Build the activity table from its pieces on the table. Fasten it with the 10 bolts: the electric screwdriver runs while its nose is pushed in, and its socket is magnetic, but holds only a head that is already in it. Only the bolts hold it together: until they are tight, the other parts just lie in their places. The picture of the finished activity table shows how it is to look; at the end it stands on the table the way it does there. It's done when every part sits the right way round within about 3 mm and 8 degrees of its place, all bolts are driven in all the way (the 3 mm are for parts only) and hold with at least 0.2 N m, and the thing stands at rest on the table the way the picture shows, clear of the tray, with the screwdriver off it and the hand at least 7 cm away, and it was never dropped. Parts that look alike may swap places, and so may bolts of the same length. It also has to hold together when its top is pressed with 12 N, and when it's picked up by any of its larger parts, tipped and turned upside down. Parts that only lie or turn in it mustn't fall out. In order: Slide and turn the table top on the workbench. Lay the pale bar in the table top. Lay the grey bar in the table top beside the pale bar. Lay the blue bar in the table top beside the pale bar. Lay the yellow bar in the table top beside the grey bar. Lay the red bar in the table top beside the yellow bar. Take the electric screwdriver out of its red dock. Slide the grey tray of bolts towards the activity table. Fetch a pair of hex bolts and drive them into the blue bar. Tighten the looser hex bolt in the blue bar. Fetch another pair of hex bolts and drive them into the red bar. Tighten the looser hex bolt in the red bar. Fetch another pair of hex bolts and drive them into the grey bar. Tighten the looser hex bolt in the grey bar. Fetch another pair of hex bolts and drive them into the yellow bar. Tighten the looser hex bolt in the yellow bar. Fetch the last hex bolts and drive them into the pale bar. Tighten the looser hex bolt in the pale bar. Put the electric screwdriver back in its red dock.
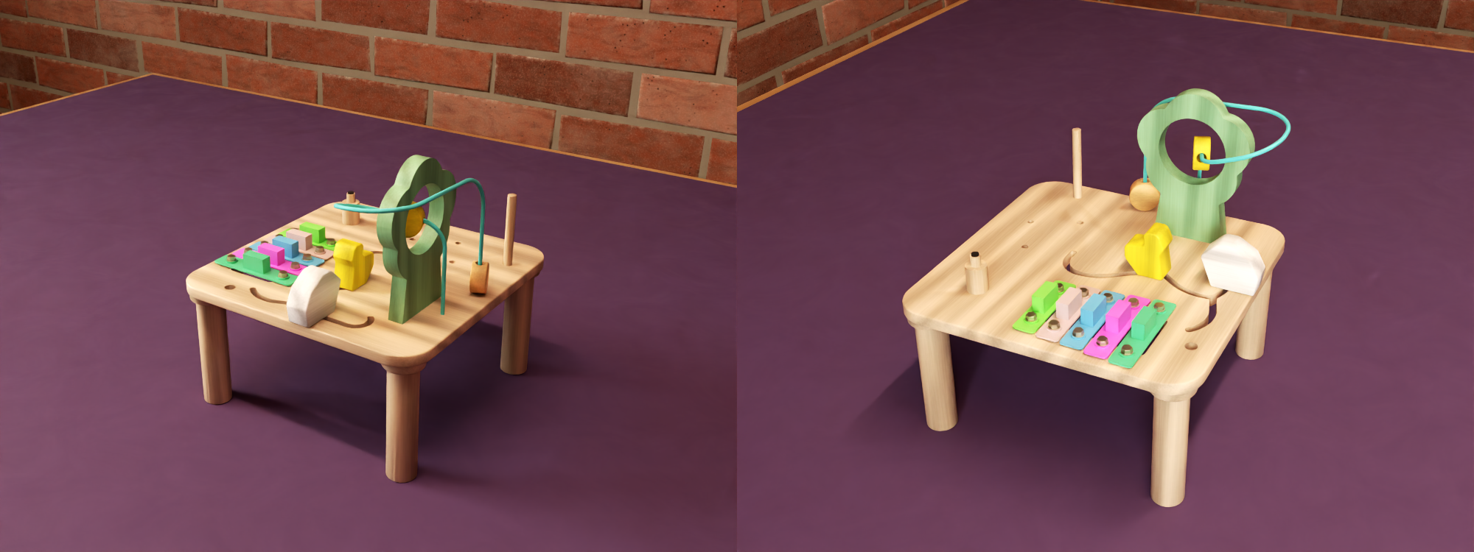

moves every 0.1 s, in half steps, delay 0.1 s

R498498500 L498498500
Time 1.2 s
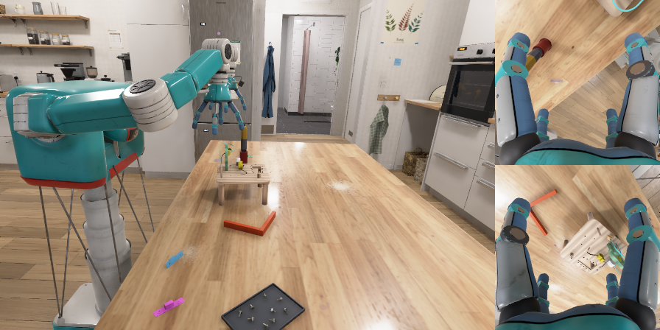C520 R477547463500600500504500600126t500427623i572500623m500572623r428500623e446523405 L480545551500600500496500400126t500573623i573500623m500427623r427500623e440521604

hold
hold
R498496500 L498496500
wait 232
R498496500 L498496500
L498494500
Le502512496
R498496500
R498496500 L498498500
hold
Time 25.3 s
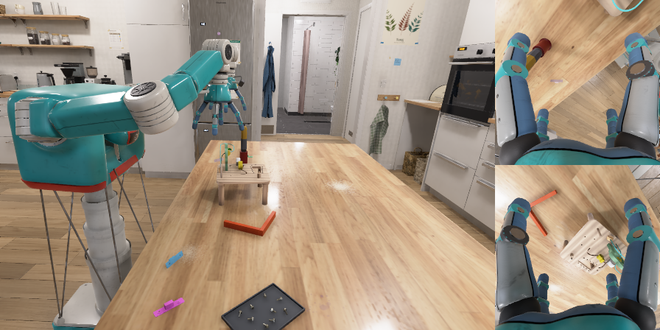C520 R478547463500600500504500600126t500427623i572500623m500572623r428500623e446525406 L480545551500600500496500400126t500573623i573500623m500427623r427500623e440523604

R496498500 Le496508496
R498502500 L498502502
hold
L498494500
hold
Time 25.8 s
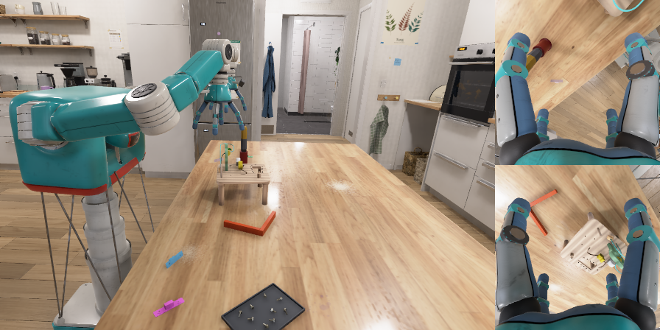C520 R477547463500600500504500600126t500427623i572500623m500572623r428500623e446525406 L480545552500600500496500400126t500573623i573500623m500427623r427500623e440523603

hold
hold
hold
hold
hold
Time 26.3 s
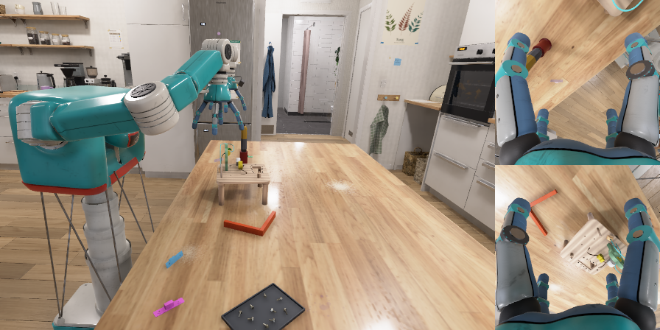C520 R477547463500600500504500600126t500427623i572500623m500572623r428500623e446525406 L480545551500600500496500400126t500573623i573500623m500427623r427500623e441523603

hold
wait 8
Re498492498
hold
L498496500
hold
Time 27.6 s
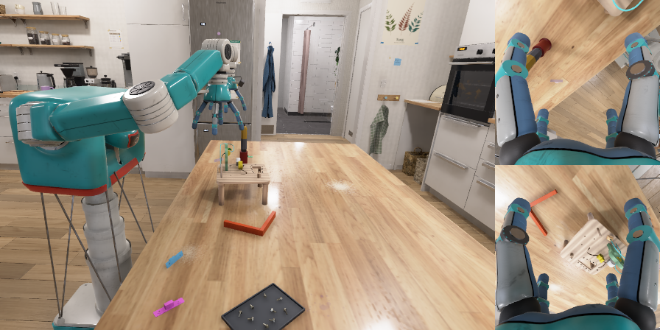C520 R477547463500600500504500600126t500427623i572500623m500572623r428500623e446524406 L480545552500600500496500400126t500573623i573500623m500427623r427500623e441523603

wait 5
R496498494 L500494496500502500500t500494500i494500500m500506500r506500500
R488500475e488486467 L507484482500506498500t500488500i488500500m500512500r512500500e505478484
R477504452e476474438 L517484461500512496500t500489500i488500500m500512500r512500500e508464473
R467510431e462468415 L527506436500522494500t500491500i489500500m500511500r511500500e515464457
R462518419e449466406 L534532418500528494500t500494500i489500500m500511500r511500500e520472445
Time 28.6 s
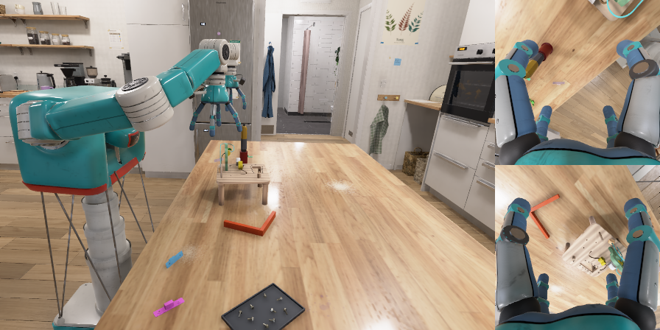C520 R474548456500600500504500600126t500427623i572500623m500572623r428500623e441520394 L483543546502600500489500401108t500561623i561500623m500439623r439500623e443518597

R460522415e439466405 L538544413500528494500t500495500i489500500m500511500r511500500e522482439
R460522415e434472413 L540546413499526492500t500495500i489500500m500511500r511500500
R460522417 L542546415499524492500t500494500i489500500m500511500r511500500
R460522419 L544548417498524494500t500492500i489500500m500511500r511500500
R460520417 L542548417498524494500t500491500i488500500m500512500r512500500
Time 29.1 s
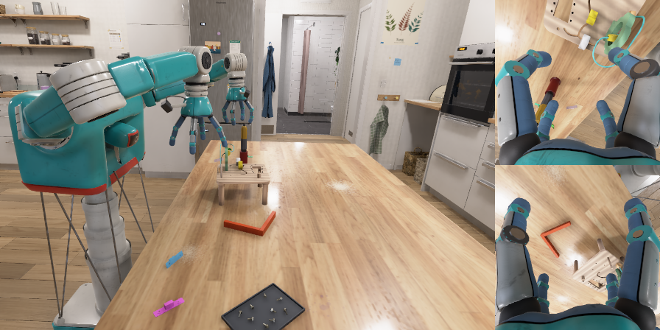C520 R465554435500600500504500600126t500427623i572500623m500572623r428500623e427515375 L493555524507600499467501406086t500553624i546500624m500454624r454500624e449518582

R460518419 L538548419498524494500t500491500i488500500m500512500r512500500
R463516427 L536548418498524494500t500492500i488500500m500512500r512500500
R471514436 L540552419499524492500t500489500i487500500m500513500r513500500
R478510448 L542554421497524492500t500488500i494500500m500506500r506500500
R483506461 L537552428496524494500t500487499i494500499m500506499r506500499
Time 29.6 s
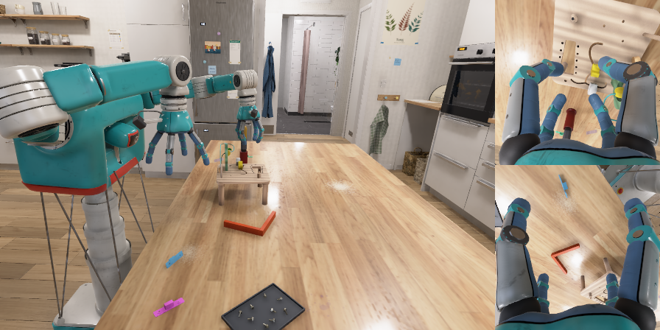C520 R455560414500600500504500600126t500427623i572500623m500572623r428500623e410518359 L505569502511599496446503416055t500539624i529500624m500471624r471500624e454525559

R489500481 L530548444498520494500t500490499i498500499m500502499r502500499
L521544463498514496500t500493497i486500495m500514495r514500495
L509536485498508498500t500487494i475500489m500525489r525500489
L500522496t500480490i468500481m500532481r532500481
R498496500 L498508500t500484493i479500487m500521487r521500487
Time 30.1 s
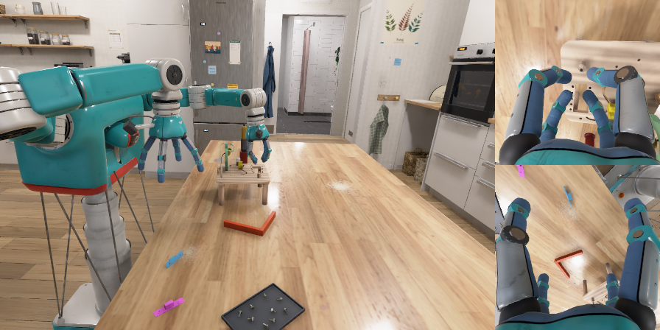C520 R453561409500600500504500600126t500427623i572500623m500572623r428500623e405518356 L512583489513599493434503425023t500522620i514500619m500486619r486500619e452533542

Lt500508506i517500508m500484508r483500508
Lt500512507
Lt500511506m500485506
hold
hold
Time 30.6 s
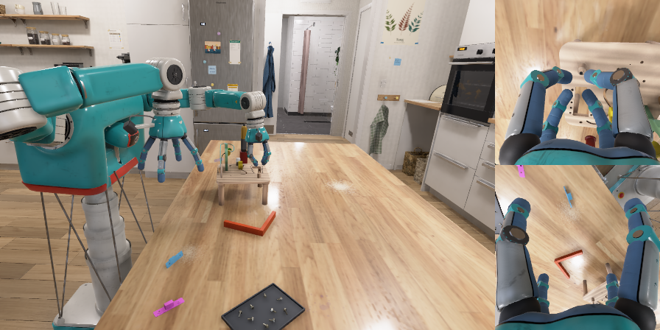C520 R453561409500600500504500600126t500427623i572500623m500572623r428500623e405518356 L512584489514599492434504425030t500522623i521500623m500479623r479500623e452534543

Lm500499500
hold
hold
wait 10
L498498500
L498510500
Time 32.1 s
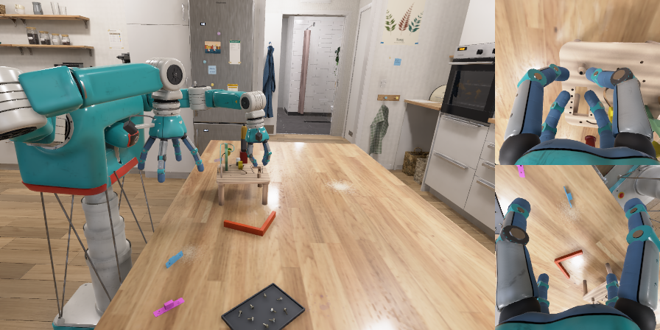C520 R453561409500600500504500600126t500427623i572500623m500572623r428500623e405518356 L512584489514599492434503425032t500523623i522500623m500477623r478500623e452534543

L496524500
L496528500
L496524500
L498520500
L498520500
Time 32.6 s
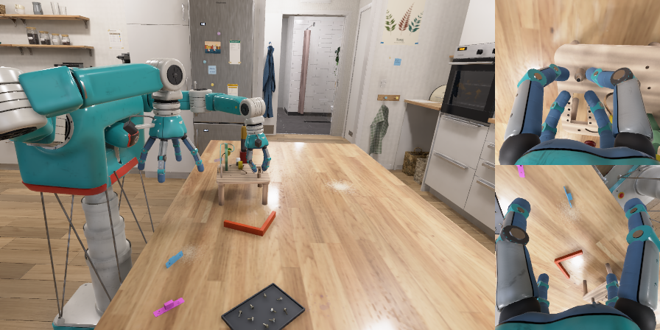C520 R453561409500600500504500600126t500427623i572500623m500572623r428500623e405518356 L512590488514599492434503425032t500523623i522500623m500477623r478500623e453537543

L500516500
L500510498t500497500i497500500m500503500r503500500
Lt500495500i495500500m500505500r505500500
L498498498500500498500t500495500i495500500r505500500
Lt500495500i495500500m500505500r505500500
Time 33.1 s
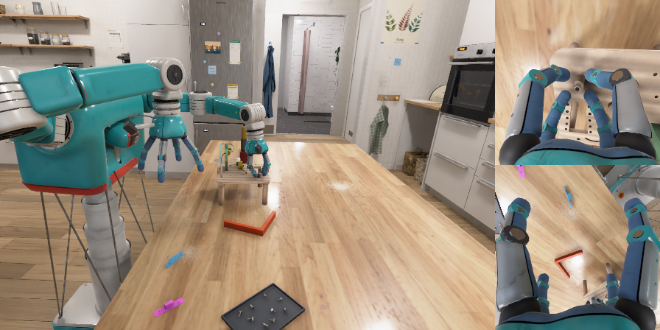C520 R453561409500600500504500600126t500427623i572500623m500572623r428500623e405518356 L512594488514599492434503425028t500520623i520500623m500479623r480500623e453539543

L498498500t500495500i495500500m500505500r505500500
Lt500495500i495500500m500505500r505500500
L498498500t500495500i495500500m500505500r505500500
L498498500t500499500i494500500m500505500r506500500
Lt500501500i494500500m500505500r506500500
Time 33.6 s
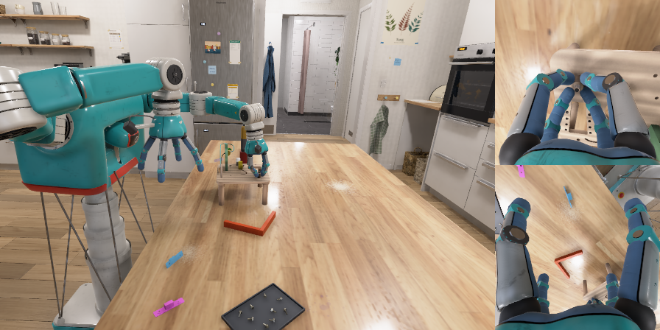C520 R453561409500600500504500600126t500427623i572500623m500572623r428500623e405518356 L512594488514599492434504425013t500513624i513500624m500487623r487500624e453539543

Li499500499m500505499r501500499
Lt500498499i496500498m500502499r503500498
Lt500494497i491500495m500506496r508500495
Lt500491496i486500493m500511494r513500494
Lt500490495i483500491m500513492r516500492
Lm500513493
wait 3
L490496497500504500500m500512493
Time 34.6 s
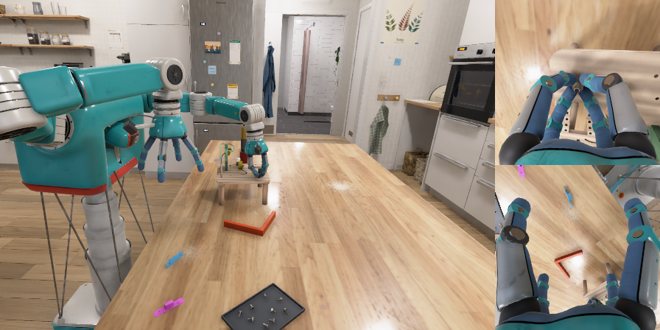C520 R453561409500600500504500600126t500427623i572500623m500572623r428500623e405518356 L512595488514599493434504425009t500513623i511500624m500491623r490500623e453540543

L480496495500508500500
L470498494500514500500
L462496493500520500500
L457496491500522500500
L455494491500524500500
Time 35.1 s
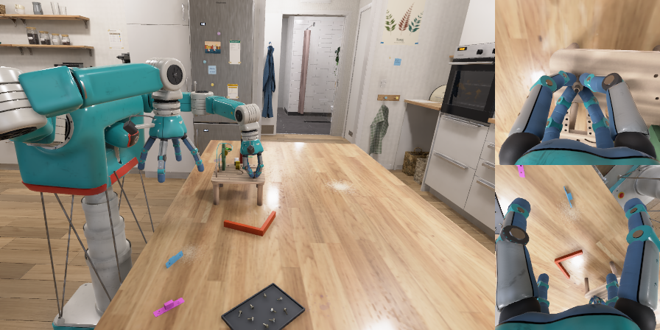C520 R453561409500600500504500600126t500427623i572500623m500572623r428500623e405518356 L506595486514599491426504433009t500513623i511500624m500491622r490500623e454539547

L455494491500526500500
L457494491500526500500
L457496489500526500500m500511494
L457496487500526500500
L455496487500526500500
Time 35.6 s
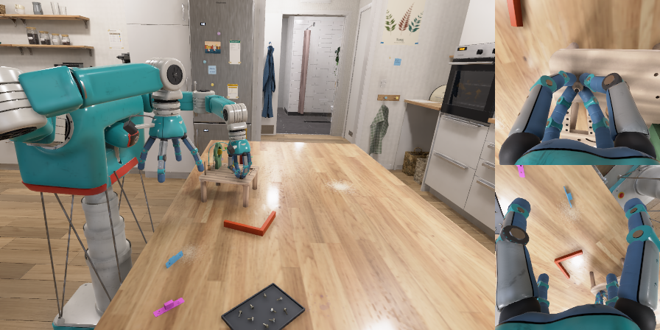C520 R453561409500600500504500600126t500427623i572500623m500572623r428500623e405518356 L495594483511599488412504452009t500513623i511500624m500491622r490500623e454539553

L453494489500526502500
L455496489500526502500
L459498489500526500500
L465498491500522500500i484499491r514499492
L468496494500518500500i484499491r514499492
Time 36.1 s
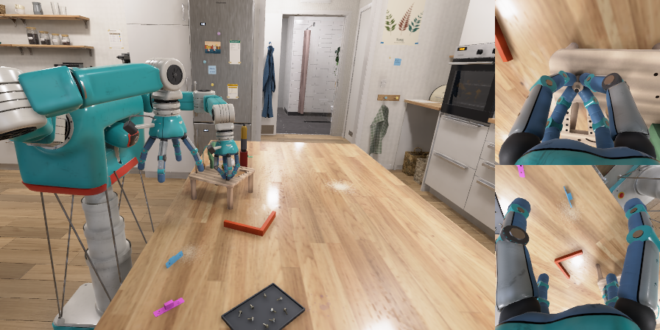C520 R453561409500600500504500600126t500427623i572500623m500572623r428500623e405518356 L482594479508599486403504477009t500513623i511500624m500491622r490500623e455539556

L476496494500514500500i484499491r514499492
L482496495500510500500i484499491r514499492
Li484499491r515499492
Lt500493496i487499493m500508495r511499494
Lt500498499i496500498m500503499r504500498
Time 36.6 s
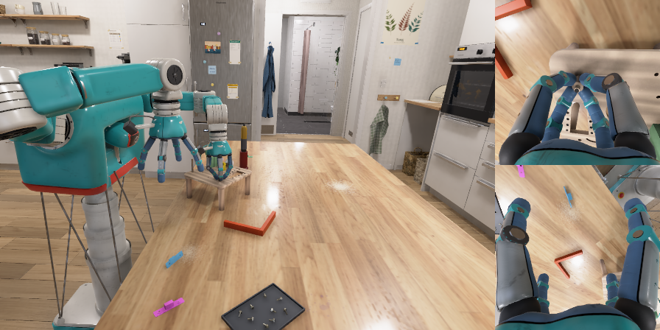C520 R453561409500600500504500600126t500427623i572500623m500572623r428500623e405518356 L478595478506599485401504486010t500514623i512500624m500490623r489500624e455539556

Lt500501500i501500500m500499500r499500500
Lt500502500i502500500m500498500r498500500
L498494500t500503500i503500500m500497500r497500500
Lt500504500i504500500m500496500r496500500
Li505500499m500495500r495500499
Lt500501500i503500499m500495500
Lr497500500
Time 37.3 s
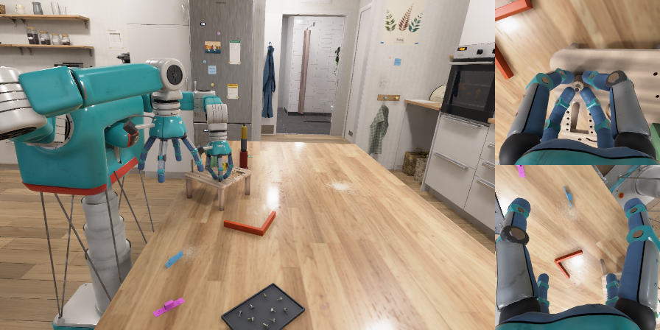C520 R453561409500600500504500600126t500427623i572500623m500572623r428500623e405518356 L478594478506599485401504486019t500518623i516500624m500486623r485500623e455539556

hold
Lt500504500i504500500m500495500r495500500
L498494500r496500500
L500492500
L500490498t500502500i503500500m500497500r497500500
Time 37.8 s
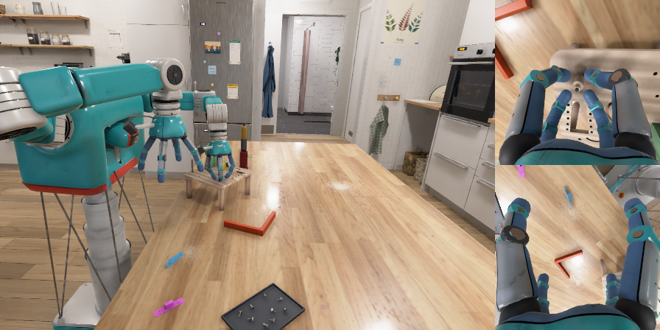C520 R453561409500600500504500600126t500427623i572500623m500572623r428500623e405518356 L478594478506599485401504486029t500522623i521500623m500479623r479500623e455539556

L498484498r498500500
L496468498
L498454500
L498454500
L498462500
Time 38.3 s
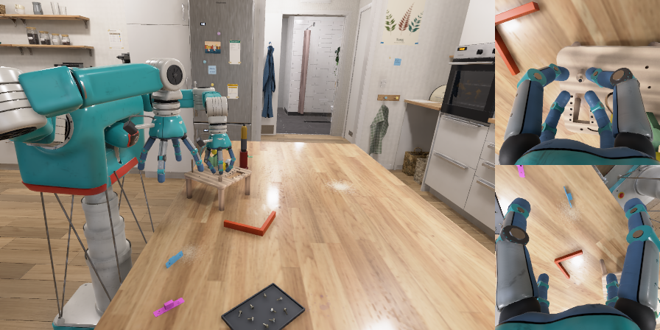C520 R453561409500600500504500600126t500427623i572500623m500572623r428500623e405518356 L478587478506599485401504486032t500523623i523500623m500477623r477500623e454536555

L498478500
L498492502
L498496502
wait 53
Lt500506502i509500503m500494503r491500503
Lt500521505i528500505m500479505r472500505
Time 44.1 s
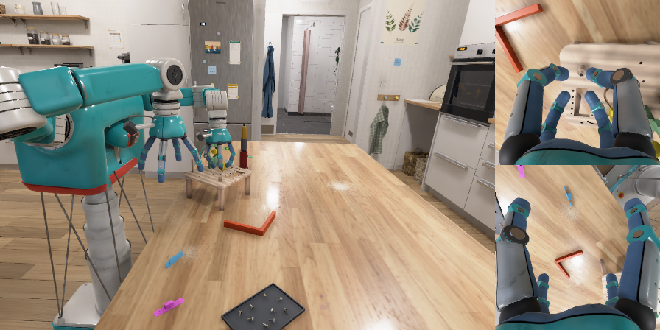C520 R453561409500600500504500600126t500427623i572500623m500572623r428500623e405518356 L477584478506599485401504486032t500523623i523500623m500477623r477500623e454533555

Lt500538503i551500498m500462503r449500498
Lt500541498i557500487m500458498r443500487
Lt500529495i541500486m500469495r459500486
Lt500515496
Li513500491r487500491
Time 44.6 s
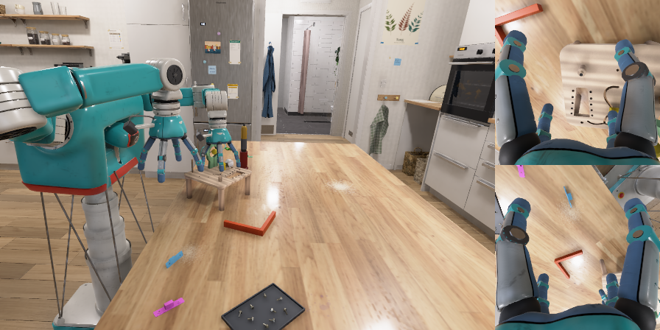C520 R453561409500600500504500600126t500427623i572500623m500572623r428500623e405518356 L477584478506599485401504486120t500567625i582500619m500434626r418500619e454533555

Lt500502499
Li507500494r493500494
hold
Lr498500498
hold
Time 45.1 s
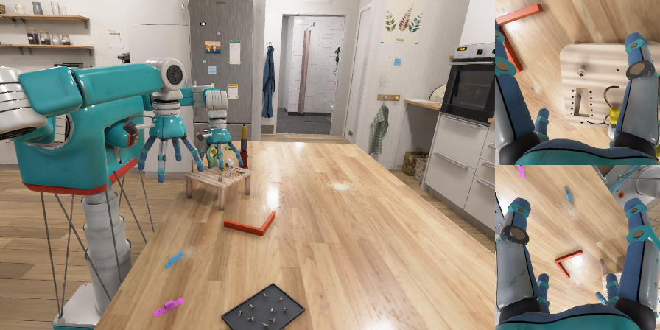C520 R453561409500600500504500600126t500427623i572500623m500572623r428500623e405518356 L477584478506599485401504486126t500573623i596500609m500428623r404500609e454533555

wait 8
Ri501500500r499500500
Ri506500498r494500498
Ri512500494r488500494
Ri518500489r482500489
Ri516500489r484500489
Ri512500491r488500491
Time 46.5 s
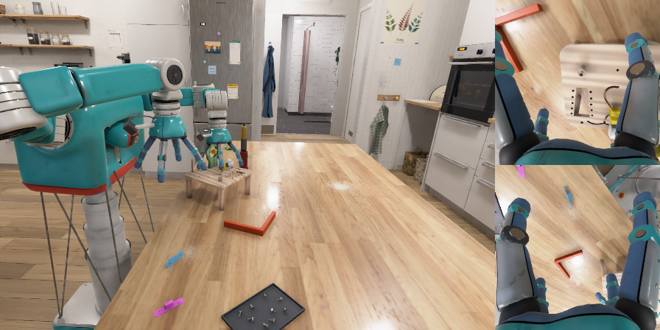C520 R453561409500600500504500600126t500427623i583500618m500572623r416500618e405518356 L477584478506599485401504486126t500573623i596500608m500428623r404500609e454533555

Ri507500494r493500494
hold
hold
hold
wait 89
R498496500500498500500t500504500m500496500 L498492500t500495500m500505500
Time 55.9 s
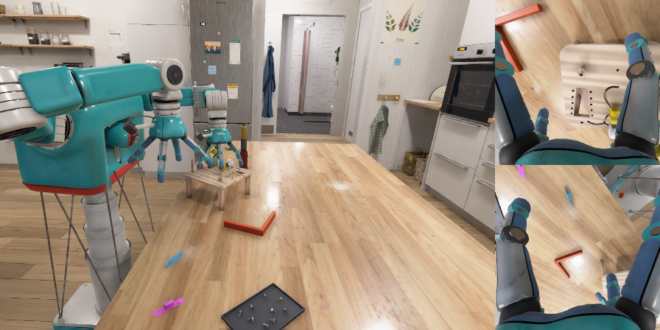C520 R453561409500600500504500600126t500427623i596500608m500572623r404500608e405518356 L477584478506599485401504486126t500573623i596500608m500428623r404500609e454533555

R496494498500484500500t500512500m500488500 L500466502t500488500m500512500
R496494496500466500500t500512500 L499436510t500488500m500512500
R496504494500450500500t500510499m500490499 L494420532500496500500t500490500m500511500
R497518492500438500500t500507500m500490500 L490424557502490502500t500493500m500511500
R499526492500434500500t500505500m500489500e490508493 L492444584504486502500t500495500m500511500
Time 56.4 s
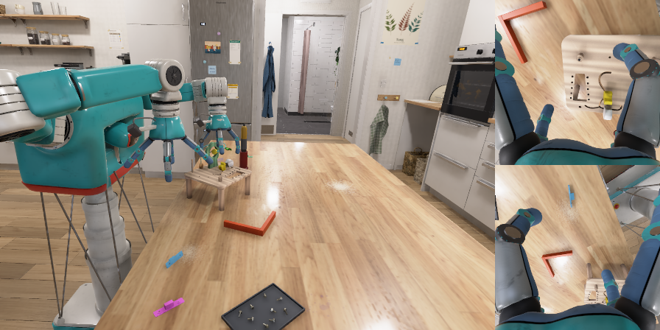C520 R453563408500600500469500595101t500443623i596500608m500557623r404500608e404519355 L477569485506599486402504482100t500557624i596500608m500444623r404500609e454525561

R499530492500432498500t500505500m500488500 L493468600504484502500t500495500m500511500
R499534492500432498500t500506500m500489500 L492486606504484502500t500494500m500511500
R499536492500432500500t500507500m500488500 L490496606504486502500t500493500m500512500
R497540492500432500500t500508500m500488500 L487502603504488502500t500492500m500512500e473496592
R494542494500434500500t500508500m500488500 L485504603504486502500t500492500m500512500
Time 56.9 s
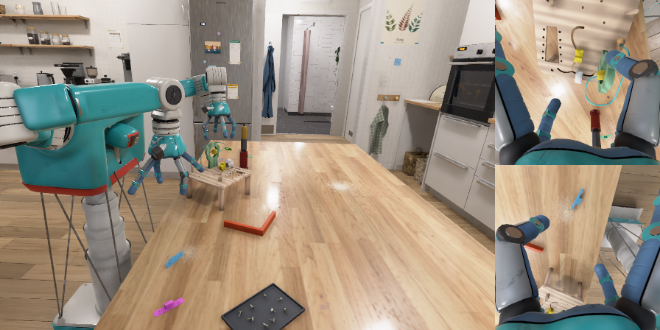C520 R453572406500600500422500563078t500451623i596500608m500542623r404500608e403522354 L475566510506599489405503470077t500549624i596500608m500459623r404500609e451524581

R495542492500434500500t500508500m500488500 L482502605504486502500t500492500m500512500
R497542490500432500500t500510500m500487500 L482502605504488502500t500490500m500513500
R501542490500432498500t500512500m500489500 L485504603504488502500t500488500m500508500
R501542492500432498500t500512500m500494500 L487508603504488502500t500487500m500506500
R499544492500432500500t500513500m500496500 L491514604504488502500t500487500m500504500
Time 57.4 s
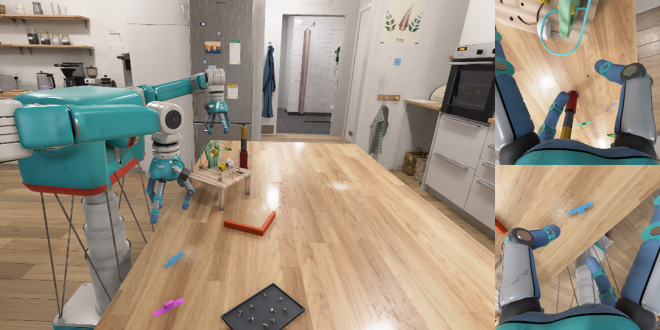C520 R453585403500600500400500504045t500466623i596500608m500525624r404500608e402527352 L471568538506600493409502459046t500534624i596500608m500475624r404500609e439524605

R497544490500434500500t500503499m500494498 L491518604502488502500t500496499i499500501m500507498
R497542490500434500500t500509496i497500503m500483493r503500503e496510496 L489520601502488502500t500490496i496500503m500517493r503500503e435498562
R497538492500432500500t500516492i495500504m500474486r505500504 L487522599504488504500t500484492i495500504m500525486r505500504
R497538492500432498500t500518492i495500504m500476486r505500504 L491524598504486502500i495500504m500519489r505500504
R497540492500434500500t500510496i495500504m500488493r505500504 L495528596502486502500t500504503i503500498m500487505r498500498
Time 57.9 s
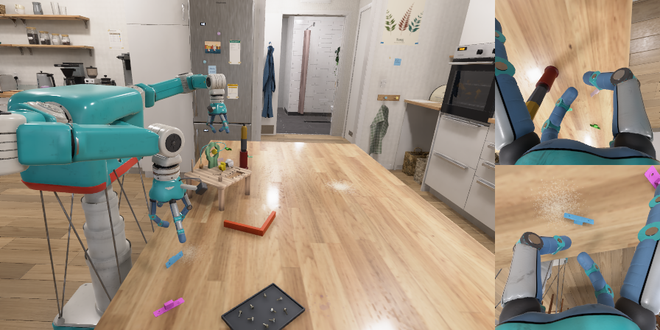C520 R452598401500600500421500439000t500487617i592500612m500501613r408500612e401532351 L468575569504600496415501447001t500512617i592500612m500498613r408500612e419525626

R496536494500436500500t500491507i504500496m500521511r496500496 L495528596502488502500t500509506m500480510
R496532496500442500500 L491534596504488502500
R498530498500464500500t500491505i505500496m500520509r495500496 L492544590504486502500
R498526500t500497501 L492552584502486502500
R498514500 L492564578502486504500t500500499
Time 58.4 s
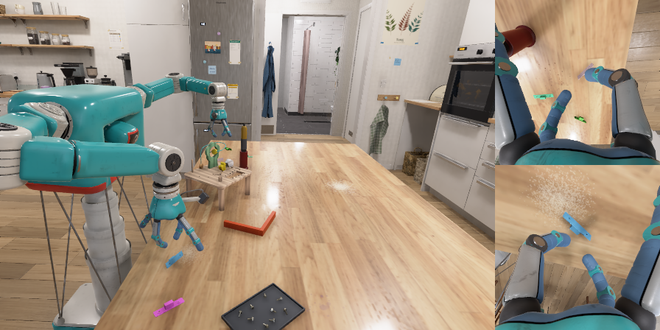C520 R452608400499600500452500413028t500479623i596500608m500520623r404500608e402537351 L467587594502600498422501437029t500521623i596500609m500479623r404500609e404525633

Rt500500499 L491574566502488502500t500501500
Rt500499500 L493576544502492500500
L494572524
L495556510
L498536504
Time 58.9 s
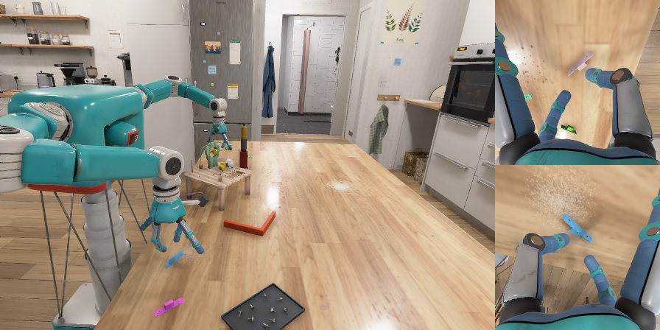C520 R452609400499600500451500413030t500478623i596500608m500522623r404500608e402537351 L465605605500600500426500432030t500522623i596500609m500479623r404500609e402530635

L498516502
hold
hold
hold
hold
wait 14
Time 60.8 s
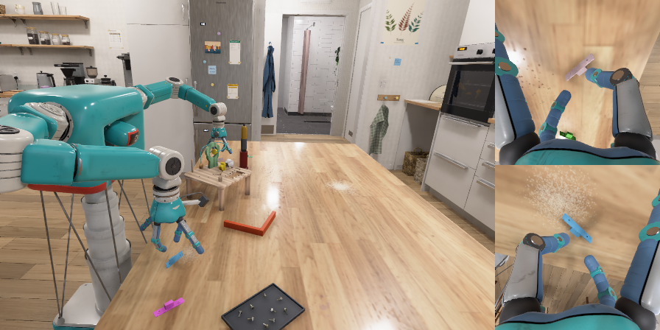C520 R452609400499600500451500413030t500478623i596500608m500522623r404500608e402537351 L465609605501600500426500432030t500522623i596500609m500479623r404500609e403532635

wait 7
L498500502
L487514511500502500500
L479528519500504502500
L483530517
L491526509500502500500
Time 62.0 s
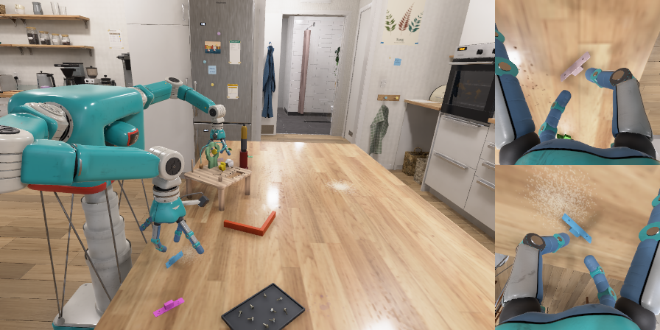C520 R452609400499600500451500413030t500478623i596500608m500522623r404500608e402537351 L462613608500600500425500434030t500522623i596500609m500479623r404500609e401532636

R500498500 L498522502
L502516496
L505506492
L507500490
L509496489
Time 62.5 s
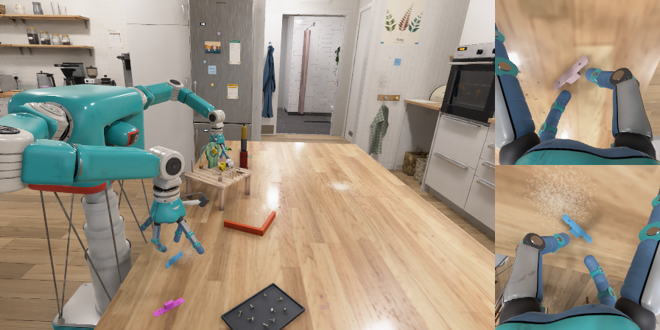C520 R452609400499600500451500413030t500478623i596500608m500522623r404500608e402537351 L463618607500600500425500434030t500522623i596500609m500479623r404500609e403535635

L507494488
L507496490
L507496490
L509496491
L509494491
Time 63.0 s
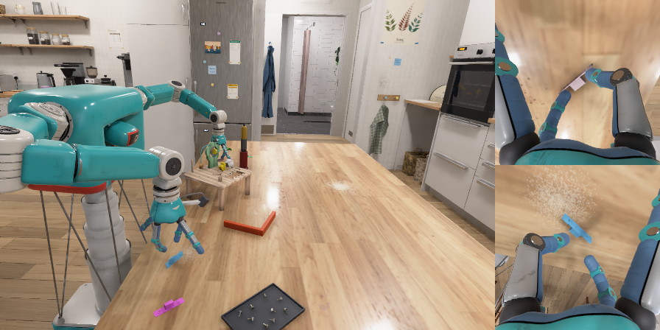C520 R452609400499600500451500413030t500478623i596500608m500522623r404500608e402537351 L465618605500600500425500434030t500522623i596500609m500479623r404500609e405536635

L506484494
L504474496
L500468496
L496470496
L498480498
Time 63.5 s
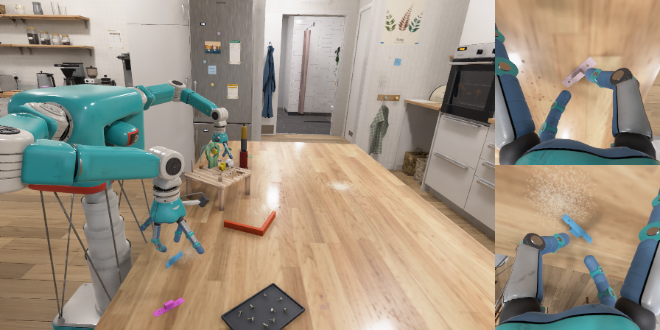C520 R452609400499600500451500413030t500478623i596500608m500522623r404500608e402537351 L466614603500600500425500434030t500522623i596500609m500479623r404500609e406535634

hold
hold
hold
hold
hold
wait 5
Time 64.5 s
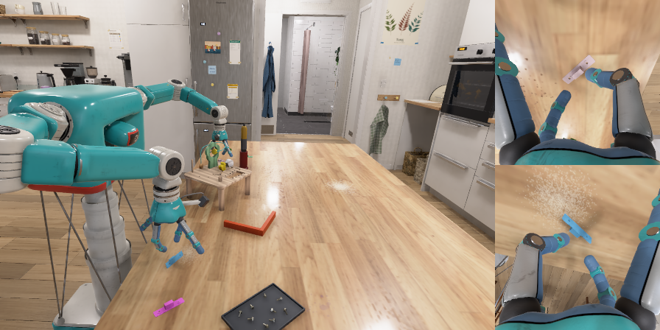C520 R452609400499600500451500413030t500478623i596500608m500522623r404500608e402537351 L466612603500600500425500434030t500522623i596500609m500479623r404500609e405534634

hold
hold
hold
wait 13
L498506502
L498522502502502500500
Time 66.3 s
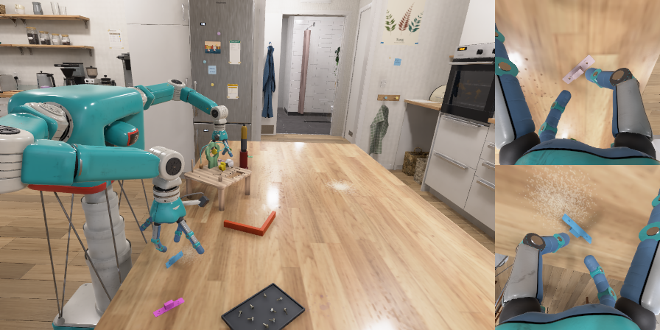C520 R452609400499600500451500413030t500478623i596500608m500522623r404500608e402537351 L466612603500600500425500434030t500522623i596500609m500479623r404500609e405535634

L498530502
L498526502
L498516502
L498508500
L498502500
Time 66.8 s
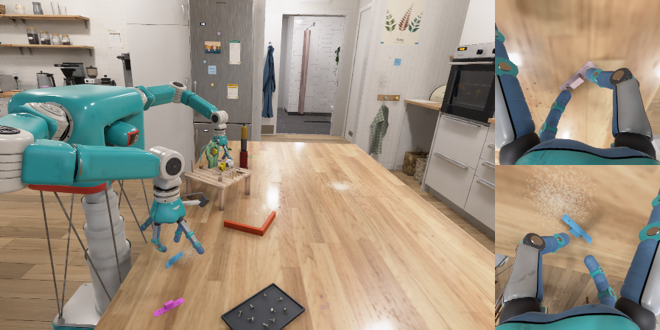C520 R452609400499600500451500413030t500478623i596500608m500522623r404500608e402537351 L466619603500600501424500435030t500522623i596500609m500479623r404500609e407538634

hold
hold
hold
L500496500
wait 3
Lt500497500m500503500
Lt500495500m500504500
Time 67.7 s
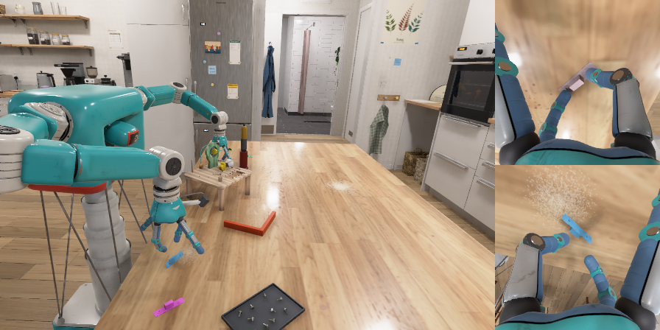C520 R452609400499600500451500413030t500478623i596500608m500522623r404500608e402537351 L466620603500600501424500435030t500522623i596500609m500479623r404500609e407538634

Lt500495500m500504500
Lt500495500m500505500
Lt500495500m500505500
Lt500495500m500505500
Lt500495500m500505500
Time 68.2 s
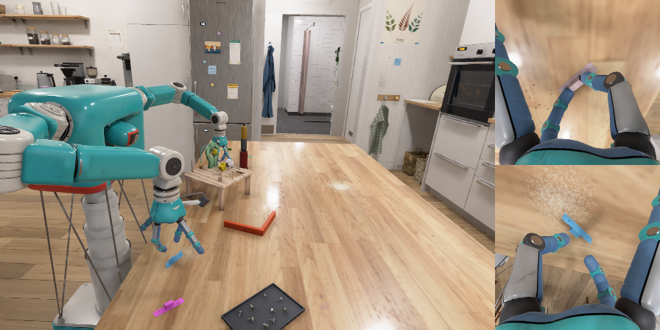C520 R452609400499600500451500413030t500478623i596500608m500522623r404500608e402537351 L466620603500600501424500435017t500514623i596500609m500485623r404500609e407538634

Lt500498499m500503499
Lt500497498i498500501m500504498r502500502
Li497500502m500504497r504500503
Li497500502r505500504
Li496500503r504500504
Lt500498499i498500502r503500502
Li498500502r502500502
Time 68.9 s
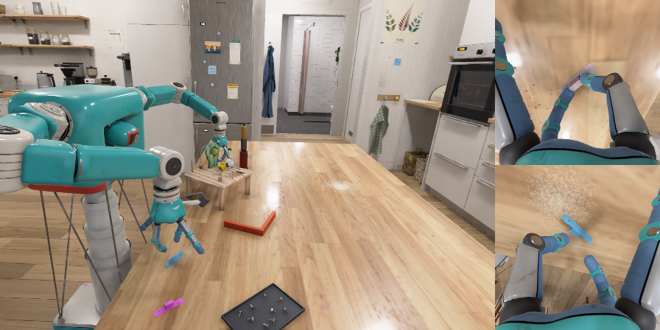C520 R452609400499600500451500413030t500478623i596500608m500522623r404500608e402537351 L466620603500600501424500435015t500513623i592500612m500485623r409500613e407538634

Li498500502
L498494500
L500490498r499500499
L500482498m500503499r498500498
L498476498
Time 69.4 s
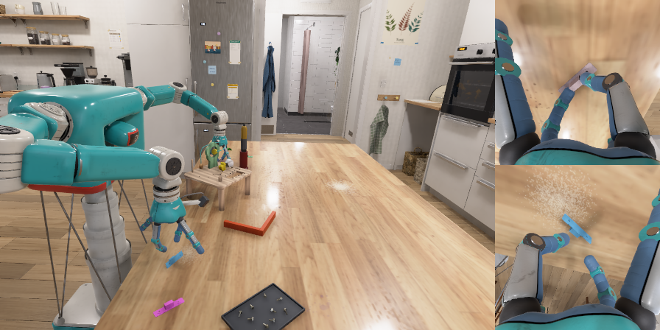C520 R452609400499600500451500413030t500478623i596500608m500522623r404500608e402537351 L466619603500600500424500435015t500514623i590500614m500485623r410500614e407538634

L498472500r501500500
L500472502r502500502
L500476502
L498482500
L498488500r499500499
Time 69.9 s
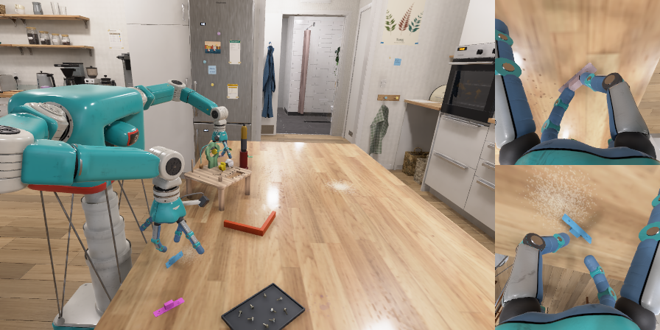C520 R452609400499600500451500413030t500478623i596500608m500522623r404500608e402537351 L466612603500600501424500435015t500514623i589500614m500485623r410500614e405535634

Lr498500498
hold
hold
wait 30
Lt500497498
hold
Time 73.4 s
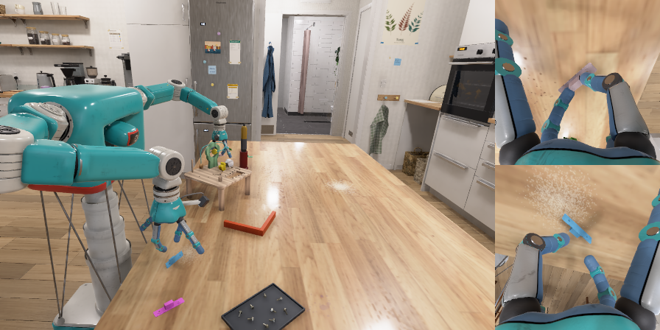C520 R452609400499600500451500413030t500478623i596500608m500522623r404500608e402537351 L466612603500600501424500435015t500514623i589500614m500485623r412500615e405534634

hold
Lt500498499
hold
hold
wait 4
L500492500
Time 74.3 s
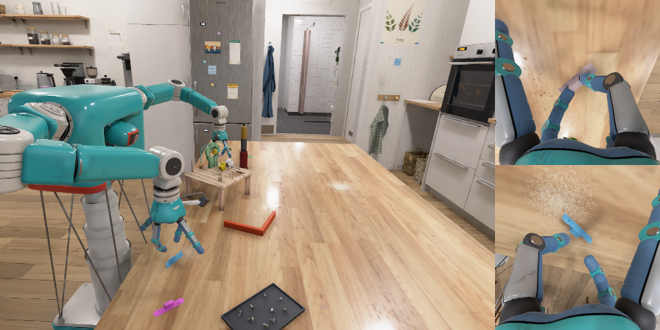C520 R452609400499600500451500413030t500478623i596500608m500522623r404500608e402537351 L466612603500600501424500435015t500513623i589500614m500485623r412500615e405534634

L498468498
L498436494
L499410488500502500500
L501398480500504500500
L504402466500512500500
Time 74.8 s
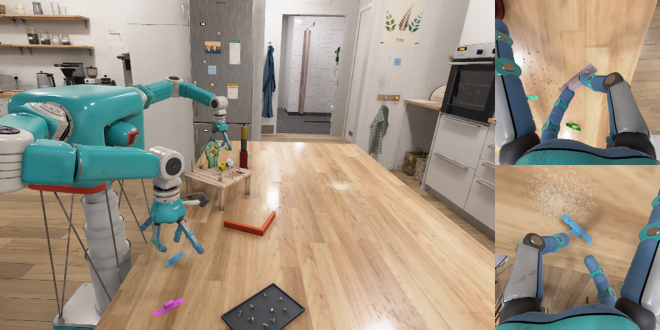C520 R452609400499600500451500413030t500478623i596500608m500522623r404500608e402537351 L466598601500600500423501436015t500513623i589500614m500485623r412500615e404530634

L505412454500522500500m500504498e517478489
L506426438498528500500
L509434424500532500500
L516442415500532500500
L521452407500532500500
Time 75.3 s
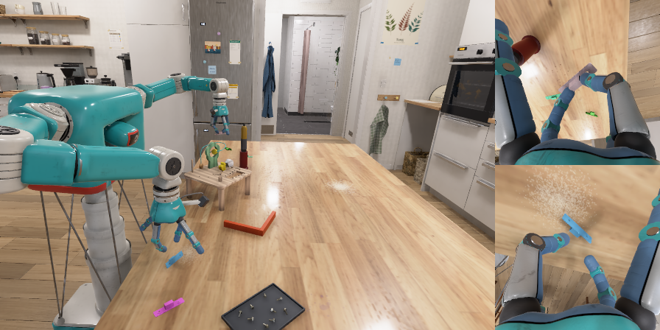C520 R452609400499600500451500413030t500478623i596500608m500522623r404500608e402537351 L469577585501600500411501455015t500514623i589500614m500485623r412500615e410526631

L519462403500532500500
L517472401498532500500
L517476401498530500500e570498441
L519478401500530500500
L517482401500530500500
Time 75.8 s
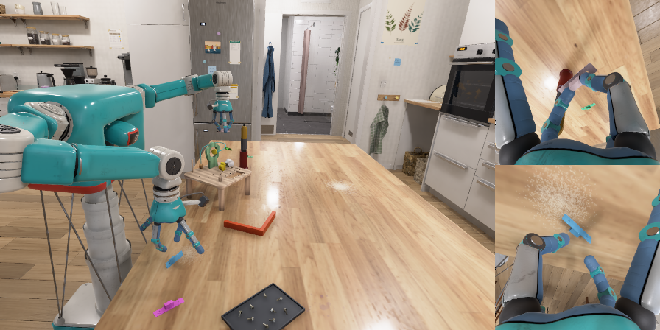C520 R452609400500600500451500413030t500478623i596500608m500522623r404500608e402536351 L475568556501600500401500486015t500514623i589500614m500485623r412500615e433526614

L515488403498530500500
L517490405498530500500
L519492403500530500500
L519496403500532500500
L515500403498532500500
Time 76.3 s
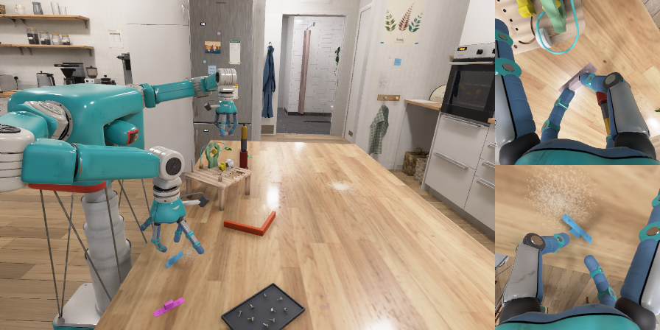C520 R452609400499600500451500413030t500478623i596500608m500522623r404500608e402537351 L480567532500600499401500512015t500514623i589500614m500485623r412500615e445527597

L515502405498532498500
L515506405498534498500
L517514401500536500500
L517526401500536500500
L515538409498534498500
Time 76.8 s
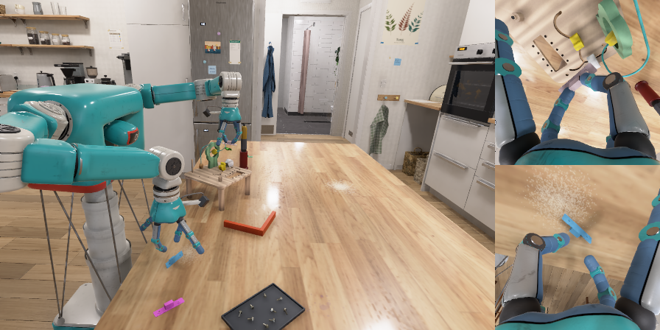C520 R452609400499600500451500413030t500478623i596500608m500522623r404500608e402537351 L485571502499600499411499546015t500514623i589500614m500485623r412500615e454529567

R498496500 L511550425498530498500
L507556452498520500500
L503556480
L500542496
L500524500
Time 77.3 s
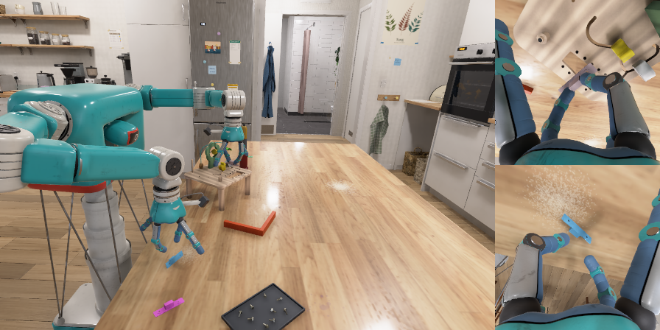C520 R452609400499600500451500413030t500478623i596500609m500522623r404500608e402537351 L487585491499600498420500559015t500514623i589500614m500486623r412500615e454535556

L498510500
hold
hold
hold
hold
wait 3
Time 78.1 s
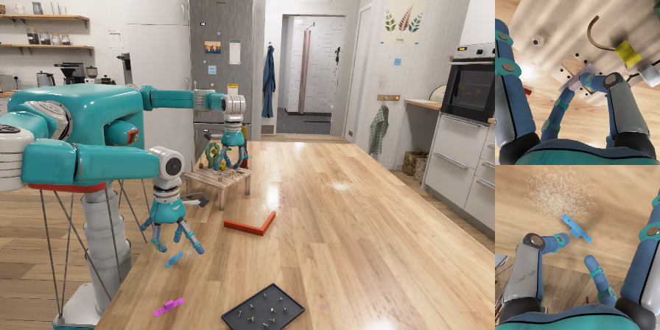C520 R452609400499600500451500413030t500478623i596500608m500522623r404500608e402537351 L487588491499600498419500559015t500514623i589500614m500486623r412500615e454538556

hold
hold
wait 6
L498500500
L498508500500498500500
L498518500498498502500
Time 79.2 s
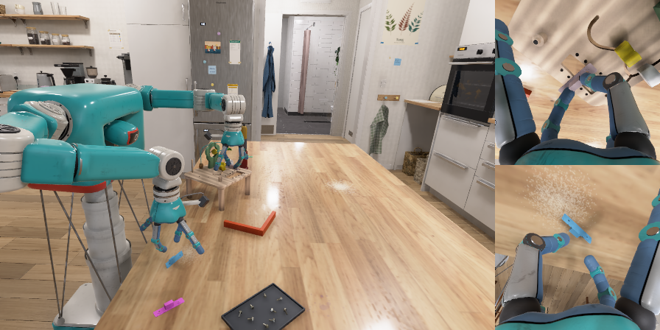C520 R452609400499600500451500413030t500478623i596500609m500522623r404500608e402537351 L487588491499600498419500559015t500514623i589500614m500486623r412500615e454538556

L498520502
L498516502
L498510500
L498506498
L498504500
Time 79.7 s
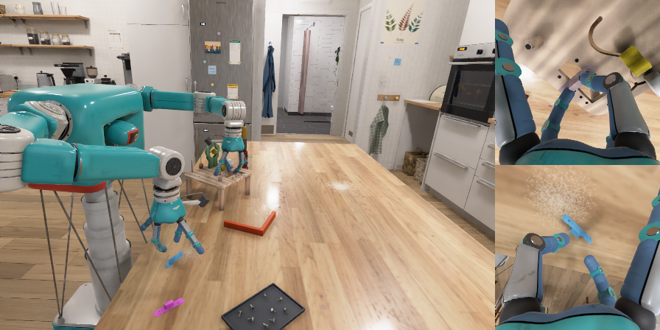C520 R452609400499600500451500413030t500478623i596500609m500522623r404500608e402537351 L487593491498600497419500558015t500514623i589500614m500486623r412500615e454541557

L496502502
L498500502
L498500500
hold
hold
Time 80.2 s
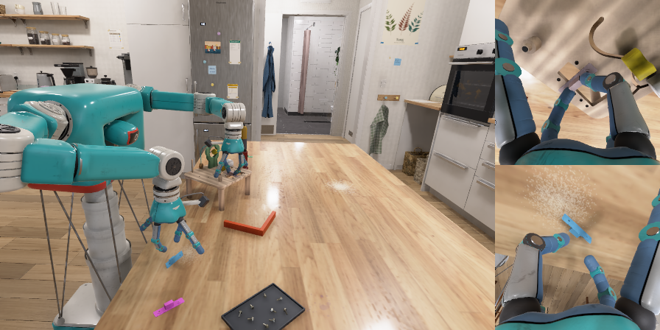C520 R452609400499600500451500413030t500478623i596500609m500522623r404500608e402537351 L487595491498600497419500558015t500514623i589500614m500486623r412500615e454541557

hold
hold
hold
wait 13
Lt500499500m500501500r498500499
Lt500501500m500499500r499500500
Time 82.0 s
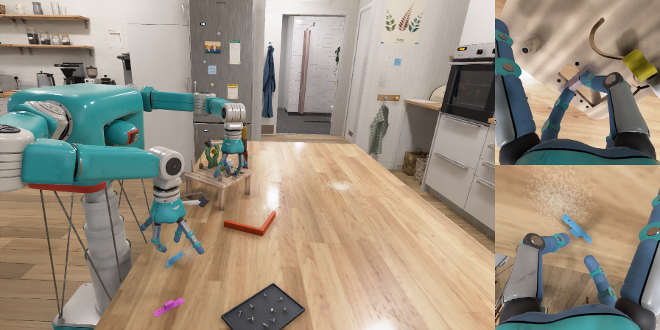C520 R452609400499600500451500413030t500478623i596500608m500522623r404500608e402537351 L487595491498600497419500558015t500514623i589500614m500485623r412500615e454542557

Lt500502500m500498500
Lt500503500m500497500
Lt500504500m500496500
Lt500506500i502500498m500495500r496500497
Li505500496r495500496
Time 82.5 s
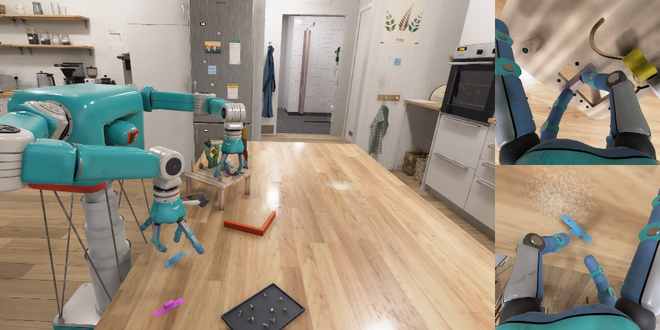C520 R452609400499600500451500413030t500478623i596500608m500522623r404500608e402537351 L487595491498600497419500558023t500518623i589500614m500482623r412500616e454542557

Li505500496
Li505500496r496500497
hold
L498494500r497500497
L498490500r497500497
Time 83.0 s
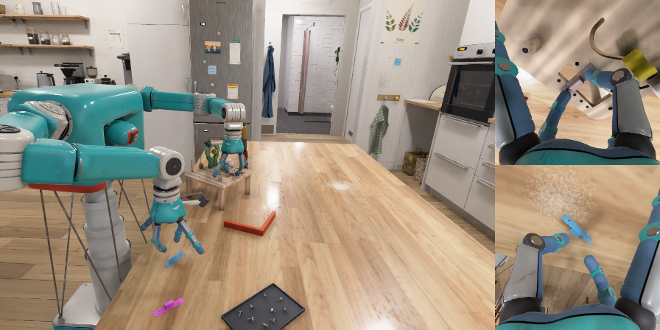C520 R452609400499600500451500413030t500478623i596500609m500522623r404500608e402537351 L487595491498600497419500558030t500522623i596500609m500479623r407500612e454541557

L498480500r496500497
L498468500
L500458500
L500454500
L498458502
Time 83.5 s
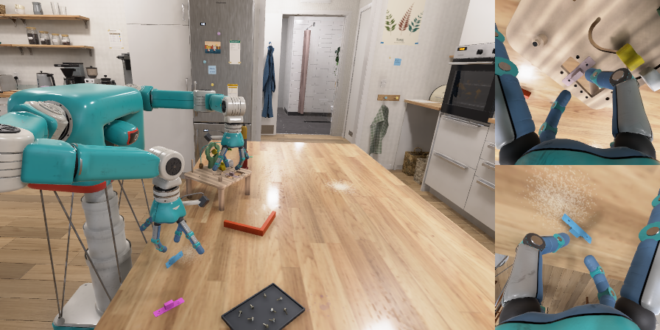C520 R452609400499600500451500413030t500478623i596500608m500522623r404500608e402537351 L487587491498600497419500558030t500522623i596500609m500479623r404500608e454537557

L496464500
L496476500
hold
hold
hold
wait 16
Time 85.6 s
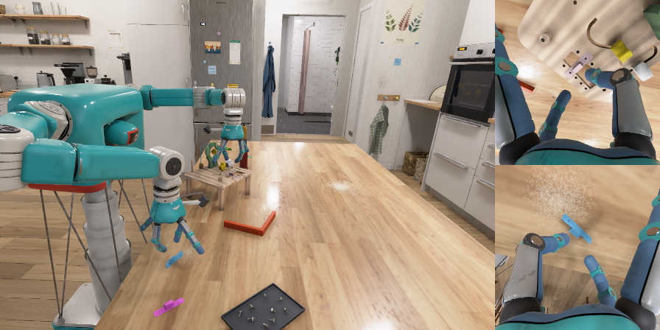C520 R452609400499600500451500413030t500478623i596500609m500522623r404500608e402537351 L487582491498600497419500558030t500522623i596500609m500479623r404500608e454535557

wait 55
R491510507500500498500
R483528515
R483534515500498500500
R489530511
R496522504
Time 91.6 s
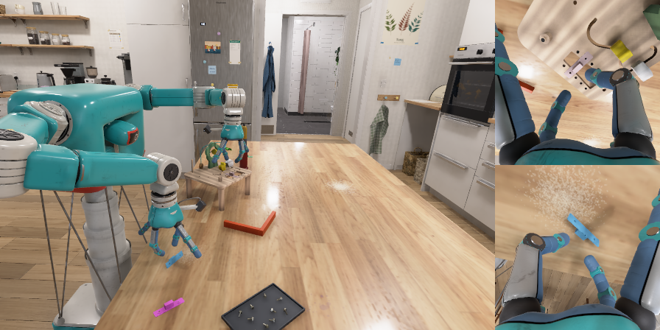C520 R450614402500600500452500412030t500478623i596500609m500522623r404500609e402539351 L487582491498600497419500558030t500522623i596500609m500479623r404500608e454535557

R500514498
R506506494500500498500
R510500495
R510496495
R511494493
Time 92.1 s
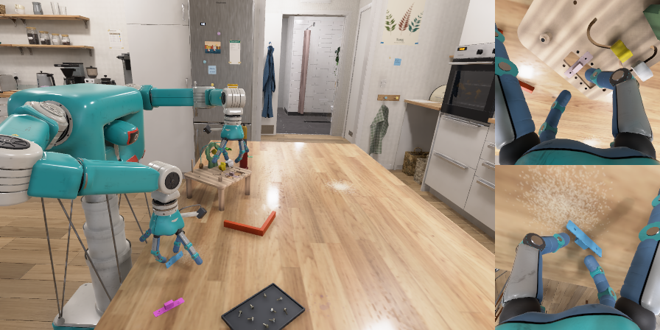C520 R451618401500600500452500412030t500478623i596500609m500522623r404500609e403542352 L487582491498600497419500558030t500522623i596500609m500479623r404500608e454535557

R511494491
R513496493
R510496495
R510496495
R508486495
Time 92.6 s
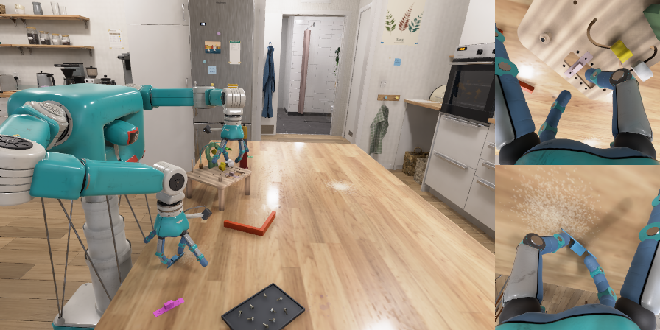C520 R454618400501600500452500412030t500478623i596500609m500522623r404500609e404542352 L487582491498600497419500558030t500522623i596500609m500479623r404500608e454535557

R504474496
R502468498
R500470502
R498478502
hold
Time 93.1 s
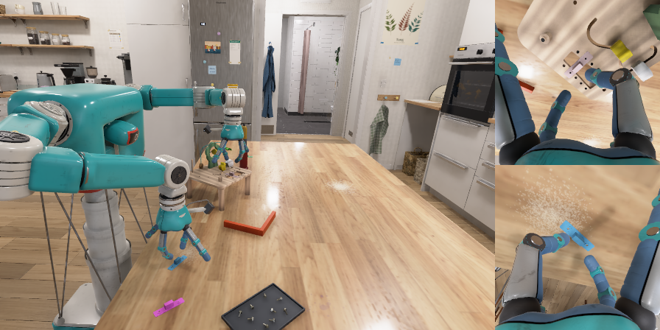C520 R456613399501600500452500412030t500478623i596500609m500522623r404500609e404540352 L487582491498600497419500558030t500522623i596500609m500479623r404500608e454535557

hold
hold
hold
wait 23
R500504500504500506500
R502514498509500517500
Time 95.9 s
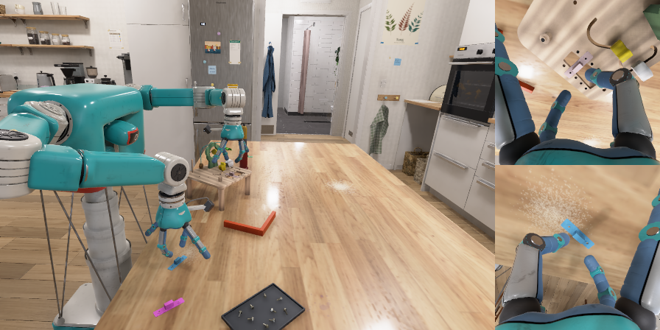C520 R455612399500600500452500412030t500478623i596500609m500522623r404500609e403539352 L487582491498600497419500558030t500522623i596500609m500479623r404500608e454535557

R502520496511500521500
R502520496509500517500
R500516500505500510500
R500512500
R500508500
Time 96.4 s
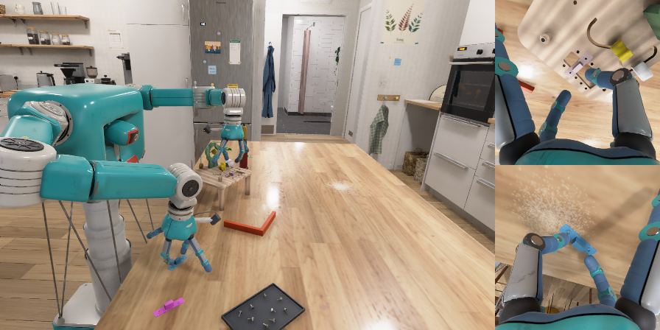C520 R456618399486599508452500412030t500478623i596500609m500522623r404500609e407543354 L487582491498600497419500558030t500522623i596500609m500479623r404500608e454535557

R500504498
hold
R498500500
hold
hold
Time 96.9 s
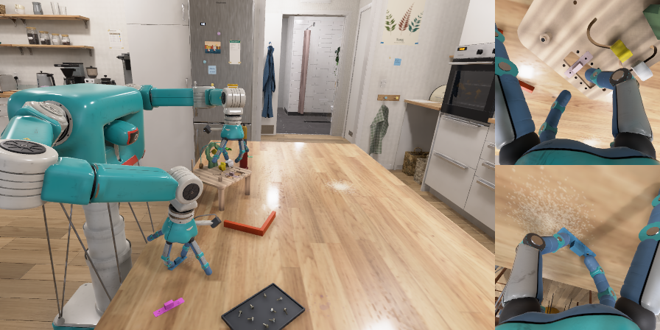C520 R456619398486599507452500412030t500478623i596500609m500522623r404500609e407544354 L487582491498600497419500558030t500522623i596500609m500479623r404500608e454535557

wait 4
Rt500503500m500497500
Rt500505500m500495500
Rt500506500m500495500
Rt500506500m500495500
Rt500505500m500495500
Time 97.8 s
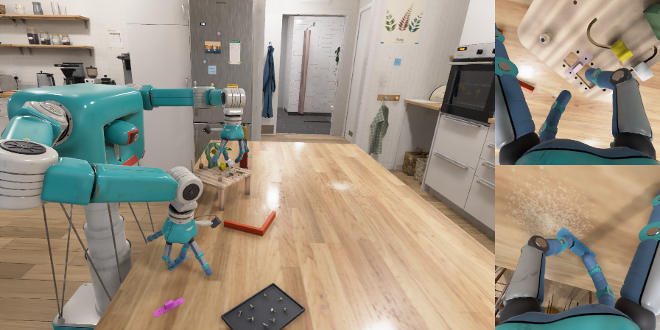C520 R456619398486599507452500412021t500483623i596500609m500518623r404500609e407545354 L487582491498600497419500558030t500522623i596500609m500479623r404500608e454535557

Rt500505500m500495500
Rm500494500
Rt500503498i499500501m500495497r501500501
Ri498500502r502500502
Ri497500502r503500502
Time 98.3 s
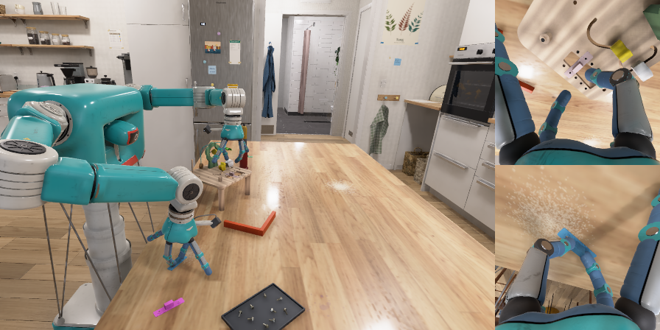C520 R456619398486599507452500412015t500486624i596500609m500514624r404500609e407545354 L487582491498600497419500558030t500522623i596500609m500479623r404500608e454535557

Ri497500502m500496498r503500502
Ri498500502m500497499r502500502
Ri497500503r503500503
hold
Ri499500501m500496498r501500501
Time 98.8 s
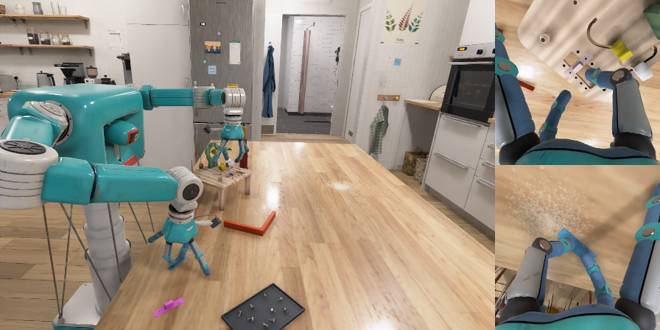C520 R456619398486599507452500412015t500487623i592500612m500515623r408500612e407545354 L487582491498600497419500558030t500522623i596500609m500479623r404500608e454535557

R498494500i501500499r499500499
R498490500
R498484500
R498480500
R498474500
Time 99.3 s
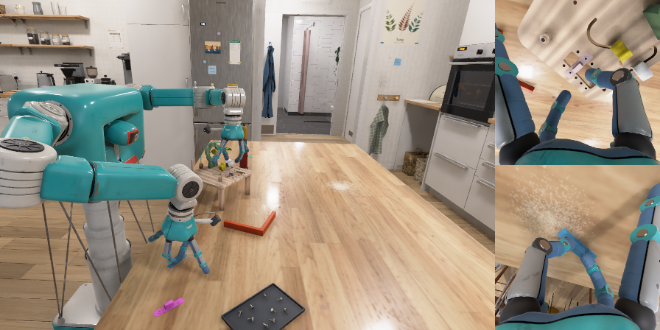C520 R456617398486599508452500412015t500486623i590500614m500515623r410500614e407543354 L487582491498600497419500558030t500522623i596500609m500479623r404500608e454535557

R498472500
R498476502
R498480502
R498484500
hold
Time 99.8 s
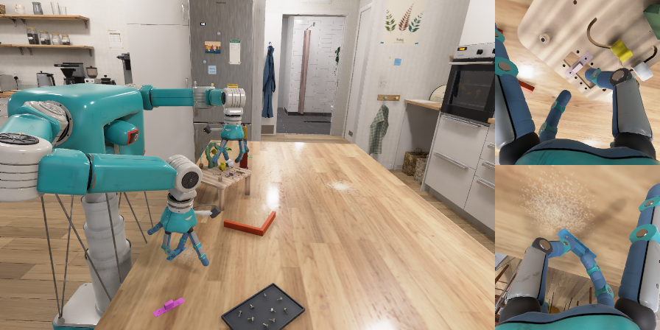C520 R456612399486599507452500412015t500486623i590500614m500515623r410500614e406541353 L487582491498600497419500558030t500522623i596500609m500479623r404500608e454535557

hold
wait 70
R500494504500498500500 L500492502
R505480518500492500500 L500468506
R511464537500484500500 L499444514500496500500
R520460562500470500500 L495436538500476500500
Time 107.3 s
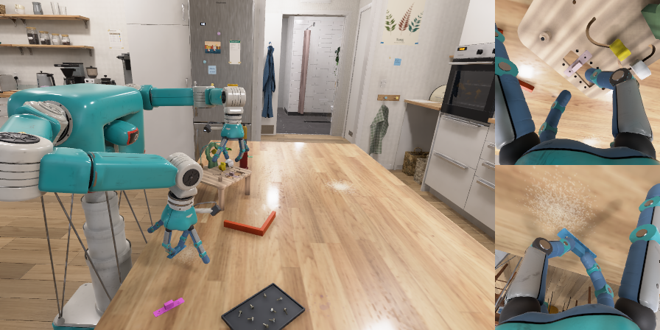C520 R457610400486599507454500411015t500486623i590500614m500515623r410500614e408541354 L487580492498600497419500558030t500522623i596500609m500479623r404500608e454533557

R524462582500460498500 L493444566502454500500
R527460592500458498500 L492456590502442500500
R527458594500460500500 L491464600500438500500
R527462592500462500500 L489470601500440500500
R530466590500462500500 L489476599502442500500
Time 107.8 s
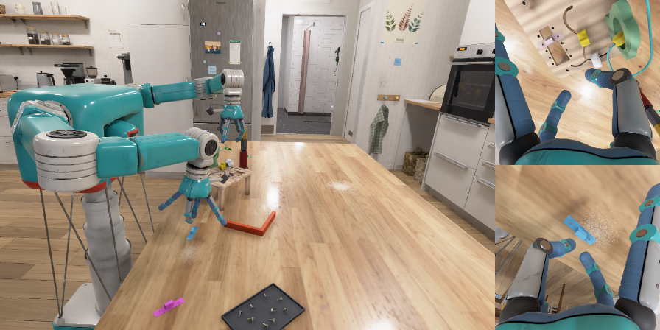C520 R463600421485599502486500401010t500488622i590500614m500512622r410500614e424542366 L486567510499600497402500521030t500522623i596500609m500479623r404500608e453527575

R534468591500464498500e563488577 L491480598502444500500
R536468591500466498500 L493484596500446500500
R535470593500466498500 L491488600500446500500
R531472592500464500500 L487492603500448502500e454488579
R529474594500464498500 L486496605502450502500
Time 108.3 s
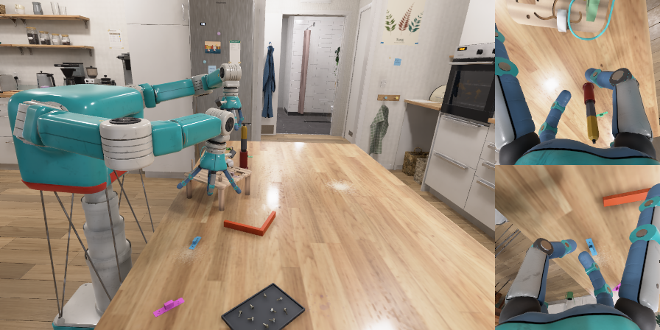C520 R474591449486599496524500403009t500489622i590500614m500511621r410500614e443539393 L483562540501600497407500464030t500522623i596500609m500479623r404500608e442524602

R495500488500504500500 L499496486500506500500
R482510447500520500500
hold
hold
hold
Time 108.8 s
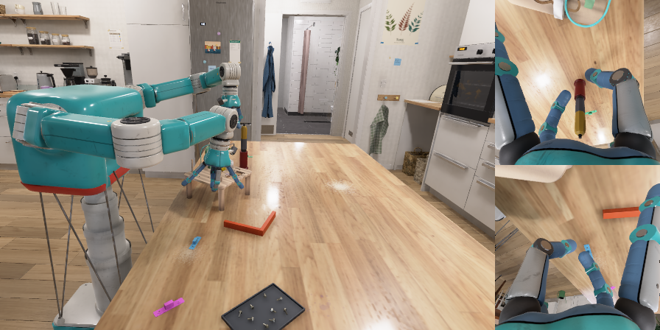C520 R474591449485599496526500403009t500489622i590500614m500511621r410500614e442540391 L483562541501600498408500462030t500522623i596500609m500479623r404500608e442524601

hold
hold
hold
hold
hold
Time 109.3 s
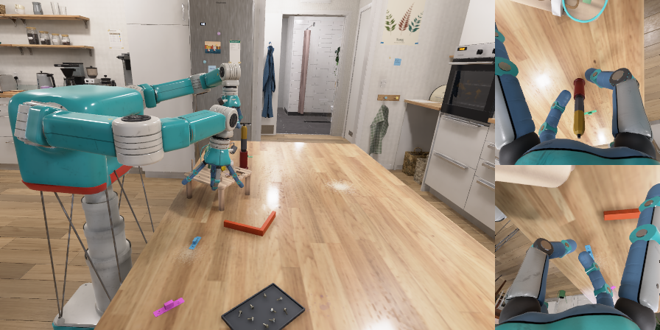C520 R474591450485599496525500403009t500489622i590500614m500511621r410500614e442540391 L483562541501600497408500462030t500522623i596500609m500479623r404500608e442524601

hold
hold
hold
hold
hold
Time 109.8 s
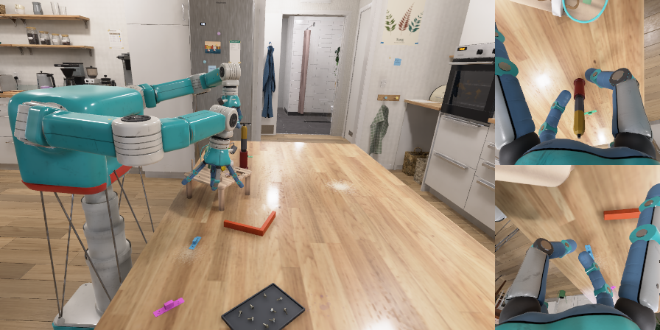C520 R474591450485599496525500403009t500489622i590500614m500511621r410500614e442540391 L483562541501600497408500462030t500522623i596500609m500479623r404500608e442524601

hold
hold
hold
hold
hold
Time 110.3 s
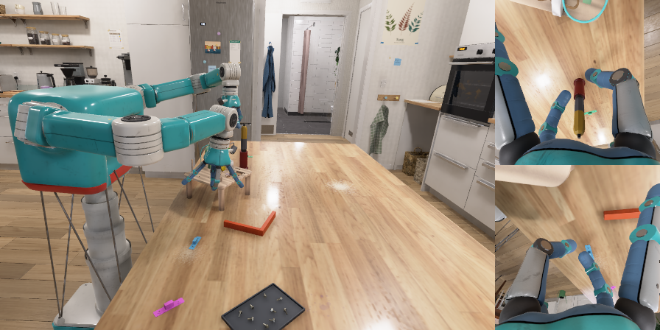C520 R474591450485599496525500403009t500489622i590500614m500511621r410500614e442540391 L483562541501600497408500462030t500522623i596500609m500479623r404500608e442524601

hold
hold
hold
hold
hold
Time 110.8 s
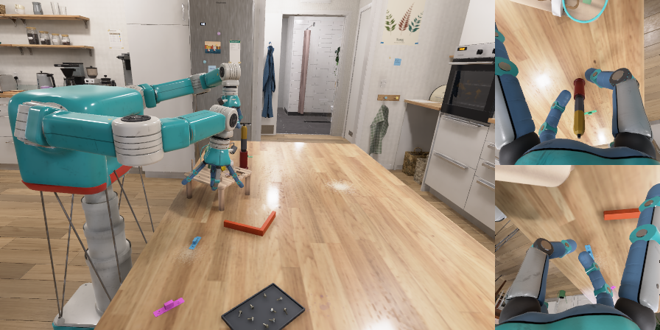C520 R474591450485599496525500403009t500489622i590500614m500511621r410500614e442540391 L483562541501600497408500462030t500522623i596500609m500479623r404500608e442524601

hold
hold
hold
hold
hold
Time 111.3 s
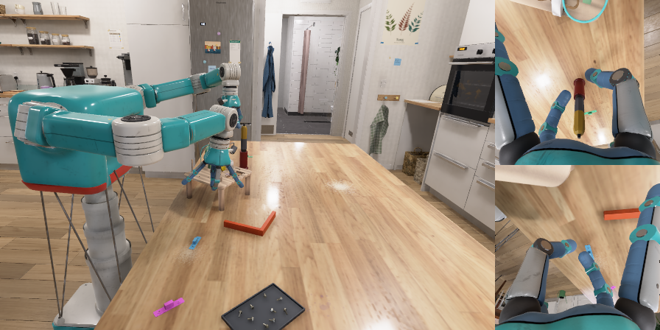C520 R474591450485599496525500403009t500489622i590500614m500511621r410500614e442540391 L483562541501600497408500462030t500522623i596500609m500479623r404500608e442524601

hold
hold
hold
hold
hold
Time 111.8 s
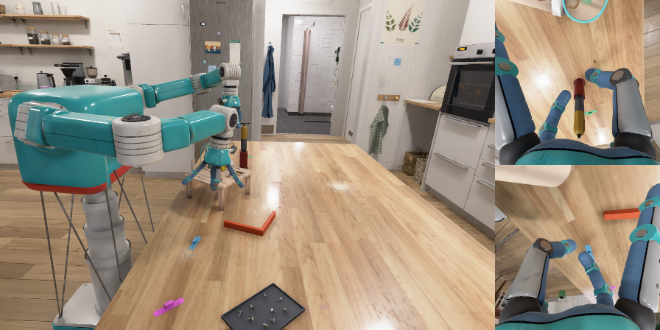C520 R474591450485599496525500403009t500489622i590500614m500511621r410500614e442540391 L483562541501600497408500462030t500522623i596500609m500479623r404500608e442524601

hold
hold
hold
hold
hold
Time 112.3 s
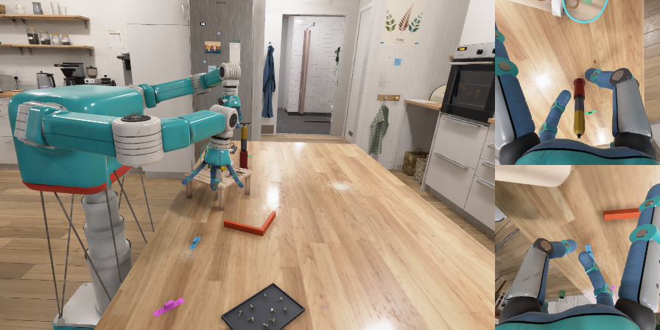C520 R474591450485599496525500403009t500489622i590500614m500511621r410500614e442540391 L483562541501600497408500462030t500522623i596500609m500479623r404500608e442524601

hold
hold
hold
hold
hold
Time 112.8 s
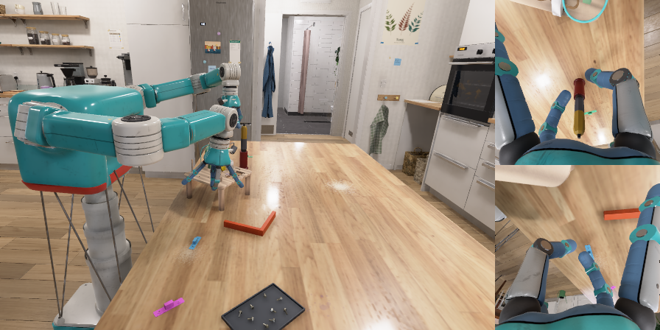C520 R474591450485599496525500403009t500489622i590500614m500511621r410500614e442540391 L483562541501600497408500462030t500522623i596500609m500479623r404500608e442524601

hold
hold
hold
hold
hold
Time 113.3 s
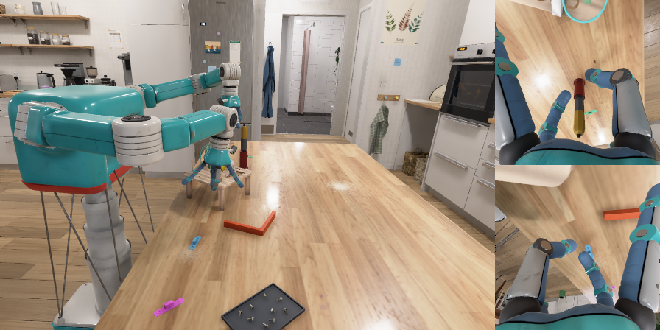C520 R474591450485599496525500403009t500489622i590500614m500511621r410500614e442540391 L483562541501600497408500462030t500522623i596500609m500479623r404500608e442524601

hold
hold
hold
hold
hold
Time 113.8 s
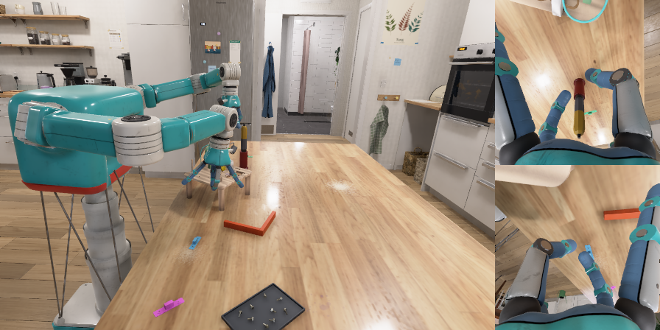C520 R474591450485599496525500403009t500489622i590500614m500511621r410500614e442540391 L483562541501600497408500462030t500522623i596500609m500479623r404500608e442524601

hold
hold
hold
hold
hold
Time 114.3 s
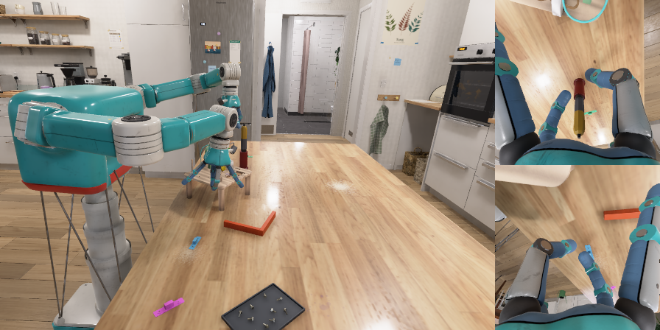C520 R474591450485599496525500403009t500489622i590500614m500511621r410500614e442540391 L483562541501600497408500462030t500522623i596500609m500479623r404500608e442524601

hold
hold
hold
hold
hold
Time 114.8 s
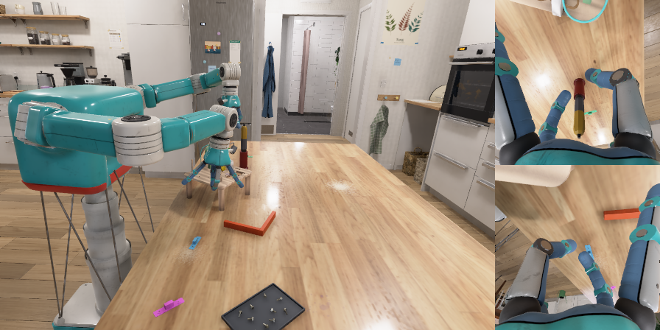C520 R474591450485599496525500403009t500489622i590500614m500511621r410500614e442540391 L483562541501600497408500462030t500522623i596500609m500479623r404500608e442524601

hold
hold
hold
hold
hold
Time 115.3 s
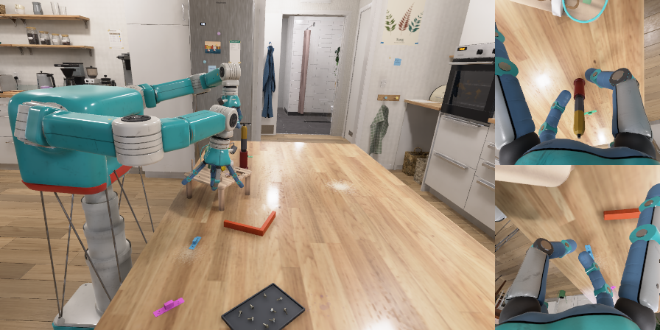C520 R474591450485599496525500403009t500489622i590500614m500511621r410500614e442540391 L483562541501600497408500462030t500522623i596500609m500479623r404500608e442524601

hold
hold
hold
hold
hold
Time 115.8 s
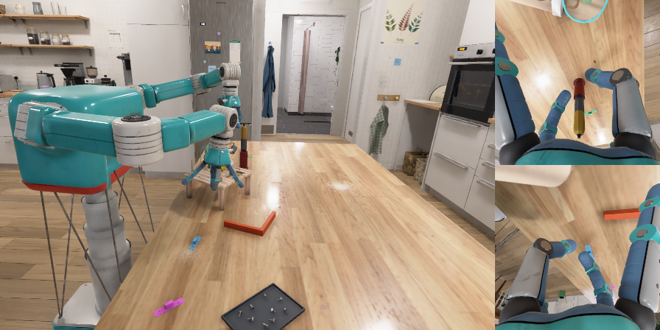C520 R474591450485599496525500403009t500489622i590500614m500511621r410500614e442540391 L483562541501600497408500462030t500522623i596500609m500479623r404500608e442524601

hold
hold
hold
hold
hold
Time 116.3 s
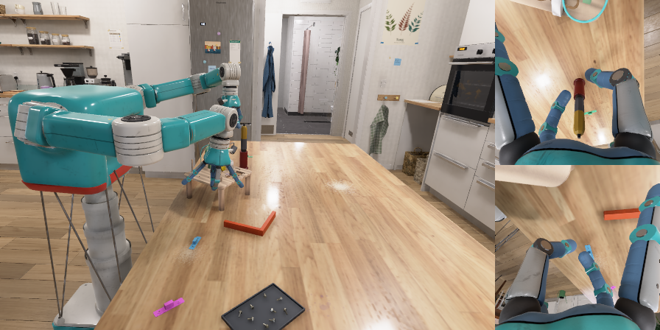C520 R474591450485599496525500403009t500489622i590500614m500511621r410500614e442540391 L483562541501600497408500462030t500522623i596500609m500479623r404500608e442524601

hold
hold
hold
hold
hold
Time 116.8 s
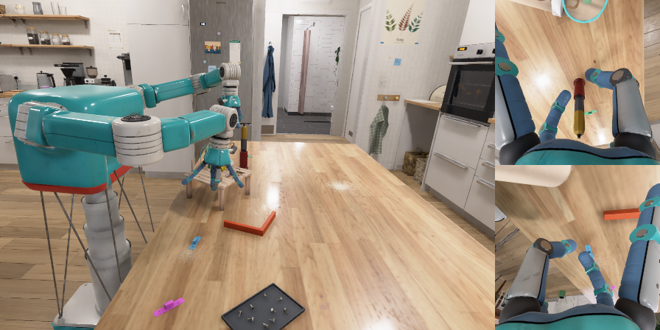C520 R474591450485599496525500403009t500489622i590500614m500511621r410500614e442540391 L483562541501600497408500462030t500522623i596500609m500479623r404500608e442524601

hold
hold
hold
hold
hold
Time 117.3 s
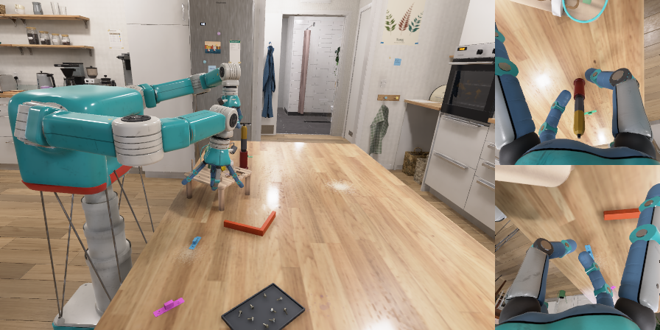C520 R474591450485599496525500403009t500489622i590500614m500511621r410500614e442540391 L483562541501600497408500462030t500522623i596500609m500479623r404500608e442524601

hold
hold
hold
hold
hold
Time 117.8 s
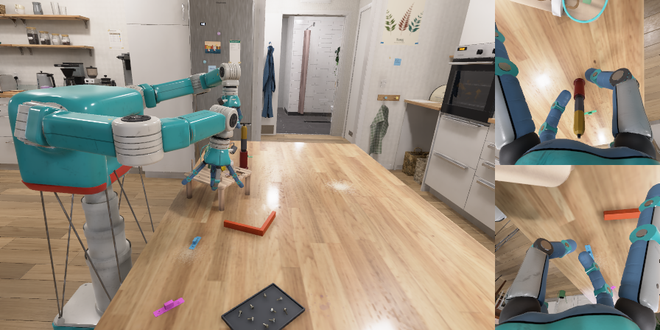C520 R474591450485599496525500403009t500489622i590500614m500511621r410500614e442540391 L483562541501600497408500462030t500522623i596500609m500479623r404500608e442524601

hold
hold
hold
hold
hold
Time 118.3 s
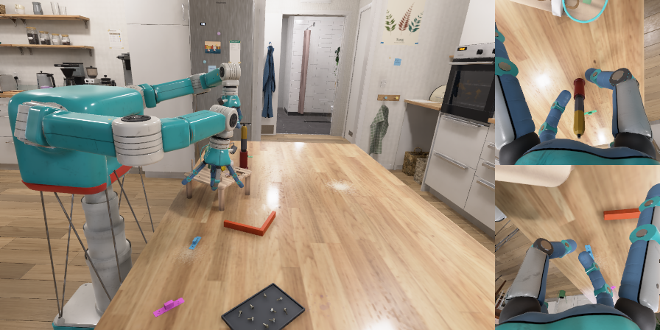C520 R474591450485599496525500403009t500489622i590500614m500511621r410500614e442540391 L483562541501600497408500462030t500522623i596500609m500479623r404500608e442524601

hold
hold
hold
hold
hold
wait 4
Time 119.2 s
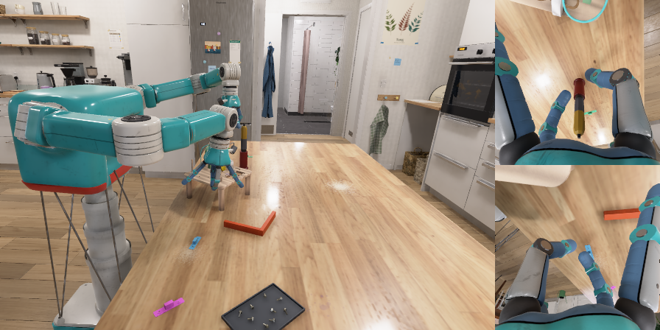C520 R474591450485599496525500403009t500489622i590500614m500511621r410500614e442540391 L483562541501600497408500462030t500522623i596500609m500479623r404500608e442524601

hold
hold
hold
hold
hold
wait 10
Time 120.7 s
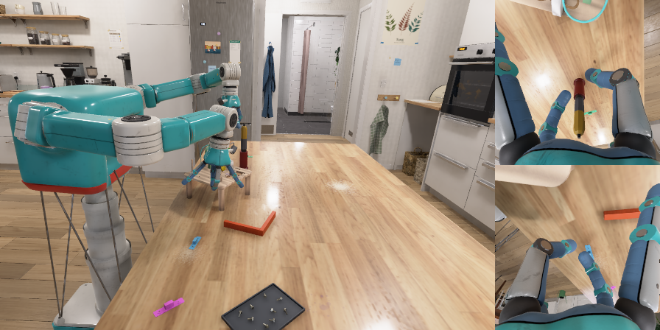C520 R474591450485599496525500403009t500489622i590500614m500511621r410500614e442540391 L483562541501600497408500462030t500522623i596500609m500479623r404500608e442524601

hold
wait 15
R496496498500502500500i503500497r497500497 L498496502
R491492483500508496500t500498500m500502500 L497486518500490500500
R486492465500518494500t500493501i502500498m500507501r498500498 L493476540500478500500
R476508442503528492500t500490501m500510502 L491476570500460498500
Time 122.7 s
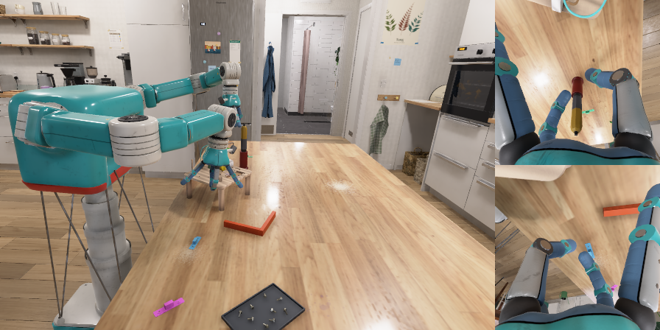C520 R473590446488599497519500402013t500487622i589500614m500513622r411500614e440539387 L483560545501600497411500455030t500522623i596500609m500479623r404500608e440523603

R468528421503536490500m500509502 L489484593500446500500
R464542411501538488500i504500497r496500497 L488490605500440500500
R466546411499536488500 L490492608502442500500
R469548424499532490500t500499500m500501500 L488494609502446502500
R474546440499530492500i503500497r497500497 L484494609500448502500
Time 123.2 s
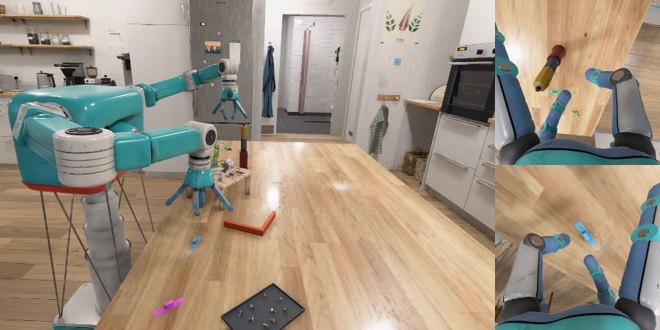C520 R466600426497600500489500401029t500479623i591500613m500521623r409500613e427541368 L481558570502600499441500419030t500522623i596500609m500479623r404500608e429521617

R482536465498518494500i503500497r497500497 L486496611500450500500
R491526485i503500497r497500497 L488498613502452500500
R498514496i502500498r498500498 L490502612502452500500
L492506608500452500500
L492510608500452500500
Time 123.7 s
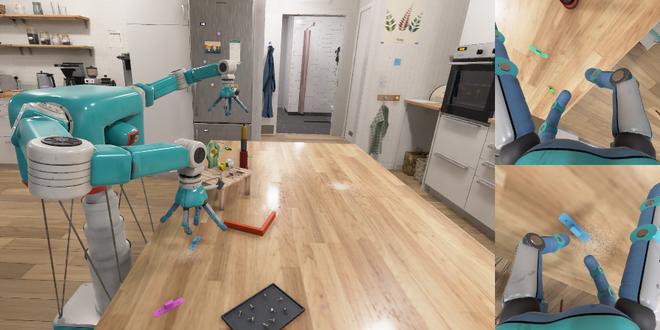C520 R463609419500600500478500402030t500478623i590500614m500521623r410500614e419544362 L478559603502600499489500401030t500522623i596500609m500479623r404500608e411521629

R498496500500502500500i504500497r496500497 L490510610502452500500e463494515
L490514608502452500500
R498496500500500500500 L490518606500450500500
Ri503500497r497500497 L491526604500450502500
Ri503500497r497500497 L493532602500450500500
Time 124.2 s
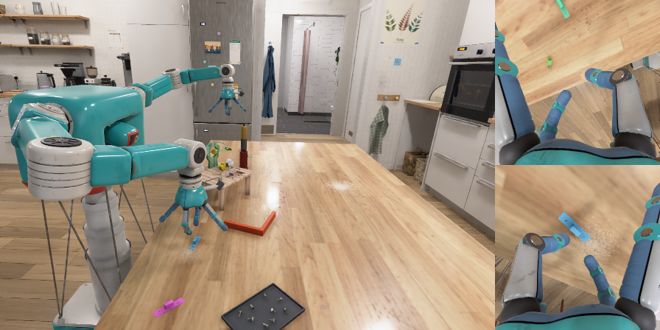C520 R463609419500600500477500403030t500478623i594500611m500521623r406500611e419545362 L475564633501600500535500406030t500522623i596500609m500479623r404500608e403521633

R500496500i503500497r497500497 L493544596500450500500
L494556588502450500500
L497570574502454500500
L498582560500458500500
L497594540500472500500
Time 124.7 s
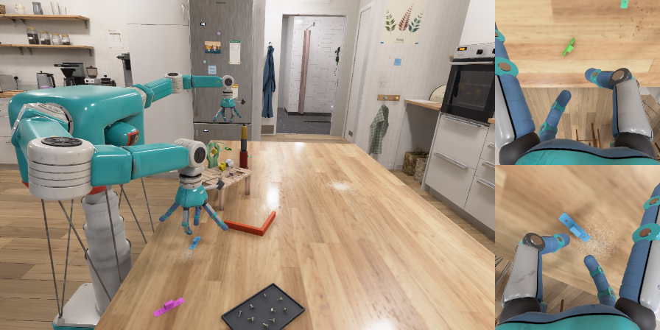C520 R463609419500600500478500403030t500478623i593500611m500521623r407500611e419545362 L474579654500600500570500429030t500522623i596500609m500479623r404500608e404525633

L494602524500486500500
L495596514502494498500
L495582510
L498558502500500500500
L498536498
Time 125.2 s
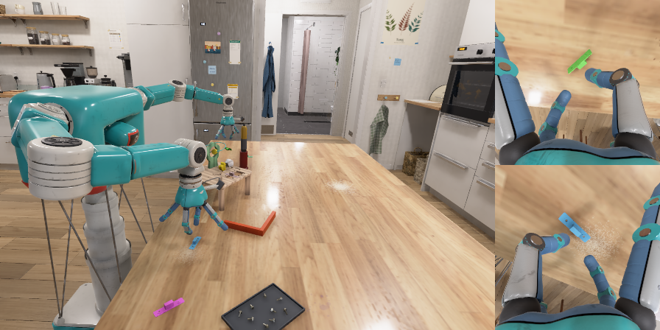C520 R463609419500600500478500403030t500478623i593500611m500521623r407500611e419545362 L473605659500600501577500437030t500522623i596500609m500479623r404500608e407535634

L500516498
hold
L498496500
hold
hold
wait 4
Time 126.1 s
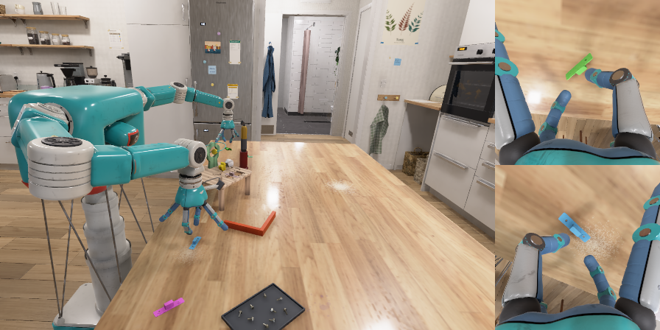C520 R463609419500600500478500403030t500478623i593500611m500521623r407500611e419545362 L474609659500600500577500437030t500522623i596500609m500479623r404500608e408538633

hold
hold
hold
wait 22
R500504502502500504500
R502524504503500514500
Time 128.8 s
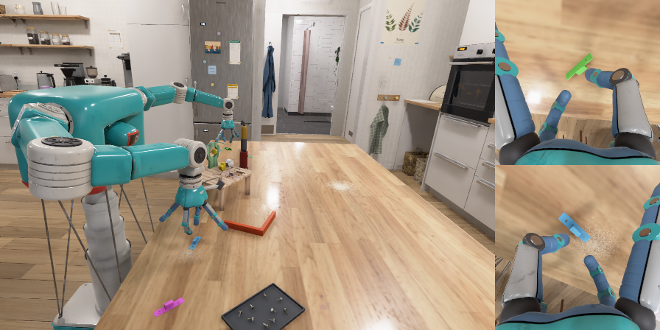C520 R463609419500600500478500403030t500478623i593500611m500521623r407500611e419545362 L474609659500600500577500437030t500522623i596500609m500479623r404500608e408538633

R504536506504500522500
R504532506505500520500
R502524504503500512500
R498520502
R498514502e502502504
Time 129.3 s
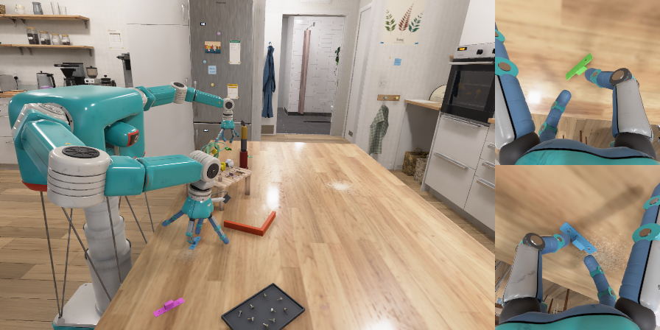C520 R463618421485599503478500403030t500478623i593500611m500521623r407500611e424551366 L474609659500600500577500437030t500522623i596500609m500479623r404500608e408538633

R500508500
R500502500
hold
hold
hold
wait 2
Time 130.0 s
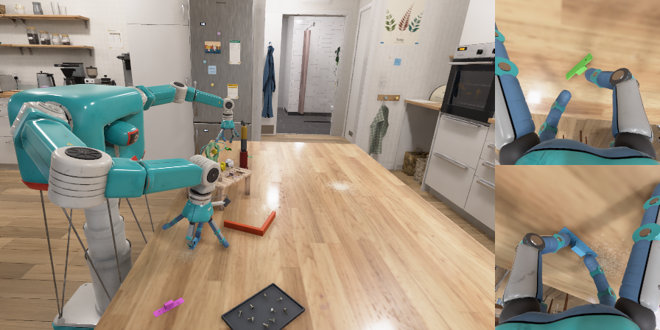C520 R463620421485599503478500403030t500478623i593500611m500521623r407500611e424551366 L474609659500600500577500437030t500522623i596500609m500479623r404500608e408537633

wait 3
Rt500504500m500495500r497500497
hold
Rt500504500m500495500
Rt500504500m500494500
Rt500504500m500494500
Rt500504500m500494499
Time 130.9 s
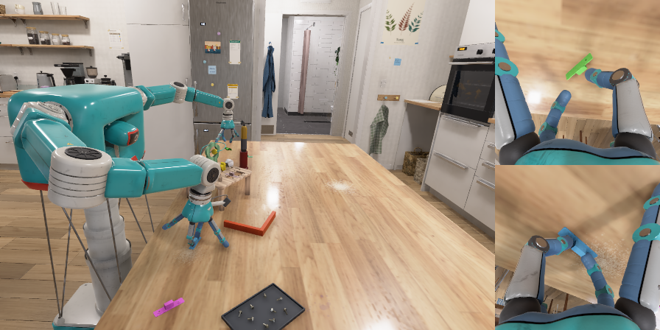C520 R463620421485599503478500403018t500484623i593500611m500515624r407500611e424551366 L474609659500600500577500437030t500522623i596500609m500479623r404500608e408537633

Rt500505500m500498499
Rt500502499i502500498m500495498r497500498
Ri501500499m500495497r499500499
Ri500500499m500494497
Ri500500499m500495498r501500501
Ri501500499m500496499r503500502
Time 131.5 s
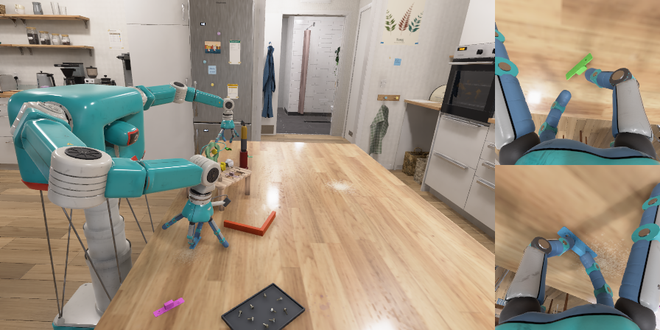C520 R463620421485599503478500403015t500485623i591500613m500513623r406500611e424551366 L474609659500600500577500437030t500522623i596500609m500479623r404500608e408537633

Ri502500499
hold
Rm500496498r502500501
R498492500
R498486500i499500500r501500501
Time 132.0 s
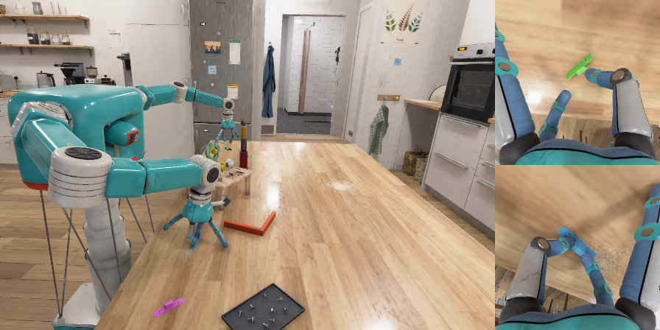C520 R463620421485599503478500403015t500485623i592500612m500513624r410500613e424551366 L474609659500600500577500437030t500522623i596500609m500479623r404500608e408537633

R500480500i499500501
R500476500i498500502
R498472502
R498472502t500503498i500500499
R498476500
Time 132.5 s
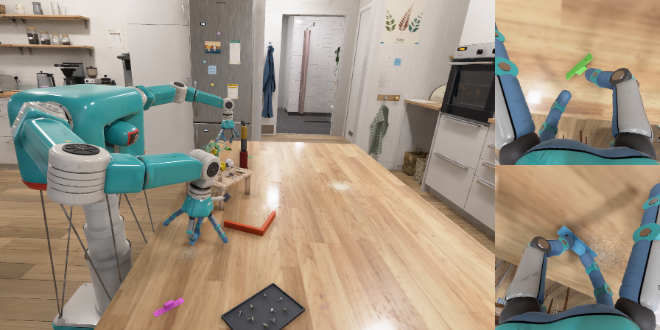C520 R463615421485599503478500403015t500485623i591500613m500513623r411500614e424548366 L474609659500600500577500437030t500522623i596500609m500479623r404500608e408537633

R500484500m500497499
hold
hold
R498496500m500496498
hold
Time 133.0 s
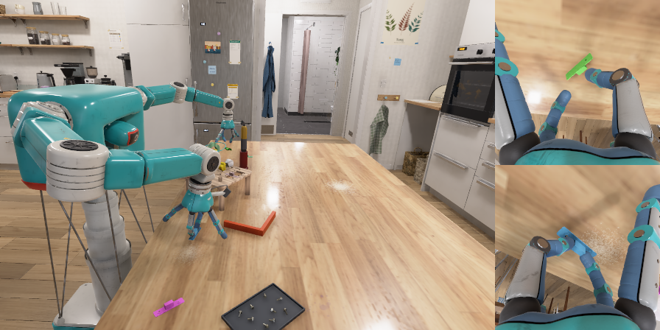C520 R464612421485599503477500403015t500485622i588500615m500513624r411500614e424547366 L474609659500600500577500437030t500522623i596500609m500479623r404500608e408537633

hold
hold
hold
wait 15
Rt500502500
hold
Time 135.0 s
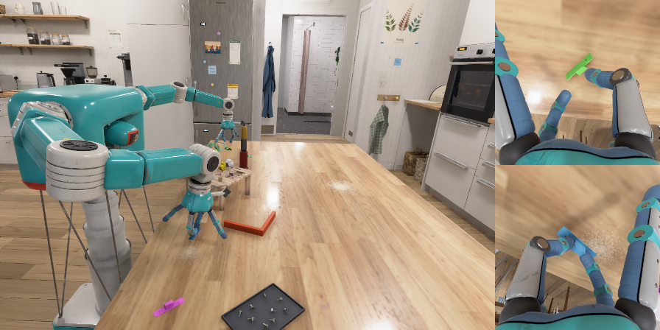C520 R463612421485599503478500403015t500485623i588500615m500513624r411500614e424547366 L474609659500600500577500437030t500522623i596500609m500479623r404500608e408537633

R500494502
R503478514500492500500
R506460530500484500500t500503498
R514452553500472500500
R523452574500462500500
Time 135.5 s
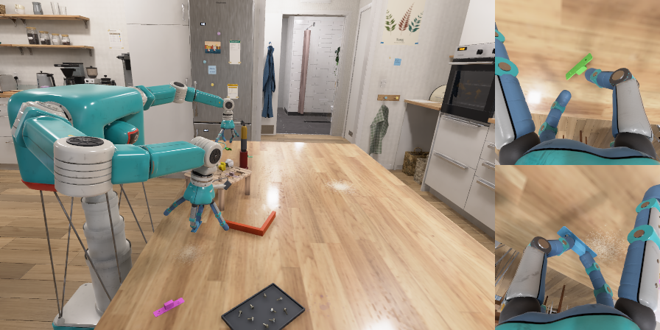C520 R465607425485599502486500401015t500485623i588500615m500513623r411500614e426546368 L474609659500600500577500437030t500522623i596500609m500479623r404500608e408537633

R526452584500458500500t500502499
R526452586500460500500
R528454586500462500500
R530458586500464500500
R530460586500464500500
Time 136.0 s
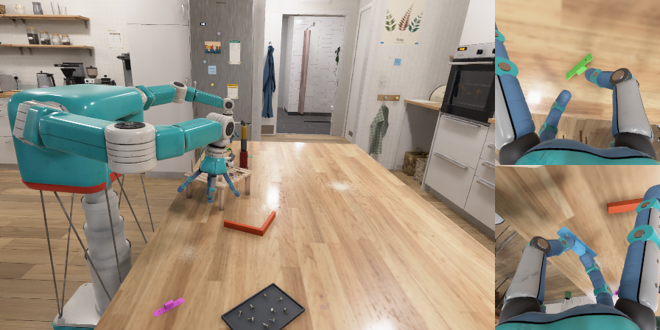C520 R473594450485599496526500404015t500485623i588500615m500513623r411500614e442541392 L474609659500600500577500437030t500522623i596500609m500479623r404500608e408537633

R530460588500464500500
R530460588500464498500
R532464590502464498500
R532466590502462500500
R530468590500460500500
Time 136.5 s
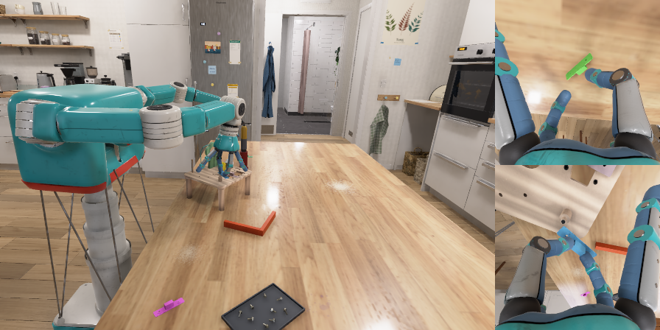C520 R481586472486599492555501416015t500485623i588500615m500513623r411500614e448537413 L474609659500600500577500437030t500522623i596500609m500479623r404500608e408537633

R530472586500458498500
R532482581500458498500
R524504560500468498500
R511524537500480498500
R505528514
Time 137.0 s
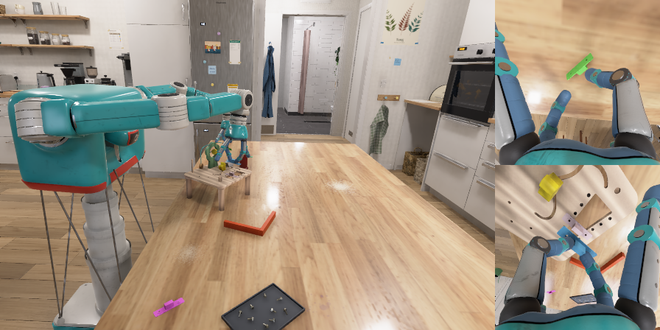C520 R489585493490599487580500441015t500485623i588500615m500513623r411500614e446534446 L474609659500600500577500437030t500522623i596500609m500479623r404500608e408537633

R502520504
R498510502
hold
Rt500503499
hold
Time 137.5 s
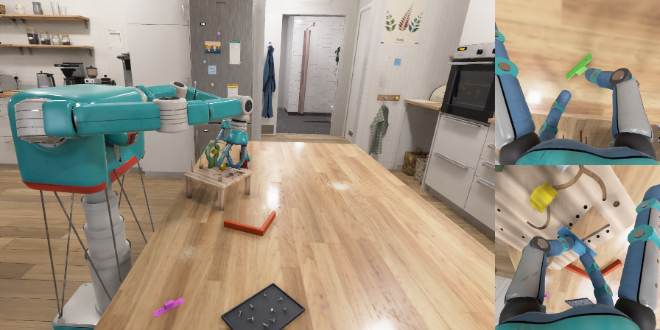C520 R489588494491599487581500441015t500485623i588500615m500513623r411500614e445536447 L474609659500600500577500437030t500522623i596500609m500479623r404500608e408537633

R498496500500498500500
hold
R498496500500500500500
hold
hold
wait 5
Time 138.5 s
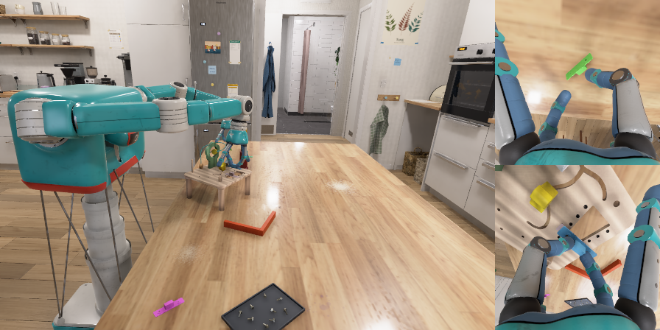C520 R489588494491599487581500442015t500485623i588500615m500513623r411500614e445536447 L474609659500600500577500437030t500522623i596500609m500479623r404500608e408537633

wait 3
R498502498500500498500
R498512498502502496500
R498518498502502496500
R498518500
R498514502
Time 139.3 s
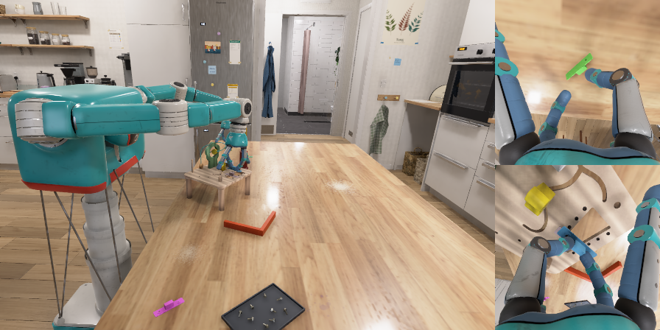C520 R489591493492599488581499441015t500485623i588500615m500513623r411500614e446537444 L474609659500600500577500437030t500522623i596500609m500479623r404500608e408537633

R498510502
R498506500
R498502500
hold
R498498500
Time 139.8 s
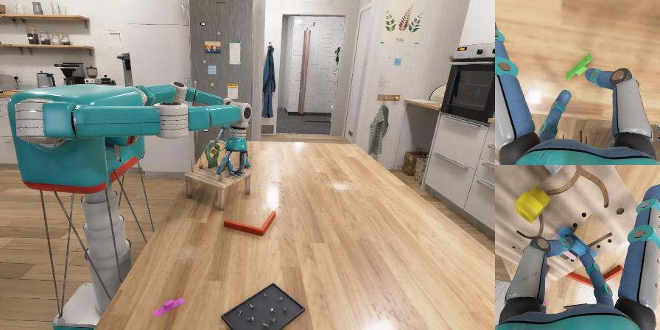C520 R489594494493599488581499441015t500485623i588500615m500513623r411500614e446539445 L474609659500600500577500437030t500522623i596500609m500479623r404500608e408537633

R498498500
R498498500
hold
hold
hold
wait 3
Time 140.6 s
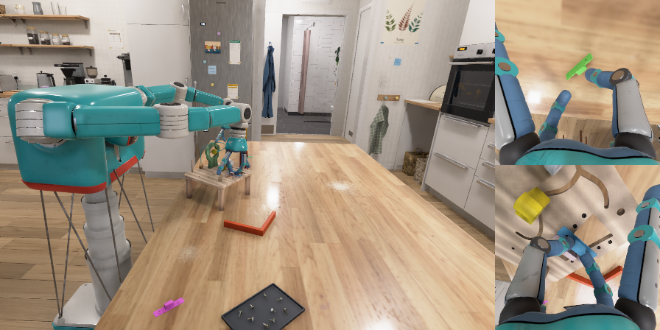C520 R489595494493599488581499441015t500485623i588500615m500513623r411500614e446539445 L474609659500600500577500437030t500522623i596500609m500479623r404500608e408537633

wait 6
Rm500497499
hold
hold
Rm500496498
Rt500502499i503500498m500497498
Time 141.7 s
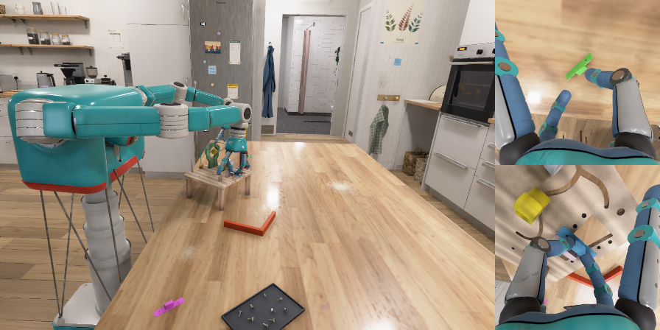C520 R489595494493599488581499441015t500485623i588500615m500514624r411500614e446539445 L474609659500600500577500437030t500522623i596500609m500479623r404500608e408537633

Rt500501500i501500499m500499500
Rt500499500i499500500m500501500
Rt500498500i499500501m500502500
Rt500496500i498500502m500503500
Rt500495500m500505500
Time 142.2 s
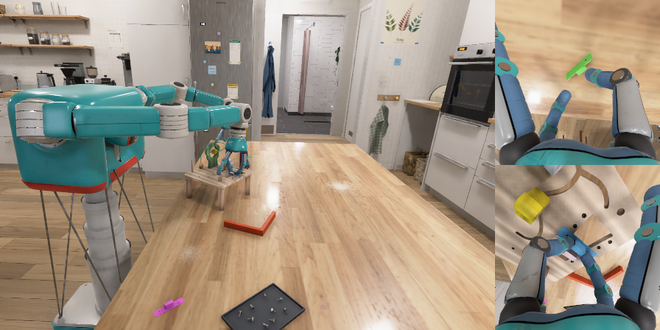C520 R489595494493599488581499441017t500484623i588500615m500515624r411500614e446539445 L474609659500600500577500437030t500522623i596500609m500479623r404500608e408537633

Ri504500497m500507500r497500498
Rt500497500i507500495r495500496
Rr495500496
Ri504500497r496500497
Ri503500497m500500499
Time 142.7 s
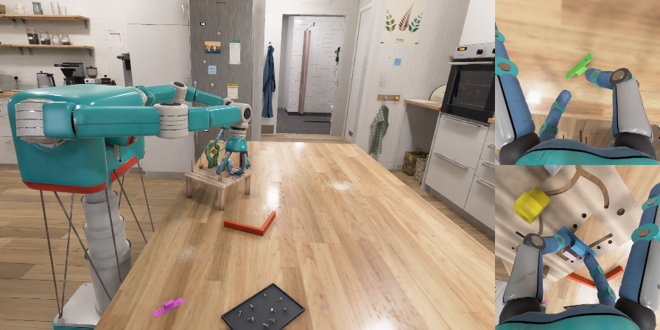C520 R489595494493599488581499441030t500478623i592500612m500522624r406500611e446539445 L474609659500600500577500437030t500522623i596500609m500479623r404500608e408537633

R498492500i503500497r499500499
R498486500i503500497
R498474500r499500499
R498464500
R498458500
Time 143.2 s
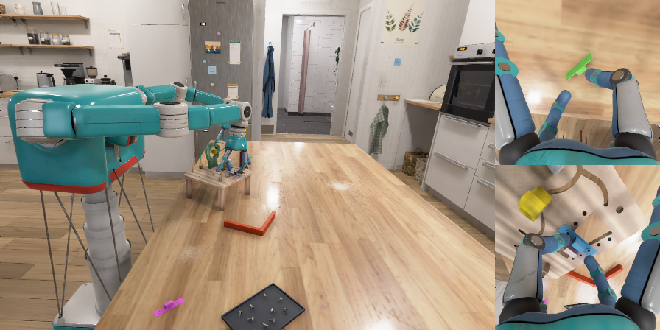C520 R489591494493599489581499441030t500478623i596500609m500521623r406500610e446537444 L474609659500600500577500437030t500522623i596500609m500479623r404500608e408537633

R498456500
R500460500
R500466500
R498480502
hold
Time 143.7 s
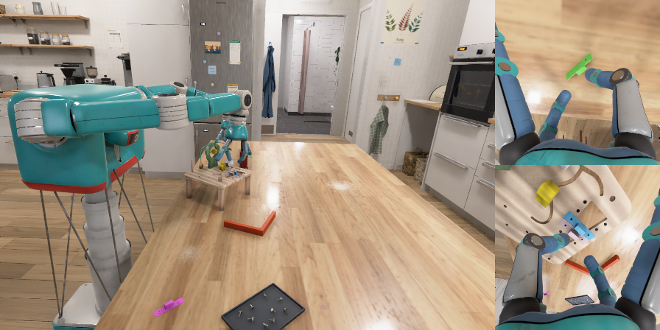C520 R489583494493599489581499441030t500478623i596500608m500521623r405500609e446533445 L474609659500600500577500437030t500522623i596500609m500479623r404500608e408537633

hold
hold
hold
hold
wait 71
L498500498
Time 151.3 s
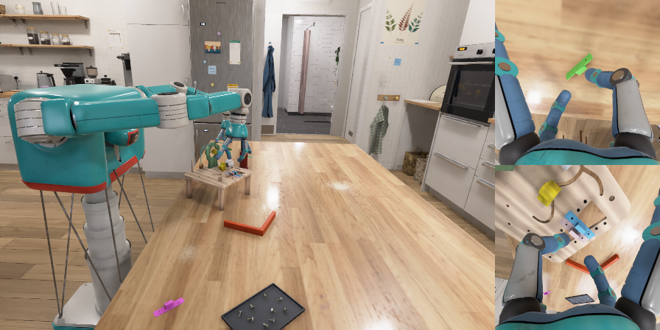C520 R489582494493599488581499441030t500478623i596500608m500521623r405500609e446532445 L474609659500600500577500437030t500522623i596500609m500479623r404500608e408537633

L491516487
L486530477500502498500
L485532481
L489526491
L496520500
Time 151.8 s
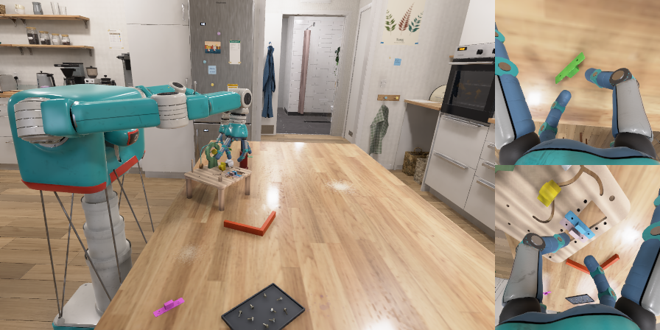C520 R489582494493599488581499441030t500478623i596500608m500521623r405500609e446532445 L471616655501600501577500436030t500522623i596500609m500479623r404500608e405538635

L500514504
L503506508
L505500508
L507496509
L507496511
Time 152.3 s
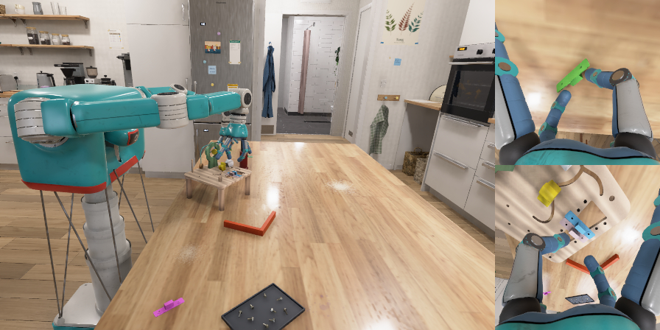C520 R489582494493599488581499441030t500478623i596500608m500521623r405500609e446532445 L472619656501600500577500436030t500522623i596500609m500479623r404500608e407540634

L507496511
L507496511
L507496511
L505494508
L506484506
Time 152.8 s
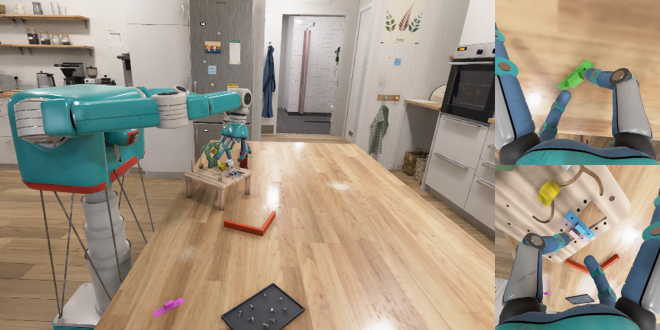C520 R489582494493599488581499441030t500478623i596500608m500521623r405500609e446532445 L475619659501600500577500436030t500522623i596500609m500479623r404500608e410543632

L504472506
L502466504
L498470502
L498480500
hold
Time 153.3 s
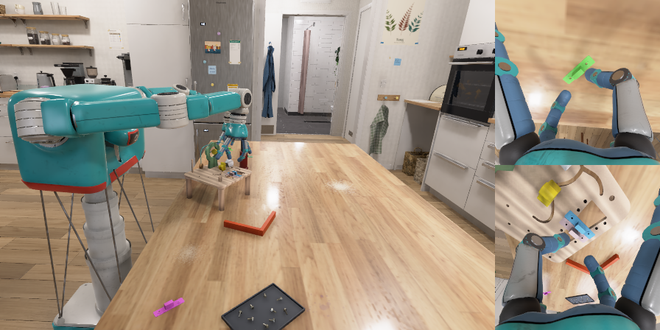C520 R489582494493599488581499441030t500478623i596500608m500521623r405500609e446532445 L475613660501600500577500436030t500522623i596500609m500479623r404500608e411541632

hold
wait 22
L500500500
L500512498498500500500
L500526498
L500526498
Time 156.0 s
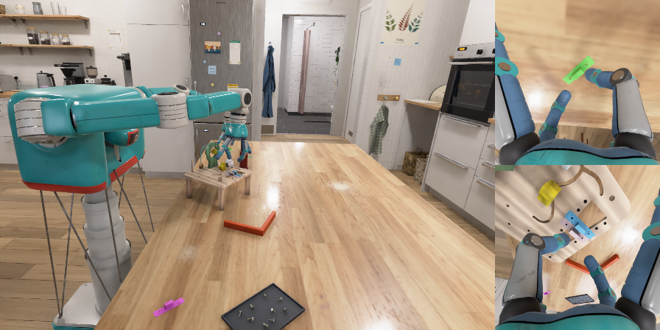C520 R489582494493599488581499441030t500478623i596500608m500521623r405500609e446532445 L476614660501600500577499436030t500522623i596500609m500479623r404500608e411541632

L500518500
L500512500
L498506500
L498500502
hold
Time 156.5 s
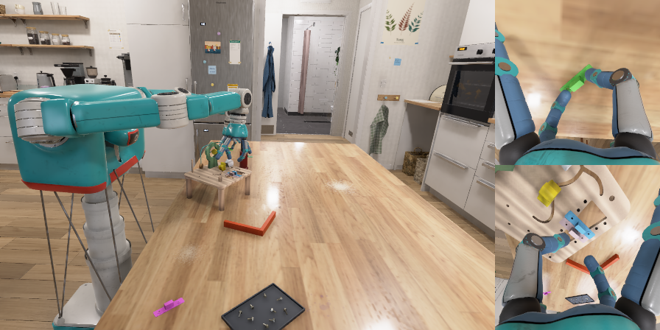C520 R489582494493599488581499441030t500478623i596500608m500521623r405500609e446532445 L476620660501600499577499436030t500522623i596500609m500479623r404500608e413545631

hold
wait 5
Lt500496500m500504500
Lt500495500
Lt500495500m500505500
Lt500495500m500505500
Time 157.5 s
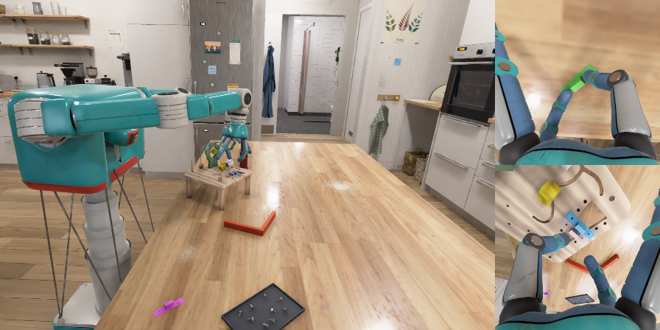C520 R489582494493599488581499441030t500478623i596500608m500521623r405500609e446532445 L476619660501600500577499436023t500518623i596500609m500482623r404500608e413545631

Lt500495500m500505500
Lt500495500m500505500
Lt500499500m500503500
Lt500497498i499500501m500504498r502500501
L498498500i498500502r504500503
Lt500495498i497500502m500506497r505500504
Lm500505498r502500502
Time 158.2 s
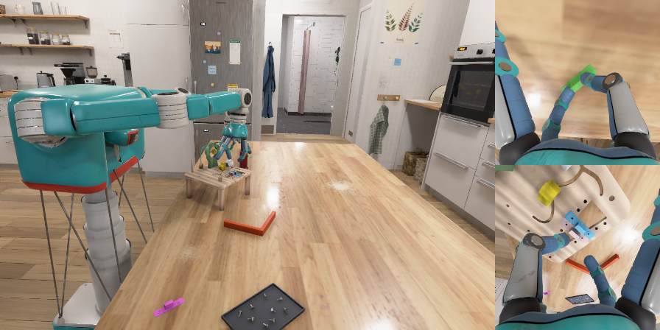C520 R489582494493599488581499441030t500478623i596500608m500521623r405500609e446532445 L476620660501600500577499436015t500514623i595500609m500486623r406500610e413545631

Lt500496499i498500501r502500502
Li497500503r503500502
hold
hold
L498494500i500500499
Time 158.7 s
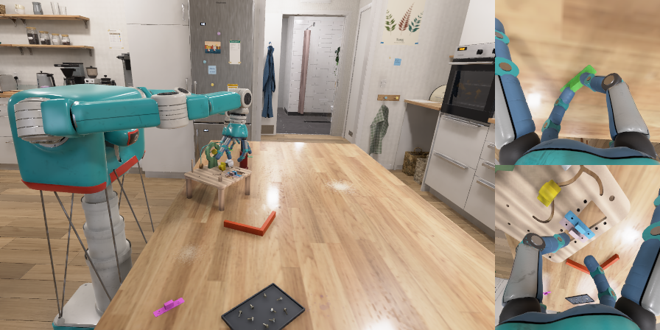C520 R489582494493599488581499441030t500478623i596500608m500521623r405500609e446532445 L476620660501600500577499436014t500513624i592500613m500486623r410500614e413545631

L498490500
L498484502
L498478500
L500472500
L500470500500502502500
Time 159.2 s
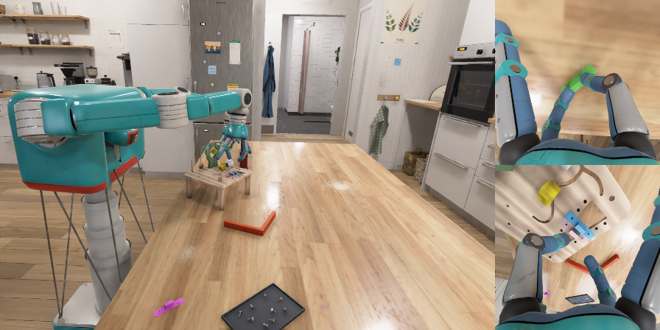C520 R489582494493599488581499441030t500478623i596500608m500521623r405500609e446532445 L476617660501600500577499436015t500513624i588500615m500485624r411500614e412543631

L498474502
L498480502500500500500
L498486500
hold
hold
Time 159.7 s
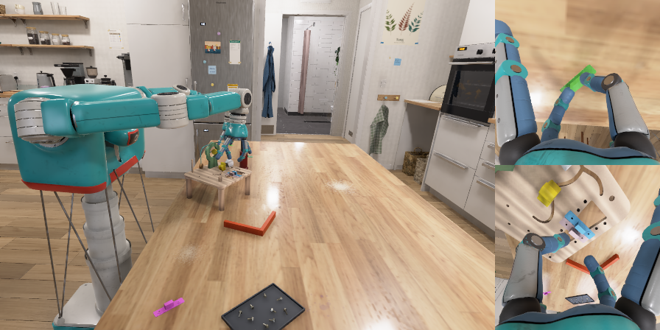C520 R489582494493599488581499441030t500478623i596500608m500521623r405500609e446532445 L476612660500600500576500435015t500513624i588500615m500485624r411500614e411541632

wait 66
Lt500496498
hold
hold
hold
hold
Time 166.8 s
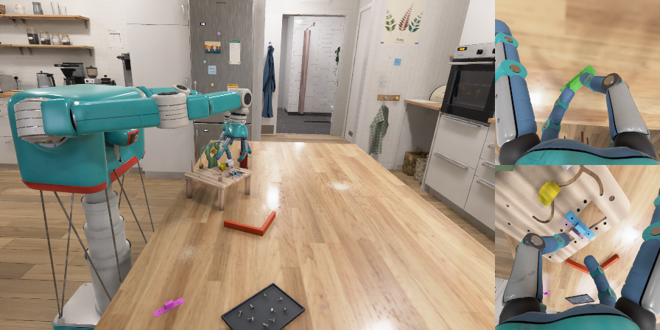C520 R489582494493599488581499441030t500478623i596500608m500521623r405500609e446532445 L476612660500600500576500435014t500513623i589500615m500485624r411500614e411541632

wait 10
R495490486500506500500 L498472500
R492482467500514500500 L496438498
R486486437502526498500 L495408488
R478502412502540498500 L496392478
R471512400502546498500 L498394466
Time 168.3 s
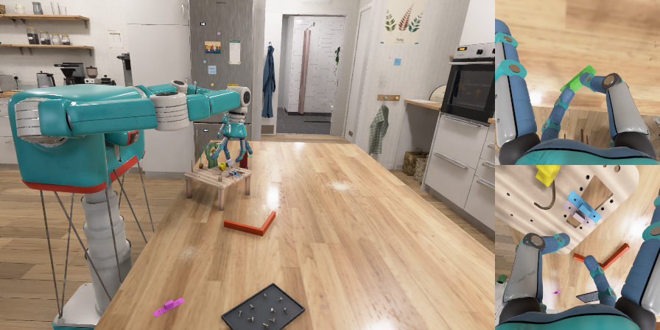C520 R487580484492599490571499430030t500478623i596500608m500522623r405500609e448531435 L475598659500600500576500435014t500513623i589500615m500485624r411500614e409535633

R469512400502544498500 L501404454
R469512400502540498500 L502418440500498500500
R471516400502540498500 L505426426
R475518402500538498500 L504438414e494472496
R477516404500536498500 L501452408500498500500
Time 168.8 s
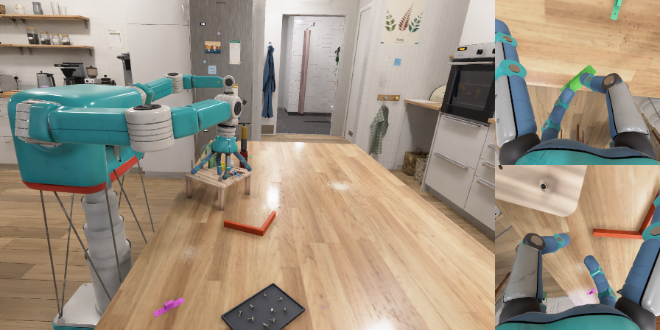C520 R480585457492600496538499407030t500478623i596500608m500522623r405500609e446535401 L477575643500600500577500436014t500513623i589500614m500485624r411500614e405525633

R475516404500536498500 L499460404
R477516404500536498500 L501462402
R477516402500534498500 L505464398
R477512400500534498500 L505468396
R473512400500534498500 L505470396500498500500
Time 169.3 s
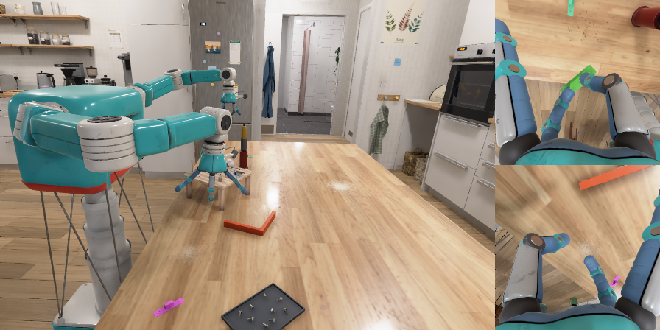C520 R473591428493600499502499400030t500478623i596500608m500522623r405500609e430538372 L478565613501600500578500437014t500513623i589500614m500485624r411500614e408521631

R473514402500534498500 L505476398
R477518402500534498500 L507482398498498500500
R483520405500536498500 L510488394e548496471
R483520405500536498500 L506492392
R479518402498536498500 L502490392
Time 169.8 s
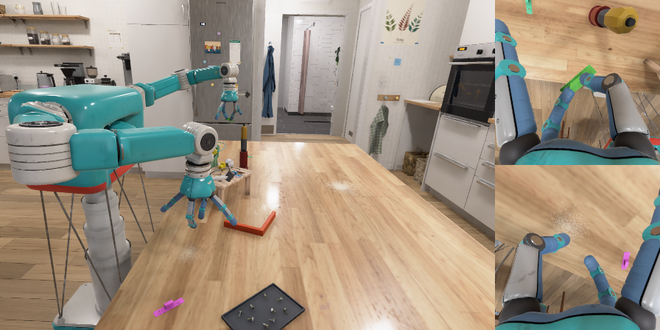C520 R468597401496600501469500405030t500478623i596500608m500522623r405500609e412536357 L480561584501600500578499438014t500513623i590500614m500485624r411500614e420520624

R475520402498538498500 L502490394500498500500
R477520402498540496500 L504492394
R477520404498542496500 L508494392
R477518406498544498500 L510496390
R478518416498540498500 L508496392500498500500t500497499m500506498e553492432
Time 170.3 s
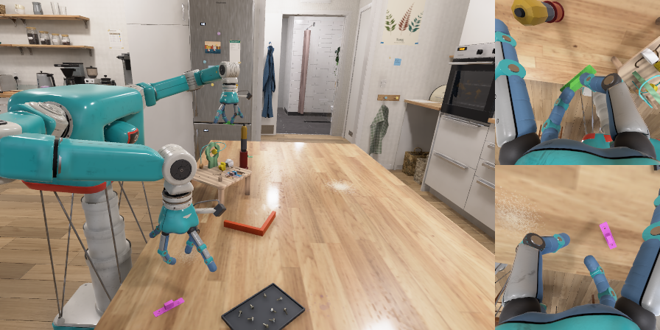C520 R462603377498600501438500421030t500478623i596500608m500522623r405500609e399534350 L482560558500600500579500439014t500513623i590500614m500485624r411500614e433521613

R481518430498534498500 L503496396
R487518455498522498500 L499498396
R493522479 L499504396
R496514494 L501506396498498500500t500496498
L501510396
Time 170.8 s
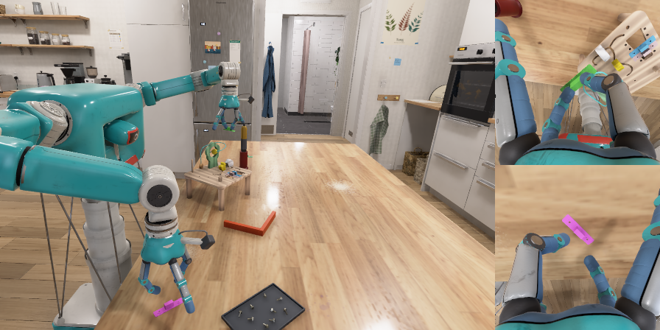C520 R459609364500600500423500436030t500478623i596500608m500522623r405500609e392533348 L483561529500600500580500440014t500513624i590500614m500486624r411500614e446520593

R498496500 L501514396500498498500
L506518394
L507524398
L505530406
R498496502 L502548420500498500500
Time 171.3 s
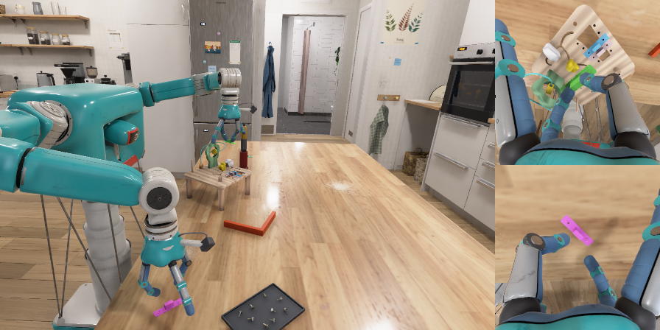C520 R459609364500600500423500436030t500478623i596500608m500522623r405500609e392533348 L484567501500600500580500441014t500513624i590500614m500486624r411500614e453522568

L501564432
L499572456m500506497
L497568480
L498550494
L498530498
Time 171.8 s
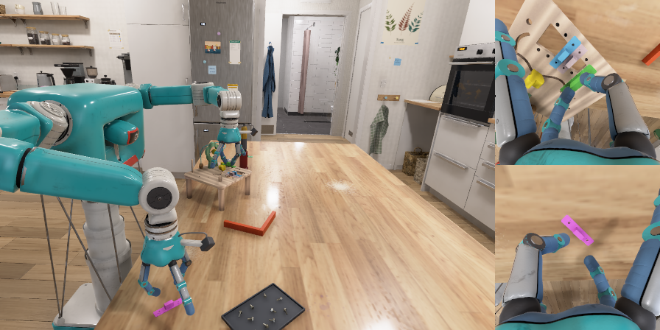C520 R459609364500600500423500436030t500478623i596500608m500522623r405500609e392533348 L485586488500600500581500441014t500513624i590500614m500486624r411500614e454532553

L498512500
hold
hold
L498496502
hold
L498496500
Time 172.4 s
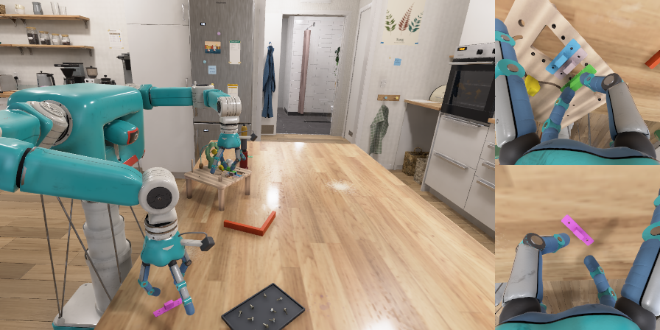C520 R459609364500600500423500436030t500478623i596500608m500522623r405500609e392533348 L485589488500600500581500441014t500513624i590500614m500486624r411500614e454533553

hold
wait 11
L498500500
L496510500500500498500
L494518500
L494518500
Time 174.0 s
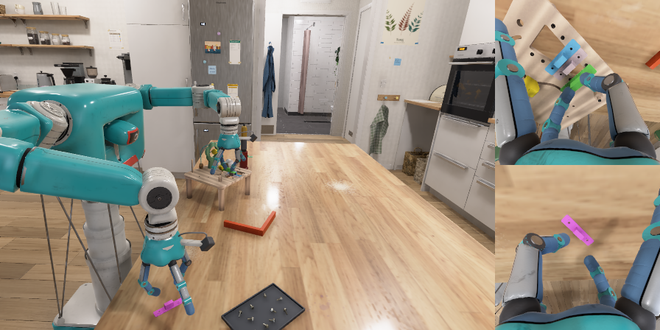C520 R459609364500600500423500436030t500478623i596500608m500522623r405500609e392533348 L484590487501600500581500441014t500513624i590500614m500486624r411500614e454534553

L496514500
L498510500
L500506500
L500502500
L500500500
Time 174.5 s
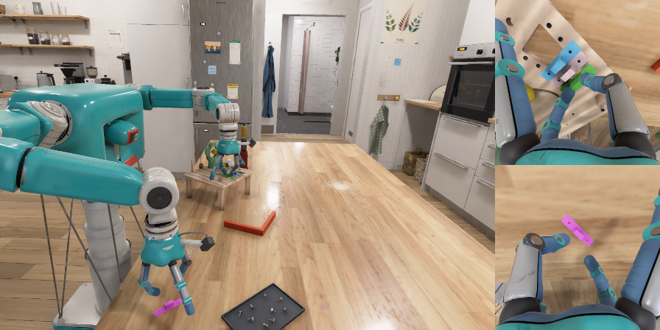C520 R459609364500600500423500436030t500478623i596500608m500522623r405500609e392533348 L484594487501600500581499441014t500513624i590500614m500486624r411500614e454536553

hold
L500498500
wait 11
Lt500497499
hold
hold
hold
hold
hold
L498498500m500505498
Lt500499499i501500499m500502499
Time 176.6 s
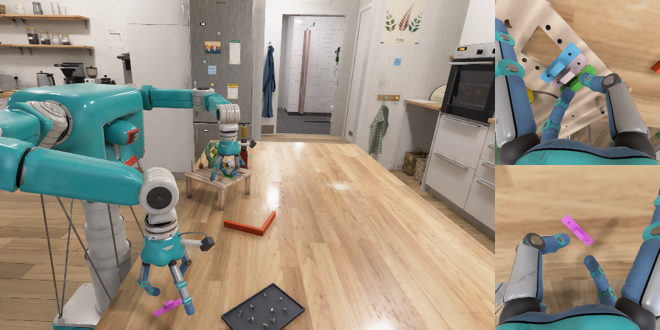C520 R459609364500600500423500436030t500478623i596500608m500522623r405500609e392533348 L484595487501600500581499441014t500513624i590500614m500486623r411500614e454537553

Lt500501500i501500500m500499500
Lt500502500m500498500
Lt500503500m500497500
Lt500504500i501500500m500496500
Lt500507500i502500498m500492500r497500498
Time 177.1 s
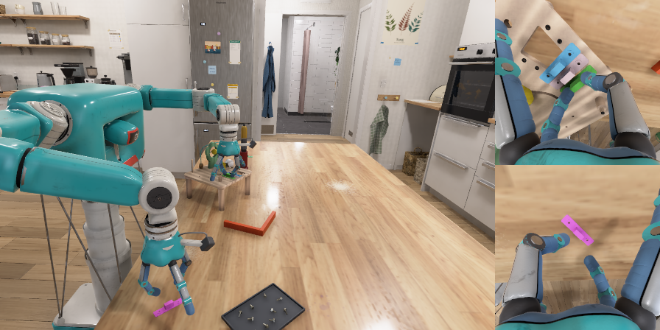C520 R459609364500600500423500436030t500478623i596500608m500522623r405500609e392533348 L484595487501600500581499441018t500515624i590500614m500484623r411500614e454537553

Li504500497m500494500r495500496
Lr495500496
Li503500497r496500497
Li503500497r497500498
L498492500i503500497
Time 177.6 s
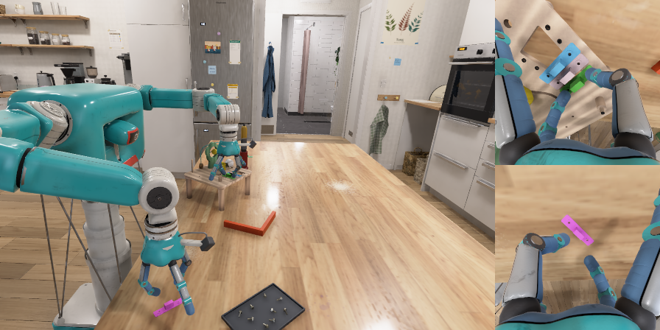C520 R459609364500600500423500436030t500478623i596500608m500522623r405500609e392533348 L484595487501600500581499441031t500522624i592500612m500478623r405500609e454537553

L498488500i503500497
L500478500i505500495m500501500
L500470500i503500497
L500462500
L498456498i503500497
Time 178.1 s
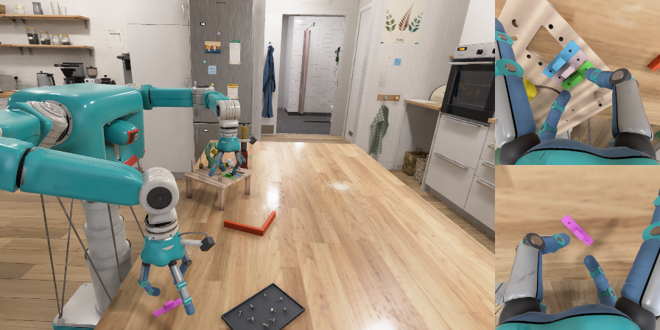C520 R459609364500600500423500436030t500478623i596500608m500522623r405500609e392533348 L484591487501600500581499441031t500522624i592500612m500478623r404500609e454535553

L498456498
L498464498
L498476500
hold
hold
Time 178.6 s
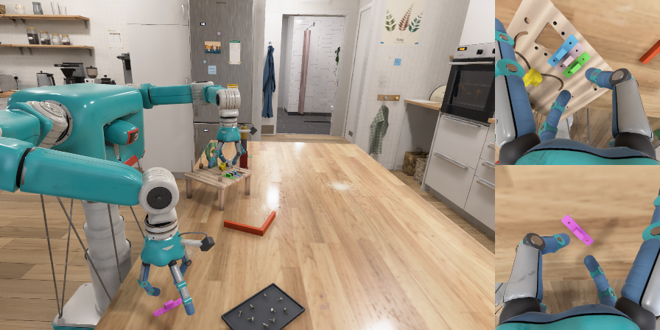C520 R459609364500600500423500436030t500478623i596500608m500522623r405500609e392533348 L484583487501600500581499441031t500522624i592500612m500478623r404500609e454530553

hold
hold
hold
hold
hold
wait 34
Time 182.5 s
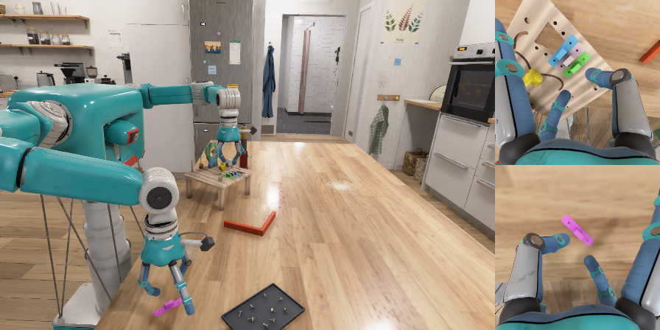C520 R459609364500600500423500436030t500478623i596500608m500522623r405500609e392533348 L484583487501600500581499441031t500522624i592500612m500478623r404500609e454530553

hold
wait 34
R498500500498502500500
R500516498490502493500
R502530498483502487500
R500530500483504485500
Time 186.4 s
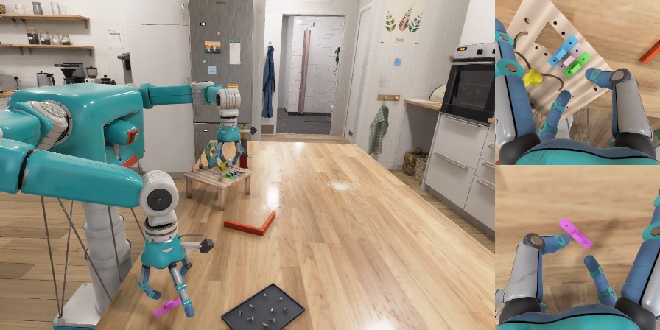C520 R459612363503600495423499437030t500478623i596500608m500522623r405500609e392533348 L484583487501600500581499441031t500522624i592500612m500478623r404500609e454530553

R498524502489502489500
R498518502494500494500
R498516502498500498500
R498510500
R498504500
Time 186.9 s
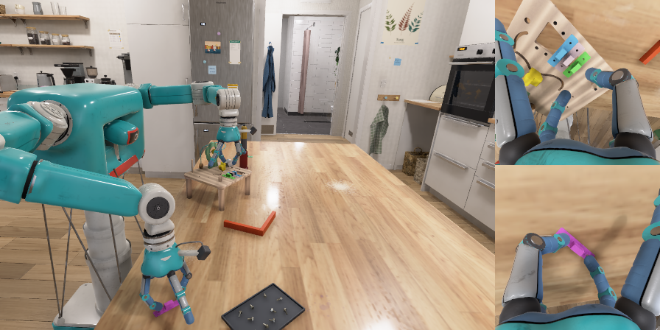C520 R459619363510599488422500438030t500478623i596500608m500522623r405500609e392536347 L484583487501600500581499441031t500522624i592500612m500478623r404500609e454530553

hold
hold
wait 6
Rt500505500m500496500r499500499
hold
Rt500505500m500496500
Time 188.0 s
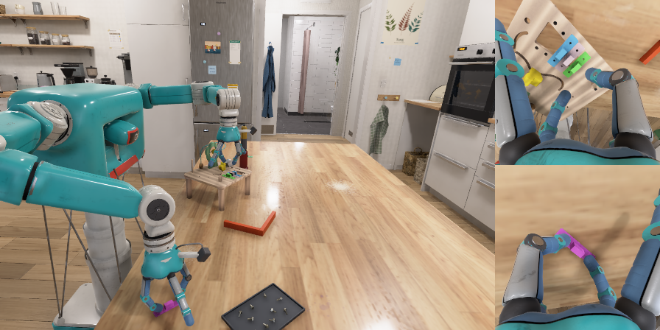C520 R459619363510599488422500438026t500481623i596500608m500520623r405500610e392536347 L484583487501600500581499441031t500522624i592500612m500478623r404500609e454530553

Rt500505500m500496500
Rt500505500m500496500
Rt500505500m500496500
Rm500495500
Rt500502498i499500501m500497498r499500499
Rt500502498i497500503m500496498r501500500
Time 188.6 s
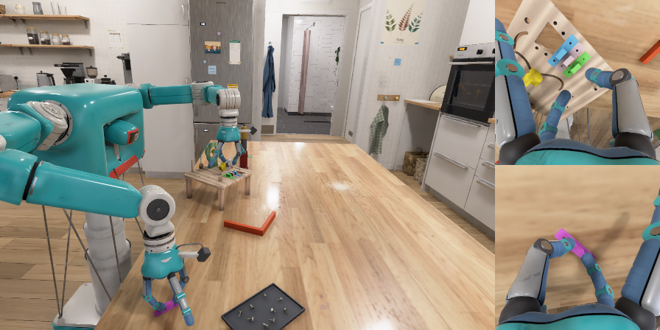C520 R459619363510599488422500438015t500487624i596500608m500515624r405500610e392536347 L484583487501600500581499441031t500522624i592500612m500478623r404500609e454530553

Ri496500503m500497498r501500501
Ri495500504r501500501
hold
Ri497500502
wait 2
R496492500
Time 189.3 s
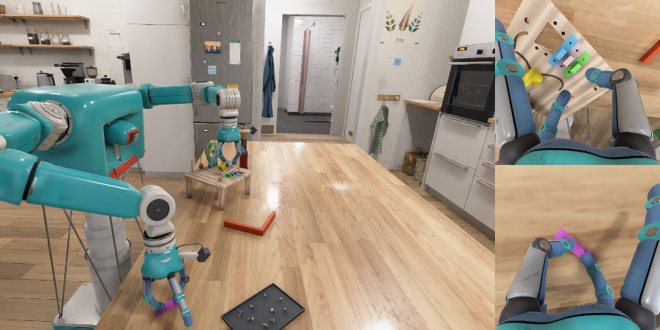C520 R459619363510599488422500438015t500487623i589500614m500515623r407500612e392536347 L484583487501600500581499441031t500522624i592500612m500478623r404500609e454530553

R496486500
R498480500
R500476500
R500474500
R500474500
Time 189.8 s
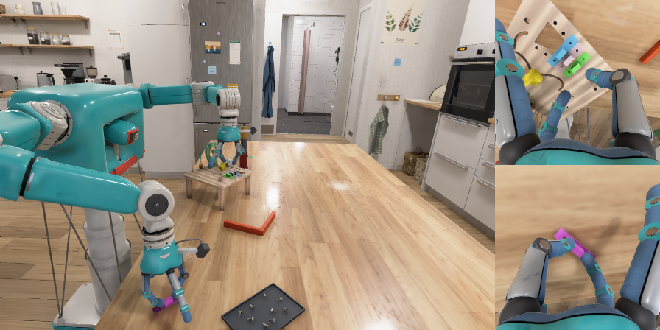C520 R459616363510599488422500438015t500487623i589500614m500515623r407500612e391535347 L484583487501600500581499441031t500522624i592500612m500478623r404500609e454530553

R498476502
R496482502
R498490502
hold
hold
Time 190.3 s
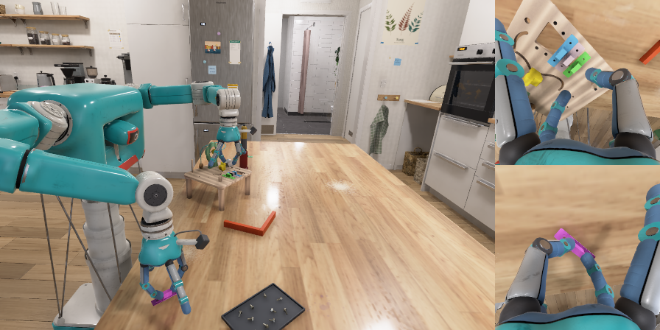C520 R459612364510599488422500438015t500487623i589500614m500515623r407500612e390533347 L484583487501600500581499441031t500522624i592500612m500478623r404500609e454530553

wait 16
Rm500496498
hold
hold
hold
hold
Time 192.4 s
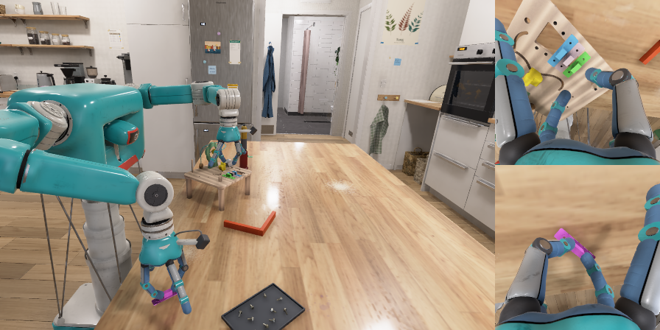C520 R459612364510599488422500438015t500487623i589500614m500515623r407500612e390533347 L484583487501600500581499441031t500522624i592500612m500478623r404500609e454530553

hold
Rm500497499
hold
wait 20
Rm500496498
hold
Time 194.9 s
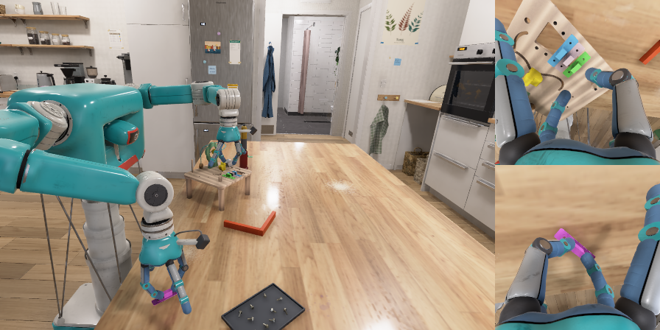C520 R459612364510599488422500438015t500487623i589500614m500515623r407500612e390533347 L484583487501600500581499441031t500522624i592500612m500478623r404500609e454530553

hold
hold
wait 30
Rm500497499
hold
hold
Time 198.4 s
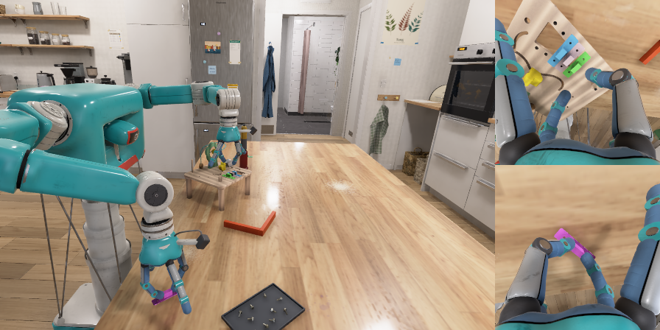C520 R459612364510599488422500438015t500487623i589500614m500515623r407500612e390533347 L484583487501600500581499441031t500522624i592500612m500478623r404500609e454530553

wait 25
Rm500496498
hold
hold
hold
hold
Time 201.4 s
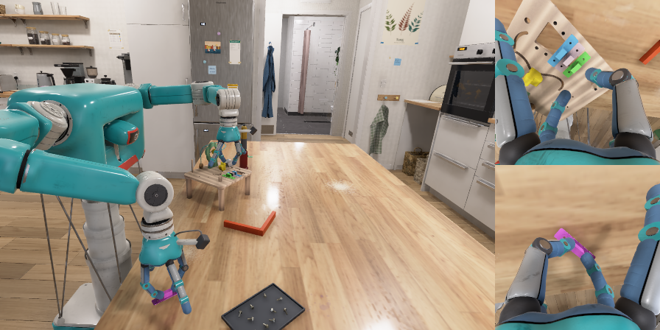C520 R459612364510599488422500438015t500487623i589500614m500515623r407500612e390533347 L484583487501600500581499441031t500522624i592500612m500478623r404500609e454530553

hold
hold
hold
hold
hold
hold
hold
Rm500497499
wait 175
B503500500
B510500500
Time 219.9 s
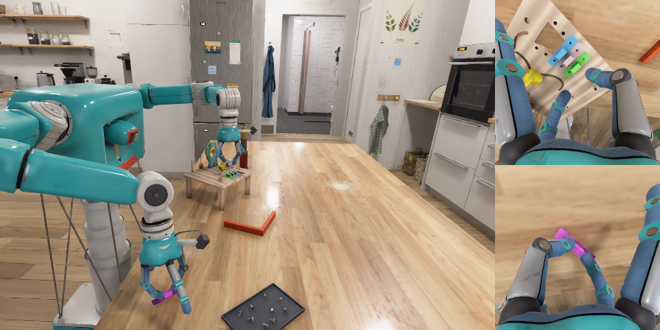C520 R459612364510599488422500438015t500487623i589500614m500515623r407500612e391533347 L484583487501600500581499441031t500522624i592500612m500478623r404500609e454530553

B514500500
B510500500
hold
hold
hold
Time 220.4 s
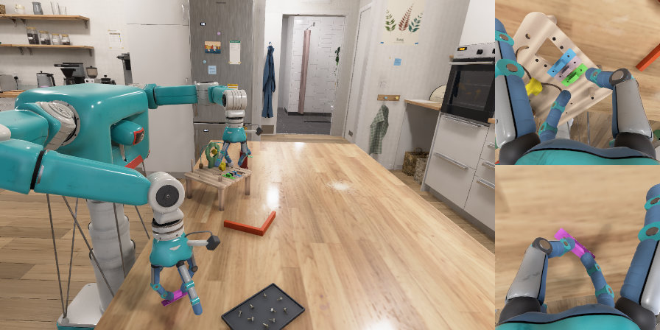C520 R463612363510599488422500438015t500487623i589500614m500515623r407500612e395533347 L489582487501600500581499441031t500522624i592500612m500478623r404500609e458530552

hold
hold
hold
hold
hold
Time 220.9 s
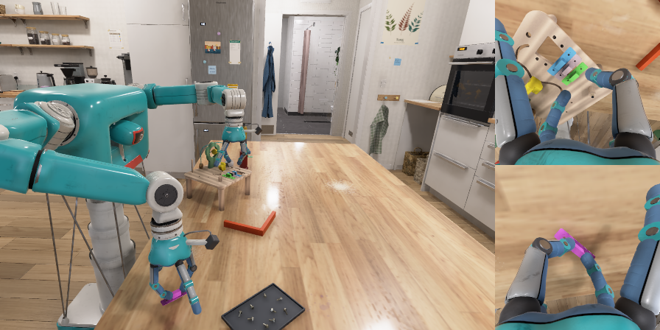C520 R464612363510599488422500438015t500487623i589500614m500515623r407500612e395533347 L489582487501600500581499441031t500522624i592500612m500478623r404500609e458530552

hold
hold
hold
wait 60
R500492506500502500500 L504492502
R504478526500508500500 L517476511
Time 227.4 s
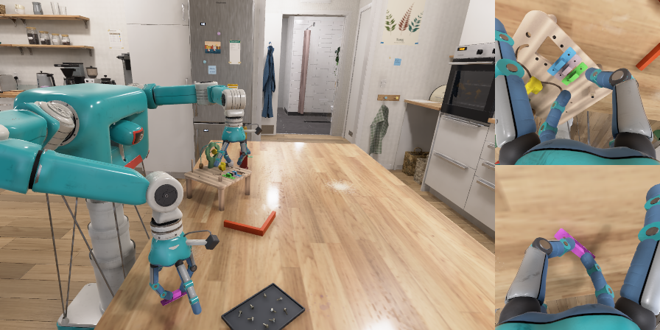C520 R464612363510599488422500438015t500487623i589500614m500515623r407500612e395533347 L489583487501600500581499441031t500522624i592500612m500478623r404500609e458530552

R510464553500516500500 L534464527500498500500
R514460579500526500500 L548466552500492500500
R517462593500532500500 L555476572500488500500
R517466599500532500500 L554482586500486500500
R517470601500530500500 L545486593500486500500
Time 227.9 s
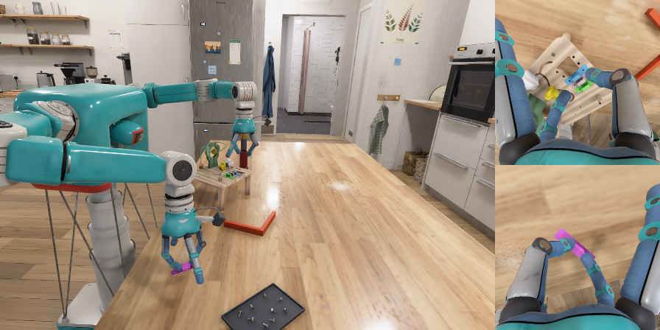C520 R467604379507599487412500453015t500487623i589500614m500515623r407500612e403535349 L499576497501600500584500446031t500522624i592500612m500478623r404500609e458527557

R517474603500528500500 L537488599500488500500
R517476605500526500500 L531490600500488500500
R519478604500526500500e578512554 L529488598500488500500
R521478600500526500500 L525490598500488500500
R521476600500526500500 L523494600500488500500
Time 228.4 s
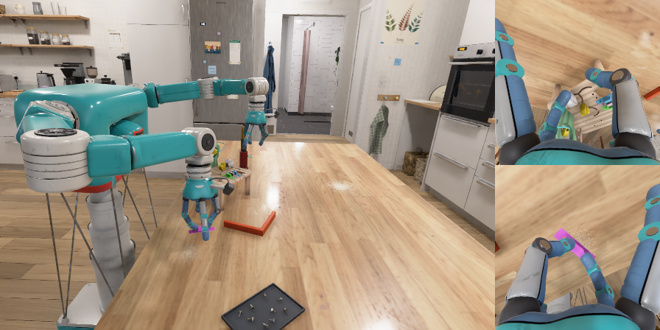C520 R472598407504599485403500477015t500487623i589500614m500515623r407500612e423540361 L510574523500600500590500456031t500522624i592500612m500478623r404500609e457526573

R519472604500526500500 L519496604500490498500
R517472601500526500500 L515498605500490498500
R517474599500524498500 L512500607500490500500
R517478601500524498500e552482584 L508502607502488500500
R517482603500526500500e548474590 L505506605502488500500
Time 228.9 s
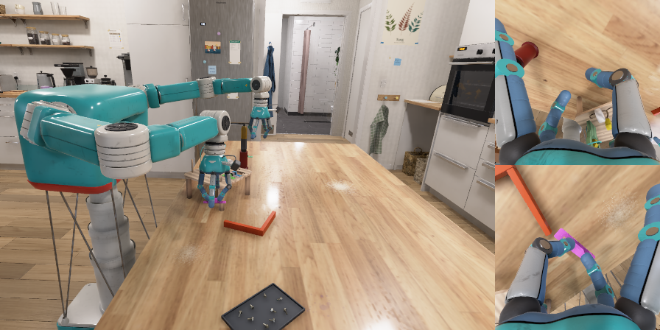C520 R478592435500599484400500501015t500487623i589500614m500515623r407500612e441541381 L515574552501600500594499466031t500522624i592500612m500478623r404500609e453527589

R520480606500526500500 L503508602500490500500
R522480606502526500500 L503508602500490500500
R525482604502526498500 L501504602500488500500
R523486602500526498500 L495504604500488500500
R521486602500528498500 L491510604500488500500
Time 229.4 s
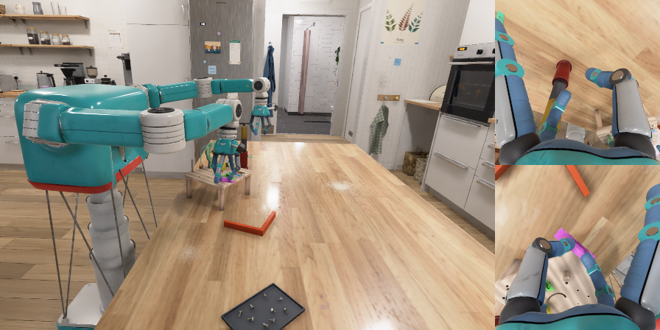C520 R484587466496599485404500528015t500487623i589500614m500515623r407500612e453537413 L517577583501600500597499477031t500522624i592500612m500478623r404500609e446528604

R519484602500530500500 L489516601500488500500
R519484596500532500500 L483522599500490500500
R520486588500530498500 L475528596500490500500
R515500571500524498500 L467540592500488500500
R508514553500516498500 L464550584502488500500
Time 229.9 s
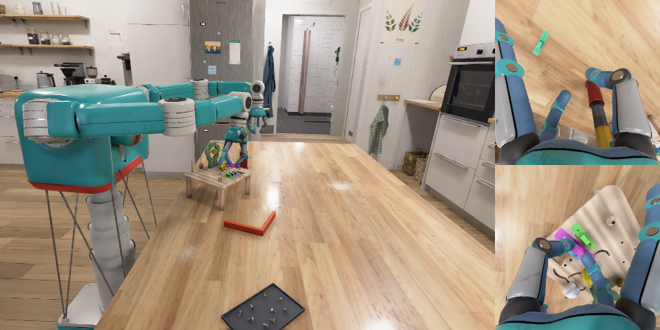C520 R489584490492599486414500552015t500487623i589500614m500515623r407500612e452535438 L513582608500600500599500486031t500522624i592500612m500478623r404500609e440531612

R504518526 L461562567502490500500
R502514506 L462572549500492500500
L470574530
L481568515
L488552505
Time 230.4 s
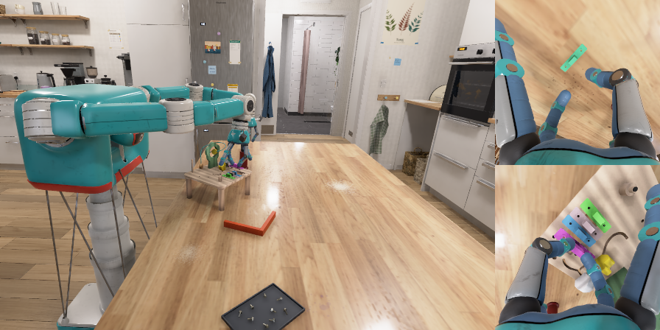C520 R491588497491599487418501558015t500487623i589500614m500515623r407500612e449536448 L504600625500600500600500495031t500522624i592500612m500478623r404500609e432538621

R498498500 L494532500
L496512500
R498498500500502500500
hold
R498496500
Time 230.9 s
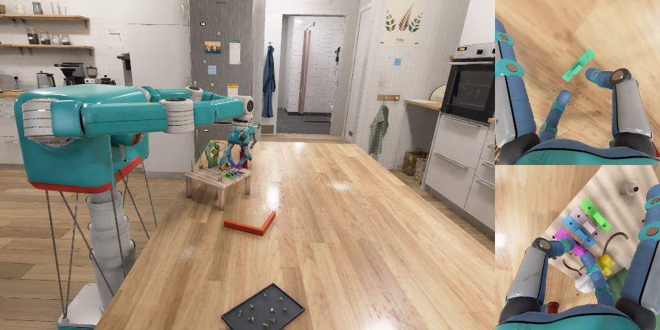C520 R491589497491599487419501558015t500487623i589500614m500515623r407500612e449536448 L502609625500600500600500494031t500522624i592500612m500478623r404500609e431541622

hold
hold
hold
hold
hold
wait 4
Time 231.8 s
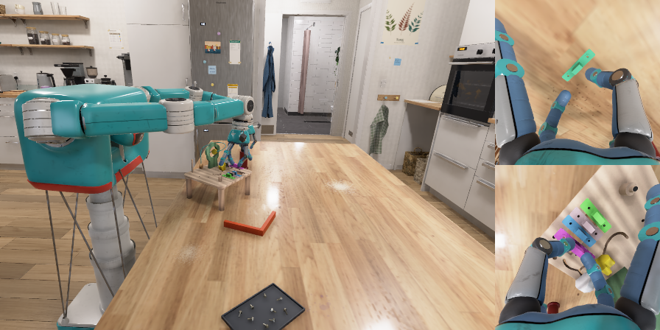C520 R491588497491599487419501558015t500487623i589500614m500515623r407500612e449536448 L502609625500600500600500494031t500522624i592500612m500478623r404500609e431541622

hold
hold
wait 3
R500502500
R502512500
R502518500
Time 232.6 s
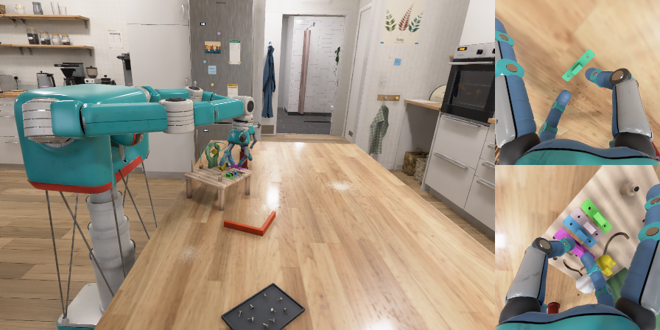C520 R491589497491599487419501558015t500487623i589500614m500515623r407500612e449537448 L502609625500600500600500494031t500522624i592500612m500478623r404500609e431541622

R502518498
R500512498
R500508500
R500504500
R500502500
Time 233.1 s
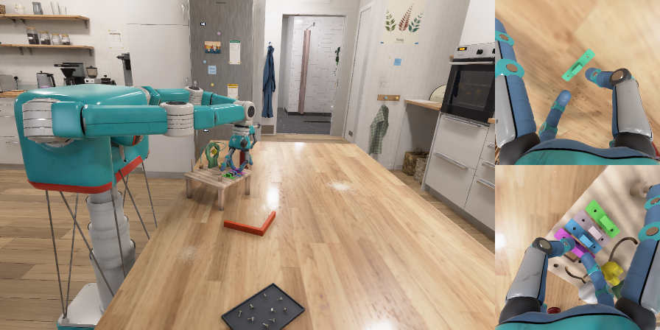C520 R492594497491599487419501558015t500487623i589500614m500515623r407500612e449539449 L502609625500600500600500494031t500522624i592500612m500478623r404500609e431541622

R500500500
hold
R498498502
hold
R496498500
hold
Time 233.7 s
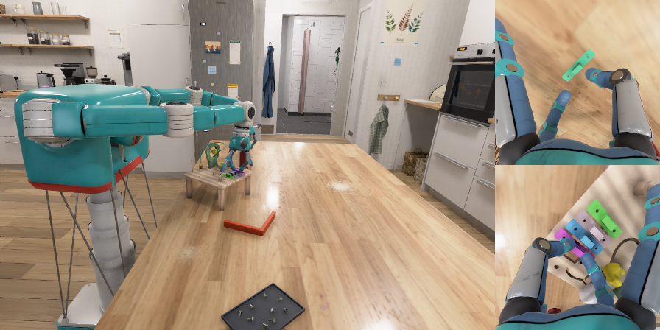C520 R492594497491599487419501558015t500487623i589500614m500515623r407500612e449539450 L502609625500600500600500494031t500522624i592500612m500478623r404500609e431541622

hold
hold
hold
hold
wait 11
Rt500501500m500498499
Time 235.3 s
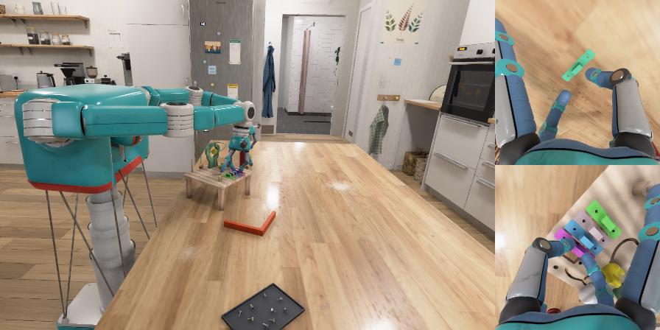C520 R492594497491599487419501558015t500487623i589500614m500515623r407500612e449540449 L502609625500600500600500494031t500522624i592500612m500478623r404500609e431541622

Rm500499500
Rt500499500m500501500
Rt500498500m500503500
Rt500496500m500504500
Rt500493500i501500499m500506500
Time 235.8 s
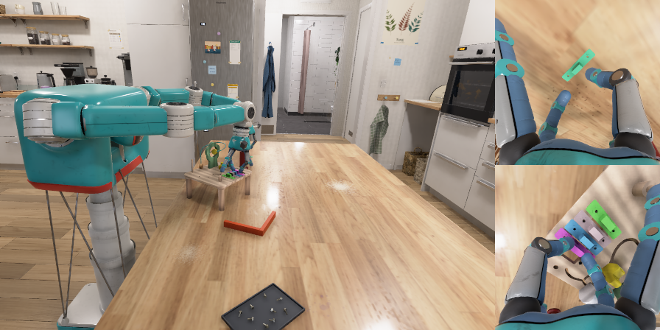C520 R492594497491599487419501558020t500484623i589500614m500517623r407500612e449540449 L502609625500600500600500494031t500522624i592500612m500478623r404500609e431541622

Ri504500497m500504500r498500498
Ri505500497r497500498
Ri505500496r497500497
hold
Ri501500499
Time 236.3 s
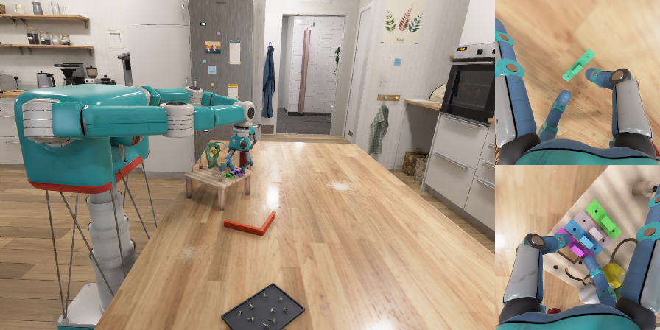C520 R492594497491599487419501558029t500479623i595500610m500521623r406500610e449540449 L502609625500600500600500494031t500522624i592500612m500478623r404500609e431541622

R500494500i503500497
R500486500i503500497
R498476500i503500497
R498468500
R498460500
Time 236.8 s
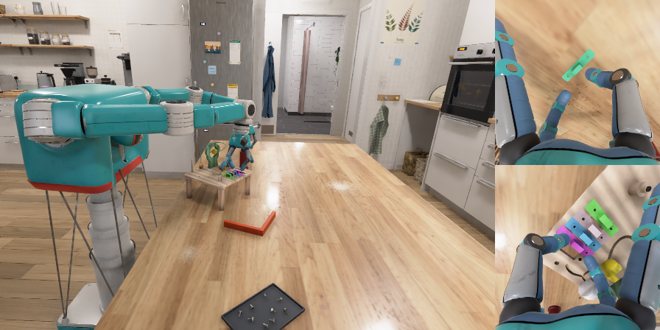C520 R492590497491599487419501558029t500479623i593500612m500521623r404500609e449537449 L502609625500600500600500494031t500522624i592500612m500478623r404500609e431541622

R498456500
R500460502
R500470500
hold
R498494500
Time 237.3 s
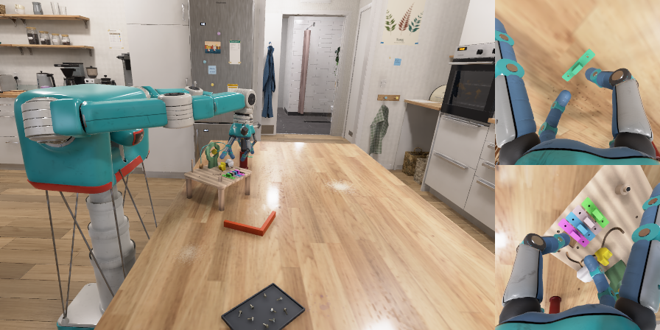C520 R492582497491599487419501558029t500479623i593500612m500521623r404500609e449533450 L502609625500600500600500494031t500522624i592500612m500478623r404500609e431541622

hold
hold
hold
hold
hold
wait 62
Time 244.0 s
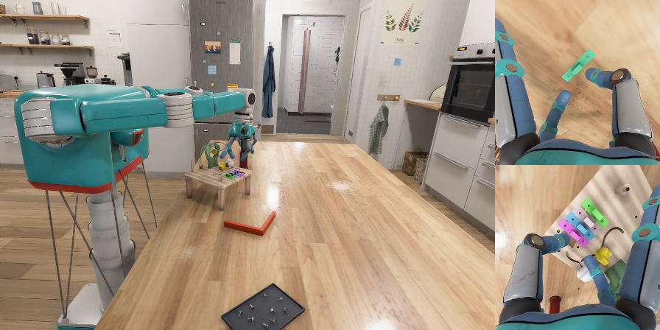C520 R492582497491599487419501558029t500479623i593500612m500521623r404500609e449533450 L502609625500600500600500494031t500522624i592500612m500478623r404500609e431541622

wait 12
L500504500
L500522498500496500500
L498534498500494500500
L496534502500494498500
L496528502500496498500
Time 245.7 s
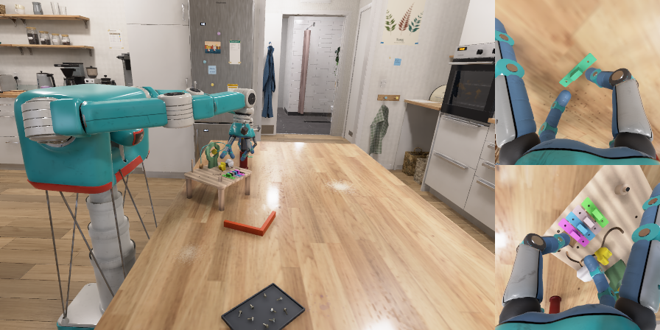C520 R492582497491599487419501558029t500479623i593500612m500521623r404500609e449533450 L502614625500600500600500497031t500522624i592500612m500478623r404500609e432544621

L498520500
L500514500
L500506500
L498502500
hold
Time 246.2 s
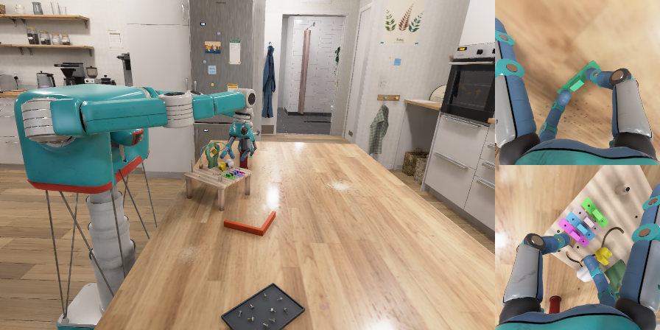C520 R492582497491599487419501558029t500479623i593500612m500521623r404500609e449533450 L502619625501600500600499499031t500522624i592500612m500478623r404500609e432547620

L498498500
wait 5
Lt500496500i504500496m500503500
Lt500494500m500505500
Lt500494500m500505500
Lt500494500m500506500
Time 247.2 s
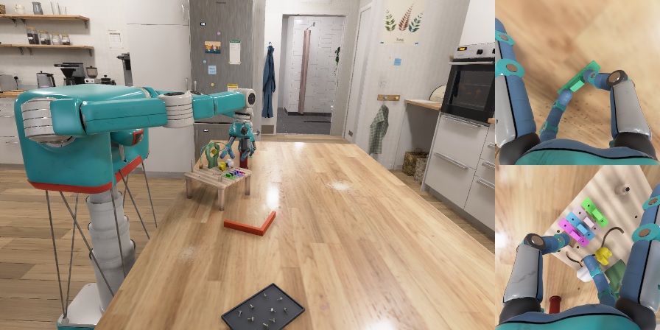C520 R492582497491599487419501558029t500479623i593500612m500521623r404500609e449533450 L502619625501600500600499499022t500517624i592500612m500482623r404500609e432547620

Lt500494500m500506500
Lt500494500m500506500
Lt500497499m500503499
Lt500496497i503500497m500505497r501500501
Li502500498r502500502
Lt500497498i501500499r503500502
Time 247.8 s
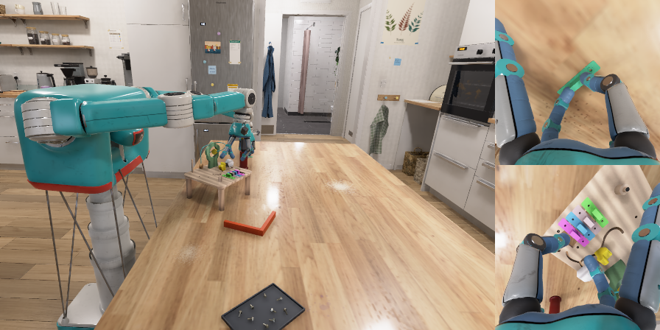C520 R492582497491599487419501558029t500479623i593500612m500521623r404500609e449533450 L502619625501600500600499499015t500513624i592500612m500485624r404500609e432547620

hold
Lr502500501
Li502500498r503500502
L498494500
L496492500
L498486500r502500501
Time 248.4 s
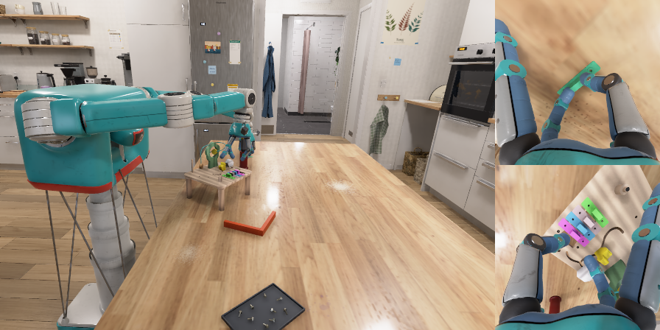C520 R492582497491599487419501558029t500479623i593500612m500521623r404500609e449533450 L502619625501600500600499499015t500513623i589500614m500485623r409500613e432547620

L498480500r501500501
L498474502
L498472502
L498474500
L498480500
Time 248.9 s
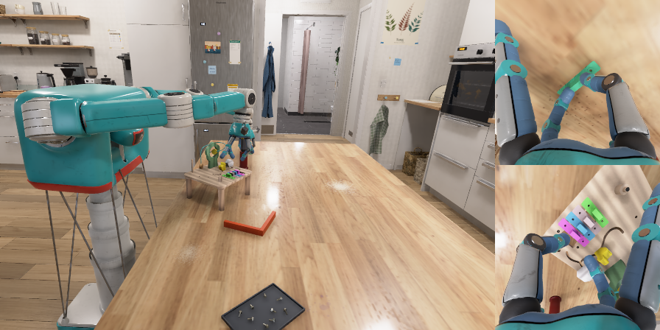C520 R492582497491599487419501558029t500479623i593500612m500521623r404500609e449533450 L502614625501600500600499499015t500513623i589500615m500485623r411500614e431544621

hold
hold
L498496500
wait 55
L500496500
R499490486500504500500 L513486489
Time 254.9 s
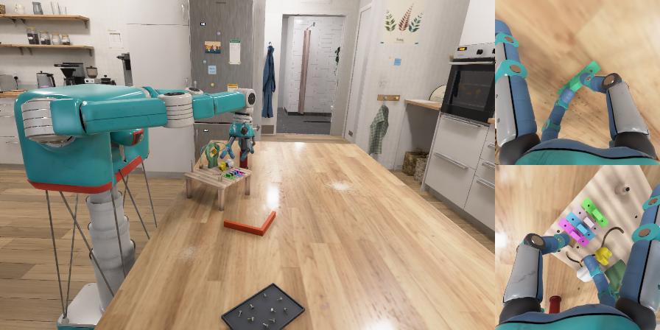C520 R492582497491599487419501558029t500479623i593500612m500521623r404500609e449533450 L502612625501600500600499499015t500513623i589500615m500485623r411500614e431543622

R500480468500512500500 L532474474500502500500
R505482436502528498500 L544470449500508500500
R507494406504544498500 L543470425500514500500
R508504390504550498500 L539470409500516500500
R506508388502548496500 L533470398500514500500m500505497
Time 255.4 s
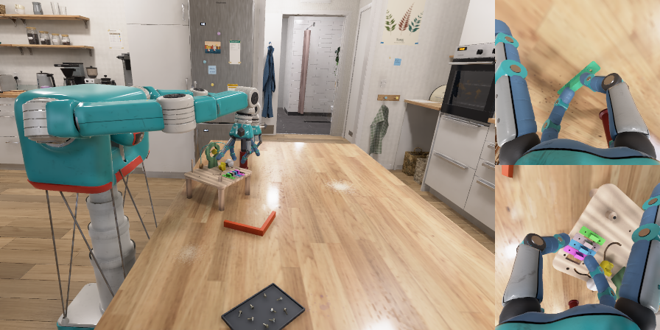C520 R494581478490599492440500580029t500479623i593500612m500521623r404500609e453533427 L513606610501600500599499490015t500513623i589500615m500485623r411500614e440542612

R506512392502544496500 L527470398500514500500e535484454
R506514394502542498500e489522401 L521470397500514500500
R506516394500540498500 L513472399500512500500m500505498
R507520396500538498500 L505476400500512500500
R509512396500538496500 L503470400498514500500
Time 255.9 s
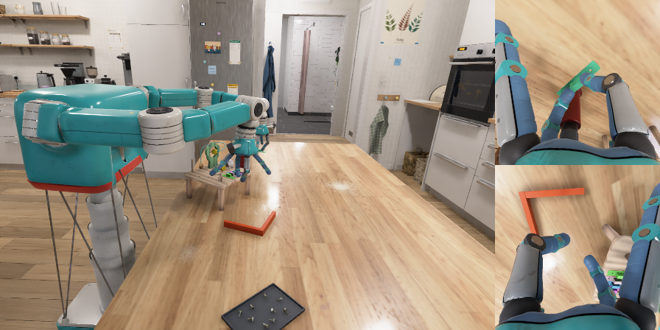C520 R496585452490599497472500596029t500479623i593500612m500521623r404500609e451537404 L518600585500600500598500479015t500513624i589500615m500485623r411500614e447540603

R506512394500538496500 L499472398498514500500
R506510390500538498500 L499476396500512500500
R510510388500538498500 L497480400500512500500
R510510386500538496500 L491478399500512500500
R506512388498538496500 L485472397500512500500
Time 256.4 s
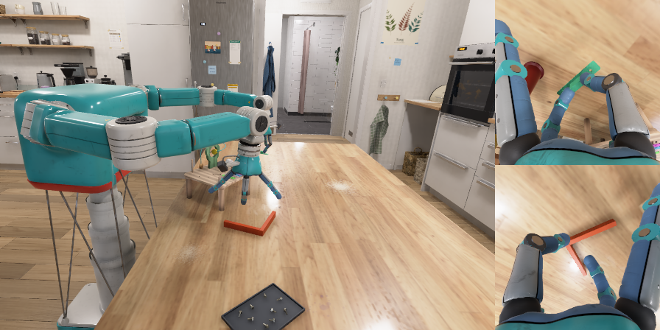C520 R499589422493600500508500600029t500479623i593500612m500521623r404500609e443539384 L518594557500600499594500467015t500513624i589500615m500485623r411500614e453537592

R504514390498538496500 L480470394500512500500
R506514390498540498500 L477470396498514500500
R508514392498542496500 L473474398498514500500
R510514394498542496500 L471478402500514502500
R510514392498544496500 L467478405500514502500
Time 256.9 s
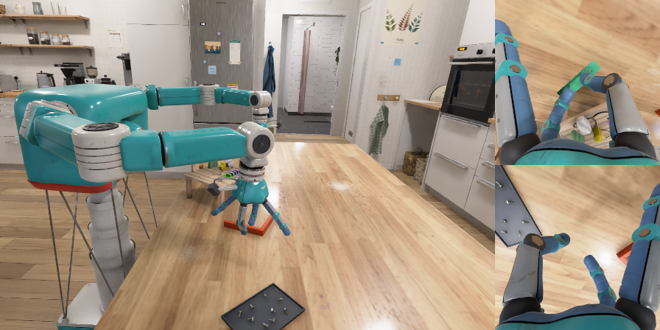C520 R501594392497600501544500590029t500479623i593500612m500521623r404500609e434540371 L512587528500600499590500456015t500513623i589500615m500485623r411500614e457534578

R508512392498546496500 L464478409500514500500
R509512406496544496500 L456480413500514500500
R510512422496540498500 L444486418500516500500
R508516448498528498500 L442496436498512500500
R504518474 L445510458498506500500
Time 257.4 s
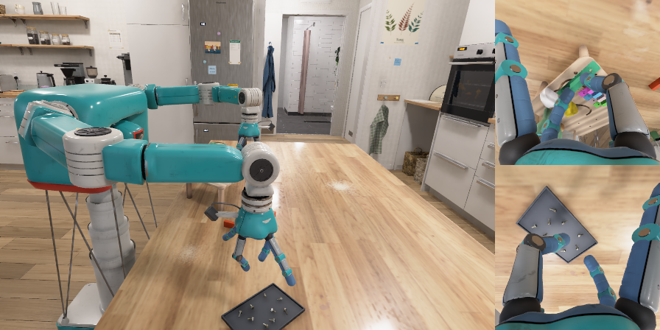C520 R504599366500600500577500564029t500479623i593500612m500521623r404500609e432542369 L499583503499600499582500443015t500513623i589500615m500486623r411500614e459531564

R501512490 L462518477
R498504498 L482520493
L496514500
hold
hold
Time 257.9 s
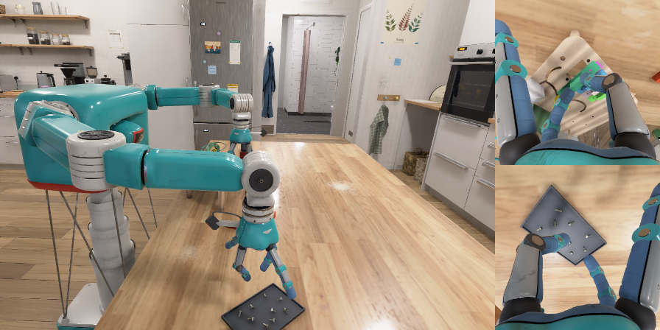C520 R504601365500600500577500564029t500479623i593500612m500521623r404500609e432543369 L494587500499600499582500442014t500513623i589500615m500486623r411500614e459534564

hold
hold
hold
R498496500
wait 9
Lm500504499
hold
hold
L496500500502502500500m500505498
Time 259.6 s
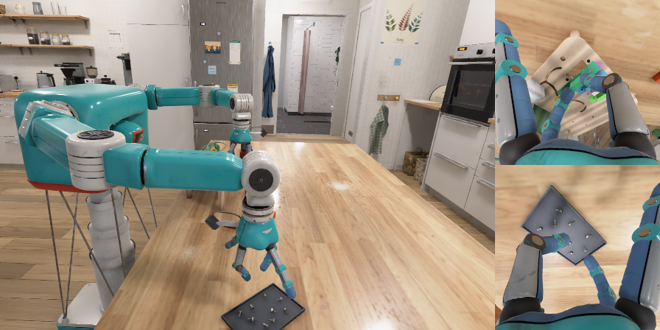C520 R504601365500600500577500564029t500479623i593500612m500521623r404500609e432543369 L494587500499600499582500442015t500513623i589500615m500485623r411500614e459534564

L496512500502506500500
L496520498502506498500
L496522500
L496518500
L498512500
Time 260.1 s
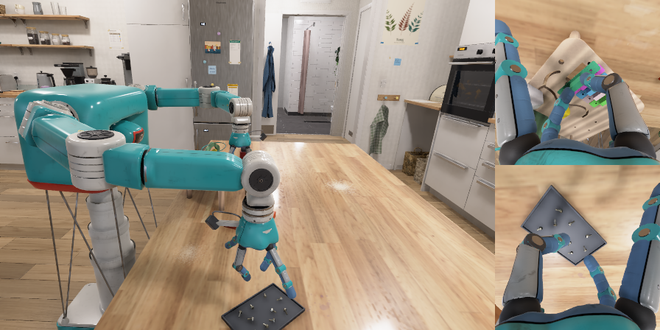C520 R504601365500600500577500564029t500479623i593500612m500521623r404500609e432543369 L494592500500600500580501440015t500513623i589500615m500485623r411500614e459536564

L500508500
L498504500
L498502500
hold
L498500502
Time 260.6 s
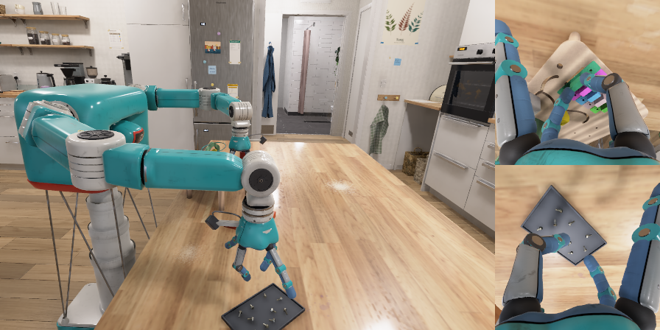C520 R504601365500600500577500564029t500479623i593500612m500521623r404500609e432543369 L494594500500600500580501440015t500513623i589500615m500485623r411500614e459537563

hold
hold
hold
hold
hold
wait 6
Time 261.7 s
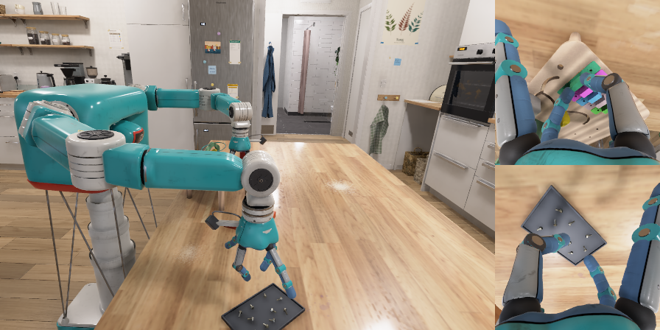C520 R504601365500600500577500564029t500479623i593500612m500521623r404500609e432543369 L494595500500600500580501440015t500513623i589500615m500485623r411500614e459537564

hold
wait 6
Lt500498499i502500498m500503498
Lt500499500i501500500m500501500
Lt500501500m500499500
Lt500503500i501500499m500497500
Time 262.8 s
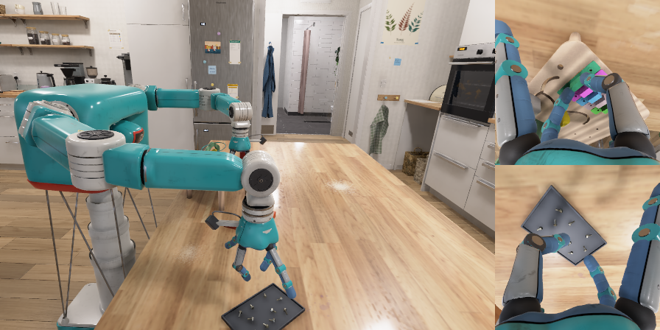C520 R504601365500600500577500564029t500479623i593500612m500521623r404500609e432543369 L494595500500600500580501440015t500513624i588500616m500485623r411500614e459537564

Lt500504500m500496500
Lt500506500m500495500r499500499
Lt500506500i504500497m500495500r496500497
Li506500495r495500496
Li506500495r495500496
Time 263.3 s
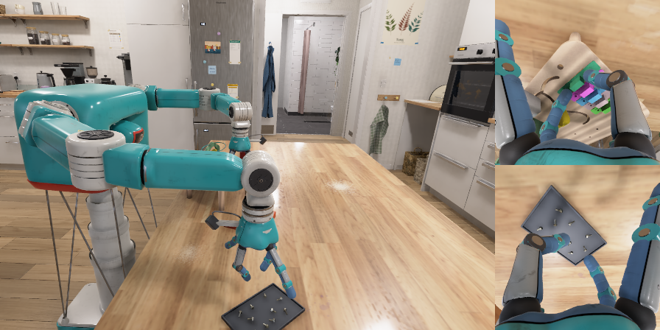C520 R504601365500600500577500564029t500479623i593500612m500521623r404500609e432543369 L494595500500600500580501440028t500521624i590500613m500479623r409500612e459537564

hold
L498496500i503500498r497500498
L498492500
L498486500
L498476500
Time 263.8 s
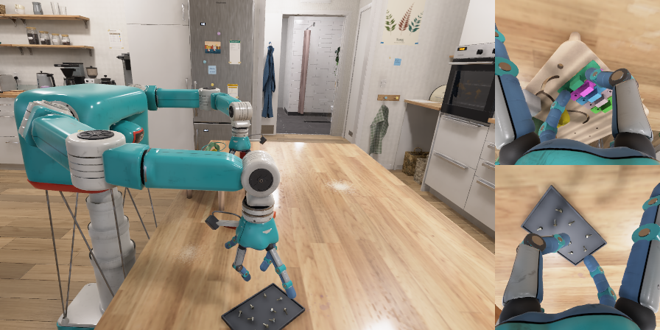C520 R504601365500600500577500564029t500479623i593500612m500521623r404500609e432543369 L494594500500600500580500440031t500522624i595500609m500478624r403500608e459537564

L498464500i501500499
L498456500
L500454500
L500460500
L498470500
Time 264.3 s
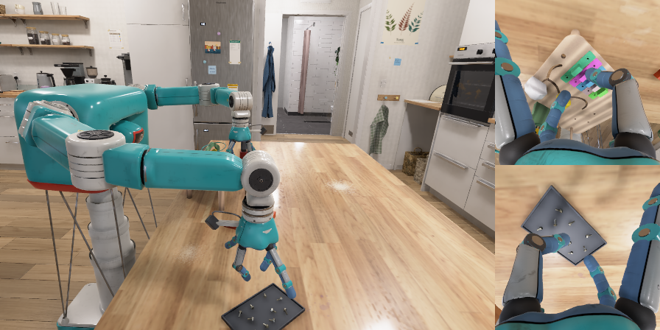C520 R504601365500600500577500564029t500479623i593500612m500521623r404500609e432543369 L494584500500600500580500440031t500522624i595500610m500478624r404500608e459532564

hold
hold
hold
L500496500
hold
hold
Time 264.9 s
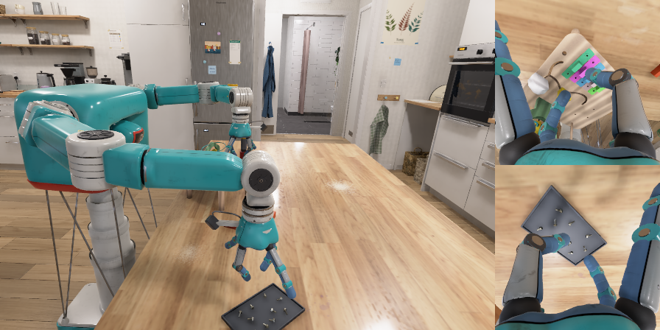C520 R504601365500600500577500564029t500479623i593500612m500521623r404500609e432543369 L494582500500600500580501440031t500522624i595500610m500478624r404500608e459531563

hold
hold
hold
hold
hold
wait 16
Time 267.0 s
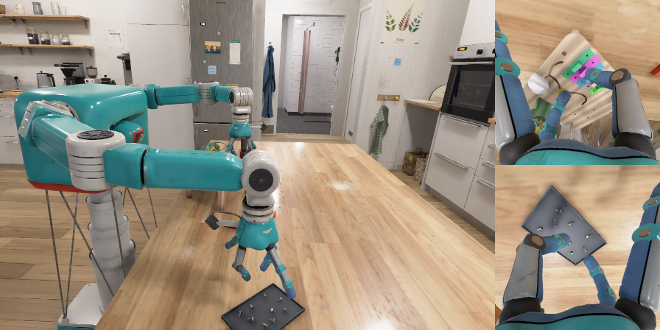C520 R504601365500600500577500564029t500479623i593500612m500521623r404500609e432543369 L494582500500600500580500440031t500522624i595500610m500478624r404500608e459530563

hold
hold
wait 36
L497484508
L497462520
L499450544
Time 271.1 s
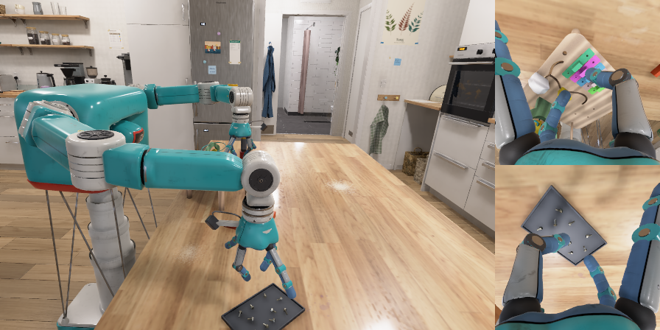C520 R504601365500600500577500564029t500479623i593500612m500521623r404500609e432543369 L494581501500600500580501440031t500522624i595500610m500478624r404500608e459530564

L501456572
L501464592
L501470600
L501470602
L503468598e470480576
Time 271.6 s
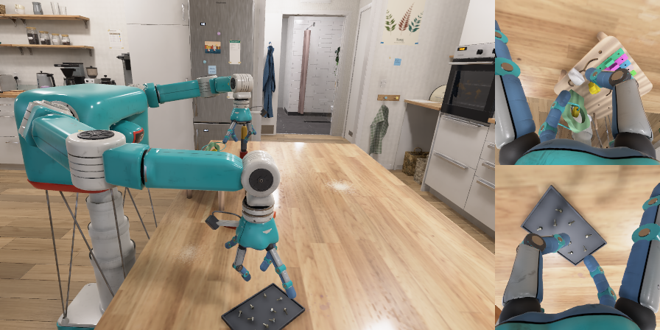C520 R504601365500600500577500564029t500479623i593500612m500521623r404500609e432543369 L495571521500600500580500440031t500522624i595500610m500478624r404500608e455525581

L505466597
L505468597500500500500
L505474599
L507472599
L505476599
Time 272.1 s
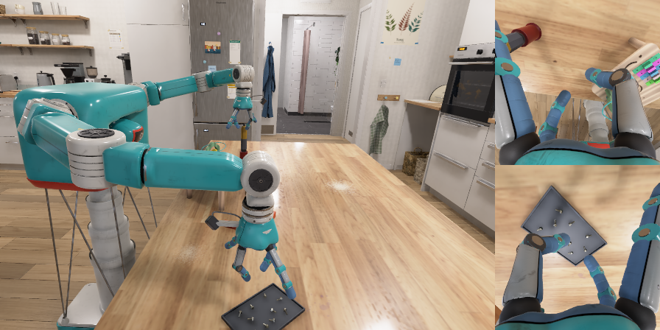C520 R504601365500600500577500564029t500479623i593500612m500521623r404500609e432542369 L496563548500600500580500440031t500522624i595500610m500478624r404500608e447521600

L503478598500500500500
L501480592
L502480584
L501488564
L499502538
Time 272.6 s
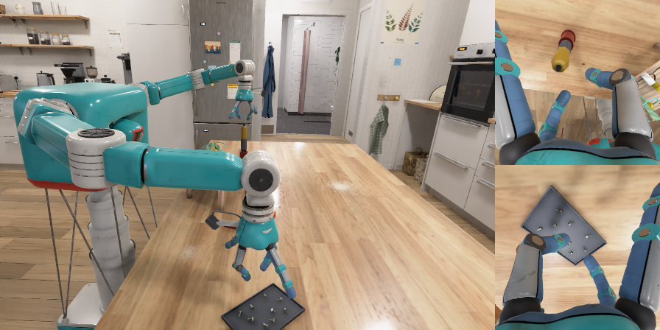C520 R504601365500600500577500564029t500479623i593500612m500521623r404500609e432542369 L498558573500600499580500440031t500522624i595500610m500478624r404500608e438519612

L499506518
L499502508
hold
hold
hold
hold
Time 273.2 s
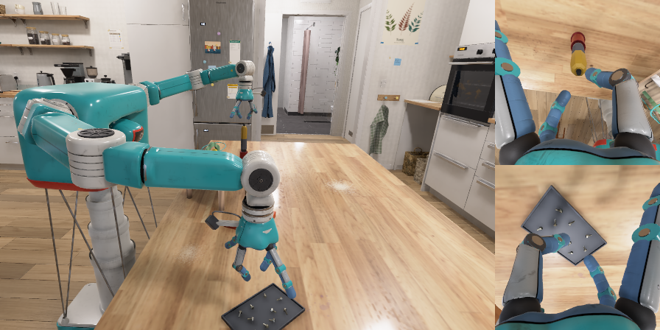C520 R504601365500600500577500564029t500479623i593500612m500521623r404500609e432542369 L498559579500600500580500440031t500522624i595500610m500478624r404500608e436520614

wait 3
Lt500502500i501500499m500498500r501500501
Lt500514504i495500504m500486504r507500506
Lt500530504i487500509m500468504r515500510
Lt500540500i481500511m500457500r520500512
Lt500535496i484500508m500463496r517500509
Li491500503m500477495
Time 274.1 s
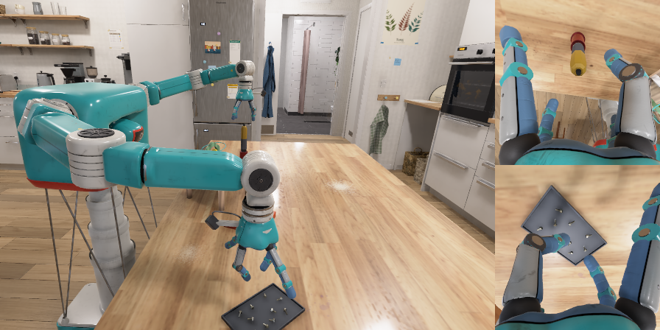C520 R504601365500600500577500564029t500479623i593500612m500521623r404500609e432542369 L498559579500600500580500440111t500562626i575500623m500438626r422500621e436520614

Lt500512497
hold
hold
Lt500499500
Li501500500
hold
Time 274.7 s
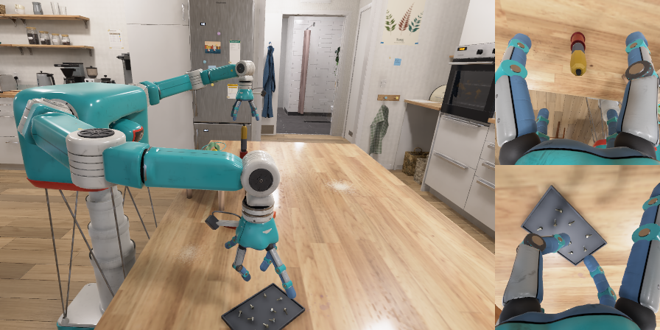C520 R504601365500600500577500564029t500479623i593500612m500521623r404500609e432542369 L498559579500600500580500440126t500572623i573500623m500428623r426500623e436520614

hold
hold
hold
hold
hold
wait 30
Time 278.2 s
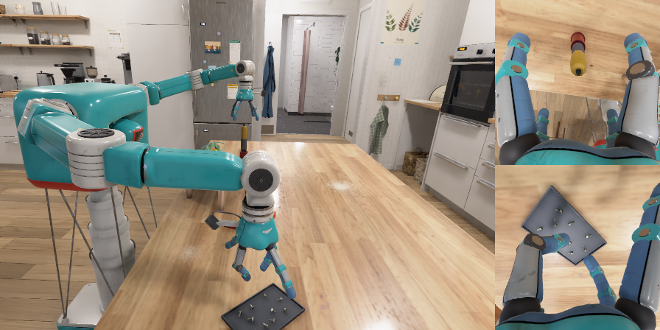C520 R504601365500600500577500564029t500479623i593500612m500521623r404500609e432542369 L498559579500600500580500440126t500572623i573500623m500428623r426500623e436520614

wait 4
Lt500498500i497500500m500502500r504500501
Lt500489500i489500500m500511500r512500501
Lt500488500i488500500m500512500r513500501
Lt500490499i489500499m500510499r511500499
Lt500493499i489500499m500510499r510500499
Lt500494500i489500500m500511500r510500500
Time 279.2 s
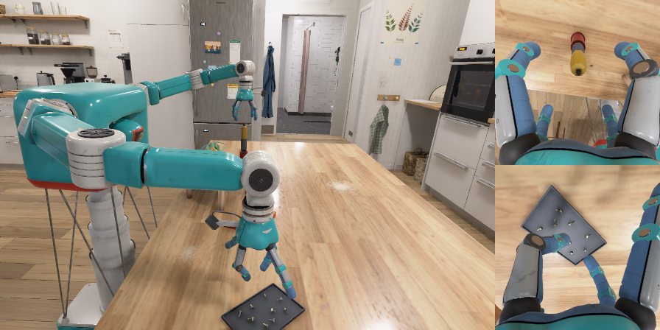C520 R504601365500600500577500564029t500479623i593500612m500521623r404500609e432542369 L498559579500600500580500440105t500559623i558500623m500441623r441500623e436520614

Lt500495500i488500500m500512500r512500500
Lt500495500i487500500m500512500r512500500
Lt500493500i489500500m500512500r512500500
Lt500492500i495500500m500505500r505500500
Lt500491500i496500500m500505500r505500500
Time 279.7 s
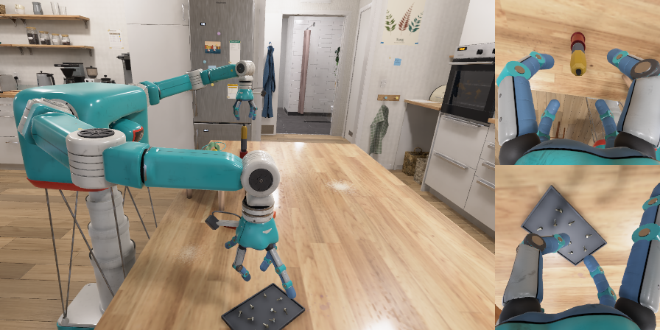C520 R504601365500600500577500564029t500479623i593500612m500521623r404500609e432542369 L498559579500600500580500440082t500551623i543500623m500457623r456500623e436520614

Lt500491500
Lt500499500i495500499m500505499r505500499
Lt500493499i485500497m500515497r516500497
L498498500t500485497i475500493m500525493r525500493
L496514498t500497500i504500501m500496501r496500501
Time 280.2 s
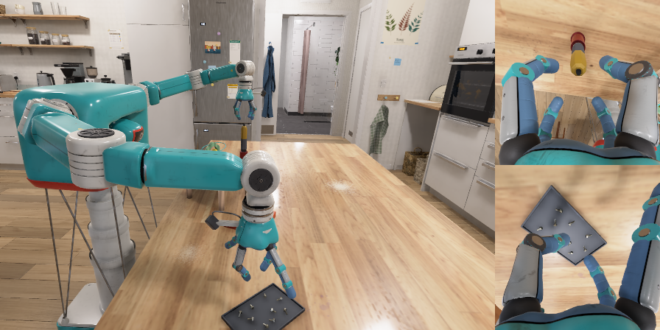C520 R504601365500600500577500564029t500479623i593500612m500521623r404500609e432542369 L498559579500600500580500440063t500542623i535500622m500465622r465500622e436520614

L494534498500496498500
L494550500r485500503
L496556500
L498560500
L500560500m500499500
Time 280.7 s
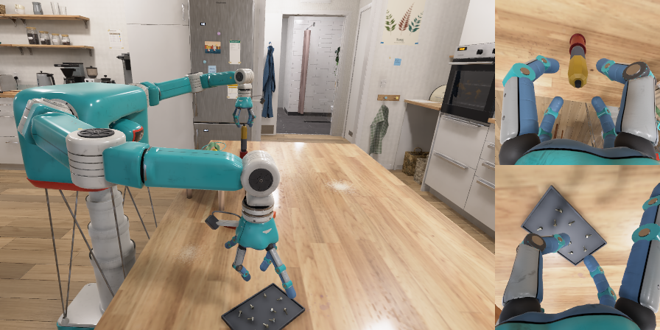C520 R504601365500600500577500564029t500479623i593500612m500521623r404500609e432542369 L497571578501600500581499441063t500538623i538500623m500462623r462500623e435525616

L500552500
L500540500
L498532500
L498528500
L498522502
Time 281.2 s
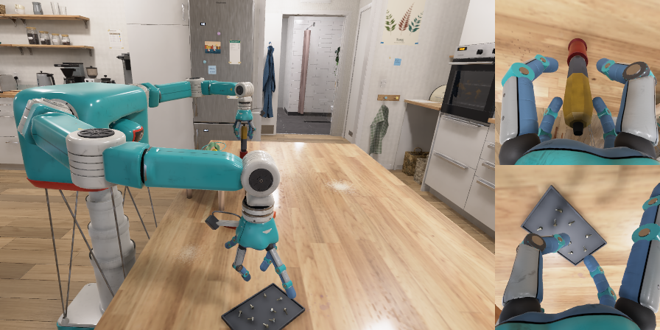C520 R504601365500600500577500564029t500479623i593500612m500521623r404500609e432542369 L498583578501600500581499441064t500538623i539500623m500461623r462500623e436530617

L498514500
L498508500
L498504500
hold
L498500502
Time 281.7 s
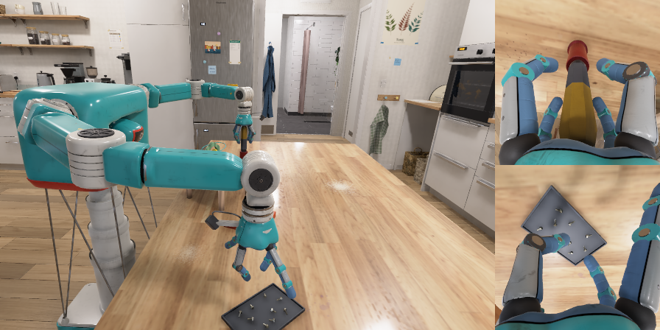C520 R504601365500600500577500564029t500479623i593500612m500521623r404500609e432542369 L498587578501600500581499441064t500538623i539500623m500461623r462500623e436531617

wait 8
L498500500
Lt500495500i495500500m500505500r505500500
hold
L498502502i495500500m500505500r505500500
Lt500495500i495500500m500505500r505500500
Li495500500m500505500r505500500
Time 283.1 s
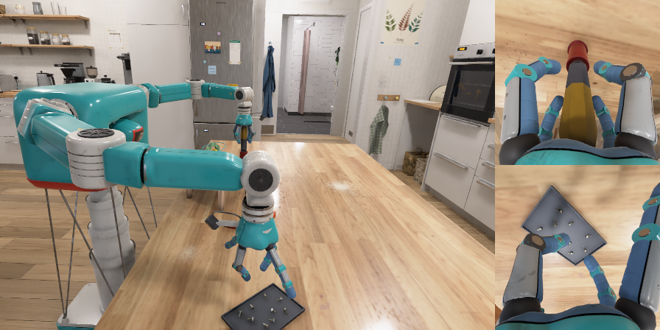C520 R504601365500600500577500564029t500479623i593500612m500521623r404500609e432542369 L498587578501600500581499441055t500534623i534500623m500465623r466500623e436532617

L498500500t500495500i495500500m500505500r505500500
Lt500496500i495500500m500505500r505500500
Lt500496500i495500500m500505500r505500500
Lt500496500i495500500m500505500r505500500
Lt500496500i495500500m500505500r505500500
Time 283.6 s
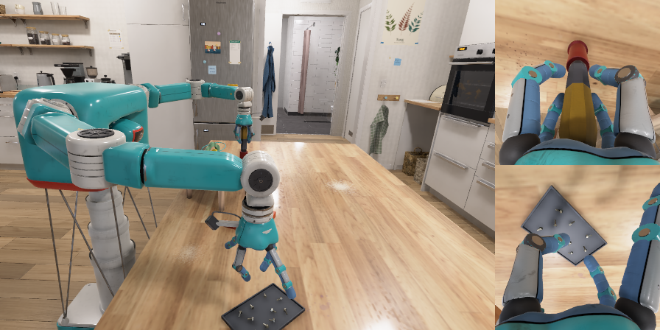C520 R504601365500600500577500564029t500479623i593500612m500521623r404500609e432542369 L498587578501600500581499441042t500527623i527500623m500472623r473500623e436532617

Lt500496500i495500500m500505500r505500500
Lt500496500i495500500m500505500r505500500
Lt500496500i495500500m500505500r505500500
Lt500496500i495500500m500505500r505500500
Lt500496500i495500500m500506500r505500500
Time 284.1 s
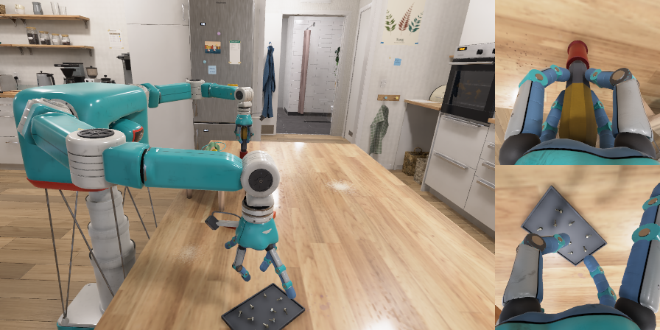C520 R504601365500600500577500564029t500479623i593500612m500521623r404500609e432542369 L498587578501600500581499441028t500521623i521500623m500479623r480500623e436532617

Lt500501500i499500500m500503500r500500499
Lt500492496i486500493m500514493r514500493
Lt500482490i474500484m500525484r526500484
Lt500476486i467500476m500533476r533500477
Li468500477m500532477
L498492500
L500478500
L500462500
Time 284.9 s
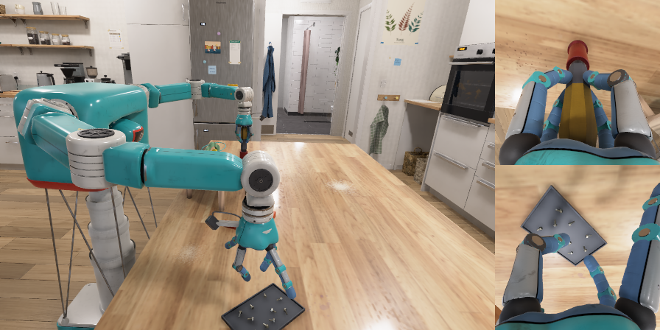C520 R504601365500600500577500564029t500479623i593500612m500521623r404500609e432542369 L498586578500600500581500441021t500518622i517500623m500483623r482500622e436531617

L498452498
L498442498
L498430498
L498420498
L496416498
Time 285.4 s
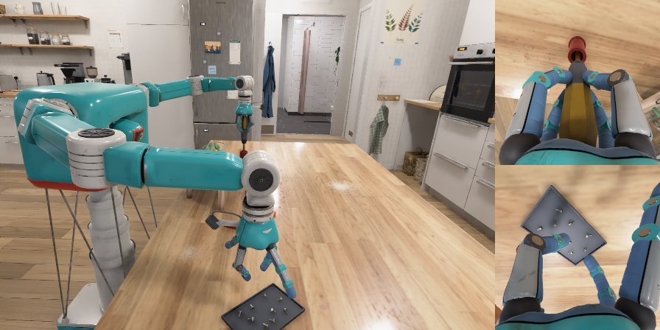C520 R504601365500600500577500564029t500479623i593500612m500521623r404500609e432542369 L498573578501600500581499441021t500518622i517500623m500483623r482500622e436527616

L496424500
L498442502
L500464500
L500482500
L498492500
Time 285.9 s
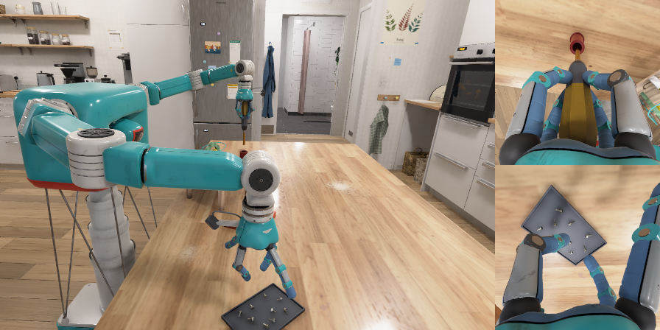C520 R504601365500600500577500564029t500479623i593500612m500521623r404500609e432542369 L498558578501600500581499441021t500518622i517500623m500483623r482500622e436520614

hold
hold
hold
hold
hold
hold
hold
hold
Lr532500478
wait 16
Li469501477
Li469501477
Li469501478m500532477r531501479
Li469501478r531501479
Li469501478r531501479
Li469501478r531501479
Li469501478r531501479
Lt500478486i469501478r531501479
Li469501478r531501479
Li469501478r531501479
Li469501478r531501479
Li469501478r531501479
Li469501478r531501479
Li469501478r531501479
Li469501478r531501479
Li469501478r531501479
Li469501478r531501479
Li469501478r531501479
Li469501478r531501479
Li469501478r531501479
Li469501478r531501479
Li469501478r531501479
Li469501478r531501479
Li469501477m499532476r531501479
Li469501477r531501479
Li469501477r531501479
Li469501478r531501479
Li469501478r531501479
Li469501478r531501479
Li469501477m499532476r531501479
Li469501477m499532476r531501479
Li469501478m499532476r531501479
Li469501478m499532476r531501479
Li469501477m499532476r531501479
Li469501477m499532476r531501479
Li469501477m499532476r531501479
Li469501478m499532476r531501479
Li469501478m499532476r531501479
Li469501477m499532476r531501479
Li469501477m499532476r531501479
Li469501477m499532476r531501479
Li469501478m499532476r531501479
Li469501478m499532476r531501479
Li469501478m499532476r531501479
Li469501477m499532476r531501479
Li469501478m499532476r531501479
Li469501478m499532476r531501479
Li469501478m499532476r531501479
Li469501478m499532476r531501479
Li469501478m499532476r531502479
Li469501478m499532476r531502479
Li469502478m499532476r531502479
Li469502478m499532476r531502479
Li469502478m499532476r531502479
Li469502478m499532476r531502479
Li469502478m499532476r531502479
Li469502478m499532476r531502480
Li469502478m499532476r531502480
Li469502478m499532476r531502479
Li469502478m499532476r531502479
Li469502478m499532476r531502479
Li469502478m499532476r531502479
Li469502478m499532476r531502479
Li469502478m499532476r531502479
Li469502478m499532476r531502479
Li469502478m499532476r531502479
Li469502478m499532476r531502479
Li469502478m499532476r531502479
Li469502478m499532476r531502479
Li469502478m499532476r531502479
Li469502478m499532476r531502479
Li469502478m499532476r531502479
Li469502478m499532476r531502479
Li469502478m499532476r531502479
Li469502478m499532476r531502479
Li469502478m499532476r531502479
Li469502478m499532476r531502479
Li469502478m499532476r531502479
Li469502478m499532476r531502479
Li469502478m499532476r531502479
Li469502478m499532476r531502479
L499492488500498500500i469502478m499532476r531502479
L500486468i469502478m499532476r531502479e511490485
L500482446500498500500i469502478m499532476r531502479
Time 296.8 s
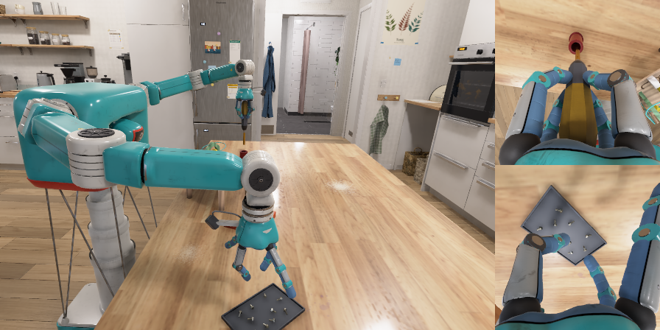C520 R504601365500600500577500564029t500479623i593500612m500521623r404500609e432542369 L498558576500600500581499442021t500518622i517500623m500483623r482500623e437520613

L501482430500498498500i469502478m499532476r531502479
L504486422500498498500i469502478m499532476r531502479
L506488416500498498500i469502478m499532476r531502479
L506490416500496500500i469502478m499532476r531502479
L504490418i469502478m499532476r531502479
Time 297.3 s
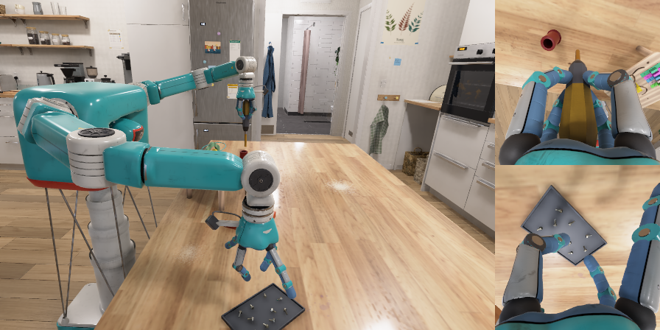C520 R504601365500600500577500564029t500479623i593500612m500521623r404500609e432542369 L500555556501600500582499443021t500518622i517500623m500483623r482500623e444518603

L504488420498498498500i469502478m499532476r531502479
L504486422498498498500i469502478m499532476r531502479
L504488422500498498500i469502478m499532476r531502479
L504488422500496498500i469502478m499532476r531502479
L503492428i469502478m499532476r531502479
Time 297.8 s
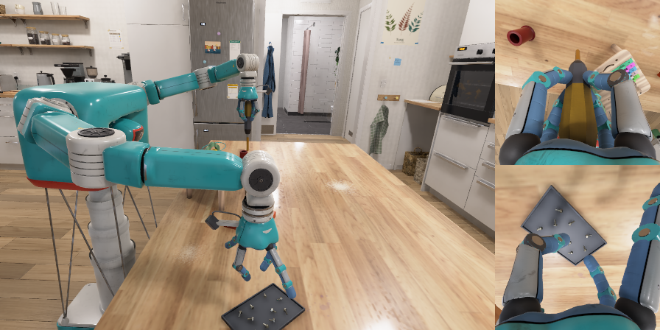C520 R504601365500600500577500564029t500479623i593500612m500521623r404500609e432542369 L501553534502600500584498445021t500518622i517500623m500483623r483500623e452517588

L500500442i469502478m499532476r531502479
L499508462500498500500i469502478m499532476r531502479
L499514484i469502478m499532476r531502479
L500512496i469502478m499532476r531502479
Li469502478m499532476r531502479
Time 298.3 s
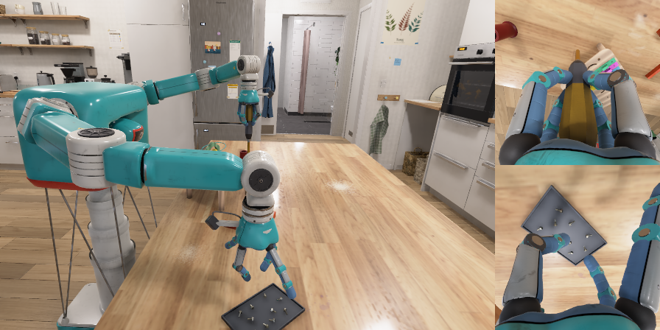C520 R504601365500600500577500564029t500479623i593500612m500521623r404500609e432542369 L502556523502600500585498447021t500518622i517500623m500483623r483500623e455518578

Li469502478m499532476r531502479
Li469502478m499532476r531502479
Li469502478m499532476r531502479
L498496502i469502478m499532476r531502479
Li469502478m499532476r531502479
Li469502478m499532476r531502479
Li469502478m499532476r531502479
Li469502478m499532476r531502479
Li469502478m499532476r531502479
Li469502478m499532476r531502479
Li469502478m499532476r531502479
Li469502478m499532476r531502479
Li469502478m499532476r531502479
Li469502478m499532476r531503479
Li469502478m499532476r531503479
Li469502478m499532476r531503479
Li469503478m499532476r531503479
Li469503478m499532476r531503479
Li469503478m499532476r531503479
Li469503478m499532476r531503479
Li469503478m499532476r531503479
Li469503478m499532476r531503479
Li469503478m499532476r531503479
Li469503478m499532476r531503479
Li469503478m499532476r531503479
Li469503478m499532475r531503479
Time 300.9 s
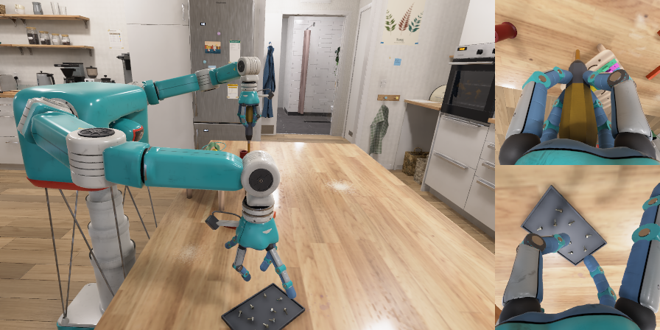C520 R504601365500600500577500564029t500479623i593500612m500521623r404500609e432542369 L502556524502600500585498447021t500518622i517500623m500483623r483500623e455518578

Li469503478m499532475r531503479
Li469503478m499532476r531503479
Li469503478m499532476r531503479
Li469503478m499532476r531503479
Li469503478m499532476r531503479
Li469503478m499532476r531503479
Li469503478m499532476r531503479
Li469503478m499532476r531503479
Li469503478m499532476r531503479
Li469503478m499532476r531503479
Li469503478m499532476r531503479
Li469503478m499532476r531503479
Li469503478m499532476r531503479
Li469503478m499532476r531503479
Li469503478m499532476r531503479
Li469503478m499532476r531503479
R498502500 Li469503478m499532476r531503479
R496522500 Li469503478m499532476r531503479
R494540502500502500500 Li469503478m499532476r531503479
R494550502 Li469503478m499532476r531503479
R494548500 Li469503478m499532476r531503479
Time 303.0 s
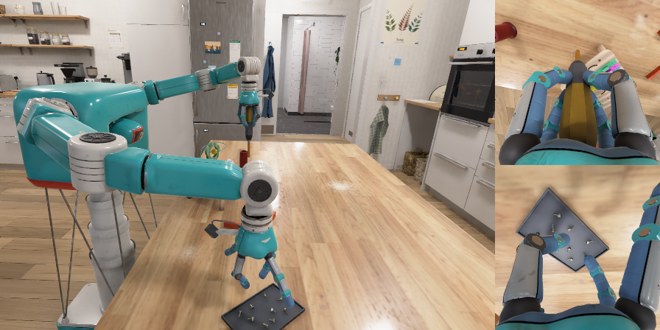C520 R504609365500600500578500563029t500479623i593500612m500521623r404500609e432546370 L502556524502600500585498447021t500518622i517500623m500483623r483500623e455518578

R496542498 Li469503478m499532476r531503479
R498532496 Li469503478m499532476r531503479
R498524500 Li469503478m499532476r531503479
R498516500 Li469503478m499532476r531503479
R498510502 Li469503478m499532476r531503479
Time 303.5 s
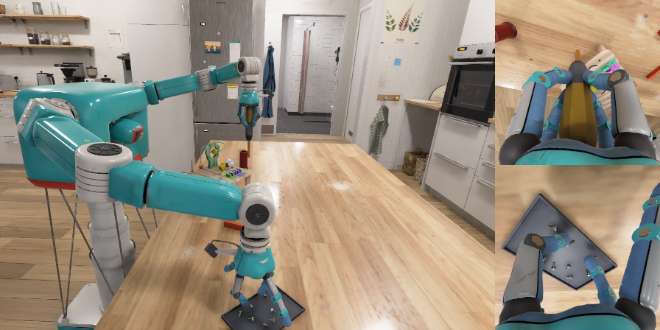C520 R503618365500600500578500563029t500479623i593500612m500521623r404500609e432550371 L502556524502600500585498447021t500518622i517500623m500483623r483500623e455518578

R496506506 Li469503478m499532476r531503478
R493502508 Li469503478m499532476r531503478
R491498507 Li469503478m499532476r531503478
R489498509 Li469503478m499532476r531503479
R487498511 Li469503478m499532476r531503479
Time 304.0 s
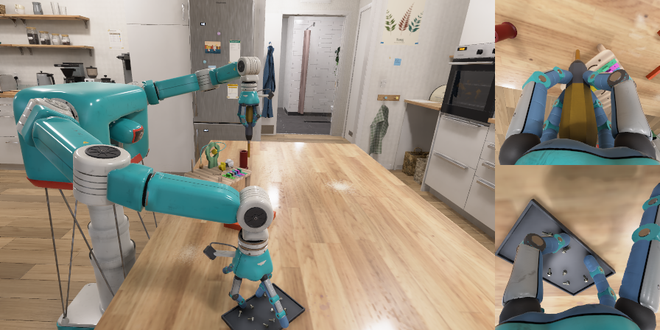C520 R502619367500600500578500563029t500479623i593500612m500521623r404500609e431551370 L502556524502600500585498447021t500518622i517500623m500483623r483500623e455518578

R487498513 Li469503478m499532476r531503478
R485498519 Li469503478m499532476r531503478
R482498521500500502500t500499500 Li469503478m499532476r531503478
R482498523 Li469503478m499532476r531503478
R482498523 Li469503478m499532476r531503478
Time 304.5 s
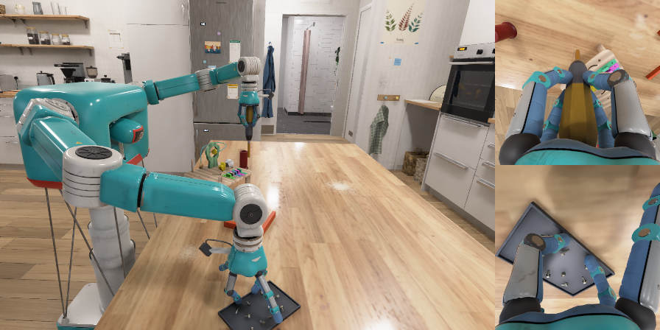C520 R499619370500600499578501563029t500479623i593500612m500521623r404500609e428550367 L502556523502600500585498447021t500518622i517500623m500483623r483500623e455518578

R485498519t500499500 Li469503478m499532476r531503478
R485498517 Li469503478m499532476r531503478
R485498519m500501501 Li469503478m499532476r531503478
R485496519 Li469503478m499532476r531503478
R487496519 Li469503478m499532476r531503478
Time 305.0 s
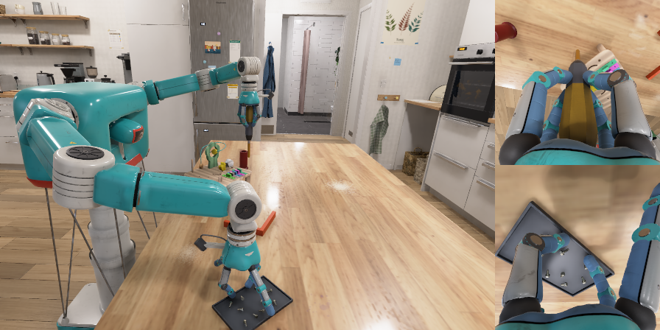C520 R496619373500600499578501563029t500478623i593500612m500521623r404500609e426550365 L502556523502600500585498447021t500518622i517500623m500483623r483500623e455518578

R487498519 Li469503478m499532476r531503478
R487498519 Li469503478m498532476r531503478
R485498519m500502501 Li469503478m498532476r531503478
R485496519 Li469503478m498532476r531503478
R485498519t500500501 Li469503478m498532476r531503478
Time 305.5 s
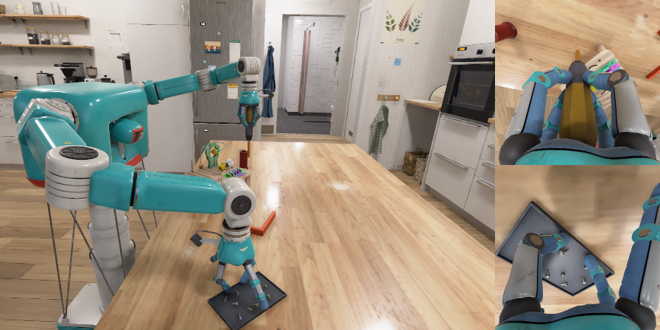C520 R493619378500600499578501563030t500478623i593500612m500521623r404500609e424549363 L502556523502600500585498447021t500518622i517500623m500483623r483500623e455518578

R487498519m500502500 Li469503478m498532476r531503478
R485498519m500502500 Li469503478m498532476r531503478
R485498519 Li469503478m498532476r531503478
R485498519m500502500 Li469503478m498532476r531503478
R485498519 Li469503478m498532476r531503478
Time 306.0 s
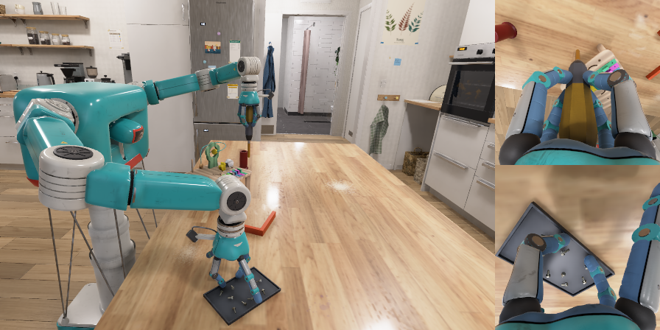C520 R490619381500600499578501563030t500479624i593500612m500522623r404500609e422549362 L502556523502600500585498447021t500518622i517500623m500483623r483500623e455518578

R485498519 Li469503478m498532476r531503478
R485496519t500499500 Li469503478m498532476r531503478
R487496519 Li469503478m498532476r531503478
R487496517 Li469503478m498532476r531503478
R487496517 Li469503478m498532476r531503478
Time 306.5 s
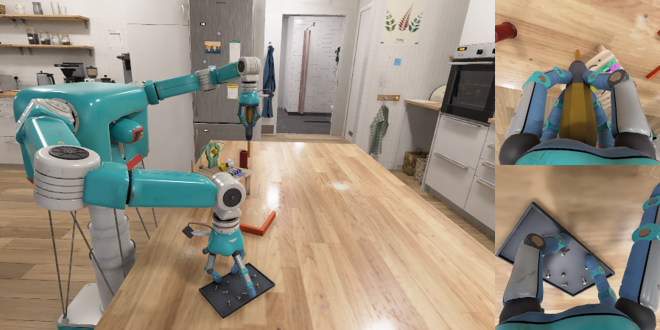C520 R487619385500600499578501563030t500478623i593500612m500522623r404500609e421548361 L502556523502600500585498447021t500518622i517500623m500483623r483500623e455518578

R489496513t500499500 Li469503478m498531476r531503478
R498496502 Li469503478m498531476r531503478
R504490494 Li469503478m498531476r531503478
R504474494m500499500 Li469503479m498531477r531503479
R502464496500494498500t500501500 Li469503479m498531477r531503479
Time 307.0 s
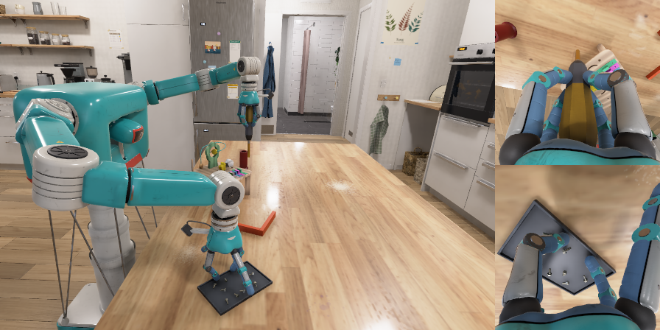C520 R487617385499600499578501563032t500478623i593500612m500523623r404500609e421548360 L502556524502600500585498447021t500518622i517500623m500483623r483500623e455518578

R502462496500476498500 Li469503479m498531477r531503479
R503466492500456500500 Li469503479m498531477r531503479
R505468490500440500500 Li469503479m498531477r531503479
R505470492500434500500 Li469503479m498531477r531503479
R502472494500432500500 Li469503478m498531477r531503478
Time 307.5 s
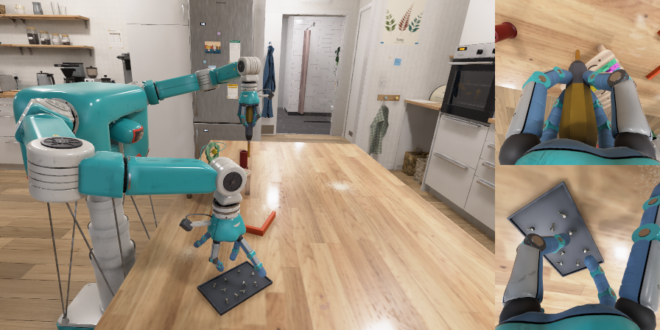C520 R489609384500600500550500586030t500479623i593500612m500522623r404500609e421544360 L502556524502600500585498447021t500518622i517500623m500483623r483500623e455518578

R505472492500432500500 Li469503478m498531477r531503478
R505472490500432500500 Li469503479m498531477r531503479
R505472490500430500500 Li469503479m498531477r531503479
R505472490500430500500 Li469503478m498531477r531503478
R505472490500432500500 Li469503478m498531477r531503478
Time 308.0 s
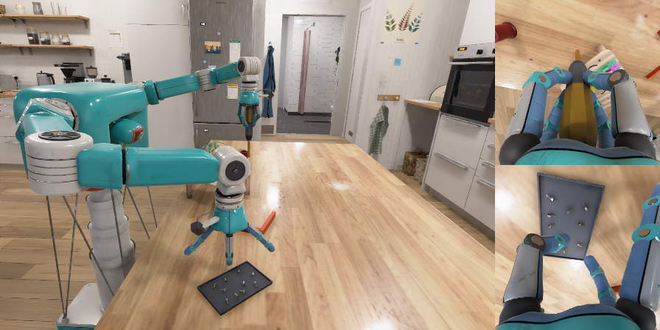C520 R490603381500600500488500599030t500479623i593500612m500522623r404500609e421541360 L502556524502600500585498447021t500518622i517500623m500483623r483500623e455518578

R505472490500432500500 Li469503478m498531477r531503478
R505472490500430500500 Li469503479m498531477r531503479
R507474490500430500500 Li469503479m498531477r531503479
R507476490500432498500 Li469503478m498531477r531503478
R505478492500432498500 Li469503478m498531477r531503478
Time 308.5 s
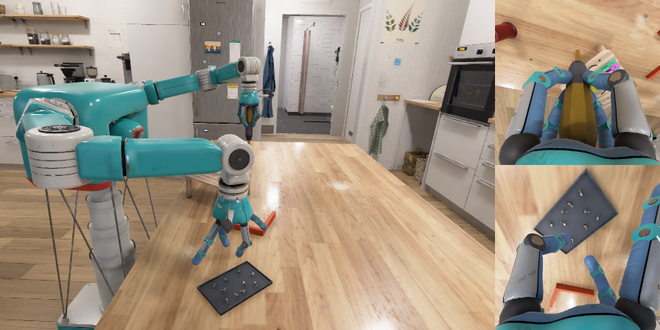C520 R493595379500600500426500567030t500479623i593500612m500522623r404500609e422538360 L502556524502600500585498447021t500518622i517500623m500483623r483500623e455518578

R503480490500430500500 Li469504478m498531477r531504478
R505482492500430500500 Li469504478m498531477r531504478
R504490494500440500500 Lt500477486i469504478m498531477r531504478
R502504496500462500500 Li469504478m498531477r531504478
R500512498500482500500 Li469504478m498531477r532504478
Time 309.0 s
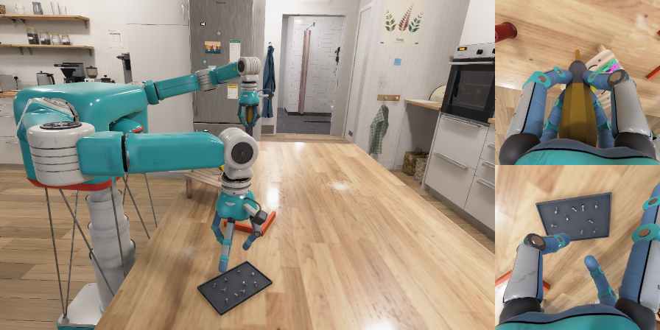C520 R494593377500600501402500520030t500479623i593500612m500522623r404500609e423537361 L502556524502600500585498447021t500518622i517500623m500483623r483500623e455518578

R498508498 Li469504478m498531477r532504478
Li469504478m498531477r532504478
R498498500 Li469504478m498531477r531504478
Li469504478m498531477r531504478
Li469504478m498531477r531504478
Li469504478m498531477r532504478
Li469504478m498531477r532504478
Li469504478m498531477r531504478
Rt500496501m500503501 Li469504478m498531477r531504478
Rt500483504m500516504 Li469504478m498531477r532504478
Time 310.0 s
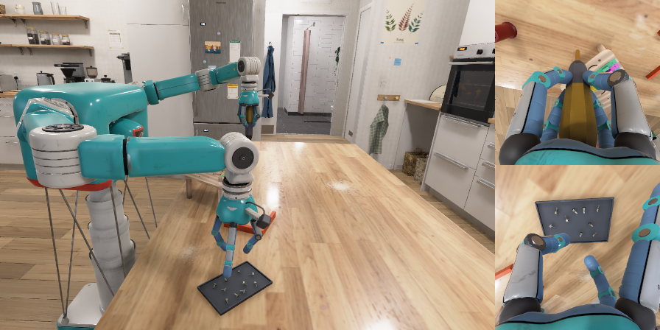C520 R494595376500600501401500516030t500479623i593500612m500522623r404500609e423538361 L502556524502600500585498447021t500518622i517500623m500483623r483500623e455518578

Rt500469504m500534504 Li469504478m498531477r532504478
Rt500457499m500542500 Li469504478m498531477r532504478
Rt500467496m500536496 Li469504478m498531477r532504478
Rt500480496 Li469504478m498531477r532504478
Rt500491497 Li469504478m498531477r532504478
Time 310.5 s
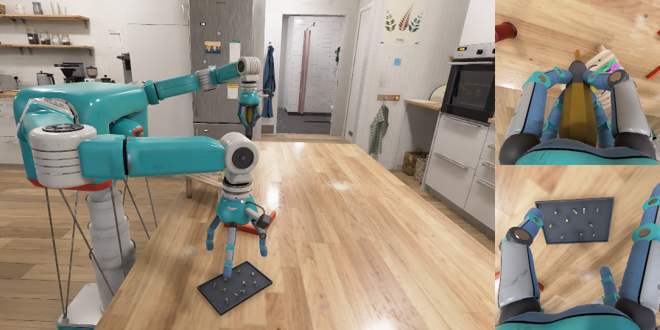C520 R494595376500600501401500516120t500433625i593500612m500566625r404500609e423538361 L502556524502600500585498447021t500518622i517500623m500483623r483500623e455518578

Li469504478m498531477r532504478
Li469504478m498531477r532504478
Li469504478m498531477r532504478
Li469504478m498531477r532504478
Rt500501501 Li469504478m498531477r532504478
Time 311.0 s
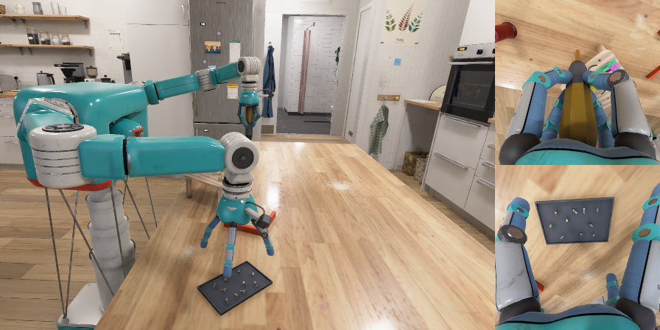C520 R494595376500600501401500516126t500427623i593500611m500572623r404500609e423538361 L502556524502600500585498447021t500518622i517500623m500483623r483500623e455518578

Li469504478m498531477r532504478
Li469504478m498531477r532504478
Li469504478m498531477r532504478
Li469504478m498531477r532504478
Li469504478m498531477r532504478
Li469504478m498531477r532504478
Li469504478m498531477r532504478
Li469504478m498531477r532504478
Li469504478m498531477r532504478
Li469504478m498531477r532504478
Lt500477485i469504478m498531477r532504478
Li469504478m498531477r532504478
Li469504478m498531477r532504478
Li469504478m498531477r532504478
Li469504478m498531477r532504478
Li469504478m498531477r532504478
Li469504478m498531477r532504478
Li469504478m498531477r532504478
Li469504478m498531477r532504478
Li469504478m498531477r532504478
Li469504478m498531477r532504478
Li469504478m498531477r532504478
Li469504479m498531478r532504478
Li469504479m498531478r532504478
Li469504479m498531478r532504478
Li469504479m498531478r532504478
Li469504479m498531478r532504478
Ri503500497 Li469504479m498531478r532504478
Li469504479m498531478r532504478
Li469504479m498531478r532504478
Li469504479m498531478r532504478
Li469504479m498531478r532504478
Li469504479m498531478r532504478
Li469504479m498531478r532504478
Li469504479m498531478r532504478
Li469504479m498531478r532504478
Li469504479m498531478r532504478
Li469504479m498531478r532504478
Li469504479m498531478r532504478
Li469504479m498531478r532504478
Li469504479m498531478r532504478
Li469504479m498531478r532504478
Li469504479m498531478r532504478
Li469504479m498531478r532504478
Li469504479m498531478r532504478
Li469504479m498531478r532504478
Li469504479m498531478r532504478
Li469504479m498531478r532504478
Li469504479m498531478r532504478
Li469504479m498531478r532504478
Li469504479m498531478r532504478
Li469504479m498531478r532504478
Li469504479m498531478r532504478
Li469504479m498531478r532504478
Li469504479m498531478r532504478
Li469504479m498531478r532504478
R500496502500496498500t500506500i503500497m500495500 Li469504479m498531478r532504478
R506492504500484498500t500512500m500489500 Li469504479m498531478r532504478
R516502507502470500500m500489499 Li469504479m498531478r532504478
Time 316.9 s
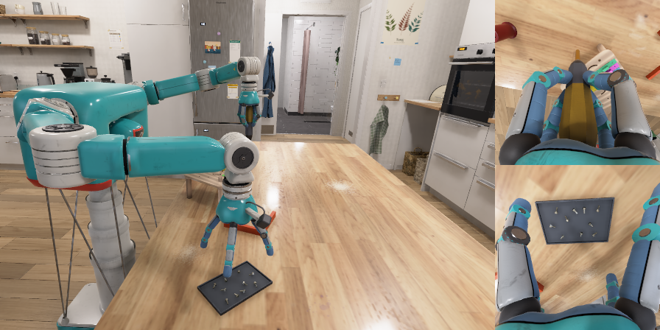C520 R495595377500600501401500513124t500431624i593500611m500569624r404500609e424538361 L502556524502600500585498447021t500518622i517500623m500483623r483500623e455518578

R529538516504454500500t500509499m500490499 Li469504479m498531478r532504478
R534570523506444500500t500506499m500489499 Li469504479m498531478r532504478
R529574520506446500500t500505499m500488500 Li469504479m498531478r532504478
R519560513504458498500t500505500m500487500 Li469504479m498531478r532504478
R510542507502476498500t500507500m500487498 Li469504479m498531478r532504478
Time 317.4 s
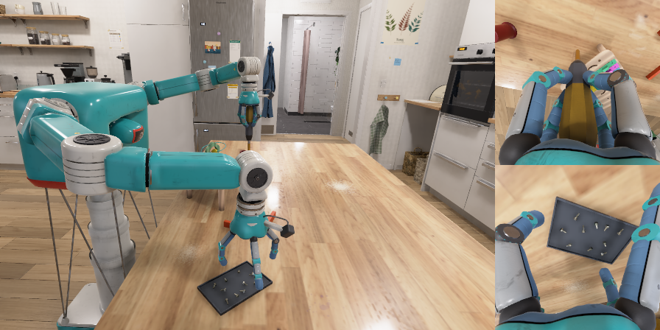C520 R502607381498600505404500474095t500444623i593500612m500553623r404500609e431545368 L502556524502600500585498447021t500518622i517500623m500483623r483500623e455518578

R504526502t500508500m500488494 L496494500i469504479m498531478r532504478
R500510500t500508500m500487490 Li469504479m498531478r532504478
Rt500508499m500488490 Li469504479m498531478r532504478
Rt500508497m500489494 Li469504479m498531478r532504478
Rt500509494m500489497 Li469504479m498531478r532504478
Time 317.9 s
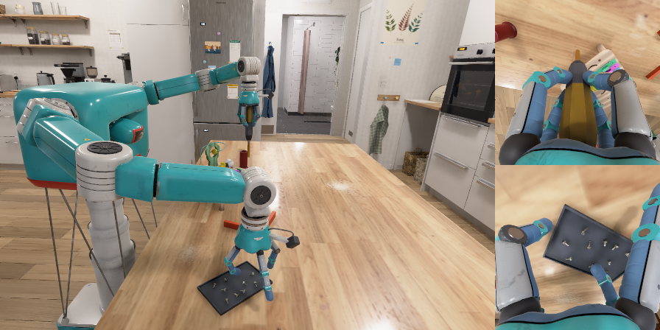C520 R503614382498600505407500463064t500455623i593500612m500532614r404500609e433549371 L502556524502600500585498447021t500518622i517500623m500483623r483500623e455518578

R498498500500498500500t500511491m500489499 Li469504479m498531478r532504478
Rt500512491m500489500 Li469504479m498531478r532504478
Rt500510494m500495500 Li469504479m498531478r532504478
Rt500507497m500495500 Li469504479m498531478r532504478
Rt500505500 Li469504479m498530478r532504478
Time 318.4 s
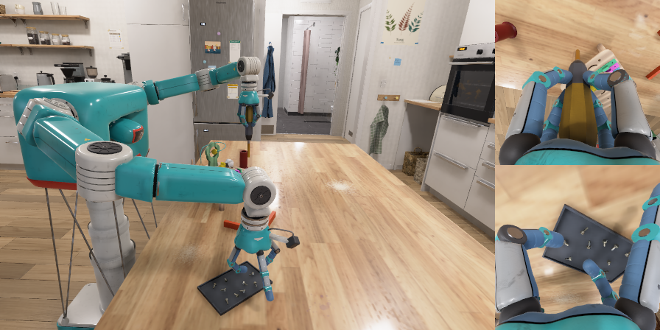C520 R503614382498600505407500463033t500472612i593500612m500518611r404500609e433549371 L502556524502600500585498447021t500518622i517500623m500483623r483500623e455518578

Rt500505500 Li469504479m498530478r532504478
Rt500507500 Li469504479m498530478r532504478
Li469504479m498530478r532504478
Rt500505500 Li469504479m498530478r532504478
Rt500500499m500498499 Li469504479m498530478r532504478
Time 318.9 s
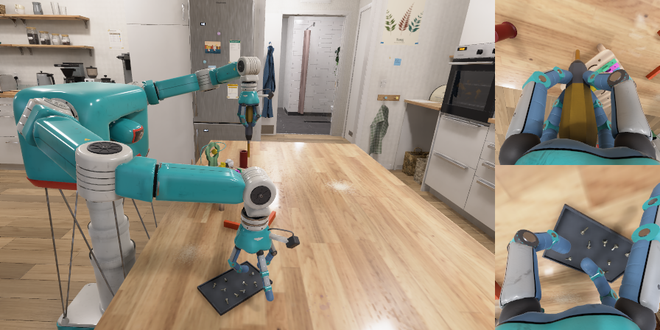C520 R503614382498600505407500463021t500481611i593500612m500515611r404500609e433549371 L502556524502600500585498447021t500518622i517500623m500483623r483500623e455518578

Rt500503498i502500498m500494497r502500502 Li469504478m498530478r532504478
Rt500505496i499500501m500490494r505500504 Li469504478m498530478r532504478
Ri496500503r505500504 Li469504479m498530478r532504478
Rt500500502i503500497m500505503r498500498 Li469504479m498530478r532504478
Li469504478m498530478r532504478
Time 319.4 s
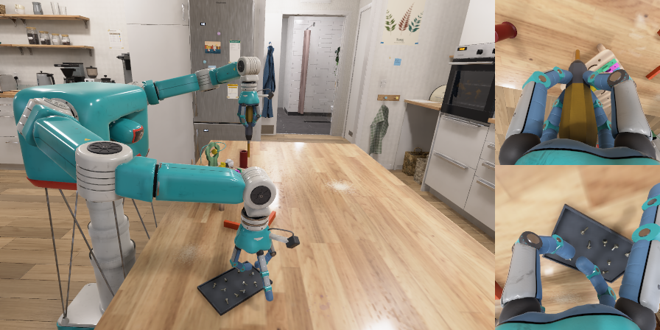C520 R503614382498600505407500463006t500487608i590500614m500507606r408500612e433549371 L502556524502600500585498447021t500518622i517500623m500483623r483500623e455518578

Ri506500495m500508504 Li469504478m498530478r532504478
Li469504478m498530478r532504478
Li469504478m498530478r532504477
Li469504478m498530478r532504477
Li469504478m498530478r532504478
Li469504478m498530478r532504478
Li469504478m498530478r532504478
Li469504478m498530478r532504477
Li469504478m498530478r532504477
Li469504478m498530478r532504477
Li469504478m498530478r532504478
Li469504478m498530478r532504478
Li469504478m498530478r532504477
Li469504478m498530478r532504477
Li469504478m498530478r532504477
Li469504478m498530478r532504477
Li469504478m498530478r532504477
Li469504478m498530478r532504477
Li469504478m498530478r532504477
Li469504478m498530478r532504477
Li469504478m498530478r532504477
Li469504478m498530478r532504477
Li469504478m498530478r532504477
Li469504478m498530478r532504477
Li469504478m498530478r532504477
Li469505478m498530478r532504477
Li469505478m498530478r532504477
Li469505478m498530478r532504477
Li469505478m498530478r532504477
Li469505478m498530478r532504477
Li469505478m498530478r532504477
Li469505478m498530478r532504477
Li469505478m498530478r532504477
R500502498 Li469505478m498530478r532504477
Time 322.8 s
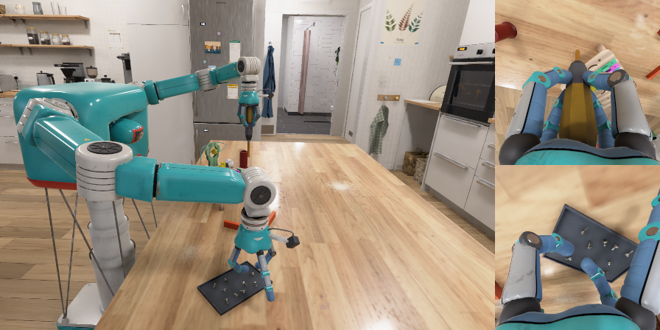C520 R503614382498600505407500463017t500485611i596500609m500515611r404500608e433549371 L502556524502600500585498447021t500518622i517500623m500483623r483500623e455518578

R503516488 Li469505478m498530478r532505477
R507528482 Li469505478m498530478r532505477
R507530484498502500500 Li469505478m498530478r532505477
R505524490 Li469505478m498530478r532505477
R502516494 Li469505478m498530478r532505477
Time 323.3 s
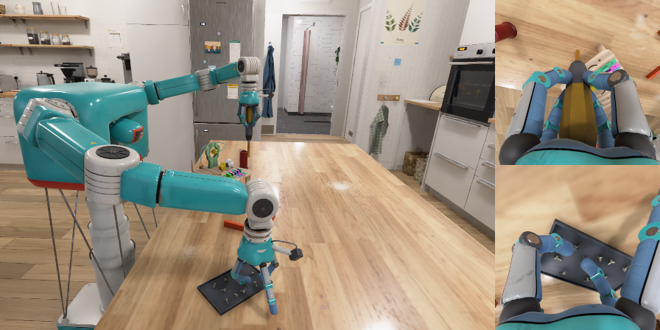C520 R505621378498600505407500463017t500485611i596500609m500515611r404500608e435553375 L502556524502600500585498447021t500518622i517500623m500483623r483500623e455518578

R500512496 Li469505478m498530478r532505477
R500508500 Li469505478m498530478r532505477
R498502500 Li469505478m498530478r532505477
Li469505478m498530478r532505477
Li469505478m498530478r532505477
Li469505478m498530478r532505477
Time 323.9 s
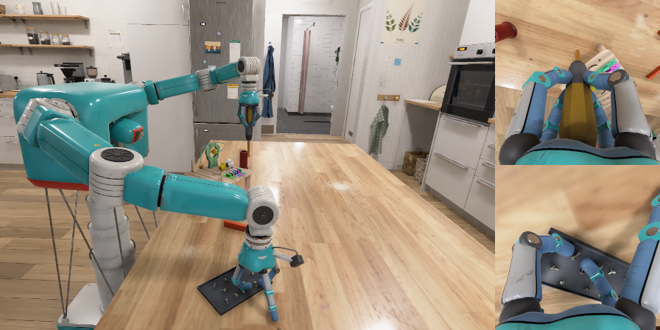C520 R505623378498600505407500463017t500485611i596500609m500515611r404500608e435554376 L502556524502600500585498447021t500518622i517500623m500483623r483500623e455518578

Li469505478m498530478r532505477
Li469505478m498530478r532505477
Rt500499501m500500501 Li469505478m498530478r532505477
Li469505478m498530478r532505477
Li469505478m498530478r532505477
Li469505478m498530478r532505477
Li469505478m498530478r532505477
Li469505478m498530478r532505477
Li469505478m498530478r532505477
Li469505478m498530478r532505477
Lt500477486i469505478m498530478r532505477
Li469505478m498530478r532505477
Rm500501501 Li469505478m498530478r532505477
Li469505478m498530478r532505477
Li469505478m498530478r532505477
Li469505478m498530478r532505477
Li469505478m498530478r532505477
Li469505478m498530478r532505477
Li469505478m498530478r532505477
Li469505478m498530478r532505477
Rm500502501 Li469505478m498530478r532505477
Li469505478m498530478r532505477
Li469505478m498530478r532505477
Rt500499501 Li469505478m498530478r532505477
Li469505478m498530478r532505477
Li469505478m498530478r532505477
Li469505478m498530478r532505477
Li469505478m498530478r532505477
Li469505478m498530478r532505477
Li469505478m498530478r532505477
Li469505478m498530478r532505477
Li469505478m498530478r532505477
Li469505478m498530478r532505477
Li469505478m498530478r532505477
Li469505478m498530478r532505477
Li469505478m498530478r532505477
Li469505478m498530478r532505477
Li469505478m498530478r532505477
Rm500502500 Li469505478m498530478r532505477
Li469505478m498530478r532505477
Li469505478m498530478r532505477
Rm500500501 Li469505478m498530478r532505477
Rm500499500 Li469505478m498530478r532505477
Li469505478m498530478r532505477
Rm500499500 Li469505478m498530478r532505477
Rm500499500 Li469505478m498530478r532505477
Li469505478m498530478r532505477
Li469505478m498530478r532505477
R498500500t500504500m500495500 Li469505478m498530478r532505477
Li469505478m498530478r532505477
R498502498t500505500m500495500 Li469505478m498530479r532505477
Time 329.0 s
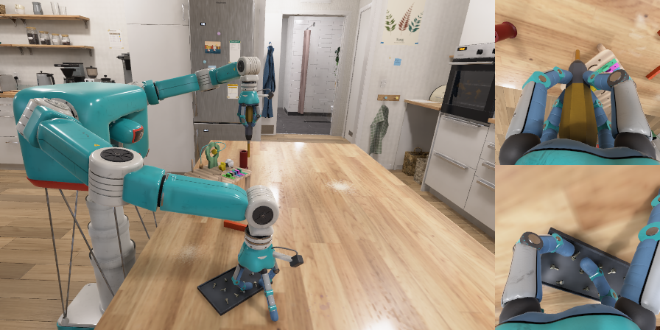C520 R505623378498600505407500463011t500488611i596500609m500512611r404500608e435554376 L502556524502600500585498447021t500518622i517500623m500483623r483500623e455518578

Rt500504500m500495500 Li469505478m498530479r532505477
Rt500504501m500496501 Li469505478m498530478r532505477
Rt500504501m500496501 Li469505478m498530478r532505477
Rt500504501m500496501 Li469505478m498530479r532505477
Rt500501500m500499500 Li469505478m498530479r532505477
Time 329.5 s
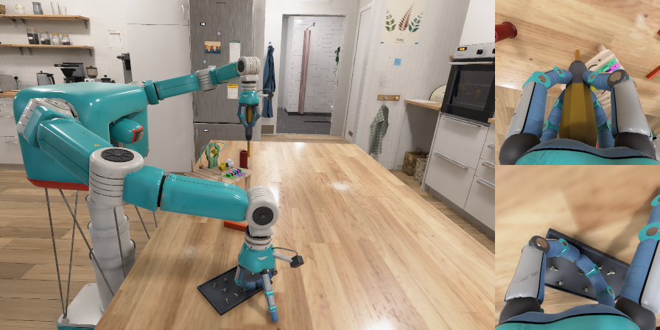C520 R505623378498600505407500463000t500494611i596500609m500506611r404500608e435554376 L502556524502600500585498447021t500518622i517500623m500483623r483500623e455518578

Rt500501499i499500501m500497498r501500502 Li469505478m498530479r532505477
Ri497500503r503500503 Li469505478m498530478r532505477
Ri496500504m500498498r504500504 Li469505478m498530478r532505477
Ri495500504r505500504 Li469505478m498530479r532505477
R498500502r505500504 Li469505478m498530479r532505477
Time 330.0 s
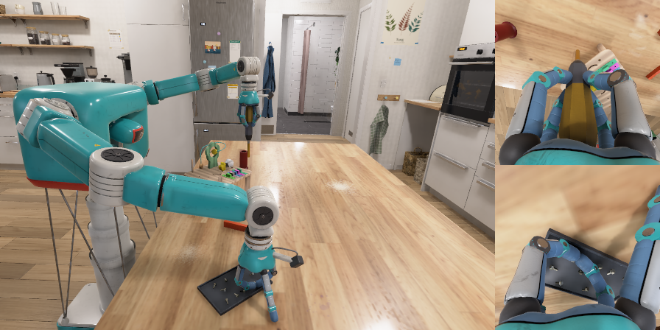C520 R505623378498600504407500464000t500494610i595500610m500506610r407500611e435554376 L502556524502600500585498447021t500518622i517500623m500483623r483500623e455518578

R498496502r503500502 Li469505478m498530479r532505477
R498492502r503500502 Li469505478m498530479r532505477
R498486502r503500502 Li469505478m498530479r532505477
R498482500m500497499r504500502 Li469505478m498530479r532505477
R500478500502500500500r503500502 Li469505478m498530479r532505477
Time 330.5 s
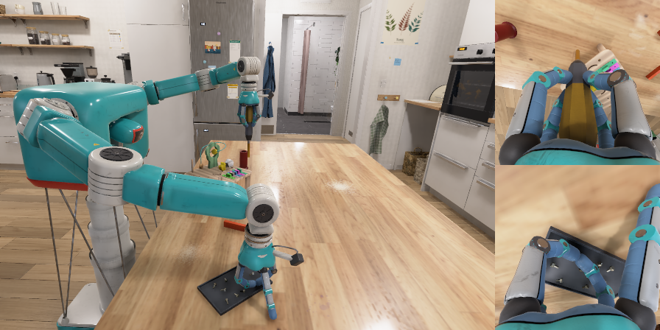C520 R505621378498600504407500463000t500494610i589500615m500506610r412500615e435553375 L502556524502600500585498447021t500518622i517500623m500483623r483500623e455518578

R500476500 Li469505478m498530479r532505477
R498478500 Li469505478m498530479r532505477
R496484500t500502498i502500498 Li469505478m498530479r532505477
R498490500 Li469505478m498530479r532505477
R498494500 Li469505478m498530479r532505477
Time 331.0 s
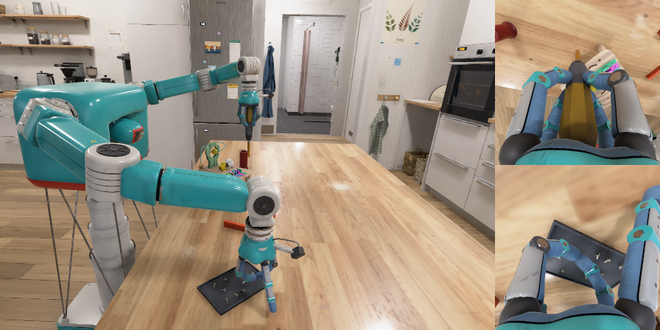C520 R505617378498600505407500463000t500494611i587500616m500506611r414500617e435551374 L502556524502600500585498447021t500518622i517500623m500483623r483500623e455518578

Rt500502499 Li469505478m498530479r532505477
Li469505478m498530479r532505477
Li469505478m498530479r532505477
Rm500497498 Li469505478m498530479r532505477
Li469505478m498530479r532505477
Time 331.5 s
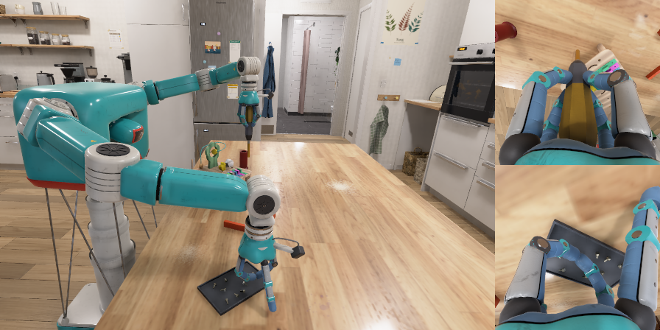C520 R505617378498600505407500463000t500494611i586500617m500506611r414500617e435551374 L502556524502600500585498447021t500518622i517500623m500483623r483500623e455518578

Li469505478m498530479r532505477
Li469505478m498530479r532505477
R495486508 Li469505478m498530479r532505477
R493476520500502500500 Li469505478m498530479r532505477
R489468539500510500500 Li469505478m498530479r532505477
R486464559498518500500 Li469505478m498530479r532505477
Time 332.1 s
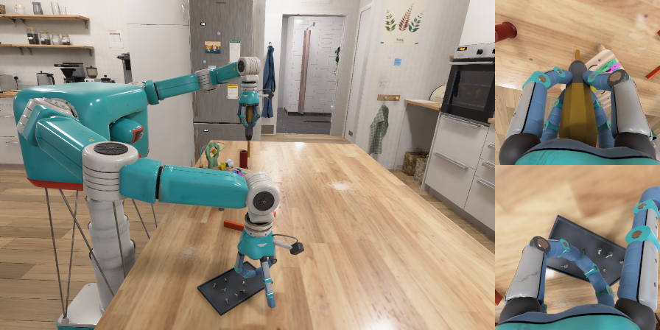C520 R504614381498600505406500465000t500494611i586500617m500506611r415500617e434549372 L502556524502600500585498447021t500518622i517500623m500483623r483500623e455518578

R480462581498522500500 Li469505478m498530479r532505477
R473464598500524500500 Li469505478m498530479r532505477
R470466604500524500500 Li469505478m498530479r532505477
R472466604498524500500 Li469505478m498530479r532505477
R472466604498522500500 Li469505478m498530479r532505477
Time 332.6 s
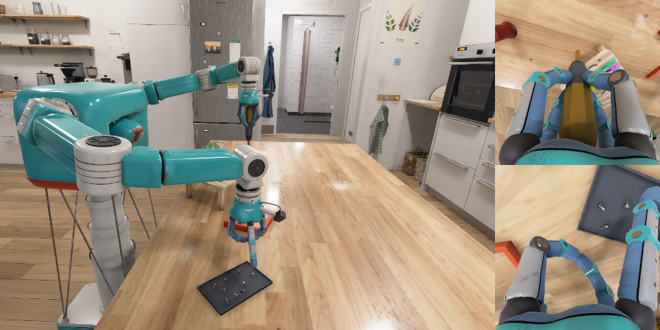C520 R499606402499600504401500483000t500494611i586500617m500506611r415500617e433546371 L502556524502600500585498447021t500518622i517500623m500483623r483500623e455518578

R473462602500522500500 Li469505478m498530479r532505477
R475462602500522500500 Li469505478m498530479r532505477
R476464605500522500500 Li469505478m498530479r532505477
R473468602500520500500 Li469505478m498530479r532505477
R471470598500520500500e531486546 Li469505478m498530479r532505477
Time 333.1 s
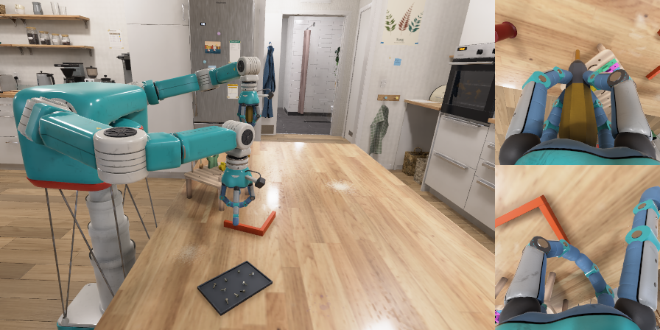C520 R493597430501600503400500504000t500494611i586500617m500506611r415500617e440543379 L502556523502600500585498447021t500518622i517500623m500483623r483500623e455518578

R469470598500522502500 Li469505478m498530479r532505477
R470470604500522502500 Li469505478m498530479r532505477
R474468606498520500500 Li469505478m498530479r532505477
R476470607498522500500 Li469505478m498530479r532505477
R476474607500522500500 Li469505478m498530479r532505477
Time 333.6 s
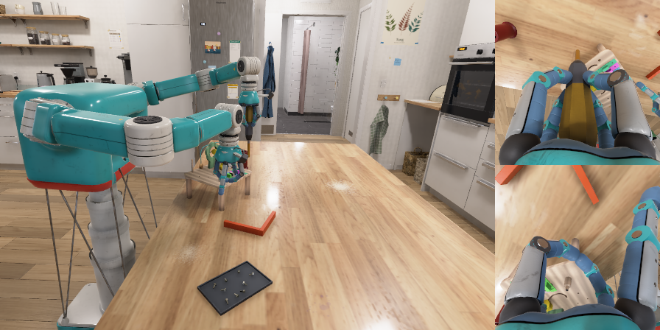C520 R485589461501600501403500525000t500494611i586500617m500505611r415500617e450539400 L502556524502600500585498447021t500518622i517500623m500483623r483500623e455518578

R474478604500522500500 Li469505478m498530479r532505477
R473482596498524500500 Li469505478m498530479r532505477
R474488584498522500500 Li469505478m498530479r532505477
R477494571500520500500 Li469505478m498530479r532505477
R482500561500518500500 Li469505478m498530479r532505477
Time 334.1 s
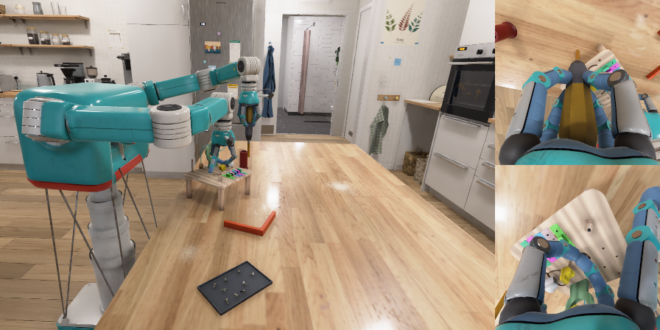C520 R479585485500600500410501543000t500494611i586500617m500505611r415500617e453537418 L502556524502600500585498447021t500518622i517500623m500483623r483500623e455518578

R487512541500512500500 Li469505478m498529479r532505477
R490524521 Li469505478m498529479r532505477
R494526506 Li469505478m498529479r532505477
R496518500 Li469505478m498530479r532505477
R496508500 Li469505478m498530479r532505477
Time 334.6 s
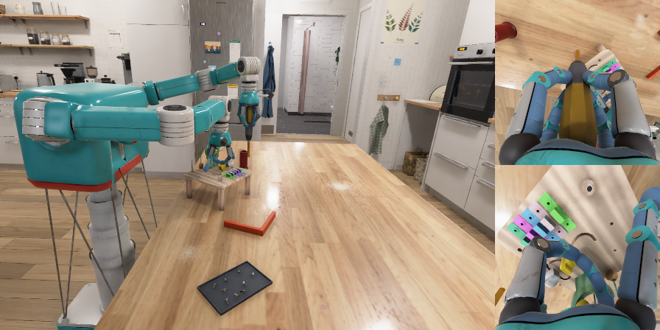C520 R476590494500600499414500551000t500494611i586500617m500505611r415500617e453540426 L502556523502600500585498447021t500518622i517500623m500483623r483500623e455518578

Li469505478m498530479r532505477
Li469505478m498530479r532505477
Li469505478m498530479r532505477
Li469505478m498530479r532505477
Li469505478m498529479r532505477
Li469505478m498529479r532505477
Li469505478m498530479r532505477
Li469505478m498530479r532505477
Li469505478m498529479r532505477
Li469505478m498529479r532505477
Li469505478m498529479r532505477
Li469505478m498529479r532505477
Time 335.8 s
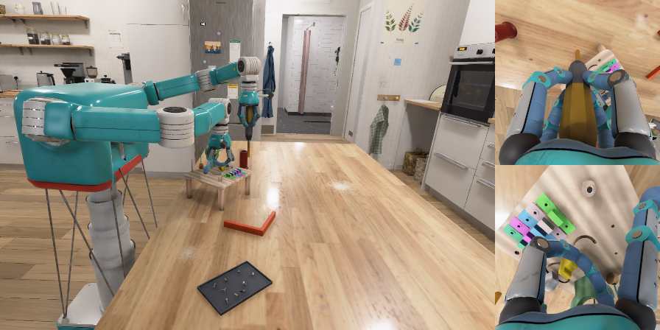C520 R476591494500600500414500551000t500494611i586500617m500505611r415500617e453540426 L502556524502600500585498447021t500518622i517500623m500483623r483500623e455518578

Li469505478m498529479r532505477
Li469505478m498529479r532505477
Li469505478m498529479r532505477
Li469505478m498529479r532505477
R498502500 Li469505478m498529479r532505477
R498514500 Li469505478m498529479r532505477
R498522502 Li469505478m498529479r532505477
R500522502 Li469505478m498529479r532505477
R500518500 Li469505478m498529479r532505477
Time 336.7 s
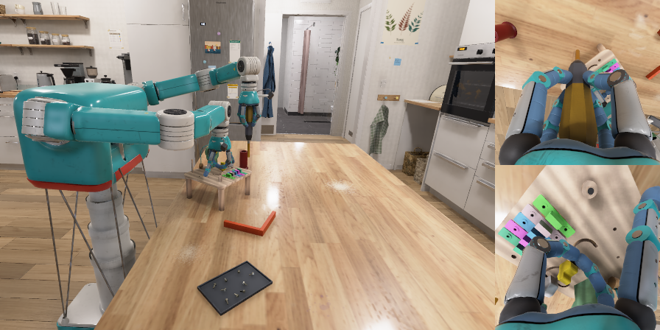C520 R476594495500600500414500551000t500494611i586500617m500505611r415500617e453542426 L502556524502600500585498447021t500518622i517500623m500483623r483500623e455518578

R498514498 Li469505478m498529479r532505477
R496508500 Li469505478m498529479r532505477
R496502500 Li469505478m498529479r532505477
R498500500 Li469505478m498529479r532505477
Li469505478m498529479r532505477
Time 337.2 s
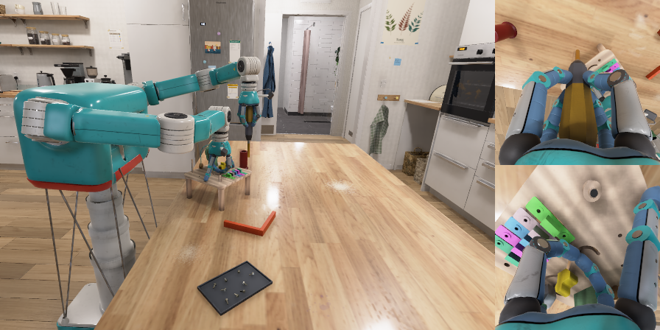C520 R476598494500600500414500551000t500494611i586500617m500505611r415500617e453544426 L502556524502600500585498447021t500518622i517500623m500483623r483500623e455518578

R498498500 Li469505478m498529479r532505477
Li469505478m498529479r532505477
Rt500501499i502500499m500498499 Li469505478m498529479r532505477
Rt500499500i501500500m500499500 Li469505478m498529479r532505477
Rt500498500m500502500 Li469505478m498529479r532505477
Rt500498500m500503500 Li469505478m498529479r532505477
Li469505478m498529479r532505477
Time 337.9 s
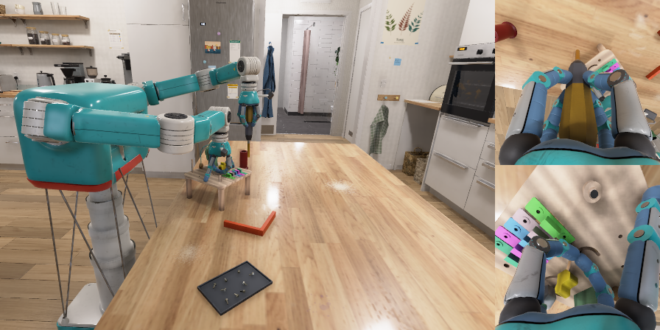C520 R476598494500600500414500551000t500493611i586500617m500506611r414500617e453544426 L502556524502600500585498447021t500518622i517500623m500483623r483500623e455518578

Li469505478m498529479r532505477
Li469505478m498529479r532505477
Li469505478m498529479r532505477
R498494500 Li469505478m498529479r532505477
R498490500 Li469505478m498529479r532505477
R498474494i502500498r499500499 Li469505478m498529479r532505477
R499452488i506500496r494500496 Li469505478m498529479r532505477
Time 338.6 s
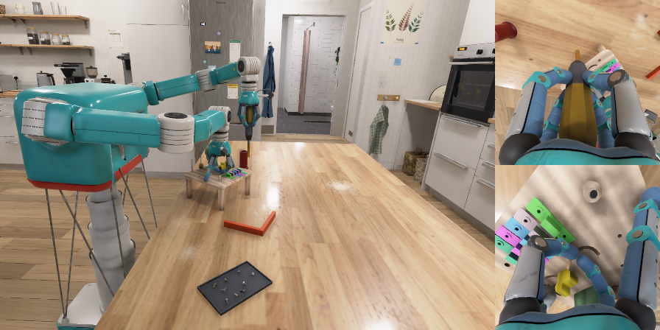C520 R476597494500600500414500551003t500492611i586500617m500508611r414500617e453543426 L502556524502600500585498447021t500518622i517500623m500483623r483500623e455518578

R500448466500494500500t500498500i507500494m500502500r492500494 Li469505478m498529479r532505477
R505466434500480500500i506500495r492500494 Li469505478m498529479r532505477
R508486410498472502500t500497500m500503500 Li469505478m498529479r532505477
R509500398498472502500i509500493r497500497 Li469505478m498529479r532505477
R507508396498474502500t500497500m500503500r498500498 Li469505478m498529479r532505477
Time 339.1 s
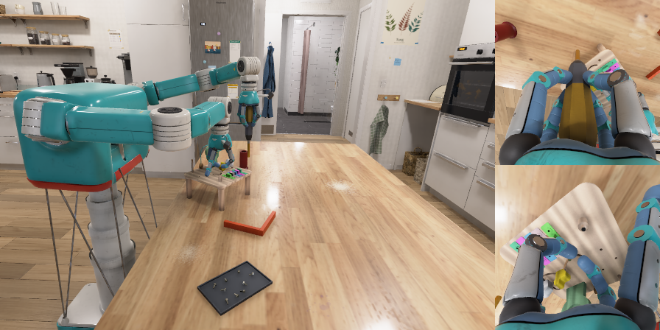C520 R478589478500600499407500538008t500489611i588500615m500510611r406500610e452539409 L502556523502600500585498447021t500518622i517500623m500483623r483500623e455518578

R505512398498476500500 Li469505478m498529479r532505477
R507514396498476500500t500498500i503500497m500502500 Li469505478m498529479r532505477
R508518394498478500500i503500497 Li469505478m498529479r532505477
R507520396498478500500t500499500m500502500 Li469505478m498529479r532505477
R507518400498478500500t500499500i502500498 Li469505478m498529479r532505477
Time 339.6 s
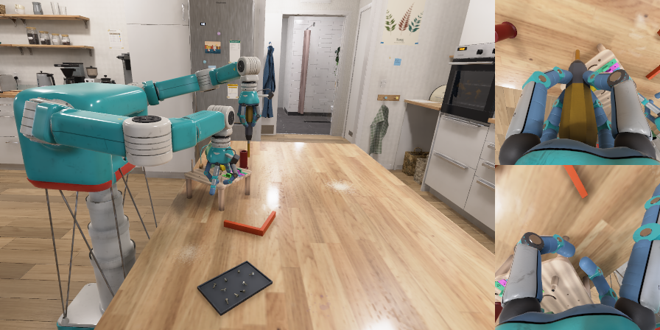C520 R480593450500600498401500516013t500487611i594500611m500513611r404500609e444541386 L502556524502600500585498447021t500518622i517500623m500483623r483500623e455518578

R507516402498478500500t500499500i502500498 Li469505478m498529479r532505477
R507518404498480500500t500499500 Li469505478m498529479r532505477
R507520404498480500500i502500498 Li469505478m498529479r532505477
R507522404498478500500 Li469505478m498529479r532505477
R507522402498478500500i502500498 Li469505478m498529479r532505477
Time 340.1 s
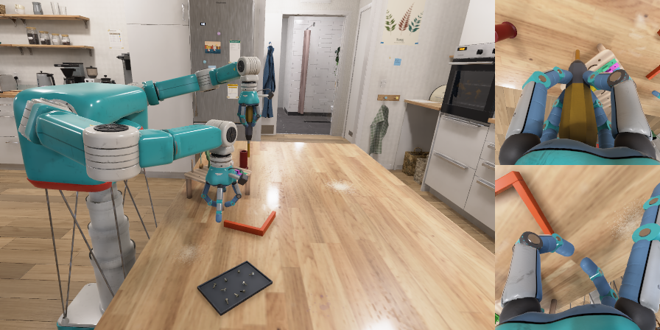C520 R483599423501600496400500496016t500485611i593500612m500514611r404500609e433541370 L502556524502600500585498447021t500518622i517500623m500483623r483500623e455518578

R505524402498478500500i502500498 Li469505478m498529479r532505477
R505526402498476500500 Li469505478m498529479r532505477
R507528400498474500500i502500498 Li469505478m498529479r532505477
R509528406498474500500i502500498 Li469505478m498529479r532505477
R508526418498476500500 Li469505478m498529479r532505477
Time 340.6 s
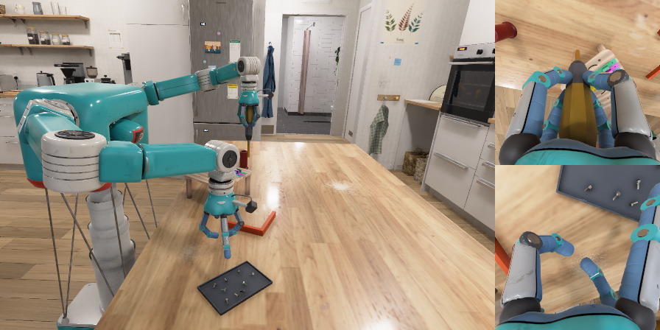C520 R485606399501600495403500476016t500485611i591500613m500514611r404500609e424542362 L502556524502600500585498447021t500518622i517500623m500483623r483500623e455518578

R504524442500482498500 Li469505478m498529479r532505477
R498524468 Li469506478m498529479r532505477
R497518488i504500497 Li469506478m498529479r532505477
R498508498 Li469506478m498529479r532505477
Li469506478m498529479r532505477
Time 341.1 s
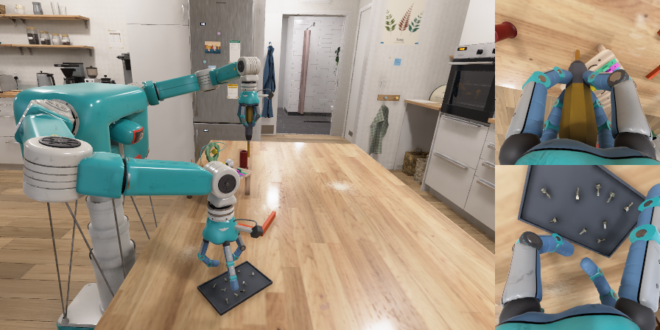C520 R486614385502600495407500464016t500485611i591500613m500514611r404500609e420544359 L502556524502600500585498447021t500518622i517500623m500483623r483500623e455518578

Ri503500497 Li469506478m498529479r532505477
Ri503500497 Li469506478m498529479r532505477
Ri503500497 Li469506478m498529479r532505477
Li469506478m498529479r532505477
Li469506478m498529479r532505477
Li469506478m498529479r532505477
Li469506478m498529479r532505477
Li469506478m498529479r532505477
Li469506478m498529479r532505477
Li469506478m498529479r532505477
Li469506478m498529479r532505477
Li469506478m498529479r532505477
Li469506478m498529479r532505477
Li469506478m498529479r532505477
Li469506478m498529479r532505477
Li469506478m498529479r532505477
Li469506478m498529479r532505477
Li469506478m498529479r532505477
Li469506478m498529479r532505477
Li469506478m498529479r532505477
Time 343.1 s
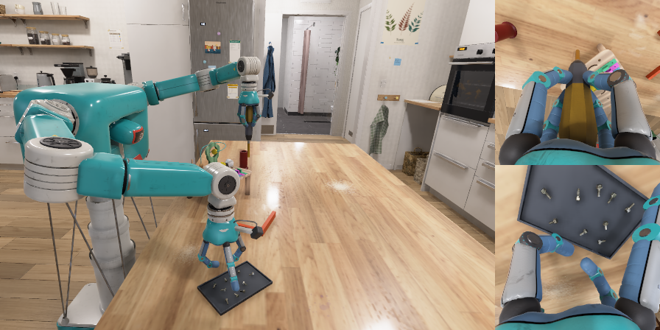C520 R486614385502600495407500464016t500485611i593500611m500514611r404500609e420544359 L502556524502600500585498447021t500518622i517500623m500483623r483500623e455518578

Li469506478m498529479r532505477
Li469506478m498529479r532506477
Li469506478m498529479r532506477
Li469506478m498529479r532506477
Li469506478m498529479r532506477
Li469506478m498529479r532506477
Li469506478m498529479r532506477
Li469506478m498529479r532506477
Li469506478m498529479r532506477
Li469506478m498529479r532506477
Li469506478m498529479r532506477
Li469506478m498529479r532506477
Li469506478m498529479r532506477
Li469506478m498529479r532506477
Li469506478m498529479r532506477
Li469506478m498529479r532506477
Li469506478m498529479r532506477
Li469506478m498529479r532506477
Li469506478m498529479r532506477
Li469506478m498529479r532506477
Li469506478m498529479r532506477
Li469506478m498529479r532506477
Li469506478m498529479r532506477
Li469506478m498529479r532506477
Li469506478m498529479r532506477
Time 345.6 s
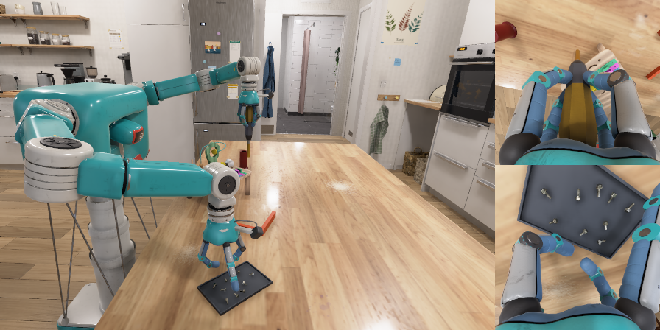C520 R486614385502600495407500464016t500485611i593500611m500514611r404500609e420544359 L502556524502600500585498447021t500518622i517500623m500483623r483500623e455518578

Li469506478m498529479r532506477
Li469506478m498529479r532506477
Li469506478m498529479r532506477
Li469506478m498529479r532506477
Li469506478m498529479r532506477
R500500498 Li469506478m498529479r532506477
R503514492498498500500 Li469506478m498529479r532506477
R505528486 Li469506478m498529479r532506477
R505528486 Li469506478m498529479r532506477
R503522492 Li469506478m498529479r532506477
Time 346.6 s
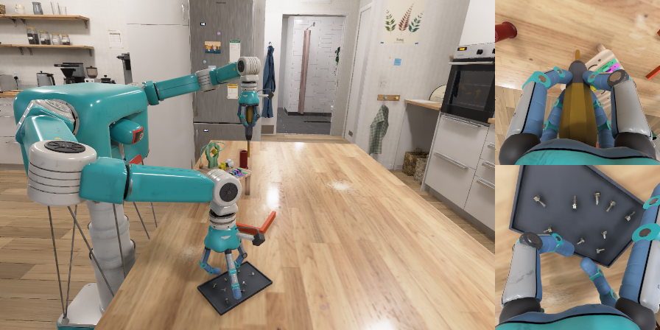C520 R487619383502600494407500463016t500485611i593500611m500514611r404500609e421547360 L502556523502600500585498447021t500518622i517500623m500483623r483500623e455518578

R500516498 Li469506478m498529479r532506477
R498512500 Li469506478m498529480r532506477
R496508500 Li469506478m498529480r532506477
R498504500 Li469506478m498529479r532506477
Li469506478m498529479r532506477
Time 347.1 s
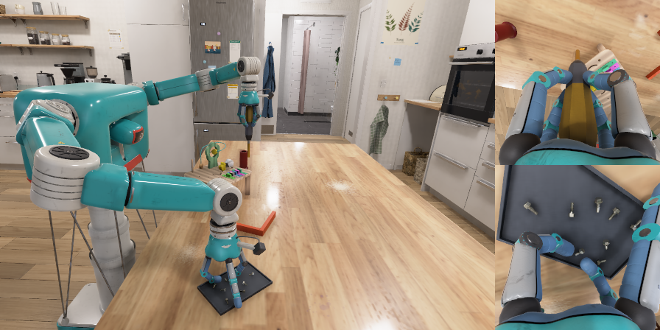C520 R487623383502600494407500463016t500485611i593500611m500514611r404500609e421548360 L502556524502600500585498447021t500518622i517500623m500483623r483500623e455518578

Rr500500501 Li469506478m498529479r532506477
Li469506478m498529480r532506477
Li469506478m498529480r532506477
Rr501500500 Li469506478m498529479r532506477
Rr502500501 Li469506478m498529479r532506477
Li469506478m498529480r532506477
Rr502500502 Li469506478m498529480r532506477
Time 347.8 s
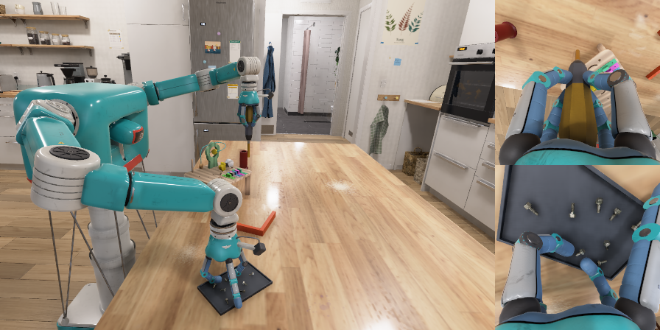C520 R487623383502600495407500463016t500485611i593500611m500514611r406500610e421549360 L502556524502600500585498447021t500518622i517500623m500483623r483500623e455518578

Rr497500497 Li469506478m498529480r532506477
Li469506478m498529479r532506477
Li469506478m498529479r532506477
Li469506478m498529480r532506477
Rr498500497 Li469506478m498529480r532506477
Rr497500497 Li469506478m498529480r532506477
Rr497500496 Li469506478m498529480r532506477
Rr497500496 Li469506478m498529480r532506477
Rr500500499 Li469506478m498529480r532506477
Rr500500499 Li469506478m498529480r532506477
Rr500500499 Li469506478m498529480r532506477
Rr500500498 Li469506478m498529480r532506477
Rr500500498 Li469506478m498529480r532506477
Rr500500498 Li469506478m498529480r532506477
Rr499500497 Li469506478m498529480r532506477
Rr498500496 Li469506478m498529480r532506477
Rr497500495 Li469506478m498529480r532506477
Rr496500494 Li469506478m498529480r532506477
Rr496500493 Li469506478m498529480r532506477
Rr495500493 Li469506478m498529480r532506477
Rr494500492 Li469506478m498529480r532506477
Ri503500497r497500497 Li469506478m498529480r532506477
Rr501500500 Li469506478m498529480r532506477
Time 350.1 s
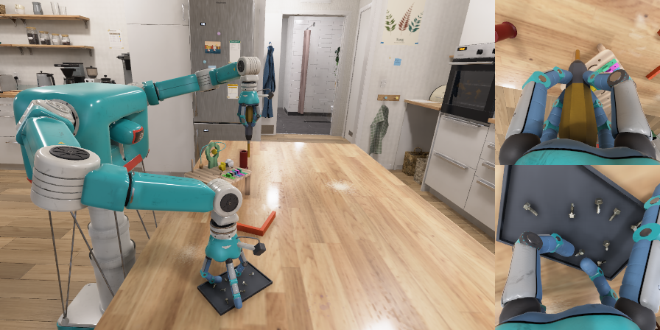C520 R487623383502600494407500463016t500485611i594500611m500514611r402500607e421549360 L502556524502600500585498447021t500518622i517500623m500483623r483500623e455518578

Rr502500501 Li469506478m498529480r532506477
Rt500499501 Li469506478m498529480r532506477
Rr502500502 Li469506478m498529480r532506477
Rr502500502 Li469506478m498529480r532506477
Li469506478m498529480r532506477
Rr501500500 Li469506478m498529480r532506477
Li469506478m498529480r532506477
Li469506478m498529480r532506477
Rr501500501 Li469506478m498529480r532506477
Rr496500496 Li469506478m498529480r532506477
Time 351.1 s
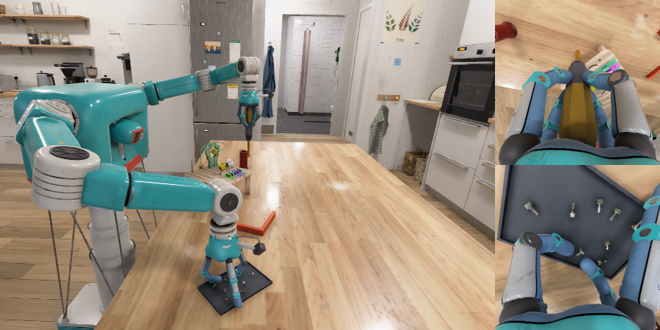C520 R487623383502600495407500463016t500485611i594500611m500514611r406500610e421549360 L502556524502600500585498447021t500518622i517500623m500483623r483500623e455518578

Rr496500495 Li469506478m498529480r532506477
Li469506478m498529480r532506477
Rr497500496 Li469506478m498529480r532506477
Rr497500495 Li469506478m498529480r532506477
Rr497500495 Li469506478m498529480r532506477
Rr496500495 Li469506478m498529480r532506477
Rr500500498 Li469506478m498529480r532506477
Rr500500498 Li469506478m498529480r532506477
Rr500500497 Li469506478m498529480r532506477
Rr499500497 Li469506478m498529480r532506477
Rt500503500m500497501r496500495 Li469506478m498529480r532506477
R498500500t500505500m500496500r498500498 Li469506478m498529480r532506477
R498504500t500505500m500495500 Li469506478m498529480r532506477
Rt500505500m500495500r499500499 Li469506478m498529480r532506477
Rt500504500m500496500 Li469506478m498529480r532506477
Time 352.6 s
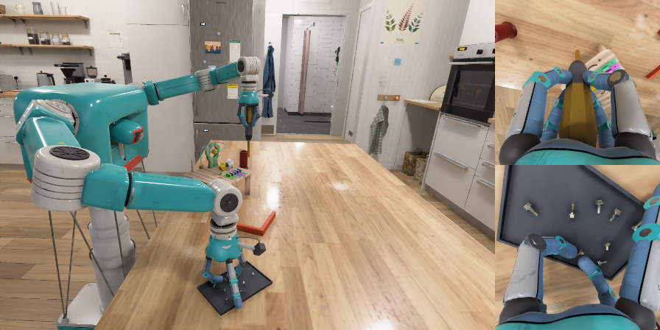C520 R487623383502600495407500463007t500490611i594500611m500510611r405500609e421549360 L502556524502600500585498447021t500518622i517500623m500483623r483500623e455518578

Rt500504501m500496501 Li469506478m498529480r532506477
Rt500504501m500496501 Li469506478m498529480r532506477
Rt500504501m500496501 Li469506478m498529480r532506477
Rt500500499i502500498m500498498 Li469506478m498529480r532506477
Rt500501498i499500500m500497497r501500501 Li469506478m498529480r532506477
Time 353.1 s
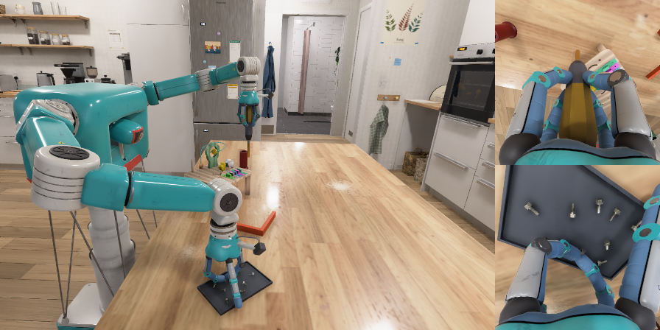C520 R487623383502600495407500463000t500495612i594500611m500506612r405500610e421549360 L502556524502600500585498447021t500518622i517500623m500483623r483500623e455518578

Ri499500501r503500502 Li469506478m498529480r532506477
Rt500501499i499500501r504500503 Li469506478m498529480r532506477
Rr505500504 Li469506478m498529480r532506477
R498498500i499500500r505500504 Li469506478m498529480r532506477
R498492498 Li469506478m498529480r532506477
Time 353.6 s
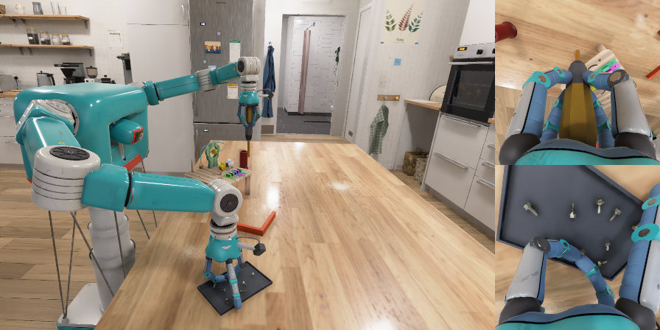C520 R487623383502600495407500463000t500494610i591500613m500506610r405500609e421549360 L502556524502600500585498447021t500518622i517500623m500483623r483500623e455518578

R500486498i499500500r505500504 Li469506478m498529480r532506477
R500482498i496500503r505500504 Li469506478m498529480r532506477
R498480498r505500504 Li469506478m498529480r532506477
R496478500r505500503 Li469506478m498529480r532506477
R496476502 Li469506478m498529480r532506477
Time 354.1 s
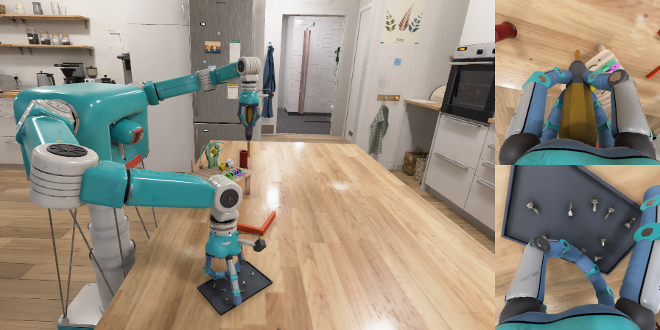C520 R487619382502600494407500463000t500494610i586500616m500506610r412500615e421547360 L502556523502600500585498447021t500518622i517500623m500483623r483500623e455518578

R498478502 Li469506478m498529480r532506477
R500486502r501500501 Li469506478m498529480r532506477
R500494500 Li469506478m498529480r532506477
Li469506478m498529480r532506477
Li469506478m498529480r532506477
Li469506478m498529480r532506477
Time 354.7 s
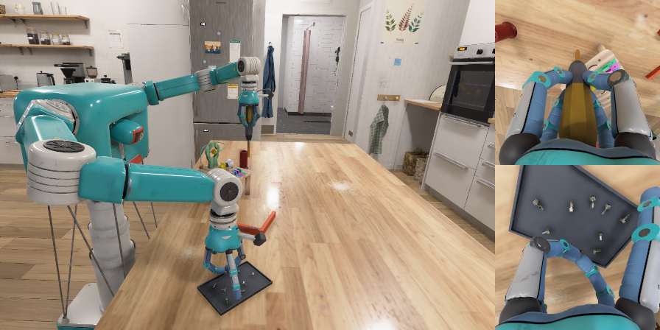C520 R487617383502600494407500463000t500494610i586500617m500506610r415500617e421546359 L502556524502600500585498447021t500518622i517500623m500483623r483500623e455518578

Li469506478m498529480r532506477
Li469506478m498529480r532506477
Li469506478m498529480r532506477
R498494502 Li469506478m498529480r532506477
R497484510 Li469506478m498529480r532506477
R496472522500506500500 Li469506478m498529480r532506477
R495466542500516500500 Li469506478m498529480r532506477
R494466562502524500500 Li469506478m498529480r532506477
R490466582502530502500 Li469506478m498529480r532506477
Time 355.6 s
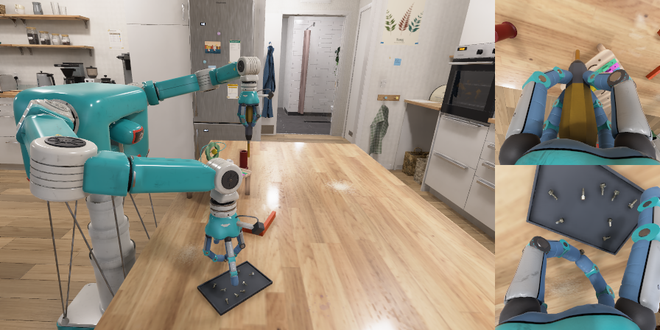C520 R487611389502600494404500471000t500494610i586500617m500506610r415500617e422544360 L502556523502600500585498447021t500518622i517500623m500483623r483500623e455518578

R489464595502534502500 Li469506478m498529480r532506477
R489464597502532500500 Li469506478m498529480r532506477
R487466595502532500500 Li469506478m498529480r532506477
R487468595502530500500 Li469506478m498529480r532506477
R489468597502530500500e541492545 Li469506478m498529480r532506477
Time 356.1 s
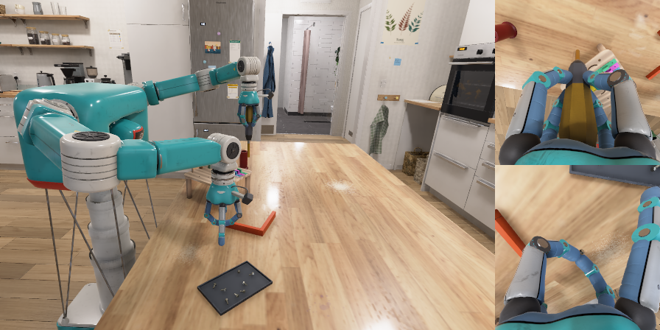C520 R484602417500600496400500503000t500494610i586500617m500506610r415500617e432543369 L502556523502600500585498447021t500518622i517500623m500483623r483500623e455518578

R487468597502530500500 Li469506478m498529480r532506477
R485468597500528500500 Li469506478m498529480r532506477
R485470599500528500500 Li469506478m498529480r532506477
R485468603502528500500 Li469506478m498529480r532506477
R487468603502530500500 Li469506478m498529480r532506477
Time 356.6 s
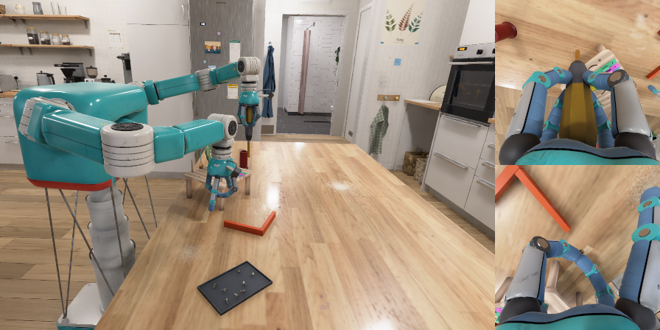C520 R481595442499600497404500527000t500494610i586500617m500506610r415500617e441542381 L502556524502600500585498447021t500518622i517500623m500483623r483500623e455518578

R491468604502530498500 Li469506478m498529480r532506477
R490472606502530498500 Li469506478m498529480r532506477
R486476605502530498500 Li469506478m498529480r532506477
R485478601502530498500 Li469506478m498529480r532506477
R487478595502532500500 Li469506478m498529480r532506477
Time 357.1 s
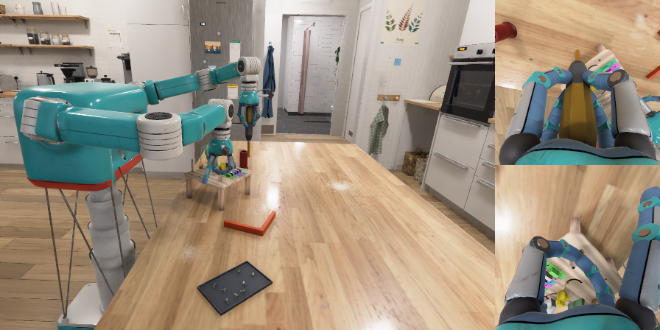C520 R478588473499600499417500555000t500494610i586500617m500506610r415500617e451539406 L502556524502600500585498447021t500518622i517500623m500483623r483500623e455518578

R490482587502532500500 Li469506478m498529480r532506477
R490488578500528498500 Li469506478m498529480r532506477
R489496565500524498500 Li469506478m498529480r532506477
R490504551502520498500 Li469506478m498529480r532506477
R496514532502512498500 Li469506478m498529480r532506477
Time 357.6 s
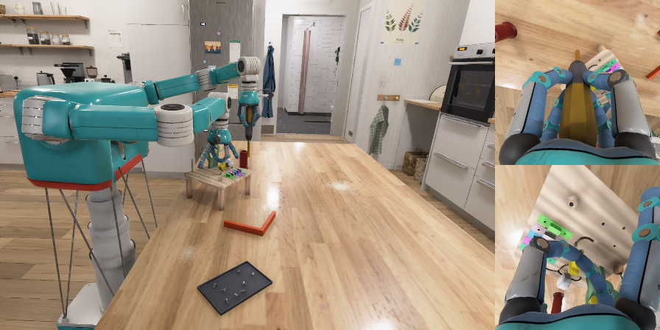C520 R476586492499600499432500573000t500494610i586500617m500506610r415500617e453538422 L502556524502600500585498447021t500518622i517500623m500483623r483500623e455518578

R499522512 Li469506478m498529480r532506477
R500520502 Li469506478m498529480r532506477
R498512500500500500500 Li469506478m498529480r532506477
R498504500 Li469506478m498529480r532506477
Li469506478m498529480r532506477
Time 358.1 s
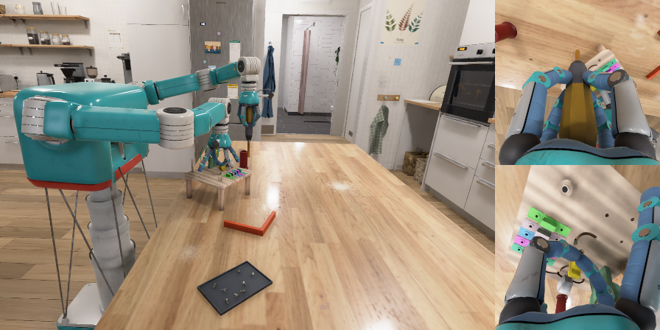C520 R476591494500600500435500576000t500494610i586500617m500506610r415500617e453540426 L502556524502600500585498447021t500518622i517500623m500483623r483500623e455518578

Li469506478m498529480r532506477
Li469506478m498529480r532506477
Li469506478m498529480r532506477
Li469506478m498529480r532506477
Li469506478m498529480r532506477
Li469506478m498529480r532506477
Li469506478m498529480r532506477
Li469506478m498529480r532506477
Li469506478m498529480r532506477
Li469506478m498529480r532506477
Li469506478m498529480r532506477
Li469506478m498529480r532506477
Li469506478m498529480r532506477
Li469506478m498529480r532506477
Li469506478m498529480r532506477
Li469506478m498529480r532506477
Li469506478m498529480r532506477
Li469506478m498529480r532506477
Li469506478m498529480r532506477
Li469506478m498529480r532506477
Li469506478m498529480r532506477
Li469506478m498529480r532506477
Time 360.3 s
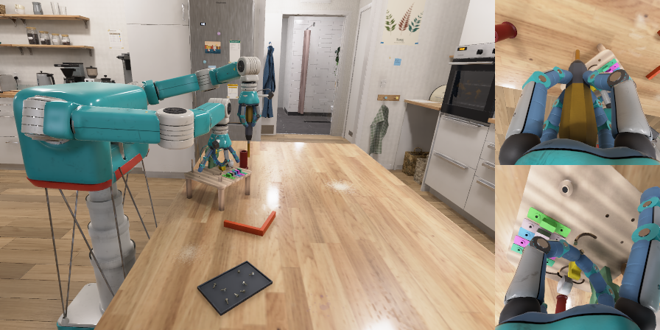C520 R476591494500600500434500576000t500494610i586500617m500506610r415500617e453540426 L502556524502600500585498447021t500518622i517500623m500483623r483500623e455518578

Li469506478m498529480r532506477
Li469506478m498529480r532506477
Li469506478m498529480r532506477
Li469506478m498529480r532506477
Li469506478m498529480r532506477
Li469506478m498529480r532506477
Li469506478m498529480r532506477
Li469506478m498529480r532506477
Li469506478m498529480r532506477
Li469506478m498529480r532506477
Li469506478m498529480r532506477
Li469506478m498529480r532506477
Li469506478m498529480r532506477
Li469506478m498529480r532506477
Li469506478m498529480r532506477
Li469506478m498529480r532506477
Li469506478m498529480r532506477
Li469506478m498529480r532506477
Li469506478m498529480r532506477
Li469506478m498529480r532506477
Li469506478m498529480r532506477
Li469506478m498529480r532506477
Li469506478m498529480r532506477
Li469506478m498529480r532506477
Li469506478m498529480r532506477
Li469506478m498529480r532506477
Li469506478m498529480r532506477
Li469506478m498529480r532506477
Li469506478m498529480r532506477
Li469506478m498529480r532506477
Li469506478m498529480r532506477
Li469506478m498529480r532506477
Li469506478m498529480r532506477
Li469506478m498529480r532506477
Li469506478m498529480r532506477
Li469506478m498529480r532506477
Li469506478m498529480r532506477
Li469506478m498529480r532506477
Li469506478m498529480r532506477
Li469506478m498529480r532506477
R498500500 Li469506478m498529480r532506477
R496508500 Li469506478m498529480r532506477
R496518500 Li469506478m498529480r532506477
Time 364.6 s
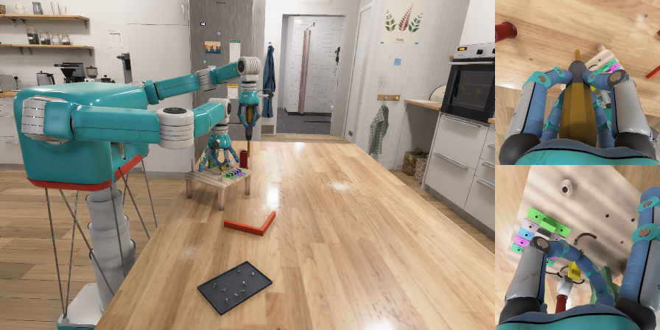C520 R476591494500600500434500576000t500494610i586500617m500506610r415500617e453541426 L502556524502600500585498447021t500518622i517500623m500483623r483500623e455518578

R498520500 Li469506478m498529480r532506477
R500518500 Li469506478m498529480r532506477
R500514498 Li469506478m498529480r532506477
R498510498t500502499 Li469506478m498529480r532506477
R496506498 Li469506478m498529480r532506477
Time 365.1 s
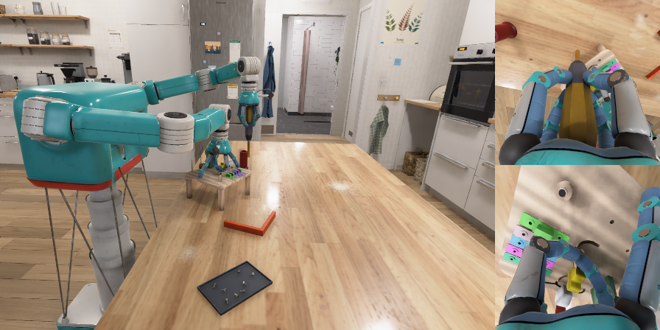C520 R476596494500600500434500576000t500494610i586500617m500506610r415500617e453543426 L502556524502600500585498447021t500518622i517500623m500483623r483500623e455518578

R496504498 Li469506478m498529480r532506477
R498502498 Li469506478m498529480r532506477
R498500498 Li469506478m498529480r532506477
Li469506478m498529480r532506477
Rt500501499m500498499 Li469506478m498529480r532506477
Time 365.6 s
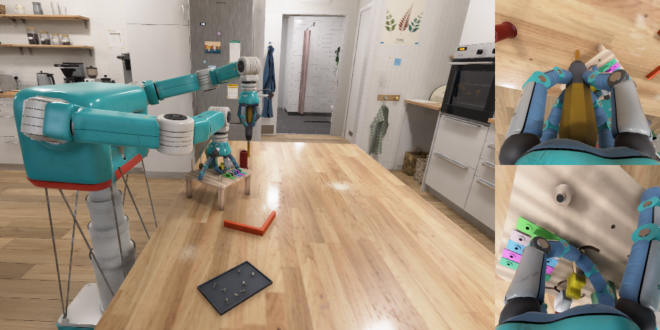C520 R475598494500600500434500575000t500495610i586500617m500506610r415500617e453544425 L502556524502600500585498447021t500518622i517500623m500483623r483500623e455518578

Rt500501500m500499500 Li469506478m498529480r532506477
Rt500499500m500501500 Li469506478m498529480r532506477
Rt500498500m500502500 Li469506478m498529480r532506477
Li469506478m498529480r532506477
Li469506478m498529480r532506477
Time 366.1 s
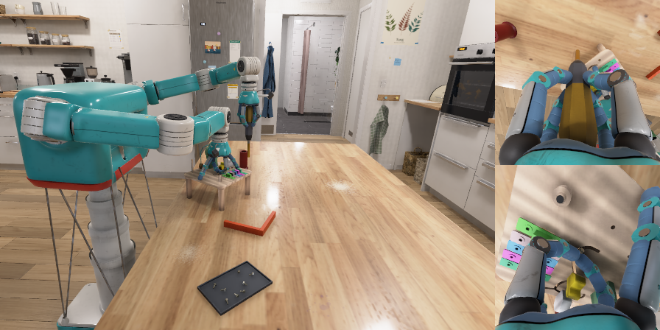C520 R475598494500600500434500576000t500493611i586500617m500507611r414500617e453544425 L502556524502600500585498447021t500518622i517500623m500483623r483500623e455518578

Li469506478m498529480r532506477
Li469506478m498529480r532506477
Li469506478m498529480r532506477
R498492500 Li469506478m498529480r532506477
R498482498 Li469506478m498529480r532506477
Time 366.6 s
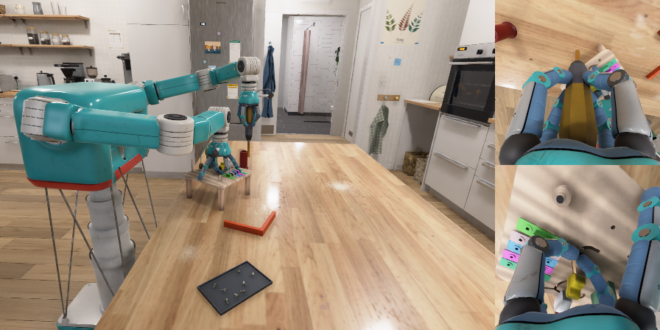C520 R475598494500600500434500576002t500493611i586500617m500508611r414500617e453544425 L502556524502600500585498447021t500518622i517500623m500483623r483500623e455518578

R499460490i501500499r499500499 Li469506478m498529480r532506477
R500446474500496500500t500497500i506500496m500502500r494500496 L494492498i469506478m498529480r532506477
R502458440500482498500i508500494r492500494 L481478491i469506478m498529480r532506477
R506478410500468498500t500496500i508500494m500503500r492500494 L465462479i469506478m498529480r532506477
R509496396502466500500 L452452468i469506478m498529480r532506477
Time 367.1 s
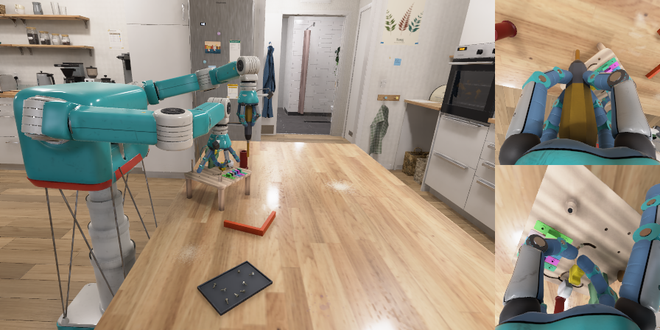C520 R476589487501600500430501572005t500491611i591500613m500509611r410500614e453540418 L501555523502600500585498447021t500518622i517500623m500483623r483500623e455517578

R512504395502468500500i503500497m500503501r496500497 L445448462i469506478m498529480r532506477e489454491
R510510394500470500500i502500498 L441448462i469506478m498529480r532506477
R508510394500472498500t500498500i502500498m500502500 L437448459i469506478m498529480r532506477
R509512396500474498500i502500498r499500499 L437454459500502500500i469506478m498529480r532506477e485456483
R513514397500474500500m500502500 L439456462i469506478m498529480r532506477
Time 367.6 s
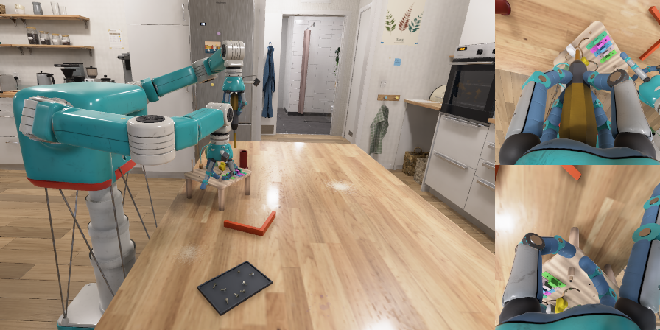C520 R480591456501600502411501546012t500487611i593500611m500512611r405500610e445541388 L485541512502600500585498447021t500518622i517500623m500483623r483500623e451504574

R511514397502474500500 L438458465i469506478m498529480r532506477
R512516395502476500500t500499500i502500498 L442464468i469506478m498529480r532506477
R510516394500476500500m500501500 L452476472i469506478m498529480r532506477
R508516394500474500500i502500498m500501500 L463486479i469506478m498529480r532506477e495482488
R507520396500474498500i504500496 L479500490i469506478m498529480r532506477
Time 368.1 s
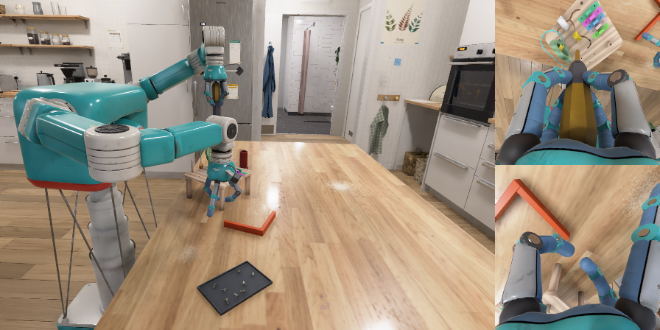C520 R483596430501600503403500526015t500486611i592500612m500514611r405500610e435541373 L471534504503600500584498446021t500518622i517500623m500483623r483500623e449499571

R505522396500474498500 L492506497i469506478m498529480r532506477
R503524396500474500500 L498506500i469506478m498529480r532506477
R505522396502474500500 Li469506478m498529480r532506477
R506520394502474500500 Li469506478m498529480r532506477
R506518394500472500500 Li469506478m498529480r532506477
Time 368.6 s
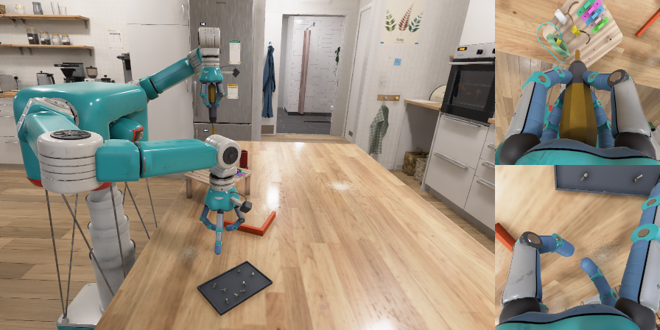C520 R485603398500600505400500499016t500486611i592500612m500515611r405500610e421542360 L469535502502600500584498446021t500518622i517500623m500483623r483500623e449498571

R507520398500470500500 Li469506478m498529480r532506477
R509522402502468498500 Li469506478m498529480r532506477
R508522414502470498500 Li469506478m498529480r532506477
R505522432500474500500 Li469506478m498529480r532506477
R501526460 Li469506478m498529480r532506477
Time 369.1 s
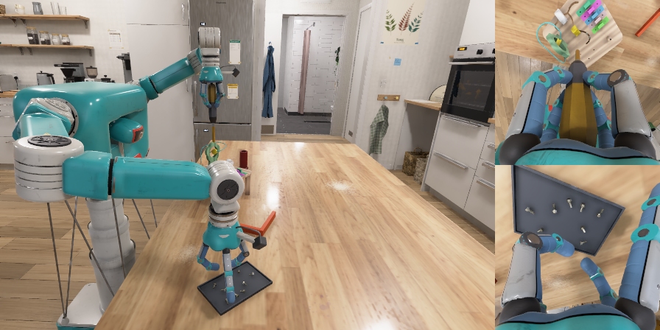C520 R487610373499600506404500472016t500486611i592500612m500515611r405500610e418544358 L469535502502600500584498446021t500518622i517500623m500483623r483500623e449498571

R499522480 Li469506478m498529480r532506477
R500510494 Li469506478m498529480r532506477
R500500500500498500500 Li469506478m498529480r532506477
R498498502 Li469506478m498529480r532506477
Li469506478m498529480r532506477
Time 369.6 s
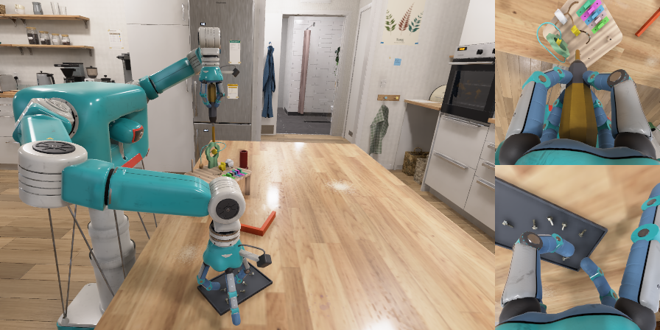C520 R488614368498600505405500468016t500486611i592500612m500515611r405500610e418546358 L469535502502600500584498446021t500518622i517500623m500483623r483500623e449498571

Li469506478m498529480r532506477
R498496500 Li469506478m498529480r532506477
Li469506478m498529480r532506477
Li469506478m498529480r532506477
Li469506478m498529480r532506477
Li469506478m498529480r532506477
Li469506478m498529480r532506477
Li469507478m498529480r532506477
Li469507478m498529480r532506477
Li469507478m498529480r532506477
Li469507478m498529480r532506477
Li469507478m498529480r532506477
Li469507478m498528480r532506477
Li469507478m498528480r532506477
Li469507478m498529480r532506477
Li469507478m498529480r532506477
L498500498i469507478m498529480r532506477
L505518490i469507478m498529480r532506477
L509540483502500500500i469507478m498529480r532506477
L514560475i469507478m498529480r532506477
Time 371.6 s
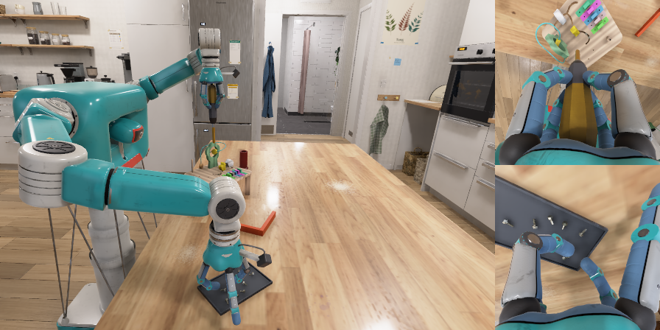C520 R488614369498600505405500468016t500486611i592500612m500515611r405500610e418546358 L470538501502600500584498446021t500518622i517500623m500483623r483500623e451500569

L516566471i469507478m498528480r532506477
L512558475i469507478m498528480r532506477
L507546484i469507478m498529480r532506477
L500532494i469507478m498529480r532506477
L496518498i469507478m498528480r532506477
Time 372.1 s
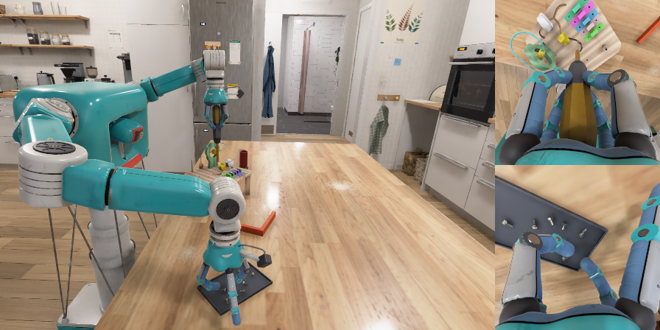C520 R488614368498600506405500468016t500486611i592500612m500515611r405500610e418546358 L473554495502600501584499446021t500518622i517500623m500483623r483500623e454507565

L496504500500500498500i469507478m498528480r532506477
Li469507478m498528480r532506477
Li469507478m498528480r532506477
Li469507478m498528480r532506477
Li469507478m498528480r532506477
Li469507478m498528480r532506477
Li469507478m498528480r532506477
Li469507478m498528480r532506477
Li469507478m498528480r532506477
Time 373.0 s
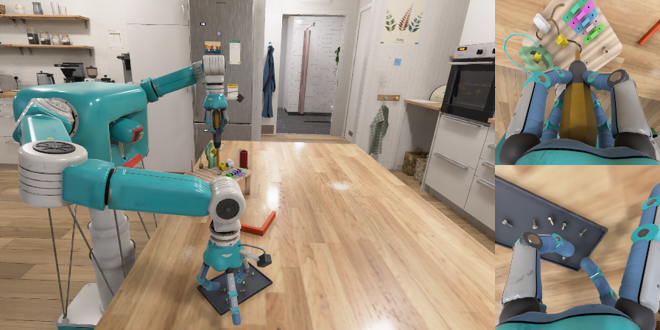C520 R488614368498600505405500468016t500486611i592500612m500515611r405500610e418546358 L473557495503600501584498446021t500518622i517500623m500483623r483500623e454508565

Li469507478m498528480r532506477
Li469507478m498528480r532506477
Li469507478m498528480r532506477
Li469507478m498528480r532506477
Li469507478m498528480r532506477
Li469507478m498528480r532506477
Li469507478m498528480r532506477
Li469507478m498528480r532506477
Li469507478m498528480r532506477
Li469507478m498528480r532506477
Li469507478m498528480r532506477
Li469507478m498528480r532506477
Li469507478m498528480r532506477
Li469507478m498528480r532506477
Li469507478m498528480r532506477
Li469507478m498528480r532506477
Li469507478m498528480r532506477
Li469507478m498528480r532506477
Li469507478m498528480r532506477
Li469507478m498528480r532506477
Li469507478m498528480r532506477
Li469507478m498528480r532507477
Li469507478m498528480r532507477
Li469507478m498528480r532507477
Li469507478m498528480r532507477
Li469507478m498528480r532507477
Li469507478m498528480r532507477
Li469507478m498528480r532507477
Li469507478m498528480r532507477
Li469507478m498528480r532507477
Li469507478m498528480r532507477
Li469507478m498528480r532507477
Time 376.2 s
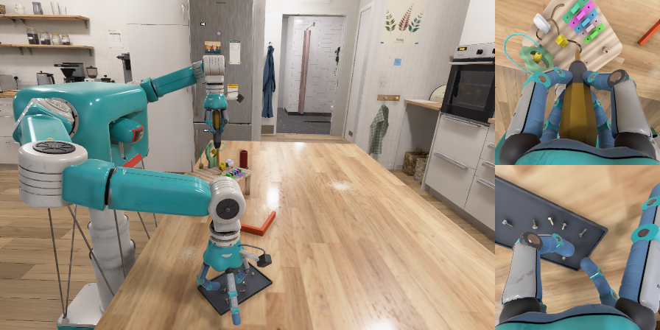C520 R488614368498600505405500468016t500486611i592500612m500515611r405500610e418546358 L473557495503600501584498446021t500518622i517500623m500483623r483500623e454508565

Li469507478m498528480r532507477
Li469507478m498528480r532507477
Li469507478m498528480r532507477
Li469507478m498528480r532507477
Li469507478m498528480r532507477
Li469507478m498528480r532507477
Li469507478m498528480r532507477
Li469507478m498528480r532507477
Li469507478m498528480r532507477
Li469507478m498528480r532507477
Li469507478m498528480r532507477
Li469507478m498528480r532507477
Li469507478m498528480r532507477
Li469507478m498528480r532507477
Li469507478m498528480r532507477
Li469507478m498528480r532507477
Li469507478m498528480r532507477
Li469507478m498528480r532507477
Li469507478m498528480r532507477
Li469507478m498528480r532507477
Li469507478m498528480r532507477
Li469507478m498528480r532507477
Li469507478m498528480r532507477
Li469507478m498528480r532507477
Li469507478m498528480r532507477
Li469507478m498528480r532507477
Li469507478m498528480r532507477
Li469507478m498528480r532507477
Li469507478m498528480r532507477
Li469507478m498528480r532507477
Li469507478m498528480r532507477
Li469507478m498528480r532507477
Li469507478m498528480r532507477
Li469507478m498528480r532507477
Li469507478m498528480r532507477
Li469507478m498528480r532507477
Li469507478m498528480r532507477
Li469507478m498528480r532507477
Li469507478m498528480r532507477
Li469507478m498528480r532507477
Li469507478m498528480r532507477
L504500502i469507478m498528480r532507477
L514506503i469507478m498528480r532507477
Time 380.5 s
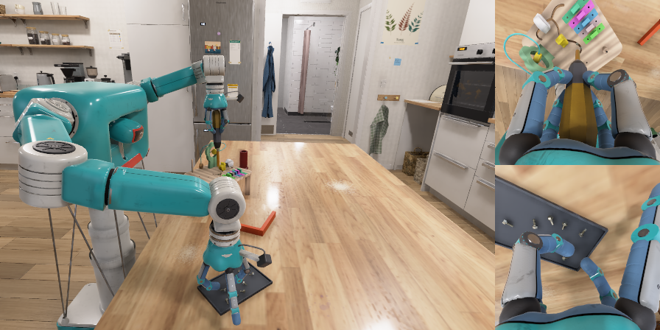C520 R488614368498600505405500468016t500486611i592500612m500515611r405500610e418546358 L473557495503600501584498446021t500518622i517500623m500483623r483500623e454508565

L514508503i469507478m498528480r532507477
L504506500i469507478m498528480r532507477
L498506500i469507478m498528480r532507477
L496510502i469507478m498528480r532507477
L498510502i469507478m498528480r532507477
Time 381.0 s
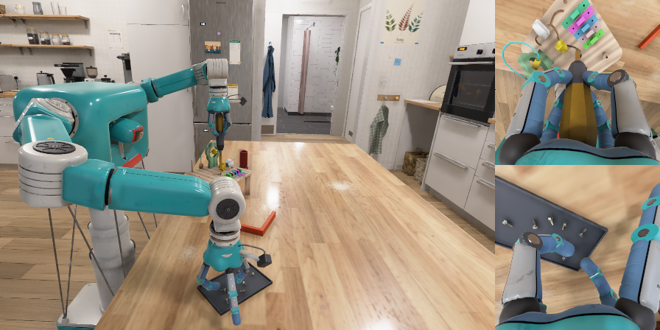C520 R488614368498600506405500468016t500486611i592500612m500515611r405500610e418546358 L476559495503600501584498446021t500518622i517500623m500483623r483500623e455510565

L500508502i469507478m498528480r532507477
L498506502i469507478m498528480r532507477
L498502502i469507478m498528480r532507477
L500500502i469507478m498528480r532507477
L500500500i469507478m498528480r532507477
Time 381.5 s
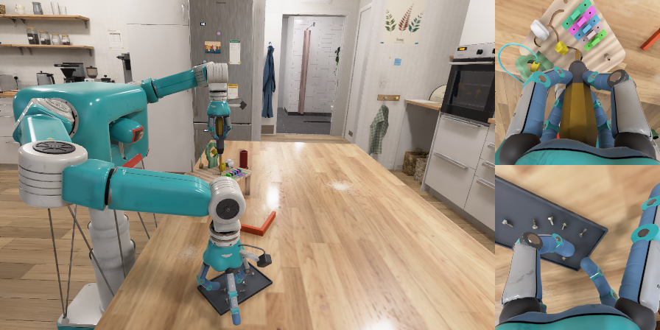C520 R488614368498600505405500468016t500486611i592500612m500515611r405500610e418546358 L476563496503600501584498446021t500518622i517500623m500483623r483500623e455512565

L498500500i469507478m498528480r532507477
L496500500i469507478m498528480r532507477
L496502502i469507478m498528480r532507477
L496504502i469507478m498528480r532507477
L496506502t500478486i469507478m498528480r532507477
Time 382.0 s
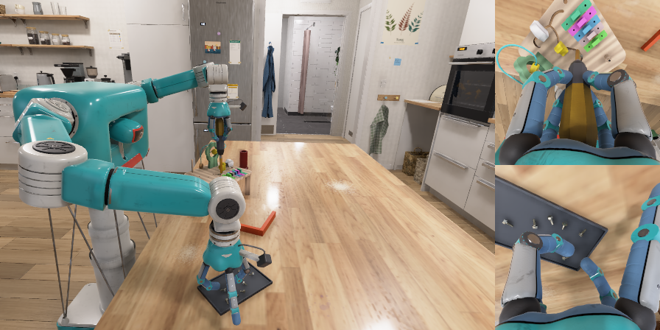C520 R488614368498600505405500468016t500486611i592500612m500515611r405500610e418546358 L476564496503600500584498446021t500518622i517500623m500483623r483500623e455512566

L496508502i469507478m498528481r532507477
L496508502i469507478m498528481r532507477
L498506502i469507478m498528480r532507477
Li469507478m498528481r532507477
Li469507478m498528481r532507477
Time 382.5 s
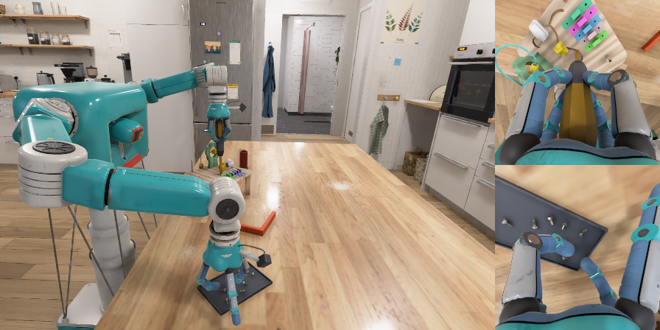C520 R488614368498600505405500468016t500486611i592500612m500515611r405500610e418546358 L476565496503600500584497447021t500518622i517500623m500483622r483500622e456513566

L498500502i469507478m498528481r532507477
L498496502i469507478m498528481r532507477
L498494502i469507478m498528481r532507477
L500494502i469507478m498528481r532507477
Li469507478m498528481r532507477
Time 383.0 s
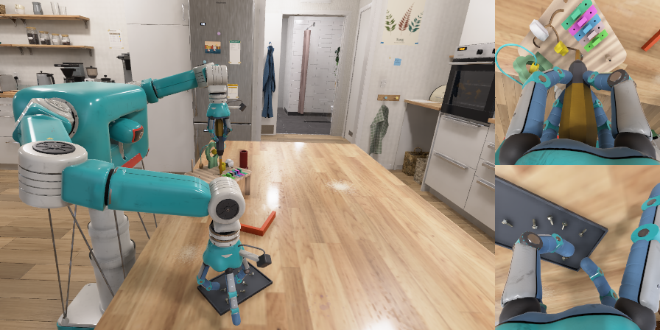C520 R488614368498600506405500468016t500486611i592500612m500515611r405500610e418546358 L476564496503600500584498446021t500518622i517500623m500483623r483500623e455513566

Li469507478m498528481r532507477
Li469507478m498528481r532507477
Li469507478m498528481r532507477
Li469507478m498528481r532507477
Li469507478m498528481r532507477
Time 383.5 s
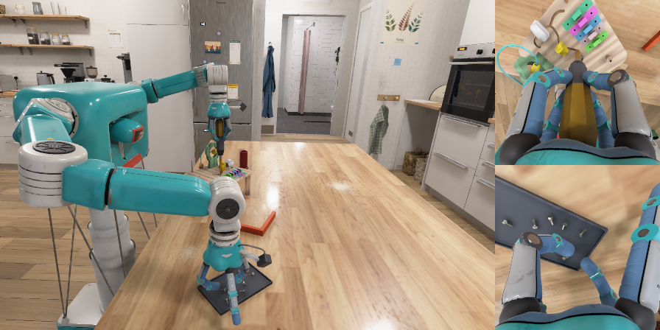C520 R488614368498600506405500468016t500486611i592500612m500515611r405500610e418546358 L476564496503600501584498446021t500518622i517500623m500483623r483500623e456513566

Li469507478m498528481r532507477
Li469507478m498528481r532507477
Li469507478m498528481r532507477
L498496498i469507478m498528481r532507477
L498498498i469507478m498528481r532507477
Lt500477486i469507478m498528481r532507477
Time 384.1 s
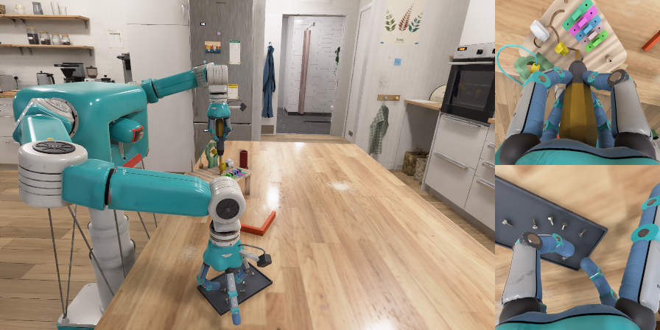C520 R488614368498600505405500468016t500486611i592500612m500515611r405500610e418546358 L476564496503600501584498446021t500518622i517500623m500483623r483500623e456513566

Li469507478m498528481r532507477
Li469507478m498528481r532507477
Lt500478487i469507478m498528481r532507477
Li469507478m498528481r532507477
Lt500478486i469507478m498528481r532507477
Lt500477486i469507478m498528481r532507477
Li469507478m498528481r532507477
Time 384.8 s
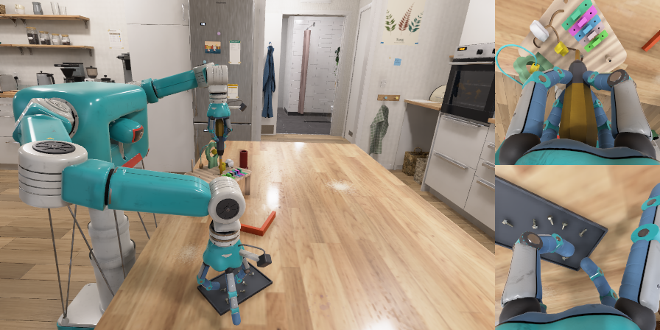C520 R488614368498600505405500468016t500486611i592500612m500515611r405500610e418546358 L476564496503600501584498446021t500518622i517500623m500483623r483500623e456513566

Li469507478m498528481r532507477
L498496500t500478486i469507478m498528481r532507477
L498492500i469507478m498528481r532507477
L498488500i469507478m498528481r532507477
L498484500t500477486i469507478m498528481r532507477
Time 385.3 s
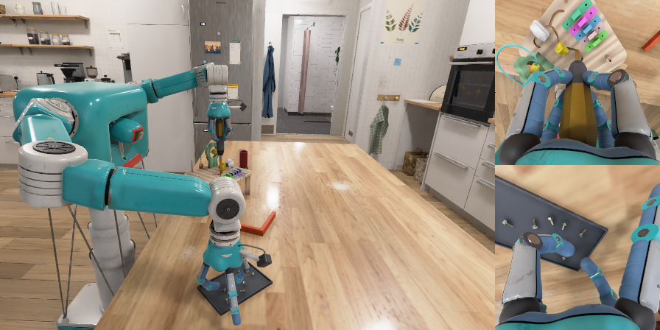C520 R488614369498600506405500468016t500486611i592500612m500515611r405500610e418546358 L476564496503600501584498446021t500518622i517500623m500483623r483500623e455512565

L498476500i469507478m498528481r532507477
L498466500i469507478m498528481r532507477
L507462492i469507478m498528481r532507477
L515466481i469507478m498528481r532507477
L524478470i469507478m498528481r532507477
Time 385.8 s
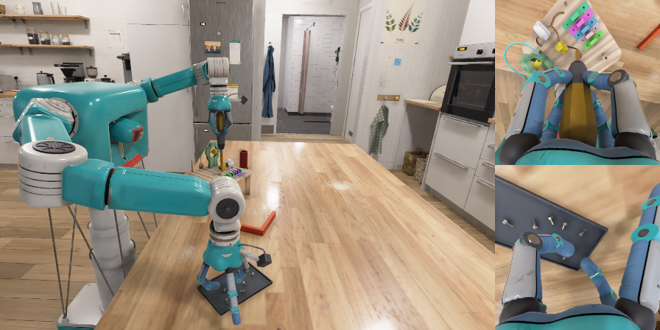C520 R488614369498600505405500468016t500486611i592500612m500515611r405500610e418546358 L477557495503600501584498446021t500518622i517500623m500483623r483500623e455510564

L531490464500500502500t500478486i469507478m498528481r532507477
L533496464i469507478m498528481r532507477
L531496466i469507478m498528481r532507477
L522494475i469507478m498528481r532507477
L513494487i469507478m498528481r532507477
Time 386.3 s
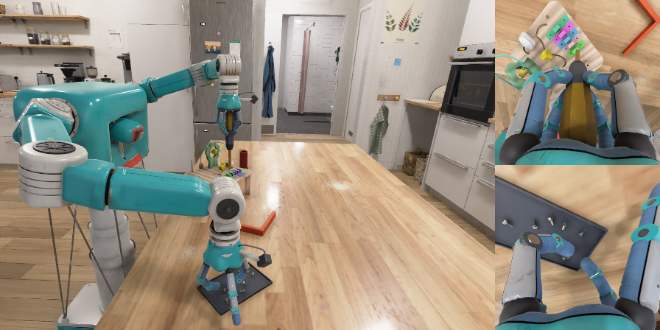C520 R488614368498600505405500468016t500486611i592500612m500515611r405500610e418546358 L486556485501600501584499446021t500518622i517500623m500483623r483500623e454510550

Lt500477486i469507478m498528481r532507477
L500496500i469507478m498528481r532507477
Li469507478m498528481r532507477
Lt500478486i469507478m498528481r532507477
Li469507478m498528481r532507477
Li469507478m498528481r532507477
Lt500477486i469507478m498528481r532507477
Li469507478m498528481r532507477
Li469507478m498528481r532507477
Lt500478486i469507478m498528481r532507477
Li469507478m498528481r532507477
Li469507478m498528481r532507477
Lt500477486i469507478m498528481r532507477
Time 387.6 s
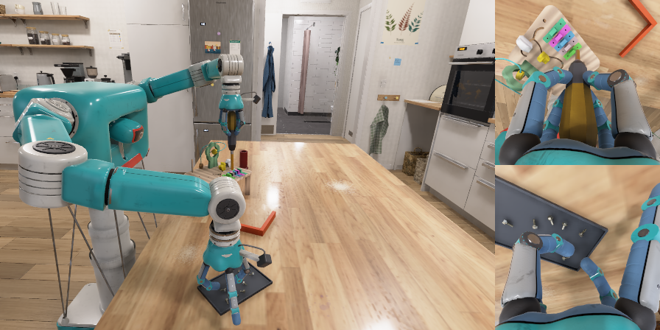C520 R488614368498600506405500468016t500486611i592500612m500515611r405500610e418546358 L487556485502600500584499446021t500518622i517500623m500483623r483500623e454511549

Li469507478m498528481r532507477
Li469507478m498528481r532507477
Lt500478486i469507477m498528481r532507477
Li469507477m498528481r532507477
Li469507478m498528481r532507477
L498502500t500477486i469507478m498528481r532507477
L500510500i469507478m498528481r532507477
L500514500i469507478m498528481r532507477
L498512500t500478486i469507477m498528481r532507477
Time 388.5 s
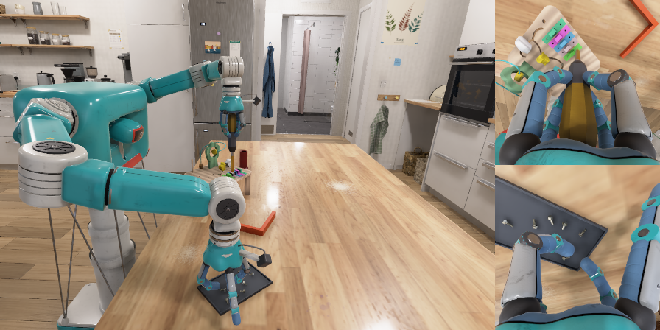C520 R488614368498600505405500468016t500486611i592500612m500515611r405500610e418546358 L487558485502600501584499447021t500518622i517500623m500483623r483500623e454511549

L496508500i469507477m498528481r532507477
L496504502i469507478m498528481r532507477
L496502502t500477486i469507478m498528481r532507477
L498500504i469507478m498528481r532507477
Li469507477m498528481r532507477
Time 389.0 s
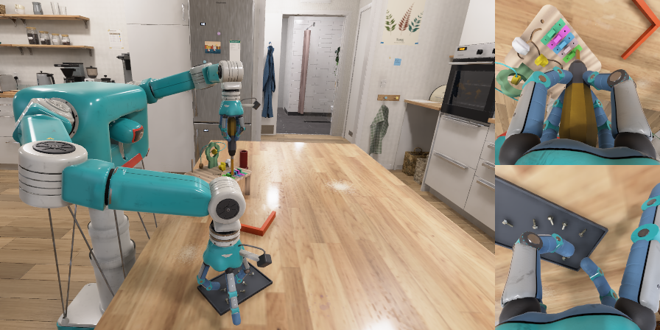C520 R488614368498600506405500468016t500486611i592500612m500515611r405500610e418546358 L487561485502600501584499447021t500518622i517500623m500483623r483500623e455513550

L498496502t500478486i469507477m498528481r532507477
L496496500i469507477m498528481r532507477
L498496500i469507478m498528481r532507477
L498496500i469507478m498528481r532507477
L498498500i469507478m498528481r532507477
Li469507478m498528481r532507477
Li469507478m498528481r532507477
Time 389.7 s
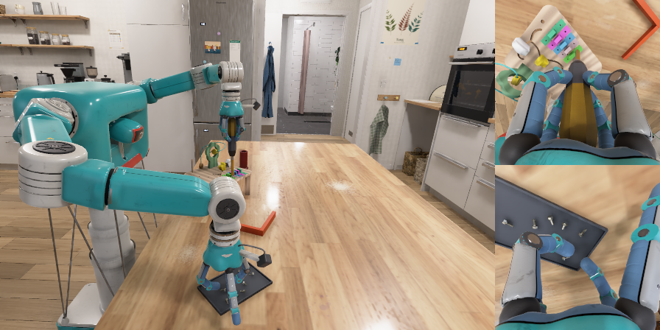C520 R488614368498600505405500468016t500486611i592500612m500515611r405500610e418546358 L487561485502600500584499447021t500518622i517500623m500483623r483500623e455513550

Li469507478m498528481r532507477
Li469507478m498528481r532507477
Li469507477m498528481r532507477
Li469507477m498528481r532507477
Li469507478m498528481r532507477
Li469507478m498528481r532507477
Li469507478m498528481r532507477
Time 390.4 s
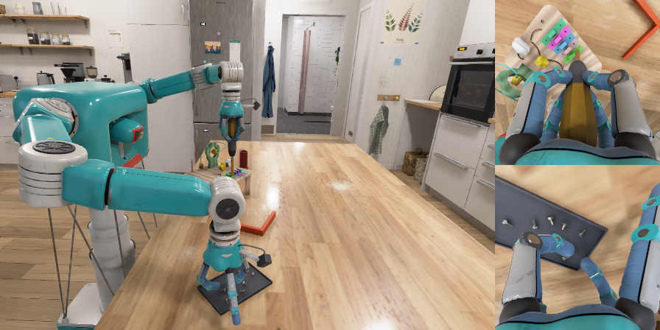C520 R488614368498600505405500468016t500486611i592500612m500515611r405500610e418546358 L487561485502600501584499447021t500518622i517500622m500483623r483500623e455513550

Li469507478m498528481r532507477
Li469507478m498528481r532507477
Li469507478m498528481r532507477
Li469507477m498528481r532507477
Li469507477m498528481r532507477
Li469507478m498528481r532507477
Li469507478m498528481r532507477
Li469507478m498528481r532507477
Li469507477m498528481r532507477
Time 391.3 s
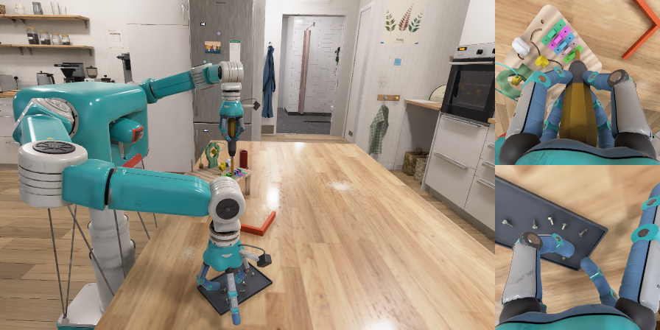C520 R488614368498600506405500468016t500486611i592500612m500515611r405500610e418546358 L487561485502600501584499446021t500518622i517500622m500483623r483500623e455513550

L498494500i469507477m498528481r532507477
Li469507478m498528481r532507477
L498494498i469507478m498528481r532507477
Lt500477486i469507478m498528481r532507477
L498496500i469507478m498528481r532507477
L500498500i469507477m498528481r532507477
Lt500478486i469507477m498528481r532507477
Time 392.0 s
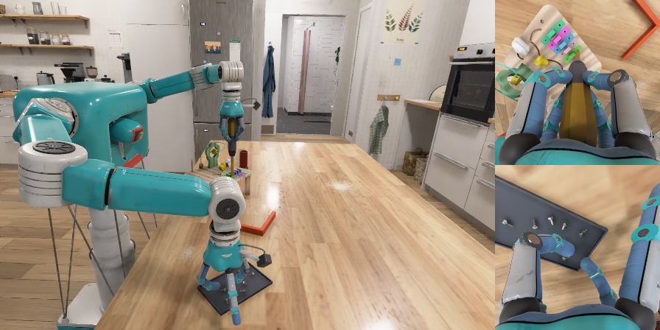C520 R488614368498600506405500468016t500486611i592500612m500515611r405500610e418546358 L487561485502600501584499446021t500518622i517500623m500483623r483500623e455513550

L500496498i469507478m498528481r532507477
L498496502i469507478m498528481r532507477
L496496504t500477486i469507478m498528481r532507477
L494496500i469507478m498528481r532507477
L496494498t500478486i469507477m498528481r532507477
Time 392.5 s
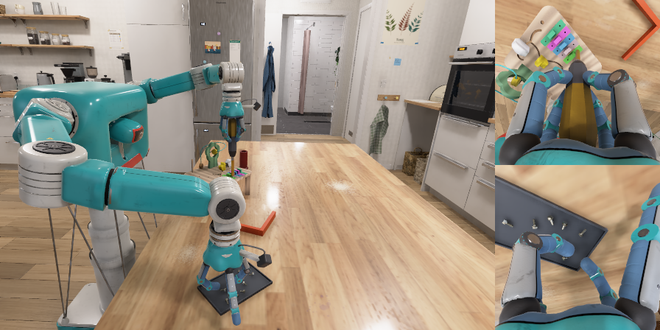C520 R488614368498600505405500468016t500486611i592500612m500515611r405500610e418546358 L487562485502600501584499447021t500518622i517500623m500483623r483500623e455514550

L500494500i469507477m498528481r532507477
L502494504i469507478m498528481r532507477
Lt500477486i469507478m498528481r532507477
L496496500i469507478m498528481r532507477
Li469507477m498528481r532507476
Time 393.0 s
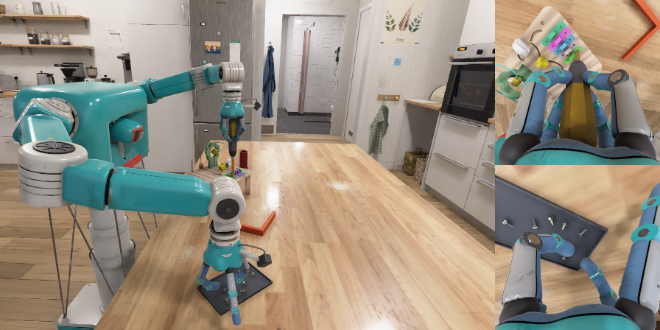C520 R488614369498600505405500468016t500486611i592500612m500515611r405500610e418546358 L488561485502600500584499446021t500518622i517500623m500483623r483500623e455513550

Lt500478486i469507477m498528481r532507476
L498494500i469507477m498528481r532507477
Li469507477m498528481r532507477
Li469507478m498528481r532507477
Li469507478m498528481r532507477
Li469507477m498528481r532507477
Li469507477m498528481r532507477
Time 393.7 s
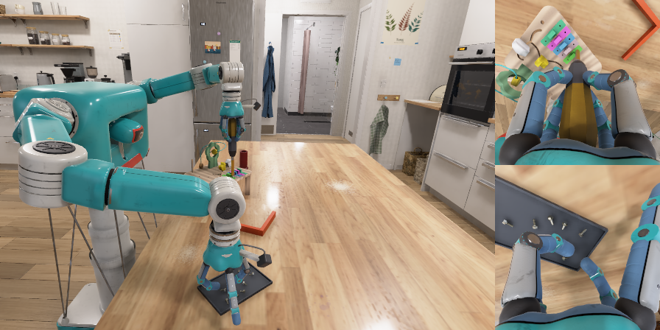C520 R488614368498600505405500468016t500486611i592500612m500515611r405500610e418546358 L487561485502600501584499447021t500518622i517500623m500483623r483500623e455513550

Li469507477m498528481r532507477
Li469507478m498528481r532507477
Li469507478m498528481r532507477
Li469507477m498528481r532507477
Li469507477m498528481r532507477
Li469507477m498528481r532507477
Li469507477m498528481r532507477
Li469507477m498528481r532507477
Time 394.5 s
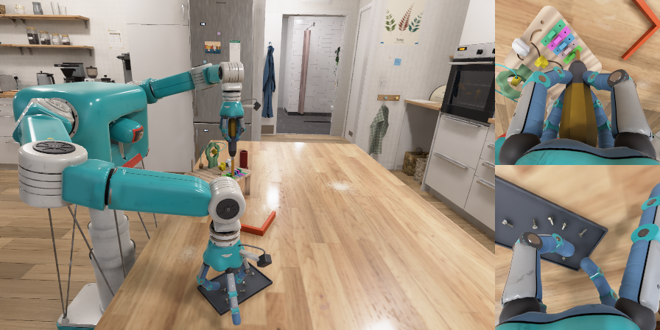C520 R488614368498600506405500468016t500486611i592500612m500515611r405500610e418546358 L487561485502600501584499446021t500518622i517500622m500483623r483500623e455513550

Li469507477m498528481r532507477
L498496500i469507477m498528481r532507477
L498498498i469507477m498528481r532507477
Li469507477m498528481r532507477
L500498500t500477486i469507477m498528481r532507477
Li469507477m498528481r532507477
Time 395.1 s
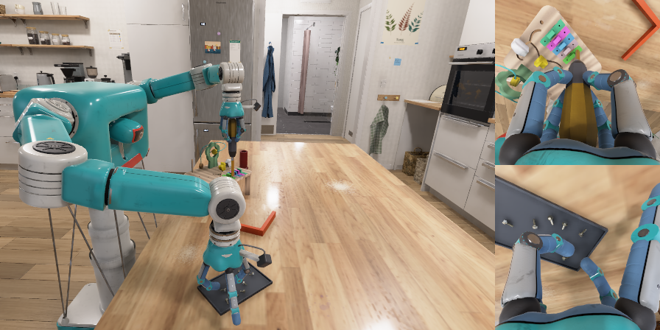C520 R488614368498600506405500468016t500486611i592500612m500515611r405500610e418546358 L488562485502600501584499446021t500518622i517500622m500483623r483500623e455514550

L500496500i469507477m498528481r532507477
L498496500t500478486i469507477m498528481r532507476
L496496502i469507477m498528481r532507476
L494496502i469507477m498528481r532507477
L494496500i469507477m498528481r532507477
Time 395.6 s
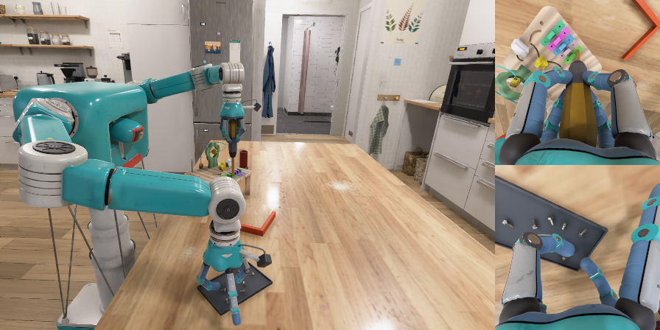C520 R488614368498600506405500468016t500486611i592500612m500515611r405500610e418546358 L488562485502600501584499447021t500518622i517500622m500483623r483500622e455514550

L498496496i469507477m498527481r532507477
L500496496i469507477m498527481r532507477
L502496500t500477486i469507478m498528482r532507477
L502496502i469507478m498528482r532507477
L498496504i469507477m498528481r532507477
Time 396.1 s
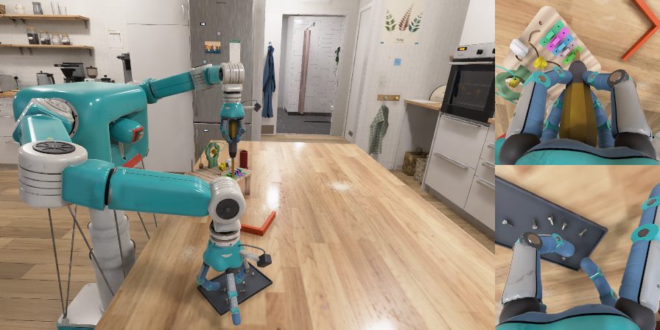C520 R488614368498600505405500468016t500486611i592500612m500515611r405500610e418546358 L488562485502600501584499446021t500518622i517500623m500483623r483500623e455514549

L494496504i469507477m498528481r532507477
L494496502t500478486i469507477m498528481r532507476
L494496498t500478487i469507478m498528482r532507477
L498498496t500478486i469507477m498528481r532507477
L500498496t500477486i469507477m498528481r532507477
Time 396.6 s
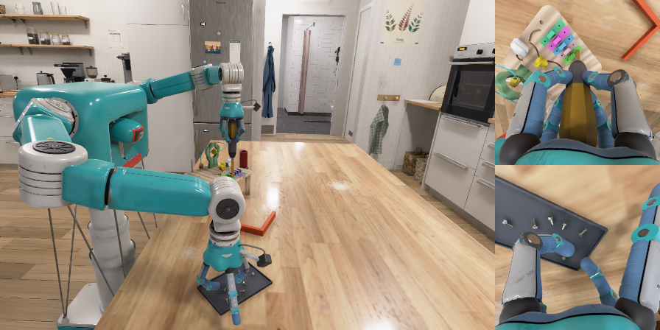C520 R488614368498600505405500468016t500486611i592500612m500515611r405500610e418546358 L487562485502600501585499447021t500518622i517500622m500483623r483500622e455514550

L502496498i469507477m498528481r532507477
L500496500i469507478m498528482r532507477
L498496504i469507477m498528481r532507477
L496496506i469507477m498528481r532507477
L494496502t500478486i469507477m498528481r532507476
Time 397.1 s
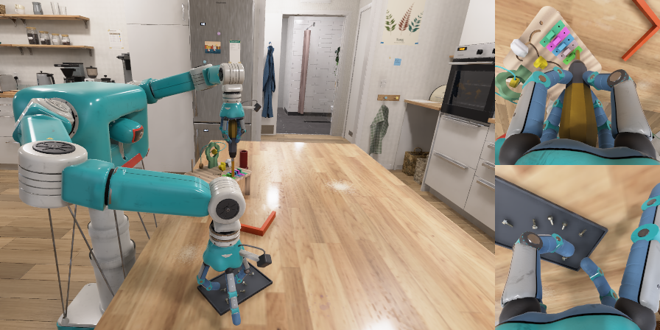C520 R488614368498600506405500468016t500486611i592500612m500515611r405500610e418546358 L488562485502600501584499446021t500518622i517500622m500483623r483500623e455514550

L494498498t500478487i469507477m498528481r532507477
L498498496i469507477m498528481r532507477
L500498496i469507478m498528482r532507477
Lt500478486i469507477m498528481r532507477
L498498502t500477486i469507477m498528481r532507477
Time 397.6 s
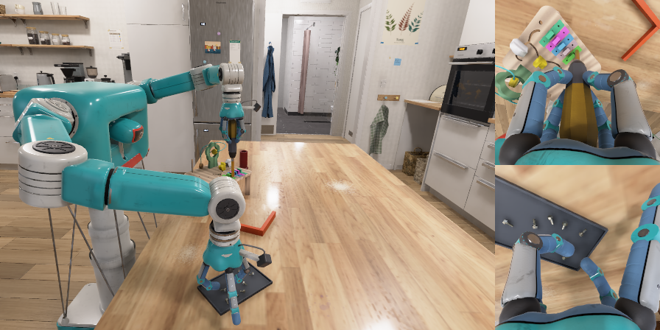C520 R488614368498600505405500468016t500486611i592500612m500515611r405500610e418546358 L488563484502600501584499447021t500518622i517500622m500483623r483500622e455514549

Li469507477m498528481r532507477
Lt500478486i469507477m498528481r532507477
Lt500478487i469507477m498528481r532507477
Li469507478m498528481r532507477
Lt500478486i469507477m498528481r532507477
Li469507477m498528481r532507477
Li469507477m498528481r532507477
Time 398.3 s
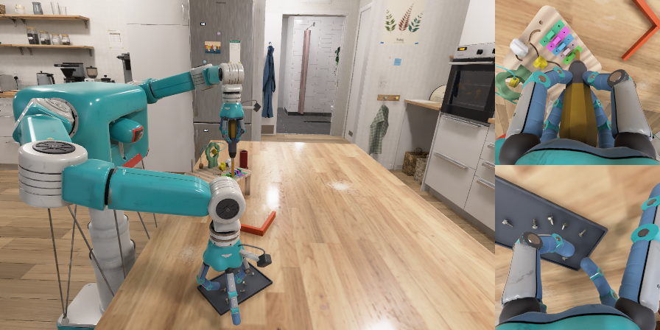C520 R488614368498600505405500468016t500486611i592500612m500515611r405500610e418546358 L488563485502600501584499447021t500518622i517500622m500483623r483500622e455514549

Li469507477m498528481r532507477
Li469507477m498528481r532507477
Li469507477m498528481r532507477
Li469507477m498528481r532507477
Li469507477m498528481r532507477
Li469507477m498528481r532507477
Li469507477m498528481r532507477
Li469507477m498528481r532507477
Li469507477m498528481r532507477
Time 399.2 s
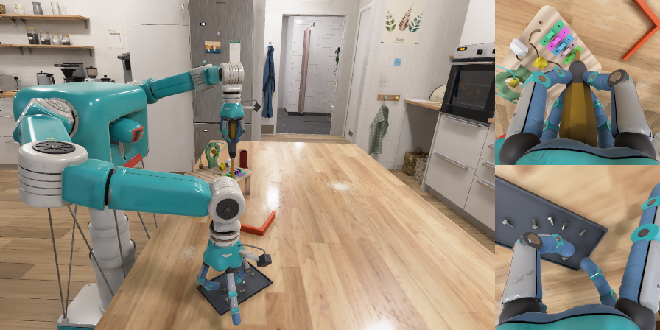C520 R488614368498600505405500468016t500486611i592500612m500515611r405500610e418546358 L488563485502600501584499447021t500518622i517500622m500483623r483500622e455514549

L498502500i469507477m498528481r532507477
L500506500i469507477m498528481r532507477
L500508500i469507478m498528481r532507477
L500508500i469507478m498528481r532507477
Li469507478m498528481r532507477
Li469507478m498528481r532507477
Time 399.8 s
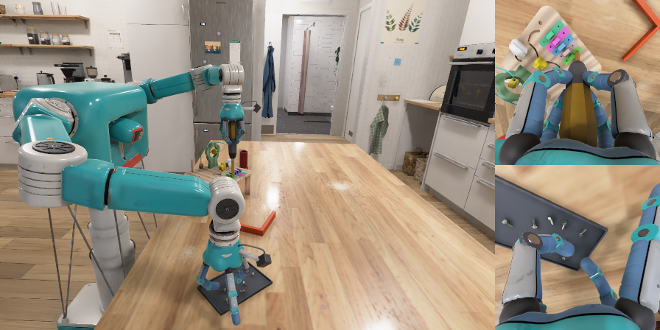C520 R488614368498600505405500468016t500486611i592500612m500515611r405500610e418546358 L488563485502600501584499447021t500517622i517500622m500483623r483500622e455515549

Li469507478m498528481r532507477
Lt500478487i469507478m498528481r532507477
Li469507478m498528481r532507477
Li469507478m498528481r532507477
Li469507478m498528481r532507477
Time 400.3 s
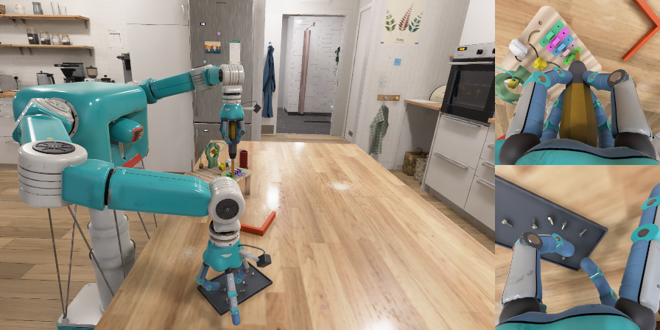C520 R488614369498600505405500468016t500486611i592500612m500515611r405500610e418546358 L488563485502600501584499447021t500517622i517500622m500483623r483500622e455515549

Li469507478m498528481r532507477
Li469507478m498528481r532507477
Li469507478m498528481r532507477
L498502500i469507478m498528481r532507477
L498498500i469507478m498528481r532507477
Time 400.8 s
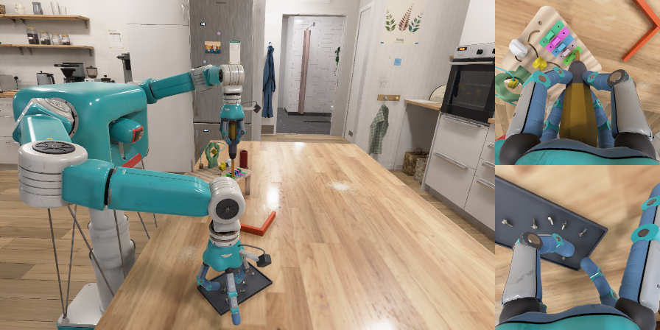C520 R488614369498600505405500468016t500486611i592500612m500515611r405500610e418546358 L488563485502600501584499447021t500517622i517500622m500483623r483500622e455515549

L498496500i469507478m498528481r532507477
L498496502i469507478m498528481r532507477
Li469507478m498528481r532507477
Li469507478m498528481r532507477
Li469507478m498528481r532507477
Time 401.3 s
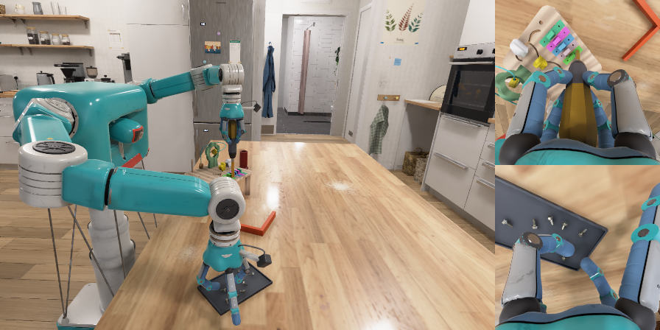C520 R488614369498600505405500468016t500486611i592500612m500515611r405500610e418546358 L488563485502600501584499446021t500518622i517500622m500483623r483500622e455514550

Li469507478m498528481r532507477
Li469507478m498528481r532507477
Li469507478m498528481r532507477
Li469507478m498528481r532507477
Li469507478m498528481r532507477
Li469507478m498528481r532507477
Li469507478m498528481r532507477
Li469507478m498528481r532507477
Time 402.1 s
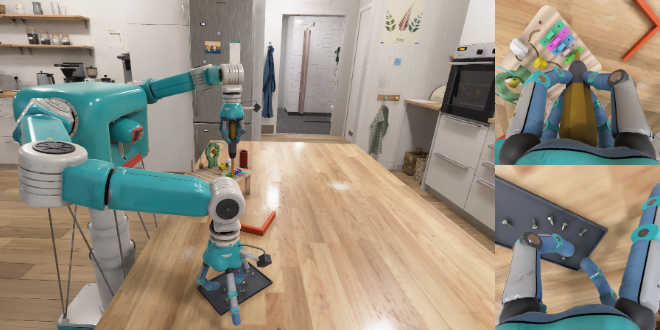C520 R488614368498600505405500468016t500486611i592500612m500515611r405500610e418546358 L487563485502600500584499446021t500518622i517500622m500483623r483500622e455514550

Li469507478m498528481r532507477
Li469507478m498528481r532507477
Li469507478m498528481r532507477
Li469507478m498528481r532507477
Li469507478m498528481r532507477
Li469507478m498528481r532507477
Li469507478m498528481r532507477
Li469507478m498528481r532507477
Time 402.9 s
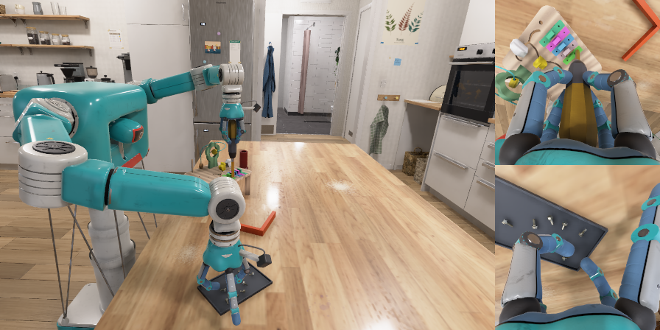C520 R488614368498600506405500468016t500486611i592500612m500515611r405500610e418546358 L488563485502600500584499446021t500518622i517500622m500483623r483500622e455514550

Li469507478m498528481r532507477
Li469507478m498528481r532507477
Li469507478m498528481r532507477
Li469507478m498528481r532507477
Li469507478m498528481r532507477
Li469507478m498528481r532507477
Li469507478m498528481r532507477
Li469507478m498528481r532507477
Li469507478m498528481r532507477
Li469507478m498528481r532507477
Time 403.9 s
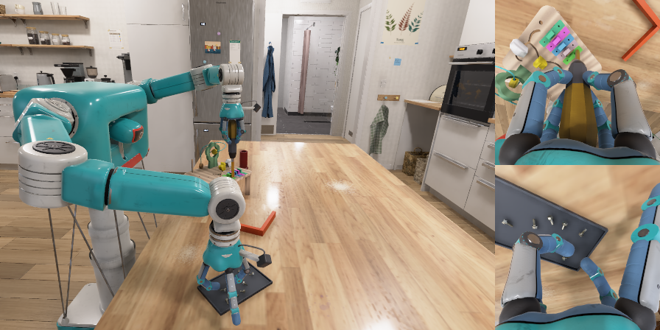C520 R488614368498600505405500468016t500486611i592500612m500515611r405500610e418546358 L488563485502600500584499446021t500518622i517500622m500483623r483500622e455514550

Li469507478m498528481r532507477
Li469507478m498528481r532507477
Li469507478m498528481r532507477
Li469507478m498528481r532507477
Li469507478m498528481r532507477
Li469507478m498528481r532507477
Li469507478m498528481r532507477
Li469507478m498528481r532507477
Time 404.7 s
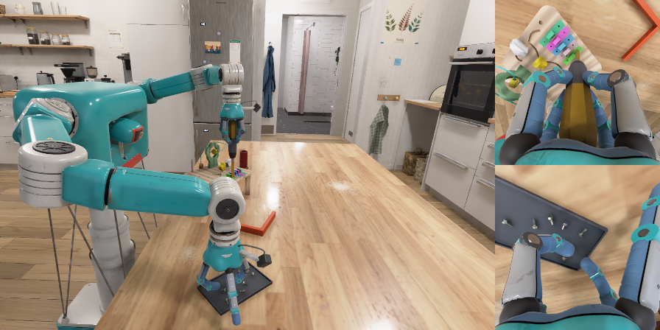C520 R488614368498600505405500468016t500486611i592500612m500515611r405500610e418546358 L488563485502600500584499446021t500518622i517500622m500483623r483500622e455514550

Li469507478m498528481r532507477
Li469507478m498528481r532507477
Li469507478m498528481r532507477
Li469507478m498528481r532507477
Li469507478m498528481r532507477
Li469507478m498528481r532507477
Li469507478m498528481r532507477
Li469507478m498528481r532507477
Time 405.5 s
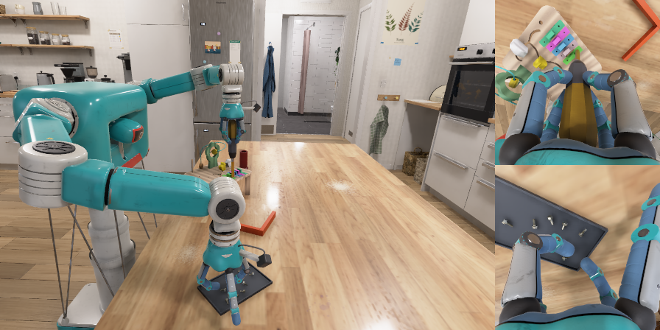C520 R488614368498600505405500468016t500486611i592500612m500515611r405500610e418546358 L488563485502600500584499446021t500518622i517500622m500483623r483500622e455514550

Li469507478m498528481r532507477
Li469507478m498528481r532507477
Li469507478m498528481r532507477
Li469507478m498528481r532507477
L500500502498500500500i469507478m498528481r532507477
L502502506496500504500i469507478m498528481r532507477
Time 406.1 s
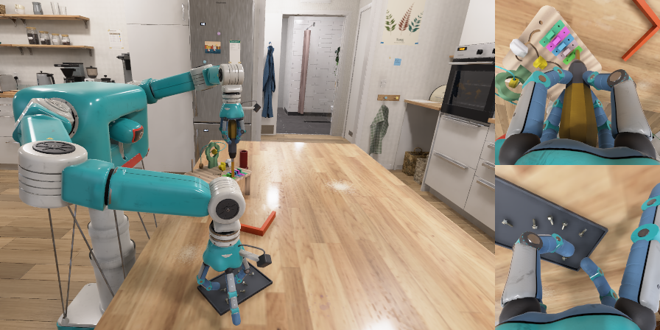C520 R488614368498600506405500468016t500486611i592500612m500515611r405500610e418546358 L488563485502600500584498446021t500517622i517500622m500483623r483500622e455514550

L507502515489500507500t500478486i469507478m498528481r532507477
L515502521485500511500t500478487i469507478m498528481r532507477
L516502525481500515500i469507478m498528481r532507477
L518504527479500515500i469507478m498528481r532507477
L518506529477500516500i469507478m498528481r532507477
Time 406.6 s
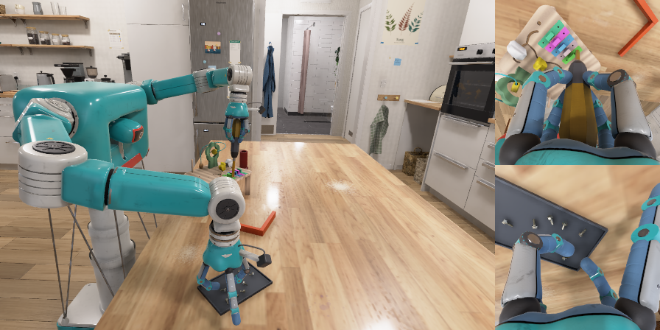C520 R488614368498600506405500468016t500486611i592500612m500515611r405500610e418546358 L491563489493599488585499447021t500518622i517500622m500483623r483500622e457517556

L520508530477500516500t500478486i469507478m498528481r532507477
L520510530479500517500i469507478m498528481r532507477
L518510527479500515500i469507478m498528481r532507477
L516508523481500513500i469507478m498528481r532507477
L513506519485500511500i469507478m498528481r532507477
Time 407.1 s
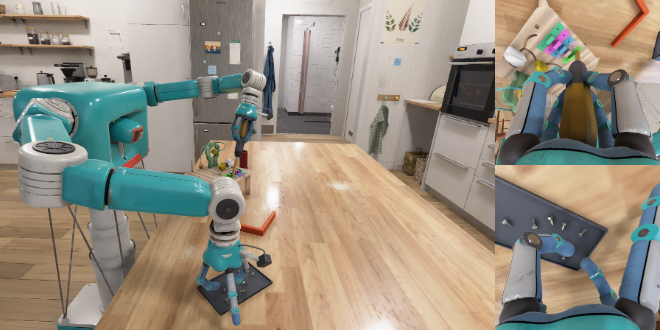C520 R488614369498600505405500468016t500486611i592500612m500515611r405500610e418546358 L496566496478592467584501446021t500517622i517500622m500483623r483500622e458526566

L507504513491500507500i469507478m498528481r532507477
L502498504496500504500i469507478m498528481r532507477
L498492500i469507478m498528481r532507477
L494486496502500496500i469507478m498528481r532507477
L491476489509500491500i469507478m498528481r532507477
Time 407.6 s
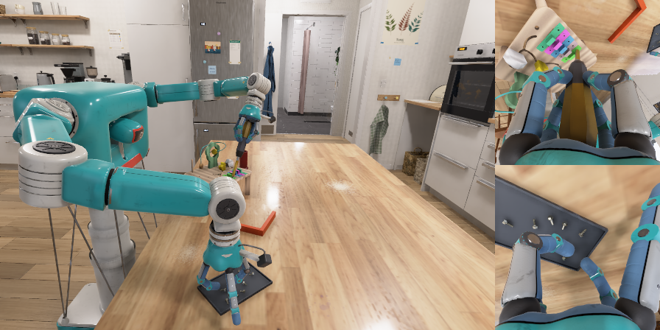C520 R488614368498600505405500468016t500486611i592500612m500515611r405500610e418546358 L497566498475590463584502446021t500518622i517500622m500483623r483500622e458528567

L485466481517498487500i469507478m498528481r532507477
L480462474521500485500i469507478m498528481r532507477
L480464474521500485500i469507478m498528481r532507477
L471470480519500485500i469507478m498528481r532507477
L459478489519500485500i469507478m498528481r532507477
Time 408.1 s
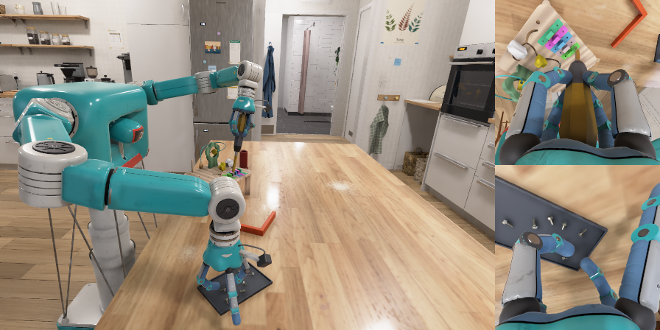C520 R488614368498600505405500468016t500486611i592500612m500515611r405500610e418546358 L493559492486597478585500447021t500518622i517500622m500483623r483500623e457519561

L446484498519500487500i469507478m498528481r532507477
L438488504517500489500i469507478m498528481r532507477
L437492508515500489500i469507478m498528481r532507477
L441494508515500489500i469507478m498528481r532507477
L454492505513500491500i469507478m498528481r532507477
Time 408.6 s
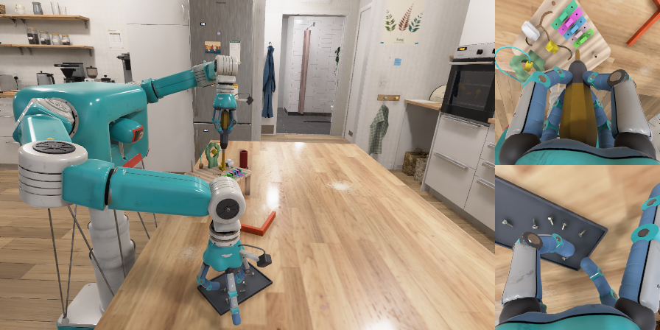C520 R488614369498600506405500468016t500486611i592500612m500515611r405500610e418546358 L479557493498600494584499447021t500518622i517500622m500483623r483500623e455512563

L468492502508500495500i469507478m498528481r532507477
L482494501504500496500i469507478m498528481r532507477
L492496501i469507478m498528481r532507477
Li469507478m498528481r532507477
Li469507478m498528481r532507477
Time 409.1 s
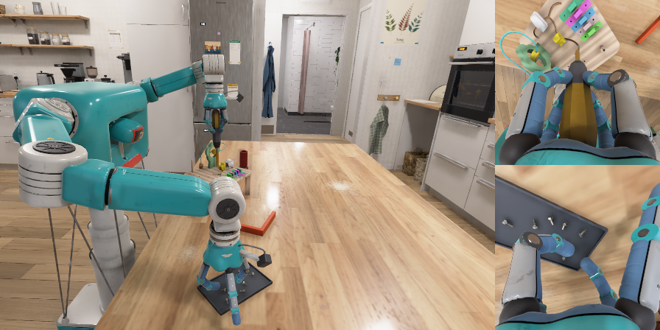C520 R488614369498600506405500468016t500486611i592500612m500515611r405500610e418546358 L473556493502600500584498447021t500518622i517500622m500483623r483500623e454508564

Li469507478m498528481r532507477
Li469507478m498528481r532507477
Li469507478m498528481r532507477
Li469507478m498528481r532507477
Li469507478m498528481r532507477
Li469507478m498528481r532507477
Li469507478m498528481r532507477
Li469507478m498528481r532507477
Li469507478m498528481r532507477
Li469507478m498528481r533507477
Li469507478m498528481r533507477
Li469507478m498528481r532507477
Li469507478m498528481r532507477
Li469507478m498528481r533507477
Li469507478m498528481r533507477
Li469507478m498528481r533507477
Li469507478m498528481r533507477
Li469507478m498528481r533507477
Li469507478m498528481r533507477
Li469507478m498528481r533507477
Li469507478m498528481r533507477
Li469507478m498528481r533507477
Li469507478m498528481r533507477
Li469507478m498528481r533507477
L500502500i469507478m498528481r533507477
L504514500i469507478m498528481r533507477
L504522500i469507478m498528481r533507477
L502520500i469507478m498528481r533507477
L498514498i469507478m498528481r533507477
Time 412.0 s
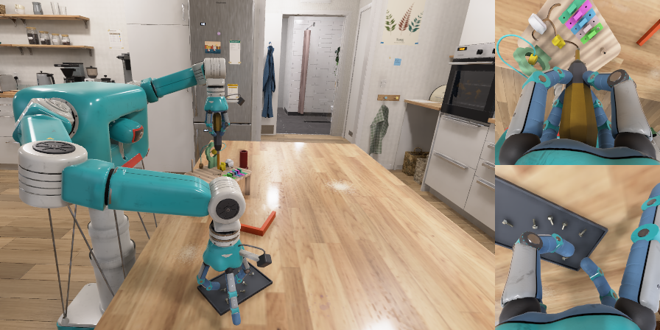C520 R488614368498600505405500468016t500486611i592500612m500515611r405500610e418546358 L474559494502600500584498447021t500518622i517500622m500483623r483500623e455510564

L496508498i469507478m498528481r533507477
L498504498i469507478m498528481r533507477
L498502500i469507478m498528481r533507477
L498500500i469507478m498528481r533507477
L498498500i469507478m498528481r533507477
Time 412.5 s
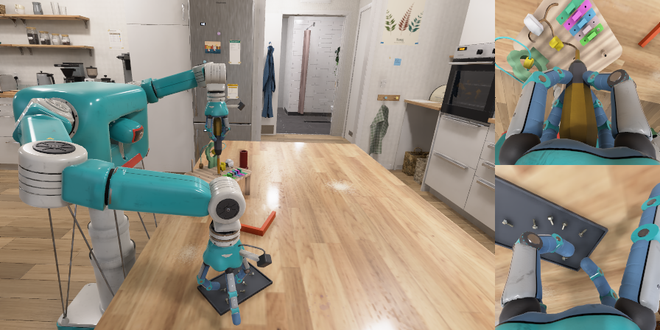C520 R488614368498600505405500468016t500486611i592500612m500515611r405500610e418546358 L474563493502600500584498446021t500518622i517500622m500483623r483500623e456512563

L498498500i469507478m498528481r533507477
L496500502i469507478m498528481r533507477
L496500502i469507478m498528481r533507477
L498504502t500478487i469507478m498528481r533507477
L500506500i469507478m498528481r533507477
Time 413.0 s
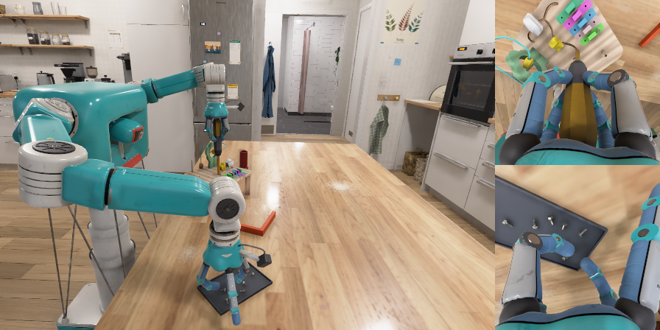C520 R488614368498600505405500468016t500486611i592500612m500515611r405500610e418546358 L474564493503600500584498446021t500518622i517500622m500483623r483500623e456512564

L498508500i469507478m498528481r533507477
L498508502i469507478m498528481r533507477
L498510502i469507478m498528481r533507477
Li469507478m498528481r533507477
Li469507478m498528481r533507477
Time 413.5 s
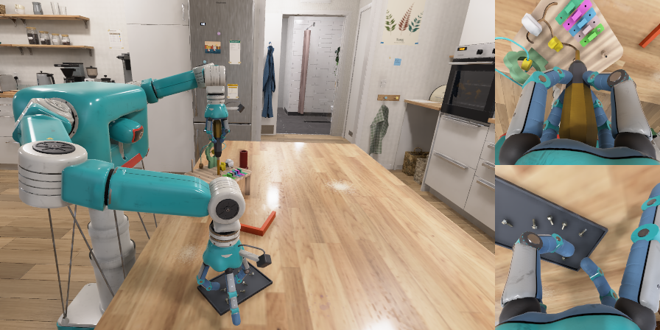C520 R488614369498600505405500468016t500486611i592500612m500515611r405500610e418546358 L474565493503600500584498447021t500517622i517500622m500483623r483500623e456513564

L498502502i469507478m498528481r533507477
L498498502i469507478m498528481r533507477
L498492502i469507478m498528481r533507477
L498488502i469507478m498528481r533507477
L498478502i469507478m498528481r533507477
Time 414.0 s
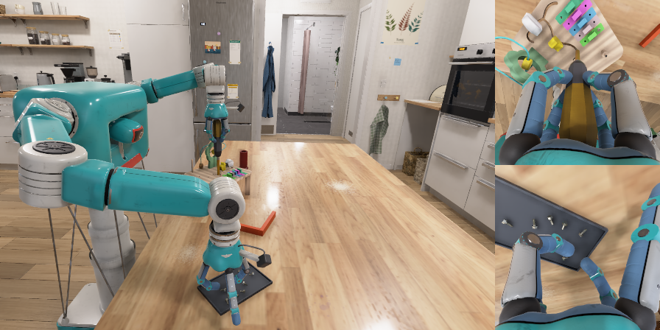C520 R488614369498600506405500468016t500486611i592500612m500515611r405500610e418546358 L474564493502600500584498447021t500518622i517500622m500483623r483500623e456513564

L498460500i469507477m498528480r533507476
L504456496i469507477m498528480r533507476
L521464489t500478486i469507478m498528481r533507476
L529476484i469507478m498528481r533507476
L525486484i469507478m498528481r533507476
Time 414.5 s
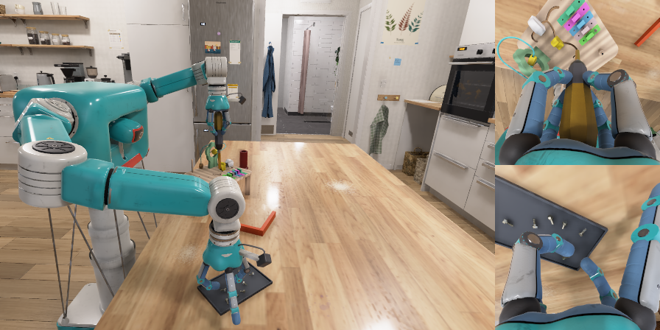C520 R488614369498600505405500468016t500486611i592500612m500515611r405500610e418546358 L476557492502600500584498447021t500518622i517500622m500483622r483500623e455510562

L513494491i469507478m498528481r533507477
L504496496i469507478m498528481r533507477
Li469507478m498528481r533507477
Li469507478m498528481r533507476
Li469507478m498528481r533507476
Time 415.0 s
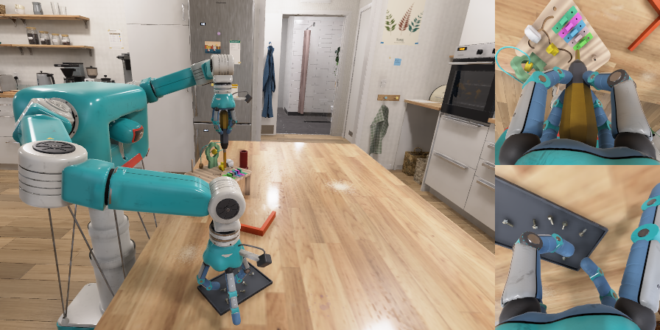C520 R488614368498600505405500468016t500486611i592500612m500515611r405500610e418546358 L480556490502600500584498446021t500518622i517500622m500483622r483500623e455510558

Li469507478m498528481r533507477
Li469507478m498528481r533507477
Li469507478m498528481r533507476
Li469507478m498528481r533507476
Li469507478m498528481r533507476
Li469507478m498528481r533507476
Li469507478m498528481r533507476
Li469507478m498528481r533507476
Li469507478m498528481r533507476
Li469507478m498528481r533507476
Li469507478m498528481r533507476
Li469507478m498528481r533507476
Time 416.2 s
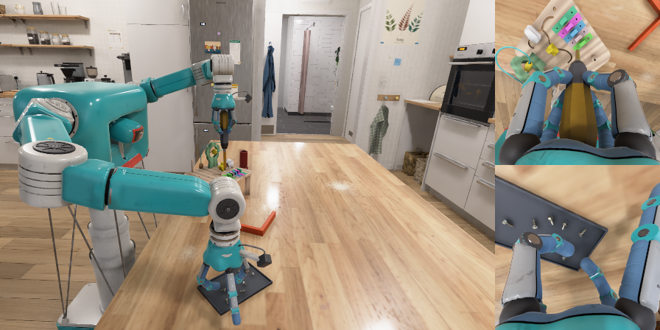C520 R488614368498600506405500468016t500486611i592500612m500515611r405500610e418546358 L480556490502600500584498446021t500518622i517500622m500483622r483500623e455510558

Li469507478m498528481r533507476
L498498500i469507478m498528481r533507476
L500506502i469507478m498528481r533507476
L500512502i469507478m498528481r533507476
L498512500i469507478m498528481r533507476
L496510500i469507478m498528481r533507476
L496506500i469507478m498528481r533507476
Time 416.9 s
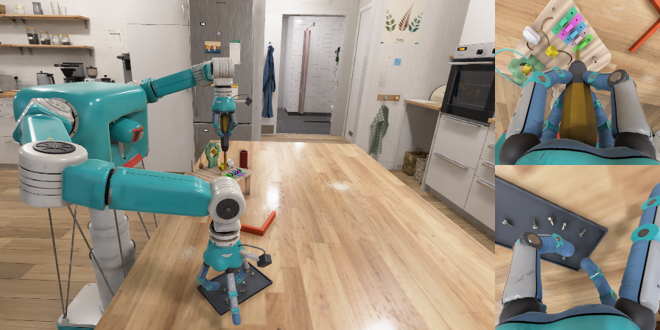C520 R488614369498600505405500468016t500486611i592500612m500515611r405500610e418546358 L480559490502600500584498446021t500518622i517500622m500483622r483500623e455511558

L498502500i469507478m498528481r533507476
L500500502i469507478m498528481r533507476
L500500502i469507478m498528481r533507476
L498498502i469507478m498528481r533507476
L496498500i469507478m498528481r533507476
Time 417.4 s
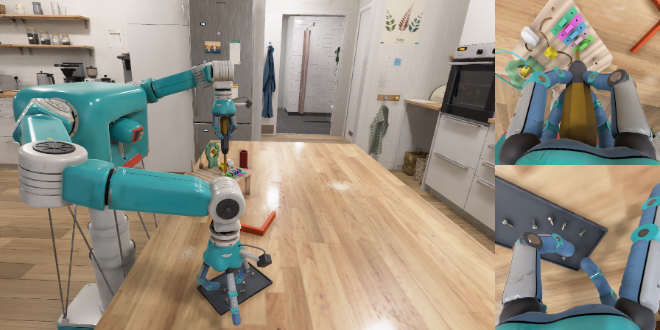C520 R488614368498600506405500468016t500486611i592500612m500515611r405500610e418546358 L480561490502600500584498446021t500518622i517500622m500483622r483500623e456512559

L498500500i469507478m498528481r533507476
L498500500i469507478m498528481r533507476
Li469507478m498528481r533507476
L496498500i469507478m498528481r533507476
Li469507478m498528481r533507476
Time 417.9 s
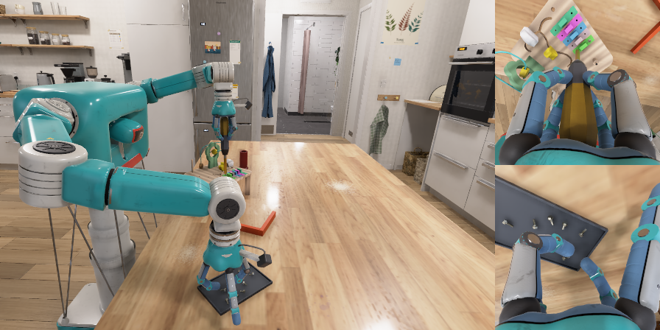C520 R488614368498600505405500468016t500486611i592500612m500515611r405500610e418546358 L480562490502600500584498446021t500518622i517500622m500483622r483500623e456513559

Li469507478m498528481r533507476
Li469507478m498528481r533507476
Li469507478m498528481r533507476
Li469507478m498528481r533507476
Li469507478m498528481r533507476
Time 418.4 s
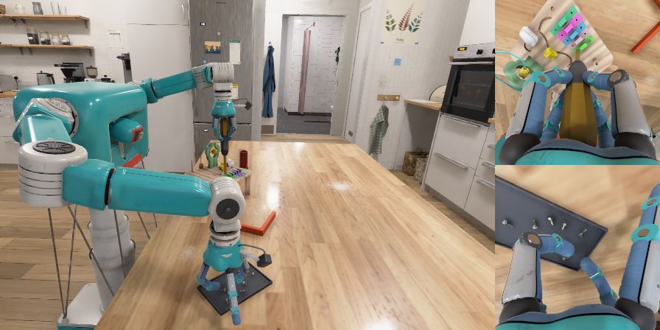C520 R488614368498600505405500468016t500486611i592500612m500515611r405500610e418546358 L480562490502600500584498446021t500518622i517500622m500483622r483500623e456513559

Li469507478m498528481r533507476
Li469507478m498528481r533507476
Li469507478m498528481r533507476
Li469507478m498528481r533507476
Li469507478m498528481r533507476
Li469507478m498528481r533507476
Li469507478m498528481r533507476
Li469507478m498528481r533507476
Li469507478m498528481r533507476
Li469507478m498528481r533507476
Li469507478m498528481r533507476
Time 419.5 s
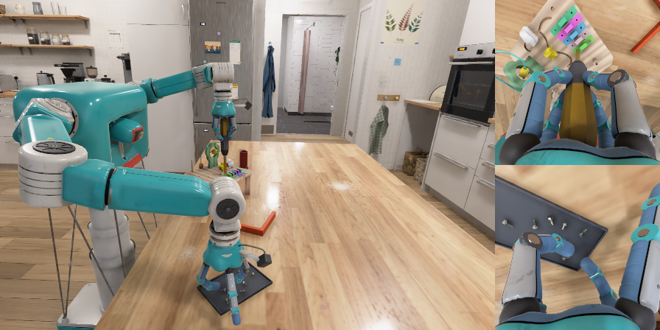C520 R488614368498600505405500468016t500486611i592500612m500515611r405500610e418546358 L480562490502600500584498446021t500518622i517500622m500483622r483500623e456513559

Li469507478m498528481r533507476
Li469507478m498528481r533507476
L498496498i469507478m498528481r533507476
Li469507478m498528481r533507476
L498498500i469507478m498528481r533507476
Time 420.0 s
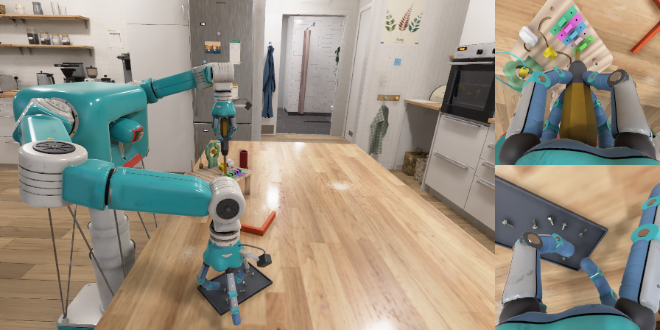C520 R488614369498600505405500468016t500486611i592500612m500515611r405500610e418546358 L480562490502600500584498446021t500518622i517500622m500483622r483500623e456513558

Li469507478m498528481r533507476
L498498502i469507478m498528481r533507476
Li469507478m498528481r533507476
L498498500i469507478m498528481r533507476
Li469507478m498528481r533507476
Li469507478m498528481r533507476
Li469507478m498528481r533507476
Li469507478m498528481r533507476
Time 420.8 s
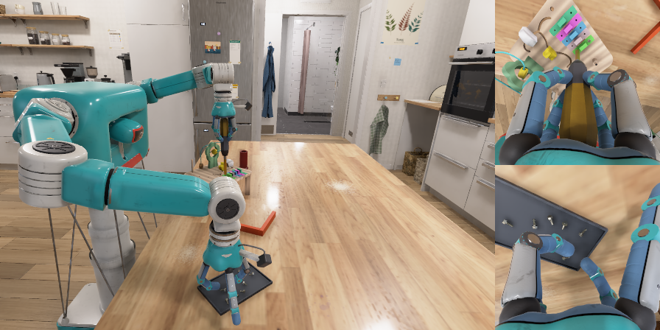C520 R488614368498600505405500468016t500486611i592500612m500515611r405500610e418546358 L480562490502600500584498446021t500518622i517500622m500483622r483500623e456513558

Li469507478m498528481r533507476
Lt499478487i469507478m498528481r533507476
Li469507478m498528481r533507476
Li469507478m498528481r533507476
Li469507478m498528481r533507476
Li469507478m498528481r533507476
Li469507478m498528481r533507476
Li469507478m498528481r533507476
Li469507478m498528481r533507476
Li469507478m498528481r533507476
Li469507478m498528481r533507476
Li469507478m498528481r533507476
Li469507478m498528481r533507476
L498502502i469507478m498528481r533507476
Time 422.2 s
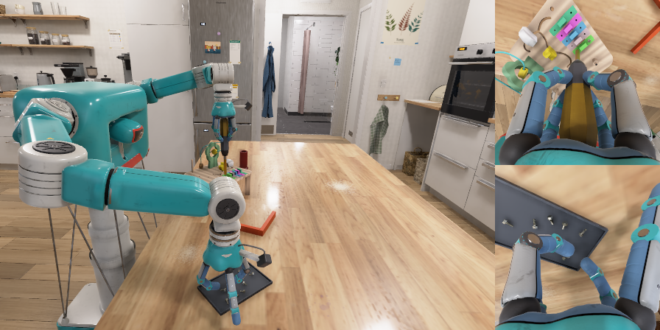C520 R488614368498600506405500468016t500486611i592500612m500515611r405500610e418546358 L480562490502600500584498446021t500518622i517500622m500483622r483500623e456513558

L498506502i469507478m498528481r533507476
L498510502i469507478m498528481r533507476
L498510500i469507478m498528481r533507476
L500508500i469507478m498528481r533507476
L500508500i469507478m498528481r533507476
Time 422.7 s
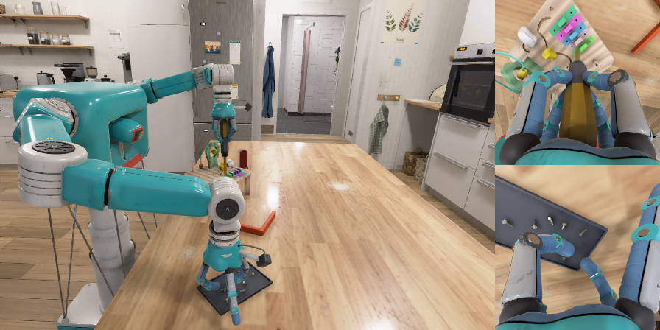C520 R488614368498600505405500468016t500486611i592500612m500515611r405500610e418546358 L480564490503600500584498447021t500518622i517500622m500483622r483500622e456513559

L500508500i469507478m498528481r533507476
Li469507478m498528481r533507476
L498508500i469507478m498528481r533507476
Li469507478m498528481r533507476
Li469507478m498528481r533507476
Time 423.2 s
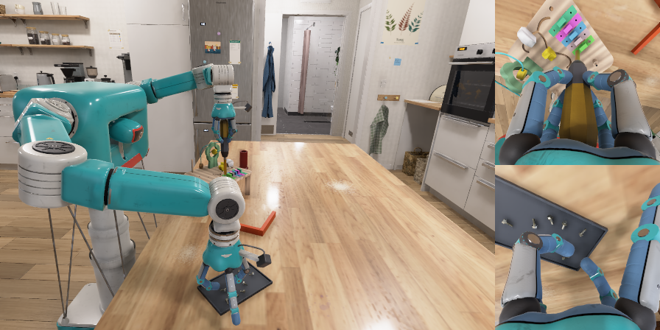C520 R488614369498600505405500468016t500486611i592500612m500515611r405500610e418546358 L480564490503600500585498447021t500518622i517500622m500483622r483500622e456514559

Li469507478m498528481r533507476
Li469507478m498528481r533507476
Li469507478m498528481r533507476
Li469507478m498528481r533507476
Li469507478m498528481r533507476
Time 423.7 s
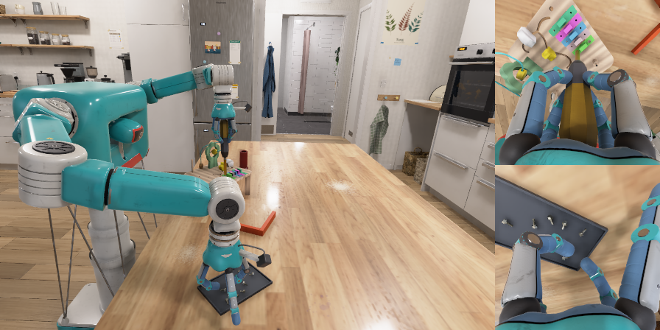C520 R488614369498600506405500468016t500486611i592500612m500515611r405500610e418546358 L480564490503600500585498447021t500518622i517500622m500483622r483500622e456514559

Li469507478m498528481r533507476
Li469507478m498528481r533507476
Li469507478m498528481r533507476
Li469507478m498528481r533507476
Li469507478m498528481r533507476
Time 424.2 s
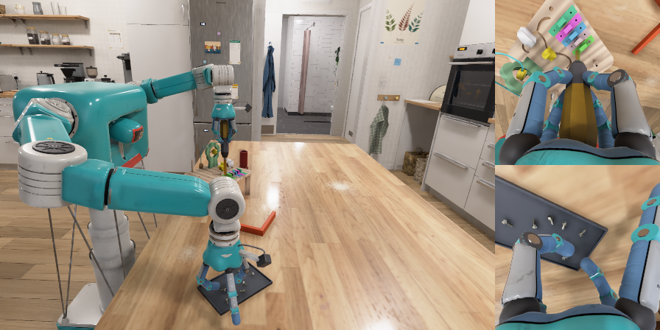C520 R488614368498600505405500468016t500486611i592500612m500515611r405500610e418546358 L480564490503600500585498447021t500518622i517500622m500483622r483500622e456514559

Li469507478m498528481r533507476
Li469507478m498528481r533507476
Li469507478m498528481r533507476
Li469507478m498528481r533507476
Li469507478m498528481r533507476
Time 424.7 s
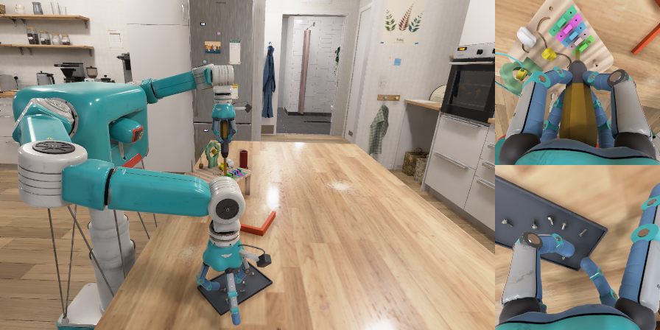C520 R488614368498600505405500468016t500486611i592500612m500515611r405500610e418546358 L480564490503600500585498447021t500518622i517500622m500483622r483500622e456514559

Li469507478m498528481r533507476
Li469507478m498528481r533507476
Li469507478m498528481r533507476
Lt499480488i469507478m498528481r532507478
Lt499479487i469507478m498528481r533507476
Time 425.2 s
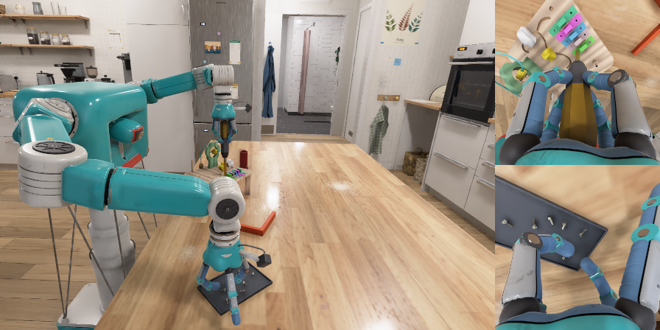C520 R488614368498600505405500468016t500486611i592500612m500515611r405500610e418546358 L480564490503600500585498447021t500518622i517500622m500483622r483500622e456514559

Li469507478m498528481r533507476
L500500500i469507478m498528481r533507476
L500496500i469507478m498528481r533507476
L498496500t499478487i469507478m498528481r532507477
Li469507478m498528481r533507476
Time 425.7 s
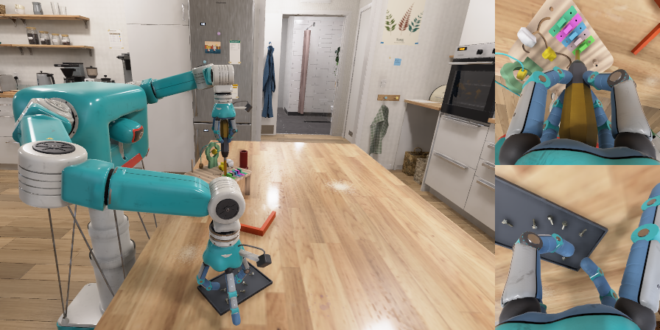C520 R488614368498600505405500468016t500486611i592500612m500515611r405500610e418546358 L480564490502600500584498447021t500518622i517500622m500483622r483500622e456514558

Li469507478m498528481r533507476
Lt499479487i469507478m498528481r533507476
Li469507478m498528481r533507476
Li469507478m498528481r533507476
Lt499478487i469507478m498528481r533507476
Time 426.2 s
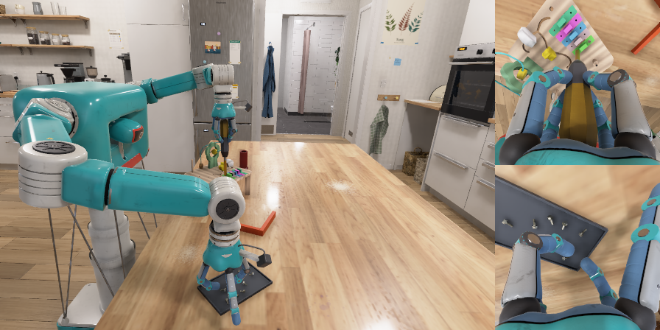C520 R488614368498600505405500468016t500486611i592500612m500515611r405500610e418546358 L480564490502600500584498446021t500518622i517500622m500483622r483500622e456514558

Li469507478m498528481r533507476
Li469507478m498528481r533507476
Li469507478m498528481r533507476
Li469507478m498528481r533507476
Li469507478m498528481r533507476
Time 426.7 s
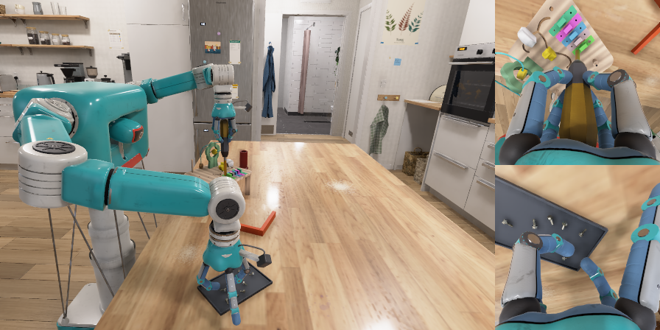C520 R488614368498600505405500468016t500486611i592500612m500515611r405500610e418546358 L480564490502600500584498446021t500518622i517500622m500483622r483500622e456514558

Li469507478m498528481r533507476
Li469507478m498528481r533507476
Li469507478m498528481r533507476
Li469507478m498528481r533507476
Li469507478m498528481r533507476
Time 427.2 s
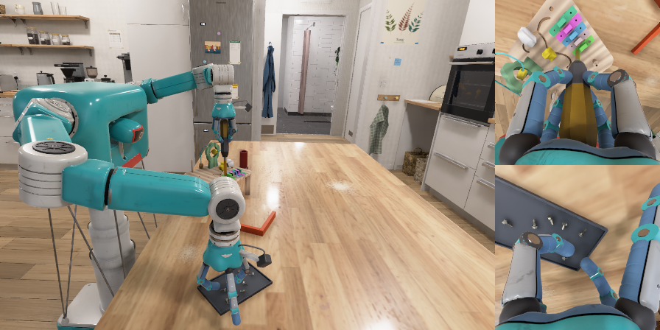C520 R488614368498600505405500468016t500486611i592500612m500515611r405500610e418546358 L480564490502600500584498446021t500518622i517500622m500483622r483500622e456514558

Li469507478m498528481r533507476
Li469507478m498528481r533507476
Li469507478m498528481r533507476
Li469507478m498528481r533507476
Li469507478m497528481r533507476
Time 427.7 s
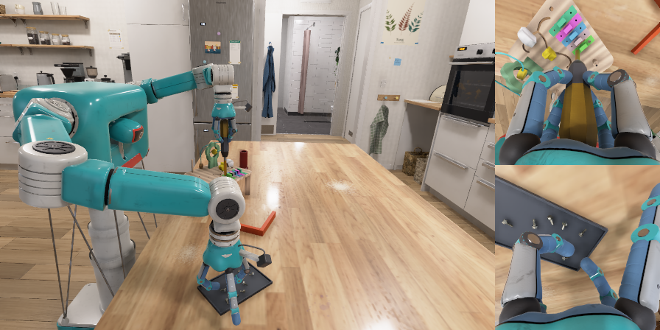C520 R488614368498600505405500468016t500486611i592500612m500515611r405500610e418546358 L480564490502600500584498446021t500518622i517500622m500483622r483500622e456514558

Li469507478m497528481r533507476
Li469507478m497528481r533507476
Li469507478m497528481r533507476
L492498505498500496500i469507478m497528481r533507476
L485498509495500492500i469507478m497528481r533507476
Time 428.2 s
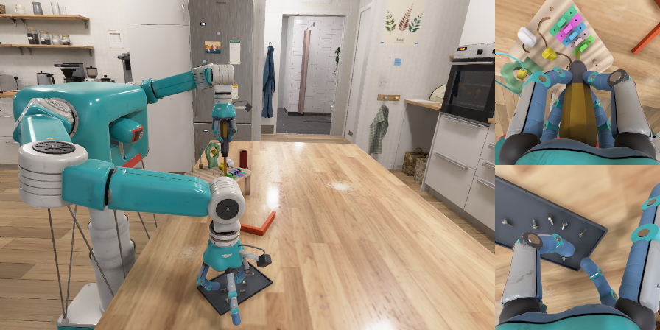C520 R488614368498600506405500468016t500486611i592500612m500515611r405500610e418546358 L480564490503600500584498447021t500518622i517500622m500483622r483500622e456514558

L477502514489500485500t499479487i470507478m497528481r532507476
L473504518487500481500i469507478m497528481r533507476
L472504520485500479500i469507478m497528481r533507476e492490556
L470506522483500479500i470507478m497528481r532507476
L468506524483500479500t499478486i470507478m497528481r532507476
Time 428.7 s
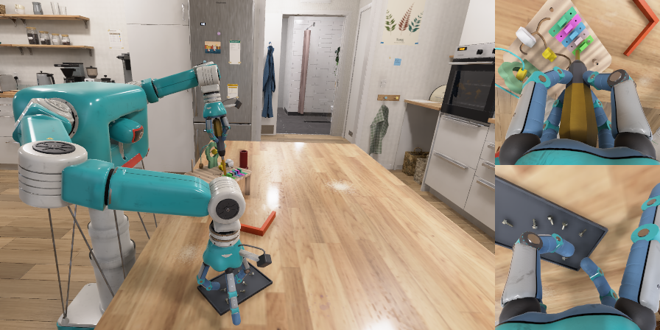C520 R488614368498600506405500468016t500486611i592500612m500515611r405500610e418546358 L474564494521597487582475448021t500518622i517500622m500483622r483500622e454511573

L470508522485500479500t499478487i470507478m497528481r533507476
L473508518487500481500t499479487i470507478m497528481r532507476
L475506514487500483500i470507478m497528481r532507477
L481504513491500485500i470507478m497528481r533507476
L485500509495500490500t499478487i470507478m497528481r533507476
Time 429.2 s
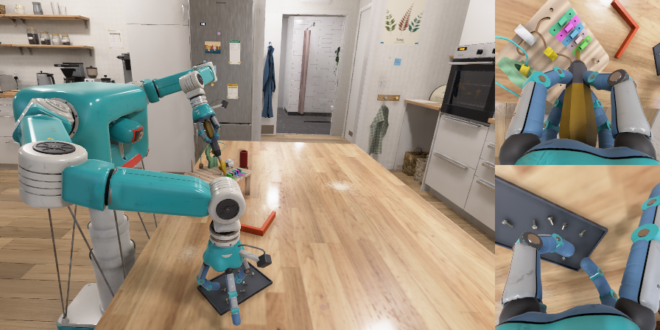C520 R488614369498600506405500468016t500486611i592500612m500515611r405500610e418546358 L468567499536590476576456452021t500518622i517500622m500483622r483500622e452512583

L492496503496500496500i470507478m497528481r533507476
L498490500t499478486i470507478m497528481r533507476
L502484496502500502500i469507478m497528481r533507476
L509476491505500508500i469507478m497528481r533507476
L519468487511500515500i469507478m497528481r533507476
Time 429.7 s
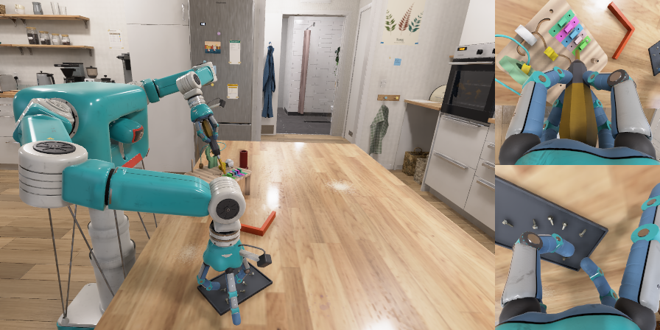C520 R488614369498600505405500468016t500486611i592500612m500515611r405500610e418546358 L468565498537590475576456453021t500518622i517500622m500483622r483500622e452511584

L523462484515500519500i470507478m497528481r533507476
L523464484515500519500i470507478m497528481r533507476
L523470484513500519500i469507478m497528481r533507476
L526474480513500519500i469507478m497528481r533507476
L532480474513500517500i470507478m497528481r533507476
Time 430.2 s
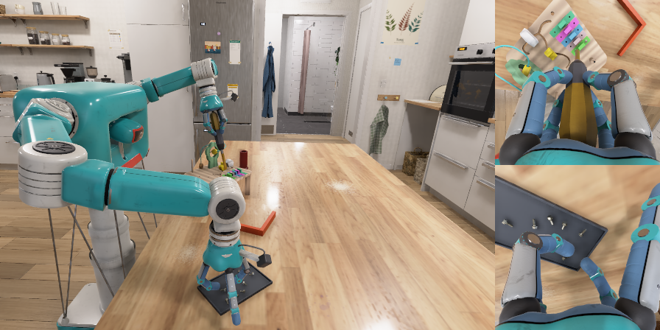C520 R488614368498600505405500468016t500486611i592500612m500515611r405500610e418546358 L474558495521597486582475449021t500518622i517500622m500483622r483500622e453508575

L538486471513502517500i470507478m497528481r533507476
L542488469513500517500i470507478m497528481r533507476
L540490469511500515500i470507478m497528481r533507476
L532490472509500511500i470507478m497528481r533507476
L521492481507500509500i469507478m498528481r533507476
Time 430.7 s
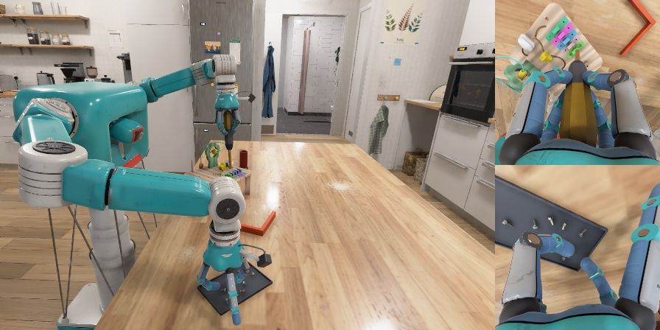C520 R488614368498600505405500468016t500486611i592500612m500515611r405500610e418546358 L485556487505600498584495446021t500518622i517500622m500483622r483500622e455509556

L513494491i470507478m498528481r533507476
L504496496i470507478m498528481r533507476
Li470507478m498528481r533507476
Li470507478m498528481r533507476
Li470507478m498528481r533507476
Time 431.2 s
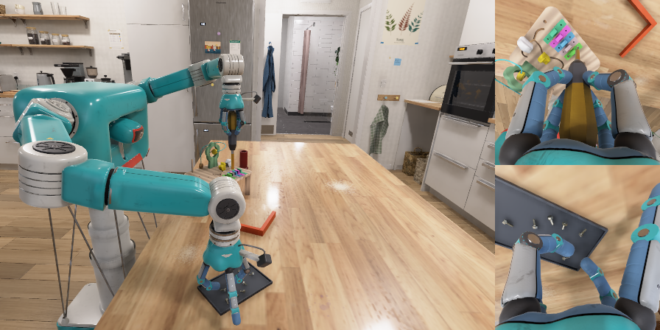C520 R488614368498600505405500468016t500486611i592500612m500515611r405500610e418546358 L487556485502600500584499446021t500518622i517500622m500483622r483500622e454510549

Li470507478m498528481r533507476
Li470507478m498527481r533507476
Li470507478m498527481r533507476
Li469507478m498528481r533507476
Li469507478m498527481r533507476
Li470507478m498527481r533507476
Li470507478m498527481r533507476
Li470507478m498527482r533507476
Li469507478m498527482r533507476
Li469507478m498527482r533507476
Li469507478m498527482r533507476
Li470507478m498527482r533507476
L498500500i470507478m498527482r533507476
L498512500i469507478m498527482r533507476
L498518500i469507478m498527482r533507476
L498516500i469507478m498527482r533507476
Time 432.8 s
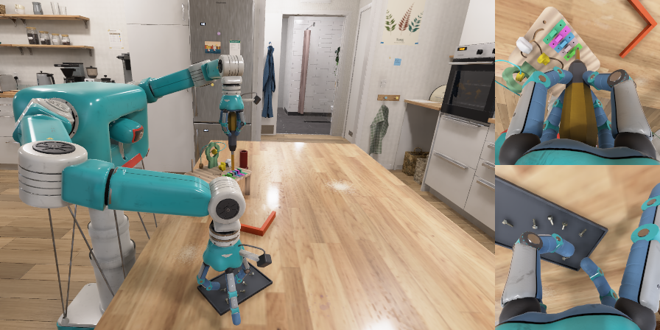C520 R488614368498600506405500468016t500486611i592500612m500515611r405500610e418546358 L487557485502600500584498446021t500518622i517500622m500483622r483500622e454511549

L498510500i469507478m498527482r533507476
L496508500i469507478m498527482r533507476
L496506500i469507478m498527482r533507476
L498502500i469507478m498527482r533507476
L498500500i469507478m498527482r533507476
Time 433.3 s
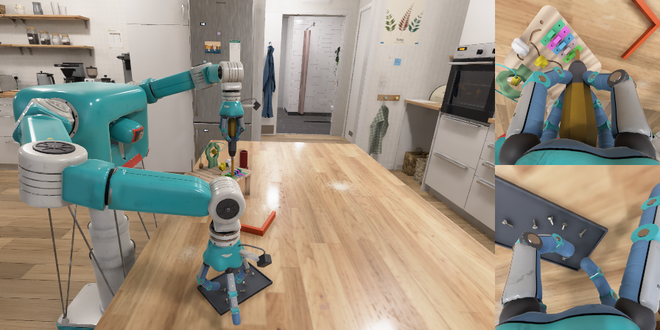C520 R488614368498600506405500468016t500486611i592500612m500515611r405500610e418546358 L487561485502600500584498446021t500518622i517500622m500483622r483500622e455513550

L498500500i469507478m498527482r533507476
Li469507478m498527482r533507476
L498498500i469507478m498527482r533507476
Li469507478m498527482r533507476
L498496498i469507478m498527482r533507476
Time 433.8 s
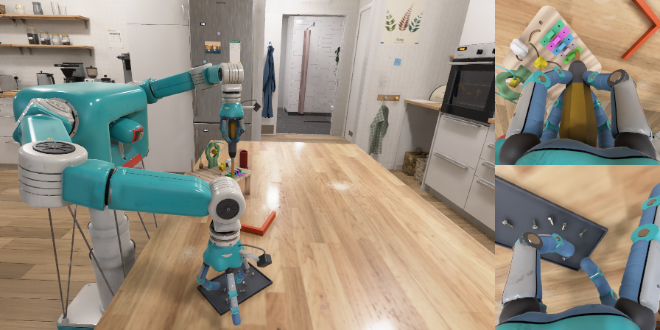C520 R488614368498600505405500468016t500486611i592500612m500515611r405500610e418546358 L487562485502600500584498446021t500518622i517500622m500483622r483500622e455513550

Li469507478m498527482r533507476
Li469507478m498527482r533507476
L496494500500500500500i469507478m498527482r533507476
Li469507478m498527482r533507476
Li469507478m498527482r533507476
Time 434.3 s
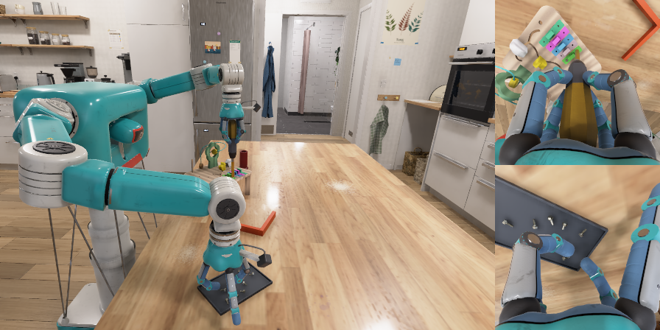C520 R488614369498600505405500468016t500486611i592500612m500515611r405500610e418546358 L487563484502600501584499446021t500518622i517500622m500483622r483500622e455514549

Li469507478m498527482r533507476
Li469507478m498527482r533507476
Li469507478m498527482r533507476
Li469507478m498527482r533507476
L498496500i469507478m498527482r533507476
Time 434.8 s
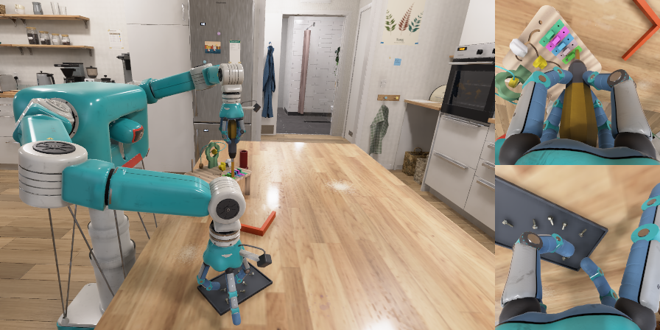C520 R488614368498600505405500468016t500486611i592500612m500515611r405500610e418546358 L487563484502600501584499446021t500518622i517500622m500483622r483500622e455514549

L498500500i469507478m498527482r533507476
L498504500i469507478m498527482r533507476
L498508502i469507478m498527482r533507476
L498510502i469507478m498527482r533507476
L498510502t500479487i469507478m498527482r533507476
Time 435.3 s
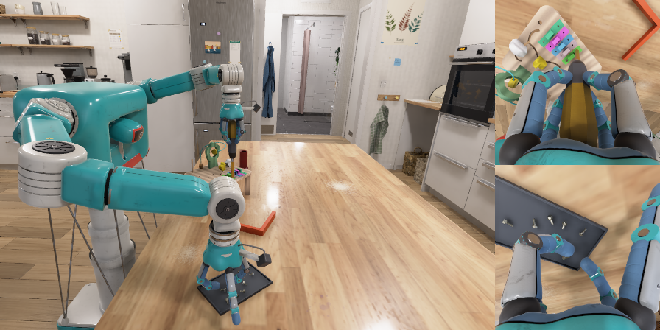C520 R488614368498600505405500468016t500486611i592500612m500515611r405500610e418546358 L487563484502600500584498446021t500518622i517500622m500483622r483500622e455514550

Li469507478m498527482r533507476
Li469507478m498527482r533507476
Li469507478m498527482r533507476
Li469507478m498527482r533507476
Li469507478m498527482r533507476
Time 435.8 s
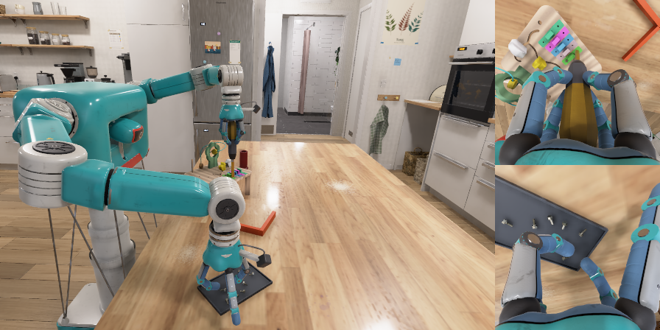C520 R488614369498600505405500468016t500486611i592500612m500515611r405500610e418546358 L487564485502600500584498446021t500518622i517500622m500483622r483500622e455514550

Li469507478m498527482r533507476
Li469507478m498527482r533507476
Lt500478487i469507478m498527482r533507476
Li469507478m498527482r533507476
Li469507478m498527482r533507476
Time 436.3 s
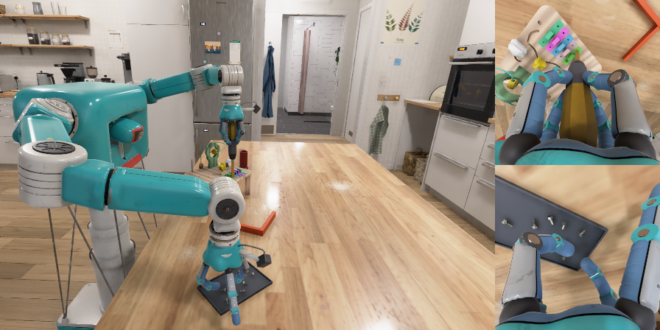C520 R488614369498600505405500468016t500486611i592500612m500515611r405500610e418546358 L487564485502600500584498446021t500518622i517500622m500483622r483500622e455514550

Lt500479487i469507478m498527482r533507476
Li469507478m498527482r533507476
Li469507478m498527482r533507476
Lt500478487i469507478m498527482r533507476
L498502500i469507478m498527482r533507476
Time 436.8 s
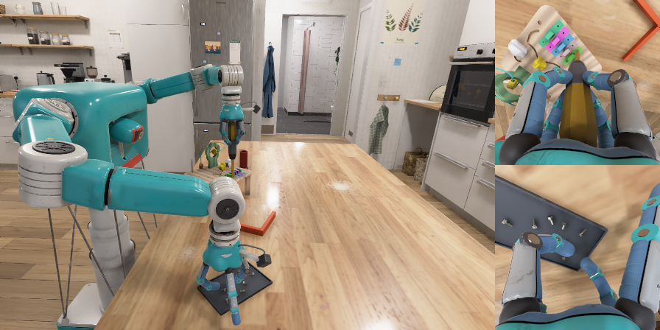C520 R488614368498600505405500468016t500486611i592500612m500515611r405500610e418546358 L487564485502600500585498447021t500518622i517500622m500483622r483500622e455514550

L498498500t500479487i469507478m498527482r533507476
L498496500i469507478m498527482r533507476
Li469507478m498527482r533507476
Lt500478487i469507478m498527482r533507476
Li469507478m498527482r533507476
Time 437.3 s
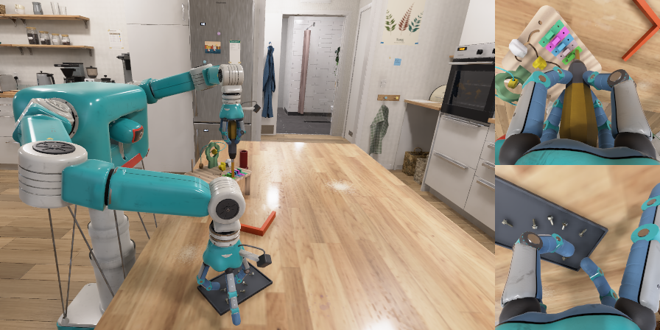C520 R488614368498600505405500468016t500486611i592500612m500515611r405500610e418546358 L487563485502600500584498446021t500518622i517500622m500483622r483500622e455514550

Li469507478m498527482r533507476
Li469507478m498527482r533507476
Li469507478m498527482r533507476
Li469507478m498527482r533507476
Li469507478m498527482r533507476
Li469507478m498527482r533507476
Li469507478m498527482r533507476
Li469507478m498527482r533507476
Li469507478m498527482r533507476
Li469507478m498527482r533507476
Li469507478m498527482r533507476
Li469507478m498527482r533507476
Li469507478m498527482r533507476
Li469507478m498527482r533507476
Li469507478m498527482r533507476
Li469507478m498527482r533507476
Li469507478m498527483r533507476
Li469507478m498527483r533507476
Li469507478m498527483r533507476
Li469507478m498527482r533507476
Li469507478m498527482r533507476
Li469507478m498527482r533507476
Li469507478m498527483r533507476
Li469507478m498527483r533507476
Li469507478m498527483r533507476
Li469507478m498527482r533507476
Li469507478m498527483r533507476
Li469507478m498527483r533507476
Li469507478m498527483r533507476
Li469507478m498527483r533507476
Li469507477m498527482r533507476
Li469507477m498527482r533507476
Li469507478m498527483r533507476
Li469507478m498527483r533507476
Li469507478m498527483r533507476
Li469507477m498527482r533507476
Li469507477m498527482r533507476
Li469507478m498527483r533507476
Li469507478m498527483r533507476
Li469507477m498527482r533507476
Li469507477m498527482r533507476
Li469507477m498527482r533507476
Li469507478m498527483r533507476
Li469507478m498527483r533507476
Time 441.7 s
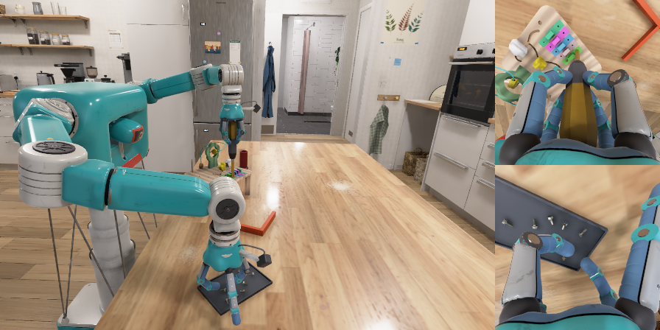C520 R488614369498600505405500468016t500486611i592500612m500515611r405500610e418546358 L487563484502600500584498446021t500518622i517500622m500483622r483500622e455514550

Li469507477m498527482r533507476
Li469507477m498527482r533507476
Li469507477m498527482r533507476
Li469507478m498527483r533507477
Li469507478m498527483r533507477
Li469507477m498527482r533507476
Li469507477m498527482r533507476
Li469507477m498527482r533507476
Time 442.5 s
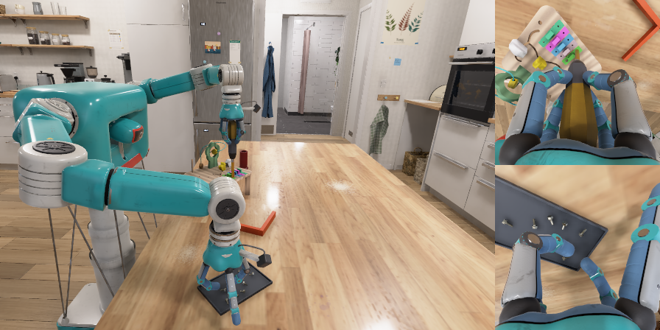C520 R488614368498600505405500468016t500486611i592500612m500515611r405500610e418546358 L487563484502600500584498446021t500518622i517500622m500483622r483500622e455514550

Li469507478m498527483r533507477
Li469507478m498527483r533507477
Li469507477m498527482r533507476
Li469507477m498527482r533507476
Li469507477m498527482r533507476
Li469507478m498527483r533507477
Li469507478m498527483r532507477
Li469507477m498527482r533507476
Li469507477m498527482r533507476
Li469507478m498527483r533507477
Li469507478m498527483r532507477
Li469507477m498527482r532507476
Li469507477m498527482r533507476
Li469507478m498527483r532507477
Li469507478m498527483r532507477
Li469507478m498527483r532507477
Li469507477m498527482r532507476
Li469507477m498527482r532507476
Li469507478m498527483r532507477
Li469507478m498527483r532507477
Li469507478m498527483r532507477
Li469507478m498527483r532507477
Li469507478m498527483r532507477
Li469507478m498527483r532507477
Li469507478m498527483r532507477
Li469507478m498527483r532507477
Li469507478m498527483r532507477
Li469507478m498527483r532507477
Li469507478m498527483r532507477
Li469507478m498527483r532507477
Li469507478m498527483r532507477
Li469507478m498527483r532507477
Li469507478m498527483r532507477
Li469507478m498527483r532507477
Li469507478m498527483r532507477
Lt500478486i469507477m498527483r532507476
Li469507477m498527483r532507476
Li469507478m498527483r532507477
Li469507478m498527483r532507477
Li469507478m498527483r532507477
Li469507478m498527483r532507477
Li469507478m498527483r532507477
Li469507478m498527483r532507477
Li469507478m498527483r532507477
Li469507478m498527483r532507477
Li469507477m498527483r532507476
Li469507477m498527483r532507476
Li469507478m498527483r532507477
Li469507478m498527483r532507477
Li469507478m498527483r532507477
Li469507477m498527483r532507476
Li469507477m498527483r532507476
Li469507478m498527483r532507477
Li469507478m498527483r532507477
Li469507478m498527483r532507477
Li469507477m498527483r532507476
R503506492500498498500 L502500504498500504500i469507477m498527483r532507476
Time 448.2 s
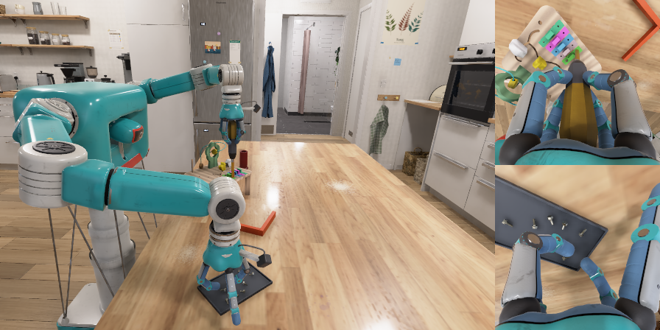C520 R488614369498600505405500468016t500486611i592500612m500515611r405500610e418546358 L487563484502600500584498446021t500518622i517500622m500483622r483500622e455514550

R509520485500494498500 L503500508494500506500i469507477m498527483r532507477
R511526483500494500500 L509500517489500509500i469507477m498526483r532507477
R509522487498494500500 L514500523485500511500i469507477m498526483r532507477
R505516492 L518502527481500515500t500478487i469507477m498526483r532507477
R502510498 L520504530477500516500t500478486i469507477m498527483r532507477
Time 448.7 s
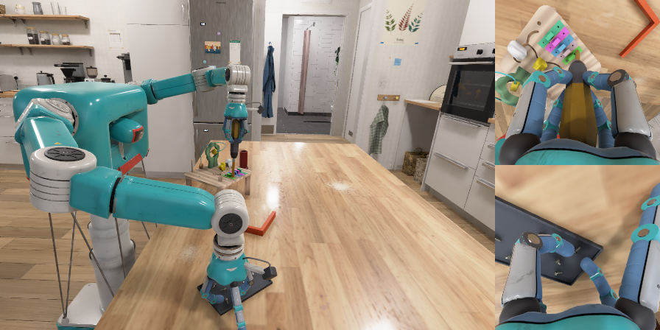C520 R490620365498600505407500463016t500486611i592500612m500515611r405500610e421549360 L491564489493599489584500446021t500518622i517500622m500483622r483500622e457517556

R500508502 L520506530477500516500i469507477m498526483r532507477
R498504502 L518506529479500517500i469507477m498527483r532507477
R498500500 L516506525479500515500i469507477m498527483r532507477
L516508523481500515500i469507477m498526483r532507477
L513506521483500511500i469507477m498527483r532507477
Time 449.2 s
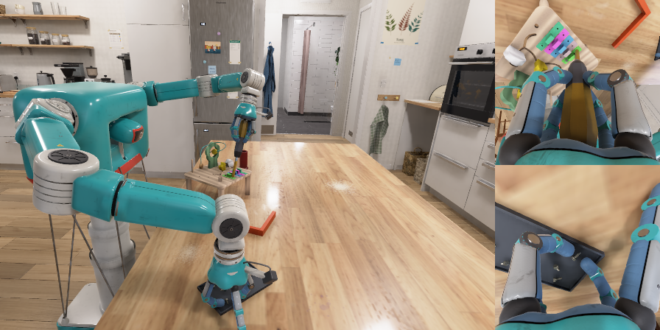C520 R490622365498600505407500463016t500486611i592500612m500515611r405500610e421550361 L495565495480594471584501446021t500518622i517500622m500483622r483500622e458523564

L507504515487500509500i469507477m498527483r532507477
L503500510492500505500i469507477m498527483r532507477
L500496504i469507477m498527483r532507477
L496490500i469507477m498527483r532507477
L492484495504500498500i469507477m498527483r532507477
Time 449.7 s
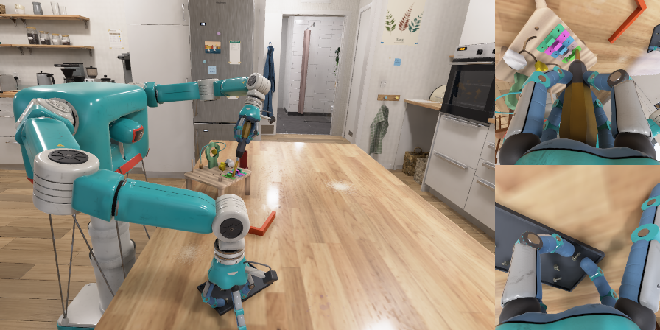C520 R490622365498600505407500463016t500486611i592500612m500515611r405500610e421550361 L497566498475590463584501446021t500518622i517500622m500483622r483500622e458528567

R498498500 L487474487513500493500i469507477m498527483r532507477
L482466477519500485500i469507477m498527483r532507477
L476460470523500482500i469507477m498527483r532507477
L474460470526500480500i469507477m498527483r532507477
L485468489530500480500i469507477m498527483r532507477
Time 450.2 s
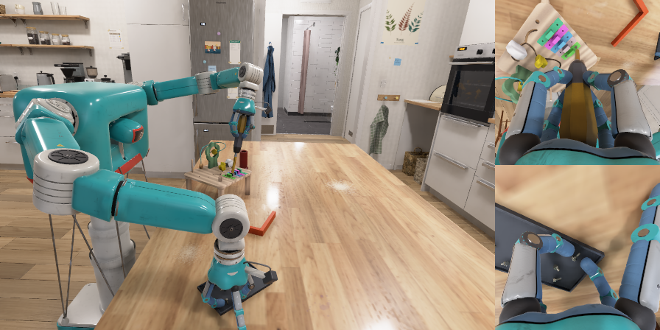C520 R490622365498600505407500463016t500486611i592500612m500515611r405500610e421550361 L493560493485596477584500446021t500518622i517500622m500483623r483500622e457520562

L499478516532500478500i469507477m498527483r532507477
L513482545525498482500i469507477m498527483r532507477
L519482566517498487500i469507477m498527483r532507477
L523484576509500493500i469507477m498527483r532507477
L521486576i469507477m498527483r532507477
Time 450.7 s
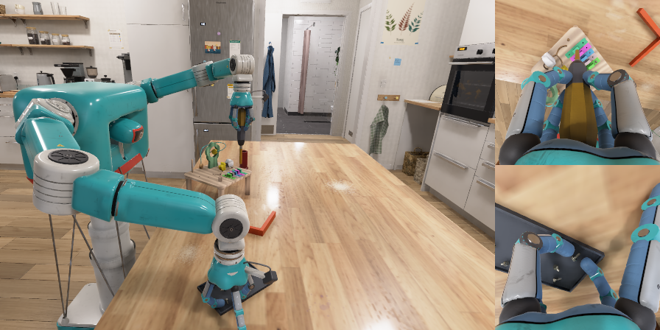C520 R490622365498600505407500463016t500486611i592500612m500515611r405500610e421550361 L496555503501600500585499447021t500518622i517500622m500483623r483500622e455511561

L521486574i469507477m498527483r532507477
L521488570i469507477m498527483r532507477
L518492559502500500500i469507477m498527483r532507477
L513496549i469507477m498527483r532507477
L508506531i469507477m498527483r532507477
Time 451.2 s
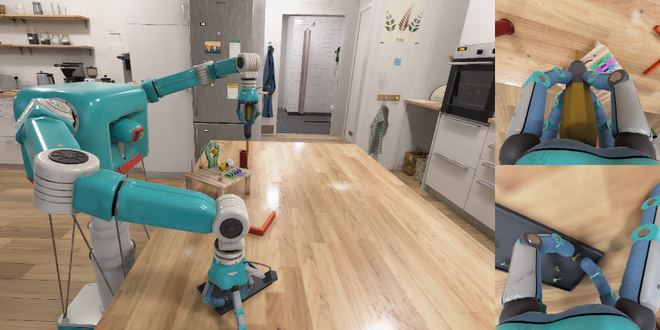C520 R490622365498600505407500463016t500486611i592500612m500515611r405500610e421550361 L502553521501600501584499446021t500518622i517500622m500483623r483500622e454511574

L501514512i469507477m498527483r532507477
L498510500i469507477m498527483r532507477
Li469507477m498527483r532507477
Li469507477m498527483r532507477
Li469507477m498527483r532507477
Li469507477m498527483r532507477
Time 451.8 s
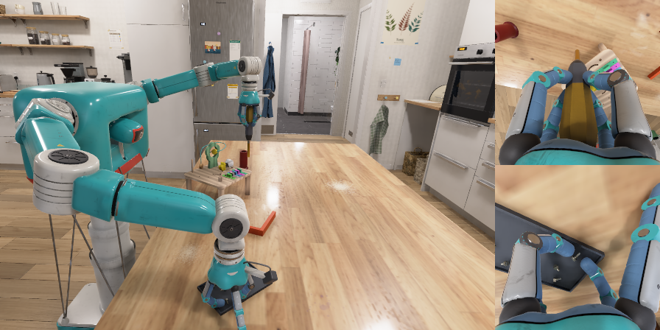C520 R490622365498600505407500463016t500486611i592500612m500515611r405500610e421550361 L502556523501600501584499446021t500518622i517500622m500483623r483500622e454512577

Li469507477m498527483r532507477
Li469507477m498527483r532507477
Li469507477m498527483r532507477
Li469507477m498527483r532507477
Li469507477m498527483r532507477
Li469507477m498527483r532507477
Li469507477m498527483r532507477
Li469507477m498527483r532507477
Li469507477m498527483r532507477
Li469507477m498527483r532507477
Li469507477m498527483r532507477
Li469507477m498527483r532507477
Li469507477m498527483r532507477
Li469507477m498527483r532507477
Li469507477m498527483r532507477
Li469507477m498527483r532507477
Li469507477m498527483r532507477
Li469507477m498527483r532507477
Li469507477m498527483r532507477
Li469507477m498527483r532507477
Li469507477m498527483r532507477
Li469507477m498527483r532507477
Li469507477m498527483r532507477
Li469507477m498527483r532507477
Li469507477m499527483r532507477
Li469507477m499527483r532507477
Li469507477m499527483r532507477
Li469507477m499527483r532507477
Li469507477m499527483r532507477
Li469507477m499527483r532507477
Li469507477m499527483r532507477
Li469507477m499527483r532507477
Li469507477m499527483r532507477
Li469507477m499527483r532507477
Li469507477m499527483r532507477
Lt500477486i469507477m499527483r532507477
Li469507477m499527483r532507477
Lt500478486i469507477m499527483r532507477
Li469507477m499527483r532507477
Li469507477m499527483r532507477
Li469507477m499527483r532507477
Li469507477m499527483r532507477
Li469507477m499527483r532507477
Li469507477m499527483r532507477
Li469507477m499527483r532507477
Lt500477486i469507477m499527483r532507477
Li469507477m499527483r532507477
Lt500478486i469507477m499527483r532507477
Rt500504501m500495500 Li469507477m499527483r532507477
R496498504 Li469507477m499527483r532507477
Rt500505500m500495500 Lt500477486i469507477m499527483r532507477
R494498502t500505500m500495500 Li469507477m499527483r532507477
Rt500505500m500495500 Lt500478486i469507477m499527483r532507477
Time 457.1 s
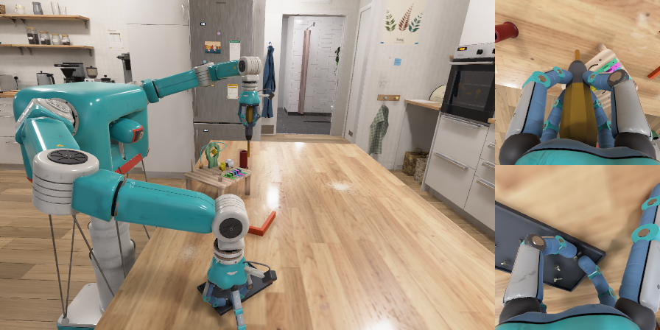C520 R490622366498600505407500463006t500490611i592500612m500510611r405500610e420550360 L502556523501600501584499446021t500518622i517500622m500483623r483500622e454512577

Rt500505500m500494500 Li469507477m499527482r532507477
Rt500502499m500498499 Li469507477m499527483r532507477
R498498502t500503498i502500498m500495497r500500499 Li469507477m499527483r532507477
Rt500503498i501500500r502500502 Lt500477486i469507477m499527483r532507477
R502498504i499500501r503500502 Li469507477m499527483r532507477
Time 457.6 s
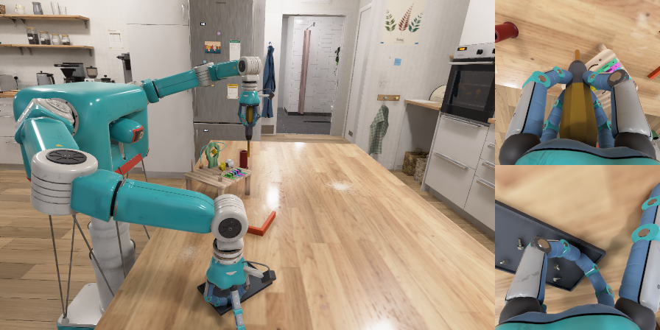C520 R490622366498600505407500463000t500495611i592500612m500506612r405500610e420550360 L502556523501600501584499446021t500518622i517500622m500483623r483500622e454512577

Rt500502499i501500500m500498498r501500500 Lt500478486i469507477m499527483r532507477
Rt500500499i499500501m500499500r498500498 Li469507477m499527482r532507477
Rt500498500m500501500 Li469507477m499527483r532507477
Rt500497500m500503500 Li469507477m499527483r532507477
Rt500496500m500504500 Lt500477486i469507477m499527483r532507477
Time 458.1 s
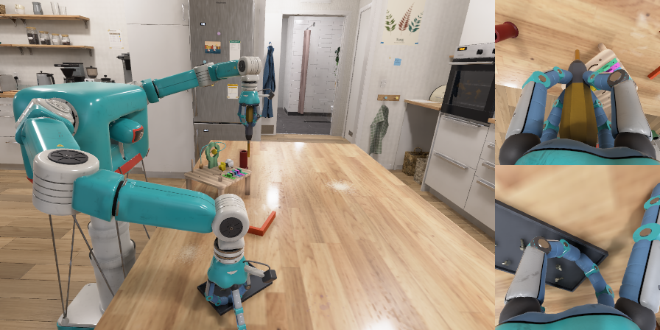C520 R490622366498600505407500463000t500494611i593500612m500506612r406500611e421550361 L502556523501600501584499446021t500518622i517500622m500483623r483500622e454512577

Li469507477m499527483r532507477
Lt500478486i469507477m499527483r532507477
Li469507477m499527482r532507477
R498498502 Li469507477m499527483r532507477
R498498504 Lt500477486i469507477m499527483r532507477
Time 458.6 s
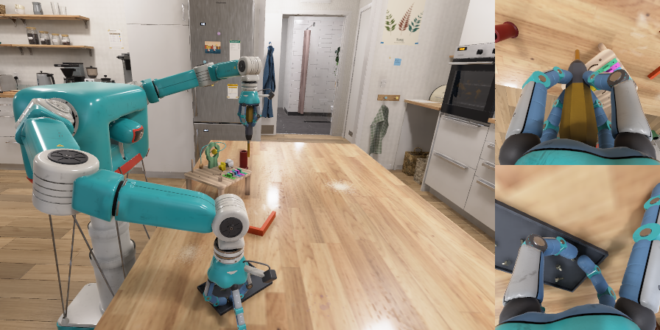C520 R490622366498600504407500463006t500490611i593500612m500510612r406500610e421550361 L502556523501600501584499446021t500518622i517500622m500483622r483500622e454512577

R498498502502500500500 Li469507477m499527483r532507477
R496498500 Lt500478486i469507477m499527482r532507477
R496500500 Li469507477m499527482r532507477
Li469507477m499527483r532507477
Rt500505500i503500497m500494499r498500498 Li469507477m499527483r532507477
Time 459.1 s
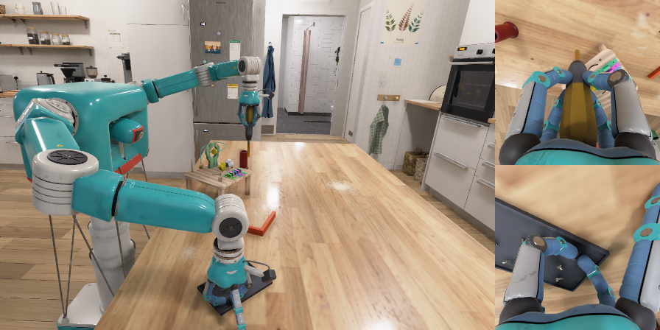C520 R490623367498600505407500463006t500490611i593500611m500510612r406500610e421550360 L502556523501600501584499446021t500518622i517500622m500483622r483500622e454512577

R498502502 Lt500477486i469507477m499527483r532507477
R498504502t500505500 Li469507477m499527483r532507477
Rt500501499m500498499 Lt500478486i469507477m499527482r532507477
Rt500501498i500500499m500497497r502500502 L498496500i469507477m499527482r532507477
Ri499500501r503500503 Li469507477m499527482r532507477
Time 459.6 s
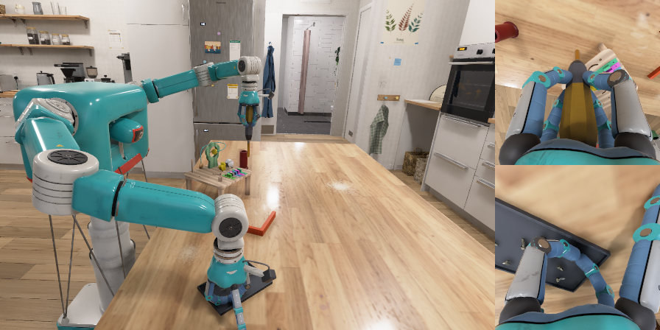C520 R490623367499600505407500463000t500494611i594500611m500506611r404500609e421551361 L502556524501600501584499446021t500518622i517500622m500483622r483500622e454512577

Ri498500502m500497498r504500503 Lt500477486i469507477m499527483r532507477
Ri497500502r505500504 Li469507477m499527483r532507477
Ri496500503r505500504 Lt500478486i469507477m499527482r532507477
Rr504500503 Li469507477m499527482r532507477
Ri495500504r505500503 Li469507477m499527482r532507477
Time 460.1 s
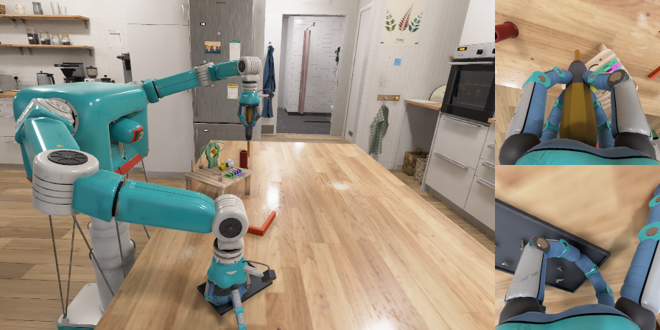C520 R490623367499600505407500463000t500494610i594500610m500506610r410500614e421551361 L502556524501600501584499446021t500518622i517500622m500483622r483500622e454512577

Lt500477486i469507477m499527483r532507477
R496500500 Li469507477m499527483r532507477
R496496500r501500501 Lt500478486i469507477m499527482r532507477
R498492500 Li469507477m499527482r532507477
R498486500i495500504 Li469507477m499527482r532507477
R498482498i495500504 Lt500477486i469507477m499527483r532507477
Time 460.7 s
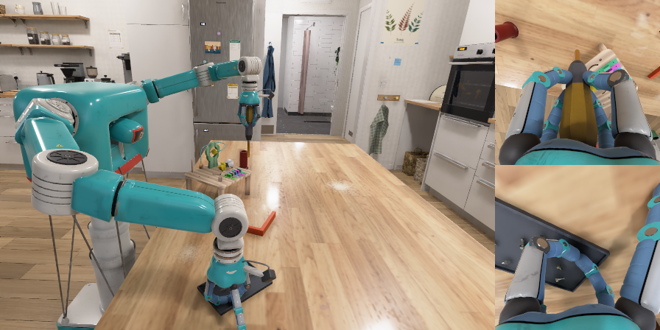C520 R490622367498600505407500463000t500494610i592500612m500506610r414500616e420550360 L502556524501600501584499446021t500518622i517500622m500483622r483500622e454512577

R500480498 Li469507477m499527483r532507477
R500478500 Lt500478486i469507477m499527482r532507477
R500478502 Li469507477m499527482r532507477
R498482502 Li469507477m499527482r532507477
Ri501500499 Li469507477m499527482r532507477
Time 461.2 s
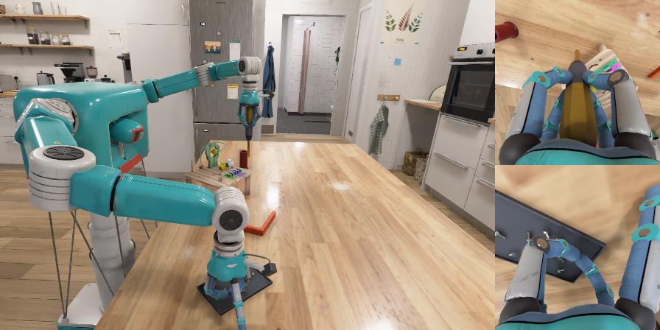C520 R490618367498600505407500463000t500494610i588500615m500506610r415500617e420548360 L502556524501600501584499446021t500518622i517500622m500483622r483500622e454512577

R498494500 Li469507477m499527482r532507477
Li469507477m499527482r532507477
Ri498500501 Li469507477m499527482r532507477
Li469507477m499527482r532507477
Ri497500502 Li469507477m499527482r532507477
Li469507477m499527482r532507477
Li469507477m499527482r532507477
R497488508 Li469507477m499527482r532507477
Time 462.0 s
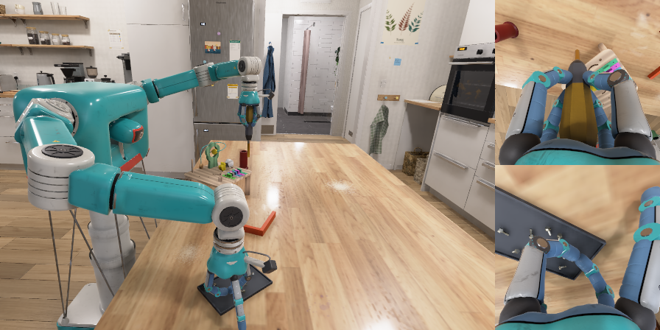C520 R490617367498600505407500463000t500494610i586500617m500506610r415500617e420548360 L502556524501600501584499446021t500518622i517500622m500483622r483500622e454512577

R497476520500502500500 Lt500477486i469507477m499527483r532507478
R493468538498510500500 Li469507477m499527483r532507478
R488466557498516500500 Li469507477m499527482r532507477
R486464577500520500500 Lt500478486i469507477m499527482r532507477
R487462593500524498500 Li469507477m499527482r532507477
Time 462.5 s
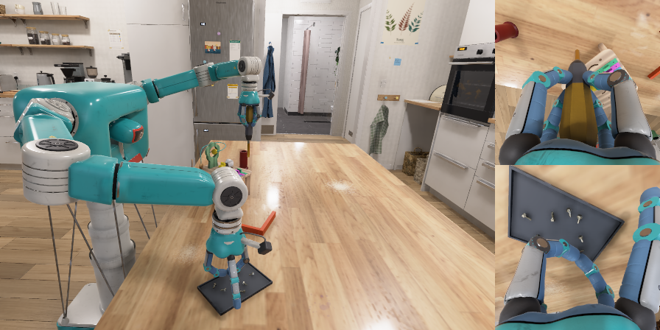C520 R488611377499600504404500471000t500494610i585500617m500506610r415500617e419545359 L502556524501600501584499446021t500518622i517500622m500483622r483500622e454512577

R487464603498522500500 Li469507477m499527482r532507477
R488466607498522500500 Li469507477m499527482r532507477
R488468607500522500500 Li469507477m499527482r532507477
R486468605500520500500 Li469507477m499527482r532507477
R487468603500520500500 Li469507477m499527482r532507477
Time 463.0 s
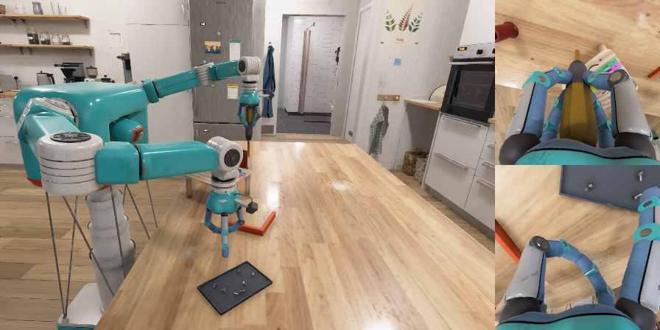C520 R485601408501600503400501494000t500494610i585500617m500506610r415500617e426542364 L502556523501600501584499446021t500518622i517500622m500483622r483500622e454512577

R487470603500520500500 Li469507477m499527482r532507477
R487470603500518502500e545492545 Li469507477m499527482r532507477
R487470603500518502500 Li469507477m499527482r532507477e498494502
R486470605498520500500 Li469507477m499527482r532507477
R486470607498520500500 Li469507477m499527482r532507477
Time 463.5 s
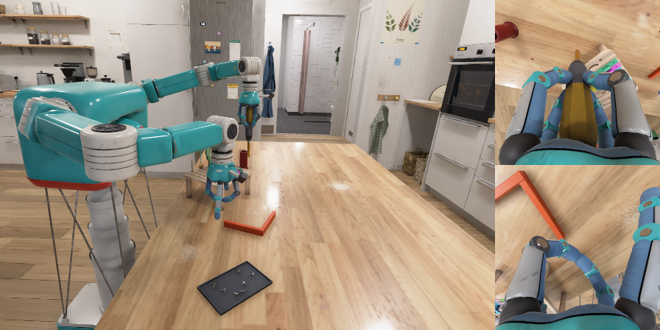C520 R482594433500600503400500510000t500494610i585500617m500505610r415500617e436541374 L502556524501600501584499446021t500518622i517500622m500483622r483500622e454512577

R486474605500520500500 Li469507477m499527482r532507477
R491474604500520500500 Li469507477m499527482r532507477
R491476604500520500500 Li469507477m499527482r532507477
R489476603498520500500 Li469507477m499527482r532507477
R487478603498520500500 Li469507477m499527482r532507477
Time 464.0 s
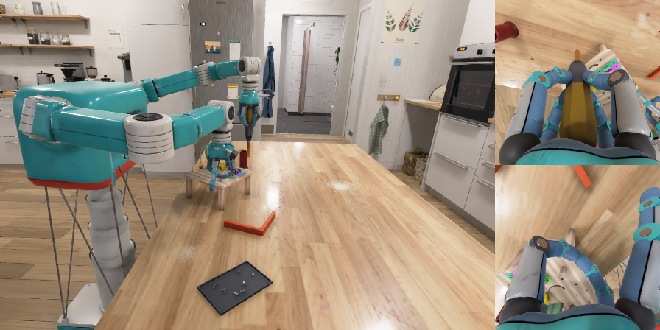C520 R480588462500600501404500528000t500494610i585500617m500505610r415500617e447539394 L502556524501600501584499446021t500518622i517500622m500483622r483500622e454512577

R485476603500520500500 Li469507477m499527482r532507477
R485480593500522500500 Li469507477m499527482r532507477
R486484579500522500500 Li469507477m499527482r532507477
R487496567500518500500 Li469507477m499527482r532507477
R490506557500516500500 Li469507477m499527482r532507477
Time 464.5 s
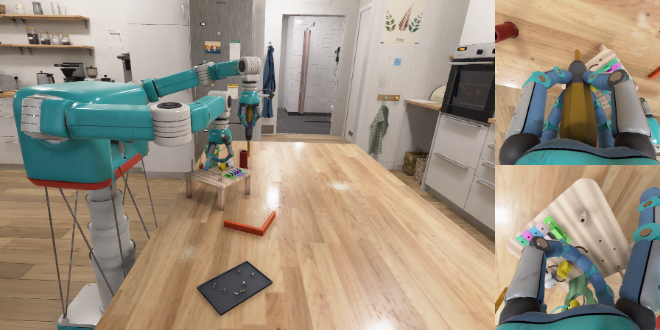C520 R476584487500600500412500547000t500494610i585500617m500505610r415500617e453536417 L502556524501600501584499446021t500518622i517500622m500483622r483500622e454512577

R493518540500510500500 Li469507477m499527482r532507477
R496528522500504498500 Li469507477m499527482r532507477
R499526510 Li469507477m499527482r532507477
R498516502 Li469507477m499527482r532507477
R496506500 Li469507477m499527482r532507477
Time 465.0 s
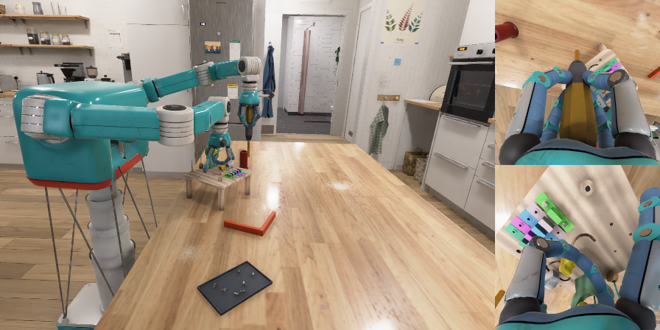C520 R476590494501600500415501552000t500494610i585500617m500505610r415500617e453539426 L502556524501600501584499446021t500518622i517500622m500483622r483500622e454512577

R498500500 Li469507477m499527482r532507477
R498498500500500500500 Li469507477m499527482r532507477
Li469507477m499527482r532507477
R498496500 Li469507477m499527482r532507477
Li469507477m499527482r532507477
Li469507477m499527482r532507477
Li469507477m499527482r532507477
Li469507477m499527482r532507477
Li469507477m499527482r532507477
Li469507477m499527482r532507477
Li469507477m499527482r532507477
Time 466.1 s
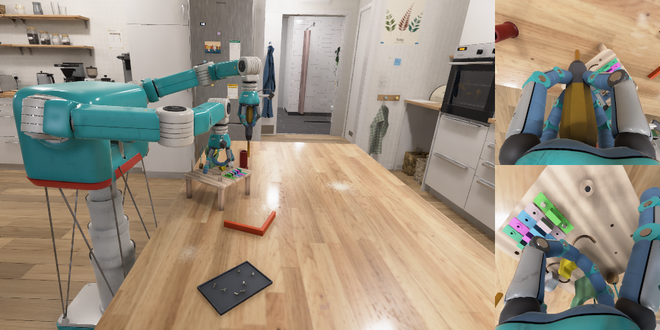C520 R476591494501600500415501552000t500494610i585500617m500505610r415500617e453539426 L502556524501600501584499446021t500518622i517500622m500483622r483500622e454512577

Li469507477m499527482r532507477
Li469507477m499527482r532507477
Li469507477m499527482r532507477
R498498500 Li469507477m499527482r532507477
R498508500500498500500 Li469507477m499527482r532507477
R500518502 Li469507477m499527482r532507477
R500520502 Li469507477m499527482r532507477
R500518500 Li469507477m499527482r532507477
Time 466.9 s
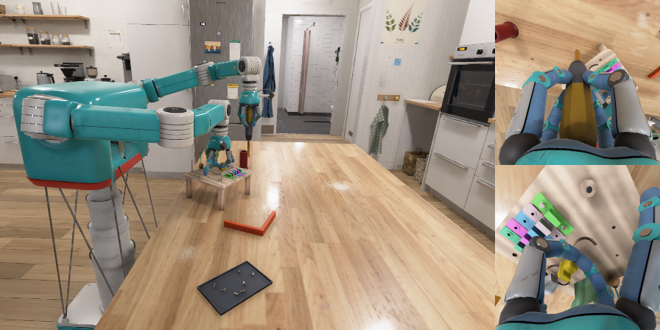C520 R476594495500600500414501551000t500494610i585500617m500505610r415500617e453541426 L502556524501600501584499446021t500518622i517500622m500483622r483500622e454512577

R500514500 Li469507477m499527482r532507477
R500512500 Li469507477m499527482r532507477
R500508500 Li469507477m499527482r532507477
R498504500 Li469507477m499527482r532507477
R498500500 Li469507477m499527482r532507477
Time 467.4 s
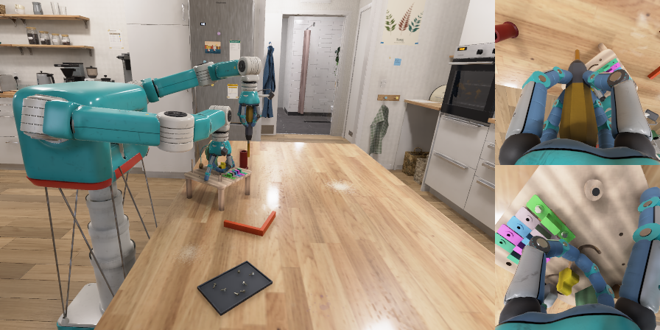C520 R476597495500600500414500552000t500494610i585500617m500505610r415500617e453543426 L502556524501600501584499446021t500518622i517500622m500483622r483500622e454512577

Li469507477m499527482r532507477
R498498498 Li469507477m499527482r532507477
Rt500501500m500498499 Li469507477m499527482r532507477
Rm500499500 Li469507477m499527482r532507477
Rt500499500m500501500 Li469507477m499527482r532507477
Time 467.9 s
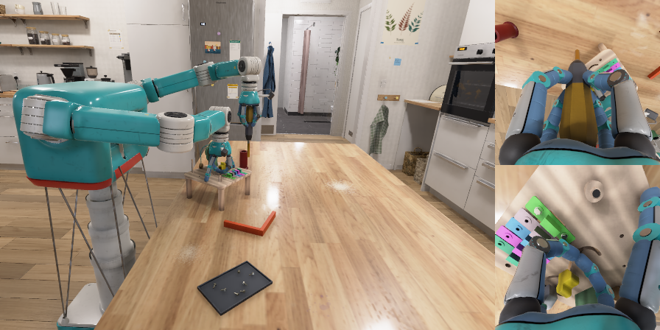C520 R476598495500600500414501551000t500494611i585500617m500505610r415500617e453543426 L502556524501600501584499446021t500518622i517500622m500483622r483500622e454512577

Rt500498500m500502500 Li469507477m499527482r532507477
Li469507477m499527482r532507477
Li469507477m499527482r532507477
Li469507477m499527482r532507477
Li469507477m499527482r532507477
R498496500 Li469507477m499527482r532507477
R498490500 Li469507477m499527482r532507477
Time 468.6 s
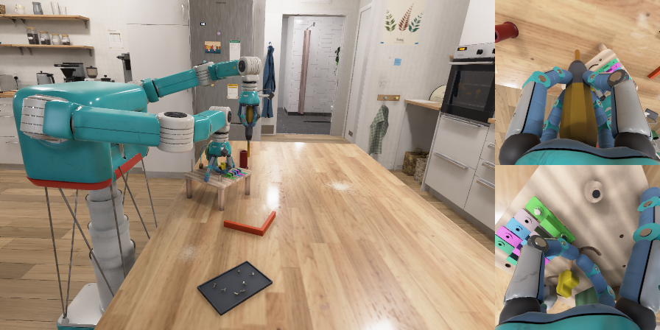C520 R476598494500600500414501551002t500492611i585500617m500507611r415500617e453543426 L502556524501600501584499446021t500518622i517500622m500483622r483500622e454512577

R500482498 Li469507477m499527482r532507477
R503466490500498500500t500499500i504500497m500501500r496500497 Li469507477m499527482r532507477
R504454474500496500500t500497500i507500495m500503500r493500495 Li469507477m499527482r532507477
R510458445500490502500i508500494r492500494 Li469507477m499527482r532507477
R514472415498482502500t500497500i507500495m500504500r493500495 Li469507477m499527482r532507477
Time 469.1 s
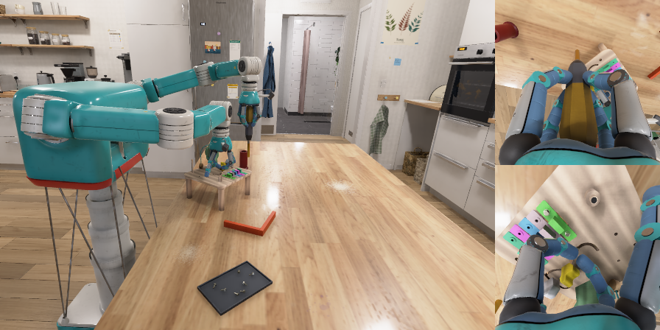C520 R477592492500600500414501550004t500491611i588500615m500508611r412500615e453540424 L502556524501600501584499446021t500518622i517500622m500483622r483500622e454512577

R517484401498480502500i505500496r495500496 Li469507477m499527482r532507477
R517490399498482500500t500498500m500503500 Li469507477m499527482r532507477
R517492399498482500500i501500499m500502501 Li469507477m499527482r532507477
R517496397498484502500t500498501m500502501r499500499 Li469507477m499527482r532507477
R515496397498484502500i501500499r498500498 Li469507477m499527482r532507477
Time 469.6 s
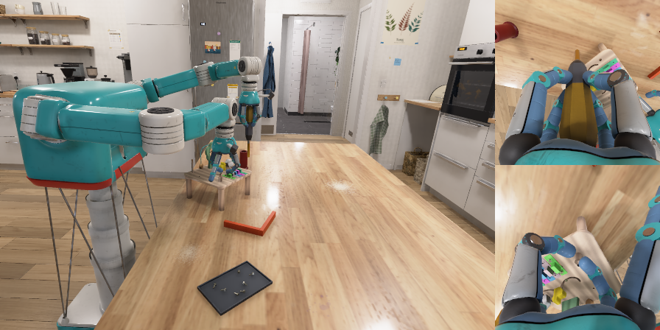C520 R482588466500600498406501535012t500487611i595500610m500512611r405500610e450537402 L502556524501600501584499446021t500518622i517500622m500483622r483500622e454512577

R513496399498484500500t500498500i502500498m500502500 Li469507477m499527482r532507477
R515498399500484500500 Li469507477m499527482r532507477
R519502397500484500500 Li469507477m499527482r532507477
R521506397498486500500m500501500 Lt500477485i469507477m499527482r532507477
R521510399496486500500 Li469507477m499527482r532507477
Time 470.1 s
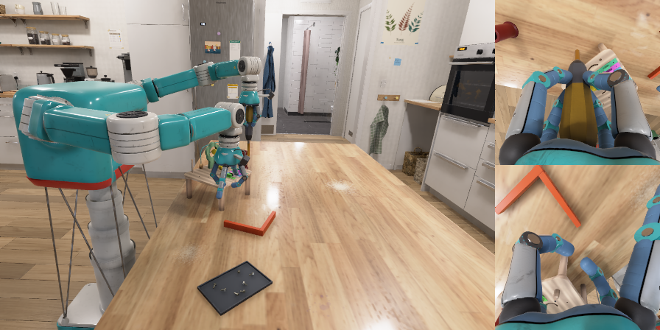C520 R488588435499600497402500519016t500485611i595500610m500515611r406500610e440536380 L502556523501600501584499446021t500518622i517500622m500483622r483500622e454512577

R519512401498484500500 Lt500477486i469507477m499527482r532507477
R515516403498482500500 Lt500478486i469507477m499527482r532507477
R515520405498482500500 Li469507477m499527482r532507477
R515530407498482500500 Li469507477m499527482r532507477
R516544411498482500500 Li469507477m499527482r532507477
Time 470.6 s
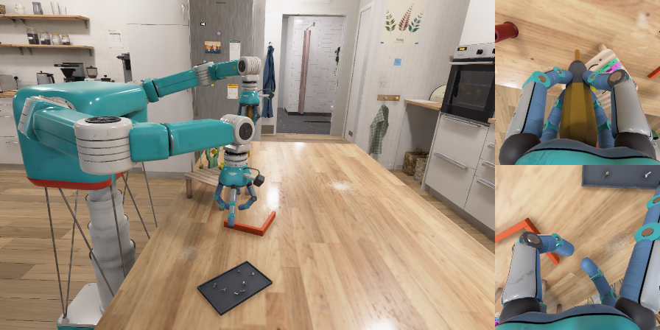C520 R493594409500600495400500503016t500485611i595500610m500515611r406500610e432538370 L502556524501600501584499446021t500518622i517500622m500483622r483500622e454512577

R516556421498484500500 Li469507477m499527482r532507477
R510566447498490498500 Li469507477m499527482r532507477
R504566474 Li469507477m499527482r532507477
R499552492 Li469507477m499527482r532507477
R498534498500500500500 Li469507477m499527482r532507477
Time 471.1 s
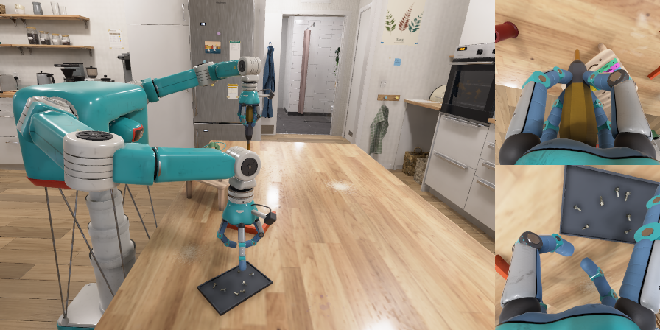C520 R496609394500600494400500494017t500485611i595500610m500515611r406500610e430544368 L502556523501600501584499446021t500518622i517500622m500483622r483500622e454512577

R498516500 Li469507477m499527482r532507477
Li469507477m499527482r532507477
Li469507477m499527482r532507477
Li469507477m499527482r532507477
Li469507477m499527482r532507477
Li469507477m499527482r532507477
Li469507477m499527482r532507477
Li469507477m499527482r532507477
Li469507477m499527482r532507477
Li469507477m499527482r532507477
Li469507477m499527482r532507477
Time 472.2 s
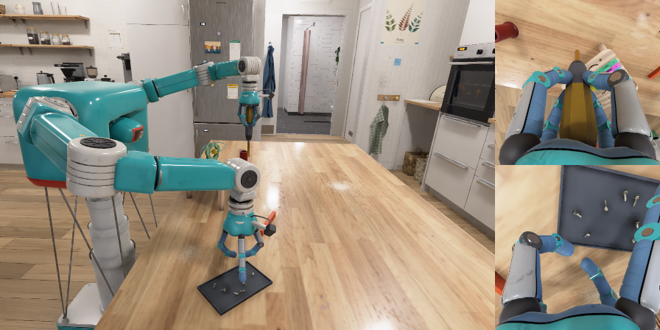C520 R496614393500600494400500494017t500485611i595500610m500515611r406500610e430546369 L502556524501600501584499446021t500518622i517500622m500483622r483500622e454512577

Li469507477m499527482r532507477
Li469507477m499527482r532507477
Li469507477m499527482r532507477
Li469507477m499527482r532507477
Li469507477m499527482r532507477
Li469507477m499527482r532507477
Li469507477m499527482r532507477
Li469507477m499527482r532507477
Li469507477m499527482r532507477
Li469507477m499527482r532507477
Li469507477m499527482r532507477
Li469507477m499527482r532507477
Li469507477m499527482r532507477
Li469507477m499527482r532507477
Li469507477m499527482r532507477
Li469507477m499527482r532507477
Li469507477m499527482r532507477
Li469507477m499527482r532507477
Li469507477m499527482r532507477
Li469507477m499527482r532507477
Li469507477m499527482r532507477
Li469507477m499527482r532507477
Li469507477m499527482r532507477
Li469507477m499527482r532507477
Li469507477m499527482r532507477
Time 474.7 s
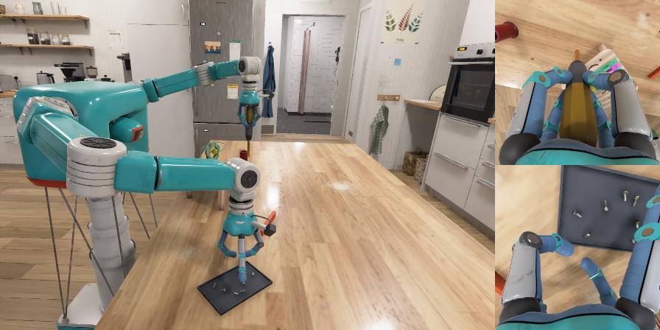C520 R496614394500600494400500494017t500485611i595500610m500515611r406500610e430546369 L502556524501600501584499446021t500518622i517500622m500483622r483500622e454512577

Li469507477m499527482r532507477
Li469507477m499527482r532507477
Li469507477m499527482r532507477
Li469507477m499527482r532507477
Li469507477m499527482r532507477
Li469507477m499527482r532507477
Li469507477m499527482r532507477
Li469507477m499527482r532507477
Li469507477m499527482r532507477
Li469507477m499527482r532507477
Li469507477m499527482r532507477
Li469507477m499527482r532507477
Li469507477m499527482r532507477
Li469507477m499527482r532507477
Li469507477m499527482r532507477
Li469507477m499527482r532507477
Li469507477m499527482r532507477
R498504496500502500500 Li469507477m499527482r532507477
R499516488500506500500 Li469507477m499527482r532507477
R501526486500508500500 Li469507477m499527482r532507477
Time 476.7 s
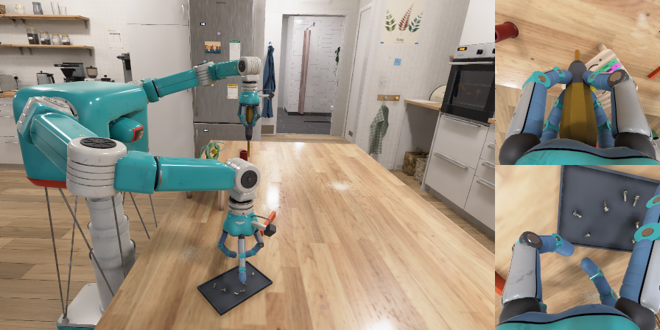C520 R496615393500600494400500495017t500485611i595500610m500515611r406500610e430547369 L502556524501600501584499446021t500518622i517500622m500483622r483500622e454512577

R501524488500506498500 Li469507477m499527482r532507477
R499518492 Li469507477m499527482r532507477
R498512496 Li469507477m499527482r532507477
R498508498 Li469507477m499527482r532507477
R498504500 Li469507477m499527482r532507477
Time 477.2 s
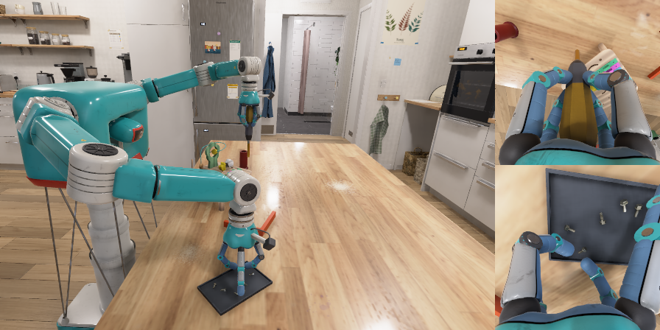C520 R497621391501600494400500498017t500485611i595500610m500515611r406500610e430550369 L502556523501600501584499446021t500518622i517500622m500483622r483500622e454512577

R498502500 Li469507477m499527482r532507477
Li469507477m499527482r532507477
Li469507477m499527482r532507477
Li469507477m499527482r532507477
Li469507477m499527482r532507477
Li469507477m499527482r532507477
Li469507477m499527482r532507477
Li469507477m499527482r532507477
Li469507477m499527482r532507477
Li469507477m499527482r532507477
Li469507477m499527482r532507477
Li469507477m499527482r532507477
Li469507477m499527482r532507477
Li469507477m499527482r532507477
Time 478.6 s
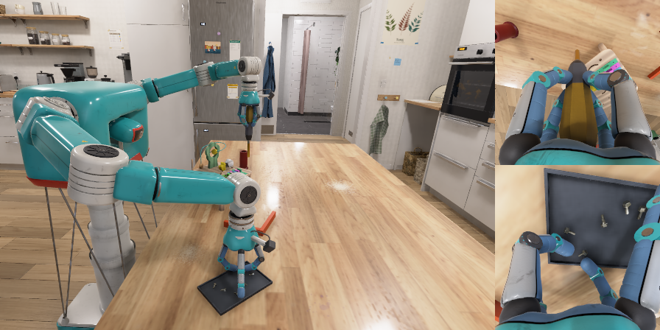C520 R497622390501600494400501498017t500485611i595500610m500515611r406500610e430550369 L502556524501600501584499446021t500518622i517500622m500483622r483500622e454512577

Li469507477m499527482r532507477
Li469507477m499527482r532507477
Li469507477m499527482r532507477
Li469507477m499527482r532507477
Li469507477m499527482r532507477
Li469507477m499527482r532507477
Li469507477m499527482r532507477
Li469507477m499527482r532507477
Li469507477m499527482r532507477
Li469507477m499527482r532507477
Li469507477m499527482r532507477
Li469507477m499527482r532507477
Li469507477m499527482r532507477
Li469507477m499527482r532507477
Li469507477m499527482r532507477
Li469507477m499527482r532507477
Li469507477m499527482r532507477
Li469507477m499527482r532507477
Li469507477m499527482r532507477
Li469507477m499527482r532507477
Li469507477m499527482r532507477
Li469507477m499527482r532507477
Li469507477m499527482r532507477
Li469507477m499527482r532507477
Li469507477m499527482r532507477
Li469507477m499527482r532507477
Li469507477m499527482r532507477
Li469507477m499527482r532507477
Li469507477m499527482r532507477
Li469507477m499527482r532507477
Li469507477m499527482r532507477
Li469507477m499527482r532507477
Li469507477m499527482r532507477
Li469507477m499527482r532507477
Li469507477m499527482r532507477
Rt500505500m500495500r498500498 Li469507477m499527482r532507477
Li469507477m499527482r532507477
R500498500t500505500m500495500 Li469507477m499527482r532507477
Rt500505500m500495500 Li469507477m499527482r532507477
Rt500505500m500495500 Li469507477m499527482r532507477
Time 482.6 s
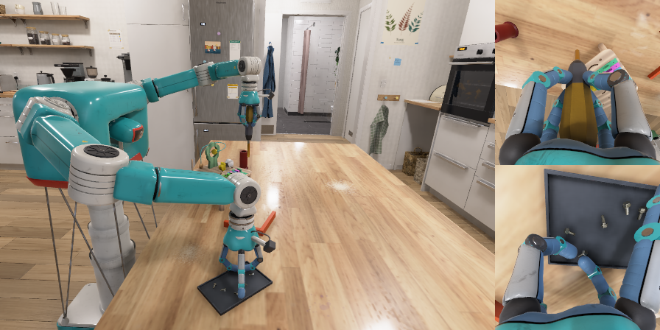C520 R497622390501600494400500498007t500491611i595500610m500510611r406500611e430550369 L502556524501600501584499446021t500518622i517500622m500483622r483500622e454512577

Rt500505500m500495500 Li469507477m499527482r532507477
Rt500504500m500494499 Li469507477m499527482r532507477
R498496500t500502498i501500499m500496497r499500499 Li469507477m499527482r532507477
R496496500t500503498i499500501m500495496r501500501 Li469507477m499527482r532507477
R492498501i497500502m500495496r502500502 Li469507477m499527482r532507477
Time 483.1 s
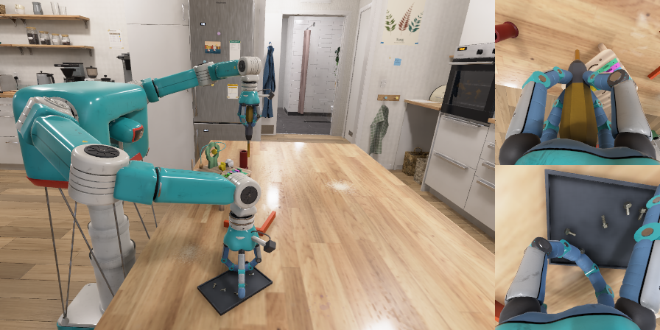C520 R497622390501600494400501498000t500495611i595500610m500506612r406500611e430550369 L502556524501600501584499446021t500518622i517500622m500483622r483500622e454512577

R490500501i497500502 Li469507477m499527482r532507477
Ri498500502r502500501 Li469507477m499527482r532507477
R496498498i495500504r502500502 Li469507477m499527482r532507477
Li469507477m499527482r532507477
R500498496i498500502r504500503 Li469507477m499527482r532507477
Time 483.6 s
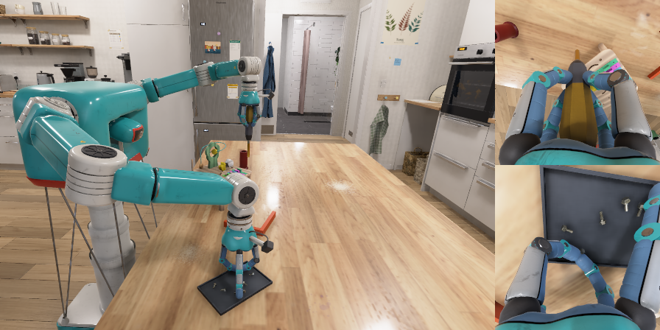C520 R496622390501600495400501498000t500495611i590500614m500506612r408500612e430550369 L502556524501600501584499446021t500518622i517500622m500483622r483500622e454512577

R503498492r503500502 Li469507477m499527482r532507477
R505496492t500502499m500497499r501500501 Li469507477m499527482r532507477
Rt500499500m500499500r499500500 Li469507477m499527482r532507477
Rt500498500i499500501m500502500 Li469507477m499527482r532507477
R498498500t500497500m500503500 Li469507477m499527482r532507477
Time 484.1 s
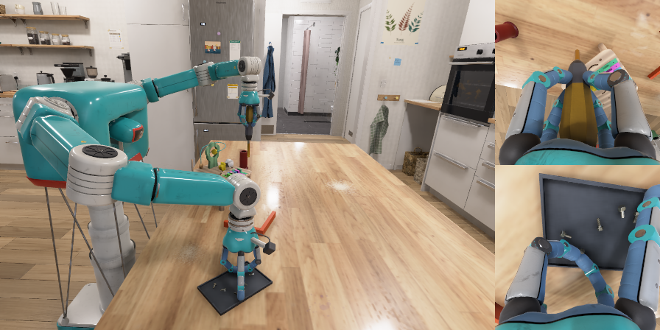C520 R497622389501600495400501498000t500494612i588500615m500506612r408500612e430550369 L502556524501600501584499446021t500518622i517500622m500483622r483500622e454512577

Rt500496500m500504500r499500499 Li469507477m499527482r532507477
Rm500503500 Li469507477m499527482r532507477
Li469507477m499527482r532507477
Li469507477m499527482r532507477
Li469507477m499527482r532507477
R498500498 Li469507477m499527482r532507477
Li469507477m499527482r532507477
Ri500500499 Li469507477m499527482r532507477
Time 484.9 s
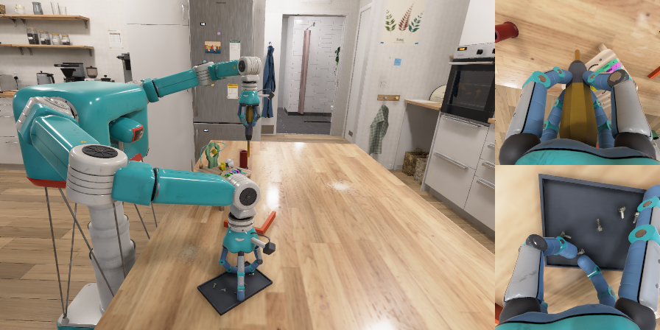C520 R497622389501600494400501498007t500490612i588500615m500510612r408500612e430550369 L502556524501600501584499446021t500518622i517500622m500483622r483500622e454512577

R498502500 Li469507477m499527482r532507477
Ri501500499 Li469507477m499527482r532507477
Rt500506499i508500493m500494499r496500496 Li469507477m499527482r532507477
R498504500 Li469507477m499527482r532507477
Ri506500495m500494499 Li469507477m499527482r532507477
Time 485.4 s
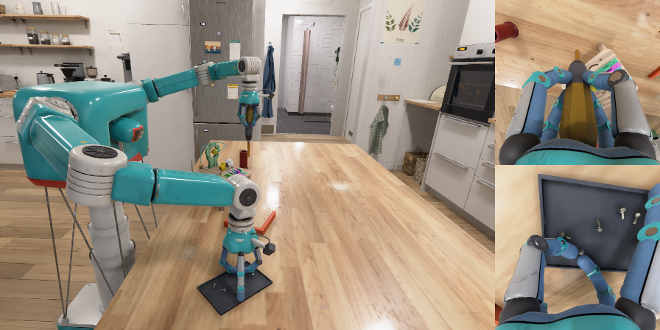C520 R497623389501600495400501498001t500493611i592500612m500508612r407500611e430551369 L502556524501600501584499446021t500518622i517500622m500483622r483500622e454512577

Rt500501499i502500498m500498498r497500498 Li469507477m499527482r532507477
Rt500501498i499500501m500497497r499500500 Li469507477m499527482r532507477
Ri497500502r501500501 Li469507477m499527482r532507477
Ri497500502r503500503 Li469507477m499527482r532507477
Ri497500502r504500503 Li469507477m499527482r532507477
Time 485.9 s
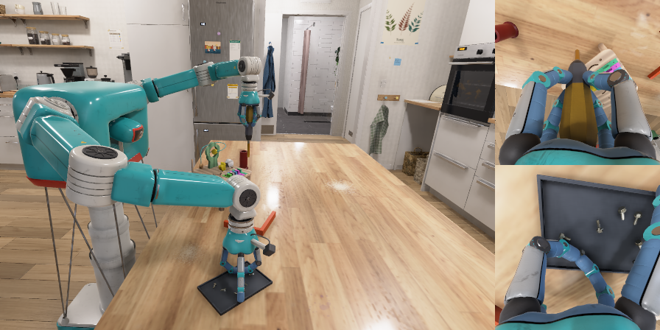C520 R497623389501600495400501498000t500494610i593500610m500506610r406500610e430551369 L502556524501600501584499446021t500518622i517500622m500483622r483500622e454512577

Li469507477m499527482r532507477
Ri499500501r504500503 Li469507477m499527482r532507477
Rr505500504 Li469507477m499527482r532507477
Ri499500501 Li469507477m499527482r532507477
R498498500 Li469507477m499527482r532507477
R498494498i498500502 Li469507477m499527482r532507477
R498490498r505500504 Li469507477m499527482r532507477
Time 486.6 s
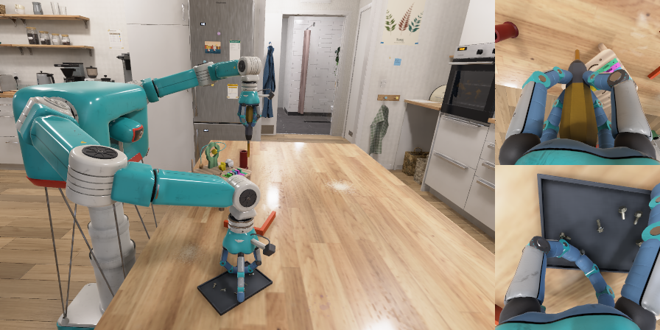C520 R497623389501600495400501498000t500494610i591500612m500506610r407500611e430551369 L502556524501600501584499446021t500518622i517500622m500483622r483500622e454512577

R498486498i498500502r505500504 Li469507477m499527482r532507477
R498480500i497500502 Li469507477m499527482r532507477
R498476502i496500503 Li469507477m499527482r532507477
R498476502i496500503 Li469507477m499527482r532507477
R498480502 Li469507477m499527482r532507477
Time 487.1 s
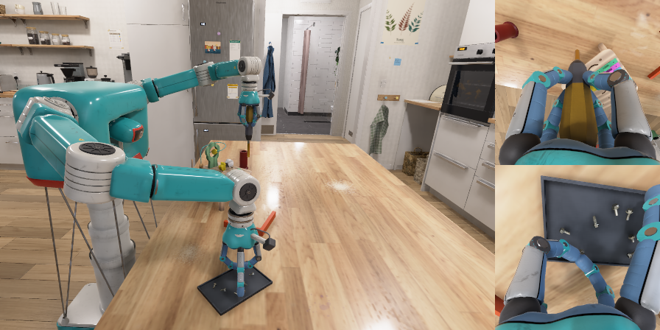C520 R496619389501600494400501498000t500494610i587500615m500506610r412500615e429549368 L502556524501600501584499446021t500518622i517500622m500483622r483500622e454512577

R500486500 Li469507477m499527482r532507477
R500492500 Li469507477m499527482r532507477
Li469507477m499527482r532507477
Li469507477m499527482r532507477
Li469507477m499527482r532507477
Li469507477m499527482r532507477
Li469507477m499527482r532507477
Li469507477m499527482r532507477
Li469507477m499527482r532507477
R498492504500502500500 Li469507477m499527482r532507477
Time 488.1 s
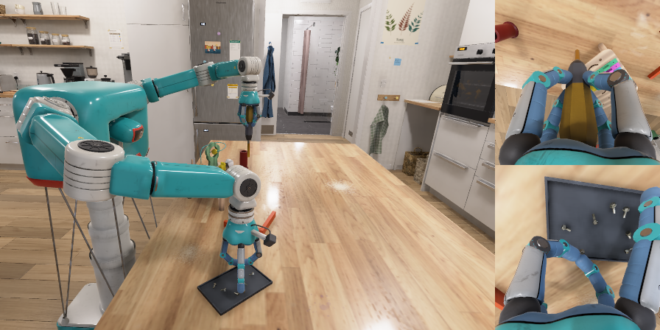C520 R497617389501600494400501498000t500494610i585500617m500506610r412500615e429548368 L502556524501600501584499446021t500518622i517500622m500483622r483500622e454512577

R495480512 Li469507477m499527482r532507477
R496470526500506500500 Li469507477m499527482r532507477
R495464546500514500500 Li469507477m499527482r532507477
R489464567502520500500 Li469507477m499527482r532507477
R484462589502524500500 Li469507477m499527482r532507477
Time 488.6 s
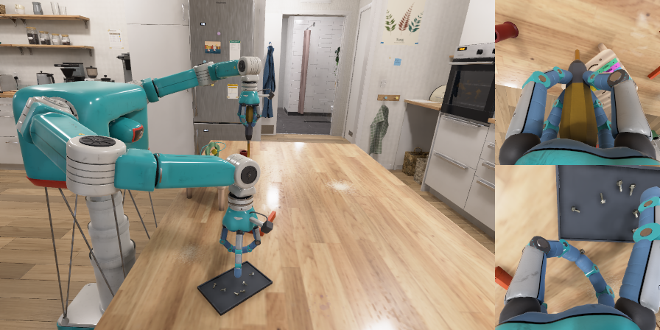C520 R496611396500600495400500506000t500494610i585500617m500506610r412500615e431546369 L502556523501600501584499446021t500518622i517500622m500483622r483500622e454512577

R477462599502526500500 Li469507477m499527482r532507477
R475462600502524500500 Li469507477m499527482r532507477
R475464600502522500500 Li469507477m499527482r532507477
R477464603502522500500 Li469507477m499527482r532507477
R477464603502522500500 Li469507477m499527482r532507477
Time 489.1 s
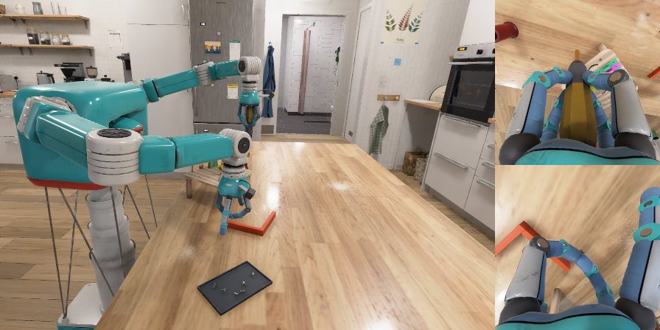C520 R490601426499600497405500530000t500494610i585500617m500506610r412500615e438543377 L502556523501600501584499446021t500518622i517500622m500483622r483500622e454512577

R479462603502522500500 Li469507477m499527482r532507477
R479460603502522500500 Li469507477m499527482r532507477
R479464603500522500500 Li469507477m499527482r532507477
R479468603500522498500m500498499 Li469507477m499527482r532507477
R479470603502522498500 Li469507477m499527482r532507477
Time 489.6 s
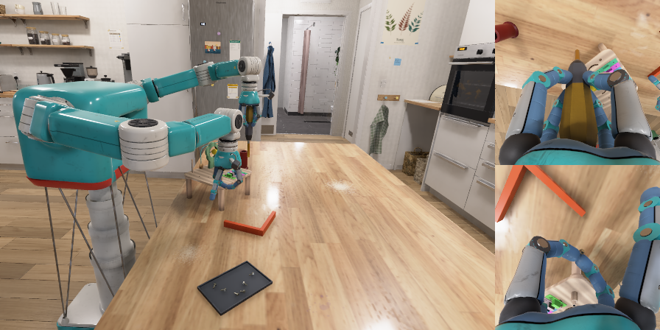C520 R485592451499600497412500547000t500494610i585500617m500506610r412500615e446541390 L502556524501600501584499446021t500518622i517500622m500483622r483500622e454512577

R481470603502524500500 Lt500477485i469507477m499527482r532507477
R483472603502524500500 Li469507477m499527482r532507477
R483476601502524498500t500502499 Lt500477486i469507477m499527482r532507477
R481480593502524498500 Lt500478486i469507477m499527482r532507477
R480486583502522498500 Li469507477m499527482r532507477
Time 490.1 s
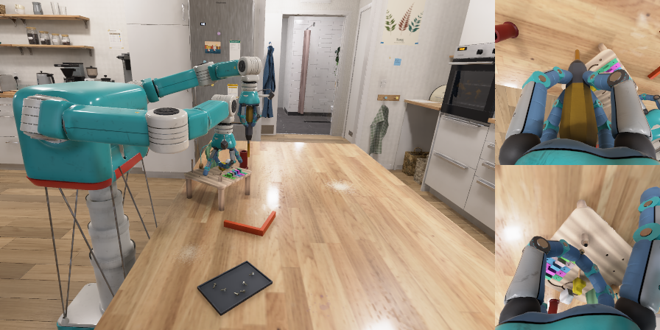C520 R480586479500600499425500566000t500494610i585500617m500506611r412500615e452539411 L502556524501600501584499446021t500518622i517500622m500483622r483500622e454512577

R481496571502520498500m500497498 Li469507477m499527482r532507477
R484506555500516498500 Li469507477m499527482r532507477
R490518533500510500500 Li469507477m499527482r532507477
R493526514 Li469507477m499527482r532507477
R496522504 Li469507477m499527482r532507477
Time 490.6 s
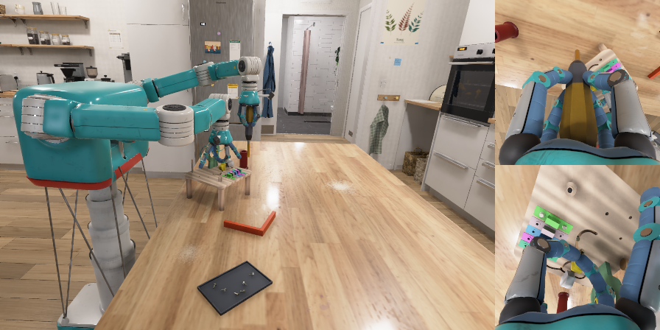C520 R476588494500600499435500576000t500495611i585500617m500506611r412500615e453539426 L502556524501600501584499446021t500518622i517500622m500483622r483500622e454512577

R496510500 Li469507477m499527482r532507477
R498502500 Li469507477m499527482r532507477
Li469507477m499527482r532507477
R498498500 Li469507477m499527482r532507477
Li469507477m499527482r532507477
Li469507477m499527482r532507477
Li469507477r532507477
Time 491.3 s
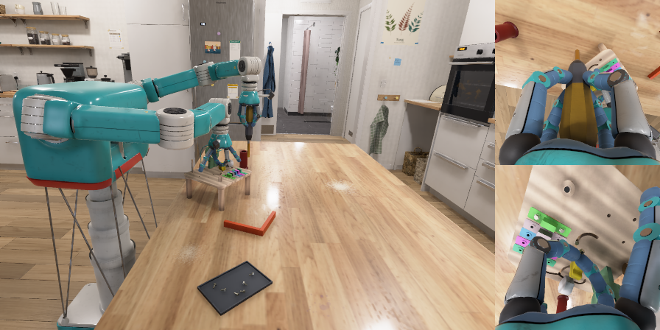C520 R476591494500600500435500576000t500495611i585500617m500506611r412500615e453541426 L502556524501600501584499446021t500518622i517500622m500483622r483500622e454512577

Li469507477r532507477
Li469507477r532507477
Li469507477r532507477
Li469507477r532507477
Li469507477r532507477
Li469507477r532507477
Li469507477r532507477
Li469507477r532507477
Li469507477r532507477
Li469507477r532507477
Li469507477r532507477
Li469507477r532507477
Li469507477r532507477
Li469507477r532507477
Li469507477r532507477
Li469507477r532507477
Li469507477r532507477
Li469507477r532507477
Li469507477r532507477
Li469507477r532507477
Li469507477r532507477
Li469507477r532507477
Li469507477r532507477
Li469507477r532507477
Li469507477r532507477
Li469507477r532507477
Li469507477r532507477
Li469507477r532507477
Li469507477r532507477
Li469507477r532507477
Li469507477r532507477
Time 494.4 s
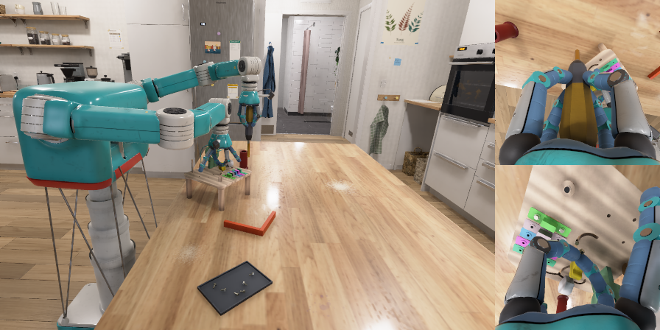C520 R476591494500600500435500576000t500495611i585500617m500506611r412500615e453541426 L502556524501600501584499446021t500518622i517500622m500483622r483500622e454512577

Li469507477r532507477
Li469507477r532507477
Li469507477r532507477
Li469507477r532507477
Li469507477r532507477
Li469507477r532507477
Li469507477r532507477
Li469507477r532507477
Li469507477r532507477
Li469507477r532507477
Li469507477r532507477
Li469507477r532507477
Li469507477r532507477
Li469507477r532507477
Li469507477r532507477
Li469507477r532507477
Li469507477r532507477
Li469507477r532507477
Li469507477r532507477
Li469507477r532507477
Li469507477r532507477
Li469507477r532507477
Li469507477r532507477
Li469507477r532507477
Li469507477r532507477
Li469507477r532507477
R498504498 Li469507477r532507477
R496514498500500498500 Li469507477r532507477
R496520498 Li469507477r532507477
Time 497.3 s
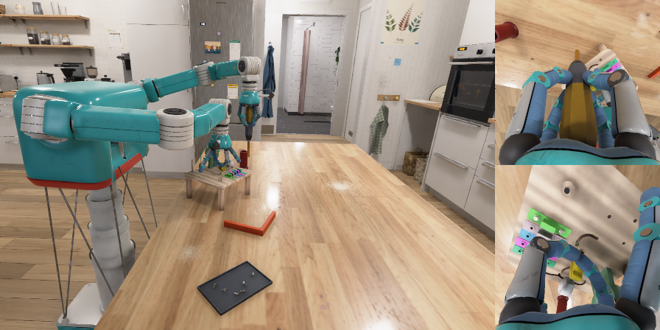C520 R476592494500600500435500576000t500495611i585500617m500506611r412500615e453541426 L502556524501600501584499446021t500518622i517500622m500483622r483500622e454512577

R496518498 Li469507477r532507477
R496514500 Li469507477r532507477
R496512500 Li469507477r532507477
R498508500 Li469507477r532507477
R498504500 Li469507477r532507477
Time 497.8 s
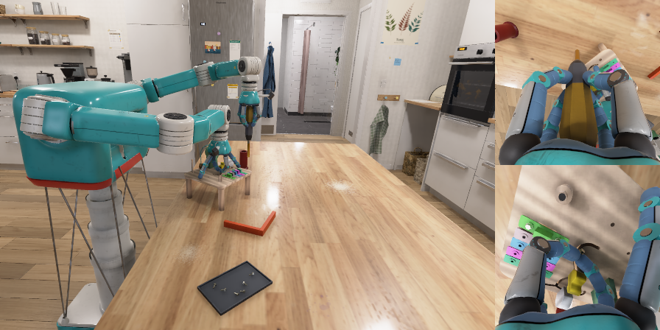C520 R476597494501600500435501576000t500495611i585500617m500506611r412500615e453544425 L502556524501600501584499446021t500518622i517500622m500483622r483500622e454512577

R498502498 Li469507477r532507477
Li469507477r532507477
R498500500 Li469507477r532507477
R498498500m500498499 Li469507477r532507477
Rt500501499m500499499 Li469507477r532507477
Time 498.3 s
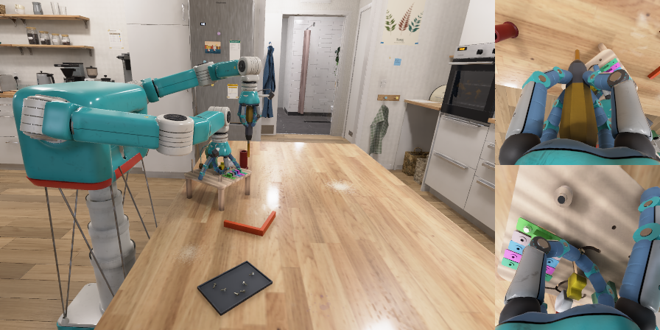C520 R476598494501600500435501576000t500495611i586500617m500506611r412500615e453545425 L502556524501600501584499446021t500518622i517500622m500483622r483500622e454512577

Rt500499500m500501500 Li469507477r532507477
Rt500498500m500502500 Li469507477r532507477
Li469507477r532507477
Li469507477r532507477
Rt500499500 Li469507477r532507477
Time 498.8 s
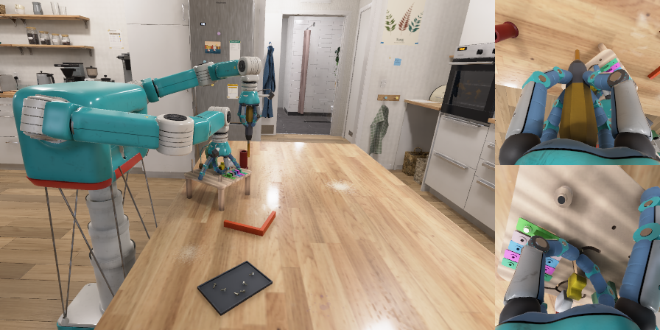C520 R476598493501600500435501576001t500493611i586500617m500507611r412500615e453545425 L502556524501600501584499446021t500518622i517500622m500483622r483500622e454512577

Li469507477r532507477
Lt500477486i469507478r532507478
R498494500 Li469507478r532507478
R498490502 Li469507477r532507477
R498472496i502500499r499500499 Li469507477r532507477
R501450488t500499500i506500496m500501500r495500496 Lt500478486i469507477r532507477
R503450462500508500500t500498500i508500494m500503500r494500495 L489490489i469507477r532507477
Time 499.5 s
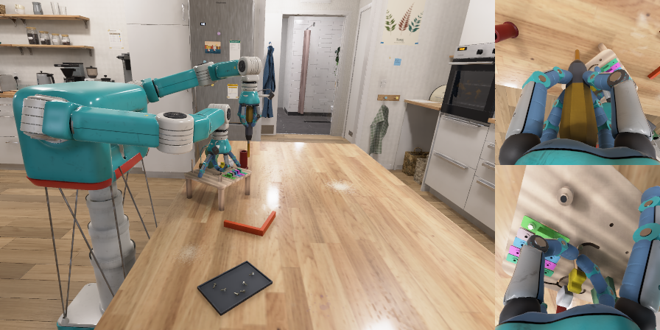C520 R476594493501600500435501576002t500492611i587500616m500508611r411500615e453543425 L502556524501600501584499446021t500518622i517500622m500483622r483500622e454512577

R505466428500518500500i507500494m500502500r494500495 L476482476t500477486i469507478r532507478
R507486404500524500500t500497501m500503501 L461478461i469507477r532507477
R509500396500524500500t500499501i503500497r497500498 L449476450i469507478r532507478
R509506398500522500500t500498500i502500498m500503500 L444478448i469507477r532507477
R513508403500522500500t500499500m500501500 L442478448i469507477r532507477
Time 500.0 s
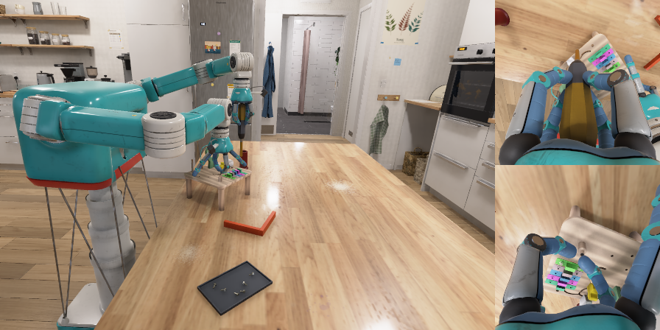C520 R478589471501600500449501586009t500489611i595500609m500511611r404500609e451540407 L494552515501600501584499446021t500518622i517500622m500483622r483500622e453509575

R513510405500520500500t500498500i501500499m500502500 L442482446i469507477r532507477
R511514405500518500500t500499500m500501500r499500499 L442486444i469507478r532507478
R507516400500518500500t500498500m500502500 L444490444i469507478r532507478
R507518398500518500500t500499500m500501500 L448496446i469507478r532507478
R509520398500518500500t500498500m500502500 L459506459i469507478r532507478
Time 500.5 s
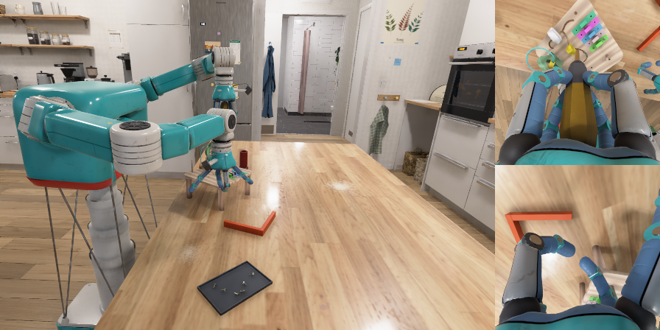C520 R482594441501600500468500595014t500487611i596500608m500513611r405500610e441542381 L477550498501600501584499446021t500518622i517500622m500483622r483500622e453505566

R509520398498518500500t500499500m500501500 L474520476i469507478r532507478
R509518398498518500500t500499500m500501500 L487524491i469507478r532507478
R511518401500518500500m500501500 L494518498i469507478r532507478
R513520403500518500500 L496506500i469507478r532507478
R511520401500520500500 L498500502i469507478r532507478
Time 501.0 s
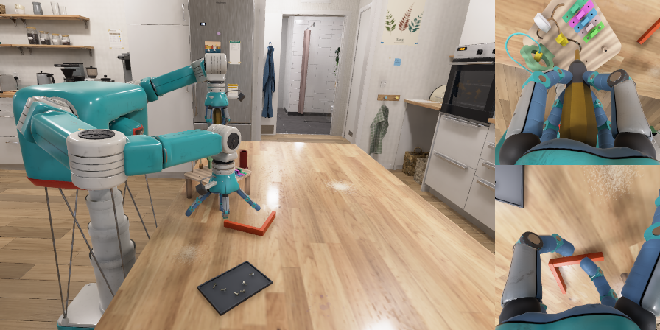C520 R485600417501600500483500598016t500485611i596500608m500515611r405500610e432543369 L474555495501600501584500446021t500518622i517500622m500483622r483500622e454507564

R509518396500520500500 Li469507478r532507478
R510520394500520500500 Li469507478r532507478
R512522395498520500500 Li469507478r532507478
R513524399498522500500 L498494500i469507478r532507478
R510526411500522500500 Li469507478r532507478
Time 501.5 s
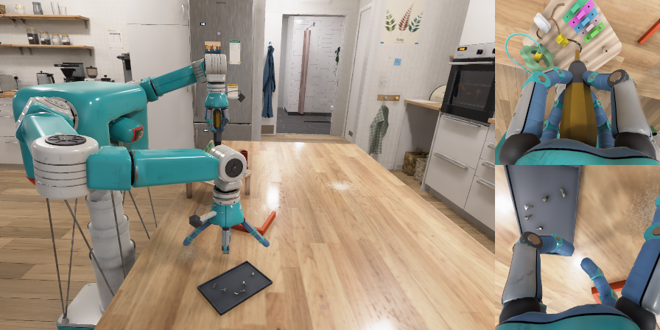C520 R488606388500600499502501600016t500485611i596500608m500515611r405500610e423543361 L474556495501600501584499446021t500518622i517500622m500483622r483500622e454507564

R506526422500520498500 Li469507478r532507478
R502524446500514498500 Li469507478r532507478
R500522472 Li469507478r532507478
R499516492 Li469507478r532507478
R498506500498500500500 L498496500i469507478r532507478
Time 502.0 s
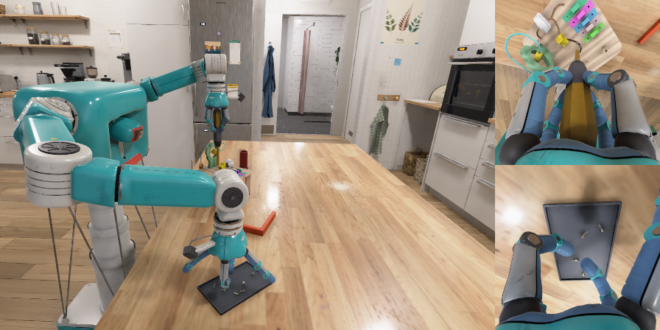C520 R490614373500600500514500599016t500485611i596500608m500515611r405500610e420546359 L474555495501600501584499446021t500518622i517500622m500483622r483500622e454507564

Li469507478r532507478
Li469507478r532507478
Li469507478r532507478
Li469507478r532507478
Li469507478r532507478
Li469507478r532507478
Li469507478r532507478
Li469507478r532507478
Li469507478r532507478
Li469507478r532507478
Li469507478r532507478
Li469507478r532507478
Li469507478r532507478
Li469507478r532507478
Li469507478r532507478
Li469507478r532507478
Li469507478r532507478
Li469507478r532507478
Li469507478r532507478
Li469507478r532507478
Li469507478r532507478
Li469507478r532507478
Li469507478r532507478
Li469507478r532507478
Li469507478r532507478
Li469507478r532507478
Li469507478r532507478
Li469507478r532507478
Li469507478r532507478
Li469507478r532507478
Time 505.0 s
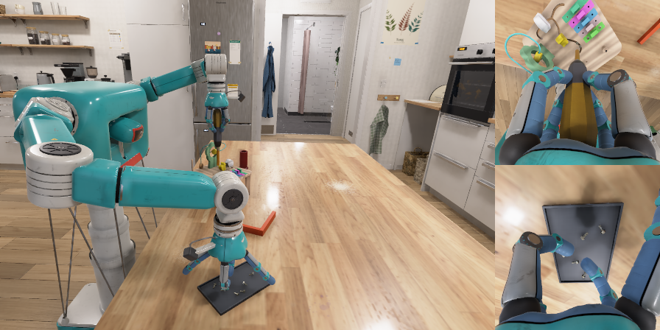C520 R490614373500600499514501599016t500485611i596500608m500515611r405500610e420547359 L474556495501600501584499446021t500518622i517500622m500483622r483500622e454507564

Li469507478r532507478
Li469507478r532507478
Li469507478r532507478
Li469507478r532507478
Li469507478r532507478
Li469507478r532507478
Li469507478r532507478
Li469507478r532507478
Li469507478r532507478
Li469507478r532507478
Li469507478r532507478
Li469507478r532507478
Li469507478r532507478
Li469507478r532507478
Li469507478r532507478
Li469507478r532507478
Li469507478r532507478
Li469507478r532507478
Li469507478r532507478
Li469507478r532507478
Li469507478r532507478
Li469507478r532507478
Li469507478r532507478
Li469507478r532507478
Li469507478r532507478
Li469507478m500528482r532507478
Li469507478r532507478
Li469507478r532507478
Li469507478r532507478
Li469507478r532507478
Li469507478r532507478
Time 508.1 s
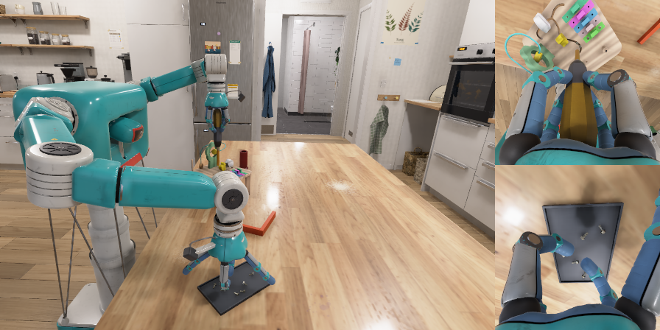C520 R490614373500600499514501599016t500485611i596500608m500515611r405500610e420547359 L474556495501600501584499446021t500518622i517500622m500483623r483500622e454507564

Li469507478r532507478
Li469507478r532507478
Li469507478r532507478
Li469507478r532507478
Li469507478r532507478
Li469507478r532507478
Li469507478r532507478
Li469507478r532507478
Li469507478r532507478
Li469507478r532507478
Li469507478r532507478
Li469507478r532507478
L500498500i469507478r532507478
L510508503i469507478r532507478
L518514503i469507478r532507478
L512510503i469507478r532507478
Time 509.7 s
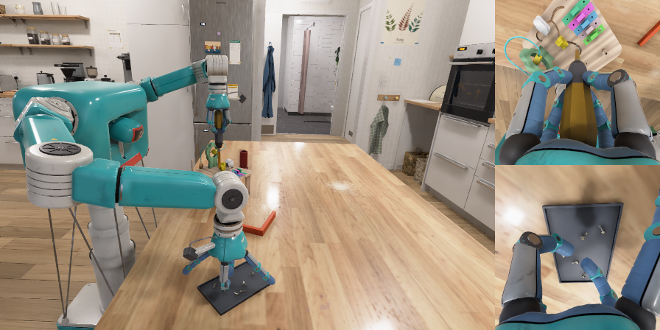C520 R490614373500600499514501599016t500485611i596500608m500515611r405500610e420547359 L476557495501600501584499447021t500518622i517500622m500483623r483500622e454508564

L500506502i469507478r532507478
R498496500 L496510502i469507478r532507478
L498514502i469507478r532507478
L500512500i469507478r532507478
L498506498i469507478r532507478
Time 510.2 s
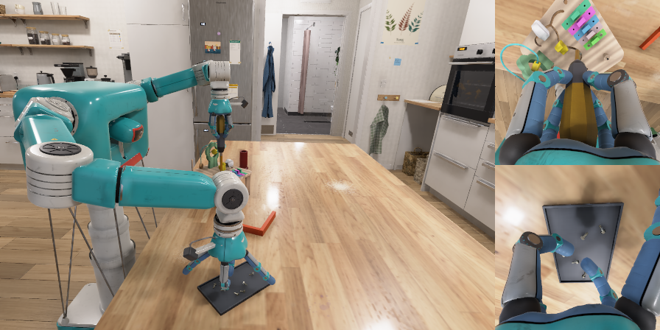C520 R490614373500600499514501599016t500485611i596500608m500515611r405500610e420547359 L477562496501600501584500446021t500518622i517500622m500483623r483500622e455511564

L496502500i469507478r532507478
R498496500 L496502500i469507478r532507478
Li469507478r532507478
L498498500i469507478r532507478
L498498500i469507478r532507478
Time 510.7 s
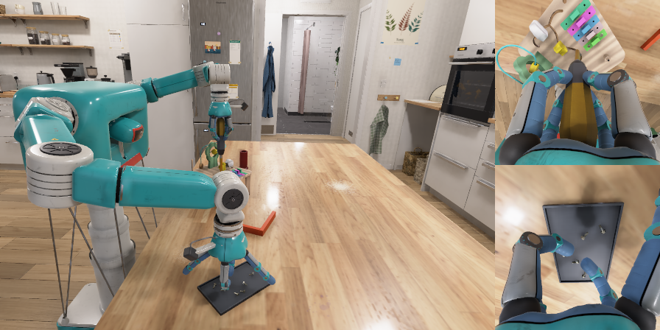C520 R490614373500600499514501599016t500485611i596500608m500515611r405500610e420547360 L477563495501600501584500446021t500518622i517500622m500483623r483500622e455512564

L498500502i469507478r532507478
L498502502i469507478r532507478
L498504500t500478486i469507478r532507477
L498506500i469507477r532507477
L498506500i469507478r532507478
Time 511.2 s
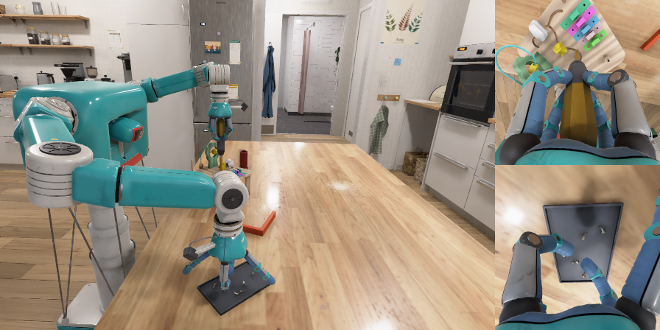C520 R490614373500600499514501599016t500485611i596500608m500515611r405500610e420547359 L477564495501600500584499446021t500518622i517500622m500483622r483500622e455512565

L498506502t500477486i469507478r532507478
L498508502500500500500i469507478r532507478
Li469507478r532507478
Lt500478486i469507477r532507477
L498498502i469507477r532507477
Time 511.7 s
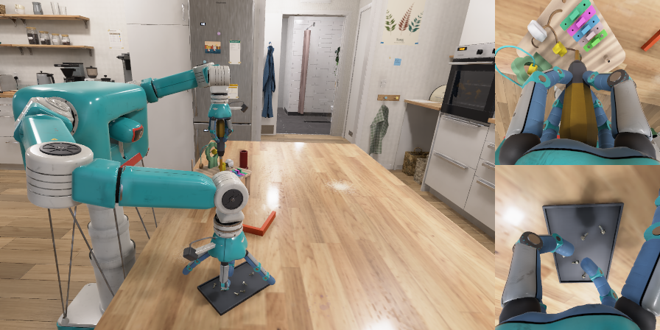C520 R490614373500600499514501599016t500485611i596500608m500515611r405500610e420547360 L476565495501600500585499447021t500517622i517500622m500483622r483500622e456512565

L498492502i469507478r532507477
L498488502i469507478r532507478
L498482500i469507478r532507478
L496468500t500477486i469507478r532507478
L498460500i469507478r532507478
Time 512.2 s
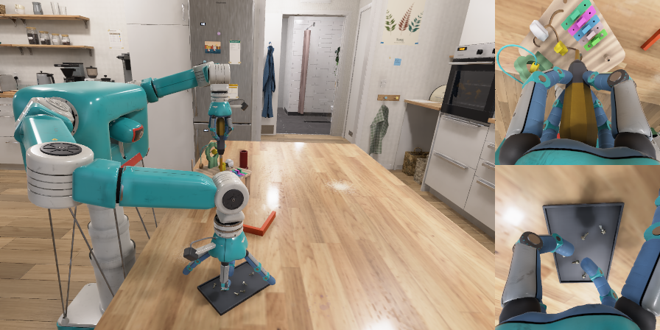C520 R490614373500600499514501599016t500485611i596500608m500515611r405500610e420547360 L476562496501600501584499447021t500518622i517500622m500483623r483500622e455511565

L506460504498500498500i469507478r532507478
L515468513i469507478r532507477
L525480522t500478486i469507478r532507477
L530492526i469507478r532507477
L532498528t500477486i469507478r532507478
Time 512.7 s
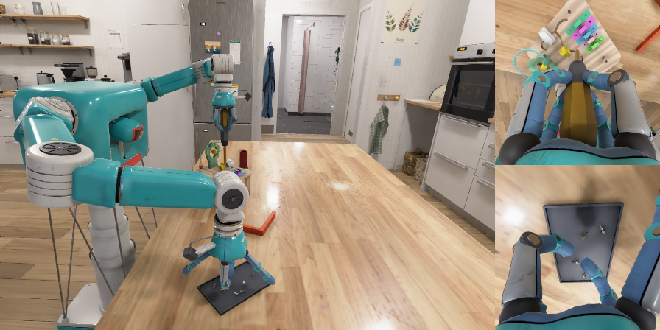C520 R490614373500600499514501599016t500485611i596500608m500515611r405500610e420547359 L481555499502600500584498446021t500518622i517500622m500483623r483500622e454508566

L530498526i469507478r532507478
L523496518500500498500i469507478r532507478
L513498511i469507478r532507477
Li469507478r532507477
L500496502i469507478r532507477
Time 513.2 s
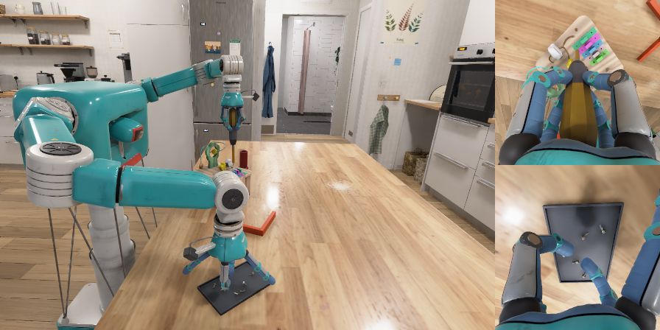C520 R490614373500600499514501599016t500485611i596500608m500515611r405500610e420547359 L487556504503600500584498446021t500518622i517500622m500483623r483500622e454510569

Li469507478r532507477
Li469507478r532507477
Li469507478r532507477
Li469507478r532507477
Li469507478r532507478
Li469507478r532507478
Li469507478r532507477
Li469507478r532507477
Li469507478r532507477
Li469507478r532507477
Li469507478r532507477
Li469507478r532507477
Li469507478r532507477
Li469507478r532507477
Li469507478r532507477
Li469507478r532507477
L500502500i469507478r532507477
L502510502i469507478r532507477
L502512502i469507478r532507477
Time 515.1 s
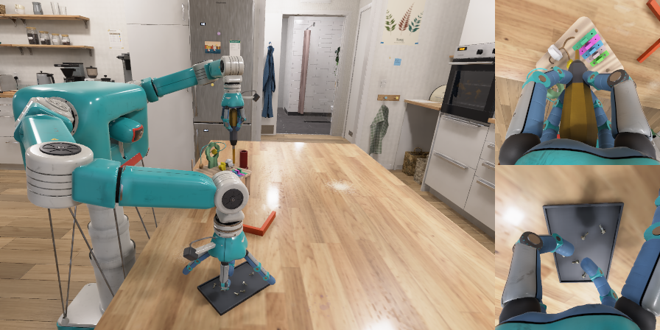C520 R490614373500600499514501599016t500485611i596500608m500515611r405500610e420547359 L488557504503600500584498446021t500518622i517500622m500483623r483500622e455510569

L502510502i469507478r532507477
L500508500i469507478r532507477
L498506500i469507478r532507477
L498502500i469507478r532506477
L498500500i469507478m500528481r532506477
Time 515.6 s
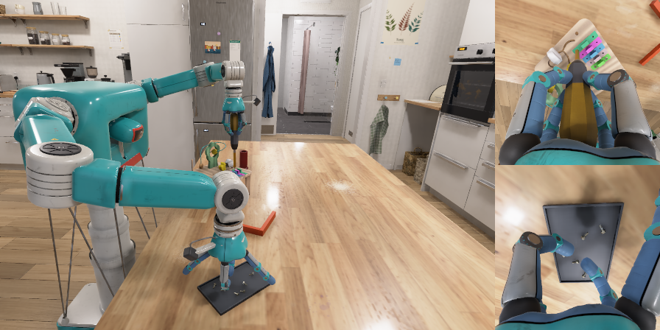C520 R490614373500600499514501599016t500485611i596500608m500515611r405500610e420547359 L488561504503600500584498446021t500518622i517500622m500483623r483500622e455512569

Li469507478r532506477
L496498500i469507478r532506477
Li469507478r532506477
L498498502t500478486i469507478r532506477
Li469507478r532506477
Li469507478r532506477
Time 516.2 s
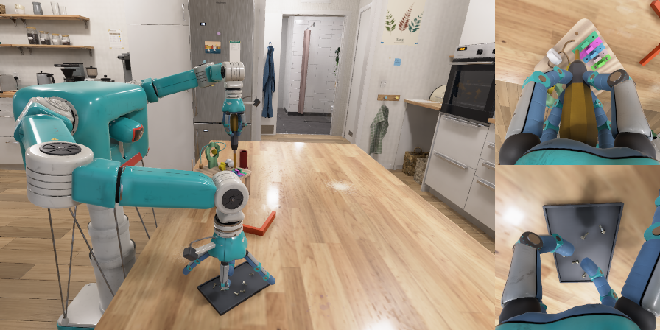C520 R490614373500600499514501599016t500485611i596500608m500515611r405500610e420547359 L488561504503600500584498446021t500518622i517500622m500483622r483500622e455512569

L498498500i469507478r532506477
Li469507478r532506477
Li469507478r532506477
Li469507478r532506477
Li469507478r532506477
Li469507478r532506477
Li469507478r532506477
Li469507478r532506477
Li469507478r532506477
Li469507478r532506477
Li469507478r532506477
Li469507478r532506477
Li469507478r532506477
Li469507478r532506477
Li469507478r532506477
Li469507478r532506477
Li469507478r532506477
L498496500i469507478r532506477
L498494498i469507478r532506477
Li469507478r532506477
Lt500477485i469507478r532506477
Li469507478r532506477
L496496502t500477486i469507478r532506477
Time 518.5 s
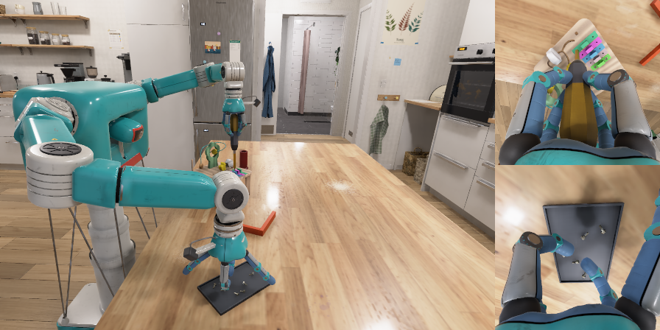C520 R490614373500600499514501599016t500485611i596500608m500515611r405500610e420547359 L488561504503600500584498446021t500517622i517500622m500483622r483500622e455512569

Lt500478486i469507478r532506477
L496498502i469507478r532506477
L498496500t500477486i469507478r532506477
L500494498i469507478r532506477
L500494500i469507478r532506477
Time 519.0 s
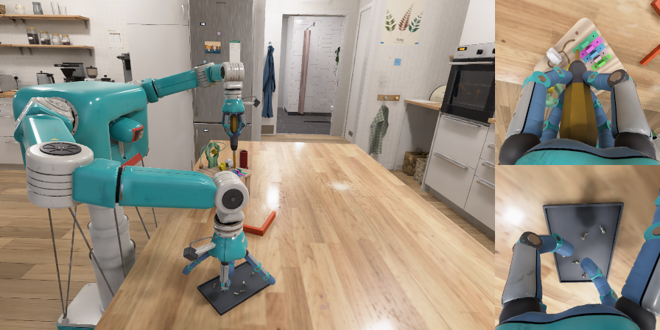C520 R490614373500600499514501599016t500485611i596500608m500515611r405500610e420547359 L488561504503600500584498447021t500518622i517500622m500483622r483500622e455512569

L498496504i469507478r532506477
L496496502i469507478r532506477
L494494498t500478486i469507478r532506477
L496494496i469507478r532506477
L498496500t500477486i469507478r532506477
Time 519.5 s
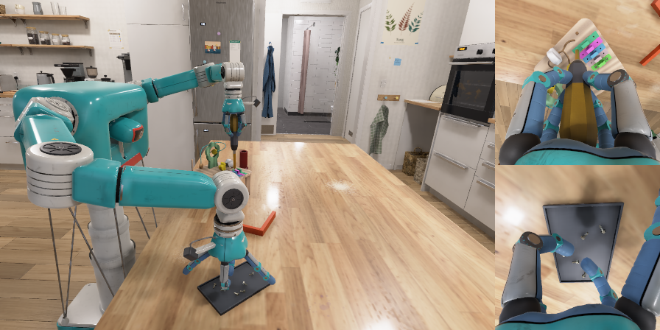C520 R490614373500600499514501599016t500485611i596500608m500515611r405500610e420547359 L488561504503600500584498446021t500518622i517500622m500483622r483500622e455512569

Lt500477485i469507478r532506477
Lt500477486i469507478r532506477
Lt500478486i469506478r532506477
Li469506478r532506477
Lt500477486i469506478r532506477
Li469506478r532506477
Li469506478r532506477
Li469506478r532506477
Li469506478r532506477
Li469506478r532506477
Li469506478r532506477
Li469506478r532506477
Li469506478r532506477
Li469506478r532506477
Li469506478r532506477
Li469506478r532506477
Li469506478r532506477
Li469506478r532506477
L498496500i469506478r532506477
L498498500i469506478r532506477
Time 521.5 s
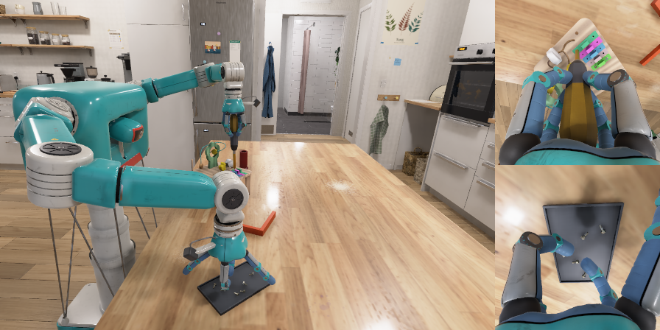C520 R490614373500600499514501599016t500485611i596500608m500515611r405500610e420547359 L488561504503600500584498446021t500517622i517500622m500483622r483500622e455512569

Li469506478r532506477
L498498500i469506478r532506477
L498500500i469506478r532506477
Li469506478r532506477
L498498500t500478486i469506478r532506477
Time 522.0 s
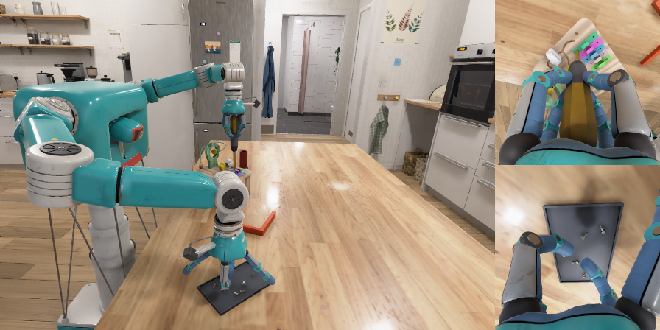C520 R490614373500600499514501599016t500485611i596500608m500515611r405500610e420547359 L488562504503600500584498446021t500518622i517500622m500483622r483500622e455513569

Li469506478r532506477
L498500498i469506478r532506477
Lt500477485i469506478r532506477
Li469506478r532506477
Lt500478486i469506478r532506477
Li469506478r532506477
Li469506478r532506477
Li469506478r532506477
Li469506478r532506477
Li469506478r532506477
Li469506478r532506477
Li469506478r532506477
Li469506478r532506477
Li469506478r532506477
Li469506478r532506477
Li469506478r532506477
Li469506478r532506477
Li469506478r532506477
Li469506478r532506477
Li469506478r532506477
L498496502i469506478r532506477
L498494502i469506478r532506477
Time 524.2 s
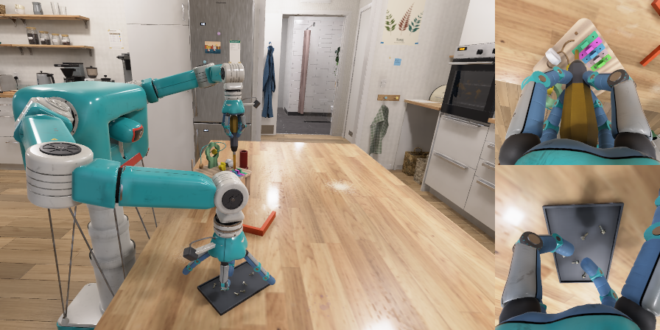C520 R490614373500600499514501599016t500485611i596500608m500515611r405500610e420547360 L488562504503600500584498446021t500517622i517500622m500483622r483500622e455513569

L500494500i469506478r532506477
Li469506478r532506477
L500496500t500477486i469506478r532506477
L502496500i469506478r532506477
L500496500t500478486i469506478r532506477
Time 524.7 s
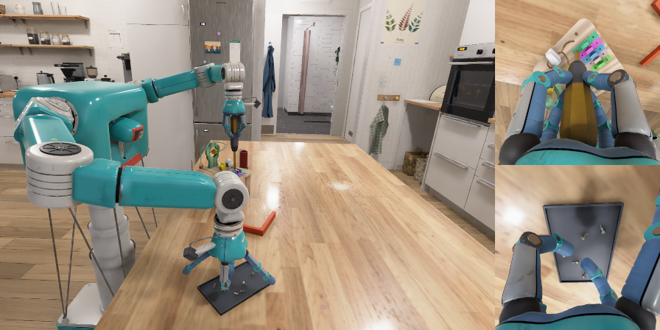C520 R490614373500600499514501599016t500485611i596500608m500515611r405500610e420547359 L489562504503600500584498446021t500517622i517500622m500483622r483500622e455513569

L496496502i469506478r532506477
L494496500i469506478r532506477
L494494498i469506478r532506477
L496494496i469506478r532506477
L500496496i469506478r532506477
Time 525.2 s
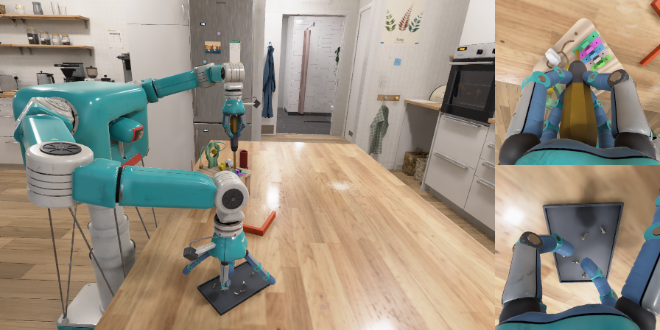C520 R490614373500600499514501599016t500485611i596500608m500515611r405500610e420547359 L488562503503600500584498446021t500518622i517500622m500483622r483500622e455513569

L502496500i469506478r532506477
L502496504i469506478r532506477
L498496506i469506478r532506477
L496496506i469506478r532506477
L494496502i469506478r532506477
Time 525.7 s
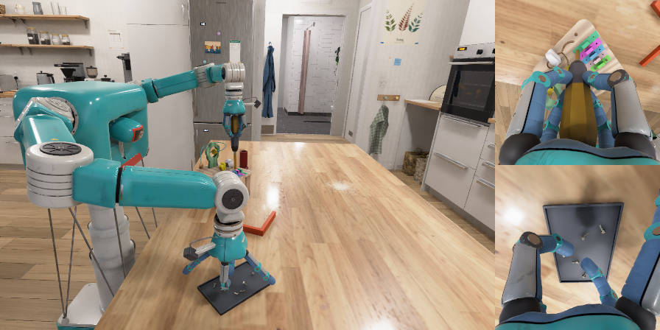C520 R490614373500600499514501599016t500485611i596500608m500515611r405500610e420547359 L489562504503600500584498446021t500518622i517500622m500483622r483500622e455513569

L492496497i469506478r532506477
L494496494i469506478r532506477
L498496494i469506478r532506477
L502496498i469506478r532506477
L502496502t500477486i469506478r532506477
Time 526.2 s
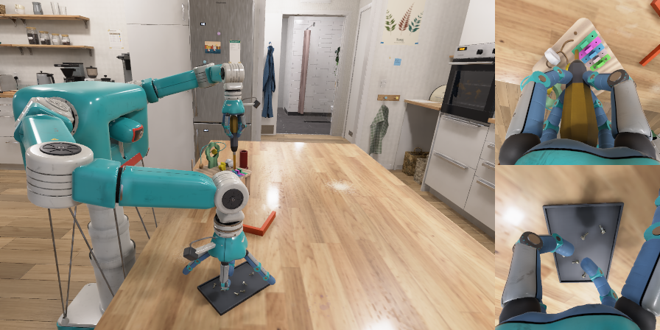C520 R490614373500600499514501599016t500485611i596500608m500515611r405500610e420547359 L488562503503600500584498446021t500517622i517500622m500483622r483500622e455513569

L500496506i469506478r532506477
L498498506i469506478r532506477
L496498502t500478486i469506478r532506477
L494498498i469506478r532506477
L496496494i469506478r532506477
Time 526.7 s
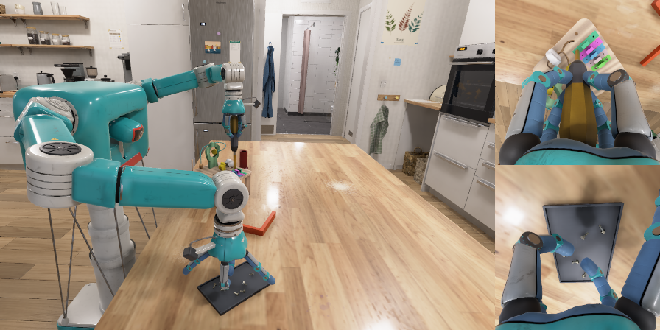C520 R490614373500600499514501599016t500485611i596500608m500515611r405500610e420547359 L488562504503600500584498447021t500517622i517500622m500483622r483500622e455513569

L500496494i469506478r532506477
L500496498i469506478r532506477
L498496502t500477485i469506478r532506477
Li469506478r532506477
Lt500478486i469506478r532506477
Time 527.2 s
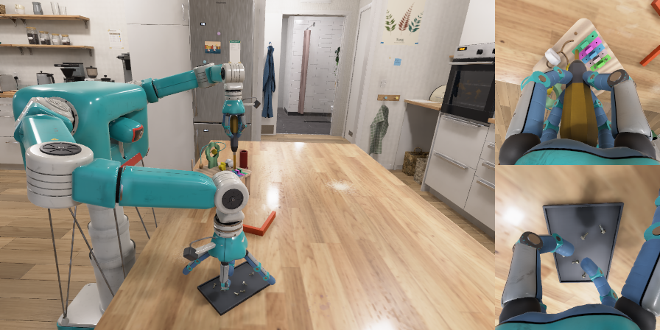C520 R490614373500600499514501599016t500485611i596500608m500515611r405500610e420547359 L488562503503600500584498446021t500517622i517500622m500483622r483500622e455513568

Li469506478r532506477
Li469506478r532506477
Li469506478r532506477
Li469506478r532506477
Li469506478r532506477
Li469506478r532506477
Li469506478r532506477
Li469506478r532506477
Li469506478r532506477
Li469506478r532506477
Li469506478r532506477
Li469506478r532506477
Li469506478r532506477
Li469506478r532506477
L498498500i469506478r532506477
L498502502i469506479r532506477
L498504502i469506478r532506477
L498506502i469506478r532506477
L498508500i469506478r532506477
Li469506479r532506477
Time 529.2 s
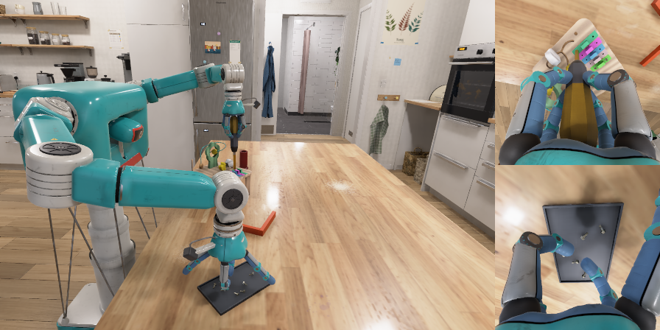C520 R490614373500600499514501599016t500485611i596500608m500515611r405500610e420547360 L488563504503600500584497447021t500517622i517500622m500483622r483500622e456513569

Li469506479r532506477
Li469506478r532506477
Li469506479r532506477
Li469506479r532506477
Li469506479r532506477
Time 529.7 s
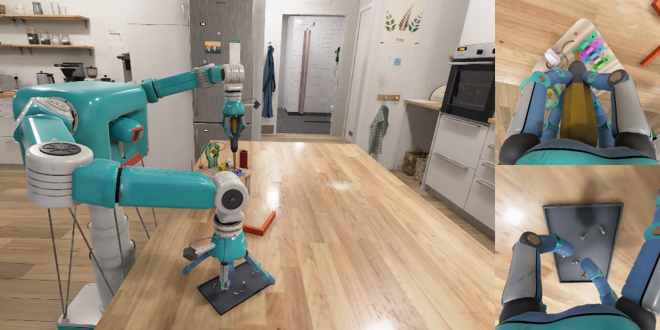C520 R490614373500600499514501599016t500485611i596500608m500515611r405500610e420547360 L488563504503600500584497447021t500517622i517500622m500483622r483500622e456513569

Li469506478r532506477
Li469506479r532506477
Li469506479r532506477
Li469506479r532506477
L498498500i469506479r532506477
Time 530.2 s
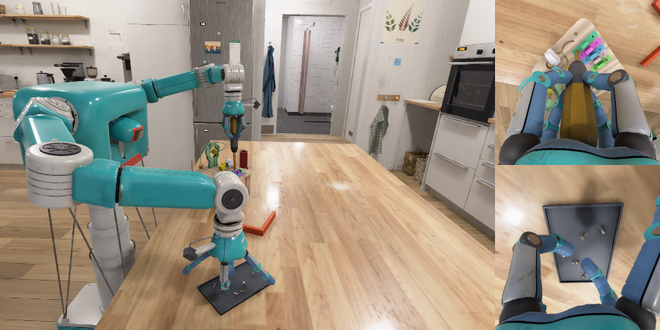C520 R490614373500600499514501599016t500485611i596500608m500515611r405500610e420547360 L488563504503600500584497447021t500517622i517500622m500483622r483500622e456513569

L498496500i469506479r532506477
L500496500i469506478r532506477
Li469506478r532506477
Li469506478r532506477
Li469506478r532506477
Li469506478r532506477
Li469506478m500529481r532506477
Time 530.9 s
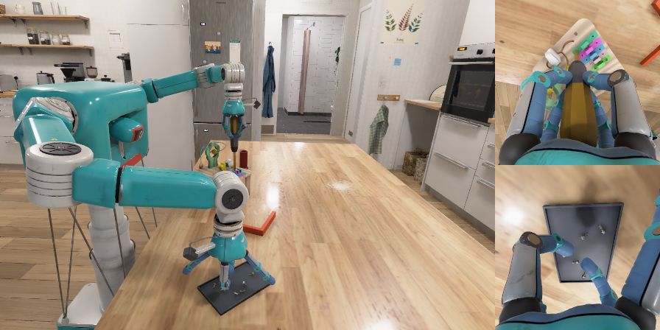C520 R490614373500600499514501599016t500485611i596500608m500515611r405500610e420547359 L488563504503600500584498446021t500517622i517500622m500483622r483500622e456513569

Li469506478r532506477
Li469506478r532506477
Li469506478r532506477
Li469506478r532506477
Li469506478r532506476
Li469506478r532506476
Li469506478r532506476
Li469506478r532506477
Li469506478r532506477
Li469506478r532506477
Li469506478r532506477
Li469506478r532506477
Li469506478r532506477
Li469506478r532506477
Li469506478r532506477
Li469506478r532506477
Li469506478r532506477
Li469506478r532506477
Li469506478r532506477
Li469506478r532506477
L494498504496500498500i469506478r532506477
L489500507494500494500i469506478r532506477
L485500511493500487500i469506478r532506477e491492537
L479500515489500483500i469506478r532506477
L474502520485500481500i469506478r532506477
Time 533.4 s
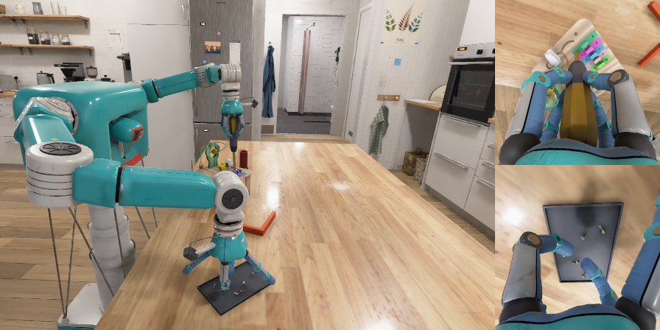C520 R490614373500600499514501599016t500485611i596500608m500515611r405500610e420547359 L486563505509599495584490447021t500517622i517500622m500483622r483500622e454512576

L472504522483500479500i469506478r532506477
L472506522483500479500i469506478r532506477
L472508520484500477500i469506478r532506477
L475510518485500479500i469506479r532506477
L477510516487500481500i469506478r532506477
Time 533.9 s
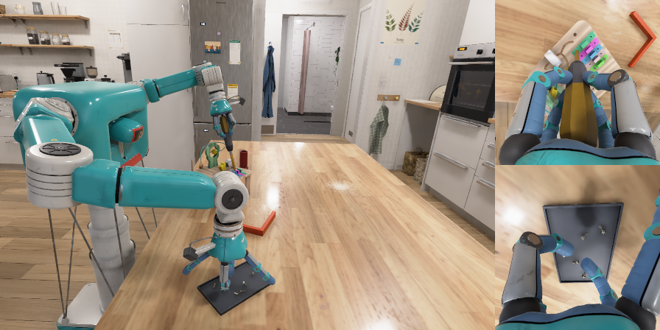C520 R490614373500600499514501599016t500485611i596500608m500515611r405500610e420547359 L480565510529594481579465450021t500517622i517500622m500483622r483500622e449513593

L481508513489500483500i469506478r532506477
L485506511491500487500i469506478m500529480r532506477
L489502507493500491500i469506478r532506477
L496498504i469506478r532506477
L500492500i469506478r532506477
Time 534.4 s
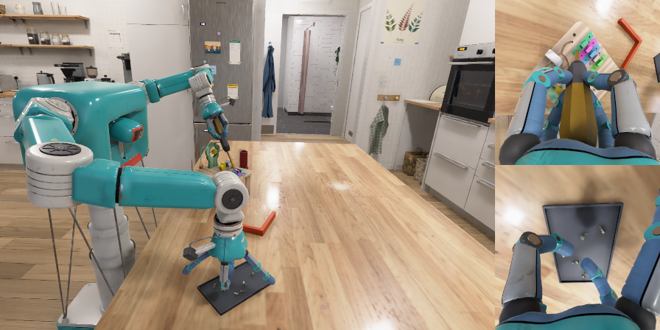C520 R490614373500600499514501599016t500485611i596500608m500515611r405500610e420547359 L476566513539588473575453453021t500517622i517500622m500483622r483500622e446514599

L502484496504500502500i469506478r532506477
L513474489509500511500t500477486i469506478r532506477
L523464482513500519500i469506478r532506477
L528458478516500523500t500478486i469506478r532506477
L528454478520500526500i469506478r532506477
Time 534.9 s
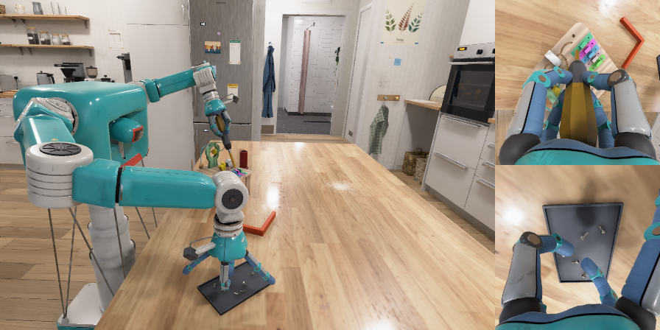C520 R490614373500600499514501599016t500485611i596500608m500515611r405500610e420547359 L479563511532592478578461451021t500517622i517500622m500483622r483500622e448512594

L517450483518500523500i469506478r532506477
L503450488515500521500i469506478r532506477
L486456477515500521500i469506478r532506477
L473466456516500523500i469506478r532506477
L466484443513500517500i469506478r532506477
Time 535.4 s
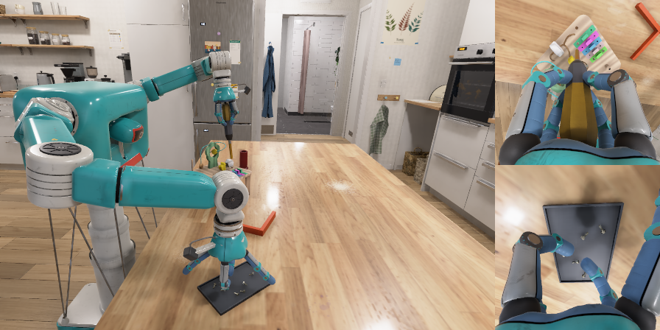C520 R490614373500600499514501599016t500485611i596500608m500515611r405500610e420547359 L481551506510599493584488447021t500517622i517500622m500483622r483500622e452506577

L464502445i469506478r532506477
L469512458i469506478r532506477e501496462
L476518466i469506478r532506477
L487518479i469506478r532506477
L496518494500500500500i469506478r532506477
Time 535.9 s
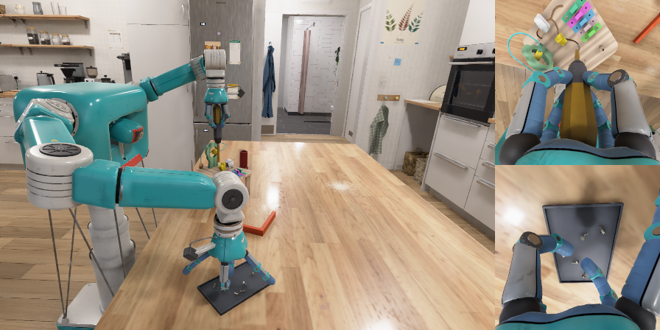C520 R490614373500600499514501599016t500485611i596500608m500515611r405500610e420547359 L473553493502600499584498446021t500517622i517500622m500483622r483500622e453504563

L500510502i469506478r532506477
Li469506478r532506477
Li469506478r532506477
Li469506478r532506477
Li469506478r532506477
Li469506478r532506477
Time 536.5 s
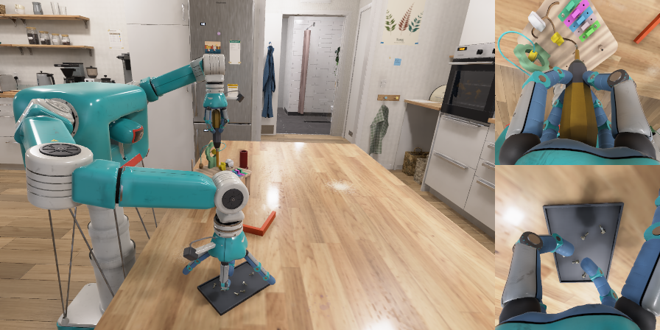C520 R490614373500600499514501599016t500485611i596500608m500515611r405500610e420547359 L473556493502600499584498446021t500517622i517500622m500483622r483500622e453506563

Li469506478r532506477
Li469506478r532506477
Li469506478r532506477
Li469506478r532506477
Li469506478r532506477
Li469506478r532506477
Li469506478r532506477
Li469506478r532506477
Li469506478r532506477
Li469506478r532506477
Li469506478r532506477
Li469506478r532506477
Li469506478r532506477
Li469506478r532506477
Li469506478r532506477
Li469506478r532506477
Li469506478r532506477
Li469506478r532506477
Li469506478r532506477
Li469506478r532506477
Li469506478r532506477
Li469506478r532506477
Li469506478r532506477
L498500502i469506478r532506477
L506512504i469506478r532506477
L510520507i469506478r532506477
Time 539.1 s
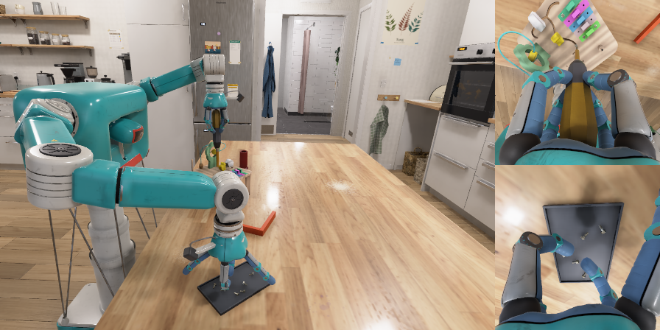C520 R490614373500600499514501599016t500485611i596500608m500515611r405500610e420547359 L473556493502600499584498446021t500517622i517500622m500483622r483500622e453506563

L506522506i469506478r532506477
L498518502i469506478r532506477
L494510500i469506478r532506477
L496506500i469506478r532506477
L498502500i469506478r532506477
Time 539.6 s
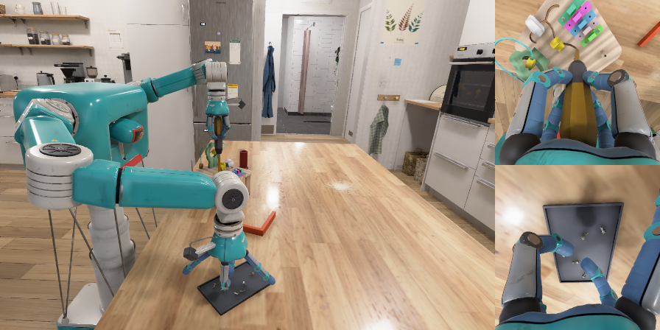C520 R490614373500600499514501599016t500485611i596500608m500515611r405500610e420547359 L474562494502600499584498446021t500517622i517500622m500483622r483500622e455509564

L498500500i469506478r532506477
L498498500i469506478r532506477
L498500500i469506478r532506477
L498500498i469506478r532506477
L496502498i469506478r532506477
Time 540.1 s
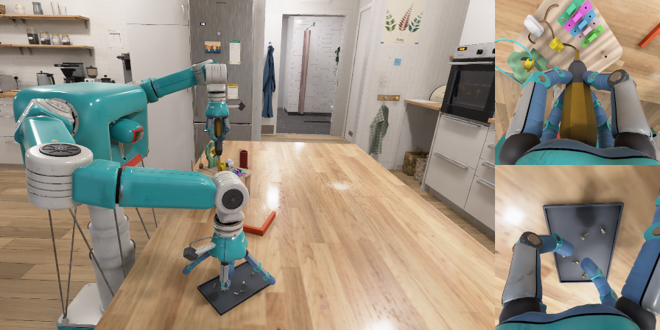C520 R490614373500600499514501599016t500485611i596500608m500515611r405500610e420547359 L475563494502600499584498446021t500517622i517500622m500483622r483500622e455510564

L498504500i469506478r532506477
L500506500i469506478r532506477
L500508500i469506478r532506477
L500508500i469506478r532506477
L498508502t500478487i469506478r532506477
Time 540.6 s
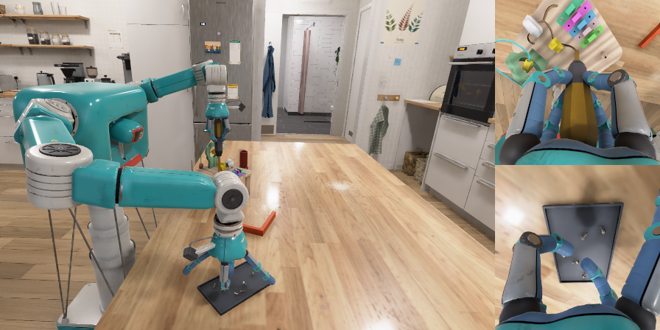C520 R490614373500600499514501599016t500485611i596500608m500515611r405500610e420547359 L475564493503600499584497447021t500517622i517500622m500483622r483500622e455510564

L498508502i469506478r532506477
Lt500478486i469506478r532506477
Li469506478r532506477
L496498500i469506478r532506477
L496494498i469506478r532506477
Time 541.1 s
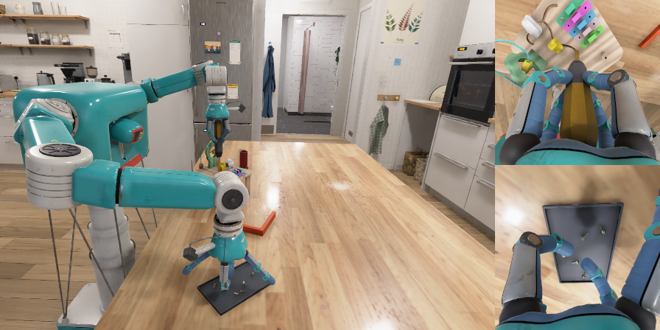C520 R490614373500600499514501599016t500485611i596500608m500515611r405500610e420547359 L475565493502600499584498447021t500517622i517500622m500483622r483500622e455511564

L498490498t500478487i469506478r532506477
L498482500i469506478r532506477
L498466502t500478486i469506478r532506477
L502456504i469506478r532506477
L516462505i469506478r532506477
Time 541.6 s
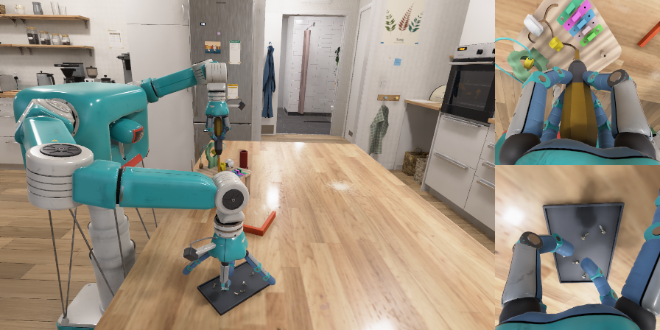C520 R490614373500600499514501599016t500485611i596500608m500515611r405500610e420547359 L475561493502600499584498446021t500518622i517500622m500483622r483500622e454509563

L532470506i469506478r532506477
L544482507i469506478r532506477
L548490507i469506478r532506477
L552496508i469506478r532506477
L554496508i469506478r532506477
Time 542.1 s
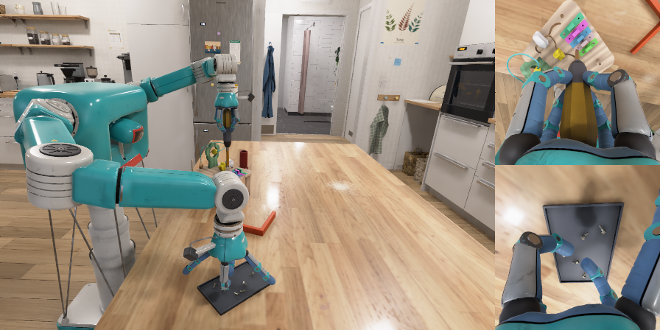C520 R490614373500600499514501599016t500485611i596500608m500515611r405500610e420547359 L484555495502600499584498446021t500518622i517500622m500483622r483500622e454508562

L552496508i469506478r532506477
L544496507i469506478r532506477
L532496504502500498500i469506478r532506477
L518496501i469506478r532506477
Li469506478r532506477
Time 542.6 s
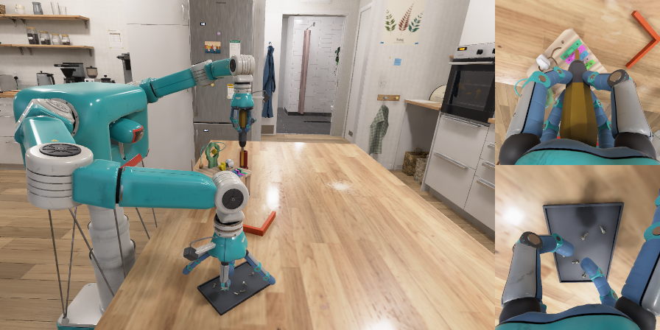C520 R490614373500600499514501599016t500485611i596500608m500515611r405500610e420547359 L497556497502600500584498446021t500517622i517500622m500483622r483500622e455510555

Li469506478r532506477
Li469506478r532506477
L498494500i469506478r532506477
Li469506478r532506477
Li469506478r532506477
Li469506478r532506477
Li469506478r532506477
Li469506478r532506477
Li469506478r532506477
Li469506478r532506477
Li469506478r532506477
Li469506478r532506477
Li469506478r532506477
Li469506478r532506477
Li469506478r532506477
Li469506478r532506477
Li469506478r532506477
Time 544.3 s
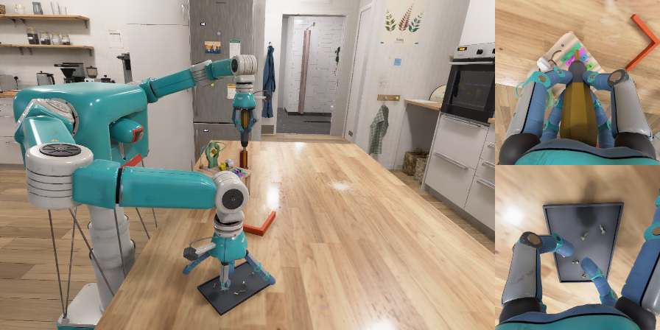C520 R490614373500600499514501599016t500485611i596500608m500515611r405500610e420547359 L498556497503600500584498446021t500517622i517500622m500483622r483500622e455510555

L500502500i469506478r532506477
L502510502i469506478r532506477
L502514502i469506478r532506477
L500514500i469506478r532506477
L496510500i469506478r532506477
L496506500i469506478r532506477
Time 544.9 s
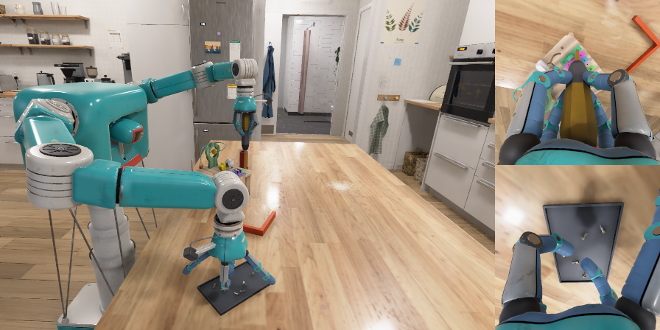C520 R490614373500600499514501599016t500485611i596500608m500515611r405500610e420547359 L499559497503600500584498446021t500517622i517500622m500483622r483500622e455512556

L498500500i469506478r532506477
L498500500i469506478r532506477
Li469506478r532506477
L496496500i469506478r532506477
L496498500i469506478r532506477
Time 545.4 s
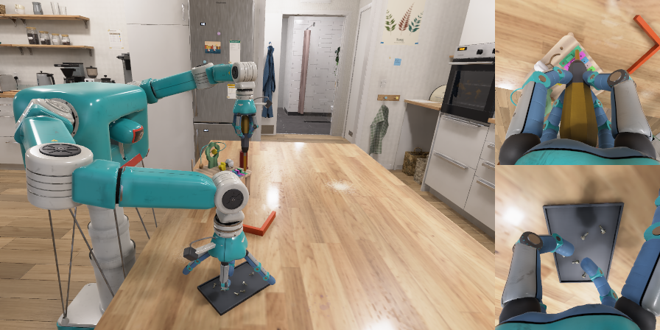C520 R490614373500600499514501599016t500485611i596500608m500515611r405500610e420547359 L498561497503600500584498446021t500517622i517500622m500483622r483500622e456513556

L498498500i469506478r532506477
Li469506478r532506477
L500500500i469506478r532506477
Li469506478r532506477
Li469506478r532506477
Li469506478r532506477
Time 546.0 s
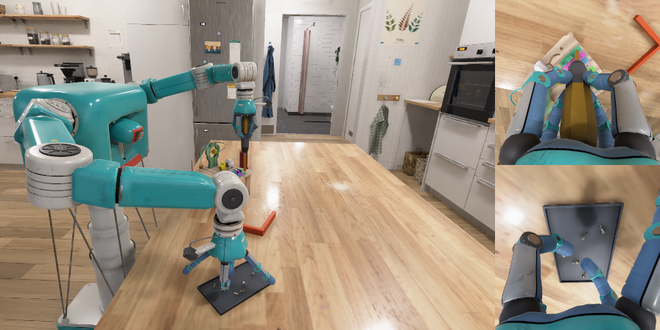C520 R490614373500600499514501599016t500485611i596500608m500515611r405500610e420547359 L498561497503600500584498446021t500517622i517500622m500483622r483500622e456513556

Li469506478r532506477
Li469506478r532506477
Li469506478r532506477
Li469506478r532506477
Li469506478m501528481r532506477
Li469506478r532506477
Li469506478r532506477
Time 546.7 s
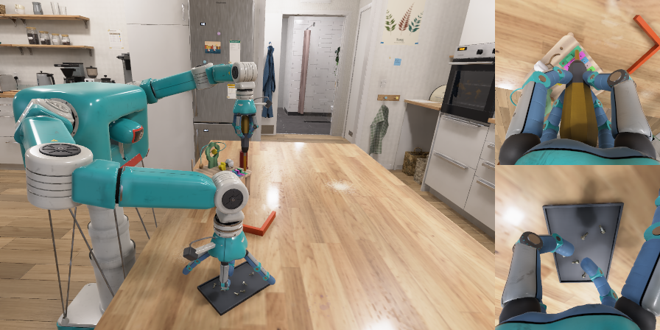C520 R490614373500600499514501599016t500485611i596500608m500515611r405500610e420547359 L498561497503600500584498446021t500517622i517500622m500483622r483500622e456513556

Li469506478r532506477
Li469506478r532506477
Li469506478r532506477
Li469506478r532506477
Li469506478r532506477
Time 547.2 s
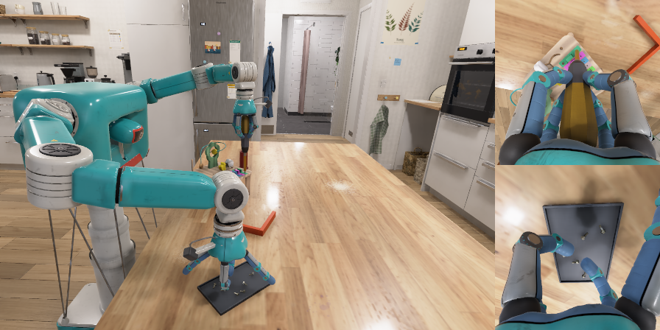C520 R490614373500600499514501599016t500485611i596500608m500515611r405500610e420547359 L498561497503600500584498446021t500517622i517500622m500483622r483500622e456513556

Li469506478r532506477
Li468506478r532506477
L498498502i468506478r532506477
L496496502i469506478r532506477
L496494502i469506478r532506478
Li468506478r532506478
Li468506478r532506477
L496496500i468506478r532506477
Li468506478r532506477
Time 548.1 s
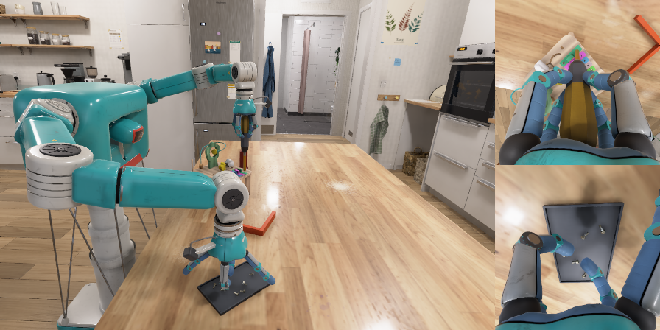C520 R490614373500600499514501599016t500485611i596500608m500515611r405500610e420547359 L498561497503600500584498446021t500517622i517500622m500483622r483500622e456513556

L496498502i468506477r532506477
L496498500i468506477r532506477
L498496496i468506477r532506477
L500494498i468506477r532506477
L500494504i468506477r532506477
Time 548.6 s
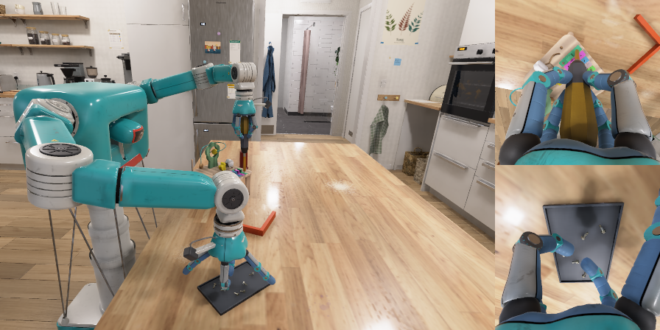C520 R490614373500600499514501599016t500485611i596500608m500515611r405500610e420547359 L498561496503600500584498446021t500517622i517500622m500483622r483500622e456513556

L498494506i468506477r532506477
L496494500i468506477m501528481r532506477
L496496496i468506477m501528481r532506477
Li468506477m501528481r532506477
Li468506477m501528481r532506477
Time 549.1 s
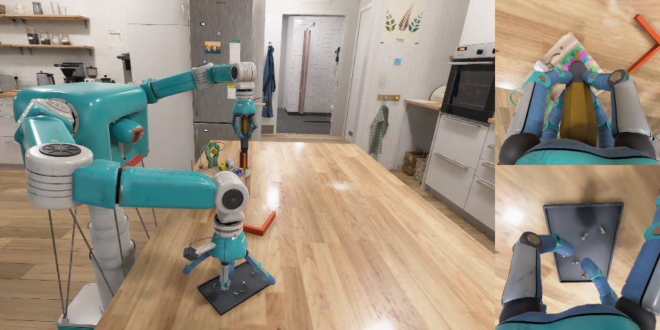C520 R490614373500600499514501599016t500485611i596500608m500515611r405500610e420547359 L498561497503600500584498446021t500517622i517500622m500483622r483500622e456513556

Li468506477m501528481r532506477
Li468506477m501528481r532506477
Li468506477m501528481r532506477
Li468506477m501528481r532506477
Li468506477m501528481r532506477
Li468506477m501528481r531506477
Li468506477m501528481r531506477
Li468506477m501528481r532506477
Li468506477m501528481r532506477
Li468506477m501528481r531506477
Li468506477m501528481r531506477
Li468506477m501528481r531506477
Li468506477m501528481r531506477
Li468506477m501528481r531506477
Li468506477m501528481r531506477
Li468506477m501528481r531506477
L498498500i468506477m501528481r531506477
Li468506477m501528481r531506477
L498498500i468506477m501528481r531506477
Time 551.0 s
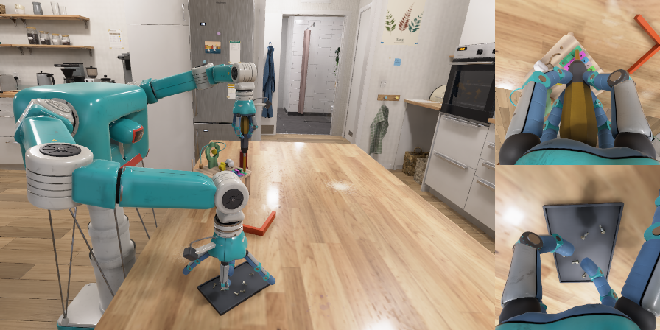C520 R490614373500600499514501599016t500485611i596500608m500515611r405500610e420547359 L498562497503600500584498446021t500517622i517500622m500483622r483500622e456513556

L498498500i468506477m501528481r531506477
Li468506477m501528481r531506477
L498498500i468506477m501528481r531506477
L498498500i468506477m501528481r531506477
L498498500i468506477m501528481r531506477
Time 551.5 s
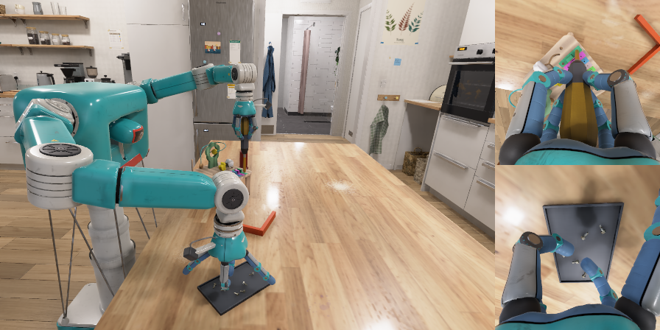C520 R490614373500600499514501599016t500485611i596500608m500515611r405500610e420547359 L498562497503600500584498446021t500517622i517500622m500483622r483500622e456514556

Li468506477m501528481r531506477
Li468506477m501528481r531506477
Li468506477m501528481r531506477
Li468506477m501528481r531506477
Li468506477m501528481r531506478
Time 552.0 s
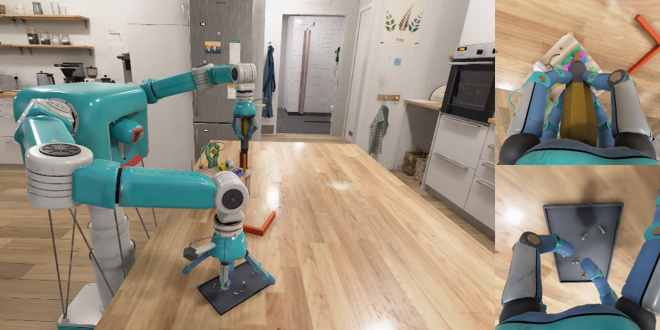C520 R490614373500600499514501599016t500485611i596500608m500515611r405500610e420547359 L498562497503600500584498446021t500517622i517500622m500483622r483500622e456514556

Li468506477m501528481r531506478
Li468506477m501528481r531506478
Li468506477m501528481r531506477
Li468506477m501528481r531506477
Li468506477m501528481r531506478
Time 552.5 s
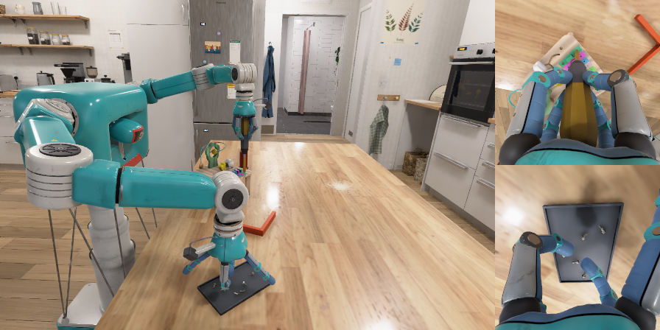C520 R490614373500600499514501599016t500485611i596500608m500515611r405500610e420547359 L498562497503600500584498446021t500517622i517500622m500483622r483500622e456514556

Li468506477m501528481r531506478
Li468506477m501528481r531506478
Li468506477m501528481r531506478
Li468506477m501528481r531506478
Li468506477m501528481r531506478
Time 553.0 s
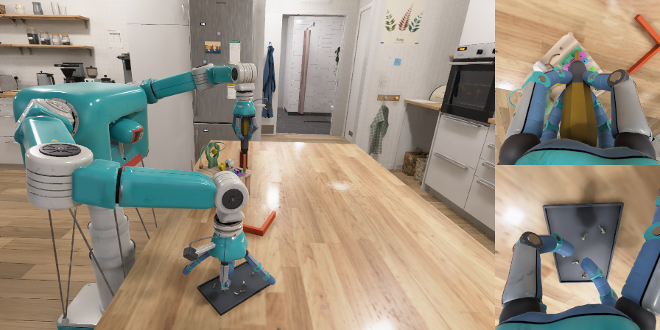C520 R490614373500600499514501599016t500485611i596500608m500515611r405500610e420547359 L498562497503600500584498446021t500517622i517500622m500483622r483500622e456514556

Li468506477m501528481r531506478
L498502500i468506477m501528481r531506478
L500506500i468506477m501528481r531506478
L500508500i468506477m501528481r531506478
L498510500i468506477m501528481r531506478
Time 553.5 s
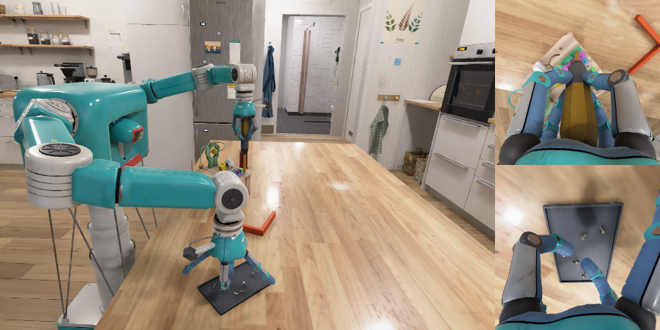C520 R490614373500600499514501599016t500485611i596500608m500515611r405500610e420547359 L498563497503600500584498446021t500517622i517500622m500483622r483500622e456514556

L496510502i468506477m501528481r531506478
L498510502i468506477m501528481r531506478
L498510502t500479487i468506477m501528481r531506478
Li468506477m501528481r531506478
Li468506477m501528481r531506477
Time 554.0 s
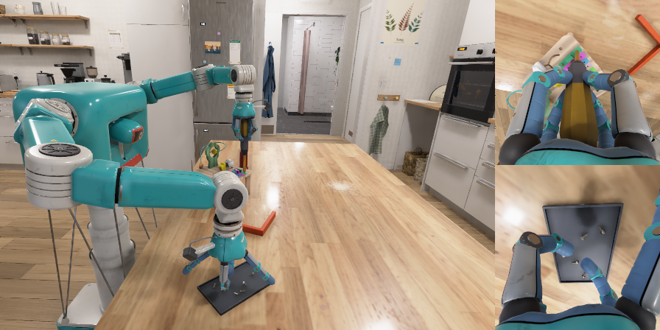C520 R490614373500600499514501599016t500485611i596500608m500515611r405500610e420547359 L498564497503600500584497447021t500517622i517500622m500483622r483500622e456514557

Li468506477m501528481r531506478
Li468506477m501528481r531506478
Li468506477m501528481r531506478
Li468506477m501528481r531506478
Li468506477m501528481r531506478
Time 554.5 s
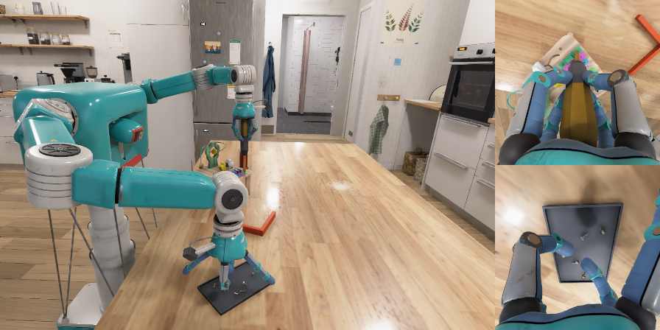C520 R490614373500600499514501599016t500485611i596500608m500515611r405500610e420547359 L498564497503600500584497447021t500517622i517500622m500483622r483500622e456514557

Li468506477m501528481r531506478
Li468506477m501528481r531506478
Li468506477m501528481r531506478
Li468506477m501528481r531506478
Li468506477m501528481r531506478
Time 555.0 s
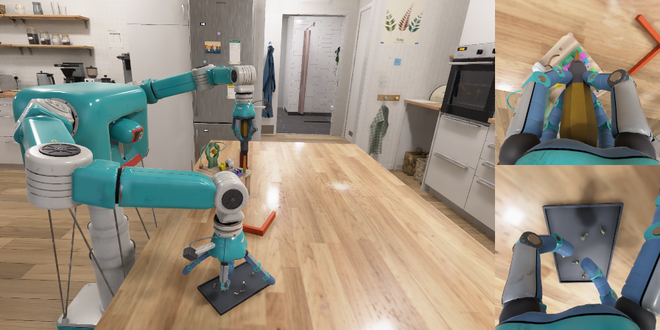C520 R490614373500600499514501599016t500485611i596500608m500515611r405500610e420547359 L498564497503600500584497447021t500517622i517500622m500483622r483500622e456514557

Li468506477m501528481r531506478
Li468506477m501528481r531506478
Li468506477m501528481r531506478
Li468506477m501528481r531506478
Lt500478487i468506477m501528481r531506478
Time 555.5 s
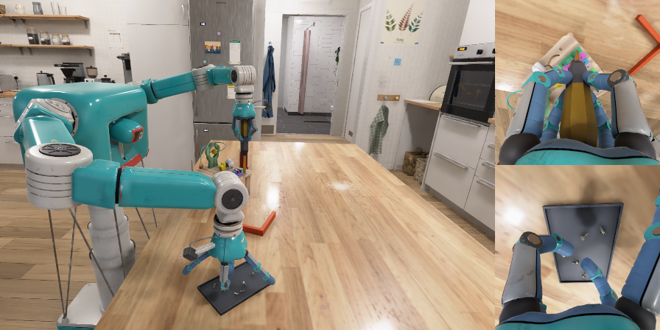C520 R490614373500600499514501599016t500485611i596500608m500515611r405500610e420547359 L498564497503600500585497447021t500517622i517500622m500483622r483500622e456514557

Li468506477m501528481r531506478
Lt500479487i468506477m501528481r531506478
Li468506477m501528481r531506478
Li468506477m501528481r531506478
Lt500478487i468506477m501528481r531506478
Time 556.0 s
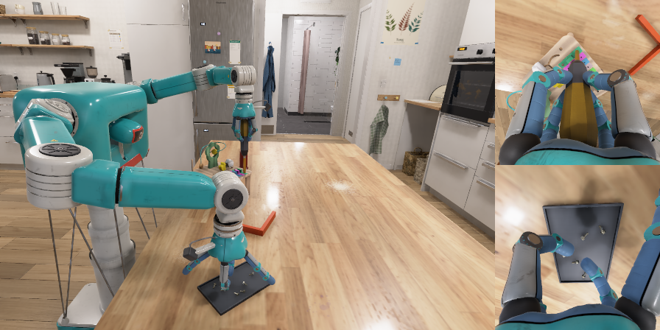C520 R490614373500600499514501599016t500485611i596500608m500515611r405500610e420547359 L498564497503600500585497447021t500517622i517500622m500483622r483500622e456515557

Li468506477m501528481r531506478
Lt500479487i468506477m501528481r531506478
L498504500i469506478m501528481r531506478
L498500500i468506477m501528481r531506478
L498496500i468506477m501528481r531506478
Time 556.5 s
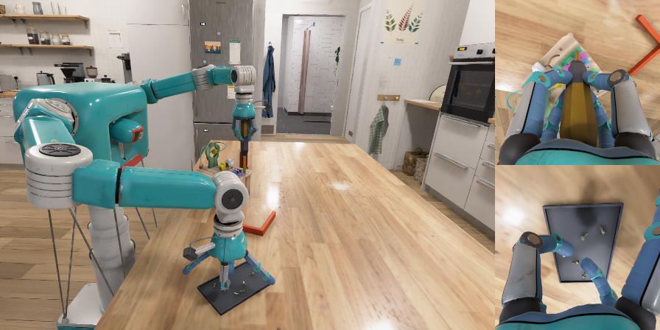C520 R490614373500600499514501599016t500485611i596500608m500515611r405500610e420547359 L498564497503600500585497447021t500518622i517500622m500483622r483500622e456515557

L498496500i468506478m501528481r531506478
Li468506477m501528481r531506478
Li468506477m501528481r531506478
Li468506477m501528481r531506478
Li468506477m501528481r531506478
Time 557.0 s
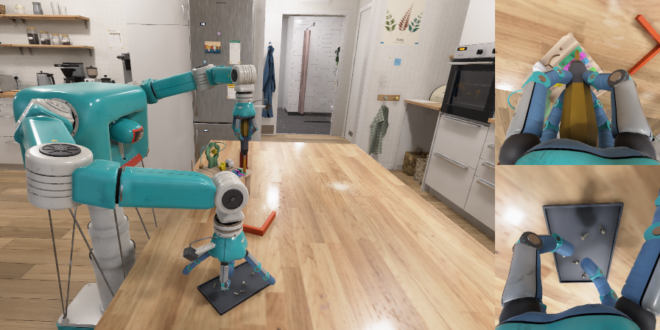C520 R490614373500600499514501599016t500485611i596500608m500515611r405500610e420547359 L498563497503600500584498447021t500518622i517500622m500483622r483500622e456514557

Li468506477m501528481r531506478
Li468506477m501528481r531506478
Li468506477m501528481r531506478
Li468506477m501528481r531506478
Li468506477m501528481r531506478
Li468506477m501528481r531506478
Li468506477m501528481r531506478
Li468506477m501528481r531506478
Lt500478486i468506477m501528481r531506478
Li468506477m501528481r531506478
Li468506477m501528481r531506478
Lt500479487i468506477m501528481r531506478
Li468506477m501528481r531506478
Li468506477m501528481r531506478
Lt500478486i468506477m501528481r531506478
Li468506477m501528481r531506478
Lt500478487i468506478m501528482r531506479
Li468506477m501528481r531506478
Li468506477m501528481r531506478
L498500502498500500500i468506477m501528481r531506478
L494500506496500498500i468506477m501528481r531506478
L489500509494500494500t500478486i468506477m501528481r531506478
L483500513491500487500i468506477m501528481r531506478
L477502516487500481500i468506477m501528481r531506478
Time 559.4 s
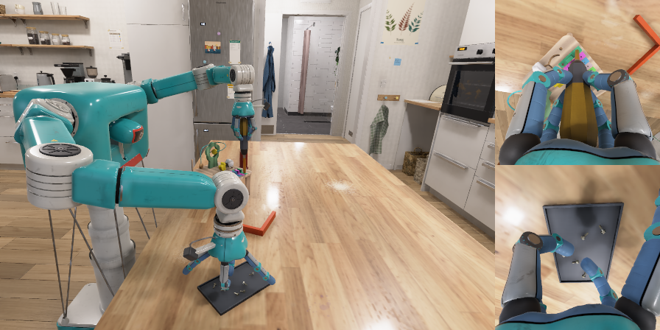C520 R490614373500600499514501599016t500485611i596500608m500515611r405500610e420547359 L497563498505600498584494447021t500518622i517500622m500483622r483500622e456514560

L470504520485500479500i468506477m501528481r531506478
L468506522483500479500i468506477m501528481r531506478
L468508522483500479500i468506477m501528482r531506479
L469510520485500479500i468506477m501528481r531506478
L473510518485500479500t500479487i468506477m501528482r531506479
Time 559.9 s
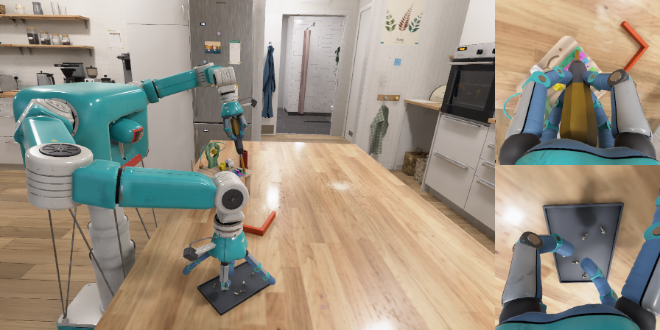C520 R490614373500600499514501599016t500485611i596500608m500515611r405500610e420547359 L490565503526595483580469449021t500518622i517500622m500483622r483500622e453513582

L477508516487500483500i468506477m501528482r531506479e485500547
L483504513489500487500t500478486i468506477m501528481r531506478
L487502509491500489500i468506477m501528482r531506479
L490498505i468506477m501528482r531506479
L496492502i468506477m501528482r531506479
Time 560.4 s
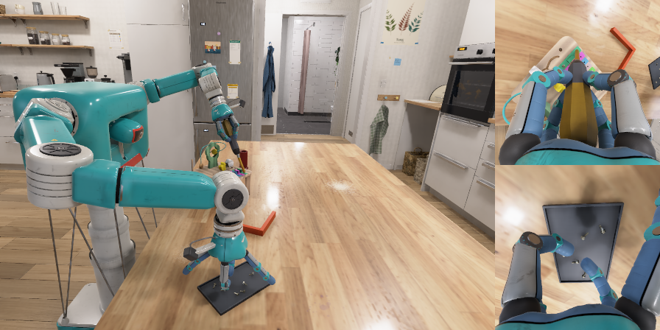C520 R490614373500600499514501599016t500485611i596500608m500515611r405500610e420547359 L485567506539588473575453453021t500518622i517500622m500483622r483500622e449513591

L500484496502500502500i468506476m501528481r531506478
L507476492506500506500t500477485i468506476m501528481r531506478
L515468487509500513500i468506476m501528481r531506478
L521464483513500517500i468506476m501528481r531506478
L521466481515500519500t500478486i468506476m501528481r531506478
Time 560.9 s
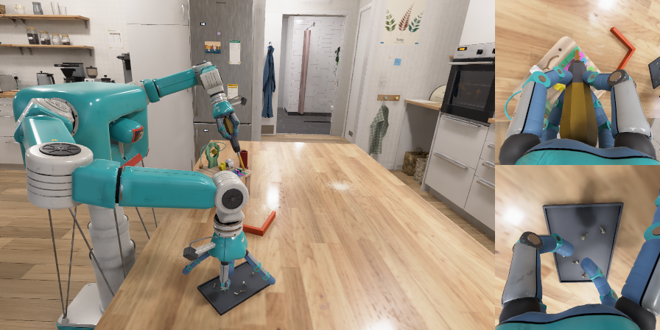C520 R490614373500600499514501599016t500485611i596500608m500515611r405500610e420547359 L487563505534591477577459452021t500517622i517500622m500483622r483500622e450511587

L517470485515500519500i468506476m501528481r531506478
L509474491515500519500i468506476m501528481r531506478
L502476496515500521500i468506476m501528481r531506478
L492478503516500523500i468506476m501528481r531506478
L483482509517500521500i468506476m501528481r531506478
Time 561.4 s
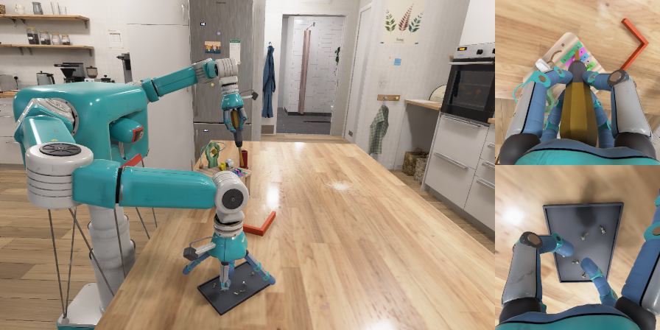C520 R490614373500600499514501599016t500485611i596500608m500515611r405500610e420547359 L490556502513599491583484447021t500518622i517500622m500483622r483500622e453508571

L483488507511500517500i468506476m501528481r531506478
L488492503507500511500i468506476m501528481r531506478
Li468506477m501528482r531506479
Li468506477m501528482r531506479
Li468506476m501528481r531506478
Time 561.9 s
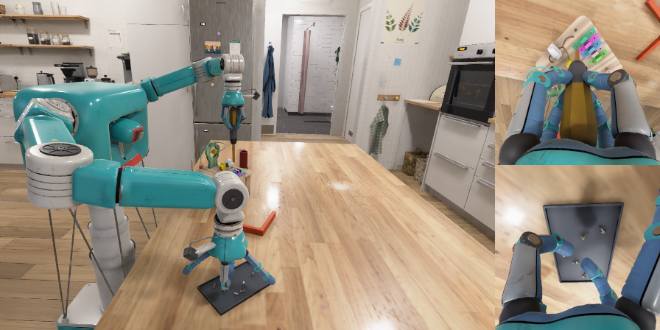C520 R490614373500600499514501599016t500485611i596500608m500515611r405500610e420547359 L488555503502600499584498446021t500518622i517500622m500483622r483500622e454507568

Li468506476m501528481r531506478
Li468506476m501528481r531506478
Li468506476m501528481r531506478
Li468506476m501528481r531506478
Li468506476m501528481r531506478
Li468506476m501528481r531506478
Li468506476m501528481r531506478
Li468506476m501528481r531506478
Li468506476m501528481r531506478
Li468506476m501528481r531506478
Li468506476m501528481r531506478
Li468506476m501528481r531506478
L498496502i468506476m501528481r531506478
L500506502i468506477m501528482r531506479
L502516500i468506477m501528482r531506479
L502518500i468506476m501528481r531506478
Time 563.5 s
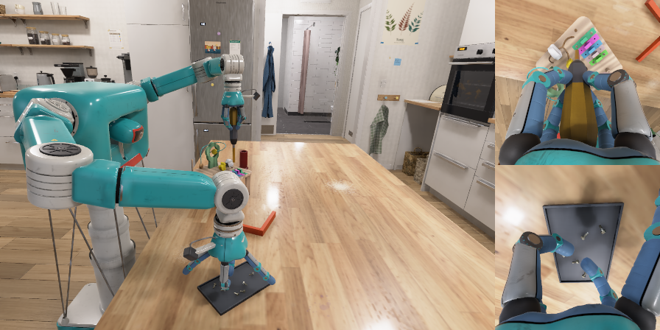C520 R490614373500600499514501599016t500485611i596500608m500515611r405500610e420547359 L488556504503600499584497446021t500518622i517500622m500483622r483500622e454508568

L500516502i468506476m501528481r531506478
L500512502i468506476m501528481r531506478
L498506500i468506476m501528481r531506478
L498504500i468506476m501528481r531506478
L498502500i468506477m501528482r531506479
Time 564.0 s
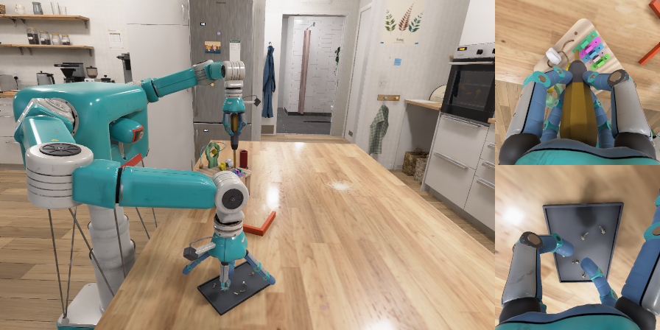C520 R490614373500600499514501599016t500485611i596500608m500515611r405500610e420547359 L489561504503600499584498446021t500518622i517500622m500483622r483500622e455510569

L498500500i468506476m501528482r531506479
L498498500i468506476m501528482r531506479
L498498502i468506476m501528481r531506478
Li468506476m501528481r531506478
Li468506476m501528481r531506478
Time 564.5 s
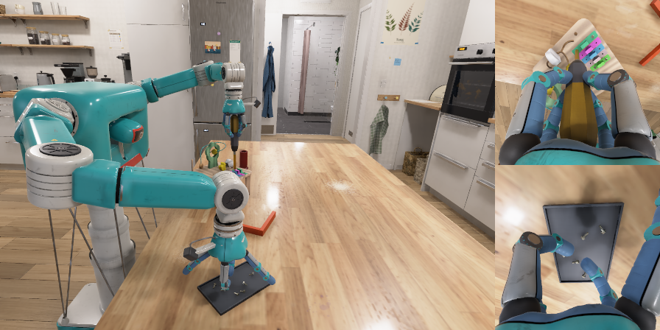C520 R490614373500600499514501599016t500485611i596500608m500515611r405500610e420547359 L489562504503600499584498446021t500518622i517500622m500483622r483500622e455511569

Li468506476m501528482r531506479
Li468506476m501528482r531506479
Li468506476m502528481r531506478
Li468506476m502528481r531506478
Li468506476m502528481r531506478
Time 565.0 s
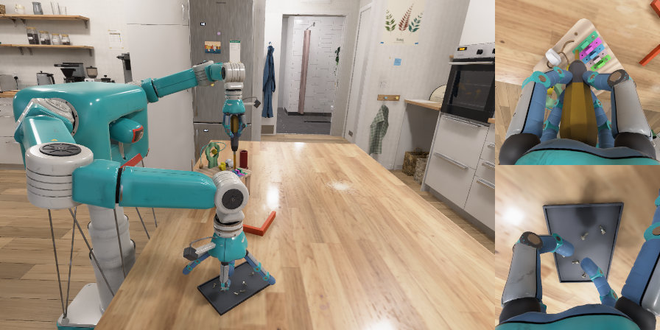C520 R490614373500600499514501599016t500485611i596500608m500515611r405500610e420547359 L489562504502600499584498446021t500518622i517500622m500483622r483500622e455511569

Li468506476m502528482r531506479
Li468506476m502528482r531506479
Li468506476m502528482r531506479
Li468506476m502528482r531506479
L498498500i468506476m502528482r531506479
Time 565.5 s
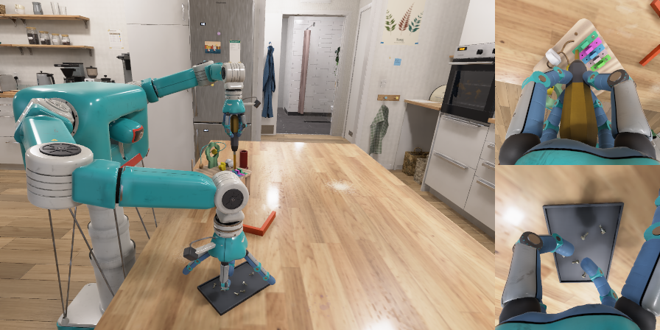C520 R490614373500600499514501599016t500485611i596500608m500515611r405500610e420547359 L489562504502600499584498446021t500518622i517500622m500483622r483500622e455511569

L498502500i468506476m502528482r531506479
L498508500i468506476m502528481r531506478
L498510500i468506477m502528482r531506479
L498512500i468506477m502528481r531506478
L498510500i468506477m502528482r531506479
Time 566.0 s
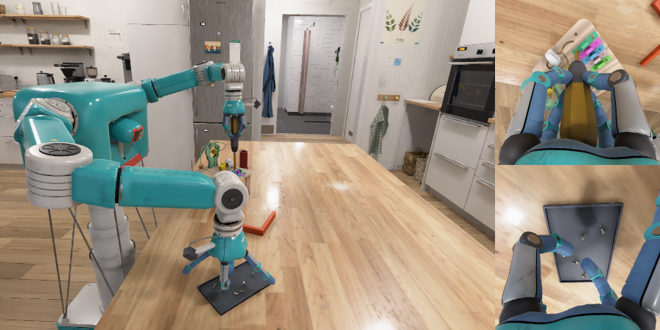C520 R490614373500600499514501599016t500485611i596500608m500515611r405500610e420547359 L489563504503600499584497446021t500517622i517500622m500483622r483500622e455511569

L500510502i468506477m502528482r531506479
Li468506478m502528482r531506479
Lt500478487i468506477m502528482r531506479
Li468506477m502528482r531506479
Li468506477m502528482r531506479
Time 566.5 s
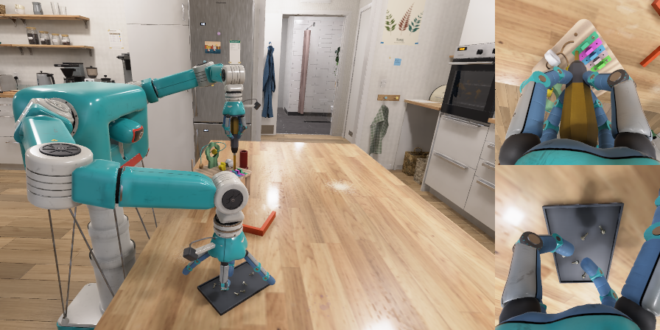C520 R490614373500600499514501599016t500485611i596500608m500515611r405500610e420547359 L489564504503600499584497446021t500517622i517500622m500483622r483500622e455512569

Li468506477m502528482r531506479
Li468506477m502528482r531506479
Li468506477m502528482r531506479
Li468506477m502528482r531506479
Li468506477m502528482r531506479
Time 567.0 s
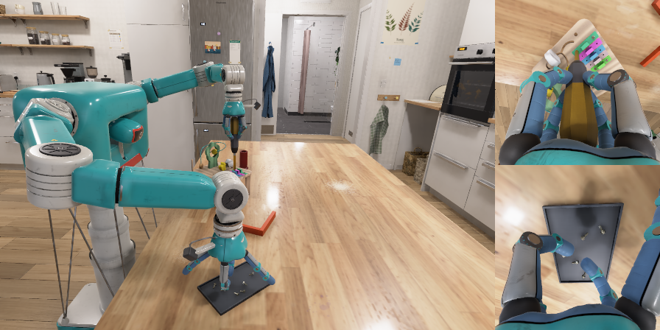C520 R490614373500600499514501599016t500485611i596500608m500515611r405500610e420547359 L489564504503600499584497446021t500517622i517500622m500483622r483500622e455512569

Li468506477m502528482r531506479
Lt500478486i468506477m502528482r531506479
Li468506477m502528482r531506479
Li468506477m502528482r531506479
L498502500i468506477m502528482r531506479
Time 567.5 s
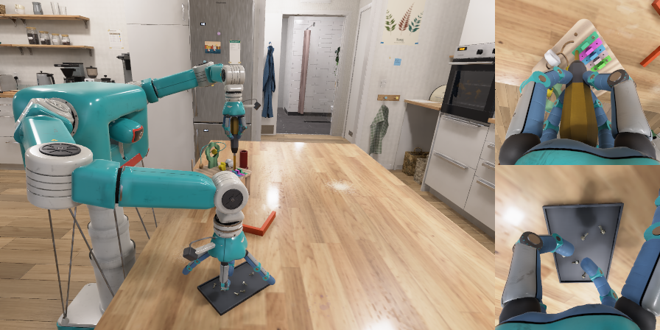C520 R490614373500600499514501599016t500485611i596500608m500515611r405500610e420547359 L489564504503600499584497446021t500517622i517500622m500483622r483500622e455512569

L498498500i468506477m502528482r531506479
L498496500t500479487i468506477m502528482r531506479
Li468506477m502528482r531506479
Lt500478487i468506478m502528482r531506479
Lt500478486i468506477m502528482r531506479
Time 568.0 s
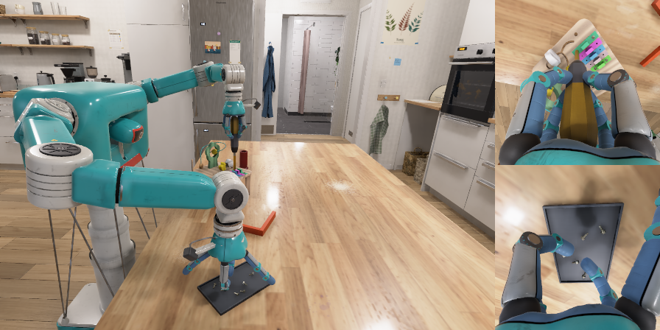C520 R490614373500600499514501599016t500485611i596500608m500515611r405500610e420547359 L489563504502600499584498447021t500518622i517500622m500483622r483500622e455512569

Li468506478m502528482r531506479
Lt500478487i468506477m502528482r531506479
Li468506477m502528482r531506479
Li468506477m502528482r531506479
Lt500478486i468506477m502528482r531506479
Li468506477m502528482r531506479
Li468506477m502528482r531506479
Li468506477m502528482r531506479
Li468506477m502528482r531506479
Li468506477m502528482r531506479
Li468506477m502528482r531506479
Li468506477m502528482r531506479
Li468506477m502528482r531506479
Li468506477m502528482r531506479
Li468506477m502528482r531506479
Li468506477m502528482r531506479
Li468506477m502528482r531506479
Li468506477m502528482r531506479
Li468506477m502528482r531506479
Li468506477m502528482r531506479
Li468506477m502528482r531506479
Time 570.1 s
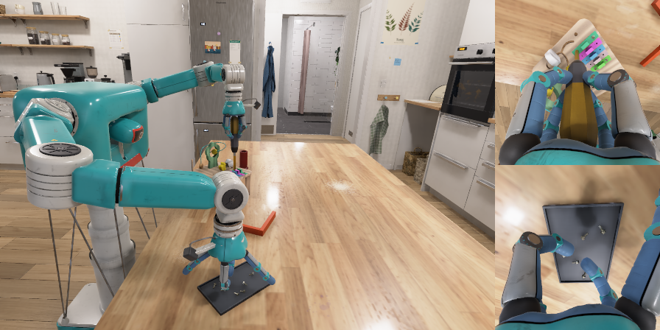C520 R490614373500600499514501599016t500485611i596500608m500515611r405500610e420547359 L489563504503600499584498446021t500518622i517500622m500483622r483500622e455512569

Li468506477m502528482r530506479
Li468506477m502528482r530506479
Li468506477m502528482r530506479
Li468506477m502528482r531506479
Li468506477m502528482r530506479
Li468506477m502528482r530506479
Li468506477m502528482r530506479
Li468506477m502528482r530506479
Li468506477m502528482r530506479
Li468506477m502528482r530506479
Li468506477m502528482r530506479
Li468506477m502528482r530506479
Li468506477m502528482r530506479
Li468506477m502528482r530506479
Li468506477m502528482r530506479
Li468506477m502528482r530506479
Li468506477m502528482r530506479
Li468506477m502528482r530506479
Li468506477m502528482r530506479
Li468506477m502528482r530506479
Li468506477m502528482r530506479
Li468506477m502528482r530506479
Li468506477m502528482r530506479
Li468506477m502528482r530506479
Li468506477m502528482r530506479
Li468506477m502528482r530506479
Li468506477m502528482r530506479
Li468506477m502528482r530506479
Li468506477m502528482r530506479
Li468506477m502528482r530506479
Li468506477m502528482r530506479
Li468506477m502528482r530506479
Li468506477m502527482r530506479
Li468506477m502527482r530506479
Li468506477m502527482r530506479
Li468506477m502528482r530506479
Li468506477m502527482r530506479
Li468506477m502527482r530506479
Li468506477m502527482r530506479
Li468506477m502527482r530506479
R492506501500498500500 L496498504498500498500i468506477m502527482r530506479
R484520503502494500500 L490498505496500496500i468506477m502527482r530506479
R480526503502492500500 L483500511493500489500i468506477m502527482r530506479
R484522503500494500500 L479500517489500483500i468506477m502527482r530506479
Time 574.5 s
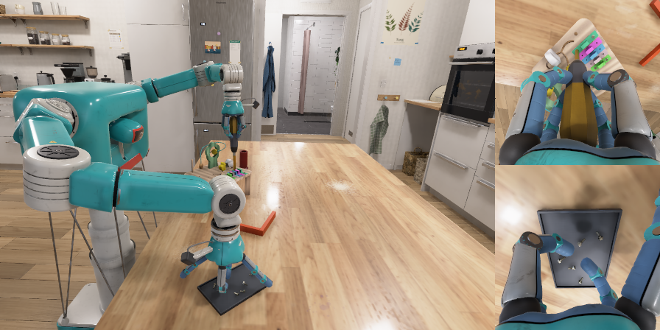C520 R488618374500600500511500599016t500485611i596500608m500515611r405500610e418548358 L487563505507600496584492446021t500518622i517500622m500483622r483500622e454511573

R492518503500496500500 L472502520485500481500i468506477m502527482r530506479
R498514504 L470504520485498479500i468506476m502527482r530506479
R498510502 L470504520485498479500i468506476m502527482r530506479e478494559
R498506500 L468506522483500479500i468506476m502527482r530506479
R500500500 L470506520485500479500i468506476m502527482r530506479
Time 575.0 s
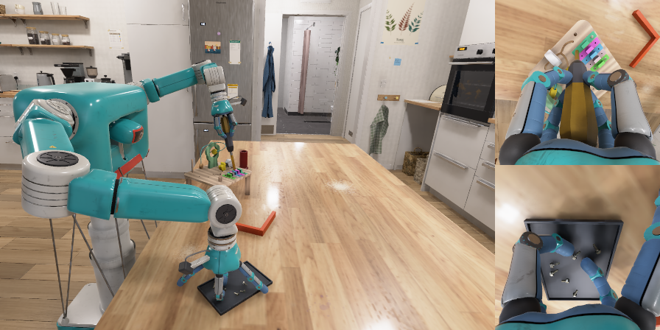C520 R486623374500600500509500600016t500485611i596500608m500515611r405500610e418551358 L480565510526595482580468449021t500518622i517500622m500483622r483500622e449510589

L475508518485500481500i468506477m502527482r530506479
L479506515489500483500i468506476m502527482r530506479
L481504511491500487500i468506477m502527482r530506479
L487500507495500492500i468506476m502527482r530506479
L494494504i468506477m502527482r530506479
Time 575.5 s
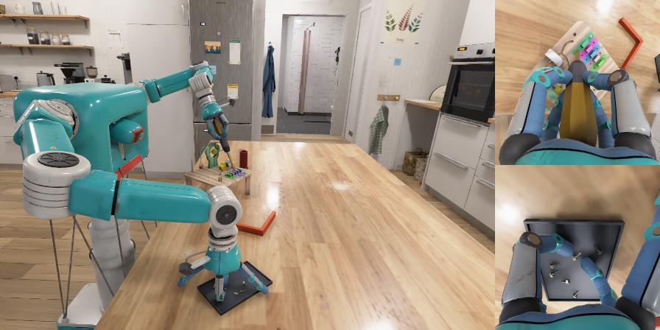C520 R487623374500600500509500600016t500485611i596500608m500515611r405500610e418551359 L475567513539588473575452453021t500518622i517500622m500483622r483500622e445512599

L500488500500500502500t500477485i468506476m502527482r530506479
L504482494502500504500i468506476m502527482r530506479
L513476491507500511500i468506476m502527482r530506479
L521468485513500517500t500478486i468506477m502527482r530506479
L528460480517500521500i468506477m502527482r530506479
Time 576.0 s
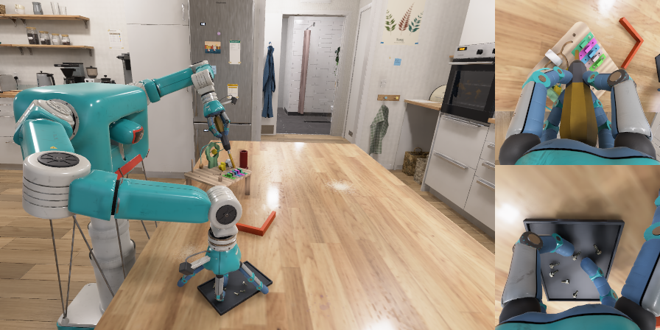C520 R487623374500600500509500600016t500485611i596500608m500515611r405500610e418551359 L478564512534591477577459452021t500517622i517500622m500483622r483500622e446510597

L532456478518500525500t500477485i468506476m502527482r530506479
L531462488522500530500i468506476m502527482r530506479
L530472506524500532500i468506476m502527482r530506479
L538478525520500528500t500478486i468506476m502527482r530506479
L549478540513500517500i468506476m502527482r530506479
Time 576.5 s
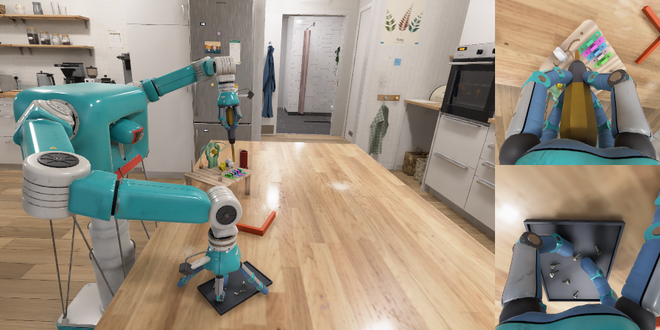C520 R487623374500600500509500600016t500485611i596500608m500515611r405500610e418551359 L486556511508600495584491447021t500517622i517500622m500483622r483500622e451507580

L557480546505500508500i468506476m502527482r530506479
L557484544502500502500t500477485i468506476m502527482r530506479
L549492540i468506476m502527482r530506479
L540498533i468506476m502527482r530506479
L525504520t500478486i468506476m502527482r530506479
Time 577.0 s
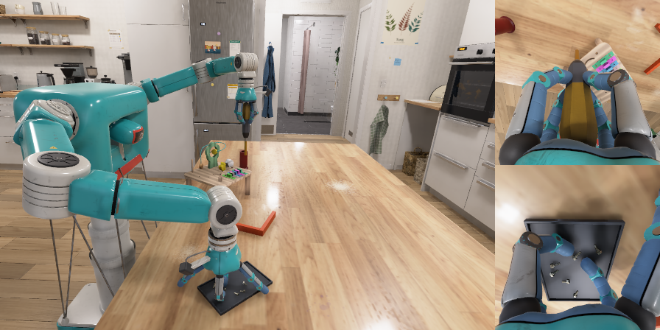C520 R487622374500600500509500600016t500485611i596500608m500515611r405500610e418551359 L501553523502600499585498447021t500517622i517500622m500483622r483500622e453509577

L510510507i468506476m502527482r530506479
L502508500i468506476m502527482r530506479
L498502500t500477485i468506476m502527482r530506479
Li468506476m502527482r530506479
Lt500477486i468506476m502527482r530506479
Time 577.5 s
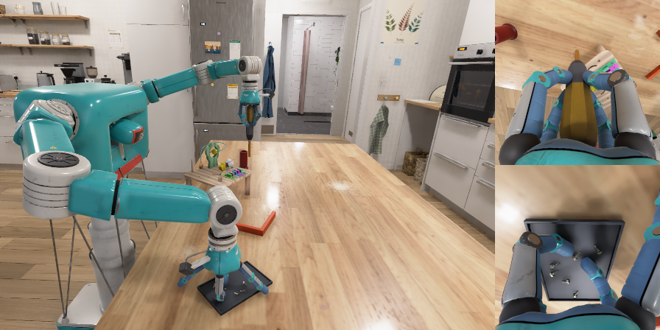C520 R487622374500600500509500600016t500485611i596500608m500515611r405500610e418551359 L503556524502600499584498447021t500517622i517500622m500483622r483500622e453510577

Lt500478486i468506476m502527482r530506479
Li468506476m502527482r530506479
Li467506476m502527482r530506479
L498494500t500477485i467506476m502527482r530506479
Li468506476m502527482r530506479
Li468506476m502527482r530506479
Lt500478486i468506476m502527482r530506479
Li468506476m502527482r530506479
Li467506476m502527482r530506479
Lt500477485i467506476m502527482r530506479
Li468506476m502527482r530506479
Li468506476m502527482r530506479
Lt500478486i468506476m502527482r530506479
Li467506476m502527482r530506479
Li467506476m502527482r530506479
Lt500477485i468506476m502527482r530506479
Li468506476m502527482r530506479
Li468506476m502527482r530506479
Lt500478486i467506476m502527482r530506479
Li467506476m502527482r530506479
Li468506476m502527482r530506479
Lt500477485i468506476m502527482r530506479
Li468506476m502527482r530506479
Lt500477486i467506476m502527483r530506480
Lt500478486i467506476m502527482r530506479
Li468506476m502527482r530506479
Li468506476m502527482r530506479
Lt500477485i468506476m502527482r530506479
Li467506476m502527483r530506480
Lt500477486i467506476m502527483r530506480
Lt500478486i468506476m502527482r530506479
Li468506476m502527482r530506479
Li468506476m502527482r530506479
Lt500477486i467506476m502527483r530506480
Li467506476m502527483r530506480
Li468506476m502527482r530506479
Li468506476m502527482r530506479
Li468506476m502527483r530506480
Li467506476m502527483r530506480
Rt500502500m500498500 Li467506476m502527483r530506480
R498500502t500505500m500495500 Li468506476m502527483r530506480
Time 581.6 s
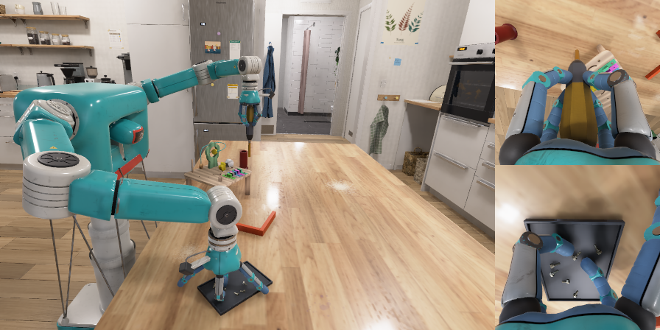C520 R487622374500600500509500600016t500485611i596500608m500515611r405500610e418551359 L503556524502600499585498447021t500517622i517500622m500483622r483500622e453510577

R498506502t500505500 Li468506476m502527482r530506479
Rt500505500m500495500 Li467506476m502527483r530506480
Rt500504500m500495500 Li467506476m502527483r530506480
Rt500504501 Li468506476m502527483r530506480
Rt500504501m500496501 Li468506476m502527482r530506479
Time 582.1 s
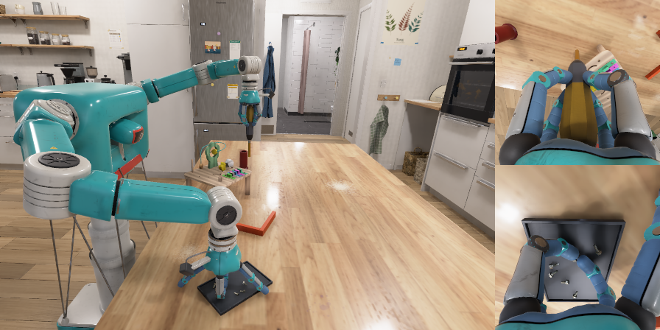C520 R487623374500600500509500600000t500494610i596500608m500507610r405500610e418551359 L503556524502600499585498447021t500517622i517500622m500483622r483500622e453510577

Rt500503501m500496501 Li467506476m502527483r530506480
Rt500500499i500500501m500498499r499500499 Li467506476m502527483r530506480
Rt500501498i498500502m500497497r501500501 Li468506476m502527483r530506480
Ri496500503r503500502 Li468506476m502527482r530506479
Rt500501499i495500504m500498498r503500503 Li467506476m502527483r530506480
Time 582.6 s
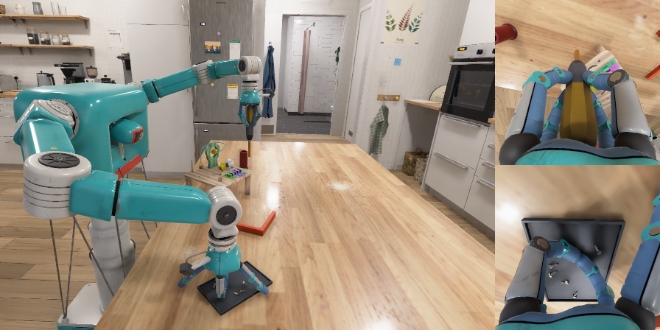C520 R487623374500600500509500600000t500495610i595500609m500506610r406500610e418551359 L503556524502600499585498447021t500517622i517500622m500483622r483500622e453510577

Ri495500504m500498499 Li467506476m502527483r530506480
R498498500r504500503e502494500 Li468506476m502527483r530506480
R496494500i496500503r503500502 Li468506476m502527482r530506479e498492500
R498488500i495500503 Li467506476m502527483r530506480
R498484500i496500503r503500502 Li467506476m502527483r530506480
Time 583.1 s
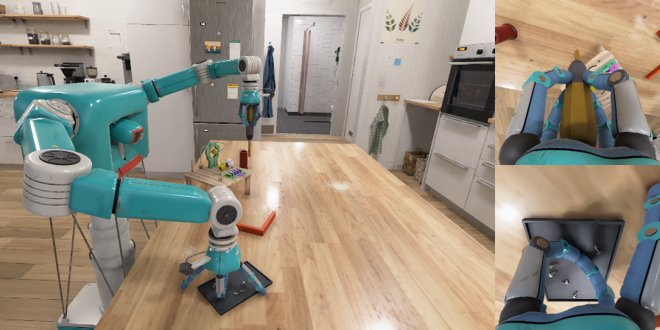C520 R487622374500600500509500600000t500494610i588500615m500506610r411500614e418549359 L503555524502600499585498447021t500517622i517500622m500483622r483500622e453509577

R498482500r503500502 Li468506476m502527483r530506480
R498478500r503500502 Li468506476m502527482r530506479
R498478498 Li467506476m502527483r530506480
R498480498 Li467506476m502527483r530506480
R498486500 Li468506476m502527483r530506480
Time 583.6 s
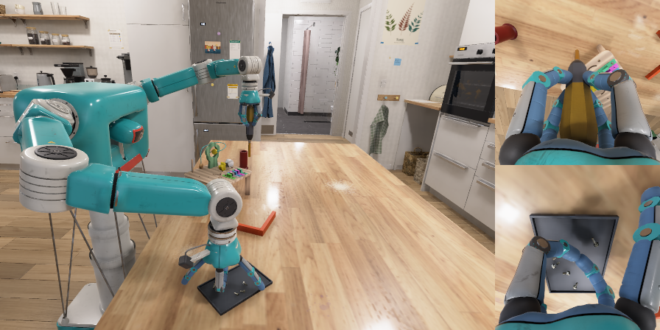C520 R487618374500600500509500600000t500494610i586500617m500506610r414500616e418547358 L503556524502600499585498447021t500517622i517500622m500483622r483500622e453509577

R498492500 Li468506476m502527482r530506479
Li467506476m502527483r530506480
R498496500 Li467506476m502527483r530506480
Li468506476m502527483r530506480
Li468506476m502527482r530506479
Li467506476m502527483r530506480
Li467506476m502527483r530506480
R498496502 Li468506476m502527483r530506480
R497488510 Li468506476m502527482r530506479
R497478520500498500500 Li467506476m502527483r530506480
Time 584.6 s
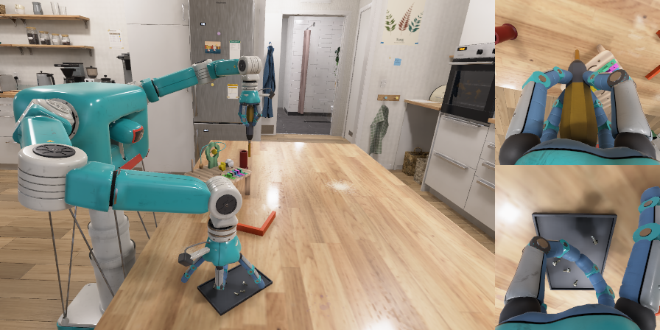C520 R487617375500600500509500600000t500494610i586500617m500506610r414500616e418547358 L503556524502600499585498447021t500517622i517500622m500483622r483500622e453509577

R495470538500488498500 Li467506476m502527483r530506480
R494470556500480498500 Li467506476m502527483r530506480
R493468574500474500500 Li468506476m502527482r530506479
R492464588500472502500 Li468506476m502527482r530506479
R489462593500472500500 Li467506476m502527483r530506480
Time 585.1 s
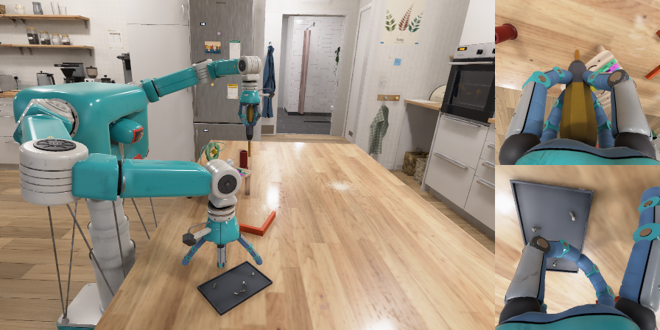C520 R486610386501600500496500600000t500494610i586500617m500506610r414500616e419545359 L503556524502600499585498447021t500517622i517500622m500483622r483500622e453509577

R487462595500474500500 Li467506476m502527483r530506480
R487466597500474500500 Li467506476m502527483r530506480
R489470597500476500500 Li468506476m502527483r530506480
R489472597502476500500 Li468506476m502527483r530506480
R489472597502476500500 Li467506476m502527483r530506480
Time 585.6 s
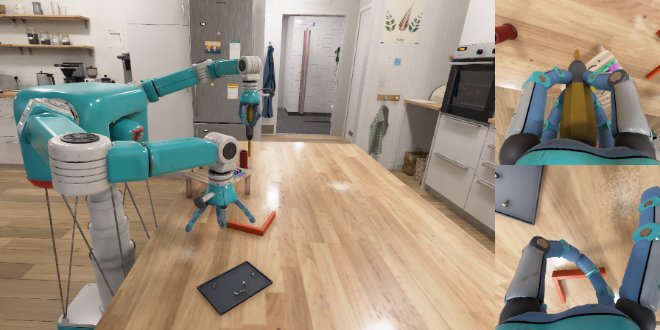C520 R483601415500600500469500595000t500494610i586500617m500506610r414500616e430543368 L503556524502600499585498447021t500517622i517500622m500483622r483500622e453509577

R491470598500476500500 Li467506476m503527483r530506480
R493468598500476500500 Li467506476m503527483r530506480
R489468599500476500500 Li468506476m503527483r530506480
R485470601500476500500 Li468506476m503527483r530506480
R487472601500476500500 Li467506476m503527483r530506480
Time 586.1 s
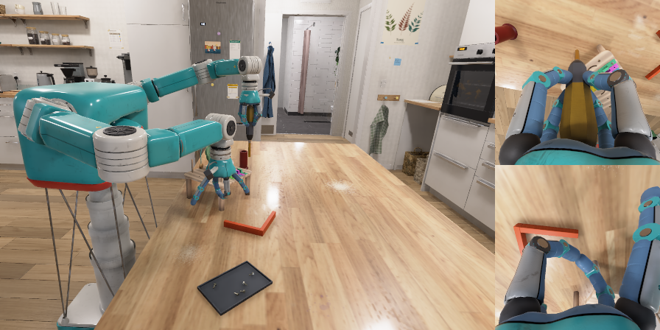C520 R481594439500600500450500587000t500494610i586500617m500506610r414500616e440543379 L503556524502600499585498447021t500517622i517500622m500483622r483500622e453509577

R491472600502476500500 Li467506476m503527483r530506480
R491472598502476500500 Li467506476m503527483r530506480
R489474597500476500500 Li468506476m503527483r530506480
R489478595500474500500 Li468506476m503527483r530506480
R491482592500474498500 Li467506476m503527483r530506480
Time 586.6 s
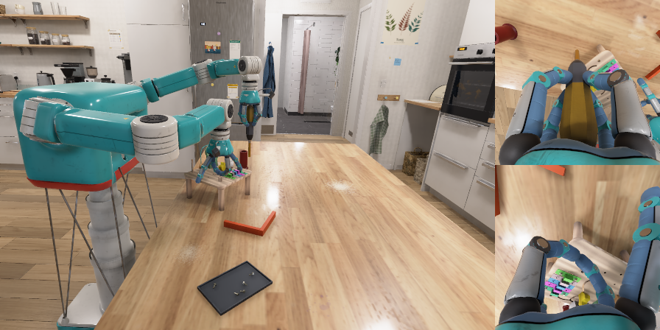C520 R478587469500600500430500571000t500494610i586500617m500506610r414500616e451540405 L503556524502600499585498447021t500517622i517500622m500483622r483500622e453509577

R492484586500474498500 Li467506476m503527483r530506480
R490486578500474500500 Li467506476m503527483r530506480
R491494566500478500500 Li468506476m503527482r530506479
R494504554502482500500 Li468506476m503527482r530506479
R496516534502490498500 Li467506476m503527483r530506480
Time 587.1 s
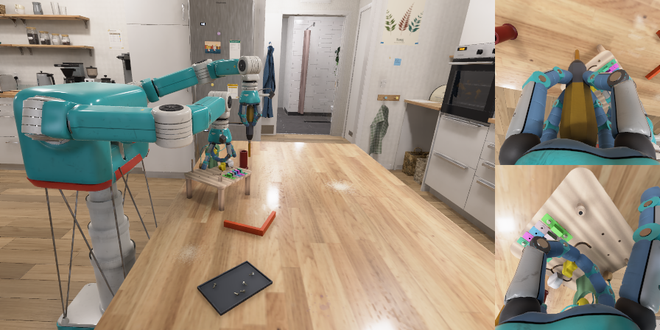C520 R476585490500600500416500553000t500494610i586500617m500506610r414500616e453538423 L503556524502600499585498447021t500517622i517500622m500483622r483500622e453509577

R497526516 Li467506476m503527483r530506480
R498524506 Li467506476m503527483r530506480
R500516504500500500500 Li468506476m503527482r530506479
Li468506476m503527482r530506479
R498500500 Li467506476m503527483r530506480
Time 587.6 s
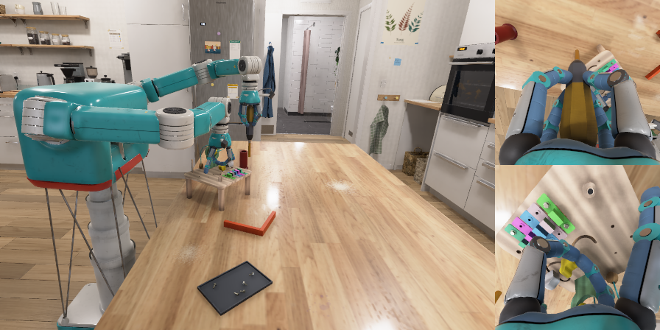C520 R476590494500600500414500551000t500494610i586500617m500506610r414500616e453541425 L503556524502600499585498447021t500517622i517500622m500483622r483500622e453509577

Li467506476m503527483r530506480
Li467506476m503527483r530506480
Li468506476m503527482r530506479
Li468506476m503527482r530506479
Li467506476m503527483r530506480
Li467506476m503527483r530506480
Li467506476m503527483r530506480
Li468506476m503527482r530506479
Li468506476m503527482r530506479
Li467506476m503527483r530506480
Rt500501500 Li467506476m503527483r530506480
Rm500497498 Li467506476m503527483r530506480
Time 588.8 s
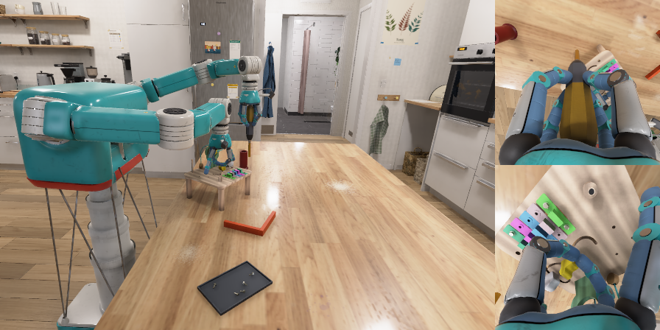C520 R476591494500600500414500551000t500494610i586500617m500506610r414500616e453541425 L503556524502600499585498447021t500517622i517500622m500483622r483500622e453509577

Li468506476m503527482r530506479
Rt500502499 Li468506476m503527482r530506479
R498504500m500498499 Li467506476m503527483r530506480
R498514500 Li467506476m503527483r530506480
R496520500 Li467506476m503527483r530506480
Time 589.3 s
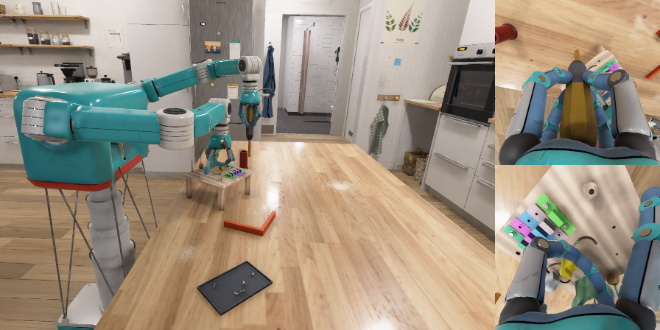C520 R476592494500600500414500551000t500495610i586500617m500505609r414500616e453542425 L503556524502600499585498447021t500517622i517500622m500483622r483500622e453509577

R496520502 Li468506476m503527482r530506479
R496516502 Li468506476m503527482r530506479
R498512500 Li467506476m503527483r530506480
R498508500 Li467506476m503527483r530506480
R498504502 Li467506476m503527483r530506480
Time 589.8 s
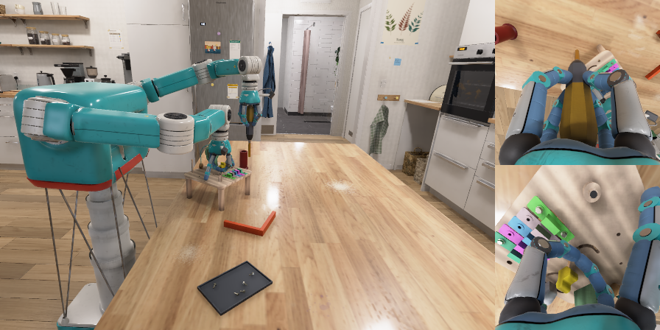C520 R476597494500600500414500551000t500495610i586500617m500505610r414500616e453544425 L503556524502600499585498447021t500517622i517500622m500483622r483500622e453509577

R498502502 Li468506476m503527483r530506480
Li468506476m503527482r530506479
R498498500 Li467506476m503527483r530506480
Li467506476m503527483r530506480
Ri501500499r499500500 Li467506476m503527483r530506480
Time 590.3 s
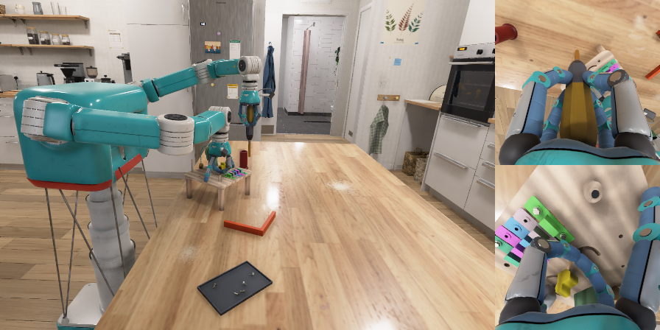C520 R476598494500600500414500551000t500495610i586500617m500505610r414500616e453545426 L503556524502600499585498447021t500517622i517500622m500483622r483500622e453509577

Rt500499500i503500498m500501500r495500497 Li468506476m503527483r530506480
Rt500497500i509500493m500503501r492500493 Li468506476m503527483r530506480
Rt500496501i510500493m500504502r494500495 Li467506476m503527483r530506480
Li467506476m503527483r530506480
Rr496500497 Li467506476m503527483r530506480
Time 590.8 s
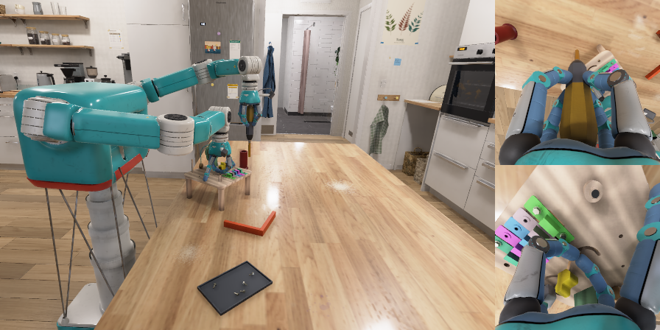C520 R476598495500600500414500551002t500492611i595500610m500508611r409500613e453545426 L503556524502600499585498447021t500517622i517500622m500483622r483500622e453509577

Li468506476m503527483r530506480
Li468506476m503527483r530506480
R498494500i502500498r497500497 Li467506476m503527483r530506480
R498488500 Li467506476m503527483r530506480
R500472496 Li467506476m503527483r530506480
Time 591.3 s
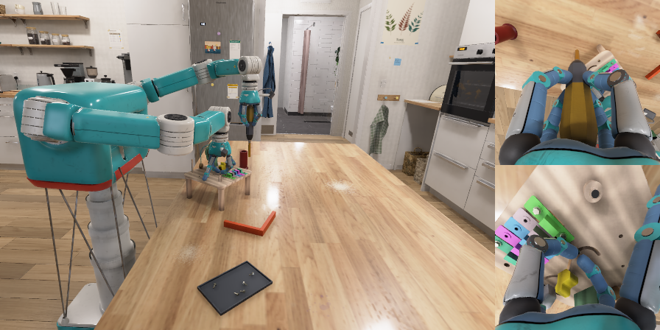C520 R476598494500600500414500551004t500491611i595500610m500509611r405500610e453544426 L503556524502600499585498447021t500517622i517500622m500483622r483500622e453509577

R501454488 Lt501477485i468506476m503527483r530506480
R507452464498504500500t500498500m500502500 Li468506476m503527483r530506480
R517470433498508500500 Li467506476m503527483r530506480
R525488408500512500500t500498500m500503500 Li467506476m503527483r530506480
R525498400500512500500 Li467506476m503527483r530506480
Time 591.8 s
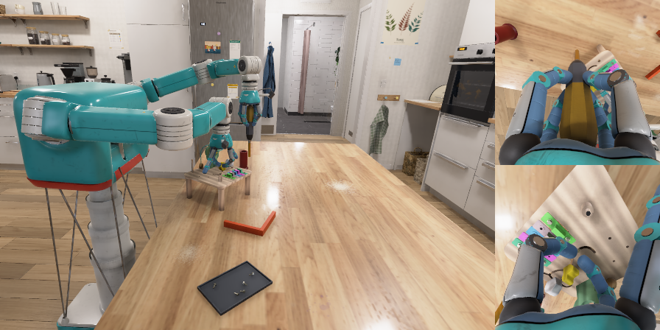C520 R478589487501600499416501554007t500490611i595500610m500510611r404500608e453540419 L503556524502600499585498447021t500517622i517500622m500483622r483500622e453509577

R525504400500512500500t500498500m500502500 Li468506476m503527483r530506480
R527512402500510500500 Li468506476m503527483r530506480
R529516402500510500500t500498500m500502500 Li467506476m503527483r530506480
R533518402500510500500 Li467506476m503527483r530506480
R531520404500510500500t500498500m500502500 Li467506476m503527483r530506480
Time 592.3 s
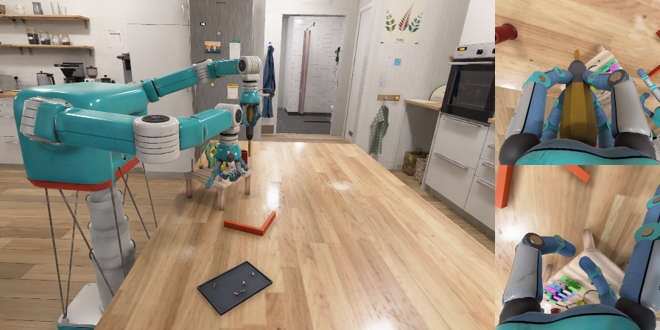C520 R486592459500600500422500562012t500487611i595500610m500512611r404500608e449541397 L503556524502600499585498447021t500517622i517500622m500483622r483500622e453509577

R527520404500510500500 Li468506476m503527483r530506480
R525520404500508500500 Li468506476m503527483r530506480
R527520404498508500500m500501500 Li467506476m503527483r530506480
R527520404498510500500 Li467506476m503527483r530506480
R525524404500510500500 Li467506476m503527483r530506480
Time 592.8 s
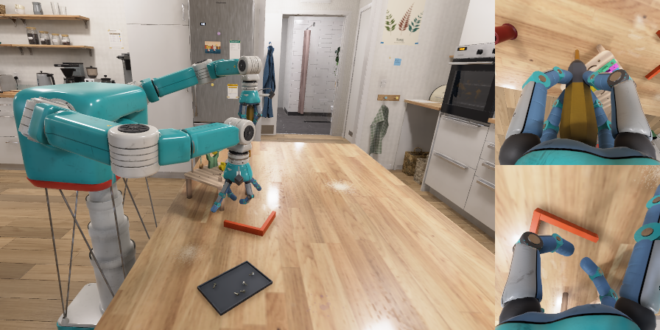C520 R495598433500600500427500569016t500485611i595500610m500514611r404500608e442543383 L503556524502600499585498447021t500517622i517500622m500483622r483500622e453509577

R525524406500510500500 Li468506476m503527483r530506480
R527522408500510498500 Li468506476m503527483r530506480
R529522410500510498500 Li467506476m503527483r530506480
R527522408498510500500 Li467505476m503527483r530506480
R522524413498510500500 Li467506476m503527483r530506480
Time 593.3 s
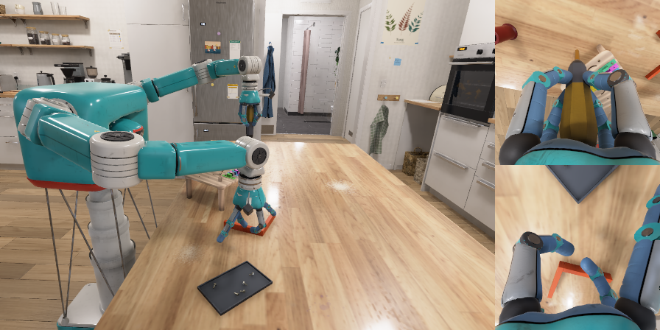C520 R503606405500600500435500576016t500485611i595500610m500515611r404500608e437546376 L503556524502600499585498447021t500517622i517500622m500483622r483500622e453509577

R519524427500510498500 Li468506476m503527483r530506480
R514522447500508498500 Li468506476m503527483r530506480
R506522470 Li467505476m503527483r530506480
R501518488498502500500 Li467505476m503527483r530506480
Li467505476m503527483r530506480
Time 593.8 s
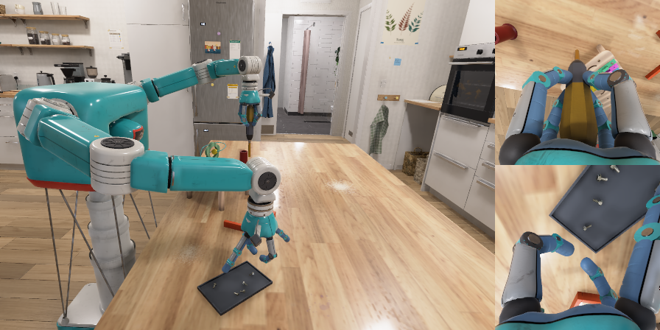C520 R507612390500600500440500580016t500485611i595500610m500515611r404500608e437549376 L503556524502600499585498447021t500517622i517500622m500483622r483500622e453509577

R498498500 Li468506476m503527483r530506480
Li468506476m503527483r530506480
Li467505476m503527483r530506480
Li467505476m503527483r530506480
Li467505476m503527483r530506480
Li468505476m503527483r530506480
Li468505476m503527483r530506480
Li467505476m503527483r530506480
Li467505476m503527483r530506480
Li467505476m503527483r530506480
Li468505476m503527483r530506480
Li468505476m503527483r530506480
Li467505476m503527483r530506480
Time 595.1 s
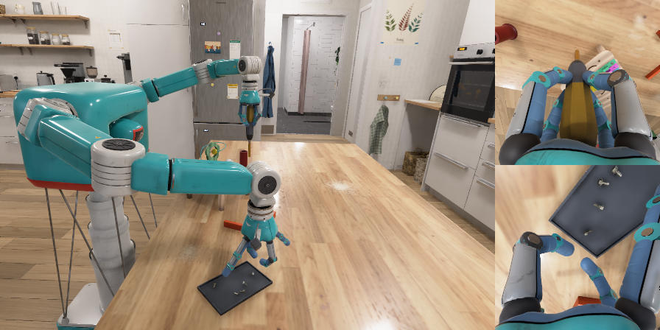C520 R507614389500600499440500580016t500485611i595500610m500515611r404500608e437549376 L503556524502600499585498447021t500517622i517500622m500483622r483500622e453509577

Li467505476m503527483r530506480
Li467505476m503527483r530506480
Li468505476m503527483r530506480
Li468505476m503527483r530506480
Li467505476m503527483r530506480
Li467505476m503527483r530506480
Li467505476m503527483r530506480
Li468505476m503527483r530506480
Li468505476m503527483r530506480
Li467505476m503527483r530506480
Li467505476m503527483r530506480
Li467505476m503527483r530506480
Li468505476m503527483r530506480
Li468505476m503527483r530506480
Li467505476m503527483r530506480
Li467505476m503527483r530506480
Li467505476m503527483r530506480
Li468505476m503527483r530506480
Li468505476m503527483r530506480
Li467505476m503527483r530506480
Li467505476m503527483r530506480
Li467505476m503527483r530506480
Li468505476m503527483r530506480
Li468505476m503527483r530506480
Li467505476m503527483r530506480
Li467505476m503527483r530506480
Li467505476m503527483r530506480
Li468505476m503527483r530506480
Li468505476m503527483r530506480
Li467505476m503527483r530506480
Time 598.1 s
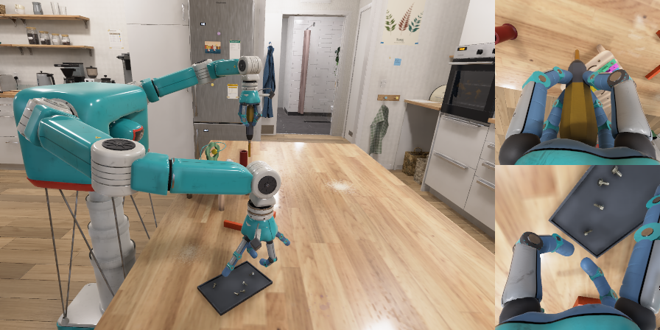C520 R507614389500600499440500580016t500485611i595500610m500515611r404500608e437549376 L503556524502600499585498447021t500517622i517500622m500483622r483500622e453509577

Li467505476m503527483r530506480
Li467505476m503527483r530506480
Li468505476m503527483r530506480
Li468505476m503527483r530506480
Li467505476m503527483r530506480
Li467505476m503527483r530506480
Li467505476m503527483r530506480
Li468505476m503527483r530506480
R494504498500494500500 Li468505476m503527483r530506480
R486518493502484500500 Li467505476m503527483r530506480
R481528489502478500500 Li467505476m503527483r530506480
R483528489500478500500 Li467505476m503527483r530506480
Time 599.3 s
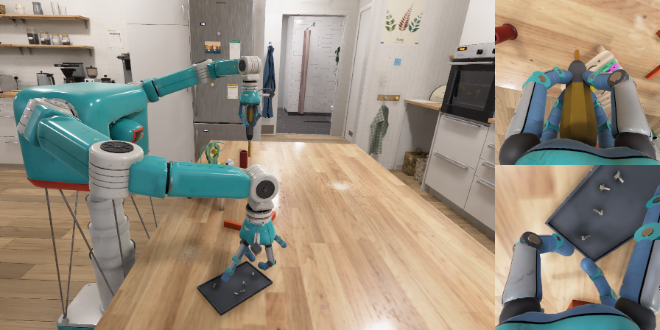C520 R506617389500600500434500575016t500485611i595500610m500515611r404500608e436550375 L503556524502600499585498447021t500517622i517500622m500483622r483500622e453509577

R488524493500484500500 Li468505476m503527483r530506480
R494518498500492500500 Li468505476m503527483r530506480
R496512500 Li467505476m503527483r530506480
R500506502 Li467505476m503527483r530506480
Li467505476m503527483r530506480
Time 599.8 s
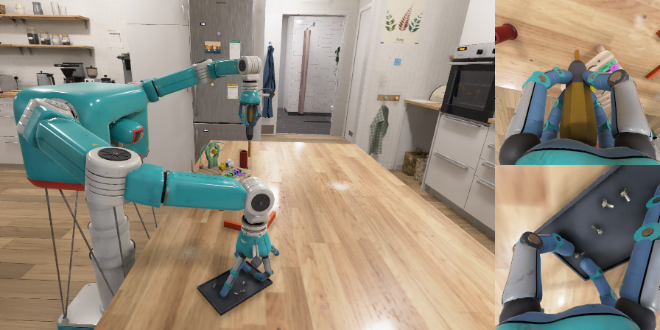C520 R504623387500600500427500568016t500486611i595500610m500515611r404500608e434553374 L503556524502600499585498447021t500517622i517500622m500483622r483500622e453509577

Li468505476m503527483r530506480
Rt500499500 Li468505476m503527482r530506480
R498498502 Li467505476m503527483r530506480
Li467505476m503527483r530506480
Li467505476m503527483r530506480
Li468505476m503527482r530506480
Li468505476m503527482r530506480
Li467505476m503527483r530506480
Li467505476m503527483r530506480
Rm500501501 Li467505476m503527483r530506480
Rt500500501 Li468505476m503527482r530506480
Li468505476m503527482r530506480
Li467505476m503527483r530506480
Lt501477486i467505476m503527483r530506480
Rt500499501 Li467505476m503527483r530506480
Rm500502500 Li467505476m503527482r530506480
Lt501477485i467505476m503527482r530506480
Lt501477485i467505476m503527482r530506480
Rm500499500 Li468505476m503527482r530506480
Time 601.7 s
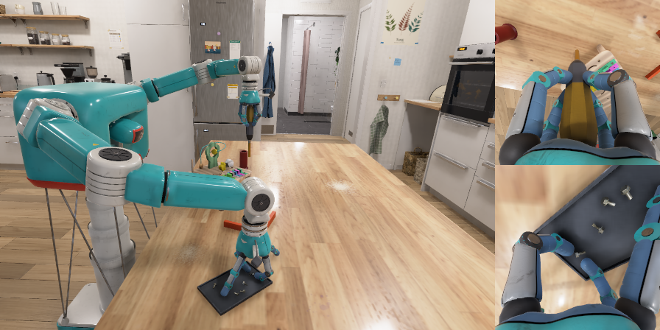C520 R504623388500600500427500569017t500485611i595500610m500515611r404500608e434553375 L503556524502600499585498447021t500517622i517500622m500483622r483500622e453509577

Rm500499500 Li468505476m503527483r530506480
Lt501477486i467505476m503527483r529506480
Lt501477486i467505476m503527483r529506480
Li467505476m503527483r530506480
Lt501477485i467505476m503528482r530506480
Lt501477485i467505476m503528482r530506480
Li467505476m503527482r529506480
Li468505476m503527482r529506480
Lt501477486i467505476m503527483r530506480
Li467505475m503527482r530506480
Li467505476m503528483r529506480
Lt501477485i468505476m503527482r529506480
Lt501477485i467505476m503527482r530506480
Lt501477485i467505475m503528482r529506480
Lt501477485i467505476m503528482r529506480
Li468505476m503528482r529506480
Li467505476m503528482r530506480
Lt501477486i467505476m503528482r529506480
Lt501477486i467505476m503528482r529506480
Li467505476m503528482r529506480
Lt501477485i467505476m503528482r529506480
Rt500503500i501500499m500496500 Lt501477485i467505476m503528482r529506480
R498502500t500505500m500495500 Li467505476m503528482r529506480
R498504500m500495500 Li467505476m503528482r529506480
Rt500504500m500495500 Lt501477486i467505476m503528482r529506480
Rt500504501m500496501 Lt501477486i467505476m503528482r529506480
Rt500504501m500496501 Li467505476m503528482r529506480
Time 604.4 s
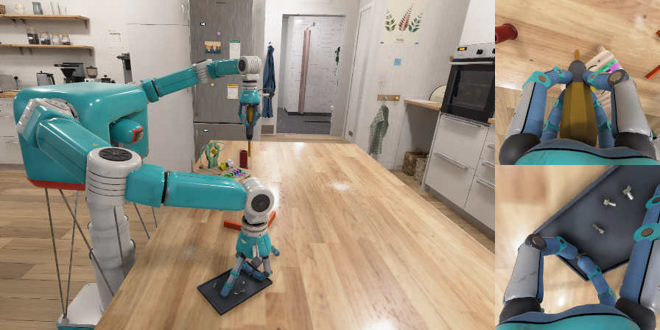C520 R504623388500600500427500569006t500491610i594500610m500510610r404500608e434553375 L503556524502600499585498447021t500517622i517500622m500483622r483500622e453509577

Rt500499500m500499499r501500501 Li467505476m503528482r529506480
Rt500501499i499500500m500497498r504500503 Lt501477485i467505476m503528482r529506480
Rt500501499i498500502m500497498r505500504 Lt501477485i467505476m503528482r529506480
Ri497500502r505500504 Li467505476m503528482r529506480
Ri497500502m500498500r504500503 Li467505476m503528482r529506480
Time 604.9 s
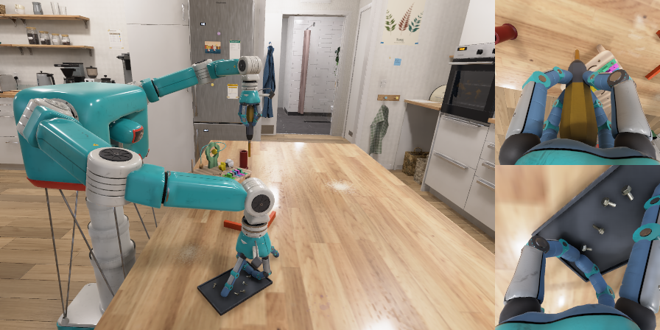C520 R504623388500600500427500569000t500494609i594500611m500505609r407500611e435554375 L503556524502600499585498447021t500517622i517500622m500483622r483500622e453509577

Rr504500503 Lt501477486i467505476m503528482r529506480
Ri495500504r504500503 Lt501477486i467505476m503528482r529506480
R498496500i495500504 Li467505476m503528482r529506480
R498492500r504500503 Li467505476m503528482r529506480
R498486502i495500504r504500503 Lt501477485i467505476m503528482r529506480
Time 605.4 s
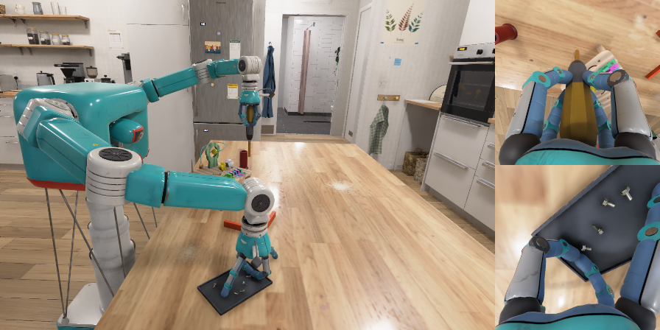C520 R504623388499600500427500569000t500494610i592500612m500505610r410500614e434553375 L503556524502600499585498447021t500517622i517500622m500483622r483500622e453509577

R498480502i495500503r504500503 Lt501477485i467505476m503528482r529506480
R498498500i497500502 Li467505476m503528482r529506480
Ri498500501 Lt501477486i467505476m503528482r529506480
Ri498500501 Lt501477486i467505476m503528482r529506480
Li467505476m503528482r529506480
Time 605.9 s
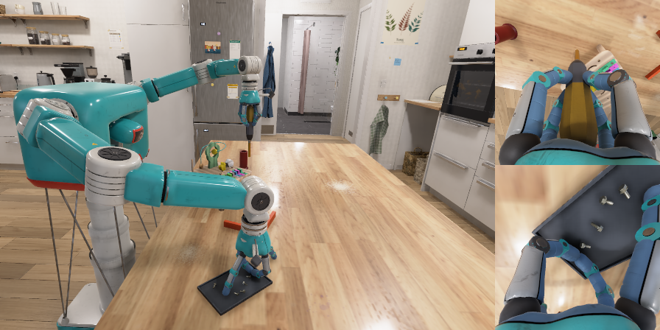C520 R504622388499600500427500569000t500494610i587500615m500505610r414500617e434553374 L503556524502600499585498447021t500517622i517500622m500483622r483500622e453509577

Li467505476m503528482r529506480
Lt501477485i467505476m503528482r529506480
Lt501477485i467505476m503528482r529506480
Li467505476m503528482r529506480
Lt501477486i467505476m503528482r529506480
Lt501477486i467505476m503528482r529506480
Li467505476m503528482r529506480
Li467505476m503528482r529506480
Lt501477485i467505476m503528482r529506480
Lt501477485i467505476m503528482r529506480
Li467505476m503528482r529506480
Lt501477486i467505476m503528482r529506480
Lt501477486i467505476m503528482r529506480
Li467505476m503528482r529505480
Li467505476m503528482r529505480
Lt501477485i467505476m503528482r529505480
Lt501477485i467505476m503528482r529505480
Li467505476m503528482r529505481
Lt501477486i467505476m503528482r529505480
Lt501477486i467505476m503528482r529505480
Li467505476m503528482r529505480
Li467505476m503528482r529505481
Li467505476m503528482r529505481
Li467505476m503528482r529505481
Li467505476m503528482r529505481
Lt501477485i467505475m503528481r529505480
Lt501477485i467505475m503528481r529505480
Li467505476m503528482r529505480
Lt501477486i468505476m503528482r529505480
Lt501477486i467505476m503528482r529505480
Lt501477486i467505476m503528482r529505481
Li467505476m503528482r529505481
Li467505476m503528482r529505481
Lt501477485i467505475m503528481r529505480
Lt501477485i467505475m503528481r529505480
Li467505476m503528482r529505480
Lt501477486i468505476m503528482r529505480
Lt501477486i467505476m503528482r529505480
Lt501477486i467505476m503528482r529505481
Li467505475m503528481r529505480
Lt501477485i467505475m503528481r529505480
Li467505476m503528482r529505481
Lt501477486i468505476m503528482r529505480
Lt501477486i467505476m503528482r529505480
Li467505475m503528481r529505480
Li467505475m503528481r529505480
Li467505476m503528482r529505481
Li468505476m503528481r529505480
Li467505476m503528482r529505481
Lt501477485i467505475m503528481r529505480
Lt501477485i467505475m503528481r529505480
Li467505476m503528482r529505481
Lt501477486i468505476m503528482r529505480
R498496500i499500501 Lt501477486i467505476m503528482r529505481
R500478502t500499500m500500499r498500499 Li467505475m503528481r529505480
R502456506t500495501i505500497m500505501r494500495 Lt501477485i467505475m503528481r529505480
R505446508t500492501i508500494m500509501r491500493 Li467505476m503528482r529505481
R509452511t500492501i508500493m500509501r491500493 Li468505476m503528481r529505480
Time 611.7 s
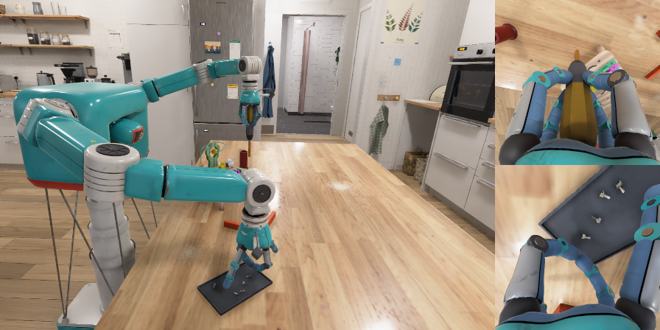C520 R505615389500600500427500569006t500490611i591500613m500509610r410500613e435550374 L503556524502600499585498447021t500517622i517500622m500483622r483500622e453509577

R507474509 Lt501477486i467505476m503528482r529505481
R504502506 Lt501477486i467505476m503528482r529505481
R500510502 Li467505475m503528481r529505480
R500504500i501500500 Lt501477485i467505475m503528481r529505480
R498498500500500498500 Li467505476m503528482r529505481
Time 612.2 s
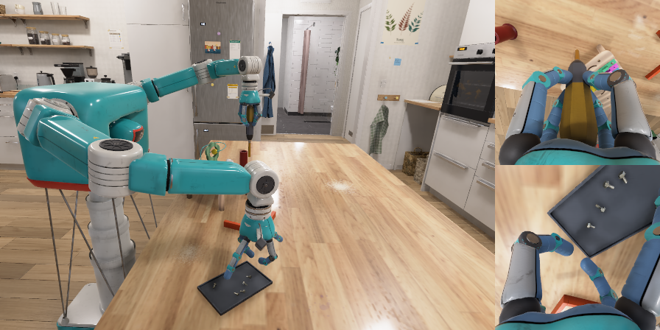C520 R506614390500600500427500569017t500485611i596500608m500515611r403500608e436549375 L503556524502600499585498447021t500517622i517500622m500483622r483500622e453509577

Li468505476m503528481r529505480
Lt501477486i467505476m503528482r529505481
Lt501477486i467505476m503528482r529505481
Li467505475m503528481r529505480
Lt501477485i467505475m503528481r529505480
Lt501477485i467505476m503528481r529505480
Li468505476m503528481r529505480
Lt501477486i467505476m503528482r529505481
Lt501477486i467505476m503528482r529505481
Li467505475m503528481r529505480
Lt501477485i467505475m503528481r529505480
Lt501477485i467505476m503528481r529505480
Li468505476m503528481r529505480
Lt501477486i467505476m503528482r529505481
Lt501477486i467505476m503528482r529505481
Li467505475m503528481r529505480
Lt501477485i467505475m503528481r529505480
Lt501477485i467505476m503528481r529505480
Li468505476m503528481r529505480
Lt501477486i467505476m503528482r529505481
Lt501477486i467505476m503528482r529505481
Li467505475m503528481r529505480
Lt501477485i467505475m503528481r529505480
Lt501477485i467505476m503528481r529505480
Li468505476m503528481r529505480
Lt501477486i467505476m503528482r529505481
Lt501477486i467505476m503528482r529505481
Li467505475m503528481r529505480
Lt501477485i467505475m503528481r529505480
Lt501477485i467505476m503528481r529505480
Li468505476m503528481r529505480
Lt501477486i467505476m503528482r529505481
Lt501477486i467505476m503528482r529505481
Li467505475m503528481r529505480
Lt501477485i467505475m503528481r529505480
Lt501477485i467505476m503528481r529505480
Li468505476m503528481r529505480
Lt501477486i467505476m503528482r529505481
Li467505475m503528481r529505480
Li467505475m503528481r529505480
Li467505476m503528481r529505480
Li468505476m503528481r529505480
Lt501477485i467505476m503528481r529505480
Lt501477485i467505475m503528481r529505480
Li467505475m503528481r529505480
Li467505476m503528481r529505480
Li468505476m503528481r529505480
Lt501477486i467505476m503528481r529505480
Li467505475m503528481r529505480
Li467505475m503528481r529505480
Li467505476m503528481r529505480
Lt501477485i468505476m503528481r529505480
Lt501477485i467505476m503528481r529505480
Li467505475m503528481r529505480
R498494500500498500500 Li467505475m503528481r529505480
R496482496500488500500 Li467505476m503528481r529505480
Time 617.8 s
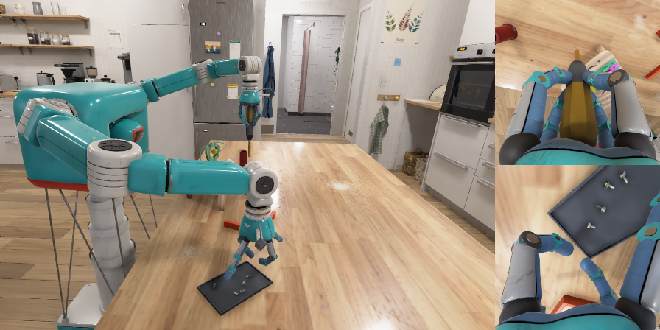C520 R506614390500600500427500568017t500484611i596500609m500515611r403500608e436549375 L503556524502600499585498447021t500517622i517500622m500483622r483500622e453509577

R493472491500476500500 Li468505476m503528481r529505480
R487474487500456500500 Lt501477486i467505476m503528481r529505480
R481484481500440500500 Li467505475m503528481r529505480
R478492476500434500500 Li467505475m503528481r529505480
R476494474500432500500 Li467505476m503528481r529505480
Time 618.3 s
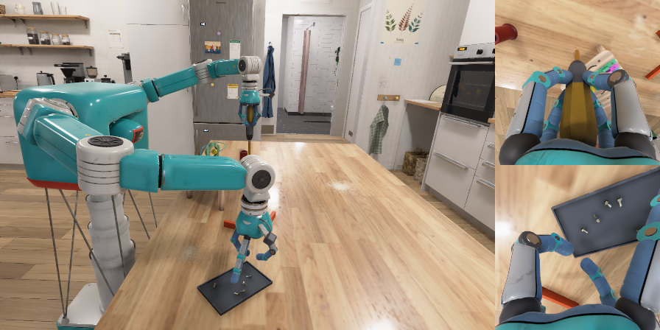C520 R503609386500600500405500531017t500484611i596500609m500515611r403500608e432546370 L503556524502600499585498447021t500517622i517500622m500483622r483500622e453509577

R474496472500432500500 Lt501477485i468505476m503528481r529505480
R474498472500432500500 Lt501477485i467505476m503528481r529505480
R474500472500434500500 Li467505475m503528481r529505480
R474500474500434498500 Li467505475m503528481r529505480
R474500472500432498500 Lt501477486i467505476m503528481r529505481
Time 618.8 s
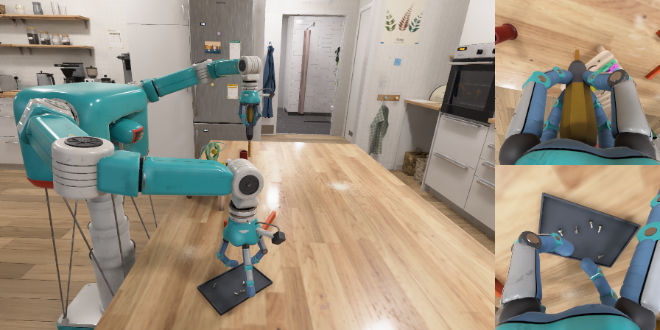C520 R497610379500600500403500474017t500484611i596500609m500515611r403500608e427545365 L503556524502600499585498447021t500517622i517500622m500483622r483500622e453509577

R476500472500432500500 Li468505476m503528481r529505480
R477502478500434500500 Lt501477486i467505476m503528481r529505481
R481506485500438500500 Lt501477485i467505475m503528481r529505480
R489512489500458500500 Lt501477485i467505475m503528481r529505480
R494520494500482500500 Li467505476m503528481r529505480
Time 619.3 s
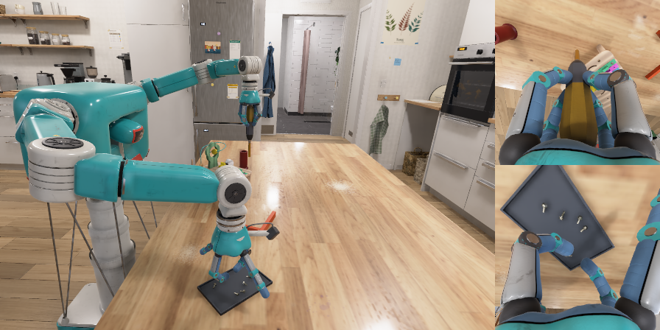C520 R491611373500600500435500424017t500484611i596500609m500515611r403500608e421544360 L503556524502600499585498447021t500517622i517500622m500483622r483500622e453509577

R498514498 Li468505476m503528481r529505480
Lt501477486i467505476m503528481r529505481
R498496502500500500500 Lt501477486i467505476m503528481r529505481
Li467505475m503528481r529505480
Li467505476m503528481r529505481
Lt501477485i467505476m503528481r529505480
Lt501477485i467505476m503528481r529505480
Lt501477486i467505476m503529481r529505481
Lt501477486i467505476m503529481r529505481
Lt501477486i467505476m503529481r529505481
Lt501477486i467505476m503528481r529505481
Lt501477486i467505476m503528481r529505481
Li467505476m503529481r529505481
Li467505476m503529481r529505481
Li467505476m503529481r529505481
Lt501477486i467505476m503529481r529505481
Lt501477486i467505476m503529481r529505481
Lt501477486i467505476m503529481r529505481
Lt501477486i467505476m503529481r529505481
Lt501477486i467505476m503529481r529505481
Lt501477486i467505476m503529481r529505481
Lt501477486i467505476m503529481r529505481
Lt501477486i467505476m503529481r529505481
Lt501477486i467505476m503529481r529505481
Lt501477486i467505476m503529481r529505481
Lt501477486i467505476m503529481r529505481
Lt501477486i467505476m503529481r529505481
Lt501477486i467505476m503529481r529505481
Lt501477486i467505476m503529481r529505481
Lt501477486i467505476m503529481r529505481
Lt501477486i467505476m503529481r529505481
Lt501477486i467505476m503529481r529505481
Lt501477486i467505476m503529481r529505481
Lt501477486i467505476m503529481r529505481
Lt501477486i467505476m503529481r529505481
Lt501477486i467505476m503529481r529505481
Lt501477486i467505476m503529481r529505481
Lt501477486i467505476m503529481r529505481
Lt501477486i467505476m504529481r529505481
Lt501477486i467505476m504529481r529505481
Lt501477486i467505476m504529481r529505481
Lt501477486i467505476m504529481r529505481
Lt501477486i467505476m504529481r529505481
Lt501477486i467505476m504529481r529505481
Lt501477486i467505476m504529481r529505481
Lt501477486i467505476m504529481r529505481
Lt501477486i467505476m504529481r529505481
Lt501477486i467505476m504529481r529505481
Lt501477486i467505476m504529481r529505481
Lt501477486i467505476m504529481r529505481
Lt501477486i467505476m504529481r529505481
Lt501477486i467505476m504529481r529505481
Lt501477486i467505476m504529481r529505481
R502502498 Lt501477486i467505476m504529481r529505481
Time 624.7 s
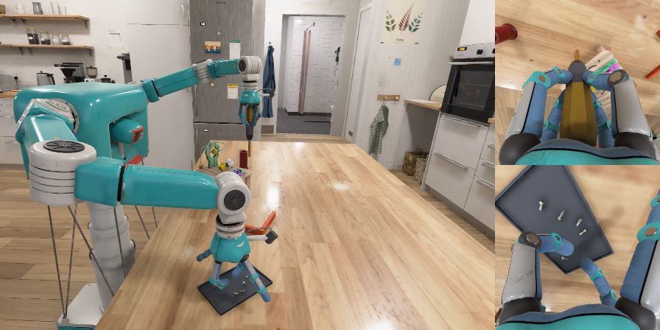C520 R491614373500600500438500422017t500484611i596500609m500515611r403500608e421546360 L503556524502600499585498447021t500517622i517500622m500483622r483500622e453509577

R508514497 Lt501477486i467505476m504529481r529505481
R510524495 Lt501477486i467505476m504529481r529505481
R506526494 Lt501477486i467505476m504529481r529505481
R502520496 Lt501477486i467505476m504529481r529505481
R500514498 Lt501477486i467504476m504529481r529505481
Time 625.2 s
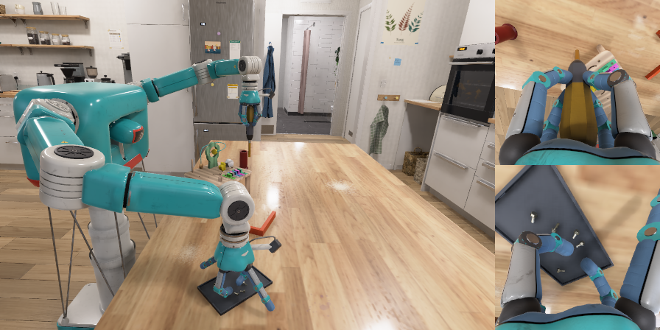C520 R493620372500600500438500422017t500484611i596500609m500515611r403500608e423549362 L503556524502600499585498447021t500517622i517500622m500483622r483500622e453509577

R500508500 Lt501477486i467504476m504529481r529505481
R498504500 Lt501477486i467504476m504529481r529505481
R498500500 Lt501477486i467504476m504529481r529505481
Lt501477486i467504476m504529481r529505481
Lt501477486i467504476m504529481r529505481
Lt501477486i467504476m504529481r529505481
Lt501477486i467504476m504529481r529505481
Lt501477486i467504476m504529481r529505481
Lt501477486i467504476m504529481r529505481
Lt501477486i467504476m504529481r529505481
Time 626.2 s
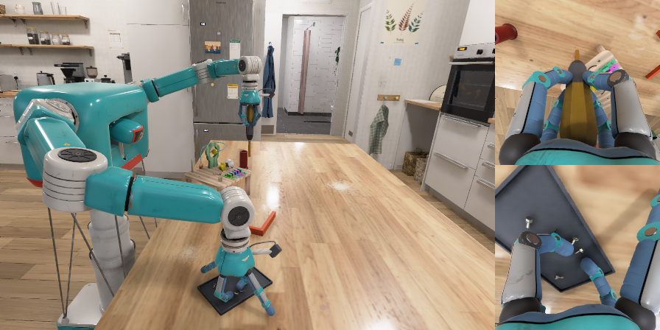C520 R493622372500600500438500422017t500484611i596500609m500515611r403500608e424550363 L503556524502600499585498447021t500517622i517500622m500483622r483500622e453509577

Lt501477486i467504476m504529481r529505481
Lt501477486i467504476m504529481r529505481
Lt501477486i467504476m504529481r529505481
Lt501477486i467504476m504529481r529505481
Lt501477486i467504476m504529481r529505481
Lt501477486i467504476m504529481r529505481
Lt501477486i467504476m504529481r529505481
Lt501477486i467504476m504529481r529505481
Lt501477486i467504476m504529481r529505481
Lt501477486i467504476m504529481r529505481
Lt501477486i467504476m504529481r529505481
Lt501477486i467504476m504529481r529505481
Lt501477486i467504476m504529481r529505481
Lt501477486i467504476m504529481r529505481
Lt501477486i467504476m504529481r529505481
Lt501477486i467504476m504529481r529505481
Lt501477486i467504476m504529481r529505481
Lt501477486i467504476m504529481r529505481
Lt501477486i467504476m504529481r529505481
Lt501477486i467504476m504529481r529505481
Lt501477486i467504476m504529481r529505481
Lt501477486i467504476m504529481r529505481
Lt501477486i467504476m504529481r529505481
Lt501477486i467504476m504529481r529505481
Lt501477486i467504476m504529481r529505481
Lt501477486i467504476m504529481r529505481
Lt501477486i467504476m504529481r529505481
Lt501477486i467504476m504529481r529505481
Lt501477486i467504476m504529481r529505481
Lt501477486i467504476m504529481r529505481
Lt501477486i467504476m504529481r529505481
Lt501477486i467504476m504529481r529505481
R498498500t500505500m500496500 Lt501477486i467504476m504529481r529505481
Lt501477486i467504476m504529481r529505481
R498500500t500505500m500495500 Lt501477486i467504476m504529481r529505481
Rt500505500m500495500 Lt501477486i467504476m504529481r529505481
Rt500505500m500495500 Lt501477486i467504476m504529481r529505481
R498498500t500505500m500495500 Lt501477486i467504476m504529481r529505481
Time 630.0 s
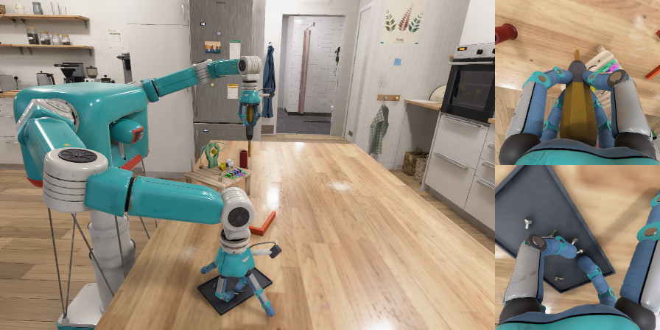C520 R493622372500600500438500422004t500491611i596500609m500509611r403500608e424550363 L503556524502600499585498447021t500517622i517500622m500483622r483500622e453509577

Rt500505500m500495500 Lt501477486i467504476m504529481r529505481
R494498502t500501499m500499499 Lt501477486i467504476m504529481r529505481
R492498503t500501499m500498498r501500501 Lt501477486i467504476m504529481r529505481
Rt500499499m500499498 Lt501477486i467504476m504529481r529505481
Rt500497500m500502500 Lt501477486i467504476m504529481r529505481
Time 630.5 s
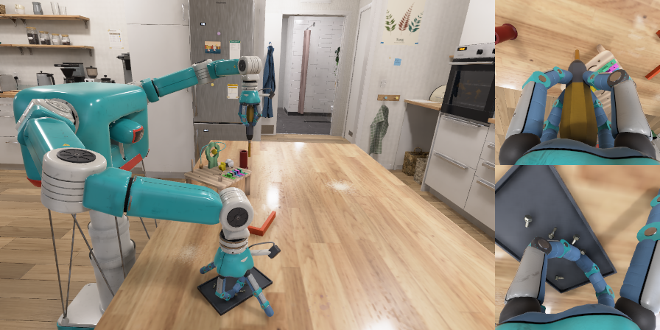C520 R493623372500600500438500422000t500495611i596500609m500506611r403500608e423550362 L503556524502600499585498447021t500517622i517500622m500483622r483500622e453509577

Rt500496500m500503500 Lt501477486i467504476m504529481r529505481
Lt501477486i467504476m504529481r529505481
Rr500500499 Lt501477486i467504476m504529481r529505481
Rt500499500 Lt501477486i467504476m504529481r529505481
Rm500501500r499500499 Lt501477486i467504476m504529481r529505481
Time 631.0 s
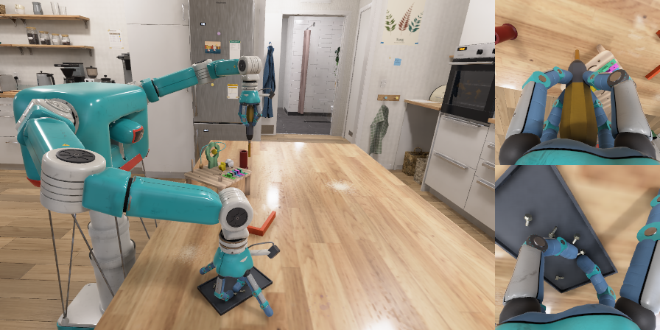C520 R493623372500600500438500422005t500491611i596500609m500509611r404500609e423550362 L503556524502600499585498447021t500517622i517500622m500483622r483500622e453509577

R500498500r498500498 Lt501477486i467504476m504529481r529505481
R500500500r498500498 Lt501477486i467504476m504529481r529505481
Rr497500497 Lt501477486i467504476m504529481r529505481
Lt501477486i467504476m504529481r529505481
R498500500t500504500m500496500r497500497 Lt501477486i467504476m504529481r529505481
R498502500 Lt501477486i467504476m504529481r529505481
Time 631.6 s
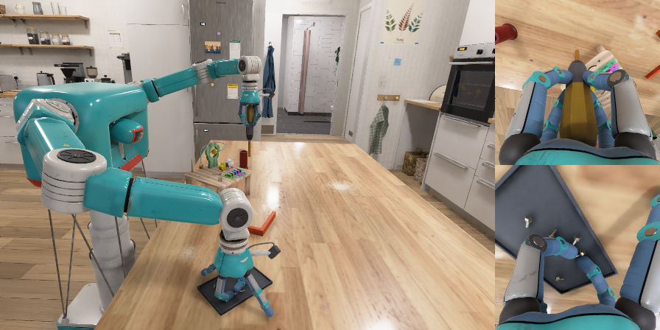C520 R493623372500600500438500422006t500491611i596500609m500509611r407500611e423551362 L503556524502600499585498447021t500517622i517500622m500483622r483500622e453509577

R498504500t500504501m500496501 Lt501477486i467504476m504529481r529505481
Rt500504501m500496501 Lt501477486i467504476m504529481r529505481
R496504500t500500499m500498499r497500498 Lt501477486i467504476m504529481r529505481
Rt500501498i497500502m500497497r499500500 Lt501477486i467504476m504529481r529505481
Ri496500504r501500501 Lt501477486i467504476m504529481r529505481
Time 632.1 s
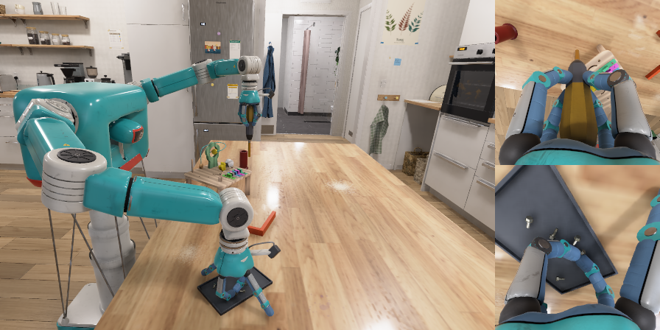C520 R493623372500600500438500422000t500495611i596500609m500506611r407500611e423551363 L503556524502600499585498447021t500517622i517500622m500483622r483500622e453509577

Ri496500504m500498499r503500502 Lt501477486i467504476m504529481r529505481
Rt500501500i495500504r503500502 Lt501477486i467504476m504529481r529505481
Ri497500502 Lt501477486i467504476m504529481r529505481
Rr504500503 Lt501477486i467504476m504529481r529505481
Rr505500504 Lt501477486i467504476m504529481r529505481
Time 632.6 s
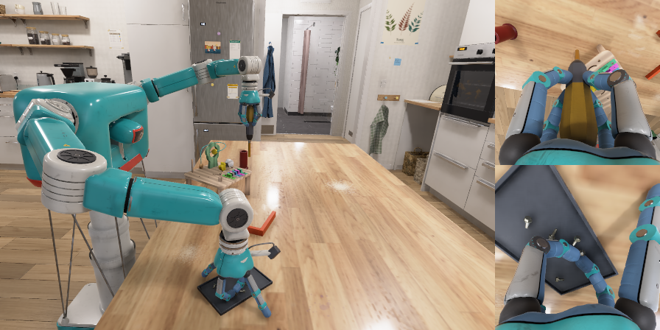C520 R493623372500600500438500422000t500494610i590500614m500506610r409500613e423551363 L503556524502600499585498447021t500517622i517500622m500483622r483500622e453509577

Lt501477486i467504476m504529481r529505481
R496498498r503500502 Lt501477486i467504476m504529481r529505481
R496494498r502500501 Lt501477486i467504476m504529481r529505481
R498488498 Lt501477486i467504476m504529481r529505481
R498482498t500502499r503500502 Lt501477486i467504476m504529481r529505481
R500476500 Lt501477486i467504476m504529481r529505481
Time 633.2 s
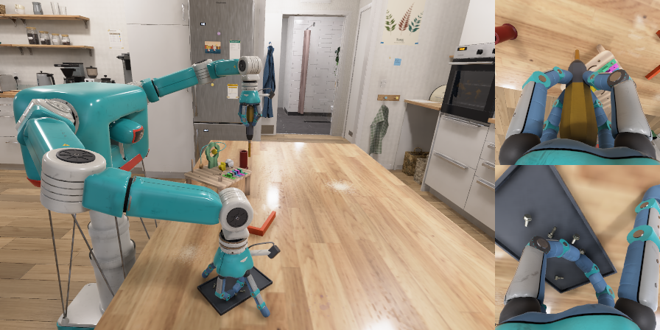C520 R493622372500600500438500422000t500494610i587500616m500506610r412500615e423550362 L503556524502600499585498447021t500517622i517500622m500483622r483500622e453509577

R500476500 Lt501477486i467504476m504529481r529505481
R498480500m500497498 Lt501477486i467504476m504529481r529505481
R496484500 Lt501477486i467504476m504529481r529505481
Lt501477486i467504476m504529481r529505481
R498494500 Lt501477486i467504476m504529481r529505481
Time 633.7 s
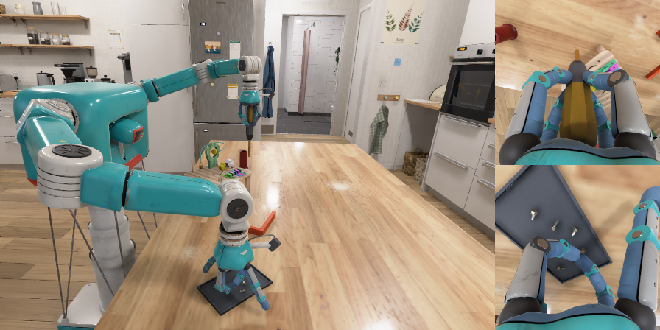C520 R493617372500600500438500422000t500494611i587500616m500506610r414500617e422548361 L503556524502600499585498447021t500517622i517500622m500483622r483500622e453509577

Lt501477486i467504476m504529481r529505481
Lt501477486i467504476m504529481r529505481
Lt501477486i467504476m504529481r529505481
Lt501477486i467504476m504529481r529505481
Lt501477485i467504476m504529480r529505480
Lt501477485i467504476m504529480r529505480
R498490506 Lt501477486i467504476m504529481r529505481
R495480516500502500500 Lt501478486i467504476m504529480r529505481
R492472529500512500500 Lt501477486i467504476m504529481r529505481
R489470545500524500500 Li467504476m504529481r529505481
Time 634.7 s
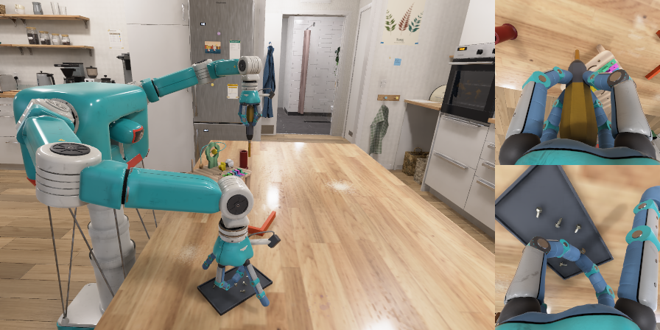C520 R492615374500600500436500423000t500494611i586500616m500506610r414500617e422546361 L503556524502600499585498447021t500517622i517500622m500483622r483500622e453509577

R488472559500532500500 Li467504476m504529481r529505481
R487474569500536500500 Li467504476m504529480r529505480
R488472577500536500500 Li467504476m504529480r529505480
R490468582500536500500 Lt501477486i467504476m504529480r529505481
R490468585500536500500 Lt501477486i467504476m504529481r529505481
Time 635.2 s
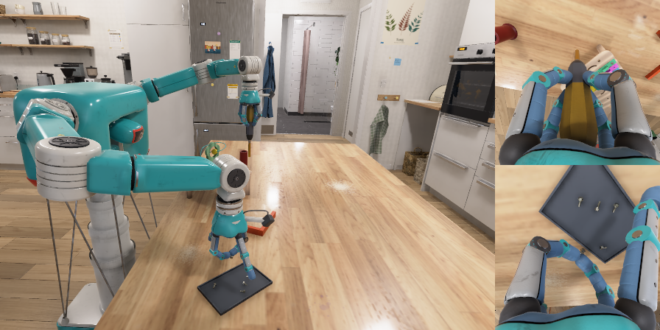C520 R490609390500600500418500443000t500494611i586500616m500506610r414500617e423544362 L503556524502600499585498447021t500517622i517500622m500483622r483500622e453509577

R487470591500536500500 Lt501477486i467504476m504529481r529505481
R485470595500538500500 Lt501477486i467504476m504529481r529505481
R485468595500538500500 Lt501477486i467504476m504529480r529505481
R483468595502536500500 Lt501477486i467504476m504529480r529505481
R483466599502536500500 Li467504476m504529480r529505480
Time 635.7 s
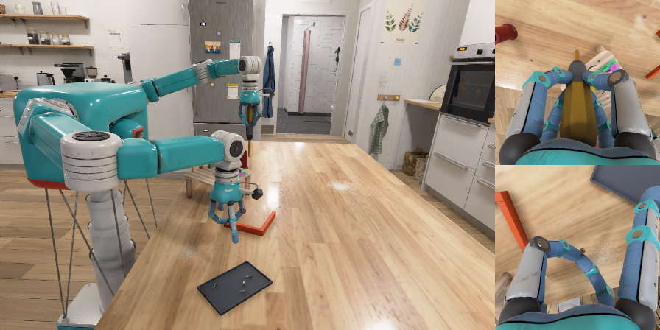C520 R486600417500600500403500477000t500494611i586500616m500506610r414500617e433543370 L503556524502600499585498447021t500517622i517500622m500483622r483500622e453509577

R485468599500536502500 Lt501477486i467504476m504529481r529505481
R487472599500536500500e542490557 Lt501477486i467504476m504529481r529505481
R485474599500536500500 Lt501477486i467504476m504529480r529505481
R481472597500538500500 Lt501477485i467504476m504529480r529505480
R479474595500538500500 Lt501477486i467504476m504529480r529505481
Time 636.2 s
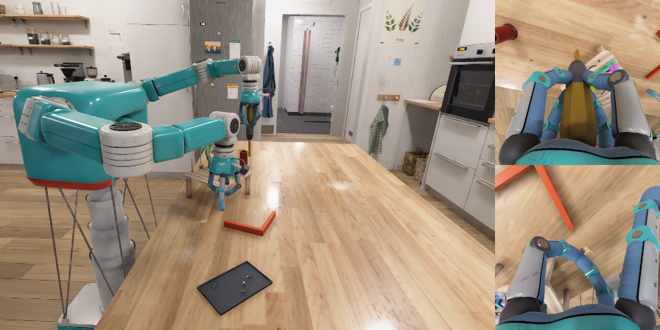C520 R483593441500600500400500508000t500494611i586500616m500506610r414500617e441541382 L503555524502600499585498447021t500517622i517500622m500483622r483500622e453509577

R481474595500536500500 Lt501477486i467504476m504529480r529505481
R481476593500536500500 Lt501477486i467504476m504529480r529505481
R484478589502536500500m500498499 Lt501477486i467504476m504529480r529505481
R486480585502536500500 Lt501477486i467504476m504529480r529505481
R488484581500536500500 Li467504476m504529480r529505480
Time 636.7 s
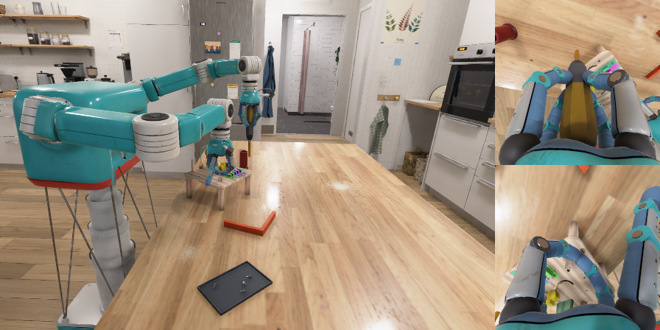C520 R478587467500600500409500541000t500494611i586500616m500506610r414500617e450540401 L503556524502600499585498447021t500517622i517500622m500483622r483500622e453509577

R490486580500536498500 Lt501477485i467504476m504529480r529505480
R489488573500536498500m500497498 Lt501477486i467504476m504529480r529505481
R489494565500534500500 Lt501477486i467504476m504529480r529505481
R492502558500530500500 Lt501477486i467504476m504529480r529505481
R493512544500522500500 Lt501477486i467504476m504529480r529505481
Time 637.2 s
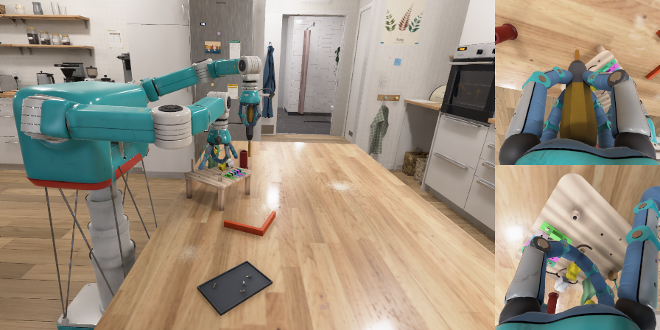C520 R476585488500600499428500569000t500495611i586500616m500506611r414500617e453538419 L503556524502600499585498447021t500517622i517500622m500483622r483500622e453509577

R496520522 Lt501477485i467504476m504529480r529505480
R498522506 Lt501477485i467504476m504529480r529505480
R498516500502500498500 Lt501477486i467504476m504529480r529505481
R498508500 Lt501477486i467504476m504529480r529505481
R498502500500500500500 Lt501477486i467504476m504529480r529505481
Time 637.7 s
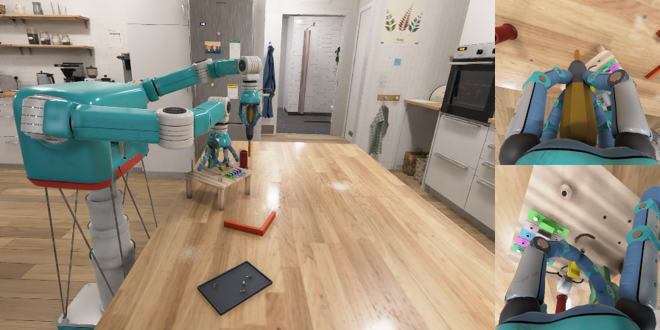C520 R475590494500600500435500576000t500495611i586500616m500506611r414500617e453541425 L503556524502600499585498447021t500517622i517500622m500483622r483500622e453509577

Lt501477486i467504476m504529480r529505481
Lt501477486i467504476m504529480r529505481
Lt501477486i467504476m504529480r529505481
Lt501477486i467504476m504529480r529505481
Lt501477486i467504476m504529480r529505481
Lt501477486i467504476m504529480r529504481
Lt501477486i467504476m504529480r529504481
Lt501477486i467504476m504529480r529504481
Lt501477486i467504476m504529480r529504481
Lt501477486i467504476m504529480r529504481
Lt501477486i467504476m504529480r529504481
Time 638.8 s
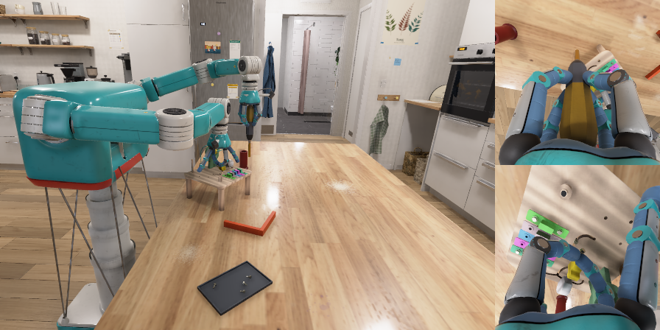C520 R475591494500600500435500576000t500495611i587500616m500506611r414500617e453541425 L503556524502600499585498447021t500517622i517500622m500483622r483500622e453509577

Lt501477486i467504476m504529480r529504481
Lt501477486i467504476m504529480r529504481
Lt501477486i467504476m504529480r529504481
Lt501477486i467504476m504529480r529504481
Lt501477486i467504476m504529480r529504481
Lt501477486i467504476m504529480r529504481
Lt501477486i467504476m504529480r529504481
Lt501477486i467504476m504529480r529504481
Lt501477486i467504476m504529480r529504481
Lt501477486i467504476m504529480r529504481
Lt501477486i467504476m504529480r529504481
Lt501477486i467504476m504529480r529504481
Lt501477486i467504476m504529480r529504481
Lt501477486i467504476m504529480r529504481
Lt501477486i467504476m504529480r529504481
Lt501477486i467504476m504529480r529504481
Lt501477486i467504476m504529480r529504481
Lt501477486i467504476m504529480r529504481
Lt501477486i467504476m504529480r529504481
Lt501477486i467504476m504529480r529504481
Lt501477486i467504476m504529480r529504481
Lt501477486i467504476m504529480r529504481
Lt501477486i467504476m504529480r529504481
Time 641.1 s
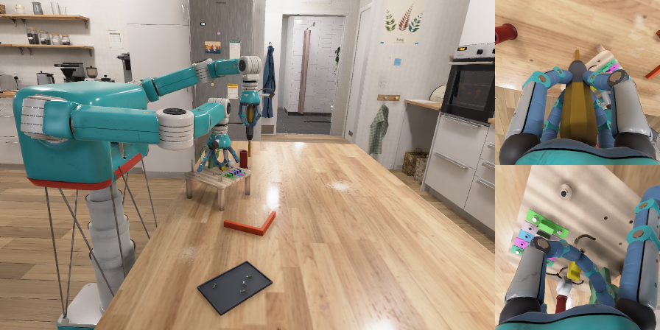C520 R475591494500600500435500576000t500495611i587500616m500506611r414500617e453541425 L503556524502600499585498447021t500517622i517500622m500483622r483500622e453509577

Lt501477486i467504476m504529480r529504481
Lt501477486i467504476m504529480r529504481
Lt501477486i467504476m504529480r529504481
Lt501477486i467504476m504529480r529504481
Lt501477486i467504476m504529480r529504481
Lt501477486i467504476m504529480r529504481
Lt501477486i467504476m504529480r529504481
Lt501477486i467504476m504529480r529504481
Lt501477486i467504476m504529480r529504481
Lt501477486i467504476m504529480r529504481
Lt501477486i467504476m504529480r529504481
Lt501477486i467504476m504529480r529504481
Lt501477486i467504476m504529480r529504481
Lt501477486i467504476m504529480r529504481
Lt501477486i467504476m504529480r529504481
Lt501477486i467504476m504529480r529504481
Lt501477486i467504476m504529480r529504481
Lt501477486i467504476m504529480r529504481
Lt501477486i467504476m504529480r529504481
Lt501477486i467504476m504529480r529504481
Lt501477486i467504476m504529480r529504481
Lt501477486i467504476m504529480r529504481
Lt501477486i467504476m504529480r529504481
Lt501477486i467504476m504529480r529504481
Lt501477486i467504476m504529480r529504481
Lt501477486i467504476m504529480r529504481
Lt501477486i467504476m504529480r529504481
Lt501477486i467504476m504529480r529504481
Lt501477486i467504476m504529480r529504481
Lt501477486i467504476m504529480r529504481
Lt501477486i467504476m504529480r529504481
Lt501477486i467504476m504529480r529504481
Lt501477486i467504476m504529480r529504481
Lt501477486i467504476m504529480r529504481
Lt501477486i467504476m504529480r529504481
Lt501477486i467504476m504529480r529504481
Lt501477486i467504476m504529480r529504481
Lt501477486i467504476m504529480r529504481
Lt501477486i467504476m504529480r529504481
Lt501477486i467504476m504529480r529504481
Lt501477486i467504476m504529480r529504481
Lt501477486i467504476m504529480r529504481
Lt501477486i467504476m504529480r529504481
Lt501477486i467504476m504529480r529504481
Lt501477486i467504476m504529480r529504481
Lt501477486i467504476m504529480r529504481
Lt501477486i467504476m504529480r529504481
Lt501477486i467504476m504529480r529504481
Lt501477486i467504476m504529480r529504481
Lt501477486i467504476m504529480r529504481
Lt501477486i467504476m504529480r529504481
Lt501477486i467504476m504529480r529504481
Lt501477486i467504476m504529480r529504481
Lt501477486i467504476m504529480r529504481
Lt501477486i467504476m504529480r529504481
Lt501477486i467504476m504529480r529504481
Lt501477486i467504476m504529480r529504481
Lt501477486i467504476m504529480r529504481
Lt501477486i467504476m504529480r529504481
Lt501477486i467504476m504529480r529504481
Lt501477486i467504476m504529480r529504481
Lt501477486i467504476m504529480r529504481
Lt501477486i467504476m504529480r529504481
Lt501477486i467504476m504529480r529504481
Lt501477486i467504476m504529480r529504481
Lt501477486i467504476m504529480r529504481
Lt501477486i467504476m504529480r529504481
Lt501477486i467504476m504529480r529504481
Lt501477486i467504476m504529480r529504481
Lt501477486i467504476m504529480r529504481
R496506498500514500500 Lt501477486i467504476m504529480r529504481
R494516496500528498500 Lt501477486i467504476m504529480r529504481
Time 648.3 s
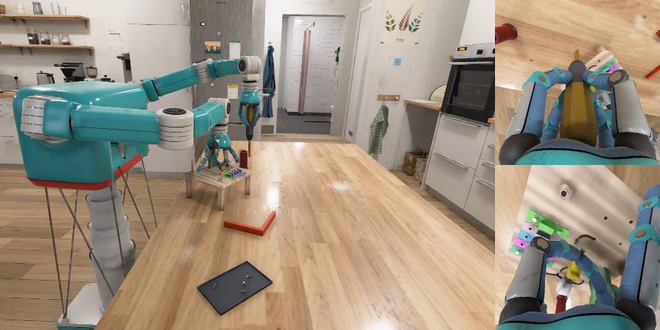C520 R475591494500600500435500576000t500495611i589500615m500506611r414500617e453541425 L503556524502600499585498447021t500517622i517500622m500483622r483500622e453509577

R494520496500522498500 Lt501477486i467504476m504529480r529504481
R496520498500510500500 Lt501477486i467504476m504529480r529504481
R498516500 Lt501477486i467504476m504529480r529504481
R500512500 Lt501477486i467504476m504529480r529504481
R498508500 Lt501477486i467504476m504529480r529504481
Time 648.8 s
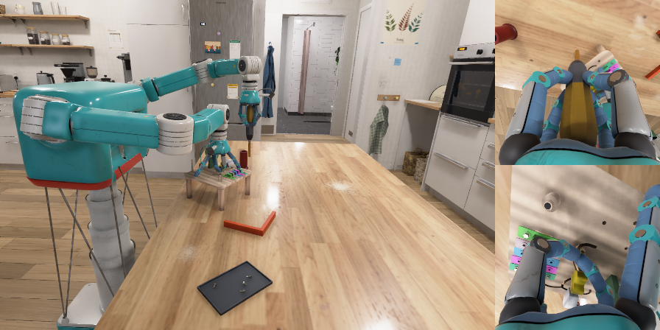C520 R475596493500600500447500585000t500495611i589500615m500506611r414500617e453544424 L503556524502600499585498447021t500517622i517500622m500483622r483500622e453509577

R498504502 Lt501477486i467504476m504529480r529504481
R498502502 Lt501477486i467504476m504529480r529504481
R498500500 Lt501477486i467504476m504529480r529504481
Lt501477486i467504476m504529480r529504481
Ri501500499 Lt501477486i467504476m504529480r529504481
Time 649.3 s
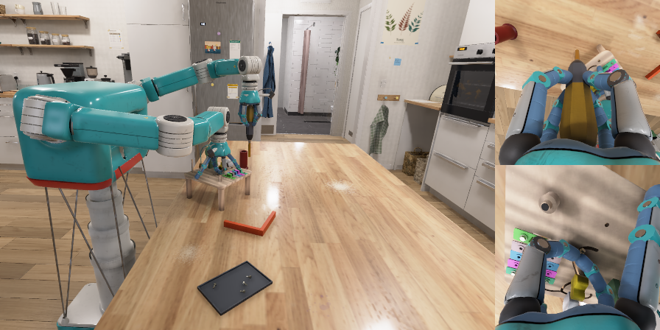C520 R475598493500600500446500584000t500495611i589500615m500506611r414500616e453545424 L503556524502600499585498447021t500517622i517500622m500483622r483500622e453509577

R496498500t500501499i501500500m500499499 Lt501477486i467504476m504529480r529504481
Rt500499500m500501500 Lt501477486i467504476m504529480r529504481
R498498500t500498500m500502500 Lt501477486i467504476m504529480r529504481
Lt501477486i467504476m504529480r529504481
Ri499500501 Lt501477486i467504476m504529480r529504481
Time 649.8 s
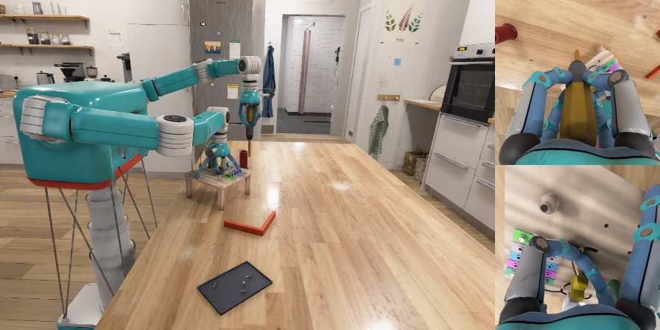C520 R475598493500600500446500584001t500493611i589500615m500507610r414500616e453545424 L503556524502600499585498447021t500517622i517500622m500483622r483500622e453509577

Rt500499500i498500502 Lt501477486i467504476m504529480r529504481
Ri499500501 Lt501477486i467504476m504529480r529504481
Ri501500500 Lt501477486i467504476m504529480r529504481
R498494500 Lt501477486i467504476m504529480r529504481
R498486500500498500500 Lt501477486i467504476m504529480r529504481
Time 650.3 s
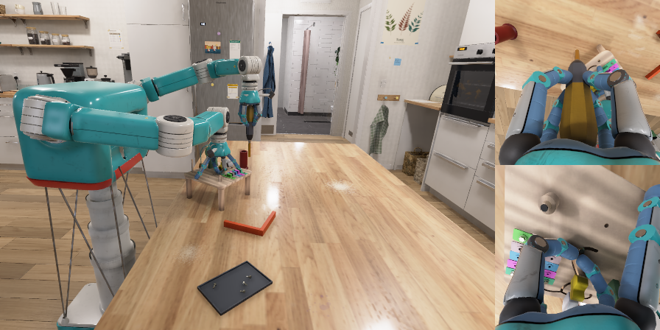C520 R475598493500600500446500584002t500492611i588500615m500508611r414500616e453545424 L503556524502600499585498447021t500517622i517500622m500483622r483500622e453509577

R498466494500486500500 Lt501477486i467504476m504529480r529504481
R497446484500472500500t500498500i505500496m500502500r495500497 Lt501477486i467504476m504529480r529504481
R501450452500470500500i504500497m500503500r493500495 L485490489t501477486i467504476m504529480r529504481
R506470416500476500500t500497500r492500494 L468484474t501477486i467504476m504529480r529504481
R507490396500482500500i503500497m500503501 L453480457t501477486i467504476m504529480r529504481
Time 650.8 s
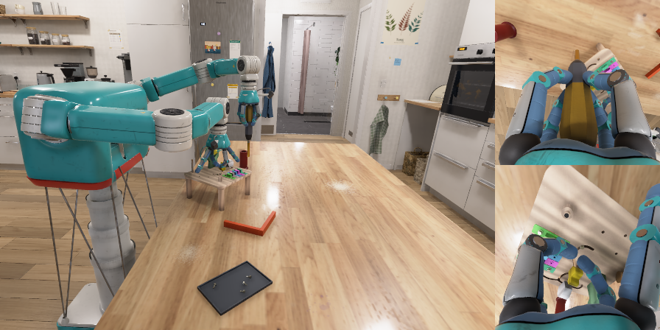C520 R475589486500600500432500573006t500490611i590500614m500510611r408500613e453540419 L501555522502600499585498447021t500517622i517500622m500483622r483500622e453508577

R508502394500484500500t500497501i504500497m500503501 L442480448t501477486i467504476m504529480r529504481
R505512396500484500500r497500498 L438478445i467504476m504529480r529504481
R503518396500486500500t500498500m500502500 L440478446i467504476m504529480r529504481
R505518398498486500500i503500497 L440482444i467504476m504529480r529504481
R507514402498486500500t500499500i503500497m500502500r498500498 L442486444i467504476m504529480r529504481
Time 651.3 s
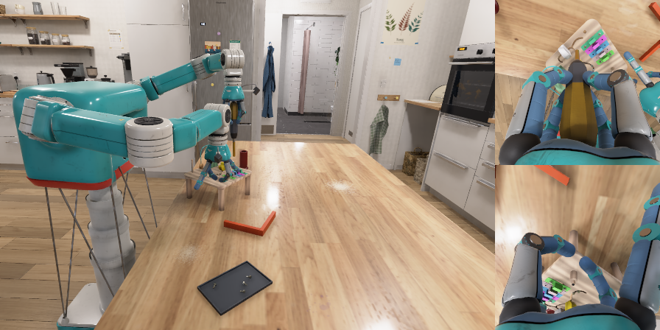C520 R478592454501600500421500561013t500487611i593500612m500513611r405500610e445541389 L485550506502600499585498447021t500517622i517500622m500483622r483500622e452503572

R509516404500488500500t500499500i503500497 L444490446i467504476m504529480r529504481
R507522402500488500500t500498500 L446494448t501477485i467504476m504529480r529504481
R503526398500488500500t500499500m500501500 L457508463t501477485i467504476m504529480r529504481
R501526398500488500500 L475520480i467504476m504529480r529504481
R503526396500486500500 L490522493t501477486i467504476m504529480r529504481
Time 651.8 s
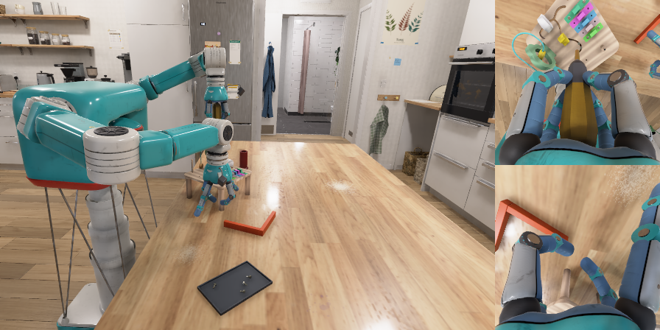C520 R480599427500600500414500551016t500485611i592500612m500515611r405500610e433542371 L473552495502600499585498447021t500517622i517500622m500483622r483500622e452502565

R508526394498486500500 L496516498t501477486i467504476m504529480r529504481
R508524392498486500500 L498508500t501477486i467504476m504529480r529504481
R506524392500486500500 Li467504476m504529480r529504481
R505528396500486500500 Li467504476m504529480r529504481
R505532402500486498500 Lt501477485i467504476m504529480r529504481
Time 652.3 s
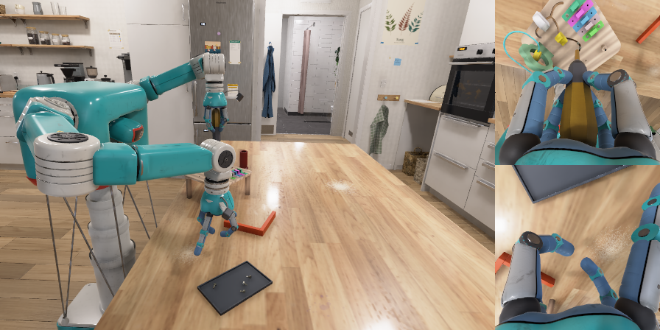C520 R482606401500600500409500541016t500485611i592500612m500515611r405500610e423543361 L473555495502600499584498447021t500517622i517500622m500483622r483500622e452503565

R502528410500486498500 Lt501477485i467504476m504529480r529504481
R502520420500486500500 Li467504476m504529480r529504481
R502518446498490500500 Lt501477486i467504476m504529480r529504481
R502518474 Lt501477486i467504476m504529480r529504481
R501514492 Lt501477486i467504476m504529480r529504481
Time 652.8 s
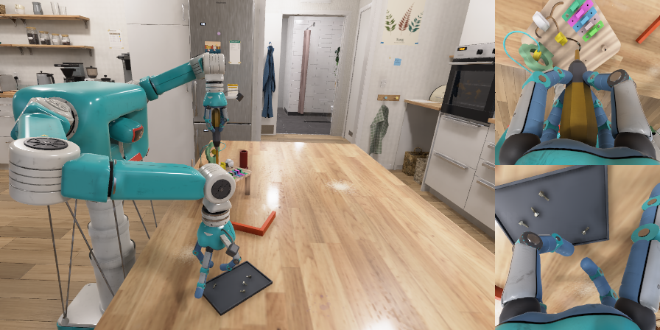C520 R483614380500600500405500530016t500485611i592500612m500515611r405500610e416544357 L473555495502600499585498447021t500517622i517500622m500483622r483500622e452503565

R498504498500500500500 Li467504476m504529480r529504481
Lt501477485i467504476m504529480r529504481
Li467504476m504529480r529504481
Lt501477486i467504476m504529480r529504481
Lt501477486i467504476m504529480r529504481
Lt501477486i467504476m504529480r529504481
Li467504476m504529480r529504481
Li467504476m504529480r529504481
Li467504476m504529480r529504481
Li467504476m504529480r529504481
Li467504476m504529480r529504481
Li467504476m504529480r529504481
Li467504476m504529480r529504481
Li467504476m504529480r529504481
Li467504476m504529480r529504481
Li467504476m504529480r529504481
Li467504476m504529480r529504481
Li467504476m504529480r529504481
Li467504476m504529480r529504481
Li467504476m504529480r529504481
Li467504476m504529480r529504481
Li467504476m504529480r529504481
Li467504476m504529480r529504481
Li467504476m504529480r529504481
Li467504476m504529480r529504481
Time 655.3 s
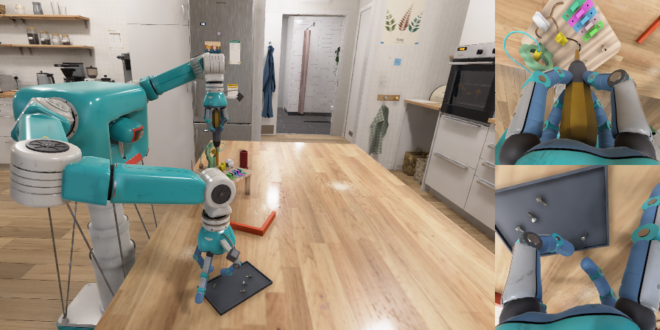C520 R483615380500600500405500530016t500485611i592500612m500515611r405500610e416545357 L473555495502600499585498447021t500517622i517500622m500483622r483500622e452503565

Li467504476m504529480r529504481
Li467504476m504529480r529504481
Li467504476m504529480r529504481
Li467504476m504529480r529504481
Li467504476m504529480r529504481
Li467504476m504529480r529504481
Li467504476m504529480r529504481
Li467504476m504529480r529504481
Li467504476m504529480r529504481
Li467504476m504529480r529504481
Li467504476m504530480r529504481
Li467504476m504530480r529504481
Li467504476m504529480r529504481
Lt501477486i467504476m504529480r529504481
Li467504476m504529480r529504481
Li467504476m504530480r529504481
Li467504476m504530480r529504481
Li467504476m504530480r529504481
Lt501477486i467504476m504529480r529504481
Lt501477486i467504476m504529480r529504481
Li467504476m504530480r529504481
Li467504476m504530480r529504481
Li467504476m504530480r529504481
Lt501477486i467504476m504530480r529504481
Lt501477486i467504476m504530480r529504481
Lt501477486i467504476m504530480r529504481
Lt501477486i467504476m504530480r529504481
Lt501477486i467504476m504530480r529504481
Lt501477486i467504476m504530480r529504481
Lt501477486i467504476m504530480r529504481
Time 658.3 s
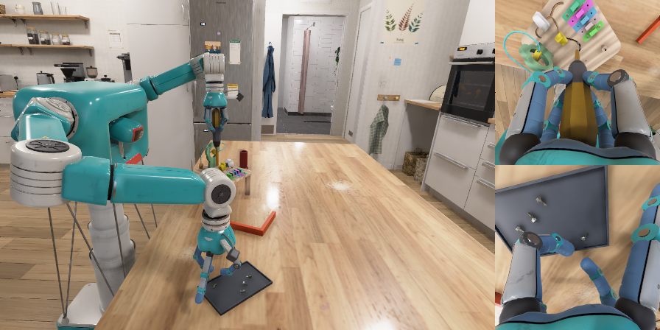C520 R483615380500600500405500530016t500485611i592500612m500515611r405500610e416545357 L473555495502600499585498447021t500517622i517500622m500483622r483500622e452503565

Lt501477486i467504476m504530480r529504481
Lt501477486i467504476m504530480r529504481
Lt501477486i467504476m504530480r529504481
Lt501477486i467504476m504530480r529504481
Lt501477486i467504476m504530480r529504481
Lt501477486i467504476m504530480r529504481
Lt501477486i467504476m504530480r529504481
Lt501477486i467504476m504530480r529504481
Lt501477486i467504476m504530480r529504481
Lt501477485i467504476m504530479r529504480
Lt501477485i467504476m504530479r529504480
L504500500t501477486i467504476m504530480r529504481
L516510503t501477486i467504476m504530480r529504481
L520514503t501477486i467504476m504530480r529504481
L510510501t501477486i467504476m504530480r529504481
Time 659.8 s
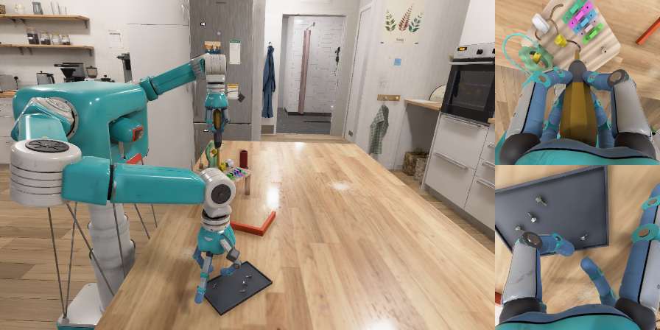C520 R483615380500600500405500530016t500485611i592500612m500515611r405500610e416545357 L475557495502600499585498447021t500517622i517500622m500483622r483500622e453504565

L498506500t501477486i467504476m504530480r529504481
L494510500t501477486i467504476m504530480r529504481
L498514500t501477486i467504476m504530480r529504481
L498512500t501477486i467504476m504530480r529504481
L498506500t501477486i467504476m504530480r529504481
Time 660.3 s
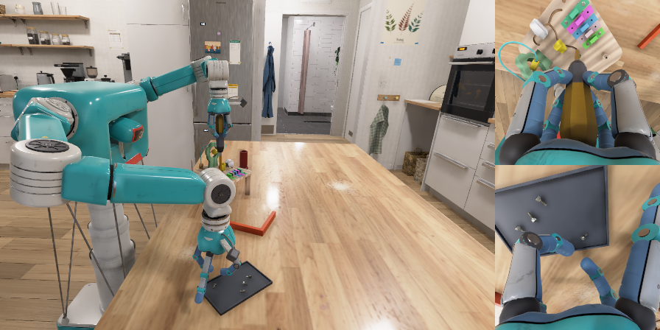C520 R483615380500600500405500530016t500485611i592500612m500515611r405500610e416545357 L476561495502600499585498447021t500517622i517500622m500483622r483500622e454507565

L496502500t501477486i467504476m504530480r529504481
L496500500t501477485i467504476m504530479r529504480
Lt501477486i467504476m504530480r529504481
L498498502t501477486i467504476m504530480r529504481
L498500502t501477486i467504476m504530480r529504481
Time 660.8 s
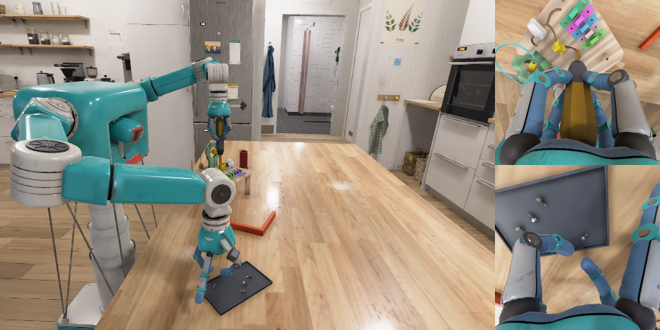C520 R483615380500600500405500530016t500485611i592500612m500515611r405500610e416545357 L476563495502600499585498447021t500517622i517500622m500483622r483500622e454508565

L498500500t501477486i467504476m504530480r529504481
L498502500t501477486i467504476m504530480r529504481
L498504500t501477486i468504477m504530480r529504481
L498506500t501477486i468504477m504530480r529504481
L498508500t501478486i468504477m504530480r529504481
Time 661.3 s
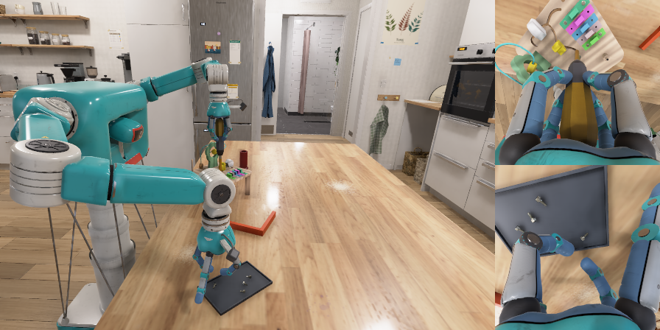C520 R483615380500600500405500530016t500485611i592500612m500515611r405500610e416545357 L476564495502600499585498447021t500517622i517500622m500483622r483500622e454508565

L498508502t501478486i468504477m504530480r529504481
L498508502t501478486i467503476m504530480r529504481
Lt501478486i467503475m504529480r529504481
L500504502t501478486i467503476m504530480r529504481
L500498502t501478486i468504477m504530480r529504481
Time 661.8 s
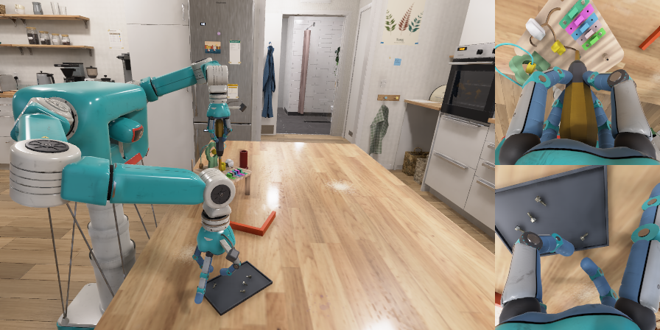C520 R483615380500600500405500530016t500485611i592500612m500515611r405500610e416545357 L476564495502600499585497447021t500517622i517500622m500483622r483500622e454508565

L498492502t501478486i468504477m504530480r529504481
L498488502i468504477m504529480r529504481
L498478500t501478486i467503476m504529480r529504481
L498464500t501477486i467503476m504530480r529504481
L504458496t501477485i468504476m504530479r529504480
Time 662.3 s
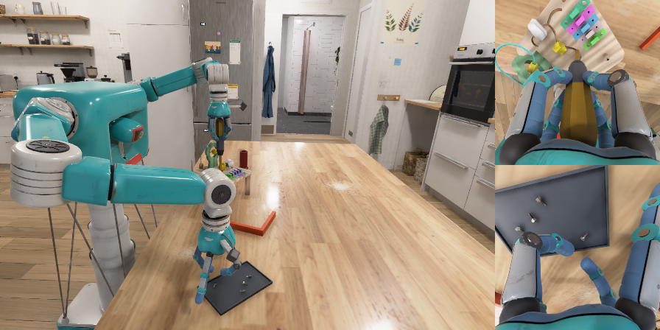C520 R483615380500600500405500530016t500485611i592500612m500515611r405500610e416545357 L476562495502600499585498447021t500517622i517500622m500483622r483500622e454507565

R498496500 L519462493t501478486i468504477m504530480r529504481
L531472490t501478486i468504476m504530479r529504480
L541484489t501478486i467503476m504530480r529504481
L545490489t501478486i467503476m504529480r529504481
L547496487t501477486i468504477m504530480r529504481
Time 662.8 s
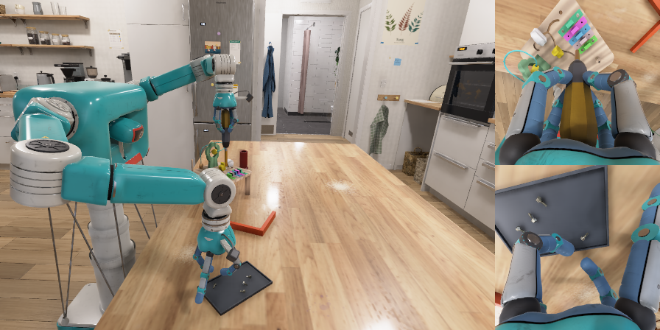C520 R483615380500600500405500530016t500485611i592500612m500515611r405500610e416545357 L482555493502600499584498447021t500517622i517500622m500483622r483500622e453506560

L541500487t501477486i468504477m504530480r529504481
L527500492t501478486i467503476m504530480r529504481
L514496497t501478486i467503476m504530480r529504481
L504494500500500498500t501478486i467503476m504530480r529504481
Lt501477486i468503477m504530480r529504481
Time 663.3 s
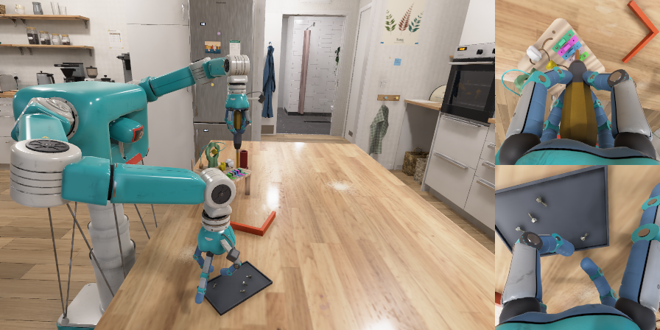C520 R483615380500600500405500530016t500485611i592500612m500515611r405500610e416545357 L492556491502600499585498447021t500517622i517500622m500483622r483500622e454508553

Lt501477486i468504477m504530480r529504481
L498496500t501478486i467503476m504530480r529504481
Lt501478486i467503476m504530480r529504481
Lt501478486i467503476m504530480r529504481
Lt501477486i468503477m504530480r529504481
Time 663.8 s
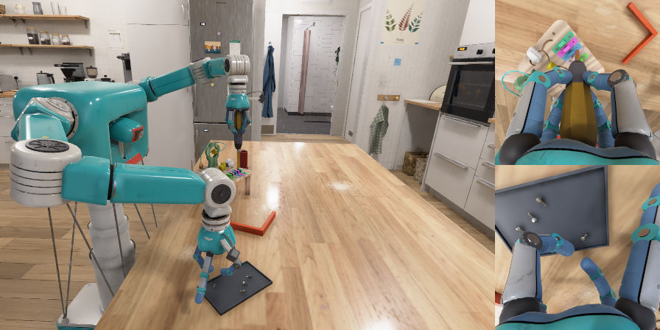C520 R483615380500600500405500530016t500485611i592500612m500515611r405500610e416545357 L492556491503600500584498447021t500517622i517500622m500483622r483500622e454508553

Lt501477486i468503477m504530480r529504481
Lt501478486i467503476m504530480r529504481
Lt501478486i467503476m504530480r529504481
Lt501478486i467503476m504530480r529504481
Li468503476m504530479r529504480
Li468503476m504530479r529504480
Li467503476m504530479r529504480
Lt501477486i467503476m504529480r529504481
Lt501477486i468503477m504529480r529504481
Lt501478486i468503477m504530480r529504481
Lt501478486i467503476m504530480r529504481
Lt501478486i467503476m504530480r529504481
Li467503476m504530479r529504480
L498500500i468503476m504530479r529504480
L500508502t501477486i468503477m504530480r529504481
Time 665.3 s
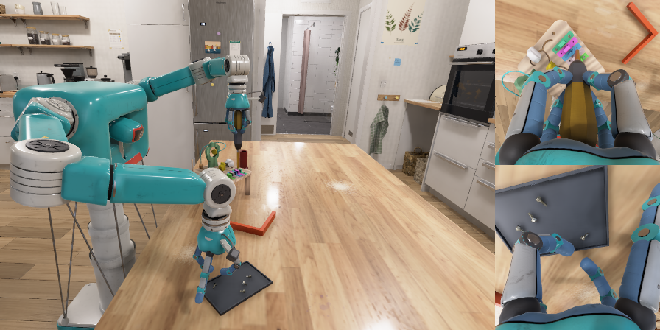C520 R483615380500600500405500530016t500485611i592500612m500515611r405500610e416545357 L492556491503600500584498447021t500517622i517500622m500483622r483500622e454508553

L502512502t501477486i468503477m504530480r529504481
L500512502t501478486i467503476m504530480r529504481
L498508500t501478486i467503476m504530480r529504481
L498504500t501478486i467503476m504530480r529504481
L498500500i468503476m504530479r529504480
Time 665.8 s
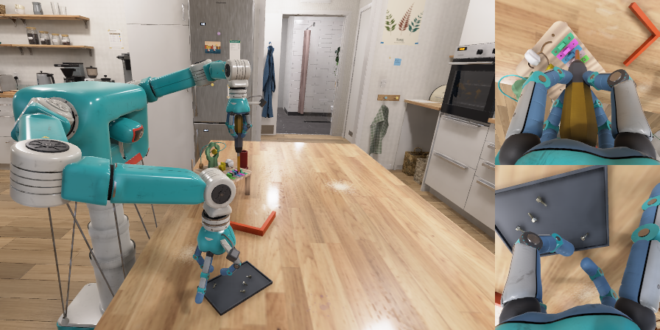C520 R483615380500600500405500530016t500485611i592500612m500515611r405500610e416545357 L493560491502600500584498447021t500517622i517500622m500483622r483500622e455510554

L498500500i468503476m504530479r529504480
Li467503476m504530479r529504480
L498498502t501477486i467503476m504530480r529504481
Lt501477486i468503477m504530480r529504481
Lt501478486i468503477m504530480r529504481
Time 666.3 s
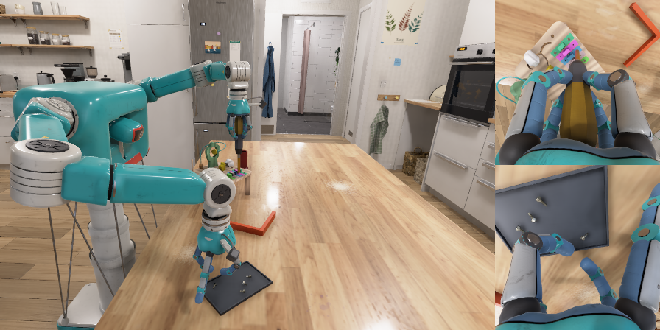C520 R483615380500600500405500530016t500485611i592500612m500515611r405500610e416545357 L493561491503600500584498446021t500517622i517500622m500483622r483500622e455511554

L498498500t501478486i467503476m504530479r529504480
Lt501478486i467503476m504530480r529504481
Lt501478486i468503477m504530480r529504481
Lt501477486i468503477m504530480r529504481
Lt501478486i468503477m504530480r529504481
Lt501478486i467503476m504530479r529504480
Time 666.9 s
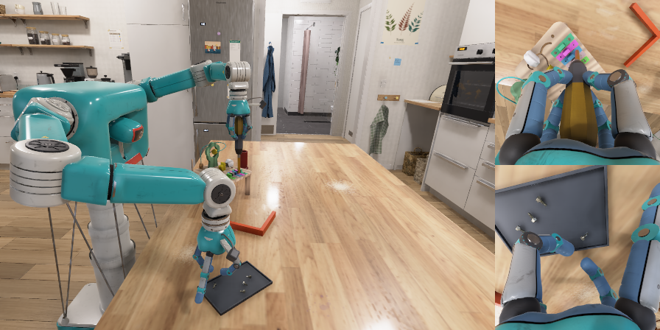C520 R483615380500600500405500530016t500485611i592500612m500515611r405500610e416545357 L493561491503600500584498447021t500517622i517500622m500483622r483500622e455511554

Lt501478486i467503476m504530479r529504480
Lt501478486i468503477m504530480r529504481
Lt501478486i468503477m504530480r529504481
Lt501478486i468503477m504530480r529504481
Lt501478486i467503476m504530480r529504480
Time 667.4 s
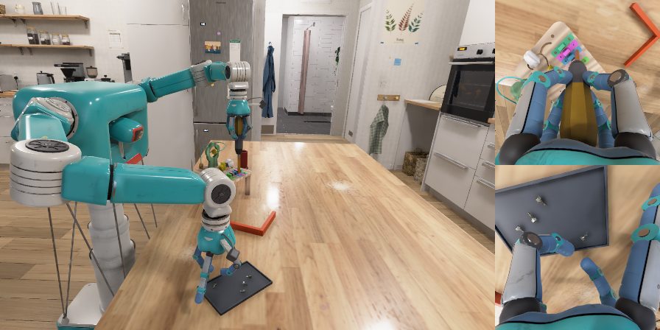C520 R483615380500600500405500530016t500485611i592500612m500515611r405500610e416545357 L493561491503600500584498447021t500517622i517500622m500483622r483500622e455511554

Lt501478486i467503476m504530480r529504480
Lt501478486i468503477m504530480r529504481
Lt501478486i468503477m504530480r529504481
Lt501478486i468503477m504530480r529504481
Lt501478486i467503476m504530480r529504480
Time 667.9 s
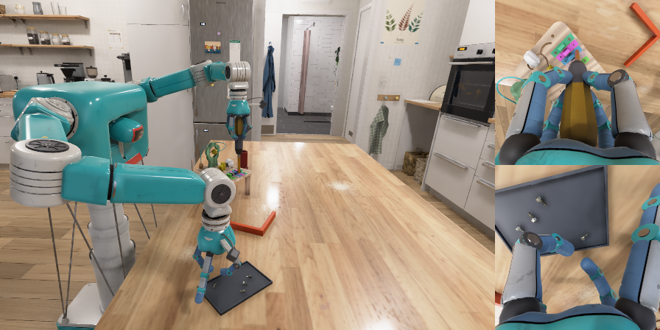C520 R483615380500600500405500530016t500485611i592500612m500515611r405500610e416545357 L493561491503600500584498447021t500517622i517500622m500483622r483500622e455511554

Lt501478486i467503476m504530480r529504480
Lt501478486i468503477m504530480r529504481
L496498500t501478486i468503477m504530480r529504481
L496496500t501478486i468503477m504530480r529504481
L496494500t501478486i468503476m504530479r529504480
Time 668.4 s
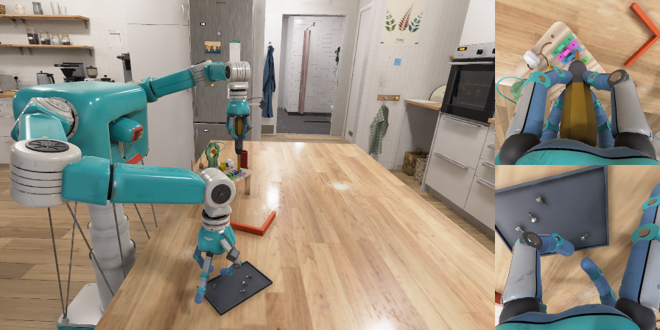C520 R483615380500600500405500530016t500485611i592500612m500515611r405500610e416545357 L493561491503600500584498447021t500517622i517500622m500483622r483500622e455511554

Lt501478486i468503476m504530479r529504480
Lt501478486i467503476m504530480r529504480
Lt501477486i467503476m504530480r529504480
L498496498i468503476m504530479r529504480
L498498496t501478486i468503476m504530479r529504480
Lt501478486i468503476m504530479r529504480
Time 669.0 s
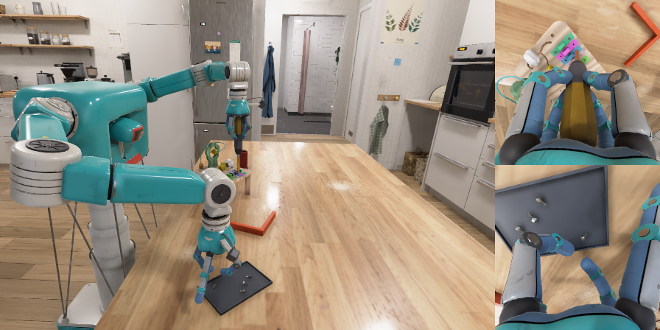C520 R483615380500600500405500530016t500485611i592500612m500515611r405500610e416545357 L493561491503600500584498447021t500517622i517500622m500483622r483500622e455511554

L500496502t501478486i468503477m504530480r529504481
Li467503476m504530479r529504480
L496494504t501477486i467503476m504530480r529504481
L496494500t501477486i467503476m504530480r529504480
L498494496t501478486i468503476m504530479r529504480
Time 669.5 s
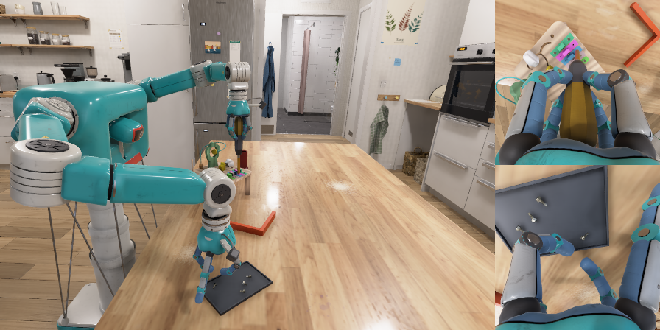C520 R483615380500600500405500530016t500485611i592500612m500515611r405500610e416545357 L493561491503600500584498447021t500517622i517500622m500483622r483500622e455511554

L500496496t501478486i468503476m504530479r529504480
L498496500i468503476m504530479r529504480
Lt501477486i467503476m504530480r529504480
L498496502t501477486i467503476m504530480r529504480
Lt501478486i467503476m504530479r529504480
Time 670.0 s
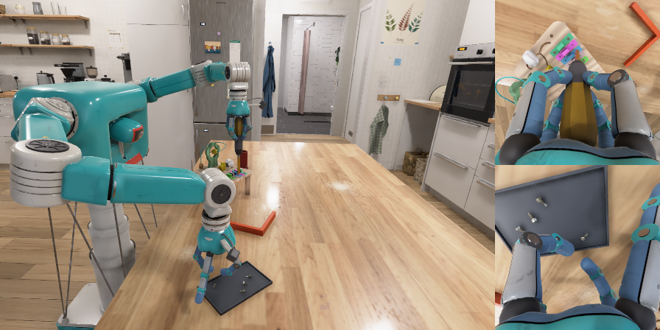C520 R483615380500600500405500530016t500485611i592500612m500515611r405500610e416545357 L493561491503600500584498447021t500517622i517500622m500483622r483500622e455511553

Lt501478486i468503476m504530479r529504480
Lt501478486i468503476m504530479r529504480
Lt501477486i467503476m504530480r529504480
Lt501478486i467503476m504530480r529504480
Lt501478486i467503476m504530479r529504480
Lt501478486i468503476m504530479r529504480
Li468503476m504530479r529504480
Lt501478486i467503476m504530480r529504480
Lt501478486i467503476m504530480r529504480
Lt501477486i467503476m504530480r529504480
Li468503476m504530479r529504480
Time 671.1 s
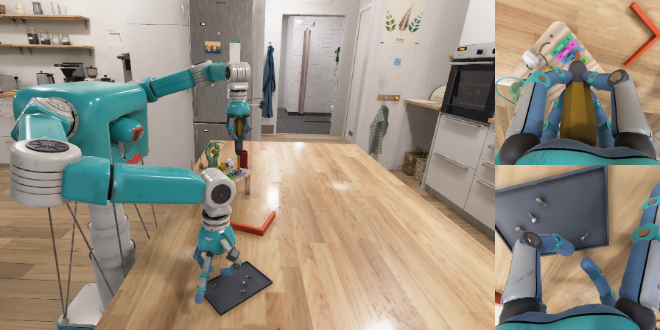C520 R483615380500600500405500530016t500485611i592500612m500515611r405500610e416545357 L493561491503600499584498447021t500517622i517500622m500483622r483500622e455511554

Lt501478486i468503476m504530479r530504480
Lt501478486i467503476m504530479r530504480
Lt501478486i467503476m504530479r529504480
L498496502t501478486i468503476m504530480r529504480
Li468503476m504530479r529504480
L498496502t501478486i467503476m504530480r530504480
L498496502t501478486i467503476m504530480r529504480
L498498502t501478486i467503476m504530480r529504480
Lt501478486i468503476m504530479r530504480
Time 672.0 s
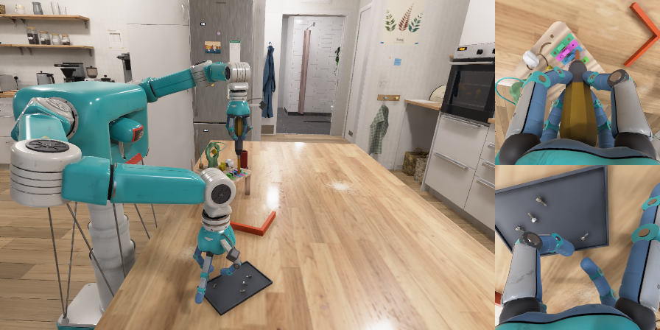C520 R483615380500600500405500530016t500485611i592500612m500515611r405500610e416545357 L493562491503600499584498447021t500517622i517500622m500483622r483500622e455511554

Lt501478486i468503476m504530479r530504480
L498496500t501478486i467503476m504530479r530504480
L496498500t501478486i467503476m504530480r529504480
Lt501478486i468503476m504530480r529504480
Lt501478486i468503477m504530480r529504480
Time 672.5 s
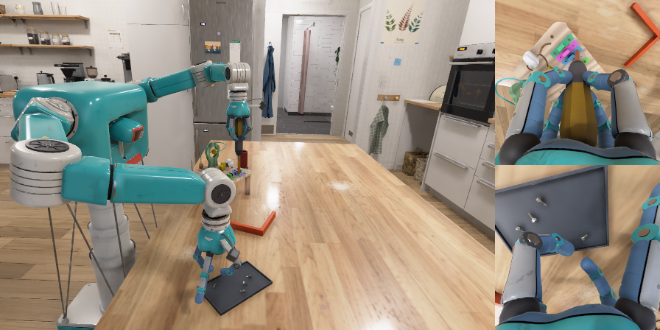C520 R483615380500600500405500530016t500485611i592500612m500515611r405500610e416545357 L493562491503600499584497447021t500517622i517500622m500483622r483500622e455511554

Lt501478486i468503476m504530479r529504480
Lt501478486i467503476m504530479r529504480
Lt501478486i467503476m504530479r529504480
Lt501478486i468503476m504530479r530504480
Lt501478486i468503476m504530479r530504480
Lt501478486i468503476m504530479r529504480
Lt501478486i468503476m504530479r529504480
Lt501478486i468503476m504530479r529504480
Lt501478486i468503476m504530479r530504480
Lt501478486i468503476m504530479r530504480
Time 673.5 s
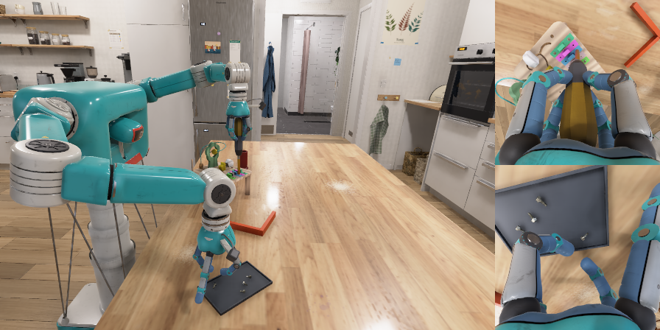C520 R483615380500600500405500530016t500485611i592500612m500515611r405500610e416545357 L493562491503600499584497447021t500517622i517500622m500483622r483500622e455511554

Lt501478486i468503476m504530479r529504480
Lt501478486i468503476m504530479r529504480
Lt501478486i468503476m504530479r530504480
Lt501478486i468503476m504530479r530504480
Lt501478486i468503476m504530479r530504480
Lt501478486i468503476m504530479r529504480
L500494500t501478486i468503476m504530479r529504480
L500492500t501478486i468503476m504530479r530504480
Lt501478486i467503476m504530480r530504480
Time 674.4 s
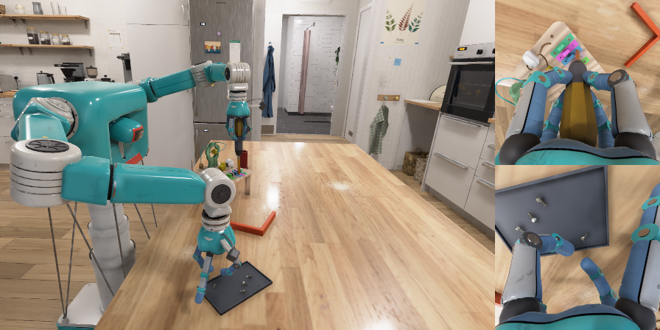C520 R483615380500600500405500530016t500485611i592500612m500515611r405500610e416545357 L493562491503600500584498447021t500517622i517500622m500483622r483500622e455511554

Lt501478486i467503476m504530480r530504480
L498496502t501478486i468503476m504530479r530504480
Lt501478486i468503476m504530479r530504480
L498496504t501478486i468503476m504530479r530504480
L496496502t501478486i467503476m504530480r530504480
L494496500t501478486i467503476m504530480r530504480
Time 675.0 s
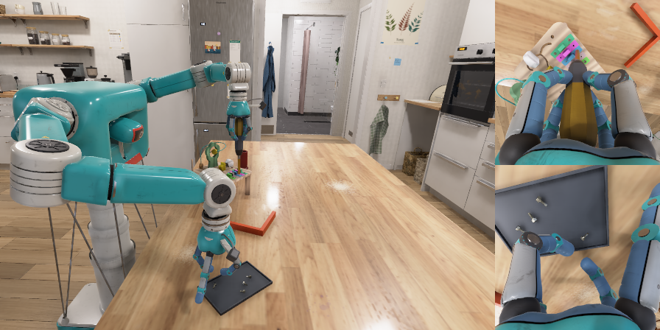C520 R483615380500600500405500530016t500485611i592500612m500515611r405500610e416545357 L493562491503600499584498447021t500517622i517500622m500483622r483500622e455511554

L496496496t501478486i468503476m504530479r530504480
L498496496t501478486i468503477m504530480r530504480
L500496498t501478486i468503477m504530480r530504480
L500496500t501478486i467503476m504530479r530504480
L500496502t501478486i467503476m504530479r530504480
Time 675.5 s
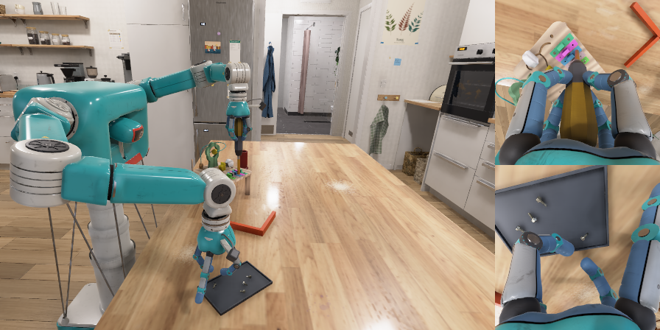C520 R483615380500600500405500530016t500485611i592500612m500515611r405500610e416545357 L493562491503600500584498447021t500517622i517500622m500483622r483500622e455511554

L498496504t501478486i468503476m504530479r530504480
L496496504t501478486i468503476m504530479r530504480
L494496500t501478486i467503476m504530480r530504480
L494496498t501478486i467503476m504530480r530504480
L498496496t501478486i468503476m504530479r530504480
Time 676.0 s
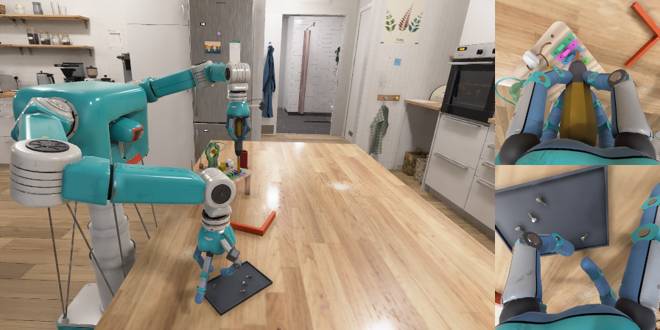C520 R483615380500600500405500530016t500485611i592500612m500515611r405500610e416545357 L492562491503600499584498447021t500517622i517500622m500483622r483500622e455511554

L502496496t501478486i468503477m504530479r530504480
L504496500t501478486i468503477m504530480r530504480
Lt501478486i468503477m504530480r530504480
L498496504t501478486i467503476m504530480r530504480
L494496504t501478486i467503476m504530480r530504480
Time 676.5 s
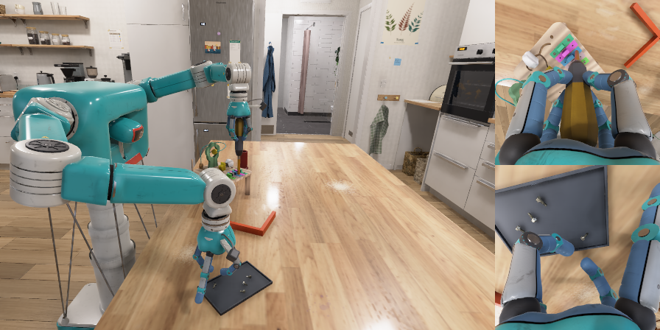C520 R483615380500600500405500530016t500485611i592500612m500515611r405500610e416545357 L493562491502600500584498446021t500517622i517500622m500483622r483500622e455511553

L494496502t501478486i467503476m504530480r530504480
L494496498t501478486i467503476m504530479r530504480
L496496496t501478486i468503476m504530479r530504480
Lt501478486i468503477m504530479r530504480
L500496500t501478486i468503477m504530479r530504480
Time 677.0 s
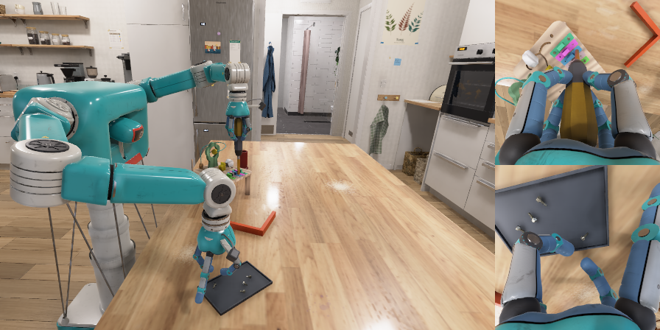C520 R483615380500600500405500530016t500485611i592500612m500515611r405500610e416545357 L493562491503600500584497447021t500517622i517500622m500483622r483500622e455511554

L500498502t501478486i468503477m504530480r530504480
Lt501478486i467503476m504530479r530504480
Lt501478486i467503476m504530479r530504480
Lt501478486i468503476m504530479r530504480
Lt501478486i468503477m504530480r530504480
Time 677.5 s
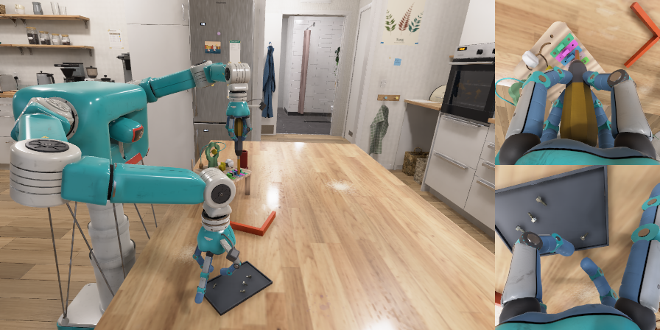C520 R483615380500600500405500530016t500485611i592500612m500515611r405500610e416545357 L493562491503600500584498447021t500517622i517500622m500483622r483500622e455511554

Lt501478486i468503477m504530480r530504480
Lt501478486i468503476m504530479r530504480
Lt501478486i467503476m504530479r530504480
Lt501478486i468503476m504530479r530504480
Lt501478486i468503477m504530480r530504480
Lt501478486i468503477m504530480r530504480
Lt501478486i468503476m504530479r530504480
Lt501478486i467503476m504530479r530504480
Lt501478486i468503476m504530479r530504480
Lt501478486i468503477m504530480r530504480
Lt501478486i468503477m504530480r530504480
Lt501478486i468503476m504530479r530504480
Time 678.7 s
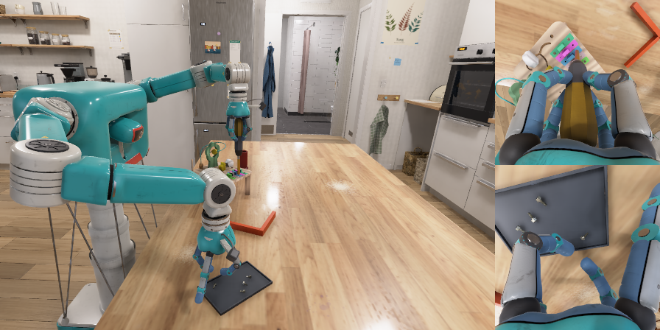C520 R483615380500600500405500530016t500485611i592500612m500515611r405500610e416545357 L493562491503600500584498447021t500517622i517500622m500483622r483500622e455511554

L498502500t501478486i467503476m504530479r530504480
L498504500t501478486i468503476m504530479r530504480
L498508500t501478486i468503477m504530479r530504480
Li468503477m504530480r530504480
Lt501478487i468503477m504530480r530504480
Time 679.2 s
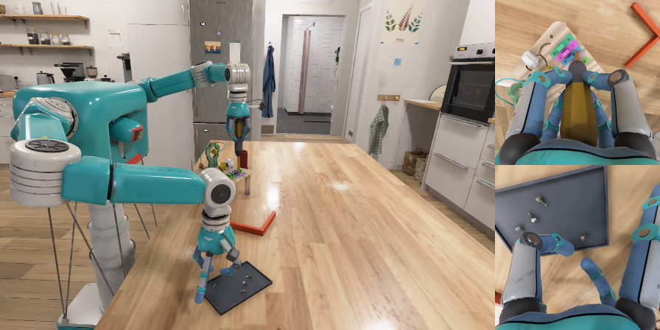C520 R483615380500600500405500530016t500485611i592500612m500515611r405500610e416545357 L493563491503600499584497447021t500517622i517500622m500483622r483500622e455512554

L498504500t501478487i468503477m504530480r530504480
Lt501478487i468503477m504530480r530504480
Lt501478487i468503478m504530480r530504480
Lt501478486i468503477m504530479r530504480
Lt501478486i468503477m504530480r530504480
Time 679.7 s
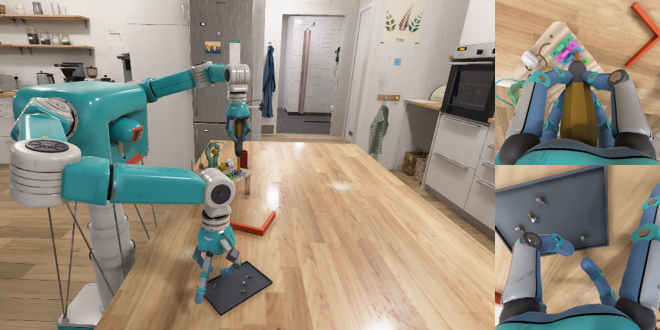C520 R483615380500600500405500530016t500485611i592500612m500515611r405500610e416545357 L493563491503600500584497447021t500517622i517500622m500483622r483500622e455512554

Lt501478486i468503477m504530480r530504480
Lt501478487i468503477m504530480r530504480
Lt501478487i468503477m504530480r530504480
L498500500t501478486i468503477m504530480r530504480
L498496502t501478486i468503477m504530480r530504480
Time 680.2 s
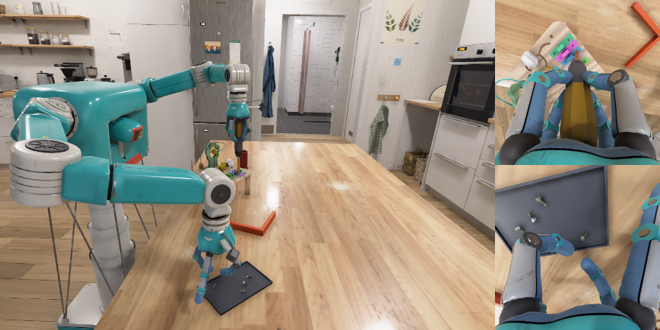C520 R483615380500600500405500530016t500485611i592500612m500515611r405500610e416545357 L493563491503600500584497447021t500517622i517500622m500483622r483500622e455512554

L498494502t501478487i468503477m504530480r530504480
L498496500t501478487i468503477m504530480r530504480
Lt501478487i468503477m504530480r530504480
Lt501478486i468503477m504530480r530504480
Lt501478486i468503477m504530480r530504480
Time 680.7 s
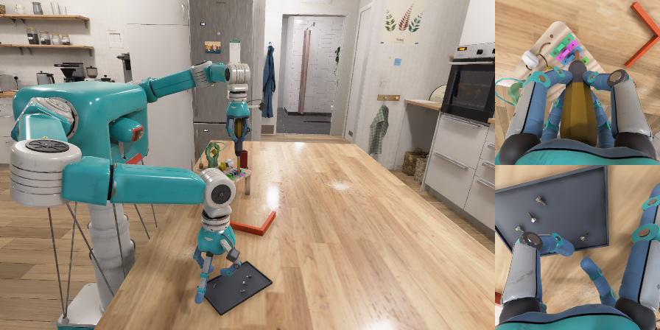C520 R483615380500600500405500530016t500485611i592500612m500515611r405500610e416545357 L493563491503600499584498447021t500517622i517500622m500483622r483500622e455511554

Lt501478486i468503477m504530480r530504480
Lt501478486i468503477m504530480r530504480
Lt501478486i468503477m504530480r530504480
Lt501478486i468503477m504530480r530504480
Lt501478486i468503477m504530480r530504480
Lt501478486i468503477m504530480r530504480
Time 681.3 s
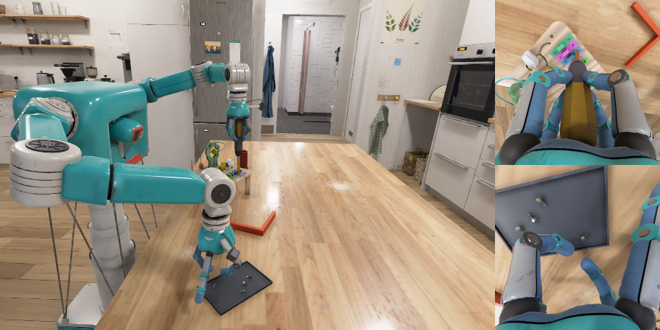C520 R483615380500600500405500530016t500485611i592500612m500515611r405500610e416545357 L493563491503600500584498447021t500517622i517500622m500483622r483500622e455511554

Lt501478486i468503477m504530480r530504480
Lt501478486i468503477m504530480r530504480
Lt501478486i468503477m504530480r530504480
Lt501478486i468503477m504530480r530504480
Lt501478486i468503477m504530480r530504480
Lt501478486i468503477m504530480r530504480
Lt501478486i468503477m504530480r530504480
Lt501478486i468503477m504530480r530504480
Lt501478486i468503477m504530480r530504480
Lt501478486i468503477m504529480r530504480
Lt501478486i468503477m504529480r530504480
Lt501478486i468503477m504530480r530504480
Lt501478486i468503477m504530480r530504480
Lt501478486i468503477m504529480r530504480
Lt501478486i468503477m504529480r530504480
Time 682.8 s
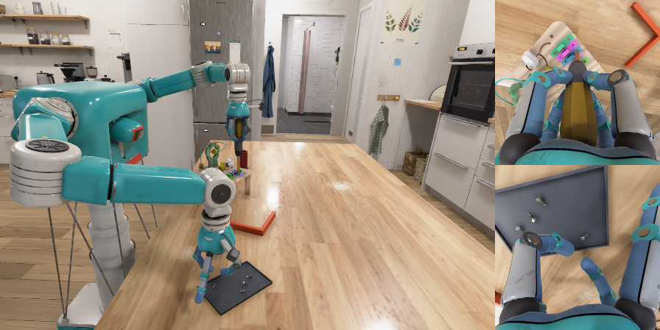C520 R483615380500600500405500530016t500485611i592500612m500515611r405500610e416545357 L493563491503600500584498447021t500517622i517500622m500483622r483500622e455511554

Lt501478486i468503477m504529480r530504480
Lt501478486i468503477m504530480r530504480
Lt501478486i468503477m504530480r530504480
Lt501478486i468503477m504529480r530504480
Lt501478486i468503477m504529480r530504480
Lt501478486i468503477m504529480r530504480e506524498
Lt501478486i468503477m504529480r530504480e510538501
L498496500t501478486i468503477m504529480r530504480e510538499
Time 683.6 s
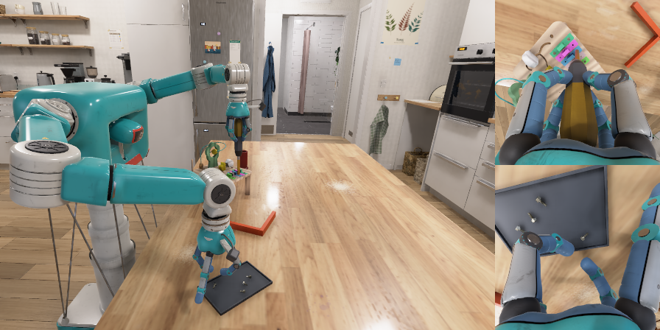C520 R483615380500600500405500530016t500485611i592500612m500515611r405500610e416545356 L493563491503600500584498447021t500517622i517500622m500483622r483500622e456516554

L496496500502500500500t501478486i468503477m504529480r530504480e506530496
L494498496504500496500t501478486i468503477m504530480r530504480
L491500491506500494500t501478487i468503477m504529480r530504480
L487500485513500491500t501478486i468503476m504530480r530504480
L483502481517500487500t501478486i468503477m504529480r530504480
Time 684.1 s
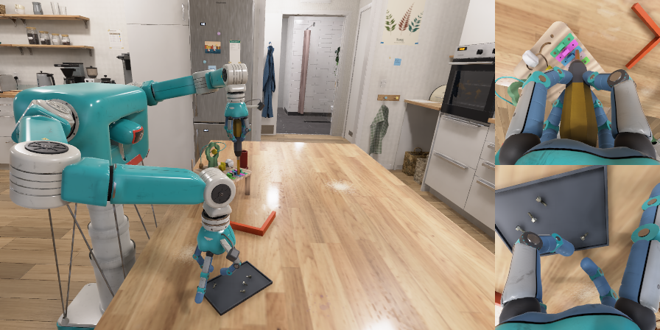C520 R483615380500600500405500530016t500485611i592500612m500515611r405500610e416545356 L492563490505600503584497447021t500517622i517500622m500483622r483500622e457519553

L482504477521500485500i468503477m504529480r530504480
L480506474523500486500i468503477m504529480r530504480
L478508470523500484500t501478487i468503477m504529480r530504480
L476508470523500484500t501478487i468503477m504529480r530504480
L478510474521500485500t501478486i468503477m504529480r530504480
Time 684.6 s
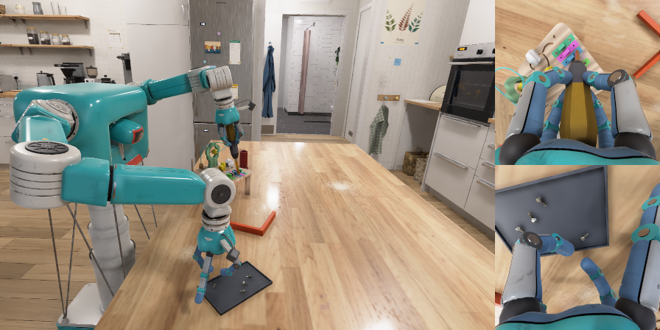C520 R483615380500600500405500530016t500485611i592500612m500515611r405500610e416545356 L487564483519595523584496446021t500517622i517500622m500483622r483500622e454516541

L484510477519500485500t501478487i468503478m504529480r530504480
L487508483517500489500t501478487i469504478m504529480r530504480
L489504487513500491500t501478486i468503477m504529480r530504480
L494500494506500494500i468503477m504529480r530504480
L496494498t501478486i467503476m504529480r530504480
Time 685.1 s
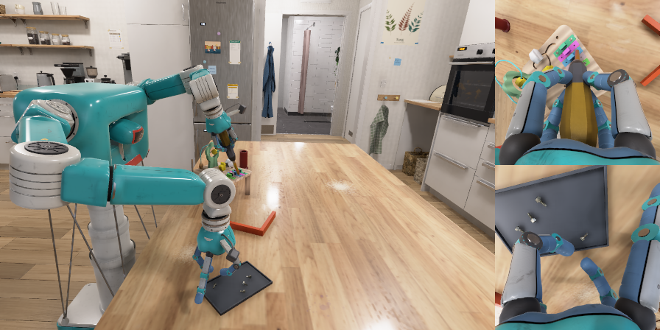C520 R483615380500600500405500530016t500485611i592500612m500515611r405500610e416545356 L483566478529588537583495445021t500517622i517500622m500483622r483500622e449516529

L500488502498500502500t501478486i468503476m504530480r530504480
L504480506494500504500t501478486i467503476m504530480r530504480
L509470517487500509500t501478486i468503476m504529480r530504480e506474530
L514464525481500515500t501478486i468503477m504529480r530504480e509466547
L520460531475500518500t501478486i467503476m504529480r530504480
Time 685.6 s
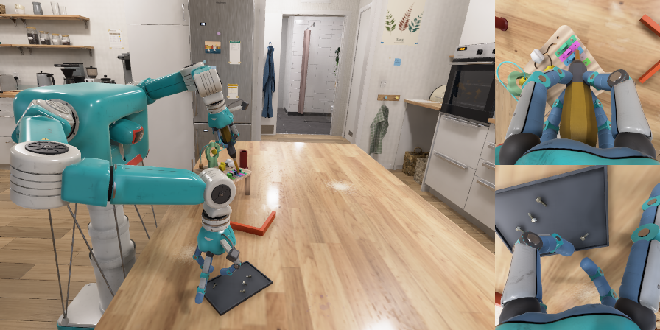C520 R483615380500600500405500530016t500485611i592500612m500515611r405500610e416545356 L485562480525592531584496445021t500517622i517500622m500483622r483500622e450513532

L516462533470500520500t501478486i467503476m504530480r530504480
L498468528466500524500t501478486i468503476m504529480r530504479
L476472522466500526500t501478486i468503477m504529480r530504480
L452478525477500518500t501478486i468503477m504529480r530504480
L436480527489500507500t501478486i468503477m504529480r530504480
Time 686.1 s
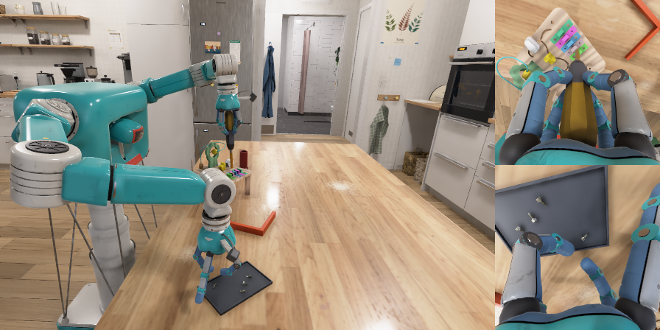C520 R483615380500600500405500530016t500485611i592500612m500515611r405500610e416545357 L482555488504600502584498446021t500517622i517500622m500483622r483500622e455511554

L438486526496500502500t501478486i467503476m504529480r530504479
L450494521t501478486i468503477m504529480r530504480
L473506512t501478486i468503477m504529480r530504480
L490512503t501478486i468503477m504529480r530504480
L496508500t501478486i468503476m504529480r530504479
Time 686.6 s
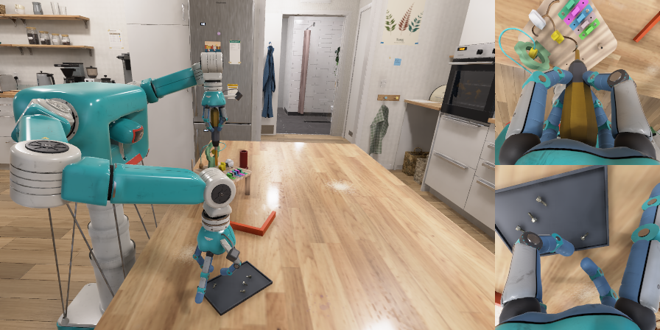C520 R483615380500600500405500530016t500485611i592500612m500515611r405500610e416545357 L472555492503600500584497446021t500517622i517500622m500483622r483500622e455511562

Lt501478486i468503476m504529480r530504479
Lt501478486i468503477m504529480r530504480
Lt501478486i468503477m504529480r530504480
Lt501478486i468503477m504529480r530504480
Lt501478486i468503476m504529480r530504479
Lt501478486i468503476m504529480r530504479
Lt501478486i468503477m504529480r530504480
Lt501478486i468503477m504529480r530504480
Lt501478486i468503477m504529480r530504480
Lt501478486i468503476m504529480r530504479
Lt501478486i468503476m504529480r530504479
Lt501478486i468503477m504529480r530504480
Lt501478486i468503477m504529480r530504480
Lt501478486i468503476m504529480r530504479
Lt501478486i468503476m504529480r530504479
L500500502t501478486i468503477m504529480r530504480
L504512502t501478486i468503477m504529480r530504479
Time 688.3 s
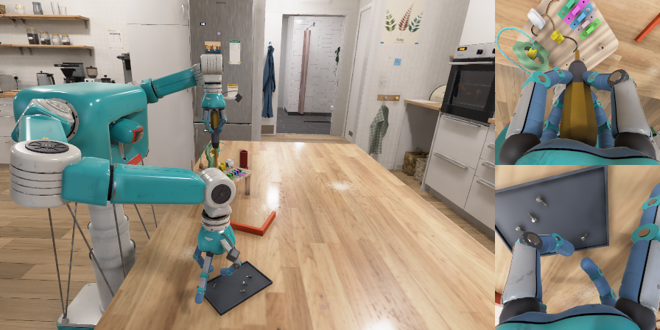C520 R483615380500600500405500530016t500485611i592500612m500515611r405500610e416545357 L472556492503600500584498446021t500517622i517500622m500483622r483500622e455511562

L504522502t501478486i468503476m504529480r530504479
L502522500t501478486i468503476m504529480r530504479
L498516500t501478486i468503476m504529480r530504479
L496510500t501478486i468503477m504529480r530504479
L498506502t501478486i468503477m504529480r530504479
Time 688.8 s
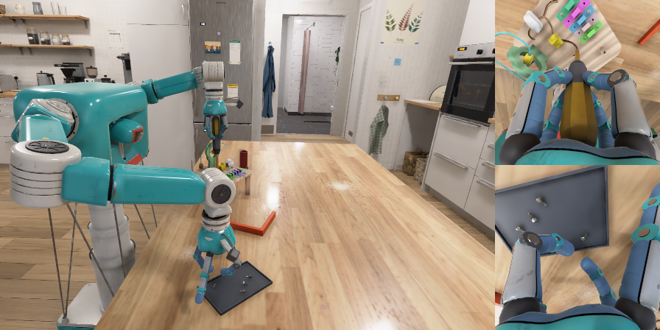C520 R483615380500600500405500530016t500485611i592500612m500515611r405500610e416545357 L473562492503600500584498446021t500517622i517500622m500483622r483500622e456514563

Lt501478486i468503476m504529480r530504479
L498498500t501478486i468503476m504529480r530504479
L498498500t501478486i468503477m504529480r530504479
L498500500t501478486i468503477m504529480r530504479
L498500500t501478486i468503476m504529480r530504479
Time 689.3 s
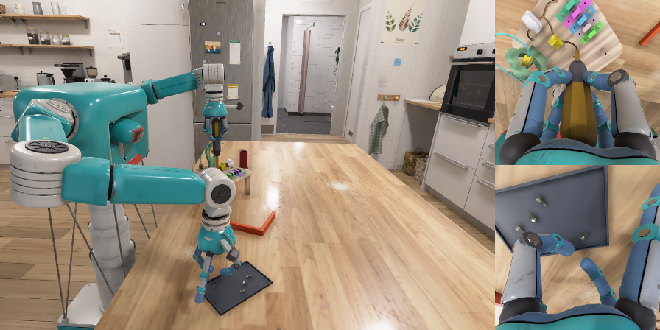C520 R483615380500600500405500530016t500485611i592500612m500515611r405500610e416545357 L473563493503600500584498446021t500517622i517500622m500483622r483500622e456515563

L498502500t501478486i468503477m504529480r530504479
L496506500t501478486i468503477m504529480r530504479
L496508500t501478486i468503477m504529480r530504479
L498506500t501478487i468503478m504529480r530504480
L498506500t501478487i468503478m504529480r530504480
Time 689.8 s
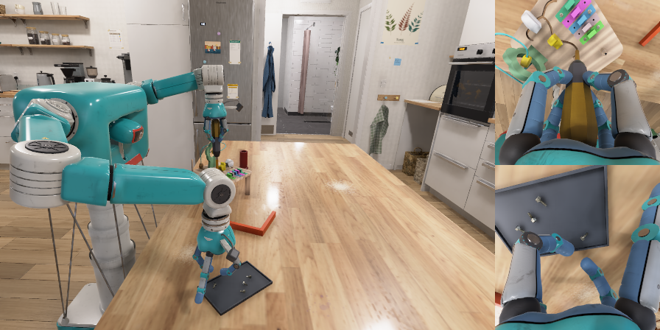C520 R483615380500600500405500530016t500485611i592500612m500515611r405500610e416545357 L473564492503600500584497446021t500517622i517500622m500483622r483500622e456515563

L498506500t501478487i468503477m504529480r530504479
L498506502t501478486i468503477m504529480r530504479
Lt501478487i468503478m504529480r530504480
L498502500t501478487i468503478m504529480r530504480
L498496500t501479487i468503477m504529480r530504479
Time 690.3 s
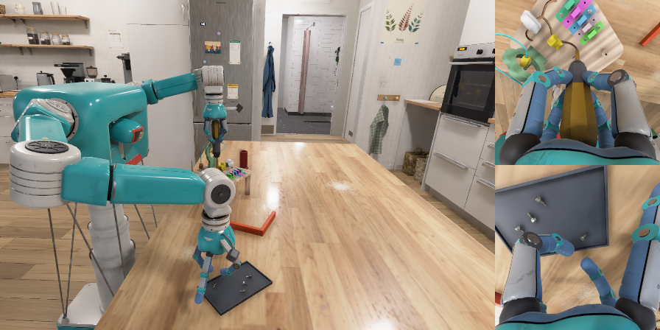C520 R483615380500600500405500530016t500485611i592500612m500515611r405500610e416545357 L473565492503600500584497446021t500517622i517500622m500483622r483500622e456515563

L498490500t501478487i468503477m504529480r530504479
L498488500t501478486i468503477m504529480r530504479
L498480500t501478486i468503477m504529480r530504479
L498464500t501478486i468503477m504529480r530504479
L504458504t501478486i468503477m504529480r530504479
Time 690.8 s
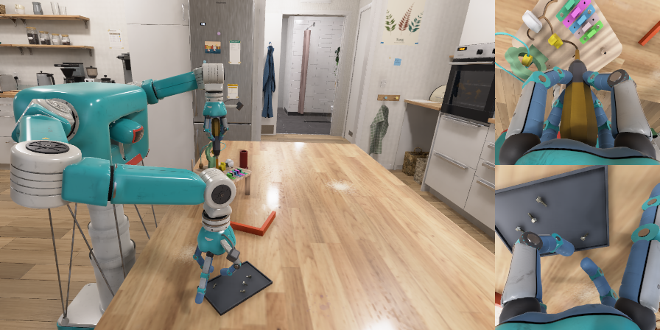C520 R483615380500600500405500530016t500485611i592500612m500515611r405500610e416545357 L473562492503600500584498446021t500517622i517500622m500483622r483500622e456514563

L520462507t501478486i468503477m504529480r530504479
L533472512t501478486i468503477m504529480r530504479
L541484517t501478486i468503477m504529480r530504479
L539492517t501478486i468503477m504529480r530504479
L529496514t501478486i468503477m504529480r530504479
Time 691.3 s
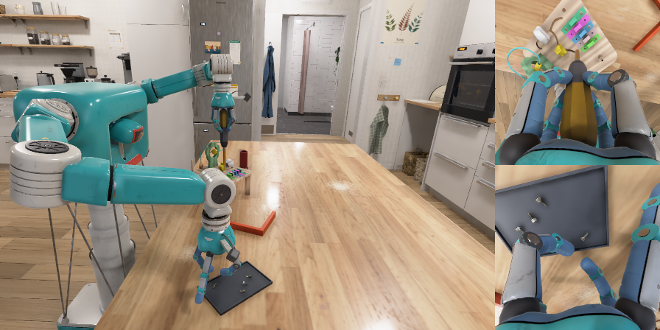C520 R483615380500600500405500530016t500485611i592500612m500515611r405500610e416545357 L481555495503600500584498446021t500517622i517500622m500483622r483500622e455512563

L516498507t501478486i468503477m504529480r530504479
L506496502t501478486i468503477m504529480r530504479
Lt501478486i468503477m504529480r530504479
Lt501478486i468503477m504529480r530504479
Lt501478486i468503477m504529480r530504479
Lt501478486i468503477m504529480r530504479
Lt501478486i468503477m504529480r530504479
Lt501478486i468503477m504529480r530504479
Lt501478486i468503477m504529480r530504479
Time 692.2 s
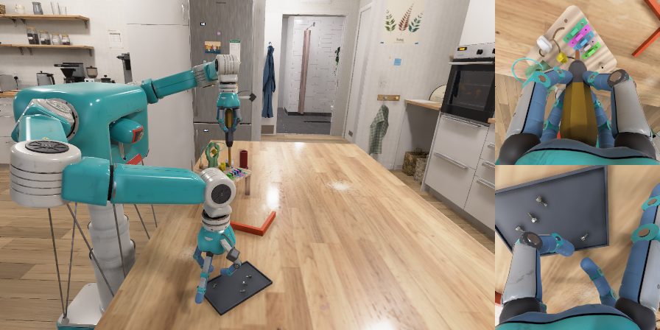C520 R483615380500600500405500530016t500485611i592500612m500515611r405500610e416545357 L484556497503600500584498446021t500517622i517500622m500483622r483500622e455512563

Lt501478486i468503477m504529480r530504479
Lt501478486i468503477m504529480r530504479
Lt501478486i468503477m504529480r530504479
Lt501478486i468503477m504529480r530504479
Lt501478486i468503477m504529480r530504479
Lt501478486i468503477m504529480r530504479
Lt501478486i468503477m504529480r530504479
Lt501478486i468503477m504529480r530504479
Lt501478486i468503476m504529480r530504479
L498498502t501478486i468503476m504529480r530504479
L500504500t501478486i468503477m504529480r530504479
L500512500t501478486i468503477m504529480r530504479
L500514498t501478486i468503477m504529480r530504479
L500512500t501478486i468503476m504529480r530504479
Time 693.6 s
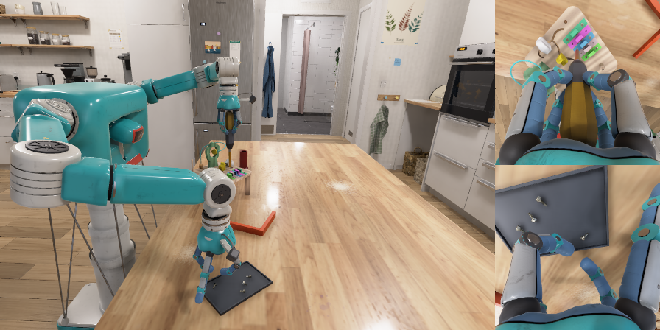C520 R483615380500600500405500530016t500485611i592500612m500515611r405500610e416545357 L484558497503600500584498446021t500517622i517500622m500483622r483500622e456513563

L498508500t501478486i468503476m504529480r530504479
L498504500t501478486i468503477m504529480r530504479
L498500500t501478486i468503477m504529480r530504479
L498498500t501478486i468503477m504529480r530504479
Lt501478486i468503476m504529480r530504479
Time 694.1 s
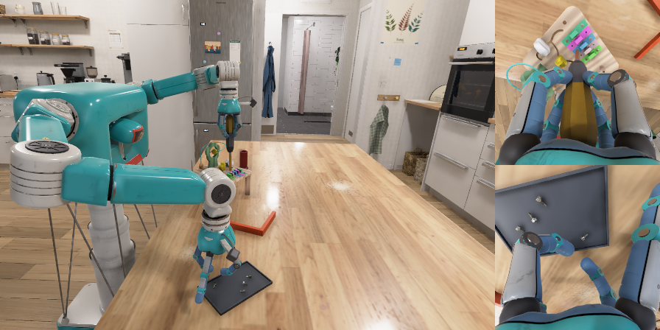C520 R483615380500600500405500530016t500485611i592500612m500515611r405500610e416545357 L485561497503600500584498446021t500517622i517500622m500483622r483500622e456515563

L498496500t501478486i468503476m504529480r530504479
L498496500t501478486i468503477m504529480r530504479
L498498500t501478486i468503477m504529480r530504479
Lt501478486i468503477m504529480r530504479
L498500500t501478486i468503477m504529480r530504479
Lt501478486i468503477m504529480r530504479
Lt501478486i468503477m504529480r530504479
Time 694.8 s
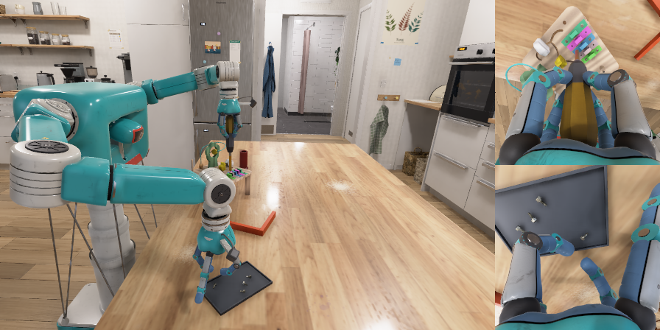C520 R483615380500600500405500530016t500485611i592500612m500515611r405500610e416545357 L485561496503600500584498446021t500517622i517500622m500483622r483500622e456515563

Lt501478486i468503477m504529480r530504479
Lt501478486i468503477m504529480r530504479
Lt501478486i468503477m504529480r530504479
Lt501478486i468503477m504529480r530504479
Lt501478486i468503477m504529480r530504479
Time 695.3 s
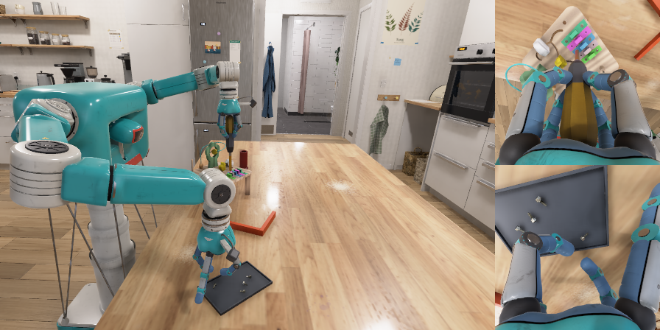C520 R483615380500600500405500530016t500485611i592500612m500515611r405500610e416545357 L485561496503600500584498446021t500517622i517500622m500483622r483500622e456515563

Lt501478486i468503477m504529480r530504479
Lt501478486i468503477m504529480r530504479
Lt501478486i468503477m504529480r530504479
Lt501478486i468503477m504529480r530504479
Lt501478487i468503477m504529480r530504479
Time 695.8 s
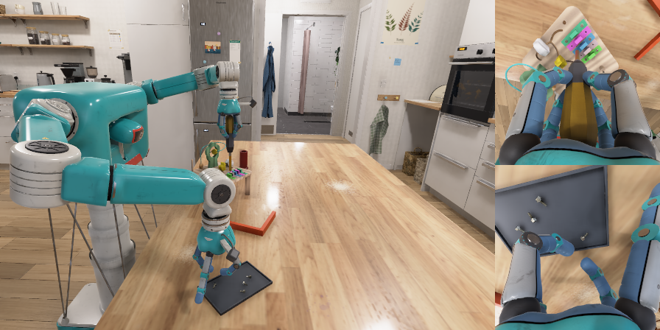C520 R483615380500600500405500530016t500485611i592500612m500515611r405500610e416545357 L485561496503600500584498446021t500517622i517500622m500483622r483500622e456515563

Lt501478486i468503477m504529480r530504479
Lt501478486i468503477m504529480r530504479
Lt501478486i469503478m504529480r530504479
L498498500t501478487i469503478m504529480r530504479
L498496500t501478486i468503477m504529480r530504479
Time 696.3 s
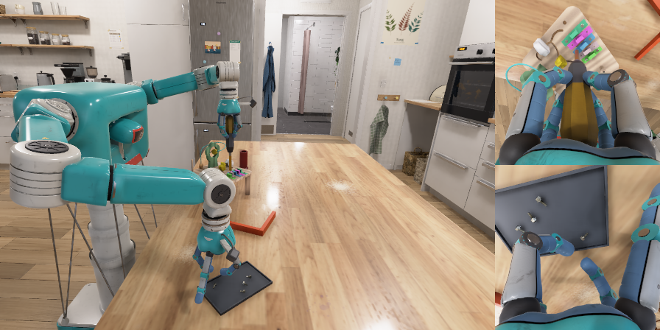C520 R483615380500600500405500530016t500485611i592500612m500515611r405500610e416545357 L485561497503600500584498446021t500517622i517500622m500483622r483500622e456515563

L498494500t501478486i468503477m504529480r530503479
Lt501478486i468503477m504529480r530503479
Lt501478486i468503477m504529480r530503479
Lt501478486i468503477m504529480r530503479
L498496500t501478486i468503477m504529480r530503479
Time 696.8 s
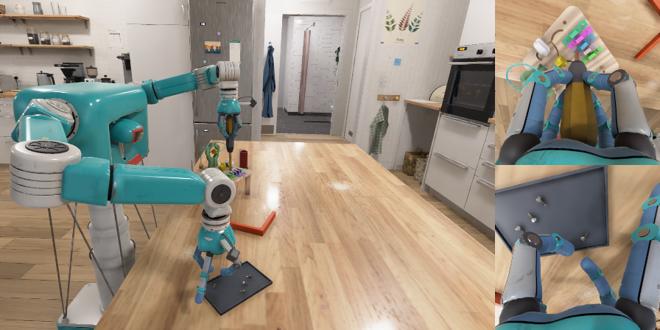C520 R483615380500600500405500530016t500485611i592500612m500515611r405500610e416545357 L485561497503600500584498446021t500517622i517500622m500483622r483500622e456515563

L496498500t501478486i468503477m504529480r530503479
Lt501478486i468503477m504529480r530503479
L498498500t501478486i468503477m504529480r530503479
L502498500t501478486i468503477m504529480r530503479
L500498500t501478486i468503477m504529480r530503479
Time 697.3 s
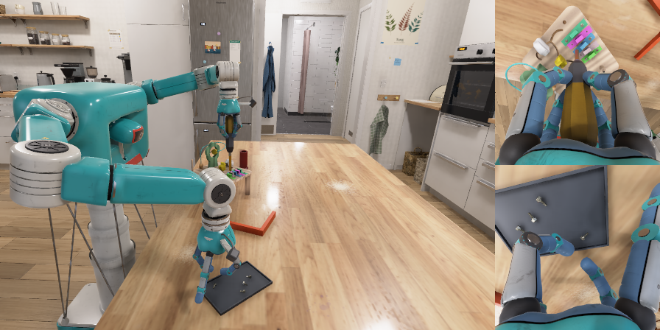C520 R483615380500600500405500530016t500485611i592500612m500515611r405500610e416545357 L485561496503600500584498446021t500517622i517500622m500483622r483500622e456515563

L496498502t501478486i468503477m504529480r530503479
L494498500t501478486i468503477m504529480r530503479
L496498498t501478487i468503477m504529480r530503479
Lt501479487i468503477m504529480r530503479
L498498502t501478487i469503478m504529480r530503479
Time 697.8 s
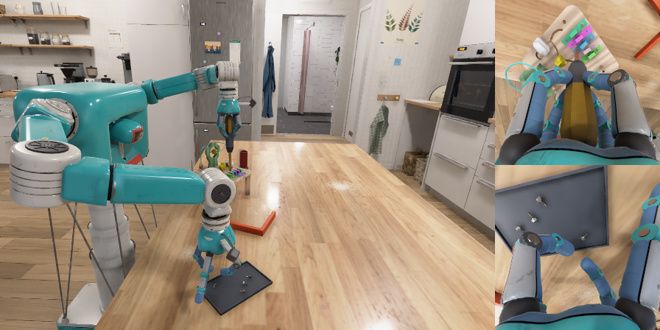C520 R483615380500600500405500530016t500485611i592500612m500515611r405500610e416545357 L484561496503600500584498446021t500517622i517500622m500483622r483500622e456515563

Lt501478486i469503478m504529480r530503479
Lt501478486i468503476m504529480r530503479
Lt501478486i467503476m504529480r530503479
L498494500t501478486i468503477m504529480r530503479
Lt501478486i468503477m504529480r530503479
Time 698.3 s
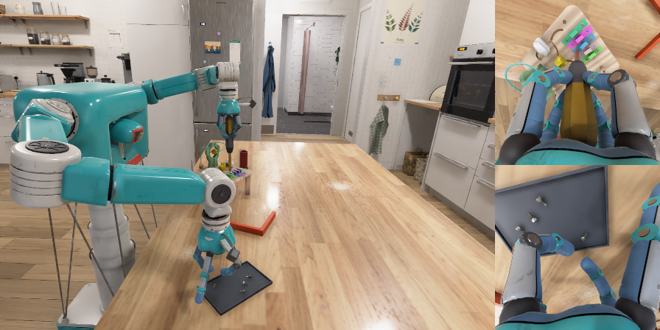C520 R483615380500600500405500530016t500485611i592500612m500515611r405500610e416545357 L484561497503600500584498446021t500517622i517500622m500483622r483500622e456515563

Lt501478486i468503477m504529480r530503479
Lt501478486i468503477m504529480r530503479
Lt501478486i468503477m504529480r530503479
Lt501478486i468503477m504529480r530503479
Lt501478486i468503477m504529480r530503479
Lt501478486i468503477m504529480r530503479
Lt501478486i468503477m504529480r530503479
Lt501478486i468503477m504529480r530503479
Lt501478486i468503477m504529480r530503479
Lt501478486i468503477m504529480r530503479
Lt501478486i468503477m504529480r530503479
L498496500t501478486i468503477m504529480r530503479
L500498500t501478486i468503477m504529480r530503479
Lt501478486i468503477m504529480r530503479
L498498502t501478486i468503477m504529480r530503479
Lt501478486i468503477m504529480r530503479
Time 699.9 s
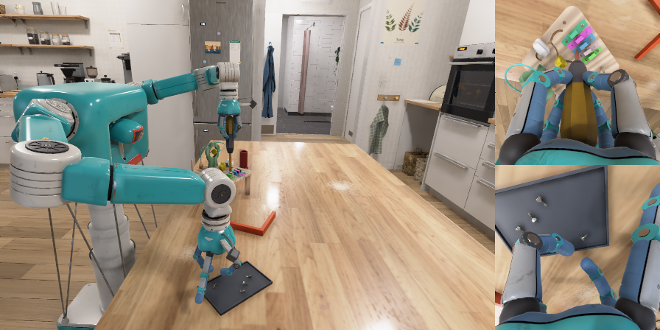C520 R483615380500600500405500530016t500485611i592500612m500515611r405500610e416545357 L485562497503600500584498446021t500517622i517500622m500483622r483500622e456515563

Lt501478486i468503477m504529480r530503479
L498496500t501478486i468503477m504529480r530503479
L498498500t501478486i468503477m504529480r530503479
Lt501478486i468503477m504529480r530503479
Lt501478486i468503477m504529480r530503479
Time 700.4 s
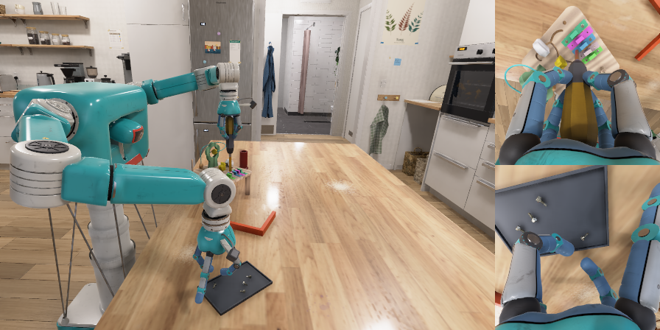C520 R483615380500600500405500530016t500485611i592500612m500515611r405500610e416545357 L485562497503600500584498446021t500517622i517500622m500483622r483500622e456516564

Lt501478486i468503477m504529480r530503479
Lt501478486i468503477m504529480r530503479
Lt501478486i468503477m504529480r530503479
Lt501478486i468503477m504529480r531503479
Lt501478486i468503477m504529480r531503479
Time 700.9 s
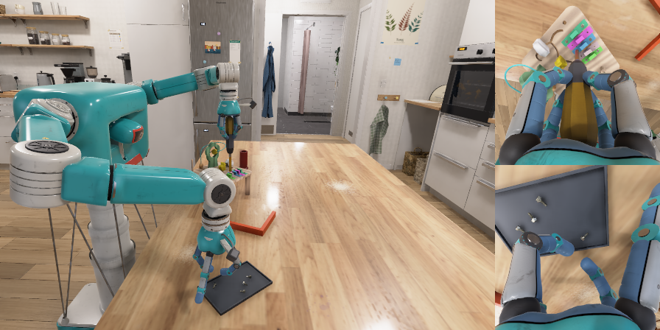C520 R483615380500600500405500530016t500485611i592500612m500515611r405500610e416545357 L485562497503600500584498446021t500517622i517500622m500483622r483500622e456516564

Lt501478486i468503477m504529480r530503478
Lt501478486i468503477m504529480r530503478
Lt501478486i468503477m504529480r530503478
Lt501478486i468503477m504529480r530503478
Lt501478486i468503477m504529480r530503479
Lt501478486i468503477m504529480r530503479
Lt501478486i468503477m504529480r531503479
Lt501478487i468503477m504529481r531503479
Lt501478486i468503477m504529480r531503478
Lt501478486i468503477m504529480r531503478
Lt501478486i468503477m504529480r531503478
L498494500t501478486i468503477m504529480r531503478
L498492500t501478486i468503477m504529480r531503478
Lt501478486i468503477m504529480r531503479
Lt501478486i468503477m504529480r531503479
L498496498i468503477m504529481r531503479
L500498498t501478486i468503476m504529480r531503478
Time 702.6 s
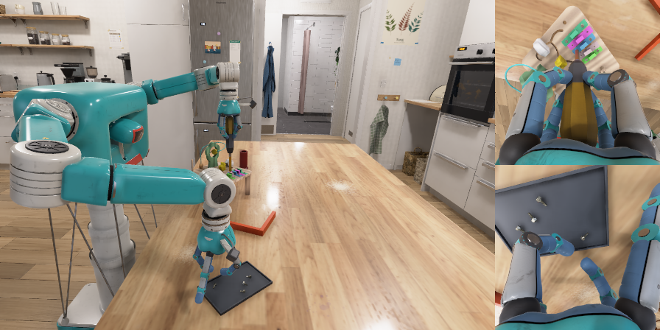C520 R483615380500600500405500530016t500485611i592500612m500515611r405500610e416545357 L485562497503600500584498446021t500517622i517500622m500483622r483500622e456515563

L500498502t501478486i468503476m504529480r531503478
L498496504i468503477m504529481r531503479
L494496502t501478486i468503477m504529480r531503478
L492496497t501478486i468503476m504529480r531503478
Lt501478486i468503477m504529480r531503478
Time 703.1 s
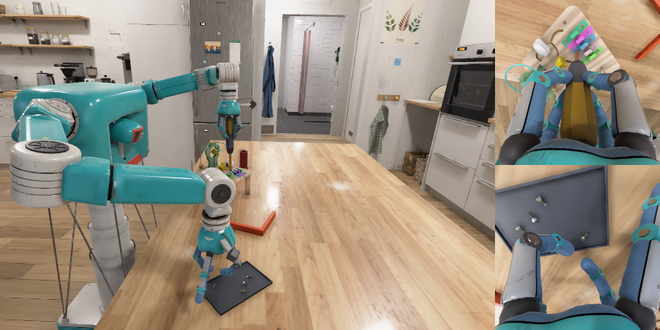C520 R483615380500600500405500530016t500485611i592500612m500515611r405500610e416545357 L484562497503600500584498446021t500517622i517500622m500483622r483500622e456515564

L498496496t501478486i468503477m504529480r531503478
L500496498t501478486i468503477m504529480r531503478
L502496500t501478486i468503477m504529480r531503478
L502496502t501478486i468503477m504529480r531503478
L498496504t501478486i468503477m504529480r531503478
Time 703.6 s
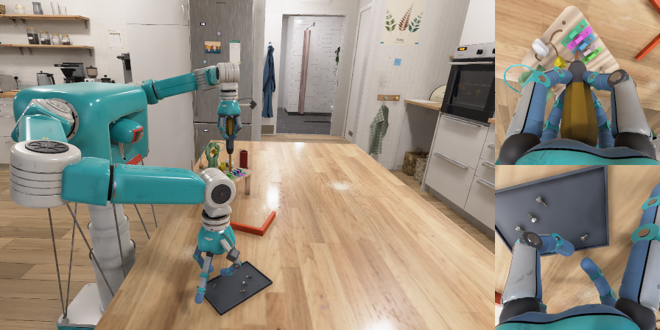C520 R483615380500600500405500530016t500485611i592500612m500515611r405500610e416545357 L485562496503600500584498446021t500517622i517500622m500483622r483500622e456516563

L494496504t501478486i468503476m504529480r531503478
L492496499t501478486i468503476m504529480r531503478
L494496498t501478487i468503477m504529481r531503479
L498496496t501478487i468503478m504529481r531503479
L502498498t501478486i468503477m504529480r531503478
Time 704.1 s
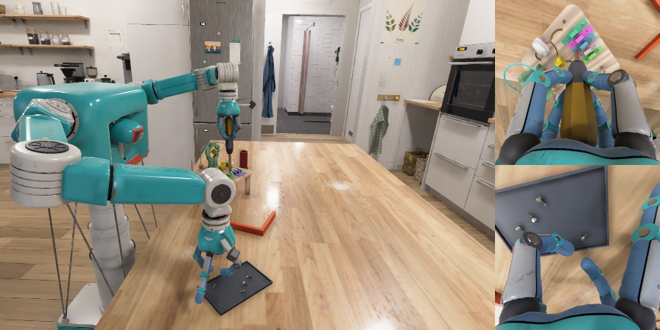C520 R483615380500600500405500530016t500485611i592500612m500515611r405500610e416545357 L484562496503600500584497446021t500517622i517500622m500483622r483500622e456516564

L502498500t501478486i468503477m504529480r531503478
L500496502t501478486i468503477m504529480r531503478
L498496504t501478486i468503477m504529480r531503478
L496496504t501478486i468503476m504529480r531503478
L494498502t501478486i468503476m504529480r531503478
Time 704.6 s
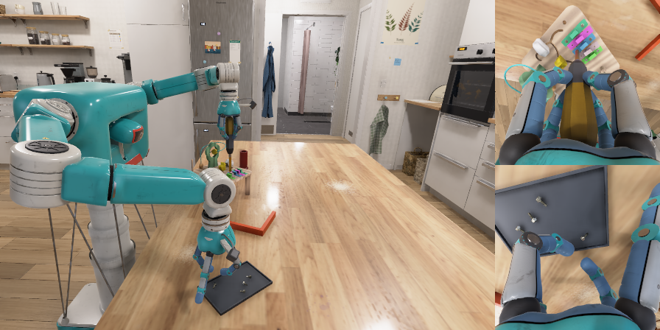C520 R483615380500600500405500530016t500485611i592500612m500515611r405500610e416545357 L484562497503600500584498446021t500517622i517500622m500483622r483500622e456516563

L494498498t501478486i468503476m504529480r531503478
L498496496i468503477m504529480r531503478
L500498496t501478487i469503478m504529481r531503479
L500498500t501478486i468503477m504529480r531503478
L500498502t501478486i468503477m504529480r531503478
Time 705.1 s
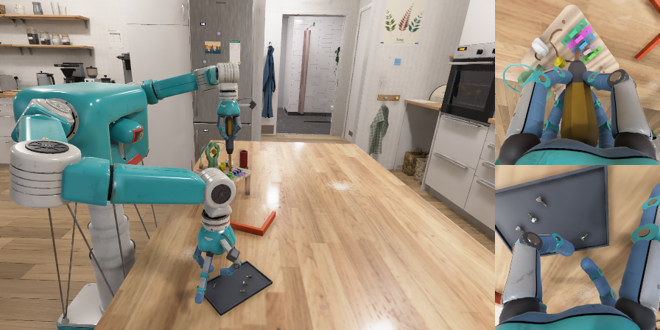C520 R483615380500600500405500530016t500485611i592500612m500515611r405500610e416545357 L484562496503600500584498446021t500517622i517500622m500483622r483500622e456516563

Lt501478486i468503477m504529480r531503478
Lt501478486i468503477m504529480r531503478
Lt501478486i468503477m504529480r531503478
Lt501478486i468503477m504529480r531503478
Lt501478486i468503477m504529480r531503478
Lt501478486i468503477m504529480r531503478
Lt501478486i468503477m504529480r531503478
Lt501478486i468503477m504529480r531503478
Lt501478486i468503477m504529480r531503478
Lt501478486i468503477m504529480r531503478
Lt501478486i468503477m504529480r531503478
Lt501478486i468503477m504529480r531503478
Lt501478486i468503477m504529480r531503478
Lt501478486i468503477m504529480r531503478
Lt501478486i468503477m504529480r531503478
Lt501478486i468503477m504529480r531503478
L498500502t501478486i468503477m504529480r531503478
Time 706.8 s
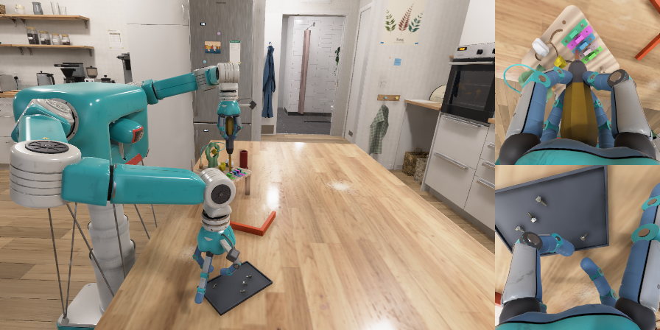C520 R483615380500600500405500530016t500485611i592500612m500515611r405500610e416545357 L484562496503600500584498446021t500517622i517500622m500483622r483500622e456516563

L498504502t501478486i468503477m504529480r531503478
L500508502i468503477m504529480r531503478
L500510502i468503477m504529480r531503478
L498510502t501479487i468503477m504529480r531503478
L498510500t501479487i468503477m504529480r531503478
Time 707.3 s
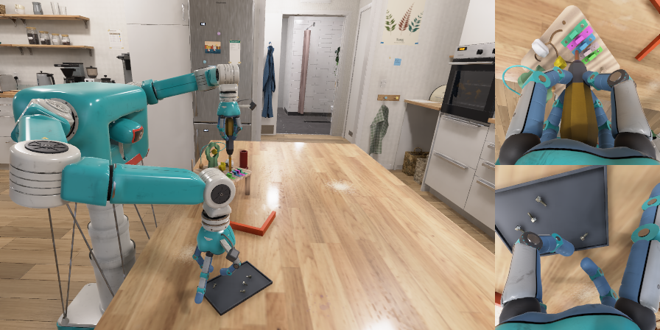C520 R483615380500600500405500530016t500485611i592500612m500515611r405500610e416545357 L484563497503600500584497446021t500517622i517500622m500483622r483500622e457516564

Lt501479487i469503478m504529481r531503479
Lt501478487i469503478m504529481r531503479
Lt501478487i469503478m504529481r531503479
Lt501479487i469503478m504529481r531503479
Lt501479487i468503477m504529480r531503478
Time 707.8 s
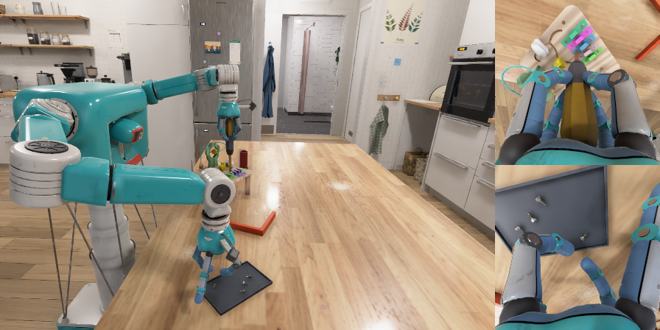C520 R483615380500600500405500530016t500485611i592500612m500515611r405500610e416545357 L484564496503600500584497446021t500517622i517500622m500483622r483500622e457516564

Lt501478487i468503478m504529481r531503479
Lt501478487i469503478m504529481r531503479
Lt501479487i469503478m504529481r531503479
Lt501479487i468503477m504529480r531503478
Lt501478487i468503478m504529481r531503479
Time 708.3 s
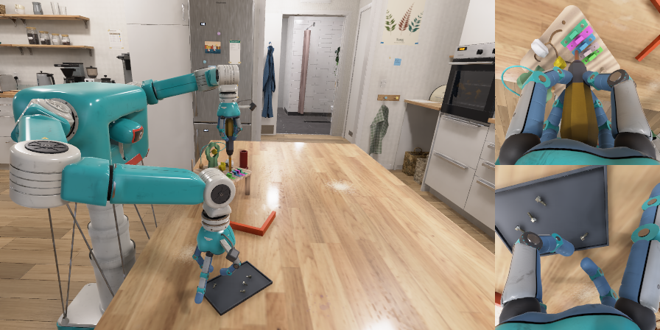C520 R483615380500600500405500530016t500485611i592500612m500515611r405500610e416545357 L484564496503600500584497447021t500517622i517500622m500483622r483500622e457516564

Lt501478487i469503478m504529481r531503479
Lt501478487i469503478m504529481r531503479
Lt501479487i468503477m504529480r531503478
Lt501479487i468503477m504529480r531503478
Lt501478487i469503478m504529481r531503479
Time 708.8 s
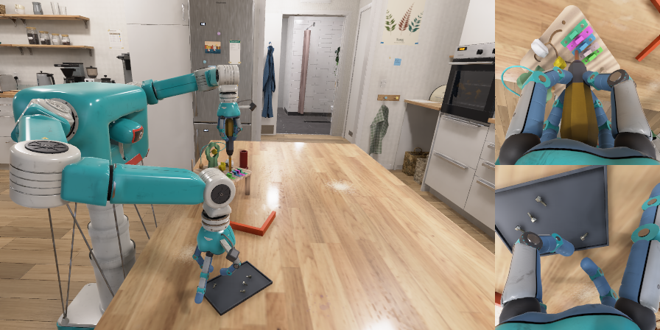C520 R483615380500600500405500530016t500485611i592500612m500515611r405500610e416545357 L484564496503600500584497447021t500517622i517500622m500483622r483500622e457516564

Lt501478487i469503478m504529481r531503479
Lt501478487i468503478m504529481r531503479
Lt501479487i468503477m504529480r531503478
Lt501479487i468503478m504529481r531503479
Lt501478487i469503478m504529481r531503479
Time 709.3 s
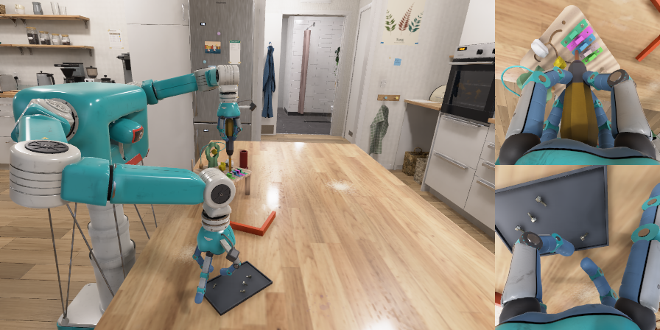C520 R483615380500600500405500530016t500485611i592500612m500515611r405500610e416545357 L484564496503600500584497447021t500517622i517500622m500483622r483500622e457517564

Lt501478487i469503478m504529481r531503479
Li468503477m504529480r531503478
Li468503477m504529480r531503478
Lt501479487i469503477m504529480r531503478
Lt501479487i469503478m504529481r531503478
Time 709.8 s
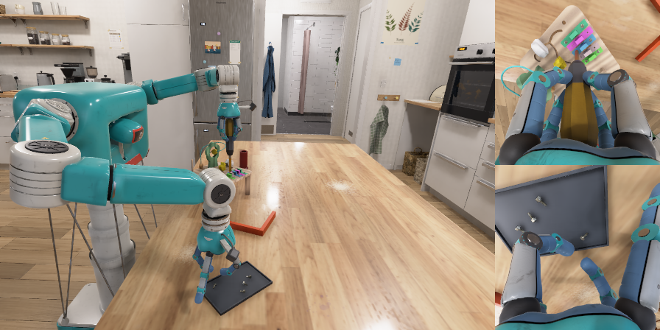C520 R483615380500600500405500530016t500485611i592500612m500515611r405500610e416545357 L485564496503600500585497447021t500517622i517500622m500483622r483500622e457517564

Lt501478487i469503478m504529481r531503479
L498502502t501478487i469503478m504529481r531503479
L500498502t501479487i469503478m504529481r531503478
L500496502t501479487i469503478m504529481r531503478
Li468503477m504529480r531503478
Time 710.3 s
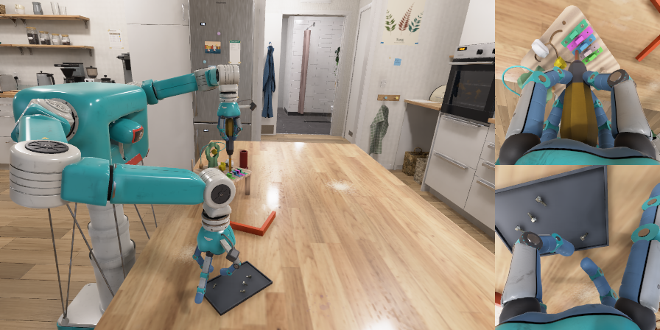C520 R483615380500600500405500530016t500485611i592500612m500515611r405500610e416545357 L485563497503600500584498446021t500517622i517500622m500483622r483500622e457516564

L498498502t501478486i468503477m504529480r531503478
L498498502500500500500t501478487i468503478m504529481r531503479
Lt501478487i469503478m504529481r531503478
Lt501479487i469503478m504529481r531503478
Lt501479487i468503477m504529480r531503478
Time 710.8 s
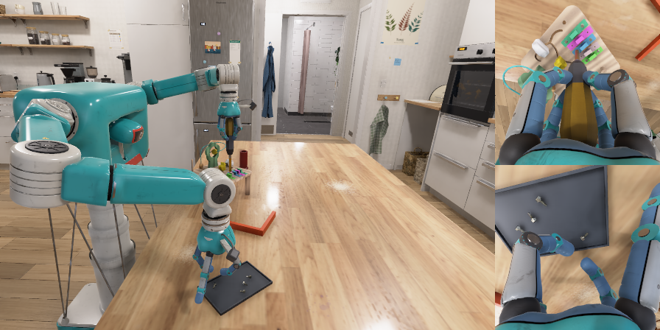C520 R483615380500600500405500530016t500485611i592500612m500515611r405500610e416545357 L485563497503600500584498446021t500517622i517500622m500483622r483500622e457516564

Li468503477m504529480r531503478
Lt501478486i468503477m504529480r531503478
Lt501478487i469503478m504529481r531503478
Lt501478487i469503478m504529481r531503478
Lt501479487i468503478m504529481r531503478
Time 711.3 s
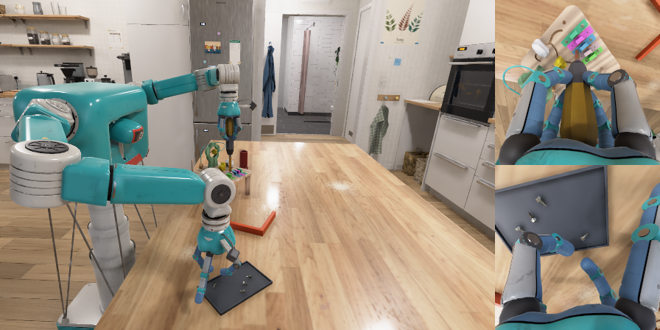C520 R483615380500600500405500530016t500485611i592500612m500515611r405500610e416545357 L485563497503600500584498446021t500517622i517500622m500483622r483500622e457516564

Lt501479487i468503477m504529480r531503478
Li468503477m504529480r531503478
Lt501478487i469503478m504529481r531503479
Lt501478487i469503478m504529481r531503478
Lt501478487i468503478m504529481r531503478
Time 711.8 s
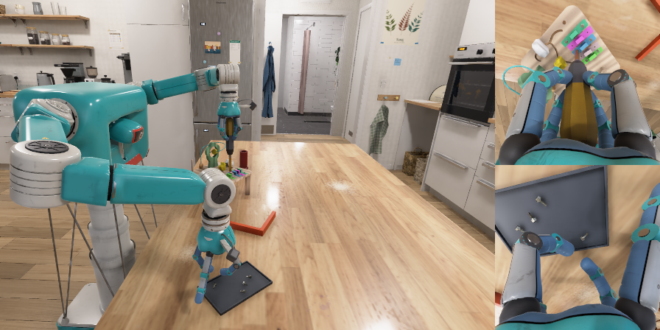C520 R483615380500600500405500530016t500485611i592500612m500515611r405500610e416545357 L485563497503600500584498446021t500517622i517500622m500483622r483500622e457516564

Li468503477m504529480r531503478
Li468503477m504529480r531503478
Lt501478487i469503478m504529481r531503478
Lt501478487i469503478m504529481r531503478
Lt501478486i468503477m504529480r531503478
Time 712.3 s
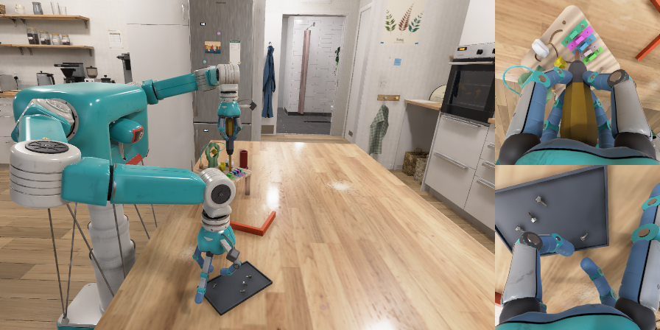C520 R483615380500600500405500530016t500485611i592500612m500515611r405500610e416545357 L485563497503600500584498446021t500517622i517500622m500483622r483500622e457516564

Lt501478486i468503477m504529480r531503478
Lt501478487i468503478m504529481r531503479
L496500504498500498500t501478487i469503478m504529481r531503478
L489500507496500494500t501478487i469503478m504529481r531503478
L483502513493500487500t501478486i468503477m504529480r531503478
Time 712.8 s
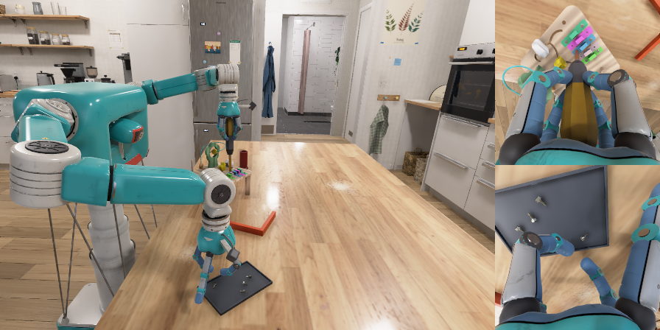C520 R483615380500600500405500530016t500485611i592500612m500515611r405500610e416545357 L484563497505600498584495446021t500517622i517500622m500483622r483500622e456516566

L477502516489500483500t501478487i468503477m504529481r531503478
L472504520485500481500i468503477m504529480r531503478
L468506524483500479500t501478487i468503478m504529481r531503478
L466508524484500477500t501478487i469503478m504529481r531503478
L468510522486500477500t501479487i468503478m504529481r531503478e484498555
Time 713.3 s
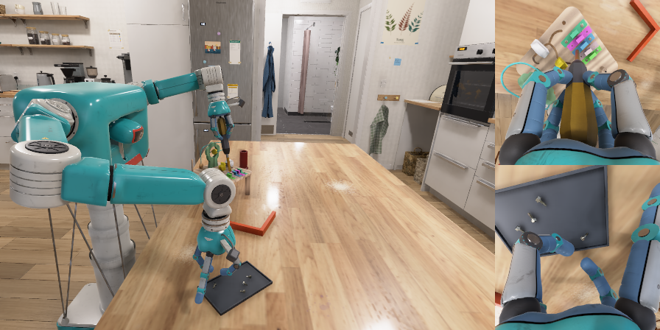C520 R483615380500600500405500530016t500485611i592500612m500515611r405500610e416545357 L478564501521597486582475448021t500518622i517500622m500483622r483500622e455516578

L472510520485500479500t501479487i468503477m504529481r531503478
L475510518487500481500t501478487i468503477m504529481r531503478
L481510515489498485500t501478486i468503478m504529481r531503478
L485506509491498489500t501478486i468503477m504529480r531503478
L490502505494500494500t501478486i468503477m504529480r531503478
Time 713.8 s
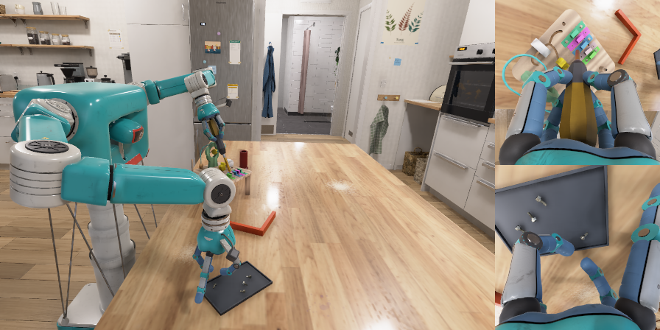C520 R483615380500600500405500530016t500485611i592500612m500515611r405500610e416545357 L472567506538589475576455453021t500517622i517500622m500483622r483500622e451517591

L494496502498500496500t501478487i469503478m504529481r531503478
L500490498502500500500t501478486i469503478m504529481r531503478
L504482496504500504500t501478486i468503477m504529481r531503478
L513472491509500511500t501478486i468503477m504529481r531503478
L519464485513500517500t501478486i468503477m504529480r531503478
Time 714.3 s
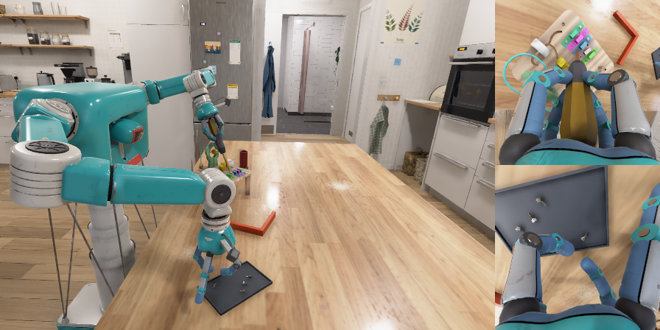C520 R483615380500600500405500530016t500485611i592500612m500515611r405500610e416545357 L473564505536590477577457452021t500517622i517500622m500483622r483500622e451516590

L524462480515500521500t501478486i468503477m504529480r531503478
L523466482515500521500t501478486i468503477m504529480r531503478
L528470480513500519500t501478486i468503477m504529480r531503478
L532474474513500517500t501478486i468503477m504529480r531503478
L536480469511500515500t501478486i468503477m504529480r531503478
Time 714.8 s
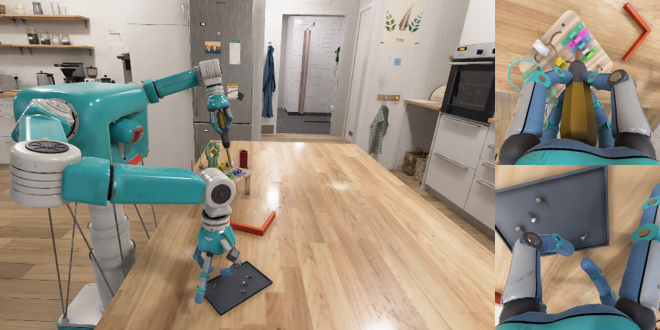C520 R483615380500600500405500530016t500485611i592500612m500515611r405500610e416545357 L480558501519597488582477448021t500517622i517500622m500483622r483500622e453512579

L538486467511500515500t501478486i468503477m504529480r531503478
L538490469511500515500t501478486i468503477m504529480r531503478
L536492471511500515500t501478486i468503477m504529480r531503478
L530490478507500511500t501478486i468503477m504529480r531503478
L519492487504500506500t501478486i468503477m504529480r531503478
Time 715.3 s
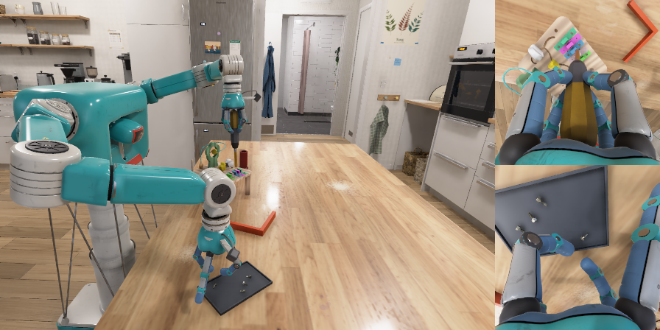C520 R483615380500600500405500530016t500485611i592500612m500515611r405500610e416545356 L490556492504600498584495446021t500517622i517500622m500483622r483500622e455512559

L508494497502500502500t501478486i468503477m504529480r531503478
Lt501478486i468503477m504529480r531503478
L498494500t501478486i468503477m504529480r531503478
Lt501478486i468503477m504529480r531503478
Lt501478486i468503477m504529480r531503478
Lt501478486i468503477m504529480r531503478
Lt501478486i468503477m504529480r531503478
Lt501478486i468503477m504529480r531503478
Lt501478486i468503477m504529480r531503478
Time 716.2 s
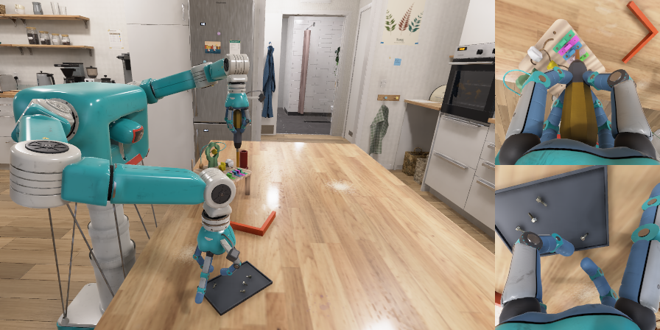C520 R483615380500600500405500530016t500485611i592500612m500515611r405500610e416545356 L492555491503600499584497446021t500517622i517500622m500483622r483500622e455512554

Lt501478486i468503477m504529480r531503478
Lt501478486i468503477m504529480r531503478
Lt501478486i468503477m504529480r531503478
Lt501478486i468503477m504529480r531503478
Lt501478486i468503477m504529480r531503478
Lt501478486i468503477m504529480r531503478
Lt501478486i468503477m504529480r531503478
L498500500t501478486i468503477m504529480r531503478
L500510500t501478486i468503477m504529480r531503478
L500518500t501478486i468503477m504529480r531503478
L500518498t501478486i468503477m504529481r531503478
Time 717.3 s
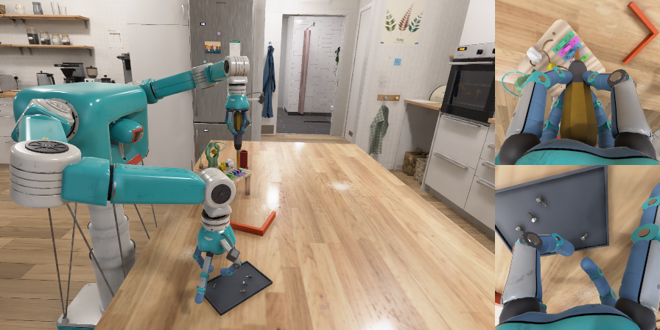C520 R483615380500600500405500530016t500485611i592500612m500515611r405500610e416545357 L492557491503600499584497446021t500517622i517500622m500483622r483500622e455513554

L498514500t501478486i468503477m504529481r531503478
L498508500t501478486i468503477m504529480r531503478
L498504500t501478486i468503477m504529480r531503478
L498502500t501478486i468503477m504529480r531503478
Lt501478486i468503477m504529480r531503478
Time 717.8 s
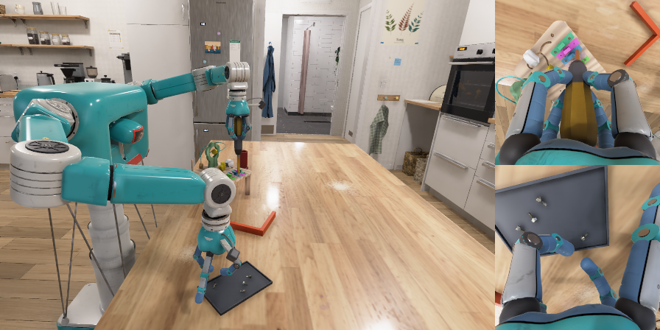C520 R483615380500600500405500530016t500485611i592500612m500515611r405500610e416545357 L492562491502600499584498446021t500517622i517500622m500483622r483500622e456516555

L498498500t501478486i468503477m504529481r531503478
L498498500t501478486i468503477m504529480r531503478
L498498500t501478486i468503477m504529480r531503478
L498498500t501478486i468503478m504529481r531503478
Lt501478486i468503478m504529481r531503478
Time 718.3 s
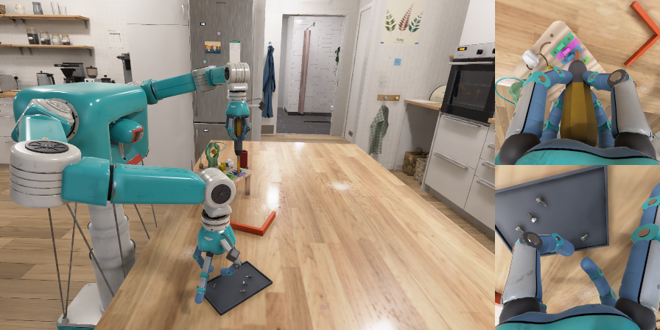C520 R483615380500600500405500530016t500485611i592500612m500515611r405500610e416545357 L492562491503600499584497446021t500517622i517500622m500483622r483500622e456516555

Lt501478486i468503478m504529481r531503478
Lt501478486i468503477m504529481r531503478
Lt501478486i468503477m504529481r531503478
Lt501478486i468503477m504529481r531503478
Lt501478486i468503477m504529481r531503478
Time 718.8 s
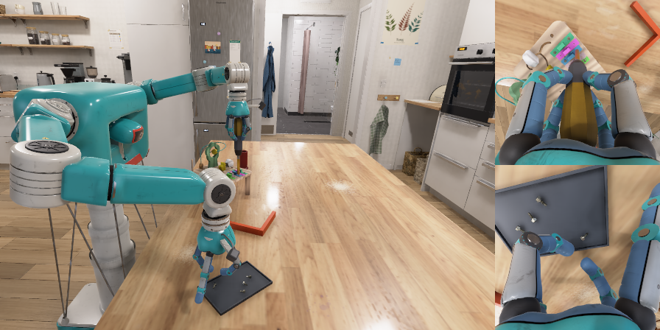C520 R483615380500600500405500530016t500485611i592500612m500515611r405500610e416545357 L492562491503600499584497446021t500517622i517500622m500483622r483500622e456516555

Lt501478486i468503477m504529481r531503478
Lt501478486i468503477m504529480r531503478
Lt501478486i468503477m504529480r531503478
Lt501478486i468503477m504529481r531503478
L498502500t501478486i468503477m504529481r531503478
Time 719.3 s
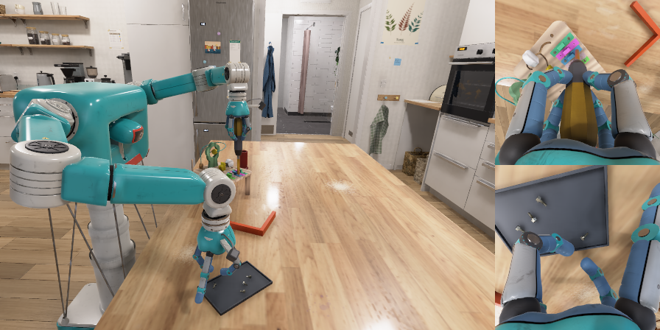C520 R483615380500600500405500530016t500485611i592500612m500515611r405500610e416545357 L492562491503600499584497446021t500517622i517500622m500483622r483500622e456516555

L498506502t501478486i468503477m504529481r531503478
L498510502t501478486i468503477m504529480r531503478
L498512502t501479487i468503478m504529481r531503478
L500510500t501479487i469503478m504529481r531503478
L500508500t501479487i468503478m504529481r531503478
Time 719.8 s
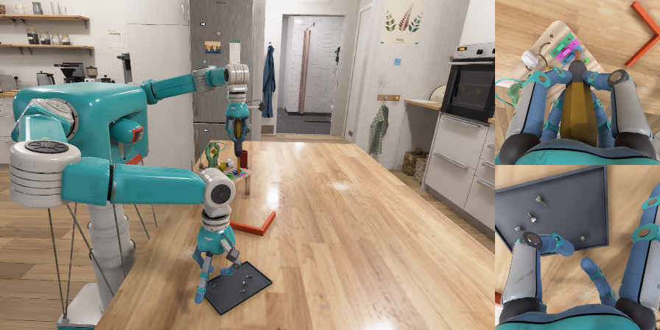C520 R483615380500600500405500530016t500485611i592500612m500515611r405500610e416545357 L492563491503600499584497446021t500517622i517500622m500483622r483500622e456516555

L498508502t501478486i468503477m504529480r531503478
Lt501478486i468503477m504529480r531503478
Lt501479487i469503478m504529481r531503478
Lt501479487i468503478m504529481r531503478
Lt501479487i468503477m504529481r531503478
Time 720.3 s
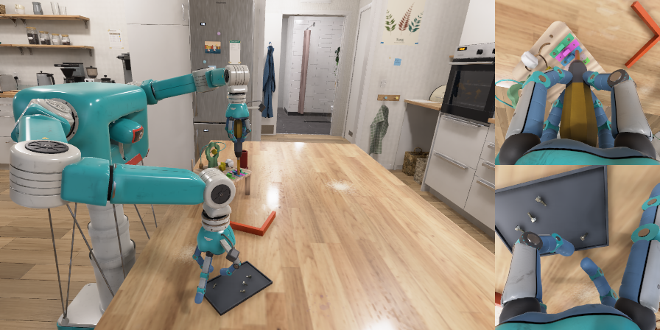C520 R483615380500600500405500530016t500485611i592500612m500515611r405500610e416545357 L492564491503600499584497446021t500517622i517500622m500483622r483500622e456517555

Lt501479487i468503477m504529481r531503478
Lt501479487i468503478m504529481r531503478
Lt501479487i468503478m504529481r531503478
Lt501478487i468503477m504529481r531503478
Lt501478487i468503477m504529481r531503478
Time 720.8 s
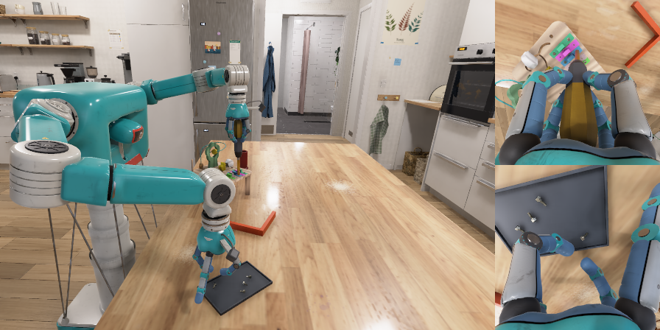C520 R483615380500600500405500530016t500485611i592500612m500515611r405500610e416545357 L492564491503600499584497446021t500517622i517500622m500483622r483500622e457517555

Lt501479487i468503477m504529481r531503478
Lt501479487i468503478m504529481r531503478
Lt501479487i468503477m504529481r531503478
Lt501478487i468503477m504529481r531503478
L498502500t501479487i469503478m504529481r531503478
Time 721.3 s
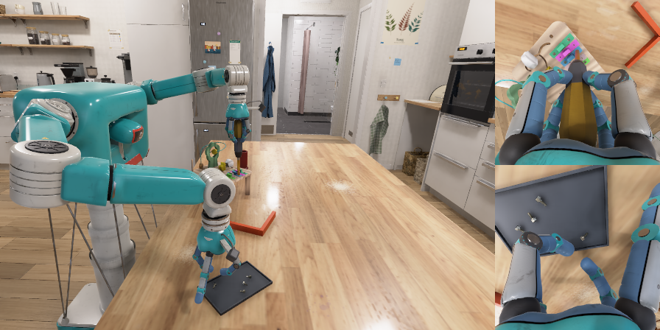C520 R483615380500600500405500530016t500485611i592500612m500515611r405500610e416545357 L492564491503600499585497447021t500518622i517500622m500483622r483500622e457517555

L498498498t501479487i469503478m504529481r531503478
L498496498t501479487i469503478m504529481r531503478
Lt501478486i469503478m504529481r531503478
Lt501478486i469503478m504529481r531503478
Lt501478487i469503478m504529481r531503478
Lt501479487i469503478m504529481r531503478
Lt501479487i469503478m504529481r531503478
Lt501478486i469503478m504529481r531503478
Lt501478486i469503478m504529481r531503478
Lt501478487i469503478m504529481r531503478
Lt501479487i469503478m504529481r531503478
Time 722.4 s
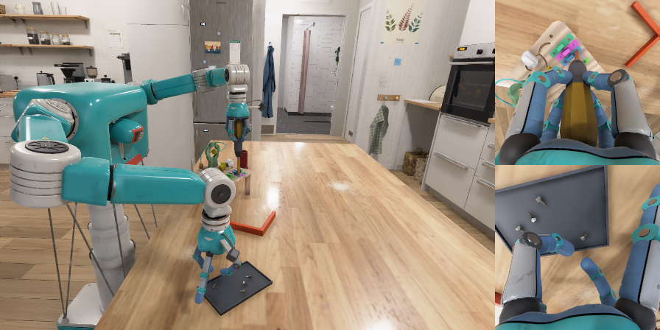C520 R483615380500600500405500530016t500485611i592500612m500515611r405500610e416545357 L492563491503600499584497446021t500518622i517500622m500483622r483500622e456516555

Lt501478487i469503478m504529481r531503478
Lt501478486i469503478m504529481r531503478
Lt501478487i469503478m504529481r531503478
Lt501478487i469503478m504529481r531503478
Lt501478487i469503478m504529481r531503478
Lt501478487i469503478m504529481r531503478
Lt501478486i469503478m504529481r531503478
Lt501478486i469503478m504529481r531503478
Lt501478486i469503478m504529481r531503478
Lt501478486i469503478m504529481r531503478
Li469503478m504529481r531503478
Lt501478487i469503478m504529481r531503478
Lt501478487i469503478m504529481r531503478
Lt501478486i469503478m504529481r531503478
Lt501478486i468503478m504529481r531503478
Lt501478486i469503478m504529481r531503478
Li469503478m504529481r531504478
Lt501478487i469503478m504529481r531504478
Lt501478487i469503478m504529481r531504478
Lt501478486i469503478m504529481r531504478
Lt501478486i468503478m504529481r531504478
Lt501478486i468503478m504529481r531504478
Lt501478486i469503477m504529481r531504478
Li469503477m504529481r531504478
Li469503477m504529481r531504478
Li469503478m504529481r531504478
Li469503478m504529481r531504478
Li469504478m504529481r531504478
Li469504478m504529481r531504478
Li469504478m504529481r531504478
Li469504478m504529481r531504478
Li469504478m504529481r531504478
Li469504478m504529481r531504478
Li469504478m504529481r531504478
Li469504478m504529481r531504478
Li469504478m504529481r531504478
Li469504478m504529481r531504478
Li469504478m504529481r531504478
Li469504478m504529481r531504478
Li469504478m504529481r531504478
Li469504478m504529481r531504478
Li469504478m504529481r531504478
Li469504478m504529481r531504478
Li469504478m504529481r531504478
Li469504478m504529481r531504478
Li469504478m504529481r531504478
Li469504478m504529481r531504478
Li469504478m504529481r531504478
Li469504478m504529481r531504478
Li469504478m504529481r531504478
Li469504478m504529481r531504478
Li469504478m504529481r531504478
Li469504478m504529481r531504478
Lt501478486i469504478m504529481r531504478
Lt501478486i469504478m504529481r531504478
Lt501478486i469504478m504528481r531504478
Lt501478486i469504478m504528481r531504478
Lt501478486i469504478m504528481r531504478
R498504494 L500500504498500502500t501478486i469504478m504529481r531504478
R499518484 L504500506496500504500t501478486i469504478m504529481r531504478
R497526482 L509500513489500507500t501478487i468504478m504528482r531504479
R497524484 L513500521485500513500t501478487i468504478m504528482r531504479
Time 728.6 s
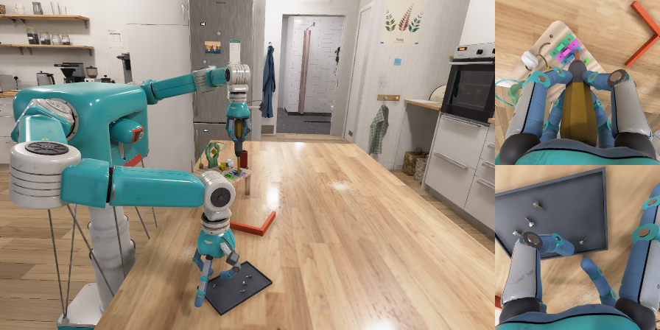C520 R483618378500600500405500530016t500485611i592500612m500515611r405500610e416547357 L493563492501600497584497446021t500518622i517500622m500483622r483500622e457517557

R497516490500498500500 L516502527481500515500t501478486i469504478m504529481r531504478
R498510496 L518506529479498517500t501478487i468504478m504528482r531504479
R500506500 L518506529477498516500t501478486i468504477m504528481r531504478
R500504500 L518506527477500516500i468504477m504528481r531504478
L518508527479500517500t501478486i469504478m504528481r531504478
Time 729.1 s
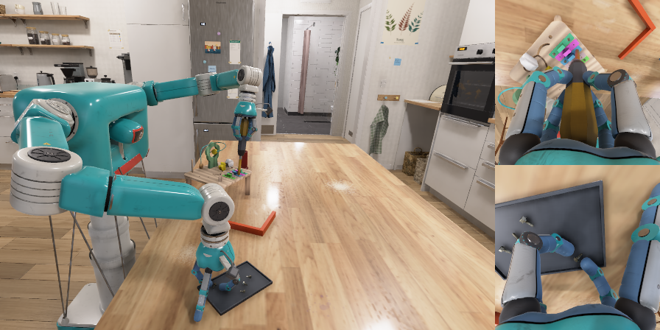C520 R483622376500600500404500529016t500485611i592500612m500515611r405500610e416549357 L498564498488597478585499447021t500518622i517500622m500483622r483500622e458524565

R498498500 L516510525479500515500t501478486i469504478m504528481r531504478
L513510521481500513500t501478487i468504478m504528482r531504479
L509508519485500511500i468504478m504528482r531504479
L505504512491500507500t501478486i469504478m504528481r531504478
L502500504496500504500t501478487i468504478m504528482r531504479
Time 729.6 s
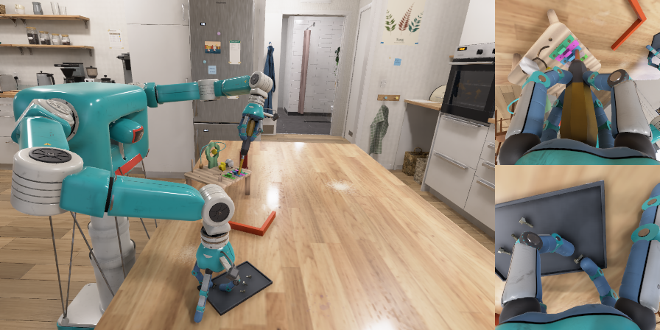C520 R483623376500600500404500529016t500485611i592500612m500515611r405500610e416549357 L501566503477590464585500447021t500518622i517500622m500483622r483500622e458529568

L498494500i468504477m504528481r531504478
L494488498502500498500t501478486i468504477m504528481r531504478
L489476489511500493500t501478486i469504478m504528481r531504478
L483464481517500487500t501478486i469504478m504528482r531504479
L478458472521500483500t501477486i468504478m504528482r531504479
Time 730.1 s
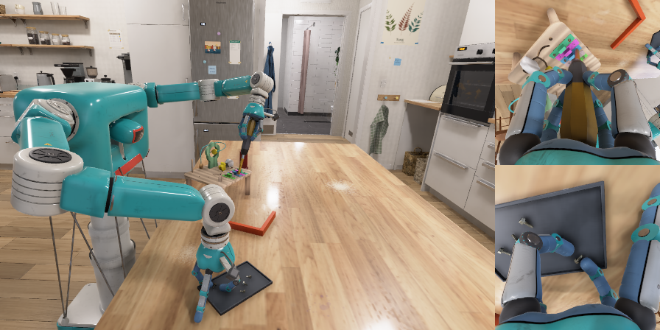C520 R483623376500600500404500529016t500485611i592500612m500515611r405500610e416549357 L501565503478591465585500447021t500518622i517500622m500483622r483500622e458527568

L474456470525500482500i468504477m504528481r531504478
L479462484531500480500i468504477m504529481r531504478
L491472507534500476500t501478486i468504477m504529481r531504478
L505478538530500480500t501478486i468504477m504529481r531504478
L515480565519500487500t501477486i468504477m504528481r531504478
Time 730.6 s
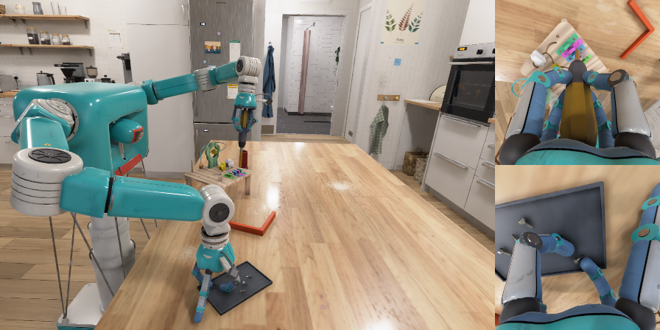C520 R483623376500600500404500529016t500485611i592500612m500515611r405500610e416549357 L497556499495599490585499447021t500518622i517500622m500483622r483500622e456516562

L519482578511500493500t501477485i468504477m504528481r531504478
L519482578t501477486i468504477m504529482r531504479
L515488569t501478486i468504477m504529481r531504478
L512496557t501478486i468504477m504529481r531504478
L505506538t501477485i468504476m504529481r531504478
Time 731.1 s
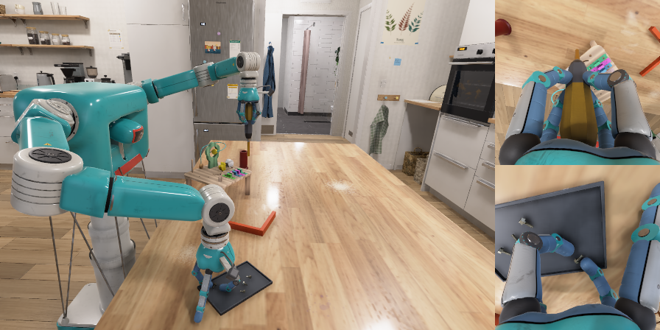C520 R483623376500600500404500529016t500485611i592500612m500515611r405500610e416549357 L502553519502600500585498447021t500517622i517500622m500483622r483500622e455512573

L501512516t501477485i468504476m504529481r531504478
L498510504t501477486i468504477m504529481r531504478
Lt501478486i468504477m504529481r531504478
L498496500t501478486i468504477m504529481r531504478
Lt501477486i468504477m504529481r531504478
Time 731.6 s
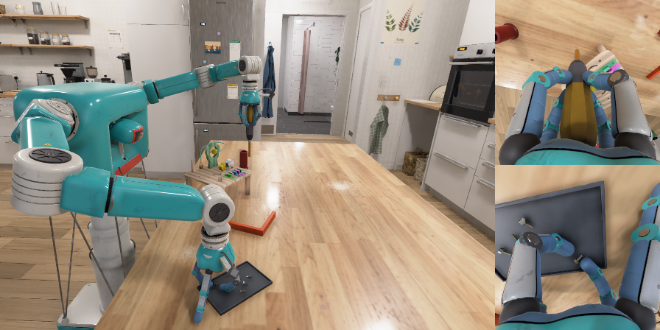C520 R483623376500600500404500529016t500485611i592500612m500515611r405500610e416549357 L503556524502600500585498447021t500517622i517500622m500483622r483500622e454514577

Lt501477486i468504477m504529481r531504479
Lt501477486i468504477m504529481r531504478
Lt501478486i468504477m504529481r531504478
Lt501478486i468504477m504529481r531504478
Lt501477486i468504477m504529481r531504478
Lt501477486i468504477m504529481r531504479
Lt501477486i468504477m504529481r531504478
Lt501478486i468504477m504529481r531504478
Lt501478486i468504477m504529481r531504478
Lt501477486i468504477m504529481r531504478
Lt501477486i468504477m504529481r531504479
Lt501478486i468504477m504529481r531504478
L498496500t501478486i468504477m504529481r531504478
Lt501477486i468504477m504529481r531504478
Lt501477486i468504477m504529481r531504479
Lt501478486i468504477m504529481r531504479
Lt501478486i468504477m504529481r531504478
Lt501477486i468504477m504529481r531504478
Lt501477486i468504477m504529481r531504479
Lt501478486i468504477m504529481r531504479
Lt501478486i468504477m504529481r531504478
Lt501477486i468504477m504529481r531504478
Lt501477486i468504477m504529481r531504479
Lt501478486i468504477m504529481r531504479
Lt501478486i468504477m504529481r531504478
Lt501477486i468504477m504529481r531504478
Rm500501500 Lt501477486i468504477m504529481r531504479
Lt501478486i468504477m504529481r531504479
Lt501478486i468504477m504529481r531504478
Lt501477486i468504477m504529481r531504478
Lt501477486i468504477m504529481r531504479
Rt500502500m500498500 Lt501478486i468504477m504529481r531504478
Rt500505500m500495500 Lt501478486i468504477m504529481r531504478
Lt501477486i468504477m504529481r531504478
R494496502t500505500m500495500 Lt501477486i468504477m504529481r531504479
R492496503t500505500m500495500 Lt501478486i468504477m504529481r531504478
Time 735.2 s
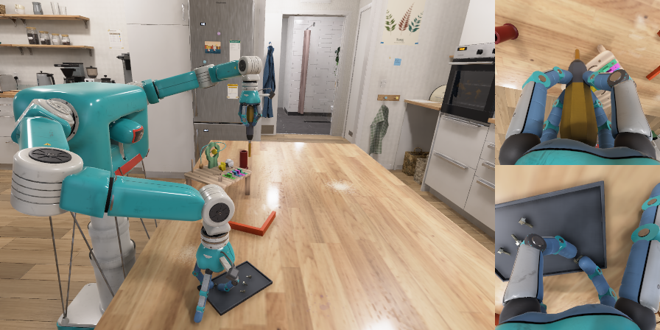C520 R482623376500600500404500529007t500490611i592500612m500511611r405500610e416548357 L503556524502600500585498447021t500517622i517500622m500483622r483500622e454514577

Rt500505500m500495500 Lt501478486i468504477m504529481r531504478
Rt500505500m500495500 Lt501477486i468504477m504529481r531504479
Rm500495500 Lt501477486i468504477m504529481r531504479
R498498498t500502498i503500497m500497497r499500499 Lt501478486i468504477m504529481r531504478
R500498496i501500499m500496496r502500501 Lt501478486i468504477m504529481r531504478
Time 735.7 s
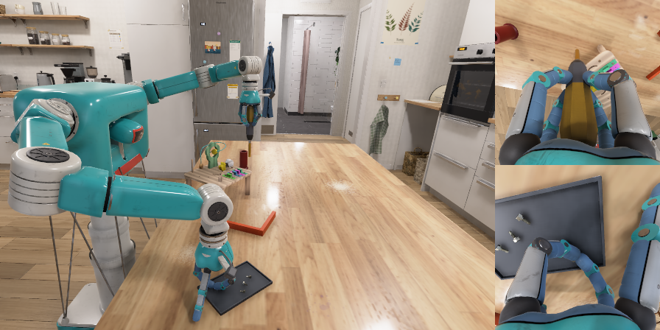C520 R482622377500600500404500529000t500495612i592500612m500506612r405500610e415548356 L503556524502600500585498447021t500517622i517500622m500483622r483500622e454514577

R506496496m500497497r502500502 Lt501477486i468504477m504529481r531504479
R506496498t500501500i501500500m500499500r499500500 Lt501477486i468504477m504529481r531504479
Rt500500501m500500501r497500497 Lt501478486i468504477m504529481r531504478
Rt500498501m500502501 Lt501478486i468504477m504529481r531504478
Rt500496500m500504500 Lt501477486i468504477m504529481r531504479
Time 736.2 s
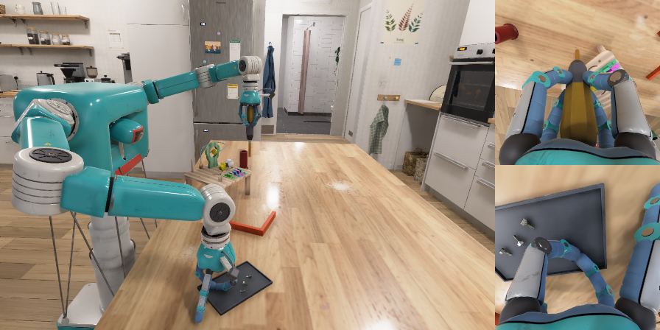C520 R483622376500600500404500529000t500495612i592500613m500506612r408500612e416549357 L503556524502600500585498447021t500517622i517500622m500483622r483500622e454514577

Rt500495500i499500501m500505500 Lt501477486i468504477m504529481r531504479
Ri502500498m500503500r496500497 Lt501478486i468504477m504529481r531504478
R498496500i503500497m500501500 Lt501478486i468504477m504529481r531504478
Ri504500497 Lt501477486i468504477m504529481r531504479
Rt500500499r497500497 Lt501477486i468504477m504529481r531504479
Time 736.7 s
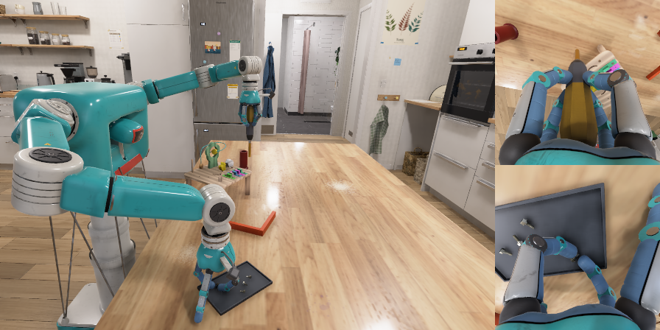C520 R483622376500600500404500529007t500490612i595500609m500510612r406500611e416549357 L503556524502600500585498447021t500517622i517500622m500483622r483500622e454514577

R500500502 Lt501478486i468504477m504529481r531504478
Rr497500497 Lt501478486i468503477m504529481r531504478
R500500500r498500498 Lt501478486i468504477m504529481r531504479
Rm500499500 Lt501477486i468504477m504529481r531504479
Rt500502500m500497500r497500497 Lt501477486i468504477m504529481r531504478
R498502500t500505500m500495500 Lt501478486i468503477m504529481r531504478
R498504500m500495500 Lt501478486i468503477m504529481r531504478
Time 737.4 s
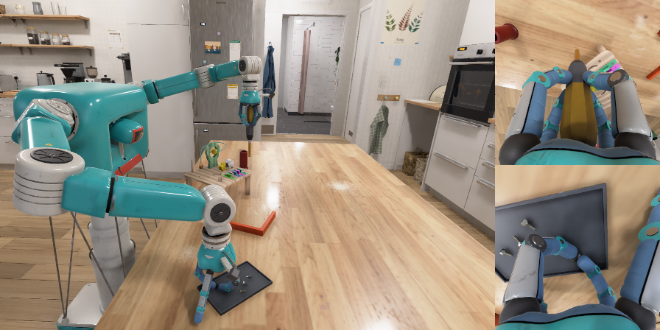C520 R483623376500600500404500529005t500490611i596500609m500509611r407500612e416549357 L503556524502600500585498447021t500517622i517500622m500483622r483500622e454514577

R498504500t500504500m500496500 Lt501478486i468503477m504529481r531504479
Rt500500499m500499500r497500497 Lt501477486i468504477m504529481r531504479
Rt500501499i498500502m500497498r499500499 Lt501477486i468503477m504529481r531504478
Ri496500503r501500500 Lt501478486i468503477m504529481r531504478
Ri496500504m500498499r501500501 Lt501478486i468503477m504529480r531504478
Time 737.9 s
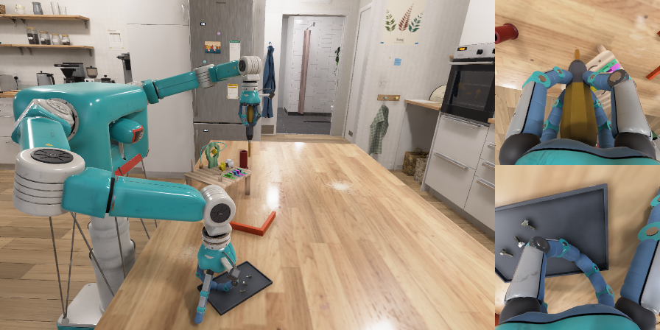C520 R483623376500600500404500529000t500494610i595500610m500506610r408500612e416549357 L503556524502600500585498447021t500517622i517500622m500483622r483500622e454514577

Ri496500503 Lt501478486i468503477m504529480r531504478
Ri495500503 Lt501477486i468503477m504529481r531504478
Ri496500503r501500500 Lt501477486i468503477m504529481r531504478
Ri495500503 Lt501478486i468503477m504529480r531504478
Lt501478486i468503477m504529480r531504478
R498500502r505500503 Lt501478486i468503477m504529480r531504478
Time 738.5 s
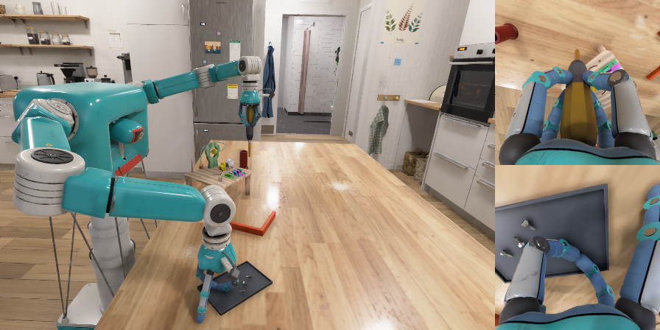C520 R483623376500600500404500529000t500494610i589500614m500506610r410500613e416549357 L503556524502600500585498447021t500517622i517500622m500483622r483500622e454514577

R498494502r504500503 Lt501477486i468503477m504529481r531504478
R496488502 Lt501477486i468503477m504529481r531504478
R496482502r503500502 Lt501478486i468503477m504529480r531504478
R498478502m500497498 Lt501478486i468503477m504529480r531504478
R498476500t500502499 Lt501478486i468503477m504529480r531504478
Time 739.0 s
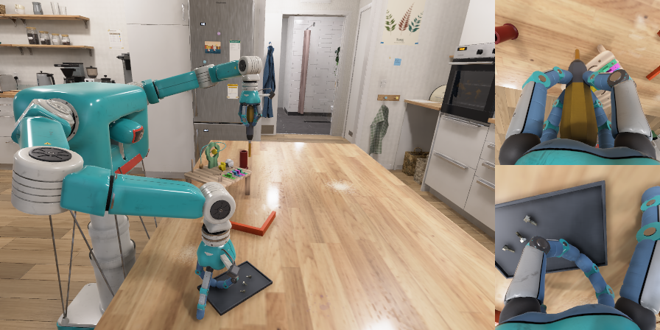C520 R483621377500600500404500529000t500494611i586500616m500506610r414500616e416548357 L503556524502600500585498447021t500517622i517500622m500483622r483500622e454514577

R498478500 Lt501477486i468503477m504529481r531504478
R498482500 Lt501477486i468503477m504529481r531504478
R498488500 Lt501478486i468503477m504529480r531504478
R498492500 Lt501478486i468503477m504529480r531504478
Lt501478486i468503477m504529480r531504478
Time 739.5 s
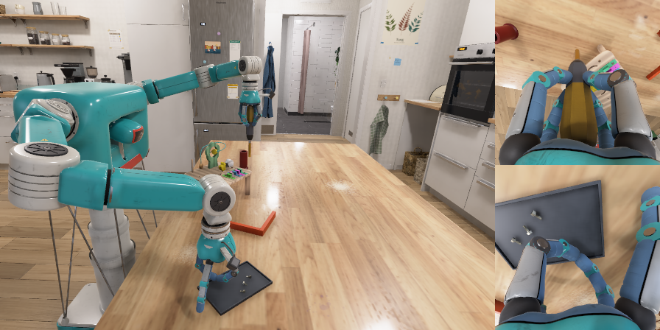C520 R483617376500600500404500529000t500494611i586500616m500505610r414500616e416546356 L503556524502600500585498447021t500517622i517500622m500483622r483500622e454514577

Rm500497499 Lt501477486i468503477m504529480r531504478
Lt501477486i468503477m504529480r531504478
Lt501478486i468503477m504529480r531504478
Rt500503498m500497498 Lt501478486i468503477m504529480r531504478
Lt501478486i468503477m504529480r531504478
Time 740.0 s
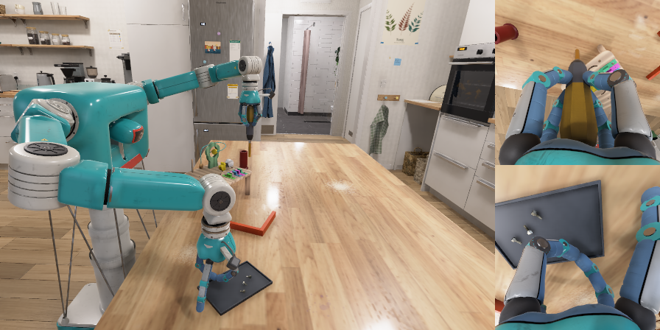C520 R483617376500600500404500529000t500494611i586500616m500505611r414500616e416546356 L503556524502600500585498447021t500517622i517500622m500483622r483500622e454514577

R498496502 Lt501477486i468503477m504529480r531504478
R497488508 Lt501477486i468503477m504529480r531504478
R497476520500502500500 Lt501478486i468503477m504529480r531504478
R495470540500504500500 Lt501478486i468503477m504529480r531504478
R496468562500506500500 Lt501478486i468503477m504529480r531504478
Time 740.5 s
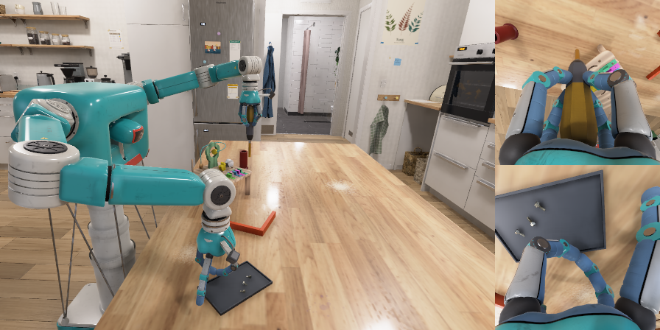C520 R483614380500600500405500530000t500494611i586500616m500506611r414500616e416545356 L503556524502600500585498447021t500517622i517500622m500483622r483500622e454514577

R496466584500506500500 Lt501477486i468503477m504529480r531504478
R495462596500506500500m500496497e531488520 Lt501477486i468503477m504529480r531504478
R493460600500506500500 Lt501478486i468503477m504529480r531504478
R493462602502506500500 Lt501478486i468503477m504529480r531504478
R493464602502506500500 Lt501478486i468503477m504529480r531504478
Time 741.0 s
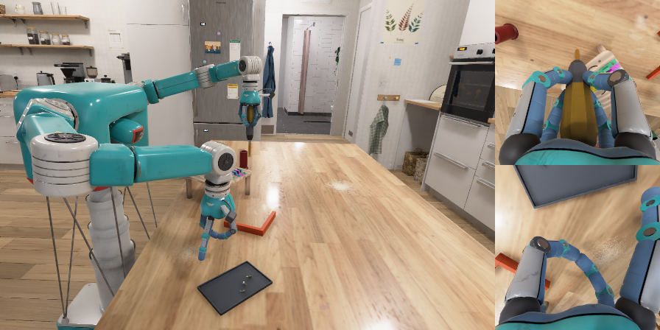C520 R482604406500600500407500536000t500494611i586500616m500506611r414500616e424542362 L503556524502600500585498447021t500517622i517500622m500483622r483500622e454514577

R493466602500506500500 Lt501477486i468503477m504529480r531504478
R491468604500504500500 Lt501477486i468503477m504529480r531504478
R488470605500504500500 Lt501478486i468503477m504529480r531504478
R486470605500506500500 Lt501478486i468503477m504529480r531504478
R488468607500506500500 Lt501478486i468503477m504529480r531504478
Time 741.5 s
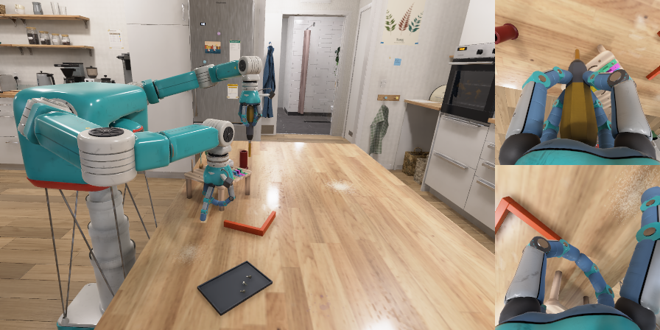C520 R480597432500600500408500540000t500494611i586500616m500506611r414500616e435542372 L503556524502600500585498447021t500517622i517500622m500483622r483500622e454514577

R490468606500506500500 Lt501477486i468503477m504529480r531504478
R495470604502506500500t500502499 Lt501477486i468503477m504529480r531504478
R495472602502506500500 Lt501478486i468503477m504529480r531504478
R493472602500504500500 Lt501478486i468503477m504529480r531504478
R493472604500506498500 Lt501478486i468503477m504529480r531504478
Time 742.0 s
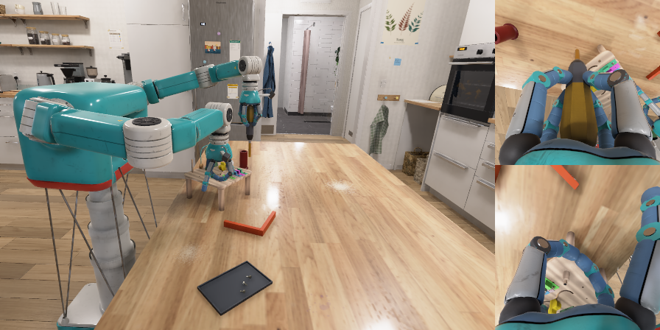C520 R478589460500600500411500545000t500494611i586500616m500505611r414500616e447541392 L503556524502600500585498447021t500517622i517500622m500483622r483500622e454514577

R493472604500506498500 Lt501477486i468503477m504529480r531504478
R491478598500506500500 Lt501477486i468503477m504529480r531504478
R492486590500506500500 Lt501478486i468503477m504529480r531504478
R491496576 Lt501478486i468503477m504529480r531504478
R492504562502504498500t500503498 Lt501478486i468503477m504529480r531504478
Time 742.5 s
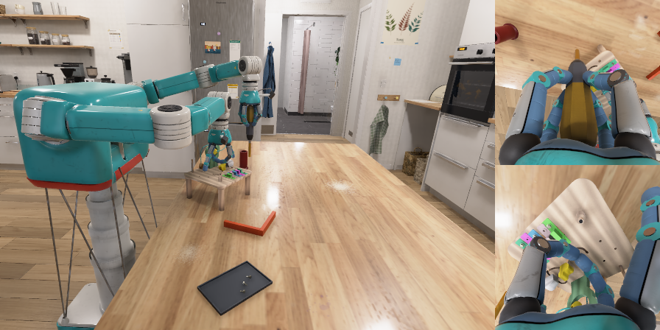C520 R476585487500600500413500550000t500494611i586500616m500505611r414500616e453538417 L503556524502600500585498447021t500517622i517500622m500483622r483500622e454514577

R495516540 Lt501477486i468503477m504529480r531504478
R497528520500502500500 Lt501477486i468503477m504529480r531504478
R498524506 Lt501478486i468503477m504529480r531504478
R498514502 Lt501478486i468503477m504529480r531504478
Lt501478486i468503477m504529480r531504478
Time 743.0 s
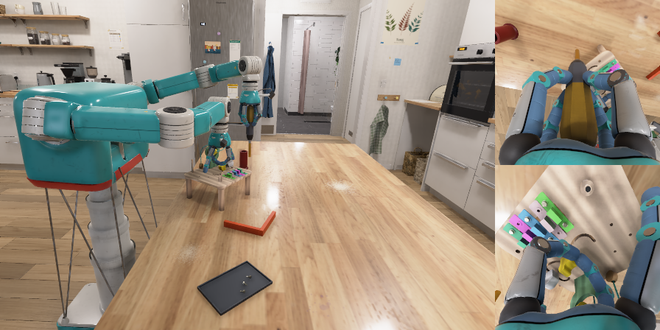C520 R476590494500600500414500552000t500494611i586500616m500505611r414500616e453540426 L503556524502600500585498447021t500517622i517500622m500483622r483500622e454514577

R498500500 Lt501477486i468503477m504529480r531504478
Lt501478486i468503477m504529480r531504478
Lt501478486i468503477m504529480r531504478
Lt501478486i468503477m504529480r531504478
Lt501478486i468503477m504529480r531504478
Lt501478486i468503477m504529480r531504478
Lt501478486i468503477m504529480r531504478
Lt501478486i468503477m504529480r531504478
Lt501478486i468503477m504529480r531504478
Lt501478486i468503477m504529480r531504478
Rm500497498 Lt501478486i468503477m504529480r531504478
Lt501478486i468503477m504529480r531504478
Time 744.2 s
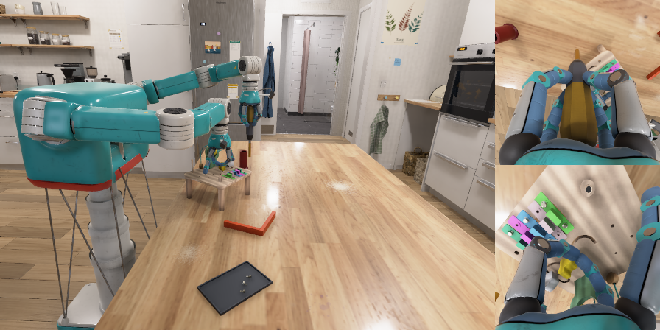C520 R476591494500600500414500552000t500494611i586500616m500505611r414500616e453541425 L503556524502600500585498447021t500517622i517500622m500483622r483500622e454514577

Lt501478486i468503477m504529480r531504478
Lt501478486i468503477m504529480r531504478
R498498500 Lt501478486i468503477m504529480r531504478
R498506500 Lt501478486i468503477m504529480r531504478
R496518502500498500500 Lt501478486i468503477m504529480r531504478
R498522502 Lt501478486i468503477m504529480r531504478
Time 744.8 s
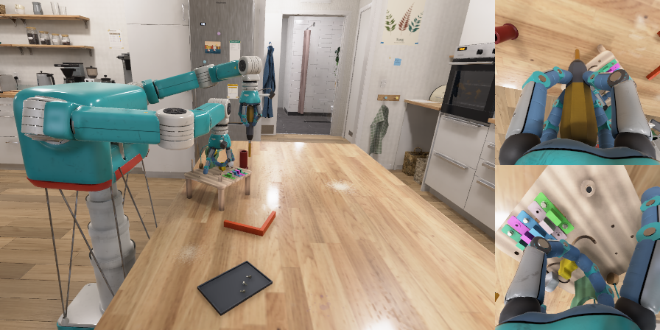C520 R476592494500600500414500552000t500494611i586500616m500505611r414500616e453542426 L503556524502600500585498447021t500517622i517500622m500483622r483500622e454514577

R500520500 Lt501478486i468503477m504529480r531504478
R500516498 Lt501478486i468503477m504529480r531504478
R498512498 Lt501478486i468503477m504529480r531504478
R498506500 Lt501478486i468503477m504529480r531504478
R498504500 Lt501478486i468503477m504529480r531504478
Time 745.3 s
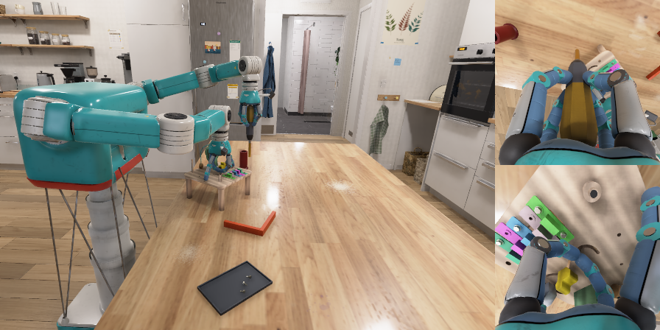C520 R476597494500600500414500551000t500494611i586500616m500505611r414500616e453544426 L503556524502600500585498447021t500517622i517500622m500483622r483500622e454514577

Lt501478486i468503477m504529480r531504478
R500500498 Lt501478486i468503477m504529480r531504478
Lt501478486i468503477m504529480r531504478
Rt500502498 Lt501478486i468503477m504529480r531504478
Rt500501499m500499499 Lt501478486i468503477m504529480r531504478
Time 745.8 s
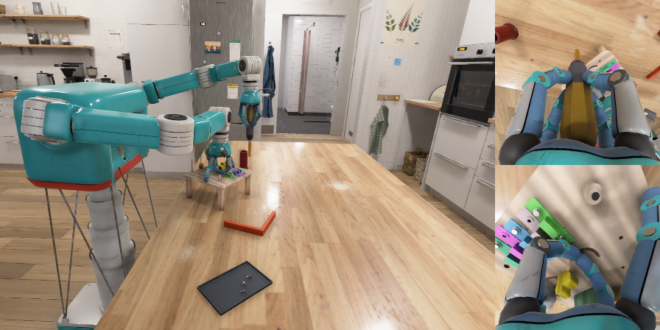C520 R476598494500600500414500551000t500494611i586500616m500505611r414500616e453545425 L503556524502600500585498447021t500517622i517500622m500483622r483500622e454514577

Rt500499500m500501500 Lt501478486i468503477m504529480r531504478
Rt500498500m500502500 Lt501478486i468503477m504529480r531504478
Rt500497500m500503500 Lt501478486i468503477m504529480r531504478
Lt501478486i468503477m504529480r531504478
Lt501478486i468503477m504529480r531504478
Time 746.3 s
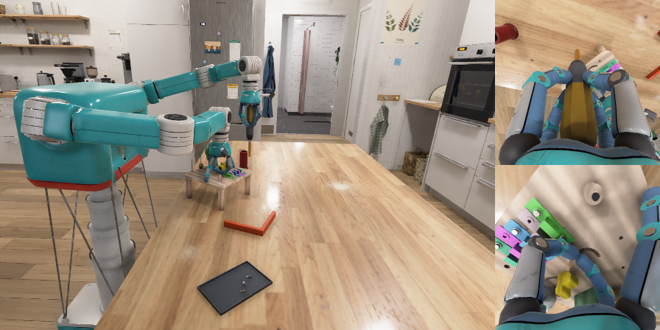C520 R476598494500600500414500551004t500491611i586500616m500508611r414500616e453545425 L503556524502600500585498447021t500517622i517500622m500483622r483500622e454514577

Lt501478486i468503477m504529480r531504478
Lt501478486i468503477m504529480r531504478
R498492500 Lt501478486i468503477m504529480r531504478
R498484500 Lt501478486i468503477m504529480r531504478
R498466496i502500499r498500499 Lt501478486i468503477m504529480r531504478
R501448486500504500500t500498500i506500496m500502500r494500496 Lt501478486i468503477m504529480r531504478
R507454456500522500500i507500495r493500495 Lt501478486i468503477m504529480r531504478
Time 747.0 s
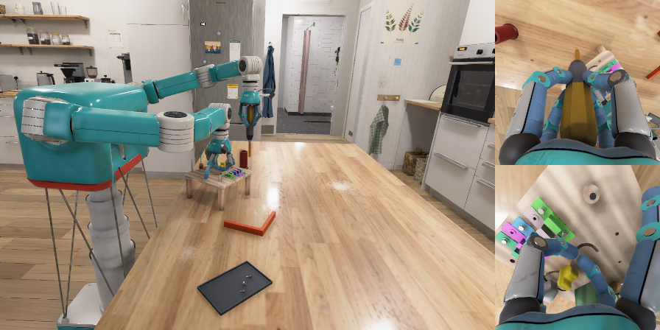C520 R476592493500600500415500552005t500491611i588500615m500509611r412500615e453541424 L503556524502600500585498447021t500517622i517500622m500483622r483500622e454514577

R516474423500540500500t500497500i507500495m500503500r493500495 Lt501478486i468503477m504529480r531504478
R519492403500544500500i505500496r495500496 Lt501478486i468503477m504529480r531504478
R519500399500542500500t500498500i503500497m500502500 Lt501478486i468503477m504529480r531504478
R519506401500540500500i502500498r499500499 Lt501478486i468503477m504529480r531504478
R523512403500538500500t500499500m500502500r498500498 Lt501478486i468503477m504529480r531504478
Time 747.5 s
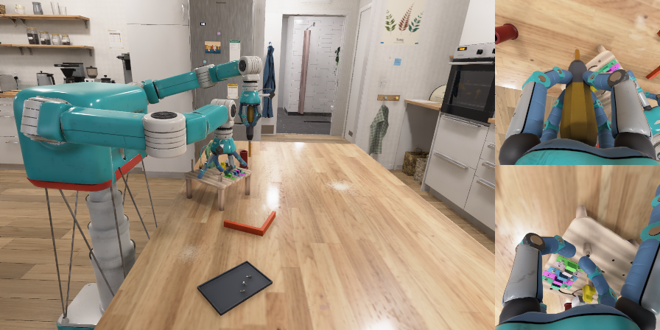C520 R481590471500600500437500578011t500488611i595500610m500512611r406500610e452540407 L503556524502600500585498447021t500517622i517500622m500483622r483500622e454514577

R523514403498534500500t500499500r497500497 Lt501478486i468503477m504529480r531504478
R521512403498534500500t500499500m500502500 Lt501478486i468503477m504529480r531504478
R521514403500534500500t500499500 Lt501478486i468503477m504529480r531504478
R521520401500532500500t500499500r498500498 Lt501478486i468503477m504529480r531504478
R521520399500532500500t500499500m500501500 Lt501478486i468503477m504529480r531504478
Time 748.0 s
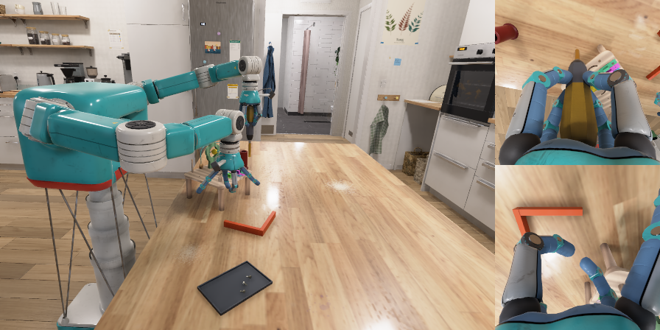C520 R488594444500600500466500594014t500486611i596500608m500514611r406500610e445542388 L503556524502600500585498447021t500517622i517500622m500483622r483500622e454514577

R519518401500532500500t500499500m500501500 Lt501478486i468503477m504529480r531504478
R521518401500534500500 Lt501478486i468503477m504529480r531504478
R523518401500534500500 Lt501478486i468503477m504529480r531504478
R523520401498534500500 Lt501478486i468503477m504529480r531504478
R521522401498534500500 Lt501478486i468503477m504529480r531504478
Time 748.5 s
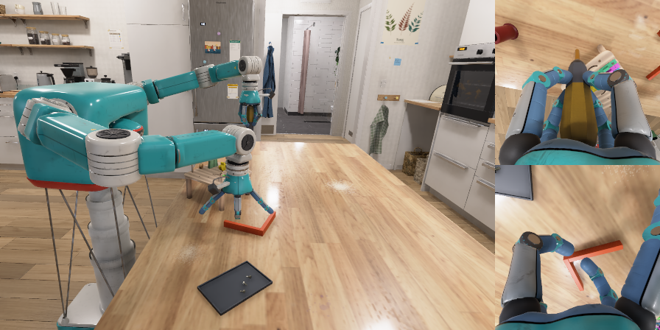C520 R494600417500600500497500600016t500485611i596500608m500515611r406500611e436544375 L503556524502600500585498447021t500517622i517500622m500483622r483500622e454514577

R519522403500534500500 Lt501478486i468503477m504529480r531504478
R519520403500536498500 Lt501478486i468503477m504529480r531504478
R521522403500538498500 Lt501478486i468503477m504529480r531504478
R523524403498540500500 Lt501478486i468503477m504529480r531504478
R518524417498536500500 Lt501478486i468503477m504529480r531504478
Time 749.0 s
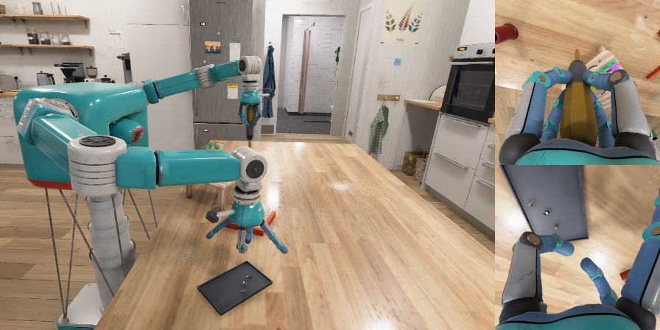C520 R500607390500600500531500595016t500485611i596500608m500515611r406500611e431546369 L503556524502600500585498447021t500517622i517500622m500483622r483500622e454514577

R511524435500532500500 Lt501478486i468503477m504529480r531504478
R505522458500520498500 Lt501478486i468503477m504529480r531504478
R501520480 Lt501478486i468503477m504529480r531504478
R501512492 Lt501478486i468503477m504529480r531504478
Lt501478486i468503477m504529480r531504478
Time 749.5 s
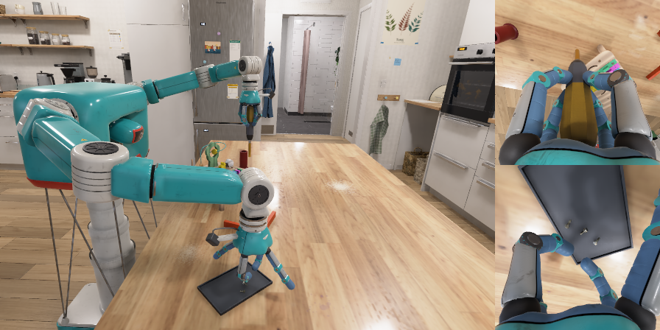C520 R503614378500600500549500587016t500485611i596500608m500515611r406500611e431549370 L503556524502600500585498447021t500517622i517500622m500483622r483500622e454514577

Lt501478486i468503477m504529480r531504478
Lt501478486i468503477m504529480r531504478
Lt501478486i468503477m504529480r531504478
Lt501478486i468503477m504529480r531504478
Lt501478486i468503477m504529480r531504478
Lt501478486i468503477m504529480r531504478
Lt501478486i468503477m504529480r531504478
Lt501478486i468503477m504529480r531504478
Lt501478486i468503477m504529480r531504478
Lt501478486i468503477m504529480r531504478
Lt501478486i468503477m504529480r531504478
Lt501478486i468503477m504529480r531504478
Lt501478486i468503477m504529480r531504478
Lt501478486i468503477m504529480r531504478
Lt501478486i468503477m504529480r531504478
Lt501478486i468503477m504529480r531504478
Lt501478486i468503477m504529480r531504478
Lt501478486i468503477m504529480r531504478
Lt501478486i468503477m504529480r531504478
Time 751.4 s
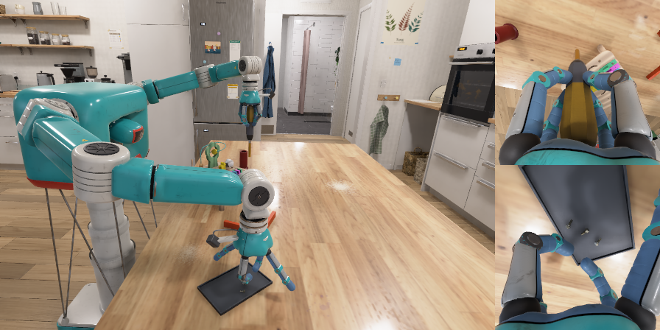C520 R503614377500600500549500587016t500485611i596500608m500515611r406500611e432549370 L503556524502600500585498447021t500517622i517500622m500483622r483500622e454514577

Lt501478486i468503477m504529480r531504478
Lt501478486i468503477m504529480r531504478
Lt501478486i468503477m504529480r531504478
Lt501478486i468503477m504529480r531504478
Lt501478486i468503477m504529480r531504478
Lt501478486i468503477m504529480r531504478
Lt501478486i468503477m504529480r531504478
Lt501478486i468503477m504529480r531504478
Lt501478486i468503477m504529480r531504478
Lt501478486i468503477m504529480r531504478
Lt501478486i468503477m504529480r531504478
Lt501478486i468503477m504529480r531504478
Lt501478486i468503477m504529480r531504478
Lt501478486i468503477m504529480r531504478
Lt501478486i468503477m504530480r531504478
Lt501478486i468503477m504530480r531504478
Lt501478486i468503477m504529480r531504478
Lt501478486i468503477m504529480r531504478
Lt501478486i468503477m504530480r531504478
Lt501478486i468503477m504530480r531504478
Lt501478486i468503477m504530480r531504478
Lt501478486i468503477m504530480r531504478
Lt501478486i468503477m504530480r531504478
Lt501478486i468503477m504530480r531504478
Lt501478486i468503477m504530480r531504478
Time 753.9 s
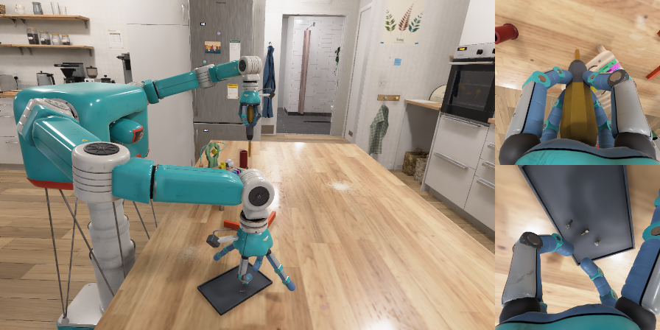C520 R503614377500600500549500587016t500485611i596500608m500515611r406500611e432549370 L503556524502600500585498447021t500517622i517500622m500483622r483500622e454514577

Lt501478486i468503477m504530480r531504478
Li468503478m504530480r531504478
Li468503478m504530480r531504478
Lt501478486i468503477m504530480r531504478
Lt501478486i468503477m504530480r531504478
Lt501478486i468503477m504530480r531504478
R498498500 Lt501478486i468503477m504530480r531504478
R492508501500498500500 Lt501478486i468503477m504530480r531504478
R484522503500494500500 Lt501478486i468503477m504530480r531504478
R482524503500494500500 Lt501478486i468503477m504530480r531504478
R486520503500496500500 Lt501478486i468503477m504530480r531504478
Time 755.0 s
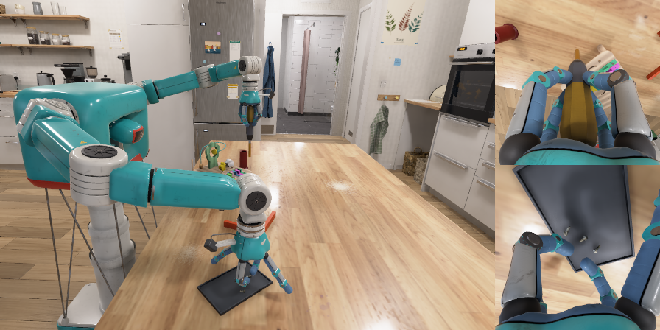C520 R501618378500600500546500589016t500485611i596500608m500515611r406500611e430551369 L503556524502600500585498447021t500517622i517500622m500483622r483500622e454514577

R494514502 Lt501478486i468503477m504530480r531504478
R498512502500498500500 Lt501478486i468503477m504530480r531504478
R498508502 Lt501478486i468503477m504530480r531504478
R500504500 Lt501478486i468503477m504530480r531504478
R500500500 Lt501478486i468503477m504530480r531504478
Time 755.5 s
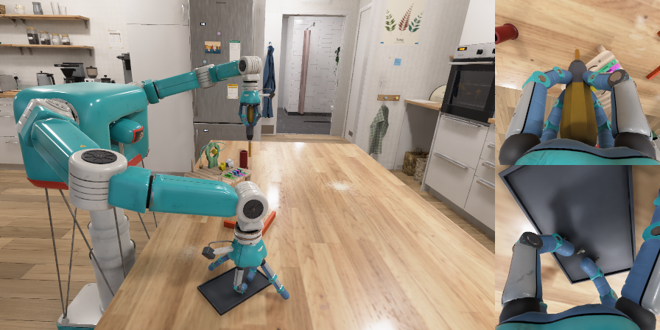C520 R500622378500600500545500590016t500485611i596500608m500515611r406500611e430553369 L503556524502600500585498447021t500517622i517500622m500483622r483500622e454514577

Lt501478486i468503477m504530480r531504478
Lt501478486i468503477m504530480r531504478
Lt501478486i468503477m504530480r531504478
Lt501478486i468503477m504530480r531504478
Lt501478486i468503477m504530480r531504478
Lt501478486i468503477m504530480r531504478
Lt501478486i468503477m504530480r531504478
Li468503477m504530480r531504478
Li468503477m504530480r531504478
Li468503477m504530480r531504478
Li468503477m504530480r531504478
Li468503477m504530480r531504478
Li468503477m504530480r531504478
Li468503477m504530480r531504478
Li468503477m504530480r531504478
Li468503477m504530480r531504478
Li468503477m504530480r531504478
Li468503477m504530480r531504478
Li468503477m504530480r531504478
Lt501478486i468503477m504530479r531504478
Lt501478486i468503477m504530479r531504478
Lt501478487i468503477m504530480r531504478
Lt501478487i468503477m504530480r531504478
Lt501478486i468503477m504530479r531504478
Lt501478486i468503477m504530479r531504478
Lt501478486i468503477m504530479r531504478
Li468503477m504530480r531504478
Li468503477m504530480r531504478
Lt501478486i468503477m504530479r531504478
Lt501478486i468503477m504530479r531504478
Lt501478486i468503477m504530479r531504478
Lt501478487i468503477m504530480r531504478
Lt501478487i468503477m504530480r531504478
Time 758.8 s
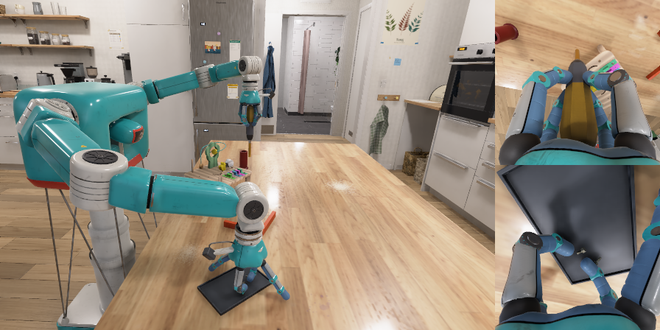C520 R501622378500600500545500590016t500485611i596500608m500515611r406500611e430553369 L503556524502600500585498447021t500518622i517500622m500483622r483500622e454514577

Lt501478486i468503477m504530479r531504478
Lt501478486i468503477m504530479r531504478
R496498500t500505500m500495500 Lt501478486i468503477m504530479r531504478
R494498502 Lt501478486i468503477m504530479r531504478
Rt500505500m500495500 Lt501478486i468503477m504530479r531504478
Rt500505500m500495500 Lt501478487i468503477m504530480r531504478
R498498500t500505500m500495500 Lt501478487i468503477m504530480r531504478
Rt500505500m500495500 Lt501478486i468503477m504530479r531504478
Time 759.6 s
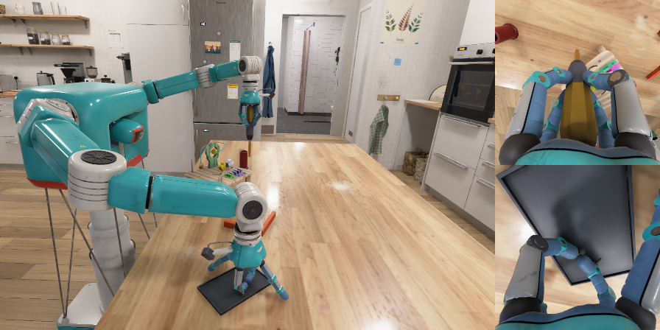C520 R500622378500600500545500590003t500492611i596500608m500509611r406500611e430553369 L503556524502600500585498447021t500518622i517500622m500483622r483500622e454514577

R496496502t500504500m500495500 Lt501478486i468503477m504530479r531504478
R492496503t500503498i499500501m500496497r498500498 Lt501478486i468503477m504530479r531504478
R488496503i497500503m500496496r501500500 Lt501478486i468503477m504530479r531504478
R488498503t500503497i496500504r502500501 Lt501478486i468503477m504530479r531504478
R490498501t500502499i498500501m500497499r499500500 Lt501478486i468503477m504530479r531504478
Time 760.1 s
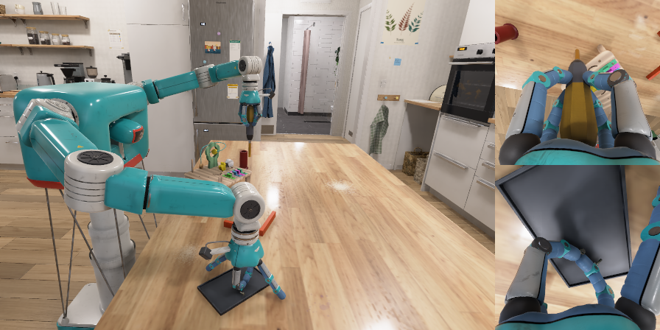C520 R498622379500600500545500590000t500495612i595500610m500506612r408500613e429553368 L503556524502600500585498447021t500518622i517500622m500483622r483500622e454514577

R494496502t500500501i501500498m500500501 Lt501478486i468503477m504530479r531504478
Rt500498501i501500499m500501501r496500497 Lt501478486i468503477m504530479r531504478
Rt500497500i500500499m500503500r498500499 Lt501478486i468503477m504530479r531504478
Rt500495500m500505500r499500499 Lt501478486i468503477m504530479r531504478
Rt500496499i502500498m500503499r499500499 Lt501478486i468503477m504530479r531504478
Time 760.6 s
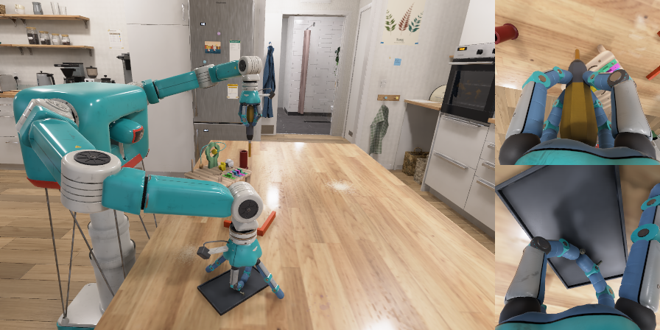C520 R498622379500600500545500590001t500493612i591500613m500508612r406500611e428553367 L503556524502600500585498447021t500518622i517500622m500483622r483500622e454514577

Ri504500497r497500498 Lt501478486i468503477m504530479r531504478
Lt501478486i468503477m504530479r531504478
R498498500 Lt501478486i468503477m504530479r531504478
R498500500i503500497r498500498 Lt501478486i468503477m504530479r531504478
R498500502t500501500i503500497 Lt501478486i468504477m504530479r531504478
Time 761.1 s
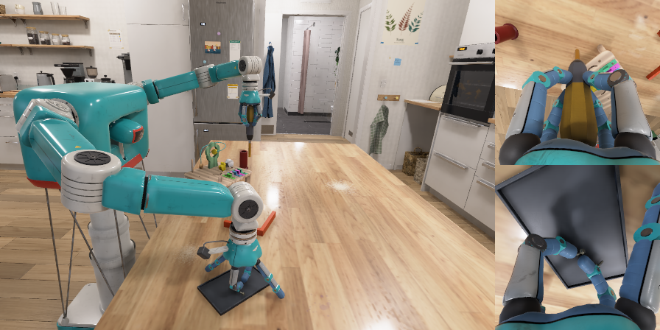C520 R498622379500600500545500590007t500490611i593500611m500510611r405500610e428553367 L503556524502600500585498447021t500518622i517500622m500483622r483500622e454514577

R498500502i503500497r499500499 Lt501478486i468504477m504530479r531504478
Lt501478486i468504477m504530479r531504478
Lt501478486i468504477m504530479r531504478
Rt500505500i503500497m500495500 Lt501478486i468504477m504530479r531504478
R496502500 Lt501478486i468504477m504530479r531504478
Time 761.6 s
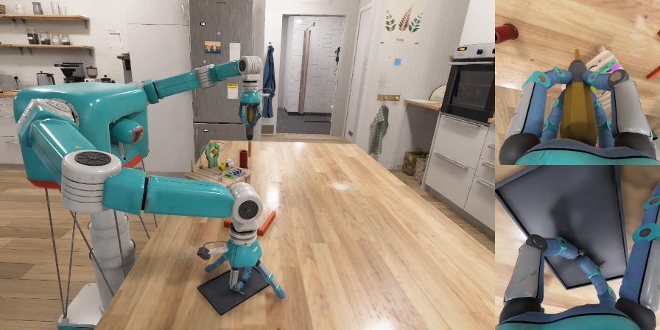C520 R498623379500600500545500590005t500491611i593500611m500510611r404500609e428553367 L503556524502600500585498447021t500518622i517500622m500483622r483500622e454514577

Rt500505500m500495500 Lt501478486i468504477m504530479r531504478
R496502500t500500499m500499500 Lt501478486i468504477m504530479r531504478
Rt500501498i502500498m500497497r502500502 Lt501478486i468504477m504530479r531504478
Ri500500499r505500504 Lt501478486i468504477m504530479r531504478
Rt500502499i499500501m500497498 Lt501478486i468504477m504530479r531504478
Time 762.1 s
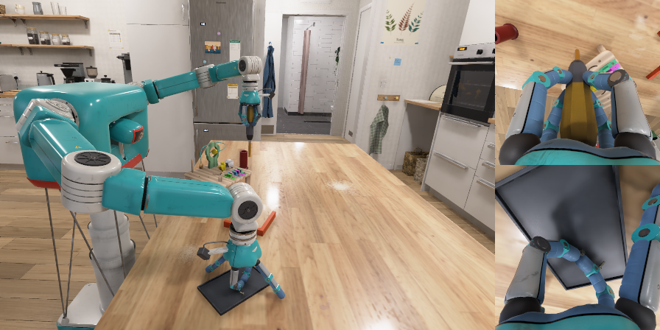C520 R498623380500600500545500590000t500495610i592500612m500506610r406500610e428553367 L503556524502600500585498447021t500518622i517500622m500483622r483500622e454514577

Rm500497499r505500504 Lt501478486i468504477m504530479r531504478
Ri499500500r505500504 Lt501478486i468504477m504530479r531504478
Rr505500504 Lt501478486i468504477m504530479r531504478
Lt501478486i468504477m504530479r531504478
Ri495500503r502500501 Lt501478486i468504477m504530479r531504478
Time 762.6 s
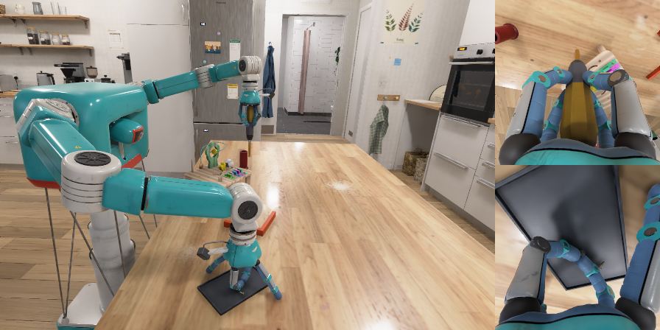C520 R497623380500600500545500590000t500495610i590500613m500506610r411500615e428553367 L503556524502600500585498447021t500518622i517500622m500483622r483500622e454514577

R498500500i496500503r501500501 Lt501478486i468504477m504530479r531504478
R496496500i497500502 Lt501478486i468504477m504530479r531504478
R496490500i497500502r502500501 Lt501478486i468504477m504530479r531504478
R498484498i497500502m500497498r499500499 Lt501478486i468504477m504530479r531504478
R500480500r499500499 Lt501478486i468504477m504530479r531504478
R500476500r501500501 Lt501478487i468504477m504530480r531504478
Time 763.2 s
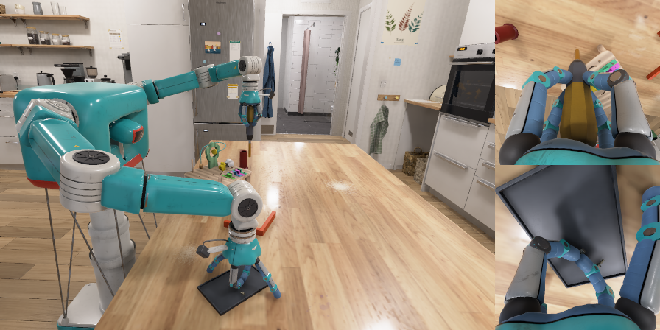C520 R497621379500600500545501589000t500495611i586500616m500506611r412500615e427552367 L503556524502600500585498447021t500518622i517500622m500483622r483500622e454514577

R498476500 Lt501478486i468504477m504530479r531504478
R498478500r502500501 Lt501478486i468504477m504530479r531504478
R498484500r499500499 Lt501478486i468504477m504530479r531504478
Lt501478486i468504477m504530479r531504478
Rr501500500 Lt501478486i468504477m504530479r531504478
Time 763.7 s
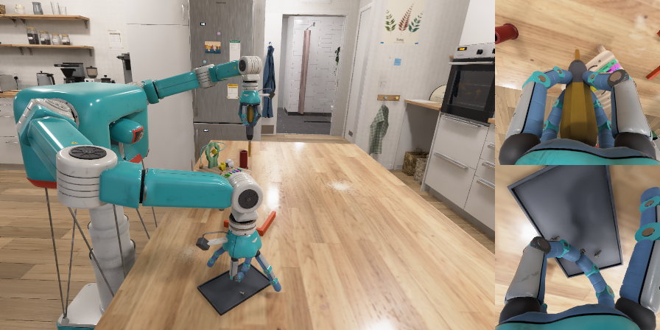C520 R497617379500600500545500590000t500495611i585500616m500506611r413500616e427550366 L503556524502600500585498447021t500518622i517500622m500483622r483500622e454514577

Lt501478486i468504477m504530479r531504478
Rr503500502 Lt501478486i468504477m504530479r531504478
Rr501500501 Lt501478486i468504477m504530479r531504478
Lt501478486i468504477m504530479r531504478
Lt501478486i468504477m504530479r531504478
R498496502 Lt501478486i468504477m504530479r531504478
Lt501478486i468504477m504530479r531504478
R497486510 Lt501478486i468504477m504530479r531504478
R495474520500496500500 Lt501478486i468504477m504530479r531504478
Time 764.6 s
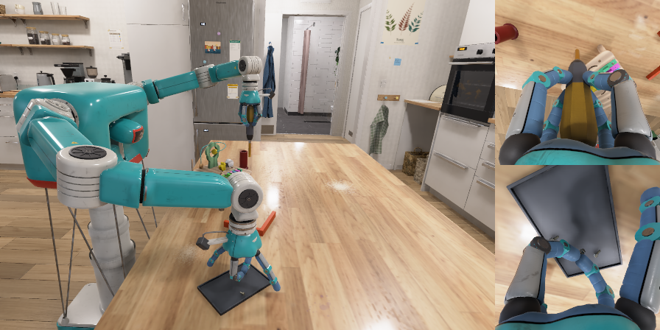C520 R497617380500600500545500590000t500495611i585500616m500506611r415500617e427550366 L503556524502600500585498447021t500518622i517500622m500483622r483500622e454514577

R491466537500486500500 Lt501478487i468504477m504530480r531504478
R488466553500476500500 Lt501478486i468504477m504530479r531504478
R485464575500472500500 Lt501478486i468504477m504530479r531504478
R481462591500470500500 Lt501478486i468504477m504530479r531504478
R479460599500470500500 Lt501478486i468504477m504530479r531504478
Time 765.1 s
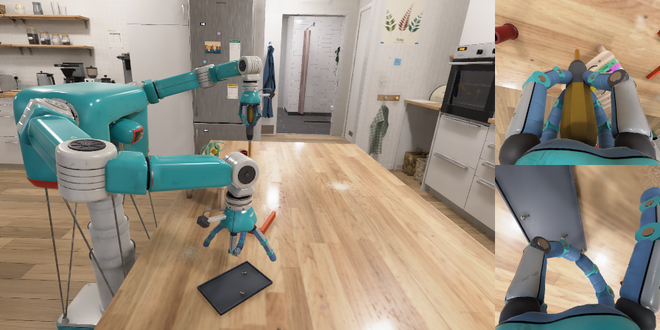C520 R495608394500600499528501596000t500495611i585500617m500506611r415500617e428547366 L503556524502600500585498447021t500518622i517500622m500483622r483500622e454514577

R477462601500470500500 Lt501478486i468504477m504530479r531504478
R477464603502472500500 Lt501478486i468504477m504530479r531504478
R477466603502472500500 Lt501478486i468504477m504530479r531504478
R479466601500474500500 Lt501478486i468504477m504530479r531504478
R481468599500474500500 Lt501478486i468504477m504530479r531504478
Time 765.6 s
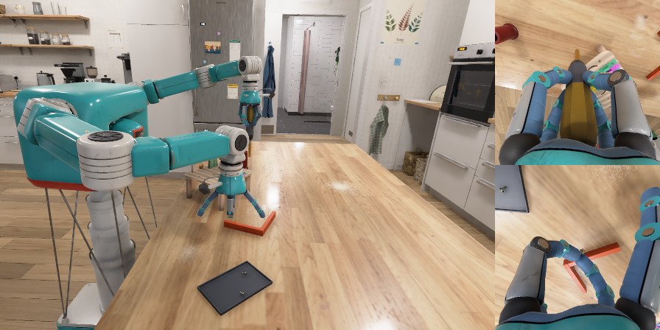C520 R489599422500600500500500600000t500495611i585500617m500506611r415500617e434544372 L503556524502600500585498447021t500518622i517500622m500483622r483500622e454514577

R479468601500474502500 Lt501478487i468504477m504530480r531504478
R479468603500474502500 Lt501478486i468504477m504530479r531504478
R479470603500472500500 Lt501478486i468504477m504530479r531504478
R481472601502472500500 Lt501478486i468504477m504530479r531504478
R480472605502474500500 Lt501478486i468504477m504530479r531504478
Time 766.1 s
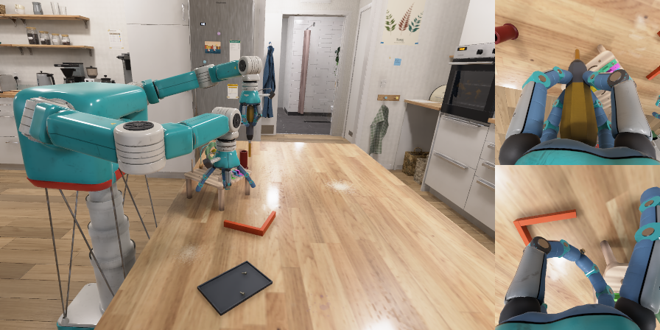C520 R483591453500600500473500596000t500495611i585500617m500506611r415500617e446542391 L503556524502600500585498447021t500518622i517500622m500483622r483500622e454514577

R480472609500472500500 Lt501478486i468504477m504530479r531504478
R478472605500470498500 Lt501478486i468504477m504530479r531504478
R479474595500472498500 Lt501478486i468504477m504530479r531504478
R480480587500472500500 Lt501478486i468504477m504530479r531504477
R482486581502472500500 Lt501478486i468504477m504530479r531504478
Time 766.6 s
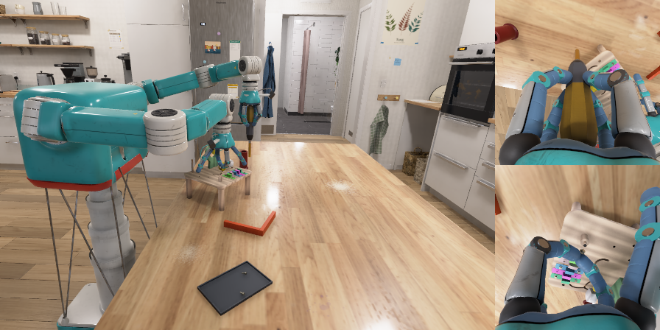C520 R478585480500600499448501586000t500495611i585500617m500506611r415500617e453538413 L503556524502600500585498447021t500517622i517500622m500483622r483500622e454514577

R485496571502474500500 Lt501478486i468504477m504530479r531504478
R486506559500478500500 Lt501478486i468504477m504530479r531504478
R489518539500486498500 Lt501478486i468504477m504530479r531504477
R493526520 Lt501478486i468504477m504530479r531504477
R496524506 Lt501478486i468504477m504530479r531504477
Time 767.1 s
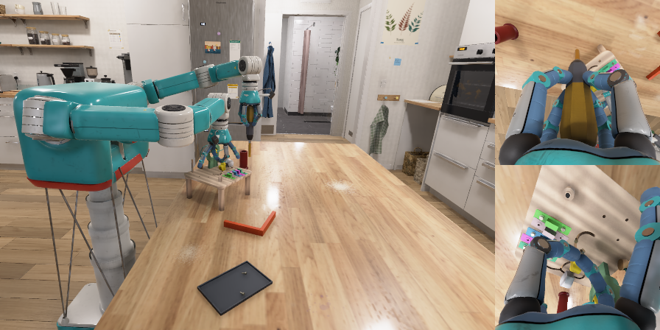C520 R476587493500600500435501576000t500495611i585500617m500506611r415500617e453539424 L503556524502600500585498447021t500517622i517500622m500483622r483500622e454514577

R498514502 Lt501478486i468504477m504530479r531504478
R500506500 Lt501478486i468504477m504530479r531504478
Lt501478486i468504477m504530479r531504478
Lt501478486i468504477m504530479r531504478
R498496500 Lt501478486i468504477m504530479r531504478
Lt501478486i468504477m504530479r531504478
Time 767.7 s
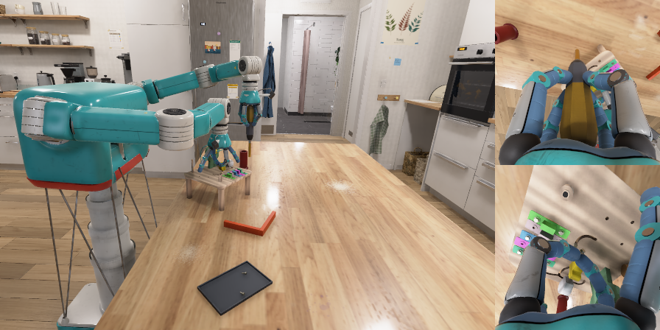C520 R476590493500600500435500576000t500495611i585500617m500506611r415500617e453541425 L503556524502600500585498447021t500517622i517500622m500483622r483500622e454514577

Lt501478486i468504477m504530479r531504478
Lt501478486i468504477m504530479r531504478
Lt501478486i468504477m504530479r531504478
Lt501478486i468504477m504530479r531504478
Lt501478486i468504477m504530479r531504478
Lt501478486i468504477m504530479r531504478
Rm500496497 Lt501478486i468504477m504530479r531504478
Lt501478486i468504477m504530479r531504478
Lt501478487i468504477m504530479r531504478
Lt501478487i468504477m504530479r531504478
Lt501478486i468504477m504530479r531504478
Lt501478486i468504477m504530479r531504478
Lt501478486i468504477m504530479r531504478
Lt501478486i468504477m504530479r531504478
Lt501478487i468504477m504530479r531504478
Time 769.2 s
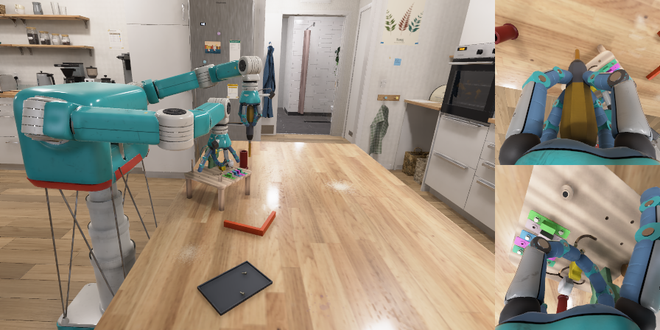C520 R476590493501600500435500576000t500495611i585500617m500506611r415500617e453541425 L503556524502600500585498447021t500518622i517500622m500483622r483500622e454514577

Lt501478487i468504477m504530479r531504478
Lt501478486i468504477m504530479r531504478
Lt501478486i468504477m504530479r531504478
Lt501478486i468504477m504530479r531504478
Lt501478486i468504477m504530479r531504478
Lt501478487i468504477m504530479r531504478
Lt501478487i468504477m504530479r531504478
Lt501478486i468504477m504530479r531504478
Lt501478486i468504477m504530479r531504478
Lt501478486i468504477m504530479r531504478
Lt501478487i468504477m504530479r531504478
Lt501478487i468504477m504530479r531504478
Lt501478486i468504477m504530479r531504478
Lt501478486i468504477m504530479r531504478
Lt501478486i468504477m504530479r531504478
Lt501478487i468504477m504530479r531504478
Lt501478487i468504477m504530479r531504478
Lt501478486i468504477m504530479r531504478
Lt501478486i468504477m504530479r531504478
Lt501478486i468504477m504530479r531504478
Lt501478487i468504477m504530479r531504478
Lt501478487i468504477m504530479r531504478
Lt501478486i468504477m504530479r531504478
Lt501478486i468504477m504530479r531504478
Lt501478486i468504477m504530479r531504478
Lt501478487i468504477m504530479r531504478
Lt501478487i468504477m504530479r531504478
Lt501478486i468504477m504530479r531504478
Lt501478486i468504477m504530479r531504478
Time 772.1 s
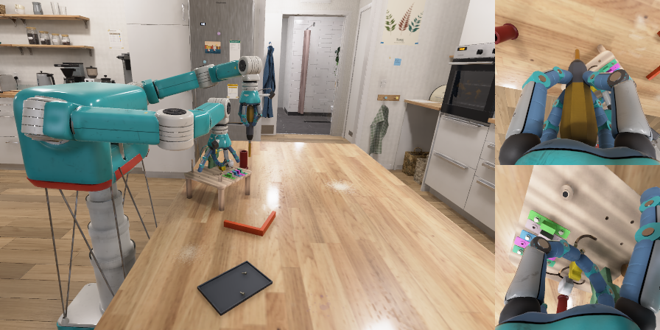C520 R476590493501600500435500576000t500495611i585500617m500506611r415500617e453541425 L503556524502600500585498447021t500518622i517500622m500483622r483500622e454514577

Lt501478486i468504477m504530479r531504478
Lt501478487i468504477m504530479r531504478
Lt501478487i468504477m504530479r531504478
Lt501478486i468504477m504530479r531504478
Lt501478486i468504477m504530479r531504478
Lt501478486i468504477m504530479r531504478
Lt501478487i468504477m504530479r531504478
Lt501478487i468504477m504530479r531504478
Lt501478486i468504477m504530479r531504478
Lt501478486i468504477m504530479r531504478
Rt500502500 Lt501478486i468504477m504530479r531504478
Lt501478487i468504477m504530479r531504478
Lt501478487i468504477m504530479r531504478
Rt500502499 Lt501478486i468504477m504530479r531504478
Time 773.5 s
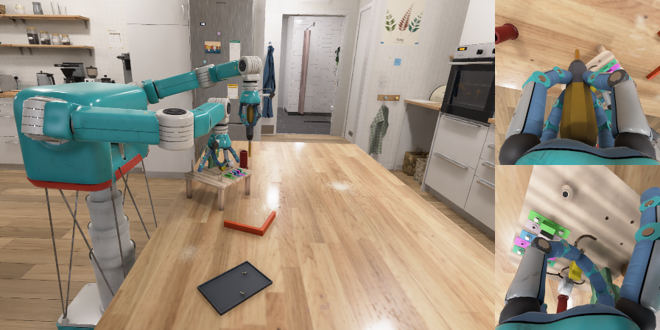C520 R476590493501600500435500576000t500495612i585500617m500506611r415500617e453541425 L503556524502600500585498447021t500518622i517500622m500483622r483500622e454514577

Rt500503497m500497498 Lt501478486i468504477m504530479r531504478
Rt500502498 Lt501478486i468504477m504530479r531504478
R498506500t500502498 Lt501478487i468504477m504530479r531504478
R498518500 Lt501478487i468504477m504530479r531504478
R498522500 Lt501478486i468504477m504530479r531504478
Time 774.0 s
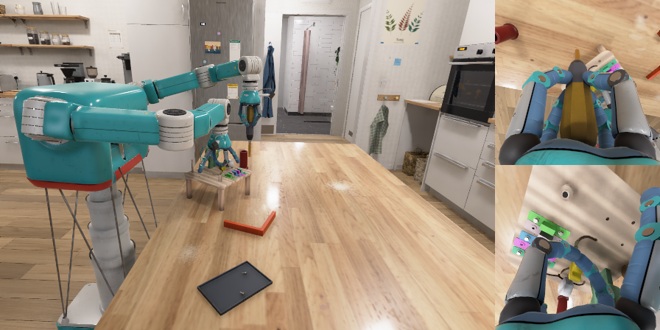C520 R476592493501600500435500576000t500496611i585500617m500505610r415500617e453541425 L503556524502600500585498447021t500518622i517500622m500483622r483500622e454514577

R498518498 Lt501478486i468504477m504530479r531504478
R498514500 Lt501478486i468504477m504530479r531504478
R498512500500500500500 Lt501478487i468504477m504530479r531504478
R498510500 Lt501478487i468504477m504530479r531504478
R498506500 Lt501478486i468504477m504530479r531504478
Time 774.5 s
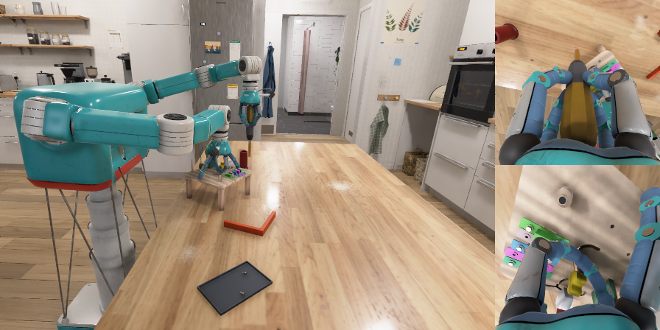C520 R476597493500600500435500576000t500496611i585500617m500505610r415500617e453544424 L503556524502600500585498447021t500518622i517500622m500483622r483500622e454514577

R498502502 Lt501478486i468504477m504530479r531504478
Lt501478486i468504477m504530479r531504478
R498498500 Lt501478487i468504477m504530479r531504478
Lt501478487i468504477m504530479r531504478
Rt500501499i501500500m500498499r499500499 Lt501478486i468504477m504530479r531504478
Rt500499500i506500496m500501500r496500498 Lt501478486i468504477m504530479r531504478
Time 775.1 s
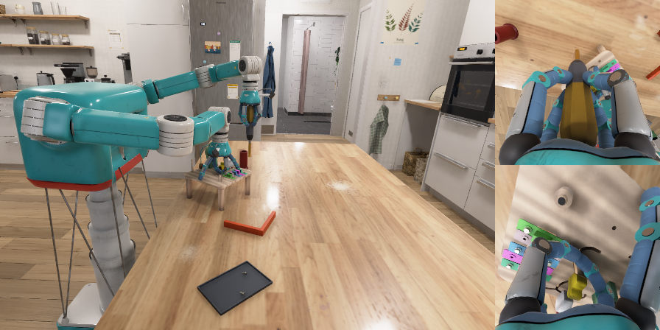C520 R476598493500600500435500576000t500496611i586500616m500505610r414500617e453545425 L503556524502600500585498447021t500518622i517500622m500483622r483500622e454514577

R498498500t500496500i506500496m500503501 Lt501478486i468504477m504530479r531504478
Rt500496500i509500493m500504501r490500493 Lt501478487i468504477m504530479r531504478
Rr493500494 Lt501478487i468504477m504530479r531504478
Rr494500495 Lt501478486i468504477m504530479r531504478
Lt501478486i468504477m504530479r531504478
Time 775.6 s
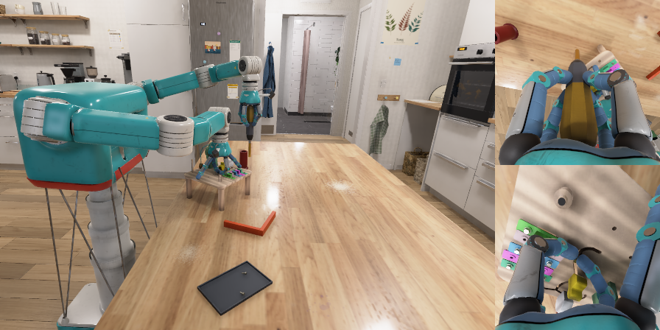C520 R476598493500600500435500576003t500492611i595500609m500508611r406500610e453545425 L503556524502600500585498447021t500518622i517500622m500483622r483500622e454514577

Lt501478486i468504477m504530479r531504478
R498492500 Lt501478487i468504477m504530479r531504478
R498486500 Lt501478487i468504477m504530479r531504478
R500470496 Lt501478486i468504477m504530479r531504478
R503452490t500499500m500501500 Lt501478486i468504477m504530479r531504478
R507452464500510500500t500498500m500502500 L487490491t501478486i468504477m504530479r531504478
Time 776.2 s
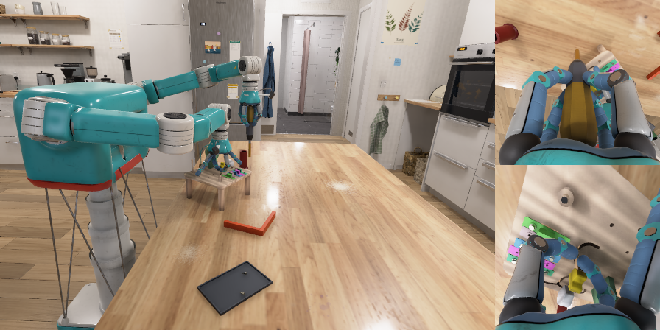C520 R476594493500600500435500576004t500491611i596500609m500509611r404500608e453543424 L503556524502600500585498447021t500518622i517500622m500483622r483500622e454514577

R511470427498524502500m500501500 L474484478t501478487i468504477m504530479r531504478
R515490403498530502500t500498500m500502500 L459482461t501478487i468504477m504530479r531504478
R519500399500530502500 L447482450t501478486i468504477m504530479r531504478
R519506399500528502500t500498500m500502500 L442480446t501478486i468504477m504530479r531504478
R519510397500526502500 L442478444t501478486i468504477m504530479r531504478
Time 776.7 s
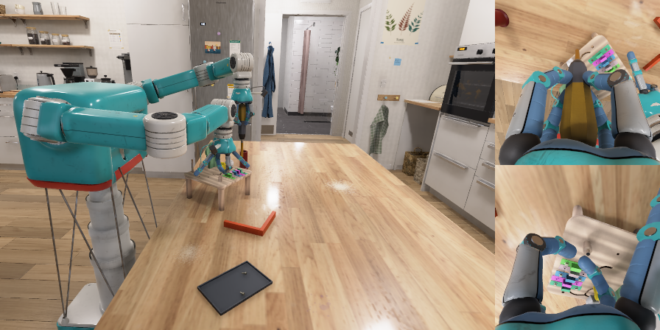C520 R481590471499600499454500589009t500489611i596500609m500511611r404500608e452541408 L494553515502600500585498447021t500517622i517500622m500483622r483500622e454512575

R518514395500524502500t500498500m500502500 L440482442t501478487i468504477m504530479r531504478
R518516395498522500500 L440486442t501478487i468504477m504530479r531504478
R517516399498522500500m500502500 L442490444t501478487i468504477m504530479r531504478
R517516399500522502500t500499500 L446498448t501478486i468504477m504530479r531504478
R517518399500522502500t500499500 L457508461t501478486i468504477m504530479r531504478
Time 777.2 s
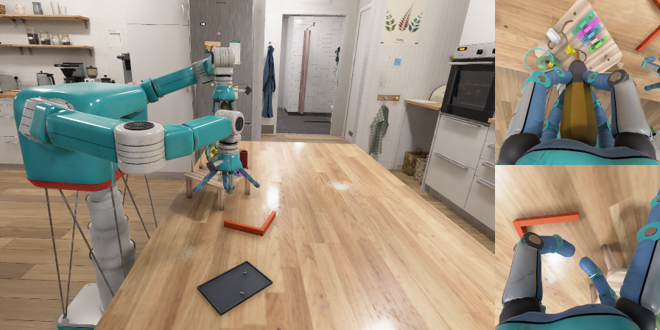C520 R486595440497600499477500597014t500486611i596500609m500514611r404500608e442543384 L477550498502600500585498447021t500517622i517500622m500483622r483500622e454508566

R521520399500522500500m500501500 L474520476t501478486i468504477m504530479r531504478
R523520401498524500500t500499500m500501500 L487522491t501478487i468504477m504530479r531504478e502506498
R521518399498524502500 L494516498t501478487i468504477m504530479r531504478
R519518397500522502500 L498506500t501478487i468504477m504530479r531504478
R522520395500522500500 Lt501478486i468504477m504530479r531504478
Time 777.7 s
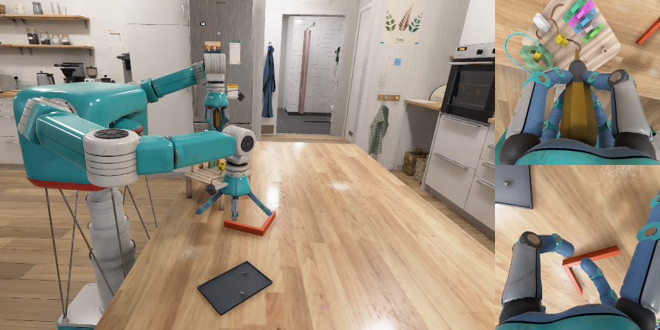C520 R492600415496600500496500600016t500485611i596500609m500515611r404500608e436544374 L474556495502600500585498447021t500517622i517500622m500483622r483500622e455509564

R521520397500524500500 Lt501478486i468504477m504530479r531504478
R523518401500524500500 Lt501478486i468504477m504530479r531504478
R521520401500526500500 Lt501478487i468504477m504530479r531504478
R519526401500528502500 Lt501478487i468504477m504530479r531504478
R515528409498526502500 Lt501478486i468504477m504530479r531504478
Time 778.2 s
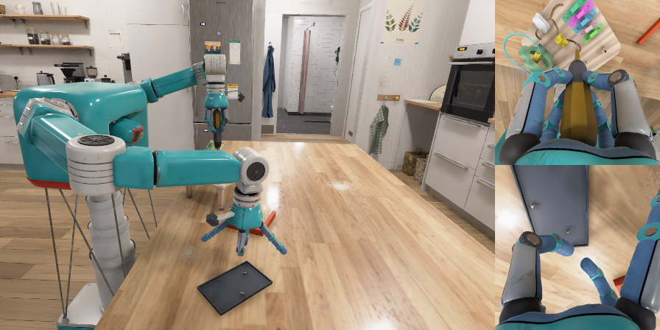C520 R498607387495600501520500598016t500485611i596500609m500515611r404500608e431545369 L474556495502600500585498447021t500517622i517500622m500483622r483500622e455510564

R512524423498524500500 Lt501478486i468504477m504530479r531504478
R508520444500518500500 Lt501478486i468504477m504530479r531504478
R504520470 Lt501478487i468504477m504530479r531504478
R503514490 Lt501478487i468504477m504530479r531504478
R500504498498500498500 Lt501478486i468504477m504530479r531504478
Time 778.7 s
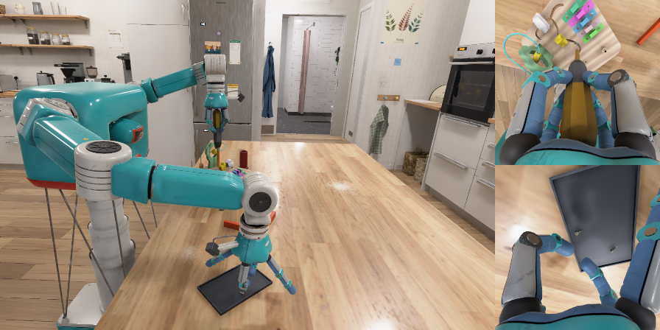C520 R501614372494600502534500594016t500485611i596500609m500515611r404500608e432549371 L474556495502600500585498447021t500517622i517500622m500483622r483500622e455510564

Lt501478486i468504477m504530479r531504478
Lt501478486i468504477m504530479r531504478
Lt501478487i468504477m504530479r531504478
Lt501478487i468504477m504530479r531504478
Lt501478486i468504477m504530479r531504478
Lt501478486i468504477m504530479r531504478
Lt501478486i468504477m504530479r531504478
Lt501478487i468504477m504530479r531504478
Lt501478487i468504477m504530479r531504478
Lt501478486i468504477m504530479r531504478
Lt501478486i468504477m504530479r531504478
Lt501478486i468504477m504530479r531504478
Lt501478487i468504477m504530479r531504478
Lt501478487i468504477m504530479r531504478
Lt501478486i468504477m504530479r531504478
Lt501478486i468504477m504530479r531504478
Lt501478486i468504477m504530479r531504478
Lt501478487i468504477m504530479r531504478
Lt501478487i468504477m504530479r531504478
Lt501478486i468504477m504530479r531504478
Lt501478486i468504477m504530479r531504478
Lt501478486i468504477m504530479r531504478
Lt501478487i468504477m504530479r531504478
Lt501478487i468504477m504530479r531504478
Lt501478486i468504477m504530479r531504478
Lt501478486i468504477m504530479r531504478
Lt501478486i468504477m504530479r531504478
Lt501478487i468504477m504530479r531504478
Lt501478487i468504477m504530479r531504478
Lt501478486i468504477m504530479r531504478
Lt501478486i468504477m504530479r531504478
Lt501478486i468504477m504530479r531504478
Lt501478487i468504477m504530479r531504478
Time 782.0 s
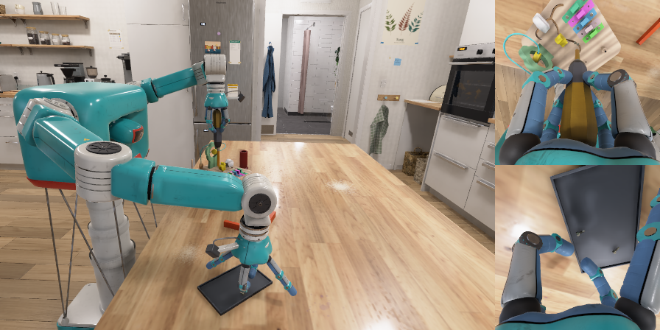C520 R501614372495600502535500594016t500485611i596500609m500515611r404500608e432549371 L474556495502600500585498447021t500517622i517500622m500483622r483500622e455510564

Lt501478487i468504477m504530479r531504478
Lt501478486i468504477m504530479r531504478
Lt501478486i468504477m504530479r531504478
Lt501478486i468504477m504530479r531504478
Lt501478487i468504477m504530479r531504478
Lt501478487i468504477m504530479r531504478
Lt501478486i468504477m504530479r531504478
Lt501478486i468504477m504530479r531504478
Lt501478486i468504477m504530479r531504478
Lt501478487i468504477m504530479r531504478
Lt501478487i468504477m504530479r531504478
Lt501478486i468504477m504530479r531504478
Lt501478486i468504477m504530479r531504478
Lt501478486i468504477m504530479r531504478
Lt501478487i468504477m504530479r531504478
Lt501478487i468504477m504530479r531504478
Lt501478486i468504477m504530479r531504478
Lt501478486i468504477m504530479r531504478
Lt501478486i468504477m504530479r531504478
Lt501478487i468504477m504530479r531504478
Lt501478487i468504477m504530479r531504478
Lt501478486i468504477m504530479r531504478
Lt501478486i468504477m504530479r531504478
Lt501478486i468504477m504530479r531504478
Lt501478487i468504477m504530479r531504478
Lt501478487i468504477m504530479r531504478
Lt501478486i468504477m504530479r531504478
Lt501478486i468504477m504530479r531504478
Lt501478486i468504477m504530479r531504478
Lt501478487i468504477m504530479r531504478
Lt501478487i468504477m504530479r531504478
Lt501478486i468504477m504530479r531504478
Lt501478486i468504477m504530479r531504478
Lt501478486i468504477m504530479r531504478
Lt501478487i468504477m504530479r531504478
Lt501478487i468504477m504530479r531504478
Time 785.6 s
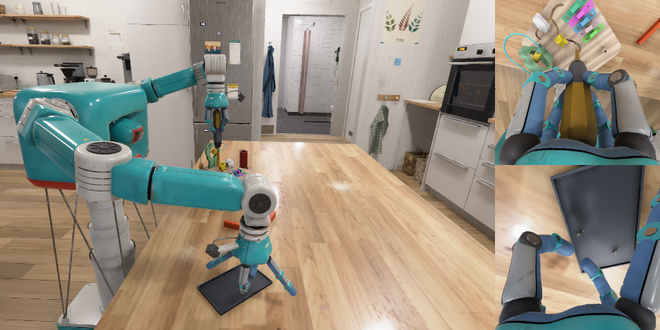C520 R501614372495600502535500594016t500485611i596500609m500515611r404500608e432549371 L474556495502600500585498447021t500517622i517500622m500483622r483500622e455510564

Lt501478486i468504477m504530479r531504478
Lt501478486i468504477m504530479r531504478
Lt501478486i468504477m504530479r531504478
Lt501478487i468504477m504530479r531504478
Lt501478487i468504477m504530479r531504478
Lt501478486i468504477m504530479r531504478
Lt501478486i468504477m504530479r531504478
Lt501478486i468504477m504530479r531504478
Lt501478487i468504477m504530479r531504478
Lt501478487i468504477m504530479r531504478
Lt501478486i468504477m504530479r531504478
Lt501478486i468504477m504530479r531504478
Lt501478486i468504477m504530479r531504478
Lt501478487i468504477m504530479r531504478
Lt501478487i468504477m504530479r531504478
Lt501478486i468504477m504530479r531504478
Lt501478486i468504477m504530479r531504478
Lt501478486i468504477m504530479r531504478
Lt501478487i468504477m504530479r531504478
Lt501478487i468504477m504530479r531504478
Lt501478486i468504477m504530479r531504478
Lt501478486i468504477m504530479r531504478
Lt501478486i468504477m504530479r531504478
Lt501478487i468504477m504530479r531504478
Lt501478487i468504477m504530479r531504478
Lt501478486i468504477m504530479r531504478
Lt501478486i468504477m504530479r531504478
Lt501478486i468504477m504530479r531504478
Lt501478487i468504477m504530479r531504478
Lt501478487i468504477m504530479r531504478
Lt501478486i468504477m504530479r531504478
Lt501478486i468504477m504530479r531504478
Lt501478486i468504477m504530479r531504478
Lt501478487i468504477m504530479r531504478
Lt501478487i468504477m504530479r531504478
Lt501478486i468504477m504530479r531504478
Lt501478486i468504477m504530479r531504478
Lt501478486i468504477m504530479r531504478
Lt501478487i468504477m504530479r531504478
Lt501478487i468504477m504530479r531504478
Lt501478486i468504477m504530479r531504478
Lt501478486i468504477m504530479r531504478
Lt501478486i468504477m504530479r531504478
Lt501478487i468504477m504530479r531504478
Lt501478487i468504477m504530479r531504478
Lt501478486i468504477m504530479r531504478
Lt501478486i468504477m504530479r531504478
Lt501478486i468504477m504530479r531504478
Lt501478487i468504477m504530479r531504478
Lt501478487i468504477m504530479r531504478
Lt501478486i468504477m504530479r531504478
Lt501478486i468504477m504530479r531504478
Lt501478486i468504477m504530479r531504478
L500498504t501478487i468504477m504530479r531504478
L509506509t501478487i468504477m504530479r531504478
L515512511t501478486i468504477m504530479r531504478
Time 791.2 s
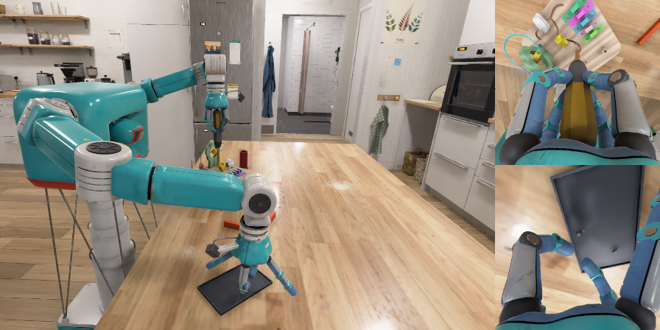C520 R501614372495600502535500594016t500485611i596500609m500515611r404500608e432549371 L474556495502600500585498447021t500517622i517500622m500483622r483500622e455510564

L509510509t501478486i468504477m504530479r531504478
R498498500 L502508504t501478486i468504477m504530479r531504478
L498512502t501478487i468504477m504530479r531504478
L498514502t501478487i468504477m504530479r531504478
L498512500t501478486i468504477m504530479r531504478
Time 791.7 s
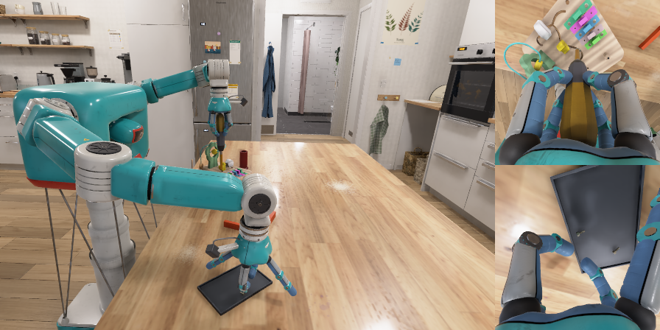C520 R501614372495600502535500594016t500485611i596500609m500515611r404500608e432549371 L476560496502600500585498447021t500517622i517500622m500483622r483500622e455512566

L498506500t501478486i468504477m504530479r531504478
L496502500t501478486i468504477m504530479r531504478
Lt501478487i468504477m504530479r531504478
L498498502t501478487i468504477m504530479r531504478
L498498502t501478486i468504477m504530479r531504478
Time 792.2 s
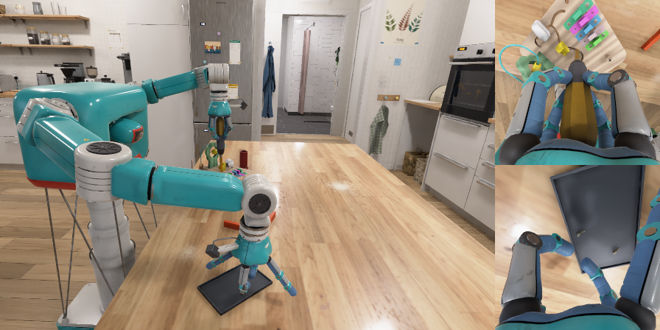C520 R501615372495600502535500594016t500485611i596500609m500515611r404500608e432549371 L476563497502600500585498447021t500517622i517500622m500483622r483500622e456514566

L498500500t501478486i468504477m504530479r531504478
L498500498t501478486i468504477m504530479r531504478
L498504498t501478487i468504478m504530479r531504478
L496506500t501478487i468504478m504530479r531504478
L496508500t501479487i468504478m504530479r531504478
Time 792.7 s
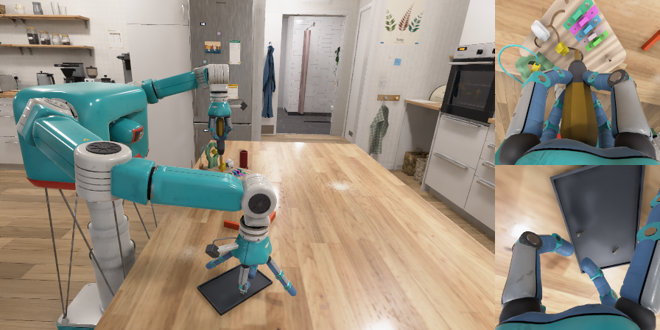C520 R501614372495600502535500594016t500485611i596500609m500515611r404500608e432549371 L476563496502600500585498447021t500517622i517500622m500483622r483500622e456514566

L498510500t501479487i469504478m504530479r531504478
L498510502t501479487i468504477m504530479r531504478
L498508502t501478487i468504477m504530479r531504478
Lt501479487i468504478m504530479r531504478
Lt501479488i468504478m504530480r531504479
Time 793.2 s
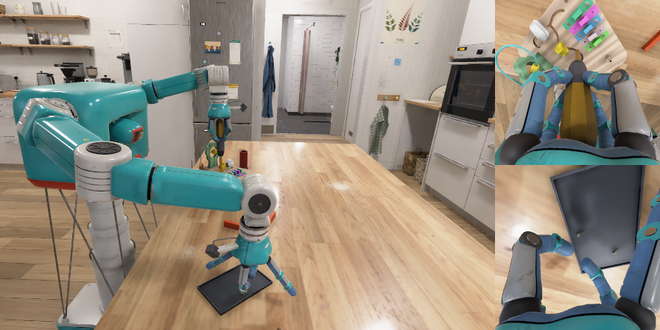C520 R501614372495600502535500594016t500485611i596500609m500515611r404500608e432549371 L476565496502600500585498447021t500517622i517500622m500483622r483500622e456515566

L498498502t501479488i468504478m504530480r531504479
L498492502t501479487i468504477m504530479r531504478
L498488502t501478487i468504477m504530479r531504478
L498480502t501478487i468504478m504530480r531504479
L498466500i468504477m504530479r531504478
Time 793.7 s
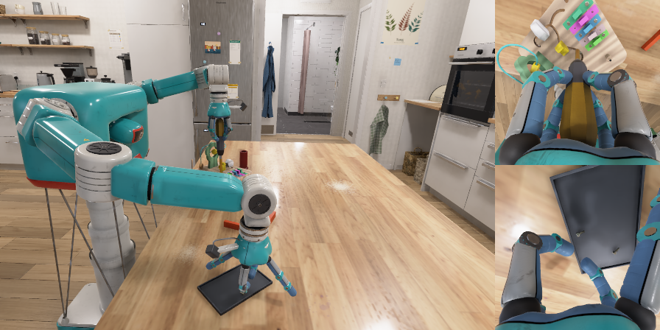C520 R501615372495600502534500594016t500485611i596500609m500515611r404500608e432549371 L476563497502600500585498447021t500518622i517500622m500483622r483500622e456514566

L504458498t501478486i468504477m504530479r531504478
L522464498t501478486i468504477m504530479r531504478
L540474495t501478486i468504477m504530479r531504478
L551488494i468504477m504530479r531504478
L553498494i468504477m504530479r531504478
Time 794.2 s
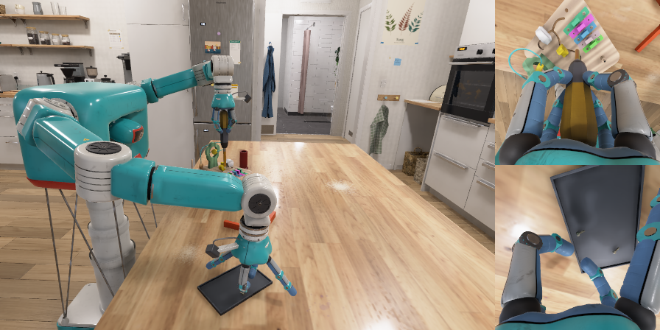C520 R501614372495600502535500594016t500485611i596500609m500515611r404500608e432549371 L481556496502600500585499447021t500518622i517500622m500483622r483500622e455511563

L553498494i468504477m504530479r531504478
L545496493i468504477m504530479r531504478
L530494494i468504477m504530479r531504478
L516492497i468504477m504530479r531504478
Li468504477m504530479r531504478
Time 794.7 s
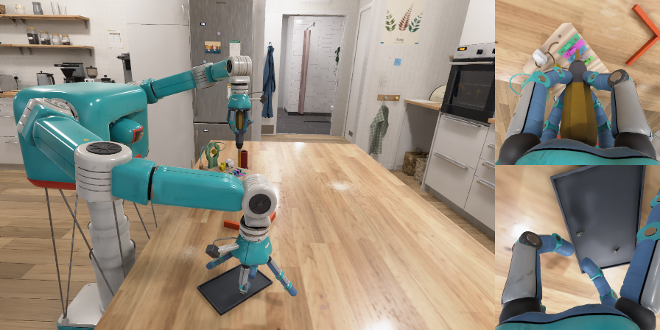C520 R501615372495600502535500594016t500485611i596500609m500515611r404500608e432549371 L494556494501600500585499447021t500518622i517500622m500483622r483500622e456513555

Lt501478486i468504477m504529479r531504478
Lt501478486i468504477m504529479r531504478
L498496500498500500500t501478486i468504477m504529479r531504478
Li468504477m504529479r531504478
Li468504477m504529479r531504478
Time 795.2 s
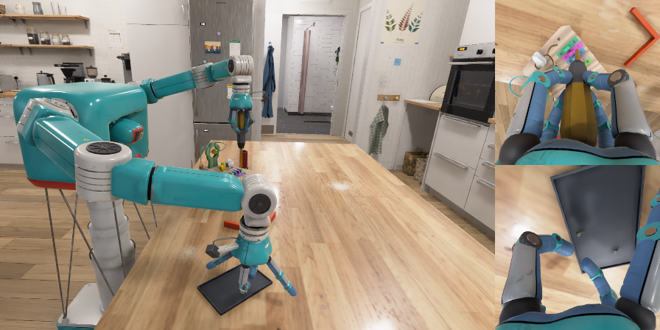C520 R501615372495600502535500594016t500485611i596500609m500515611r404500608e432549371 L495556494502600499585498447021t500517622i517500622m500483622r483500622e455513555

Li468504477m504529479r531504478
Li468504477m504529479r531504478
Li468504477m504529479r531504478
Li468504477m504529479r531504478
Li468504477m504529479r531504478
Li468504477m504529479r531504478
Li468504477m504529479r531504478
Li468504477m504529479r531504478
Li468504477m504529479r531504478
Li468504477m504529479r531504478
Li468504477m504529479r531504478
Li468504477m504529479r531504478
Lt501478487i468504477m504529480r531504478
Lt501478487i468504477m504529480r531504478
Lt501478486i468504477m504529479r531504478
Lt501478486i468504477m504529479r531504478
Lt501478486i468504477m504529479r531504478
Lt501478487i468504477m504529480r531504478
Lt501478487i468504477m504529480r531504478
Lt501478486i468504477m504529479r531504478
Lt501478486i468504477m504529479r531504478
Lt501478487i468504477m504529480r531504478
Lt501478487i468504477m504529480r531504478
Lt501478487i468504477m504529480r531504478
Lt501478486i468504477m504529480r531504478
Lt501478486i468504477m504529480r531504478
Lt501478486i468504477m504529480r531504478
Lt501478487i468504477m504529480r531504478
Lt501478487i468504477m504529480r531504478
Lt501478486i468504477m504529480r531504478
Lt501478486i468504477m504529480r531504478
Lt501478486i468504477m504529480r531504478
Lt501478487i468504477m504529480r531504478
Lt501478487i468504477m504529480r531504478
Lt501478486i468504477m504529480r531504478
Lt501478486i468504477m504529480r531504478
Lt501478486i468504477m504529480r531504478
Lt501478486i468504477m504529480r531504478
Lt501478486i468504477m504529480r531504478
Lt501478486i468504477m504529480r531504478
Lt501478486i468504477m504529480r531504478
Lt501478487i468504477m504529480r531504478
Lt501478487i468504477m504529480r531504478
Lt501478486i468504477m504529480r531504478
Lt501478486i468504477m504529480r531504478
Lt501478486i468504477m504529480r531504478
Lt501478486i468504477m504529480r531504478
Lt501478486i468504477m504529480r531504478
Lt501478486i468504477m504529480r531504478
Lt501478486i468504477m504529480r531504478
Lt501478486i468504477m504529480r531504478
Lt501478486i468504477m504529480r531504478
Lt501478486i468504477m504529480r531504478
Lt501478486i468504477m504529480r531504478
Lt501478486i468504477m504529480r531504478
Lt501478486i468504477m504529480r531504478
Lt501478486i468504477m504529480r531504478
Lt501478486i468504477m504529480r531504478
Lt501478486i468504477m504529480r531504478
Lt501478486i468504477m504529480r531504478
Lt501478486i468504477m504529480r531504478
Lt501478486i468504477m504529480r531504478
Lt501478486i468504477m504529480r531504478
Lt501478486i468504477m504529480r531504478
Lt501478486i468504477m504529480r531504478
Lt501478486i468504477m504529480r531504478
Lt501478486i468504477m504529480r531504478
Lt501478486i468504477m504529480r531504478
Lt501478486i468504477m504529480r531504478
Lt501478486i468504477m504529480r531504478
Lt501478486i468504477m504529480r531504478
Lt501478486i468504477m504529480r531504478
Lt501478486i468504477m504529480r531504478
Lt501478486i468504477m504529480r531504478
Lt501478486i468504477m504529480r531504478
Lt501478486i468504477m504529480r531504478
Lt501478486i468504477m504529480r531504478
Lt501478486i468504477m504529480r531504478
Lt501478486i468504477m504529480r531504478
Lt501478486i468504477m504529480r531504478
Lt501478486i468504477m504529480r531504478
Lt501478486i468504477m504529480r531504478
Lt501478486i468504477m504529480r531504478
Lt501478486i468504477m504529480r531504478
Lt501478486i468504477m504529480r531504478
Lt501478486i468504477m504529480r531504478
Lt501478486i468504477m504529480r531504478
Lt501478486i468504477m504529480r531504478
Lt501478486i468504477m504529480r531504478
Lt501478486i468504477m504529480r531504478
Lt501478486i468504477m504529480r531504478
Lt501478486i468504477m504529480r531504478
Lt501478487i468504477m504529481r531504478
Lt501478487i468504477m504529481r531504478
Lt501478486i468504477m504529480r531504478
Lt501478486i468504477m504529480r531504478
Lt501478486i468504477m504529480r531504478
Lt501478486i468504477m504529480r531504478
Lt501478486i468504477m504529480r531504478
Lt501478486i468504477m504529480r531504478
Lt501478486i468504477m504529480r531504478
Lt501478486i468504477m504529480r531504478
Lt501478486i468504477m504529480r531504478
Lt501478486i468504477m504529480r531504478
Lt501478486i468504477m504529480r531504478
Lt501478486i468504477m504529480r531504478
Lt501478486i468504477m504529480r531504478
Lt501478486i468504477m504529480r531504478
Lt501478486i468504477m504529480r531504478
Lt501478486i468504477m504529480r531504478
Lt501478487i468504477m504529481r531504478
Lt501478487i468504477m504529481r531504478
Lt501478486i468504477m504529480r531504478
Lt501478486i468504477m504529480r531504478
Lt501478486i468504477m504529480r531504478
Lt501478486i468504477m504529480r531504478
Lt501478487i468504477m504529481r531504478
Lt501478487i468504477m504529481r531504478
Lt501478486i468504477m504529480r531504478
Lt501478486i468504477m504529480r531504478
Lt501478486i468504477m504529480r531504478
Lt501478487i468504477m504529481r531504478
Lt501478487i468504477m504529481r531504478
Lt501478486i468504477m504529480r531504478
Lt501478486i468504477m504529480r531504478
Lt501478486i468504477m504529480r531504478
Lt501478487i468504477m504529481r531504478
Lt501478487i468504477m504529481r531504478
Lt501478486i468504477m504529480r531504478
Lt501478486i468504477m504529481r531504478
Lt501478486i468504477m504529481r531504478
Lt501478487i468504477m504529481r531504478
Lt501478487i468504477m504529481r531504478
Lt501478486i468504477m504529480r531504478
Lt501478486i468504477m504529481r531504478
Lt501478486i468504477m504529481r531504478
Lt501478487i468504477m504529481r531504478
Lt501478487i468504477m504529481r531504478
Lt501478486i468504477m504529481r531504478
Lt501478486i468504477m504529481r531504478
Lt501478486i468504477m504529481r531504478
Lt501478486i468504477m504529480r531504478
Lt501478487i468504477m504529481r531504478
Lt501478487i468504477m504529481r531504478
Lt501478486i468504477m504529481r531504478
Lt501478486i468504477m504529481r531504478
Lt501478486i468504477m504529481r531504478
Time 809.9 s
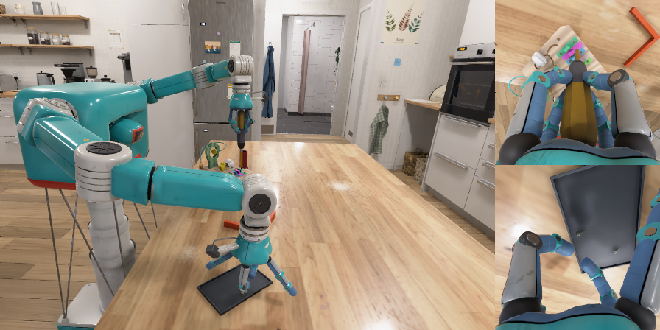C520 R501615372495600502535500594016t500485611i596500609m500515611r404500608e432549371 L495556494502600499585498447021t500517622i517500622m500483622r483500622e456513555

Lt501478486i468504477m504529481r531504478
Lt501478487i468504477m504529481r531504478
Lt501478487i468504477m504529481r531504478
Lt501478486i468504477m504529481r531504478
Lt501478486i468504477m504529481r531504478
Lt501478486i468504477m504529481r531504478
Lt501478486i468504477m504529481r531504478
Lt501478487i468504477m504529481r531504478
Lt501478487i468504477m504529481r531504478
Lt501478486i468504477m504529481r531504478
Lt501478486i468504477m504529481r531504478
Lt501478486i468504477m504529481r531504478
Lt501478486i468504477m504529481r531504478
Lt501478486i468504477m504529481r531504478
Lt501478487i468504477m504529481r531504478
Lt501478487i468504477m504529481r531504478
L498498498t501478486i468504477m504529481r531504478
L502506496t501478486i468504477m504529481r531504478
L504512496t501478486i468504477m504529481r531504478
L502512498t501478486i468504477m504529481r531504478
L498510500t501478487i468504477m504529481r531504478
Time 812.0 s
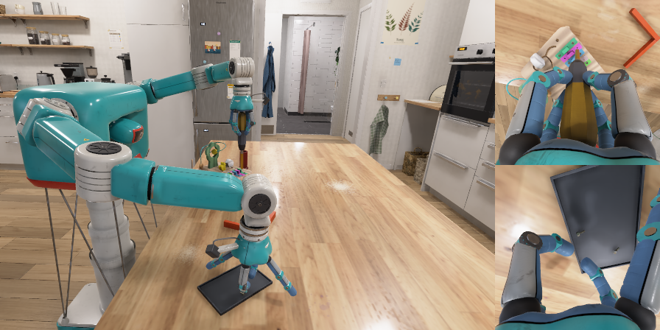C520 R501615372495600502535500594016t500485611i596500609m500515611r404500608e432549371 L496559493502600499585498447021t500517622i517500622m500483622r483500622e456514554

L496506500t501478487i468504477m504529481r531504478
L498500500t501478486i468504477m504529481r531504478
L498498500t501478486i468504477m504529481r531504478
L496498502t501478486i468504477m504529481r531504478
L496498502t501478486i468504477m504529481r531504478
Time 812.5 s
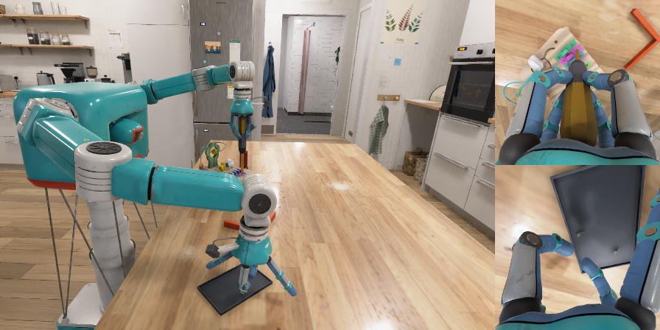C520 R501615372495600502535500594016t500485611i596500609m500515611r404500608e432549371 L496561493502600499585498447021t500517622i517500622m500483622r483500622e456515554

L498498500t501478487i468504477m504529481r531504478
L498498500t501478487i468504477m504529481r531504478
Lt501478486i468504477m504529481r531504478
L496496500t501478486i468504477m504529481r531504478
Lt501478486i468504477m504529481r531504478
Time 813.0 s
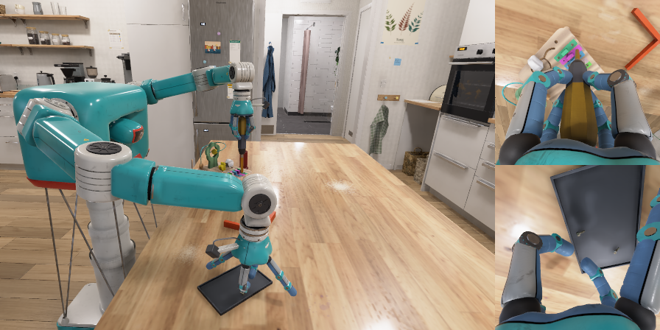C520 R501615372495600502535500594016t500485611i596500609m500515611r404500608e432549371 L496561494502600499585498447021t500517622i517500622m500483622r483500622e456516555

L498496500t501478486i468504477m504529481r531504478
L498496500t501478486i468504477m504529481r531504478
Lt501478486i468504477m504529481r531504478
Lt501478486i468504477m504529481r531504478
Lt501478486i468504477m504529481r531504478
Lt501478486i468504477m504529481r531504478
Lt501478486i468504477m504529481r531504478
Lt501478486i468504477m504529481r531504478
Lt501478486i468504477m504529481r531504478
Lt501478486i468504477m504529481r531504478
Lt501478486i468504477m504529481r531504478
Lt501478486i468504477m504529481r531504478
Lt501478486i468504477m504529481r531504478
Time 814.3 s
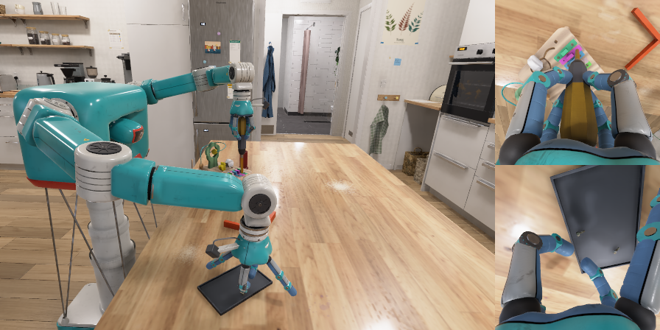C520 R501615372495600502535500594016t500485611i596500609m500515611r404500608e432549371 L496562493502600499585498447021t500517622i517500622m500483622r483500622e456516555

Lt501478486i468504477m504529481r531504478
Lt501478486i468504477m504529481r531504478
Lt501478486i468504477m504529481r531504478
Lt501478486i468504477m504529481r531504478
L496494500t501478486i468504477m504529481r531504478
Lt501478486i468504477m504529481r531504478
L496492502t501478487i468504478m504529481r531504478
L496494504t501478487i468504478m504529481r531504478
L496494504t501478487i468504477m504529481r531504478
Lt501478487i467504477m504529481r531505478
L498496500t501478487i467504477m504529481r531505478
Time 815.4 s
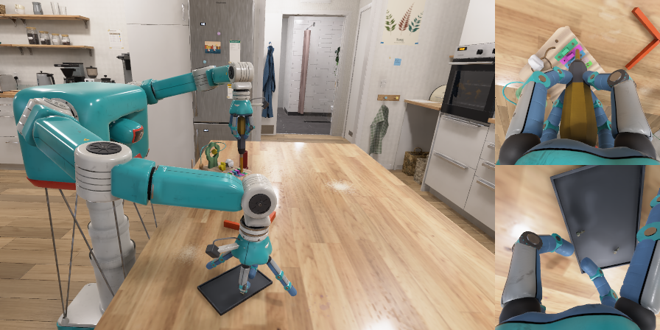C520 R501615372495600502535500594016t500485611i596500609m500515611r404500608e432549371 L495561494502600499585498447021t500517622i517500622m500483622r483500622e456515556

L498498500t501478486i468504477m504529481r531505478
L498500500t501478486i468504477m504529481r531505478
Lt501478486i468504477m504529481r531505478
Lt501478486i467504477m504529481r531505478
L498496500t501478486i467504477m504529481r531505478
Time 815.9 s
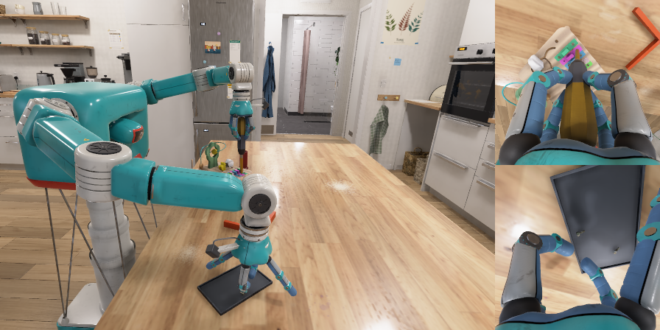C520 R501615372495600502535500594016t500485611i596500609m500515611r404500608e432549371 L495562494502600499585498447021t500517622i517500622m500483622r483500622e456516556

Lt501478486i468504477m504529481r531505478
L498498500t501478486i468504477m504529481r531505478
Lt501478487i468504477m504529481r531505478
L498498502t501478487i468504477m504529481r531505478
Lt501478487i468504477m504529481r531505478
Lt501478487i468504477m504529481r531505478
Lt501478487i467504477m504529481r531505478
Lt501478487i467504477m504529481r531505478
Lt501478487i468504477m504529481r531505478
Lt501478487i468504477m504529481r531505478
Lt501478487i468504477m504529481r531505478
Lt501478487i467504477m504529481r531505478
Lt501478487i467504477m504529481r531505478
Lt501478487i468504477m504529481r531505478
Lt501478487i468504477m504529481r531505478
Lt501478487i468504477m504529481r531505478
Lt501478487i467504477m504529481r531505478
Lt501478487i467504477m504529481r531505478
Lt501478487i468504477m504529481r531505478
Lt501478487i468504477m504529481r531505478
L498496500t501478487i468504477m504529481r531505478
L498492498t501478487i467504477m504529481r531505478
L498492500t501478487i467504477m504529481r531505478
L500494502t501478486i468504477m504529481r531505478
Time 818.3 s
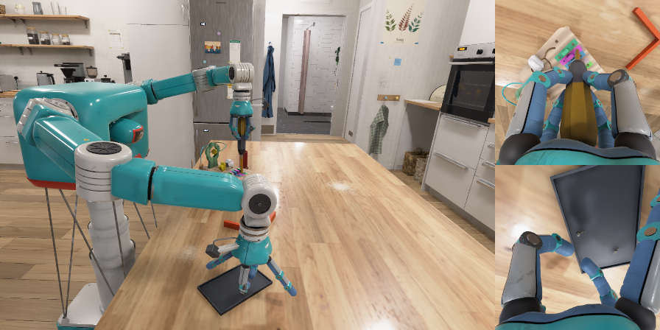C520 R501615372495600502535500594016t500485611i596500609m500515611r404500608e432549371 L495562494502600499585498447021t500517622i517500622m500483622r483500622e456516555

Lt501478486i468504477m504529481r531505478
L502498502t501478486i467504476m504529481r531505478
L500498502t501478486i467504476m504529481r531505478
L496496504t501478486i468504477m504529481r531505478
L494496502t501478487i468504477m504529481r531505478
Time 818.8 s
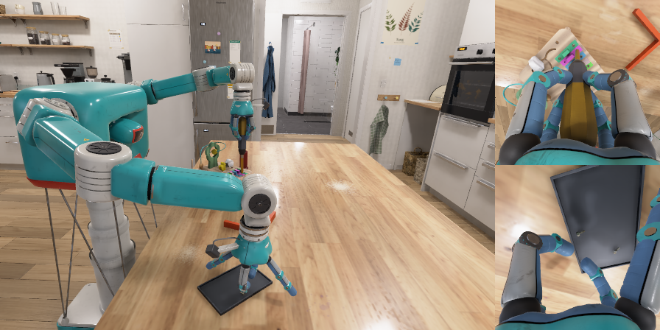C520 R501614372495600502535500594016t500485611i596500609m500515611r404500608e432549371 L496562494502600499585498447021t500517622i517500622m500483622r483500622e456516556

Lt501478487i467504477m504528481r531505478
L496496498t501478487i468504477m504528481r531505478
L498496496t501478487i468504477m504529481r531505478
L500496498t501478486i468504477m504529481r531505478
L500496502t501478486i468504477m504529481r531505478
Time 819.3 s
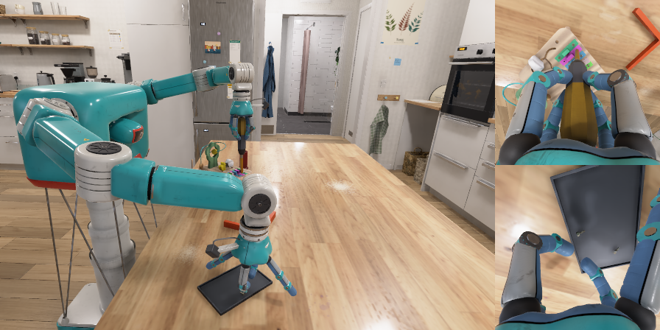C520 R501614372495600502535500594016t500485611i596500609m500515611r404500608e432549371 L495562494502600499585498447021t500517622i517500622m500483622r483500622e456516556

L498496504t501478486i467504477m504529481r531505478
L494496504t501478486i467504476m504529481r531505478
L492496501t501478487i467504477m504528481r531505478
L492498499t501478487i468504477m504528481r531505478
L496498498t501478487i468504477m504528481r531505478
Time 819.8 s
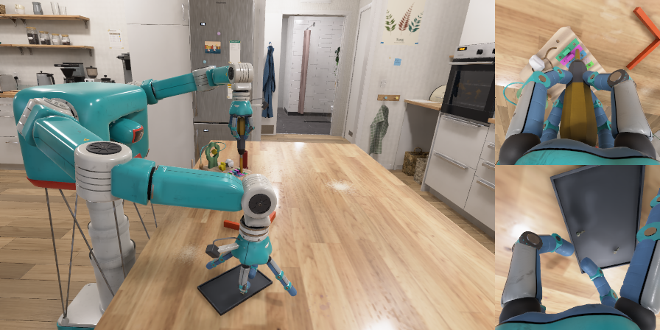C520 R501614372495600502535500594016t500485611i596500609m500515611r404500608e432549371 L495562494502600499585498447021t500517622i517500622m500483622r483500622e456516557

L500498496t501478487i468505477m504529481r531505478
L502498496t501478486i468504477m504529481r531505478
L504498500t501478486i468504477m504529481r531505478
L500498504t501478486i468504477m504529481r531505478
Lt501478486i467504477m504529481r531505478
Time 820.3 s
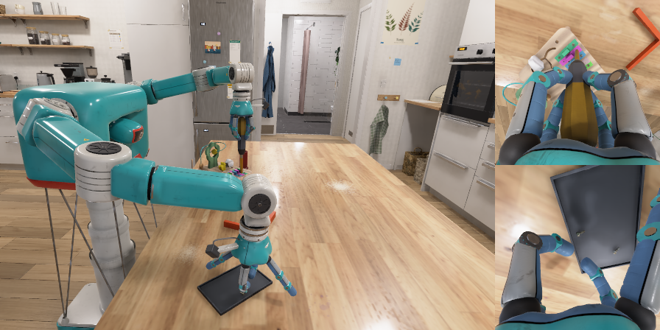C520 R501615372495600502535500594016t500485611i596500609m500515611r404500608e432549371 L495562494502600499585498447021t500517622i517500622m500483622r483500622e456516556

L496498502t501478487i467504476m504528481r531505478
L494498500t501478487i468504477m504528481r531505478
L496498498t501478487i468504477m504528481r531505478
L500498496t501478487i468505477m504528481r531505478
L502498498t501478487i468504477m504528481r531505478
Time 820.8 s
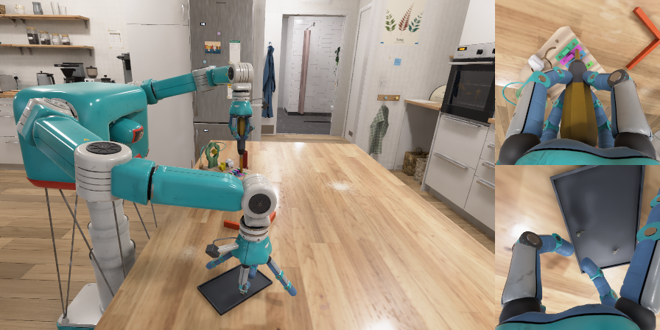C520 R501614372495600502535500594016t500485611i596500609m500515611r404500608e432549371 L495562494502600499585498447021t500517622i517500622m500483622r483500622e456516556

L500500502t501478486i468504477m504529481r531505478
Lt501478486i468504477m504529481r531505478
Lt501478487i468504477m504529481r531505478
Lt501478487i468504477m504528481r531505478
Lt501478487i468504477m504528481r531505478
Lt501478487i468504477m504529481r531505478
Lt501478487i468504477m504529481r531505478
Lt501478487i468504477m504528481r531505478
Lt501478487i468504477m504528481r531505478
Lt501478487i468504477m504528481r531505478
Lt501478487i468504477m504529481r531505478
Lt501478487i468504477m504529481r531505478
Lt501478487i468504477m504528481r531505478
Lt501478487i468504477m504528481r531505478
Lt501478487i468504477m504528481r531505478
Lt501478486i468504477m504529481r531505478
Lt501478486i468504477m504529481r531505478
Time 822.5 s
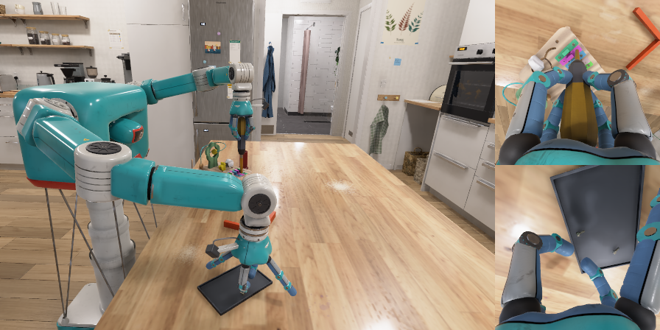C520 R501615372495600502535500594016t500485611i596500609m500515611r404500608e432549371 L495562494502600499585498447021t500517622i517500622m500483622r483500622e456516556

Lt501478487i468504477m504528481r531505478
L498496502t501478487i468504477m504528481r531505478
L498494502t501478487i468504477m504528481r531505478
L498494500t501478486i467504476m504528481r531505478
L500494498t501478486i467504476m504528481r531505478
Lt501478486i468504477m504528481r531505478
L500496500t501478486i468504477m504529481r531505478
L500498502t501478486i468504477m504529481r531505478
L498498504t501478486i467504476m504529481r531505478
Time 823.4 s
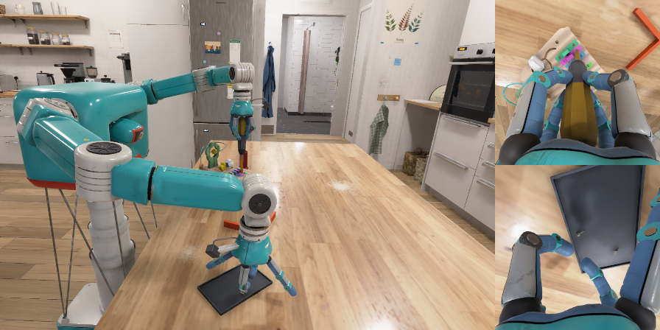C520 R501614372495600502535500594016t500485611i596500609m500515611r404500608e432549371 L496562494502600499585498447021t500517622i517500622m500483622r483500622e456516556

L496498502t501478486i467504476m504528481r531505478
L494498498t501478487i467504477m504528481r531505478
Lt501478487i468504477m504528481r531505478
L498498496t501478487i468505478m504528481r531505478
L500498498t501478487i468504477m504528481r531505478
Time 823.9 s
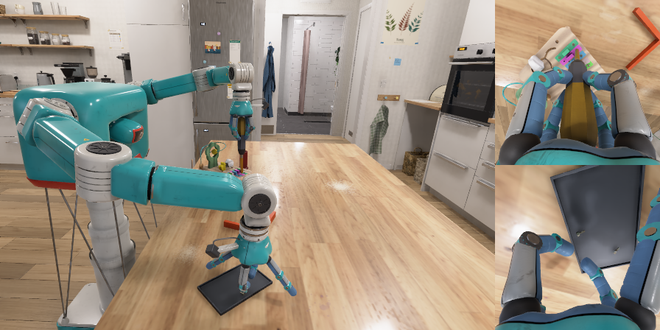C520 R501614372495600502535500594016t500485611i596500609m500515611r404500608e432549371 L495562494502600499585498447021t500517622i517500622m500483622r483500622e456516556

L500498500t501478486i468504477m504529481r531505478
L498498504t501478486i468504477m504529481r531505478
L496498504t501478486i468504477m504529481r531505478
L496498502t501478487i467504477m504528481r531505478
L494498500t501479487i467504477m504528481r531505478
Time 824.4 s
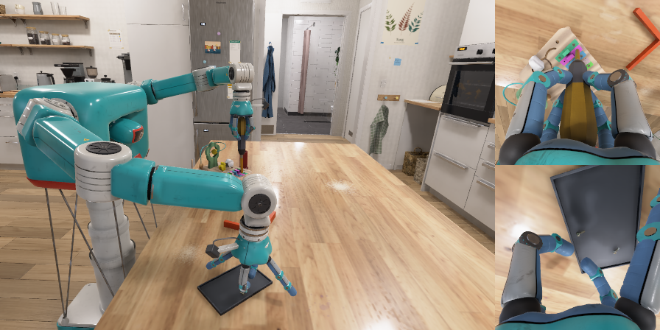C520 R501614372495600502535500594016t500485611i596500609m500515611r404500608e432549371 L495562494502600499585498447021t500517622i517500622m500483622r483500622e456516556

L496498498t501479487i468504477m504528481r531505478
L500496496t501478487i468504478m504528481r531505478
L502496498t501478487i468504478m504528481r531505478
L504496500t501478486i468504477m504529481r531505478
L502496504t501478486i467504476m504529481r531505478
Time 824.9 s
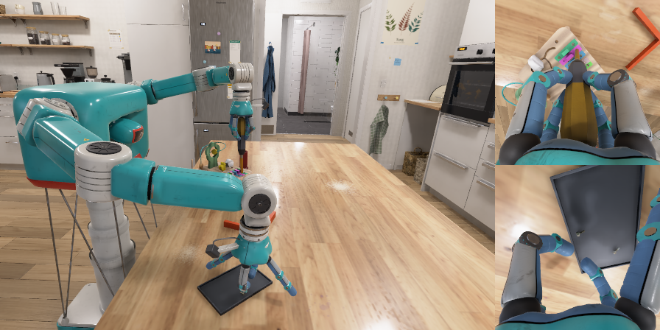C520 R501615372495600502534500594016t500485611i596500609m500515611r404500608e432549371 L495562494502600499585498447021t500517622i517500622m500483622r483500622e456516555

L498496506t501478486i467504476m504529481r531505478
L496496502t501478486i467504476m504528481r531505478
L494496498t501478487i467504477m504528481r531505478
L494494494t501478487i468504477m504528481r531505478
L498496494t501478487i468504477m504528481r531505478
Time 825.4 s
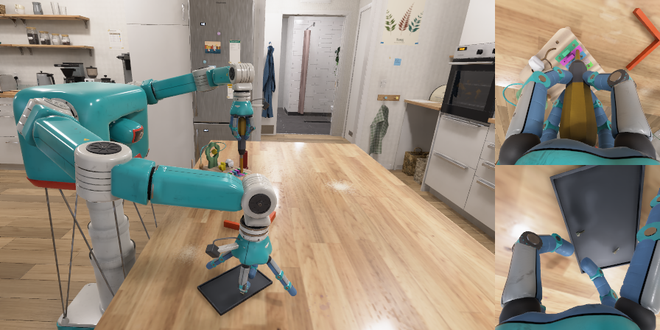C520 R501614372495600502534500594016t500485611i596500609m500515611r404500608e432549371 L495562494502600499585498447021t500517622i517500622m500483622r483500622e456516556

Lt501478486i468504477m504529481r531505478
L498498502t501478486i468504477m504529481r531505478
Lt501478486i468504477m504529481r531505478
Lt501478487i468504477m504528481r531505478
Lt501478487i467504477m504528481r531505478
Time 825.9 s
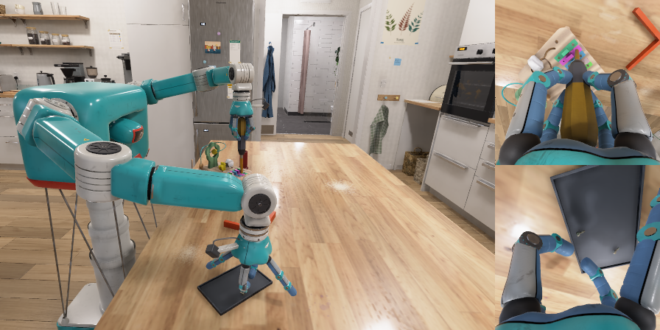C520 R501614372495600502535500594016t500485611i596500609m500515611r404500608e432549371 L495562494502600499585498447021t500517622i517500622m500483622r483500622e456516555

Lt501478487i468504477m504528481r531505478
Lt501478486i468504477m504528481r531505478
Lt501478486i468504477m504528481r531505478
Lt501478487i468504477m504528481r531505478
Lt501478487i468504477m504528481r531505478
Lt501478487i468504477m504528481r531505478
Lt501478487i468504477m504528481r531505478
Lt501478487i468504477m504528481r531505478
Lt501478487i468504477m504528481r531505478
Lt501478487i468504477m504528481r531505478
Lt501478487i468504477m504528481r531505478
Lt501478487i468504477m504528481r531505478
Lt501478487i468504477m504528481r531505478
Lt501478487i468504477m504528481r531505478
L498500502t501478487i468504477m504528481r531505478
L498504502t501478487i468504477m504528481r531505478
L498506502t501478487i468504477m504528481r531505478
L496508500t501478487i468504477m504528481r531505478
Lt501478487i468504477m504528481r531505478
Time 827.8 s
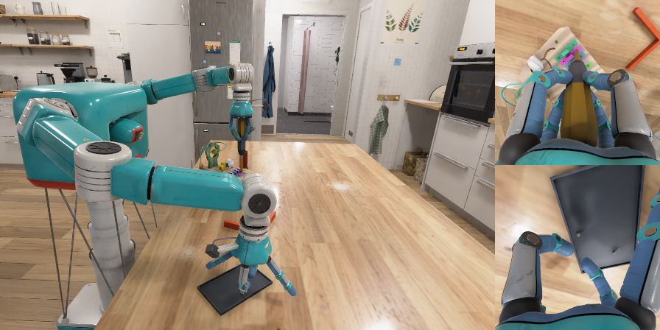C520 R501614372495600502535500594016t500485611i596500609m500515611r404500608e432549371 L495563494502600499585498447021t500517622i517500622m500483622r483500622e456516556

Lt501479487i469505478m504528481r531505478
Lt501479487i469505478m504528481r531505478
Lt501478487i469505478m504528481r531505478
Lt501478487i468505478m504528481r531505478
Lt501478487i468505478m504528481r531505478
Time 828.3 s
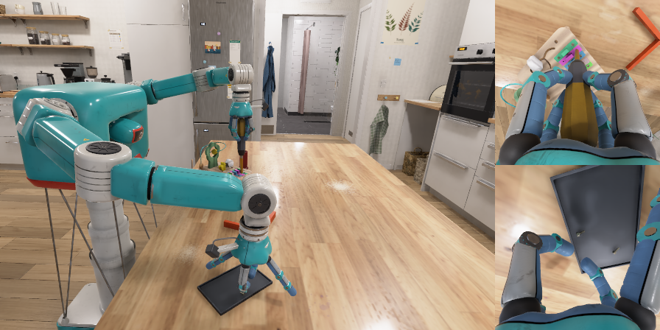C520 R501614372495600502535500594016t500485611i596500609m500515611r404500608e432549371 L495563494502600499585498447021t500517622i517500622m500483622r483500622e456516556

Lt501479487i469505478m504528481r531505478
Lt501479487i469505478m504528481r531505478
Lt501478487i468505478m504528481r531505478
Lt501478487i468505478m504528481r531505478
L500502502t501478487i469505478m504528481r531505478
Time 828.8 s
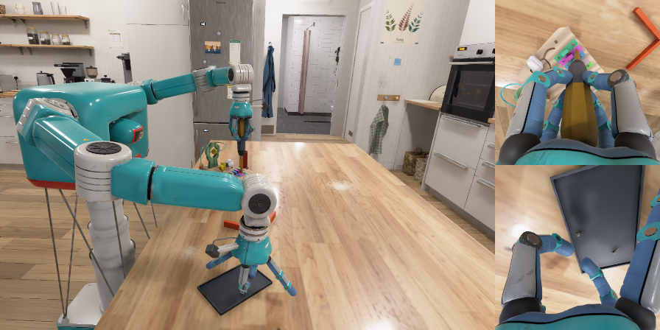C520 R501614372495600502534500594016t500485611i596500609m500515611r404500608e432549371 L495563494502600499585498447021t500517622i517500622m500483622r483500622e456516556

L500498502t501479487i469505478m504528481r531505478
L498496502t501478487i468504478m504528481r531505478
L498496502t501478486i468504477m504528481r531505478
Lt501478487i468504477m504528481r531505478
Lt501478487i468504477m504528481r531505478
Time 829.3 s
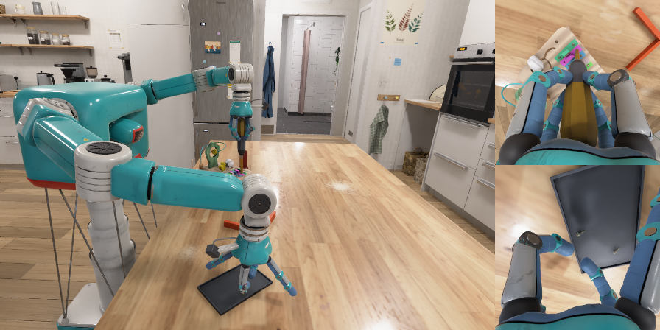C520 R501615372495600502535500594016t500485611i596500609m500515611r404500608e432549371 L495563494502600499585498447021t500517622i517500622m500483622r483500622e456516556

Lt501478487i468504477m504528481r531505478
Lt501478487i468504477m504528481r531505478
Lt501478487i468504477m504528481r531505478
Lt501478487i468504477m504528481r531505478
Lt501478487i468504477m504528481r531505478
Lt501478487i468505477m504528481r531505478
Lt501478487i468505477m504528481r531505478
Lt501478487i468505477m504528481r531505478
Lt501478487i468505477m504528481r531505478
Lt501478487i468505477m504528481r531505478
Lt501478487i468505477m504528481r531505478
Lt501478487i468505477m504528481r531505478
Lt501478487i468505477m504528481r531505478
Lt501478487i468505477m504528481r531505478
Lt501478487i468505477m504528481r531505478
Lt501478487i468505477m504528481r531505478
Lt501478487i468505478m504528482r531505478
Lt501478487i468505478m504528482r531505478
Lt501478487i468505477m504528481r531505478
Lt501478487i468505477m504528481r531505478
Lt501478487i468505477m504528481r531505478
Lt501478487i468505478m504528482r531505478
L498498502500500498500t501478487i468505478m504528482r531505478
L494498504498500496500t501478487i468505477m504528481r531505478
L487500507495500492500t501478486i468505477m504528481r531505478
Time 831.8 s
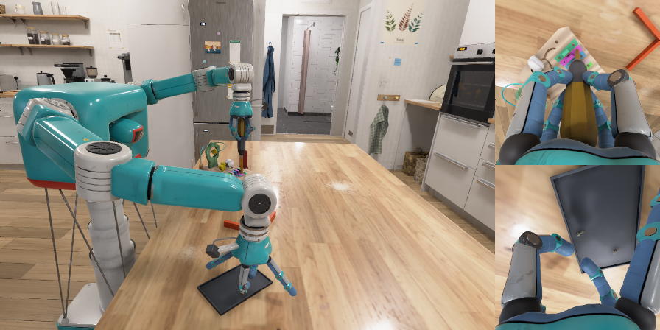C520 R501615372495600502535500594016t500485611i596500609m500515611r404500608e432549371 L495563494502600499585498447021t500517622i517500622m500483622r483500622e456516556

L483500513491500487500t501478486i468505477m504528481r531505478
L477502516487500483500t501478487i468505478m504528482r531505478
L473504518485500479500t501478487i468505477m504528481r531505478
L470506520485500479500t501478486i468505477m504528481r531505478
L469508520483500479500t501478487i468505478m504528482r531505478
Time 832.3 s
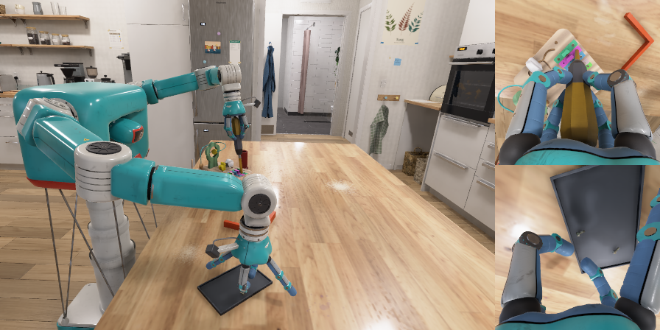C520 R501614372495600502535500594016t500485611i596500609m500515611r404500608e432549371 L491563497516598490583481448021t500517622i517500622m500483622r483500622e456516570

L471510518483500479500t501478487i468505478m504528482r531505478
L473510518485500479500t501478487i468505478m504528482r531505478
L475508516487500481500t501478487i468505478m504528482r531505478
L481508513489500485500t501478486i468505477m504528481r531505478
L485504511491500489500t501478487i468505478m504528482r531505478
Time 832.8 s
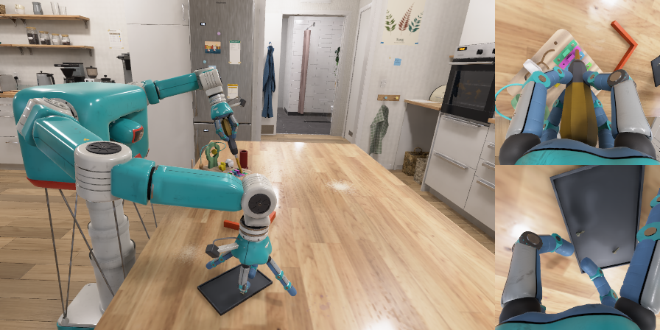C520 R501615372495600502535500594016t500485611i596500609m500515611r404500608e432549371 L483566502536590476577457452021t500517622i517500622m500483622r483500622e452517587

Lt501478487i468505478m504528482r531505478
L496494502t501478487i468505478m504528482r531505478
L500486498502502502500t501478486i468505477m504528481r531505478
L506478494506502506500t501477486i468505477m504528481r531505478
L515468487509500513500t501477486i468504477m504528481r531505478
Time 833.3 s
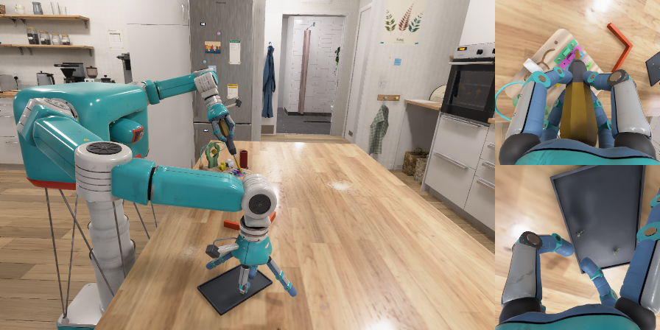C520 R501615372495600502535500594016t500485611i596500609m500515611r404500608e432549371 L483565503537589474575454453021t500517622i517500622m500483622r483500622e452517588

L524460480515498519500t501477486i468504477m504528481r531505478
L528458476518500523500t501478486i468504477m504528481r531505478
L522460475520500528500t501478486i468504477m504528481r531505478
L501468482524500532500t501478486i468504477m504528481r531505478
L477476488524500532500t501478486i468504477m504528481r531505478
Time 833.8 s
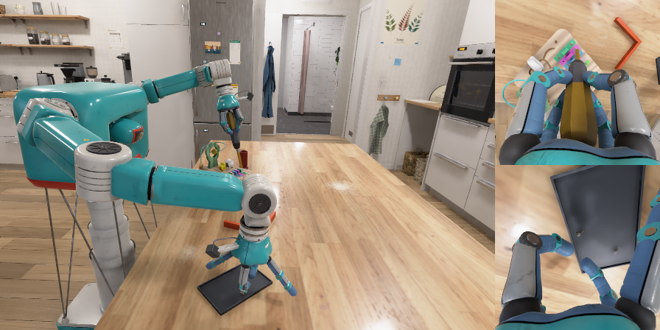C520 R501614372495600502535500594016t500485611i596500609m500515611r404500608e432549371 L488557499520597487582476448021t500517622i517500622m500483622r483500622e454512574

L451478488516500523500t501478486i468504477m504528481r531505478
L437480485509500511500t501478486i468504477m504528481r531505478
L441486486t501478486i467504476m504528481r531505477
L457494489t501478487i467504477m504528482r531505478
L478508494t501478486i468504477m504528481r531505478e498496502
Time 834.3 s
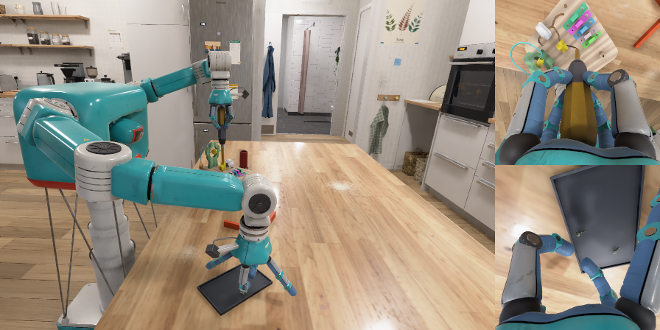C520 R501614372495600502535500594016t500485611i596500609m500515611r404500608e432549371 L475553495502600500584498446021t500517622i517500622m500483622r483500622e454508564

L494514500t501478486i468504477m504528481r531505478
Lt501478486i468504477m504528481r531505478
L498498500t501478487i467504477m504528482r531505478
Lt501478487i467504477m504528482r531505478
Lt501478486i468504477m504528481r531505478
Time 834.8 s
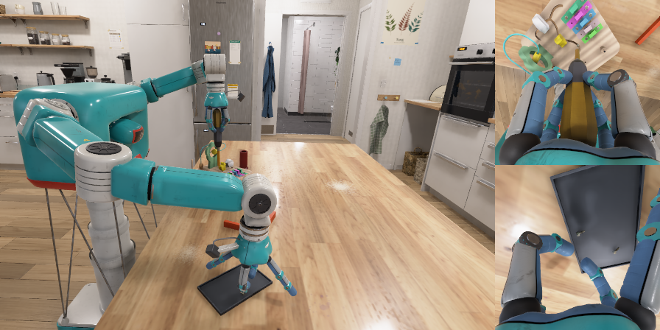C520 R501614372495600502535500594016t500485611i596500609m500515611r404500608e432549371 L474555494502600500584498446021t500517622i517500622m500483622r483500622e454508564

Lt501478486i468504477m504528481r531505478
Lt501478486i468504476m504528481r531505477
Lt501478486i467504476m504528481r531505477
Lt501478487i468504477m504528482r531505478
Lt501478486i468504477m504528481r531505478
Lt501478486i468504477m504528481r531505478
Lt501478486i467504476m504528481r531505477
Lt501478487i467504477m504528482r531505478
Lt501478486i468504477m504528481r531505478
Lt501478486i468504477m504528481r531505478
Lt501478486i468504477m504528481r531505478
Lt501478487i467504477m504528482r531505478
Lt501478487i467504477m504528482r531505478
Lt501478486i468504477m504528481r531505478
L500506500t501478486i468504477m504528481r531505478
L504518500t501478486i468504477m504528481r531505478
L504522500t501478487i467504477m504528482r531505478
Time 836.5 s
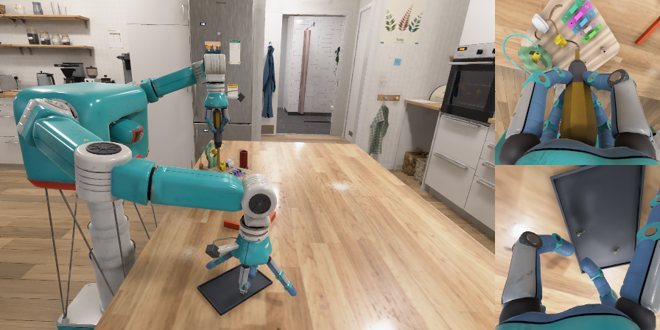C520 R501614372495600502535500594016t500485611i596500609m500515611r404500608e432549371 L474556494502600500584498446021t500517622i517500622m500483622r483500622e454509564

L502516498t501478486i467504476m504528481r531505478
L498512500t501478486i468504477m504528481r531505478
L498508502t501478486i468504477m504528481r531505478
L498506502t501478486i468504477m504528481r531505478
L498504500t501478486i467504476m504528481r531505478
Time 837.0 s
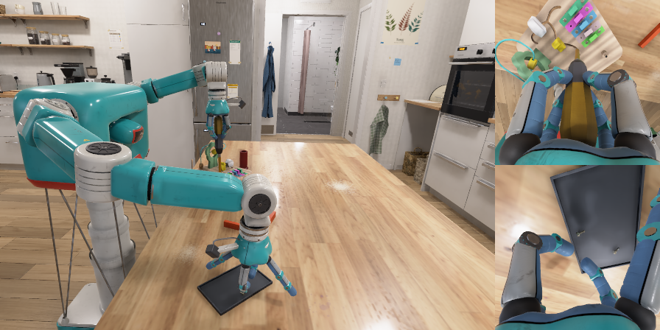C520 R501615372495600502535500594016t500485611i596500609m500515611r404500608e432549371 L475562494502600500584498446021t500517622i517500622m500483622r483500622e455512564

Lt501478486i467504476m504528481r531505478
L498498500t501478486i468504477m504528481r531505478
L498500500t501478486i468504477m504528481r531505478
L498500500t501478487i468504477m504528482r531505478
L498502500t501478487i468504477m504528481r531505478
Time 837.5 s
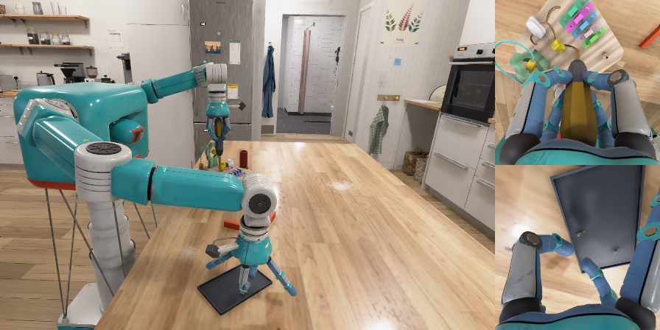C520 R501614372495600502535500594016t500485611i596500609m500515611r404500608e432549371 L475563494502600500584498446021t500517622i517500622m500483622r483500622e455512564

L498504500t501478487i468504477m504528481r531505478
L498506500t501478487i468504477m504528481r531505478
L498508500t501478487i468504477m504528481r531505478
L498510502t501478487i468504478m504528482r531505478
L498510502t501479487i468504477m504528481r531505478
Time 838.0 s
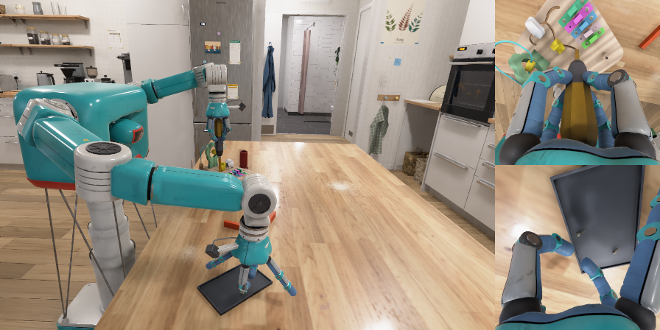C520 R501614372495600502535500594016t500485611i596500609m500515611r404500608e432549371 L475564494503600499584497446021t500517622i517500622m500483622r483500622e456513565

L500508502t501479487i468504477m504528481r531505478
Lt501478487i468504477m504528481r531505478
L498502502t501478487i469505478m504528482r531505478
L498498502t501479487i469505478m504528481r531505478
L498494502t501479487i468504478m504528482r531505478
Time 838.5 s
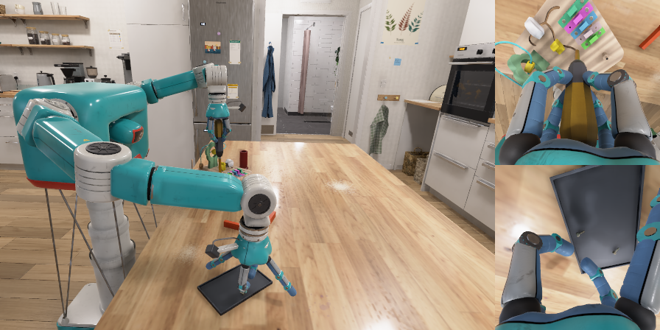C520 R501615372495600502535500594016t500485611i596500609m500515611r404500608e432550371 L475564494503600499584497446021t500517622i517500622m500483622r483500622e456513565

L496488502t501479487i468504477m504528482r531505478
L496472500t501478487i468504477m504528482r531505478
L498454498t501478486i468504477m504528481r531505478
L510456505500500502500t501478486i468504477m504528481r531505478
L527468514t501478486i468504477m504528481r531505478
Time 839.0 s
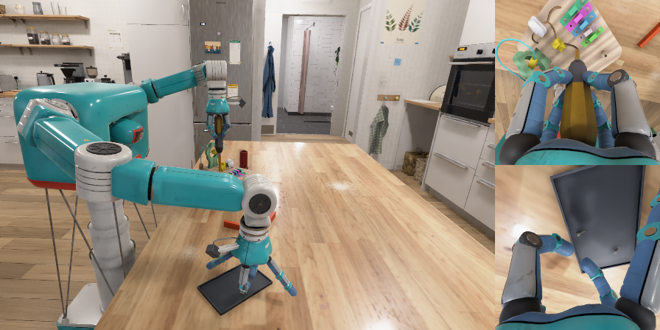C520 R501614372495600502534500594016t500485611i596500609m500515611r404500608e432549371 L475559494502600500584498446021t500517622i517500622m500483622r483500622e455510564

L540480523t501478486i468504477m504528481r531505478
L544490527t501478487i468504478m504528482r531505478
L534494523t501478487i468504478m504528482r531505478
L521496516t501478486i468504477m504528481r531505478
L510496507t501478486i467504476m504528481r531505478
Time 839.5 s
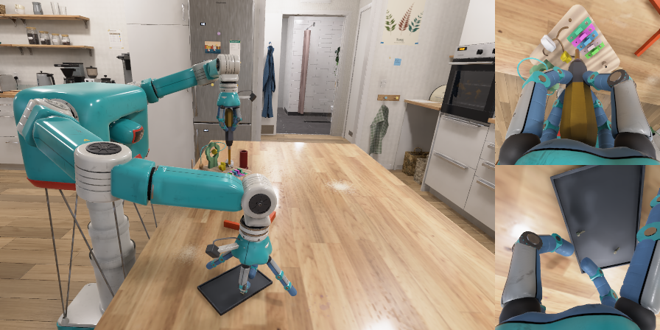C520 R501614372495600502535500594016t500485611i596500609m500515611r404500608e432549371 L485555500501600500584499446021t500517622i517500622m500483622r483500622e455510565

Lt501478486i468504477m504528481r531505478
Lt501478486i468504477m504528481r531505478
Lt501478486i468504477m504528481r531505478
Lt501478487i468504477m504528482r531505478
Lt501478487i468504477m504528482r531505478
Lt501478486i468504477m504528481r531505478
Lt501478486i468504477m504528481r531505478
Lt501478486i468504477m504528481r531505478
Lt501478487i468504477m504528482r531505478
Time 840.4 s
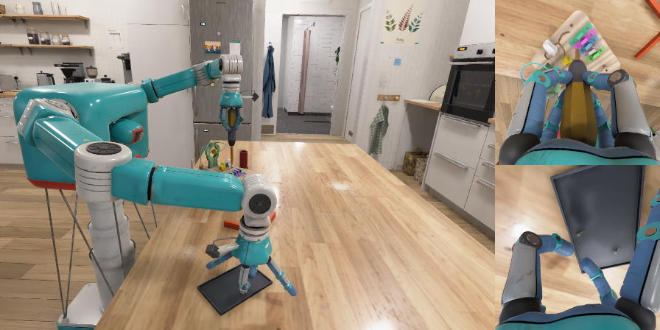C520 R501615372495600502535500594016t500485611i596500609m500515611r404500608e432549371 L486555500501600500584499446021t500517622i517500622m500483622r483500622e455510566

Lt501478487i468504477m504528482r531505478
Lt501478486i468504477m504528481r531505478
Lt501478486i468504476m504528481r531505478
Lt501478486i468504476m504528481r531505478
Lt501478486i468504477m504528481r531505478
Lt501478486i468504477m504528481r531505478
Lt501478486i468504477m504528481r531505478
Lt501478486i468504477m504528481r530505478
Lt501478486i468504477m504528481r530505478
L500502500t501478486i468504476m504528481r531505478
L502510500t501478486i468504476m504528481r531505478
L502514500t501478486i468504477m504528481r530505478
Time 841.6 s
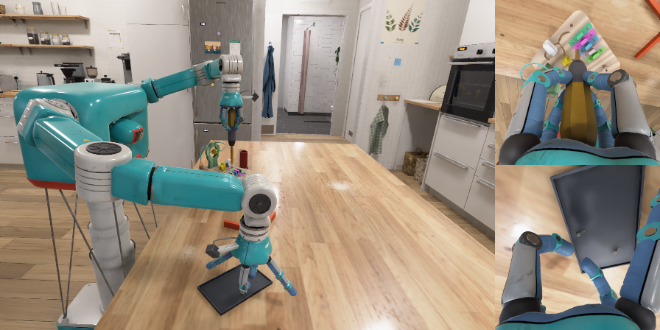C520 R501614372495600502535500594016t500485611i596500609m500515611r404500608e432549371 L486556500501600500584499446021t500517622i517500622m500483622r483500622e455511566

L500514500t501478486i468504477m504528481r530505478
L498510500t501478486i468504476m504528481r530505478
L498504500t501478486i468504476m504528481r530505478
L498502500t501478486i468504476m504528481r530505478
Lt501478486i468504477m504528481r530505478
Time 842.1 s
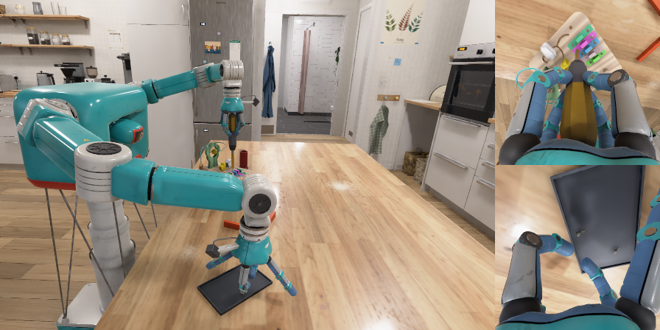C520 R501615372495600502535500594016t500485611i596500609m500515611r404500608e432549371 L487560500501600500584499446021t500517622i517500622m500483622r483500622e455513566

L496498502t501478486i468504477m504528481r530505478
Lt501478486i468504477m504528481r530505478
Lt501478486i468504476m504528481r530505478
L498496500t501478486i468504476m504528481r530505478
L498498500t501478486i468504477m504528481r530505478
Lt501478486i468504477m504528481r530505478
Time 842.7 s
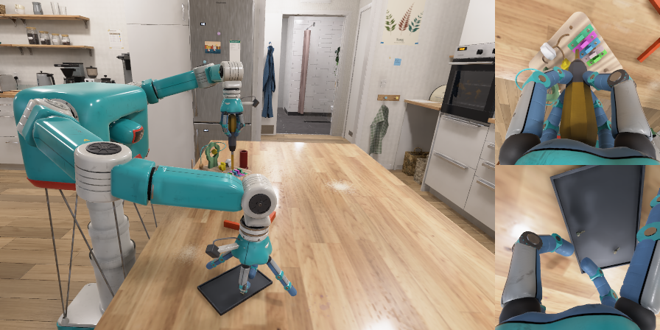C520 R501615372495600502535500594016t500485611i596500609m500515611r404500608e432549371 L487561500501600500584499446021t500517622i517500622m500483622r483500622e456513566

L498498500t501478486i468504477m504528481r530505478
Lt501478486i468504476m504528481r530505478
Lt501478486i468504476m504528481r530505478
Lt501478486i468504477m504528481r530505478
Lt501478486i468504477m504528481r530505478
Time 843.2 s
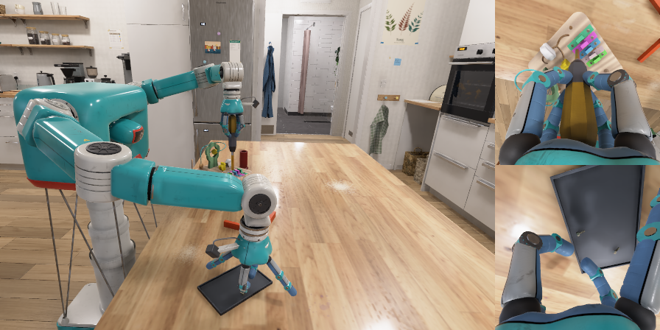C520 R501615372495600502535500594016t500485611i596500609m500515611r404500608e432549371 L487561500501600500584499446021t500517622i517500622m500483622r483500622e456514566

Lt501478486i468504477m504528481r530505478
Lt501478486i468504476m504528481r530505478
Lt501478486i468504476m504528481r530505478
Lt501478486i468504477m504528481r530505478
Lt501478486i468504477m504528481r530505478
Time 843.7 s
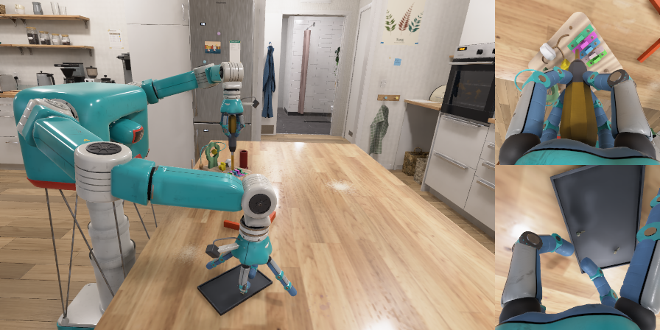C520 R501615372495600502535500594016t500485611i596500609m500515611r404500608e432549371 L487561500501600500584499446021t500517622i517500622m500483622r483500622e456513566

Lt501478486i468504476m504528481r530505478
Lt501478486i468504476m504528481r530505478
Lt501478486i468504476m504528481r530505478
Lt501478486i468504477m504528481r530505478
Lt501478486i468504477m504528481r530505478
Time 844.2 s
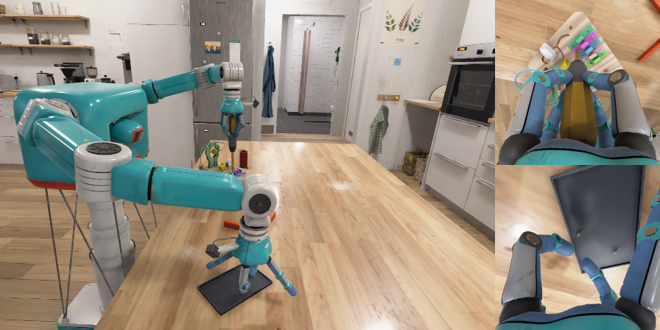C520 R501615372495600502535500594016t500485611i596500609m500515611r404500608e432549371 L487561500501600500584499446021t500517622i517500622m500483622r483500622e456513566

Lt501478486i468504476m504528481r530505478
Lt501478486i468504476m504528481r530505478
L498496500t501478486i468504476m504528481r530505478
L498498498t501478486i468504477m504528481r530505478
Lt501478486i468504477m504528481r530505478
L498498500t501478486i468504477m504528481r530505478
L498498500t501478486i468504477m504528481r530505478
L498498500t501478486i468504476m504528481r530505478
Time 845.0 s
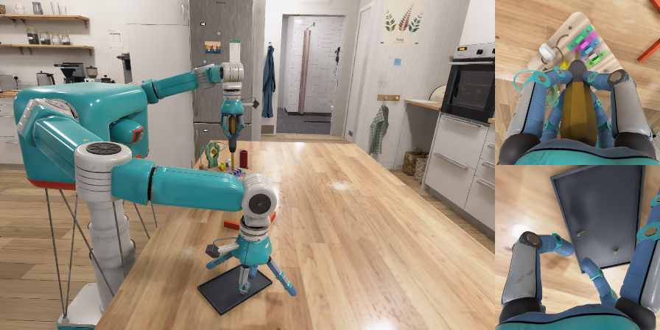C520 R501615372495600502535500594016t500485611i596500609m500515611r404500608e432549371 L487562500501600500584499446021t500517622i517500622m500483622r483500622e456514566

Lt501478486i468504476m504528481r530505478
Lt501478486i468504477m504528481r530504478
Lt501478486i468504477m504528481r530504478
Lt501478486i468504477m504528481r530504478
Lt501478486i468504477m504528481r530504478
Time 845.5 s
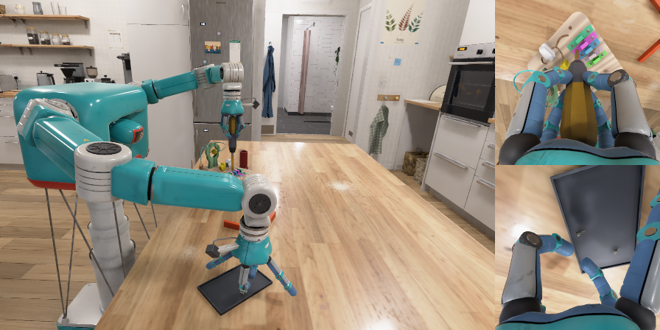C520 R501615372495600502535500594016t500485611i596500609m500515611r404500608e432549371 L487562500501600500584499446021t500517622i517500622m500483622r483500622e456514566

Lt501478486i468504477m504528481r530504478
Lt501478486i468504477m504528481r530504478
Lt501478486i468504477m504528481r530504478
Lt501478486i468504477m504528481r530504478
Lt501478486i468504477m504528481r530504478
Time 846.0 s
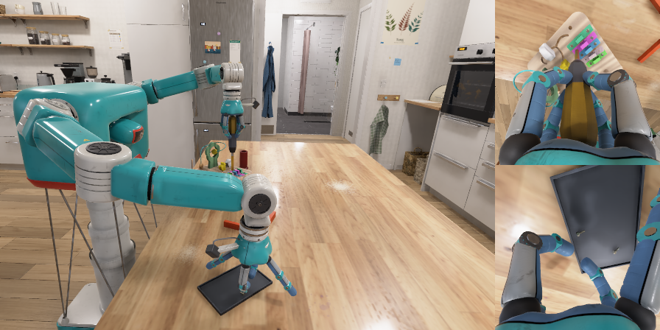C520 R501615372495600502535500594016t500485611i596500609m500515611r404500608e432549371 L487562500501600500584499446021t500517622i517500622m500483622r483500622e456514566

Lt501478486i468504477m504528481r530504478
Lt501478486i468504477m504528481r530504478
Lt501478486i468504477m504528481r530504478
Lt501478486i468504477m504528481r530504478
Lt501478486i468504477m504528481r530504478
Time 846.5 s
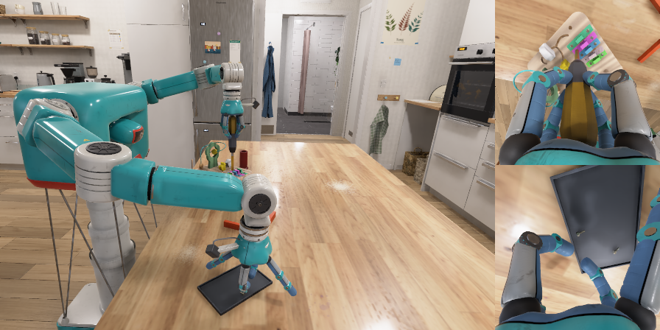C520 R501615372495600502535500594016t500485611i596500609m500515611r404500608e432549371 L487562500501600500584499446021t500517622i517500622m500483622r483500622e456514566

Lt501478486i468504477m504528481r530504478
Lt501478486i468504477m504528481r530504478
Lt501478486i468504477m504528481r530504478
L498500500t501478486i468504477m504528481r530504478
L500504500t501478486i468504477m504528481r530504478
L500508500t501478487i468504478m504528482r530504479
L500512500t501478487i468504478m504528482r530504479
L498512500t501478487i468504478m505528482r530504479
Lt501478487i468504478m505528482r530504479
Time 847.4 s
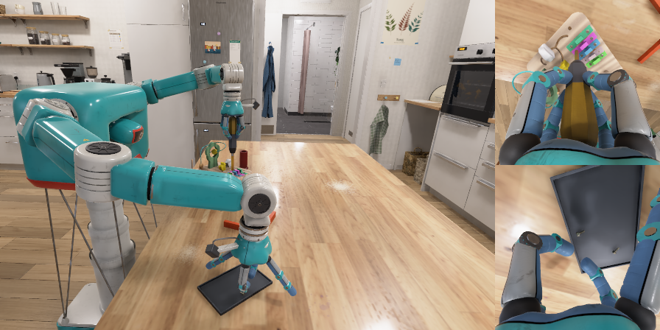C520 R501614372495600502535500594016t500485611i596500609m500515611r404500608e432549371 L487563500501600500584499446021t500517622i517500622m500483622r483500622e456515566

L498508502t501479487i469504478m505528482r530504479
Lt501479487i469504478m505528481r530504478
Lt501479487i468504478m505528482r530504479
Lt501478487i468504478m505528482r530504479
Lt501478487i469504478m505528482r530504479
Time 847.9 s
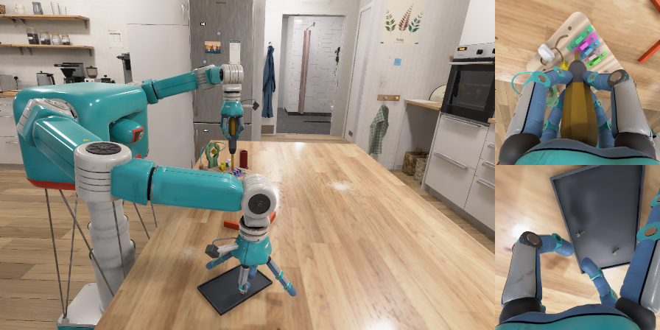C520 R501615372495600502535500594016t500485611i596500609m500515611r404500608e432550371 L487563500502600500584498446021t500517622i517500622m500483622r483500622e456515566

Lt501479487i469504478m505528481r530504479
Lt501479487i469504478m505528482r530504479
Lt501479487i469504478m505528482r530504479
Lt501478487i469504478m505528482r530504479
Lt501478487i469504478m505528482r530504479
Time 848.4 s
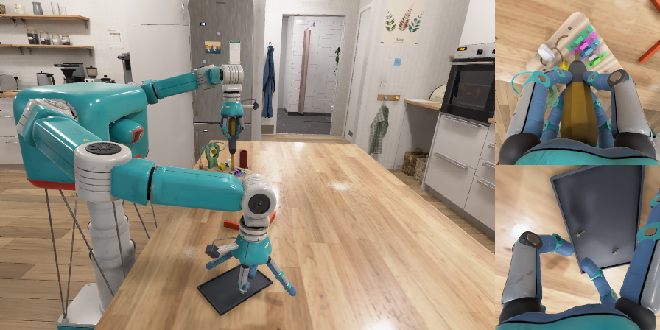C520 R501615372495600502534500594016t500485611i596500609m500515611r404500608e432549371 L487563500502600500584498446021t500517622i517500622m500483622r483500622e456515566

Lt501479487i468504478m505528482r530504479
L498506500t501479487i468504478m505528482r530504479
Lt501479487i469504478m505528482r530504479
Lt501478487i469504478m505528482r530504479
Lt501478487i469504478m505528482r530504479
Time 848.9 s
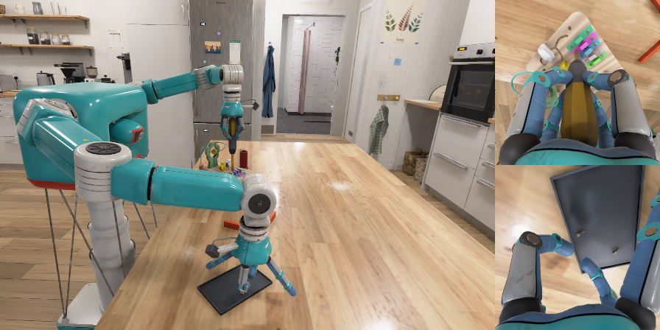C520 R501615372495600502535500594016t500485611i596500609m500515611r404500608e432549371 L487564500502600500584498446021t500517622i517500622m500483622r483500622e456515566

Lt501479487i469504478m505528482r530504479
Lt501479487i469504478m505528481r530504479
Lt501478487i469504478m505528482r530504479
Lt501478487i469504478m505528482r530504479
Lt501479487i469504478m505528482r530504479
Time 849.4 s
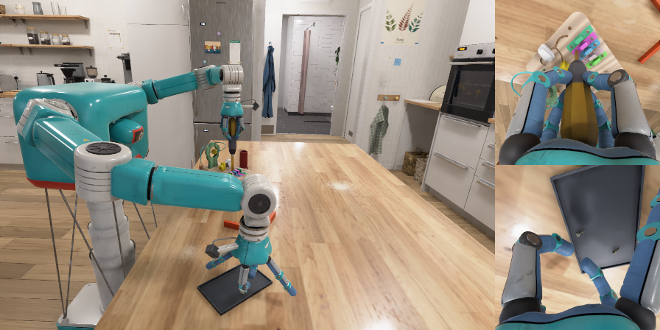C520 R501615372495600502535500594016t500485611i596500609m500515611r404500608e432549371 L487564500502600500584499446021t500517622i517500622m500483622r483500622e456515566

Lt501479487i469504478m505528482r530504479
Lt501478487i469504478m505528482r530504479
Lt501478487i469504478m505528482r530504479
Lt501479487i469504478m505528482r530504479
Lt501479487i469504478m505528481r530504479
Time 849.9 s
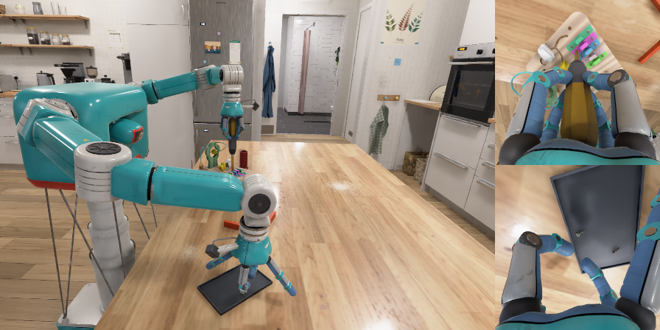C520 R501615372495600502535500594016t500485611i596500609m500515611r404500608e432549371 L487564500502600500584499446021t500517622i517500622m500483622r483500622e456515566

Lt501479488i469504478m505528482r530504479
L498500500t501479487i469504478m505528481r530504479
L498496500t501479487i469504478m505528481r530504479
L500496500t501479487i469504478m505528482r530504479
Lt501479487i469504478m505528482r530504479
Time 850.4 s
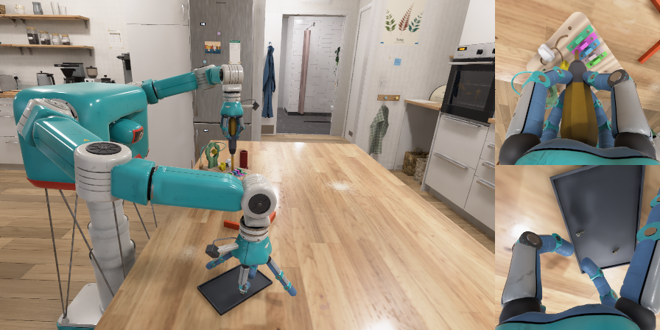C520 R501615372495600502534500594016t500485611i596500609m500515611r404500608e432549371 L487563500501600500584499446021t500517622i517500622m500483622r483500622e456514566

L498500500t501478487i469504478m505528482r530504479
Lt501478487i469504478m505528482r530504479
Lt501479487i469504478m505528481r530504479
Lt501479487i469504478m505528481r530504479
Lt501478486i469504478m505528481r530504479
Lt501478486i469504478m505528481r530504479
Lt501478487i469504478m505528482r530504479
Lt501479487i469504478m505528482r530504479
Lt501479487i469504478m505528482r530504479
Lt501478486i469504478m505528481r530505479
Lt501478486i469504478m505528481r530505479
Lt501478487i469504478m505528482r530505480
Lt501479487i469504478m505528482r530505480
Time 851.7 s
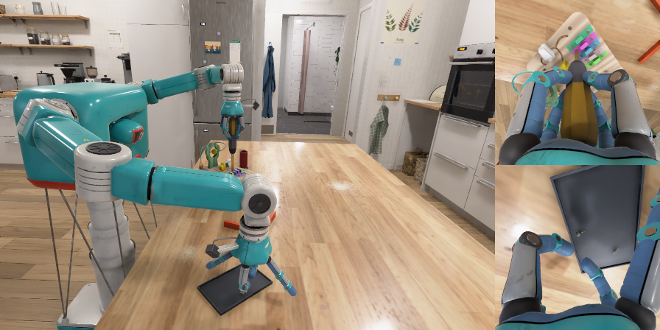C520 R501614372495600502535500594016t500485611i596500609m500515611r404500608e432549371 L487563500501600500584499446021t500517622i517500622m500483622r483500622e456514566

Lt501479487i469504478m505528482r530505480
Lt501478487i468504478m505528482r530505480
Lt501478487i468504478m505528482r530505480
Lt501478487i469504478m505528482r530505479
Lt501478487i469504478m505528482r530505479
Lt501478487i469504478m505528482r530505480
Lt501478487i468504478m505528482r530505480
Lt501478487i468504478m505528482r530505480
Lt501478487i469504478m505528482r530505480
Lt501478486i469504478m505528482r530505479
Lt501478487i468504478m505528482r530505480
Lt501478487i468504478m505528482r530505480
Lt501478487i469504478m505528482r530505480
Lt501478486i469504478m505528482r530505479
Lt501478487i468504478m505528482r530505480
Lt501478487i468504478m505528482r530505480
Lt501478487i468504478m505528482r530505480
Lt501478486i469504478m505528482r530505479
Lt501478486i469504478m505528482r530505479
Lt501478487i468504478m505528482r530505480
Lt501478487i468504478m505528482r530505480
L496500502t501478487i468504478m505528482r530505480
L492500503496500496500t501478486i469504478m505528482r530505479
L487500507495500492500t501478487i468504478m505528482r530505480
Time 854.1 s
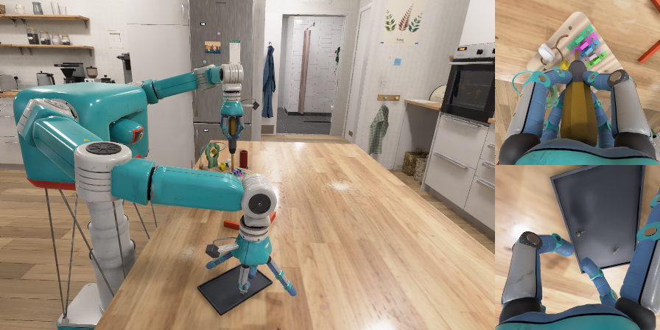C520 R501615372495600502535500594016t500485611i596500609m500515611r404500608e432549371 L487563500502600499584498446021t500517622i517500622m500483622r483500622e456514566

L481500515491500487500t501478486i469504478m505528482r530505479
L475502518487500483500t501478487i468504478m505528482r530505480
L472504520485500479500t501478487i468504478m505528482r530505480
L470508520483500479500t501478487i468504477m505528482r530505480
L469510520483500479500t501478487i468504477m505528482r530505480
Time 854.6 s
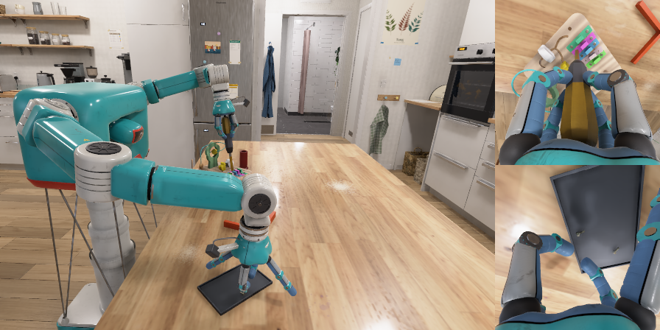C520 R501614372495600502535500594016t500485611i596500609m500515611r404500608e432549371 L482564504517598489583479447021t500517622i517500622m500483622r483500622e454514578

L470510520485500479500t501478487i469504478m505528482r530505480
L473510518485500479500t501478487i469504478m505528482r530505480
L475508516487500481500t501478486i468504477m505528482r530505479
L481506513489500485500t501478486i468504477m505528482r530505479
L487504509491500489500t501478486i468504477m505528482r530505480
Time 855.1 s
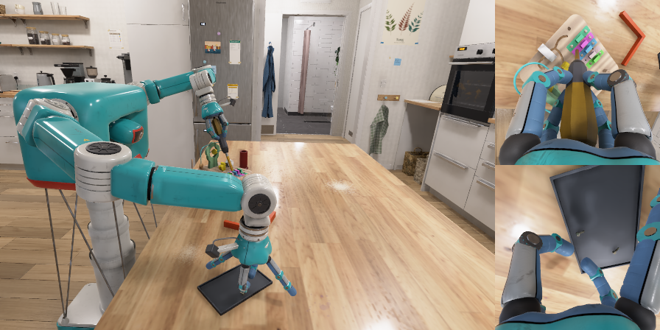C520 R501615372495600502535500594016t500485611i596500609m500515611r404500608e432549371 L475566508535590476576457452021t500517622i517500622m500483622r483500622e449515592

L492498505t501478486i468504478m505528482r530505480
L496492502t501478486i468504478m505528482r530505480
L500486498502500502500t501477486i468504477m505528482r530505480
L506478494504500506500t501477486i468504477m505528482r530505480
L517470487509500513500t501478486i468504477m505528482r530505480
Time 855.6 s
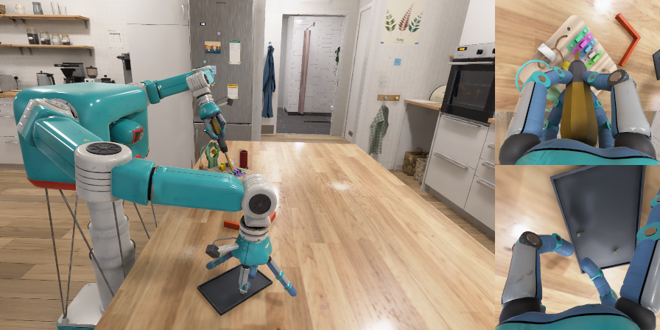C520 R501615372495600502535500594016t500485611i596500609m500515611r404500608e432549371 L474565509537589474576455453021t500517622i517500622m500483622r483500622e448515595

L523464484515500519500t501478486i468504477m505528482r530505480
L523466482515500521500t501477486i468504477m505528482r530505480
L524470480513500519500t501477486i468504477m505528482r530505480
L528474478513500517500t501477486i467504477m505528482r530505480
L532478472513500517500t501478486i467504476m505528481r530505479
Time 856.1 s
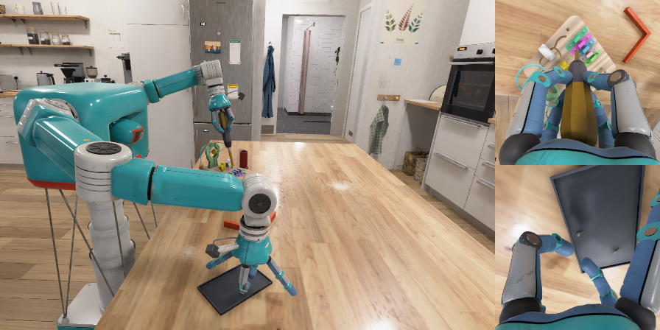C520 R501614372495600502534500594016t500485611i596500609m500515611r404500608e432549371 L481558505521597485582475448021t500517622i517500622m500483622r483500622e452511584

L536484467513500515500t501478486i468504477m505528482r530505480
L541488463513500515500t501477486i468504477m505528482r530505480
L543490465511500515500t501477486i468504477m505528482r530505480
L538490471509500513500t501478486i467504476m505528482r530505480
L530490480507500509500t501478486i467504476m505528482r530505480
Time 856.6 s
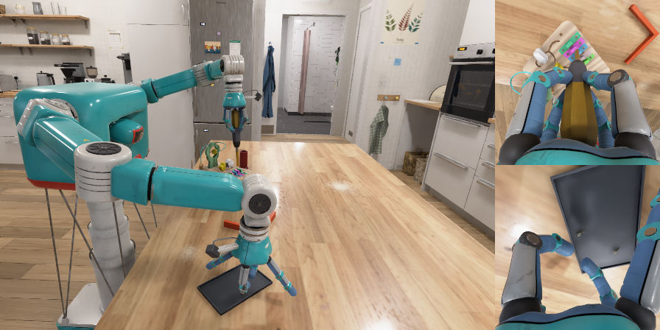C520 R501615372495600502535500594016t500485611i596500609m500515611r404500608e432549371 L492556495504600498584495446021t500517622i517500622m500483622r483500622e455511559

L517490489t501478486i468504477m505528482r530505480
L506494496502500500500t501477486i468504477m505528482r530505480
Lt501477486i467504477m505528482r530505480
Lt501478486i467504476m505528482r530505480
Lt501478486i467504476m505528482r530505480
Lt501478486i468504477m505528482r530505480
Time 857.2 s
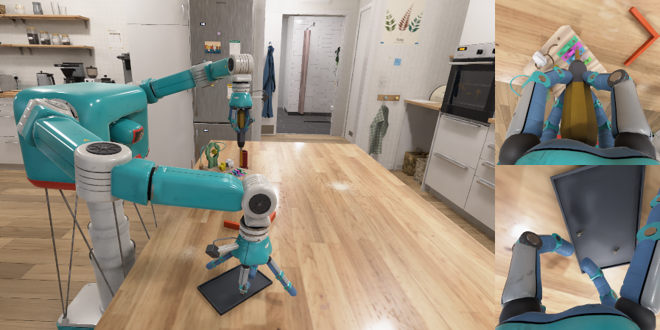C520 R501615372495600502535500594016t500485611i596500609m500515611r404500608e432549371 L495555494502600500584498446021t500517622i517500622m500483622r483500622e455512554

Lt501477486i468504477m505528482r530505480
Lt501477486i467504477m505528482r530505480
Lt501478486i467504476m505528482r530505480
Lt501478486i467504476m505528482r530505480
Lt501478486i468504477m505528482r530505480
Lt501477486i468504477m505528482r530505480
Lt501477486i467504476m505528482r530505480
Lt501478486i467504476m505528482r530505480
Lt501478486i467504476m505528482r530505480
Lt501478486i468504477m505528482r530505480
Lt501477486i468504477m505528482r530505480
Lt501477486i467504476m505528482r530505480
L500504500t501478486i467504476m505528482r530505480
L502516498t501478486i467504476m505528482r530505480
L502520498t501478486i468504477m505528482r530505480
L500516500t501477486i468504477m505528482r530505480
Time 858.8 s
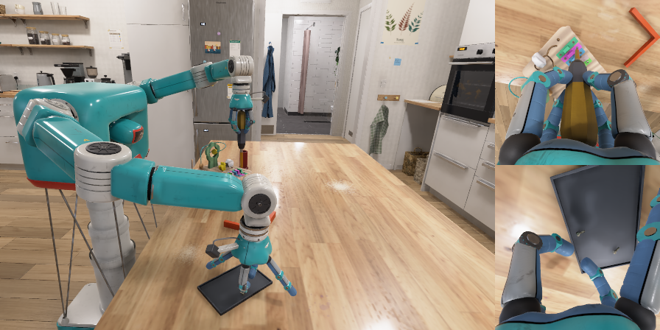C520 R501615372495600502535500594016t500485611i596500609m500515611r404500608e432549371 L495558494502600500584498446021t500517622i517500622m500483622r483500622e456513554

L496510502t501477486i467504476m505528482r530505480
L496506502t501478486i467504476m505528482r530505480
L498504500t501478486i467504476m505528482r530505480
Lt501477486i468504477m505528482r530505480
L498498500t501477486i468504477m505528482r530505480
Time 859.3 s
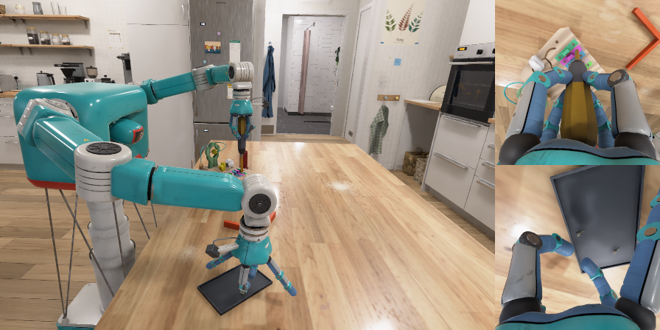C520 R501615372495600502535500594016t500485611i596500609m500515611r404500608e432549371 L495561494502600500584498446021t500517622i517500622m500483622r483500622e456515555

L496498500t501478486i467504476m505528482r530505480
L496498500t501478486i467504476m505528482r530505480
L498498500t501478486i468504477m505528482r530505480
Lt501477486i468504477m505528482r530505480
Lt501477486i468504477m505528482r530505480
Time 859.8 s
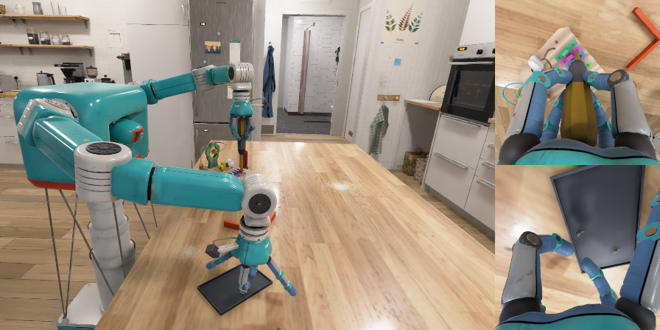C520 R501614372495600502535500594016t500485611i596500609m500515611r404500608e432549371 L495562494502600500584498446021t500517622i517500622m500483622r483500622e456515555

Lt501478486i467504476m505528482r530505480
Lt501478486i467504476m505528482r530505480
Lt501478486i468504477m505528482r530505480
Lt501478486i468504477m505528482r530505480
Lt501478486i468504477m505528482r530505480
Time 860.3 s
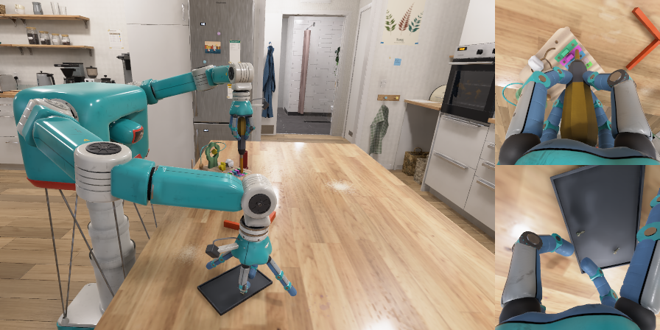C520 R501615372495600502535500594016t500485611i596500609m500515611r404500608e432549371 L495562494502600500584498446021t500517622i517500622m500483622r483500622e456515555

Lt501478486i467504476m505528482r530505480
Lt501478486i467504476m505528482r530505480
Lt501478486i468504477m505528482r530505480
L498500500t501478486i468504477m505528482r530505480
L498504502t501478486i468504477m505528482r530505480
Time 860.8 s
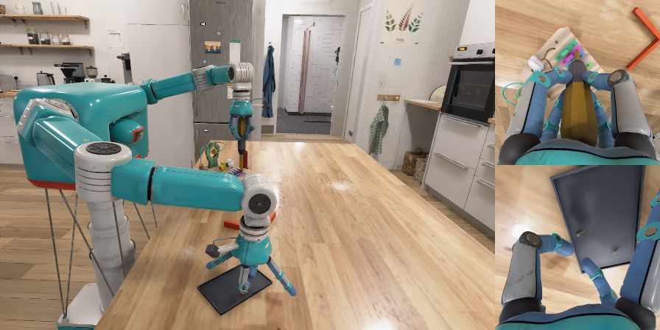C520 R501615372495600502535500594016t500485611i596500609m500515611r404500608e432549371 L495562494502600500584498446021t500517622i517500622m500483622r483500622e456515555

L498508502t501478486i468504477m505528482r530505480
L498510502t501478487i468504477m505528482r530505480
L498512502t501479487i468504477m505528482r530505480
L500510502t501478487i468504477m505528482r530505480
L498508502t501478487i468504477m505528482r530505480
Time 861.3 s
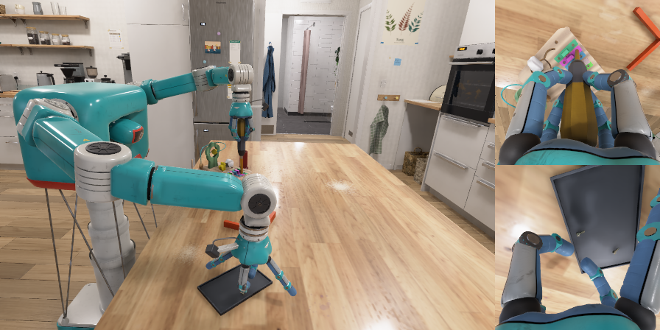C520 R501614372495600502535500594016t500485611i596500609m500515611r404500608e432549371 L495563494502600500584498446021t500517622i517500622m500483622r483500622e456516555

L498508500t501478487i468504477m505528482r530505480
Lt501479487i468504477m505528482r530505480
Lt501479487i468504478m505528482r530505480
Lt501478487i468504478m505528482r530505480
Lt501478486i468504477m505528482r530505480
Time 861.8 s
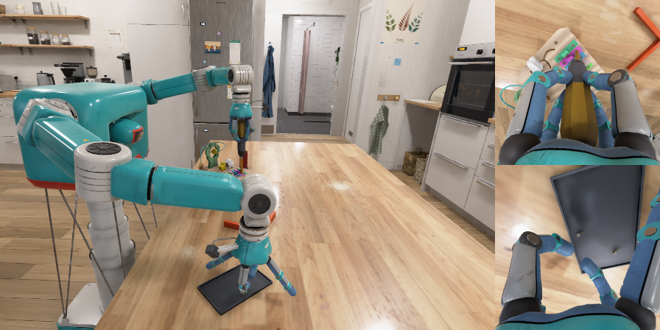C520 R501615372495600502535500594016t500485611i596500609m500515611r404500608e432549371 L495564494503600500584498446021t500517622i517500622m500483622r483500622e456516556

Lt501478487i468504477m505528482r530505480
Lt501479487i468504477m505528482r530505480
Lt501479487i468504478m505528482r530505480
Lt501478487i468504478m505528482r530505480
Lt501478486i468504477m505528482r530505480
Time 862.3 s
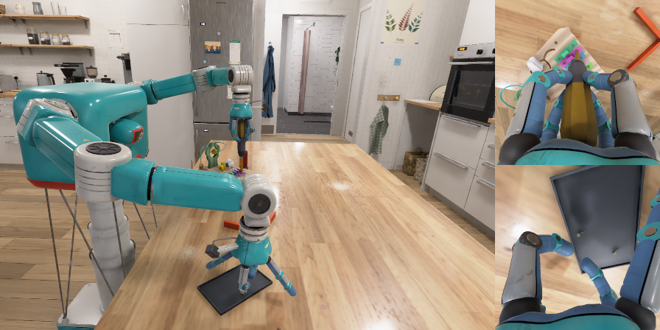C520 R501615372495600502534500594016t500485611i596500609m500515611r404500608e432550371 L495564494502600500584498446021t500517622i517500622m500483622r483500622e456516556

Lt501478487i468504477m505528482r530505480
Lt501479487i468504477m505528482r530505480
Lt501479487i468504477m505528482r530505480
Lt501478487i468504478m505528482r530505480
L498498502t501478486i468504477m505528482r530505480
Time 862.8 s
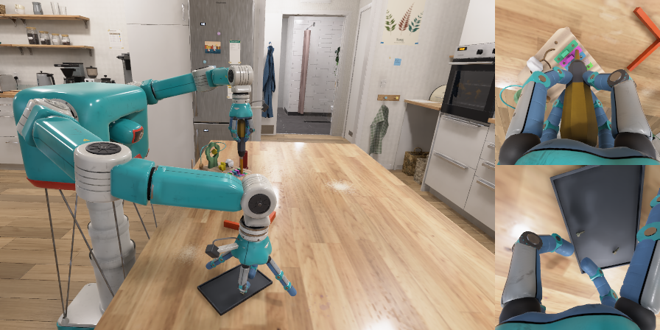C520 R501614372495600502535500594016t500485611i596500609m500515611r404500608e432549371 L495564494502600500584498446021t500517622i517500622m500483622r483500622e456516556

L498496502t501479487i469505478m505528482r530505480
Lt501479487i469505478m505528482r530505480
L498498500t501479487i468505478m505528482r530505480
Lt501479487i468505477m505528482r530505480
Lt501478487i468505478m505528482r530505480
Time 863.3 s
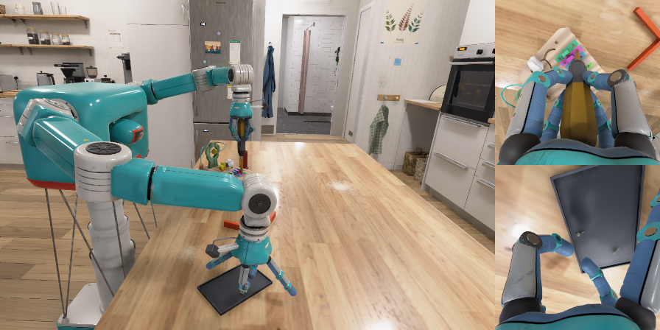C520 R501614372495600502535500594016t500485611i596500609m500515611r404500608e432549371 L495563494502600500584498446021t500517622i517500622m500483622r483500622e456516556

Lt501478487i469505478m505528482r530505480
Lt501479487i468505478m505528482r530505480
Lt501479487i468505478m505528482r530505480
Lt501478487i468505478m505528482r530505480
Lt501478487i468505478m505528482r530505480
Lt501478487i468505478m505528482r530505480
Lt501478487i468505478m505528482r530505480
Lt501478487i468505478m505528482r530505480
Lt501478487i468505478m505528482r530505480
Lt501478487i468505478m505528482r530505480
Lt501478487i468505478m505528482r530505480
Lt501478487i468505478m505528482r530505480
Lt501478487i468505478m505528482r529505480
Lt501478487i468505478m505528482r529505480
Lt501478486i468505477m505528482r529505480
Lt501478486i468505477m505528482r530505480
Lt501478487i468505478m505528482r529505480
Lt501478487i468505478m505528482r529505480
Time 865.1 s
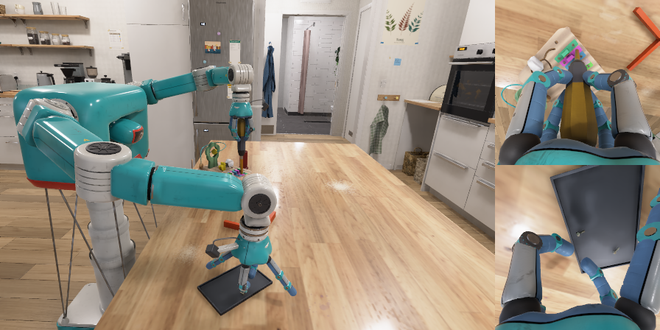C520 R501614372495600502535500594016t500485611i596500609m500515611r404500608e432549371 L495563494502600500584498446021t500517622i517500622m500483622r483500622e456516556

Lt501478487i468505478m505528482r529505480
Lt501478486i468505477m505528482r529505480
Lt501478486i468505477m505528482r529505480
Lt501478486i468505477m505528482r529505480
Lt501478487i468505478m505528482r529505480
Lt501478487i468505478m505528482r529505480
Lt501478487i468505478m505528482r529505480
Lt501478486i468505477m505528482r529505480
Lt501478486i468505477m505528482r529505480
Lt501478486i468505477m505528482r529505480
Lt501478487i468505478m505528482r529505480
Lt501478487i468505478m505528482r529505480
Lt501478486i468505477m505528482r529505480
Lt501478486i468505477m505528482r529505480
Lt501478486i468505477m505528482r529505480
Lt501478487i468505478m505528482r529505480
Lt501478487i468505478m505528482r529505480
Lt501478486i468505477m505528482r529505480
Lt501478486i468505477m505528482r529505480
Lt501478486i468505477m505528482r529505480
Lt501478487i468505478m505528482r529505480
Lt501478487i468505478m505528482r529505480
Lt501478486i468505477m505528482r529505480
Lt501478486i468505477m505528482r529505480
Lt501478486i468505477m505528482r529505480
Lt501478486i468505477m505528482r529505480
Lt501478486i468505477m505528482r529505480
Lt501478487i468505478m505528482r529505480
Lt501478487i468505478m505528482r529505480
Lt501478486i468505477m505528482r529505480
Lt501478486i468505477m505528482r529505480
Lt501478486i468505477m505528482r529505480
Lt501478486i468505477m505528482r529505480
Lt501478486i468505477m505528482r529505480
Lt501478486i468505477m505528482r529505480
Lt501478486i468505477m505528482r529505480
Lt501478486i468505477m505528482r529505480
Lt501478486i468505477m505528482r529505480
Lt501478486i468505477m505528482r529505480
Lt501478486i468505477m505528482r529505480
Lt501478486i468505477m505528482r529505480
Lt501478486i468505477m505528482r529505480
Lt501478486i468505477m505528482r529505480
Lt501478486i468505477m505528482r529505480
Lt501478486i468505477m505528482r529505480
Lt501478486i468505477m505528482r529505480
Lt501478486i468505477m505528482r529505480
Lt501478486i468505477m505528482r529505480
Lt501478486i468505477m505528482r529505480
Lt501478486i468505477m505528482r529505480
Lt501478486i468505477m505528482r529505480
Lt501478486i468505477m505528482r529505480
Lt501478486i468505477m505528482r529505480
Lt501478486i468505477m505528482r529505480
Lt501478486i468505477m505528482r529505480
Lt501478486i468505477m505528482r529505480
Lt501478486i468505477m505528482r529505480
Lt501478486i468505477m505528482r529505480
Lt501478486i468505477m505528482r529505480
Lt501478486i468505477m505528482r529505480
Lt501478486i468505477m505528482r529505480
Lt501478486i468505477m505528482r529505480
Lt501478486i468505477m505528482r529505480
Lt501478486i468505477m505528482r529505480
Lt501478486i468505477m505528482r529505480
Lt501478486i468505477m505528482r529505480
Lt501478486i468505477m505528482r529505480
Lt501478486i468505477m505528482r529505480
Lt501478486i468505477m505528482r529505480
Lt501478486i468505477m505528482r529505480
Lt501478486i468505477m505528482r529505480
Lt501478486i468505477m505528482r529505480
Lt501478486i468505477m505528482r529505480
Lt501478486i468505477m505528482r529505480
Lt501478486i468505477m505528482r529505480
Lt501478486i468505477m505528482r529505480
Lt501478486i468505477m505528482r529505480
Lt501478486i468505477m505528482r529505480
Lt501478486i468505477m505528482r529505480
Lt501478486i468505477m505528482r529505480
Lt501478486i468505477m505528482r529505480
Lt501478486i468505477m505528482r529505480
Lt501478486i468505477m505528482r529505480
Lt501478486i468505477m505528482r529505480
Lt501478486i468505477m505528482r529505480
Lt501478486i468505477m505528482r529505480
Lt501478486i468505477m505528482r529505480
Lt501478486i468505477m505528482r529505480
Lt501478486i468505477m505528482r529505480
Lt501478486i468505477m505528482r529505480
Lt501478486i468505477m505528482r529505480
Lt501478486i468505477m505528482r529505480
Lt501478486i468505477m505528482r529505480
Lt501478486i468505477m505528482r529505480
Lt501478486i468505477m505528482r529505480
Lt501478486i468505477m505528482r529505480
Lt501478486i468505477m505528482r529505480
Lt501478486i468505477m505528482r529505480
Lt501478486i468505477m505528482r529505480
Lt501478486i468505477m505528482r529505480
Lt501478486i468505477m505528482r529505480
Lt501478486i468505477m505528482r529505480
Lt501478486i468505477m505528482r529505480
Lt501478486i468505477m505527482r529505480
Lt501478486i468505477m505527482r529505480
Lt501478486i468505477m505528482r529505480
Lt501478486i468505477m505528482r529505480
Lt501478486i468505477m505528482r529505480
Lt501478486i468505477m505527482r529505480
Lt501478486i468505477m505527482r529505480
Lt501478486i468505477m505528482r529505480
Lt501478486i468505477m505528482r529505480
Lt501478486i468505477m505528482r529505480
Lt501478486i468505477m505527482r529505480
Lt501478486i468505477m505527482r529505480
Lt501478486i468505477m505528482r529505480
Lt501478486i468505477m505528482r529505480
R498498500500502500500 L498500502t501478486i468505477m505527482r529505480
R494504500500514500500 L496500504498500498500t501478486i468505477m505527482r529505480
R488510501498528498500 L492502505494500494500t501478486i468505477m505527482r529505480
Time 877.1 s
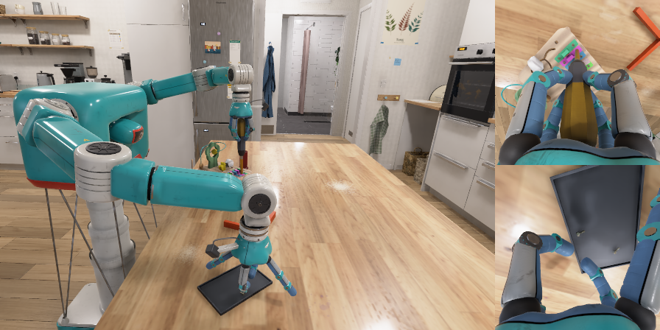C520 R501615372495600502536500593016t500485611i596500609m500515611r404500608e432550371 L495563494503600500584498446021t500517622i517500622m500483622r483500622e456515556

R486512501496534496500 L483502511491498489500t501478486i468505477m505528482r529505480
R488514501496534494500 L477500516489498485500t501478486i468505478m505528482r529505481
R488514501498536494500 L473504518485500481500t501478486i469505478m505527482r529505481e493490568
R488514503498534496500 L470506520483500479500t501478486i468505477m505527482r529505480
R492514501498522498500 L468508522484500477500t501478486i468505477m505527482r529505480
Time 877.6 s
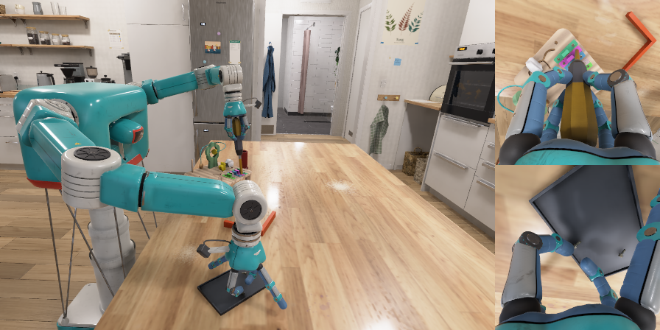C520 R498619372499600500564500577016t500485611i596500609m500515611r404500608e427551366 L490564497516598490583481447021t500517622i517500622m500483622r483500622e455513572

R496514500 L468510524483500479500t501478486i468505477m505527482r529505480
R498512498 L470510522485500481500t501478486i468505477m505527482r529505480
R498506498 L475512516485500481500t501478486i468505477m505527482r529505480
L479510513489500483500t501478486i468505477m505527482r529505480
R498498500 L483506511491500487500t501478487i469505478m505527483r529505481
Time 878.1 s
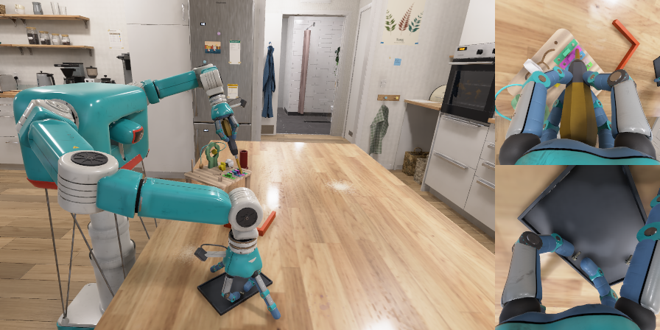C520 R497623372500600500569500573016t500485611i596500609m500515611r404500608e427553366 L483566502535591476577458451021t500517622i517500622m500483622r483500622e452514586

L492502505t501478487i468505478m505527483r529505481
L496496502496500498500t501478486i468505477m505527482r529505480
L500490498500500502500t501478486i468505477m505528482r529505481
L506482494504500504500t501478486i468505477m505528482r529505481
L515470489509500511500t501477486i468505477m505528482r529505481
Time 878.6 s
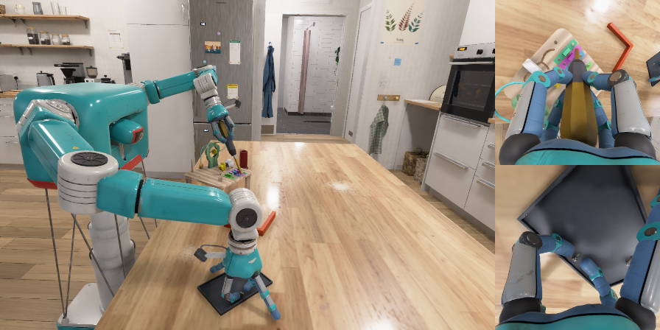C520 R497623372500600500569500573016t500485611i596500609m500515611r404500608e427553366 L482567503538588473575453453021t500517622i517500622m500483622r483500622e451515589

L521462485513500519500t501477486i468505477m505528482r529505481
L526458478516500523500t501478486i468505477m505528482r529505481
L528458478518500525500t501478486i468505477m505528482r529505481
L525458494520500530500t501478486i468505477m505528482r529505481
L523460520522500530500t501477486i468505477m505528482r529505481
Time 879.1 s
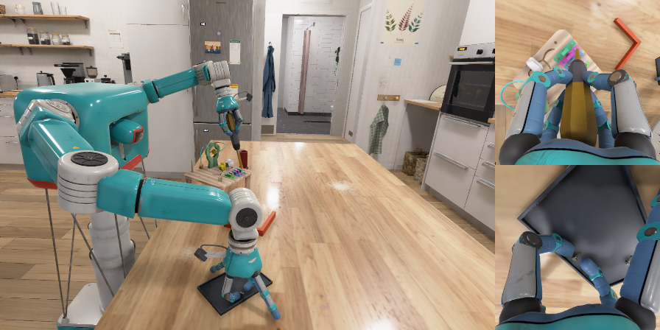C520 R497623372500600500569500573016t500485611i596500609m500515611r404500608e427553366 L489557499519597487582477448021t500517622i517500622m500483622r483500622e454510572

L529468548518498523500t501477486i468505477m505528482r529505481
L535478569513498517500t501478486i467505476m505528482r529505481
L538488579t501478486i467505476m505528482r529505480
L541494577t501478486i468505477m505528482r529505481
L533498567t501478486i468505477m505528482r529505481
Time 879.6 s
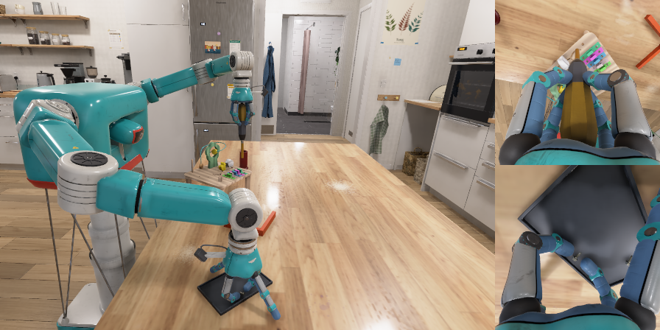C520 R497623372500600500569500573016t500485611i596500609m500515611r404500608e427553366 L498552515502600499585498447021t500517622i517500622m500483622r483500622e454510573

L524502552t501478486i468505477m505528482r529505481
L512510531t501478486i467505476m505528482r529505481
L503516512t501478486i467505476m505528482r529505481
L500510504t501478486i468505477m505528482r529505481
Lt501478486i468505477m505528482r529505481
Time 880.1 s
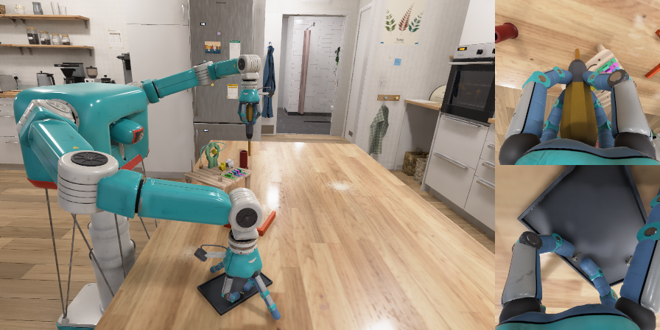C520 R497623372500600500569500573016t500485611i596500609m500515611r404500608e427553366 L503555524502600499585498447021t500517622i517500622m500483622r483500622e453512578

Lt501478486i468505477m505528482r529505481
Lt501478486i467505476m505528482r529505481
Lt501478486i467505476m505528482r529505481
Lt501478486i468505477m505528482r529505481
Lt501478486i468505477m505528482r529505481
Lt501478486i468505477m505528482r529505481
Lt501478486i467505476m505528482r529505481
Lt501478486i467505476m505528482r529505481
Lt501478486i468505477m505528482r529505481
Lt501478486i468505477m505528482r529505481
Lt501478486i468505477m505528482r529505481
Lt501478486i467505476m505528482r529505481
Lt501478486i467505476m505528482r529505481
Lt501478486i468505477m505528482r529505481
Lt501478486i468505477m505528482r529505481
Lt501478486i468505477m505528482r529505481
Lt501478486i467505476m505528482r529505481
Lt501478486i467505476m505528482r529505481
Lt501478486i468505477m505528482r529505481
Lt501478486i468505477m505528482r529505481
Lt501478486i468505477m505528482r529505481
Lt501478486i467505476m505528482r529505481
Lt501478486i467505476m505528482r529505481
Lt501478486i468505477m505528482r529505481
Lt501478486i468505477m505528482r529505481
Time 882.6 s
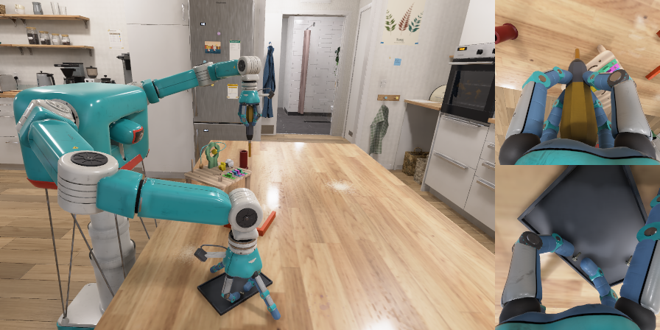C520 R497623372500600500569500573016t500485611i596500609m500515611r404500608e427553366 L503556524502600499585497447021t500517622i517500622m500483622r483500622e453512578

Lt501478486i468505477m505528482r529505481
Lt501478486i467505476m505528482r529505481
Lt501478486i467505476m505528482r529505481
Rt500501500m500499500 Lt501478486i468505477m505528482r529505481
R498500500t500505500m500495500 Lt501478486i468505477m505528482r529505481
R500504502 Lt501478486i468505477m505528482r529505481
R500506502t500504500m500496500 Lt501478486i467505476m505528482r529505481
Rt500504501m500496501 Lt501478486i467505476m505528482r529505481
R496504500m500496501 Lt501478486i468505477m505528482r529505481
Rt500503501 Lt501478486i468505477m505528482r529505481
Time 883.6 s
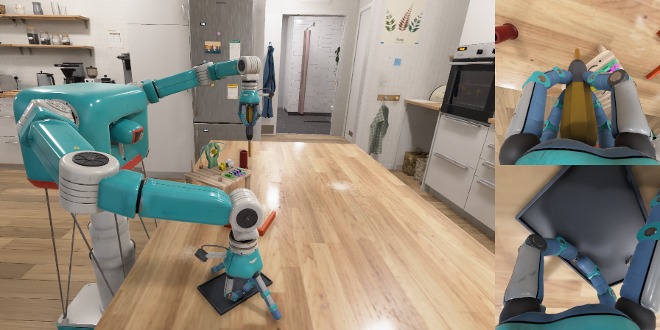C520 R498623372500600500569500573002t500492610i596500609m500508610r404500608e427553366 L503556524503600499585497447021t500517622i517500622m500483622r483500622e453512578

Rt500504501m500496501 Lt501478486i468505477m505528482r529505481
Rt500499501m500500501 Lt501478486i467505476m505528482r529505481
Rt500500499i499500501m500498498r502500501 Lt501478486i467505476m505528482r529505481
Ri497500503r504500503 Lt501478486i468505477m505528482r529505481
Rt500502499i496500504m500497498r504500504 Lt501478486i468505477m505528482r529505481
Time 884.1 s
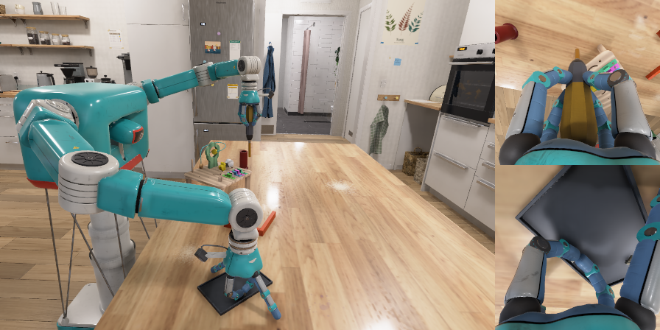C520 R498623372500600500569500573000t500494610i596500609m500506610r405500610e427553366 L503556524502600499585497447021t500517622i517500622m500483622r483500622e453512578

Rt500502500i496500504m500497499r505500504 Lt501478486i468505477m505528482r529505481
R496500500r505500504 Lt501478486i467505476m505528482r529505481
R496496500r505500503 Lt501478486i467505476m505528482r529505481
R498490500i499500501r504500503 Lt501478486i468505477m505528482r529505481
R498486500i498500501r504500503 Lt501478486i468505477m505528482r529505481
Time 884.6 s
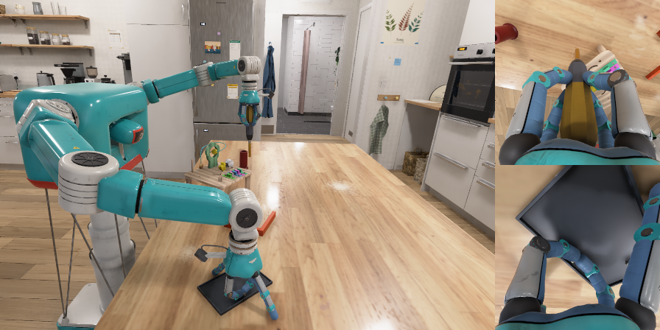C520 R498623372500600500569500573000t500495610i591500613m500506610r411500614e427553366 L503556524502600499585497447021t500517622i517500622m500483622r483500622e453512578

R498480500 Lt501478486i468505477m505528482r529505481
R498476500 Lt501478486i467505476m505528482r529505481
R498476500i497500502 Lt501478486i467505476m505528482r529505481
R498480500i497500502 Lt501478486i468505477m505528482r529505481
R498486500i497500502 Lt501478486i468505477m505528482r529505481
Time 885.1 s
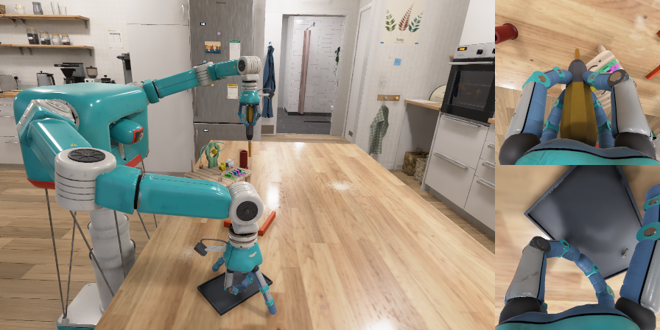C520 R497618372500600500569500573000t500494611i588500615m500506610r414500617e426550365 L503556524503600499585497447021t500517622i517500622m500483622r483500622e453512578

Lt501478486i468505477m505528482r529505481
Lt501478486i467505476m505528482r529505481
Lt501478486i467505476m505528482r529505481
Lt501478486i468505477m505528482r529505481
Lt501478486i468505477m505528482r529505481
Lt501478486i468505477m505528482r529505481
Lt501478486i467505476m505528482r529505481
R498494502 Lt501478486i467505476m505528482r529505481
R497486512 Lt501478486i468505477m505528482r529505481
R496476522500494500500 Lt501478486i468505477m505528482r529505481
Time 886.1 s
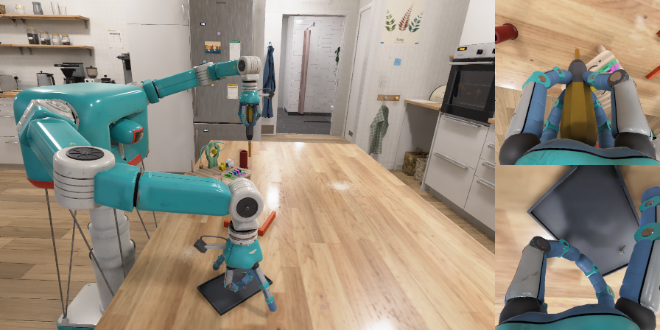C520 R497617372500600500569500573000t500494611i586500616m500506610r415500617e426550365 L503556524502600499585498447021t500517622i517500622m500483622r483500622e453512578

R493472538500482500500 Lt501478486i468505477m505528482r529505481
R488472551500470500500 Lt501478486i467505476m505528482r529505481
R487472565500464500500 Lt501478486i467505476m505528482r529505481
R487472575500464500500 Lt501478486i468505477m505528482r529505481
R484470581500464500500 Lt501478486i468505477m505528482r529505481
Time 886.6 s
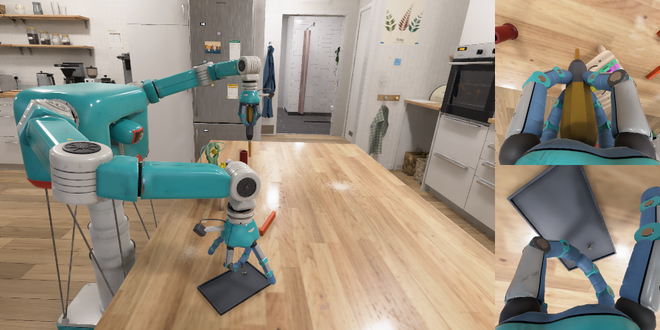C520 R495610386500600500550501587000t500494611i586500616m500506610r415500617e427547365 L503556524502600499585498447021t500517622i517500622m500483622r483500622e453512578

R482468583502464500500 Lt501478486i468505477m505528482r529505481
R482466587502464500500 Lt501478486i467505476m505528482r529505481
R482470589500464500500 Lt501478486i467505476m505528482r529505481
R483470595500464500500e528488528 Lt501478486i468505477m505528482r529505481
R483472599500464500500 Lt501478486i468505477m505528482r529505481
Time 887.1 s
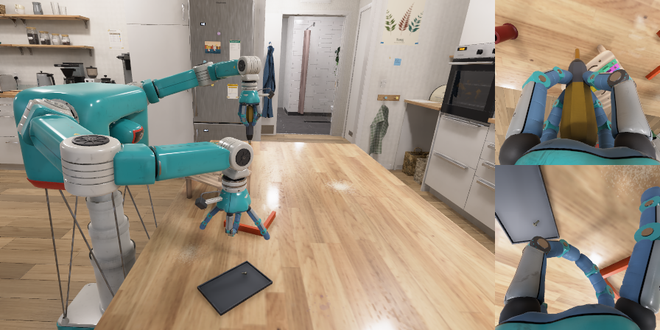C520 R491603409500600500518500598000t500494611i586500616m500506610r415500617e432544370 L503556524502600499585498447021t500517622i517500622m500483622r483500622e453512578

R481470599500464500500 Lt501478486i468505477m505528482r529505481
R479470597500464500500 Lt501478486i467505476m505528482r529505481
R479470597502464500500 Lt501478486i467505476m505528482r529505481
R477470597502462500500 Lt501478486i468505477m505528482r529505481
R479470599500464500500 Lt501478486i468505477m505528482r529505481
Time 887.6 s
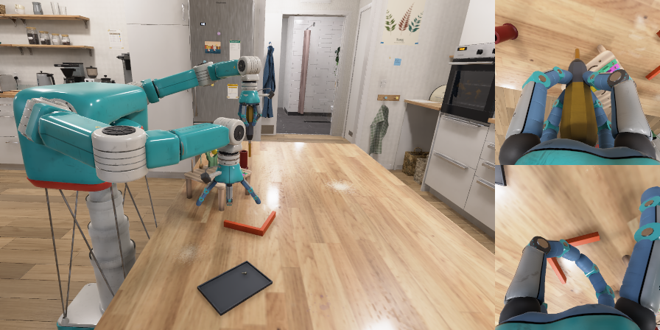C520 R486595436500600500484500599000t500494611i586500616m500506610r415500617e441542381 L503556524502600499585498447021t500517622i517500622m500483622r483500622e453512578

R481468599500464500500 Lt501478486i468505477m505528482r529505481
R479470599500464500500 Lt501478486i467505476m505528482r529505481
R477474597500464500500 Lt501478486i467505476m505528482r529505481
R479474593500464500500 Lt501478486i468505477m505528482r529505481
R482474589500464500500t500502498m500498499 L496496500500500502500t501478486i468505477m505528482r529505481
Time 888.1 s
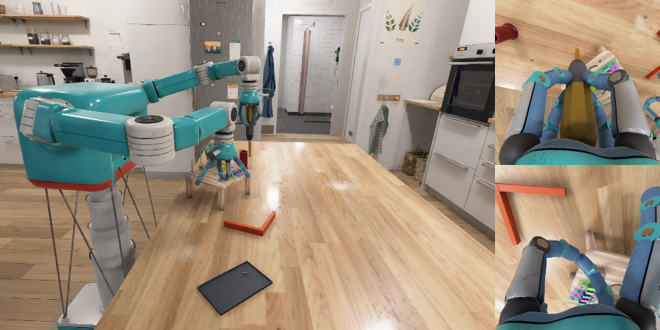C520 R481589460500600500454500589000t500494611i586500616m500506610r415500617e448540396 L503556524503600499585498447021t500517622i517500622m500483622r483500622e453512578

R484480583500464500500 Lt501478486i468505477m505528482r529505481
R488486579502464500500 Lt501478486i467505476m505528482r529505481
R489488575502464500500 L498494500t501478486i467505476m505528482r529505481
R489490571500464498500 Lt501478486i468505477m505528482r529505481
R490498559500468498500t500502499 Lt501478486i468505477m505528482r529505481
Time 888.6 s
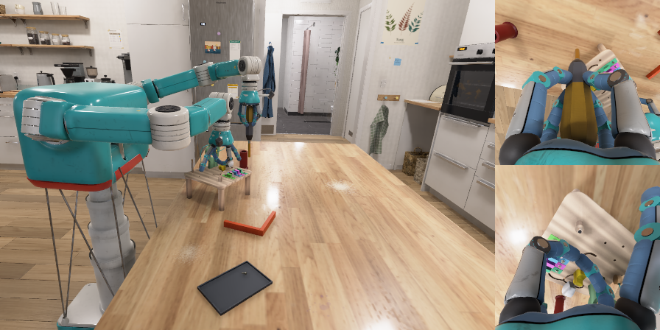C520 R478585483500600500427500568000t500494610i586500616m500506611r415500617e453537415 L503556524501600499585498447021t500517622i517500622m500483622r483500622e453512578

R489506547500472500500 Lt501478486i468505477m505528482r529505481
R492518529500484500500 Lt501478486i467505476m505528482r529505481
R495524516m500497498 Lt501478486i467505476m505528482r529505481
R496522506 Lt501478486i468505477m504528482r529505481
R498514500 Lt501478486i468505477m504528482r529505481
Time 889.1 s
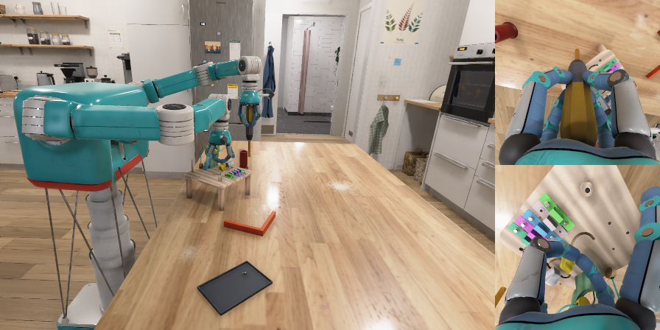C520 R476589494500600500415500552000t500495611i586500616m500506611r415500617e453539426 L503556524501600499585498447021t500517622i517500622m500483622r483500622e453512578

R498506498 Lt501478486i468505477m504528482r529505481
Lt501478486i467505476m504528482r529505481
Lt501478486i467505476m504528482r529505481
Lt501478486i468505477m504528482r529505481
Lt501478486i468505477m504528482r529505481
Lt501478486i468505477m504528482r529505481
Lt501478486i467505476m504528481r529505480
Lt501478486i467505476m504528481r529505480
Lt501478486i468505477m504528482r529505481
Lt501478486i468505477m504528482r529505481
Lt501478486i468505477m504528482r529505481
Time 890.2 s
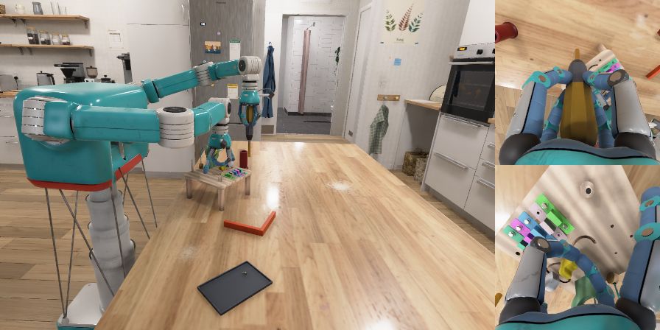C520 R476590494500600500415500552000t500495611i586500616m500506611r415500617e453540425 L503556524501600499585498447021t500517622i517500622m500483622r483500622e453512578

Lt501478486i467505476m504528481r529505480
Lt501478486i467505476m504528481r529505480
Lt501478486i468505477m504528482r529505481
Lt501478486i468505477m504528482r529505481
Lt501478486i468505477m504528482r529505481
R498502500500498500500 Lt501478486i467505476m504528481r529505480
R498514500 Lt501478486i467505476m504528481r529505480
R498522502500498500500 Lt501478486i468505477m504528482r529505481
R498520502 Lt501478486i468505477m504528482r529505481
R498518500 Lt501478486i468505477m504528482r529505481
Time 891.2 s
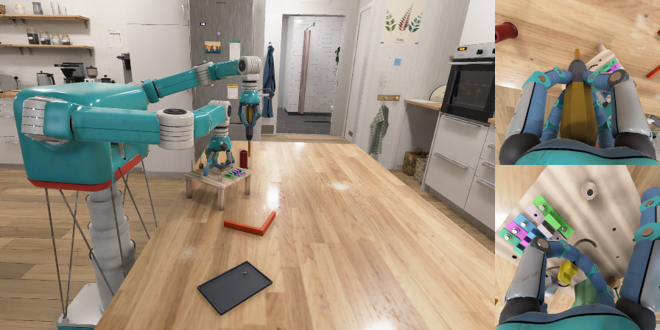C520 R476593494500600500414500551000t500495611i586500616m500506611r415500617e453541426 L503556524501600499585498447021t500517622i517500622m500483622r483500622e453512578

R498514498 Lt501478486i467505476m504528481r529505480
R496508498 Lt501478486i467505476m504528481r529505480
R496504500 Lt501478486i468505477m504528482r529505481
R498502500 Lt501478486i468505477m504528482r529505481
R498500502 Lt501478486i468505477m504528482r529505481
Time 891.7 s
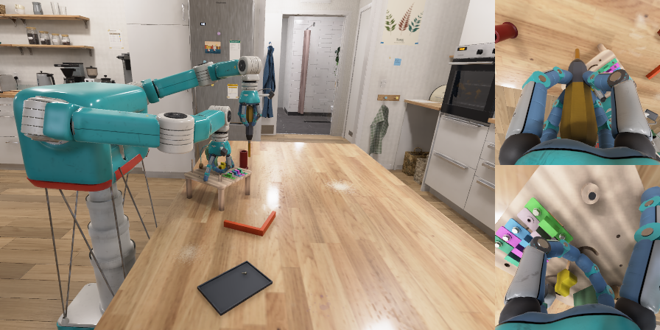C520 R476597494500600500414500551000t500495611i586500616m500506611r415500617e453544425 L503556524501600499585498447021t500517622i517500622m500483622r483500622e453512578

Lt501478486i467505476m504528481r529505480
R498498500 Lt501478486i467505476m504528481r529505480
Rt500501499m500498499 Lt501478486i468505476m504528481r529505480
Rt500501500m500499500 Lt501478486i468505477m504528482r529505481
Rt500499500m500501500 Lt501478486i468505477m504528482r529505481
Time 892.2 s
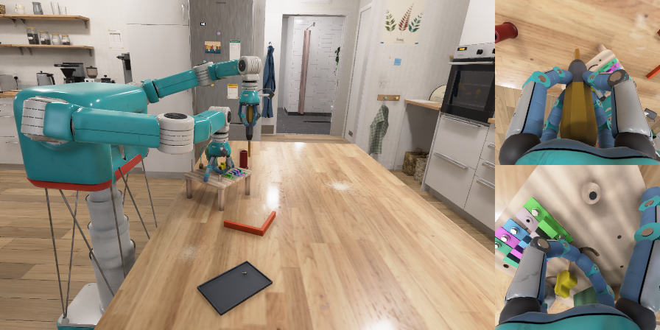C520 R476598494500600500414500551000t500495611i586500616m500506611r414500617e453544425 L503556524502600499585498447021t500517622i517500622m500483622r483500622e453512578

Rt500498500m500502500 Lt501478486i467505476m504528481r529505480
Lt501478486i467505476m504528481r529505480
Lt501478486i468505476m504528481r529505480
Rt500499500 Lt501478486i468505477m504528482r529505481
Lt501478486i468505476m504528481r529505480
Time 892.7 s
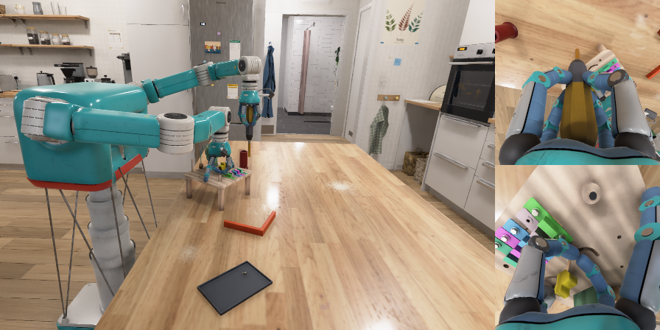C520 R476598494500600500414500551002t500493611i586500616m500508611r414500617e453544425 L503556524501600499585498447021t500517622i517500622m500483622r483500622e453512578

R498494500 Lt501478486i467505476m504528481r529505480
R498490502 Lt501478486i467505476m504528481r529505480
R500478496500498498500t500499500i501500500m500501500r499500500 Lt501478486i468505476m504528481r529505480
R503462484500494500500i505500496r495500496 Lt501478486i468505477m504528481r529505481
R509456461500482500500t500497500i507500495m500503500r492500494 Lt501478486i468505476m504528481r529505480
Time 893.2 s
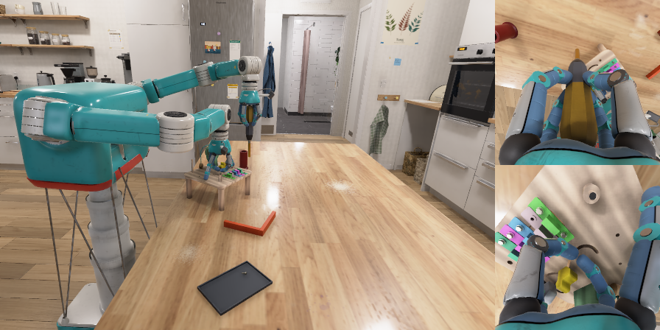C520 R476594493500600500413500549004t500491611i587500616m500508611r413500616e453541424 L503556524501600499585498447021t500517622i517500622m500483622r483500622e453512578

R513464429500460500500i507500494r493500494 Lt501478486i467505476m504528481r529505480
R517476407500446500500t500497500i506500495m500503500r494500495 Lt501478486i467505476m504528481r529505480
R517486397500444500500 Lt501478486i468505476m504528481r529505480
R516492395500448500500t500498500i503500498m500502500r497500498 Lt501478486i468505477m504528481r529505481
R515494397500450500500 Lt501478486i468505476m504528481r529505480
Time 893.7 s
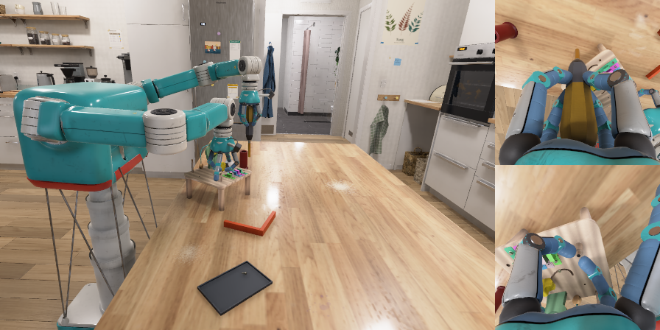C520 R481588469500600500400500507011t500488611i595500609m500512611r404500609e451538403 L503556524501600499585498447021t500517622i517500622m500483622r483500622e453512578

R515496397500452500500t500498500m500502500 Lt501478486i467505476m504528481r529505480
R517496397500454500500 Lt501478486i467505476m504528481r529505480
R517498397500454500500m500502500 Lt501478486i468505476m504528481r529505480
R518502395498456500500t500499500r499500499 Lt501478486i468505477m504528481r529505481
R518504395498456500500t500499500m500502500 Lt501478486i468505476m504528481r529505480
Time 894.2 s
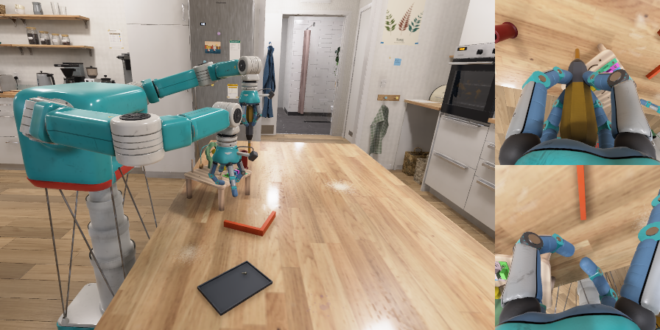C520 R486588443500600501405500468015t500486611i596500608m500514611r405500609e444538386 L503556524501600499585498447021t500517622i517500622m500483622r483500622e453512578

R516506395500454500500 Lt501478486i467505476m504528481r529505481
R516508393500454500500 Lt501478486i467505476m504528481r529505481
R516510393500452500500 Lt501478486i468505476m504528481r529505480
R516516393500452500500 Lt501478486i468505477m504528481r529505481
R515524397500450500500 Lt501478486i468505476m504528481r529505480
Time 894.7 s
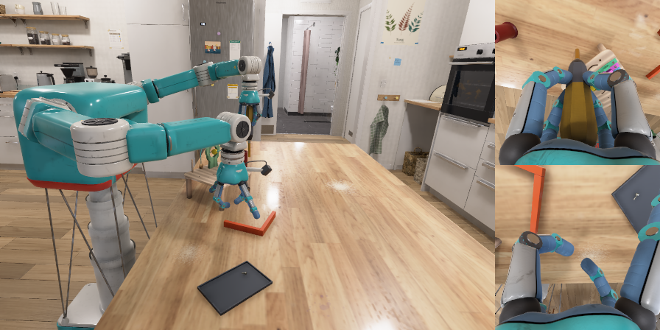C520 R491591414500600501427500431017t500485611i596500608m500515611r405500610e434538371 L503556524501600499585498447021t500517622i517500622m500483622r483500622e453512578

R515534401500448500500 Lt501478486i467505476m504528481r529505481
R514544411500446498500 Lt501478486i467505476m504528481r529505481
R511556429498454498500 Lt501478486i468505476m504528481r529505480
R505570454498474498500 Lt501478486i468505477m504528481r529505481
R502568478500490500500 Lt501478486i468505476m504528481r529505480
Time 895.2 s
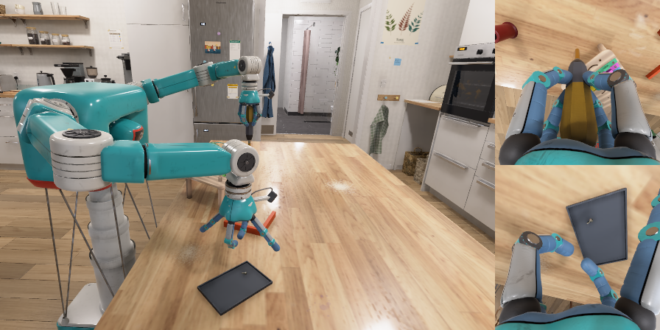C520 R495607390500600500464500407017t500485611i596500608m500515611r405500610e427544365 L503556524502600499585498447021t500517622i517500622m500483622r483500622e453512578

R500550494 Lt501478486i467505476m504528481r529505481
R500528500 Lt501478486i467505476m504528481r529505481
R500510500 Lt501478486i468505476m504528481r529505480
Lt501478486i468505477m504528481r529505481
R498496502 Lt501478486i468505476m504528481r529505480
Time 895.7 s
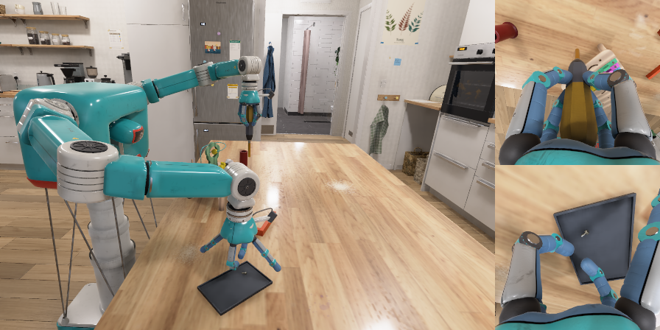C520 R495615389499600500466500406017t500485611i596500608m500515611r405500610e428547366 L503556524502600499585498447021t500517622i517500622m500483622r483500622e453512578

Lt501478486i467505476m504528481r529505481
Lt501478486i467505476m504528481r529505481
Lt501478486i468505476m504528481r529505480
Lt501478486i468505477m504528481r529505481
Lt501478486i468505476m504528481r529505480
Lt501478486i467505476m504528481r529505481
Lt501478486i467505476m504528481r529505481
Lt501478486i468505476m504528481r529505480
Lt501478486i468505477m504528481r529505481
Lt501478486i468505476m504528481r529505480
Lt501478486i467505476m504528481r529505481
Lt501478486i467505476m504528481r529505481
Lt501478486i468505476m504528481r529505480
Lt501478486i468505477m504528481r529505481
Lt501478486i468505476m504528481r529505480
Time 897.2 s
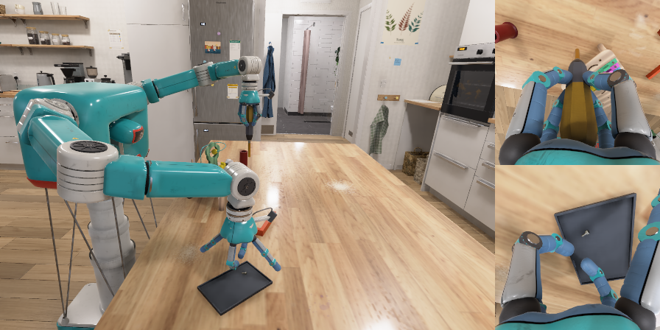C520 R495614389499600500465500406017t500485611i596500608m500515611r405500610e428547366 L503556524501600499585498447021t500517622i517500622m500483622r483500622e453512578

Lt501478486i467505476m504528481r529505481
Lt501478486i467505476m504528481r529505480
Lt501478486i468505476m504528481r529505480
Lt501478486i468505477m504528481r529505481
Lt501478486i468505477m504528481r529505481
Lt501478486i467505476m504528481r529505481
Lt501478486i467505476m504528481r529505481
Lt501478486i468505476m504528481r529505480
Lt501478486i468505477m504528481r529505481
Lt501478486i468505476m504528481r529505480
Lt501478486i467505476m504528481r529505480
Lt501478486i467505476m504528481r529505480
Lt501478486i468505477m504528481r529505481
Lt501478486i468505477m504528481r529505481
Lt501478486i468505476m504528481r529505480
Lt501478486i467505476m504528481r529505481
Lt501478486i467505476m504528481r529505480
Lt501478486i468505476m504528481r529505480
Lt501478486i468505477m504528481r529505481
Lt501478486i468505477m504528481r529505481
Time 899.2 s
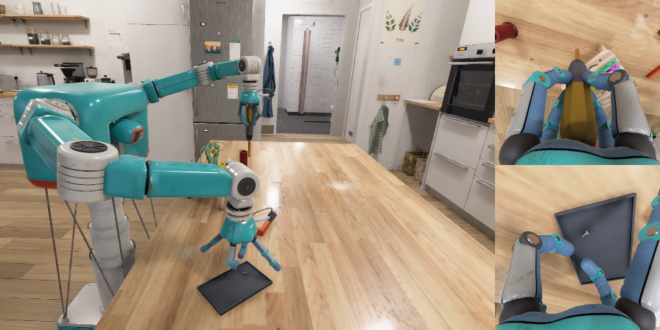C520 R495614389499600500465500406017t500485611i596500608m500515611r405500610e428547366 L503556524501600499585498447021t500517622i517500622m500483622r483500622e453512578

Lt501478486i467505476m504528481r529505481
Lt501478486i467505476m504528481r529505481
Lt501478486i468505476m504528481r529505480
Lt501478486i468505477m504528481r529505481
Lt501478486i468505476m504528481r529505480
Lt501478486i467505476m504528481r529505481
Lt501478486i467505476m504528481r529505480
Lt501478486i468505477m504528481r529505481
Lt501478486i468505477m504528481r529505481
Lt501478486i468505476m504528481r529505480
Lt501478486i467505476m504528481r529505481
Lt501478486i467505476m504528481r529505481
Lt501478486i468505477m504528481r529505481
Lt501478486i468505477m504528481r529505481
R502504498500498500500 Lt501478486i467505476m504528481r529505480
R508518497498494498500 Lt501478486i467505476m504528481r529505481
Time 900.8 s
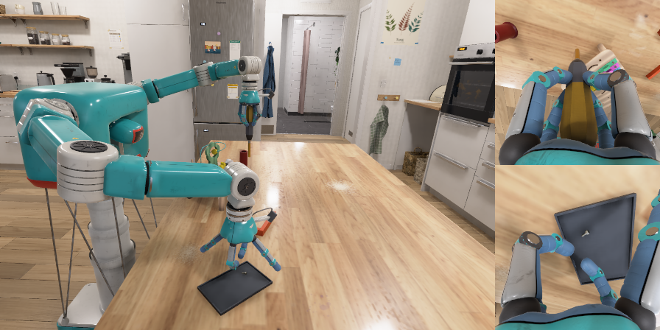C520 R496615389499600500466500406017t500485611i596500608m500515611r405500610e428548366 L503556524502600499585498447021t500517622i517500622m500483622r483500622e453512578

R510526497498494498500 Lt501478486i468505476m504528481r529505480
R508526499500494500500 Lt501478486i468505477m504528481r529505481
R504520498500496500500 Lt501478486i468505477m504528481r529505481
R500514500 Lt501478486i467505476m504528481r529505481
R498508498 Lt501478486i467505476m504528481r529505481
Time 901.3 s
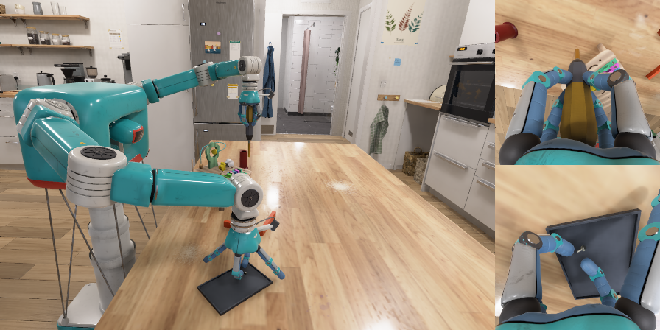C520 R498622388500600500470500405017t500485611i596500608m500515611r405500610e430551369 L503556524501600499585498447021t500517622i517500622m500483622r483500622e453512578

R500506498 Lt501478486i468505476m504528481r529505480
R500502498 Lt501478486i468505477m504528481r529505481
Lt501478486i468505477m504528481r529505481
Lt501478486i467505476m504528481r529505481
R498498500 Lt501478486i467505476m504528481r529505481
Lt501478486i468505476m504528481r529505480
Lt501478486i468505477m504528481r529505481
Rt500499501 Lt501478486i468505477m504528481r529505481
Lt501478486i467505476m504528481r529505481
Rm500500501 Lt501478486i467505476m504528481r529505481
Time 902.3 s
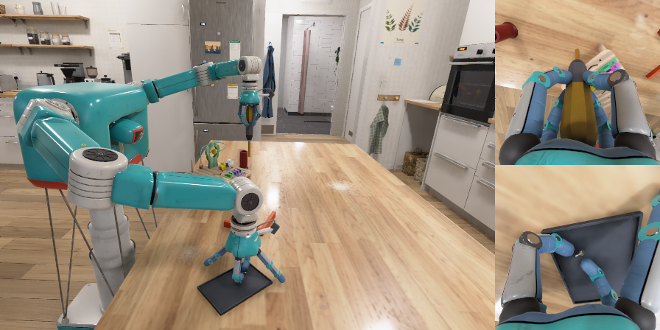C520 R498623388500600500470500405017t500485611i596500608m500515611r405500610e430552369 L503556524502600499585498447021t500517622i517500622m500483622r483500622e453512578

Lt501478486i468505476m504528481r529505480
Lt501478486i468505477m504528481r529505481
Lt501478486i468505477m504528481r529505481
Lt501478486i467505476m504528481r529505481
Lt501478486i467505476m504528481r529505481
Lt501478486i468505476m504528481r529505480
Lt501478486i468505477m504528481r529505481
Lt501478486i468505477m504528481r529505481
Lt501478486i467505476m504528481r529505481
Lt501478486i467505476m504528481r529505481
Rt500499501 Lt501478486i468505476m504528481r529505480
Lt501478486i468505477m504528481r529505481
Lt501478486i468505477m504528481r529505481
Lt501478486i467505476m504528481r529505481
Lt501478486i467505476m504528481r529505481
Lt501478486i468505476m504528480r529505480
Rt500504500m500495500 Lt501478486i468505477m504528481r529505481
R498502500t500505500 Lt501478486i468505476m504528480r529505480
R498506500t500505500m500495500 Lt501478486i467505476m504528481r529505480
Rt500504500m500495500 Lt501478486i467505476m504528481r529505480
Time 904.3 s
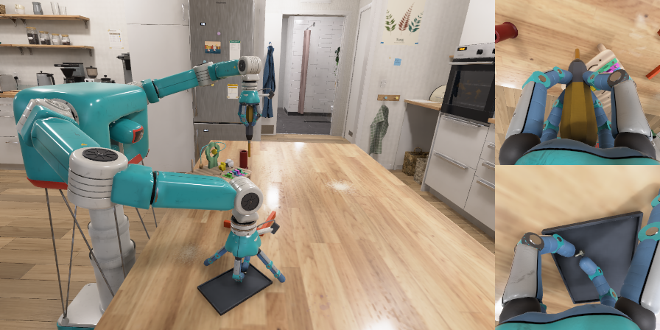C520 R498623388500600500470500405011t500488611i596500608m500512611r405500610e430552369 L503556524502600499585498447021t500517622i517500622m500483622r483500622e453512578

Rt500504501m500496501 Lt501478486i468505476m504528481r529505480
Rt500504501m500496501 Li468505477m504528481r529505481
Rt500504501m500496501 Li468505477m504528481r529505481
Rt500499500m500500501 Lt501478486i467505476m504528481r529505480
Rt500500499i498500502m500498498r501500500 Lt501478486i467505476m504528481r529505480
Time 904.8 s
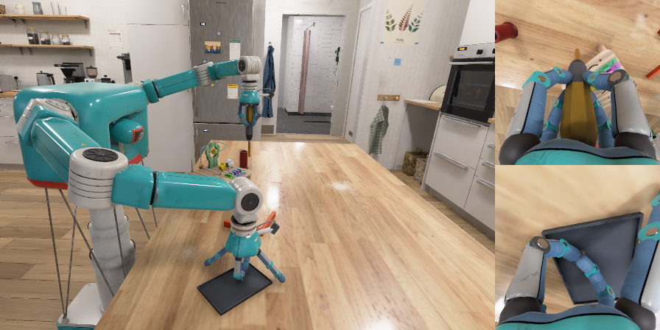C520 R498623388500600500470500405000t500494611i596500608m500506611r405500610e430552369 L503556524502600499585498447021t500517622i517500622m500483622r483500622e453512578

Ri496500503r502500502 Lt501478486i468505476m504528481r529505480
Rt500502500i496500504m500498499r503500502 Li468505477m504528481r529505481
Ri496500503r502500501 Li468505477m504528481r529505481
R496500500i495500504r502500501 Lt501478486i467505476m504528481r529505480
R496496500m500497499r505500503 Lt501478486i467505476m504528481r529505480
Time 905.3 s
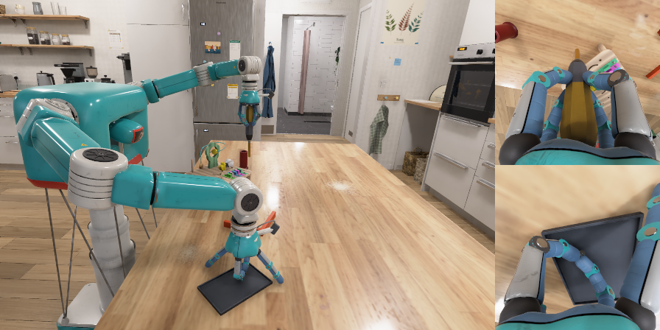C520 R498623388500600500470500405000t500494610i592500612m500506610r409500613e430552369 L503556524502600499585498447021t500517622i517500622m500483622r483500622e453512578

R498492498i496500503 Lt501478486i468505476m504528481r529505480
R500488498i498500501 Li468505477m504528481r529505481
R500482498t500502499r502500502 Li468505477m504528481r529505481
R498478500i499500501m500497498r502500502 Lt501478486i467505476m504528481r529505480
R498478500t500502498i498500501 Lt501478486i467505476m504528481r529505480
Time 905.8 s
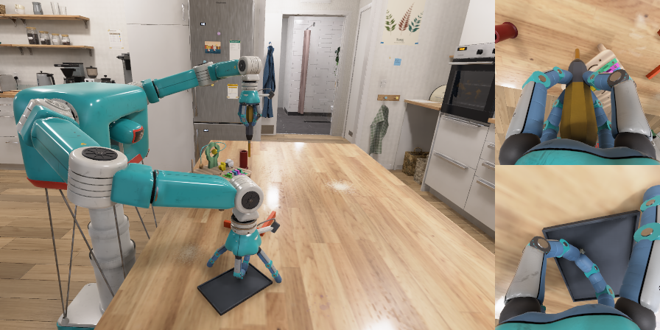C520 R498621388500600500470500405000t500494611i587500615m500506611r413500616e430551368 L503556524501600499585498447021t500517622i517500622m500483622r483500622e453512578

R498480500 Lt501478486i468505476m504528481r529505480
R498482500i499500500 Li468505477m504528481r529505481
Ri499500500 Li468505477m504528481r529505481
Lt501478486i467505476m504528481r529505480
Lt501478486i467505476m504528481r529505480
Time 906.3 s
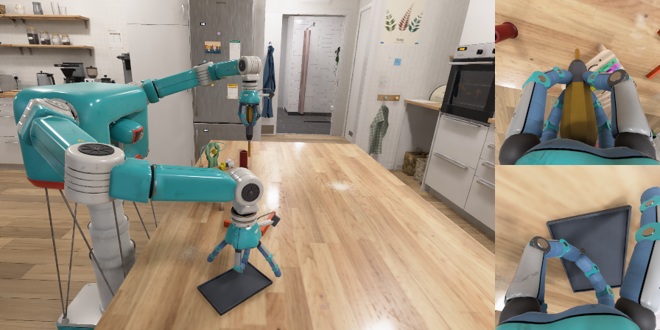C520 R498617388500600500470500405000t500494611i586500616m500506611r415500617e430549368 L503556524502600499585498447021t500517622i517500622m500483622r483500622e453512578

Ri501500500 Lt501478486i468505476m504528481r529505480
Ri501500500 Li468505477m504528481r529505481
Li468505477m504528481r529505481
Lt501478486i467505476m504528481r529505480
R498496500 Lt501478486i467505476m504528481r529505480
R498486506 Lt501478486i468505476m504528481r529505480
R495470512 Li468505477m504528481r529505481
R492462524500512500500 Li468505477m504528481r529505481
R491464535500526500500 Lt501478486i467505476m504528481r529505480
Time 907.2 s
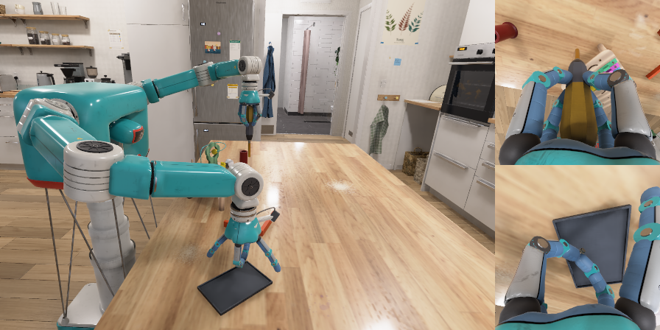C520 R498614390500600500469500405000t500494611i586500617m500506611r415500617e429548368 L503556524501600499585498447021t500517622i517500622m500483622r483500622e453512578

R489468545500534500500 Lt501478486i467505476m504528481r529505480
R488470551500538500500 Lt501478486i468505476m504528481r529505480
R488470555500538500500 Li468505477m504528481r529505481
R488472559500538500500 Li468505477m504528481r529505481
R485474563500538500500 Lt501478486i467505476m504528481r529505480
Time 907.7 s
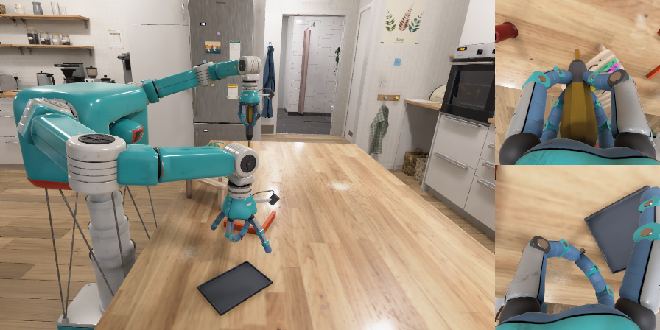C520 R495605405500600500437500422000t500494611i586500617m500506611r415500617e432544369 L503556524501600499585498447021t500517622i517500622m500483622r483500622e453512578

R481476565500538500500 Lt501478486i467505476m504528481r529505480
R479474565500538500500 Lt501478486i468505476m504528481r529505480
R479470567500538500500 Li468505477m504528481r529505481
R483472571500538500500 Lt501478486i468505476m504528480r529505480
R485474569500538500500 Lt501478486i467505476m504528481r529505480
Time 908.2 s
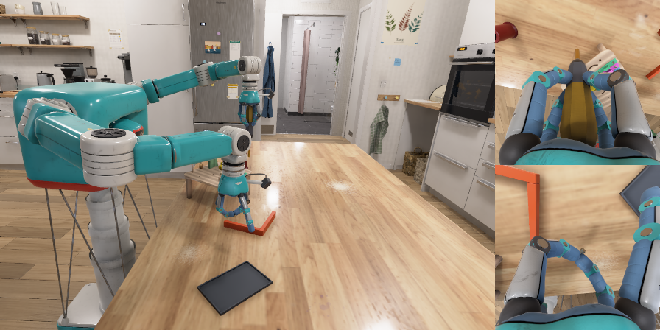C520 R490599421500600499416500446000t500494611i586500617m500506611r415500617e435543373 L503556524501600499585498447021t500517622i517500622m500483622r483500622e453512578

R483474569502538500500 Lt501478486i467505476m504528481r529505480
R481472571500538500500 Lt501478486i468505476m504528481r529505480
R483474573500538500500 Li468505477m504528481r529505481
R483478573500538500500 Lt501478486i468505476m504528480r529505480
R483478575500538500500 Lt501478486i467505476m504528481r529505480
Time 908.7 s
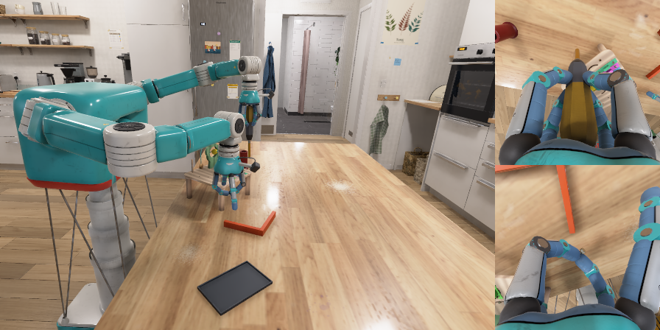C520 R486593440500600499402500479000t500494611i586500617m500506611r415500617e442542382 L503556524502600499585498447021t500517622i517500622m500483622r483500622e453512578

R482478577500538500500 Lt501478486i467505476m504528481r529505480
R485478575500538500500 Lt501478486i468505476m504528481r529505480
R487480569500538500500 Li468505477m504528481r529505481
R485482567500538500500 Lt501478486i468505476m504528480r529505480
R483482567500538500500 Lt501478486i467505476m504528481r529505480
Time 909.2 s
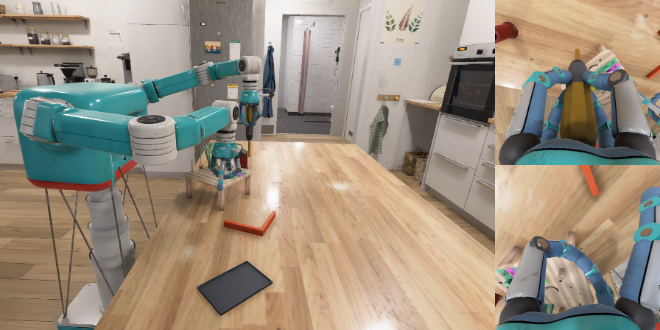C520 R483588460500600499401500515000t500494611i586500617m500506611r415500617e448540396 L503556524502600499585498447021t500517622i517500622m500483622r483500622e453512578

R481482567500538500500 Lt501478486i467505476m504528481r529505480
R481482567502536498500 Lt501478486i468505476m504528481r529505480
R483484565502536498500 Li468505477m504528481r529505481
R484486561500538500500 Lt501478486i468505476m504528480r529505480
R486490557500538500500 Lt501478486i467505476m504528481r529505480
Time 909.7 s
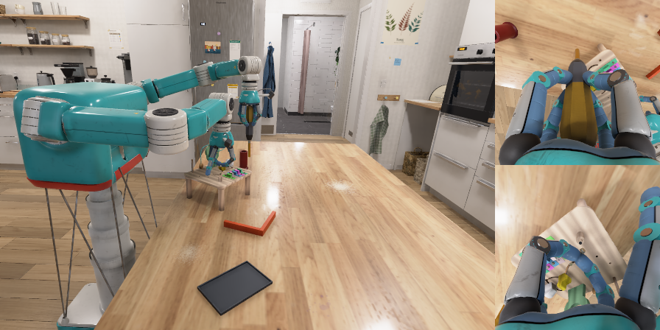C520 R478584480500600500414500552000t500494611i586500617m500506611r415500617e453538413 L503556524502600499585498447021t500517622i517500622m500483622r483500622e453512578

R488492557500538500500 Lt501478486i467505476m504528481r529505480
R488498551500536500500 Lt501478486i468505476m504528481r529505480
R489504543500534500500 Li468505477m504528481r529505481
R492516531500524500500 Lt501478486i468505476m504528480r529505480
R497526518 Lt501478486i467505476m504528481r529505480
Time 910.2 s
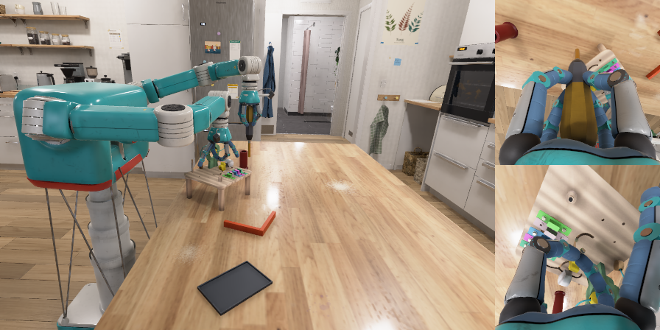C520 R476586493499600499434500575000t500494611i586500617m500506611r415500617e453539424 L503556524502600499585498447021t500517622i517500622m500483622r483500622e453512578

R498526506 Lt501478486i467505476m504528481r529505480
R498518502 Lt501478486i468505476m504528481r529505480
R496508502 Li468505477m504528481r529505481
Lt501478486i468505476m504528480r529505480
R498498500 Lt501478486i467505476m504528481r529505480
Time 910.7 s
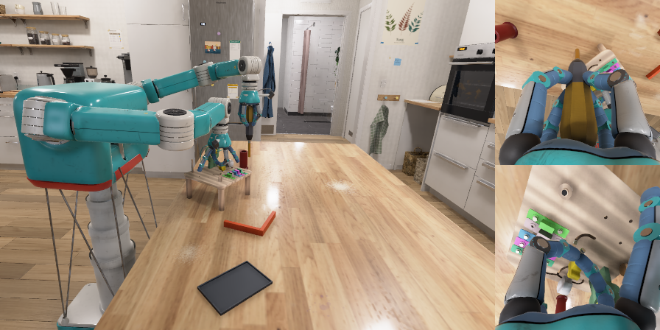C520 R475590494499600500435500576000t500494611i586500617m500506611r415500617e453541425 L503556524502600499585498447021t500517622i517500622m500483622r483500622e453512578

Lt501478486i467505476m504528481r529505480
Lt501478486i468505476m504528481r529505480
Lt501478486i468505476m504528480r529505480
Lt501478486i468505476m504528480r529505480
Lt501478486i468505476m504528481r529505480
Lt501478486i468505476m504528481r529505480
Lt501478486i468505476m504528481r529505480
Lt501478486i468505476m504528481r529505480
Lt501478486i468505476m504528481r529505480
Lt501478486i468505476m504528481r529505480
Lt501478486i468505476m504528481r529505480
Lt501478486i468505476m504528481r529505480
Lt501478486i468505476m504528481r529505480
Lt501478486i468505476m504528481r529505480
Lt501478486i468505476m504528481r529505480
Lt501478486i468505476m504528481r529505480
Lt501478486i468505476m504528481r529505480
Lt501478486i468505476m504528481r529505480
Lt501478486i468505476m504528481r529505480
Lt501478486i468505476m504528481r529505480
Lt501478486i468505476m504528481r529505480
Lt501478486i468505476m504528481r529505480
Lt501478486i468505476m504528481r529505480
Lt501478486i468505476m504528481r529505480
Lt501478486i468505476m504528481r529505480
Lt501478486i468505476m504528481r529505480
Lt501478486i468505476m504528481r529505480
Lt501478486i468505476m504528481r529505480
Lt501478486i468505476m504528481r529505480
Lt501478486i468505476m504528481r529505480
Lt501478486i468505476m504528481r529505480
Lt501478486i468505476m504528481r529505480
Lt501478486i468505476m504528481r529505480
Lt501478486i468505476m504528481r529505480
Lt501478486i468505476m504528481r529505480
Lt501478486i468505476m504528481r529505480
Lt501478486i468505476m504528481r529505480
Lt501478486i468505476m504528481r529505480
Lt501478486i468505476m504528481r529505480
Lt501478486i468505476m504528481r529505480
Lt501478486i468505476m504528481r529505480
Lt501478486i468505476m504528481r529505480
Lt501478486i468505476m504528481r529505480
Lt501478486i468505476m504528481r529505480
Lt501478486i468505476m504528481r529505480
Lt501478486i468505476m504528481r529505480
Lt501478486i468505476m504528481r529505480
Lt501478486i468505476m504528481r529505480
Lt501478486i468505476m504528481r529505480
Lt501478486i468505476m504528481r529505480
Lt501478486i468505476m504528481r529505480
Lt501478486i468505476m504528481r529505480
Lt501478486i468505476m504528481r529505480
Lt501478486i468505476m504528481r529505480
Lt501478486i468505476m504528481r529505480
Lt501478486i468505476m504528481r529505480
Lt501478486i468505476m504528481r529505480
Lt501478486i468505476m504528481r529505480
Lt501478486i468505476m504528481r529505480
Lt501478486i468505476m504528481r529505480
Lt501478486i468505476m504528481r529505480
Lt501478486i468505476m504528481r529505480
R498502500500504498500 Lt501478486i468505476m504528481r529505480
R496512500500512498500 Lt501478486i468505476m504528481r529505480
R496520500500514498500 Lt501478486i468505476m504528481r529505480
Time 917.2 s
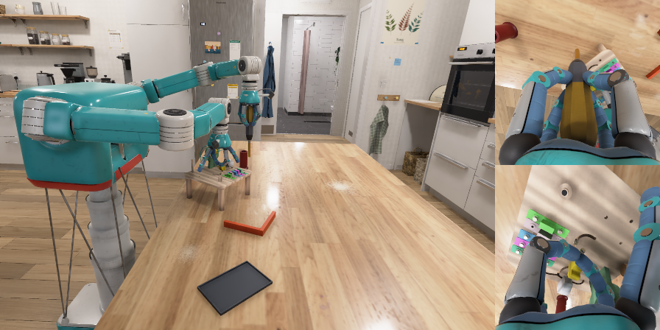C520 R475591494500600500435500576000t500494611i586500617m500506611r415500617e453541425 L503556524502600499585498447021t500517622i517500622m500483622r483500622e453512578

R496522498 Lt501478486i468505476m504528481r529505480
R498518498 Lt501478486i468505476m504528481r529505480
R500514498 Lt501478486i468505476m504528481r529505480
R500510500 Lt501478486i468505476m504528481r529505480
R498506502 Lt501478486i468505476m504528481r529505480
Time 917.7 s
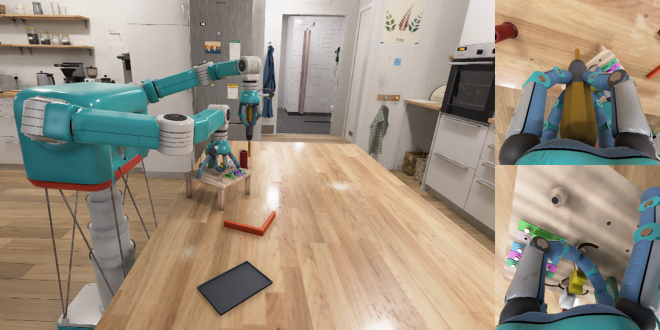C520 R475597493501600500440501580000t500494611i586500617m500506611r415500617e453545425 L503556524501600499585498447021t500517622i517500622m500483622r483500622e453512578

R496502502 Lt501478486i468505476m504528481r529505480
R498500500 Lt501478486i468505476m504528481r529505480
R498500500 Lt501478486i468505476m504528481r529505480
Lt501478486i468505476m504528481r529505480
Rt500501499m500498499 Lt501478486i468505476m504528481r529505480
Rt500501500m500499500 Lt501478486i468505476m504528481r529505480
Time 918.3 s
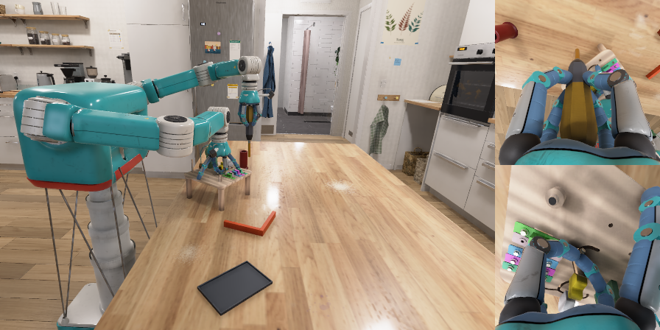C520 R475598494501600500440501580000t500494611i586500616m500506611r414500617e453545425 L503556524502600499585498447021t500517622i517500622m500483622r483500622e453512578

Rt500499500m500501500 Lt501478486i468505476m504528481r529505480
Rt500498500m500502500 Lt501478486i468505476m504528481r529505480
Lt501478486i468505476m504528481r529505480
Lt501478486i468505476m504528481r529505480
Lt501478486i468505476m504528481r529505480
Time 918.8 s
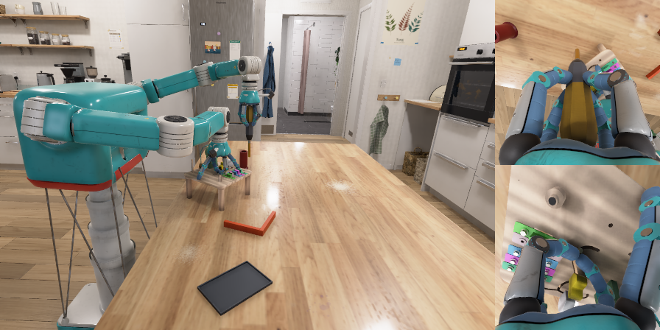C520 R475598494501600500440501580001t500493611i586500616m500507611r414500617e453545425 L503556524502600499585498447021t500517622i517500622m500483622r483500622e453512578

Lt501478486i468505476m504528481r529505480
R498496500 Lt501478486i468505476m504528481r529505480
R498490500 Lt501478486i468505476m504528481r529505480
R496476498500496500500 Lt501478486i468505476m504528481r529505480
R495456492500490500500i503500498r497500498 Lt501478486i468505476m504528481r529505480
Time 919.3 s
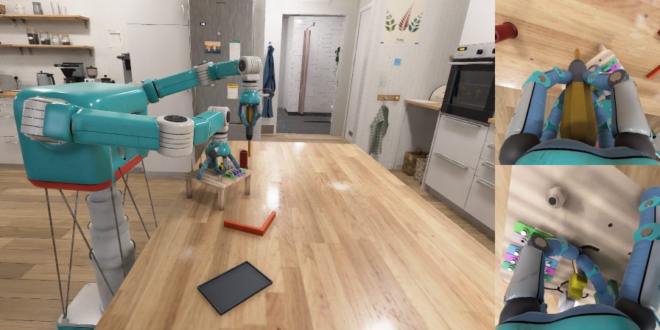C520 R475598494501600500440501580002t500492611i586500616m500508611r414500617e453545425 L503556524501600499585498447021t500517622i517500622m500483622r483500622e453512578

R492446473500488500500t500499500i506500495m500501500r493500495 L490492493t501478486i468505476m504528481r529505480
R486448443i508500494r492500494 L475484478t501478486i468505476m504528481r529505480
R482452418i507500495r493500494 L461478463t501478486i468505476m504528481r529505480
R479456406500498500500i505500496r495500496 L447480452t501478486i468505476m504528481r529505480
R479460404 L442482446t501478486i468505476m504528481r529505480
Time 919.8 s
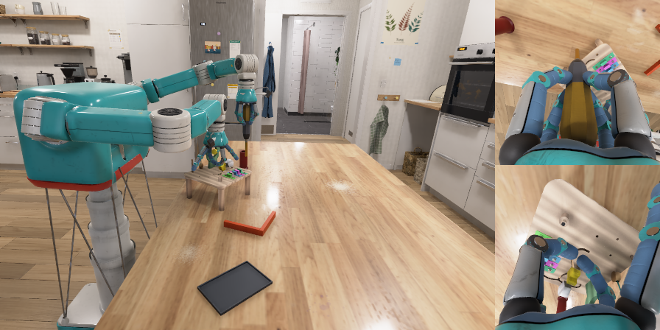C520 R473586482501600500435501576003t500491611i593500611m500508611r407500612e453539413 L498554520502600499585498447021t500517622i517500622m500483622r483500622e453510577

R479462406i501500499 L440484444t501478486i468505476m504528481r529505480
R479464408 L440484444t501478486i468505476m504528481r529505480
R481464408500498500500i502500498 L440484444t501478486i468505476m504528481r529505480
R481466406i503500497 L442488444t501478486i468505476m504528481r529505480
R479466404 L444496446t501478486i468505476m504528481r529505480
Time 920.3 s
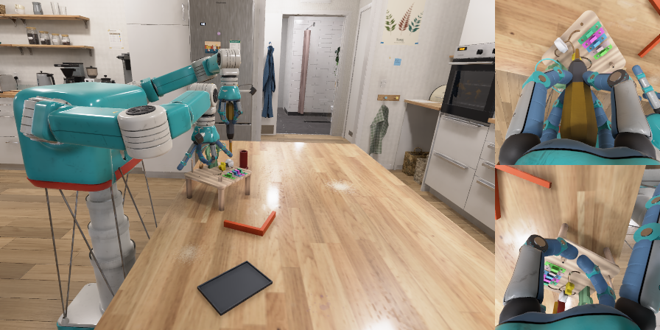C520 R467575454501600500434501575004t500491611i594500611m500508611r404500609e443534384 L481550503502600499585498447021t500517622i517500622m500483622r483500622e453506569

R479468406i502500498 L453506455t501478486i468505476m504528481r529505480
R478470410500498502500 L470518472t501478486i468505476m504528481r529505480
R478470410 L483522487t501478486i468505476m504528481r529505480
R477472408i502500498 L492516495t501478486i468505476m504528481r529505480
R474474410498498500500 L496508498t501478486i468505476m504528481r529505480
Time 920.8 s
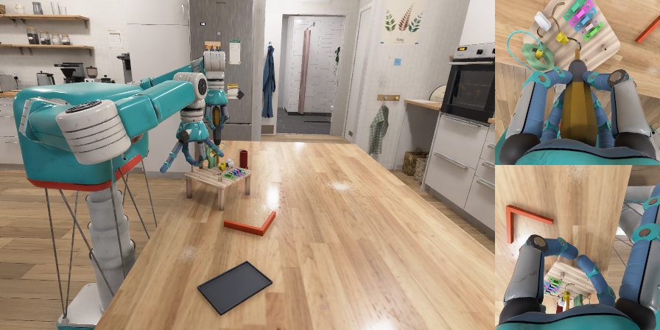C520 R462567429501600501433500574004t500491611i593500612m500508611r404500609e426529364 L473555495501600499585498447021t500517622i517500622m500483622r483500622e454507565

R476474414i502500498 Lt501478486i468505476m504528481r529505480
R481476424i502500498 Lt501478486i468505476m504528481r529505480
R488478443i504500496 Lt501478486i468505476m504528481r529505480
R491484463 Lt501478486i468505476m504528481r529505480
R495490484 Lt501478486i468505476m504528481r529505480
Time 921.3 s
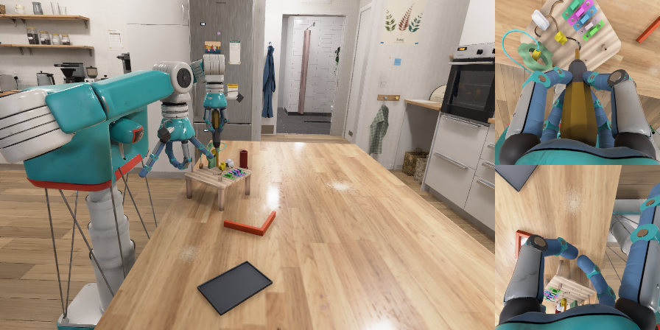C520 R457562409501600500432500574004t500491611i591500613m500508611r404500609e411525354 L473556495501600499585498447021t500517622i517500622m500483622r483500622e454507565

Lt501478486i468505476m504528481r529505480
Lt501478486i468505476m504528481r529505480
Lt501478486i468505476m504528481r529505480
Lt501478486i468505476m504528481r529505480
Lt501478486i468505476m504528481r529505480
Lt501478486i468505476m504528481r529505480
Lt501478486i468505476m504528481r529505480
Lt501478486i468505476m504528481r529505480
Lt501478486i468505476m504528481r529505480
Lt501478486i468505476m504528481r529505480
Lt501478486i468505476m504528481r529505480
Lt501478486i468505476m504528481r529505480
Lt501478486i468505476m504528481r529505480
Lt501478486i468505476m504528481r529505480
Lt501478486i468505476m504528481r529505480
Lt501478486i468505476m504528481r529505480
Lt501478486i468505476m504528481r529505480
Lt501478486i468505476m504528481r529505480
Lt501478486i468505476m504528481r529505480
Lt501478486i468505476m504528481r529505480
Lt501478486i468505476m504528481r529505480
Lt501478486i468505476m504528481r529505480
Lt501478486i468505476m504528481r529505480
Lt501478486i468505476m504528481r529505480
Lt501478486i468505476m504528481r529505480
Lt501478486i468505476m504528481r529505480
Lt501478486i468505476m504528481r529505480
Lt501478486i468505476m504528481r529505480
Lt501478486i468505476m504528481r529505480
Lt501478486i468505476m504528481r529505480
Lt501478486i468505476m504528481r529505480
Lt501478486i468505476m504528481r529505480
Lt501478486i468505476m504528481r529505480
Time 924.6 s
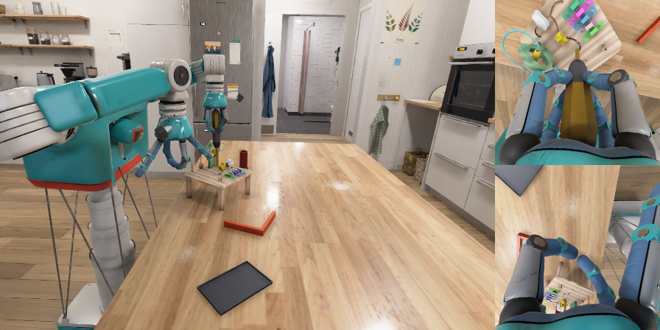C520 R457561408500600500432500574004t500491611i592500612m500508611r404500609e411525354 L473556495501600499585498447021t500517622i517500622m500483622r483500622e454507565

Lt501478486i468505476m504528481r529505480
Lt501478486i468505476m504528481r530505480
Lt501478486i468505476m504528481r530505480
Lt501478486i468505477m504528481r529505480
Lt501478486i468505477m504528481r529505480
Lt501478486i468505476m504528481r529505480
Lt501478486i467505476m504528481r530505480
Lt501478486i468505476m504528481r530505480
Lt501478486i468505477m504528481r530505480
Lt501478486i468505477m504528481r530505480
Lt501478486i468505476m504528481r529505480
Lt501478486i468505476m504528481r529505480
Lt501478486i468505476m504528481r530505480
Lt501478486i468505476m504528481r530505480
Lt501478486i468505477m504528481r530505480
Lt501478486i468505477m504528481r530505480
Lt501478486i468505476m504528481r530505480
Lt501478486i468505476m504528481r530505480
Lt501478486i468505476m504528481r530505480
Lt501478486i468505477m504528481r530505480
Lt501478486i468505477m504528481r530505480
Lt501478486i468505476m504528481r530505480
Lt501478486i468505476m504528481r530505480
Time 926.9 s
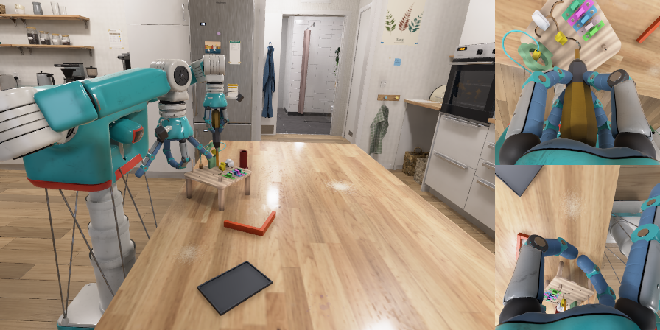C520 R457561408500600500432500574004t500491611i592500612m500508611r404500609e411525354 L473556495501600499585498447021t500517622i517500622m500483622r483500622e454507565

Lt501478486i468505476m504528481r530505480
Lt501478486i468505477m504528481r530505480
Lt501478486i468505477m504528481r530505480
Lt501478486i468505476m504528481r530505480
Lt501478486i468505476m504528481r530505480
Lt501478486i468505476m504528481r530505480
Lt501478486i468505477m504528481r530505480
Lt501478486i468505477m504528481r530505480
L506502502t501478486i468505476m504528481r530505480
L516510503t501478486i468505476m504528481r530505480
L516512503t501478486i468505476m504528481r530505480
L506506502t501478486i468505477m504528481r530505480
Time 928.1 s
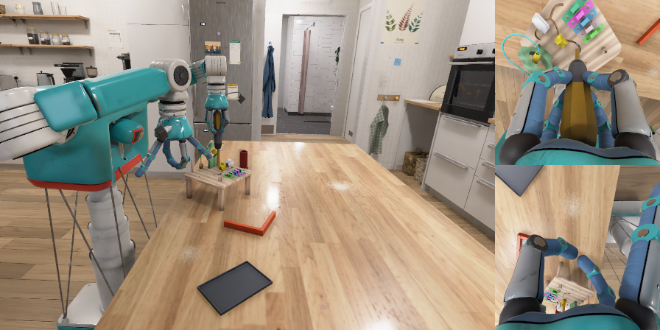C520 R457561408500600500432500574004t500491611i592500612m500508611r404500609e411525354 L475557495501600499585498447021t500517622i517500622m500483622r483500622e454508565

L500506502t501478486i468505477m504528481r530505480
L500510502t501478486i468505476m504528481r530505480
L500510502t501478486i468505476m504528481r530505480
L496506500t501478486i468505476m504528481r530505480
L496504500t501478486i468505477m504528481r530505480
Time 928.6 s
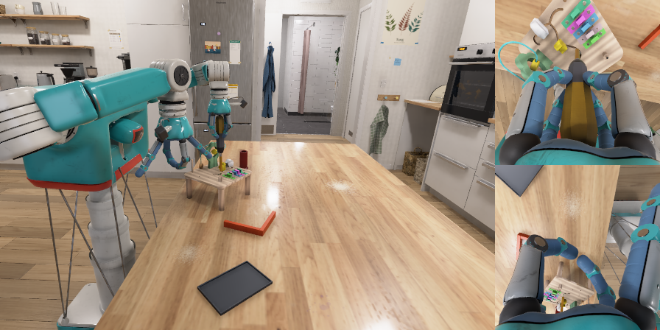C520 R457561408500600500432500574004t500491611i592500612m500508611r404500609e411525354 L476561495501600499585498447021t500517622i517500622m500483622r483500622e455511565

Lt501478486i468505477m504528481r530505480
L498498500t501478486i468505476m504528481r530505480
L498498500t501478486i468505476m504528481r530505480
L498500500t501478486i468505476m504528481r530505480
L500500500t501478486i468505477m504528481r530505480
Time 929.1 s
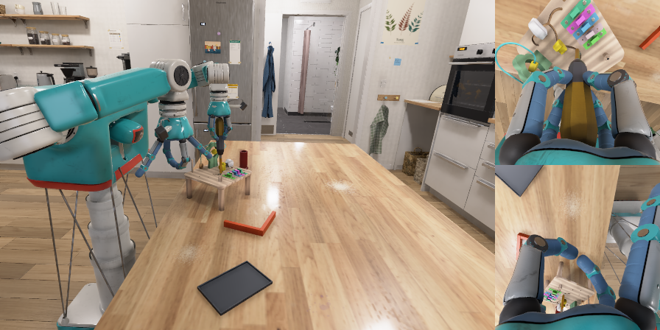C520 R457561408500600500432500574004t500491611i592500612m500508611r404500609e411525354 L476563495501600499585498447021t500517622i517500622m500483622r483500622e455511565

L500502500t501478486i468505477m504528481r530505480
L500504500t501478486i468505477m504528481r530505480
L498506500t501478486i468505477m504528481r530505480
L498508502t501478486i468505477m504528481r530505480
L496508502t501478487i469505478m504528481r530505480
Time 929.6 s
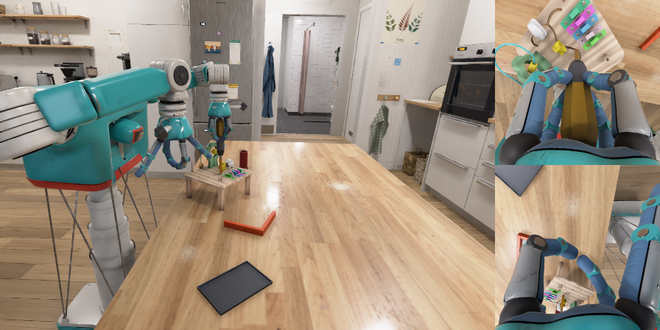C520 R457561408500600500432500574004t500491611i592500612m500508611r404500609e411525354 L476564495502600499585498447021t500517622i517500622m500483622r483500622e455512565

L498508502t501479487i468505477m504528481r530505480
Lt501479487i468505477m504528481r530505480
Lt501479487i468505477m504528481r530505480
L498500500t501478487i468505477m504528481r530505480
L498496502t501478487i468505477m504528481r530505480
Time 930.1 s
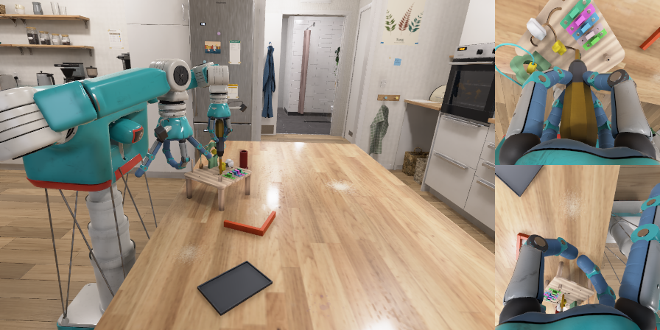C520 R457561408500600500432500574004t500491611i592500612m500508611r404500609e411525354 L476564495502600499585498447021t500517622i517500622m500483622r483500622e455512565

L498490502t501479487i468505477m504528481r530505480
L498486502t501479487i468505477m504528481r530505480
L498476500t501478486i468505477m504528481r530505480
L498462498t501477486i468505477m504528481r530505480
L505458492t501478486i468505477m504528481r530505480
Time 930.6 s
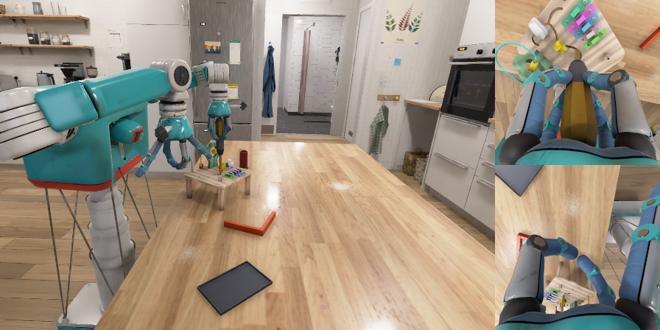C520 R457561408500600500432500574004t500491611i592500612m500508611r404500609e411525354 L476562495501600499585498447021t500517622i517500622m500483622r483500622e455511565

L513462487500502498500t501478487i468505477m504528481r530505480
L523476482t501478487i468505477m504528481r530505480
L534490474t501478486i468505477m504528481r530505480
L538496473t501478486i468505477m504528481r530505480
L538496475502500500500t501478486i468505477m504528481r530505480
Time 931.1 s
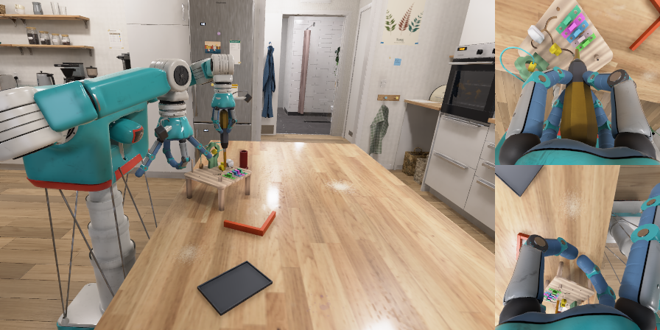C520 R457561408500600500432500574004t500491611i592500612m500508611r404500609e411525354 L481556491502600499584498446021t500517622i517500622m500483622r483500622e454509559

L529494482t501478486i468505477m504528481r530505480
L519494489t501478486i468505477m504528481r530505480
L508494495t501478486i468505477m504528481r530505480
Lt501478486i468505477m504528481r530505480
Lt501478486i468505477m504528481r530505480
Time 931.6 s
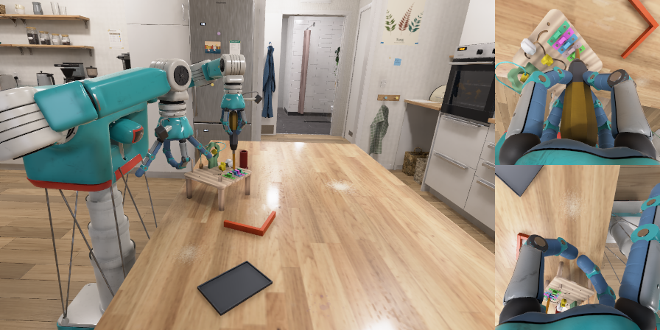C520 R457561408500600500432500574004t500491611i592500612m500508611r404500609e411525354 L488556487501600500584499446021t500517622i517500622m500483622r483500622e454510551

Lt501478486i468505477m504528481r530505480
Lt501478486i468505477m504528481r530505480
Lt501478486i468505477m504528481r530505480
Lt501478486i468505477m504528481r530505480
Lt501478486i468505477m504528481r530505480
Lt501478486i468505477m504528481r530505480
Lt501478486i468505477m504528481r530505480
Lt501478486i468505477m504528481r530505480
Lt501478486i468505477m504528481r530505480
Lt501478486i468505477m504528481r530505480
Lt501478486i468505477m504528481r530505480
Lt501478486i468505477m504528481r530505480
Lt501478486i468505477m504528481r530505480
Lt501478486i468505477m504528481r530505480
Lt501478486i468505477m504528481r530505480
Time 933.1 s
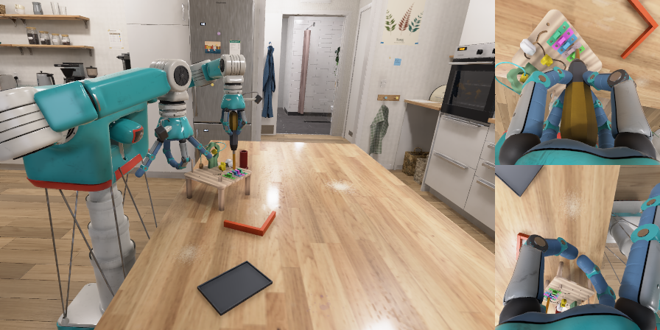C520 R457561408500600500432500574004t500491611i592500612m500508611r404500609e411525354 L488556487502600500584499446021t500517622i517500622m500483622r483500622e454510551

Lt501478486i468505477m504528481r530505480
L500500500t501478486i468505477m504528481r530505480
L502508500t501478486i468505477m504528481r530505480
L502512500t501478486i468505477m504528481r530505480
L500510500t501478486i468505477m504528481r530505480
L498506502t501478486i468505477m504528481r530505480
L498504502t501477486i468505477m504528481r530505480
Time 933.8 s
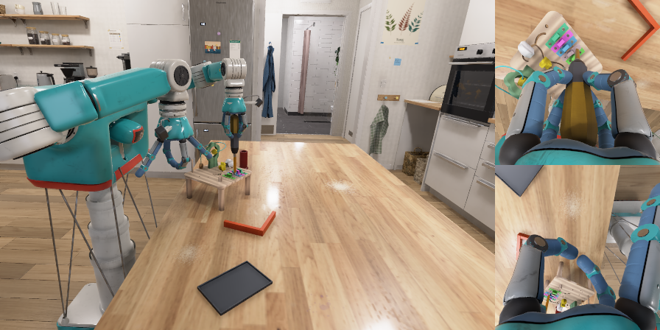C520 R457561408500600500432500574004t500491611i592500612m500508611r404500609e411525354 L489559487502600500584499446021t500517622i517500622m500483622r483500622e455512551

Lt501477486i468505477m504528482r530505480
L498498500t501478486i468505477m504528481r530505480
Lt501478486i468505476m504528481r530505479
L498498500t501478486i468505477m504528481r530505480
Lt501478486i468505477m504528481r530505480
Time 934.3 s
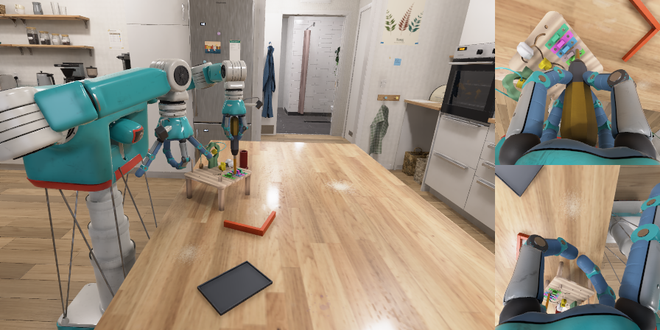C520 R457561408500600500432500574004t500491611i592500612m500508611r404500609e411525354 L489560487502600500584499446021t500517622i517500622m500483622r483500622e455513551

Lt501478486i468505477m504528481r530505480
L498496502t501477486i468505477m504528482r530505480
L498496502t501477486i468505477m504528482r530505480
L498496502t501478486i468505477m504528481r530505480
Lt501478486i468505476m504528481r530505479
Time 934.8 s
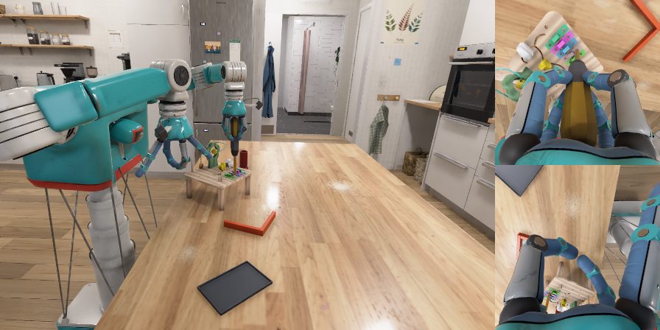C520 R457561408500600500432500574004t500491611i592500612m500508611r404500609e411525354 L489561487502600500584499446021t500517622i517500622m500483622r483500622e455513551

Lt501478486i468505477m504528481r530505480
Lt501478486i468505477m504528481r530505480
Lt501478486i468505477m504528481r530505480
Lt501477486i468505477m504528481r530505480
Lt501477486i468505477m504528481r530505480
Lt501478486i468505477m504528481r530505480
Lt501478486i468505476m504528481r530505479
Lt501478486i468505477m504528481r530505480
Lt501478486i468505477m504528481r530505480
Lt501477486i468505477m504528481r530505480
Lt501477486i468505477m504528481r530505480
Lt501478486i468505477m504528481r530505480
Lt501478486i468505476m504528481r530505479
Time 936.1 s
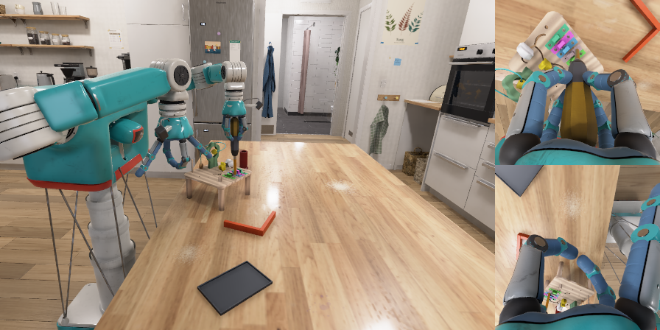C520 R457561408500600500432500574004t500491611i592500612m500508611r404500609e411525354 L489561487502600500584499446021t500517622i517500622m500483622r483500622e455513551

Lt501478486i468505477m504528481r530505480
Lt501478486i468505477m504528481r530505480
Lt501477486i468505477m504528481r530505480
L498494500t501477486i468505477m504528481r530505480
L500494500t501478486i468505477m504528481r530505480
Lt501478486i468505476m504528481r530505479
L500496502t501478486i468505477m504528481r530505480
L500496502t501477486i468505477m504528481r530505480
L500496502t501477486i468505477m504528481r530505480
L500496500t501478486i468505476m504528481r530505479
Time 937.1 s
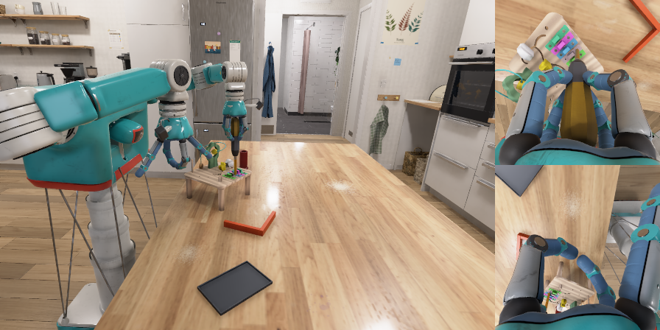C520 R457561408500600500432500574004t500491611i592500612m500508611r404500609e411525354 L490561487502600500584499446021t500517622i517500622m500483622r483500622e455513551

L500498500t501478486i468505476m504528481r530505479
Lt501478486i468505477m504528481r530505480
Lt501477486i468505477m504528481r530505480
L498496500t501477486i468505477m504528482r530505480
L496496500t501478486i468505477m504528481r530505480
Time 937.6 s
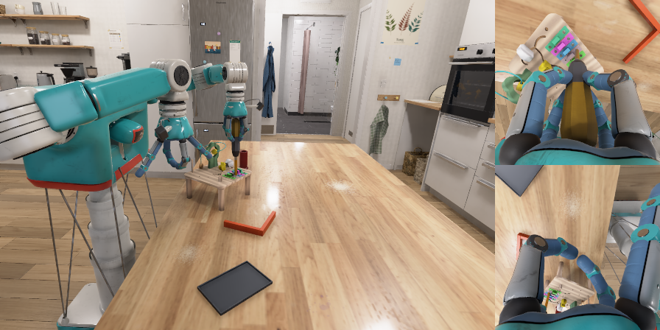C520 R457561408500600500432500574004t500491611i592500612m500508611r404500609e411525354 L490562487501600500584499446021t500517622i517500622m500483622r483500622e455513551

Lt501478486i468505477m504528481r530505480
L498498500t501478486i468505477m504528481r530505480
Lt501478486i468505477m504528481r530505480
Lt501478486i468505477m504528481r530505479
Lt501478486i468505477m504528481r530505479
Lt501478486i468505477m504528481r530505479
Lt501478486i468505477m504528481r530505479
Lt501478486i468505477m504528481r530505479
Lt501478486i468505477m504528481r530505479
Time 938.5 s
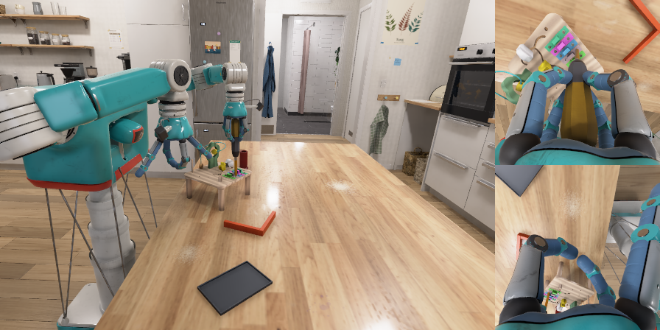C520 R457561408500600500432500574004t500491611i592500612m500508611r404500609e411525354 L490562487502600500584499446021t500517622i517500622m500483622r483500622e455514551

Lt501478486i468505477m504528481r530505479
Lt501478486i468505477m504528481r530505479
Lt501478486i468505477m504528481r530505479
Lt501478486i468505477m504528481r530505479
Lt501478486i468505477m504528481r530505479
Lt501478486i468505477m504528481r530505479
Lt501478486i468505477m504528481r530505479
Lt501478486i468505477m504528481r530505479
Lt501478486i468505477m504528481r530505479
L498498500t501478486i468505477m504528481r530505479
L500502500t501478486i468505477m504528481r530505479
L500506500t501478486i468505477m504528481r530505479
L498506500t501478486i468505477m504528481r530505479
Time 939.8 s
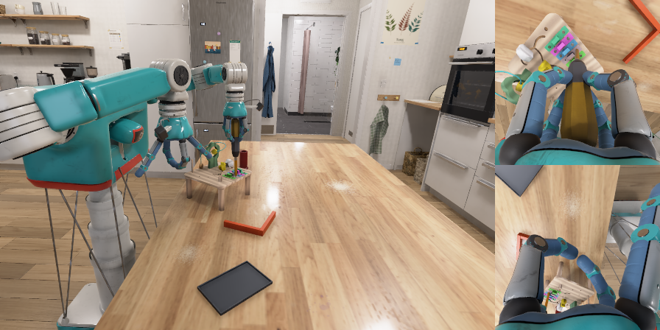C520 R457561408500600500432500574004t500491611i592500612m500508611r404500609e411525354 L490562487502600500584499446021t500517622i517500622m500483622r483500622e455514551

L498506500t501478487i469505478m504528482r530505480
Lt501479487i469505478m504528481r530505480
Lt501479487i469505478m504528482r530505480
Lt501478486i468505477m504528481r530505479
Lt501478486i468505477m504528481r530505479
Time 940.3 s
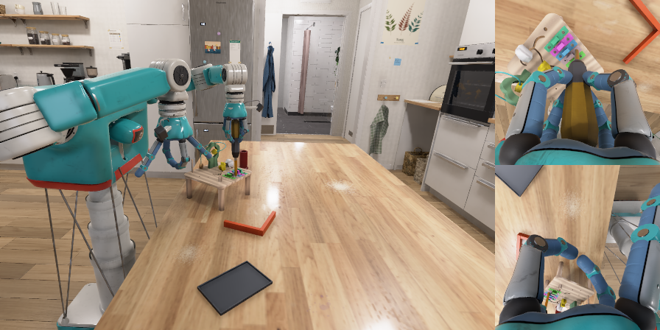C520 R457561408500600500432500574004t500491611i592500612m500508611r404500609e411525354 L490563487502600500584498446021t500517622i517500622m500483622r483500622e455514551

Lt501478487i469505478m504528482r530505480
Lt501479487i469505478m504528482r530505480
Lt501479487i468505478m504528482r530505480
Lt501478486i468505477m504528481r530505479
Lt501478486i468505477m504528481r530505479
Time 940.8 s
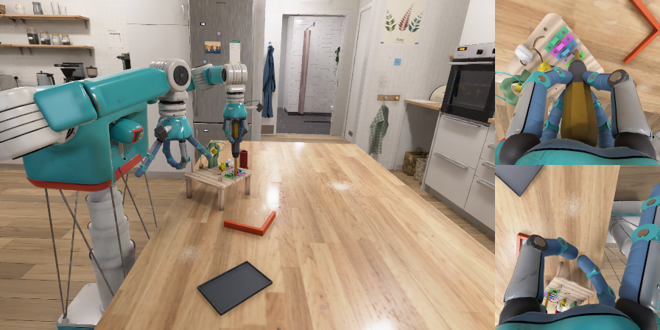C520 R457561408500600500432500574004t500491611i592500612m500508611r404500609e411525354 L490563487502600500584499446021t500517622i517500622m500483622r483500622e455514551

Lt501478487i469505478m504528482r530505480
L498498502t501479487i469505478m504528482r530505480
L498494502t501479487i468505478m504528482r530505480
Li468505477m504528481r530505479
L498496500t501478487i468505477m504528482r530505480
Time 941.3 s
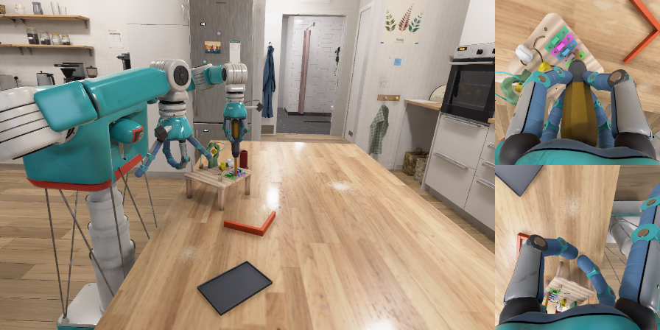C520 R457561408500600500432500574004t500491611i592500612m500508611r404500609e411525354 L490563487502600500584499446021t500517622i517500622m500483622r483500622e455514551

Lt501478486i468505477m504528481r530505479
Lt501478486i468505477m504528481r530505479
Li468505477m504528481r530505479
Lt501478487i468505478m504528482r530505480
Lt501478487i468505478m504528482r530505480
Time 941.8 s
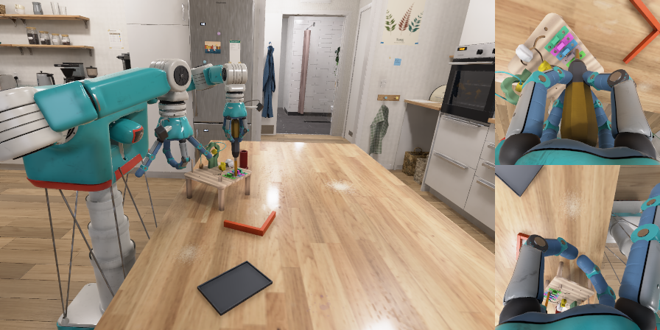C520 R457561408500600500432500574004t500491611i592500612m500508611r404500609e411525354 L490563487502600500584499446021t500517622i517500622m500483622r483500622e455514551

Li468505477m504528481r530505479
Lt501478486i468505477m504528481r530505479
Lt501478486i468505477m504528481r530505479
Lt501478486i468505477m504528481r530505479
Lt501478486i468505477m504528481r530505479
Lt501478486i468505477m504528481r530505479
Lt501478486i468505477m504528481r530505479
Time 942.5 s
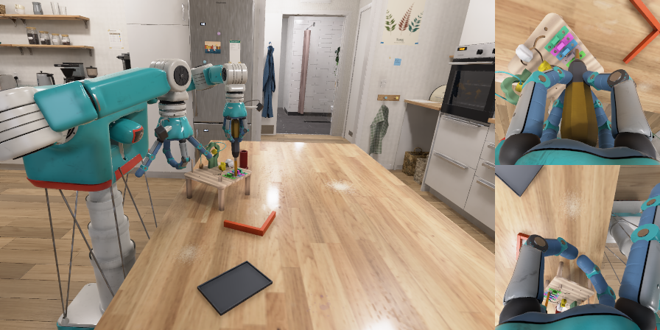C520 R457561408500600500432500574004t500491611i592500612m500508611r404500609e411525354 L490563487502600500584499446021t500517622i517500622m500483622r483500622e455514551

Lt501478486i468505477m504528481r530505479
Lt501478486i468505477m504528481r530505479
Lt501478486i468505477m504528481r530505479
Lt501478486i468505477m504528481r530505479
Lt501478486i468505477m504528481r530505479
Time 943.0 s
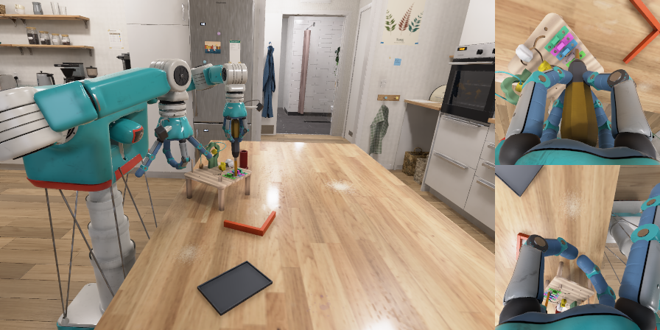C520 R457561408500600500432500574004t500491611i592500612m500508611r404500609e411525354 L490563487502600500584499446021t500517622i517500622m500483622r483500622e455514551

Lt501478486i468505477m504528481r530505479
Lt501478486i468505477m504528481r530505479
Lt501478486i468505477m504528481r530505479
Lt501478486i468505477m504528481r530505479
Lt501478486i468505477m504528481r530505479
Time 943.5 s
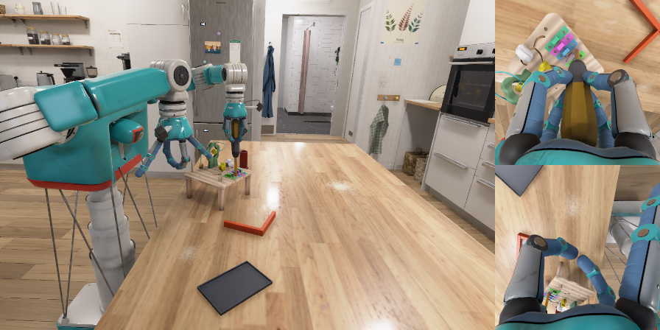C520 R457561408500600500432500574004t500491611i592500612m500508611r404500609e411525354 L490563487502600500584499446021t500517622i517500622m500483622r483500622e455514551

Lt501478486i468505477m504528481r530505479
Lt501478486i468505477m504528481r530505479
Lt501478486i468505477m504528481r530505479
Lt501478486i468505477m504528481r530505479
Lt501478486i468505477m504528481r530505479
Lt501478486i468505477m504528481r530505479
Lt501478486i468505477m504528481r530505479
Lt501478486i468505477m504528481r530505479
Lt501478486i468505477m504528481r530505479
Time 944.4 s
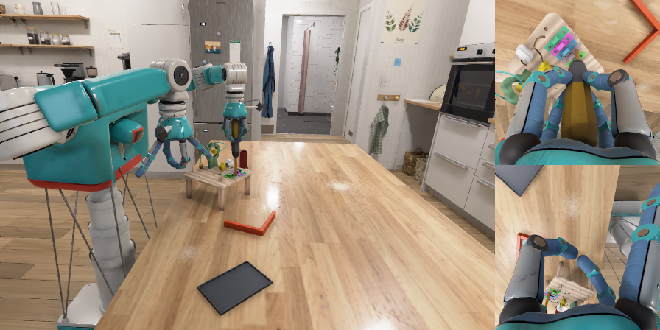C520 R457561408500600500432500574004t500491611i592500612m500508611r404500609e411525354 L490563487502600500584499446021t500517622i517500622m500483622r483500622e455514551

Lt501478486i468505477m504528481r530505479
Lt501478486i468505477m504528481r530505479
L496498496502500496500t501478486i468505477m504528481r530505479
L493500491506500494500t501478486i468505477m504528481r530505479
L485500485513500491500t501478486i468505478m504528482r530505480
L481500479517500487500i469505478m504528482r530505480
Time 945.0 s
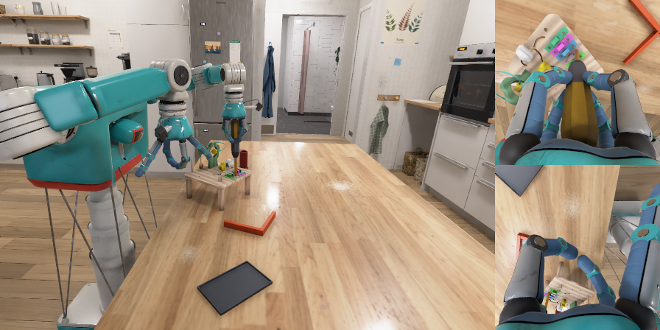C520 R457561408500600500432500574004t500491611i592500612m500508611r404500609e411525354 L489563487504600502584498446021t500517622i517500622m500483622r483500622e455513550

L478504472521500485500t501478486i468505477m504528481r530505479
L478506472523500484500t501478486i468505477m504528481r530505479
L476506472523500484500t501478487i469505478m504528482r530505480
L476508472521500485500t501478487i469505478m504528482r530505480
L480508476519500485500t501478487i468505478m504528482r530505480
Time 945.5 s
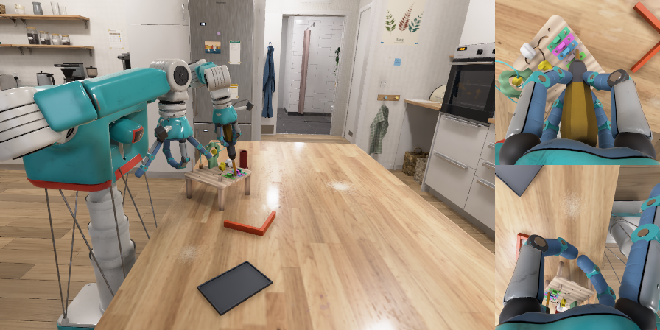C520 R457561408500600500432500574004t500491611i592500612m500508611r404500609e411525354 L484564480518596523584497446021t500517622i517500622m500483622r483500622e450510534

L487506483515500491500i469505478m504528482r530505480
L494502494506500496500t501478486i468505477m504528481r530505479
Lt501478486i468505477m504528481r530505479
Lt501478486i468505477m504528481r530505479
Li468505477m504528481r530505479
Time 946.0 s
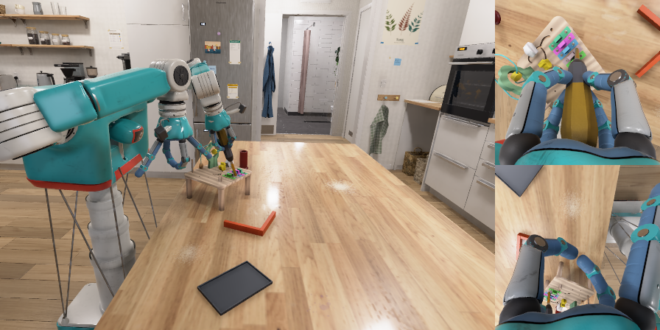C520 R457561408500600500432500574004t500491611i592500612m500508611r404500609e411525354 L482565477524592531584496445021t500517622i517500622m500483622r483500622e448510529

Li468505477m504528481r530505479
Li468505477m504528481r530505479
Lt501478487i468505478m504528482r530505480
Lt501478487i468505478m504528482r530505480
Li468505477m504528481r530505479
Li468505477m504528481r530505479
Li468505477m504528481r530505479
Li468505477m504528481r530505479
Li468505477m503528481r530505479
Li468505477m503528481r530505479
Li468505477m503528481r530505479
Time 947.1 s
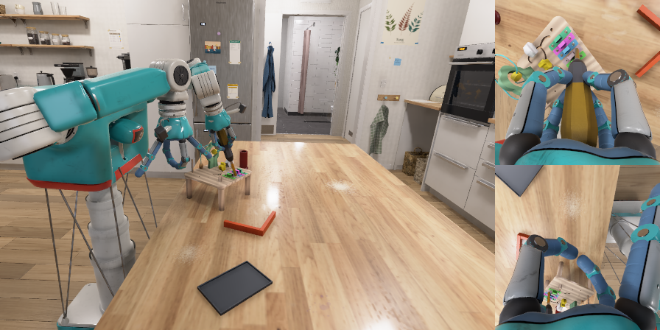C520 R457561408500600500432500574004t500491611i592500612m500508611r404500609e411525354 L482565477524592531584496445021t500517622i517500622m500483622r483500622e448510529

Li468505477m503528481r530505479
Li468505477m503528481r530505479
Li468505477m503528481r530505479
Li468505477m503528481r530505479
Li468505477m503528481r530505479
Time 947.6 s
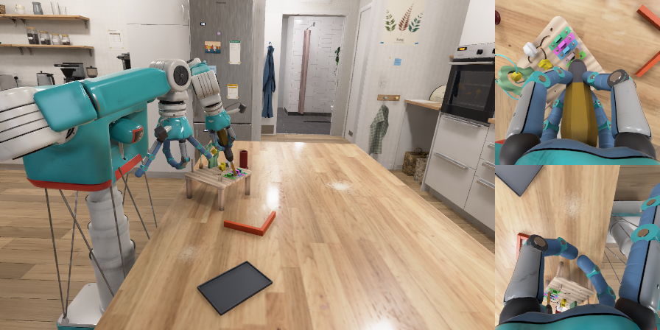C520 R457561408500600500432500574004t500491611i592500612m500508611r404500609e411525354 L482565477524592531584496445021t500517622i517500622m500483622r483500622e448510529

Li468505477m503528481r530505479
Li468505477m503528481r530505479
Li468505477m503528481r530505479
Li468505477m503528481r530505479
Li468505477m503528481r530505479
Li468505477m503528481r530505479
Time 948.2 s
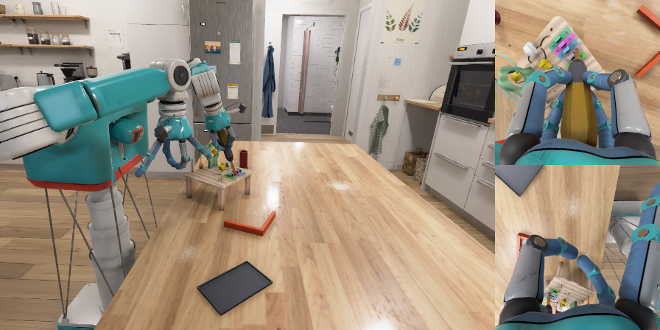C520 R457561408500600500432500574004t500491611i592500612m500508611r404500609e411525354 L482565477524592531584496445021t500517622i517500622m500483622r483500622e448510529

Li468505477m503528481r530505479
Li468505477m503528481r530505479
Li468505477m503528481r530505479
Li468505477m503528481r530505479
Li468505477m503528481r530505479
Li468505477m503528481r530505479
Li468505477m503528481r530505479
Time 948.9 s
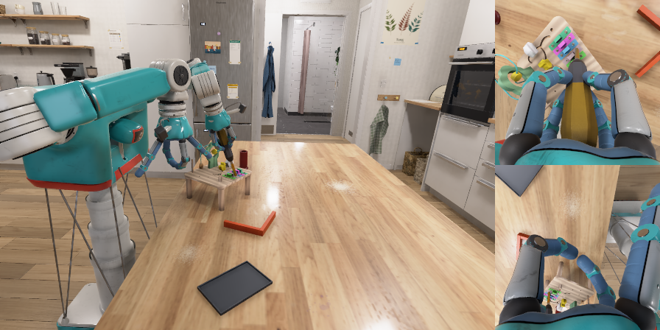C520 R457561408500600500432500574004t500491611i592500612m500508611r404500609e411525354 L482565477524592531584496445021t500517622i517500622m500483622r483500622e448510529

Li468505477m503528481r530505479
Li468505477m503528481r530505479
Li468505477m503528481r530505479
Li468505477m503528481r530505479
Li468505477m503528481r530505479
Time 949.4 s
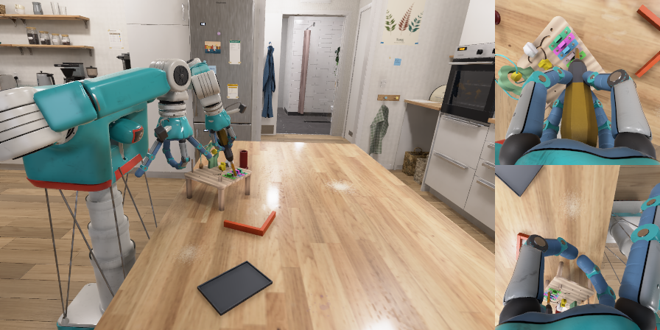C520 R457561408500600500432500574004t500491611i592500612m500508611r404500609e411525354 L482565477524592531584496445021t500517622i517500622m500483622r483500622e448510529

Li468505477m503528481r530505479
Li468505477m503528481r530505479
Li468505477m503528481r530505479
Li468505477m503528481r530505479
Li468505477m503528481r530505479
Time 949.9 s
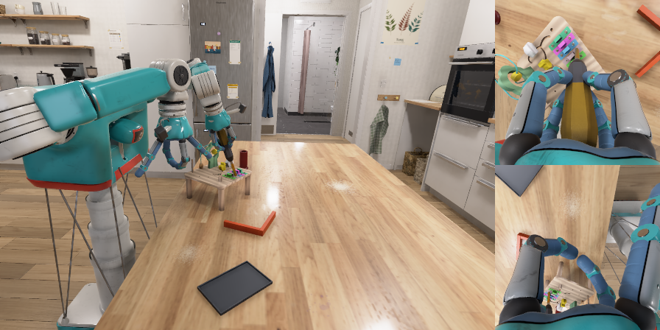C520 R457561408500600500432500574004t500491611i592500612m500508611r404500609e411525354 L482565477524592531584496445021t500517622i517500622m500483622r483500622e448510529

Li468505477m503528481r530505479
Li468505477m503528481r530505479
Li468505477m503528481r530505479
Li468505477m503528481r530505479
Li468505477m503528481r530505479
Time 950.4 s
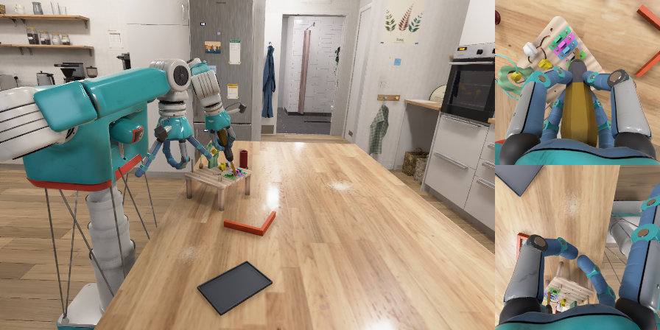C520 R457561408500600500432500574004t500491611i592500612m500508611r404500609e411525354 L482565477524592531584496445021t500517622i517500622m500483622r483500622e448510529

Li468505477m503528481r530505479
Li468505477m503528481r530505479
Li468505477m503528481r530505479
Li468505477m503528481r530505479
Li468505477m503528481r530505479
Li468505477m503528481r530505479
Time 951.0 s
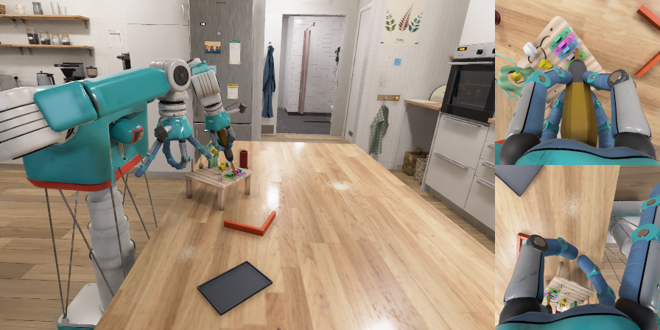C520 R457561408500600500432500574004t500491611i592500612m500508611r404500609e411525354 L482565477524592531584496445021t500517622i517500622m500483622r483500622e448510529

Li468505477m503528481r530505479
Li468505477m503528481r530505479
Li468505477m503528481r530505479
Li468505477m503528481r530505479
Li468505477m503528481r530505479
Li468505477m503528481r530505479
Li468505477m503528481r530505479
Lt501478486i468505477m503528481r530505479
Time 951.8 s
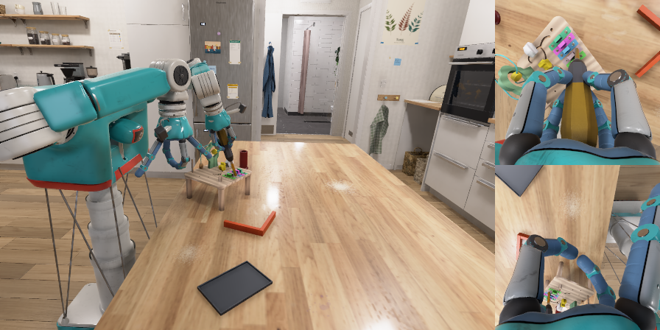C520 R457561408500600500432500574004t500491611i592500612m500508611r404500609e411525354 L482565477524592531584496445021t500517622i517500622m500483622r483500622e448510529

Lt501478486i468505477m503528481r530505479
Li468505477m503528481r530505479
Li468505477m503528481r530505479
Li468505477m503528481r530505479
Li468505477m503528481r530505479
Li468505477m503528481r530505479
Li468505477m503528481r530505479
Li468505477m503528481r530505479
Li468505477m503528481r530505479
Li468505477m503528481r530505479
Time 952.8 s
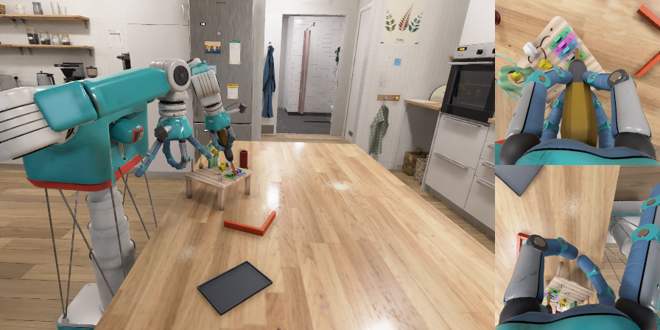C520 R457561408500600500432500574004t500491611i592500612m500508611r404500609e411525354 L482565477524592531584496445021t500517622i517500622m500483622r483500622e448510529

Li468505477m503528481r530505479
Li468505477m503528481r530505479
Li468505477m503528481r530505479
Li468505477m503528481r530505479
Li468505477m503528481r530505479
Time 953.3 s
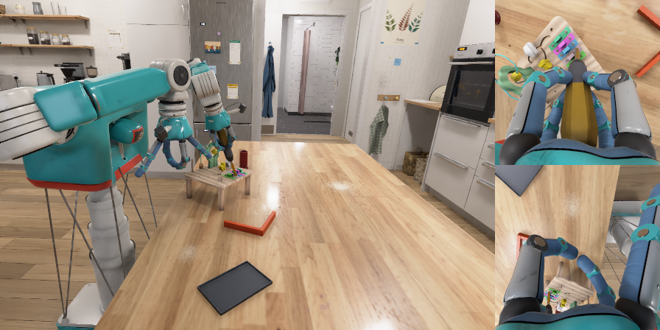C520 R457561408500600500432500574004t500491611i592500612m500508611r404500609e411525354 L482565477524592531584496445021t500517622i517500622m500483622r483500622e448510529

Li468505477m503528481r530505479
Li468505477m503528481r530505479
Li468505477m503528481r530505479
Li468505477m503528481r530505479
Li468505477m503528481r530505479
Li468505477m503528481r530505479
Lt501478487i468505478m503528481r530505479
Lt501478487i468505478m503528481r530505479
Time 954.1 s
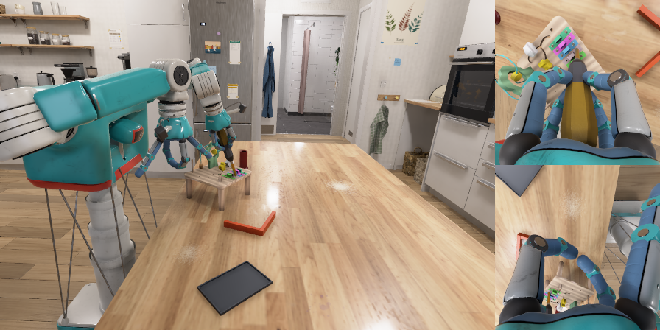C520 R457561408500600500432500574004t500491611i592500612m500508611r404500609e411525354 L482565477524592531584496445021t500517622i517500622m500483622r483500622e448510529

Li468505477m503528481r530505479
Li468505477m503528481r530505479
Li468505477m503528481r530505479
Li468505477m503528481r530505479
Li468505477m503528481r530505479
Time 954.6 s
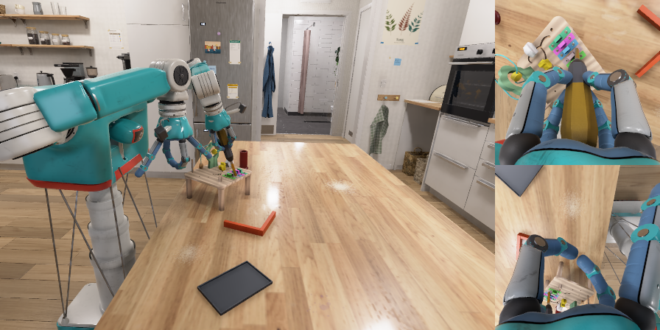C520 R457561408500600500432500574004t500491611i592500612m500508611r404500609e411525354 L482565477524592531584496445021t500517622i517500622m500483622r483500622e448510529

Li468505477m503528481r530505479
Li468505477m503528481r530505479
Li468505477m503528481r530505479
Li468505477m503528481r530505479
Li468505477m503528481r530505479
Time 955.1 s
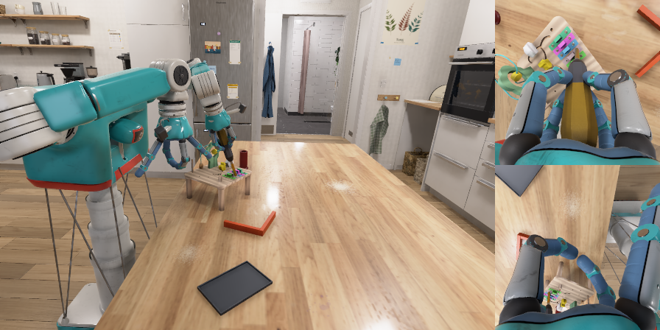C520 R457561408500600500432500574004t500491611i592500612m500508611r404500609e411525354 L482565477524592531584496445021t500517622i517500622m500483622r483500622e448510529

L494500504498500494500i468505477m503528481r530505479
L488502505497502488500i468505477m503528481r530505479
L483502507495502486500t501478486i468505477m503528481r530505479
L479504509495502484500t501478486i468505478m503528481r530505479e501478520
L481504509495504484500t501478486i468504477m503528481r530505479
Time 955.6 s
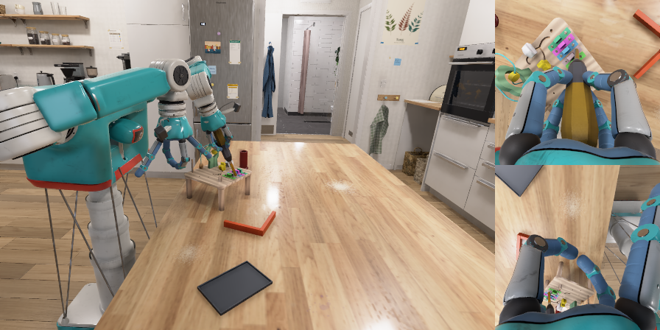C520 R457561408500600500432500574004t500491611i592500612m500508611r404500609e411525354 L479566477532591528582488445021t500517622i517500622m500483622r483500622e449508532

L485502511493504487500t501478486i468504477m503528481r530505479
L491498509495502492500t501478486i468504477m503528481r530505479
L498494506t501478486i469505478m503528481r530505479
L504492504t501478486i468504477m503528481r530505479
L506484504498500504500t501478486i468504477m503528481r530505479
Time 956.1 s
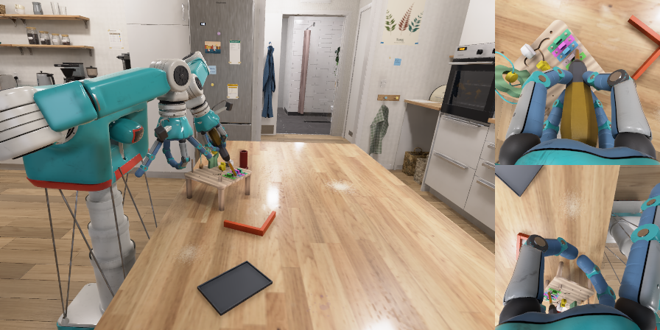C520 R457561408500600500432500574004t500491611i592500612m500508611r404500609e411524354 L477566479540588524580479443021t500517622i517500622m500483622r483500622e449504537

L511474509491500509500t501478486i467504476m503528481r530505479
L519464513487500517500i468504476m503528481r530505479
L523464516486500521500t501478486i468504477m503528481r530505479
L523470518489500519500t501478486i468504477m503528481r530505479
L513474521489500517500t501478486i468504477m503528481r530505479
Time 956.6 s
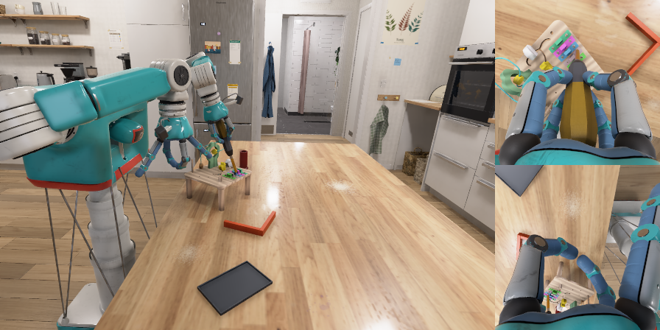C520 R457561408500600500432500574004t500491611i592500612m500508611r404500609e411524354 L482560483526595515582486445021t500517622i517500622m500483622r483500622e451504545

L498476524487500519500t501478486i468504477m503528481r530505479
L484482527486500521500t501478486i468504477m503528481r530505479
L472486528489500519500t501478486i468504477m503528481r530505479
L464488527491500517500t501478486i468504477m503528481r530505479
L464490527491500515500t501478486i468504477m503528481r530505479
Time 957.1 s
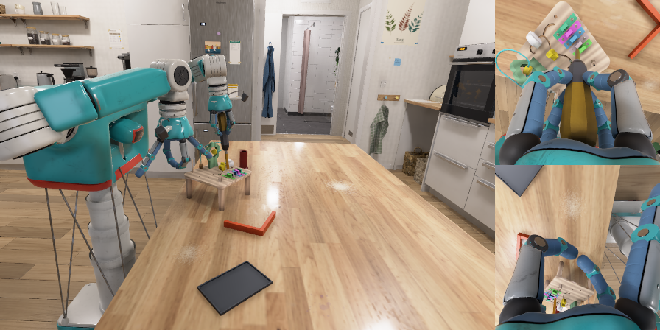C520 R457561408500600500432500574004t500491611i592500612m500508611r404500609e411524354 L479557489510599505584494446021t500517622i517500622m500483622r483500622e453505555

L472492522493500512500t501478486i468504477m503528481r530505479
L481492513495500508500t501478486i468504477m503528481r530505479
L490492505498500504500t501478486i468504477m503528481r530505479
L494494502498500502500t501478486i468504477m503528481r530505479
Lt501478486i468504477m503528481r530505479
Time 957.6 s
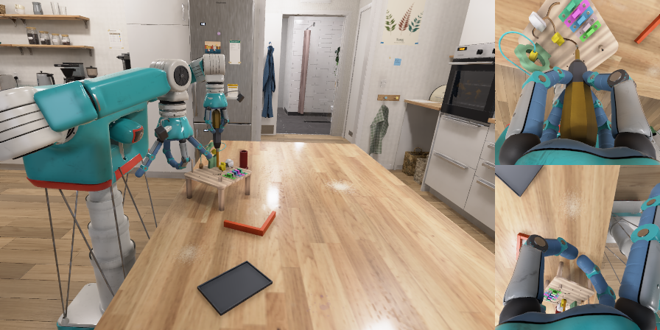C520 R457561408500600500432500574004t500491611i592500612m500508611r404500609e411524354 L473556493502600500584498446021t500517622i517500622m500483622r483500622e453506563

Lt501478486i468504477m503528481r530505479
Lt501478486i468504477m503528481r530505479
Lt501478486i468504477m503528481r530505479
Lt501478486i468504477m503528481r530505479
Lt501478486i468504477m503528481r530505479
Lt501478486i468504477m503528481r530505479
Lt501478486i468504477m503528481r530505479
Lt501478486i468504477m503528481r530505479
Lt501478486i468504477m503528481r530505479
Lt501478486i468504477m503528481r530505479
Lt501478486i468504477m503528481r530505479
Lt501478486i468504477m503528481r530505479
Lt501478486i468504477m503528481r530505479
Lt501478486i468504477m503528481r530505479
Lt501478486i468504477m503528481r530505479
Lt501478486i468504477m503528481r530505479
Lt501478486i468504477m503528481r530505479
Lt501478486i468504477m503528481r530505479
Lt501478486i468504477m503528481r530505479
Lt501478486i468504477m503528481r530505479
Lt501478486i468504477m503528481r530505479
Lt501478486i468504477m503528481r530505479
Lt501478486i468504477m503528481r530505479
Lt501478486i468504477m503528481r530505479
Lt501478486i468504477m503528481r530505479
Lt501478486i468504477m503528481r530505479
Lt501478486i468504477m503528481r530505479
Lt501478486i468504477m503528481r530505479
Lt501478486i468504477m503528481r530505479
Lt501478486i468504477m503528481r530505479
Lt501478486i468504477m503528481r530505479
Lt501478486i468504477m503528481r530505479
Lt501478486i468504477m503528481r530505479
Lt501478486i468504477m503528481r530505479
Lt501478486i468504477m503528481r530505479
Lt501478486i468504477m503528481r530505479
Lt501478486i468504477m503528481r530505479
Lt501478486i468504477m503528481r530505479
Lt501478486i468504477m503528481r530505479
Lt501478486i468504477m503528481r530505479
Lt501478486i468504477m503528481r530505479
Lt501478486i468504477m503528481r530505479
Lt501478486i468504477m503528481r530505479
Lt501478486i468504477m503528481r530505479
Lt501478486i468504477m503528481r530505479
Lt501478486i468504477m503528481r530505479
Lt501478486i468504477m503528481r530505479
Lt501478486i468504477m503528481r530505479
Lt501478486i468504477m503528481r530505479
Lt501478486i468504477m503528481r530505479
Lt501478486i468504477m503528481r530505479
Lt501478486i468504477m503528481r530505479
Lt501478486i468504477m503528481r530505479
Lt501478486i468504477m503528481r530505479
Lt501478486i468504477m503528481r530505479
Lt501478486i468504477m503528481r530505479
Lt501478486i468504477m503528481r530505479
Lt501478486i468504477m503528481r530505479
Lt501478486i468504477m503528481r530505479
Lt501478486i468504477m503528481r530505479
Lt501478486i468504477m503528481r530505479
Lt501478486i468504477m503528481r530505479
Lt501478486i468504477m503528481r530505479
L502500502t501478486i468504477m503528481r530505479
L506512504t501478486i468504477m503528481r530505479
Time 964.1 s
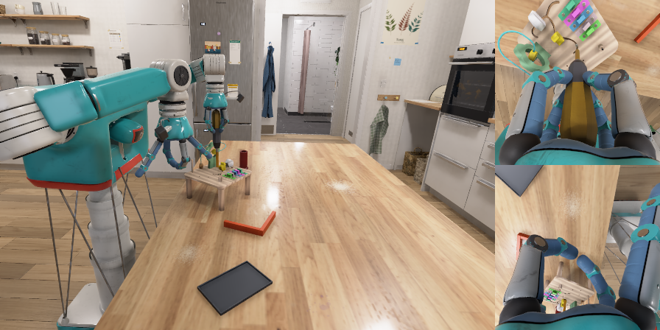C520 R457561408500600500432500574004t500491611i592500612m500508611r404500609e411524354 L473556493502600499584498446021t500517622i517500622m500483622r483500622e454506563

L506520504t501478486i468504477m503528481r530505479
L502522502t501478486i468504477m503528481r530505479
L498516500t501478486i468504477m503528481r530505479
L496510500t501478486i468504477m503528481r530505479
L498506502t501478486i468504477m503528481r530505479
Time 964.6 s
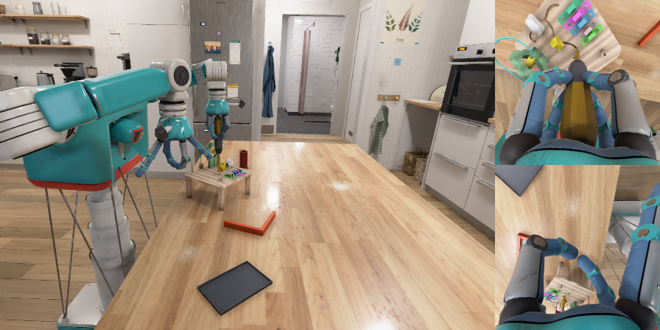C520 R457561408500600500432500574004t500491611i592500612m500508611r404500609e411524354 L474562493502600499584498446021t500517622i517500622m500483622r483500622e455510564

L498502500t501478486i468504477m503528481r530505479
L498498500t501478486i468504477m503528481r530505479
L498498500t501478486i468504477m503528481r530505479
Lt501478486i468504477m503528481r530505479
L500500502t501478486i468504477m503528481r530505479
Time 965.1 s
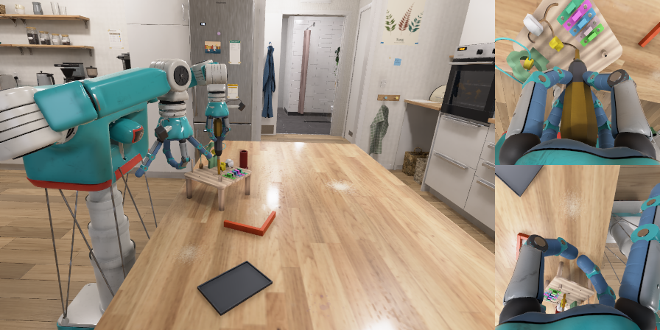C520 R457561408500600500432500574004t500491611i592500612m500508611r404500609e411524354 L474563493502600499584498446021t500517622i517500622m500483622r483500622e455510564

L500502502t501478486i468504477m503528481r530505479
L498504500i468504477m503528481r530505479
L498506500i468504477m503528481r530505479
L498508502i468504477m503528481r530505479
L498508502t501478487i469504478m503528481r530505479
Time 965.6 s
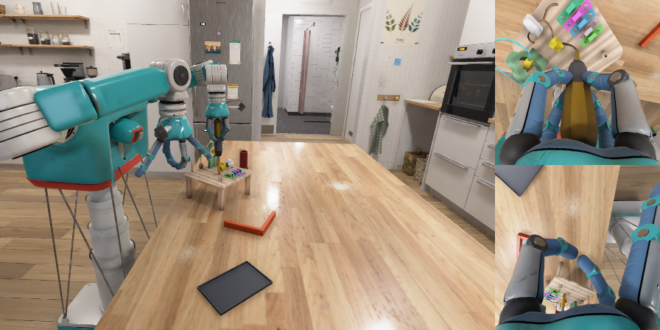C520 R457561408500600500432500574004t500491611i592500612m500508611r404500609e411524354 L474564493502600499584498446021t500517622i517500622m500483622r483500622e455511564

L500508500t501479487i468504477m503528481r530505479
L498508500t501479487i468504477m503528481r530505479
Li468504477m503528481r530505479
L498502502t501478487i469504478m503528482r530505480
L500498502i468504477m503528481r530505479
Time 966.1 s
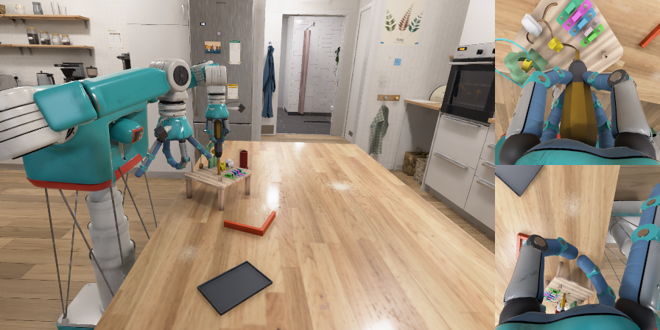C520 R457561408500600500432500574004t500491611i592500612m500508611r404500609e411524354 L474565493502600499584498446021t500517622i517500622m500483622r483500622e455511564

L500492502i468504477m503528481r530505479
L500488502i468504477m503528481r530505479
L500478500i468504477m503528481r530505479
L500460500t501477486i468504477m503528481r530505479
L508454499i468504477m503528481r530505479
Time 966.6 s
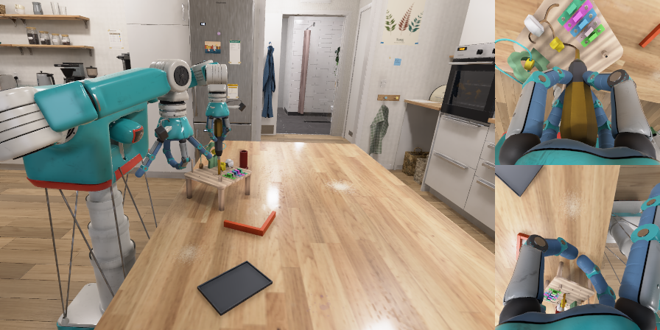C520 R457561408500600500432500574004t500491611i592500612m500508611r404500609e411525354 L475563494501600499584498446021t500517622i517500622m500483622r483500622e455510564

L522464496502500500500i468504477m503528481r530505479
L530478494t501478486i468504477m503528481r530505479
L528488496t501478486i468504477m503528481r530505479
L518494499t501478486i468504477m503528481r530505479
L506496500500500498500i468504477m503528481r530505479
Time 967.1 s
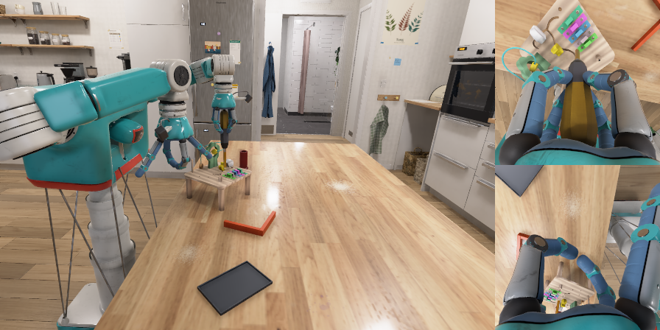C520 R457561408500600500432500574004t500491611i592500612m500508611r404500609e411524354 L481556493501600500584499446021t500517622i517500622m500484622r483500622e454508560

Li468504477m503528481r530505479
Li468504477m503528481r530505479
Lt501477486i468504477m503528481r530505479
Lt501477486i468504477m503528481r530505479
Lt501478486i468504477m503528481r530505479
Lt501478486i468504477m503528481r530505479
Li468504477m503528481r530505479
Lt501477486i468504477m503528482r530505480
Lt501477486i468504477m503528482r530505480
Lt501478486i468504477m503528481r530505479
Lt501478486i468504477m503528481r530505479
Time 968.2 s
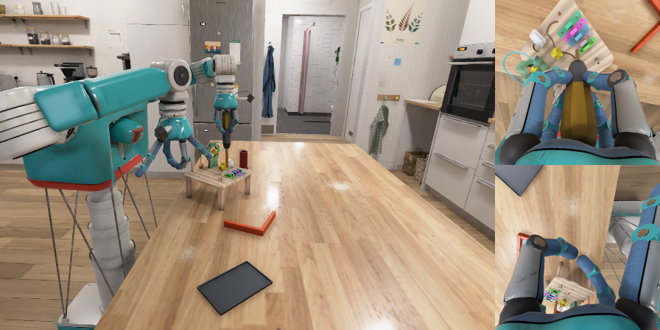C520 R457561408500600500432500574004t500491611i592500612m500508611r404500609e411524354 L482556493502600500584498446021t500517622i517500622m500483622r483500622e454508560

Li468504476m503528481r530505479
Lt501477485i468504476m503528481r530505479
Li468504477m503528481r530505479
Lt501478486i468504477m503528481r530505479
Lt501478486i468504477m503528481r530505479
Lt501478486i468504477m503528481r530505479
L498498500i468504477m503528481r530505479
L500506498i468504477m503528481r530505479
L500510500i468504477m503528481r530505479
L502510500i468504477m503528481r530505479
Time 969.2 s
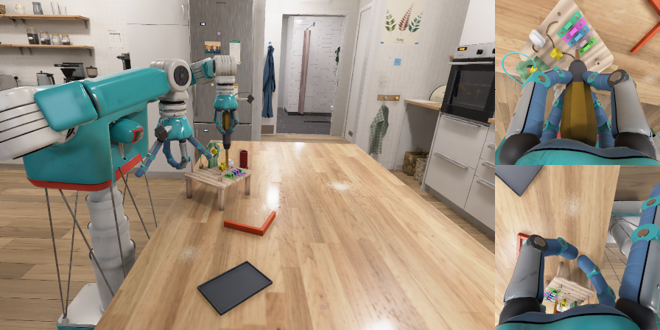C520 R457561408500600500432500574004t500491611i592500612m500508611r404500609e411524354 L482557493502600500584498446021t500517622i517500622m500483622r483500622e454509560

L500506502i468504477m503528481r530505479
L498504500i468504477m503528481r530505479
L498500500i468504476m503528481r530505479
L498498500i468504477m503528481r530505479
Li468504477m503528481r530505479
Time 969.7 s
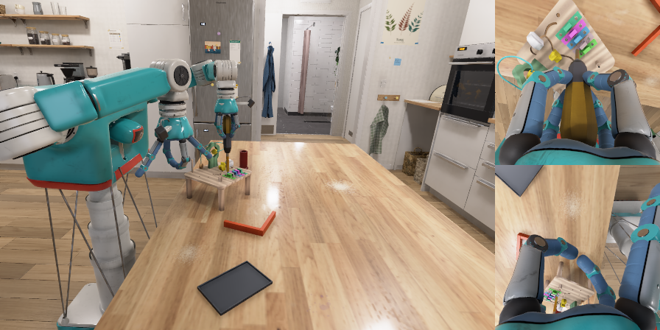C520 R457561408500600500432500574004t500491611i592500612m500508611r404500609e411524354 L482560493502600500584499446021t500517622i517500622m500483622r483500622e455510560

L496498502i468504477m503528481r530505479
Li468504477m503528481r530505479
L498498500t501478486i468504477m503528481r530505479
Li468504477m503528481r530505479
L498500500i468504477m503528481r530505479
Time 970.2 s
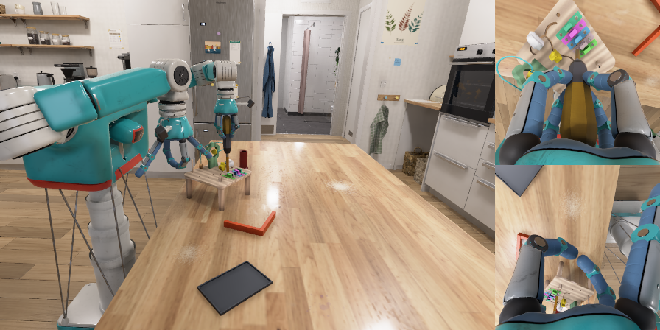C520 R457561408500600500432500574004t500491611i592500612m500508611r404500609e411524354 L482561493502600500584498446021t500517622i517500622m500483622r483500622e455510560

Li468504477m503528481r530505479
Li468504477m503528481r530505479
Li468504477m503528481r530505479
Li468504477m503528481r530505479
Li468504477m503528481r530505479
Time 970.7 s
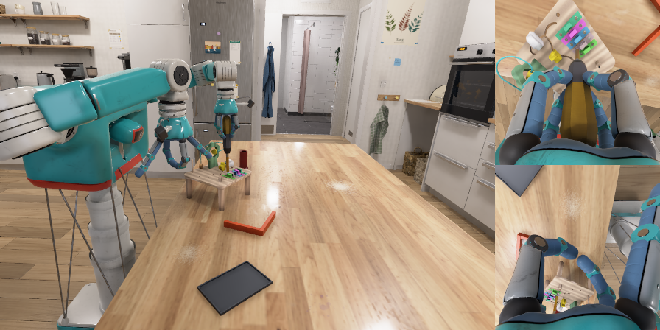C520 R457561408500600500432500574004t500491611i592500612m500508611r404500609e411524354 L482561493502600500584498446021t500517622i517500622m500483622r483500622e455510560

Li468504477m503528481r530505479
Li468504477m503528481r530505479
Li468504477m503528481r530505479
Li468504477m503528481r530505479
Li468504477m503528481r530505479
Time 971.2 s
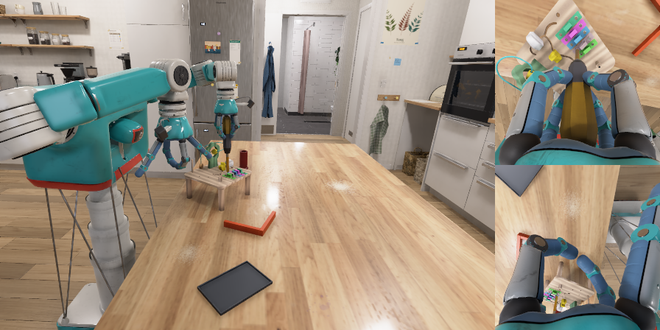C520 R457561408500600500432500574004t500491611i592500612m500508611r404500609e411524354 L482561493502600500584498446021t500517622i517500622m500483622r483500622e455510560

Li468504477m503528481r530505479
Li468504477m503528481r530505479
Li468504477m503528481r530505479
Li468504477m503528481r530505479
Li468504477m503528481r530505479
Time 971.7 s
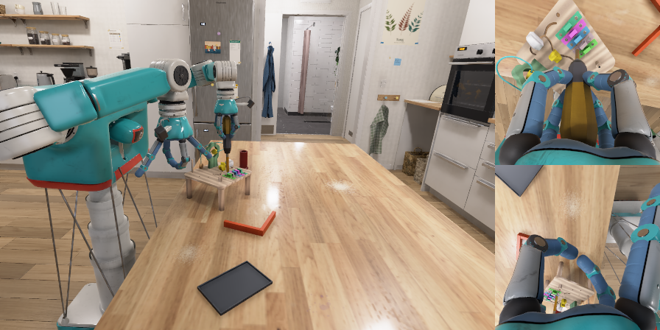C520 R457561408500600500432500574004t500491611i592500612m500508611r404500609e411524354 L482561493502600500584498446021t500517622i517500622m500483622r483500622e455510560

Li468504477m503528481r530505479
L500498500i468504477m503528481r530504479
L498496500i468504477m503528481r530504479
L498494500i468504477m503528481r530504479
Li468504477m503528481r530504479
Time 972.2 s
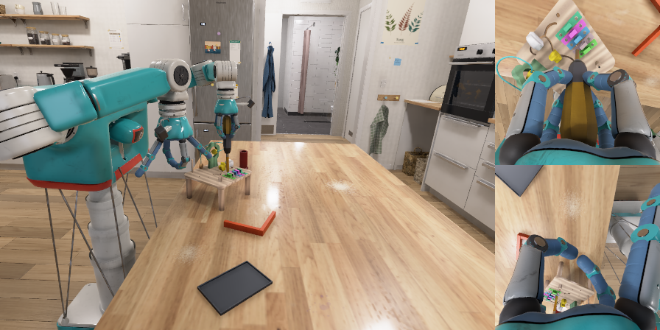C520 R457561408500600500432500574004t500491611i592500612m500508611r404500609e411524354 L482561493502600500584499446021t500517622i517500622m500483622r483500622e455510560

Li468504477m503528481r530504479
L496496500i468504477m503528481r530504479
Li468504477m503528481r530504479
L496498500i468504477m503528481r530504479
Li468504477m503528481r530504479
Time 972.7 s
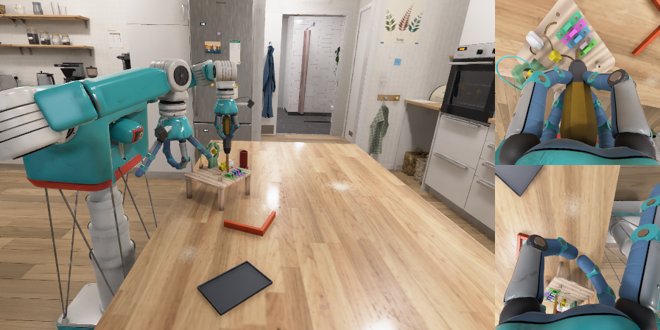C520 R457561408500600500432500574004t500491611i592500612m500508611r404500609e411524354 L482561493502600500584498446021t500517622i517500622m500483622r483500622e455510560

L500500500i468504477m503528481r530504479
L502500500i468504477m503528481r530504479
L498498502i468504477m503528481r530504479
Li468504477m503528481r530504479
L498498500i468504477m503528481r530504479
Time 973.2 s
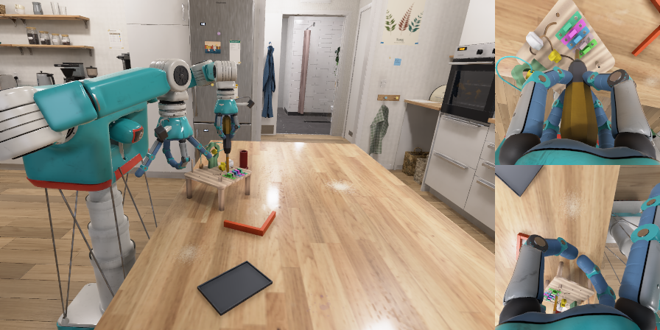C520 R457561408500600500432500574004t500491611i592500612m500508611r404500609e411524354 L482561493502600500584498446021t500517622i517500622m500483622r483500622e455510560

Li468504477m503528481r530504479
Li468504477m503528481r530504479
Li468504477m503528481r530504479
Li468504477m503528481r530504479
Li468504477m503528481r530504479
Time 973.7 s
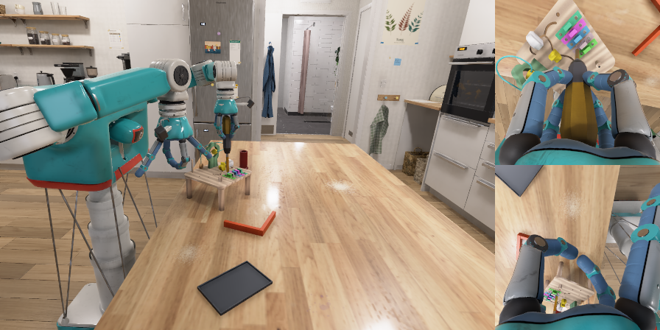C520 R457561408500600500432500574004t500491611i592500612m500508611r404500609e411524354 L482561493502600500584498446021t500517622i517500622m500483622r483500622e455510560

Li468504477m503528481r530504479
Li468504477m503528481r530504479
Li468504477m503528481r530504479
Li468504477m503528481r530504479
Li468504477m503528481r530504479
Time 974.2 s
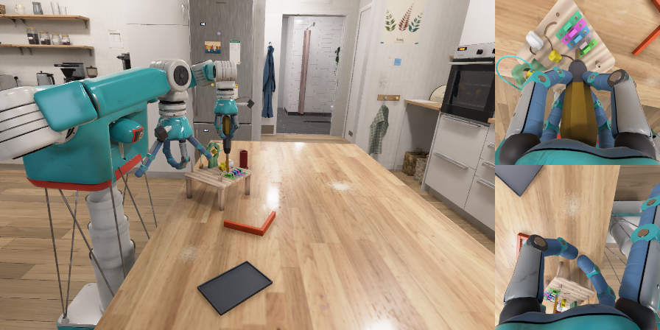C520 R457561408500600500432500574004t500491611i592500612m500508611r404500609e411524354 L482561493502600500584498446021t500517622i517500622m500483622r483500622e455510560

Li468504477m503528481r530504479
Li468504477m503528481r530504479
Li468504477m503529481r530504479
Li468504477m503529481r530504479
Li468504477m503528481r530504479
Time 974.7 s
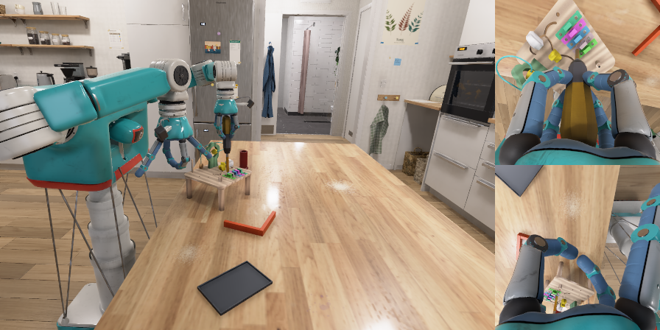C520 R457561408500600500432500574004t500491611i592500612m500508611r404500609e411524354 L482561493502600500584498446021t500517622i517500622m500483622r483500622e455510560

Li468504477m503528481r530504479
Li468504477m503529481r530504479
Li468504477m503529481r530504479
Li468504477m503529481r530504479
Li468504477m503529481r530504479
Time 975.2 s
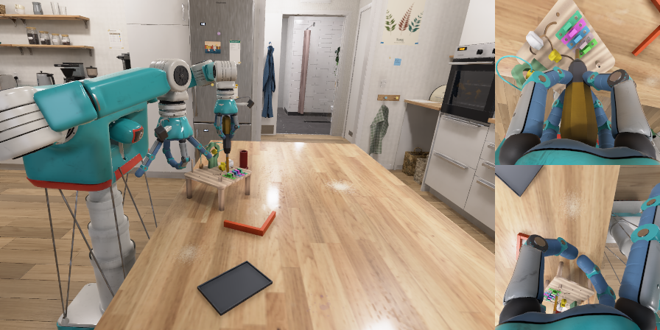C520 R457561408500600500432500574004t500491611i592500612m500508611r404500609e411524354 L482561493502600500584498446021t500517622i517500622m500483622r483500622e455510560

Li468504477m503529481r530504479
L498496502i468504477m503529481r530504479
L498494502i468504477m503529481r530504479
Li468504477m503529481r530504479
Li468504477m503529481r530504479
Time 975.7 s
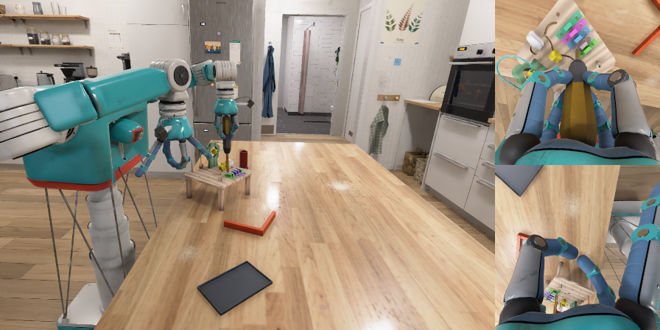C520 R457561408500600500432500574004t500491611i592500612m500508611r404500609e411524354 L482561493502600500584499446021t500517622i517500622m500483622r483500622e455510560

Li468504477m503529481r530504479
L498496502i468504477m503529481r530504479
L496498502i468504477m503529481r530504479
L494498500i468504476m503529481r530504479
L498498498i468504477m503529481r530504479
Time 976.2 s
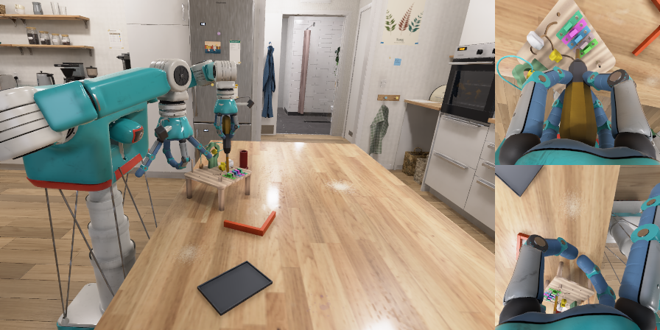C520 R457561408500600500432500574004t500491611i592500612m500508611r404500609e411524354 L482561493502600500584498446021t500517622i517500622m500483622r483500622e455510560

L502498496i468504477m503529481r530504479
L500498500i468504477m503529481r530504479
L496498504i468504477m503529481r530504479
L496496502i468504477m503529481r530504479
L496496498t501479487i468504477m503529481r530504479
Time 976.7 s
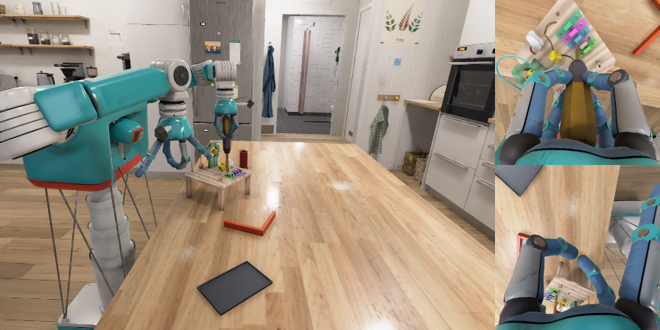C520 R457561408500600500432500574004t500491611i592500612m500508611r404500609e411524354 L482561493502600500584498446021t500517622i517500622m500483622r483500622e455510560

L498496498i468504477m503529481r530504479
L500496502t501478486i468504477m503529481r530504479
Li468504477m503529481r530504479
L498498500i468504477m503529481r530504479
Li468504477m503529481r530504480
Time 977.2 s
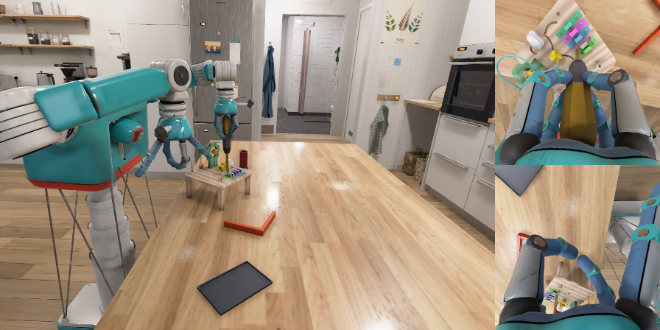C520 R457561408500600500432500574004t500491611i592500612m500508611r404500609e411524354 L482561493502600500584498446021t500517622i517500622m500483622r483500622e455510560

Li468504477m503529481r530504479
Li468504477m503529481r530504479
Li468504477m503529481r530504479
Li468504477m503529481r530504479
Li468504477m503529481r530504479
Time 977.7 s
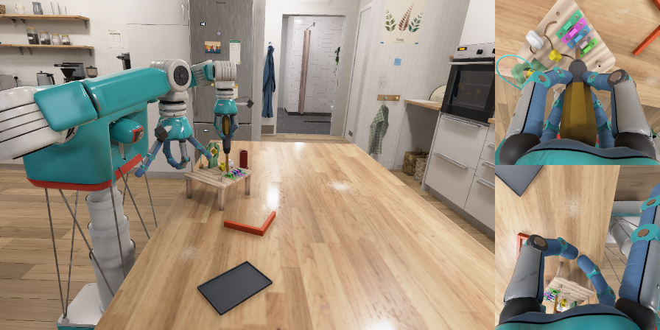C520 R457561408500600500432500574004t500491611i592500612m500508611r404500609e411524354 L482561493502600500584498446021t500517622i517500622m500483622r483500622e455510560

Li468504477m503529481r530504479
Li468504477m503529481r530504479
Lt501479487i468504477m503529481r530504479
Li468504477m503529481r530504479
Lt501478486i468504477m503529480r530504479
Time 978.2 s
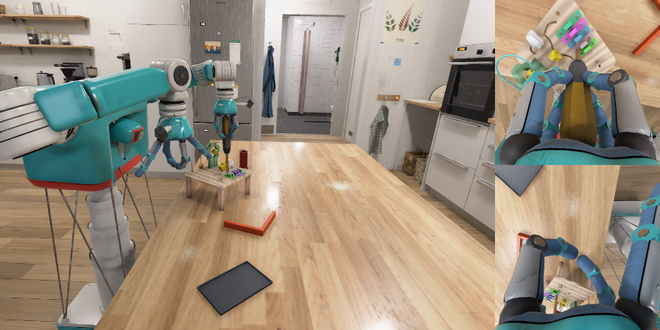C520 R457561408500600500432500574004t500491611i592500612m500508611r404500609e411524354 L482561493502600500584498446021t500517622i517500622m500483622r483500622e455510560

Li468504477m503529481r530504479
Li468504477m503529480r530504479
Lt501479487i468504477m503529481r530504479
Li468504477m503529481r530504479
Lt501478486i468504477m503529480r530504479
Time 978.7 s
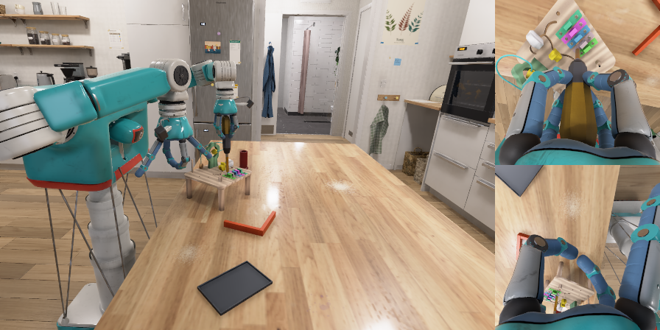C520 R457561408500600500432500574004t500491611i592500612m500508611r404500609e411524354 L482561493502600500584498446021t500517622i517500622m500483622r483500622e455510560

Li468504477m503529481r530504479
Li468504477m503529481r530504479
Li468504476m503529480r530504479
L498490502i468504476m503529480r530504479
L498488502i468504477m503529481r530504479
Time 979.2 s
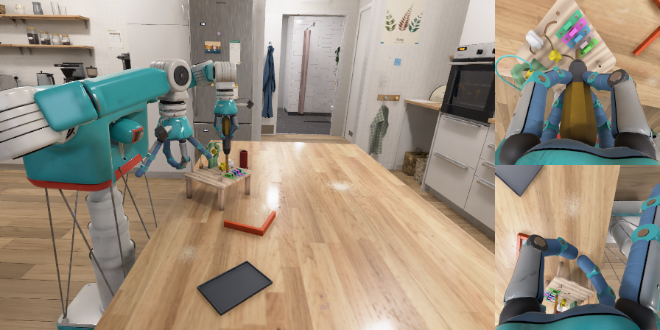C520 R457561408500600500432500574004t500491611i592500612m500508611r404500609e411524354 L482561493502600500584499446021t500517622i517500622m500483622r483500622e455511560

Li468504476m503529480r531504479
Li468504476m503529480r530504479
Li468504477m503529481r530504479
L498496500i468504477m503529480r530504479
L498498500i468504476m503529480r531504479
L496498500i468504476m503529480r530504479
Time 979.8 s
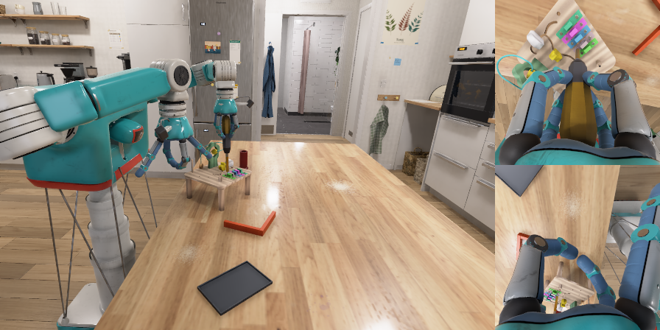C520 R457561408500600500432500574004t500491611i592500612m500508611r404500609e411524354 L482561493502600500584498446021t500517622i517500622m500483622r483500622e455510560

L498498498i468504476m503529480r531504479
L500496498i468504477m503529480r530504479
L500496502i468504477m503529480r530504479
L498494504i468504477m503529481r531504479
L496494502i468504476m503529480r531504479
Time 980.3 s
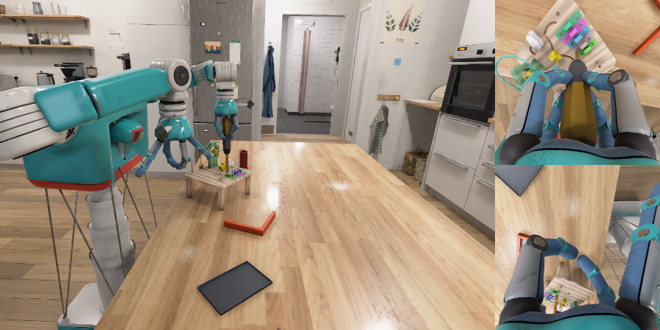C520 R457561408500600500432500574004t500491611i592500612m500508611r404500609e411524354 L482561493502600500584499446021t500517622i517500622m500483622r483500622e455511560

L496492498i468504476m503529480r531504479
L500492498i468504476m503529480r530504479
L502492502i468504477m503529480r530504479
L496494504i468504477m503529480r531504479
Li468504476m503529480r531504479
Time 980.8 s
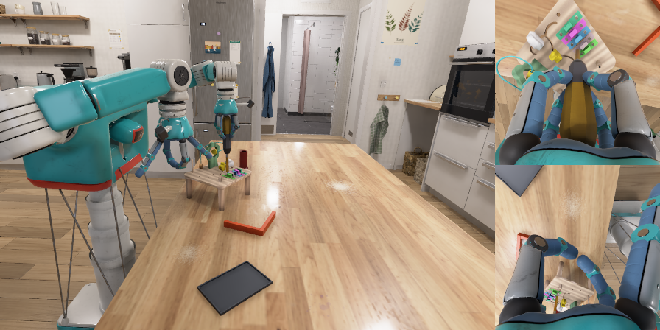C520 R457561408500600500432500574004t500491611i592500612m500508611r404500609e411524354 L482561493502600500584499446021t500517622i517500622m500483622r483500622e455510560

L494496500i468504476m503529480r530504479
L498496498i468504476m503529480r530504479
Li468504477m503529480r530504479
Li468504477m503529480r531504479
Li468504476m503529480r531504479
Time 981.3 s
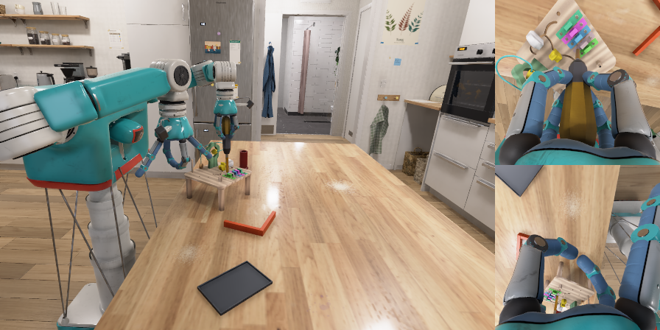C520 R457561408500600500432500574004t500491611i592500612m500508611r404500609e411524354 L482561493502600500584498446021t500517622i517500622m500483622r483500622e455510560

Li468504476m503529480r530504479
Li468504477m503529480r530504479
Li468504477m503529480r531504479
Li468504476m503529480r531504479
Li468504476m503529480r531504479
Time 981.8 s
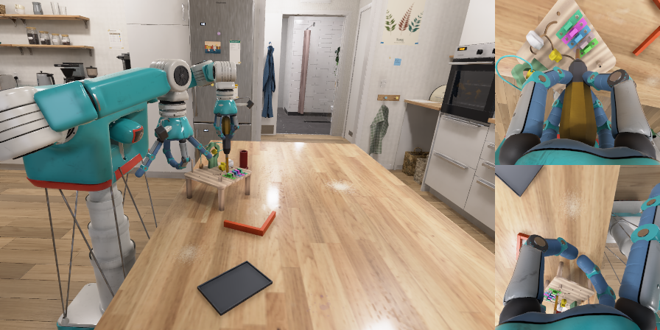C520 R457561408500600500432500574004t500491611i592500612m500508611r404500609e411524354 L482561493502600500584499446021t500517622i517500622m500483622r483500622e455510560

Li468504477m503529480r530504479
Li468504477m503529480r531504479
Li468504477m503529480r531504479
Li468504476m503529480r531504479
Li468504476m503529480r531504479
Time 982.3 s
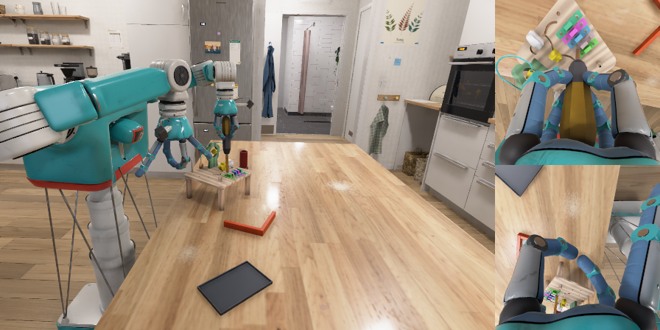C520 R457561408500600500432500574004t500491611i592500612m500508611r404500609e411524354 L482561493502600500584499446021t500517622i517500622m500483622r483500622e455510560

Li468504477m503529480r531504479
Li468504477m503529480r531504479
Li468504477m503529480r531504479
Li468504476m503529480r531504479
Li468504476m503529480r531504479
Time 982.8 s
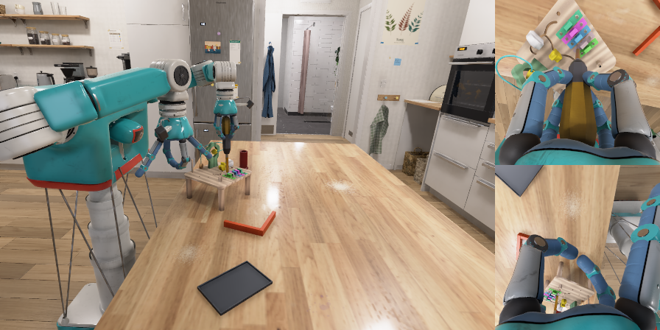C520 R457561408500600500432500574004t500491611i592500612m500508611r404500609e411524354 L482561493502600500584499446021t500517622i517500622m500483622r483500622e455510560

Li468504477m503529480r531504479
L500494502i468504477m503529480r531504479
Li468504477m503529480r531504479
L500494502i468504476m503529480r531504479
Li468504476m503529480r531504479
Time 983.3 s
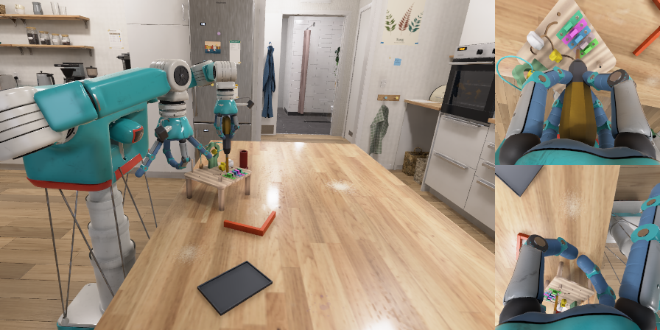C520 R457561408500600500432500574004t500491611i592500612m500508611r404500609e411524354 L482561493502600500584499446021t500517622i517500622m500483622r483500622e455511561

Li468504476m503529480r531504479
L498496502i468504476m503529480r531504479
L498498502i468504476m503529480r531504479
L498498500i468504476m503529480r531504479
L498498500i468504476m503529480r531504479
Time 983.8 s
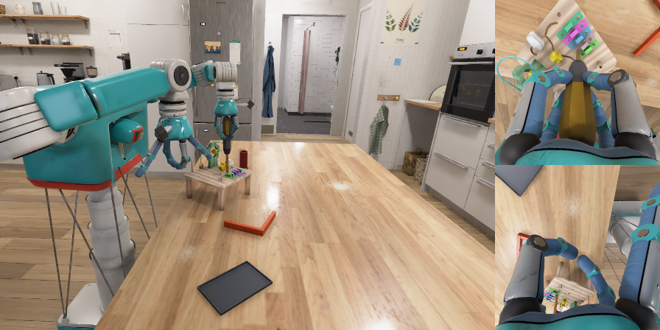C520 R457561408500600500432500574004t500491611i592500612m500508611r404500609e411524354 L482562493502600500584498446021t500517622i517500622m500483622r483500622e455511561

Li468504476m503529480r531504479
Li468504476m503529480r531504479
L498496502i468504476m503529480r531504479
Li468504476m503529480r531504479
Li468504476m503529480r531504479
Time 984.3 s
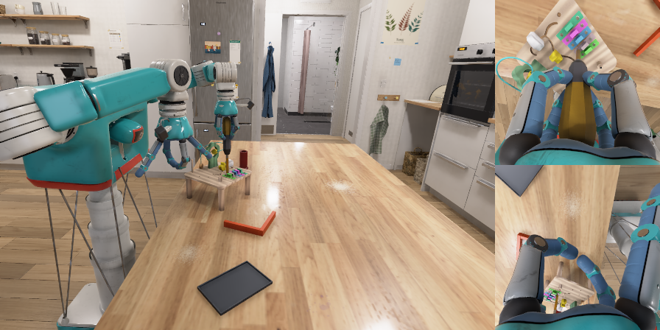C520 R457561408500600500432500574004t500491611i592500612m500508611r404500609e411524354 L482562493502600500584498446021t500517622i517500622m500483622r483500622e455511561

L498498500i468504476m503529480r531504479
Li468504476m503529480r531504479
Lt501479487i468504477m503529480r531504479
Li468504477m503529480r531504479
Li468504476m503529480r531504479
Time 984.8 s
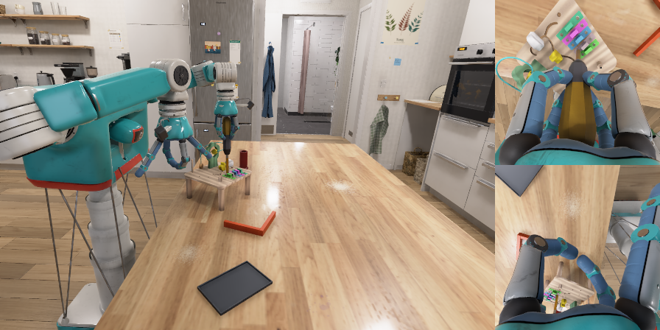C520 R457561408500600500432500574004t500491611i592500612m500508611r404500609e411524354 L482562493502600500584498446021t500517622i517500622m500483622r483500622e455511561

Lt501478486i468504476m503529480r531504479
Li468504476m503529480r531504479
Li468504477m503529480r531504479
Lt501479487i468504477m503529480r531504479
Li468504477m503529480r531504479
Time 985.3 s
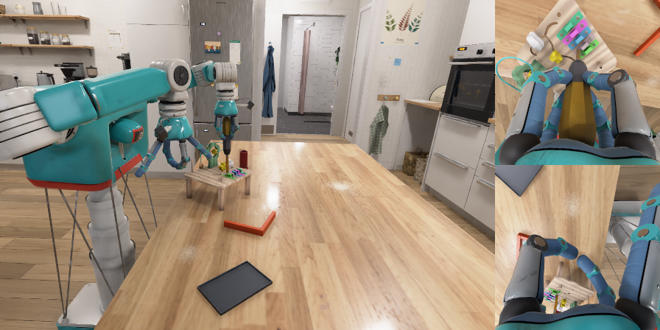C520 R457561408500600500432500574004t500491611i592500612m500508611r404500609e411524354 L482562493502600500584498446021t500517622i517500622m500483622r483500622e455511561

Li468504476m503529480r531504479
Lt501478486i468504476m503529480r531504479
Li468504477m503529480r531504479
Lt501478487i468504477m503529480r531504479
Li468504477m503529480r531504479
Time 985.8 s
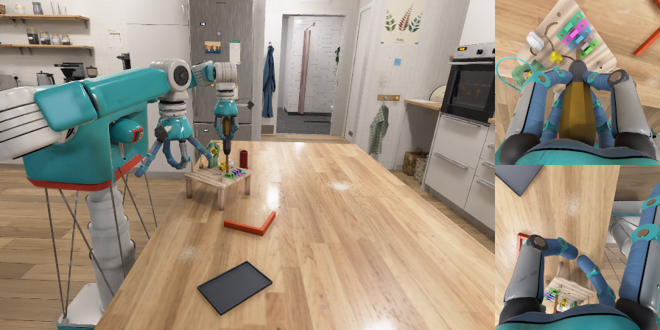C520 R457561408500600500432500574004t500491611i592500612m500508611r404500609e411524354 L482562493502600500584498446021t500517622i517500622m500483622r483500622e455511561

Li468504477m503529480r531504479
Li468504477m503529480r531504479
L498494500i468504477m503529480r531504479
L496490500i468504477m503529480r531504479
L498490500i468504476m503529480r531504479
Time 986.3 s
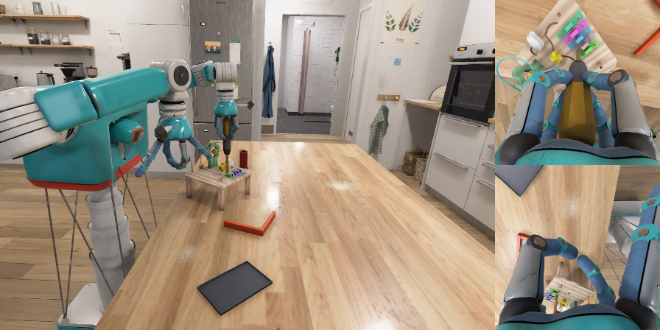C520 R457561408500600500432500574004t500491611i592500612m500508611r404500609e411524354 L482562493502600500584499446021t500517622i517500622m500483622r483500622e455511561

L500490502t501478486i468504476m503529480r531504479
Li468504476m503529480r531504479
Li468504476m503529480r531504479
Li468504476m503529480r531504479
L498496500i468504476m503529480r531504479
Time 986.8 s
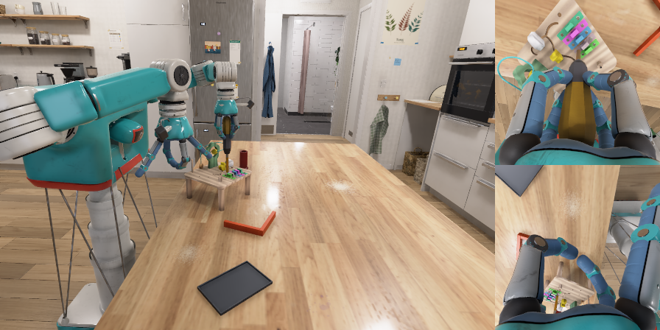C520 R457561408500600500432500574004t500491611i592500612m500508611r404500609e411524354 L482561494502600500584499446021t500517622i517500622m500483622r483500622e455511561

L500498500i468504476m503529480r531504479
L502498500i468504476m503529480r531504479
L500496502i468504476m503529480r531504479
L496496504i468504476m503529480r531504479
Li467504476m503529480r530504479
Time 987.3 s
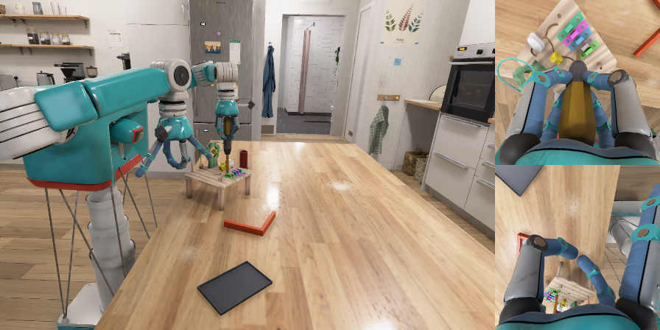C520 R457561408500600500432500574004t500491611i592500612m500508611r404500609e411524354 L483562494502600500584499446021t500517622i517500622m500483622r483500622e455511561

L494496500i468504476m503529480r530504479
L496496498i468504476m503529480r530504479
L498496496i468504476m503529480r530504479
L500496498i468504476m503529480r530504479
L502498502i468504476m503529480r530504479
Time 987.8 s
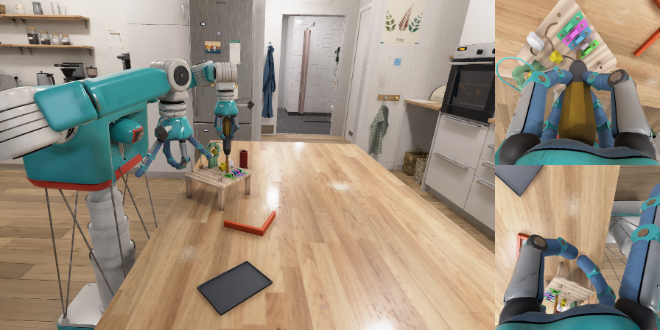C520 R457561408500600500432500574004t500491611i592500612m500508611r404500609e411524354 L482562493502600500584498446021t500517622i517500622m500483622r483500622e455511561

L500498504i468504476m503529480r530504479
L498498506i468504476m503529480r530504479
L494498502i468504476m503529480r530504479
L492498497i468504477m503529480r530504480
L496498496t501479487i468504477m503529480r530504480
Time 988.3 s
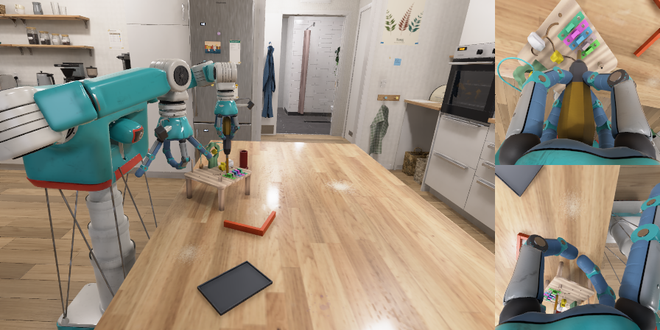C520 R457561408500600500432500574004t500491611i592500612m500508611r404500609e411524354 L482562494502600500584498446021t500517622i517500622m500483622r483500622e455511561

L500498496i468504477m503529480r530504480
L504498498i468504477m503529480r530504480
L504500502t501478487i468504477m503529480r530504480
L500500504i468504477m503529480r530504480
L496498506i468504476m503529480r530504479
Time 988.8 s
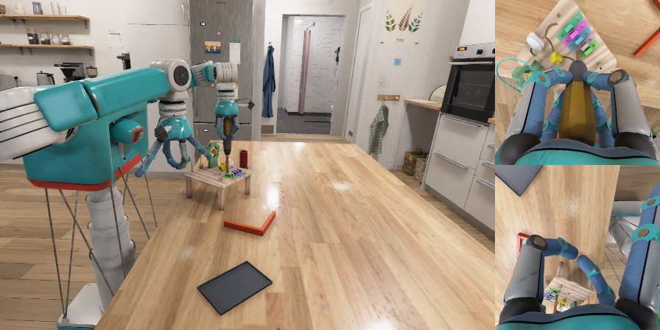C520 R457561408500600500432500574004t500491611i592500612m500508611r404500609e411524354 L483562494502600500584499446021t500517622i517500622m500483622r483500622e455511561

L494498504t501479487i468504476m503529480r530504480
L494498500i468504477m503529480r530504480
L498498496i468504477m503529480r530504480
L500500494t501478487i468504477m503529480r530504480
L502498496i468504477m503529480r530504480
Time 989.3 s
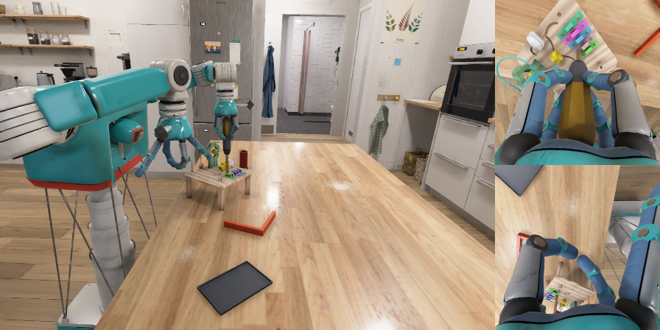C520 R457561408500600500432500574004t500491611i592500612m500508611r404500609e411524354 L482562493502600500584498446021t500517622i517500622m500483622r483500622e455511561

L502498502i468504477m503529480r530504480
L500498504i468504477m503529480r530504480
Li468504477m503529480r530504480
Li468504476m503529480r530504480
Li468504476m503529480r530504480
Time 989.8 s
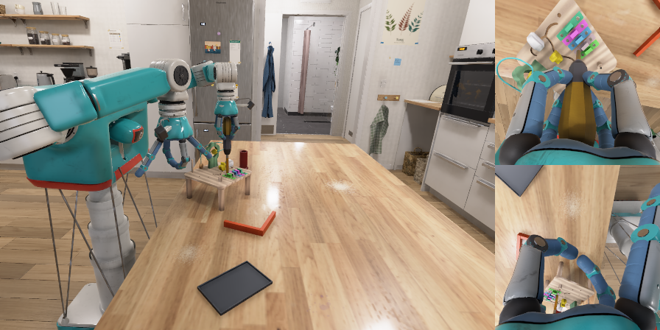C520 R457561408500600500432500574004t500491611i592500612m500508611r404500609e411524354 L482562493502600500584498446021t500517622i517500622m500483622r483500622e455511561

Li468504477m503529480r530504480
Li468504477m503529480r530504480
Li468504477m503529480r530504480
Li468504477m503529480r530504480
Li468504477m503529480r530504480
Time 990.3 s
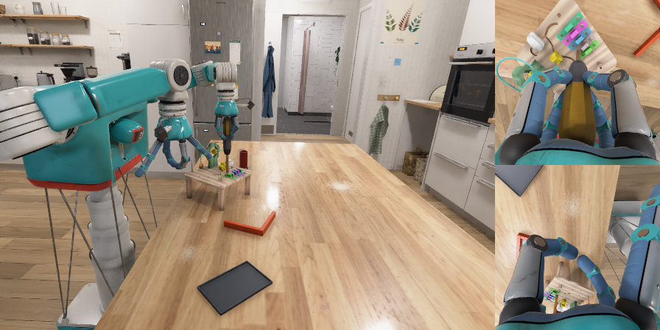C520 R457561408500600500432500574004t500491611i592500612m500508611r404500609e411524354 L482562493502600500584498446021t500517622i517500622m500483622r483500622e455511561

Li468504477m503529480r530504480
Li468504477m503529480r530504480
Li468504477m503529480r530504480
Li468504477m503529480r530504480
Li468504477m503529480r530504480
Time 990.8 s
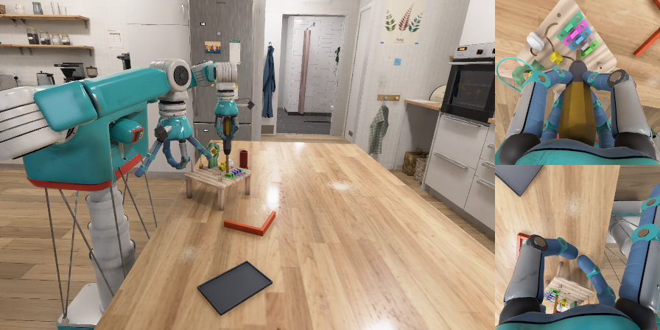C520 R457561408500600500432500574004t500491611i592500612m500508611r404500609e411524354 L482562493502600500584498446021t500517622i517500622m500483622r483500622e455511561

Li468504476m503529480r530504480
Li468504476m503529480r530504480
Li468504477m503529480r530504480
L498494500i468504477m503529480r530504480
L496490500i468504477m503529480r530504480
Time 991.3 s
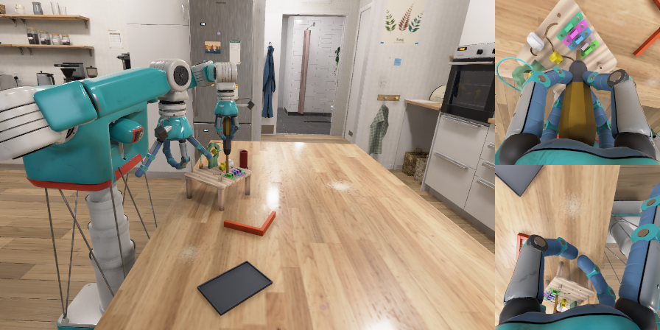C520 R457561408500600500432500574004t500491611i592500612m500508611r404500609e411524354 L482562494502600500584499446021t500517622i517500622m500483622r483500622e455511561

L498488502t501478486i467504476m503529480r530504480
Li467504476m503529480r530504480
L500494502i467504476m503529480r530504480
Li467504476m503529480r530504480
Li467504476m503529480r530504480
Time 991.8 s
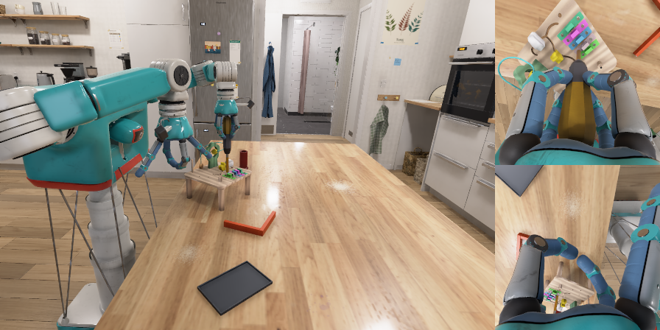C520 R457561408500600500432500574004t500491611i592500612m500508611r404500609e411524354 L482561494502600500584498446021t500517622i517500622m500483622r483500622e455511561

L498496502i467504476m503529480r530504480
L500496502i467504476m503529480r530504480
L502496500i467504476m503529480r530504480
L500496502i467504475m503529480r530504480
L496496504i467504475m503529480r530504480
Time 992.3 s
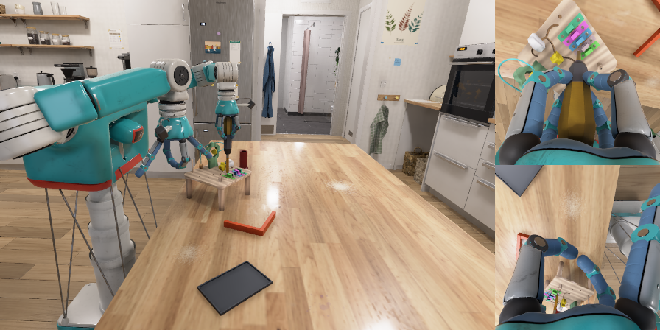C520 R457561408500600500432500574004t500491611i592500612m500508611r404500609e411524354 L483562494502600500584499446021t500517622i517500622m500483622r483500622e455511561

L494496502i467504475m503529480r530504480
L494496498i467504475m503529480r530504480
L496494496i467504475m503529480r530504480
L498494496i467504476m503530480r530504480
L500496498i467504476m503530480r530504480
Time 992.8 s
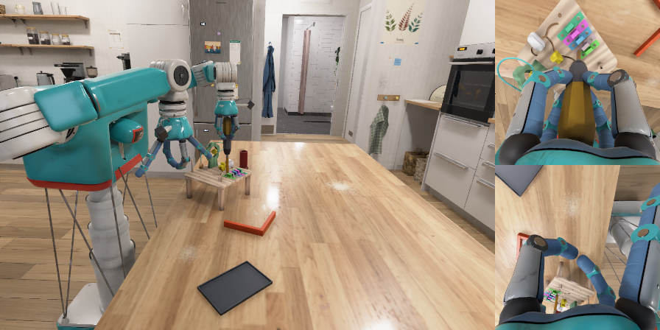C520 R457561408500600500432500574004t500491611i592500612m500508611r404500609e411524354 L482562494502600500584498446021t500517622i517500622m500483622r483500622e455511561

L500496502i467504475m503529480r530504480
L500496504i467504475m503529480r530504480
L498496506i467504475m503529480r530504480
L494496502i467504475m503529480r530504480
L494496498i467504475m503529480r530504480
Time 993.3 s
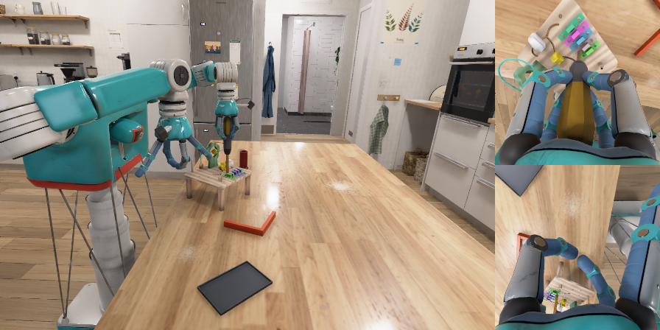C520 R457561408500600500432500574004t500491611i592500612m500508611r404500609e411524354 L482562494502600500584498446021t500517622i517500622m500483622r483500622e455511562

L496496496i467504476m503530480r530504480
L500496496i467504476m503530480r530504480
L502496498i467504476m503530480r530504480
L502496502i467504475m503530480r530504480
L500498506i467504475m503530480r530504480
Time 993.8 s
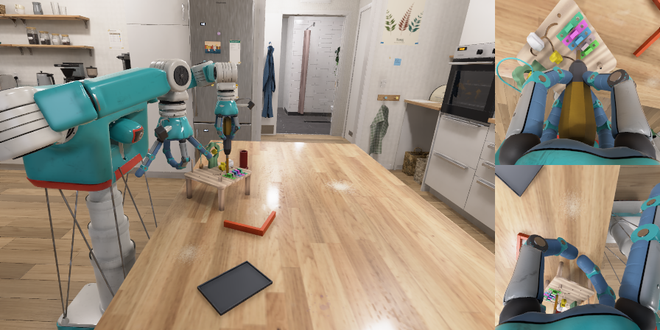C520 R457561408500600500432500574004t500491611i592500612m500508611r404500609e411524354 L483562494502600500584499446021t500517622i517500622m500483622r483500622e455511561

L495498508i467504475m503529480r530504480
L492498503i467504475m503529480r530504480
L494498498t501479487i467504475m503530480r530504480
L498498496i467504475m503530479r530504480
L500498496i467504476m503530480r530504480
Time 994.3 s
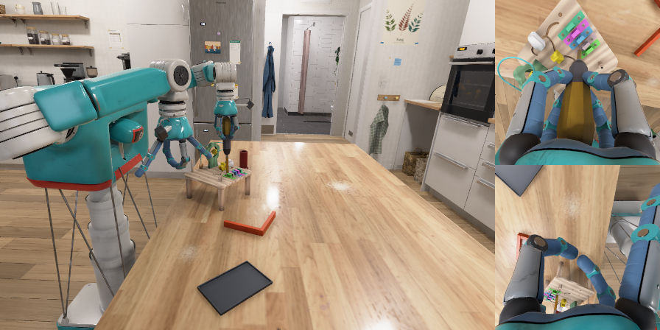C520 R457561408500600500432500574004t500491611i592500612m500508611r404500609e411524354 L482562494502600500584498446021t500517622i517500622m500483622r483500622e455511561

L500498498t501478487i467504476m503530480r530504480
L500498502i467504475m503530479r530504480
L500498504i467504476m503530480r530504481
Li467504475m503530480r530504480
Lt501479487i467504475m503530480r530504480
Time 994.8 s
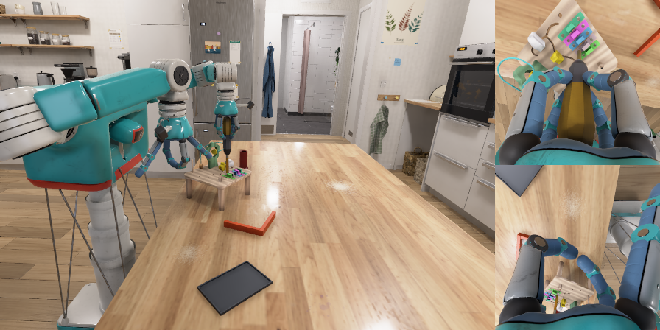C520 R457561408500600500432500574004t500491611i592500612m500508611r404500609e411524354 L482562494502600500584498446021t500517622i517500622m500483622r483500622e455511561

Li467504475m503530480r530504480
Li467504475m503530479r530504480
Lt501478486i467504475m503530479r530504480
Li467504475m503530479r530504480
Lt501479487i467504475m503530480r530504480
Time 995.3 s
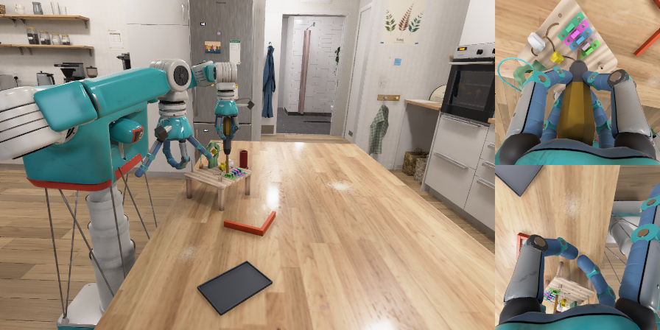C520 R457561408500600500432500574004t500491611i592500612m500508611r404500609e411524354 L482562494502600500584498446021t500517622i517500622m500483622r483500622e455511562

Li467504475m503530480r530504480
Li467504475m503530480r530504480
Lt501478486i467504475m503530479r530504480
Li467504475m503530479r530504480
Lt501479487i467504475m503530480r530504480
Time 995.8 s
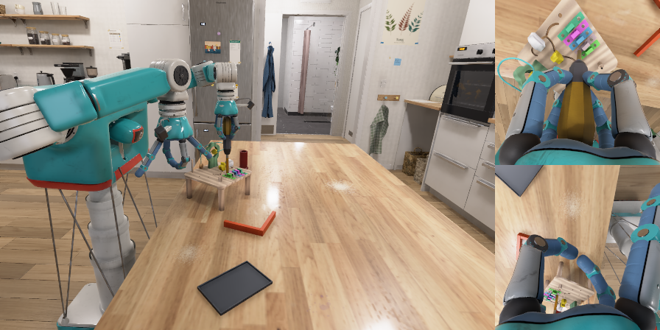C520 R457561408500600500432500574004t500491611i592500612m500508611r404500609e411524354 L482562494502600500584498446021t500517622i517500622m500483622r483500622e455511562

Li467504475m503530480r530504480
Li467504475m503530480r530504480
Lt501478486i467504475m503530479r530504480
Li467504475m503530479r530504480
Lt501479487i467504475m503530480r530504480
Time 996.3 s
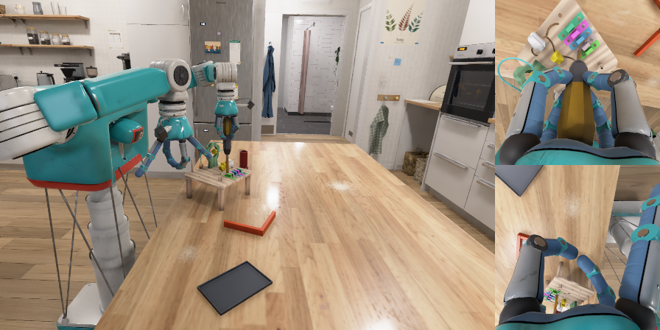C520 R457561408500600500432500574004t500491611i592500612m500508611r404500609e411524354 L482562494502600500584498446021t500517622i517500622m500483622r483500622e455511562

Li467504475m503530479r530504480
L498494498i467504475m503530480r530504481
L498490498i467504475m503530479r530504480
L498488498t501478487i467504475m503530480r530504481
L498490500i467504474m503530479r530504480
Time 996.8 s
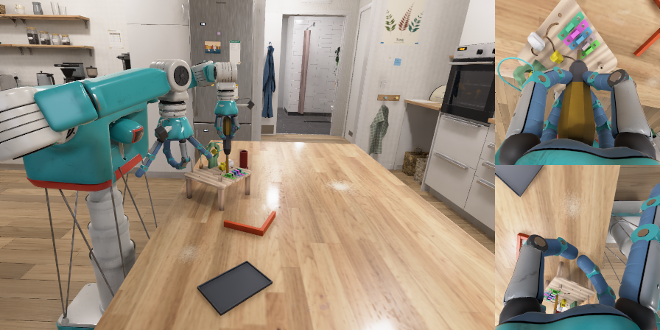C520 R457561408500600500432500574004t500491611i592500612m500508611r404500609e411524354 L482562494502600500584499446021t500517622i517500622m500483622r483500622e455511561

L500492502i467504474m503530479r530504480
Li467504474m503530479r530504480
L500494502i467504474m503530479r530504480
Li467504474m503530479r530504480
L500496500i467504474m503530479r530504480
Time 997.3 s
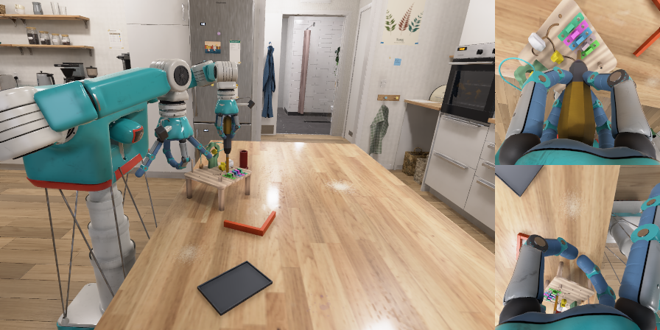C520 R457561408500600500432500574004t500491611i592500612m500508611r404500609e411524354 L483561494502600500584499446021t500517622i517500622m500483622r483500622e455511561

L500498500i467504474m503530479r530504480
Li467504474m503530479r530504480
L498498500i467504474m503530479r530504480
L498496502i467504475m503530480r530504480
L496494504i467504475m503530480r530504480
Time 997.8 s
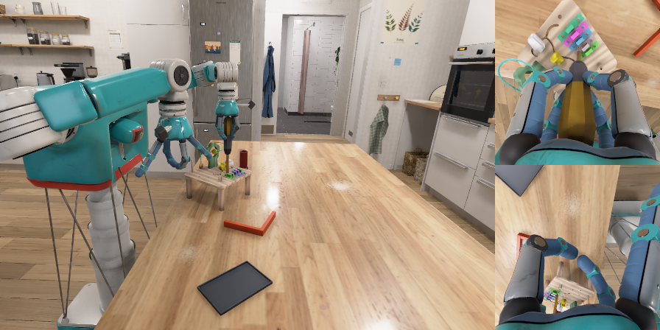C520 R457561408500600500432500574004t500491611i592500612m500508611r404500609e411524354 L483562494502600500584499446021t500517622i517500622m500483622r483500622e455511561

L494494502i467504474m503530479r530504480
Li467504474m503530479r530504480
L496496498i467504474m503530479r530504480
L498496496i467504474m503530479r530504480
L500496498i467504475m503530480r530504480
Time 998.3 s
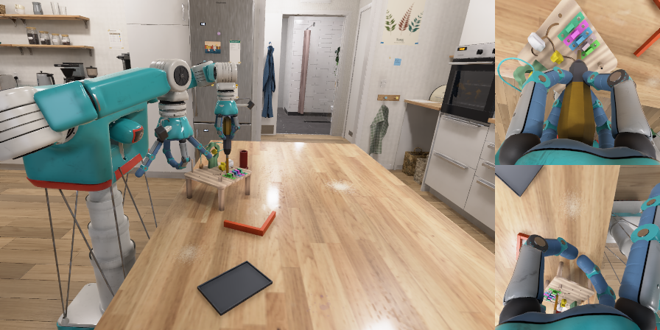C520 R457561408500600500432500574004t500491611i592500612m500508611r404500609e411524354 L482562494502600500584498446021t500517622i517500622m500483622r483500622e455511562

L502496502i467504475m503530480r530504480
L500496504i467504475m503530480r530504480
L498496504i467504474m503530479r530504480
L494496502i467504474m503530479r530504480
Li467504475m503530480r530504481
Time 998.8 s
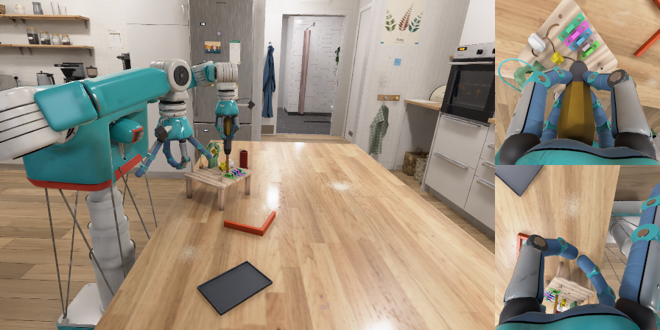C520 R457561408500600500432500574004t500491611i592500612m500508611r404500609e411524354 L483562494502600500584498446021t500517622i517500622m500483622r483500622e455511562

L498496498i467504475m503530480r530504480
Li467504475m503530480r530504480
L500494498i467504475m503530480r530504480
L502494502i467504475m503530480r530504480
L500496504i467504474m503530479r530504480
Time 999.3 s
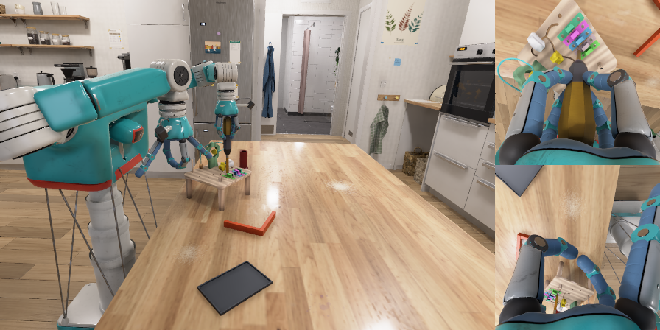C520 R457561408500600500432500574004t500491611i592500612m500508611r404500609e411524354 L483562494502600500584499446021t500517622i517500622m500483622r483500622e455511561

L498496504i467504474m503530479r530504480
L494496502i467504475m503530480r530504481
L494496498i467504475m503530480r530504480
L496496496i467504475m503530480r530504481
L500496496i467504475m503530480r530504481
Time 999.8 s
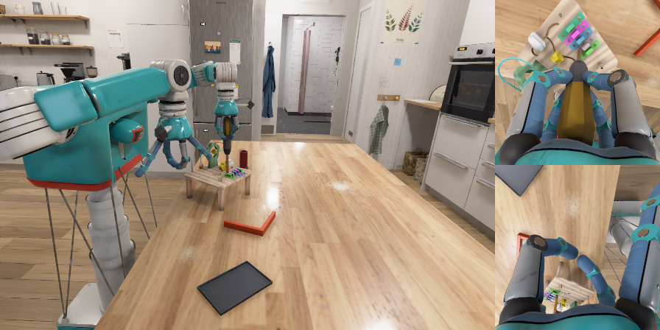C520 R457561408500600500432500574004t500491611i592500612m500508611r404500609e411524354 L482562494502600500584498446021t500517622i517500622m500483622r483500622e455511562

L500498500i467504475m503530480r530504480
L500498504i467504475m502530480r530504480
Li467504475m502530480r530504480
Li467504474m502530479r530504480
Li467504474m502530479r530504480
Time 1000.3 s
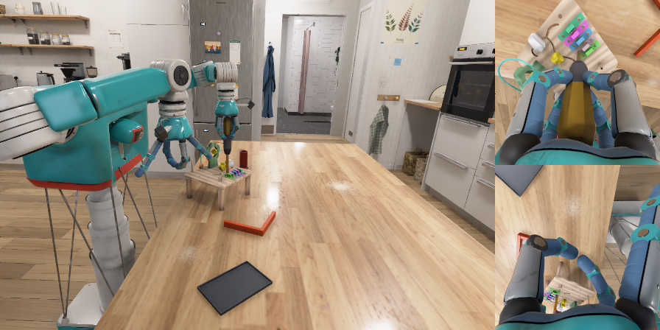C520 R457561408500600500432500574004t500491611i592500612m500508611r404500609e411524354 L483562494502600500584498446021t500517622i517500622m500483622r483500622e455511561

Li467504475m502530480r530504480
Li467504475m502530480r530504480
Li467504475m502530480r530504480
Li467504475m502530480r530504481
Li467504475m502530480r530504481
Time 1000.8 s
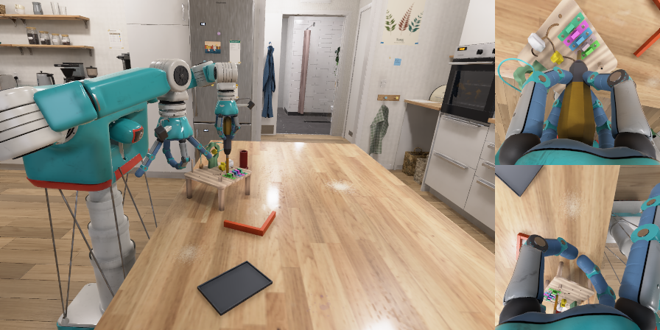C520 R457561408500600500432500574004t500491611i592500612m500508611r404500609e411524354 L483562494502600500584498446021t500517622i517500622m500483622r483500622e455511562

Li467504474m502530479r530504480
Li467504475m502530480r530504480
Li467504475m502530480r530504480
Li467504475m502530480r530504480
Li467504475m502530480r530504481
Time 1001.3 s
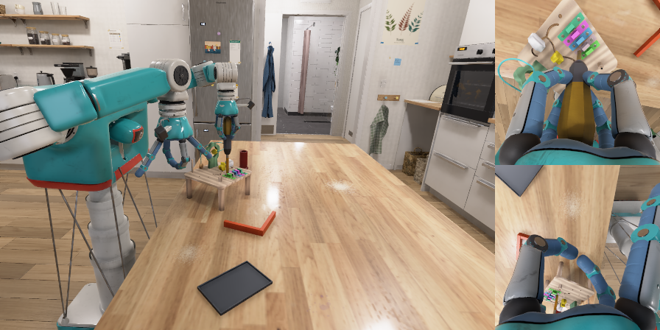C520 R457561408500600500432500574004t500491611i592500612m500508611r404500609e411524354 L483562494502600500584498446021t500517622i517500622m500483622r483500622e455511562

Li467504475m502530480r530504481
Li467504475m502530480r530504480
Li467504475m502530480r530504480
Li467504475m502530480r530504480
L498494498i467504475m502530480r530504481
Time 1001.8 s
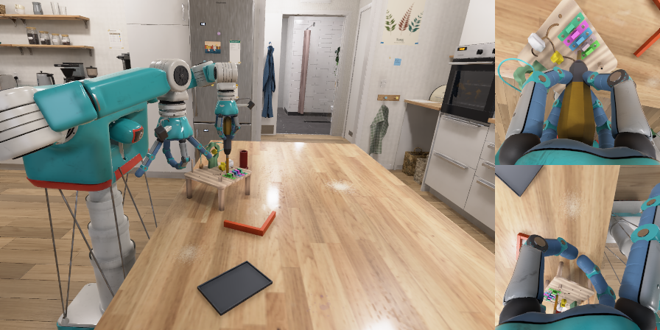C520 R457561408500600500432500574004t500491611i592500612m500508611r404500609e411524354 L483562494502600500584498446021t500517622i517500622m500483622r483500622e455511562

L498488498i467504475m502530480r530504481
Li467504474m502530479r530504480
Li467504475m502530480r530504480
L500492502i467504475m502530480r530504480
L500492504i467504475m502530480r530504480
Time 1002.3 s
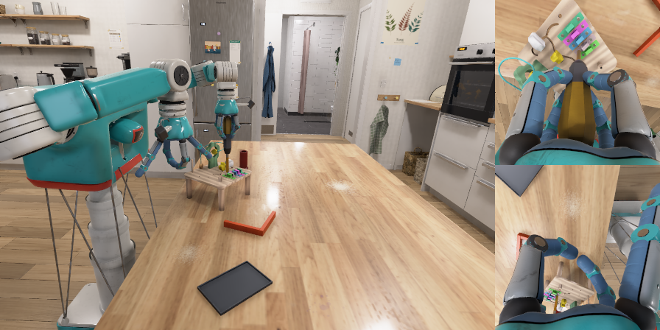C520 R457561408500600500432500574004t500491611i592500612m500508611r404500609e411524354 L483561494502600500584499446021t500517622i517500622m500483622r483500622e455511561

Li467504474m502530479r530504480
L498496500i467504474m502530479r530504480
L498498500i467504474m502530479r530504480
L498498502i467504475m502530480r530504480
L498498502i467504475m502530480r530504480
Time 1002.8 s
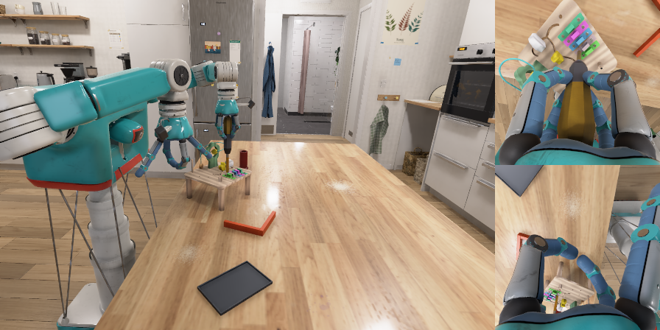C520 R457561408500600500432500574004t500491611i592500612m500508611r404500609e411524354 L483561494502600500584499446021t500517622i517500622m500483622r483500622e455511561

L500498500i467504474m502530479r530504480
L498496500i467504474m502530479r530504480
L496496504i467504474m502530479r530504480
L494496504i467504475m502530480r530504480
L494496500i467504475m502530480r530504480
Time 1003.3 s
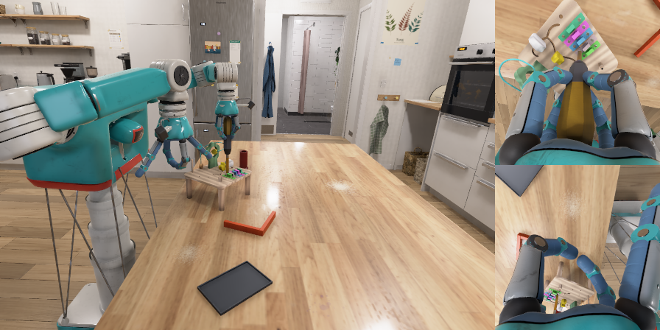C520 R457561408500600500432500574004t500491611i592500612m500508611r404500609e411524354 L483562495502600500584498446021t500517622i517500622m500483622r483500622e455511562

L496496496i467504474m502530479r530504480
L498496496i467504474m502530479r530504480
L502496500i467504475m502530480r530504480
L504496504i467504475m502530480r530504480
Li467504475m502530480r530504480
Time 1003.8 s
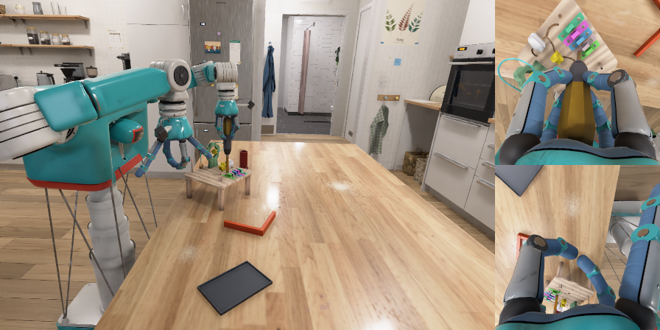C520 R457561408500600500432500574004t500491611i592500612m500508611r404500609e411524354 L483562494502600500584498446021t500517622i517500622m500483622r483500622e455511561

L498496506i467504474m502530479r530504480
L494496502i467504475m502530480r530504480
L492496497i467504474m502530479r530504480
L496496496i467504474m502530479r530504480
L500496496i467504475m502530479r530504480
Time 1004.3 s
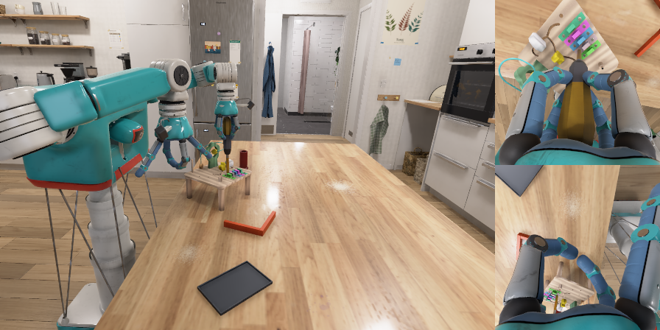C520 R457561408500600500432500574004t500491611i592500612m500508611r404500609e411524354 L482562494502600500584498446021t500517622i517500622m500483622r483500622e455511562

L504496498i467504475m502530479r530504480
L504496502i467504475m502530479r530504480
L500496504i467504475m502530480r530504480
L494496506i467504475m502530480r530504480
L492496501i467504475m502530480r530504480
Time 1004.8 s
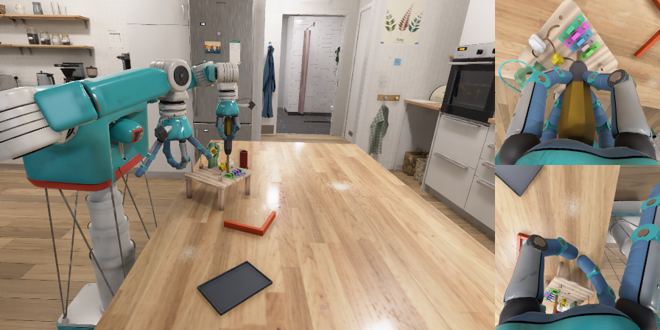C520 R457561408500600500432500574004t500491611i592500612m500508611r404500609e411524354 L483562495502600500584499446021t500517622i517500622m500483622r483500622e455511562

L494496498i467504475m502530479r530504480
L496496496i467504475m502530479r530504480
L498496494i467504475m502530479r530504480
L500496498i467504475m502530479r530504480
L500496502i467504475m502530479r530504480
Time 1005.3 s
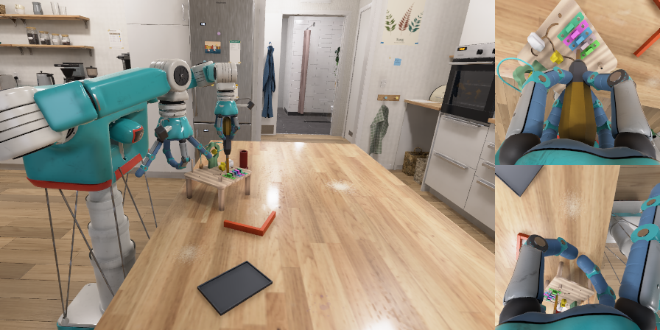C520 R457561408500600500432500574004t500491611i592500612m500508611r404500609e411524354 L482562494502600500584498446021t500517622i517500622m500483622r483500622e455511561

Li467504475m502530479r530504480
L498496502i467504475m502530479r530504480
Li467504475m502530479r530504480
Li467504475m502530479r530504480
Li467504475m502530479r530504480
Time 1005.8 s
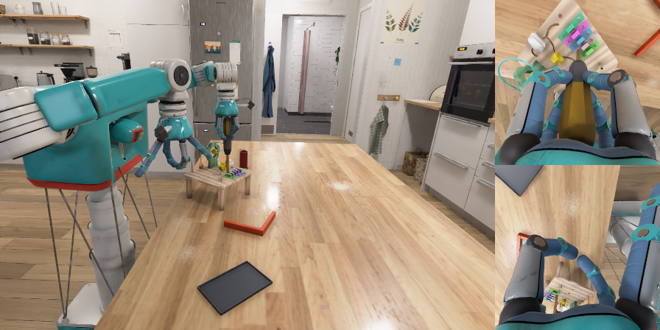C520 R457561408500600500432500574004t500491611i592500612m500508611r404500609e411524354 L482562494502600500584498446021t500517622i517500622m500483622r483500622e455511562

Li467504475m502530480r530504480
Li467504475m502530480r530504480
Li467504475m502530479r530504480
Li467504475m502530479r530504480
Li467504475m502530479r530504480
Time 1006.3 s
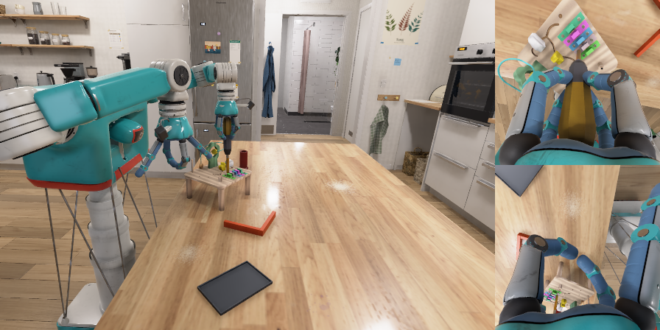C520 R457561408500600500432500574004t500491611i592500612m500508611r404500609e411524354 L482562494502600500584498446021t500517622i517500622m500483622r483500622e455511562

Li467504475m502530480r530504480
Li467504475m502530480r530504480
Li467504475m502530479r530504480
Li467504475m502530479r530504480
Li467504475m502530479r530504480
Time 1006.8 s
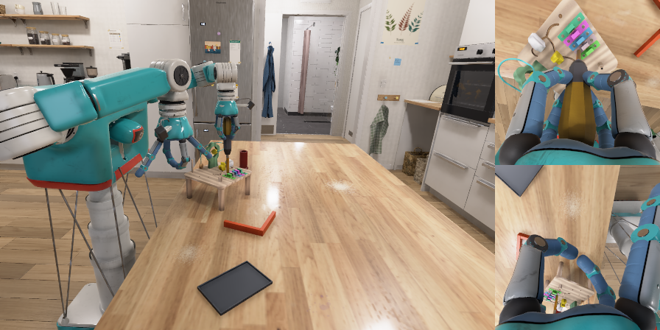C520 R457561408500600500432500574004t500491611i592500612m500508611r404500609e411524354 L482562494502600500584498446021t500517622i517500622m500483622r483500622e455511562

Li467504475m502530480r530504480
Li467504475m502530480r530504480
L498498500t500478486i467504475m502530479r530504480
L496502498i467504475m502530479r530504480
L494506496i467504475m502530479r530504480
L496508496i468504476m502530479r530504480
L498508498i468504476m502530480r530504480
L498508502t500479487i468504477m502530480r530504480
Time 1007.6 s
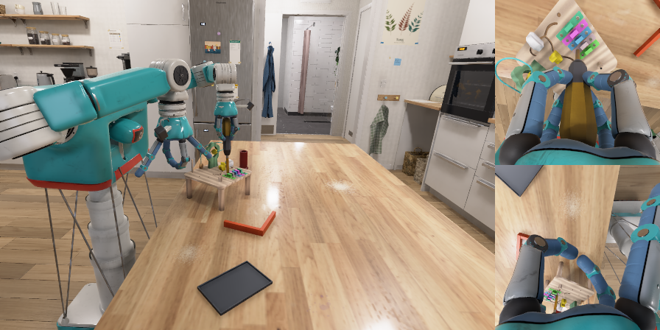C520 R457561408500600500432500574004t500491611i592500612m500508611r404500609e411524354 L482563493502600500584498446021t500517622i517500622m500483622r483500622e455512561

L498508502i468504477m502530480r530504480
L500508502i468504477m502530480r530504480
Li468504477m502530480r530504480
Li468504477m502530480r530504480
Lt500478487i468504477m502530480r530504480
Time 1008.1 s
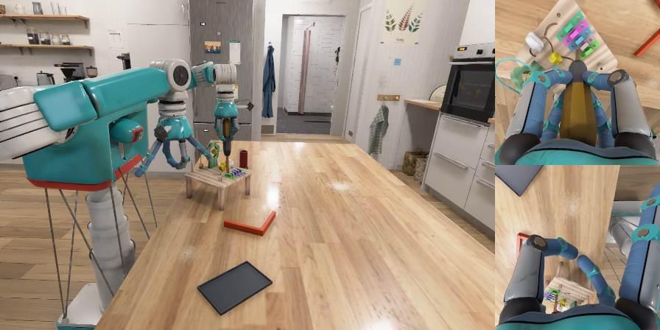C520 R457561408500600500432500574004t500491611i592500612m500508611r404500609e411524354 L482563494502600500584498446021t500517622i517500622m500483622r483500622e455512561

Li468504477m502530480r530504480
Li468504477m502530480r530504480
Lt500479487i468504477m502530480r530504480
Li468504477m502530480r530504480
Li468504477m502530480r530504480
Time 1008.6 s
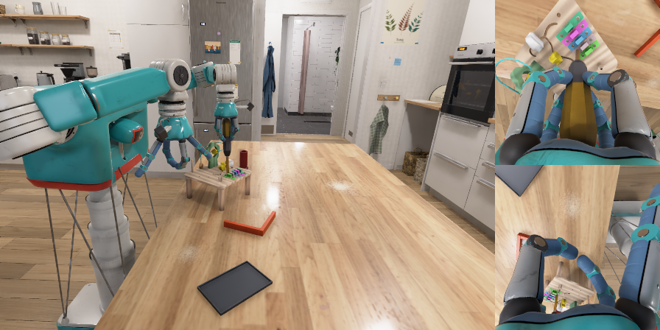C520 R457561408500600500432500574004t500491611i592500612m500508611r404500609e411524354 L482563494502600500584498446021t500517622i517500622m500483622r483500622e455512561

Lt500478487i468504477m502530480r530504480
Li468504477m502530480r530504480
Li468504477m502530480r530504480
Lt500479487i468504477m502530480r530504480
Li468504477m502530480r530504480
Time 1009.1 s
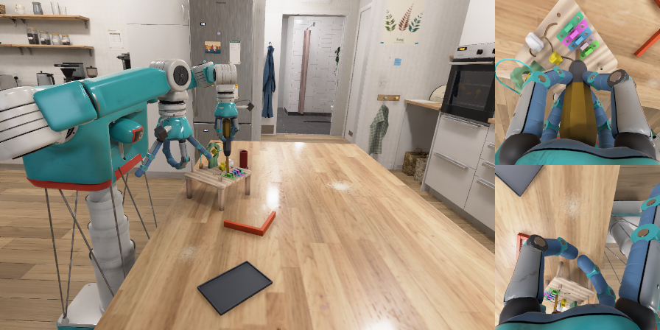C520 R457561408500600500432500574004t500491611i592500612m500508611r404500609e411524354 L482563494502600500584498446021t500517622i517500622m500483622r483500622e455512561

Li468504477m502530480r530504480
Lt500478487i468504477m502530480r530504480
Li468504477m502530480r530504480
Li468504477m502530480r530504480
Lt500479487i468504477m502530480r530504480
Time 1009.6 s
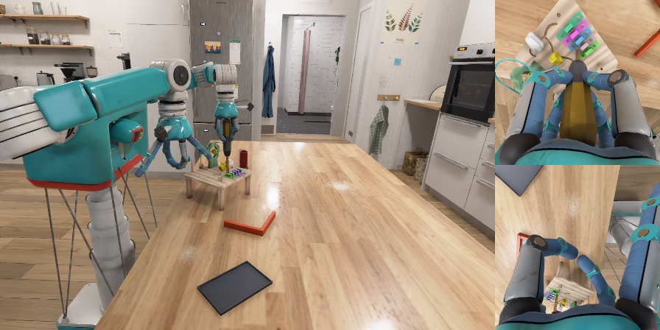C520 R457561408500600500432500574004t500491611i592500612m500508611r404500609e411524354 L482564494502600500584498446021t500517622i517500622m500483622r483500622e455512561

Li468504477m502530480r531504480
Li468504477m502530480r531504480
Lt500478487i468504477m502530480r531504480
Li468504477m502530480r531504480
Li468504477m502530480r531504480
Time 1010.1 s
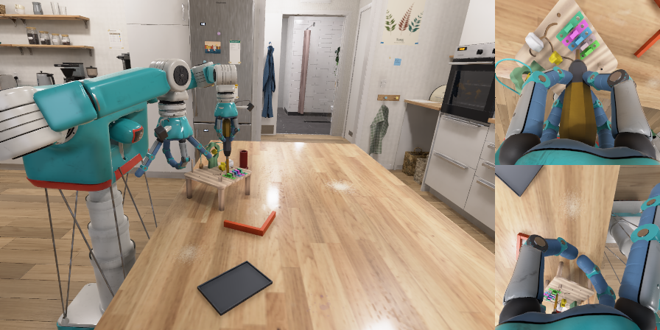C520 R457561408500600500432500574004t500491611i592500612m500508611r404500609e411524354 L482564494502600500585498447021t500517622i517500622m500483622r482500622e455512561

Lt500479487i468504476m502530479r531504479
Li468504477m502530479r531504479
L498498500i468504477m502530480r531504480
L498494502i468504477m502530480r531504480
Lt500478487i468504477m502530480r531504480
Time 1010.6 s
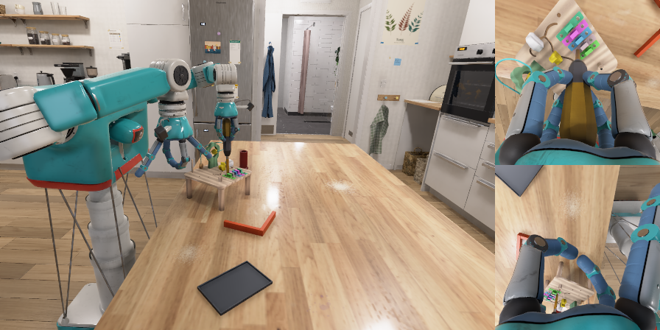C520 R457561408500600500432500574004t500491611i592500612m500508611r404500609e411524354 L482563494502600500584498446021t500517622i517500622m500483622r483500622e455512561

L498498500i468504477m502530480r531504480
Li468504477m502530479r531504479
Li468504477m502530479r531504479
Li468504477m502530479r531504479
Li468504477m502530479r531504479
Li468504477m502530479r531504479
Li468504477m502530479r531504479
Li468504477m502530480r531504479
Li468504477m502530480r531504479
Li468504477m502530480r531504479
Li468504477m502530479r531504479
Li468504477m502530479r531504479
Li468504477m502530480r531504479
Li468504477m502530480r531504479
Li468504477m502530479r531504479
Li468504477m502530479r531504479
Li468504477m502530480r531504479
Li468504477m502530480r531504479
Li468504477m502530479r531504479
Li468504477m502530479r531504479
Li468504477m502530480r531504479
Li468504477m502530480r531504479
Li468504478m502530480r531504479
Li468504478m502530480r531504479
L498498502i468504477m502530479r531504479
L496498504498500498500i468504477m501530480r531504479
L492498505496500494500i468504477m501530480r531504479
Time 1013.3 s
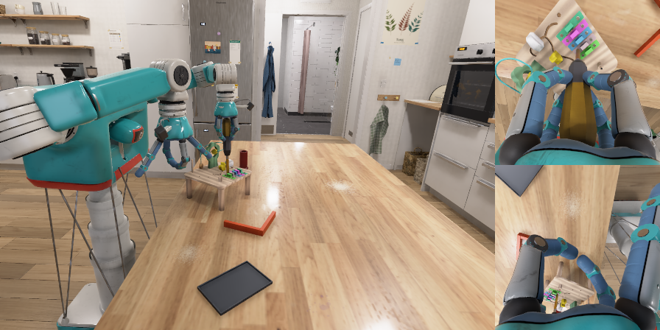C520 R457561408500600500432500574004t500491611i592500612m500508611r404500609e411524354 L482563494502600500584498446021t500517622i517500622m500483622r483500622e455512562

L485500509493500489500i468504477m501530480r531504479
L479502513489500485500i468504477m501530480r531504479
L475502518487498481500i468504477m501530480r531504479e490488555
L470504522485498479500i468504477m501530480r531504479
L468506524484500477500i468504477m501530480r531504479
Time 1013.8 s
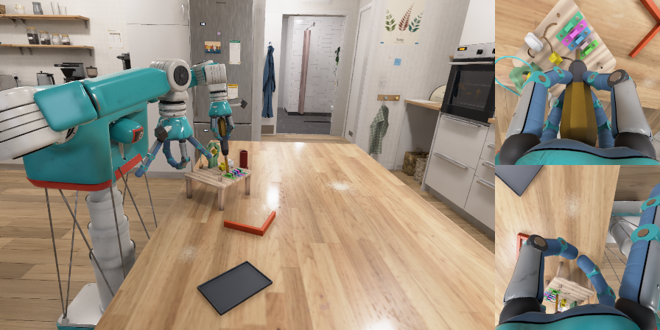C520 R457561408500600500432500574004t500491611i592500612m500508611r404500609e411525354 L478563497516598491583482448021t500517622i517500622m500483622r483500622e453509574

L468510522484500477500i468504477m501530480r531504479
L472510520485500479500i468504477m501530480r531504479
L475510516487500481500i468504477m501530480r531504479
L479508513487500485500i468504477m501530480r531504479
L483506509489500487500i468504477m501530480r531504479
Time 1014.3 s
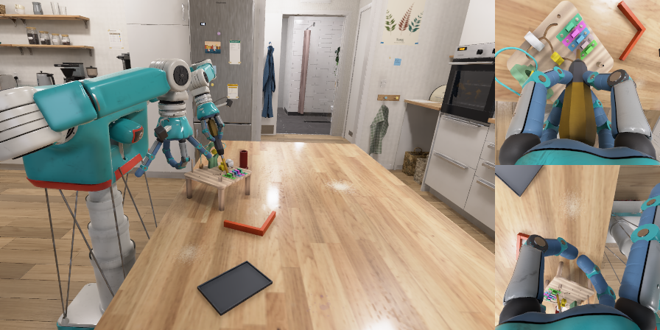C520 R457561408500600500432500574004t500491611i592500612m500508611r404500609e411525354 L471566501533592479578460451021t500517622i517500622m500483622r483500622e451509584

L490502505495500492500t500478486i468504476m501530479r531504478
L494496502498500496500i468504476m501530479r531504478
L498490498500500500500i468504477m501530480r531504479
L502484496502500504500i468504477m501530480r531504479
L511474493507500511500i468504476m501530479r531504478
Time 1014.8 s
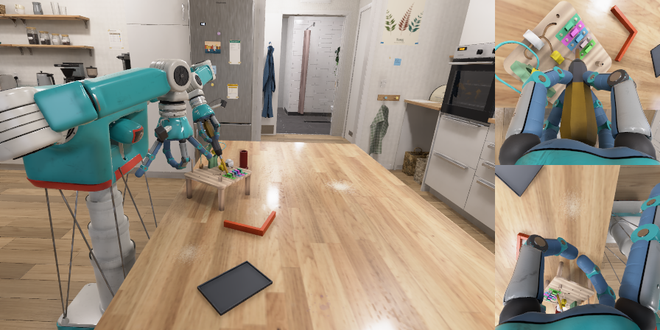C520 R457561408500600500432500574004t500491611i592500612m500508611r404500609e411525354 L469567502539588474575453453021t500517622i517500622m500483622r483500622e450510588

L519464487513500517500i468504476m501530479r531504478
L525460484515500519500i468504476m501530479r531504478
L523464484513500519500i468504477m501530480r531504479
L526470480513500519500i468504477m501530480r531504479
L530472474513500519500i468504476m501530479r531504478
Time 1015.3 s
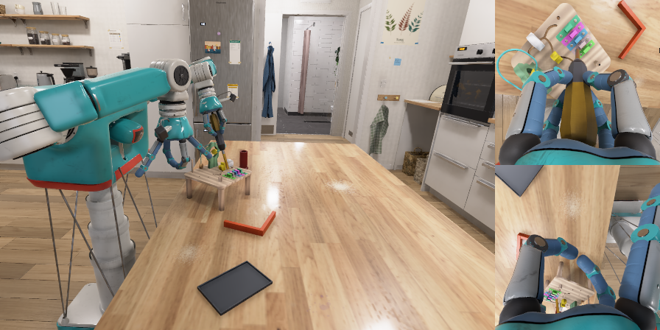C520 R457561408500600500432500574004t500491611i592500612m500508611r404500609e411525354 L474559499525595484581470449021t500517622i517500622m500483622r483500622e451507580

L534478470513500517500i468504476m501530479r531504478
L540482469513500517500i468504477m501530480r531504479
L542488469511500517500i468504477m501530480r531504479
L540492469511500515500i468504477m501530480r531504479
L532494476509500511500i468504476m501530479r531504478
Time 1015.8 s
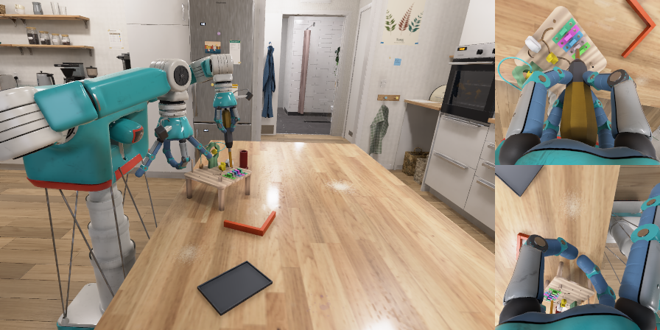C520 R457561408500600500432501574004t500491611i592500612m500508611r404500609e411525354 L484555492508600496584491447021t500517622i517500622m500483622r483500622e454507561

L521492483506500506500i468504476m501530479r531504478
L511492493502500504500i468504477m501530480r531504479
Li468504477m501530479r531504478
L498496500i468504477m501530479r531504478
Li468504477m501530479r531504478
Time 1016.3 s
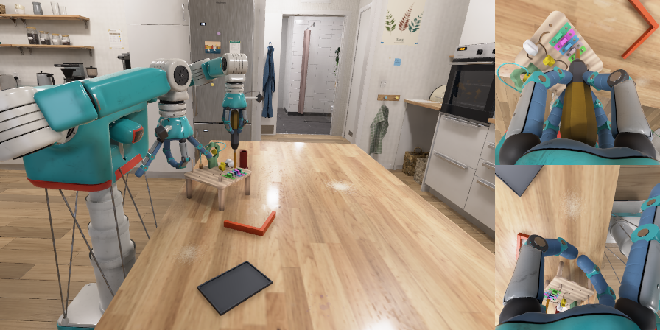C520 R457561408500600500432500574004t500491611i592500612m500508611r404500609e411524354 L489555488500600500584500446021t500517622i517500622m500483622r483500622e454509551

Li468504477m501530480r531504479
L498494500i468504477m501530479r531504478
Li468504477m501530479r531504478
Li468504477m501530479r531504478
Li468504477m501530479r531504478
Li468504477m501530479r531504478
Li468504477m501530479r531504478
Li468504477m501530479r531504478
Li468504477m501530479r531504478
Li468504477m501530479r531504478
Li468504477m501530479r531504478
Li468504477m501530479r531504478
Li468504477m501530479r531504478
L498496500i468504477m501530479r531504478
L500506500i468504477m501530479r531504478
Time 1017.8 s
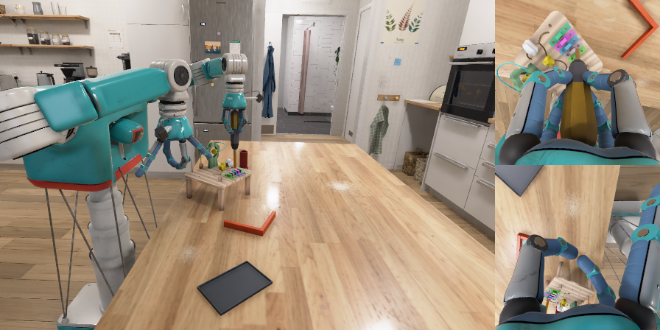C520 R457561408500600500432500574004t500491611i592500612m500508611r404500609e411525354 L489555488501600500584500446021t500517622i517500622m500483622r483500622e454509551

L502516500i468504477m501530479r531504478
L502518500i468504477m501530479r531504478
L500514500i468504477m501530479r531504478
L498510500i468504477m501530479r531504478
L498506500i468504477m501530479r531504478
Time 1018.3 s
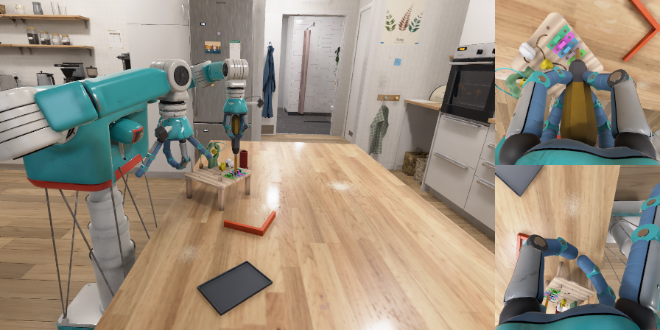C520 R457561408500600500432500574004t500491611i592500612m500508611r404500609e411525354 L490560488501600500584500446021t500517622i517500622m500483622r483500622e455511551

L498502502i468504477m501530479r531504478
L498500502i468504477m501530479r531504478
L498500502i468504477m501530480r531504478
L498500500i468504477m501530480r531504478
Li468504477m501530480r531504478
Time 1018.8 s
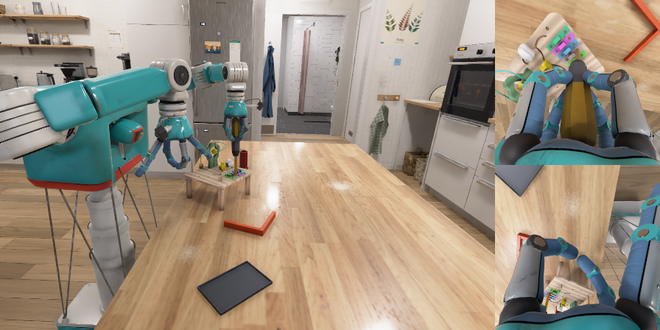C520 R457561408500600500432500574004t500491611i592500612m500508611r404500609e411524354 L490562488501600500584500446021t500517622i517500622m500483622r483500622e455512551

L498498498i468504477m501530479r531504478
Li468504477m501530479r531504478
Li468504477m501530480r531504478
Li468504477m501530480r531504478
Li468504477m501530480r531504478
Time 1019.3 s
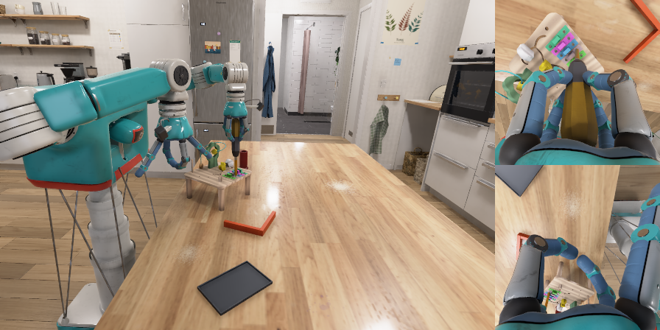C520 R457561408500600500432500574004t500491611i592500612m500508611r404500609e411525354 L490562488501600500584500446021t500517622i517500622m500483622r483500622e455513551

Li468504477m501530480r531504478
L500498500i468504477m501530480r531504478
Li468504477m501530480r531504478
Li468504477m501530480r531504478
Li468504477m501530480r531504478
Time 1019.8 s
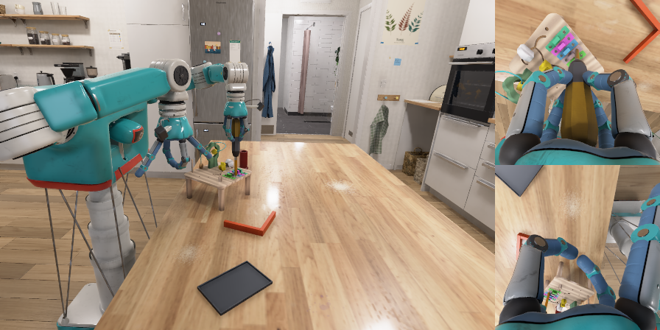C520 R457561408500600500432500574004t500491611i592500612m500508611r404500609e411525354 L490562488501600500584500446021t500517622i517500622m500483622r483500622e455513551

Li468504477m501530480r531504478
Li468504477m501530480r531504478
L498500500i468504478m501530480r531504478
L498504500i468504478m501530480r531504478
L498506500i468504477m501530480r531504478
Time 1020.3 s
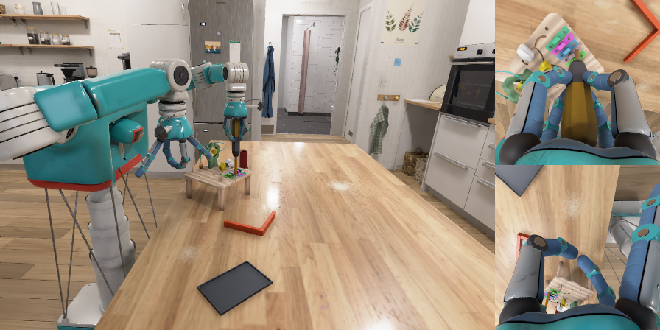C520 R457561408500600500432500574004t500491611i592500612m500508611r404500609e411525354 L490562488501600500584500446021t500517622i517500622m500483622r483500622e455513551

L498508500i468504477m501530480r531504478
L498510500i468504478m501530480r531504478
L498510502i468504478m501530480r531504478
L498508502i468504478m501530480r531504478
Lt500479487i468504478m501530480r531504478
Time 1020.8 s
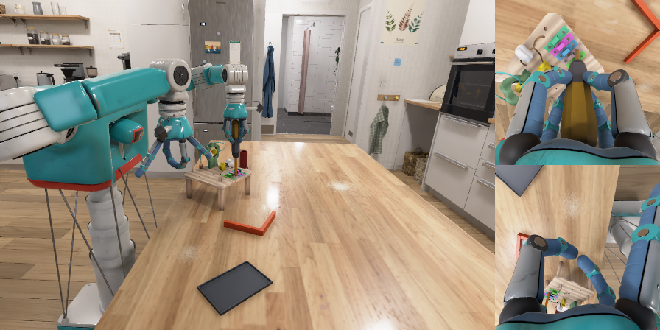C520 R457561408500600500432500574004t500491611i592500612m500508611r404500609e411525354 L490563487501600500584499446021t500517622i517500622m500484622r483500622e455513551

Li468504477m501530480r531504478
Li468504478m501530480r531504478
Li468504478m501530480r531504478
Li468504478m501530480r531504478
Li468504478m501530480r531504478
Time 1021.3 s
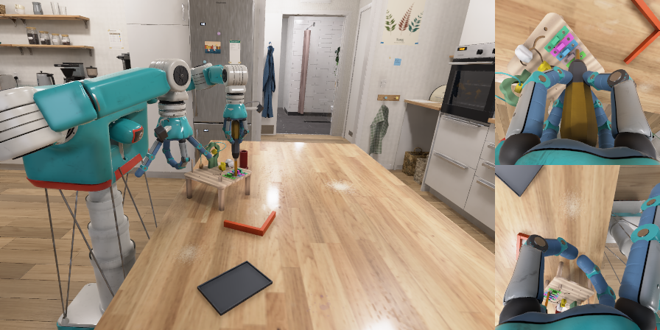C520 R457561408500600500432500574004t500491611i592500612m500508611r404500609e411525354 L490564488501600500584499446021t500517622i517500622m500484622r483500622e455513551

Li468504478m501530480r531504478
Lt500478487i468504478m501530480r531504478
Li468504478m501530480r531504478
Lt500479487i468504478m501530480r531504478
Li468504478m501530480r531504478
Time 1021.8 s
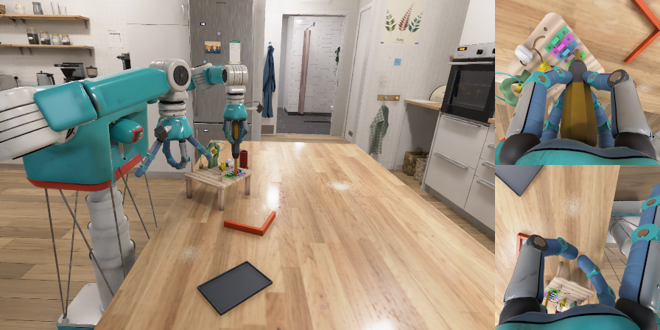C520 R457561408500600500432500574004t500491611i592500612m500508611r404500609e411525354 L490564488501600500584499446021t500517622i517500622m500484622r483500622e455513551

Li468504478m501530480r531504478
Li469504478m501530480r532504478
Li469504478m501530480r531504478
L498498500i469504478m501530480r531504478
L498494500i469504478m501530480r531504478
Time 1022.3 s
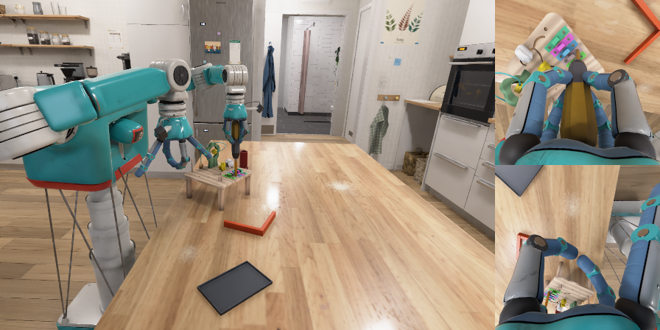C520 R457561408500600500432500574004t500491611i592500612m500508611r404500609e411525354 L490564488501600500585499447021t500517622i517500622m500483622r483500622e455513551

Li469504478m501530480r531504478
Li468504478m501530480r531504478
Li469504478m501530480r531504478
Li469504478m501530480r531504478
Li469504478m501530480r531504478
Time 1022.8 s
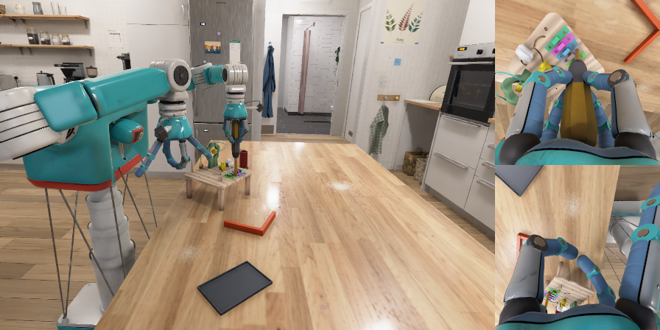C520 R457561408500600500432500574004t500491611i592500612m500508611r404500609e411525354 L490563488501600500584499446021t500517622i517500622m500483622r483500622e455513551

Li469504478m501530480r531504478
Li469504478m501530480r531504478
Li469504478m501530480r531504478
Li469504478m501530480r531504478
Li469504478m501530480r531504478
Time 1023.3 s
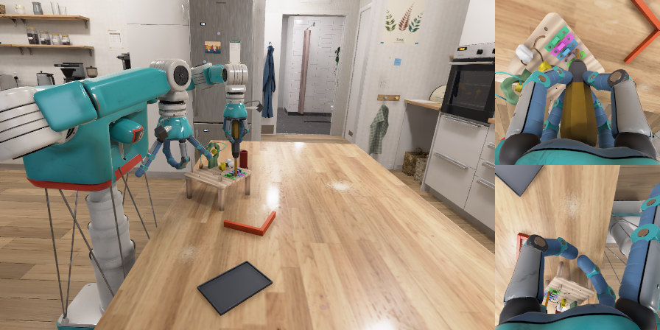C520 R457561408500600500432500574004t500491611i592500612m500508611r404500609e411525354 L490563488501600500584499446021t500517622i517500622m500483622r483500622e455513551

Li469504478m501530480r531504478
Li469504478m501530480r531504478
Li469504478m501530480r531504478
Li469504478m501530480r531504478
Li469504478m501530480r531504478
Li469504478m501530480r531504478
Li469504478m501530480r531504478
Li469504478m501530480r531504478
Li469504478m501530480r531504478
Li469504478m501530480r531504478
Li469504478m501530480r531504478
Li469504478m501530480r531504478
Li469504478m501530480r531504478
Li469504478m501530480r531504478
Li469504478m501530480r531504478
Li469504478m501529480r531504478
Li469504478m501529480r531504478
Li469504478m501530480r531504478
Li469504478m501530480r531504478
Li469504478m501529480r531504478
Li469504478m501529480r531504478
Li469504478m501529480r531504478
Li469504478m501529480r531504478
Li469504478m501529480r531504478
Li469504478m501529480r531504478
Li469504478m501529480r531504478
Li469504478m501529480r531504478
Li469504478m501529480r531504478
Li469504478m501529480r531504478
Li469504478m501529480r531504478
Li469504478m501529480r531504478
Li469504478m501529480r531504478
Li469504478m501529480r531504478
Li469504478m501529480r531504478
Li469504478m501529480r531504478
Li469504478m501529480r531504478
Li469504478m501529480r531504478
Li469504478m501529480r531504478
Li469504478m501529480r531504478
Li469504478m501529480r531504478
Li469504478m501529480r531504478
Li469504478m501529480r531504478
Li469504478m501529480r531504478
Li469504478m501529480r531504478
Li469504478m501529480r531504478
Li469504478m501529480r531504478
Li469504478m501529480r531504478
Li469504478m501529480r531504478
Li469504478m501529480r531504478
L500498504498500502500i469504478m501529480r531504478
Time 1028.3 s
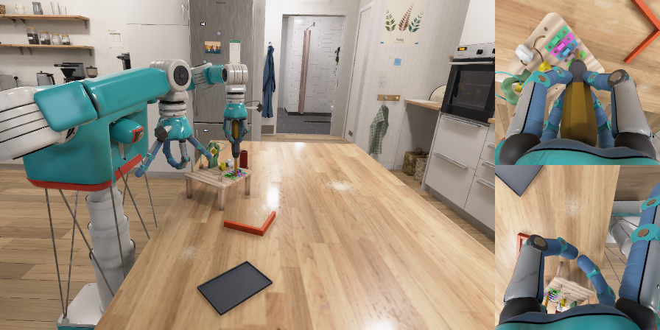C520 R457561408500600500432500574004t500491611i592500612m500508611r404500609e411525354 L490563488501600500584499446021t500517622i517500622m500483622r483500622e455513551

L503498508494500506500i469504478m501529480r531504478
L509500515489500509500i469504478m501529480r532504478
L515502521485500511500i469504478m501529480r532504478
L518502527479500515500i469504478m501529480r532504478
L518504529477498516500i468504478m501529480r532504478
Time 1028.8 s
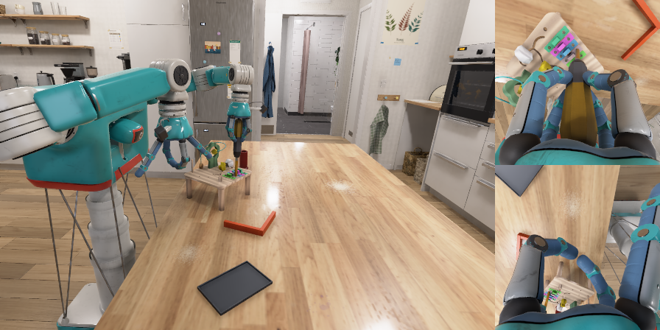C520 R457561408500600500432500574004t500491611i592500612m500508611r404500609e411525354 L493563492493599489584500446021t500517622i517500622m500483622r483500622e457517557

L518506529477498516500i468504478m501529480r532504478
L518506529479500517500i469504478m501529480r532504478
L518508527479500515500i469504478m501529480r532504478
L516512525479500515500i469504478m501529480r532504478
L515510521483500513500i468504478m501529480r532504478
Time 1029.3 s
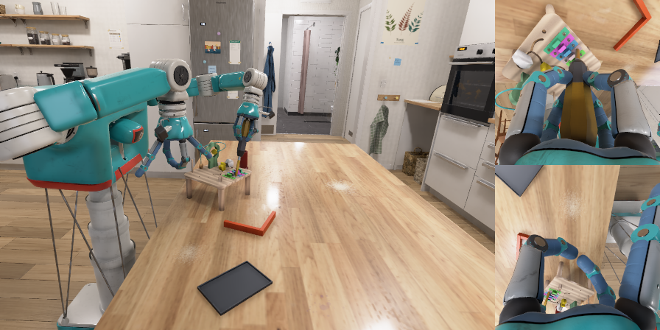C520 R457561408500600500432500574004t500491611i592500612m500508611r404500609e411525354 L498565499479593469584501447021t500517622i517500622m500483622r483500622e458524566

L511506517487500509500i469504478m501529480r532504478
L505500508492500505500i469504478m501529480r532504478
L502496504496500504500t500478486i469504478m501529480r531504478
L496490498500500500500i469504478m501529480r531504478
L492482493504500496500i469504478m501529480r531504478
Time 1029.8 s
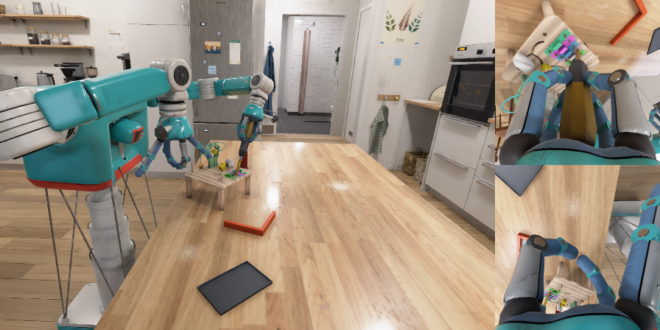C520 R457561408500600500432500574004t500491611i592500612m500508611r404500609e411525354 L500566501474589463584503446021t500517622i517500622m500483622r483500622e458527567

L487472487511500491500t500478487i469504478m501529480r532504478
L481464479517500487500i468504478m501529480r532504478
L478458470523500484500i469504478m501529480r532504478
L475456464528500480500t500478486i469504478m501529480r532504478
L476456474532500476500i468504478m501529480r532504478
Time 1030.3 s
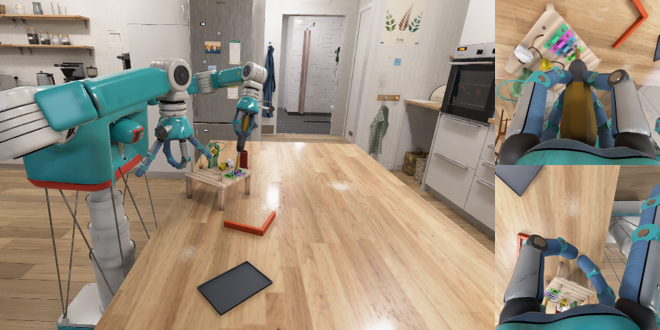C520 R457561408500600500432500574004t500491611i592500612m500508611r404500609e411524354 L495558495486597480585501447021t500517622i517500622m500483622r483500622e457517560

L481454489536500475500i468504478m501529480r532504478
L480448497528500480500i468504478m501529480r532504478
L476440496515500489500i468504477m501529480r532504478
L474442498i468504477m501529480r532504478
L476452498i468504477m501529480r532504478
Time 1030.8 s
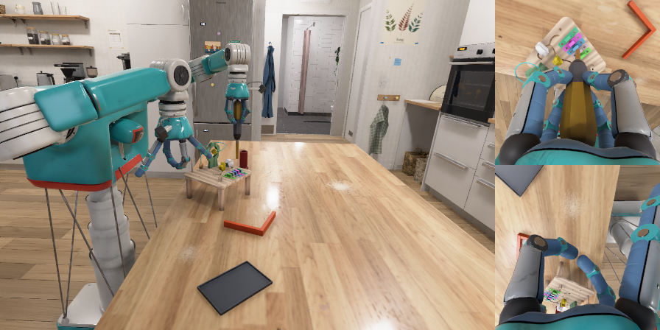C520 R457561408500600500432500574004t500491611i592500612m500508611r404500609e411524354 L491546493501600500585499447021t500517622i517500622m500483622r483500622e453506554

L484476499i468504477m501529480r532504478
L492502501i468504477m501529480r532504478
L496508502i468504477m501529480r532504478
Li468504477m501529480r532504478
L498496500i468504477m501529480r532504478
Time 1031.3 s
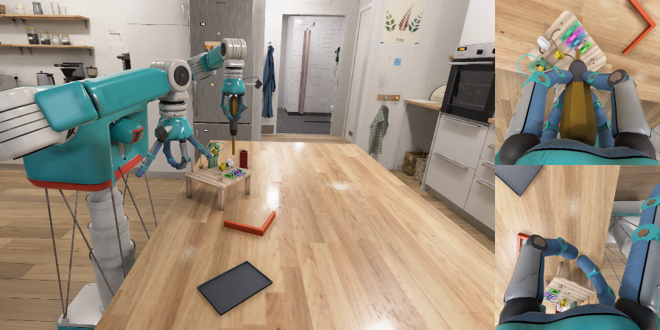C520 R457561408500600500432500574004t500491611i592500612m500508611r404500609e411525354 L488544493500600500585500447021t500517622i517500622m500483622r483500622e452504555

Li468504478r532504478
Li468504478r532504478
Li468504477m501529480r532504478
Li468504477m501529480r532504478
Li468504478r532504478
L498494500500500498500i468504478r532504478
Li468504478r532504478
Li468504477m501529480r532504478
Li468504477m501529480r532504478
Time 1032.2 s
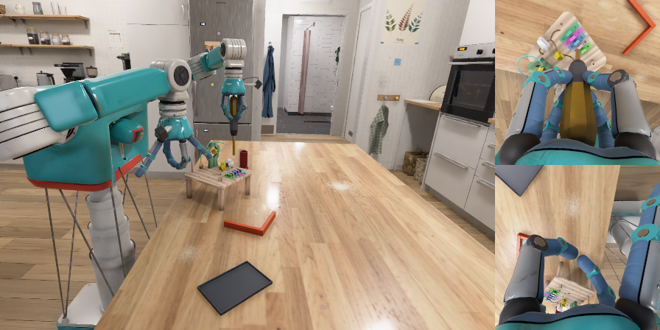C520 R457561408500600500432500574004t500491611i592500612m500508611r404500609e411525354 L488544493501600500585499447021t500517622i517500622m500483622r483500622e452504555

Li468504478r532504478
Li468504478r532504478
Li468504478r532504478
Li468504478r532504478
Li468504478r532504478
Li468504478r532504478
Li468504478r532504478
Li468504478r532504478
Li468504478r532504478
Li468504478r532504478
Li468504478r532504478
Li468504478r532504478
Li468504478r532504478
Li468504478r532504478
Li468504478r532504478
Li468504478r532504478
Li468504477r532504478
Li468504477r532504478
Li468504478r532504478
Li468504478m501529481r532504478
Li468504477m501529481r532504478
Li468504477r532504478
Li468504478r532504478
Li468504478r532504478
Li468504477r532504478
Li468504477r532504478
Li468504477r532504478
Li468504477r532504478
Li468504477r532504478
Li468504477r532504478
Li468504477r532504478
Li468504477r532504478
Li468504477r532504478
Li468504477r532504478
Li468504477r532504478
Li468504477r532504478
Li468504477r532504478
Li468504477r532504478
Li468504477r532504478
Li468504477r532504478
Li468504477r532504478
Lt500477486i468504477r532504478
Li468504477r532504478
Li468504477r532504478
Lt500478486i468504477r532504478
Li468504477r532504478
Li468504477r532504478
Li468504477r532504478
L499494518i468504477r532504478
L499494544i468504477r532504478
L503494568i468504477r532504478e497492564
L506496581i468504477r532504478
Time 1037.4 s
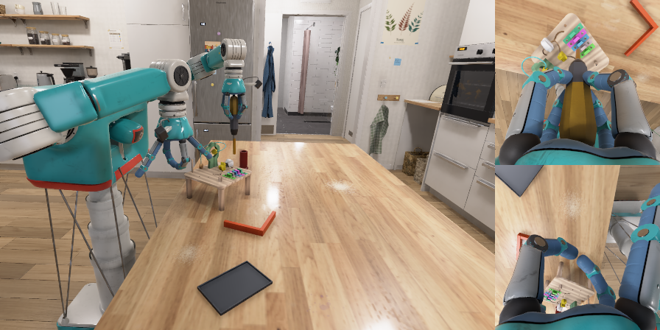C520 R457561408500600500432500574004t500491611i592500612m500508611r404500609e411525354 L488544497501600500585499447021t500517622i517500622m500483622r483500622e452504559

L506498585i468504477m501529481r532504478
L504502585i468504477m501529481r532504478
L504502585i468504477m501529481r532504478
L506502585i468504477m501529481r532504478
L506504585i468504477m501529481r532504478
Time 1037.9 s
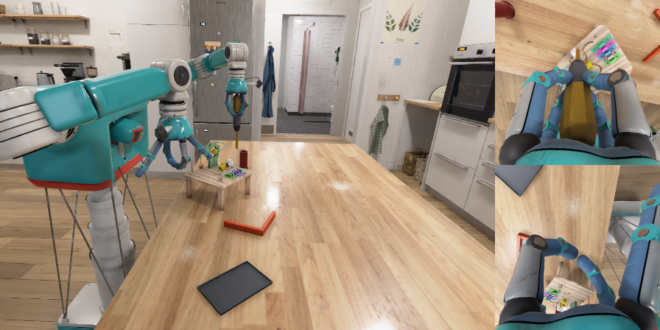C520 R457561408500600500432500574004t500491611i592500612m500508611r404500609e411524354 L491546522501600500585499447021t500517622i517500622m500483622r483500622e449505583

L504506585i468504477m501529481r532504478
L504508585i468504477m501529481r532504478
L506506587i468504477m501529481r532504478
L506504589i468504477m501529481r532504478
L504502588i468504477m501529481r532504478
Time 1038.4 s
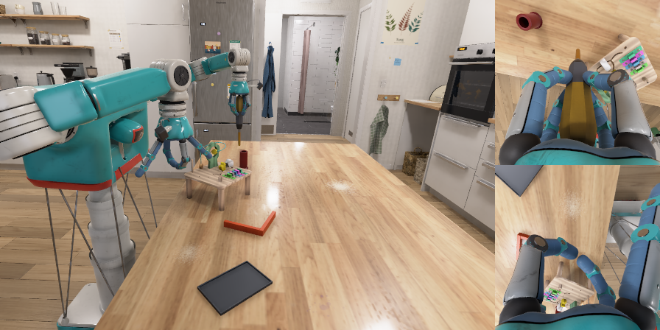C520 R457561408500600500432500574004t500491611i592500612m500508611r404500609e411524354 L493549546501600500585499447021t500517622i517500622m500483622r483500622e443508600

L504504586i468504477m501529481r532504478
L506506585502500498500i468504477m501529481r532504478
L508508581i468504477m501529481r532504478e471504536
L507510577i468504477m501529481r532504478
L503512564i468504477m501529481r532504478
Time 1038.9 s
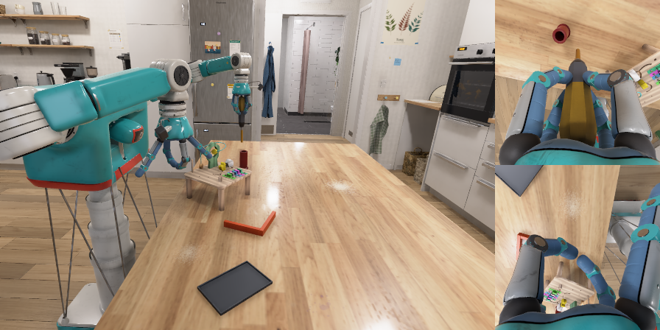C520 R457561408500600500432500574004t500491611i592500612m500508611r404500609e411525354 L495552567502600501585499447021t500517622i517500622m500483622r483500622e436510610

L502514550i468504477m501529481r532504478
L502514530i468504477m501529481r532504478
L499512510i468504477m501529481r532504478
L498504500i468504477m501529481r532504478
L498498500t500478486i468504477m501530480r532504478
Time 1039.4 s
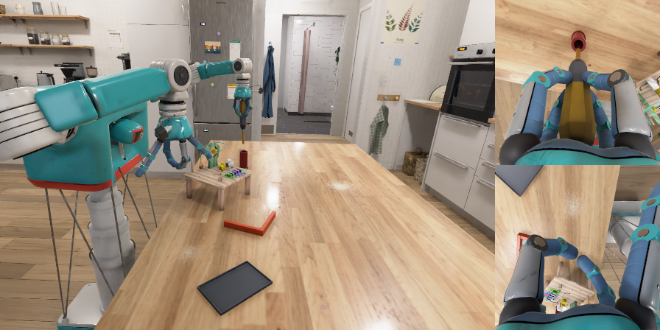C520 R457561408500600500432500574004t500491611i592500612m500508611r404500609e411525354 L496557578502600501585499447021t500517622i517500622m500483623r483500622e433513615

Li468504477m501530480r532504478
Li468504477m501530480r532504478
Li468504477m501530480r532504478
Li468504477m501530480r532504478
Li468504477m501530480r532504478
Li468504477m501530480r532504478
Li468504477r532504478
Li468504477r532504478
Li468504477r532504478
Li468504477r532504478
Li468504477r532504478
Li468504477r532504478
Li468504477m501530479r532504478
L498496500i468504477m501530479r532504478
L498512502t500479487i468504477m501530479r532504478
L498532502i468504477m501530479r532504478
L498546502i468504477m501530479r532504478
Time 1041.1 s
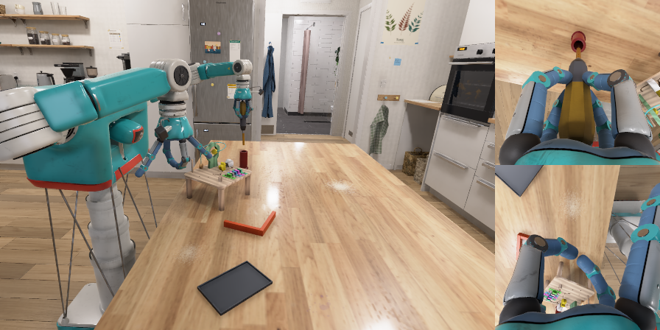C520 R457561408500600500432500574004t500491611i592500612m500508611r404500609e411525354 L496560579502600501585499447021t500517622i517500622m500483623r483500622e433514615

L496554498i468504477m501530479r532504478
L498554498i468504477m501530479r532504478
L498552498i468504477m501530479r532504478
L498548500i468504477m501530479r532504478
L498542502i468504477m501530479r532504478
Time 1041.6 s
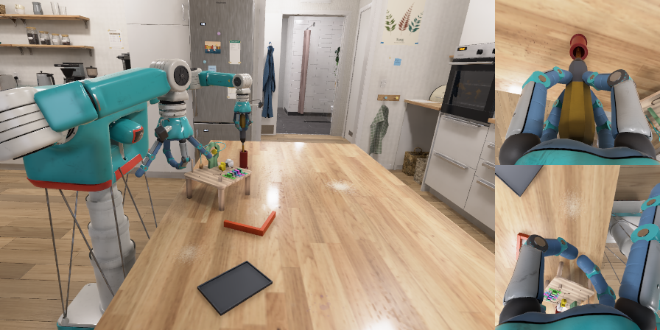C520 R457561408500600500432500574004t500491611i592500612m500508611r404500609e411525354 L496576578502600501585499447021t500517622i517500622m500483623r483500622e434520617

L498532500i468504477m501530479r532504478
L500524498i468504477m501530479r532504478
L498516498i468504477m501530479r532504478
L496514500i468504477r532504478e500500500
L496510502i468504477r532504478
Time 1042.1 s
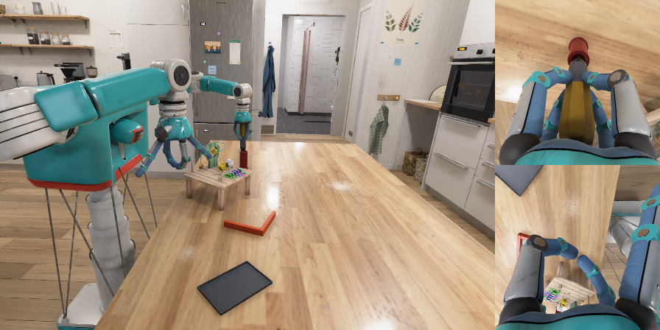C520 R457561408500600500432500574004t500491611i592500612m500508611r404500609e411524354 L496584578502600501585498447021t500517622i517500622m500483622r483500622e434523617

L496514502i468504477m501530479r532504478
Li469504478m501530479r532504478
Lt500480488i469504478r532504478
L496514502i469504478m501530480r531504478
Lt500479488i469504478m501530480r531504478
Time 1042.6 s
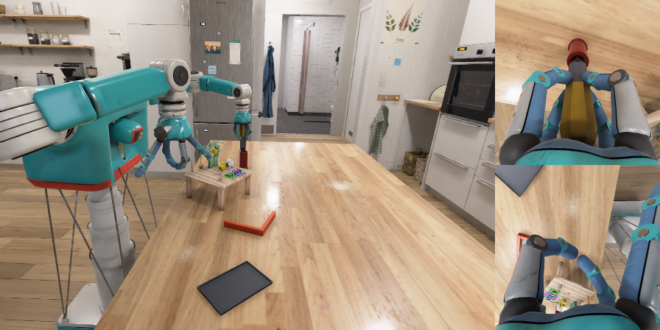C520 R457561408500600500432500574004t500491611i592500612m500508611r404500609e411524354 L496584578503600501585498447020t500517622i517500622m500483622r483500622e434522617

Lt500479487i469504478m501530480r531504478
Li468504478m501530480r531504479
Lt500479488i468504478m501530480r531504479
Li468504478m501530480r531504479
L496516502t500483491i473502484m501525485r526502484
Lt500493497i489501495m500510495r511501495
Lt500501500i501500500m500499500r499500500
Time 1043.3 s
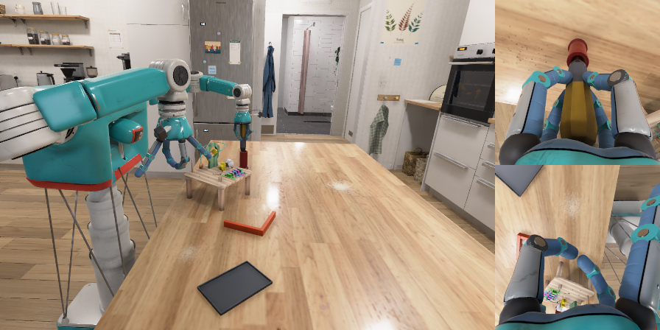C520 R457561408500600500432500574004t500491611i592500612m500508611r404500609e411525354 L497584578503600501585498447021t500517622i517500622m500483622r483500622e434523617

Lt500502500i501500500m500498500r498500500
Lt500503500i502500500m500497500r497500500
Lt500503500i503500500m500497500r497500500
Lt500506500i507500500m500493500r494500500
Lt500506501m500494501r494500501
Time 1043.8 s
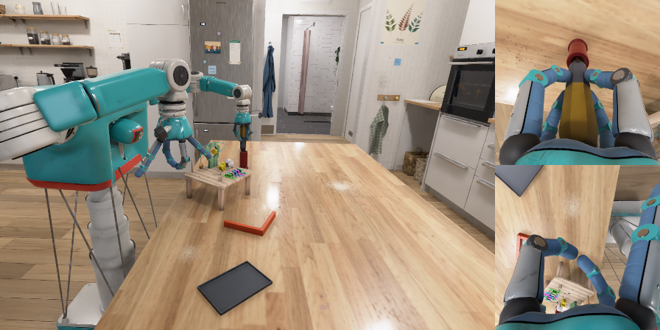C520 R457561408500600500432500574004t500491611i592500612m500508611r404500609e411525354 L496585578503600501585498447028t500521622i521500623m500480622r480500622e434523617

Lt500503501m500495501
hold
Lt500503500i504500500m500495500r495500500
Lt500512500i512500500m500487500r488500500
Lt500515500i514500500m500485500r485500500
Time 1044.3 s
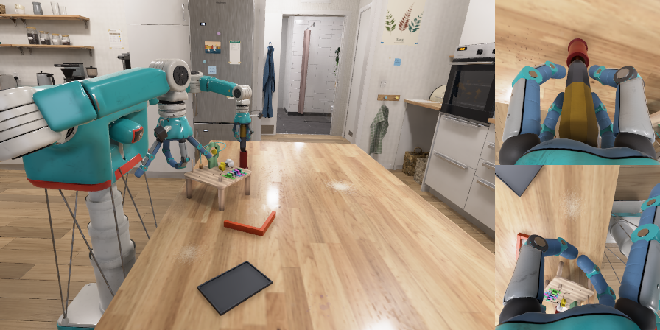C520 R457561408500600500432500574004t500491611i592500612m500508611r404500609e411524354 L496585578503600501585498447043t500528623i528500623m500472623r472500623e434523617

hold
hold
Li503500500
Lt500503500i504500500m500497500r497500500
L496508502t500510500i511500500m500489500r489500500
L496502502m500490500r490500500
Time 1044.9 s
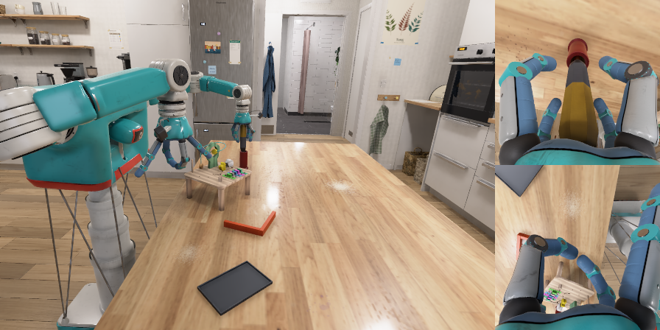C520 R457561408500600500432500574004t500491611i592500612m500508611r404500609e411524354 L496585578503600501585498447071t500542623i542500623m500458623r458500623e434523617

L496482502
L498456502
L500432498
L498418498
L498418498
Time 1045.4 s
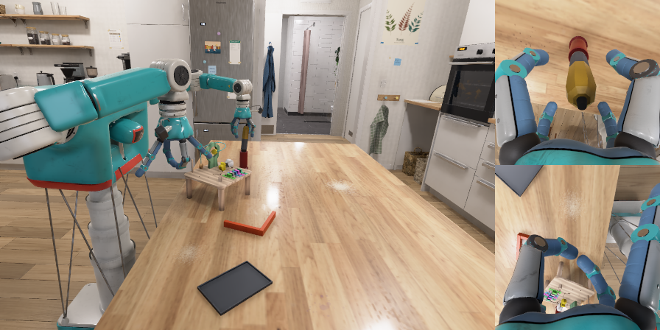C520 R457561408500600500432500574004t500491611i592500612m500508611r404500609e411524354 L496577578502600501585499447089t500551623i551500623m500449623r449500623e434520616

L500422500
L500436500
L498450500
L496470498
hold
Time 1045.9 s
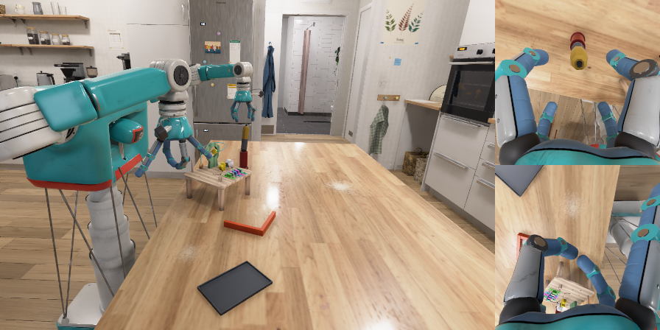C520 R457561408500600500432500574004t500491611i592500612m500508611r404500609e411524354 L496558578502600501585499447089t500551623i551500623m500449623r449500623e433513614

L498496500
hold
hold
hold
hold
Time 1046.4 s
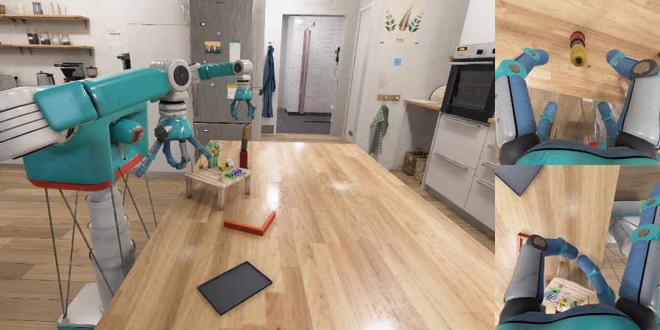C520 R457561408500600500432500574004t500491611i592500612m500508611r404500609e411524354 L496558578502600501585499447089t500551623i551500623m500449623r449500623e433513614

hold
hold
hold
hold
hold
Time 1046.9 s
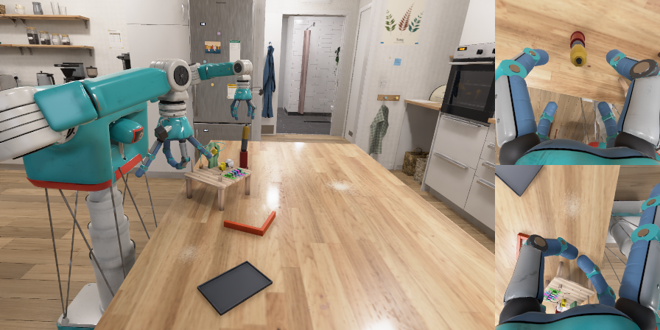C520 R457561408500600500432500574004t500491611i592500612m500508611r404500609e411524354 L496558578502600501585499447089t500551623i551500623m500449623r449500623e433513614

done
